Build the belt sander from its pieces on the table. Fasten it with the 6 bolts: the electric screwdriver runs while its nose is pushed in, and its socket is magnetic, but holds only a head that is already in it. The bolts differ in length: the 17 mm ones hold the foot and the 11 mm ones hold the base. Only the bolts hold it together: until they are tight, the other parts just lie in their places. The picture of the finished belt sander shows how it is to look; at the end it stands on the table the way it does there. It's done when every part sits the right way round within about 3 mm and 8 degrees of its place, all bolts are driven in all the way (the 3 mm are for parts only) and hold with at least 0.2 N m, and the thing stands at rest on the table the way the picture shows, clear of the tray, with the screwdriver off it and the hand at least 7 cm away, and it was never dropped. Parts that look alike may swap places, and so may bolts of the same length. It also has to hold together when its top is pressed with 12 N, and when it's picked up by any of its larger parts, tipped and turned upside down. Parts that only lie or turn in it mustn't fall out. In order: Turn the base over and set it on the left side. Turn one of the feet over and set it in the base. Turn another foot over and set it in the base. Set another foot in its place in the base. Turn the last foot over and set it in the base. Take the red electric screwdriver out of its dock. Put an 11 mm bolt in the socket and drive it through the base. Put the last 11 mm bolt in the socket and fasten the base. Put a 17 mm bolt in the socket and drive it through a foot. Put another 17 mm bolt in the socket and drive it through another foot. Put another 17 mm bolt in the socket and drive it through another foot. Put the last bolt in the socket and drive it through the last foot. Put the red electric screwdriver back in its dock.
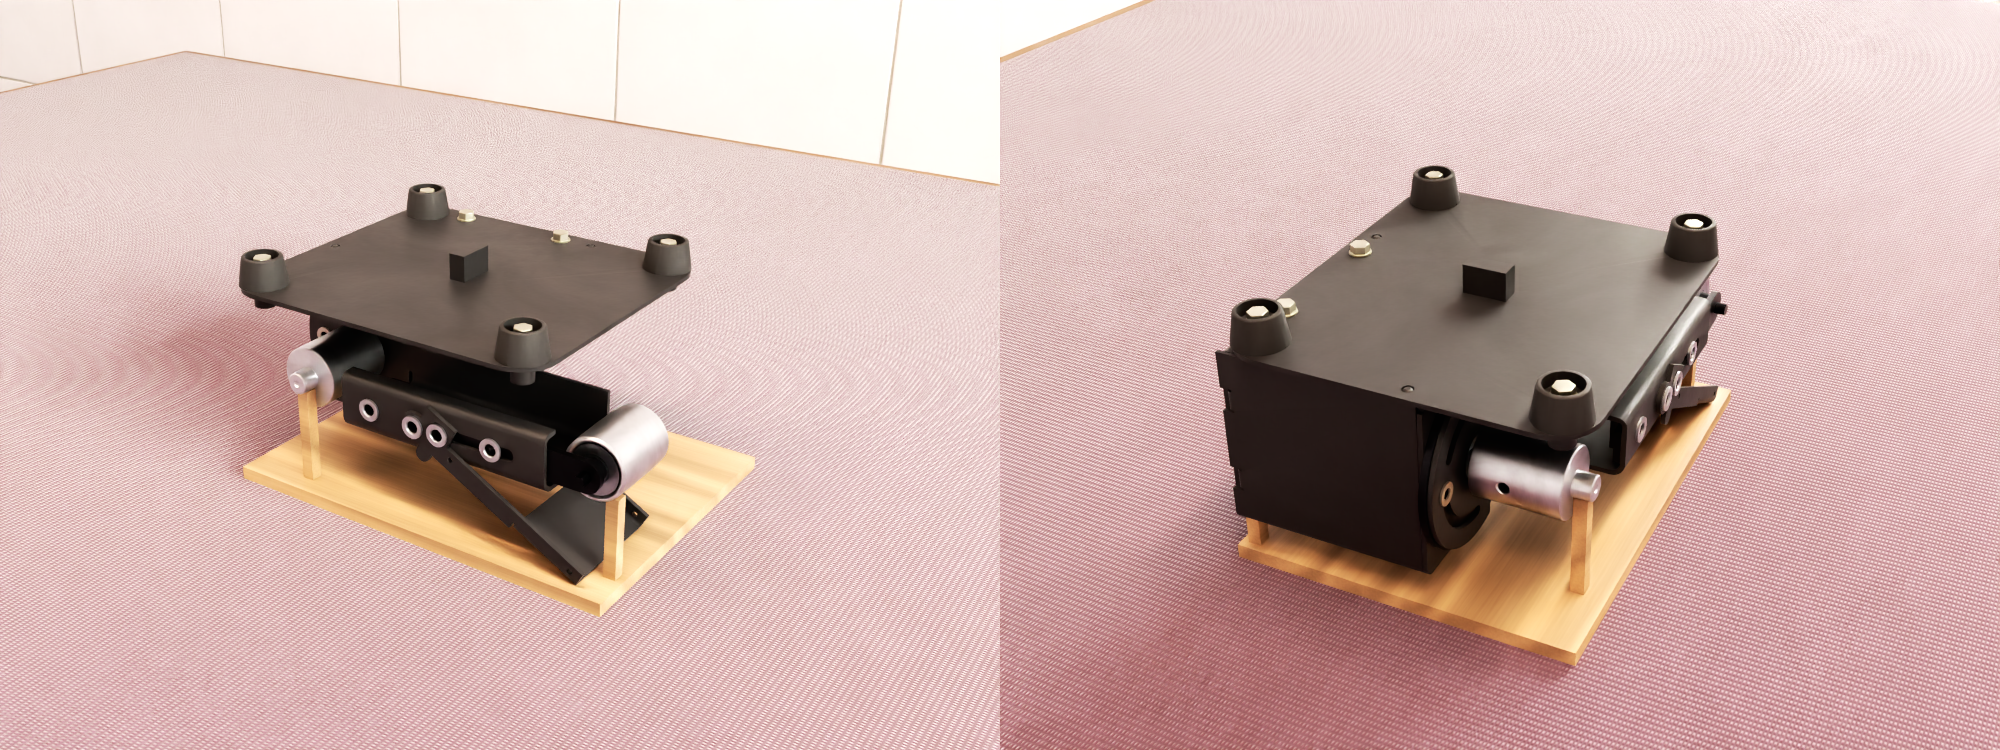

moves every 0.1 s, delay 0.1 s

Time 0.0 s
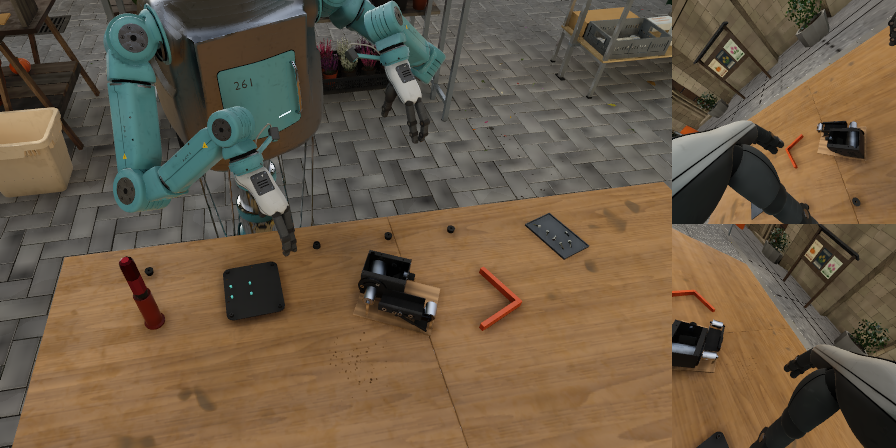C546 R471676417500600500556500417096t515488623i521606624m504606625e399671441 L538658481500600500445500583096t515512623i521394624m504394625e559654548

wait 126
B499502498
B496509488
B491520472
B485531456
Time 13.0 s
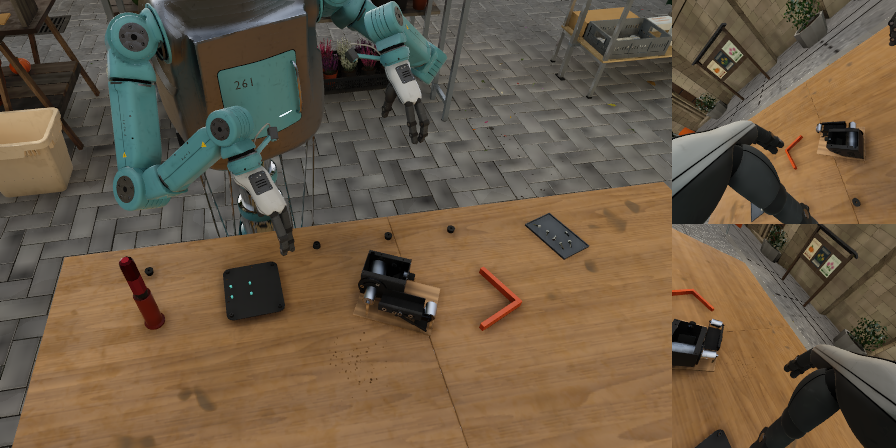C546 R470676417500600501554500416096t515488623i521606624m504606625e398671443 L538658481500600500446500584096t515512623i521394624m504394625e560654548

B481541445
B479547436
B479551431
B479551431
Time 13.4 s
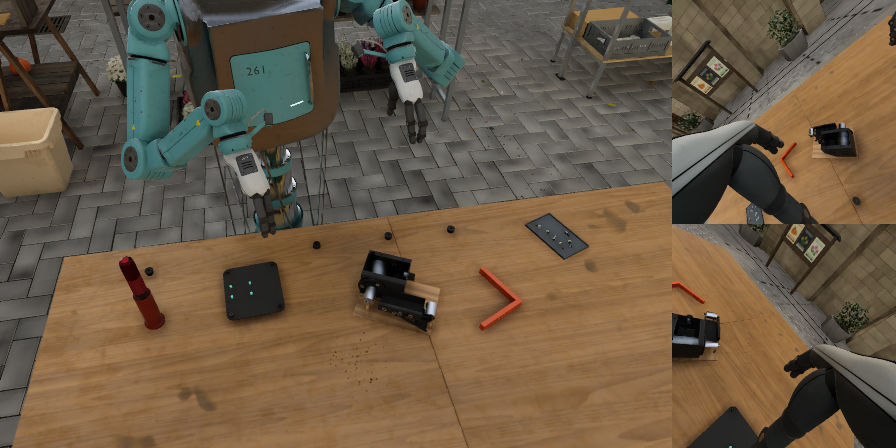C546 R461676432500600500538500408096t515488623i521606624m504606625e395671466 L540658482500600500462500593096t515512623i521394624m504394625e571654544

B480547436
B482540444
B486532456
B491521470
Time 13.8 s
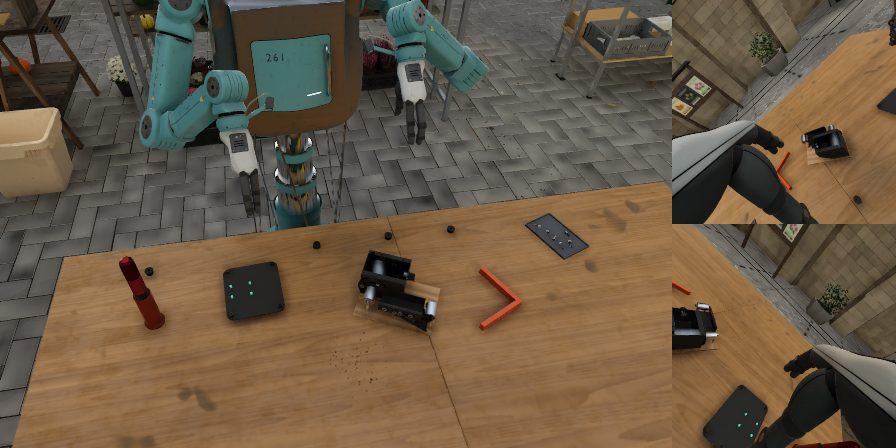C546 R455676447500600500520500402096t515488623i521606624m504606625e396671494 L542658482500600500480500598096t515512623i521394624m504394625e585654536

B496510486
hold
hold
hold
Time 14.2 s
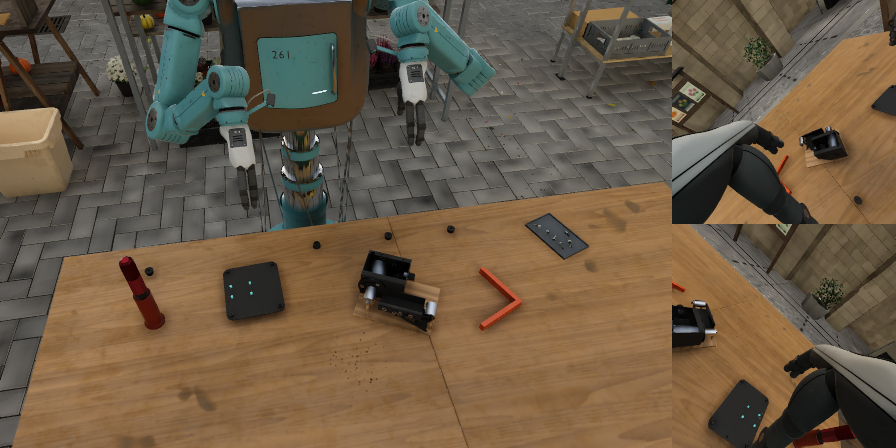C546 R454676450500600500516500401096t515488623i521606624m504606625e398671502 L542658481500600500484500599096t515512623i521394624m504394625e588654534

hold
hold
hold
hold
hold
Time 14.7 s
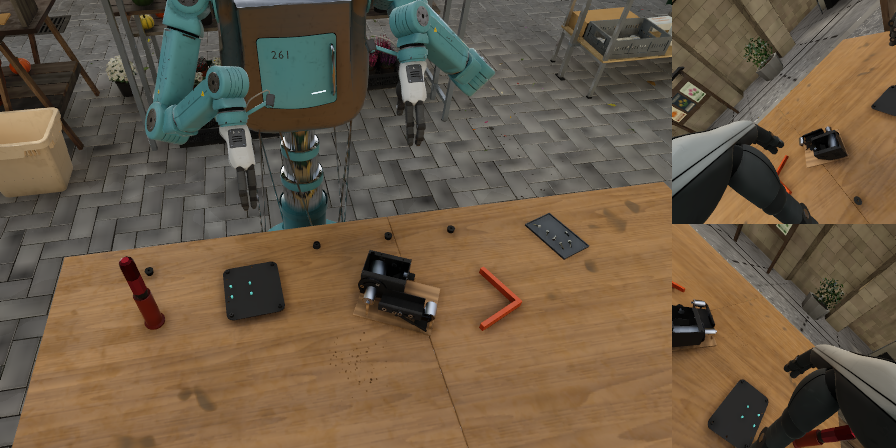C546 R454676450500600500516500401096t515488623i521606624m504606625e398671502 L542658481500600500484500599096t515512623i521394624m504394625e588654534

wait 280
R500501500 L500501500
R500505500e502506501 L500505499e500504499
R500511500e504514501 L500511499e501510498
R500518500e506522501 L501519498501500500500e501518497
R500523499e506528500 L501526497502500500500e500524496
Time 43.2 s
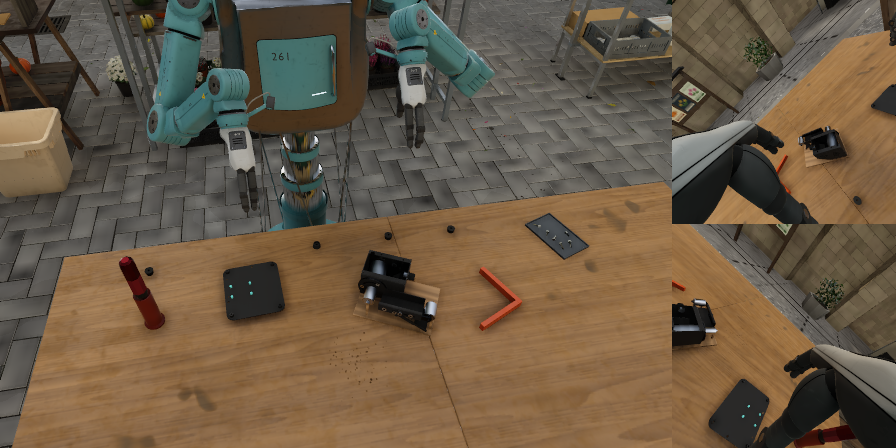C546 R454678450500600500517500401096t515488623i521606624m504606625e399674503 L542660481500600500484500599096t515512623i521394624m504394625e588656534

R500528500e506533499 L500533497502500500500e500530496
R500531500e506537498 L500538497502500501500e501535495
R500534500500500500500e506542495 L501542496502500501500e502539494
R500536500e506546492 L501544496503500501500e503542490
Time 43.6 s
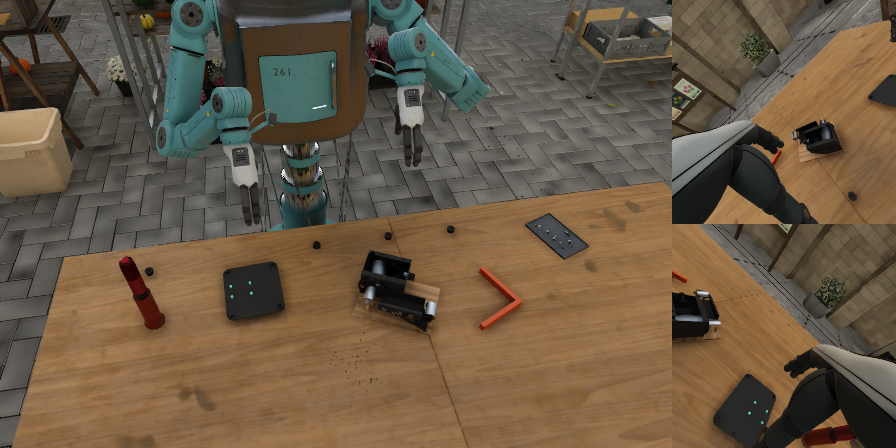C546 R454690450500600501516501401096t515488623i521606624m504606625e401686504 L542673480500600503484497599096t515512623i521394624m504394625e588667533

R500536500e506549489 L501545496503500501500e505543486
R500534500e507551484 L501544496502501501500e507544483
R499532500e507552481 L501541496502501501500e509543480
R499527501e507552478 L502536497501500501500e511541477
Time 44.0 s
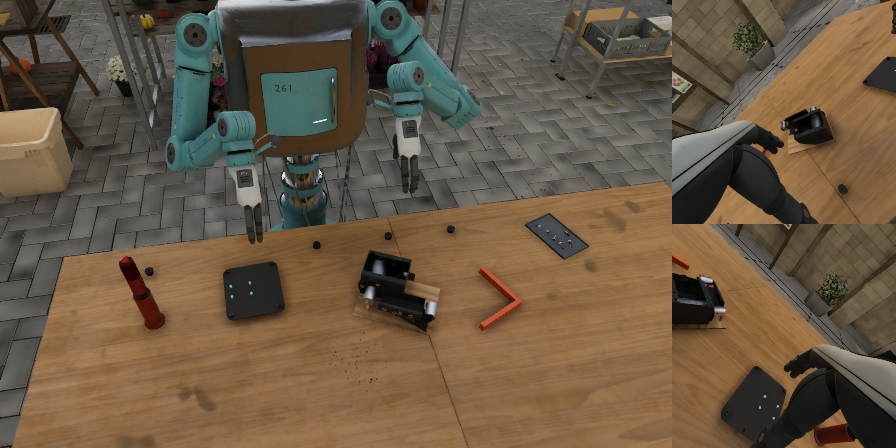C546 R454704450500600501516501401096t515488623i521606624m504606625e403700507 L542692478499600509484491598096t515512623i521394624m504394625e586682535

R499522501e508549477 L502529498501500501500e512537476
R499516501e509543476 L501522499e512531476
R500509501e509535478 L501513499e512522478
Re508525481 Le510514482
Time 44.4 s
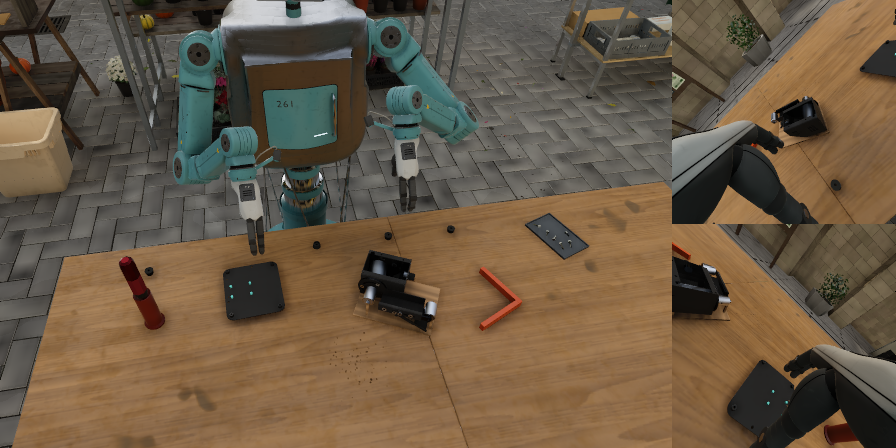C546 R454714450500600501516501401096t515488623i521606624m504606625e404711506 L542704477499599512484488598096t515512623i521394624m504394625e587693533

Re505515486 Le507507487
hold
hold
L500501501
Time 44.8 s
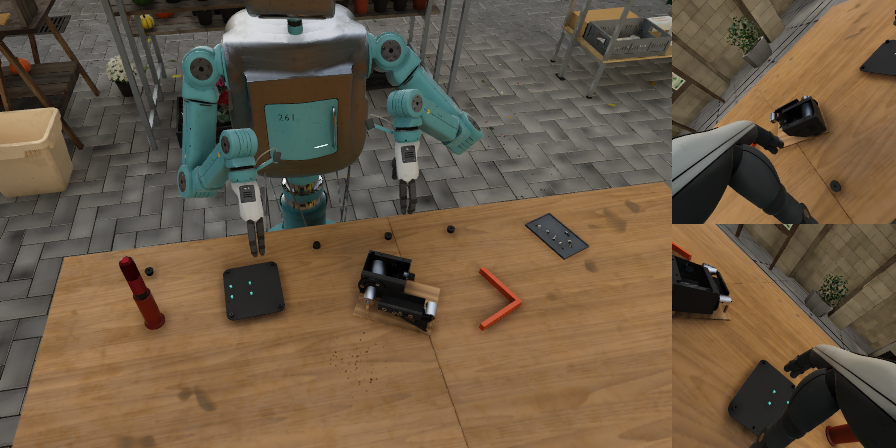C546 R454714450500600500517500401096t515488623i521606624m504606625e406717501 L542705477499599511484489598096t515512623i521394624m504394625e589697528

hold
hold
hold
Ri498500500m500487500
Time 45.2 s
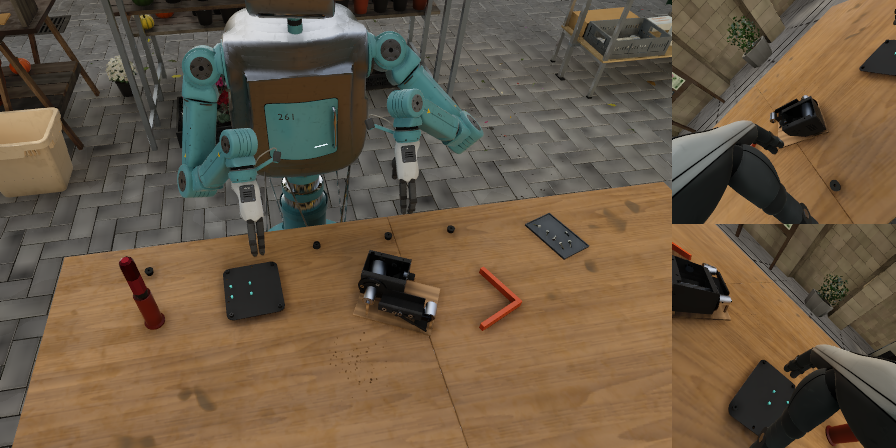C546 R454714450500600501517500401096t515488623i521606624m504606625e406717501 L542705477499599511484489598096t515512623i521394624m504394625e589697529

Ri496500500m500461491
Ri495500500m501444468
Rm502455454
Ri498500500m502479461
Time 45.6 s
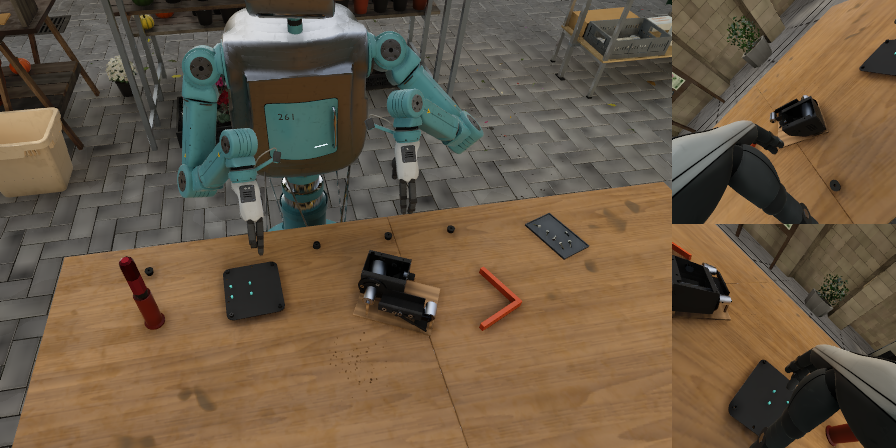C546 R454714450500600501517501401082t515488623i517606624m504565614e406717501 L542705477499599511484489598096t515512623i521394624m504394625e589697529

hold
hold
hold
hold
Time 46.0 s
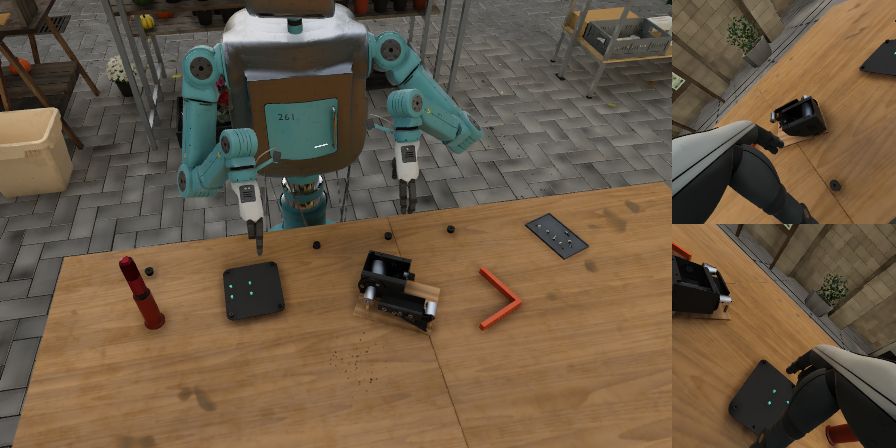C546 R454714450500600501517500401072t515488623i516606624m506544575e406717501 L542705477499599511484489598096t515512623i521394624m504394625e589697529

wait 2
Rt500501500i500499500
R496504495t500506502i500494502
R492510488499499500500t500511501i500489501
R489515482499498500500t500514500i500485498
R488518479t500511498i500489496
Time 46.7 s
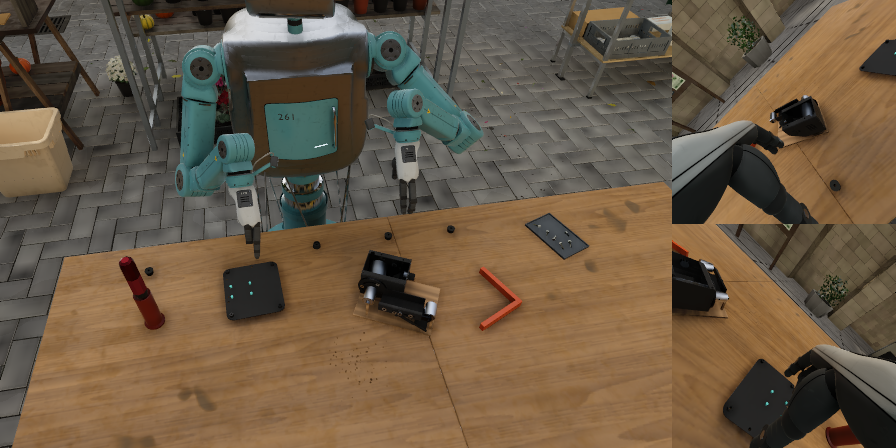C546 R452717447500600500517500402058t515496625i516596626m506544575e405717502 L542705477499599511484489598096t515512623i521394624m504394625e589697529

R487518478499498499500t500509493i500490489
R487518478t500511486i500489485
R487518478499498500500t500510485i499496492
R488518478499498500500t500504491i500497493
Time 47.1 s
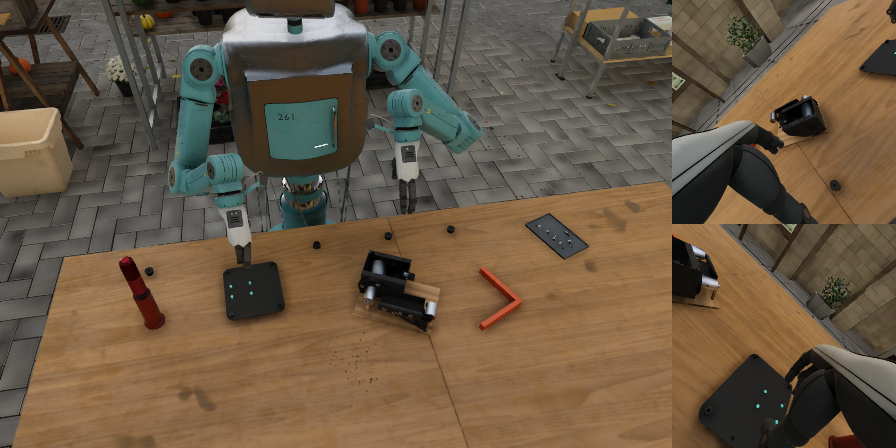C546 R446725437501600499520499402034t516512614i516579611m506544575e399717504 L542705477499599511484489598096t515512623i521394624m504394625e589697529

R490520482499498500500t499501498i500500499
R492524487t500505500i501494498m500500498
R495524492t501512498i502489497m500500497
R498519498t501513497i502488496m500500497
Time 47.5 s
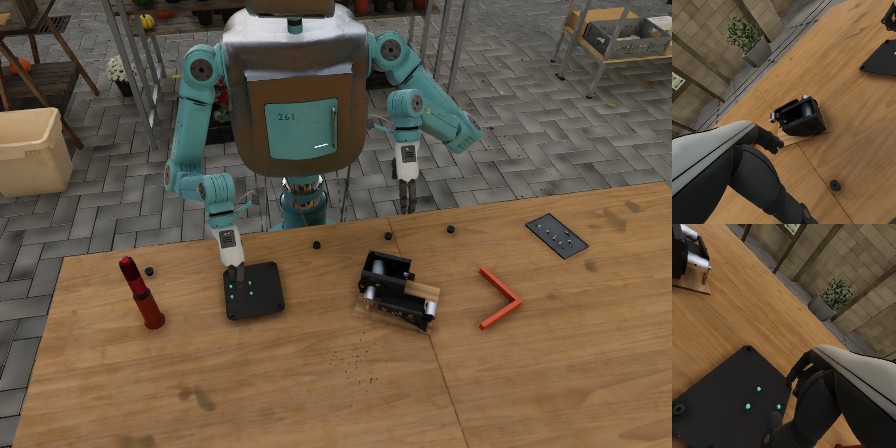C546 R442734431501600499522499402028t516517609i516576609m506544574e396717506 L542706477499599511484489598096t515512623i521394624m504394625e589697529

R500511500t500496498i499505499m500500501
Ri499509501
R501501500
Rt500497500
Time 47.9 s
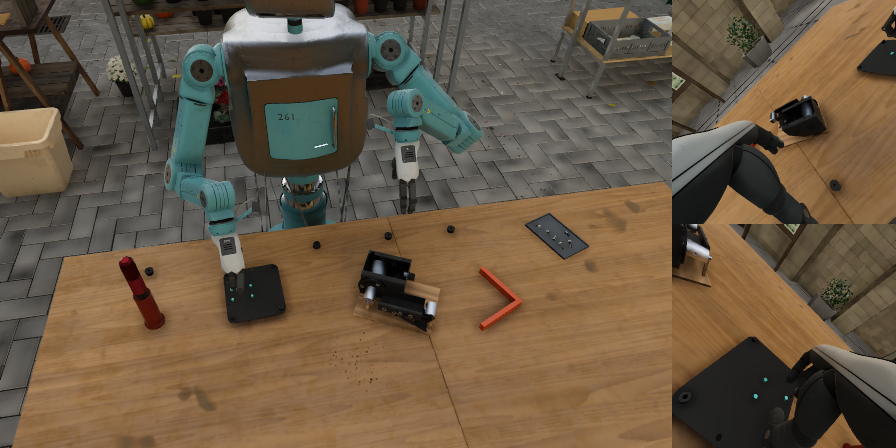C546 R442738430501600498522498402027t516518607i516576607m506544574e395718508 L542706477499599511484489598096t515512623i521394624m504394625e589697529

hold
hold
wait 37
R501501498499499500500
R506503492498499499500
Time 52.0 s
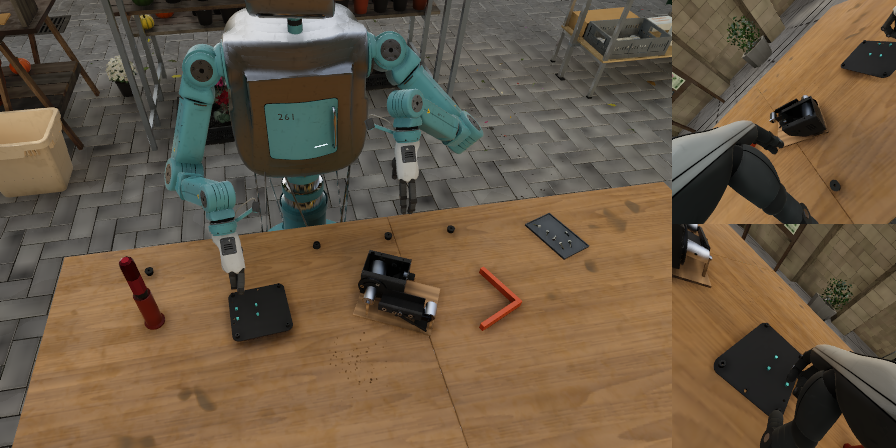C546 R442738430501600498522498402030t516516607i516577607m506544574e396718508 L542706477499599511484489598096t515512623i521394624m504394625e589697529

R510505486496499499500
R514506483495499498500
R515506482494499498500
R515506482494499498500
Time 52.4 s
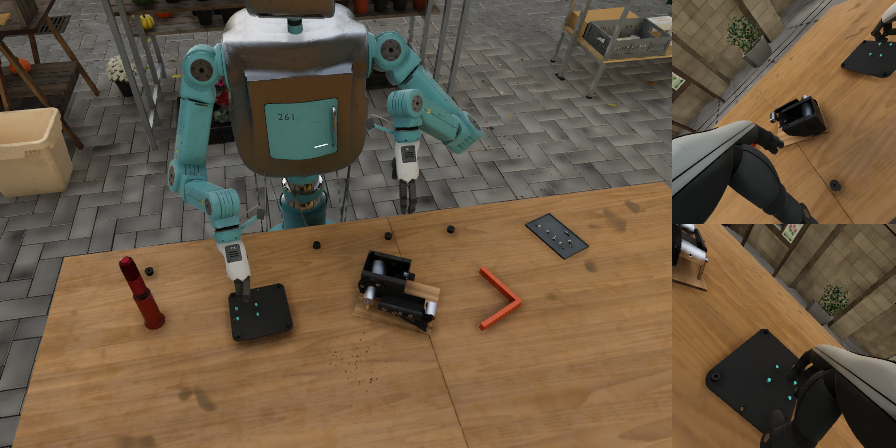C546 R447740424503600493523492403030t516516607i516577607m506544574e398718507 L542706477499599511484489598096t515512623i521394624m504394625e589697529

R513507482494499499500
R512508484495499499500
R509508487496499499500
R505509492
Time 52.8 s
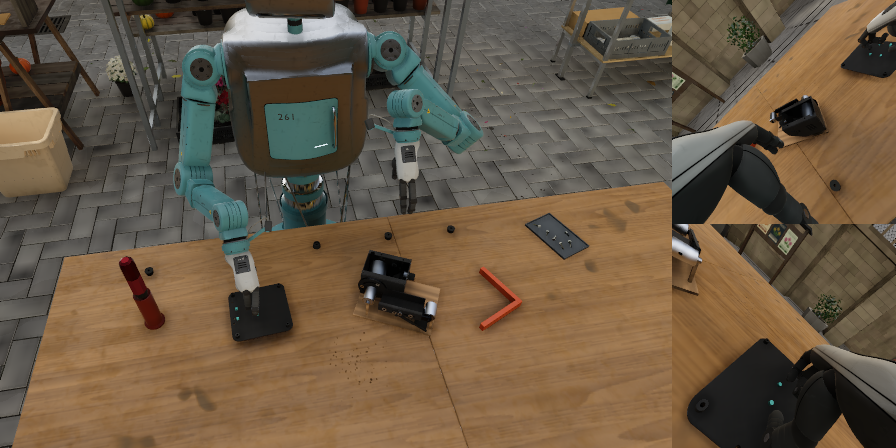C546 R452743417504599486524485404030t516516607i516577607m506544574e403718504 L542706477499599511484489598096t515512623i521394624m504394625e589697529

R502509496
R500505499499500500500
hold
hold
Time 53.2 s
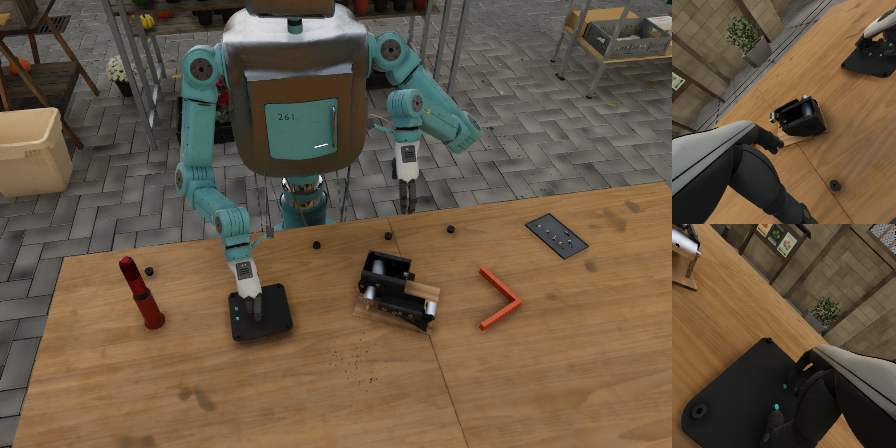C546 R453746415505599484525483405030t516516607i516577607m506544574e404718504 L542706477499599511484489598096t515512623i521394624m504394625e589697529

R500500500
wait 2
R500501500
R500503500500500499500
R500505500
R500504500
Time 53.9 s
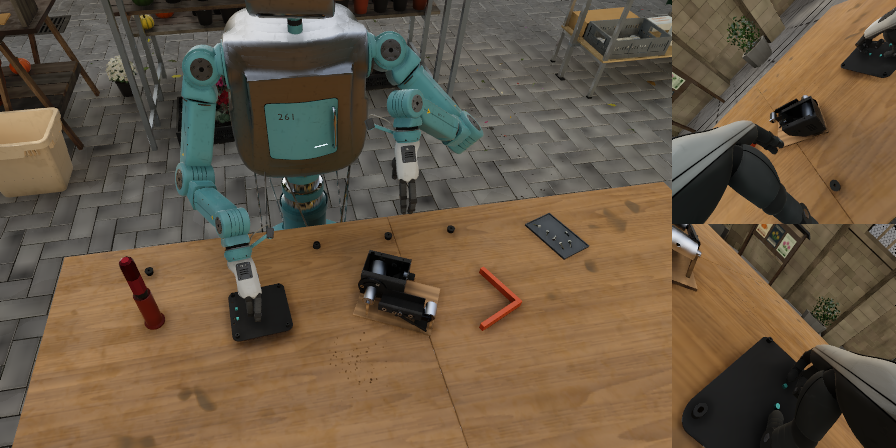C546 R453746415506599484525483405030t516516607i516577607m506544574e404718505 L542706477499599511484489598096t515512623i521394624m504394625e589697529

R500503499t500502500i500498500
Rt500505499i500496499m500500498
R500502500t501508498i501492498m500500497
R500501500t501513497i502489497m500500497
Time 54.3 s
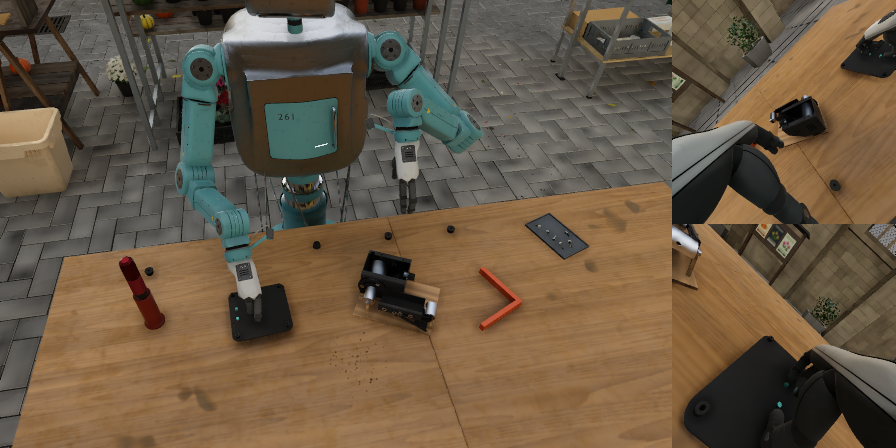C546 R453747415506599484525483405025t516519606i516574607m506544573e404718505 L542706477499599511484489598096t515512623i521394624m504394625e589697529

R500500500t501511498i501490498m500500497
Rt501506499i501494499m500500497
R500501500i501493499m500500497
Rt501507498i501492498m500500497
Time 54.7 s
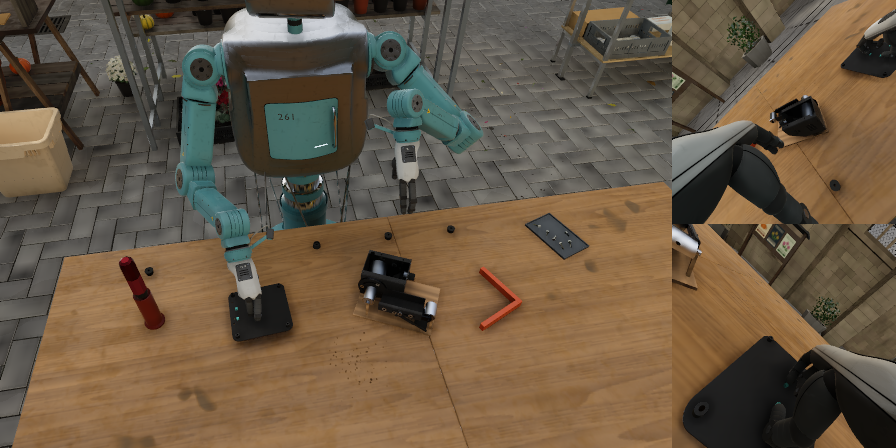C546 R453747415506598484525483405019t516524606i517572606m506544569e404718505 L542706477499599511484489598096t515512623i521394624m504394625e589697529

Rt501508498i501491498m500500497
hold
hold
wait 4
Re508504504
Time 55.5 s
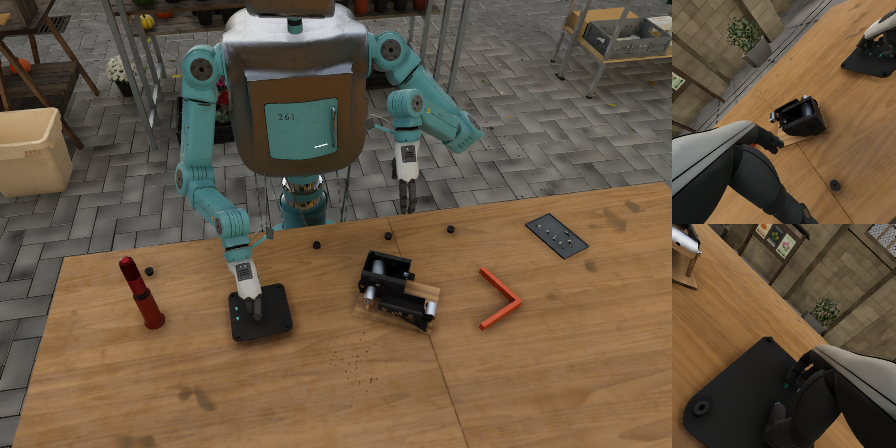C546 R453747415506598484525483405019t517524606i517571607m506544565e404718505 L542706477499599511484489598096t515512623i521394624m504394625e589697529

hold
Li499500500m500505500
Li497500500m500529496
Rt500508498 Li496500500m501553477
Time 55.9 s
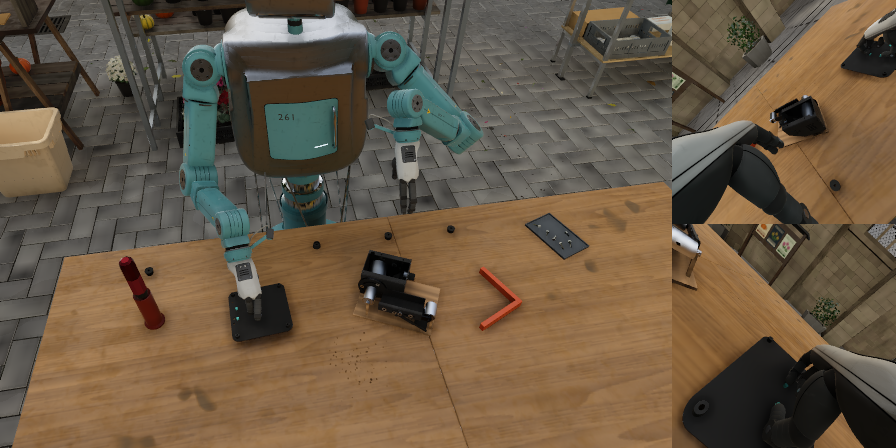C546 R453747415506598484525483405019t517524606i517571607m506544565e406719506 L543706477499599511484489598096t515512623i521394624m504395625e589697528

Li496500500m502551460
Li497500500m501530456
hold
hold
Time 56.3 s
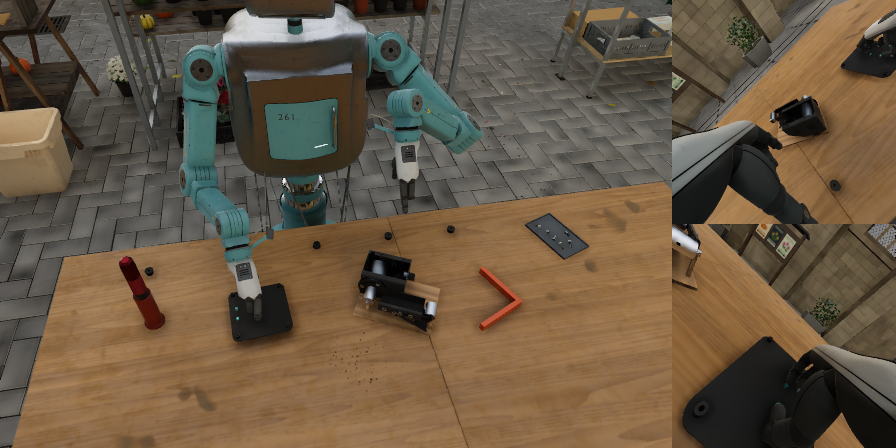C546 R453747415506598483525483405019t516524606i517571607m506544565e406719506 L542705477499599511484489598074t515512623i517395624m505452594e589697528

hold
hold
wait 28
R500501500 L499499499500501501500t500496501i500505501
R500499500 L496497496498505501500t500491501i500510501e506492501
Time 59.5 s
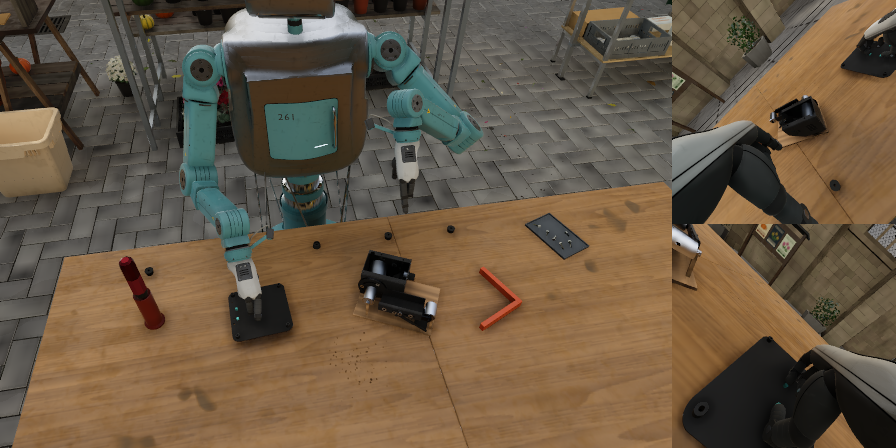C546 R453747415506598483525483405019t516524606i517571607m506544565e406719506 L542705477499599511484489598071t515512623i516396624m506457575e589697528

R500497501 L494494493496508502500t500488501i500512500e512486502
R500494501 L492492492494510503500t500488499i500508498e514484503
R500489501t501510497i502489496 L490491492493511503500t500489494i500509490e512486504
R500480499t501511496i502489495 L489490491492513504500t500488487i500512483
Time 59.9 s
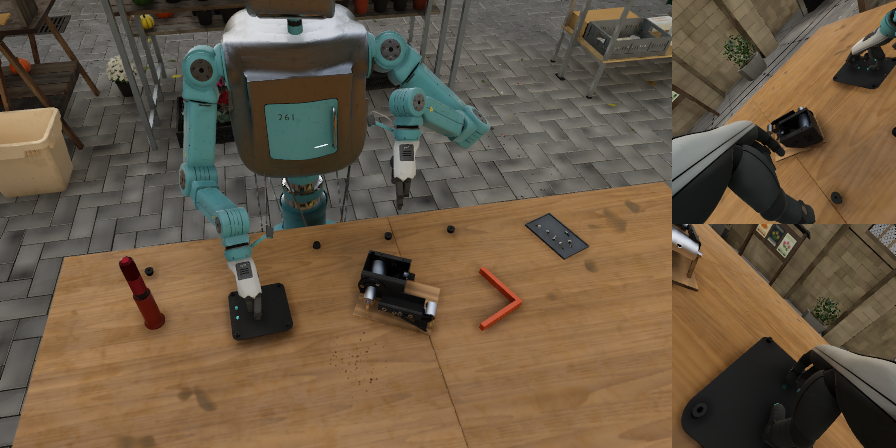C546 R453746415506599484525483405019t516524607i517571608m506544565e406719506 L540703474497600505496495600049t515497624i516411624m506457575e593692529

R500473499501500499500t501512496i502488495m500501499 L488489491491514504500t500489484i500510485
R501470499504501495500 L488489491491515504500t501491488i501509492
R503473500508502491500t501513495i502487494 L488488490491515504500t501488494i501510498
R504478502511503489500t501514495m500500499 L489488489491515505500t501490498i501506499
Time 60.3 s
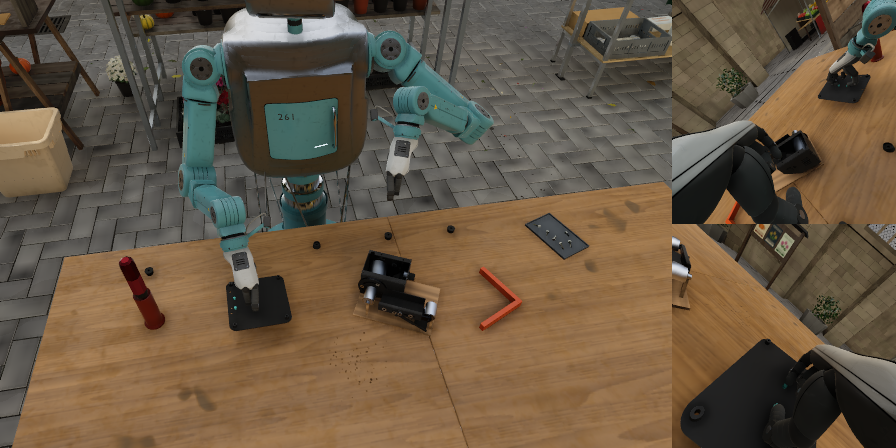C546 R453735415510599488523486404019t516523607i517570608m506545565e406718502 L534698469491599494517508598027t516483608i516426608m506457575e595690531

R505482504512503488500 L488489489491515505500t500496499i500505499
R504484504513503487500m500500499 L489490489491515504500i500502500
R504484503513503486500e499493488 L488490488491515504500t500501500i500502500
R504485504513504486500m500500499e495492488 L488489488491515504500t500498500
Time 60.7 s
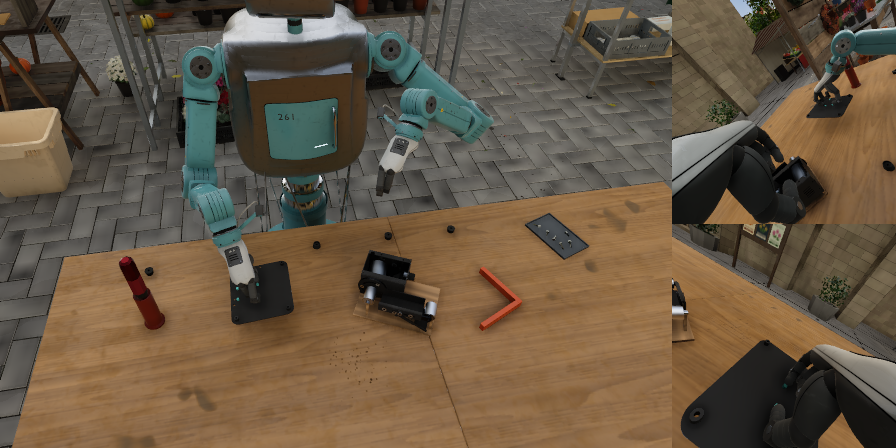C546 R456728417528596504518499402019t516523607i517570608m506545564e409715498 L529694464483597484537521591018t517477606i517431608m506457575e595690532

R504485504513504487500 L487488488491515504500t500499499i500503499m500500499
R504485504513504487500 L487488488491515504500t500493498i501508497m501500497
R504485504512503486500 L488489488491515504500t501489496i502512495m501500497
R504486504512503486500e498495493 L489490489491515505500t500501501i499497501m500500499
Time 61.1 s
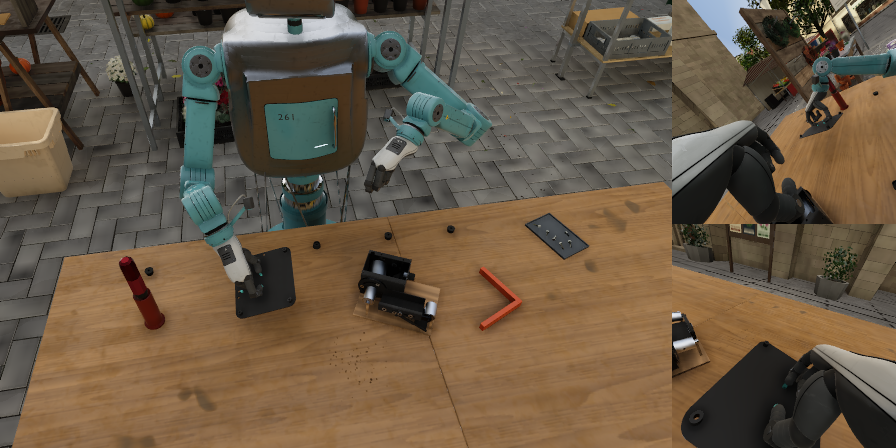C546 R458722420546586519513515402019t516524607i517570608m506545563e409713493 L523689459473593477554534577010t517472605i518437606m506457573e594691530

R504486504513503487500t502514494e494494492 L489490489491515505500t500504502i499493503m500500502
R504486504513504487500 L489489488491515504500
R505486505513504487500 L489489488491515504500
R505486505513503487500e499497497 L488489488491515504500
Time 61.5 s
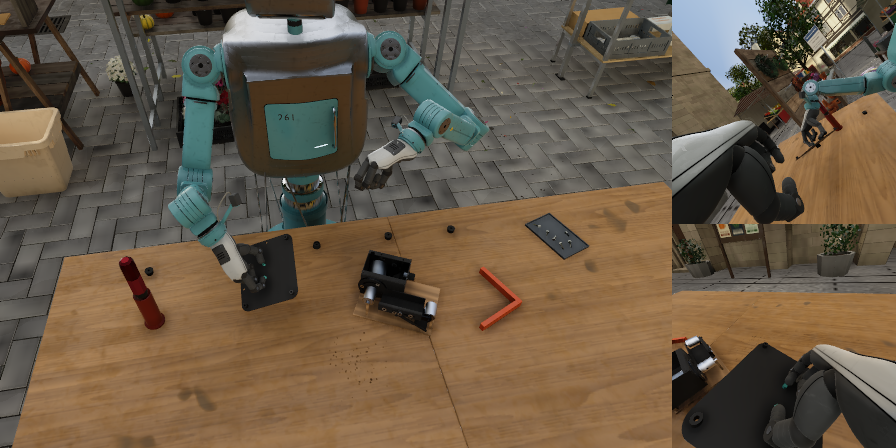C546 R461715422563571531513530405019t516524607i517570608m506545563e408711491 L518684454462588473566547558014t517474606i517433608m507457574e592692527

R505487505512503486500e494496497 L488489488491515504500
R505487504512504486500 L488489488491515504500
R505487504513504487500e498499499 L488489488491515504500
R506487505513503487500e496499500 L488490488491515504500
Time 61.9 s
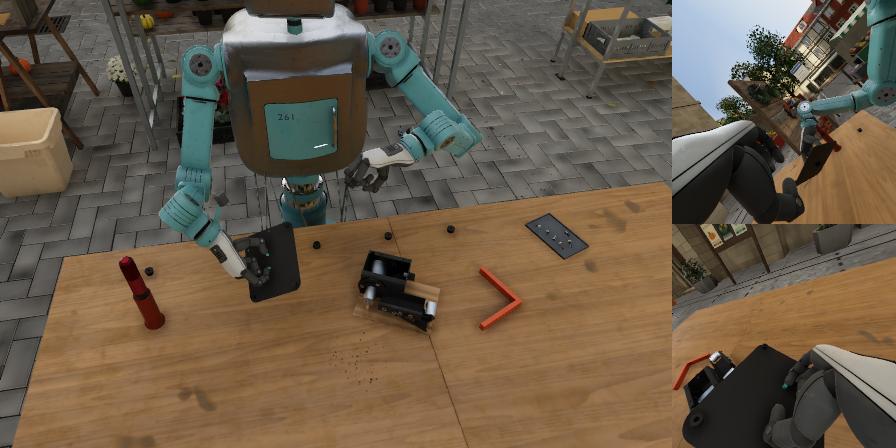C546 R464709424577550539516544411019t516524607i517570608m506545563e408710490 L512679449450582471574557536014t517474606i517432608m507457574e587694520

R505488505513503487500 L488490487491514504500
R505487506513504486500 L488490487491514503500
R505487506513504486500e500504504 L489490487491515504500
R505486505512503487500e496503504 L489489487491515504500
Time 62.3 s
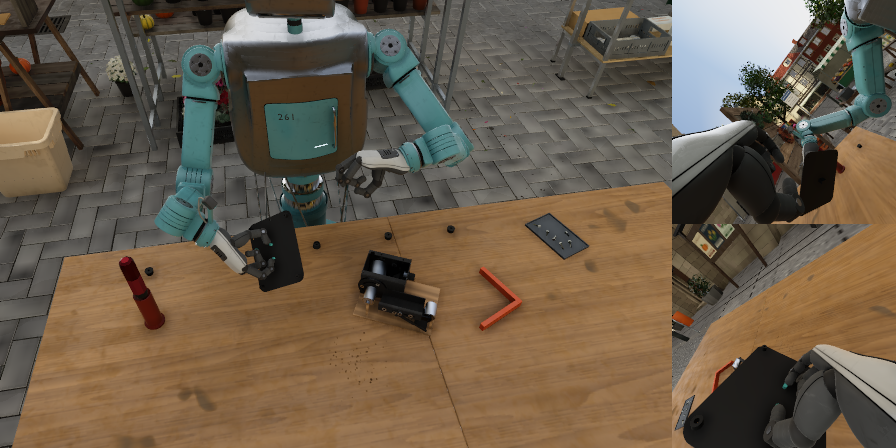C546 R467703427587526542522556420019t516524607i517570608m506545563e408710490 L507674443440575473575565512014t517474606i517432608m507457574e579694511

R504486505512503487500 L489488487491515504500
R505486505513503486500t502514495e499504506 L488488488491515503500
R506487506513504486500e496504507 L488489488491515503500
R505488506513504487500 L487489487492514504500
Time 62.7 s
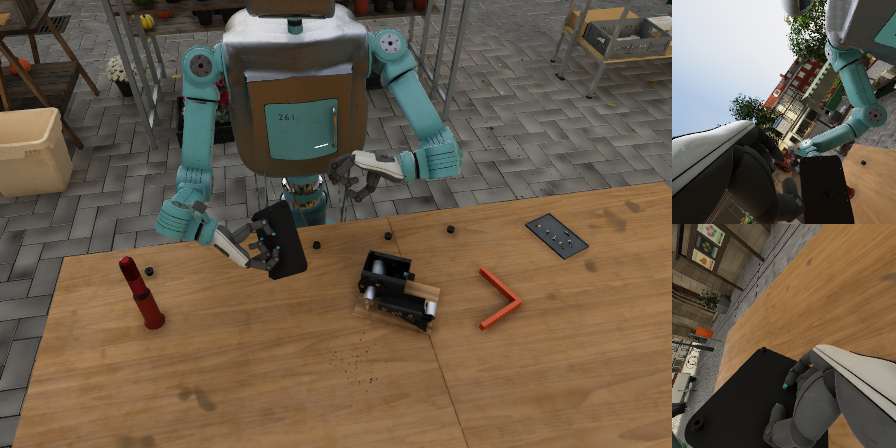C546 R469696429592501540530565430019t516524607i517571608m506545563e408712492 L502669438430568478571569486014t517474606i517432608m507457574e570690501

R506487506512503487500e500506508 L486490488492514504500
R507487506512503487500e497506509 L485493488492514503500
R506487506513503487500e495506510 L483497488493512503500
R506487507513503486500e496506511 L482502491495508502500
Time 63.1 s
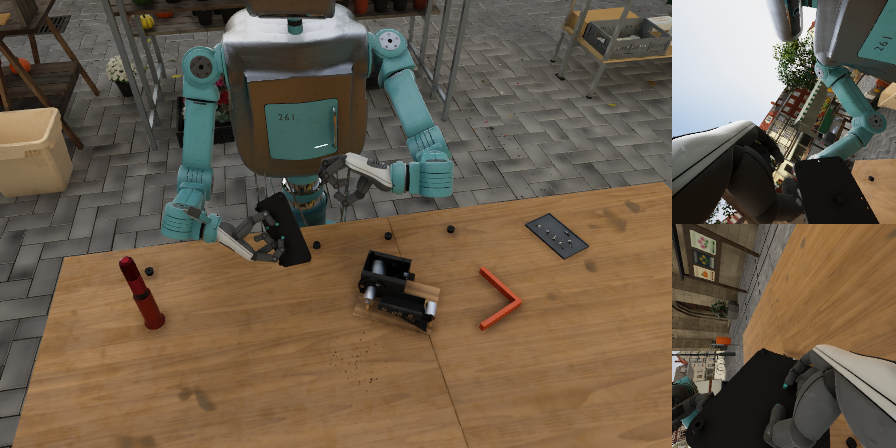C546 R472690431591477533540570440019t515524607i517571608m506545563e407714496 L496666433423562486562570464014t517474606i517432608m507457574e559683491

R508487507513504486500e496506512 L482507494
R508487507513504487500e499507513 L483510496499501500500
R507487506512503487500 L485512497
R506489505509502489500e500506510 L486511498
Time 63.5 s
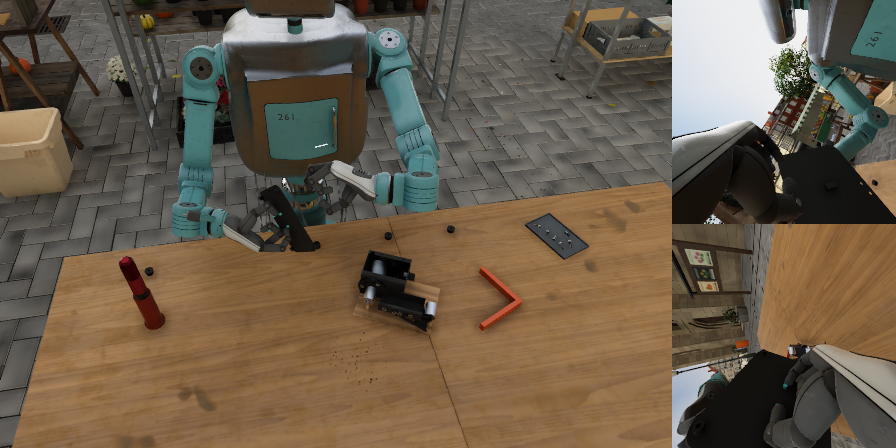C546 R474684433586454522551571452019t515524607i517571608m506545563e406717501 L488669431421560489559570459014t517474606i517432608m507457574e552679488

R506491505508502492500e495503508 L489509498
R505492505507502493500 L491507499
R505493504506502493500 L494505500
hold
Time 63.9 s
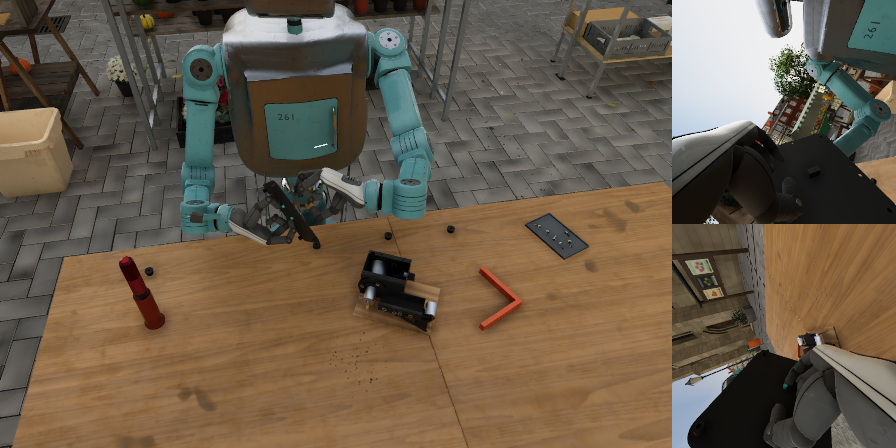C546 R476680435579441514559569458019t515524607i517571608m506545563e406719504 L484672430421560489559570459014t517474606i517432608m507457574e549680487

Rt503514495
hold
hold
hold
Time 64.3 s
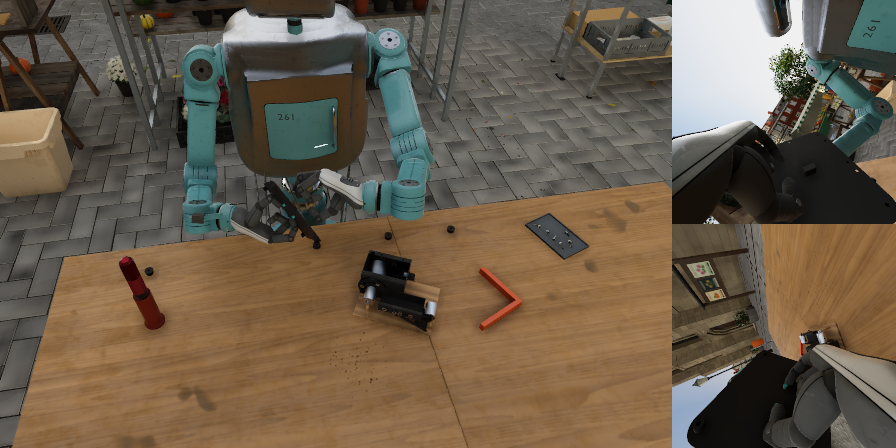C546 R477680435578439512560569459019t516524607i517571608m506545563e407719506 L483673430421560489559569459014t517474606i517432608m507457574e549681488

hold
hold
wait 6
Rt501514495
hold
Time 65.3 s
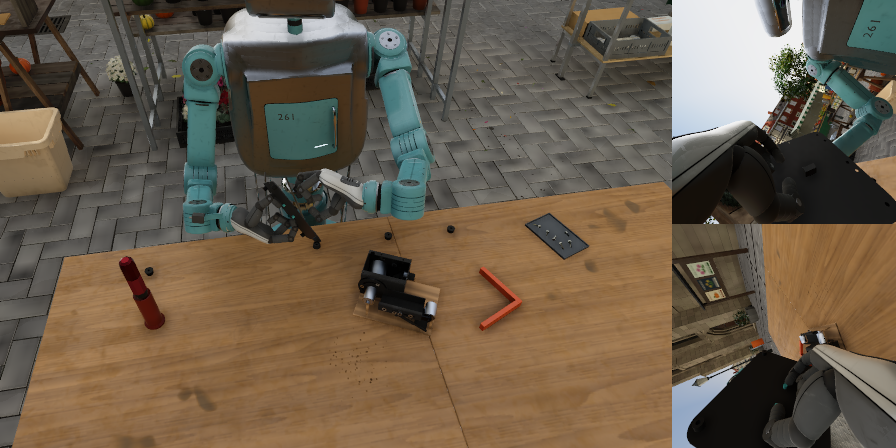C546 R477680435578439512560569459019t517524607i517571608m506545563e407719506 L483672430421560489559569459014t517474606i517432608m507457574e549681488

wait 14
Rt502514495
hold
hold
L499502501498499501500
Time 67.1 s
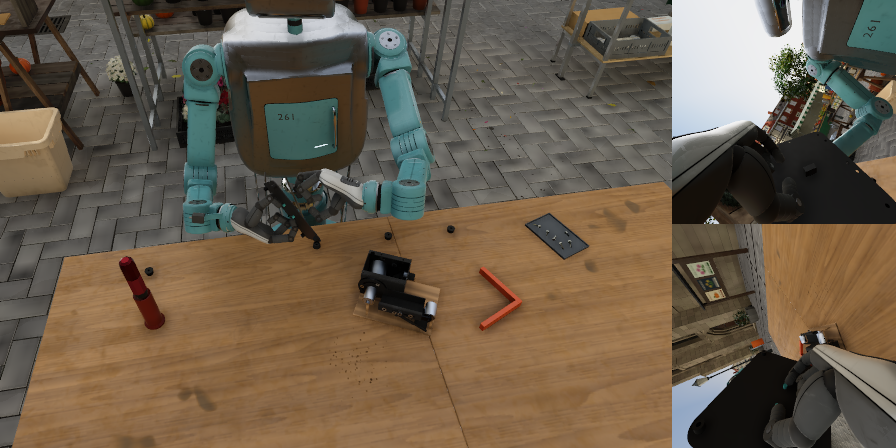C546 R477680435578439512560569459019t516524607i517571608m506545563e407719506 L483672430421560489559569459014t517474606i517432608m507457574e549681488

L496506506495496502500
L494510510492492504500
L493512513490491506500
L492512511491492506500e509529521
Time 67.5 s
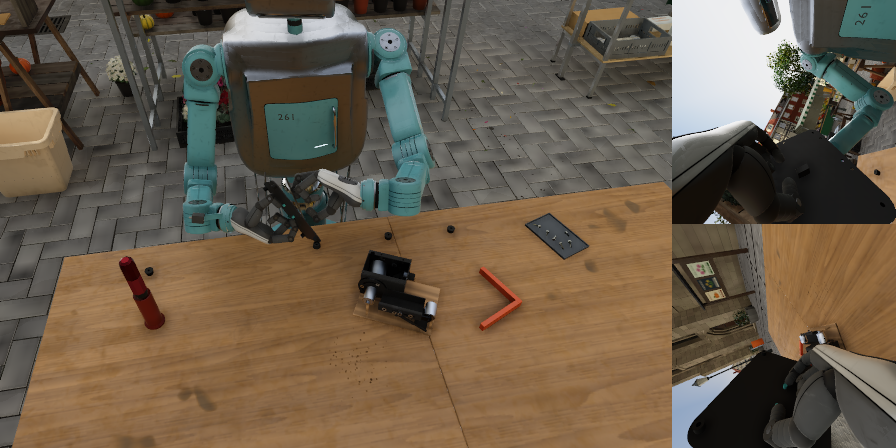C546 R477680435578439512560569459019t516524607i517571608m506545563e407719506 L481675433420556478559568458014t517474606i517432608m507457574e550688491

L490510506494494504500
L490508501497497502500e503507506
L491507499
L494505498
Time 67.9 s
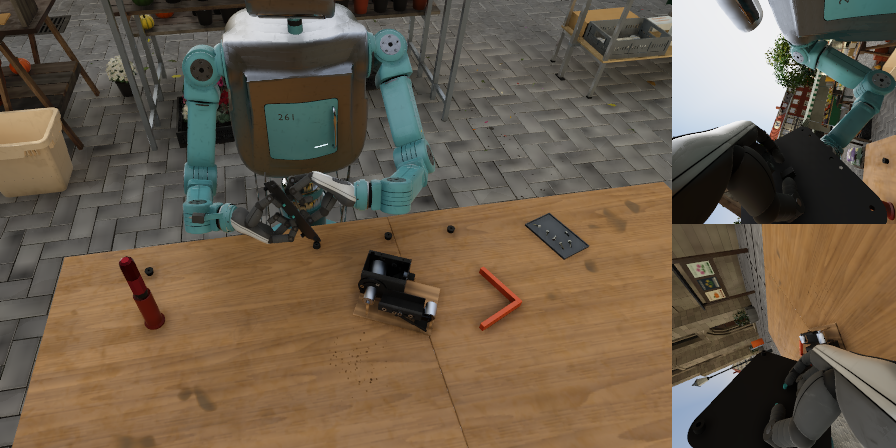C546 R477680435578439512560569459019t516524607i517571608m506545563e407720506 L478679434419550468559568457014t517474606i517432608m507457574e553696498

hold
hold
hold
hold
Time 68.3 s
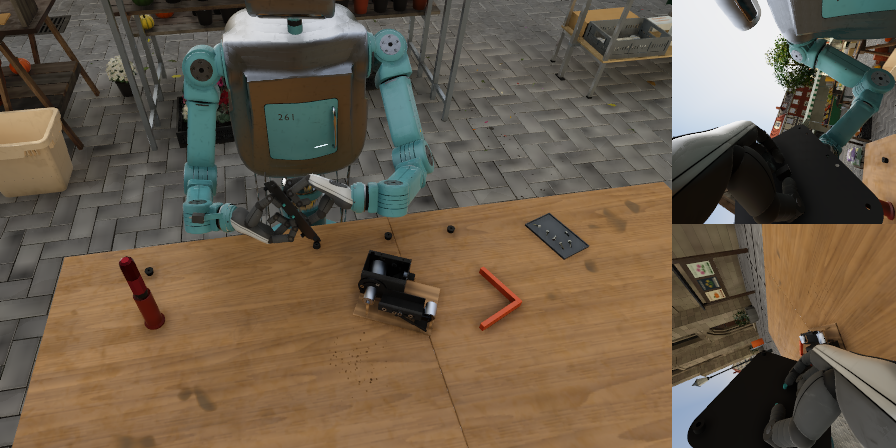C546 R477680435578439512560569459019t516524607i517571608m506545563e407720506 L476680434419550468559568457014t517474606i517432608m507457574e552696497

hold
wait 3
L502499501t500499500i500501500
L508495502t500497499i500503499m500500499
L513491502t501494498i501506498m500500497
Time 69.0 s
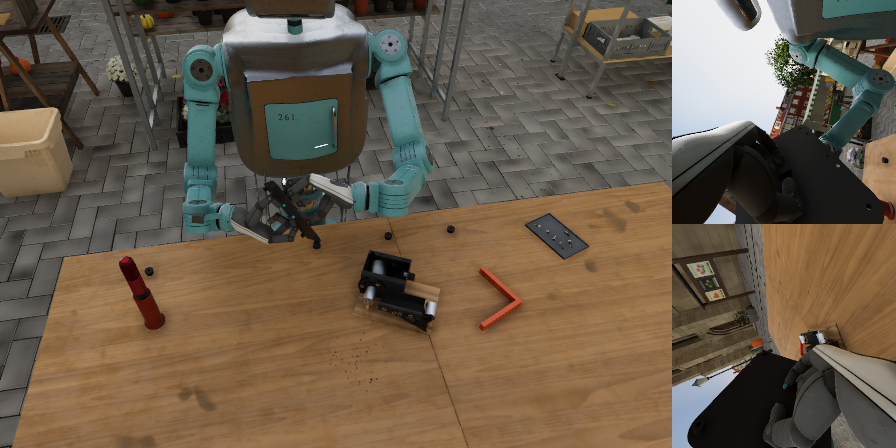C546 R477680435578439512560569459019t516524607i517571608m506545563e407720506 L477680434419550468559568457014t517474606i517433608m507457574e552696497

L514488499t501500500i500500501m500500501
L511487497t500502501i500498501
L508488495
L506491496
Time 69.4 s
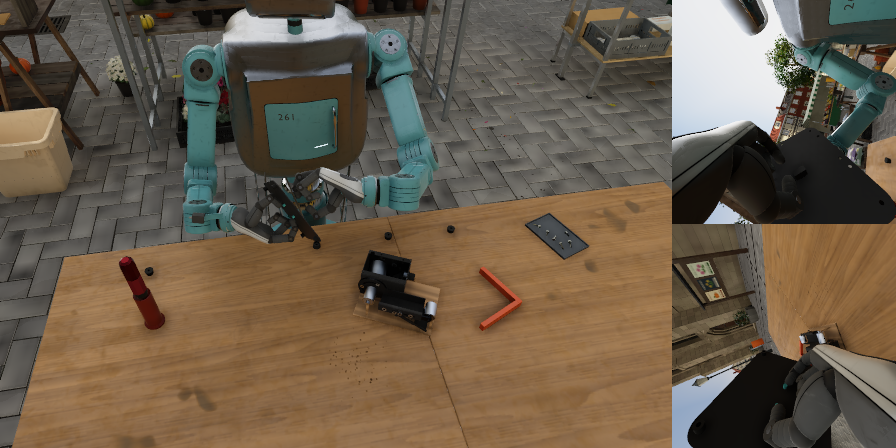C546 R477680435578439512560569459019t516524607i517571608m506545563e407720506 L482675434419550468559568457012t518472606i518434608m507457574e555694497

hold
L501499499
hold
hold
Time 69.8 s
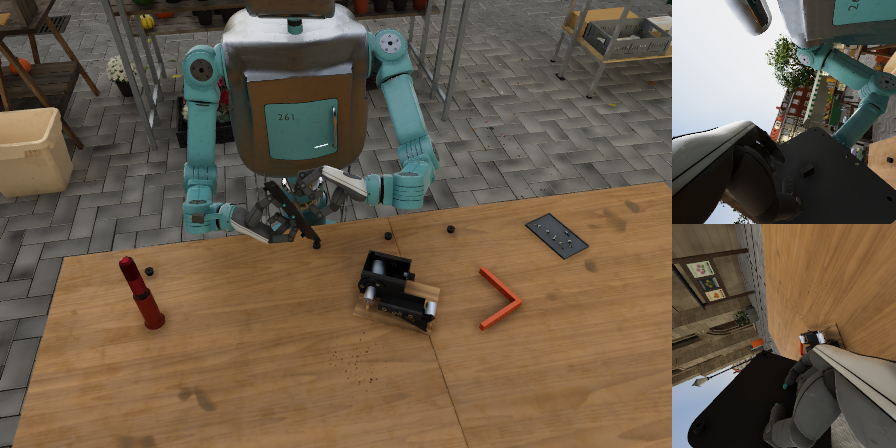C546 R477680435578439512560569459019t516524607i517571608m506545563e407720506 L483673432419550468559568457013t517473606i518434608m507457575e555692496

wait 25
L498503503497497502500
L496507506493492506500e505520517
L494511508490488509500e508528526
L492513510488486510500
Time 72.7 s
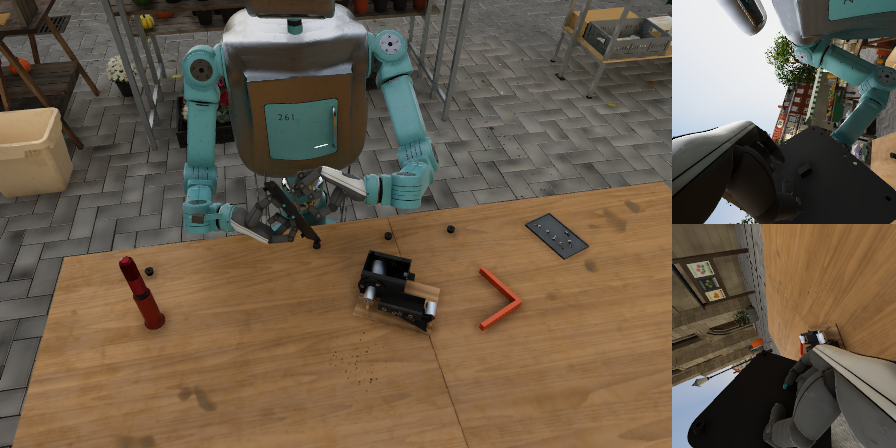C546 R476680435578439512560569459019t516524607i517571608m506545563e407720506 L483674433419545462559568457013t517473606i518434608m507457575e556696499

L491512508490488509500e497528527
L490509504493492507500
L490507499496495503500e495507507
L491505495
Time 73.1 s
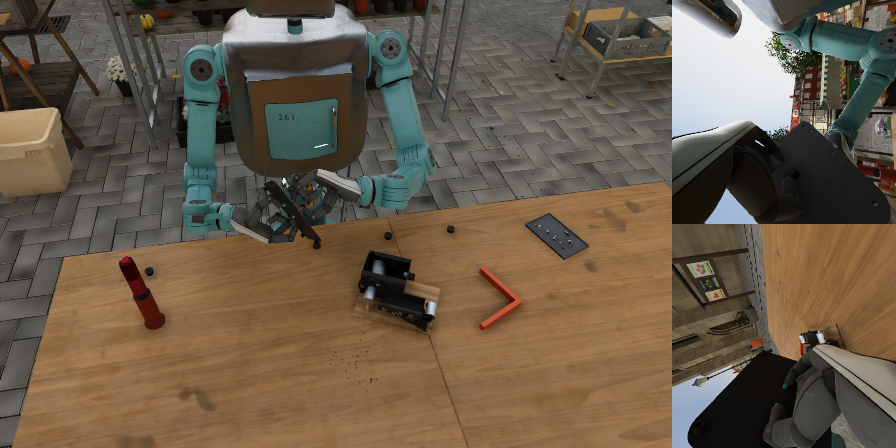C546 R477680435578439512560569459019t516524607i517571608m506545563e407719506 L479678435423529443558569457013t517473606i518434608m507457575e556707509

L494503496e500497496
hold
hold
hold
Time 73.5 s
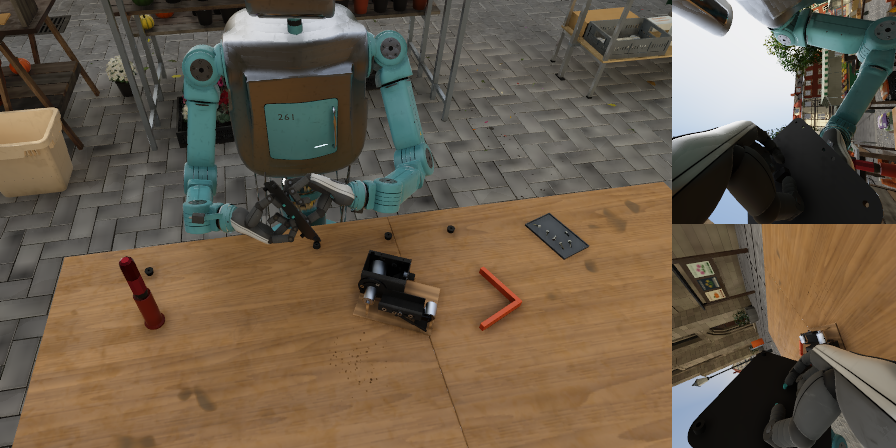C546 R477680435578439512560569459019t516524607i517571608m506545563e407720506 L476680434424528441558569457013t517473606i518434608m507457575e555707509

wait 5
L500500499
L499500498500500501500
L499500497
hold
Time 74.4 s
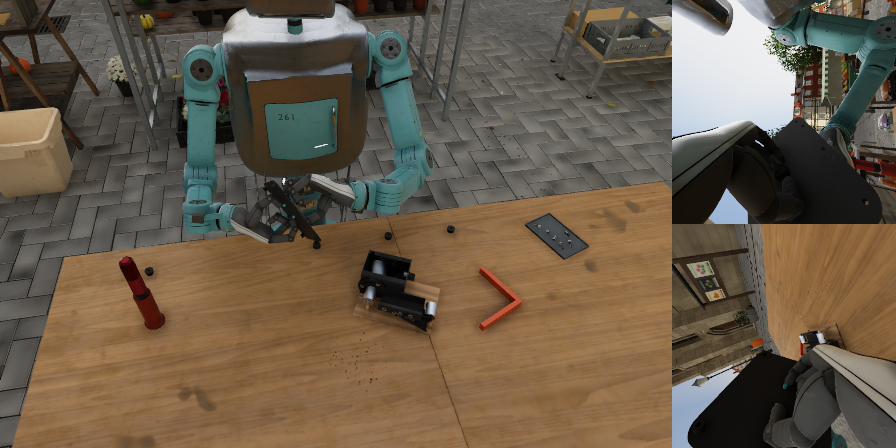C546 R477680435578439512560569459019t516524607i517571608m506545563e407719506 L476680434424527442558569457013t517473606i518434608m507457575e555707509

Lt500496500i500504500
Lt500495500i500505500
Li500505500
Li500505500
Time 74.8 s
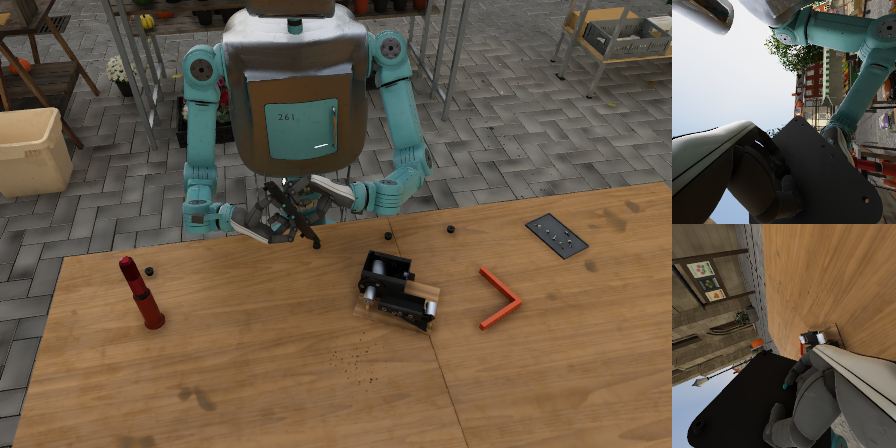C546 R476680434578439512560569459019t516524607i517571608m506545563e407719506 L476680433423527441557570457008t517470606i518437608m507457575e554707509

Lt500498500i500505500
Rt502514495 Li500505500
Lt500497500i500505500
L499501500t500497500i500505500
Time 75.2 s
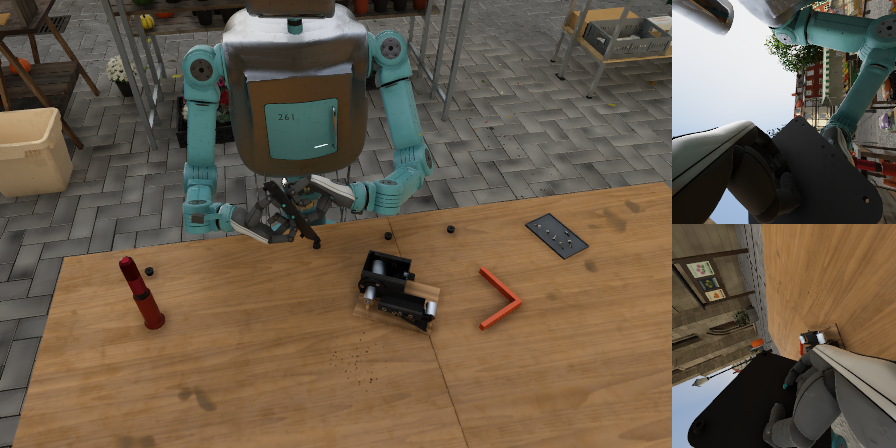C546 R476680435578439512560569459019t516524607i517571608m506545563e407719506 L476680433423527442557570457002t517467606i518443608m507457575e554707509

Lt500497500i500499500
Lt500500499i500501499
L499500499t501494497i501507496m500500498
Lt502488493i503514492m500500497
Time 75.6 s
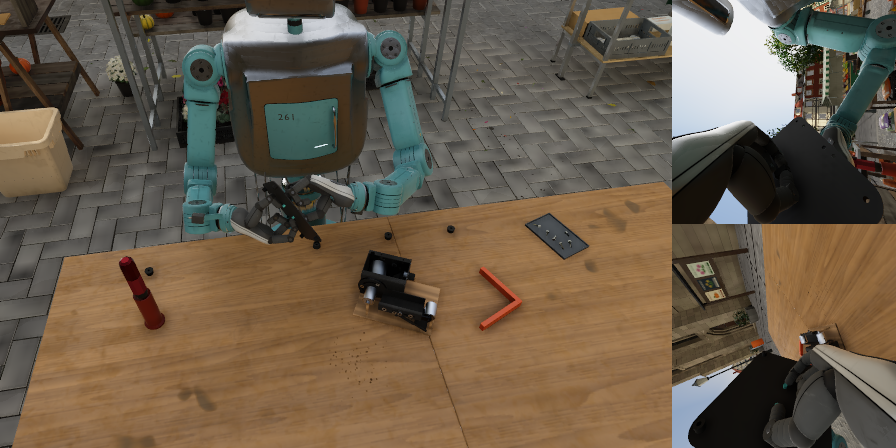C546 R476680435578439512560569459019t516524607i517571608m506545563e407719506 L476680433423527441557570457000t517464606i519444608m507457575e554707509

Lt502485492i503515491m500500497
Lm500500497e475510504
Lt502484491i503516490m500500497
R500499501t501508497i501492497 Lm500500497
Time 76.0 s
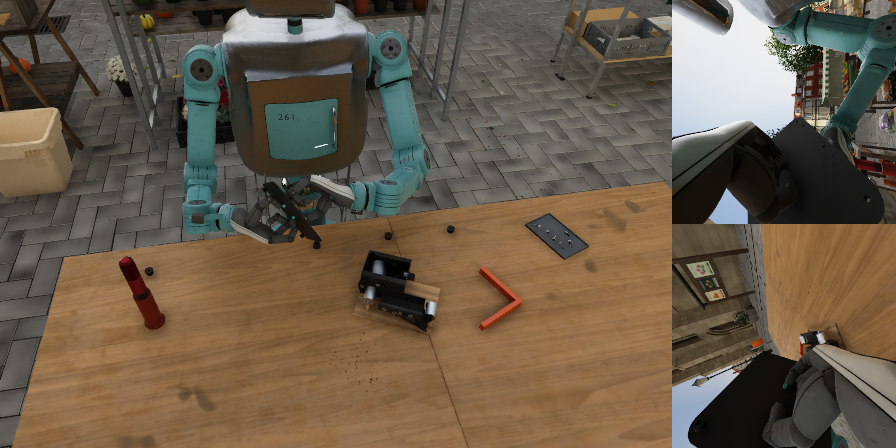C546 R477680434578439512560569459019t517524607i517571608m506545563e407719506 L476680433423527442557569457000t518464606i519445608m507457571e551708509

Rt500501500i500499500 Lm500500497
Rt500499500i500501500 Lm500500497
Rt500497500i500501500 Lm500500497
Rt500496500i500502500 Lm500500497
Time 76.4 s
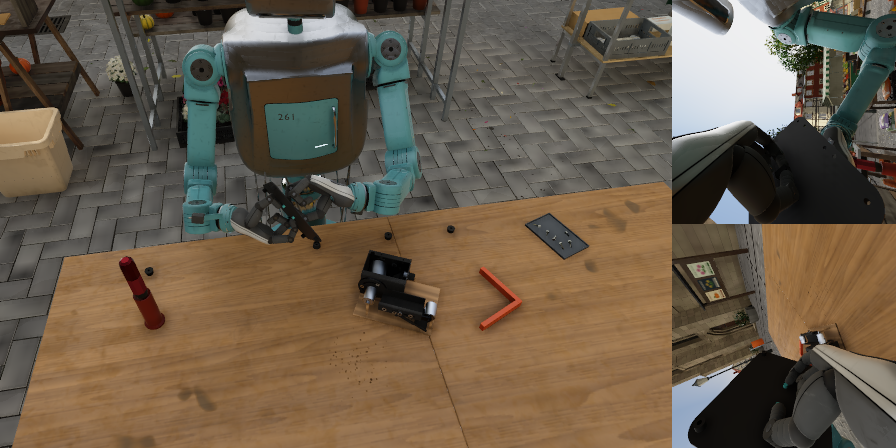C546 R476680434578439512560569459019t517525606i517572608m506545563e407719506 L476680433423527442557570457000t518464606i519446608m507457567e548709510

Rt499496501i499502500 Lm500500497
Rt499495501i499503500 Lm500499498
hold
Rt497494501i499505500m500499502 Lm500499499
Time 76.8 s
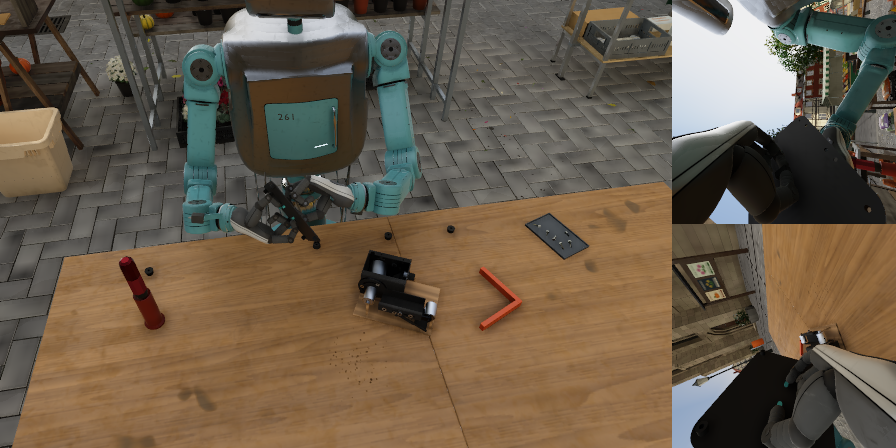C546 R476680435578439512560569459024t517521606i516575607m506545563e407719506 L476680433423527442557570457000t518464606i520446608m507456564e548709510

Rt497494501m500499506
Rt497494500i499504500m500498507
Rt499495500m500499507 L499499500500500500500
R500501501m500500505
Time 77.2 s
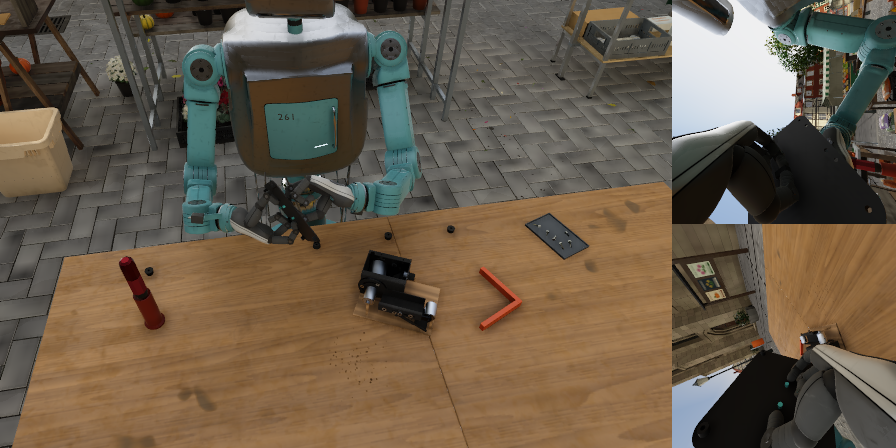C546 R476680434578439512560568459030t515516607i516579607m506543568e407719506 L476680433423527442557570457000t518464606i520446608m507455563e548709510

R497503500m500501504
R492507499t500498499i500499500
R485512497i500498500 L500499499i503515489
R484513497t500502499
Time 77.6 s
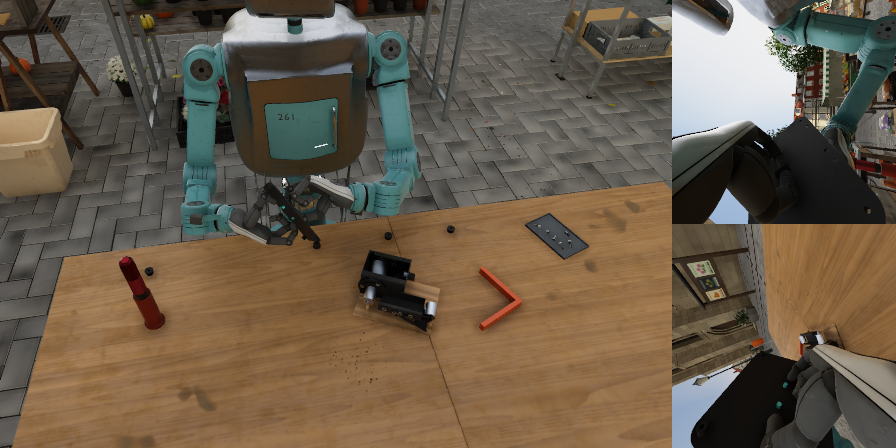C546 R475681434578439513560568459034t515513608i516580607m506543574e406719506 L476680433423527442557570457000t517464606i519446608m507455563e548709510

R491507498t501502499 Lt503484490
Rt501502499
R500500500t501501500
hold
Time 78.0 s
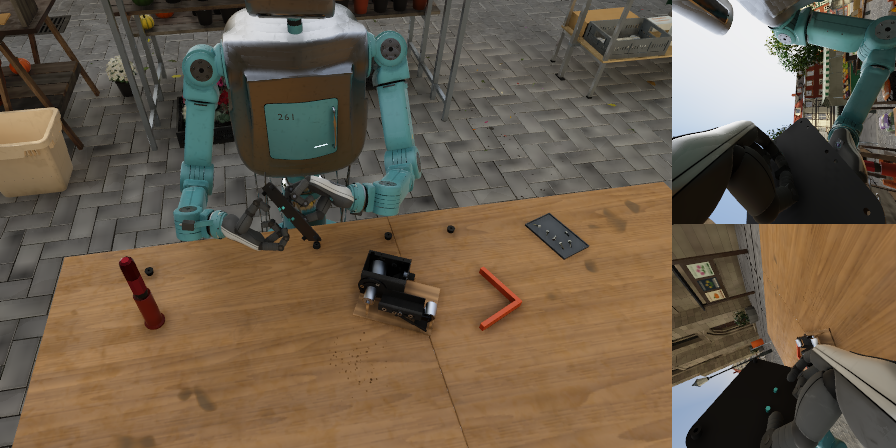C546 R471684433578439512560569459031t516516607i516578607m506544574e405720507 L476680433423527442557570457000t517464606i519446608m507455563e548709510

hold
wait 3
R499501500 L505499502502501497500e511496498
R497502500 L512500504504501493500e526490496
R495503500 L519502505507501489500
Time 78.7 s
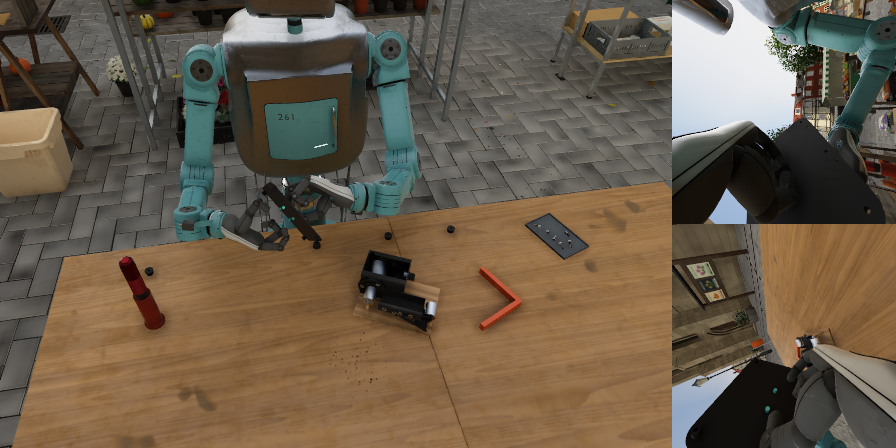C546 R470684433578439512560569459030t516516607i516578607m506544574e405720507 L477680433423529442558569457000t517464606i519446608m507455563e549709509

R493504499 L522503506508502487500
R492505499 L524503507509503485500
R492506499 L525503508510503485500e530477494
R491507499 L526504507510503484500
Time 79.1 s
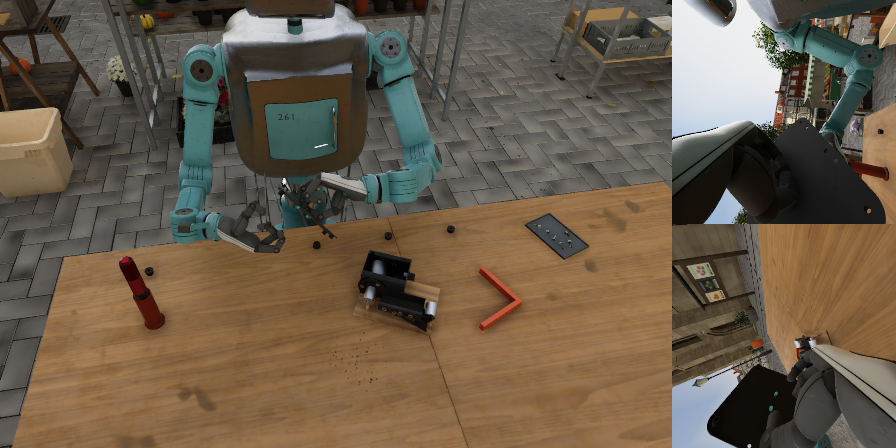C546 R468686433578439512560569459030t516516607i516578607m506544574e403720507 L485683436429548448569562462000t517464606i519446608m507455563e562702507

R490507498 L526504507510503484500
R489508498 L525504507510503484500
R490508499 L525504507510502485500
R490508499 L525504507510502484500
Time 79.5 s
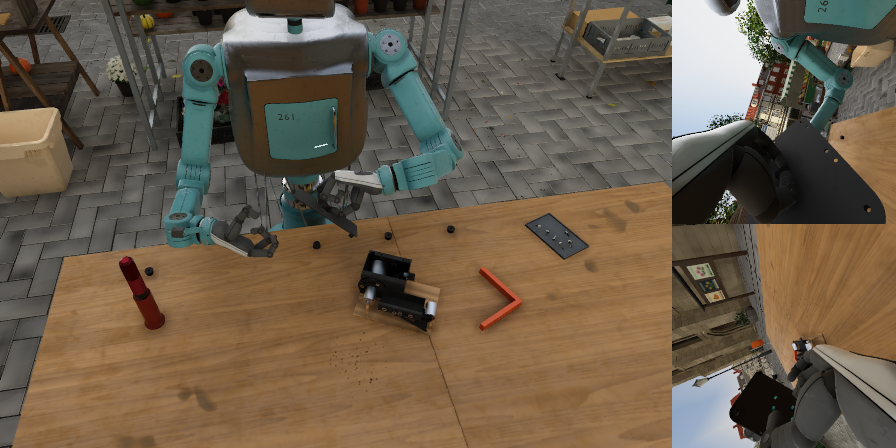C546 R464689432578439512560569459030t516516607i516578607m506544574e402719508 L497685439441570459581550467000t517464606i519446608m507455563e572693505

R490507498 L525504507510503484500
R490507498 L524504507510503484500
R491506499 L525505507510503485500
R493505500 L525505507510503484500
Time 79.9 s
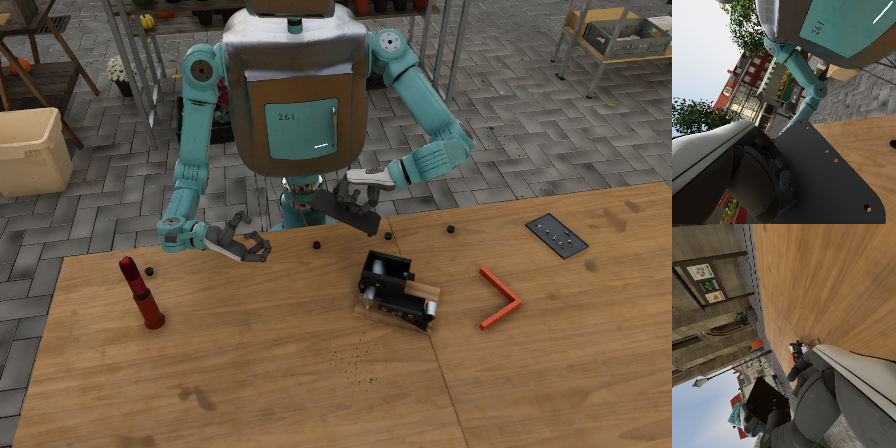C546 R460692432578439512560569459030t516516607i516578607m506544574e400719508 L508688442458586472589534470000t517464606i519446608m507455563e577684502

R493505499 L525505507510502484500
R494505499 L524504507509502484500
R495504499 L522505507510503485500
R496504500 L520504506509503486500
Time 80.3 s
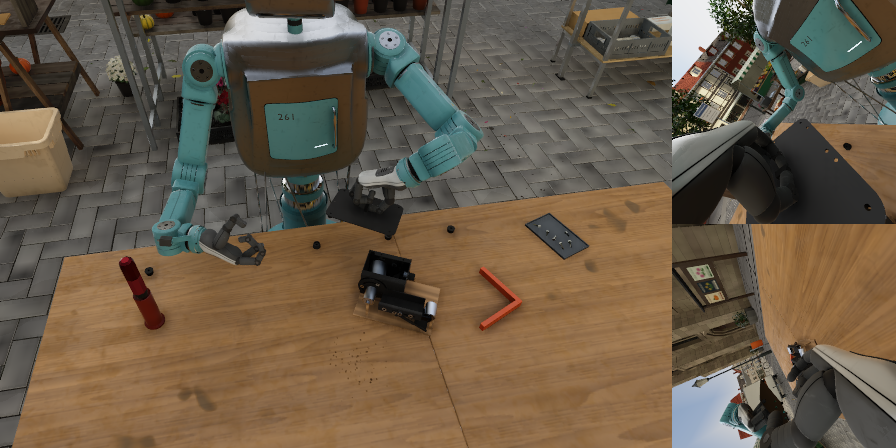C546 R457694431578439512560569459030t516516607i516578607m506544574e399719509 L518691445475596485594520471000t517464606i519446608m507455563e579677500

R496503499 L518504505507502488500
R497502500 L515503504506501490500
R497501500 L513502503505501492500
L508500502503501495500
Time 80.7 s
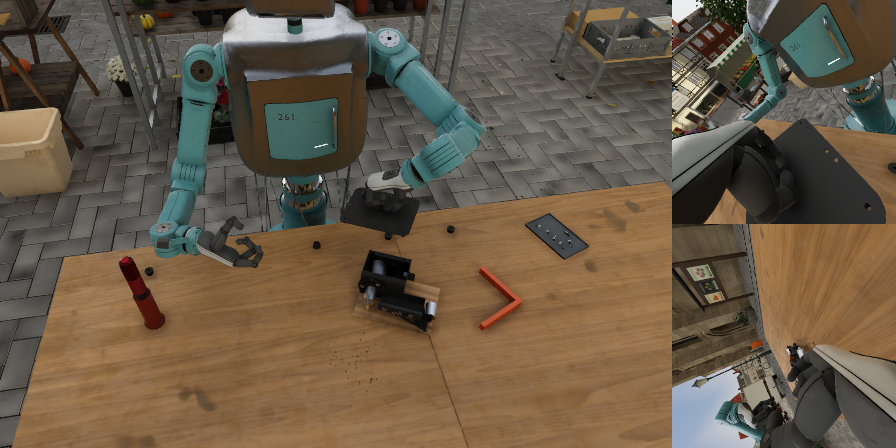C546 R455696431578439512560569459030t516516607i516578607m506544574e399719509 L528694448495600498595504469000t517464606i519446608m507455563e579672498

hold
R500500500
hold
hold
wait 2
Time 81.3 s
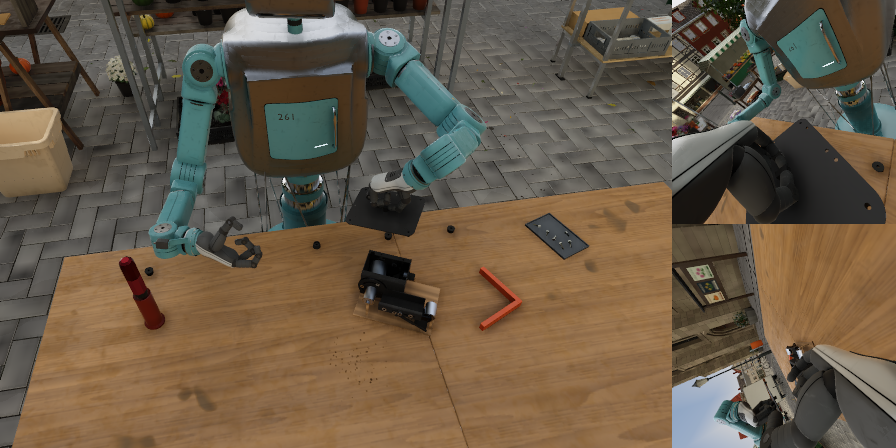C546 R455696431578439512560569458030t516516607i516578607m506544574e398719509 L530694449499600500595501468000t518464606i519446608m507455563e578671497

B506502500
B519507500
B534513500
B545518500
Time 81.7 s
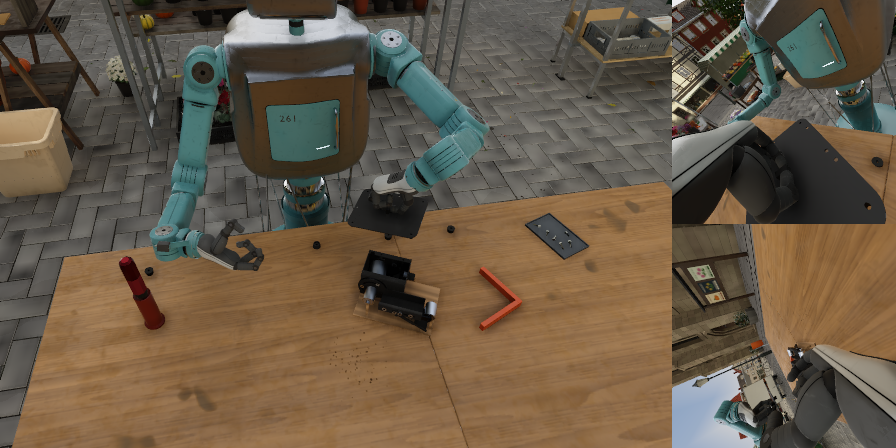C546 R457696427578439512560568458030t516516607i516578607m506544574e400719506 L532694445500600500595500468000t518464606i519446608m507455563e580671494

B549520501
B547518501
B538515500
B525510500
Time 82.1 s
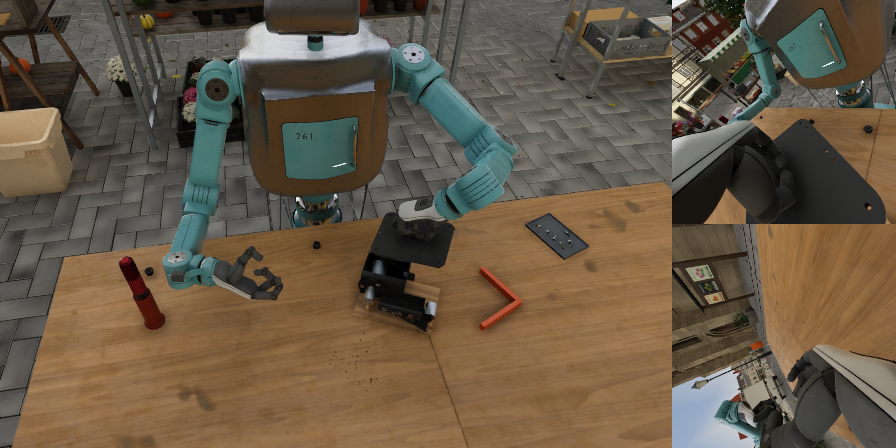C546 R469696407578439512560569459030t516516607i516578607m506544574e411719487 L544694425499600500595501469000t518464606i519446608m507455563e591671476

B510504500
hold
L498498502500500499500
hold
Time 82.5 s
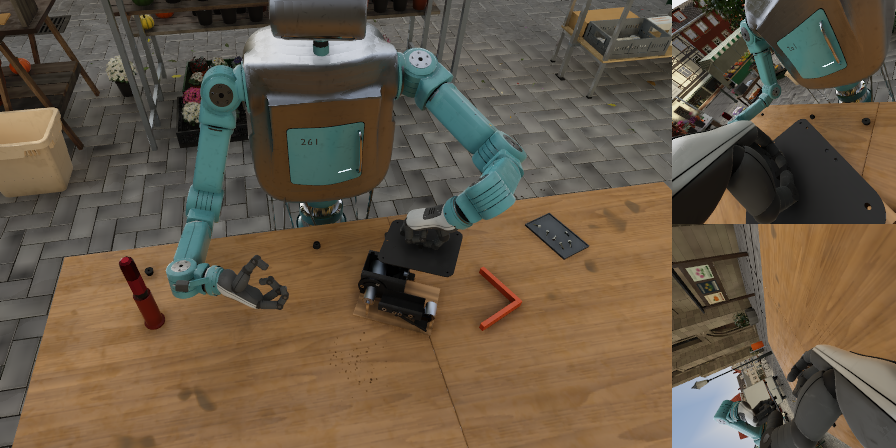C546 R471696403578439512560568459030t516516607i516578607m506544574e415719481 L546694421499600500595501469000t518464606i519446608m507455563e595671469

hold
hold
hold
hold
hold
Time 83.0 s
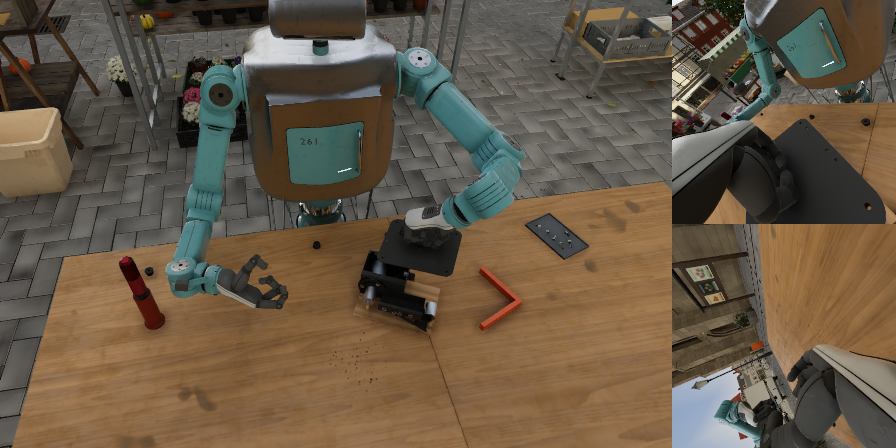C546 R471696403578439512560569459030t516516607i516578607m506544574e415719481 L546694421500600501595500469000t518464606i519446608m507455563e595671470

hold
hold
L500500500
hold
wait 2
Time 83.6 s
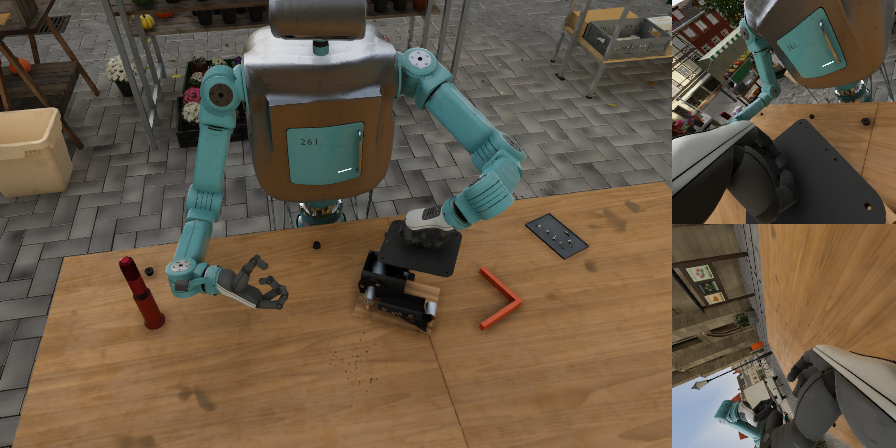C546 R471696403578439512560569459030t516516607i516578607m506544574e415719481 L546695421500600501595500469000t518464606i519446608m507455563e595671470

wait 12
Lt503484491
hold
hold
hold
hold
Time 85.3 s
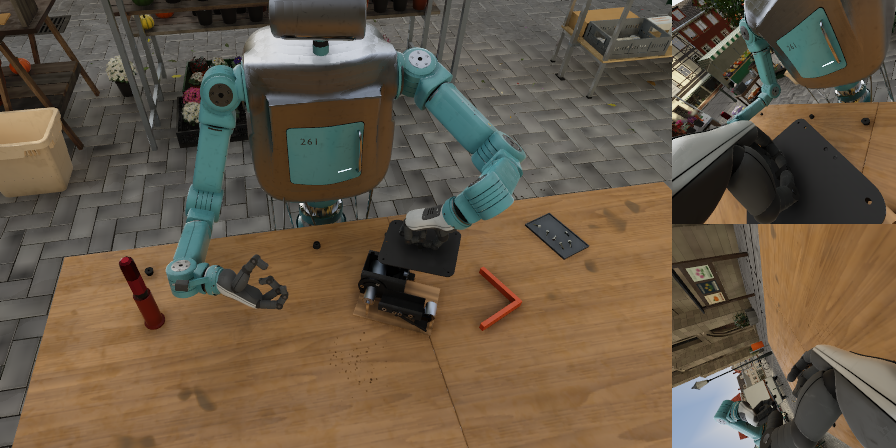C546 R471696403578439512560569459030t516516607i516578607m506544574e415719481 L546695421500600501595500469000t518464606i519446608m507455563e595671470

hold
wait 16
L499499500i504516488
L491503495
L481508488t502484490
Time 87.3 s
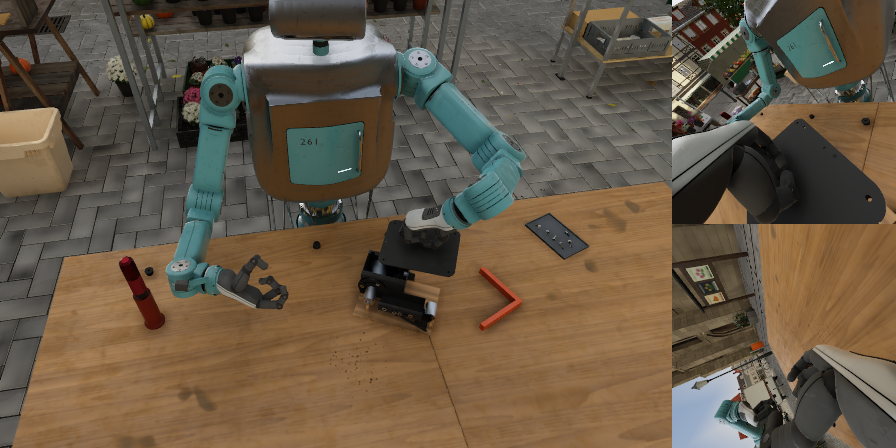C546 R471696403578439512560569459030t516516607i516578607m506544574e415719481 L546695421500600501595500469000t518464606i519446608m507455563e595671470

L470513482
L463516478
L460519477
L460519476499500500500
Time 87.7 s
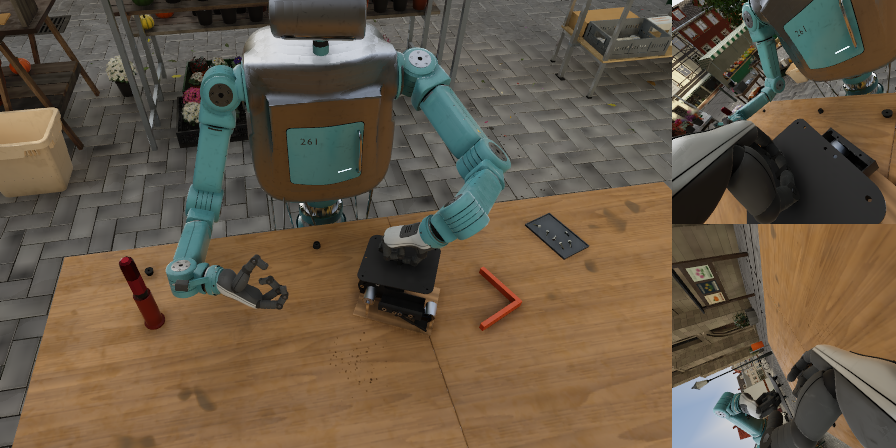C546 R471696403578439512560569459030t516516607i516578607m506544574e415719481 L533701413500600501595500469000t518464606i519446608m507455563e585672464

L464517479
L470515482
L481515489
L491514496
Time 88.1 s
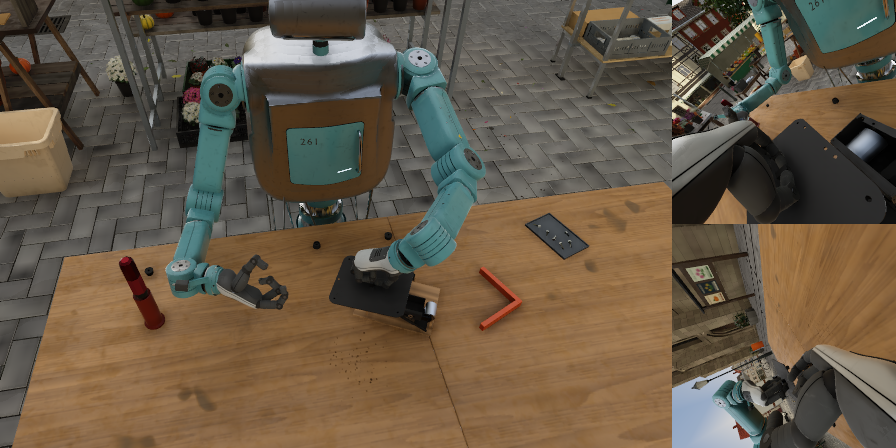C546 R471696403578439512560569459030t516516607i516578607m506544574e415719481 L519709405500600501595500468000t518464606i519446608m507455563e570671458

L498509500
hold
L500499500
hold
hold
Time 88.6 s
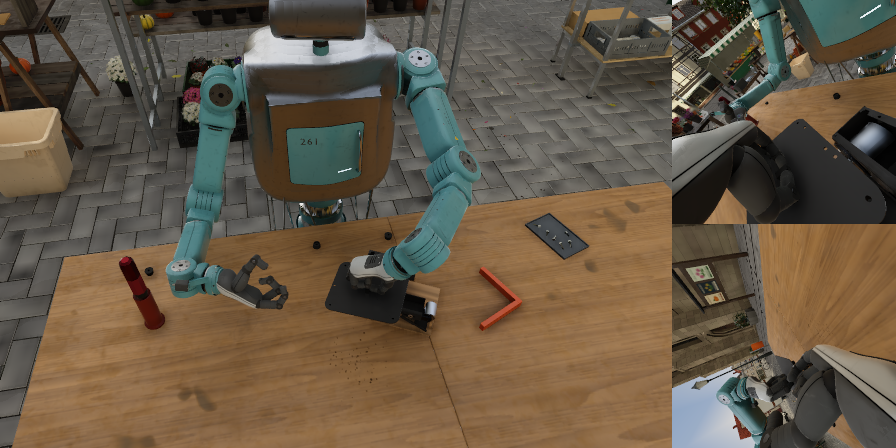C546 R471696403578439512560569459030t516516607i516578607m506544574e415719481 L518712405500600500595500469000t518464606i519446608m507455563e567673458

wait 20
Lt501484491
hold
hold
hold
hold
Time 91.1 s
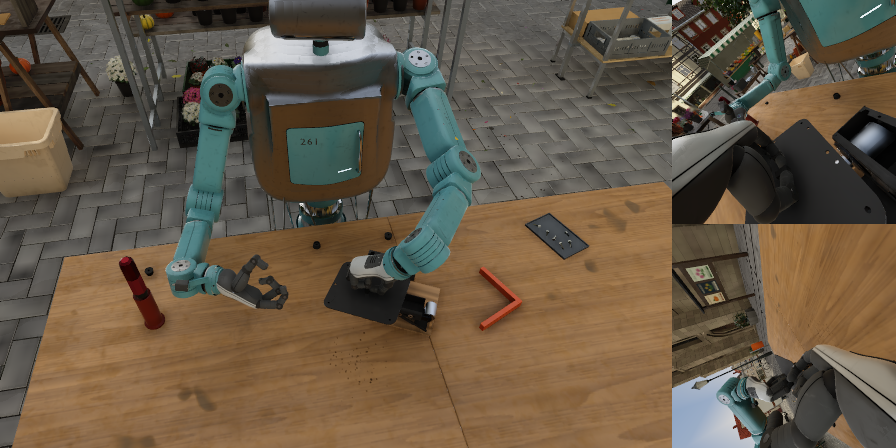C546 R471696403578439512560569459030t516516607i516578607m506544574e415719481 L518712405500600500595500469000t517464606i519446608m507455563e567673458

hold
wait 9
L501499502
L508501508500502499500
L516503516499504497500
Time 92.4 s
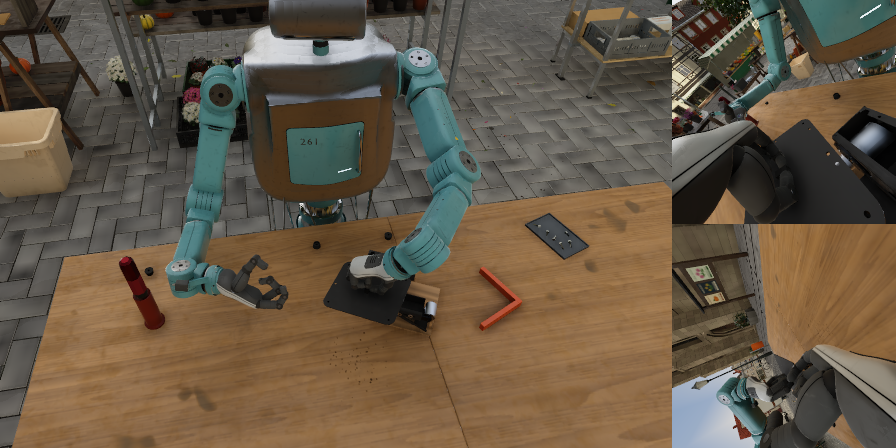C546 R471696403578439512560569459030t516516607i516578607m506544574e415719481 L518712405500600500595500468000t517464606i519446608m507455563e567673458

L524505524499506496500
L527505528500507496500e532509515
L525506527500506496500
L519507522501505497500i504516487
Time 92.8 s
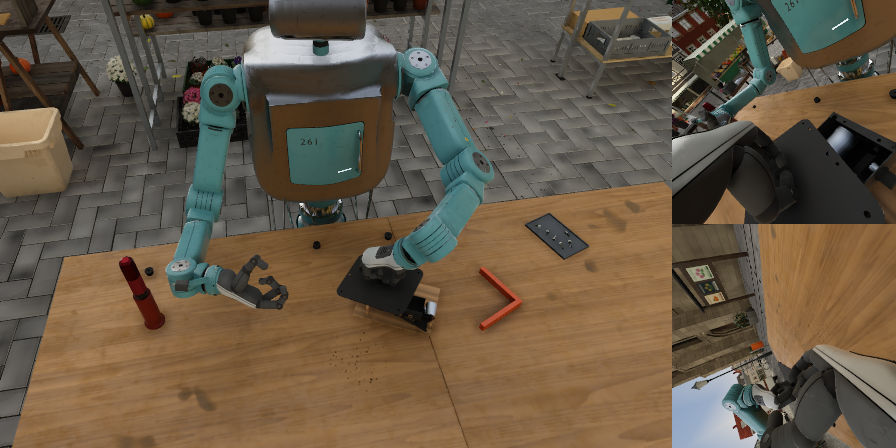C546 R471696403578439512560569459030t516516607i516578607m506544574e415719481 L527714414505600498592495461000t517464606i519446608m507455563e578677462

L511510513
L504511504
L501507500500500500500
hold
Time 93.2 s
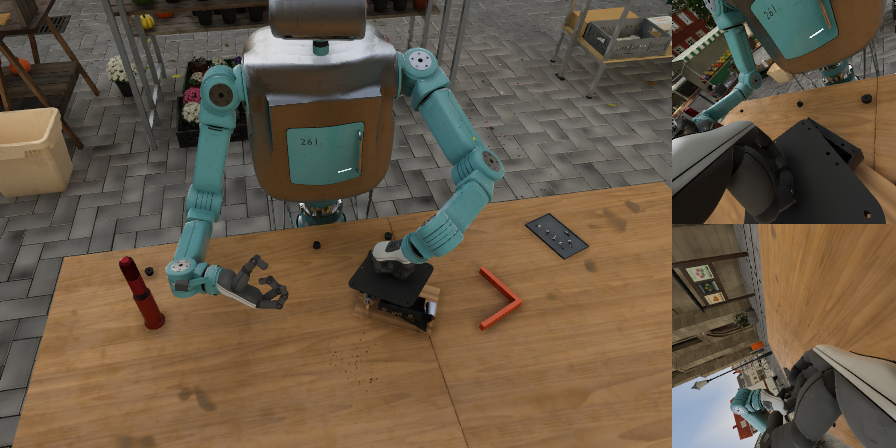C546 R471696403578439512560569459030t516516607i516578607m506544574e415719481 L533719420507600499590493457000t517464606i519446608m507455563e584680466

hold
Lt503485491
hold
hold
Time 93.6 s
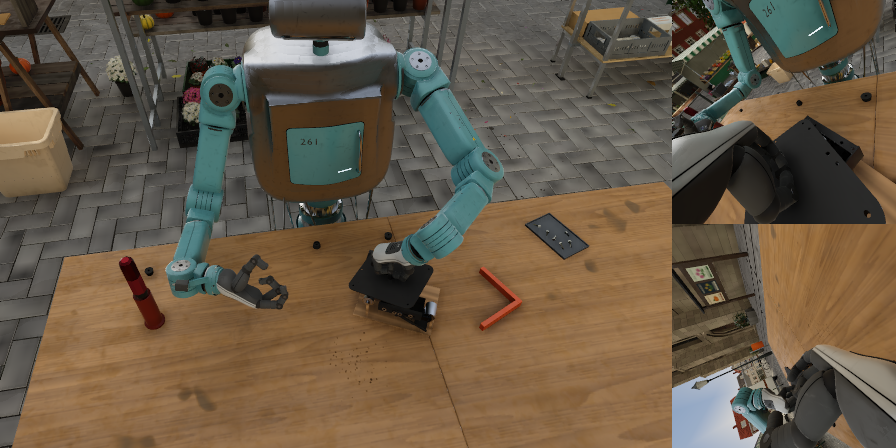C546 R471696403578439512560569459030t516516607i516578607m506544574e415719481 L533719420507600499590493457000t517464606i519446608m507455563e584680466

hold
hold
hold
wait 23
L499503500
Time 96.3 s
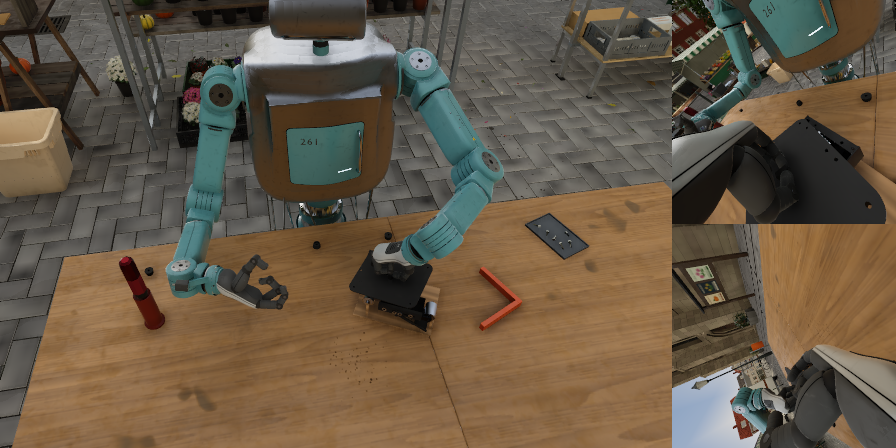C546 R471696403578439512560569459030t516516607i516578607m506544574e415719481 L533719420507600499590493457000t518464607i519446608m507455563e584680466

L498508501
L499509503
L501505505
L502502505
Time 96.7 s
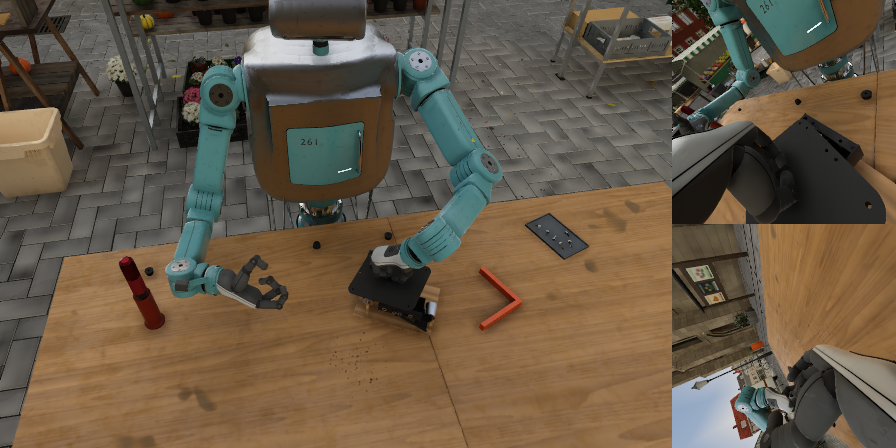C546 R471696403578439512560569459030t516516607i516578607m506544574e415719481 L532722420507600499590493457000t518464607i519446608m507455563e584682467

L502501505
L501501506
L502501507
L501501508t502484491
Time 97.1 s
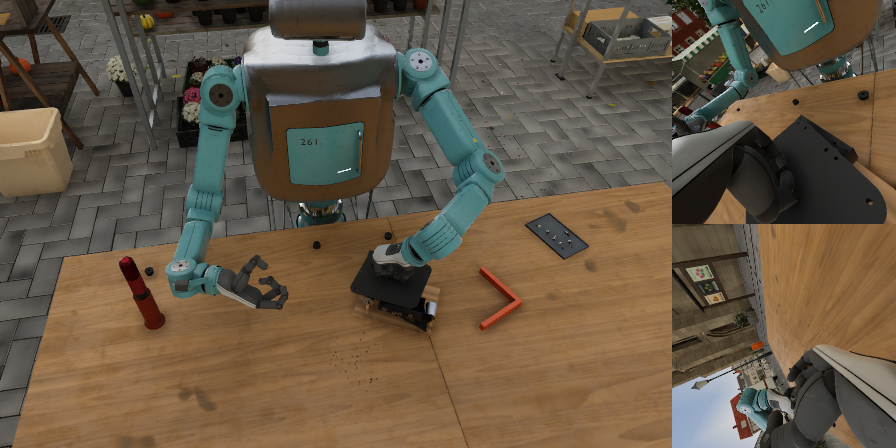C546 R471696403578439512560569459030t516516607i516578607m506544574e415719481 L533723422507600498590493458000t518465607i519447608m507455563e585683469

L500501508t502483490
L499502506500501502500i503514489
L498504505501501504500
L499504505501499504500
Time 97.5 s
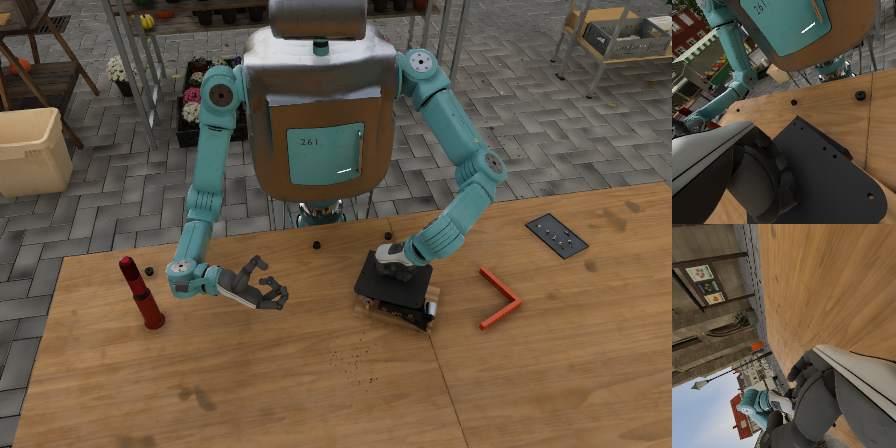C546 R471696403578439512560569459030t516516607i516578607m506544574e415719481 L534724423506600498590494458000t517466608i519448608m507455563e587684470

L501502504500496502500
L505502502500495501500
L504502502501495500500
L504503502501496500500
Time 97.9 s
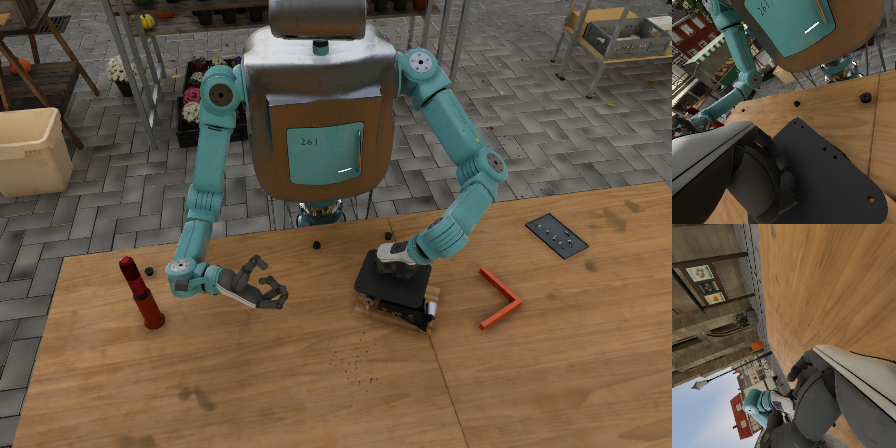C546 R471696403578439512560569459030t516516607i516578607m506544574e415719481 L535725425502600499593498462000t517466607i520448607m507455563e589686472

L502504501
L501503500
L500502500500500499500t503482489
L499503501i503513490
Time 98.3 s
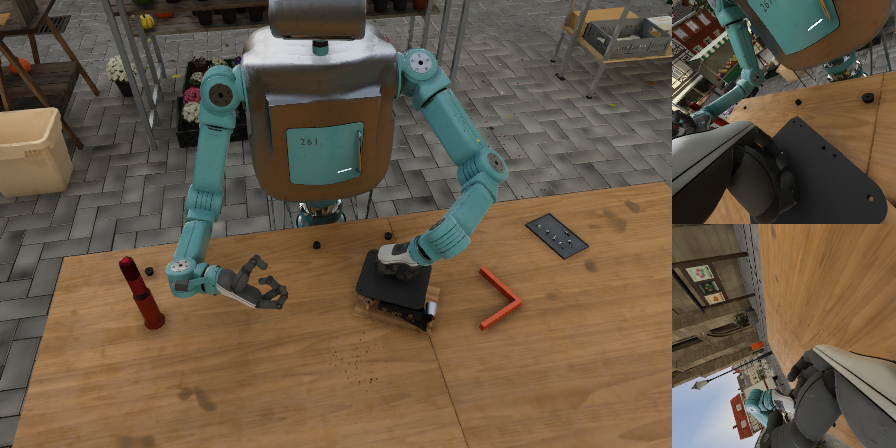C546 R471696403578439512560569459030t516516607i516578607m506544574e415719481 L535726425502600500594498465000t517466607i520448607m507455563e590686473

L498503501
L498503500499501499500
L498503499t502481489i503514491
L498503497
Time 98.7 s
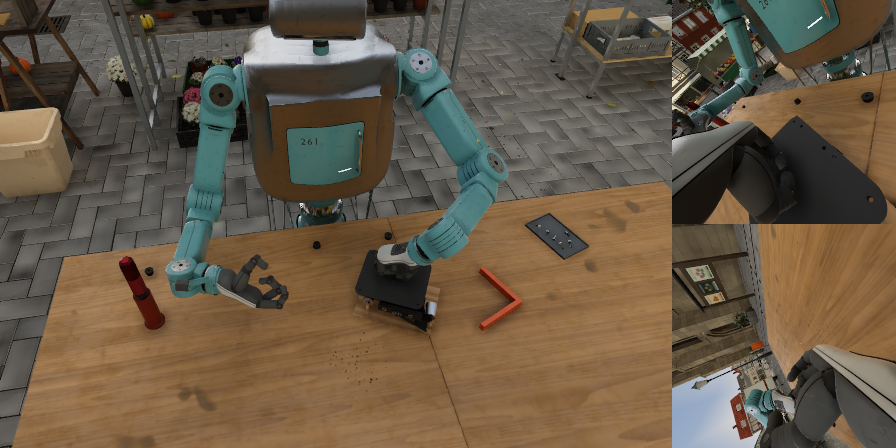C546 R471696403578439512560569459030t516516607i516578607m506544574e415719481 L535726425503600499593496464000t518465607i519449606m507455563e590686473

L499503496
L500503497
L501503498
hold
L501503499
L500504500
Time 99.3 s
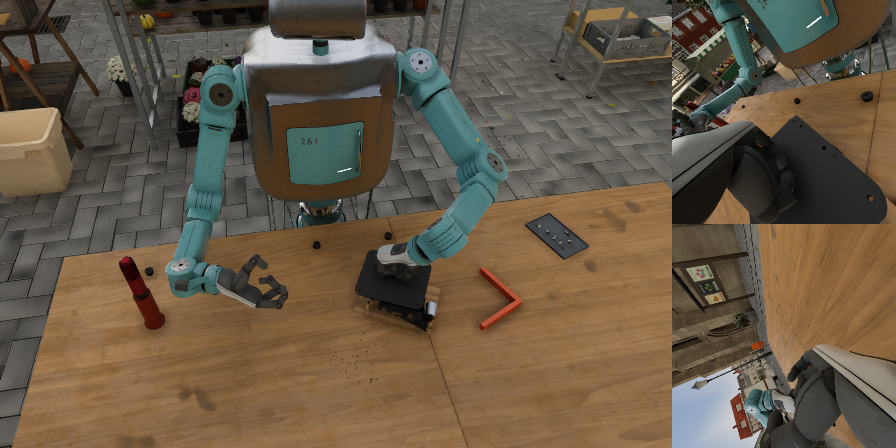C546 R471696404578439512560569459030t516516607i516578607m506544574e415719481 L535726425503600499593496464000t518465607i519448607m507455563e589686473

L499504500501500500500
L499504500502500501500
L500504499503500502500
hold
L500504499
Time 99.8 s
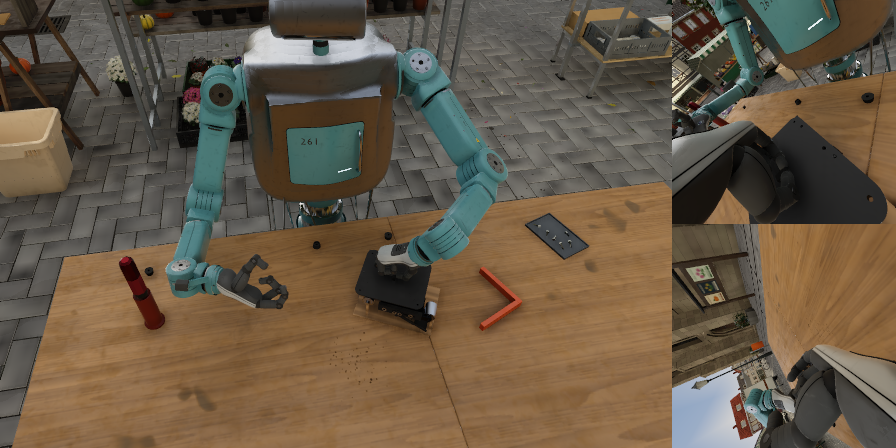C546 R471696403578439512560569459030t516516607i516578607m506544574e415719481 L535726425502600501594498465000t518465607i519448607m507455563e589686473

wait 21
Lt501489494i502509495
Lt500498499i500502499
Lt500501500i500499500
Lt500502500i500498500
Lt500503501i500497500
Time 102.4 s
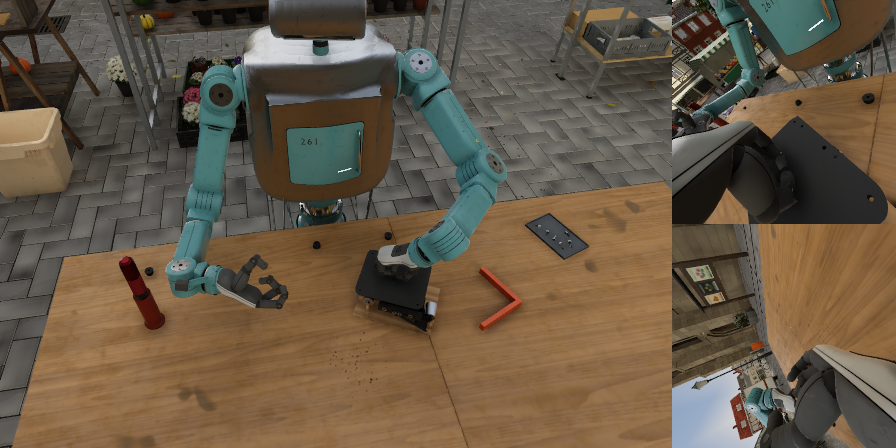C546 R471696403578439512560569459030t516516607i516578607m506544574e415719481 L535727425502600501594499465000t518464606i519448607m507455563e589687473

Lt500504501i500497500
Lt500508503i499490501m500501503
Lt499509503i498489501m500501507
Lt499508501i498490501m500502507
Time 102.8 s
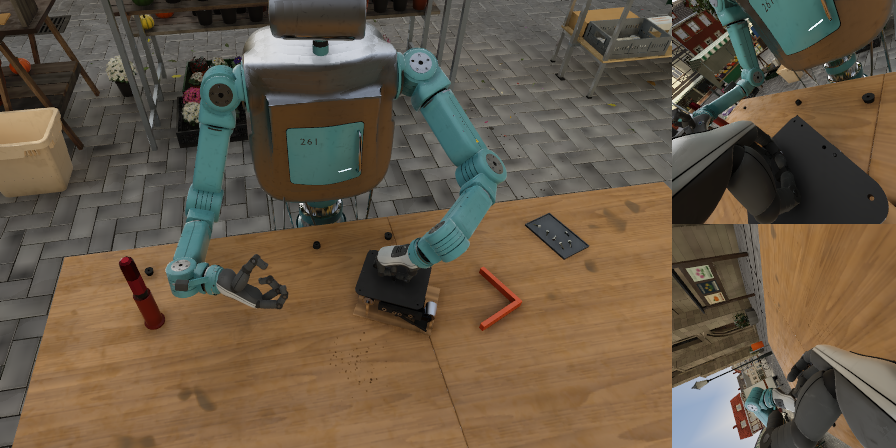C546 R471696403578439512560569459030t516516607i516578607m506544574e415719481 L535727425502600502593499465003t518467606i519444606m507456563e589687473

Li498494501m500500506
Lt499510500i499493501m499500505
L501501500
Lt499507500i499494501
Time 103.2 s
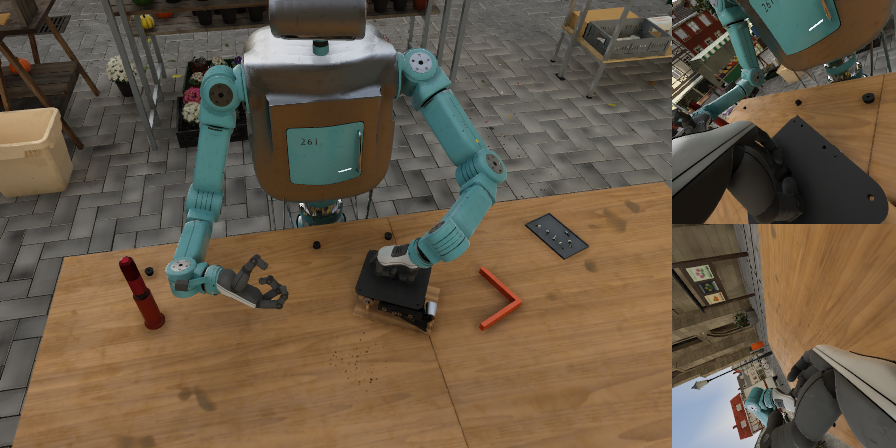C546 R471696403578439512560569459030t516516607i516578607m506544574e415719481 L535727425502600502593499465015t517475606i517434607m506457572e589687473

L500499500t500498500i500499501
L499498500i500501501
L499495500
L499490498t500497500i500501500
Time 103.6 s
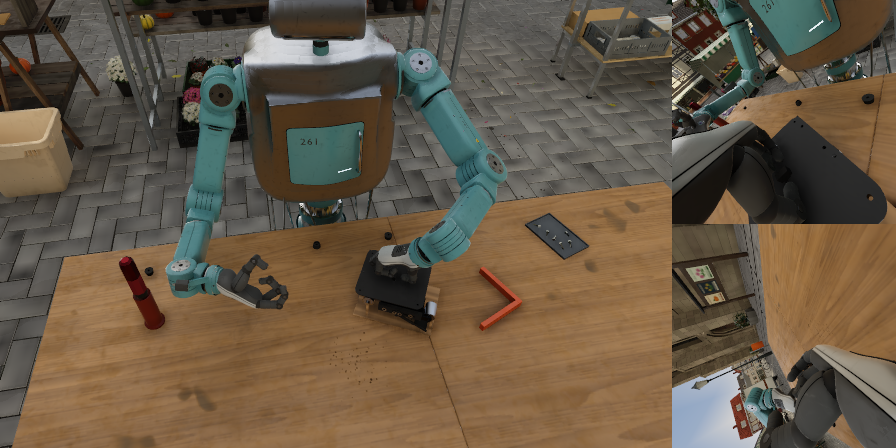C546 R471696403578439512560569459030t516516607i516578607m506544574e415719481 L535726425502600502594499465019t517478607i517431608m506457574e589686473

L499484495t500493498i501507497m500500499
L497481492t501487496i502513494m501500497
L495481488t501487495i502513494
L496485488t500503502i499494503m500499502
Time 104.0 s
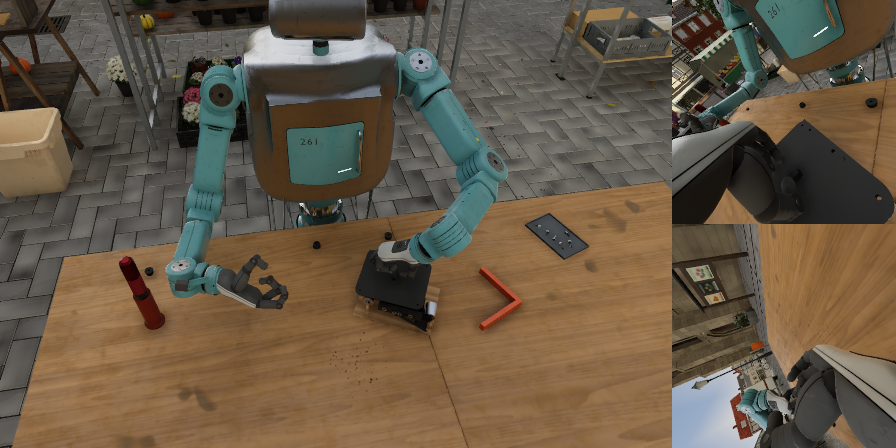C546 R471696403578439512560569459030t516516607i516578607m506544574e415719481 L534720423502600502593499464008t517471605i518438605m506457572e588684470

L498492493m500500502
Lm500500502
Lm500500501
hold
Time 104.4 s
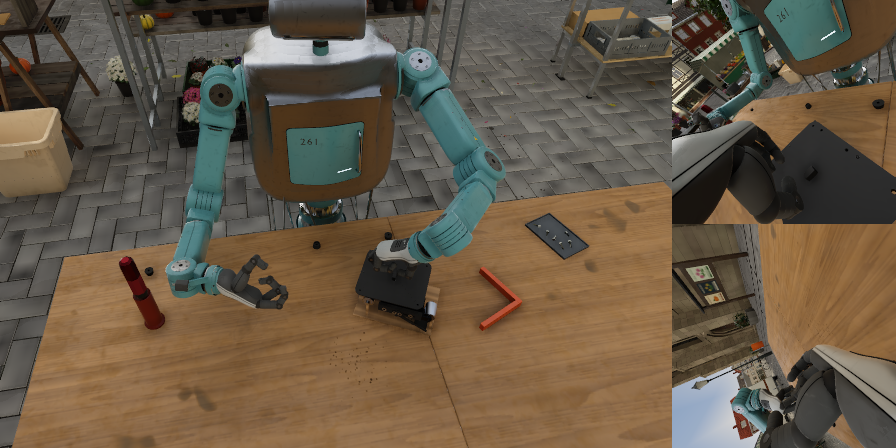C546 R471696403578439512560569459030t516516607i516578607m506544574e415719481 L533716420502600502593499464013t517472606i517433608m506457573e585681468

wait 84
Lt500501502i499498503
Lt501509510i498489512
Lt502522517i498475516
Lt500529515i499468511
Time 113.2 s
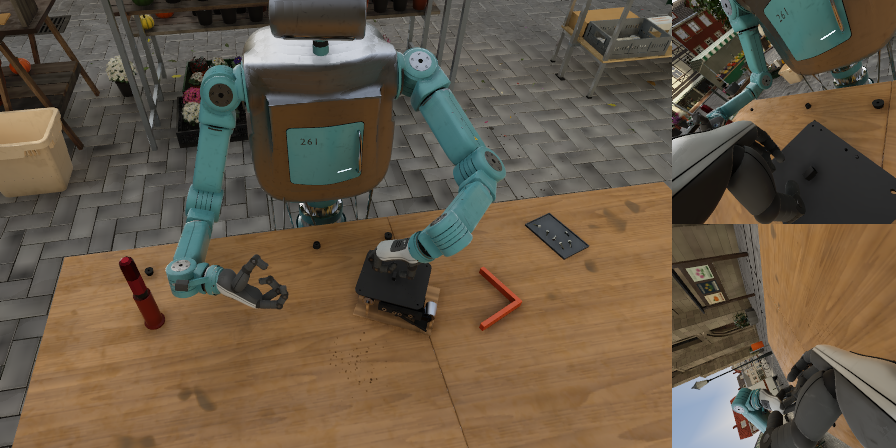C546 R471696403578439512560569459030t516516607i516578607m506544574e415719481 L533717420502600502593499464024t518479614i515424618m506457574e586681468

Lt499527506i501479504
Lt497517499i501490499
Li500496499
Lt498504499
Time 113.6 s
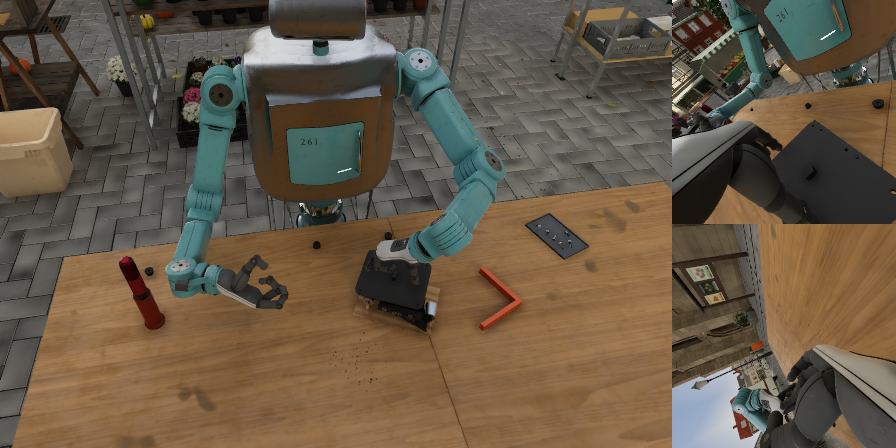C546 R471696403578439512560569459030t516516607i516578607m506544574e415719481 L533717420502600502593499464068t516510624i515396624m506457574e586681468

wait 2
Ri500500501
Rt500498504i499503506
Rt501491513i498512515
Rt500481516i499521515
Rt499476511i501519509
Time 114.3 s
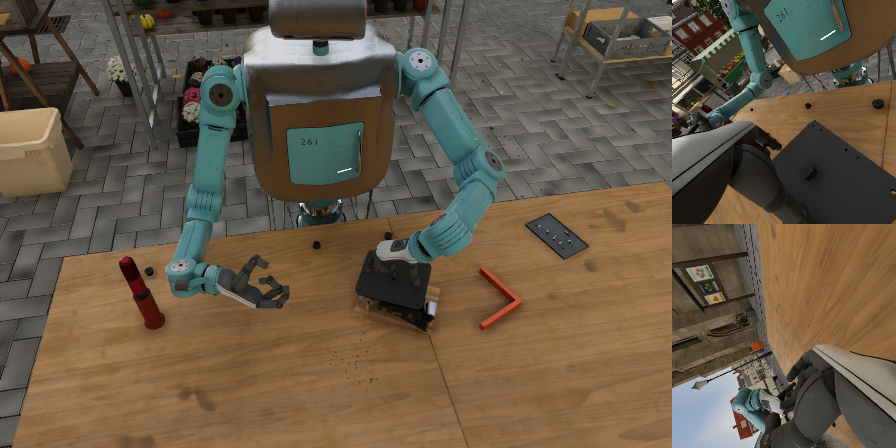C546 R471696403578439512560569459036t517513613i514584616m506544574e415719481 L533717420502600502593499464071t515512623i515395624m506457574e586681468

Rt502482503i502509502
Rt499492499i501505499
Rt498497499
Rt498499499
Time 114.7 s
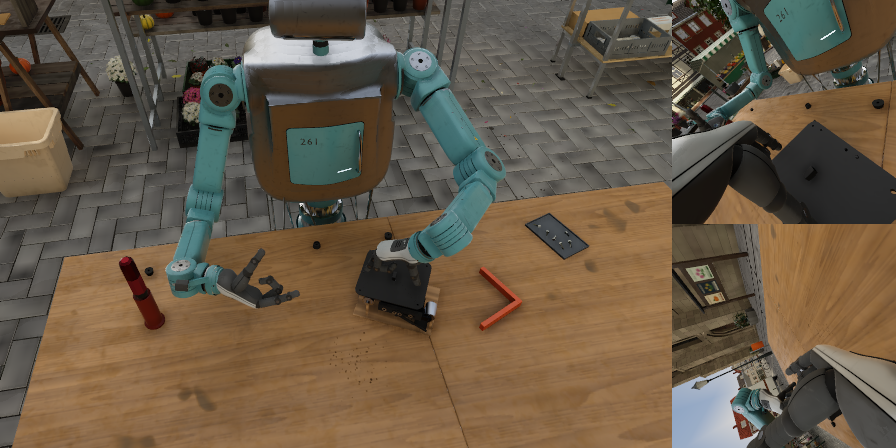C546 R471696403578439512560569459069t517489624i515603624m506544574e415719481 L533717420502600502593499464071t515512623i515395624m506457574e586681468

hold
hold
Rt500499500
hold
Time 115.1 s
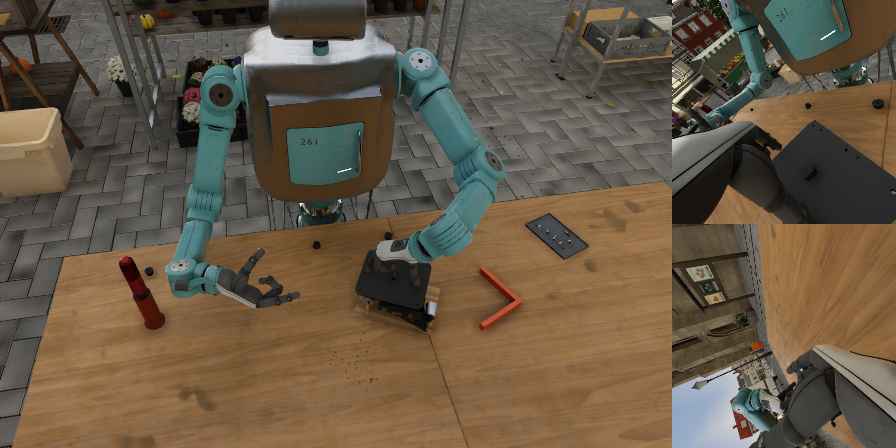C546 R471696403578439512560569459071t515488623i515605623m506544574e415719481 L533717420502600502593499464071t515512623i515395624m506457574e586681468

hold
hold
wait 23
L500493500
L500481500
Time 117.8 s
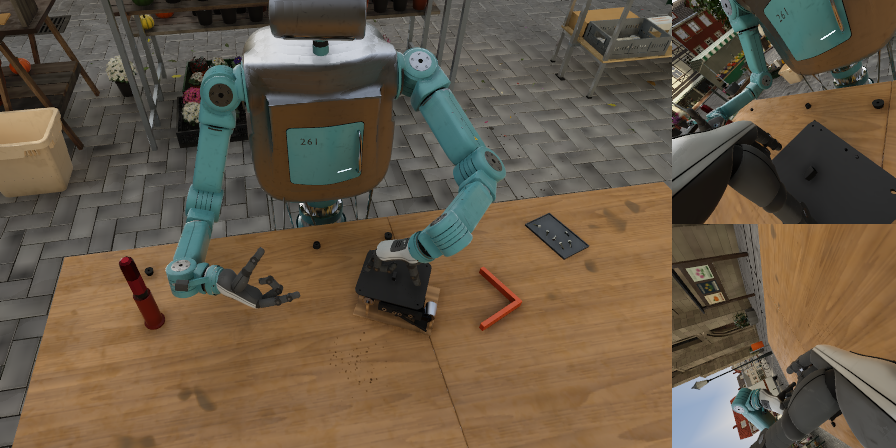C546 R471696403578439512560569459072t515488623i515605623m506544574e415719481 L533716420502600502593499464071t515512623i515395624m506457574e586681468

L500475500e503486495
L500478500
L500486500
hold
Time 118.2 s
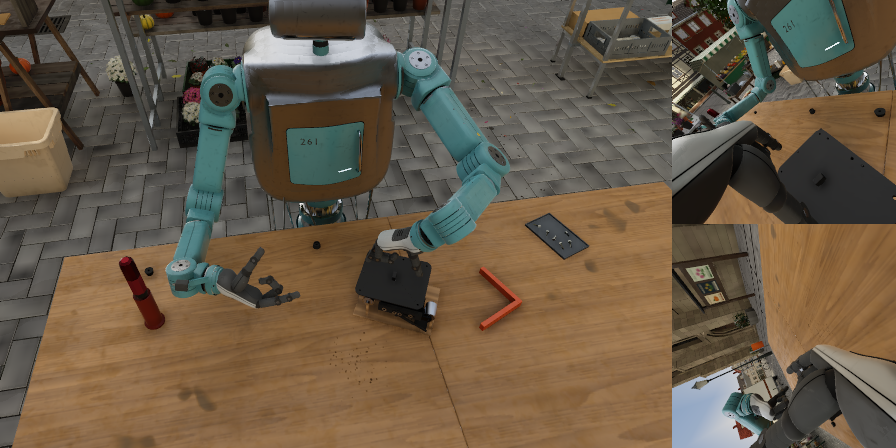C546 R471696403578439512560569459072t515488623i515605623m506544574e415719481 L533707420502600502593499465071t515512623i515395624m506457574e586677466

hold
L500500500
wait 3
B498504500
B493514500
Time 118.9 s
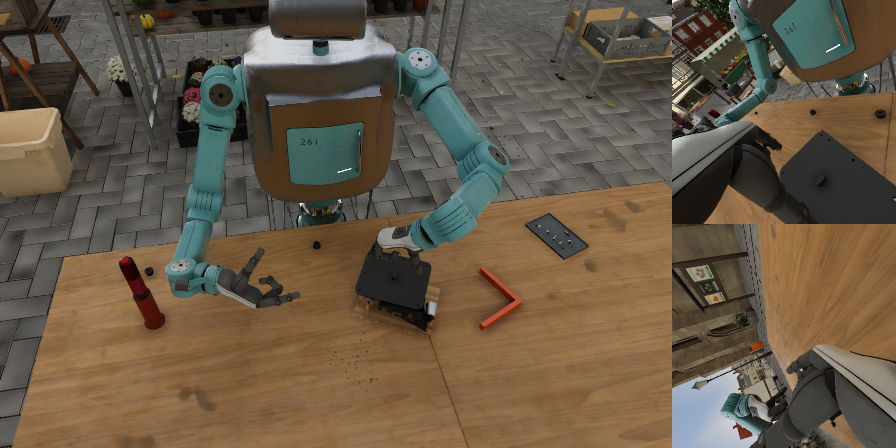C546 R471696403578439512560569459072t515488623i515605623m506544574e415719481 L533707420502600502593499464071t515512623i515395624m506457574e586676466

B487525500
B482536500
B478544500
B475551500
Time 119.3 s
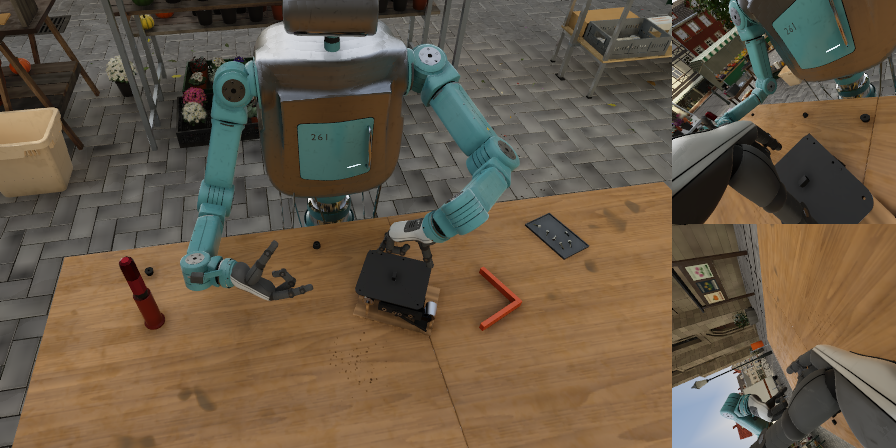C546 R480696410578439512560569459072t515488623i515605623m506544574e424719487 L542707426502600502593499464071t515512623i515395624m506457574e595676472

B473555500
B472557500
B472556500
B473554500
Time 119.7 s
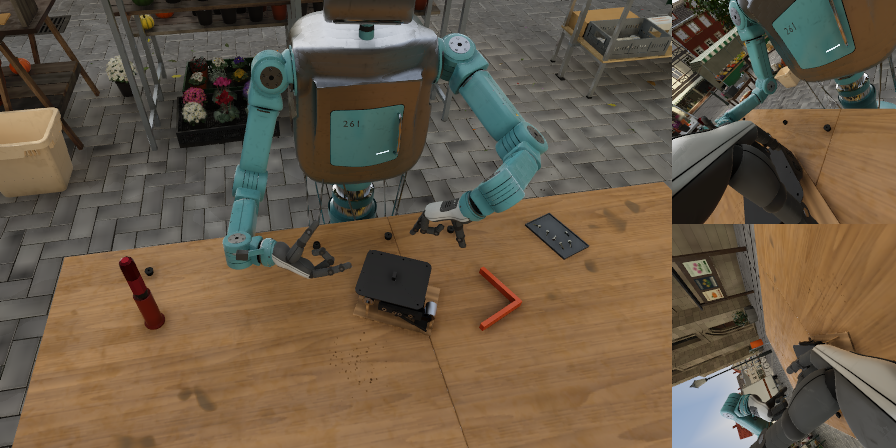C546 R502696425578439512560569459072t515488623i515605623m506544574e445719503 L563707441502600502593499464071t515512623i515395624m506457574e617676488

B476549500
B480541500
B484532500
B489522500
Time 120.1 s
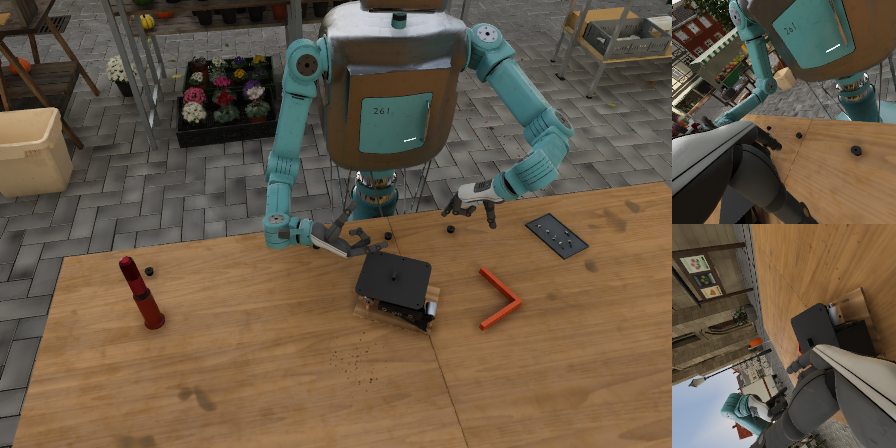C546 R522696439578439512560569458072t515488623i515605623m506544574e465719517 L583707456502600502593499465071t515512623i515395624m506457574e636676502

B494511500
hold
hold
hold
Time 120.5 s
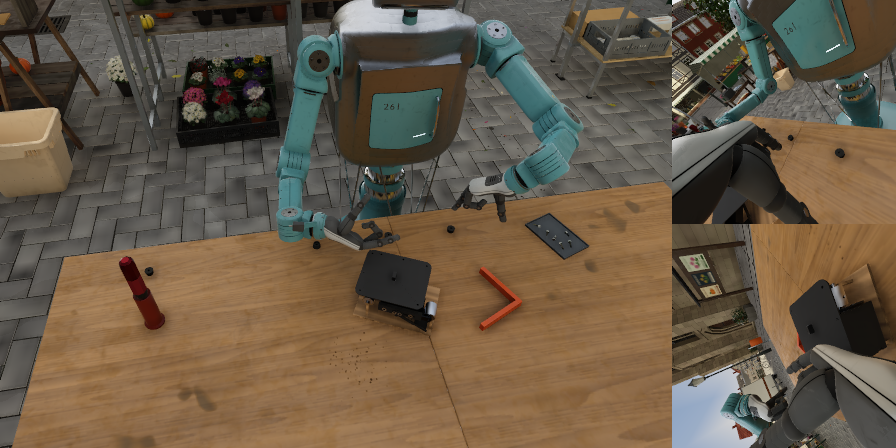C546 R527696443578439512560569459072t515488623i515605623m506544574e470719521 L589707460502600502593499465071t515512623i515395624m506457574e642676506

hold
hold
hold
hold
hold
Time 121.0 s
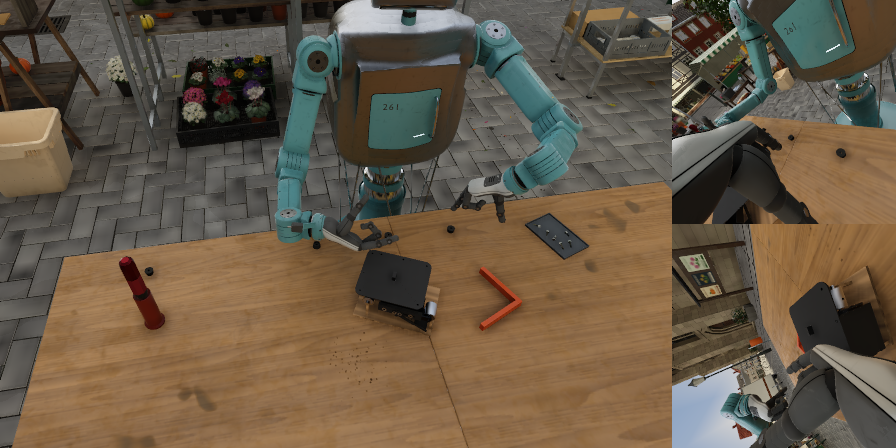C546 R527696443578439512560569459072t515488623i515605623m506544574e470719521 L588707460502600502593499464071t515512623i515395624m506457574e642676506

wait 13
R500499500499500501500t500503501i500498501 L500501501500499500500t500496501i500503501
R499494499493501504500 L499506506500494500500t500493502i500505502
R497489498487502507500t500507501i500493502 L497512511500489500500t500484504i500514504m500500497
R496484497482503510500t500510502i500488503m500500499 L497516514499486500500t501473504i501526504
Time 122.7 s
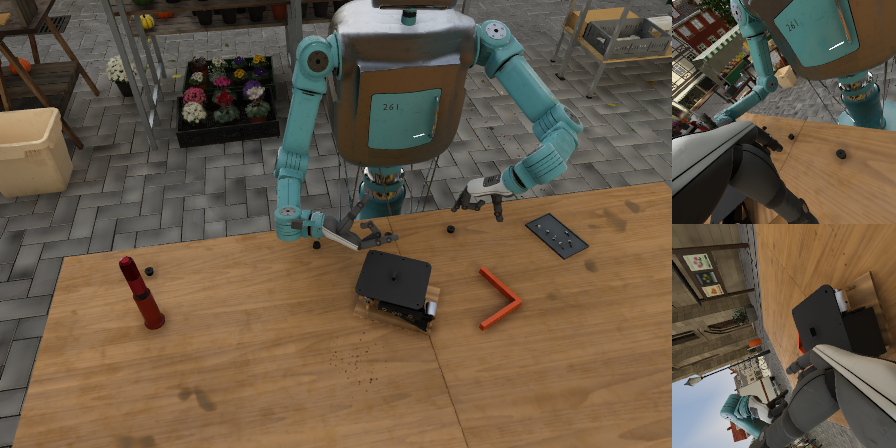C546 R526694443581443515557568454069t515490624i515604624m506544574e470719520 L588708461502600502595499470064t515507624i515400625m506457574e643677507

R495481496478504512500t500518503i500480503m500500497 L497517514499484500500t501474502i501525502m500500497
R494479496476505513500t501528502i501471501 L498518515500484501500t501475499i501524499m500500497
R494479497475504513500t501526500i501474499m500500497 L497518516500484501500t500486498i501512499m500500497
R494479497475504513500t501522498i502480497m500500497 L498518516499483501500t499509497i499491497m500500502
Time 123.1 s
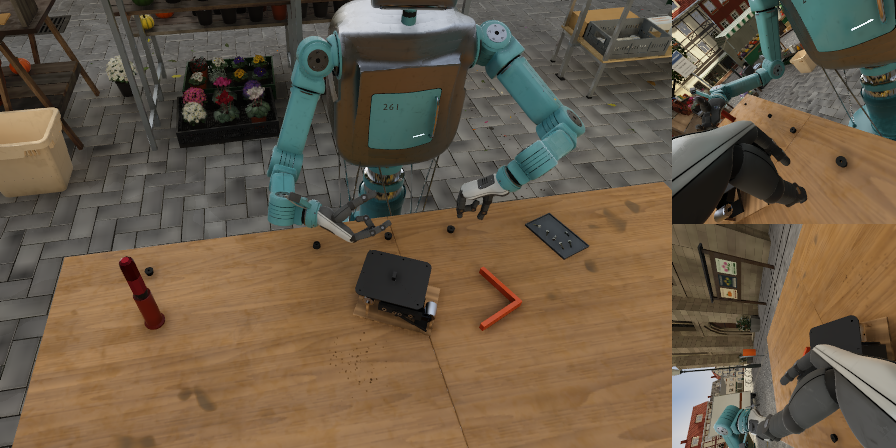C546 R525687442590465525542558430030t516515627i516576628m506544571e466716517 L587716467501600502600499492017t516476627i516431628m506456569e650684515

R495479497476504513500t501518495i502484494 L498518516499483500500t499495498i499503498m500499504
R496478498476505513500t500505497i500497497m500499500 L498519516500484500500t499499498i499502498m500500505
R496479499476504513500t499498499i498504500m500500504 L497519516500484501500t500499499i500502499
R496478499476504513500t499486501i498515503m500500502 L497519515499484501500
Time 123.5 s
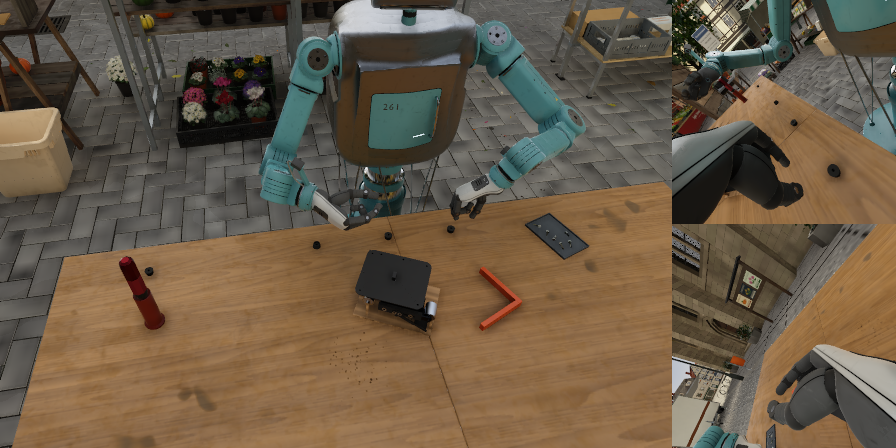C546 R523680441596493527528537411004t517532623i517560623m507543570e461712513 L586724474501600501599499516015t515474624i516432626m506456573e655690525

R497479500477504512500t499491501i498510502m500500502 L497520514499485500500
R498482500479504511500t499490501i499509501m500500502 L498523511500489500500
R498485500482503509500t500497500i500502500 L499523506500494501500
R498488500487502507500t500498500i500502500m500500502 L500520502
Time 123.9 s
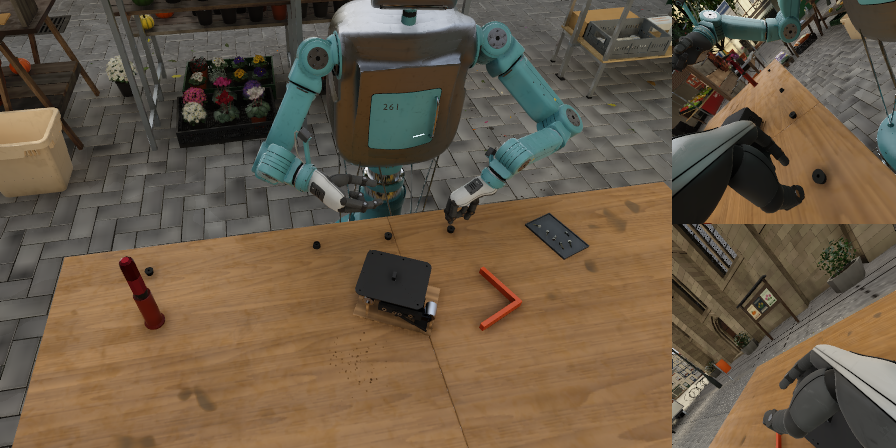C546 R522672441596518520518510402023t515520624i515573625m507543573e457709511 L585732479500600500594499534020t515478624i516429625m506457574e658694533

R499491500491502505500 L500514501
R500495500495501502500 L500507500
R500499500
hold
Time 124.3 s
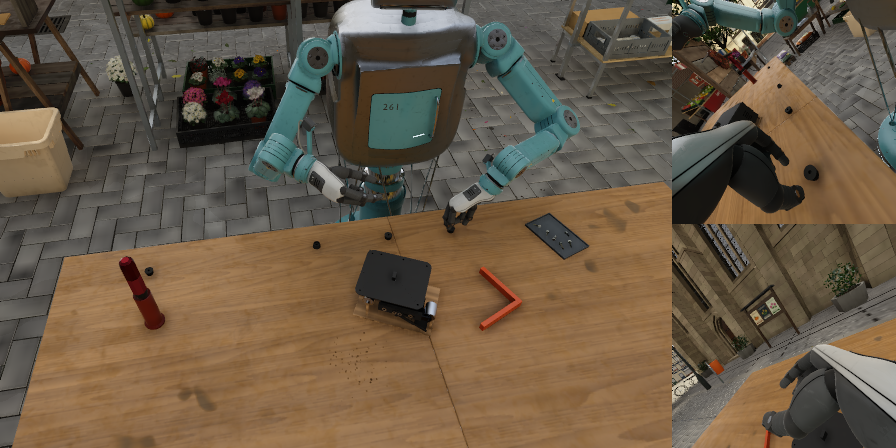C546 R521670441595526515516500401024t515520624i515574625m507543574e456707510 L585737479500600500594500535020t515478624i516429625m506457574e658697536

hold
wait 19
L499501501
L497506505
L494512511
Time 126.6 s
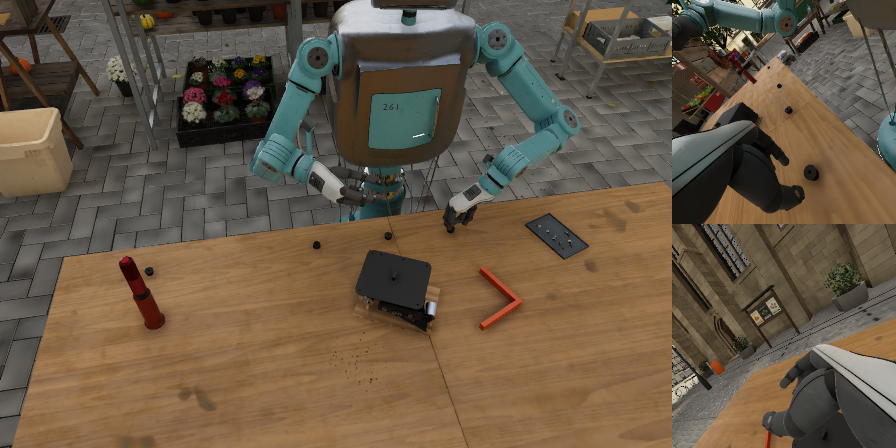C546 R521670441596525515516500401024t515520624i515574625m507543574e456707510 L585737479500600500594500535020t515478624i516429625m506457574e658697536

L494515511
L496515508
L498513504
L499511501
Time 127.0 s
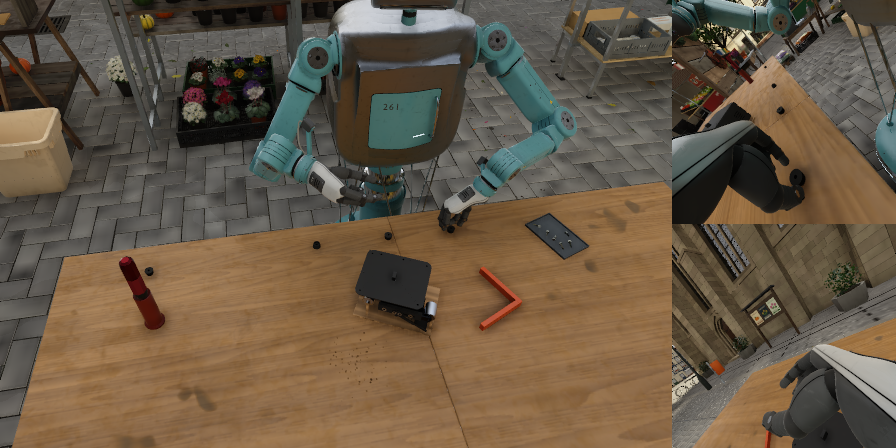C546 R521670441596525515516500401024t515520624i515574625m507543574e456707510 L583743483500600500594500535020t515478624i516429625m506457574e658699539

L500507500
hold
Li499499500
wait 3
Lt500497500i500502500
L501501499500499499500t500492500i500508500
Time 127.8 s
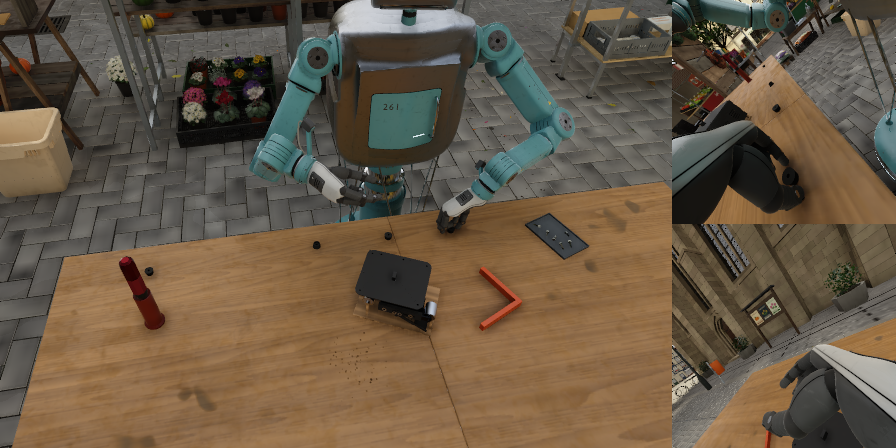C546 R521670441596525515516500401024t515520624i515574625m507543574e456707510 L582746484500600500594500535020t515478624i515429625m506457574e657700539

L501501498t500488500i501511500
Lt500498500i500502500
Lt501495499i501506499m500500498
L502501500t501491497i501510497m500500497
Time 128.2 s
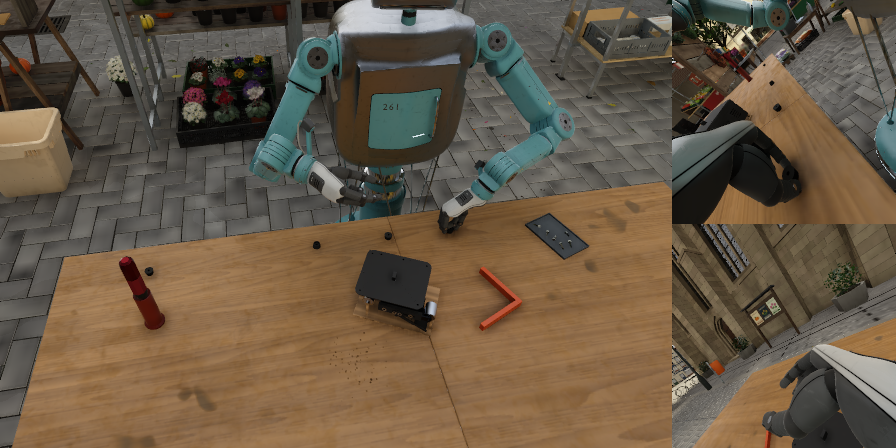C546 R521670441596525515516500401024t515520624i515574625m507543574e456707510 L582746483500600500593500536010t515470624i515435625m507457574e657700539

Lt501490497m500500497
Lm500500497
Lt500492498i501509497m500500497
Lm500500497
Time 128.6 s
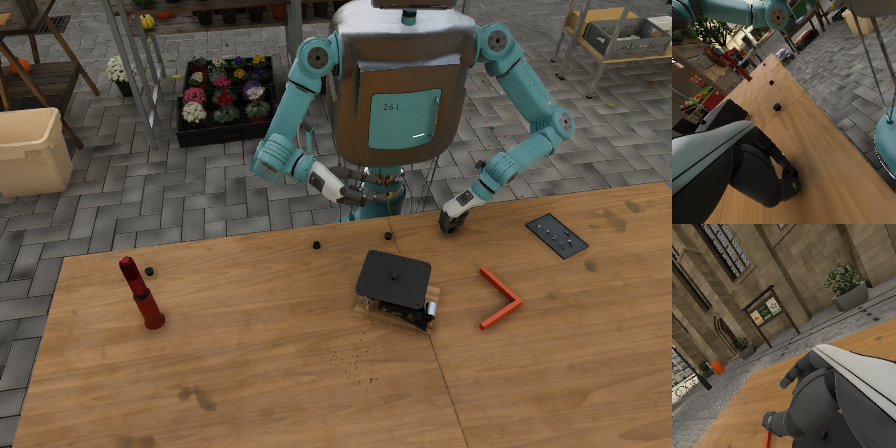C546 R521670441596525515516500401024t515520624i515574625m507543574e456707510 L583746483500600500593500536006t516468623i515437625m507456570e657700539

Lm500500497
Li501508498m500500497
Lm500500497
Lm500500497
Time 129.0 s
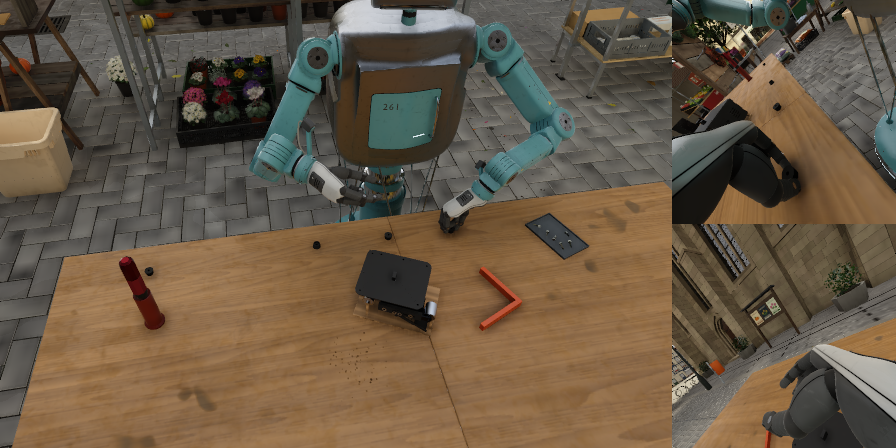C546 R521670441596525515516500401024t515520624i515574625m507543574e456707510 L583746483501600500593499536006t515468624i515438625m507456566e657700539

Lm500500497
Lm500499498
R501500500 L500496500
R503501500 L500485500
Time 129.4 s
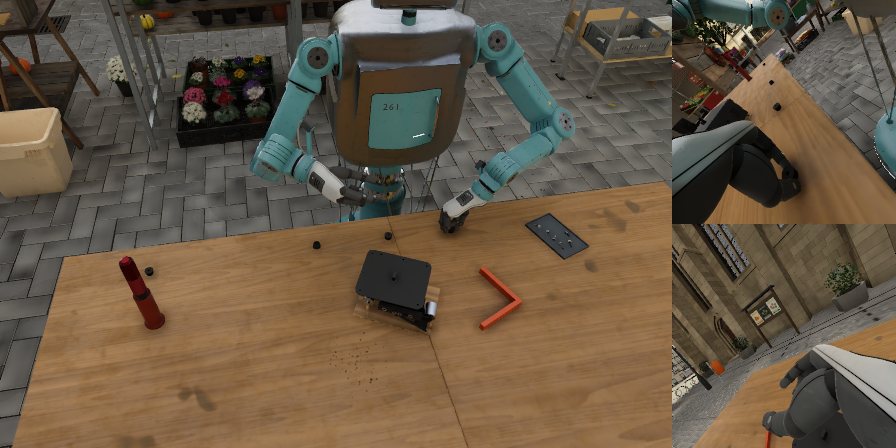C546 R521670441596525515516500401024t515520624i515574625m507543574e456707510 L583746483501600500593499536007t515468624i515438625m507456563e657700539

R505502500 L499474498503498501500
R506503501 L497468495508494502500
R507504501 L495469491513490504500
R508504501 L496475486519486505500
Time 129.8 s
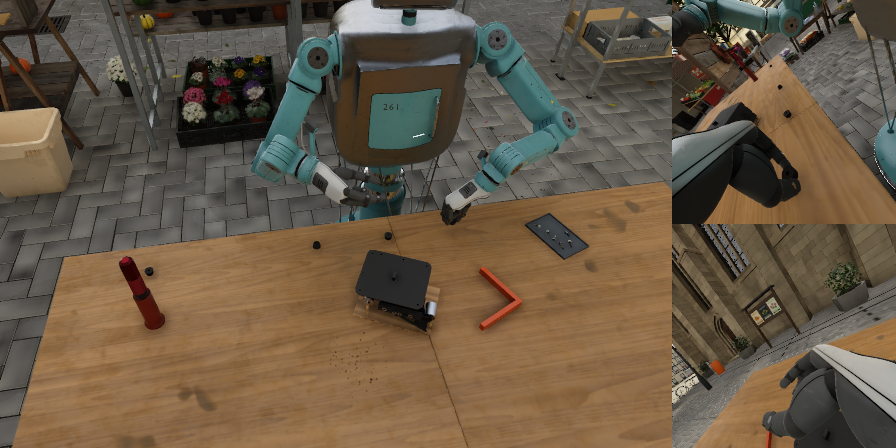C546 R523671441596525515516500401024t515520624i515574625m507543574e457708510 L582735482498600507591498541007t515468624i515438625m507455563e657697536

R511504502 L496482484522483506500
R512505502 L496484484523481506500
R513506502 L496484486523481506500
R513507502 L495484485523481507500
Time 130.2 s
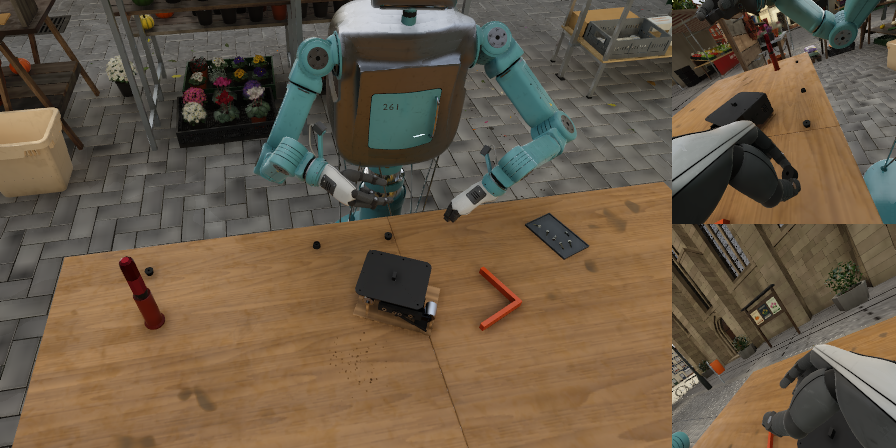C546 R528673442596525515516500401024t515520624i515574625m507543574e459709510 L580726477485592536579489561007t515468624i515438625m507455563e653696527

R513507502 L495485485523482507500
R513507502 L496486485523482506500
R513507502 L497486486523482506500e493494488
R514506503 L496486486523481506500
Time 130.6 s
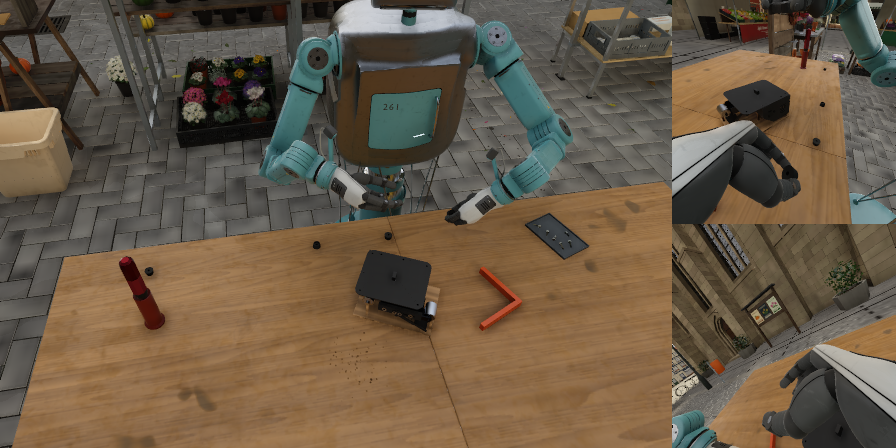C546 R533676442596525515516500401024t515520624i515574625m507543574e461711511 L577719472465573558563473573007t515468624i515438625m507455563e648694521

R514506503e511506502 L496486486523481506500
R514506503 L496486487523481507500
R513506503 L497486487523482507500
R512506503 L497487488523482506500
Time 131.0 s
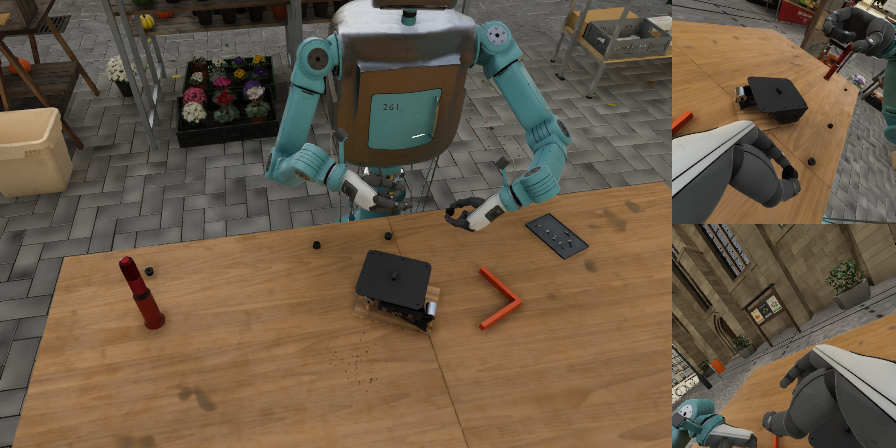C546 R539678443596525515516500401024t515520624i515574625m507543574e465713512 L575712466442547566546452575007t515468624i515438625m507455563e645693518

R512506502 L497487488523482506500
R512505502 L496487489523481506500
R512505502 L496487489523481506500
R511504501 L496487489523481507500
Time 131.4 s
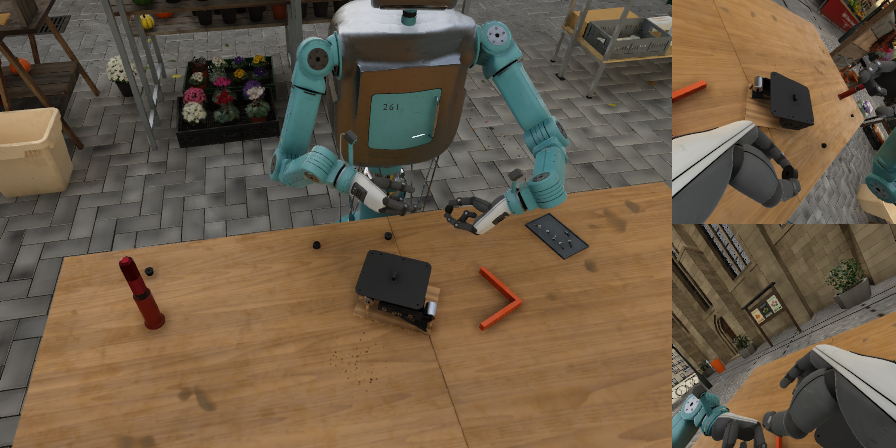C546 R544680444596525515516500401024t515520624i515574625m507543574e468715513 L572706461422520559532431565007t515468624i515438625m507455563e643693516

R510504501 L496486489523482507500
R509503501 L495486490523482507500
R508502502 L495486490523482506500
R508502502 L495485490523481506500
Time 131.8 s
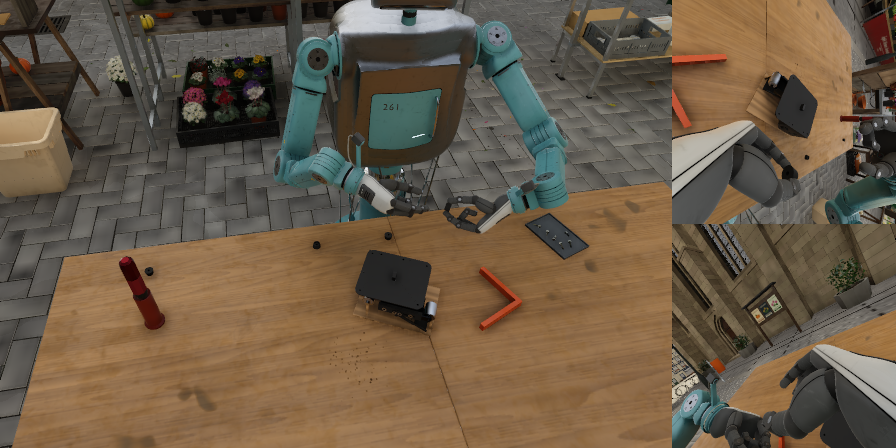C546 R548682445596525515516500401024t515520624i515574625m507543574e471715513 L570699456408495539524415546007t515468624i515438625m507455563e643694517

R508502501 L495484491523481506500e506500505
R507502501 L495485492523482507500
R505501501 L495486492521483506500
R505502501 L495488493518486505500
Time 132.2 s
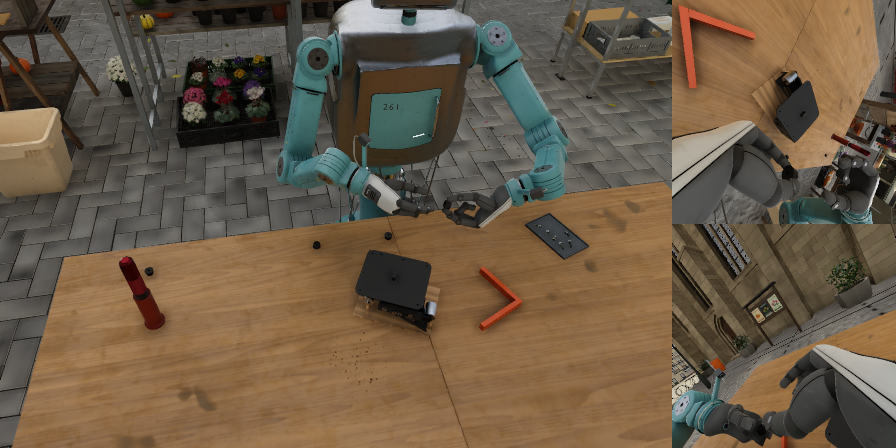C546 R551683445596525515516500401024t515520624i515574625m507543574e473716513 L567692451403479509523405522007t515468624i515438625m507455563e645694520

R504501501 L495490495515488504500
R504501501 L496492496513490504500
L497494497510493503500
hold
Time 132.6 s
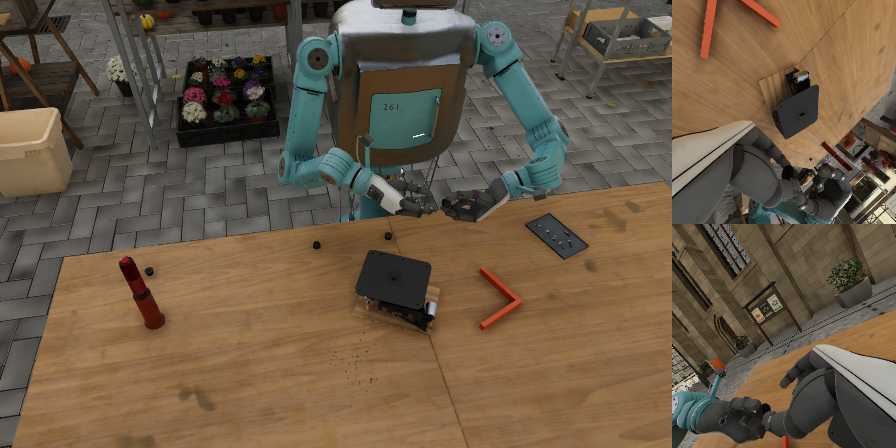C546 R553683446596525515516500401024t515520624i515574625m507543574e474716513 L566688448404474488526404506007t515468624i515438625m507455563e646695520

L500499499501499500500
hold
hold
hold
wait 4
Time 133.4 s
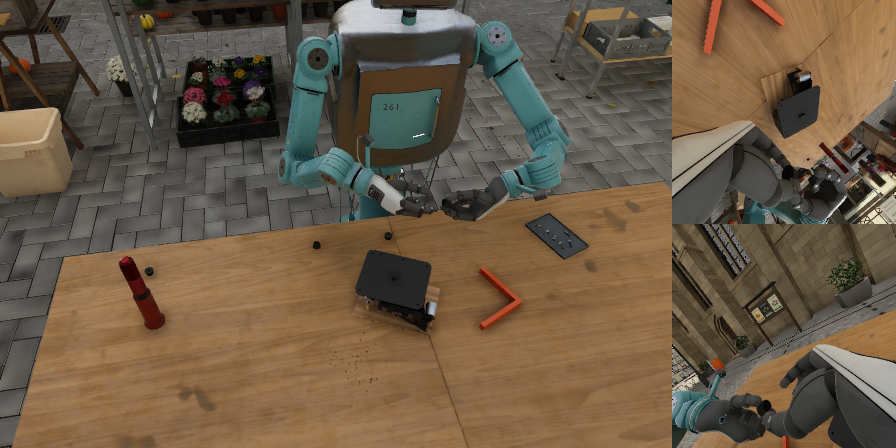C546 R553683446596525515516500401024t515520624i515574625m507543574e474716513 L565687448405474485526404504007t515468624i515438625m507455563e647694520

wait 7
Lt501492498
hold
hold
hold
hold
R503501500500500501500i500499500
R510503502499500503500t500501500
R515505503499500504500
R516505502499500503500
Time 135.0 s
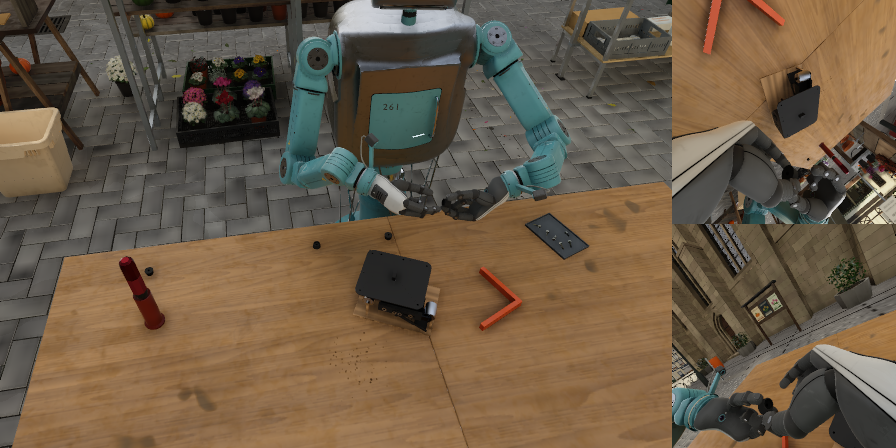C546 R556684446595528515516500401024t515520624i515574625m507543574e475716513 L565687448405474485526404504007t515468624i515438625m507455563e647694520

R514505501500500502500
R512504502
R509503502
hold
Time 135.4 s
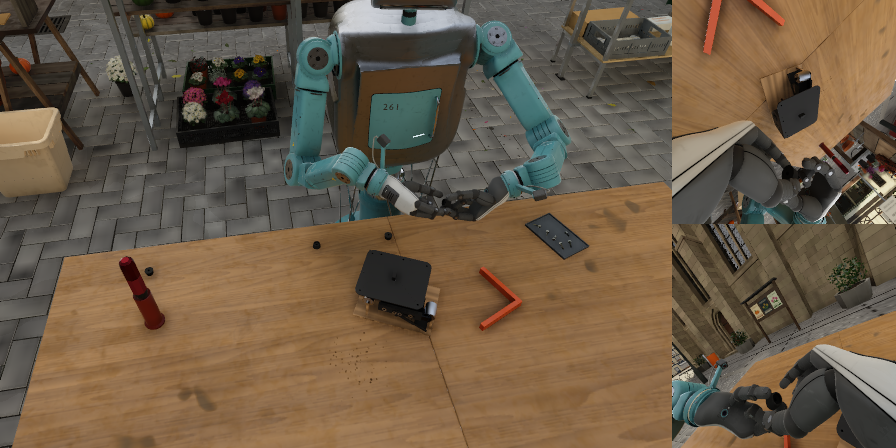C546 R561686447594530515516500401023t515520624i515573625m507543574e479717512 L565687448405474485526404504007t515468624i515438625m507455563e647694520

hold
R500500500
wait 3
Rt500505500i500495500
R500499500t500511500i500489500
Rt500511500i500488500
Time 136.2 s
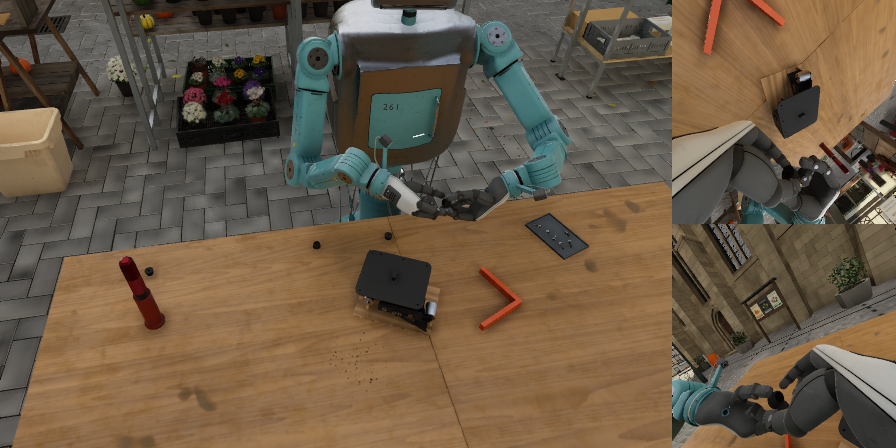C546 R562686447594530515516500401019t515523624i515571625m507543574e480717512 L565687448405474485526404504007t515468624i515438625m507455563e647694520

Rt500501500i500498500
Rt500505499i500495499m500500499
Rt500509497i501491497m500500497
Rt501511497i502489497
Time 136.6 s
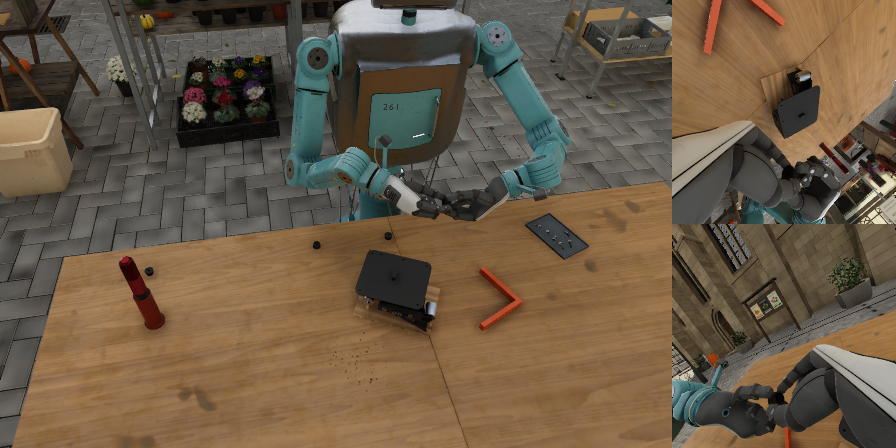C546 R562686447594530515516500401007t515531624i515562625m507543574e480717512 L565687448405474485526404504007t515468624i515438625m507455563e647694520

Rm500500497
Rt501508498m500500497
Rm500500497
Rm500500497
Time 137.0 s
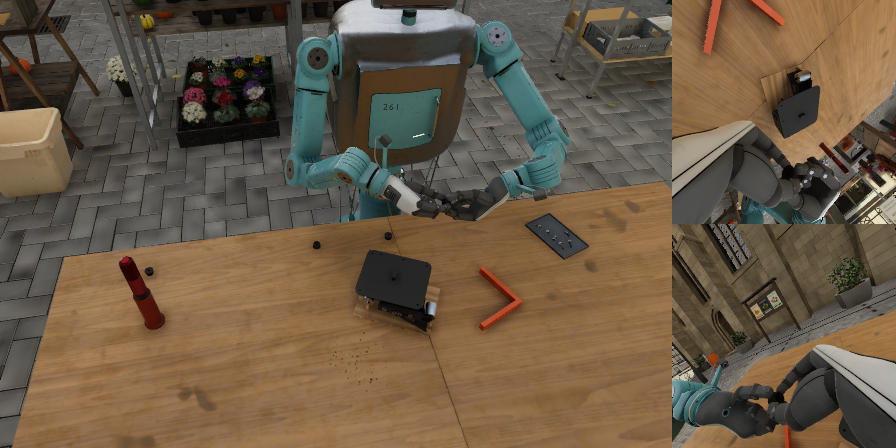C546 R562686447594530515516500401006t515532624i516561625m507543570e480717512 L565687448405474485526404504007t515468624i515438625m507455563e647694520

Ri501492498m500500497
Rm500500497
Rm500500497 Lt501494499i501506499
Rt501509498i501491497m500500497 Lt500498500i500502500
Rm500501498 Lt500501500i500499500
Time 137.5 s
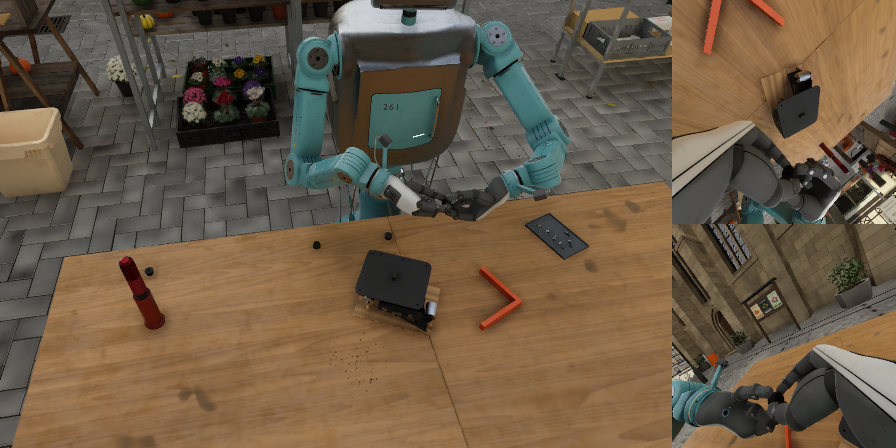C546 R562686447594530515516500401006t515532624i516561625m507543565e480717512 L566687448405474485526404504007t515468624i515438625m507455563e647694520

Lt500501500i500499500
Rt501510497m500501499 Lt500502500i500498500
Lt500502500i500498500
Lt500505500i500495500m500500502
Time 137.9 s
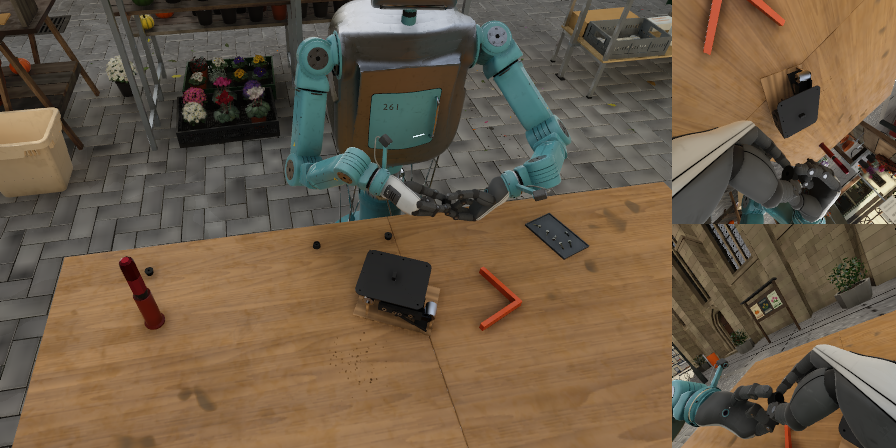C546 R562686447594530515516500401006t515532624i516561625m507544563e480717512 L566687448405474485526404504010t515470624i515436625m507455563e647694520

Lt500505500m500501506
Lm500502507
Li500498500m499501507
Lt501503500i500497500m500500502
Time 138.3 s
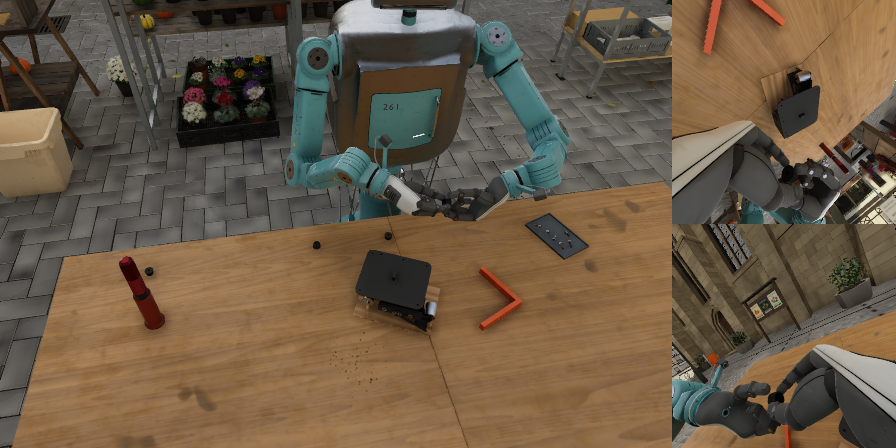C546 R562686447594530515516500401006t515532624i516561625m507545563e480717512 L565687448405474485526404504017t515475624i515431625m507457568e647694520

Lm500500502
Lm500500502
Lm500500503
Lt500501500
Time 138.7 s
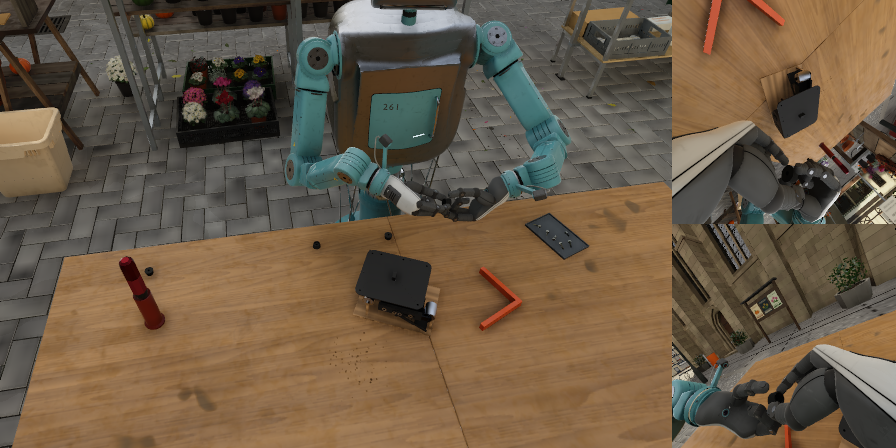C546 R562686447594530515516500401006t515532624i516561625m507545563e480717512 L565687448405474485526404504020t515478624i515428625m507457572e647694520

L503501501
Rt502509498 L507502501
L514504502
L517505502
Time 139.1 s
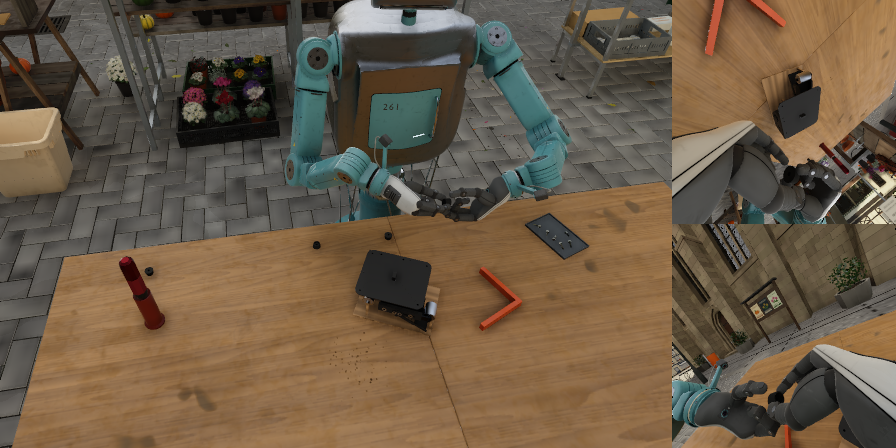C546 R562686447594530515516500401006t516532624i516561625m507545563e480717512 L567688448405474485526404504021t515478624i515428625m507457574e647694521

L512503502
Rt500510497
hold
hold
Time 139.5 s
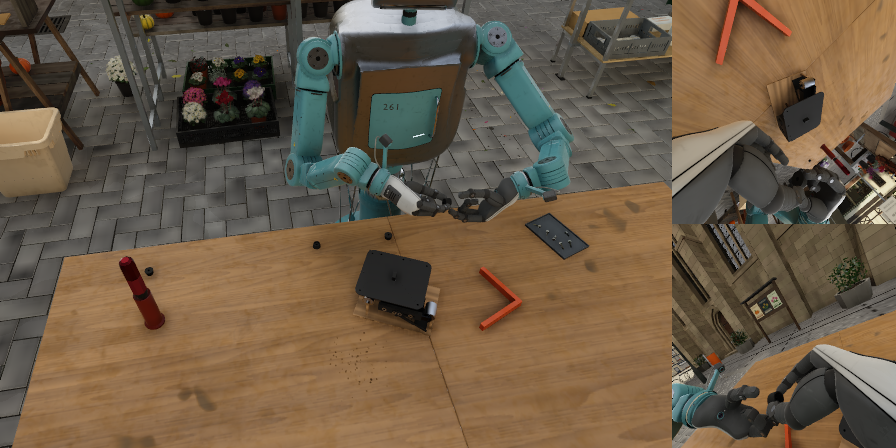C546 R562686447594530515516500401006t516532624i516561625m507545563e480717512 L572689449405474485526404504021t515478624i515428625m507457574e649695523

hold
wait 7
Rt501509497
hold
hold
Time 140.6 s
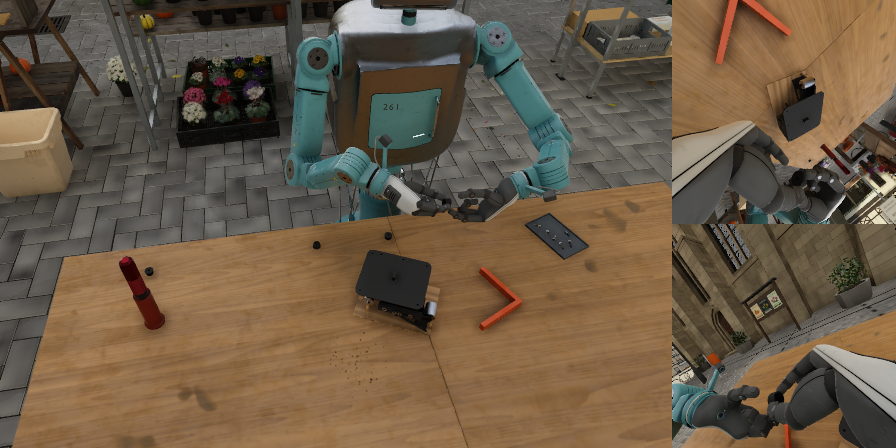C546 R562686447594530515516500401006t516532624i516561625m507545563e480717512 L571689449405474485526404504021t515478624i515428625m507457574e649695523

hold
hold
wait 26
R497501498499500503500 L508502501
R493503495498499506500 L520505503
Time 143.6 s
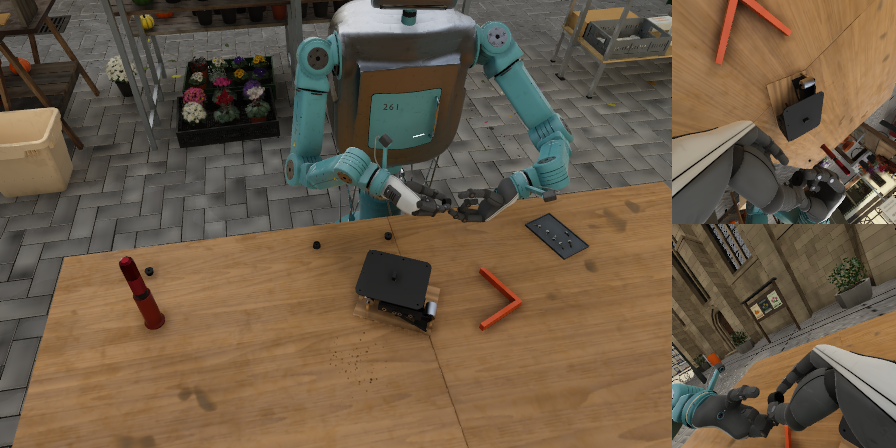C546 R562686447594530515516500401006t516532624i516561625m507545563e480717512 L572689449405474486526404504021t515478624i515428625m507457574e649695523

R489504492498499508500 L526511506497503497500
R485504490497499510500 L523515508491508493500
R482506488497498513500 L511517509486512488500
R479507486496497515500 L496515509483515485500
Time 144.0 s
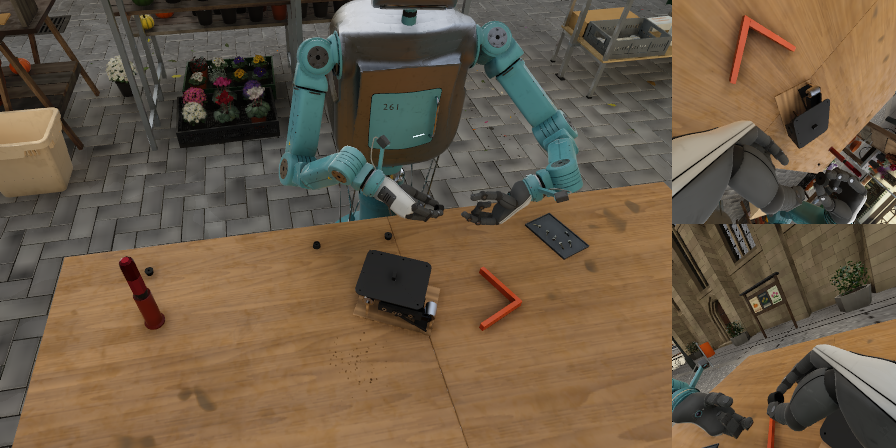C546 R557688444589543515517499402006t516532624i516561625m507545563e476714508 L581694452402479494520403511021t515478624i515428625m507457574e653694526

R478508484496498516500 L485514509481517484500
R478508484495498516500 L481513509480517484500
R479507484496498516500 L481513508480517483500
R479506485496497516500 L480513508480517483500
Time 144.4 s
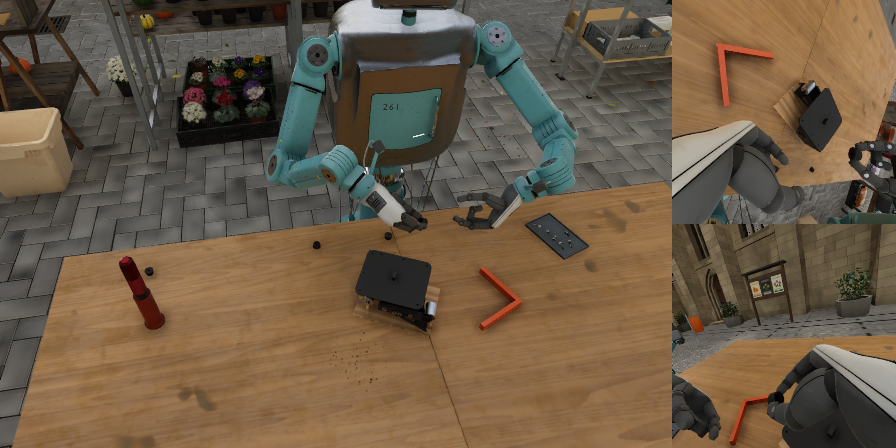C546 R547692437577563515521497402006t516532624i516561625m507545563e469707502 L575701456402504520504406535021t515479624i515428625m507457574e651692523

R479507484496497516500 L480513507480517483500
R479508484495498517500 L479513508480517484500
R480508485495498517500 L480513509481517484500
R480507486495498516500 L479513510481517484500
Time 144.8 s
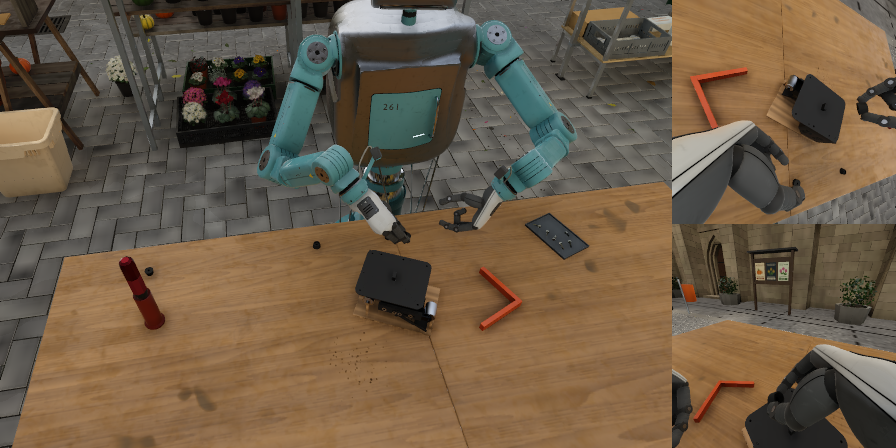C546 R538696431559580513526497403006t516532624i516561625m507545563e464700496 L567708460414535538495421561021t515479624i515428625m507457574e647690517

R479507486496498516500 L480513511480517483500e493492489
R479508486496498516500 L480512511480516483500
R479508486496498516500 L480512511480516484500
R480508486495498516500 L478512511480517484500
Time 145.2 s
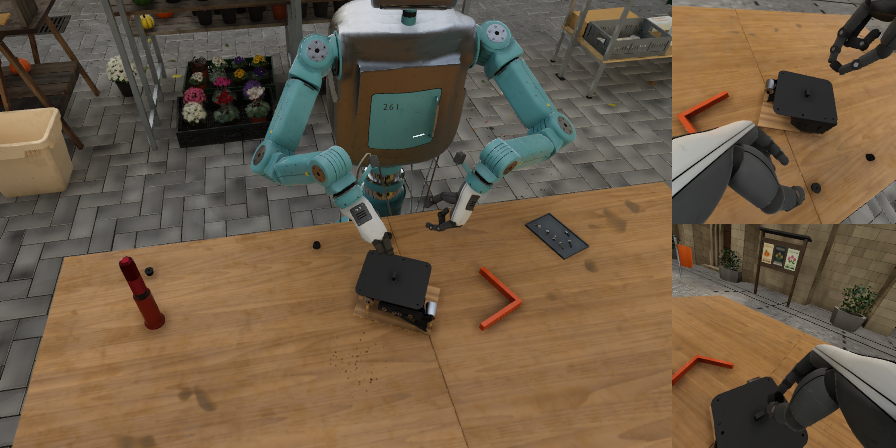C546 R528700425539592510530497405006t516532624i516561625m507545563e462694492 L560714465436565542496443582021t515479624i515428625m507457574e644687513

R480508485495498516500 L477513512480517484500
R480509485495498516500 L478514513481517484500
R481510486496497515500 L479514514481517484500
R482510486496497515500 L479514514480517484500
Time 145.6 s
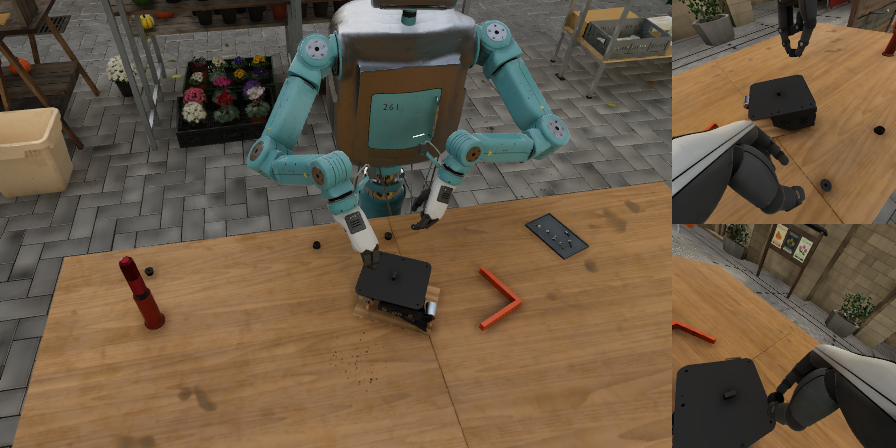C546 R519704418516599504533498406006t516532624i516561625m507545563e460689490 L552721470464587532508468595021t515479624i515428625m507457574e638686509

R485512489497498512500 L479515514480517484500
R490514493498499508500 L480515513481516484500
R494516497498500504500 L482519512483514486500
R497515499499500502500 L486523510486512488500e482503496
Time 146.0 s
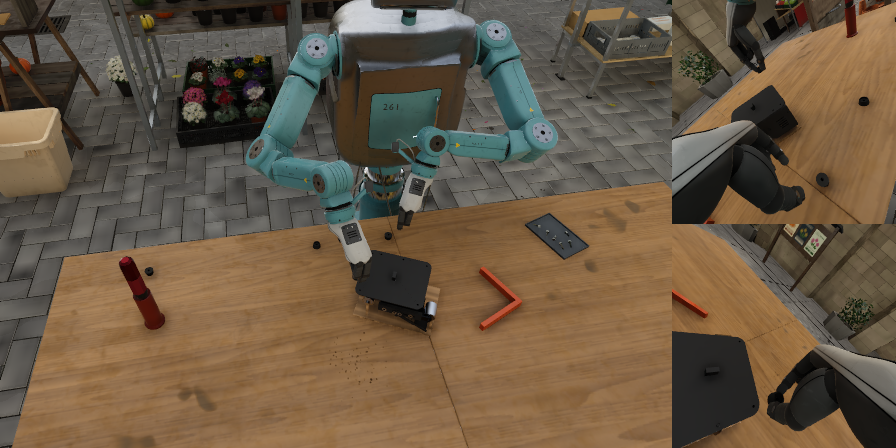C546 R513709414501600501536500407006t516532624i516561625m507545563e460687488 L544728475491599511526492596021t515479624i515428625m507457574e629686505

R499513500 L491524507491508492500
R501509500 L496520502
R501506500 L499514501
hold
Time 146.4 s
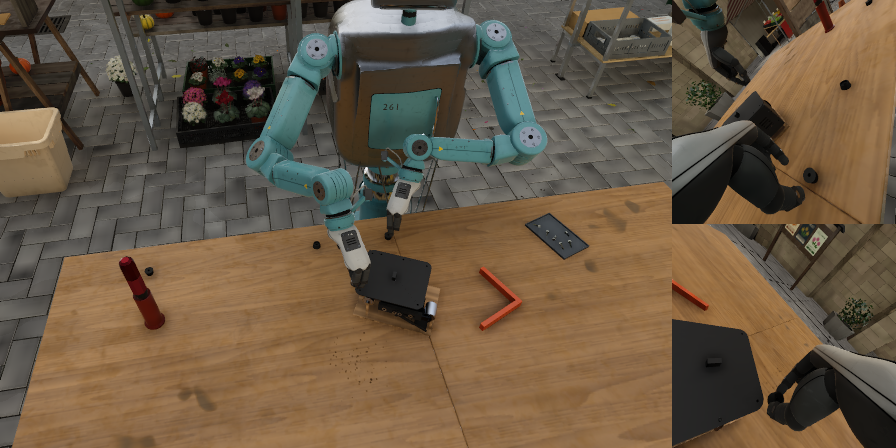C546 R512714414500600500536500407006t516532624i516561625m507545563e460689490 L541737476501600500535500594021t515479624i515428625m507457574e624688504

hold
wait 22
R500501500
R503505501
R506511502t502509498
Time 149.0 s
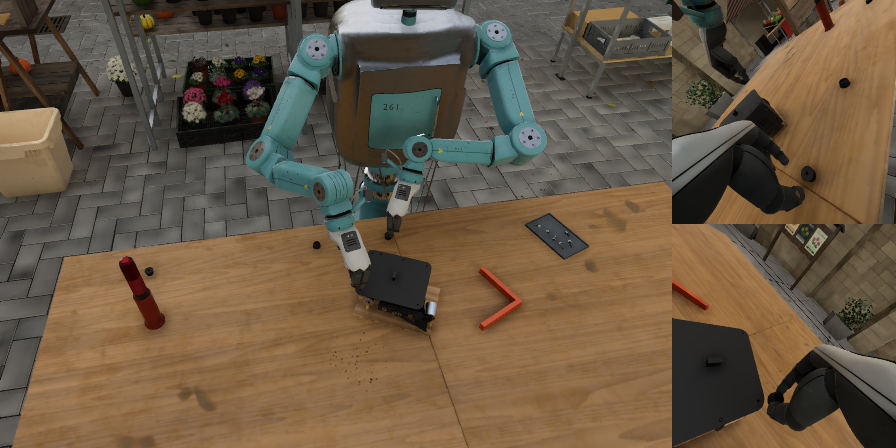C546 R512715414500600500536500407006t516532624i516561625m507545563e460689490 L541737476500600500535499594021t515479624i515428625m507457574e624689505

R508513502
R507512502
R503510501t500510497
R500508500
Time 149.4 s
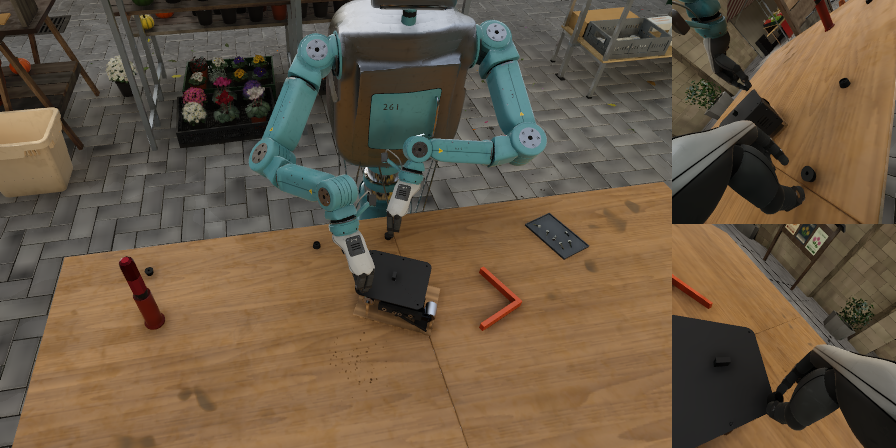C546 R515719415500600500536500407006t517532624i516561625m507545563e461692491 L541737476500600500535499594021t515479624i515428625m507457574e624689505

R500504499
hold
R500500500
hold
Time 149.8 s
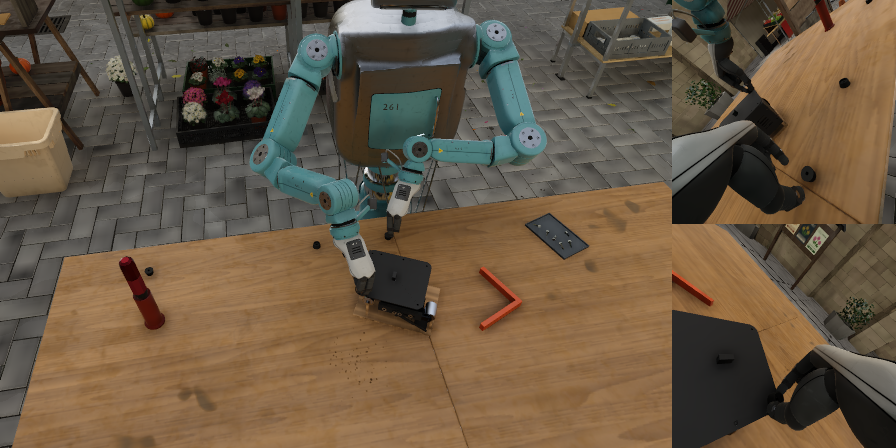C546 R515722415500600500536500407006t516532624i516561625m507545563e462692491 L541737476500600500535500594021t515479624i515428625m507457574e624689505

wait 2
Rt501507498i501493498
Rt500502499i500498499
Rt500499500i500501500
Rt500499500i500501500
Rt500498500i500502500
Rt500498500i500502500
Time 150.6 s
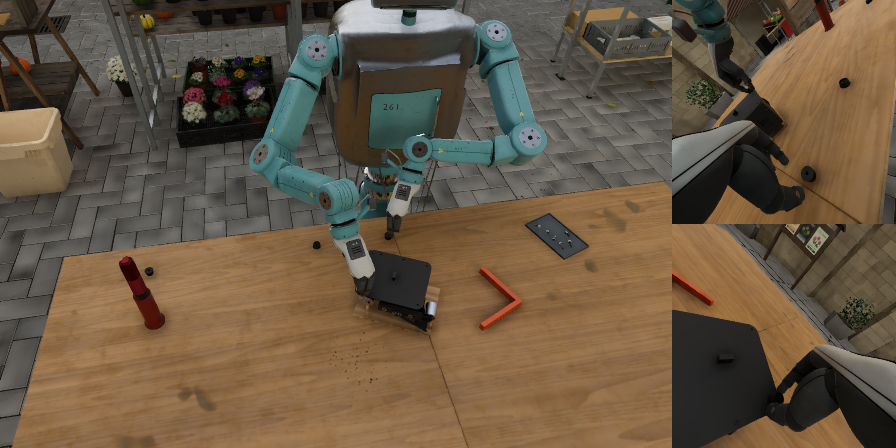C546 R515721415500600500536500407009t516530624i516563625m507545563e462692491 L541737476500600500535499594021t515479624i515428625m507457574e624689505

Rt500498500i500502500
Rt500498500i500502500m500499504
Rt500497500i500503500m500498507
Rt500495500i500505500m500498507
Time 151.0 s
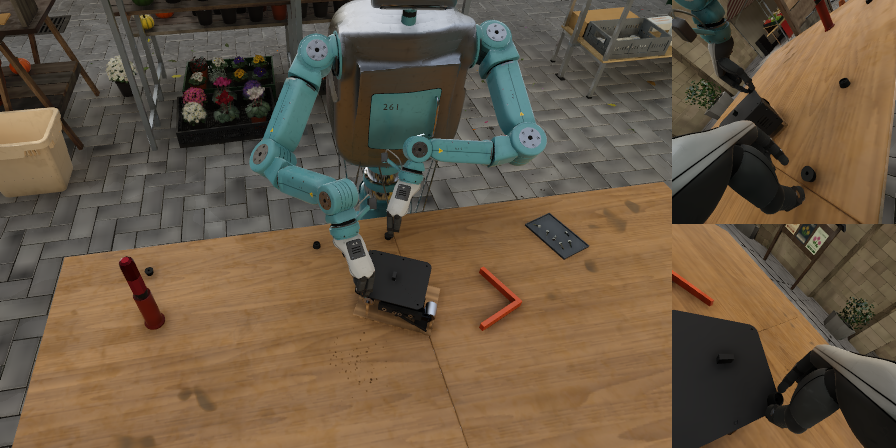C546 R515721415500600500536500407012t516528624i516566625m507544565e462692491 L541737476500600500535499594021t515479624i515428625m507457574e624689505

Rm499500505
Rm499501504
Rt500497500i500503500m500500502
R500499501m500500502
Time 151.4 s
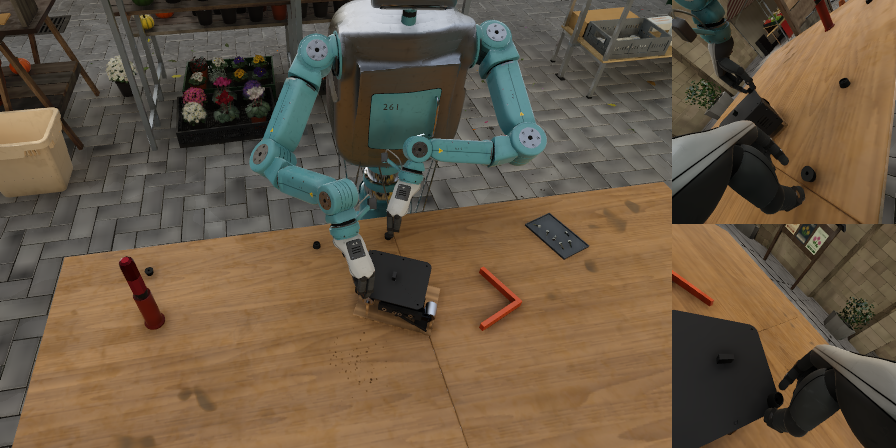C546 R515721415500600500536500407018t516524624i516570625m506543572e462692491 L541737476500600500535499594021t515479624i515428625m507457574e624689505

R500496501
R499491500m500501501
R497486498
R493482497
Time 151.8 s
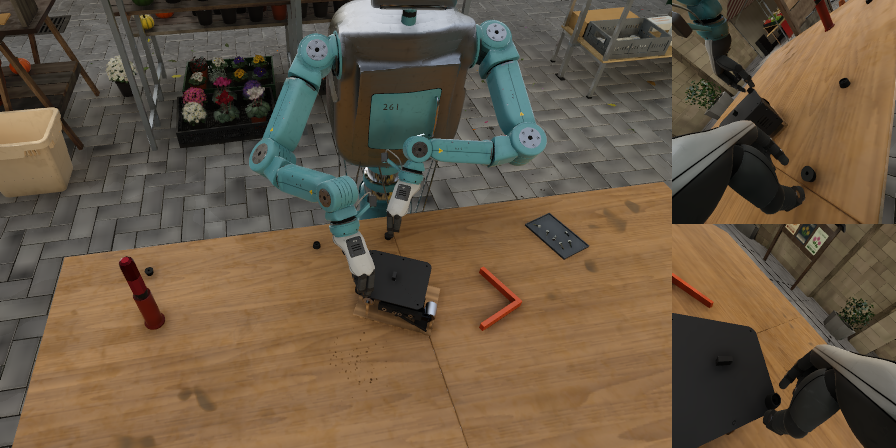C546 R515719415500600500536500407022t515522624i516572625m506543574e461692491 L541737476500600500535499594021t515479624i515428625m507457574e624689505

R491482497m500500501
R494488498
hold
hold
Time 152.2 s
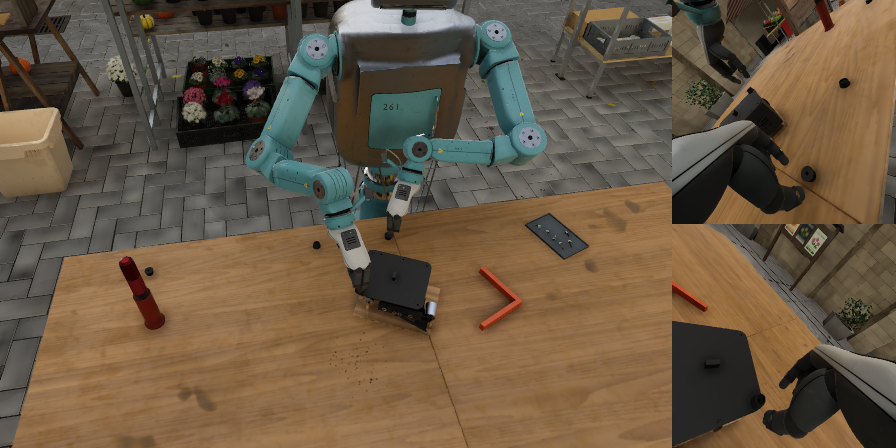C546 R512713414500600500536500407022t515521624i516572625m506543574e460689490 L541737476500600500535500594021t515479624i515428625m507457574e624689505

R500500500
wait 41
L498504500t500499500i500502500
L493510500t500494499i500506499m500500499
L490514501t500490498i501510498m500500497
L492515501t500501500i500499500m500500501
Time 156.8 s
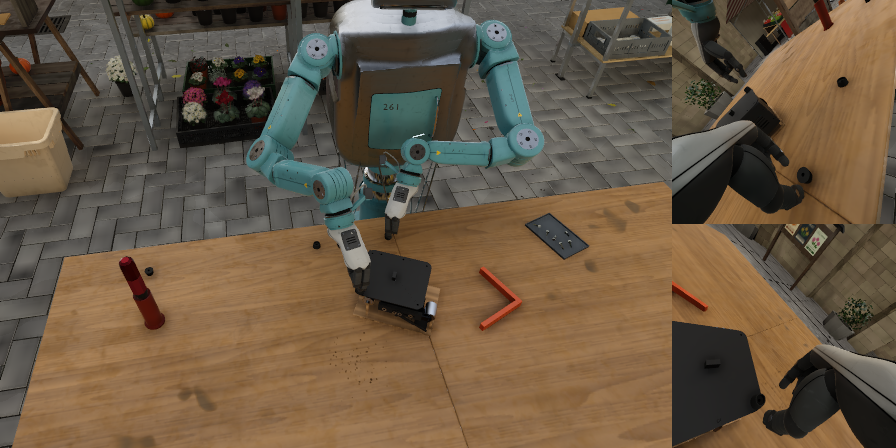C546 R512713414500600500536500407022t515521624i516572625m506543574e460689490 L540740476500600500535499594016t515475624i515432625m507457573e622690505

L497513501
L499511500
L499509500t500502501e500501500
hold
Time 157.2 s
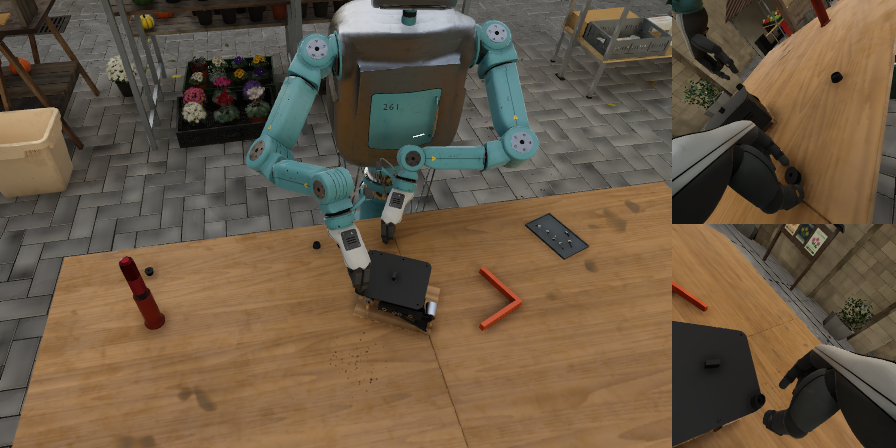C546 R512713414500600500536500407022t515521624i516572625m506543574e460689490 L538745477500600501535499594019t515477624i515429625m507457575e620693507

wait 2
Li500498501
hold
Lt500498500i500500501
Lt500492500i500506500
Lt500489500
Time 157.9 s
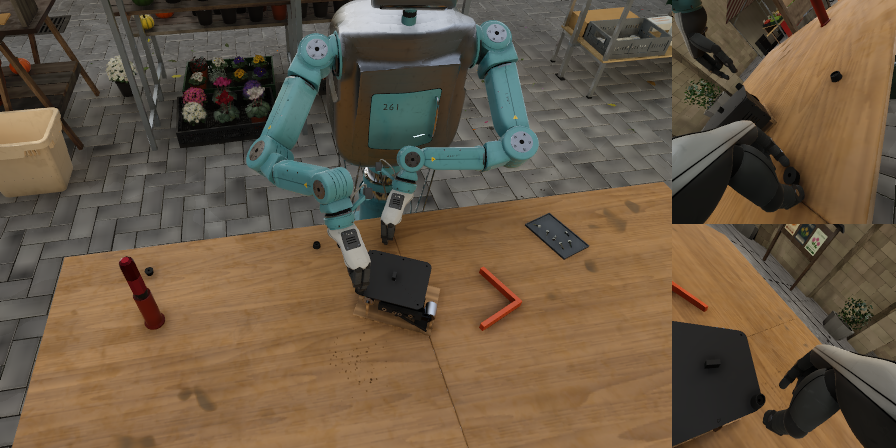C546 R512713414500600500536500407022t515521624i516572625m506543574e460689489 L538746477500600500535500594018t515476625i515430626m507457575e620693506

L501501501t500495500i500507500
Lt500495500i500507500
Lt500499499i500503499
Lt500495499i501506498m500500499
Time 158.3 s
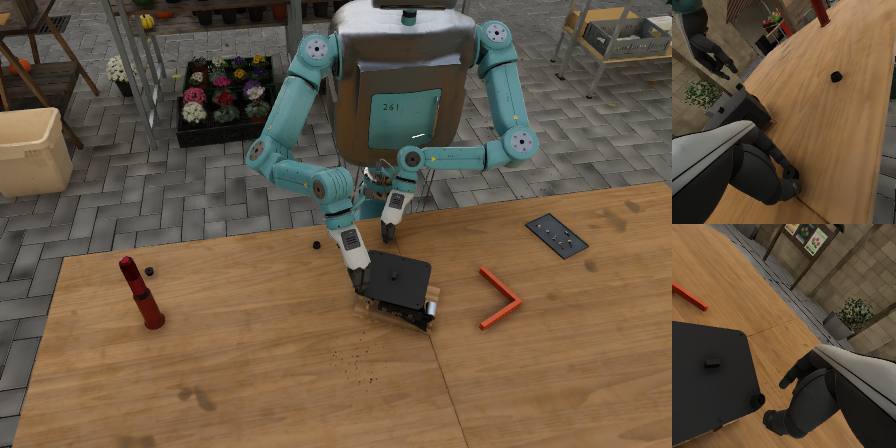C546 R512713414500600500536500407022t515521624i516572625m506543574e460689489 L538745477500600500535500594008t515469625i515436626m507457575e620693506

Lt501491497i502509497m500500497
Lt501489497i502511497
Lm500500497
Lm500500497
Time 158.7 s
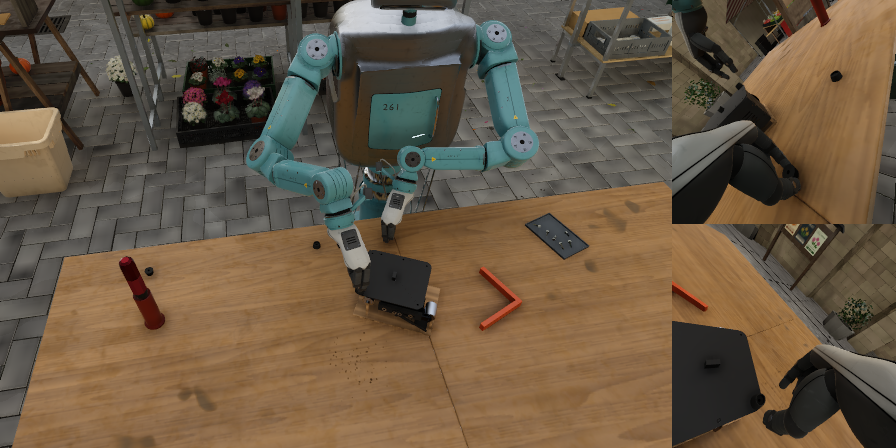C546 R512713414500600500536500407022t515521624i516572625m506543574e460689489 L538746477500600500535500594006t516467624i516437625m507457572e620693506

L500501500m500500497
Lm500500497
Lm500500497
Lm500500497
Lm500500497
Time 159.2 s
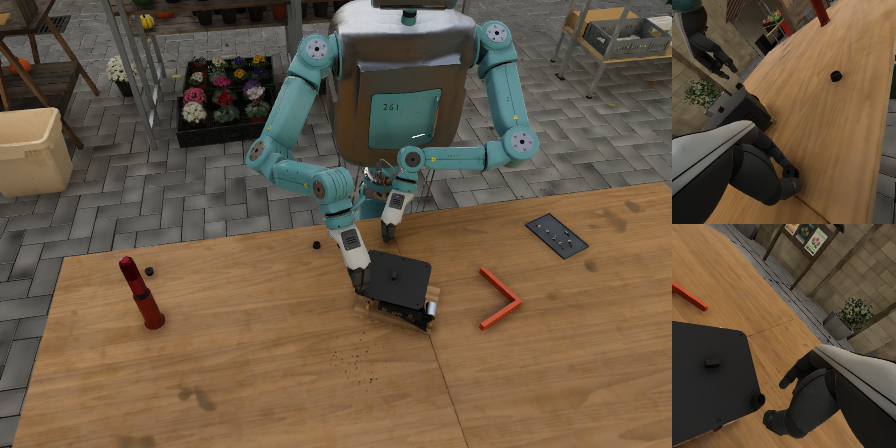C546 R512713414500600500536500407022t515521624i516572625m506543574e460689489 L538746477500600500535500594006t515467624i516437625m507457567e620693506

Lm500500497
R501499501500500499500 L500497500
R503496504501501496500 L500486500m500499498
R505493507502501492500 L502474499501499502500
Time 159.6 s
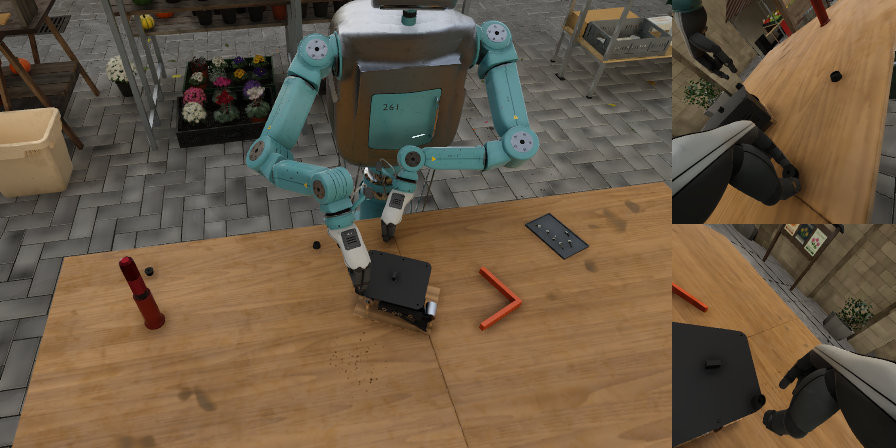C546 R513713414502600500536500407022t515521624i516572625m506543574e460689490 L538745477500600500535499594006t515467624i516437625m507457564e620693506

R508490509503501489500 L505467496505496505500m500499499
R510489510504502487500 L508468492510492508500
R511487511504502485500 L511473488515487512500e514491499
R512487513505502483500 L513479486518484514500
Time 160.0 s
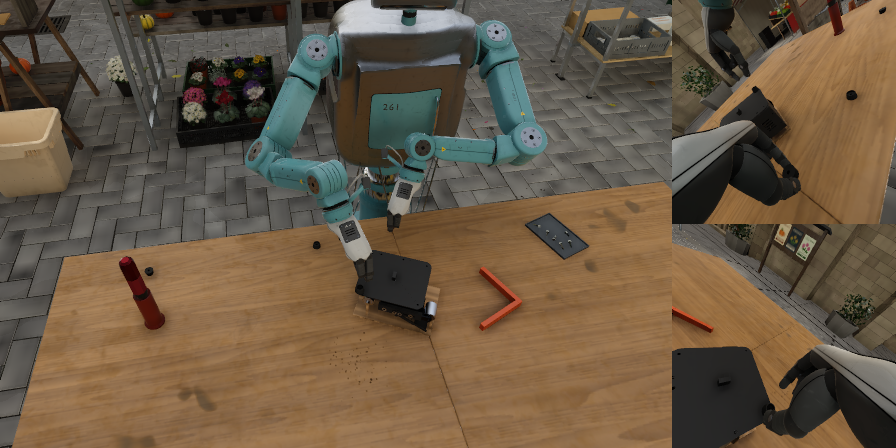C546 R517708418518598505533498406022t515521624i516572625m506543574e459690491 L540732475491599510527493596006t515467624i516437625m507455563e623689505

R513486514505502483500 L514481485519484516500
R513487514505503484500 L514482485519484516500
R513487513505503484500 L514482485519483516500
R513487513505502483500 L513483486519483516500
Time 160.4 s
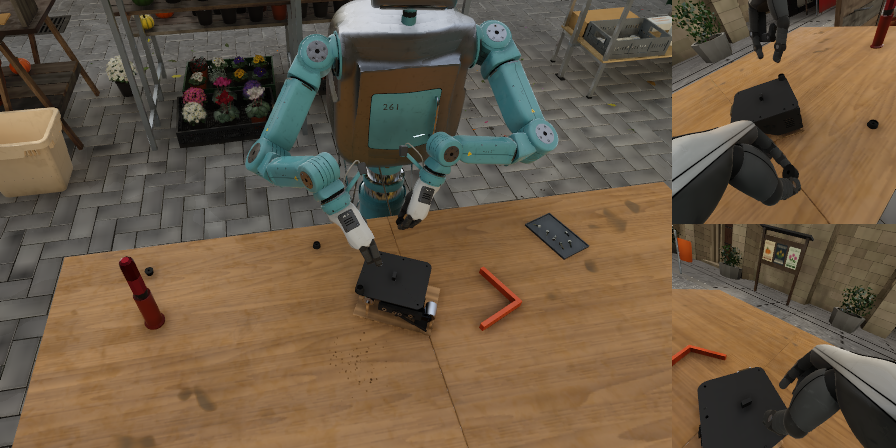C546 R523702424541591510529497404022t515521624i516572625m506543574e458694494 L545723470465588531508470595006t515467624i516437625m507455563e630688506

R513487514504502483500 L514484487519484516500
R513487514504502483500 L514484488519484516500
R514487514505502483500 L514484488519484516500
R514487514505502483500 L514483487519484516500
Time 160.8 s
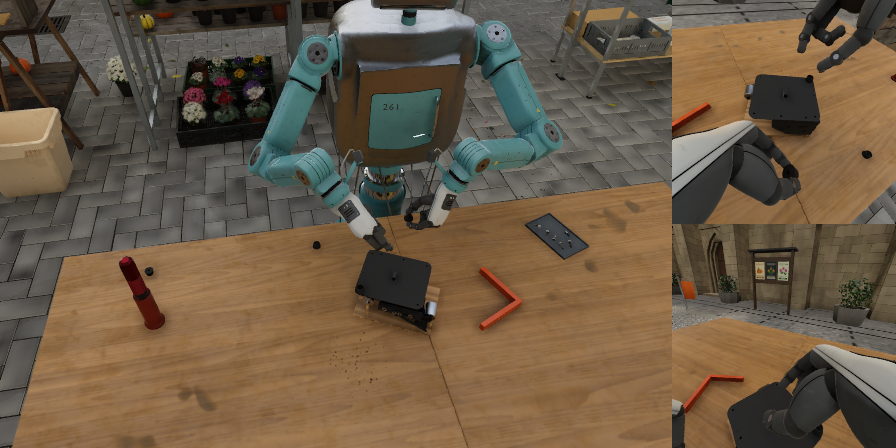C546 R529696430562577513525496403022t515521624i516572625m506543574e458699498 L550716465438567541497445583006t515467624i516437625m507455563e635689509

R514487513505502483500 L514483488519483515500
R514488514505502483500 L514483488519483515500e508501505
R513488514504503484500 L513483488519484516500
R512488515504503484500 L512484489519484516500
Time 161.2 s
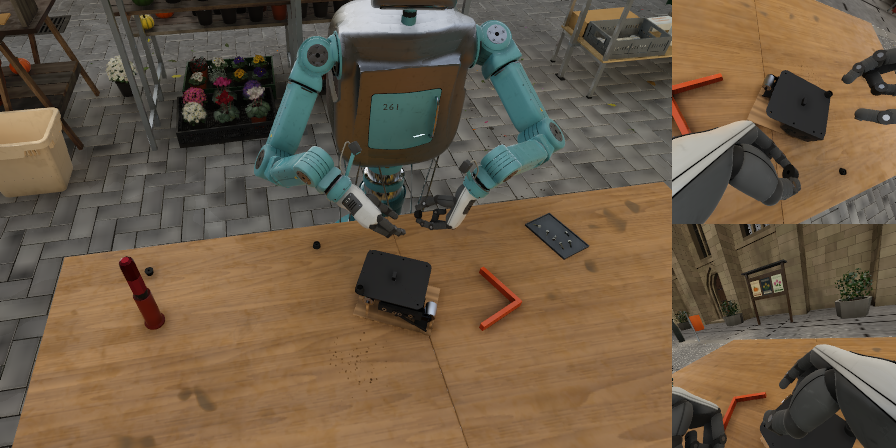C546 R536690436579559516521497402022t515521624i516572625m506543574e461704503 L554707459416539538494423564006t515467624i516437625m507455563e638690511

R512487515505502483500 L512485490519484516500
R513488514505502483500 L512484490519483516500
R515489513504502484500 L512484491519483516500
R517491512504502486500 L511483491519484516500
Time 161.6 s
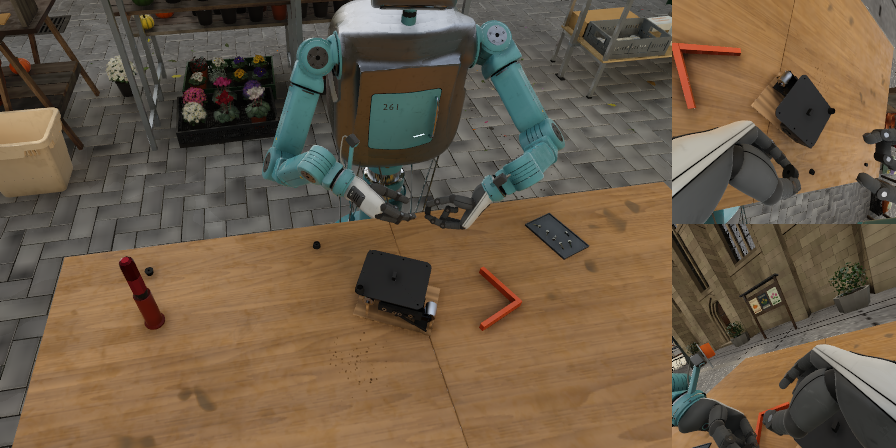C546 R542684442591537515517499401022t515521624i516572625m506543574e464711509 L559699454403509523501408539006t515467624i516437625m507455563e640693514

R519495509503501491500 L511483491519484516500t502490497
R519500506501500495500 L510483492518485515500i501509497
R517503503 L508486493515487513500
R514504502 L507489494512489510500t501490497
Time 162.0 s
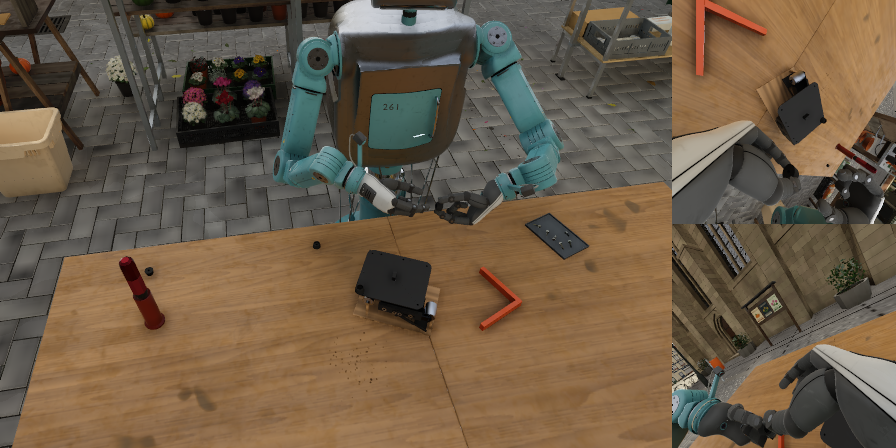C546 R549682445595526515516500401022t515521624i516572625m506543574e471715512 L563691450401484499516402515006t516467624i516437625m507455563e642696518

R510503501 L505490495510491508500
R507502501 L504492497508494507500
L502496499504497504500t500490497
L501499499
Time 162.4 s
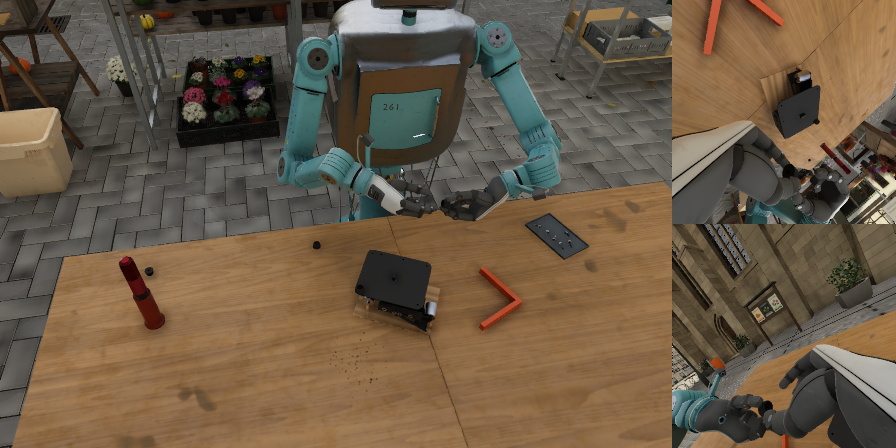C546 R553683446595526516516500401022t515521624i516572625m506543574e474716513 L565687448405474486526403504006t516467624i515437625m507455563e643698520

R500500500
hold
hold
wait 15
R503501500t500499500i500501500
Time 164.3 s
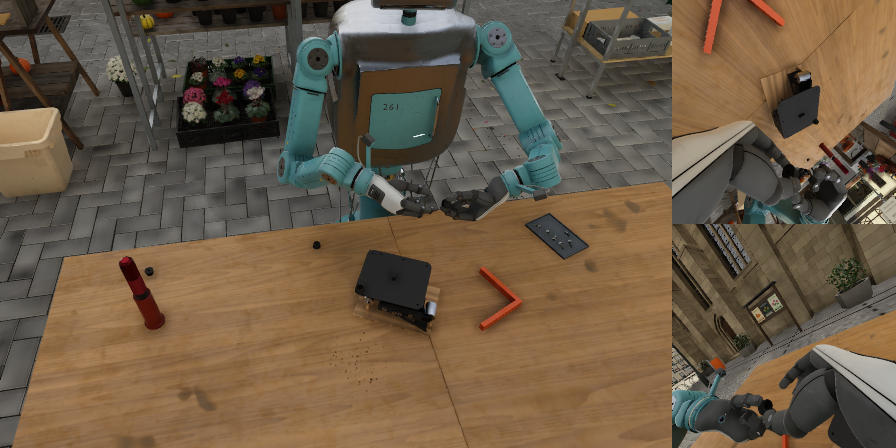C546 R553683446595526515516500401022t515521624i516572625m506543574e474716513 L565687448405474485526403504006t516467624i515437625m507455563e643698521

R510504501500500502500
R515505501500500504500
R516505501
R513505501500500502500
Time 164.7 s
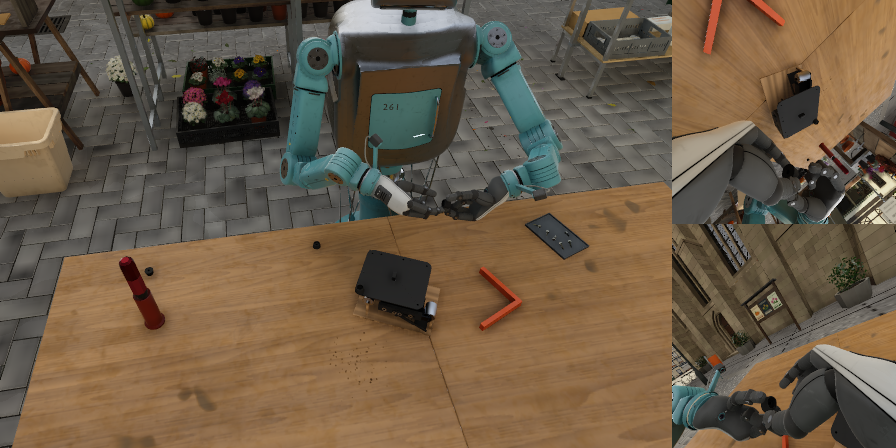C546 R558685446595529515516500401023t515521624i516573625m506543575e476716512 L565687448405474485526403504006t516467624i515437625m507455563e643698521

R511504502
R508502502
hold
R501501500
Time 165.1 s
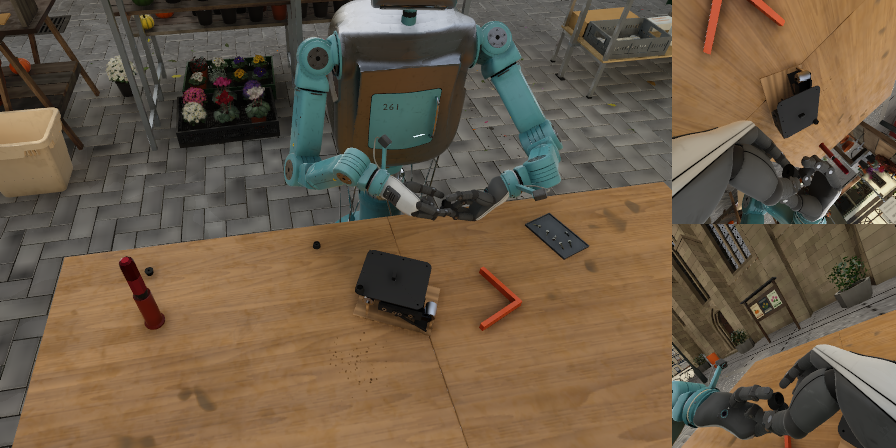C546 R562686447594530516516501401023t515521624i516573625m506543575e479716511 L565687448405474485526403504006t516467624i515437625m507455563e643698521

hold
Lt500490497
hold
hold
Rt500504500i500496500
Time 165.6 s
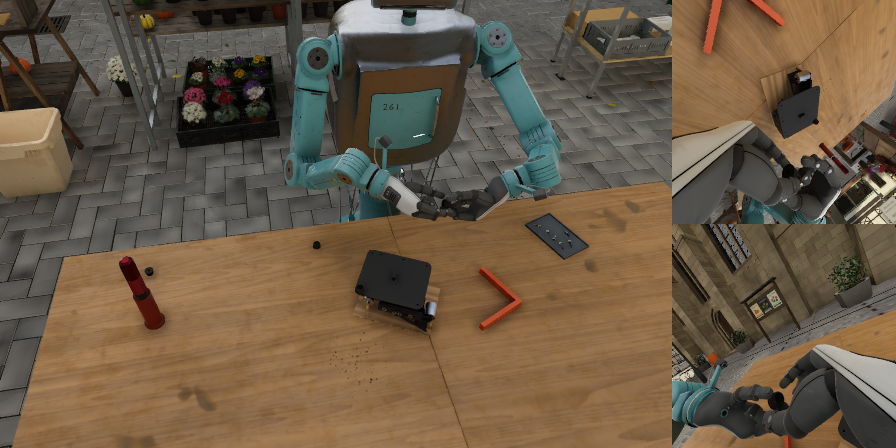C546 R562686446594530516516501401023t515521624i516573625m506543575e479716512 L565687448405474485526403504006t515467624i515437625m507455563e643698521

R500500501499500500500t500510500i500491500
Rt500511500i500489500
hold
Rt500502499i500497499m500500499
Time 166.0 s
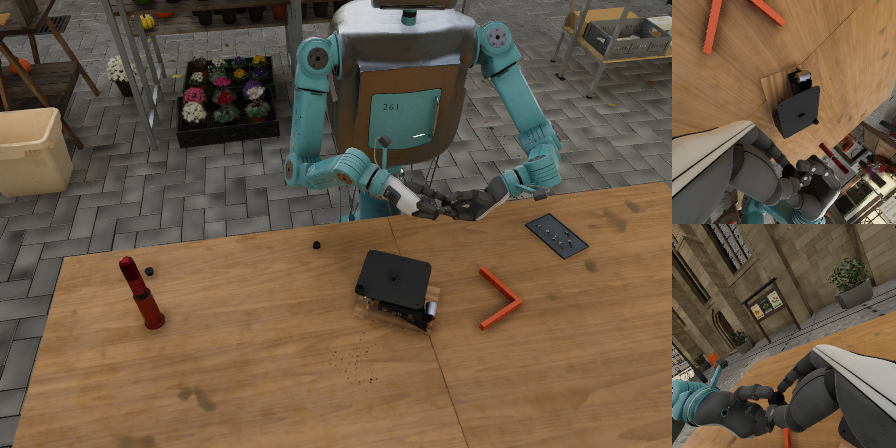C546 R562686447594530515516500401009t515530624i516564625m506543575e479716512 L565687448405474485526403504006t515467624i515437625m507455563e643698521

Rt500506498i500494498m500500497
Rt500508498i501492498
Rm500500497
Rt501508498i501492498m500500497
Rt501509498m500500497
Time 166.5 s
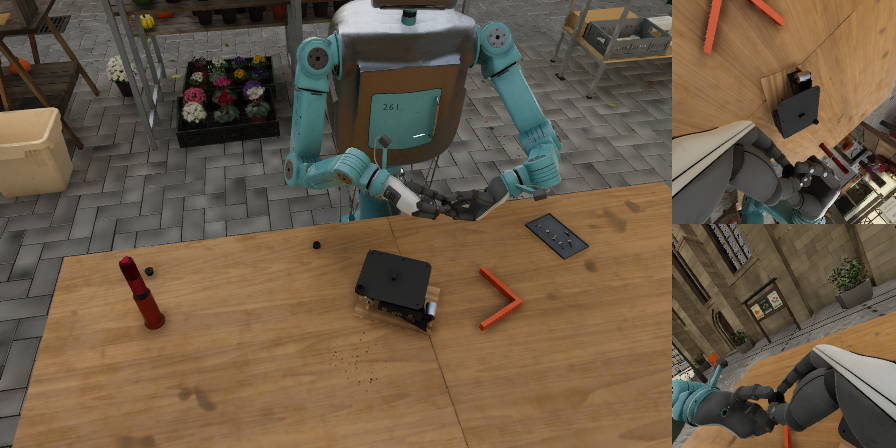C546 R562686447594530515516500401006t515532624i516562625m506544571e479716512 L565687448405474485526403504006t515467624i515437625m507455563e643698521

Ri501492498m500500497
Rm500500497
Rm500500497 Lt501491498i501509498
Rm500500497 Lt500496499i500504499
Ri502491497m500500497 Lt500501500i500499500
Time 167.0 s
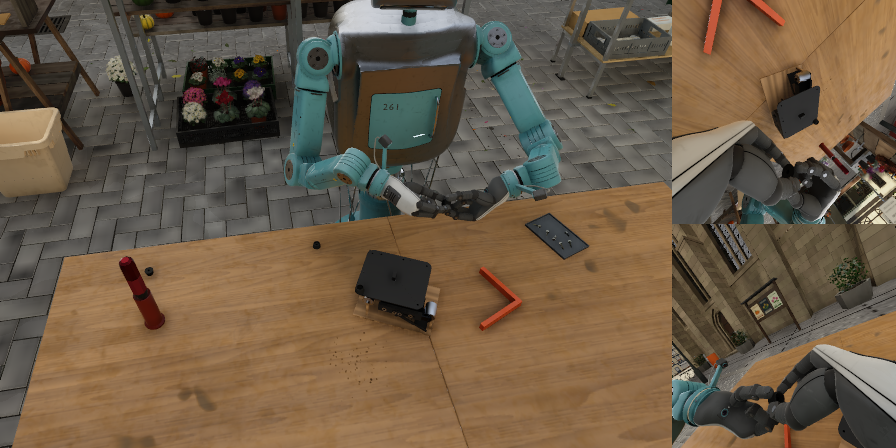C546 R562686447594530515516500401006t515532624i515562625m507544566e479716512 L565687447405474485526403504006t515467624i515436625m507455563e643698521

hold
Ri501491497m500501498 Lt500502500i500499500
Lt500502500i500498500
Lt500504500i500496500
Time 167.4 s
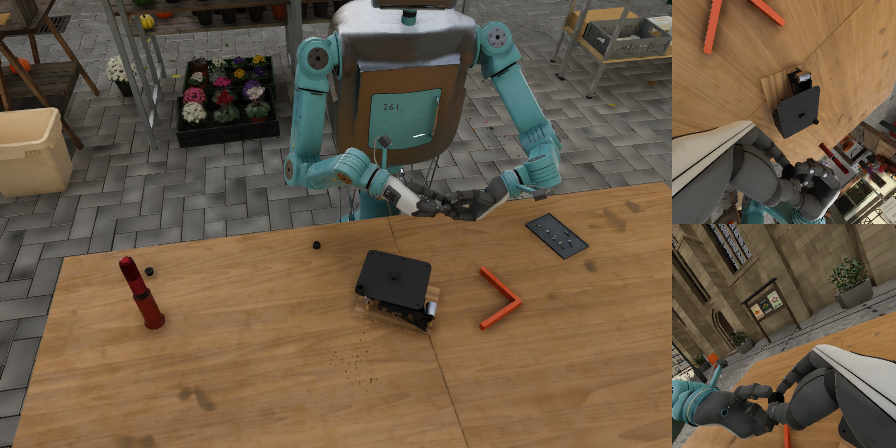C546 R562686447594530515516500401006t515532624i516561625m507545563e479716512 L565687448405474485526403504009t515469624i515434625m507455563e643698521

Lt500506500i500495500m500501505
Lt500506500i500497500m500502507
Lm499502507
Lm499500506
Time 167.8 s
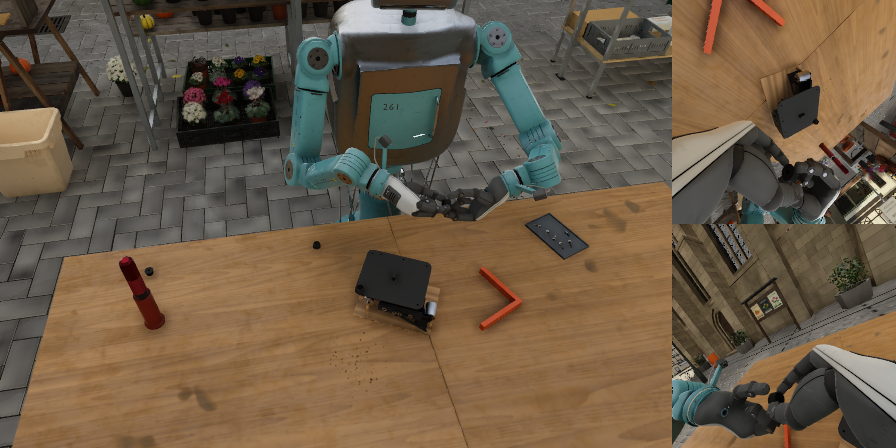C546 R562686447594530515516500401006t515532624i515561625m507545563e479716512 L565687448405474485526403504017t515475624i515430625m507457568e643698521

Ri501492498 Lt500503500i500498500m500500502
Lm500500502
Lm500499502
hold
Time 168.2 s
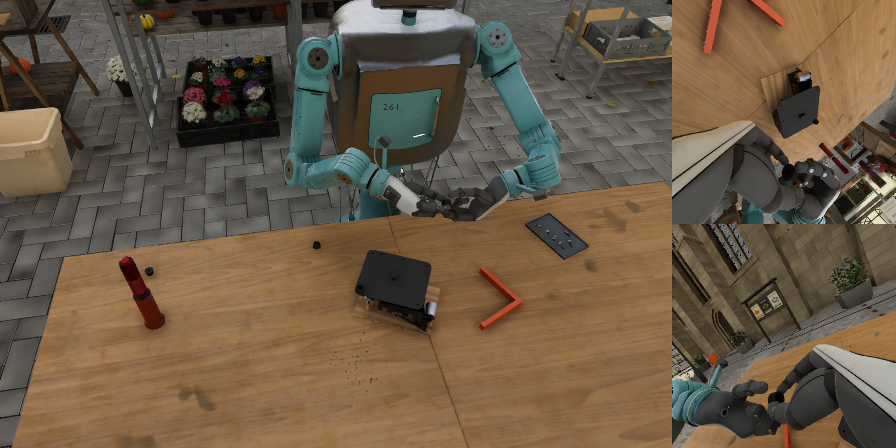C546 R562686447594530515516500401006t515532624i515562625m507545563e479716512 L565687448405474485526403504020t515478624i515428625m506457572e643698521

L502501500
L505502501m500500501
L511503502
L517504503
L515504502
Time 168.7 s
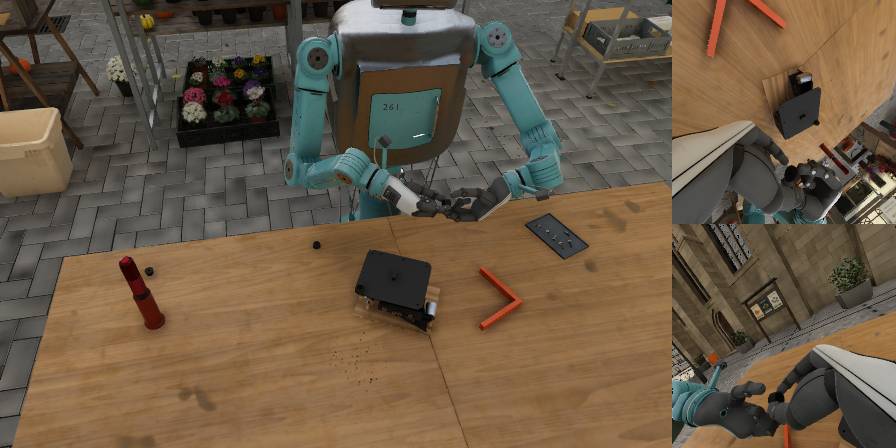C546 R562686447594530515516500401006t515532624i515562625m507545563e479716512 L568688448405474485526403504021t515478624i515428625m506457574e644698522

hold
L501500500
hold
hold
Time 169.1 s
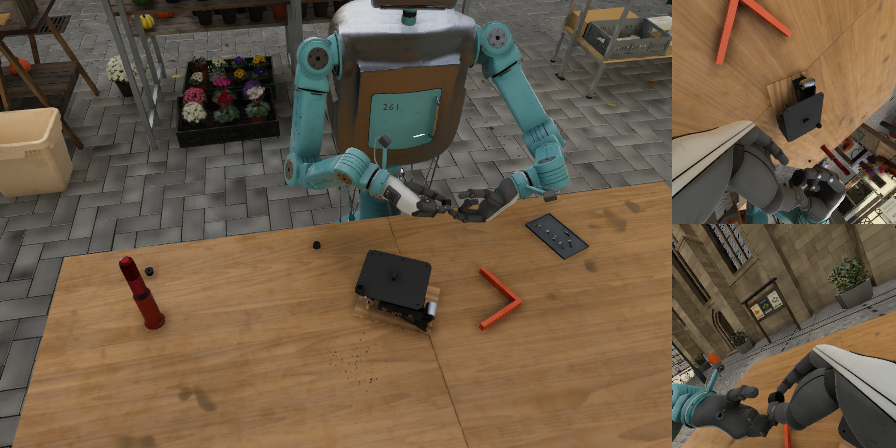C546 R562686447594530515516500401006t515532624i515562625m507545563e479716512 L571689448405474485526403504021t515478624i515428625m506457574e645698523

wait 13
Rt500509497
hold
hold
Rt501508498i502491497
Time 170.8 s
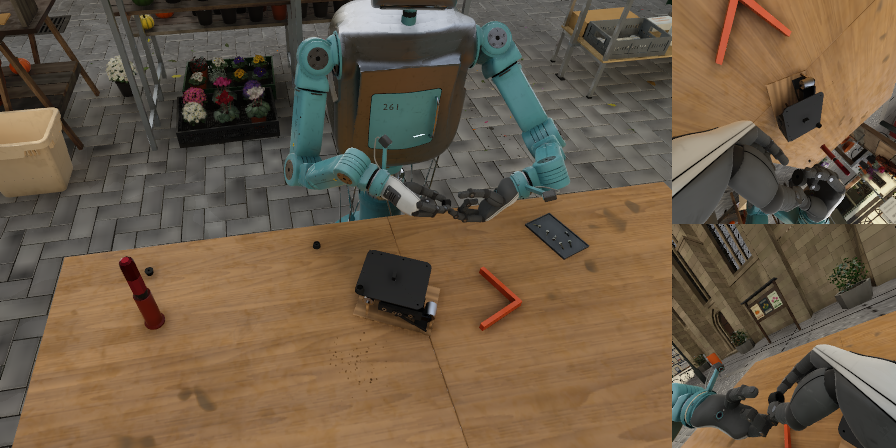C546 R562686447594530515516500401006t515533624i515562625m507545563e479716512 L571689448405474485526403504021t515478624i515428625m506457574e645698523

hold
hold
hold
hold
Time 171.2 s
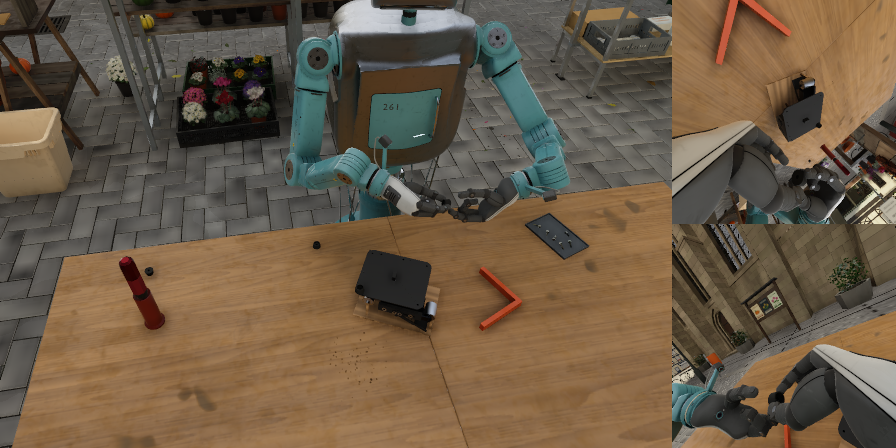C546 R562686447594530515516500401006t515532624i516561625m507545563e479716512 L571689448405474485526403504021t515478624i515428625m506457574e645698523

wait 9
Rt502509498
hold
hold
hold
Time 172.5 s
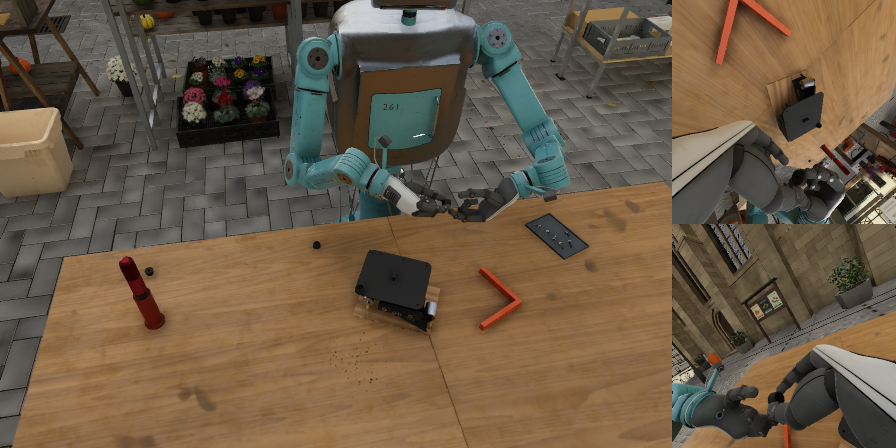C546 R562686447594530515516500401006t515532624i516561625m507545563e479716512 L571689448405474485526403504021t515478624i515428625m506457574e645698523

hold
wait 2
Ri500492498
R498501499499500502500 L504501501
R493503499498499506500t501509497 L515504503
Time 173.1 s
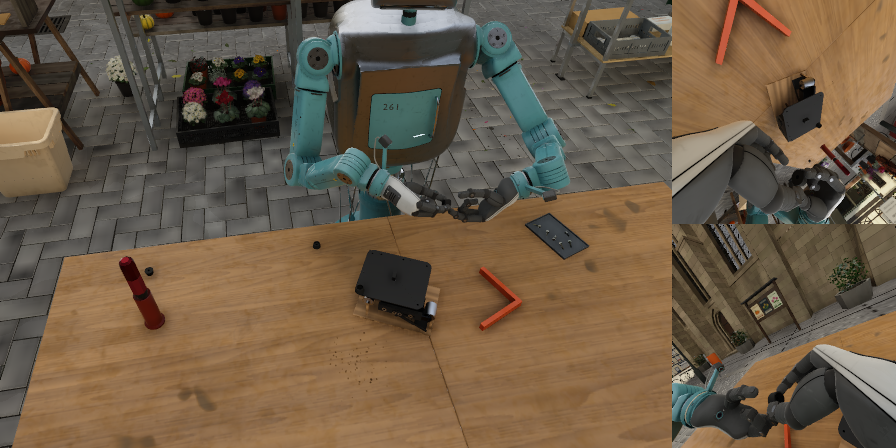C546 R562686447594530515516500401006t516532624i515562625m507545563e479716512 L572689448405474485526403504021t515478624i515428625m506457574e645698523

R487506498496497512500 L526506505498500499500
R482508497494496517500 L535505506492500496500
R479509497493495520500 L536501506485500493500
R477509497493495521500 L528493504479500491500
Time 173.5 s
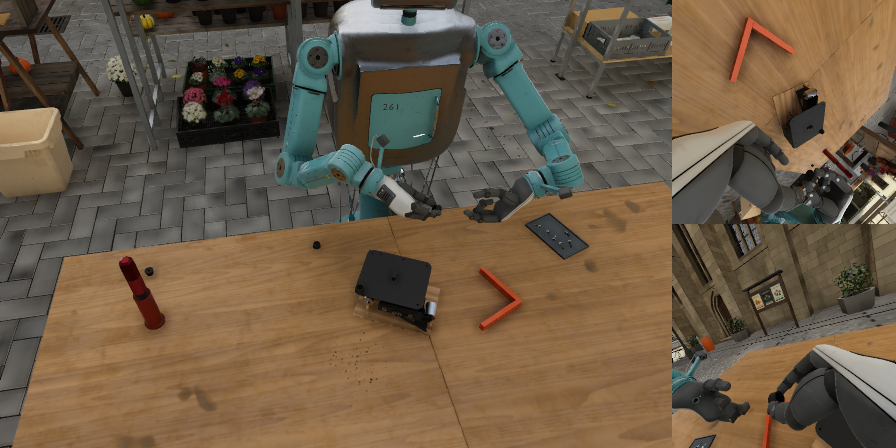C546 R556690446586548516520497402006t516533624i515562625m507545563e473713508 L583691450404476487522403512021t515478624i515428625m506457574e650698528

R476510497493494521500 L519488503475500489500t500502500i500498500
R477511497493494522500 L516485502473500488500
R478512498493495522500 L515485501473500488500
R478511498492495522500 L516485501473500488500
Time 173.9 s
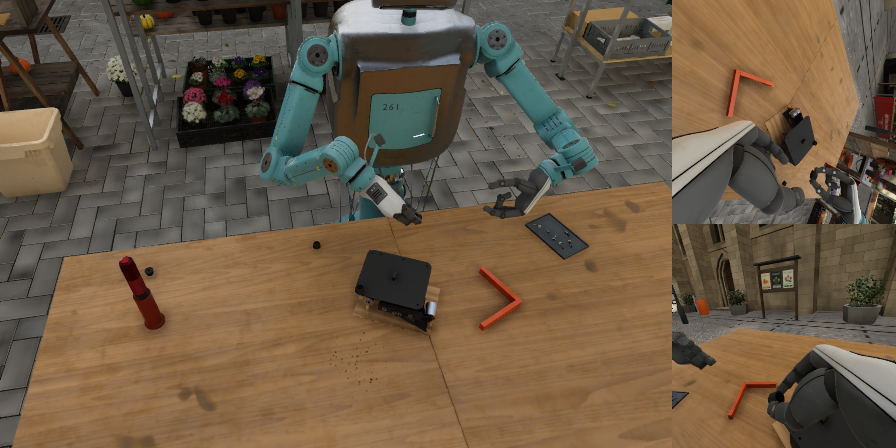C546 R545695445565574516530495405006t516533624i515562625m507545563e465706502 L591686452401488493507411546024t515480624i515426625m506457574e656696533

R478511498492495522500 L515485502473500488500
R478511498493495522500t500508498 L515484502473500488500
R478512498493495522500 L515484502474500489500
R477513497493494522500 L515484502474500489500
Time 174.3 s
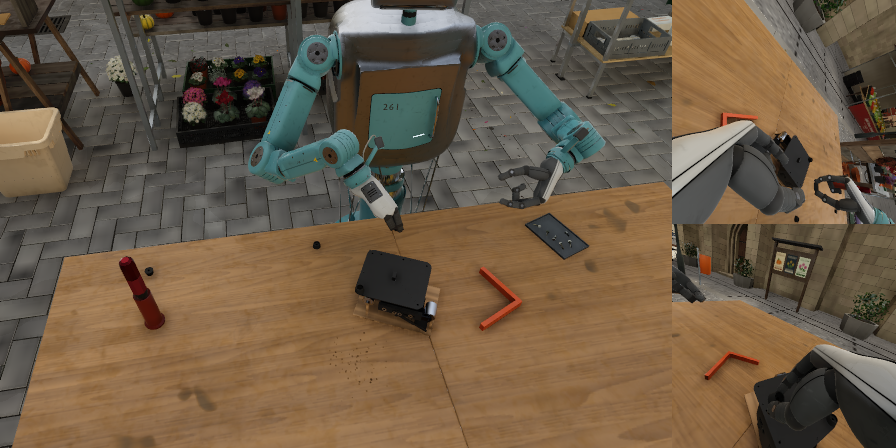C546 R535701444538592511538495408006t516533624i515562625m507545563e459699498 L598680452400504495494436576024t515480624i515426625m506457574e660695538

R478513497493494521500i502491497 L515485503473500488500
R479514497493495521500 L516485504473500488500
R482516498494496518500 L515486504475500489500
R488519498496498511500 L513487503478500491500
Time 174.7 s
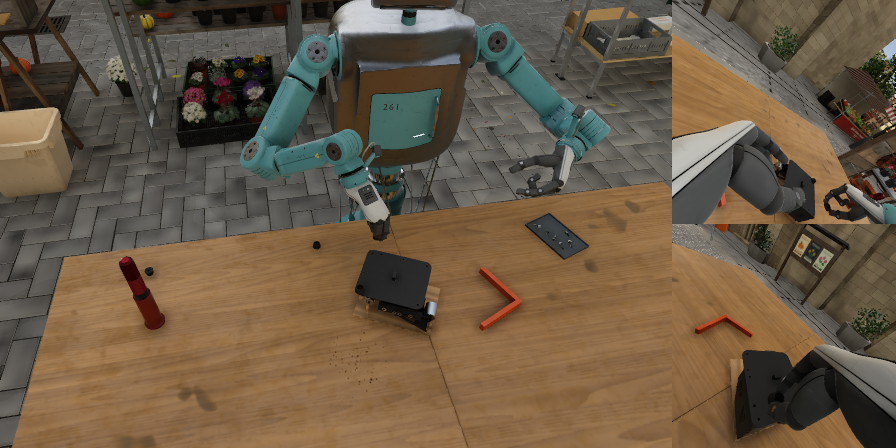C546 R525707442508600503546499411006t515532624i516562625m507545563e455694496 L604674454402518491486471595024t515480624i515426625m506457574e663695543

R494520499498499505500 L511490502481500492500
R498517500 L509493502486500494500
R500511500 L506495501491500496500
L502497500495500498500
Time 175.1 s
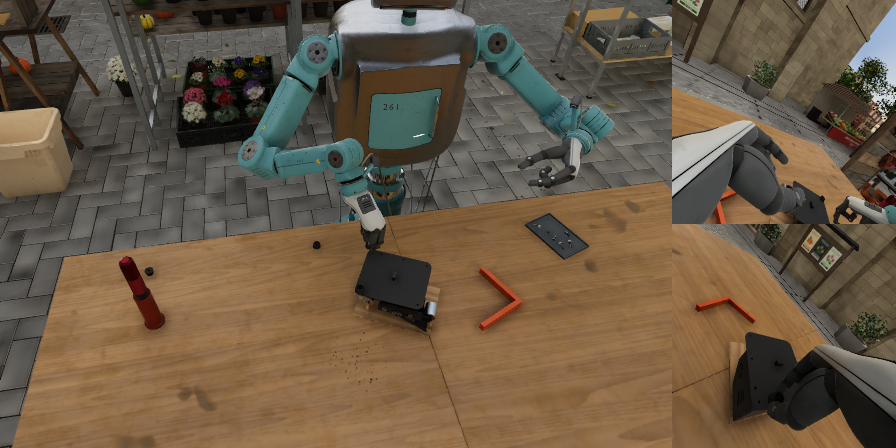C546 R522714442500600500547500412006t515532624i516561625m507545563e453695498 L609671454404525486484496599024t515480624i515426625m506457574e664696547

R500502500 L500499500
hold
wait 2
Rt501509497
hold
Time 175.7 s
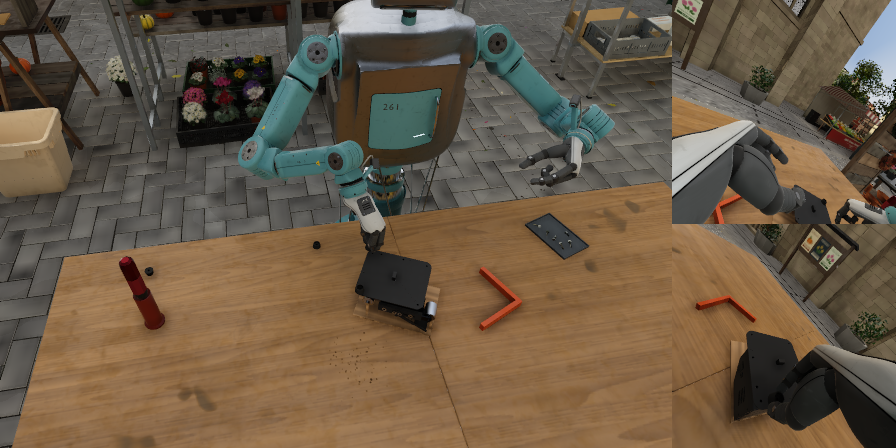C546 R522716442501600500547500412006t515532624i516561625m507545563e453696499 L609670454405526485484500599024t515480624i515426625m506457574e664696547

hold
hold
hold
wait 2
Rt502508498
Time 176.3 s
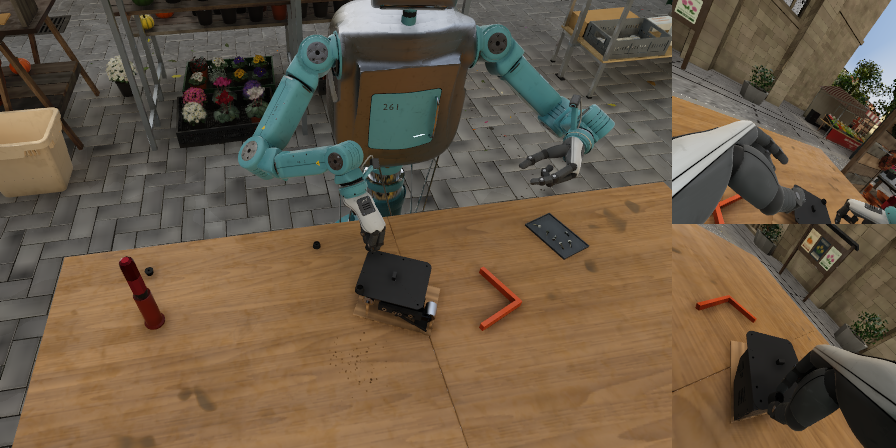C546 R522715442501600500547500412006t515532624i516562625m507545563e453696499 L609670454405526485484500599024t515480624i515426625m506457574e664696547

hold
hold
hold
Rt500509498
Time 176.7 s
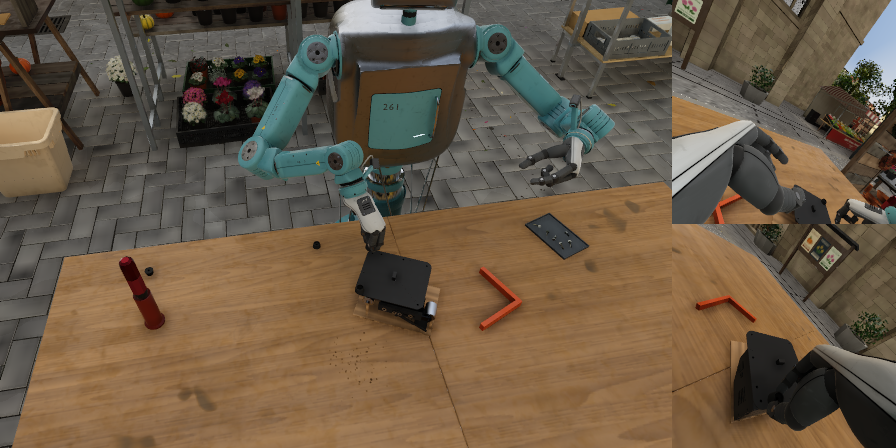C546 R522715442501600500547500412006t516532624i516561625m507545563e453696499 L609670454405526485484500599024t515480624i515426625m506457574e664696547

hold
hold
hold
hold
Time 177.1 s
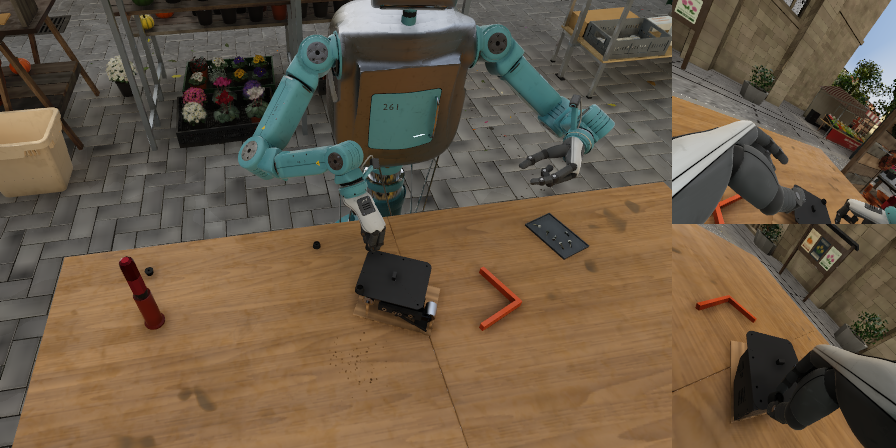C546 R522715442501600500547500412006t516532624i516561625m507545563e453696499 L609670454405526485484500599024t515480624i515426625m506457574e664696547

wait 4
Rt501509497
R502502501
R505507502
R506511502
R504511501
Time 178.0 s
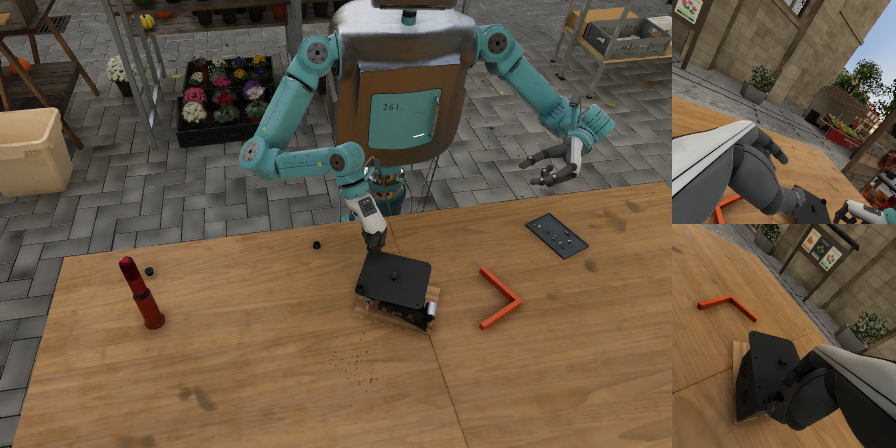C546 R523717443501600500547500412006t516532624i516562625m507545563e453696499 L609670454405526485484500599024t515480624i515426625m506457574e664696547

R503509500
R501507500
R500505500
R500503500
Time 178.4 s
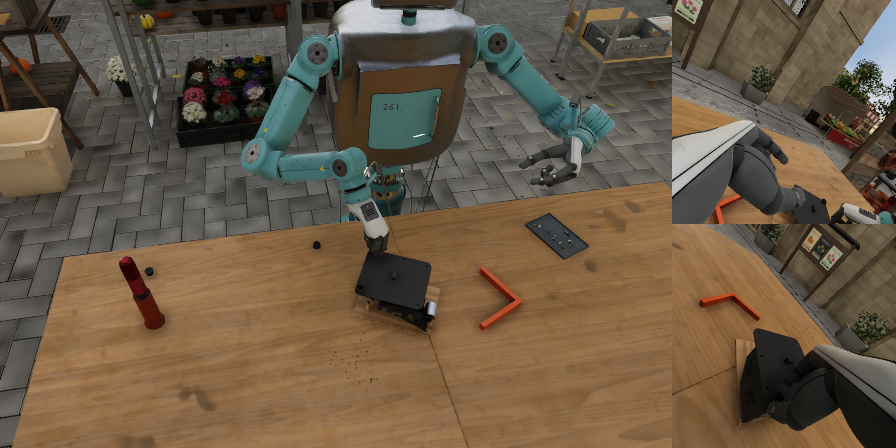C546 R524721443501600500547500412006t516532624i516562625m507545563e454698500 L609670454405526485484500599024t515480624i515426625m506457574e664696547

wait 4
Rt501508498
Rt500504499i500496499
Rt500499500i500501500
hold
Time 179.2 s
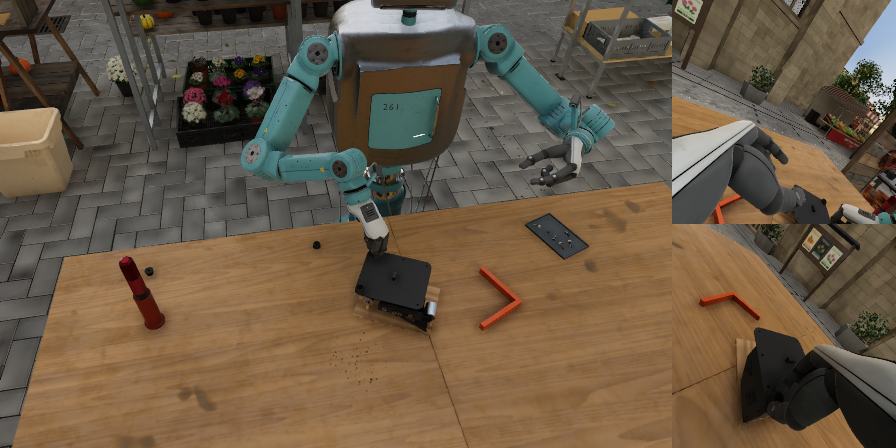C546 R524721443501600500547500412006t516532624i516562625m507545563e454698500 L609670454405526485484500599024t515480624i515426625m506457574e664696547

Rt500499500i500501500
Rt500498500i500502500
Rt500498500i500502500
Rt500498500m500500501
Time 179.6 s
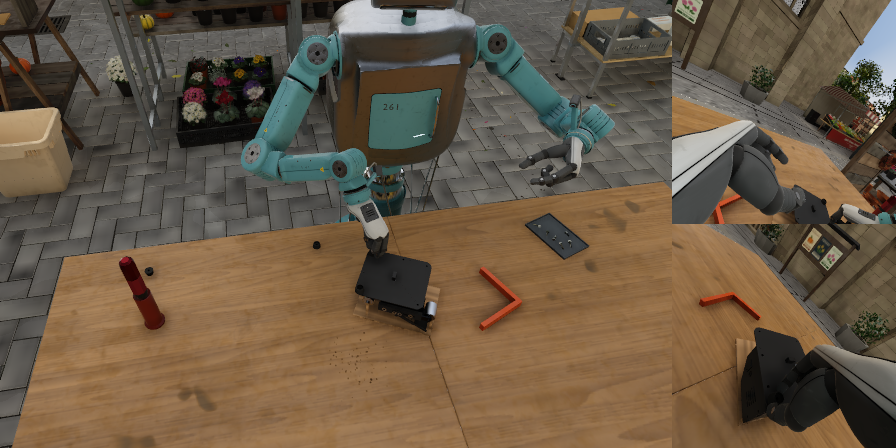C546 R524721443501600500547500412009t516530624i516564625m507545563e454698500 L609670454405526485484500599024t515480624i515426625m506457574e664696547

Rm500499505
Rt500494500i500505500m500498507
Ri499505500m500499507
Rm500500505
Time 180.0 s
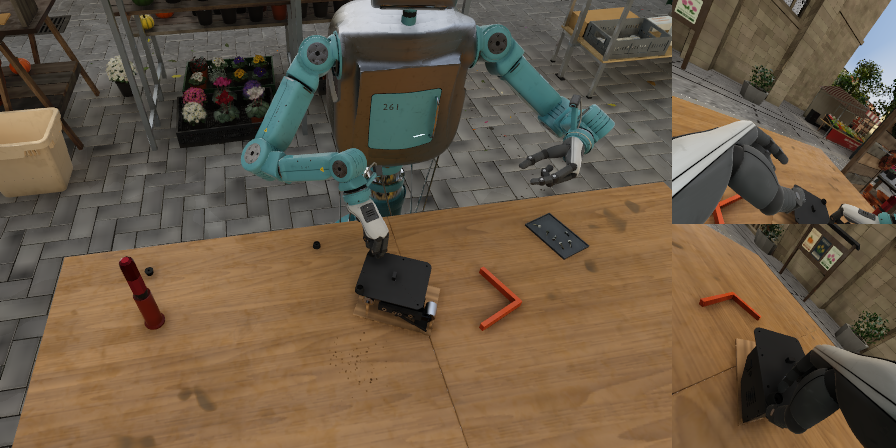C546 R524721443501600500547500412013t515527624i516567625m507544567e454698500 L609670454405526485484500599024t515480624i515426625m506457574e664696547

Rt500499500m500500504
R500499500t500498500i500502500
R500498500
R499493500
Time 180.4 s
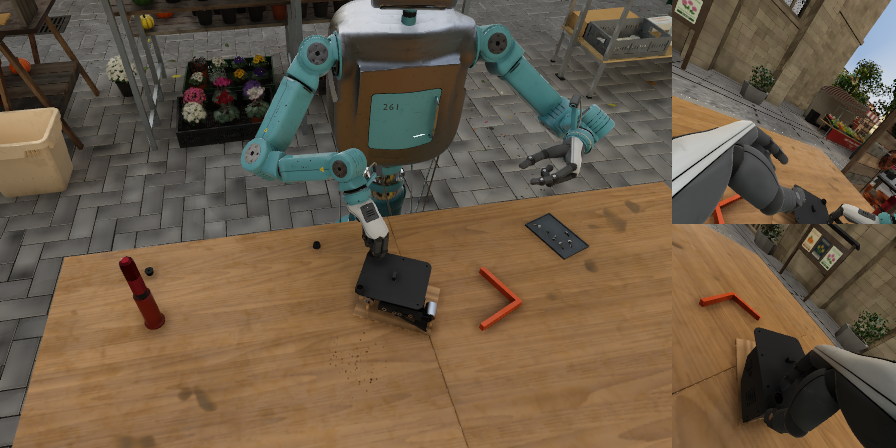C546 R524721443501600500547500412019t515523624i515571625m507543573e454698500 L609670454405526485484500599024t515480624i515426625m506457574e664696547

R498488499
R495483496
R491481495
R492485496
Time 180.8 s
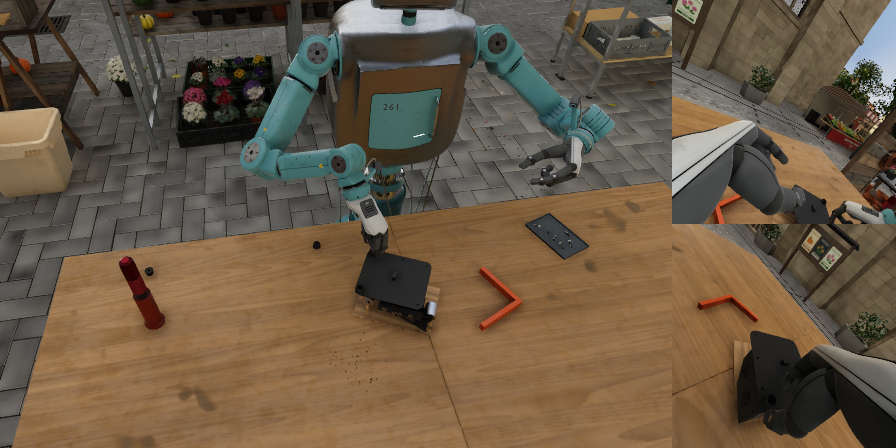C546 R523717442501600500547500412021t515522624i515572625m507543574e454696499 L609670454405526485484500599024t515480624i515426625m506457574e664696547

R496493498
hold
hold
hold
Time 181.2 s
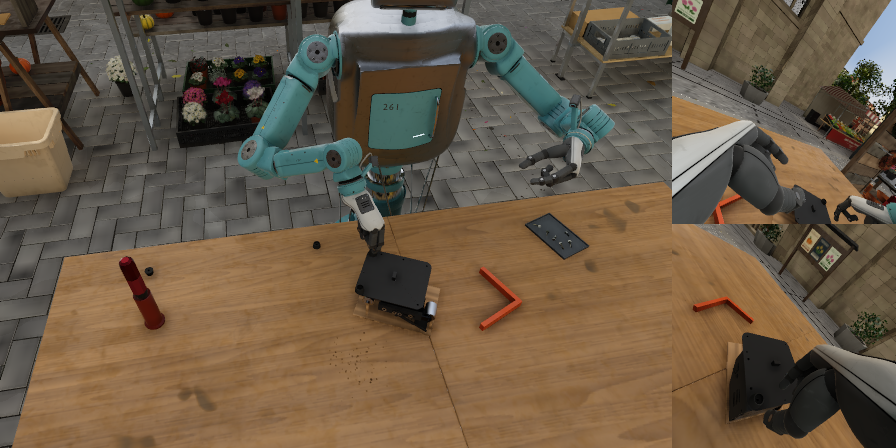C546 R521713441501600500547500412021t515522624i515572625m507543574e453694498 L609670454405526485484500599024t515480624i515426625m506457574e664696547

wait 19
B500496500
B500488500
B500477500
B500466500
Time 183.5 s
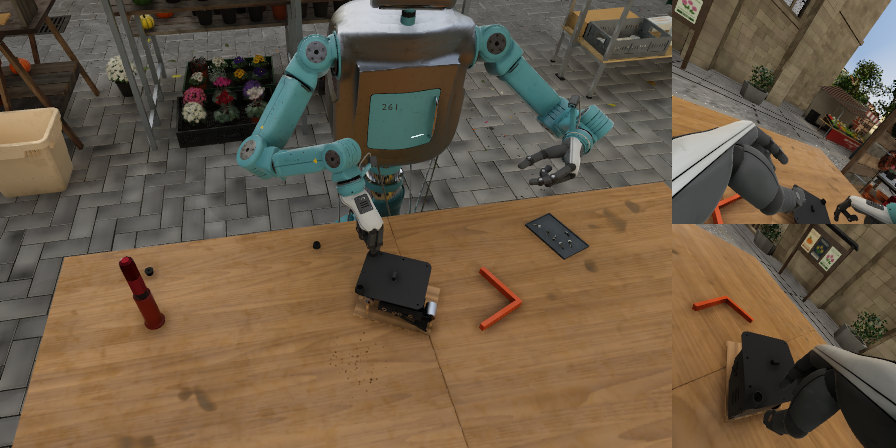C546 R519713441500600500547500412021t515522624i515572625m507543574e451694497 L608670454405526485484500599024t515480624i515426625m506457574e662696547

B500456500
B500449501
B500443501
B500438500
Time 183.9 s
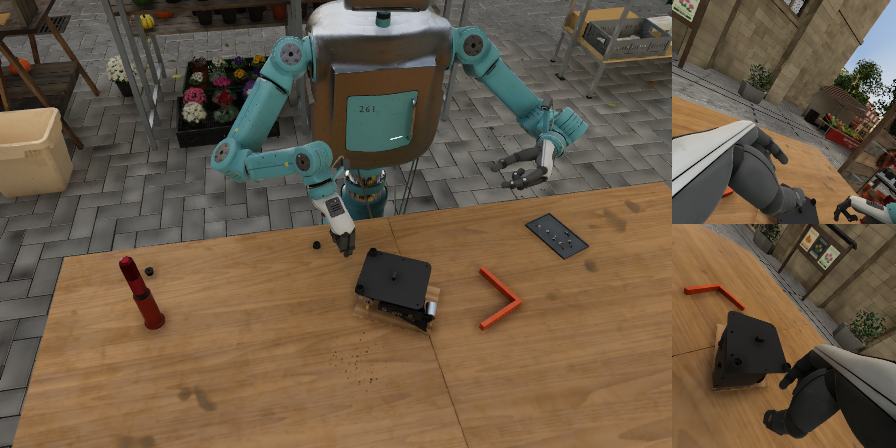C546 R502713438500600500547500412021t515522624i515572625m507543574e433694494 L590670451405526485484500599024t515480624i515426625m506457574e644696544

B500434500
B500433500
B500435501
B500438501
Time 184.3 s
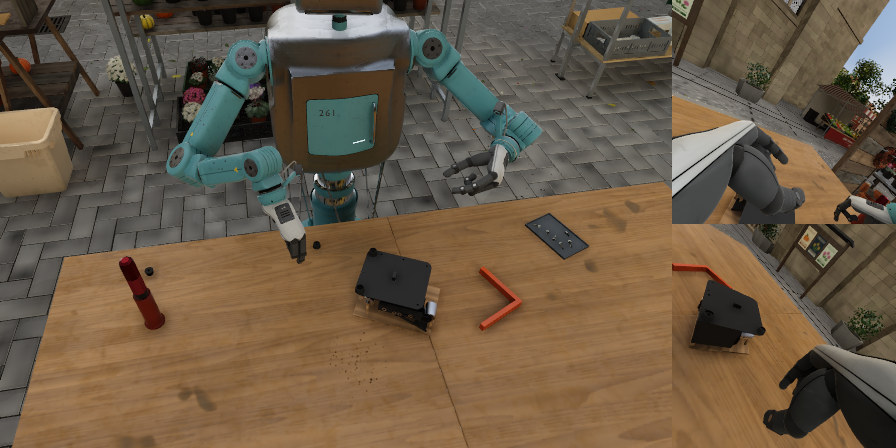C546 R473713433501600500547500412021t515522624i515572625m507543574e405694490 L561670447405526485484500599024t515480624i515426625m506457574e616696540

B500442500
B500448500
B501456500
B501465500
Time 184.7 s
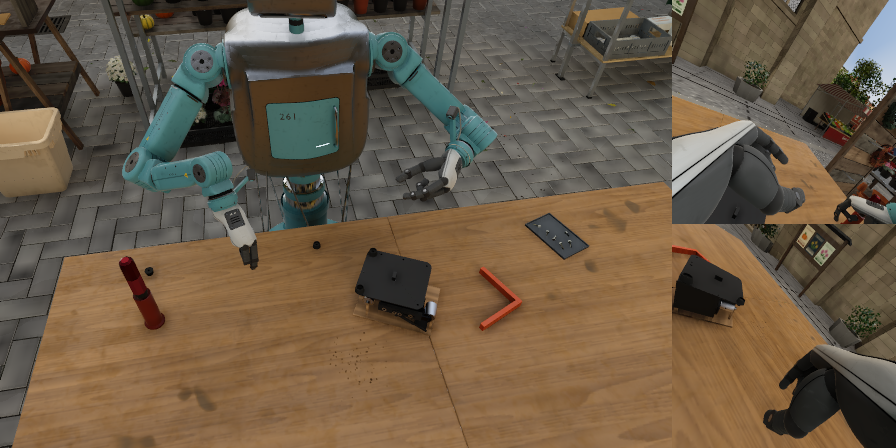C546 R448713429501600500548500412021t515522624i515572625m507543574e380694485 L536670442405526484484500599024t515480624i515426625m506457574e591696535

B500475500
B499486500
hold
R502499500500500501500
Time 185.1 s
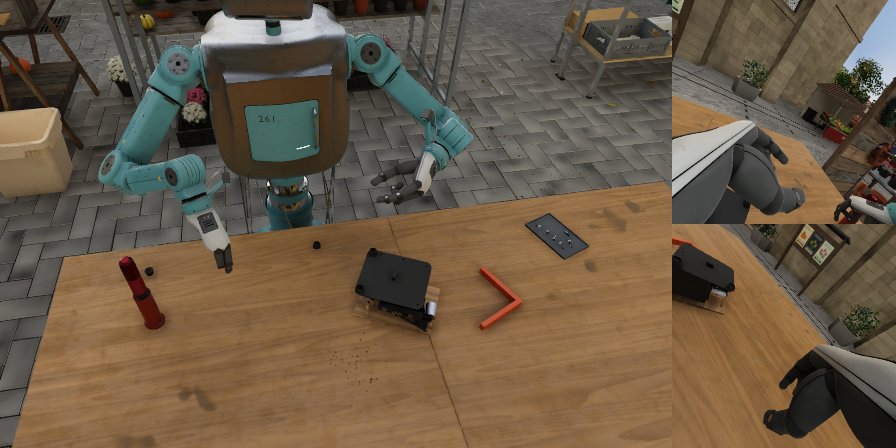C546 R436713427501600500548500412021t515522624i515572625m507543574e368694483 L524670440405526484484500599024t515480624i515426625m506457574e579696533

hold
hold
hold
hold
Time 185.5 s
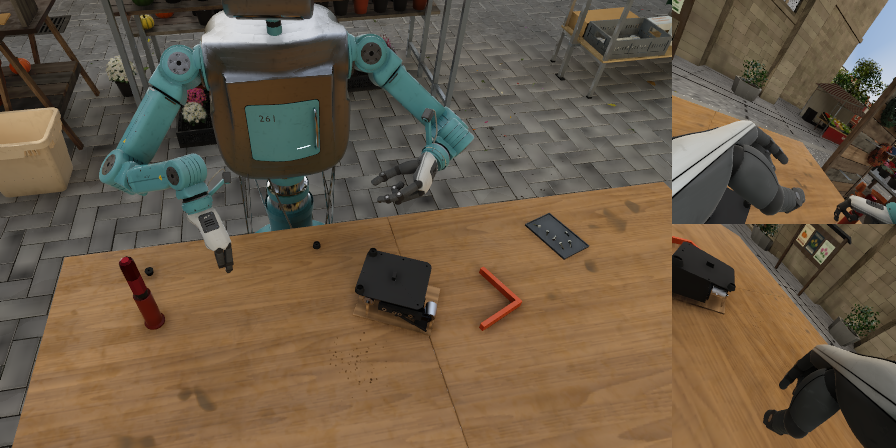C546 R437713427500600500548500412021t515522624i515572625m507543574e369694483 L525670440405526484484500599024t515480624i515426625m506457574e579696534

hold
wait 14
L499501500500500499500
L495508504498503494500
L489517508497507488500
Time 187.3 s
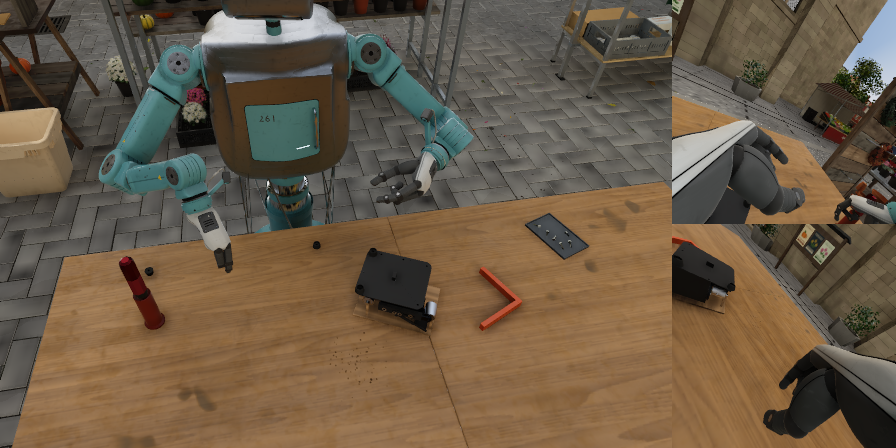C546 R437713427500600500548500412021t515522624i515572625m507543574e369694483 L524671441405527485484501599024t515480624i515426625m506457574e579696534

L482527512495511482500
L478533514494513477500
L475537516494514475500
L475537517493515474500t501498500i500503500
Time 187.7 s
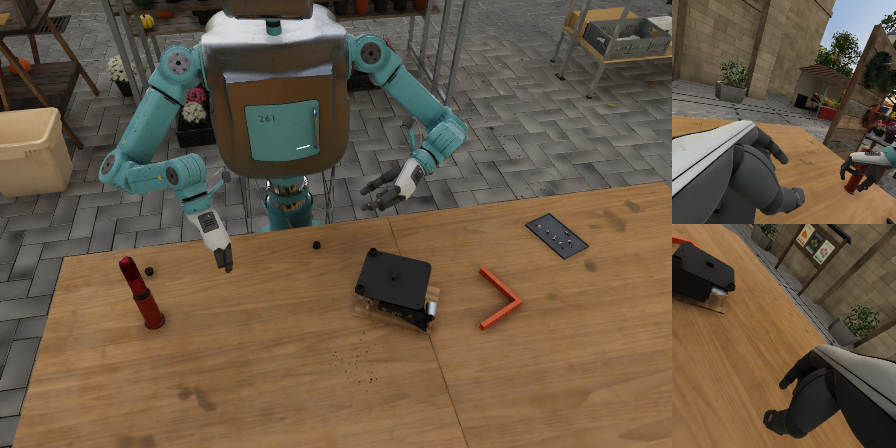C546 R437713427500600500548500412021t515522624i515572625m507543574e369694483 L517684446415552496502510599024t515480624i515426625m506457574e579696534

L474538516493515474500t501497500
L474539516493514475500t501493499i501507499m500500498
L473539517494514475500t501489498i501511498m500500497
L473539519494515474500t500501500i500499500m500500501
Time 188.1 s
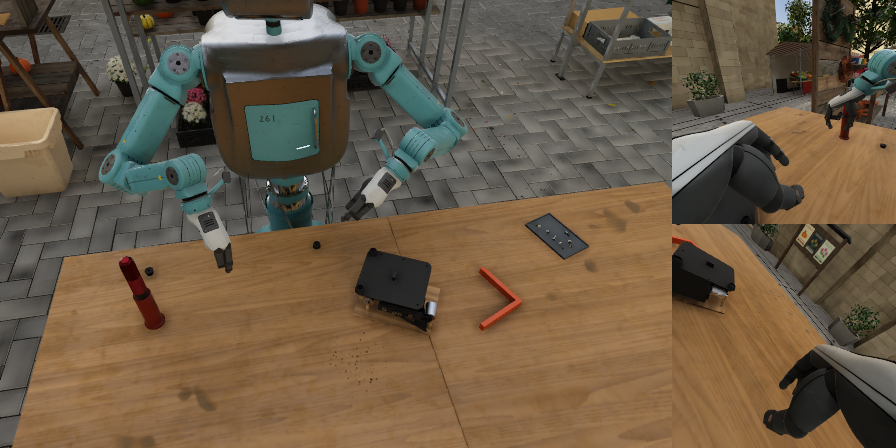C546 R437713427500600500548500412021t515522624i515572625m507543574e369694483 L507701454439579505527515595016t516475624i516431625m506457573e579696531

L473538519493515474500
L474537519493514475500
L474537518493514475500
L475539517494514475500
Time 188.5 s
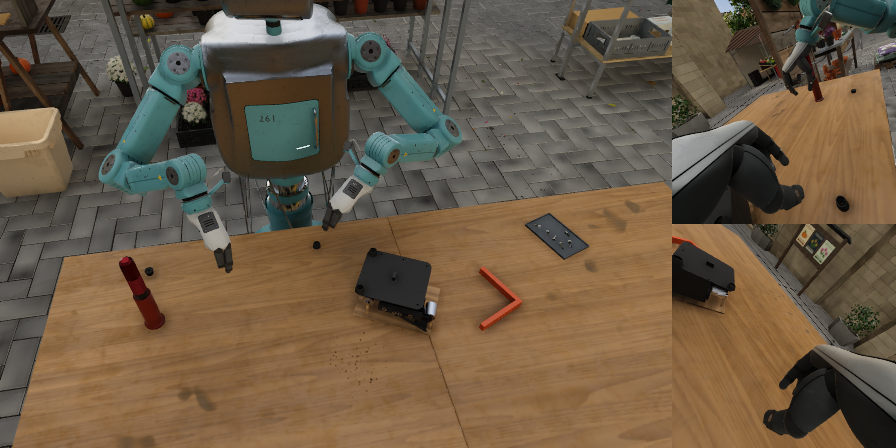C546 R437713427500600500548500412021t515522624i515572625m507543574e369694483 L498718462474596505551510585019t515477624i516429625m506457574e574698526

L479538514495512480500
L485535510496508487500
L493529506498504493500
L498521503
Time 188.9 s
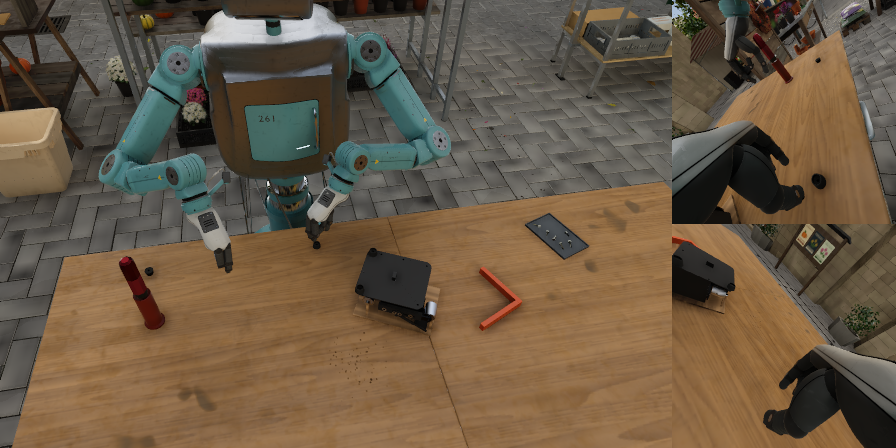C546 R437713427500600500548500412021t515522624i515572625m507543574e369694483 L491733467499600500565500576020t515478624i516428625m506457575e567703522

L500511500
L500504500
hold
L500500500
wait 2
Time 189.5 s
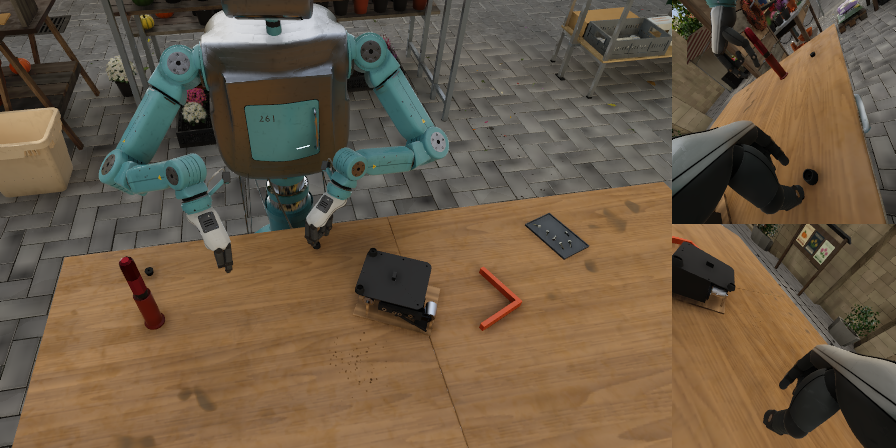C546 R437713427500600500548500412021t515522624i515572625m507543574e369694483 L491737467500600500565500576020t515478624i516428625m506457575e566705524

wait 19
L496506503
L492512506
L493515505
L497514503
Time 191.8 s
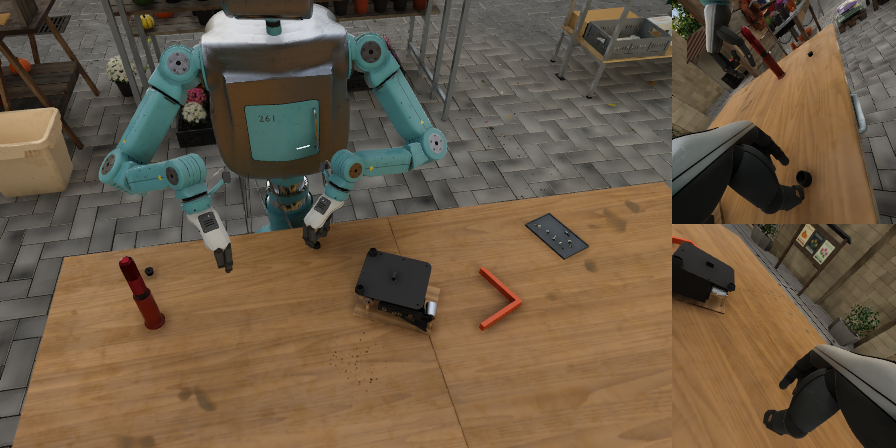C546 R437713427500600500548500412021t515522624i515572625m507543574e369694483 L489740469500600500565500576020t515478624i516428625m506457575e565706525

L500512501
L500510500
L500507500
L500503500
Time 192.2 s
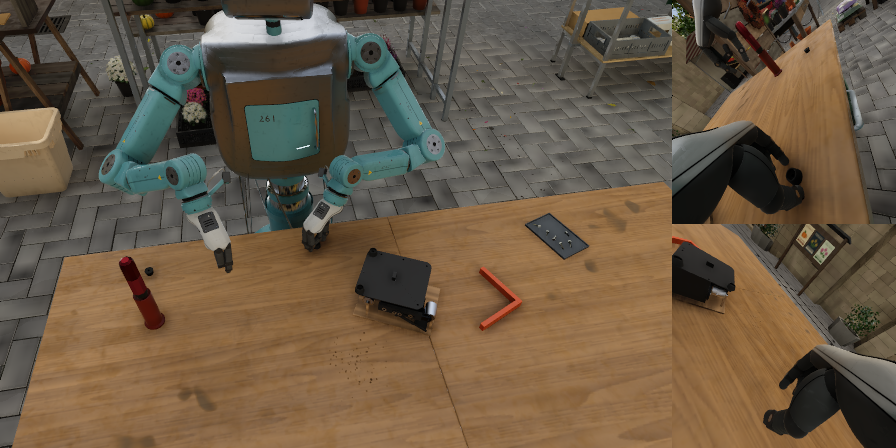C546 R437713427500600500548500412021t515522624i515572625m507543574e369694483 L488745469500600500565500576020t515478624i516428625m506457575e564708527

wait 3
Li499500500
Lt500499500i499502500
Lt500493500i500507500
Lt500489500i501512500
Lt500490500
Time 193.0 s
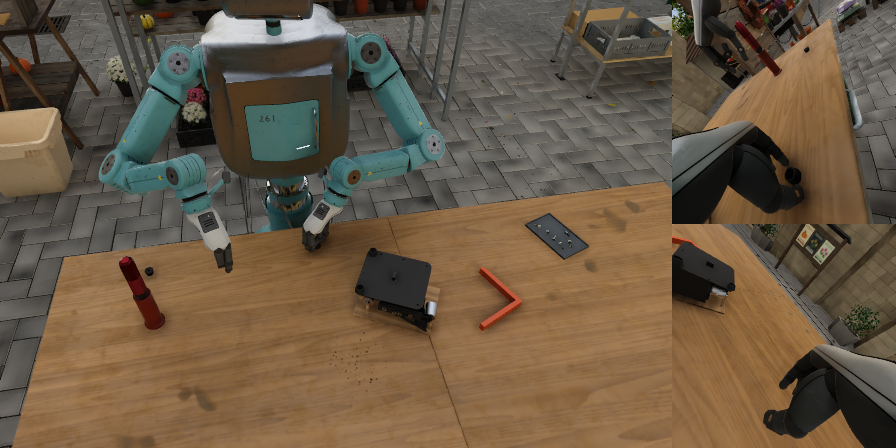C546 R437713427500600500548500412021t515522624i515572625m507543574e369694483 L488746469500600500565500576017t515476624i515430625m506457575e564708527

L500501501t500498500i500504499m500500499
Lt501495499i501507498m500500497
Lt501492497i502510496
Li501509497m500500497
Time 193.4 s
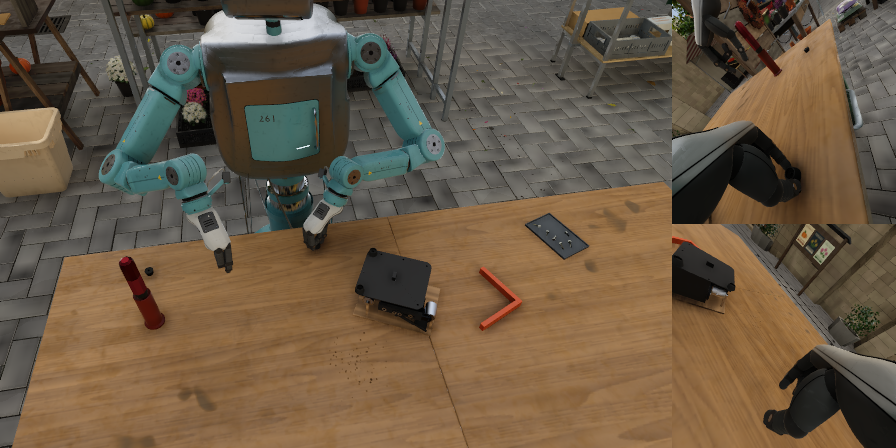C546 R437713427500600500548500412021t515522624i515572625m507543574e369694483 L488746469500600500565500576007t515469624i516438625m506457573e564708527

Lt501491497i501509497m500500497
Li501508498m500500497
Lm500500497
Lm500500497
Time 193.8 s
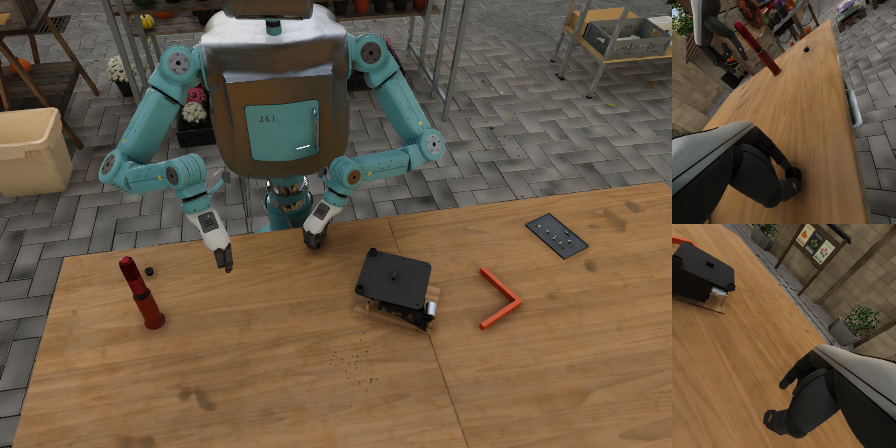C546 R437713427500600500548500412021t515522624i515572625m507543574e369694483 L488746469500600500565500576005t516468623i516439625m506457570e564708527

Lm500500497
Lm500500497
Lm500500497
hold
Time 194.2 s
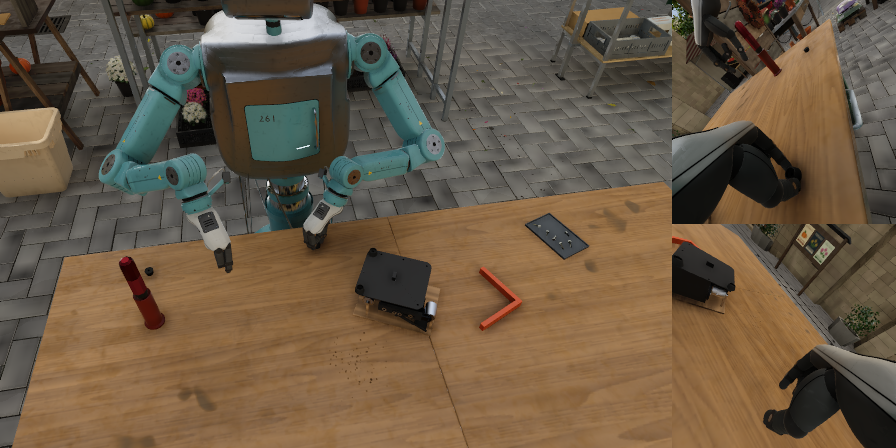C546 R437713427500600500548500412021t515522624i515572625m507543574e369694483 L488746469500600500565500576005t516468623i516439625m507456566e564708527

Lm500499498
hold
Lm500499499
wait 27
Lt501491498
hold
hold
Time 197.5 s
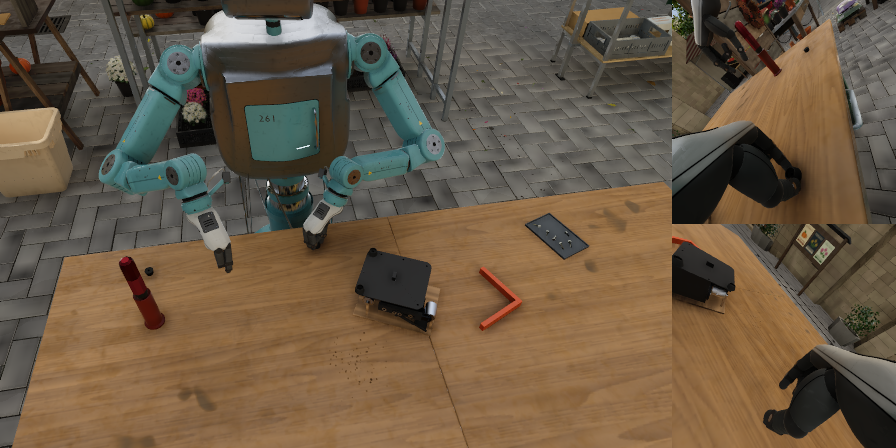C546 R437713427500600500548500412021t515522624i515572625m507543574e369694483 L488746469500600500565500576006t516468623i516439625m507455563e564708527

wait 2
R499500500
R497501500
R492501499499501501500e490495503
R485502498498503501500e483490504
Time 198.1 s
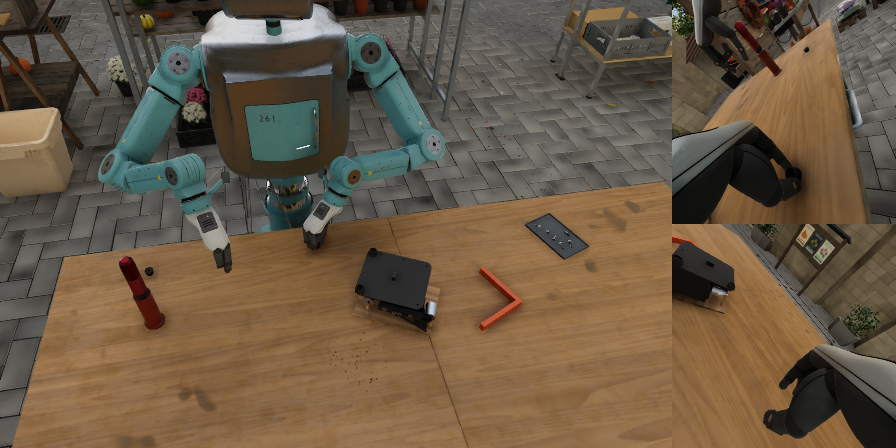C546 R436713427500600500548500412021t515522624i515572625m507543574e368694483 L488746469500600500565500576006t516468624i516439625m507455563e564708527

R478503499497504501500e476486507
R473505500497504501500e471483511
R468504501498504501500e467478514
R463504503498505501500e465473517
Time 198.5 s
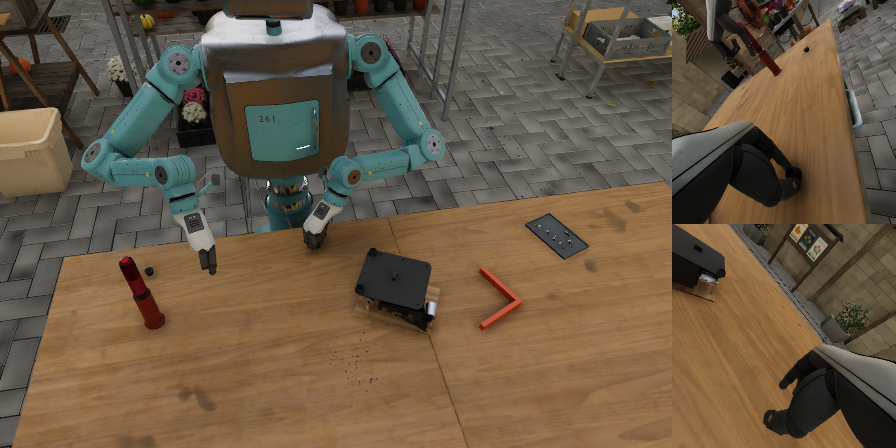C546 R426715426498600496543497410021t515522624i515572625m507543574e359689487 L488746469500600500565500576006t515468624i516439625m507455563e564708527

R459505506498505502500e464469521
R457505510499506501500e464466525
R455503513500507500500e466463529
R455502516501507500500e470461531
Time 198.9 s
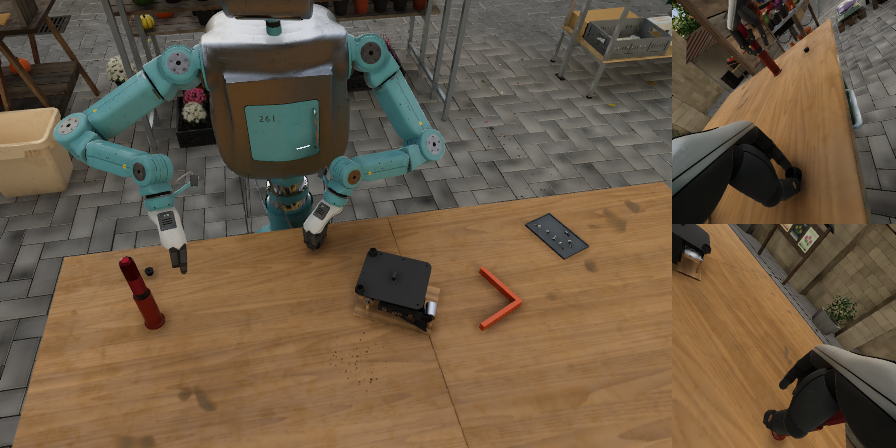C546 R409716430496600494535496406021t515522624i515572625m507543574e344676495 L488746469500600500565500576006t515468624i516439625m507455563e564708527

R456502520502508500500
R457501522502508499500
R461499522502508498500
R465497522502508498500
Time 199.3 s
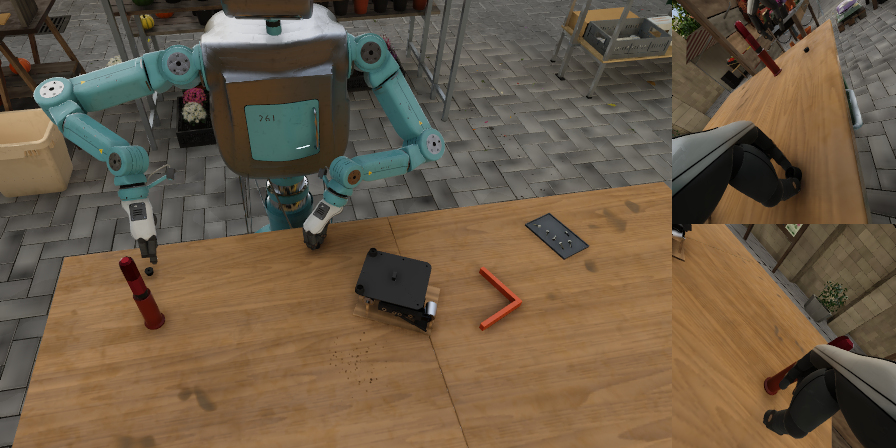C546 R391717438496600496524497403021t515522624i515572625m507543574e333660509 L488746469500600500565500576006t515468624i516439625m507455563e564708527

R469497522502508498500e492467529
R474497520502508498500
R480497516502507498500
R486498512502505498500
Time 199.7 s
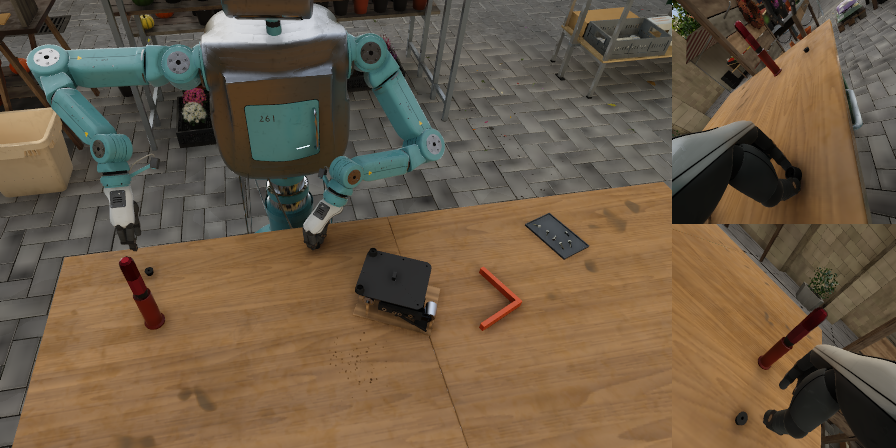C546 R379715447499600499512499401021t515522624i515572625m507543574e329646522 L488746469500600500565500576006t515468624i516439625m507455563e564708527

R491498508
R496499504
hold
hold
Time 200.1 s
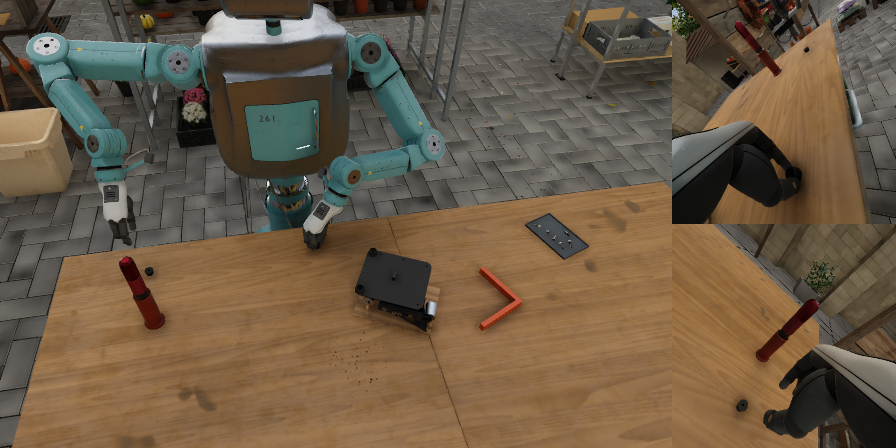C546 R376715450501600500509500400021t515522624i515572625m507543574e329641527 L488746469500600500565500576006t515468624i516439625m507455563e564708527

hold
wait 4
R500501500 L500497500
R500502500 L500488499
R500504500 L502477498500499500500
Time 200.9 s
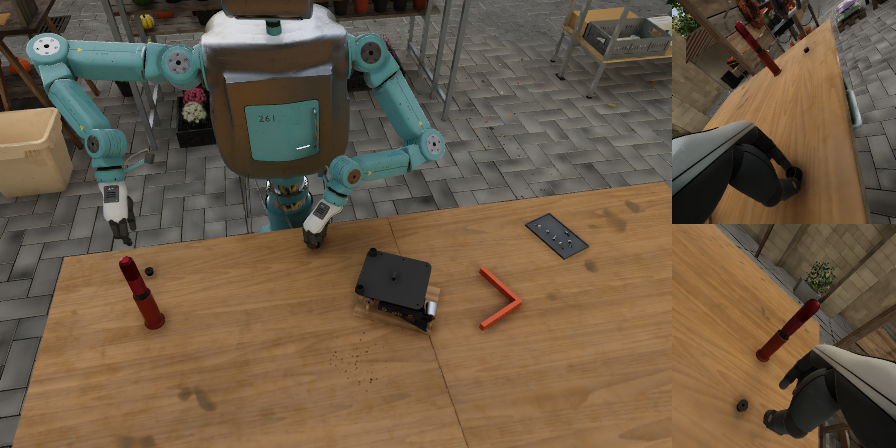C546 R376715450501600500509500400021t515522624i515572625m507543574e329641527 L488745469500600500565500576005t515467624i516439625m507455563e564708527

R500506500500501500500 L505469497500497500500
R500508500 L511466495500493500500
R500510500 L520464489500488500500
R499511500 L527463485500484500500
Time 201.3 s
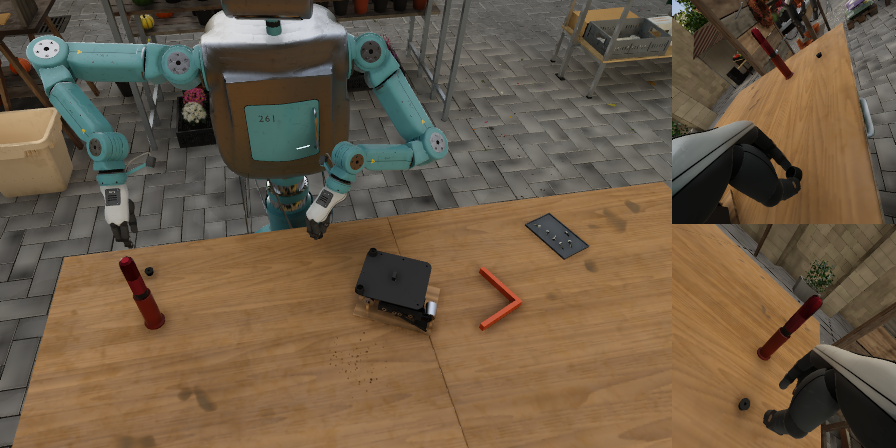C546 R376718450501600500509500400021t515522624i515572625m507543574e329642526 L492732467500600500559500580005t516467624i516439625m507455563e565705524

R499512500 L531463484500482500500
R499513500 L532463483500482500500
R500514500 L532463483501482499500
R500514500 L533463483501481499500
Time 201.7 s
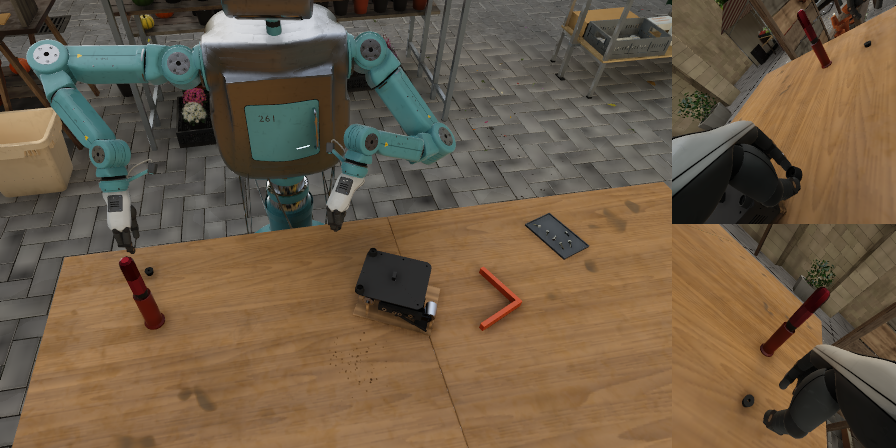C546 R375723450501600500509500400021t515522624i515572625m507543574e329644524 L505716460500600500537500593005t516467624i516439625m507455563e569700520

R500514500 L535466482500480500500
R501514500 L537471481500479500500
R501512500 L540478481500477499500
R500511500 L542486480500475499500
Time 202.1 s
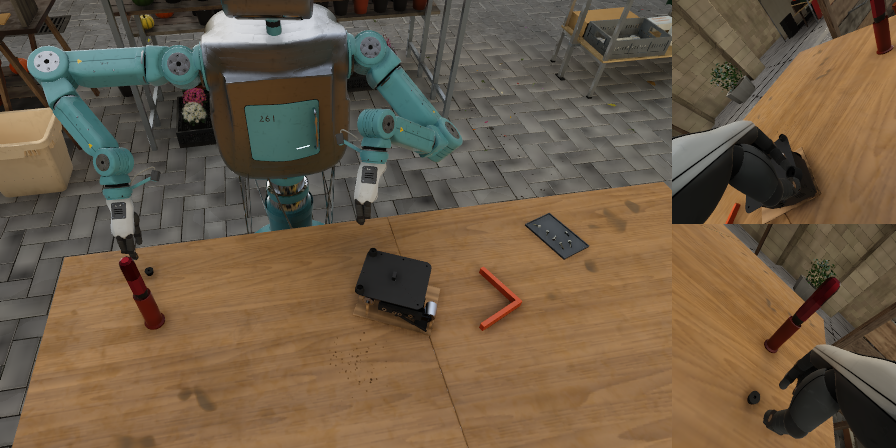C546 R376729450501600500509500400021t515522624i515572625m507543574e329647522 L519703453500600500508500600005t516467624i516439625m507455563e571693515

R500510500 L543493478500475500500
R500510500 L544500477500475500500
R500509500 L544507477500474499500
R500508501 L544513478500474499500
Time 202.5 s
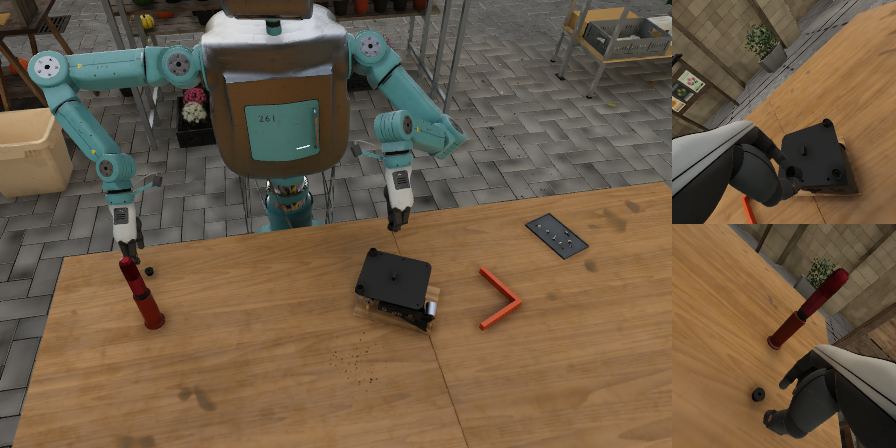C546 R376733450501600500508500400021t515522624i515572625m507543574e329649521 L538701443499600501472499596005t516467624i516439625m507455563e573689514

R500507501 L543516478499475499500e501498499
R500506500 L540517480499477499500
R500505500 L530521486499483499500t501491498
R500504500 L519523491499489499500
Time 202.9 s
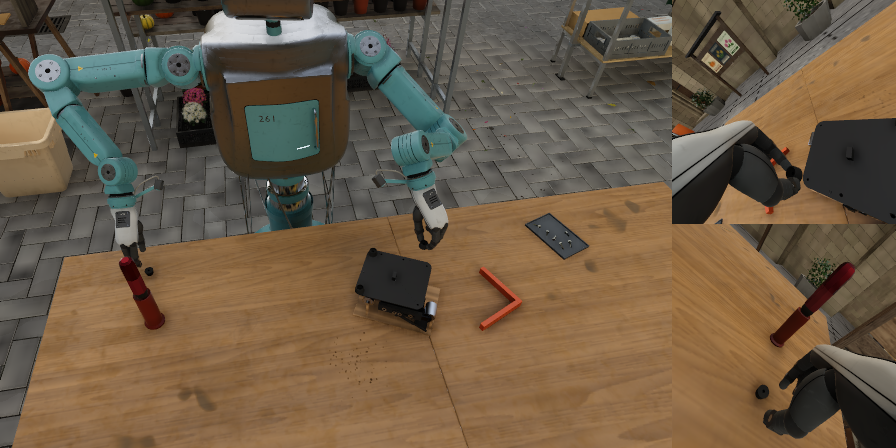C546 R376736450501600500509500400021t515522624i515572625m507543574e329651520 L555707435499600501441499580005t516467624i516439625m507455563e573689513

R499503500 L508522496500495499500
R499503499 L501517498
L499509500500500500500
L499503500
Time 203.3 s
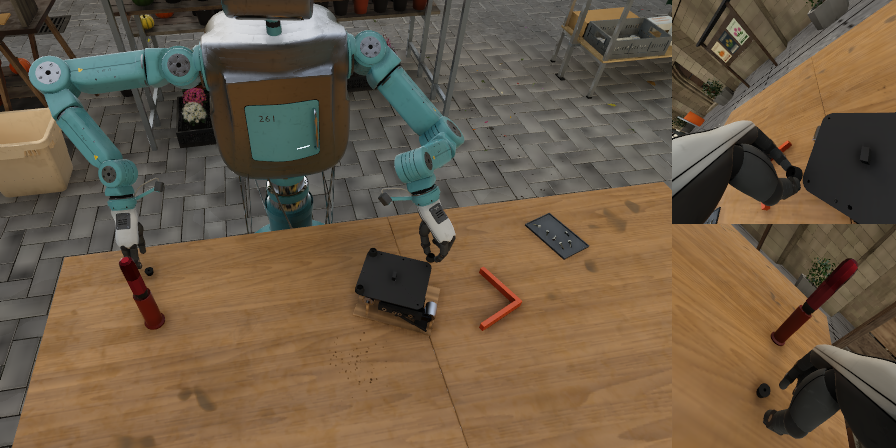C546 R375737450501600500508500400021t515522624i515572625m507543574e329651519 L558715433500600501435499576005t516467624i516439625m507455563e572691514

hold
hold
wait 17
L499505500
L497511501
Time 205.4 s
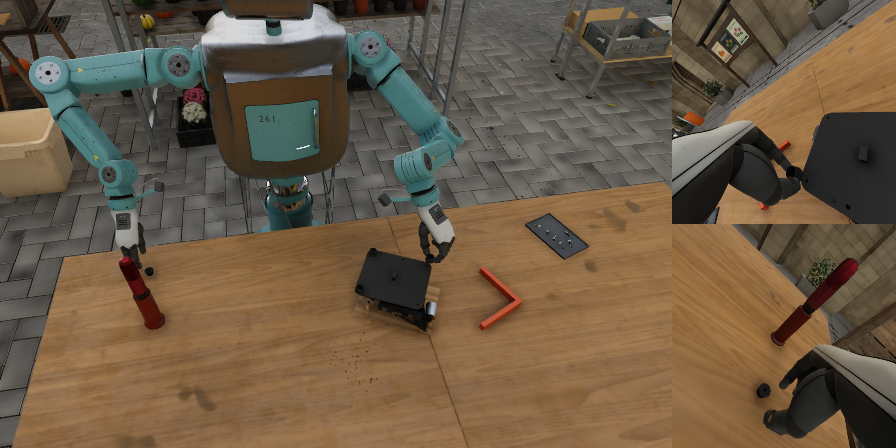C546 R375737450501600500508500400021t515522624i515572625m507543574e329652519 L558715433500600500435500576005t516467624i516439625m507455563e572692514

L497513501499500499500
L498511500
L499508499
L499507499
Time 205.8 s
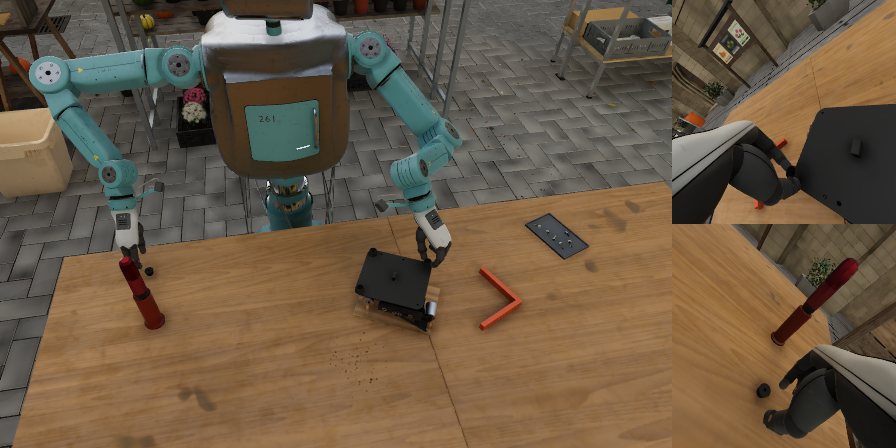C546 R375737450501600500508500400021t515522624i515572625m507543574e329652519 L557720433501600499435501576005t516467624i516439625m507455563e571694516

hold
hold
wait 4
Lt501493498i501506498
Lt500498499i500502499
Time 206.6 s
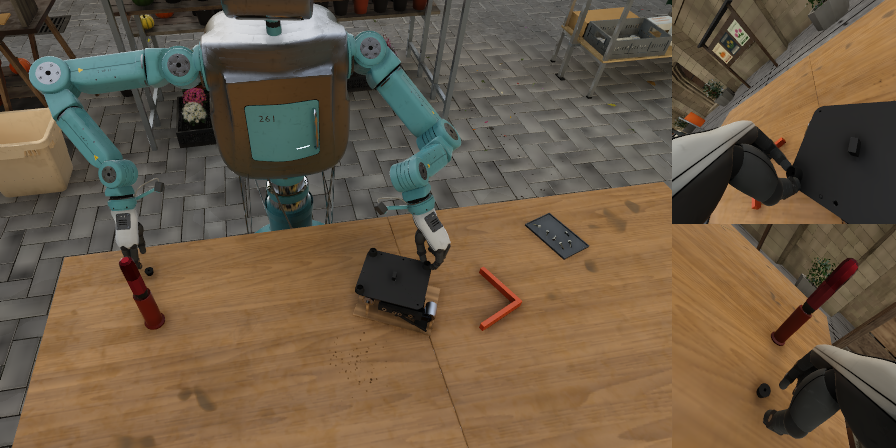C546 R375737450501600500508500400021t515522624i515572625m507543574e329652519 L557722433501600500435501576005t516467624i516439625m507455563e571694516

Lt500501500i500499500
Lt500501500i500499500
Lt500502500i500498500
Lt500502500i500498500
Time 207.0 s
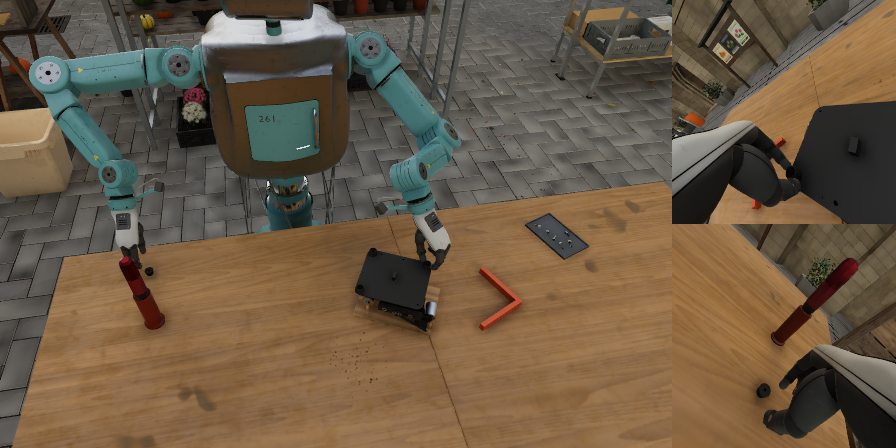C546 R375737450501600500508500400021t515522624i515572625m507543574e329652519 L557722433501600500435501576007t515468624i516437625m507455563e571694516

Lt500503500i500497500
Lt500503500m500501503
Lt500503500m500501506
Lm500500506
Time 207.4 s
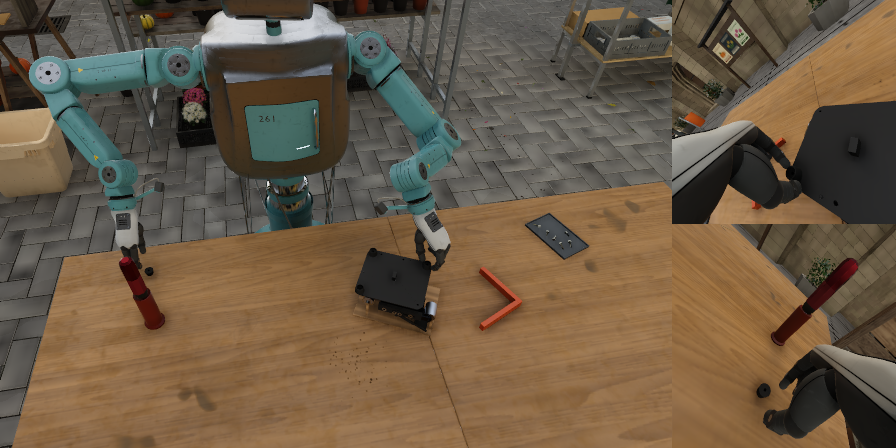C546 R375737450501600500508500400021t515522624i515572625m507543574e329652519 L557722433501600500435501576012t515471624i516434625m507455563e571694516

Lt500504500i499497500m500499505
Lt500504500i499496500m500499504
hold
Lm499500502
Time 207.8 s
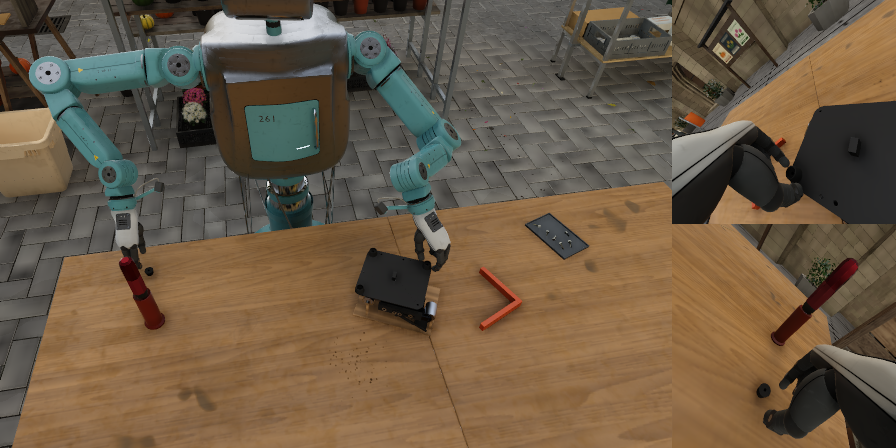C546 R375737450501600500508500400021t515522624i515572625m507543574e329652519 L557722433501600500435501576017t515475624i515431625m507455571e571694516

Lt500503500i500498500
L500499500m500500501
L500496501m500501501
L502490501
L504485502m500501501
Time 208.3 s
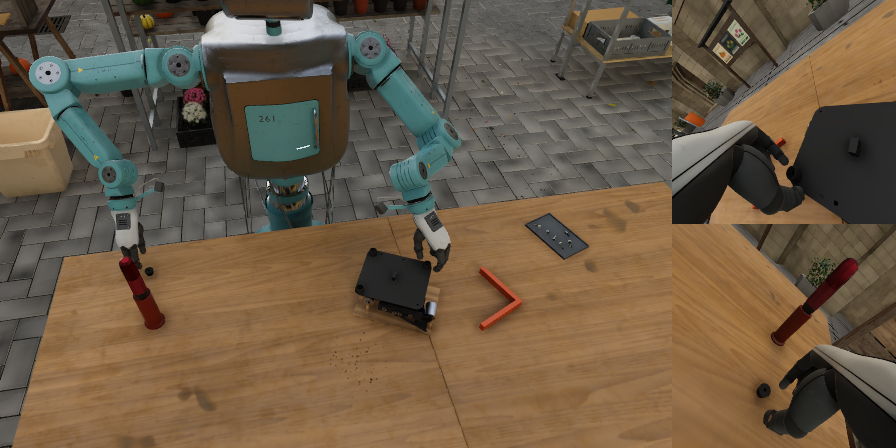C546 R375737450501600500508500400021t515522624i515572625m507543574e329652519 L557721433501600499435501576022t515479624i515428625m506456573e571694516

L506482505m500500501
L506483506
L504489504
L502496502
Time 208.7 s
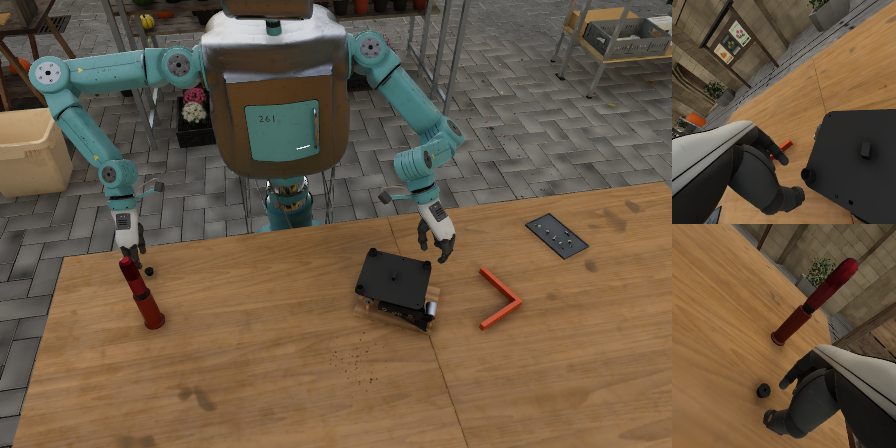C546 R375737450501600500508500400021t515522624i515572625m507543574e329652519 L559714435501600499435501576022t515479624i515428625m506456574e573692516

hold
L500500500
hold
hold
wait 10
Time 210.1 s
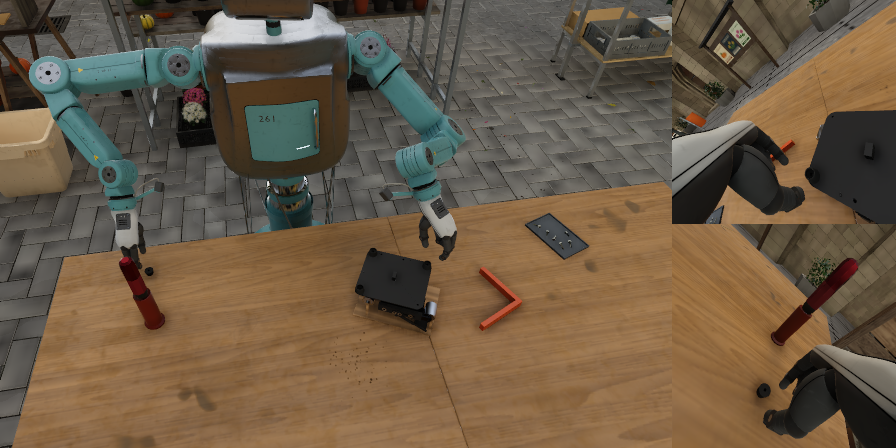C546 R375737450501600500508500400021t515522624i515572625m507543574e329652519 L559713435501600500435501576022t515479624i515428625m506456574e573691516

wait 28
R502501499t500501500i500499500
R506507495t500505499i500495499
R510512490t501509499i501491499m500500497
R509515491t500499500i500501500m499501501
R506515495t500496501
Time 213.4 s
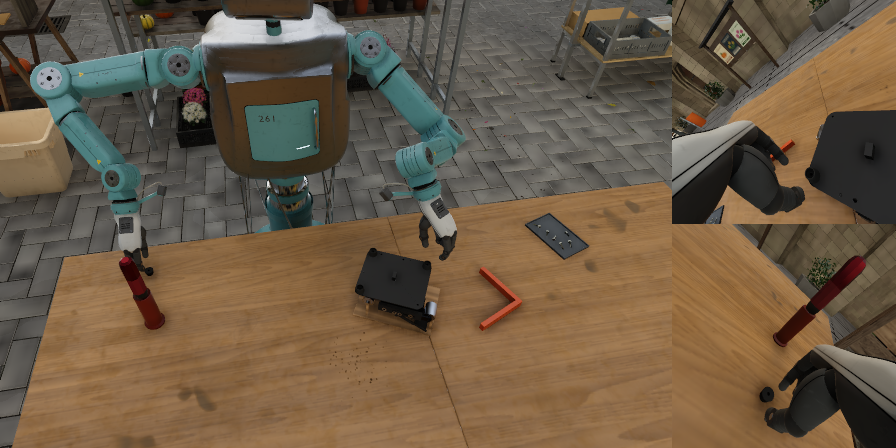C546 R378740448501600500509500400014t515526623i516567625m507543573e330655517 L559713435501600500435501576022t515479624i515428625m506456574e573691516

R502513499
R500510500
R500505500
hold
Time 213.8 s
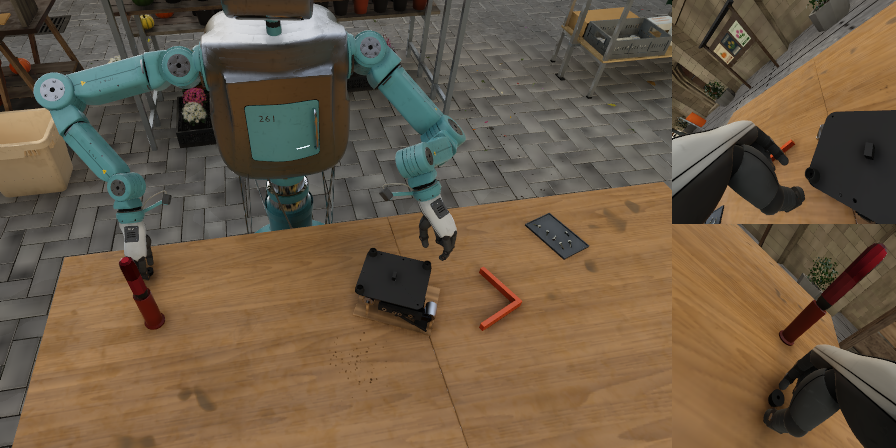C546 R379745446501600500509500400020t515523624i516571625m506544574e331659514 L559713435501600500435501576022t515479624i515428625m506456574e573691516

hold
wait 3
Rt500504500i500498500
Rt500510500i500492500
R500500499t500511500i500490500
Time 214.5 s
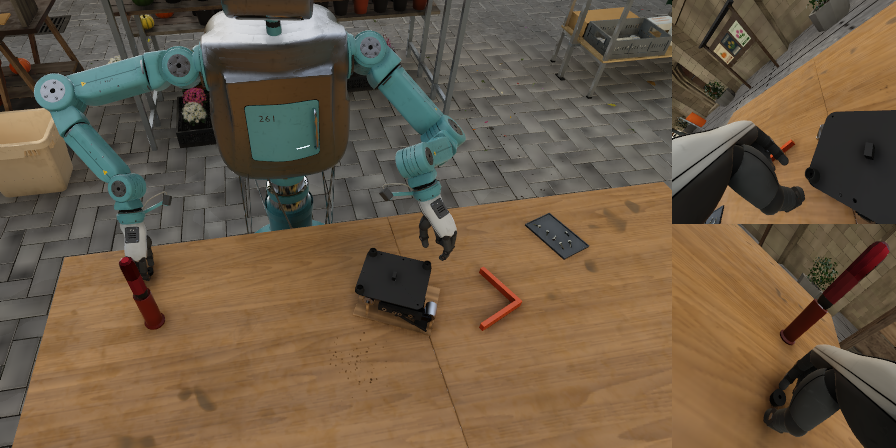C546 R379746446501600500508500400019t515523624i516571625m506544574e331660514 L559713435501600500435501576022t515479624i515428625m506456574e573691516

Rt500504500i500491500
Rt500501500i500498500
Rt500503499i500498499m500500499
Rt501508498i501494498m500500497
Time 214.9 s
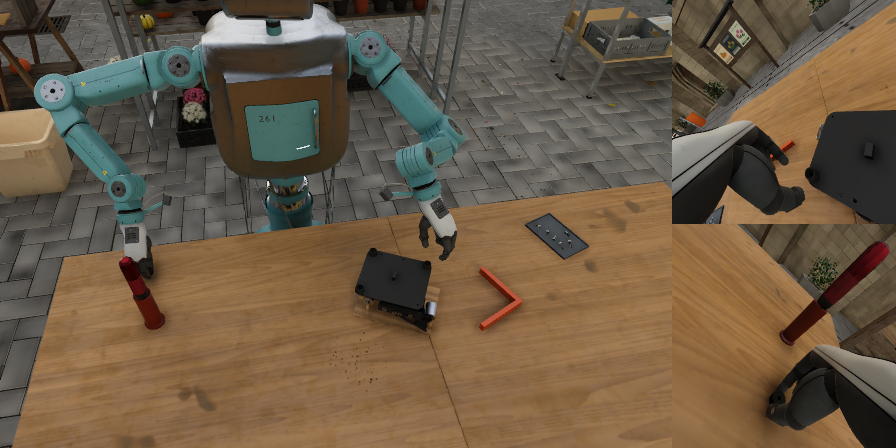C546 R379746446501600500508500400009t515530625i515563626m506544574e331660514 L559713435501600500435501576022t515479624i515428625m506456574e573691516

Rt501511497i501491497
Rm500500497
Ri501490497m500500497
Rm500500497
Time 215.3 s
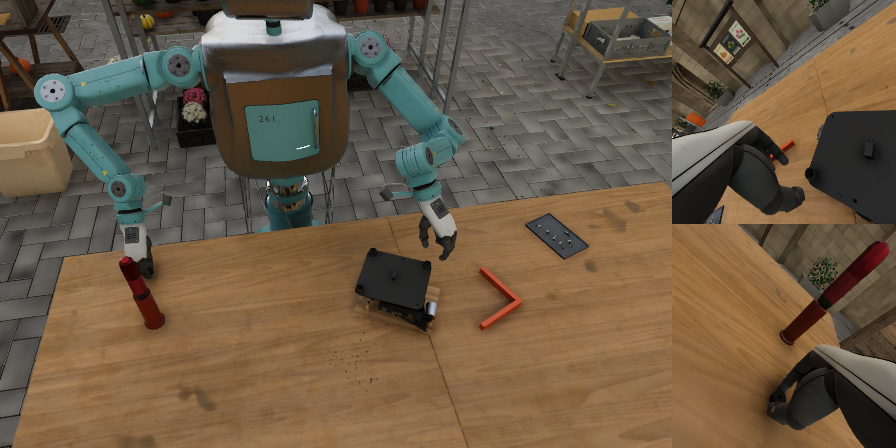C546 R379746446501600500508500400007t516532624i515563625m506544571e331660514 L559713435501600500435501576022t515479624i515428625m506456574e573691516

Rm500500497
Rt500510497m500500497
Rm500500497
Rm500500497
Rm500500497
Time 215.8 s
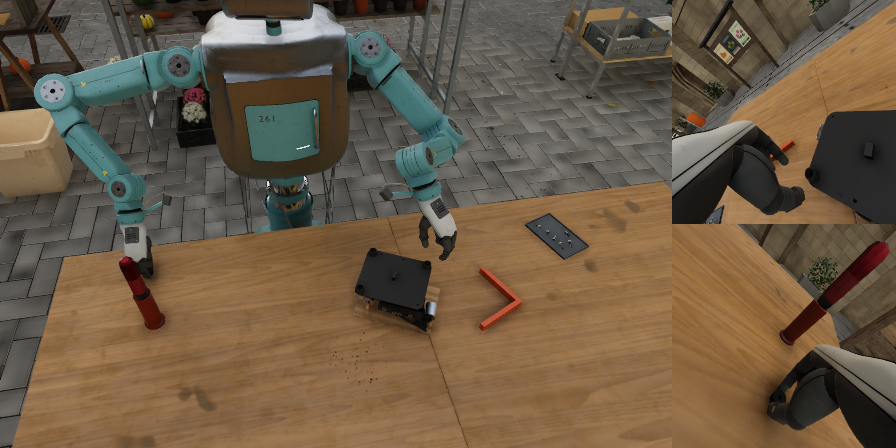C546 R379746446501600500508500400007t515532624i515563625m506545567e331660514 L559713435501600500435501576022t515479624i515428625m506456574e573691516

Rm500500497
R500499500
R501491501 L495497500499501503500
R501480501 L489493501497502507500
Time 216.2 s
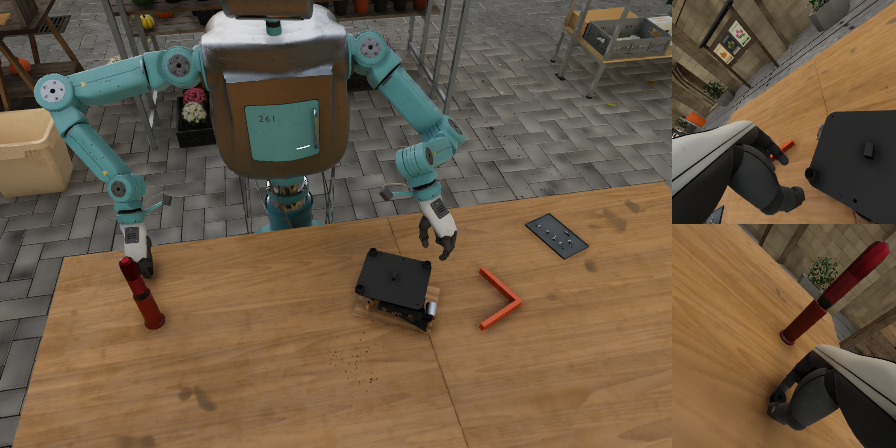C546 R379746446501600500508500400007t515532624i515563625m506545563e331660514 L559713435501600500435501576022t515479624i515428625m506456574e573691516

R506472499503502498500 L484490502495504511500
R513468497506504496500 L480489502494505513500e503502507
R525470494512508491500 L477487500493506515500
R536475492517511487500 L475486500493507516500
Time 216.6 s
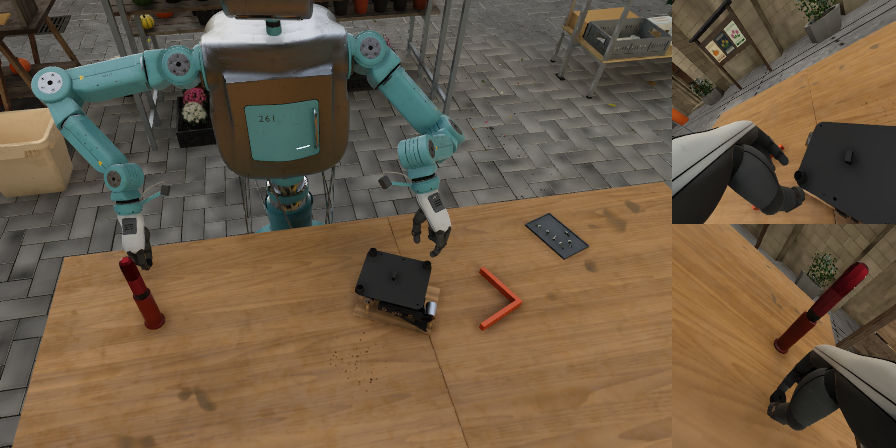C546 R382735446503600504506504400007t515532624i515563625m506545563e331656515 L552709436487599494439497579022t515479624i515428625m506456574e574692518

R543479491520513484500 L474486500493507517500
R545479491521513484500 L473484501492507517500
R544479491521513484500e519516465 L473484502492507518500
R543479491521513484500 L474485502492507518500
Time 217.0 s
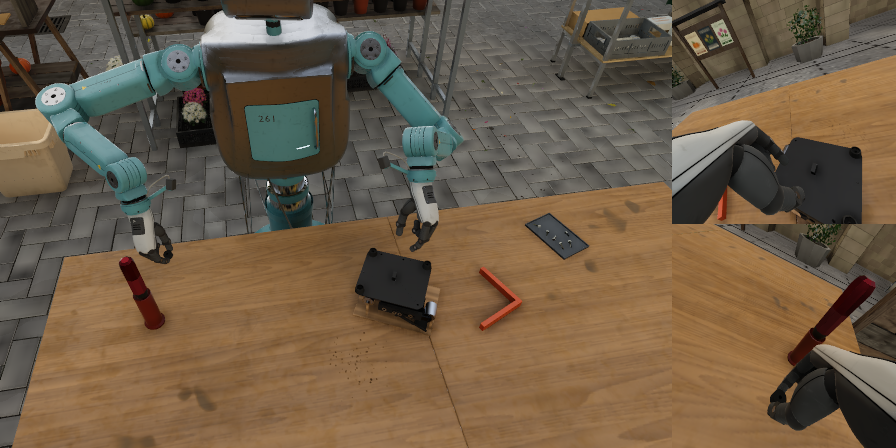C546 R399725443527592527492530405007t515532624i515563625m506545563e336664504 L541703435463592486449493586022t515479624i515428625m506456574e573695520

R543480492521514484500 L474486501492506517500
R544481493521514484500 L473486502492506517500
R543482494520513484500 L472486502493507517500
R542481493520513484500 L473487501493507517500
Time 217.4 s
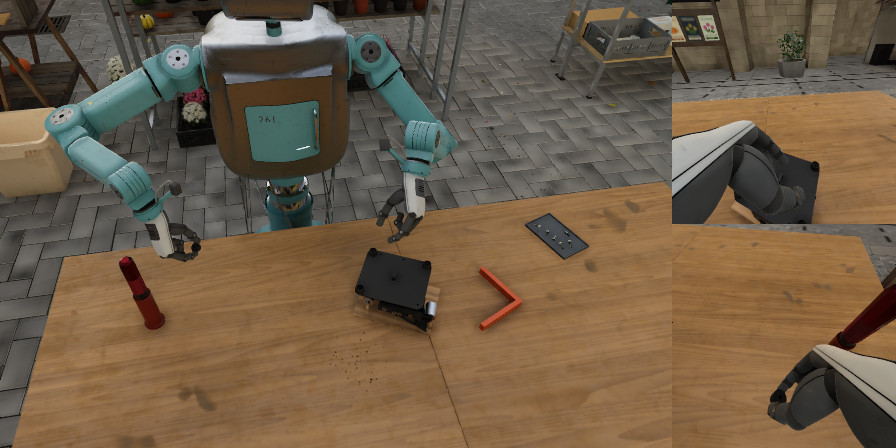C546 R419716441553572545486560421006t515532624i515563625m506545563e344669491 L529696436440578481459491591022t515479624i515428625m506456574e571700522

R542481493520514484500 L473487500492507517500
R544480494520514484500 L473487500492507517500
R544481496520514484500 L472487500492507517500
R543482497520514484500 L473488499492506517500
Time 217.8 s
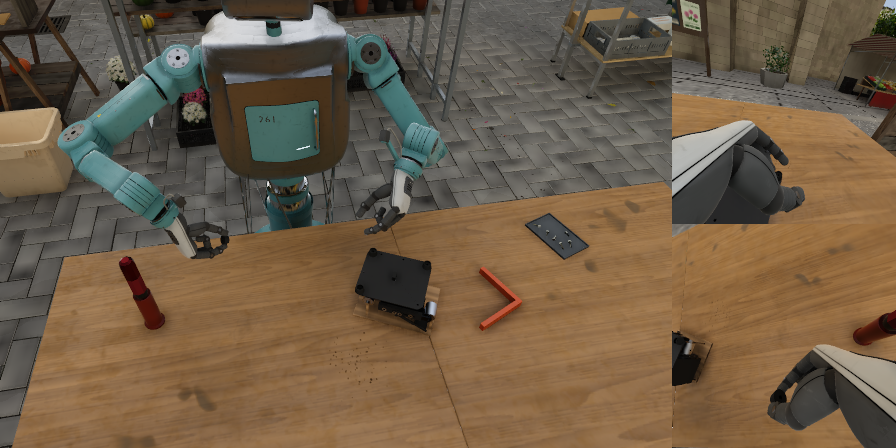C546 R438706438576542549489583445006t515532624i515563625m506545563e354674482 L516690436421559481471493595022t515479624i515428625m506456574e565706524

R543482497521514484500t501509497 L473488499492506517500
R544482497521513484500e521510491 L473489500493506517500
R545482497520513484500 L474491499494505514500
R544483498519514485500 L475496499496504510500
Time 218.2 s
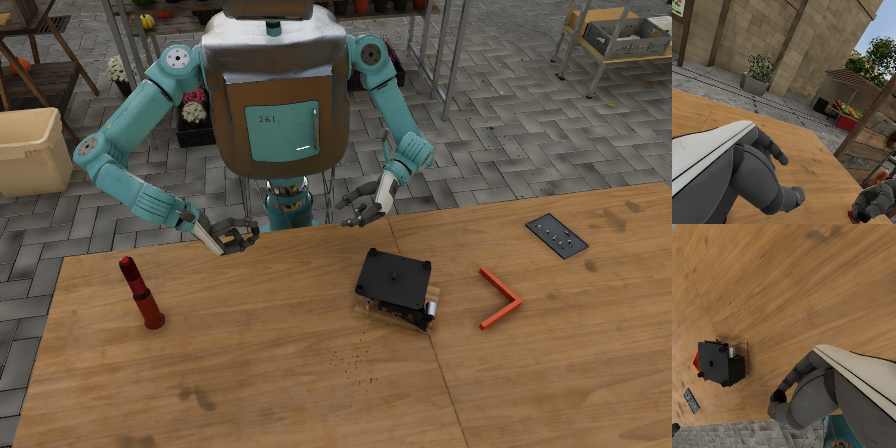C546 R457697436591509540502596474006t515532624i515562625m506545563e363679477 L504684436408536483481497598022t515479624i515428625m506456574e557712525

R539485498518512487500 L477501498497502505500
R533486498515510488500 L480504498499501502500
R526489498512508490500 L485504498
R521491498509507493500 L490503499
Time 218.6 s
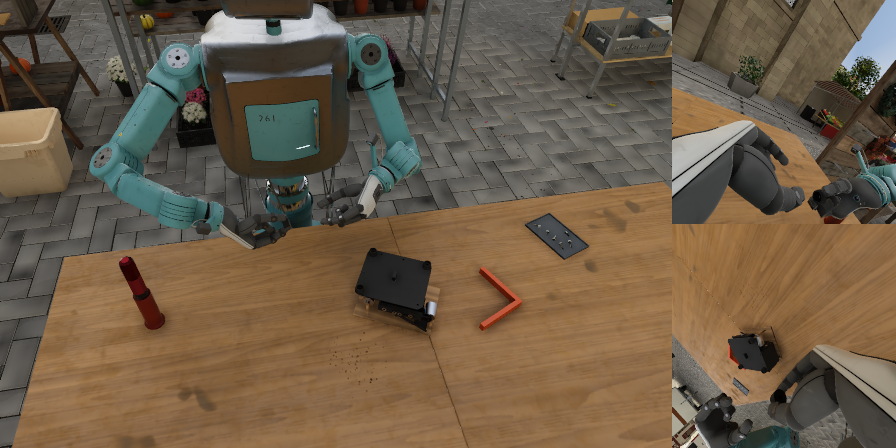C546 R473689434596482523519598497006t515532624i515562625m506545563e371684475 L495683436405526486485500599022t515479624i515428625m506456574e550715524

R513494498506505496500 L495501499
R506498500502502498500 L498500500
hold
hold
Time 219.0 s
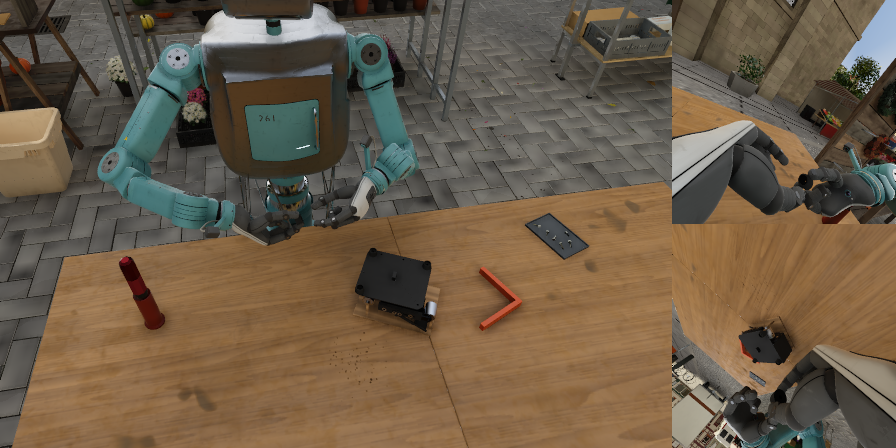C546 R479686433595473515526596505006t515532624i515562625m506545563e374686475 L492683435404526486485500599022t515479624i515428625m506456574e548715524

hold
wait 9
Rt502509498
hold
hold
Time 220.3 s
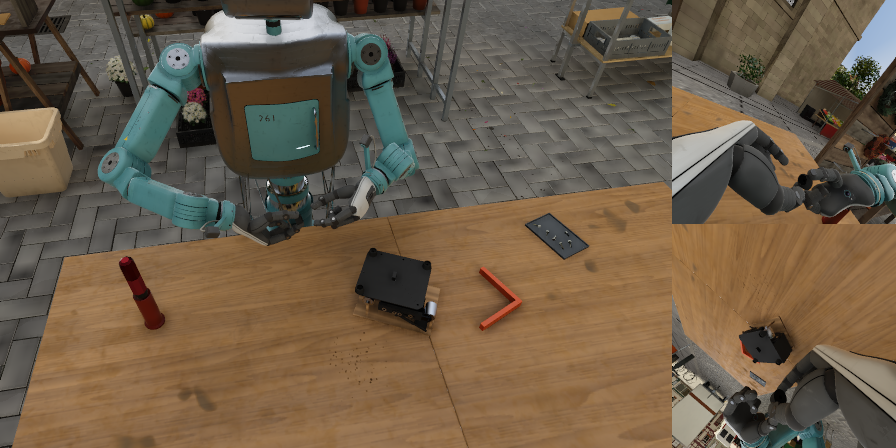C546 R479686433595473515526596504006t515532624i515562625m506545563e374686475 L492683435405526486485500599022t515479624i515428625m506456574e548715524

Rt501509498
hold
hold
Rt500509497
L499500500i500499500
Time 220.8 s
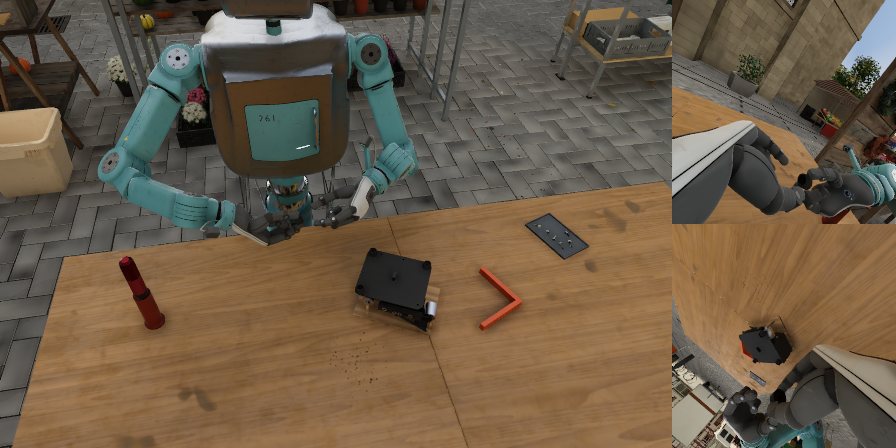C546 R479686433595473515526596504007t516532624i515562625m506545563e374686475 L492683435405526486485500599022t515479624i515428625m506456574e548715524

L493501499500500498500
L486502497500500497500
L483503497500499497500
L485503497500499497500
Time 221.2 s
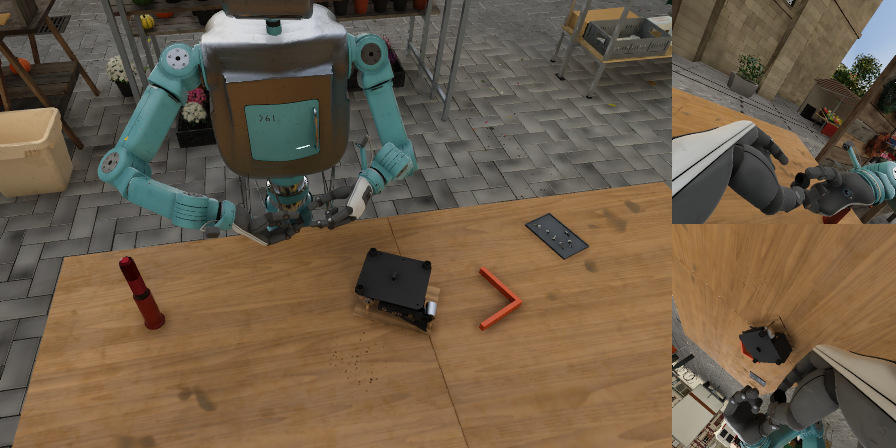C546 R479686433595473515526596504006t515532624i515562625m506545563e374686475 L489684435405528486485500599022t515479624i515427625m506456574e547715523

L488503497
L491503497
L494502499
L498501500
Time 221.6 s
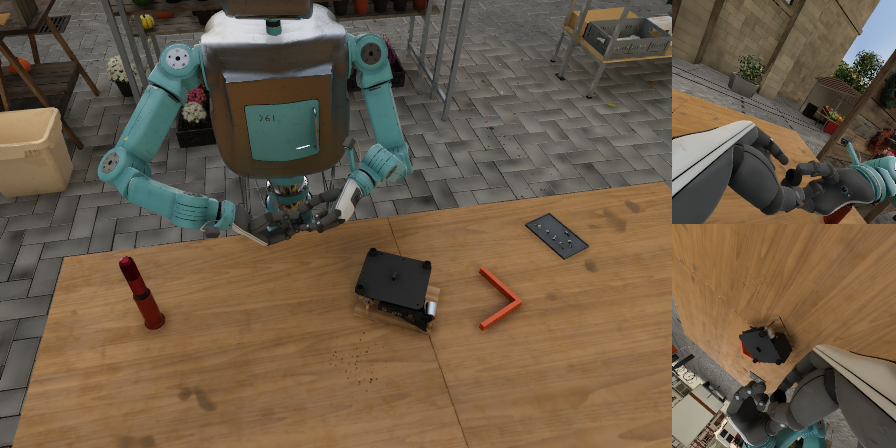C546 R479686433595473515526596504006t515532624i515562625m506545563e374686475 L484685434406531485484500599023t515479624i515427625m506456574e544715521

hold
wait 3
Lt500498500i500503500
Lt500492500i500509500
L501500500t500489500i500512500
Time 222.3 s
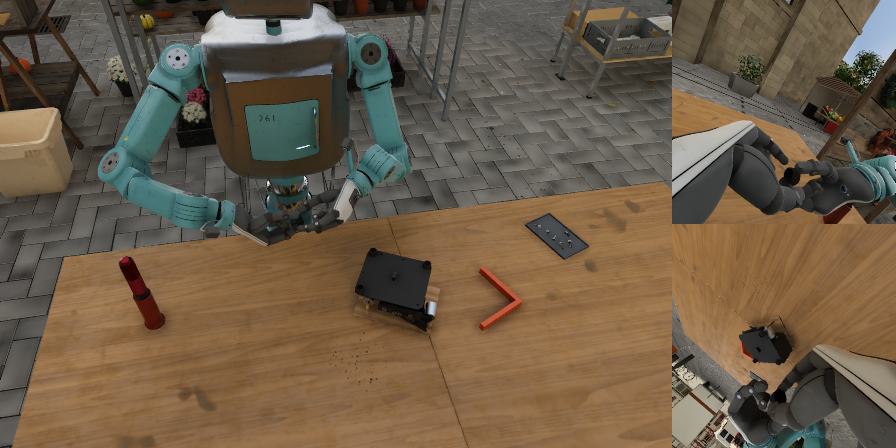C546 R479686433595473515526596504006t515532624i515562625m506545563e374686475 L483686434406531485484500599022t515479624i515427625m506456574e543716521

Lt500490500i500511500
Lt500497500i500506500
Lt500501500i500502499
Lt501497499i501505498m500500499
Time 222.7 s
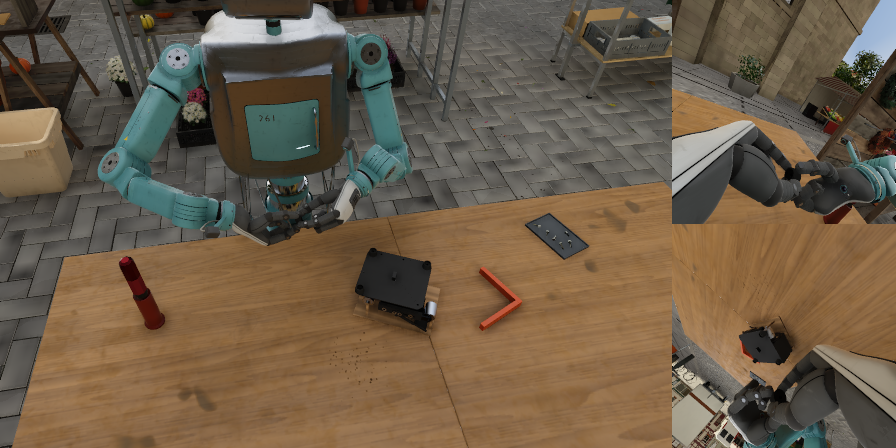C546 R479686433595473515526596504006t515532624i515562625m506545563e374686475 L483686434406531485484500599007t515470624i515438626m506456574e544715521

Lt501492498i501508497m500500497
Lt501490497i501509497
Lm500500497
Lm500500497
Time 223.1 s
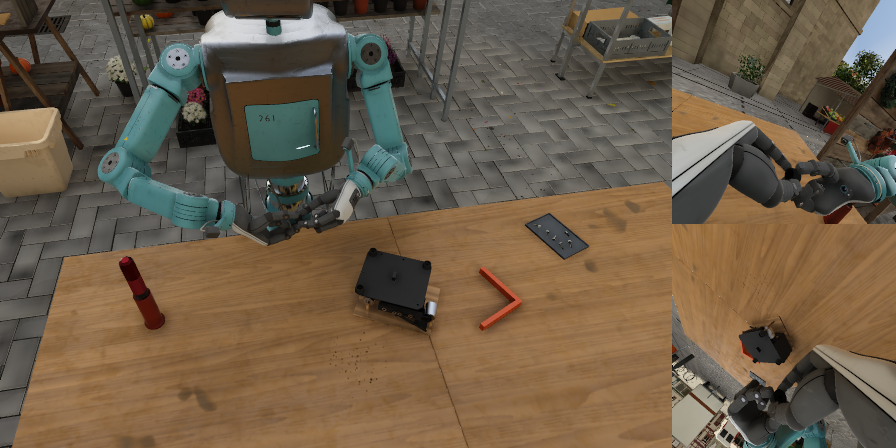C546 R479686433595473515526596504006t515532624i515562625m506545563e374686475 L483686434406531485484500599006t515469624i516440625m506456572e544715521

Li502509498m500500497
Lm500500497
Rt501506498i501493498 Lm500500497
Rt500502500i500498500 Li501510497m500500497
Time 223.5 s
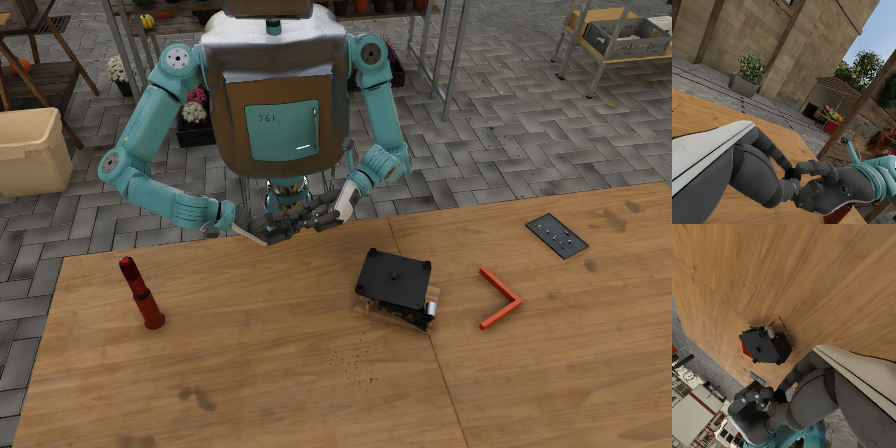C546 R479686433595473515526596504006t515532624i515562625m506545563e374686475 L483686434406531485484500599006t515469624i516439625m506456568e543715521

Rt500499500i500501500 Lm500500497
Rt500499500i500501500 Lm500500497
Rt500498500i500502500
Rt500498500i500503500 Li501509497m500499498
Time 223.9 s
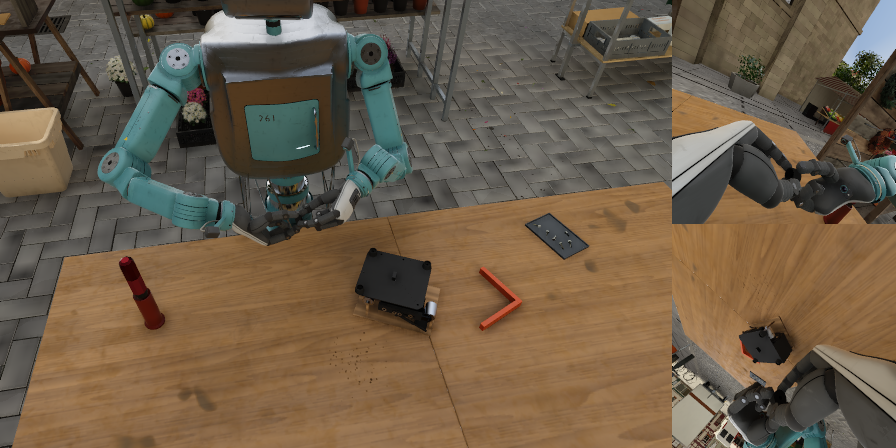C546 R479686433595473515526596504009t515530624i515564625m506545563e374686475 L483686434406531485484500599006t515469624i516440625m506456565e544715521

Rt500495500i500505500m500500502
Rt500495500m500499506
Ri500503500m500498507
Rt501498500m500499507
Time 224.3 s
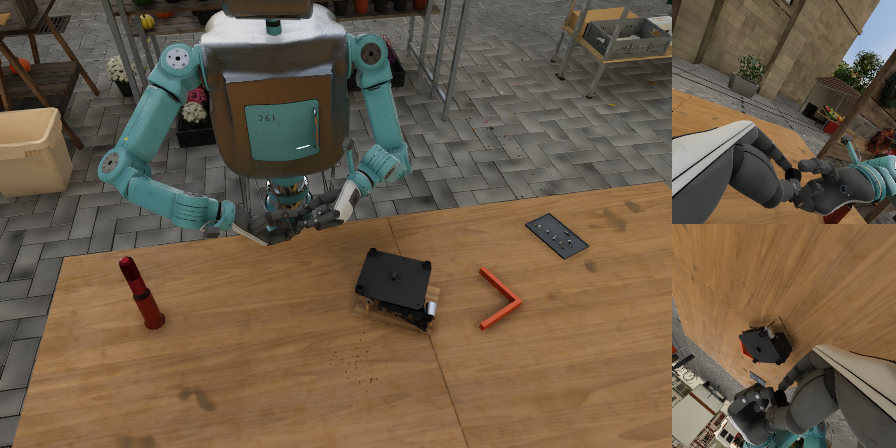C546 R479686433595473515526596504016t515526624i515569625m506544565e374686475 L483686434406531485484500599007t515469624i516440625m506455563e544715521

Rt501496500i500503500m500500505
Rm500501503
Rm500501502
hold
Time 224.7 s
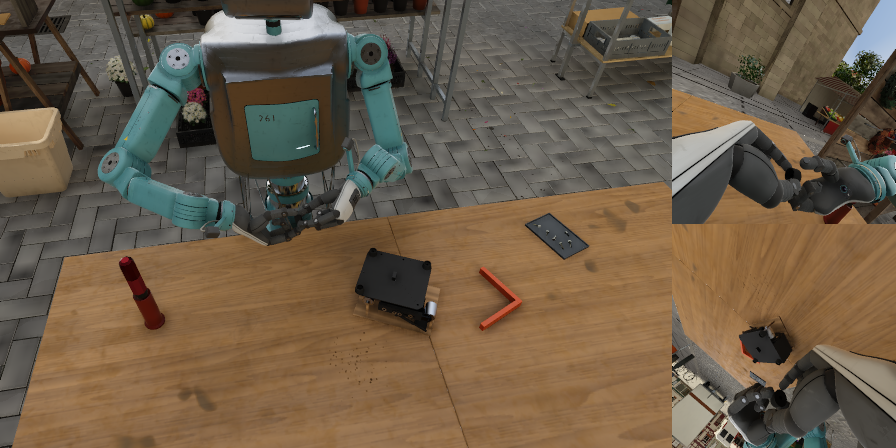C546 R479686433595473515526596504021t515522624i515572625m506543573e374686475 L483686434406531485484500599007t515469624i516440625m506455563e543715521

R499500500m500500501
R497500499
R493501499
R486504498
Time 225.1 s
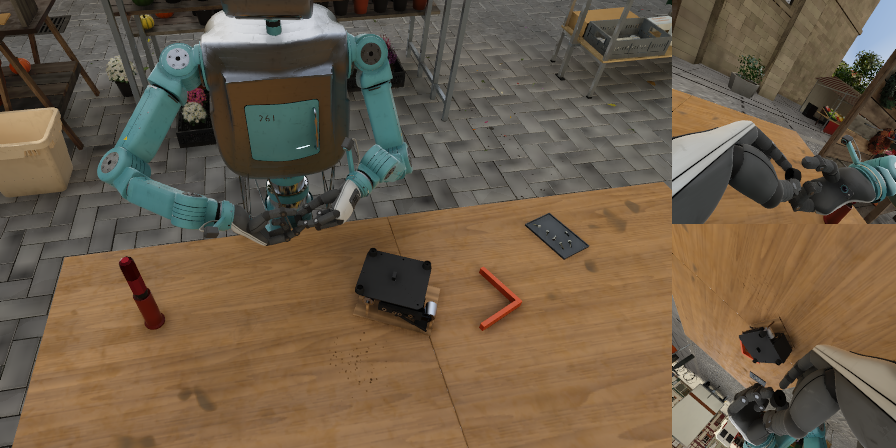C546 R479686433595473515526596504022t515521624i515573625m506543574e374686475 L483686434406531485484500599007t515469624i516440625m506455563e543715521

R483506498
R488504498 L500500500501500500500
hold
hold
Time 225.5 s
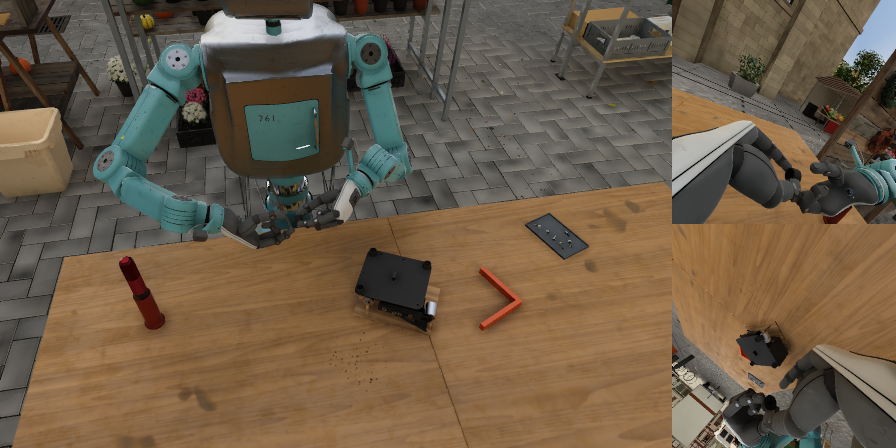C546 R473688432595473515526596504022t515521624i515573625m506543574e371687477 L483686434406531485484500599007t515469624i516440625m506455563e544715521

hold
Lt501491498
hold
hold
hold
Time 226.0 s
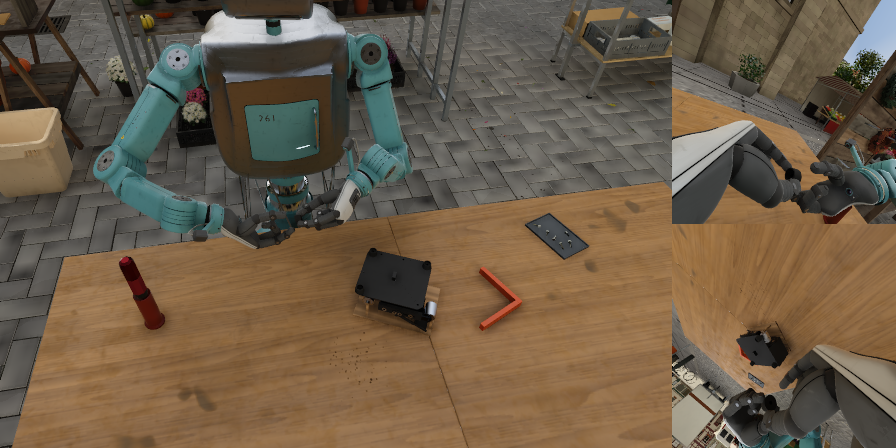C546 R473688432595473515526596504022t515521624i515573625m506543574e371687477 L483686434406531485484500599007t515469624i516440625m506455563e544715521

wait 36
R494502499 L504501498499502498500
R483504497 L513504494498504493500
R472505495497500501500 L523506489497507487500
R464503493490500501500 L532507484496510482500
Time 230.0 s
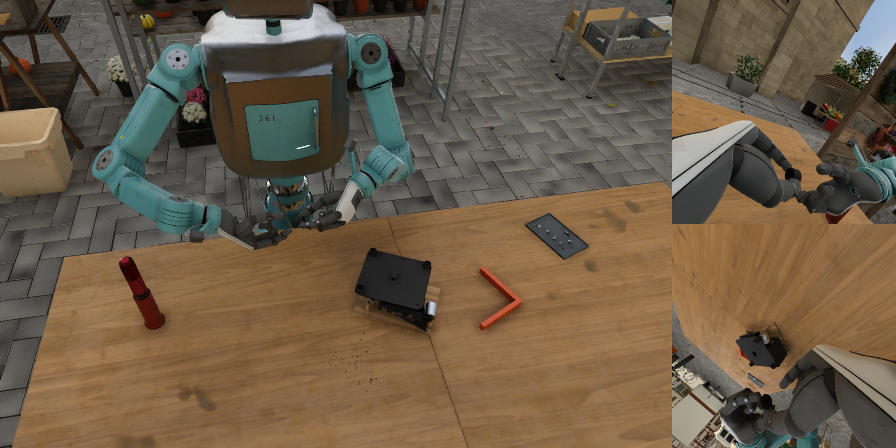C546 R470689432595473515526596504022t515521624i515573625m506543574e369687478 L486687433407535487487502599007t515469624i516440625m506455563e546714520

R465498493482500501500 L538509482495511479500
R474491495476500502500 L540510481495511478500
R482487497472500503500t500498500i500502500 L540510481495511478500
R484486497471500503500 L540509480495512477500
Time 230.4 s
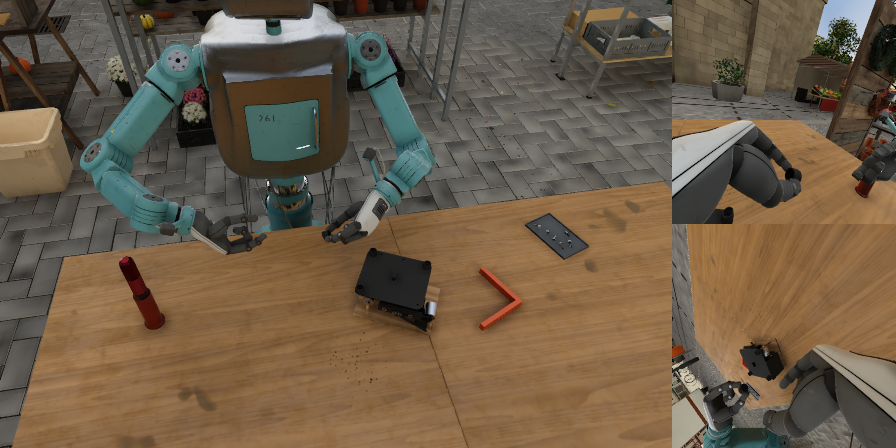C546 R457688430596480520524595482022t515521624i515573625m506543574e361685483 L501691426419559497504510599007t515469624i516440625m506455563e558703512

R484486497471500503500e483490509 L539510480495512477500
R484485496471500503500 L537511480495512477500
R485484497471500502500 L537512481495511477500
R485484498471500502500 L537511481495511477500
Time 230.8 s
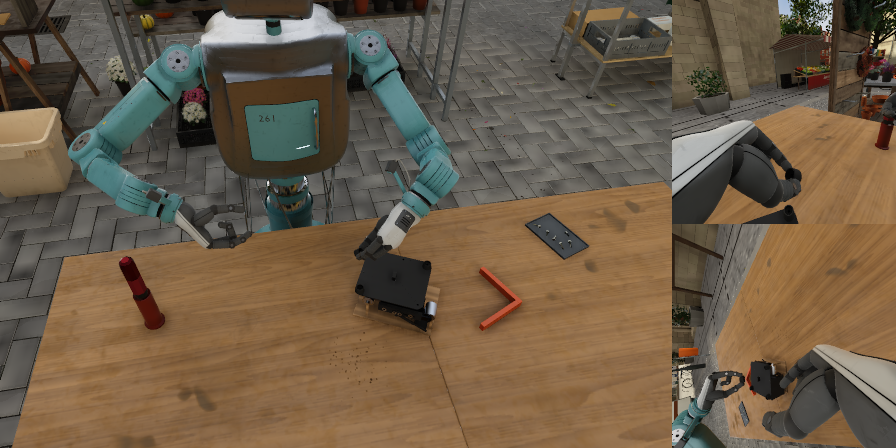C546 R450683429597494525519580444025t515519624i515574625m506543574e354681486 L518696418442581505525512596007t515469624i516440625m506455563e562690503

R485484498471500503500 L537512482494511478500
R485485498471500503500 L536512482494512478500
R485485498471500502500 L536513482495512477500
R485485498471500502500 L537513482495511477500
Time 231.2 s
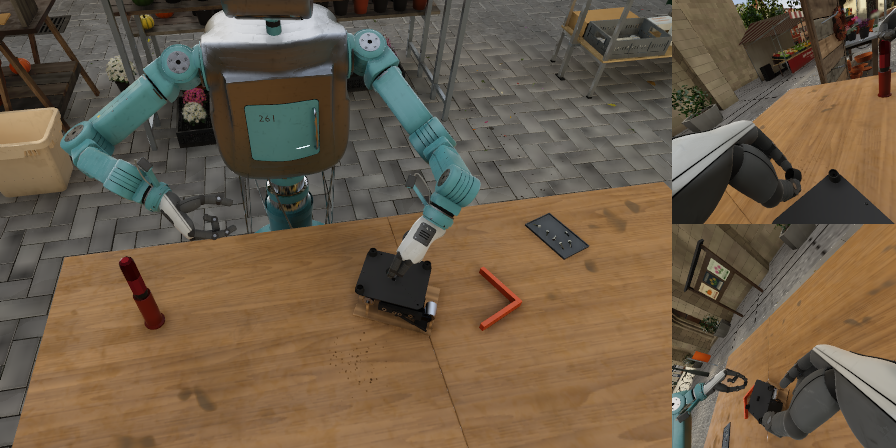C546 R444677428597509524516551415025t515519624i515574625m506543574e348679491 L534702410471596505544509589007t515469624i516440625m506455563e562679496

R485486498473500502500 L531516485496509481500
R487488498476500502500 L521521490497506487500
R490490499481500502500 L511522495498504493500t502491497
R492492499486500502500 L504519499
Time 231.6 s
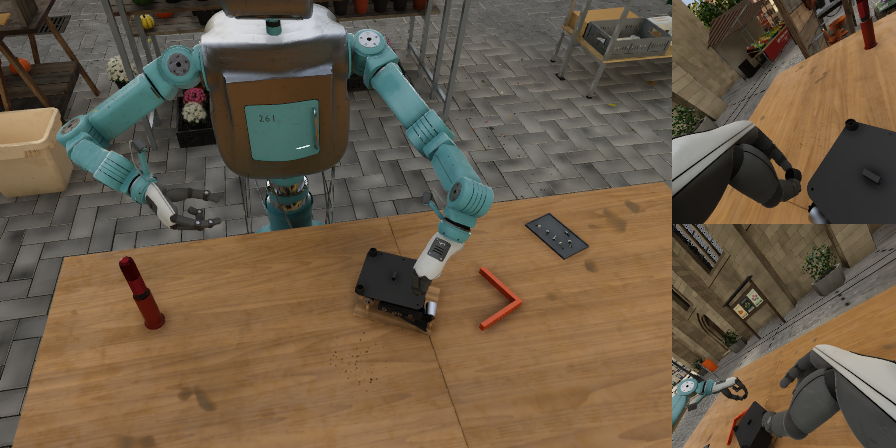C546 R438671427596521518515515402025t515519624i515574625m506543574e344679497 L548709404497600501557500582007t515469624i516440625m506455563e558671491

R495495500491499501500 L501512500499500499500
R498497500
Lt500491498
hold
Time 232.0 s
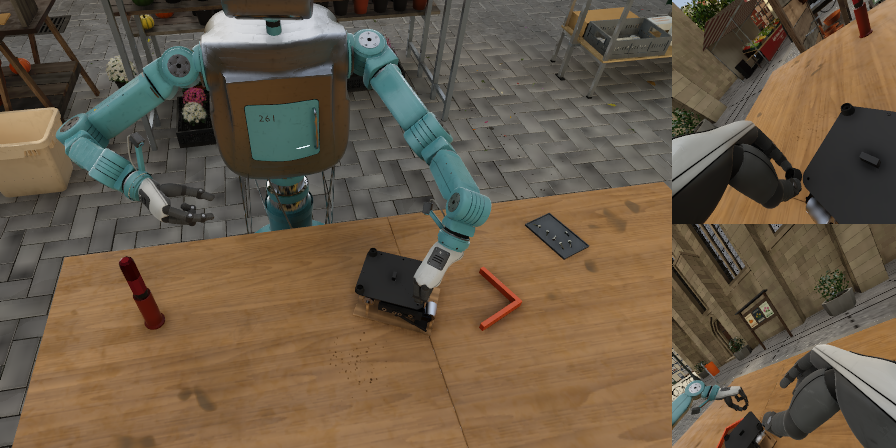C546 R436669426595526515516500401025t515519624i515574625m506543574e343679498 L549715403500600500558500582007t516469624i516440625m506455563e558673491

hold
hold
hold
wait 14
L498505501
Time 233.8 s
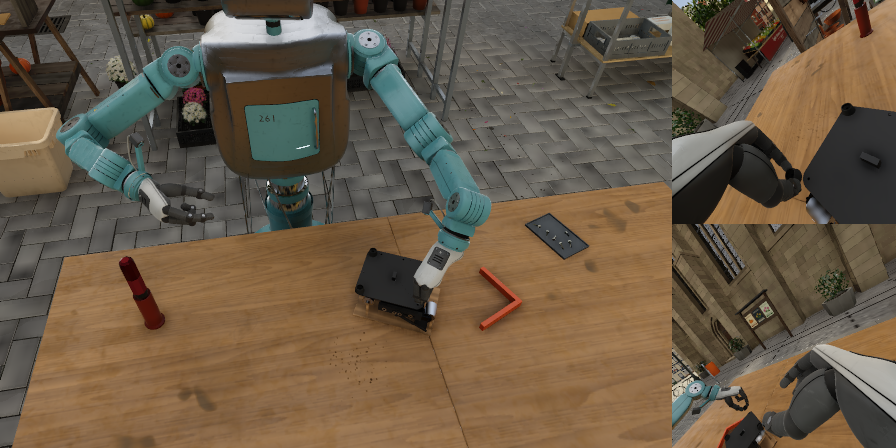C546 R436669426595526515516501401025t515519624i515574625m506543574e343679498 L549715403500600500558500582007t516469624i516440625m506455563e558673491

L496510503
L495513503
L497512502
L498509501
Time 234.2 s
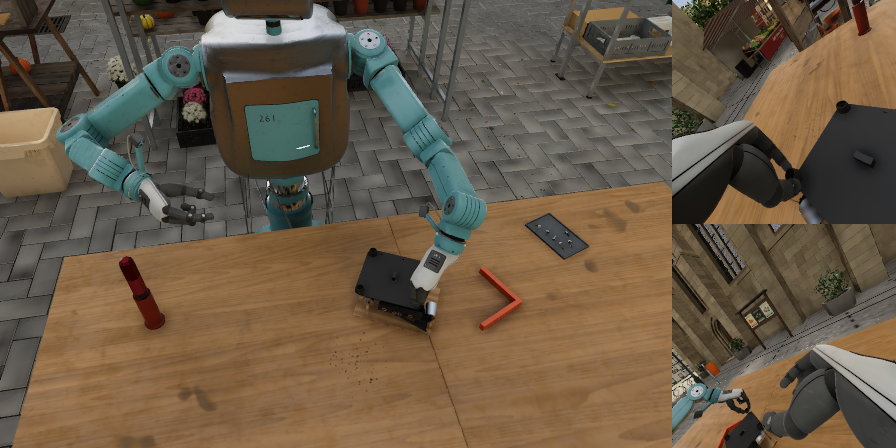C546 R436669426595526515516501401025t515519624i515574625m506543574e343679498 L548719404500600500558500582007t516469624i516440625m506455563e558676493

L499507501
L500504500
hold
hold
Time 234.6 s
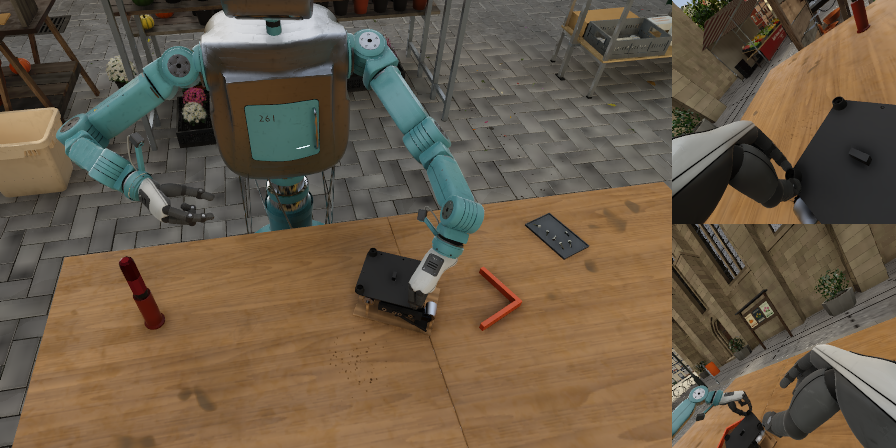C546 R436669426595526515516501401025t515519624i515574625m506543574e343679498 L547721405500600500558500582007t516469624i516440625m506455563e558678493

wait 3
Lt500492498i501507498
Lt500497499i500503499
Lt500501500i500499500
Li500499500
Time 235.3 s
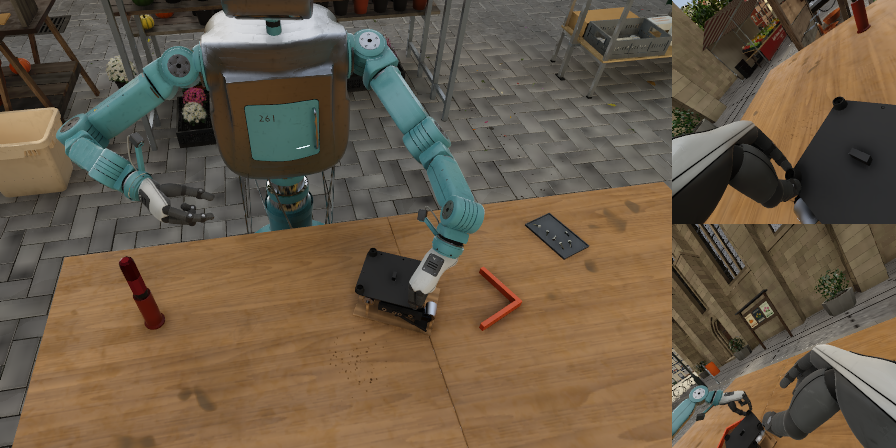C546 R436669426595526515516501401025t515519624i515574625m506543574e343679498 L547721404500600500558500582007t515470624i515439625m506455563e558677493

Lt500502500i500499500
Lt500502500i500498500
Lt501503500i500497500
Lt500502500i499496500m500501502
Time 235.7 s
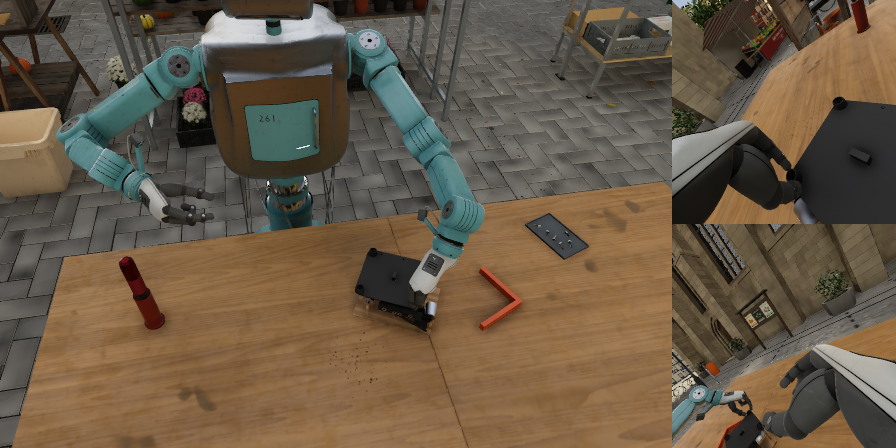C546 R436669426595526515516501401025t515519624i515575625m506543574e343679498 L547721404500600500558500582011t515472624i515437625m506455563e558677493

Lt500501500i500496500m500501505
Lm500500506
Lt499501500i500498500m500500506
Lt500504500i500496500m500500506
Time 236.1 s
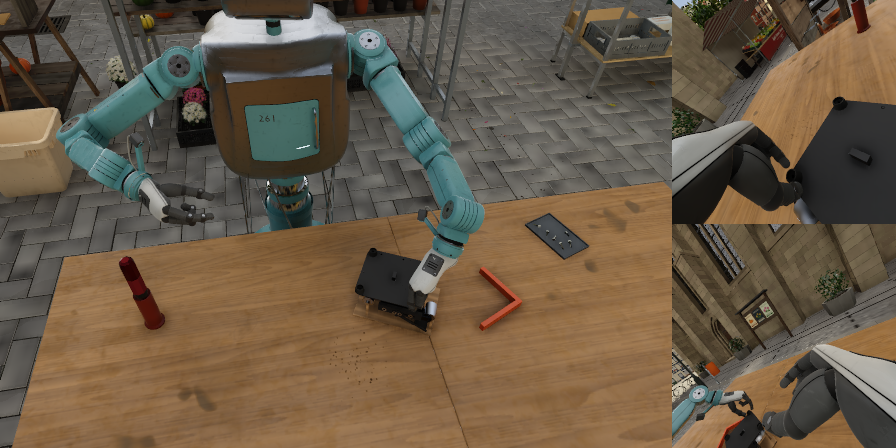C546 R436669426595526515516501401025t515519624i515575625m506543574e343679498 L547721404500600500558500582014t516473624i515433625m506455568e558677493

Lm500501504
Lm500501503
Lt500502500i500498500
L500499501
L500497501
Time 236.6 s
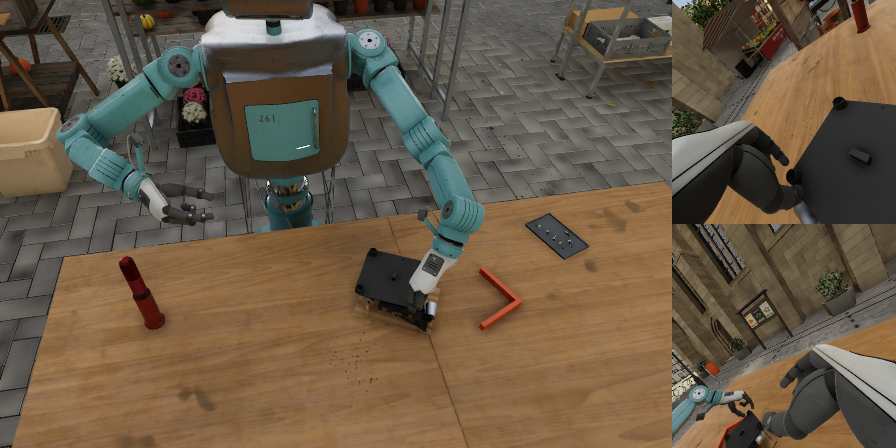C546 R436669426595526515516501401025t515519624i515575625m506543574e343679498 L547721404500600500558500582020t515477624i515429625m507457574e558677493

L502492500
L503487498
L506483496
L508481494
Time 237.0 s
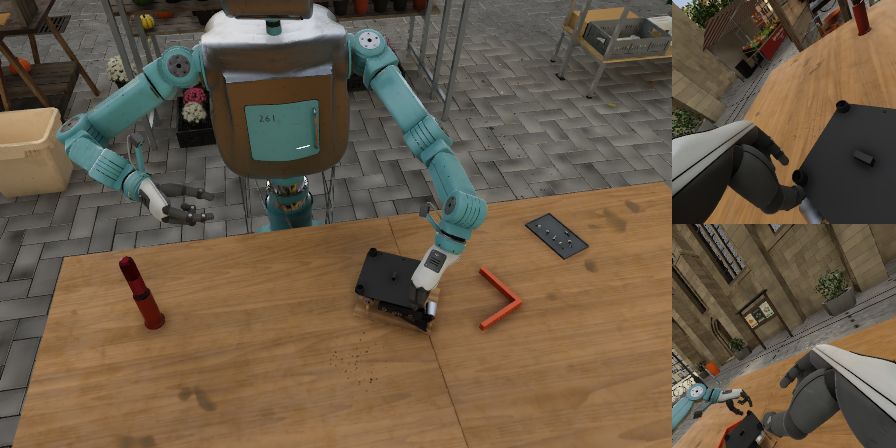C546 R436669426595526515516501401025t515519624i515575625m506543574e343679498 L548717404500600500558500582020t515478624i515428625m507457574e558676493

L507486495
L503494498
hold
hold
hold
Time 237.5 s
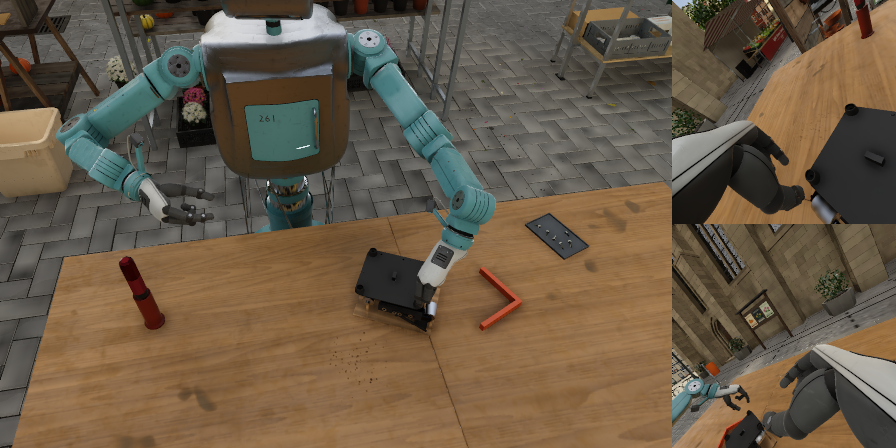C546 R436669426595526515516501401025t515519624i515575625m506543574e343679498 L550712403500600500558500582020t515478624i515428625m507457574e557671490

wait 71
Lt500504501i500495501m500500504
Lt500513502i501485502m499499519
Lt500524501i504476501m498479540
Lt500527499i505477499m498446545
Lt500521497i505482497m499447529
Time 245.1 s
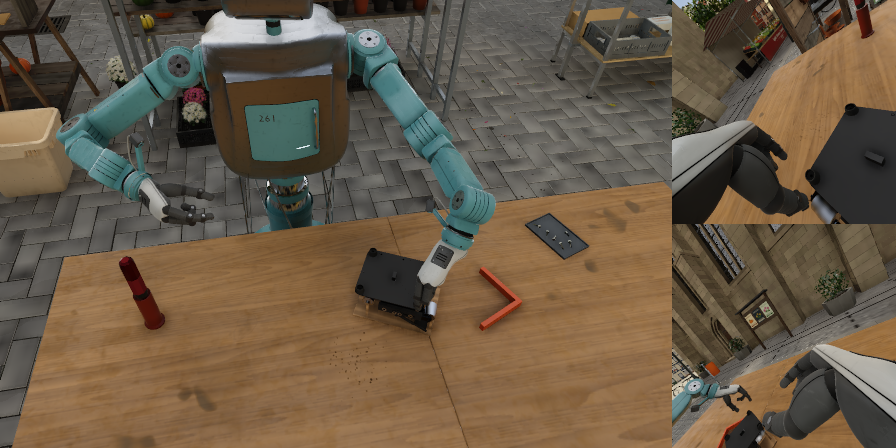C546 R436669426595526515516501401025t515519624i515575625m506543574e343679498 L551712403500600500558500582043t515491626i517412628m505454597e557671490

Lm500464508
Lm500481500
hold
Lt500501500m500495500
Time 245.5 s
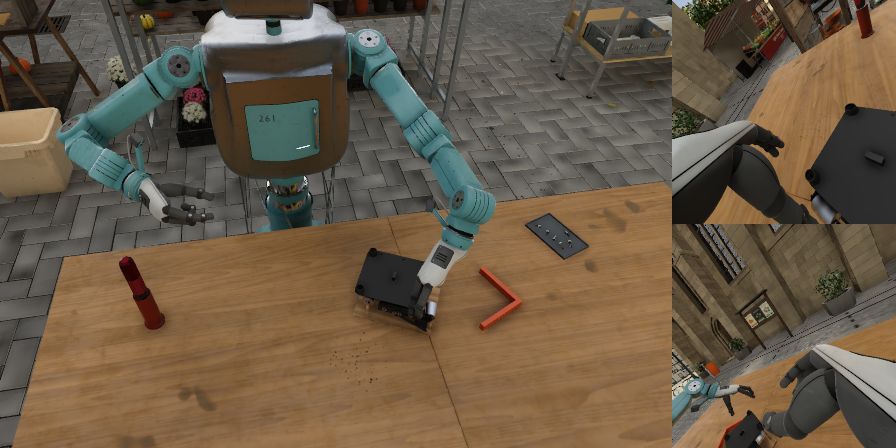C546 R436669426595526515516501401025t515519624i515575625m506543574e343679498 L551712403500600500558500582096t515511623i521395624m504399625e557671490

hold
Ri500501500
Rt500494501i500507501m500500508
Rt500484502i502518502m499508528
Rt500475500i505522500m498535545
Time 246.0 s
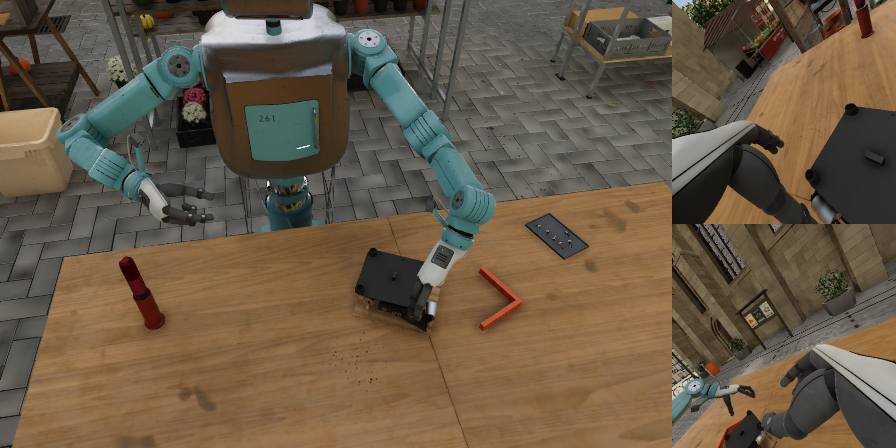C546 R436669426595526515516501401030t515516625i515579626m506543580e343679498 L551712403500600500558500582096t515512623i521394624m504394625e557671490

Rt500475498i504519498m498557540
Ri502514497m499553520
Ri502508498m500527503
Rm500511499
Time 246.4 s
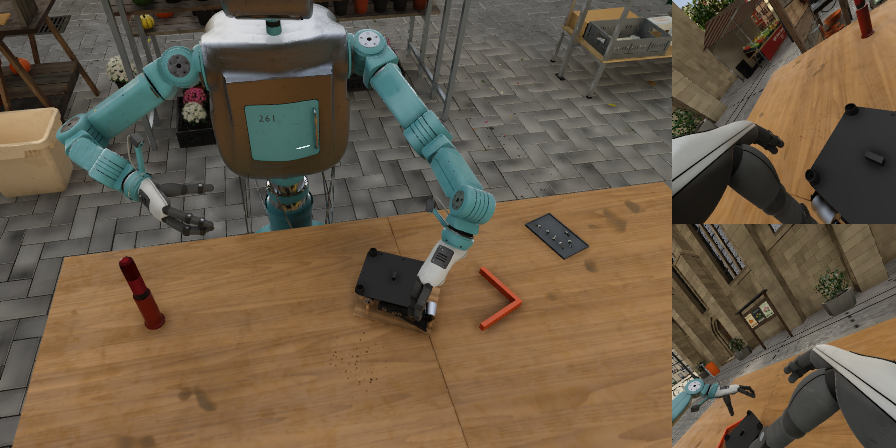C546 R436669426595526515516501401096t515489623i520604625m504600626e343679498 L551712403500600500558500582096t515512623i521394624m504394625e557671490

hold
hold
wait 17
B500498500
B500492500
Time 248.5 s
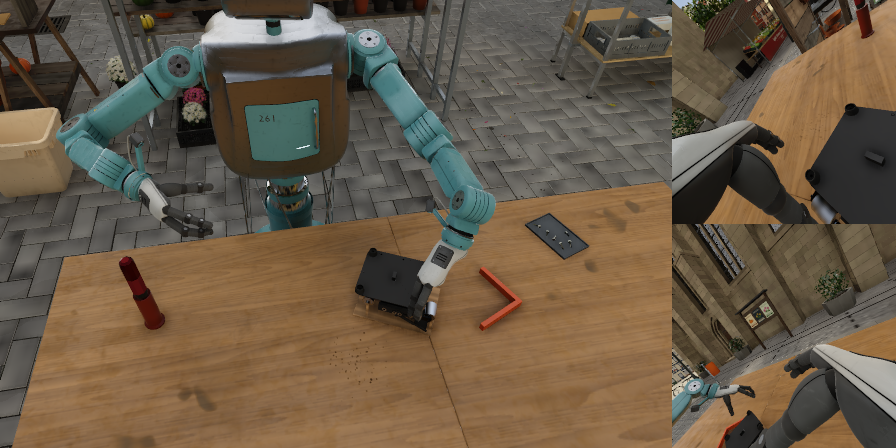C546 R436669426595526515516501401096t515488623i521606624m504606625e343679498 L551712403500600500558500582096t515512623i521394624m504394625e557671490

B500482500
B500471500
B500461500
B499452500
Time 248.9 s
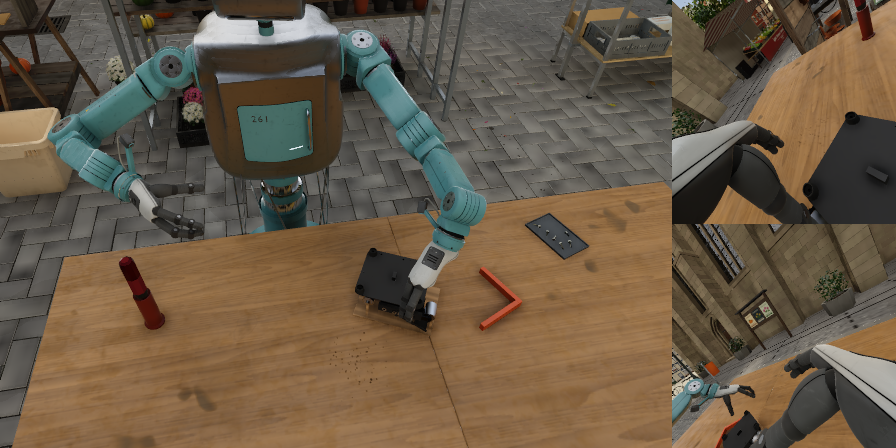C546 R429669425595526515516501401096t515488623i521606624m504606625e336679497 L544713402500600500558500582096t515512623i521394624m504394625e550671489

B499445500
B499439500
B500436499
B500434499
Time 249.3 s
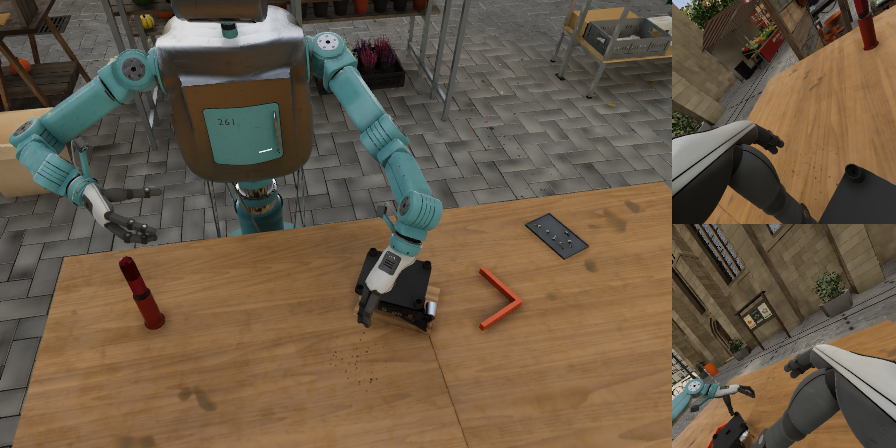C546 R406669422595526515516501401096t515488623i521606624m504606625e313679494 L520712398500600500558500582096t515512623i521394624m504394625e527671486

B500434500
B499435500
B499439500
L500500500 B500444500
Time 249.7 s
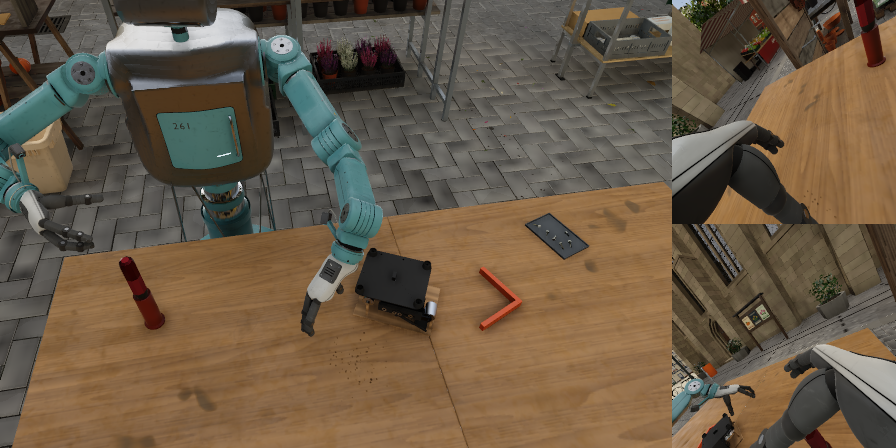C546 R377669417595526515515501401096t515488623i521606624m504606625e284679489 L491712393500600500558500582096t515512623i521394624m504394625e498671481

B500451500
B500459500
L501500500499500500500 B499469500
B500479500
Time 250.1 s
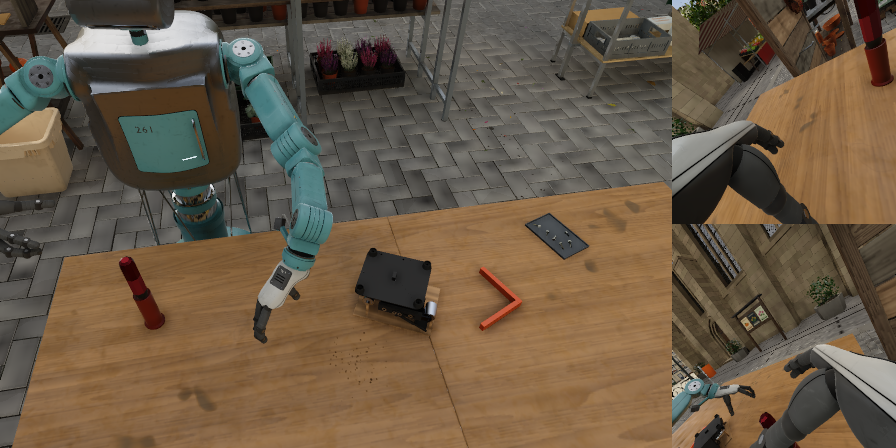C546 R354669414596525515515501401096t515488623i521606624m504606625e262679486 L469712390500600500558500582096t515512623i521394624m504394625e476671477

B500489500
hold
hold
hold
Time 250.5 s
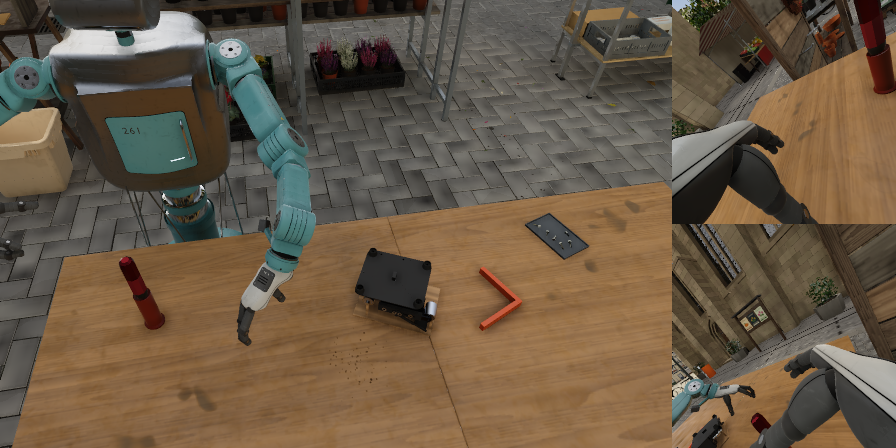C546 R349669413596525515515501401096t515488623i521606624m504606625e257679485 L463712389500600499558500582096t515512623i521394624m504394625e471672477

hold
hold
hold
hold
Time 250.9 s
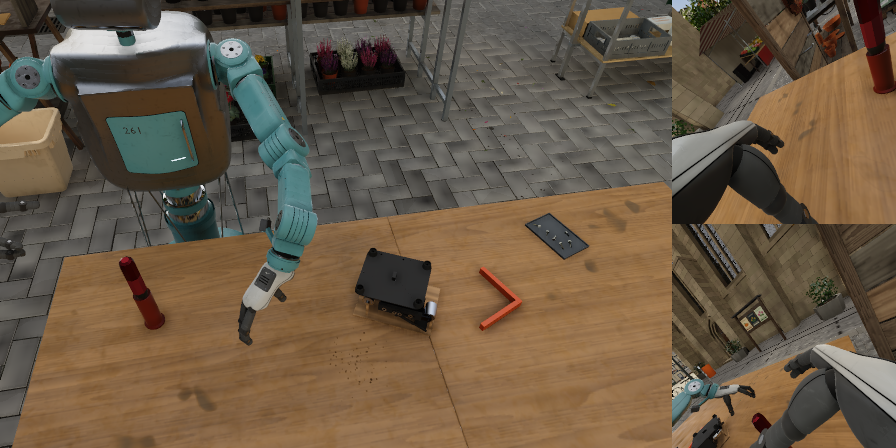C546 R349669413595526515515501401096t515488623i521606624m504606625e257679485 L464712389500600499558501582096t515512623i521394624m504394625e471672477

hold
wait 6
L494497501t500498501i500502501m500502500
L482492504
L470487507500501500500t500496501i500505501m500505500
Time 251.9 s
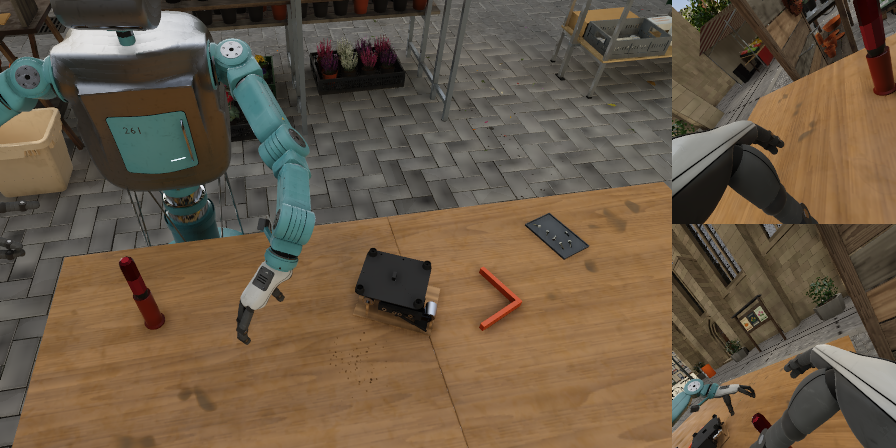C546 R349669413595526515515501401096t515488623i521606624m504606625e257679485 L462712389500600499558501582096t515511623i521395624m504395625e471672477

L460483509t500495501m500501500
L453480510t500486503i499508502m500503500
L449478511501501500500t500474503i499515503m500508501
L449477511t500475501i499516502
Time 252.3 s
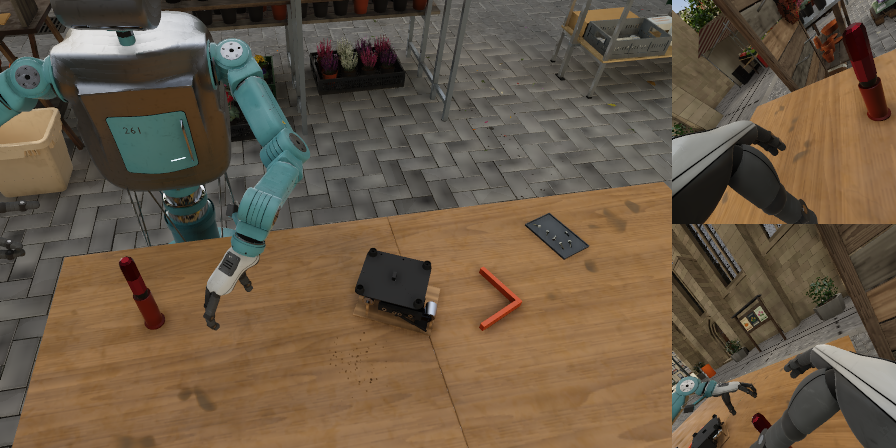C546 R349669413595526515515501401096t515488623i521606624m504606625e257679485 L445704393501600499558500581085t515501626i521403626m504399625e471676479

L450478510t501471498i500518501m500510500
L451479510500501501500t501486498i500509500m500506500
L451479511500502501500t500512498i501498497m500509499
L451478511t499521499i501492497m500505499
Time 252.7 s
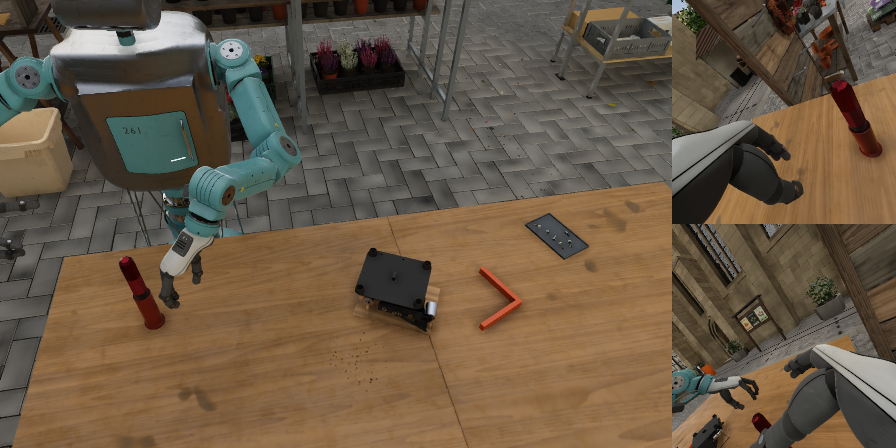C546 R349669413595526515515501401096t515488623i521606624m504606625e257679485 L424695398500600499560500580042t516472625i521422628m504410626e466677476

L451478511t499517499
L454480511501501500500t500502499i500502499m500506500
L460482508t500498500i500503500m500504500
L468486506
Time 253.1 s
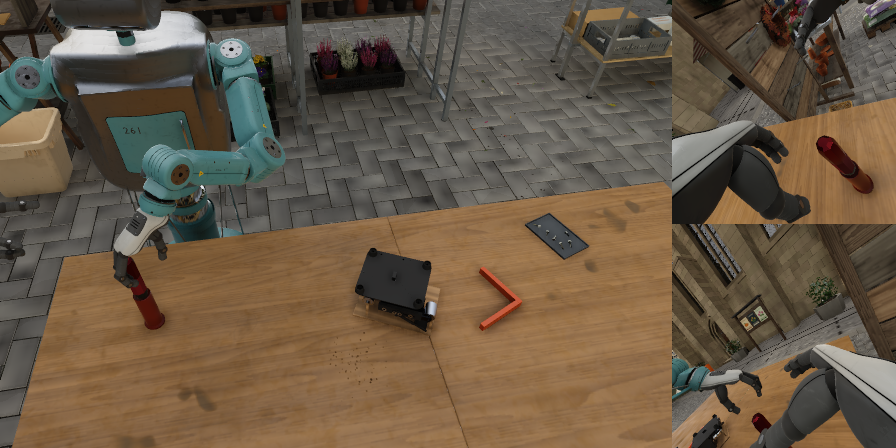C546 R349669413595526515515501401096t515488623i521606624m504606625e257679485 L404686402500600500561500579058t515490624i521417625m504417625e457674472

L477490504
L486494503500501500500
L494497501
hold
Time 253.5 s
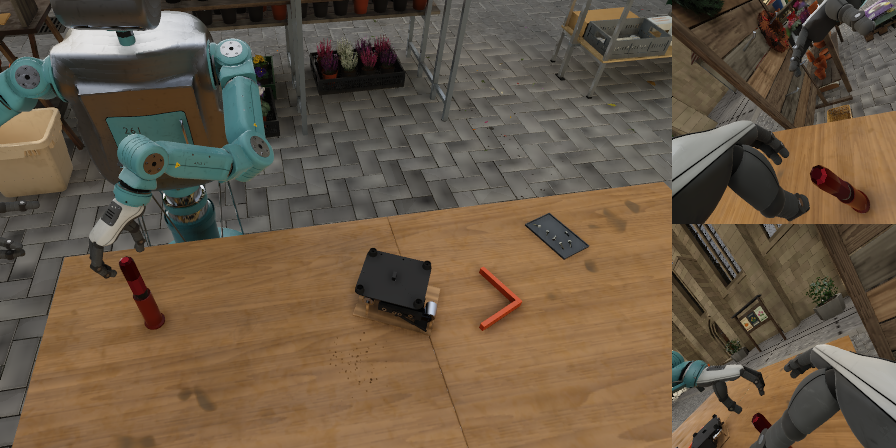C546 R349669413595526515515501401096t515488623i521606624m504606625e257679485 L395682404501600500561499579056t515489625i521417625m504418625e451671469

hold
L500500500
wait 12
L499500501
L495505506
L490510511
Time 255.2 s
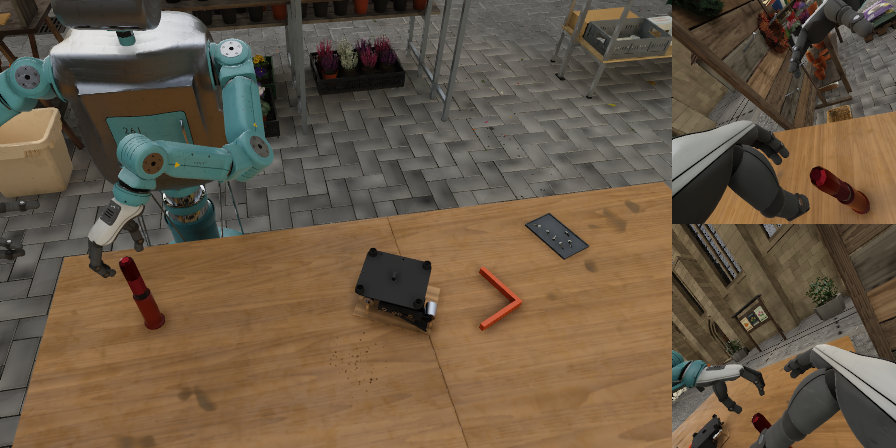C546 R349669413595526515515501401096t515488623i521606624m504606625e257679485 L395683404500600500562500579056t515489625i521418625m504418625e451671469

L490515512
L492518510e504512505
L496519505
L499518502
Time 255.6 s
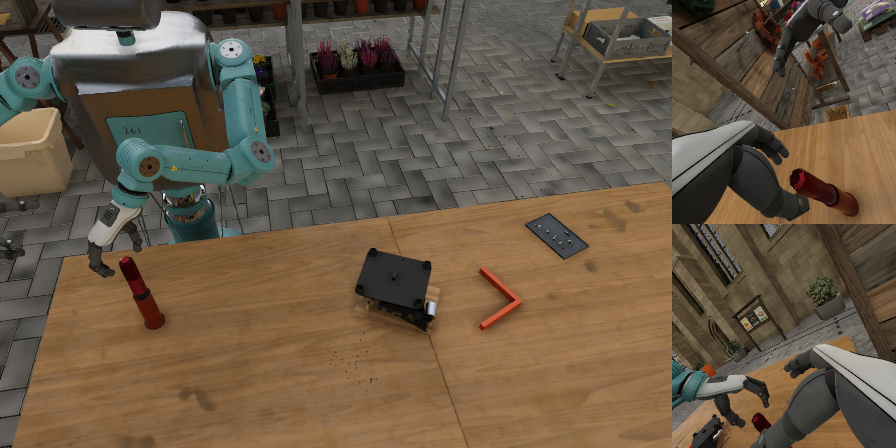C546 R349669413595526515515501401096t515488623i521606624m504606625e257679485 L391689409501600500562500579056t515489625i521418625m504418625e451675471

L500517501
L499514501
L499508500
L500503500
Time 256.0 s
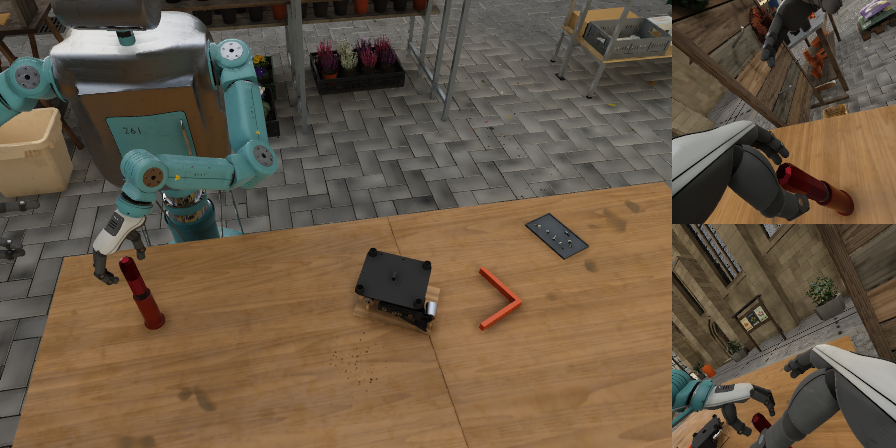C546 R349669413595526515515501401096t515488623i521606624m504606625e257679485 L391695409500600500562499579056t515489625i521418625m504418625e452679472

hold
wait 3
Lt500497500i500505500m500504500
Lt500496500m500505500
Li500505500m500505500
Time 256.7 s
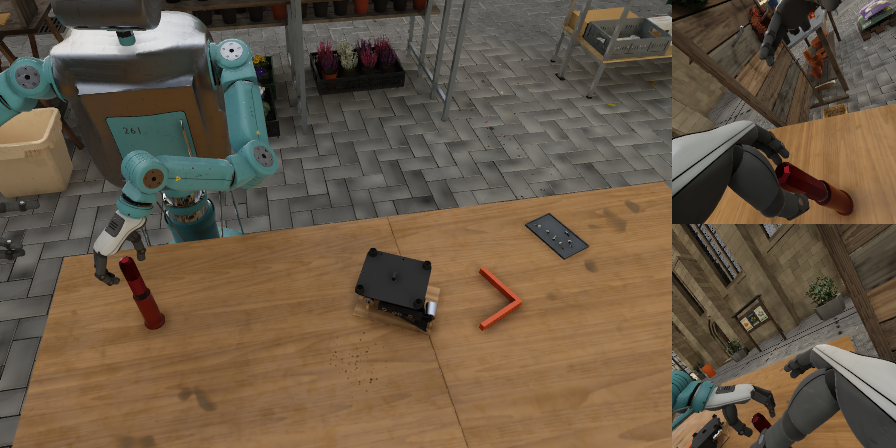C546 R349669413595526515515501401096t515488623i521606624m504606625e257679485 L391696409500600500562499579052t515487625i521420625m504420625e452680473

Lt500496500i500505500m500505500
Lt500496500i500505500m500505500
Lt500496500i500505500m500505500
Lt500496500i500505500m500505500
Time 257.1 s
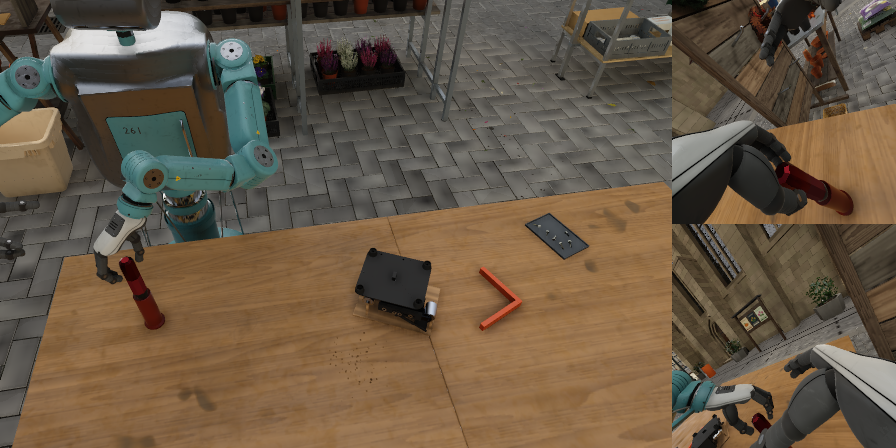C546 R349669413595526515515501401096t515488623i521606624m504606625e257679485 L391696409500600500562499579041t515482625i521426625m504427625e452680473

Lt500495500i500505500m500505500
Lt500495500i500505500m500505500
Lt500495500i500505500m500505500
Lt500495500i500505500m500505500
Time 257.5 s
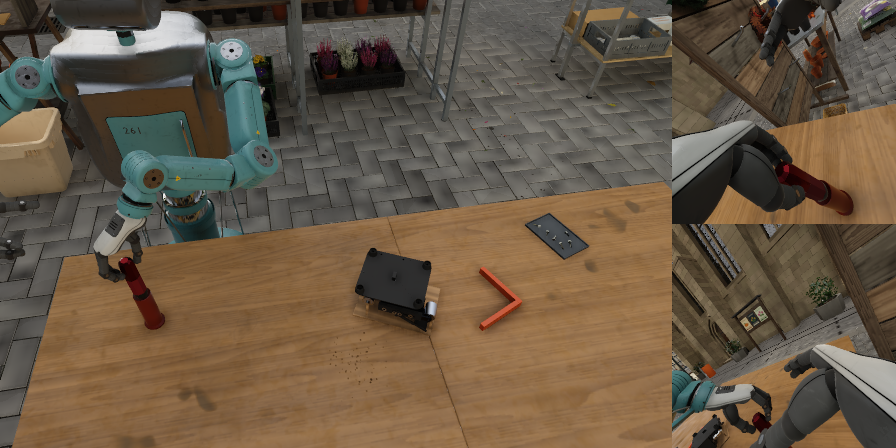C546 R349669413595526515515501401096t515488623i521606624m504606625e257679485 L391696409500600500562499579030t515477625i521433625m504433625e452680473

Lt500499500i500505500m500505500
Lt500495499i500503499m500501500
Lt501481495i499510497m500504498
Lt503468489i499517493m500507496
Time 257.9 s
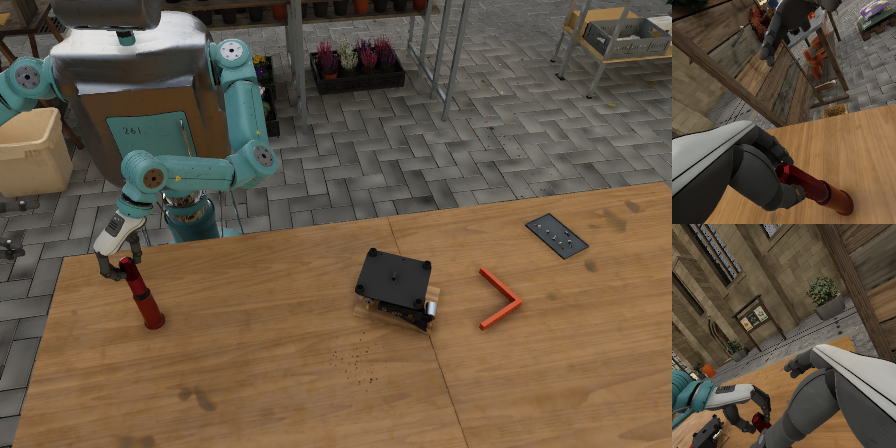C546 R349669413595526515515501401096t515488623i521606624m504606625e257679485 L391696409500600500562500579026t515477625i521435625m504436626e452680473

Lt504464486i499521491m500511495
L500500500i499522491
Lm501512495
hold
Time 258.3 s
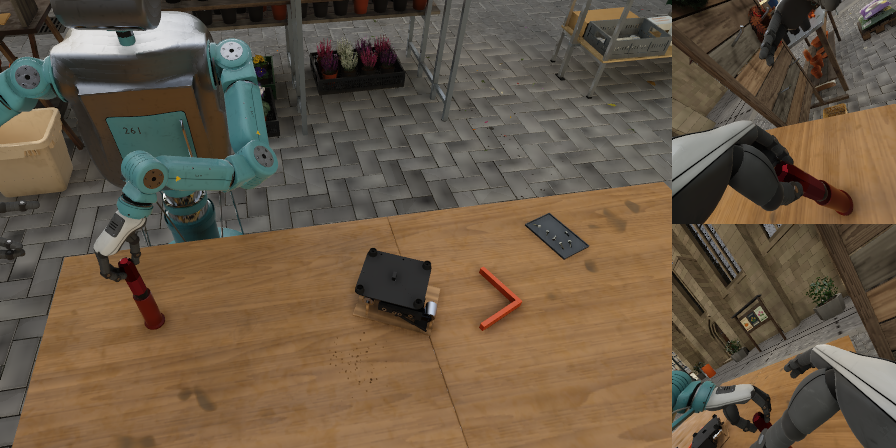C546 R349669413595526515515501401096t515488623i521606624m504606625e257679485 L391696409500600500562499579023t516473624i522436625m504436625e452680473

hold
hold
hold
L500495500
L500487500
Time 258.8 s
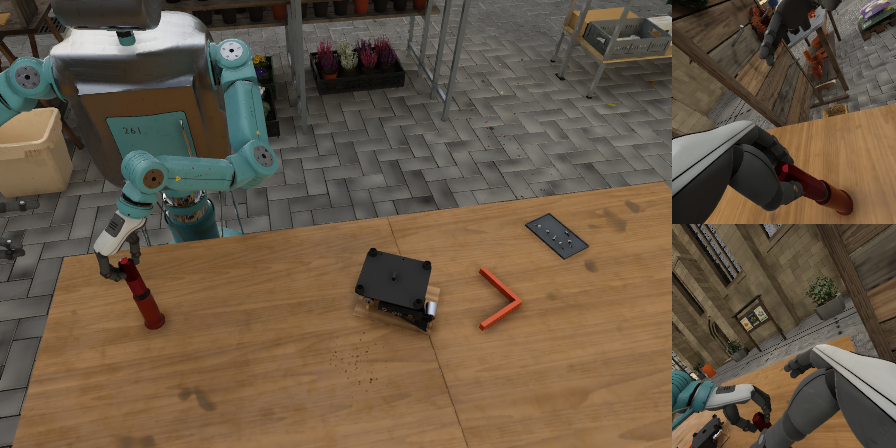C546 R349669413595526515515501401096t515488623i521606624m504606625e257679485 L391696409501600500561499579023t516474624i522436625m505436625e452680473

L499473499
L499460499
L500451499
L502449499e500462490
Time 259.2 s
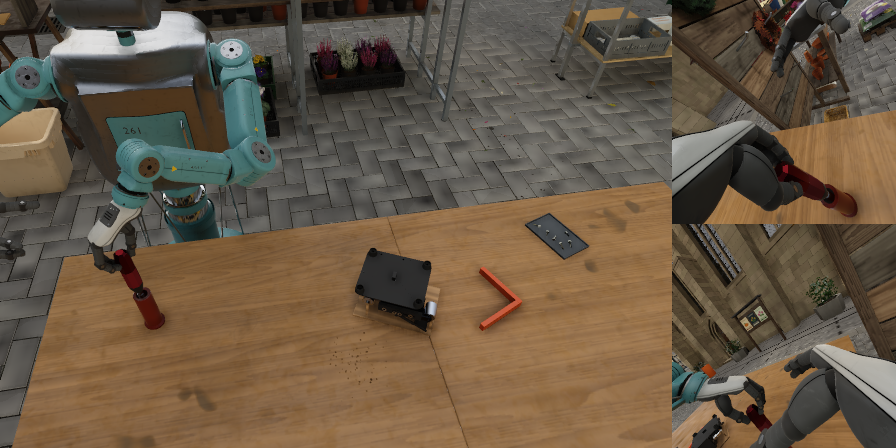C546 R349669413595526515515501401096t515488623i521606624m504606625e257679485 L391686409500600500562499579023t515474624i522436625m505436625e451674470

L502452500
L502458501e502464495
L500467501e503469498
L500477501
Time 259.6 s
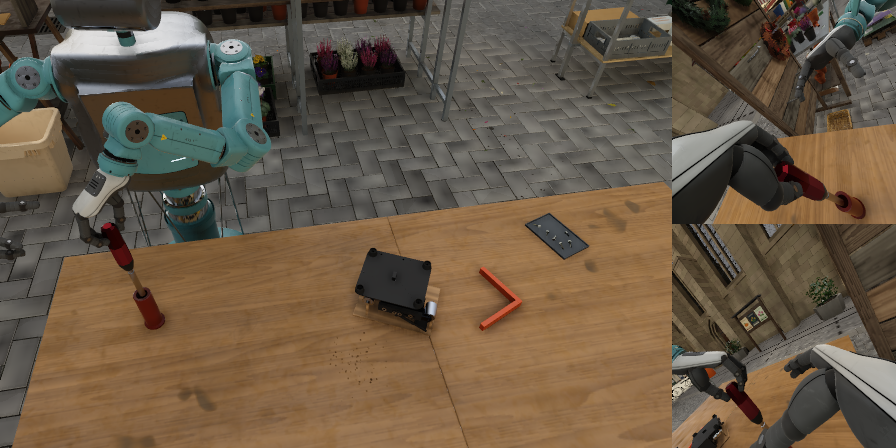C546 R349669413595526515515501401096t515488623i521606624m504606625e257679485 L392667409500600500562499579023t515473624i522436625m505436625e451659467

L500487500
hold
hold
hold
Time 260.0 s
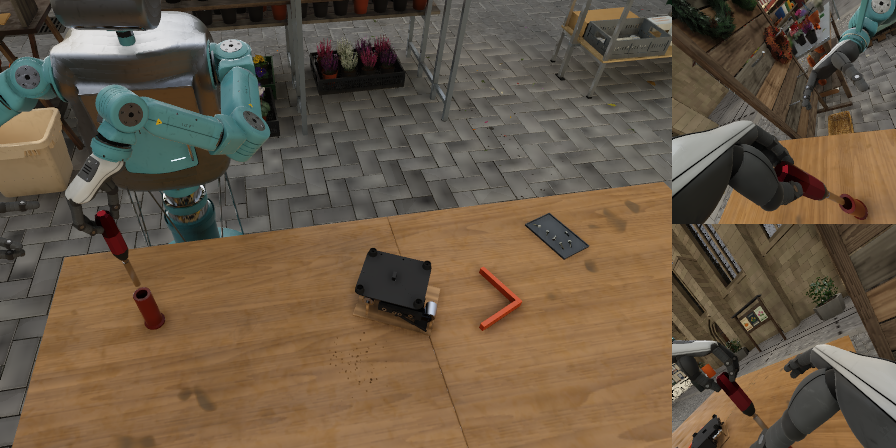C546 R349669413595526515515501401096t515488623i521606624m504606625e257679485 L392661409500600500562499579023t515473624i522436625m505436625e451653466

hold
hold
hold
B500503500
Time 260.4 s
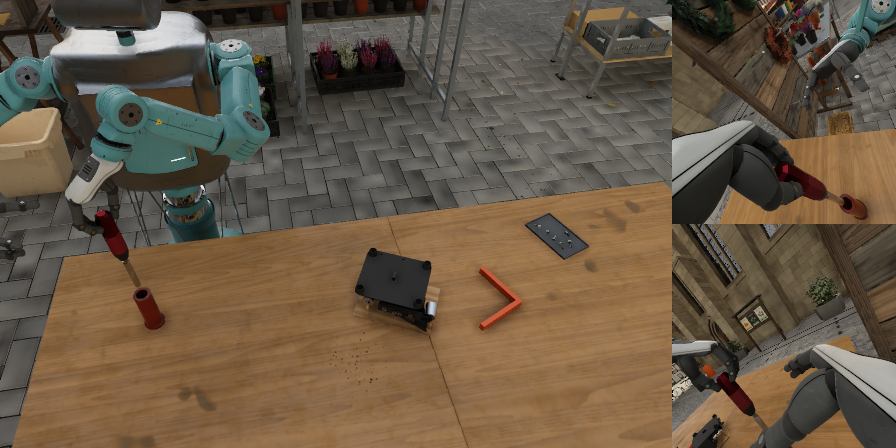C546 R349669413595526515515501401096t515488623i521606624m504606625e257679485 L392661409500600500562499579023t515473624i522436625m505436625e451654466

Lt505466486 B500508500
B500514500
B500521500
B501527500
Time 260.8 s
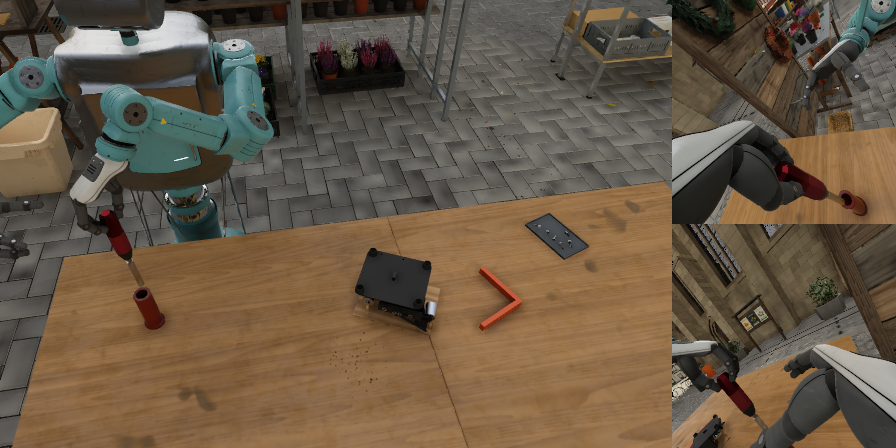C546 R352669413596525515515501401096t515488623i521606624m504606625e260679485 L395661409501600500562499579022t515473624i522436625m505436625e454654467

Lm500513495 B501532500
B501537500
B500543500
B500548500
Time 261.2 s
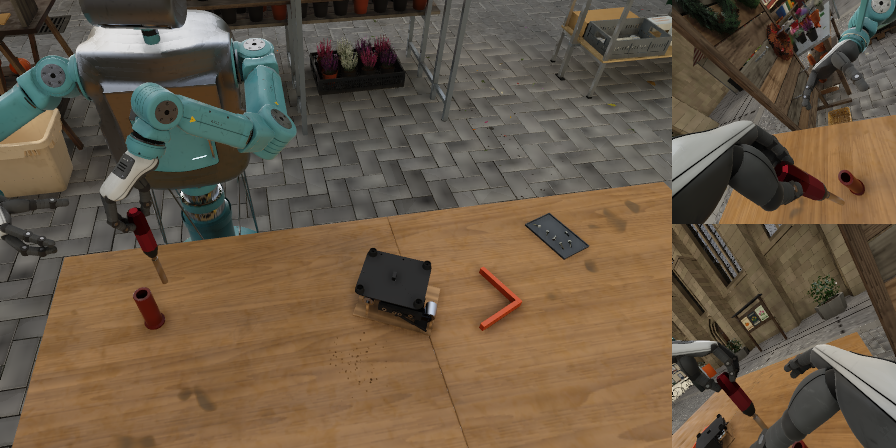C546 R365669415596525515515501401096t515488623i521606624m504606625e273679487 L408661411501600500562499579022t515473624i522436625m504436625e467654469

Li498522491 B501552500
B501556500
L500499500 B501560500
B501563500
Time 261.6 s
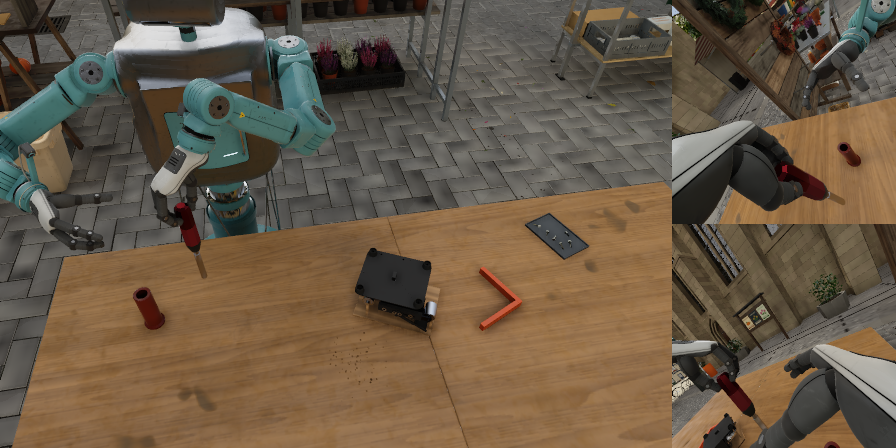C546 R388669418596525515515501401096t515488623i521606624m504606625e296679491 L431661414501600500562499579022t515473624i521436625m504436625e490654472

B501566500
B501569500
B501571500
B501572500
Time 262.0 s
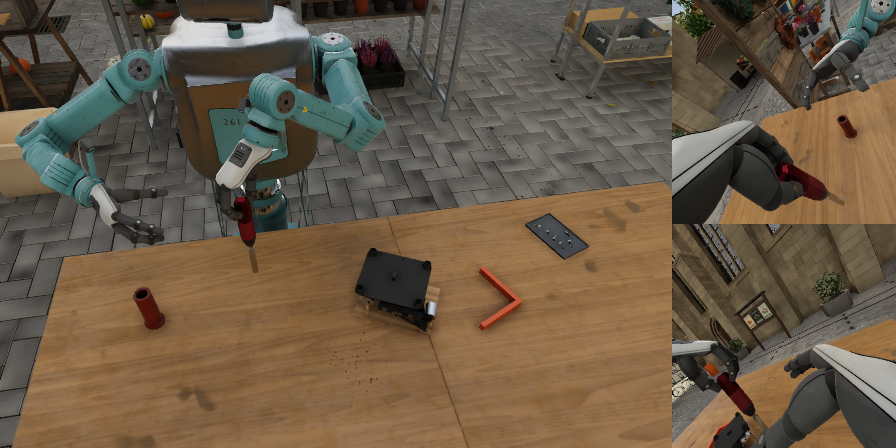C546 R416669423596525515515501401096t515488623i521606624m504606625e324679495 L459661419501600500562499579022t516473624i521436625m504436625e518653477

B501572500
B501573500
B501573500
B501572500
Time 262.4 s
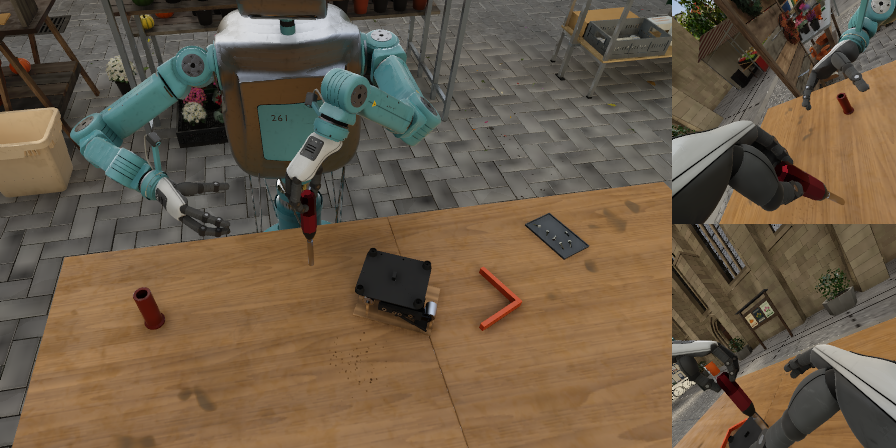C546 R448669428596525515515501401096t515488623i521606624m504606625e356679500 L491661424501600500562499579022t516473624i521436625m504436625e550653481

B501571500
B501569500
B501566500
B501564500
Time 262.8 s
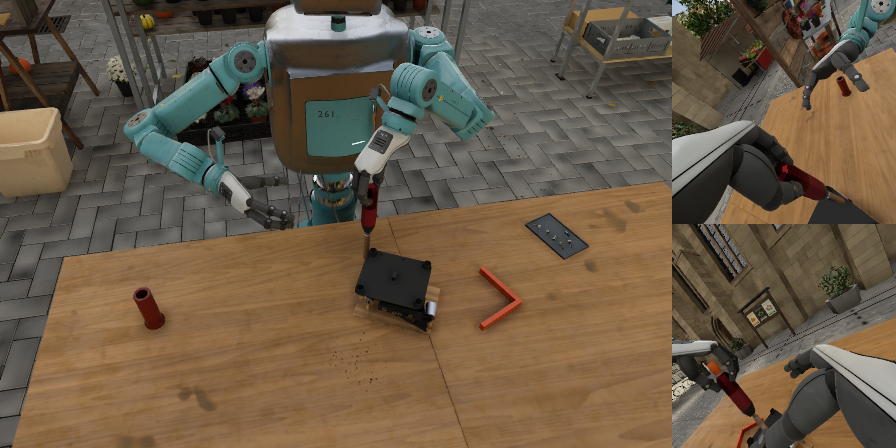C546 R479669432595526515515501401096t515488623i521606624m504606625e387679504 L522661428500600500562499579022t516473624i521436625m504436625e581654486

B501561500
B501557500
B501552500
B501548500
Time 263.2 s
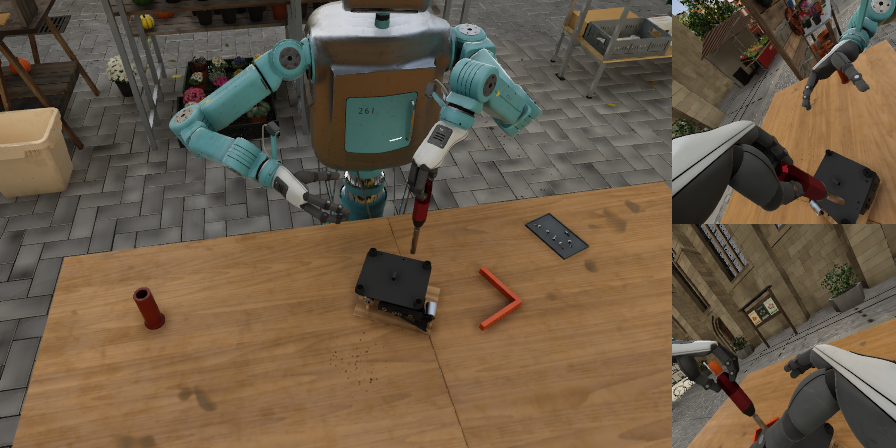C546 R506669436595526515515501401096t515488623i521606624m504606625e413679508 L549661432500600500562500579022t516473624i521436625m504436625e607654490

B500544500
B500539500
B501533500
B501527500
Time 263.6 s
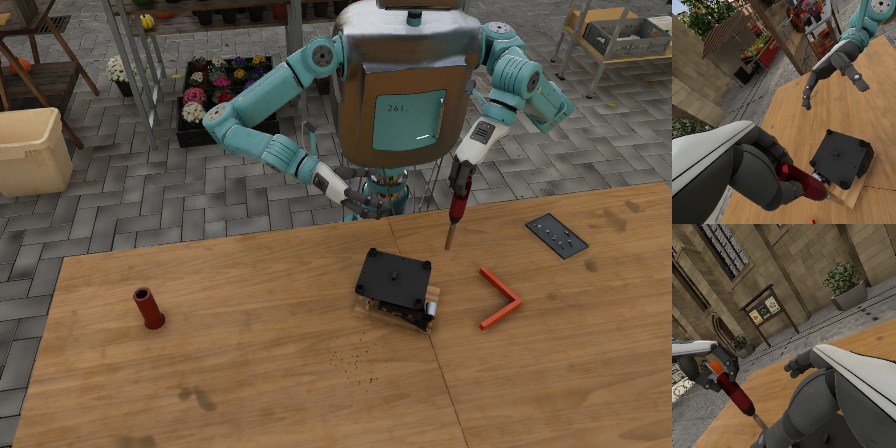C546 R525669439595526515515501401096t515488623i521606624m504606625e433679511 L568661435500600500562500579022t516473624i521436625m504436625e627654493

Lm501513494 B500521500
B500515500
B500509500
Lt503466487
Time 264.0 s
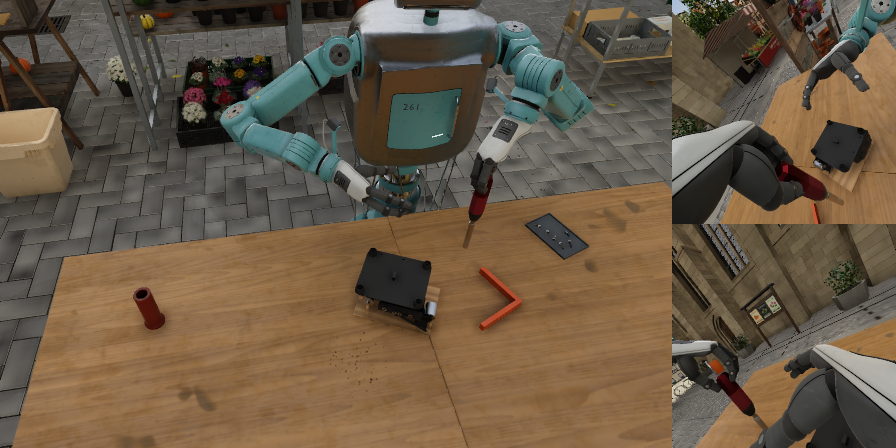C546 R535669441595526515515501401096t515488623i521606624m504606625e442679513 L578661437500600500562500579022t516473624i521436625m504436625e636654494

hold
hold
hold
Li499522492
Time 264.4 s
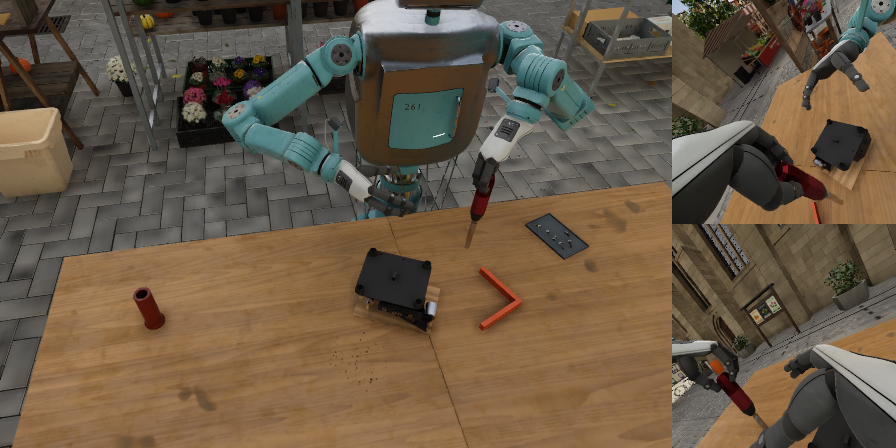C546 R535669441595526515515501401096t515488623i521606624m504606625e443679513 L578661437500600500562499579023t515474624i521436625m504436625e637654494

hold
Lt505466486
hold
hold
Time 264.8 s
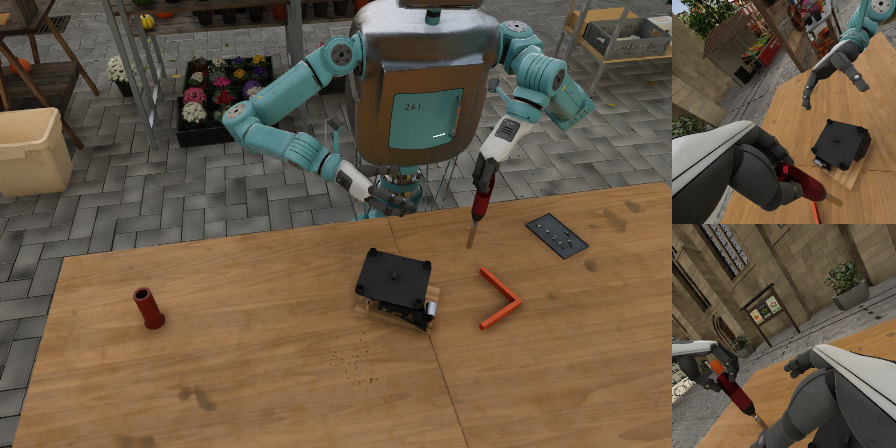C546 R535669441595526515515501401096t515488623i521606624m504606625e443679513 L578661437500600500562499579022t515474624i522437625m504436625e637654494

hold
hold
hold
hold
hold
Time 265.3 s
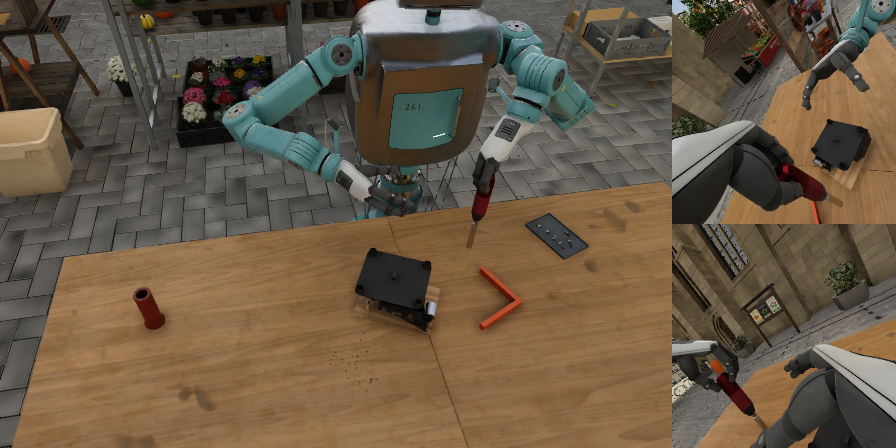C546 R535669441595526515515501401096t515488623i521606624m504606625e443679513 L578661437500600500562499579022t515474624i522437625m504436625e637654494

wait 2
R501500501498500500500
R504502502491499501500 L501500502
R507504504483498502500 L501501503
R509505505477497503500 L502502504
R510505507474496504500 L502502504
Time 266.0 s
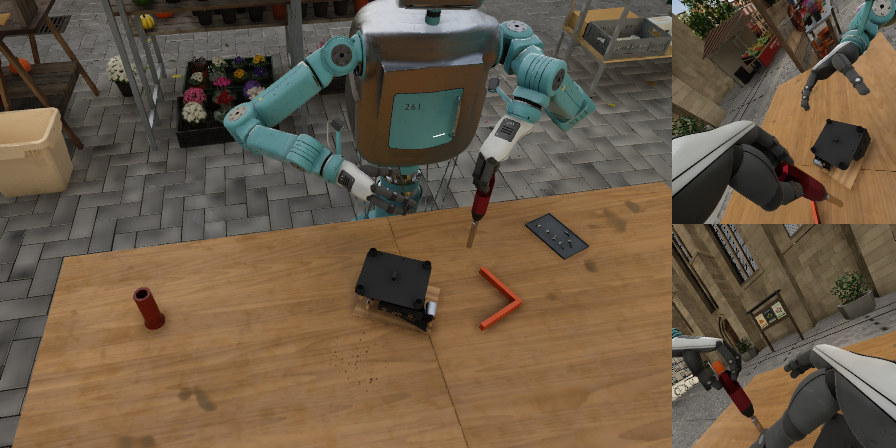C546 R537670441595529513517489402096t515488623i521606624m504606625e444681513 L578661437500600500562500579022t515474624i522437625m504436625e638654495

R511506507471496504500 L502502505
R511506508470496503500 L502503506e509500502
R512506508470496503500 L502503507
R512506508469496504500 L503503508e511500503
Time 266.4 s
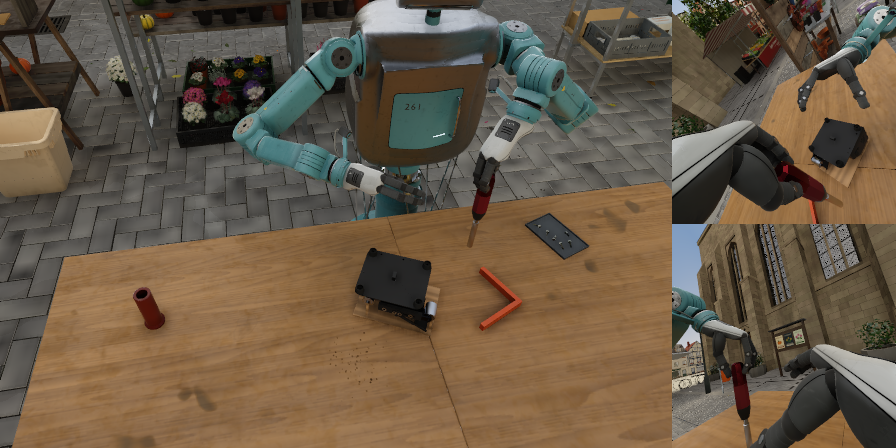C546 R541673444593538504523452415096t515488623i521606624m504606625e449692515 L579663439500600500562500579022t515474624i522437625m504436625e640655495

R512507507469496504500 L503504508t505466486i498522491
R511508507469496504500 L503504509
R511508507469496504500 L503504509
R512508508469496504500 L503504509500499500500i500522491
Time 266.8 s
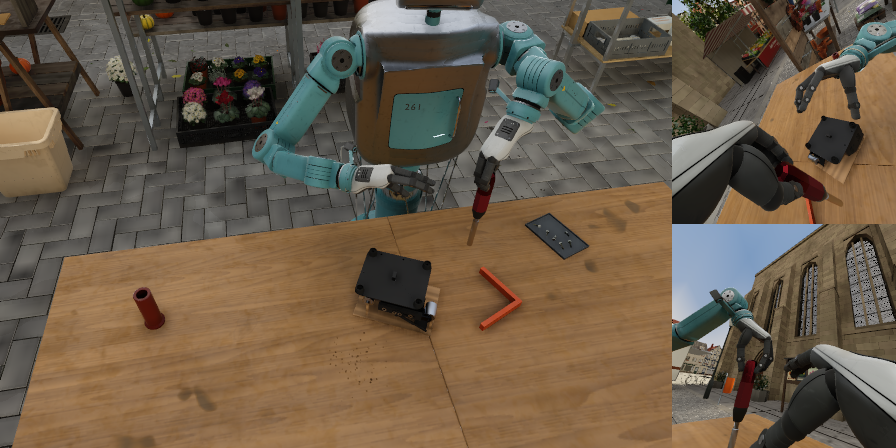C546 R546676446590542491531422445096t515488623i521606624m504606625e460705518 L580665443500600500562500579023t516474624i520436625m504436625e644657496

R512508508470496504500 L504504509
R512508507470496504500 L503504509
R512508507469496504500 L503504508
R512508507469496504500 L503504507
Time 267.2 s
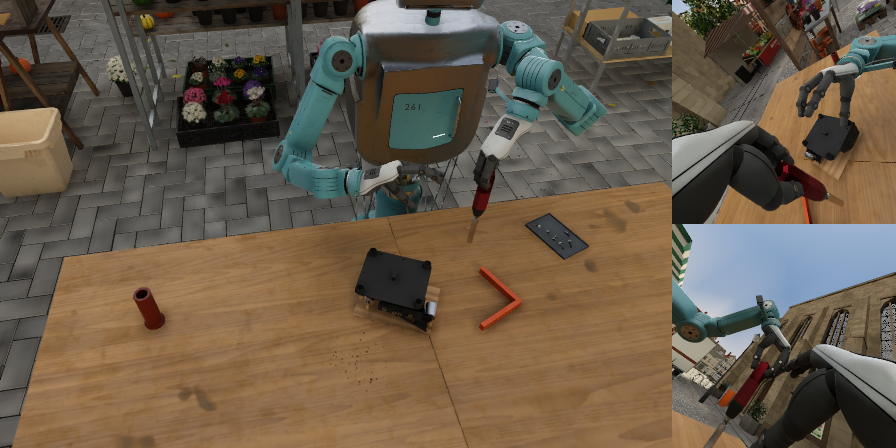C546 R551679449589540478538409485096t515488623i521606624m504606625e472713519 L582667446500600500561500579022t516474624i523437625m505436625e647659497

R512508507469496504500 L503504507
R511508507469496504500e513502496 L502503507
R511509507470496504500 L502503506
R511509507470496504500 L502503505
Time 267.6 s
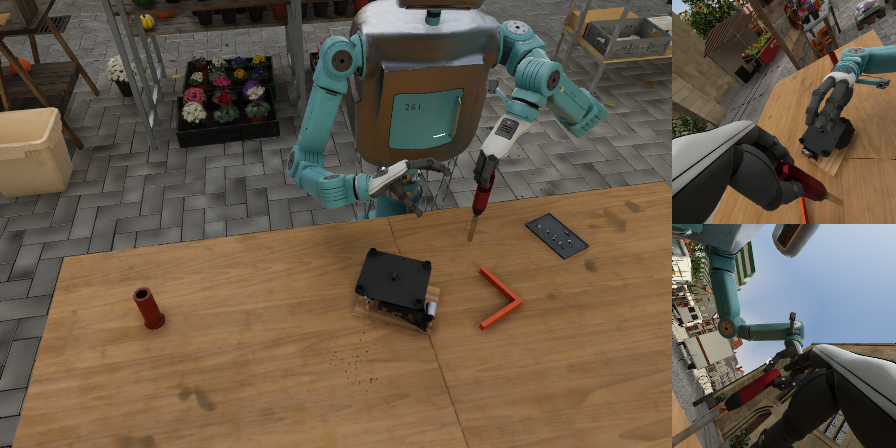C546 R556682451588532466542414528096t515488623i521606624m504606625e480716518 L583669449500600500561500579022t516474624i523437625m505436625e649661499

R511509507470496504500 L502503505
R511509507469496505500 L502502505
R511509507469496505500 L501501505
R511508506470496504500 L501501504
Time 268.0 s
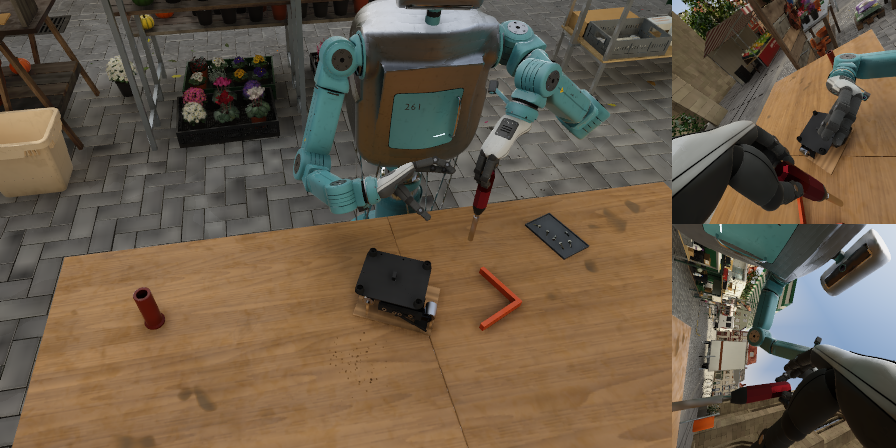C546 R560686454589521459545437564096t515488623i521606624m504606625e485717516 L584670451500600500561500579022t516474624i523437625m505436625e651663499

R511508506470496504500 L501501503
R511508506472496504500 L502501503500499500500
R509507506476497503500 L501500503
R507506505480498502500 L500500503
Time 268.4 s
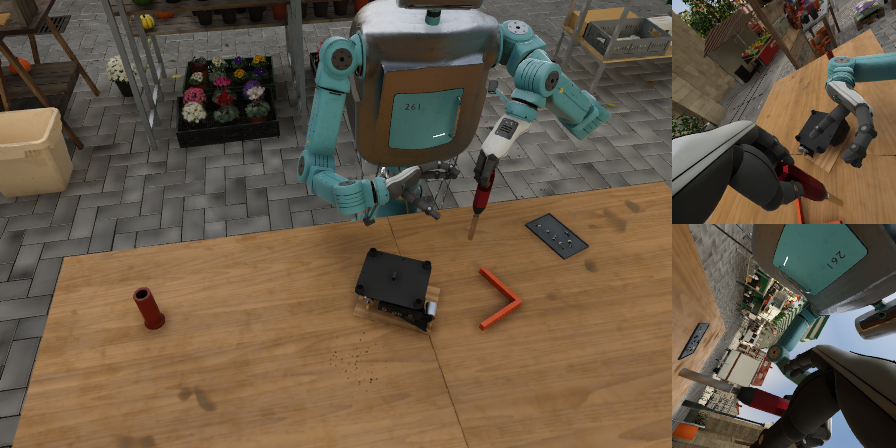C546 R565689457590508457543473586096t515488623i521606624m504606625e488716514 L585671453500600500560500580022t516474624i523437625m505436625e652664500

R506505503483498502500 L500501502
R505504502486498502500 L501501502
R503502501
R501500501498500501500
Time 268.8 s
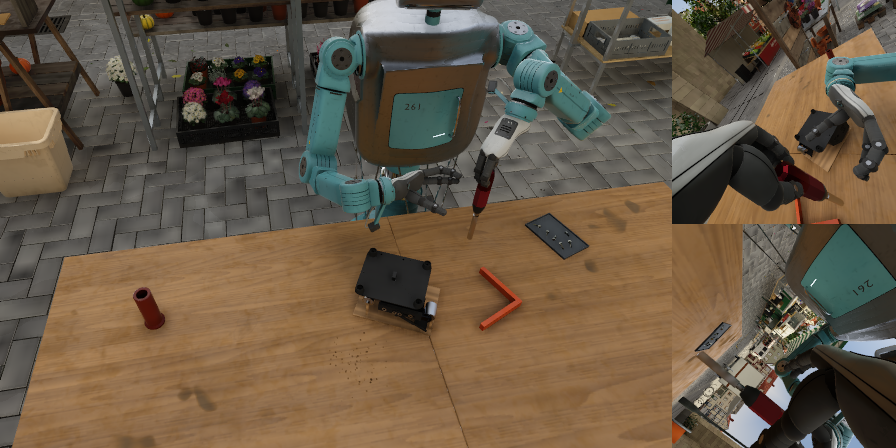C546 R568690458591500459541495591096t515488623i521606624m504606625e489716513 L585672454500600500560500580022t516474624i523437625m505436625e652664500

hold
R500500500500500500500
hold
hold
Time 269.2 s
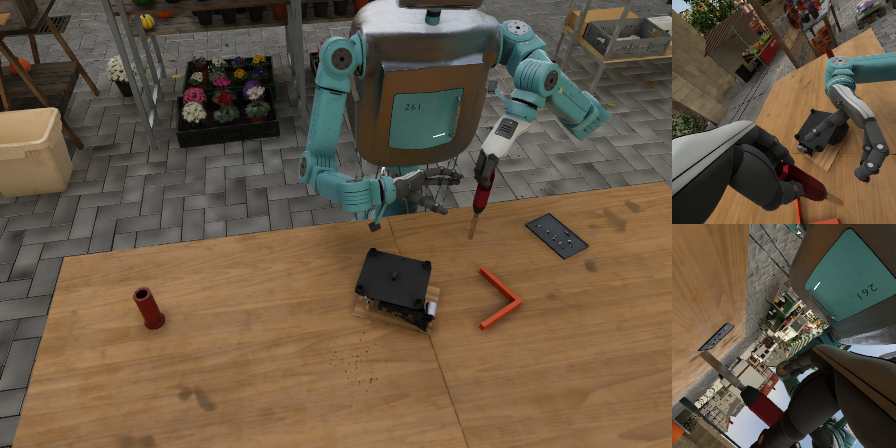C546 R568691458591500459541500591096t515488623i521606624m504606625e489716513 L585672454500600500560500580022t516474624i523437625m505436625e652664501

hold
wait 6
Lt505466487
hold
hold
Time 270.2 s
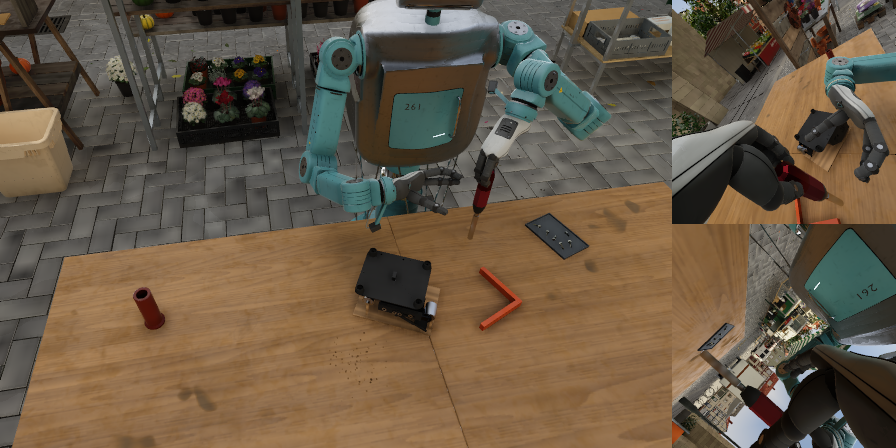C546 R568691458591500459541499591096t515488623i521606624m504606625e489716513 L585672454500600500560500580022t516474624i523437625m505436625e652664500

hold
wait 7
Li497522491m500512495
hold
hold
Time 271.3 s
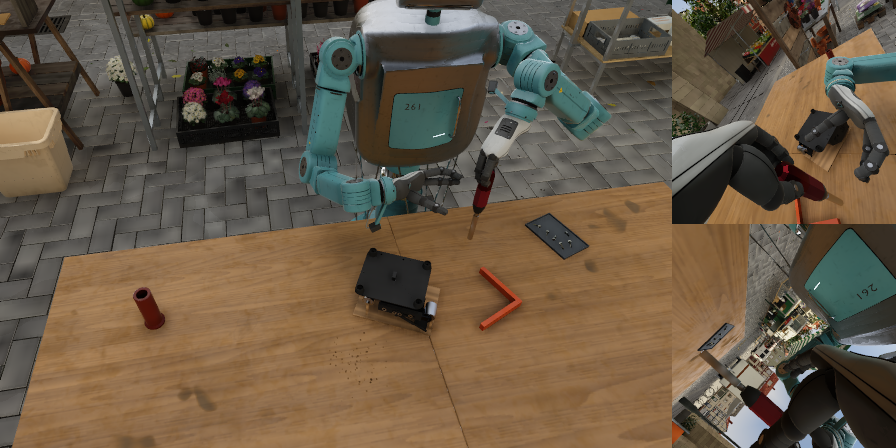C546 R568691458591500459541499591096t515488623i521606624m504606625e489716513 L585672454500600500560500580022t517474624i521437625m504436625e652664500

hold
Lt502465486
R502500499
R511499496
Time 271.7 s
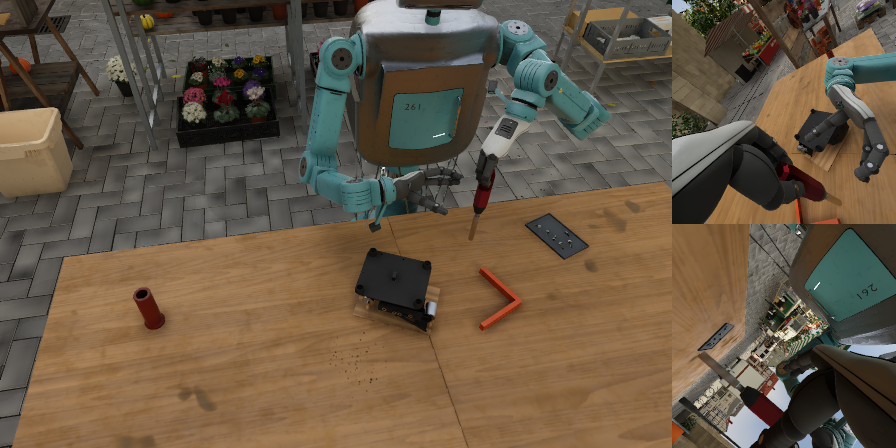C546 R568691458591500459541499591096t515488623i521606624m504606625e489716513 L585672454500600500560500580022t518474624i519436625m504437625e652664500

R521499493
R529500489 Lt502466486
R532501487499500499500e514492483 L500499500
R533500486e512489481 Lt501466486
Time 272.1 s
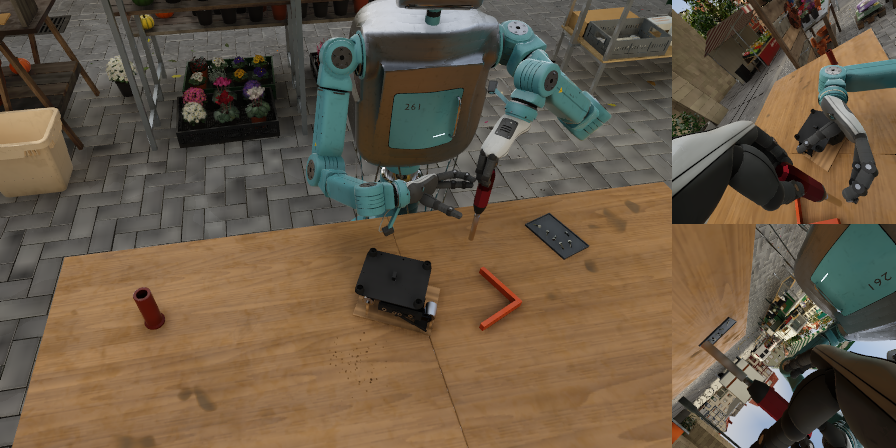C546 R578690455591499460540499591096t515488623i521606624m504606625e494715510 L585672454501600500560500580022t517474624i519437625m504437625e652664500

R531500487
R528499489
R524500491
R519500494
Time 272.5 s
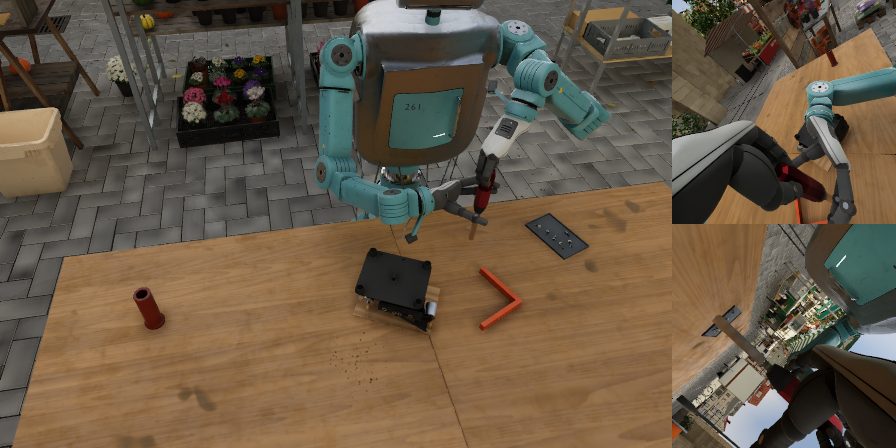C546 R590690449591498460540500592096t515488623i521606624m504606625e501711503 L585672454501600500560500580022t515474624i519437625m504436625e652664500

R515499497
R512499498
R510499498
R506500498
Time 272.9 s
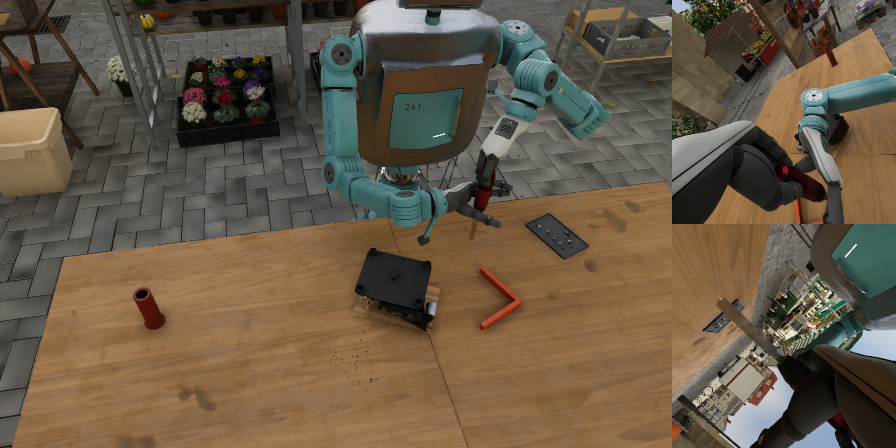C546 R596690448591498459541500591096t515488623i521606624m504606625e506709501 L585672454501600500560500580022t515474624i519437625m504436625e652664500

hold
hold
hold
Lt503466487
hold
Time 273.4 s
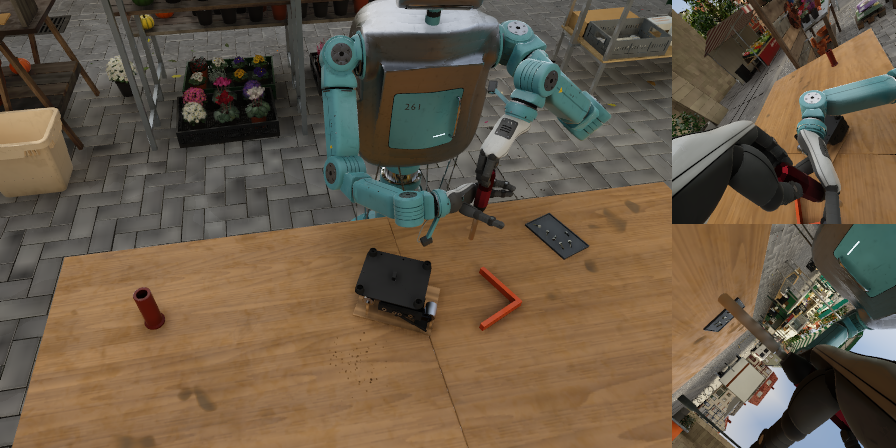C546 R597690447591498459541500591096t515488623i521606624m504606625e508709500 L585672454500600500560500580022t515474624i519437625m504436625e652664500

Rt500501500i500496501
Rt505515504i500470503m500486500
Rt513543501i500441485m501455489
Rt517563488i499441454m501439461
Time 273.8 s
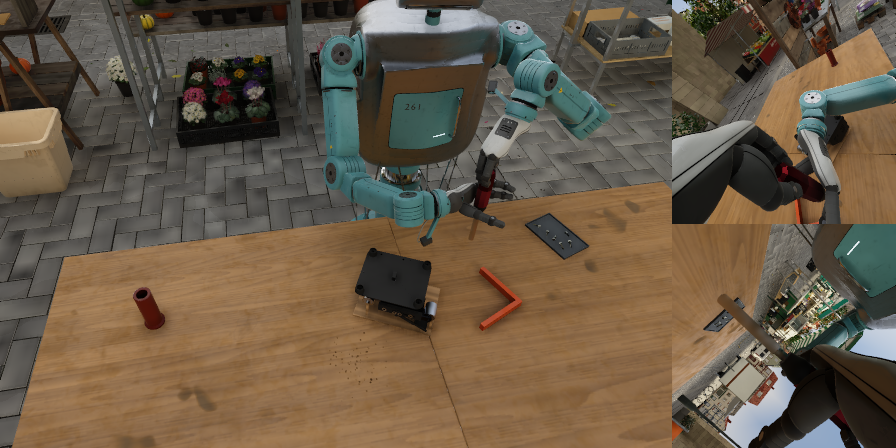C546 R597690447591498459541500591093t516492624i521596626m504602625e508709500 L585672454500600500560500580022t514474624i519437625m504436625e652664500

Rt511556480i498471440m501454442
Rt506534481
Rt502515488i501505482m500497482
Rt500508492i501504490m500500492 Li501521491
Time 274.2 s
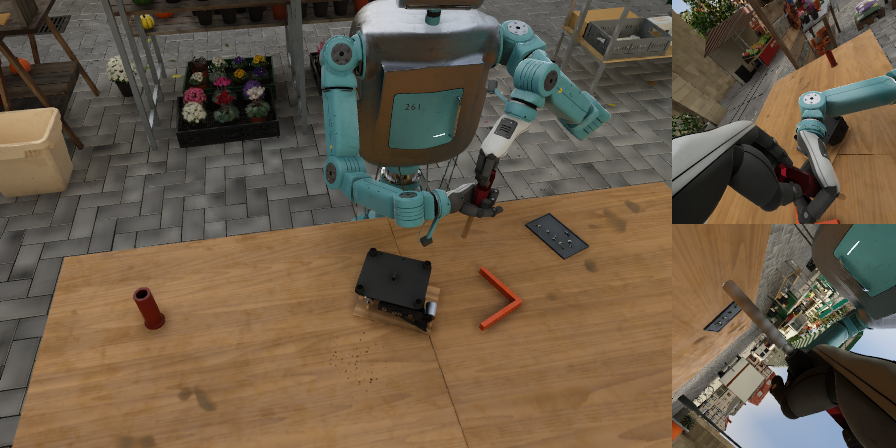C546 R598690447591499459541500591000t533558609i520539572m505539574e508709500 L584672454500600500561500580022t513474624i520437625m504436625e652664500

Rt501503496i501505491m500501491
Ri501506490m500501491
Rt501504497i501507490m500502490 L501500499t504470490i497517494m500511496
Rt500503498i501507489m501502489 Lt502487497i498507498m500505498
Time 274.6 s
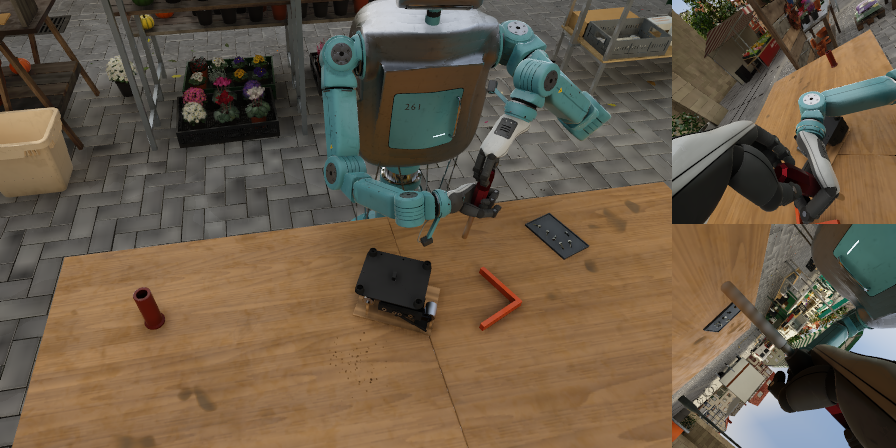C546 R598690447591499459541499591000t534561604i520538570m505538572e508708500 L584672454500600500560500580022t513474624i524439625m504436625e652664500

Rt500503498i501508489m501503489 Lt500501500i500499500m500499500
Rt500503498i501508488m500503489
Ri501509488m500504488 Lt500501500i500498500m500498500
Ri501510488m500505488 Lt500501500i500498500m500498500
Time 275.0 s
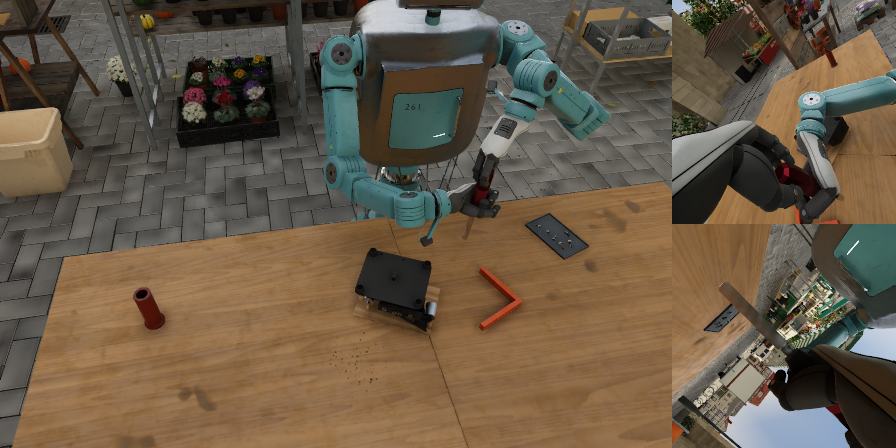C546 R598690447591499459541499591000t535563603i520537569m505537569e508708500 L584672454500600500560500580027t514477625i524436625m504435625e652664500

Lt499503499i499496500m500496500
Rm501506488 Lt500507499i499490500m500491500
Lt501507499i499488499m500491500
Rm501507489 Lt502504500i498492500
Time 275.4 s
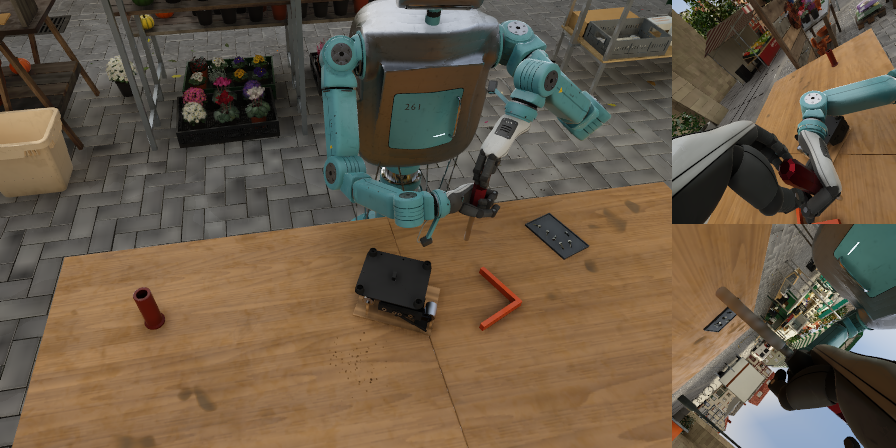C546 R597690447591498459541500591000t535563603i520537568m505537568e508709500 L585672454500600500560500580039t513482624i523428625m504428625e652664500

Lt501500500i499498500
hold
Lt500501500i500499500m500498500
Lt500505500i500495500m500495500
Lm500495500
hold
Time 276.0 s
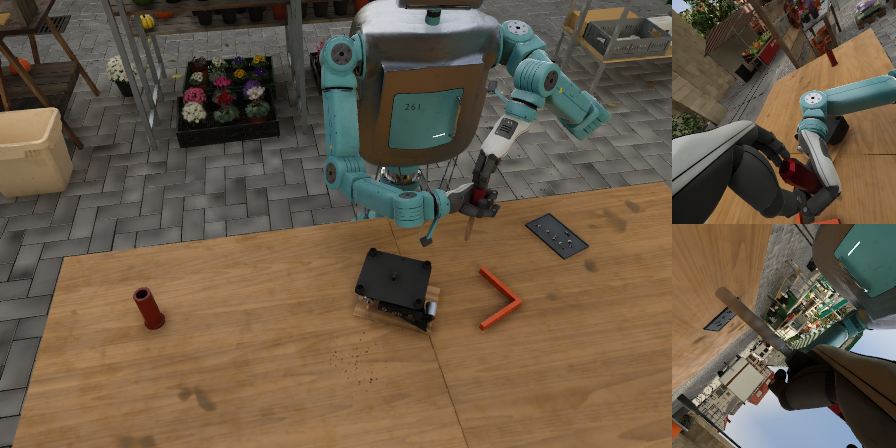C546 R597690447591498459541500591000t535563603i520537568m505537568e508709500 L585672454500600500560500580049t515485624i522421625m504421625e652664500

hold
L500498501
L501494501
L500489501
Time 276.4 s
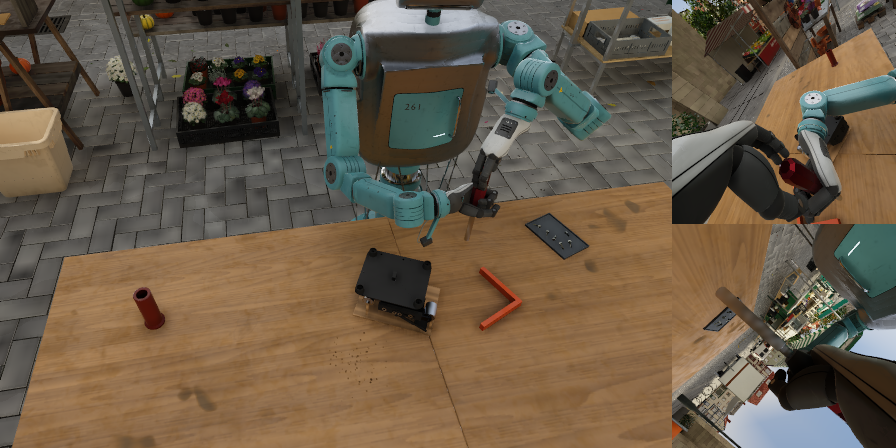C546 R597690447591498459541500591000t535563603i520537568m505537568e508709500 L585671454500600500560500580055t515488624i522418625m504418625e652664500

Rm501507489 L499484500
L499479500
L499475500
Ri502510489 L500482501
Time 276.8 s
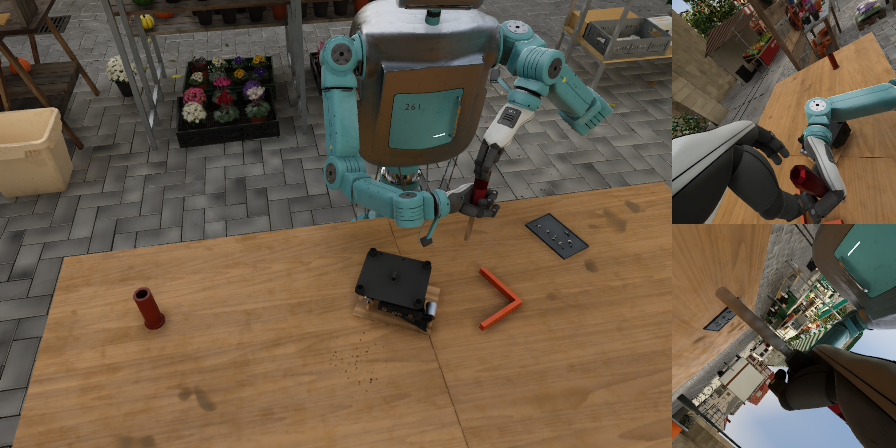C546 R597690447591498459541500591000t535563603i520537568m505537568e508709500 L585664454500600500560500580055t515488624i522418625m504418625e651660499

L500492500
hold
L500500500
hold
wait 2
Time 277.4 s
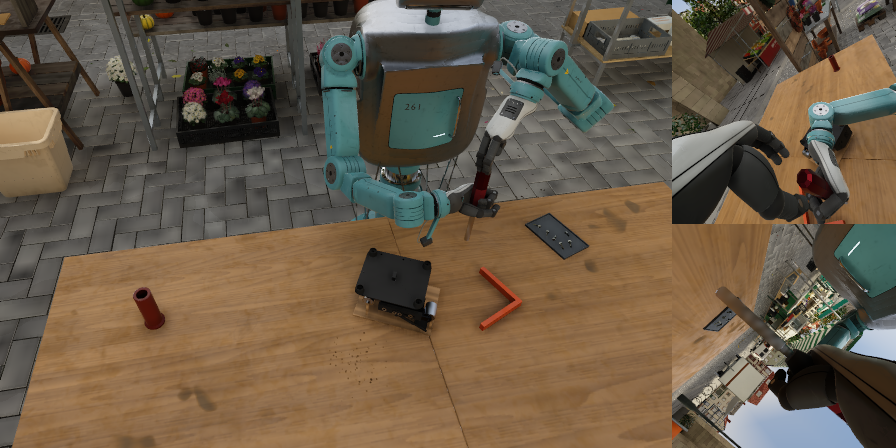C546 R597690447591498459541500591000t535563603i520537568m505537568e508709500 L585661454501600500560500580055t515488624i522418625m504418625e650657498

hold
hold
hold
hold
hold
Rm501507490
hold
hold
hold
hold
hold
hold
Rm501507489
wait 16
Ri502510488
hold
hold
hold
hold
hold
hold
Ri502510489
hold
hold
hold
hold
hold
hold
hold
hold
hold
Rm500507489
hold
Ri501510489
hold
Rm501507489
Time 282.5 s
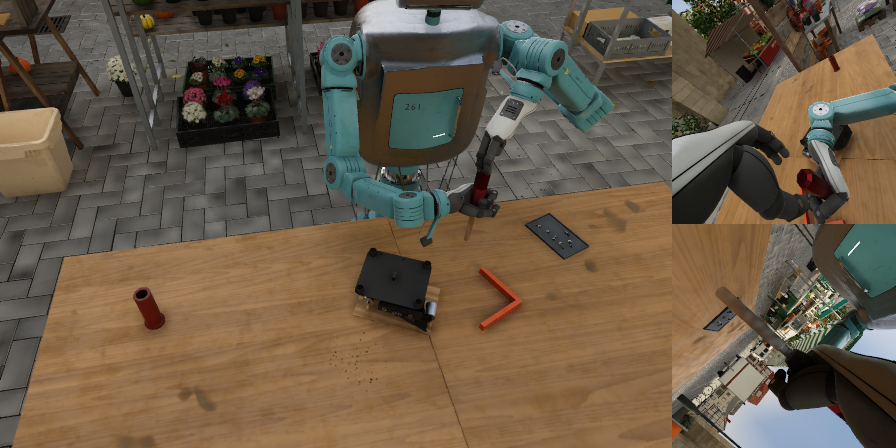C546 R597690447591498459541500591000t535563603i520537568m505537568e508709500 L585661454500600500560500580055t515488624i522418625m504418625e650657498

hold
Ri502510489
hold
hold
hold
hold
hold
hold
hold
hold
hold
Rm501507489
hold
Ri502510489
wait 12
R499500500501501501500 L500498500
R495501498504505502500e488501501 L502490500
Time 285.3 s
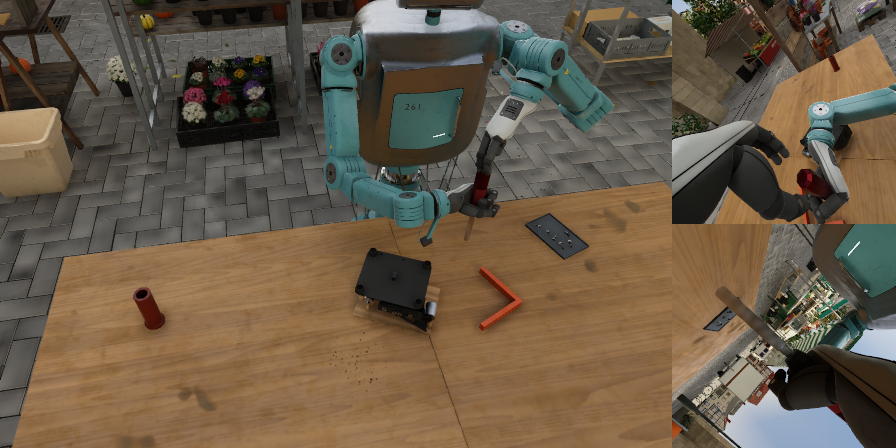C546 R597690447591498459541500591000t535563603i520537568m505537568e508709500 L585661454500600500560500580055t515488624i522418625m504418625e650657498

R491503496507510503500e476502502 L505484501
R487506495509515505500e470503504 L516498502
R486508494511517506500 L527518502
R486508493513519507500m501507489 L534529502
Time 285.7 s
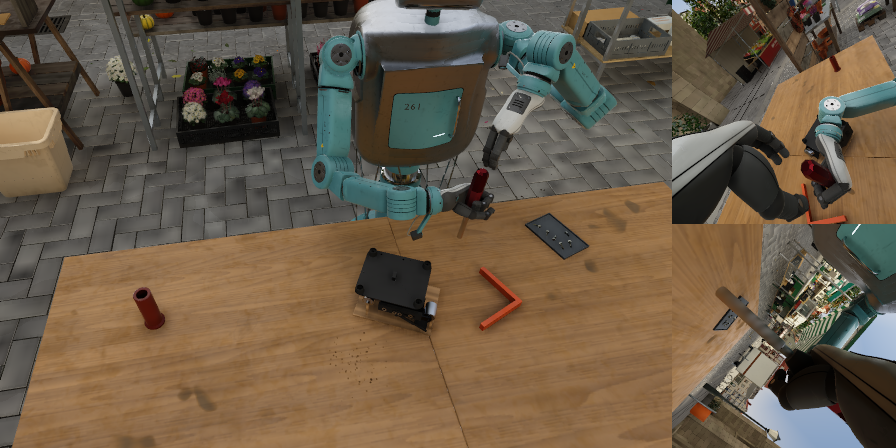C546 R593693445583507445555493583000t535563603i520537568m505537568e500710502 L589659454501600500560500580055t515488624i522418625m504418625e651655499

R485507492513520507500 L534531503
R483507492513520507500 L532531504
R484508492513520506500e483499503 L532531504
R485508492513520506500 L533532503
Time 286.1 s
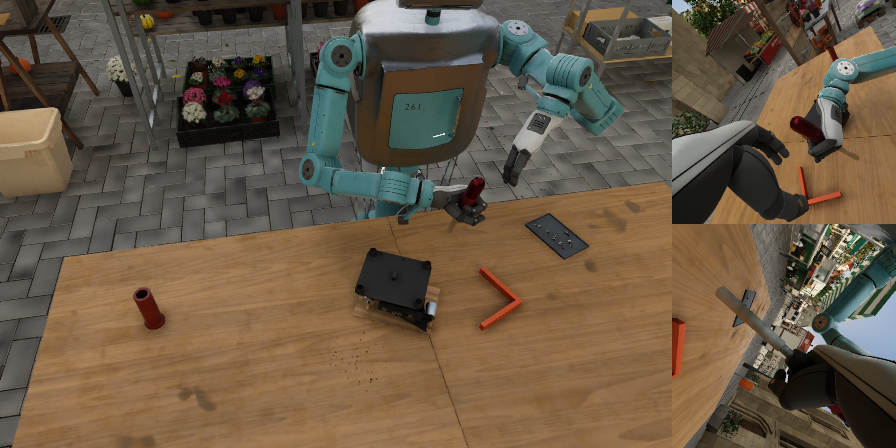C546 R586697441563526427577486562000t535563603i520537568m506537568e491711505 L603672456500600500560500580055t515488624i522418625m504418625e663666507

R485507492514520507500 L533533503
R484506491514521507500 L533533503
R484507490514521506500 L534532503500499500500
R485508490514521506500 L534532504
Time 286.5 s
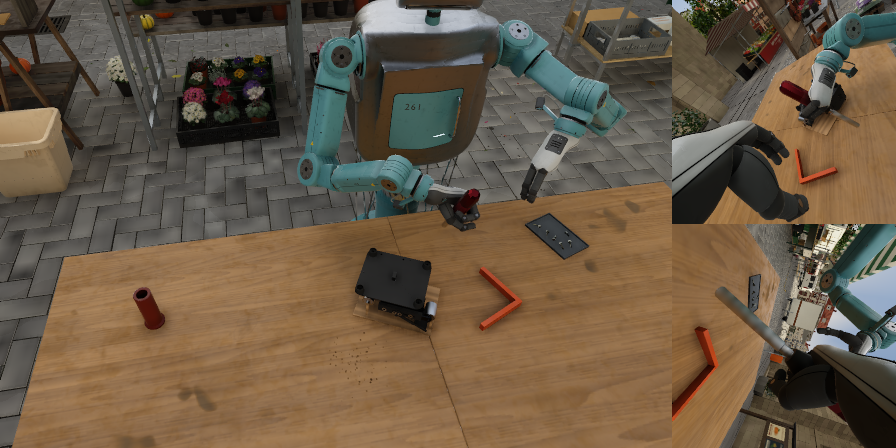C546 R578701437538545419593484535000t535563603i520537568m506537568e490712507 L617685457500600500560500580055t515488624i522418625m504418625e673674518

R485508489513521507500 L533531503e519509530
R486508489513521507500e515497494 L533532503
R486508489514521507500e511493488 L534534502
R485508489514520507500e507489483 L534534502
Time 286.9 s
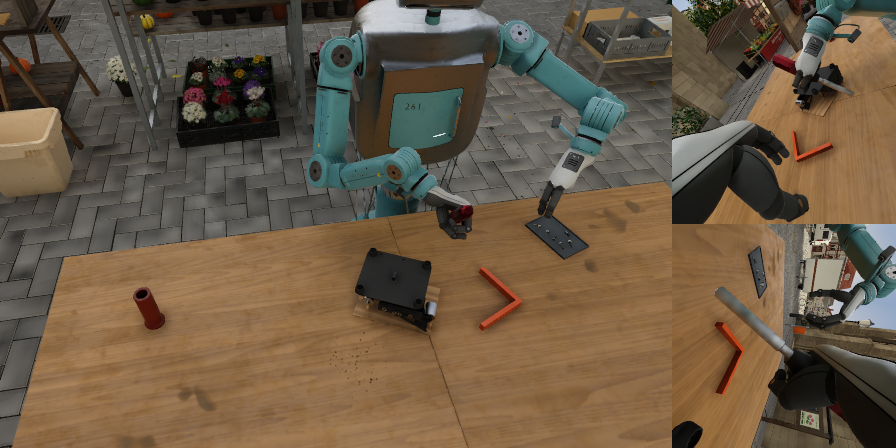C546 R571706432509563423599489503000t535563603i520537568m506537567e496713507 L631699458500600500560500580055t515488624i522418625m504418625e681679530

R485507488513520507500e507487482 L533533503
R485507488513520507500e506483479 L532531504
R486507488513521506500i501510490e508482479 L532531504
R485507488514521506500e507480478 L533531504
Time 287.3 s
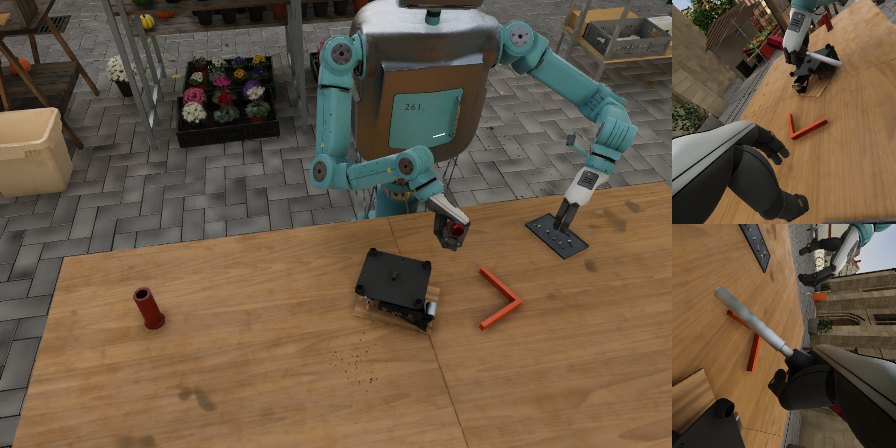C546 R564710428482576437596501474000t535563603i520537568m506537567e499708500 L645712459500600500560500580055t515488624i522418625m504418625e686681540

R485508488514520506500e506477478 L533530504500499500500
R484508488513520506500i502510489e506476479 L532529504
R485509488512519506500e507477481 L530529504
R487508489511516505500e508479483 L526525503
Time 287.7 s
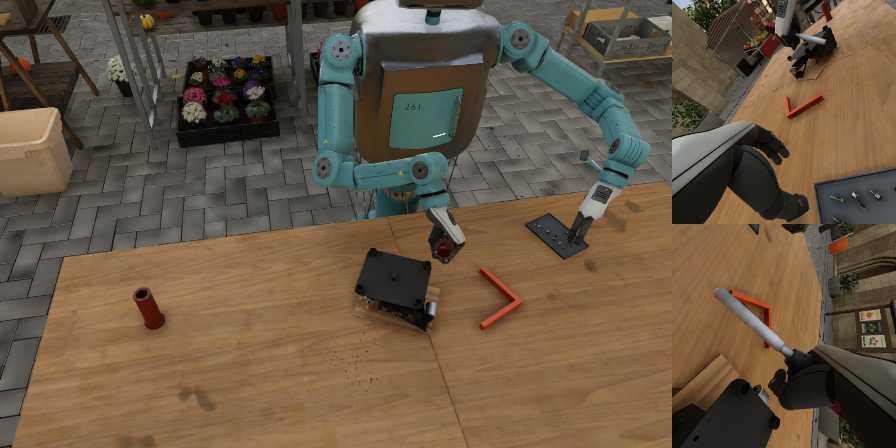C546 R556714424459583461584517448000t535564603i520537568m506537567e501699491 L658725460500600500559500581055t515488624i522418625m504418625e688683547

R489505490509514505500m500507490 L521520502
R491503492508512504500 L517516502
R493503494506510503500 L514513502
R496502496504506501500 L508508501
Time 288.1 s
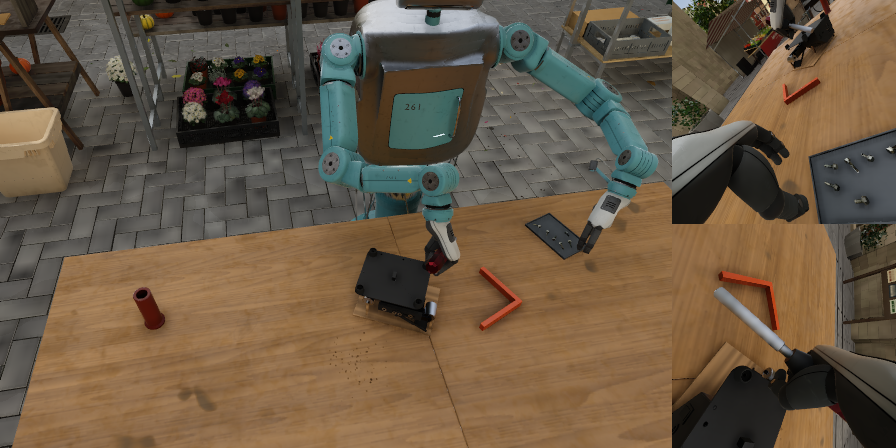C546 R551717420448583482571530436000t535564603i520537568m505537567e506692485 L667733461500600500559500581055t515488624i522418625m504418625e688684550

hold
L500500500
Ri501510489
hold
hold
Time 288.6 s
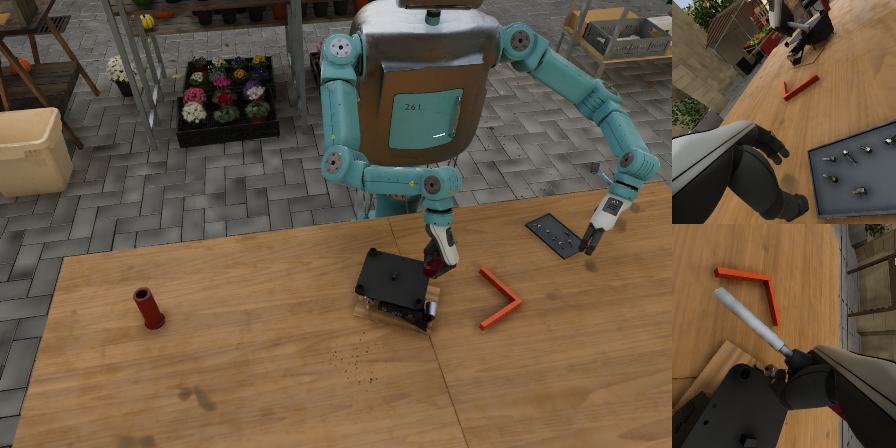C546 R550717420447583486568532434000t535564603i520537568m505537567e507691485 L668735461500600500559500581055t515488624i522418625m504418625e688685550

hold
Lt501503501i499496501m500506498
Lt501510501i497488501m500522488
Lt500518500i495482500m501533470
Lt500519498i495482497m502529458
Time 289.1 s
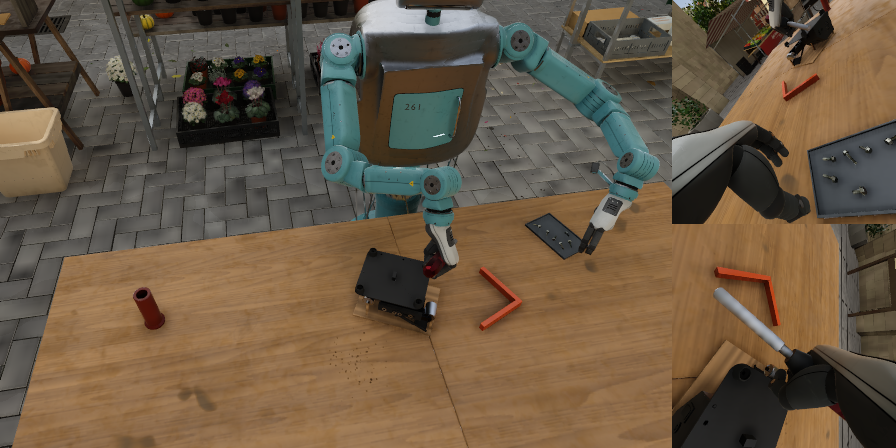C546 R550717420447583485568532434000t535564603i520538568m505537567e507691485 L668735461500600500559500581057t515493625i520413626m504428621e688685550

Lt500513498m502515468
Rm501507491
Lm500502493
Lt500501500m500500495
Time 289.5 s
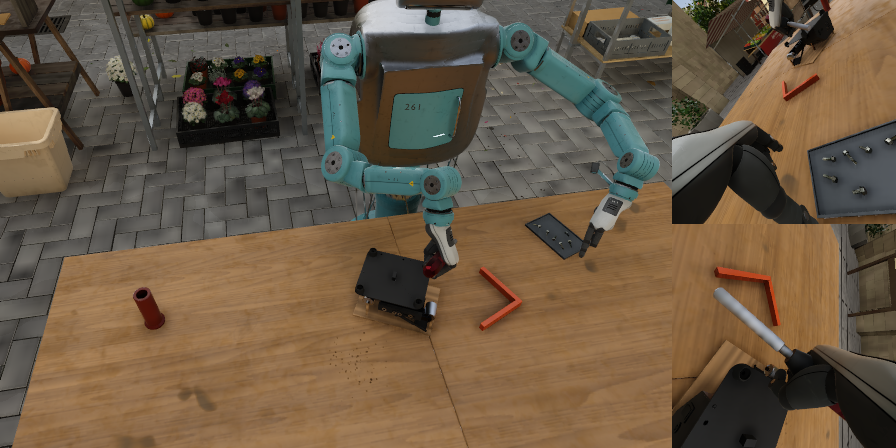C546 R550717420447583485568532434000t535564603i520538568m505537567e507691485 L668735461500600500559500581069t515511623i516399625m506456580e688685550

hold
Ri502509488m501507490
hold
hold
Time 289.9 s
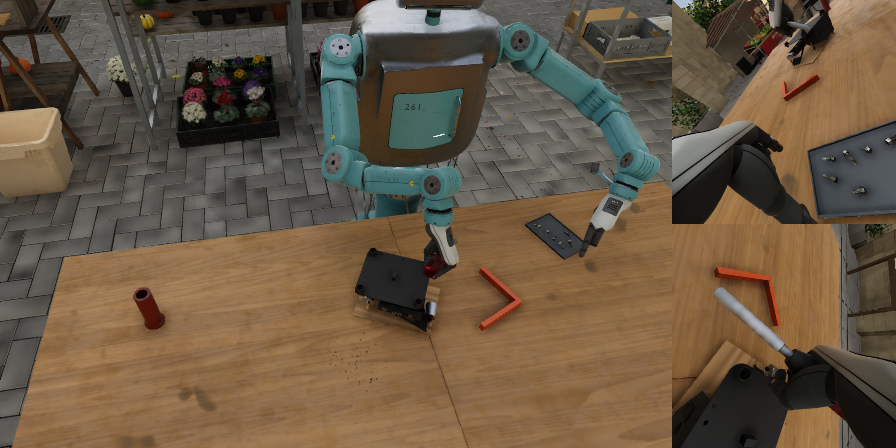C546 R550717420447583485568532434000t535564603i520538568m506537568e507691485 L668735461500600500559500581070t515512623i516399625m506456575e688685550

hold
hold
hold
Rm500507490
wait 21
Ri501510488
hold
hold
hold
hold
hold
Rm501507489
hold
hold
hold
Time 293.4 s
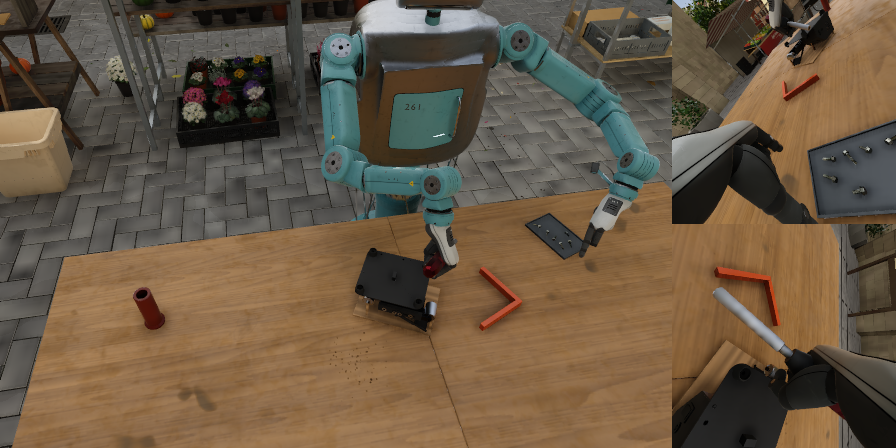C546 R550717420447583485568532434000t535564603i520537568m505537567e507691485 L668735461500600500559500581070t515512623i516399625m506456575e688685550

hold
hold
hold
Rm500507490
hold
Ri502510489
hold
Rm501507490
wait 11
Rm500507491
hold
hold
hold
hold
hold
hold
Rm501507490
hold
hold
hold
hold
hold
hold
hold
Ri502510488
hold
hold
hold
hold
hold
Rm500507490
hold
hold
Ri501510488
hold
hold
hold
hold
hold
hold
hold
Rm501507490
hold
hold
hold
hold
hold
hold
hold
Ri502510488
hold
hold
hold
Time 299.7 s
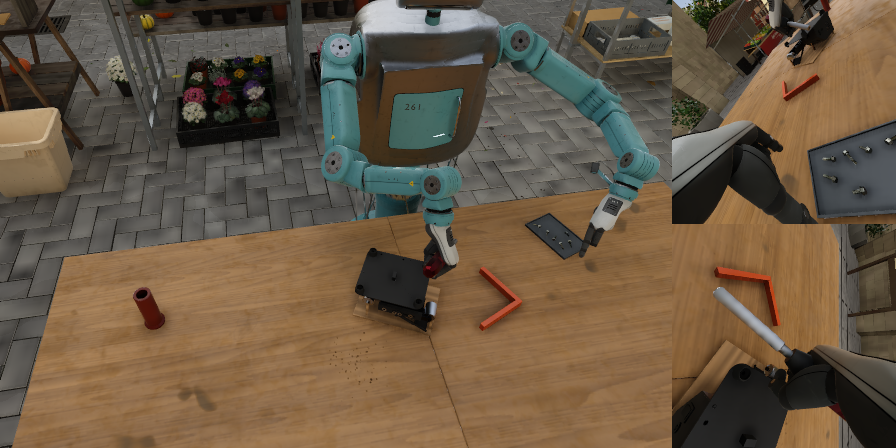C546 R550717420447583485568532434000t535564603i520537568m505537567e507691485 L668735461500600500559500581070t515512623i516399625m506456575e688685550

hold
hold
Rm500507490
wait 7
L499498502500496500500t500495501i499505500
L497493505500489500500t500489501i499510500
L495488510499481500500t500489501i500509500
L493484513498475500500t500489499i500505497
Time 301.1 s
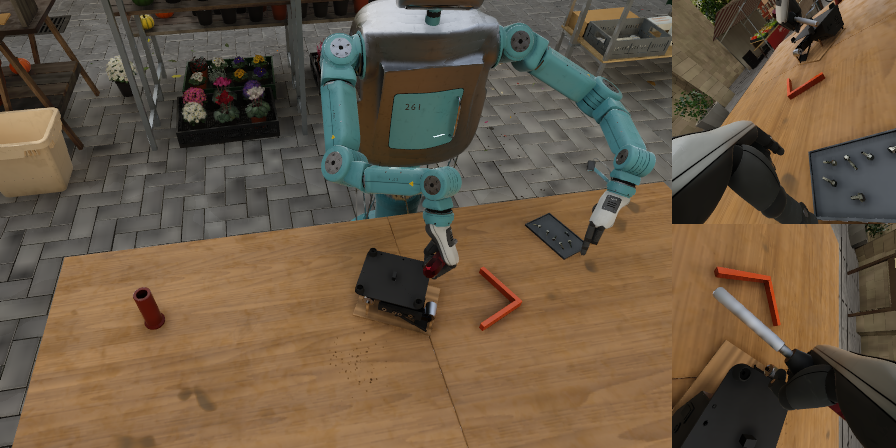C546 R550717420447583486568532434000t535564603i520537568m505537567e507691485 L667733463500600500550500587057t515504624i515408627m506456575e689684552

Rm501507490 L491483515498472500500t500490494i500507489
L490484515499471500500t500488487i501511482
L489488515499471500500t500489484i501510485
L489492515499471500500t501490488i502510492
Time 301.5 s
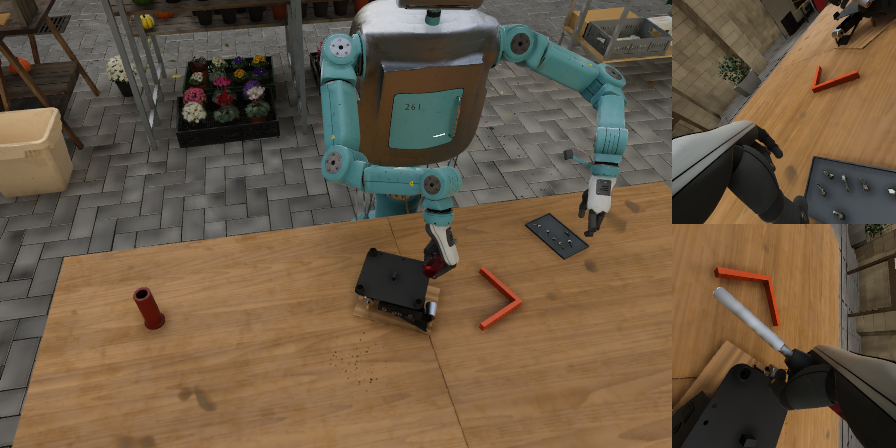C546 R550717420447583486568532434000t535564603i520537568m506537567e507691485 L664726469502600498512502599035t515489615i516421612m506456575e692678561

L490497515498470500500t501488494i501510498
L490502515498470500500t501490498i501511500
L489506514498470500500t501489499i501510500
L489511514499470500500i501505500
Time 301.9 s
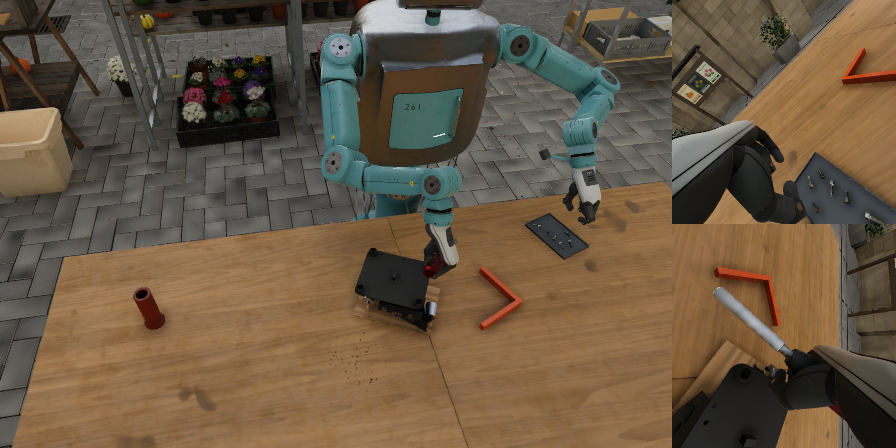C546 R550717420447583486568532434000t535564603i520537568m506537567e507691485 L660726475503600496470505595016t517476607i517433608m506457575e691682563

L489514515499471500500i501504500
Rm500507490 L490516515499471500500t500500501i500501500
L491518513499474500500t500501499i501506498m500500498
L493521510500480500500t501493496i502512495m500500497
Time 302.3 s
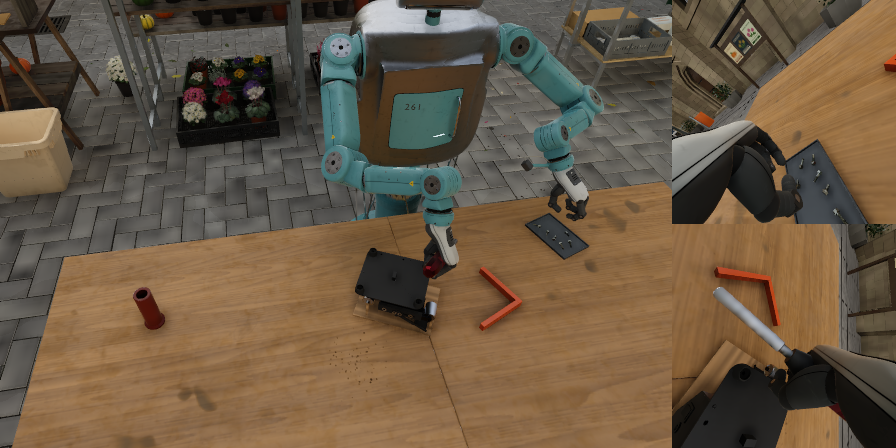C546 R550717420447583486568532434000t535564603i520537568m505537567e507691485 L655731481504600495434507575008t517470607i518438608m506457574e683695560

L496522507500488499500t502485492i503516491m500500497
L499521503500495499500t502488495i502509495m500500497
L500519501t500504503i498489505m500500502
L499517500t499506504m500500503
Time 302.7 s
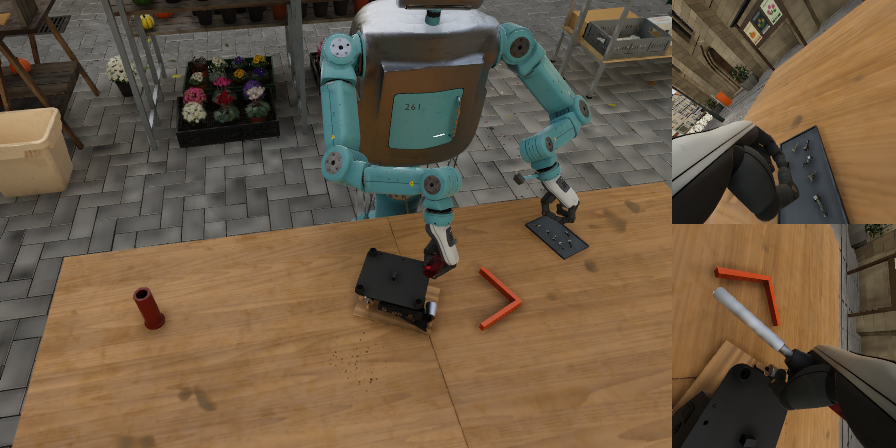C546 R550717420447583485568532434000t535564603i520537568m505537567e507691485 L654740483506600495423507564000t519461602i521449603m506456571e677702559

L499512500t499506504m500500503
hold
hold
hold
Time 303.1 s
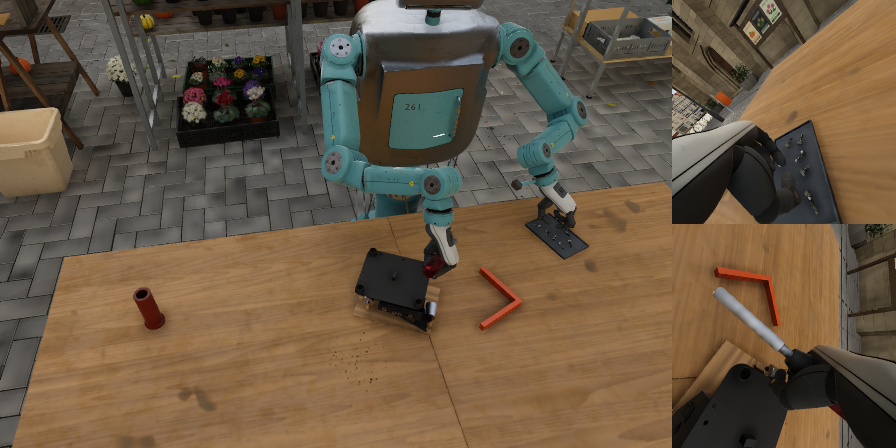C546 R550717420447583485568532434000t535564603i520537568m506537567e507691485 L654744483506600495423507564005t518467607i518438608m506457574e676704560

hold
hold
hold
hold
Rm501507490
hold
hold
hold
hold
hold
hold
Rm500507490
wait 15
Rm501507490
Ri501510489
hold
hold
hold
hold
hold
hold
hold
Rm500507490
hold
hold
hold
Ri502510488
L499501500
L496504495500499500500e496502493
L492508489500498499500
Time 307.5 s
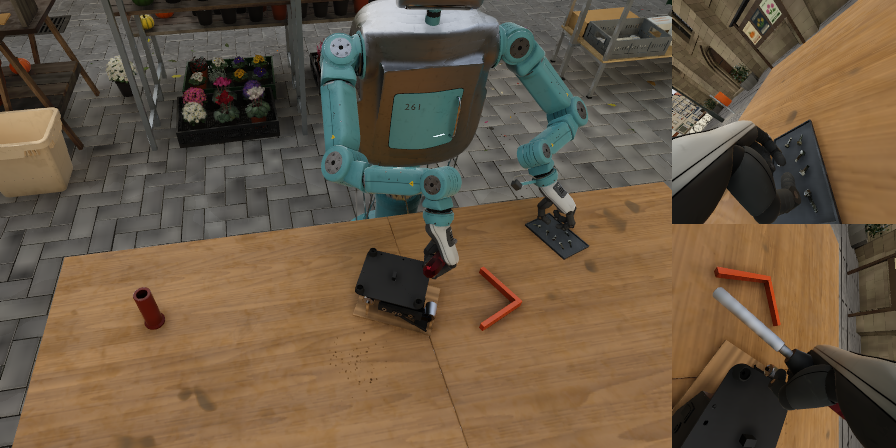C546 R550717420447583485568532434000t535564603i520537568m505537567e507691485 L654744483506600495423507564005t518467607i518438608m506457574e676704560

R500499500 L492511488499498499500
Rm501507490 L494512493
L497508498
hold
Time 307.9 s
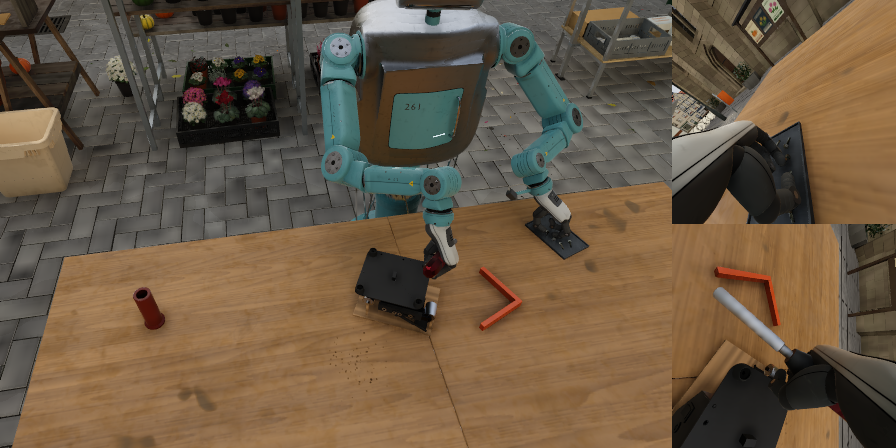C546 R550717420447583486568532434000t535564603i520537568m505537567e507691485 L651748479507600495422508562005t518467607i518438608m506457574e672707557

hold
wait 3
L500500500500499500500
L500502500
L500503500
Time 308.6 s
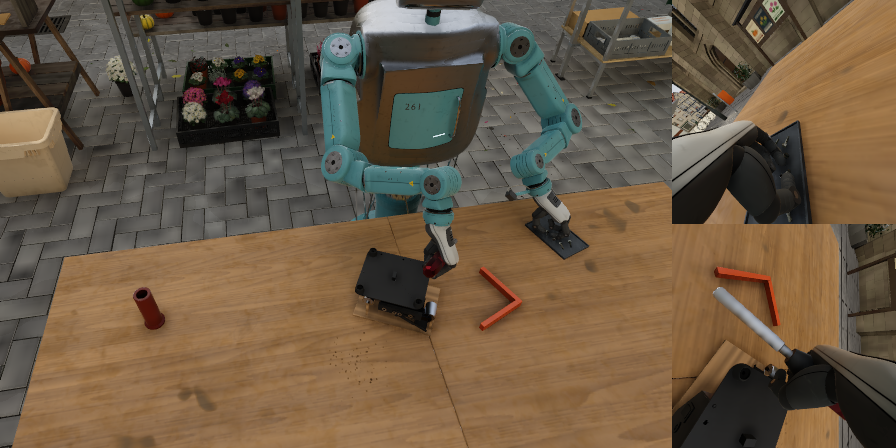C546 R550717420447583485568532434000t535564603i520537568m506537567e507691485 L651749479507600495422509561005t518467607i518438608m506457574e672707557

L500503500
Rm500507490 L500503500
L500502500t500497499i500502499m500500499
Lt501496498i501504498m500500497
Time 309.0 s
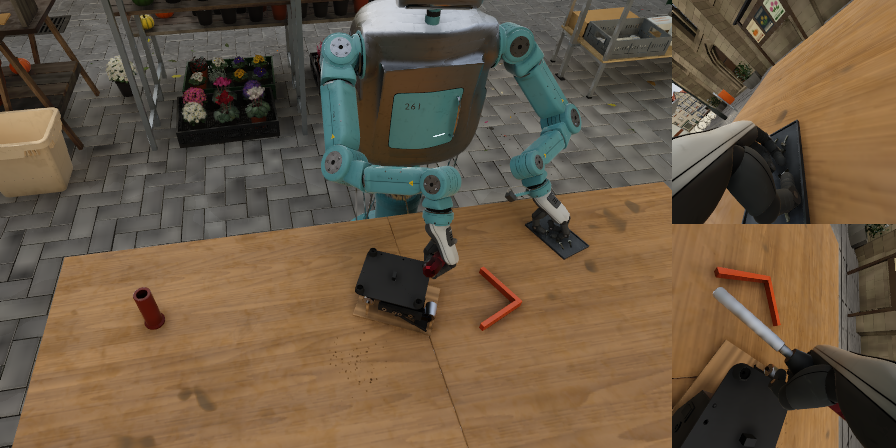C546 R550717420447583485568532434000t535564603i520537568m505537567e507691485 L651750479507600495422509561005t517467606i518438608m506457574e671707557

L500501500t501495498i501505498
Lm500500497
Lt500497500m500500497
L500500500t500498500i500502500m500500497
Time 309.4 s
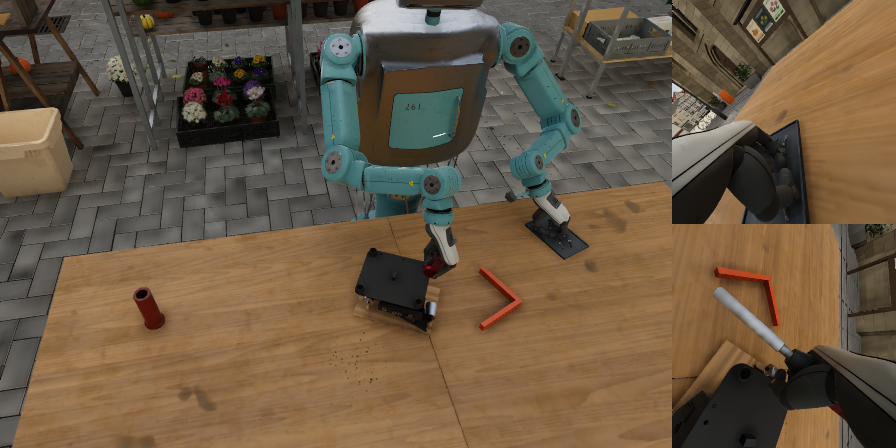C546 R550717420447583485568532434000t535564603i520537568m505537567e507691485 L651750479507600495422509561000t518462604i519443605m506457570e671707557

Lt500498500m500500497
Lt500498499i500502500m500500497
L500501500t499503502i499498502m500500499
Lm500500507
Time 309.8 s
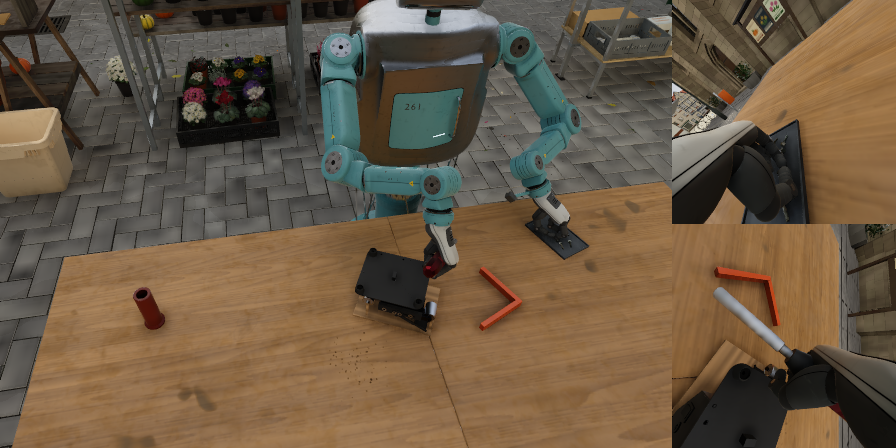C546 R550717420447583485568532434000t535564603i520537568m505537567e507691485 L651750479507600495422509561000t518460604i519445606m506456566e671707557

L500501500t500500501i500500501
Rm501507490 Lt501497500i501503499m500500502
L500502501t501496499i501505498m500500497
Lt500496498
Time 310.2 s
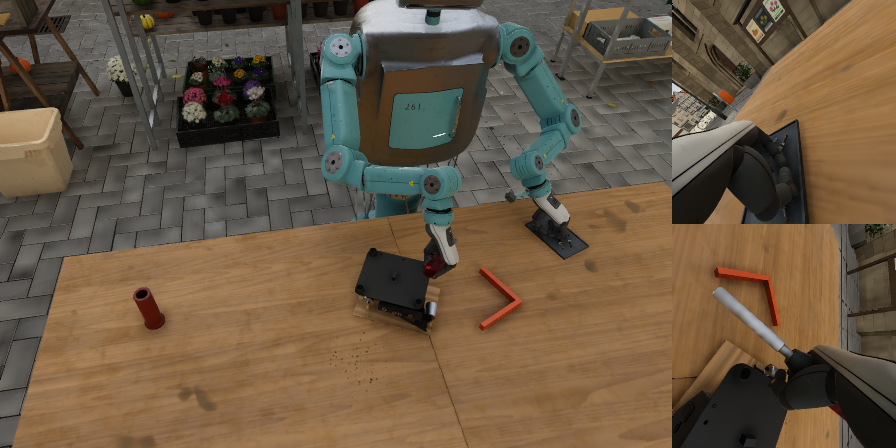C546 R550717420447583485568532434000t535564603i520537568m506537567e507691485 L651750479507600495422509561000t518460605i519445607m507457572e671707557

L500501500t500499500i500502500m500500497
Lm500500497
Lt500498499i500503499m500500497
Lt500497499
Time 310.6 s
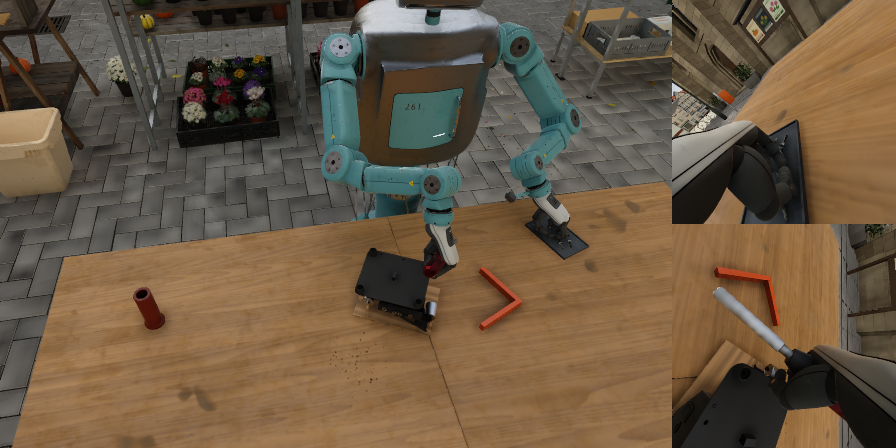C546 R550717420447583485568532434000t535564603i520537568m506537567e507691485 L651750479507600495422509561000t518460605i519445607m507457567e671707557

L500501501m500499498
hold
Rm500507490 Li501504499m500499498
Lt501496498i501504498
Le448540525
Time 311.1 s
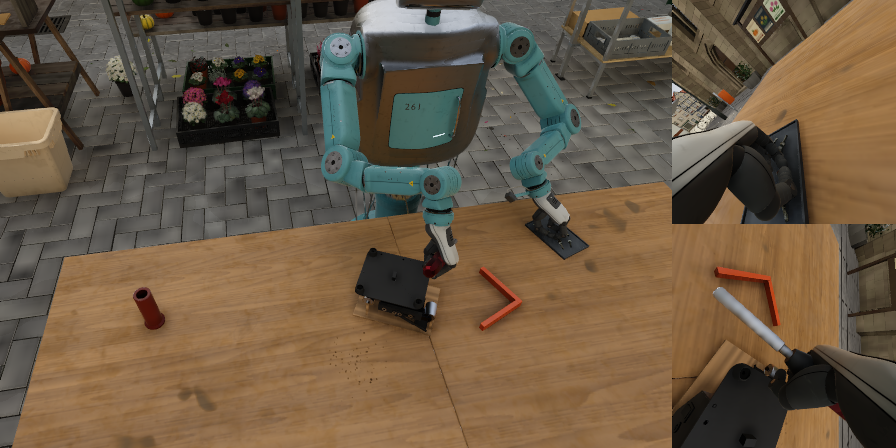C546 R550717420447583485568532434000t535564603i520537568m506537567e507691485 L651750479507600495422509561000t518460605i519445607m507456565e671707557

Lt500496498m500499499
hold
L503501501
hold
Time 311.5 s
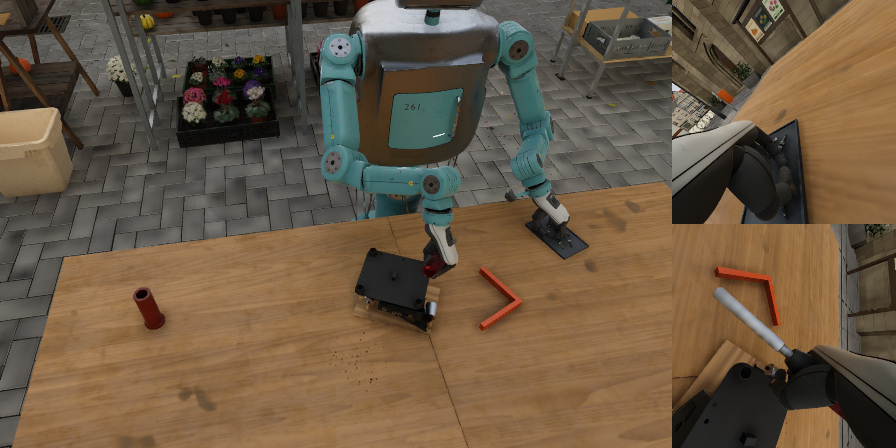C546 R550717420447583485568532434000t535564603i520537568m505537567e507691485 L650750479506600495422508562000t518460605i519446607m507455563e658717563

hold
hold
hold
hold
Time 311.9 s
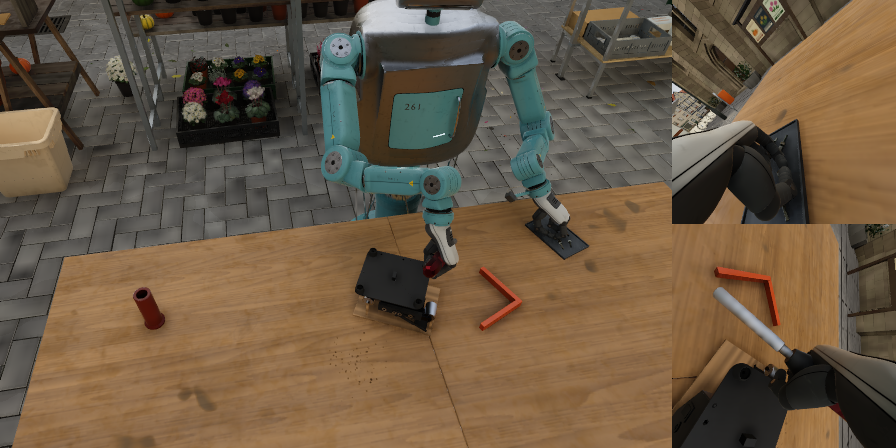C546 R550717420447583485568532434000t535564603i520537568m505537567e507691485 L651750479507600495422508562000t518460605i519446607m507455563e658717563

hold
hold
hold
hold
Rm501507490
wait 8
Rm500507490
hold
hold
hold
hold
hold
hold
hold
R497499494 L500496500
R492499487 L500490500i500504499
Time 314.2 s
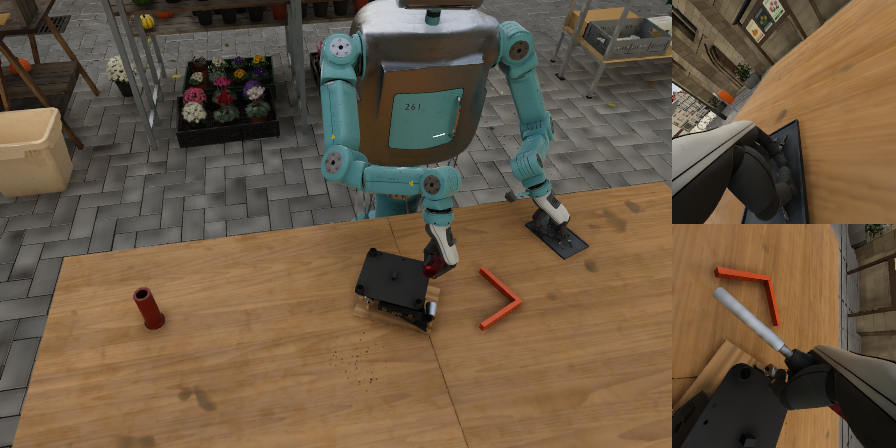C546 R550717420447583485568532434000t535564603i520537568m505537567e507691485 L651750479507600495422508561000t518460605i519446607m507455563e658717563

R486498478 L497485500500505499500t501495498
R481499471 L492485501499513498500
R479499466 L486489500498521498500i501504498
R478499465 L483496499498527498500t501494497
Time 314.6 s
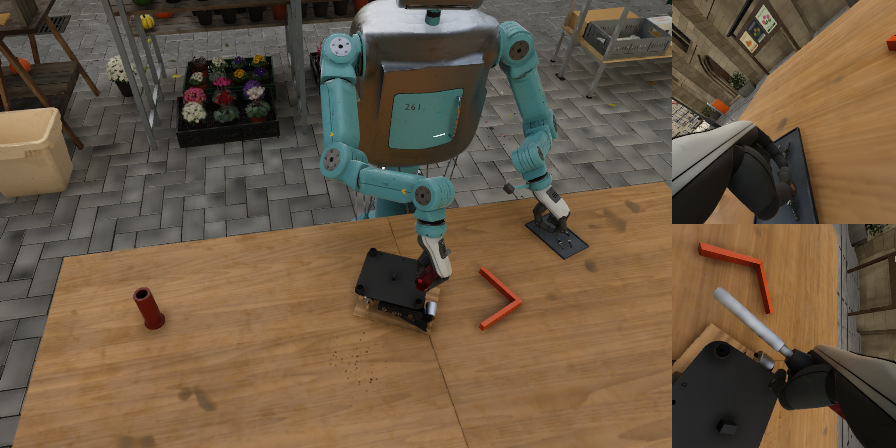C546 R544717410447583486568532434000t535564603i520537568m505537567e507687482 L649744479508599493430511570000t518460606i519446608m507455563e661716563

R480499464 L482500499498530497500
R482500463499500500500 L482501500498530497500e524482511
R496503475 L482500500498530497500i501505497
R514507491499499499500 L483500499498531497500
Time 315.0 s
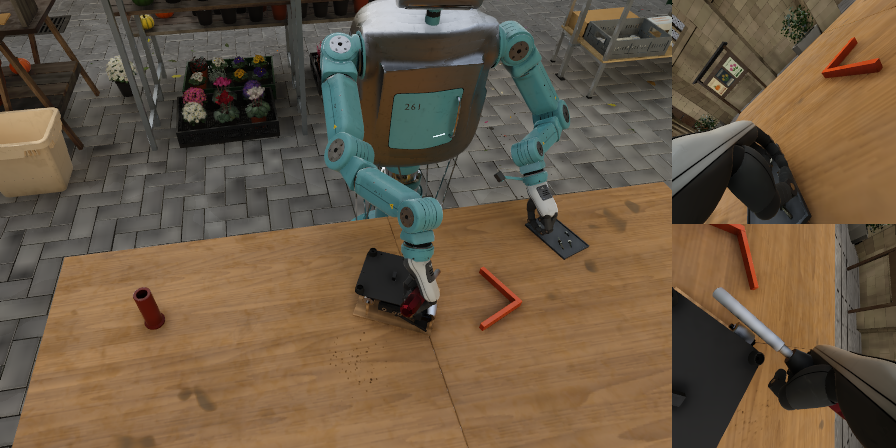C546 R536717395446583486567533434000t535564603i520537568m505537567e510677478 L641744479508599487465515593000t518459606i519446608m507455563e669711568

R528510507499497499500i502510489m501507490 L482500500498531497500
R533509518 L482499500497530498500
R532509524499498500500 L481500500498530498500
R532507526499498500500 L481500499498531497500
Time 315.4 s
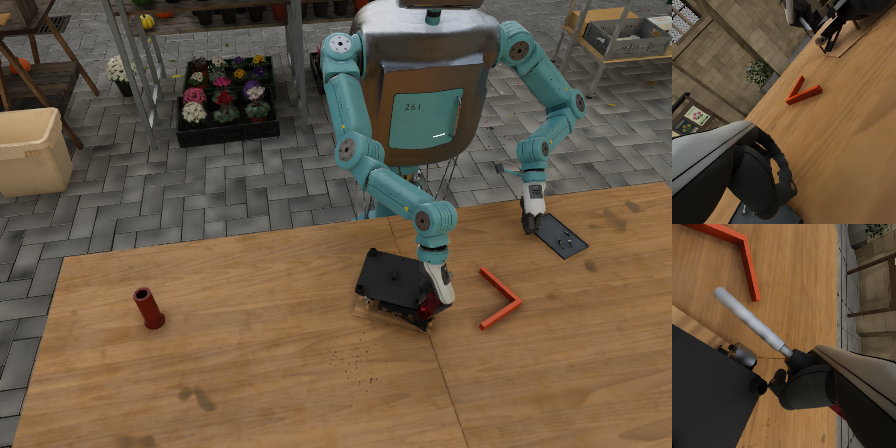C546 R547722398447583484569532435000t535564603i520537568m506537567e516677479 L633744478506598481509519598000t518459606i519446608m507455563e678702569

R532508527500498500500 L482500499498531497500
R533509527501498499500m500507490 L483500499498531498500
R532509527500498499500 L484501499498530498500
R532508527500498500500e509508507 L484500499498530497500
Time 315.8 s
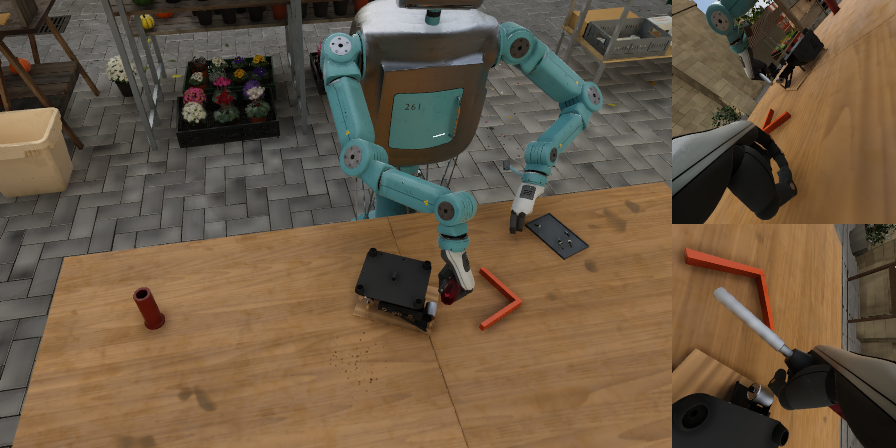C546 R560725409448584483571531437000t535564603i520537568m506537567e519684483 L625744478501597476551520584000t518459606i519446608m507455563e684694565

R532507527e508502503 L483500499498531497500
R532506527500498500500e507498501 L483501499498531497500
R531508527501498499500e508497501 L483501499498530497500
R531508526501498499500e509495500 L482500499498530497500
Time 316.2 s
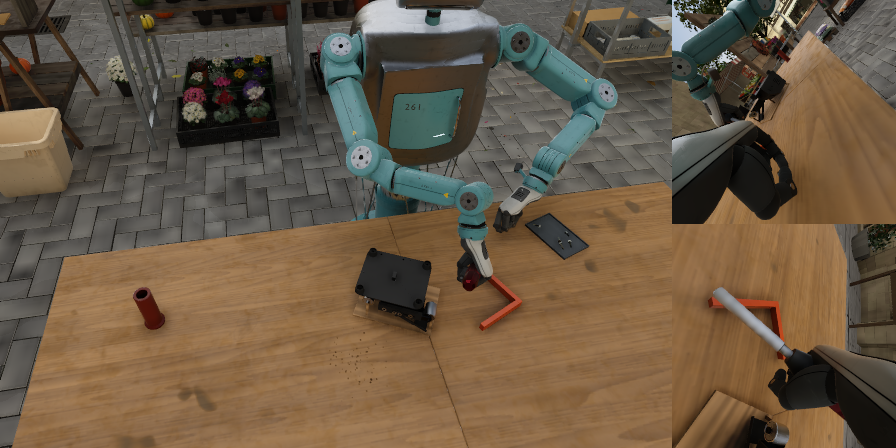C546 R574729421448583481573532439000t535564603i520537568m505537567e522686485 L618744478495597474583519553000t518459606i519446608m507455563e688687555

R528508526e509494500 L482500499498531497500
R525509527e508495500 L481500499498531497500
R506509517500501499500e494496496 L481499498498531497500
R480508502500503499500e477498492 L481500498498531497500
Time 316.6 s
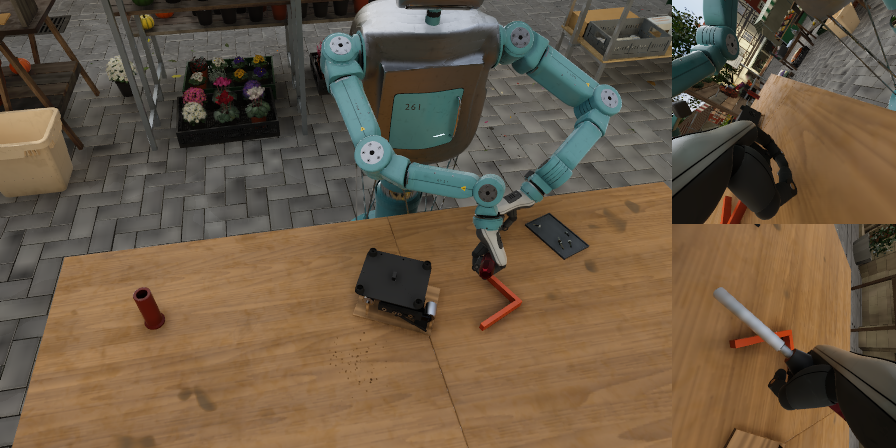C546 R585733432448583480574532440000t535564603i520537568m505537567e526684485 L610744478488596475598515512000t518459606i519446608m507455563e685685544

R462505489501505499500 L481500497498531497500
R460503486501505499500 L482500497498531497500
R469506491500504500500 L483500498498529497500
R479511497500503500500 L484500498498527497500
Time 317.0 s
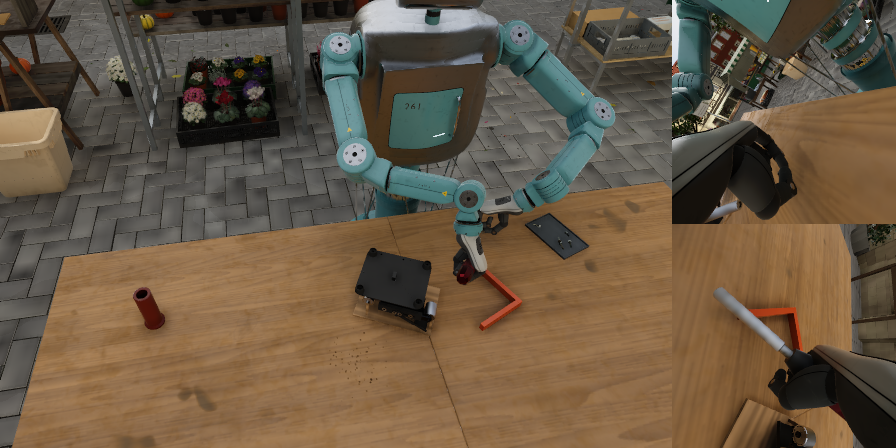C546 R570735428447583484570532436000t535564603i520537568m505537567e515685482 L602744477481596479594511468000t518459606i519446608m507455563e677688532

R491515504500502500500i501510488 L486503499498523497500
R501515508 L489506499498518497500
R506512509 L493510500499511498500
R506510508m500507491 L497512500500505499500
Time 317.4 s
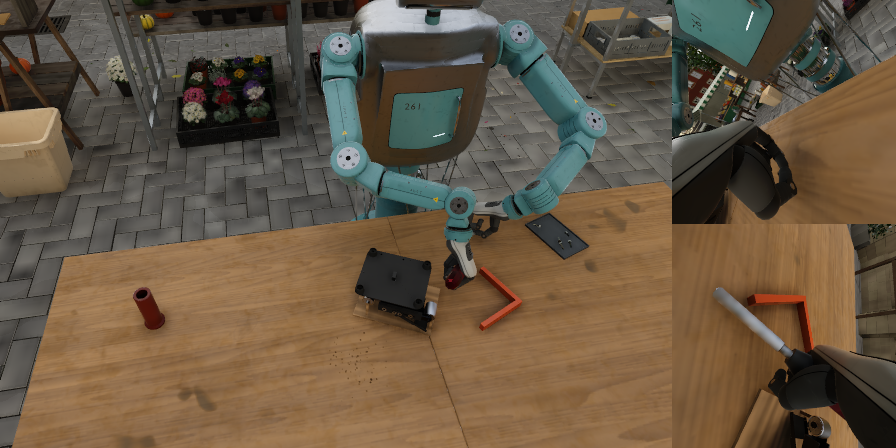C546 R568742430447583485568532434000t535564603i520537568m505537567e512688484 L597746476479596483580507441000t518459606i519446608m507455563e668689522

R504506505 L500510501
hold
hold
L500500500
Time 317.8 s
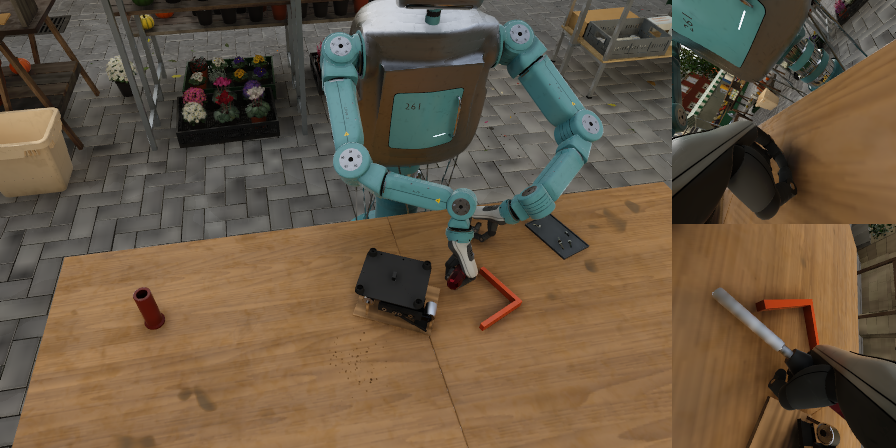C546 R569744432447583485568532434000t535564603i520537568m505537567e513690485 L597749476479596484579507439000t518459606i519446608m507455563e666690521

hold
Ri502510489
Rm501507491
hold
L500502500
hold
L500502500
hold
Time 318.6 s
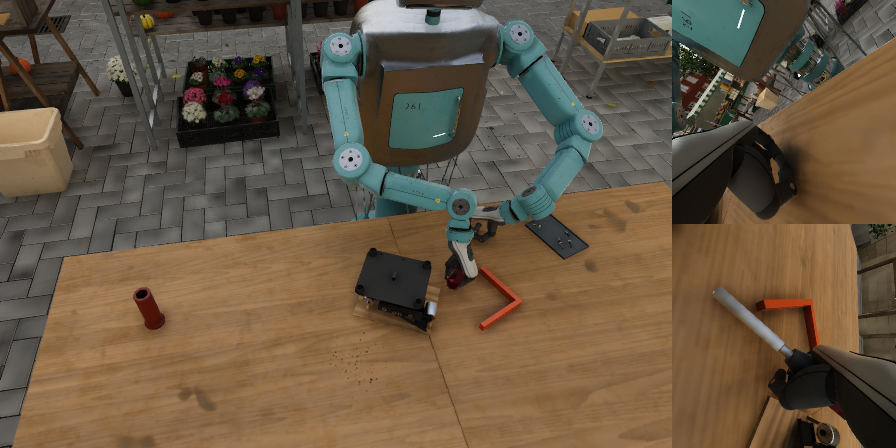C546 R569744432447583485568532434000t535564603i520537568m506537567e513690485 L597750476479596484579507439000t518459606i519446608m507455563e666691521

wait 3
Rm500507491
Li500504498
hold
Ri501510489 Le496511505
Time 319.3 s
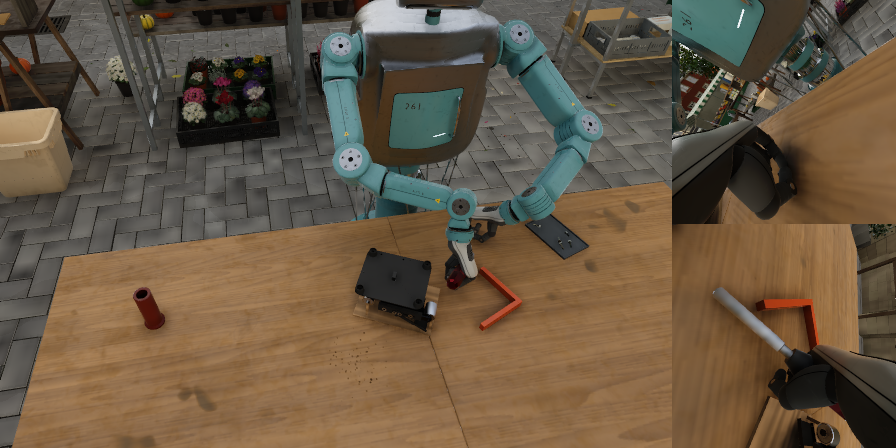C546 R569744432447583485568532434000t535564603i520537568m505537567e513690485 L597750476479596484579507439000t518459606i519446607m507455563e666691521

hold
Lt502490494i502509495m500501501
L499501500t503484489i503515491
Lt503483488i503516489
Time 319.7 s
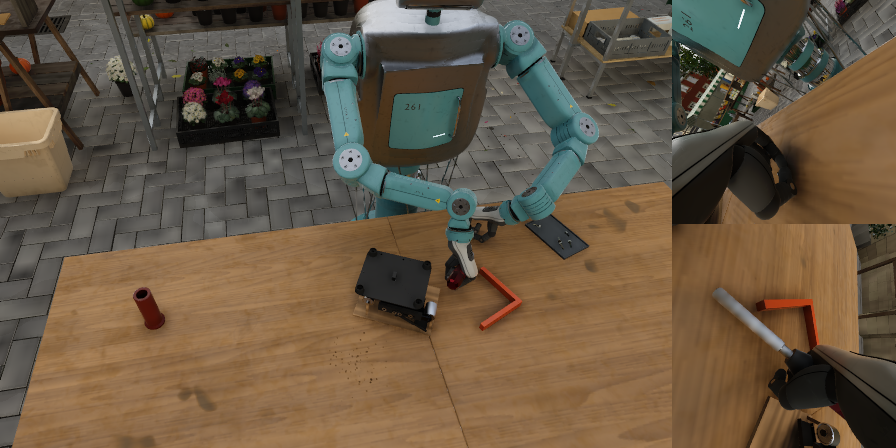C546 R569744432447583485568532434000t535564603i520538568m505537567e513690485 L597750476479596484579507439000t518459606i519446607m507455563e665693522

Lm500500499
L500501500
hold
Lt503482487
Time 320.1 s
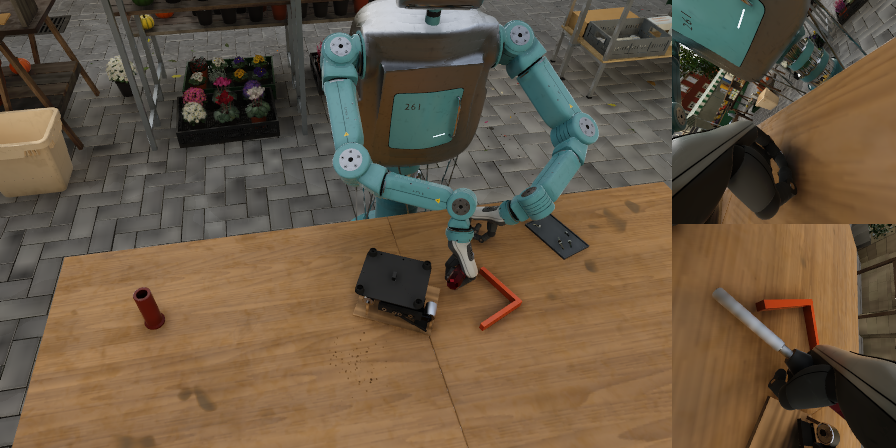C546 R569744432447583485568532434000t535564603i520538568m505537567e513690485 L597750476479596484579507439000t518459606i519446607m507455563e665693522

hold
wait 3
Le495510505
hold
hold
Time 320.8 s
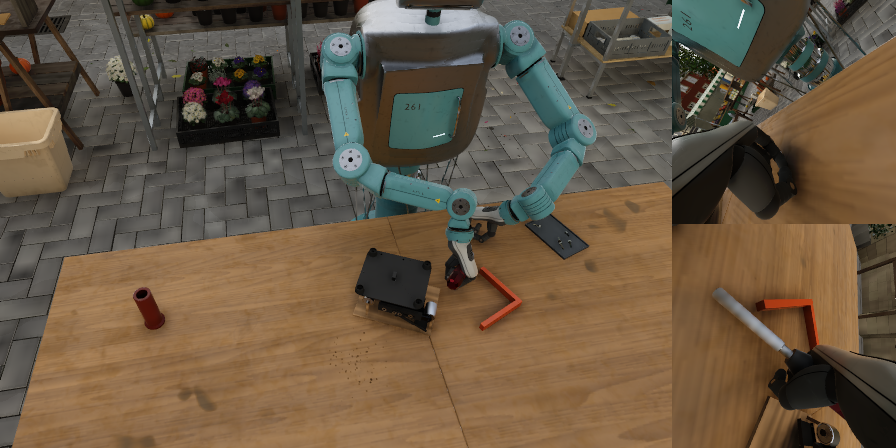C546 R569744432447583485568532434000t535564603i520538568m505537567e513690485 L597750476479596484579507439000t518459606i519446607m507455563e664695523

Ri502509488
hold
hold
hold
Ri502510489
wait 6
Ri501510489
hold
hold
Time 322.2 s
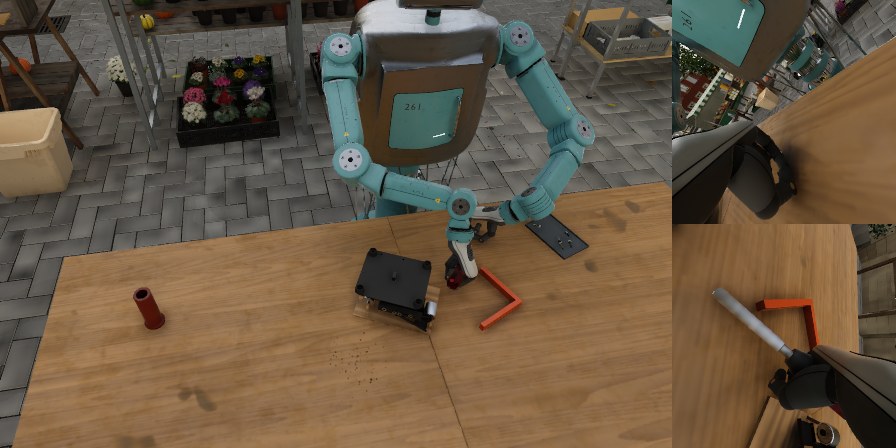C546 R569744432447583485568532434000t535564603i520537568m505537567e513690485 L597750476479596484579506439000t518459606i519446607m507455563e663696524

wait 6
Rm501508492
hold
hold
Rm500507491
hold
hold
Ri502509488
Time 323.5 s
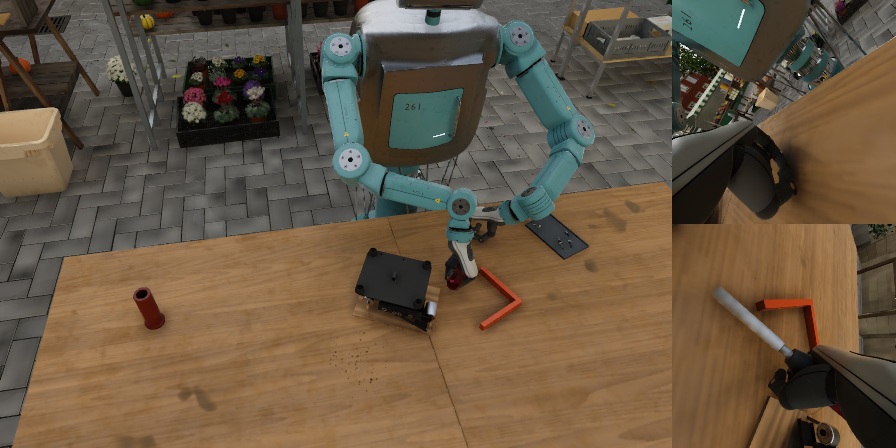C546 R569744432447583485568532434000t535564603i520538568m505538568e513690485 L597750476479596484579506439000t518459606i519446607m507455563e663696524

hold
Rm500507490
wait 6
Rm501507491
hold
hold
hold
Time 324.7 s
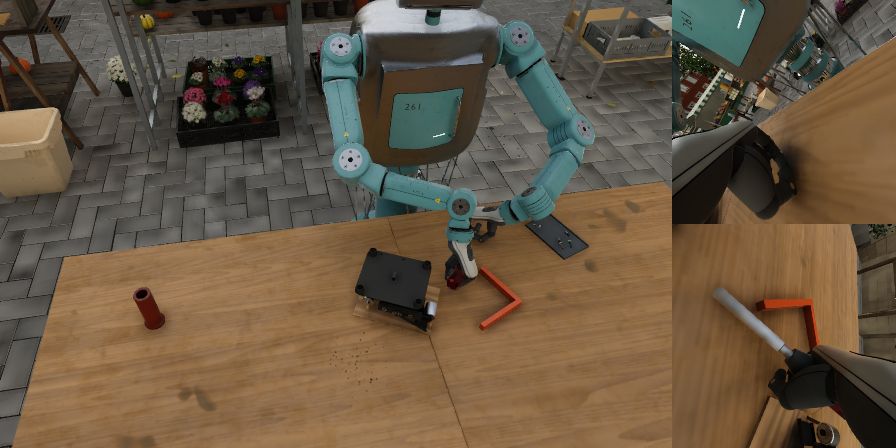C546 R569744432447583485568532434000t535564603i520537568m506537567e513690485 L597750476479596484579506439000t518459606i519446607m507455563e663696524

hold
Rm500507490
hold
hold
Ri501510489
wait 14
Rm501507491
hold
hold
Ri502509489m500507491
hold
hold
hold
hold
hold
hold
R500501500
R500503501
R500505501
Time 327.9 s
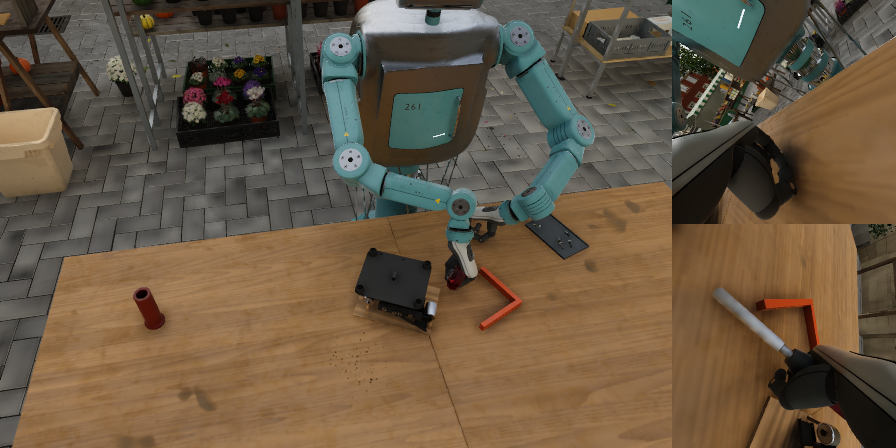C546 R569744432447583485568532434000t535564603i520537568m505537567e513690485 L597750476479596484579506439000t518459606i519446607m507455563e663696524

R500505501 Li503516490
R500503500
hold
R501500500
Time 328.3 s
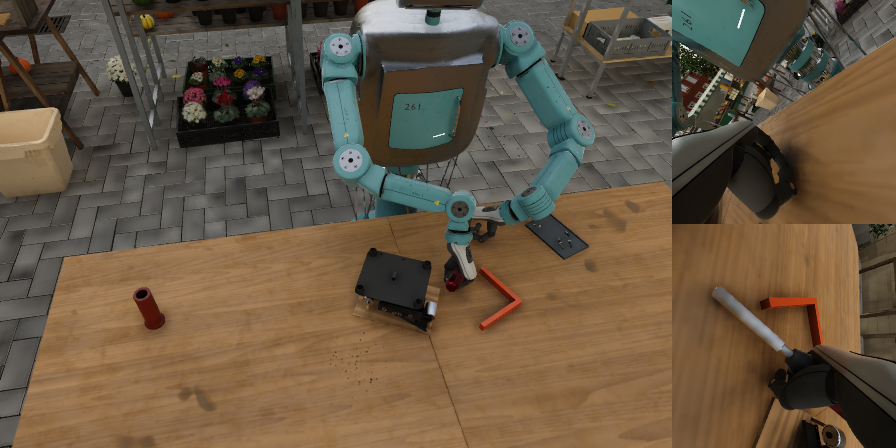C546 R569746432447583485568532434000t535564603i520537568m505537567e513691485 L597750476479596484579506439000t518459606i519446608m507455563e663696524

hold
hold
hold
hold
hold
hold
hold
Ri501510489
hold
R500499500
hold
hold
hold
hold
hold
hold
hold
hold
hold
hold
Ri502509489
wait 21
Ri501510489
hold
hold
hold
hold
hold
hold
hold
hold
hold
Ri502509489m501507490
hold
hold
hold
hold
hold
hold
hold
hold
hold
hold
Rm500507491
hold
hold
hold
hold
hold
Ri501510489
hold
hold
R500497505e497497498
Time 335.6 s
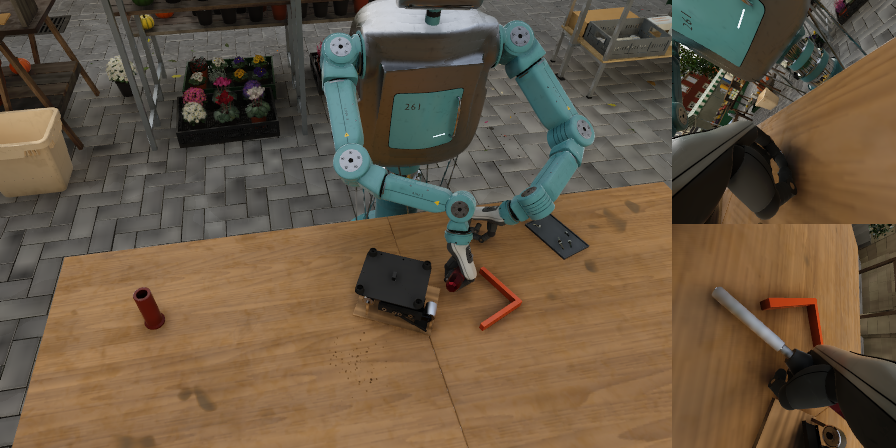C546 R569746432447583485568532434000t535564603i520538568m505537567e513691485 L597750476479596484579506439000t518459606i519446608m507455563e663696524

R501494511500501499500
R501493517
R501494521
R501495523500501500500
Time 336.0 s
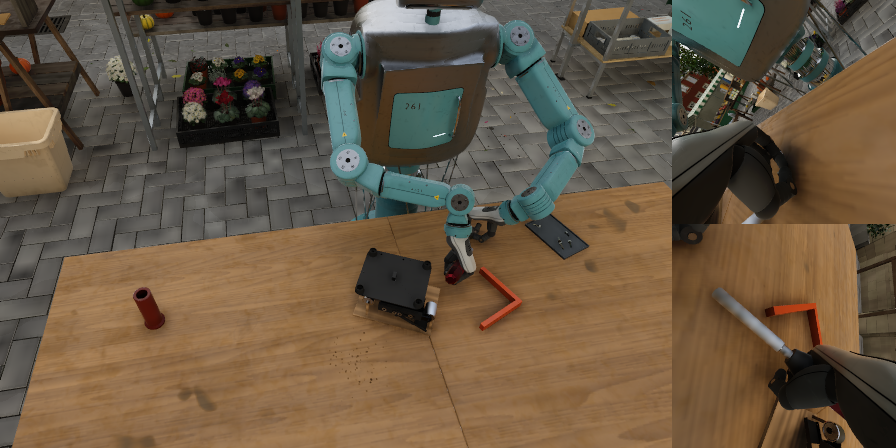C546 R569744437447584485568531434000t535564603i520538568m505537567e511691485 L597750476479596484579507439000t518459606i519446608m507455563e663696524

R501496521500502499500
R502498517i502509489
R504501511
R503502506501500500500
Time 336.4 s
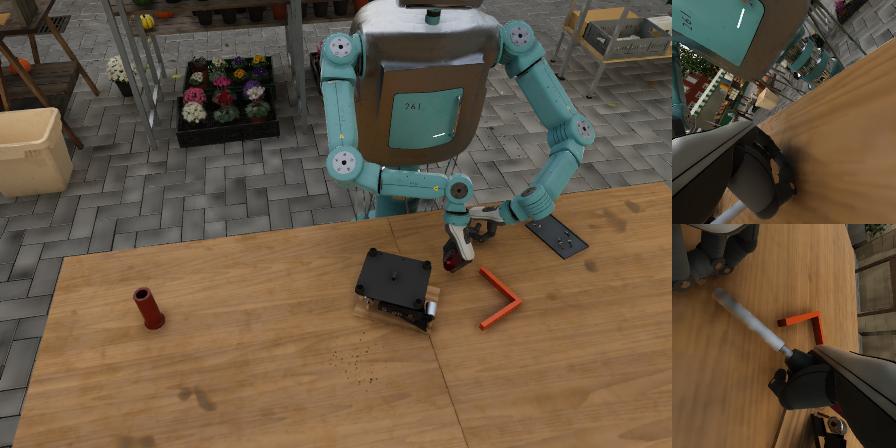C546 R570743445448584486567531433000t535564603i520537568m505537567e508693486 L597750476479596484579507439000t518459606i519446608m507455563e663696524

R502500502
hold
L500500500
hold
L500501500
hold
L500502500
hold
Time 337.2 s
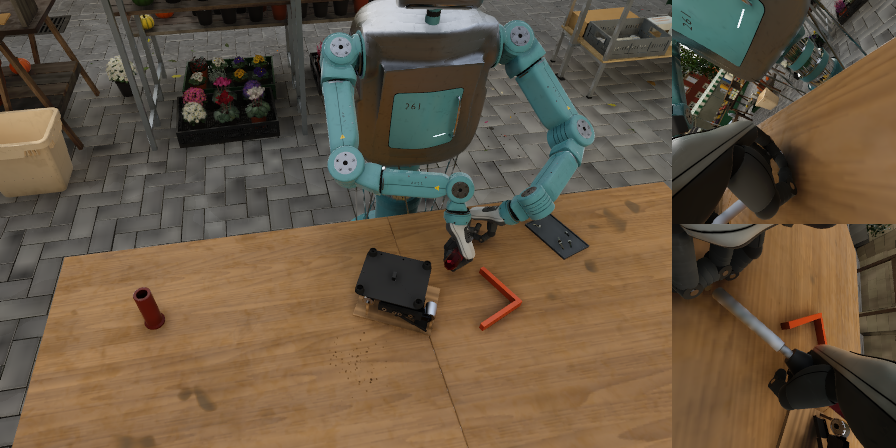C546 R570744446447584487567532433000t535564603i520537568m505537567e509694487 L597750476479596484579507439000t518459606i519446608m507455563e663696524

L500501500
hold
hold
hold
hold
L500500500
L500501500
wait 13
Ri501510489
hold
hold
hold
hold
hold
hold
hold
hold
hold
hold
hold
Ri502509489 Lt503482486
hold
hold
hold
hold
hold
hold
hold
hold
Rm500507490
hold
hold
hold
hold
hold
hold
hold
hold
hold
Rm501507491
Li503515490
hold
Rm500507491 L500500500
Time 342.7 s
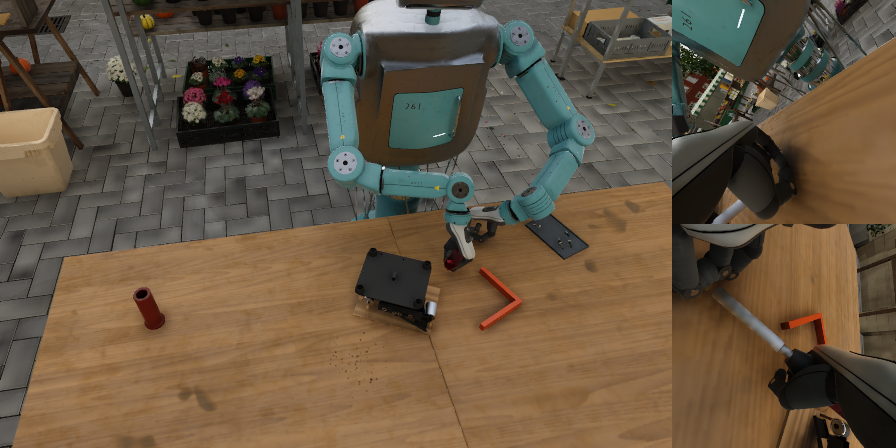C546 R570744446447584487567532433000t535564603i520537568m506537567e509694487 L597750476479596484579507439000t518459606i519446608m507455563e663696524

L500501500
hold
L500502500
L500501500
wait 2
R501501501
R503504503
R504506505 L500500500
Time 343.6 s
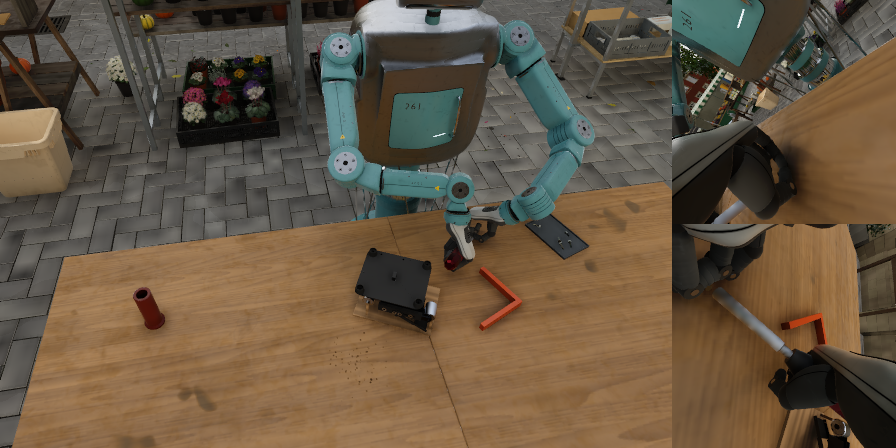C546 R570744446447584487567532433000t535564603i520537568m505537567e509694487 L597750476479596484579507439000t518459606i519446608m507455563e663696524

R503504505
R502502503 L500501500
R501502501
R501502501
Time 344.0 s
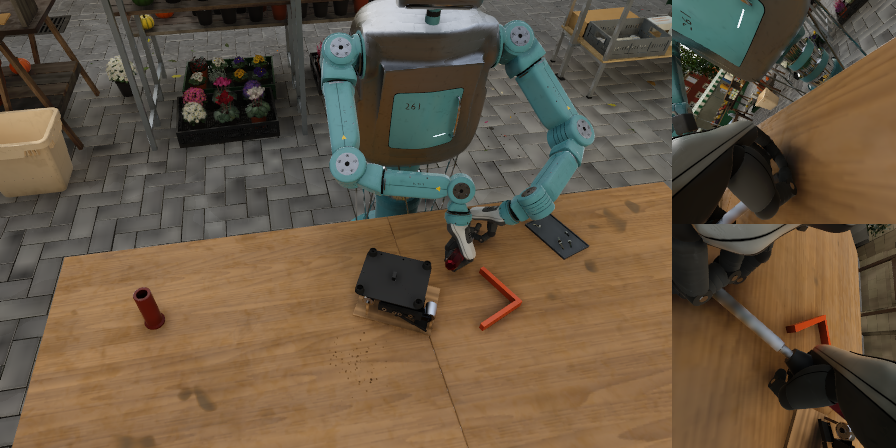C546 R571746448447584487567531433000t535564603i520537568m505537567e510695488 L597750476479596484579506439000t518459606i519446608m507455563e663696524

R501502502i501510489
hold
hold
hold
hold
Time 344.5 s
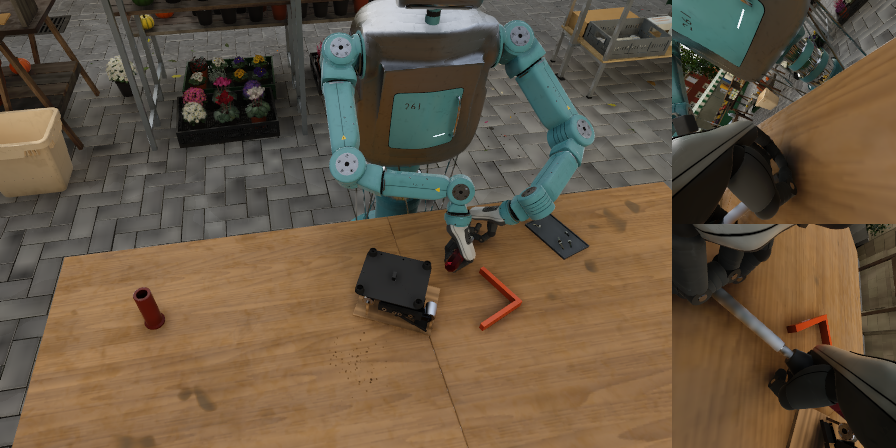C546 R571747448448585488567531433000t535564603i520538568m505537567e510695488 L597750477479596484579507439000t518459606i519446608m507455563e663696524

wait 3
R502501503
R502502504
R502502504
R502502504
Ri502509489
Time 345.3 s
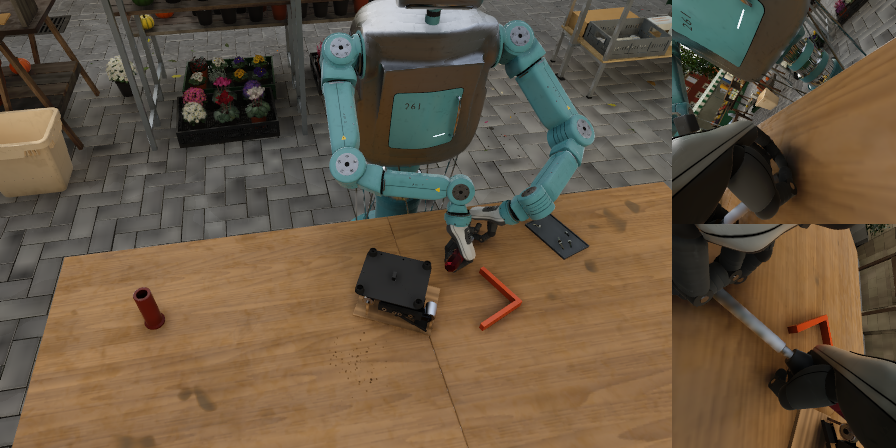C546 R572747448448585488567531433000t535564602i520538568m505537567e510695488 L597750477479596484579507439000t518459606i519446608m507455563e663696524

hold
R502502503t499502499
R501502504
R500502503
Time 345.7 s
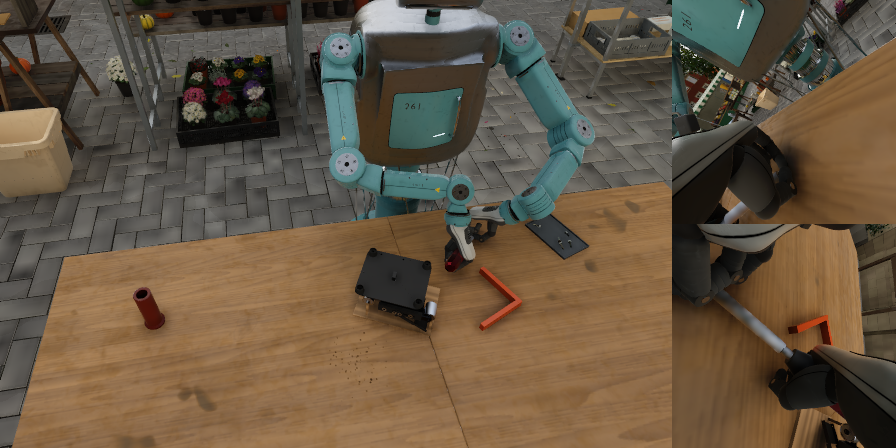C546 R572747448449585488567531433000t534564602i520537568m505537567e510695488 L597750477479596484579507439000t518459606i519446608m507455563e663696524

R500502502t500503499
R501503501
Rm501507491
R502503501
R502503501
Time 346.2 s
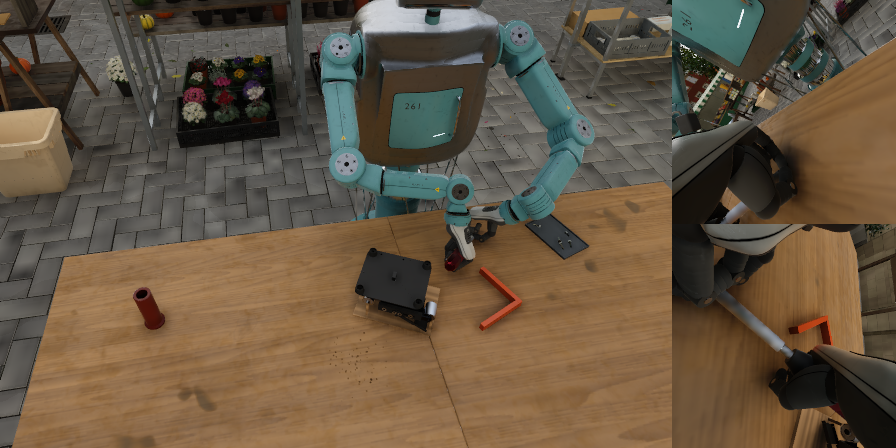C546 R572747449449585488567531433000t535564602i520537568m505537567e510695488 L597750477479596484579506439000t518459606i519446607m507455563e663696524

R503503501
R502502502
R502501502t499504499
R502501503
R501501503
hold
R501502503
Rm500507491
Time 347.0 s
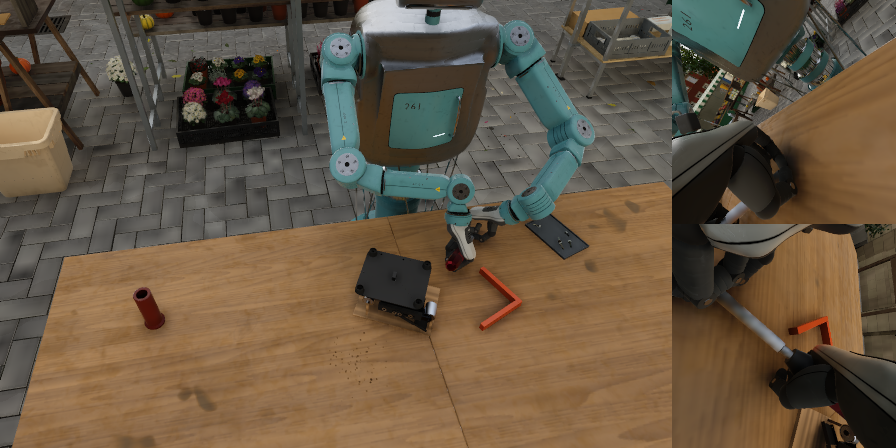C546 R572747449448585487567531433000t534565602i520538568m506537567e510695488 L597750477479596484579507439000t519459606i519446607m507455563e663696524

R501503503
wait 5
Rt500503499i502509488
Re512531528
R501502502 Lt503483487i503514492
R498502501 Lt502486490i502511494
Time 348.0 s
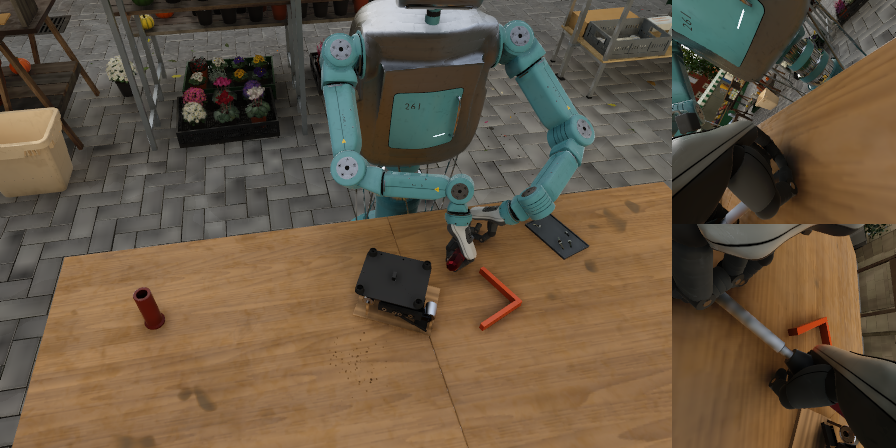C546 R572747449449585488568531433000t534565602i520538568m505537567e512700492 L597750477479596484579507439000t519459606i519446607m507455563e663696524

R499500498t500503499 L499502499t501489493i501508496
R498501499 Lt500496498i500503499
R499501499t499503499 Lt500501500i501500500
R499501499t498503499 Li500499500
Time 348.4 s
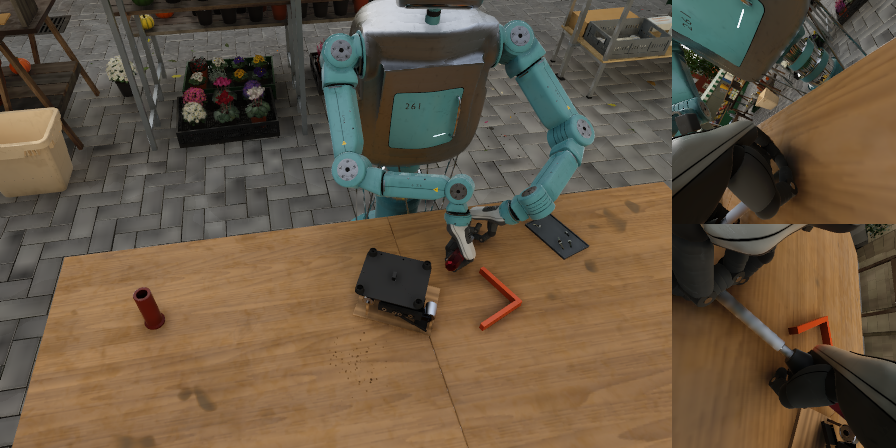C546 R572747448448585487568531433000t536566602i520538568m505537567e513703495 L597750477479596483579507439000t519459606i519446608m507455563e663696524

Lt500502500i500498500
Rm501507490 Lt500503500i499497500
Lt500504500i499496500
Rt498503499 Lt500504501i499496501
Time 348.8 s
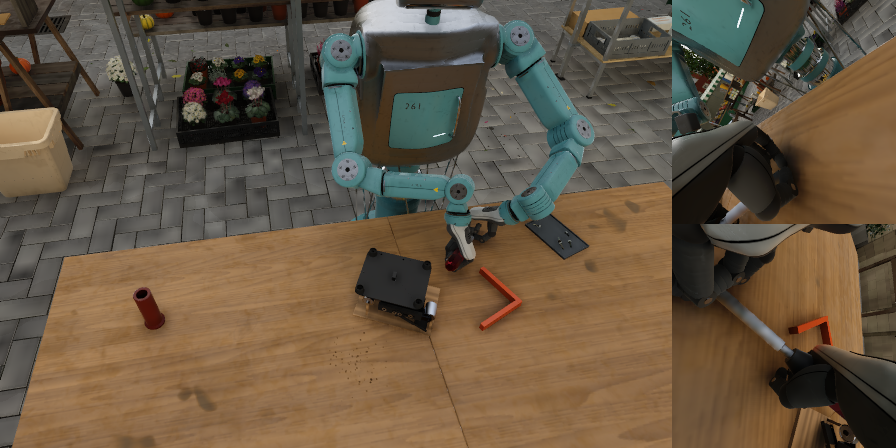C546 R572747448448585487568531433000t535566601i520538568m506537567e513703495 L597750476479596483579506439000t519461605i519444607m507455563e663696524

Lt500504501i500496501
Lt500509503i499493501m500501505
Rt497502499 L501500500t499510503i499493501m500502507
R499500499 L501498500t499509502i499494501m500501507
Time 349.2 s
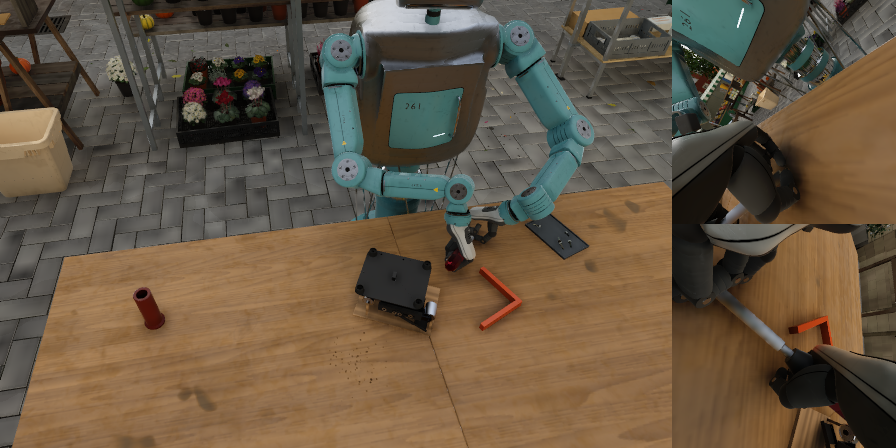C546 R572747448448584487568531433000t535566601i520538568m506537567e513703495 L597750477479596483579507439004t518466605i518438608m507456566e663696524

R499499498m500507490 L501497501t499507501i499500500m500500506
R497497495t498502500 L497493507i500502500
R496494493 L492489515t500498500m499499503
R496492492t499501499 L489487520t500496499i500502500
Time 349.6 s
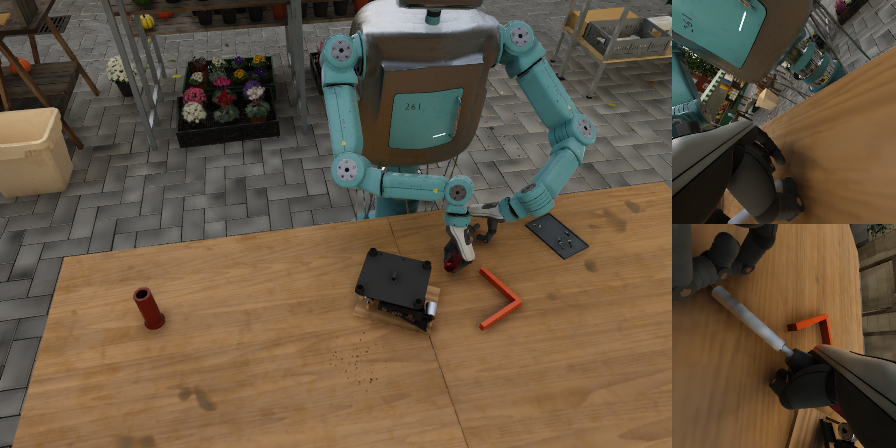C546 R571747447448584487567532433000t534565602i520538568m506537567e512703495 L596748478479596483579506439012t517474607i518436608m507457573e664696524

R496492493t500501499 L489487521t500496499m500500501
R497494494m500507491 L492490517
L494494512
L497497506t500499500
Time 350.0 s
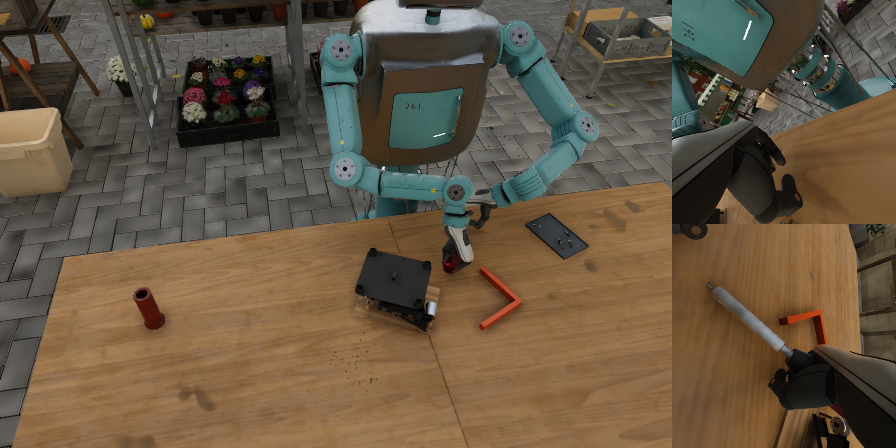C546 R569744444448584487567531433000t535564602i520538568m505537567e511701493 L592743486479596483579506439008t517470606i518437608m506457574e667695527

R500499500
hold
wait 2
Ri502510489
hold
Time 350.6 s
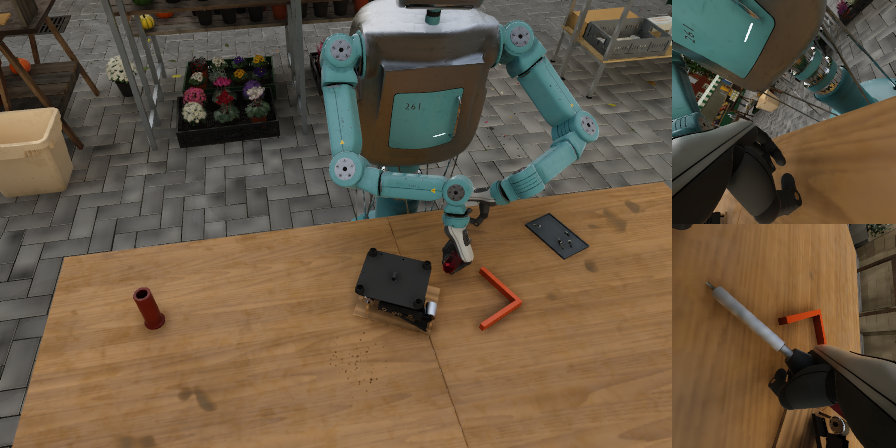C546 R569744444447584487567531433000t535564602i520538568m505537567e511701493 L592743487479596483579506439007t517469606i518437608m506457574e668695528

hold
hold
hold
hold
Ri501510489
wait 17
Ri502510489
hold
hold
hold
hold
hold
hold
hold
hold
Rm501508492
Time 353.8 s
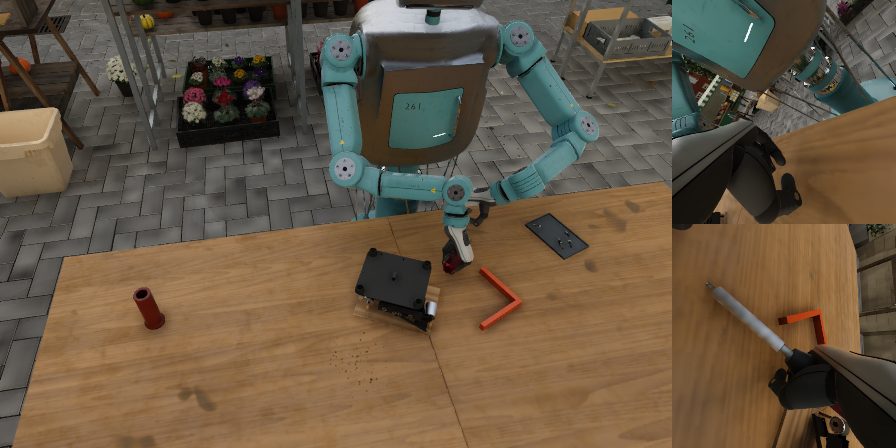C546 R569744444447584487567531433000t535564602i520538568m505537567e511701493 L592743487479596483579506439007t517469606i518437608m506457574e668695528

hold
hold
Rm500507491
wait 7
Rm500507490
hold
hold
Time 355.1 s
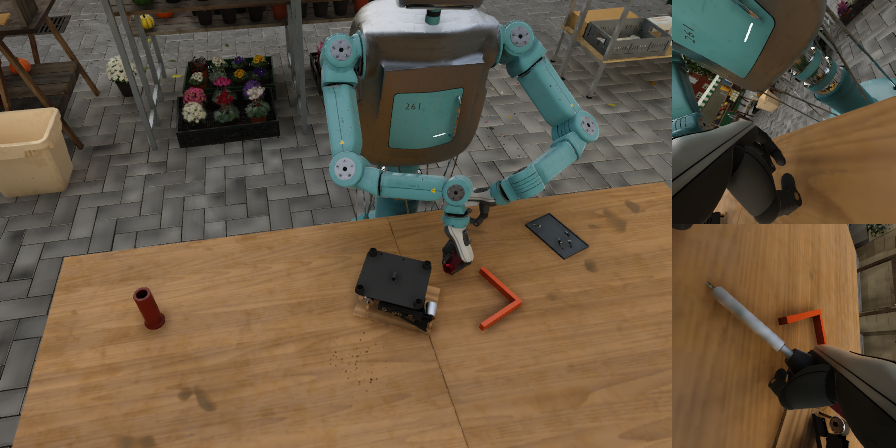C546 R569744444447584487567531433000t535564602i520538568m505537567e511701493 L592743487479596484579506439007t517469606i518437608m506457574e668695528

hold
hold
hold
hold
hold
hold
Ri501509489
hold
hold
hold
hold
hold
hold
Ri502509489
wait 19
Ri501509488
hold
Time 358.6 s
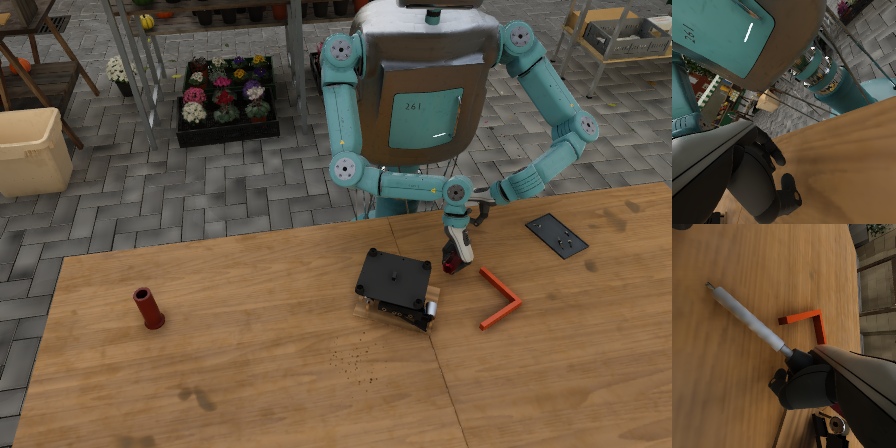C546 R569744444447584487567531433000t535564602i520538568m505537567e511701493 L592743487479596484579506439007t517469606i518437608m506457574e668695528

hold
hold
hold
hold
hold
hold
hold
hold
Ri502509489
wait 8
Ri501510489
hold
R499491500498498499500 L504500499500498500500
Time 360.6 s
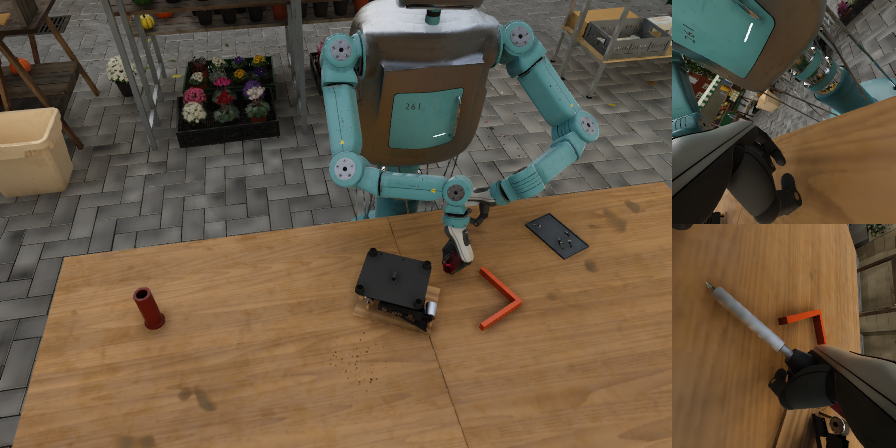C546 R569744444447584487567531433000t535564602i520538568m505537567e511701493 L592743487479596484579506439007t517469606i518437608m506457574e668695528

R497478500495494498500 L511500498502495500500
R494464499492490497500 L518499497503493500500
R492454500491487497500 L522499496504491500500
R491450500490486496500 L526499495504489500500
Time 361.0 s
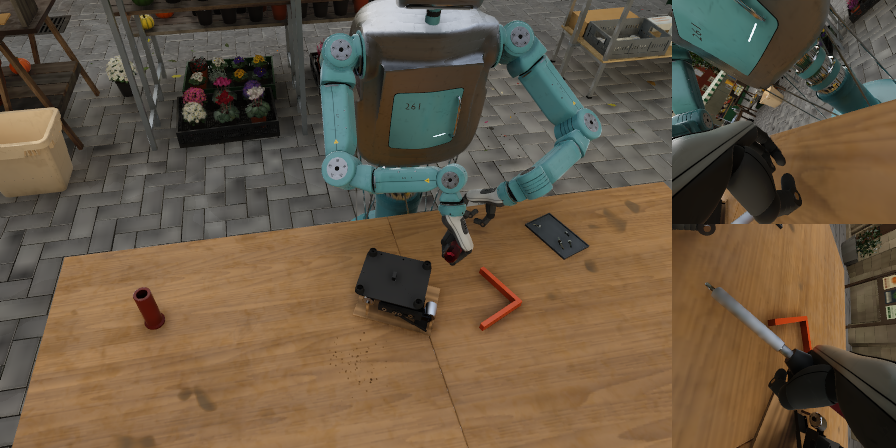C546 R567734443452584474575524438000t535564602i520538568m505537567e506700492 L597742486480597485583508445007t517469606i518437608m506457574e670695529

R491449499489485496500i502510489 L529499494505488500500
R491448498489485496500m501507491 L530500494506487499500
R491448498489485496500 L531500494506486499500
R491448498489485496500e474481491 L531500495505486499500
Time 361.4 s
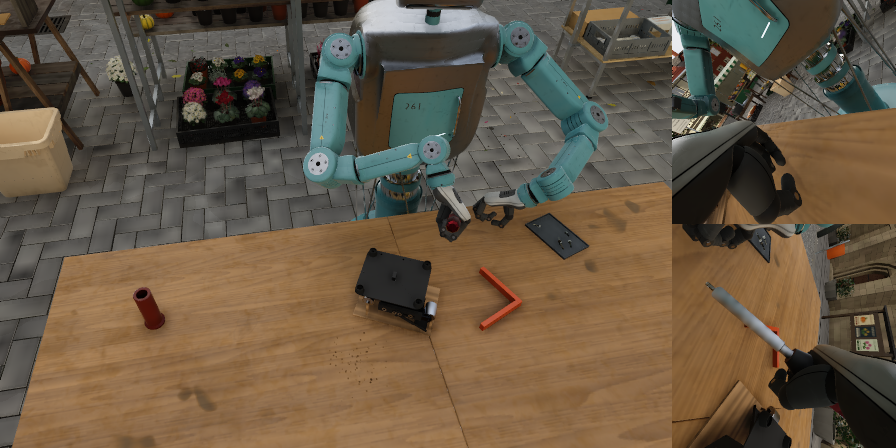C546 R564712442465580452588510453000t535564602i520538568m506537567e495696489 L609742484483598489592511462007t517469606i518437608m506457574e675692534

R491448498488485496500 L531500495505487500500e513490511
R490449498488484496500 L531500494506487500500
R488450497488483496500 L532500494506487500500
R487455496487482495500 L532499494505487499500
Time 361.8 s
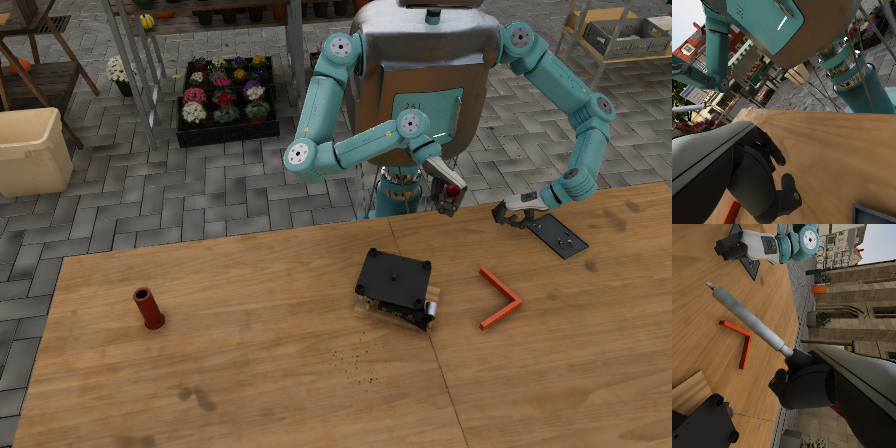C546 R561691441483571432597499474000t535564602i520538568m506537567e484688486 L622742481485599494597513481007t517469606i518437608m506457574e681689539

R487462496486482495500m500507491 L532499494505486499500
R487471496486481495500 L531499494506486499500
R488478496487481495500 L532500494506487500500
R488485496487481495500 L532500494505487500500
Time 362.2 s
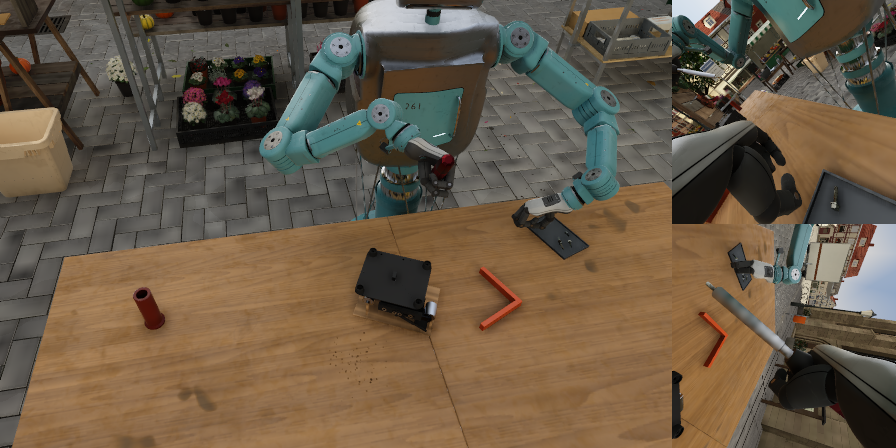C546 R556675439508556417599490502000t535564602i520538568m506537567e469682489 L636742479487599499599513502007t517469606i518437608m506457574e684686543

R488492496486481495500 L532500494505487499500
R488499496486481495500 L531499493505487499500
R489504496487481495500 L531498493505487499500
R489506496488482495500m500507491 L528499494505488499500
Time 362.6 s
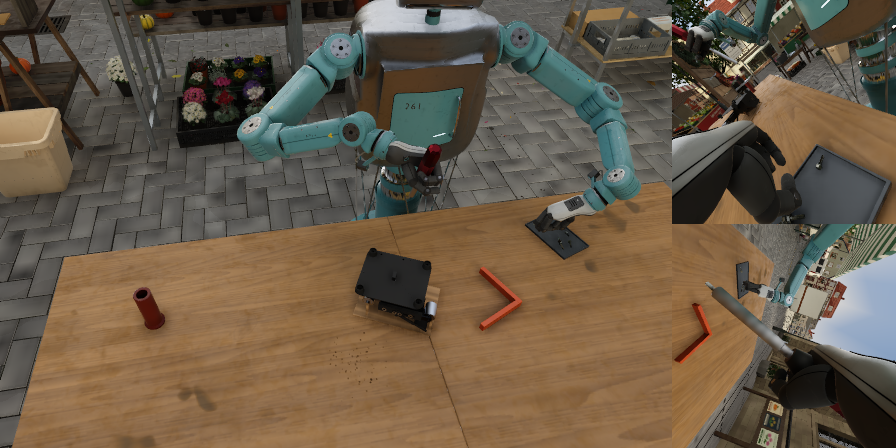C546 R553672437534537414594486532000t535564602i520538568m506537567e455679498 L649742476487599505597512522007t517469606i518437608m506457574e686684544

R489507494489485496500e487496512 L524499495504490500500
R490507494490488496500 L521500496504491500500
R492510495490486496500 L522500496504491499500
R490511495488483496500 L523500495504491499500
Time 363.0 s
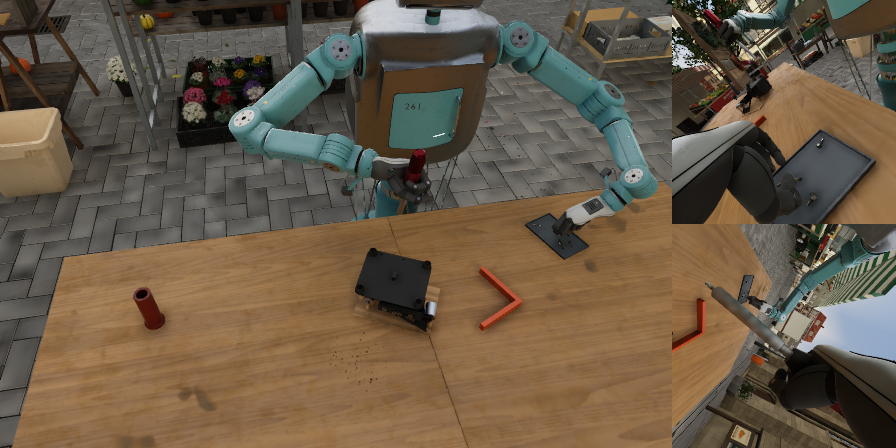C546 R549674435553521418585488552000t535564602i520538568m506537567e449678504 L659742474486599509593510537007t517469606i518437608m506457574e687683545

R490513495487482496500 L520502496503492499500
R491515495488484496500 L513506497502494500500e501498497
R495516497491488497500 L507509499501496500500
R499517500 L503509500
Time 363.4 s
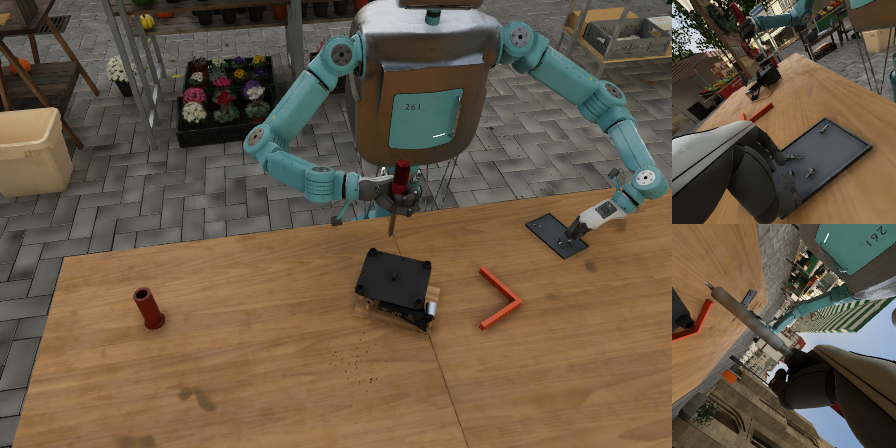C546 R545680433572503430570494571000t535564602i520538568m506537567e456692506 L666743473486598512588508546007t517469606i518437608m506457574e687682543

R501512501 L501506500
R501506501
Rm499507491
hold
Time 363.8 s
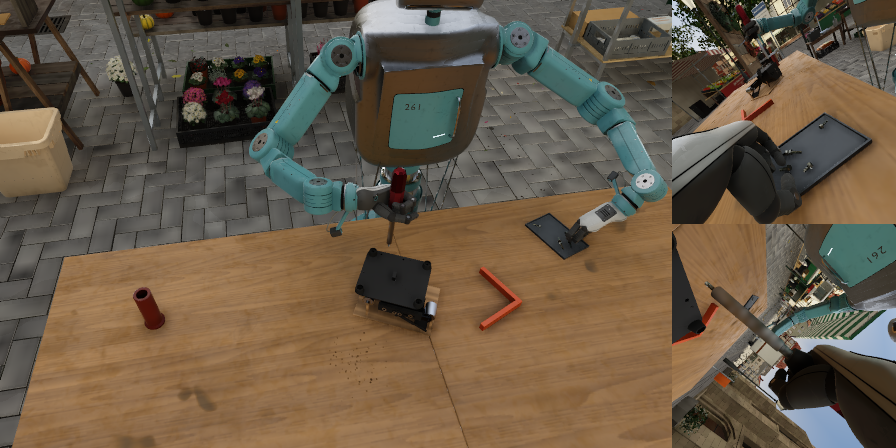C546 R545684433574501432567495574000t535564602i520538568m506537567e459696507 L667745473486598511588507547007t517469606i518437608m506457574e686682543

hold
Rm500507491
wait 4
Rm501507491
hold
hold
hold
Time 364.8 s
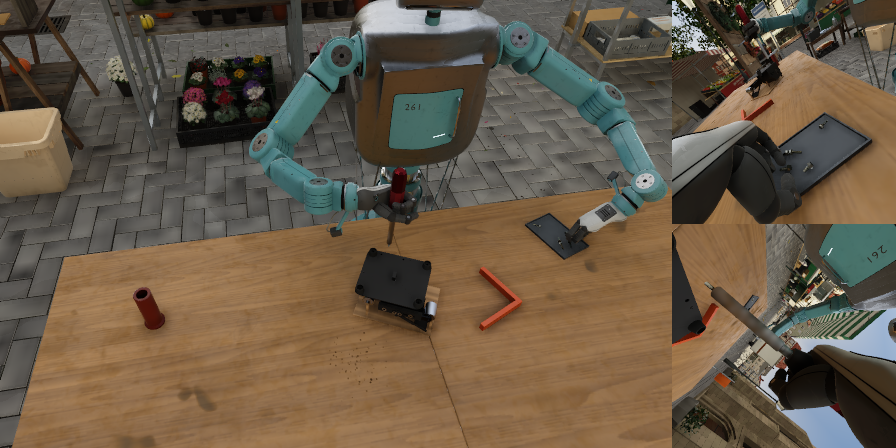C546 R545684433574501432568495574000t535564602i520538568m506537567e459696507 L667745473486598511588507547007t517469606i518437608m506457574e686682543

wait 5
Rm500508492
hold
hold
hold
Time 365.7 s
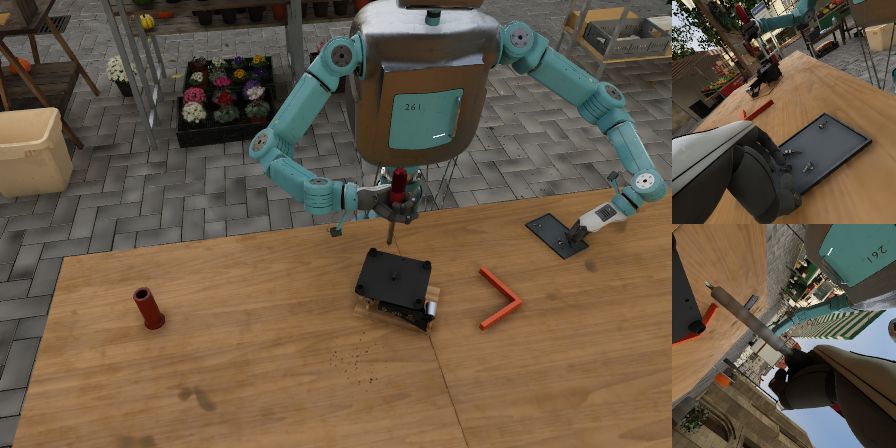C546 R545684433574501432568495574000t535564602i520538568m506538567e459696507 L667745473486598511588507547007t517469606i518437608m506457574e686682543

hold
Rm500507491
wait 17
Ri501510489
hold
hold
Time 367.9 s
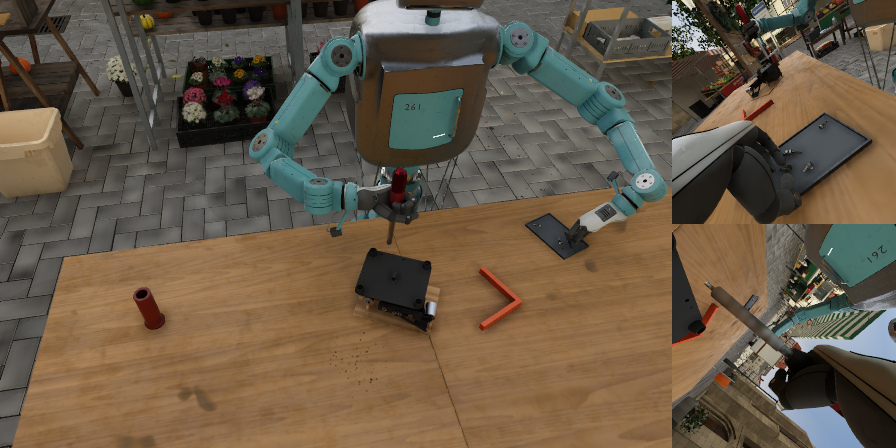C546 R545684433574501432568495574000t535564602i520538568m505537567e459696507 L667745473486598511588507547007t517469606i518437608m506457574e686682543

hold
hold
hold
Rm500507491
hold
hold
hold
hold
hold
hold
hold
hold
Ri502509489
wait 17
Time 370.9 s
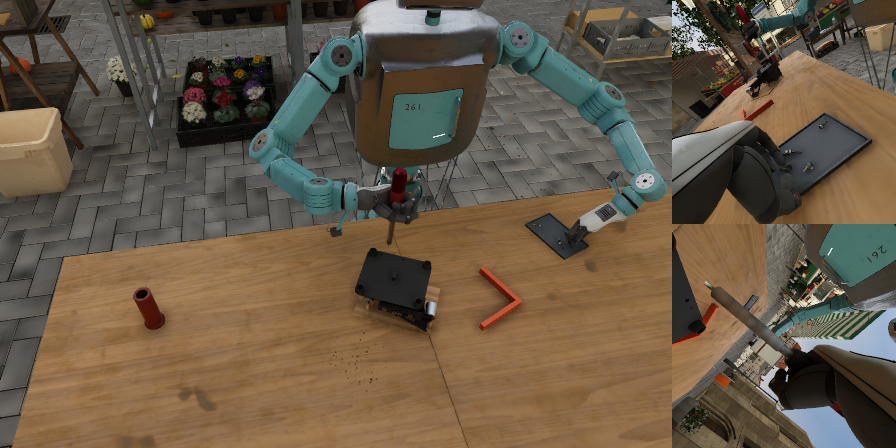C546 R545684433574501432568495574000t535564602i520538568m505537567e459696507 L667745473486598511588507547007t517469606i518437608m506457574e686682543

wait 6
R501500499
R508501493501500499500
R514502487502500498500m500508492
R517503485502500498500
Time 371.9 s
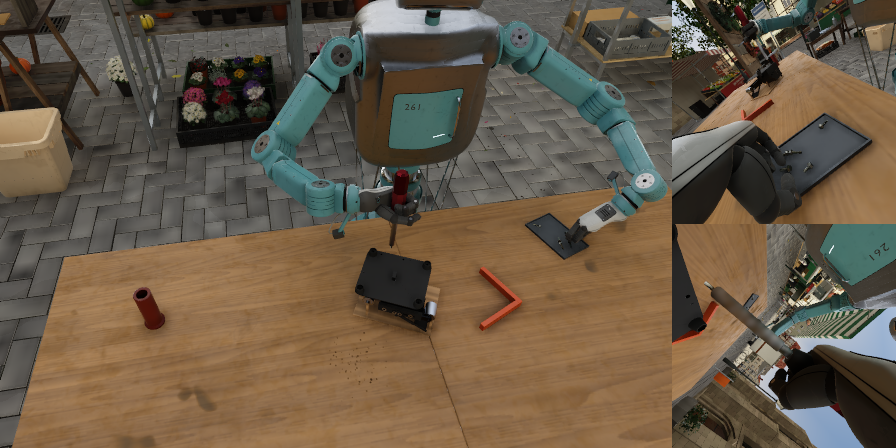C546 R547684431574501433567494574000t535564602i520538568m505537567e460696506 L666745473486598511588507547007t517469606i518437608m506457574e686682543

R515504487502500498500
R509507492
R503508497
hold
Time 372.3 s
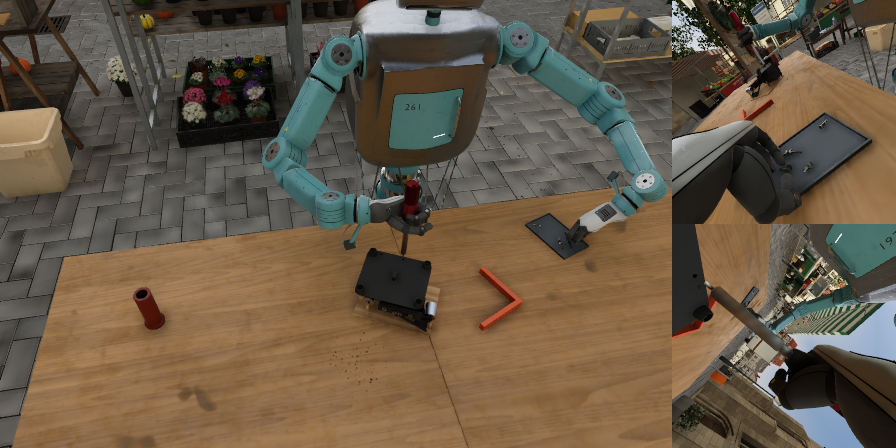C546 R552687427574500433567490574000t535564602i520538568m505538567e468698501 L667745473486598511588507547007t517469606i518437608m506457574e686682543

R500501500
Rm500507491
R500500500i501510489
hold
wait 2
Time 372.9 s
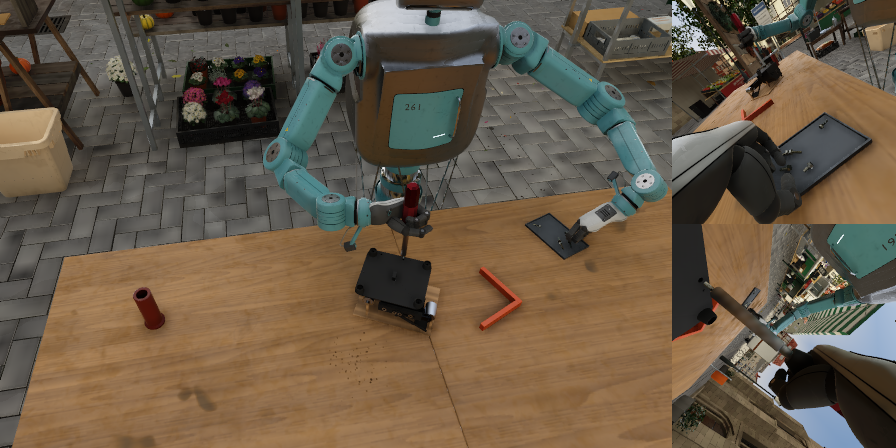C546 R553688427574500433567491574000t535564602i520538568m505537567e468699502 L667745473486598511588507547007t517469606i518437608m506457574e686682543

Rm501507491
R499501500
R498502499
R499503499e504503501
R500502500
R501502501
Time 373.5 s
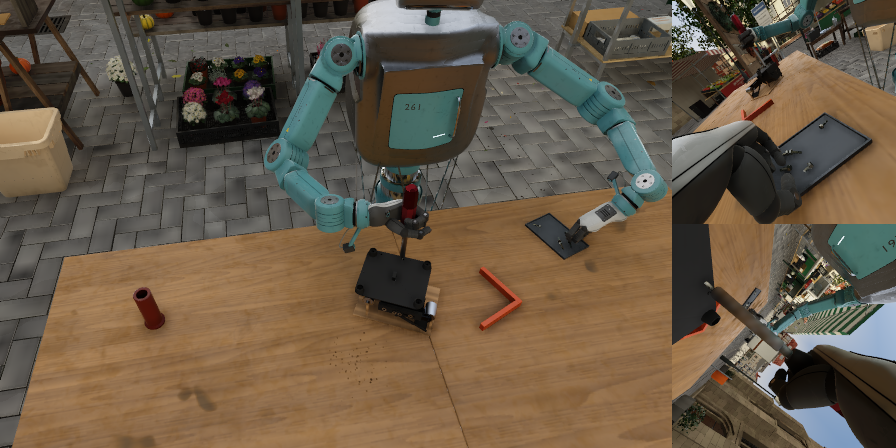C546 R552689426574500433567490574000t535564602i520538568m506537567e469700502 L667745473486598511588507547007t517469606i518437608m506457574e686682543

R500501500
Rm500507491
hold
hold
hold
Ri502509489
hold
hold
R500501500
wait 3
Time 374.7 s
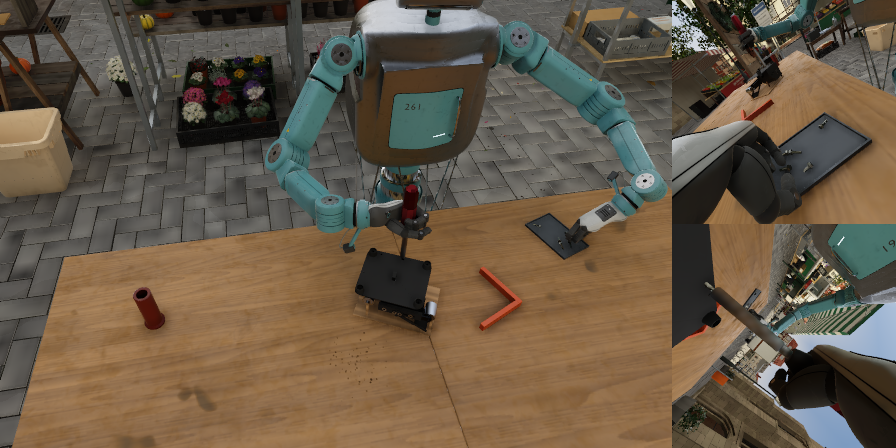C546 R552689426574501433567491573000t535564602i520538568m506537567e469700502 L667745473486598511588507547007t517469606i518437608m506457574e686682543

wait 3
Rm500508492
hold
R502502500
R503502499
R501502502
R497501503m500507491
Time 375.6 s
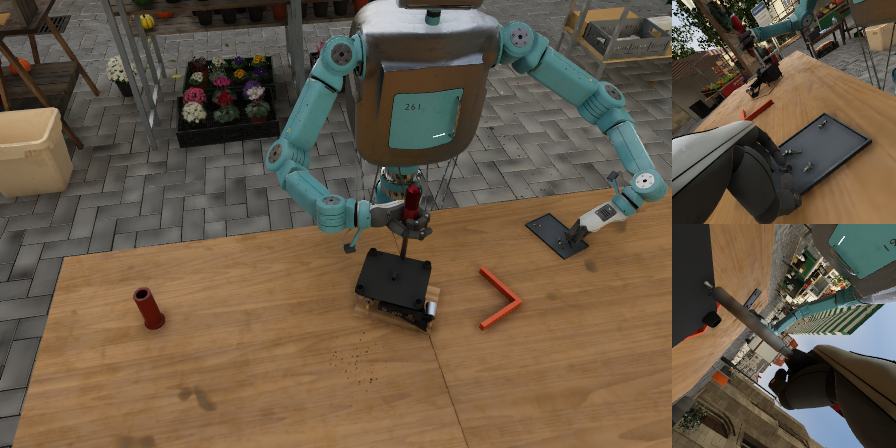C546 R553689426574501433567491573000t535564602i520538568m505538567e470700502 L667745473486598511588507547007t517469606i518437608m506457574e686682543

R497501500
R500501496
R503501498
R504501501
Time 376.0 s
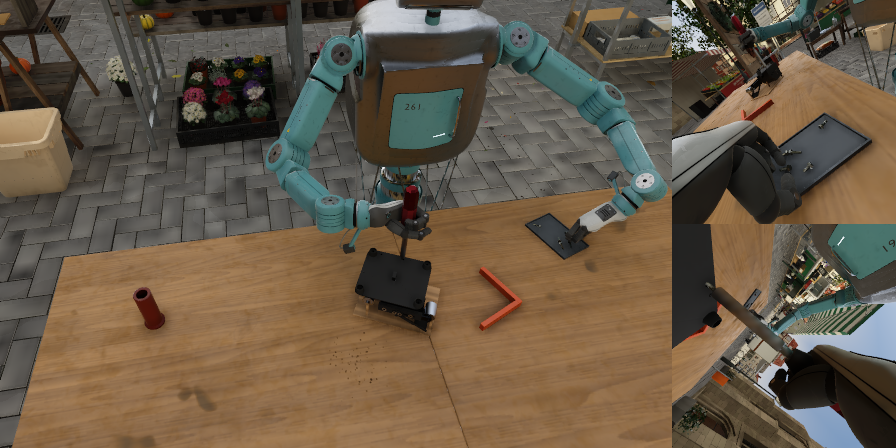C546 R552689426574501433567490574000t535564602i520538568m505537567e470700502 L667745473486598511588507547007t517469606i518437608m506457574e686682543

R500501502
R496501502
R496501499
R498501496
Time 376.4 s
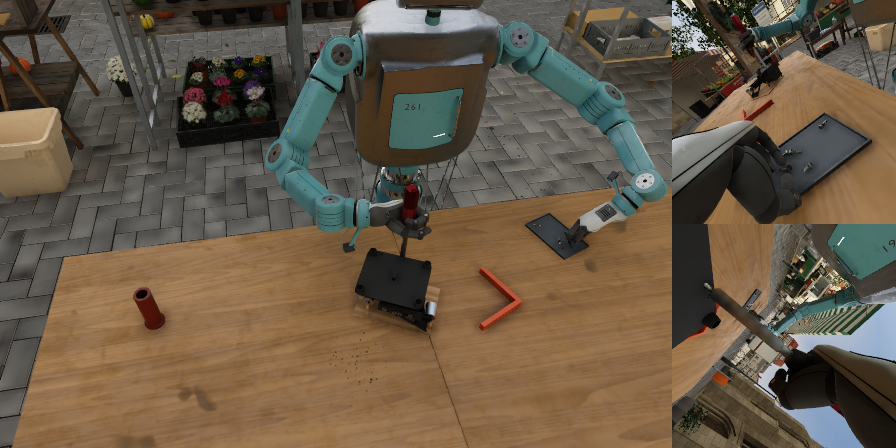C546 R552689427574501433567491573000t535564602i520538568m505537567e469700502 L667745473486598511588507547007t517469606i518437608m506457574e686682543

R503501498
R506501501
R503500502
R498501500i501510489
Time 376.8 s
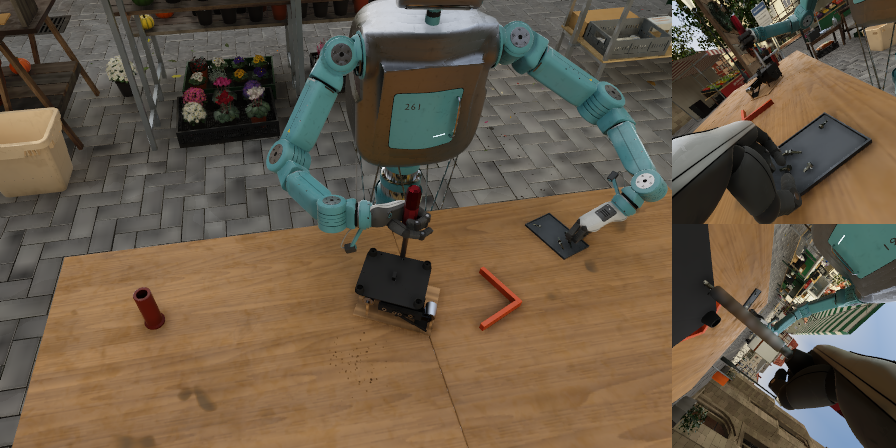C546 R553689426574501433567490573000t535564602i520538568m505538567e470700502 L667745473486598511588507547007t517469606i518437608m506457574e686682543

hold
R499501500
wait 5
R499499500
R499498500i502509489
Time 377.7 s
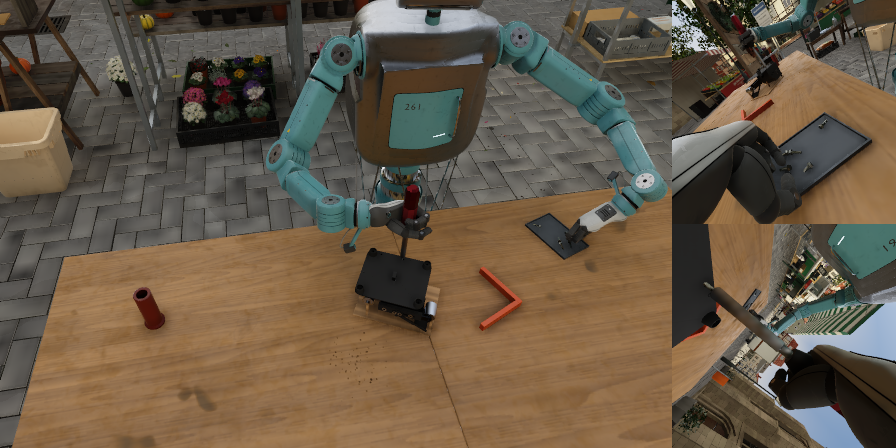C546 R552689426574501433567490573000t535564602i520538568m505538567e470700502 L667745473486598511588507547007t517469606i518437608m506457574e686682543

R499497499
R500496500
hold
R501499500
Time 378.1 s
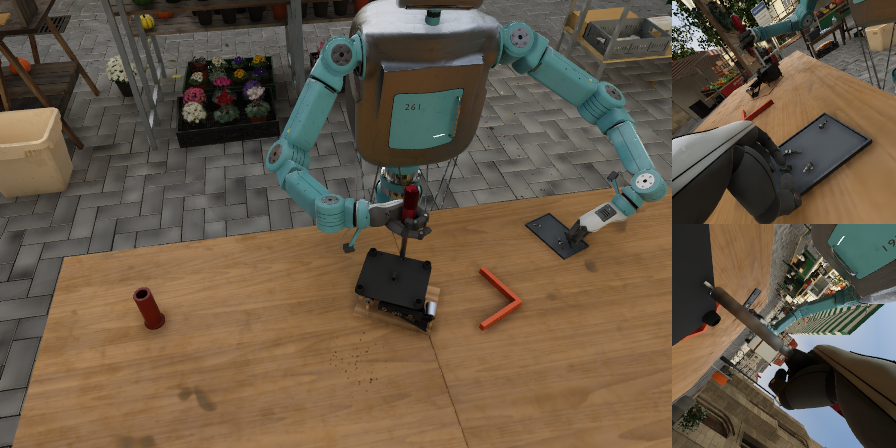C546 R552689426574500433567491574000t535564602i520538568m505537567e470700502 L667745473486598511588507547007t517469606i518437608m506457574e686682543

Rm501507491
R501501500
R501501501
R500502501
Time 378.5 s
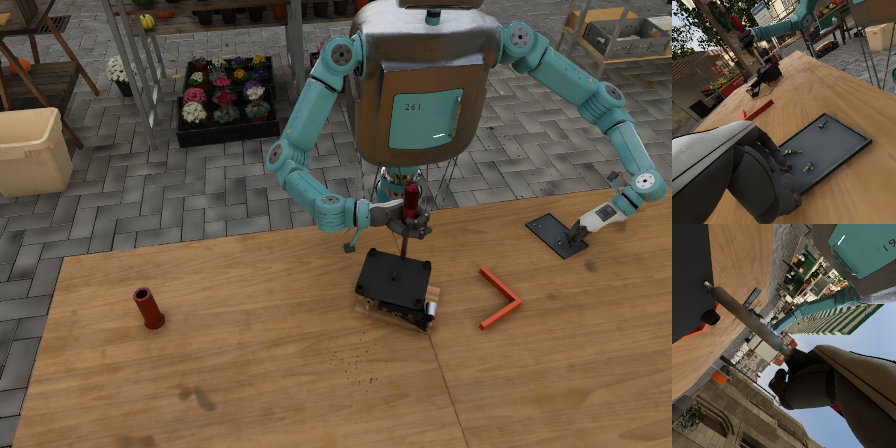C546 R552689426574500433567491574000t535564602i520538568m506537567e470700502 L667745473486598511588507547007t517469606i518437608m506457574e686682543

R500501500
R500501499m500507491
hold
R500500500
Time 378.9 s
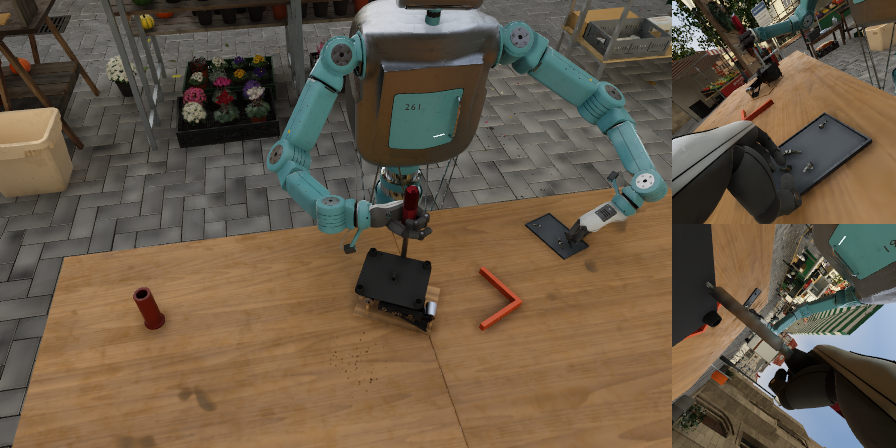C546 R552689426574500433567491573000t535564602i520538568m506537567e470701502 L667745473486598511588507547007t517469606i518437608m506457574e686682543

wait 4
Rm500507491
R500501500
hold
hold
Ri501510489
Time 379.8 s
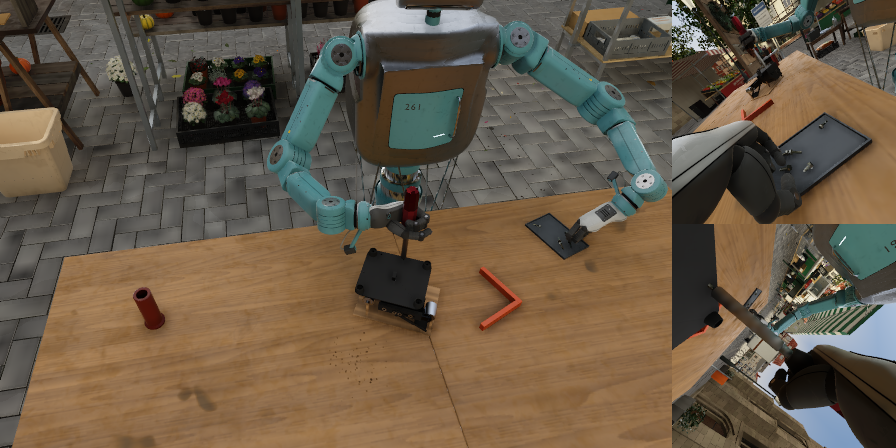C546 R553690426574500433567490573000t535564602i520538568m506537567e471701502 L667745473486598511588507547007t517469606i518437608m506457574e686682543

Rm499507491
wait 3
Rm500507491
R500500500
hold
Rm501507491
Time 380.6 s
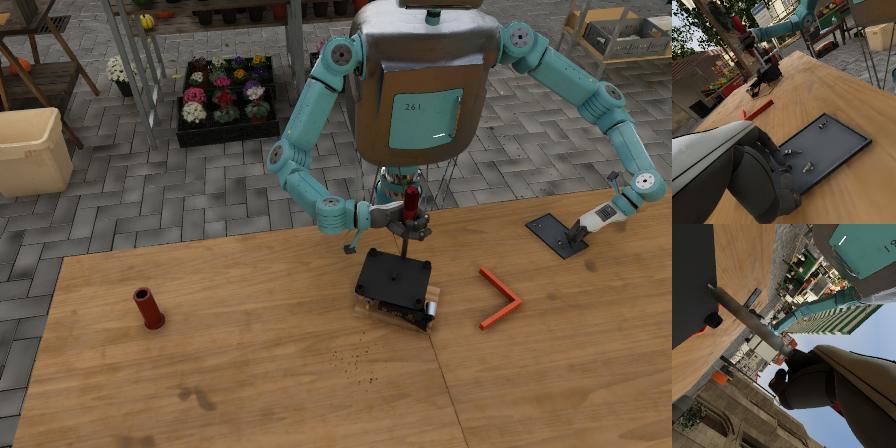C546 R553690426574500432567490573000t535564602i520538568m505537567e471701502 L667745473486598511588507547007t517469606i518437608m506457574e686682543

R500500500
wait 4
R500501500
R500503500
R500505500i502509489
R500505500
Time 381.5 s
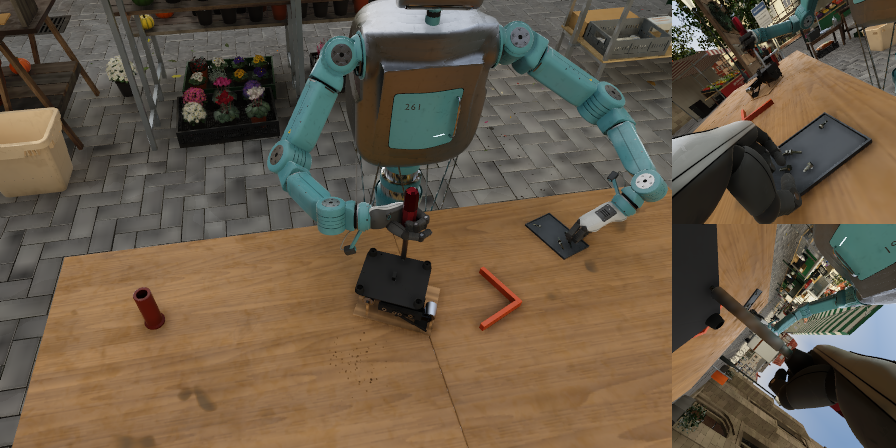C546 R553691426574500432567490573000t535564602i520538568m506537567e471701503 L667745473486598511588507547007t517469606i518437608m506457574e686682543

R500507500
R500507500
hold
hold
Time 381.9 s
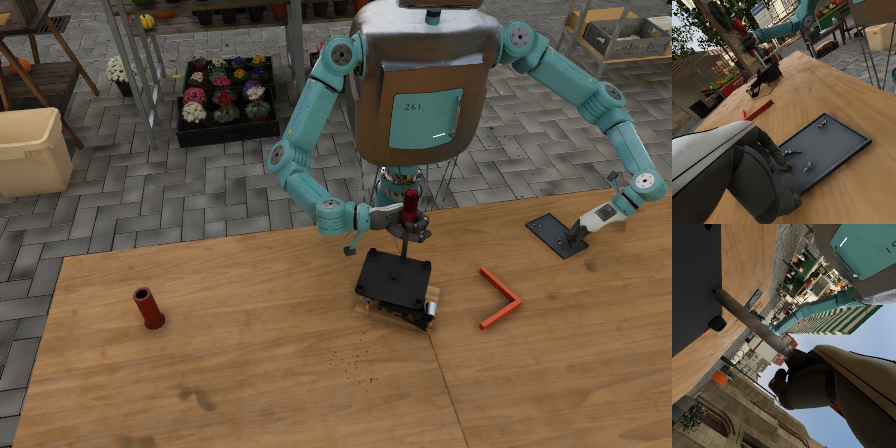C546 R552692426574501432567490573000t535564602i520538568m506537567e471701503 L667745473486598511588507547007t517469606i518437608m506457574e686682543

hold
L500500500
Rm500508491
R500505500
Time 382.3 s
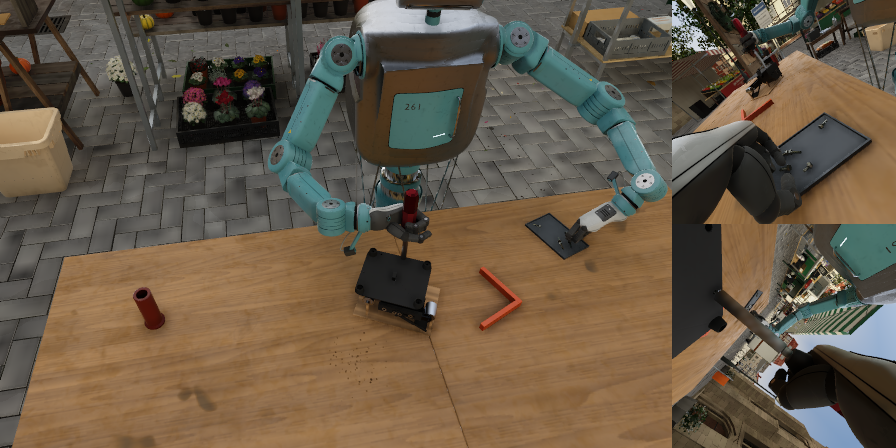C546 R553692426574501432567490573000t535564602i520538568m506537567e471701503 L667745473486598511588507547007t517469606i518437608m506457574e686682543

hold
hold
hold
hold
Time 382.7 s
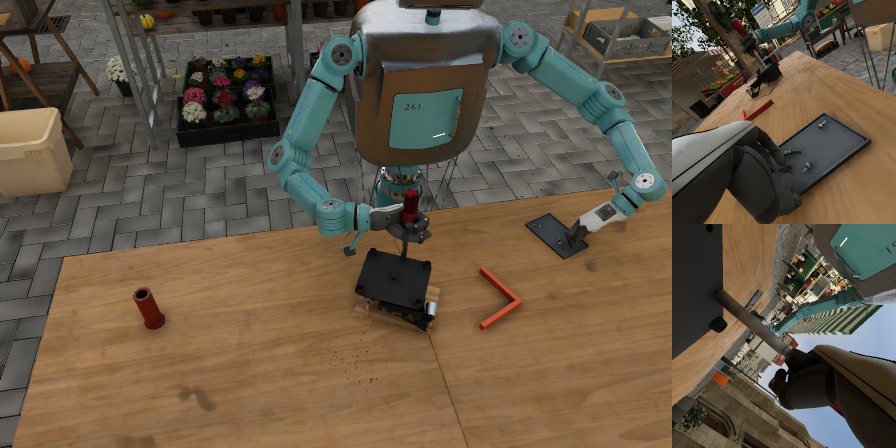C546 R553692426574501432567490573000t535564602i520538568m505537567e471701503 L667745473486598511588507547007t517469606i518437608m506457574e686682543

hold
R499505501
hold
hold
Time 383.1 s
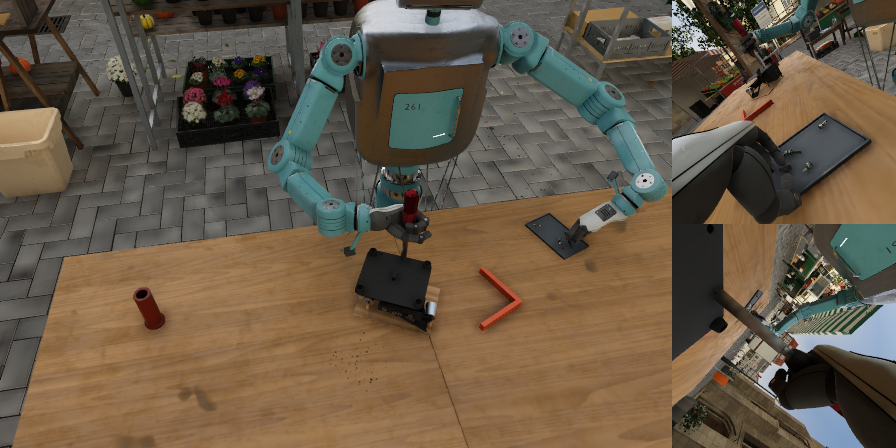C546 R553692426574501432567490573000t535564602i520538568m505537567e471702503 L667745473486598511588507547007t517469606i518437608m506457574e686682543

R500504500
hold
R500505500m500508492
hold
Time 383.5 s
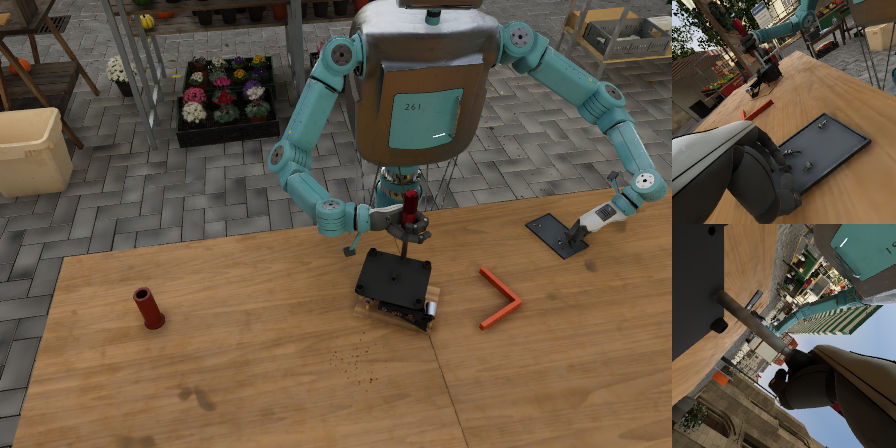C546 R552692426574501432567490573000t535564602i520538568m505537567e471702503 L667745473486598511588507547007t517469606i518437608m506457574e686682543

hold
hold
hold
Rm500507491
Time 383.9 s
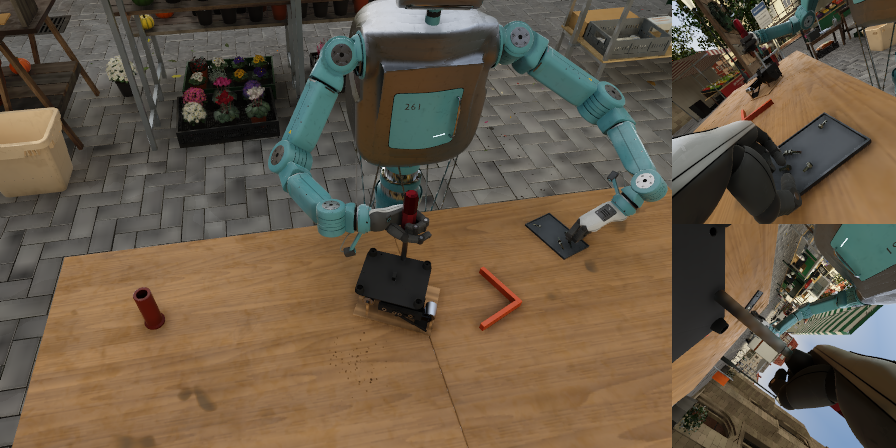C546 R553693426574501432567490573000t535564602i520538568m505538567e471702503 L667745473486598511588507547007t517469606i518437608m506457574e686682543

Ri501509489
R499505500
R500505500
hold
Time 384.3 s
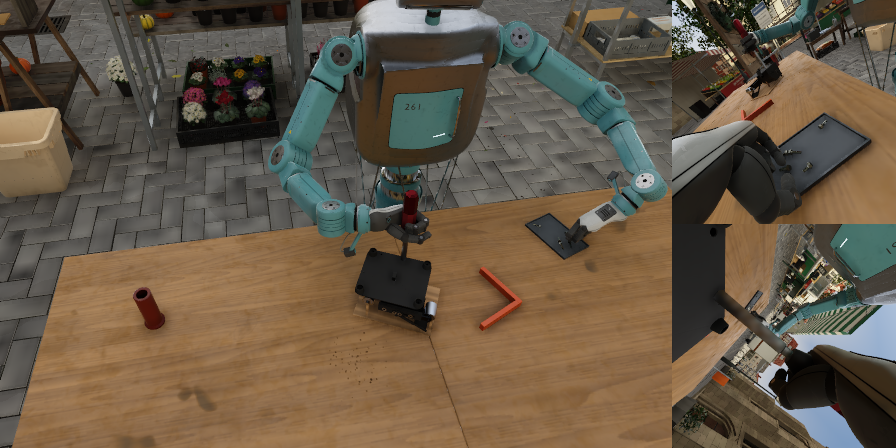C546 R552693426574501433567490573000t535564602i520538568m505538567e471702503 L667745473486598511588507547007t517469606i518437608m506457574e686682543

hold
hold
hold
Re563538513
Ri502509488
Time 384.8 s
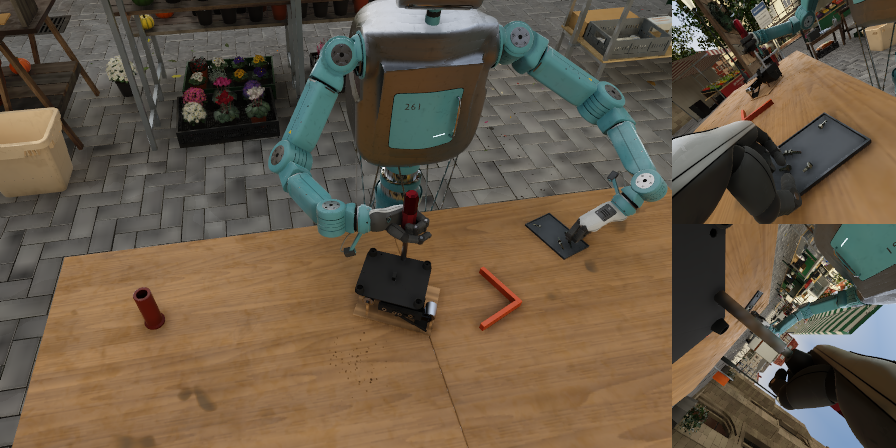C546 R553692426574501433567491574000t535564602i520538568m505538567e471702503 L667745473486598511588507547007t517469606i518437608m506457574e686682543

hold
hold
Rm501507490
hold
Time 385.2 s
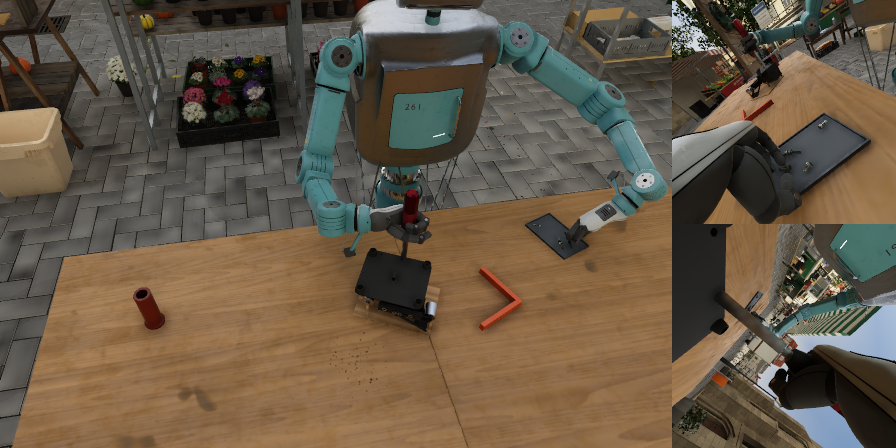C546 R553693426574501433567490574000t535564602i520538568m505538567e487711505 L667745473486598511588507547007t517469606i518437608m506457574e686682543

hold
hold
hold
hold
hold
hold
Ri501509488
hold
hold
hold
hold
hold
hold
Rm500507491
hold
hold
hold
hold
hold
hold
Ri502509488
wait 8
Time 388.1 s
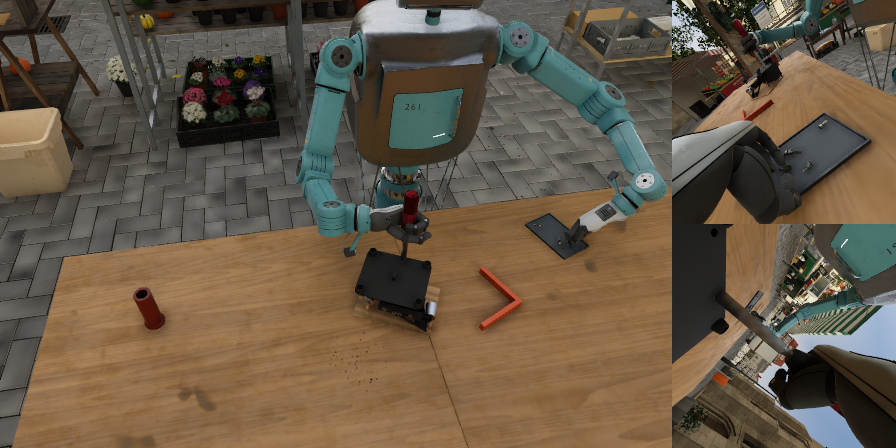C546 R553693426574501433567490573000t535564602i520538568m505537567e487711506 L667745473486598511588507547007t517469606i518437608m506457574e686682543

hold
hold
hold
hold
hold
hold
hold
hold
hold
hold
hold
hold
hold
hold
hold
Ri501509488
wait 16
Ri502509488m501507491
hold
hold
hold
hold
hold
hold
hold
hold
hold
hold
Rm500507491
hold
hold
Ri501509489
hold
hold
hold
hold
hold
hold
hold
hold
hold
hold
Ri502509489
hold
hold
hold
hold
hold
R499501500
R500494500
R500488501
R499483501
R499483501
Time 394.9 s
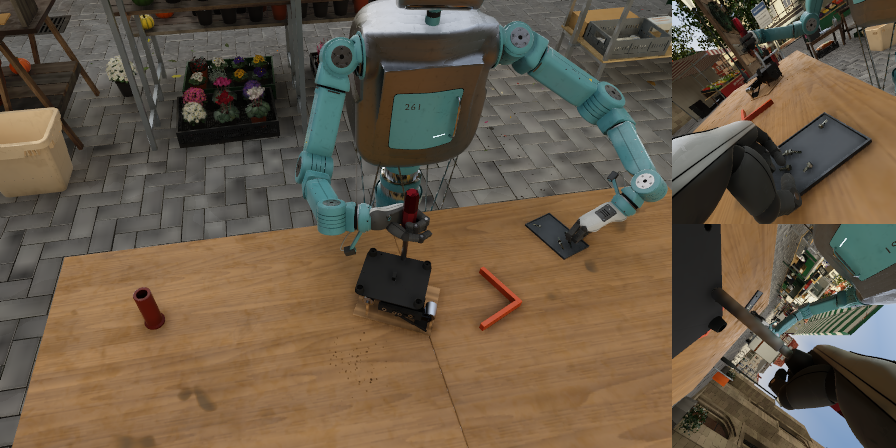C546 R553691426574501433567490574000t535564602i520538568m506537567e487711505 L667745473486598512588507547007t517469606i518437608m506457574e686682543

hold
Ri501509488
hold
hold
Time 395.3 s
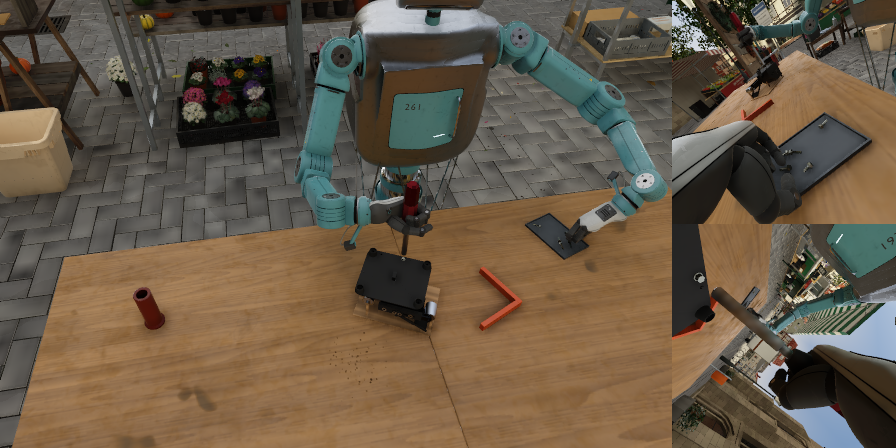C546 R552687426574500433567491574000t535564602i520538568m506537567e486710504 L667745473486598511588507547007t517469606i518437608m506457574e686682543

hold
hold
hold
hold
hold
Rm500508491
hold
hold
Ri502509489
hold
hold
hold
hold
hold
Ri501509489
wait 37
Li500501500
L499501503502497498500i500501499
L497503507504492495500t501497499i501503498m500500499
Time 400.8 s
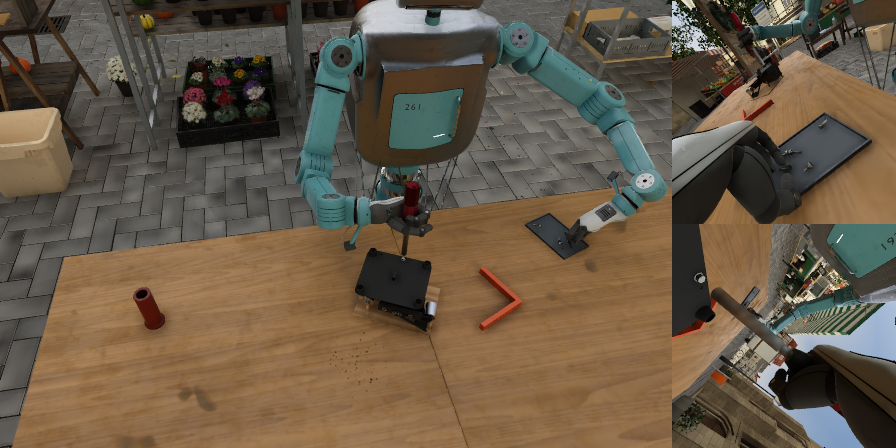C546 R552687426574500433567491574000t535564602i520538568m505537567e486710504 L667745473486598511588507547006t517469606i518438608m506457574e686682543

L495505510505488493500t501495498i501505498m500500497
L495505512505487493500t501494498i501506498m500500497
L496506510504489495500m500500497
L497508506502494497500t500497499i500503499m500500497
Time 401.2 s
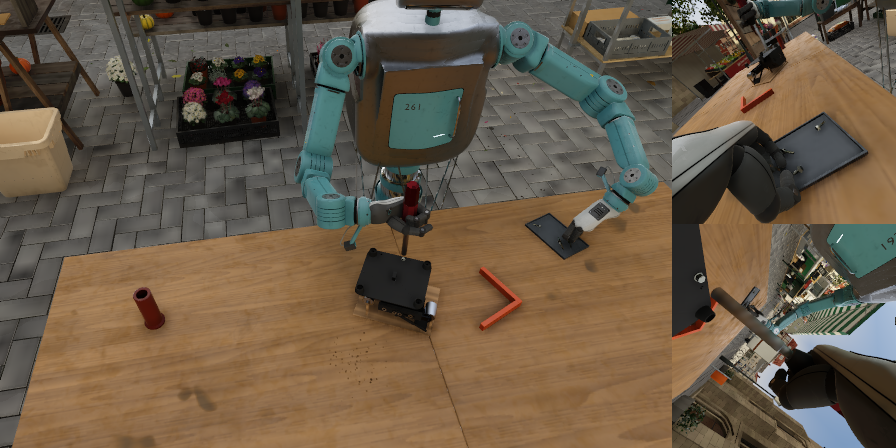C546 R552687426574500433567491574000t535564602i520538568m505537567e486710504 L665747477492598516580496560000t518464604i519442606m507457572e689680549

L499507502501498499500t499503502i499496502m500500502
R500499500 Lm500501503
hold
Lm500500502
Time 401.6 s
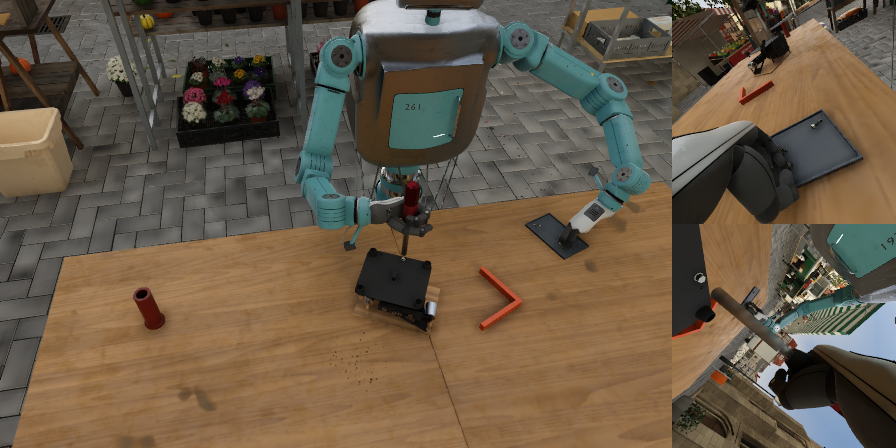C546 R552687426574500433567491574000t535564602i520538568m505537567e486710504 L665749478494598518577493564000t518464605i518441607m507457572e690680550

hold
Lm500499501
hold
hold
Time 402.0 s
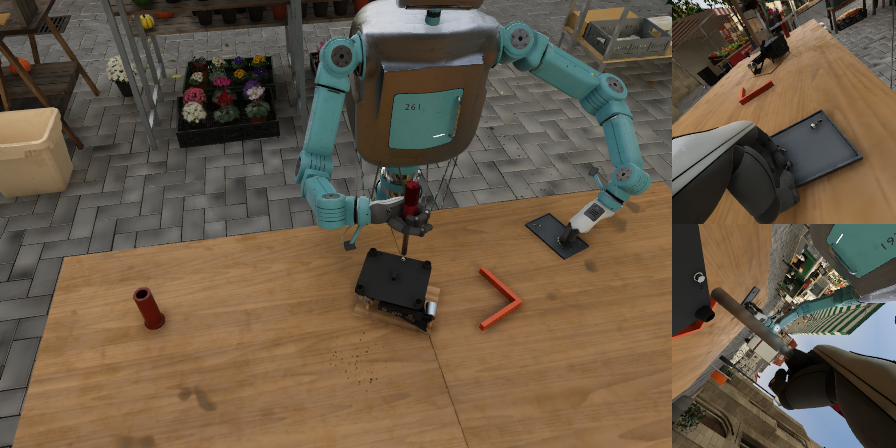C546 R552687426574500433567491574000t535564602i520538568m505537567e486710504 L665749478494598518577493564003t518466606i518440607m507457574e690680550

L500502500500499500500
hold
L500503500
hold
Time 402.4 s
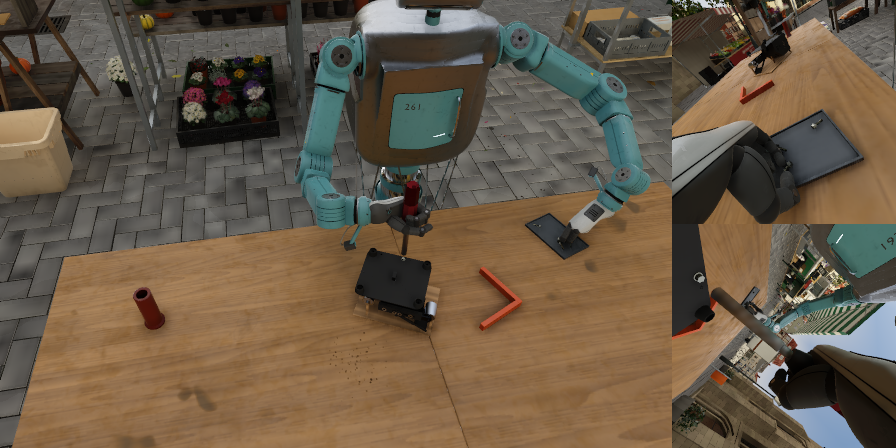C546 R552687426574500433567491574000t535564602i520538568m505537567e486710504 L665750478494598518576493564003t518466606i518440607m507457574e690680550

L500502500i500500501
L500501500
Lt500498500i500502500m500500499
Lt501495498i501504498m500500497
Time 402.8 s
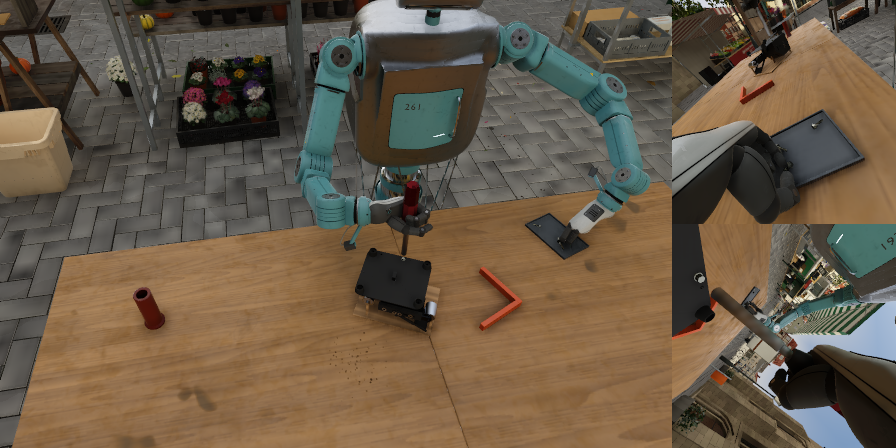C546 R552687426574500433567491574000t535564602i520538568m505537567e486710504 L664750478494598518576493564002t518466606i518441607m507457574e690680550

L501501501t501494498i501505498
Lm500500497
Lm500500497
L500500500t500498500i500502500m500500497
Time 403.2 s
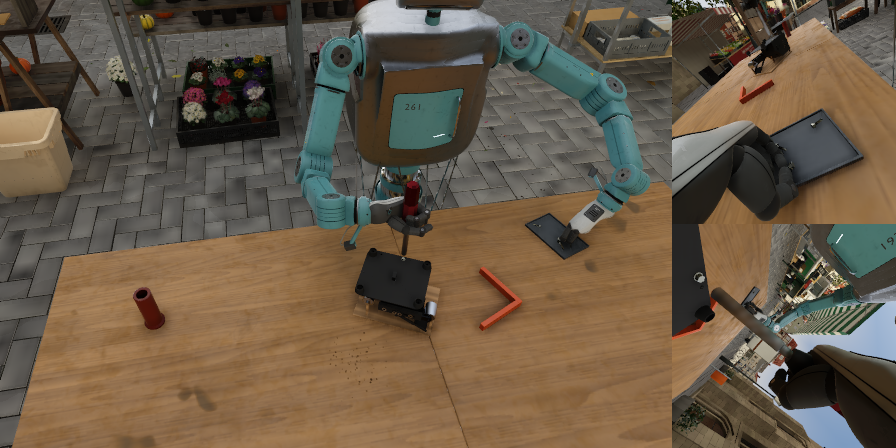C546 R552687426574500433567491574000t535564602i520538568m505537567e486710504 L665750478494598518576493564000t518461604i519445606m507457570e690680550

Lt500497499m500500497
L500501500i500503500m500500497
Lt500496498m500500497
Li501504499m500500497
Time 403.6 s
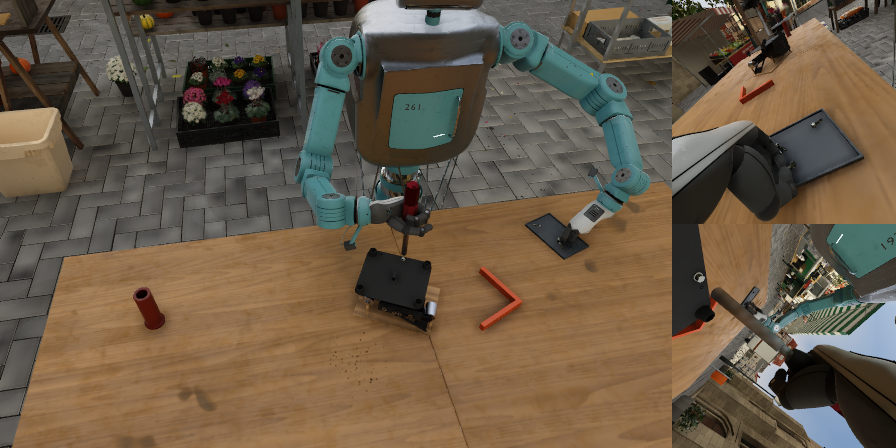C546 R552687426574500433567491574000t535564602i520538568m505537567e486710504 L665750478494598518576493564000t518460605i519446606m507457566e690680550

Lm500499498
Lt500496498m500499498
Lt500495498m500499499
Li500504498
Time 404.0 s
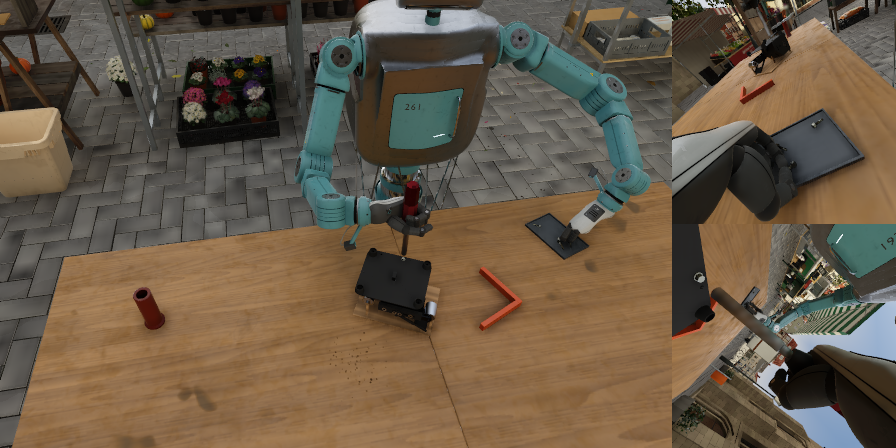C546 R552687426574500433567491574000t535564602i520538568m505537567e486710504 L665750478494598518576493564000t518460605i519446607m507456563e690680550

hold
hold
hold
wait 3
Le488528507
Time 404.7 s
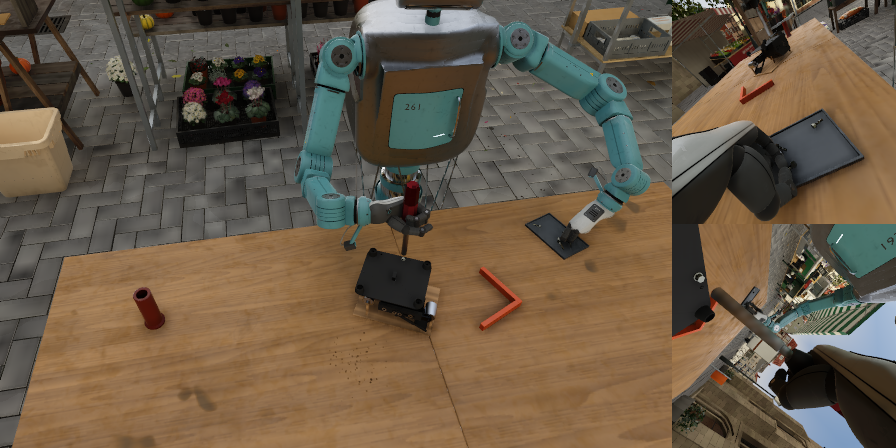C546 R552687426574500433567491574000t535564602i520538568m505537567e486710504 L665750478494598518576493564000t518460605i519446607m507455563e690680550

Lt501495498
L501502502
hold
hold
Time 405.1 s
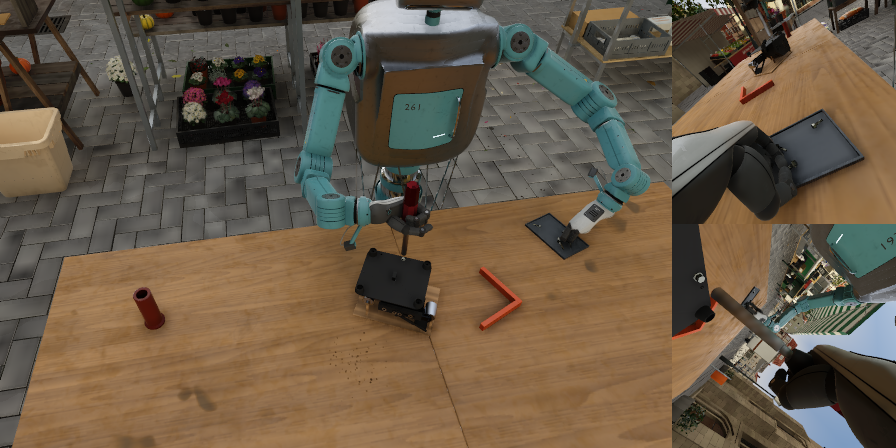C546 R552687426574500433567491574000t535564602i520538568m505537567e486710504 L665750478494598518576493564000t518460606i519446607m507455563e687688552

hold
hold
hold
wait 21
L500496501
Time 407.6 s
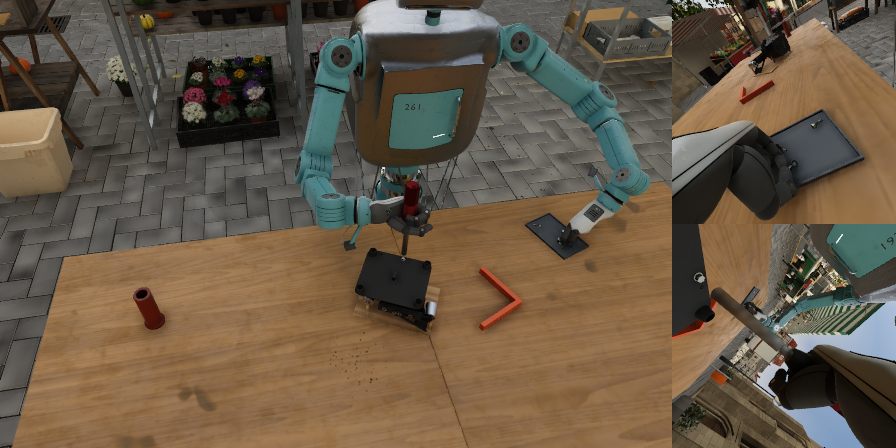C546 R552687426574500433567491574000t535564602i520538568m505537567e486710504 L665750478494598518576493564000t518460606i519446607m507455563e687688552

L499489501
L499484500499493500500i500503499
L499485501498484500500
R500500500500500500500 L500502500500502500500t500496498
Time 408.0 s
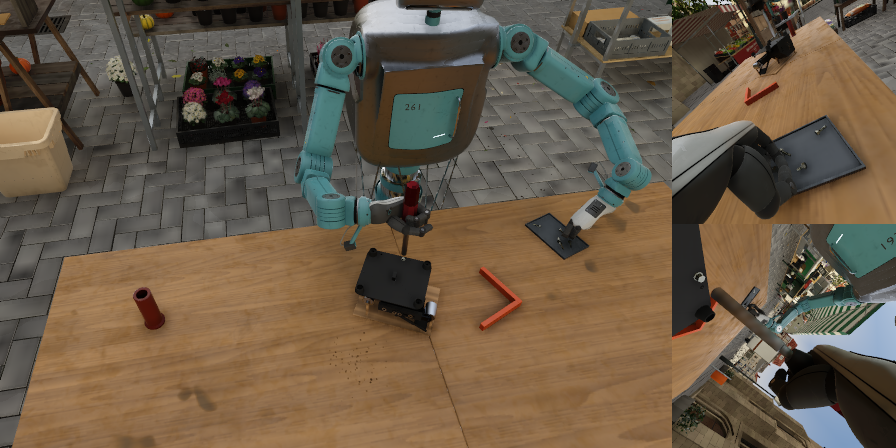C546 R552687426574500433567491574000t535564602i520538568m505537567e486710504 L664745478493598517572493570000t518458605i519448606m507455563e688686553

Li501503499
hold
hold
Li500504499
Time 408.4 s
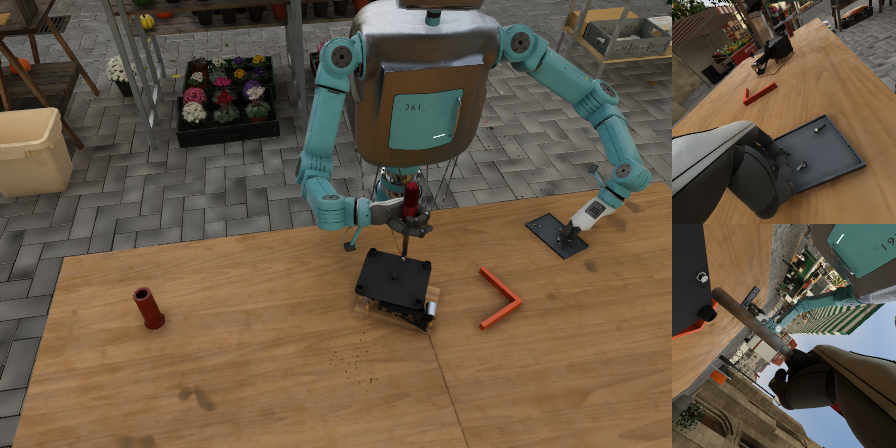C546 R552687426574499433567491574000t535564602i520538568m505537567e486710504 L664747478493598518575493566000t518458605i520448606m507455563e688686553

hold
Lt500495498
Li501504498
R500499501
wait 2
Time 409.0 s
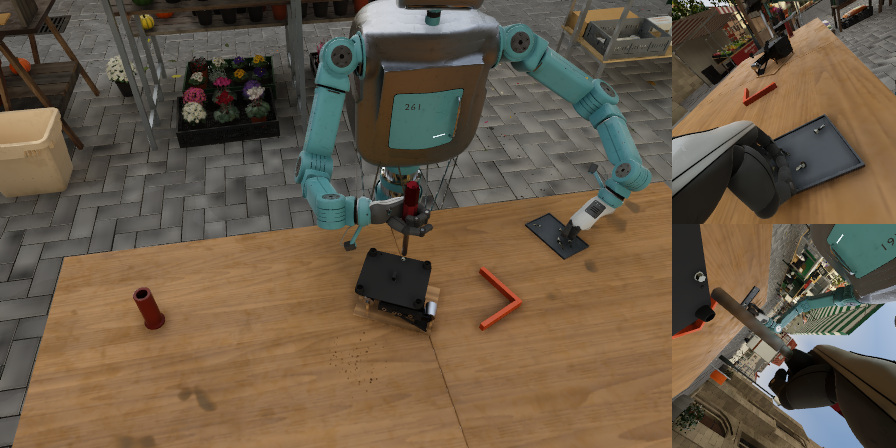C546 R552687426574499433567491574000t535564602i520538568m505537567e486710504 L664747478494598518575493566000t518458606i520448607m507455563e688686553

L501499499499500501500
L505493496497500503500t500498498i500501499m500500503
L509489493495500506500t500502499i499497500m500502507
L511490491494500507500t500509501i498491501m499501508
L508495493495500506500t500509501i499491501
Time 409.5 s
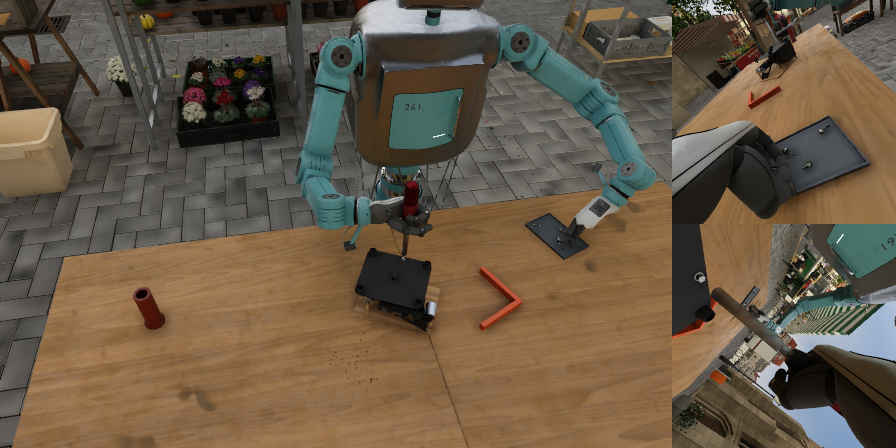C546 R552687426574499433567491574000t535564602i520538568m505537567e486710504 L666744476489598514575499566000t518459606i519447607m507456566e688686553

L504502495497500504500
L501506498m500500502
L500505500m500500502
Lm500500502
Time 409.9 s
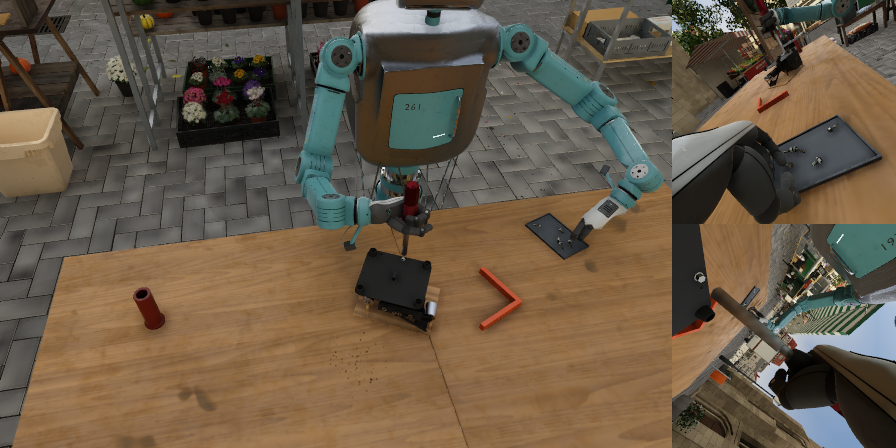C546 R552687426574499433567491574000t535564602i520538568m505537567e486710504 L668744474483598509575507566005t518467607i518438608m506457572e687687552

hold
hold
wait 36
L497501503501503498500t500499499i500501499
L492503508502508495500t500497498i500503498m500500499
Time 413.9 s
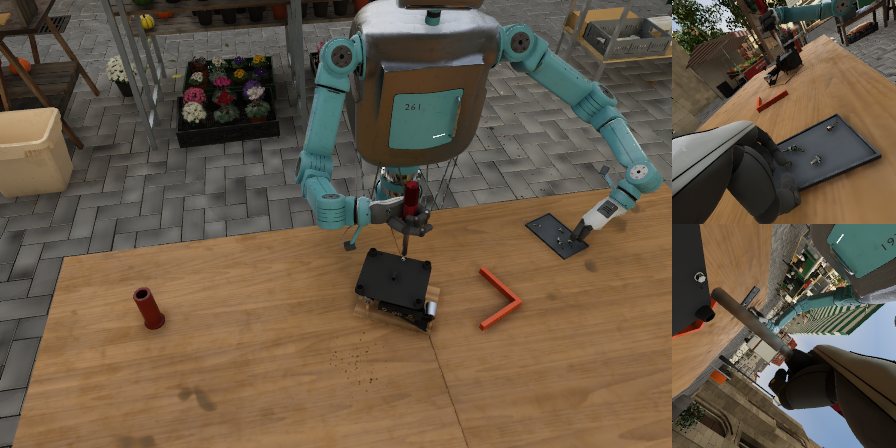C546 R552687426574499433567491574000t535564602i520538568m505537567e486710504 L668745474483598509575507566005t518468607i518438608m506457574e687688552

L488504512504512494500t501495498i501505498m500500497
L486505514505514493500t501495498i501505498
L488507512504511494500m500500497
L493509508503507496500t500497499i500502499m500500497
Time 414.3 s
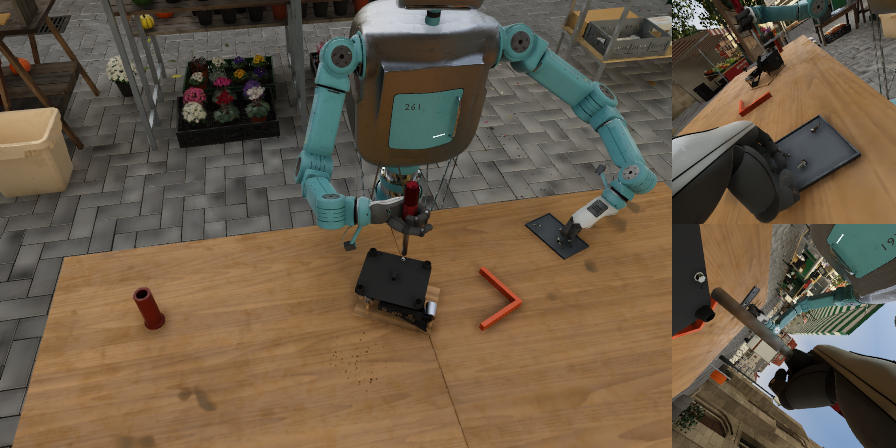C546 R552687426574499433567491574000t535564602i520538568m505537567e486710504 L664746479493599516584497554000t518463604i519442606m506457571e686687551

L497508504t500498500i500502500m500500497
Lt499504503i499497503m500499504
Lm500498504
Lm500499504
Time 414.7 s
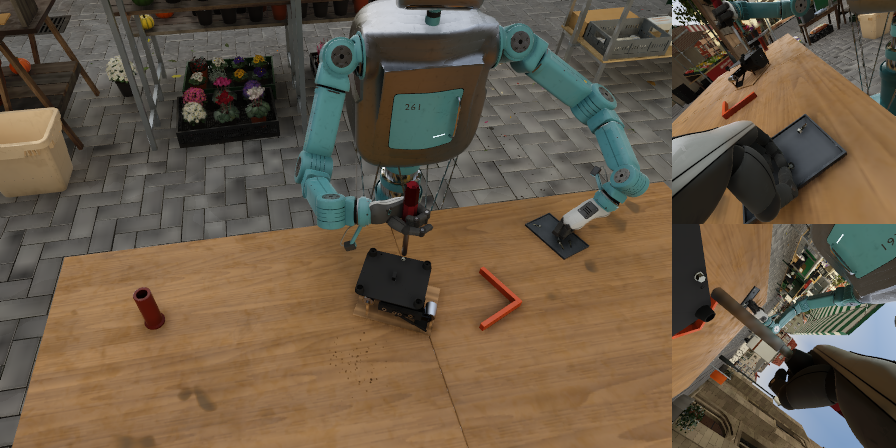C546 R552687426574499433567491574000t535564602i520538568m505537567e486710504 L662749481498598518587493548000t518461605i519444606m506457569e686688550

Li500499500m500500502
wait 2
L500501500m500500501
L500502499
L500503499
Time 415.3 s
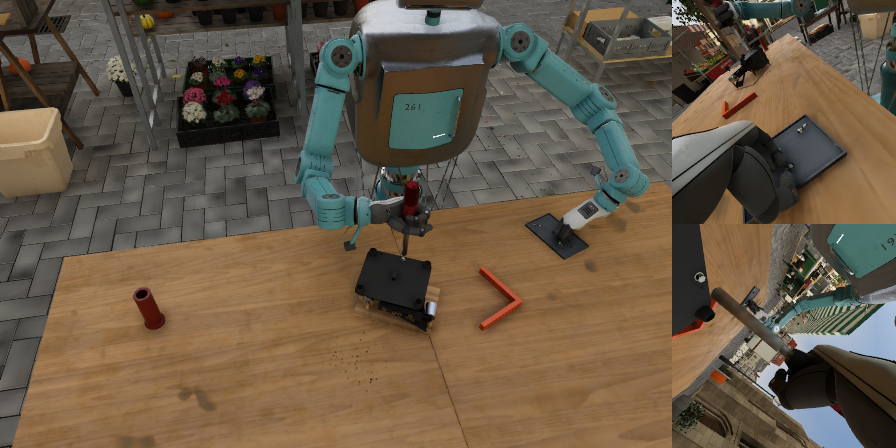C546 R552687426574499433567491574000t535564602i520538568m505537567e486710504 L662749481498598518587493548002t517465607i518440608m506456574e686688550

L500503500
hold
L500501501
Lt500499499i499500500
Lt500497498i500502499m500500499
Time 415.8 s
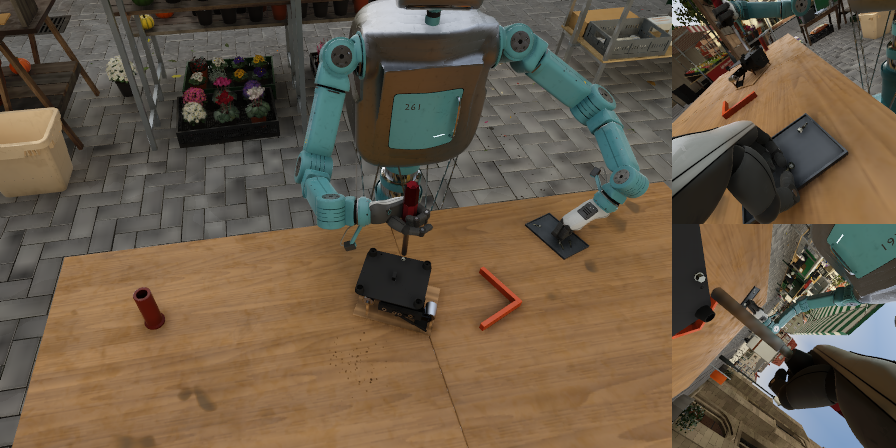C546 R552687426574499433567491574000t535564602i520538568m505537567e486710504 L662750480497598518587493548002t517465607i519441607m506456574e685688550

Rm501508491 Lt501495497i501504498m500500497
Ri502510489 L501500500t501495498
R500500500500500500500 L500500500i500503499m500500497
Li500502500m500500497
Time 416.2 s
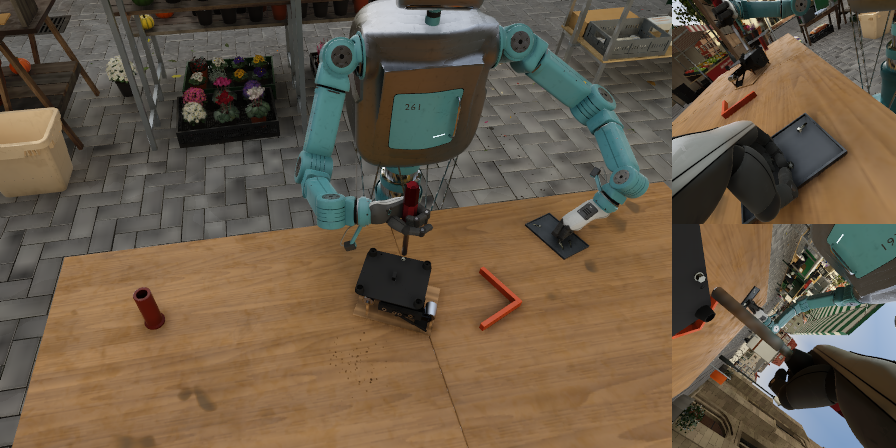C546 R552687426574499433567491574000t535564602i520538568m506537567e486710504 L662750481498598518587493548000t518460604i519445605m506456571e685688550

Li500502500m500500497
Lt500498500i500502500m500500497
Rm500508491 Lt500497499i500503499m500500497
Li500502500m500500497
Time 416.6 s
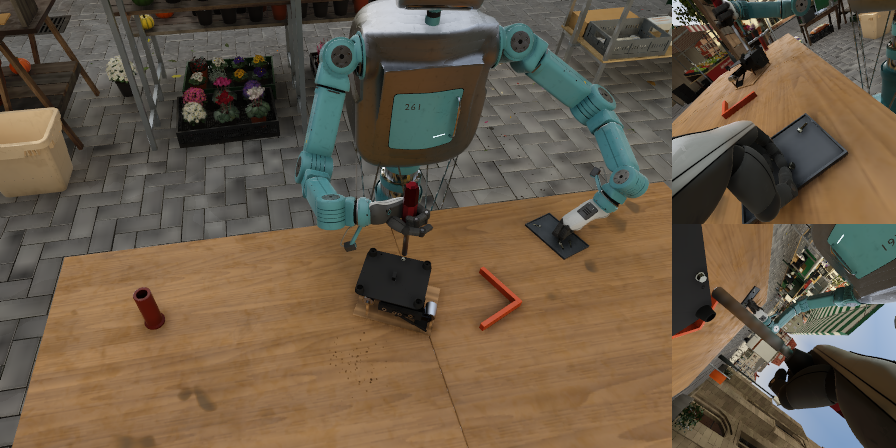C546 R552687426574499433567491574000t535564602i520538568m506537567e487710504 L662750480497598518587493548000t518460605i519446606m506456567e685688550

Lt499502501i499498502m500500497
Li499497502m500500501
Rm500508491 Lm500500504
Lt500502501i499497501m500500505
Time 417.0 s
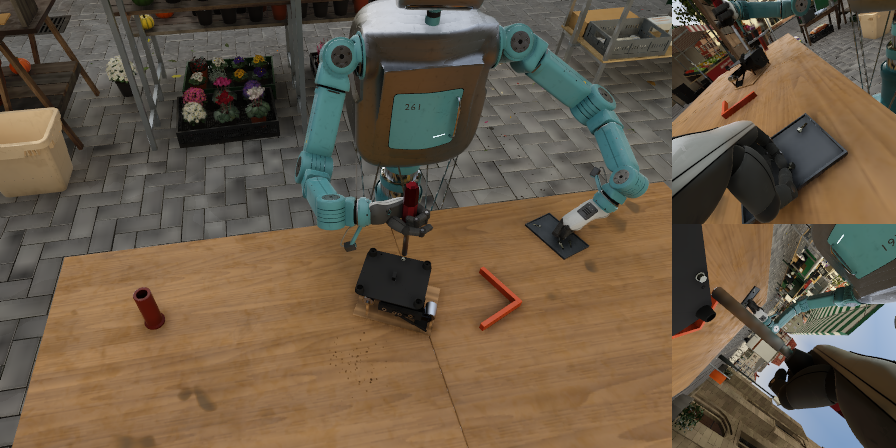C546 R552687426574499433567491574000t535564602i520538568m506537567e487710504 L662750481497598518587493548000t517462605i519445607m506456566e685688550

Ri501509489
L501501500t500497501i500503501m500500506
Rm499508491 Lt500495501
Li500504501
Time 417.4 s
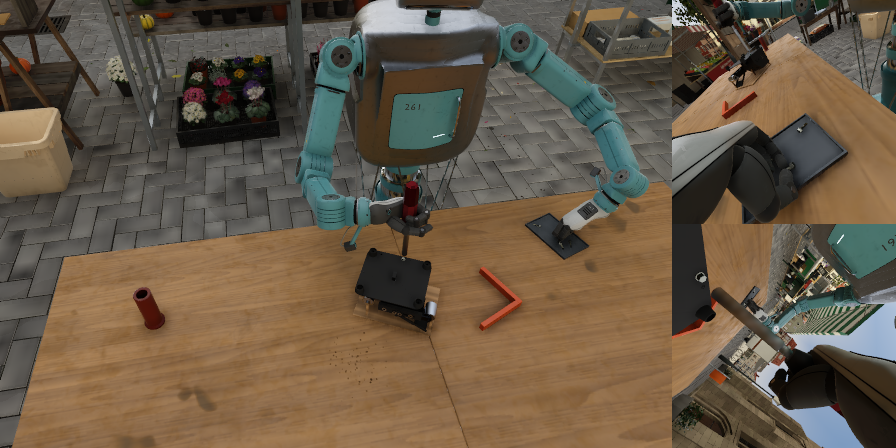C546 R552687426574499433567491574000t535564602i520538568m506537567e487710504 L662750480497598518587493548000t517461606i519445607m506457572e686688550

Lt500501500i500500501
Lt501499498i501502498m500500499
L500501500t501496497i501504497m500500497
Rm501507491 Lt501495497i501504497
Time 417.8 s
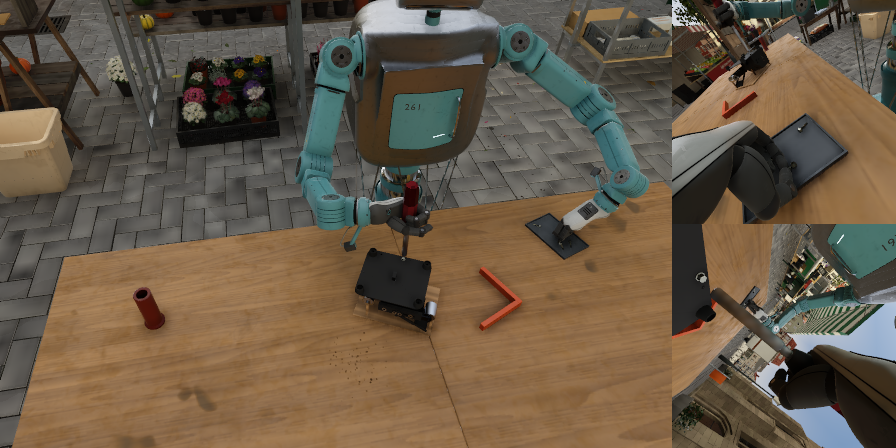C546 R552687426574499433567491574000t535564602i520538568m505537567e487710504 L662750480497598518587493548000t518460606i519446607m507456573e685688550

Lm500500497
Lm500500497
L500501500m500500497
Lm500500497
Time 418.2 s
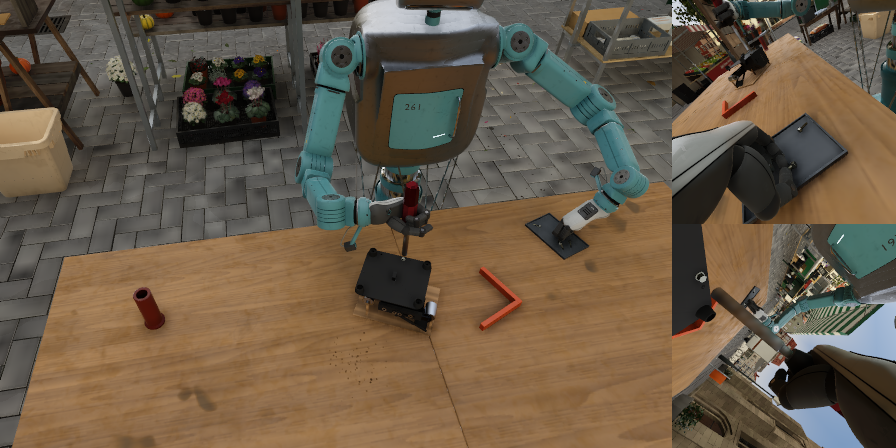C546 R552687426574499433567491574000t535564602i520538568m506537567e487710504 L662750480498598518587493548000t518460606i520446607m507456569e685688550

Li500504498m500500497
Lm500500497
Lm500500497
Lm500500497
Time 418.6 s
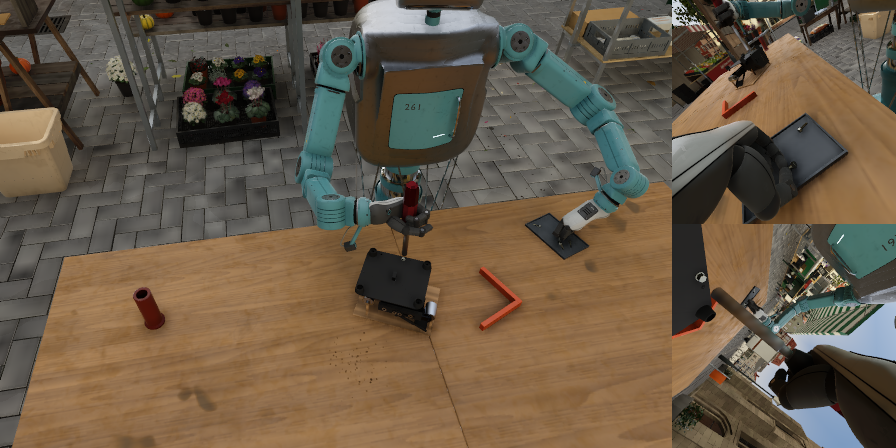C546 R552687426574499433567491574000t535564602i520538568m506537567e487710504 L662750480497598518587493548000t518460606i519447607m507456566e685688550

Lm500499498e492513501
hold
Lm500499499
L500501501
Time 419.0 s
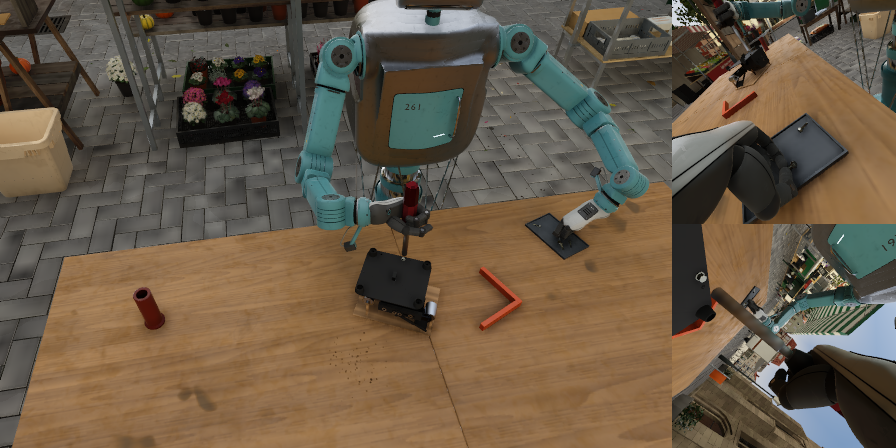C546 R552687426574499433567491574000t535564602i520538568m506537567e487710504 L662750480497598518587493548000t518460606i519447607m507455563e683692550

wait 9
Lt500495497
hold
hold
Li501503499
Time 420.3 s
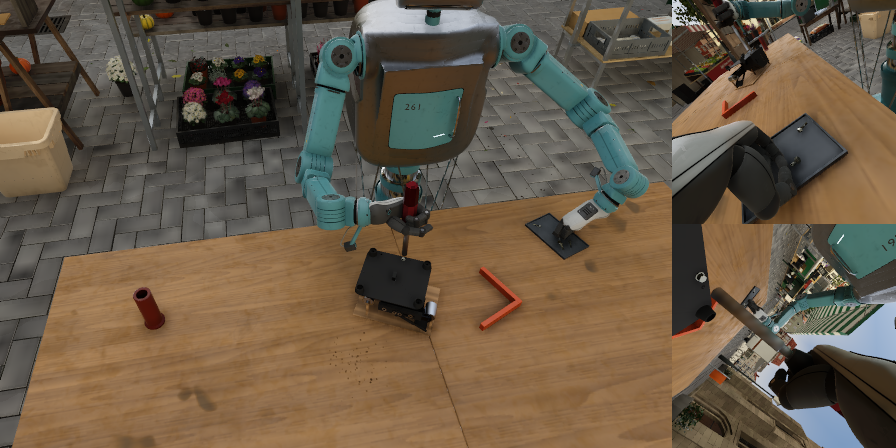C546 R552687426574499433567491574000t535564602i520538568m506537567e487710505 L662750481497598518587493548000t518459605i519448606m507455562e684692550

Lt501496498
Ri501509488
Li500503499
hold
hold
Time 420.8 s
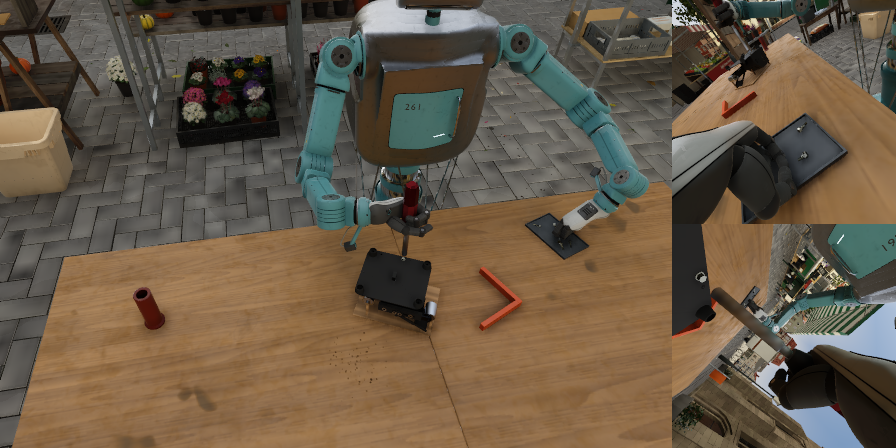C546 R552687426574499433567491574000t535564602i520538568m506537567e487710505 L662750481497598518587493548000t518459605i520448606m507455562e684692550

Rm500508491
L500498500
hold
L500501500i501504499
hold
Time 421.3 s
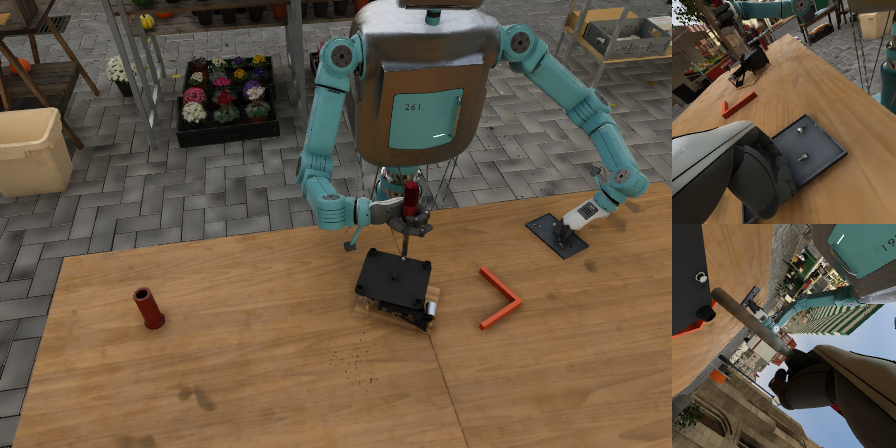C546 R552687426574499433567491574000t535564602i520538568m505537567e487710505 L662749481498598518587493548000t518459605i519448607m507455562e684691550

Ri502509489 Lt501495498
L500498500i500504498
L500496500500499500500
L500496500500496500500t500494497
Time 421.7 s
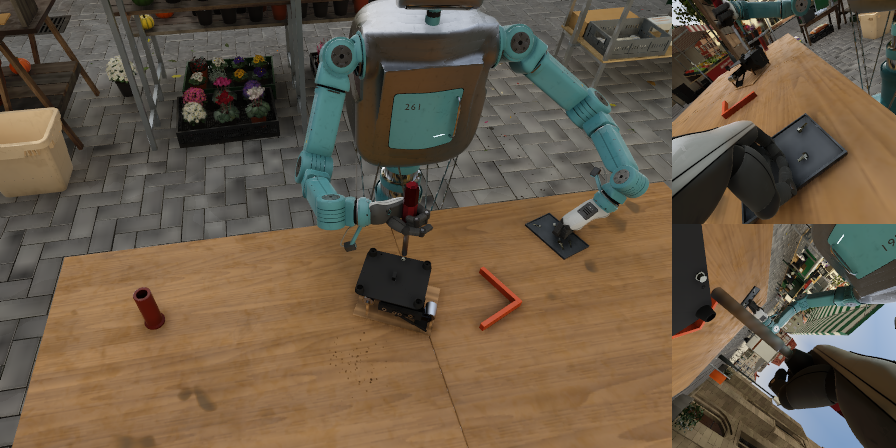C546 R552687426574499433567491574000t535564602i520538568m505537567e487710505 L662749481497598519587493548000t518459606i519449607m507455562e684692550

L501496500499490500500
L501496500498482500500t501494497
L500498501498476500500
L500500501498472501500
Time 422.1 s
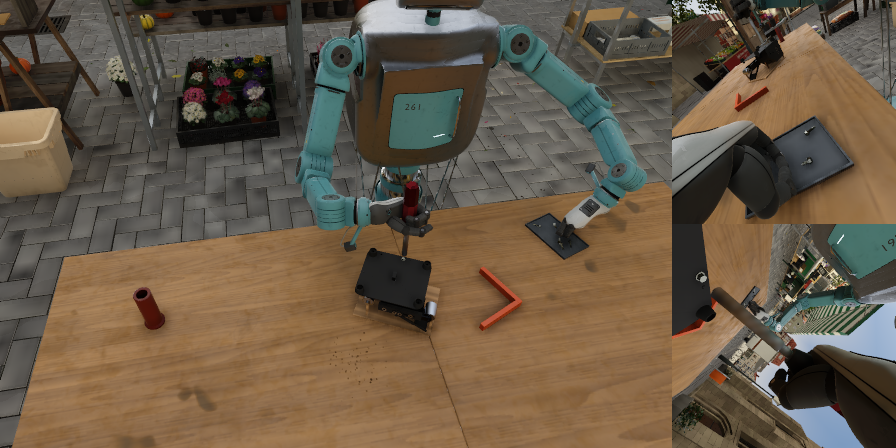C546 R552687426574499433567491574000t535564602i520538568m505537567e487710505 L662748480495599516577494564000t518459606i519449607m507455562e685690555

L500500501497470501500
L500500501497470500500
L499500501497470500500
L499500501497470501500
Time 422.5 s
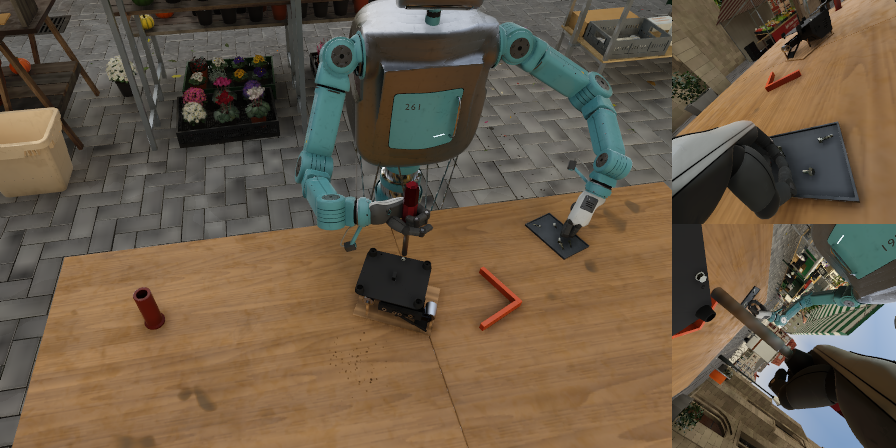C546 R552687426574499433567491574000t535564602i520538568m505537567e487710505 L662748480489599509543496590000t518458606i519449607m507455562e689687565

L499500501497470501500
L499501501498470501500
Ri501509489 L499501501498469500500
L499500501498469500500
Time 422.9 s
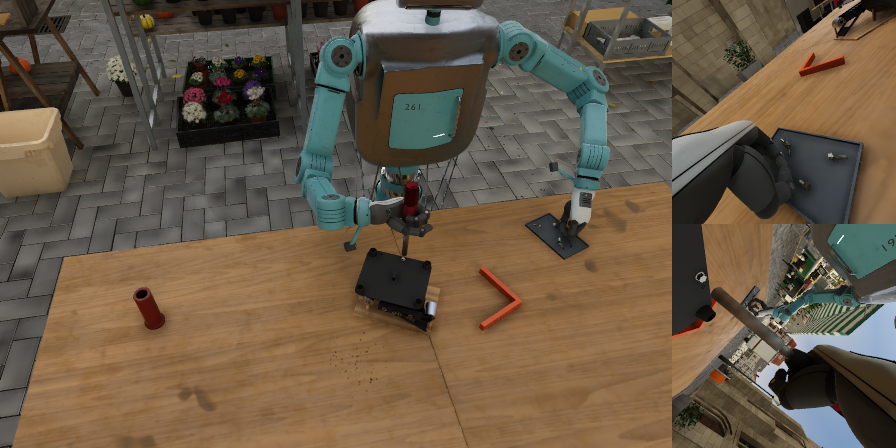C546 R552687426574499433567491574000t535564602i520538568m505537567e487710505 L662748480486599500501500600000t518458606i519449607m507455562e689687573

L499499501497469500500
L499500501497469500500
L499501501498469500500
L499501500498470500500
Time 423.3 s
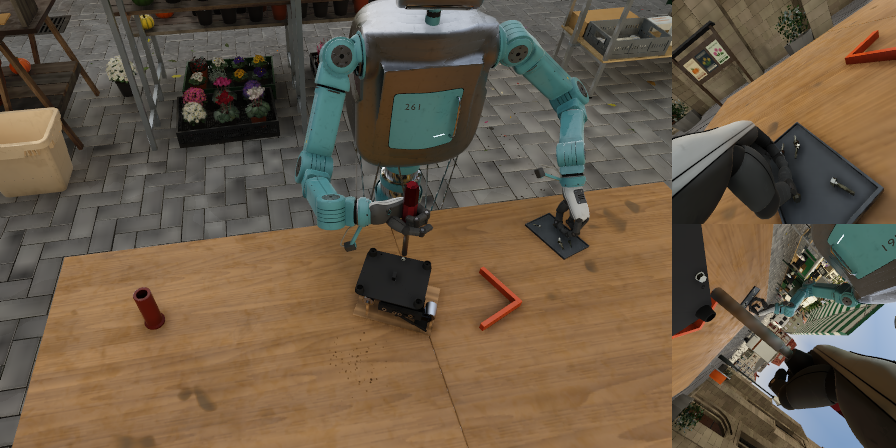C546 R552687426574499433567491574000t535564602i520538568m505537567e487710505 L661748480488599490458504591000t518458606i519449607m507455562e681698577

L499500500498471499500
L498500500498474499500
L498502500499479500500
L498504500499486500500
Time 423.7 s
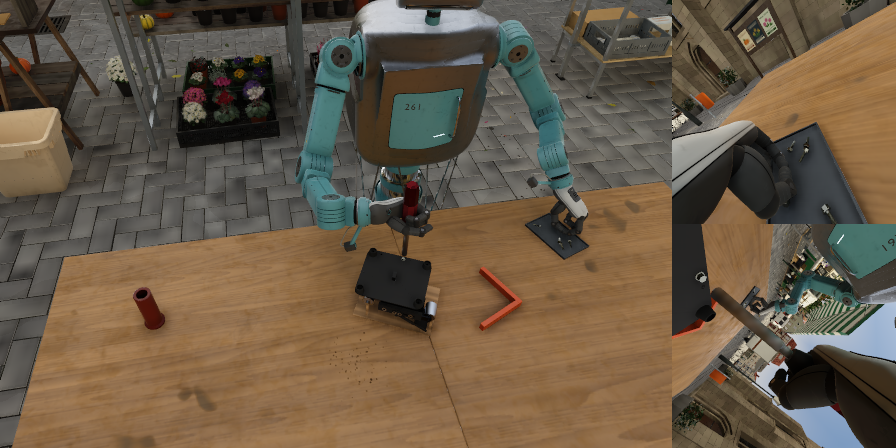C546 R552687426574499433567491574000t535564602i520538568m505537567e487710505 L661748480493598483426506567000t518458606i519449607m507455562e668711576

L498505500500492500500
hold
L500501500500499500500
hold
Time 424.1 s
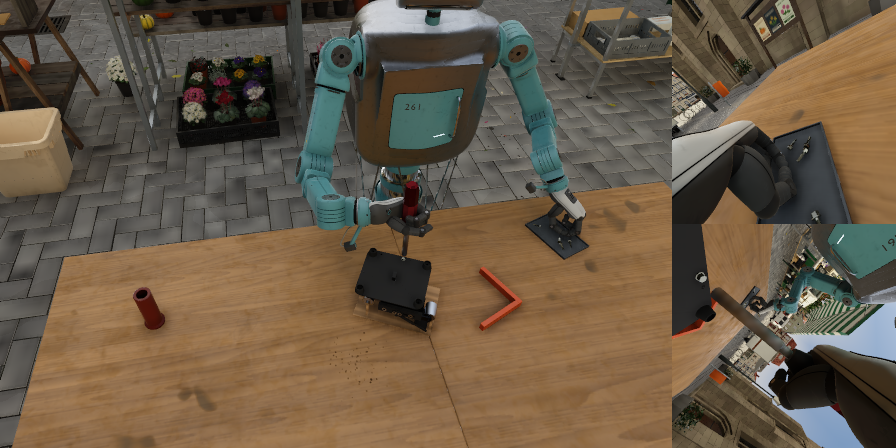C546 R552687426574499433567491574000t535564602i520538568m505537567e487710505 L661749480495598482420507559000t518458606i519449607m507455562e663715574

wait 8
L500500500500502500500
L501499499500509500500
L502497499500517500500
L503496499500523500500
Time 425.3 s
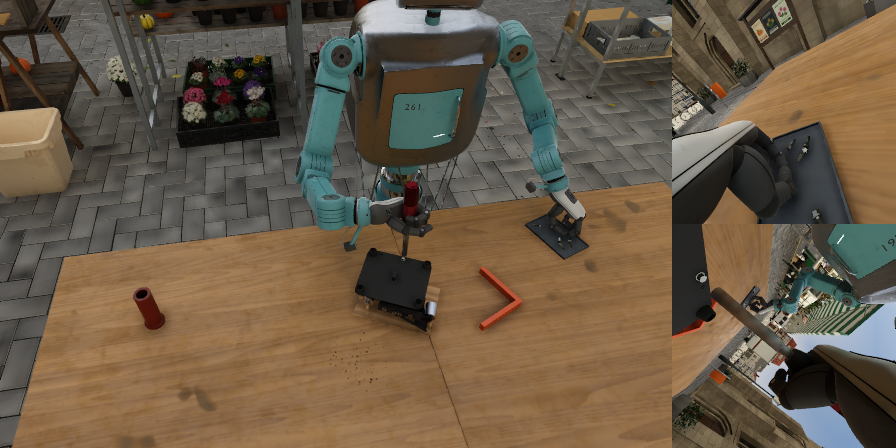C546 R552687426574499433567491574000t535564602i520538568m505537567e487710505 L661749480494598482423507563000t518458606i519449607m507455562e664714575

L503496498500527500500t501495497m500500501
L503496498500529500500t500498498i500501499m500500503
L503495497500529500500t500502500i500497500m500501508
L503495497500529501500t500504501i499495501m500501506
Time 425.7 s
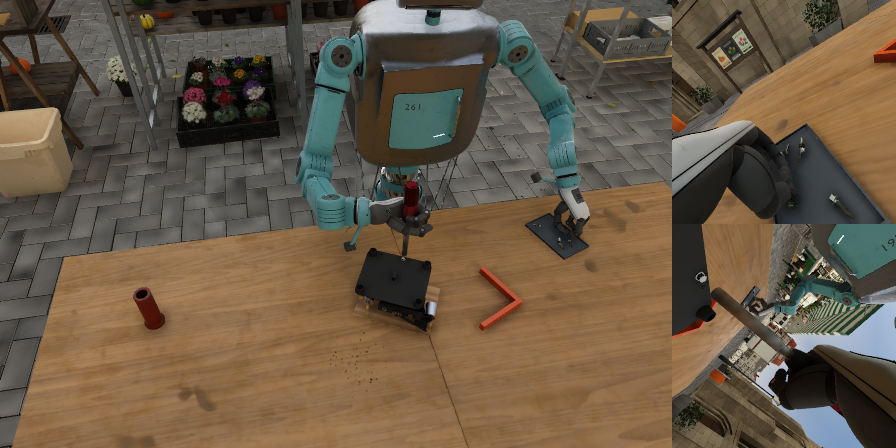C546 R552687426574499433567491574000t535564602i520538568m505537567e487710505 L661748479488598486451507587000t518459606i519448607m507455564e676703578

L502495497500530501500t500505501i499495501
L502496497500530501500m500500502
L503496497500529501500i500498500m500500502
L504495497500529500500m499500502
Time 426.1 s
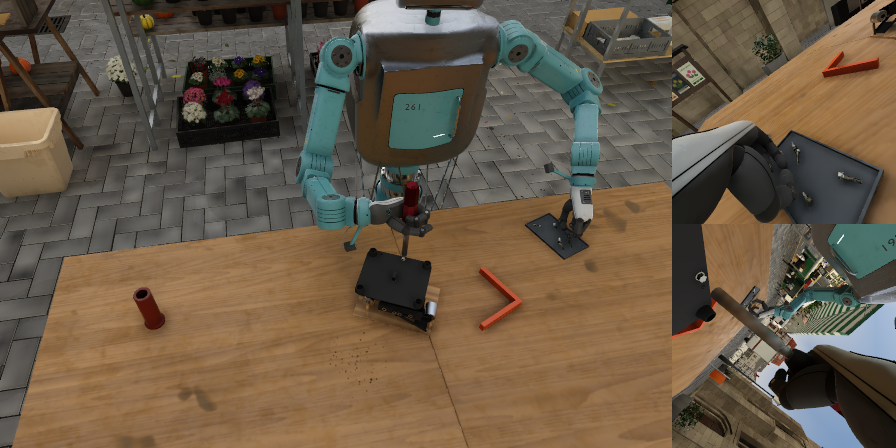C546 R552687426574499433567491574000t535564602i520538568m505537567e487710505 L662746478483598493492506599000t518463607i518443608m507456570e688688575

L504495497500529500500t500502500i500498500m499500502
Ri502509489 L503496497500529501500m500500502
L502496497500529501500t500504500i499497500m500500502
L501495497499530501500t500503500m500500502
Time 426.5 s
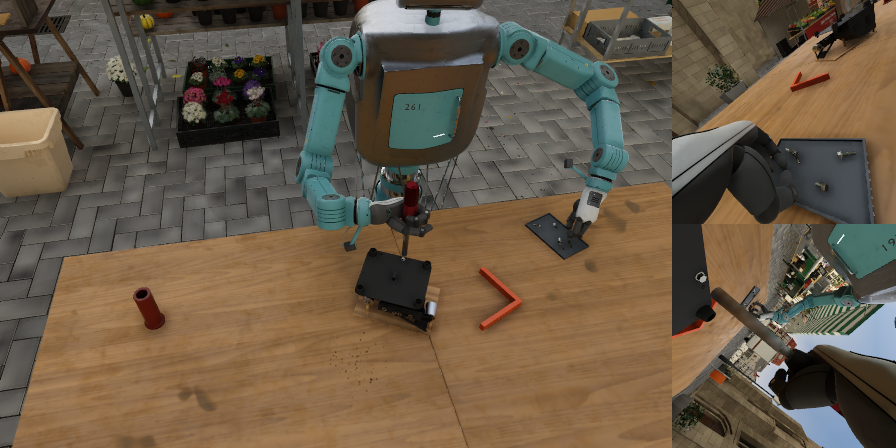C546 R552687426574499433567491574000t535564602i520538568m505537567e487710505 L663744477482598500532506594001t517465607i518441608m506456572e692682568

L501495497499530500500
L501496497500529500500
L501496497500528500500
L501498498500525500500
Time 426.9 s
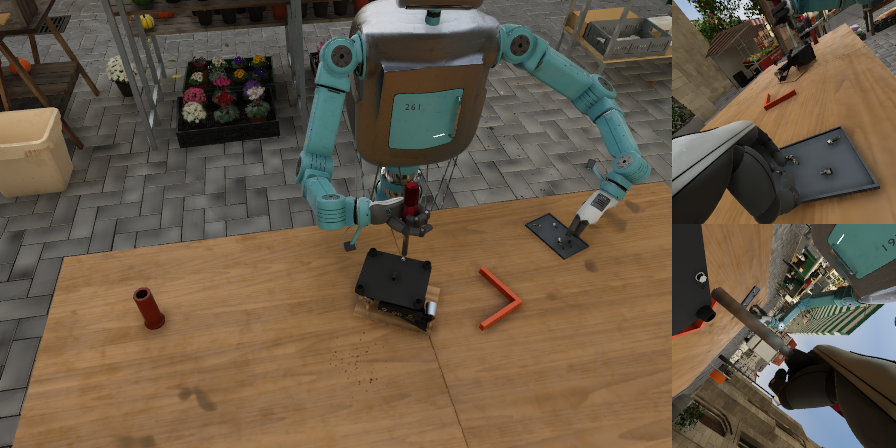C546 R552687426574499433567491574000t535564602i520538568m505537567e487710505 L664742476482598507568507573005t517468607i518439608m506456574e688687558

L501502498500520500500
Ri501509489 L500508499500511499500
L500511499500504499500
hold
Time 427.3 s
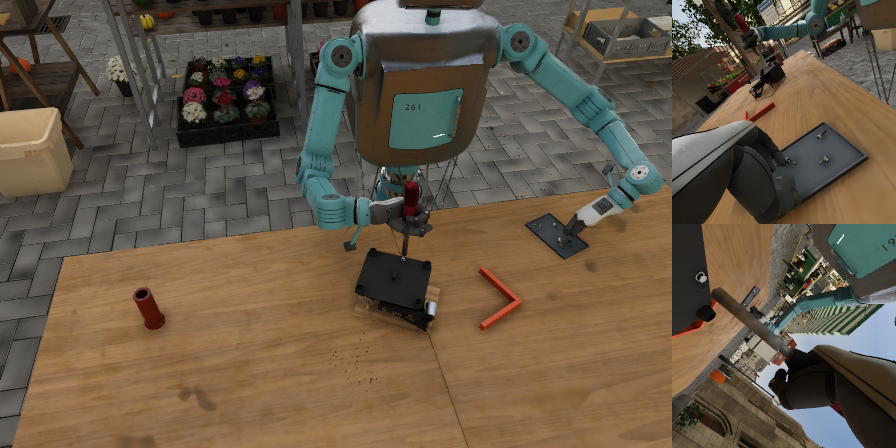C546 R552687426574499433567491574000t535564602i520538568m505537567e487710505 L664743476485598511586507551005t517468607i518439608m506456574e685689549

hold
L500500500
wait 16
Rm501507491
hold
hold
hold
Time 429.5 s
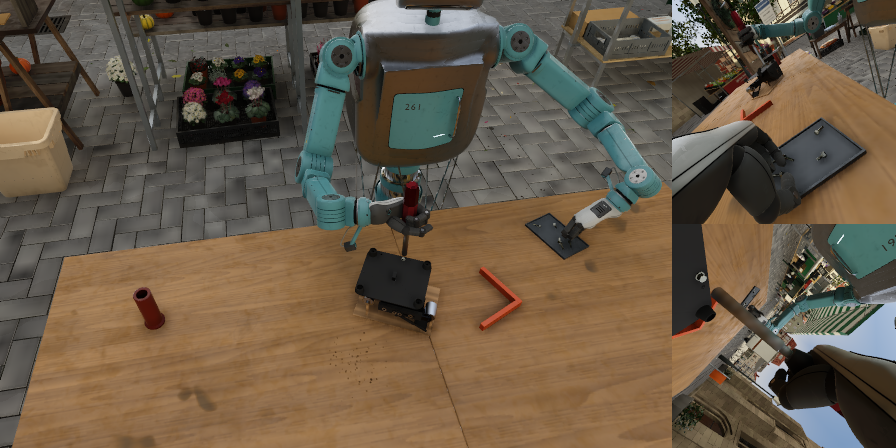C546 R552687426574499433567491574000t535564602i520538568m506537567e487710505 L664745476485598512586507550005t517468607i518439608m506456574e684690548

hold
Rm500507491
hold
hold
hold
hold
hold
hold
hold
hold
Rm500507491
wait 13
L498498503500501500500
Rm500507491 L495494507500504500500
L492493511500507500500
L491496512500508500500
L492501510501507500500
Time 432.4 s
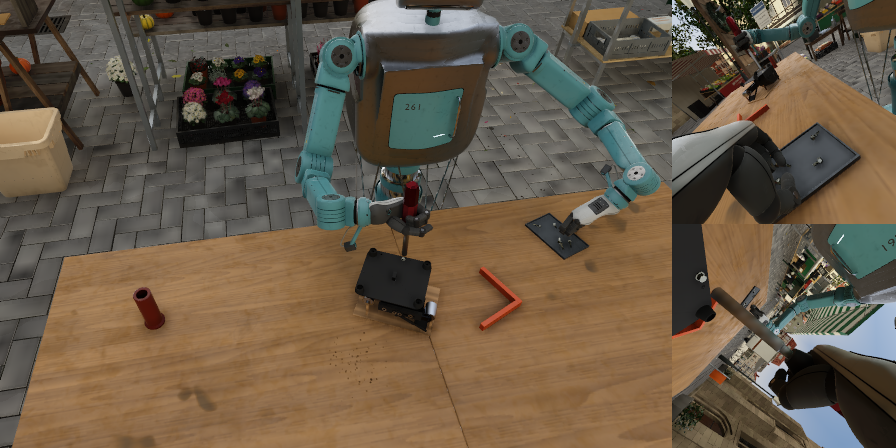C546 R552687426574499433567491574000t535564602i520538568m505537567e487710505 L663743478486598512589507546005t517468607i518439608m506456574e685689550

L496506506
L498507502
hold
hold
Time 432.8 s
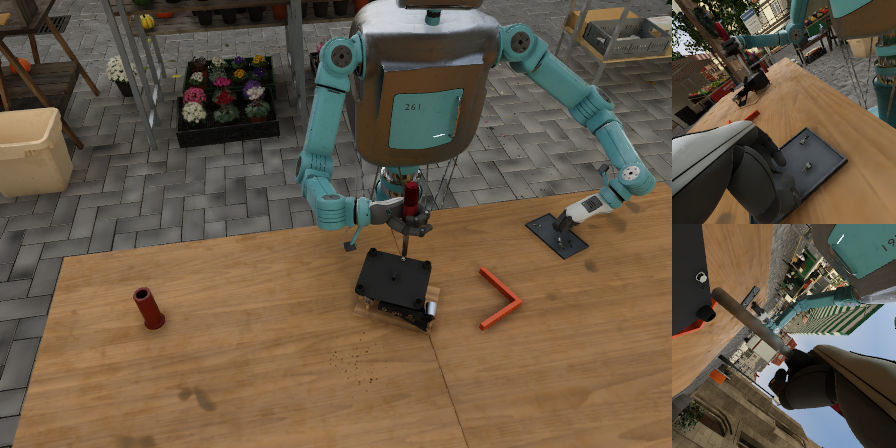C546 R552687426574499433567491574000t535564602i520538568m505537567e487710505 L661745481487598514591506540005t517468607i518439608m506456574e685690550

hold
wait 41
L499502503500501499500t500499500i500501500
L496505510501502496500t501497499i501503499m500500499
L494509514502503494500t501495498i501505498m500500497
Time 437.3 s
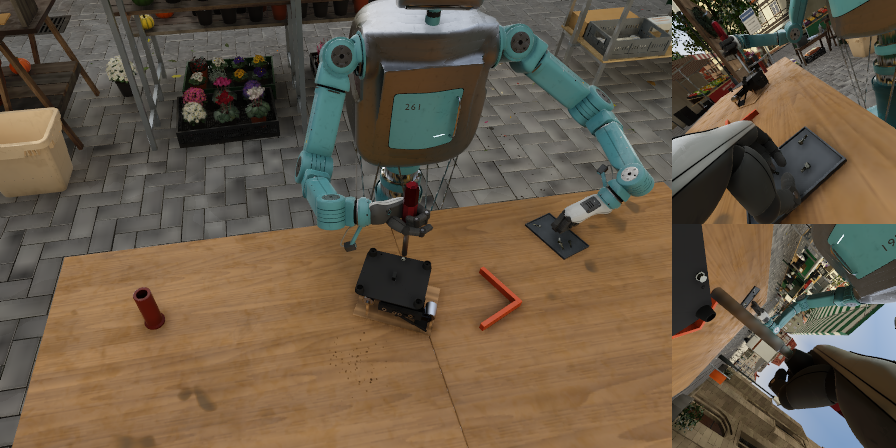C546 R552687426574499433567491574000t535564602i520538568m505537567e487710505 L660745482488598514592505539005t517467607i518439608m506456574e685690551

L495511511502503495500t501494497i501505497
L498509506502502497500i500504498m500500497
L499505502t499502502i499498502m500500502
L500501500500500500500m500500502
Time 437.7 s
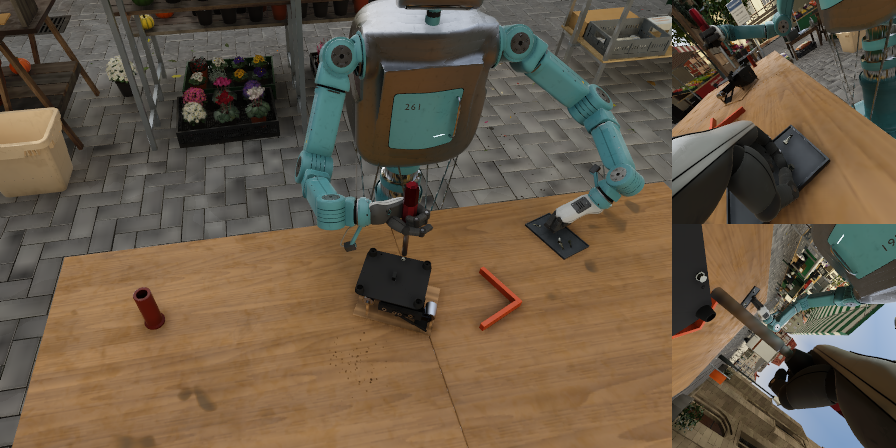C546 R552687426574499433567491574000t535564602i520538568m505537567e487710505 L659749486495598517593499536000t518462604i519444605m506456571e685690553

L500500500
Li500499500m500500502
hold
Lm500500501
hold
L500502500
L500503500
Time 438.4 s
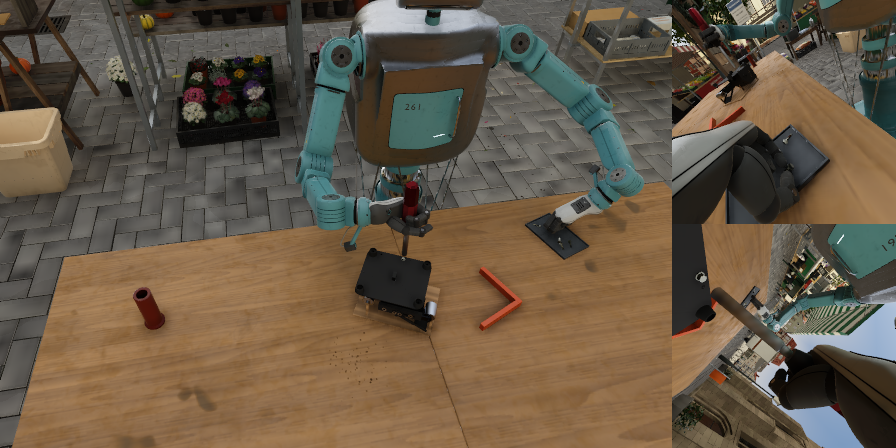C546 R552687426574499433567491574000t535564602i520538568m505537567e487710505 L659749486495598517593499536002t517465607i518441608m506457574e685690553

L500503500
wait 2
L500501500
Lt500498499i500503499m500500499
Lt501495498i501505498m500500497
Li501505498
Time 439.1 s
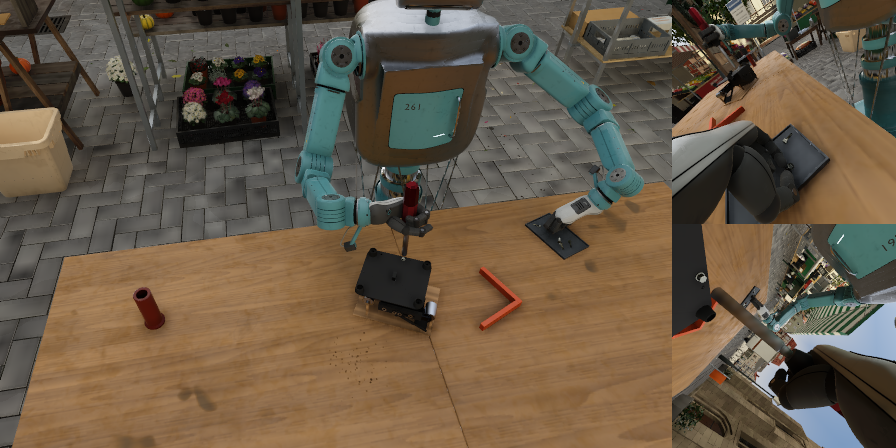C546 R552687426574499433567491574000t535564602i520538568m505537567e487710505 L659750486495598517593498536000t518465606i518442607m506456574e685690552

Lt500496498m500500497
Lt500497499i500502499m500500497
Li500502499m500500497
L500501501t500497499i500503499m500500497
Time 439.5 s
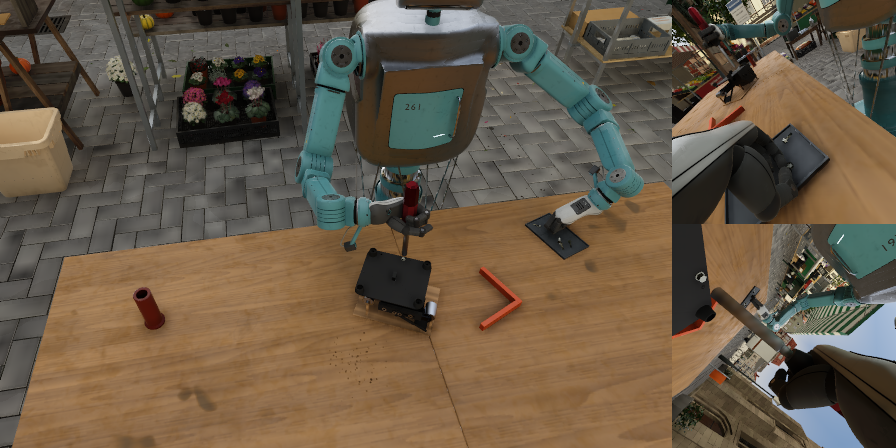C546 R552687426574499433567491574000t535564602i520538568m505537567e487710505 L659750486495598517593499536000t518460604i519445606m506456570e685690552

Lm500500497
Li501504499m500500497
L500501500m500500497
Lt500496499m500500497
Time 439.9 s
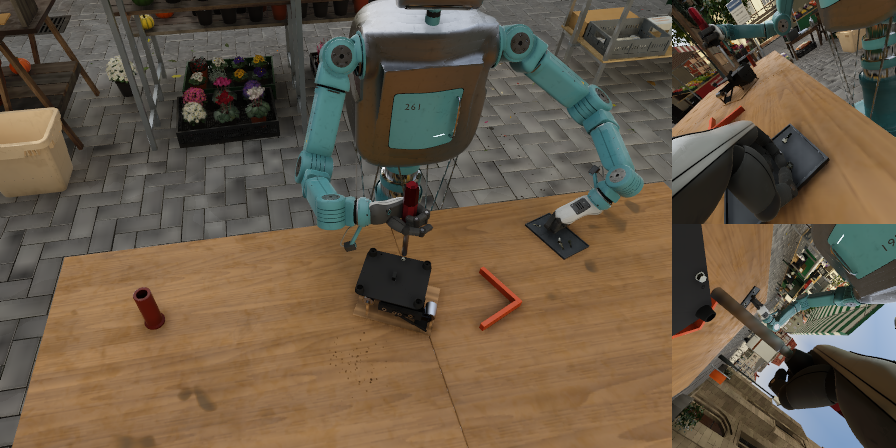C546 R552687426574499433567491574000t535564602i520538568m505537567e487710505 L659750486495598517593499536000t518460605i519446606m507456566e685690553

Lm500499498
hold
Lm500499499
hold
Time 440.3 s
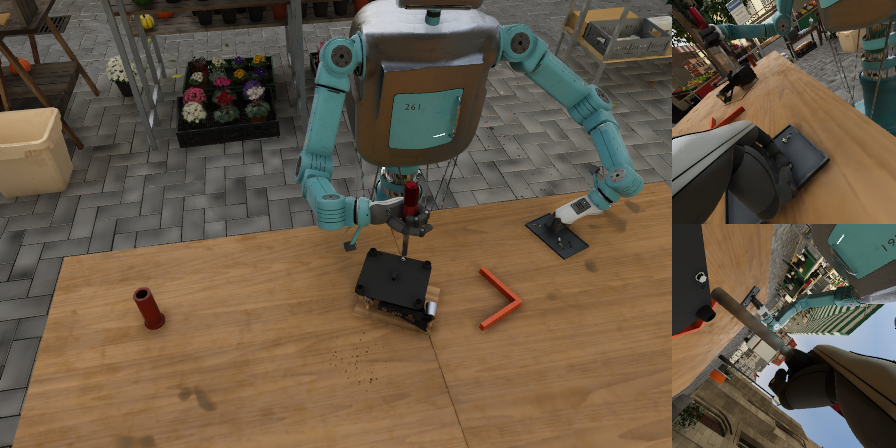C546 R552687426574499433567491574000t535564602i520538568m505537567e487710505 L659750486495598517593499536000t518460605i519446607m506455563e685690553

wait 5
Le490516502
hold
hold
L500501501500500499500i500504498
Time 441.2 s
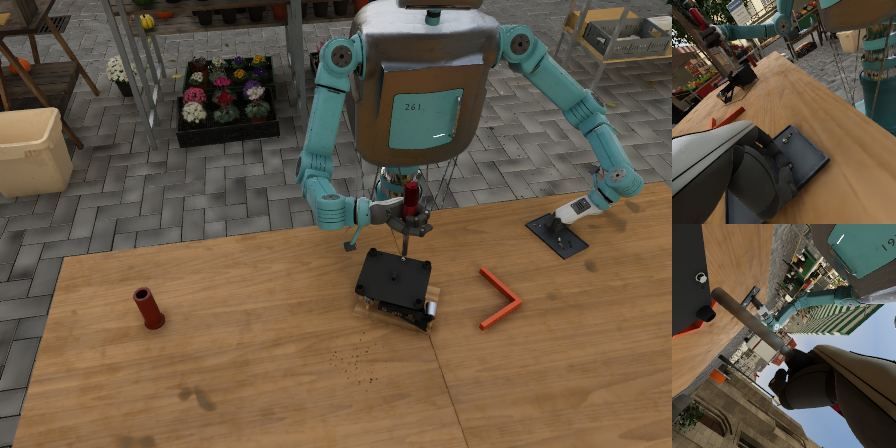C546 R552687426574499433567491574000t535564602i520538568m505537567e487710504 L659750486494598517593499537000t518460605i519446607m506455563e682694553

hold
hold
L501501500
Rm501508491
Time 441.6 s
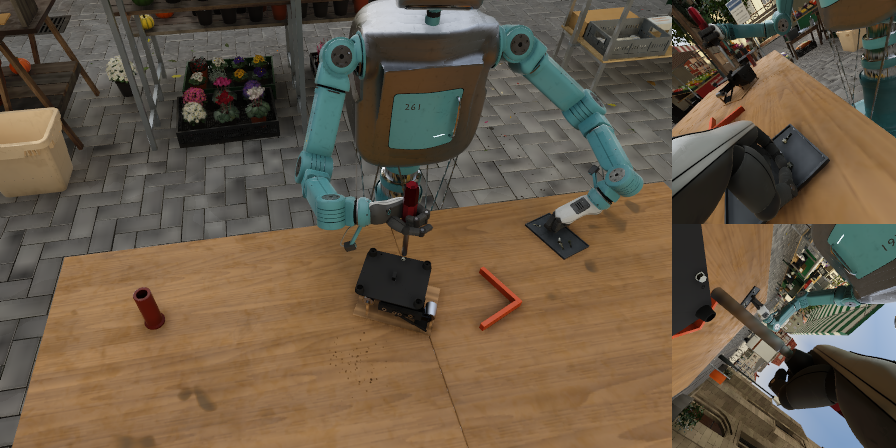C546 R552687426574499433567491574000t535564602i520538568m505537567e487710504 L659750486495598517593498537000t518460605i519446607m507455563e683694553

hold
hold
hold
hold
Rm500508491
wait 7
Rm500507491
hold
hold
hold
hold
hold
Rm500508491
hold
hold
L500499500500498500500
L500495501500496500500
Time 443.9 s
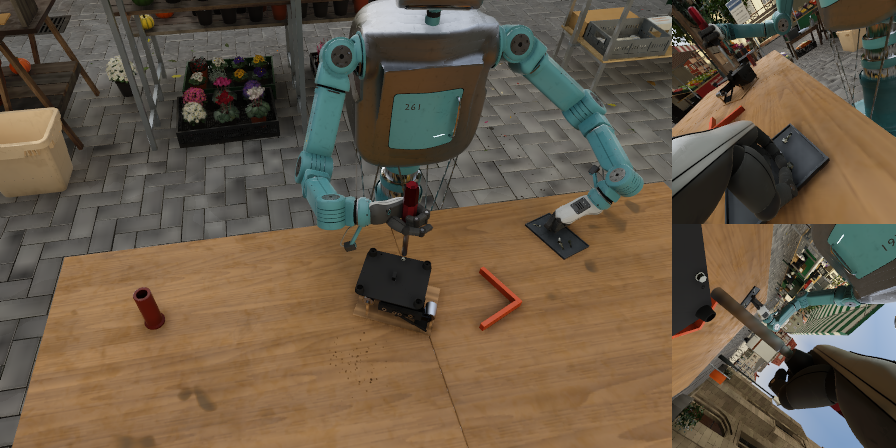C546 R552687426574499433567491574000t535564602i520538568m505537567e487710504 L659750486495598517593498537000t518460605i519446607m507455563e683694553

L500494501500490500500
L500496501499482500500i501505497
L500499501499475500500
L500499501498472500500
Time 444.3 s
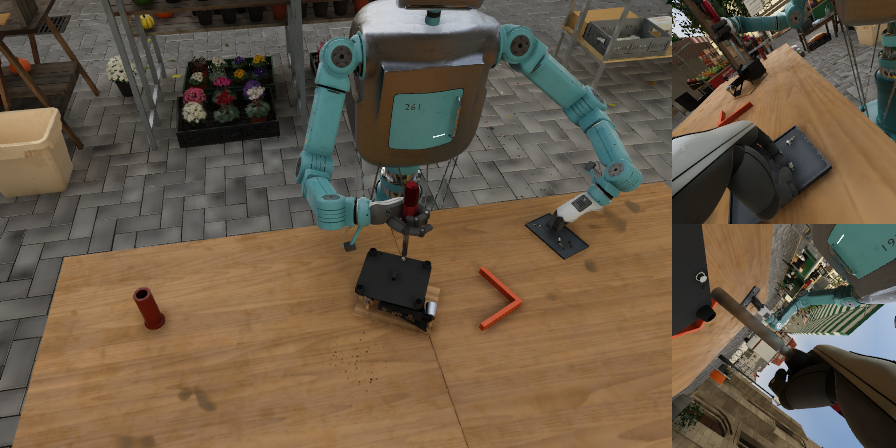C546 R552687426574499433567491574000t535564602i520538568m505537567e487710504 L659748486493599516587498550000t518460606i519446607m507455563e684693558

L500499501498471500500
L499500502498471501500
L499500502498471501500
L499500501499471501500
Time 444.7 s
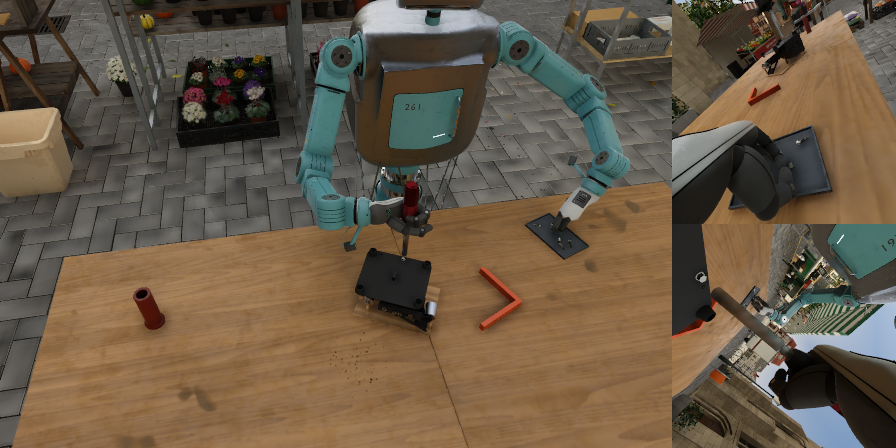C546 R552687426574499433567491574000t535564602i520538568m505537567e487710504 L658748486488599509559500581000t518460606i519446607m507455563e687690570

L499500501499471500500
L499500501499471500500
L499500501498470500500e487517519
L498500502498470500500
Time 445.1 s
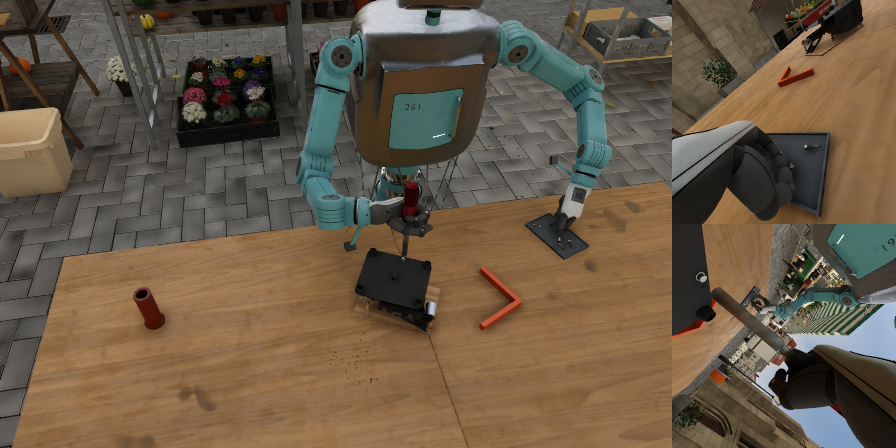C546 R552687426574499433567491574000t535564602i520538568m505537567e487710504 L658748486485599502521501598000t518460606i519446607m507455563e687689578

L499500502498470500500
L500500501499470500500
L500501501499470500500
L499501502499470500500
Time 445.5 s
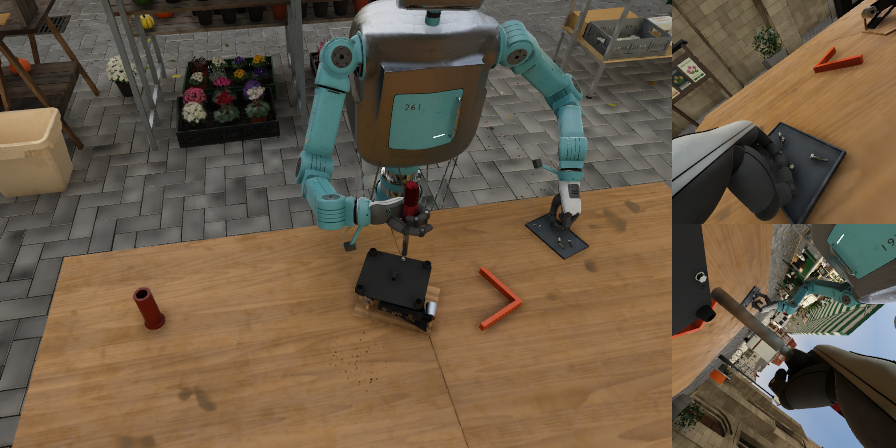C546 R552687426574499433567491574000t535564602i520538568m505537567e487710504 L658748487486599493478504598000t518460606i519446607m507455563e677701585

L498500502499471500500
L498500501499471500500
L498501500499473500500
L498501500500477499500
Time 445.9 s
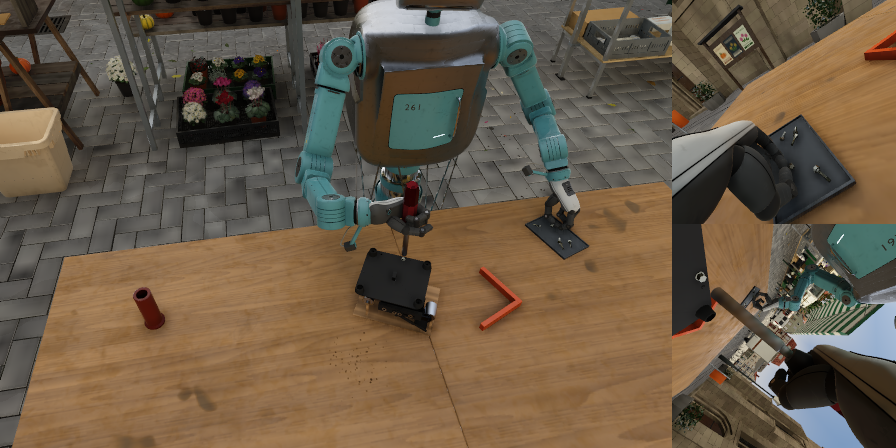C546 R552687426574499433567491574000t535564602i520538568m505537567e487710504 L657748487490598486440505580000t518460606i519446607m507455563e662714585

L498502501500482499500
L498504500500488500500
L499505500500493500500
hold
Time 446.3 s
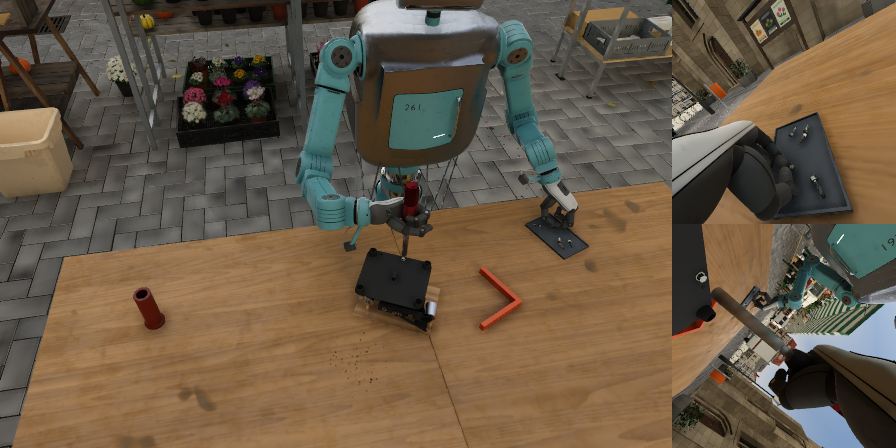C546 R552687426574499433567491574000t535564602i520538568m505537567e486710504 L657749487494598483421506561000t518460606i519446607m507455563e651720581

hold
hold
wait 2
Ri502510489
L499501500
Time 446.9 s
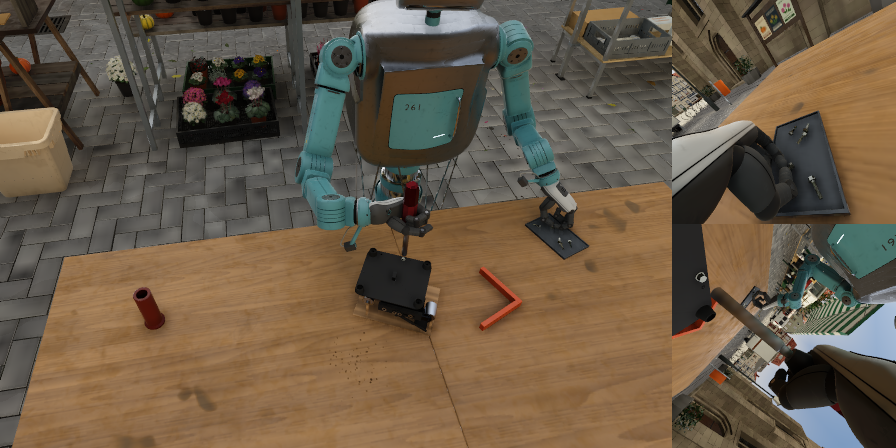C546 R552687426574499433567491574000t535564602i520538568m505537567e487710504 L657749487495598482419506559000t518460606i519446607m507455563e650721581

L499502500
L500503500
Li501504498
Lt500498499i500502499
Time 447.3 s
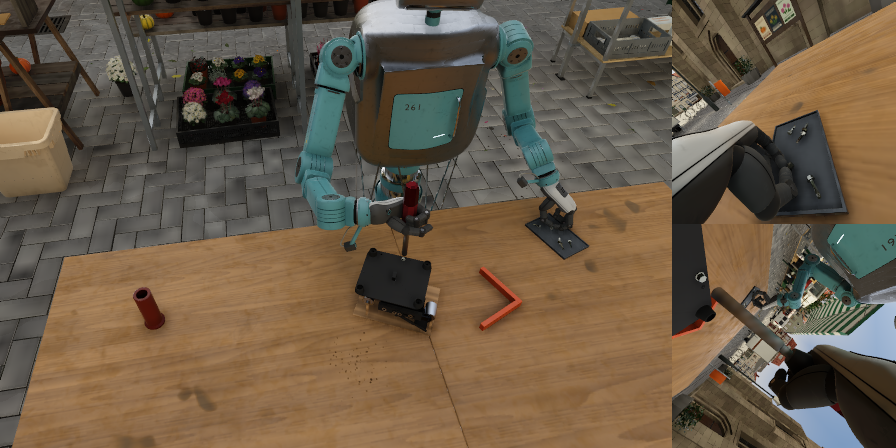C546 R552687426574499433567491574000t535564602i520538568m505537567e487710504 L657750487495598482419506559000t518460606i519446607m507455563e650721581

Lt500501500i500499500
hold
L500501500t500502500i500498500
Lt500503500i500497500
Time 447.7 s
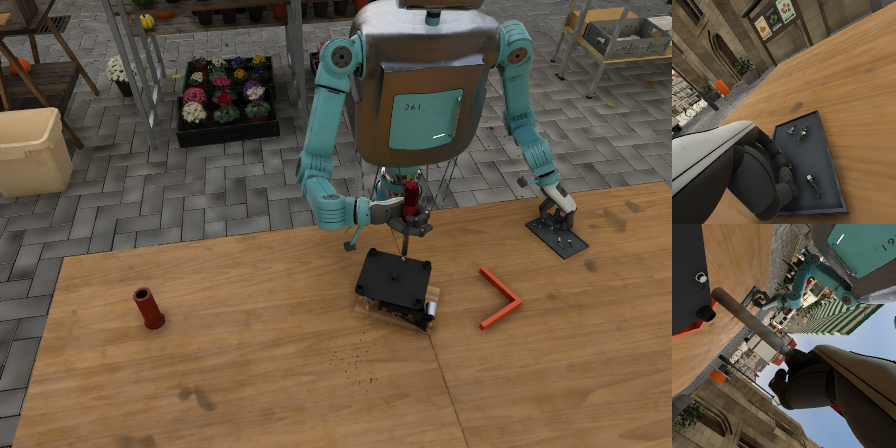C546 R552687426574499433567491574000t535564602i520538568m505537567e487710504 L657750487495598482419506559000t518460605i519445607m507455563e650721581

L500500500
Lt500503501
Lt500504501
Lt500505502i500498500
Ri501509489 Li499498500
Lt499504501
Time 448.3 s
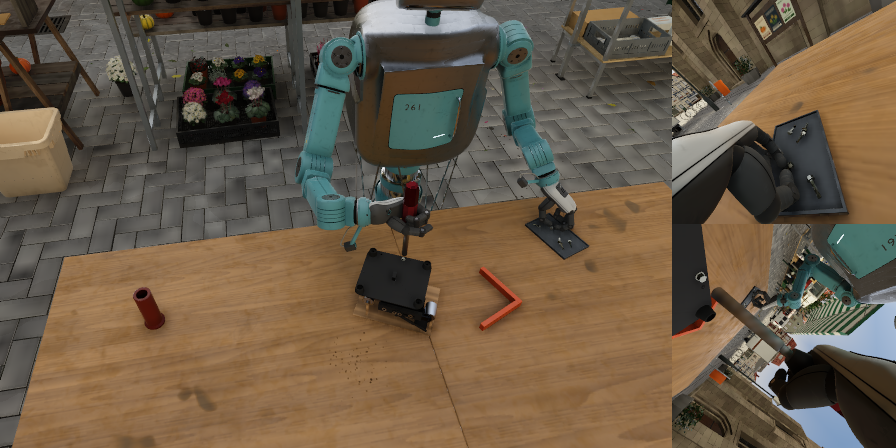C546 R552687426574499433567491574000t535564602i520538568m505537567e487710504 L657750487495598483419506559001t518464605i519442607m507455563e650721581

Lt500503501
Rm500507491
Lt500502501
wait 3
Lt500501502e454514500
hold
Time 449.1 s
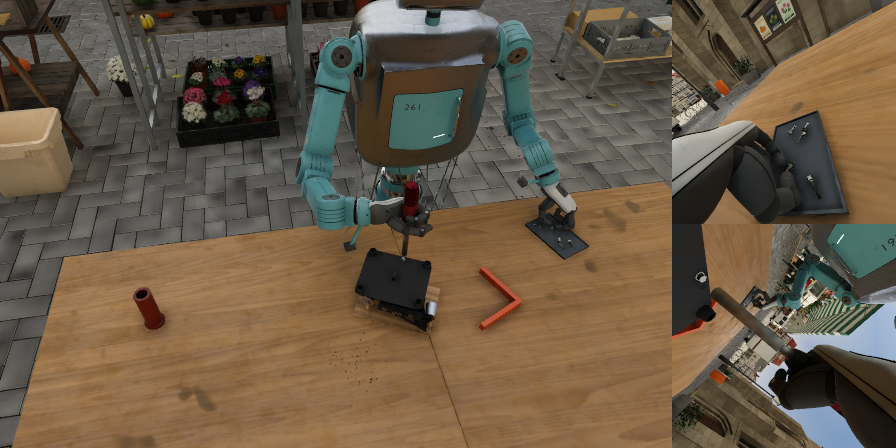C546 R552687426574499433567491574000t535564602i520538568m505537567e487710504 L657750487495598483419506559004t518466605i518441607m507455563e650721581

hold
hold
hold
Lt499500500
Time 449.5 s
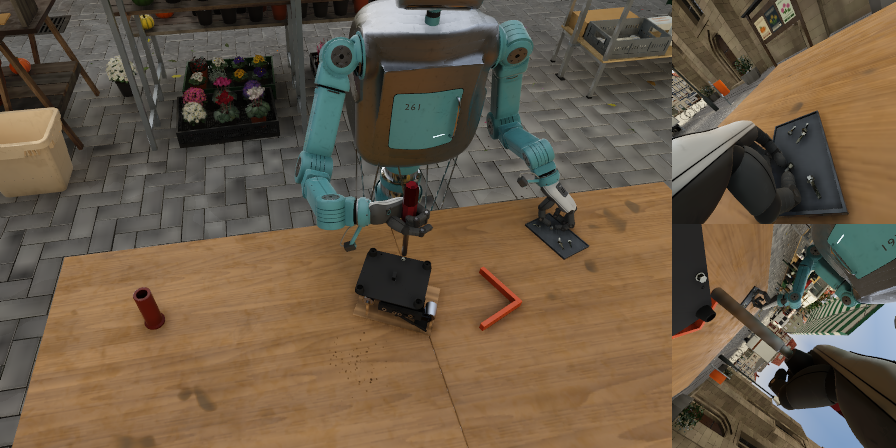C546 R552687427574499433567491574000t535564602i520538568m505537567e487710504 L657749487495598482419506559004t518467606i518441607m507455563e638724581

L500498500
L500490501500502500500
L500484500499507499500t500499500m500501502
L500487499499516498500i500499501m500501506
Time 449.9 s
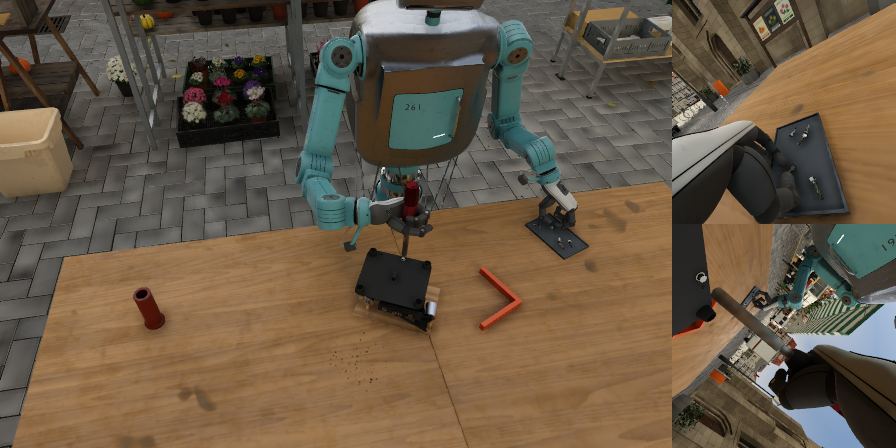C546 R552687426574499433567491574000t535564602i520538568m505537567e487710504 L657747487494598483421506561004t518467606i518441607m507455563e639724580

L500493498499524498500t500499500m500502507
L500496498499529498500t500501500m500501507
L499497498498531498500t500501500m500500505
L499498498498531498500m500499504
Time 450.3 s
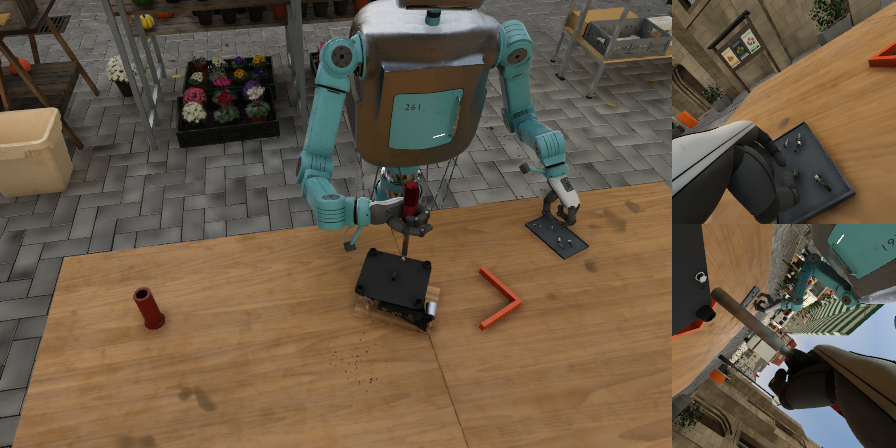C546 R552687426574499433567491574000t535564602i520538568m505537567e487710504 L656744486492598484447509584003t518466606i518440608m507457571e650720584

L500499498498531499500
L501499498499531499500
L501498498499531498500
L499498498498531498500
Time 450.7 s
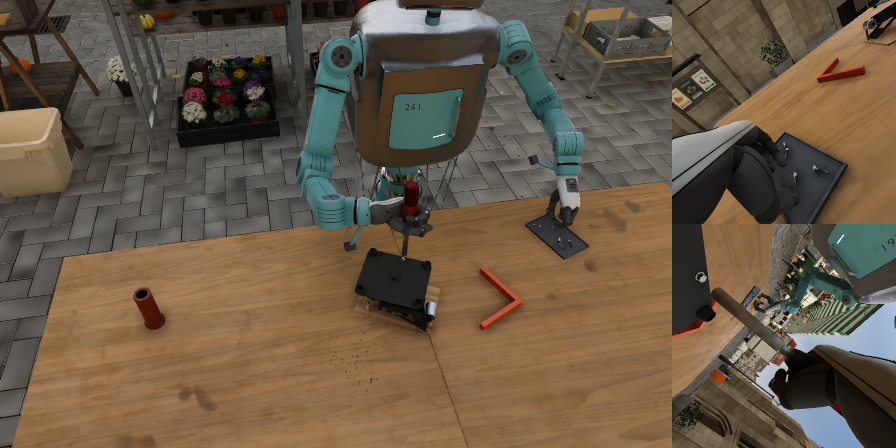C546 R552687426574499433567491574000t535564602i520538568m505537567e487710504 L656743485488598487489512599004t518467606i518440608m507456574e668708588

L499498498498531499500
L499498498499531499500
L500498497499530498500
L500498497498530498500e512488478
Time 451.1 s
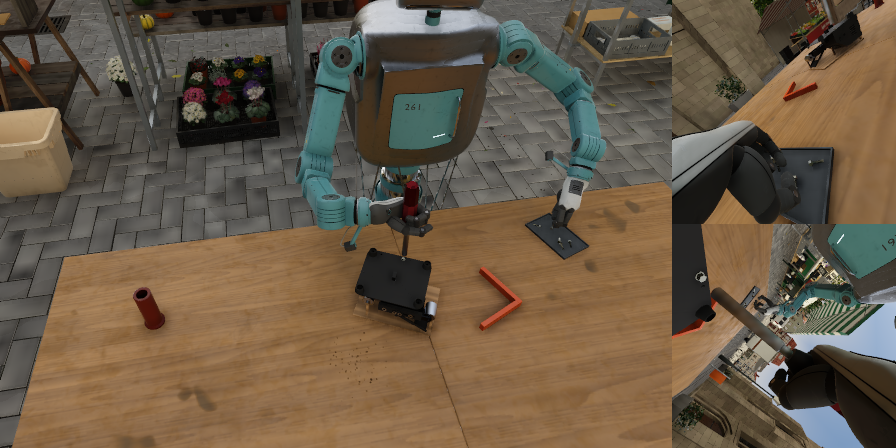C546 R552687426574499433567491574000t535564602i520538568m505537567e487710504 L655743485486599491533514593004t518467606i518440608m507456574e684693582

L500498497498531498500
L499498497498532498500
L498498497499531498500
L498498498499531498500
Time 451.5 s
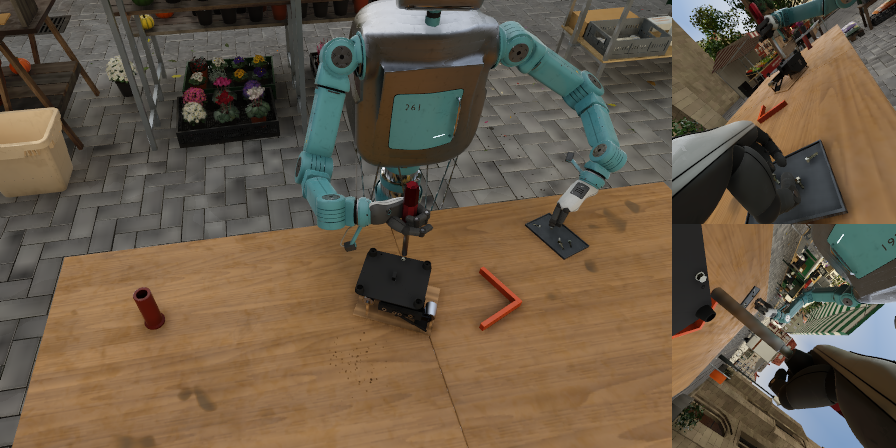C546 R552687426574499433567491574000t535564602i520538568m505537567e486710504 L655742484486599495571514569004t518467606i518440608m507456574e687691573

L499498498499531498500
L499498498499531498500
L499498498499531497500
L499499497499531497500
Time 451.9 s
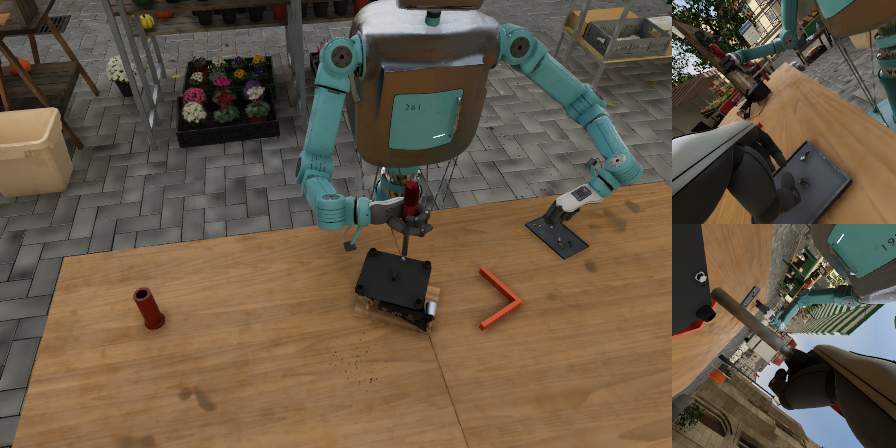C546 R552687426574499433567491574000t535564602i520538568m505537567e486710504 L654741483487599499594513531004t518467606i518440608m507456574e685693560

L499499497499531498500
L498498497499530498500
Rm501507491 L498498498499529497500
L498499498499527497500
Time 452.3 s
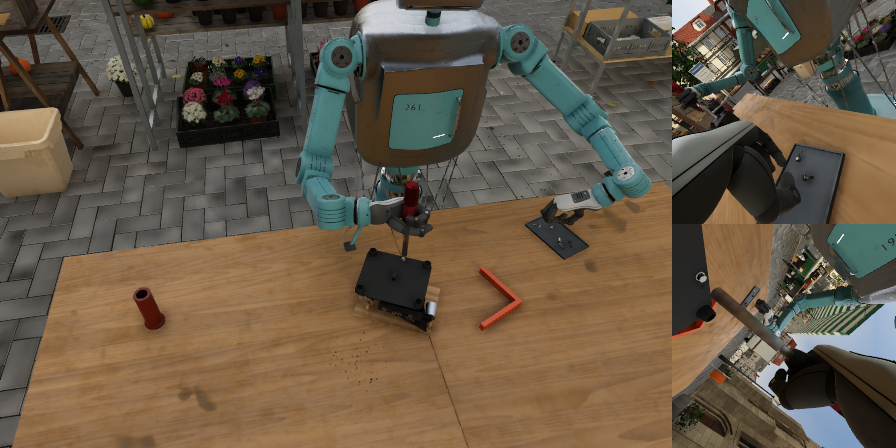C546 R552687426574499433567491574000t535564602i520538568m505537567e486710504 L654740482490599502599510488004t518467606i518440608m507456574e681694546

L499502498499521498500
L500509499499512499500
L501513500
L501509500
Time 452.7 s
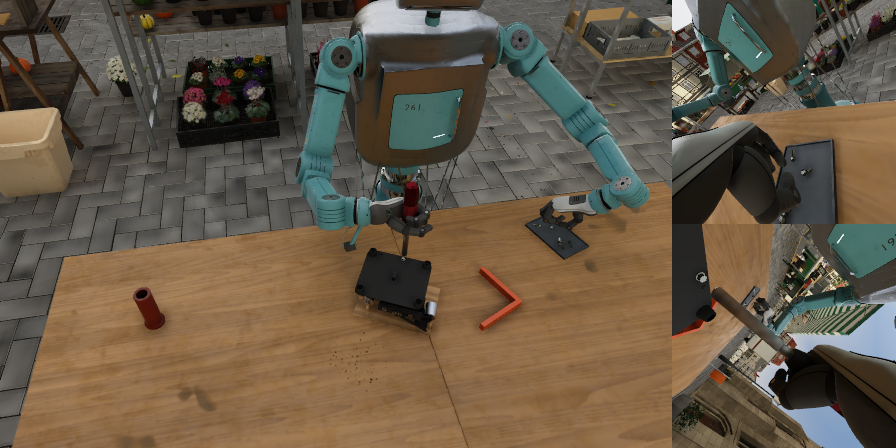C546 R552687426574499433567491574000t535564602i520538568m506537567e486710504 L654743482493600503592508463004t518467606i518440608m507456574e677693537

hold
Rm500507491
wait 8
Rm500507491
hold
hold
hold
Ri501509488
hold
hold
hold
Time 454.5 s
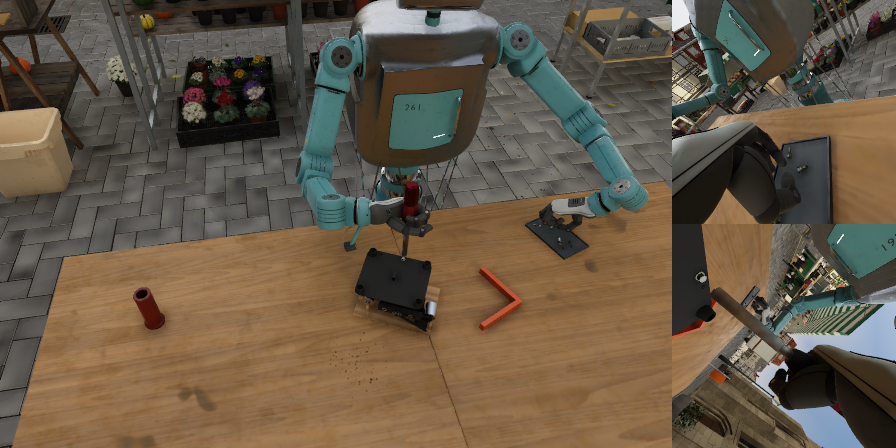C546 R552687426574499433567491574000t535564602i520538568m505537567e487710504 L654744481493600503593507463004t518467606i518440608m507456574e677694537

hold
hold
Ri502509489
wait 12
Ri501509489
Rm500508491
hold
hold
hold
hold
hold
hold
hold
hold
Lt500501500i500499500
L502504506500501499500
L504510513499501497500
L504512513499500497500
L503511508
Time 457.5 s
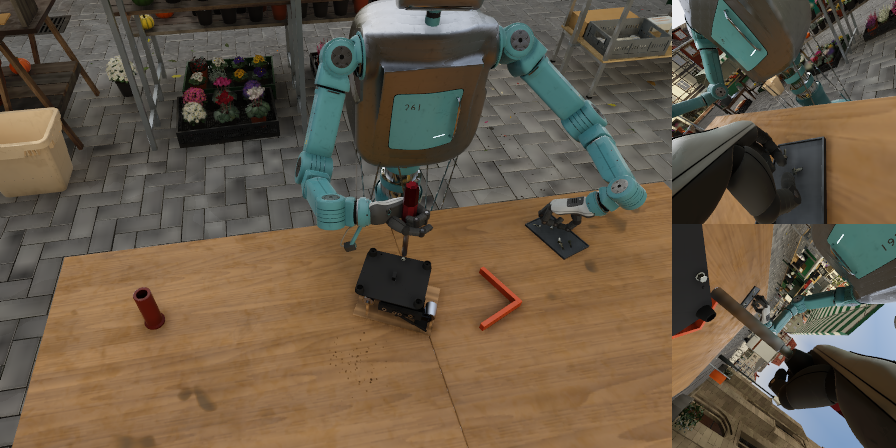C546 R552687426574499433567491574000t535564602i520538568m505537567e486710504 L655746484495600502592505462005t518467606i518439608m507456574e678694539

L501507503
hold
hold
hold
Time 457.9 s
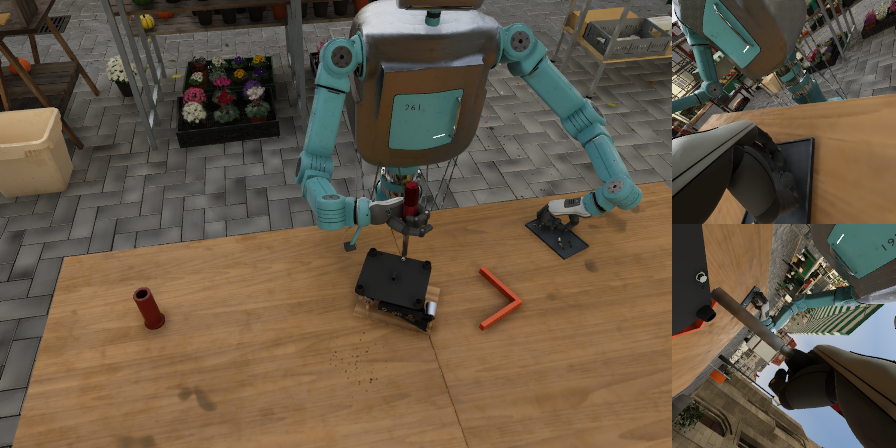C546 R552687426574499433567491574000t535564602i520538568m505537567e486710504 L656749486496600502593504462005t518468606i518439608m507456574e678695541

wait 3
L500501500
L500502500
L500502500500500499500
hold
L500501500t500498499i500502499
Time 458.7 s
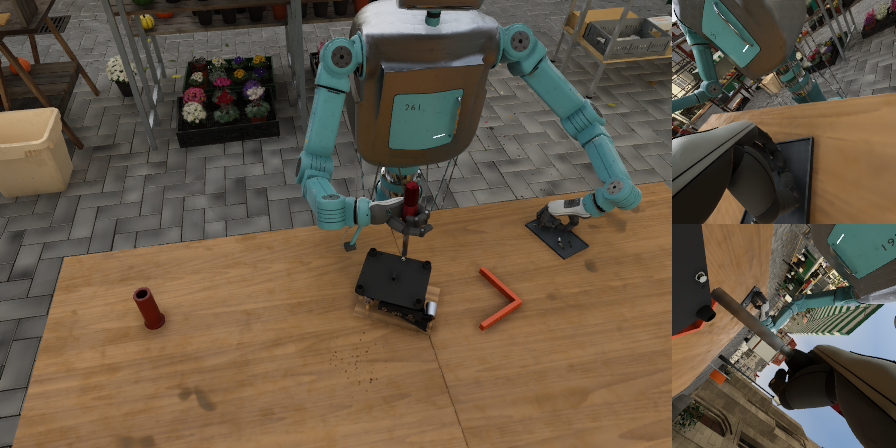C546 R552687426574499433567491574000t535564602i520538568m505537567e487710504 L656750486497600502593504462005t518467606i518439608m507456574e678695541

Lt500495498i500504498m500500497
Lt501494498i501506498
Lm500500497
Lt500503502i500497502m500500502
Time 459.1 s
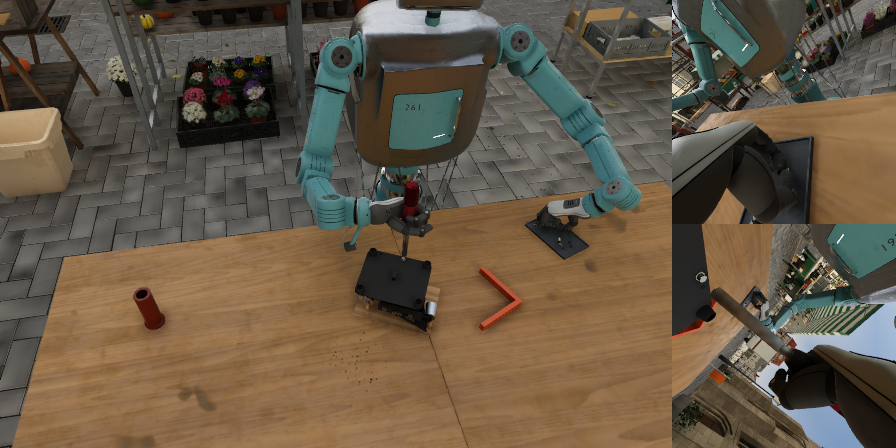C546 R552687426574499433567491574000t535564602i520538568m505537567e487710504 L656750486497600502593503462000t518463605i519443606m507456572e678695541

R500500500500500500500 Lt499504502i499496502
hold
Li499498501m500500502
Lt499502501i499498501
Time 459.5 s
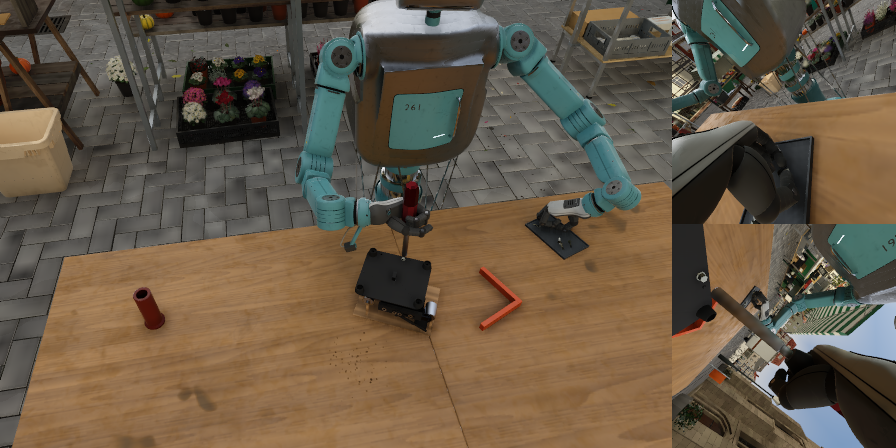C546 R552687426574498433567491574000t535564602i520538568m505537567e487710505 L656750486497600502593503462001t518465606i518441607m507456573e678695541

Lt500502501
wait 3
Lt500501501
L500501500
hold
Lt500499500
Lt500498499i500502499m500500499
Lt501496498i501504498m500500497
Lt501495498i501506498
Lm500500497
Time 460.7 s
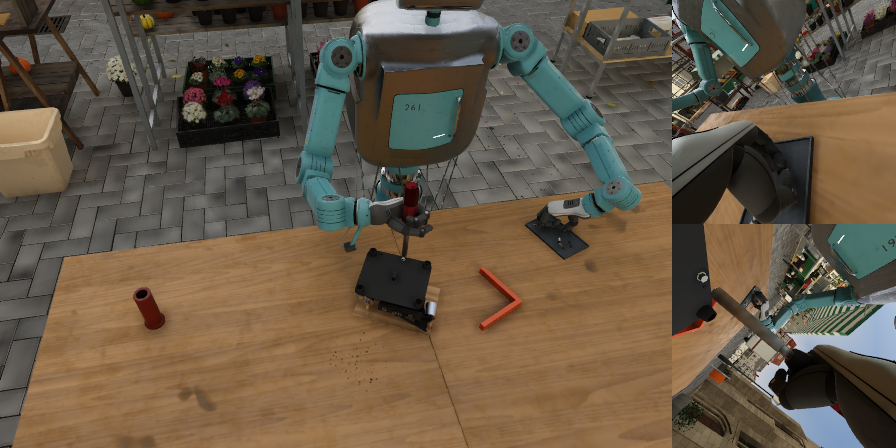C546 R552687426574498433567491574000t535564602i520538568m505537567e487710504 L656750486497600502593503462000t518463605i519443606m507456573e678695541

L500500500t500497499m500500497
Li500502499m500500497
R500500500500500500500 Lt500498500m500500497
Lt500497499i501503499m500500497
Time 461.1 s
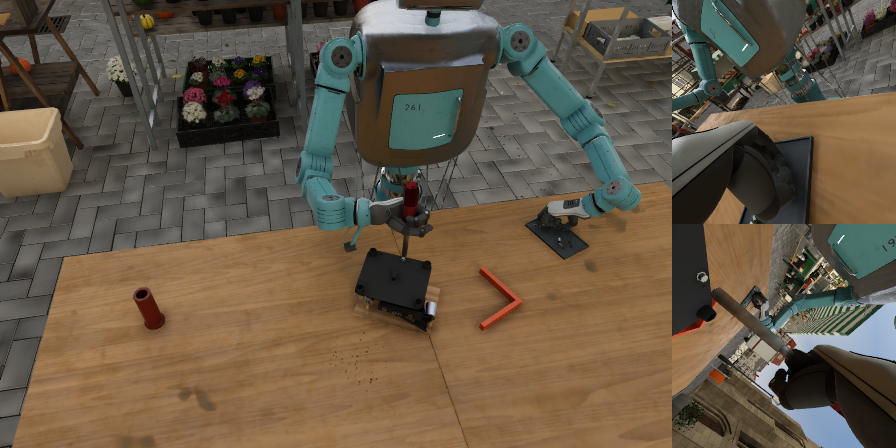C546 R552687426574498433567491574000t535564602i520538568m505537567e487710504 L656750486497600502593503462000t518460604i519445606m507456569e678695541

Lm500500497
Lt500497499m500500497
Li500504499m500500497
Lm500499498
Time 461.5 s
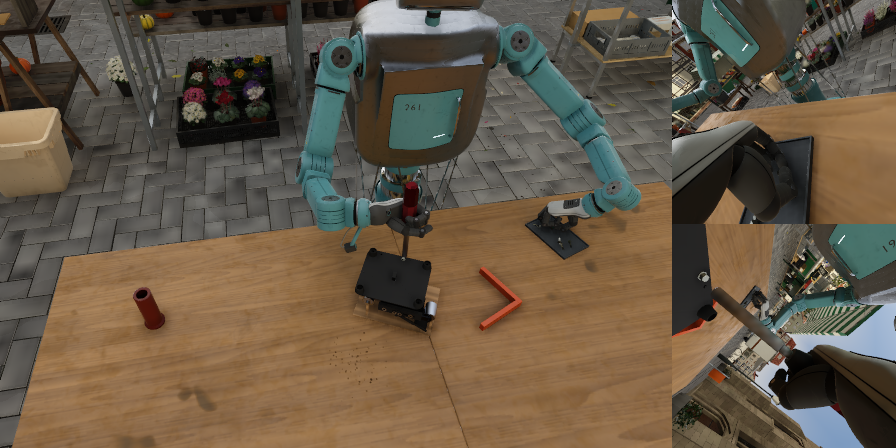C546 R552687426574497433567491574000t535564602i520538568m505537567e487711505 L656750486497600502593503462000t518460604i520446606m507456565e678695541

Lt500496499m500499498
hold
Li501504498
hold
hold
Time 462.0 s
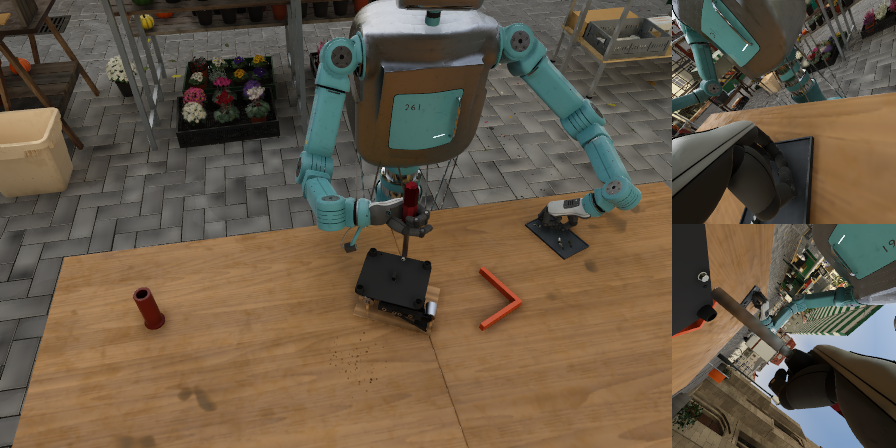C546 R552687426574497433567491574000t535564602i520538568m505537567e487711505 L656750486497600502593503462000t518460605i519446607m507455563e678695541

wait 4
L500502500
hold
Li500503499
Lt500498499i500502499m500500502
Lm500500503
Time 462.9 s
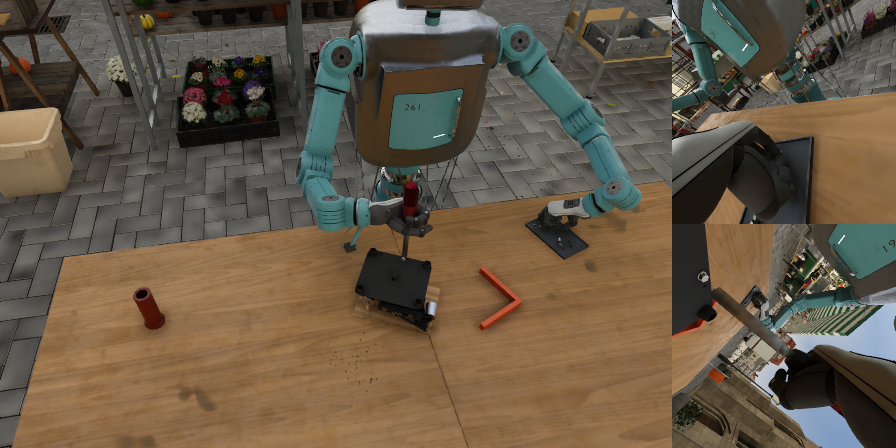C546 R552687426574497433567491574000t535564602i520538568m505537567e487711505 L656750486497600502593503462000t518460605i519446607m507455563e678695541

Le497505502
Ri502509489
Lt501497499i501503499
L500501500t500498500i500502500
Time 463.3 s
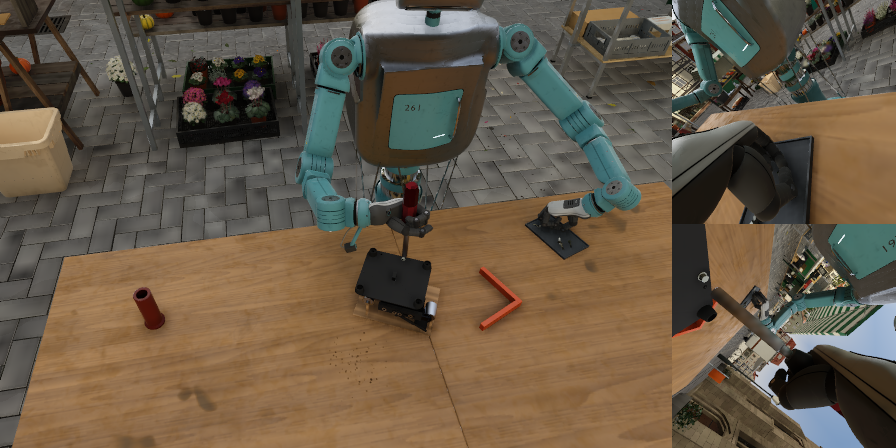C546 R552687426574498433567491574000t535564602i520538568m505537567e487711505 L656750486497600502593503463000t518460605i519446606m507455565e677696541

Lm500501501
hold
hold
hold
hold
hold
Ri501510489
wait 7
Rm501507491 Lt501497499
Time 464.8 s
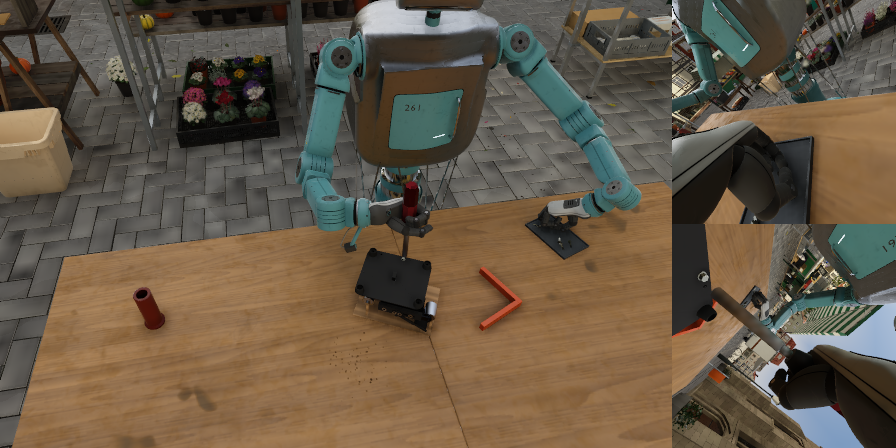C546 R552687426574497433567491574000t535564602i520538568m505537567e487711505 L656750486497600502593503462000t518460605i519446607m507456566e677696541

hold
hold
hold
hold
Rm500507491
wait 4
R500499500501501501500
R498499500505505502500i502509489 L500499501
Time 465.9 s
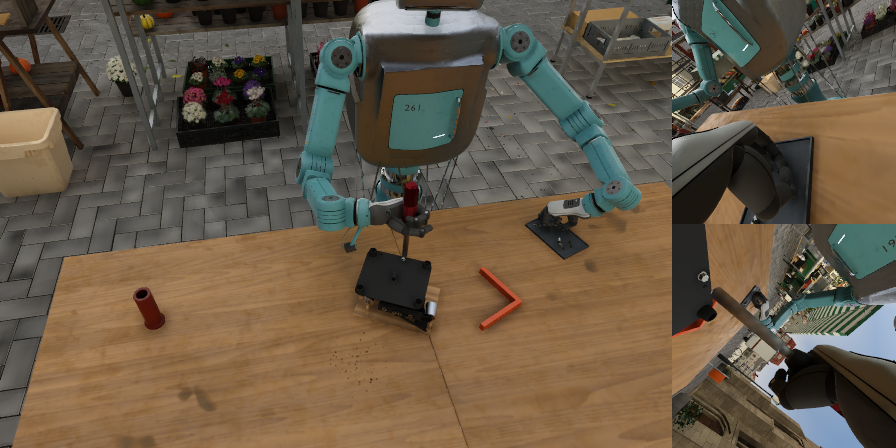C546 R552687426574497433567491574000t535564602i520538568m506537567e487711505 L656750486497600502593503462000t518460605i519446607m507456566e677696541

R496499500509509504500 L500495501
R494497500512513506500 L500489500i500503499
R493496500515516507500 L498486499499500500500t501496498i501504498
R492496499516518507500m500507491 L491488499499501501500m500499499
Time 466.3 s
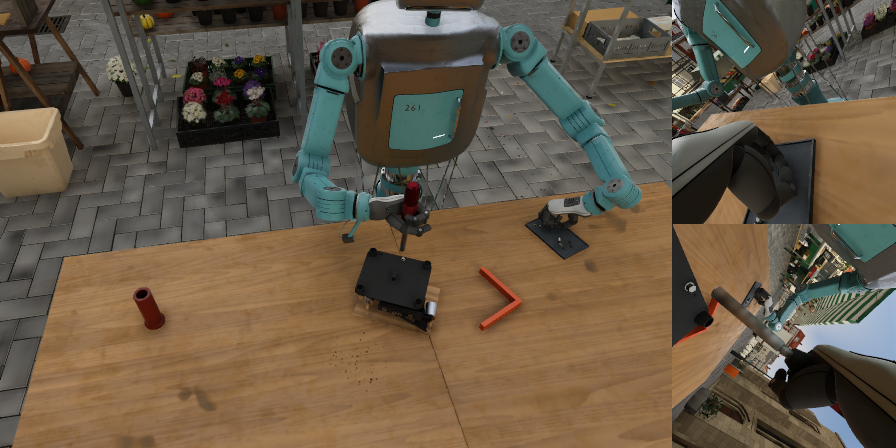C546 R551687426565509425575487564000t535564602i520538568m506537567e483712507 L656748486497600502593503462000t518460606i519446607m507456566e678696542

R492497498516518507500 L483491498498502502500t500495497i501505497m500499498
R494498498516518507500 L476495497497503502500
R496499499516519507500 L472499496497504503500m500500498
R499502499516519506500i501509489 L469501496497504503500
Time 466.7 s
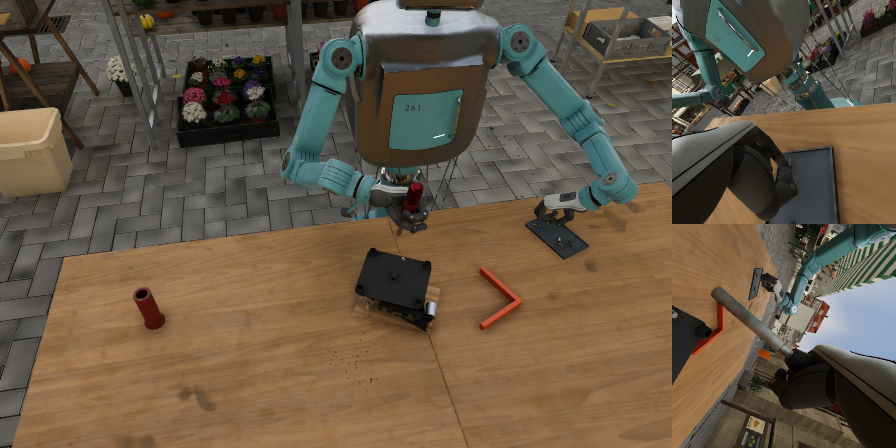C546 R547687425543532416590483539000t535564602i520538568m506537567e477710508 L649744485495600499592504460000t518460606i519446607m507455565e677696541

R503506499516520505500e516500492 L468501495497504503500
R509511500515520505500 L469501495497504503500
R514516502514521504500 L469500495496504503500m500499499
R518521504513522504500m499507491 L469500495496504502500
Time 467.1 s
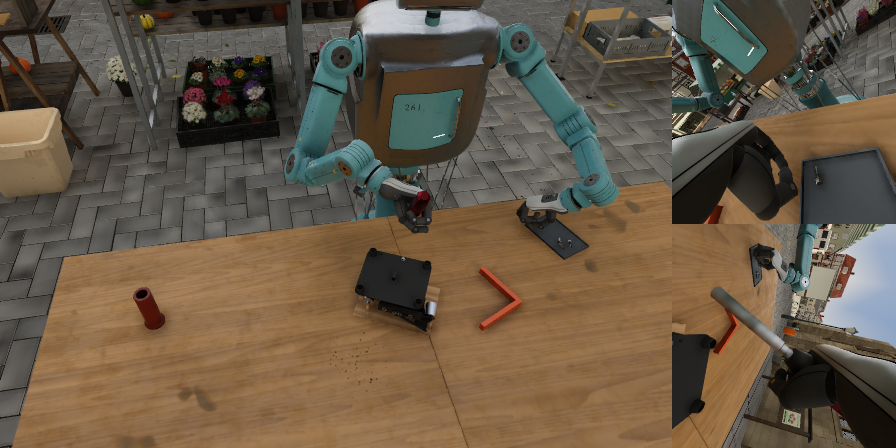C546 R547690424519551416598485513000t535564602i520538568m506537567e482709505 L638744483492600496589505455000t518460606i519446607m507456563e673700539

R523525506513522504500 L469501495496504502500
R530529507512522503500e537504497 L469501495497504503500
R536534508511523503500e530498493 L469500495497504503500
R538537508510523503500m500507491e528493490 L469500495496504503500
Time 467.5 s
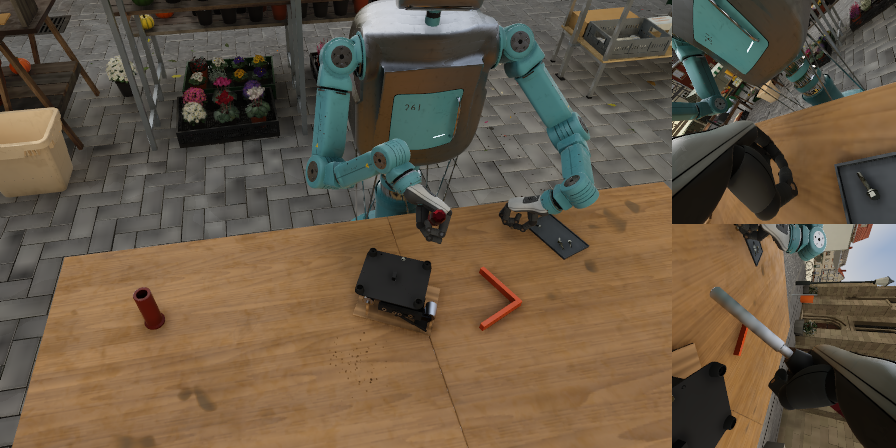C546 R556702427488568427597492476000t535564602i520538568m505537567e497712504 L623744481487599491586506449000t518460606i519446607m507455563e668703536

R538537508509522502500m501507491e530490488 L469500495496504503500
R539539507509521502500e535488488 L470500495497504503500
R536540505509521503500 L470500495497504502500
R523537501512519503500e540488496 L473501496497503502500
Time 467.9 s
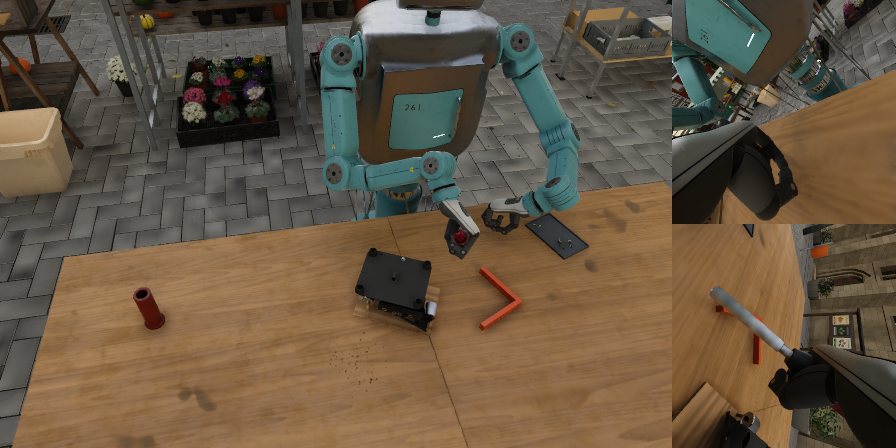C546 R570718430464575445584501446000t535564602i520538568m505537567e509709500 L610744478483598487582507444000t518460606i519446607m507455563e661705532

R506534497516516504500e524482488 L476501497497503502500
R483528490519511504500e502479479 L480503497498502502500
R470522487519506504500 L484505497498502502500
R477521495514502502500 L491507498
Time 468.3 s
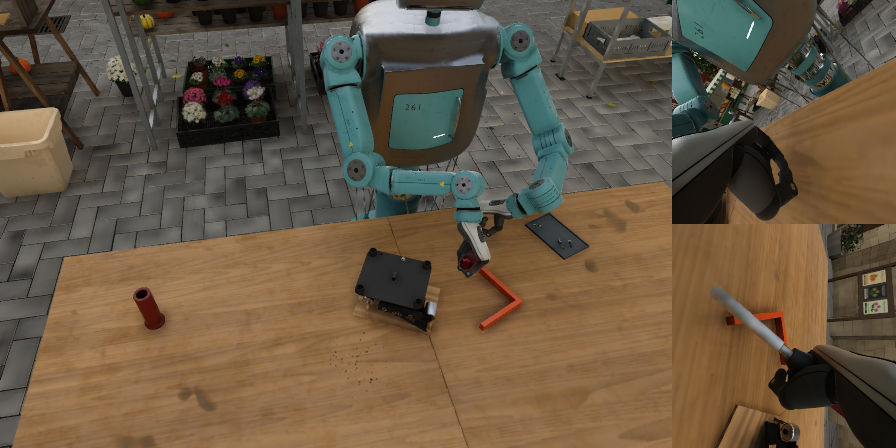C546 R573733430448581472568519429000t535564602i520538568m505537567e520702495 L599745477480597484580507440000t518460606i519446607m507455563e656707529

R494523506508501500500 L496508500
R505520511 L499508501
R506514510501500500500 L500508501
R504508506
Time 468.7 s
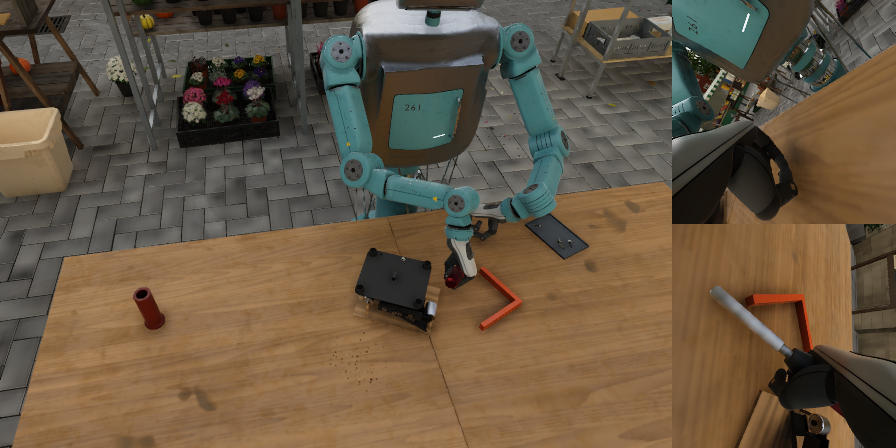C546 R567741430446583485566530431000t535564602i520538568m505537567e519702494 L597748476478596483579507439000t518460606i519446607m507455563e654708529

hold
R501499500500500499500
L500500500
hold
hold
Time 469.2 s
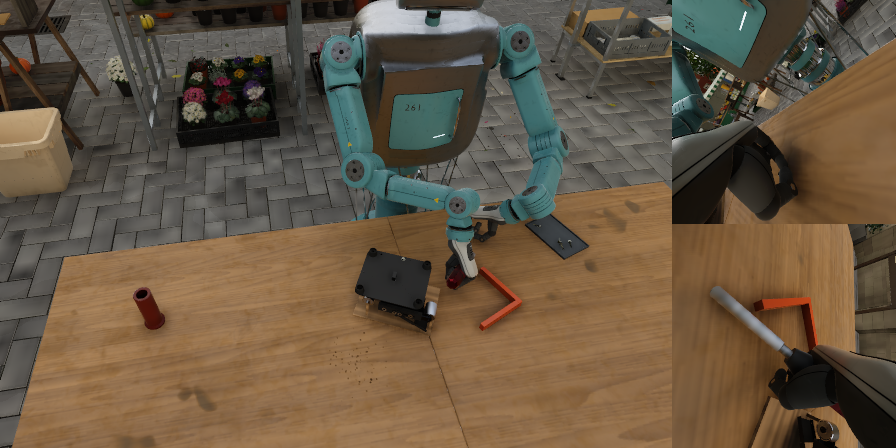C546 R569744432446583485566530431000t535564602i520538568m505537567e520703495 L597749476478596483579507439000t518460606i519446607m507455563e654708530

hold
L500501500500500499500
L500502500
L500502500
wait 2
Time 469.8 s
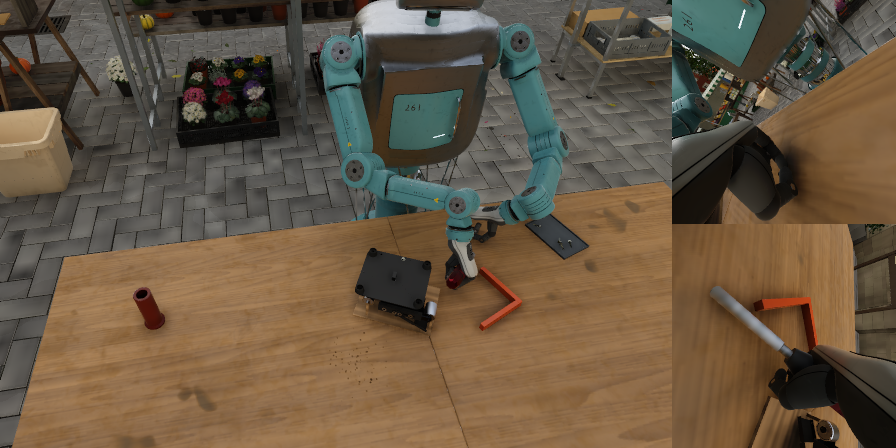C546 R569744432446583485566530431000t535564602i520538568m505537567e520703495 L597750476479596483579506439000t518460606i519446607m507455563e654708529

hold
L500501500
hold
hold
hold
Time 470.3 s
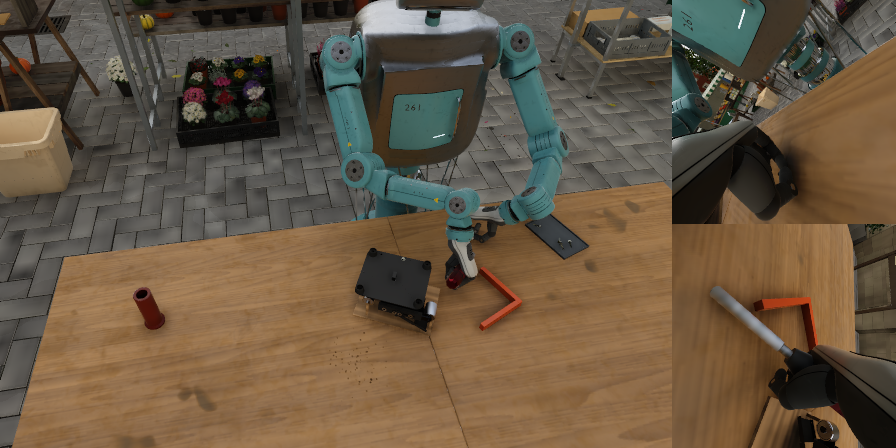C546 R569744432446583485566530431000t535564602i520538568m505537567e520703495 L597750476479596483579506439000t518460606i519446607m507455563e654708529

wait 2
Lt501491495i502508496m500501501
Lt502485490i503513491
Lt503482488i503516489
hold
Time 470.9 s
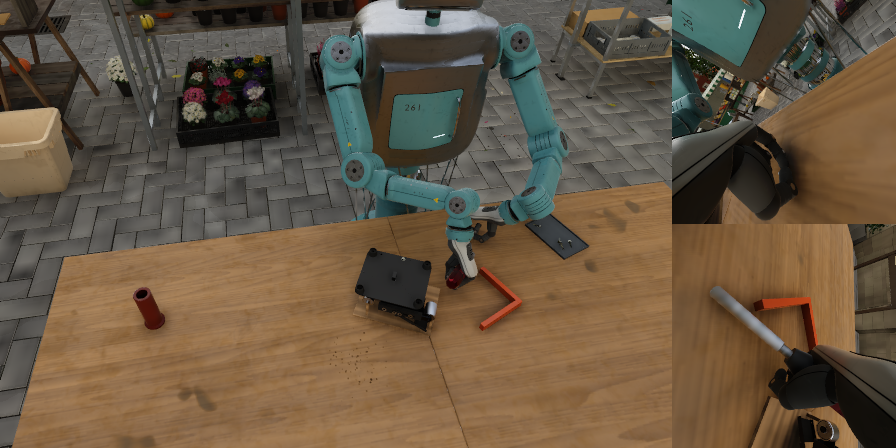C546 R569744432446583485566530431000t535564602i520538568m505537567e520703495 L597750476479596483579506439000t518460606i520446607m507455563e654708529

L500501500
Lm500499499
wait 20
Ri501509488
hold
hold
hold
hold
hold
hold
hold
hold
Ri501509489
hold
hold
hold
hold
hold
hold
R500499506
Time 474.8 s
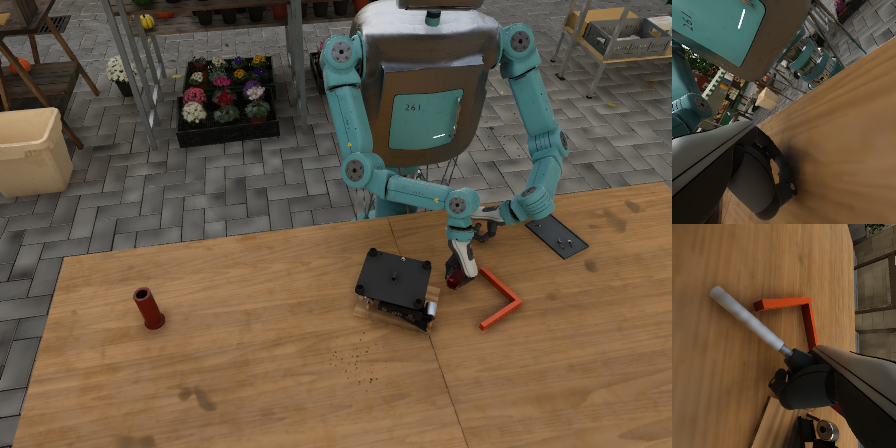C546 R569744432446583485566530431000t535564602i520538568m505537567e520703495 L597750476479596483579506439000t518459606i519446607m507455563e654708529

R500498513i502509489
R500498519
R500498522501500499500
R500498522e493507506
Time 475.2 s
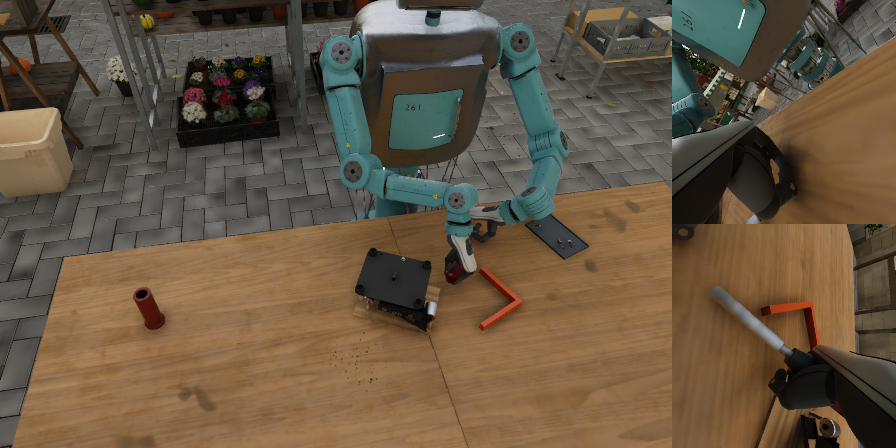C546 R569744437446583485566530431000t535564602i520538568m505537567e518705497 L597750476479596483579506439000t518459606i519446607m507455563e654708529

R501499520
R502500515
R504502511
R504502506 L500502500
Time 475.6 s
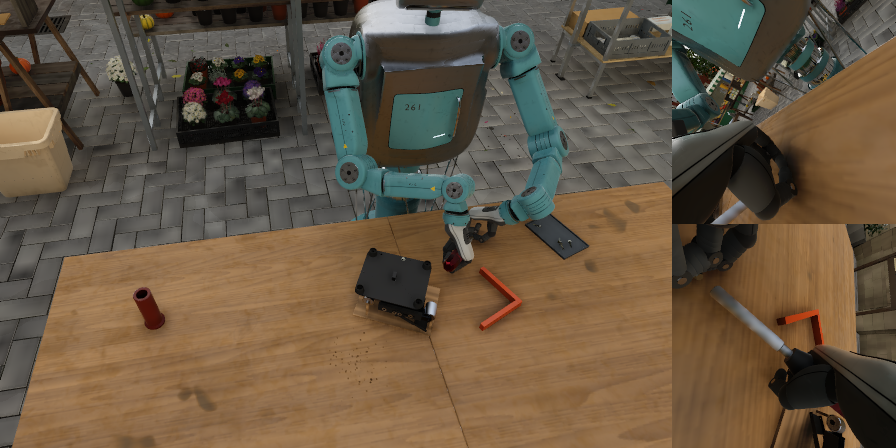C546 R569743445447583485567530432000t535564602i520538568m505537567e516708500 L597750476479596483579506439000t518459606i519446607m507455563e654708529

L500501500
L500500500
Ri501509489
L500501500
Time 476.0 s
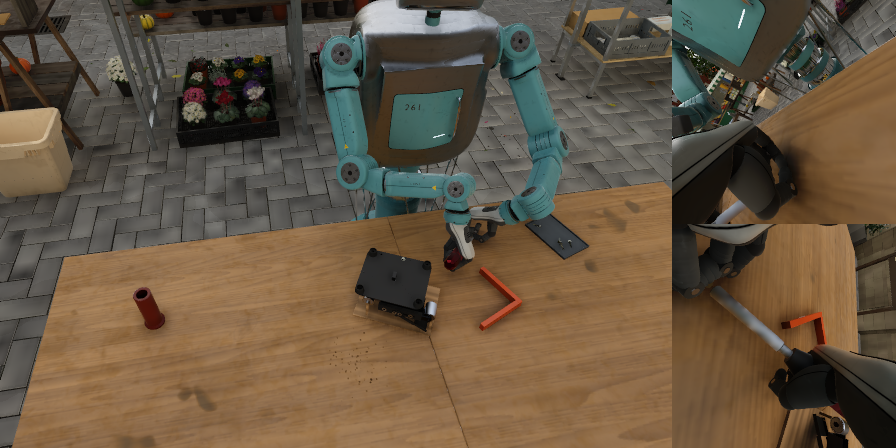C546 R570744446447583485566530432000t535564602i520538568m505537567e516709501 L597750476479596483579506439000t518459606i519446607m507455563e654708529

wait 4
R502499502
R504500504
R504501505
R503501504
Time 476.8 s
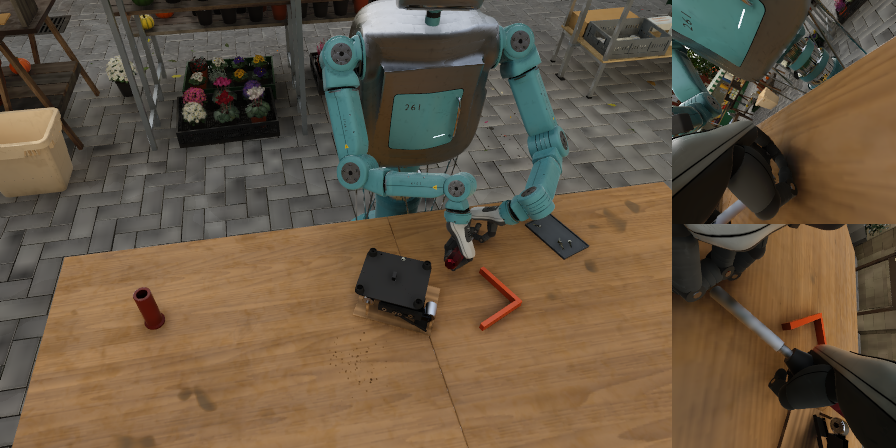C546 R571744447447583485566530432000t535564602i520538568m505537567e517709501 L597750476479596483579506439000t518459606i519446607m507455563e654708529

R502501503
hold
R501501501 L500502500
R501501501
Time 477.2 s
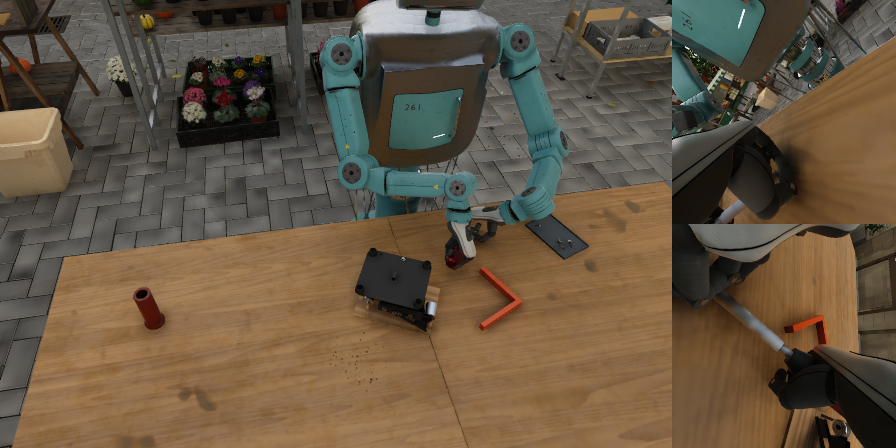C546 R571745448447583486566530431000t535564602i520538568m505537567e517709502 L597750476479596483579506439000t518459606i519446607m507455563e654708529

hold
L500501500
R501500501500500500500
hold
hold
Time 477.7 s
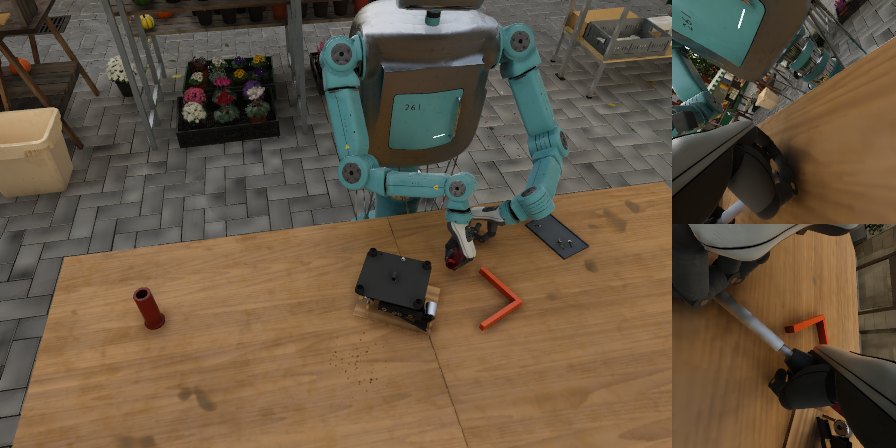C546 R571745448447584486566531431000t535564602i520538568m505537567e517709502 L597750476479596483579506439000t519459606i519446607m507455563e654708530

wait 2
R501500502
R502501504
R503503505
R504503505
hold
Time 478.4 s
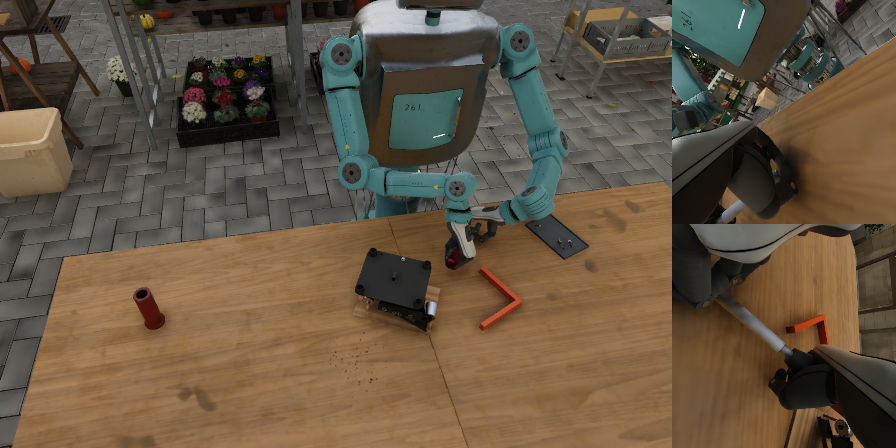C546 R572746449447584487566530431000t535564602i520538568m505537567e517709502 L597750477479596483579506439000t519459606i519446607m507455563e654708530

R502501503 L500500499
R501501503 L499500499500500500500
L499502499
R501501503
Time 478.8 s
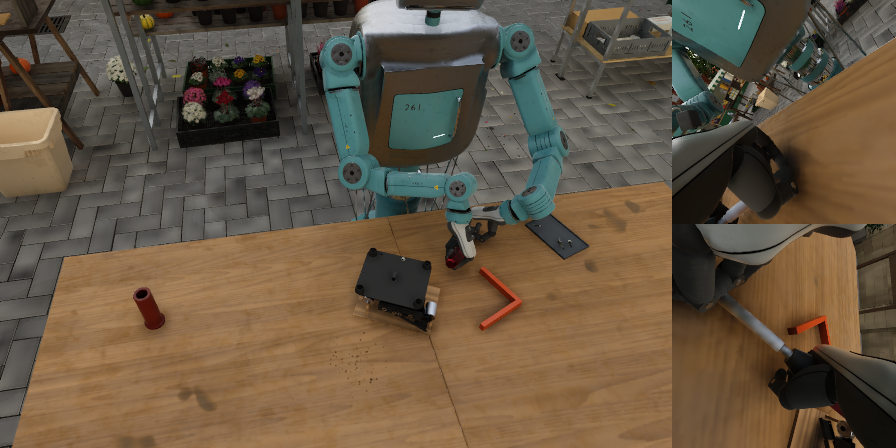C546 R572746449447584487566530431000t535564602i520538568m505537567e517710502 L597750477479596483579506439000t520459606i519446607m507455563e654708530

R501502503 L499501499
hold
R502501501
R503501501
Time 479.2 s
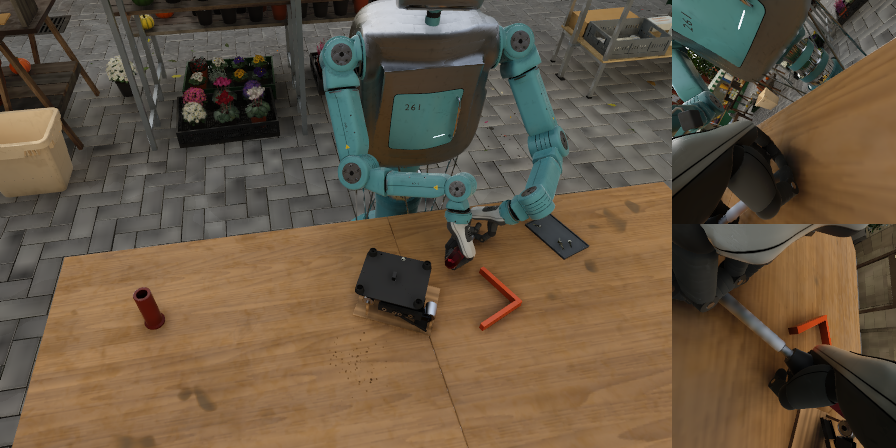C546 R572747449447584487566530431000t535564602i520538568m505537567e517710503 L597750477479596483579506439000t520459606i519446607m507455563e654708530

L499500499
R503500503 Lt501483488
R503499503i502509489 L499501499
hold
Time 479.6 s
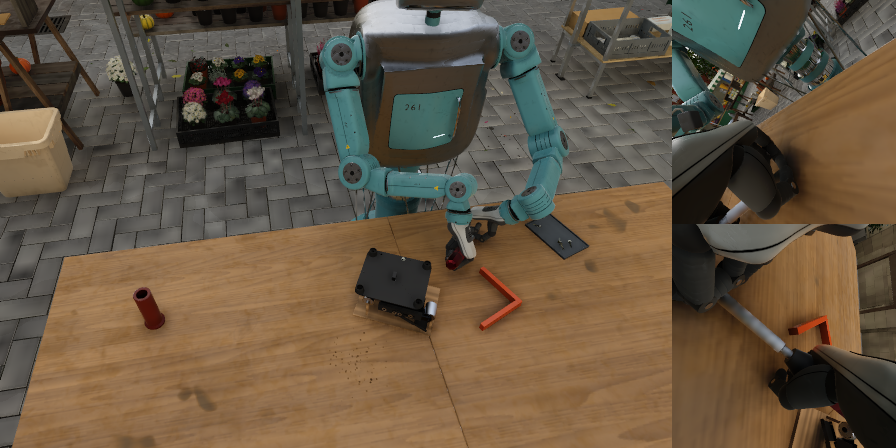C546 R572747449448584487566530431000t535564602i520538568m505537567e518710503 L597750477479596484579506439000t520459606i519446607m507455563e654708530

R502499503
R502499504
R501499504
R501500503
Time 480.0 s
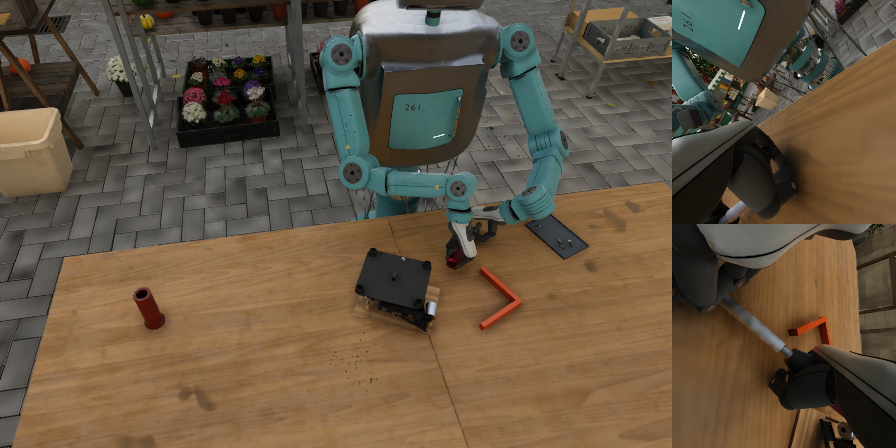C546 R572746450447584487566530431000t535564602i520538568m505537567e518710503 L597750477479596483579506439000t520459606i519447607m507455563e654708530

R501502502
R502502502 L498500499
hold
Lt501482488
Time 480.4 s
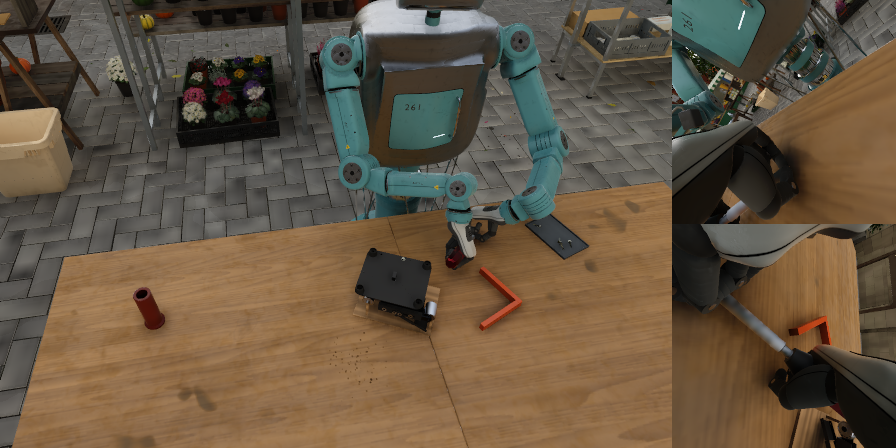C546 R572747450447584487566530431000t535564602i520538568m505537567e518710503 L597750477479596484579506439000t520460606i519447607m507455563e654708530

hold
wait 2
Ri501509489
Re512510518
Lt500483488
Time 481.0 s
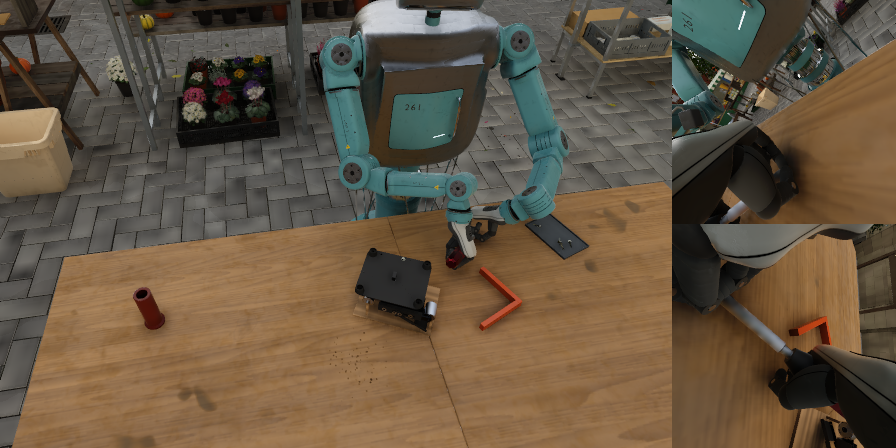C546 R572747450448584487566530431000t535564602i520538568m505537567e518710503 L597750477480596484579506439000t520459606i519447607m507455563e654708530

R501500502 L499501499t500486491i503513492
R499498499e497498496 Lt499489493i502510494
Lt500495497i501505497
R500499500m501508491 Lt500501500i500501500
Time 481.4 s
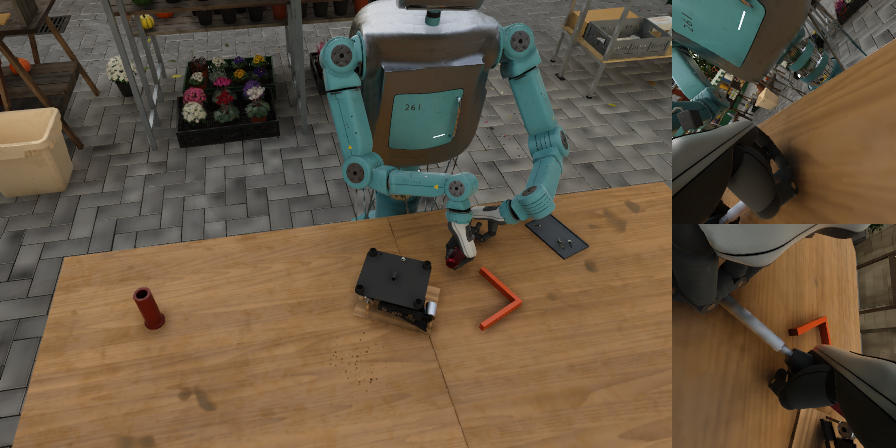C546 R572746449448584487566530431000t535564602i520538568m505537567e520712506 L597750477479596483579506439000t519459606i519447607m507455563e654708530

Li499499500
Lt500502500i500498500
L499501499t500503500i500497500
Li500497500
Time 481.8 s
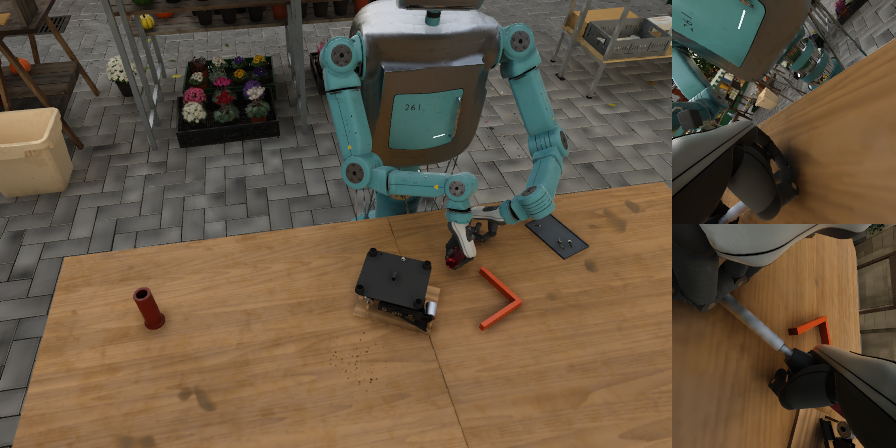C546 R572746449447584486566530431000t535564602i520538568m506537567e520712506 L597750477479596483579506439000t520461606i519446607m507455563e654708530

Lt500503500
Rm500507491
Lt499507502i499495500m500501504
L500499500t498508503m500501506
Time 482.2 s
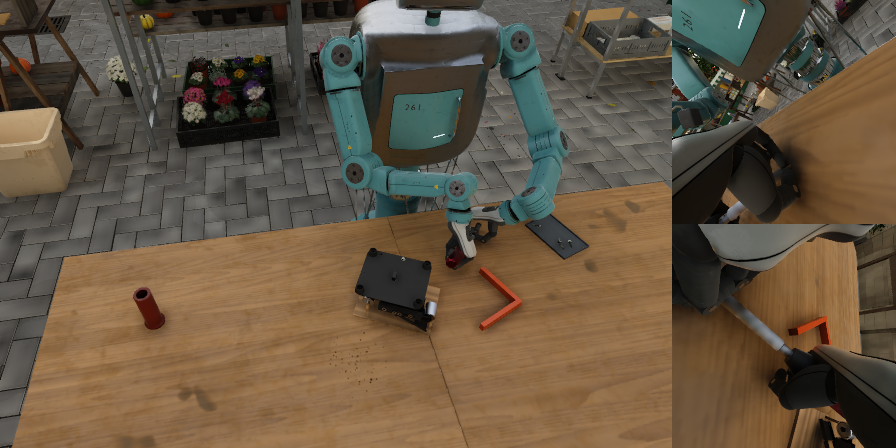C546 R572746449447584486566531431000t535564602i520538568m506537567e520712506 L597750476479596483579506439000t520464605i519443607m507455563e654708529

L500498500t497508503i499496501m499500506
R499499498e495497494 L500496500t498505501m499500506
R498497496 L497493505t498503499m500501505
R496495494e493494490 L493489513t500498499m500500502
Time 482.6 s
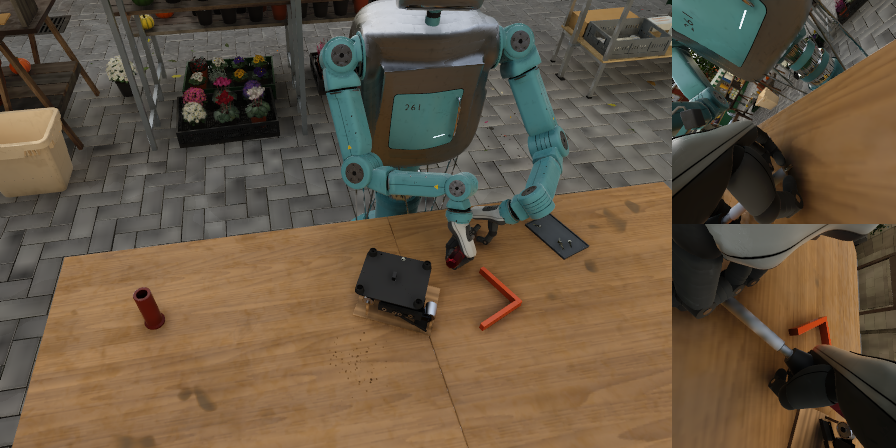C546 R572746449447584486566531432000t535564602i520538568m506537567e519711505 L597749476479596483579506439010t517472608i518438608m506455570e654708529

R496493493 L491488520t501497499m500500502
R495492492 L490487522t501497500m500500502
R496493493 L492490518
R498496496m500507491 L494493512t500499500
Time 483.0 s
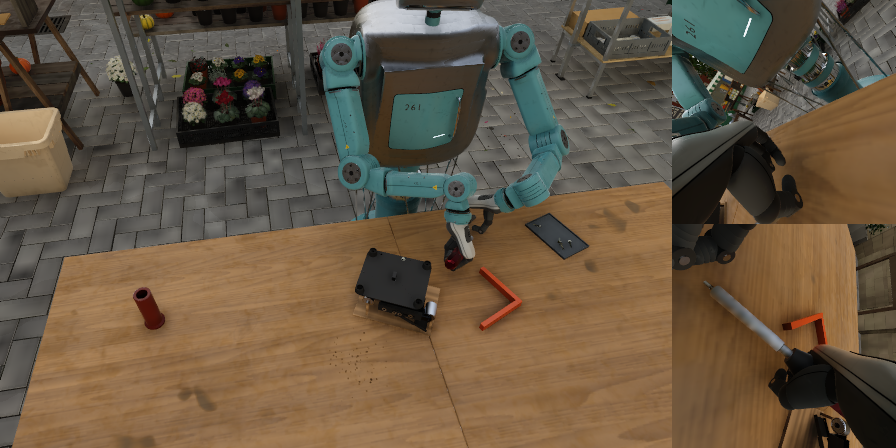C546 R570744446447583486566531431000t535564602i520538568m506537567e517709502 L593744483480596483579506439008t517470607i518437608m506456573e656709533

R500498498 L496496507
hold
hold
hold
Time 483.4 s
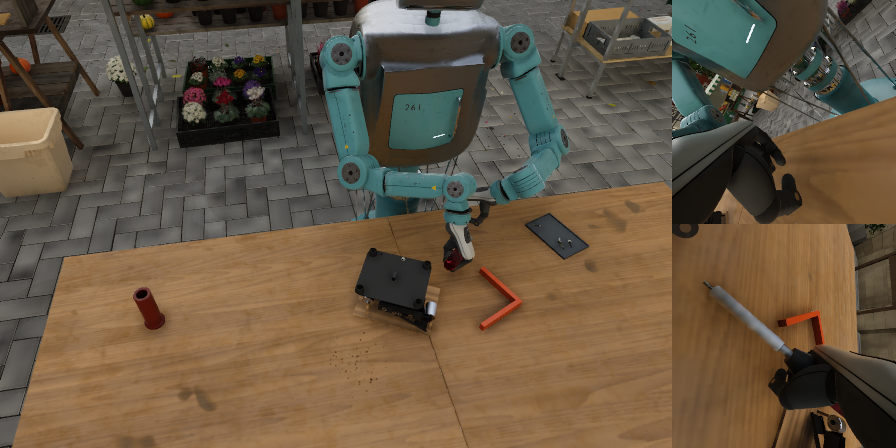C546 R570743445447583486566531431000t535564602i520538568m505537567e517709501 L592742487480596483579506439007t517469607i518437608m506456574e656710534

hold
hold
hold
hold
hold
hold
Ri502509488
hold
hold
hold
hold
hold
Ri501509489
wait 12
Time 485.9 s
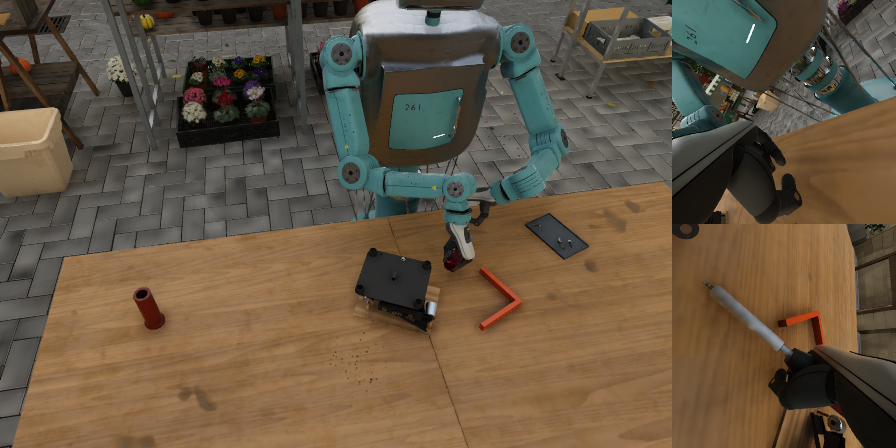C546 R570743445447583486566531431000t535564602i520538568m505537567e517709501 L592742487479596483579506439007t517469607i518437608m506456574e656710534

hold
hold
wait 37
R499496499499499499500 L501500500
R496486496497496499500 L506500500501497500500
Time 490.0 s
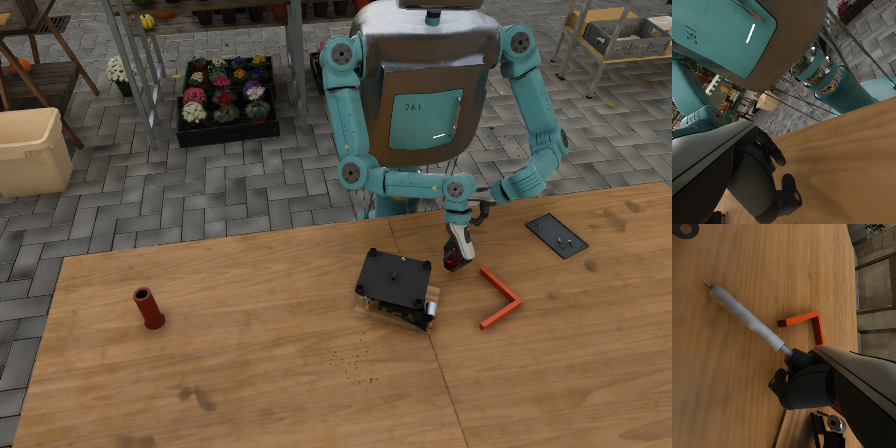C546 R570743445447584486566530432000t535564602i520538568m505537567e517709501 L592742487479596483579506439007t517469607i518437608m506456574e656710534

R493473493495493498500 L511499500502493500500
R489461489492490497500 L515499500502491500500
R486453487490488496500 L518499499503489500500
R485449485489487497500e472488484 L520499499503487500500
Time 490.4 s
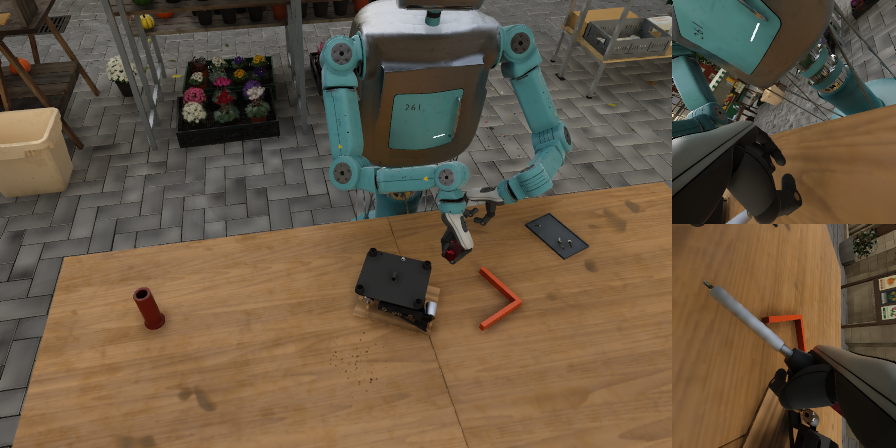C546 R566731441452583472575522437000t535564602i520538568m505537567e512708499 L597742487481597484585508447007t517469607i518437608m506456574e659710537

R486449485489486497500 L522499499503485500500
R486450485489486497500e472483484 L524499499503485500500
R486450486490487496500 L523499499504485500500
R486450486490487496500 L523499498504485500500
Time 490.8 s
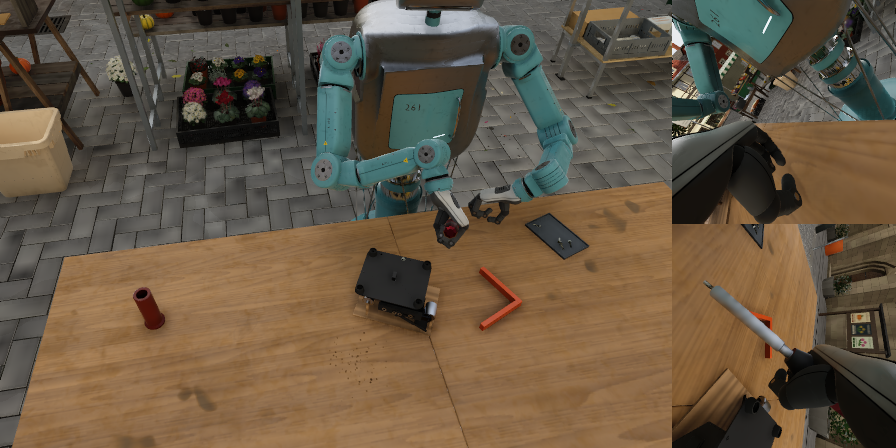C546 R561710434464579450587509451000t535564602i520538568m505537567e500702493 L606741486484598485594510467007t517469607i518437608m506456574e665709543

R485451485489487497500 L523499498503484500500
R485452485488486497500 L524498498503484500500
R484453486488485496500 L524499499503485500500
R482456488487483495500 L524499499503485500500
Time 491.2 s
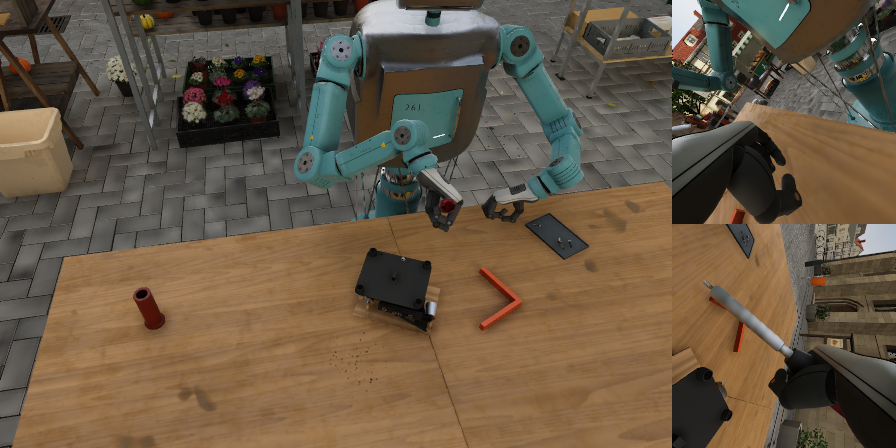C546 R555689427479570432595498469000t535564602i520538568m505537567e490696489 L616741485487598487599511489007t517469607i518437608m506456574e670707550

R481460491486482495500 L524499499504485500500
R481469496486481495500m500507490 L524499499504485500500
R481478499486481495500 L525499498503485500500
R481488503485481495500 L525499498503485500500
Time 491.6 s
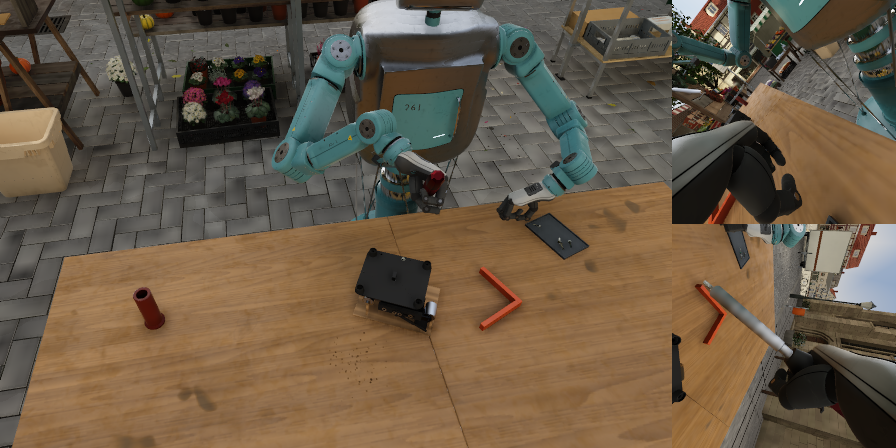C546 R549673424504555416599488497000t535564602i520538568m505537567e476691491 L626741485490599489599511512007t517469607i518437608m506456574e674705556

R481495507485481495500 L524499497504484500500
R482502511485481496500 L524500497504484499500
R482506513486481496500m500508491e468501531 L524500497503485499500
R481511514486481495500 L523500498503486500500
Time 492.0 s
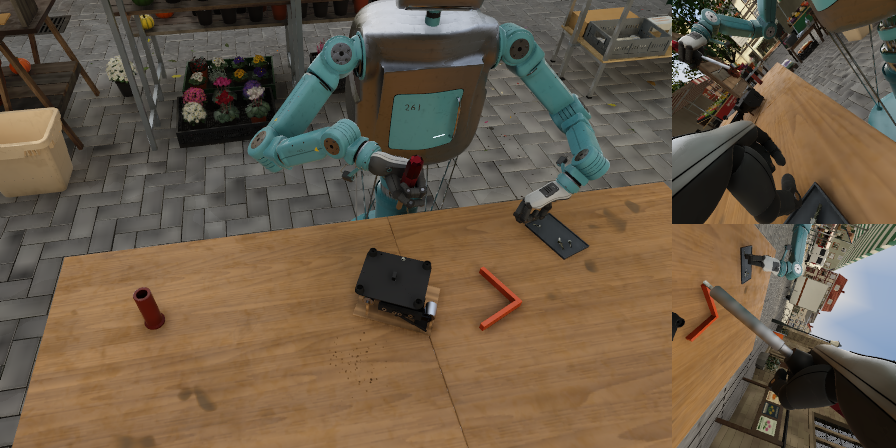C546 R542671427531534411595485527000t535564602i520538568m505537566e459691501 L637740483493599493594509534007t517469607i518437608m506456574e678702560

R481513514486482495500 L522500498503487500500
R482515513485482495500 L519501498503488500500
R484515513486481496500 L516502498502489500500
R486517512487483496500 L510506500501493500500
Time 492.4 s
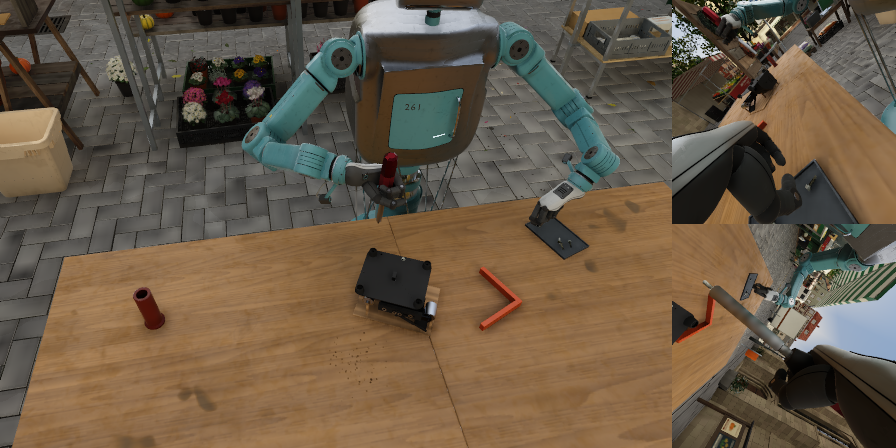C546 R535675433555512417584487553000t535564602i520538568m505537567e453696514 L645741483493600495585508551007t517469607i518437608m506456574e680700564

R489518510490486497500 L505508501501497499500
R494519506495492498500 L501508501
R499517503 L499506500500500500500
R501511502500499501500
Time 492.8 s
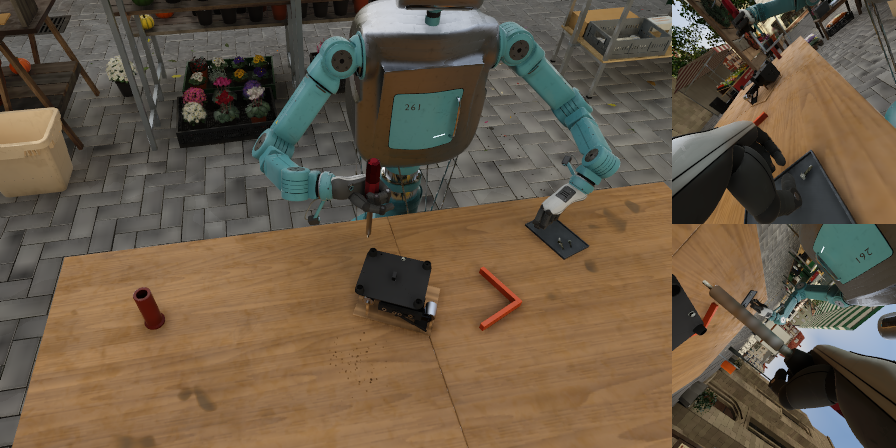C546 R531681437567499426574491567000t535564602i520538568m505537567e458704518 L647743483494600496583507555007t517469607i518437608m506456574e680700565

R501504501m500508492
L500500500
hold
hold
hold
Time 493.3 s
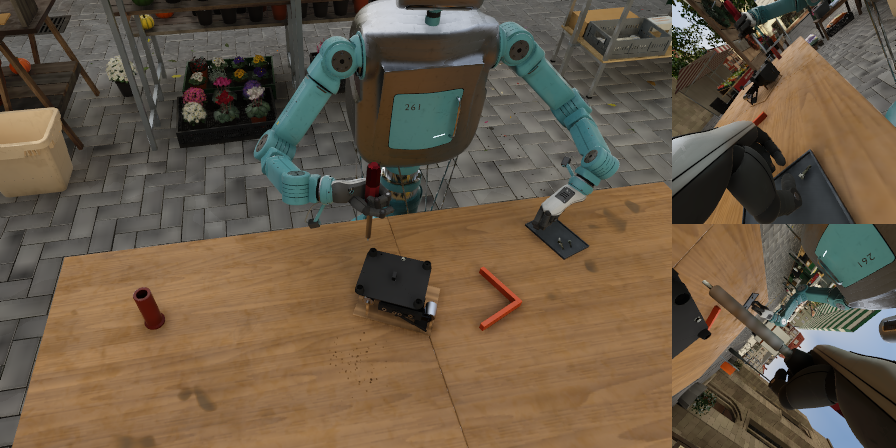C546 R531683437568500426573492568000t535564602i520538568m505537567e459705519 L647744483494600496583507555007t517469607i518437608m506456574e680701566

R500500500501500500500
hold
Rm501508491
hold
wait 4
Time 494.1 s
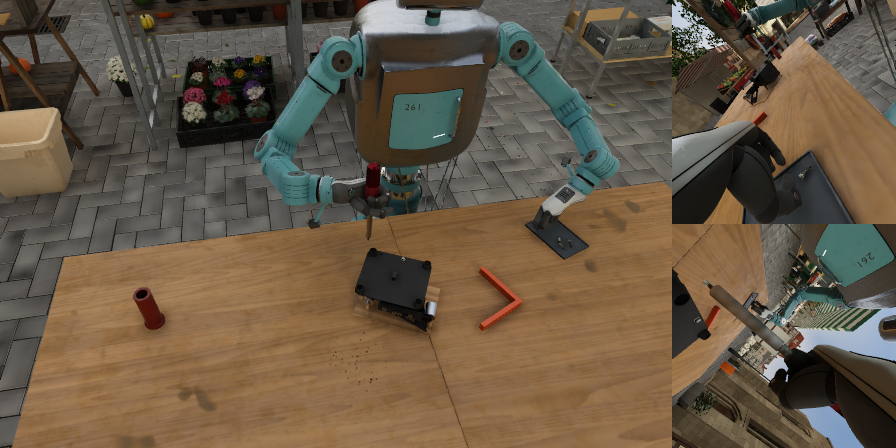C546 R531684437568500426573491567000t535564602i520538568m506537567e459705519 L647744483494600496583507555007t517469607i518437608m506456574e680701566

hold
hold
Rm500508491
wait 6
Ri501510489
hold
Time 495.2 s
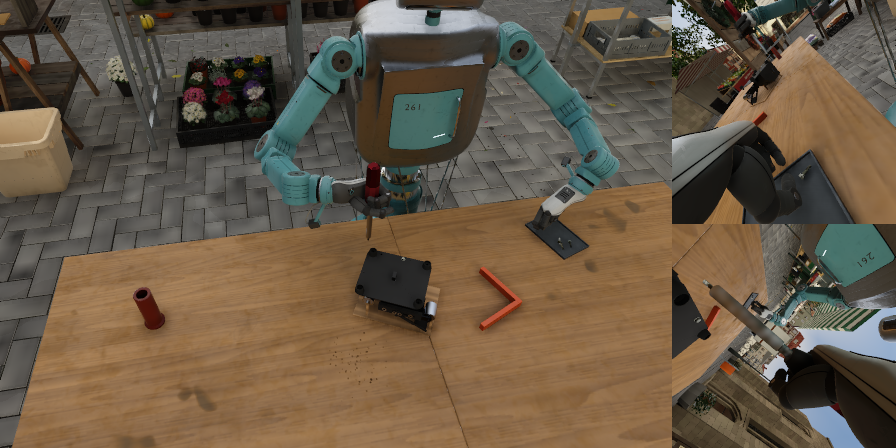C546 R531684437568500426573491567000t535564602i520538568m506537567e459705519 L647744483494600496583507555007t517469607i518437608m506456574e680701566

Rm500507491
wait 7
Ri501509489
hold
hold
hold
Ri502509489
hold
hold
hold
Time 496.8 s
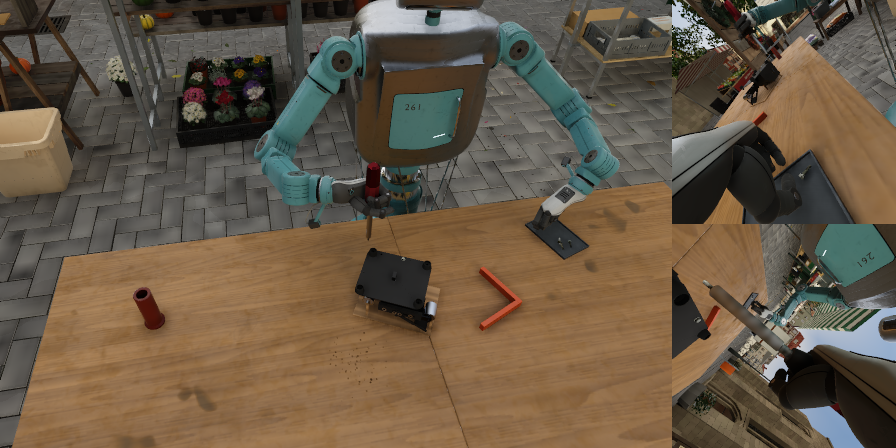C546 R531684437568500426573491567000t535564602i520538568m505537567e459705519 L647744483494600496583507555007t517469607i518437608m506456574e680701566

hold
hold
hold
hold
hold
hold
hold
Rm500508491
hold
hold
hold
hold
Ri501509489
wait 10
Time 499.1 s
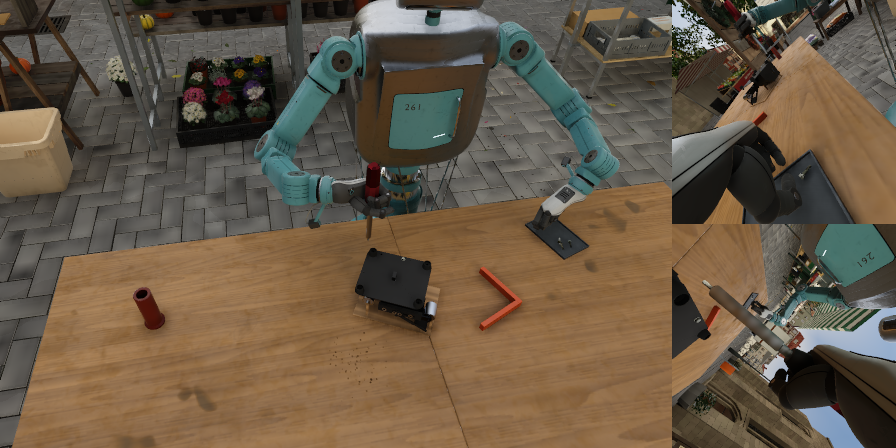C546 R531684437568500426573491567000t535564602i520538568m505537567e459705519 L647744483494600496583507555007t517469607i518437608m506456574e680701566

hold
hold
hold
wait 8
R501499499
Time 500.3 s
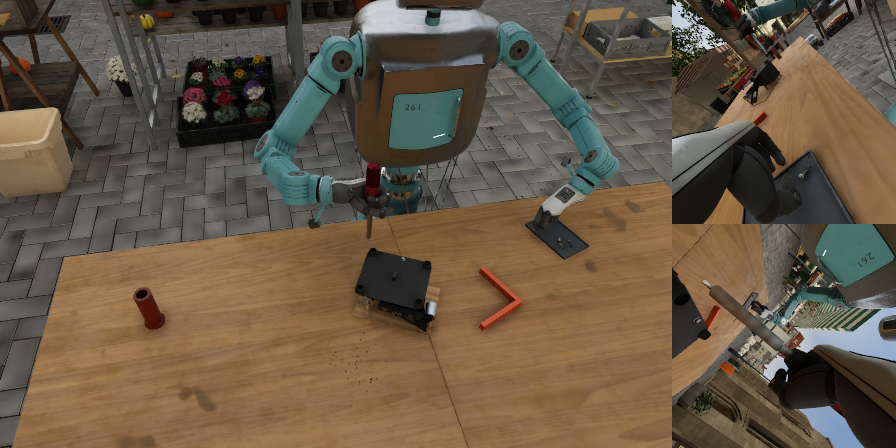C546 R531684437568500426573491567000t535564602i520538568m505537567e459705519 L647744483494600496583507555007t517469607i518437608m506456574e680701566

R508500493
R514502487501500500500
R517504484501500499500
R516505485
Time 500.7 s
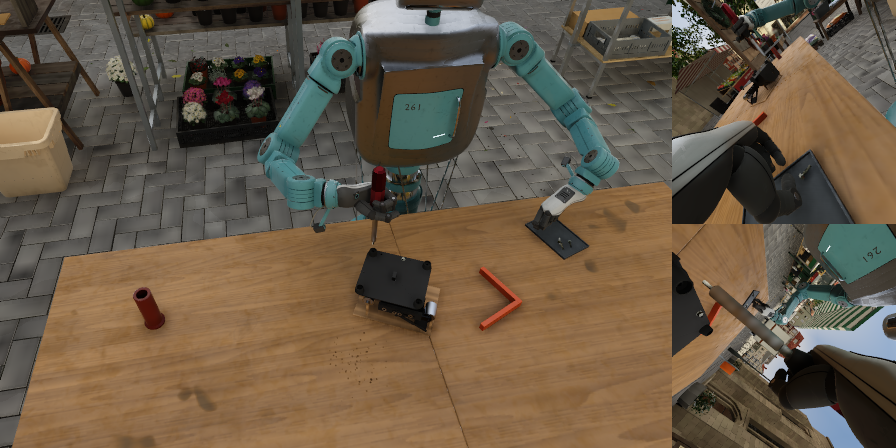C546 R535684433568499427573491568000t535564602i520538568m505537567e462705516 L647744483494600496583507555007t517469607i518437608m506456574e680701566

R511507490
R505508496
hold
hold
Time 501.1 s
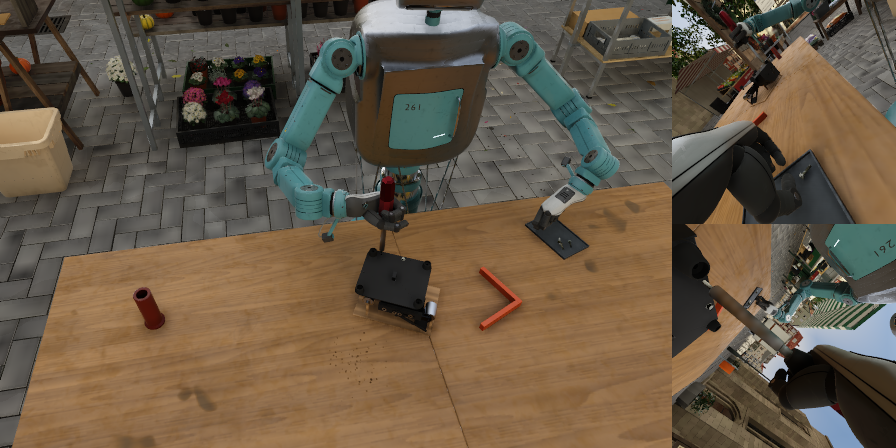C546 R539687430568499426573490568000t535564602i520538568m505537567e467706512 L647744483494600496583507555007t517469607i518437608m506456574e680701566

hold
Rm501508492
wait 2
R500500501i502509489
hold
R499502500
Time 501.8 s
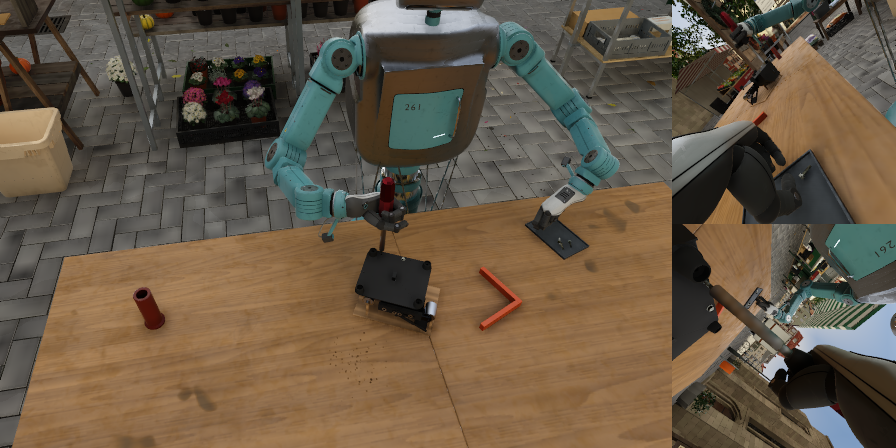C546 R539688430568499426573490567000t535564602i520538568m506538567e467707512 L647744483494600496583507555007t517469607i518437608m506456574e680701566

R499504500m500507491
R499504500
R500502500i501509489
R500502499
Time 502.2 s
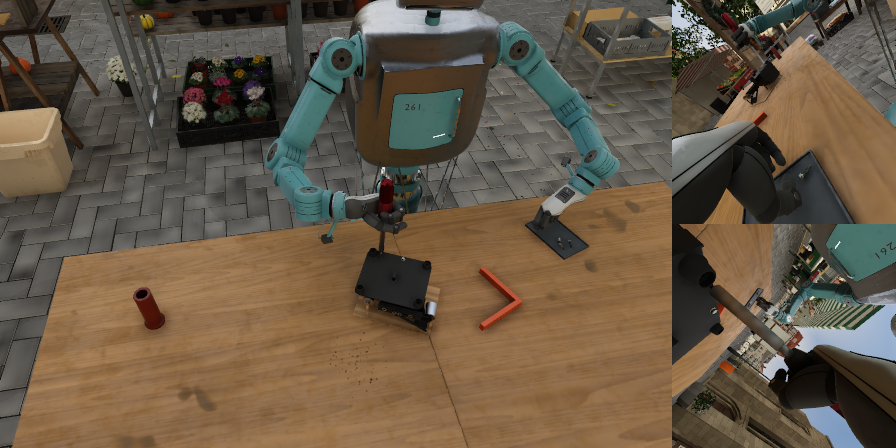C546 R538689430568499426573490567000t535564602i520538568m506537567e467707513 L647744483494600496583507555007t517469607i518437608m506456574e680701566

R500503499
hold
hold
hold
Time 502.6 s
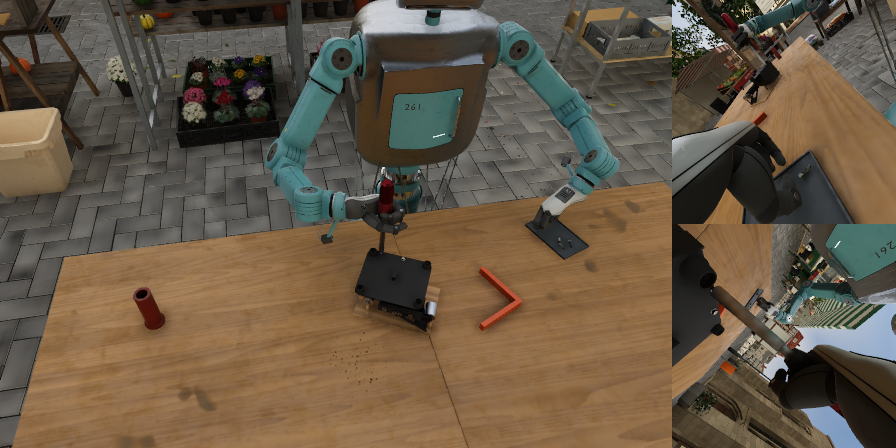C546 R538689430568500426573490567000t535564602i520538568m506537567e467707513 L647744483494600496583507555007t517469607i518437608m506456574e680701566

Rm500508491
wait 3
R501502499
R502501499
R500501501
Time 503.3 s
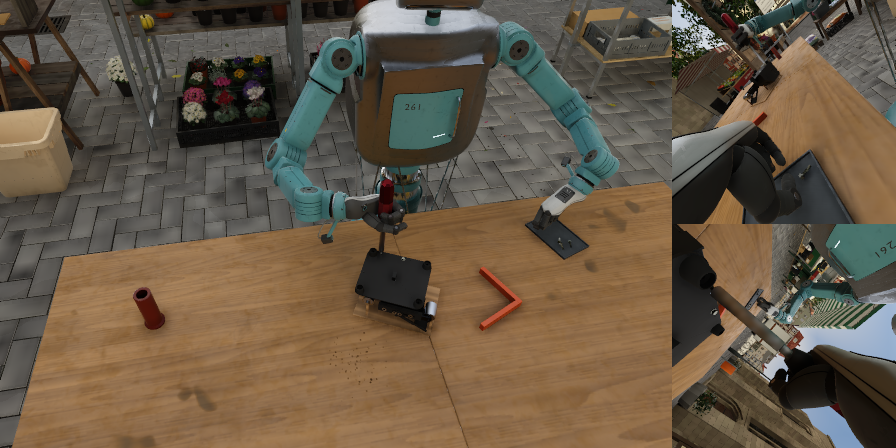C546 R539689430568500426573490567000t535564602i520538568m505537567e467707512 L647744483494600496583507555007t517469607i518437608m506456574e680701566

R497501503
R497502501
R499501496
R503501497
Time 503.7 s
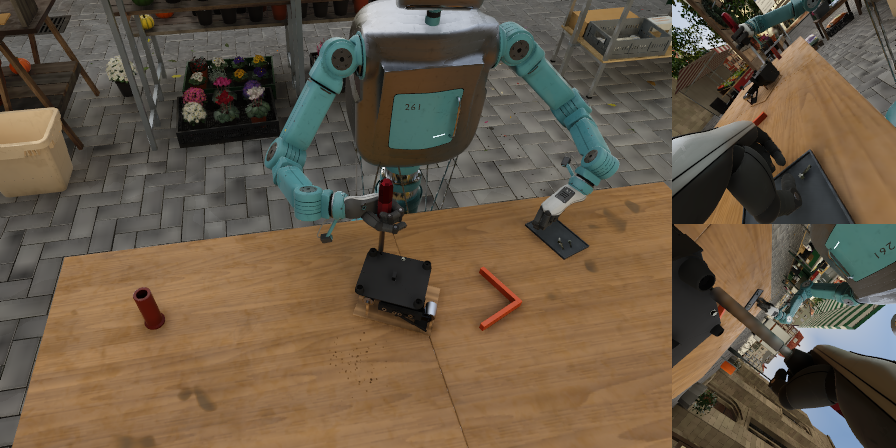C546 R538689430568500426573490567000t535564602i520538568m505537567e467707513 L647744483494600496583507555007t517469607i518437608m506456574e680701566

R505501501
R502502504
R497502503m500507491e495500503
R495502500
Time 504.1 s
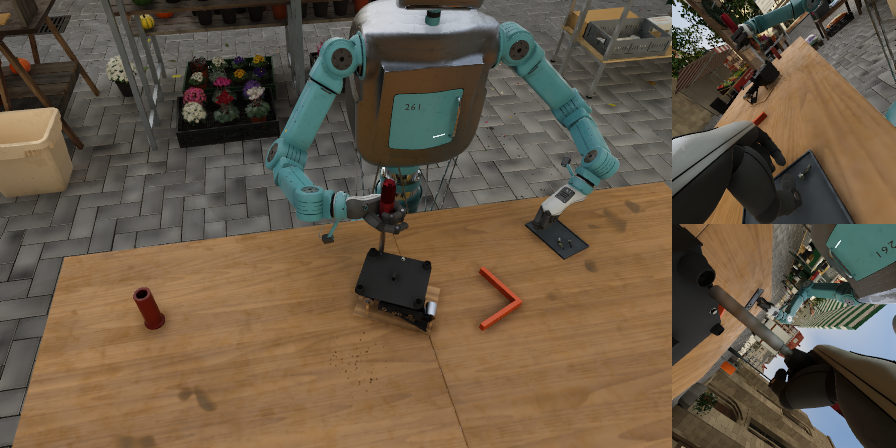C546 R539689430568500426573490567000t535564602i520538568m505537567e467707513 L647744483494600496583507555007t517469607i518437608m506456574e680701566

R497502496
R501501497
R506501500
R504501502
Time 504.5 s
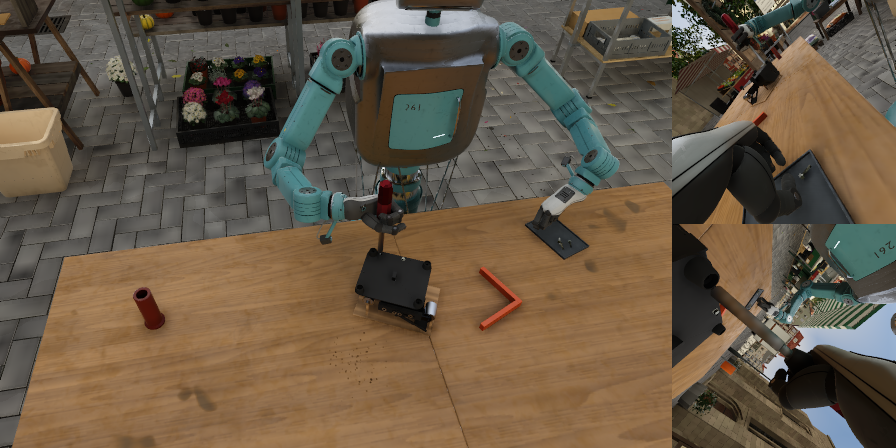C546 R538689429568500426573490567000t535564602i520538568m505537567e467707512 L647744483494600496583507555007t517469607i518437608m506456574e680701566

R499501501
R497501500
hold
hold
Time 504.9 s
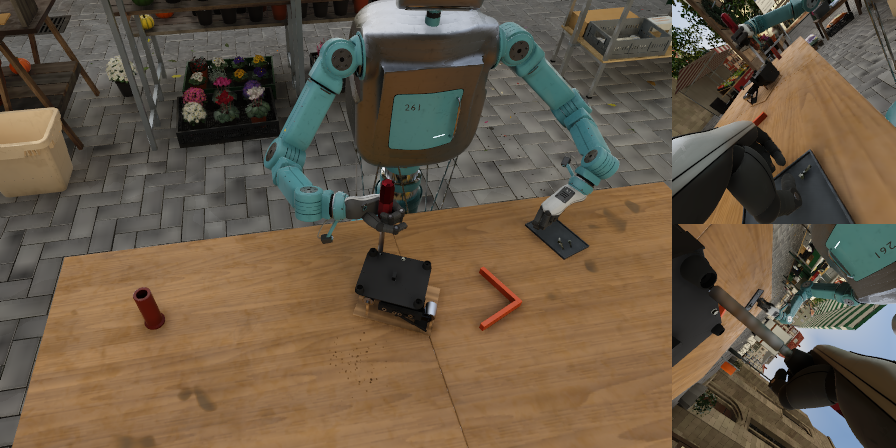C546 R538689430568500426573491567000t535564602i520538568m505537567e466707512 L647744483494600496583507555007t517469607i518437608m506456574e680701566

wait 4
R500500500
R500499500
R500498500
R500497500
hold
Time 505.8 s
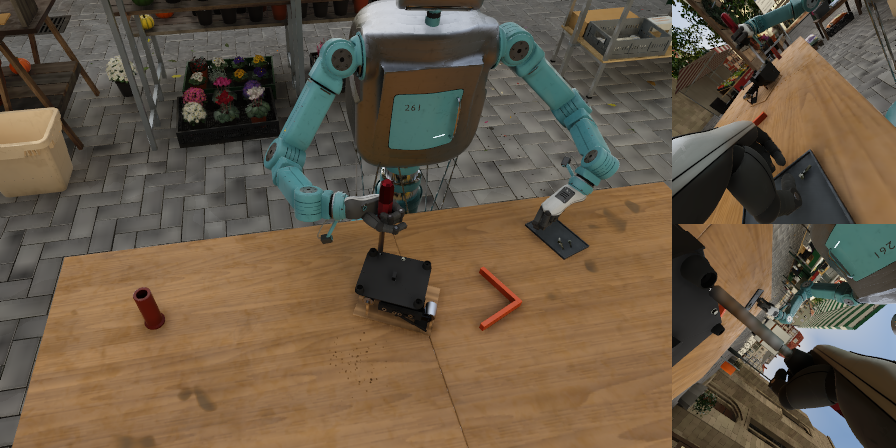C546 R538689430568500426573490567000t535564602i520538568m505537567e467707512 L647744483494600496583507555007t517469607i518437608m506456574e680701566

hold
hold
R500500500
R501502501
hold
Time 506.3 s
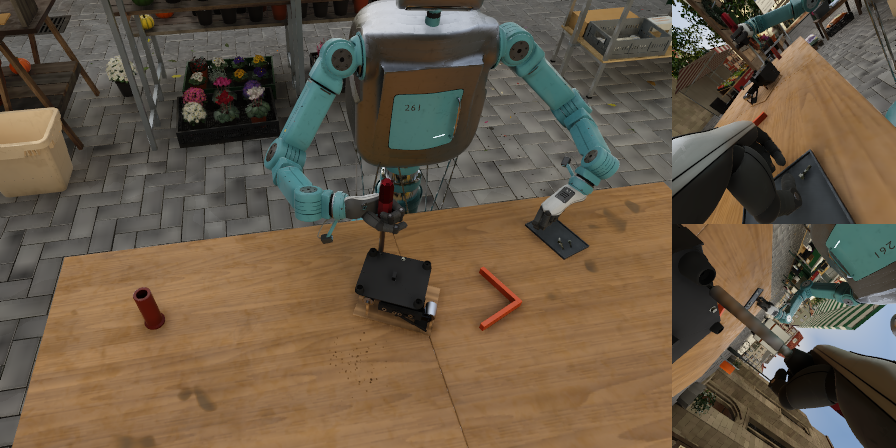C546 R538688430568499426573490567000t535564602i520538568m505537567e467707512 L647744483494600496583507555007t517469607i518437608m506456574e680701566

R500502500
R499503500
hold
hold
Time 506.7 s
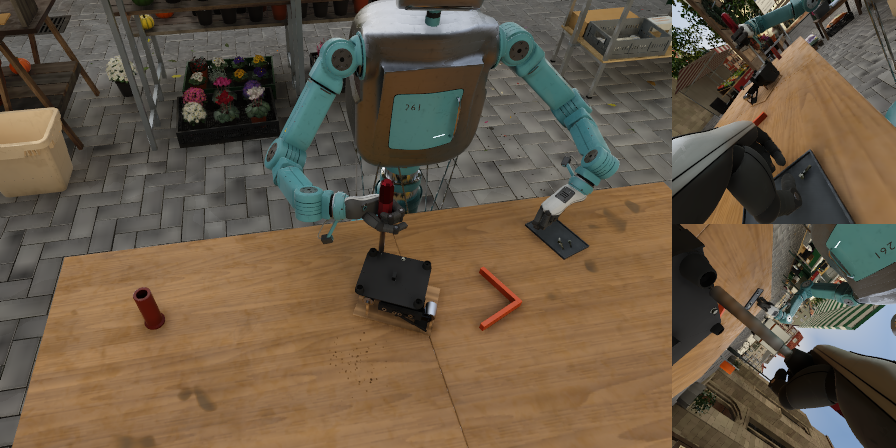C546 R538689430568499426573490567000t535564602i520538568m505537567e467707513 L647744483494600496583507555007t517469607i518437608m506456574e680701566

hold
hold
Rm501508492
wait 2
R501502501
R502501502
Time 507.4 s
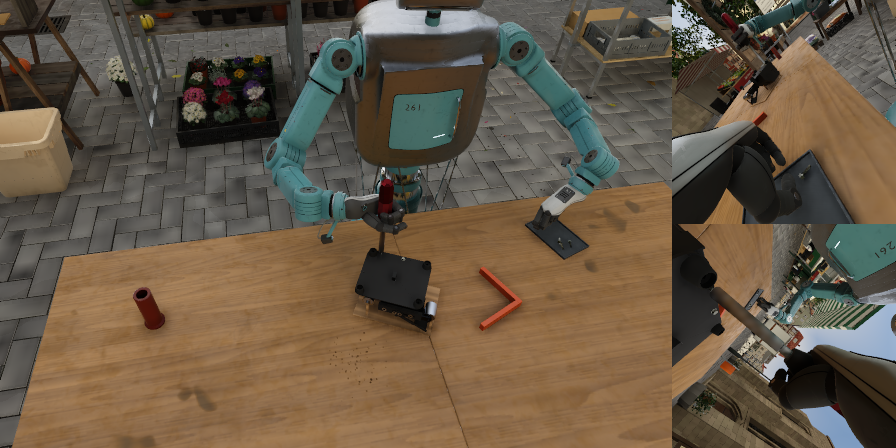C546 R538689430568500426573490567000t535564602i520538568m506538567e467707513 L647744483494600496583507555007t517469607i518437608m506456574e680701566

R499501501
R495502498
R497502497i501509488
R504502498m500507491
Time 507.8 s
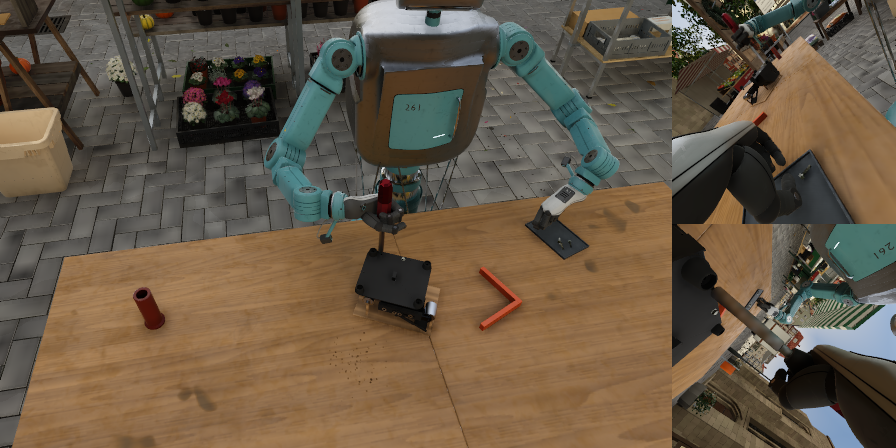C546 R538689430568500426573490567000t535564602i520538568m506538567e467707513 L647744483494600496583507555007t517469607i518437608m506456574e680701566

R506502501
R502502505
R498502503
R496501497
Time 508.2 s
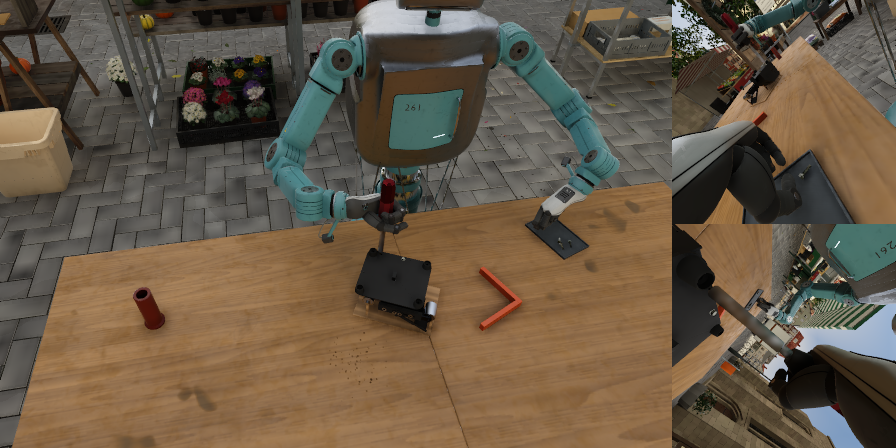C546 R539689431568500426573490567000t535564602i520538568m505537567e467707513 L647744483494600496583507555007t517469607i518437608m506456574e680701566

R499501494
R504501495
R505501501i502509489
R502501507
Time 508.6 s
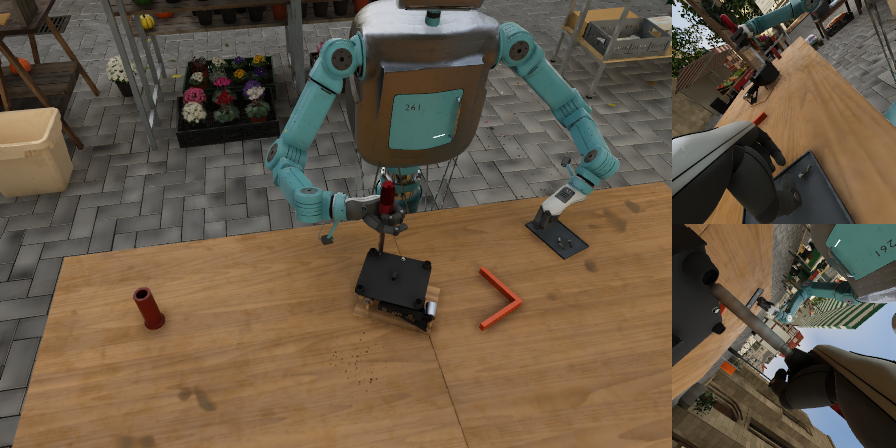C546 R539689429568500426573490567000t535564602i520538568m506537567e467707512 L647744483494600496583507555007t517469607i518437608m506456574e680701566

R499501505
R498501500
R499501497
hold
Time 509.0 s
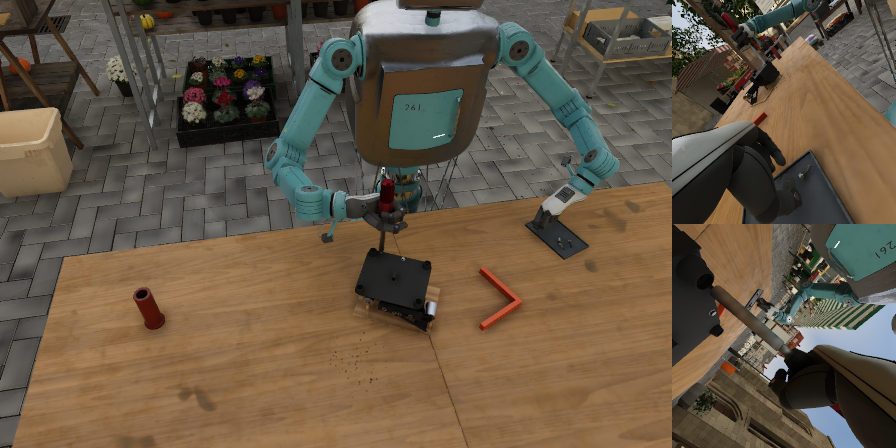C546 R539689430568500426573490567000t535564602i520538568m506537567e467707513 L647744483494600496583507555007t517469607i518437608m506456574e680701566

R500501499
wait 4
R499500499
R499499499
R499498499
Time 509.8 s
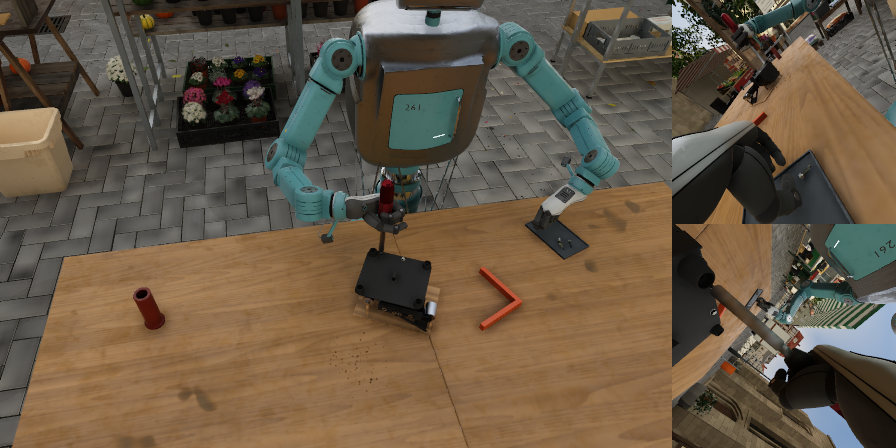C546 R538689430568500426573490567000t535564602i520538568m506537567e467707512 L647744483494600496583507555007t517469607i518437608m506456574e680701566

R500497500i501509489m500508491
hold
hold
hold
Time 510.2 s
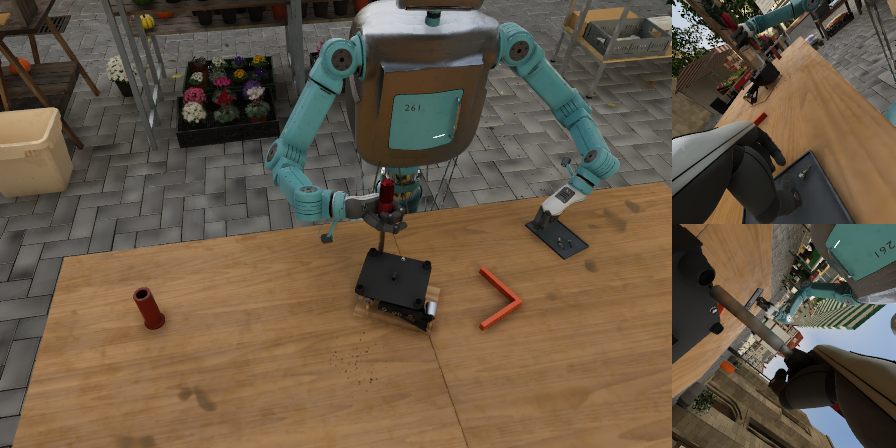C546 R538688430568499426573490567000t535564602i520538568m505537567e467707512 L647744483494600496583507555007t517469607i518437608m506456574e680701566

hold
hold
hold
hold
hold
hold
hold
Ri501510489
hold
hold
hold
hold
hold
hold
hold
hold
hold
hold
hold
Ri502509489
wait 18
Ri501510489
hold
hold
hold
hold
hold
hold
hold
hold
hold
hold
hold
hold
Rm500508491
hold
hold
hold
hold
hold
hold
hold
hold
hold
Ri502509489
hold
hold
hold
hold
R501499500
R503498500
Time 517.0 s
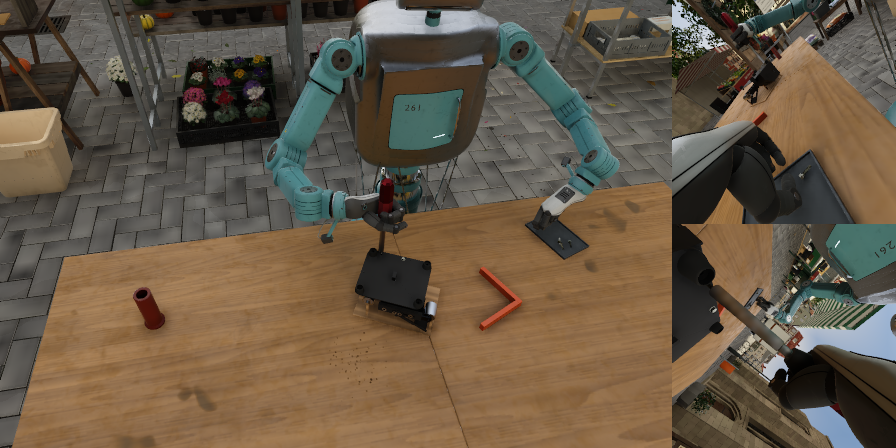C546 R538688430568499426573490567000t535564602i520538568m505537567e467707512 L647744483494600496583507555007t517469607i518437608m506456574e680701566

R503498500e498497498
R502500500
R500502500
R500503500
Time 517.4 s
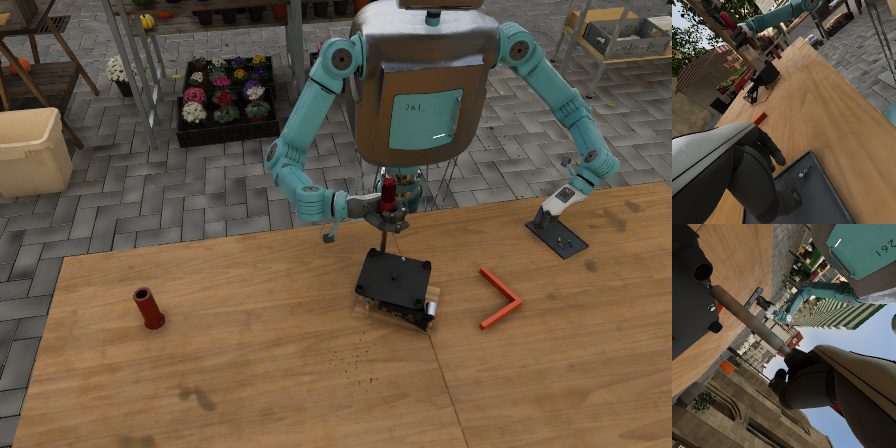C546 R539688430568499426573490567000t535564602i520538568m505537567e467707512 L647744483494600496583507555007t517469607i518437608m506456574e680701566

hold
R500501500
Ri501510489
R500501500
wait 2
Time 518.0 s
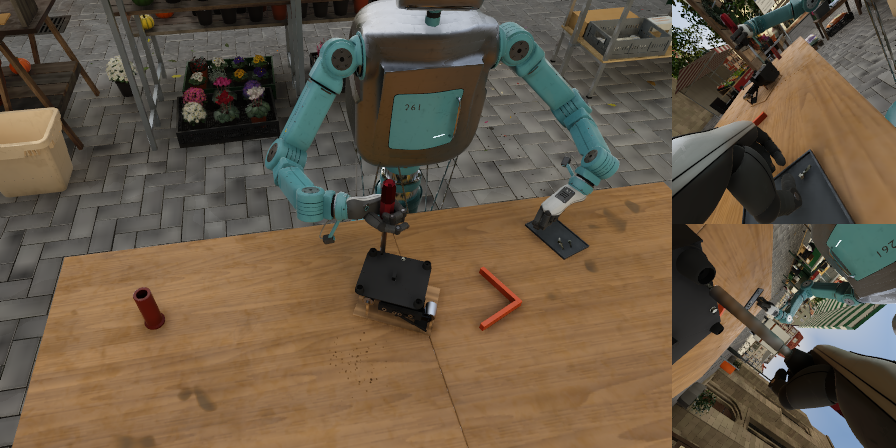C546 R539689430568500426573490567000t535564602i520538568m505537567e467707512 L647744483494600496583507555007t517469607i518437608m506456574e680701566

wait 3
R499501501
R497501502
R498501499
R501500495
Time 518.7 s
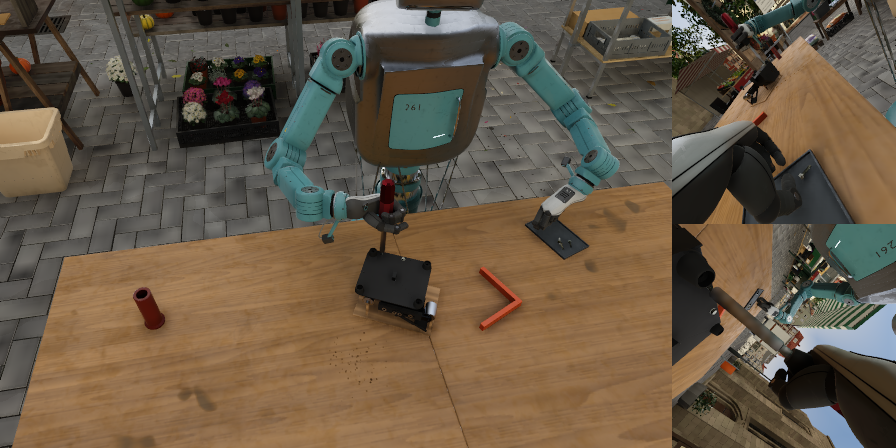C546 R539689430568500426573490567000t535564602i520538568m505537567e467707512 L647744483494600496583507555007t517469607i518437608m506456574e680701566

R504500498
R504498504
R499498506
R494499502
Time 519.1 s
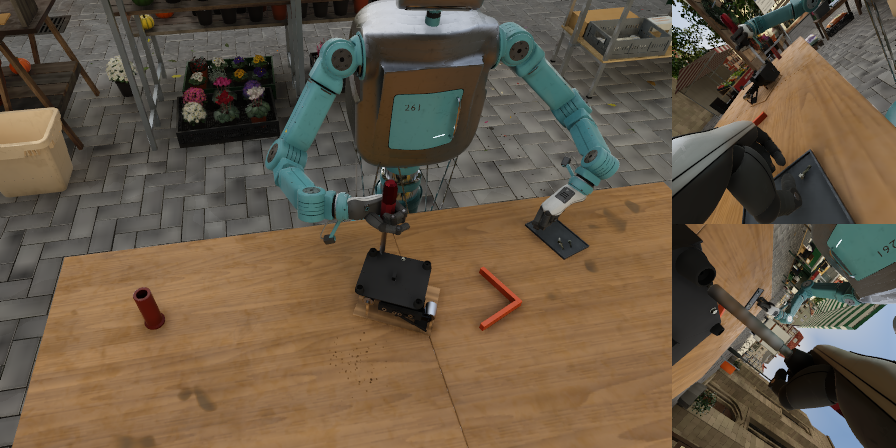C546 R540689430568500426573490567000t535564602i520538568m505538567e467707512 L647744483494600496583507555007t517469607i518437608m506456574e680701566

R497499497i502509489
R503500494
R506499498
R505499503
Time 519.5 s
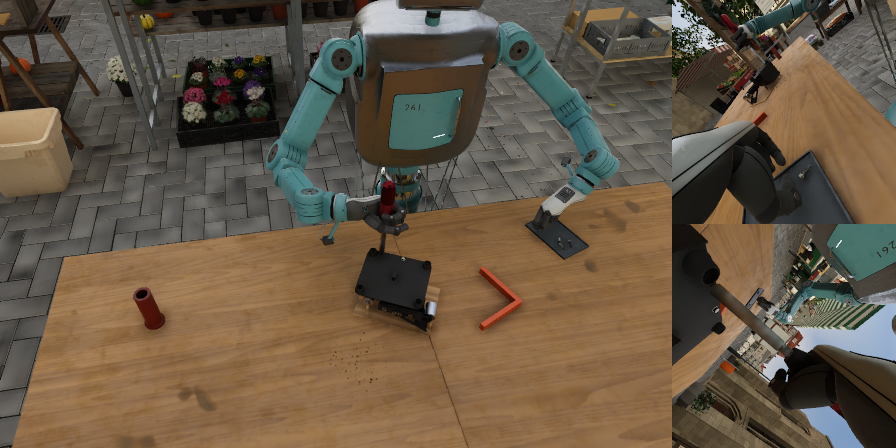C546 R539689429568499426573490567000t535564602i520538568m505537567e468707512 L647744483494600496583507555007t517469607i518437608m506456574e680701566

R499499504
R493500502
R495500500i501509489
R501501498
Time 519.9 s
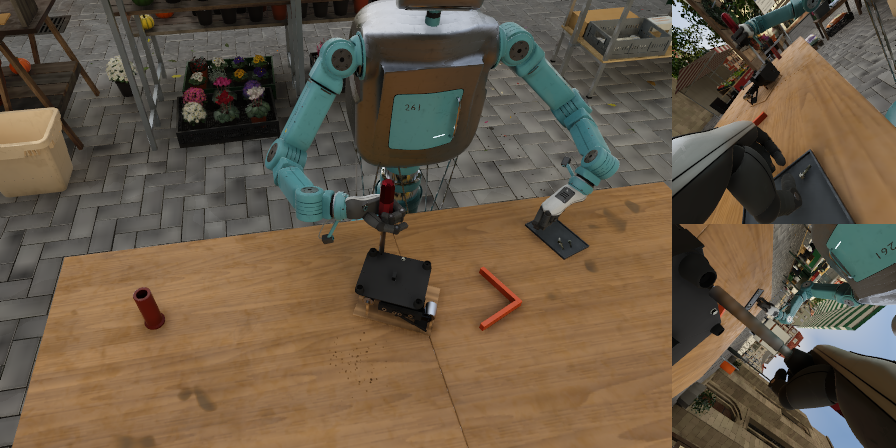C546 R538689430568499426573491567000t535564602i520538568m505537567e467707513 L647744483494600496583507555007t517469607i518437608m506456574e680701566

hold
R502500499
hold
hold
hold
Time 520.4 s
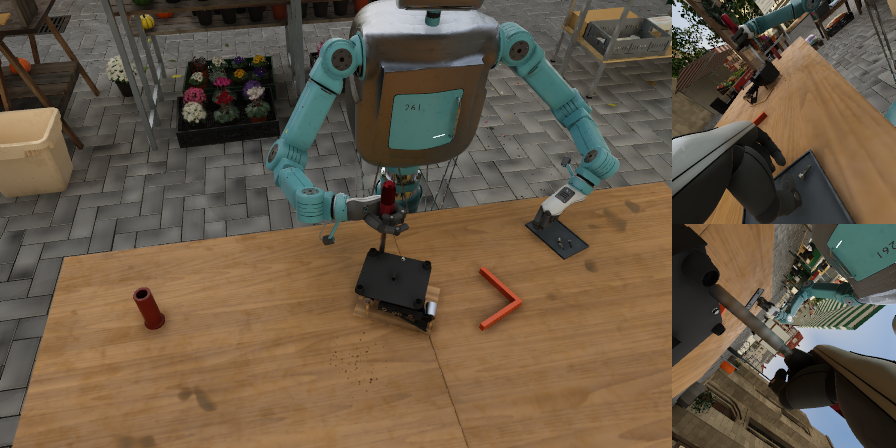C546 R539689430568499426573490567000t535564602i520538568m505537567e468707512 L647744483494600496583507555007t517469607i518437608m506456574e680701566

hold
hold
R500502500
R500504500
R500506500
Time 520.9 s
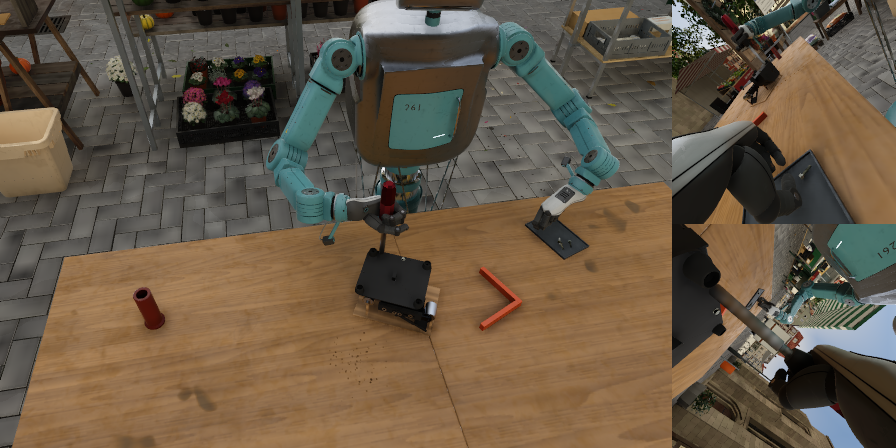C546 R539690430568499426573490567000t535564602i520538568m505537567e468707512 L647744483494600496583507555007t517469607i518437608m506456574e680701566

R500505500
R500507500
R501507500
hold
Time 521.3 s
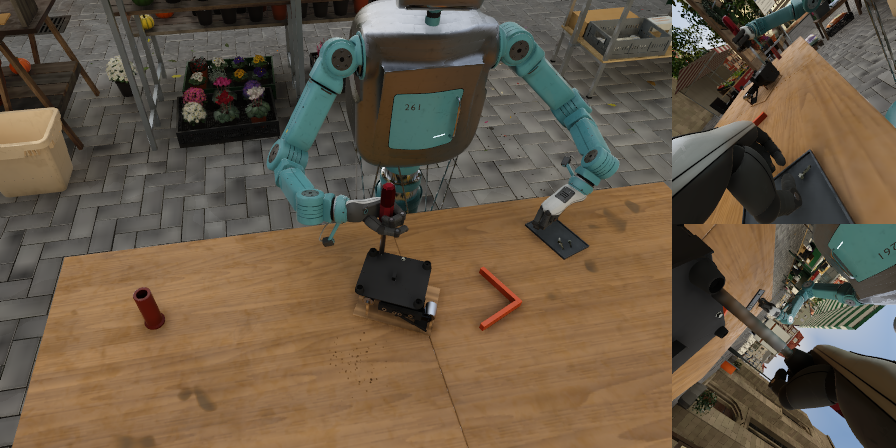C546 R539691430568500426573490567000t535564602i520538568m505537567e468708513 L647744483494600496583507555007t517469607i518437608m506456574e680701566

hold
Rm501507491
hold
hold
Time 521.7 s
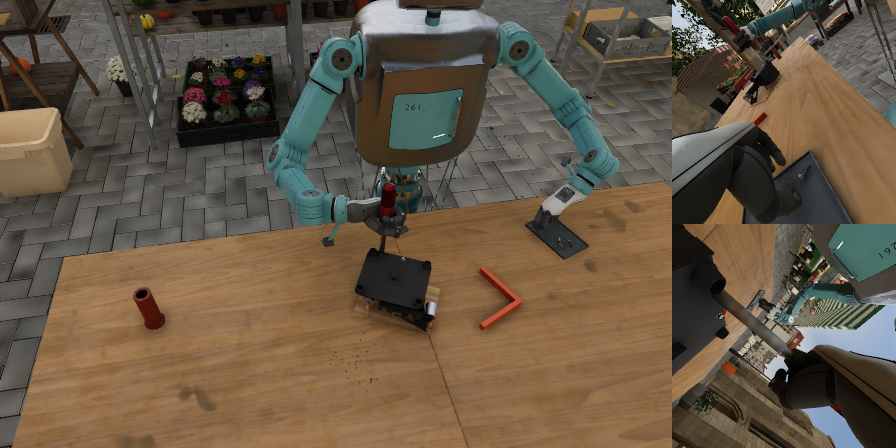C546 R539692430568500426573490567000t535564602i520538568m506537567e468708513 L647744483494600496583507555007t517469607i518437608m506456574e680701566

hold
hold
hold
hold
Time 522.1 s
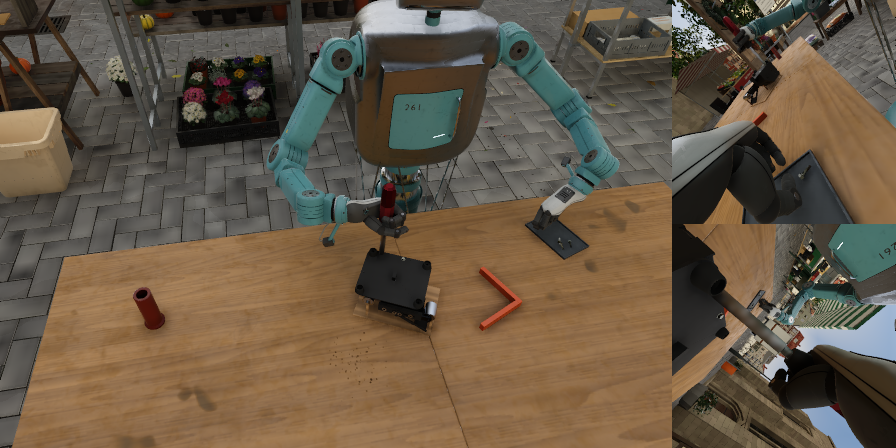C546 R539692430568500426573490567000t535564602i520538568m506537567e468708513 L647744483494600496583507555007t517469607i518437608m506456574e680701566

R500504500
hold
hold
R500504500
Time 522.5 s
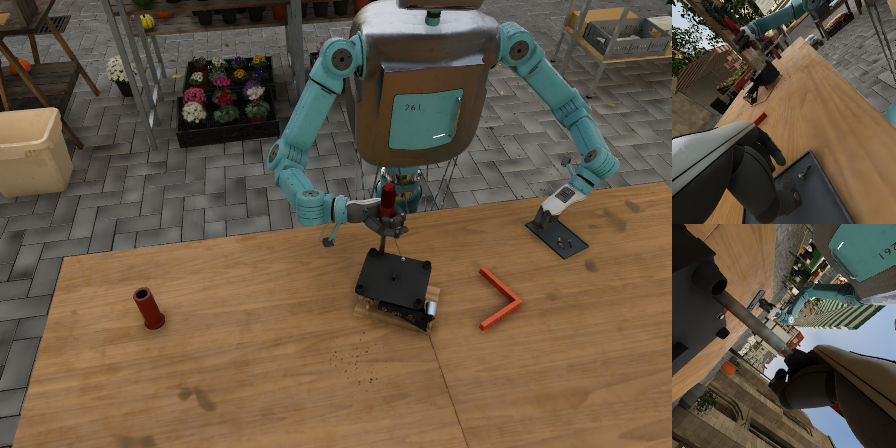C546 R539692430568500426573490567000t535564602i520538568m506537567e468708513 L647744483494600496583507555007t517469607i518437608m506456574e680701566

hold
R500505501
hold
hold
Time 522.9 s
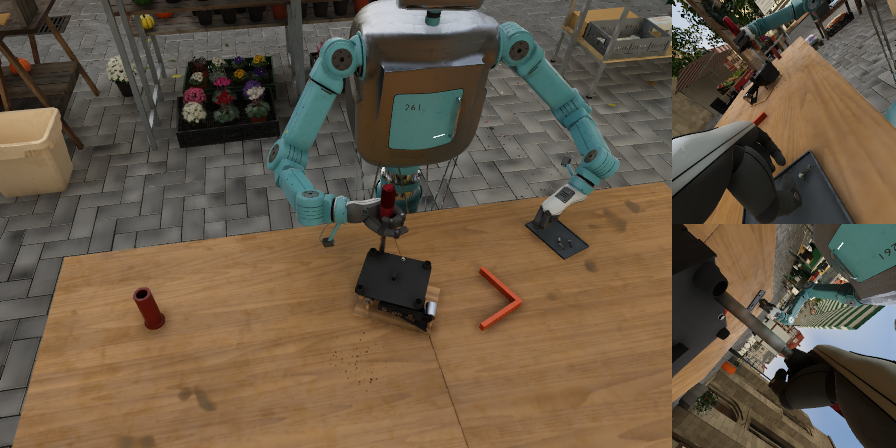C546 R539692430568500426573490567000t535564602i520538568m506537567e468708513 L647744483494600496583507555007t517469607i518437608m506456574e680701566

Rm500507491
hold
R500504500
hold
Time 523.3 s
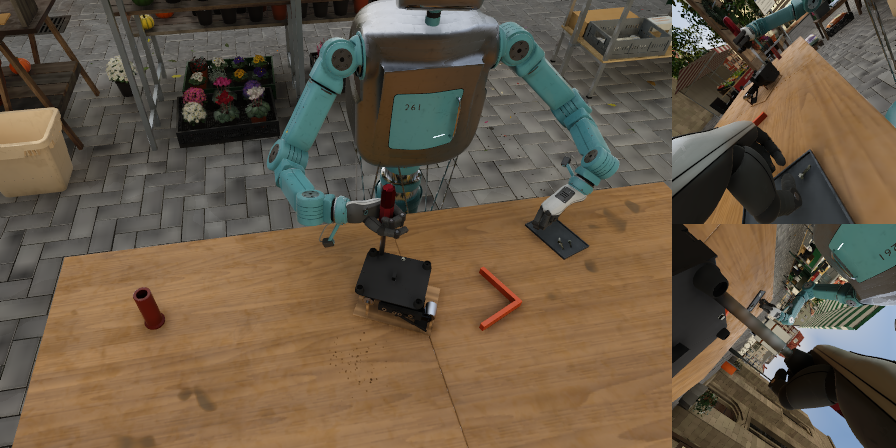C546 R539692430568500426573490567000t535564602i520538568m505537567e468708513 L647744483494600496583507555007t517469607i518437608m506456574e680701566

R500505500
hold
Ri502509488
Rm500507490
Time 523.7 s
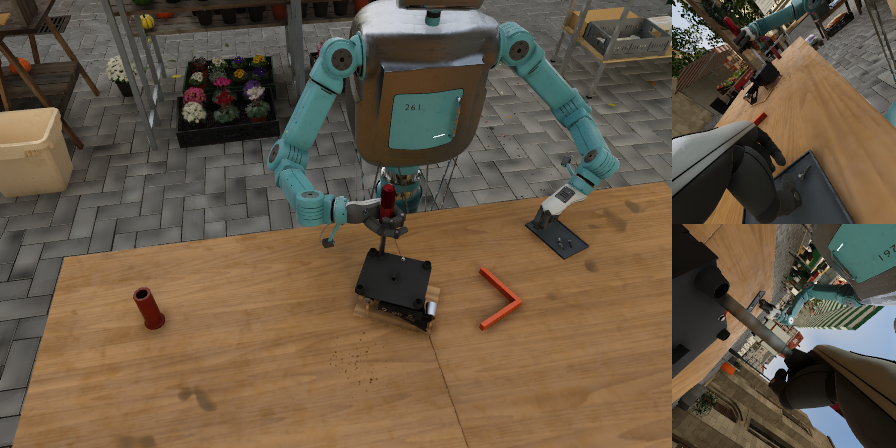C546 R539692430568500427573490568000t535564602i520538568m505538567e468708513 L647744483494600496583507555007t517469607i518437608m506456574e680701566

hold
hold
hold
Re552527504
hold
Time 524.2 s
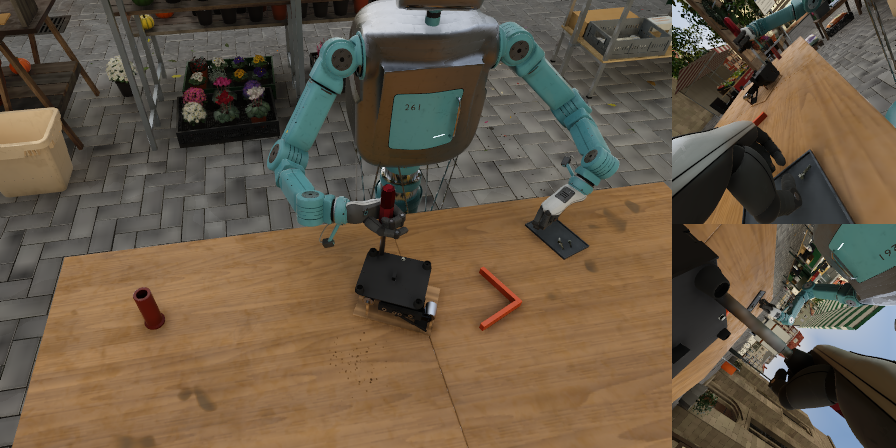C546 R539692430568500426573490567000t535564602i520538568m505537567e468708513 L647744483494600496583507555007t517469607i518437608m506456574e680701566

R501504499
R500494499i501509488
R499488500i501509488
R501482500
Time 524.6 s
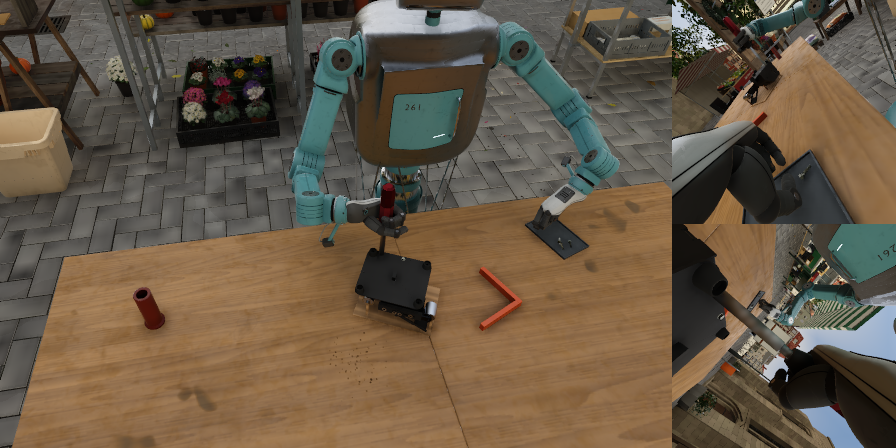C546 R539692430568500427573491568000t535564602i520538568m505537567e481714513 L647744483494600496583507555007t517469607i518437608m506456574e680701566

R501483501
R500491500
hold
hold
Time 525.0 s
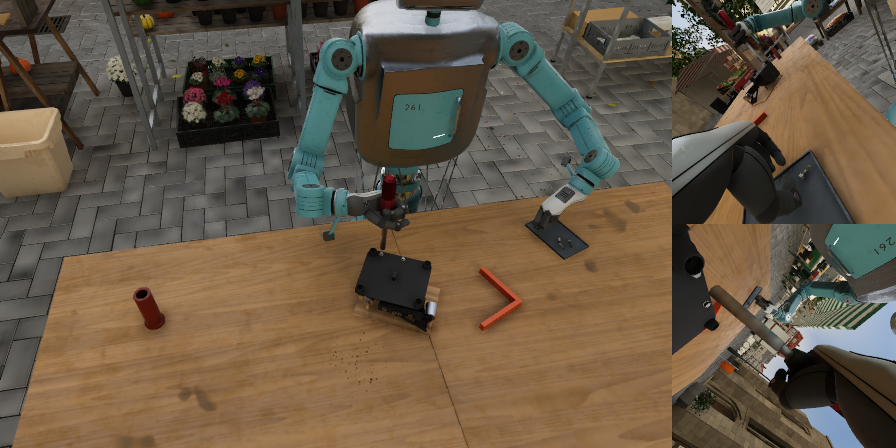C546 R539686430568499426573490568000t535564602i520538568m505537567e480713512 L647744483494600496583507555007t517469607i518437608m506456574e680701566

hold
hold
hold
hold
hold
hold
hold
hold
hold
hold
hold
hold
hold
Rm501508491
hold
hold
hold
hold
hold
hold
hold
Rm500507491
hold
hold
hold
hold
hold
hold
hold
Rm500508491
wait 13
Rm499507491
hold
hold
hold
Rm500507491
Rm501507491
hold
hold
hold
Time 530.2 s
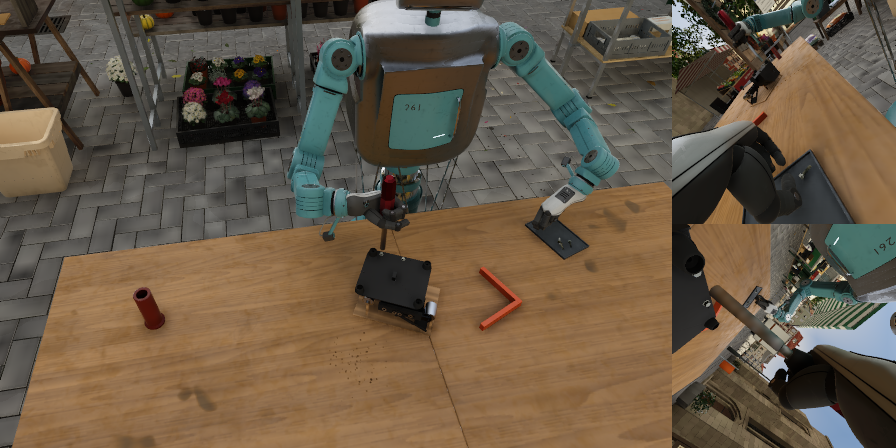C546 R539686430568499426573490568000t535564602i520538568m505537567e481713512 L647744483494600496583507555007t517469607i518437608m506456574e680701566

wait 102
Ri502509489
hold
hold
Rm500508491
hold
hold
hold
Ri501509489
hold
hold
hold
hold
hold
hold
hold
hold
hold
hold
hold
hold
hold
hold
hold
hold
hold
hold
hold
hold
hold
hold
hold
hold
hold
hold
Ri501509488
hold
hold
hold
hold
hold
hold
hold
hold
hold
hold
Ri501509489
hold
hold
hold
hold
hold
hold
hold
hold
hold
hold
hold
hold
hold
Ri502509489
hold
hold
hold
hold
hold
hold
hold
hold
Ri501509489
hold
hold
hold
hold
hold
hold
hold
hold
hold
hold
hold
hold
hold
hold
hold
hold
hold
hold
hold
hold
hold
hold
hold
hold
hold
hold
hold
hold
hold
hold
hold
L500500501t500499500i500501500
L498503505t500498499i500502499
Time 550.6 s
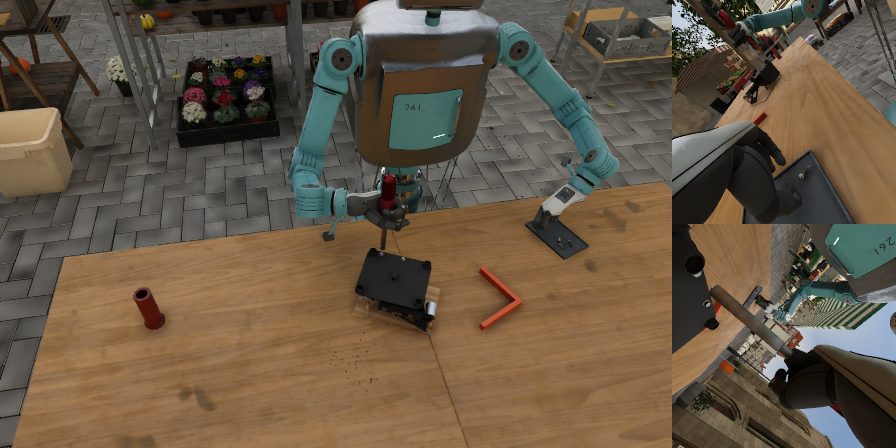C546 R539686430568499426573490568000t535564602i520538568m505537567e481713512 L647744483494600496583507555007t517469607i518437608m506456574e680701566

L496506509t501496498i501505498m500500497
L494508511499500501500t500499500i500501500m500500501
L495509510t500501501i500499501m500500501
L496509507
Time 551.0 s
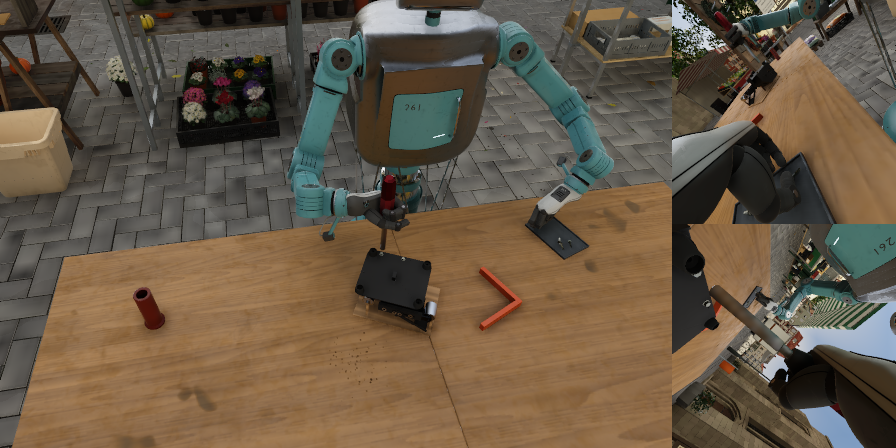C546 R539686430568499426573490568000t535564602i520538568m505537567e481713512 L645747486493600495583508555003t518466606i518440607m506457573e679701569

L498507503
L499505501
hold
hold
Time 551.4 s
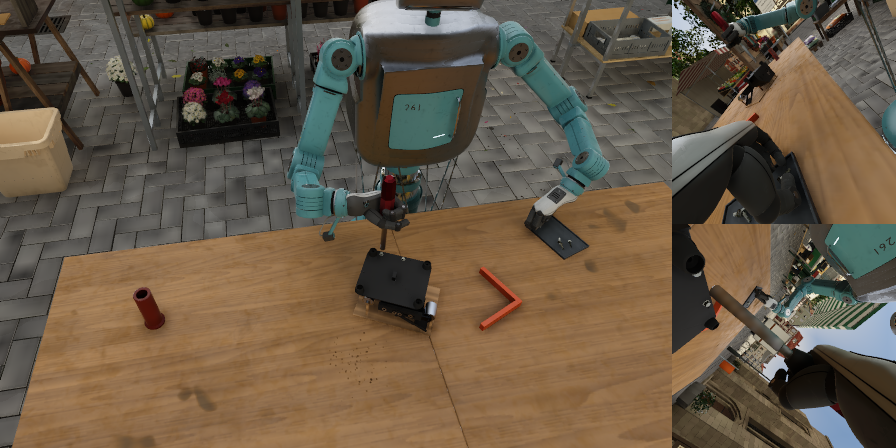C546 R539686430568499426573490568000t535564602i520538568m505537567e481713512 L644749487493600495583509555005t518468607i518439608m506456574e679702571

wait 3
Rm500507490
L500501500
L500502500500499500500i499499500
hold
Lt500499500
Lt500497499i500502499
Rm501508491 Lt501495498i501504499m500500497
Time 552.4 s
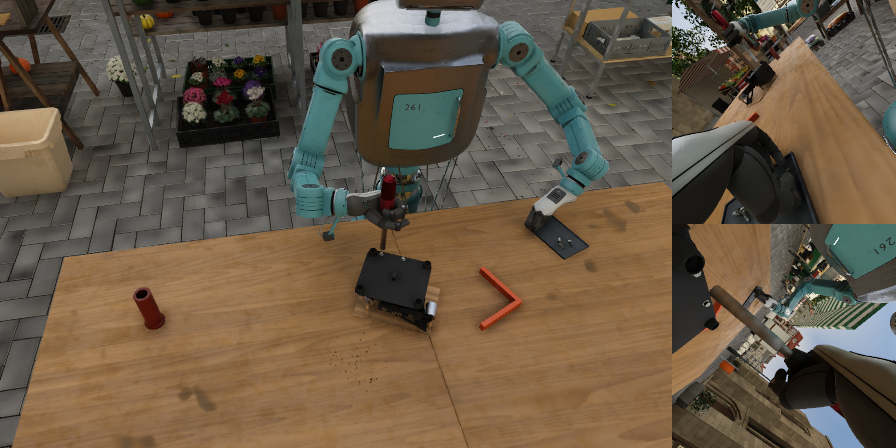C546 R539686430568499426573490568000t535564602i520538568m505537567e481713512 L644749487493600495583509556005t518467606i518439607m506456574e679702571

Lt501495497i501505498
L500500500m500500497
Lt500497499i500503499m500500497
R500500500500500500500m500508491 L500500500m500500497
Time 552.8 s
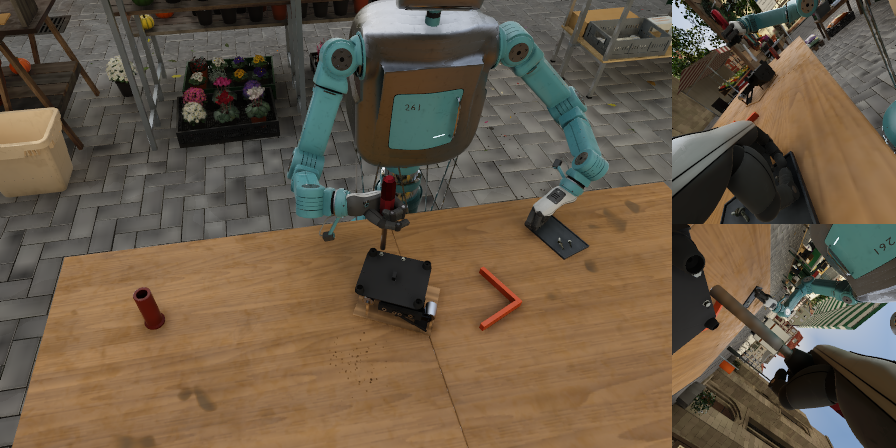C546 R539686430568499426573490568000t535564602i520538568m506537567e481713512 L644750487493600495583509556000t518462604i519443605m507456571e678702571

Lt500498500i500502500m500500497
Lt500498500i500502500m500500497
Lt500498500i500503500m500500497
Lt500497499m500500497
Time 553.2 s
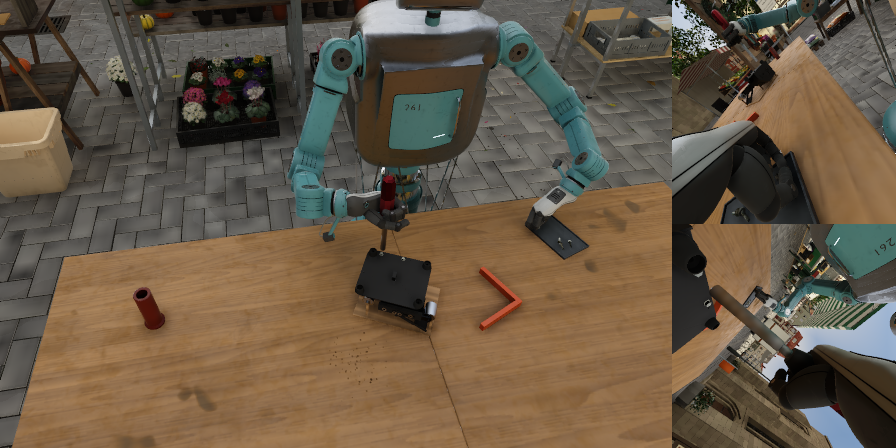C546 R539686430568498426573490568000t535564602i520538568m506537567e481713512 L644750487493600495583509556000t518461604i519445606m507456567e678702571

Lm500500497
Lt500501501i500499501m500499498
Lt499502501i499498501m500500502
Li500498501m500500505
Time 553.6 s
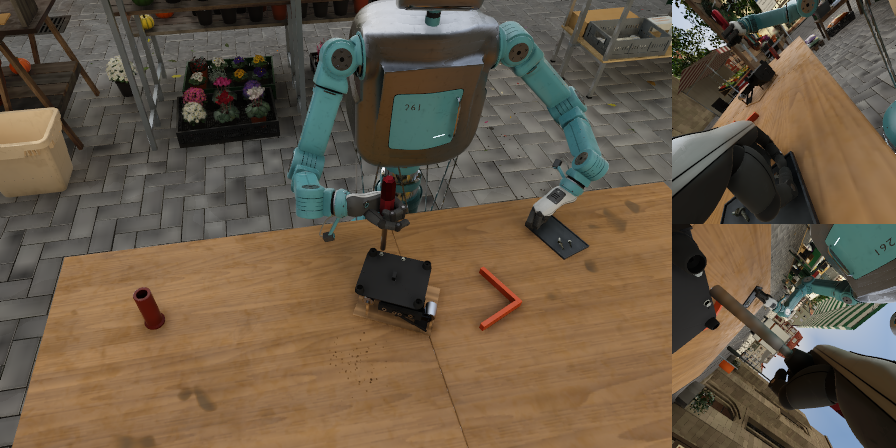C546 R539686430568498426573490568000t535564602i520538568m506537567e481713512 L644750487493600495583509556000t518461605i519446607m507456563e678702571

Rm500508491 L500501500t499503501i499497501m500501506
Lt500502501i500497501
Lt500498501i500501501m499500506
Lt500496501i500504501
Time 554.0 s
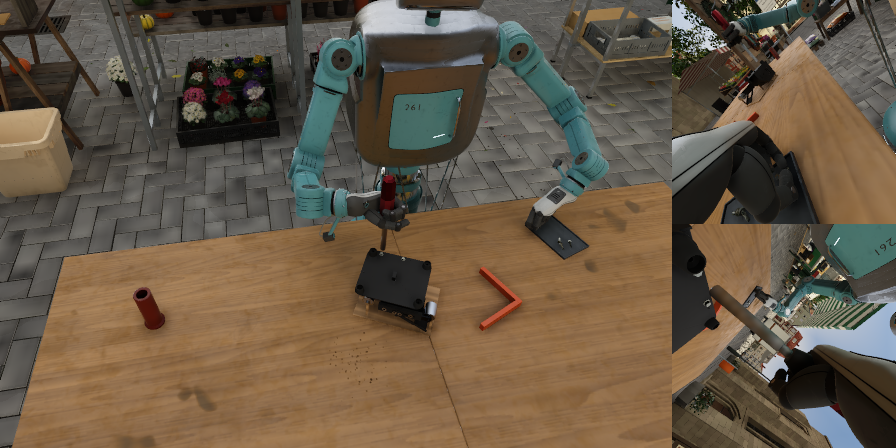C546 R539686430568498426573490568000t535564602i520538568m506537567e481713512 L645750487493600495583509556000t517463606i519444607m507457570e678702571

hold
Lt500496500i500504500
L500501501t500499499i500501499
Lt501498498i501503498m500500498
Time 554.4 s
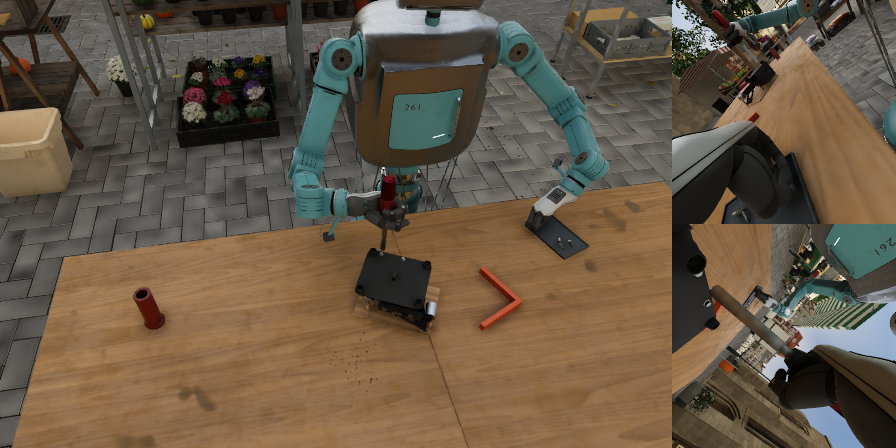C546 R539686430568498426573490568000t535564602i520538568m506537567e481713512 L644749487493600495582509556000t517460607i519446608m506457574e678702571

Lm500500497
Lt501497498i501504498
Lt500496498m500500497
Rm500508491 Li500505498m500500497
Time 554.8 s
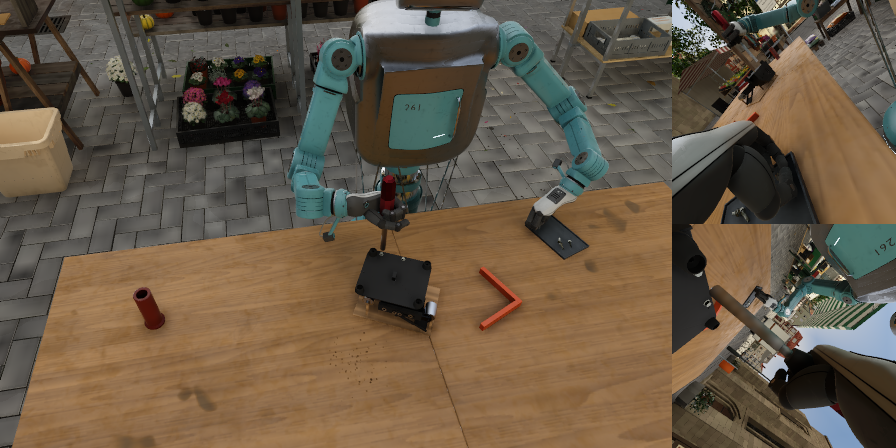C546 R539686430568498426573490568000t535564602i520538568m506537567e481713512 L644750487493600495582509556000t518460606i519446608m506457571e679702571

Lt500495497m500500497
Li501506497m500500497
Lm500500497
Lm500500497e506493498
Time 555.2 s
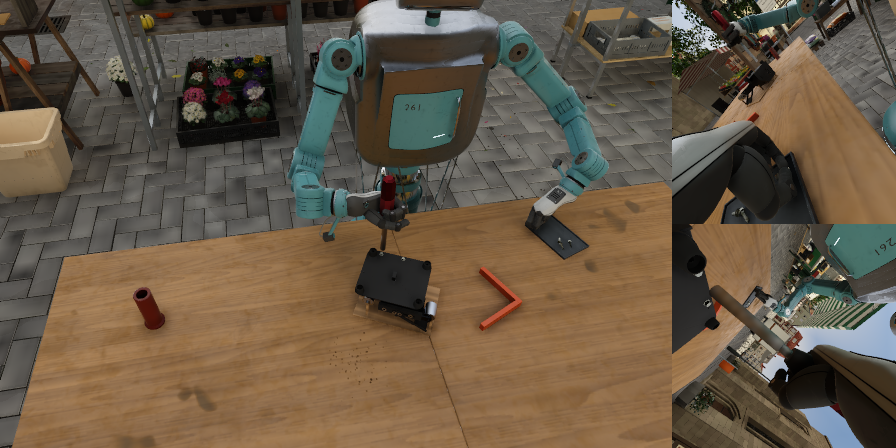C546 R539686430568498426573490568000t535564602i520538568m505537567e481713512 L644750488493600495583509556000t517460606i519447608m506457567e679702571

Lt501495498
Lm500499498
hold
hold
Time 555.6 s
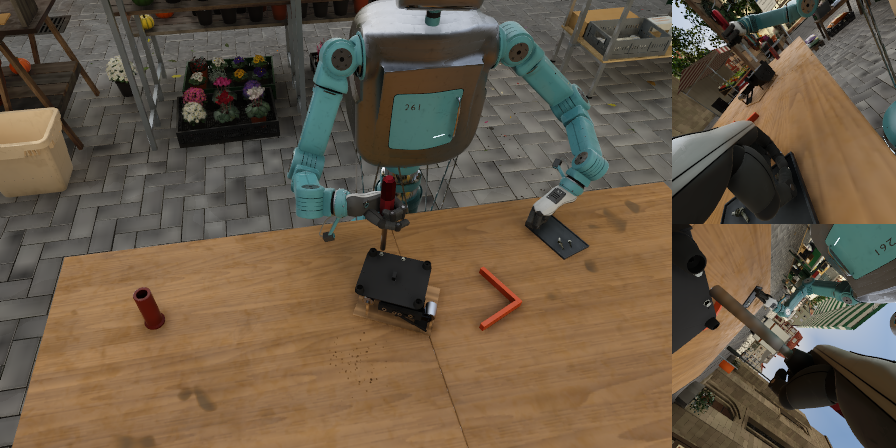C546 R539686430568498426573490568000t535564602i520538568m505537567e481713512 L644750488493600495582509556000t518460606i519447608m506456564e680700571

Lm500499499
hold
hold
hold
hold
hold
hold
hold
hold
Li501506496
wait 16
Lt501496499
hold
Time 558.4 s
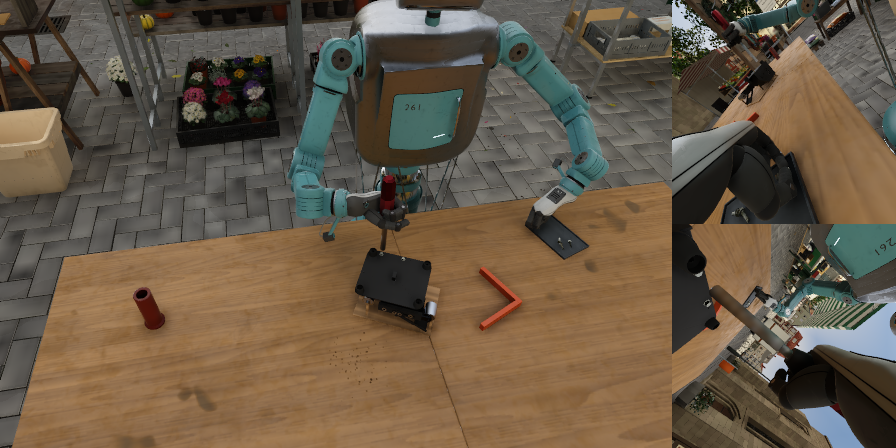C546 R539686430568498426573490568000t535564602i520538568m505537567e481713512 L644750488493600495583509556000t518460606i519447608m506455563e680700571

hold
R502499500502502501500m500508492 L500499500
R507499500506505504500 L500496500
R513499499510509507500 L500491500500501500500
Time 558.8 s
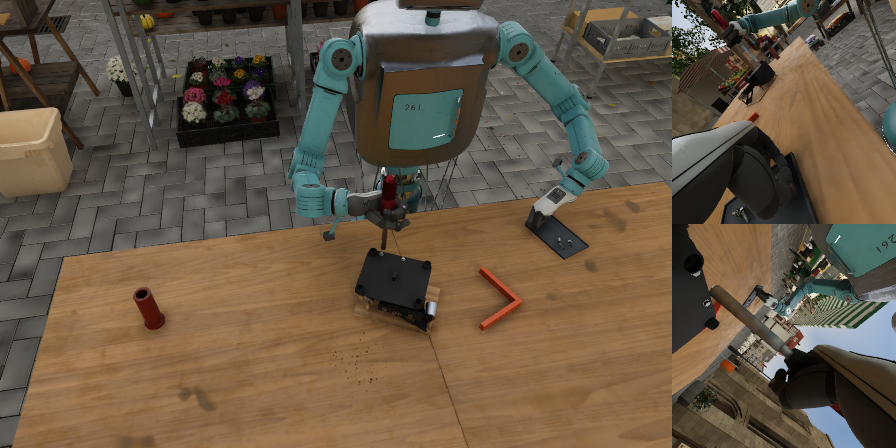C546 R540686429566500425575490566000t535564602i520538568m505537567e481713512 L644749488493600495583508556000t518460606i519447608m506455563e680700571

R518500497513513508500 L499484500
R522504496515516509500 L493483499499503500500
R525510496515516510500 L480490498497507499500
R526514496516516510500m500507491 L469498496496510499500
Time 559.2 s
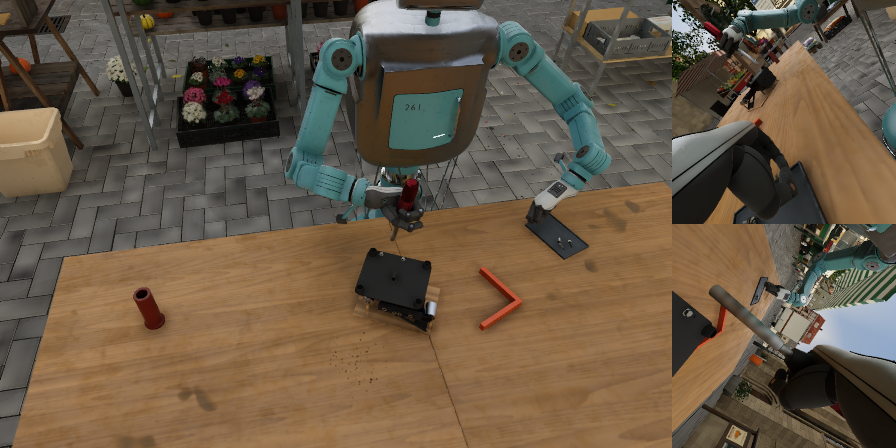C546 R547688428550522416587489549000t535564602i520538568m505538567e480713512 L642744487493600495584509553000t518460606i519447608m506455563e682699570

R527517496516517509500e522501489 L464501495495512499500
R528517495516517509500 L464502495495513498500
R528518494516517510500 L463501495495513498500t500496498
R527517493516517510500 L462500495494513499500
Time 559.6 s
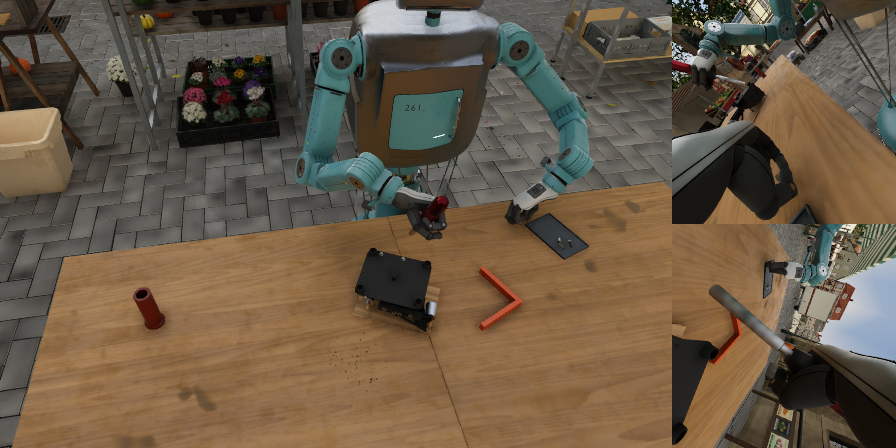C546 R558697425526546415597493525000t535564602i520538568m505537567e487713507 L628744485494599489593509537000t518460606i519447608m506455563e678703564

R527518493516517510500e532488479 L462499496494513499500
R528518492516516510500e526480475 L463499497495512499500
R528518491516516510500e525475472 L464500496495512499500
R528521492516516509500e526473473 L464501495495513499500i502506495
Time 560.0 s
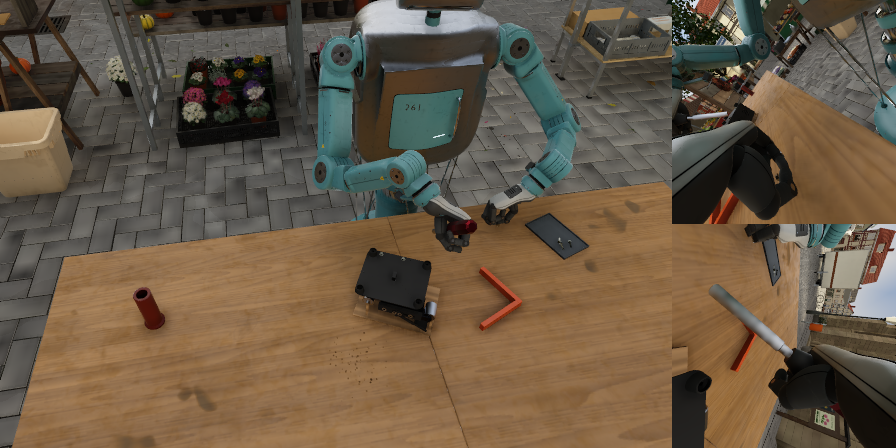C546 R568705422498566425600504501000t535564602i520538568m505537567e500708499 L612744483493598482598510518000t518460606i519447608m506455563e672708557

R527529494516516509500e526472475 L464501495495513498500
R524537495515516509500e528474481 L464500495495512498500
R519545495514514508500m501507490 L465501495495512499500
R515549496512511506500 L468502496495511499500
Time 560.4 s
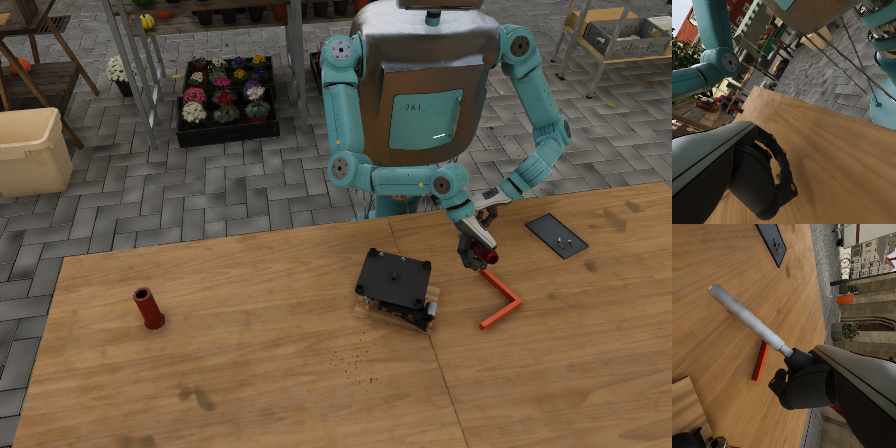C546 R578719420473578444596519480000t535564602i520538568m505537567e511698489 L597744481492597477600508500000t518460606i521447607m506455563e664712548

R513549499509508505500e526494501 L473503497496509499500
R510542504506506504500e516494500 L479504498497507499500t501495497i499503499
R506532510504503502500e504499500 L488507498498505500500
R504524515502501500500 L494509500499502500500
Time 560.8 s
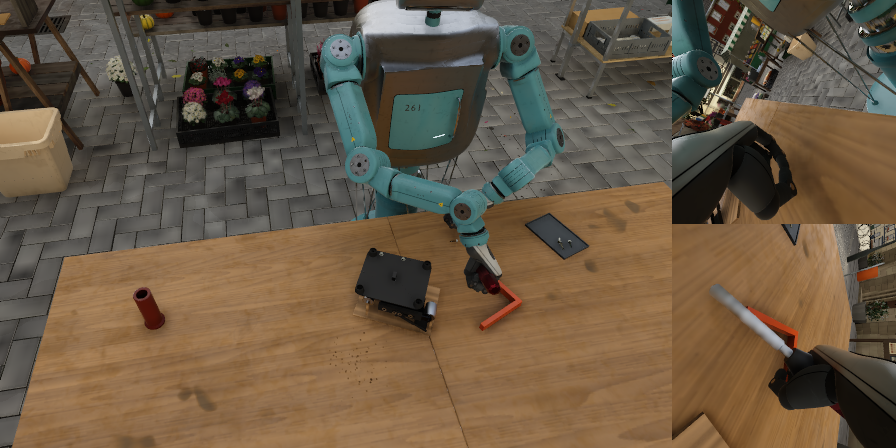C546 R582737420462582456592528472000t535564602i520538568m506537567e522694489 L587745480491596473599506488000t518459606i520449606m506455563e657714542

R502517515e494508504 L498510501
R501511512 L500507502
R500505506 L500504501
hold
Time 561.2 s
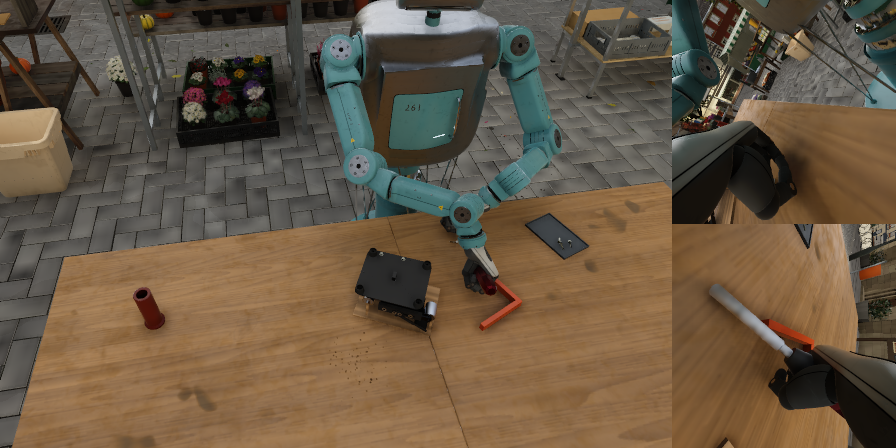C546 R583745426461582458591529472000t535564602i520538568m506537567e521697490 L585749480490596472599506486000t518459605i519448606m506455563e656714542

Rm500508491
hold
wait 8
R497492496m500507491 L501494500t500497498i500502499m500500502
R492483490 L501485499t500499500i500499501m500501505
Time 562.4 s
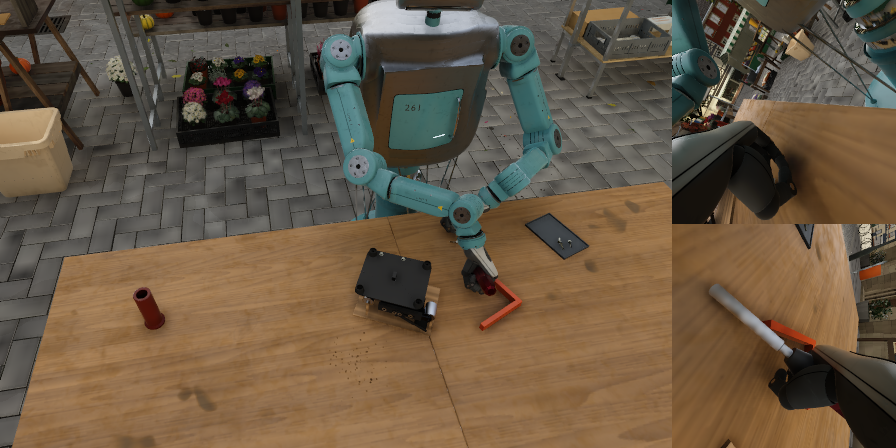C546 R583745426461582458591529472000t535564602i520538568m506537567e521697491 L585749480490596472599506486000t518459605i519448606m506455563e655714542

R488473484 L501478492504496500500t500507501i499491501m500500507
R486467480 L502475483509490499500t500509502i499491501m500501508
R484463478 L504474475512485498500t500507500
R484463478 L505475471514483497500t500504500m500501504
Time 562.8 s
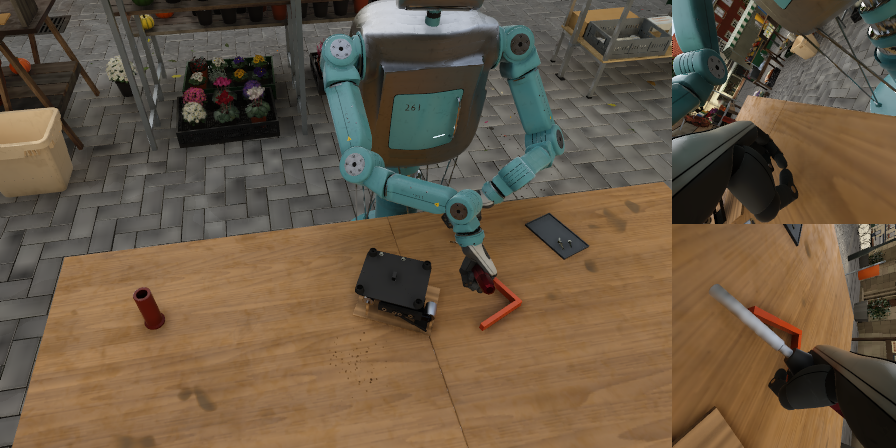C546 R579736420461582458592529472000t535564602i520538568m505537567e518693487 L586741477492597477600506493001t518464606i519441607m506456570e655712537

R486466480i501509488 L505480472513484498500m500500502
R488471482 L504484475511486498500
R491477486 L503487482509490498500m500500501
R494483490 L501489487506493499500
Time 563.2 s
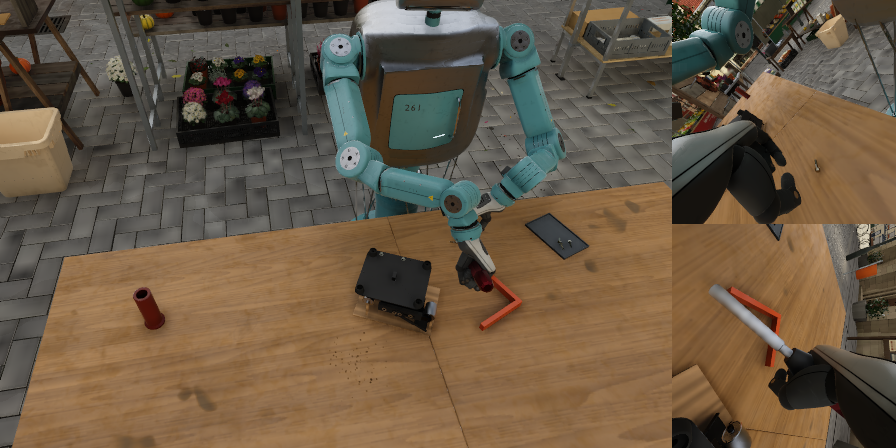C546 R572722411461582458592529472000t535564602i520538568m505537567e516685482 L588733466499600495599502516005t517468606i518439608m506456574e650707525

R496490495 L501494493503496500500
hold
hold
L500500500
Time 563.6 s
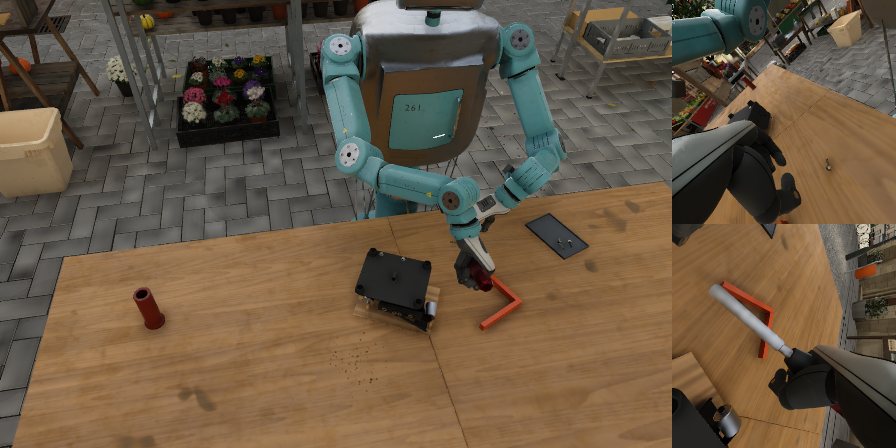C546 R571717409461582458592529472000t535564602i520538568m505537567e516682481 L589730462500600501597500523005t517468606i518439608m506457574e648705521

Rm500507490
hold
hold
Ri502509489
hold
hold
Rm500508491
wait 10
Ri501509489
hold
hold
hold
hold
Rm501508491
hold
hold
hold
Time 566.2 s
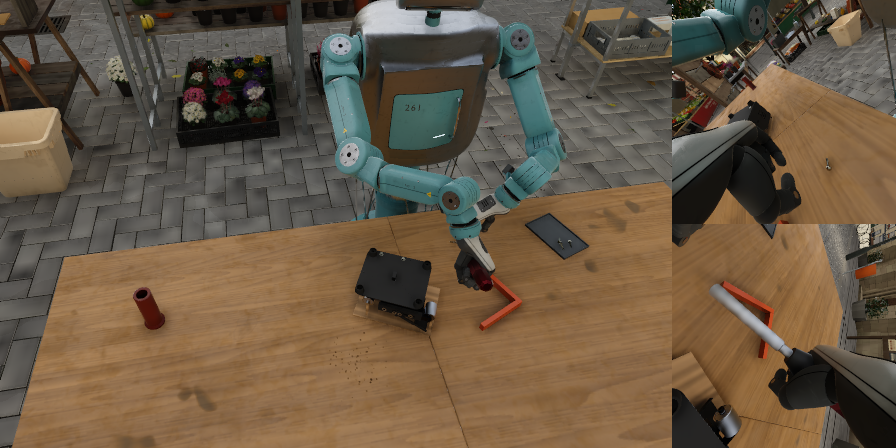C546 R571717409461582458592529472000t535564602i520538568m506537567e516682481 L589730462500600500597500523005t517468606i518439608m506457574e648705521

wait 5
Rm500508491
hold
hold
hold
hold
R499496498 L500501501500496500500
R496491495 L500504503499489500500
R494484492 L500506505499482501500
R491480488 L499507507499477501500e499517523
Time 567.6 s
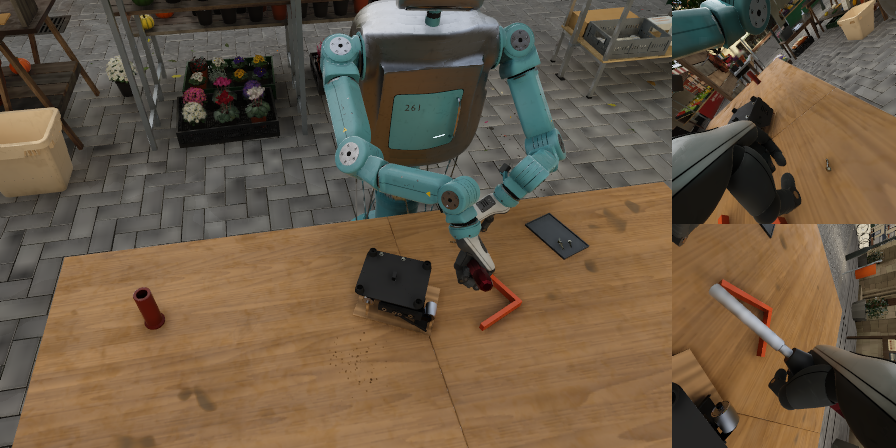C546 R570715407461582458592529472000t535564602i520538568m506537567e516681480 L589731463500600500595500533005t517468606i518439608m506457574e649706523

R490476486 L498508507499473501500
R488474485m500507491 L498509508498472501500
R488472485 L498509508498472501500
R488471485 L499509508498472501500
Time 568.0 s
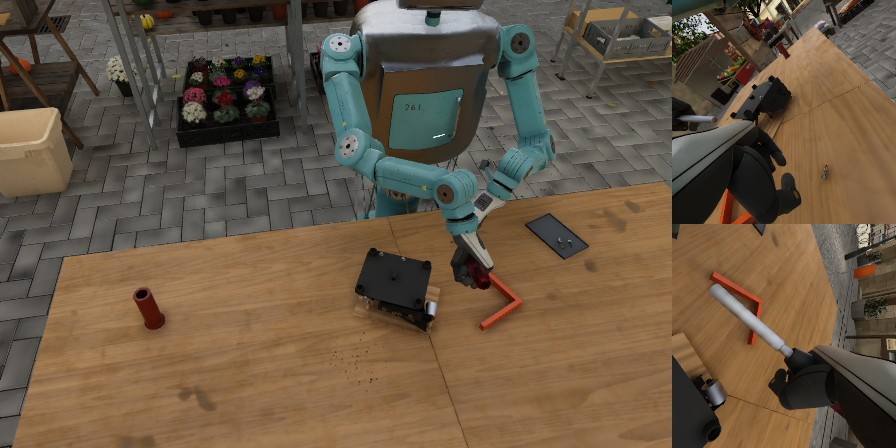C546 R565706401461582458592529472000t535564602i520538568m505537567e516675478 L588735466499600498575502566005t518468606i518439608m506457574e648713533

R489472486 L498509508498472502500
R490476487 L498509509499472501500
R491479488 L499510508499474501500
R493483490 L499511507499477501500
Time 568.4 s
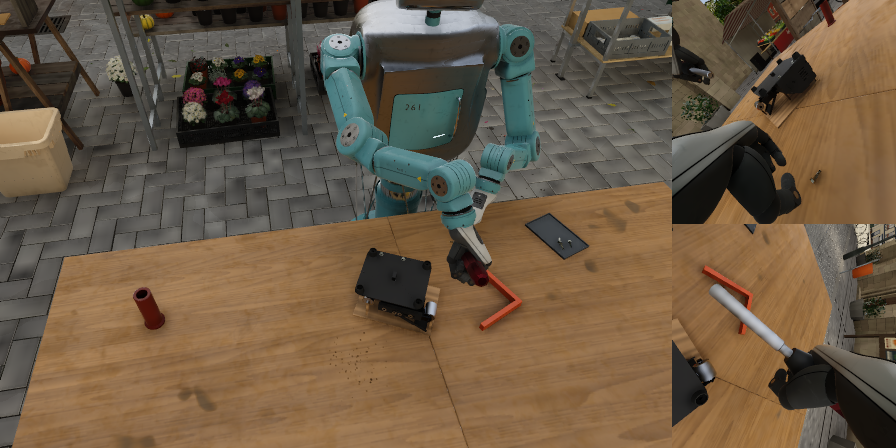C546 R560695395461582458592529472000t535564602i520538568m505537567e517666476 L588738469498600495543505590005t518468606i518439608m506457574e642720543

R494486492 L499513505499483500500
R496489493 L499514503
R498493495 L499511501499498500500
Ri501510489 L500506501
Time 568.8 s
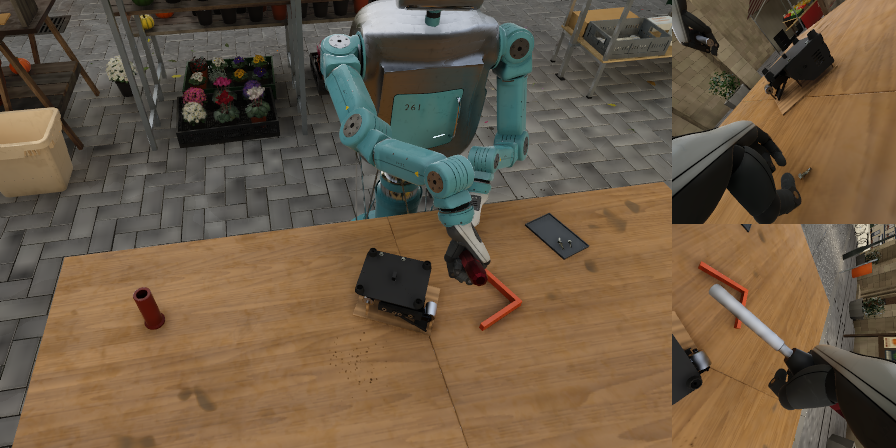C546 R558690392461582458592529472000t535564602i520538568m505537567e518659475 L587744471498600494524506597005t518468606i518439608m506457574e636724550

L501502500500500500500
L500500500
hold
Ri502509489
hold
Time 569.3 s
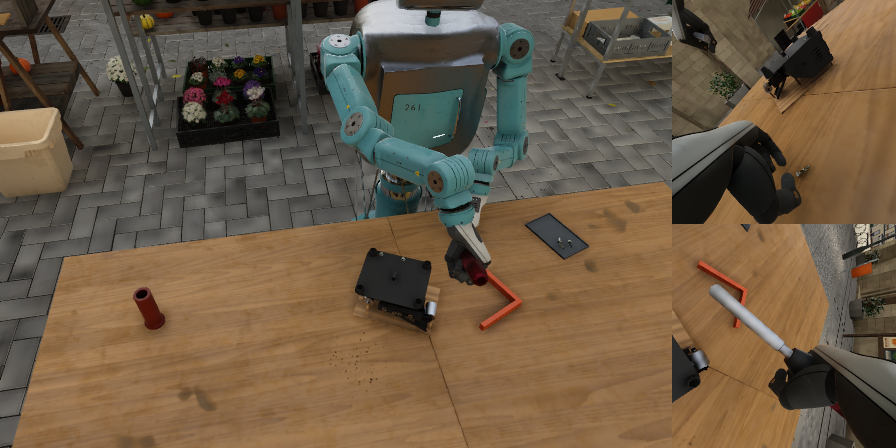C546 R558690392461582458592529472000t535564602i520538568m505537567e519658475 L587745471498600494524507597005t518468606i518439608m506457574e637724551

hold
hold
hold
hold
Rm500507490
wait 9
Rm500508491
hold
Ri501509489
hold
hold
hold
hold
hold
hold
hold
L496503501501499499500
L489508503502498499500e497499494
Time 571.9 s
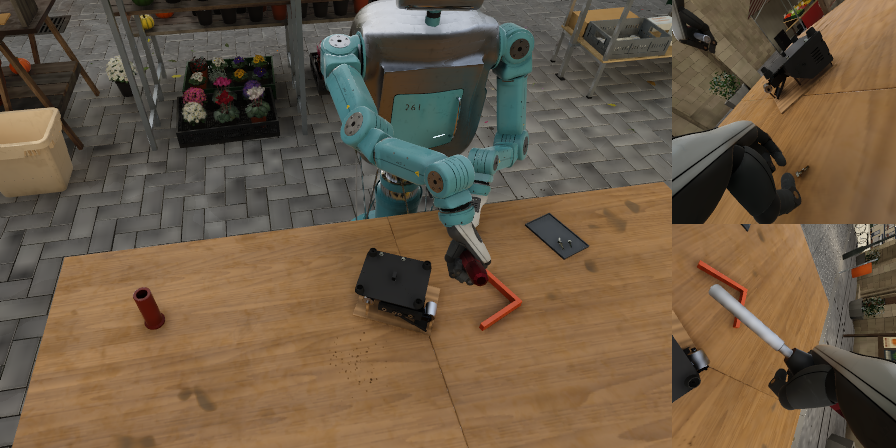C546 R558690392461582458592529472000t535564602i520538568m505537567e519658475 L587745471498600494524506597005t518468606i518439608m506457574e637724551

L486511504503498499500e501498492
L491512503e504498494
L496510502501499500500
hold
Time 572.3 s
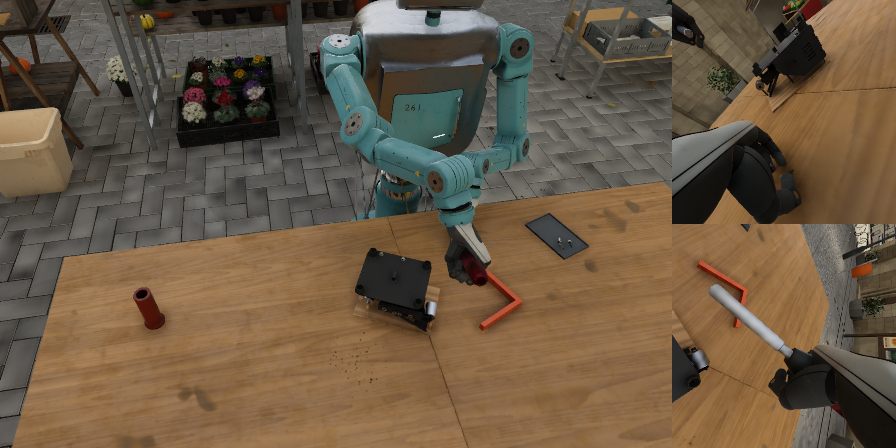C546 R558690392461582458592529472000t535564602i520538568m505537567e519658475 L583749472500600497522503598005t518468606i518439608m506457574e636723548

hold
Rm501507491
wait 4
L500502501
hold
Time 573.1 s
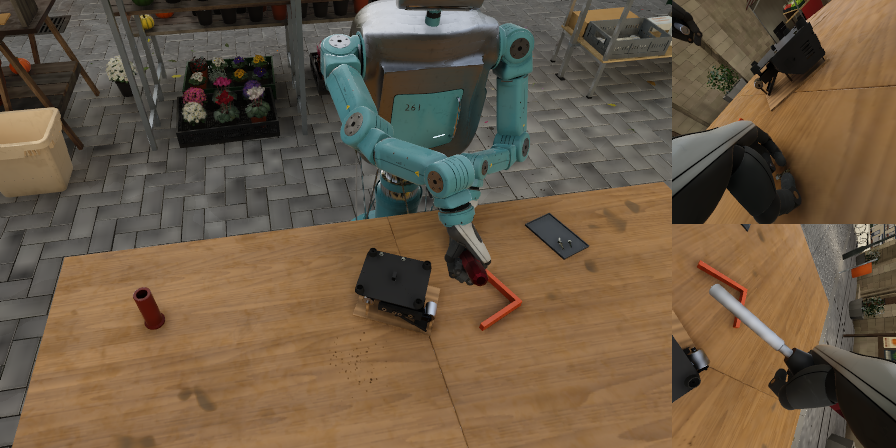C546 R558690392461582458592529472000t535564602i520538568m506537567e519658475 L583750472500600497521503598005t518468606i518439608m506457574e636723549

L500503500
Rm500507491 Lt500499500i500501500
Lt500496499i500503499m500500498
L500501500t501494498i501505498m500500497
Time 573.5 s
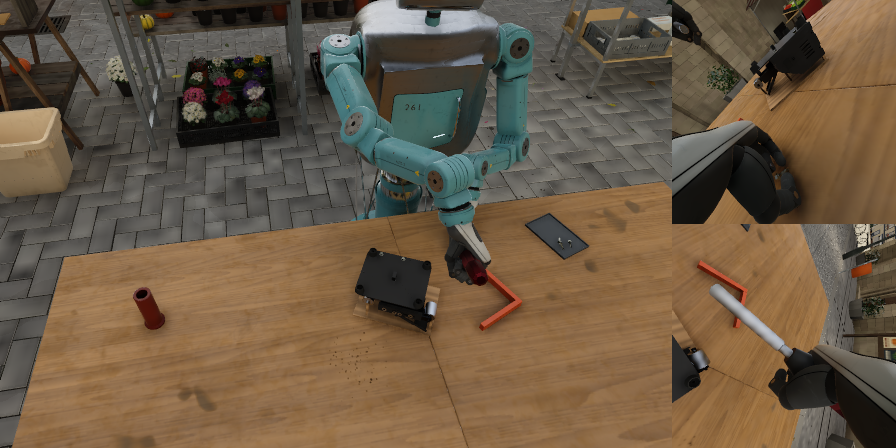C546 R558690392461582458592529472000t535564602i520538568m506537567e519658475 L583750473499600497521503598004t517467606i518439608m506457574e636723549

Li501505498m500500497
Lm500500497
Lt500498499i500502499m500500497
Lt500498500i500502500m500500497
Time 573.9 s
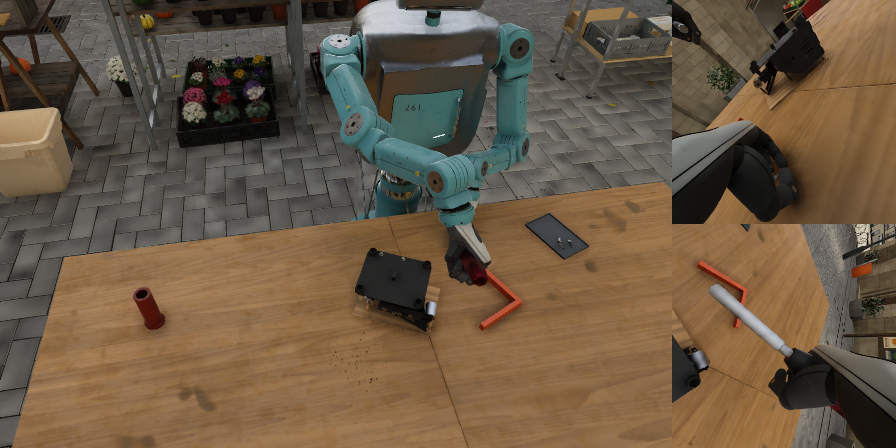C546 R558690392461582458592529472000t535564602i520538568m506537567e519658475 L583751473500600497521503598000t518462604i519444606m506457570e636723549

Lt500498500i500502500m500500497
Lm500500497
L500501500t500498500i500502500m500500497
Lt500497499i501503499m500500497
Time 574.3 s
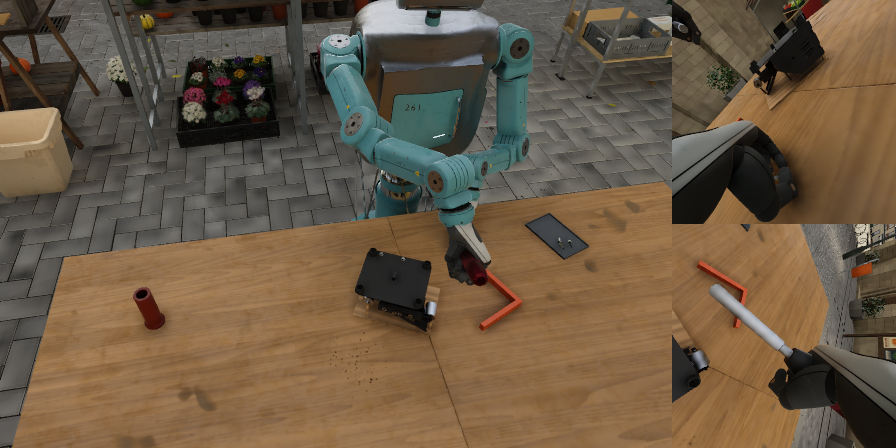C546 R558690392461582458592529472000t535564602i520538568m506537567e519658475 L583751472499600497521503598000t518461604i519446606m506457566e636723549

Lm500499498
L500502501t500496499m500499498
Rm500507491 Li500503499m500499499
L500501501m500499499
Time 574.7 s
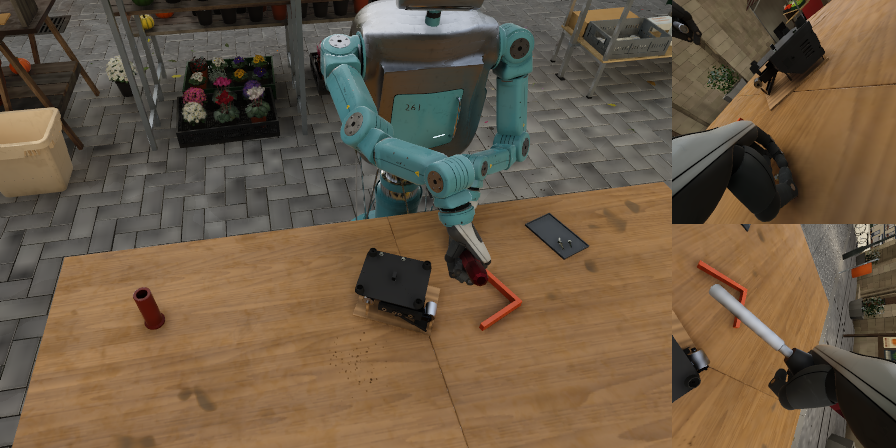C546 R558690392461582458592529472000t535564602i520538568m506537567e519658475 L583751472499600497521503598000t518460605i520446606m506456563e636723549

hold
L501501500500500500500
Ri502509488
hold
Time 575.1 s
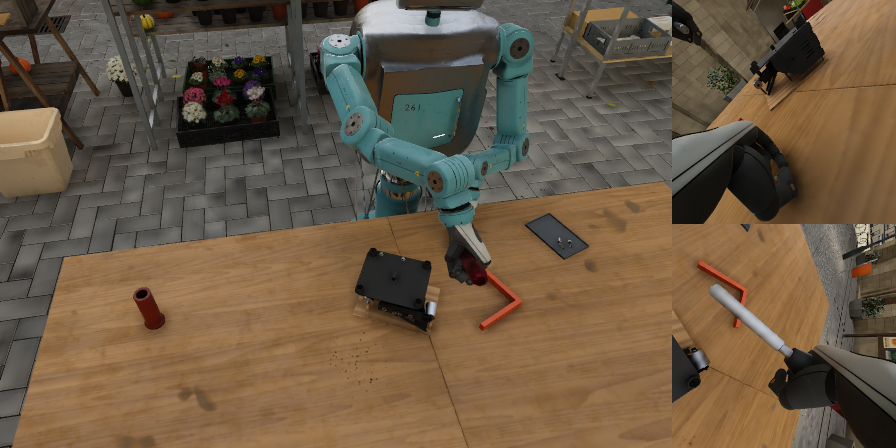C546 R558690392461582458592529472000t535564602i520538568m505537567e519658475 L583751473499600497522503598000t518460605i519446607m506455563e636723549

hold
Li501504498
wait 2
Le476507516
hold
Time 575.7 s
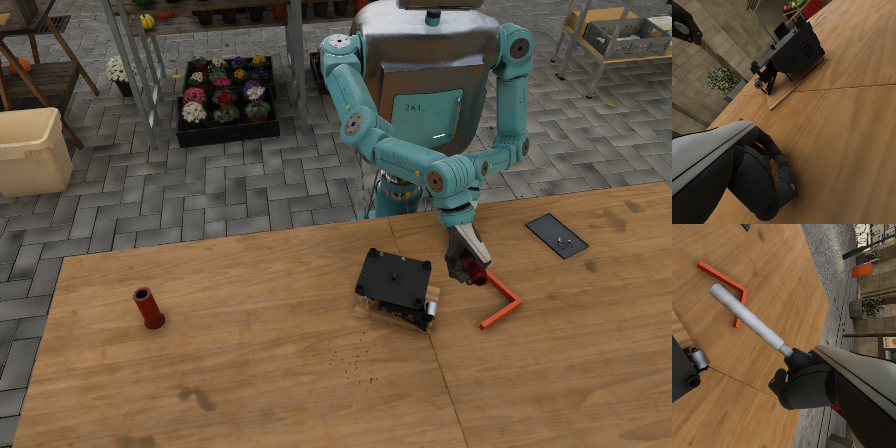C546 R558690392461582458592529472000t535564602i520538568m505537567e519658475 L583751472499600497521503598000t518460605i519446607m506455563e636723549

Ri501509489
hold
hold
hold
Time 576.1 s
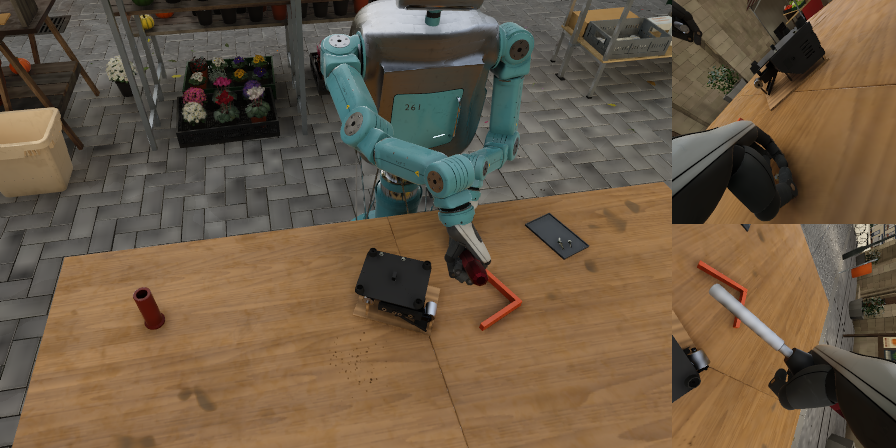C546 R558690392461582458592529472000t535564602i520538568m505537567e519658475 L583751472499600497521503598000t518460605i519446607m506455563e630725553

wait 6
R500500501 L500500500
R504507505 L500495500e505499495
R508515509 L500488500500501500500
R513524514 L500484501498507499500
R516528517 L500485503497515498500
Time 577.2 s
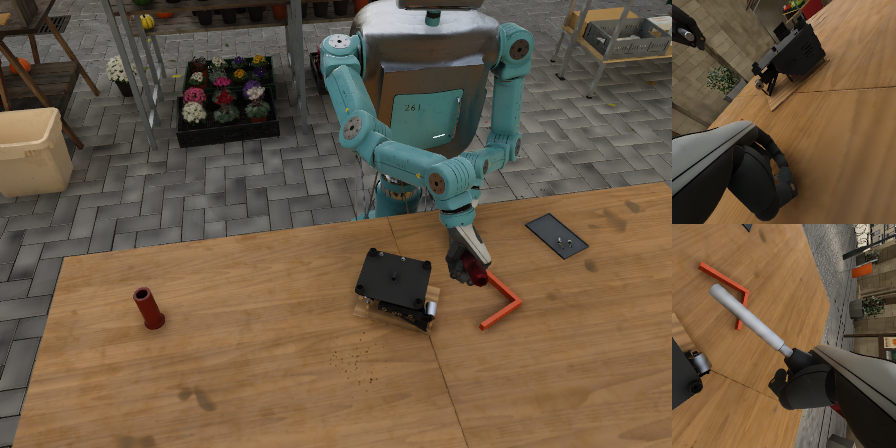C546 R560693393461582458592529472000t535564602i520538568m505537567e518662475 L583749472499600497522503597000t518460605i519446607m506455563e632725552

R517531520 L501491505496522498500
R518531520 L502497506495526497500
R517532521 L502500506495528497500
R517532521 L502500506495529497500t501496498
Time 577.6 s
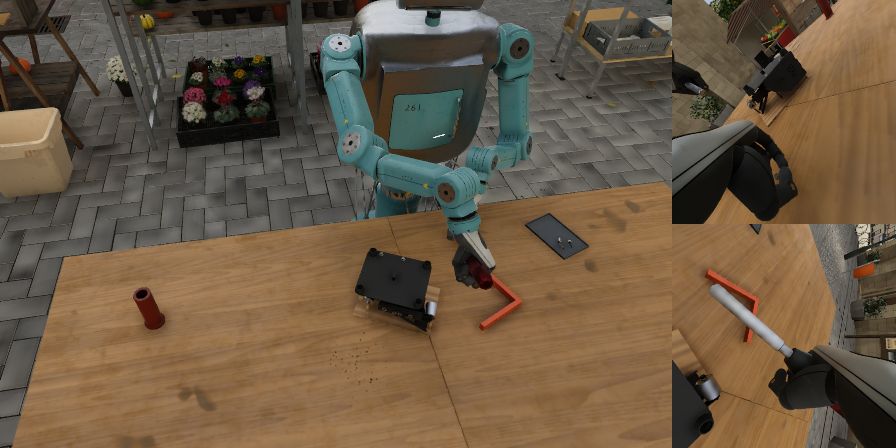C546 R566706401461582458591529472000t535564602i520538568m505537567e517673478 L583744474501600491549508587000t518460605i519446607m506455563e641723550

R517532520 L503500506495529498500
R518532519 L503500506494529498500
R519532519 L502500506494530497500
R518532520 L502500505495529497500
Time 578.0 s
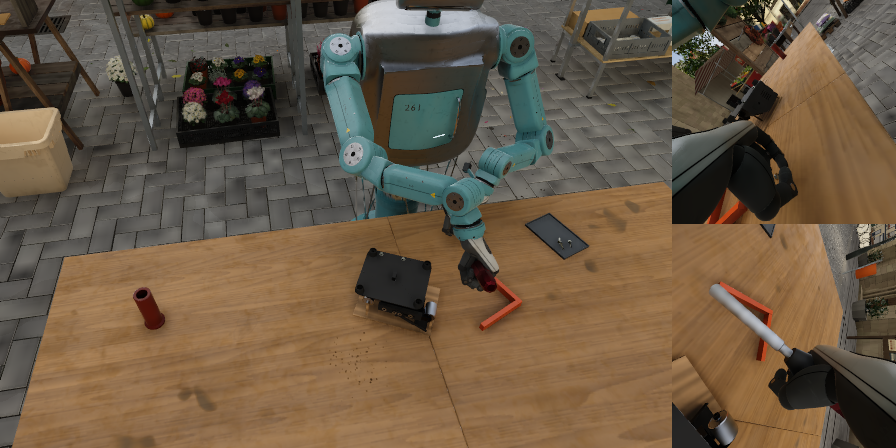C546 R574720409461582458591529472000t535564602i520538568m505537567e519683482 L584744476500598482580511559000t518460605i519446607m506455563e653717547

R516531520 L503501505495529497500
R514530520e503514509 L503501506495529497500
R511527518 L503500505495528497500
R507523517 L502501505495526498500i500504498
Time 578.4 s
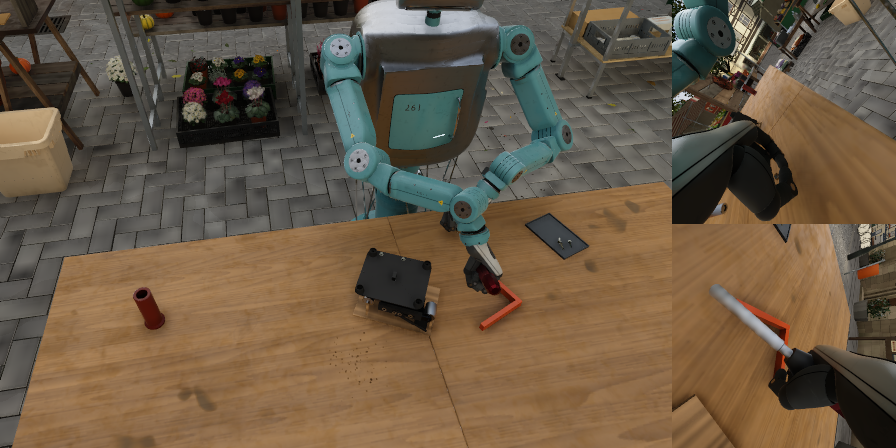C546 R581733417461582458591529472000t535564602i520538568m505537567e521690486 L585745478495597475598510519000t518460605i519446607m506455563e662710541

R505519516 L501504504496521498500
R503516514 L501507503498515498500
R501513511 L501511502499508499500
R500510508 L500512501
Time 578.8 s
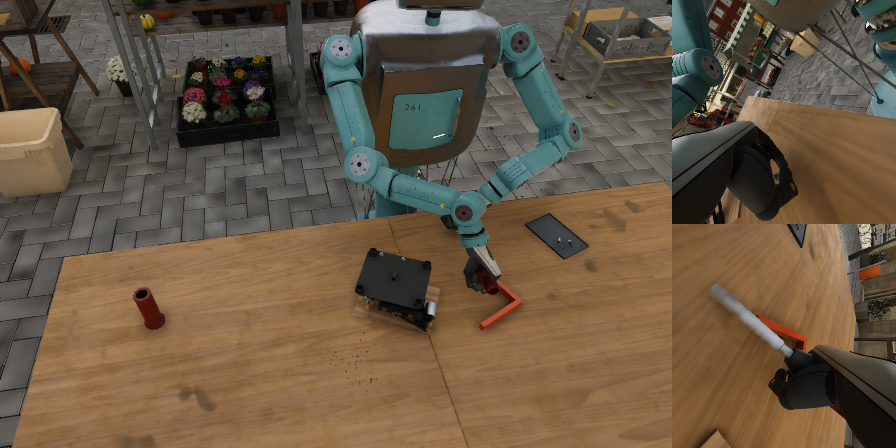C546 R583742424461582458591529472000t535564602i520538568m505537567e521695489 L585746480490595472599507488000t518460605i519446607m506455563e664706537

R500505505 L500509501
L500503501
hold
hold
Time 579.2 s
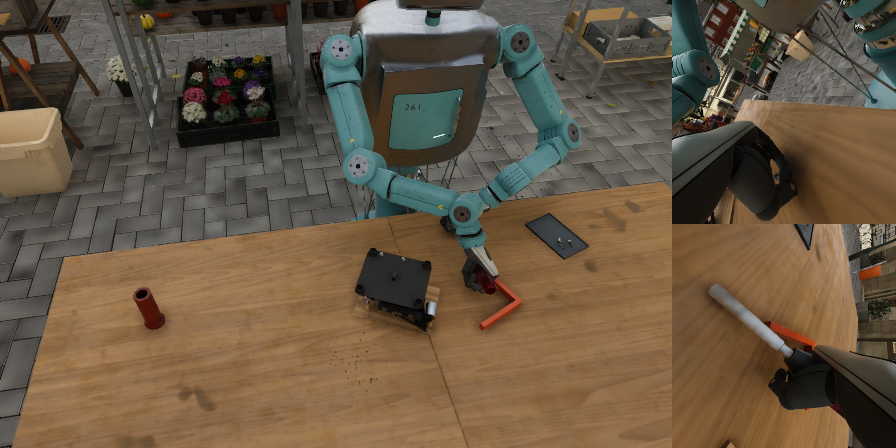C546 R583745426461582458591529472000t535564602i520538568m505537567e520697491 L586749480490595472599507486000t518460605i519446607m506455563e664707538

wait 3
L500500499
L499501499
L499501499
L500502500
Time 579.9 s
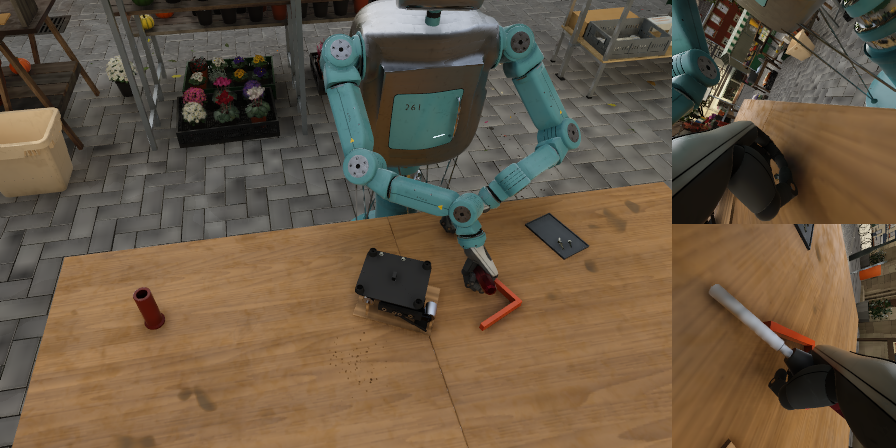C546 R583745426461582458591529472000t535564602i520538568m505537567e520697491 L585750480490595472599507486000t518460605i519446607m506455563e664707538

Rm500507490 L500501500
hold
hold
hold
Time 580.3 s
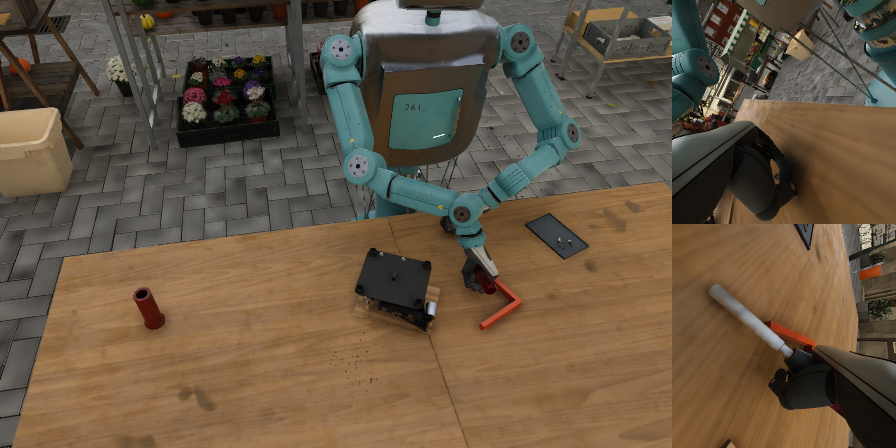C546 R583745426461582458591529472000t535564602i520538568m505537567e520697491 L585750480490595472599507486000t518460605i519446607m506455563e663707538

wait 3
Rm500508491
Lt501493496i502507496m500500501
L500501500t502487493i503512493
Lt502483489i503516489
hold
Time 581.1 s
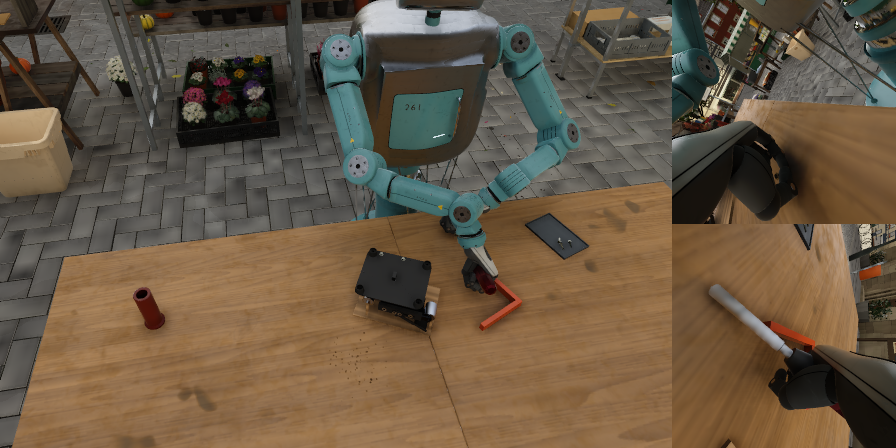C546 R583745426461582458591529472000t535564602i520538568m505537567e520697491 L585750480490595472599507486000t518460605i520446607m506455563e663707538

hold
Lm500500499
hold
hold
hold
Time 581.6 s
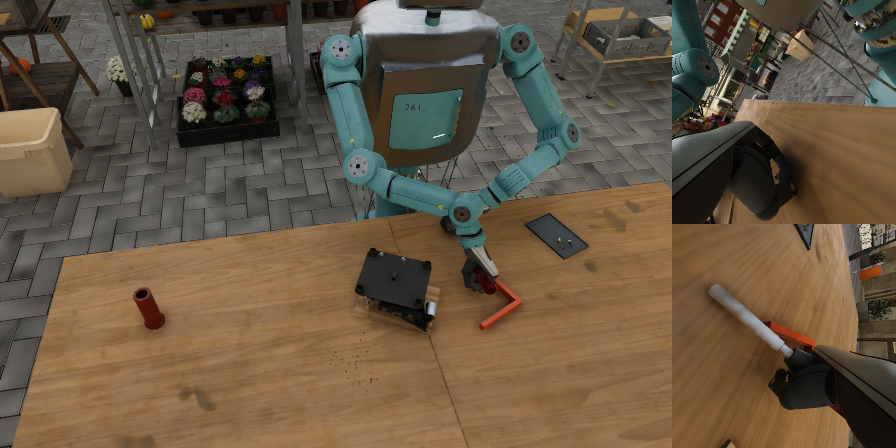C546 R583745426461582458591529472000t535564602i520538568m506537567e520697491 L585750480490595472599507486000t518460605i519446607m506455563e663707538

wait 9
Rm501508491
hold
hold
hold
hold
hold
hold
hold
Rm500507491
hold
hold
hold
hold
hold
hold
hold
hold
Rm500507491
hold
hold
hold
hold
hold
hold
hold
R500498502
R497495506
R493494512
R490493516501500499500
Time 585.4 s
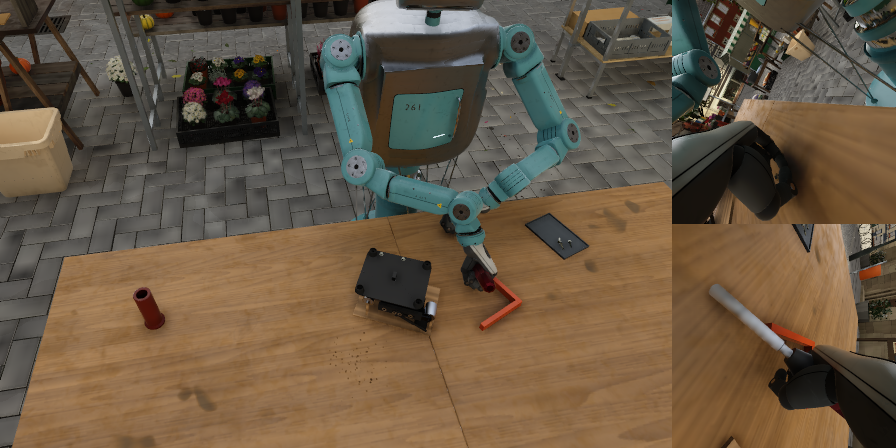C546 R582744428461582458591529472000t535564602i520538568m505537567e519697491 L585750480490595472599507486000t518460605i519446607m506455563e663707538

R489494518
R489495519501501500500
R490497518501501500500 Lt503484490
R494501514
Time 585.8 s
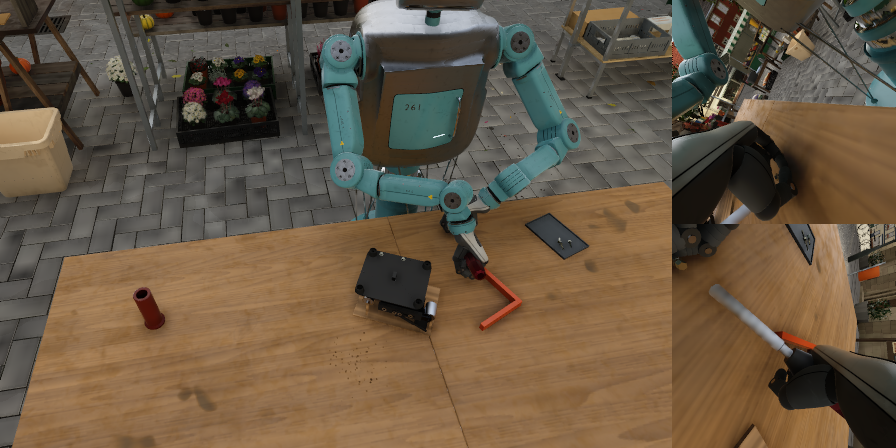C546 R578742436461583459592529472000t535564602i520538568m505537567e512702493 L585750480490595472599507486000t518460605i519446607m506455563e663707538

R499502509i501510489
R501502505
Rm500507491
hold
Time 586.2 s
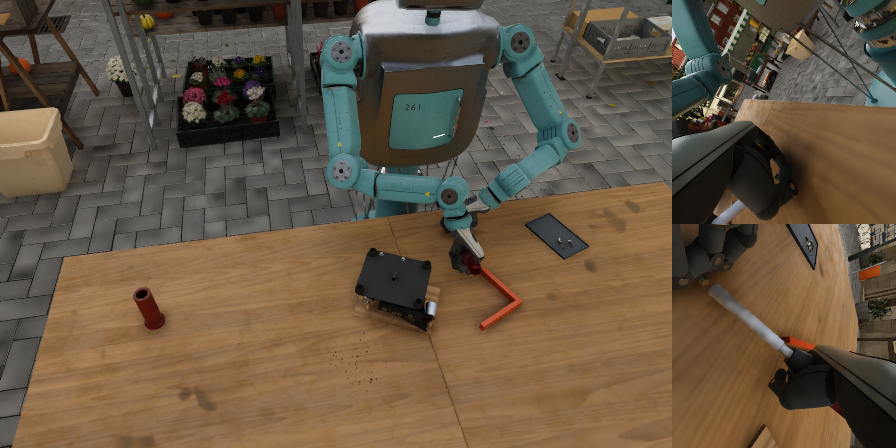C546 R577743439461583459591529471000t535564602i520538568m505537567e510704494 L585750480490595472599507486000t518460605i519446607m506455563e663707538

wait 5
R500500501
R500501505i502509489
R499502507
R499502506
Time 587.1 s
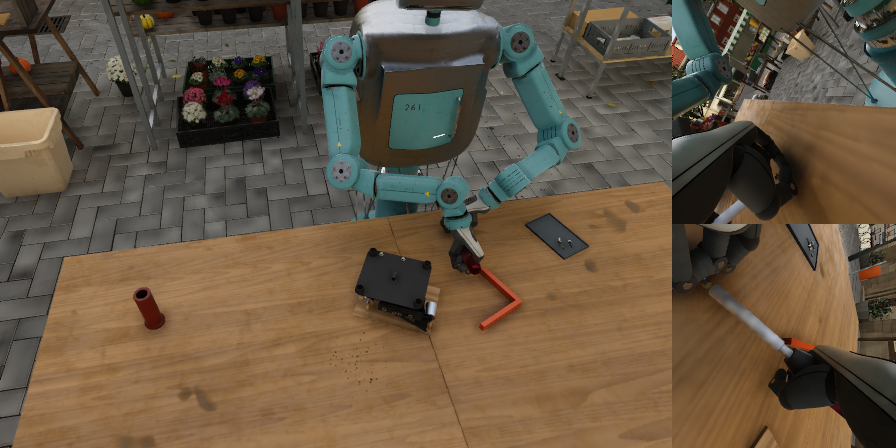C546 R577743440461583460591529471000t535564602i520538568m505537567e510704495 L585750480490595472599507486000t518460605i519446607m506455563e663707538

R499502504
R500502502
R501501501
hold
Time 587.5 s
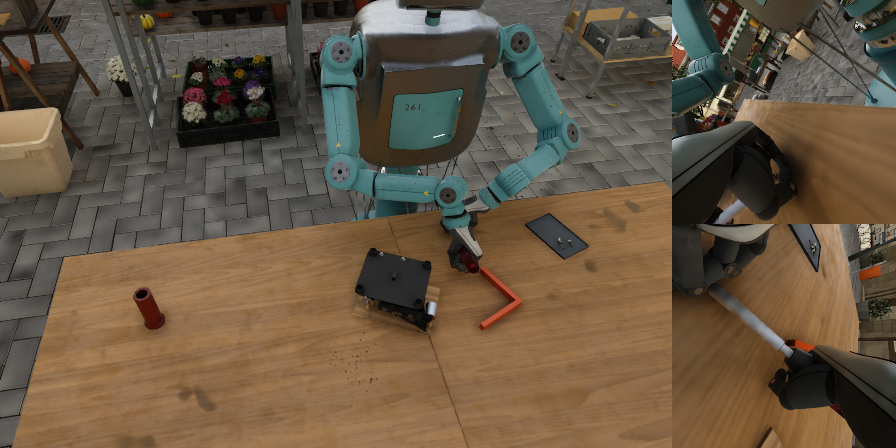C546 R576744441461583460591529471000t535564602i520538568m505537567e509705496 L585750480490595472599507486000t518460605i519446607m506455563e663707538

R501500502
hold
hold
Ri501509489
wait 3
R501501502
R500502503
R500502504
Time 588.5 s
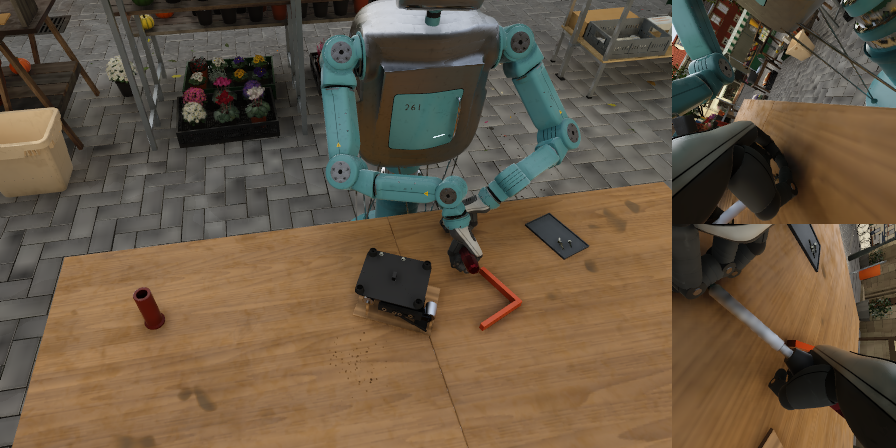C546 R577744441461583460591529471000t535564602i520538568m505537567e509705496 L585750480490595472599507486000t518460605i519446607m506455563e663707538

R500502505
R501502504
R501502504
R501502504
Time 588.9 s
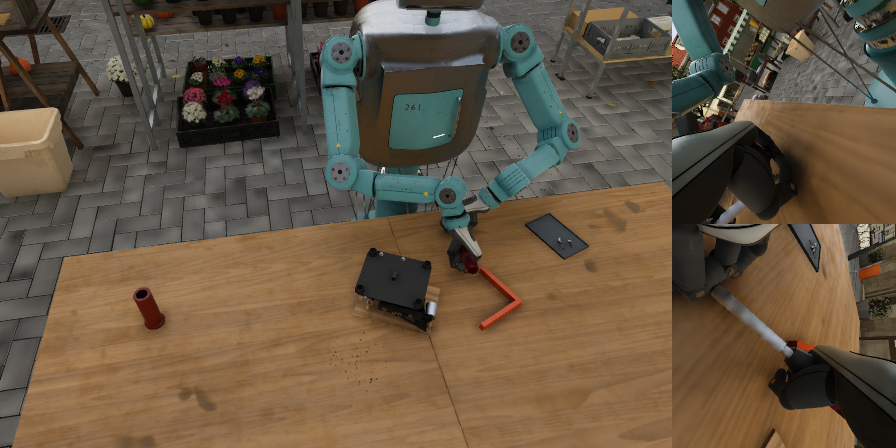C546 R577745442461583461591529471000t535564602i520538568m505537567e509705496 L585750480490595472599507486000t518460605i519446607m506455563e663707538

R500502503
R499501502 L500500499
hold
R500502503
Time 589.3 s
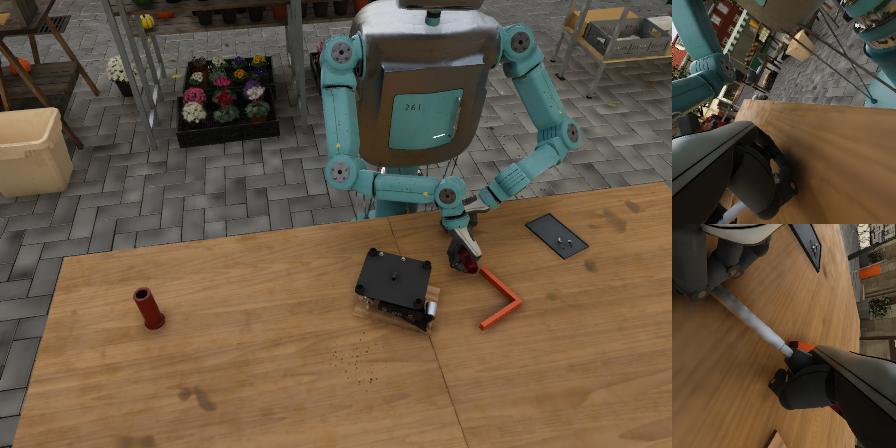C546 R576745442461583461591528471000t535564602i520538568m505537567e509706496 L585750480490595472599507486000t519459605i519446607m506455563e663707538

L500501499
R502502503
hold
R502501503
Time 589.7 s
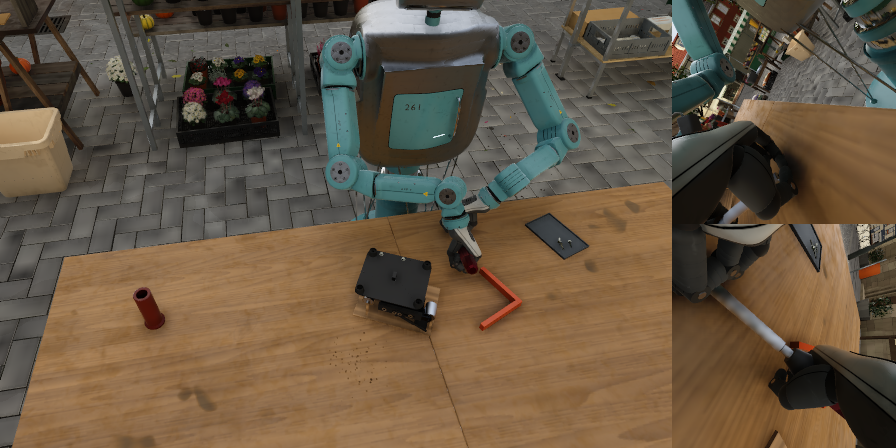C546 R577746442461583461591529471000t535564602i520538568m505537567e509706496 L585750480490595472599507486000t519459605i519446607m506455563e663707538

hold
R501500504
R501499504m501507490
hold
R499500504
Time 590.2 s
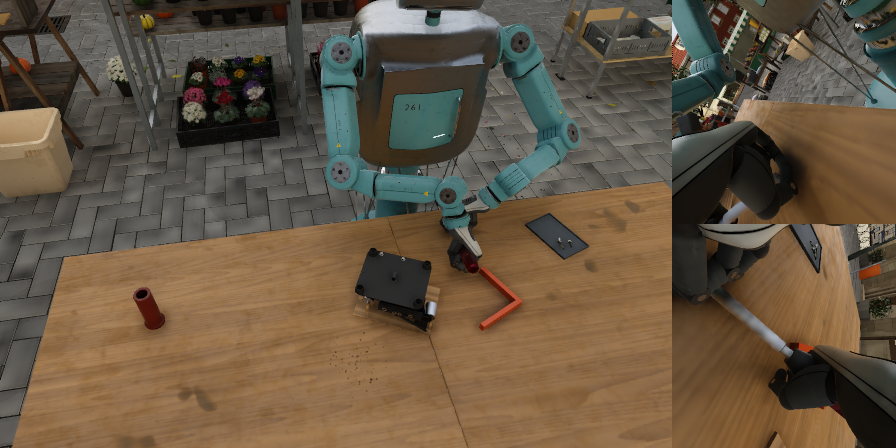C546 R577745443461583461591529471000t535564602i520538568m505537567e509706496 L585750480490595472599507486000t519459605i519447607m506455563e664707538

hold
R500502503
L501500498
R501502503
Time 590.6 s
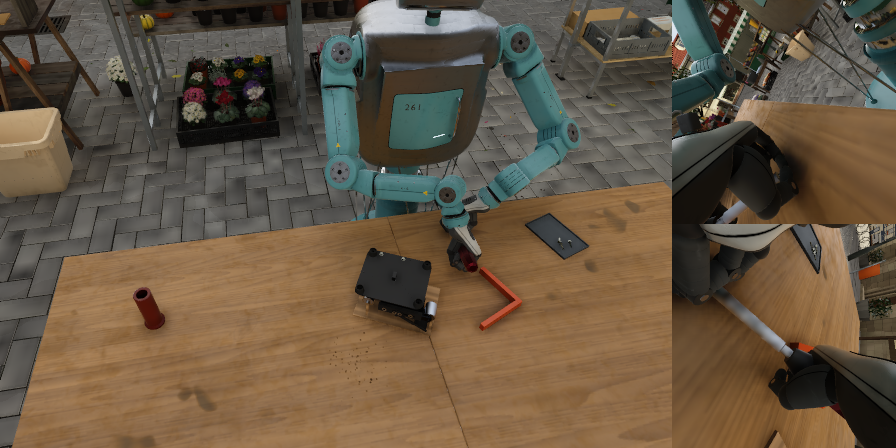C546 R577745443461583461591528471000t535564602i520538568m506537567e509706497 L585750480489595472599507486000t520460605i519446607m506455563e664707538

L500501498
hold
Rm500507491 L500500498t501484490
hold
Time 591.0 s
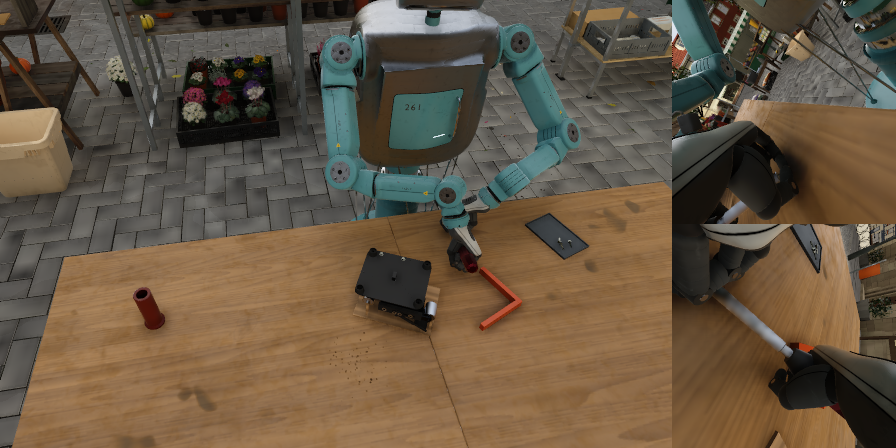C546 R577745443461583461591528471000t535564602i520538568m506537567e509706497 L585750480490595472599507486000t520459605i519446607m506455563e664707538

hold
Re505510511
Ri502509488
Lt500486492i503513491
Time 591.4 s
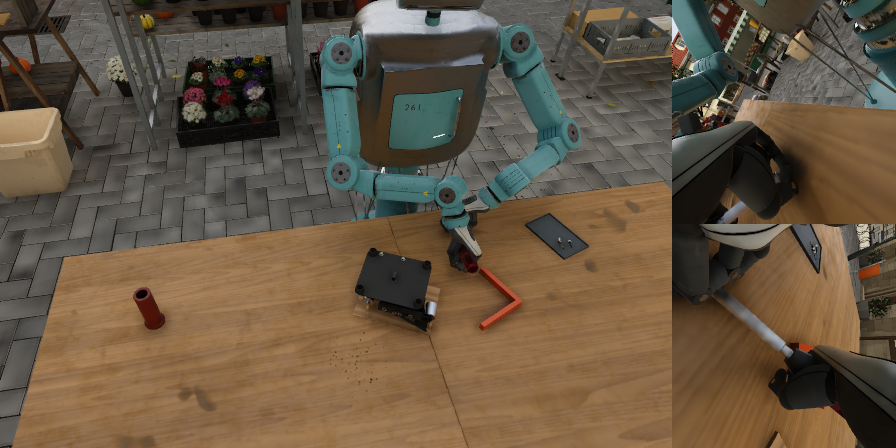C546 R577745443462584461591528471000t535564602i520538568m505537567e510707498 L585750480490595472599507486000t520459605i519446607m506455563e664707538

R500500500 Lt500489494i502511493
R500499499 L500502498t500494497i501507496
Lt500499499i500501499
Lt500501500i500499500
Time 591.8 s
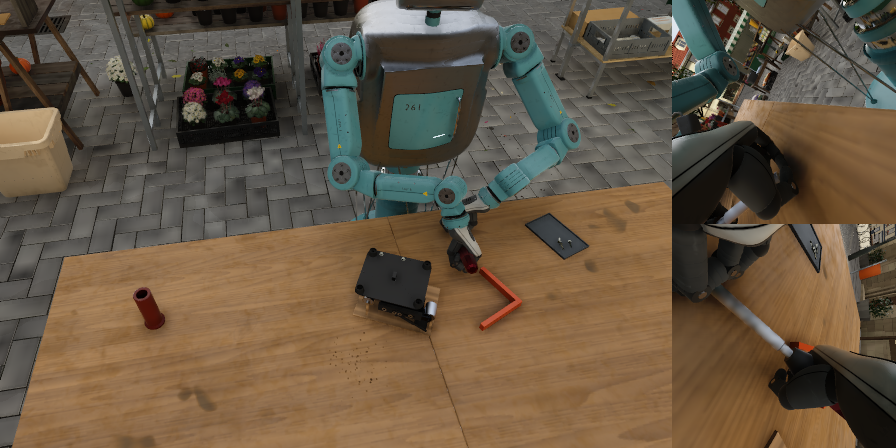C546 R577745443461583461591529471000t535564602i520538568m506537567e510708499 L585750480489595472599507486000t519460605i519446607m506455563e664707538

Lt500502500i500498500
Lt500503500i500498500
Ri501509489m500508491 Lt500503501i500498501
L500500499t500506503i500495501m500500501
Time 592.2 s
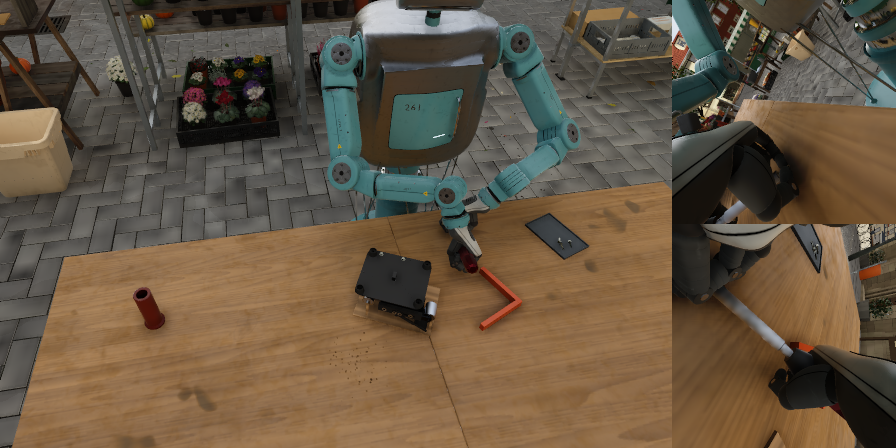C546 R577745443461583460591529471000t535564602i520538568m506537567e510708499 L585750480490595472599507486000t520461604i519445606m506455563e663707538

Lt499509502i499492501m500501505
L500499499t498510502i499492501m500501506
R500499499 L501497500t498509502i499497500m500500506
R500497497 L498494502t498506502m500500506
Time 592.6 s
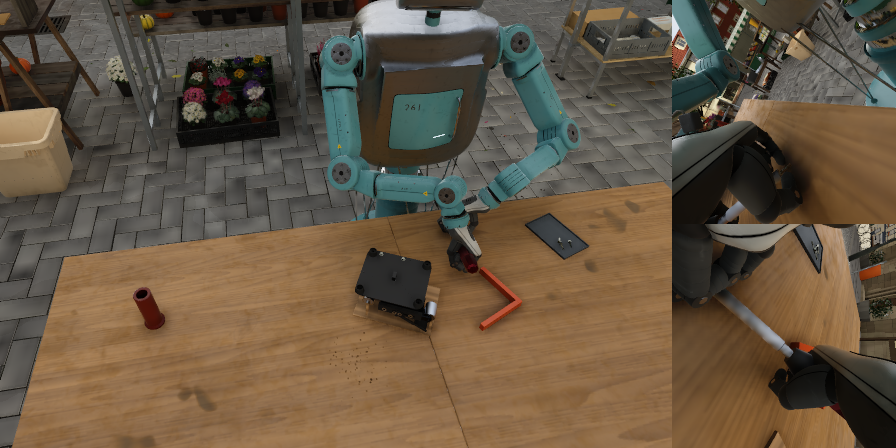C546 R577745443461583460591529471000t535564602i520538568m505537567e510708499 L585750480490595472599506486008t518469606i518436608m506456568e663707537

R500495493 L491490507t499500500m500501505
R500493491 L484488512t500497499i500501500
R499493490 L480486514t501496499m500500502
R499493492 L481487513
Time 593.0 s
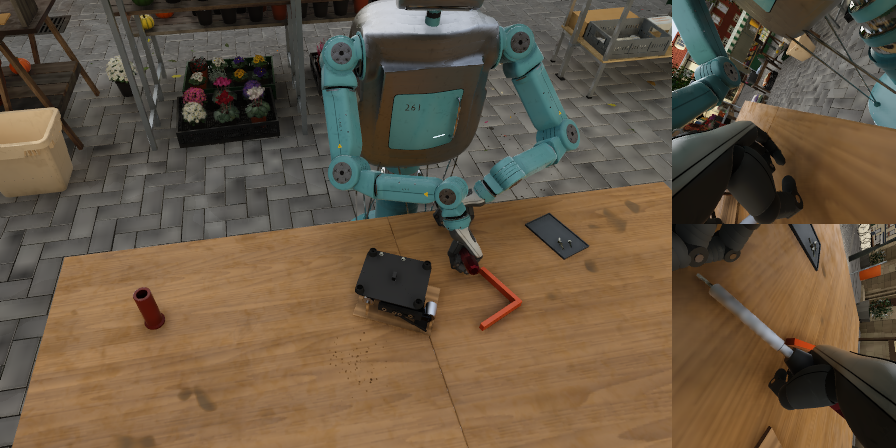C546 R576744440461583460591529471000t535564602i520538568m505537567e511707498 L581746483490595472599506486009t517471606i518437607m506457573e663707537

R500495494 L486490510t500499500
R501497497 L491494506
R501498499
hold
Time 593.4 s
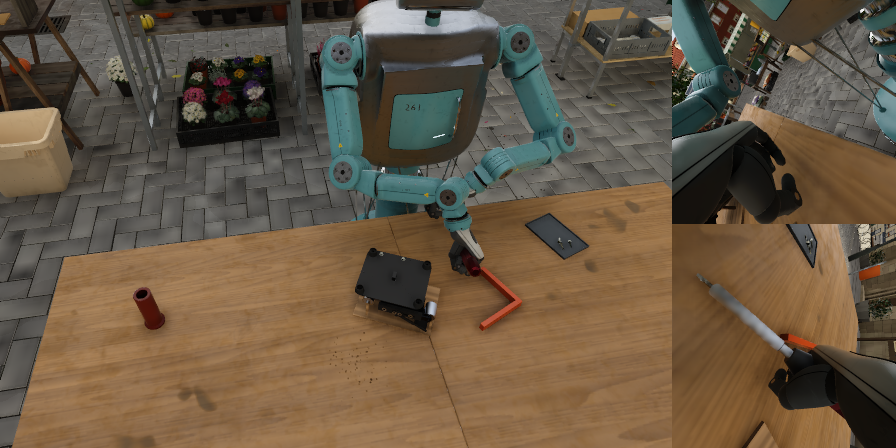C546 R576742438461583459591529471000t535564602i520538568m505537567e511705496 L576742487490595472599507486007t518469606i518437607m506456574e660708536

hold
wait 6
L500500501
hold
hold
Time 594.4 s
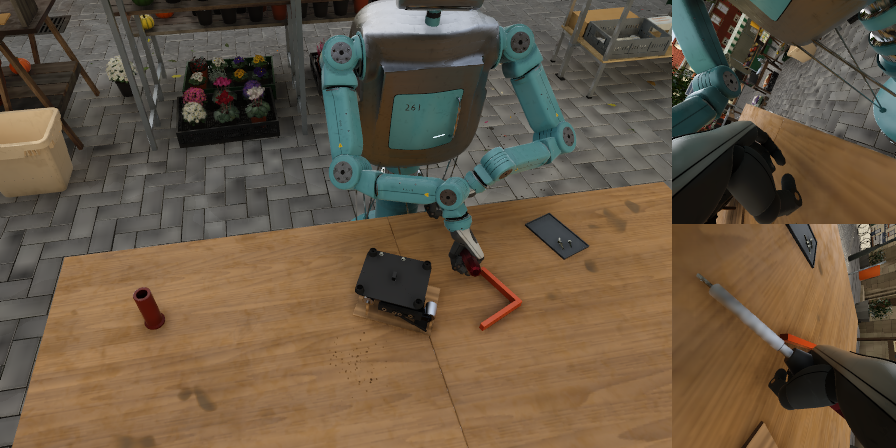C546 R576742438461583459591529471000t535564602i520538568m505537567e511705496 L576742487490595472599507486007t518469606i518437607m506456574e660708536

L500500500
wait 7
Rm500507490
hold
hold
hold
hold
hold
hold
Rm500508491
hold
hold
hold
hold
hold
hold
Ri501510489
hold
hold
hold
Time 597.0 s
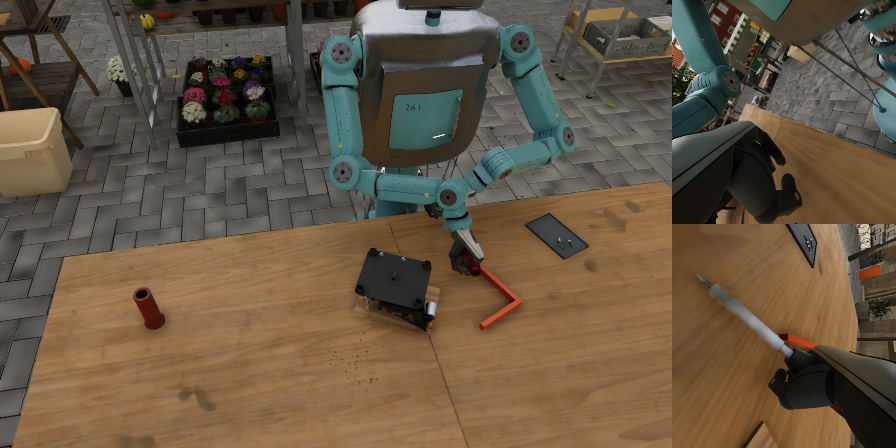C546 R576742438461583459591529471000t535564602i520538568m505537567e511705496 L576742487490595472599507486007t518469606i518437607m506456574e660708536

hold
hold
hold
hold
hold
Ri502509489
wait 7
Rm501508491
hold
hold
hold
hold
hold
hold
Rm500508491
Ri501509489
hold
hold
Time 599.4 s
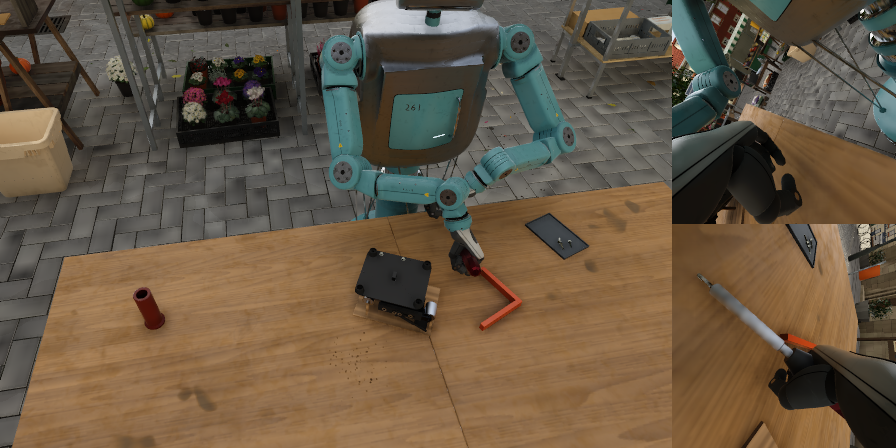C546 R576742438461583459591529471000t535564602i520538568m506537567e511705496 L576742487490595472599507486007t518469606i518437607m506456574e660708536

Rm500507491
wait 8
R498493501499499499500 L505500499
R495481501498498498500m500507490 L514500497501500500500
R493468501496496497500 L523500494503499500500
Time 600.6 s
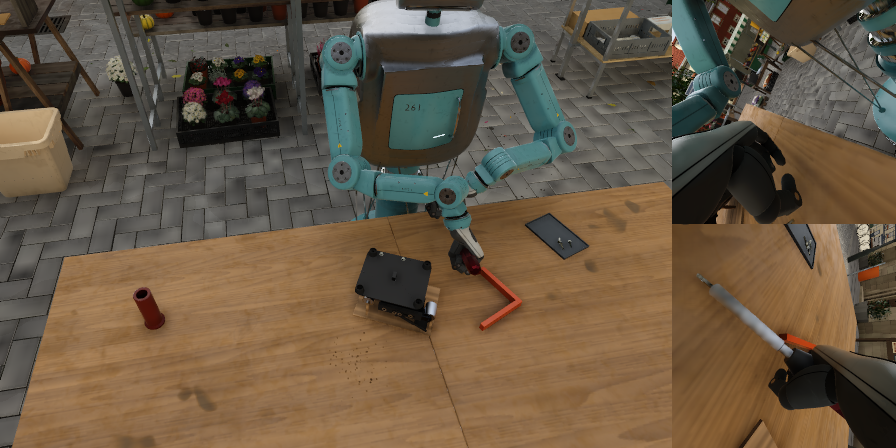C546 R576740438462583458592528472000t535564602i520538568m506537567e511705496 L577742487490595472599507486007t518469606i518437607m506456574e661708536

R491457501494494496500 L529499492504499500500
R488452501492492496500 L533499491504499499500
R484450502491491495500 L537499492504499499500
R480453503490490494500 L539500492504498500500
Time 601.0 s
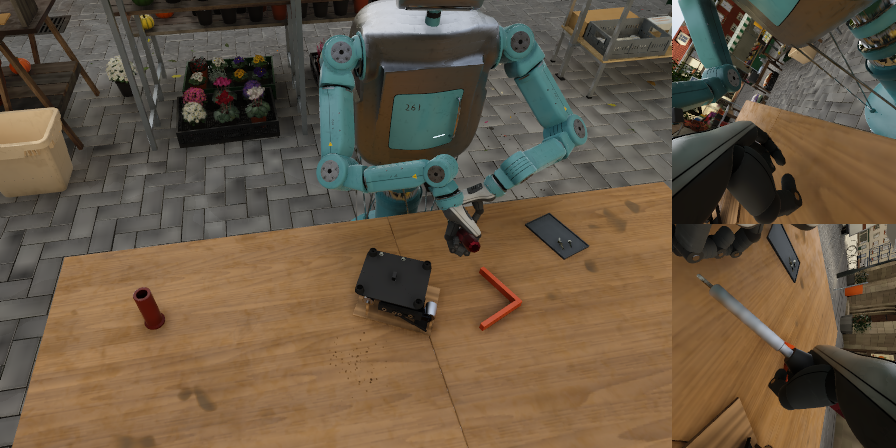C546 R572722438471580447596520479000t535564602i520538568m505537567e504704494 L590742483491597477599507488007t518469606i518437607m506456574e667704538

R474456503488488492500m500508491 L539500492504498500500
R470462503486486491500 L538499492504499499500
R468468503486485491500 L538498491504499499500
R468472503485485491500 L539499492504499500500
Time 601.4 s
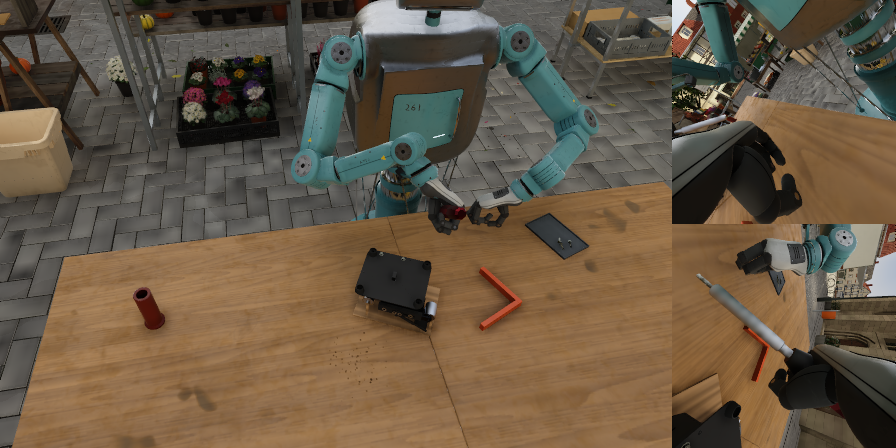C546 R562705439492570429600506494000t535564602i520538568m505537567e487702495 L606742480491598482599507490007t518469606i518437607m506456574e674699540

R468475503485485491500 L539499492504498500500
R468476503485485491500 L539499491504498499500
R468476502485484491500 L540498490504499499500
R468476501485484491500 L540498490504499499500
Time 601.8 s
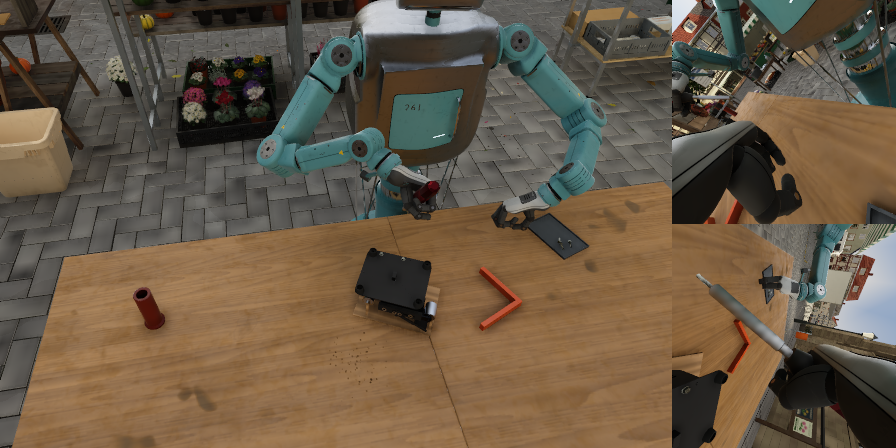C546 R550694440517552416599495516000t535564602i520538568m505537567e464698504 L622741477492599488599507493007t518469606i518437607m506456574e678695542

R470476502486485491500 L537499491504499499500
R471478501487487492500e462465523 L534500492504499499500
R473481499488489492500e476480521 L531500492504499499500
R475483498489490493500 L529500494503498499500
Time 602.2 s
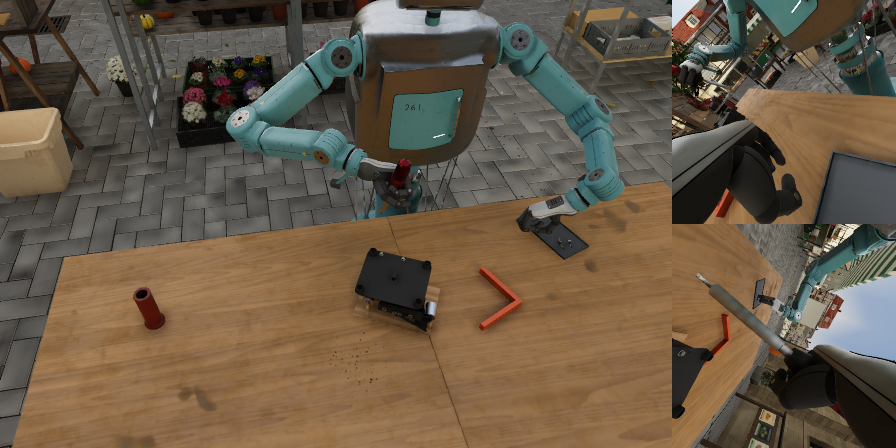C546 R538683441539531413592489538000t535564602i520538568m505537567e445684515 L638741473492599493600507495007t518469606i518437607m506456574e680691540

R475485498488488493500 L530499494503498499500
R474488499486486492500 L532499493503499500500
R475496499486486491500 L530501492503499500500
R479505499488488492500 L525505493503499499500
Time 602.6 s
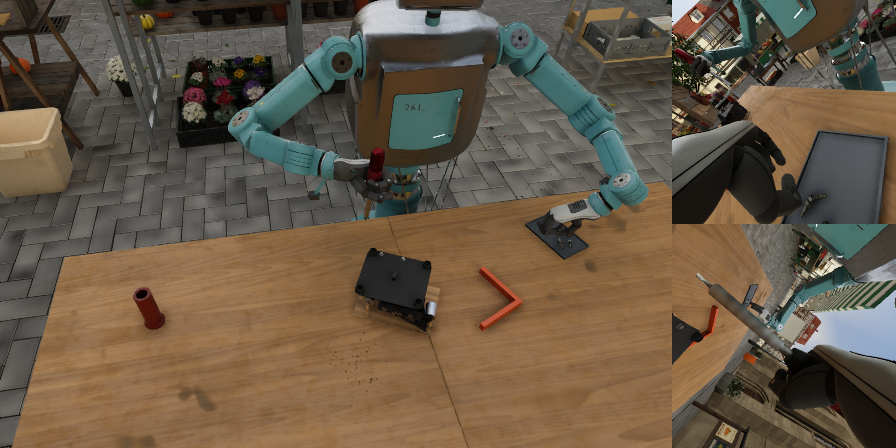C546 R528677441556510418582488555000t535564602i520538568m505537567e444690522 L651740470492600498600508497007t518469606i518437607m506456574e680689537

R486512499492491494500 L517508495
R494515499e518521502 L508510498
R499513499 L502509499
R501507500 L500505500
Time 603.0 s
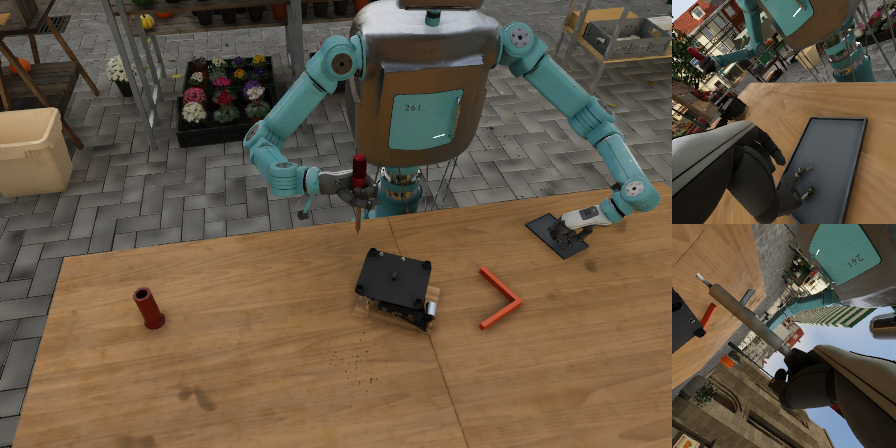C546 R524681441565497424575489565000t535564602i520538568m505537567e452701524 L656744468493600500600507498007t518469606i518437607m506456574e678688533

hold
R500500501500500500500
hold
R500500500
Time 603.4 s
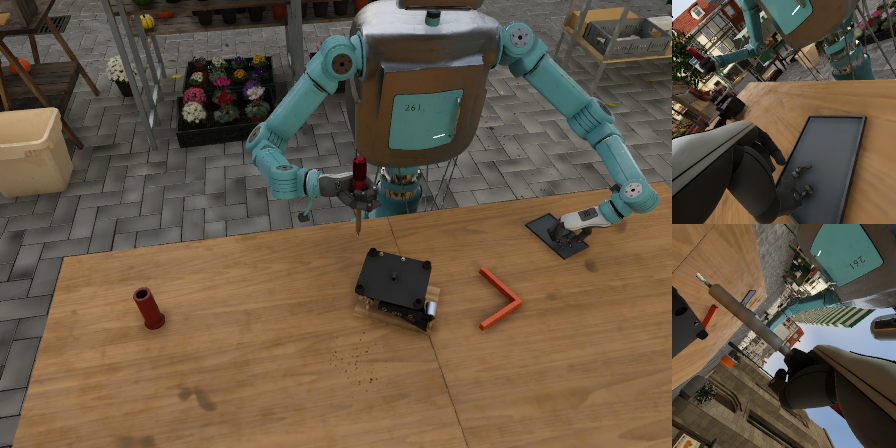C546 R524682441565497424575489565000t535564602i520538568m505537567e453703525 L656744468493600500600507498007t518469606i518437607m506456574e678689533

hold
hold
hold
hold
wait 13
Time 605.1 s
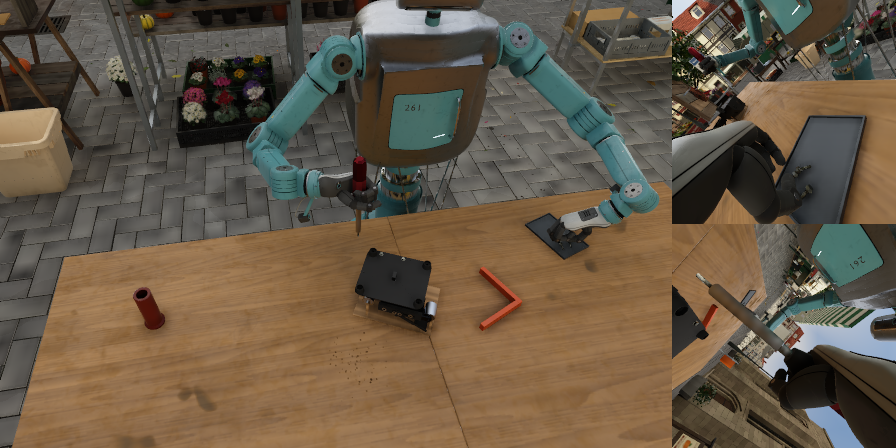C546 R524682441565497424575489565000t535564602i520538568m505537567e454703525 L656744468493600500600507498007t518469606i518437607m506456574e678689533

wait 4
Rm501508491
hold
hold
hold
Rm500508491
hold
hold
hold
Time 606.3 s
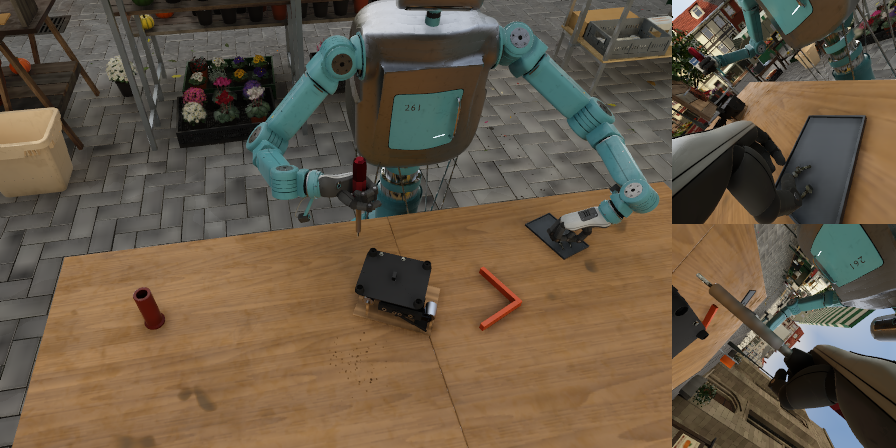C546 R524682441565497424575489565000t535564602i520538568m506537567e454703525 L656744468493600500600507498007t518469606i518437607m506456574e678689533

hold
hold
hold
hold
Rm500508491
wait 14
Rm499508491
hold
Ri502509488
hold
Rm500508492
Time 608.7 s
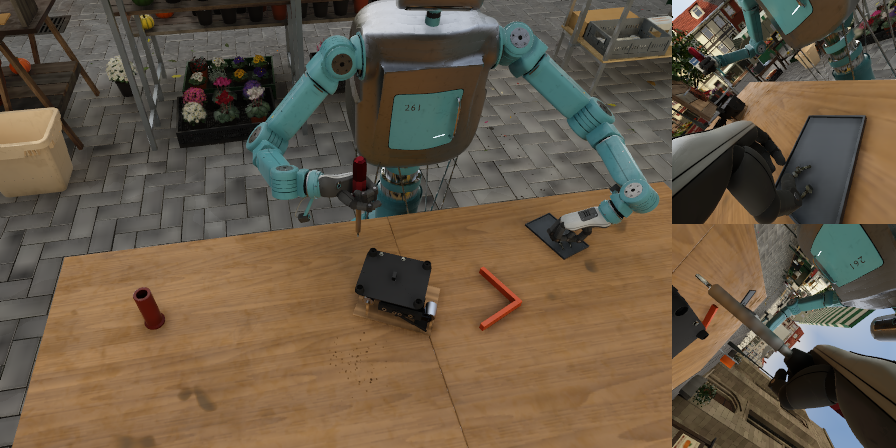C546 R524682441565497424575489565000t535564602i520538568m505537567e454703525 L656744468493600500600507498007t518469606i518437607m506456574e678689533

Rm501508492
hold
Ri501509489
Rm500508491
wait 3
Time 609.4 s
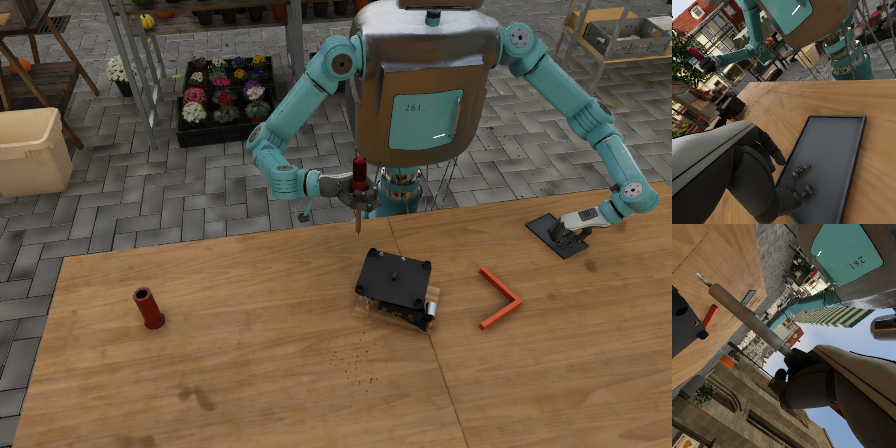C546 R524682441565497424575489565000t535564602i520538568m505537567e454703525 L656744468493600500600507498007t518469606i518437607m506456574e678689533

hold
hold
hold
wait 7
Rm500507491
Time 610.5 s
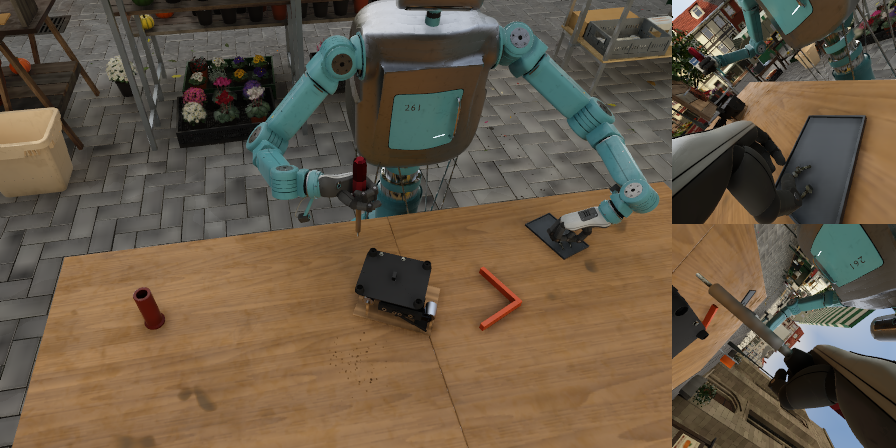C546 R524682441565497424575489565000t535564602i520538568m505537567e454703525 L656744468493600500600507498007t518469606i518437607m506456574e678689533

hold
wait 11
R501500497502500500500
R502500489504500497500
R503501481506500494500
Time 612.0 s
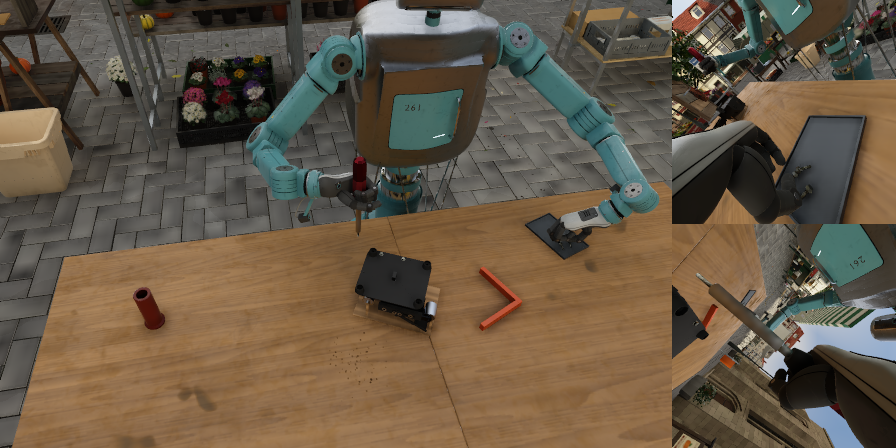C546 R524682440565497424575489565000t535564602i520538568m505537567e454703525 L656744468493600500600507498007t518469606i518437607m506456574e678689533

R504502476508500492500
R504502474509500492500
R504502475508500492500
R503502477507500493500
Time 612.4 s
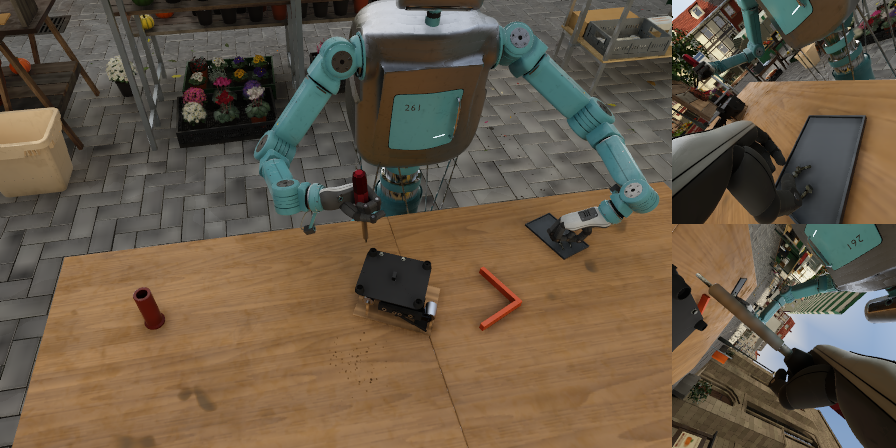C546 R525683431565498424573474563000t535564602i520538568m505537567e460705517 L656744468493600500600507498007t518469606i518437607m506456574e678689533

R502504485506500496500
R500504492504501498500i501510489
hold
R500501499
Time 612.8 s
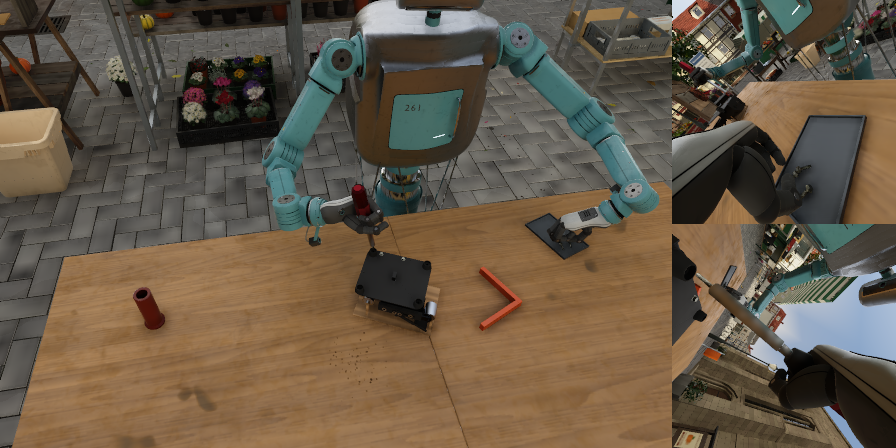C546 R526685424565498424571464561000t535564602i520538568m505537567e465706512 L657744468493600500600507498007t518469606i518437607m506456574e678689533

R500500500
hold
hold
hold
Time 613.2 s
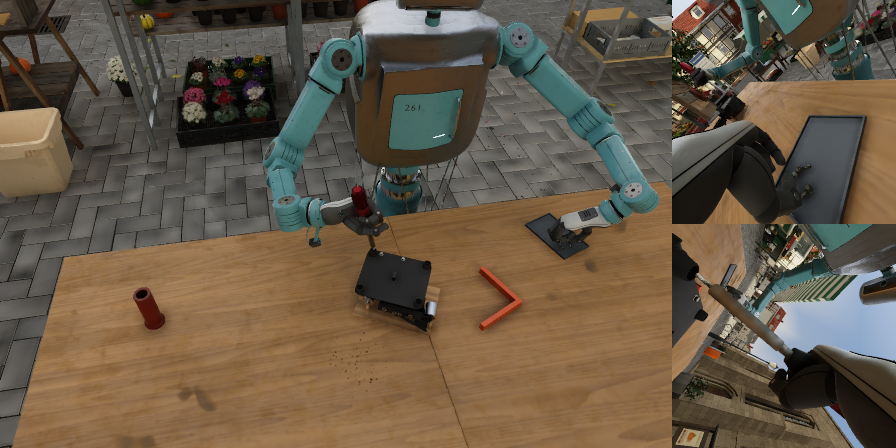C546 R526685424564498423571464560000t535564602i520538568m505537567e466706512 L656744468493600500600507498007t518469606i518437607m506456574e678689533

R500500500
R499502500
R499504501500500500500i502509489
R499503501
R500502500
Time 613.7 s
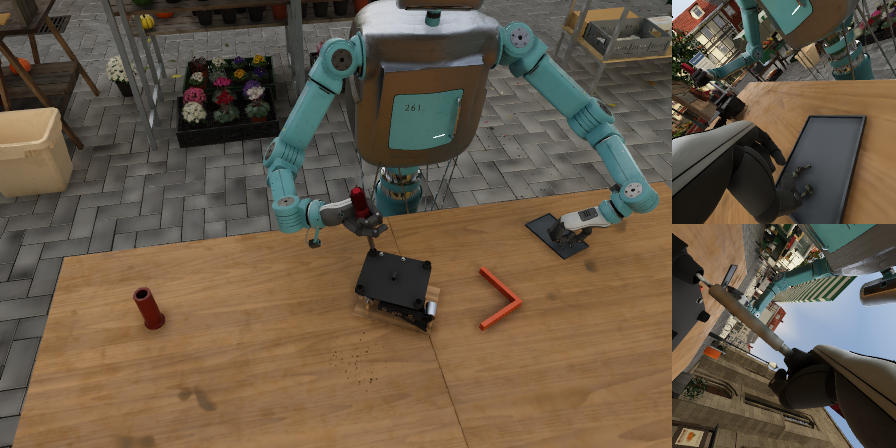C546 R526686424564498423571464560000t535564602i520538568m505537567e466706513 L656744468493600500600507498007t518469606i518437607m506456574e678689533

R500501500
R500501500
R499501499m501507491
R498500498
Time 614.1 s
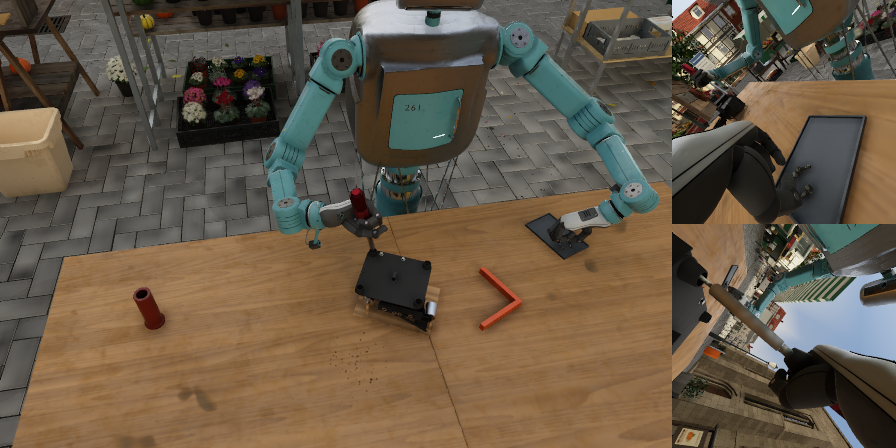C546 R525687424564498423571464561000t535564602i520538568m505537567e466707513 L656744468493600500600507498007t518469606i518437607m506456574e678689533

R498500498
R498500499
R498500499
R501499501498500503500
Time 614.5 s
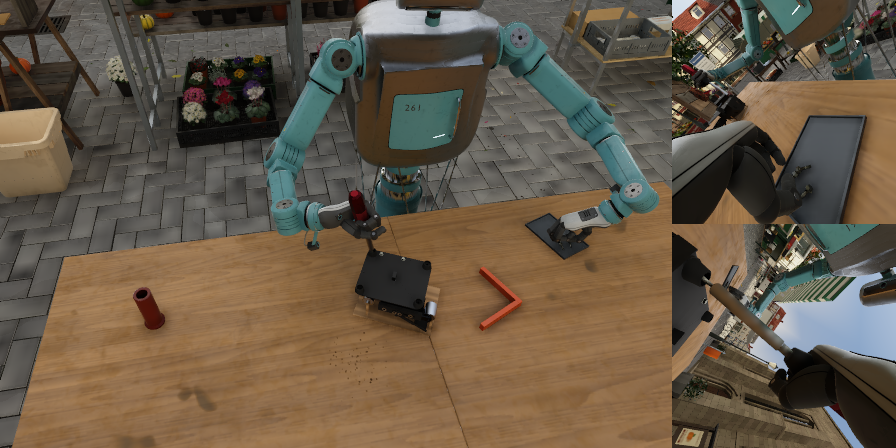C546 R525687423564498423571464561000t535564602i520538568m506537567e466707512 L656744468493600500600507498007t518469606i518437607m506456574e678689533

R508497506495500507500m500508491
R514496512492500510500e490495504
R516496515491500511500
R515498514492500510500
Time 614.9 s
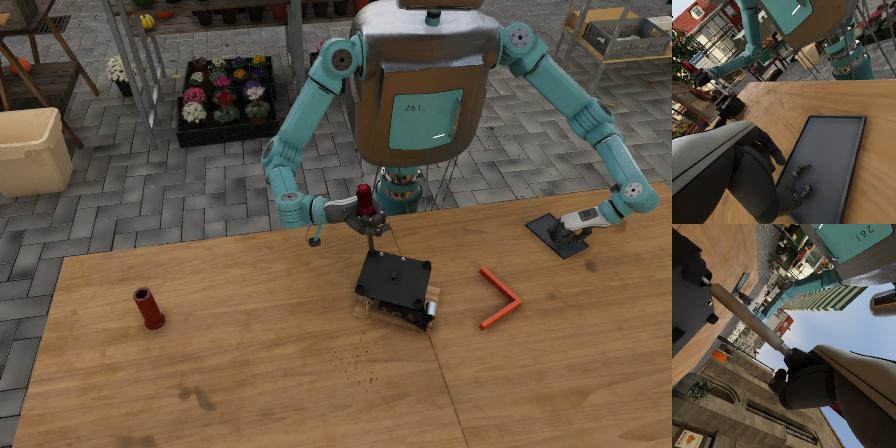C546 R529686426564497424574476563000t535564602i520538568m506537567e465706513 L657744468493600500600507498007t518469606i518437607m506456574e678689533

R512499510494500508500i501510489
R508499506496499506500m500508491
hold
hold
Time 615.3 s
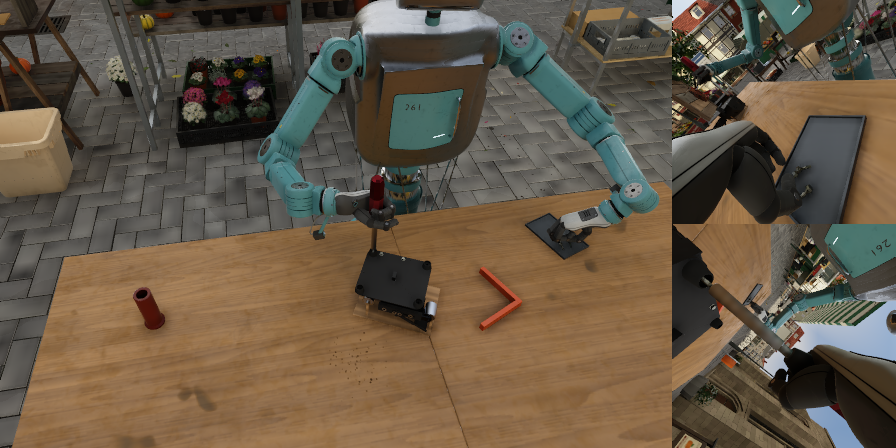C546 R533686430565498424575490565000t535564602i520538568m506537567e462705515 L657744468493600500600507498007t518469606i518437607m506456574e678689533

hold
Rm499508491
hold
hold
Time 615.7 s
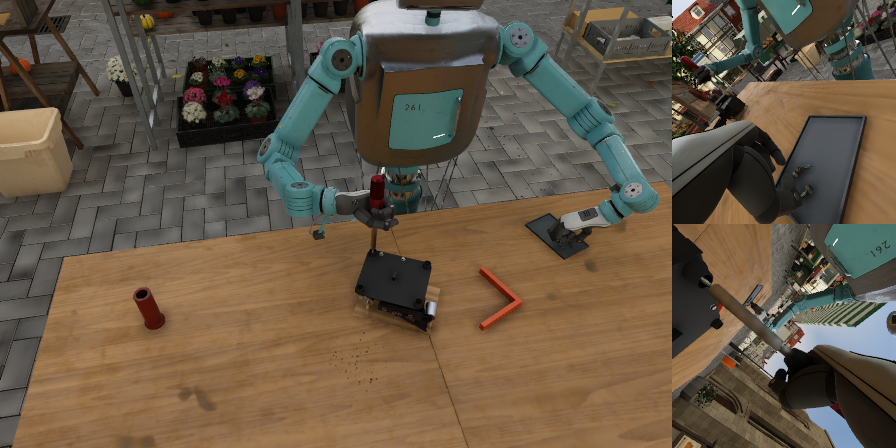C546 R533686430565498424575490565000t535564602i520538568m505537567e462705514 L656744468493600500600507498007t518469606i518437607m506456574e678689533

hold
R500501500
R500502500m501508491
hold
hold
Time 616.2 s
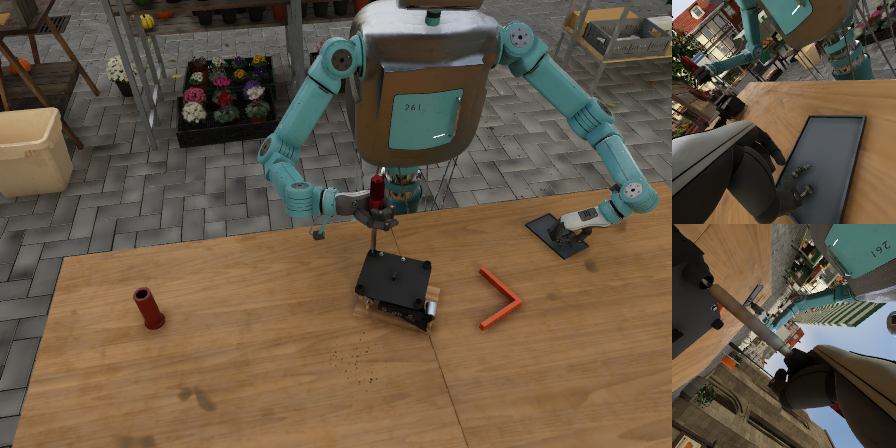C546 R533686430565498424575490565000t535564602i520538568m505537567e462705514 L656744468493600500600507498007t518469606i518437607m506456574e678689533

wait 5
R500499501
R500500502
R500501503
R499502502
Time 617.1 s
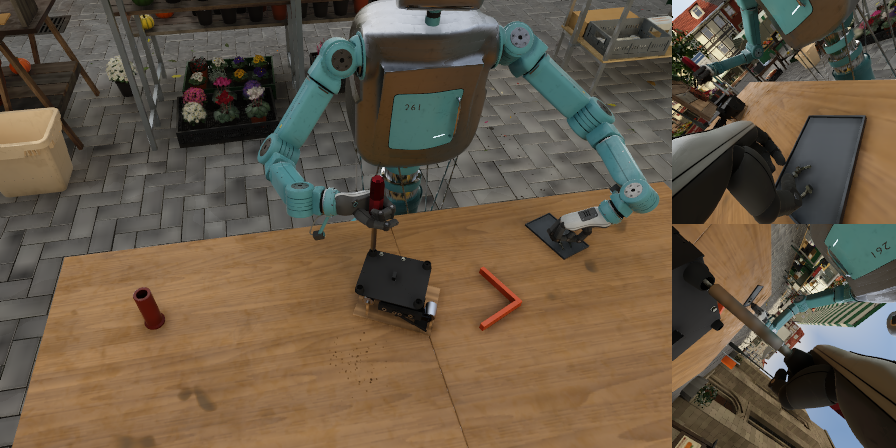C546 R533686430565498424575490565000t535564602i520538568m506537567e462705515 L657744468493600500600507498007t518469606i518437607m506456574e678689533

hold
R500501500
R501502500
hold
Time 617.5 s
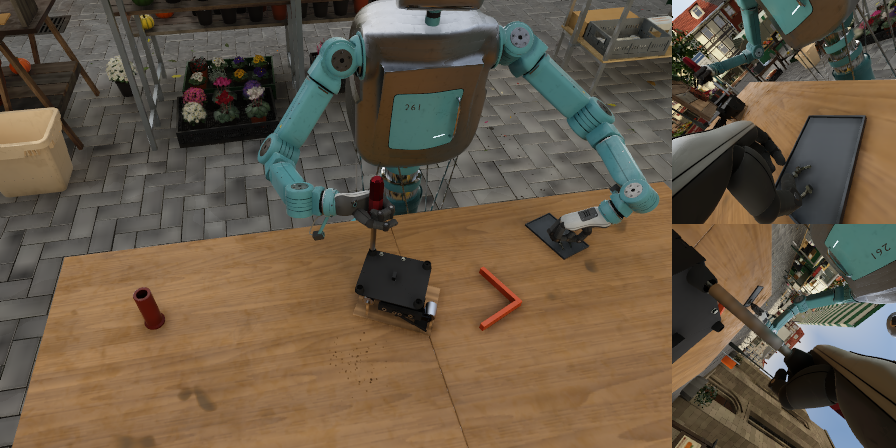C546 R533687431565497424575490565000t535564602i520538568m506537567e462705515 L656744468493600500600507498007t518469606i518437607m506456574e678689533

R500502500
hold
Rm500508491
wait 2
Ri502509489
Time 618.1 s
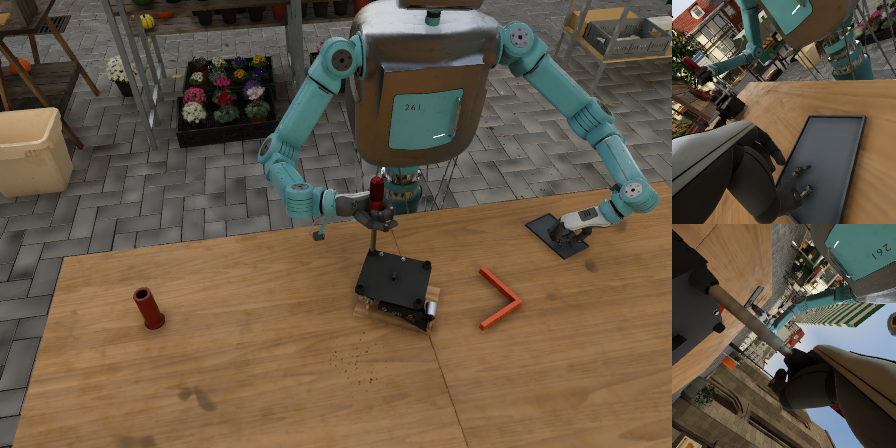C546 R533688431565498424575490565000t535564602i520538568m505537567e462705515 L657744468493600500600507498007t518469606i518437607m506456574e678689533

hold
R501500500
R502501499
R501501501
R498501505
R496501504
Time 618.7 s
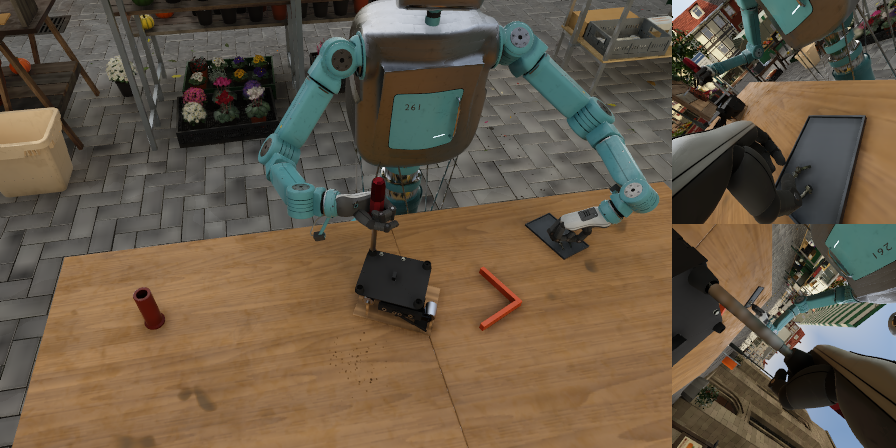C546 R533688430565498424575490565000t535564602i520538568m505537567e462705515 L657744468493600500600507498007t518469606i518437607m506456574e678689533

R497501498
R501501496
R506501499i501509489
R504501503
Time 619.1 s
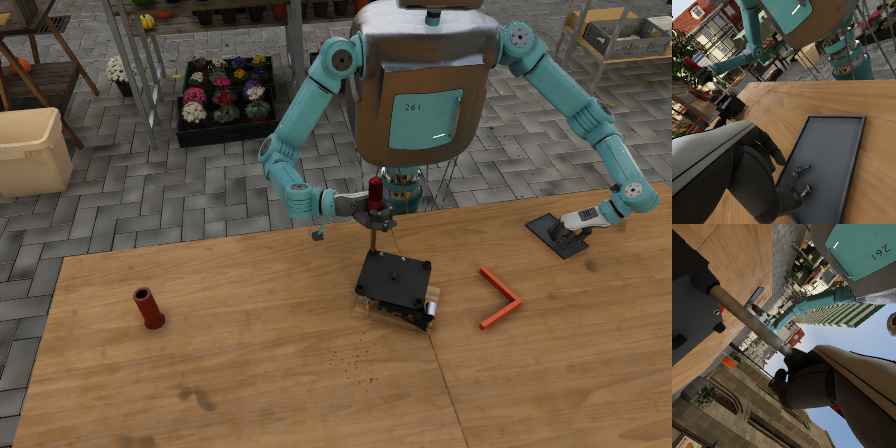C546 R533688430565498424575490565000t535564602i520538568m505537567e462705515 L657744468493600500600507498007t518469606i518437607m506456574e678689533

R497501504
R493501501
R495500497
R500500496
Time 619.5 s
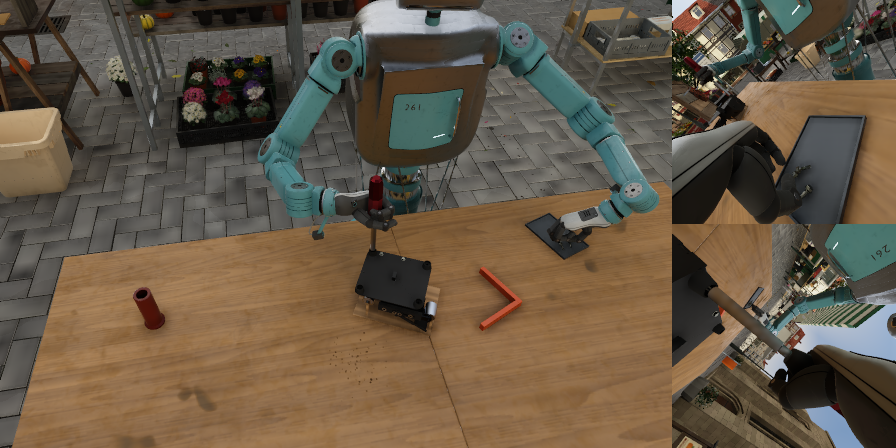C546 R532688431565498424575490565000t535564602i520538568m505537567e462706516 L657744468493600500600507498007t518469606i518437607m506456574e678689533

R507500499
R507501502
R501501502
R496501500e495498502
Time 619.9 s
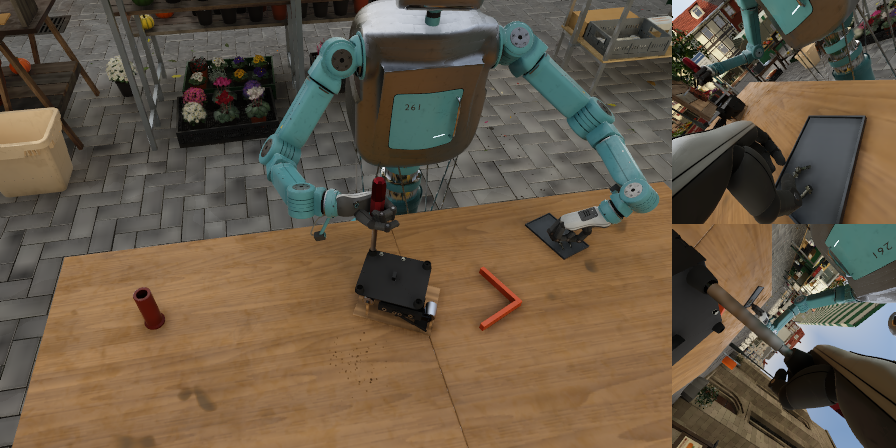C546 R534688431565498424575490565000t535564602i520538568m505537567e463706515 L656744468493600500600507498007t518469606i518437607m506456574e678689533

hold
hold
hold
hold
hold
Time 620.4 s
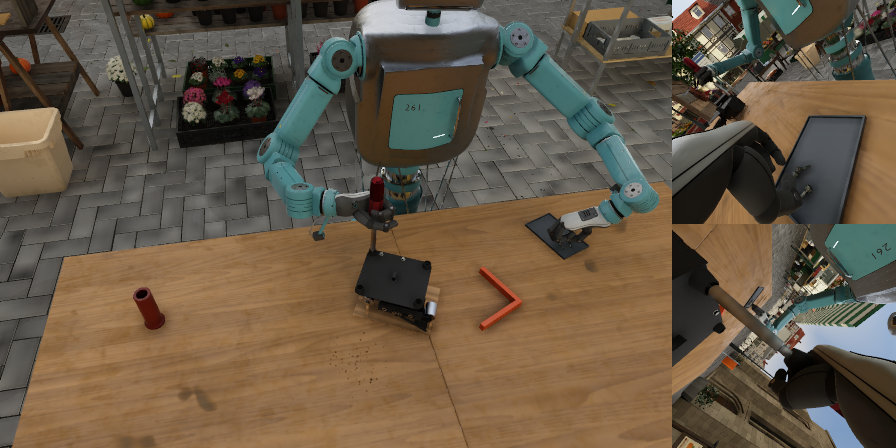C546 R533688431565498424575490565000t535564602i520538568m505537567e462705515 L657744468493600500600507498007t518469606i518437607m506456574e678689533

hold
R499502500
hold
R500503500
Ri502509489
R500503500
hold
R499503501
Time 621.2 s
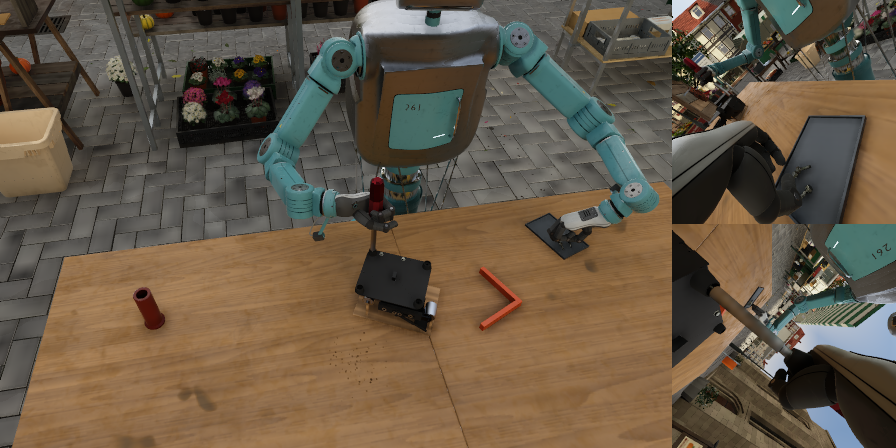C546 R533688431565498424575490565000t535564602i520538568m505537567e462705515 L657744468493600500600507498007t518469606i518437607m506456574e678689533

hold
R500503500
R500503500
hold
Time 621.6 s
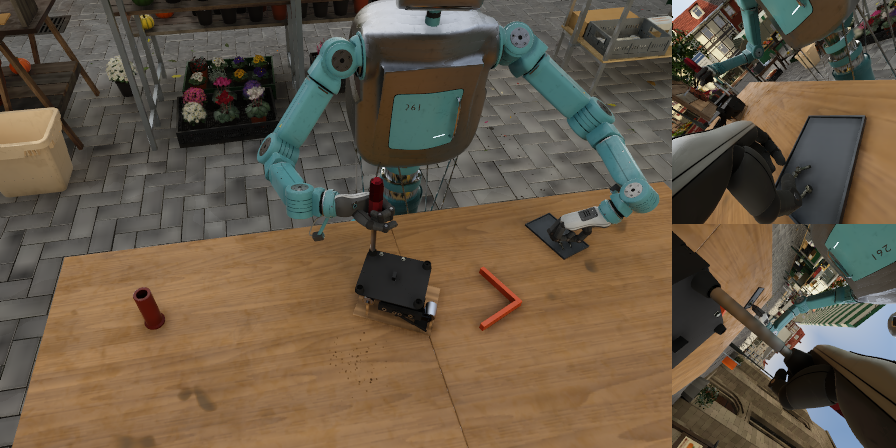C546 R533688431565498424575490565000t535564602i520538568m505537567e462705515 L657744468493600500600507498007t518469606i518437607m506456574e678689533

R500503500
R500503500
hold
R499503500
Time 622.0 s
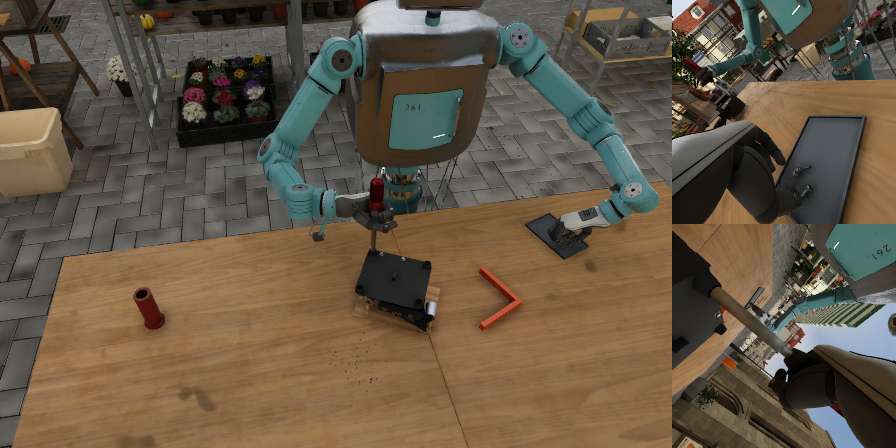C546 R533689431565498424575490565000t535564602i520538568m505537567e462705515 L657744468493600500600507498007t518469606i518437607m506456574e678689533

Ri501509488
R500503500
R500503500
hold
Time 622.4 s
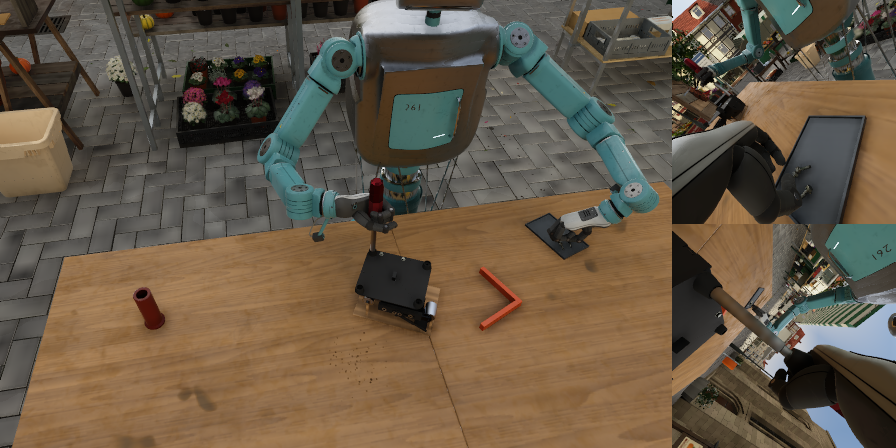C546 R533689431565499424575490565000t535564602i520538568m505537567e462705515 L657744468493600500600507498007t518469606i518437607m506456574e678689533

hold
hold
hold
Ri502509488m501507491
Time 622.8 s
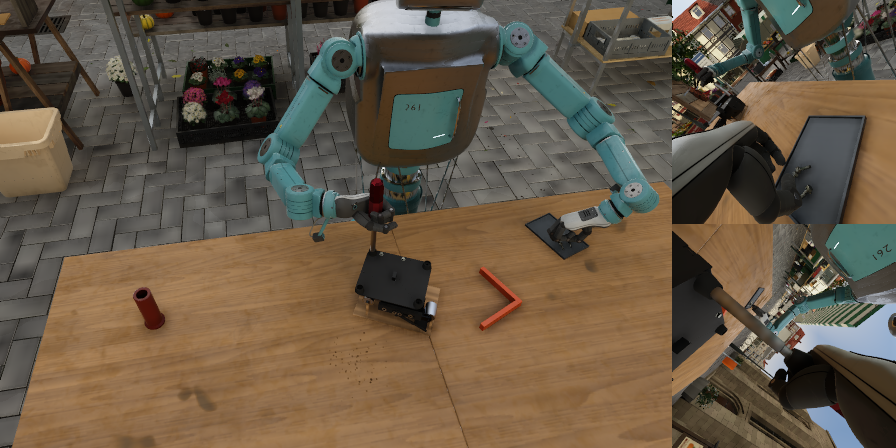C546 R533689430565499424575490565000t535564602i520538568m505537567e462705515 L657744468493600500600507498007t518469606i518437607m506456574e678689533

Re545529503
hold
R500505500
hold
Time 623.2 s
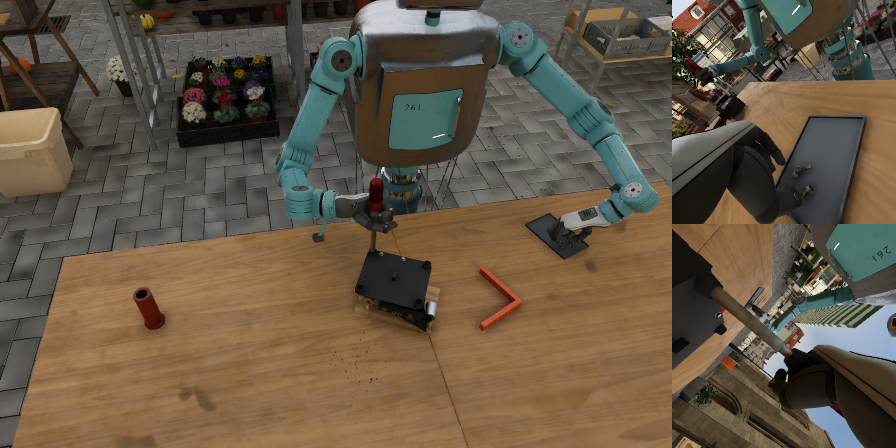C546 R533689431565498424575490565000t535564602i520538568m506537567e473713516 L657744468493600500600507498007t518469606i518437607m506456574e678689533

hold
R500503500
hold
hold
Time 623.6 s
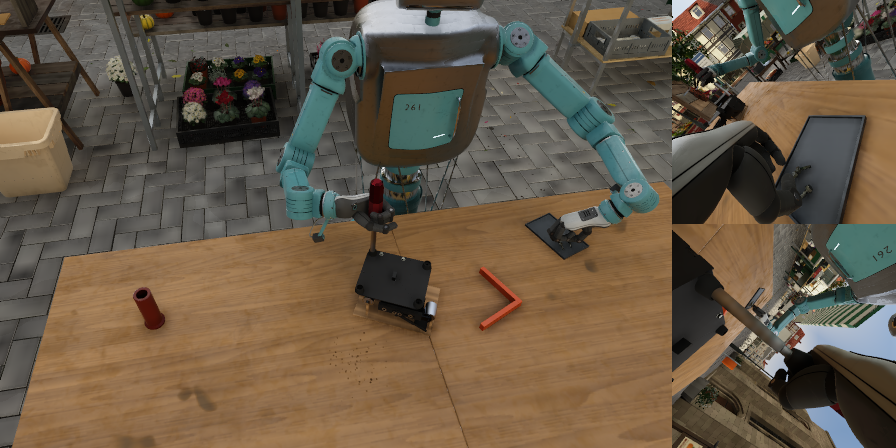C546 R533689431565498424575490565000t535564602i520538568m506537567e473712516 L657744468493600500600507498007t518469606i518437607m506456574e678689533

hold
R500503500i501509489
Rm500508491
R500503501
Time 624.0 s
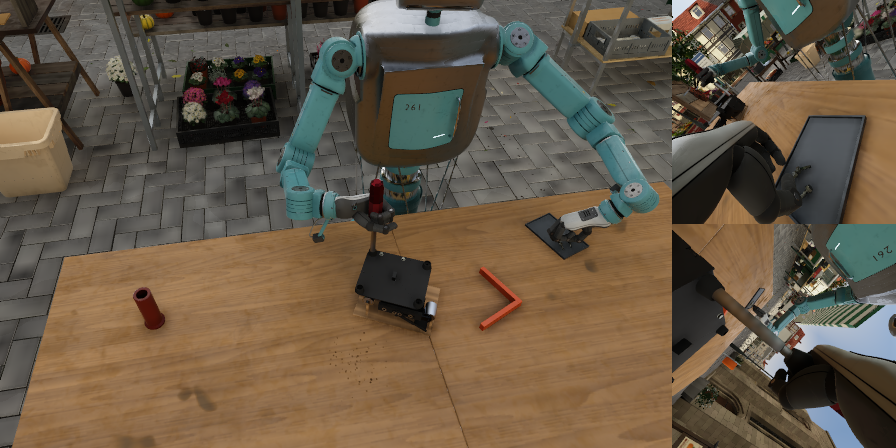C546 R533690431565498424575490565000t535564602i520538568m506537567e473713516 L657744468493600500600507498007t518469606i518437607m506456574e678689533

hold
R499503500
R499503500
hold
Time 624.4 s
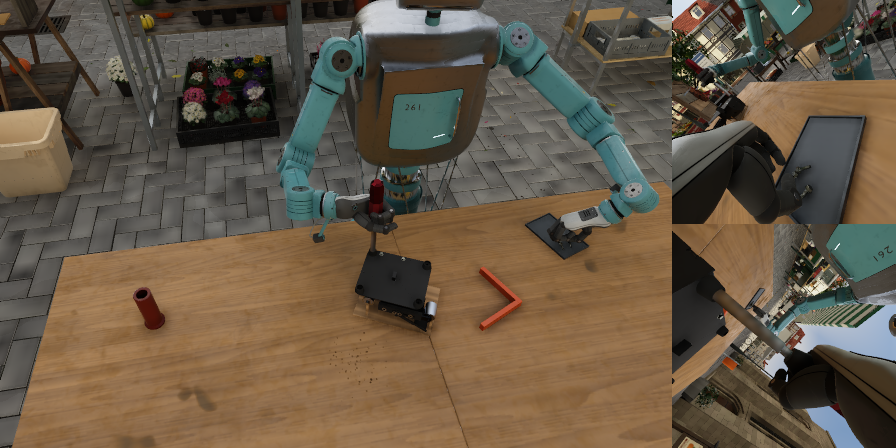C546 R533690431565499424575490565000t535564602i520538568m505537567e473713516 L657744468493600500600507498007t518469606i518437607m506456574e678689533

hold
R500503500
Rm500507490
Ri502509488
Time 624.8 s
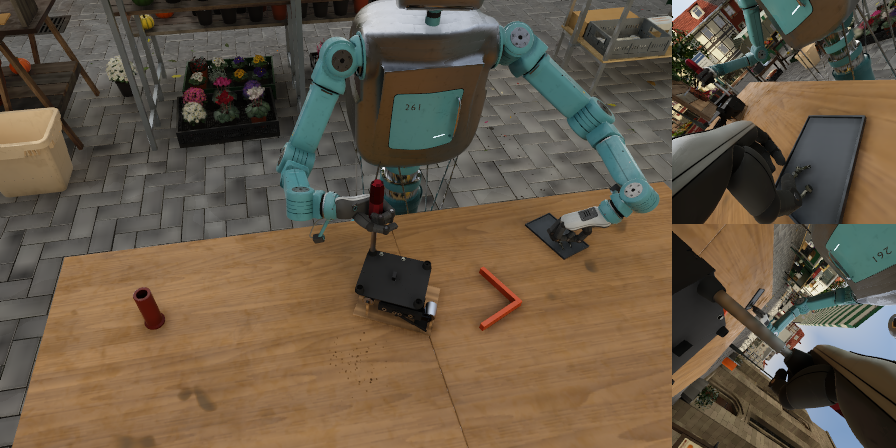C546 R533690431566499424575490565000t535564602i520538568m505538567e473713516 L657744468493600500600507498007t518469606i518437607m506456574e678689533

hold
R499503500
hold
hold
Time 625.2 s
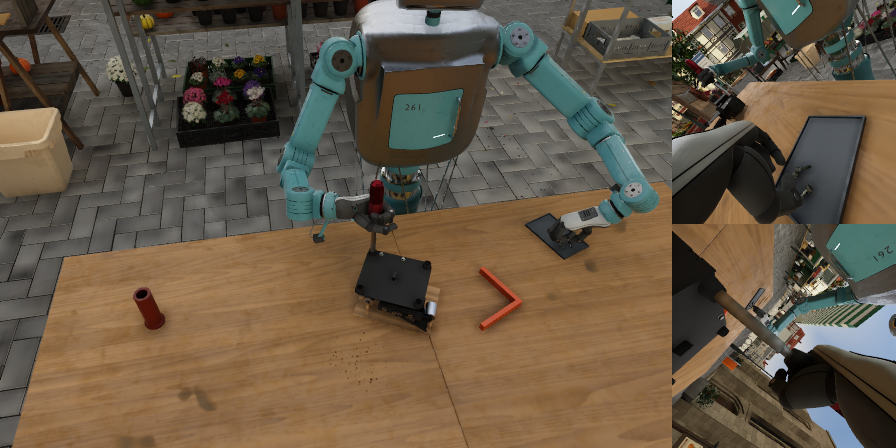C546 R533690431565499424575490565000t535564602i520538568m505538567e473713516 L657744468493600500600507498007t518469606i518437607m506456574e678689533

hold
hold
R500504500
hold
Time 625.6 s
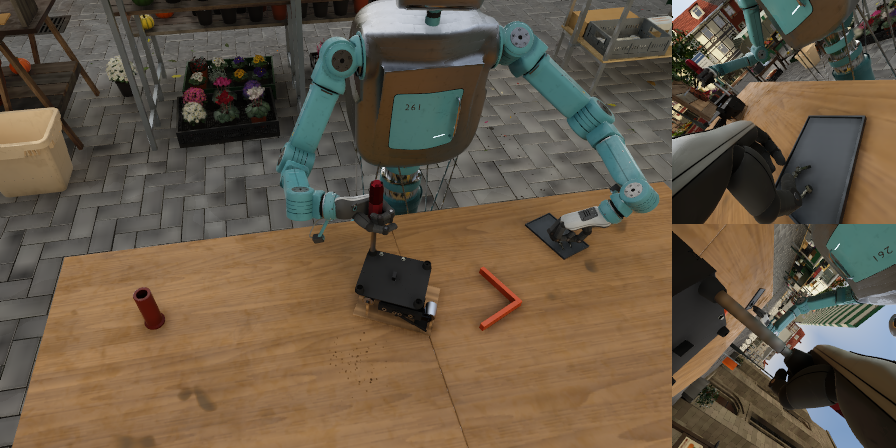C546 R533690431565499424575490565000t535564602i520538568m505537567e473713516 L657744468493600500600507498007t518469606i518437607m506456574e678689533

hold
Rm501507490
hold
Re529513501
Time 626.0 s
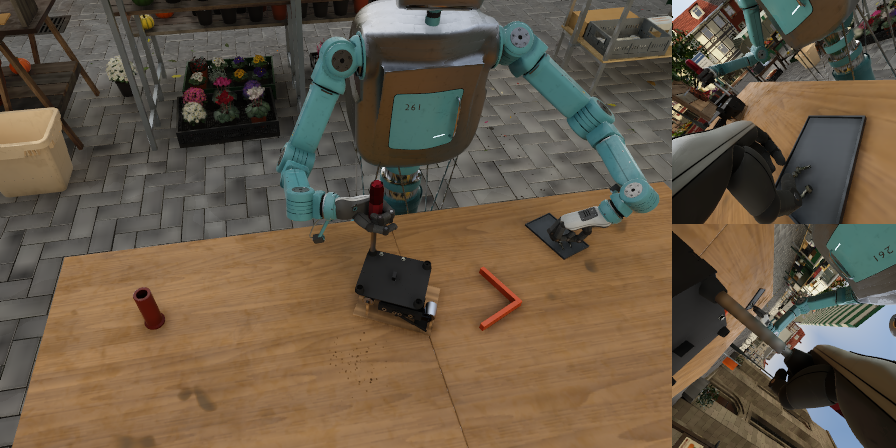C546 R533690431565499424575490565000t535564602i520538568m505537567e473713516 L657744469493600500600507498007t518469606i518437607m506456574e678689533

hold
R500499501
R499491501
R499486500
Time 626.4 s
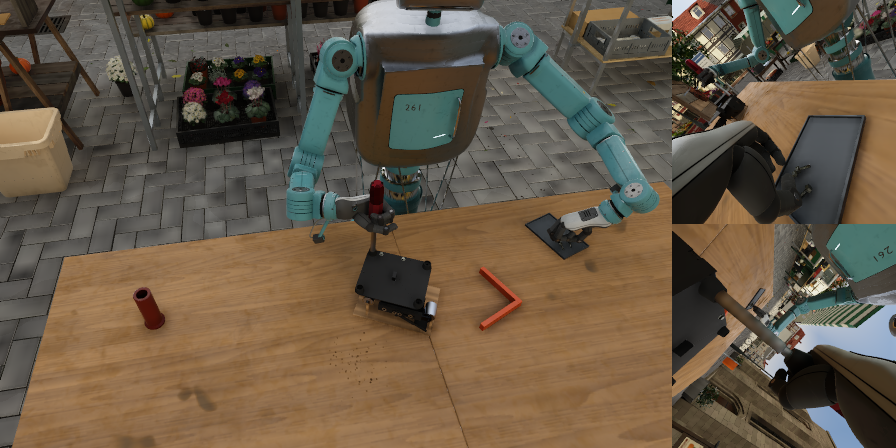C546 R533690431565499424575490565000t535564602i520538568m506537567e480715515 L657744468493600500600507498007t518469606i518437607m506456574e678689533

R500481500
R500484501i501509488
R499491500m500508490
hold
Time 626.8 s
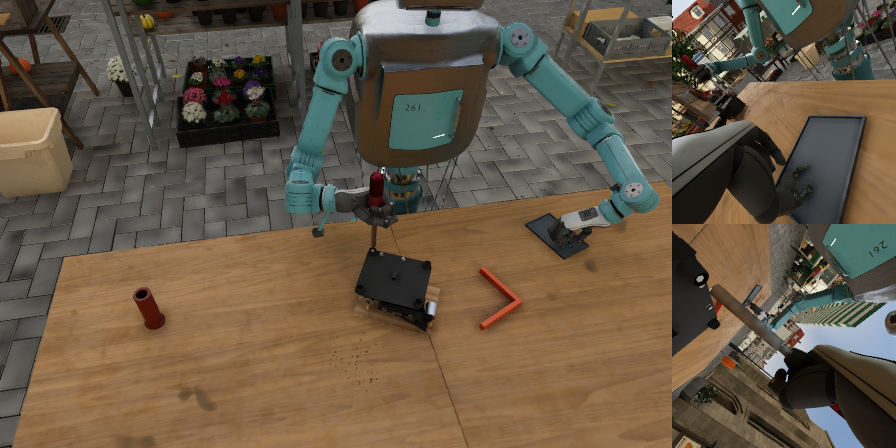C546 R533684431565498424575490565000t535564602i520538568m506537567e480714514 L657744468493600500600507498007t518469606i518437607m506456574e678689533

hold
Rm500508491
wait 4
Rm499508491
hold
hold
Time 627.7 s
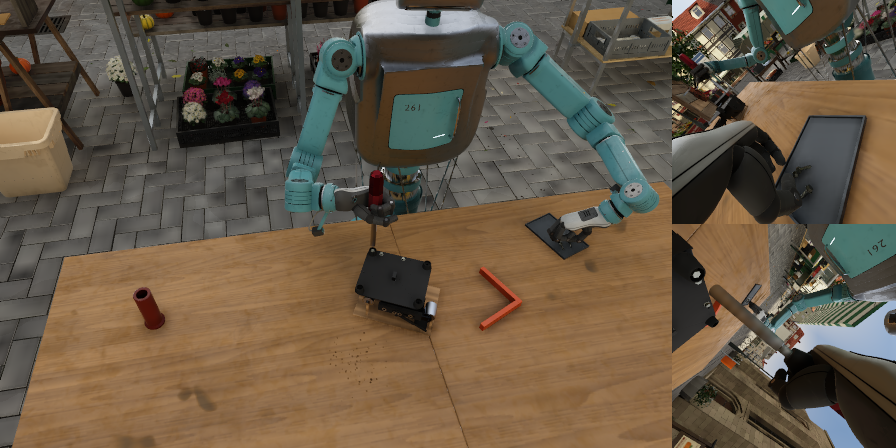C546 R532683431565497424575490565000t535564602i520538568m505537567e479714513 L656744468493600500600507498007t518469606i518437607m506456574e678689533

hold
Rm500508491
hold
Rm501508491
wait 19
Rm500508492
hold
hold
hold
hold
hold
Rm500508491
hold
hold
hold
hold
hold
hold
hold
hold
hold
Rm500507491
hold
hold
hold
hold
hold
hold
hold
hold
hold
hold
hold
hold
Rm500507490
Ri502509489
hold
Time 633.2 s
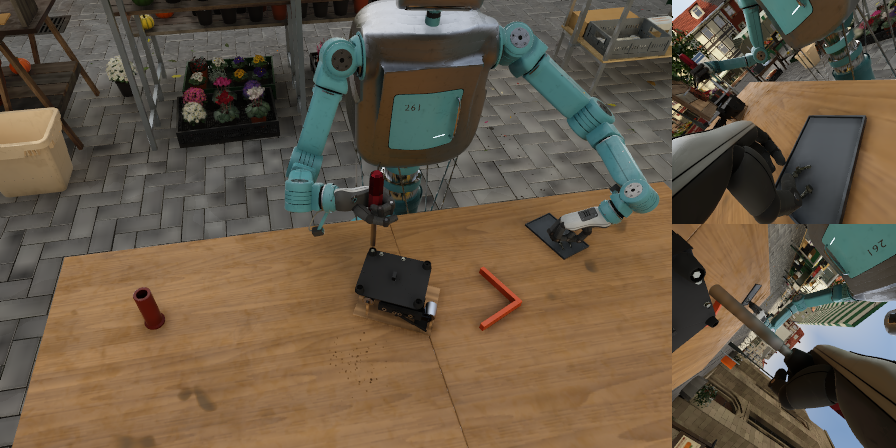C546 R532683431565497424575490565000t535564602i520538568m505537567e480714513 L656744468493600500600507498007t518469606i518437607m506456574e678689533

Rm500508491
Ri501509489
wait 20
Rm500508492
hold
hold
hold
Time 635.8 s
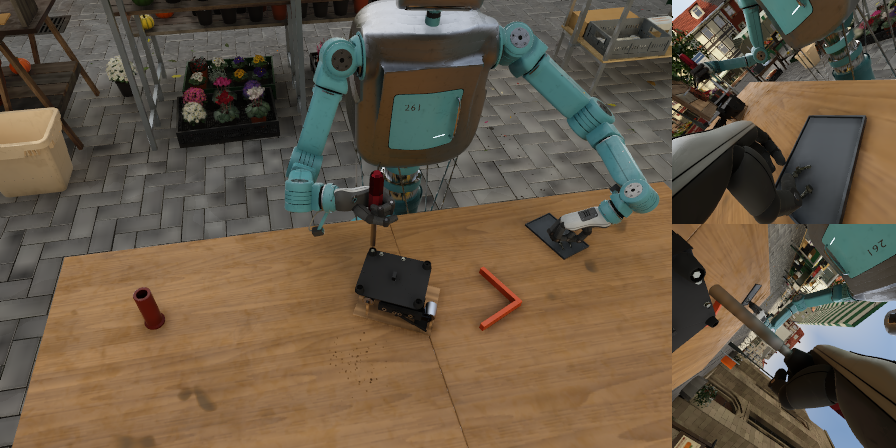C546 R532683431565497424575490565000t535564602i520538568m505537567e480714513 L656744468493600500600507498007t518469606i518437607m506456574e678689533

hold
Rm500508491
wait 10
Rm501507491
hold
hold
hold
hold
Rm500507490
hold
hold
hold
Rm500508491
hold
hold
hold
hold
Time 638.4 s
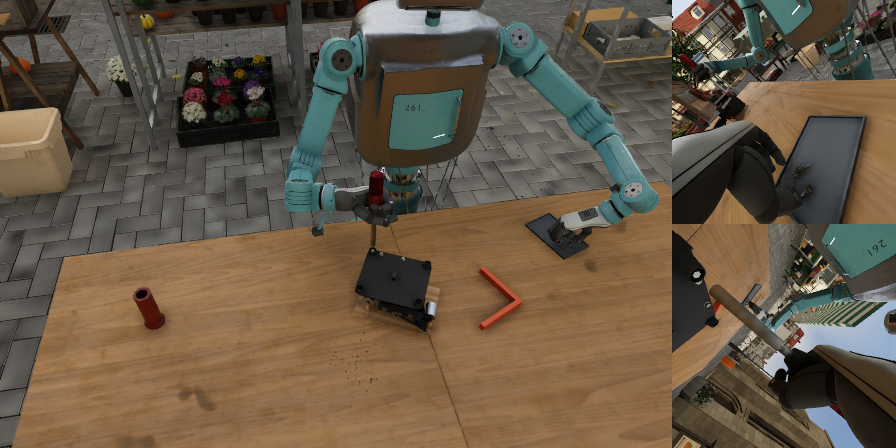C546 R532683431565497424575490565000t535564602i520538568m506537567e480714513 L656744468493600500600507498007t518469606i518437607m506456574e678689533

hold
hold
hold
hold
Ri501509489m499508491
hold
hold
hold
Rm500508491
hold
Rm501508491
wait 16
Rm500508491
hold
hold
hold
hold
hold
hold
hold
hold
hold
hold
hold
hold
Ri502509488
hold
hold
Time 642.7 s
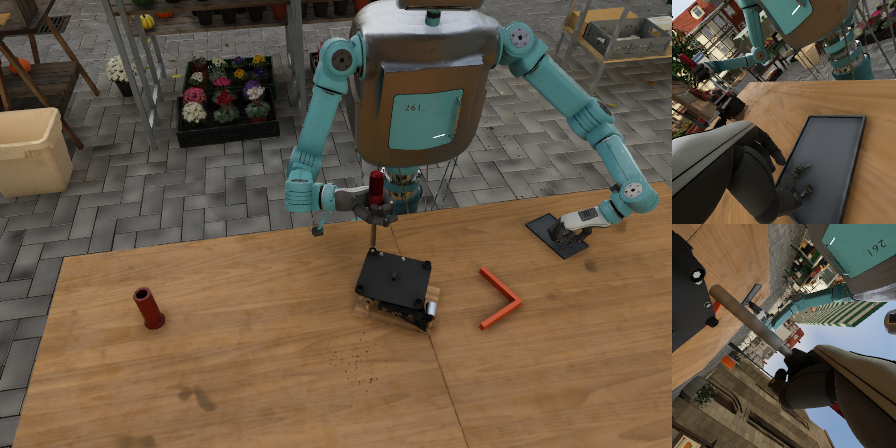C546 R532683431565497424575490565000t535564602i520538568m505537567e480714513 L656744468493600500600507498007t518469606i518437607m506456574e678689533

hold
hold
hold
hold
hold
hold
Ri501509489
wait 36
Rm500508492
hold
hold
hold
Rm500508491
hold
hold
hold
hold
hold
hold
hold
Rm500507491
hold
hold
hold
hold
hold
hold
hold
Rm500507490
hold
hold
hold
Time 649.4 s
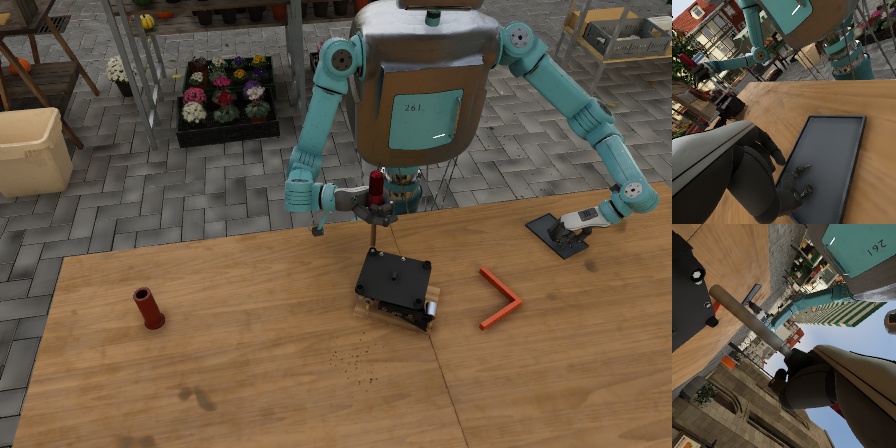C546 R532683431565497424575490565000t535564602i520538568m505537567e480714513 L656744468493600500600507498007t518469606i518437607m506456574e678689533

Rm500508491
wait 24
L501502505500503498500t500499500i500501500
L501506514500507494500t500497499i500503499m500500498
L501510516500508493500t501494498i501505498m500500497
Rm501508492 L501511511500506495500t501494498i501506498m500500497
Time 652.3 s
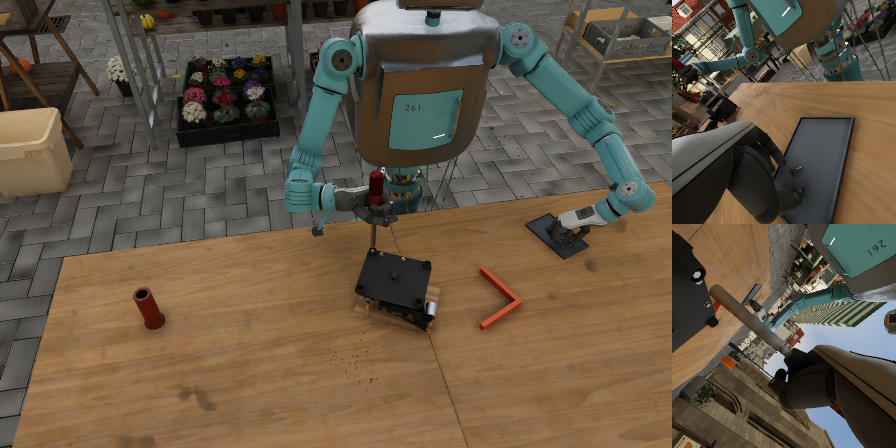C546 R532683431565497424575490565000t535564602i520538568m505537567e480714513 L657746472499600500600501492004t518467606i518439607m506456573e679689535

L501508505t500502501i500498501m500500502
L500504501m500500502
Rm500508491 Lm500500502
L500500500m500500501
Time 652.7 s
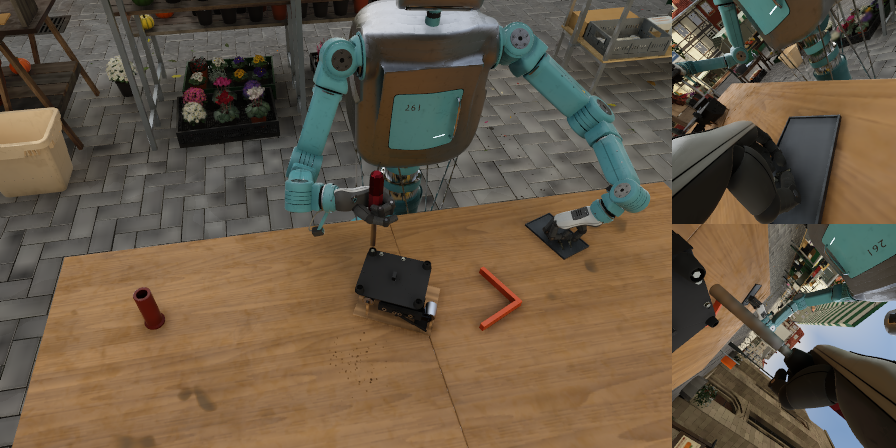C546 R532683431565497424575490565000t535564602i520538568m506537567e480714513 L657749474502600500599498488004t518467606i518439607m507457573e679689536

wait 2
Ri501509488
L500501500
L499502500
L499502500
hold
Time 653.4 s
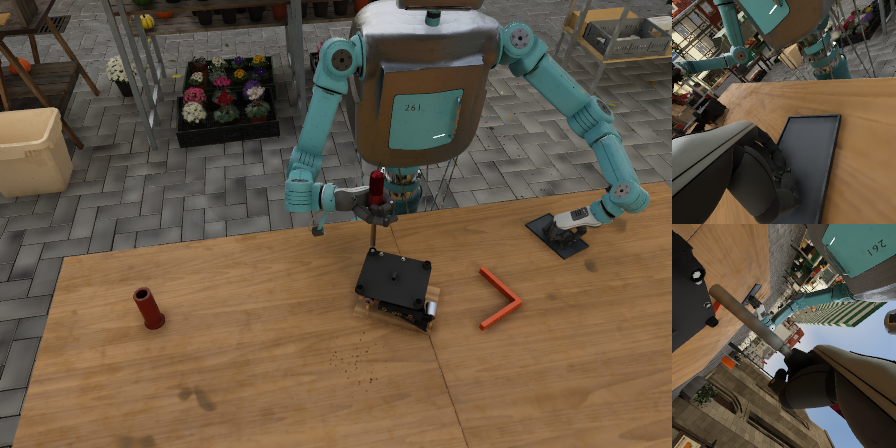C546 R532683431565497424575490565000t535564602i520538568m506537567e480714513 L657749474502600500599498488006t518468606i518438608m507457574e679690536

L500501500t500499500i500501500
Lt500497499i500503499m500500499
Rm500507491 Lt500495498i500504498m500500497
Lt500495498i500504498
Lt500496499i500503499m500500497
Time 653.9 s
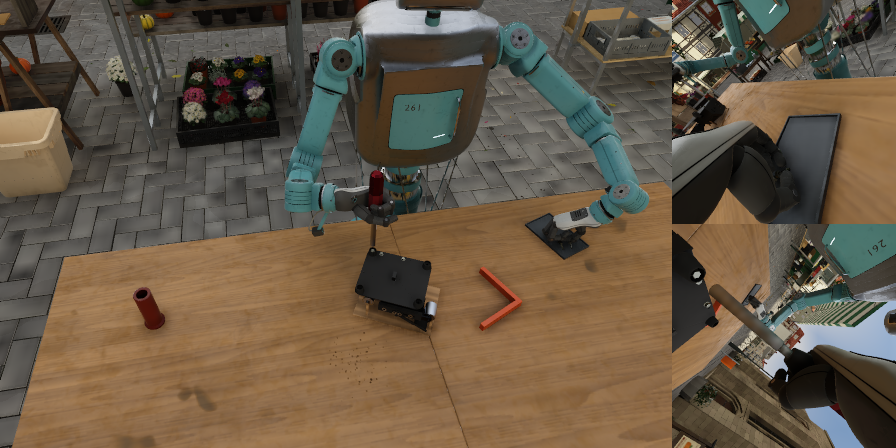C546 R532683431565497424575490565000t535564602i520538568m506537567e480714513 L657750474502600500599498488000t518464605i518441606m507457572e679690536

Lt500497499m500500497
Li500502500m500500497
Lt500498500i500502500m500500497
Rm500507490 Lm500500497
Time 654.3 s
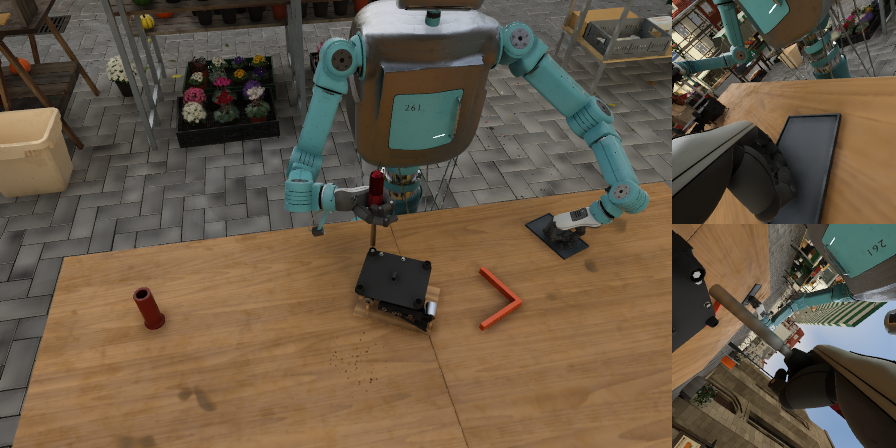C546 R532683431565497424575490565000t535564602i520538568m506537567e480714513 L657750474502600500599498488000t518461604i519444606m507457568e679690536

Lt500498500i500503500m500500497
Lt500497499m500500497
L500501501i500503499
Rm500508491 Lt501496499i501504499m500499498
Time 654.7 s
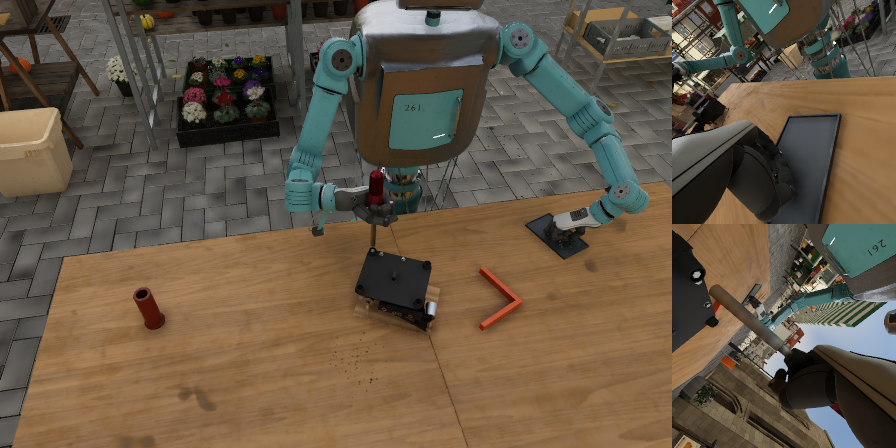C546 R532683431565497424575490565000t535564602i520538568m505537567e480714513 L657750474502600500599498488000t518460605i519445606m507457564e679690536

hold
Lm500499499
Ri501509489 L501501500t500495498
Li500504498
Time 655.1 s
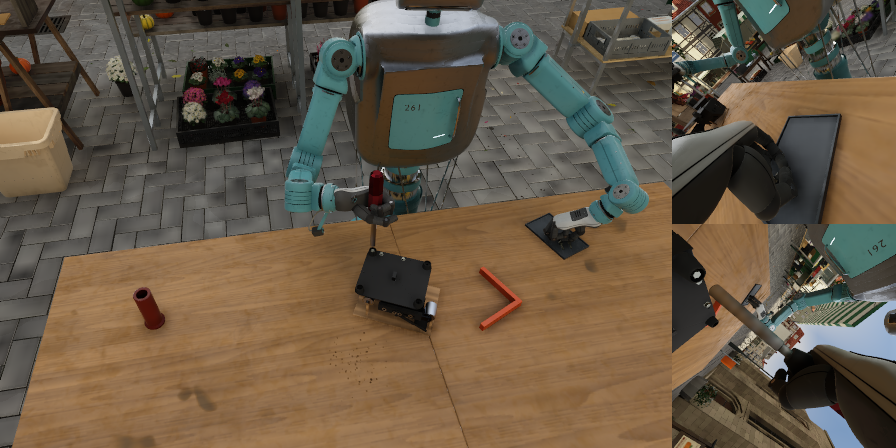C546 R532683431565497424575490565000t535564602i520538568m505537567e480714513 L657750474501600500599499488000t518460605i519446607m507455563e679690536

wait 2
L500501500
hold
Ri502509489
hold
Le488518501
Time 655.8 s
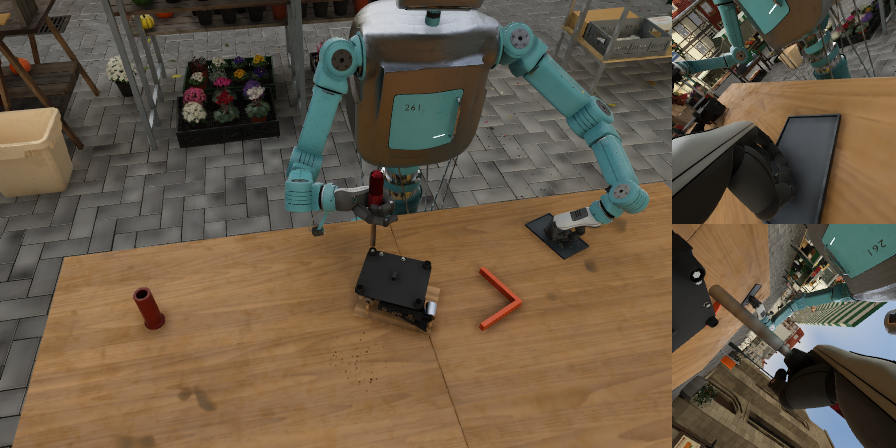C546 R532683431565497424575490565000t535564602i520538568m505537567e480714513 L657750474501600500599499488000t518460605i519446607m507455563e679690536

hold
hold
hold
hold
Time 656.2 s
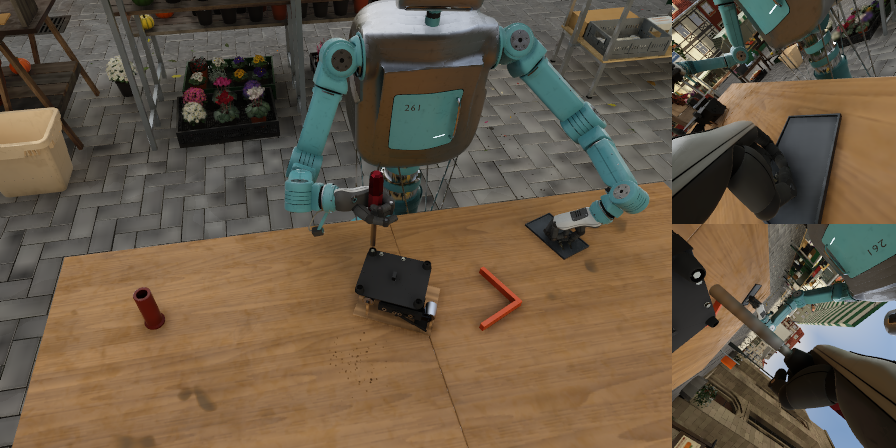C546 R532683431565497424575490565000t535564602i520538568m505537567e480714513 L657750474501600500599499488000t518459605i519446607m507455563e676694536

hold
hold
Rm500508492
hold
Ri501509489
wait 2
Rm500508491
Lt501496498
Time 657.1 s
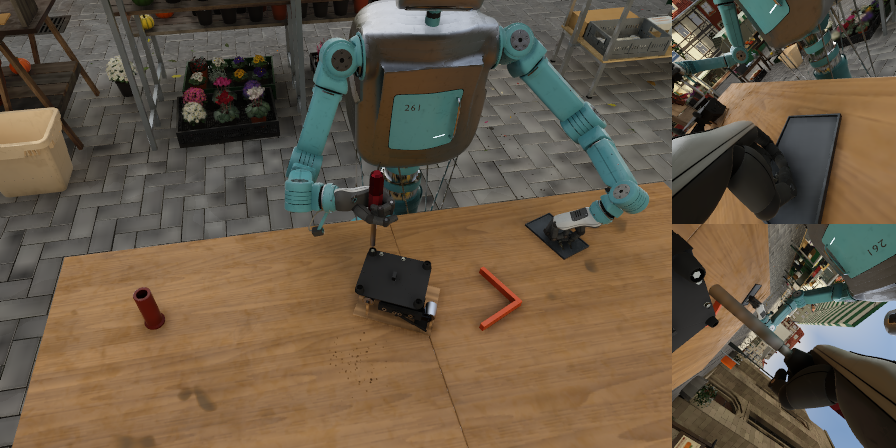C546 R532683431565497424575490565000t535564602i520538568m505537567e479714513 L657750474501600500599499488000t518459605i519446607m507455563e676694536

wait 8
Rm500507491
hold
hold
hold
hold
hold
hold
hold
Rm500507490
hold
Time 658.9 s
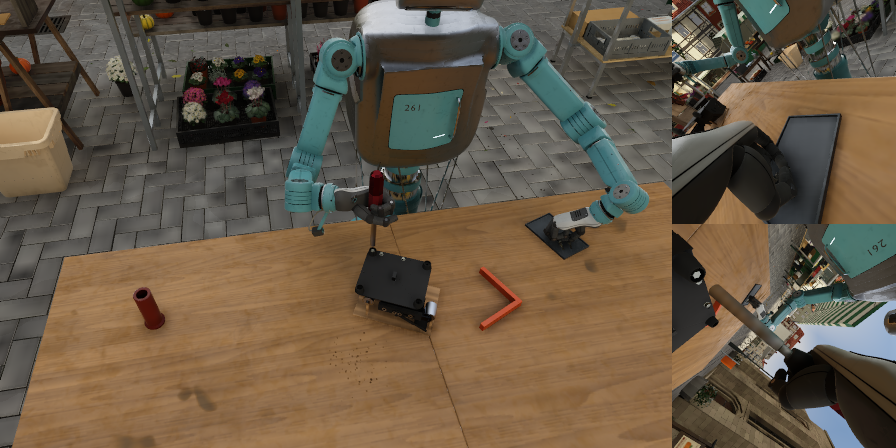C546 R532683431565497424575490565000t535564602i520538568m505537567e479714513 L657750474502600500599498488000t518460605i519446607m507455563e676694536

hold
R502500500502501501500 L500500501
R507499499505505503500 L500496500
R514499499509509506500m501508491 L499491500
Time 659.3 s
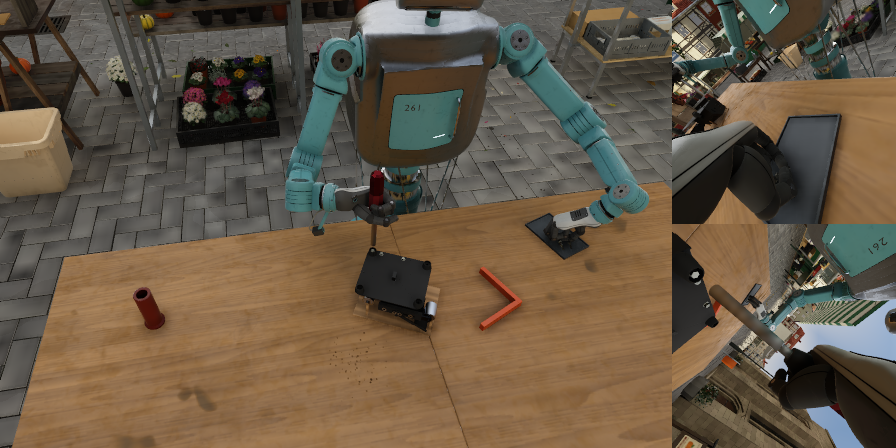C546 R533684430564499423576489564000t535564602i520538568m505537567e479714514 L657750474502600500599498488000t518460605i519446607m507455563e676694536

R520500498513512508500 L496485500
R525504497515514509500 L489483501499500500500
R529510496516516510500 L477489502497500501500
R531515495516516510500m500508491 L466497504496500502500
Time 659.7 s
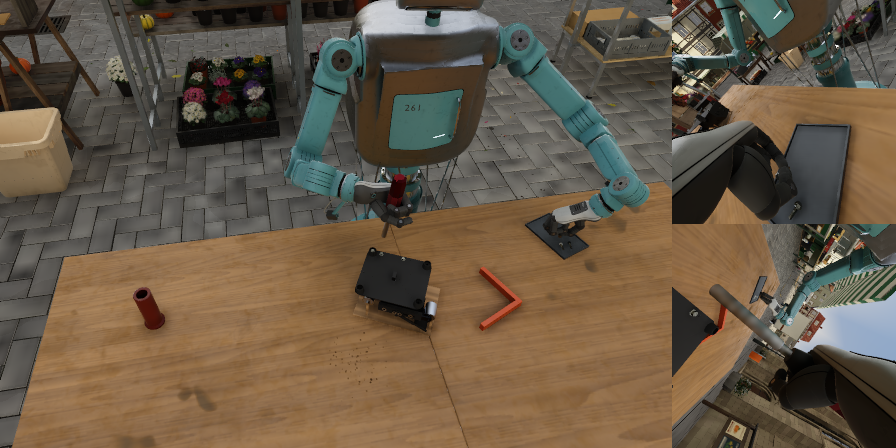C546 R541686429549520415587488547000t535564602i520538568m506537567e479714514 L654744474502600499599498488000t518460605i519446607m507455563e677693537

R531517495516516509500e522500488 L460501504495500502500i501505497
R531518494516516509500 L457501503495500502500
R532519493517516510500 L456501503495501503500t500496498
R532519492517516510500 L457501504495501503500
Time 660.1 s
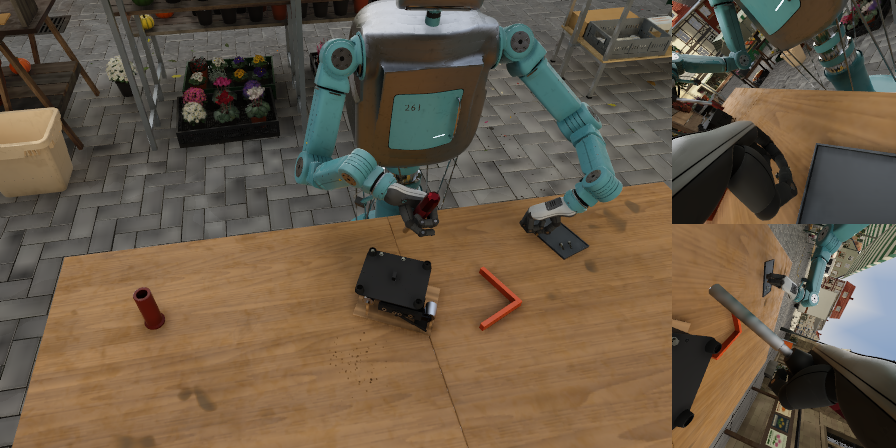C546 R554695426525545414597493524000t535564602i520538568m506537567e486714509 L637744475499600492599500488000t518460605i519446607m507455563e676697541

R533519493517516510500e535488478 L458501505495500503500
R534519493517516510500e529482474 L459501505495500502500
R533520493517516510500e527476472 L460501504495500502500
R531523493517516510500e526474473 L459501504496500503500
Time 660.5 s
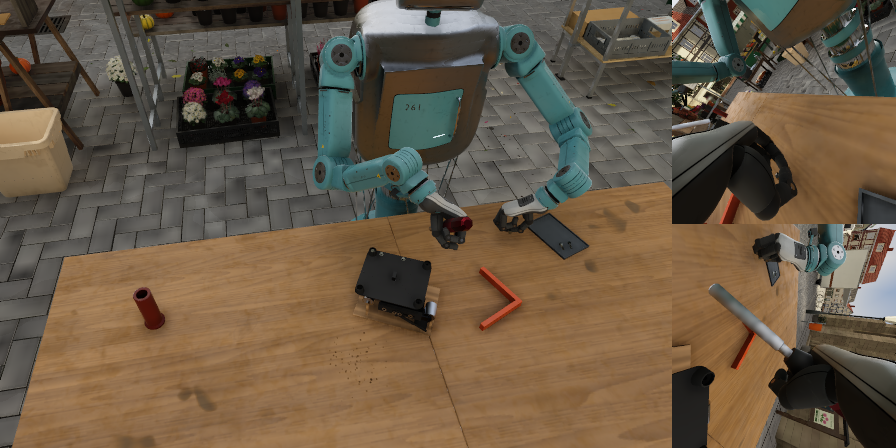C546 R566704423498566425600503501000t535564602i520538568m506537567e500709500 L619744477496599485599502487000t518460605i519446607m507455563e672702542

R529529493516515510500e525472475 L458500504495500503500
R527537493515515509500m499508491e526473479 L457500504495501502500
R522543493514514508500 L458501505495501502500
R518546495512511507500 L461501504495500502500
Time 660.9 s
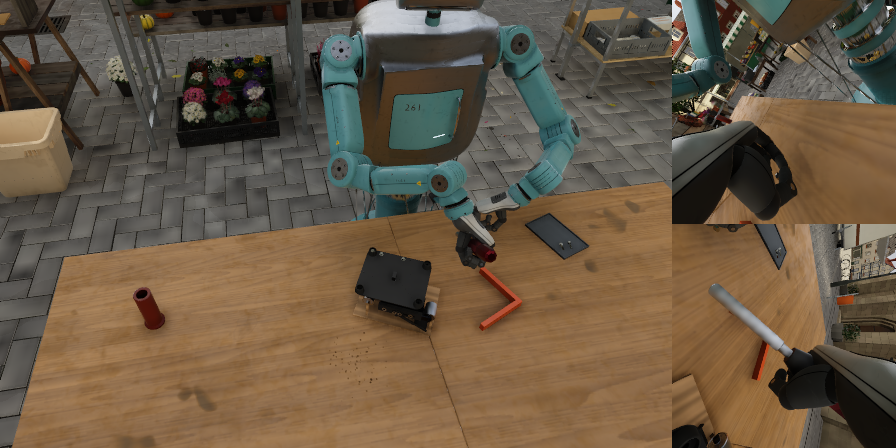C546 R577718420473579444596519481000t535564602i520538568m505537567e511698490 L601744478493597478599504486000t518460605i519446607m507455563e666707542

R515546500510508505500e524490499 L465501504496500502500
R511542504507506503500e514491497 L470502503497500502500
R506534509504504502500m500508491e504497499 L479506502498500501500
R504525514 L488510502498500501500
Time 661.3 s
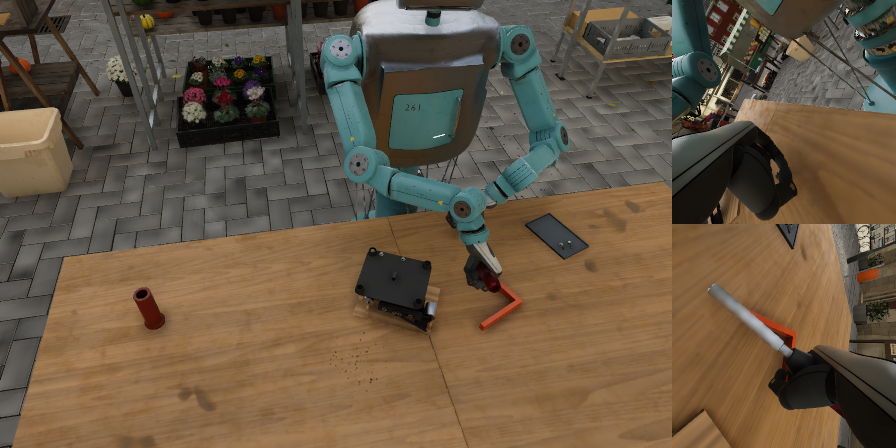C546 R582737421461582458592529472000t535564602i520538568m505537567e521694488 L587745480491596473599506486000t518460605i519446607m507455563e659712541

R503518515m501508491 L496511501
R502513512 L499509500
R500507506 L500505500
hold
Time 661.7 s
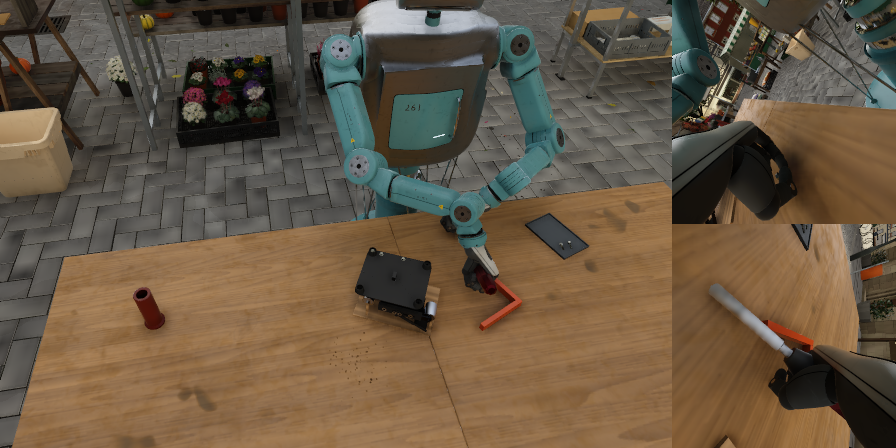C546 R583744426461582459591530472000t535564602i520538568m506537567e521697491 L586749480490595472599506486000t518460605i519446607m507455563e657713542

hold
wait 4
L500502500
hold
hold
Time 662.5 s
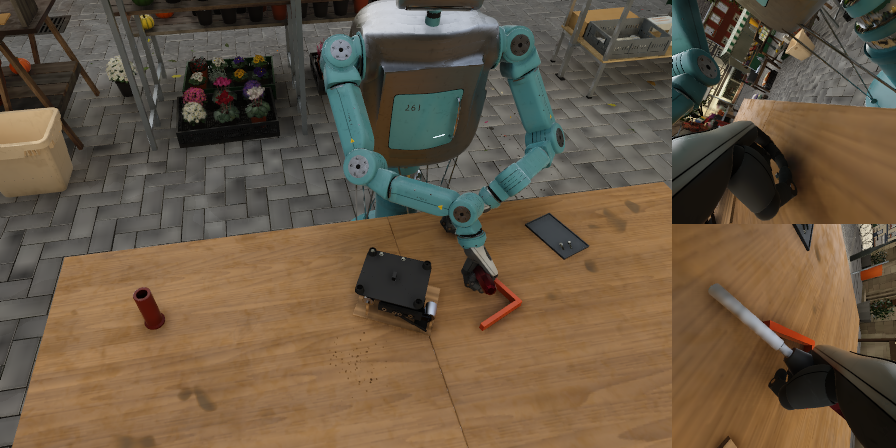C546 R583744426461582459591529472000t535564602i520538568m506537567e521697491 L586750480490595472599506486000t518460605i519446607m507455563e657714542

Rm500508491 L500501501
hold
hold
L500501500
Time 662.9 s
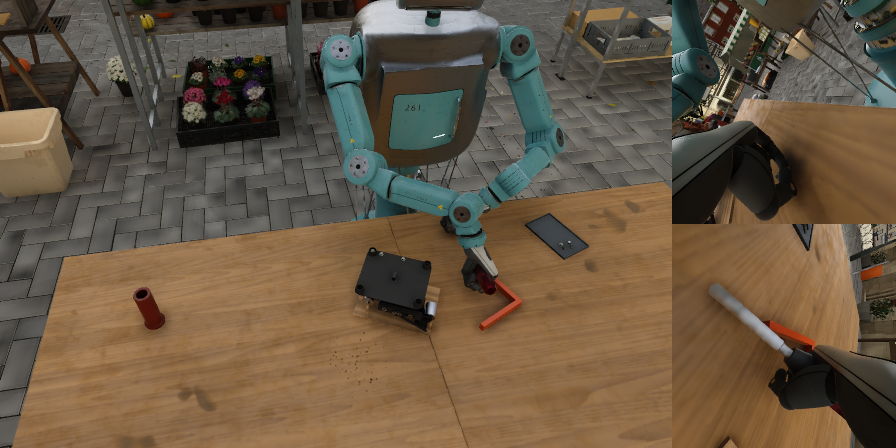C546 R583744426461582459591529472000t535564602i520538568m506537567e521697491 L586750480490595472599506486000t518459605i519446607m507455563e657714542

hold
Rm499507491
hold
Le504496497
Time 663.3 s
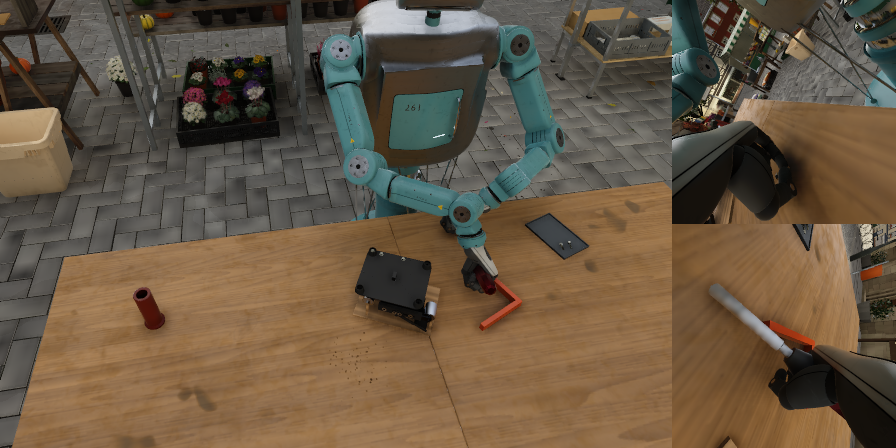C546 R583744426461582459591529472000t535564602i520538568m505537567e521697491 L586750480490595472599506486000t518459605i519446607m507455563e657714542

hold
L500501500t502493497i502508495m500500501
Rm500507491 Lt502487493i503513491
Lt503484490i503516488
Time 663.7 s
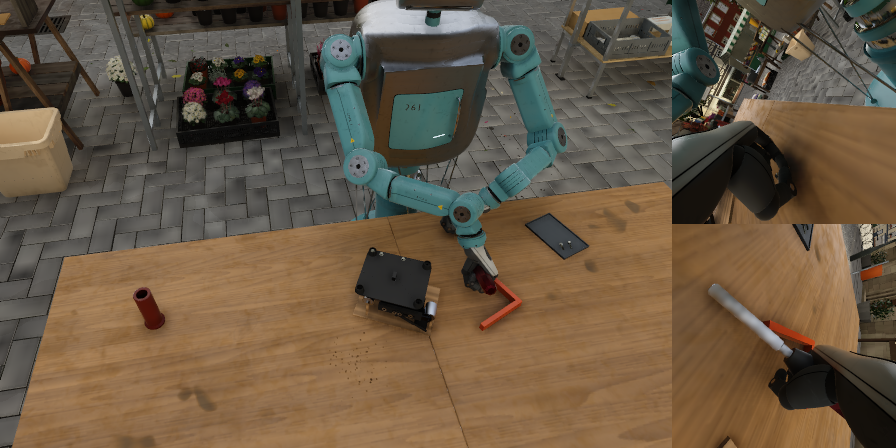C546 R583744426461582459591529472000t535564602i520538568m505537567e521697491 L586750480490595472599506486000t518459605i519446607m507455563e658713541

Rm501507491
Lt503484490m500500499
Ri502509489
hold
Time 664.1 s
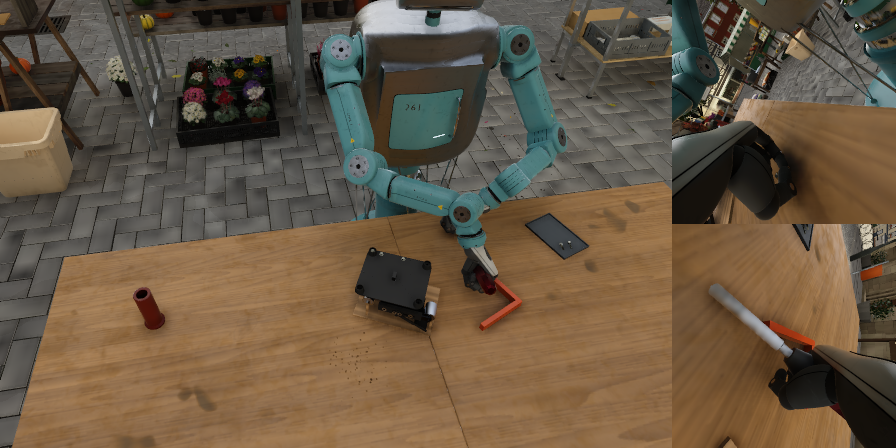C546 R583744426461582459591529472000t535564602i520538568m506537567e521697491 L586750480490595472599506486000t518459605i519446607m507455563e658713541

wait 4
Le503497497
hold
hold
Ri501509489
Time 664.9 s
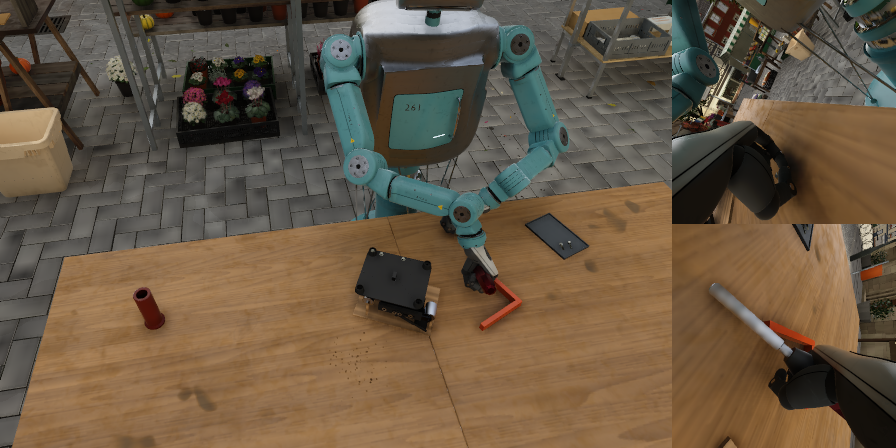C546 R583744426461582459591529472000t535564602i520538568m506537567e521697491 L586750480490596472599506486000t518459605i519446607m507455563e659712541

hold
hold
hold
Rm500507490
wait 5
Rm499508491
hold
hold
hold
hold
Rm500508491
hold
Rm501508491
hold
hold
Li504517488
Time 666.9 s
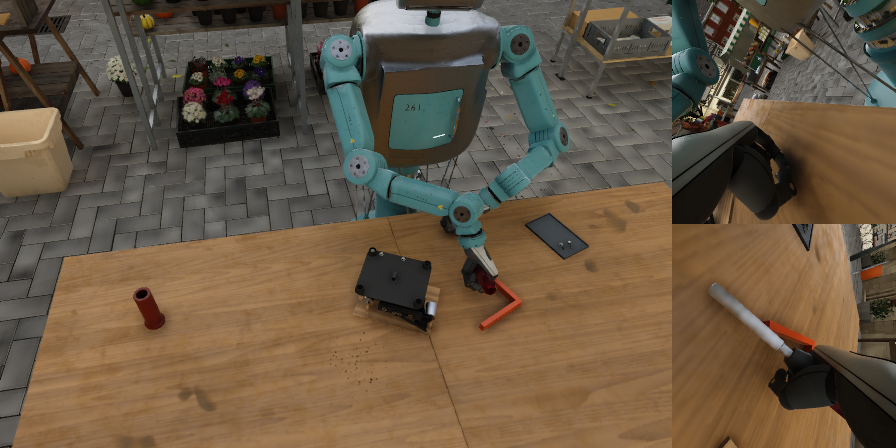C546 R583744426461582459591529472000t535564602i520538568m506537567e521697491 L586750480490595472599506486000t518459605i519446607m507455563e659712541

hold
hold
hold
Lt504484490
hold
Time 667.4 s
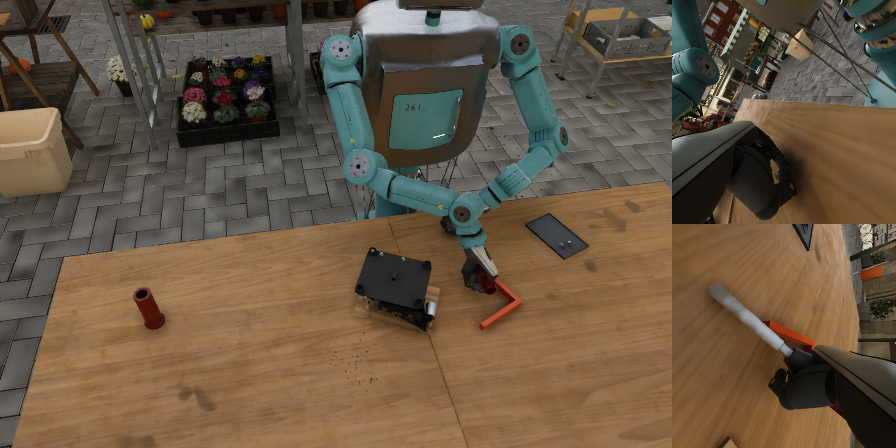C546 R583744426461582459591529472000t535564602i520538568m506537567e521697491 L586750480490596472599506486000t517459605i519446607m507455563e659712541

hold
hold
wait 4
R498497505
R495495511
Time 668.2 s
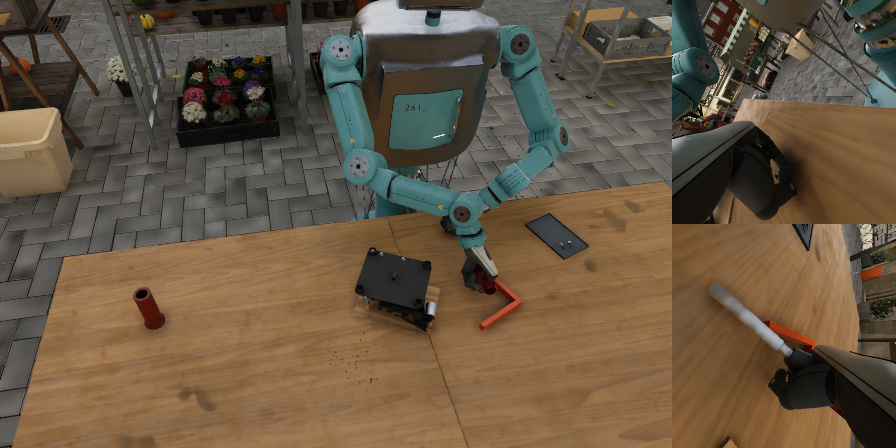C546 R583744426461582459591529472000t535564602i520538568m506537567e521697491 L586750480490595472599506486000t518459605i519446607m507455563e659712541

R492495516501500500500
R491495519m500507491 Li504516487
R490496519
R491497518
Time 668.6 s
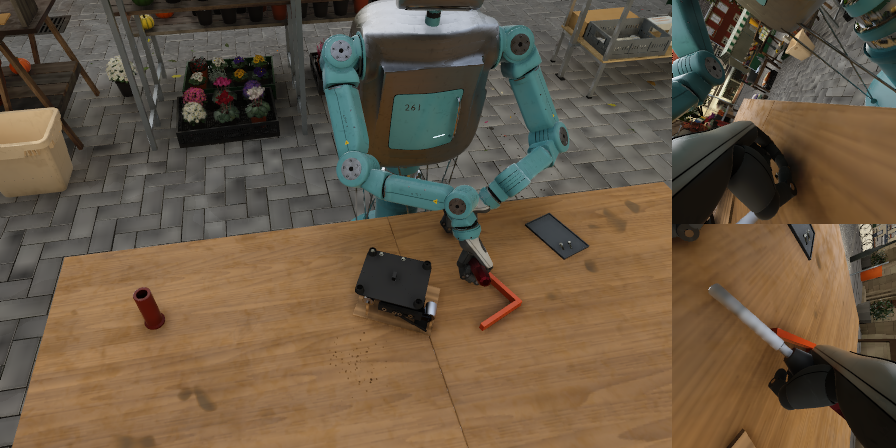C546 R580743432461583459592530473000t535564602i520538568m506537567e515700492 L586750480490595472599506486000t518459605i519446607m507455563e659712541

R495499515
R499501511
R501502506
hold
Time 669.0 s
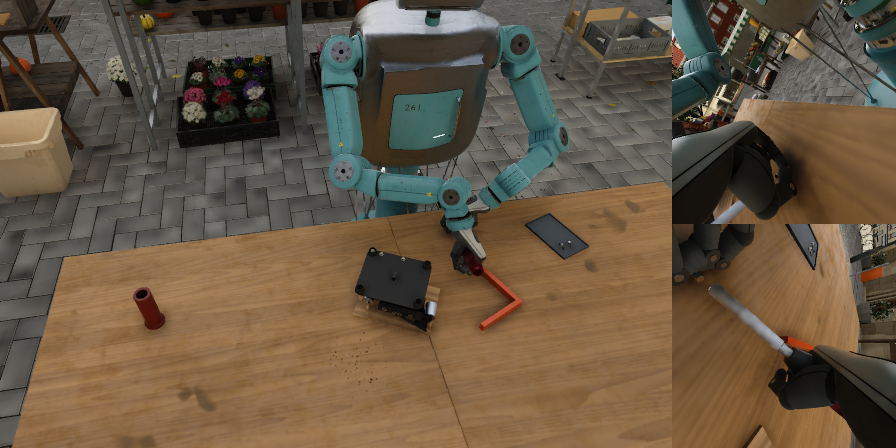C546 R578742438461583459591530473000t535564602i520538568m506537567e511704494 L586750480490595472599506486000t518459605i519446607m507455563e659712541

hold
Lt504484491
hold
hold
Rm499507490
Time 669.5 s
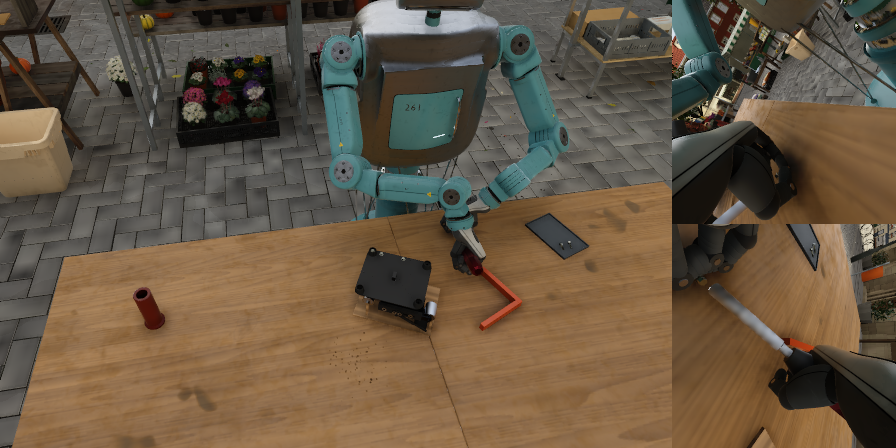C546 R578743439461583460591530473000t535564602i520538568m506537567e511704495 L586750480490595472599506486000t518459605i519446607m507455563e659712541

hold
R500499501
R500501504
R499503506m500508491
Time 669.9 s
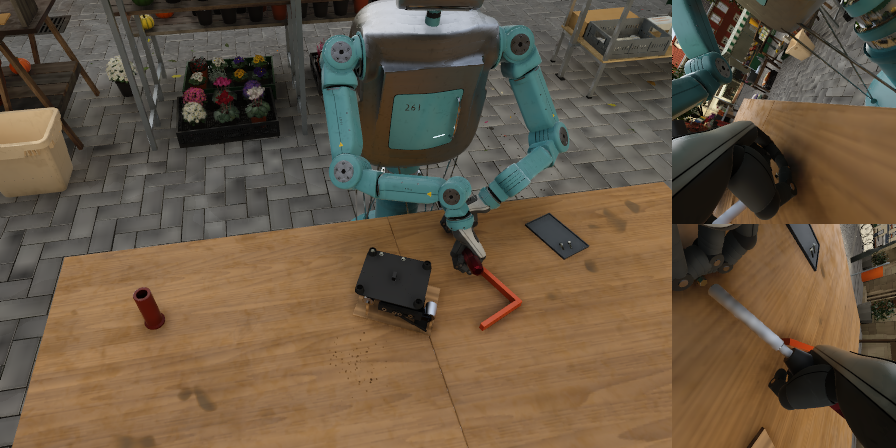C546 R578743439461583459591530473000t535564602i520538568m505537567e511704495 L586750480490595472599506486000t518459605i519446607m507455563e659712541

R499503506 L500500500
R500502505
R500502503m501508491
L500501500
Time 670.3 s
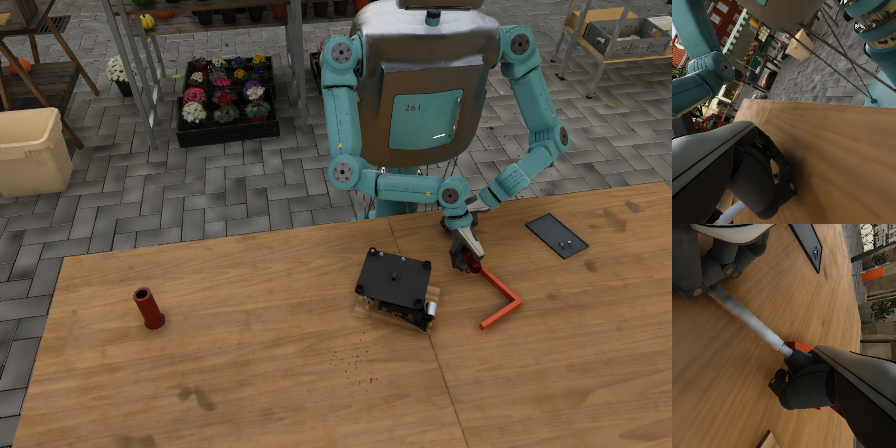C546 R578744441461583459591530473000t535564602i520538568m505537567e511705496 L586750480490596472599506486000t518459605i519446607m507455563e659712541

R500501501
R500501501
hold
Lt503484491
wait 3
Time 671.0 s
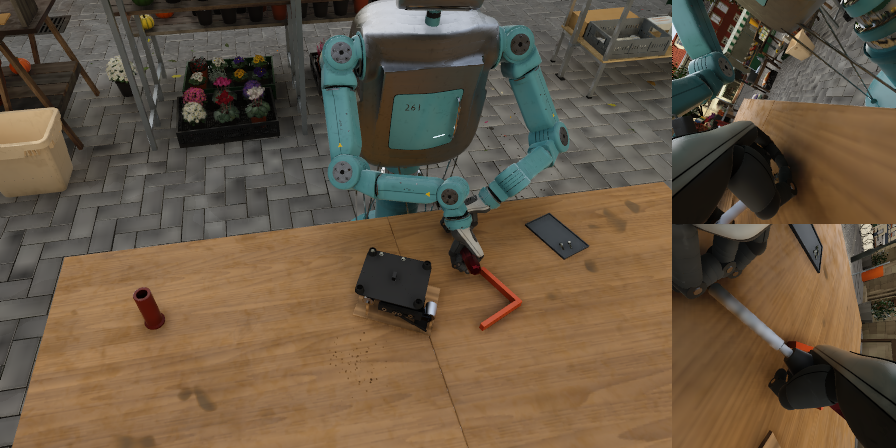C546 R577744441461583460591530472000t535564602i520538568m506537567e511705496 L586750480490595472599506486000t518459605i519446607m507455563e659712541

hold
R500500502
R500501504
R500503505
R501503505
R501503505 Li504517487
hold
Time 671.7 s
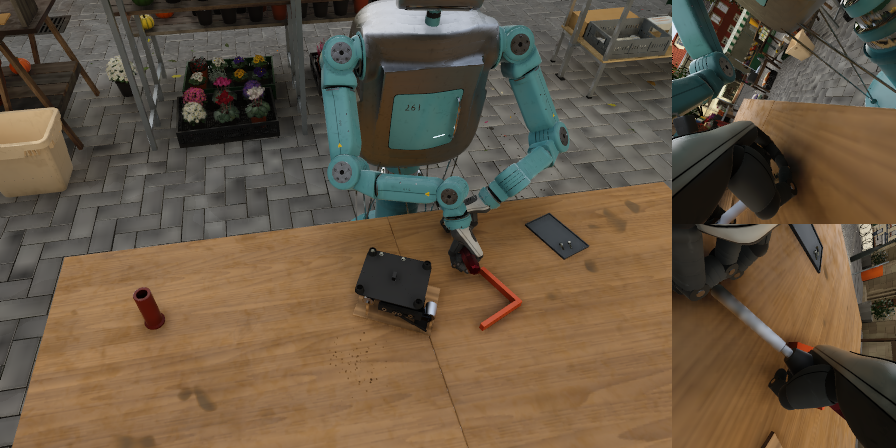C546 R577745442461583460591530472000t535564602i520538568m506537567e510706496 L586750480490596472599506486000t518459605i519446607m507455563e659712541

R500502503m500507491
hold
R499501503
R499502503
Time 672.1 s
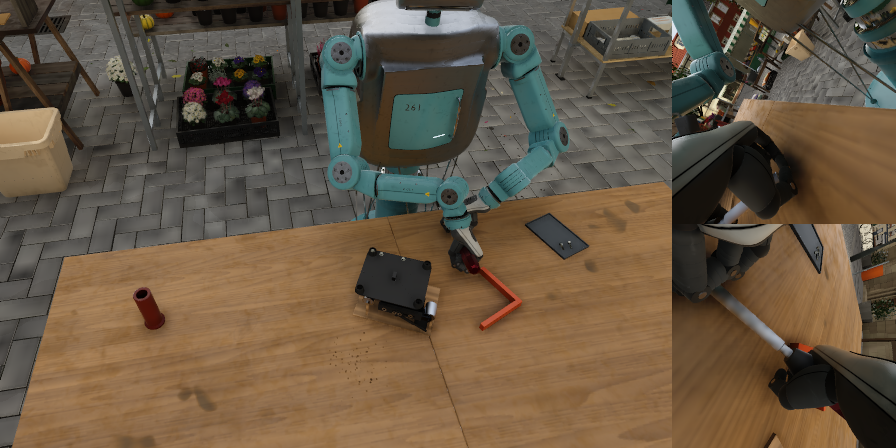C546 R577745442461583461591530472000t535564602i520538568m506537567e510706497 L586750480490595472599506486000t519459606i519446607m507455563e659712541

hold
R501503502 L500500499
hold
R502502503m500507490 L500501499
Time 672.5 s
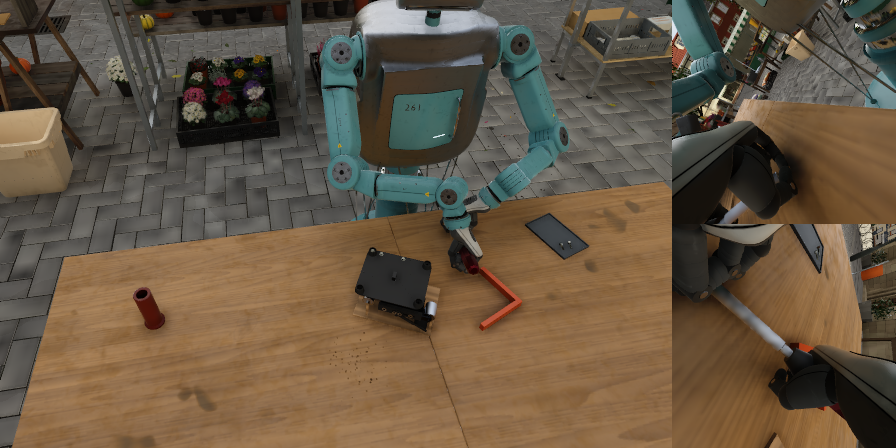C546 R577746442461583461591530472000t535564602i520538568m506537567e510706497 L586750480490596472599506486000t519459606i519446607m507455563e659712541

R502501504
Ri502509488
R501500504
R500500504
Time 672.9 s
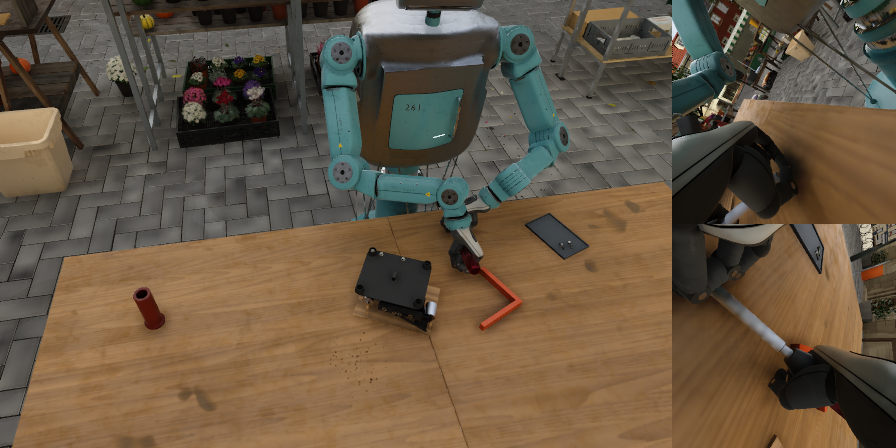C546 R578746443461583461591530472000t535564602i520538568m505537567e511706497 L586750480490596472599506486000t519459606i519446607m507455563e659712541

R500500504
R499500504
R499501504 L500501498500500500500
hold
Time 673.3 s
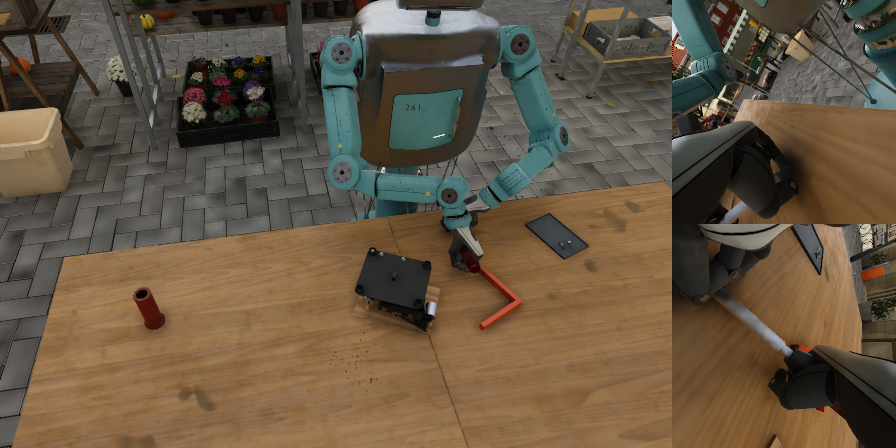C546 R578745443461583461591530472000t535564602i520538568m505537567e510706497 L586750480490595472599506486000t520459606i519446607m507455563e659712541

R500503503 L500501498
hold
hold
L499500498
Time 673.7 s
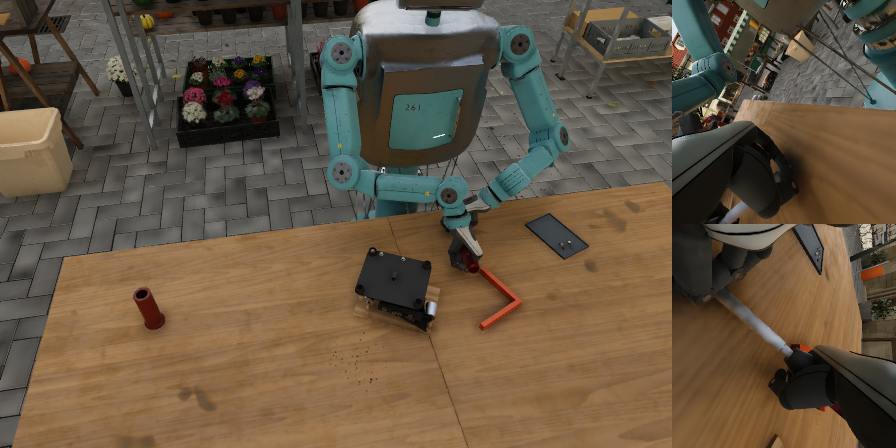C546 R577746443461583461591530472000t535564602i520538568m505537567e510706497 L586750480490596472599507486000t520459606i519446607m507455563e659712541

Rm500508491
Ri501509489 L499501498
hold
Re505508510 Lt500484491
L500500498
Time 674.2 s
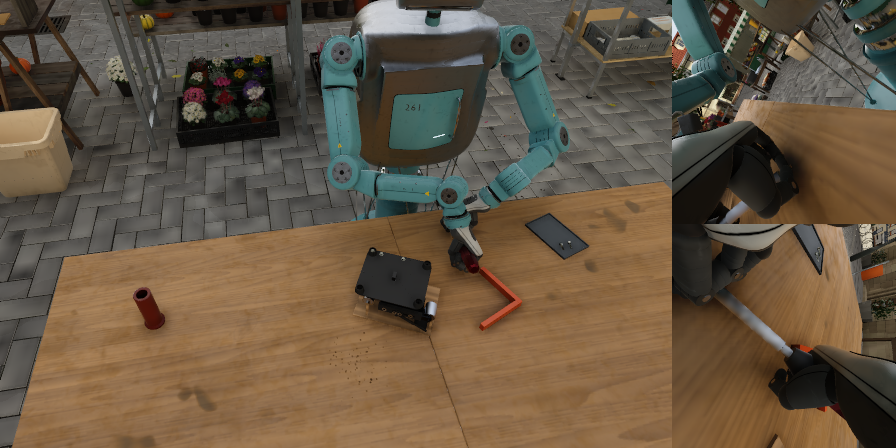C546 R577746443461583461591530472000t535564602i520538568m505537567e510706497 L586750480490596472599506486000t520459606i519446607m507455563e659712541

R500501502 Lt500487493i504514489
R500500499 Lt499490495i503512491
R500500498 L499501498t500494497i502507495
R500500499 Lt500499500i500501500
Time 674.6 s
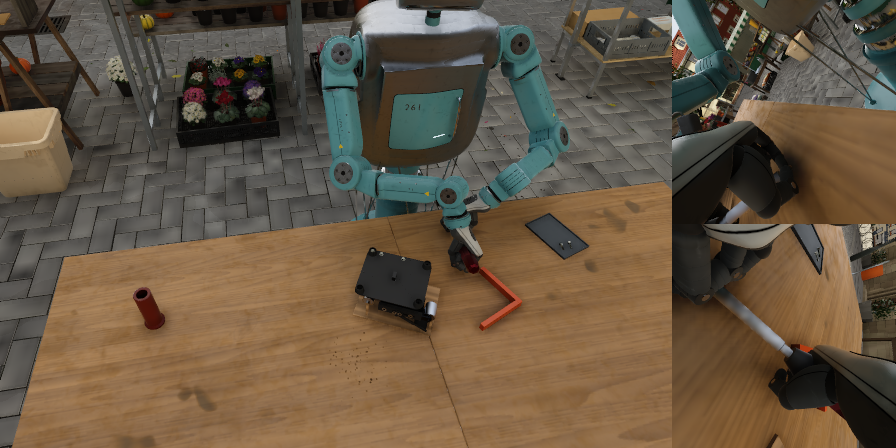C546 R577746443461583461591530472000t535564602i520538568m505537567e512708499 L586750480490596472599506486000t520459606i519446607m507455563e659712541

R500500500499499500500 Lt500501500i500499500
Lt500502500i499498500
Lt500503500i500498500
Li500497500
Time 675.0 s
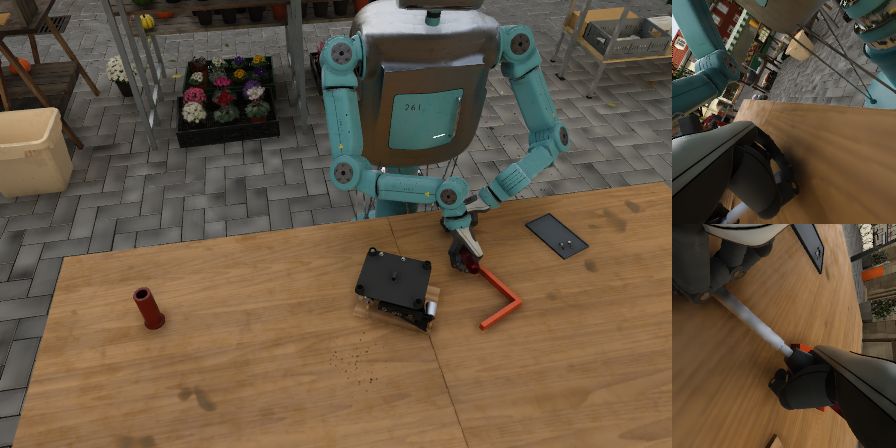C546 R577746443461583460591530472000t535564602i520538568m505537567e512708499 L586750480490596472599506486000t520460606i519445607m507455563e659712541

Lt500503500
hold
Lt499506500i499496500m500500502
L501499500t499508501i499495500m500501506
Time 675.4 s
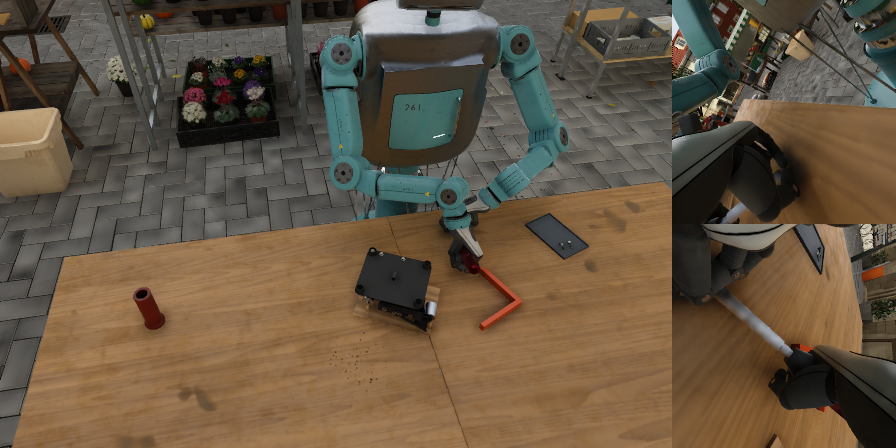C546 R577746443461583460591530472000t535564602i520538568m505537567e512708499 L585750480490596472599506486000t520463606i519442607m507455563e659712541

R500499500 L501498500t498507502
R500498499 L500496500t498502501m500500506
R500496497 L496493503t499499500m499500506
R500494494 L489490508
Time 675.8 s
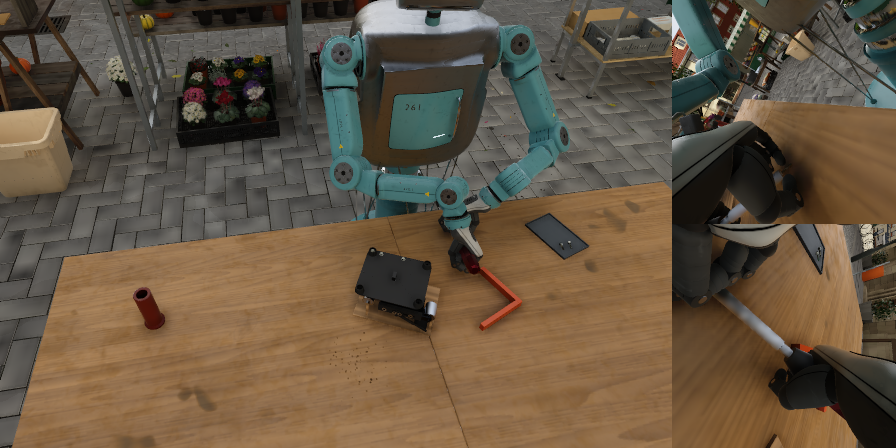C546 R577746443461583460591530472000t535564602i520538568m505537567e512708499 L586749480490596472599506486009t518470607i518437607m507456569e659711541

R500493491 L482488512m500500503
R500493490 L480488514
R500493492 L482489512
R500495495 L487491509
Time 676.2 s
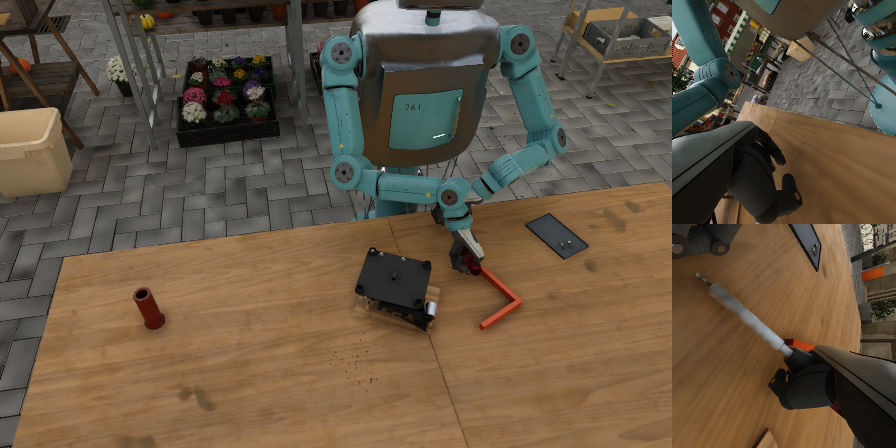C546 R577743439461583460591530473000t535564602i520538568m505537567e512706497 L580744484490595472599506486007t518469607i518437607m506456574e657712540

R500497497 L492495505
L497498502
hold
hold
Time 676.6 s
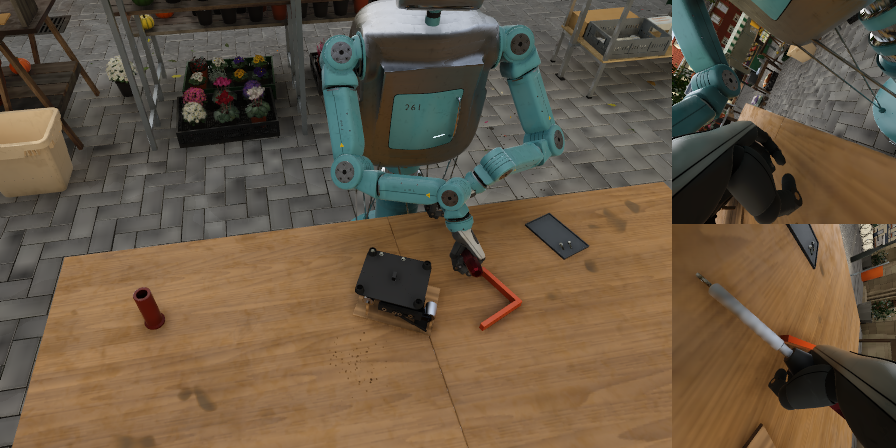C546 R577742438461583460591530473000t535564602i520538568m505537567e513705496 L576742487490595472599506486007t518469607i518437607m506456574e655713540

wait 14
Rm501507490
hold
hold
hold
hold
Rm500508491
hold
hold
hold
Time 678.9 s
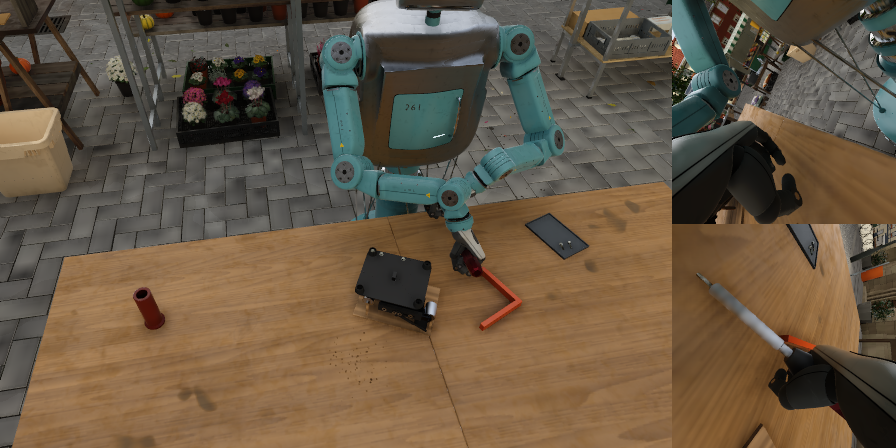C546 R577742438461583460591530473000t535564602i520538568m505537567e513705496 L576742487490596472599506486007t518469607i518437607m506456574e655713540

hold
hold
hold
Rm500507491
hold
hold
hold
hold
Rm499508491
hold
hold
hold
Rm500507491
hold
Rm501507491
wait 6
Ri502509489
hold
hold
hold
hold
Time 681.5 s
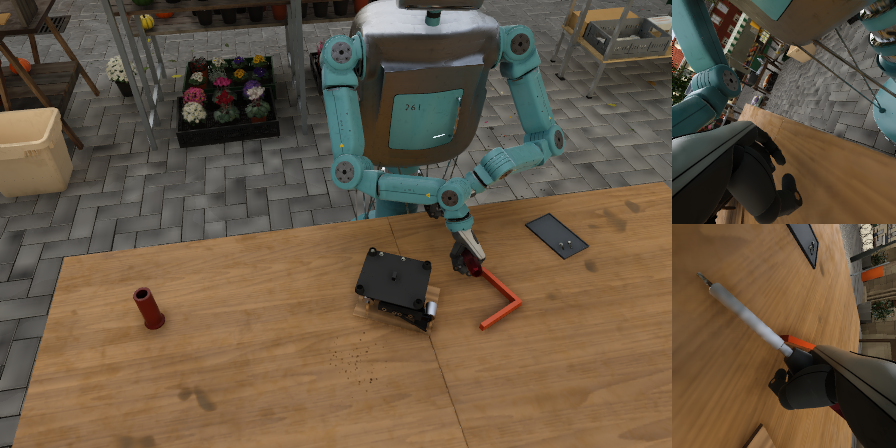C546 R577742438461583460591530473000t535564602i520538568m506537567e513705496 L576742487490596472599506486007t518469607i518437607m506456574e655713540

hold
Ri501509489
hold
hold
Rm500507490
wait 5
Rm499508491
hold
hold
hold
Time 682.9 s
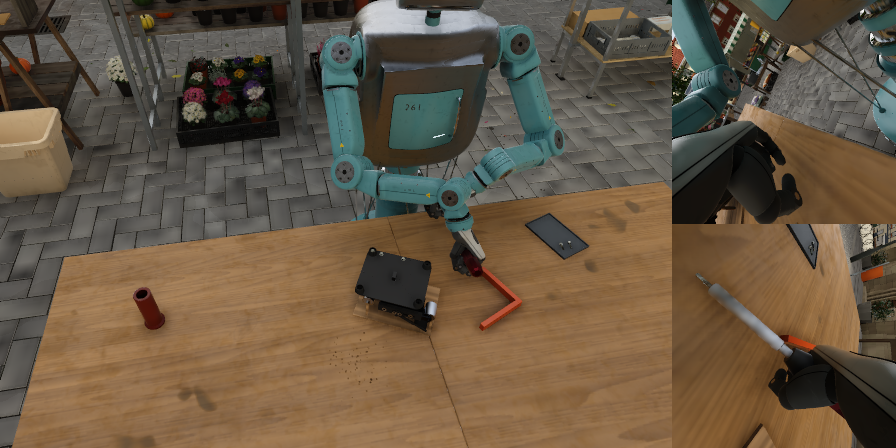C546 R577742438461583460591530473000t535564602i520538568m505537567e513705496 L576742487490596472599506486007t518469607i518437607m506456574e655713540

Rm500508491
hold
Rm501508491
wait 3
Le489509507
Le479516513
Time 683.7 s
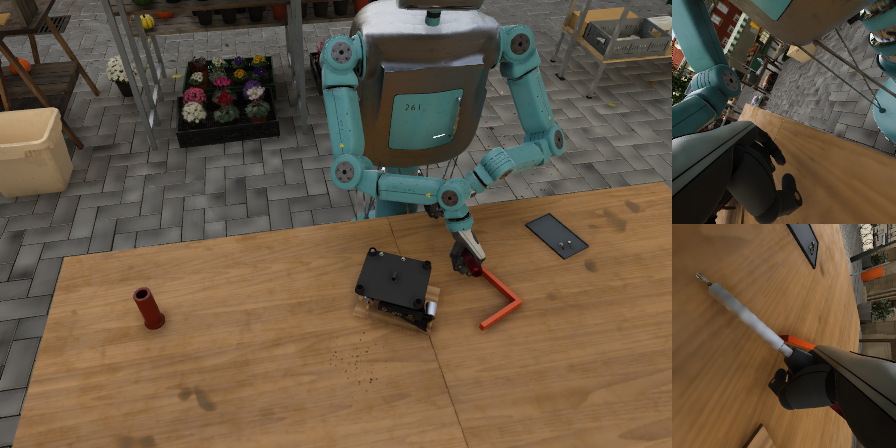C546 R577742438461583460591530473000t535564602i520538568m506537567e513705496 L576742487490595472599506486007t518469607i518437607m506456574e655713540

Le473518516
Le471516515
Le475513512
hold
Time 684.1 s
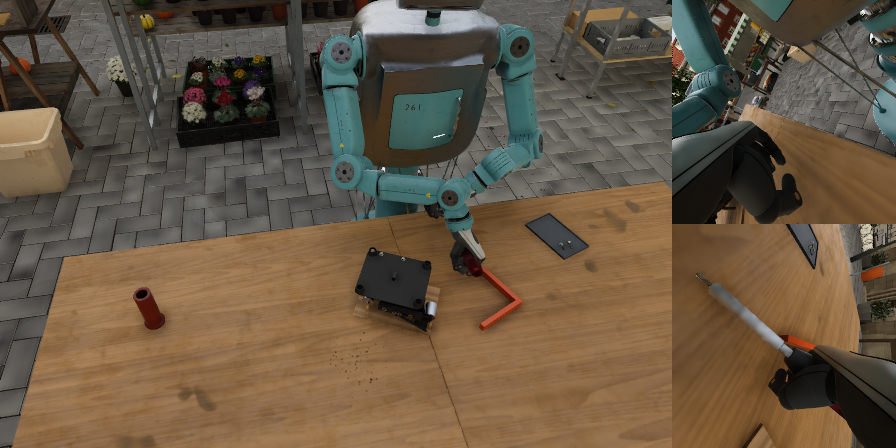C546 R577742438461583460591530473000t535564602i520538568m506537567e513705496 L576742487489596472599507486007t518469607i518437607m506456574e646720546

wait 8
Rm500507490
hold
hold
hold
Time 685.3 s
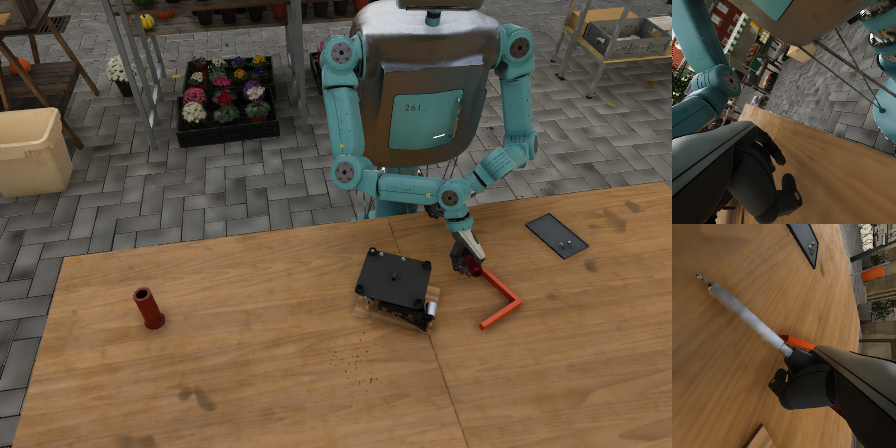C546 R577742438461583460591530473000t535564602i520538568m506537567e513705496 L576742487490596472599506486007t518469607i518437607m506456574e642721547

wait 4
Rm500508491
R500498500 L501500500500499500500
R499490500499499499500 L508498496500494501500
R497480500497497498500 L518495491500486502500
R495470500494495497500 L528493487501479503500
R493465499493494496500 L535491483501473504500
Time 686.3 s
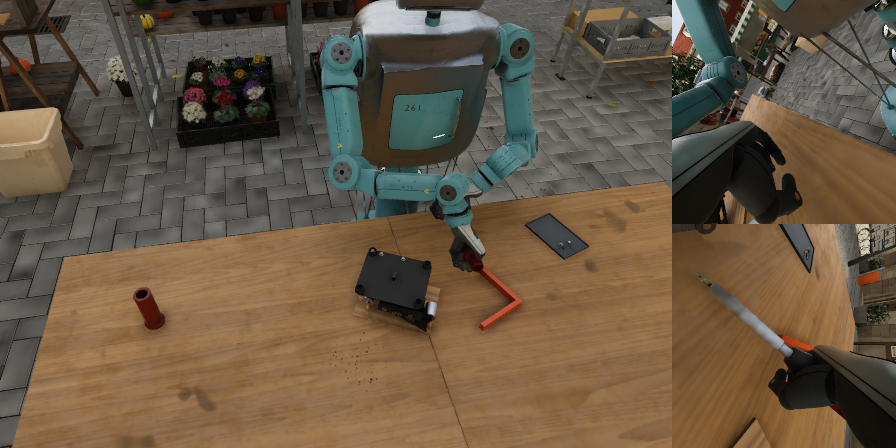C546 R576737437463582456593527474000t535564602i520538568m505537567e511705496 L581741484492595471600508499007t518469607i518437607m506456574e644722549

R493460499493493496500 L538490481501471504500e503502517
R494458500492493496500 L537489481501470504500
R494457500492493496500 L537489482501470504500
R493457498492494496500 L537490483501471504500
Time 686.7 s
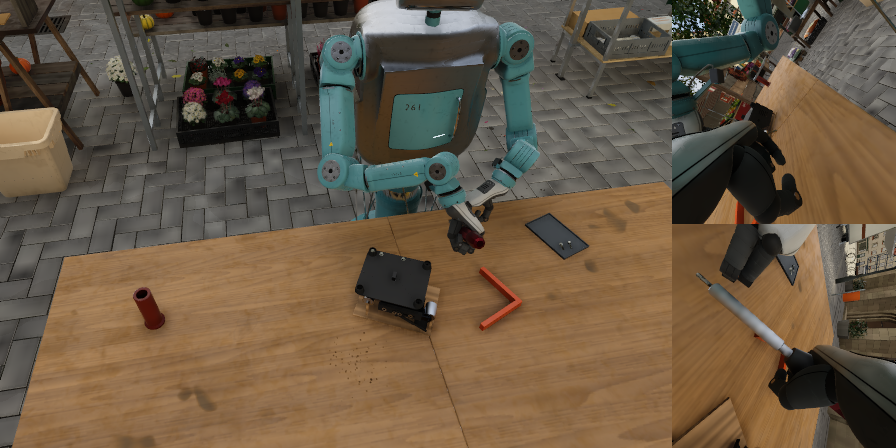C546 R574720437473578443596519481000t535564602i520538568m505537567e504703494 L597736476498596471590514540007t518469607i518437607m506456574e646722556

R493456497492494496500 L536491484500471504500e491504508
R493457498493493496500 L536491485500470503500
R493456499493493496500 L536492487501470503500
R494457499492493495500 L535494488501471504500
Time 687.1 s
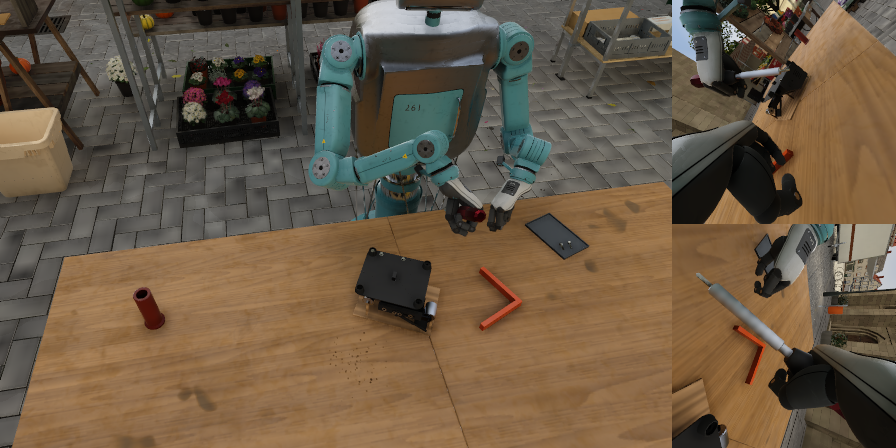C546 R571702436484572432599512489000t535564602i520538568m505537567e499699490 L612732469504596473565518574007t518469607i518437607m506456574e643724559

R494457499492493495500 L533496490501471504500e490502501
R493457498492493496500 L531497492501470504500e495501500
R491457498491492495500 L530498494501470503500e498500499
R490461499489491494500 L528500495501471503500e500500497
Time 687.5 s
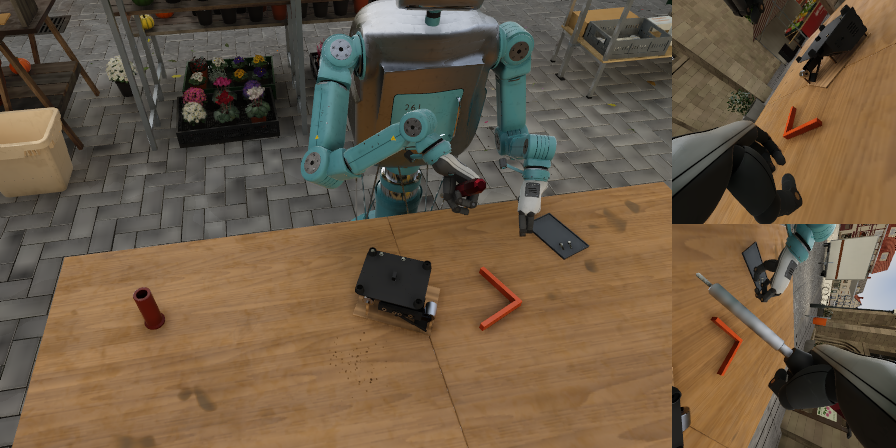C546 R569684435496563423600505499000t535564602i520538568m505537567e494694487 L626731466509597478526519595007t518469607i518437607m506456574e640725560

R489467499488490494500 L527501497501471504500e503499497
R489475498487489493500 L526502499500470504500e499500497
R489485498486488493500 L525504502501470504500e500500497
R488493498486488493500 L523506504501471504500e497500496
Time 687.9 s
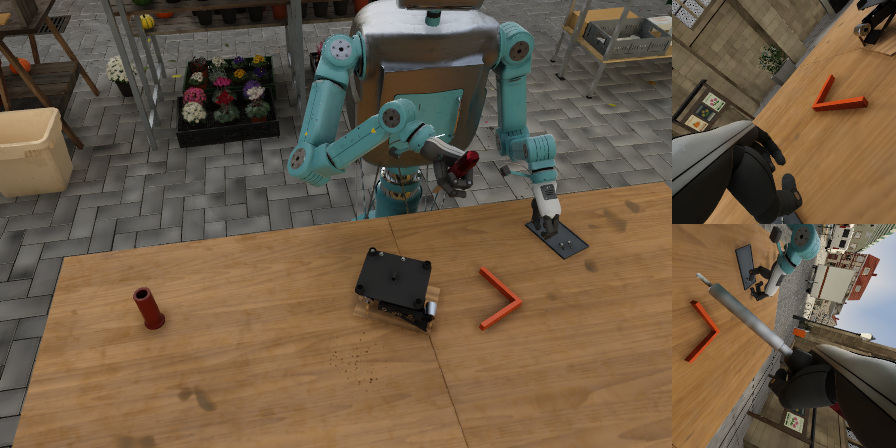C546 R565670434514547413599497514000t535564602i520538568m505537567e486692487 L638732465511598483483518597007t518469607i518437607m506456574e640724558

R488501498487488493500 L523507505501471503500e500499495
R488507498487488493500 L522507506501470503500e497499493
R488512497486488493500 L522508507501470504500e501498491
R489514496486487493500 L520508507501471504500e499499490
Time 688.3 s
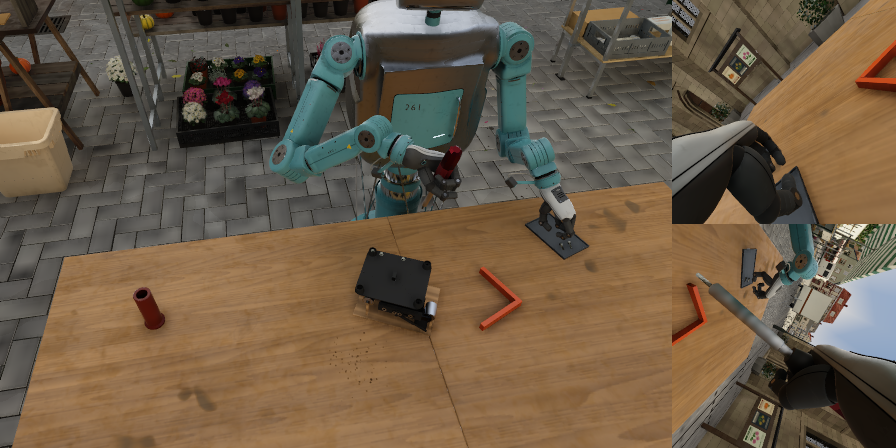C546 R561671433533527410594492532000t535564602i520538568m505537567e473696496 L648735467511599490443515581007t518469607i518437607m506456574e639724556

R489513496487488493500 L520508507502472504500e503497489
R489512496487489493500 L519507507501473504500e501497487
R490514495489492494500 L519508507501474503500
R493517496492494495500 L517510506501477503500
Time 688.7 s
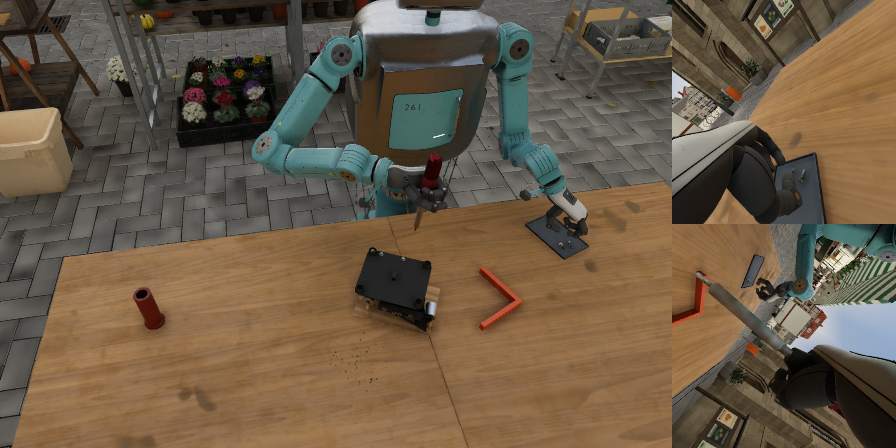C546 R557676431549506413587490548000t535564602i520538568m505537567e461695503 L656738470508600495415509552007t518469607i518437607m506456574e640723552

R496515498495496497500 L512512504501484502500
R499513500 L505514503501492501500
R500508501 L501511502500498500500
R500504500
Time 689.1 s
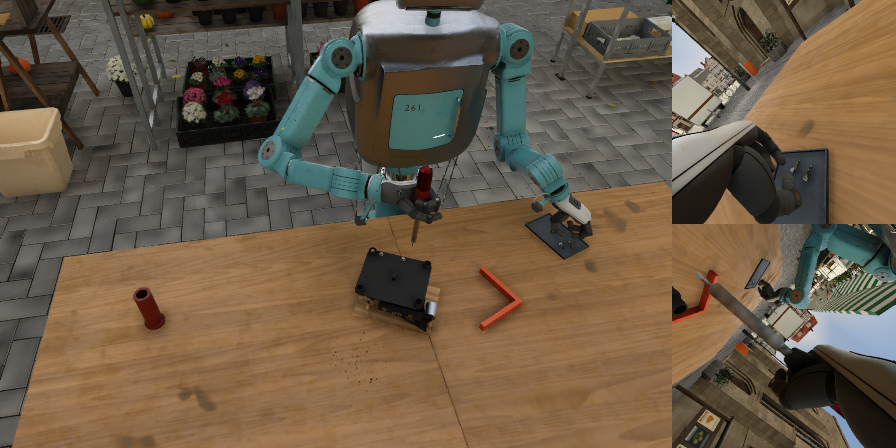C546 R556682430553498415584490553000t535564602i520538568m505537567e464702508 L660743472506600498406506535007t518469607i518437607m506456574e637724550

L500501500
hold
hold
hold
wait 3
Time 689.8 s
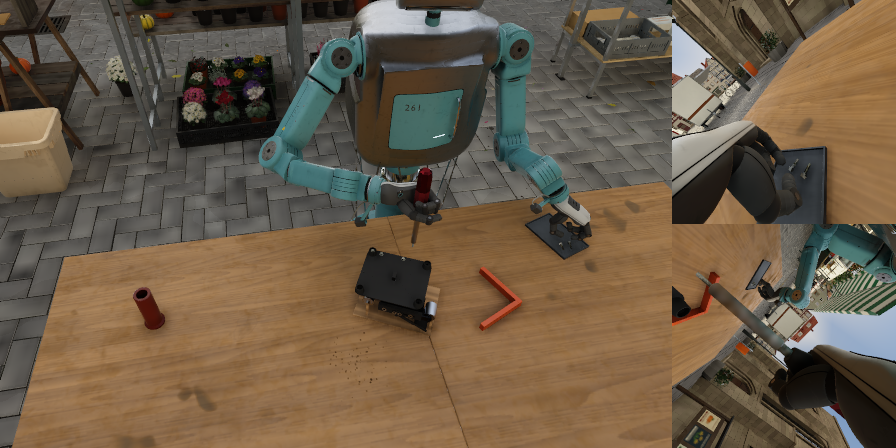C546 R556682430553498415584490553000t535564602i520538568m505537567e464703509 L660744472506600498407507535007t518469607i518437607m506456574e636724550

hold
hold
hold
hold
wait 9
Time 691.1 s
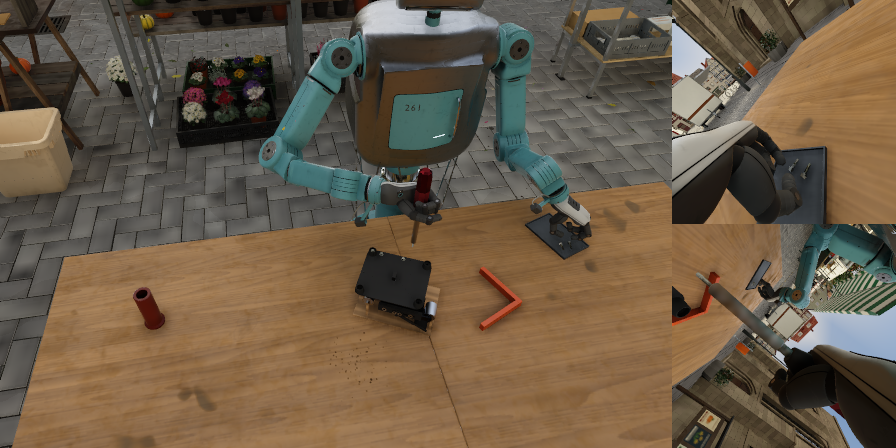C546 R556682430553498415584490553000t535564602i520538568m505537567e464703509 L660744472506600498407506535007t518469607i518437607m506456574e636724550

hold
hold
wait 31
Ri501509489
hold
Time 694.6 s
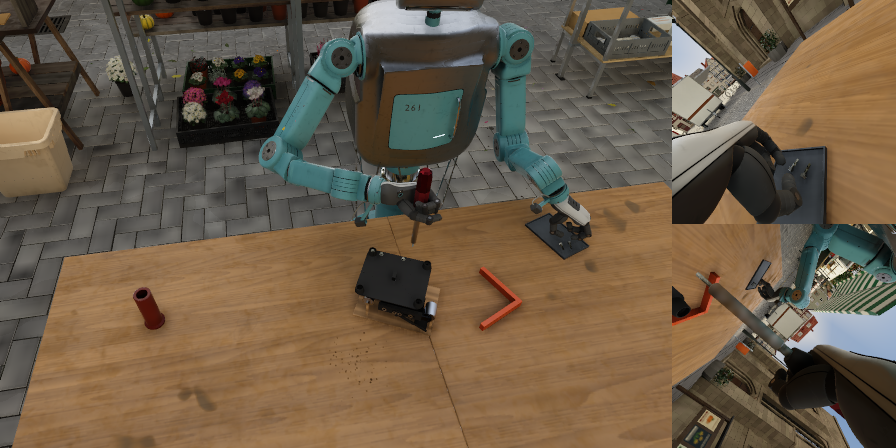C546 R556682430553498415584490553000t535564602i520538568m505537567e464703509 L660744472506600498407506535007t518469607i518437607m506456574e636724550

hold
hold
hold
hold
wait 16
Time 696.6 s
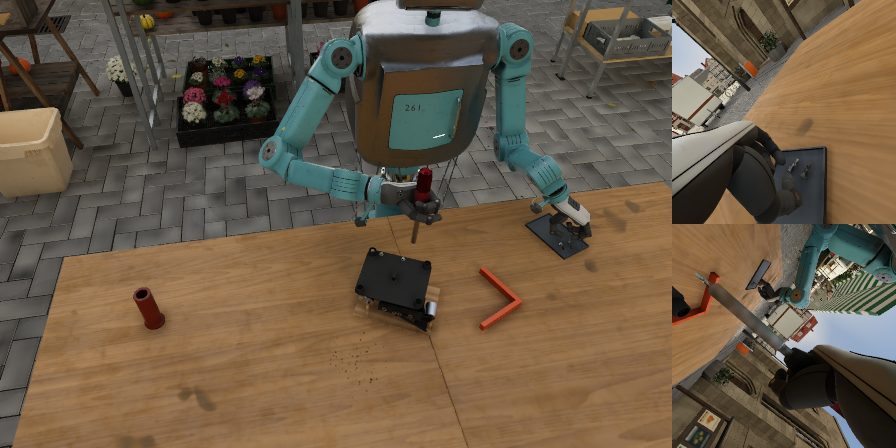C546 R556682430553498415584490553000t535564602i520538568m505537567e464703509 L660744472506600498407506535007t518469607i518437607m506456574e636724550

hold
hold
hold
hold
hold
Ri502509489
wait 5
R500500496502499499500
R500500488504499495500
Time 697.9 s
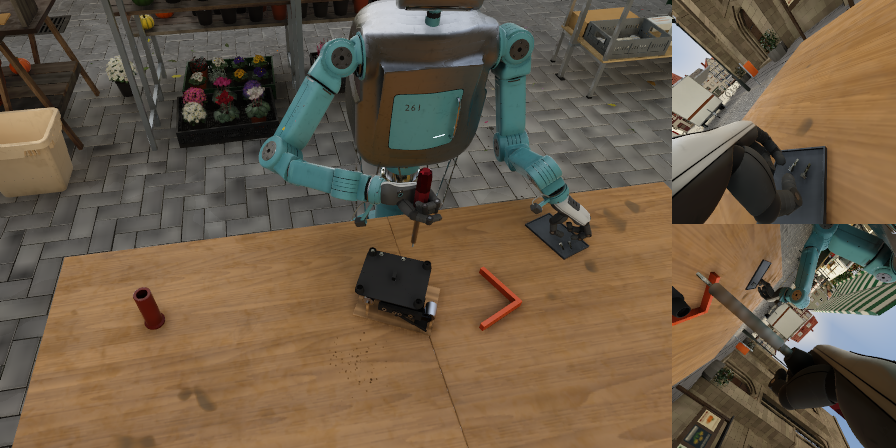C546 R556682430553498415584490553000t535564602i520538568m505537567e464703509 L660744472506600498407507535007t518469607i518437607m506456574e636724550

R501500479505500492500i501509489e518507494
R500501475506501490500
R500501474507500490500
R499501475507500490500
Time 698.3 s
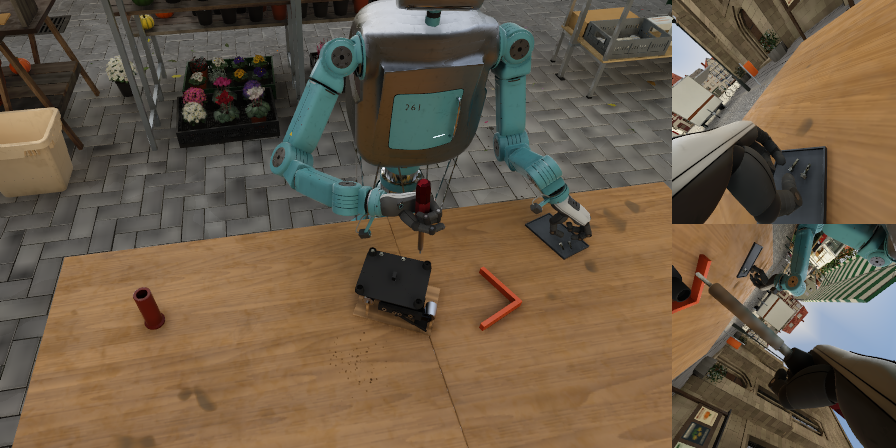C546 R556683421553498415582476552000t535564602i520538568m505537567e472706507 L660744472506600498407507535007t518469607i518437607m506456574e636724550

R500501479506500492500
R500504486504500495500
R500505493502501498500
hold
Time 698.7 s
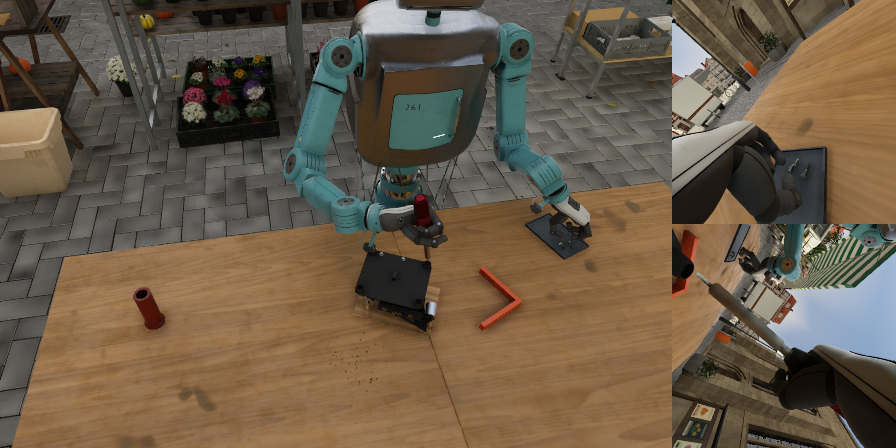C546 R555684414553497415579464550000t535564602i520538568m505537567e480708504 L660744472506600498407507535007t518469607i518437607m506456574e636724550

hold
hold
R500500500
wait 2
R499502500501500500500
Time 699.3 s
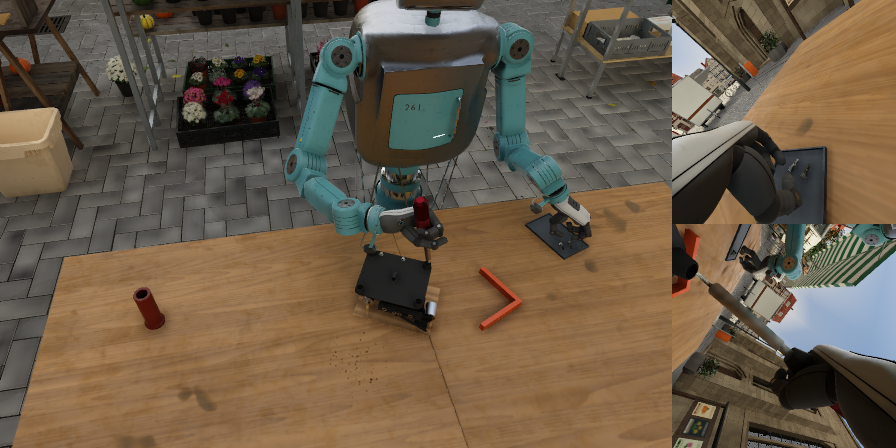C546 R555685413552498415579464550000t535564602i520538568m505537567e481708504 L660744472506600498407506535007t518469607i518437607m506456574e636724550

R498505499
R499506499
R500504499
R500502500
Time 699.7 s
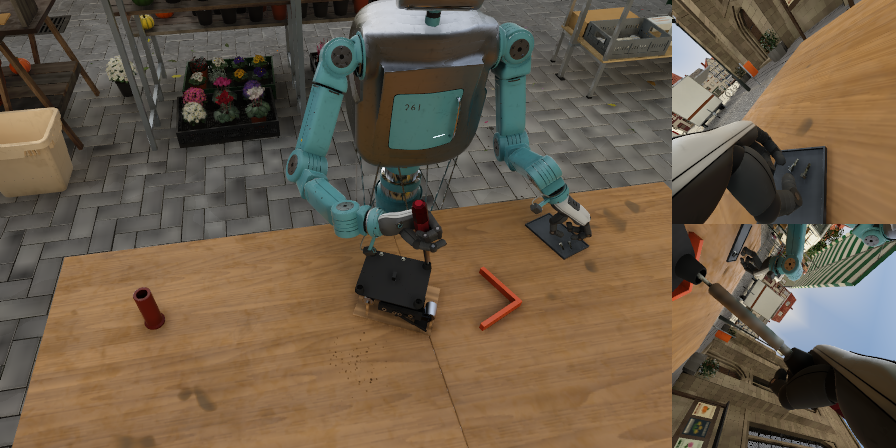C546 R555686413552498415579464550000t535564602i520538568m505537567e482709504 L660744472506600498407506535007t518469607i518437607m506456574e636724550

R500502500
R499502500
R499502499
R498502498
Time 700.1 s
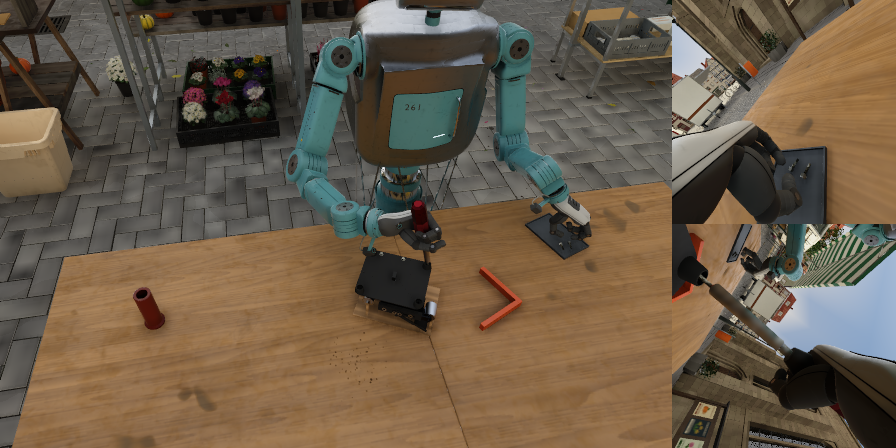C546 R555687413553498415579464550000t535564602i520538568m505537567e482709504 L660744472506600498407507535007t518469607i518437607m506456574e636724550

R498502498
R498501498
R498501499
R503499502497500503500
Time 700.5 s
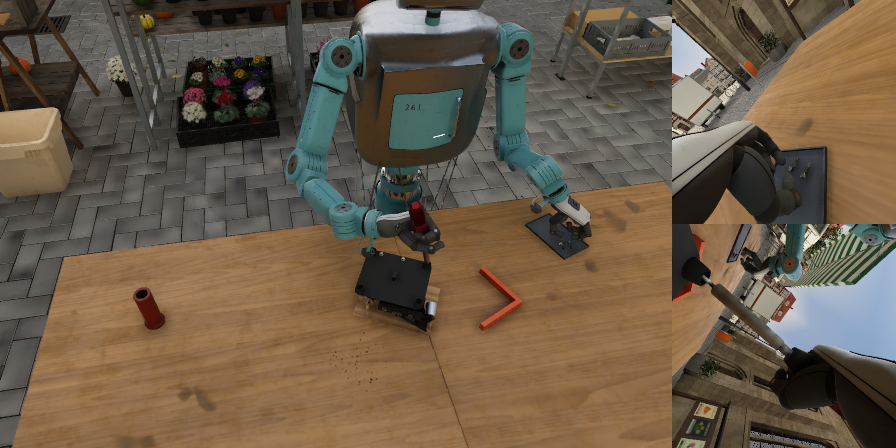C546 R554687412553499415579463549000t535564602i520538568m505537567e482708504 L660744472506600498407506535007t518469607i518437607m506456574e636724550

R511497507494500508500e491494497 L500500500
R517497510492500512500
R518498511491500513500
R516498510492500511500
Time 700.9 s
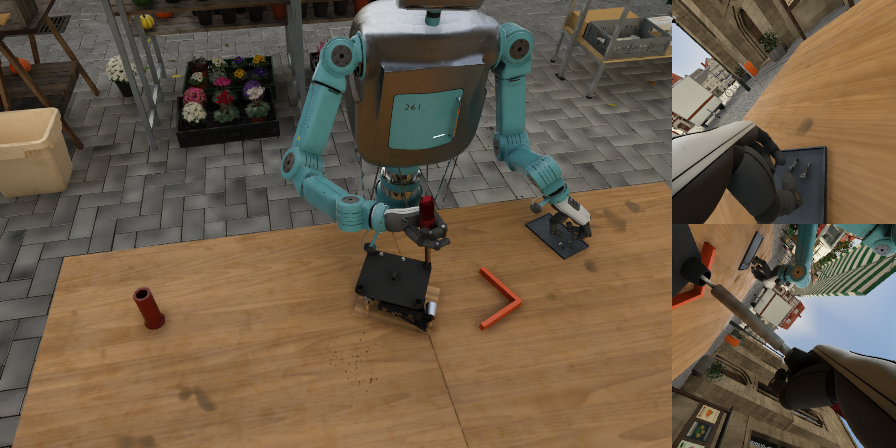C546 R559686415553499415582476551000t535564602i520538568m505537567e479706503 L660744472506600498407507535007t518469607i518437607m506456574e636724550

R512500508494500509500
R507501506496500505500
hold
hold
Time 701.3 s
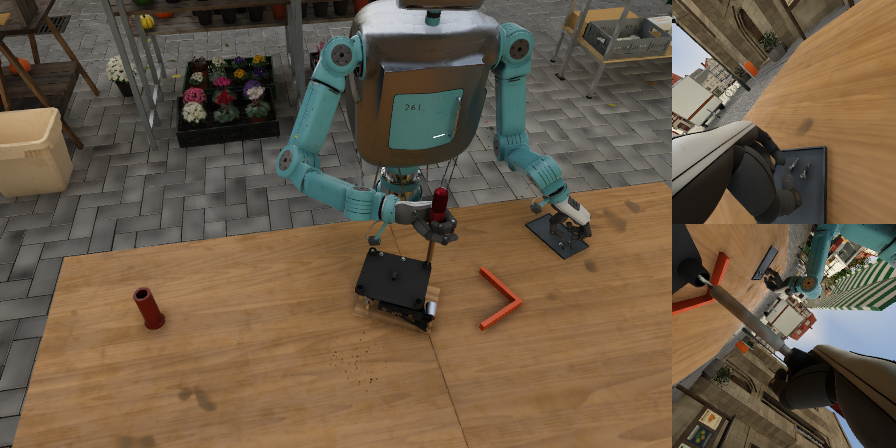C546 R563685418552498415584488552000t535564602i520538568m505537567e476704501 L660744472506600498407507535007t518469607i518437607m506456574e636724551

Rm500508491
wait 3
R501499499
R501497499
R498497498501500497500
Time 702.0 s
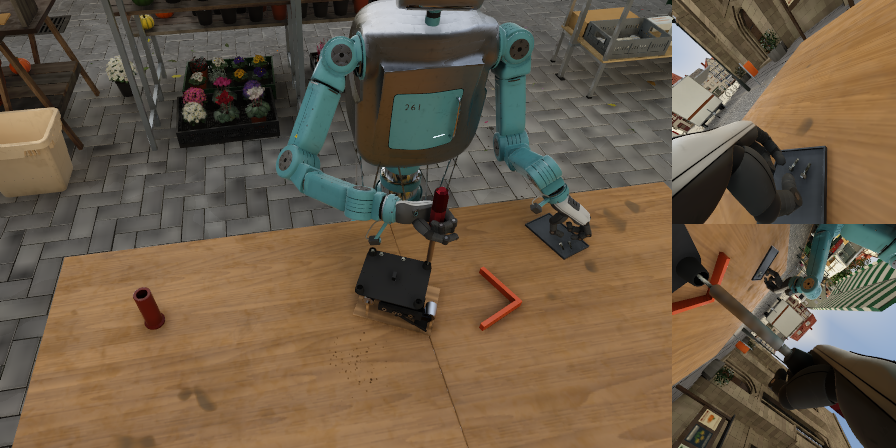C546 R563685418553499415584489552000t535564602i520538568m505537567e476704501 L660744472506600498407507535007t518469607i518437607m506456574e636724551

R494498497504500493500
R489499496506500491500
R484501495506500490500
R481502492506500490500
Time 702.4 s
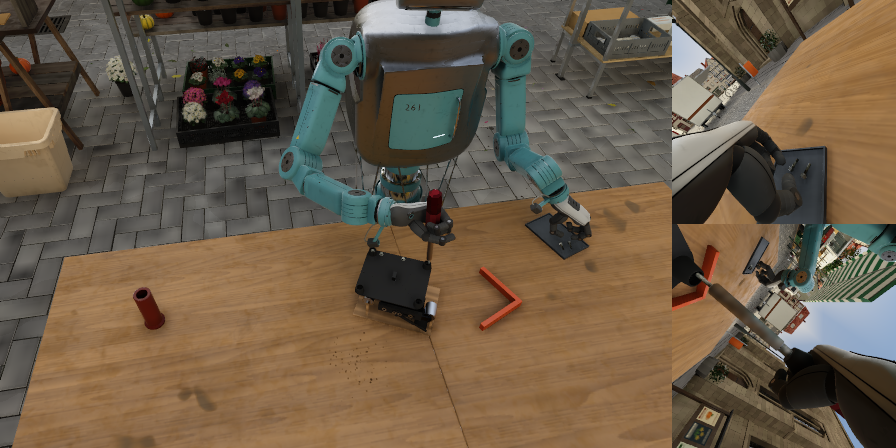C546 R560685417553498415583478552000t535564602i520538568m505537567e478706503 L660744472506600498407506535007t518469607i518437607m506456574e636724550

R481504490507500490500
R487503490505500493500
R495501491
R502499493
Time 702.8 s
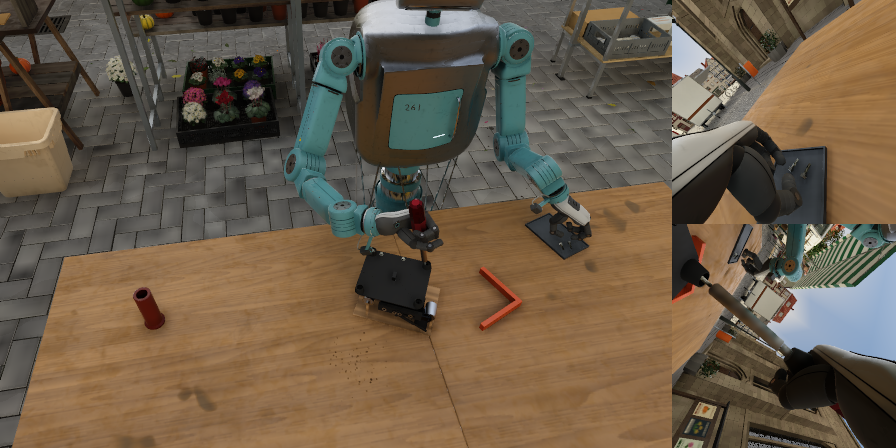C546 R553686413552498415579464550000t535564602i520538568m505537567e481709505 L660744472506600498407507535007t518469607i518437607m506456574e636724550

R504499496501500500500
R505500499
R506499502e497498499
R505499504
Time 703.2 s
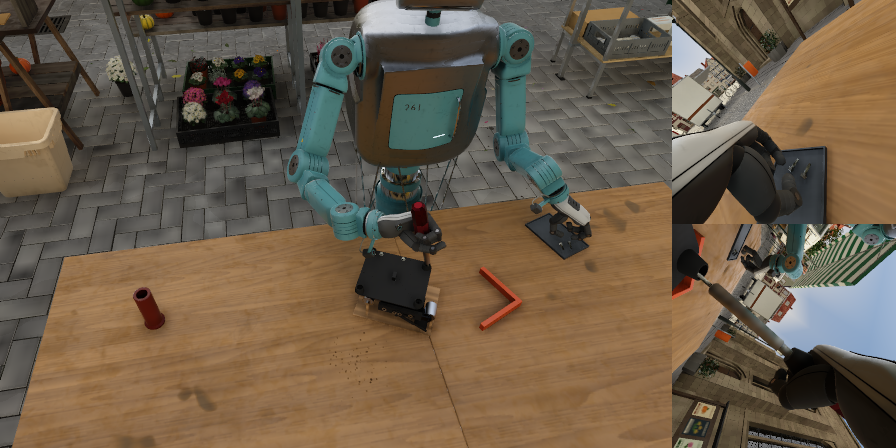C546 R555686412553498415579463550000t535564602i520538568m505537567e483708503 L660744472506600498407507535007t518469607i518437607m506456574e636724550

R502499506
R499500505
R497500501
R497500499
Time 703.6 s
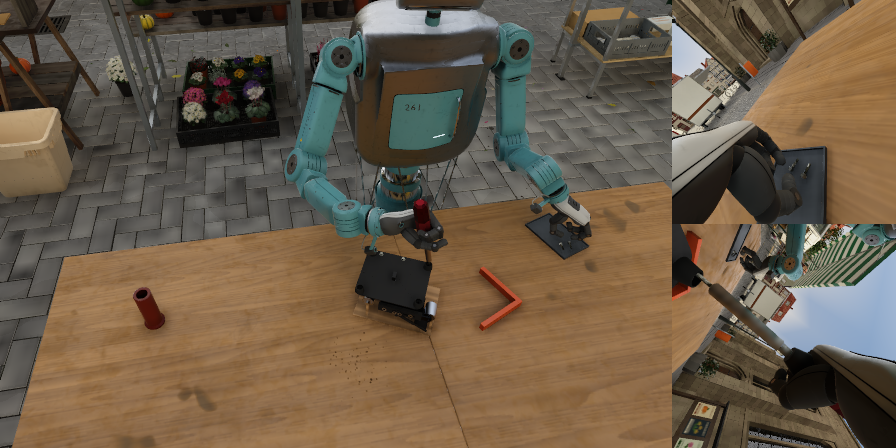C546 R556686413552498415579464550000t535564602i520538568m505537567e481708504 L660744472506600498407506535007t518469607i518437607m506456574e636724550

R499501499
R500502500
R500502500
R499502499m501508491
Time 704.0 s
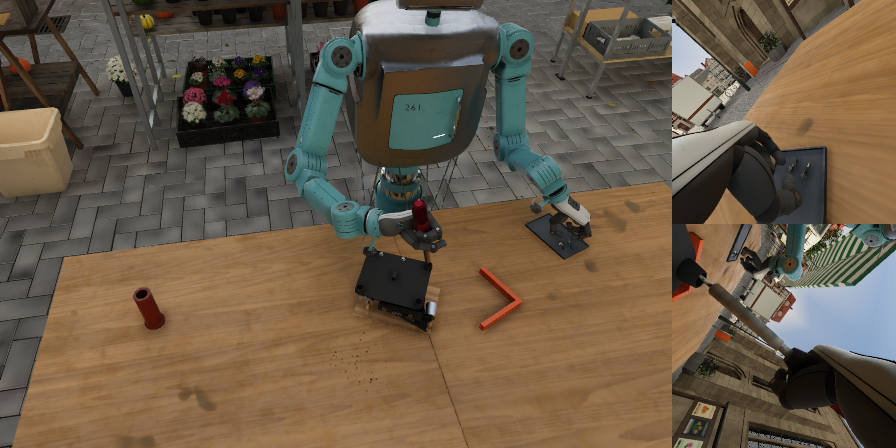C546 R555687413553498415579464550000t535564602i520538568m505537567e481708504 L660744472506600498407507535007t518469607i518437607m506456574e636724550

R498502499
R498501499
R498501499
R498501498m500508491
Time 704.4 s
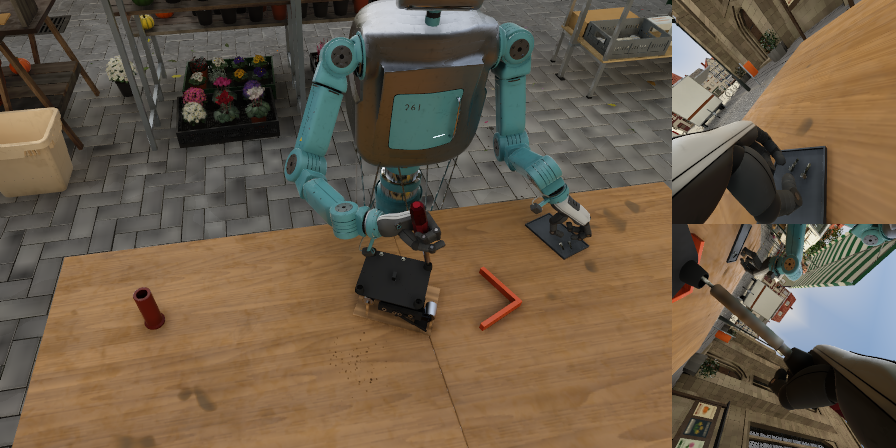C546 R554687413553498415579463550000t535564602i520538568m506537567e481708504 L660744472506600498407507535007t518469607i518437607m506456574e636724550

R498501498
R503500502497500504500
R511498507494500509500
R516498510492500512500
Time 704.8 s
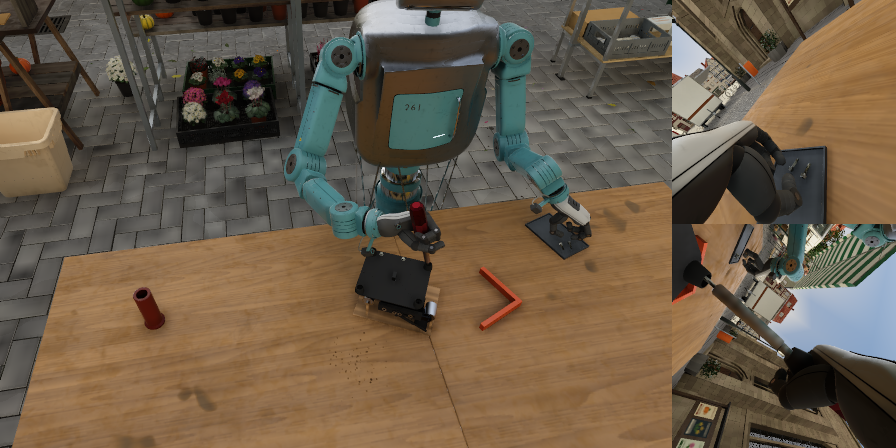C546 R555687413553498415580467550000t535564602i520538568m506537567e481708504 L660744472506600498407507535007t518469607i518437607m506456574e636724550

R518499512491500513500
R516500510492500511500
R512501508494500508500m500508491
R507502505496500505500
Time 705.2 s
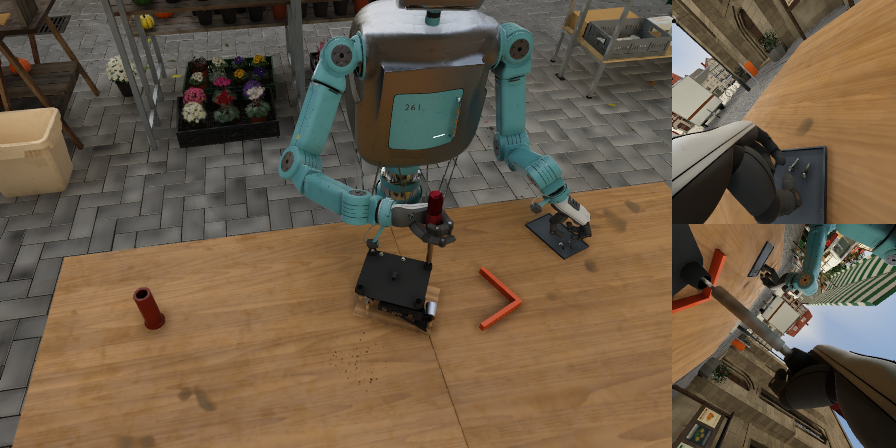C546 R562686417553498415584485552000t535564602i520538568m506537567e478705502 L660744472506600498407507535007t518469607i518437607m506456574e636724550

hold
hold
hold
hold
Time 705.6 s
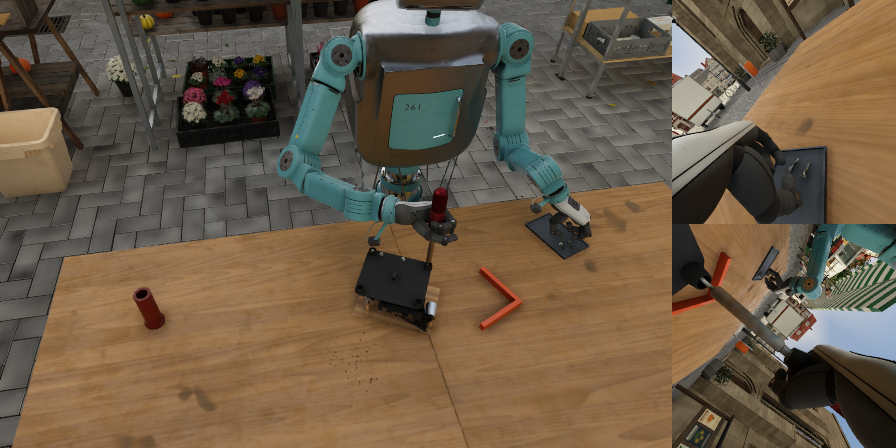C546 R563685418553498415584489553000t535564602i520538568m505537567e477704501 L660744472506600498407507535007t518469607i518437607m506456574e636724550

hold
hold
R501500500
R501498500
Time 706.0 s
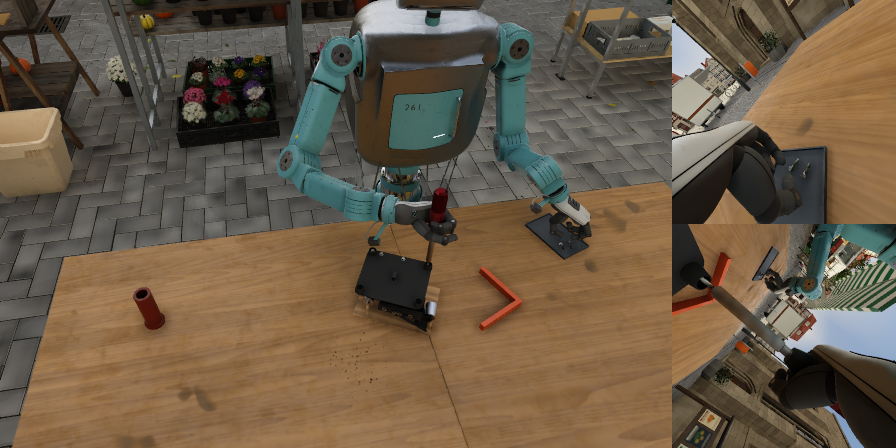C546 R563685418553498415584489553000t535564602i520538568m505537567e477704501 L660744472506600498407507535007t518469607i518437607m506456574e636724550

R498498498502500497500m500508491
R494499496504500493500e502504503
R489500496506500490500
R484501495506500489500
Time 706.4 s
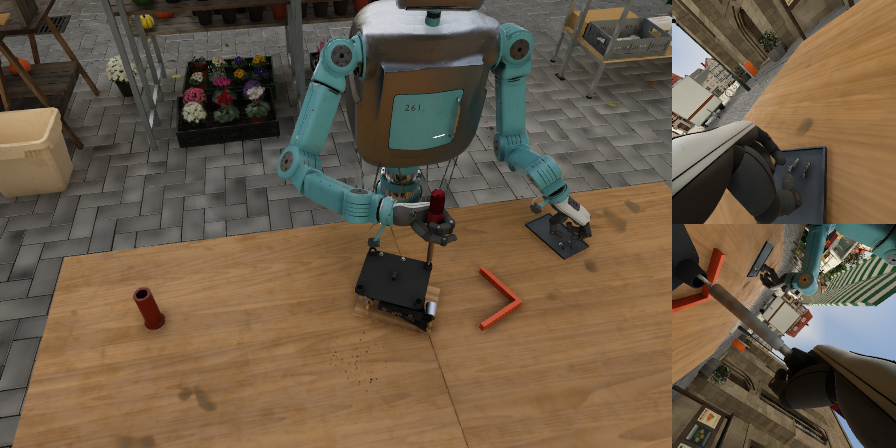C546 R561685417553498415583481552000t535564602i520538568m505537567e477705502 L660744472506600498407506535007t518469607i518437607m506456574e636724550

R482502493506500490500
R481503490507500490500
R487501490505500493500
R495501492
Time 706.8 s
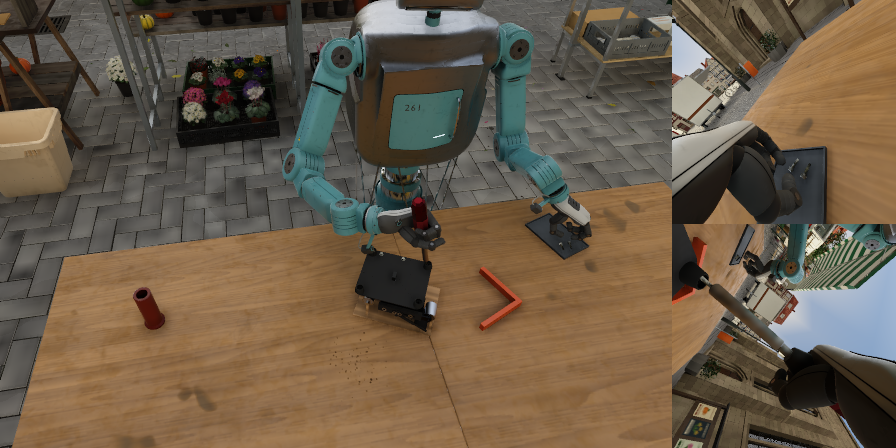C546 R554686414553498415579465550000t535564602i520538568m505537567e480708504 L660744472506600498407506535007t518469607i518437607m506456574e636724550

R502499494
R505499496
R506499499
R506499502
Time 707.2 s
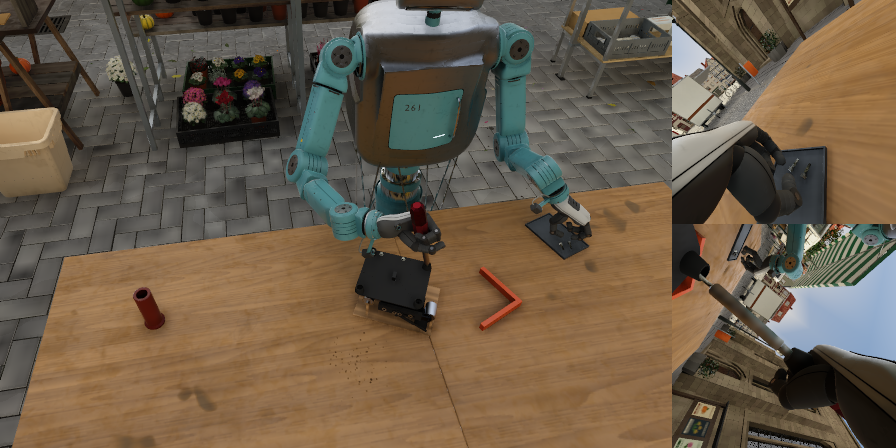C546 R554686411553498415579464550000t535564602i520538568m505537567e482708503 L660744472506600498407507535007t518469607i518437607m506456574e636724550

R504499505
R501499506
R498500504
R497501500
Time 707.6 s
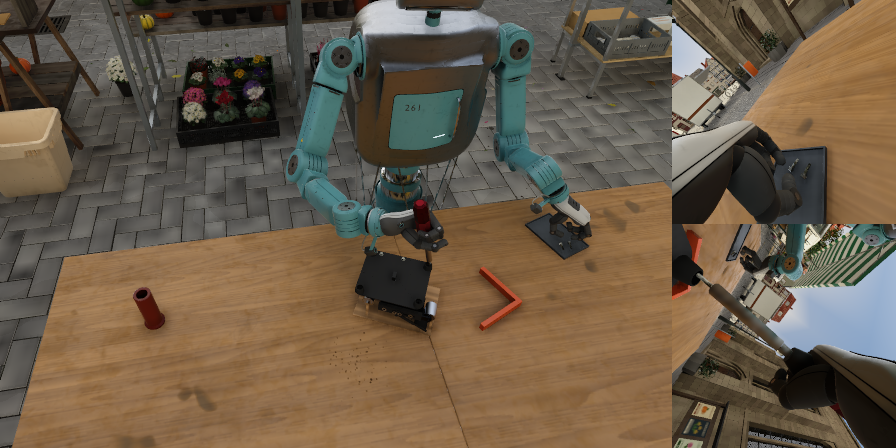C546 R556686413553498415579464550000t535564602i520538568m505537567e482709504 L660744472506600498407506535007t518469607i518437607m506456574e636724550

hold
R499501499
hold
R500502499
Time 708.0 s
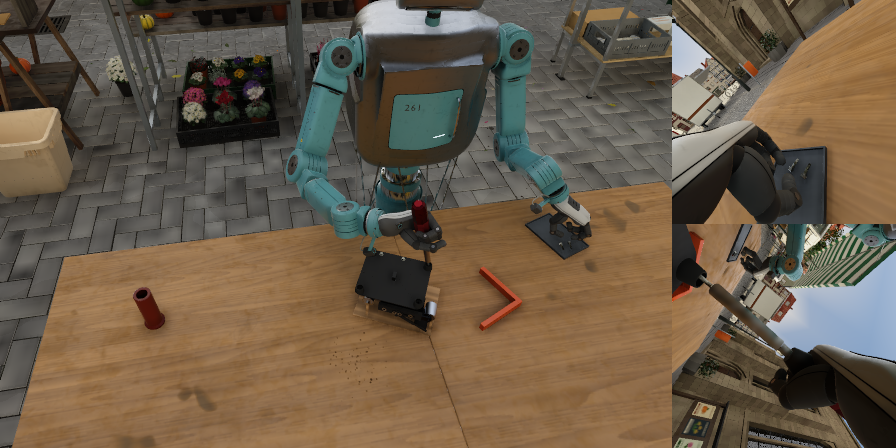C546 R555687413553498415579464550000t535564602i520538568m505537567e482709504 L660744472506600498407506535007t518469607i518437607m506456574e636724550

R500502499
R499502499
R498502499
R498501498
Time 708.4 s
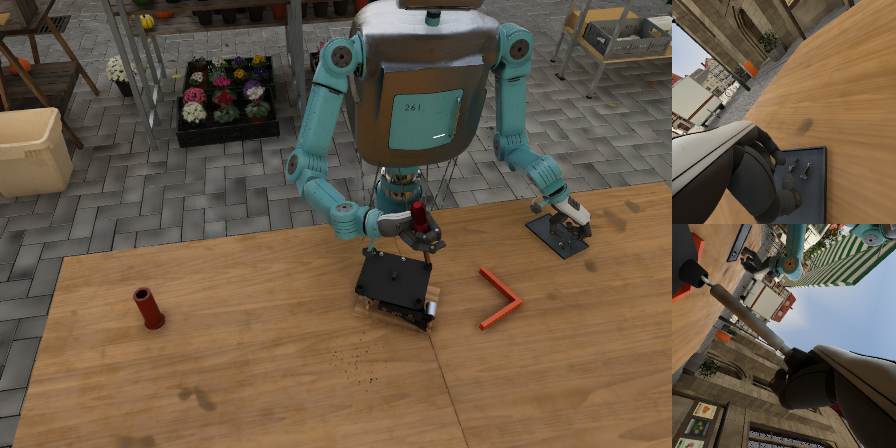C546 R555687413553498415579463550000t535564602i520538568m505537567e482709504 L660744472506600498407507535007t518469607i518437607m506456574e636724550

R498501498
hold
R504499504497500504500
R511497509493500509500e489494498
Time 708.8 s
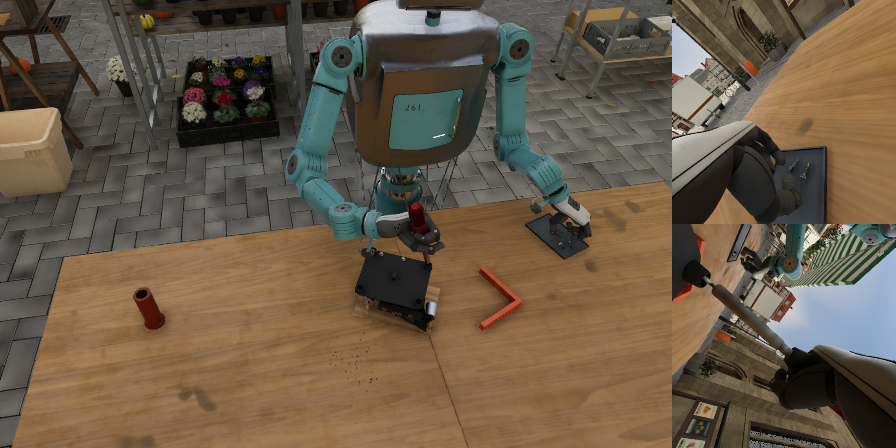C546 R554687412552499415579463549000t535564602i520538568m505537567e482708504 L660744472506600498407506535007t518469607i518437607m506456574e636724550

R516498512491500512500
R517499512492500513500
R515500510493500511500
R512501508494500508500
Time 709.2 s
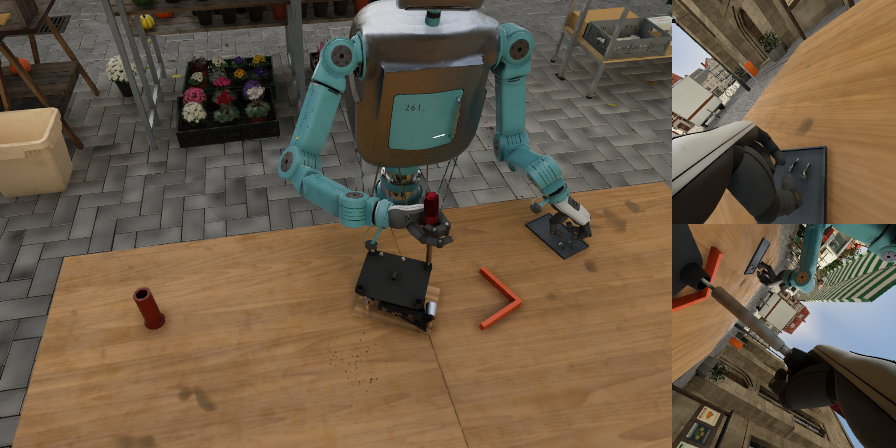C546 R560686417553498415583482552000t535564602i520538568m505537567e477706502 L660744472506600498407507535007t518469607i518437607m506456574e636724550

R507502505497500505500
R503502502
hold
hold
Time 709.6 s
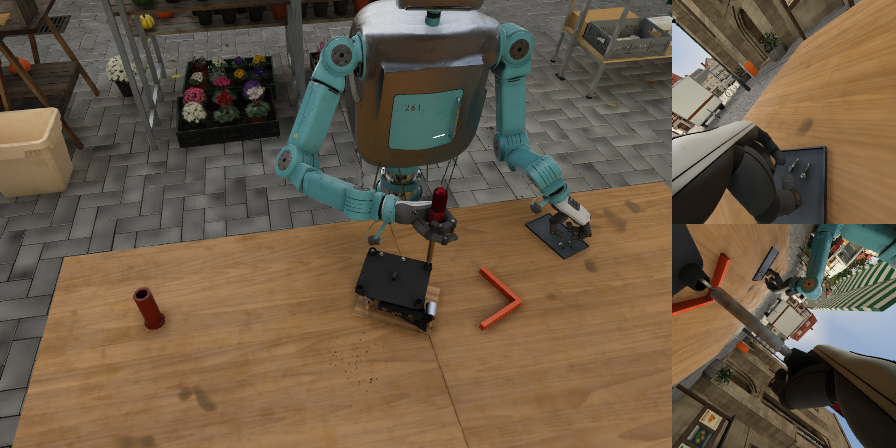C546 R563685418553499415584489552000t535564602i520538568m505537567e476703501 L660744472506600498407507535007t518469607i518437607m506456574e636724550

hold
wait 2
R500500500
R500498500i502509488
R498498499501500497500
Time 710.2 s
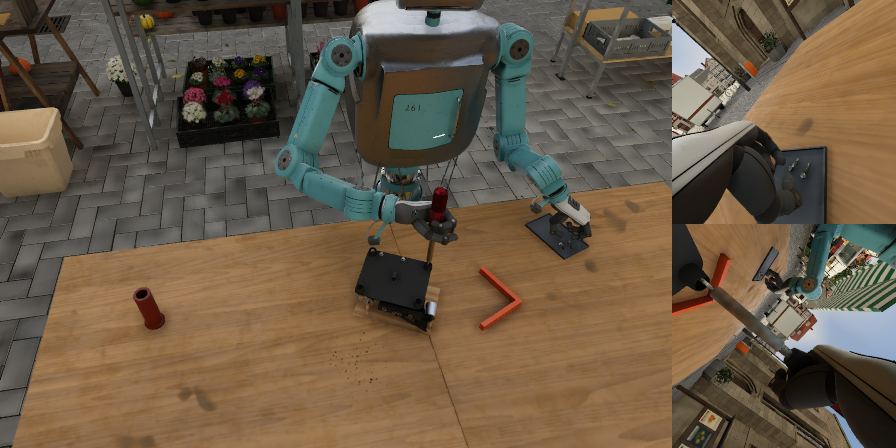C546 R563685418553499415584489552000t535564602i520538568m505537567e476703501 L660744472506600498407507535007t518469607i518437607m506456574e636724550

R495499497504500493500
R490499496506500491500
R485500495506500490500
R482501493506500489500
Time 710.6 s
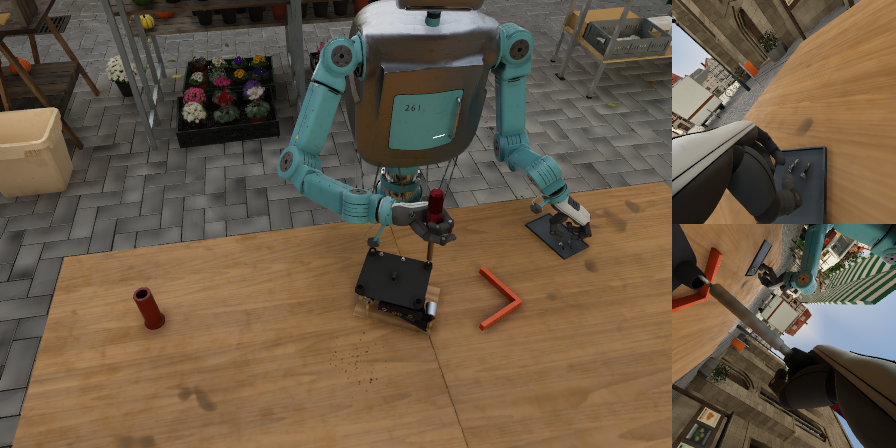C546 R561685417553498415583480552000t535564602i520538568m505537567e477705502 L660744472506600498407506535007t518469607i518437607m506456574e636724550

R481503490507500490500
R486503489505500493500
R494501490503500497500
R501500493
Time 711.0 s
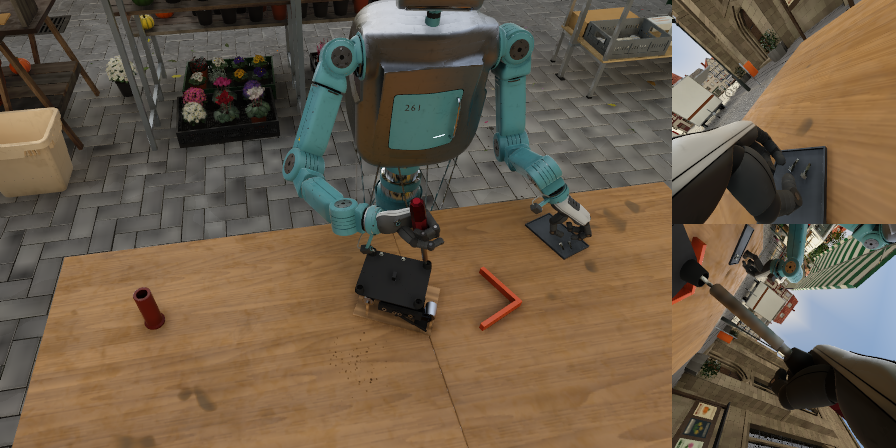C546 R553686414553498415579465550000t535564602i520538568m505537567e480709505 L660744472506600498407507535007t518469607i518437607m506456574e636724550

R505499496
R506500499i501509489
R506499501
R504499504
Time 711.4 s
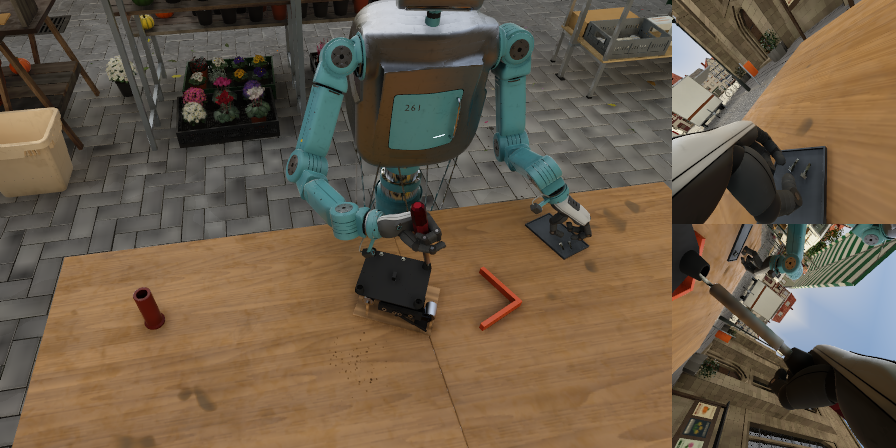C546 R555686412553498415579464550000t535564602i520538568m505537567e482708503 L660744472506600498407507535007t518469607i518437607m506456574e636724550

R502499506e495499503
R499500504
R497500500
R497501499
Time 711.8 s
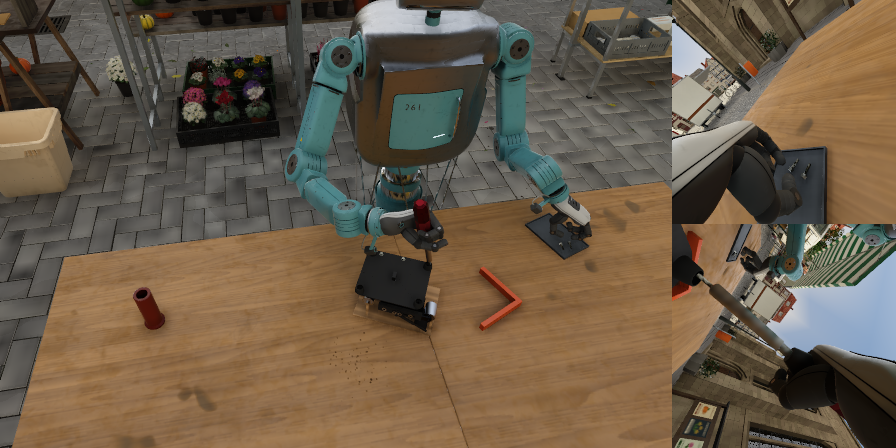C546 R556686413552498415579464550000t535564602i520538568m505537567e481708504 L660744472506600498407507535007t518469607i518437607m506456574e636724551

R499501499
hold
R500501500
R499501499
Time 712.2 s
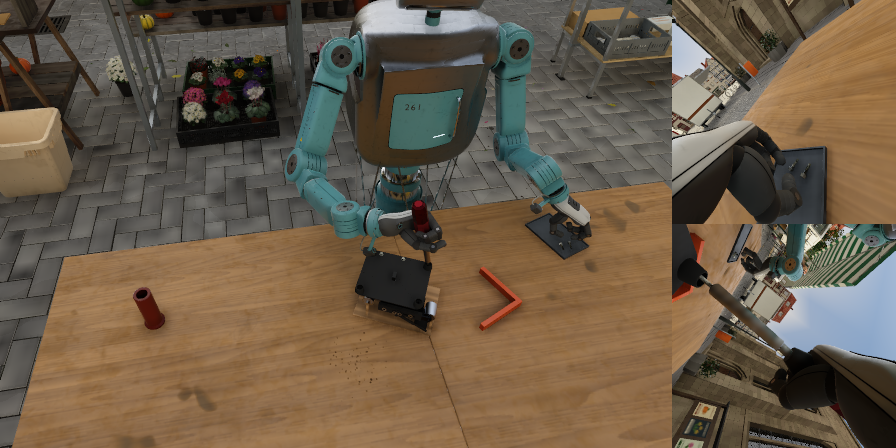C546 R555687413553498415579464550000t535564602i520538568m505537567e481708504 L660744472506600498407506535007t518469607i518437607m506456574e636724551

hold
R498501499
R498501499
R497501499
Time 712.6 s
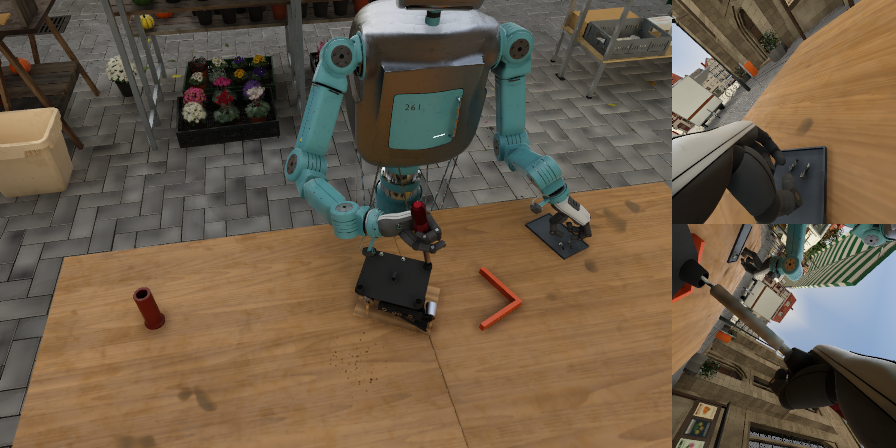C546 R555687413553498415579464550000t535564602i520538568m505537567e481708504 L660744472506600498407506535007t518469607i518437607m506456574e636724551

R498501499
R503499502498500503500
R511497507494500508500
R516494511492500511500
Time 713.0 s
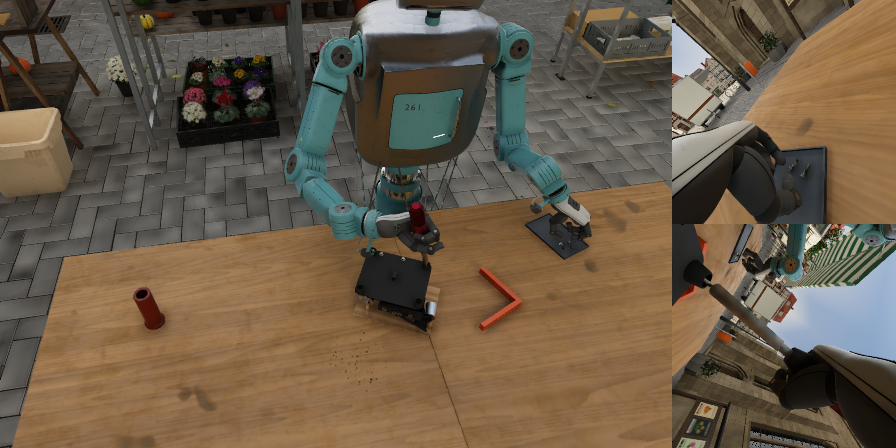C546 R554687413553499415579465550000t535564602i520538568m505537567e481708504 L660744472506600498407506535007t518469607i518437607m506456574e636724551

R518495512492500512500e487490494
R515497510494500511500
R512499507496500509500
R507498505497500505500
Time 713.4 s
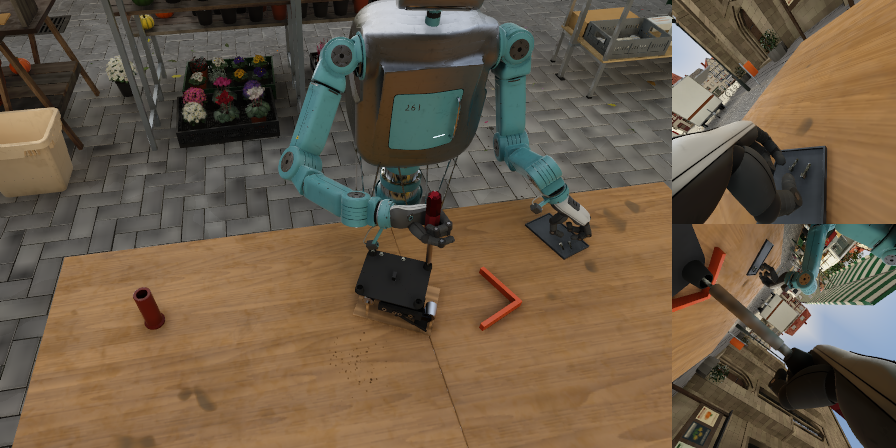C546 R561686417553497415584484552000t535564602i520538568m505537567e477705502 L660744472506600498407506535007t518469607i518437607m506456574e636724550

R503499502499500502500
hold
hold
hold
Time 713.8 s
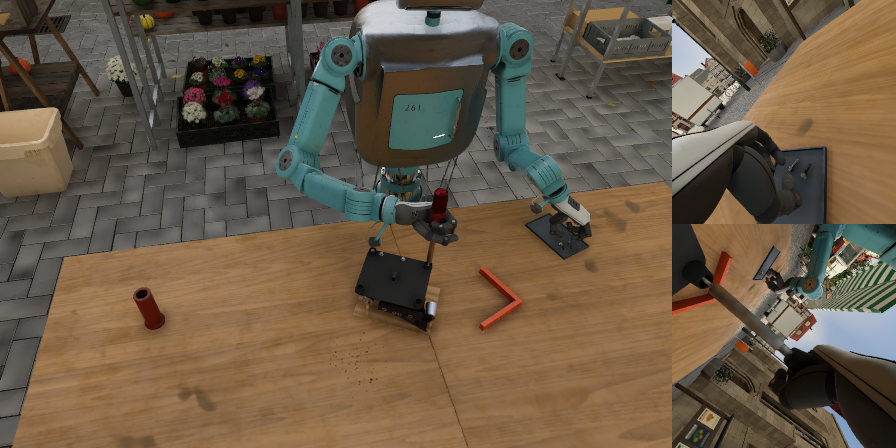C546 R563686418552497415584489552000t535564602i520538568m505537567e476704501 L660744472506600498407507535007t518469607i518437607m506456574e636724550

hold
hold
R500501501
R501502501
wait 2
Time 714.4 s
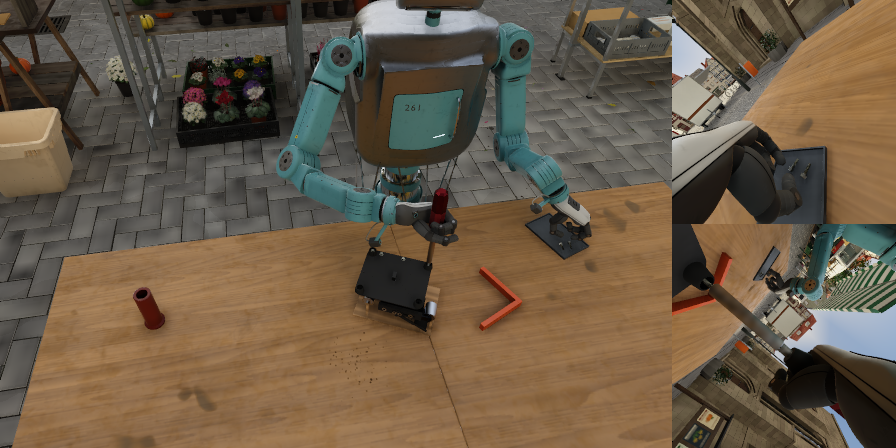C546 R563686418553497415584489553000t535564602i520538568m505537567e477704501 L660744472506600498407507535007t518469607i518437607m506456574e636724550

hold
hold
hold
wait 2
R499500500
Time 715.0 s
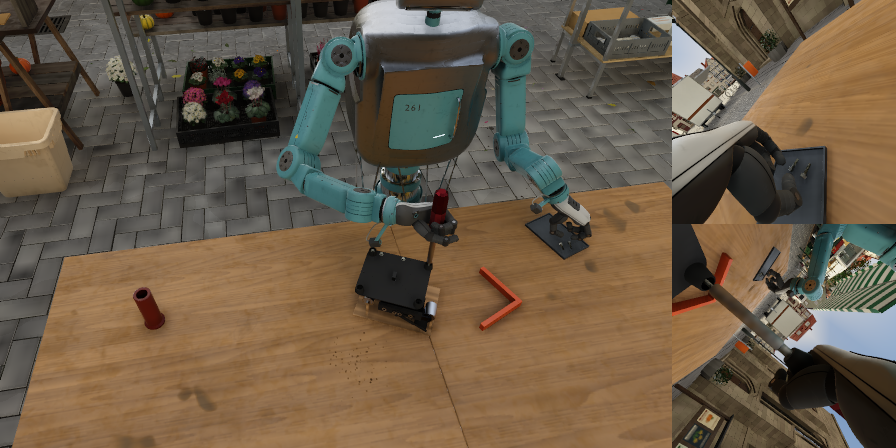C546 R563686418553497415584489553000t535564602i520538568m505537567e477704501 L660744472506600498407506535007t518469607i518437607m506456574e636724550

hold
R499501501
R500502501
R500502501
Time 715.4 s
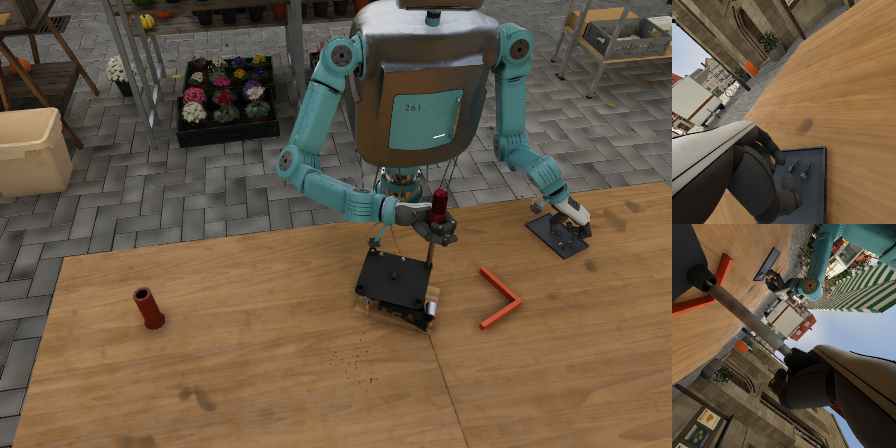C546 R563687419553497415584489553000t535564602i520538568m505537567e477704502 L660744472506600498407506535007t518469607i518437607m506456574e636724550

R500503500
hold
R500504500
R500504500
hold
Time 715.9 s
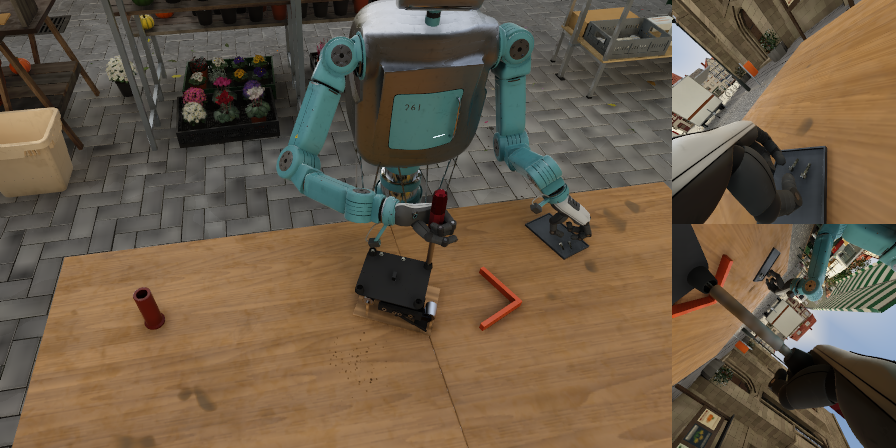C546 R563687419553498415584489553000t535564602i520538568m505537567e477705502 L660744472506600498407507535007t518469607i518437607m506456574e636724550

Rm501507491
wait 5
R500501500
R500500500
R500499501
R500499501
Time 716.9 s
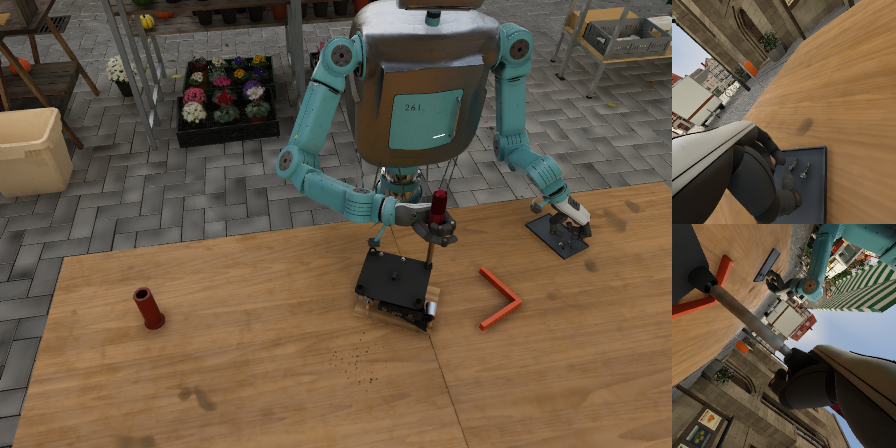C546 R563687418553498415584489553000t535564602i520538568m506537567e476704502 L660744472506600498407507535007t518469607i518437607m506456574e636724550

R500499500500500500500
Rm500508491
R500500499
R500501500
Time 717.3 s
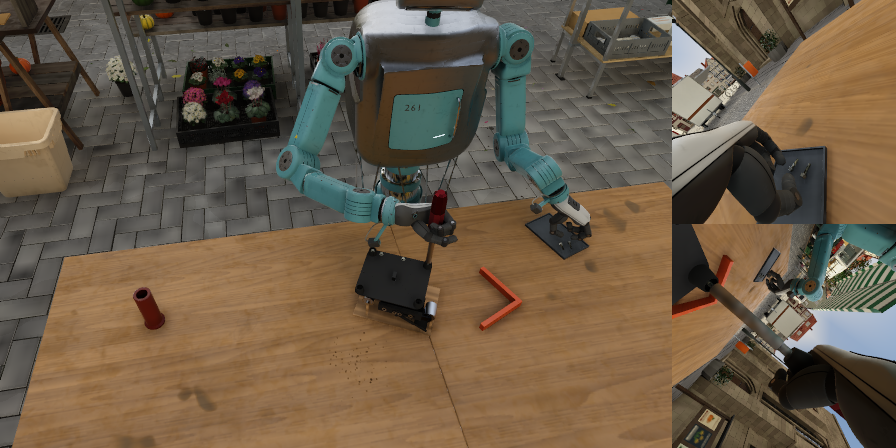C546 R563687418553498415584489553000t535564602i520538568m506537567e476704502 L660744472506600498407506535007t518469607i518437607m506456574e636724550

R500502500
R500502500
hold
R500503500
Rm500507491
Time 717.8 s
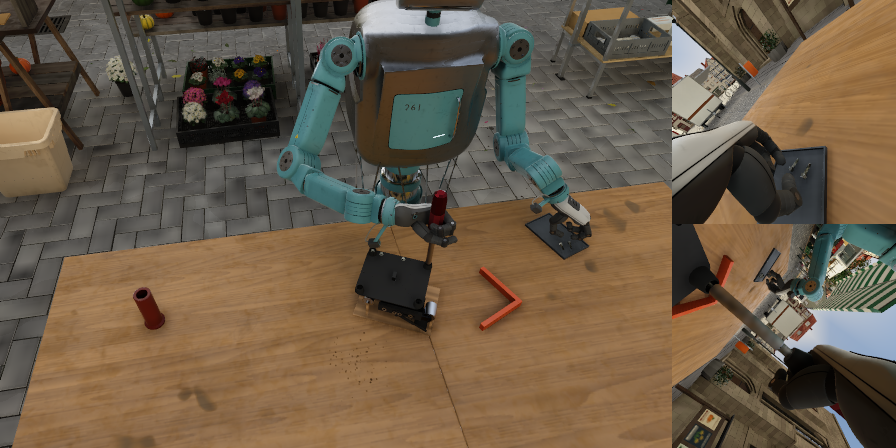C546 R563687418553498415584489553000t535564602i520538568m506537567e477705502 L660744472506600498407507535007t518469607i518437607m506456574e636724550

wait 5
R500502501
R502502502
R503502503
R499502501
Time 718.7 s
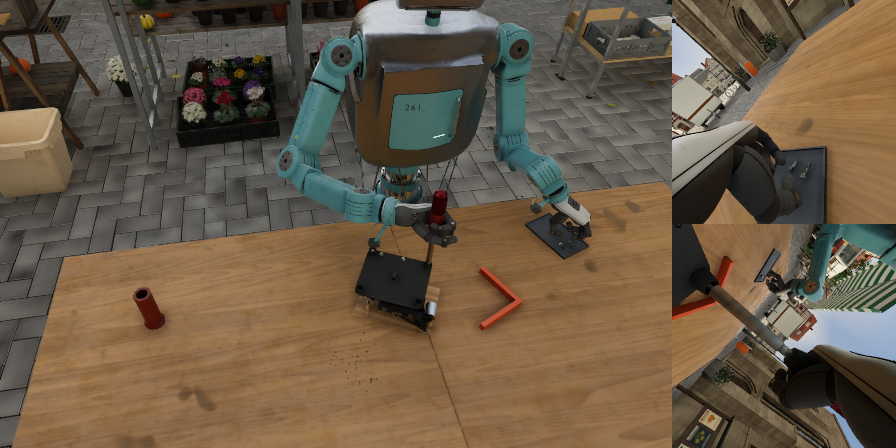C546 R563688419553498415584489552000t535564602i520538568m505537567e477705502 L660744472506600498407507535007t518469607i518437607m506456574e636724550

R495502498
R498502496
R504502497
R505502502
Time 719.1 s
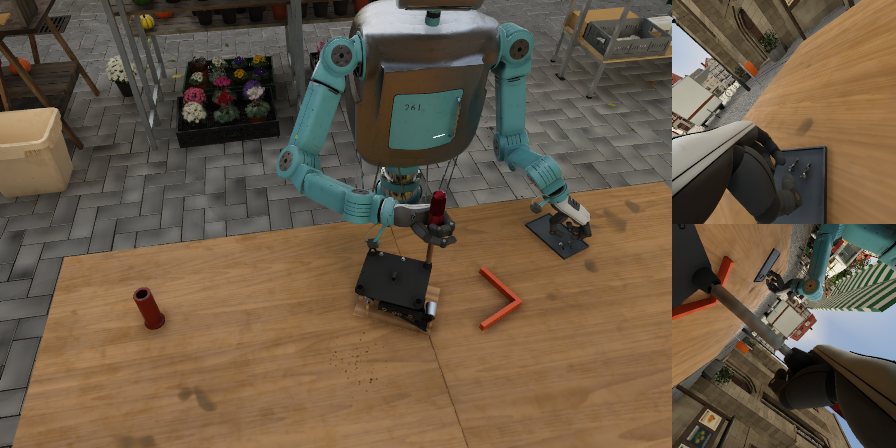C546 R563688418553498415584489553000t535564602i520538568m505537567e477705502 L660744472506600498407507535007t518469607i518437607m506456574e636724550

R502502506
R497502503
R495502497
R499503493
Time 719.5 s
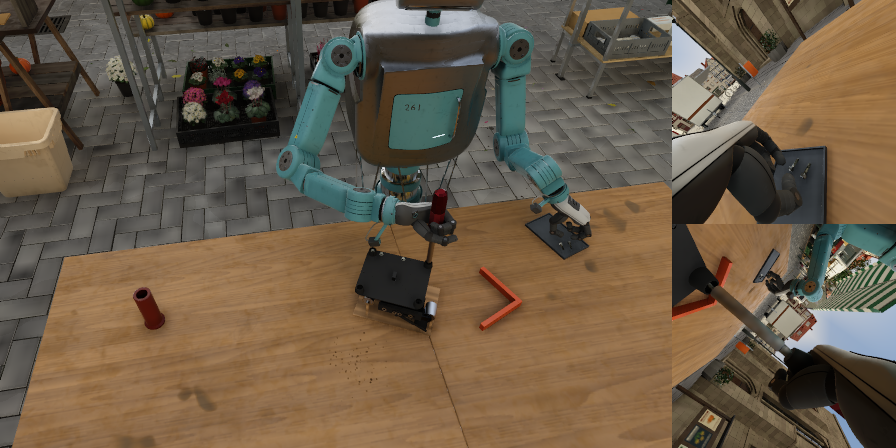C546 R563687419553498415584489553000t535564602i520538568m505537567e476705502 L660744472506600498407507535007t518469607i518437607m506456574e636724550

R504503494
R505502502
R503502509
R500503506
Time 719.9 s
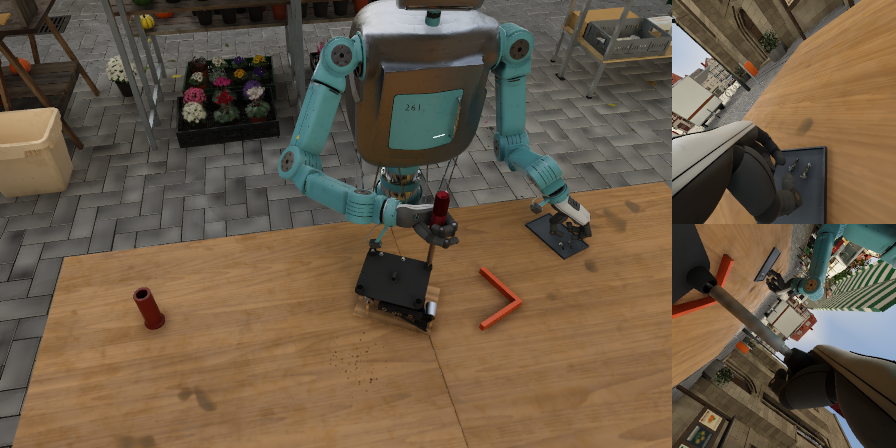C546 R564687418553499415584489552000t535564602i520538568m505537567e478705501 L660744472506600498407507535007t518469607i518437607m506456574e636724550

R498503500
R498503497
hold
hold
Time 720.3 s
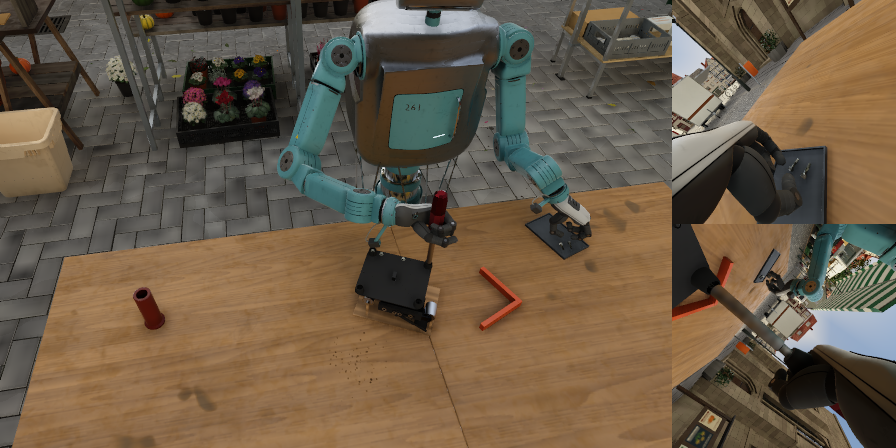C546 R563688418553499415584489553000t535564602i520538568m505537567e477705502 L660744472506600498407507535007t518469607i518437607m506456574e636724550

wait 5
R500503500
R500504500m500508491
hold
R501504500
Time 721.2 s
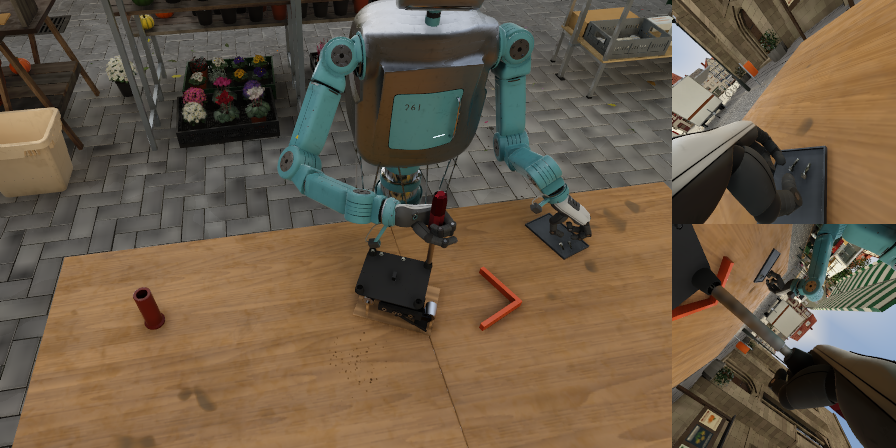C546 R563688418553499415584489552000t535564602i520538568m505537567e477705502 L660744472506600498407507535007t518469607i518437607m506456574e636724550

hold
hold
R500504501
hold
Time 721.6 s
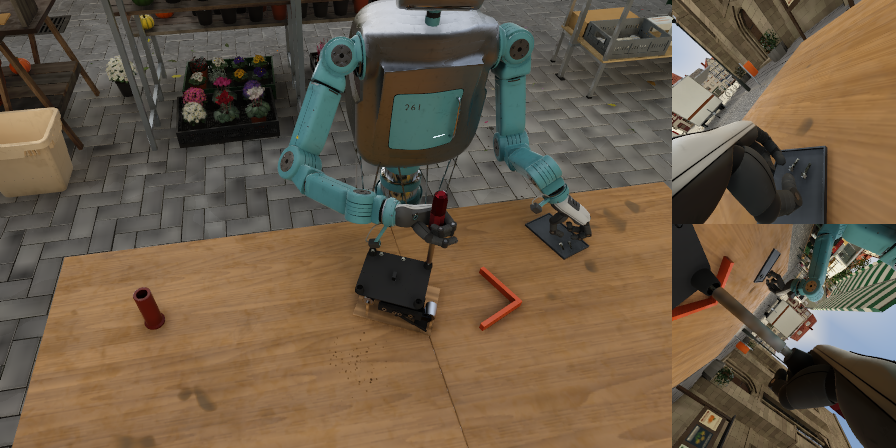C546 R563688418553499415584489552000t535564602i520538568m505537567e477705502 L660744472506600498407507535007t518469607i518437607m506456574e636724550

hold
hold
hold
R501504500
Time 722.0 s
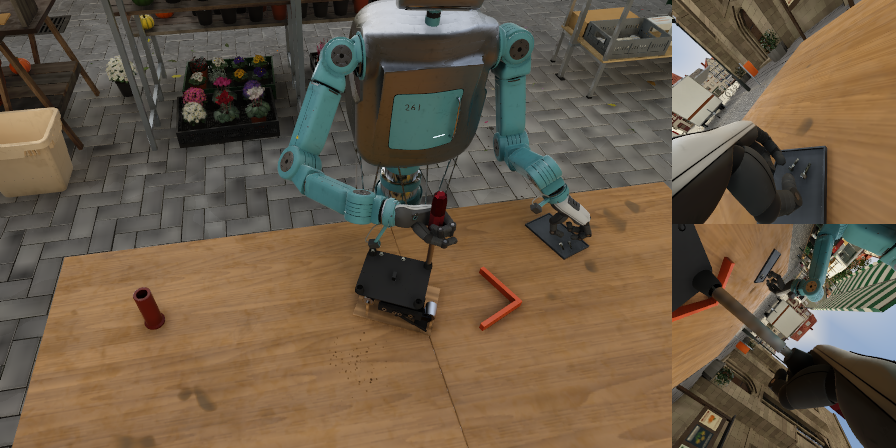C546 R563688418553499415584489552000t535564602i520538568m505537567e477705502 L660744472506600498407507535007t518469607i518437607m506456574e636724550

hold
hold
R500505501
hold
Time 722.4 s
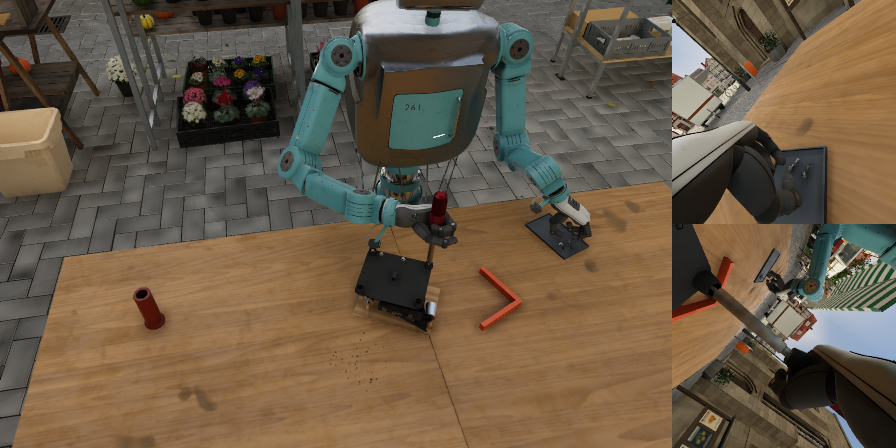C546 R563688418553499415584488552000t535564602i520538568m505537567e477705502 L660744472506600498407507535007t518469607i518437607m506456574e636724550

hold
hold
hold
hold
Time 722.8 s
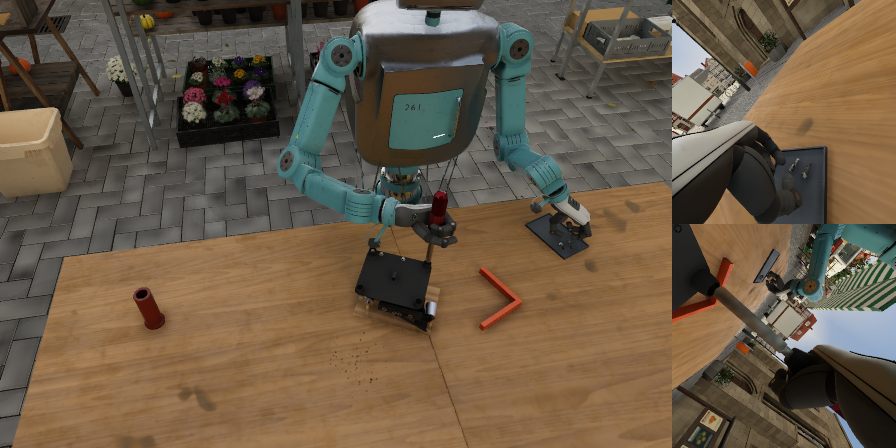C546 R563688419553499415584488552000t535564602i520538568m505537567e477705502 L660744472506600498407507535007t518469607i518437607m506456574e636724550

Rm501507490
Ri502509488e535525515
hold
R500506500
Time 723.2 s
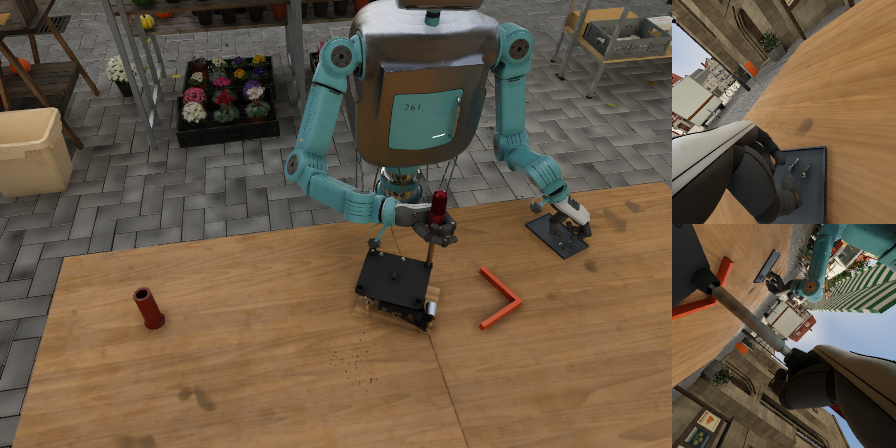C546 R563688419553498415584488553000t535564602i520538568m506537567e482708504 L660744472506600498407507535007t518469607i518437607m506456574e636724550

R500502500498500500500
R501501500497500499500
R501500500m500508490
R501501500
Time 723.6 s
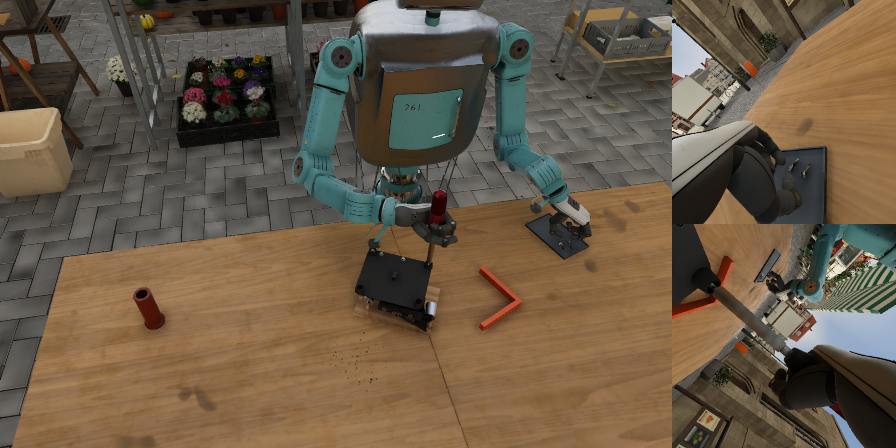C546 R563687419553497415584489553000t535564602i520538568m506537567e486711505 L660744472506600498407507535007t518469607i518437607m506456574e636724550

hold
hold
hold
Ri501509488
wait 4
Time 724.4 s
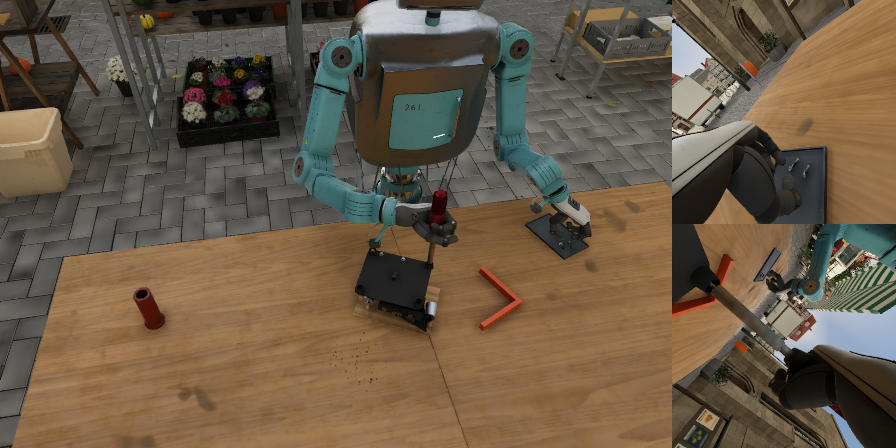C546 R563687419553497415584489553000t535564602i520538568m505537567e486711505 L660744472506600498407507535007t518469607i518437607m506456574e636724550

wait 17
Rm500508491
hold
hold
hold
hold
hold
hold
hold
hold
hold
hold
hold
hold
Rm500508490
hold
hold
hold
hold
hold
hold
hold
hold
hold
hold
hold
hold
hold
hold
Ri502509488
hold
hold
hold
hold
hold
Ri501509488
hold
hold
hold
Rm501508491
hold
hold
hold
hold
hold
hold
Rm500508491
hold
hold
hold
hold
hold
hold
hold
hold
hold
hold
hold
hold
Rm500508490
R500502501
R498501501
R498501502
R498502502
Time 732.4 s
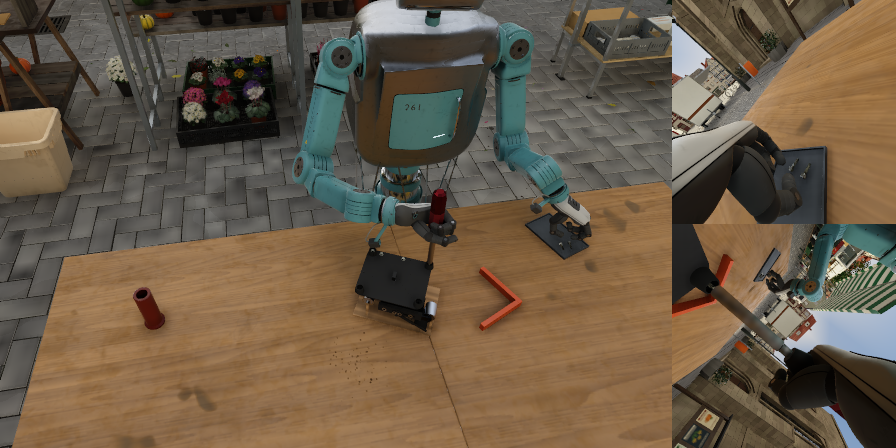C546 R563687419553497415584489553000t535564603i520538568m505537567e486711505 L660744472506600498407507535007t518469607i518437607m506456574e636724550

R499504501
hold
R500505500m500508491
hold
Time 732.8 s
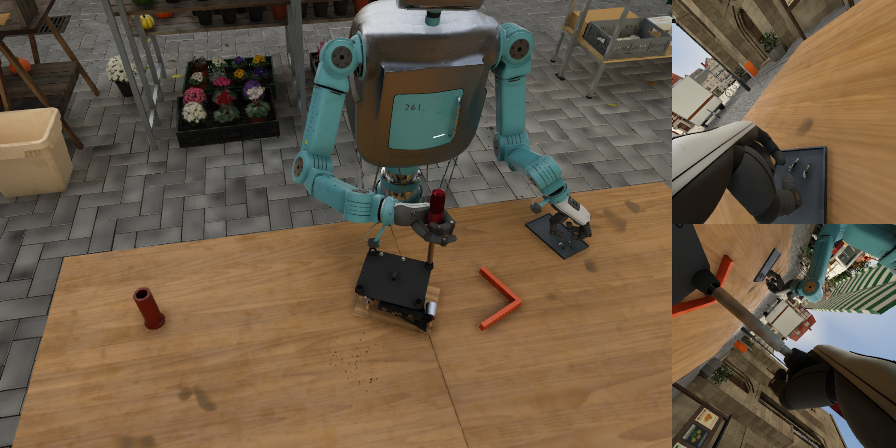C546 R563687419553496415584489553000t535564603i520538568m505537567e486711506 L660744472506600498407507535007t518469607i518437607m506456574e636724550

R500505500
hold
hold
hold
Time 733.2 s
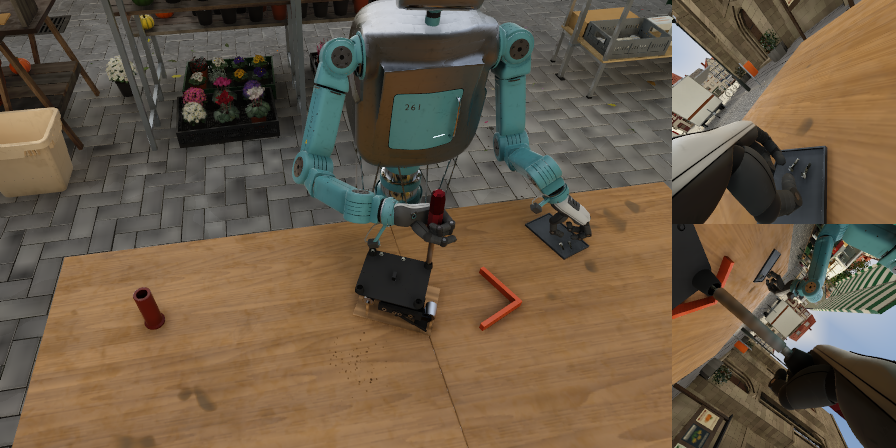C546 R563688419553497415584489553000t535564603i520538568m505537567e486711506 L660744472506600498407507535007t518469607i518437607m506456574e636724550

hold
Ri502509488
hold
hold
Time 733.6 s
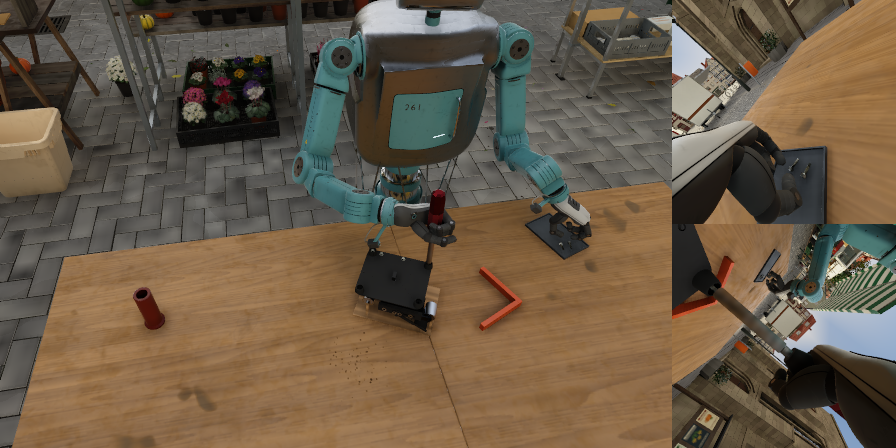C546 R563688419553497415584489553000t535564603i520538568m505537567e486711506 L660744472506600498407507535007t518469607i518437607m506456574e636724550

R500502500
R500500500
R500500500
R499500500
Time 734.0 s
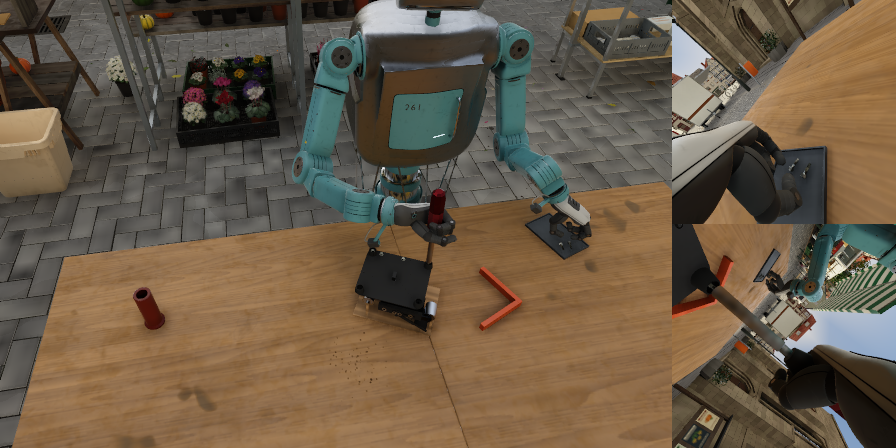C546 R563687419553497415584489553000t535564603i520538568m505537567e485711506 L660744472506600498407507535007t518469607i518437607m506456574e636724550

hold
R498501501i501509488
R499503501
R499504501
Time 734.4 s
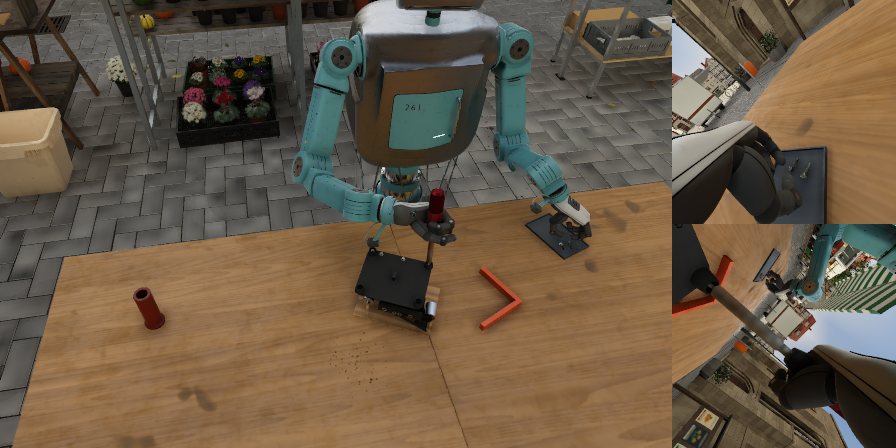C546 R562687419553496415584489553000t535564603i520538568m505537567e485711506 L660744472506600498407507535007t518469607i518437607m506456574e636724550

R500504500
R500504500
R500505500
hold
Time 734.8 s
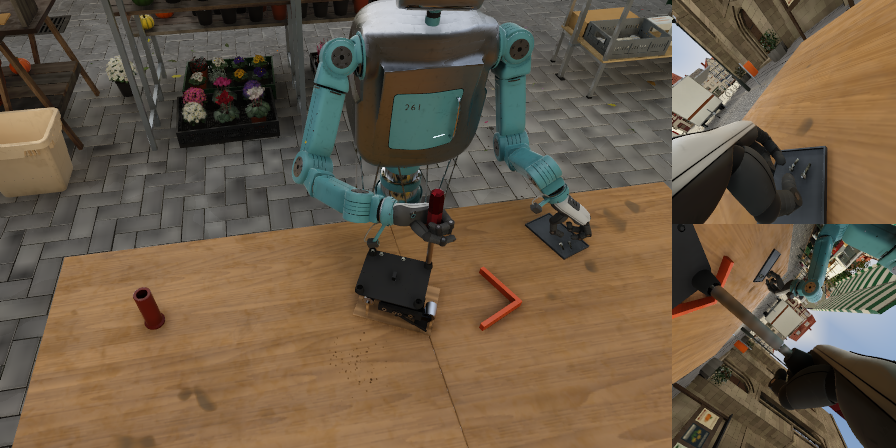C546 R562688419553496415584489553000t535564603i520538568m505537567e485711506 L660744472506600498407507535007t518469607i518437607m506456574e636724550

hold
Rm501508491
hold
hold
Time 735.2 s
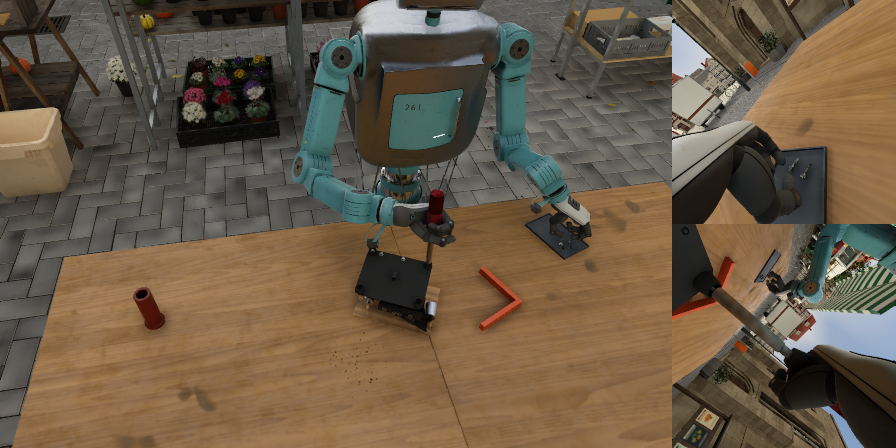C546 R562688419553496415584489553000t535564603i520538568m506537567e485711506 L660744472506600498407507535007t518469607i518437607m506456574e636724550

hold
hold
hold
R500501500
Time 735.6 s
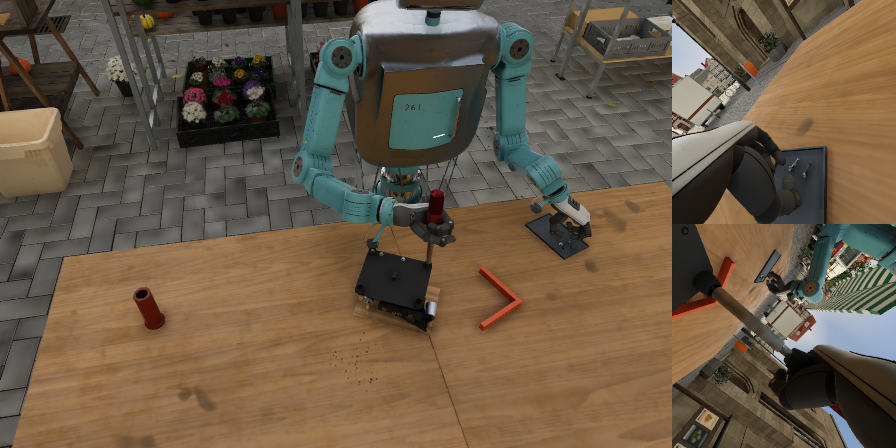C546 R562688419553496415584489553000t535564603i520538568m506537567e485711506 L660744472506600498407507535007t518469607i518437607m506456574e636724550

R500500500
R500499500m500508491
R500499501
hold
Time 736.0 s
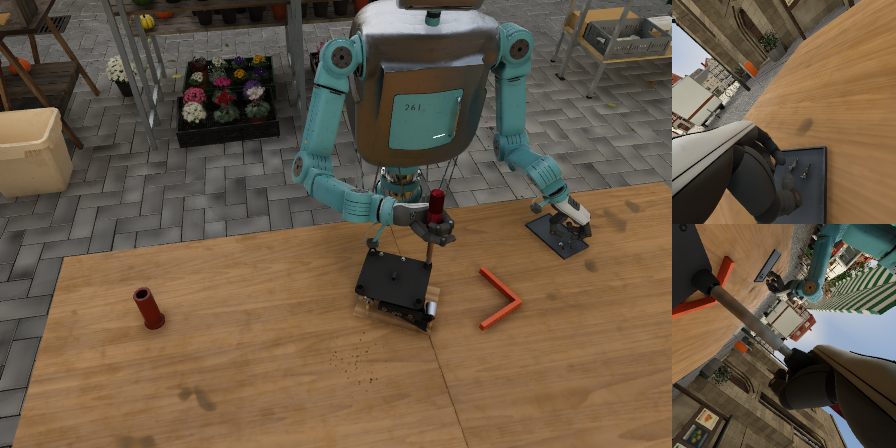C546 R562687419553496415584489553000t535564603i520538568m506537567e485711506 L660744472506600498407506535007t518469607i518437607m506456574e636724550

hold
hold
hold
hold
hold
hold
hold
hold
hold
hold
hold
hold
hold
hold
hold
hold
hold
Rm500508490
hold
hold
hold
hold
hold
hold
hold
hold
hold
Rm500508491
hold
hold
hold
hold
hold
hold
hold
hold
hold
hold
hold
hold
hold
hold
hold
Ri502509488
hold
hold
hold
hold
hold
hold
Ri501509488
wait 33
R499499500
R498498501
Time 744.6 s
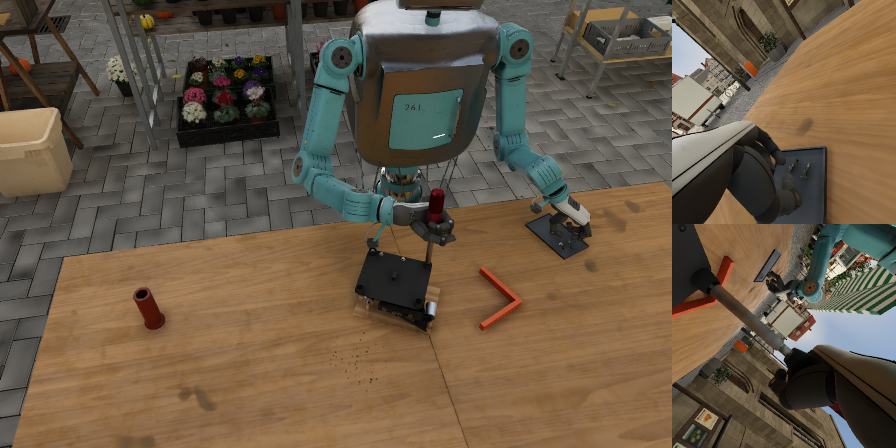C546 R562687419553496415584489553000t535564603i520538568m505537567e485711506 L660744472506600498407507535007t518469607i518437607m506456574e636724550

hold
R499499501
R500500501
R500501501
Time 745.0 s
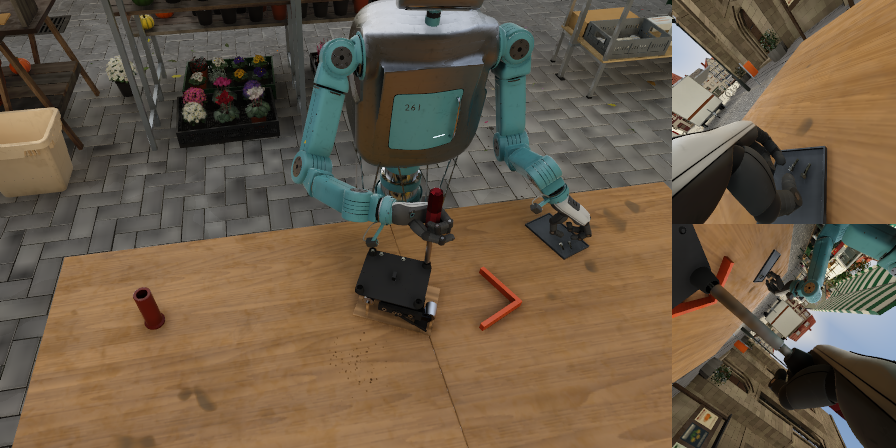C546 R562687420553496415584489553000t535564603i520538568m505537567e485712507 L660744472506600498407506535007t518469607i518437607m506456574e636724550

R500502500
hold
R500503500
hold
Rm501508491
hold
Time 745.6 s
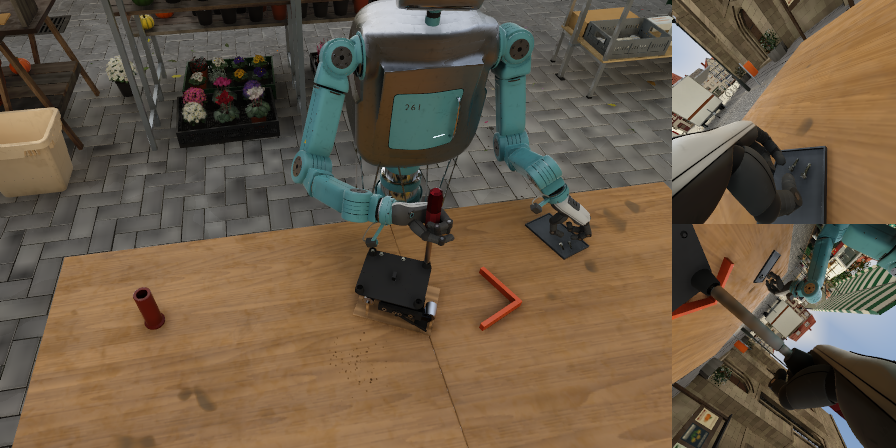C546 R561687420553496415584489553000t535564603i520538568m506537567e485712507 L660744472506600498407507535007t518469607i518437607m506456574e636724550

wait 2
Rm500508491
R500502499
R500502497
R502502500
R503501505
R500501505
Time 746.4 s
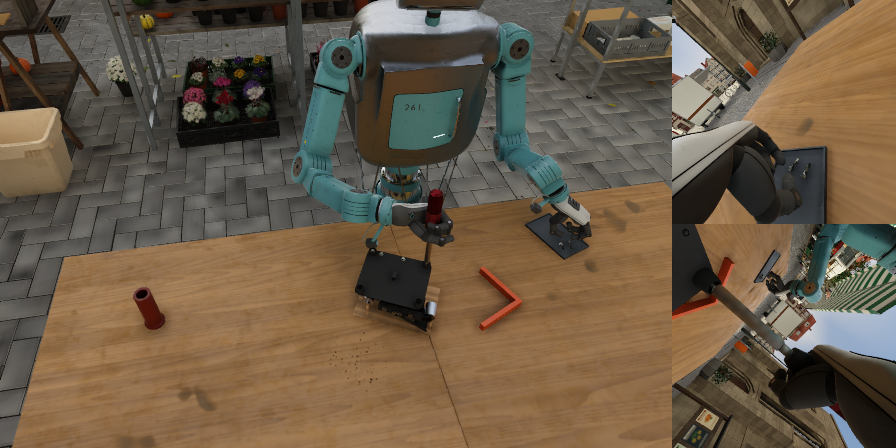C546 R562687419553497415584489553000t535564603i520538568m506537567e485711506 L660744472506600498407507535007t518469607i518437607m506456574e636724550

R496502500
R498502496
R503502494
R505502498
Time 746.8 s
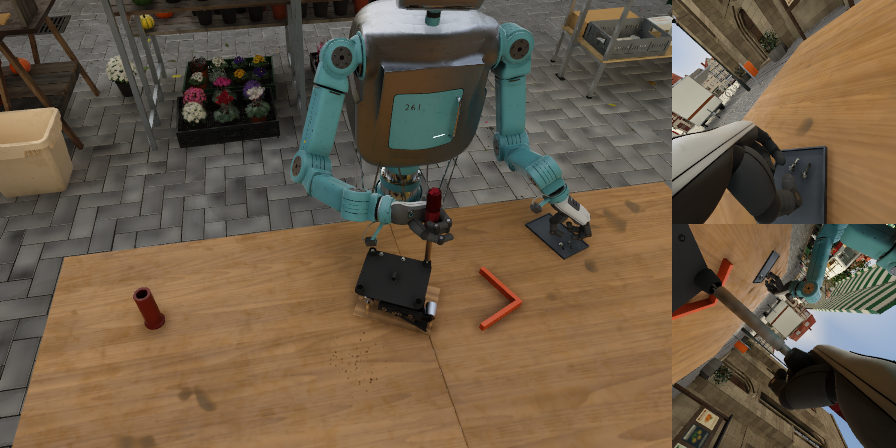C546 R561687420553497415584489553000t535564603i520538568m506537567e485711507 L660744472506600498407507535007t518469607i518437607m506456574e636724550

R501502505
R496501506
R493502502
R497503496m500508491
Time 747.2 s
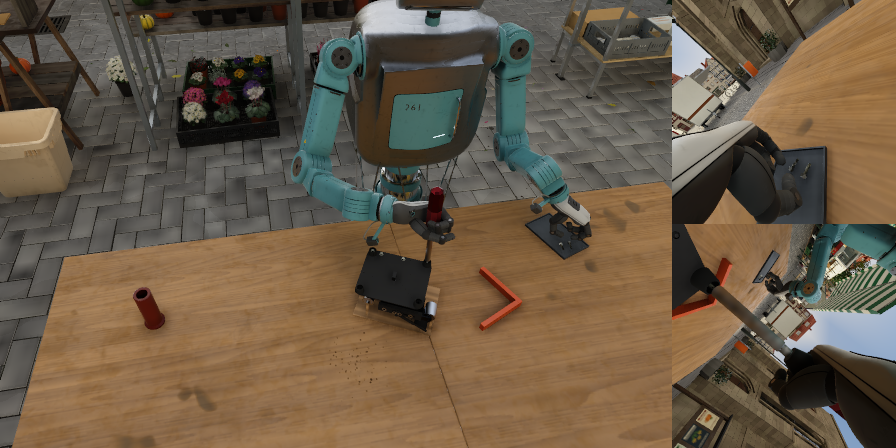C546 R562687421553497415584489553000t535564603i520538568m506537567e484712507 L660744472506600498407507535007t518469607i518437607m506456574e636724550

R504503493
hold
R501502501
hold
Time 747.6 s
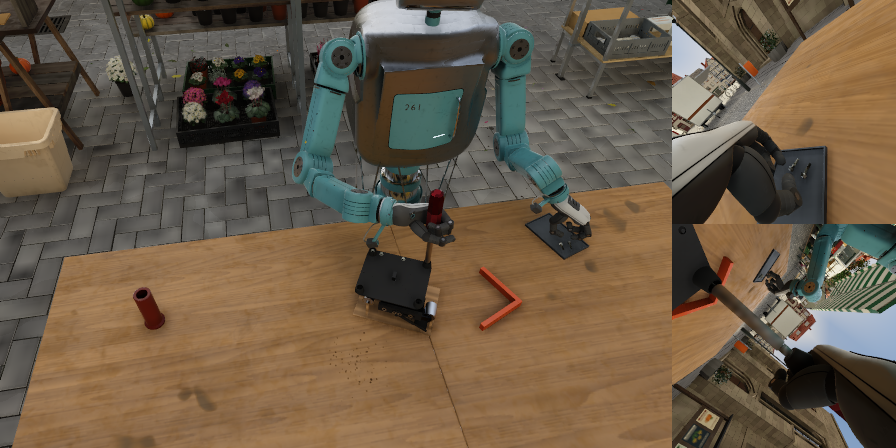C546 R562687419553497415584489553000t535564603i520538568m506537567e486711506 L660744472506600498407507535007t518469607i518437607m506456574e636724550

R499502502
hold
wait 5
R500503500
R500504500
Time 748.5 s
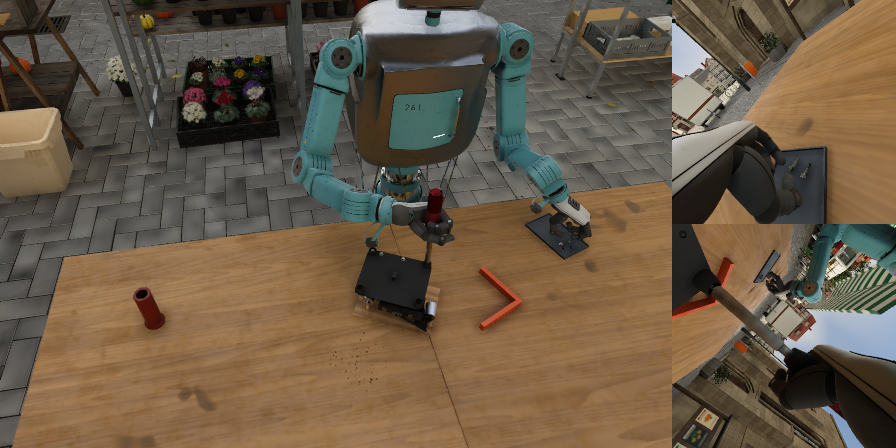C546 R562687420553496415584489553000t535564603i520538568m505537567e485712507 L660744472506600498407507535007t518469607i518437607m506456574e636724550

hold
R500504500
hold
R500504500
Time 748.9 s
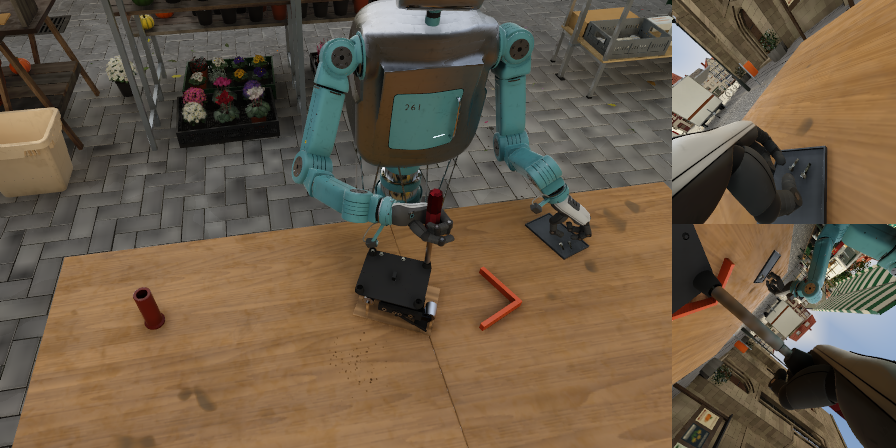C546 R562688420553496415584489553000t535564603i520538568m505537567e485712507 L660744472506600498407507535007t518469607i518437607m506456574e636724550

hold
R500504501
hold
R500504500i501509488
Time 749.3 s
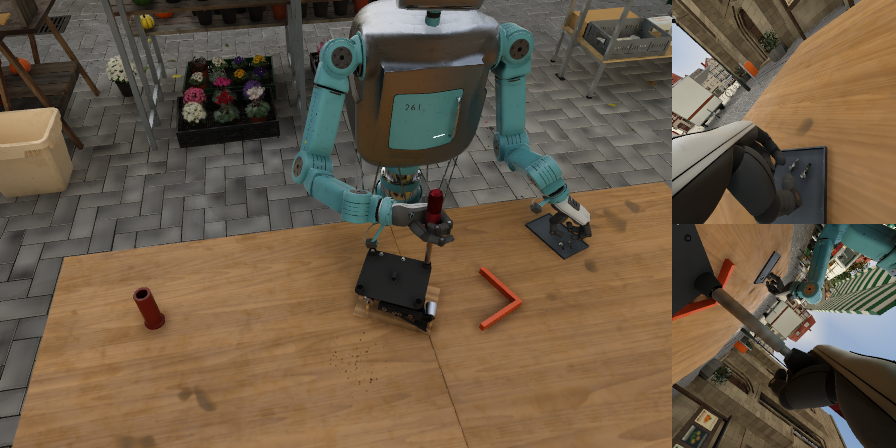C546 R562688420553496416584489554000t535564602i520538569m505537568e485712507 L660744472506600498407507535007t518469607i518437607m506456574e636724550

R500504500
Rm500507490
hold
R500504500
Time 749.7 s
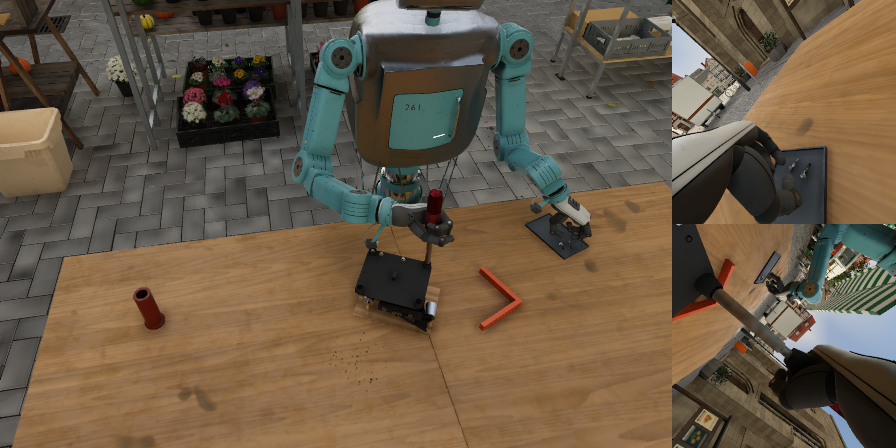C546 R562688420553496415584489553000t535564602i520538569m505537568e485712507 L660744472506600498407507535007t518469607i518437607m506456574e636724550

R500505500i502509487
Rm500508490
hold
Rm501508490
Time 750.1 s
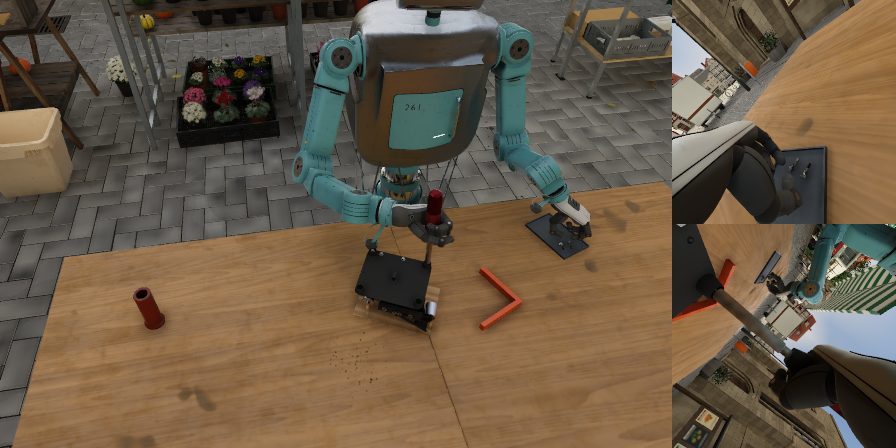C546 R562689420553496415584489553000t535564602i520538568m505537567e485712507 L660744472506600498407507535007t518469607i518437607m506456574e636724550

hold
hold
hold
hold
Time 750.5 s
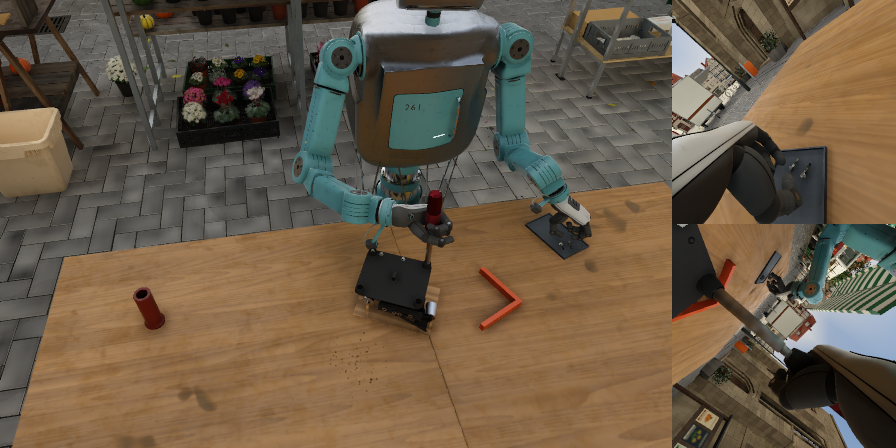C546 R562689420553496415584489553000t535564602i520538568m506537567e485712507 L660744472506600498407507535007t518469607i518437607m506456574e636724550

Re518509507
hold
Rm500508490
hold
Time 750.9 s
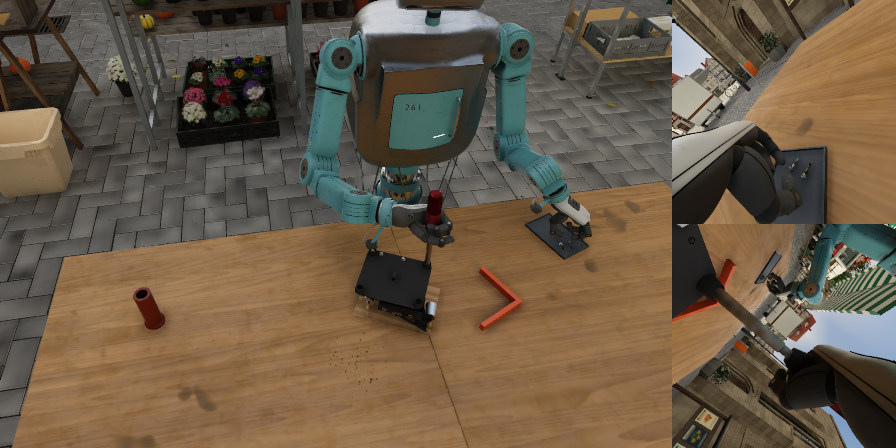C546 R562689420553496415584489553000t535564602i520538568m506537567e490714508 L660744472506600498407506535007t518469607i518437607m506456574e636724550

R500504501
R500504501
hold
hold
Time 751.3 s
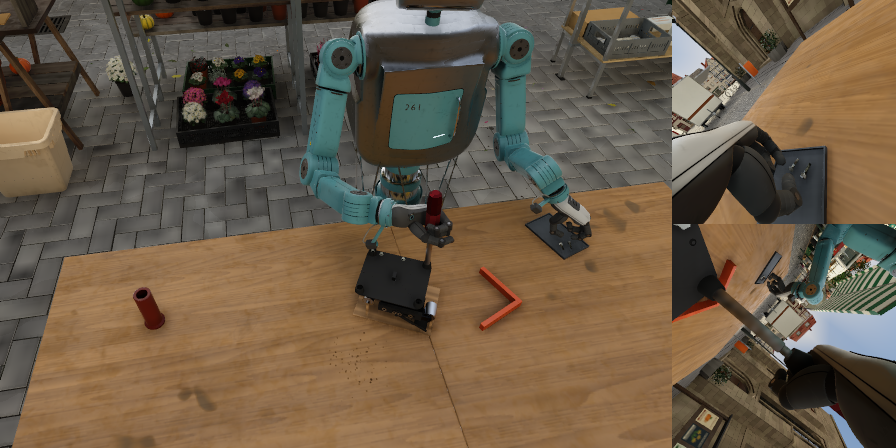C546 R562689420553496415584489553000t535564602i520538568m505537567e490714508 L660744472506600498407507535007t518469607i518437607m506456574e636724550

R500504500
hold
R500504501
R500504501
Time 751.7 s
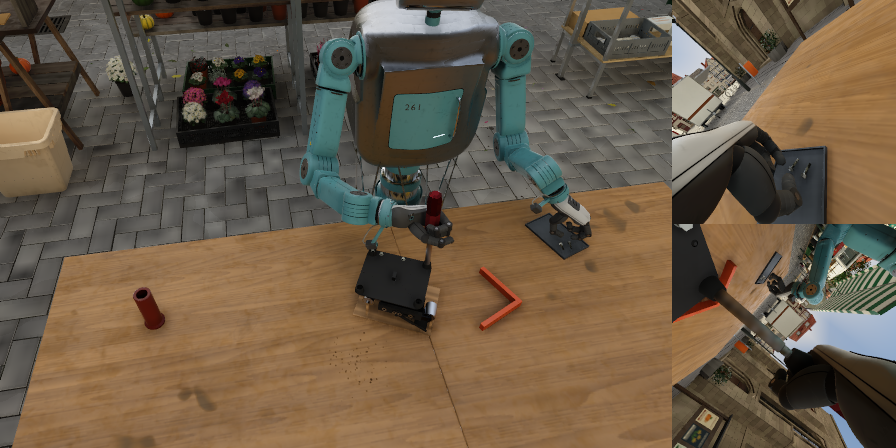C546 R562689420553496415584489553000t535564602i520538568m505537567e490714508 L660744472506600498407507535007t518469607i518437607m506456574e636724551

Ri501509487
hold
R500504500m500508491
hold
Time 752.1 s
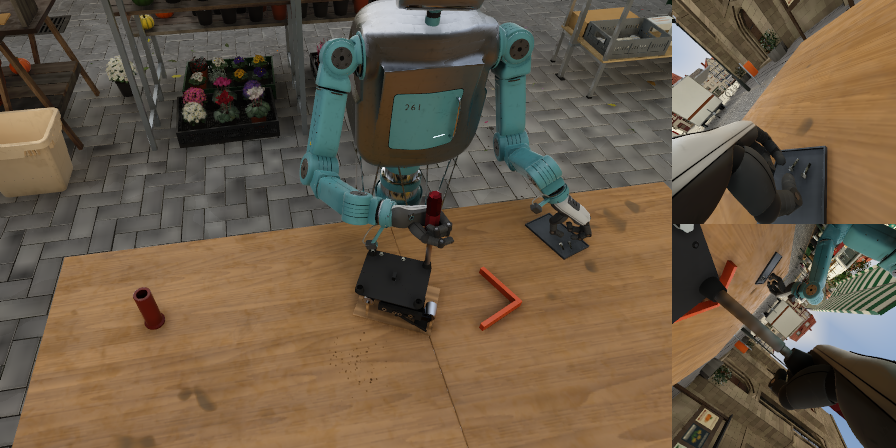C546 R562689420553496415584489553000t535564602i520538568m505537567e490714509 L660744472506600498407507535007t518469607i518437607m506456574e636724551

R500504501
hold
hold
hold
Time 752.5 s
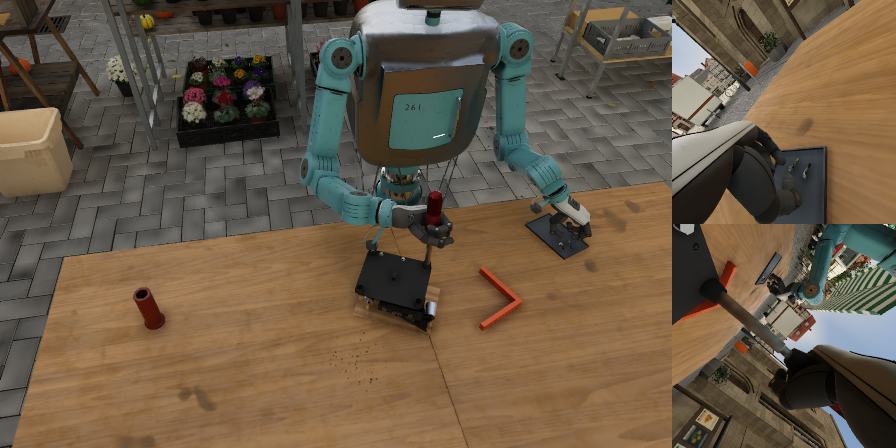C546 R562690420553496415584489553000t535564602i520538568m505537568e490714509 L660744472506600498407507535007t518469607i518437607m506456574e636724551

R500504500i502509487
hold
hold
R500504501
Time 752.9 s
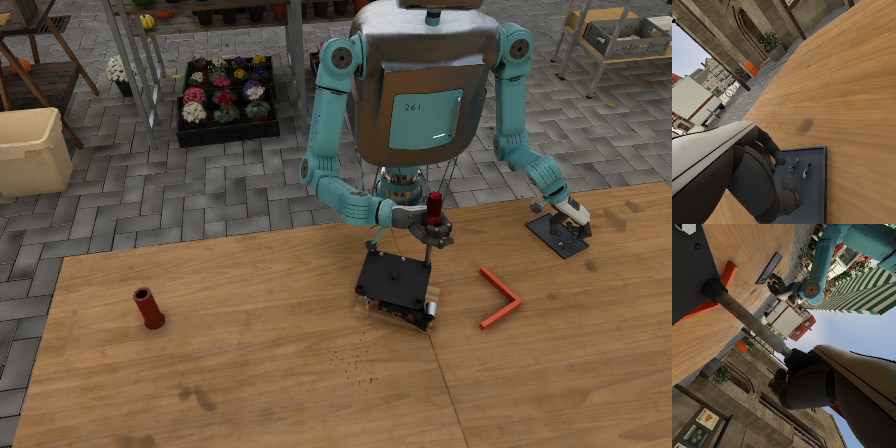C546 R562690420553496415584489553000t535564602i520538568m505537567e490714509 L660744472506600498407507535007t518469607i518437607m506456574e636724550

hold
hold
hold
hold
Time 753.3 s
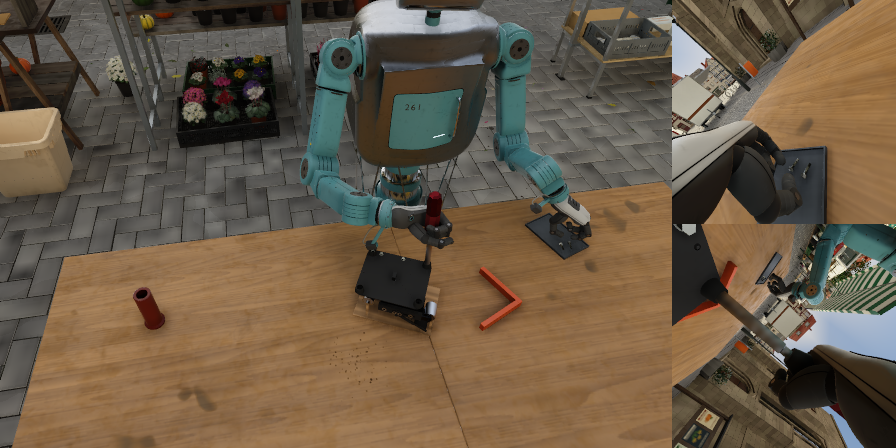C546 R562690420553496415584489553000t535564602i520538568m505537567e490714509 L660744472506600498407507535007t518469607i518437607m506456574e636724550

hold
Rm501508490
hold
hold
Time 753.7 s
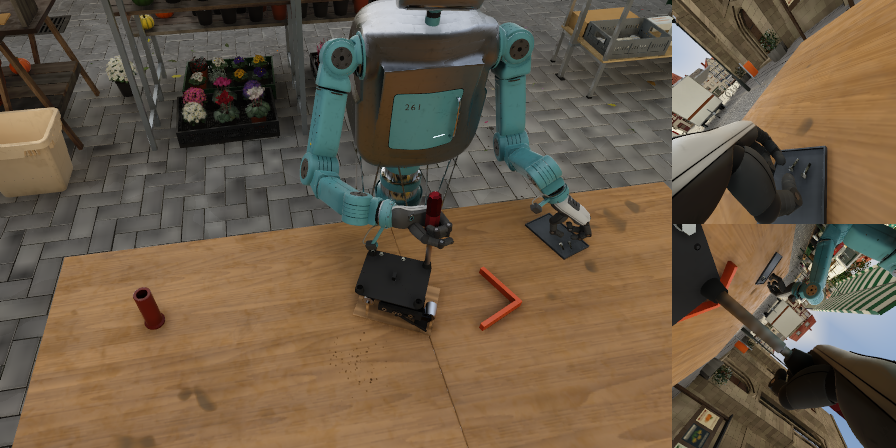C546 R562690420553496415584489553000t535564603i520538568m506537567e490714509 L660744472506600498407507535007t518469607i518437607m506456574e636724551

hold
Re512506505
hold
R500498501m500508491
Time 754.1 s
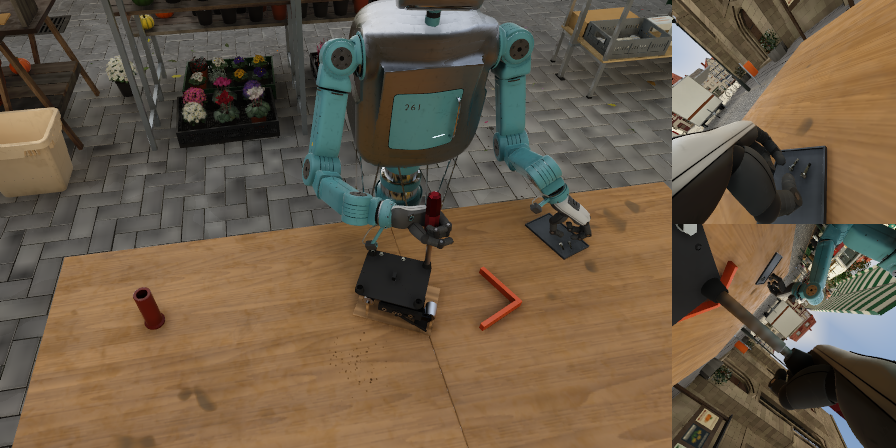C546 R562690420553496415584489553000t535564603i520537568m506537567e492715509 L660744472506600498407507535007t518469607i518437607m506456574e636724550

R500491501
R500486501
R500481501
R499487500
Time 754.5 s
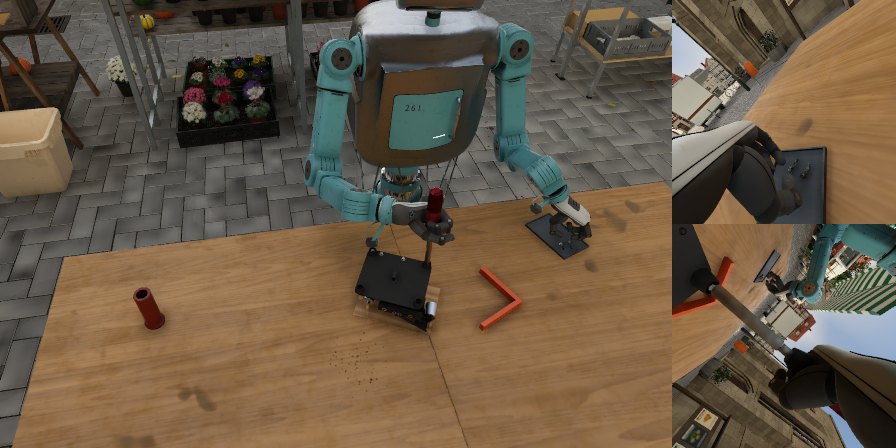C546 R562686420553496415584489553000t535564603i520537568m506537567e492715508 L660744472506600498407506535007t518469607i518437607m506456574e636724550

hold
hold
hold
hold
hold
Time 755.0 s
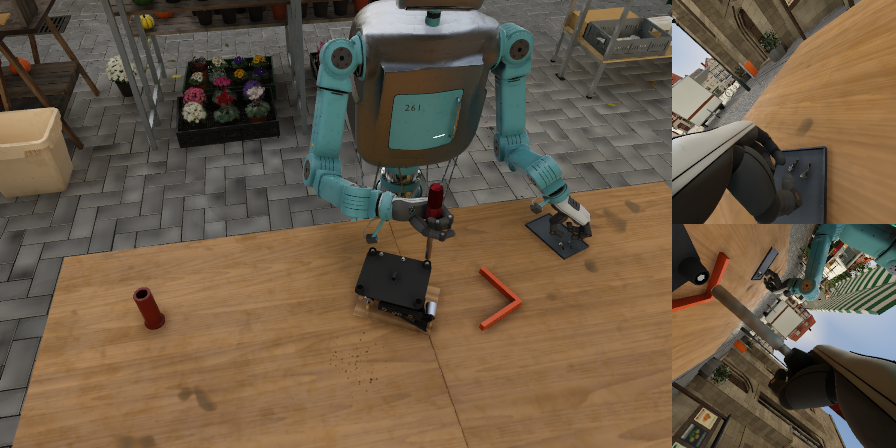C546 R561684420553496415584489553000t535564603i520537568m506537567e492714507 L660744472506600498407507535007t518469607i518437607m506456574e636724550

hold
hold
Ri501509488
hold
hold
hold
hold
hold
hold
hold
hold
hold
Rm500508492
hold
hold
Rm500508491
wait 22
Rm500508490
hold
hold
hold
hold
hold
hold
hold
Rm500508491
hold
hold
hold
hold
hold
hold
hold
hold
hold
hold
hold
hold
hold
hold
Ri501510489
hold
hold
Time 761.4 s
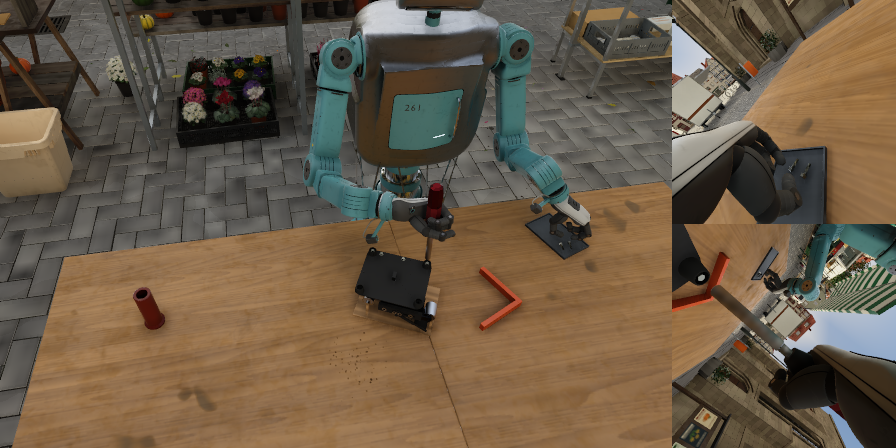C546 R561684420553496415584489553000t535564603i520538568m505537567e492714507 L660744472506600498407506535007t518469607i518437607m506456574e636724550

Ri502509488
hold
hold
hold
hold
hold
hold
hold
Ri501509488
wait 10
L499502498t500499499
L497505493501501501500t500497498i500503499m500500499
L496508489501501502500t500494498i500505498m500500497
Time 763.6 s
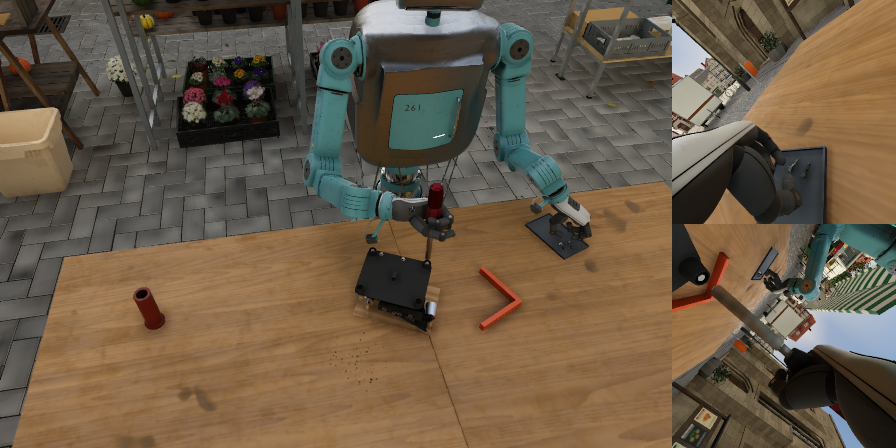C546 R561684420553496415584489553000t535564603i520538568m505537567e492714507 L660744472506600498407506535007t518469606i518437607m506456574e636724550

L496509488501502502500t501494498i501505498e503497492
L497509490t500502501i500499501m500500502e508496494
L499508495500501501500m500500502e510497498
L499506498t499504502i499497502m500500502
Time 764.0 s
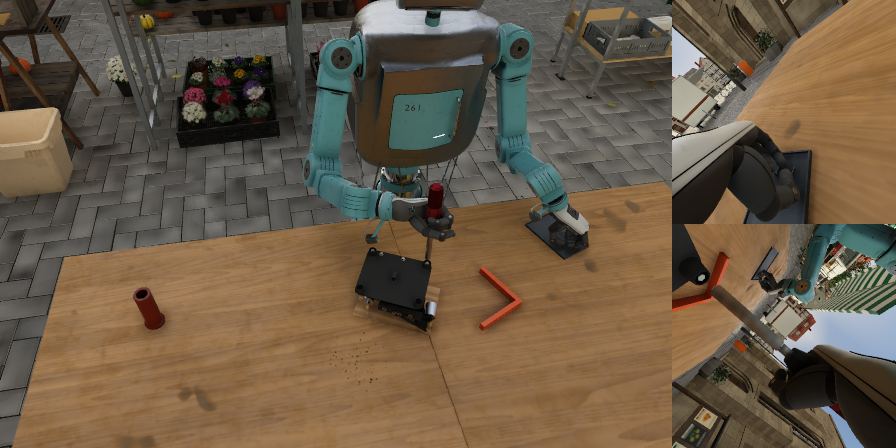C546 R561684420553496415584489553000t535564603i520538568m505537567e492714507 L658748467504600499407504537000t518464604i519441606m507456572e637723547

hold
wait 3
Ri501509487
hold
hold
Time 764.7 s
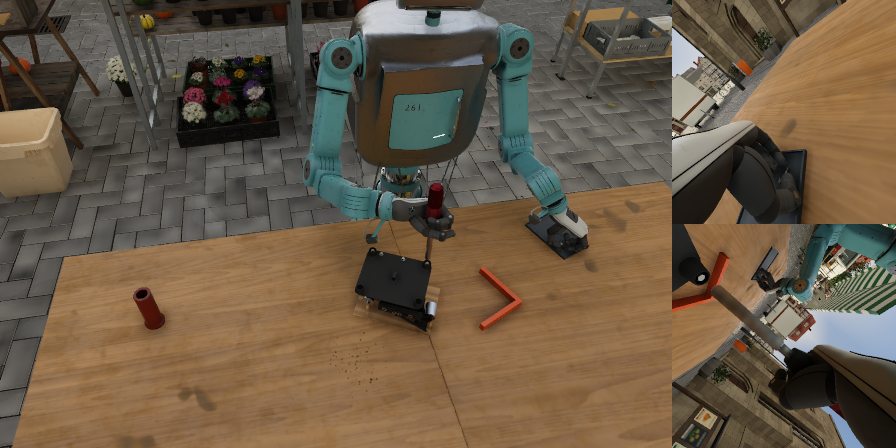C546 R561684420553496415584489553000t535564603i520537568m505537567e492714507 L658749467503600499407503537005t517468606i518438608m507456574e638722547

Rm501508491 L500502501
L500503501
Lt500499500i500501500
Rm500508491 L500503500t500499499i500502499
L500502500t501496499i501504499m500500499
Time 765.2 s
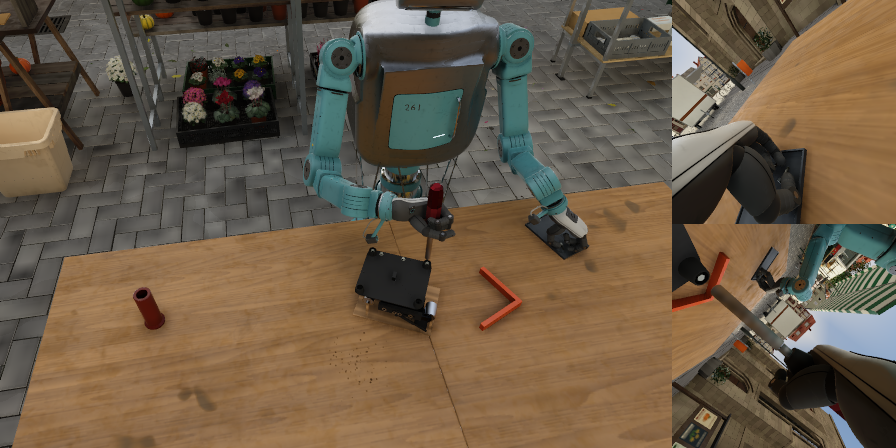C546 R561684420553495415584489553000t535564603i520537568m506537567e492714507 L658750467503600499407503537005t517468606i518439608m507456574e638723547

Lt501494498i501505498m500500497
Lm500500497
Ri502509488 L500501500m500500497
Lt500498499i500502499m500500497
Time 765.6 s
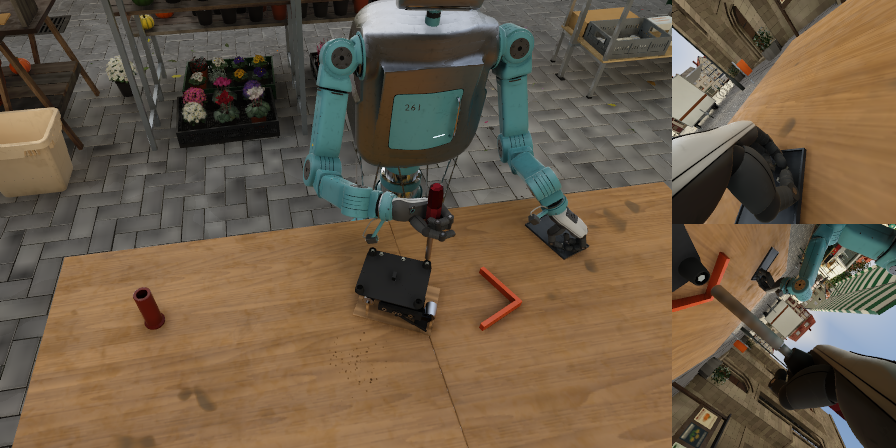C546 R561684420553496415584489553000t535564603i520537568m506537567e492714507 L658750467503600499407503537000t518463604i519443606m507456571e638723547

Lt500498500i500502500m500500497
Rm500508491 Lt500498500i500502500m500500497
Ri501509488 L500501500t500498500i500502500m500500497
Lm500500497
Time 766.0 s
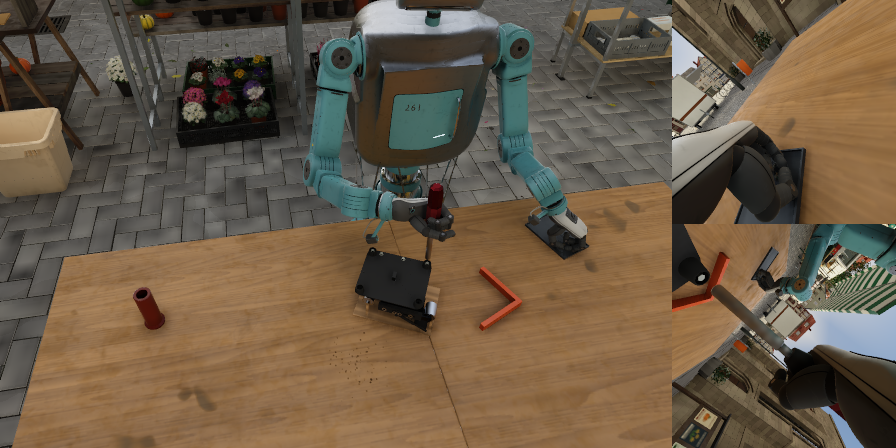C546 R561684420553496415584489553000t535564603i520537568m506537567e492714507 L658750467503600499407503537000t518460604i519445606m507456568e638723547

L500502500t500499500i500501500
Lt500500501i500500501m500499499
Lt500498500i500502500
Lt500497499i500503499
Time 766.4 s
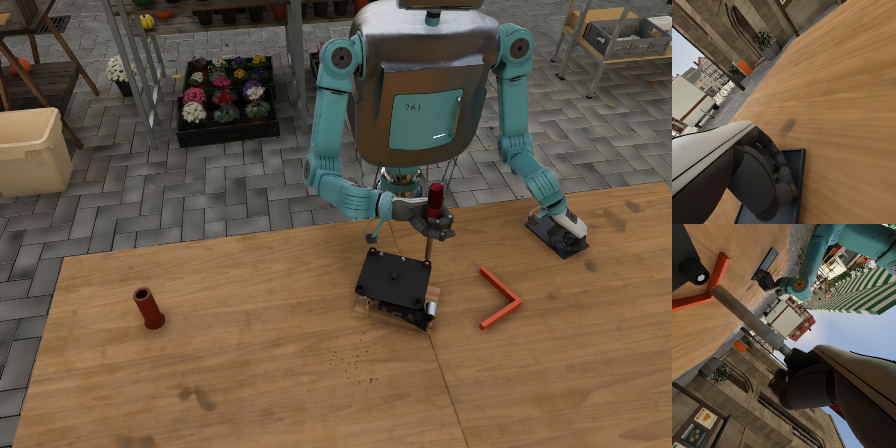C546 R561684420553495415584489553000t535564603i520537568m506537567e492714507 L658750467503600499407504537000t518460604i519446606m507456565e638723548

L500501501t500496499m500499499
hold
Li501504499m500500499
Li501504498
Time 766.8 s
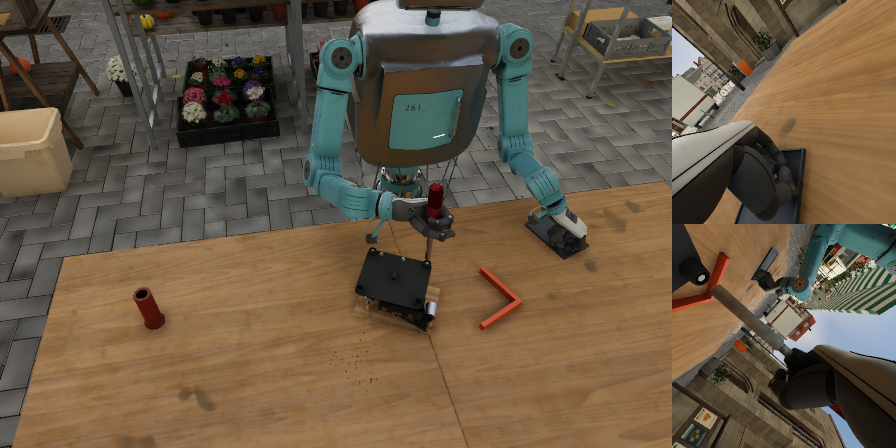C546 R561684420553496415584489553000t535564603i520537568m506537567e492714507 L658750467503600499407503537000t518460605i519445607m507455564e638723548

Li501505498m500500499
hold
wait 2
Rm499508491 L500502500
Le453506497
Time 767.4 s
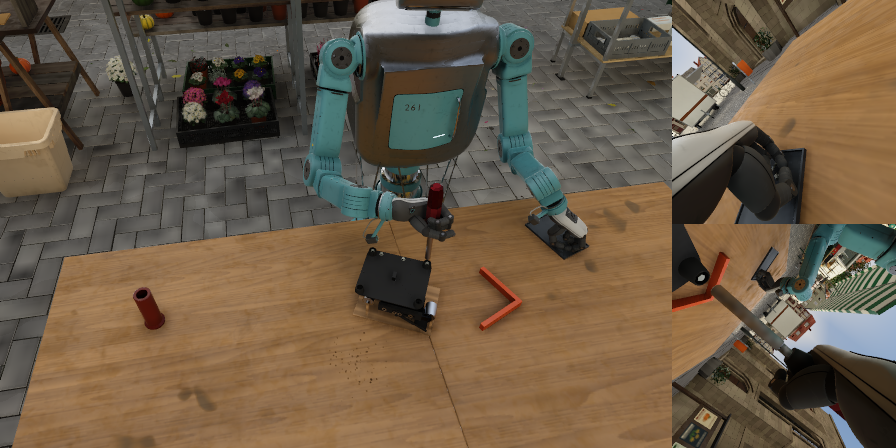C546 R561684420553495415584489553000t535564603i520537568m506537567e492714507 L658750467503600499407504537000t518460605i519446607m507455563e638723548

hold
Rm500508491
hold
L501502501
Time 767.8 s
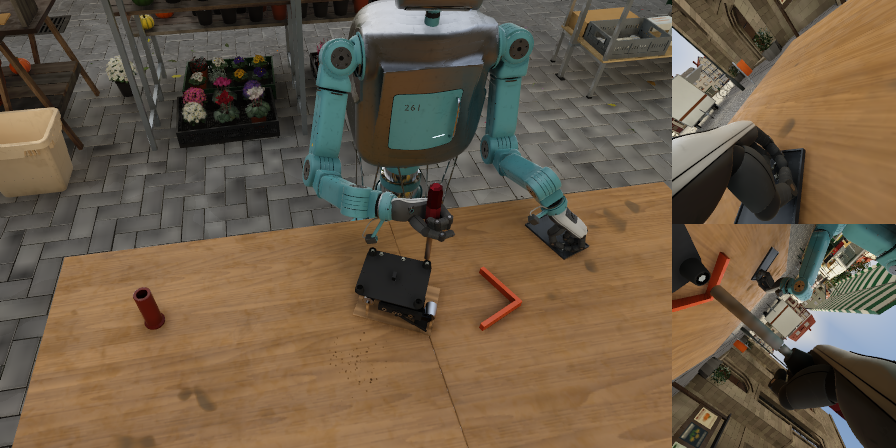C546 R561684420553495415584489553000t535564603i520537568m505537567e492714507 L658750467503600499407503537000t518460605i519446607m507455563e626724547

hold
hold
Rm501508491
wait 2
Lt501496498
Rm500508491
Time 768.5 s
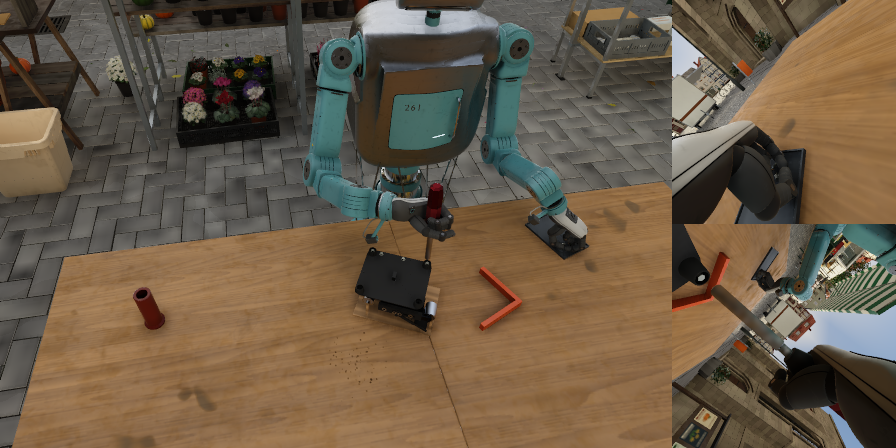C546 R561684420553495415584489553000t535564603i520537568m506537567e492714507 L658750467503600499407504537000t518460605i519446607m507455563e626724547

hold
hold
hold
hold
hold
hold
hold
hold
hold
hold
hold
hold
hold
hold
hold
Rm499508491
hold
hold
Rm500508491
hold
hold
hold
hold
hold
Rm501508491
hold
hold
hold
hold
hold
Rm500508491
hold
hold
hold
hold
Ri501510488
hold
hold
hold
hold
Rm500508491
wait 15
Ri502509489
hold
hold
hold
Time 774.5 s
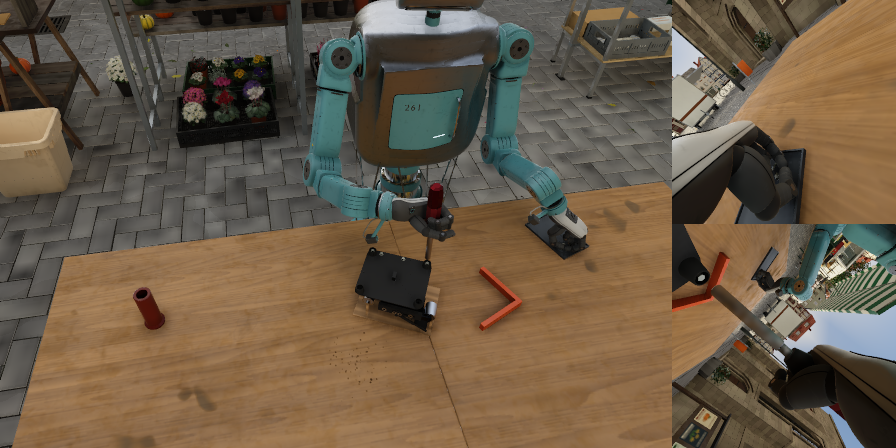C546 R561684420553495415584489553000t535564603i520538568m505537567e492714507 L658750467503600499407504537000t518460605i519446607m507455563e627724547

hold
Ri501509488
hold
hold
hold
Rm499508491
hold
hold
Rm500508491
hold
hold
hold
hold
Rm501508491
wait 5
R501498500502501501500 L500499501
R503495500504503502500 L500494501e510499499
R506491501507506504500 L498487501500502500500e519498501
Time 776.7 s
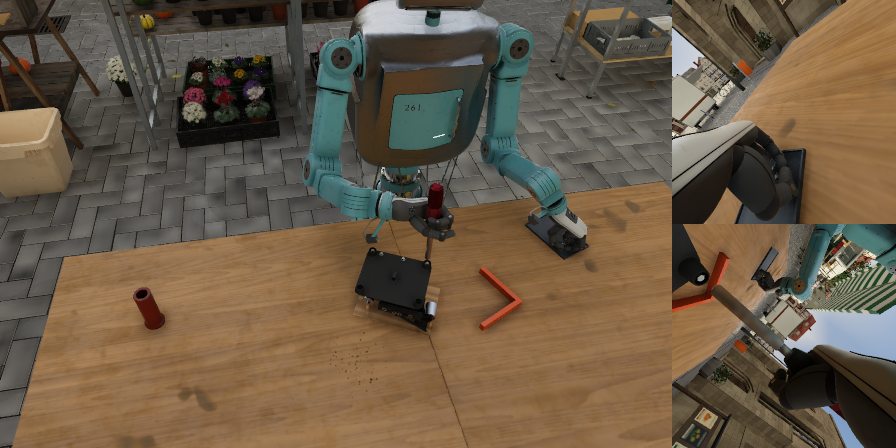C546 R561684420553496415584489553000t535564603i520538568m506537567e492714507 L658750467503600499407503537000t518460605i519446607m507455563e626724547

R508489501511508506500 L492484502499510498500e527498507
R510487501513510507500 L484487503499518497500e532498515
R511486501514510507500m500508490 L478494505499524497500
R512486501514511506500 L475499505499528497500
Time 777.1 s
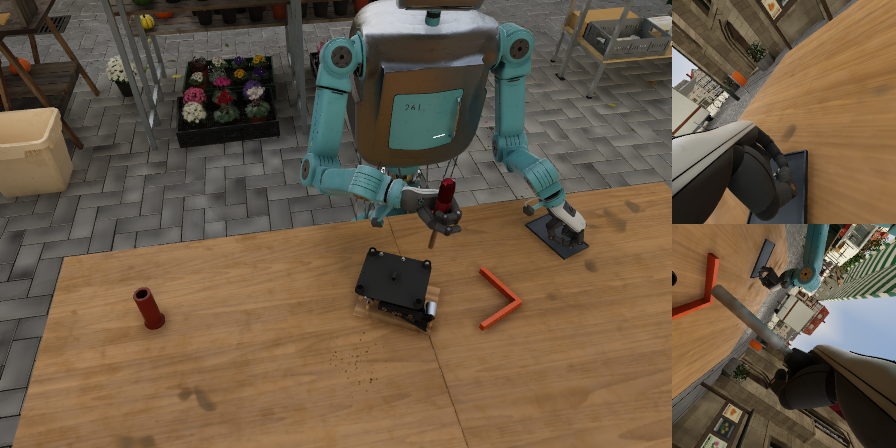C546 R564680420543511410590490542000t535564603i520538568m506537567e491711504 L654744468506600497413506549000t518460605i519446607m507455563e637723550

R511487501514511506500 L473501505499530497500
R510490500514511507500e515484480 L473500505499531496500
R510494500514511507500e510480478 L473500505498530496500
R510499500514512507500e508479479 L473500505498530496500
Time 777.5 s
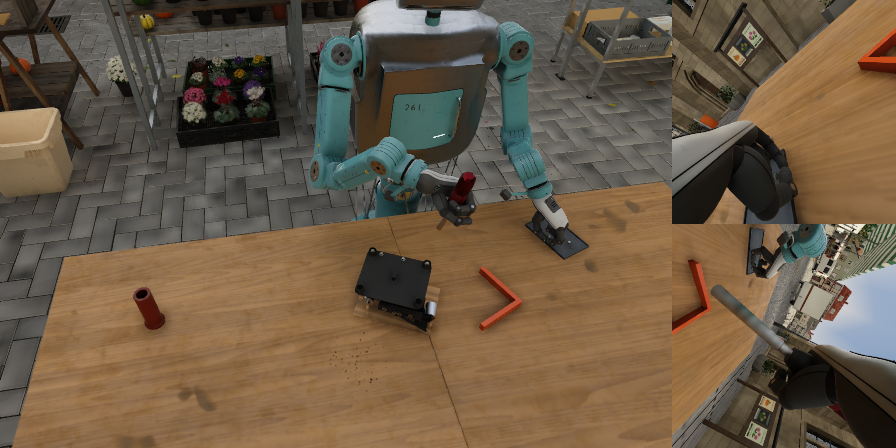C546 R569676420527532409596492526000t535564603i520538568m506537567e498706497 L644744469509599493441511580000t518460605i519446607m507455563e643724559

R511504500515511507500e509479481 L473501505498530496500
R511510499515511506500m499508491e508480483 L474501505498530497500
R510519499514511506500e505482486 L475500505499530497500
R509527499513511507500e502484488 L476499505499531496500
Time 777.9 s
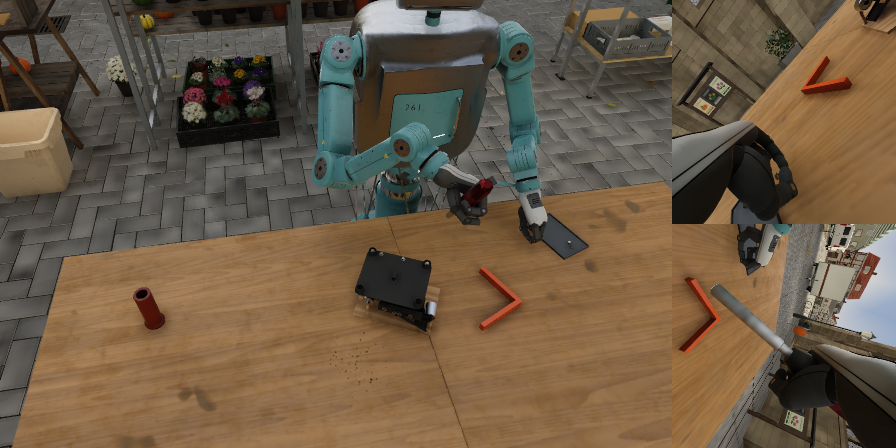C546 R572679420509552415600498509000t535564603i520538568m505537567e501698489 L632744471511598486482516597000t518460605i519446607m507455563e652721566

R509533499513510506500e502486491 L475499505498531496500i501504497
R510537500512509505500m500508491e505491495 L474500505498530497500
R509538500511508505500e506494496 L474500505499530497500
R508538499510507505500 L474501505499530496500
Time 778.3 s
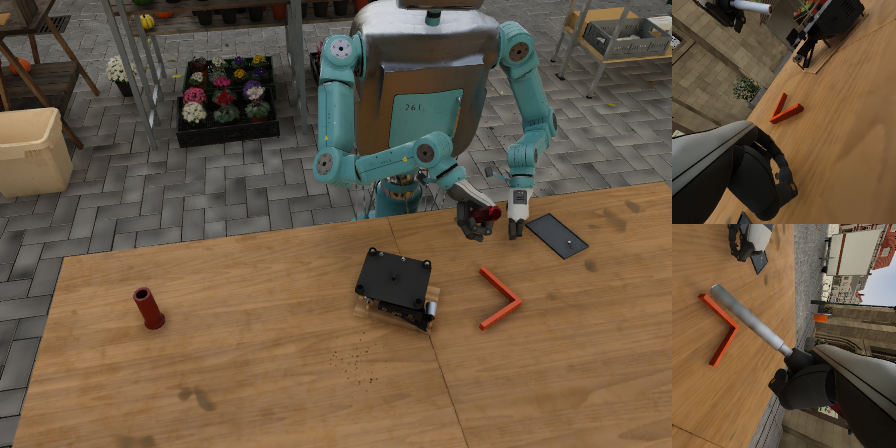C546 R576693419491566425600507494000t535564603i520538568m505537567e502693485 L622744474509597479526518595000t518460605i519446607m507455563e662715566

R507538498510507504500m501508491 L475501505498530496500
R508538499510507504500 L475500504498530496500
R509538499510507504500 L475500504499531496500
R508539498510507504500 L474500504499531496500
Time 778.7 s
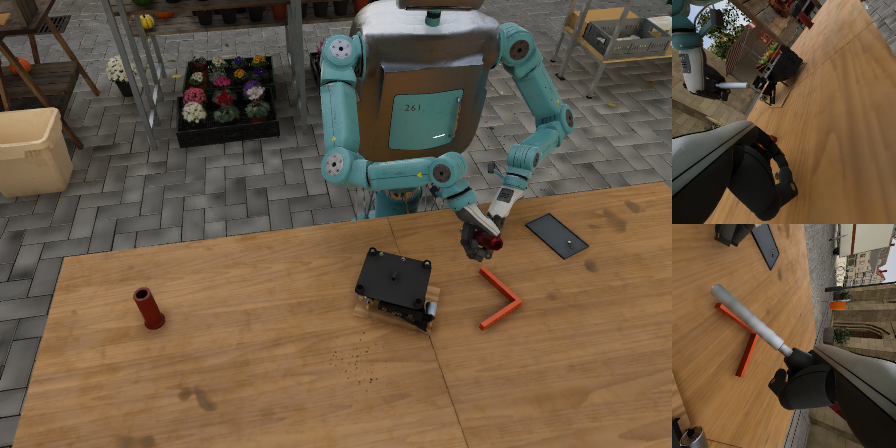C546 R578710419479575437598515485000t535564603i520538568m506537567e508693486 L610744476505596474564517575000t518460605i520446607m507455563e670710561

R507539498509508504500 L474500503499530497500
R507538499509507505500 L474500503499530497500
R508536501509506504500 L474500503498530496500
R507532504507505503500e515495501 L475500503498530496500
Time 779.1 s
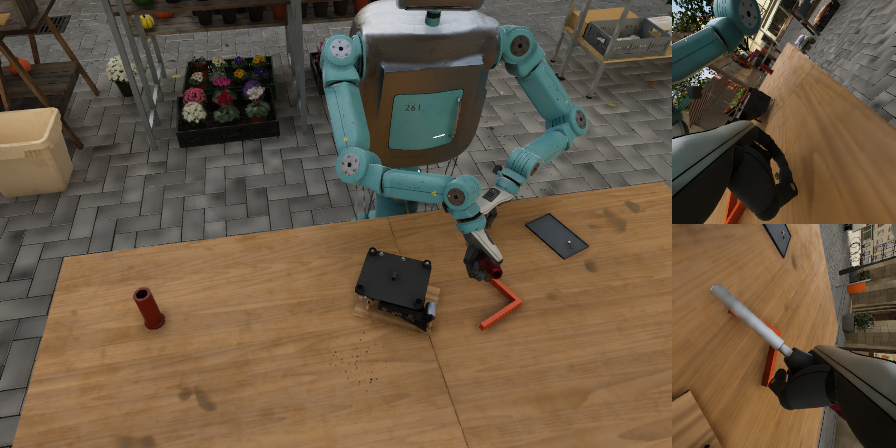C546 R581727419467581451594524477000t535564603i520538568m506537567e518693487 L599745478499596471591513539000t518460605i520446607m507455563e673704550

R505527508504504502500 L476500504499529496500
R503521510502502500500e501503503 L478501504499525497500
R502518513i502509487m500508490 L482504503499520497500
R501514513 L488508502499514498500
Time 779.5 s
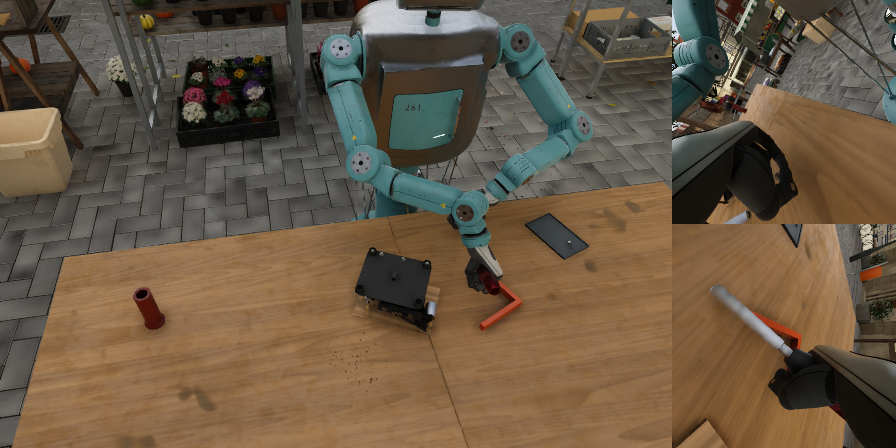C546 R583739422461582459592530473000t535564603i520538568m506537567e522693488 L589745479492595471600508500000t518460605i520446607m507455563e670702538

R501511511 L494511501500508499500
R501506507i501509488 L499511500
R500503504
L500502500
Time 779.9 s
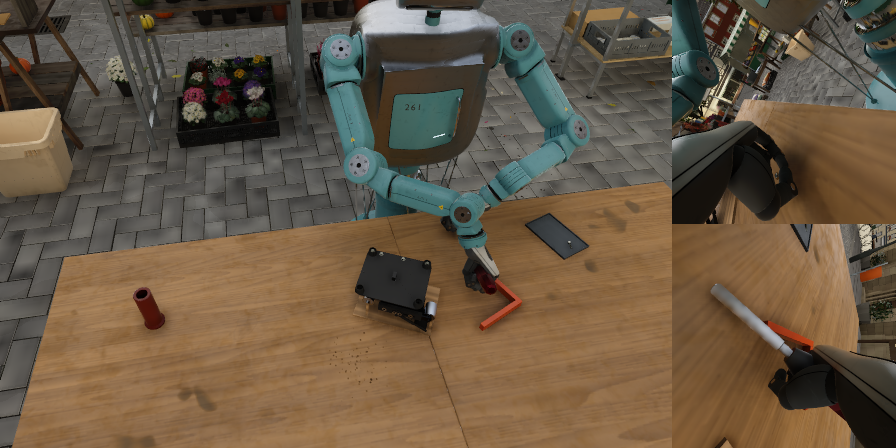C546 R583744426462583459592529473000t535564603i520537568m506537567e521696490 L586749480490595472599506486000t518460605i520446607m507455563e667702535

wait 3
Rm499508491
L500501500
R500499500 L500502500
Rm500508491
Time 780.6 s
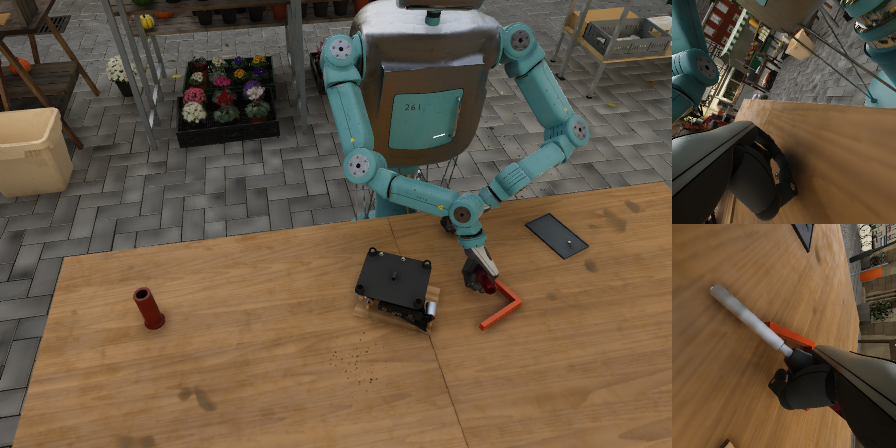C546 R583745426462583459592529473000t535564603i520537568m505537567e521696490 L586750480490595472599506486000t518460605i520446607m507455563e666703535

L500501500
hold
hold
hold
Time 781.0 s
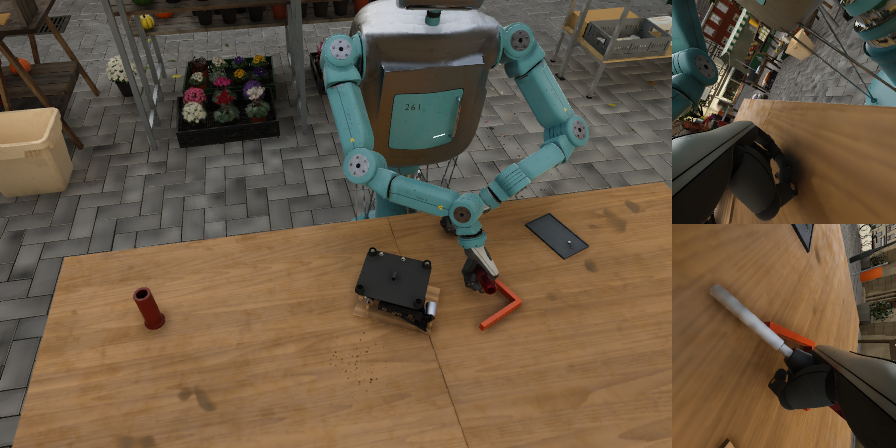C546 R583745426462583459592529473000t535564603i520537568m506537567e521696490 L586750480490595472599506486000t518460605i520446607m507455563e666703535

Rm501508491
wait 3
Rm500508491 Le498504502
Li500505497
Lt501491495i501509494m500500501
Lt502485491i503514490
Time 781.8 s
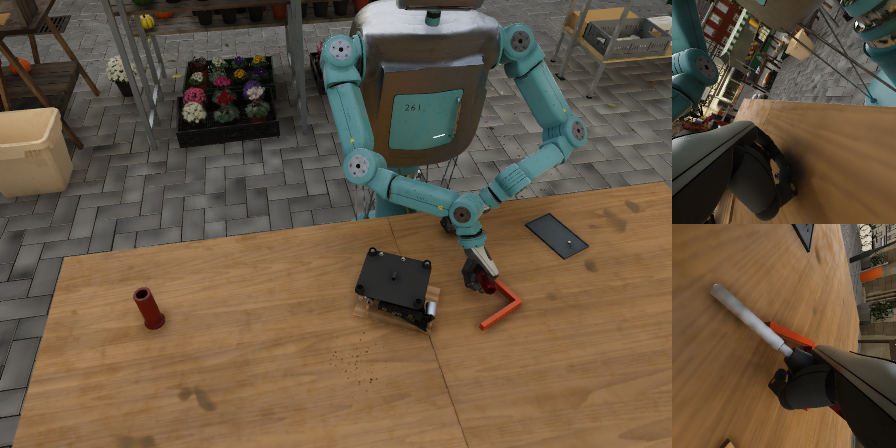C546 R583745426462583459592529473000t535564603i520537568m506537567e520697490 L586750480490595472599506486000t518460605i519446607m507455563e666704535

Lt502484490i502516489
Lt503483490
L500501500i503516488m500500499
hold
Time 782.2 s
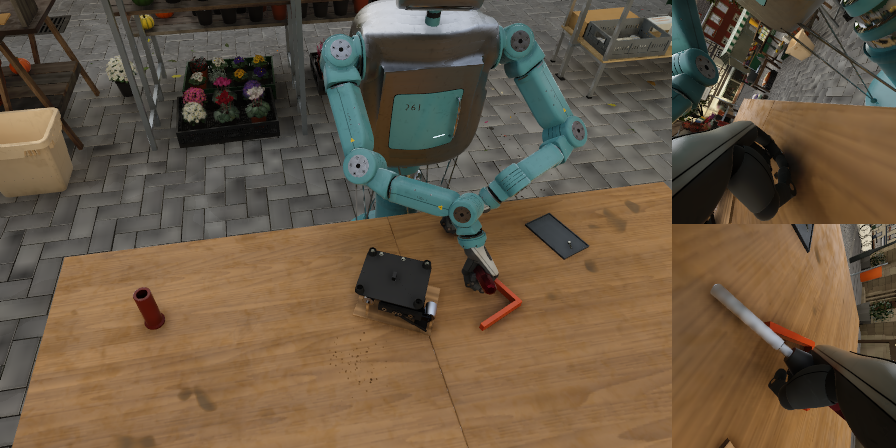C546 R583744426462583459592529473000t535564603i520537568m506537567e520697490 L586750480490595472599506486000t517459605i519446607m507455563e666704535

hold
Li504516488
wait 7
Ri501510489 L500500500
Rm499508491
L500501500
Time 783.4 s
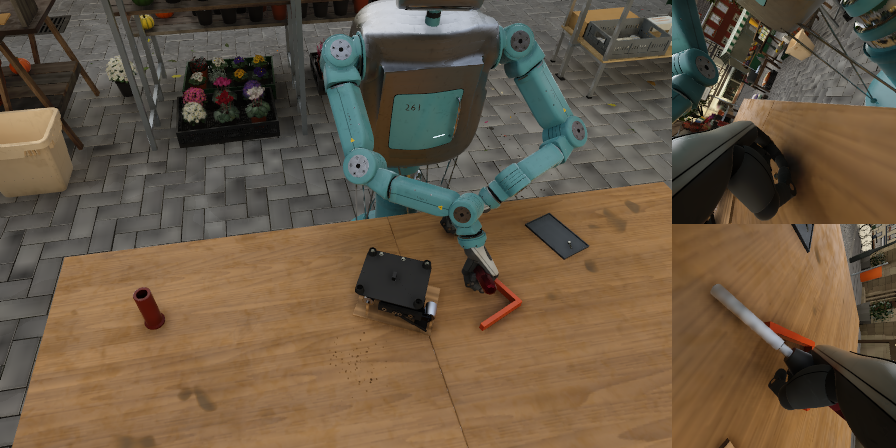C546 R583745426462583459592529473000t535564603i520538568m506537567e520697490 L586750480490595472599506486000t517459605i519446607m507455563e666704535

Rm500508491
Ri502509488
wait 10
Ri501509488
hold
hold
hold
Lt505484490i504516487
hold
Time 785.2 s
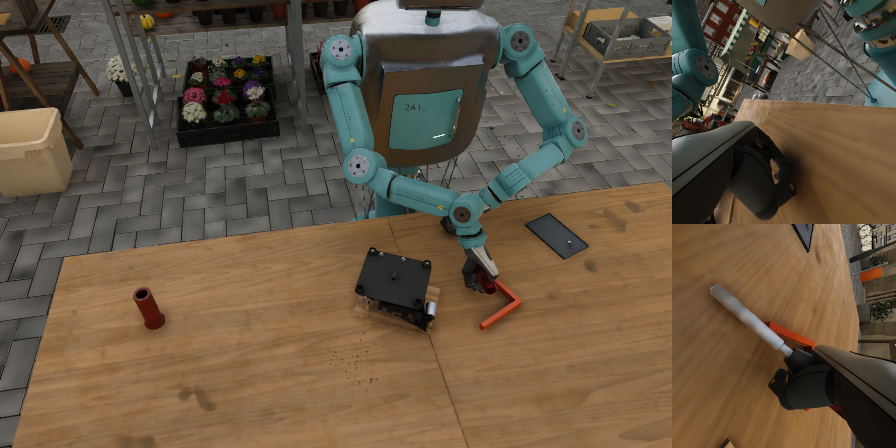C546 R583745426462583459592529473000t535564603i520538568m505537567e520697490 L586750480490595472599506486000t517459605i519446607m507455563e666704535

hold
hold
hold
hold
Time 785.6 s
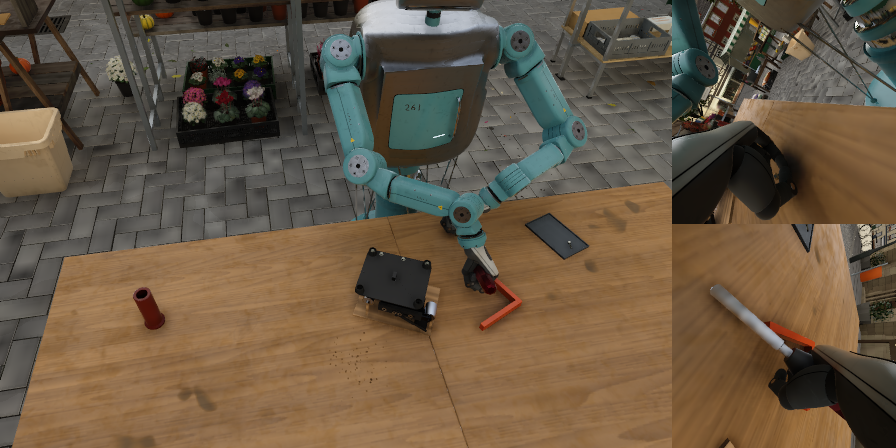C546 R583745426462583459592529473000t535564603i520538568m505537567e520697490 L586750480490595472599506486000t518459605i519446607m507455563e666704535

hold
R498496505
R495493511
R491493516m501508491
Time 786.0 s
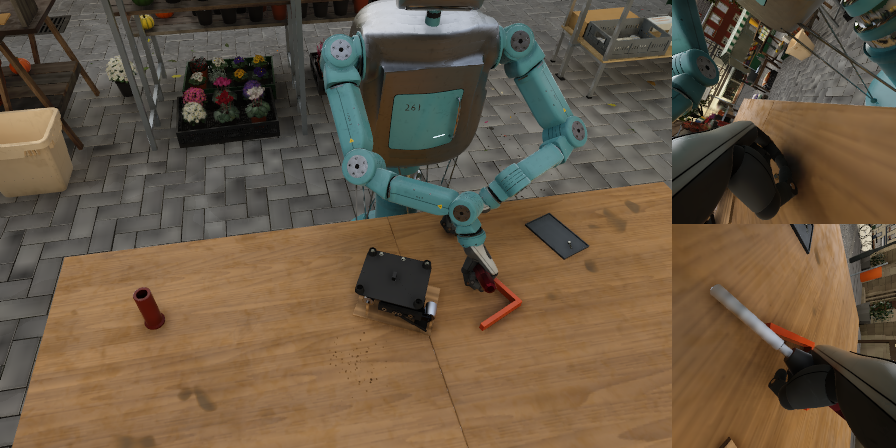C546 R583744427462583459592529473000t535564603i520538568m505537567e520697490 L586750480490595472599506486000t518459605i519446607m507455563e666704535

R488495519
R488497519 Lt503484490
R489498519
R494500515
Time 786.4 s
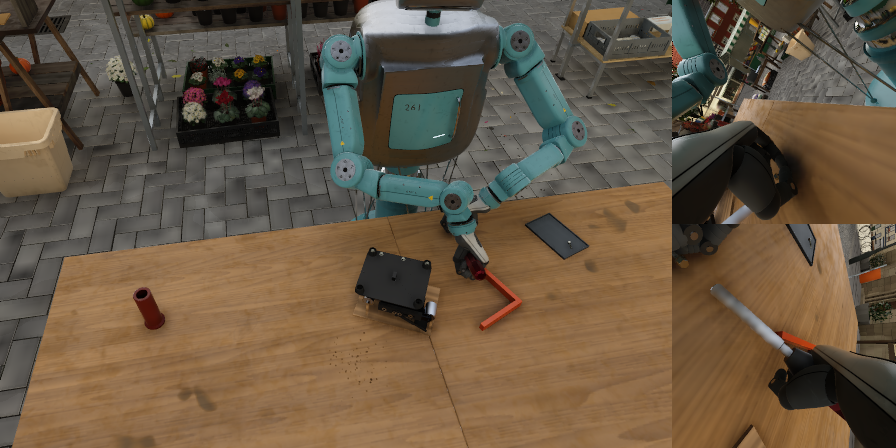C546 R578742435462583458592529473000t535564603i520538568m506537567e512701492 L586750480490595472599506486000t518459605i519446607m507455563e666704535

R498502511501501500500
R500502506m500508490
hold
L500500500
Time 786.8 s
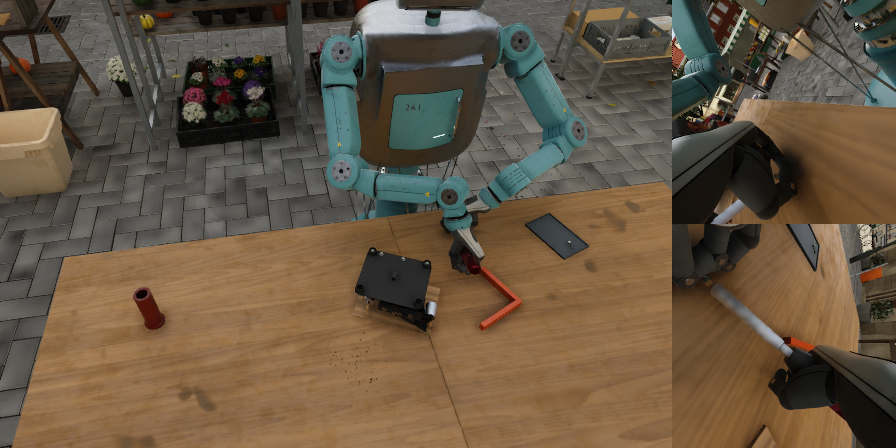C546 R577743439461583459592529473000t535564603i520538568m506537567e510704494 L586750480490595472599506486000t518459605i519446607m507455563e666704535

hold
Rm500508491
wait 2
L500501500
hold
R501501503
R501502505
R501501506m499508490
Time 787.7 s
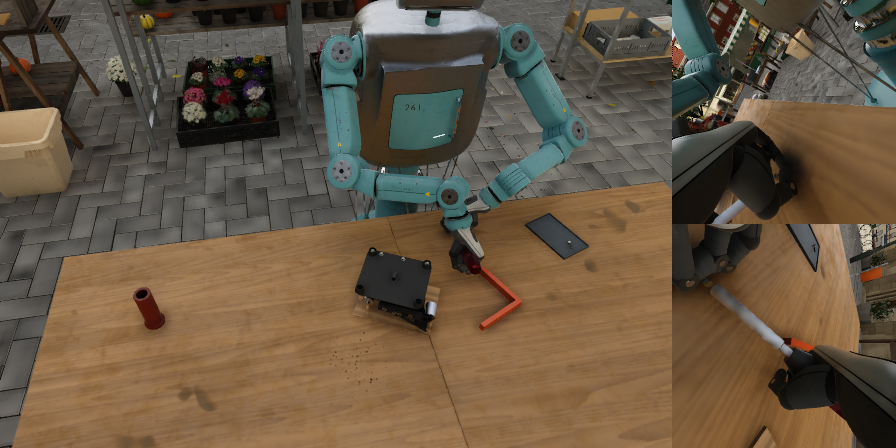C546 R577743440461583460592529473000t535564603i520538568m506537567e510704494 L586750480490595472599506486000t518459605i519446607m507455563e666704535

R501500504
R501501503
R500502501
Rm500508491
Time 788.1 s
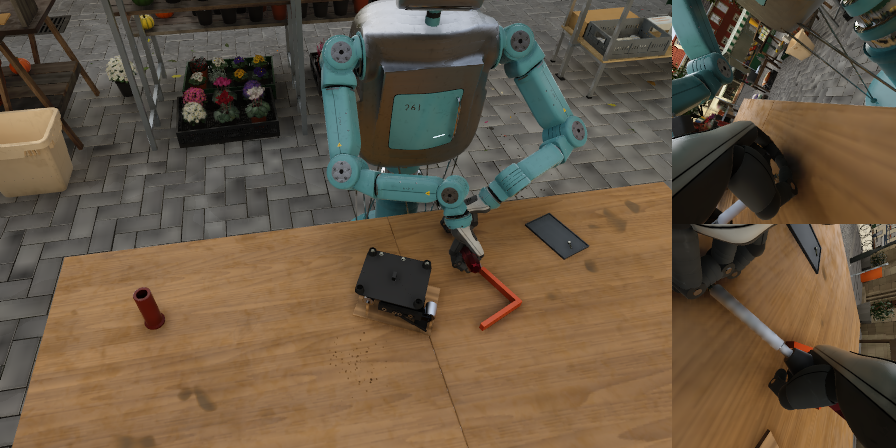C546 R577744441461583459592529473000t535564603i520538568m505537567e510704495 L586750480490595472599506486000t519459605i519446607m507455563e666704535

R500501501
Rm501508491
Ri502509487
hold
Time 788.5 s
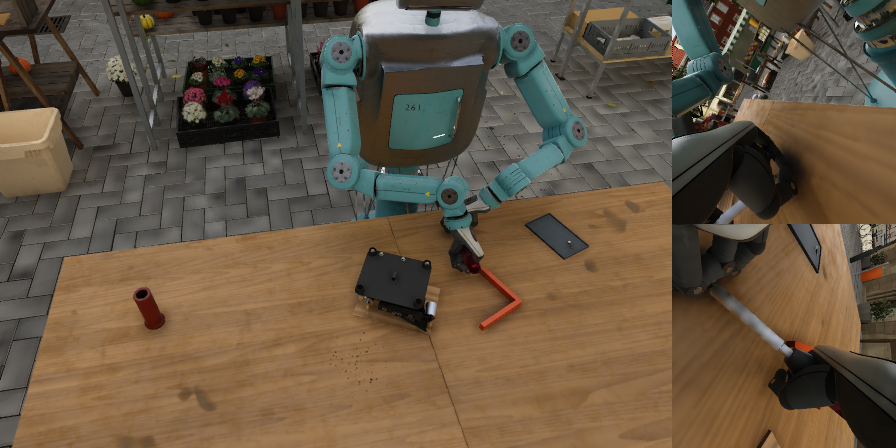C546 R577744441461583460592529473000t535564603i520538568m505537567e510705495 L586750480490595472599506486000t519459605i519446607m507455563e666704535

hold
Ri502509488
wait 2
R500501503
R500502505i501509488
R500503506 Lt502484491
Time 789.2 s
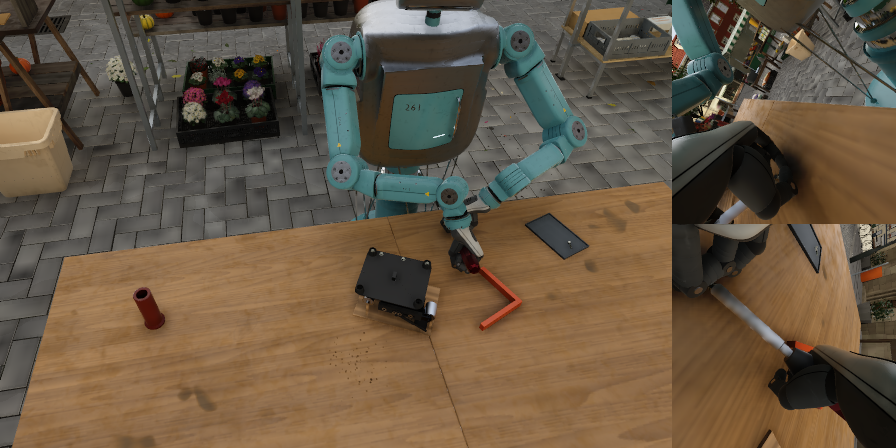C546 R577744441461583460592529473000t535564603i520537568m506537567e510705495 L586750480490595472599506486000t519459605i519446607m507455563e666704535

R500503505
hold
hold
R500501503
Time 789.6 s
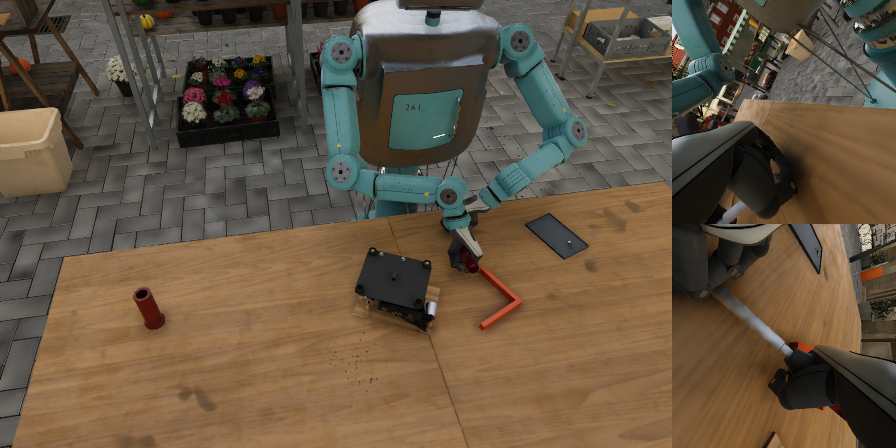C546 R577745442461583461592529472000t535564603i520538568m506537567e509705496 L586750480490595472599506486000t519459605i519446607m507455563e666704536

L500500499
hold
R500502502
Rm500508490
R501502503
R502501503
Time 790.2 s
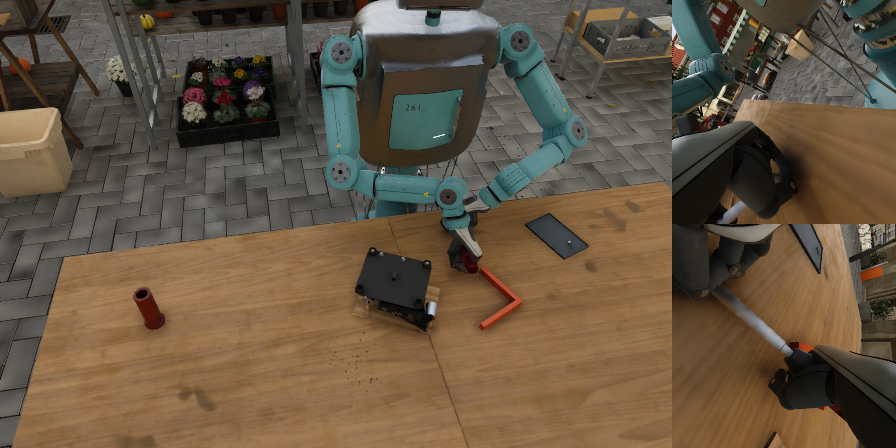C546 R577745442461584461592529472000t535564603i520537568m506537567e509705496 L586750480490595472599506486000t519459606i519446607m507455563e666704536

R502501503
R502500503
hold
R501499504
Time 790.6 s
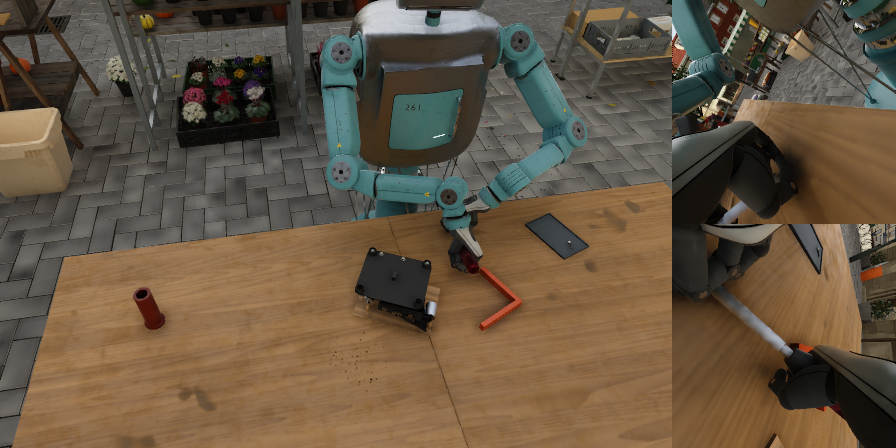C546 R577745443461584461592529472000t535564603i520537568m505537567e510705496 L586750480490595472599506486000t519459606i519446607m507455563e666704536

R500499504
hold
R499501503m500508491
hold
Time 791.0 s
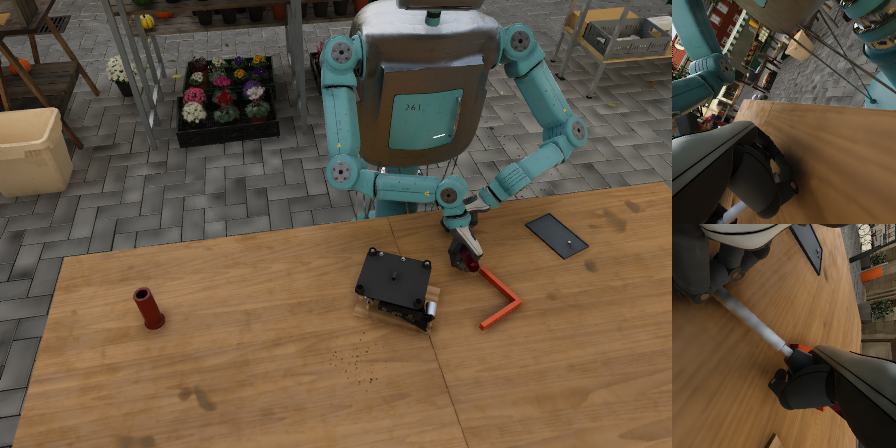C546 R577745443462583461592529472000t535564603i520537568m505537567e509705496 L586750480490595472599506486000t520459606i519446607m507455563e666704536

R500502502 Li504517487
hold
R501501503 L500500498
hold
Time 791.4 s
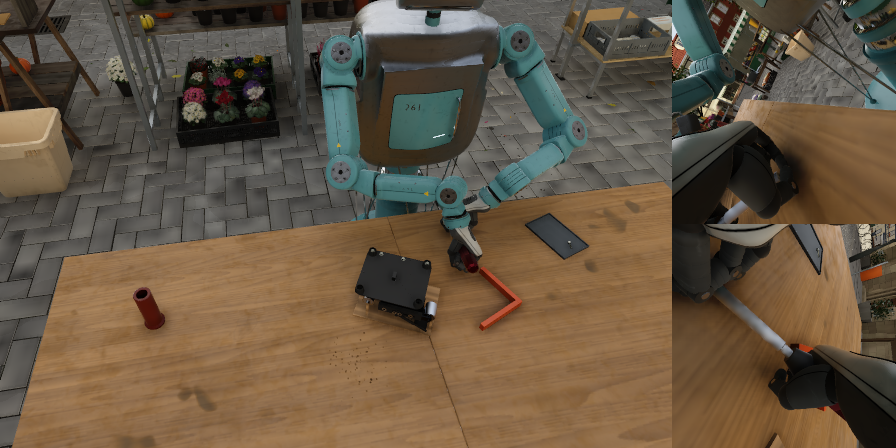C546 R577745443461584461592529472000t535564603i520537568m505537567e509706496 L586750480490595472599506486000t520459606i519446607m507455563e666704536

hold
hold
hold
Re505509510
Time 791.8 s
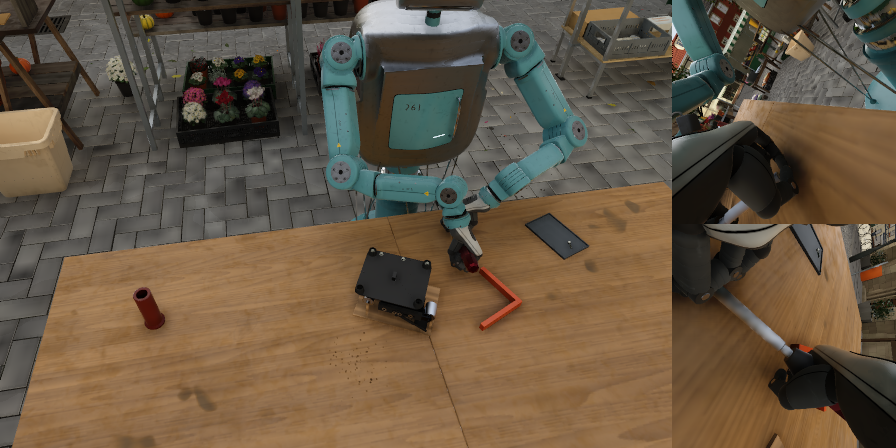C546 R577745443461584461592529472000t535564603i520537568m505537567e509706496 L586750481490595472599506486000t520459606i519446607m507455563e666704536

Lt500484490
R500501502 Lt500486492i503515489
R500500499 Lt500489494i503512491
R501499498 L500501497t500493497i502508495
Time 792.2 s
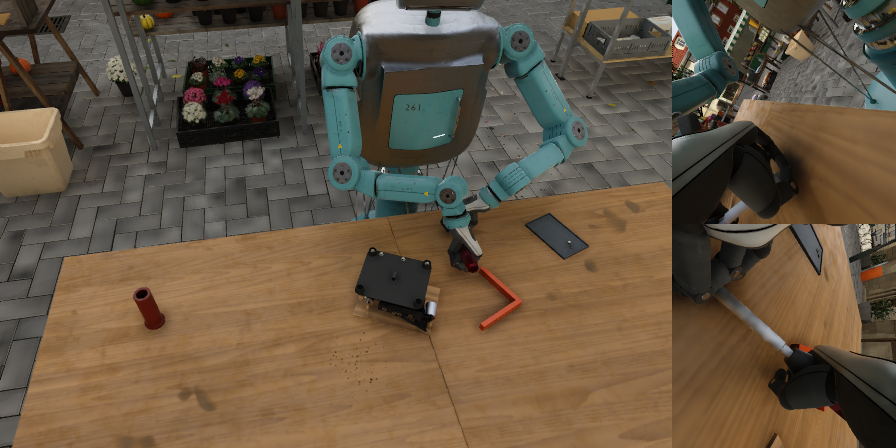C546 R577745443461584461592529472000t535564603i520537568m505537567e511708498 L586750480490595472599506486000t520459606i519446607m507455563e666704536

R501499499 Lt500498499i500502499
Lt500501500i499500500
Lt500502500i498499500
Ri501510489 Lt500502500i500498500
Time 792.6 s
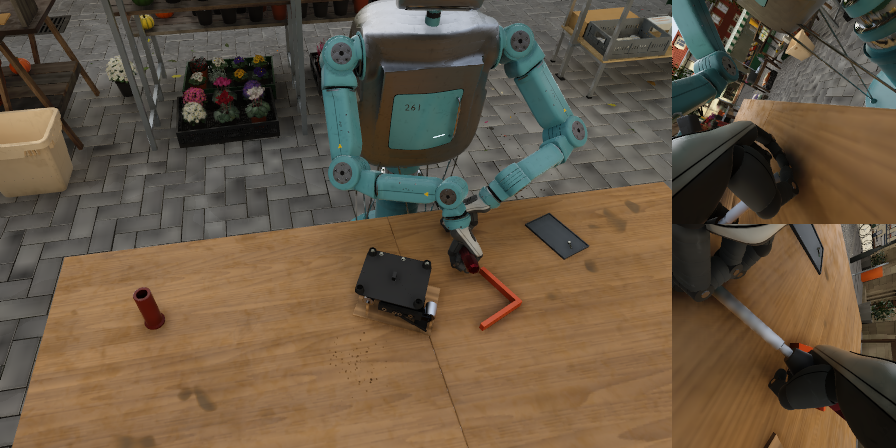C546 R577745442461583460592529473000t535564603i520537568m505537567e511707498 L586750480490595472599506486000t520460606i520446607m507455563e666704535

Lt500503500i500497500
Li499497500
Lt500503501
Lt499505501i499497500m500500501
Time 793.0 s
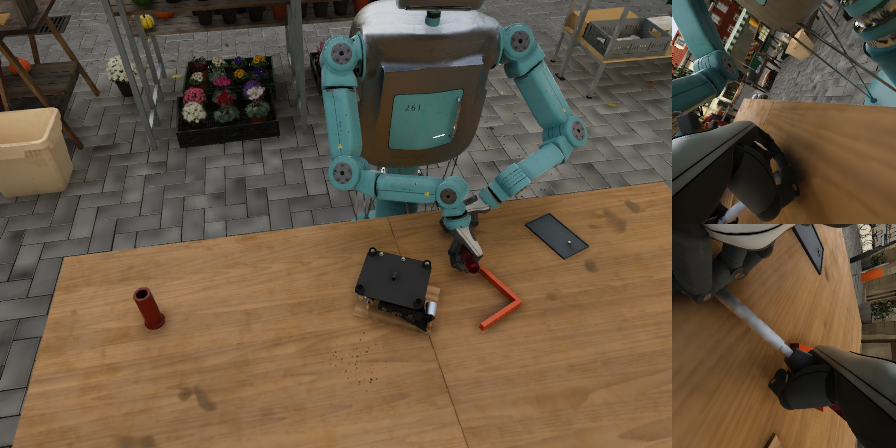C546 R577745442461583460592529473000t535564603i520538568m505537567e511707498 L586750480490595472599506486000t520462605i519443607m507455563e666704535

L500500501t499508502i500496500m500501505
L500499501t498509502i499496500m500501506
R500498499i502509488 L500497500t498507501m500500506
R500497497 L498495501t498505500m499500506
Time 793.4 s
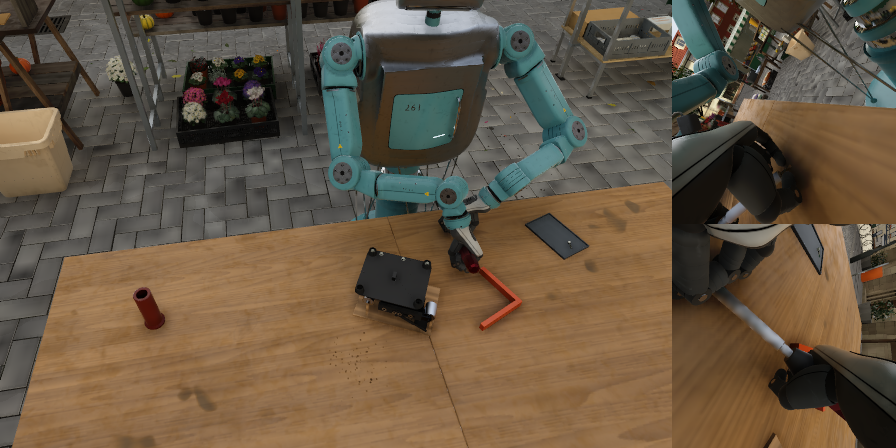C546 R577745442461583460592529473000t535564603i520538568m505537567e511707498 L586750480490595472599506486006t518469606i518439607m507456567e666704535

R500495494 L491491506t499500500m499501505
R500493492 L484488512t500497499m500500502
R500492492 L480487514m500500502
R499494493 L480488513t501498500
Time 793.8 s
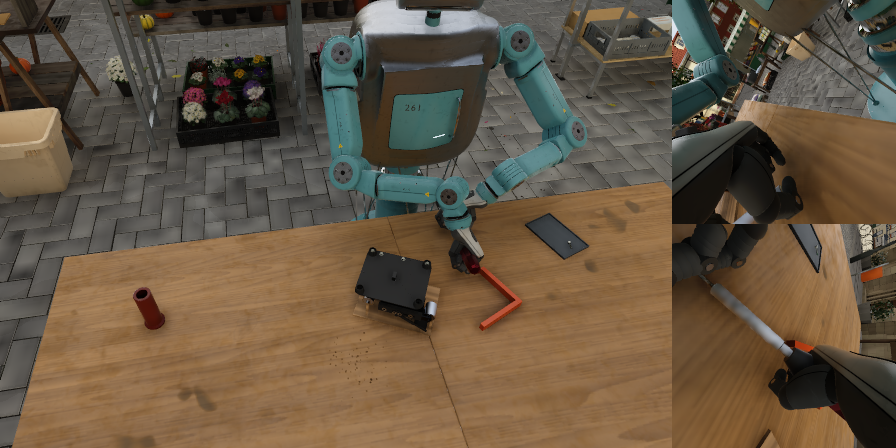C546 R577744440461583460592529473000t535564603i520538568m505537567e511706497 L582746482490595472599506486009t517471607i518437607m506457573e665704535

R499496494m500508490 L485491509
R499497496 L491494505
R500498498 L496497502t500499500
hold
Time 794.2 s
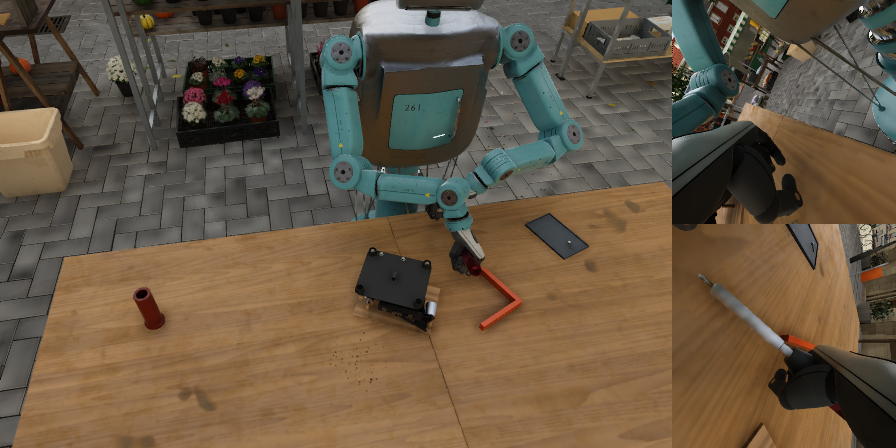C546 R577742438461583460592529473000t535564603i520538568m505537567e512705496 L576742486490595472599506486008t518469607i518437607m506457574e663705534

hold
hold
hold
hold
Ri501509488
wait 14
Rm501508491
hold
hold
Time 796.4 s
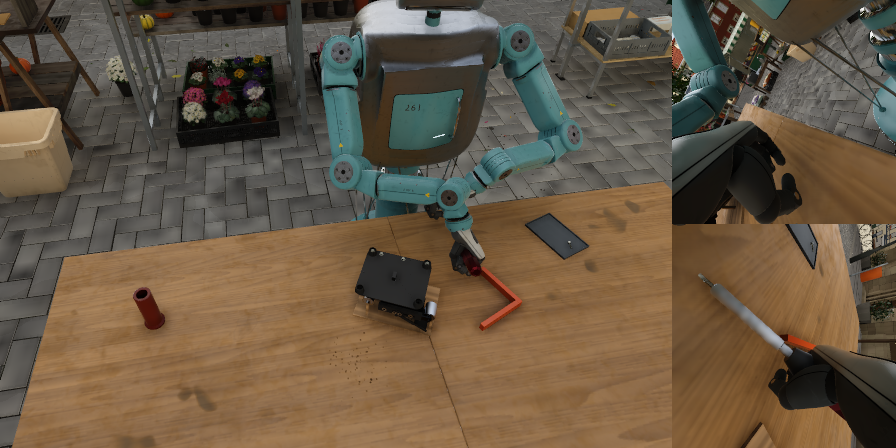C546 R577742437461583459592529473000t535564603i520538568m506537567e512705496 L576742486490595472599506486007t518469607i518437607m506457574e663705533

hold
hold
Rm500508491
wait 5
Rm500508490
hold
hold
hold
Rm499508491
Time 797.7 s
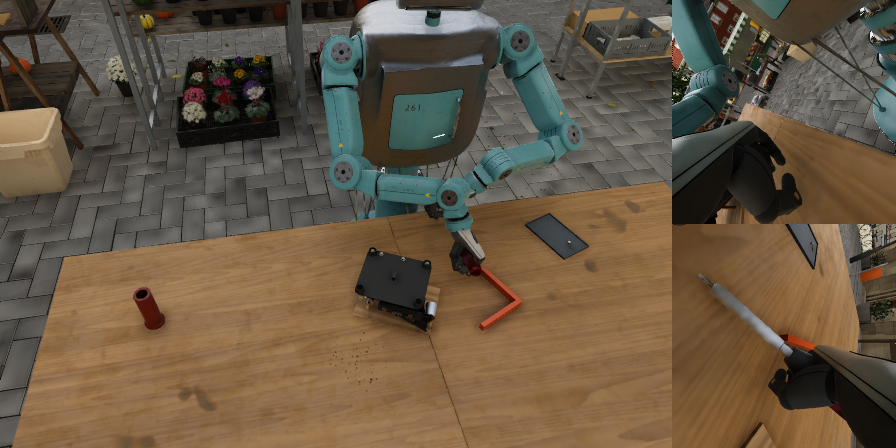C546 R577742437461583459592529473000t535564603i520538568m506537567e512705496 L576742486490595472599506486007t518469607i518437607m506457574e663705533

hold
hold
hold
Rm500508491
hold
Rm501508491
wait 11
Rm500508490
hold
hold
Ri502509488
hold
hold
hold
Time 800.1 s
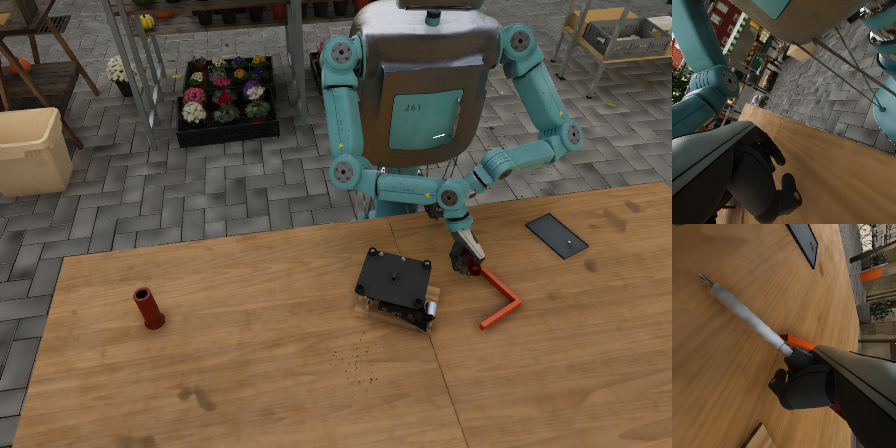C546 R577742437461583459592529473000t535564603i520538568m506537567e512705496 L576742486490595472599506486007t518469607i518437607m506457574e663705533

hold
hold
hold
hold
Ri501509488
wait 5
R500497500 L501500500500499500500
R496489496498499499500 L509500499501492501500
R491479491496497499500 L519500498501484503500
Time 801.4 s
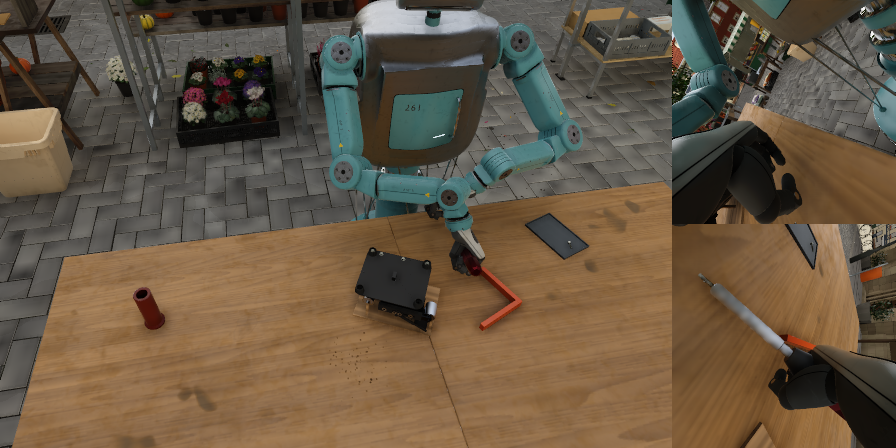C546 R577741437462583459592529473000t535564603i520538568m506537567e512705495 L576742486490595472599506488007t518469607i518437608m506457574e663705534

R486468487494496498500 L527499497501478504500
R484461484493496497500 L531499496501474504500
R482457482492496497500m499508491 L533499495501472504500
R481458481492495497500 L534499495501471504500
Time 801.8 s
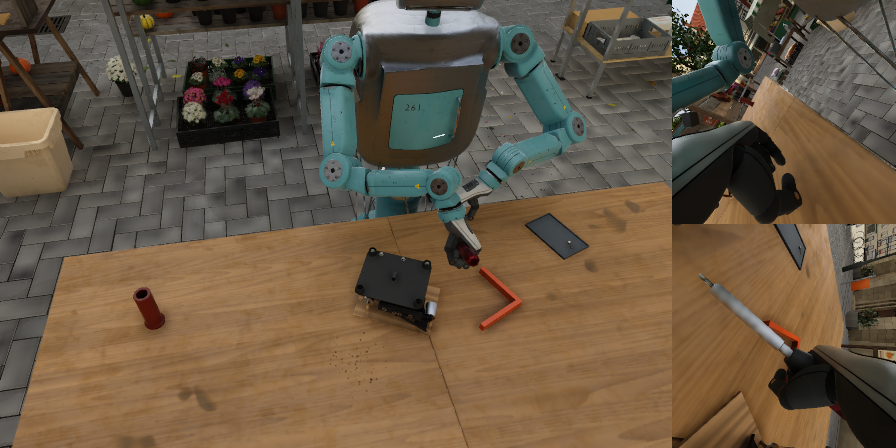C546 R571728431467580449594524476000t535564603i520538568m505537567e505702493 L588742485495596471597512521007t518469607i518437608m506457574e669706544

R481458482492495497500m500508491 L534499495501470504500
R481458483492496497500 L533499495501470504500
R481458483492496497500 L534499495501470504500
R481459483492495497500 L535499495501470504500
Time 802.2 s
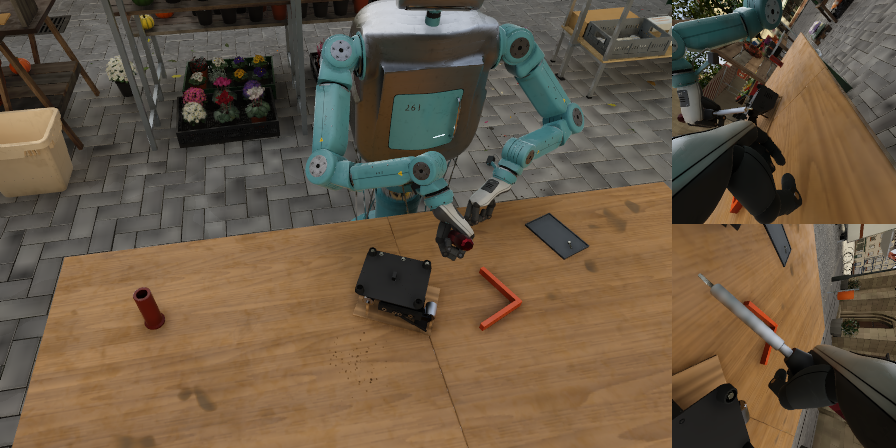C546 R563710423474574438596517480000t535564603i520538568m505537567e497697489 L602741482501596472578516560007t518469607i518437608m506457574e673707557

R481459483492495498500 L535499495502470504500
R482459483492496498500 L534498495502470504500
R482458483492496497500 L534499494501470503500
R481459483492495497500 L534500494501470503500
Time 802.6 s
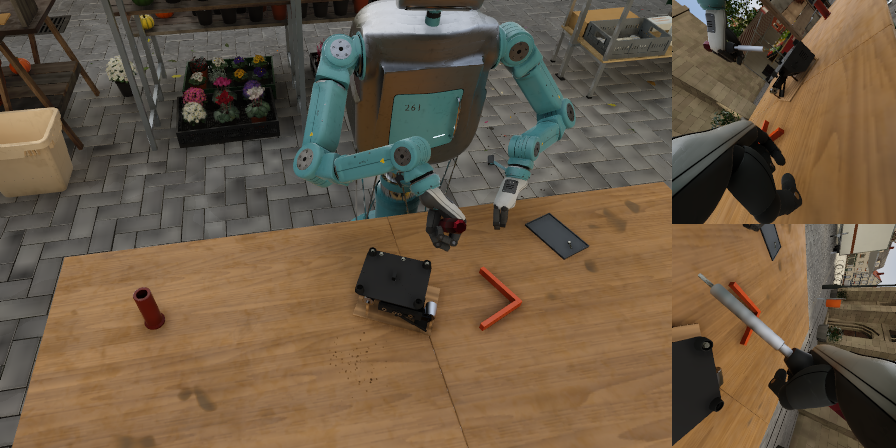C546 R556693416481566428598512485000t535564603i520538568m505537567e490691486 L617741480506597476545519587007t518469607i518437608m506457574e672709567

R479459483491495497500 L533500494502469504500
R478461484490495497500 L533500495502469504500
R474466487488493496500 L533500495501470504500
R468472490485491495500 L534500495501470503500
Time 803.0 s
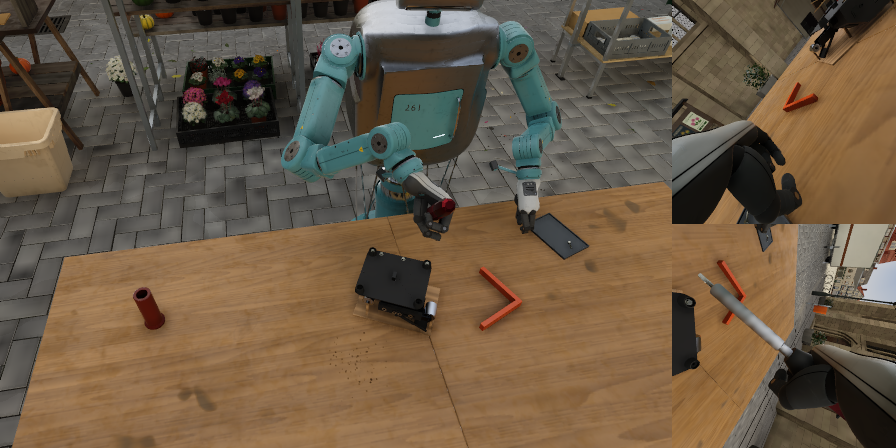C546 R547676409489556418599506491000t535564603i520538568m505537567e483685484 L632741478509598482502518598007t518469607i518437608m506457574e665714572

R464483496483490494500 L534499495502470503500
R463494502482489493500 L534499494502470504500
R464505508482489493500 L534499494502470504500
R465511511482489494500 L534499494502470504500
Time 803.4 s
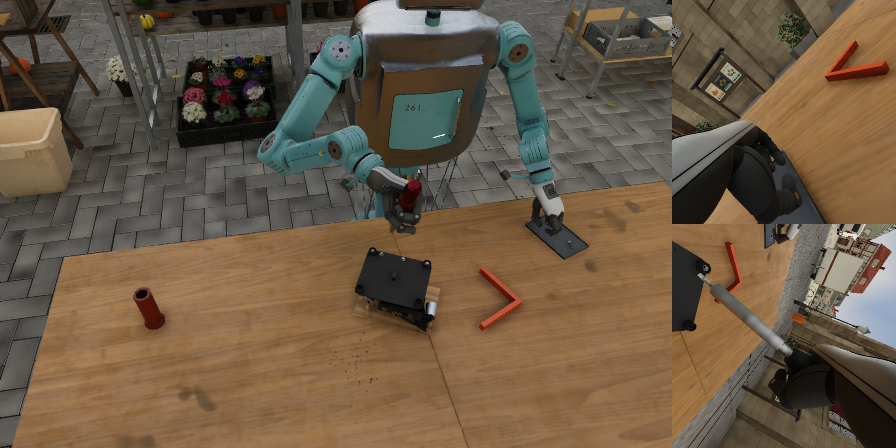C546 R533669407506534406600496506000t535564603i520538568m505537567e467687493 L647741476510599488459515590007t518469607i518437608m506457574e657719570

R467513511483490495500 L531499494502473503500
R469514509484491495500e476509535 L528499494502476503500
R472516507486493495500e496524529 L526500495501477503500
R476519506488494496500m501508491 L527500495501477503500
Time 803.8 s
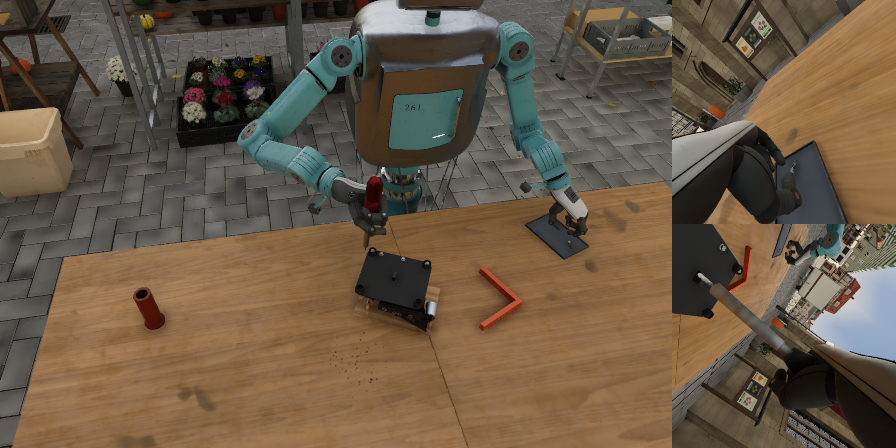C546 R520674412521509403598492520000t535564603i520538568m505537567e452690509 L659740474508600494428510568007t518469607i518437608m506457574e651721562

R483520504491495497500 L521504497501482502500
R492517502495497498500 L511510498501490501500
R499512500 L504511500
R502505500m500508491 L501506500
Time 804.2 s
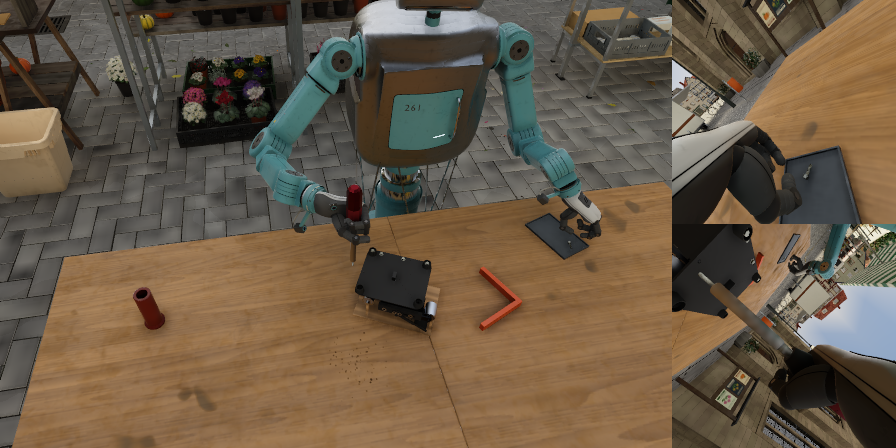C546 R514681413527497404596491527000t535564603i520538568m506537567e457702517 L666743473506600497414506551007t518469607i518437608m506457574e648722556

hold
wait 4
Rm500508491
hold
hold
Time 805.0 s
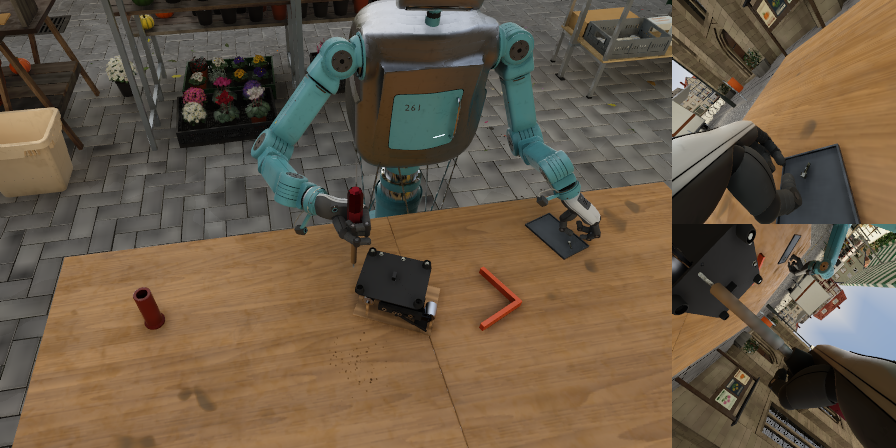C546 R514682413527497404596491527000t535564603i520538568m506537567e458703517 L666744473506600497415507552007t518469607i518437608m506457574e648722556

hold
Ri501510489
hold
hold
hold
Rm500508491
hold
hold
hold
hold
hold
Ri502509488
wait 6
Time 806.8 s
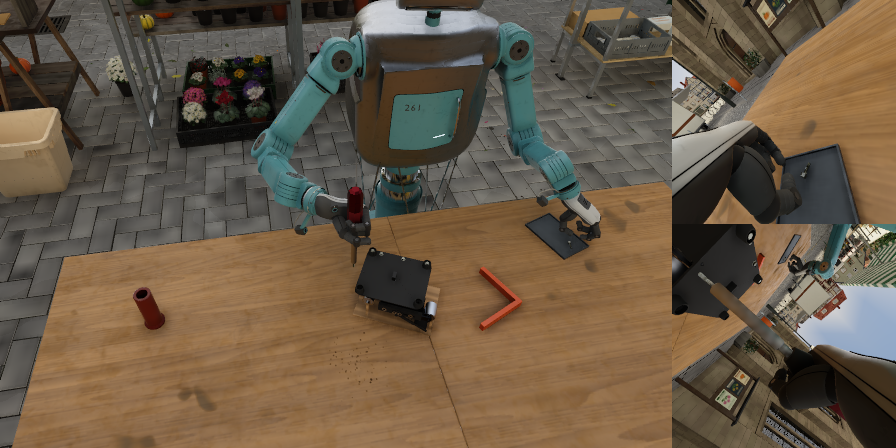C546 R514682413527497404596491527000t535564603i520538568m505537567e458703517 L666744473506600497415507552007t518469607i518437608m506457574e648722556

hold
hold
Ri501509488
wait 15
Rm500508490
hold
hold
hold
Ri501510489
Rm500508491
hold
hold
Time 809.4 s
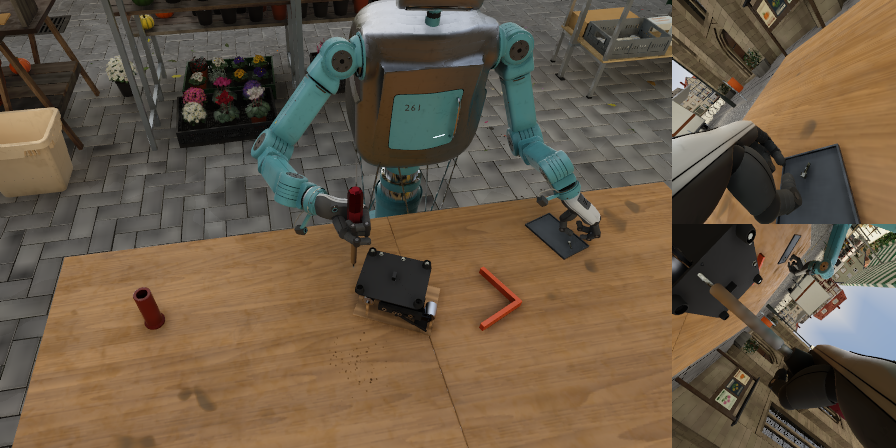C546 R514682413527497404596491527000t535564603i520538568m505537567e458703517 L666744473506600497415507552007t518469607i518437608m506457574e648722556

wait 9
Ri502509488
hold
hold
hold
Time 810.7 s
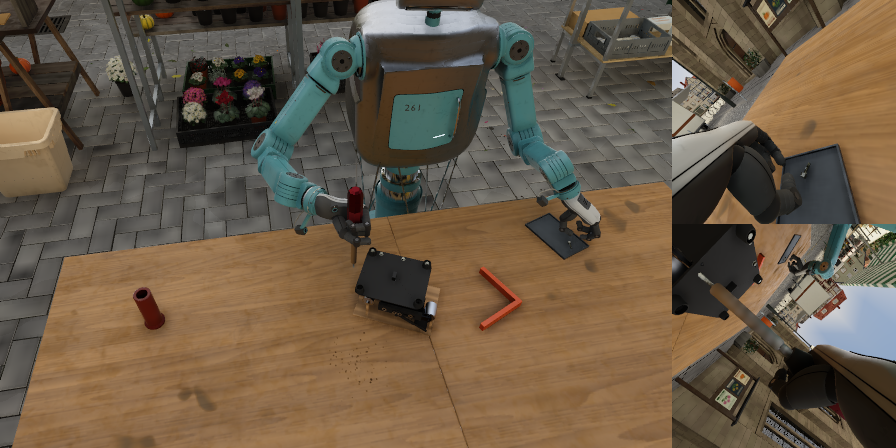C546 R514682413527497404596491527000t535564603i520538568m505537567e458703517 L666744473506600497415507552007t518469607i518437608m506457574e648722556

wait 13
Ri501510489
hold
hold
hold
hold
hold
hold
hold
Ri501509488
hold
hold
hold
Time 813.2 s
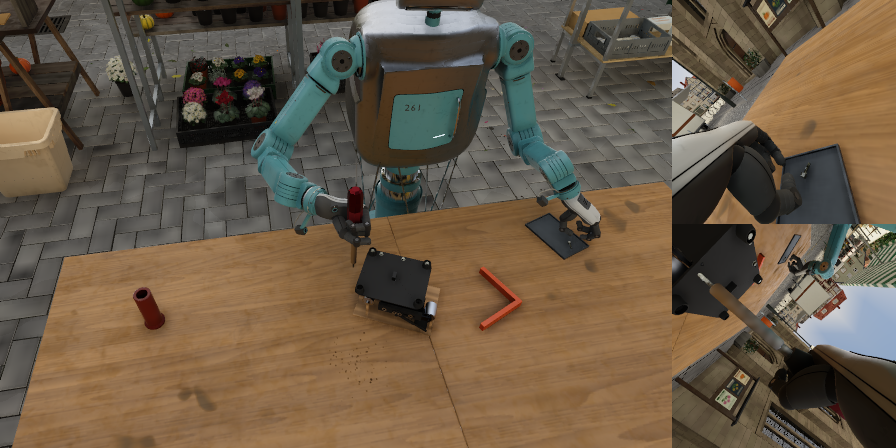C546 R514682413527497404596491527000t535564603i520538568m506537567e458703517 L666744473506600497415507552007t518469607i518437608m506457574e648722556

hold
hold
hold
hold
hold
hold
Rm501508491
hold
Ri502509489
hold
Rm500508491
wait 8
Rm499508491
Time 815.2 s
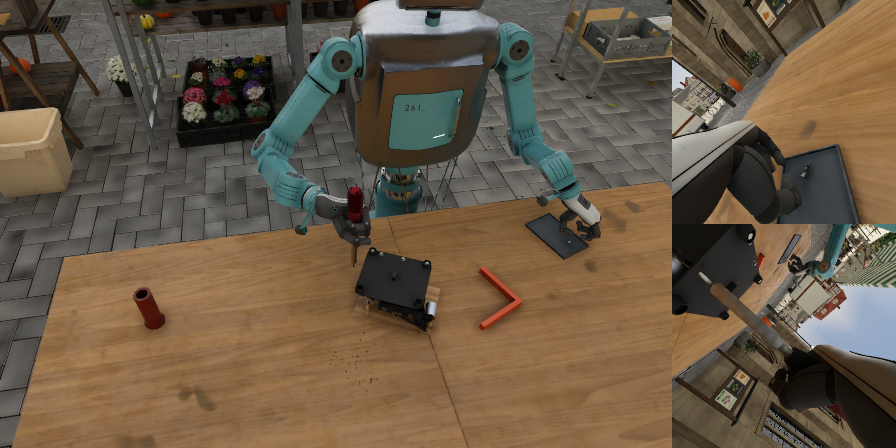C546 R514682413527497404596491527000t535564603i520538568m506537567e458703517 L666744473506600497415507552007t518469607i518437608m506457574e648722556

hold
Ri501510488
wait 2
Rm500508491
hold
Rm501508491
hold
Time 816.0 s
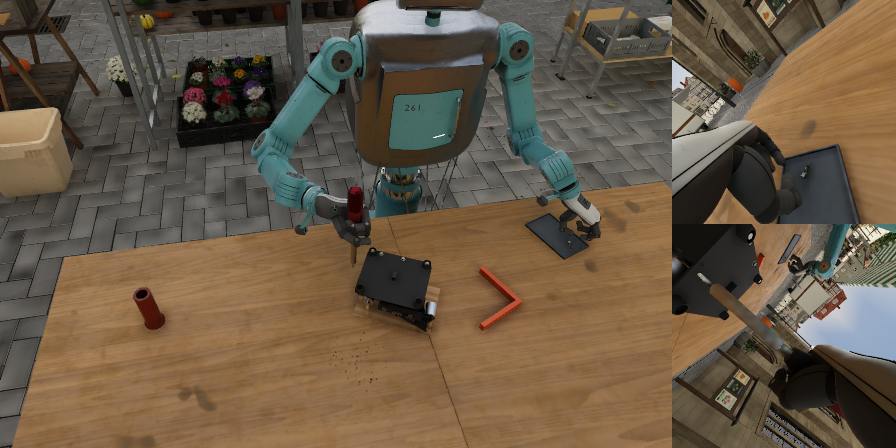C546 R514682413527497404596491527000t535564603i520538568m505537567e458703517 L666744473506600497415507552007t518469607i518437608m506457574e648722556

hold
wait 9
Rm500508491
hold
hold
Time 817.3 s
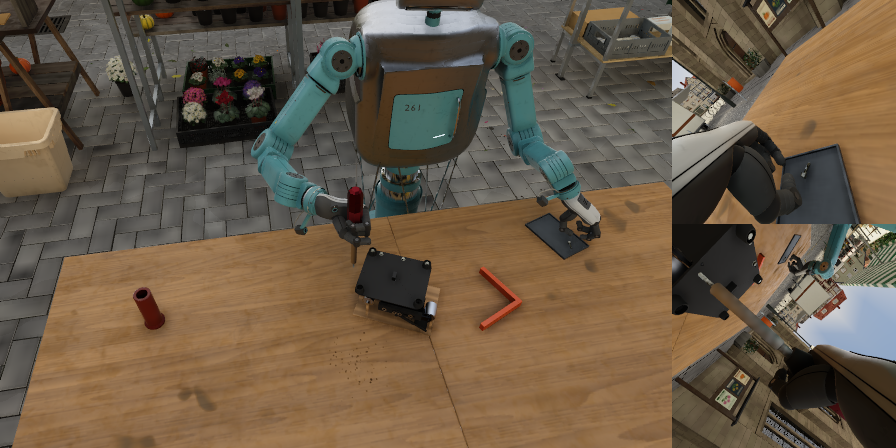C546 R514682413527497404596491527000t535564603i520538568m506537567e458703517 L666744473506600497415507552007t518469607i518437608m506457574e648722556

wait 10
Rm499508492
hold
hold
Rm500508491
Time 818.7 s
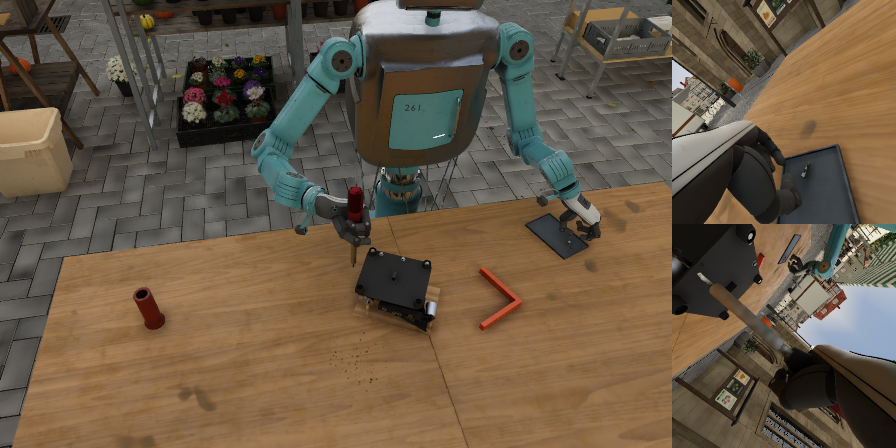C546 R514682413527497404596491527000t535564603i520538568m505537567e458703517 L666744473506600497415507552007t518469607i518437608m506457574e648722556

hold
Ri502509489
hold
Rm501508491
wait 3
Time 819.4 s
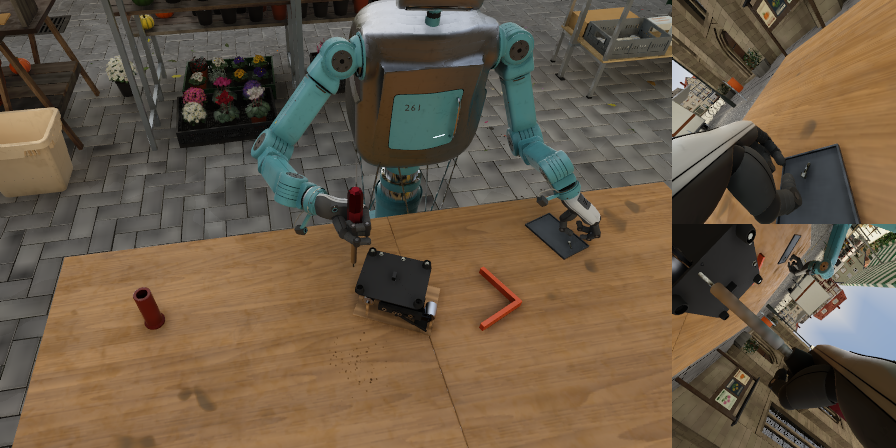C546 R514682413527497404596491527000t535564603i520538568m506537568e458703517 L666744473506600497415507552007t518469607i518437608m506457574e648722556

hold
Ri501509488
hold
hold
hold
Rm500508490
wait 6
Rm499508491
hold
hold
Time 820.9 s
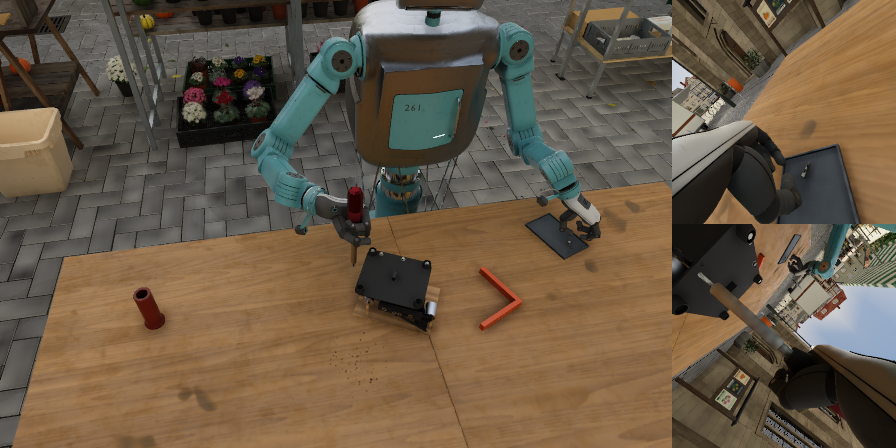C546 R514682413527497404596491527000t535564603i520538568m505537567e458703517 L666744473506600497415507552007t518469607i518437608m506457574e648722556

hold
Ri501510489m500508491
hold
Rm501508491
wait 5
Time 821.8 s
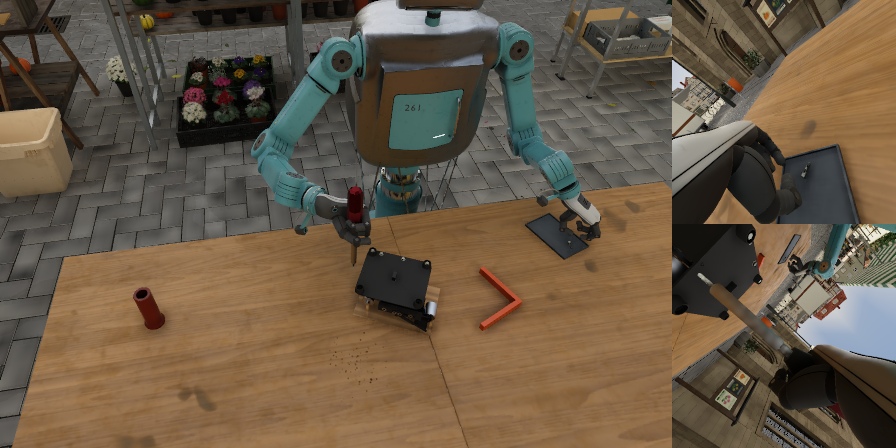C546 R514682413527497404596491527000t535564603i520538568m506537567e458703517 L666744473506600497415507552007t518469607i518437608m506457574e648722556

hold
hold
hold
hold
Ri502509488
Rm500508490
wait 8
Ri501509488m500508491
hold
hold
hold
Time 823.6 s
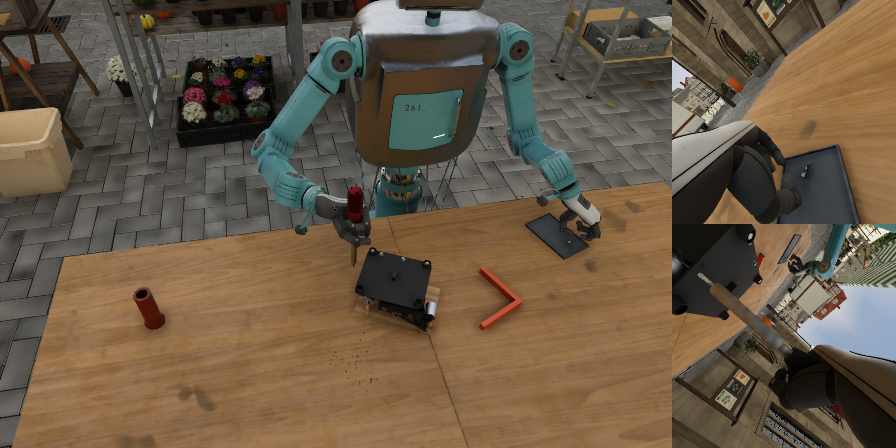C546 R514682413527497404596491527000t535564603i520538568m505537567e458703517 L666744473506600497415507552007t518469607i518437608m506457574e648722556

hold
hold
hold
hold
hold
hold
hold
hold
Ri501510489
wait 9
Ri502509488
hold
hold
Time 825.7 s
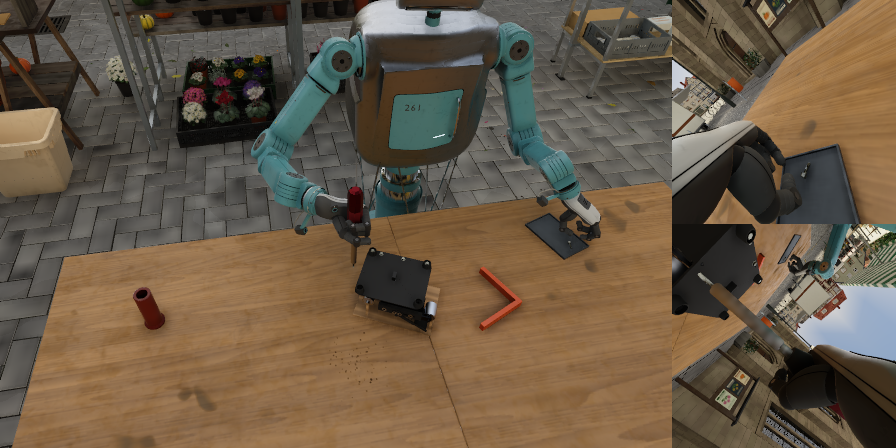C546 R514682413527497404596491527000t535564603i520538568m505537567e458703517 L666744473506600497415507552007t518469607i518437608m506457574e648722556

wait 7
R499500498501500499500
R496500491502500496500i501509488
R493500483503500492500
R491501477504500489500
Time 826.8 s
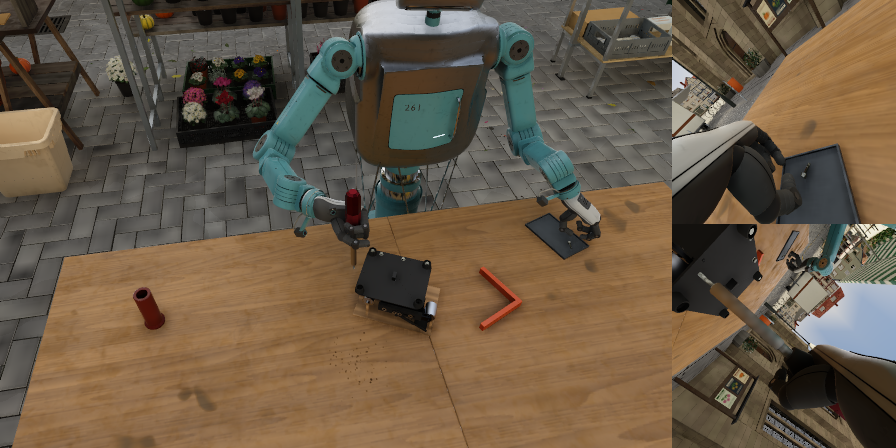C546 R513682411526497404596487527000t535564603i520538568m505537567e459704516 L666744473506600497415507552007t518469607i518437608m506457574e648722556

R490502475504500488500
R491501475503500489500
R493502479503500490500
R495504486503501493500
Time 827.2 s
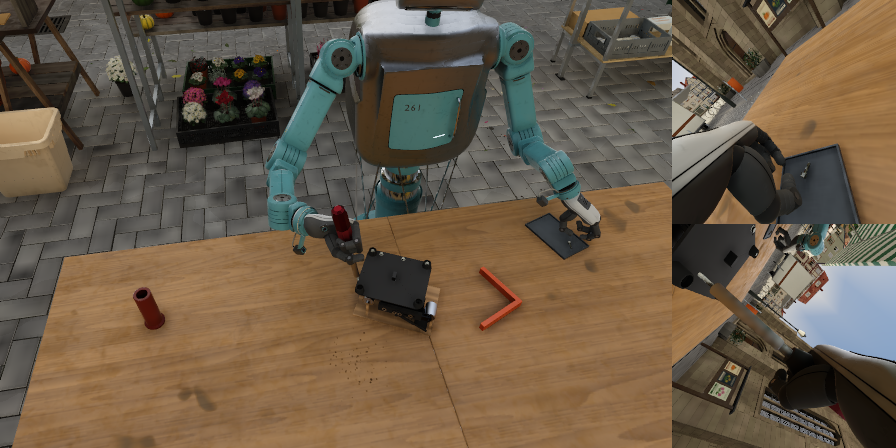C546 R509682400527497404592470526000t535564603i520538568m505537567e468705509 L666744473506600497415507552007t518469607i518437608m506457574e648722556

R497506492502501496500
Ri501510489
hold
hold
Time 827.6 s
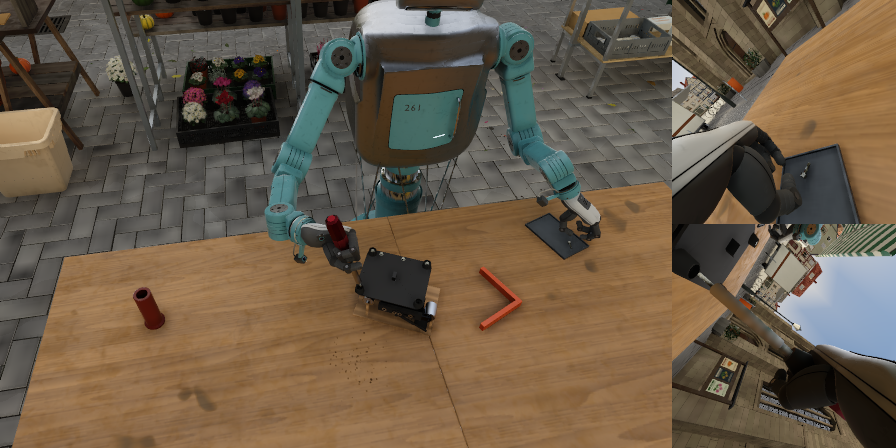C546 R508684397526497403590465525000t535564603i520538568m505537567e472706506 L666744473506600497415507552007t518469607i518437608m506457574e648722556

R500500500
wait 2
R501500500
R501503499
R501505498
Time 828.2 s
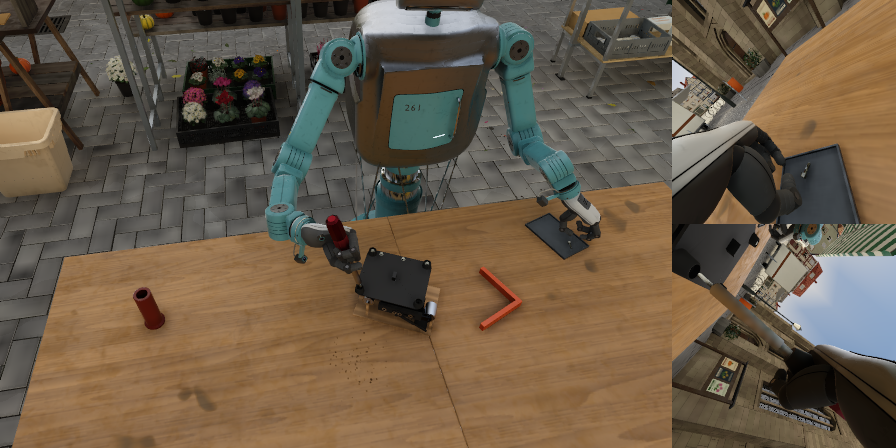C546 R508685397526497403590465525000t535564603i520538568m505537567e472706506 L666744473506600497415507552007t518469607i518437608m506457574e648722556

R500504499501500500500
R500502500
R499502500i502509488
hold
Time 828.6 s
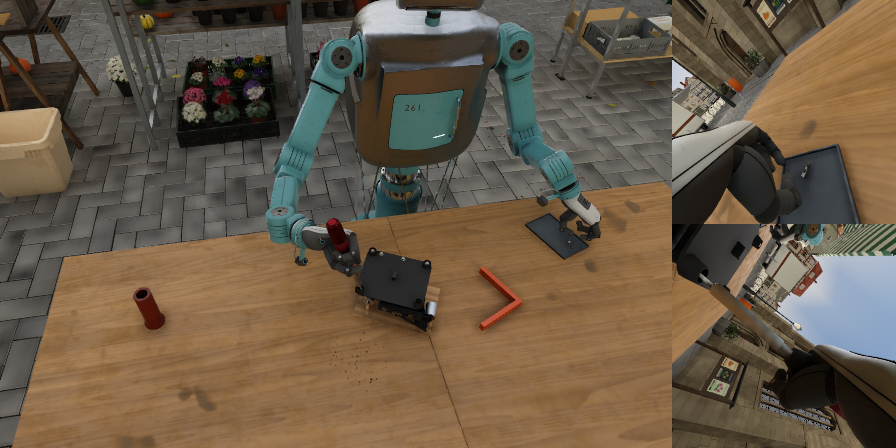C546 R508686397526497403590465525000t535564603i520538568m505537567e473706506 L666744473506600497415507552007t518469607i518437608m506457574e648722556

R498501499
hold
R498501499
R498500500
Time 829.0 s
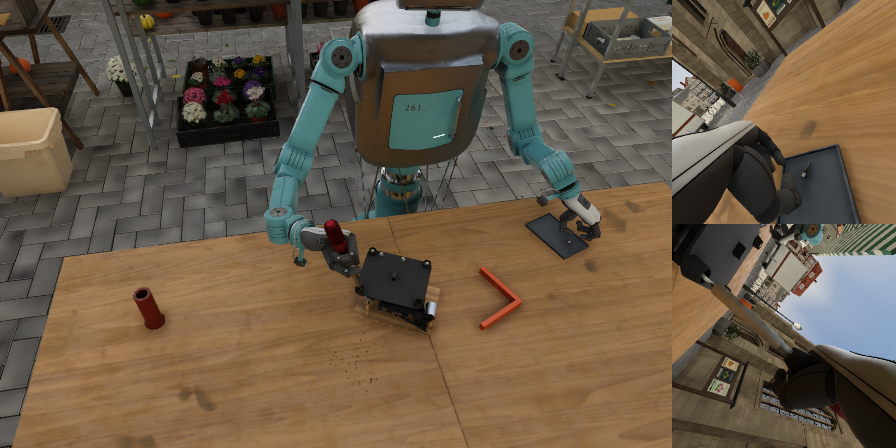C546 R508687397526497403590464525000t535564603i520538568m505537567e473706506 L666744473506600497415507552007t518469607i518437608m506457574e648722556

R497500500
R501500501500500503500
R509498503498500508500e492496501
R517497505496500512500i501509488
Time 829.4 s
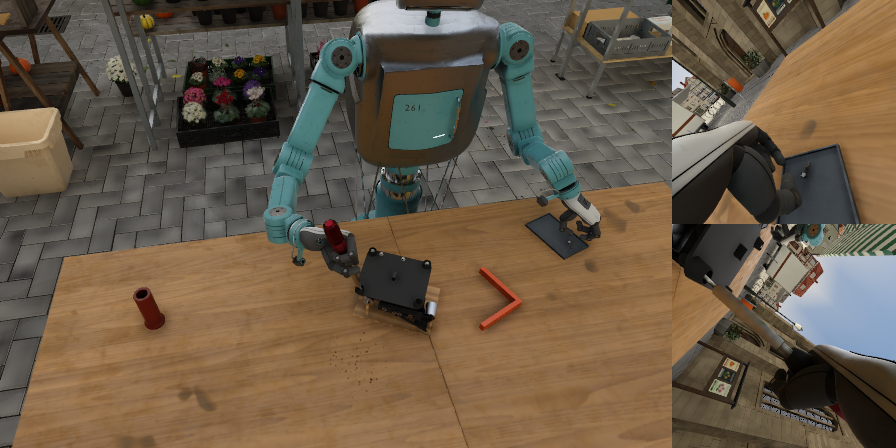C546 R508687397526498403591467525000t535564603i520538568m506537567e472706506 L666744473506600497415507552007t518469607i518437608m506457574e648722556

R520498506496500514500
R518499506497500514500
R515501504497500511500
R510502503498499508500
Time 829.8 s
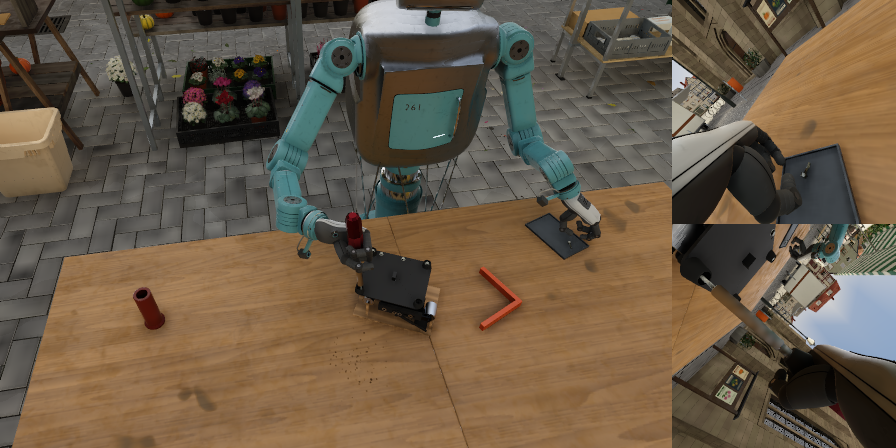C546 R515685399526498403595485526000t535564603i520538568m505537567e469704507 L666744473506600497415507552007t518469607i518437608m506457574e648722556

R505502502499499504500
hold
R500502500
hold
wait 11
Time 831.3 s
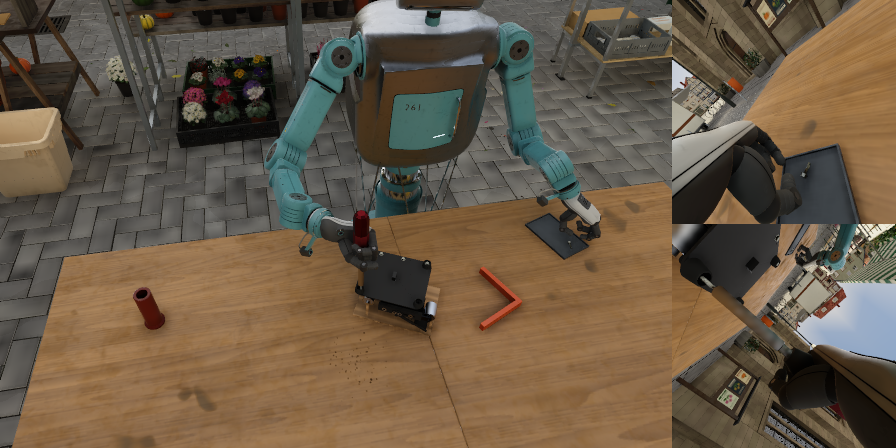C546 R517685400526498404596490526000t535564603i520538568m506537567e468703506 L666744473506600497415507552007t518469607i518437608m506457574e648722556

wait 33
Rm501508491
hold
hold
hold
hold
hold
hold
Rm500508491
hold
hold
hold
hold
hold
hold
Ri501510489
hold
hold
hold
Rm500508491
Ri502509488
hold
hold
hold
hold
hold
hold
hold
hold
R500501500
R500498499
R498497499501500497500
R494499498503500493500
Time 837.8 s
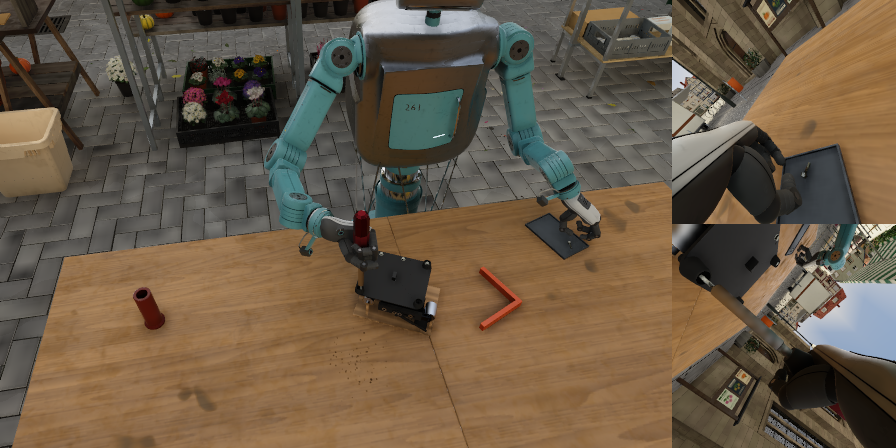C546 R517685399526498404596490526000t535564603i520538568m505537567e468703506 L666744473506600497415507552007t518469607i518437608m506457574e648722556

R489499499503500489500
R484500499503500488500
R481501499504500488500
R479502496504500489500i501509488
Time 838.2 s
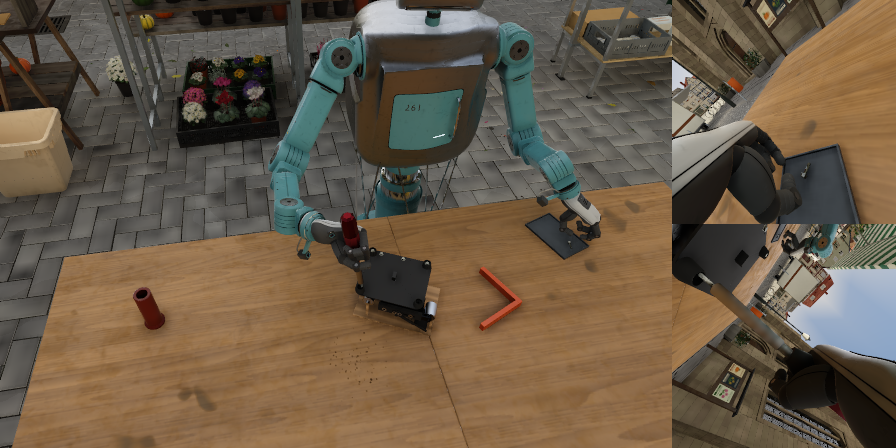C546 R512685399526498404593474526000t535564603i520538568m506537567e470705507 L666744473506600497415507552007t518469607i518437608m506457574e648722556

R484502494503500492500e501498497
R491500493
R498500494
R503500495
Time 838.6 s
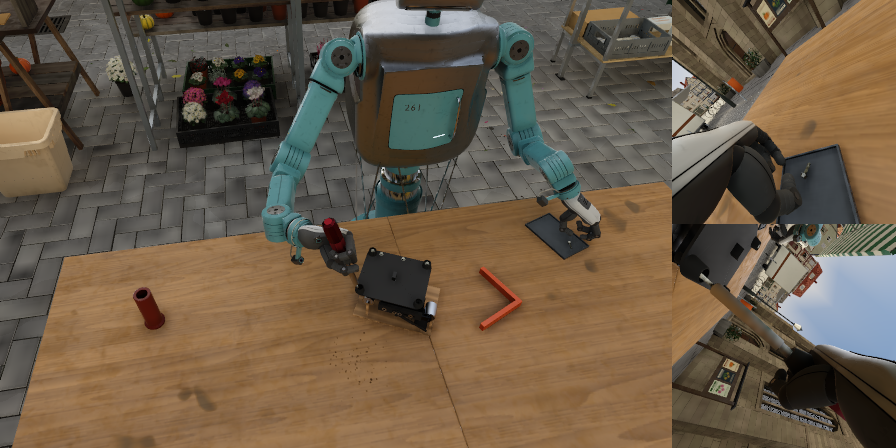C546 R506686397526498404590465525000t535564603i520538568m506537567e471705506 L666744473506600497415507552007t518469607i518437608m506457574e648722556

R506500497
R506499499
R505500503
R504500505
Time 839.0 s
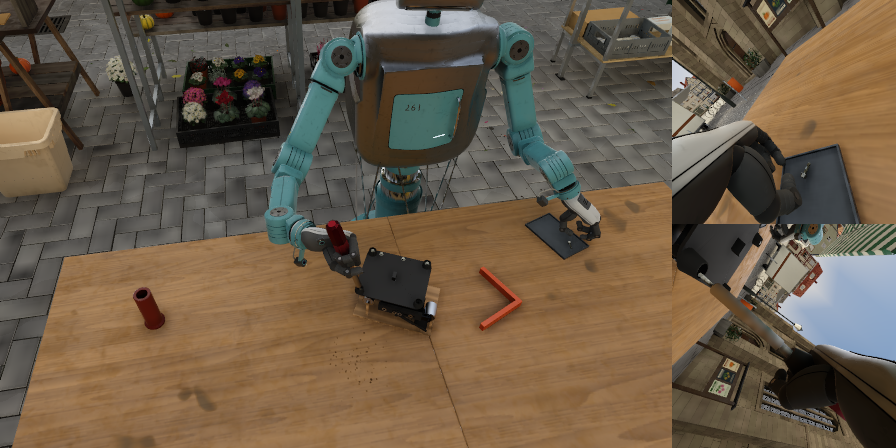C546 R509686396526498403590465525000t535564603i520538568m506537567e472704505 L666744473506600497415507552007t518469607i518437608m506457574e648722556

R501500505
R497499502
R496500500
R498501500
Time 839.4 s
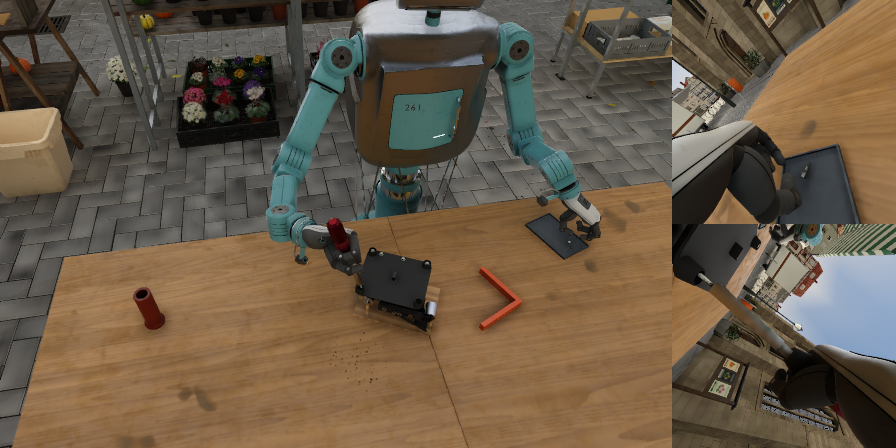C546 R508686397526498403590465525000t535564603i520538568m506537567e472705506 L666744473506600497415507552007t518469607i518437608m506457574e648722556

R500501500
R501501500
R500501499
R499501499
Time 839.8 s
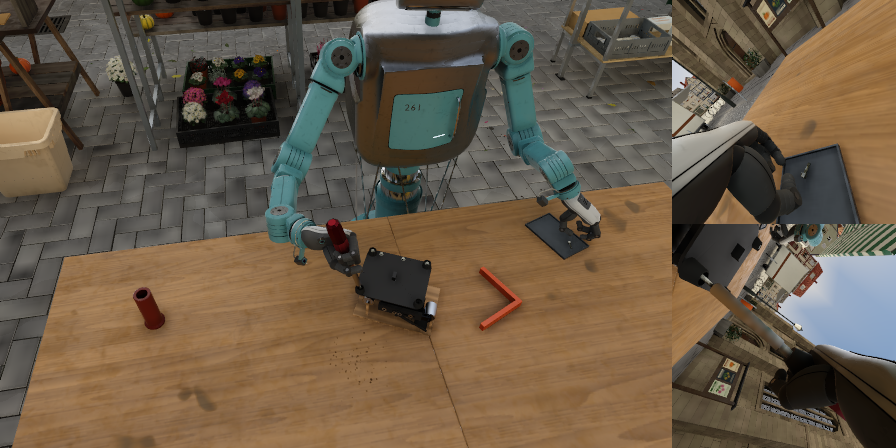C546 R508687397526498403590465525000t535564603i520538568m506537567e472705506 L666744473506600497415507552007t518469607i518437608m506457574e648722556

R498500499
R497500499m499508491
R497500499
R497499500
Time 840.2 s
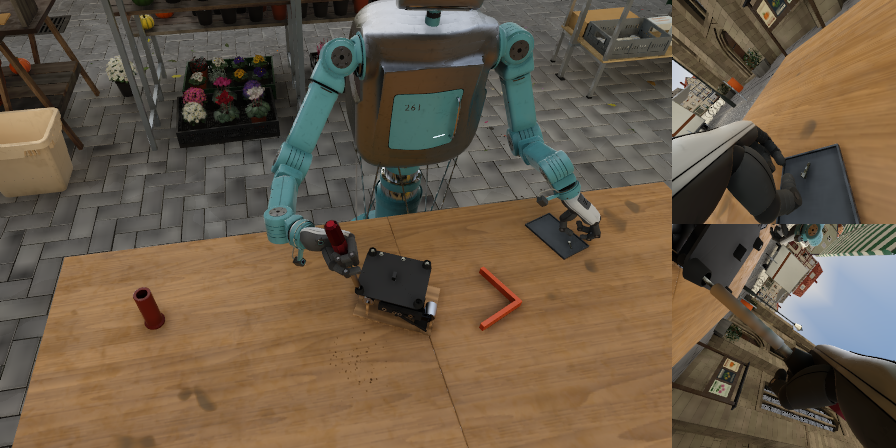C546 R507687396526498403590465525000t535564603i520538568m505537567e472705506 L666744473506600497415507552007t518469607i518437608m506457574e648722556

R503498502499500503500
R512497504498500508500m500508492
R518497506497500513500
R519497506497500514500m501508491
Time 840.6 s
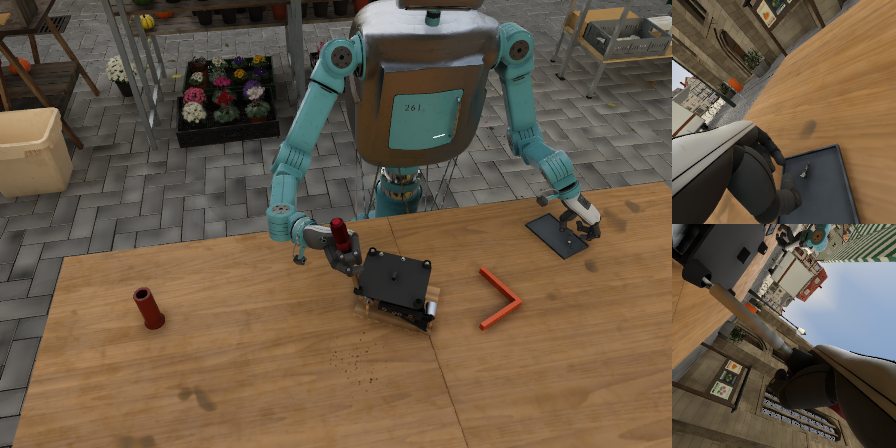C546 R510686397526498403593472526000t535564603i520538568m505537567e471705506 L666744473506600497415507552007t518469607i518437608m506457574e648722556

R517499506497500512500e489494501
R514500504498500509500
R508500503499500506500
L500500500
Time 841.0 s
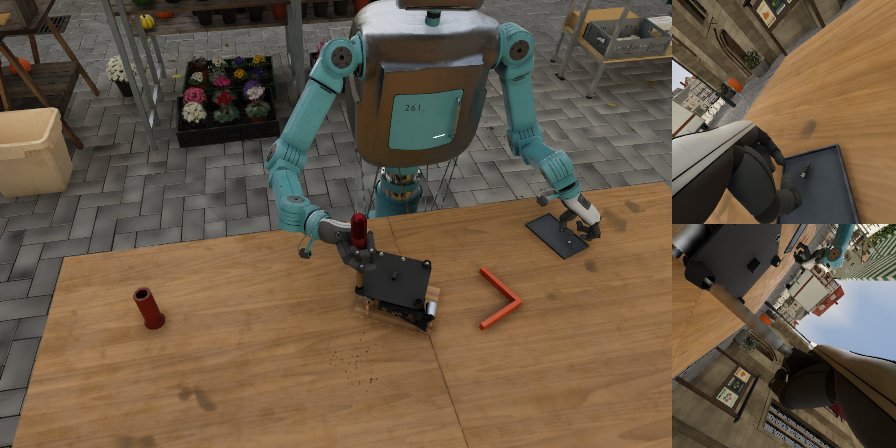C546 R517686399526498404596488526000t535564603i520538568m506537567e468703507 L666744473506600497415507552007t518469607i518437608m506457574e648722556

hold
R500499500
hold
hold
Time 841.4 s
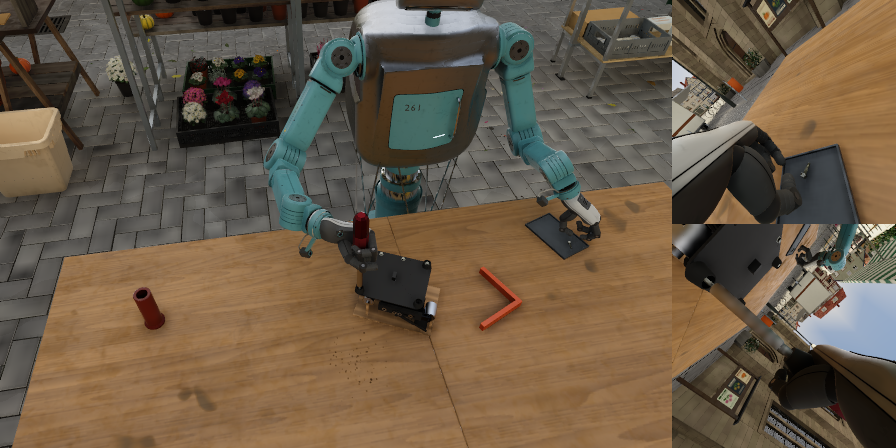C546 R517686399526498404596490526000t535564603i520538568m506537567e467703507 L666744473506600497415507552007t518469607i518437608m506457574e648722556

hold
R500500500
R500501500
hold
hold
R500500500
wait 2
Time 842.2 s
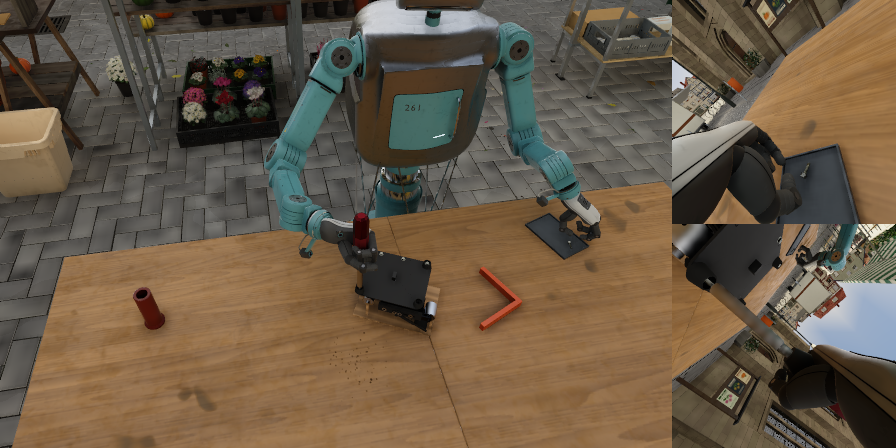C546 R517686399526498404596490526000t535564603i520538568m506537567e468703507 L666744473506600497415507552007t518469607i518437608m506457574e648722556

hold
hold
hold
hold
Ri501510489m500508490
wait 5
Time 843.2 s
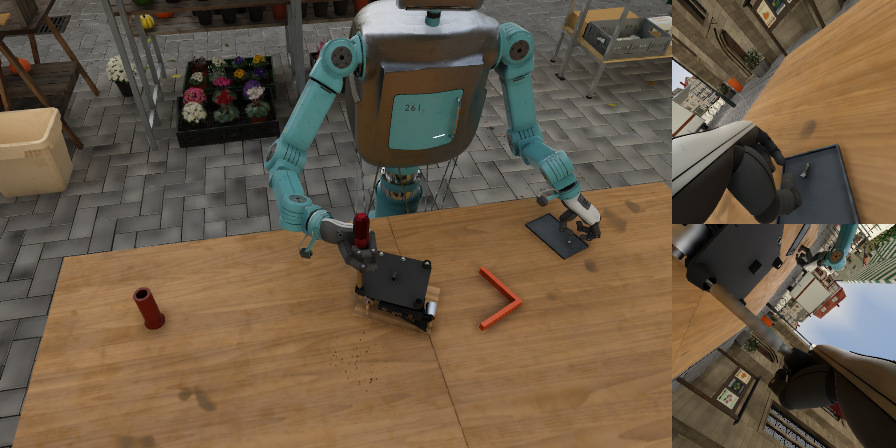C546 R517686399526498404596490526000t535564603i520538568m505537567e468703507 L666744473506600497415507552007t518469607i518437608m506457574e648722556

hold
hold
Ri502509488
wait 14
Ri501509488
hold
hold
hold
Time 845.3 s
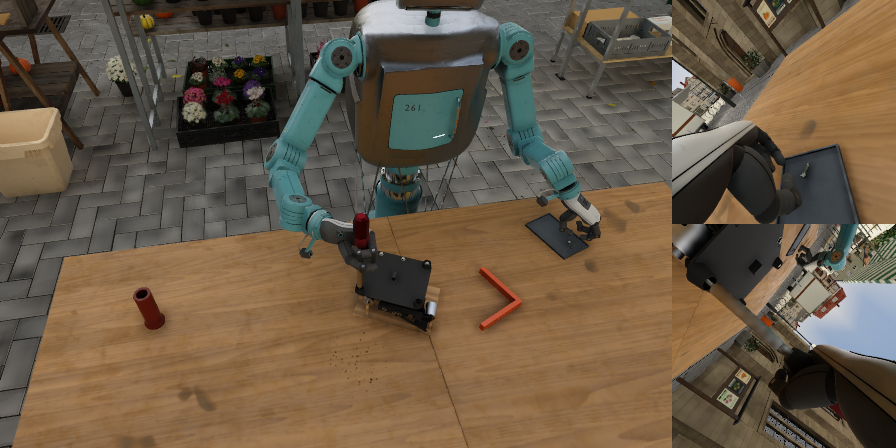C546 R517686399526498404596490526000t535564603i520538568m505537567e468703507 L666744473506600497415507552007t518469607i518437608m506457574e648722556

hold
hold
hold
hold
hold
Ri501510489
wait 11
Ri502509488
hold
hold
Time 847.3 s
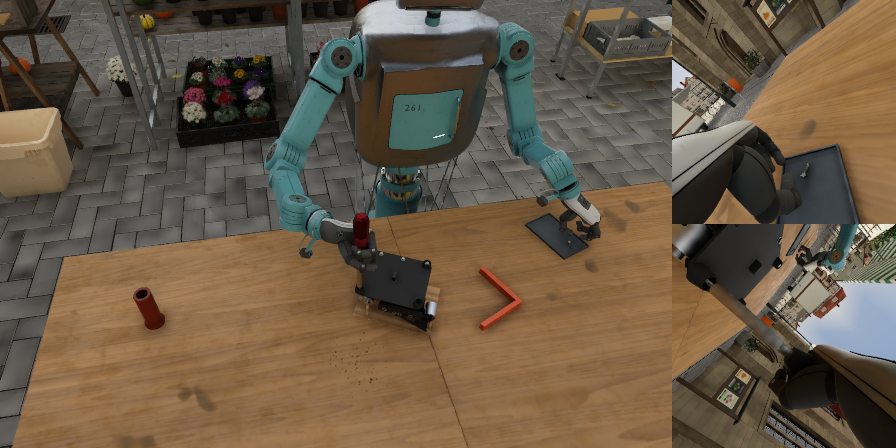C546 R517686399526498404596490526000t535564603i520538568m505537567e468703507 L666744473506600497415507552007t518469607i518437608m506457574e648722556

hold
hold
hold
hold
hold
hold
hold
Ri501509488
Rm500508491
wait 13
Ri501510489
hold
hold
hold
R499500502
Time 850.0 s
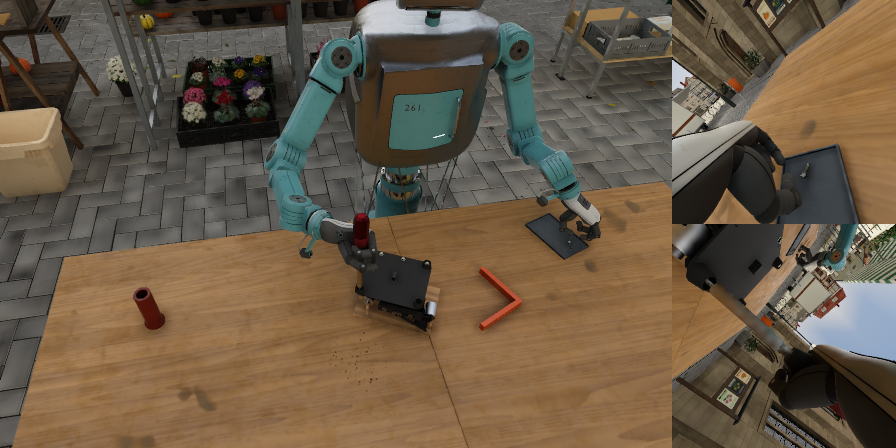C546 R517686399526498404596490526000t535564603i520538568m505537567e468703507 L666744473506600497415507552007t518469607i518437608m506457574e648722556

hold
R499501501
R499501500
R499502500
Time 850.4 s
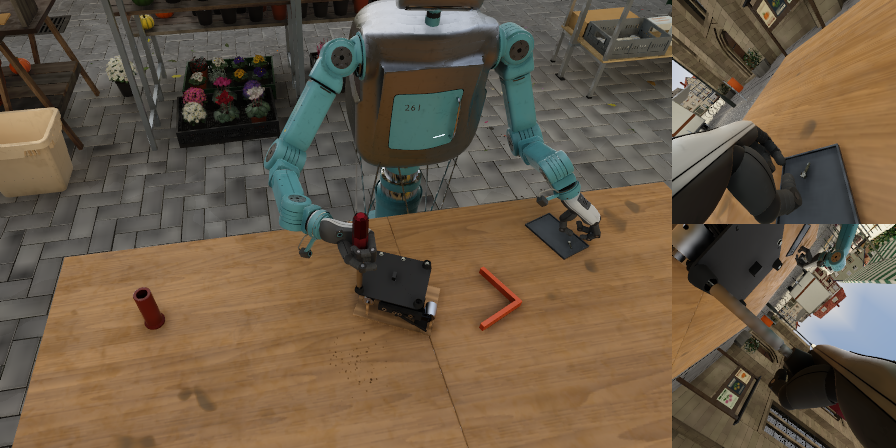C546 R517687400526498404596490526000t535564603i520538568m505537567e467703507 L666744473506600497415507552007t518469607i518437608m506457574e648722556

hold
R500501500i502509488
R501501500
hold
hold
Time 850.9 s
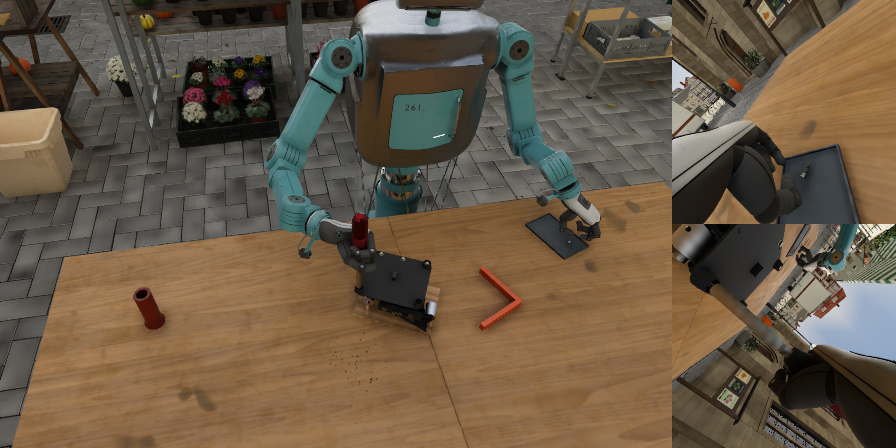C546 R517687400526498404596490526000t535564603i520538568m505537567e468704507 L666744473506600497415507552007t518469607i518437608m506457574e648722556

hold
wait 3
R500501499
R502502498
R502502499i501509488
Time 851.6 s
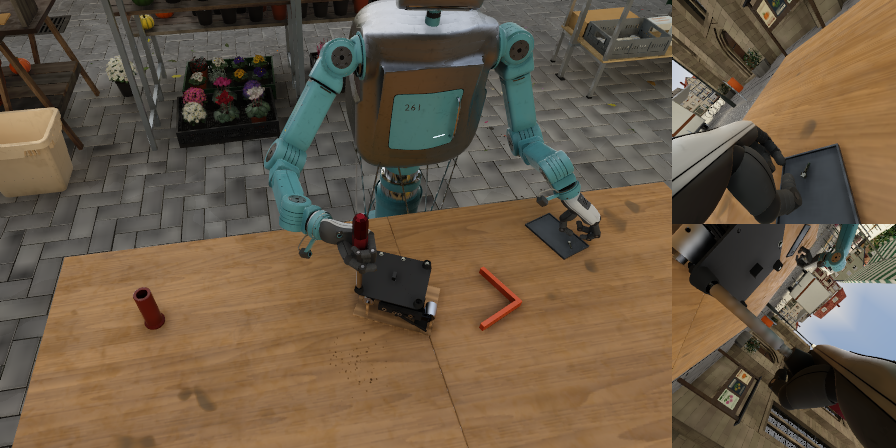C546 R517687400526498404596490526000t535564603i520538568m505537567e467703507 L666744473506600497415507552007t518469607i518437608m506457574e648722556

R500501505
R498501506
R496501500
R499501495
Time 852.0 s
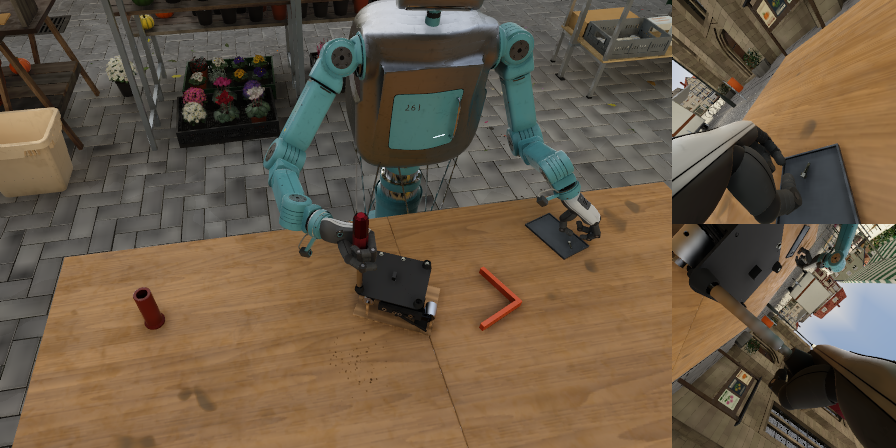C546 R517688401526499404596490526000t535564603i520538568m505537567e467704508 L666744473506600497415507552007t518469607i518437608m506457574e648722556

R504501496
R505501500
R500501504
R495502504
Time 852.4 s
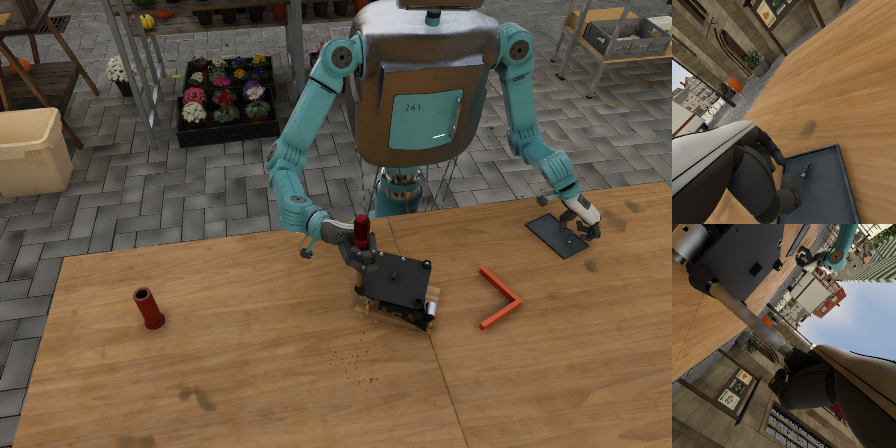C546 R518687400526499404596489526000t535564603i520538568m505537567e468703507 L666744473506600497415507552007t518469607i518437608m506457574e648722556

R494501499
R498500496
R505500496
R507501498
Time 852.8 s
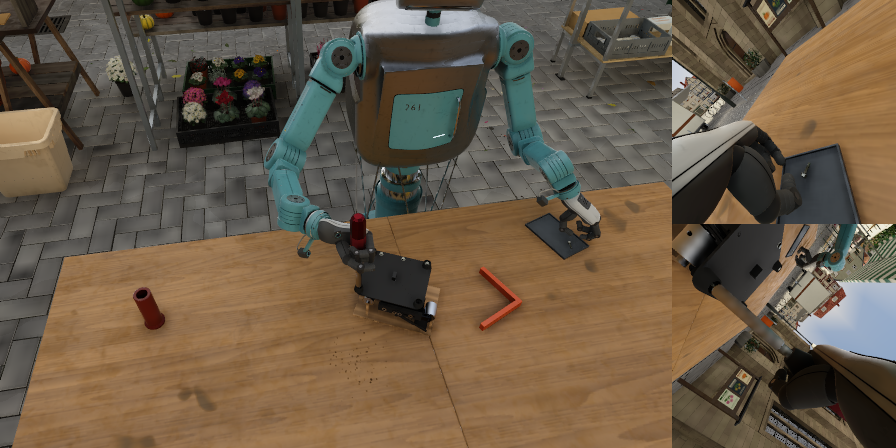C546 R516687400526499404596489526000t535564603i520538568m505537567e467703507 L666744473506600497415507552007t518469607i518437608m506457574e648722556

R502502500
R498503502
hold
hold
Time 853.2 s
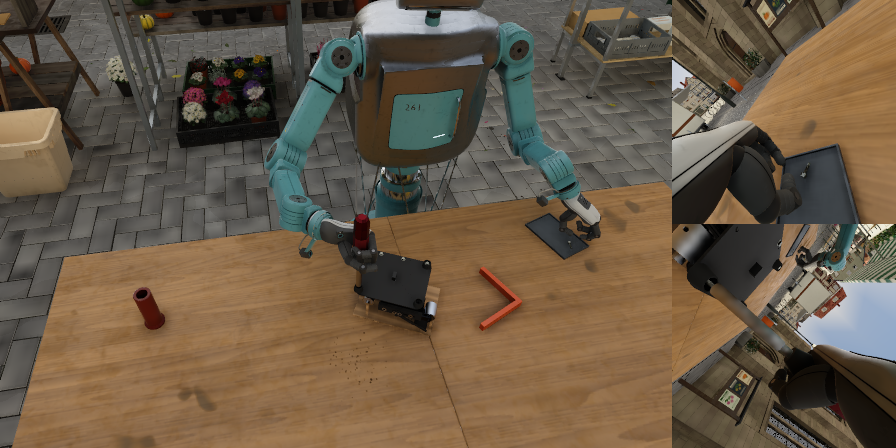C546 R517687400526499404596490526000t535564603i520538568m505537567e468703507 L666744473506600497415507552007t518469607i518437608m506457574e648722556

R500502500
Rm501508490
hold
hold
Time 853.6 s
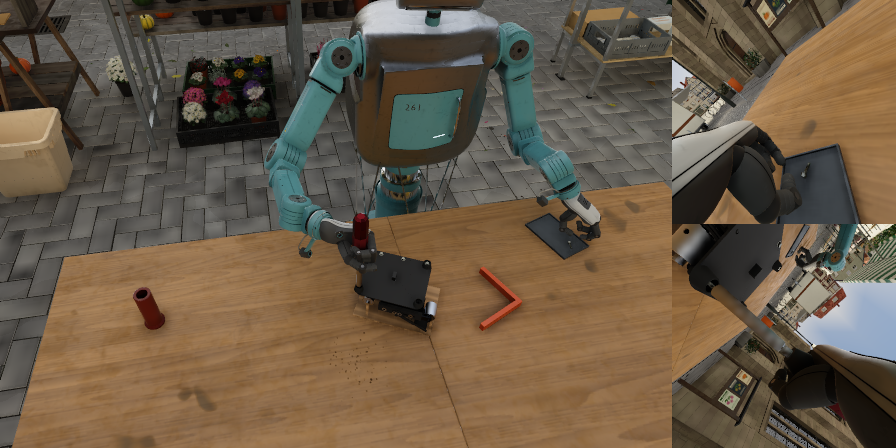C546 R517687400526499404596490526000t535564603i520538568m505537567e468703507 L666744473506600497415507552007t518469607i518437608m506457574e648722556

R500501500
R500498499
R500497499
R500497500
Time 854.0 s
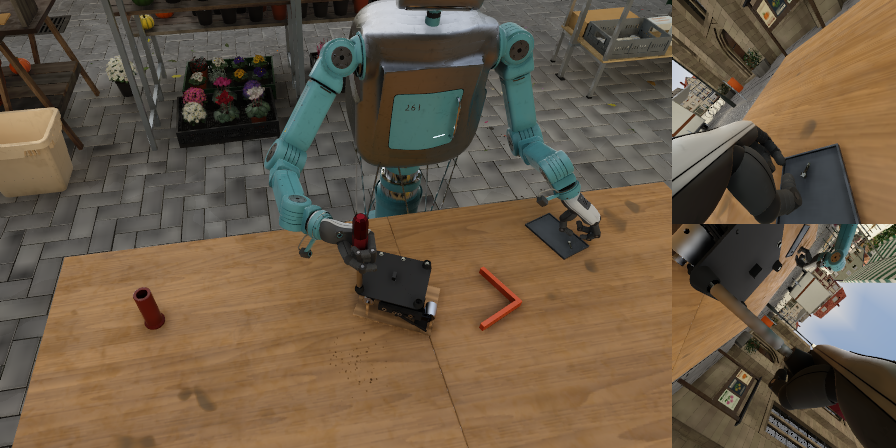C546 R517687400526499404596490526000t535564603i520538568m506537567e468703507 L666744473506600497415507552007t518469607i518437608m506457574e648722556

R500496500
R499497499m500508491
R499499499i502510489
R500501499
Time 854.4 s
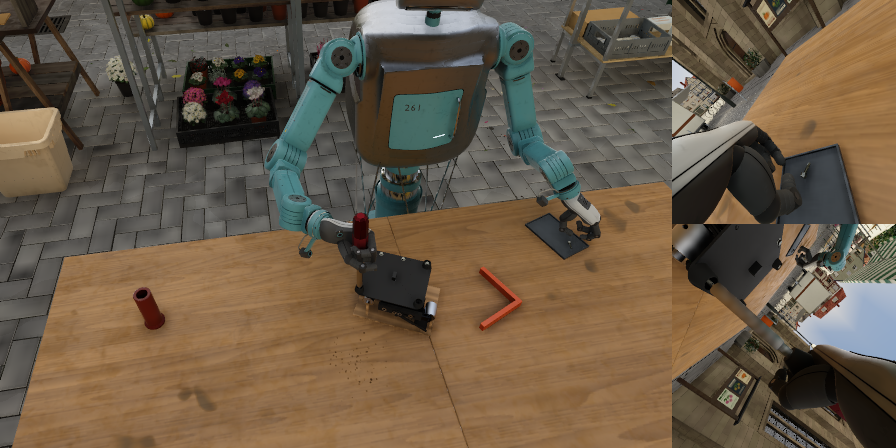C546 R517687400526498404596490526000t535564603i520538568m506537567e468703507 L666744473506600497415507552007t518469607i518437608m506457574e648722556

R500502500
R501501501
R501501501m499508490
hold
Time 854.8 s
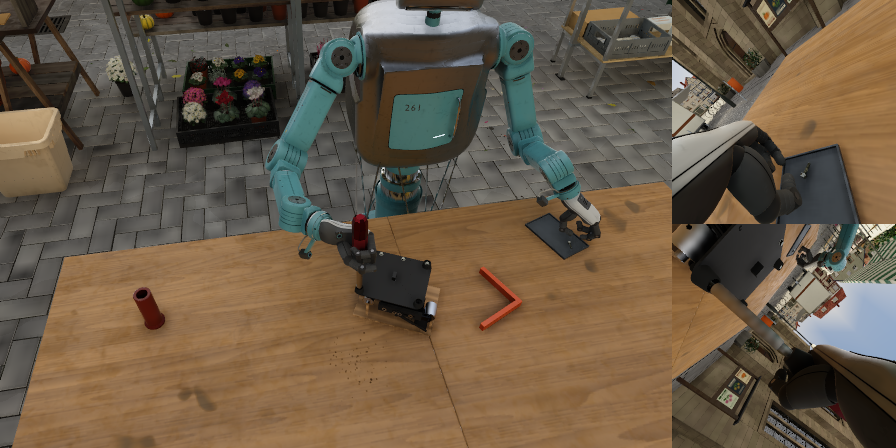C546 R517687400526498404596490526000t535564603i520538568m506537567e468704507 L666744473506600497415507552007t518469607i518437608m506457574e648722556

R500501500
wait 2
R500501500i501509488
Rm500508491
Rm501508491
hold
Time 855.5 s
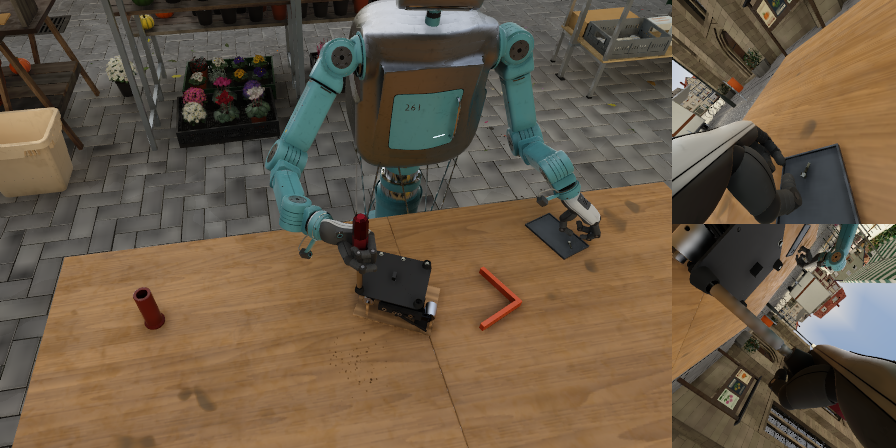C546 R517687400526498404596490526000t535564603i520538568m505537567e468704507 L666744473506600497415507552007t518469607i518437608m506457574e648722556

R501501500
R502502501
R500502502
R495502501
R495501499
R501502496
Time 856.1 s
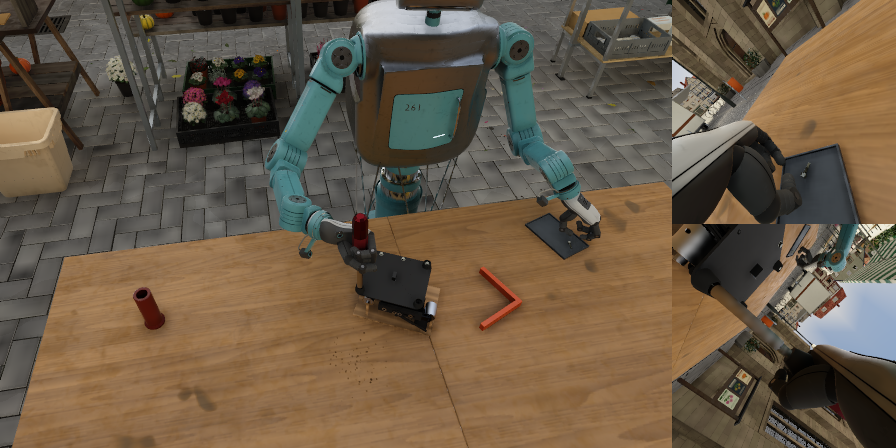C546 R517688400526498404596490526000t535564603i520538568m506537567e468704507 L666744473506600497415507552007t518469607i518437608m506457574e648722556

R505502498
R505502503
R501501505
R496501501
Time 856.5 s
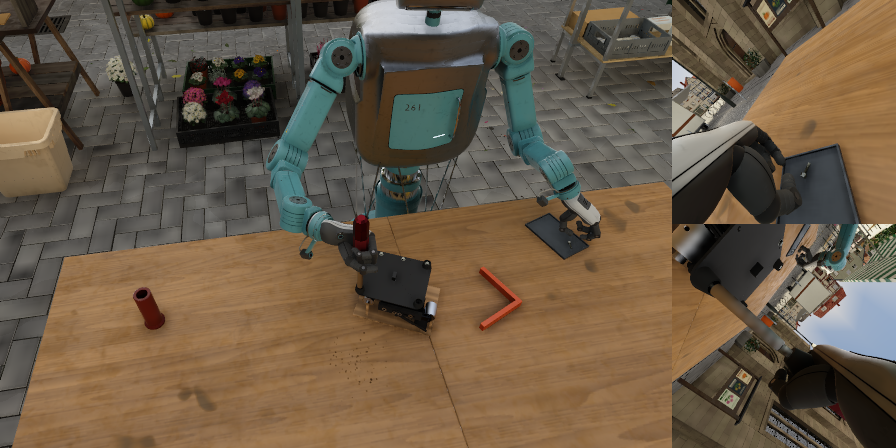C546 R517688400526499403596489526000t535564603i520538568m506537567e468704507 L666744473506600497415507552007t518469607i518437608m506457574e648722556

R495501496
R500501493m500508491
R503501496
R505501504e496499503
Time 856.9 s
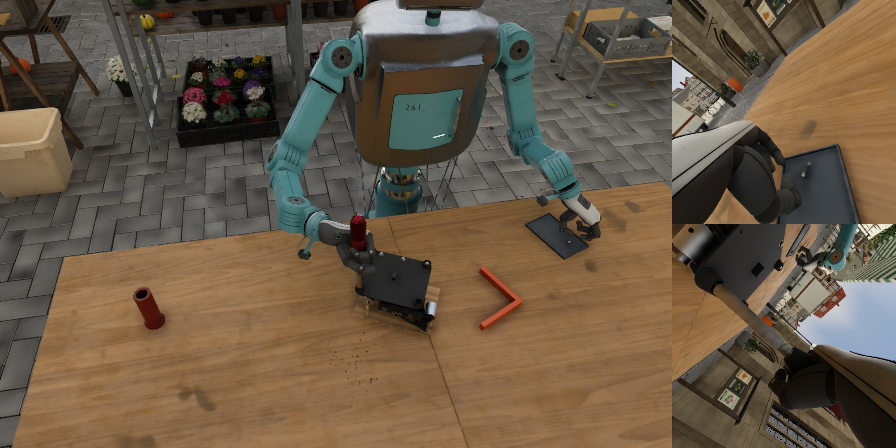C546 R516688399526499404596489526000t535564603i520538568m506537567e469704506 L666744473506600497415507552007t518469607i518437608m506457574e648722556

R502501506499500501500
R499500502
R498501498
hold
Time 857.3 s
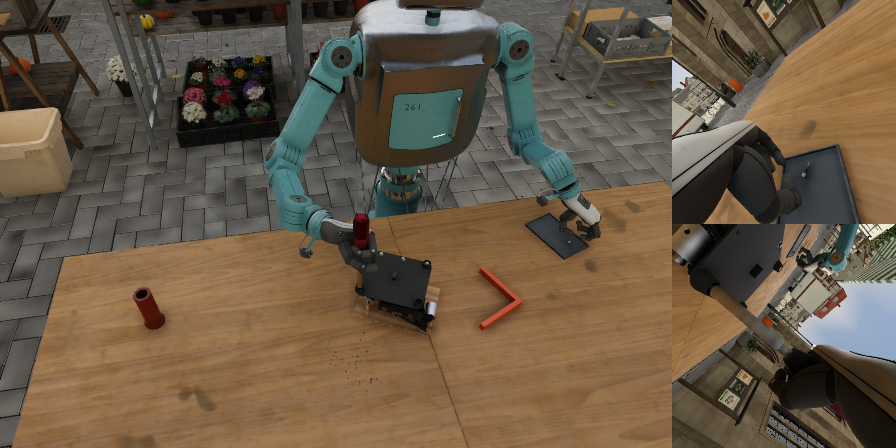C546 R517688400526499404596490526000t535564603i520538568m505537567e467703507 L666744473506600497415507552007t518469607i518437608m506457574e648722556

hold
R499501500
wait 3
R500502500
R500503500
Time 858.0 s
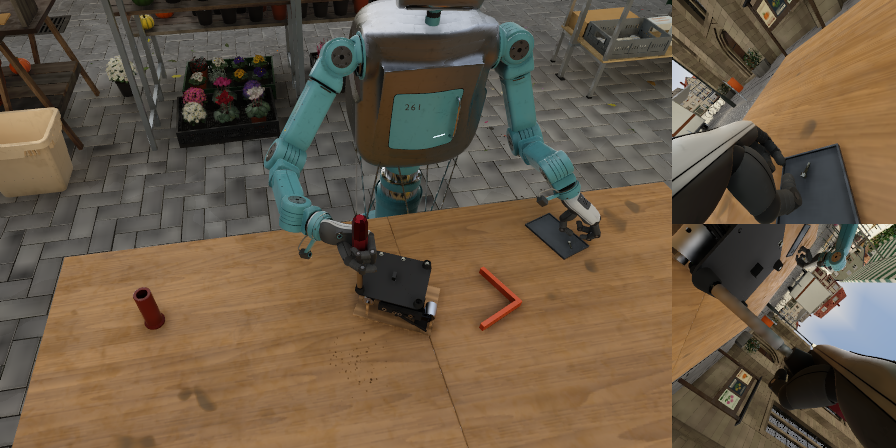C546 R517688399526499404596490526000t535564603i520538568m505537567e467703507 L666744473506600497415507552007t518469607i518437608m506457574e648722556

hold
R500503500
R500504500
hold
hold
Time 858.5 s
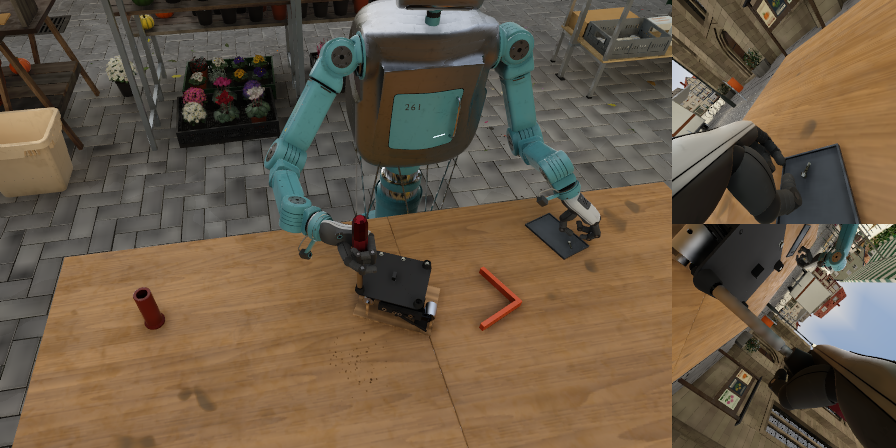C546 R517688399526499403596490526000t535564603i520538568m505537567e468703507 L666744473506600497415507552007t518469607i518437608m506457574e648722556

R500504500
hold
hold
hold
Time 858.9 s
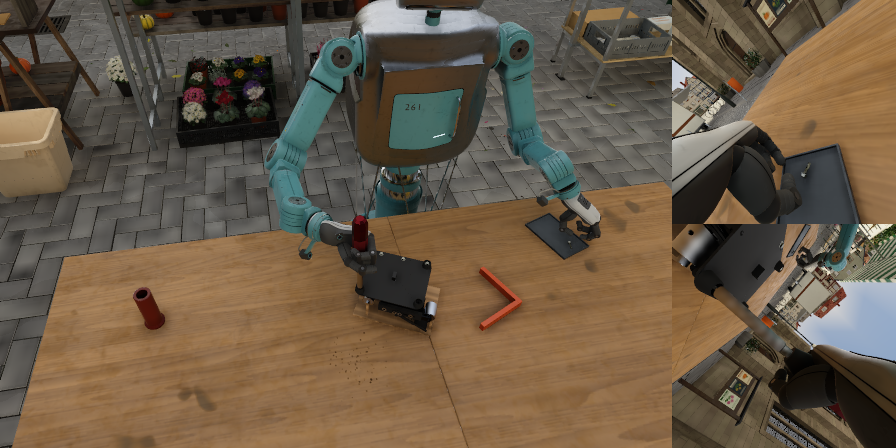C546 R517688399526499403596489526000t535564603i520538568m505537567e468703507 L666744473506600497415507552007t518469607i518437608m506457574e648722556

R500504500
hold
hold
R499504500
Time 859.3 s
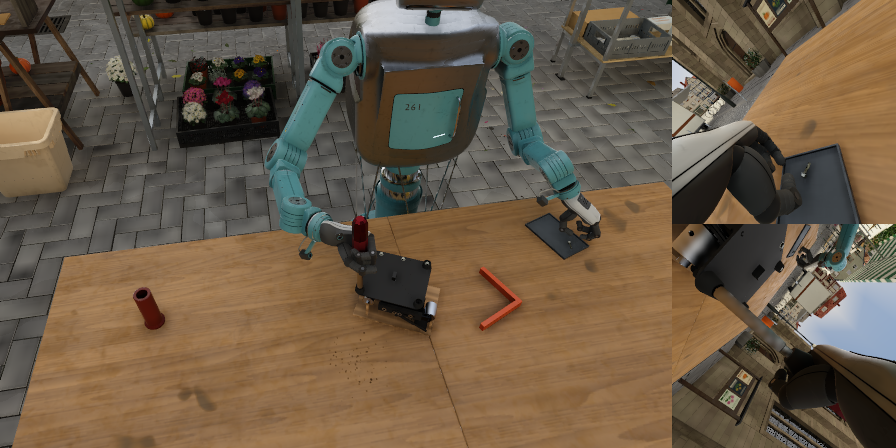C546 R517689399526499403596490526000t535564603i520538568m505537567e468703507 L666744473506600497415507552007t518469607i518437608m506457574e648722556

Rm500508490
R500504500
hold
hold
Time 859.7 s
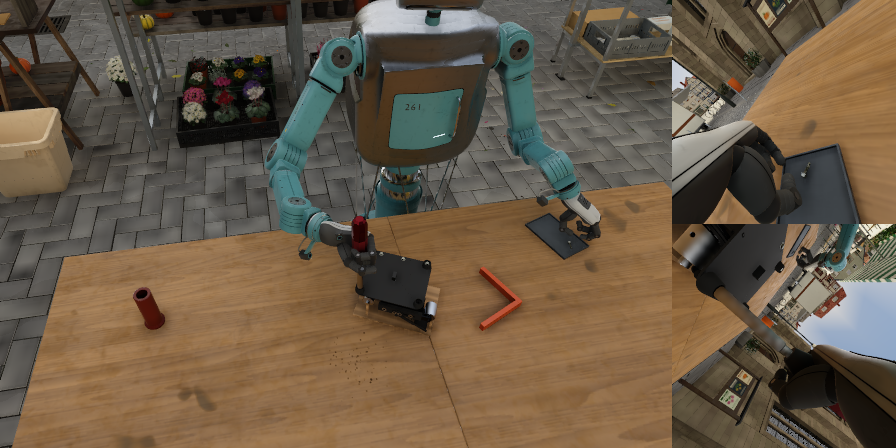C546 R517689399526499403596489526000t535564603i520538568m505537567e468703507 L666744473506600497415507552007t518469607i518437608m506457574e648722556

hold
hold
hold
Rm500508491
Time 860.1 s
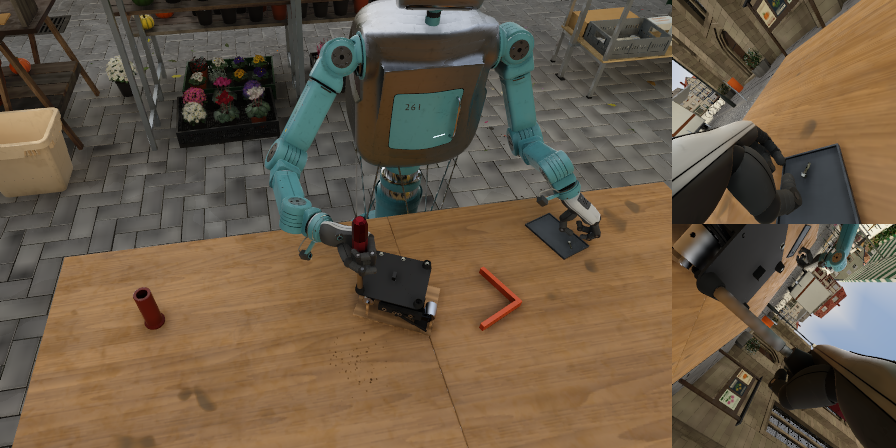C546 R517689399526499403596489526000t535564603i520538568m505537567e468703507 L666744473506600497415507552007t518469607i518437608m506457574e648722556

Re536521500
hold
hold
hold
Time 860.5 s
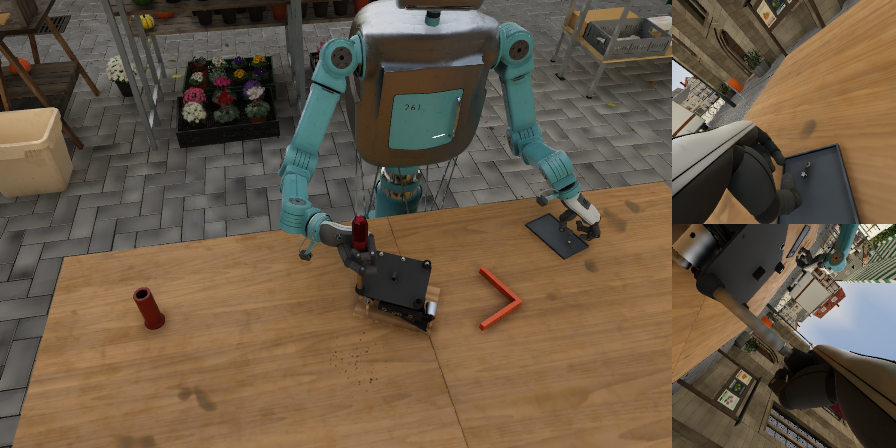C546 R517689400527499404596489526000t535564603i520538568m505537567e477709507 L666744473506600497415507552007t518469607i518437608m506457574e648722556

R499504500
hold
hold
hold
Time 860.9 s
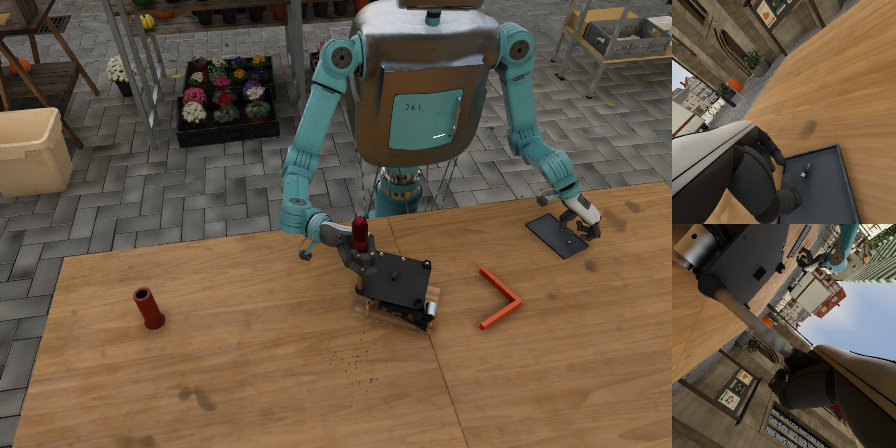C546 R517689400526499404596489526000t535564603i520538568m505537567e477709507 L666744473506600497415507552007t518469607i518437608m506457574e648722556

hold
R500504500
hold
hold
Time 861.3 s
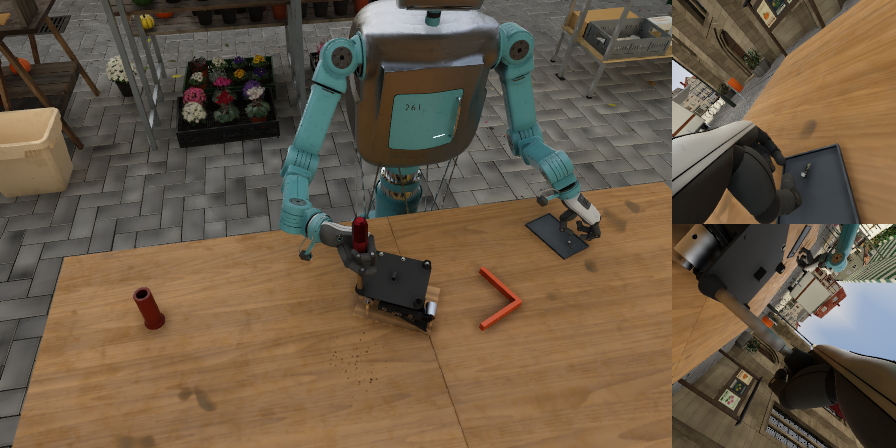C546 R517690400526499404596490526000t535564603i520538568m505537567e477709507 L666744473506600497415507552007t518469607i518437608m506457574e648722556

hold
hold
R499504500
hold
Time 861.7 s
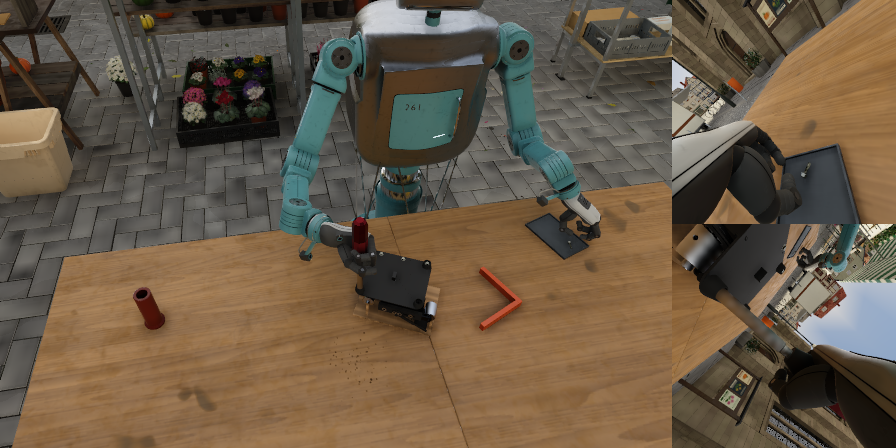C546 R517690400526499404596490526000t535564603i520538568m505537567e477709507 L666744473506600497415507552007t518469607i518437608m506457574e648722556

hold
hold
R500504499
hold
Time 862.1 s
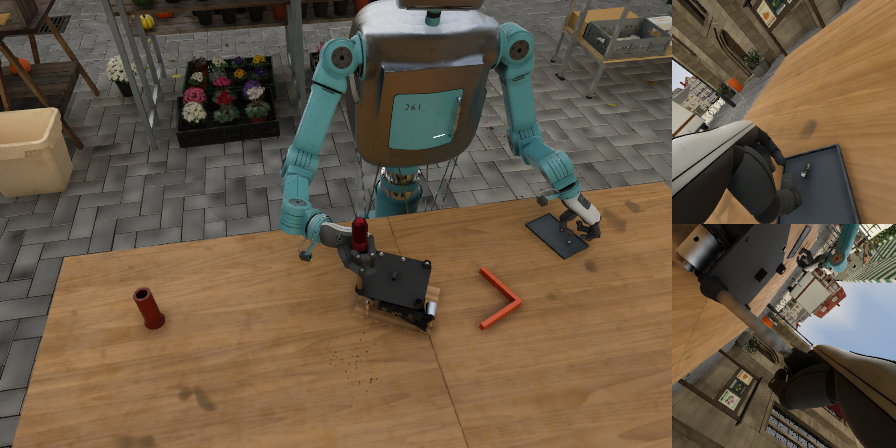C546 R517690400527499404596489527000t535564602i520538569m505537568e477709507 L666744473506600497415507552007t518469607i518437608m506457574e648722556

hold
Rm501508490
hold
hold
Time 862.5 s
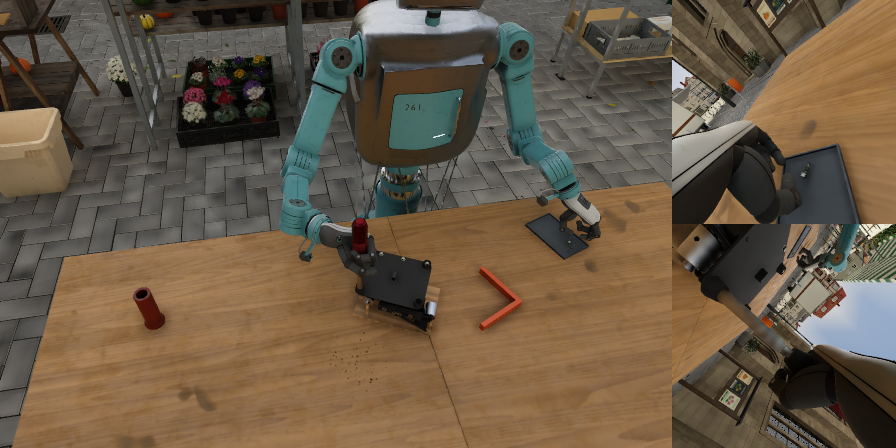C546 R517690399526499404596489526000t535564602i520538568m505537567e477709507 L666744473506600497415507552007t518469607i518437608m506457574e648722556

R500504500i502509488
hold
hold
hold
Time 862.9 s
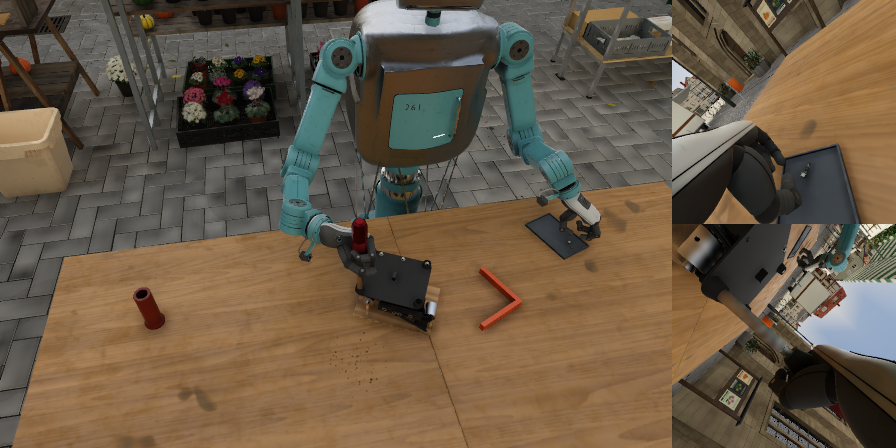C546 R517690399526499404596489526000t535564602i520538568m506537567e477709507 L666744473506600497415507552007t518469607i518437608m506457574e648722556

Re521508499
hold
R500502500i501509488m500508491
R500495500
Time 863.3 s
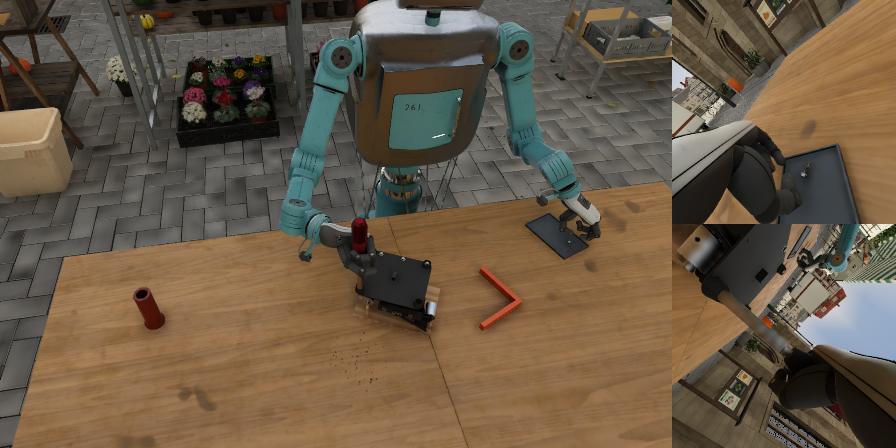C546 R517690400526499404596490526000t535564602i520538568m506537567e482710506 L666744473506600497415507552007t518469607i518437608m506457574e648722556

R500489500
R501485500
R500481501
R500489501
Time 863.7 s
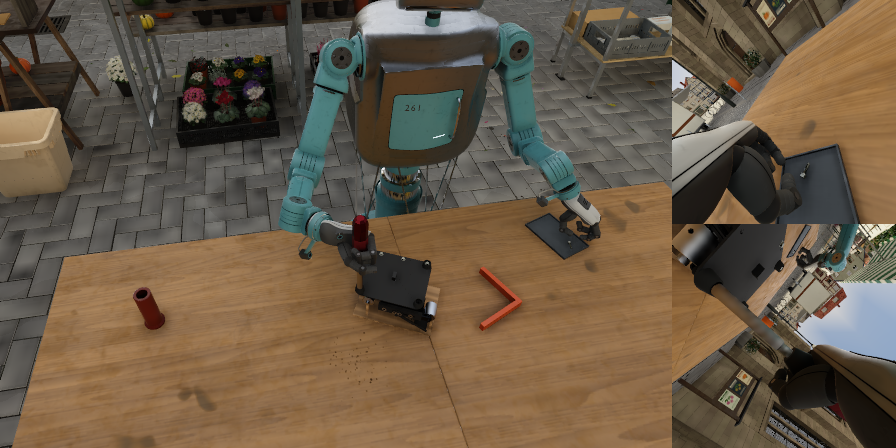C546 R517687399526498404596490526000t535564602i520538568m506537567e481710506 L666744473506600497415507552007t518469607i518437608m506457574e648722556

hold
Rm500508490
hold
hold
hold
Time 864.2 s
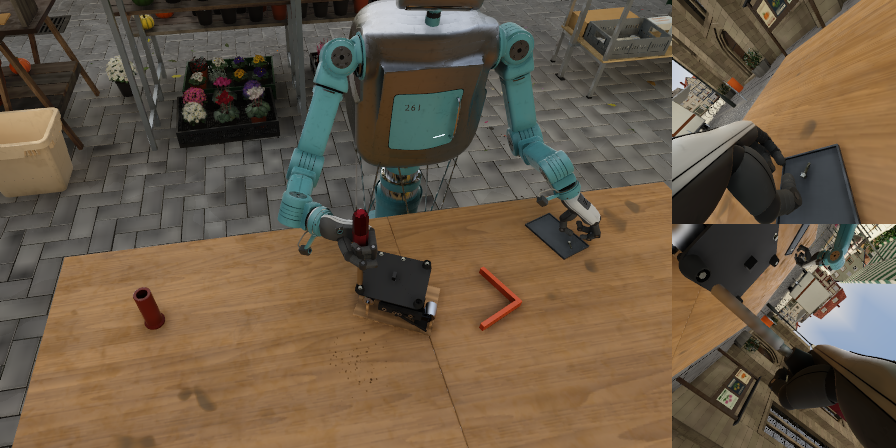C546 R517684400526498404596490526000t535564602i520538568m505537567e481709505 L666744473506600497415507552007t518469607i518437608m506457574e648722556

hold
hold
hold
hold
Rm499508491
hold
hold
hold
Rm500508490
hold
hold
Rm501508491
hold
hold
hold
hold
hold
hold
hold
hold
Rm500508490
hold
hold
hold
hold
hold
hold
hold
hold
hold
hold
Ri501509487
hold
hold
hold
Ri501509488
hold
hold
Rm500508491
hold
hold
hold
hold
Ri502509488
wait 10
Ri501509488
hold
hold
hold
hold
hold
hold
hold
hold
hold
Ri501510489
hold
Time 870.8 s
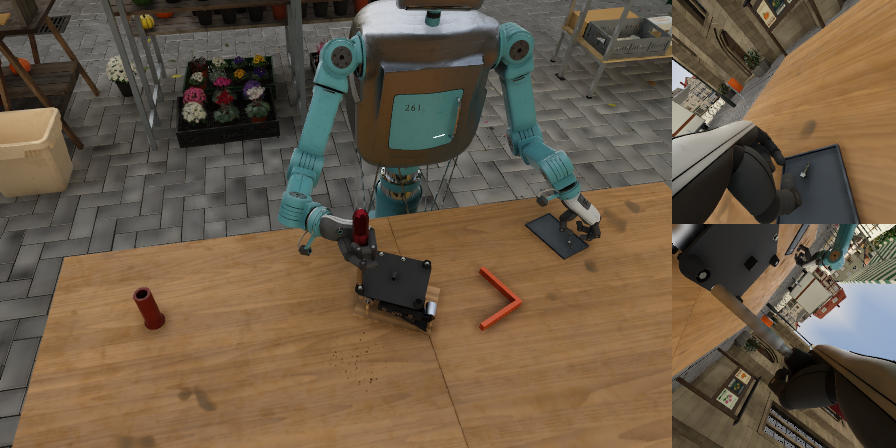C546 R517684400526498404596490526000t535564603i520537568m505537567e481709505 L666744473506600497415507552007t518469607i518437608m506457574e648722556

hold
hold
hold
hold
hold
hold
hold
hold
Ri502509488
hold
hold
hold
Ri501509488
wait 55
L499501498500499500500
Ri501509487 L497505493499497499500t500497499i500503499m500500499
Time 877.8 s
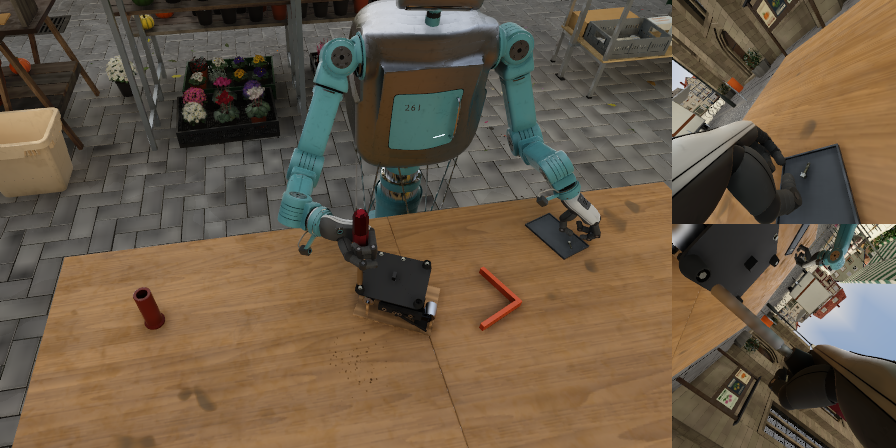C546 R517684400526498404596490526000t535564603i520538568m505537567e481709505 L666744473506600497415507551007t518469607i518437608m506457574e648722556

R500499500 L495508489499496499500t500495498i501505498m500500497
L494509489499496499500t500494497i501506497m500500497
L495509491500496499500t500502501i500499501m500500502
L498508495m500500502
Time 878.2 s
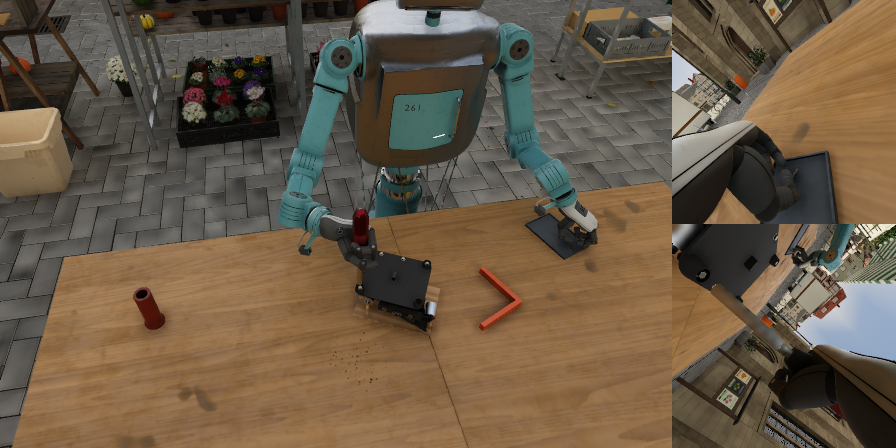C546 R517684400526498404596490526000t535564603i520537568m505537567e481709505 L665747469507600496412508547000t518464604i519442605m506457571e645722553

L499507498m500500502
L500504500m500500501
Ri502509488
hold
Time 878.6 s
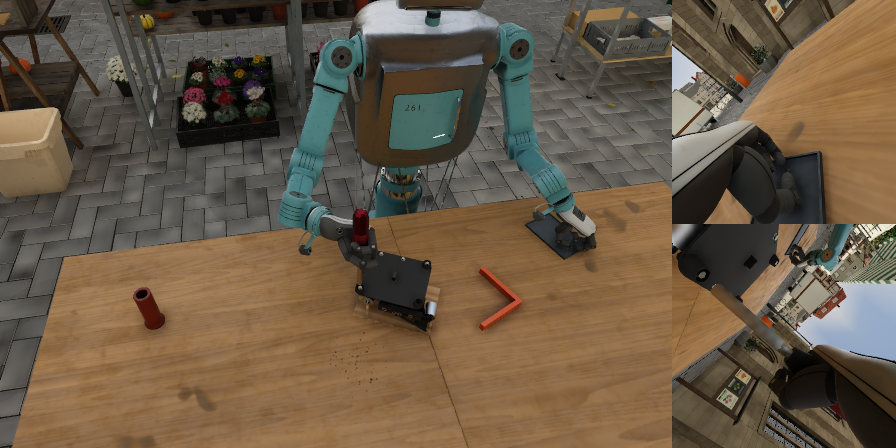C546 R517684400526498404596490526000t535564603i520537568m505537567e481709505 L664749468508600497411509545005t518468606i518439608m506457574e644722552

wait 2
Ri501509488
L500501500
L500502500499500500500
L499503501
hold
Lt500499500i500501500
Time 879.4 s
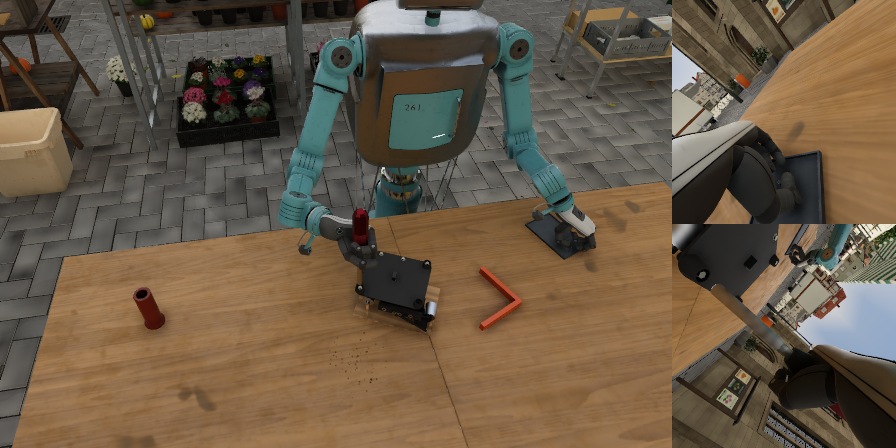C546 R517684400526498404596490526000t535564603i520537568m505537567e481709505 L664749468508600495411509545004t518467606i518439607m506457574e643722552

L500502500t500497499i500503499m500500499
L500501500t500495498i500505498m500500497
Lt501495498i501505498
Lt500496499m500500497
L500500500m500500497
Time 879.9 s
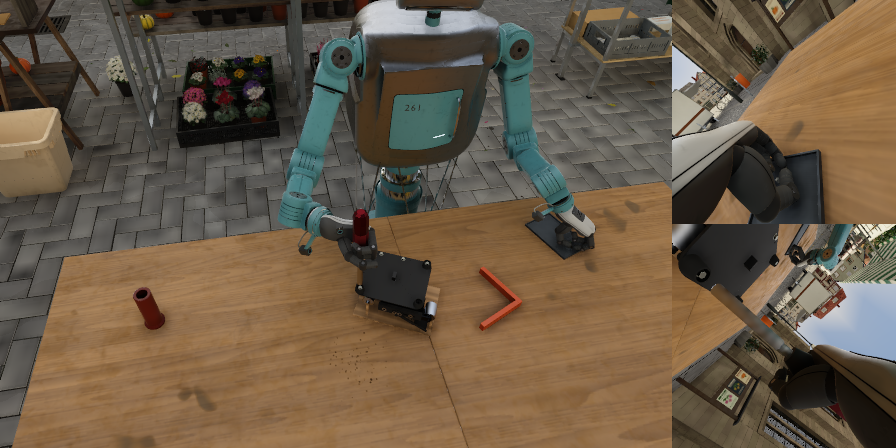C546 R517684400526498404596490526000t535564603i520537568m505537567e481709505 L664750468508600496411509545000t518462604i519444606m506457571e643723552

L500501500t500498500i500502500m500500497
Lt500498500m500500497
Lt500498500i500502500m500500497
Lm500500497
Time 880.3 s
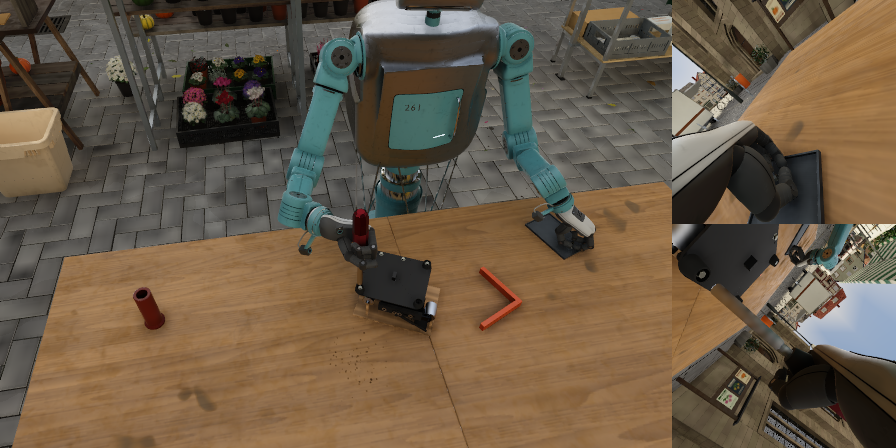C546 R517684400526498404596490526000t535564603i520537568m505537567e481709505 L664750468508600496411509545000t518460604i519445606m506457567e643722552

L500502500t500499500i500501500m500500497
Lt500500501i500501501m500499499
L500501501t500498500i500502500
Lt500497499i500504499m500499500
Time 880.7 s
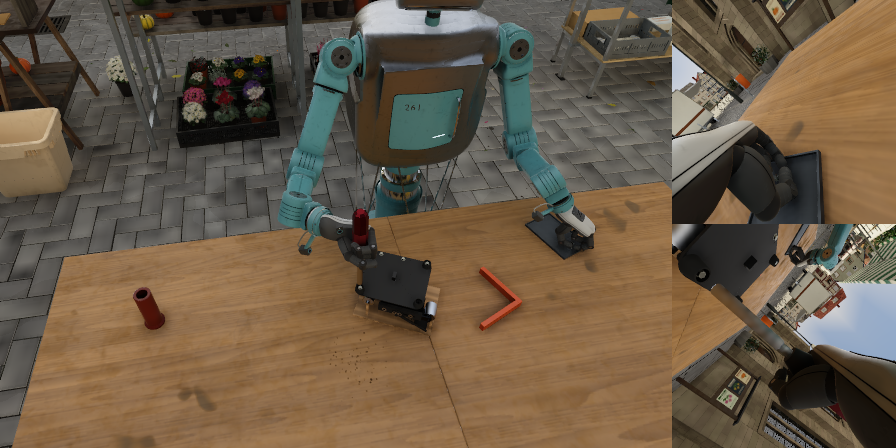C546 R517684400526498404596490526000t535564603i520537568m505537567e481709505 L664750468508600495411509545000t518460605i519445607m506456564e643722552

Lt500497498i501504498m500499499
L500501500t500496498i501505498
Lm500499499
hold
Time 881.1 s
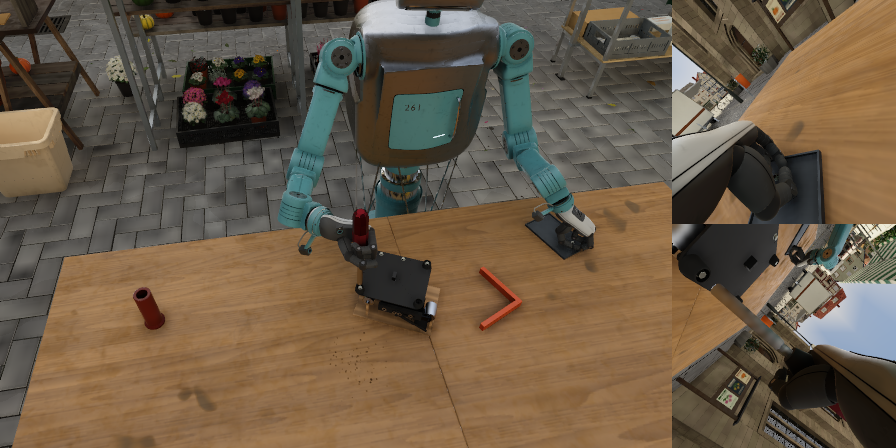C546 R517684400526498404596490526000t535564603i520537568m505537567e481709505 L664750468508600496411509545000t518460605i519446607m506455564e643723552

Lm500500499
Ri501510489
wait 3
Le451509496
hold
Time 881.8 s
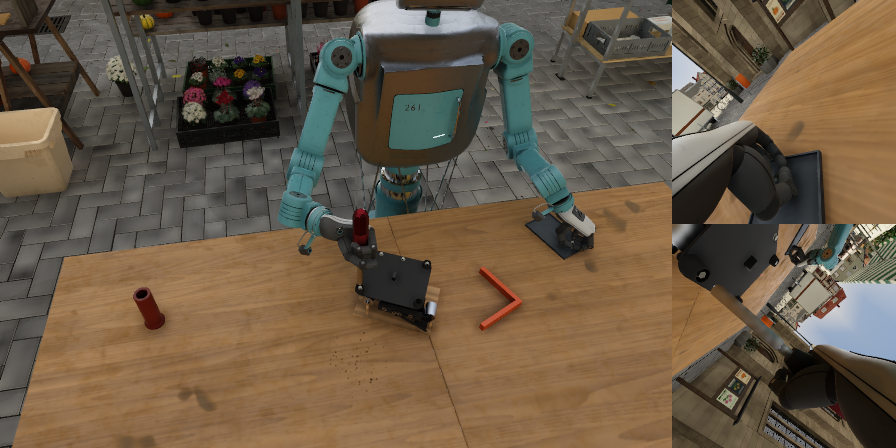C546 R517684400526498404596490526000t535564603i520538568m505537567e481709505 L664750467508600495411509545000t518460605i519446607m506455563e643723552

L499502502501500500500
hold
Ri502509488 L501501501
hold
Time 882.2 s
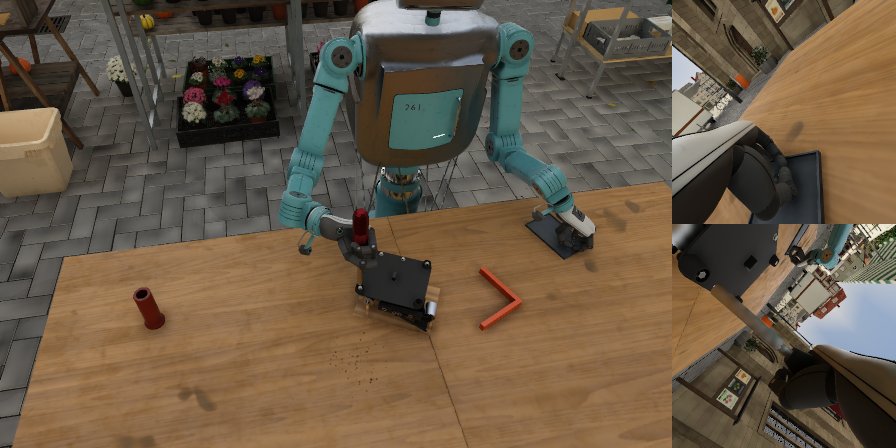C546 R517684400526498404596490526000t535564603i520538568m505537567e481709505 L664750467508600496412509546000t518460605i519446607m506455563e631725551

hold
hold
hold
hold
hold
Ri501509488
hold
hold
hold
hold
Rm500508490
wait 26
Li501504497
hold
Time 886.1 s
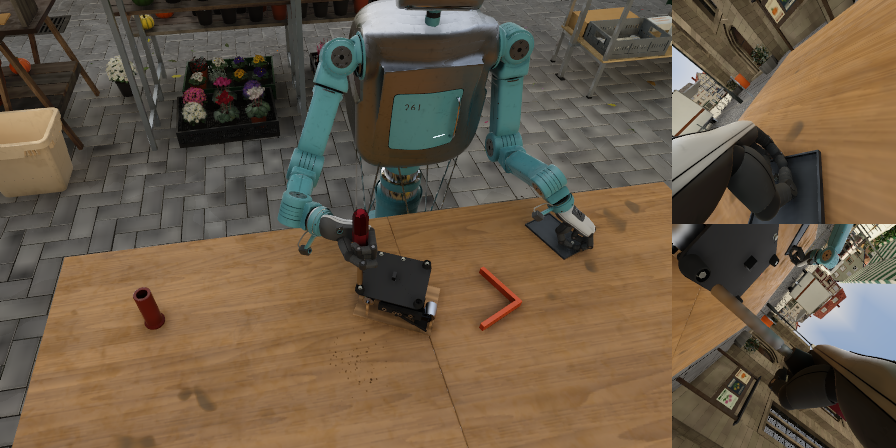C546 R517684400526498404596490526000t535564603i520538568m505537567e481709505 L664750468508600496412509546000t518460605i519446607m506455563e631725551

hold
hold
Rm501508491
hold
hold
Rm500508491
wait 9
Rm500508490
hold
hold
hold
Rm499508491
Lt501496499
hold
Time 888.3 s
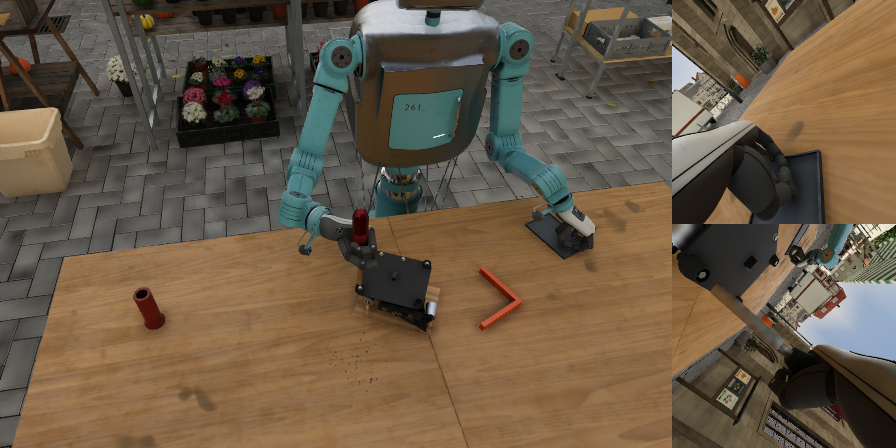C546 R517684400526498404596490526000t535564603i520538568m505537567e481709505 L664750468508600496411509546000t518460605i519446607m506455563e631725551

hold
hold
Rm501508491
hold
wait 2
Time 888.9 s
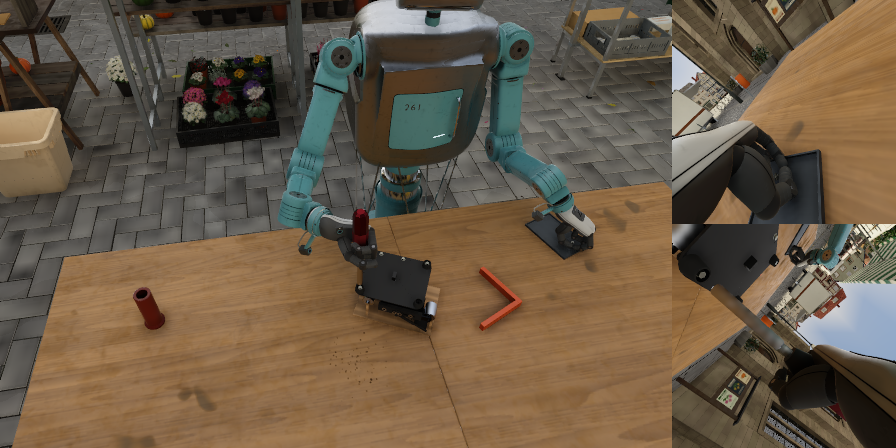C546 R517684400526498404596490526000t535564603i520538568m506537567e481709505 L664750468508600496411509546000t518459606i519446607m506455563e631725551

hold
hold
Rm500508490
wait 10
R501499500
R505499502503502501500 L500495500e507499500
R512498504507504502500 L499488501500501500500e515498500
R519499506511505504500 L493484502499508499500e524497506
R525501507514507505500 L484486503500516498500e525498514
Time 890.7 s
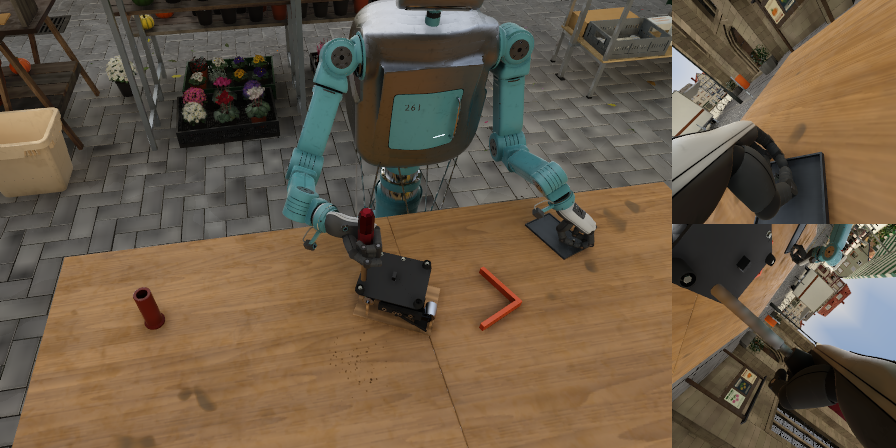C546 R520684400523504403597490522000t535564603i520538568m506537567e480709506 L664747468508600495412509547000t518459606i519446607m506455563e634724551

R530505508515508505500 L476492504500524497500
R532510509515508505500 L472497504499529496500e509501525
R533513509515508505500 L470499505499531496500
R534515510515508505500 L469499505499531496500
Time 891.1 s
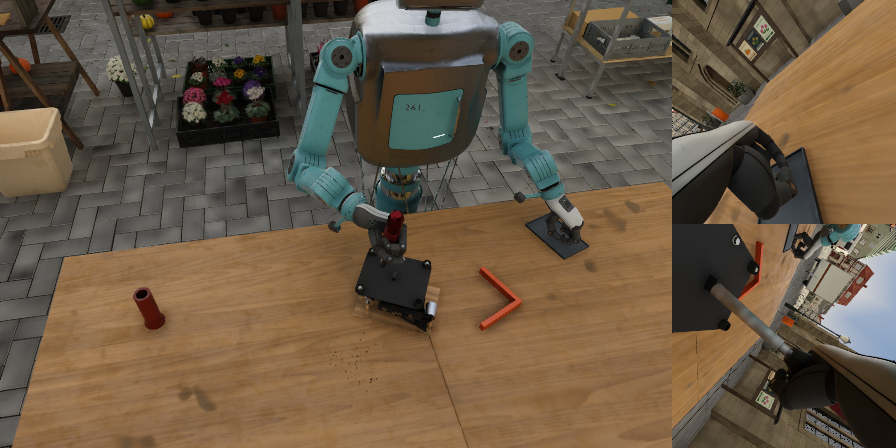C546 R532688404511525404599495510000t535564603i520538568m506537567e482709505 L653744469511599491435514575000t518459606i519446607m506455563e642724559

R535516510516508505500 L469501505499531496500
R535517510516509505500 L469502505499532496500
R534516510515509505500e529497490 L469501505499532496500
R534516510515508505500e521492487 L469500505499531496500
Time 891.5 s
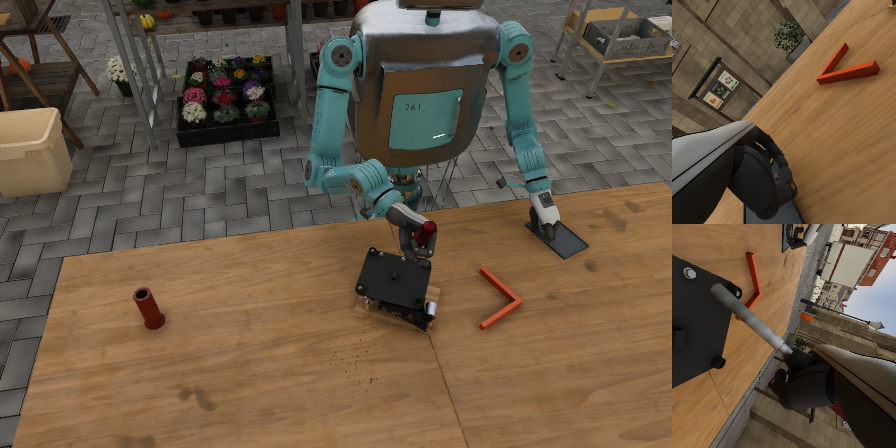C546 R546696408497546411600501498000t535564603i520538568m506537567e493710502 L640744471512598485476518595000t518459606i519446607m506455563e649722568

R533516510515508505500e515487483 L469501506499531496500
R533516510515508504500e515483481 L469501506499532496500
R534516509515508504500e517481481 L469501505499532496500
R534517508515508505500e520478480 L469501505499531496500
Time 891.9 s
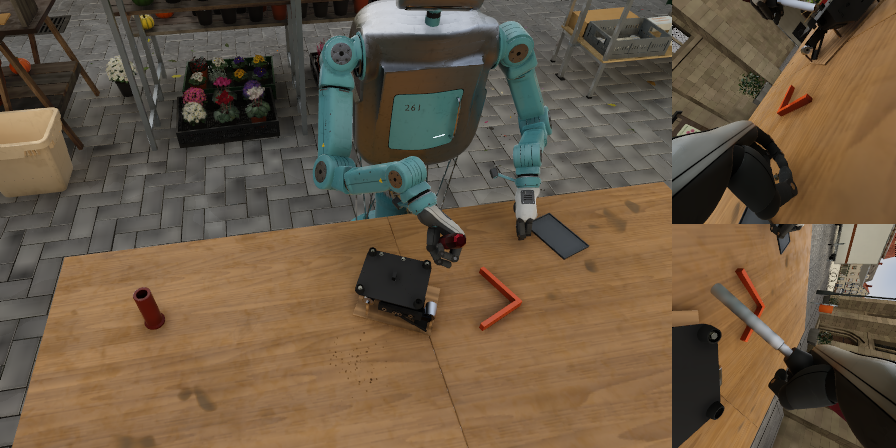C546 R560704412484562423599510487000t535564603i520538568m506537567e501705496 L627744474511597478521519596000t518459606i519446607m506455563e659718571

R532520508515508505500e521478482 L469501505499531496500
R529522507514507504500e521479485 L470501505499532496500
R526527506513506503500m500508491 L470500505499532496500
R524531506511506503500 L471500504499531496500i501506497
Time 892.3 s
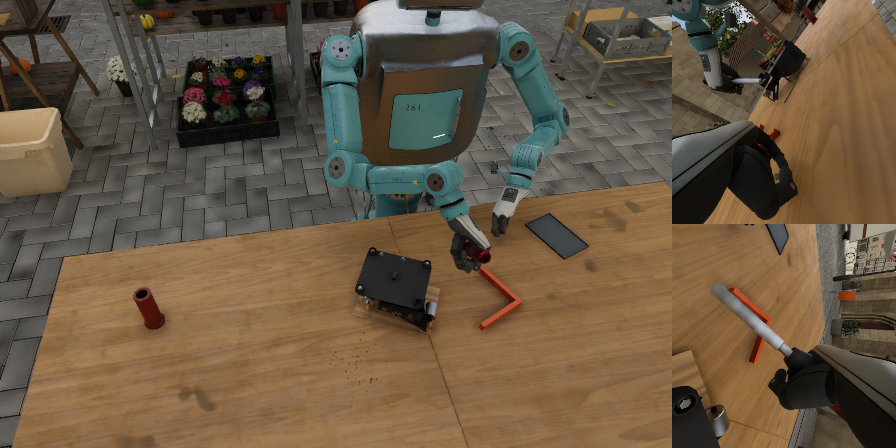C546 R572714415471574440596520479000t535564603i520538568m506537567e509697488 L614745476506596473562518576000t518459606i519446607m506455563e668712565

R520534506510505502500 L471500503499531496500
R516535505508504502500e518495501 L470499503499532496500
R513534506507503502500i501509487e510492497 L469499503499532496500
R511531506506503501500e507492496 L470499503500531496500
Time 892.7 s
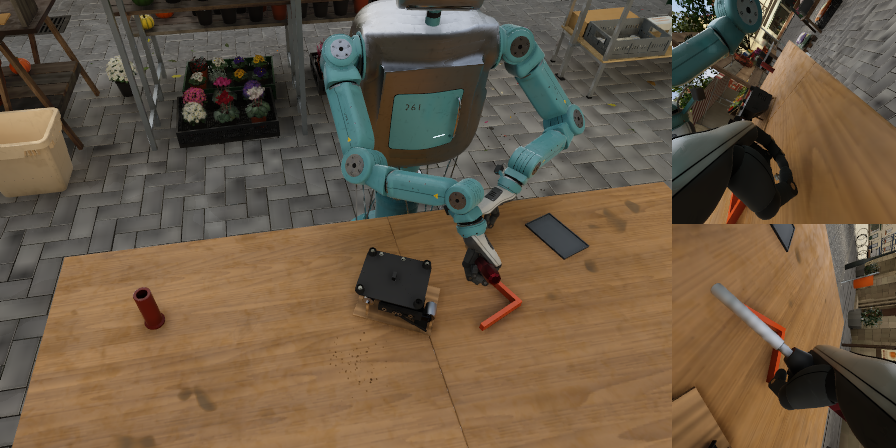C546 R580729418463580453593528475000t535564603i520538568m505537567e520694488 L601745478499595470590514540000t518459606i520446607m506455563e673706554

R508526508504502500500e503495498 L471499503500530496500
R505521510503501500500e499499500 L472499503499529496500
R503516511 L476502503499525496500
R502515512 L482507502500519497500
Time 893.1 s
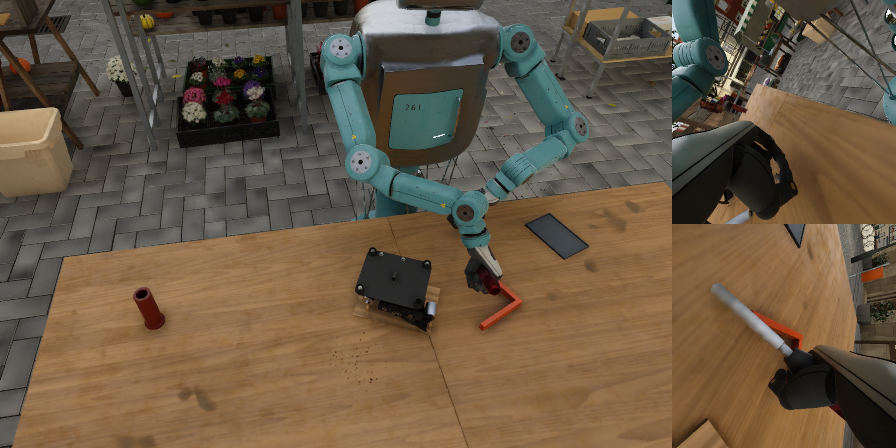C546 R583739422461582458592530474000t535564603i520537568m505537567e522692487 L589745480492595471600508499000t518459606i520447607m506455563e669704540

R501512510i502509488 L490510501500511499500
R500508508 L497512500
R501503504 L500509500
Rm500508490 Li500504497
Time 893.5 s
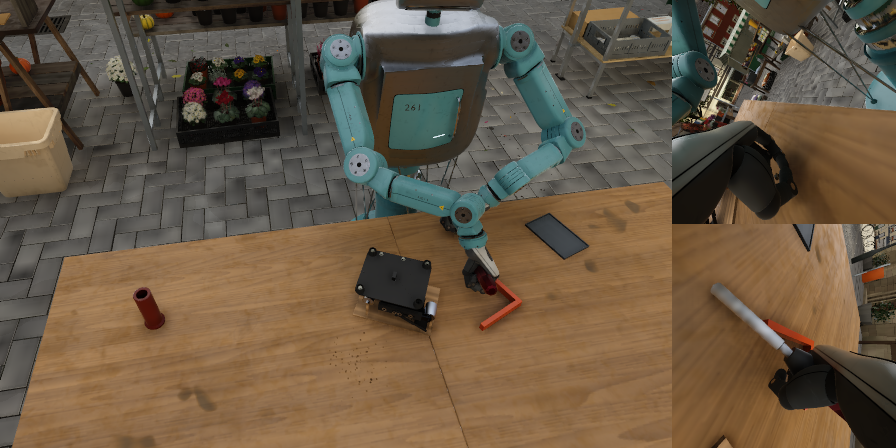C546 R583744425461582458592530474000t535564603i520537568m505537567e521695489 L585749480490595472599506485000t518459606i520447607m506455563e665704535

Ri501509488
hold
R500499501 Lt501498499i501503498m500500501
Lm500500502
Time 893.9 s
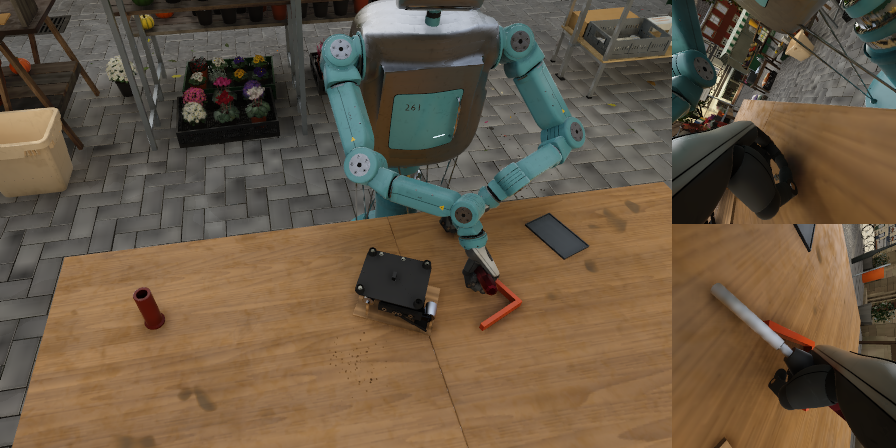C546 R583744425461582458592530474000t535564603i520537568m505537567e521695490 L585749480490595472599506486000t518459606i519446607m506455563e665705536

Lt500498499
Lm500501502
L501500500
L502501500t500496498i500504497
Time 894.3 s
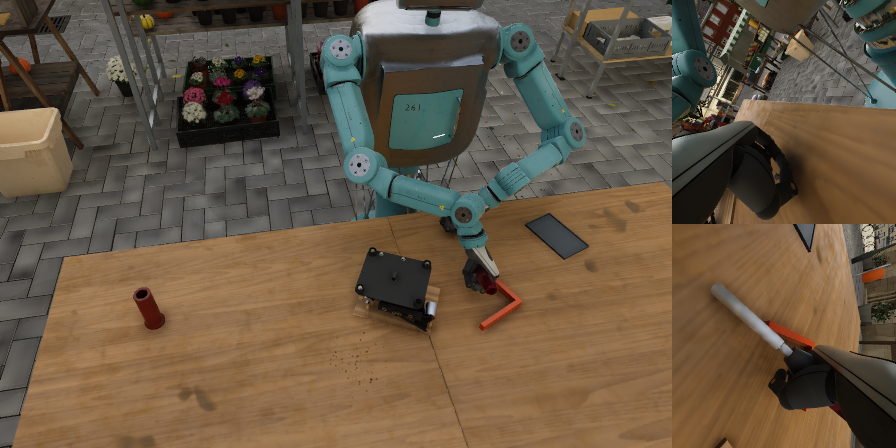C546 R583744426461582458592530474000t535564603i520537568m505537567e521695490 L585749480490595472599506486000t519460606i520446607m506456565e665705536

L502502500i500505497m500500499
R500499500 L501502500i501505497m500499498
Rm500508491
Lt500495498
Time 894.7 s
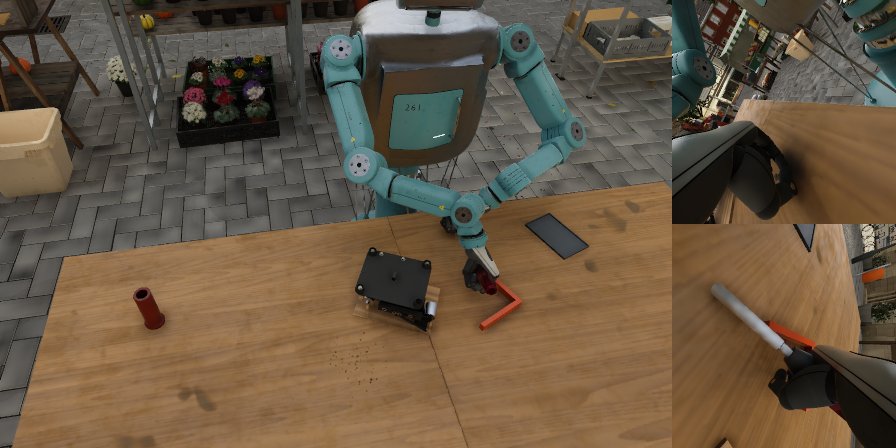C546 R583744426461582458592530474000t535564603i520537568m505537567e521695490 L586750480490595472599506486000t518459606i519447607m506455564e665705536

L499501500m500500499
hold
hold
Lt500498499i500503498m500500501
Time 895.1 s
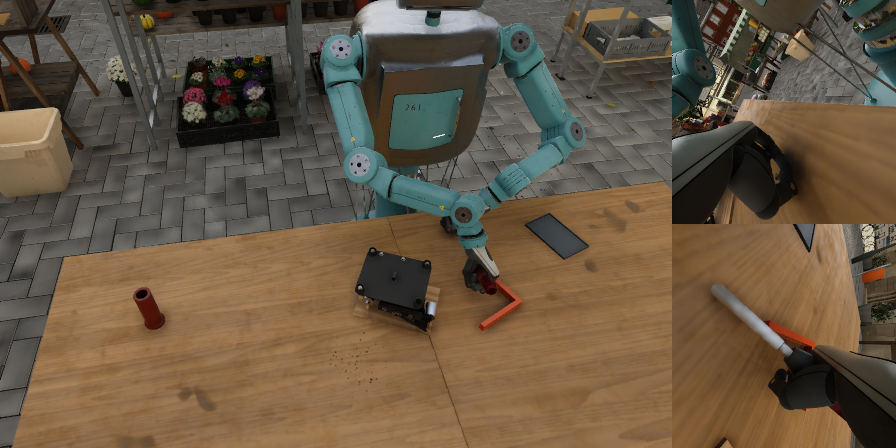C546 R583744426461582458592530474000t535564603i520537568m505537567e521695490 L586750480490595472599506486000t518459606i519447607m506455563e665705536

Lm500500502
Lm500501503
hold
Lm500500502
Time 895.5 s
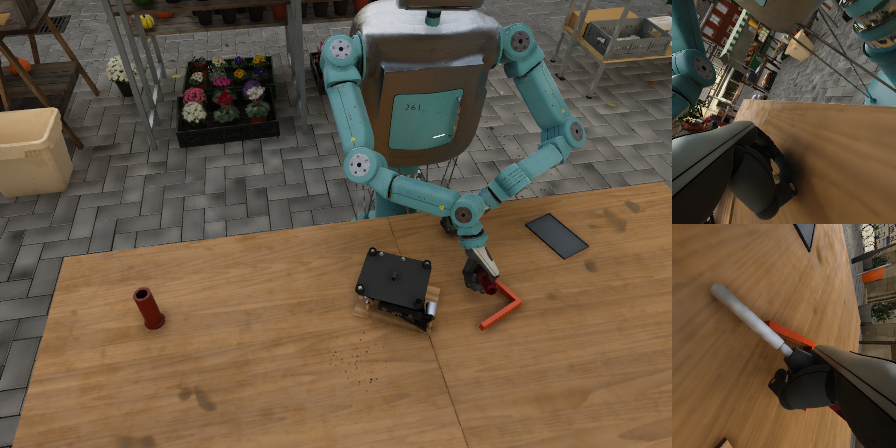C546 R583744426461582458592530474000t535564603i520537568m505537567e521695490 L586750480490595472599506486000t518460606i519447607m507456565e665705536

Lm500500502
Ri502510489 Lm500500503
Lm500500503
hold
Lm500500502
hold
Ri501509488
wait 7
L500500500
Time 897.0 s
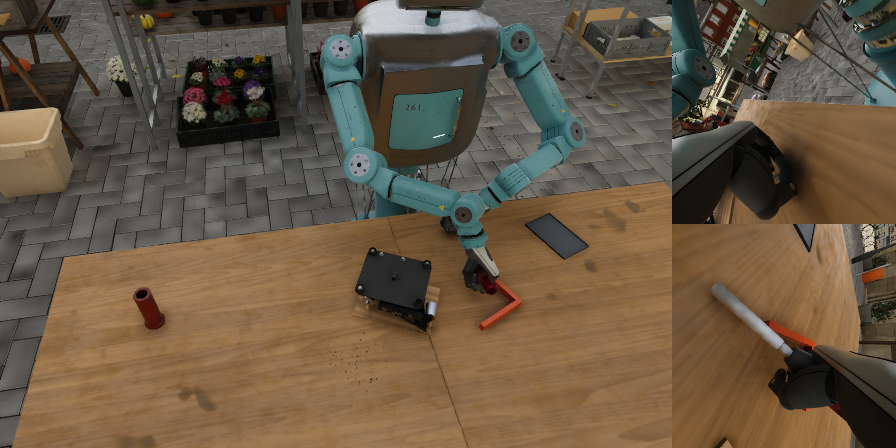C546 R583744426461582458592530474000t535564603i520538568m505537567e521695490 L586750480490595472599506486000t518460606i519447607m507456570e665705536

hold
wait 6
Rm500508490
hold
L500499500
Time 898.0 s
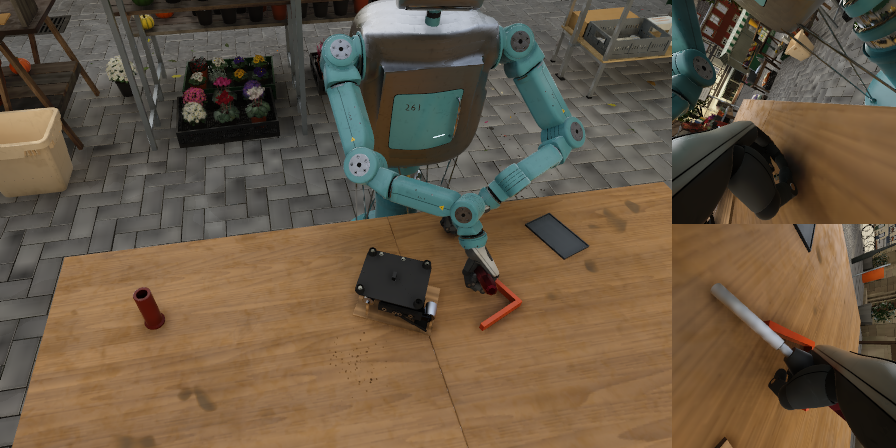C546 R583744426461582458592530474000t535564603i520538568m505537567e521695490 L586750480490595472599506486000t518460606i519447607m507456570e665705536

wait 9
Rm501508490
L500499500
hold
hold
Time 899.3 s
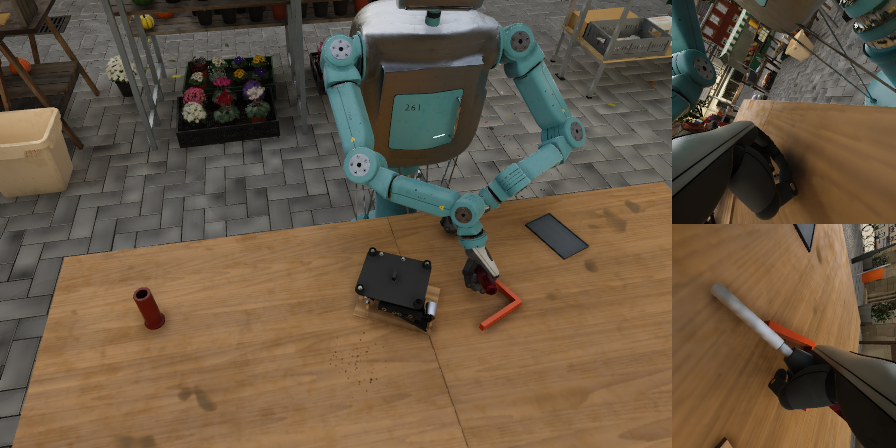C546 R583744426461582458592530474000t535564603i520538568m506537567e521695490 L586750480490595472599506486000t518460606i519447607m507456570e665705536

hold
Rm500508490
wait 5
Rm500508490
L500499501
L500498501
hold
hold
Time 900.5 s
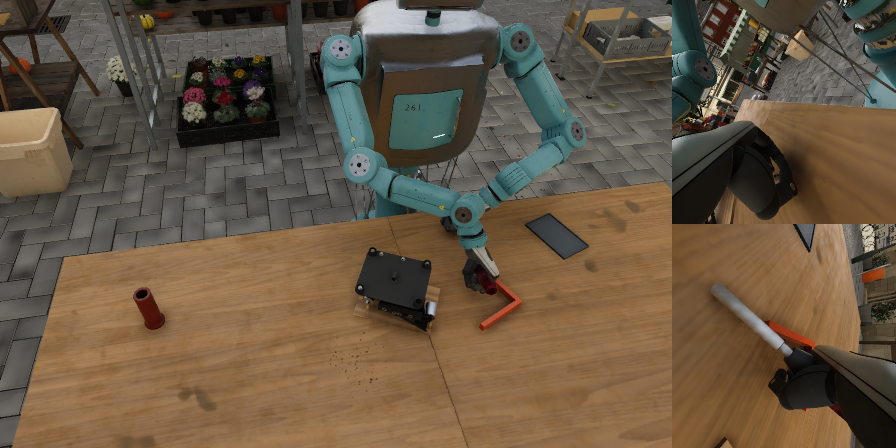C546 R583744426461582458592530474000t535564603i520538568m506537567e521695490 L586749480490595472599506486000t518460606i519447607m507456570e665704536

Rm499508491
hold
hold
hold
Rm500508490
hold
hold
Rm501508491
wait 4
Rm500508490
L500499500
hold
hold
hold
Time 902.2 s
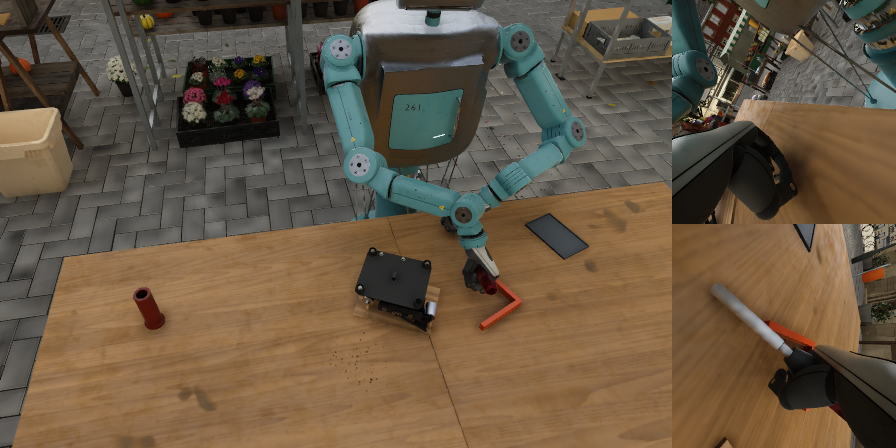C546 R583744426461582458592530474000t535564603i520538568m506537567e521695490 L586749480490595472599506486000t518460606i519447607m507456570e665704536

L500501500
L500503500
L499505501
hold
L500501500
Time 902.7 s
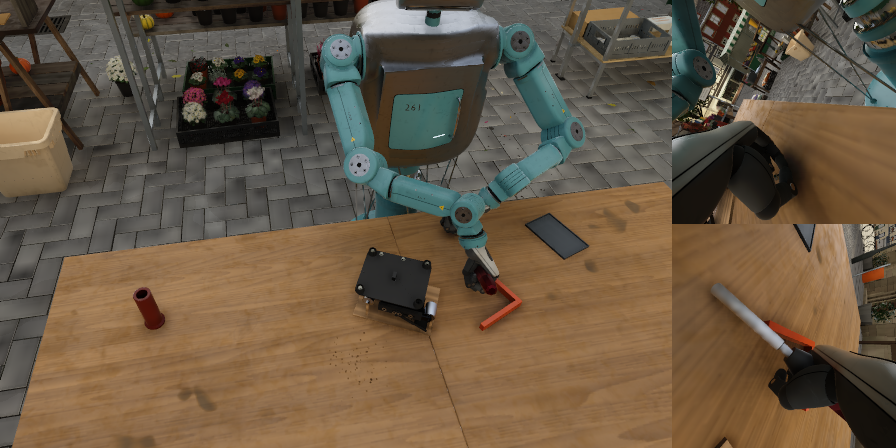C546 R583744426461582458592530474000t535564603i520538568m506537567e521695490 L585750480490595472599506486000t518460606i519447607m507456570e665705536

hold
hold
hold
hold
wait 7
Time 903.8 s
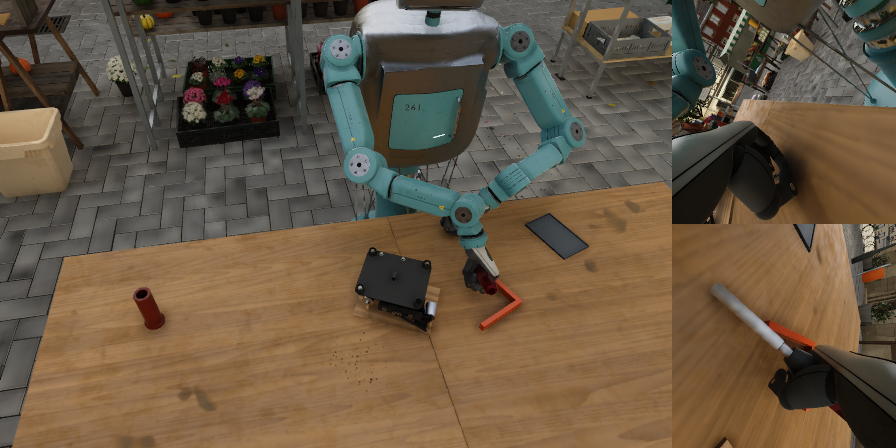C546 R583744426461582458592530474000t535564603i520538568m505537567e521695490 L586750480490595472599506486000t518460606i519446607m507456570e665705536

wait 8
Rm499508490
hold
hold
hold
hold
Rm501508491
hold
hold
hold
hold
hold
Rm500508490
hold
hold
Ri502509488
hold
hold
hold
hold
R500499501i501509488
R497497505
R493494511
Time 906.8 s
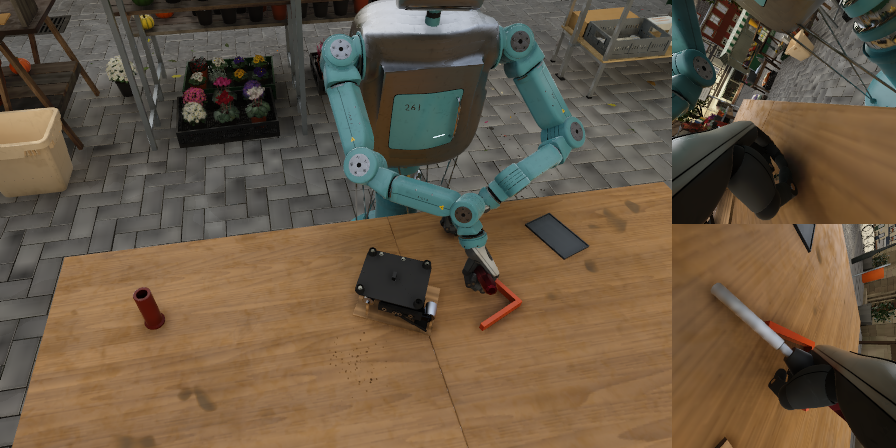C546 R583744426461582458592530474000t535564603i520538568m506537567e521695490 L586750480490595472599506486000t518460606i519446607m507456570e665705536

R490493517
R488494520
R488496520
R490497518501501499500
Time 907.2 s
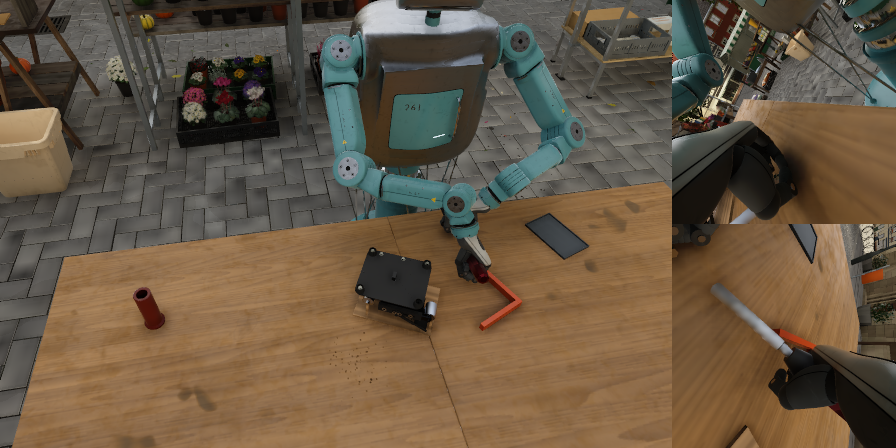C546 R579742433461582458592530474000t535564603i520538568m506537567e514699491 L586750480490595472599506486000t518460606i519446607m507456570e665705536

R494499515
R498501511
R501501506
R501500502
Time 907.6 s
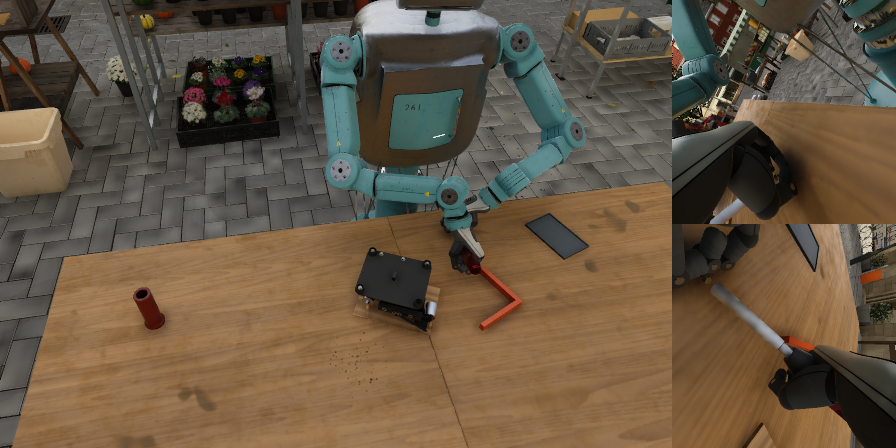C546 R577742439462583459592529474000t535564603i520538568m506537567e509702493 L586750480490595472599506486000t518460606i519446607m507456570e665705536

R501499501500500500500 L500500500
hold
Lt499498499
R500499500
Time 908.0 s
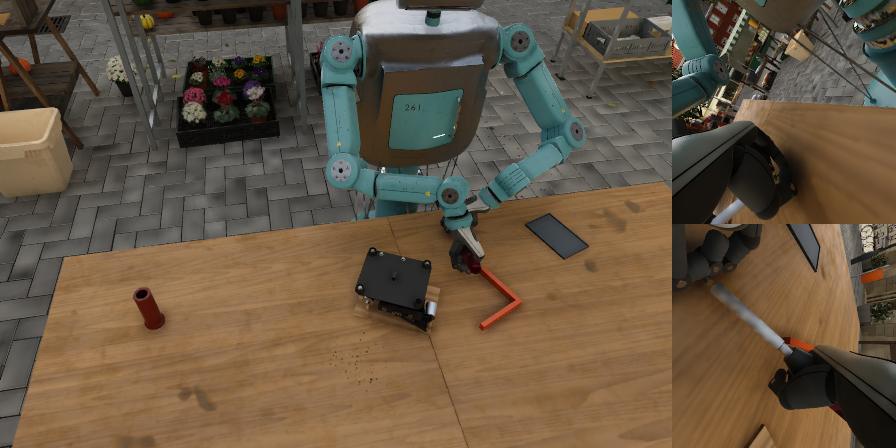C546 R577742439461582459592530474000t535564603i520538568m506537567e509703493 L586750480490595472599506486000t518460606i519446607m507456570e665705536

hold
hold
hold
R501501502
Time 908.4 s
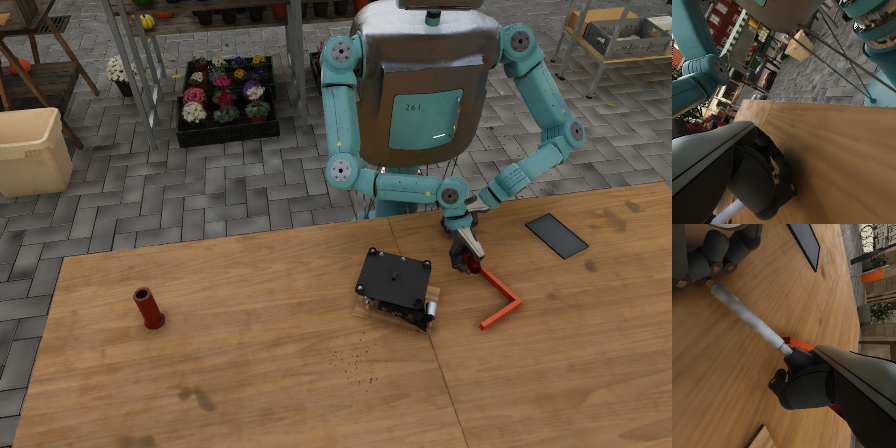C546 R577742439461582459592530474000t535564603i520538568m506537567e509703493 L586750480490595472599506486000t518460606i519446607m507456570e665705536

R501504505
R501504506
R500502505
R500501503
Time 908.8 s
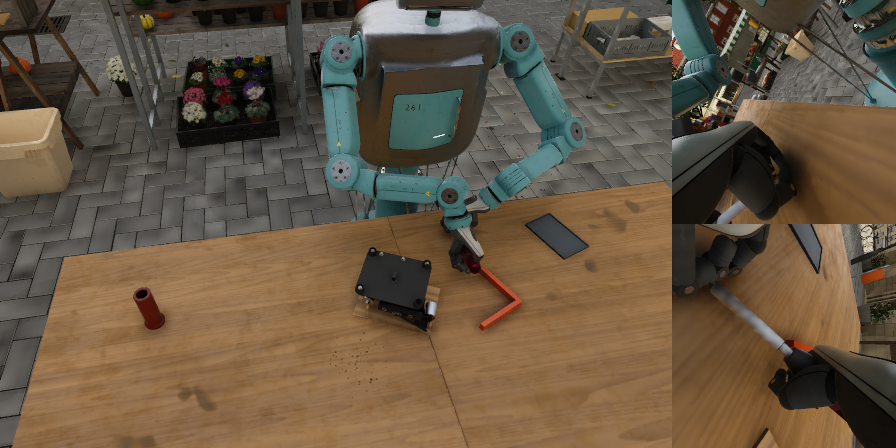C546 R577743441461582459592530474000t535564603i520538568m506537567e509703494 L586750480490595472599506486000t518460606i519446607m507456570e665705536

Rm500508491
R500500500
R500501500
hold
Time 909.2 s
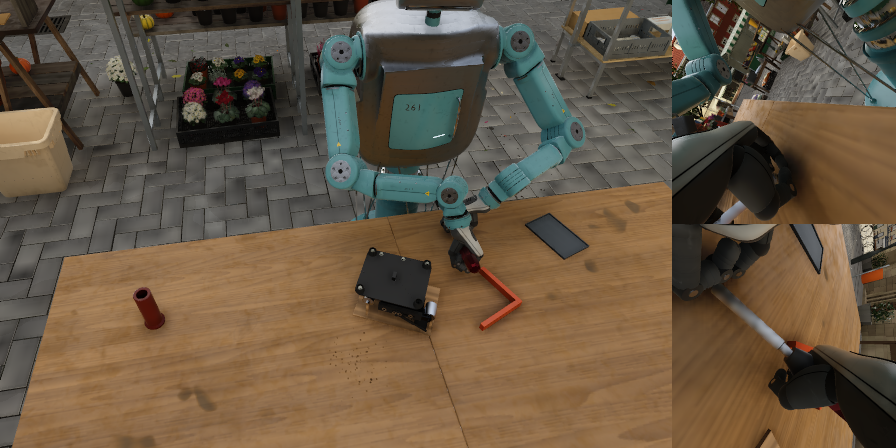C546 R577744441461582459592530473000t535564603i520538568m505537567e509704494 L586750480490595472599506486000t517460606i519446607m507456570e665705536

hold
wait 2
Lt501498499
hold
hold
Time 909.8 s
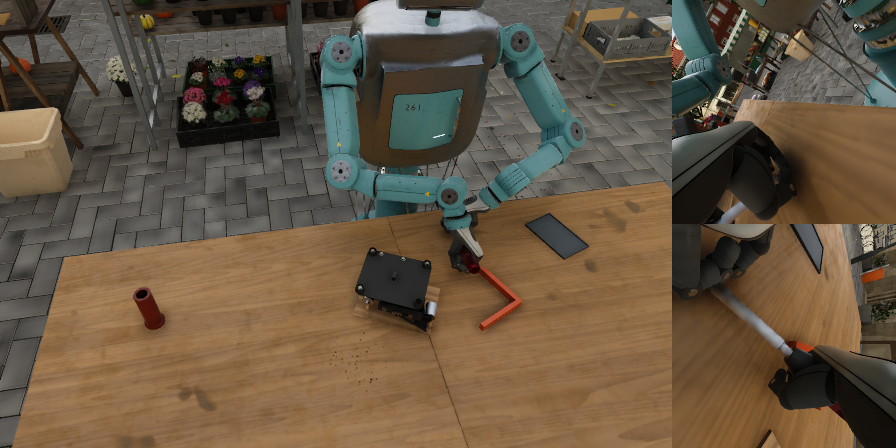C546 R577744441461583459592530473000t535564603i520538568m505537567e509704494 L586750480490595472599506486000t517460606i519446607m507456570e665705536

R500501503
R500502505
R499503507
R500504507
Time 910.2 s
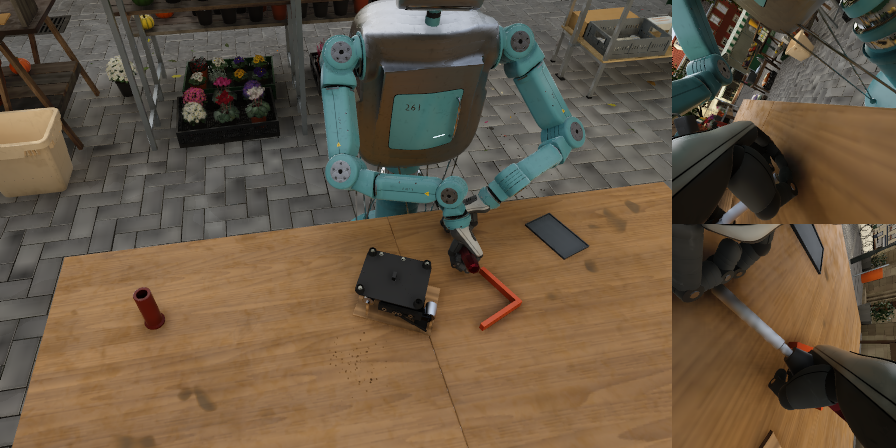C546 R577745442461583459592530473000t535564603i520538568m505537567e509704495 L586750480490595472599506486000t518460606i519446607m507456570e665705536

hold
Lt499497499i501504498
R499502503
Lt499496499
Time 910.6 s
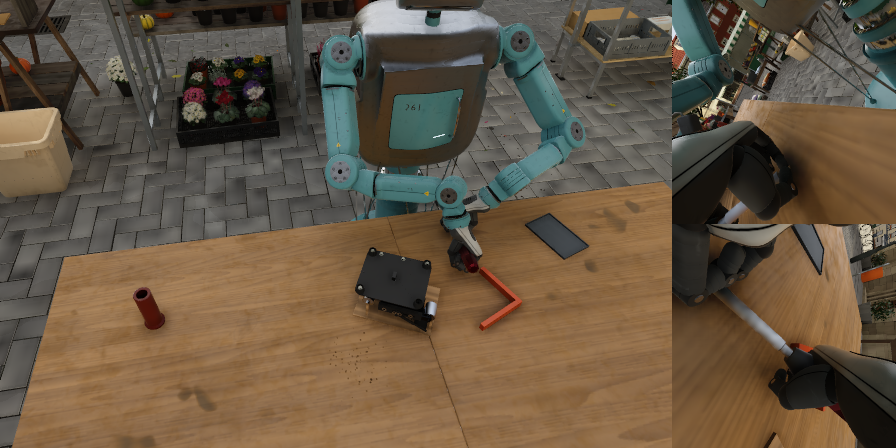C546 R577745443461583460592530473000t535564603i520538568m505537567e509705495 L585750480490595472599506486000t518460606i519446607m507456570e665705536

R499502503 Lt500495498i501505497m500500499
R500503503m500508490 Li501506497
Lt500494497i501507496
R501503503 Lm500500499
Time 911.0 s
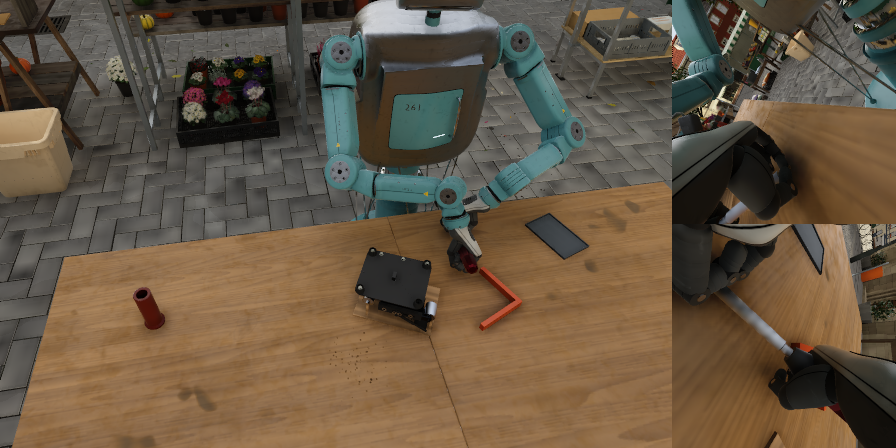C546 R577746443461583460592529473000t535564603i520538568m505537567e508705495 L586750480490595472599506486000t518460606i520446607m507456570e665705536

R502502502 Lt500493497
R502502503 L500501499i501508495m500500499
R501501504 Lt501492496
R501500504 Lt501491496i502509495m500500499
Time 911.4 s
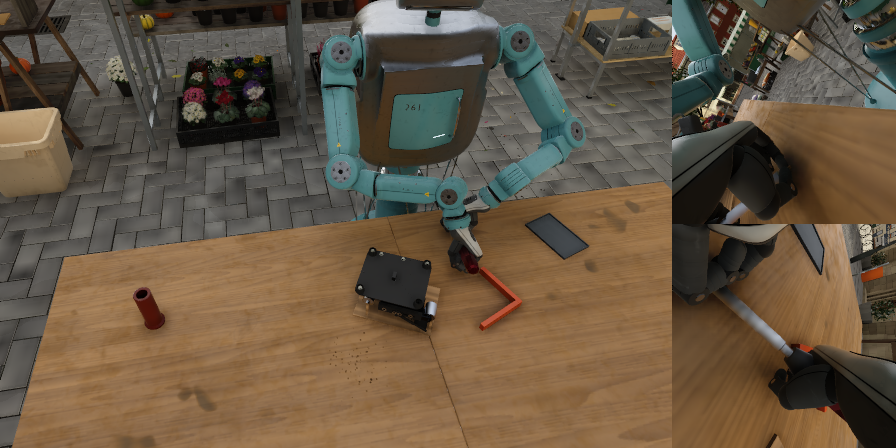C546 R577746443461583460592530473000t535564603i520538568m505537567e509705495 L586750480490595472599506486000t518460606i519446607m507456569e665705536

R500500504 Li502509494
R500500504 Lt500490495i502510494m500500499
R499501504 Lt500490495m500500499
R499501504 Li501511493
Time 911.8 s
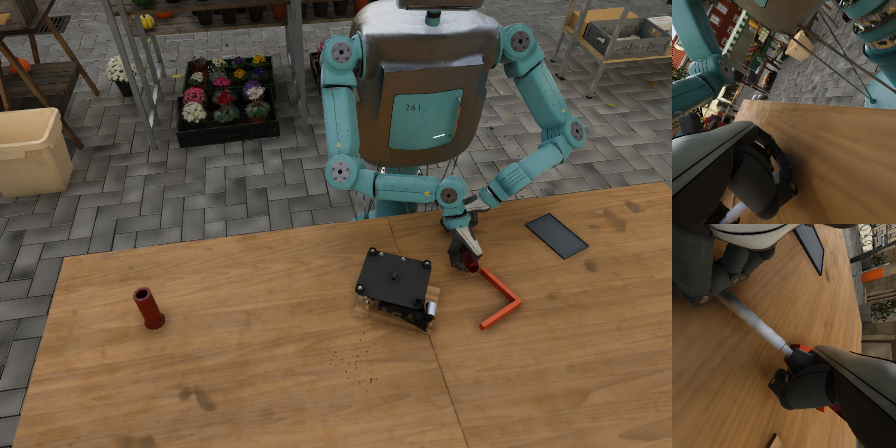C546 R577745443461583460592530473000t535564603i520538568m505537567e509705495 L586750480490595472599506486000t519460606i520446607m507456568e665705536

Lt501489494m500500499
R500503503 Li502512492
Lt501488493m500500499
Lt501487493i502513491
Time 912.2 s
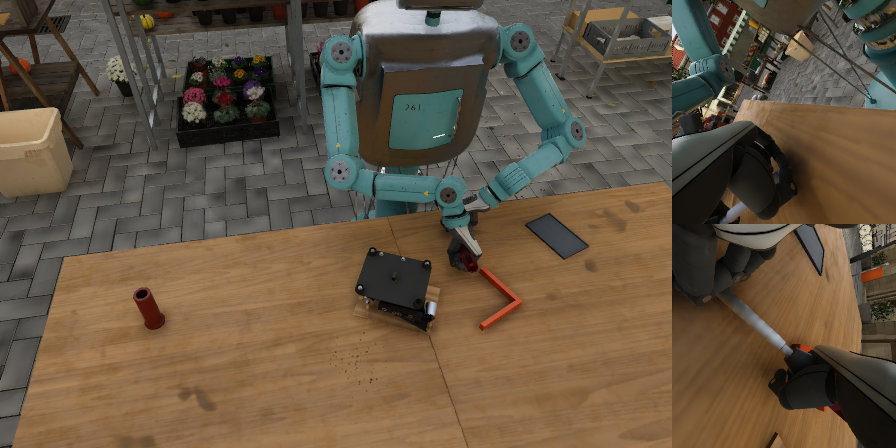C546 R577746443461583460592529473000t535564603i520538568m505537567e508705496 L586750480490595472599506486000t518460606i519446607m507456567e665705536

Lm500499499
hold
Li503514491m500500499
hold
Re504509510
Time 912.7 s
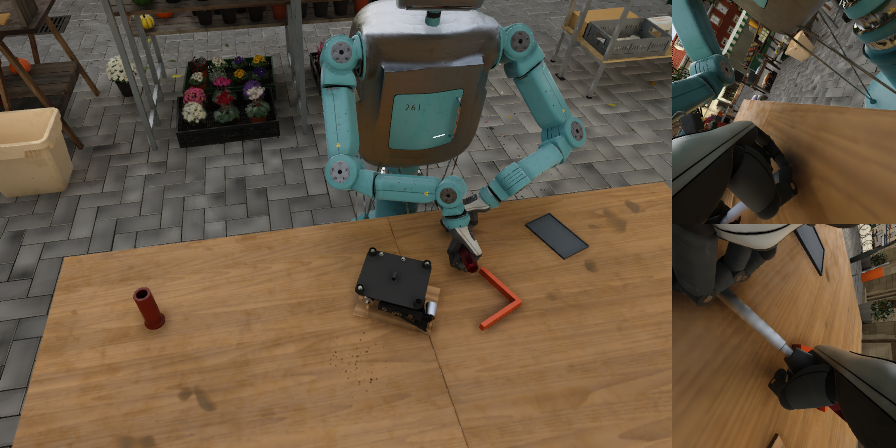C546 R577746443461583460592529473000t535564603i520538568m505537567e508705496 L586750480490595472599506486000t518459605i519446607m507456565e665705536

hold
R500501502
R500500500 Lm500499499
R500499498 L500503498t500492496i502509494
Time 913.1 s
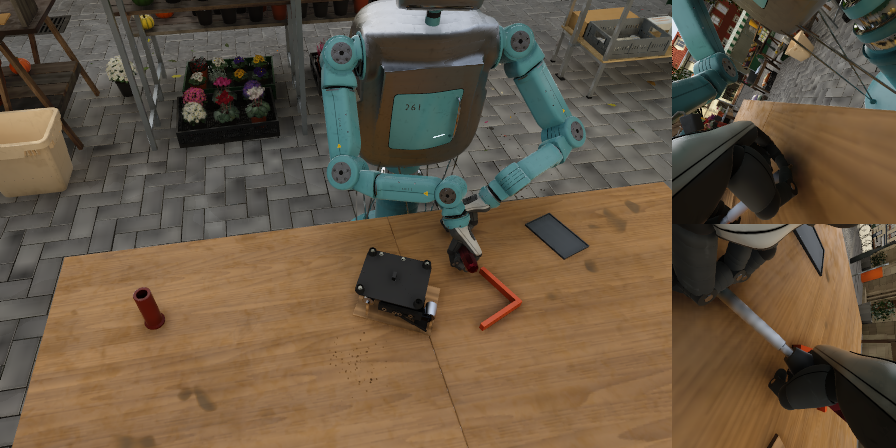C546 R577746443462583460592529473000t535564603i520538568m505537567e510707498 L586749480490595472599506485000t518459605i519446607m507456565e665705536

Ri501510489 Lt500498499i500503499m500501500
Lt500501500i500499500m500501501
R499500500 L500502499t500502500
Lt500502500i500498500
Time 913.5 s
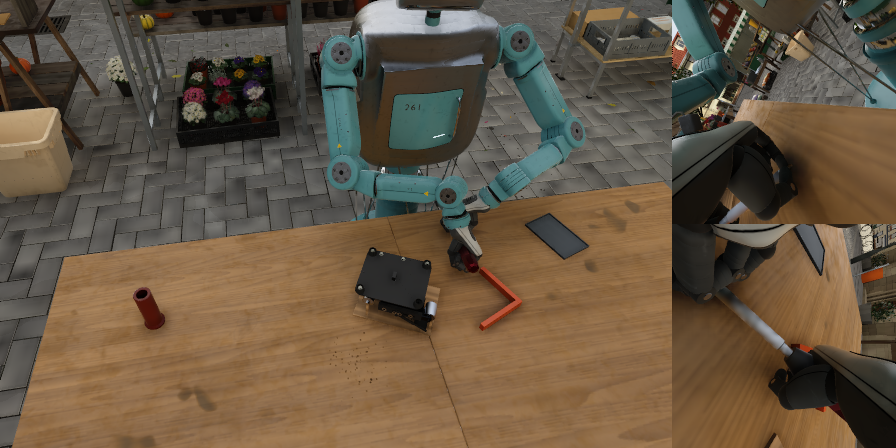C546 R577745443461583459592530473000t535564603i520538568m505537567e510707497 L586750480490595472599506486000t518460605i519445607m507456565e665705536

Lt500503500i500497500
Lt500502500
Lt500501500i499498500
Lt500502500i499496500
Lt500505501i499493500m500500504
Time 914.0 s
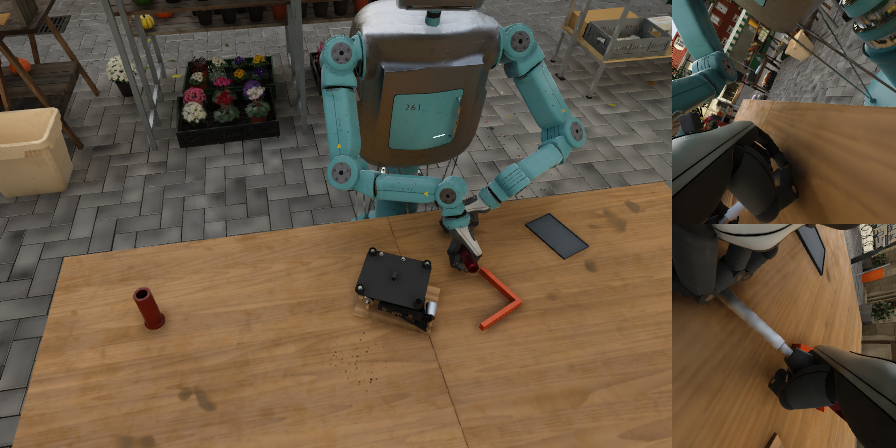C546 R577746443461583459592530473000t535564603i520538568m505537567e510707498 L586750480490595472599506486000t518463605i519443607m507456565e665705536

L500499500i499495500m500500506
R500498499i502509488 L500496500t500505502i500498501m499500506
R500497498 L498494501t499504501m499500505
R500495495 L491491505t499501500m500500502
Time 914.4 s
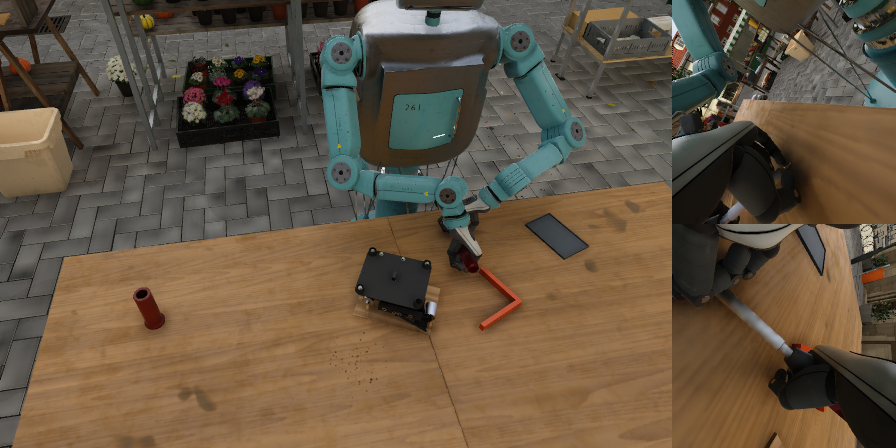C546 R577745443461583459592530474000t535564603i520538568m505537567e510707497 L586749480490595472599506486006t518467606i518437607m507456571e665705536

R500494492 L484488510i500501500m500500502
R500493491 L481487514
R499493492 L481488514
R500494494 L485491511
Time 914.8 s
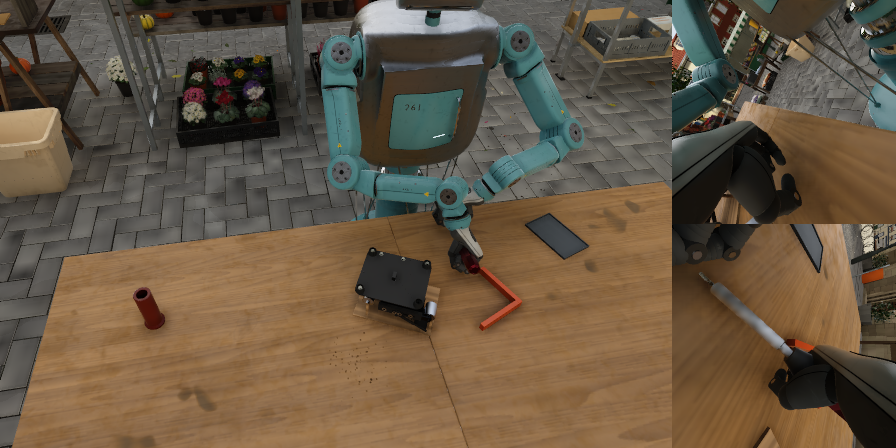C546 R577744440461582459592530474000t535564603i520538568m505537567e510705496 L580745483490595472599506486007t517469606i518437608m506456574e664705535

L491494507
R500498499
L499499501
R500499500
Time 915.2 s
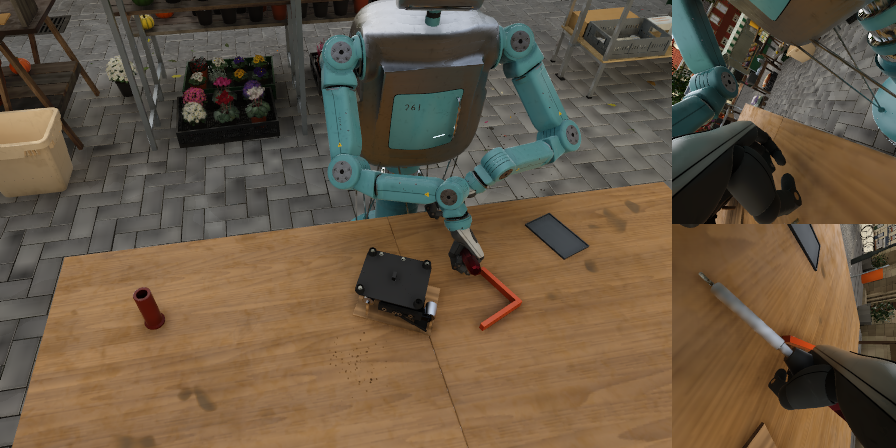C546 R577742438461582459592530474000t535564603i520538568m505537567e511704495 L576742487490595472599506486007t517469606i518437608m506456574e662706534

hold
hold
hold
Ri501509488
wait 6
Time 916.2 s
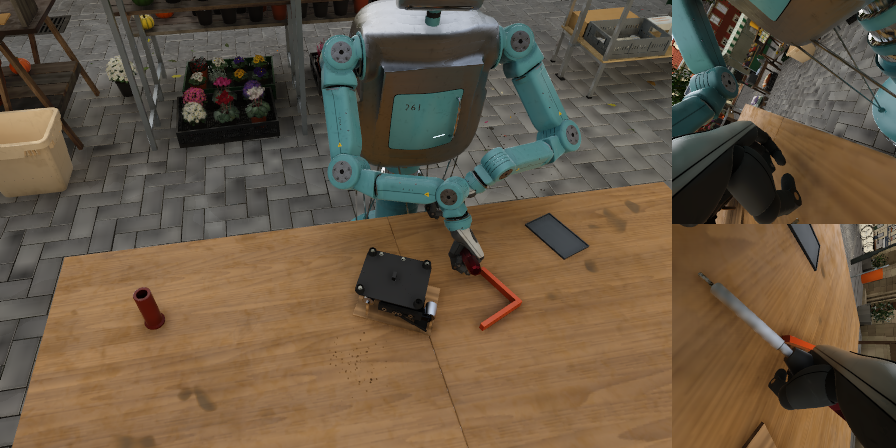C546 R577742438461582459592530474000t535564603i520538568m505537567e511704495 L576742487490595472599506486007t517469606i518437608m506456574e662706534

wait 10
Ri501510489
hold
hold
hold
hold
hold
Rm501508490
Ri502509488
hold
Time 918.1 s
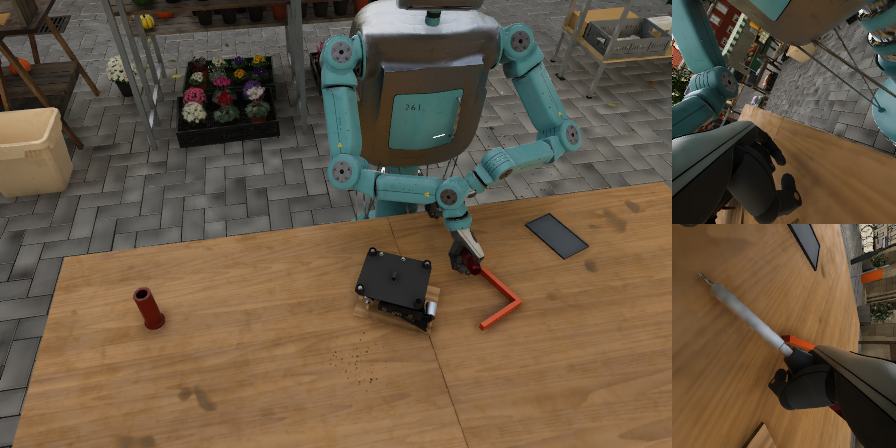C546 R577742438461582459592530474000t535564603i520538568m506537567e511704495 L576742487490595472599506486007t517469606i518437608m506456574e662706534

hold
Rm500508490
hold
hold
hold
hold
Rm500508490
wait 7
Rm499508490
Ri501509488
hold
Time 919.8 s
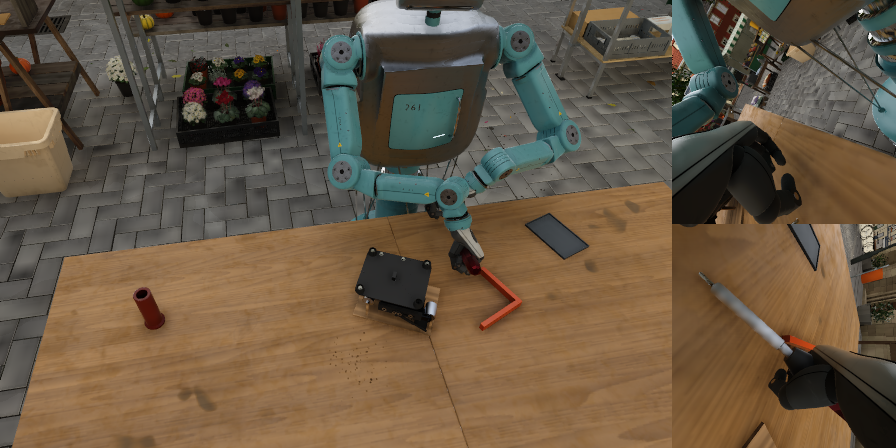C546 R577742438461582459592530474000t535564603i520538568m505537567e511704495 L576742487490595472599506486007t517469606i518437608m506456574e662706534

Rm500508490
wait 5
Rm501508490
hold
hold
hold
hold
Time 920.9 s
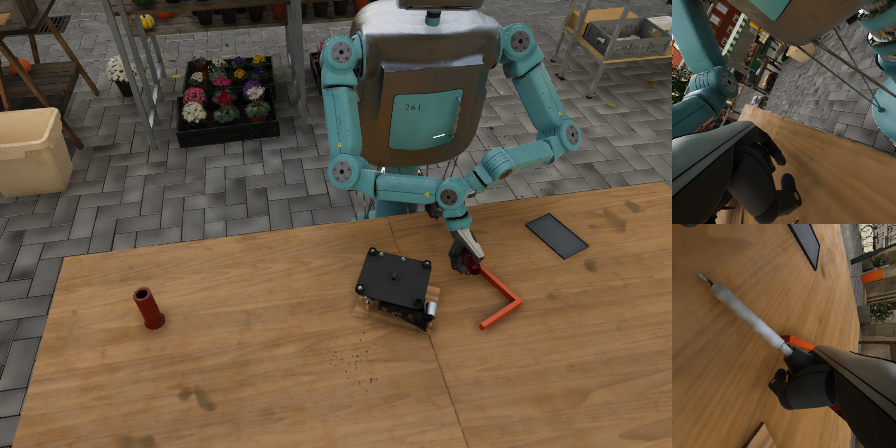C546 R577742438461582459592530474000t535564603i520538568m506537567e511704495 L576742487490595472599506486007t517469606i518437608m506456574e662706534

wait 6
Rm500508491
hold
hold
hold
hold
Ri501510489
R500495500 L501499499500499500500
R499484498498499499500 L506494498501495500500
R498470496496497498500m500508490 L512489496502492500500
R496458495494495497500 L518484493504488501500
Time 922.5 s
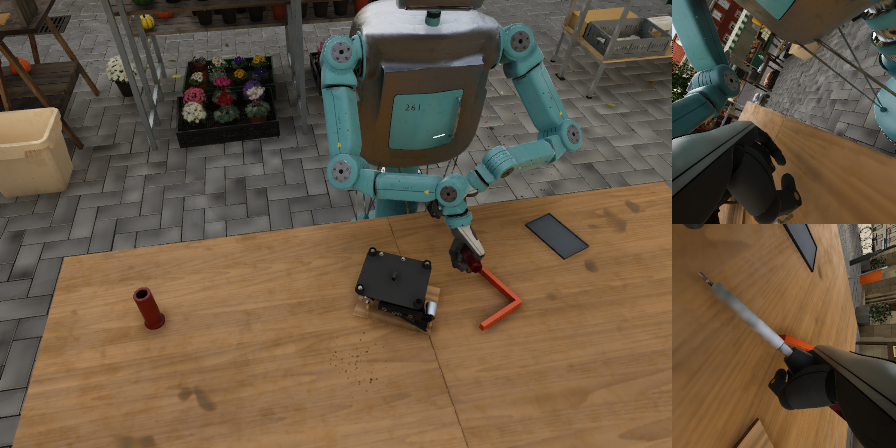C546 R576738437462582456592529474000t535564603i520538568m506537567e510704495 L578741486491596472599506490007t517469606i518437608m506456574e663706535

R494452494493494496500i502509488 L522481491504486501500
R490451492491493496500 L524478489504484501500
R488451490489492495500 L525476488505483501500
R485455486486491494500 L526476488505482501500
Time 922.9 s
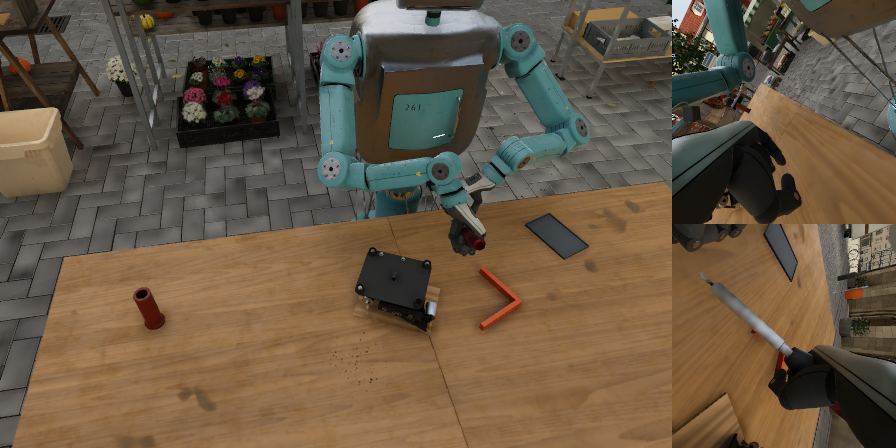C546 R573718434471577444596521480000t535564603i520538568m505537567e504700491 L587732482495597476599508511007t517469606i518437608m506456574e668703536

R482459482484489493500 L526477488505482501500
R479464480483487493500 L525477489505483501500
R478468479483486492500 L526477489505483501500
R478470478482487492500 L526478489505483501500
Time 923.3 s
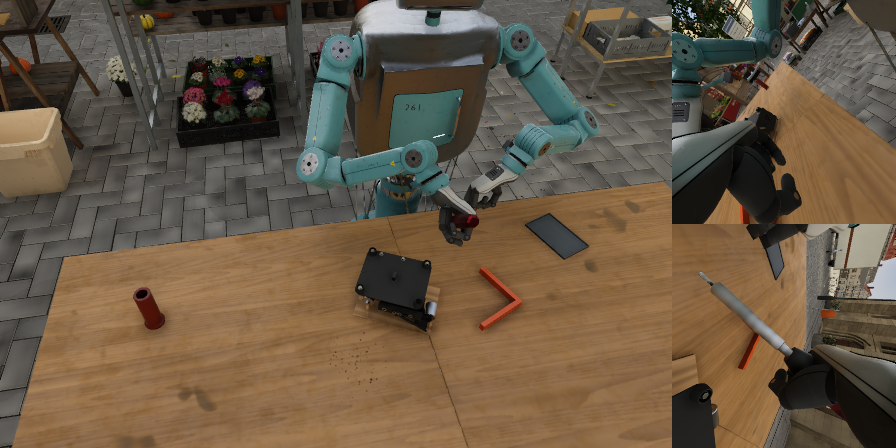C546 R566701426490564423599508493000t535564603i520538568m505537567e491697490 L598723478499599483593508537007t517469606i518437608m506456574e673698537

R478471477482487492500 L527478489504483501500
R479471478482486492500 L526479489504483501500
R479472478482486492500 L526479489505483501500
R479471479482486491500 L527478489505483501500
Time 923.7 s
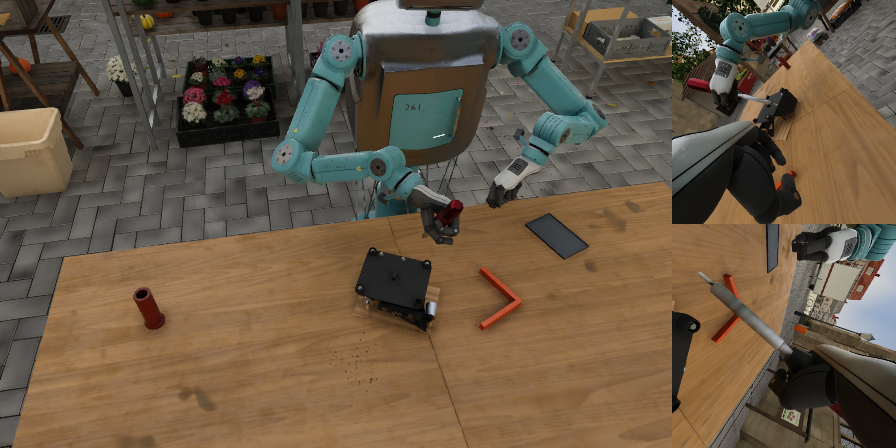C546 R559690417509544411600498510000t535564603i520538568m505537567e476693492 L608715474500599489582506556007t517469606i518437608m506456574e677693537

R479474479483487492500 L526479489505483500500
R481480482485489493500e480483502 L521482491504486500500
R483488484487491494500e494499503 L516486493503489500500
R487493486488491495500 L514488495502491501500
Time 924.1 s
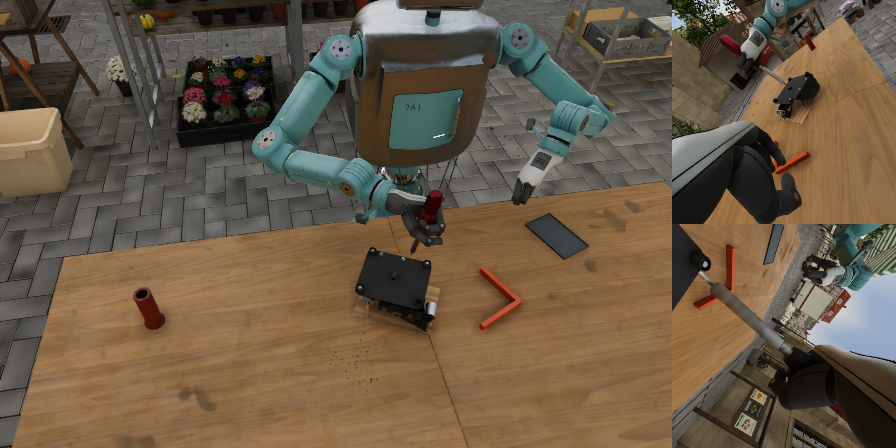C546 R551678408531517407595492530000t535564603i520538568m505537567e464685494 L619705469501600496566502575007t517469606i518437608m506456574e680688536

R489500486488491495500e522529506 L513489495502492501500
R491507489489491495500 L512490495502492500500
R495514494493495496500i501509489 L511491496502493500500
R498513498 L508492497501494500500
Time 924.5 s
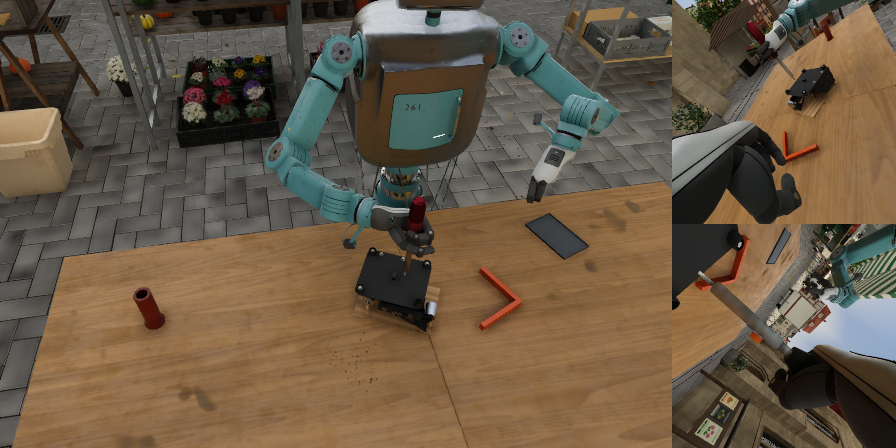C546 R546679403543499410590491543000t535564603i520538568m505537567e471695496 L624701467500600499556500583007t517469606i518437608m506456574e681686535

R501508501499500500500 L504495499501497500500
hold
hold
hold
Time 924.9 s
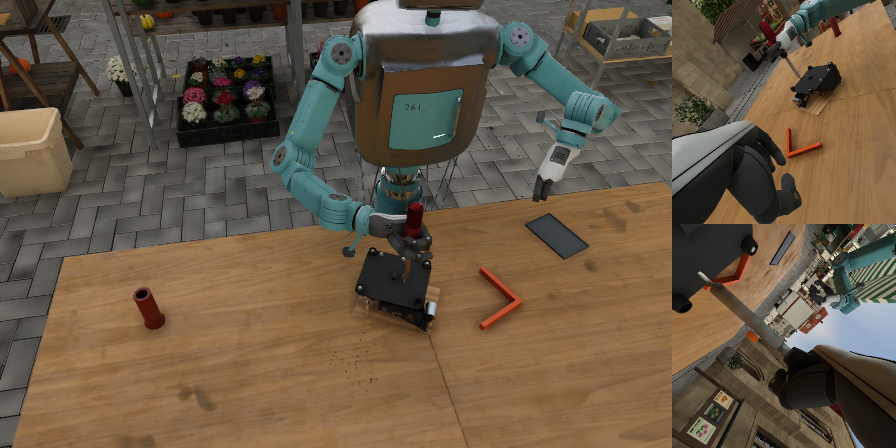C546 R546682403543497410590491543000t535564603i520538568m505537567e474698497 L626699467500600501553499585007t517469606i518437608m506456574e681684534

hold
hold
hold
hold
hold
Rm500508491
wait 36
Ri501510489
hold
hold
hold
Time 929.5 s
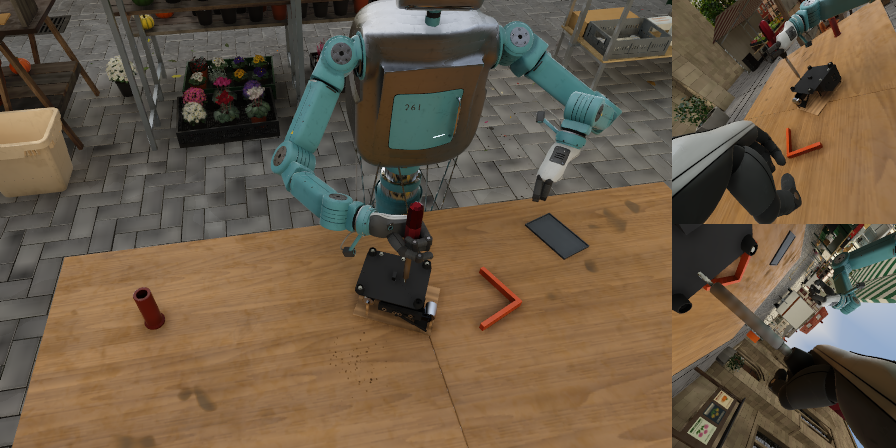C546 R546682403543497410590491543000t535564603i520538568m505537567e474698497 L626699467500600501553499585007t517469606i518437608m506456574e681684534

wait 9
Rm500508492
hold
hold
Ri502509488m500508491
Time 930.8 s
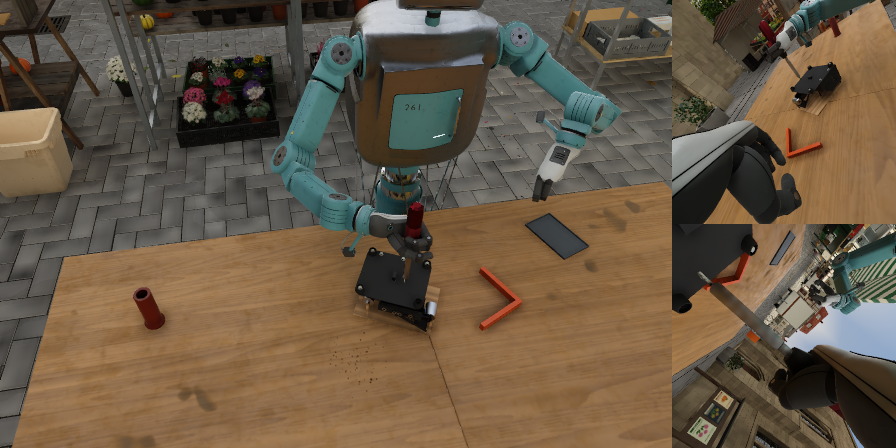C546 R546682403543497410590491543000t535564603i520538568m505537568e474698497 L626699467500600501553499585007t517469606i518437608m506456574e681684534

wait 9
Ri501509488
Rm500508490
hold
hold
hold
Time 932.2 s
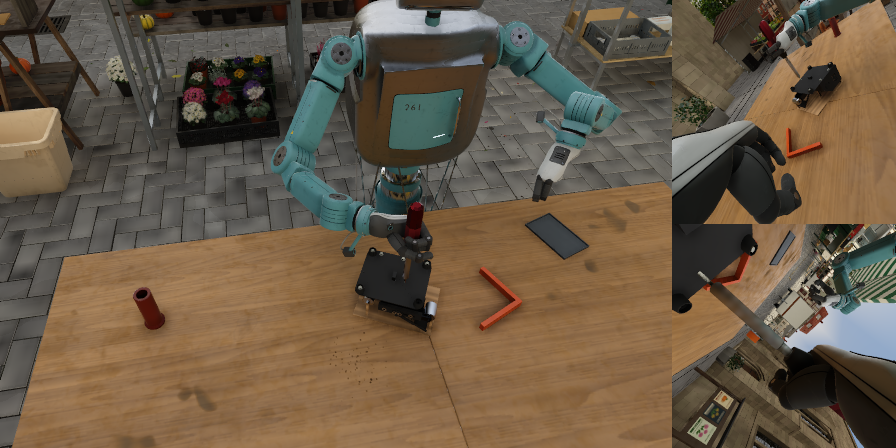C546 R546682403543497410590491543000t535564603i520538568m505537567e474698497 L626699467500600501553499585007t517469606i518437608m506456574e681684534

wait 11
Ri501510489
hold
hold
hold
Rm501508491
hold
hold
hold
hold
hold
Rm500508491
hold
hold
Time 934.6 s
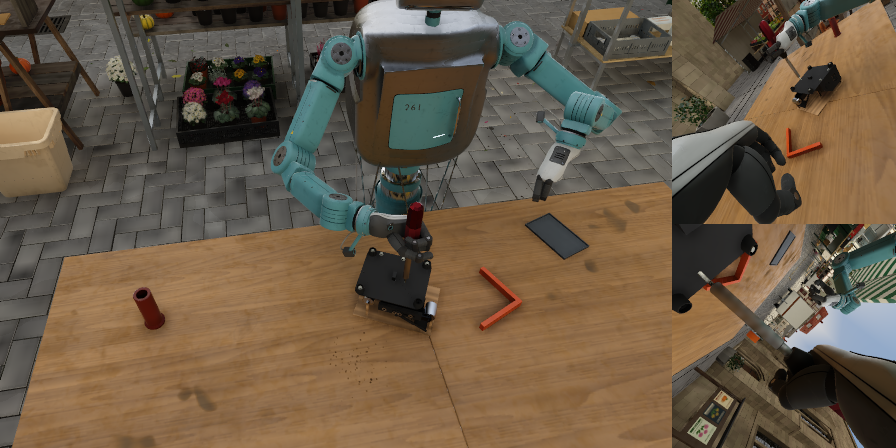C546 R546682403543497410590491543000t535564603i520538568m506537567e474698497 L626699467500600501553499585007t517469606i518437608m506456574e681684534

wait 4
Ri502509488
Rm500508490
hold
hold
Rm499508491
hold
hold
Rm500508491
hold
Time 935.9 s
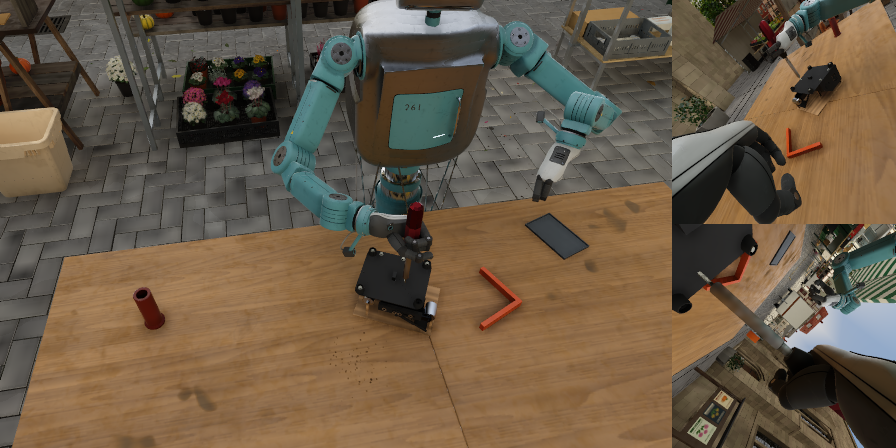C546 R546682403543497410590491543000t535564603i520538568m505537567e474698497 L626699467500600501553499585007t517469606i518437608m506456574e681684534

hold
hold
hold
Ri501510489
hold
Rm501508491
hold
hold
Rm500508491
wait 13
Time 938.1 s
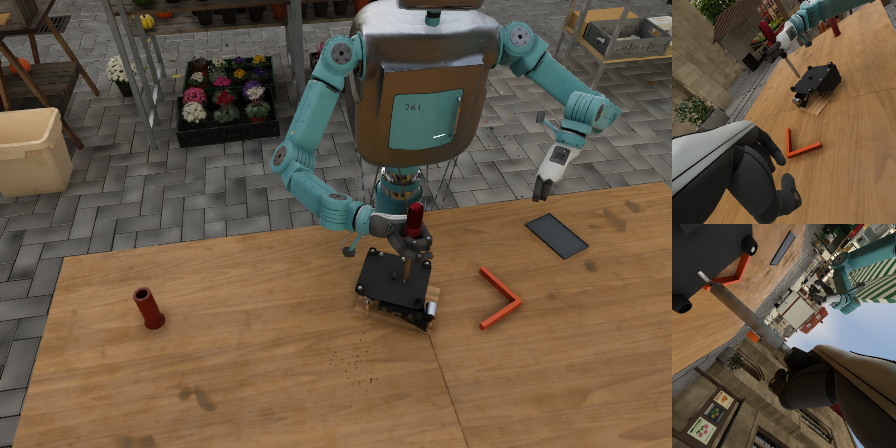C546 R546682403543497410590491543000t535564603i520538568m506537567e474698497 L626699467500600501553499585007t517469606i518437608m506456574e681684534

hold
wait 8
Rm499508491
Ri501509488
hold
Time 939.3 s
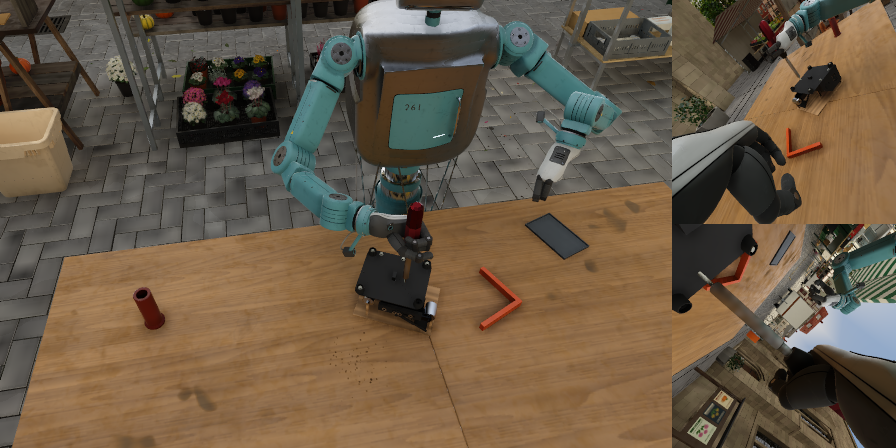C546 R546682403543497410590491543000t535564603i520538568m505537567e474698497 L626699467500600501553499585007t517469606i518437608m506456574e681684534

Rm500508491
hold
hold
hold
Ri502509489m501508491
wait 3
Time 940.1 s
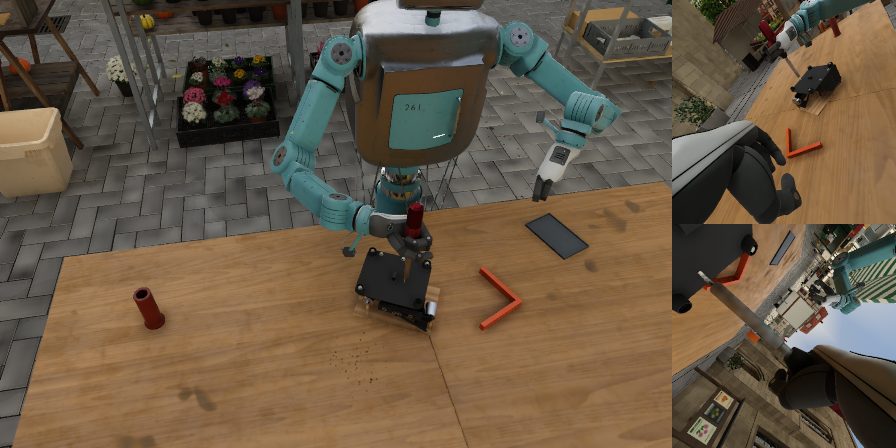C546 R546682403543497410590491543000t535564603i520538568m506537567e474698497 L626699467500600501553499585007t517469606i518437608m506456574e681684534

hold
hold
hold
Rm500508491
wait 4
Ri501509489
hold
hold
hold
Rm499508491
hold
hold
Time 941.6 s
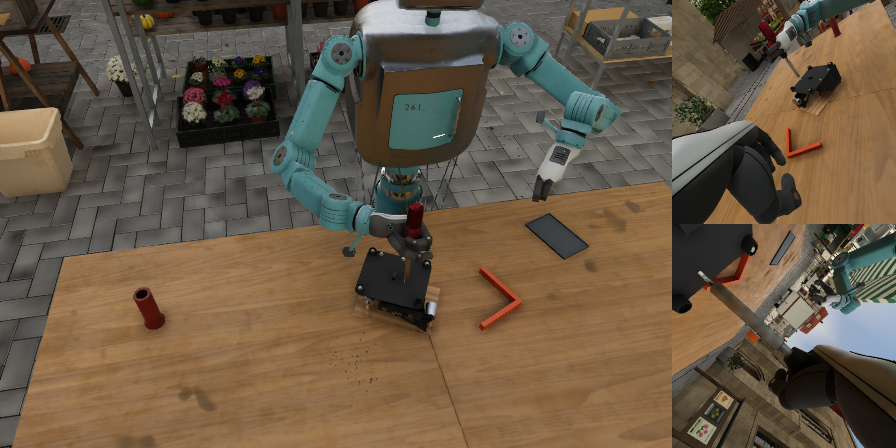C546 R546682403543497410590491543000t535564603i520538568m505537567e474698497 L626699467500600501553499585007t517469606i518437608m506456574e681684534

Rm500508491
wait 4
Rm501508491
Ri501510489
hold
hold
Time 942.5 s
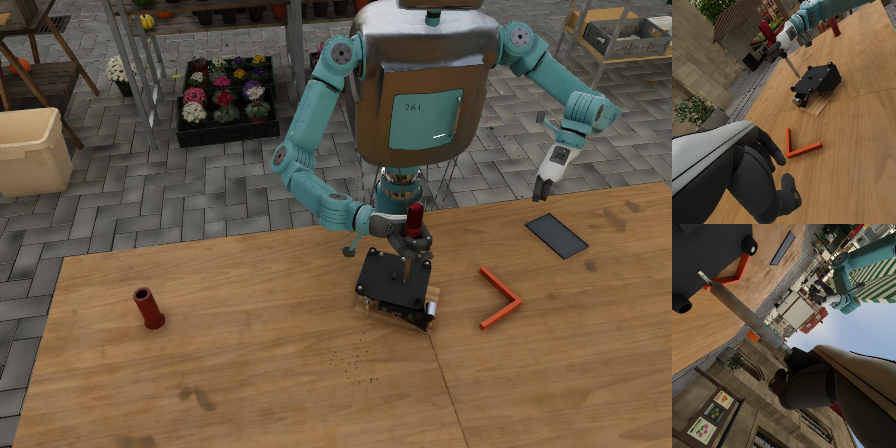C546 R546682403543497410590491543000t535564603i520538568m506537567e474698497 L626699467500600501553499585007t517469606i518437608m506456574e681684534

hold
hold
hold
hold
Rm500508491
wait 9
Ri502509488
hold
hold
hold
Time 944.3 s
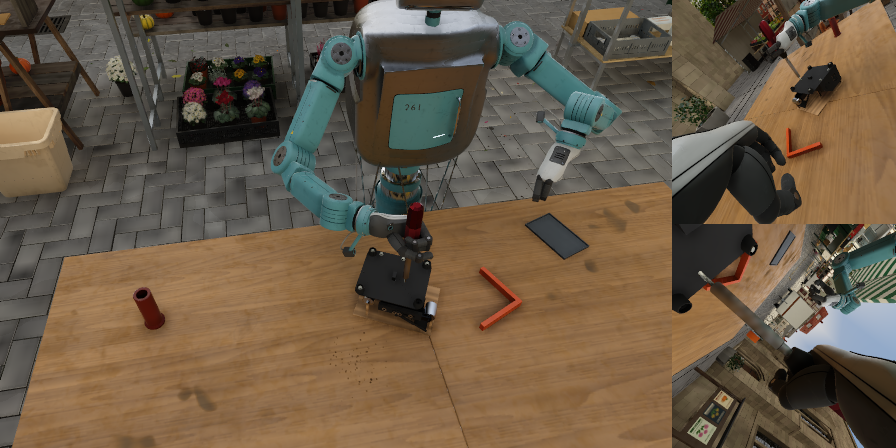C546 R546682403543497410590491543000t535564603i520538568m506537567e474698497 L626699467500600501553499585007t517469606i518437608m506456574e681684534

hold
Rm499508490
hold
hold
hold
Ri501510489m500508491
hold
hold
hold
Rm501508491
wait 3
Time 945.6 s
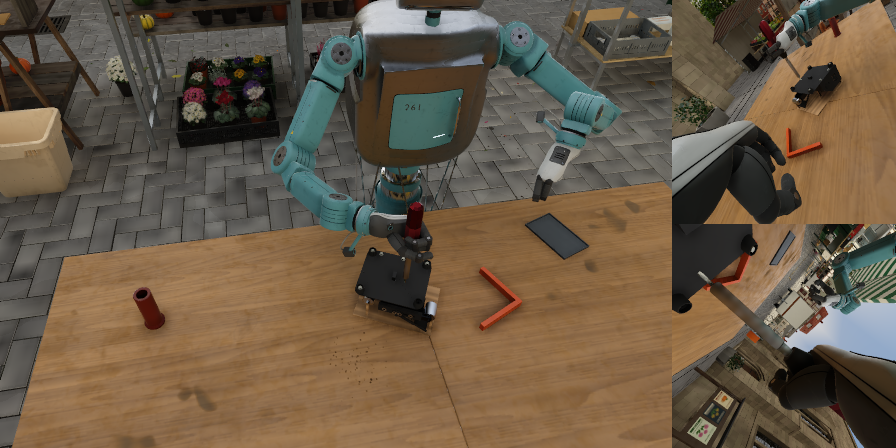C546 R546682403543497410590491543000t535564603i520538568m506537567e474698497 L626699467500600501553499585007t517469606i518437608m506456574e681684534

hold
hold
hold
hold
Rm500508491
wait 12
R506499497499500503500
R515500492498500507500
R522500488497500509500
R523500487496500510500i501509488m499508491 L501500500
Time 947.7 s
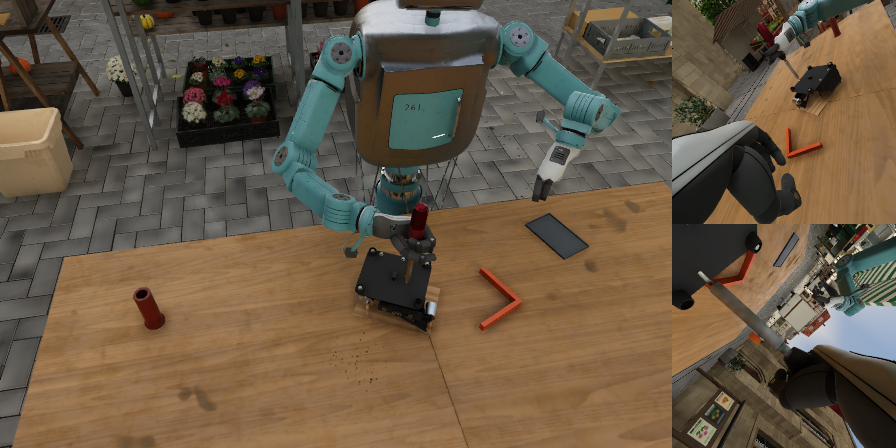C546 R549682401543497410590496543000t535564603i520538568m506537567e475697495 L626699467500600501553499585007t517469606i518437608m506456574e681684534

R523500488495500510500e512484483
R521500489496500510500
R516502492497500508500m500508491
R510505495499500505500
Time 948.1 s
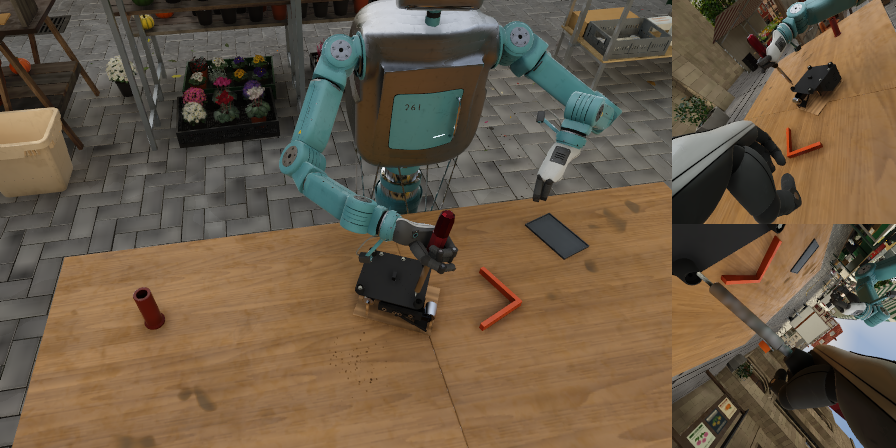C546 R559682396544497410590511543000t535564603i520538568m505537567e481691489 L626699467500600501553499585007t517469606i518437608m506456574e681684534

R504504497
hold
Rm501508491
Ri502509489
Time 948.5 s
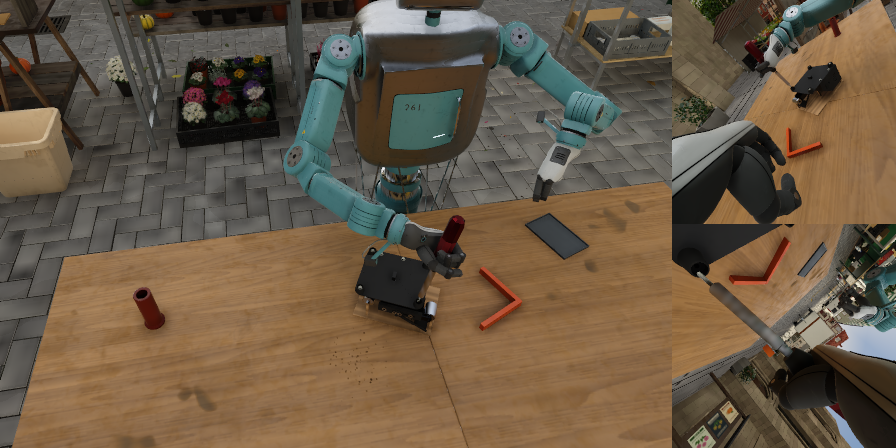C546 R561683394544497410589516543000t535564603i520538568m505537567e484690487 L626699466500600501553499585007t517469606i518437608m506456574e681684534

hold
hold
R500501501
R500504502500500501500
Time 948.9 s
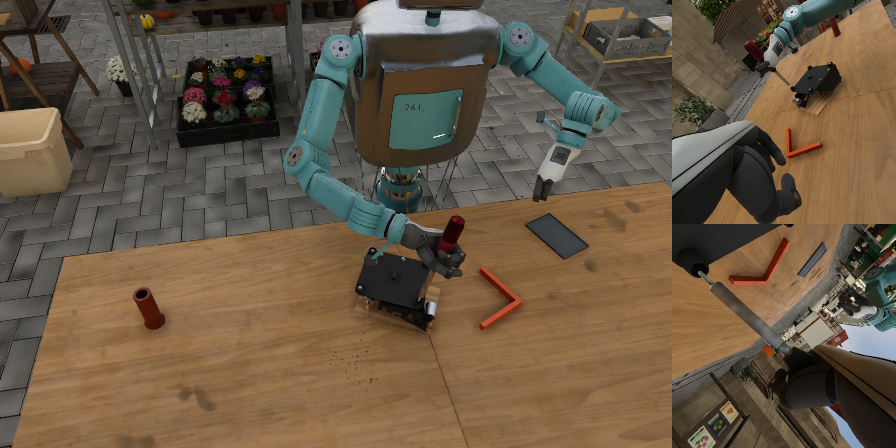C546 R561683394544497410589516543000t535564603i520538568m506537567e484690487 L626699467500600501553499585007t517469606i518437608m506456574e681684534

R500506502
R500505502
R500502501
R500502500
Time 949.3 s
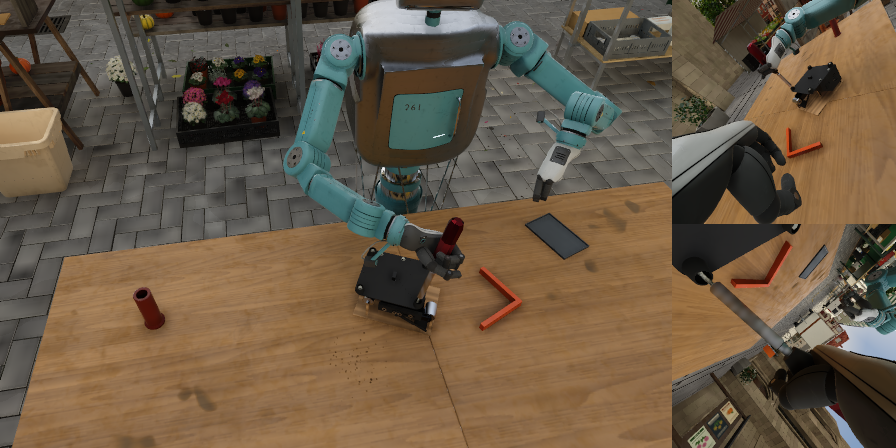C546 R561685395544497410589517543000t535564603i520538568m506537567e483692488 L626699467500600501553499585007t517469606i518437608m506456574e681684534

R500502500
R501502501
R501502501m500508491
R502502501i501510489
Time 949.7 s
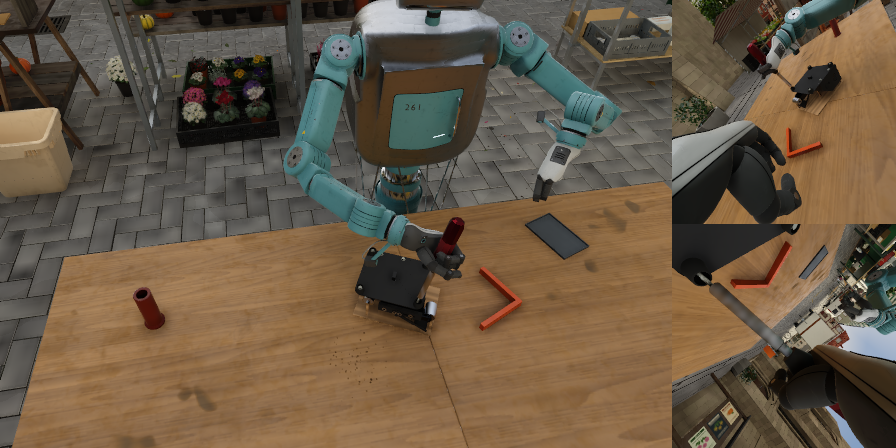C546 R562686395544497410589517543000t535564603i520538568m506537567e483692488 L626699467500600501553499585007t517469606i518437608m506456574e681684534

R503502501
R503502502
R501501501501500498500
R493500497503500493500
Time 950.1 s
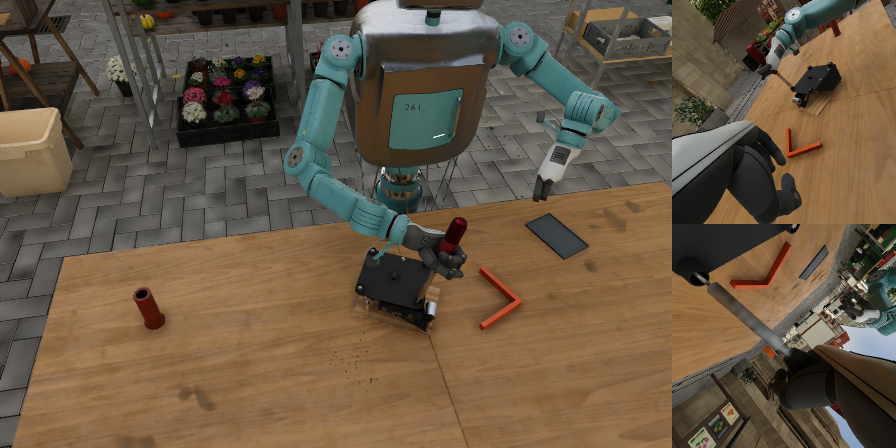C546 R563686396544498410589517543000t535564603i520538568m505537567e484692488 L626699467500600501553499585007t517469606i518437608m506456574e681684534

R486499493506500489500
R482500491507500487500
R482501491506500487500
R486502493505500489500m500507490
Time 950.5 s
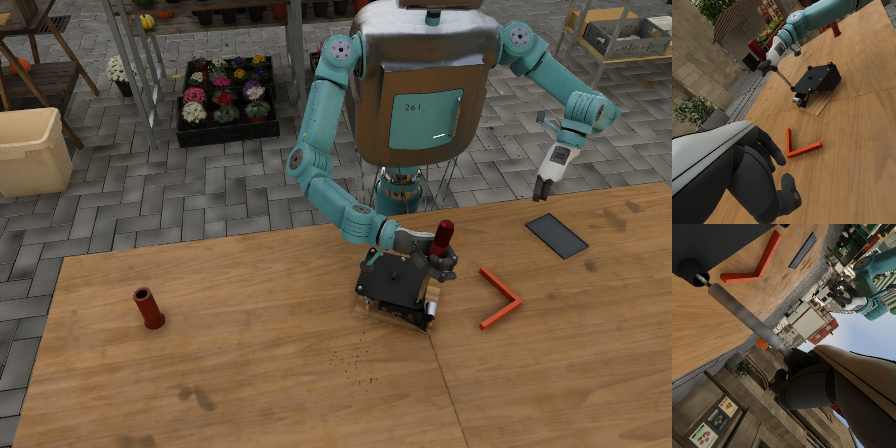C546 R557685393544498410590501544000t535564603i520538568m505537567e485693489 L626699467500600501553499585007t517469606i518437608m506456574e681684534

R490503495504500492500
R495503498502501495500i502509488
hold
hold
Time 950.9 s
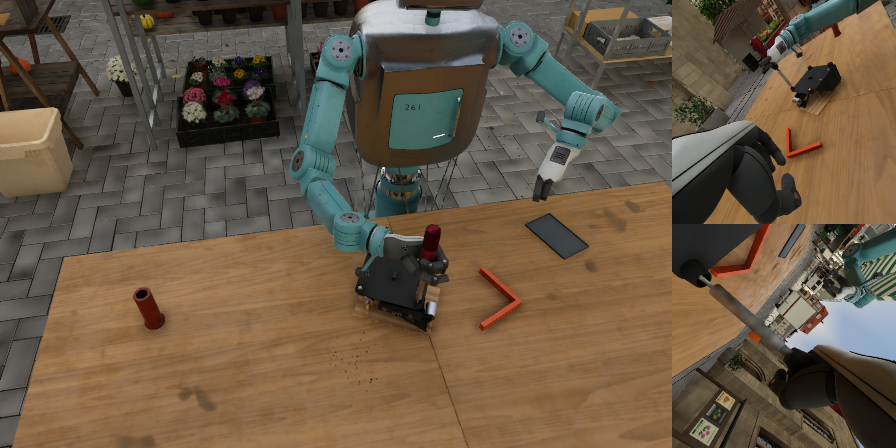C546 R553685391543498410590491543000t535564603i520538568m505537567e486695489 L626699467500600501553499585007t517469606i518437608m506456574e681684534

hold
hold
hold
hold
hold
hold
hold
Rm501508491
hold
hold
hold
hold
hold
hold
hold
hold
hold
Ri501510489
hold
hold
hold
hold
Rm500508490
hold
hold
hold
hold
hold
hold
hold
hold
Ri502509489
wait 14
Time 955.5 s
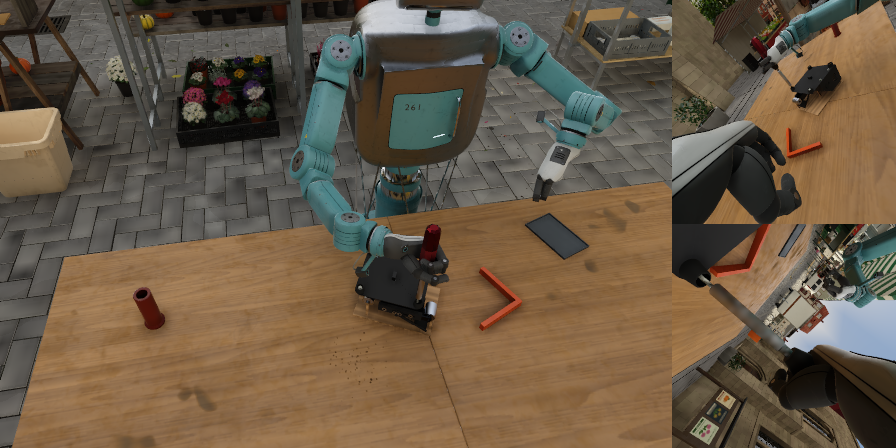C546 R553685391543498410590491543000t535564603i520538568m505537567e486695489 L626699467500600501553499585007t517469606i518437608m506456574e681684534

hold
hold
Ri502509488
hold
hold
hold
hold
hold
hold
hold
Ri501509489
hold
hold
hold
hold
hold
hold
hold
hold
hold
Rm501508491
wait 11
Rm500508490
R500501500500500499500
R500498500
R502497502499500501500
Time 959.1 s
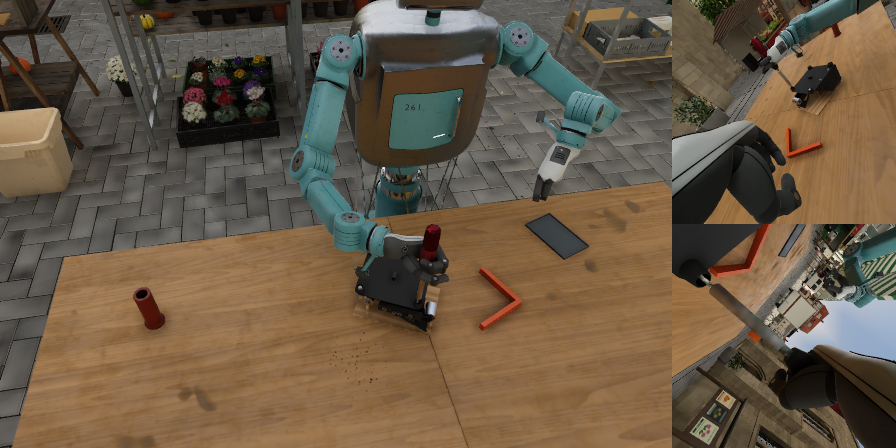C546 R553685391543498410590491543000t535564603i520538568m505537567e486695489 L626699467500600501553499585007t517469606i518437608m506456574e681684534

R506498504497500506500
R512499504495500509500
R516499504495500510500
R519500505495500511500
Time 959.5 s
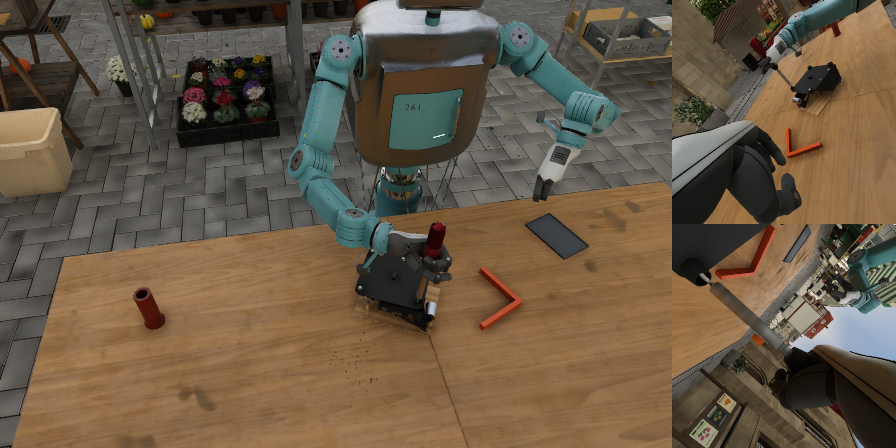C546 R555685392543497410590499543000t535564603i520538568m506537567e486694489 L626699467500600501553499585007t517469606i518437608m506456574e681684534

R519501507495500511500
R514501509497500508500e494494497
R506500508
R499499507
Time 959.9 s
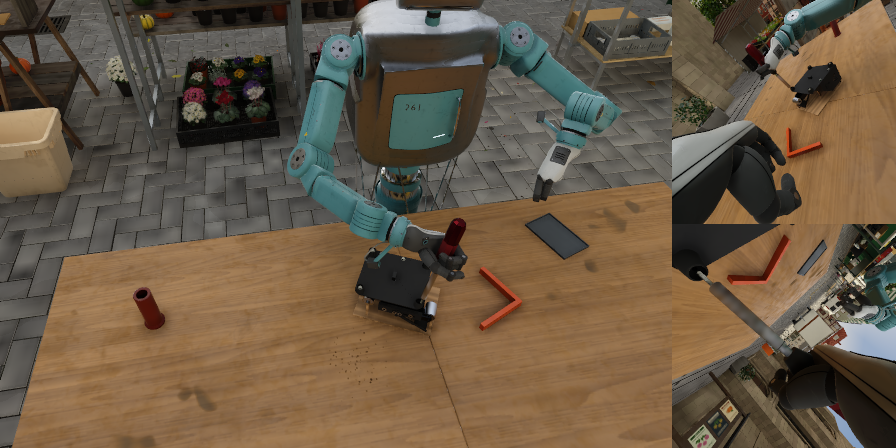C546 R563685395543497410589515543000t535564603i520538568m506537567e485692488 L626699467500600501553499585007t517469606i518437608m506456574e681684534

R496499505
R495500502
R494500499
R495500496
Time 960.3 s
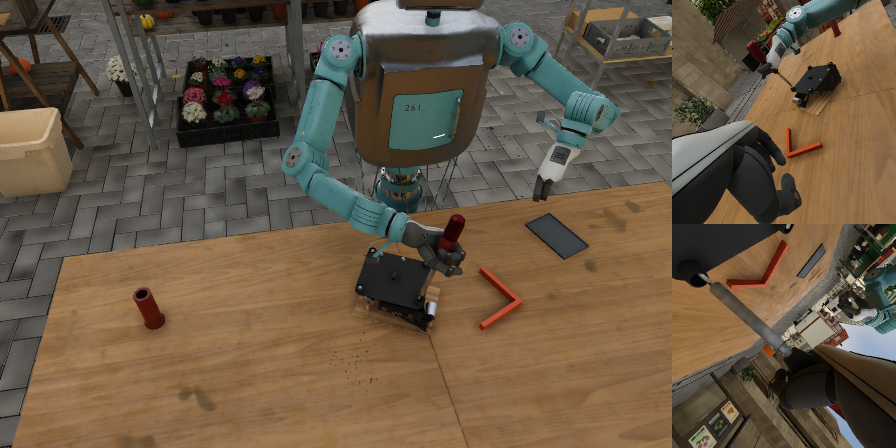C546 R562685397543497410589515542000t535564603i520538568m506537567e482692489 L626699467500600501553499585007t517469606i518437608m506456574e681684534

R497500494
R501500496
R503500499
R503500501
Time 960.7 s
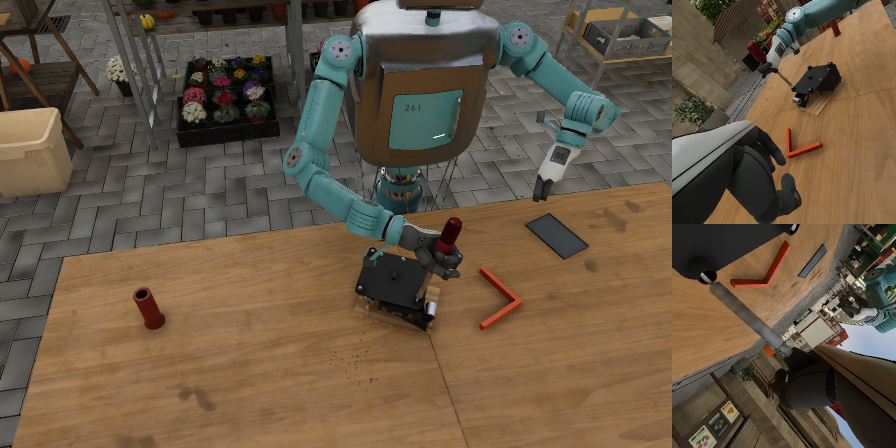C546 R561685395543497410589515543000t535564603i520538568m506537567e483692488 L626699467500600501553499585007t517469606i518437608m506456574e681684534

R502501500
R501502500
hold
R500502501
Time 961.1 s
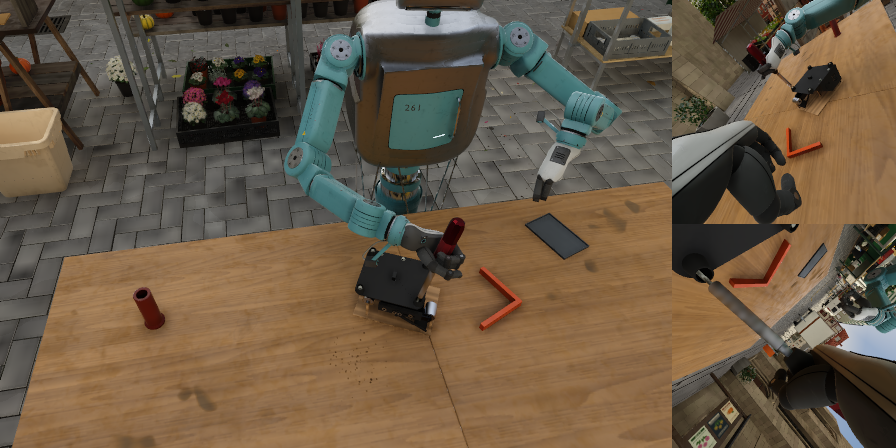C546 R562686395543498410589515543000t535564603i520538568m506537567e484692488 L626699467500600501553499585007t517469606i518437608m506456574e681684534

R501502501
R502502502
R503502502i502510489
hold
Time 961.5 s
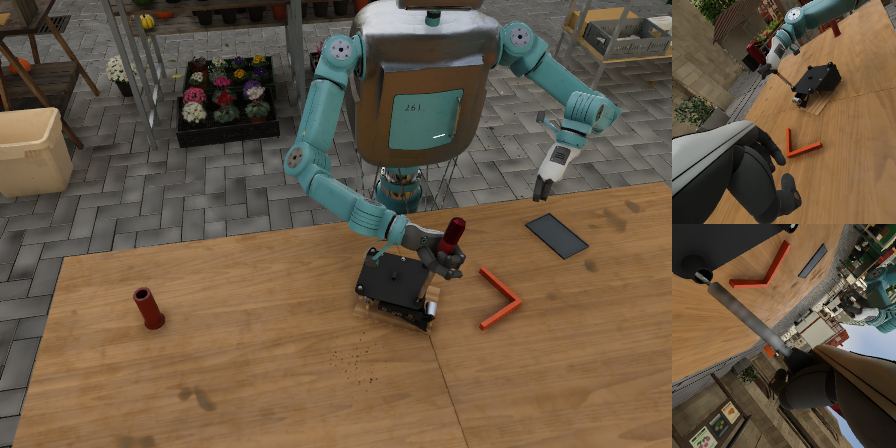C546 R562686395543498410589516542000t535564603i520538568m505537567e484692488 L626699467500600501553499585007t517469606i518437608m506456574e681684534

R502501501
R496501499502500495500
R488500495504500490500
R482500492506500487500
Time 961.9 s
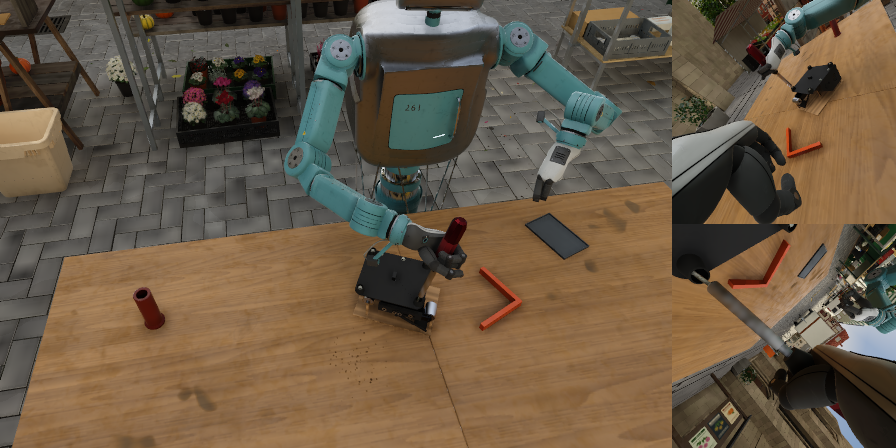C546 R562686395543498410589514543000t535564603i520538568m505537567e484693488 L626699467500600501553499585007t517469606i518437608m506456574e681684534

R480500491507500486500m500508491
R483502492506500488500
R488503493504500490500
R493503496
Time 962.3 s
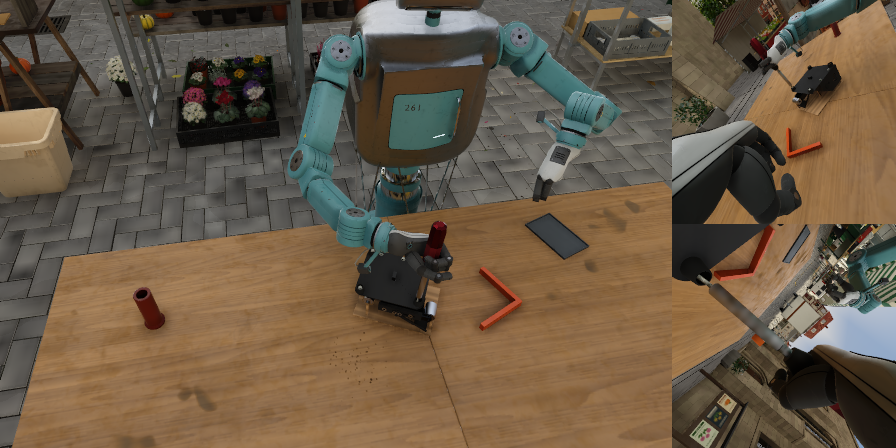C546 R554685392543498410590495543000t535564603i520538568m505537567e486695489 L626699467500600501553499585007t517469606i518437608m506456574e681684534

R498503499501500497500
hold
R500502500
hold
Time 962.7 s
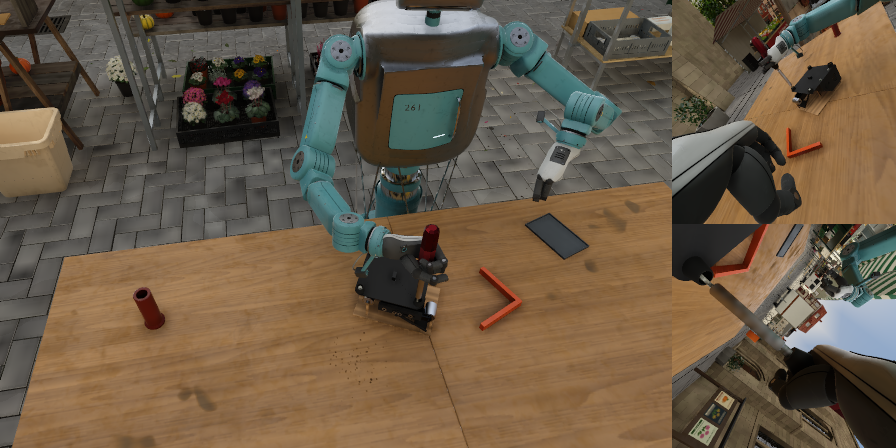C546 R553685391543498410589489543000t535564603i520538568m505537567e487696489 L626699467500600501553499585007t517469606i518437608m506456574e681684534

hold
hold
hold
hold
Rm500507490
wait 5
Ri501509488
Rm501508490
hold
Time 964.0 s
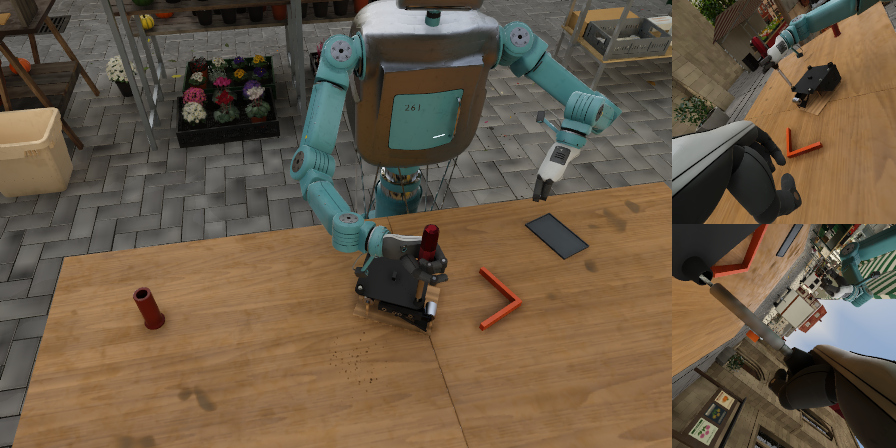C546 R552685391543498410589489543000t535564603i520538568m506537567e487696489 L626699467500600501553499585007t517469606i518437608m506456574e681684534

hold
hold
hold
hold
hold
hold
hold
hold
hold
hold
Rm500508491
hold
hold
hold
hold
Ri502509489
hold
hold
hold
hold
Rm500508490
hold
hold
hold
hold
Ri501510489
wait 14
Ri502509489
hold
hold
hold
hold
hold
Rm501508491
hold
hold
hold
hold
Rm500508490
hold
hold
hold
hold
hold
hold
hold
hold
R501501500
R501498500499500499500i501509489
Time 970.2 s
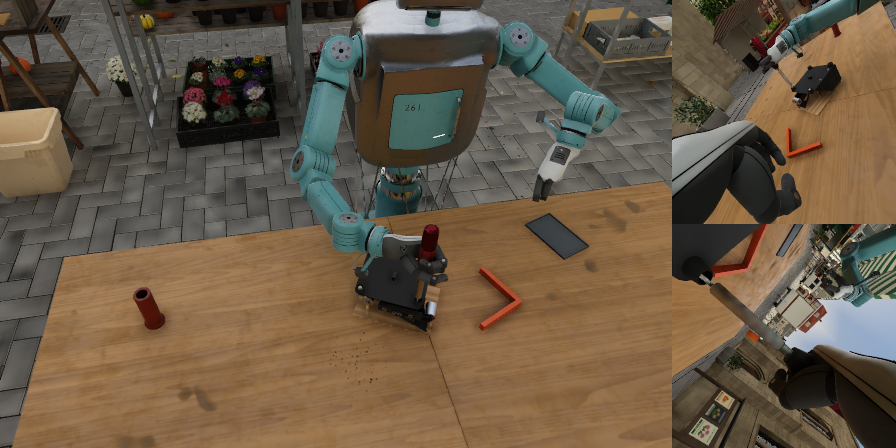C546 R552685391543498410590489543000t535564603i520538568m506537567e487696489 L626699467500600501553499585007t517469606i518437608m506456574e681684534

R502497501498500501500
R505498502496500505500e495496499
R510498503494501509500
R515499504494500510500
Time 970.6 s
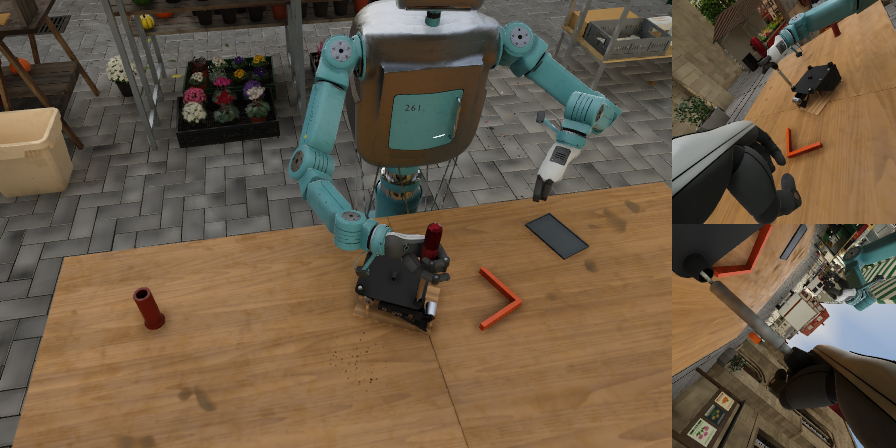C546 R554685392543497410590495543000t535564603i520538568m506537567e486695489 L626699467500600501553499585007t517469606i518437608m506456574e681684534

R519500506495500510500
R521501508495500511500
R516501509496500509500
R508500508
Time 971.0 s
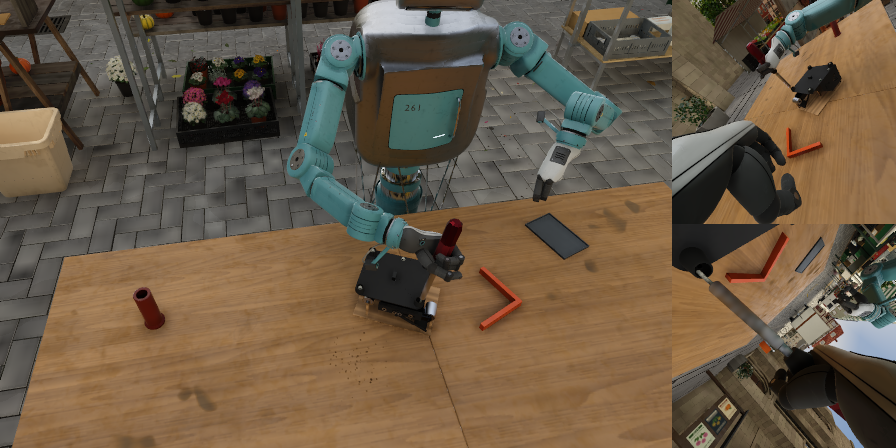C546 R562685394544496410589513543000t535564603i520538568m506537567e485693488 L626699467500600501553499585007t517469606i518437608m506456574e681684534

R501500506
R497499505
R494499502
R493499499
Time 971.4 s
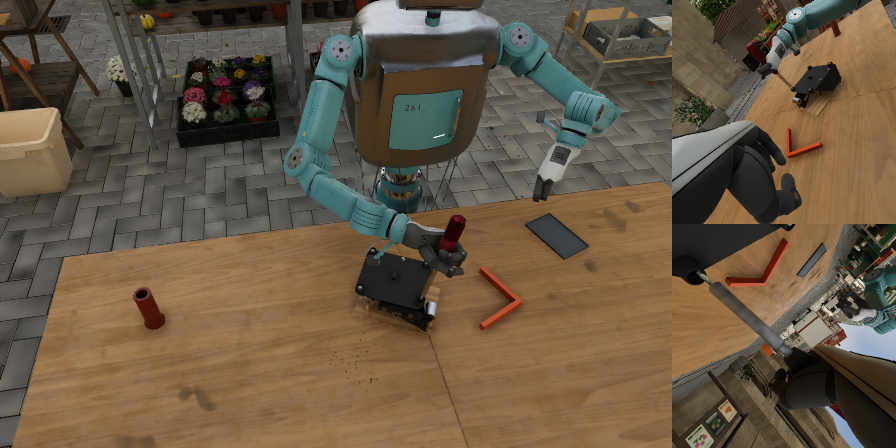C546 R562685397544496410589515543000t535564603i520538568m506537567e484693489 L626699467500600501553499585007t517469606i518437608m506456574e681684534

R495499497m500508490
R497499495
R500499496
R502500498
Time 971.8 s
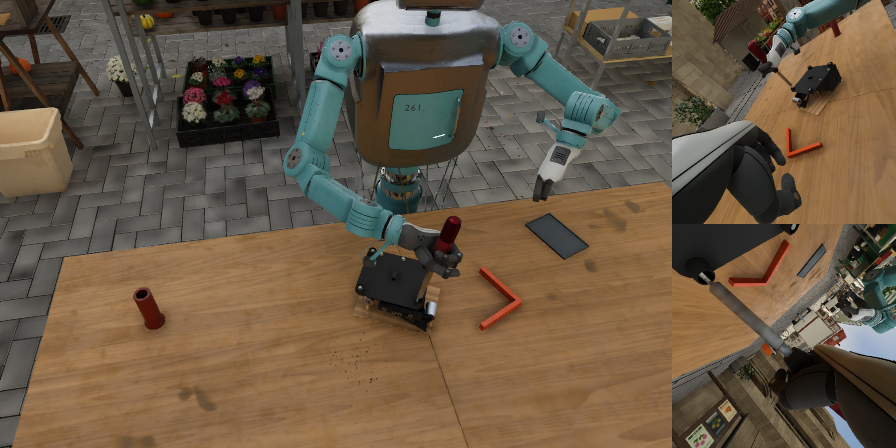C546 R560685395544496410589515543000t535564603i520538568m506537567e483693489 L626699467500600501553499585007t517469606i518437608m506456574e681684534

R503501501
R502501501
R501502500
R500502500i501509488
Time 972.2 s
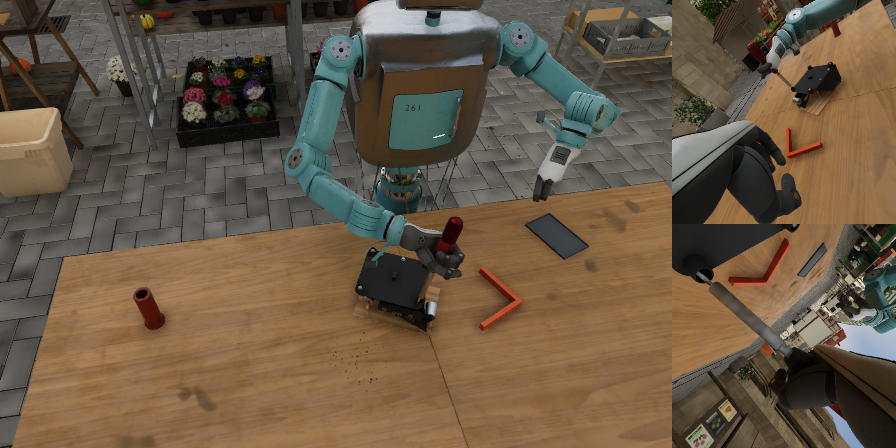C546 R561685395544496410589515543000t535564603i520538568m506537567e484693488 L626699467500600501553499585007t517469606i518437608m506456574e681684534

R500502500
R501502501
R502502501
R503502501
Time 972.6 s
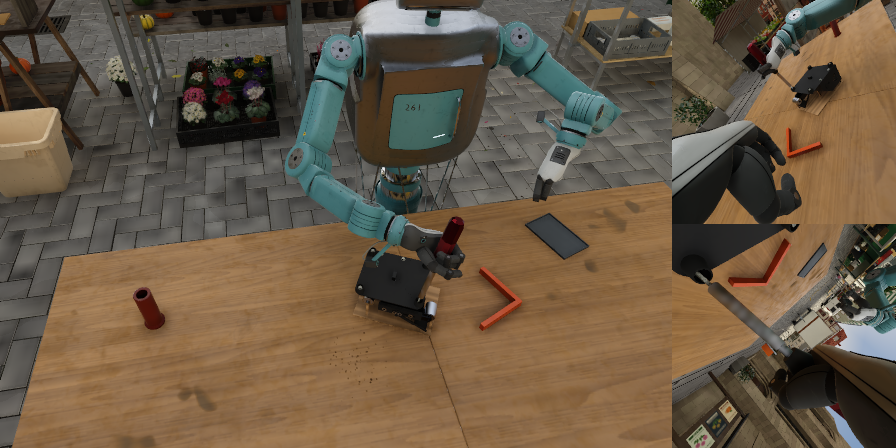C546 R562685395544496410589515543000t535564603i520538568m505537567e484693488 L626699467500600501553499585007t517469606i518437608m506456574e681684534

R503502501
R503502502
R498501500502500497500
R489500495504500492500
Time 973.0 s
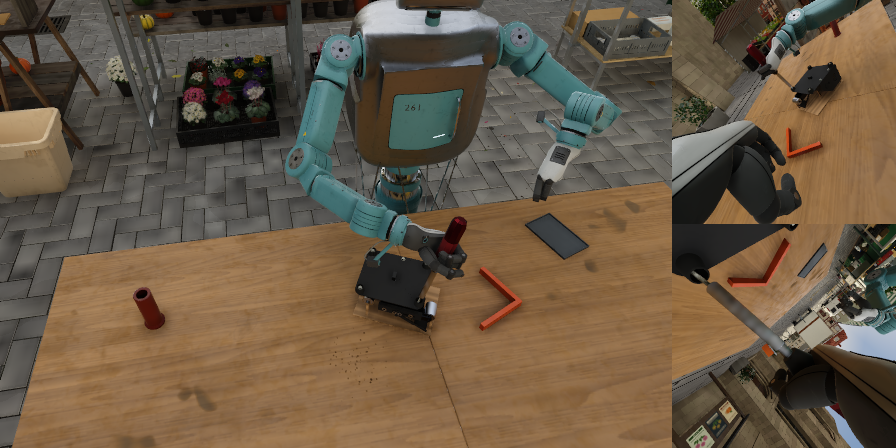C546 R563686396544496410589515543000t535564603i520538568m505537567e484693488 L626699467500600501553499585007t517469606i518437608m506456574e681684534

R483497491505500487500
R481497490506500486500
R483499492506500488500i502509489
R487499493505500491500
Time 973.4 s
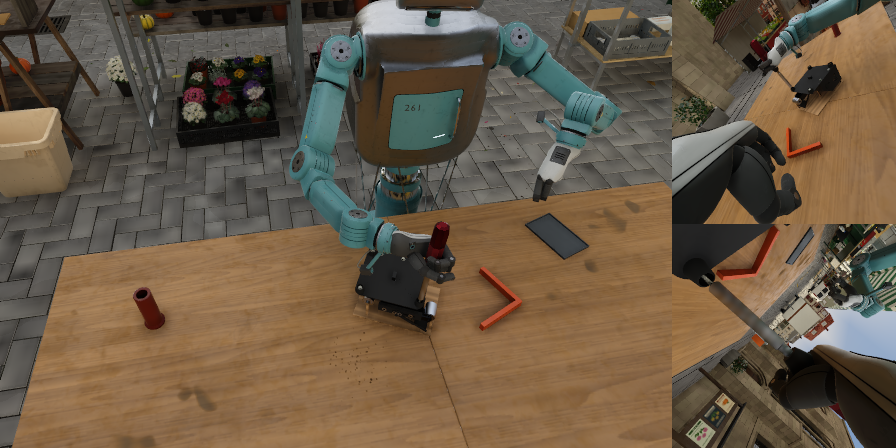C546 R556686392543496410590497543000t535564603i520538568m505537567e486696490 L626699467500600501553499585007t517469606i518437608m506456574e681684534

R491500495503500494500e499498499
hold
R499499500501501500500
R500499500
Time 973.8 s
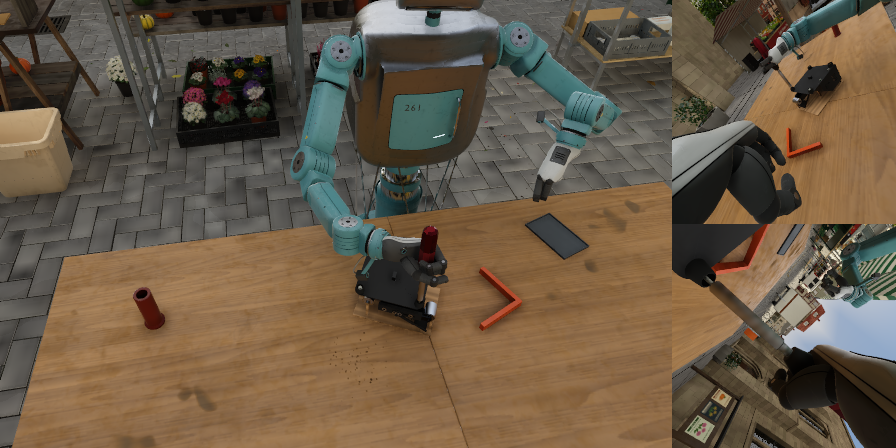C546 R553686391543495410589488543000t535564603i520538568m506537567e487696490 L626699466500600501553499585007t517469606i518437608m506456574e681684534

hold
Ri501510489
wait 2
R500501501
hold
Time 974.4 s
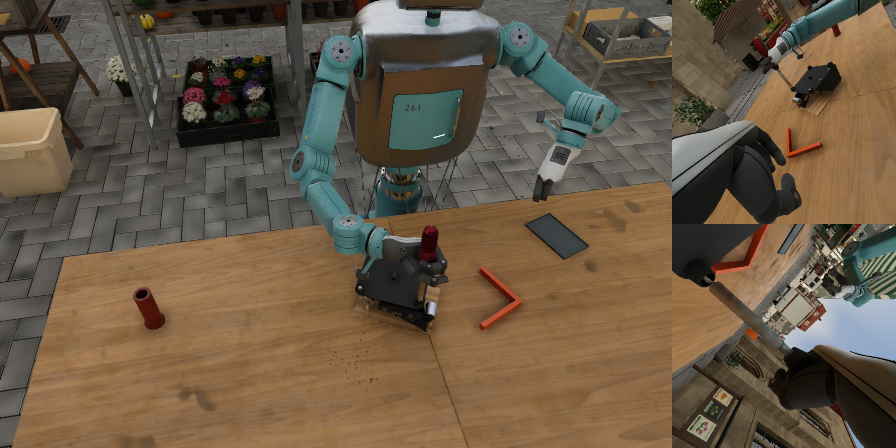C546 R553686391543496410590489543000t535564603i520538568m506537567e487696490 L626699467500600501553499585007t517469606i518437608m506456574e681684534

hold
Rm499508491
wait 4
Rm500508490
Rm501508490
hold
hold
hold
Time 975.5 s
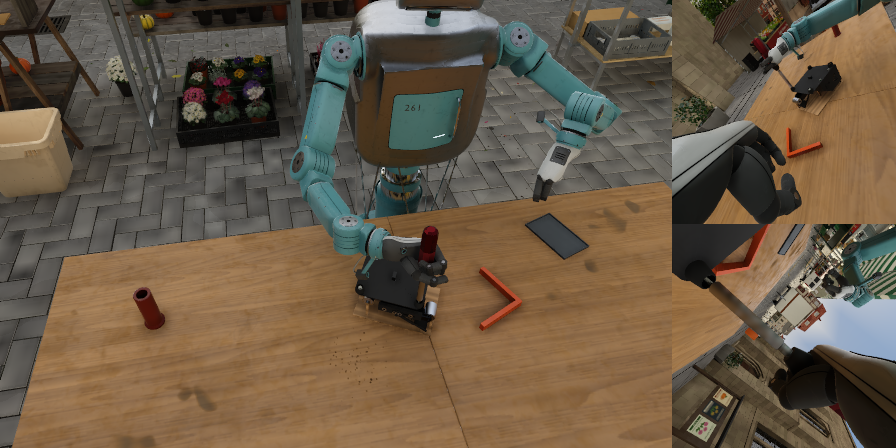C546 R552686391543496410590489543000t535564603i520538568m506537567e487696490 L626699467500600501553499585007t517469606i518437608m506456574e681684534

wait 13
Ri502509489
Rm500508490
hold
hold
hold
hold
hold
hold
Ri501509489
hold
Rm499508491
R500499499
R500500498
R500501499
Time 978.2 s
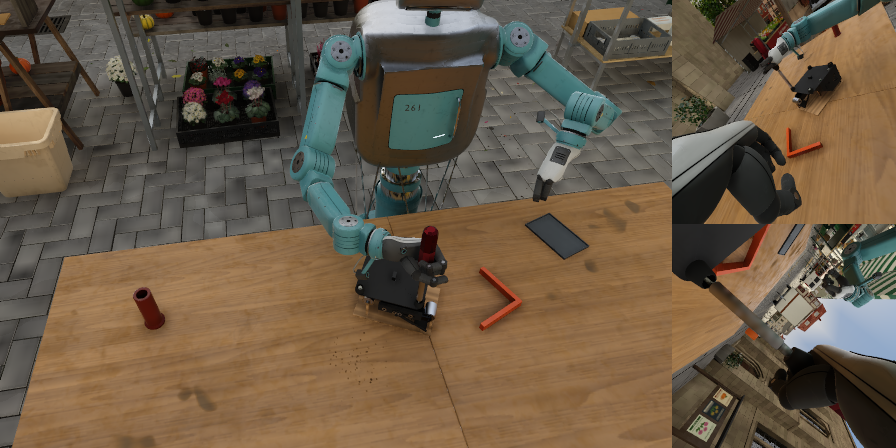C546 R552686391543496410590489543000t535564603i520538568m505537567e487696490 L626699467500600501553499585007t517469606i518437608m506456574e681684534

R500502500
R499502500m500508490
R499502500
R500502500
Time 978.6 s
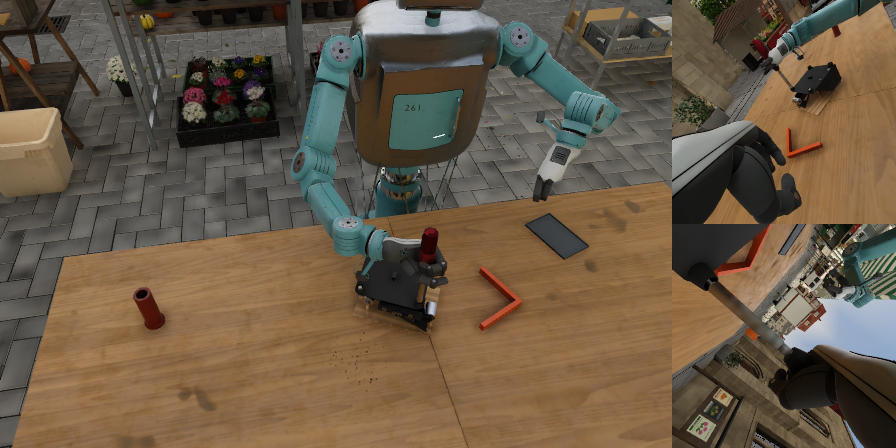C546 R552687391543496410590489543000t535564603i520538568m505537567e487696490 L626699467500600501553499585007t517469606i518437608m506456574e681684534

Rm501508490
hold
hold
hold
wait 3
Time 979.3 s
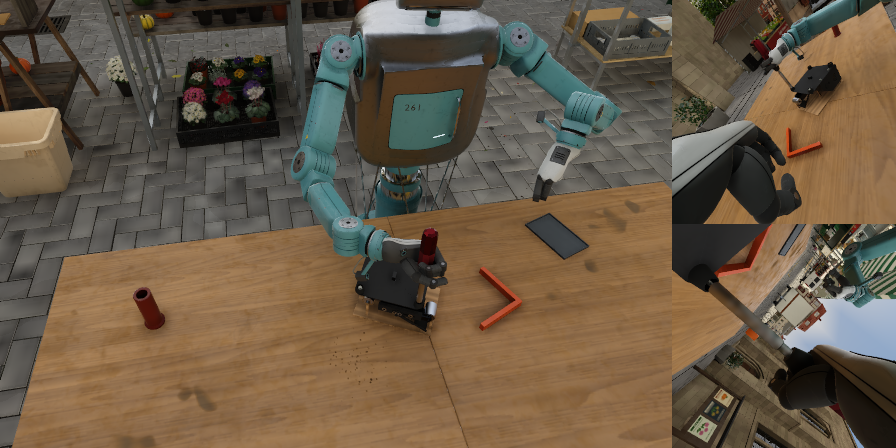C546 R552687390543496410590489543000t535564603i520538568m506537567e487696490 L626699467500600501553499585007t517469606i518437608m506456574e681684534

R501501499
R503501498
R501502500
R498502505
R496502503
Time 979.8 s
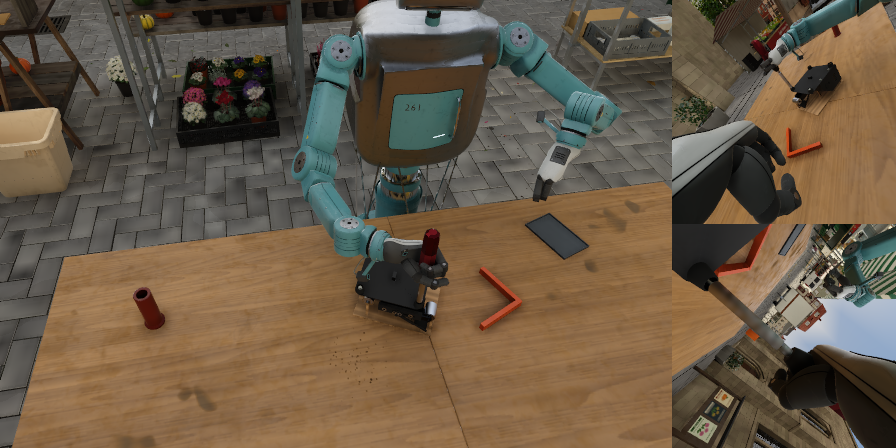C546 R553687390543497410590489543000t535564603i520538568m506537567e488696489 L626699467500600501553499585007t517469606i518437608m506456574e681684534

R497502496
R502501494
R506501498
R504501503
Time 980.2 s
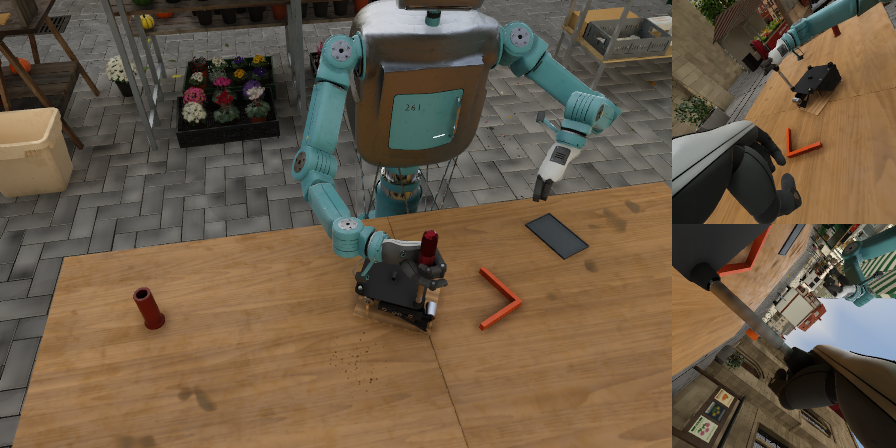C546 R553687390543497410590488543000t535564603i520538568m506537567e488695489 L626699467500600501553499585007t517469606i518437608m506456574e681684534

R498501506m500508490
R494501503
R494501497
R500501496
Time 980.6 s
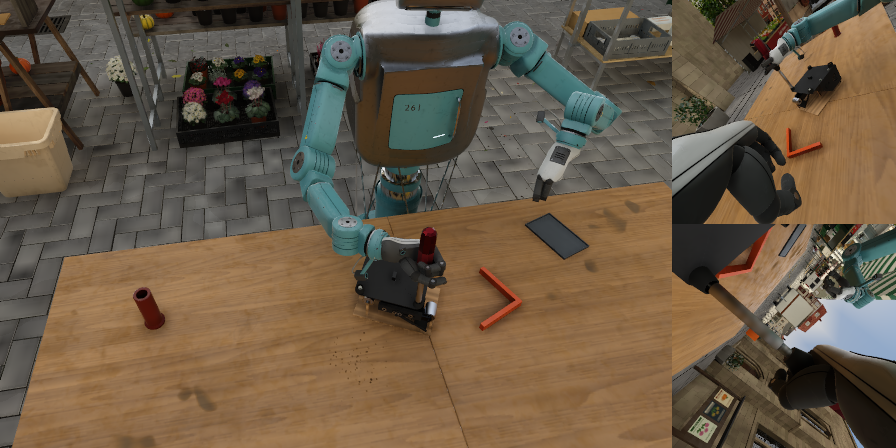C546 R552687391543496410590489543000t535564603i520538568m505537567e487696490 L626699467500600501553499585007t517469606i518437608m506456574e681684534

R507501498m500508491
R506501500
R500501501
R497501501
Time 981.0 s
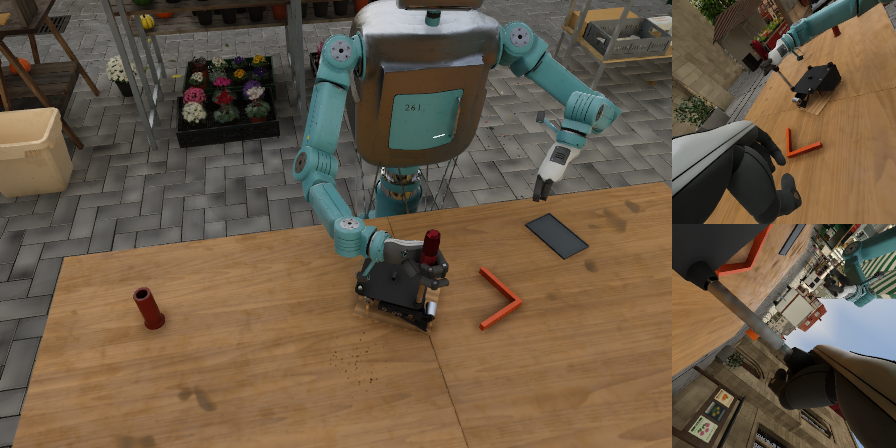C546 R553687390543497410590489543000t535564603i520538568m505537567e488696489 L626699467500600501553499585007t517469606i518437608m506456574e681684534

hold
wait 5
R500502501
R500503501
R500503500m500508490
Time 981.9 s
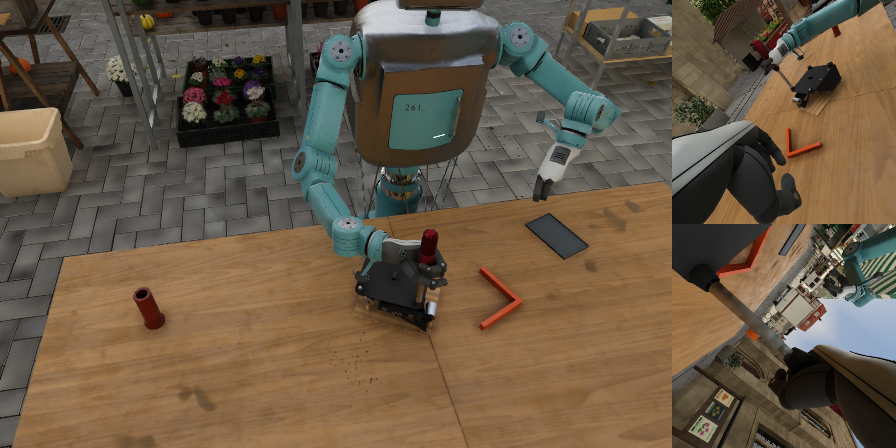C546 R552687390543497410590489543000t535564603i520538568m505537567e488696490 L626699467500600501553499585007t517469606i518437608m506456574e681684534

R500503500
R500503500
R500504500
hold
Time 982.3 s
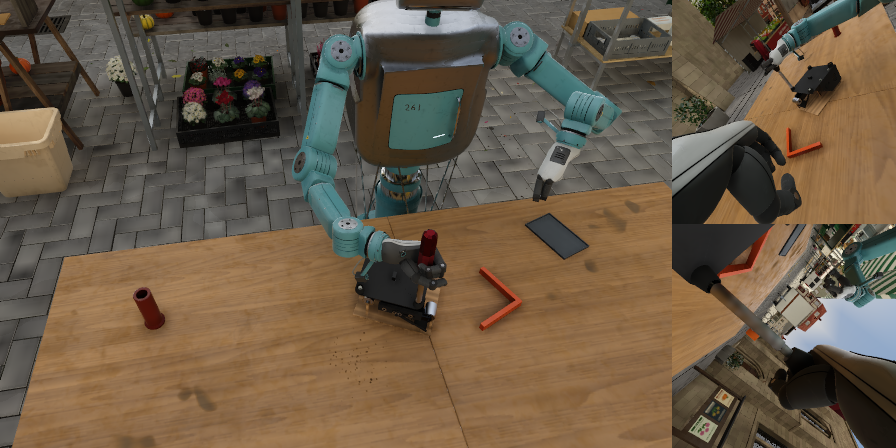C546 R552688390543497410590489543000t535564603i520538568m505537567e488696490 L626699467500600501553499585007t517469606i518437608m506456574e681684534

hold
hold
R500504501
hold
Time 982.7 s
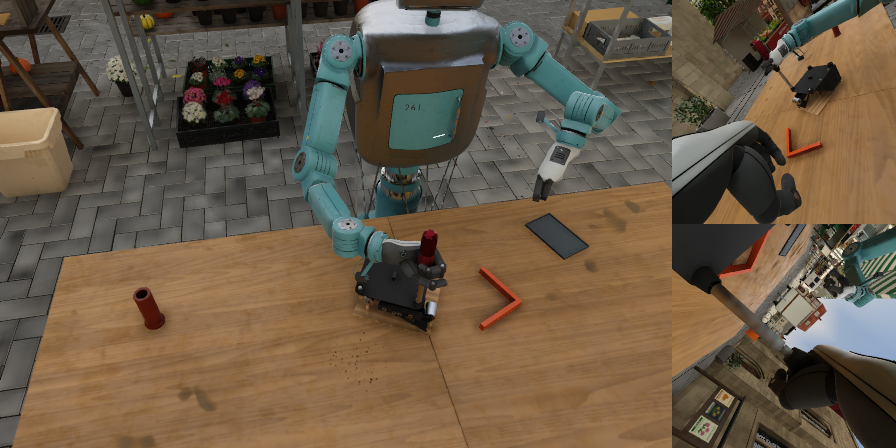C546 R552688390543497410590489543000t535564603i520538568m505537567e488696490 L626699467500600501553499585007t517469606i518437608m506456574e681684534

R500504500
hold
R500504500
hold
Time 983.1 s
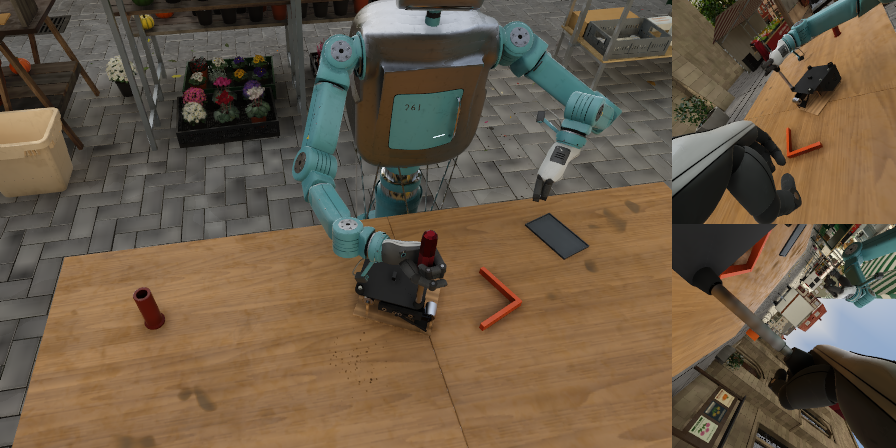C546 R552688390543497410590489543000t535564603i520538568m505537567e488696490 L626699467500600501553499585007t517469606i518437608m506456574e681684534

hold
hold
hold
R500504500
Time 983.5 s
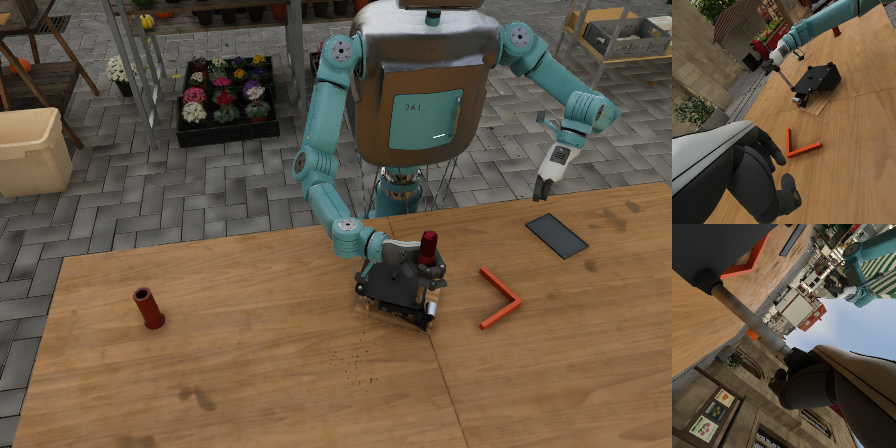C546 R552688390543497410590489543000t535564603i520538568m505537567e488696490 L626699467500600501553499585007t517469606i518437608m506456574e681684534

hold
Ri501509488
hold
hold
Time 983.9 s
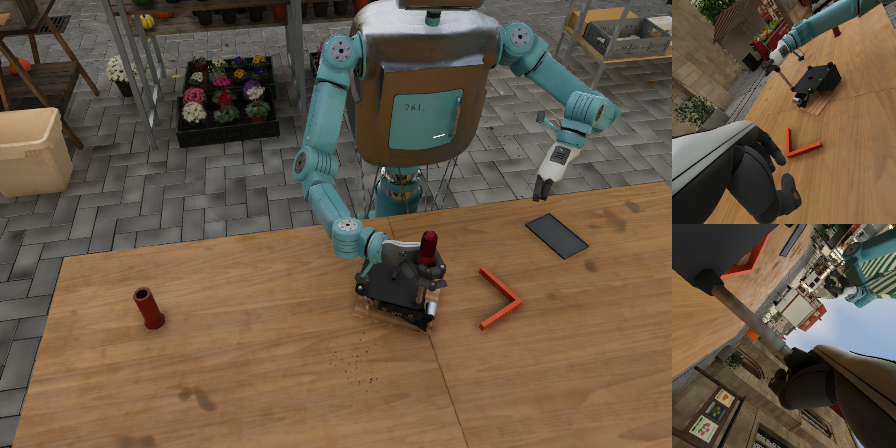C546 R552689390543497410590489543000t535564603i520538568m505537567e488696490 L626699467500600501553499585007t517469606i518437608m506456574e681684534

R500503501m501507490e535517507
hold
hold
hold
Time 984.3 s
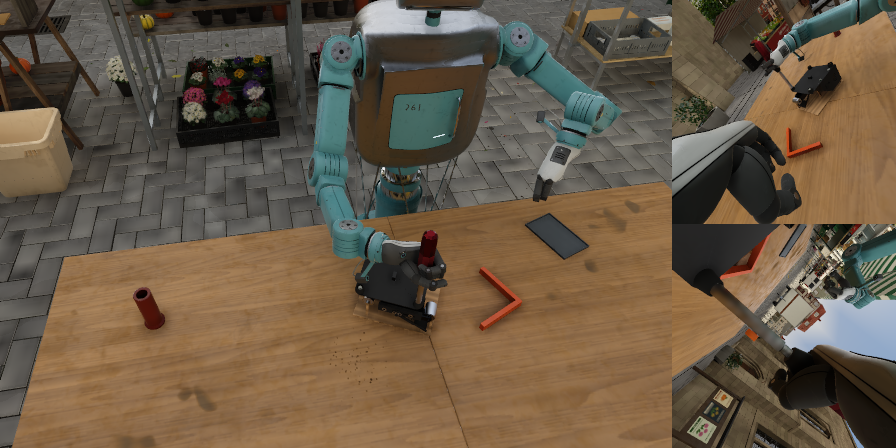C546 R552689390543496410590489543000t535564603i520538568m506537567e496700491 L626699467500600501553499585007t517469606i518437608m506456574e681684534

hold
R500504500
Rm500508490
R500504500
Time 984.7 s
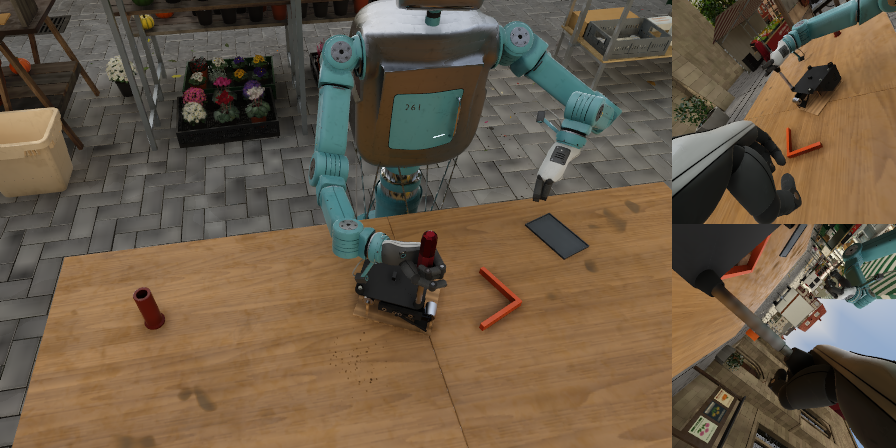C546 R552689390543497410590489543000t535564603i520538568m506537567e497700491 L626699467500600501553499585007t517469606i518437608m506456574e681684534

hold
hold
hold
R500504500
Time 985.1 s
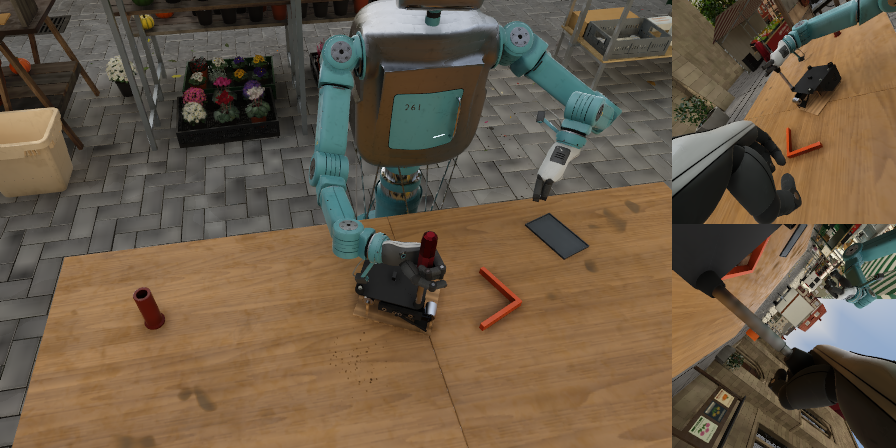C546 R552689390543497410590489543000t535564603i520538568m505537567e497700491 L626699467500600501553499585007t517469606i518437608m506456574e681684534

Ri502509489
hold
hold
hold
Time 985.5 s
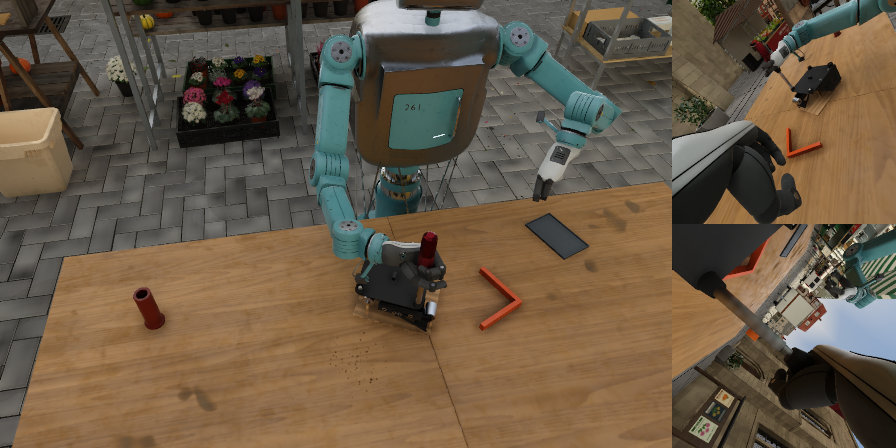C546 R552689390543497410590489543000t535564603i520538568m505537567e497700491 L626699467500600501553499585007t517469606i518437608m506456574e681684534

hold
R500504500
hold
Rm500508491
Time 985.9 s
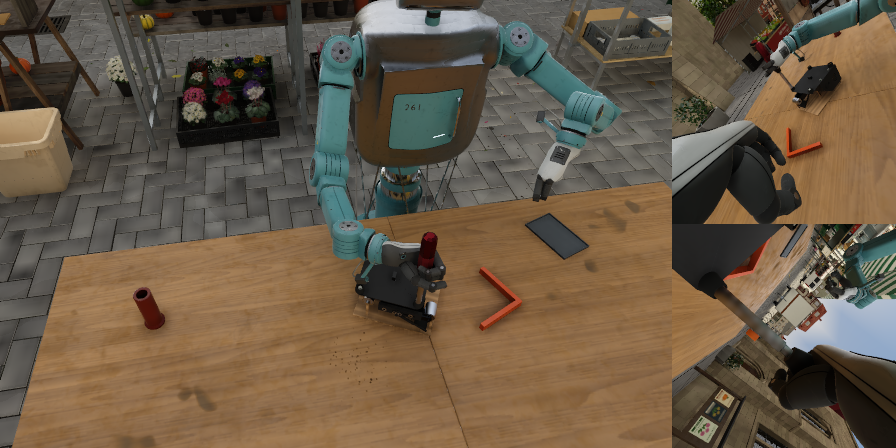C546 R552690390543497410590489543000t535564603i520538568m505537567e497700491 L626699467500600501553499585007t517469606i518437608m506456574e681684534

hold
hold
hold
hold
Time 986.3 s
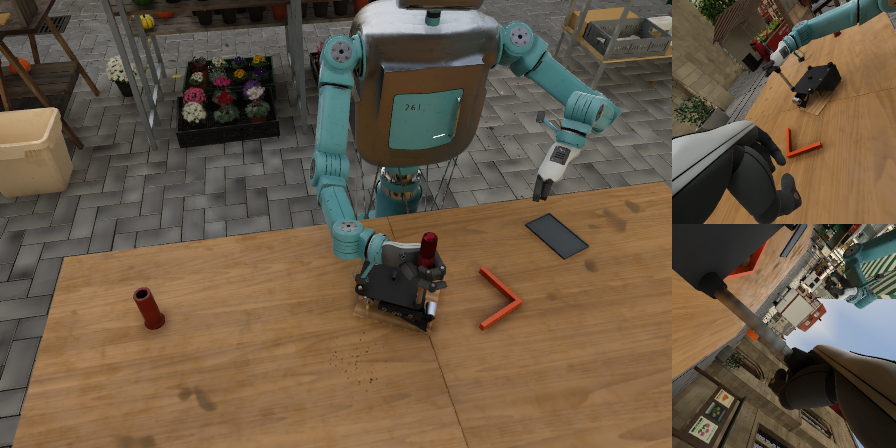C546 R552690390543497410590489543000t535564602i520538568m505537568e497700491 L626699467500600501553499585007t517469606i518437608m506456574e681684534

R500504501m501507490
hold
hold
R500504500
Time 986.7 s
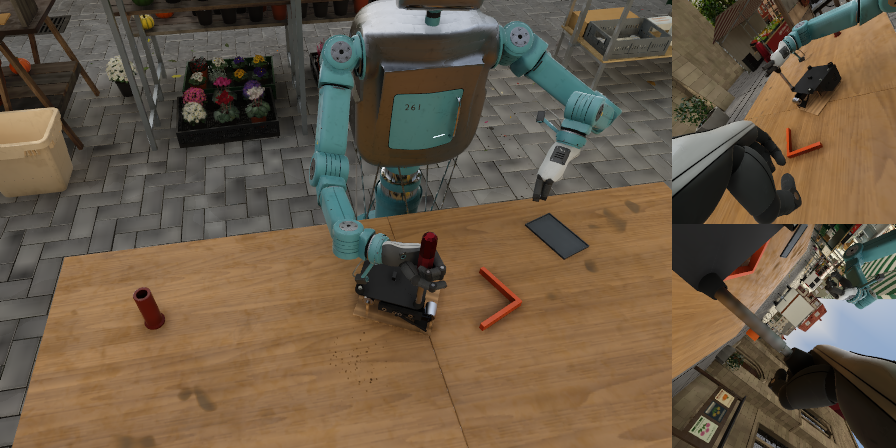C546 R552690390543497410590489543000t535564603i520538568m506537567e497700491 L626699467500600501553499585007t517469606i518437608m506456574e681684534

Ri501509488
hold
hold
Re524505503
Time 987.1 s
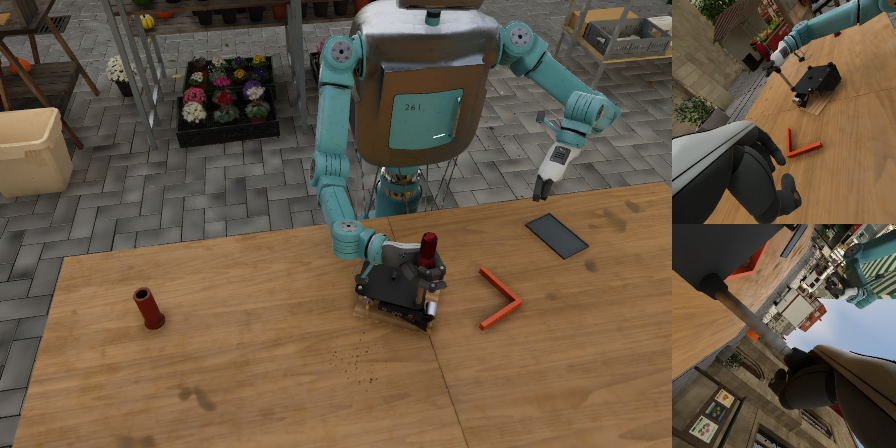C546 R552690390543497410590489543000t535564603i520538568m506537567e497700491 L626699467500600501553499585007t517469606i518437608m506456574e681684534

R500503500
R500499501m500508490
R499490500
R499485500
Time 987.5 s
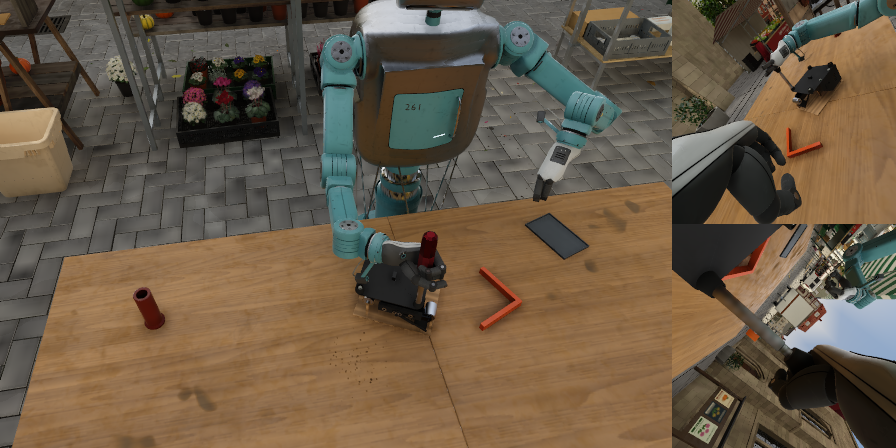C546 R552689390543497410590489543000t535564603i520538568m506537567e503701492 L626699467500600501553499585007t517469606i518437608m506456574e681684534

R500479500e491496496
R500485501 L500500501
hold
hold
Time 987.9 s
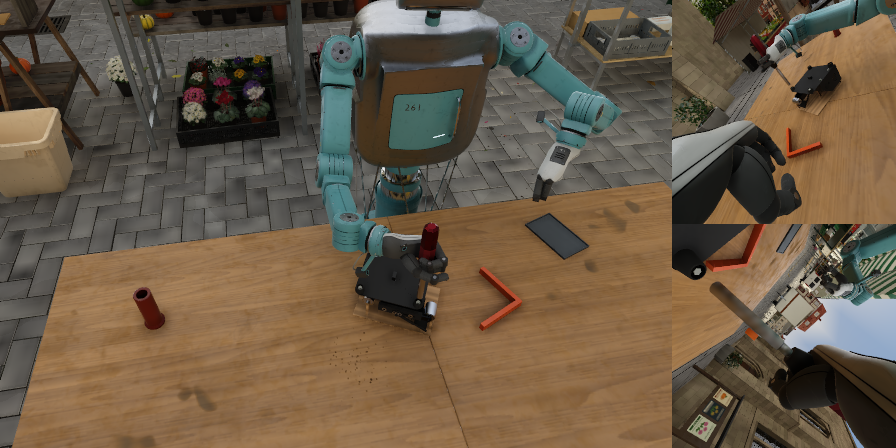C546 R552683390543496410590489543000t535564603i520538568m506537567e500700491 L626699467500600501553499585007t517469606i518437608m506456574e681684534

hold
hold
Ri502509488
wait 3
Rm499508490
hold
Ri501509488
hold
hold
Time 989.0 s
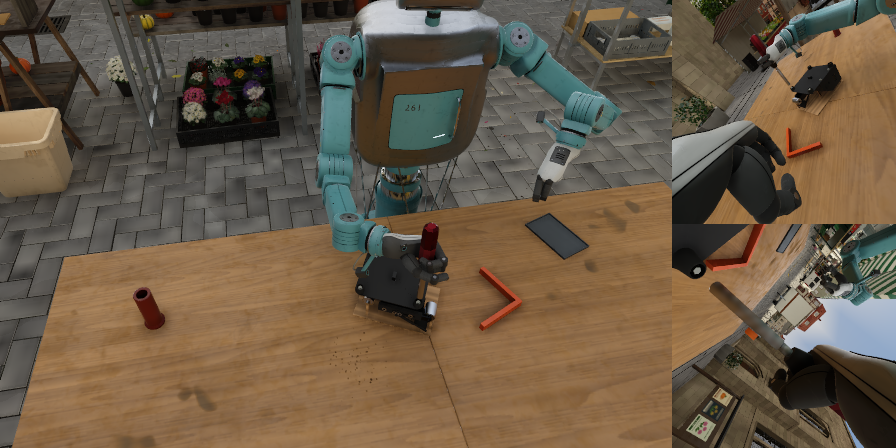C546 R552683390543495410590489543000t535564603i520538568m505537567e500700491 L626699467500600501553499585007t517469606i518437608m506456574e681684534

hold
Rm500508490
hold
Rm501508490
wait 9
Ri501510489m500508490
hold
hold
hold
hold
hold
hold
hold
Lt501502503i499497504m500500503
Rm499508490 Lt501511512i498486513m499498517
Lt501528518i500471517m498479540
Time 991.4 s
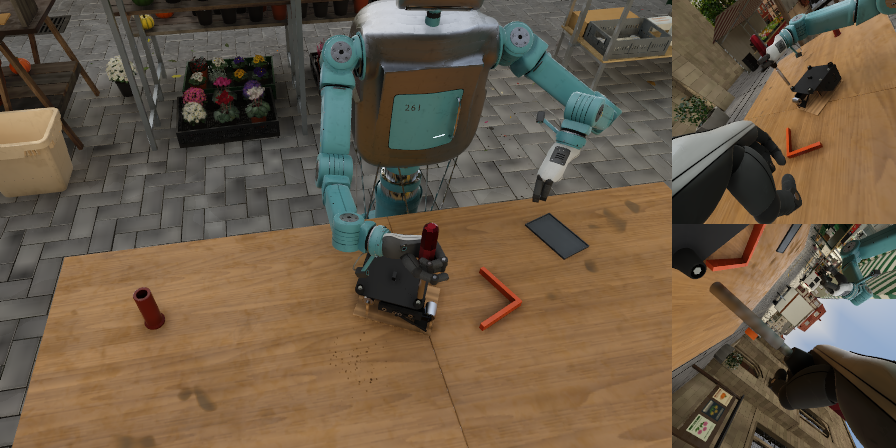C546 R552683390543495410590489543000t535564603i520538568m506537567e500700491 L626699467500600501553499585009t518470609i517435611m506457576e681684534

Lt498534513i501465510m498455546
Lt498529504i502475501m499447531
Ri502509488m500508490 Lt498516499i504490499m500459510
Lt499509498i504495499m500477500
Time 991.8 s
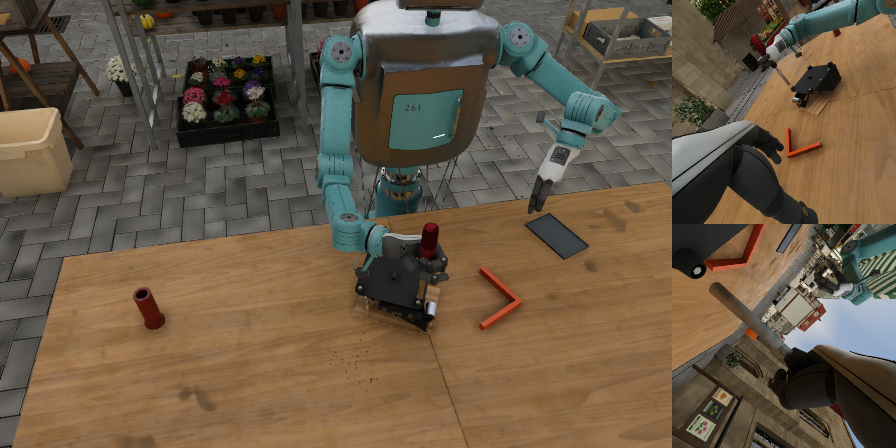C546 R552683390543495410590489543000t535564603i520538568m505537567e500700491 L626699467500600501553499585088t516506624i518398624m504409626e681684534

Rm501508490 Lt499504499m500490499
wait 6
Ri501509489
hold
Rm500508490
R501499501 L500498500t500497501i500503501m500503500
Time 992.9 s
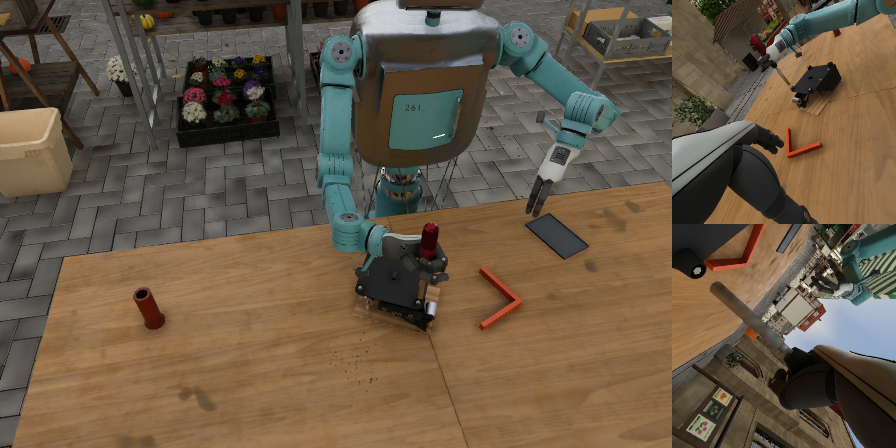C546 R552683390543495410590489543000t535564603i520538568m506537567e500700491 L626699467500600501553499585096t515512623i522394624m504394625e681684534

R507501508501496500500 L498488500
R514502518501493500500 L494476499t500493501i500506501m500502500
R521504528500489500500 L491463497i500506501m500505500
R526506535500487500500 L489453496t500494500i500506500m500507500
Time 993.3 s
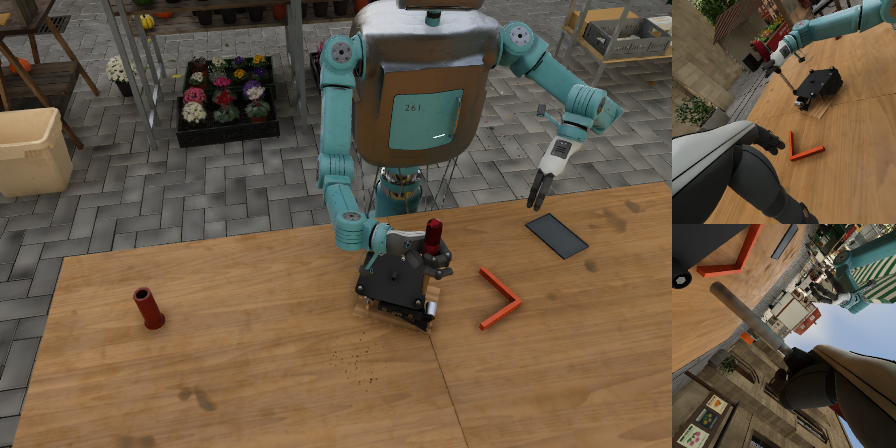C546 R556684395548496413587489549000t535564603i520538568m506537567e500702492 L624693466500600501553499585093t515506624i521400625m504397625e681683531

R529506538500486500500e498509509 L488448496t500495500i500505500m500505500
R530505539501485500500e494506507 L487448496t500494500i500505500m500506500
R531504538501485500500 L486448496t500494500i500505500m500505500e489463473
R532504537500485500500 L484449495t500492500i500507500m500507500e490456477
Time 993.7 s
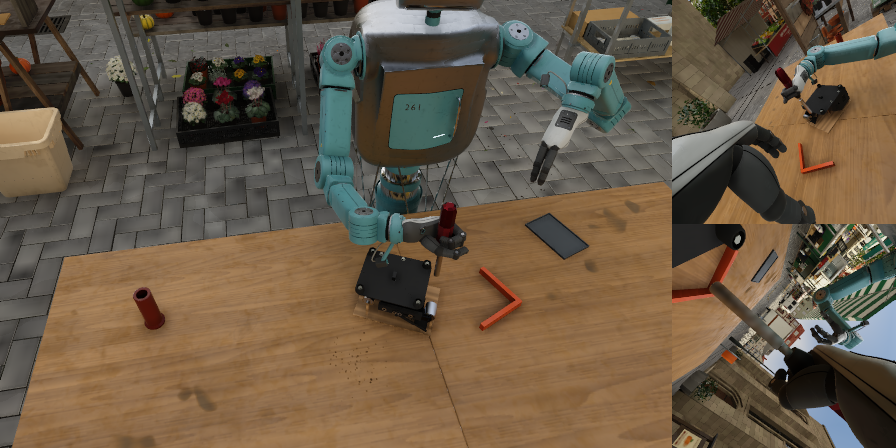C546 R569686412565495424575488565000t535564603i520538568m506537567e500706496 L619671464500600501553499585079t515500624i521407625m504405625e676672519

R533504538500484500500m499508490 L479455491500501500500i500510500m500510500e487456479
R532502539500484500500 L472464486500502500500t500494500i500505500m500510500e482460480
R531503539500485501500 L464482481500503500500t500495500i500505500m500505500
R531503538500486501500 L460498478499504500500t500497500i500502500m500501500
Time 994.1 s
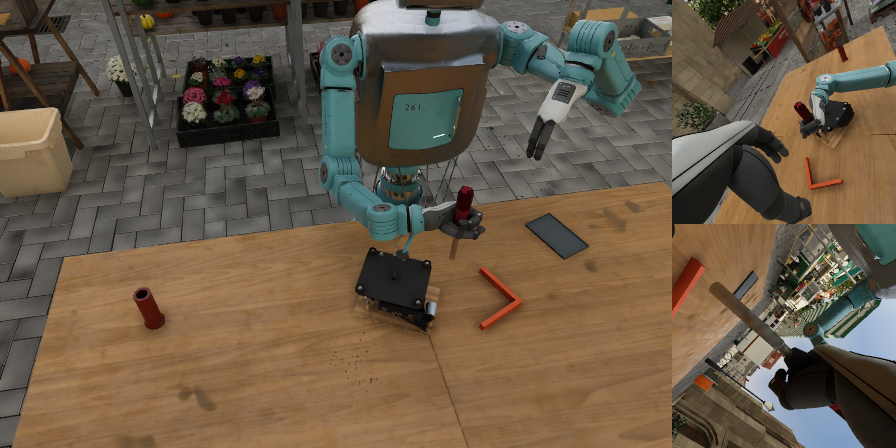C546 R583688428580495440559489580000t535564603i520538568m505537567e504708499 L609654460501600501554499584061t515492624i521416625m504416625e670654510

R528504535501487500500m500508490 L461510478499504501500t500487499i500509499m500503499
R523503530501488500500 L465513480499504501500t501478497i499515498m500508499
R518501522500491500500 L473512485t500501500i500498500m500501500
R514501516500493501500m501508490 L482508490499502500500
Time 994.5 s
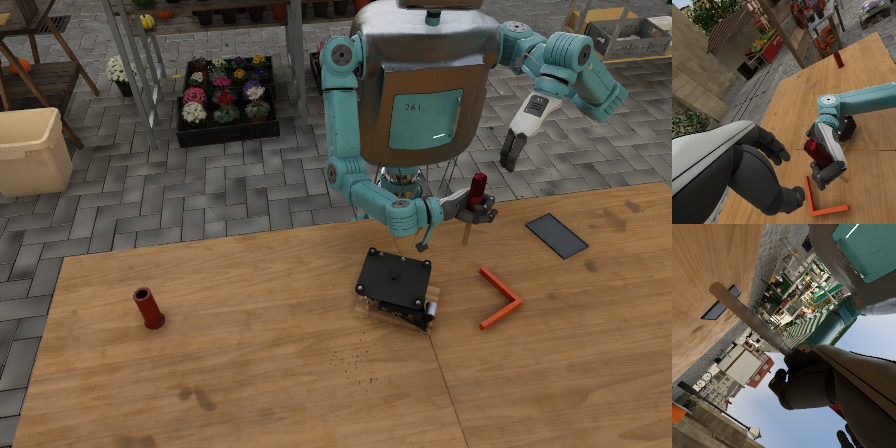C546 R595690442589494455544488589000t535564603i520538568m505537567e509710501 L594658451500600501559499581037t516476623i521427624m504421624e658653502

R508500509 L491504495
R503500503
hold
hold
hold
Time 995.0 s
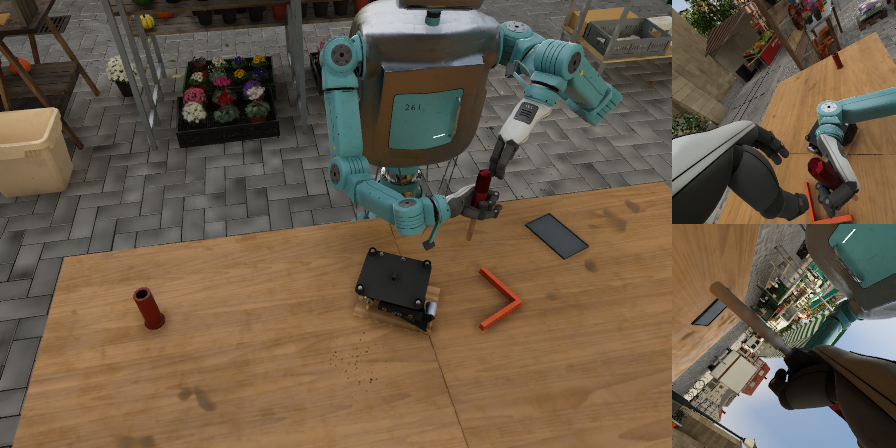C546 R598690446591495459540489591000t535564603i520538568m506537567e511710501 L590660449500600500560500580055t515488624i521418625m504418625e654653500

hold
hold
hold
hold
Rm500508490
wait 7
Rm499508491
hold
hold
hold
Rm500508490
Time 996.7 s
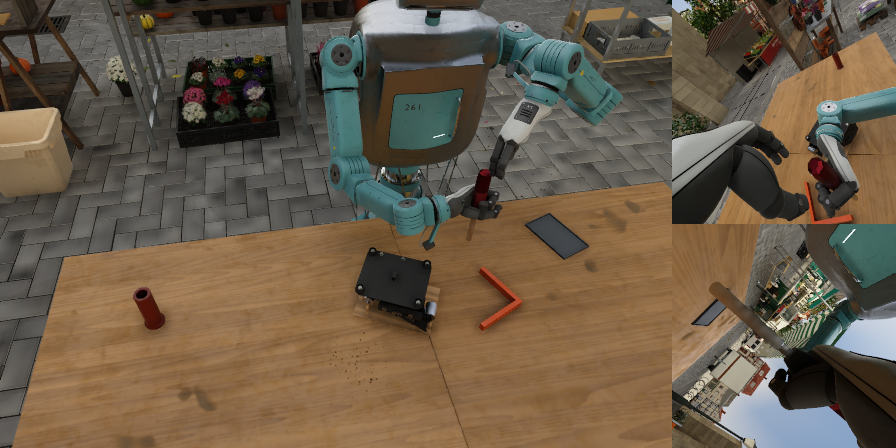C546 R598690446591495459540489591000t535564603i520538568m505537567e511710501 L590659449500600500560500580055t515488624i521418625m504418625e654653500

hold
hold
Rm501508490
hold
hold
hold
hold
hold
hold
hold
Rm500508490
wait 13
Rm499508490
hold
hold
Rm500508490
hold
hold
hold
hold
Rm501508490
hold
hold
hold
hold
hold
hold
Rm500508490
hold
hold
hold
hold
hold
hold
hold
hold
hold
hold
hold
Ri501510488m499508490
hold
hold
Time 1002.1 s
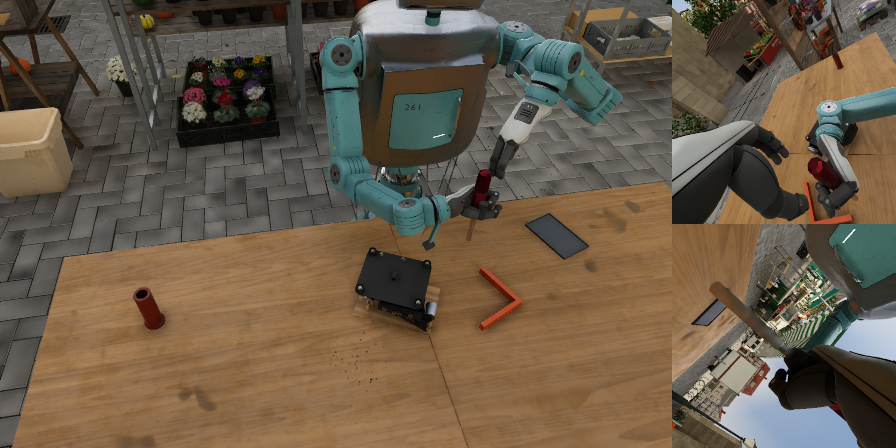C546 R598690446591495459540489591000t535564603i520538568m505537567e511710501 L590659449500600500560500580055t515488624i521418625m504418625e654653500

hold
Rm500508490
hold
Rm501508490
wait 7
L494503502
L486507506
L483512508
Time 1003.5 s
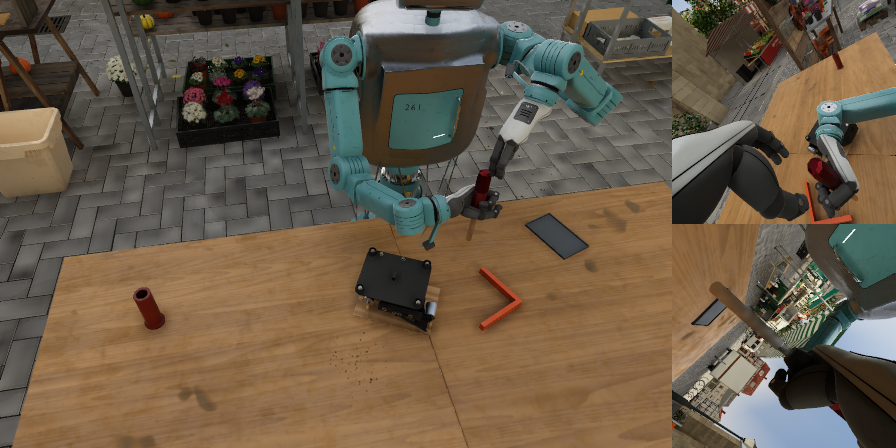C546 R598690446591495459540489591000t535564603i520538568m506537567e511710501 L589660450500600500560500580055t515488624i521418625m504418625e654654500

L484514507
L489516505
Ri502509489 L495517503
L499517501
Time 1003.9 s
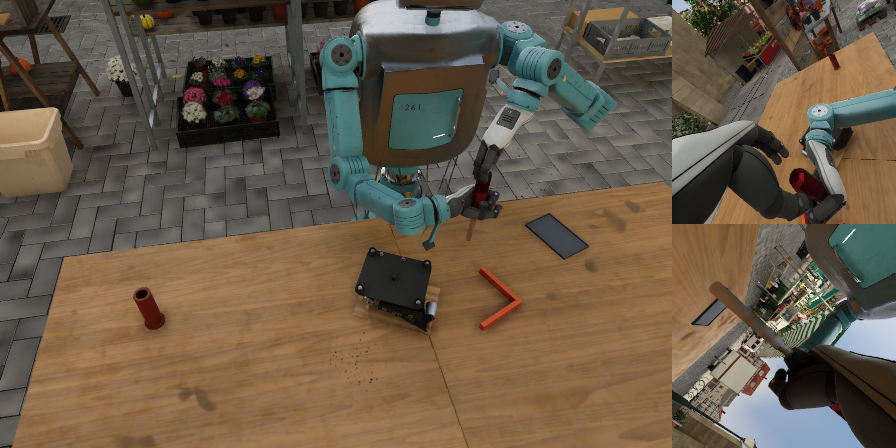C546 R598690446591495459540489591000t535564603i520538568m506537567e511710501 L583665452500600500560500580055t515488624i521418625m504418625e652657499

L500515500
Rm500508490 L500510500
L501505501
hold
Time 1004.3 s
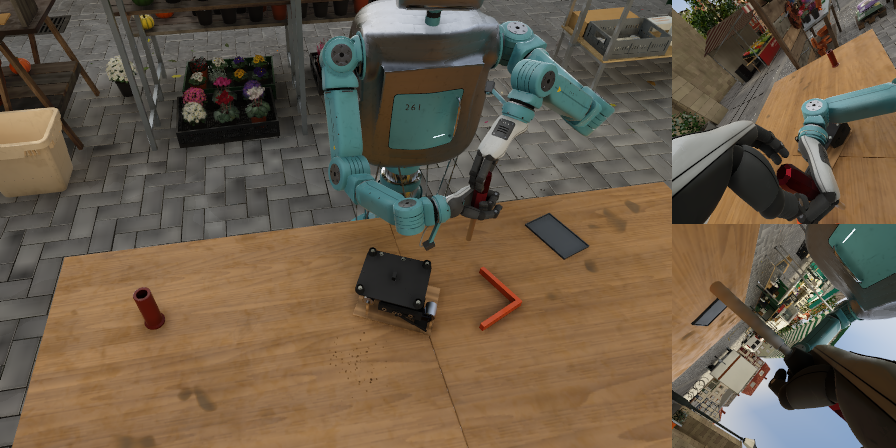C546 R598690446591495459540489591000t535564603i520538568m506537567e511710501 L583672453500600500560500580055t515488624i521418625m504418625e653661500

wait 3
Ri501509489 Lt500499500i500501500m500501500
Lt500495500i500505500m500505500
hold
Lt500495500i500505500m500505500
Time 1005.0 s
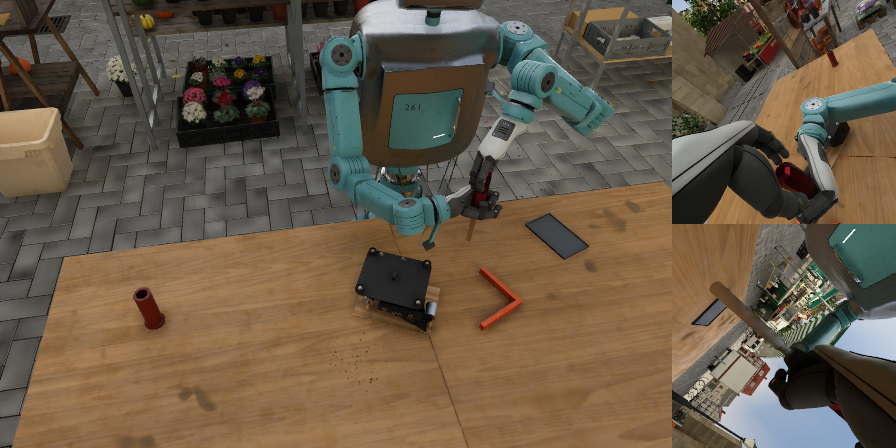C546 R598690446591495459540489591000t535564603i520538568m506537567e511710501 L583672453500600500560500580050t515485624i521420625m504421625e653661500

Lt500496500i500505500m500505500
Lt500496500i500505500m500505500
Rm499508490 Li500505500m500504500
Lt500497500i500504500m500504500
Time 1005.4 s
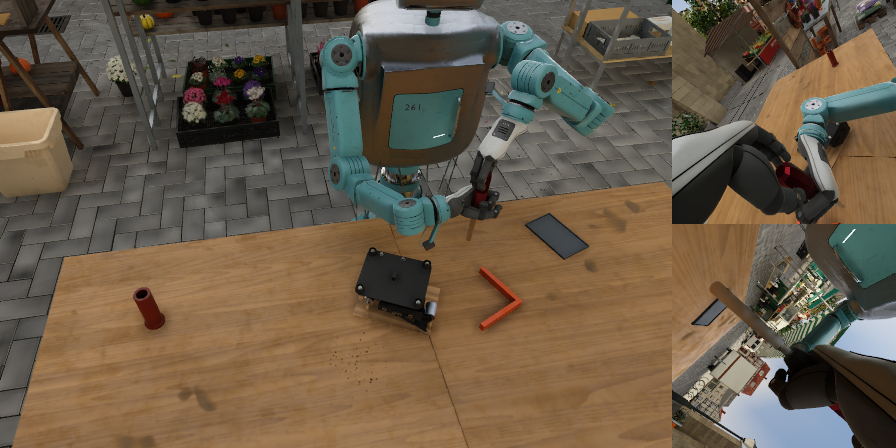C546 R598690446591495459540489591000t535564603i520538568m505537567e511710501 L583672453500600500560500580039t515480624i521427625m504427625e653661500

Lt500497500i500504500m500504500
Rm500508490 Lt500496500i500504500m500504500
Lt500496500i500504500m500504500
Lt500496500i500504500m500504500
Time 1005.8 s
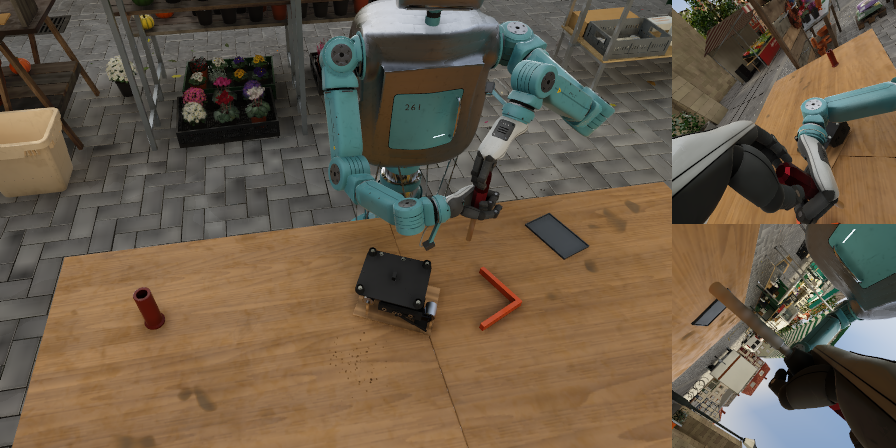C546 R598690446591495459540489591000t535564603i520538568m505537567e511710501 L583672453500600500560500580030t516477624i521432625m504432625e653661500

Lt499501500i500504500m500504500
Li500502500m500504500
Rm501508490 Lt500497500m499500500
L500500500t501482496i500509497m500503498
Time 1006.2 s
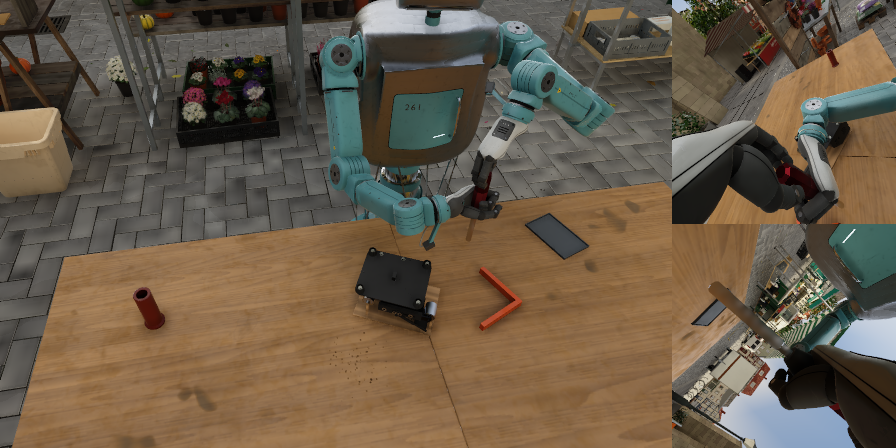C546 R598690446591495459540489591000t535564603i520538568m505537567e511710501 L583672453500600500560500580027t515478624i521435625m504436625e653661500

Lt503470490i499517494m500507497
Lt503466487i499521492m501511496
Lm501511496
Li499522491m501512495
Li498521492
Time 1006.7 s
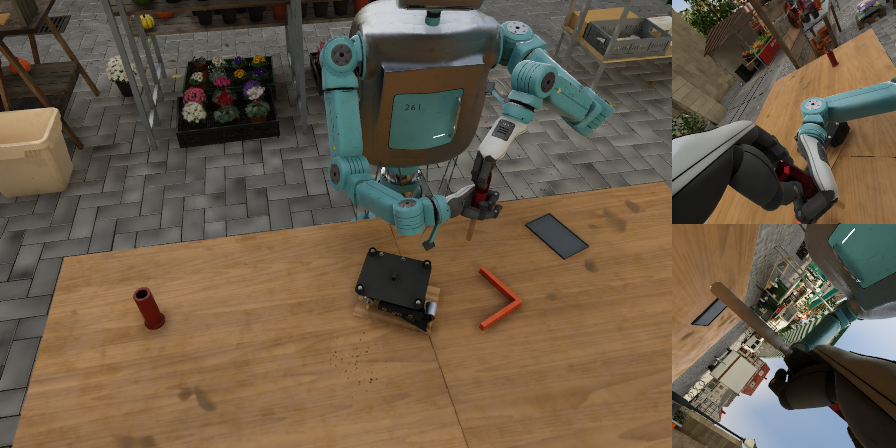C546 R598690445591495459540488591000t535564603i520538568m506537567e511710501 L583672453500600500560500580022t516473624i522436625m504435625e653661500

Lt503467487
hold
Rm500508490
hold
R500499501500500500500
hold
Ri500503496m500501498
Rt499498502i500500502m500501500
Rt499484514i500500527m500502515
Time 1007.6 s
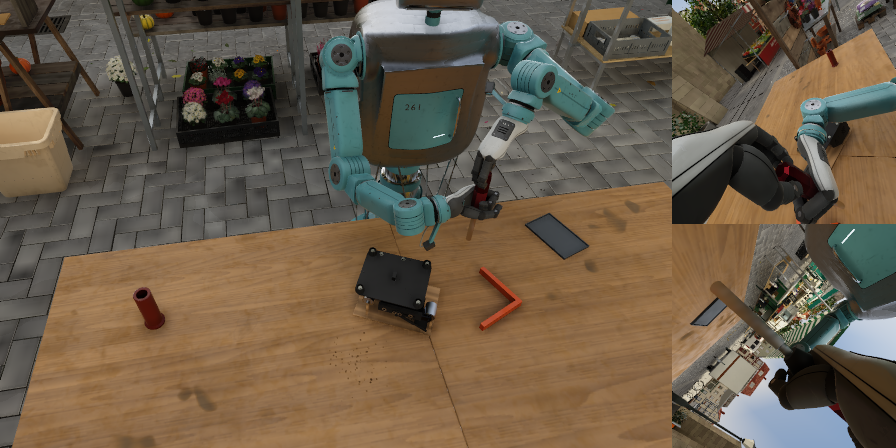C546 R598690446591494460540488591000t535564603i520537568m506537568e511710501 L583672453500600500560499580022t516473624i521436625m504435625e653661500

Rt490454523i502523551m499520542
Rt485441518i503555552m499547552
Rt485447507i505565528m499564538
Rt488465498i499543504m499550514
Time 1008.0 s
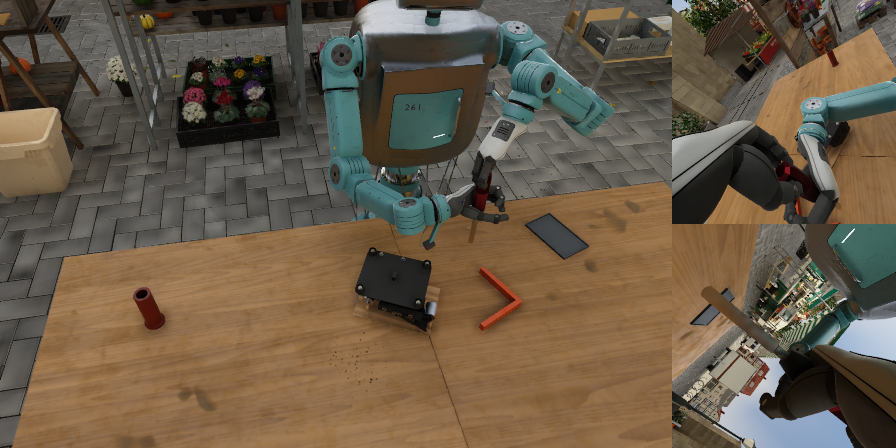C546 R598690446591494459540488591019t527523626i522560622m505555611e511710501 L583672453500600500560499580022t516473624i521436625m504435625e653661500

Rt493482496i498519497m500527501
Ri498507498
hold
hold
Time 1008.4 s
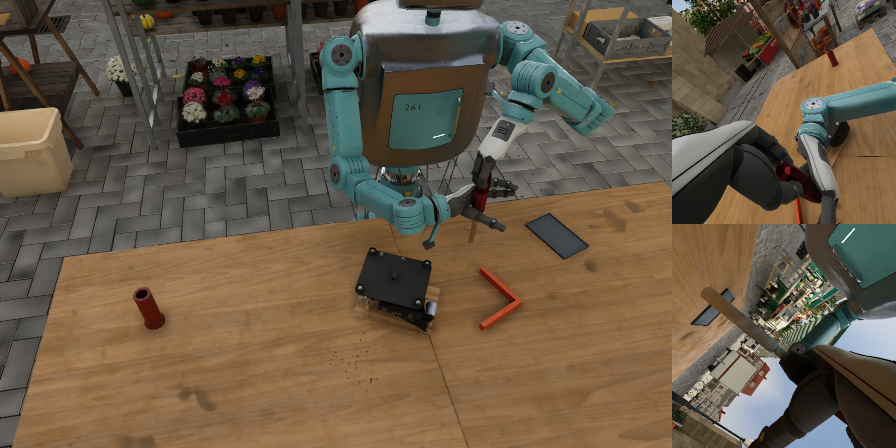C546 R598690446591495459540488591096t515489623i521605625m504605626e511710501 L583672453500600500560500580022t516473624i521436625m504435625e653661500

hold
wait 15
Lt502467487
hold
hold
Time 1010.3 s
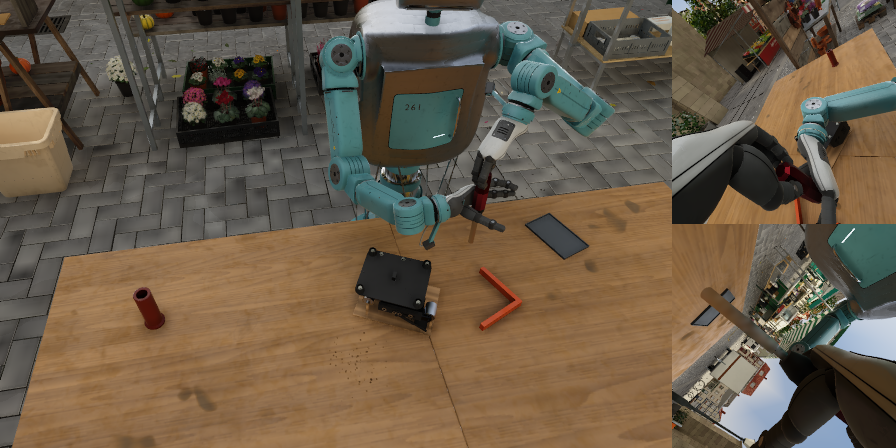C546 R598690446591495459540488591096t515488623i521604625m504606626e511710501 L583672453500600500560500580022t516473624i521436625m504435625e653661500

hold
hold
Lt504467487
hold
hold
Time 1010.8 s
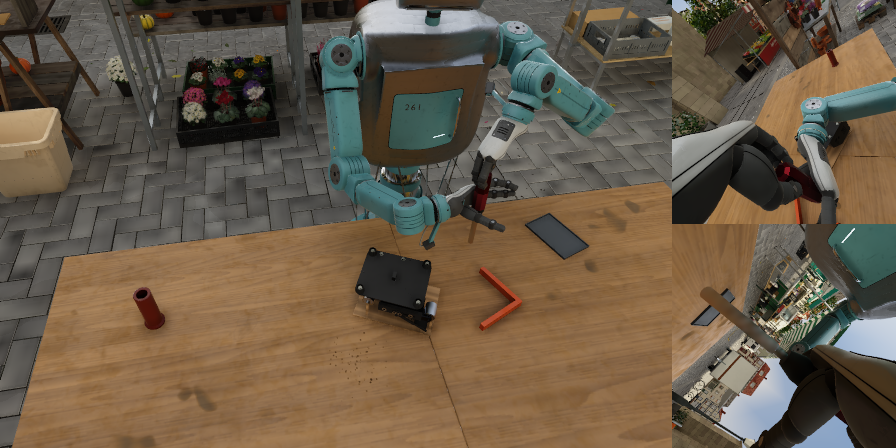C546 R598690446591495459540488591096t515488623i521604625m504606626e511710501 L583672453500600500560500580022t515473624i521436625m504435625e653661500

hold
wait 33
Lt504467487
hold
hold
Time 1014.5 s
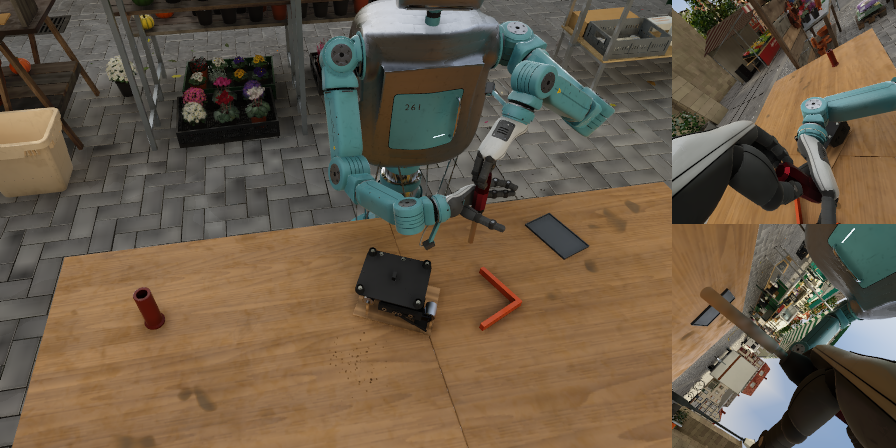C546 R598690446591495459540488591096t515488623i521604625m504606626e511710501 L583672453500600500560500580022t515473624i521436625m504435625e653661500

R499500500
R493501502
R485501504
R476501507
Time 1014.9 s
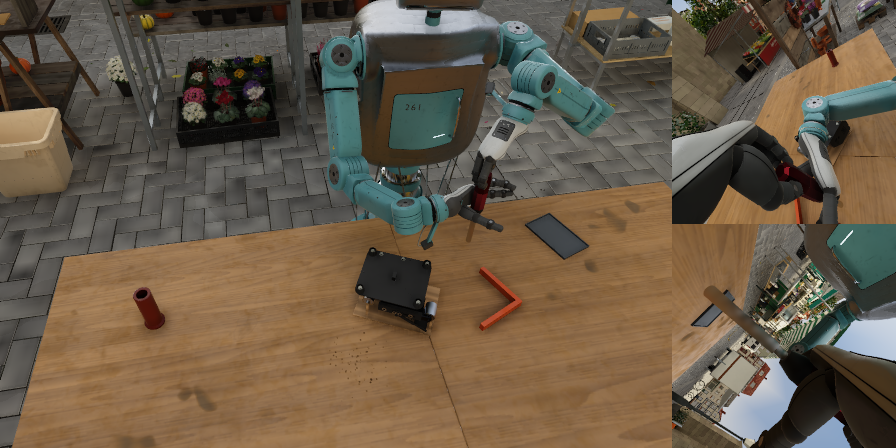C546 R596690446591495459540489591096t515488623i521604625m504606626e510710501 L583672453500600500560500580022t516473624i521436625m504435625e653661500

R470502510
R468503512
R471503513
R478502511e480506509
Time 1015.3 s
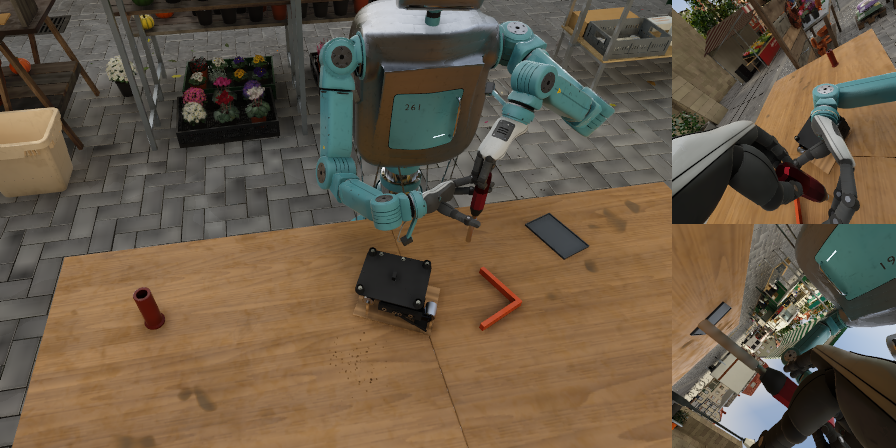C546 R584691451591495459540489591096t515488623i521604625m504606625e502714506 L583672453500600500560500580022t516473624i521436625m504435625e653661500

R485502507
R492501503
hold
hold
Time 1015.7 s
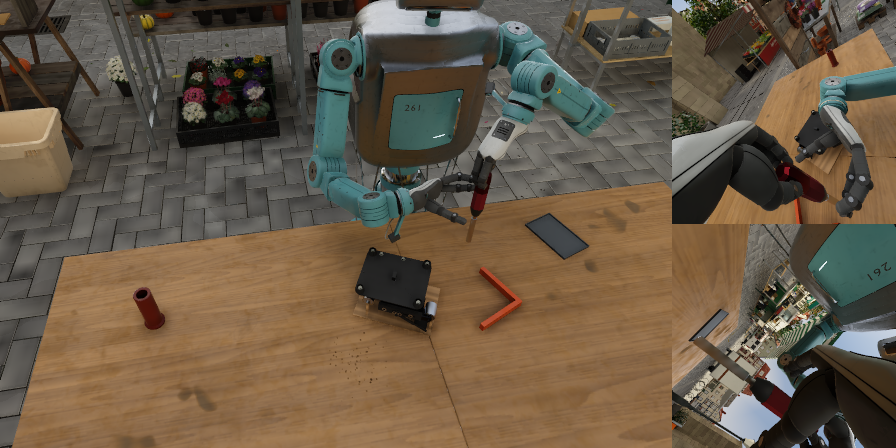C546 R578691453591495459540488591096t515488623i521604625m504606625e495716509 L583672453500600500560500580022t516473624i521436625m504435625e653661500

hold
hold
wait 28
L500494500
L500483500
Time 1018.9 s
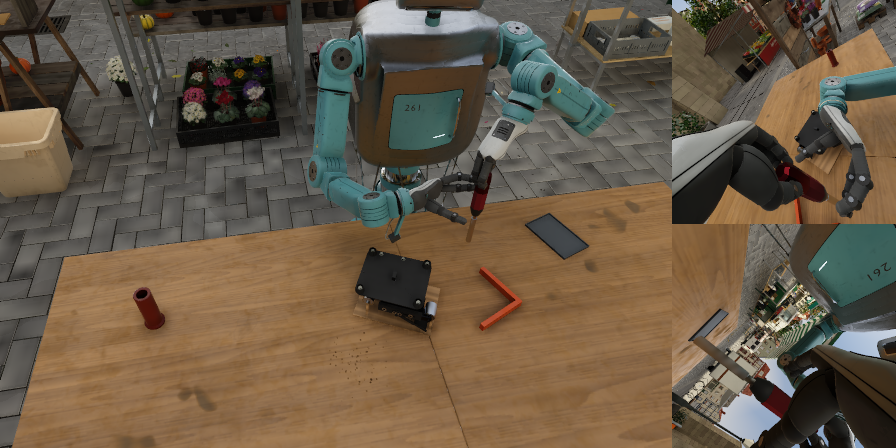C546 R578691453591495459540488591096t515488623i521604625m504606625e495716509 L583672453500600500560500580022t516473624i521436625m504435625e653661500

L500475500
L500474500t504467486
L500481500
L500490500
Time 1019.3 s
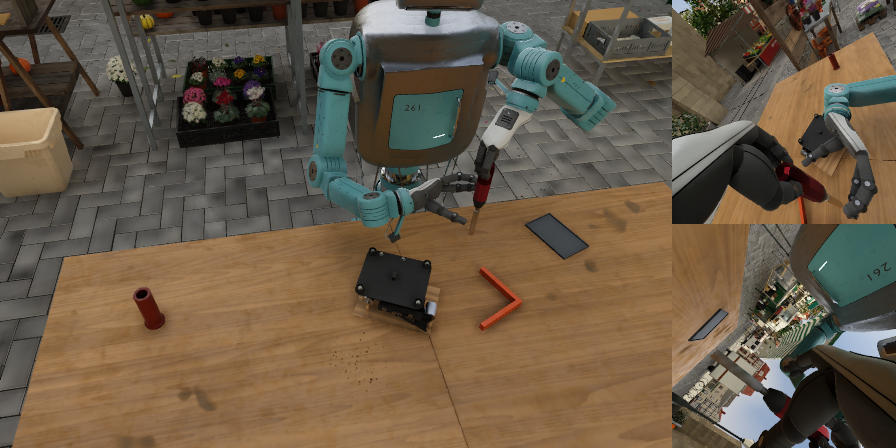C546 R578691453591495459540488591096t515488623i521604625m504606625e495716509 L583664453500600500560500580022t516473624i521436625m504435625e651656499

hold
hold
Lt502468487
hold
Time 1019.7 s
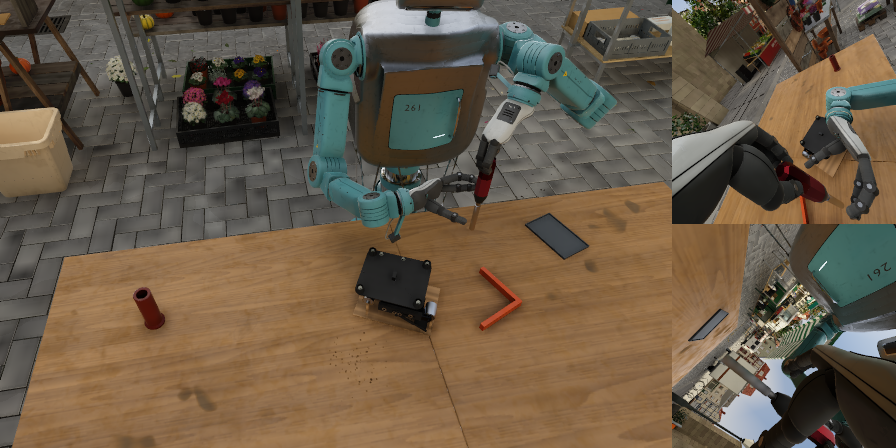C546 R578691453591495459540488591096t515488623i521604625m504606625e496716509 L583662453500600500560500580022t517473624i521436625m504435625e651655498

hold
B500498500
B500493500
B500487500
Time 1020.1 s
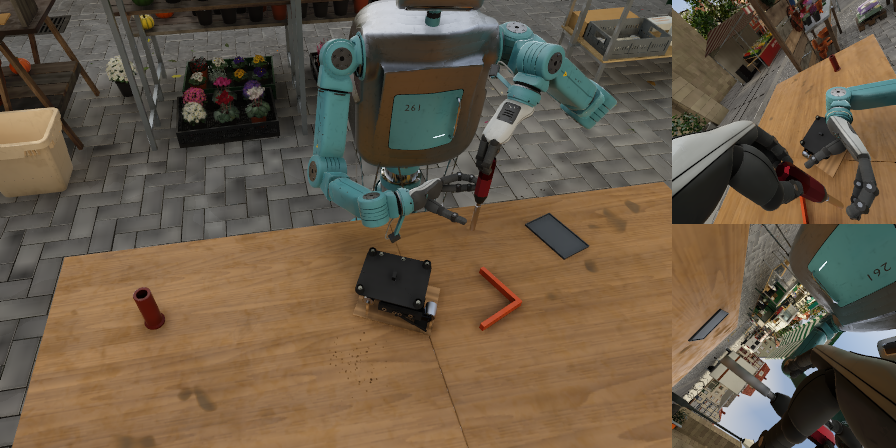C546 R578691453591495459540489591096t515488623i521604625m504606625e495716509 L583662453500600500560500580022t516473624i521436625m504435625e650655498

B500480500
B499473500
B499468500
B499462500
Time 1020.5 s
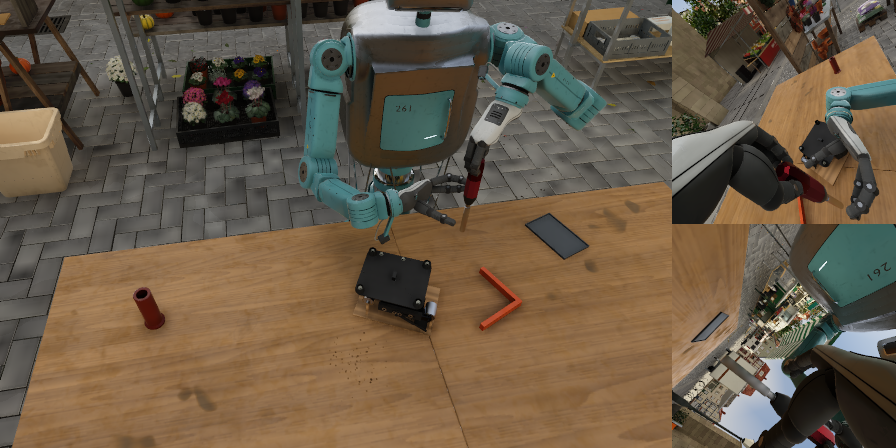C546 R570691452591495459540489591096t515488623i521604625m504606625e487716508 L575662451500600500560500580022t516473624i521436625m504435625e642655497

B499457500
B499452500
L499499500 B499448499
B499443499
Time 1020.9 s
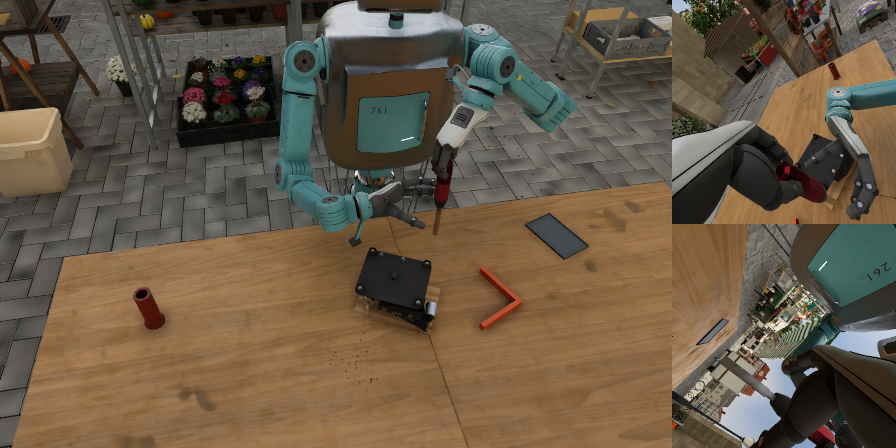C546 R552691449591495459540489591096t515488623i521604625m504606625e469716505 L557662449500600500560500580022t516473624i521436625m504435625e624655495

Lt501468487 B499439500
B499436500
B499433500
B499431500
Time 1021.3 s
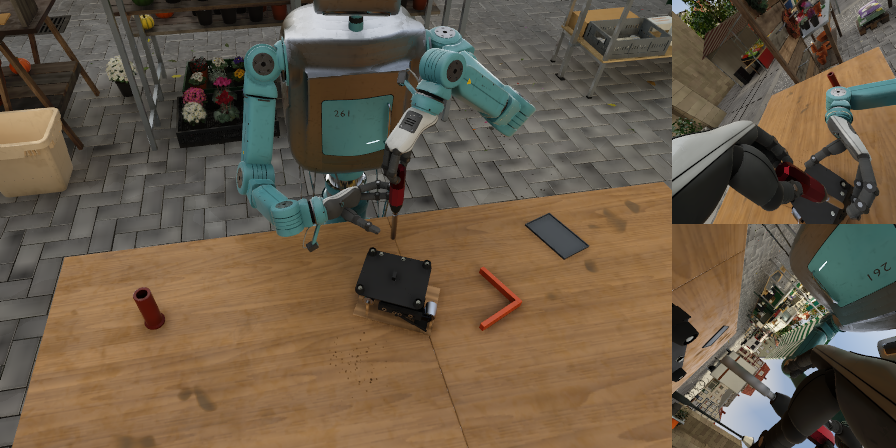C546 R525691445591495459540488591096t515488623i521604625m504606625e443716502 L530662445500600500560500580022t515473624i521436625m504435625e598655491

Lt503468487 B499429500
B499428500
B499428500
B499428499
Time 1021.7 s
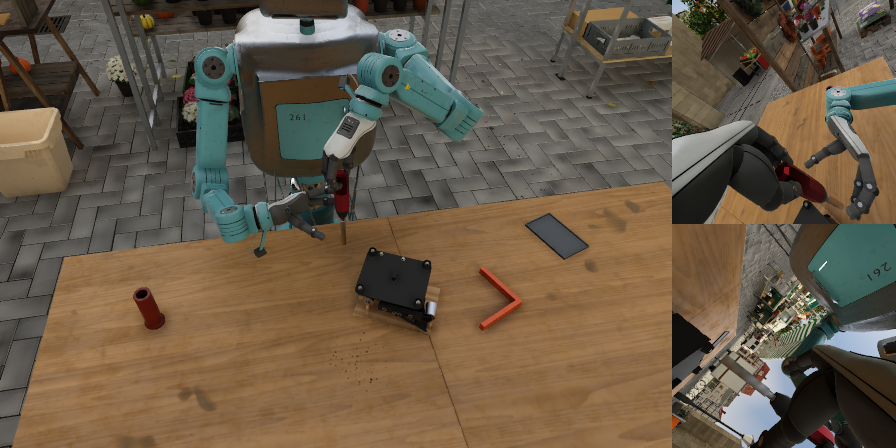C546 R495691441591495459540488591096t515488623i521604625m504606625e412716497 L499662440500600500560500580022t515472624i521436625m504435625e567655486

B498428499
B498429500
B499431500
B499433500
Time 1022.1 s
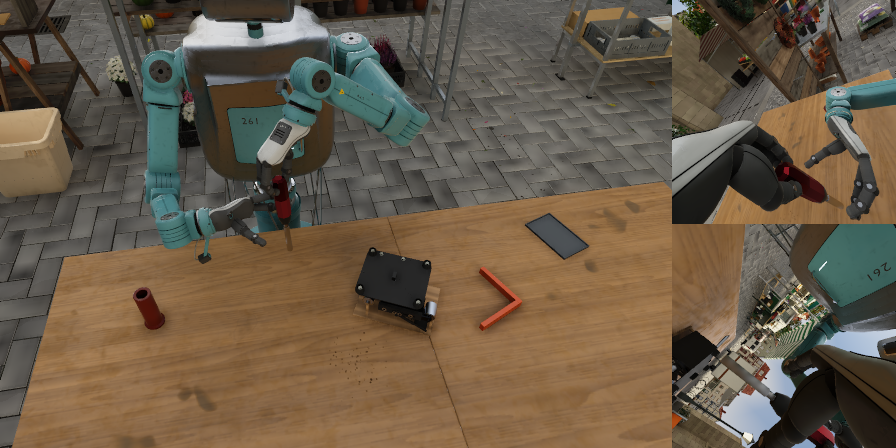C546 R463691436591495459540488591096t515488623i521604625m504606625e381716493 L468662436500600500560500580022t515472624i521436625m504435625e536655481

B499435500
R500500501 B499438500
B499443500
B499447500
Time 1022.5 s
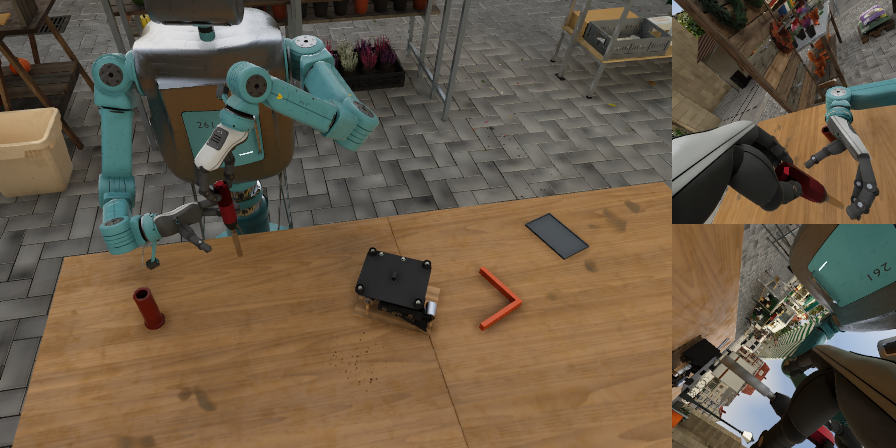C546 R435691432591495459540488591096t515488623i521604625m504606625e352716489 L439662432500600500560500580022t515472624i521436625m504435625e507655477

B499451499
B499456499
Lt504468487 B499462500
B500467500
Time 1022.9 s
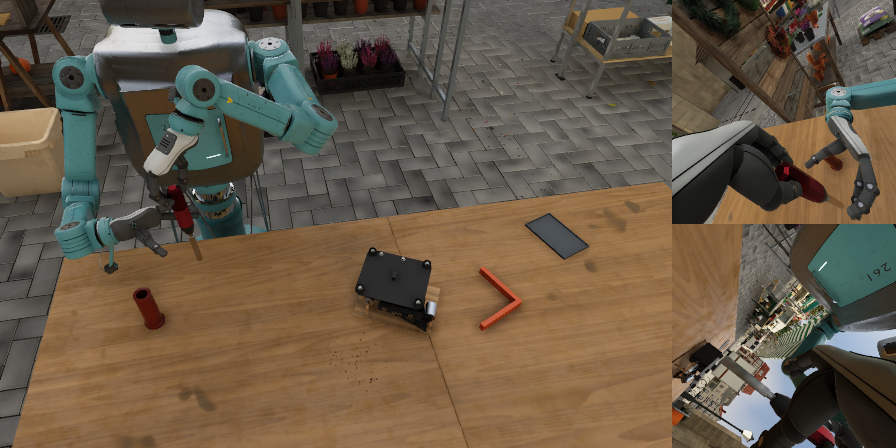C546 R413691429591495459540488591096t515488623i521604625m504606625e330716486 L417662429500600500560500580022t515472624i521436625m504435625e486655474

B500473500
B500479500
B499486500
B499492500
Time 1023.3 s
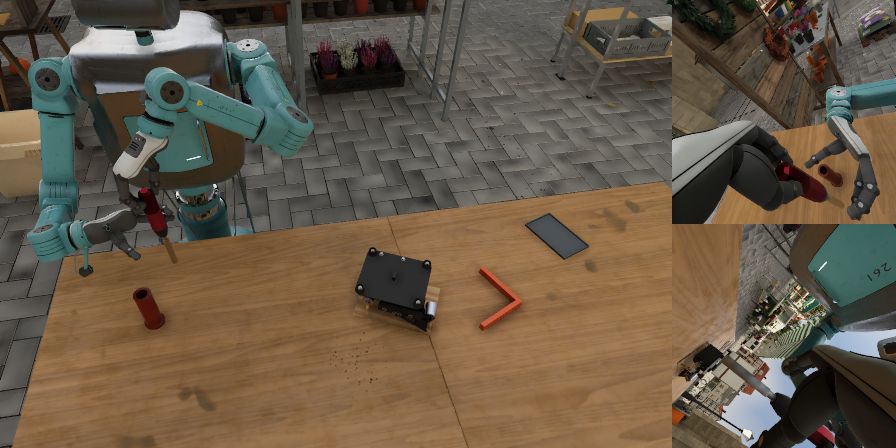C546 R401692427591495459540488591096t515488623i521604625m504606625e318716484 L405662427500600500560499580022t516472624i521436625m504435625e474655472

hold
hold
Lt503468487
hold
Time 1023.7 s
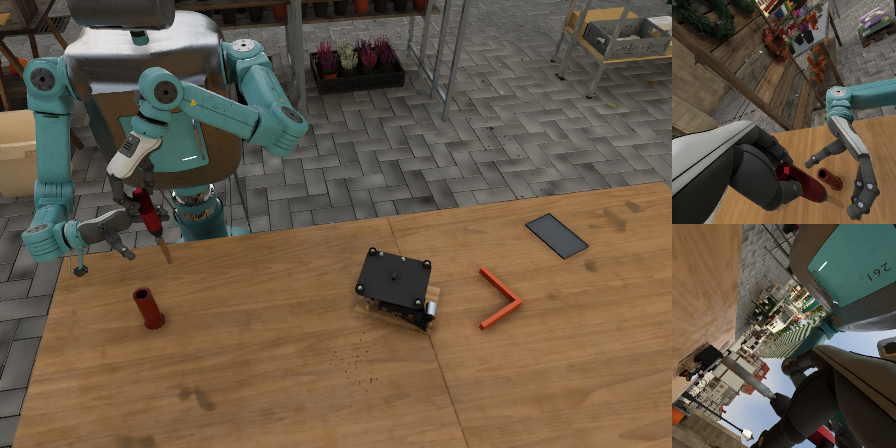C546 R399691427591495459540488591096t515488623i521604625m504606625e316716484 L404662427500600500560500580022t516472624i521436625m504435625e472655472

hold
hold
hold
hold
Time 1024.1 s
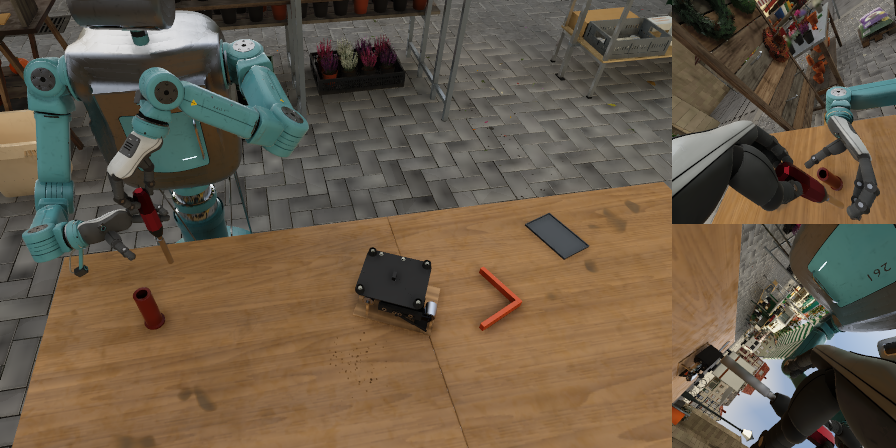C546 R399691427591495459540488591096t515488623i521604625m504606625e316716484 L404662427500600500560500580022t516472624i521436625m504435625e472655472

hold
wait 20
R493499500502502500500 L499499498
R481497501505504500500 L496499496
R468495501508507500500 L493498493500501500500
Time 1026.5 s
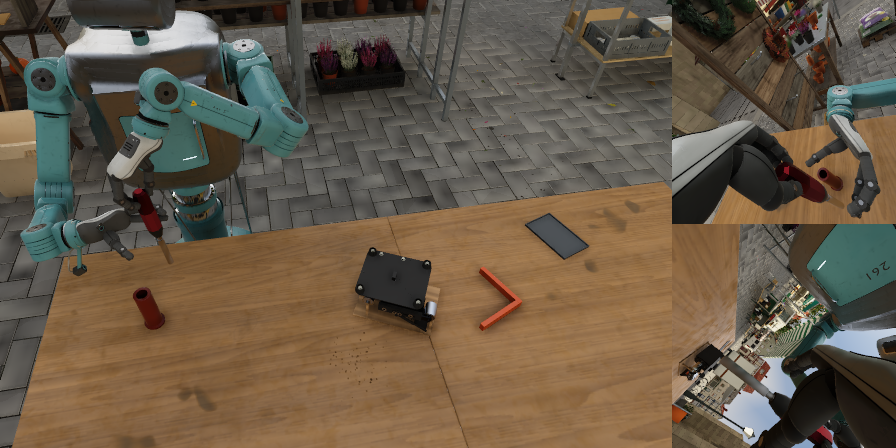C546 R397691427590496457542487590096t515488623i521604625m504606625e316716484 L403662426500600500560500580022t516472624i521436625m504435625e471655472

R459494502510509500500 L491497491
R454493502511510500500 L490497489500502500500m500513495
R452492502512510500500 L489496487
R452491501512510499500 L488496486499502500500
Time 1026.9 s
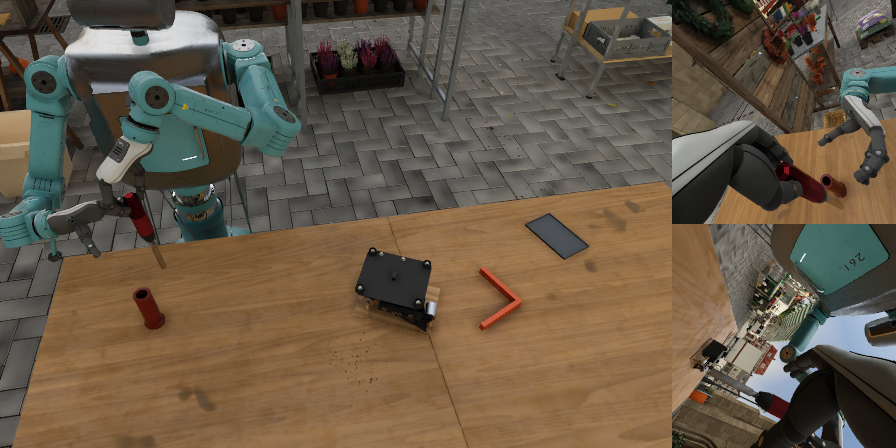C546 R379689428584503446553474581096t515488623i521604625m504606625e305718492 L400661422500600501562499578022t516472624i521436625m504435625e467653471

R452492502512510499500 L487497486499502500500
R452492501512510500500 L489497487
R453491500512510500500e469491520 L490497489500501500500
R454490500512511500500 L491497490500502500500
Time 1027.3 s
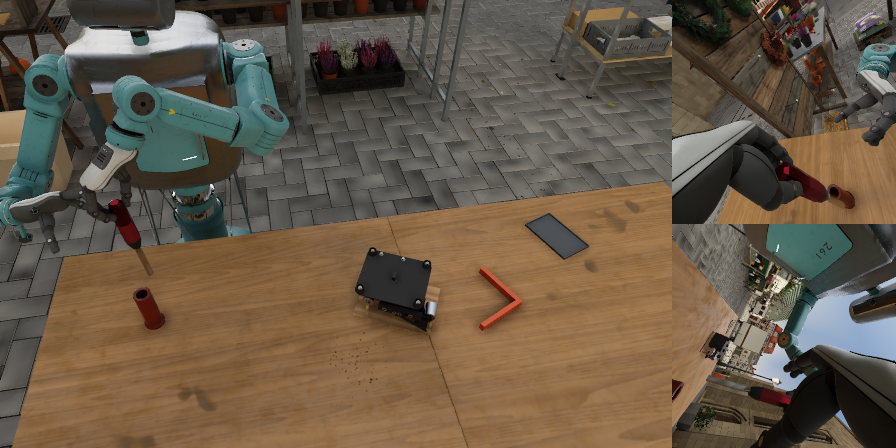C546 R359686428575514435564461566096t515488623i521604625m504606625e292717501 L395660416500600500564500577022t516472624i521436625m503435625e461651469

R454491501511511500500 L492497491t502468487
R457492501510509500500 L494497492
R463493500509508500500 L495497493
R471495500507507500500 L496498495499501500500
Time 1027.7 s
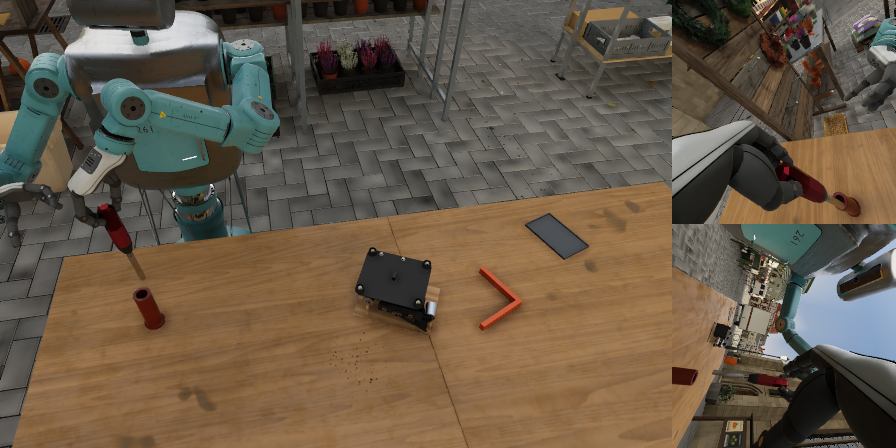C546 R340682428565525429572452549096t515488623i521604625m504606625e281712510 L392659413500600501565499576022t515472624i521436625m503435625e457649468

R478496500506505500500 L497498496
R487498500 L498498497
R494499500501501500500
hold
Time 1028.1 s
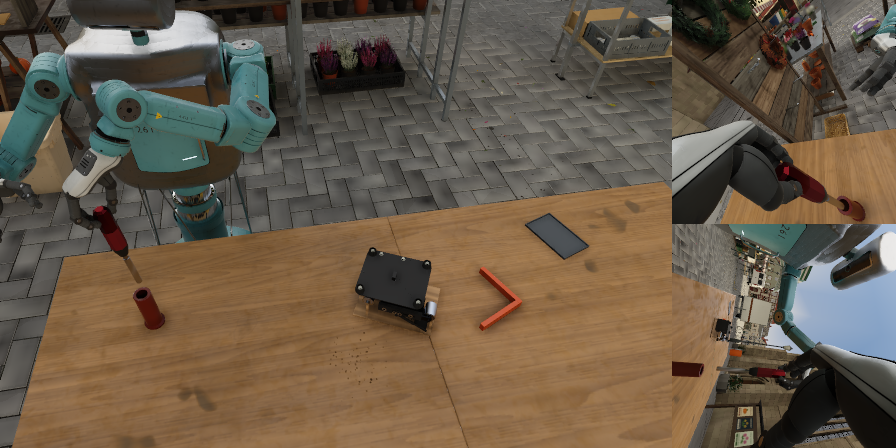C546 R332681428561530427575448541096t515488623i521604625m504606625e277710513 L390659411500600500566500575022t515472624i521436625m503435625e454648468

R500500500
hold
hold
hold
hold
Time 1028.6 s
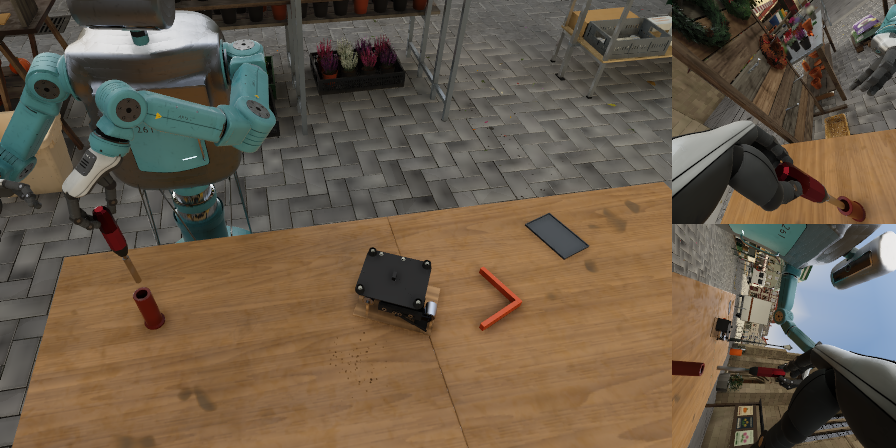C546 R331681428561530426575448541096t515488623i521604625m504606625e277710513 L390659411500600500566500575022t515472624i521436625m503435625e454648468

hold
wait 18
Lt502468487
hold
hold
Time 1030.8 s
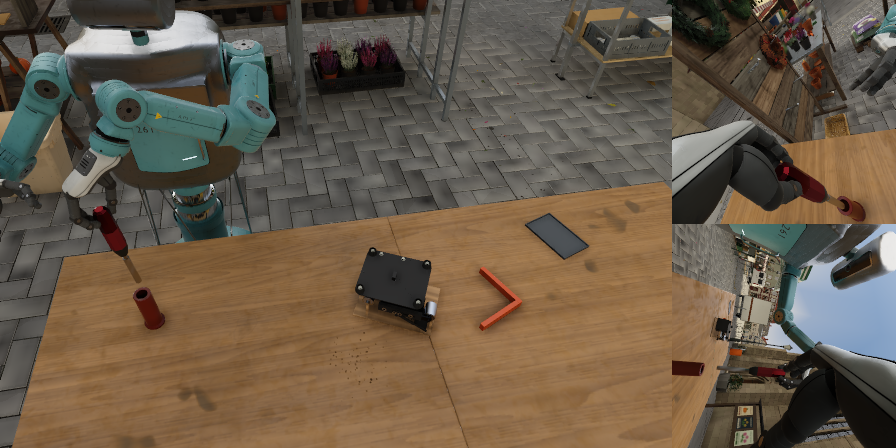C546 R331681428561530426575449541096t515488623i521604625m504606625e277710513 L390659411500600500566500575022t515472624i521436625m503435625e454648468

hold
hold
L500504498m502513494
L499511496
L499517495
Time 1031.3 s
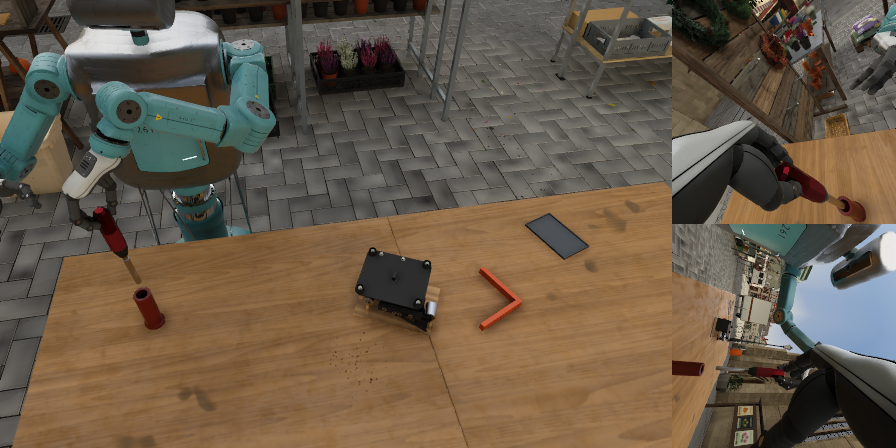C546 R331681428561530426575449541096t515488623i521604625m504606625e277710513 L390660410500600500566500575022t515472624i521436625m504435625e454648468

L499517495
L499515497
L500513500
L500514501m500514494
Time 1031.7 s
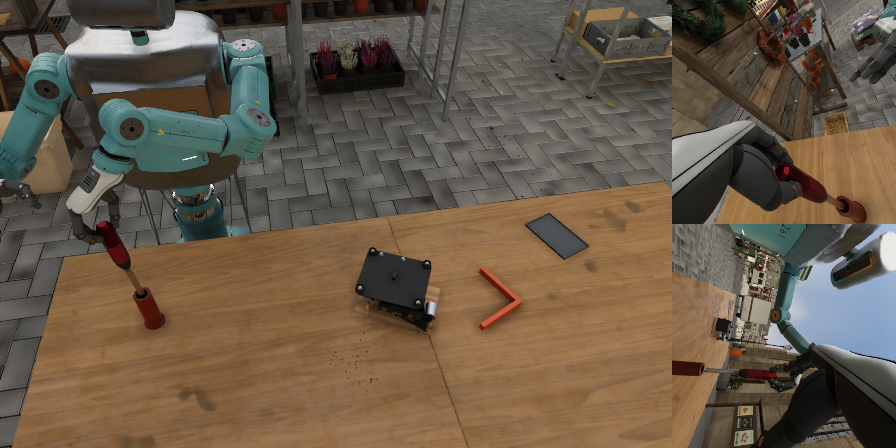C546 R331681428561530426575448541096t515488623i521604625m504606625e277710513 L390668409500600500566500575022t515472624i521436625m505435625e454653467

L500515501
L500520501
L501528500
L502533499
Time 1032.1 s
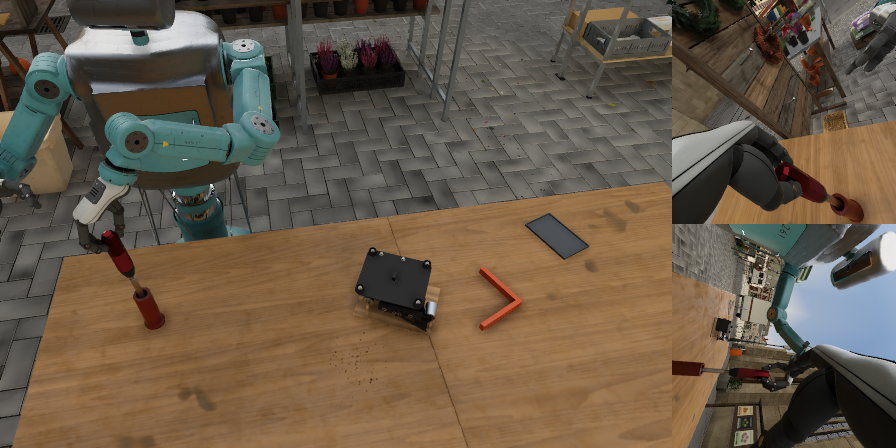C546 R331681428561530426575449541096t515488623i521604625m504606625e277710513 L390676409500600500566500575022t515472624i521436625m504435625e456657468

L501533500
L501528501
L501521501
L501515501t503469488
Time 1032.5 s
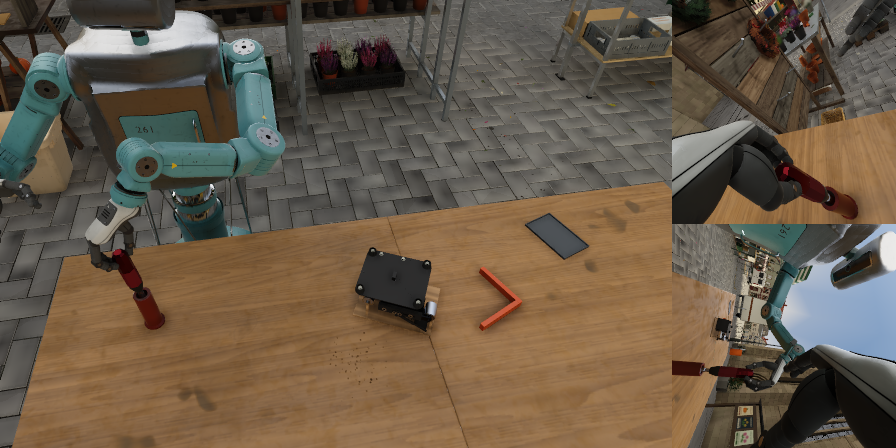C546 R331681428561530426575448541096t515488623i521604625m504606625e277710513 L390689409500600500566500575022t515472624i521436625m504435625e458666470

L500512501
L499510500e502503501
L499508499
L500506499
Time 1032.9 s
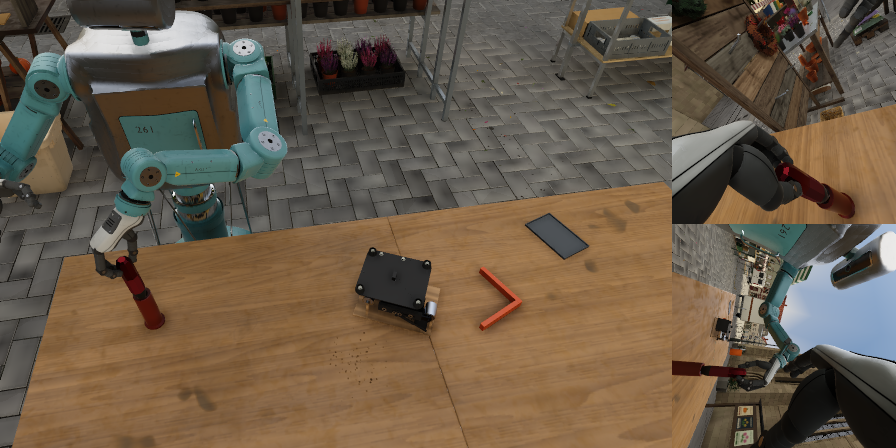C546 R332681428561530426575448541096t515488623i521604625m504606625e277710513 L390694409500600500566500575022t515473624i521436625m504435625e459669470

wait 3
L500500500
hold
L500501500t503473490i499518493m501512495
Lt501488497i500508498m500505498
Lt500501500i500499500m500499500
Lt500501500
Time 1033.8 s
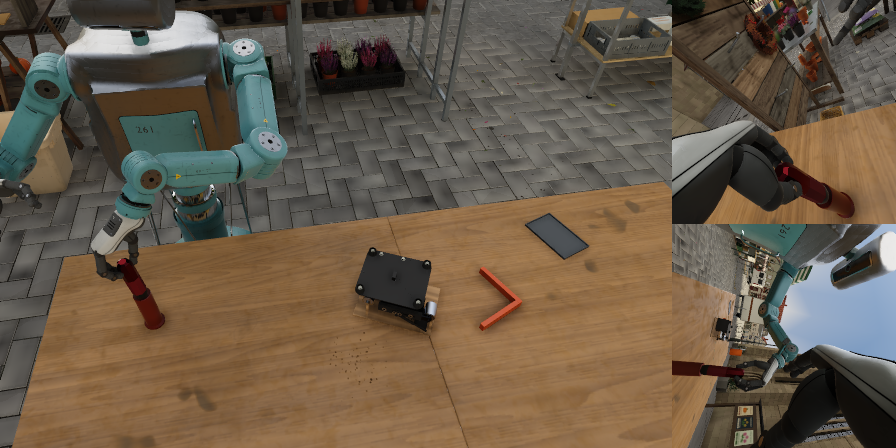C546 R331681428561530426575449541096t515488623i521604625m504606625e277710513 L390695409500600500566500575023t515473624i521436625m504435625e459670471

Lt500501500i500498500m500498500
Lt500501500i500498500m500498500
Lt500504500i500496500m500496500
Lt500510500i500490500m500491500
Lt500508500
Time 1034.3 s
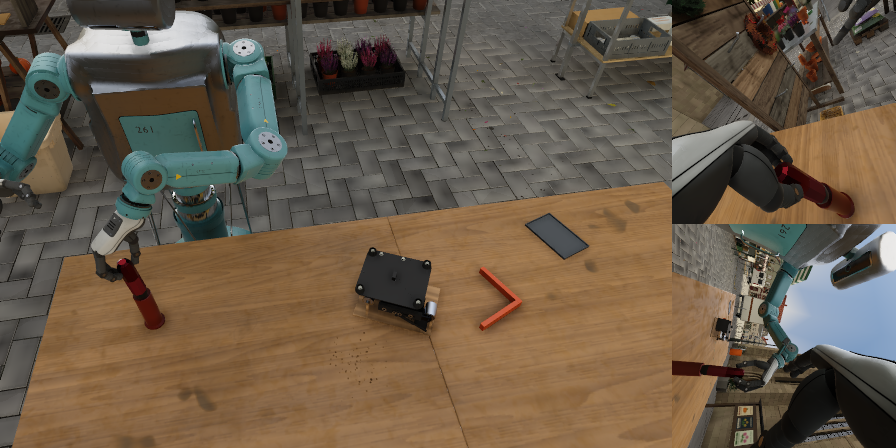C546 R331681428561530426575449541096t515488623i521604625m504606625e277710513 L390695409500600500566500575030t515476624i521432625m504431625e459670471

Lt500504500
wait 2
Lt500501500i500499500m500499500
Lt500505500i500494500m500494500
hold
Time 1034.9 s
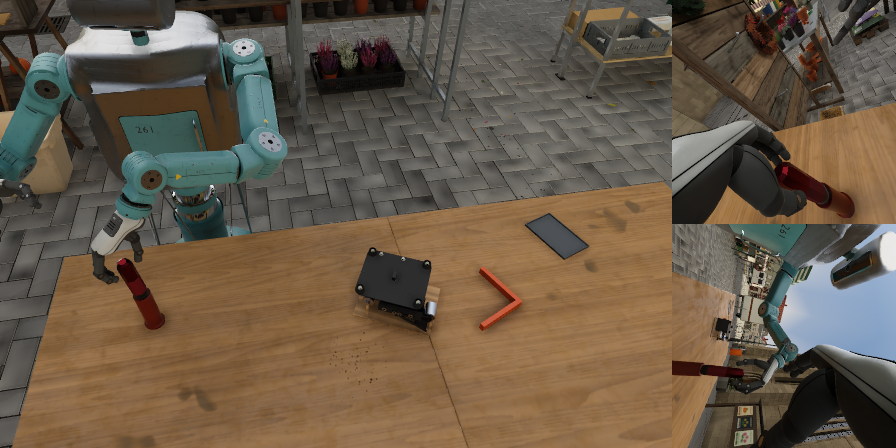C546 R331681428561530426575449541096t515488623i521604625m504606625e277710513 L390695409500600500566500575046t515484624i521423625m504423625e459670471

hold
hold
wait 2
L500497500
L500494500
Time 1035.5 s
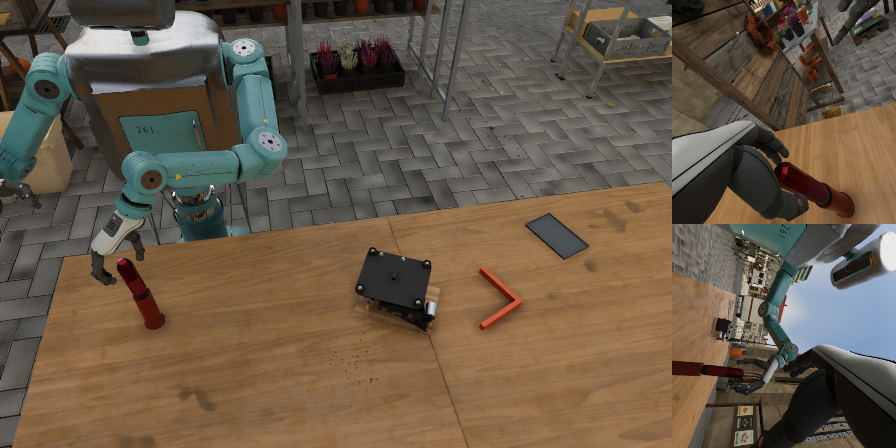C546 R331681428561530426575449541096t515488623i521604625m504606625e277710513 L390695409500600500566500575055t514488624i521418625m504417625e459670471

L499488500
L499481500
L500476500
L500474500
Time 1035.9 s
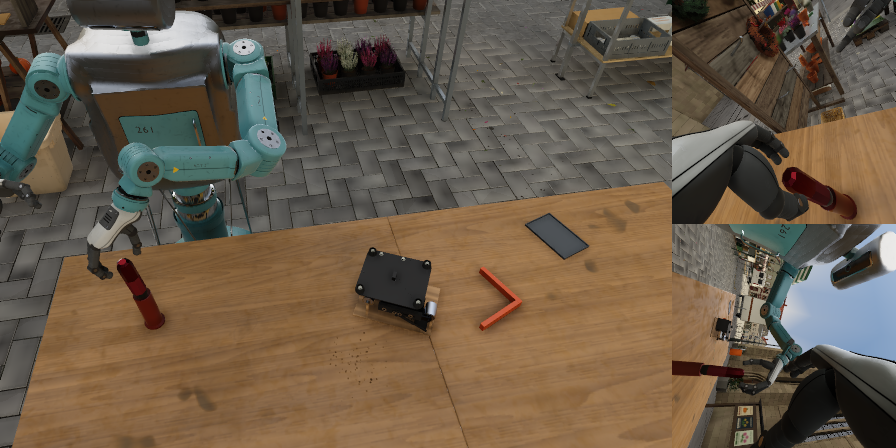C546 R331681428561530426575449541096t515488623i521604625m504606625e277710513 L390689409500600500566500575056t514488624i521418625m504417625e459667470

L501476501
L501481501
L501489500
hold
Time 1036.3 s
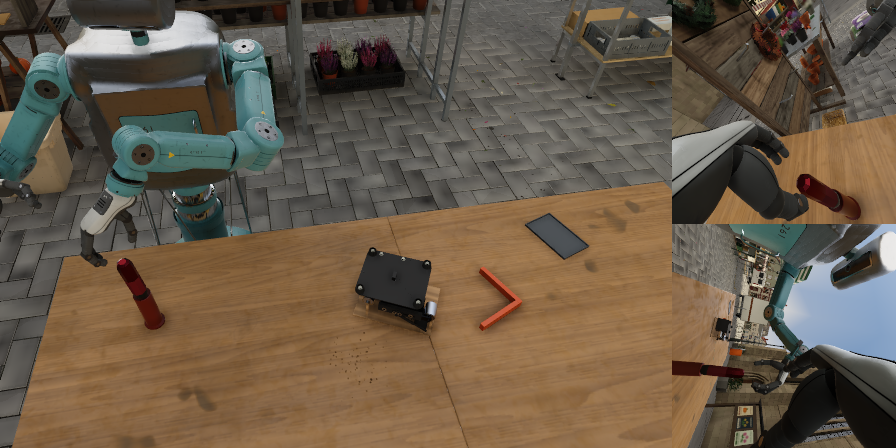C546 R331681428561530426575449541096t515488623i521604625m504606625e277710513 L391680409500600500566500575056t514488624i521418625m504417625e458662469

hold
hold
hold
hold
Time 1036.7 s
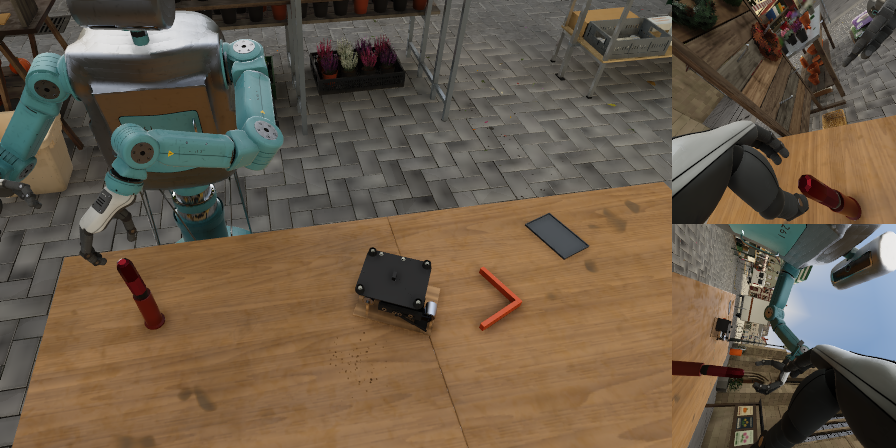C546 R331681428561530426575448541096t515488623i521604625m504606625e277710513 L391680409500600500566500575056t514488624i521418625m504417625e458661469

hold
hold
hold
hold
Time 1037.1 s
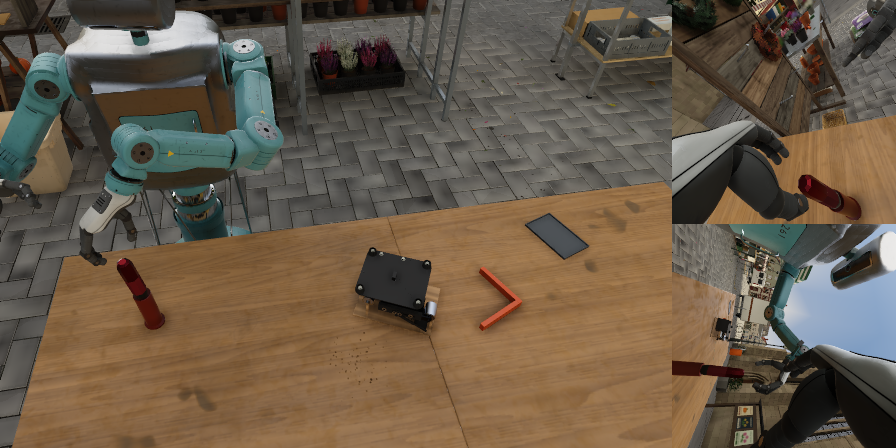C546 R331681428561530426575449541096t515488623i521604625m504606625e277710513 L391680409500600500566500575056t514488624i521418625m504417625e458661469

done
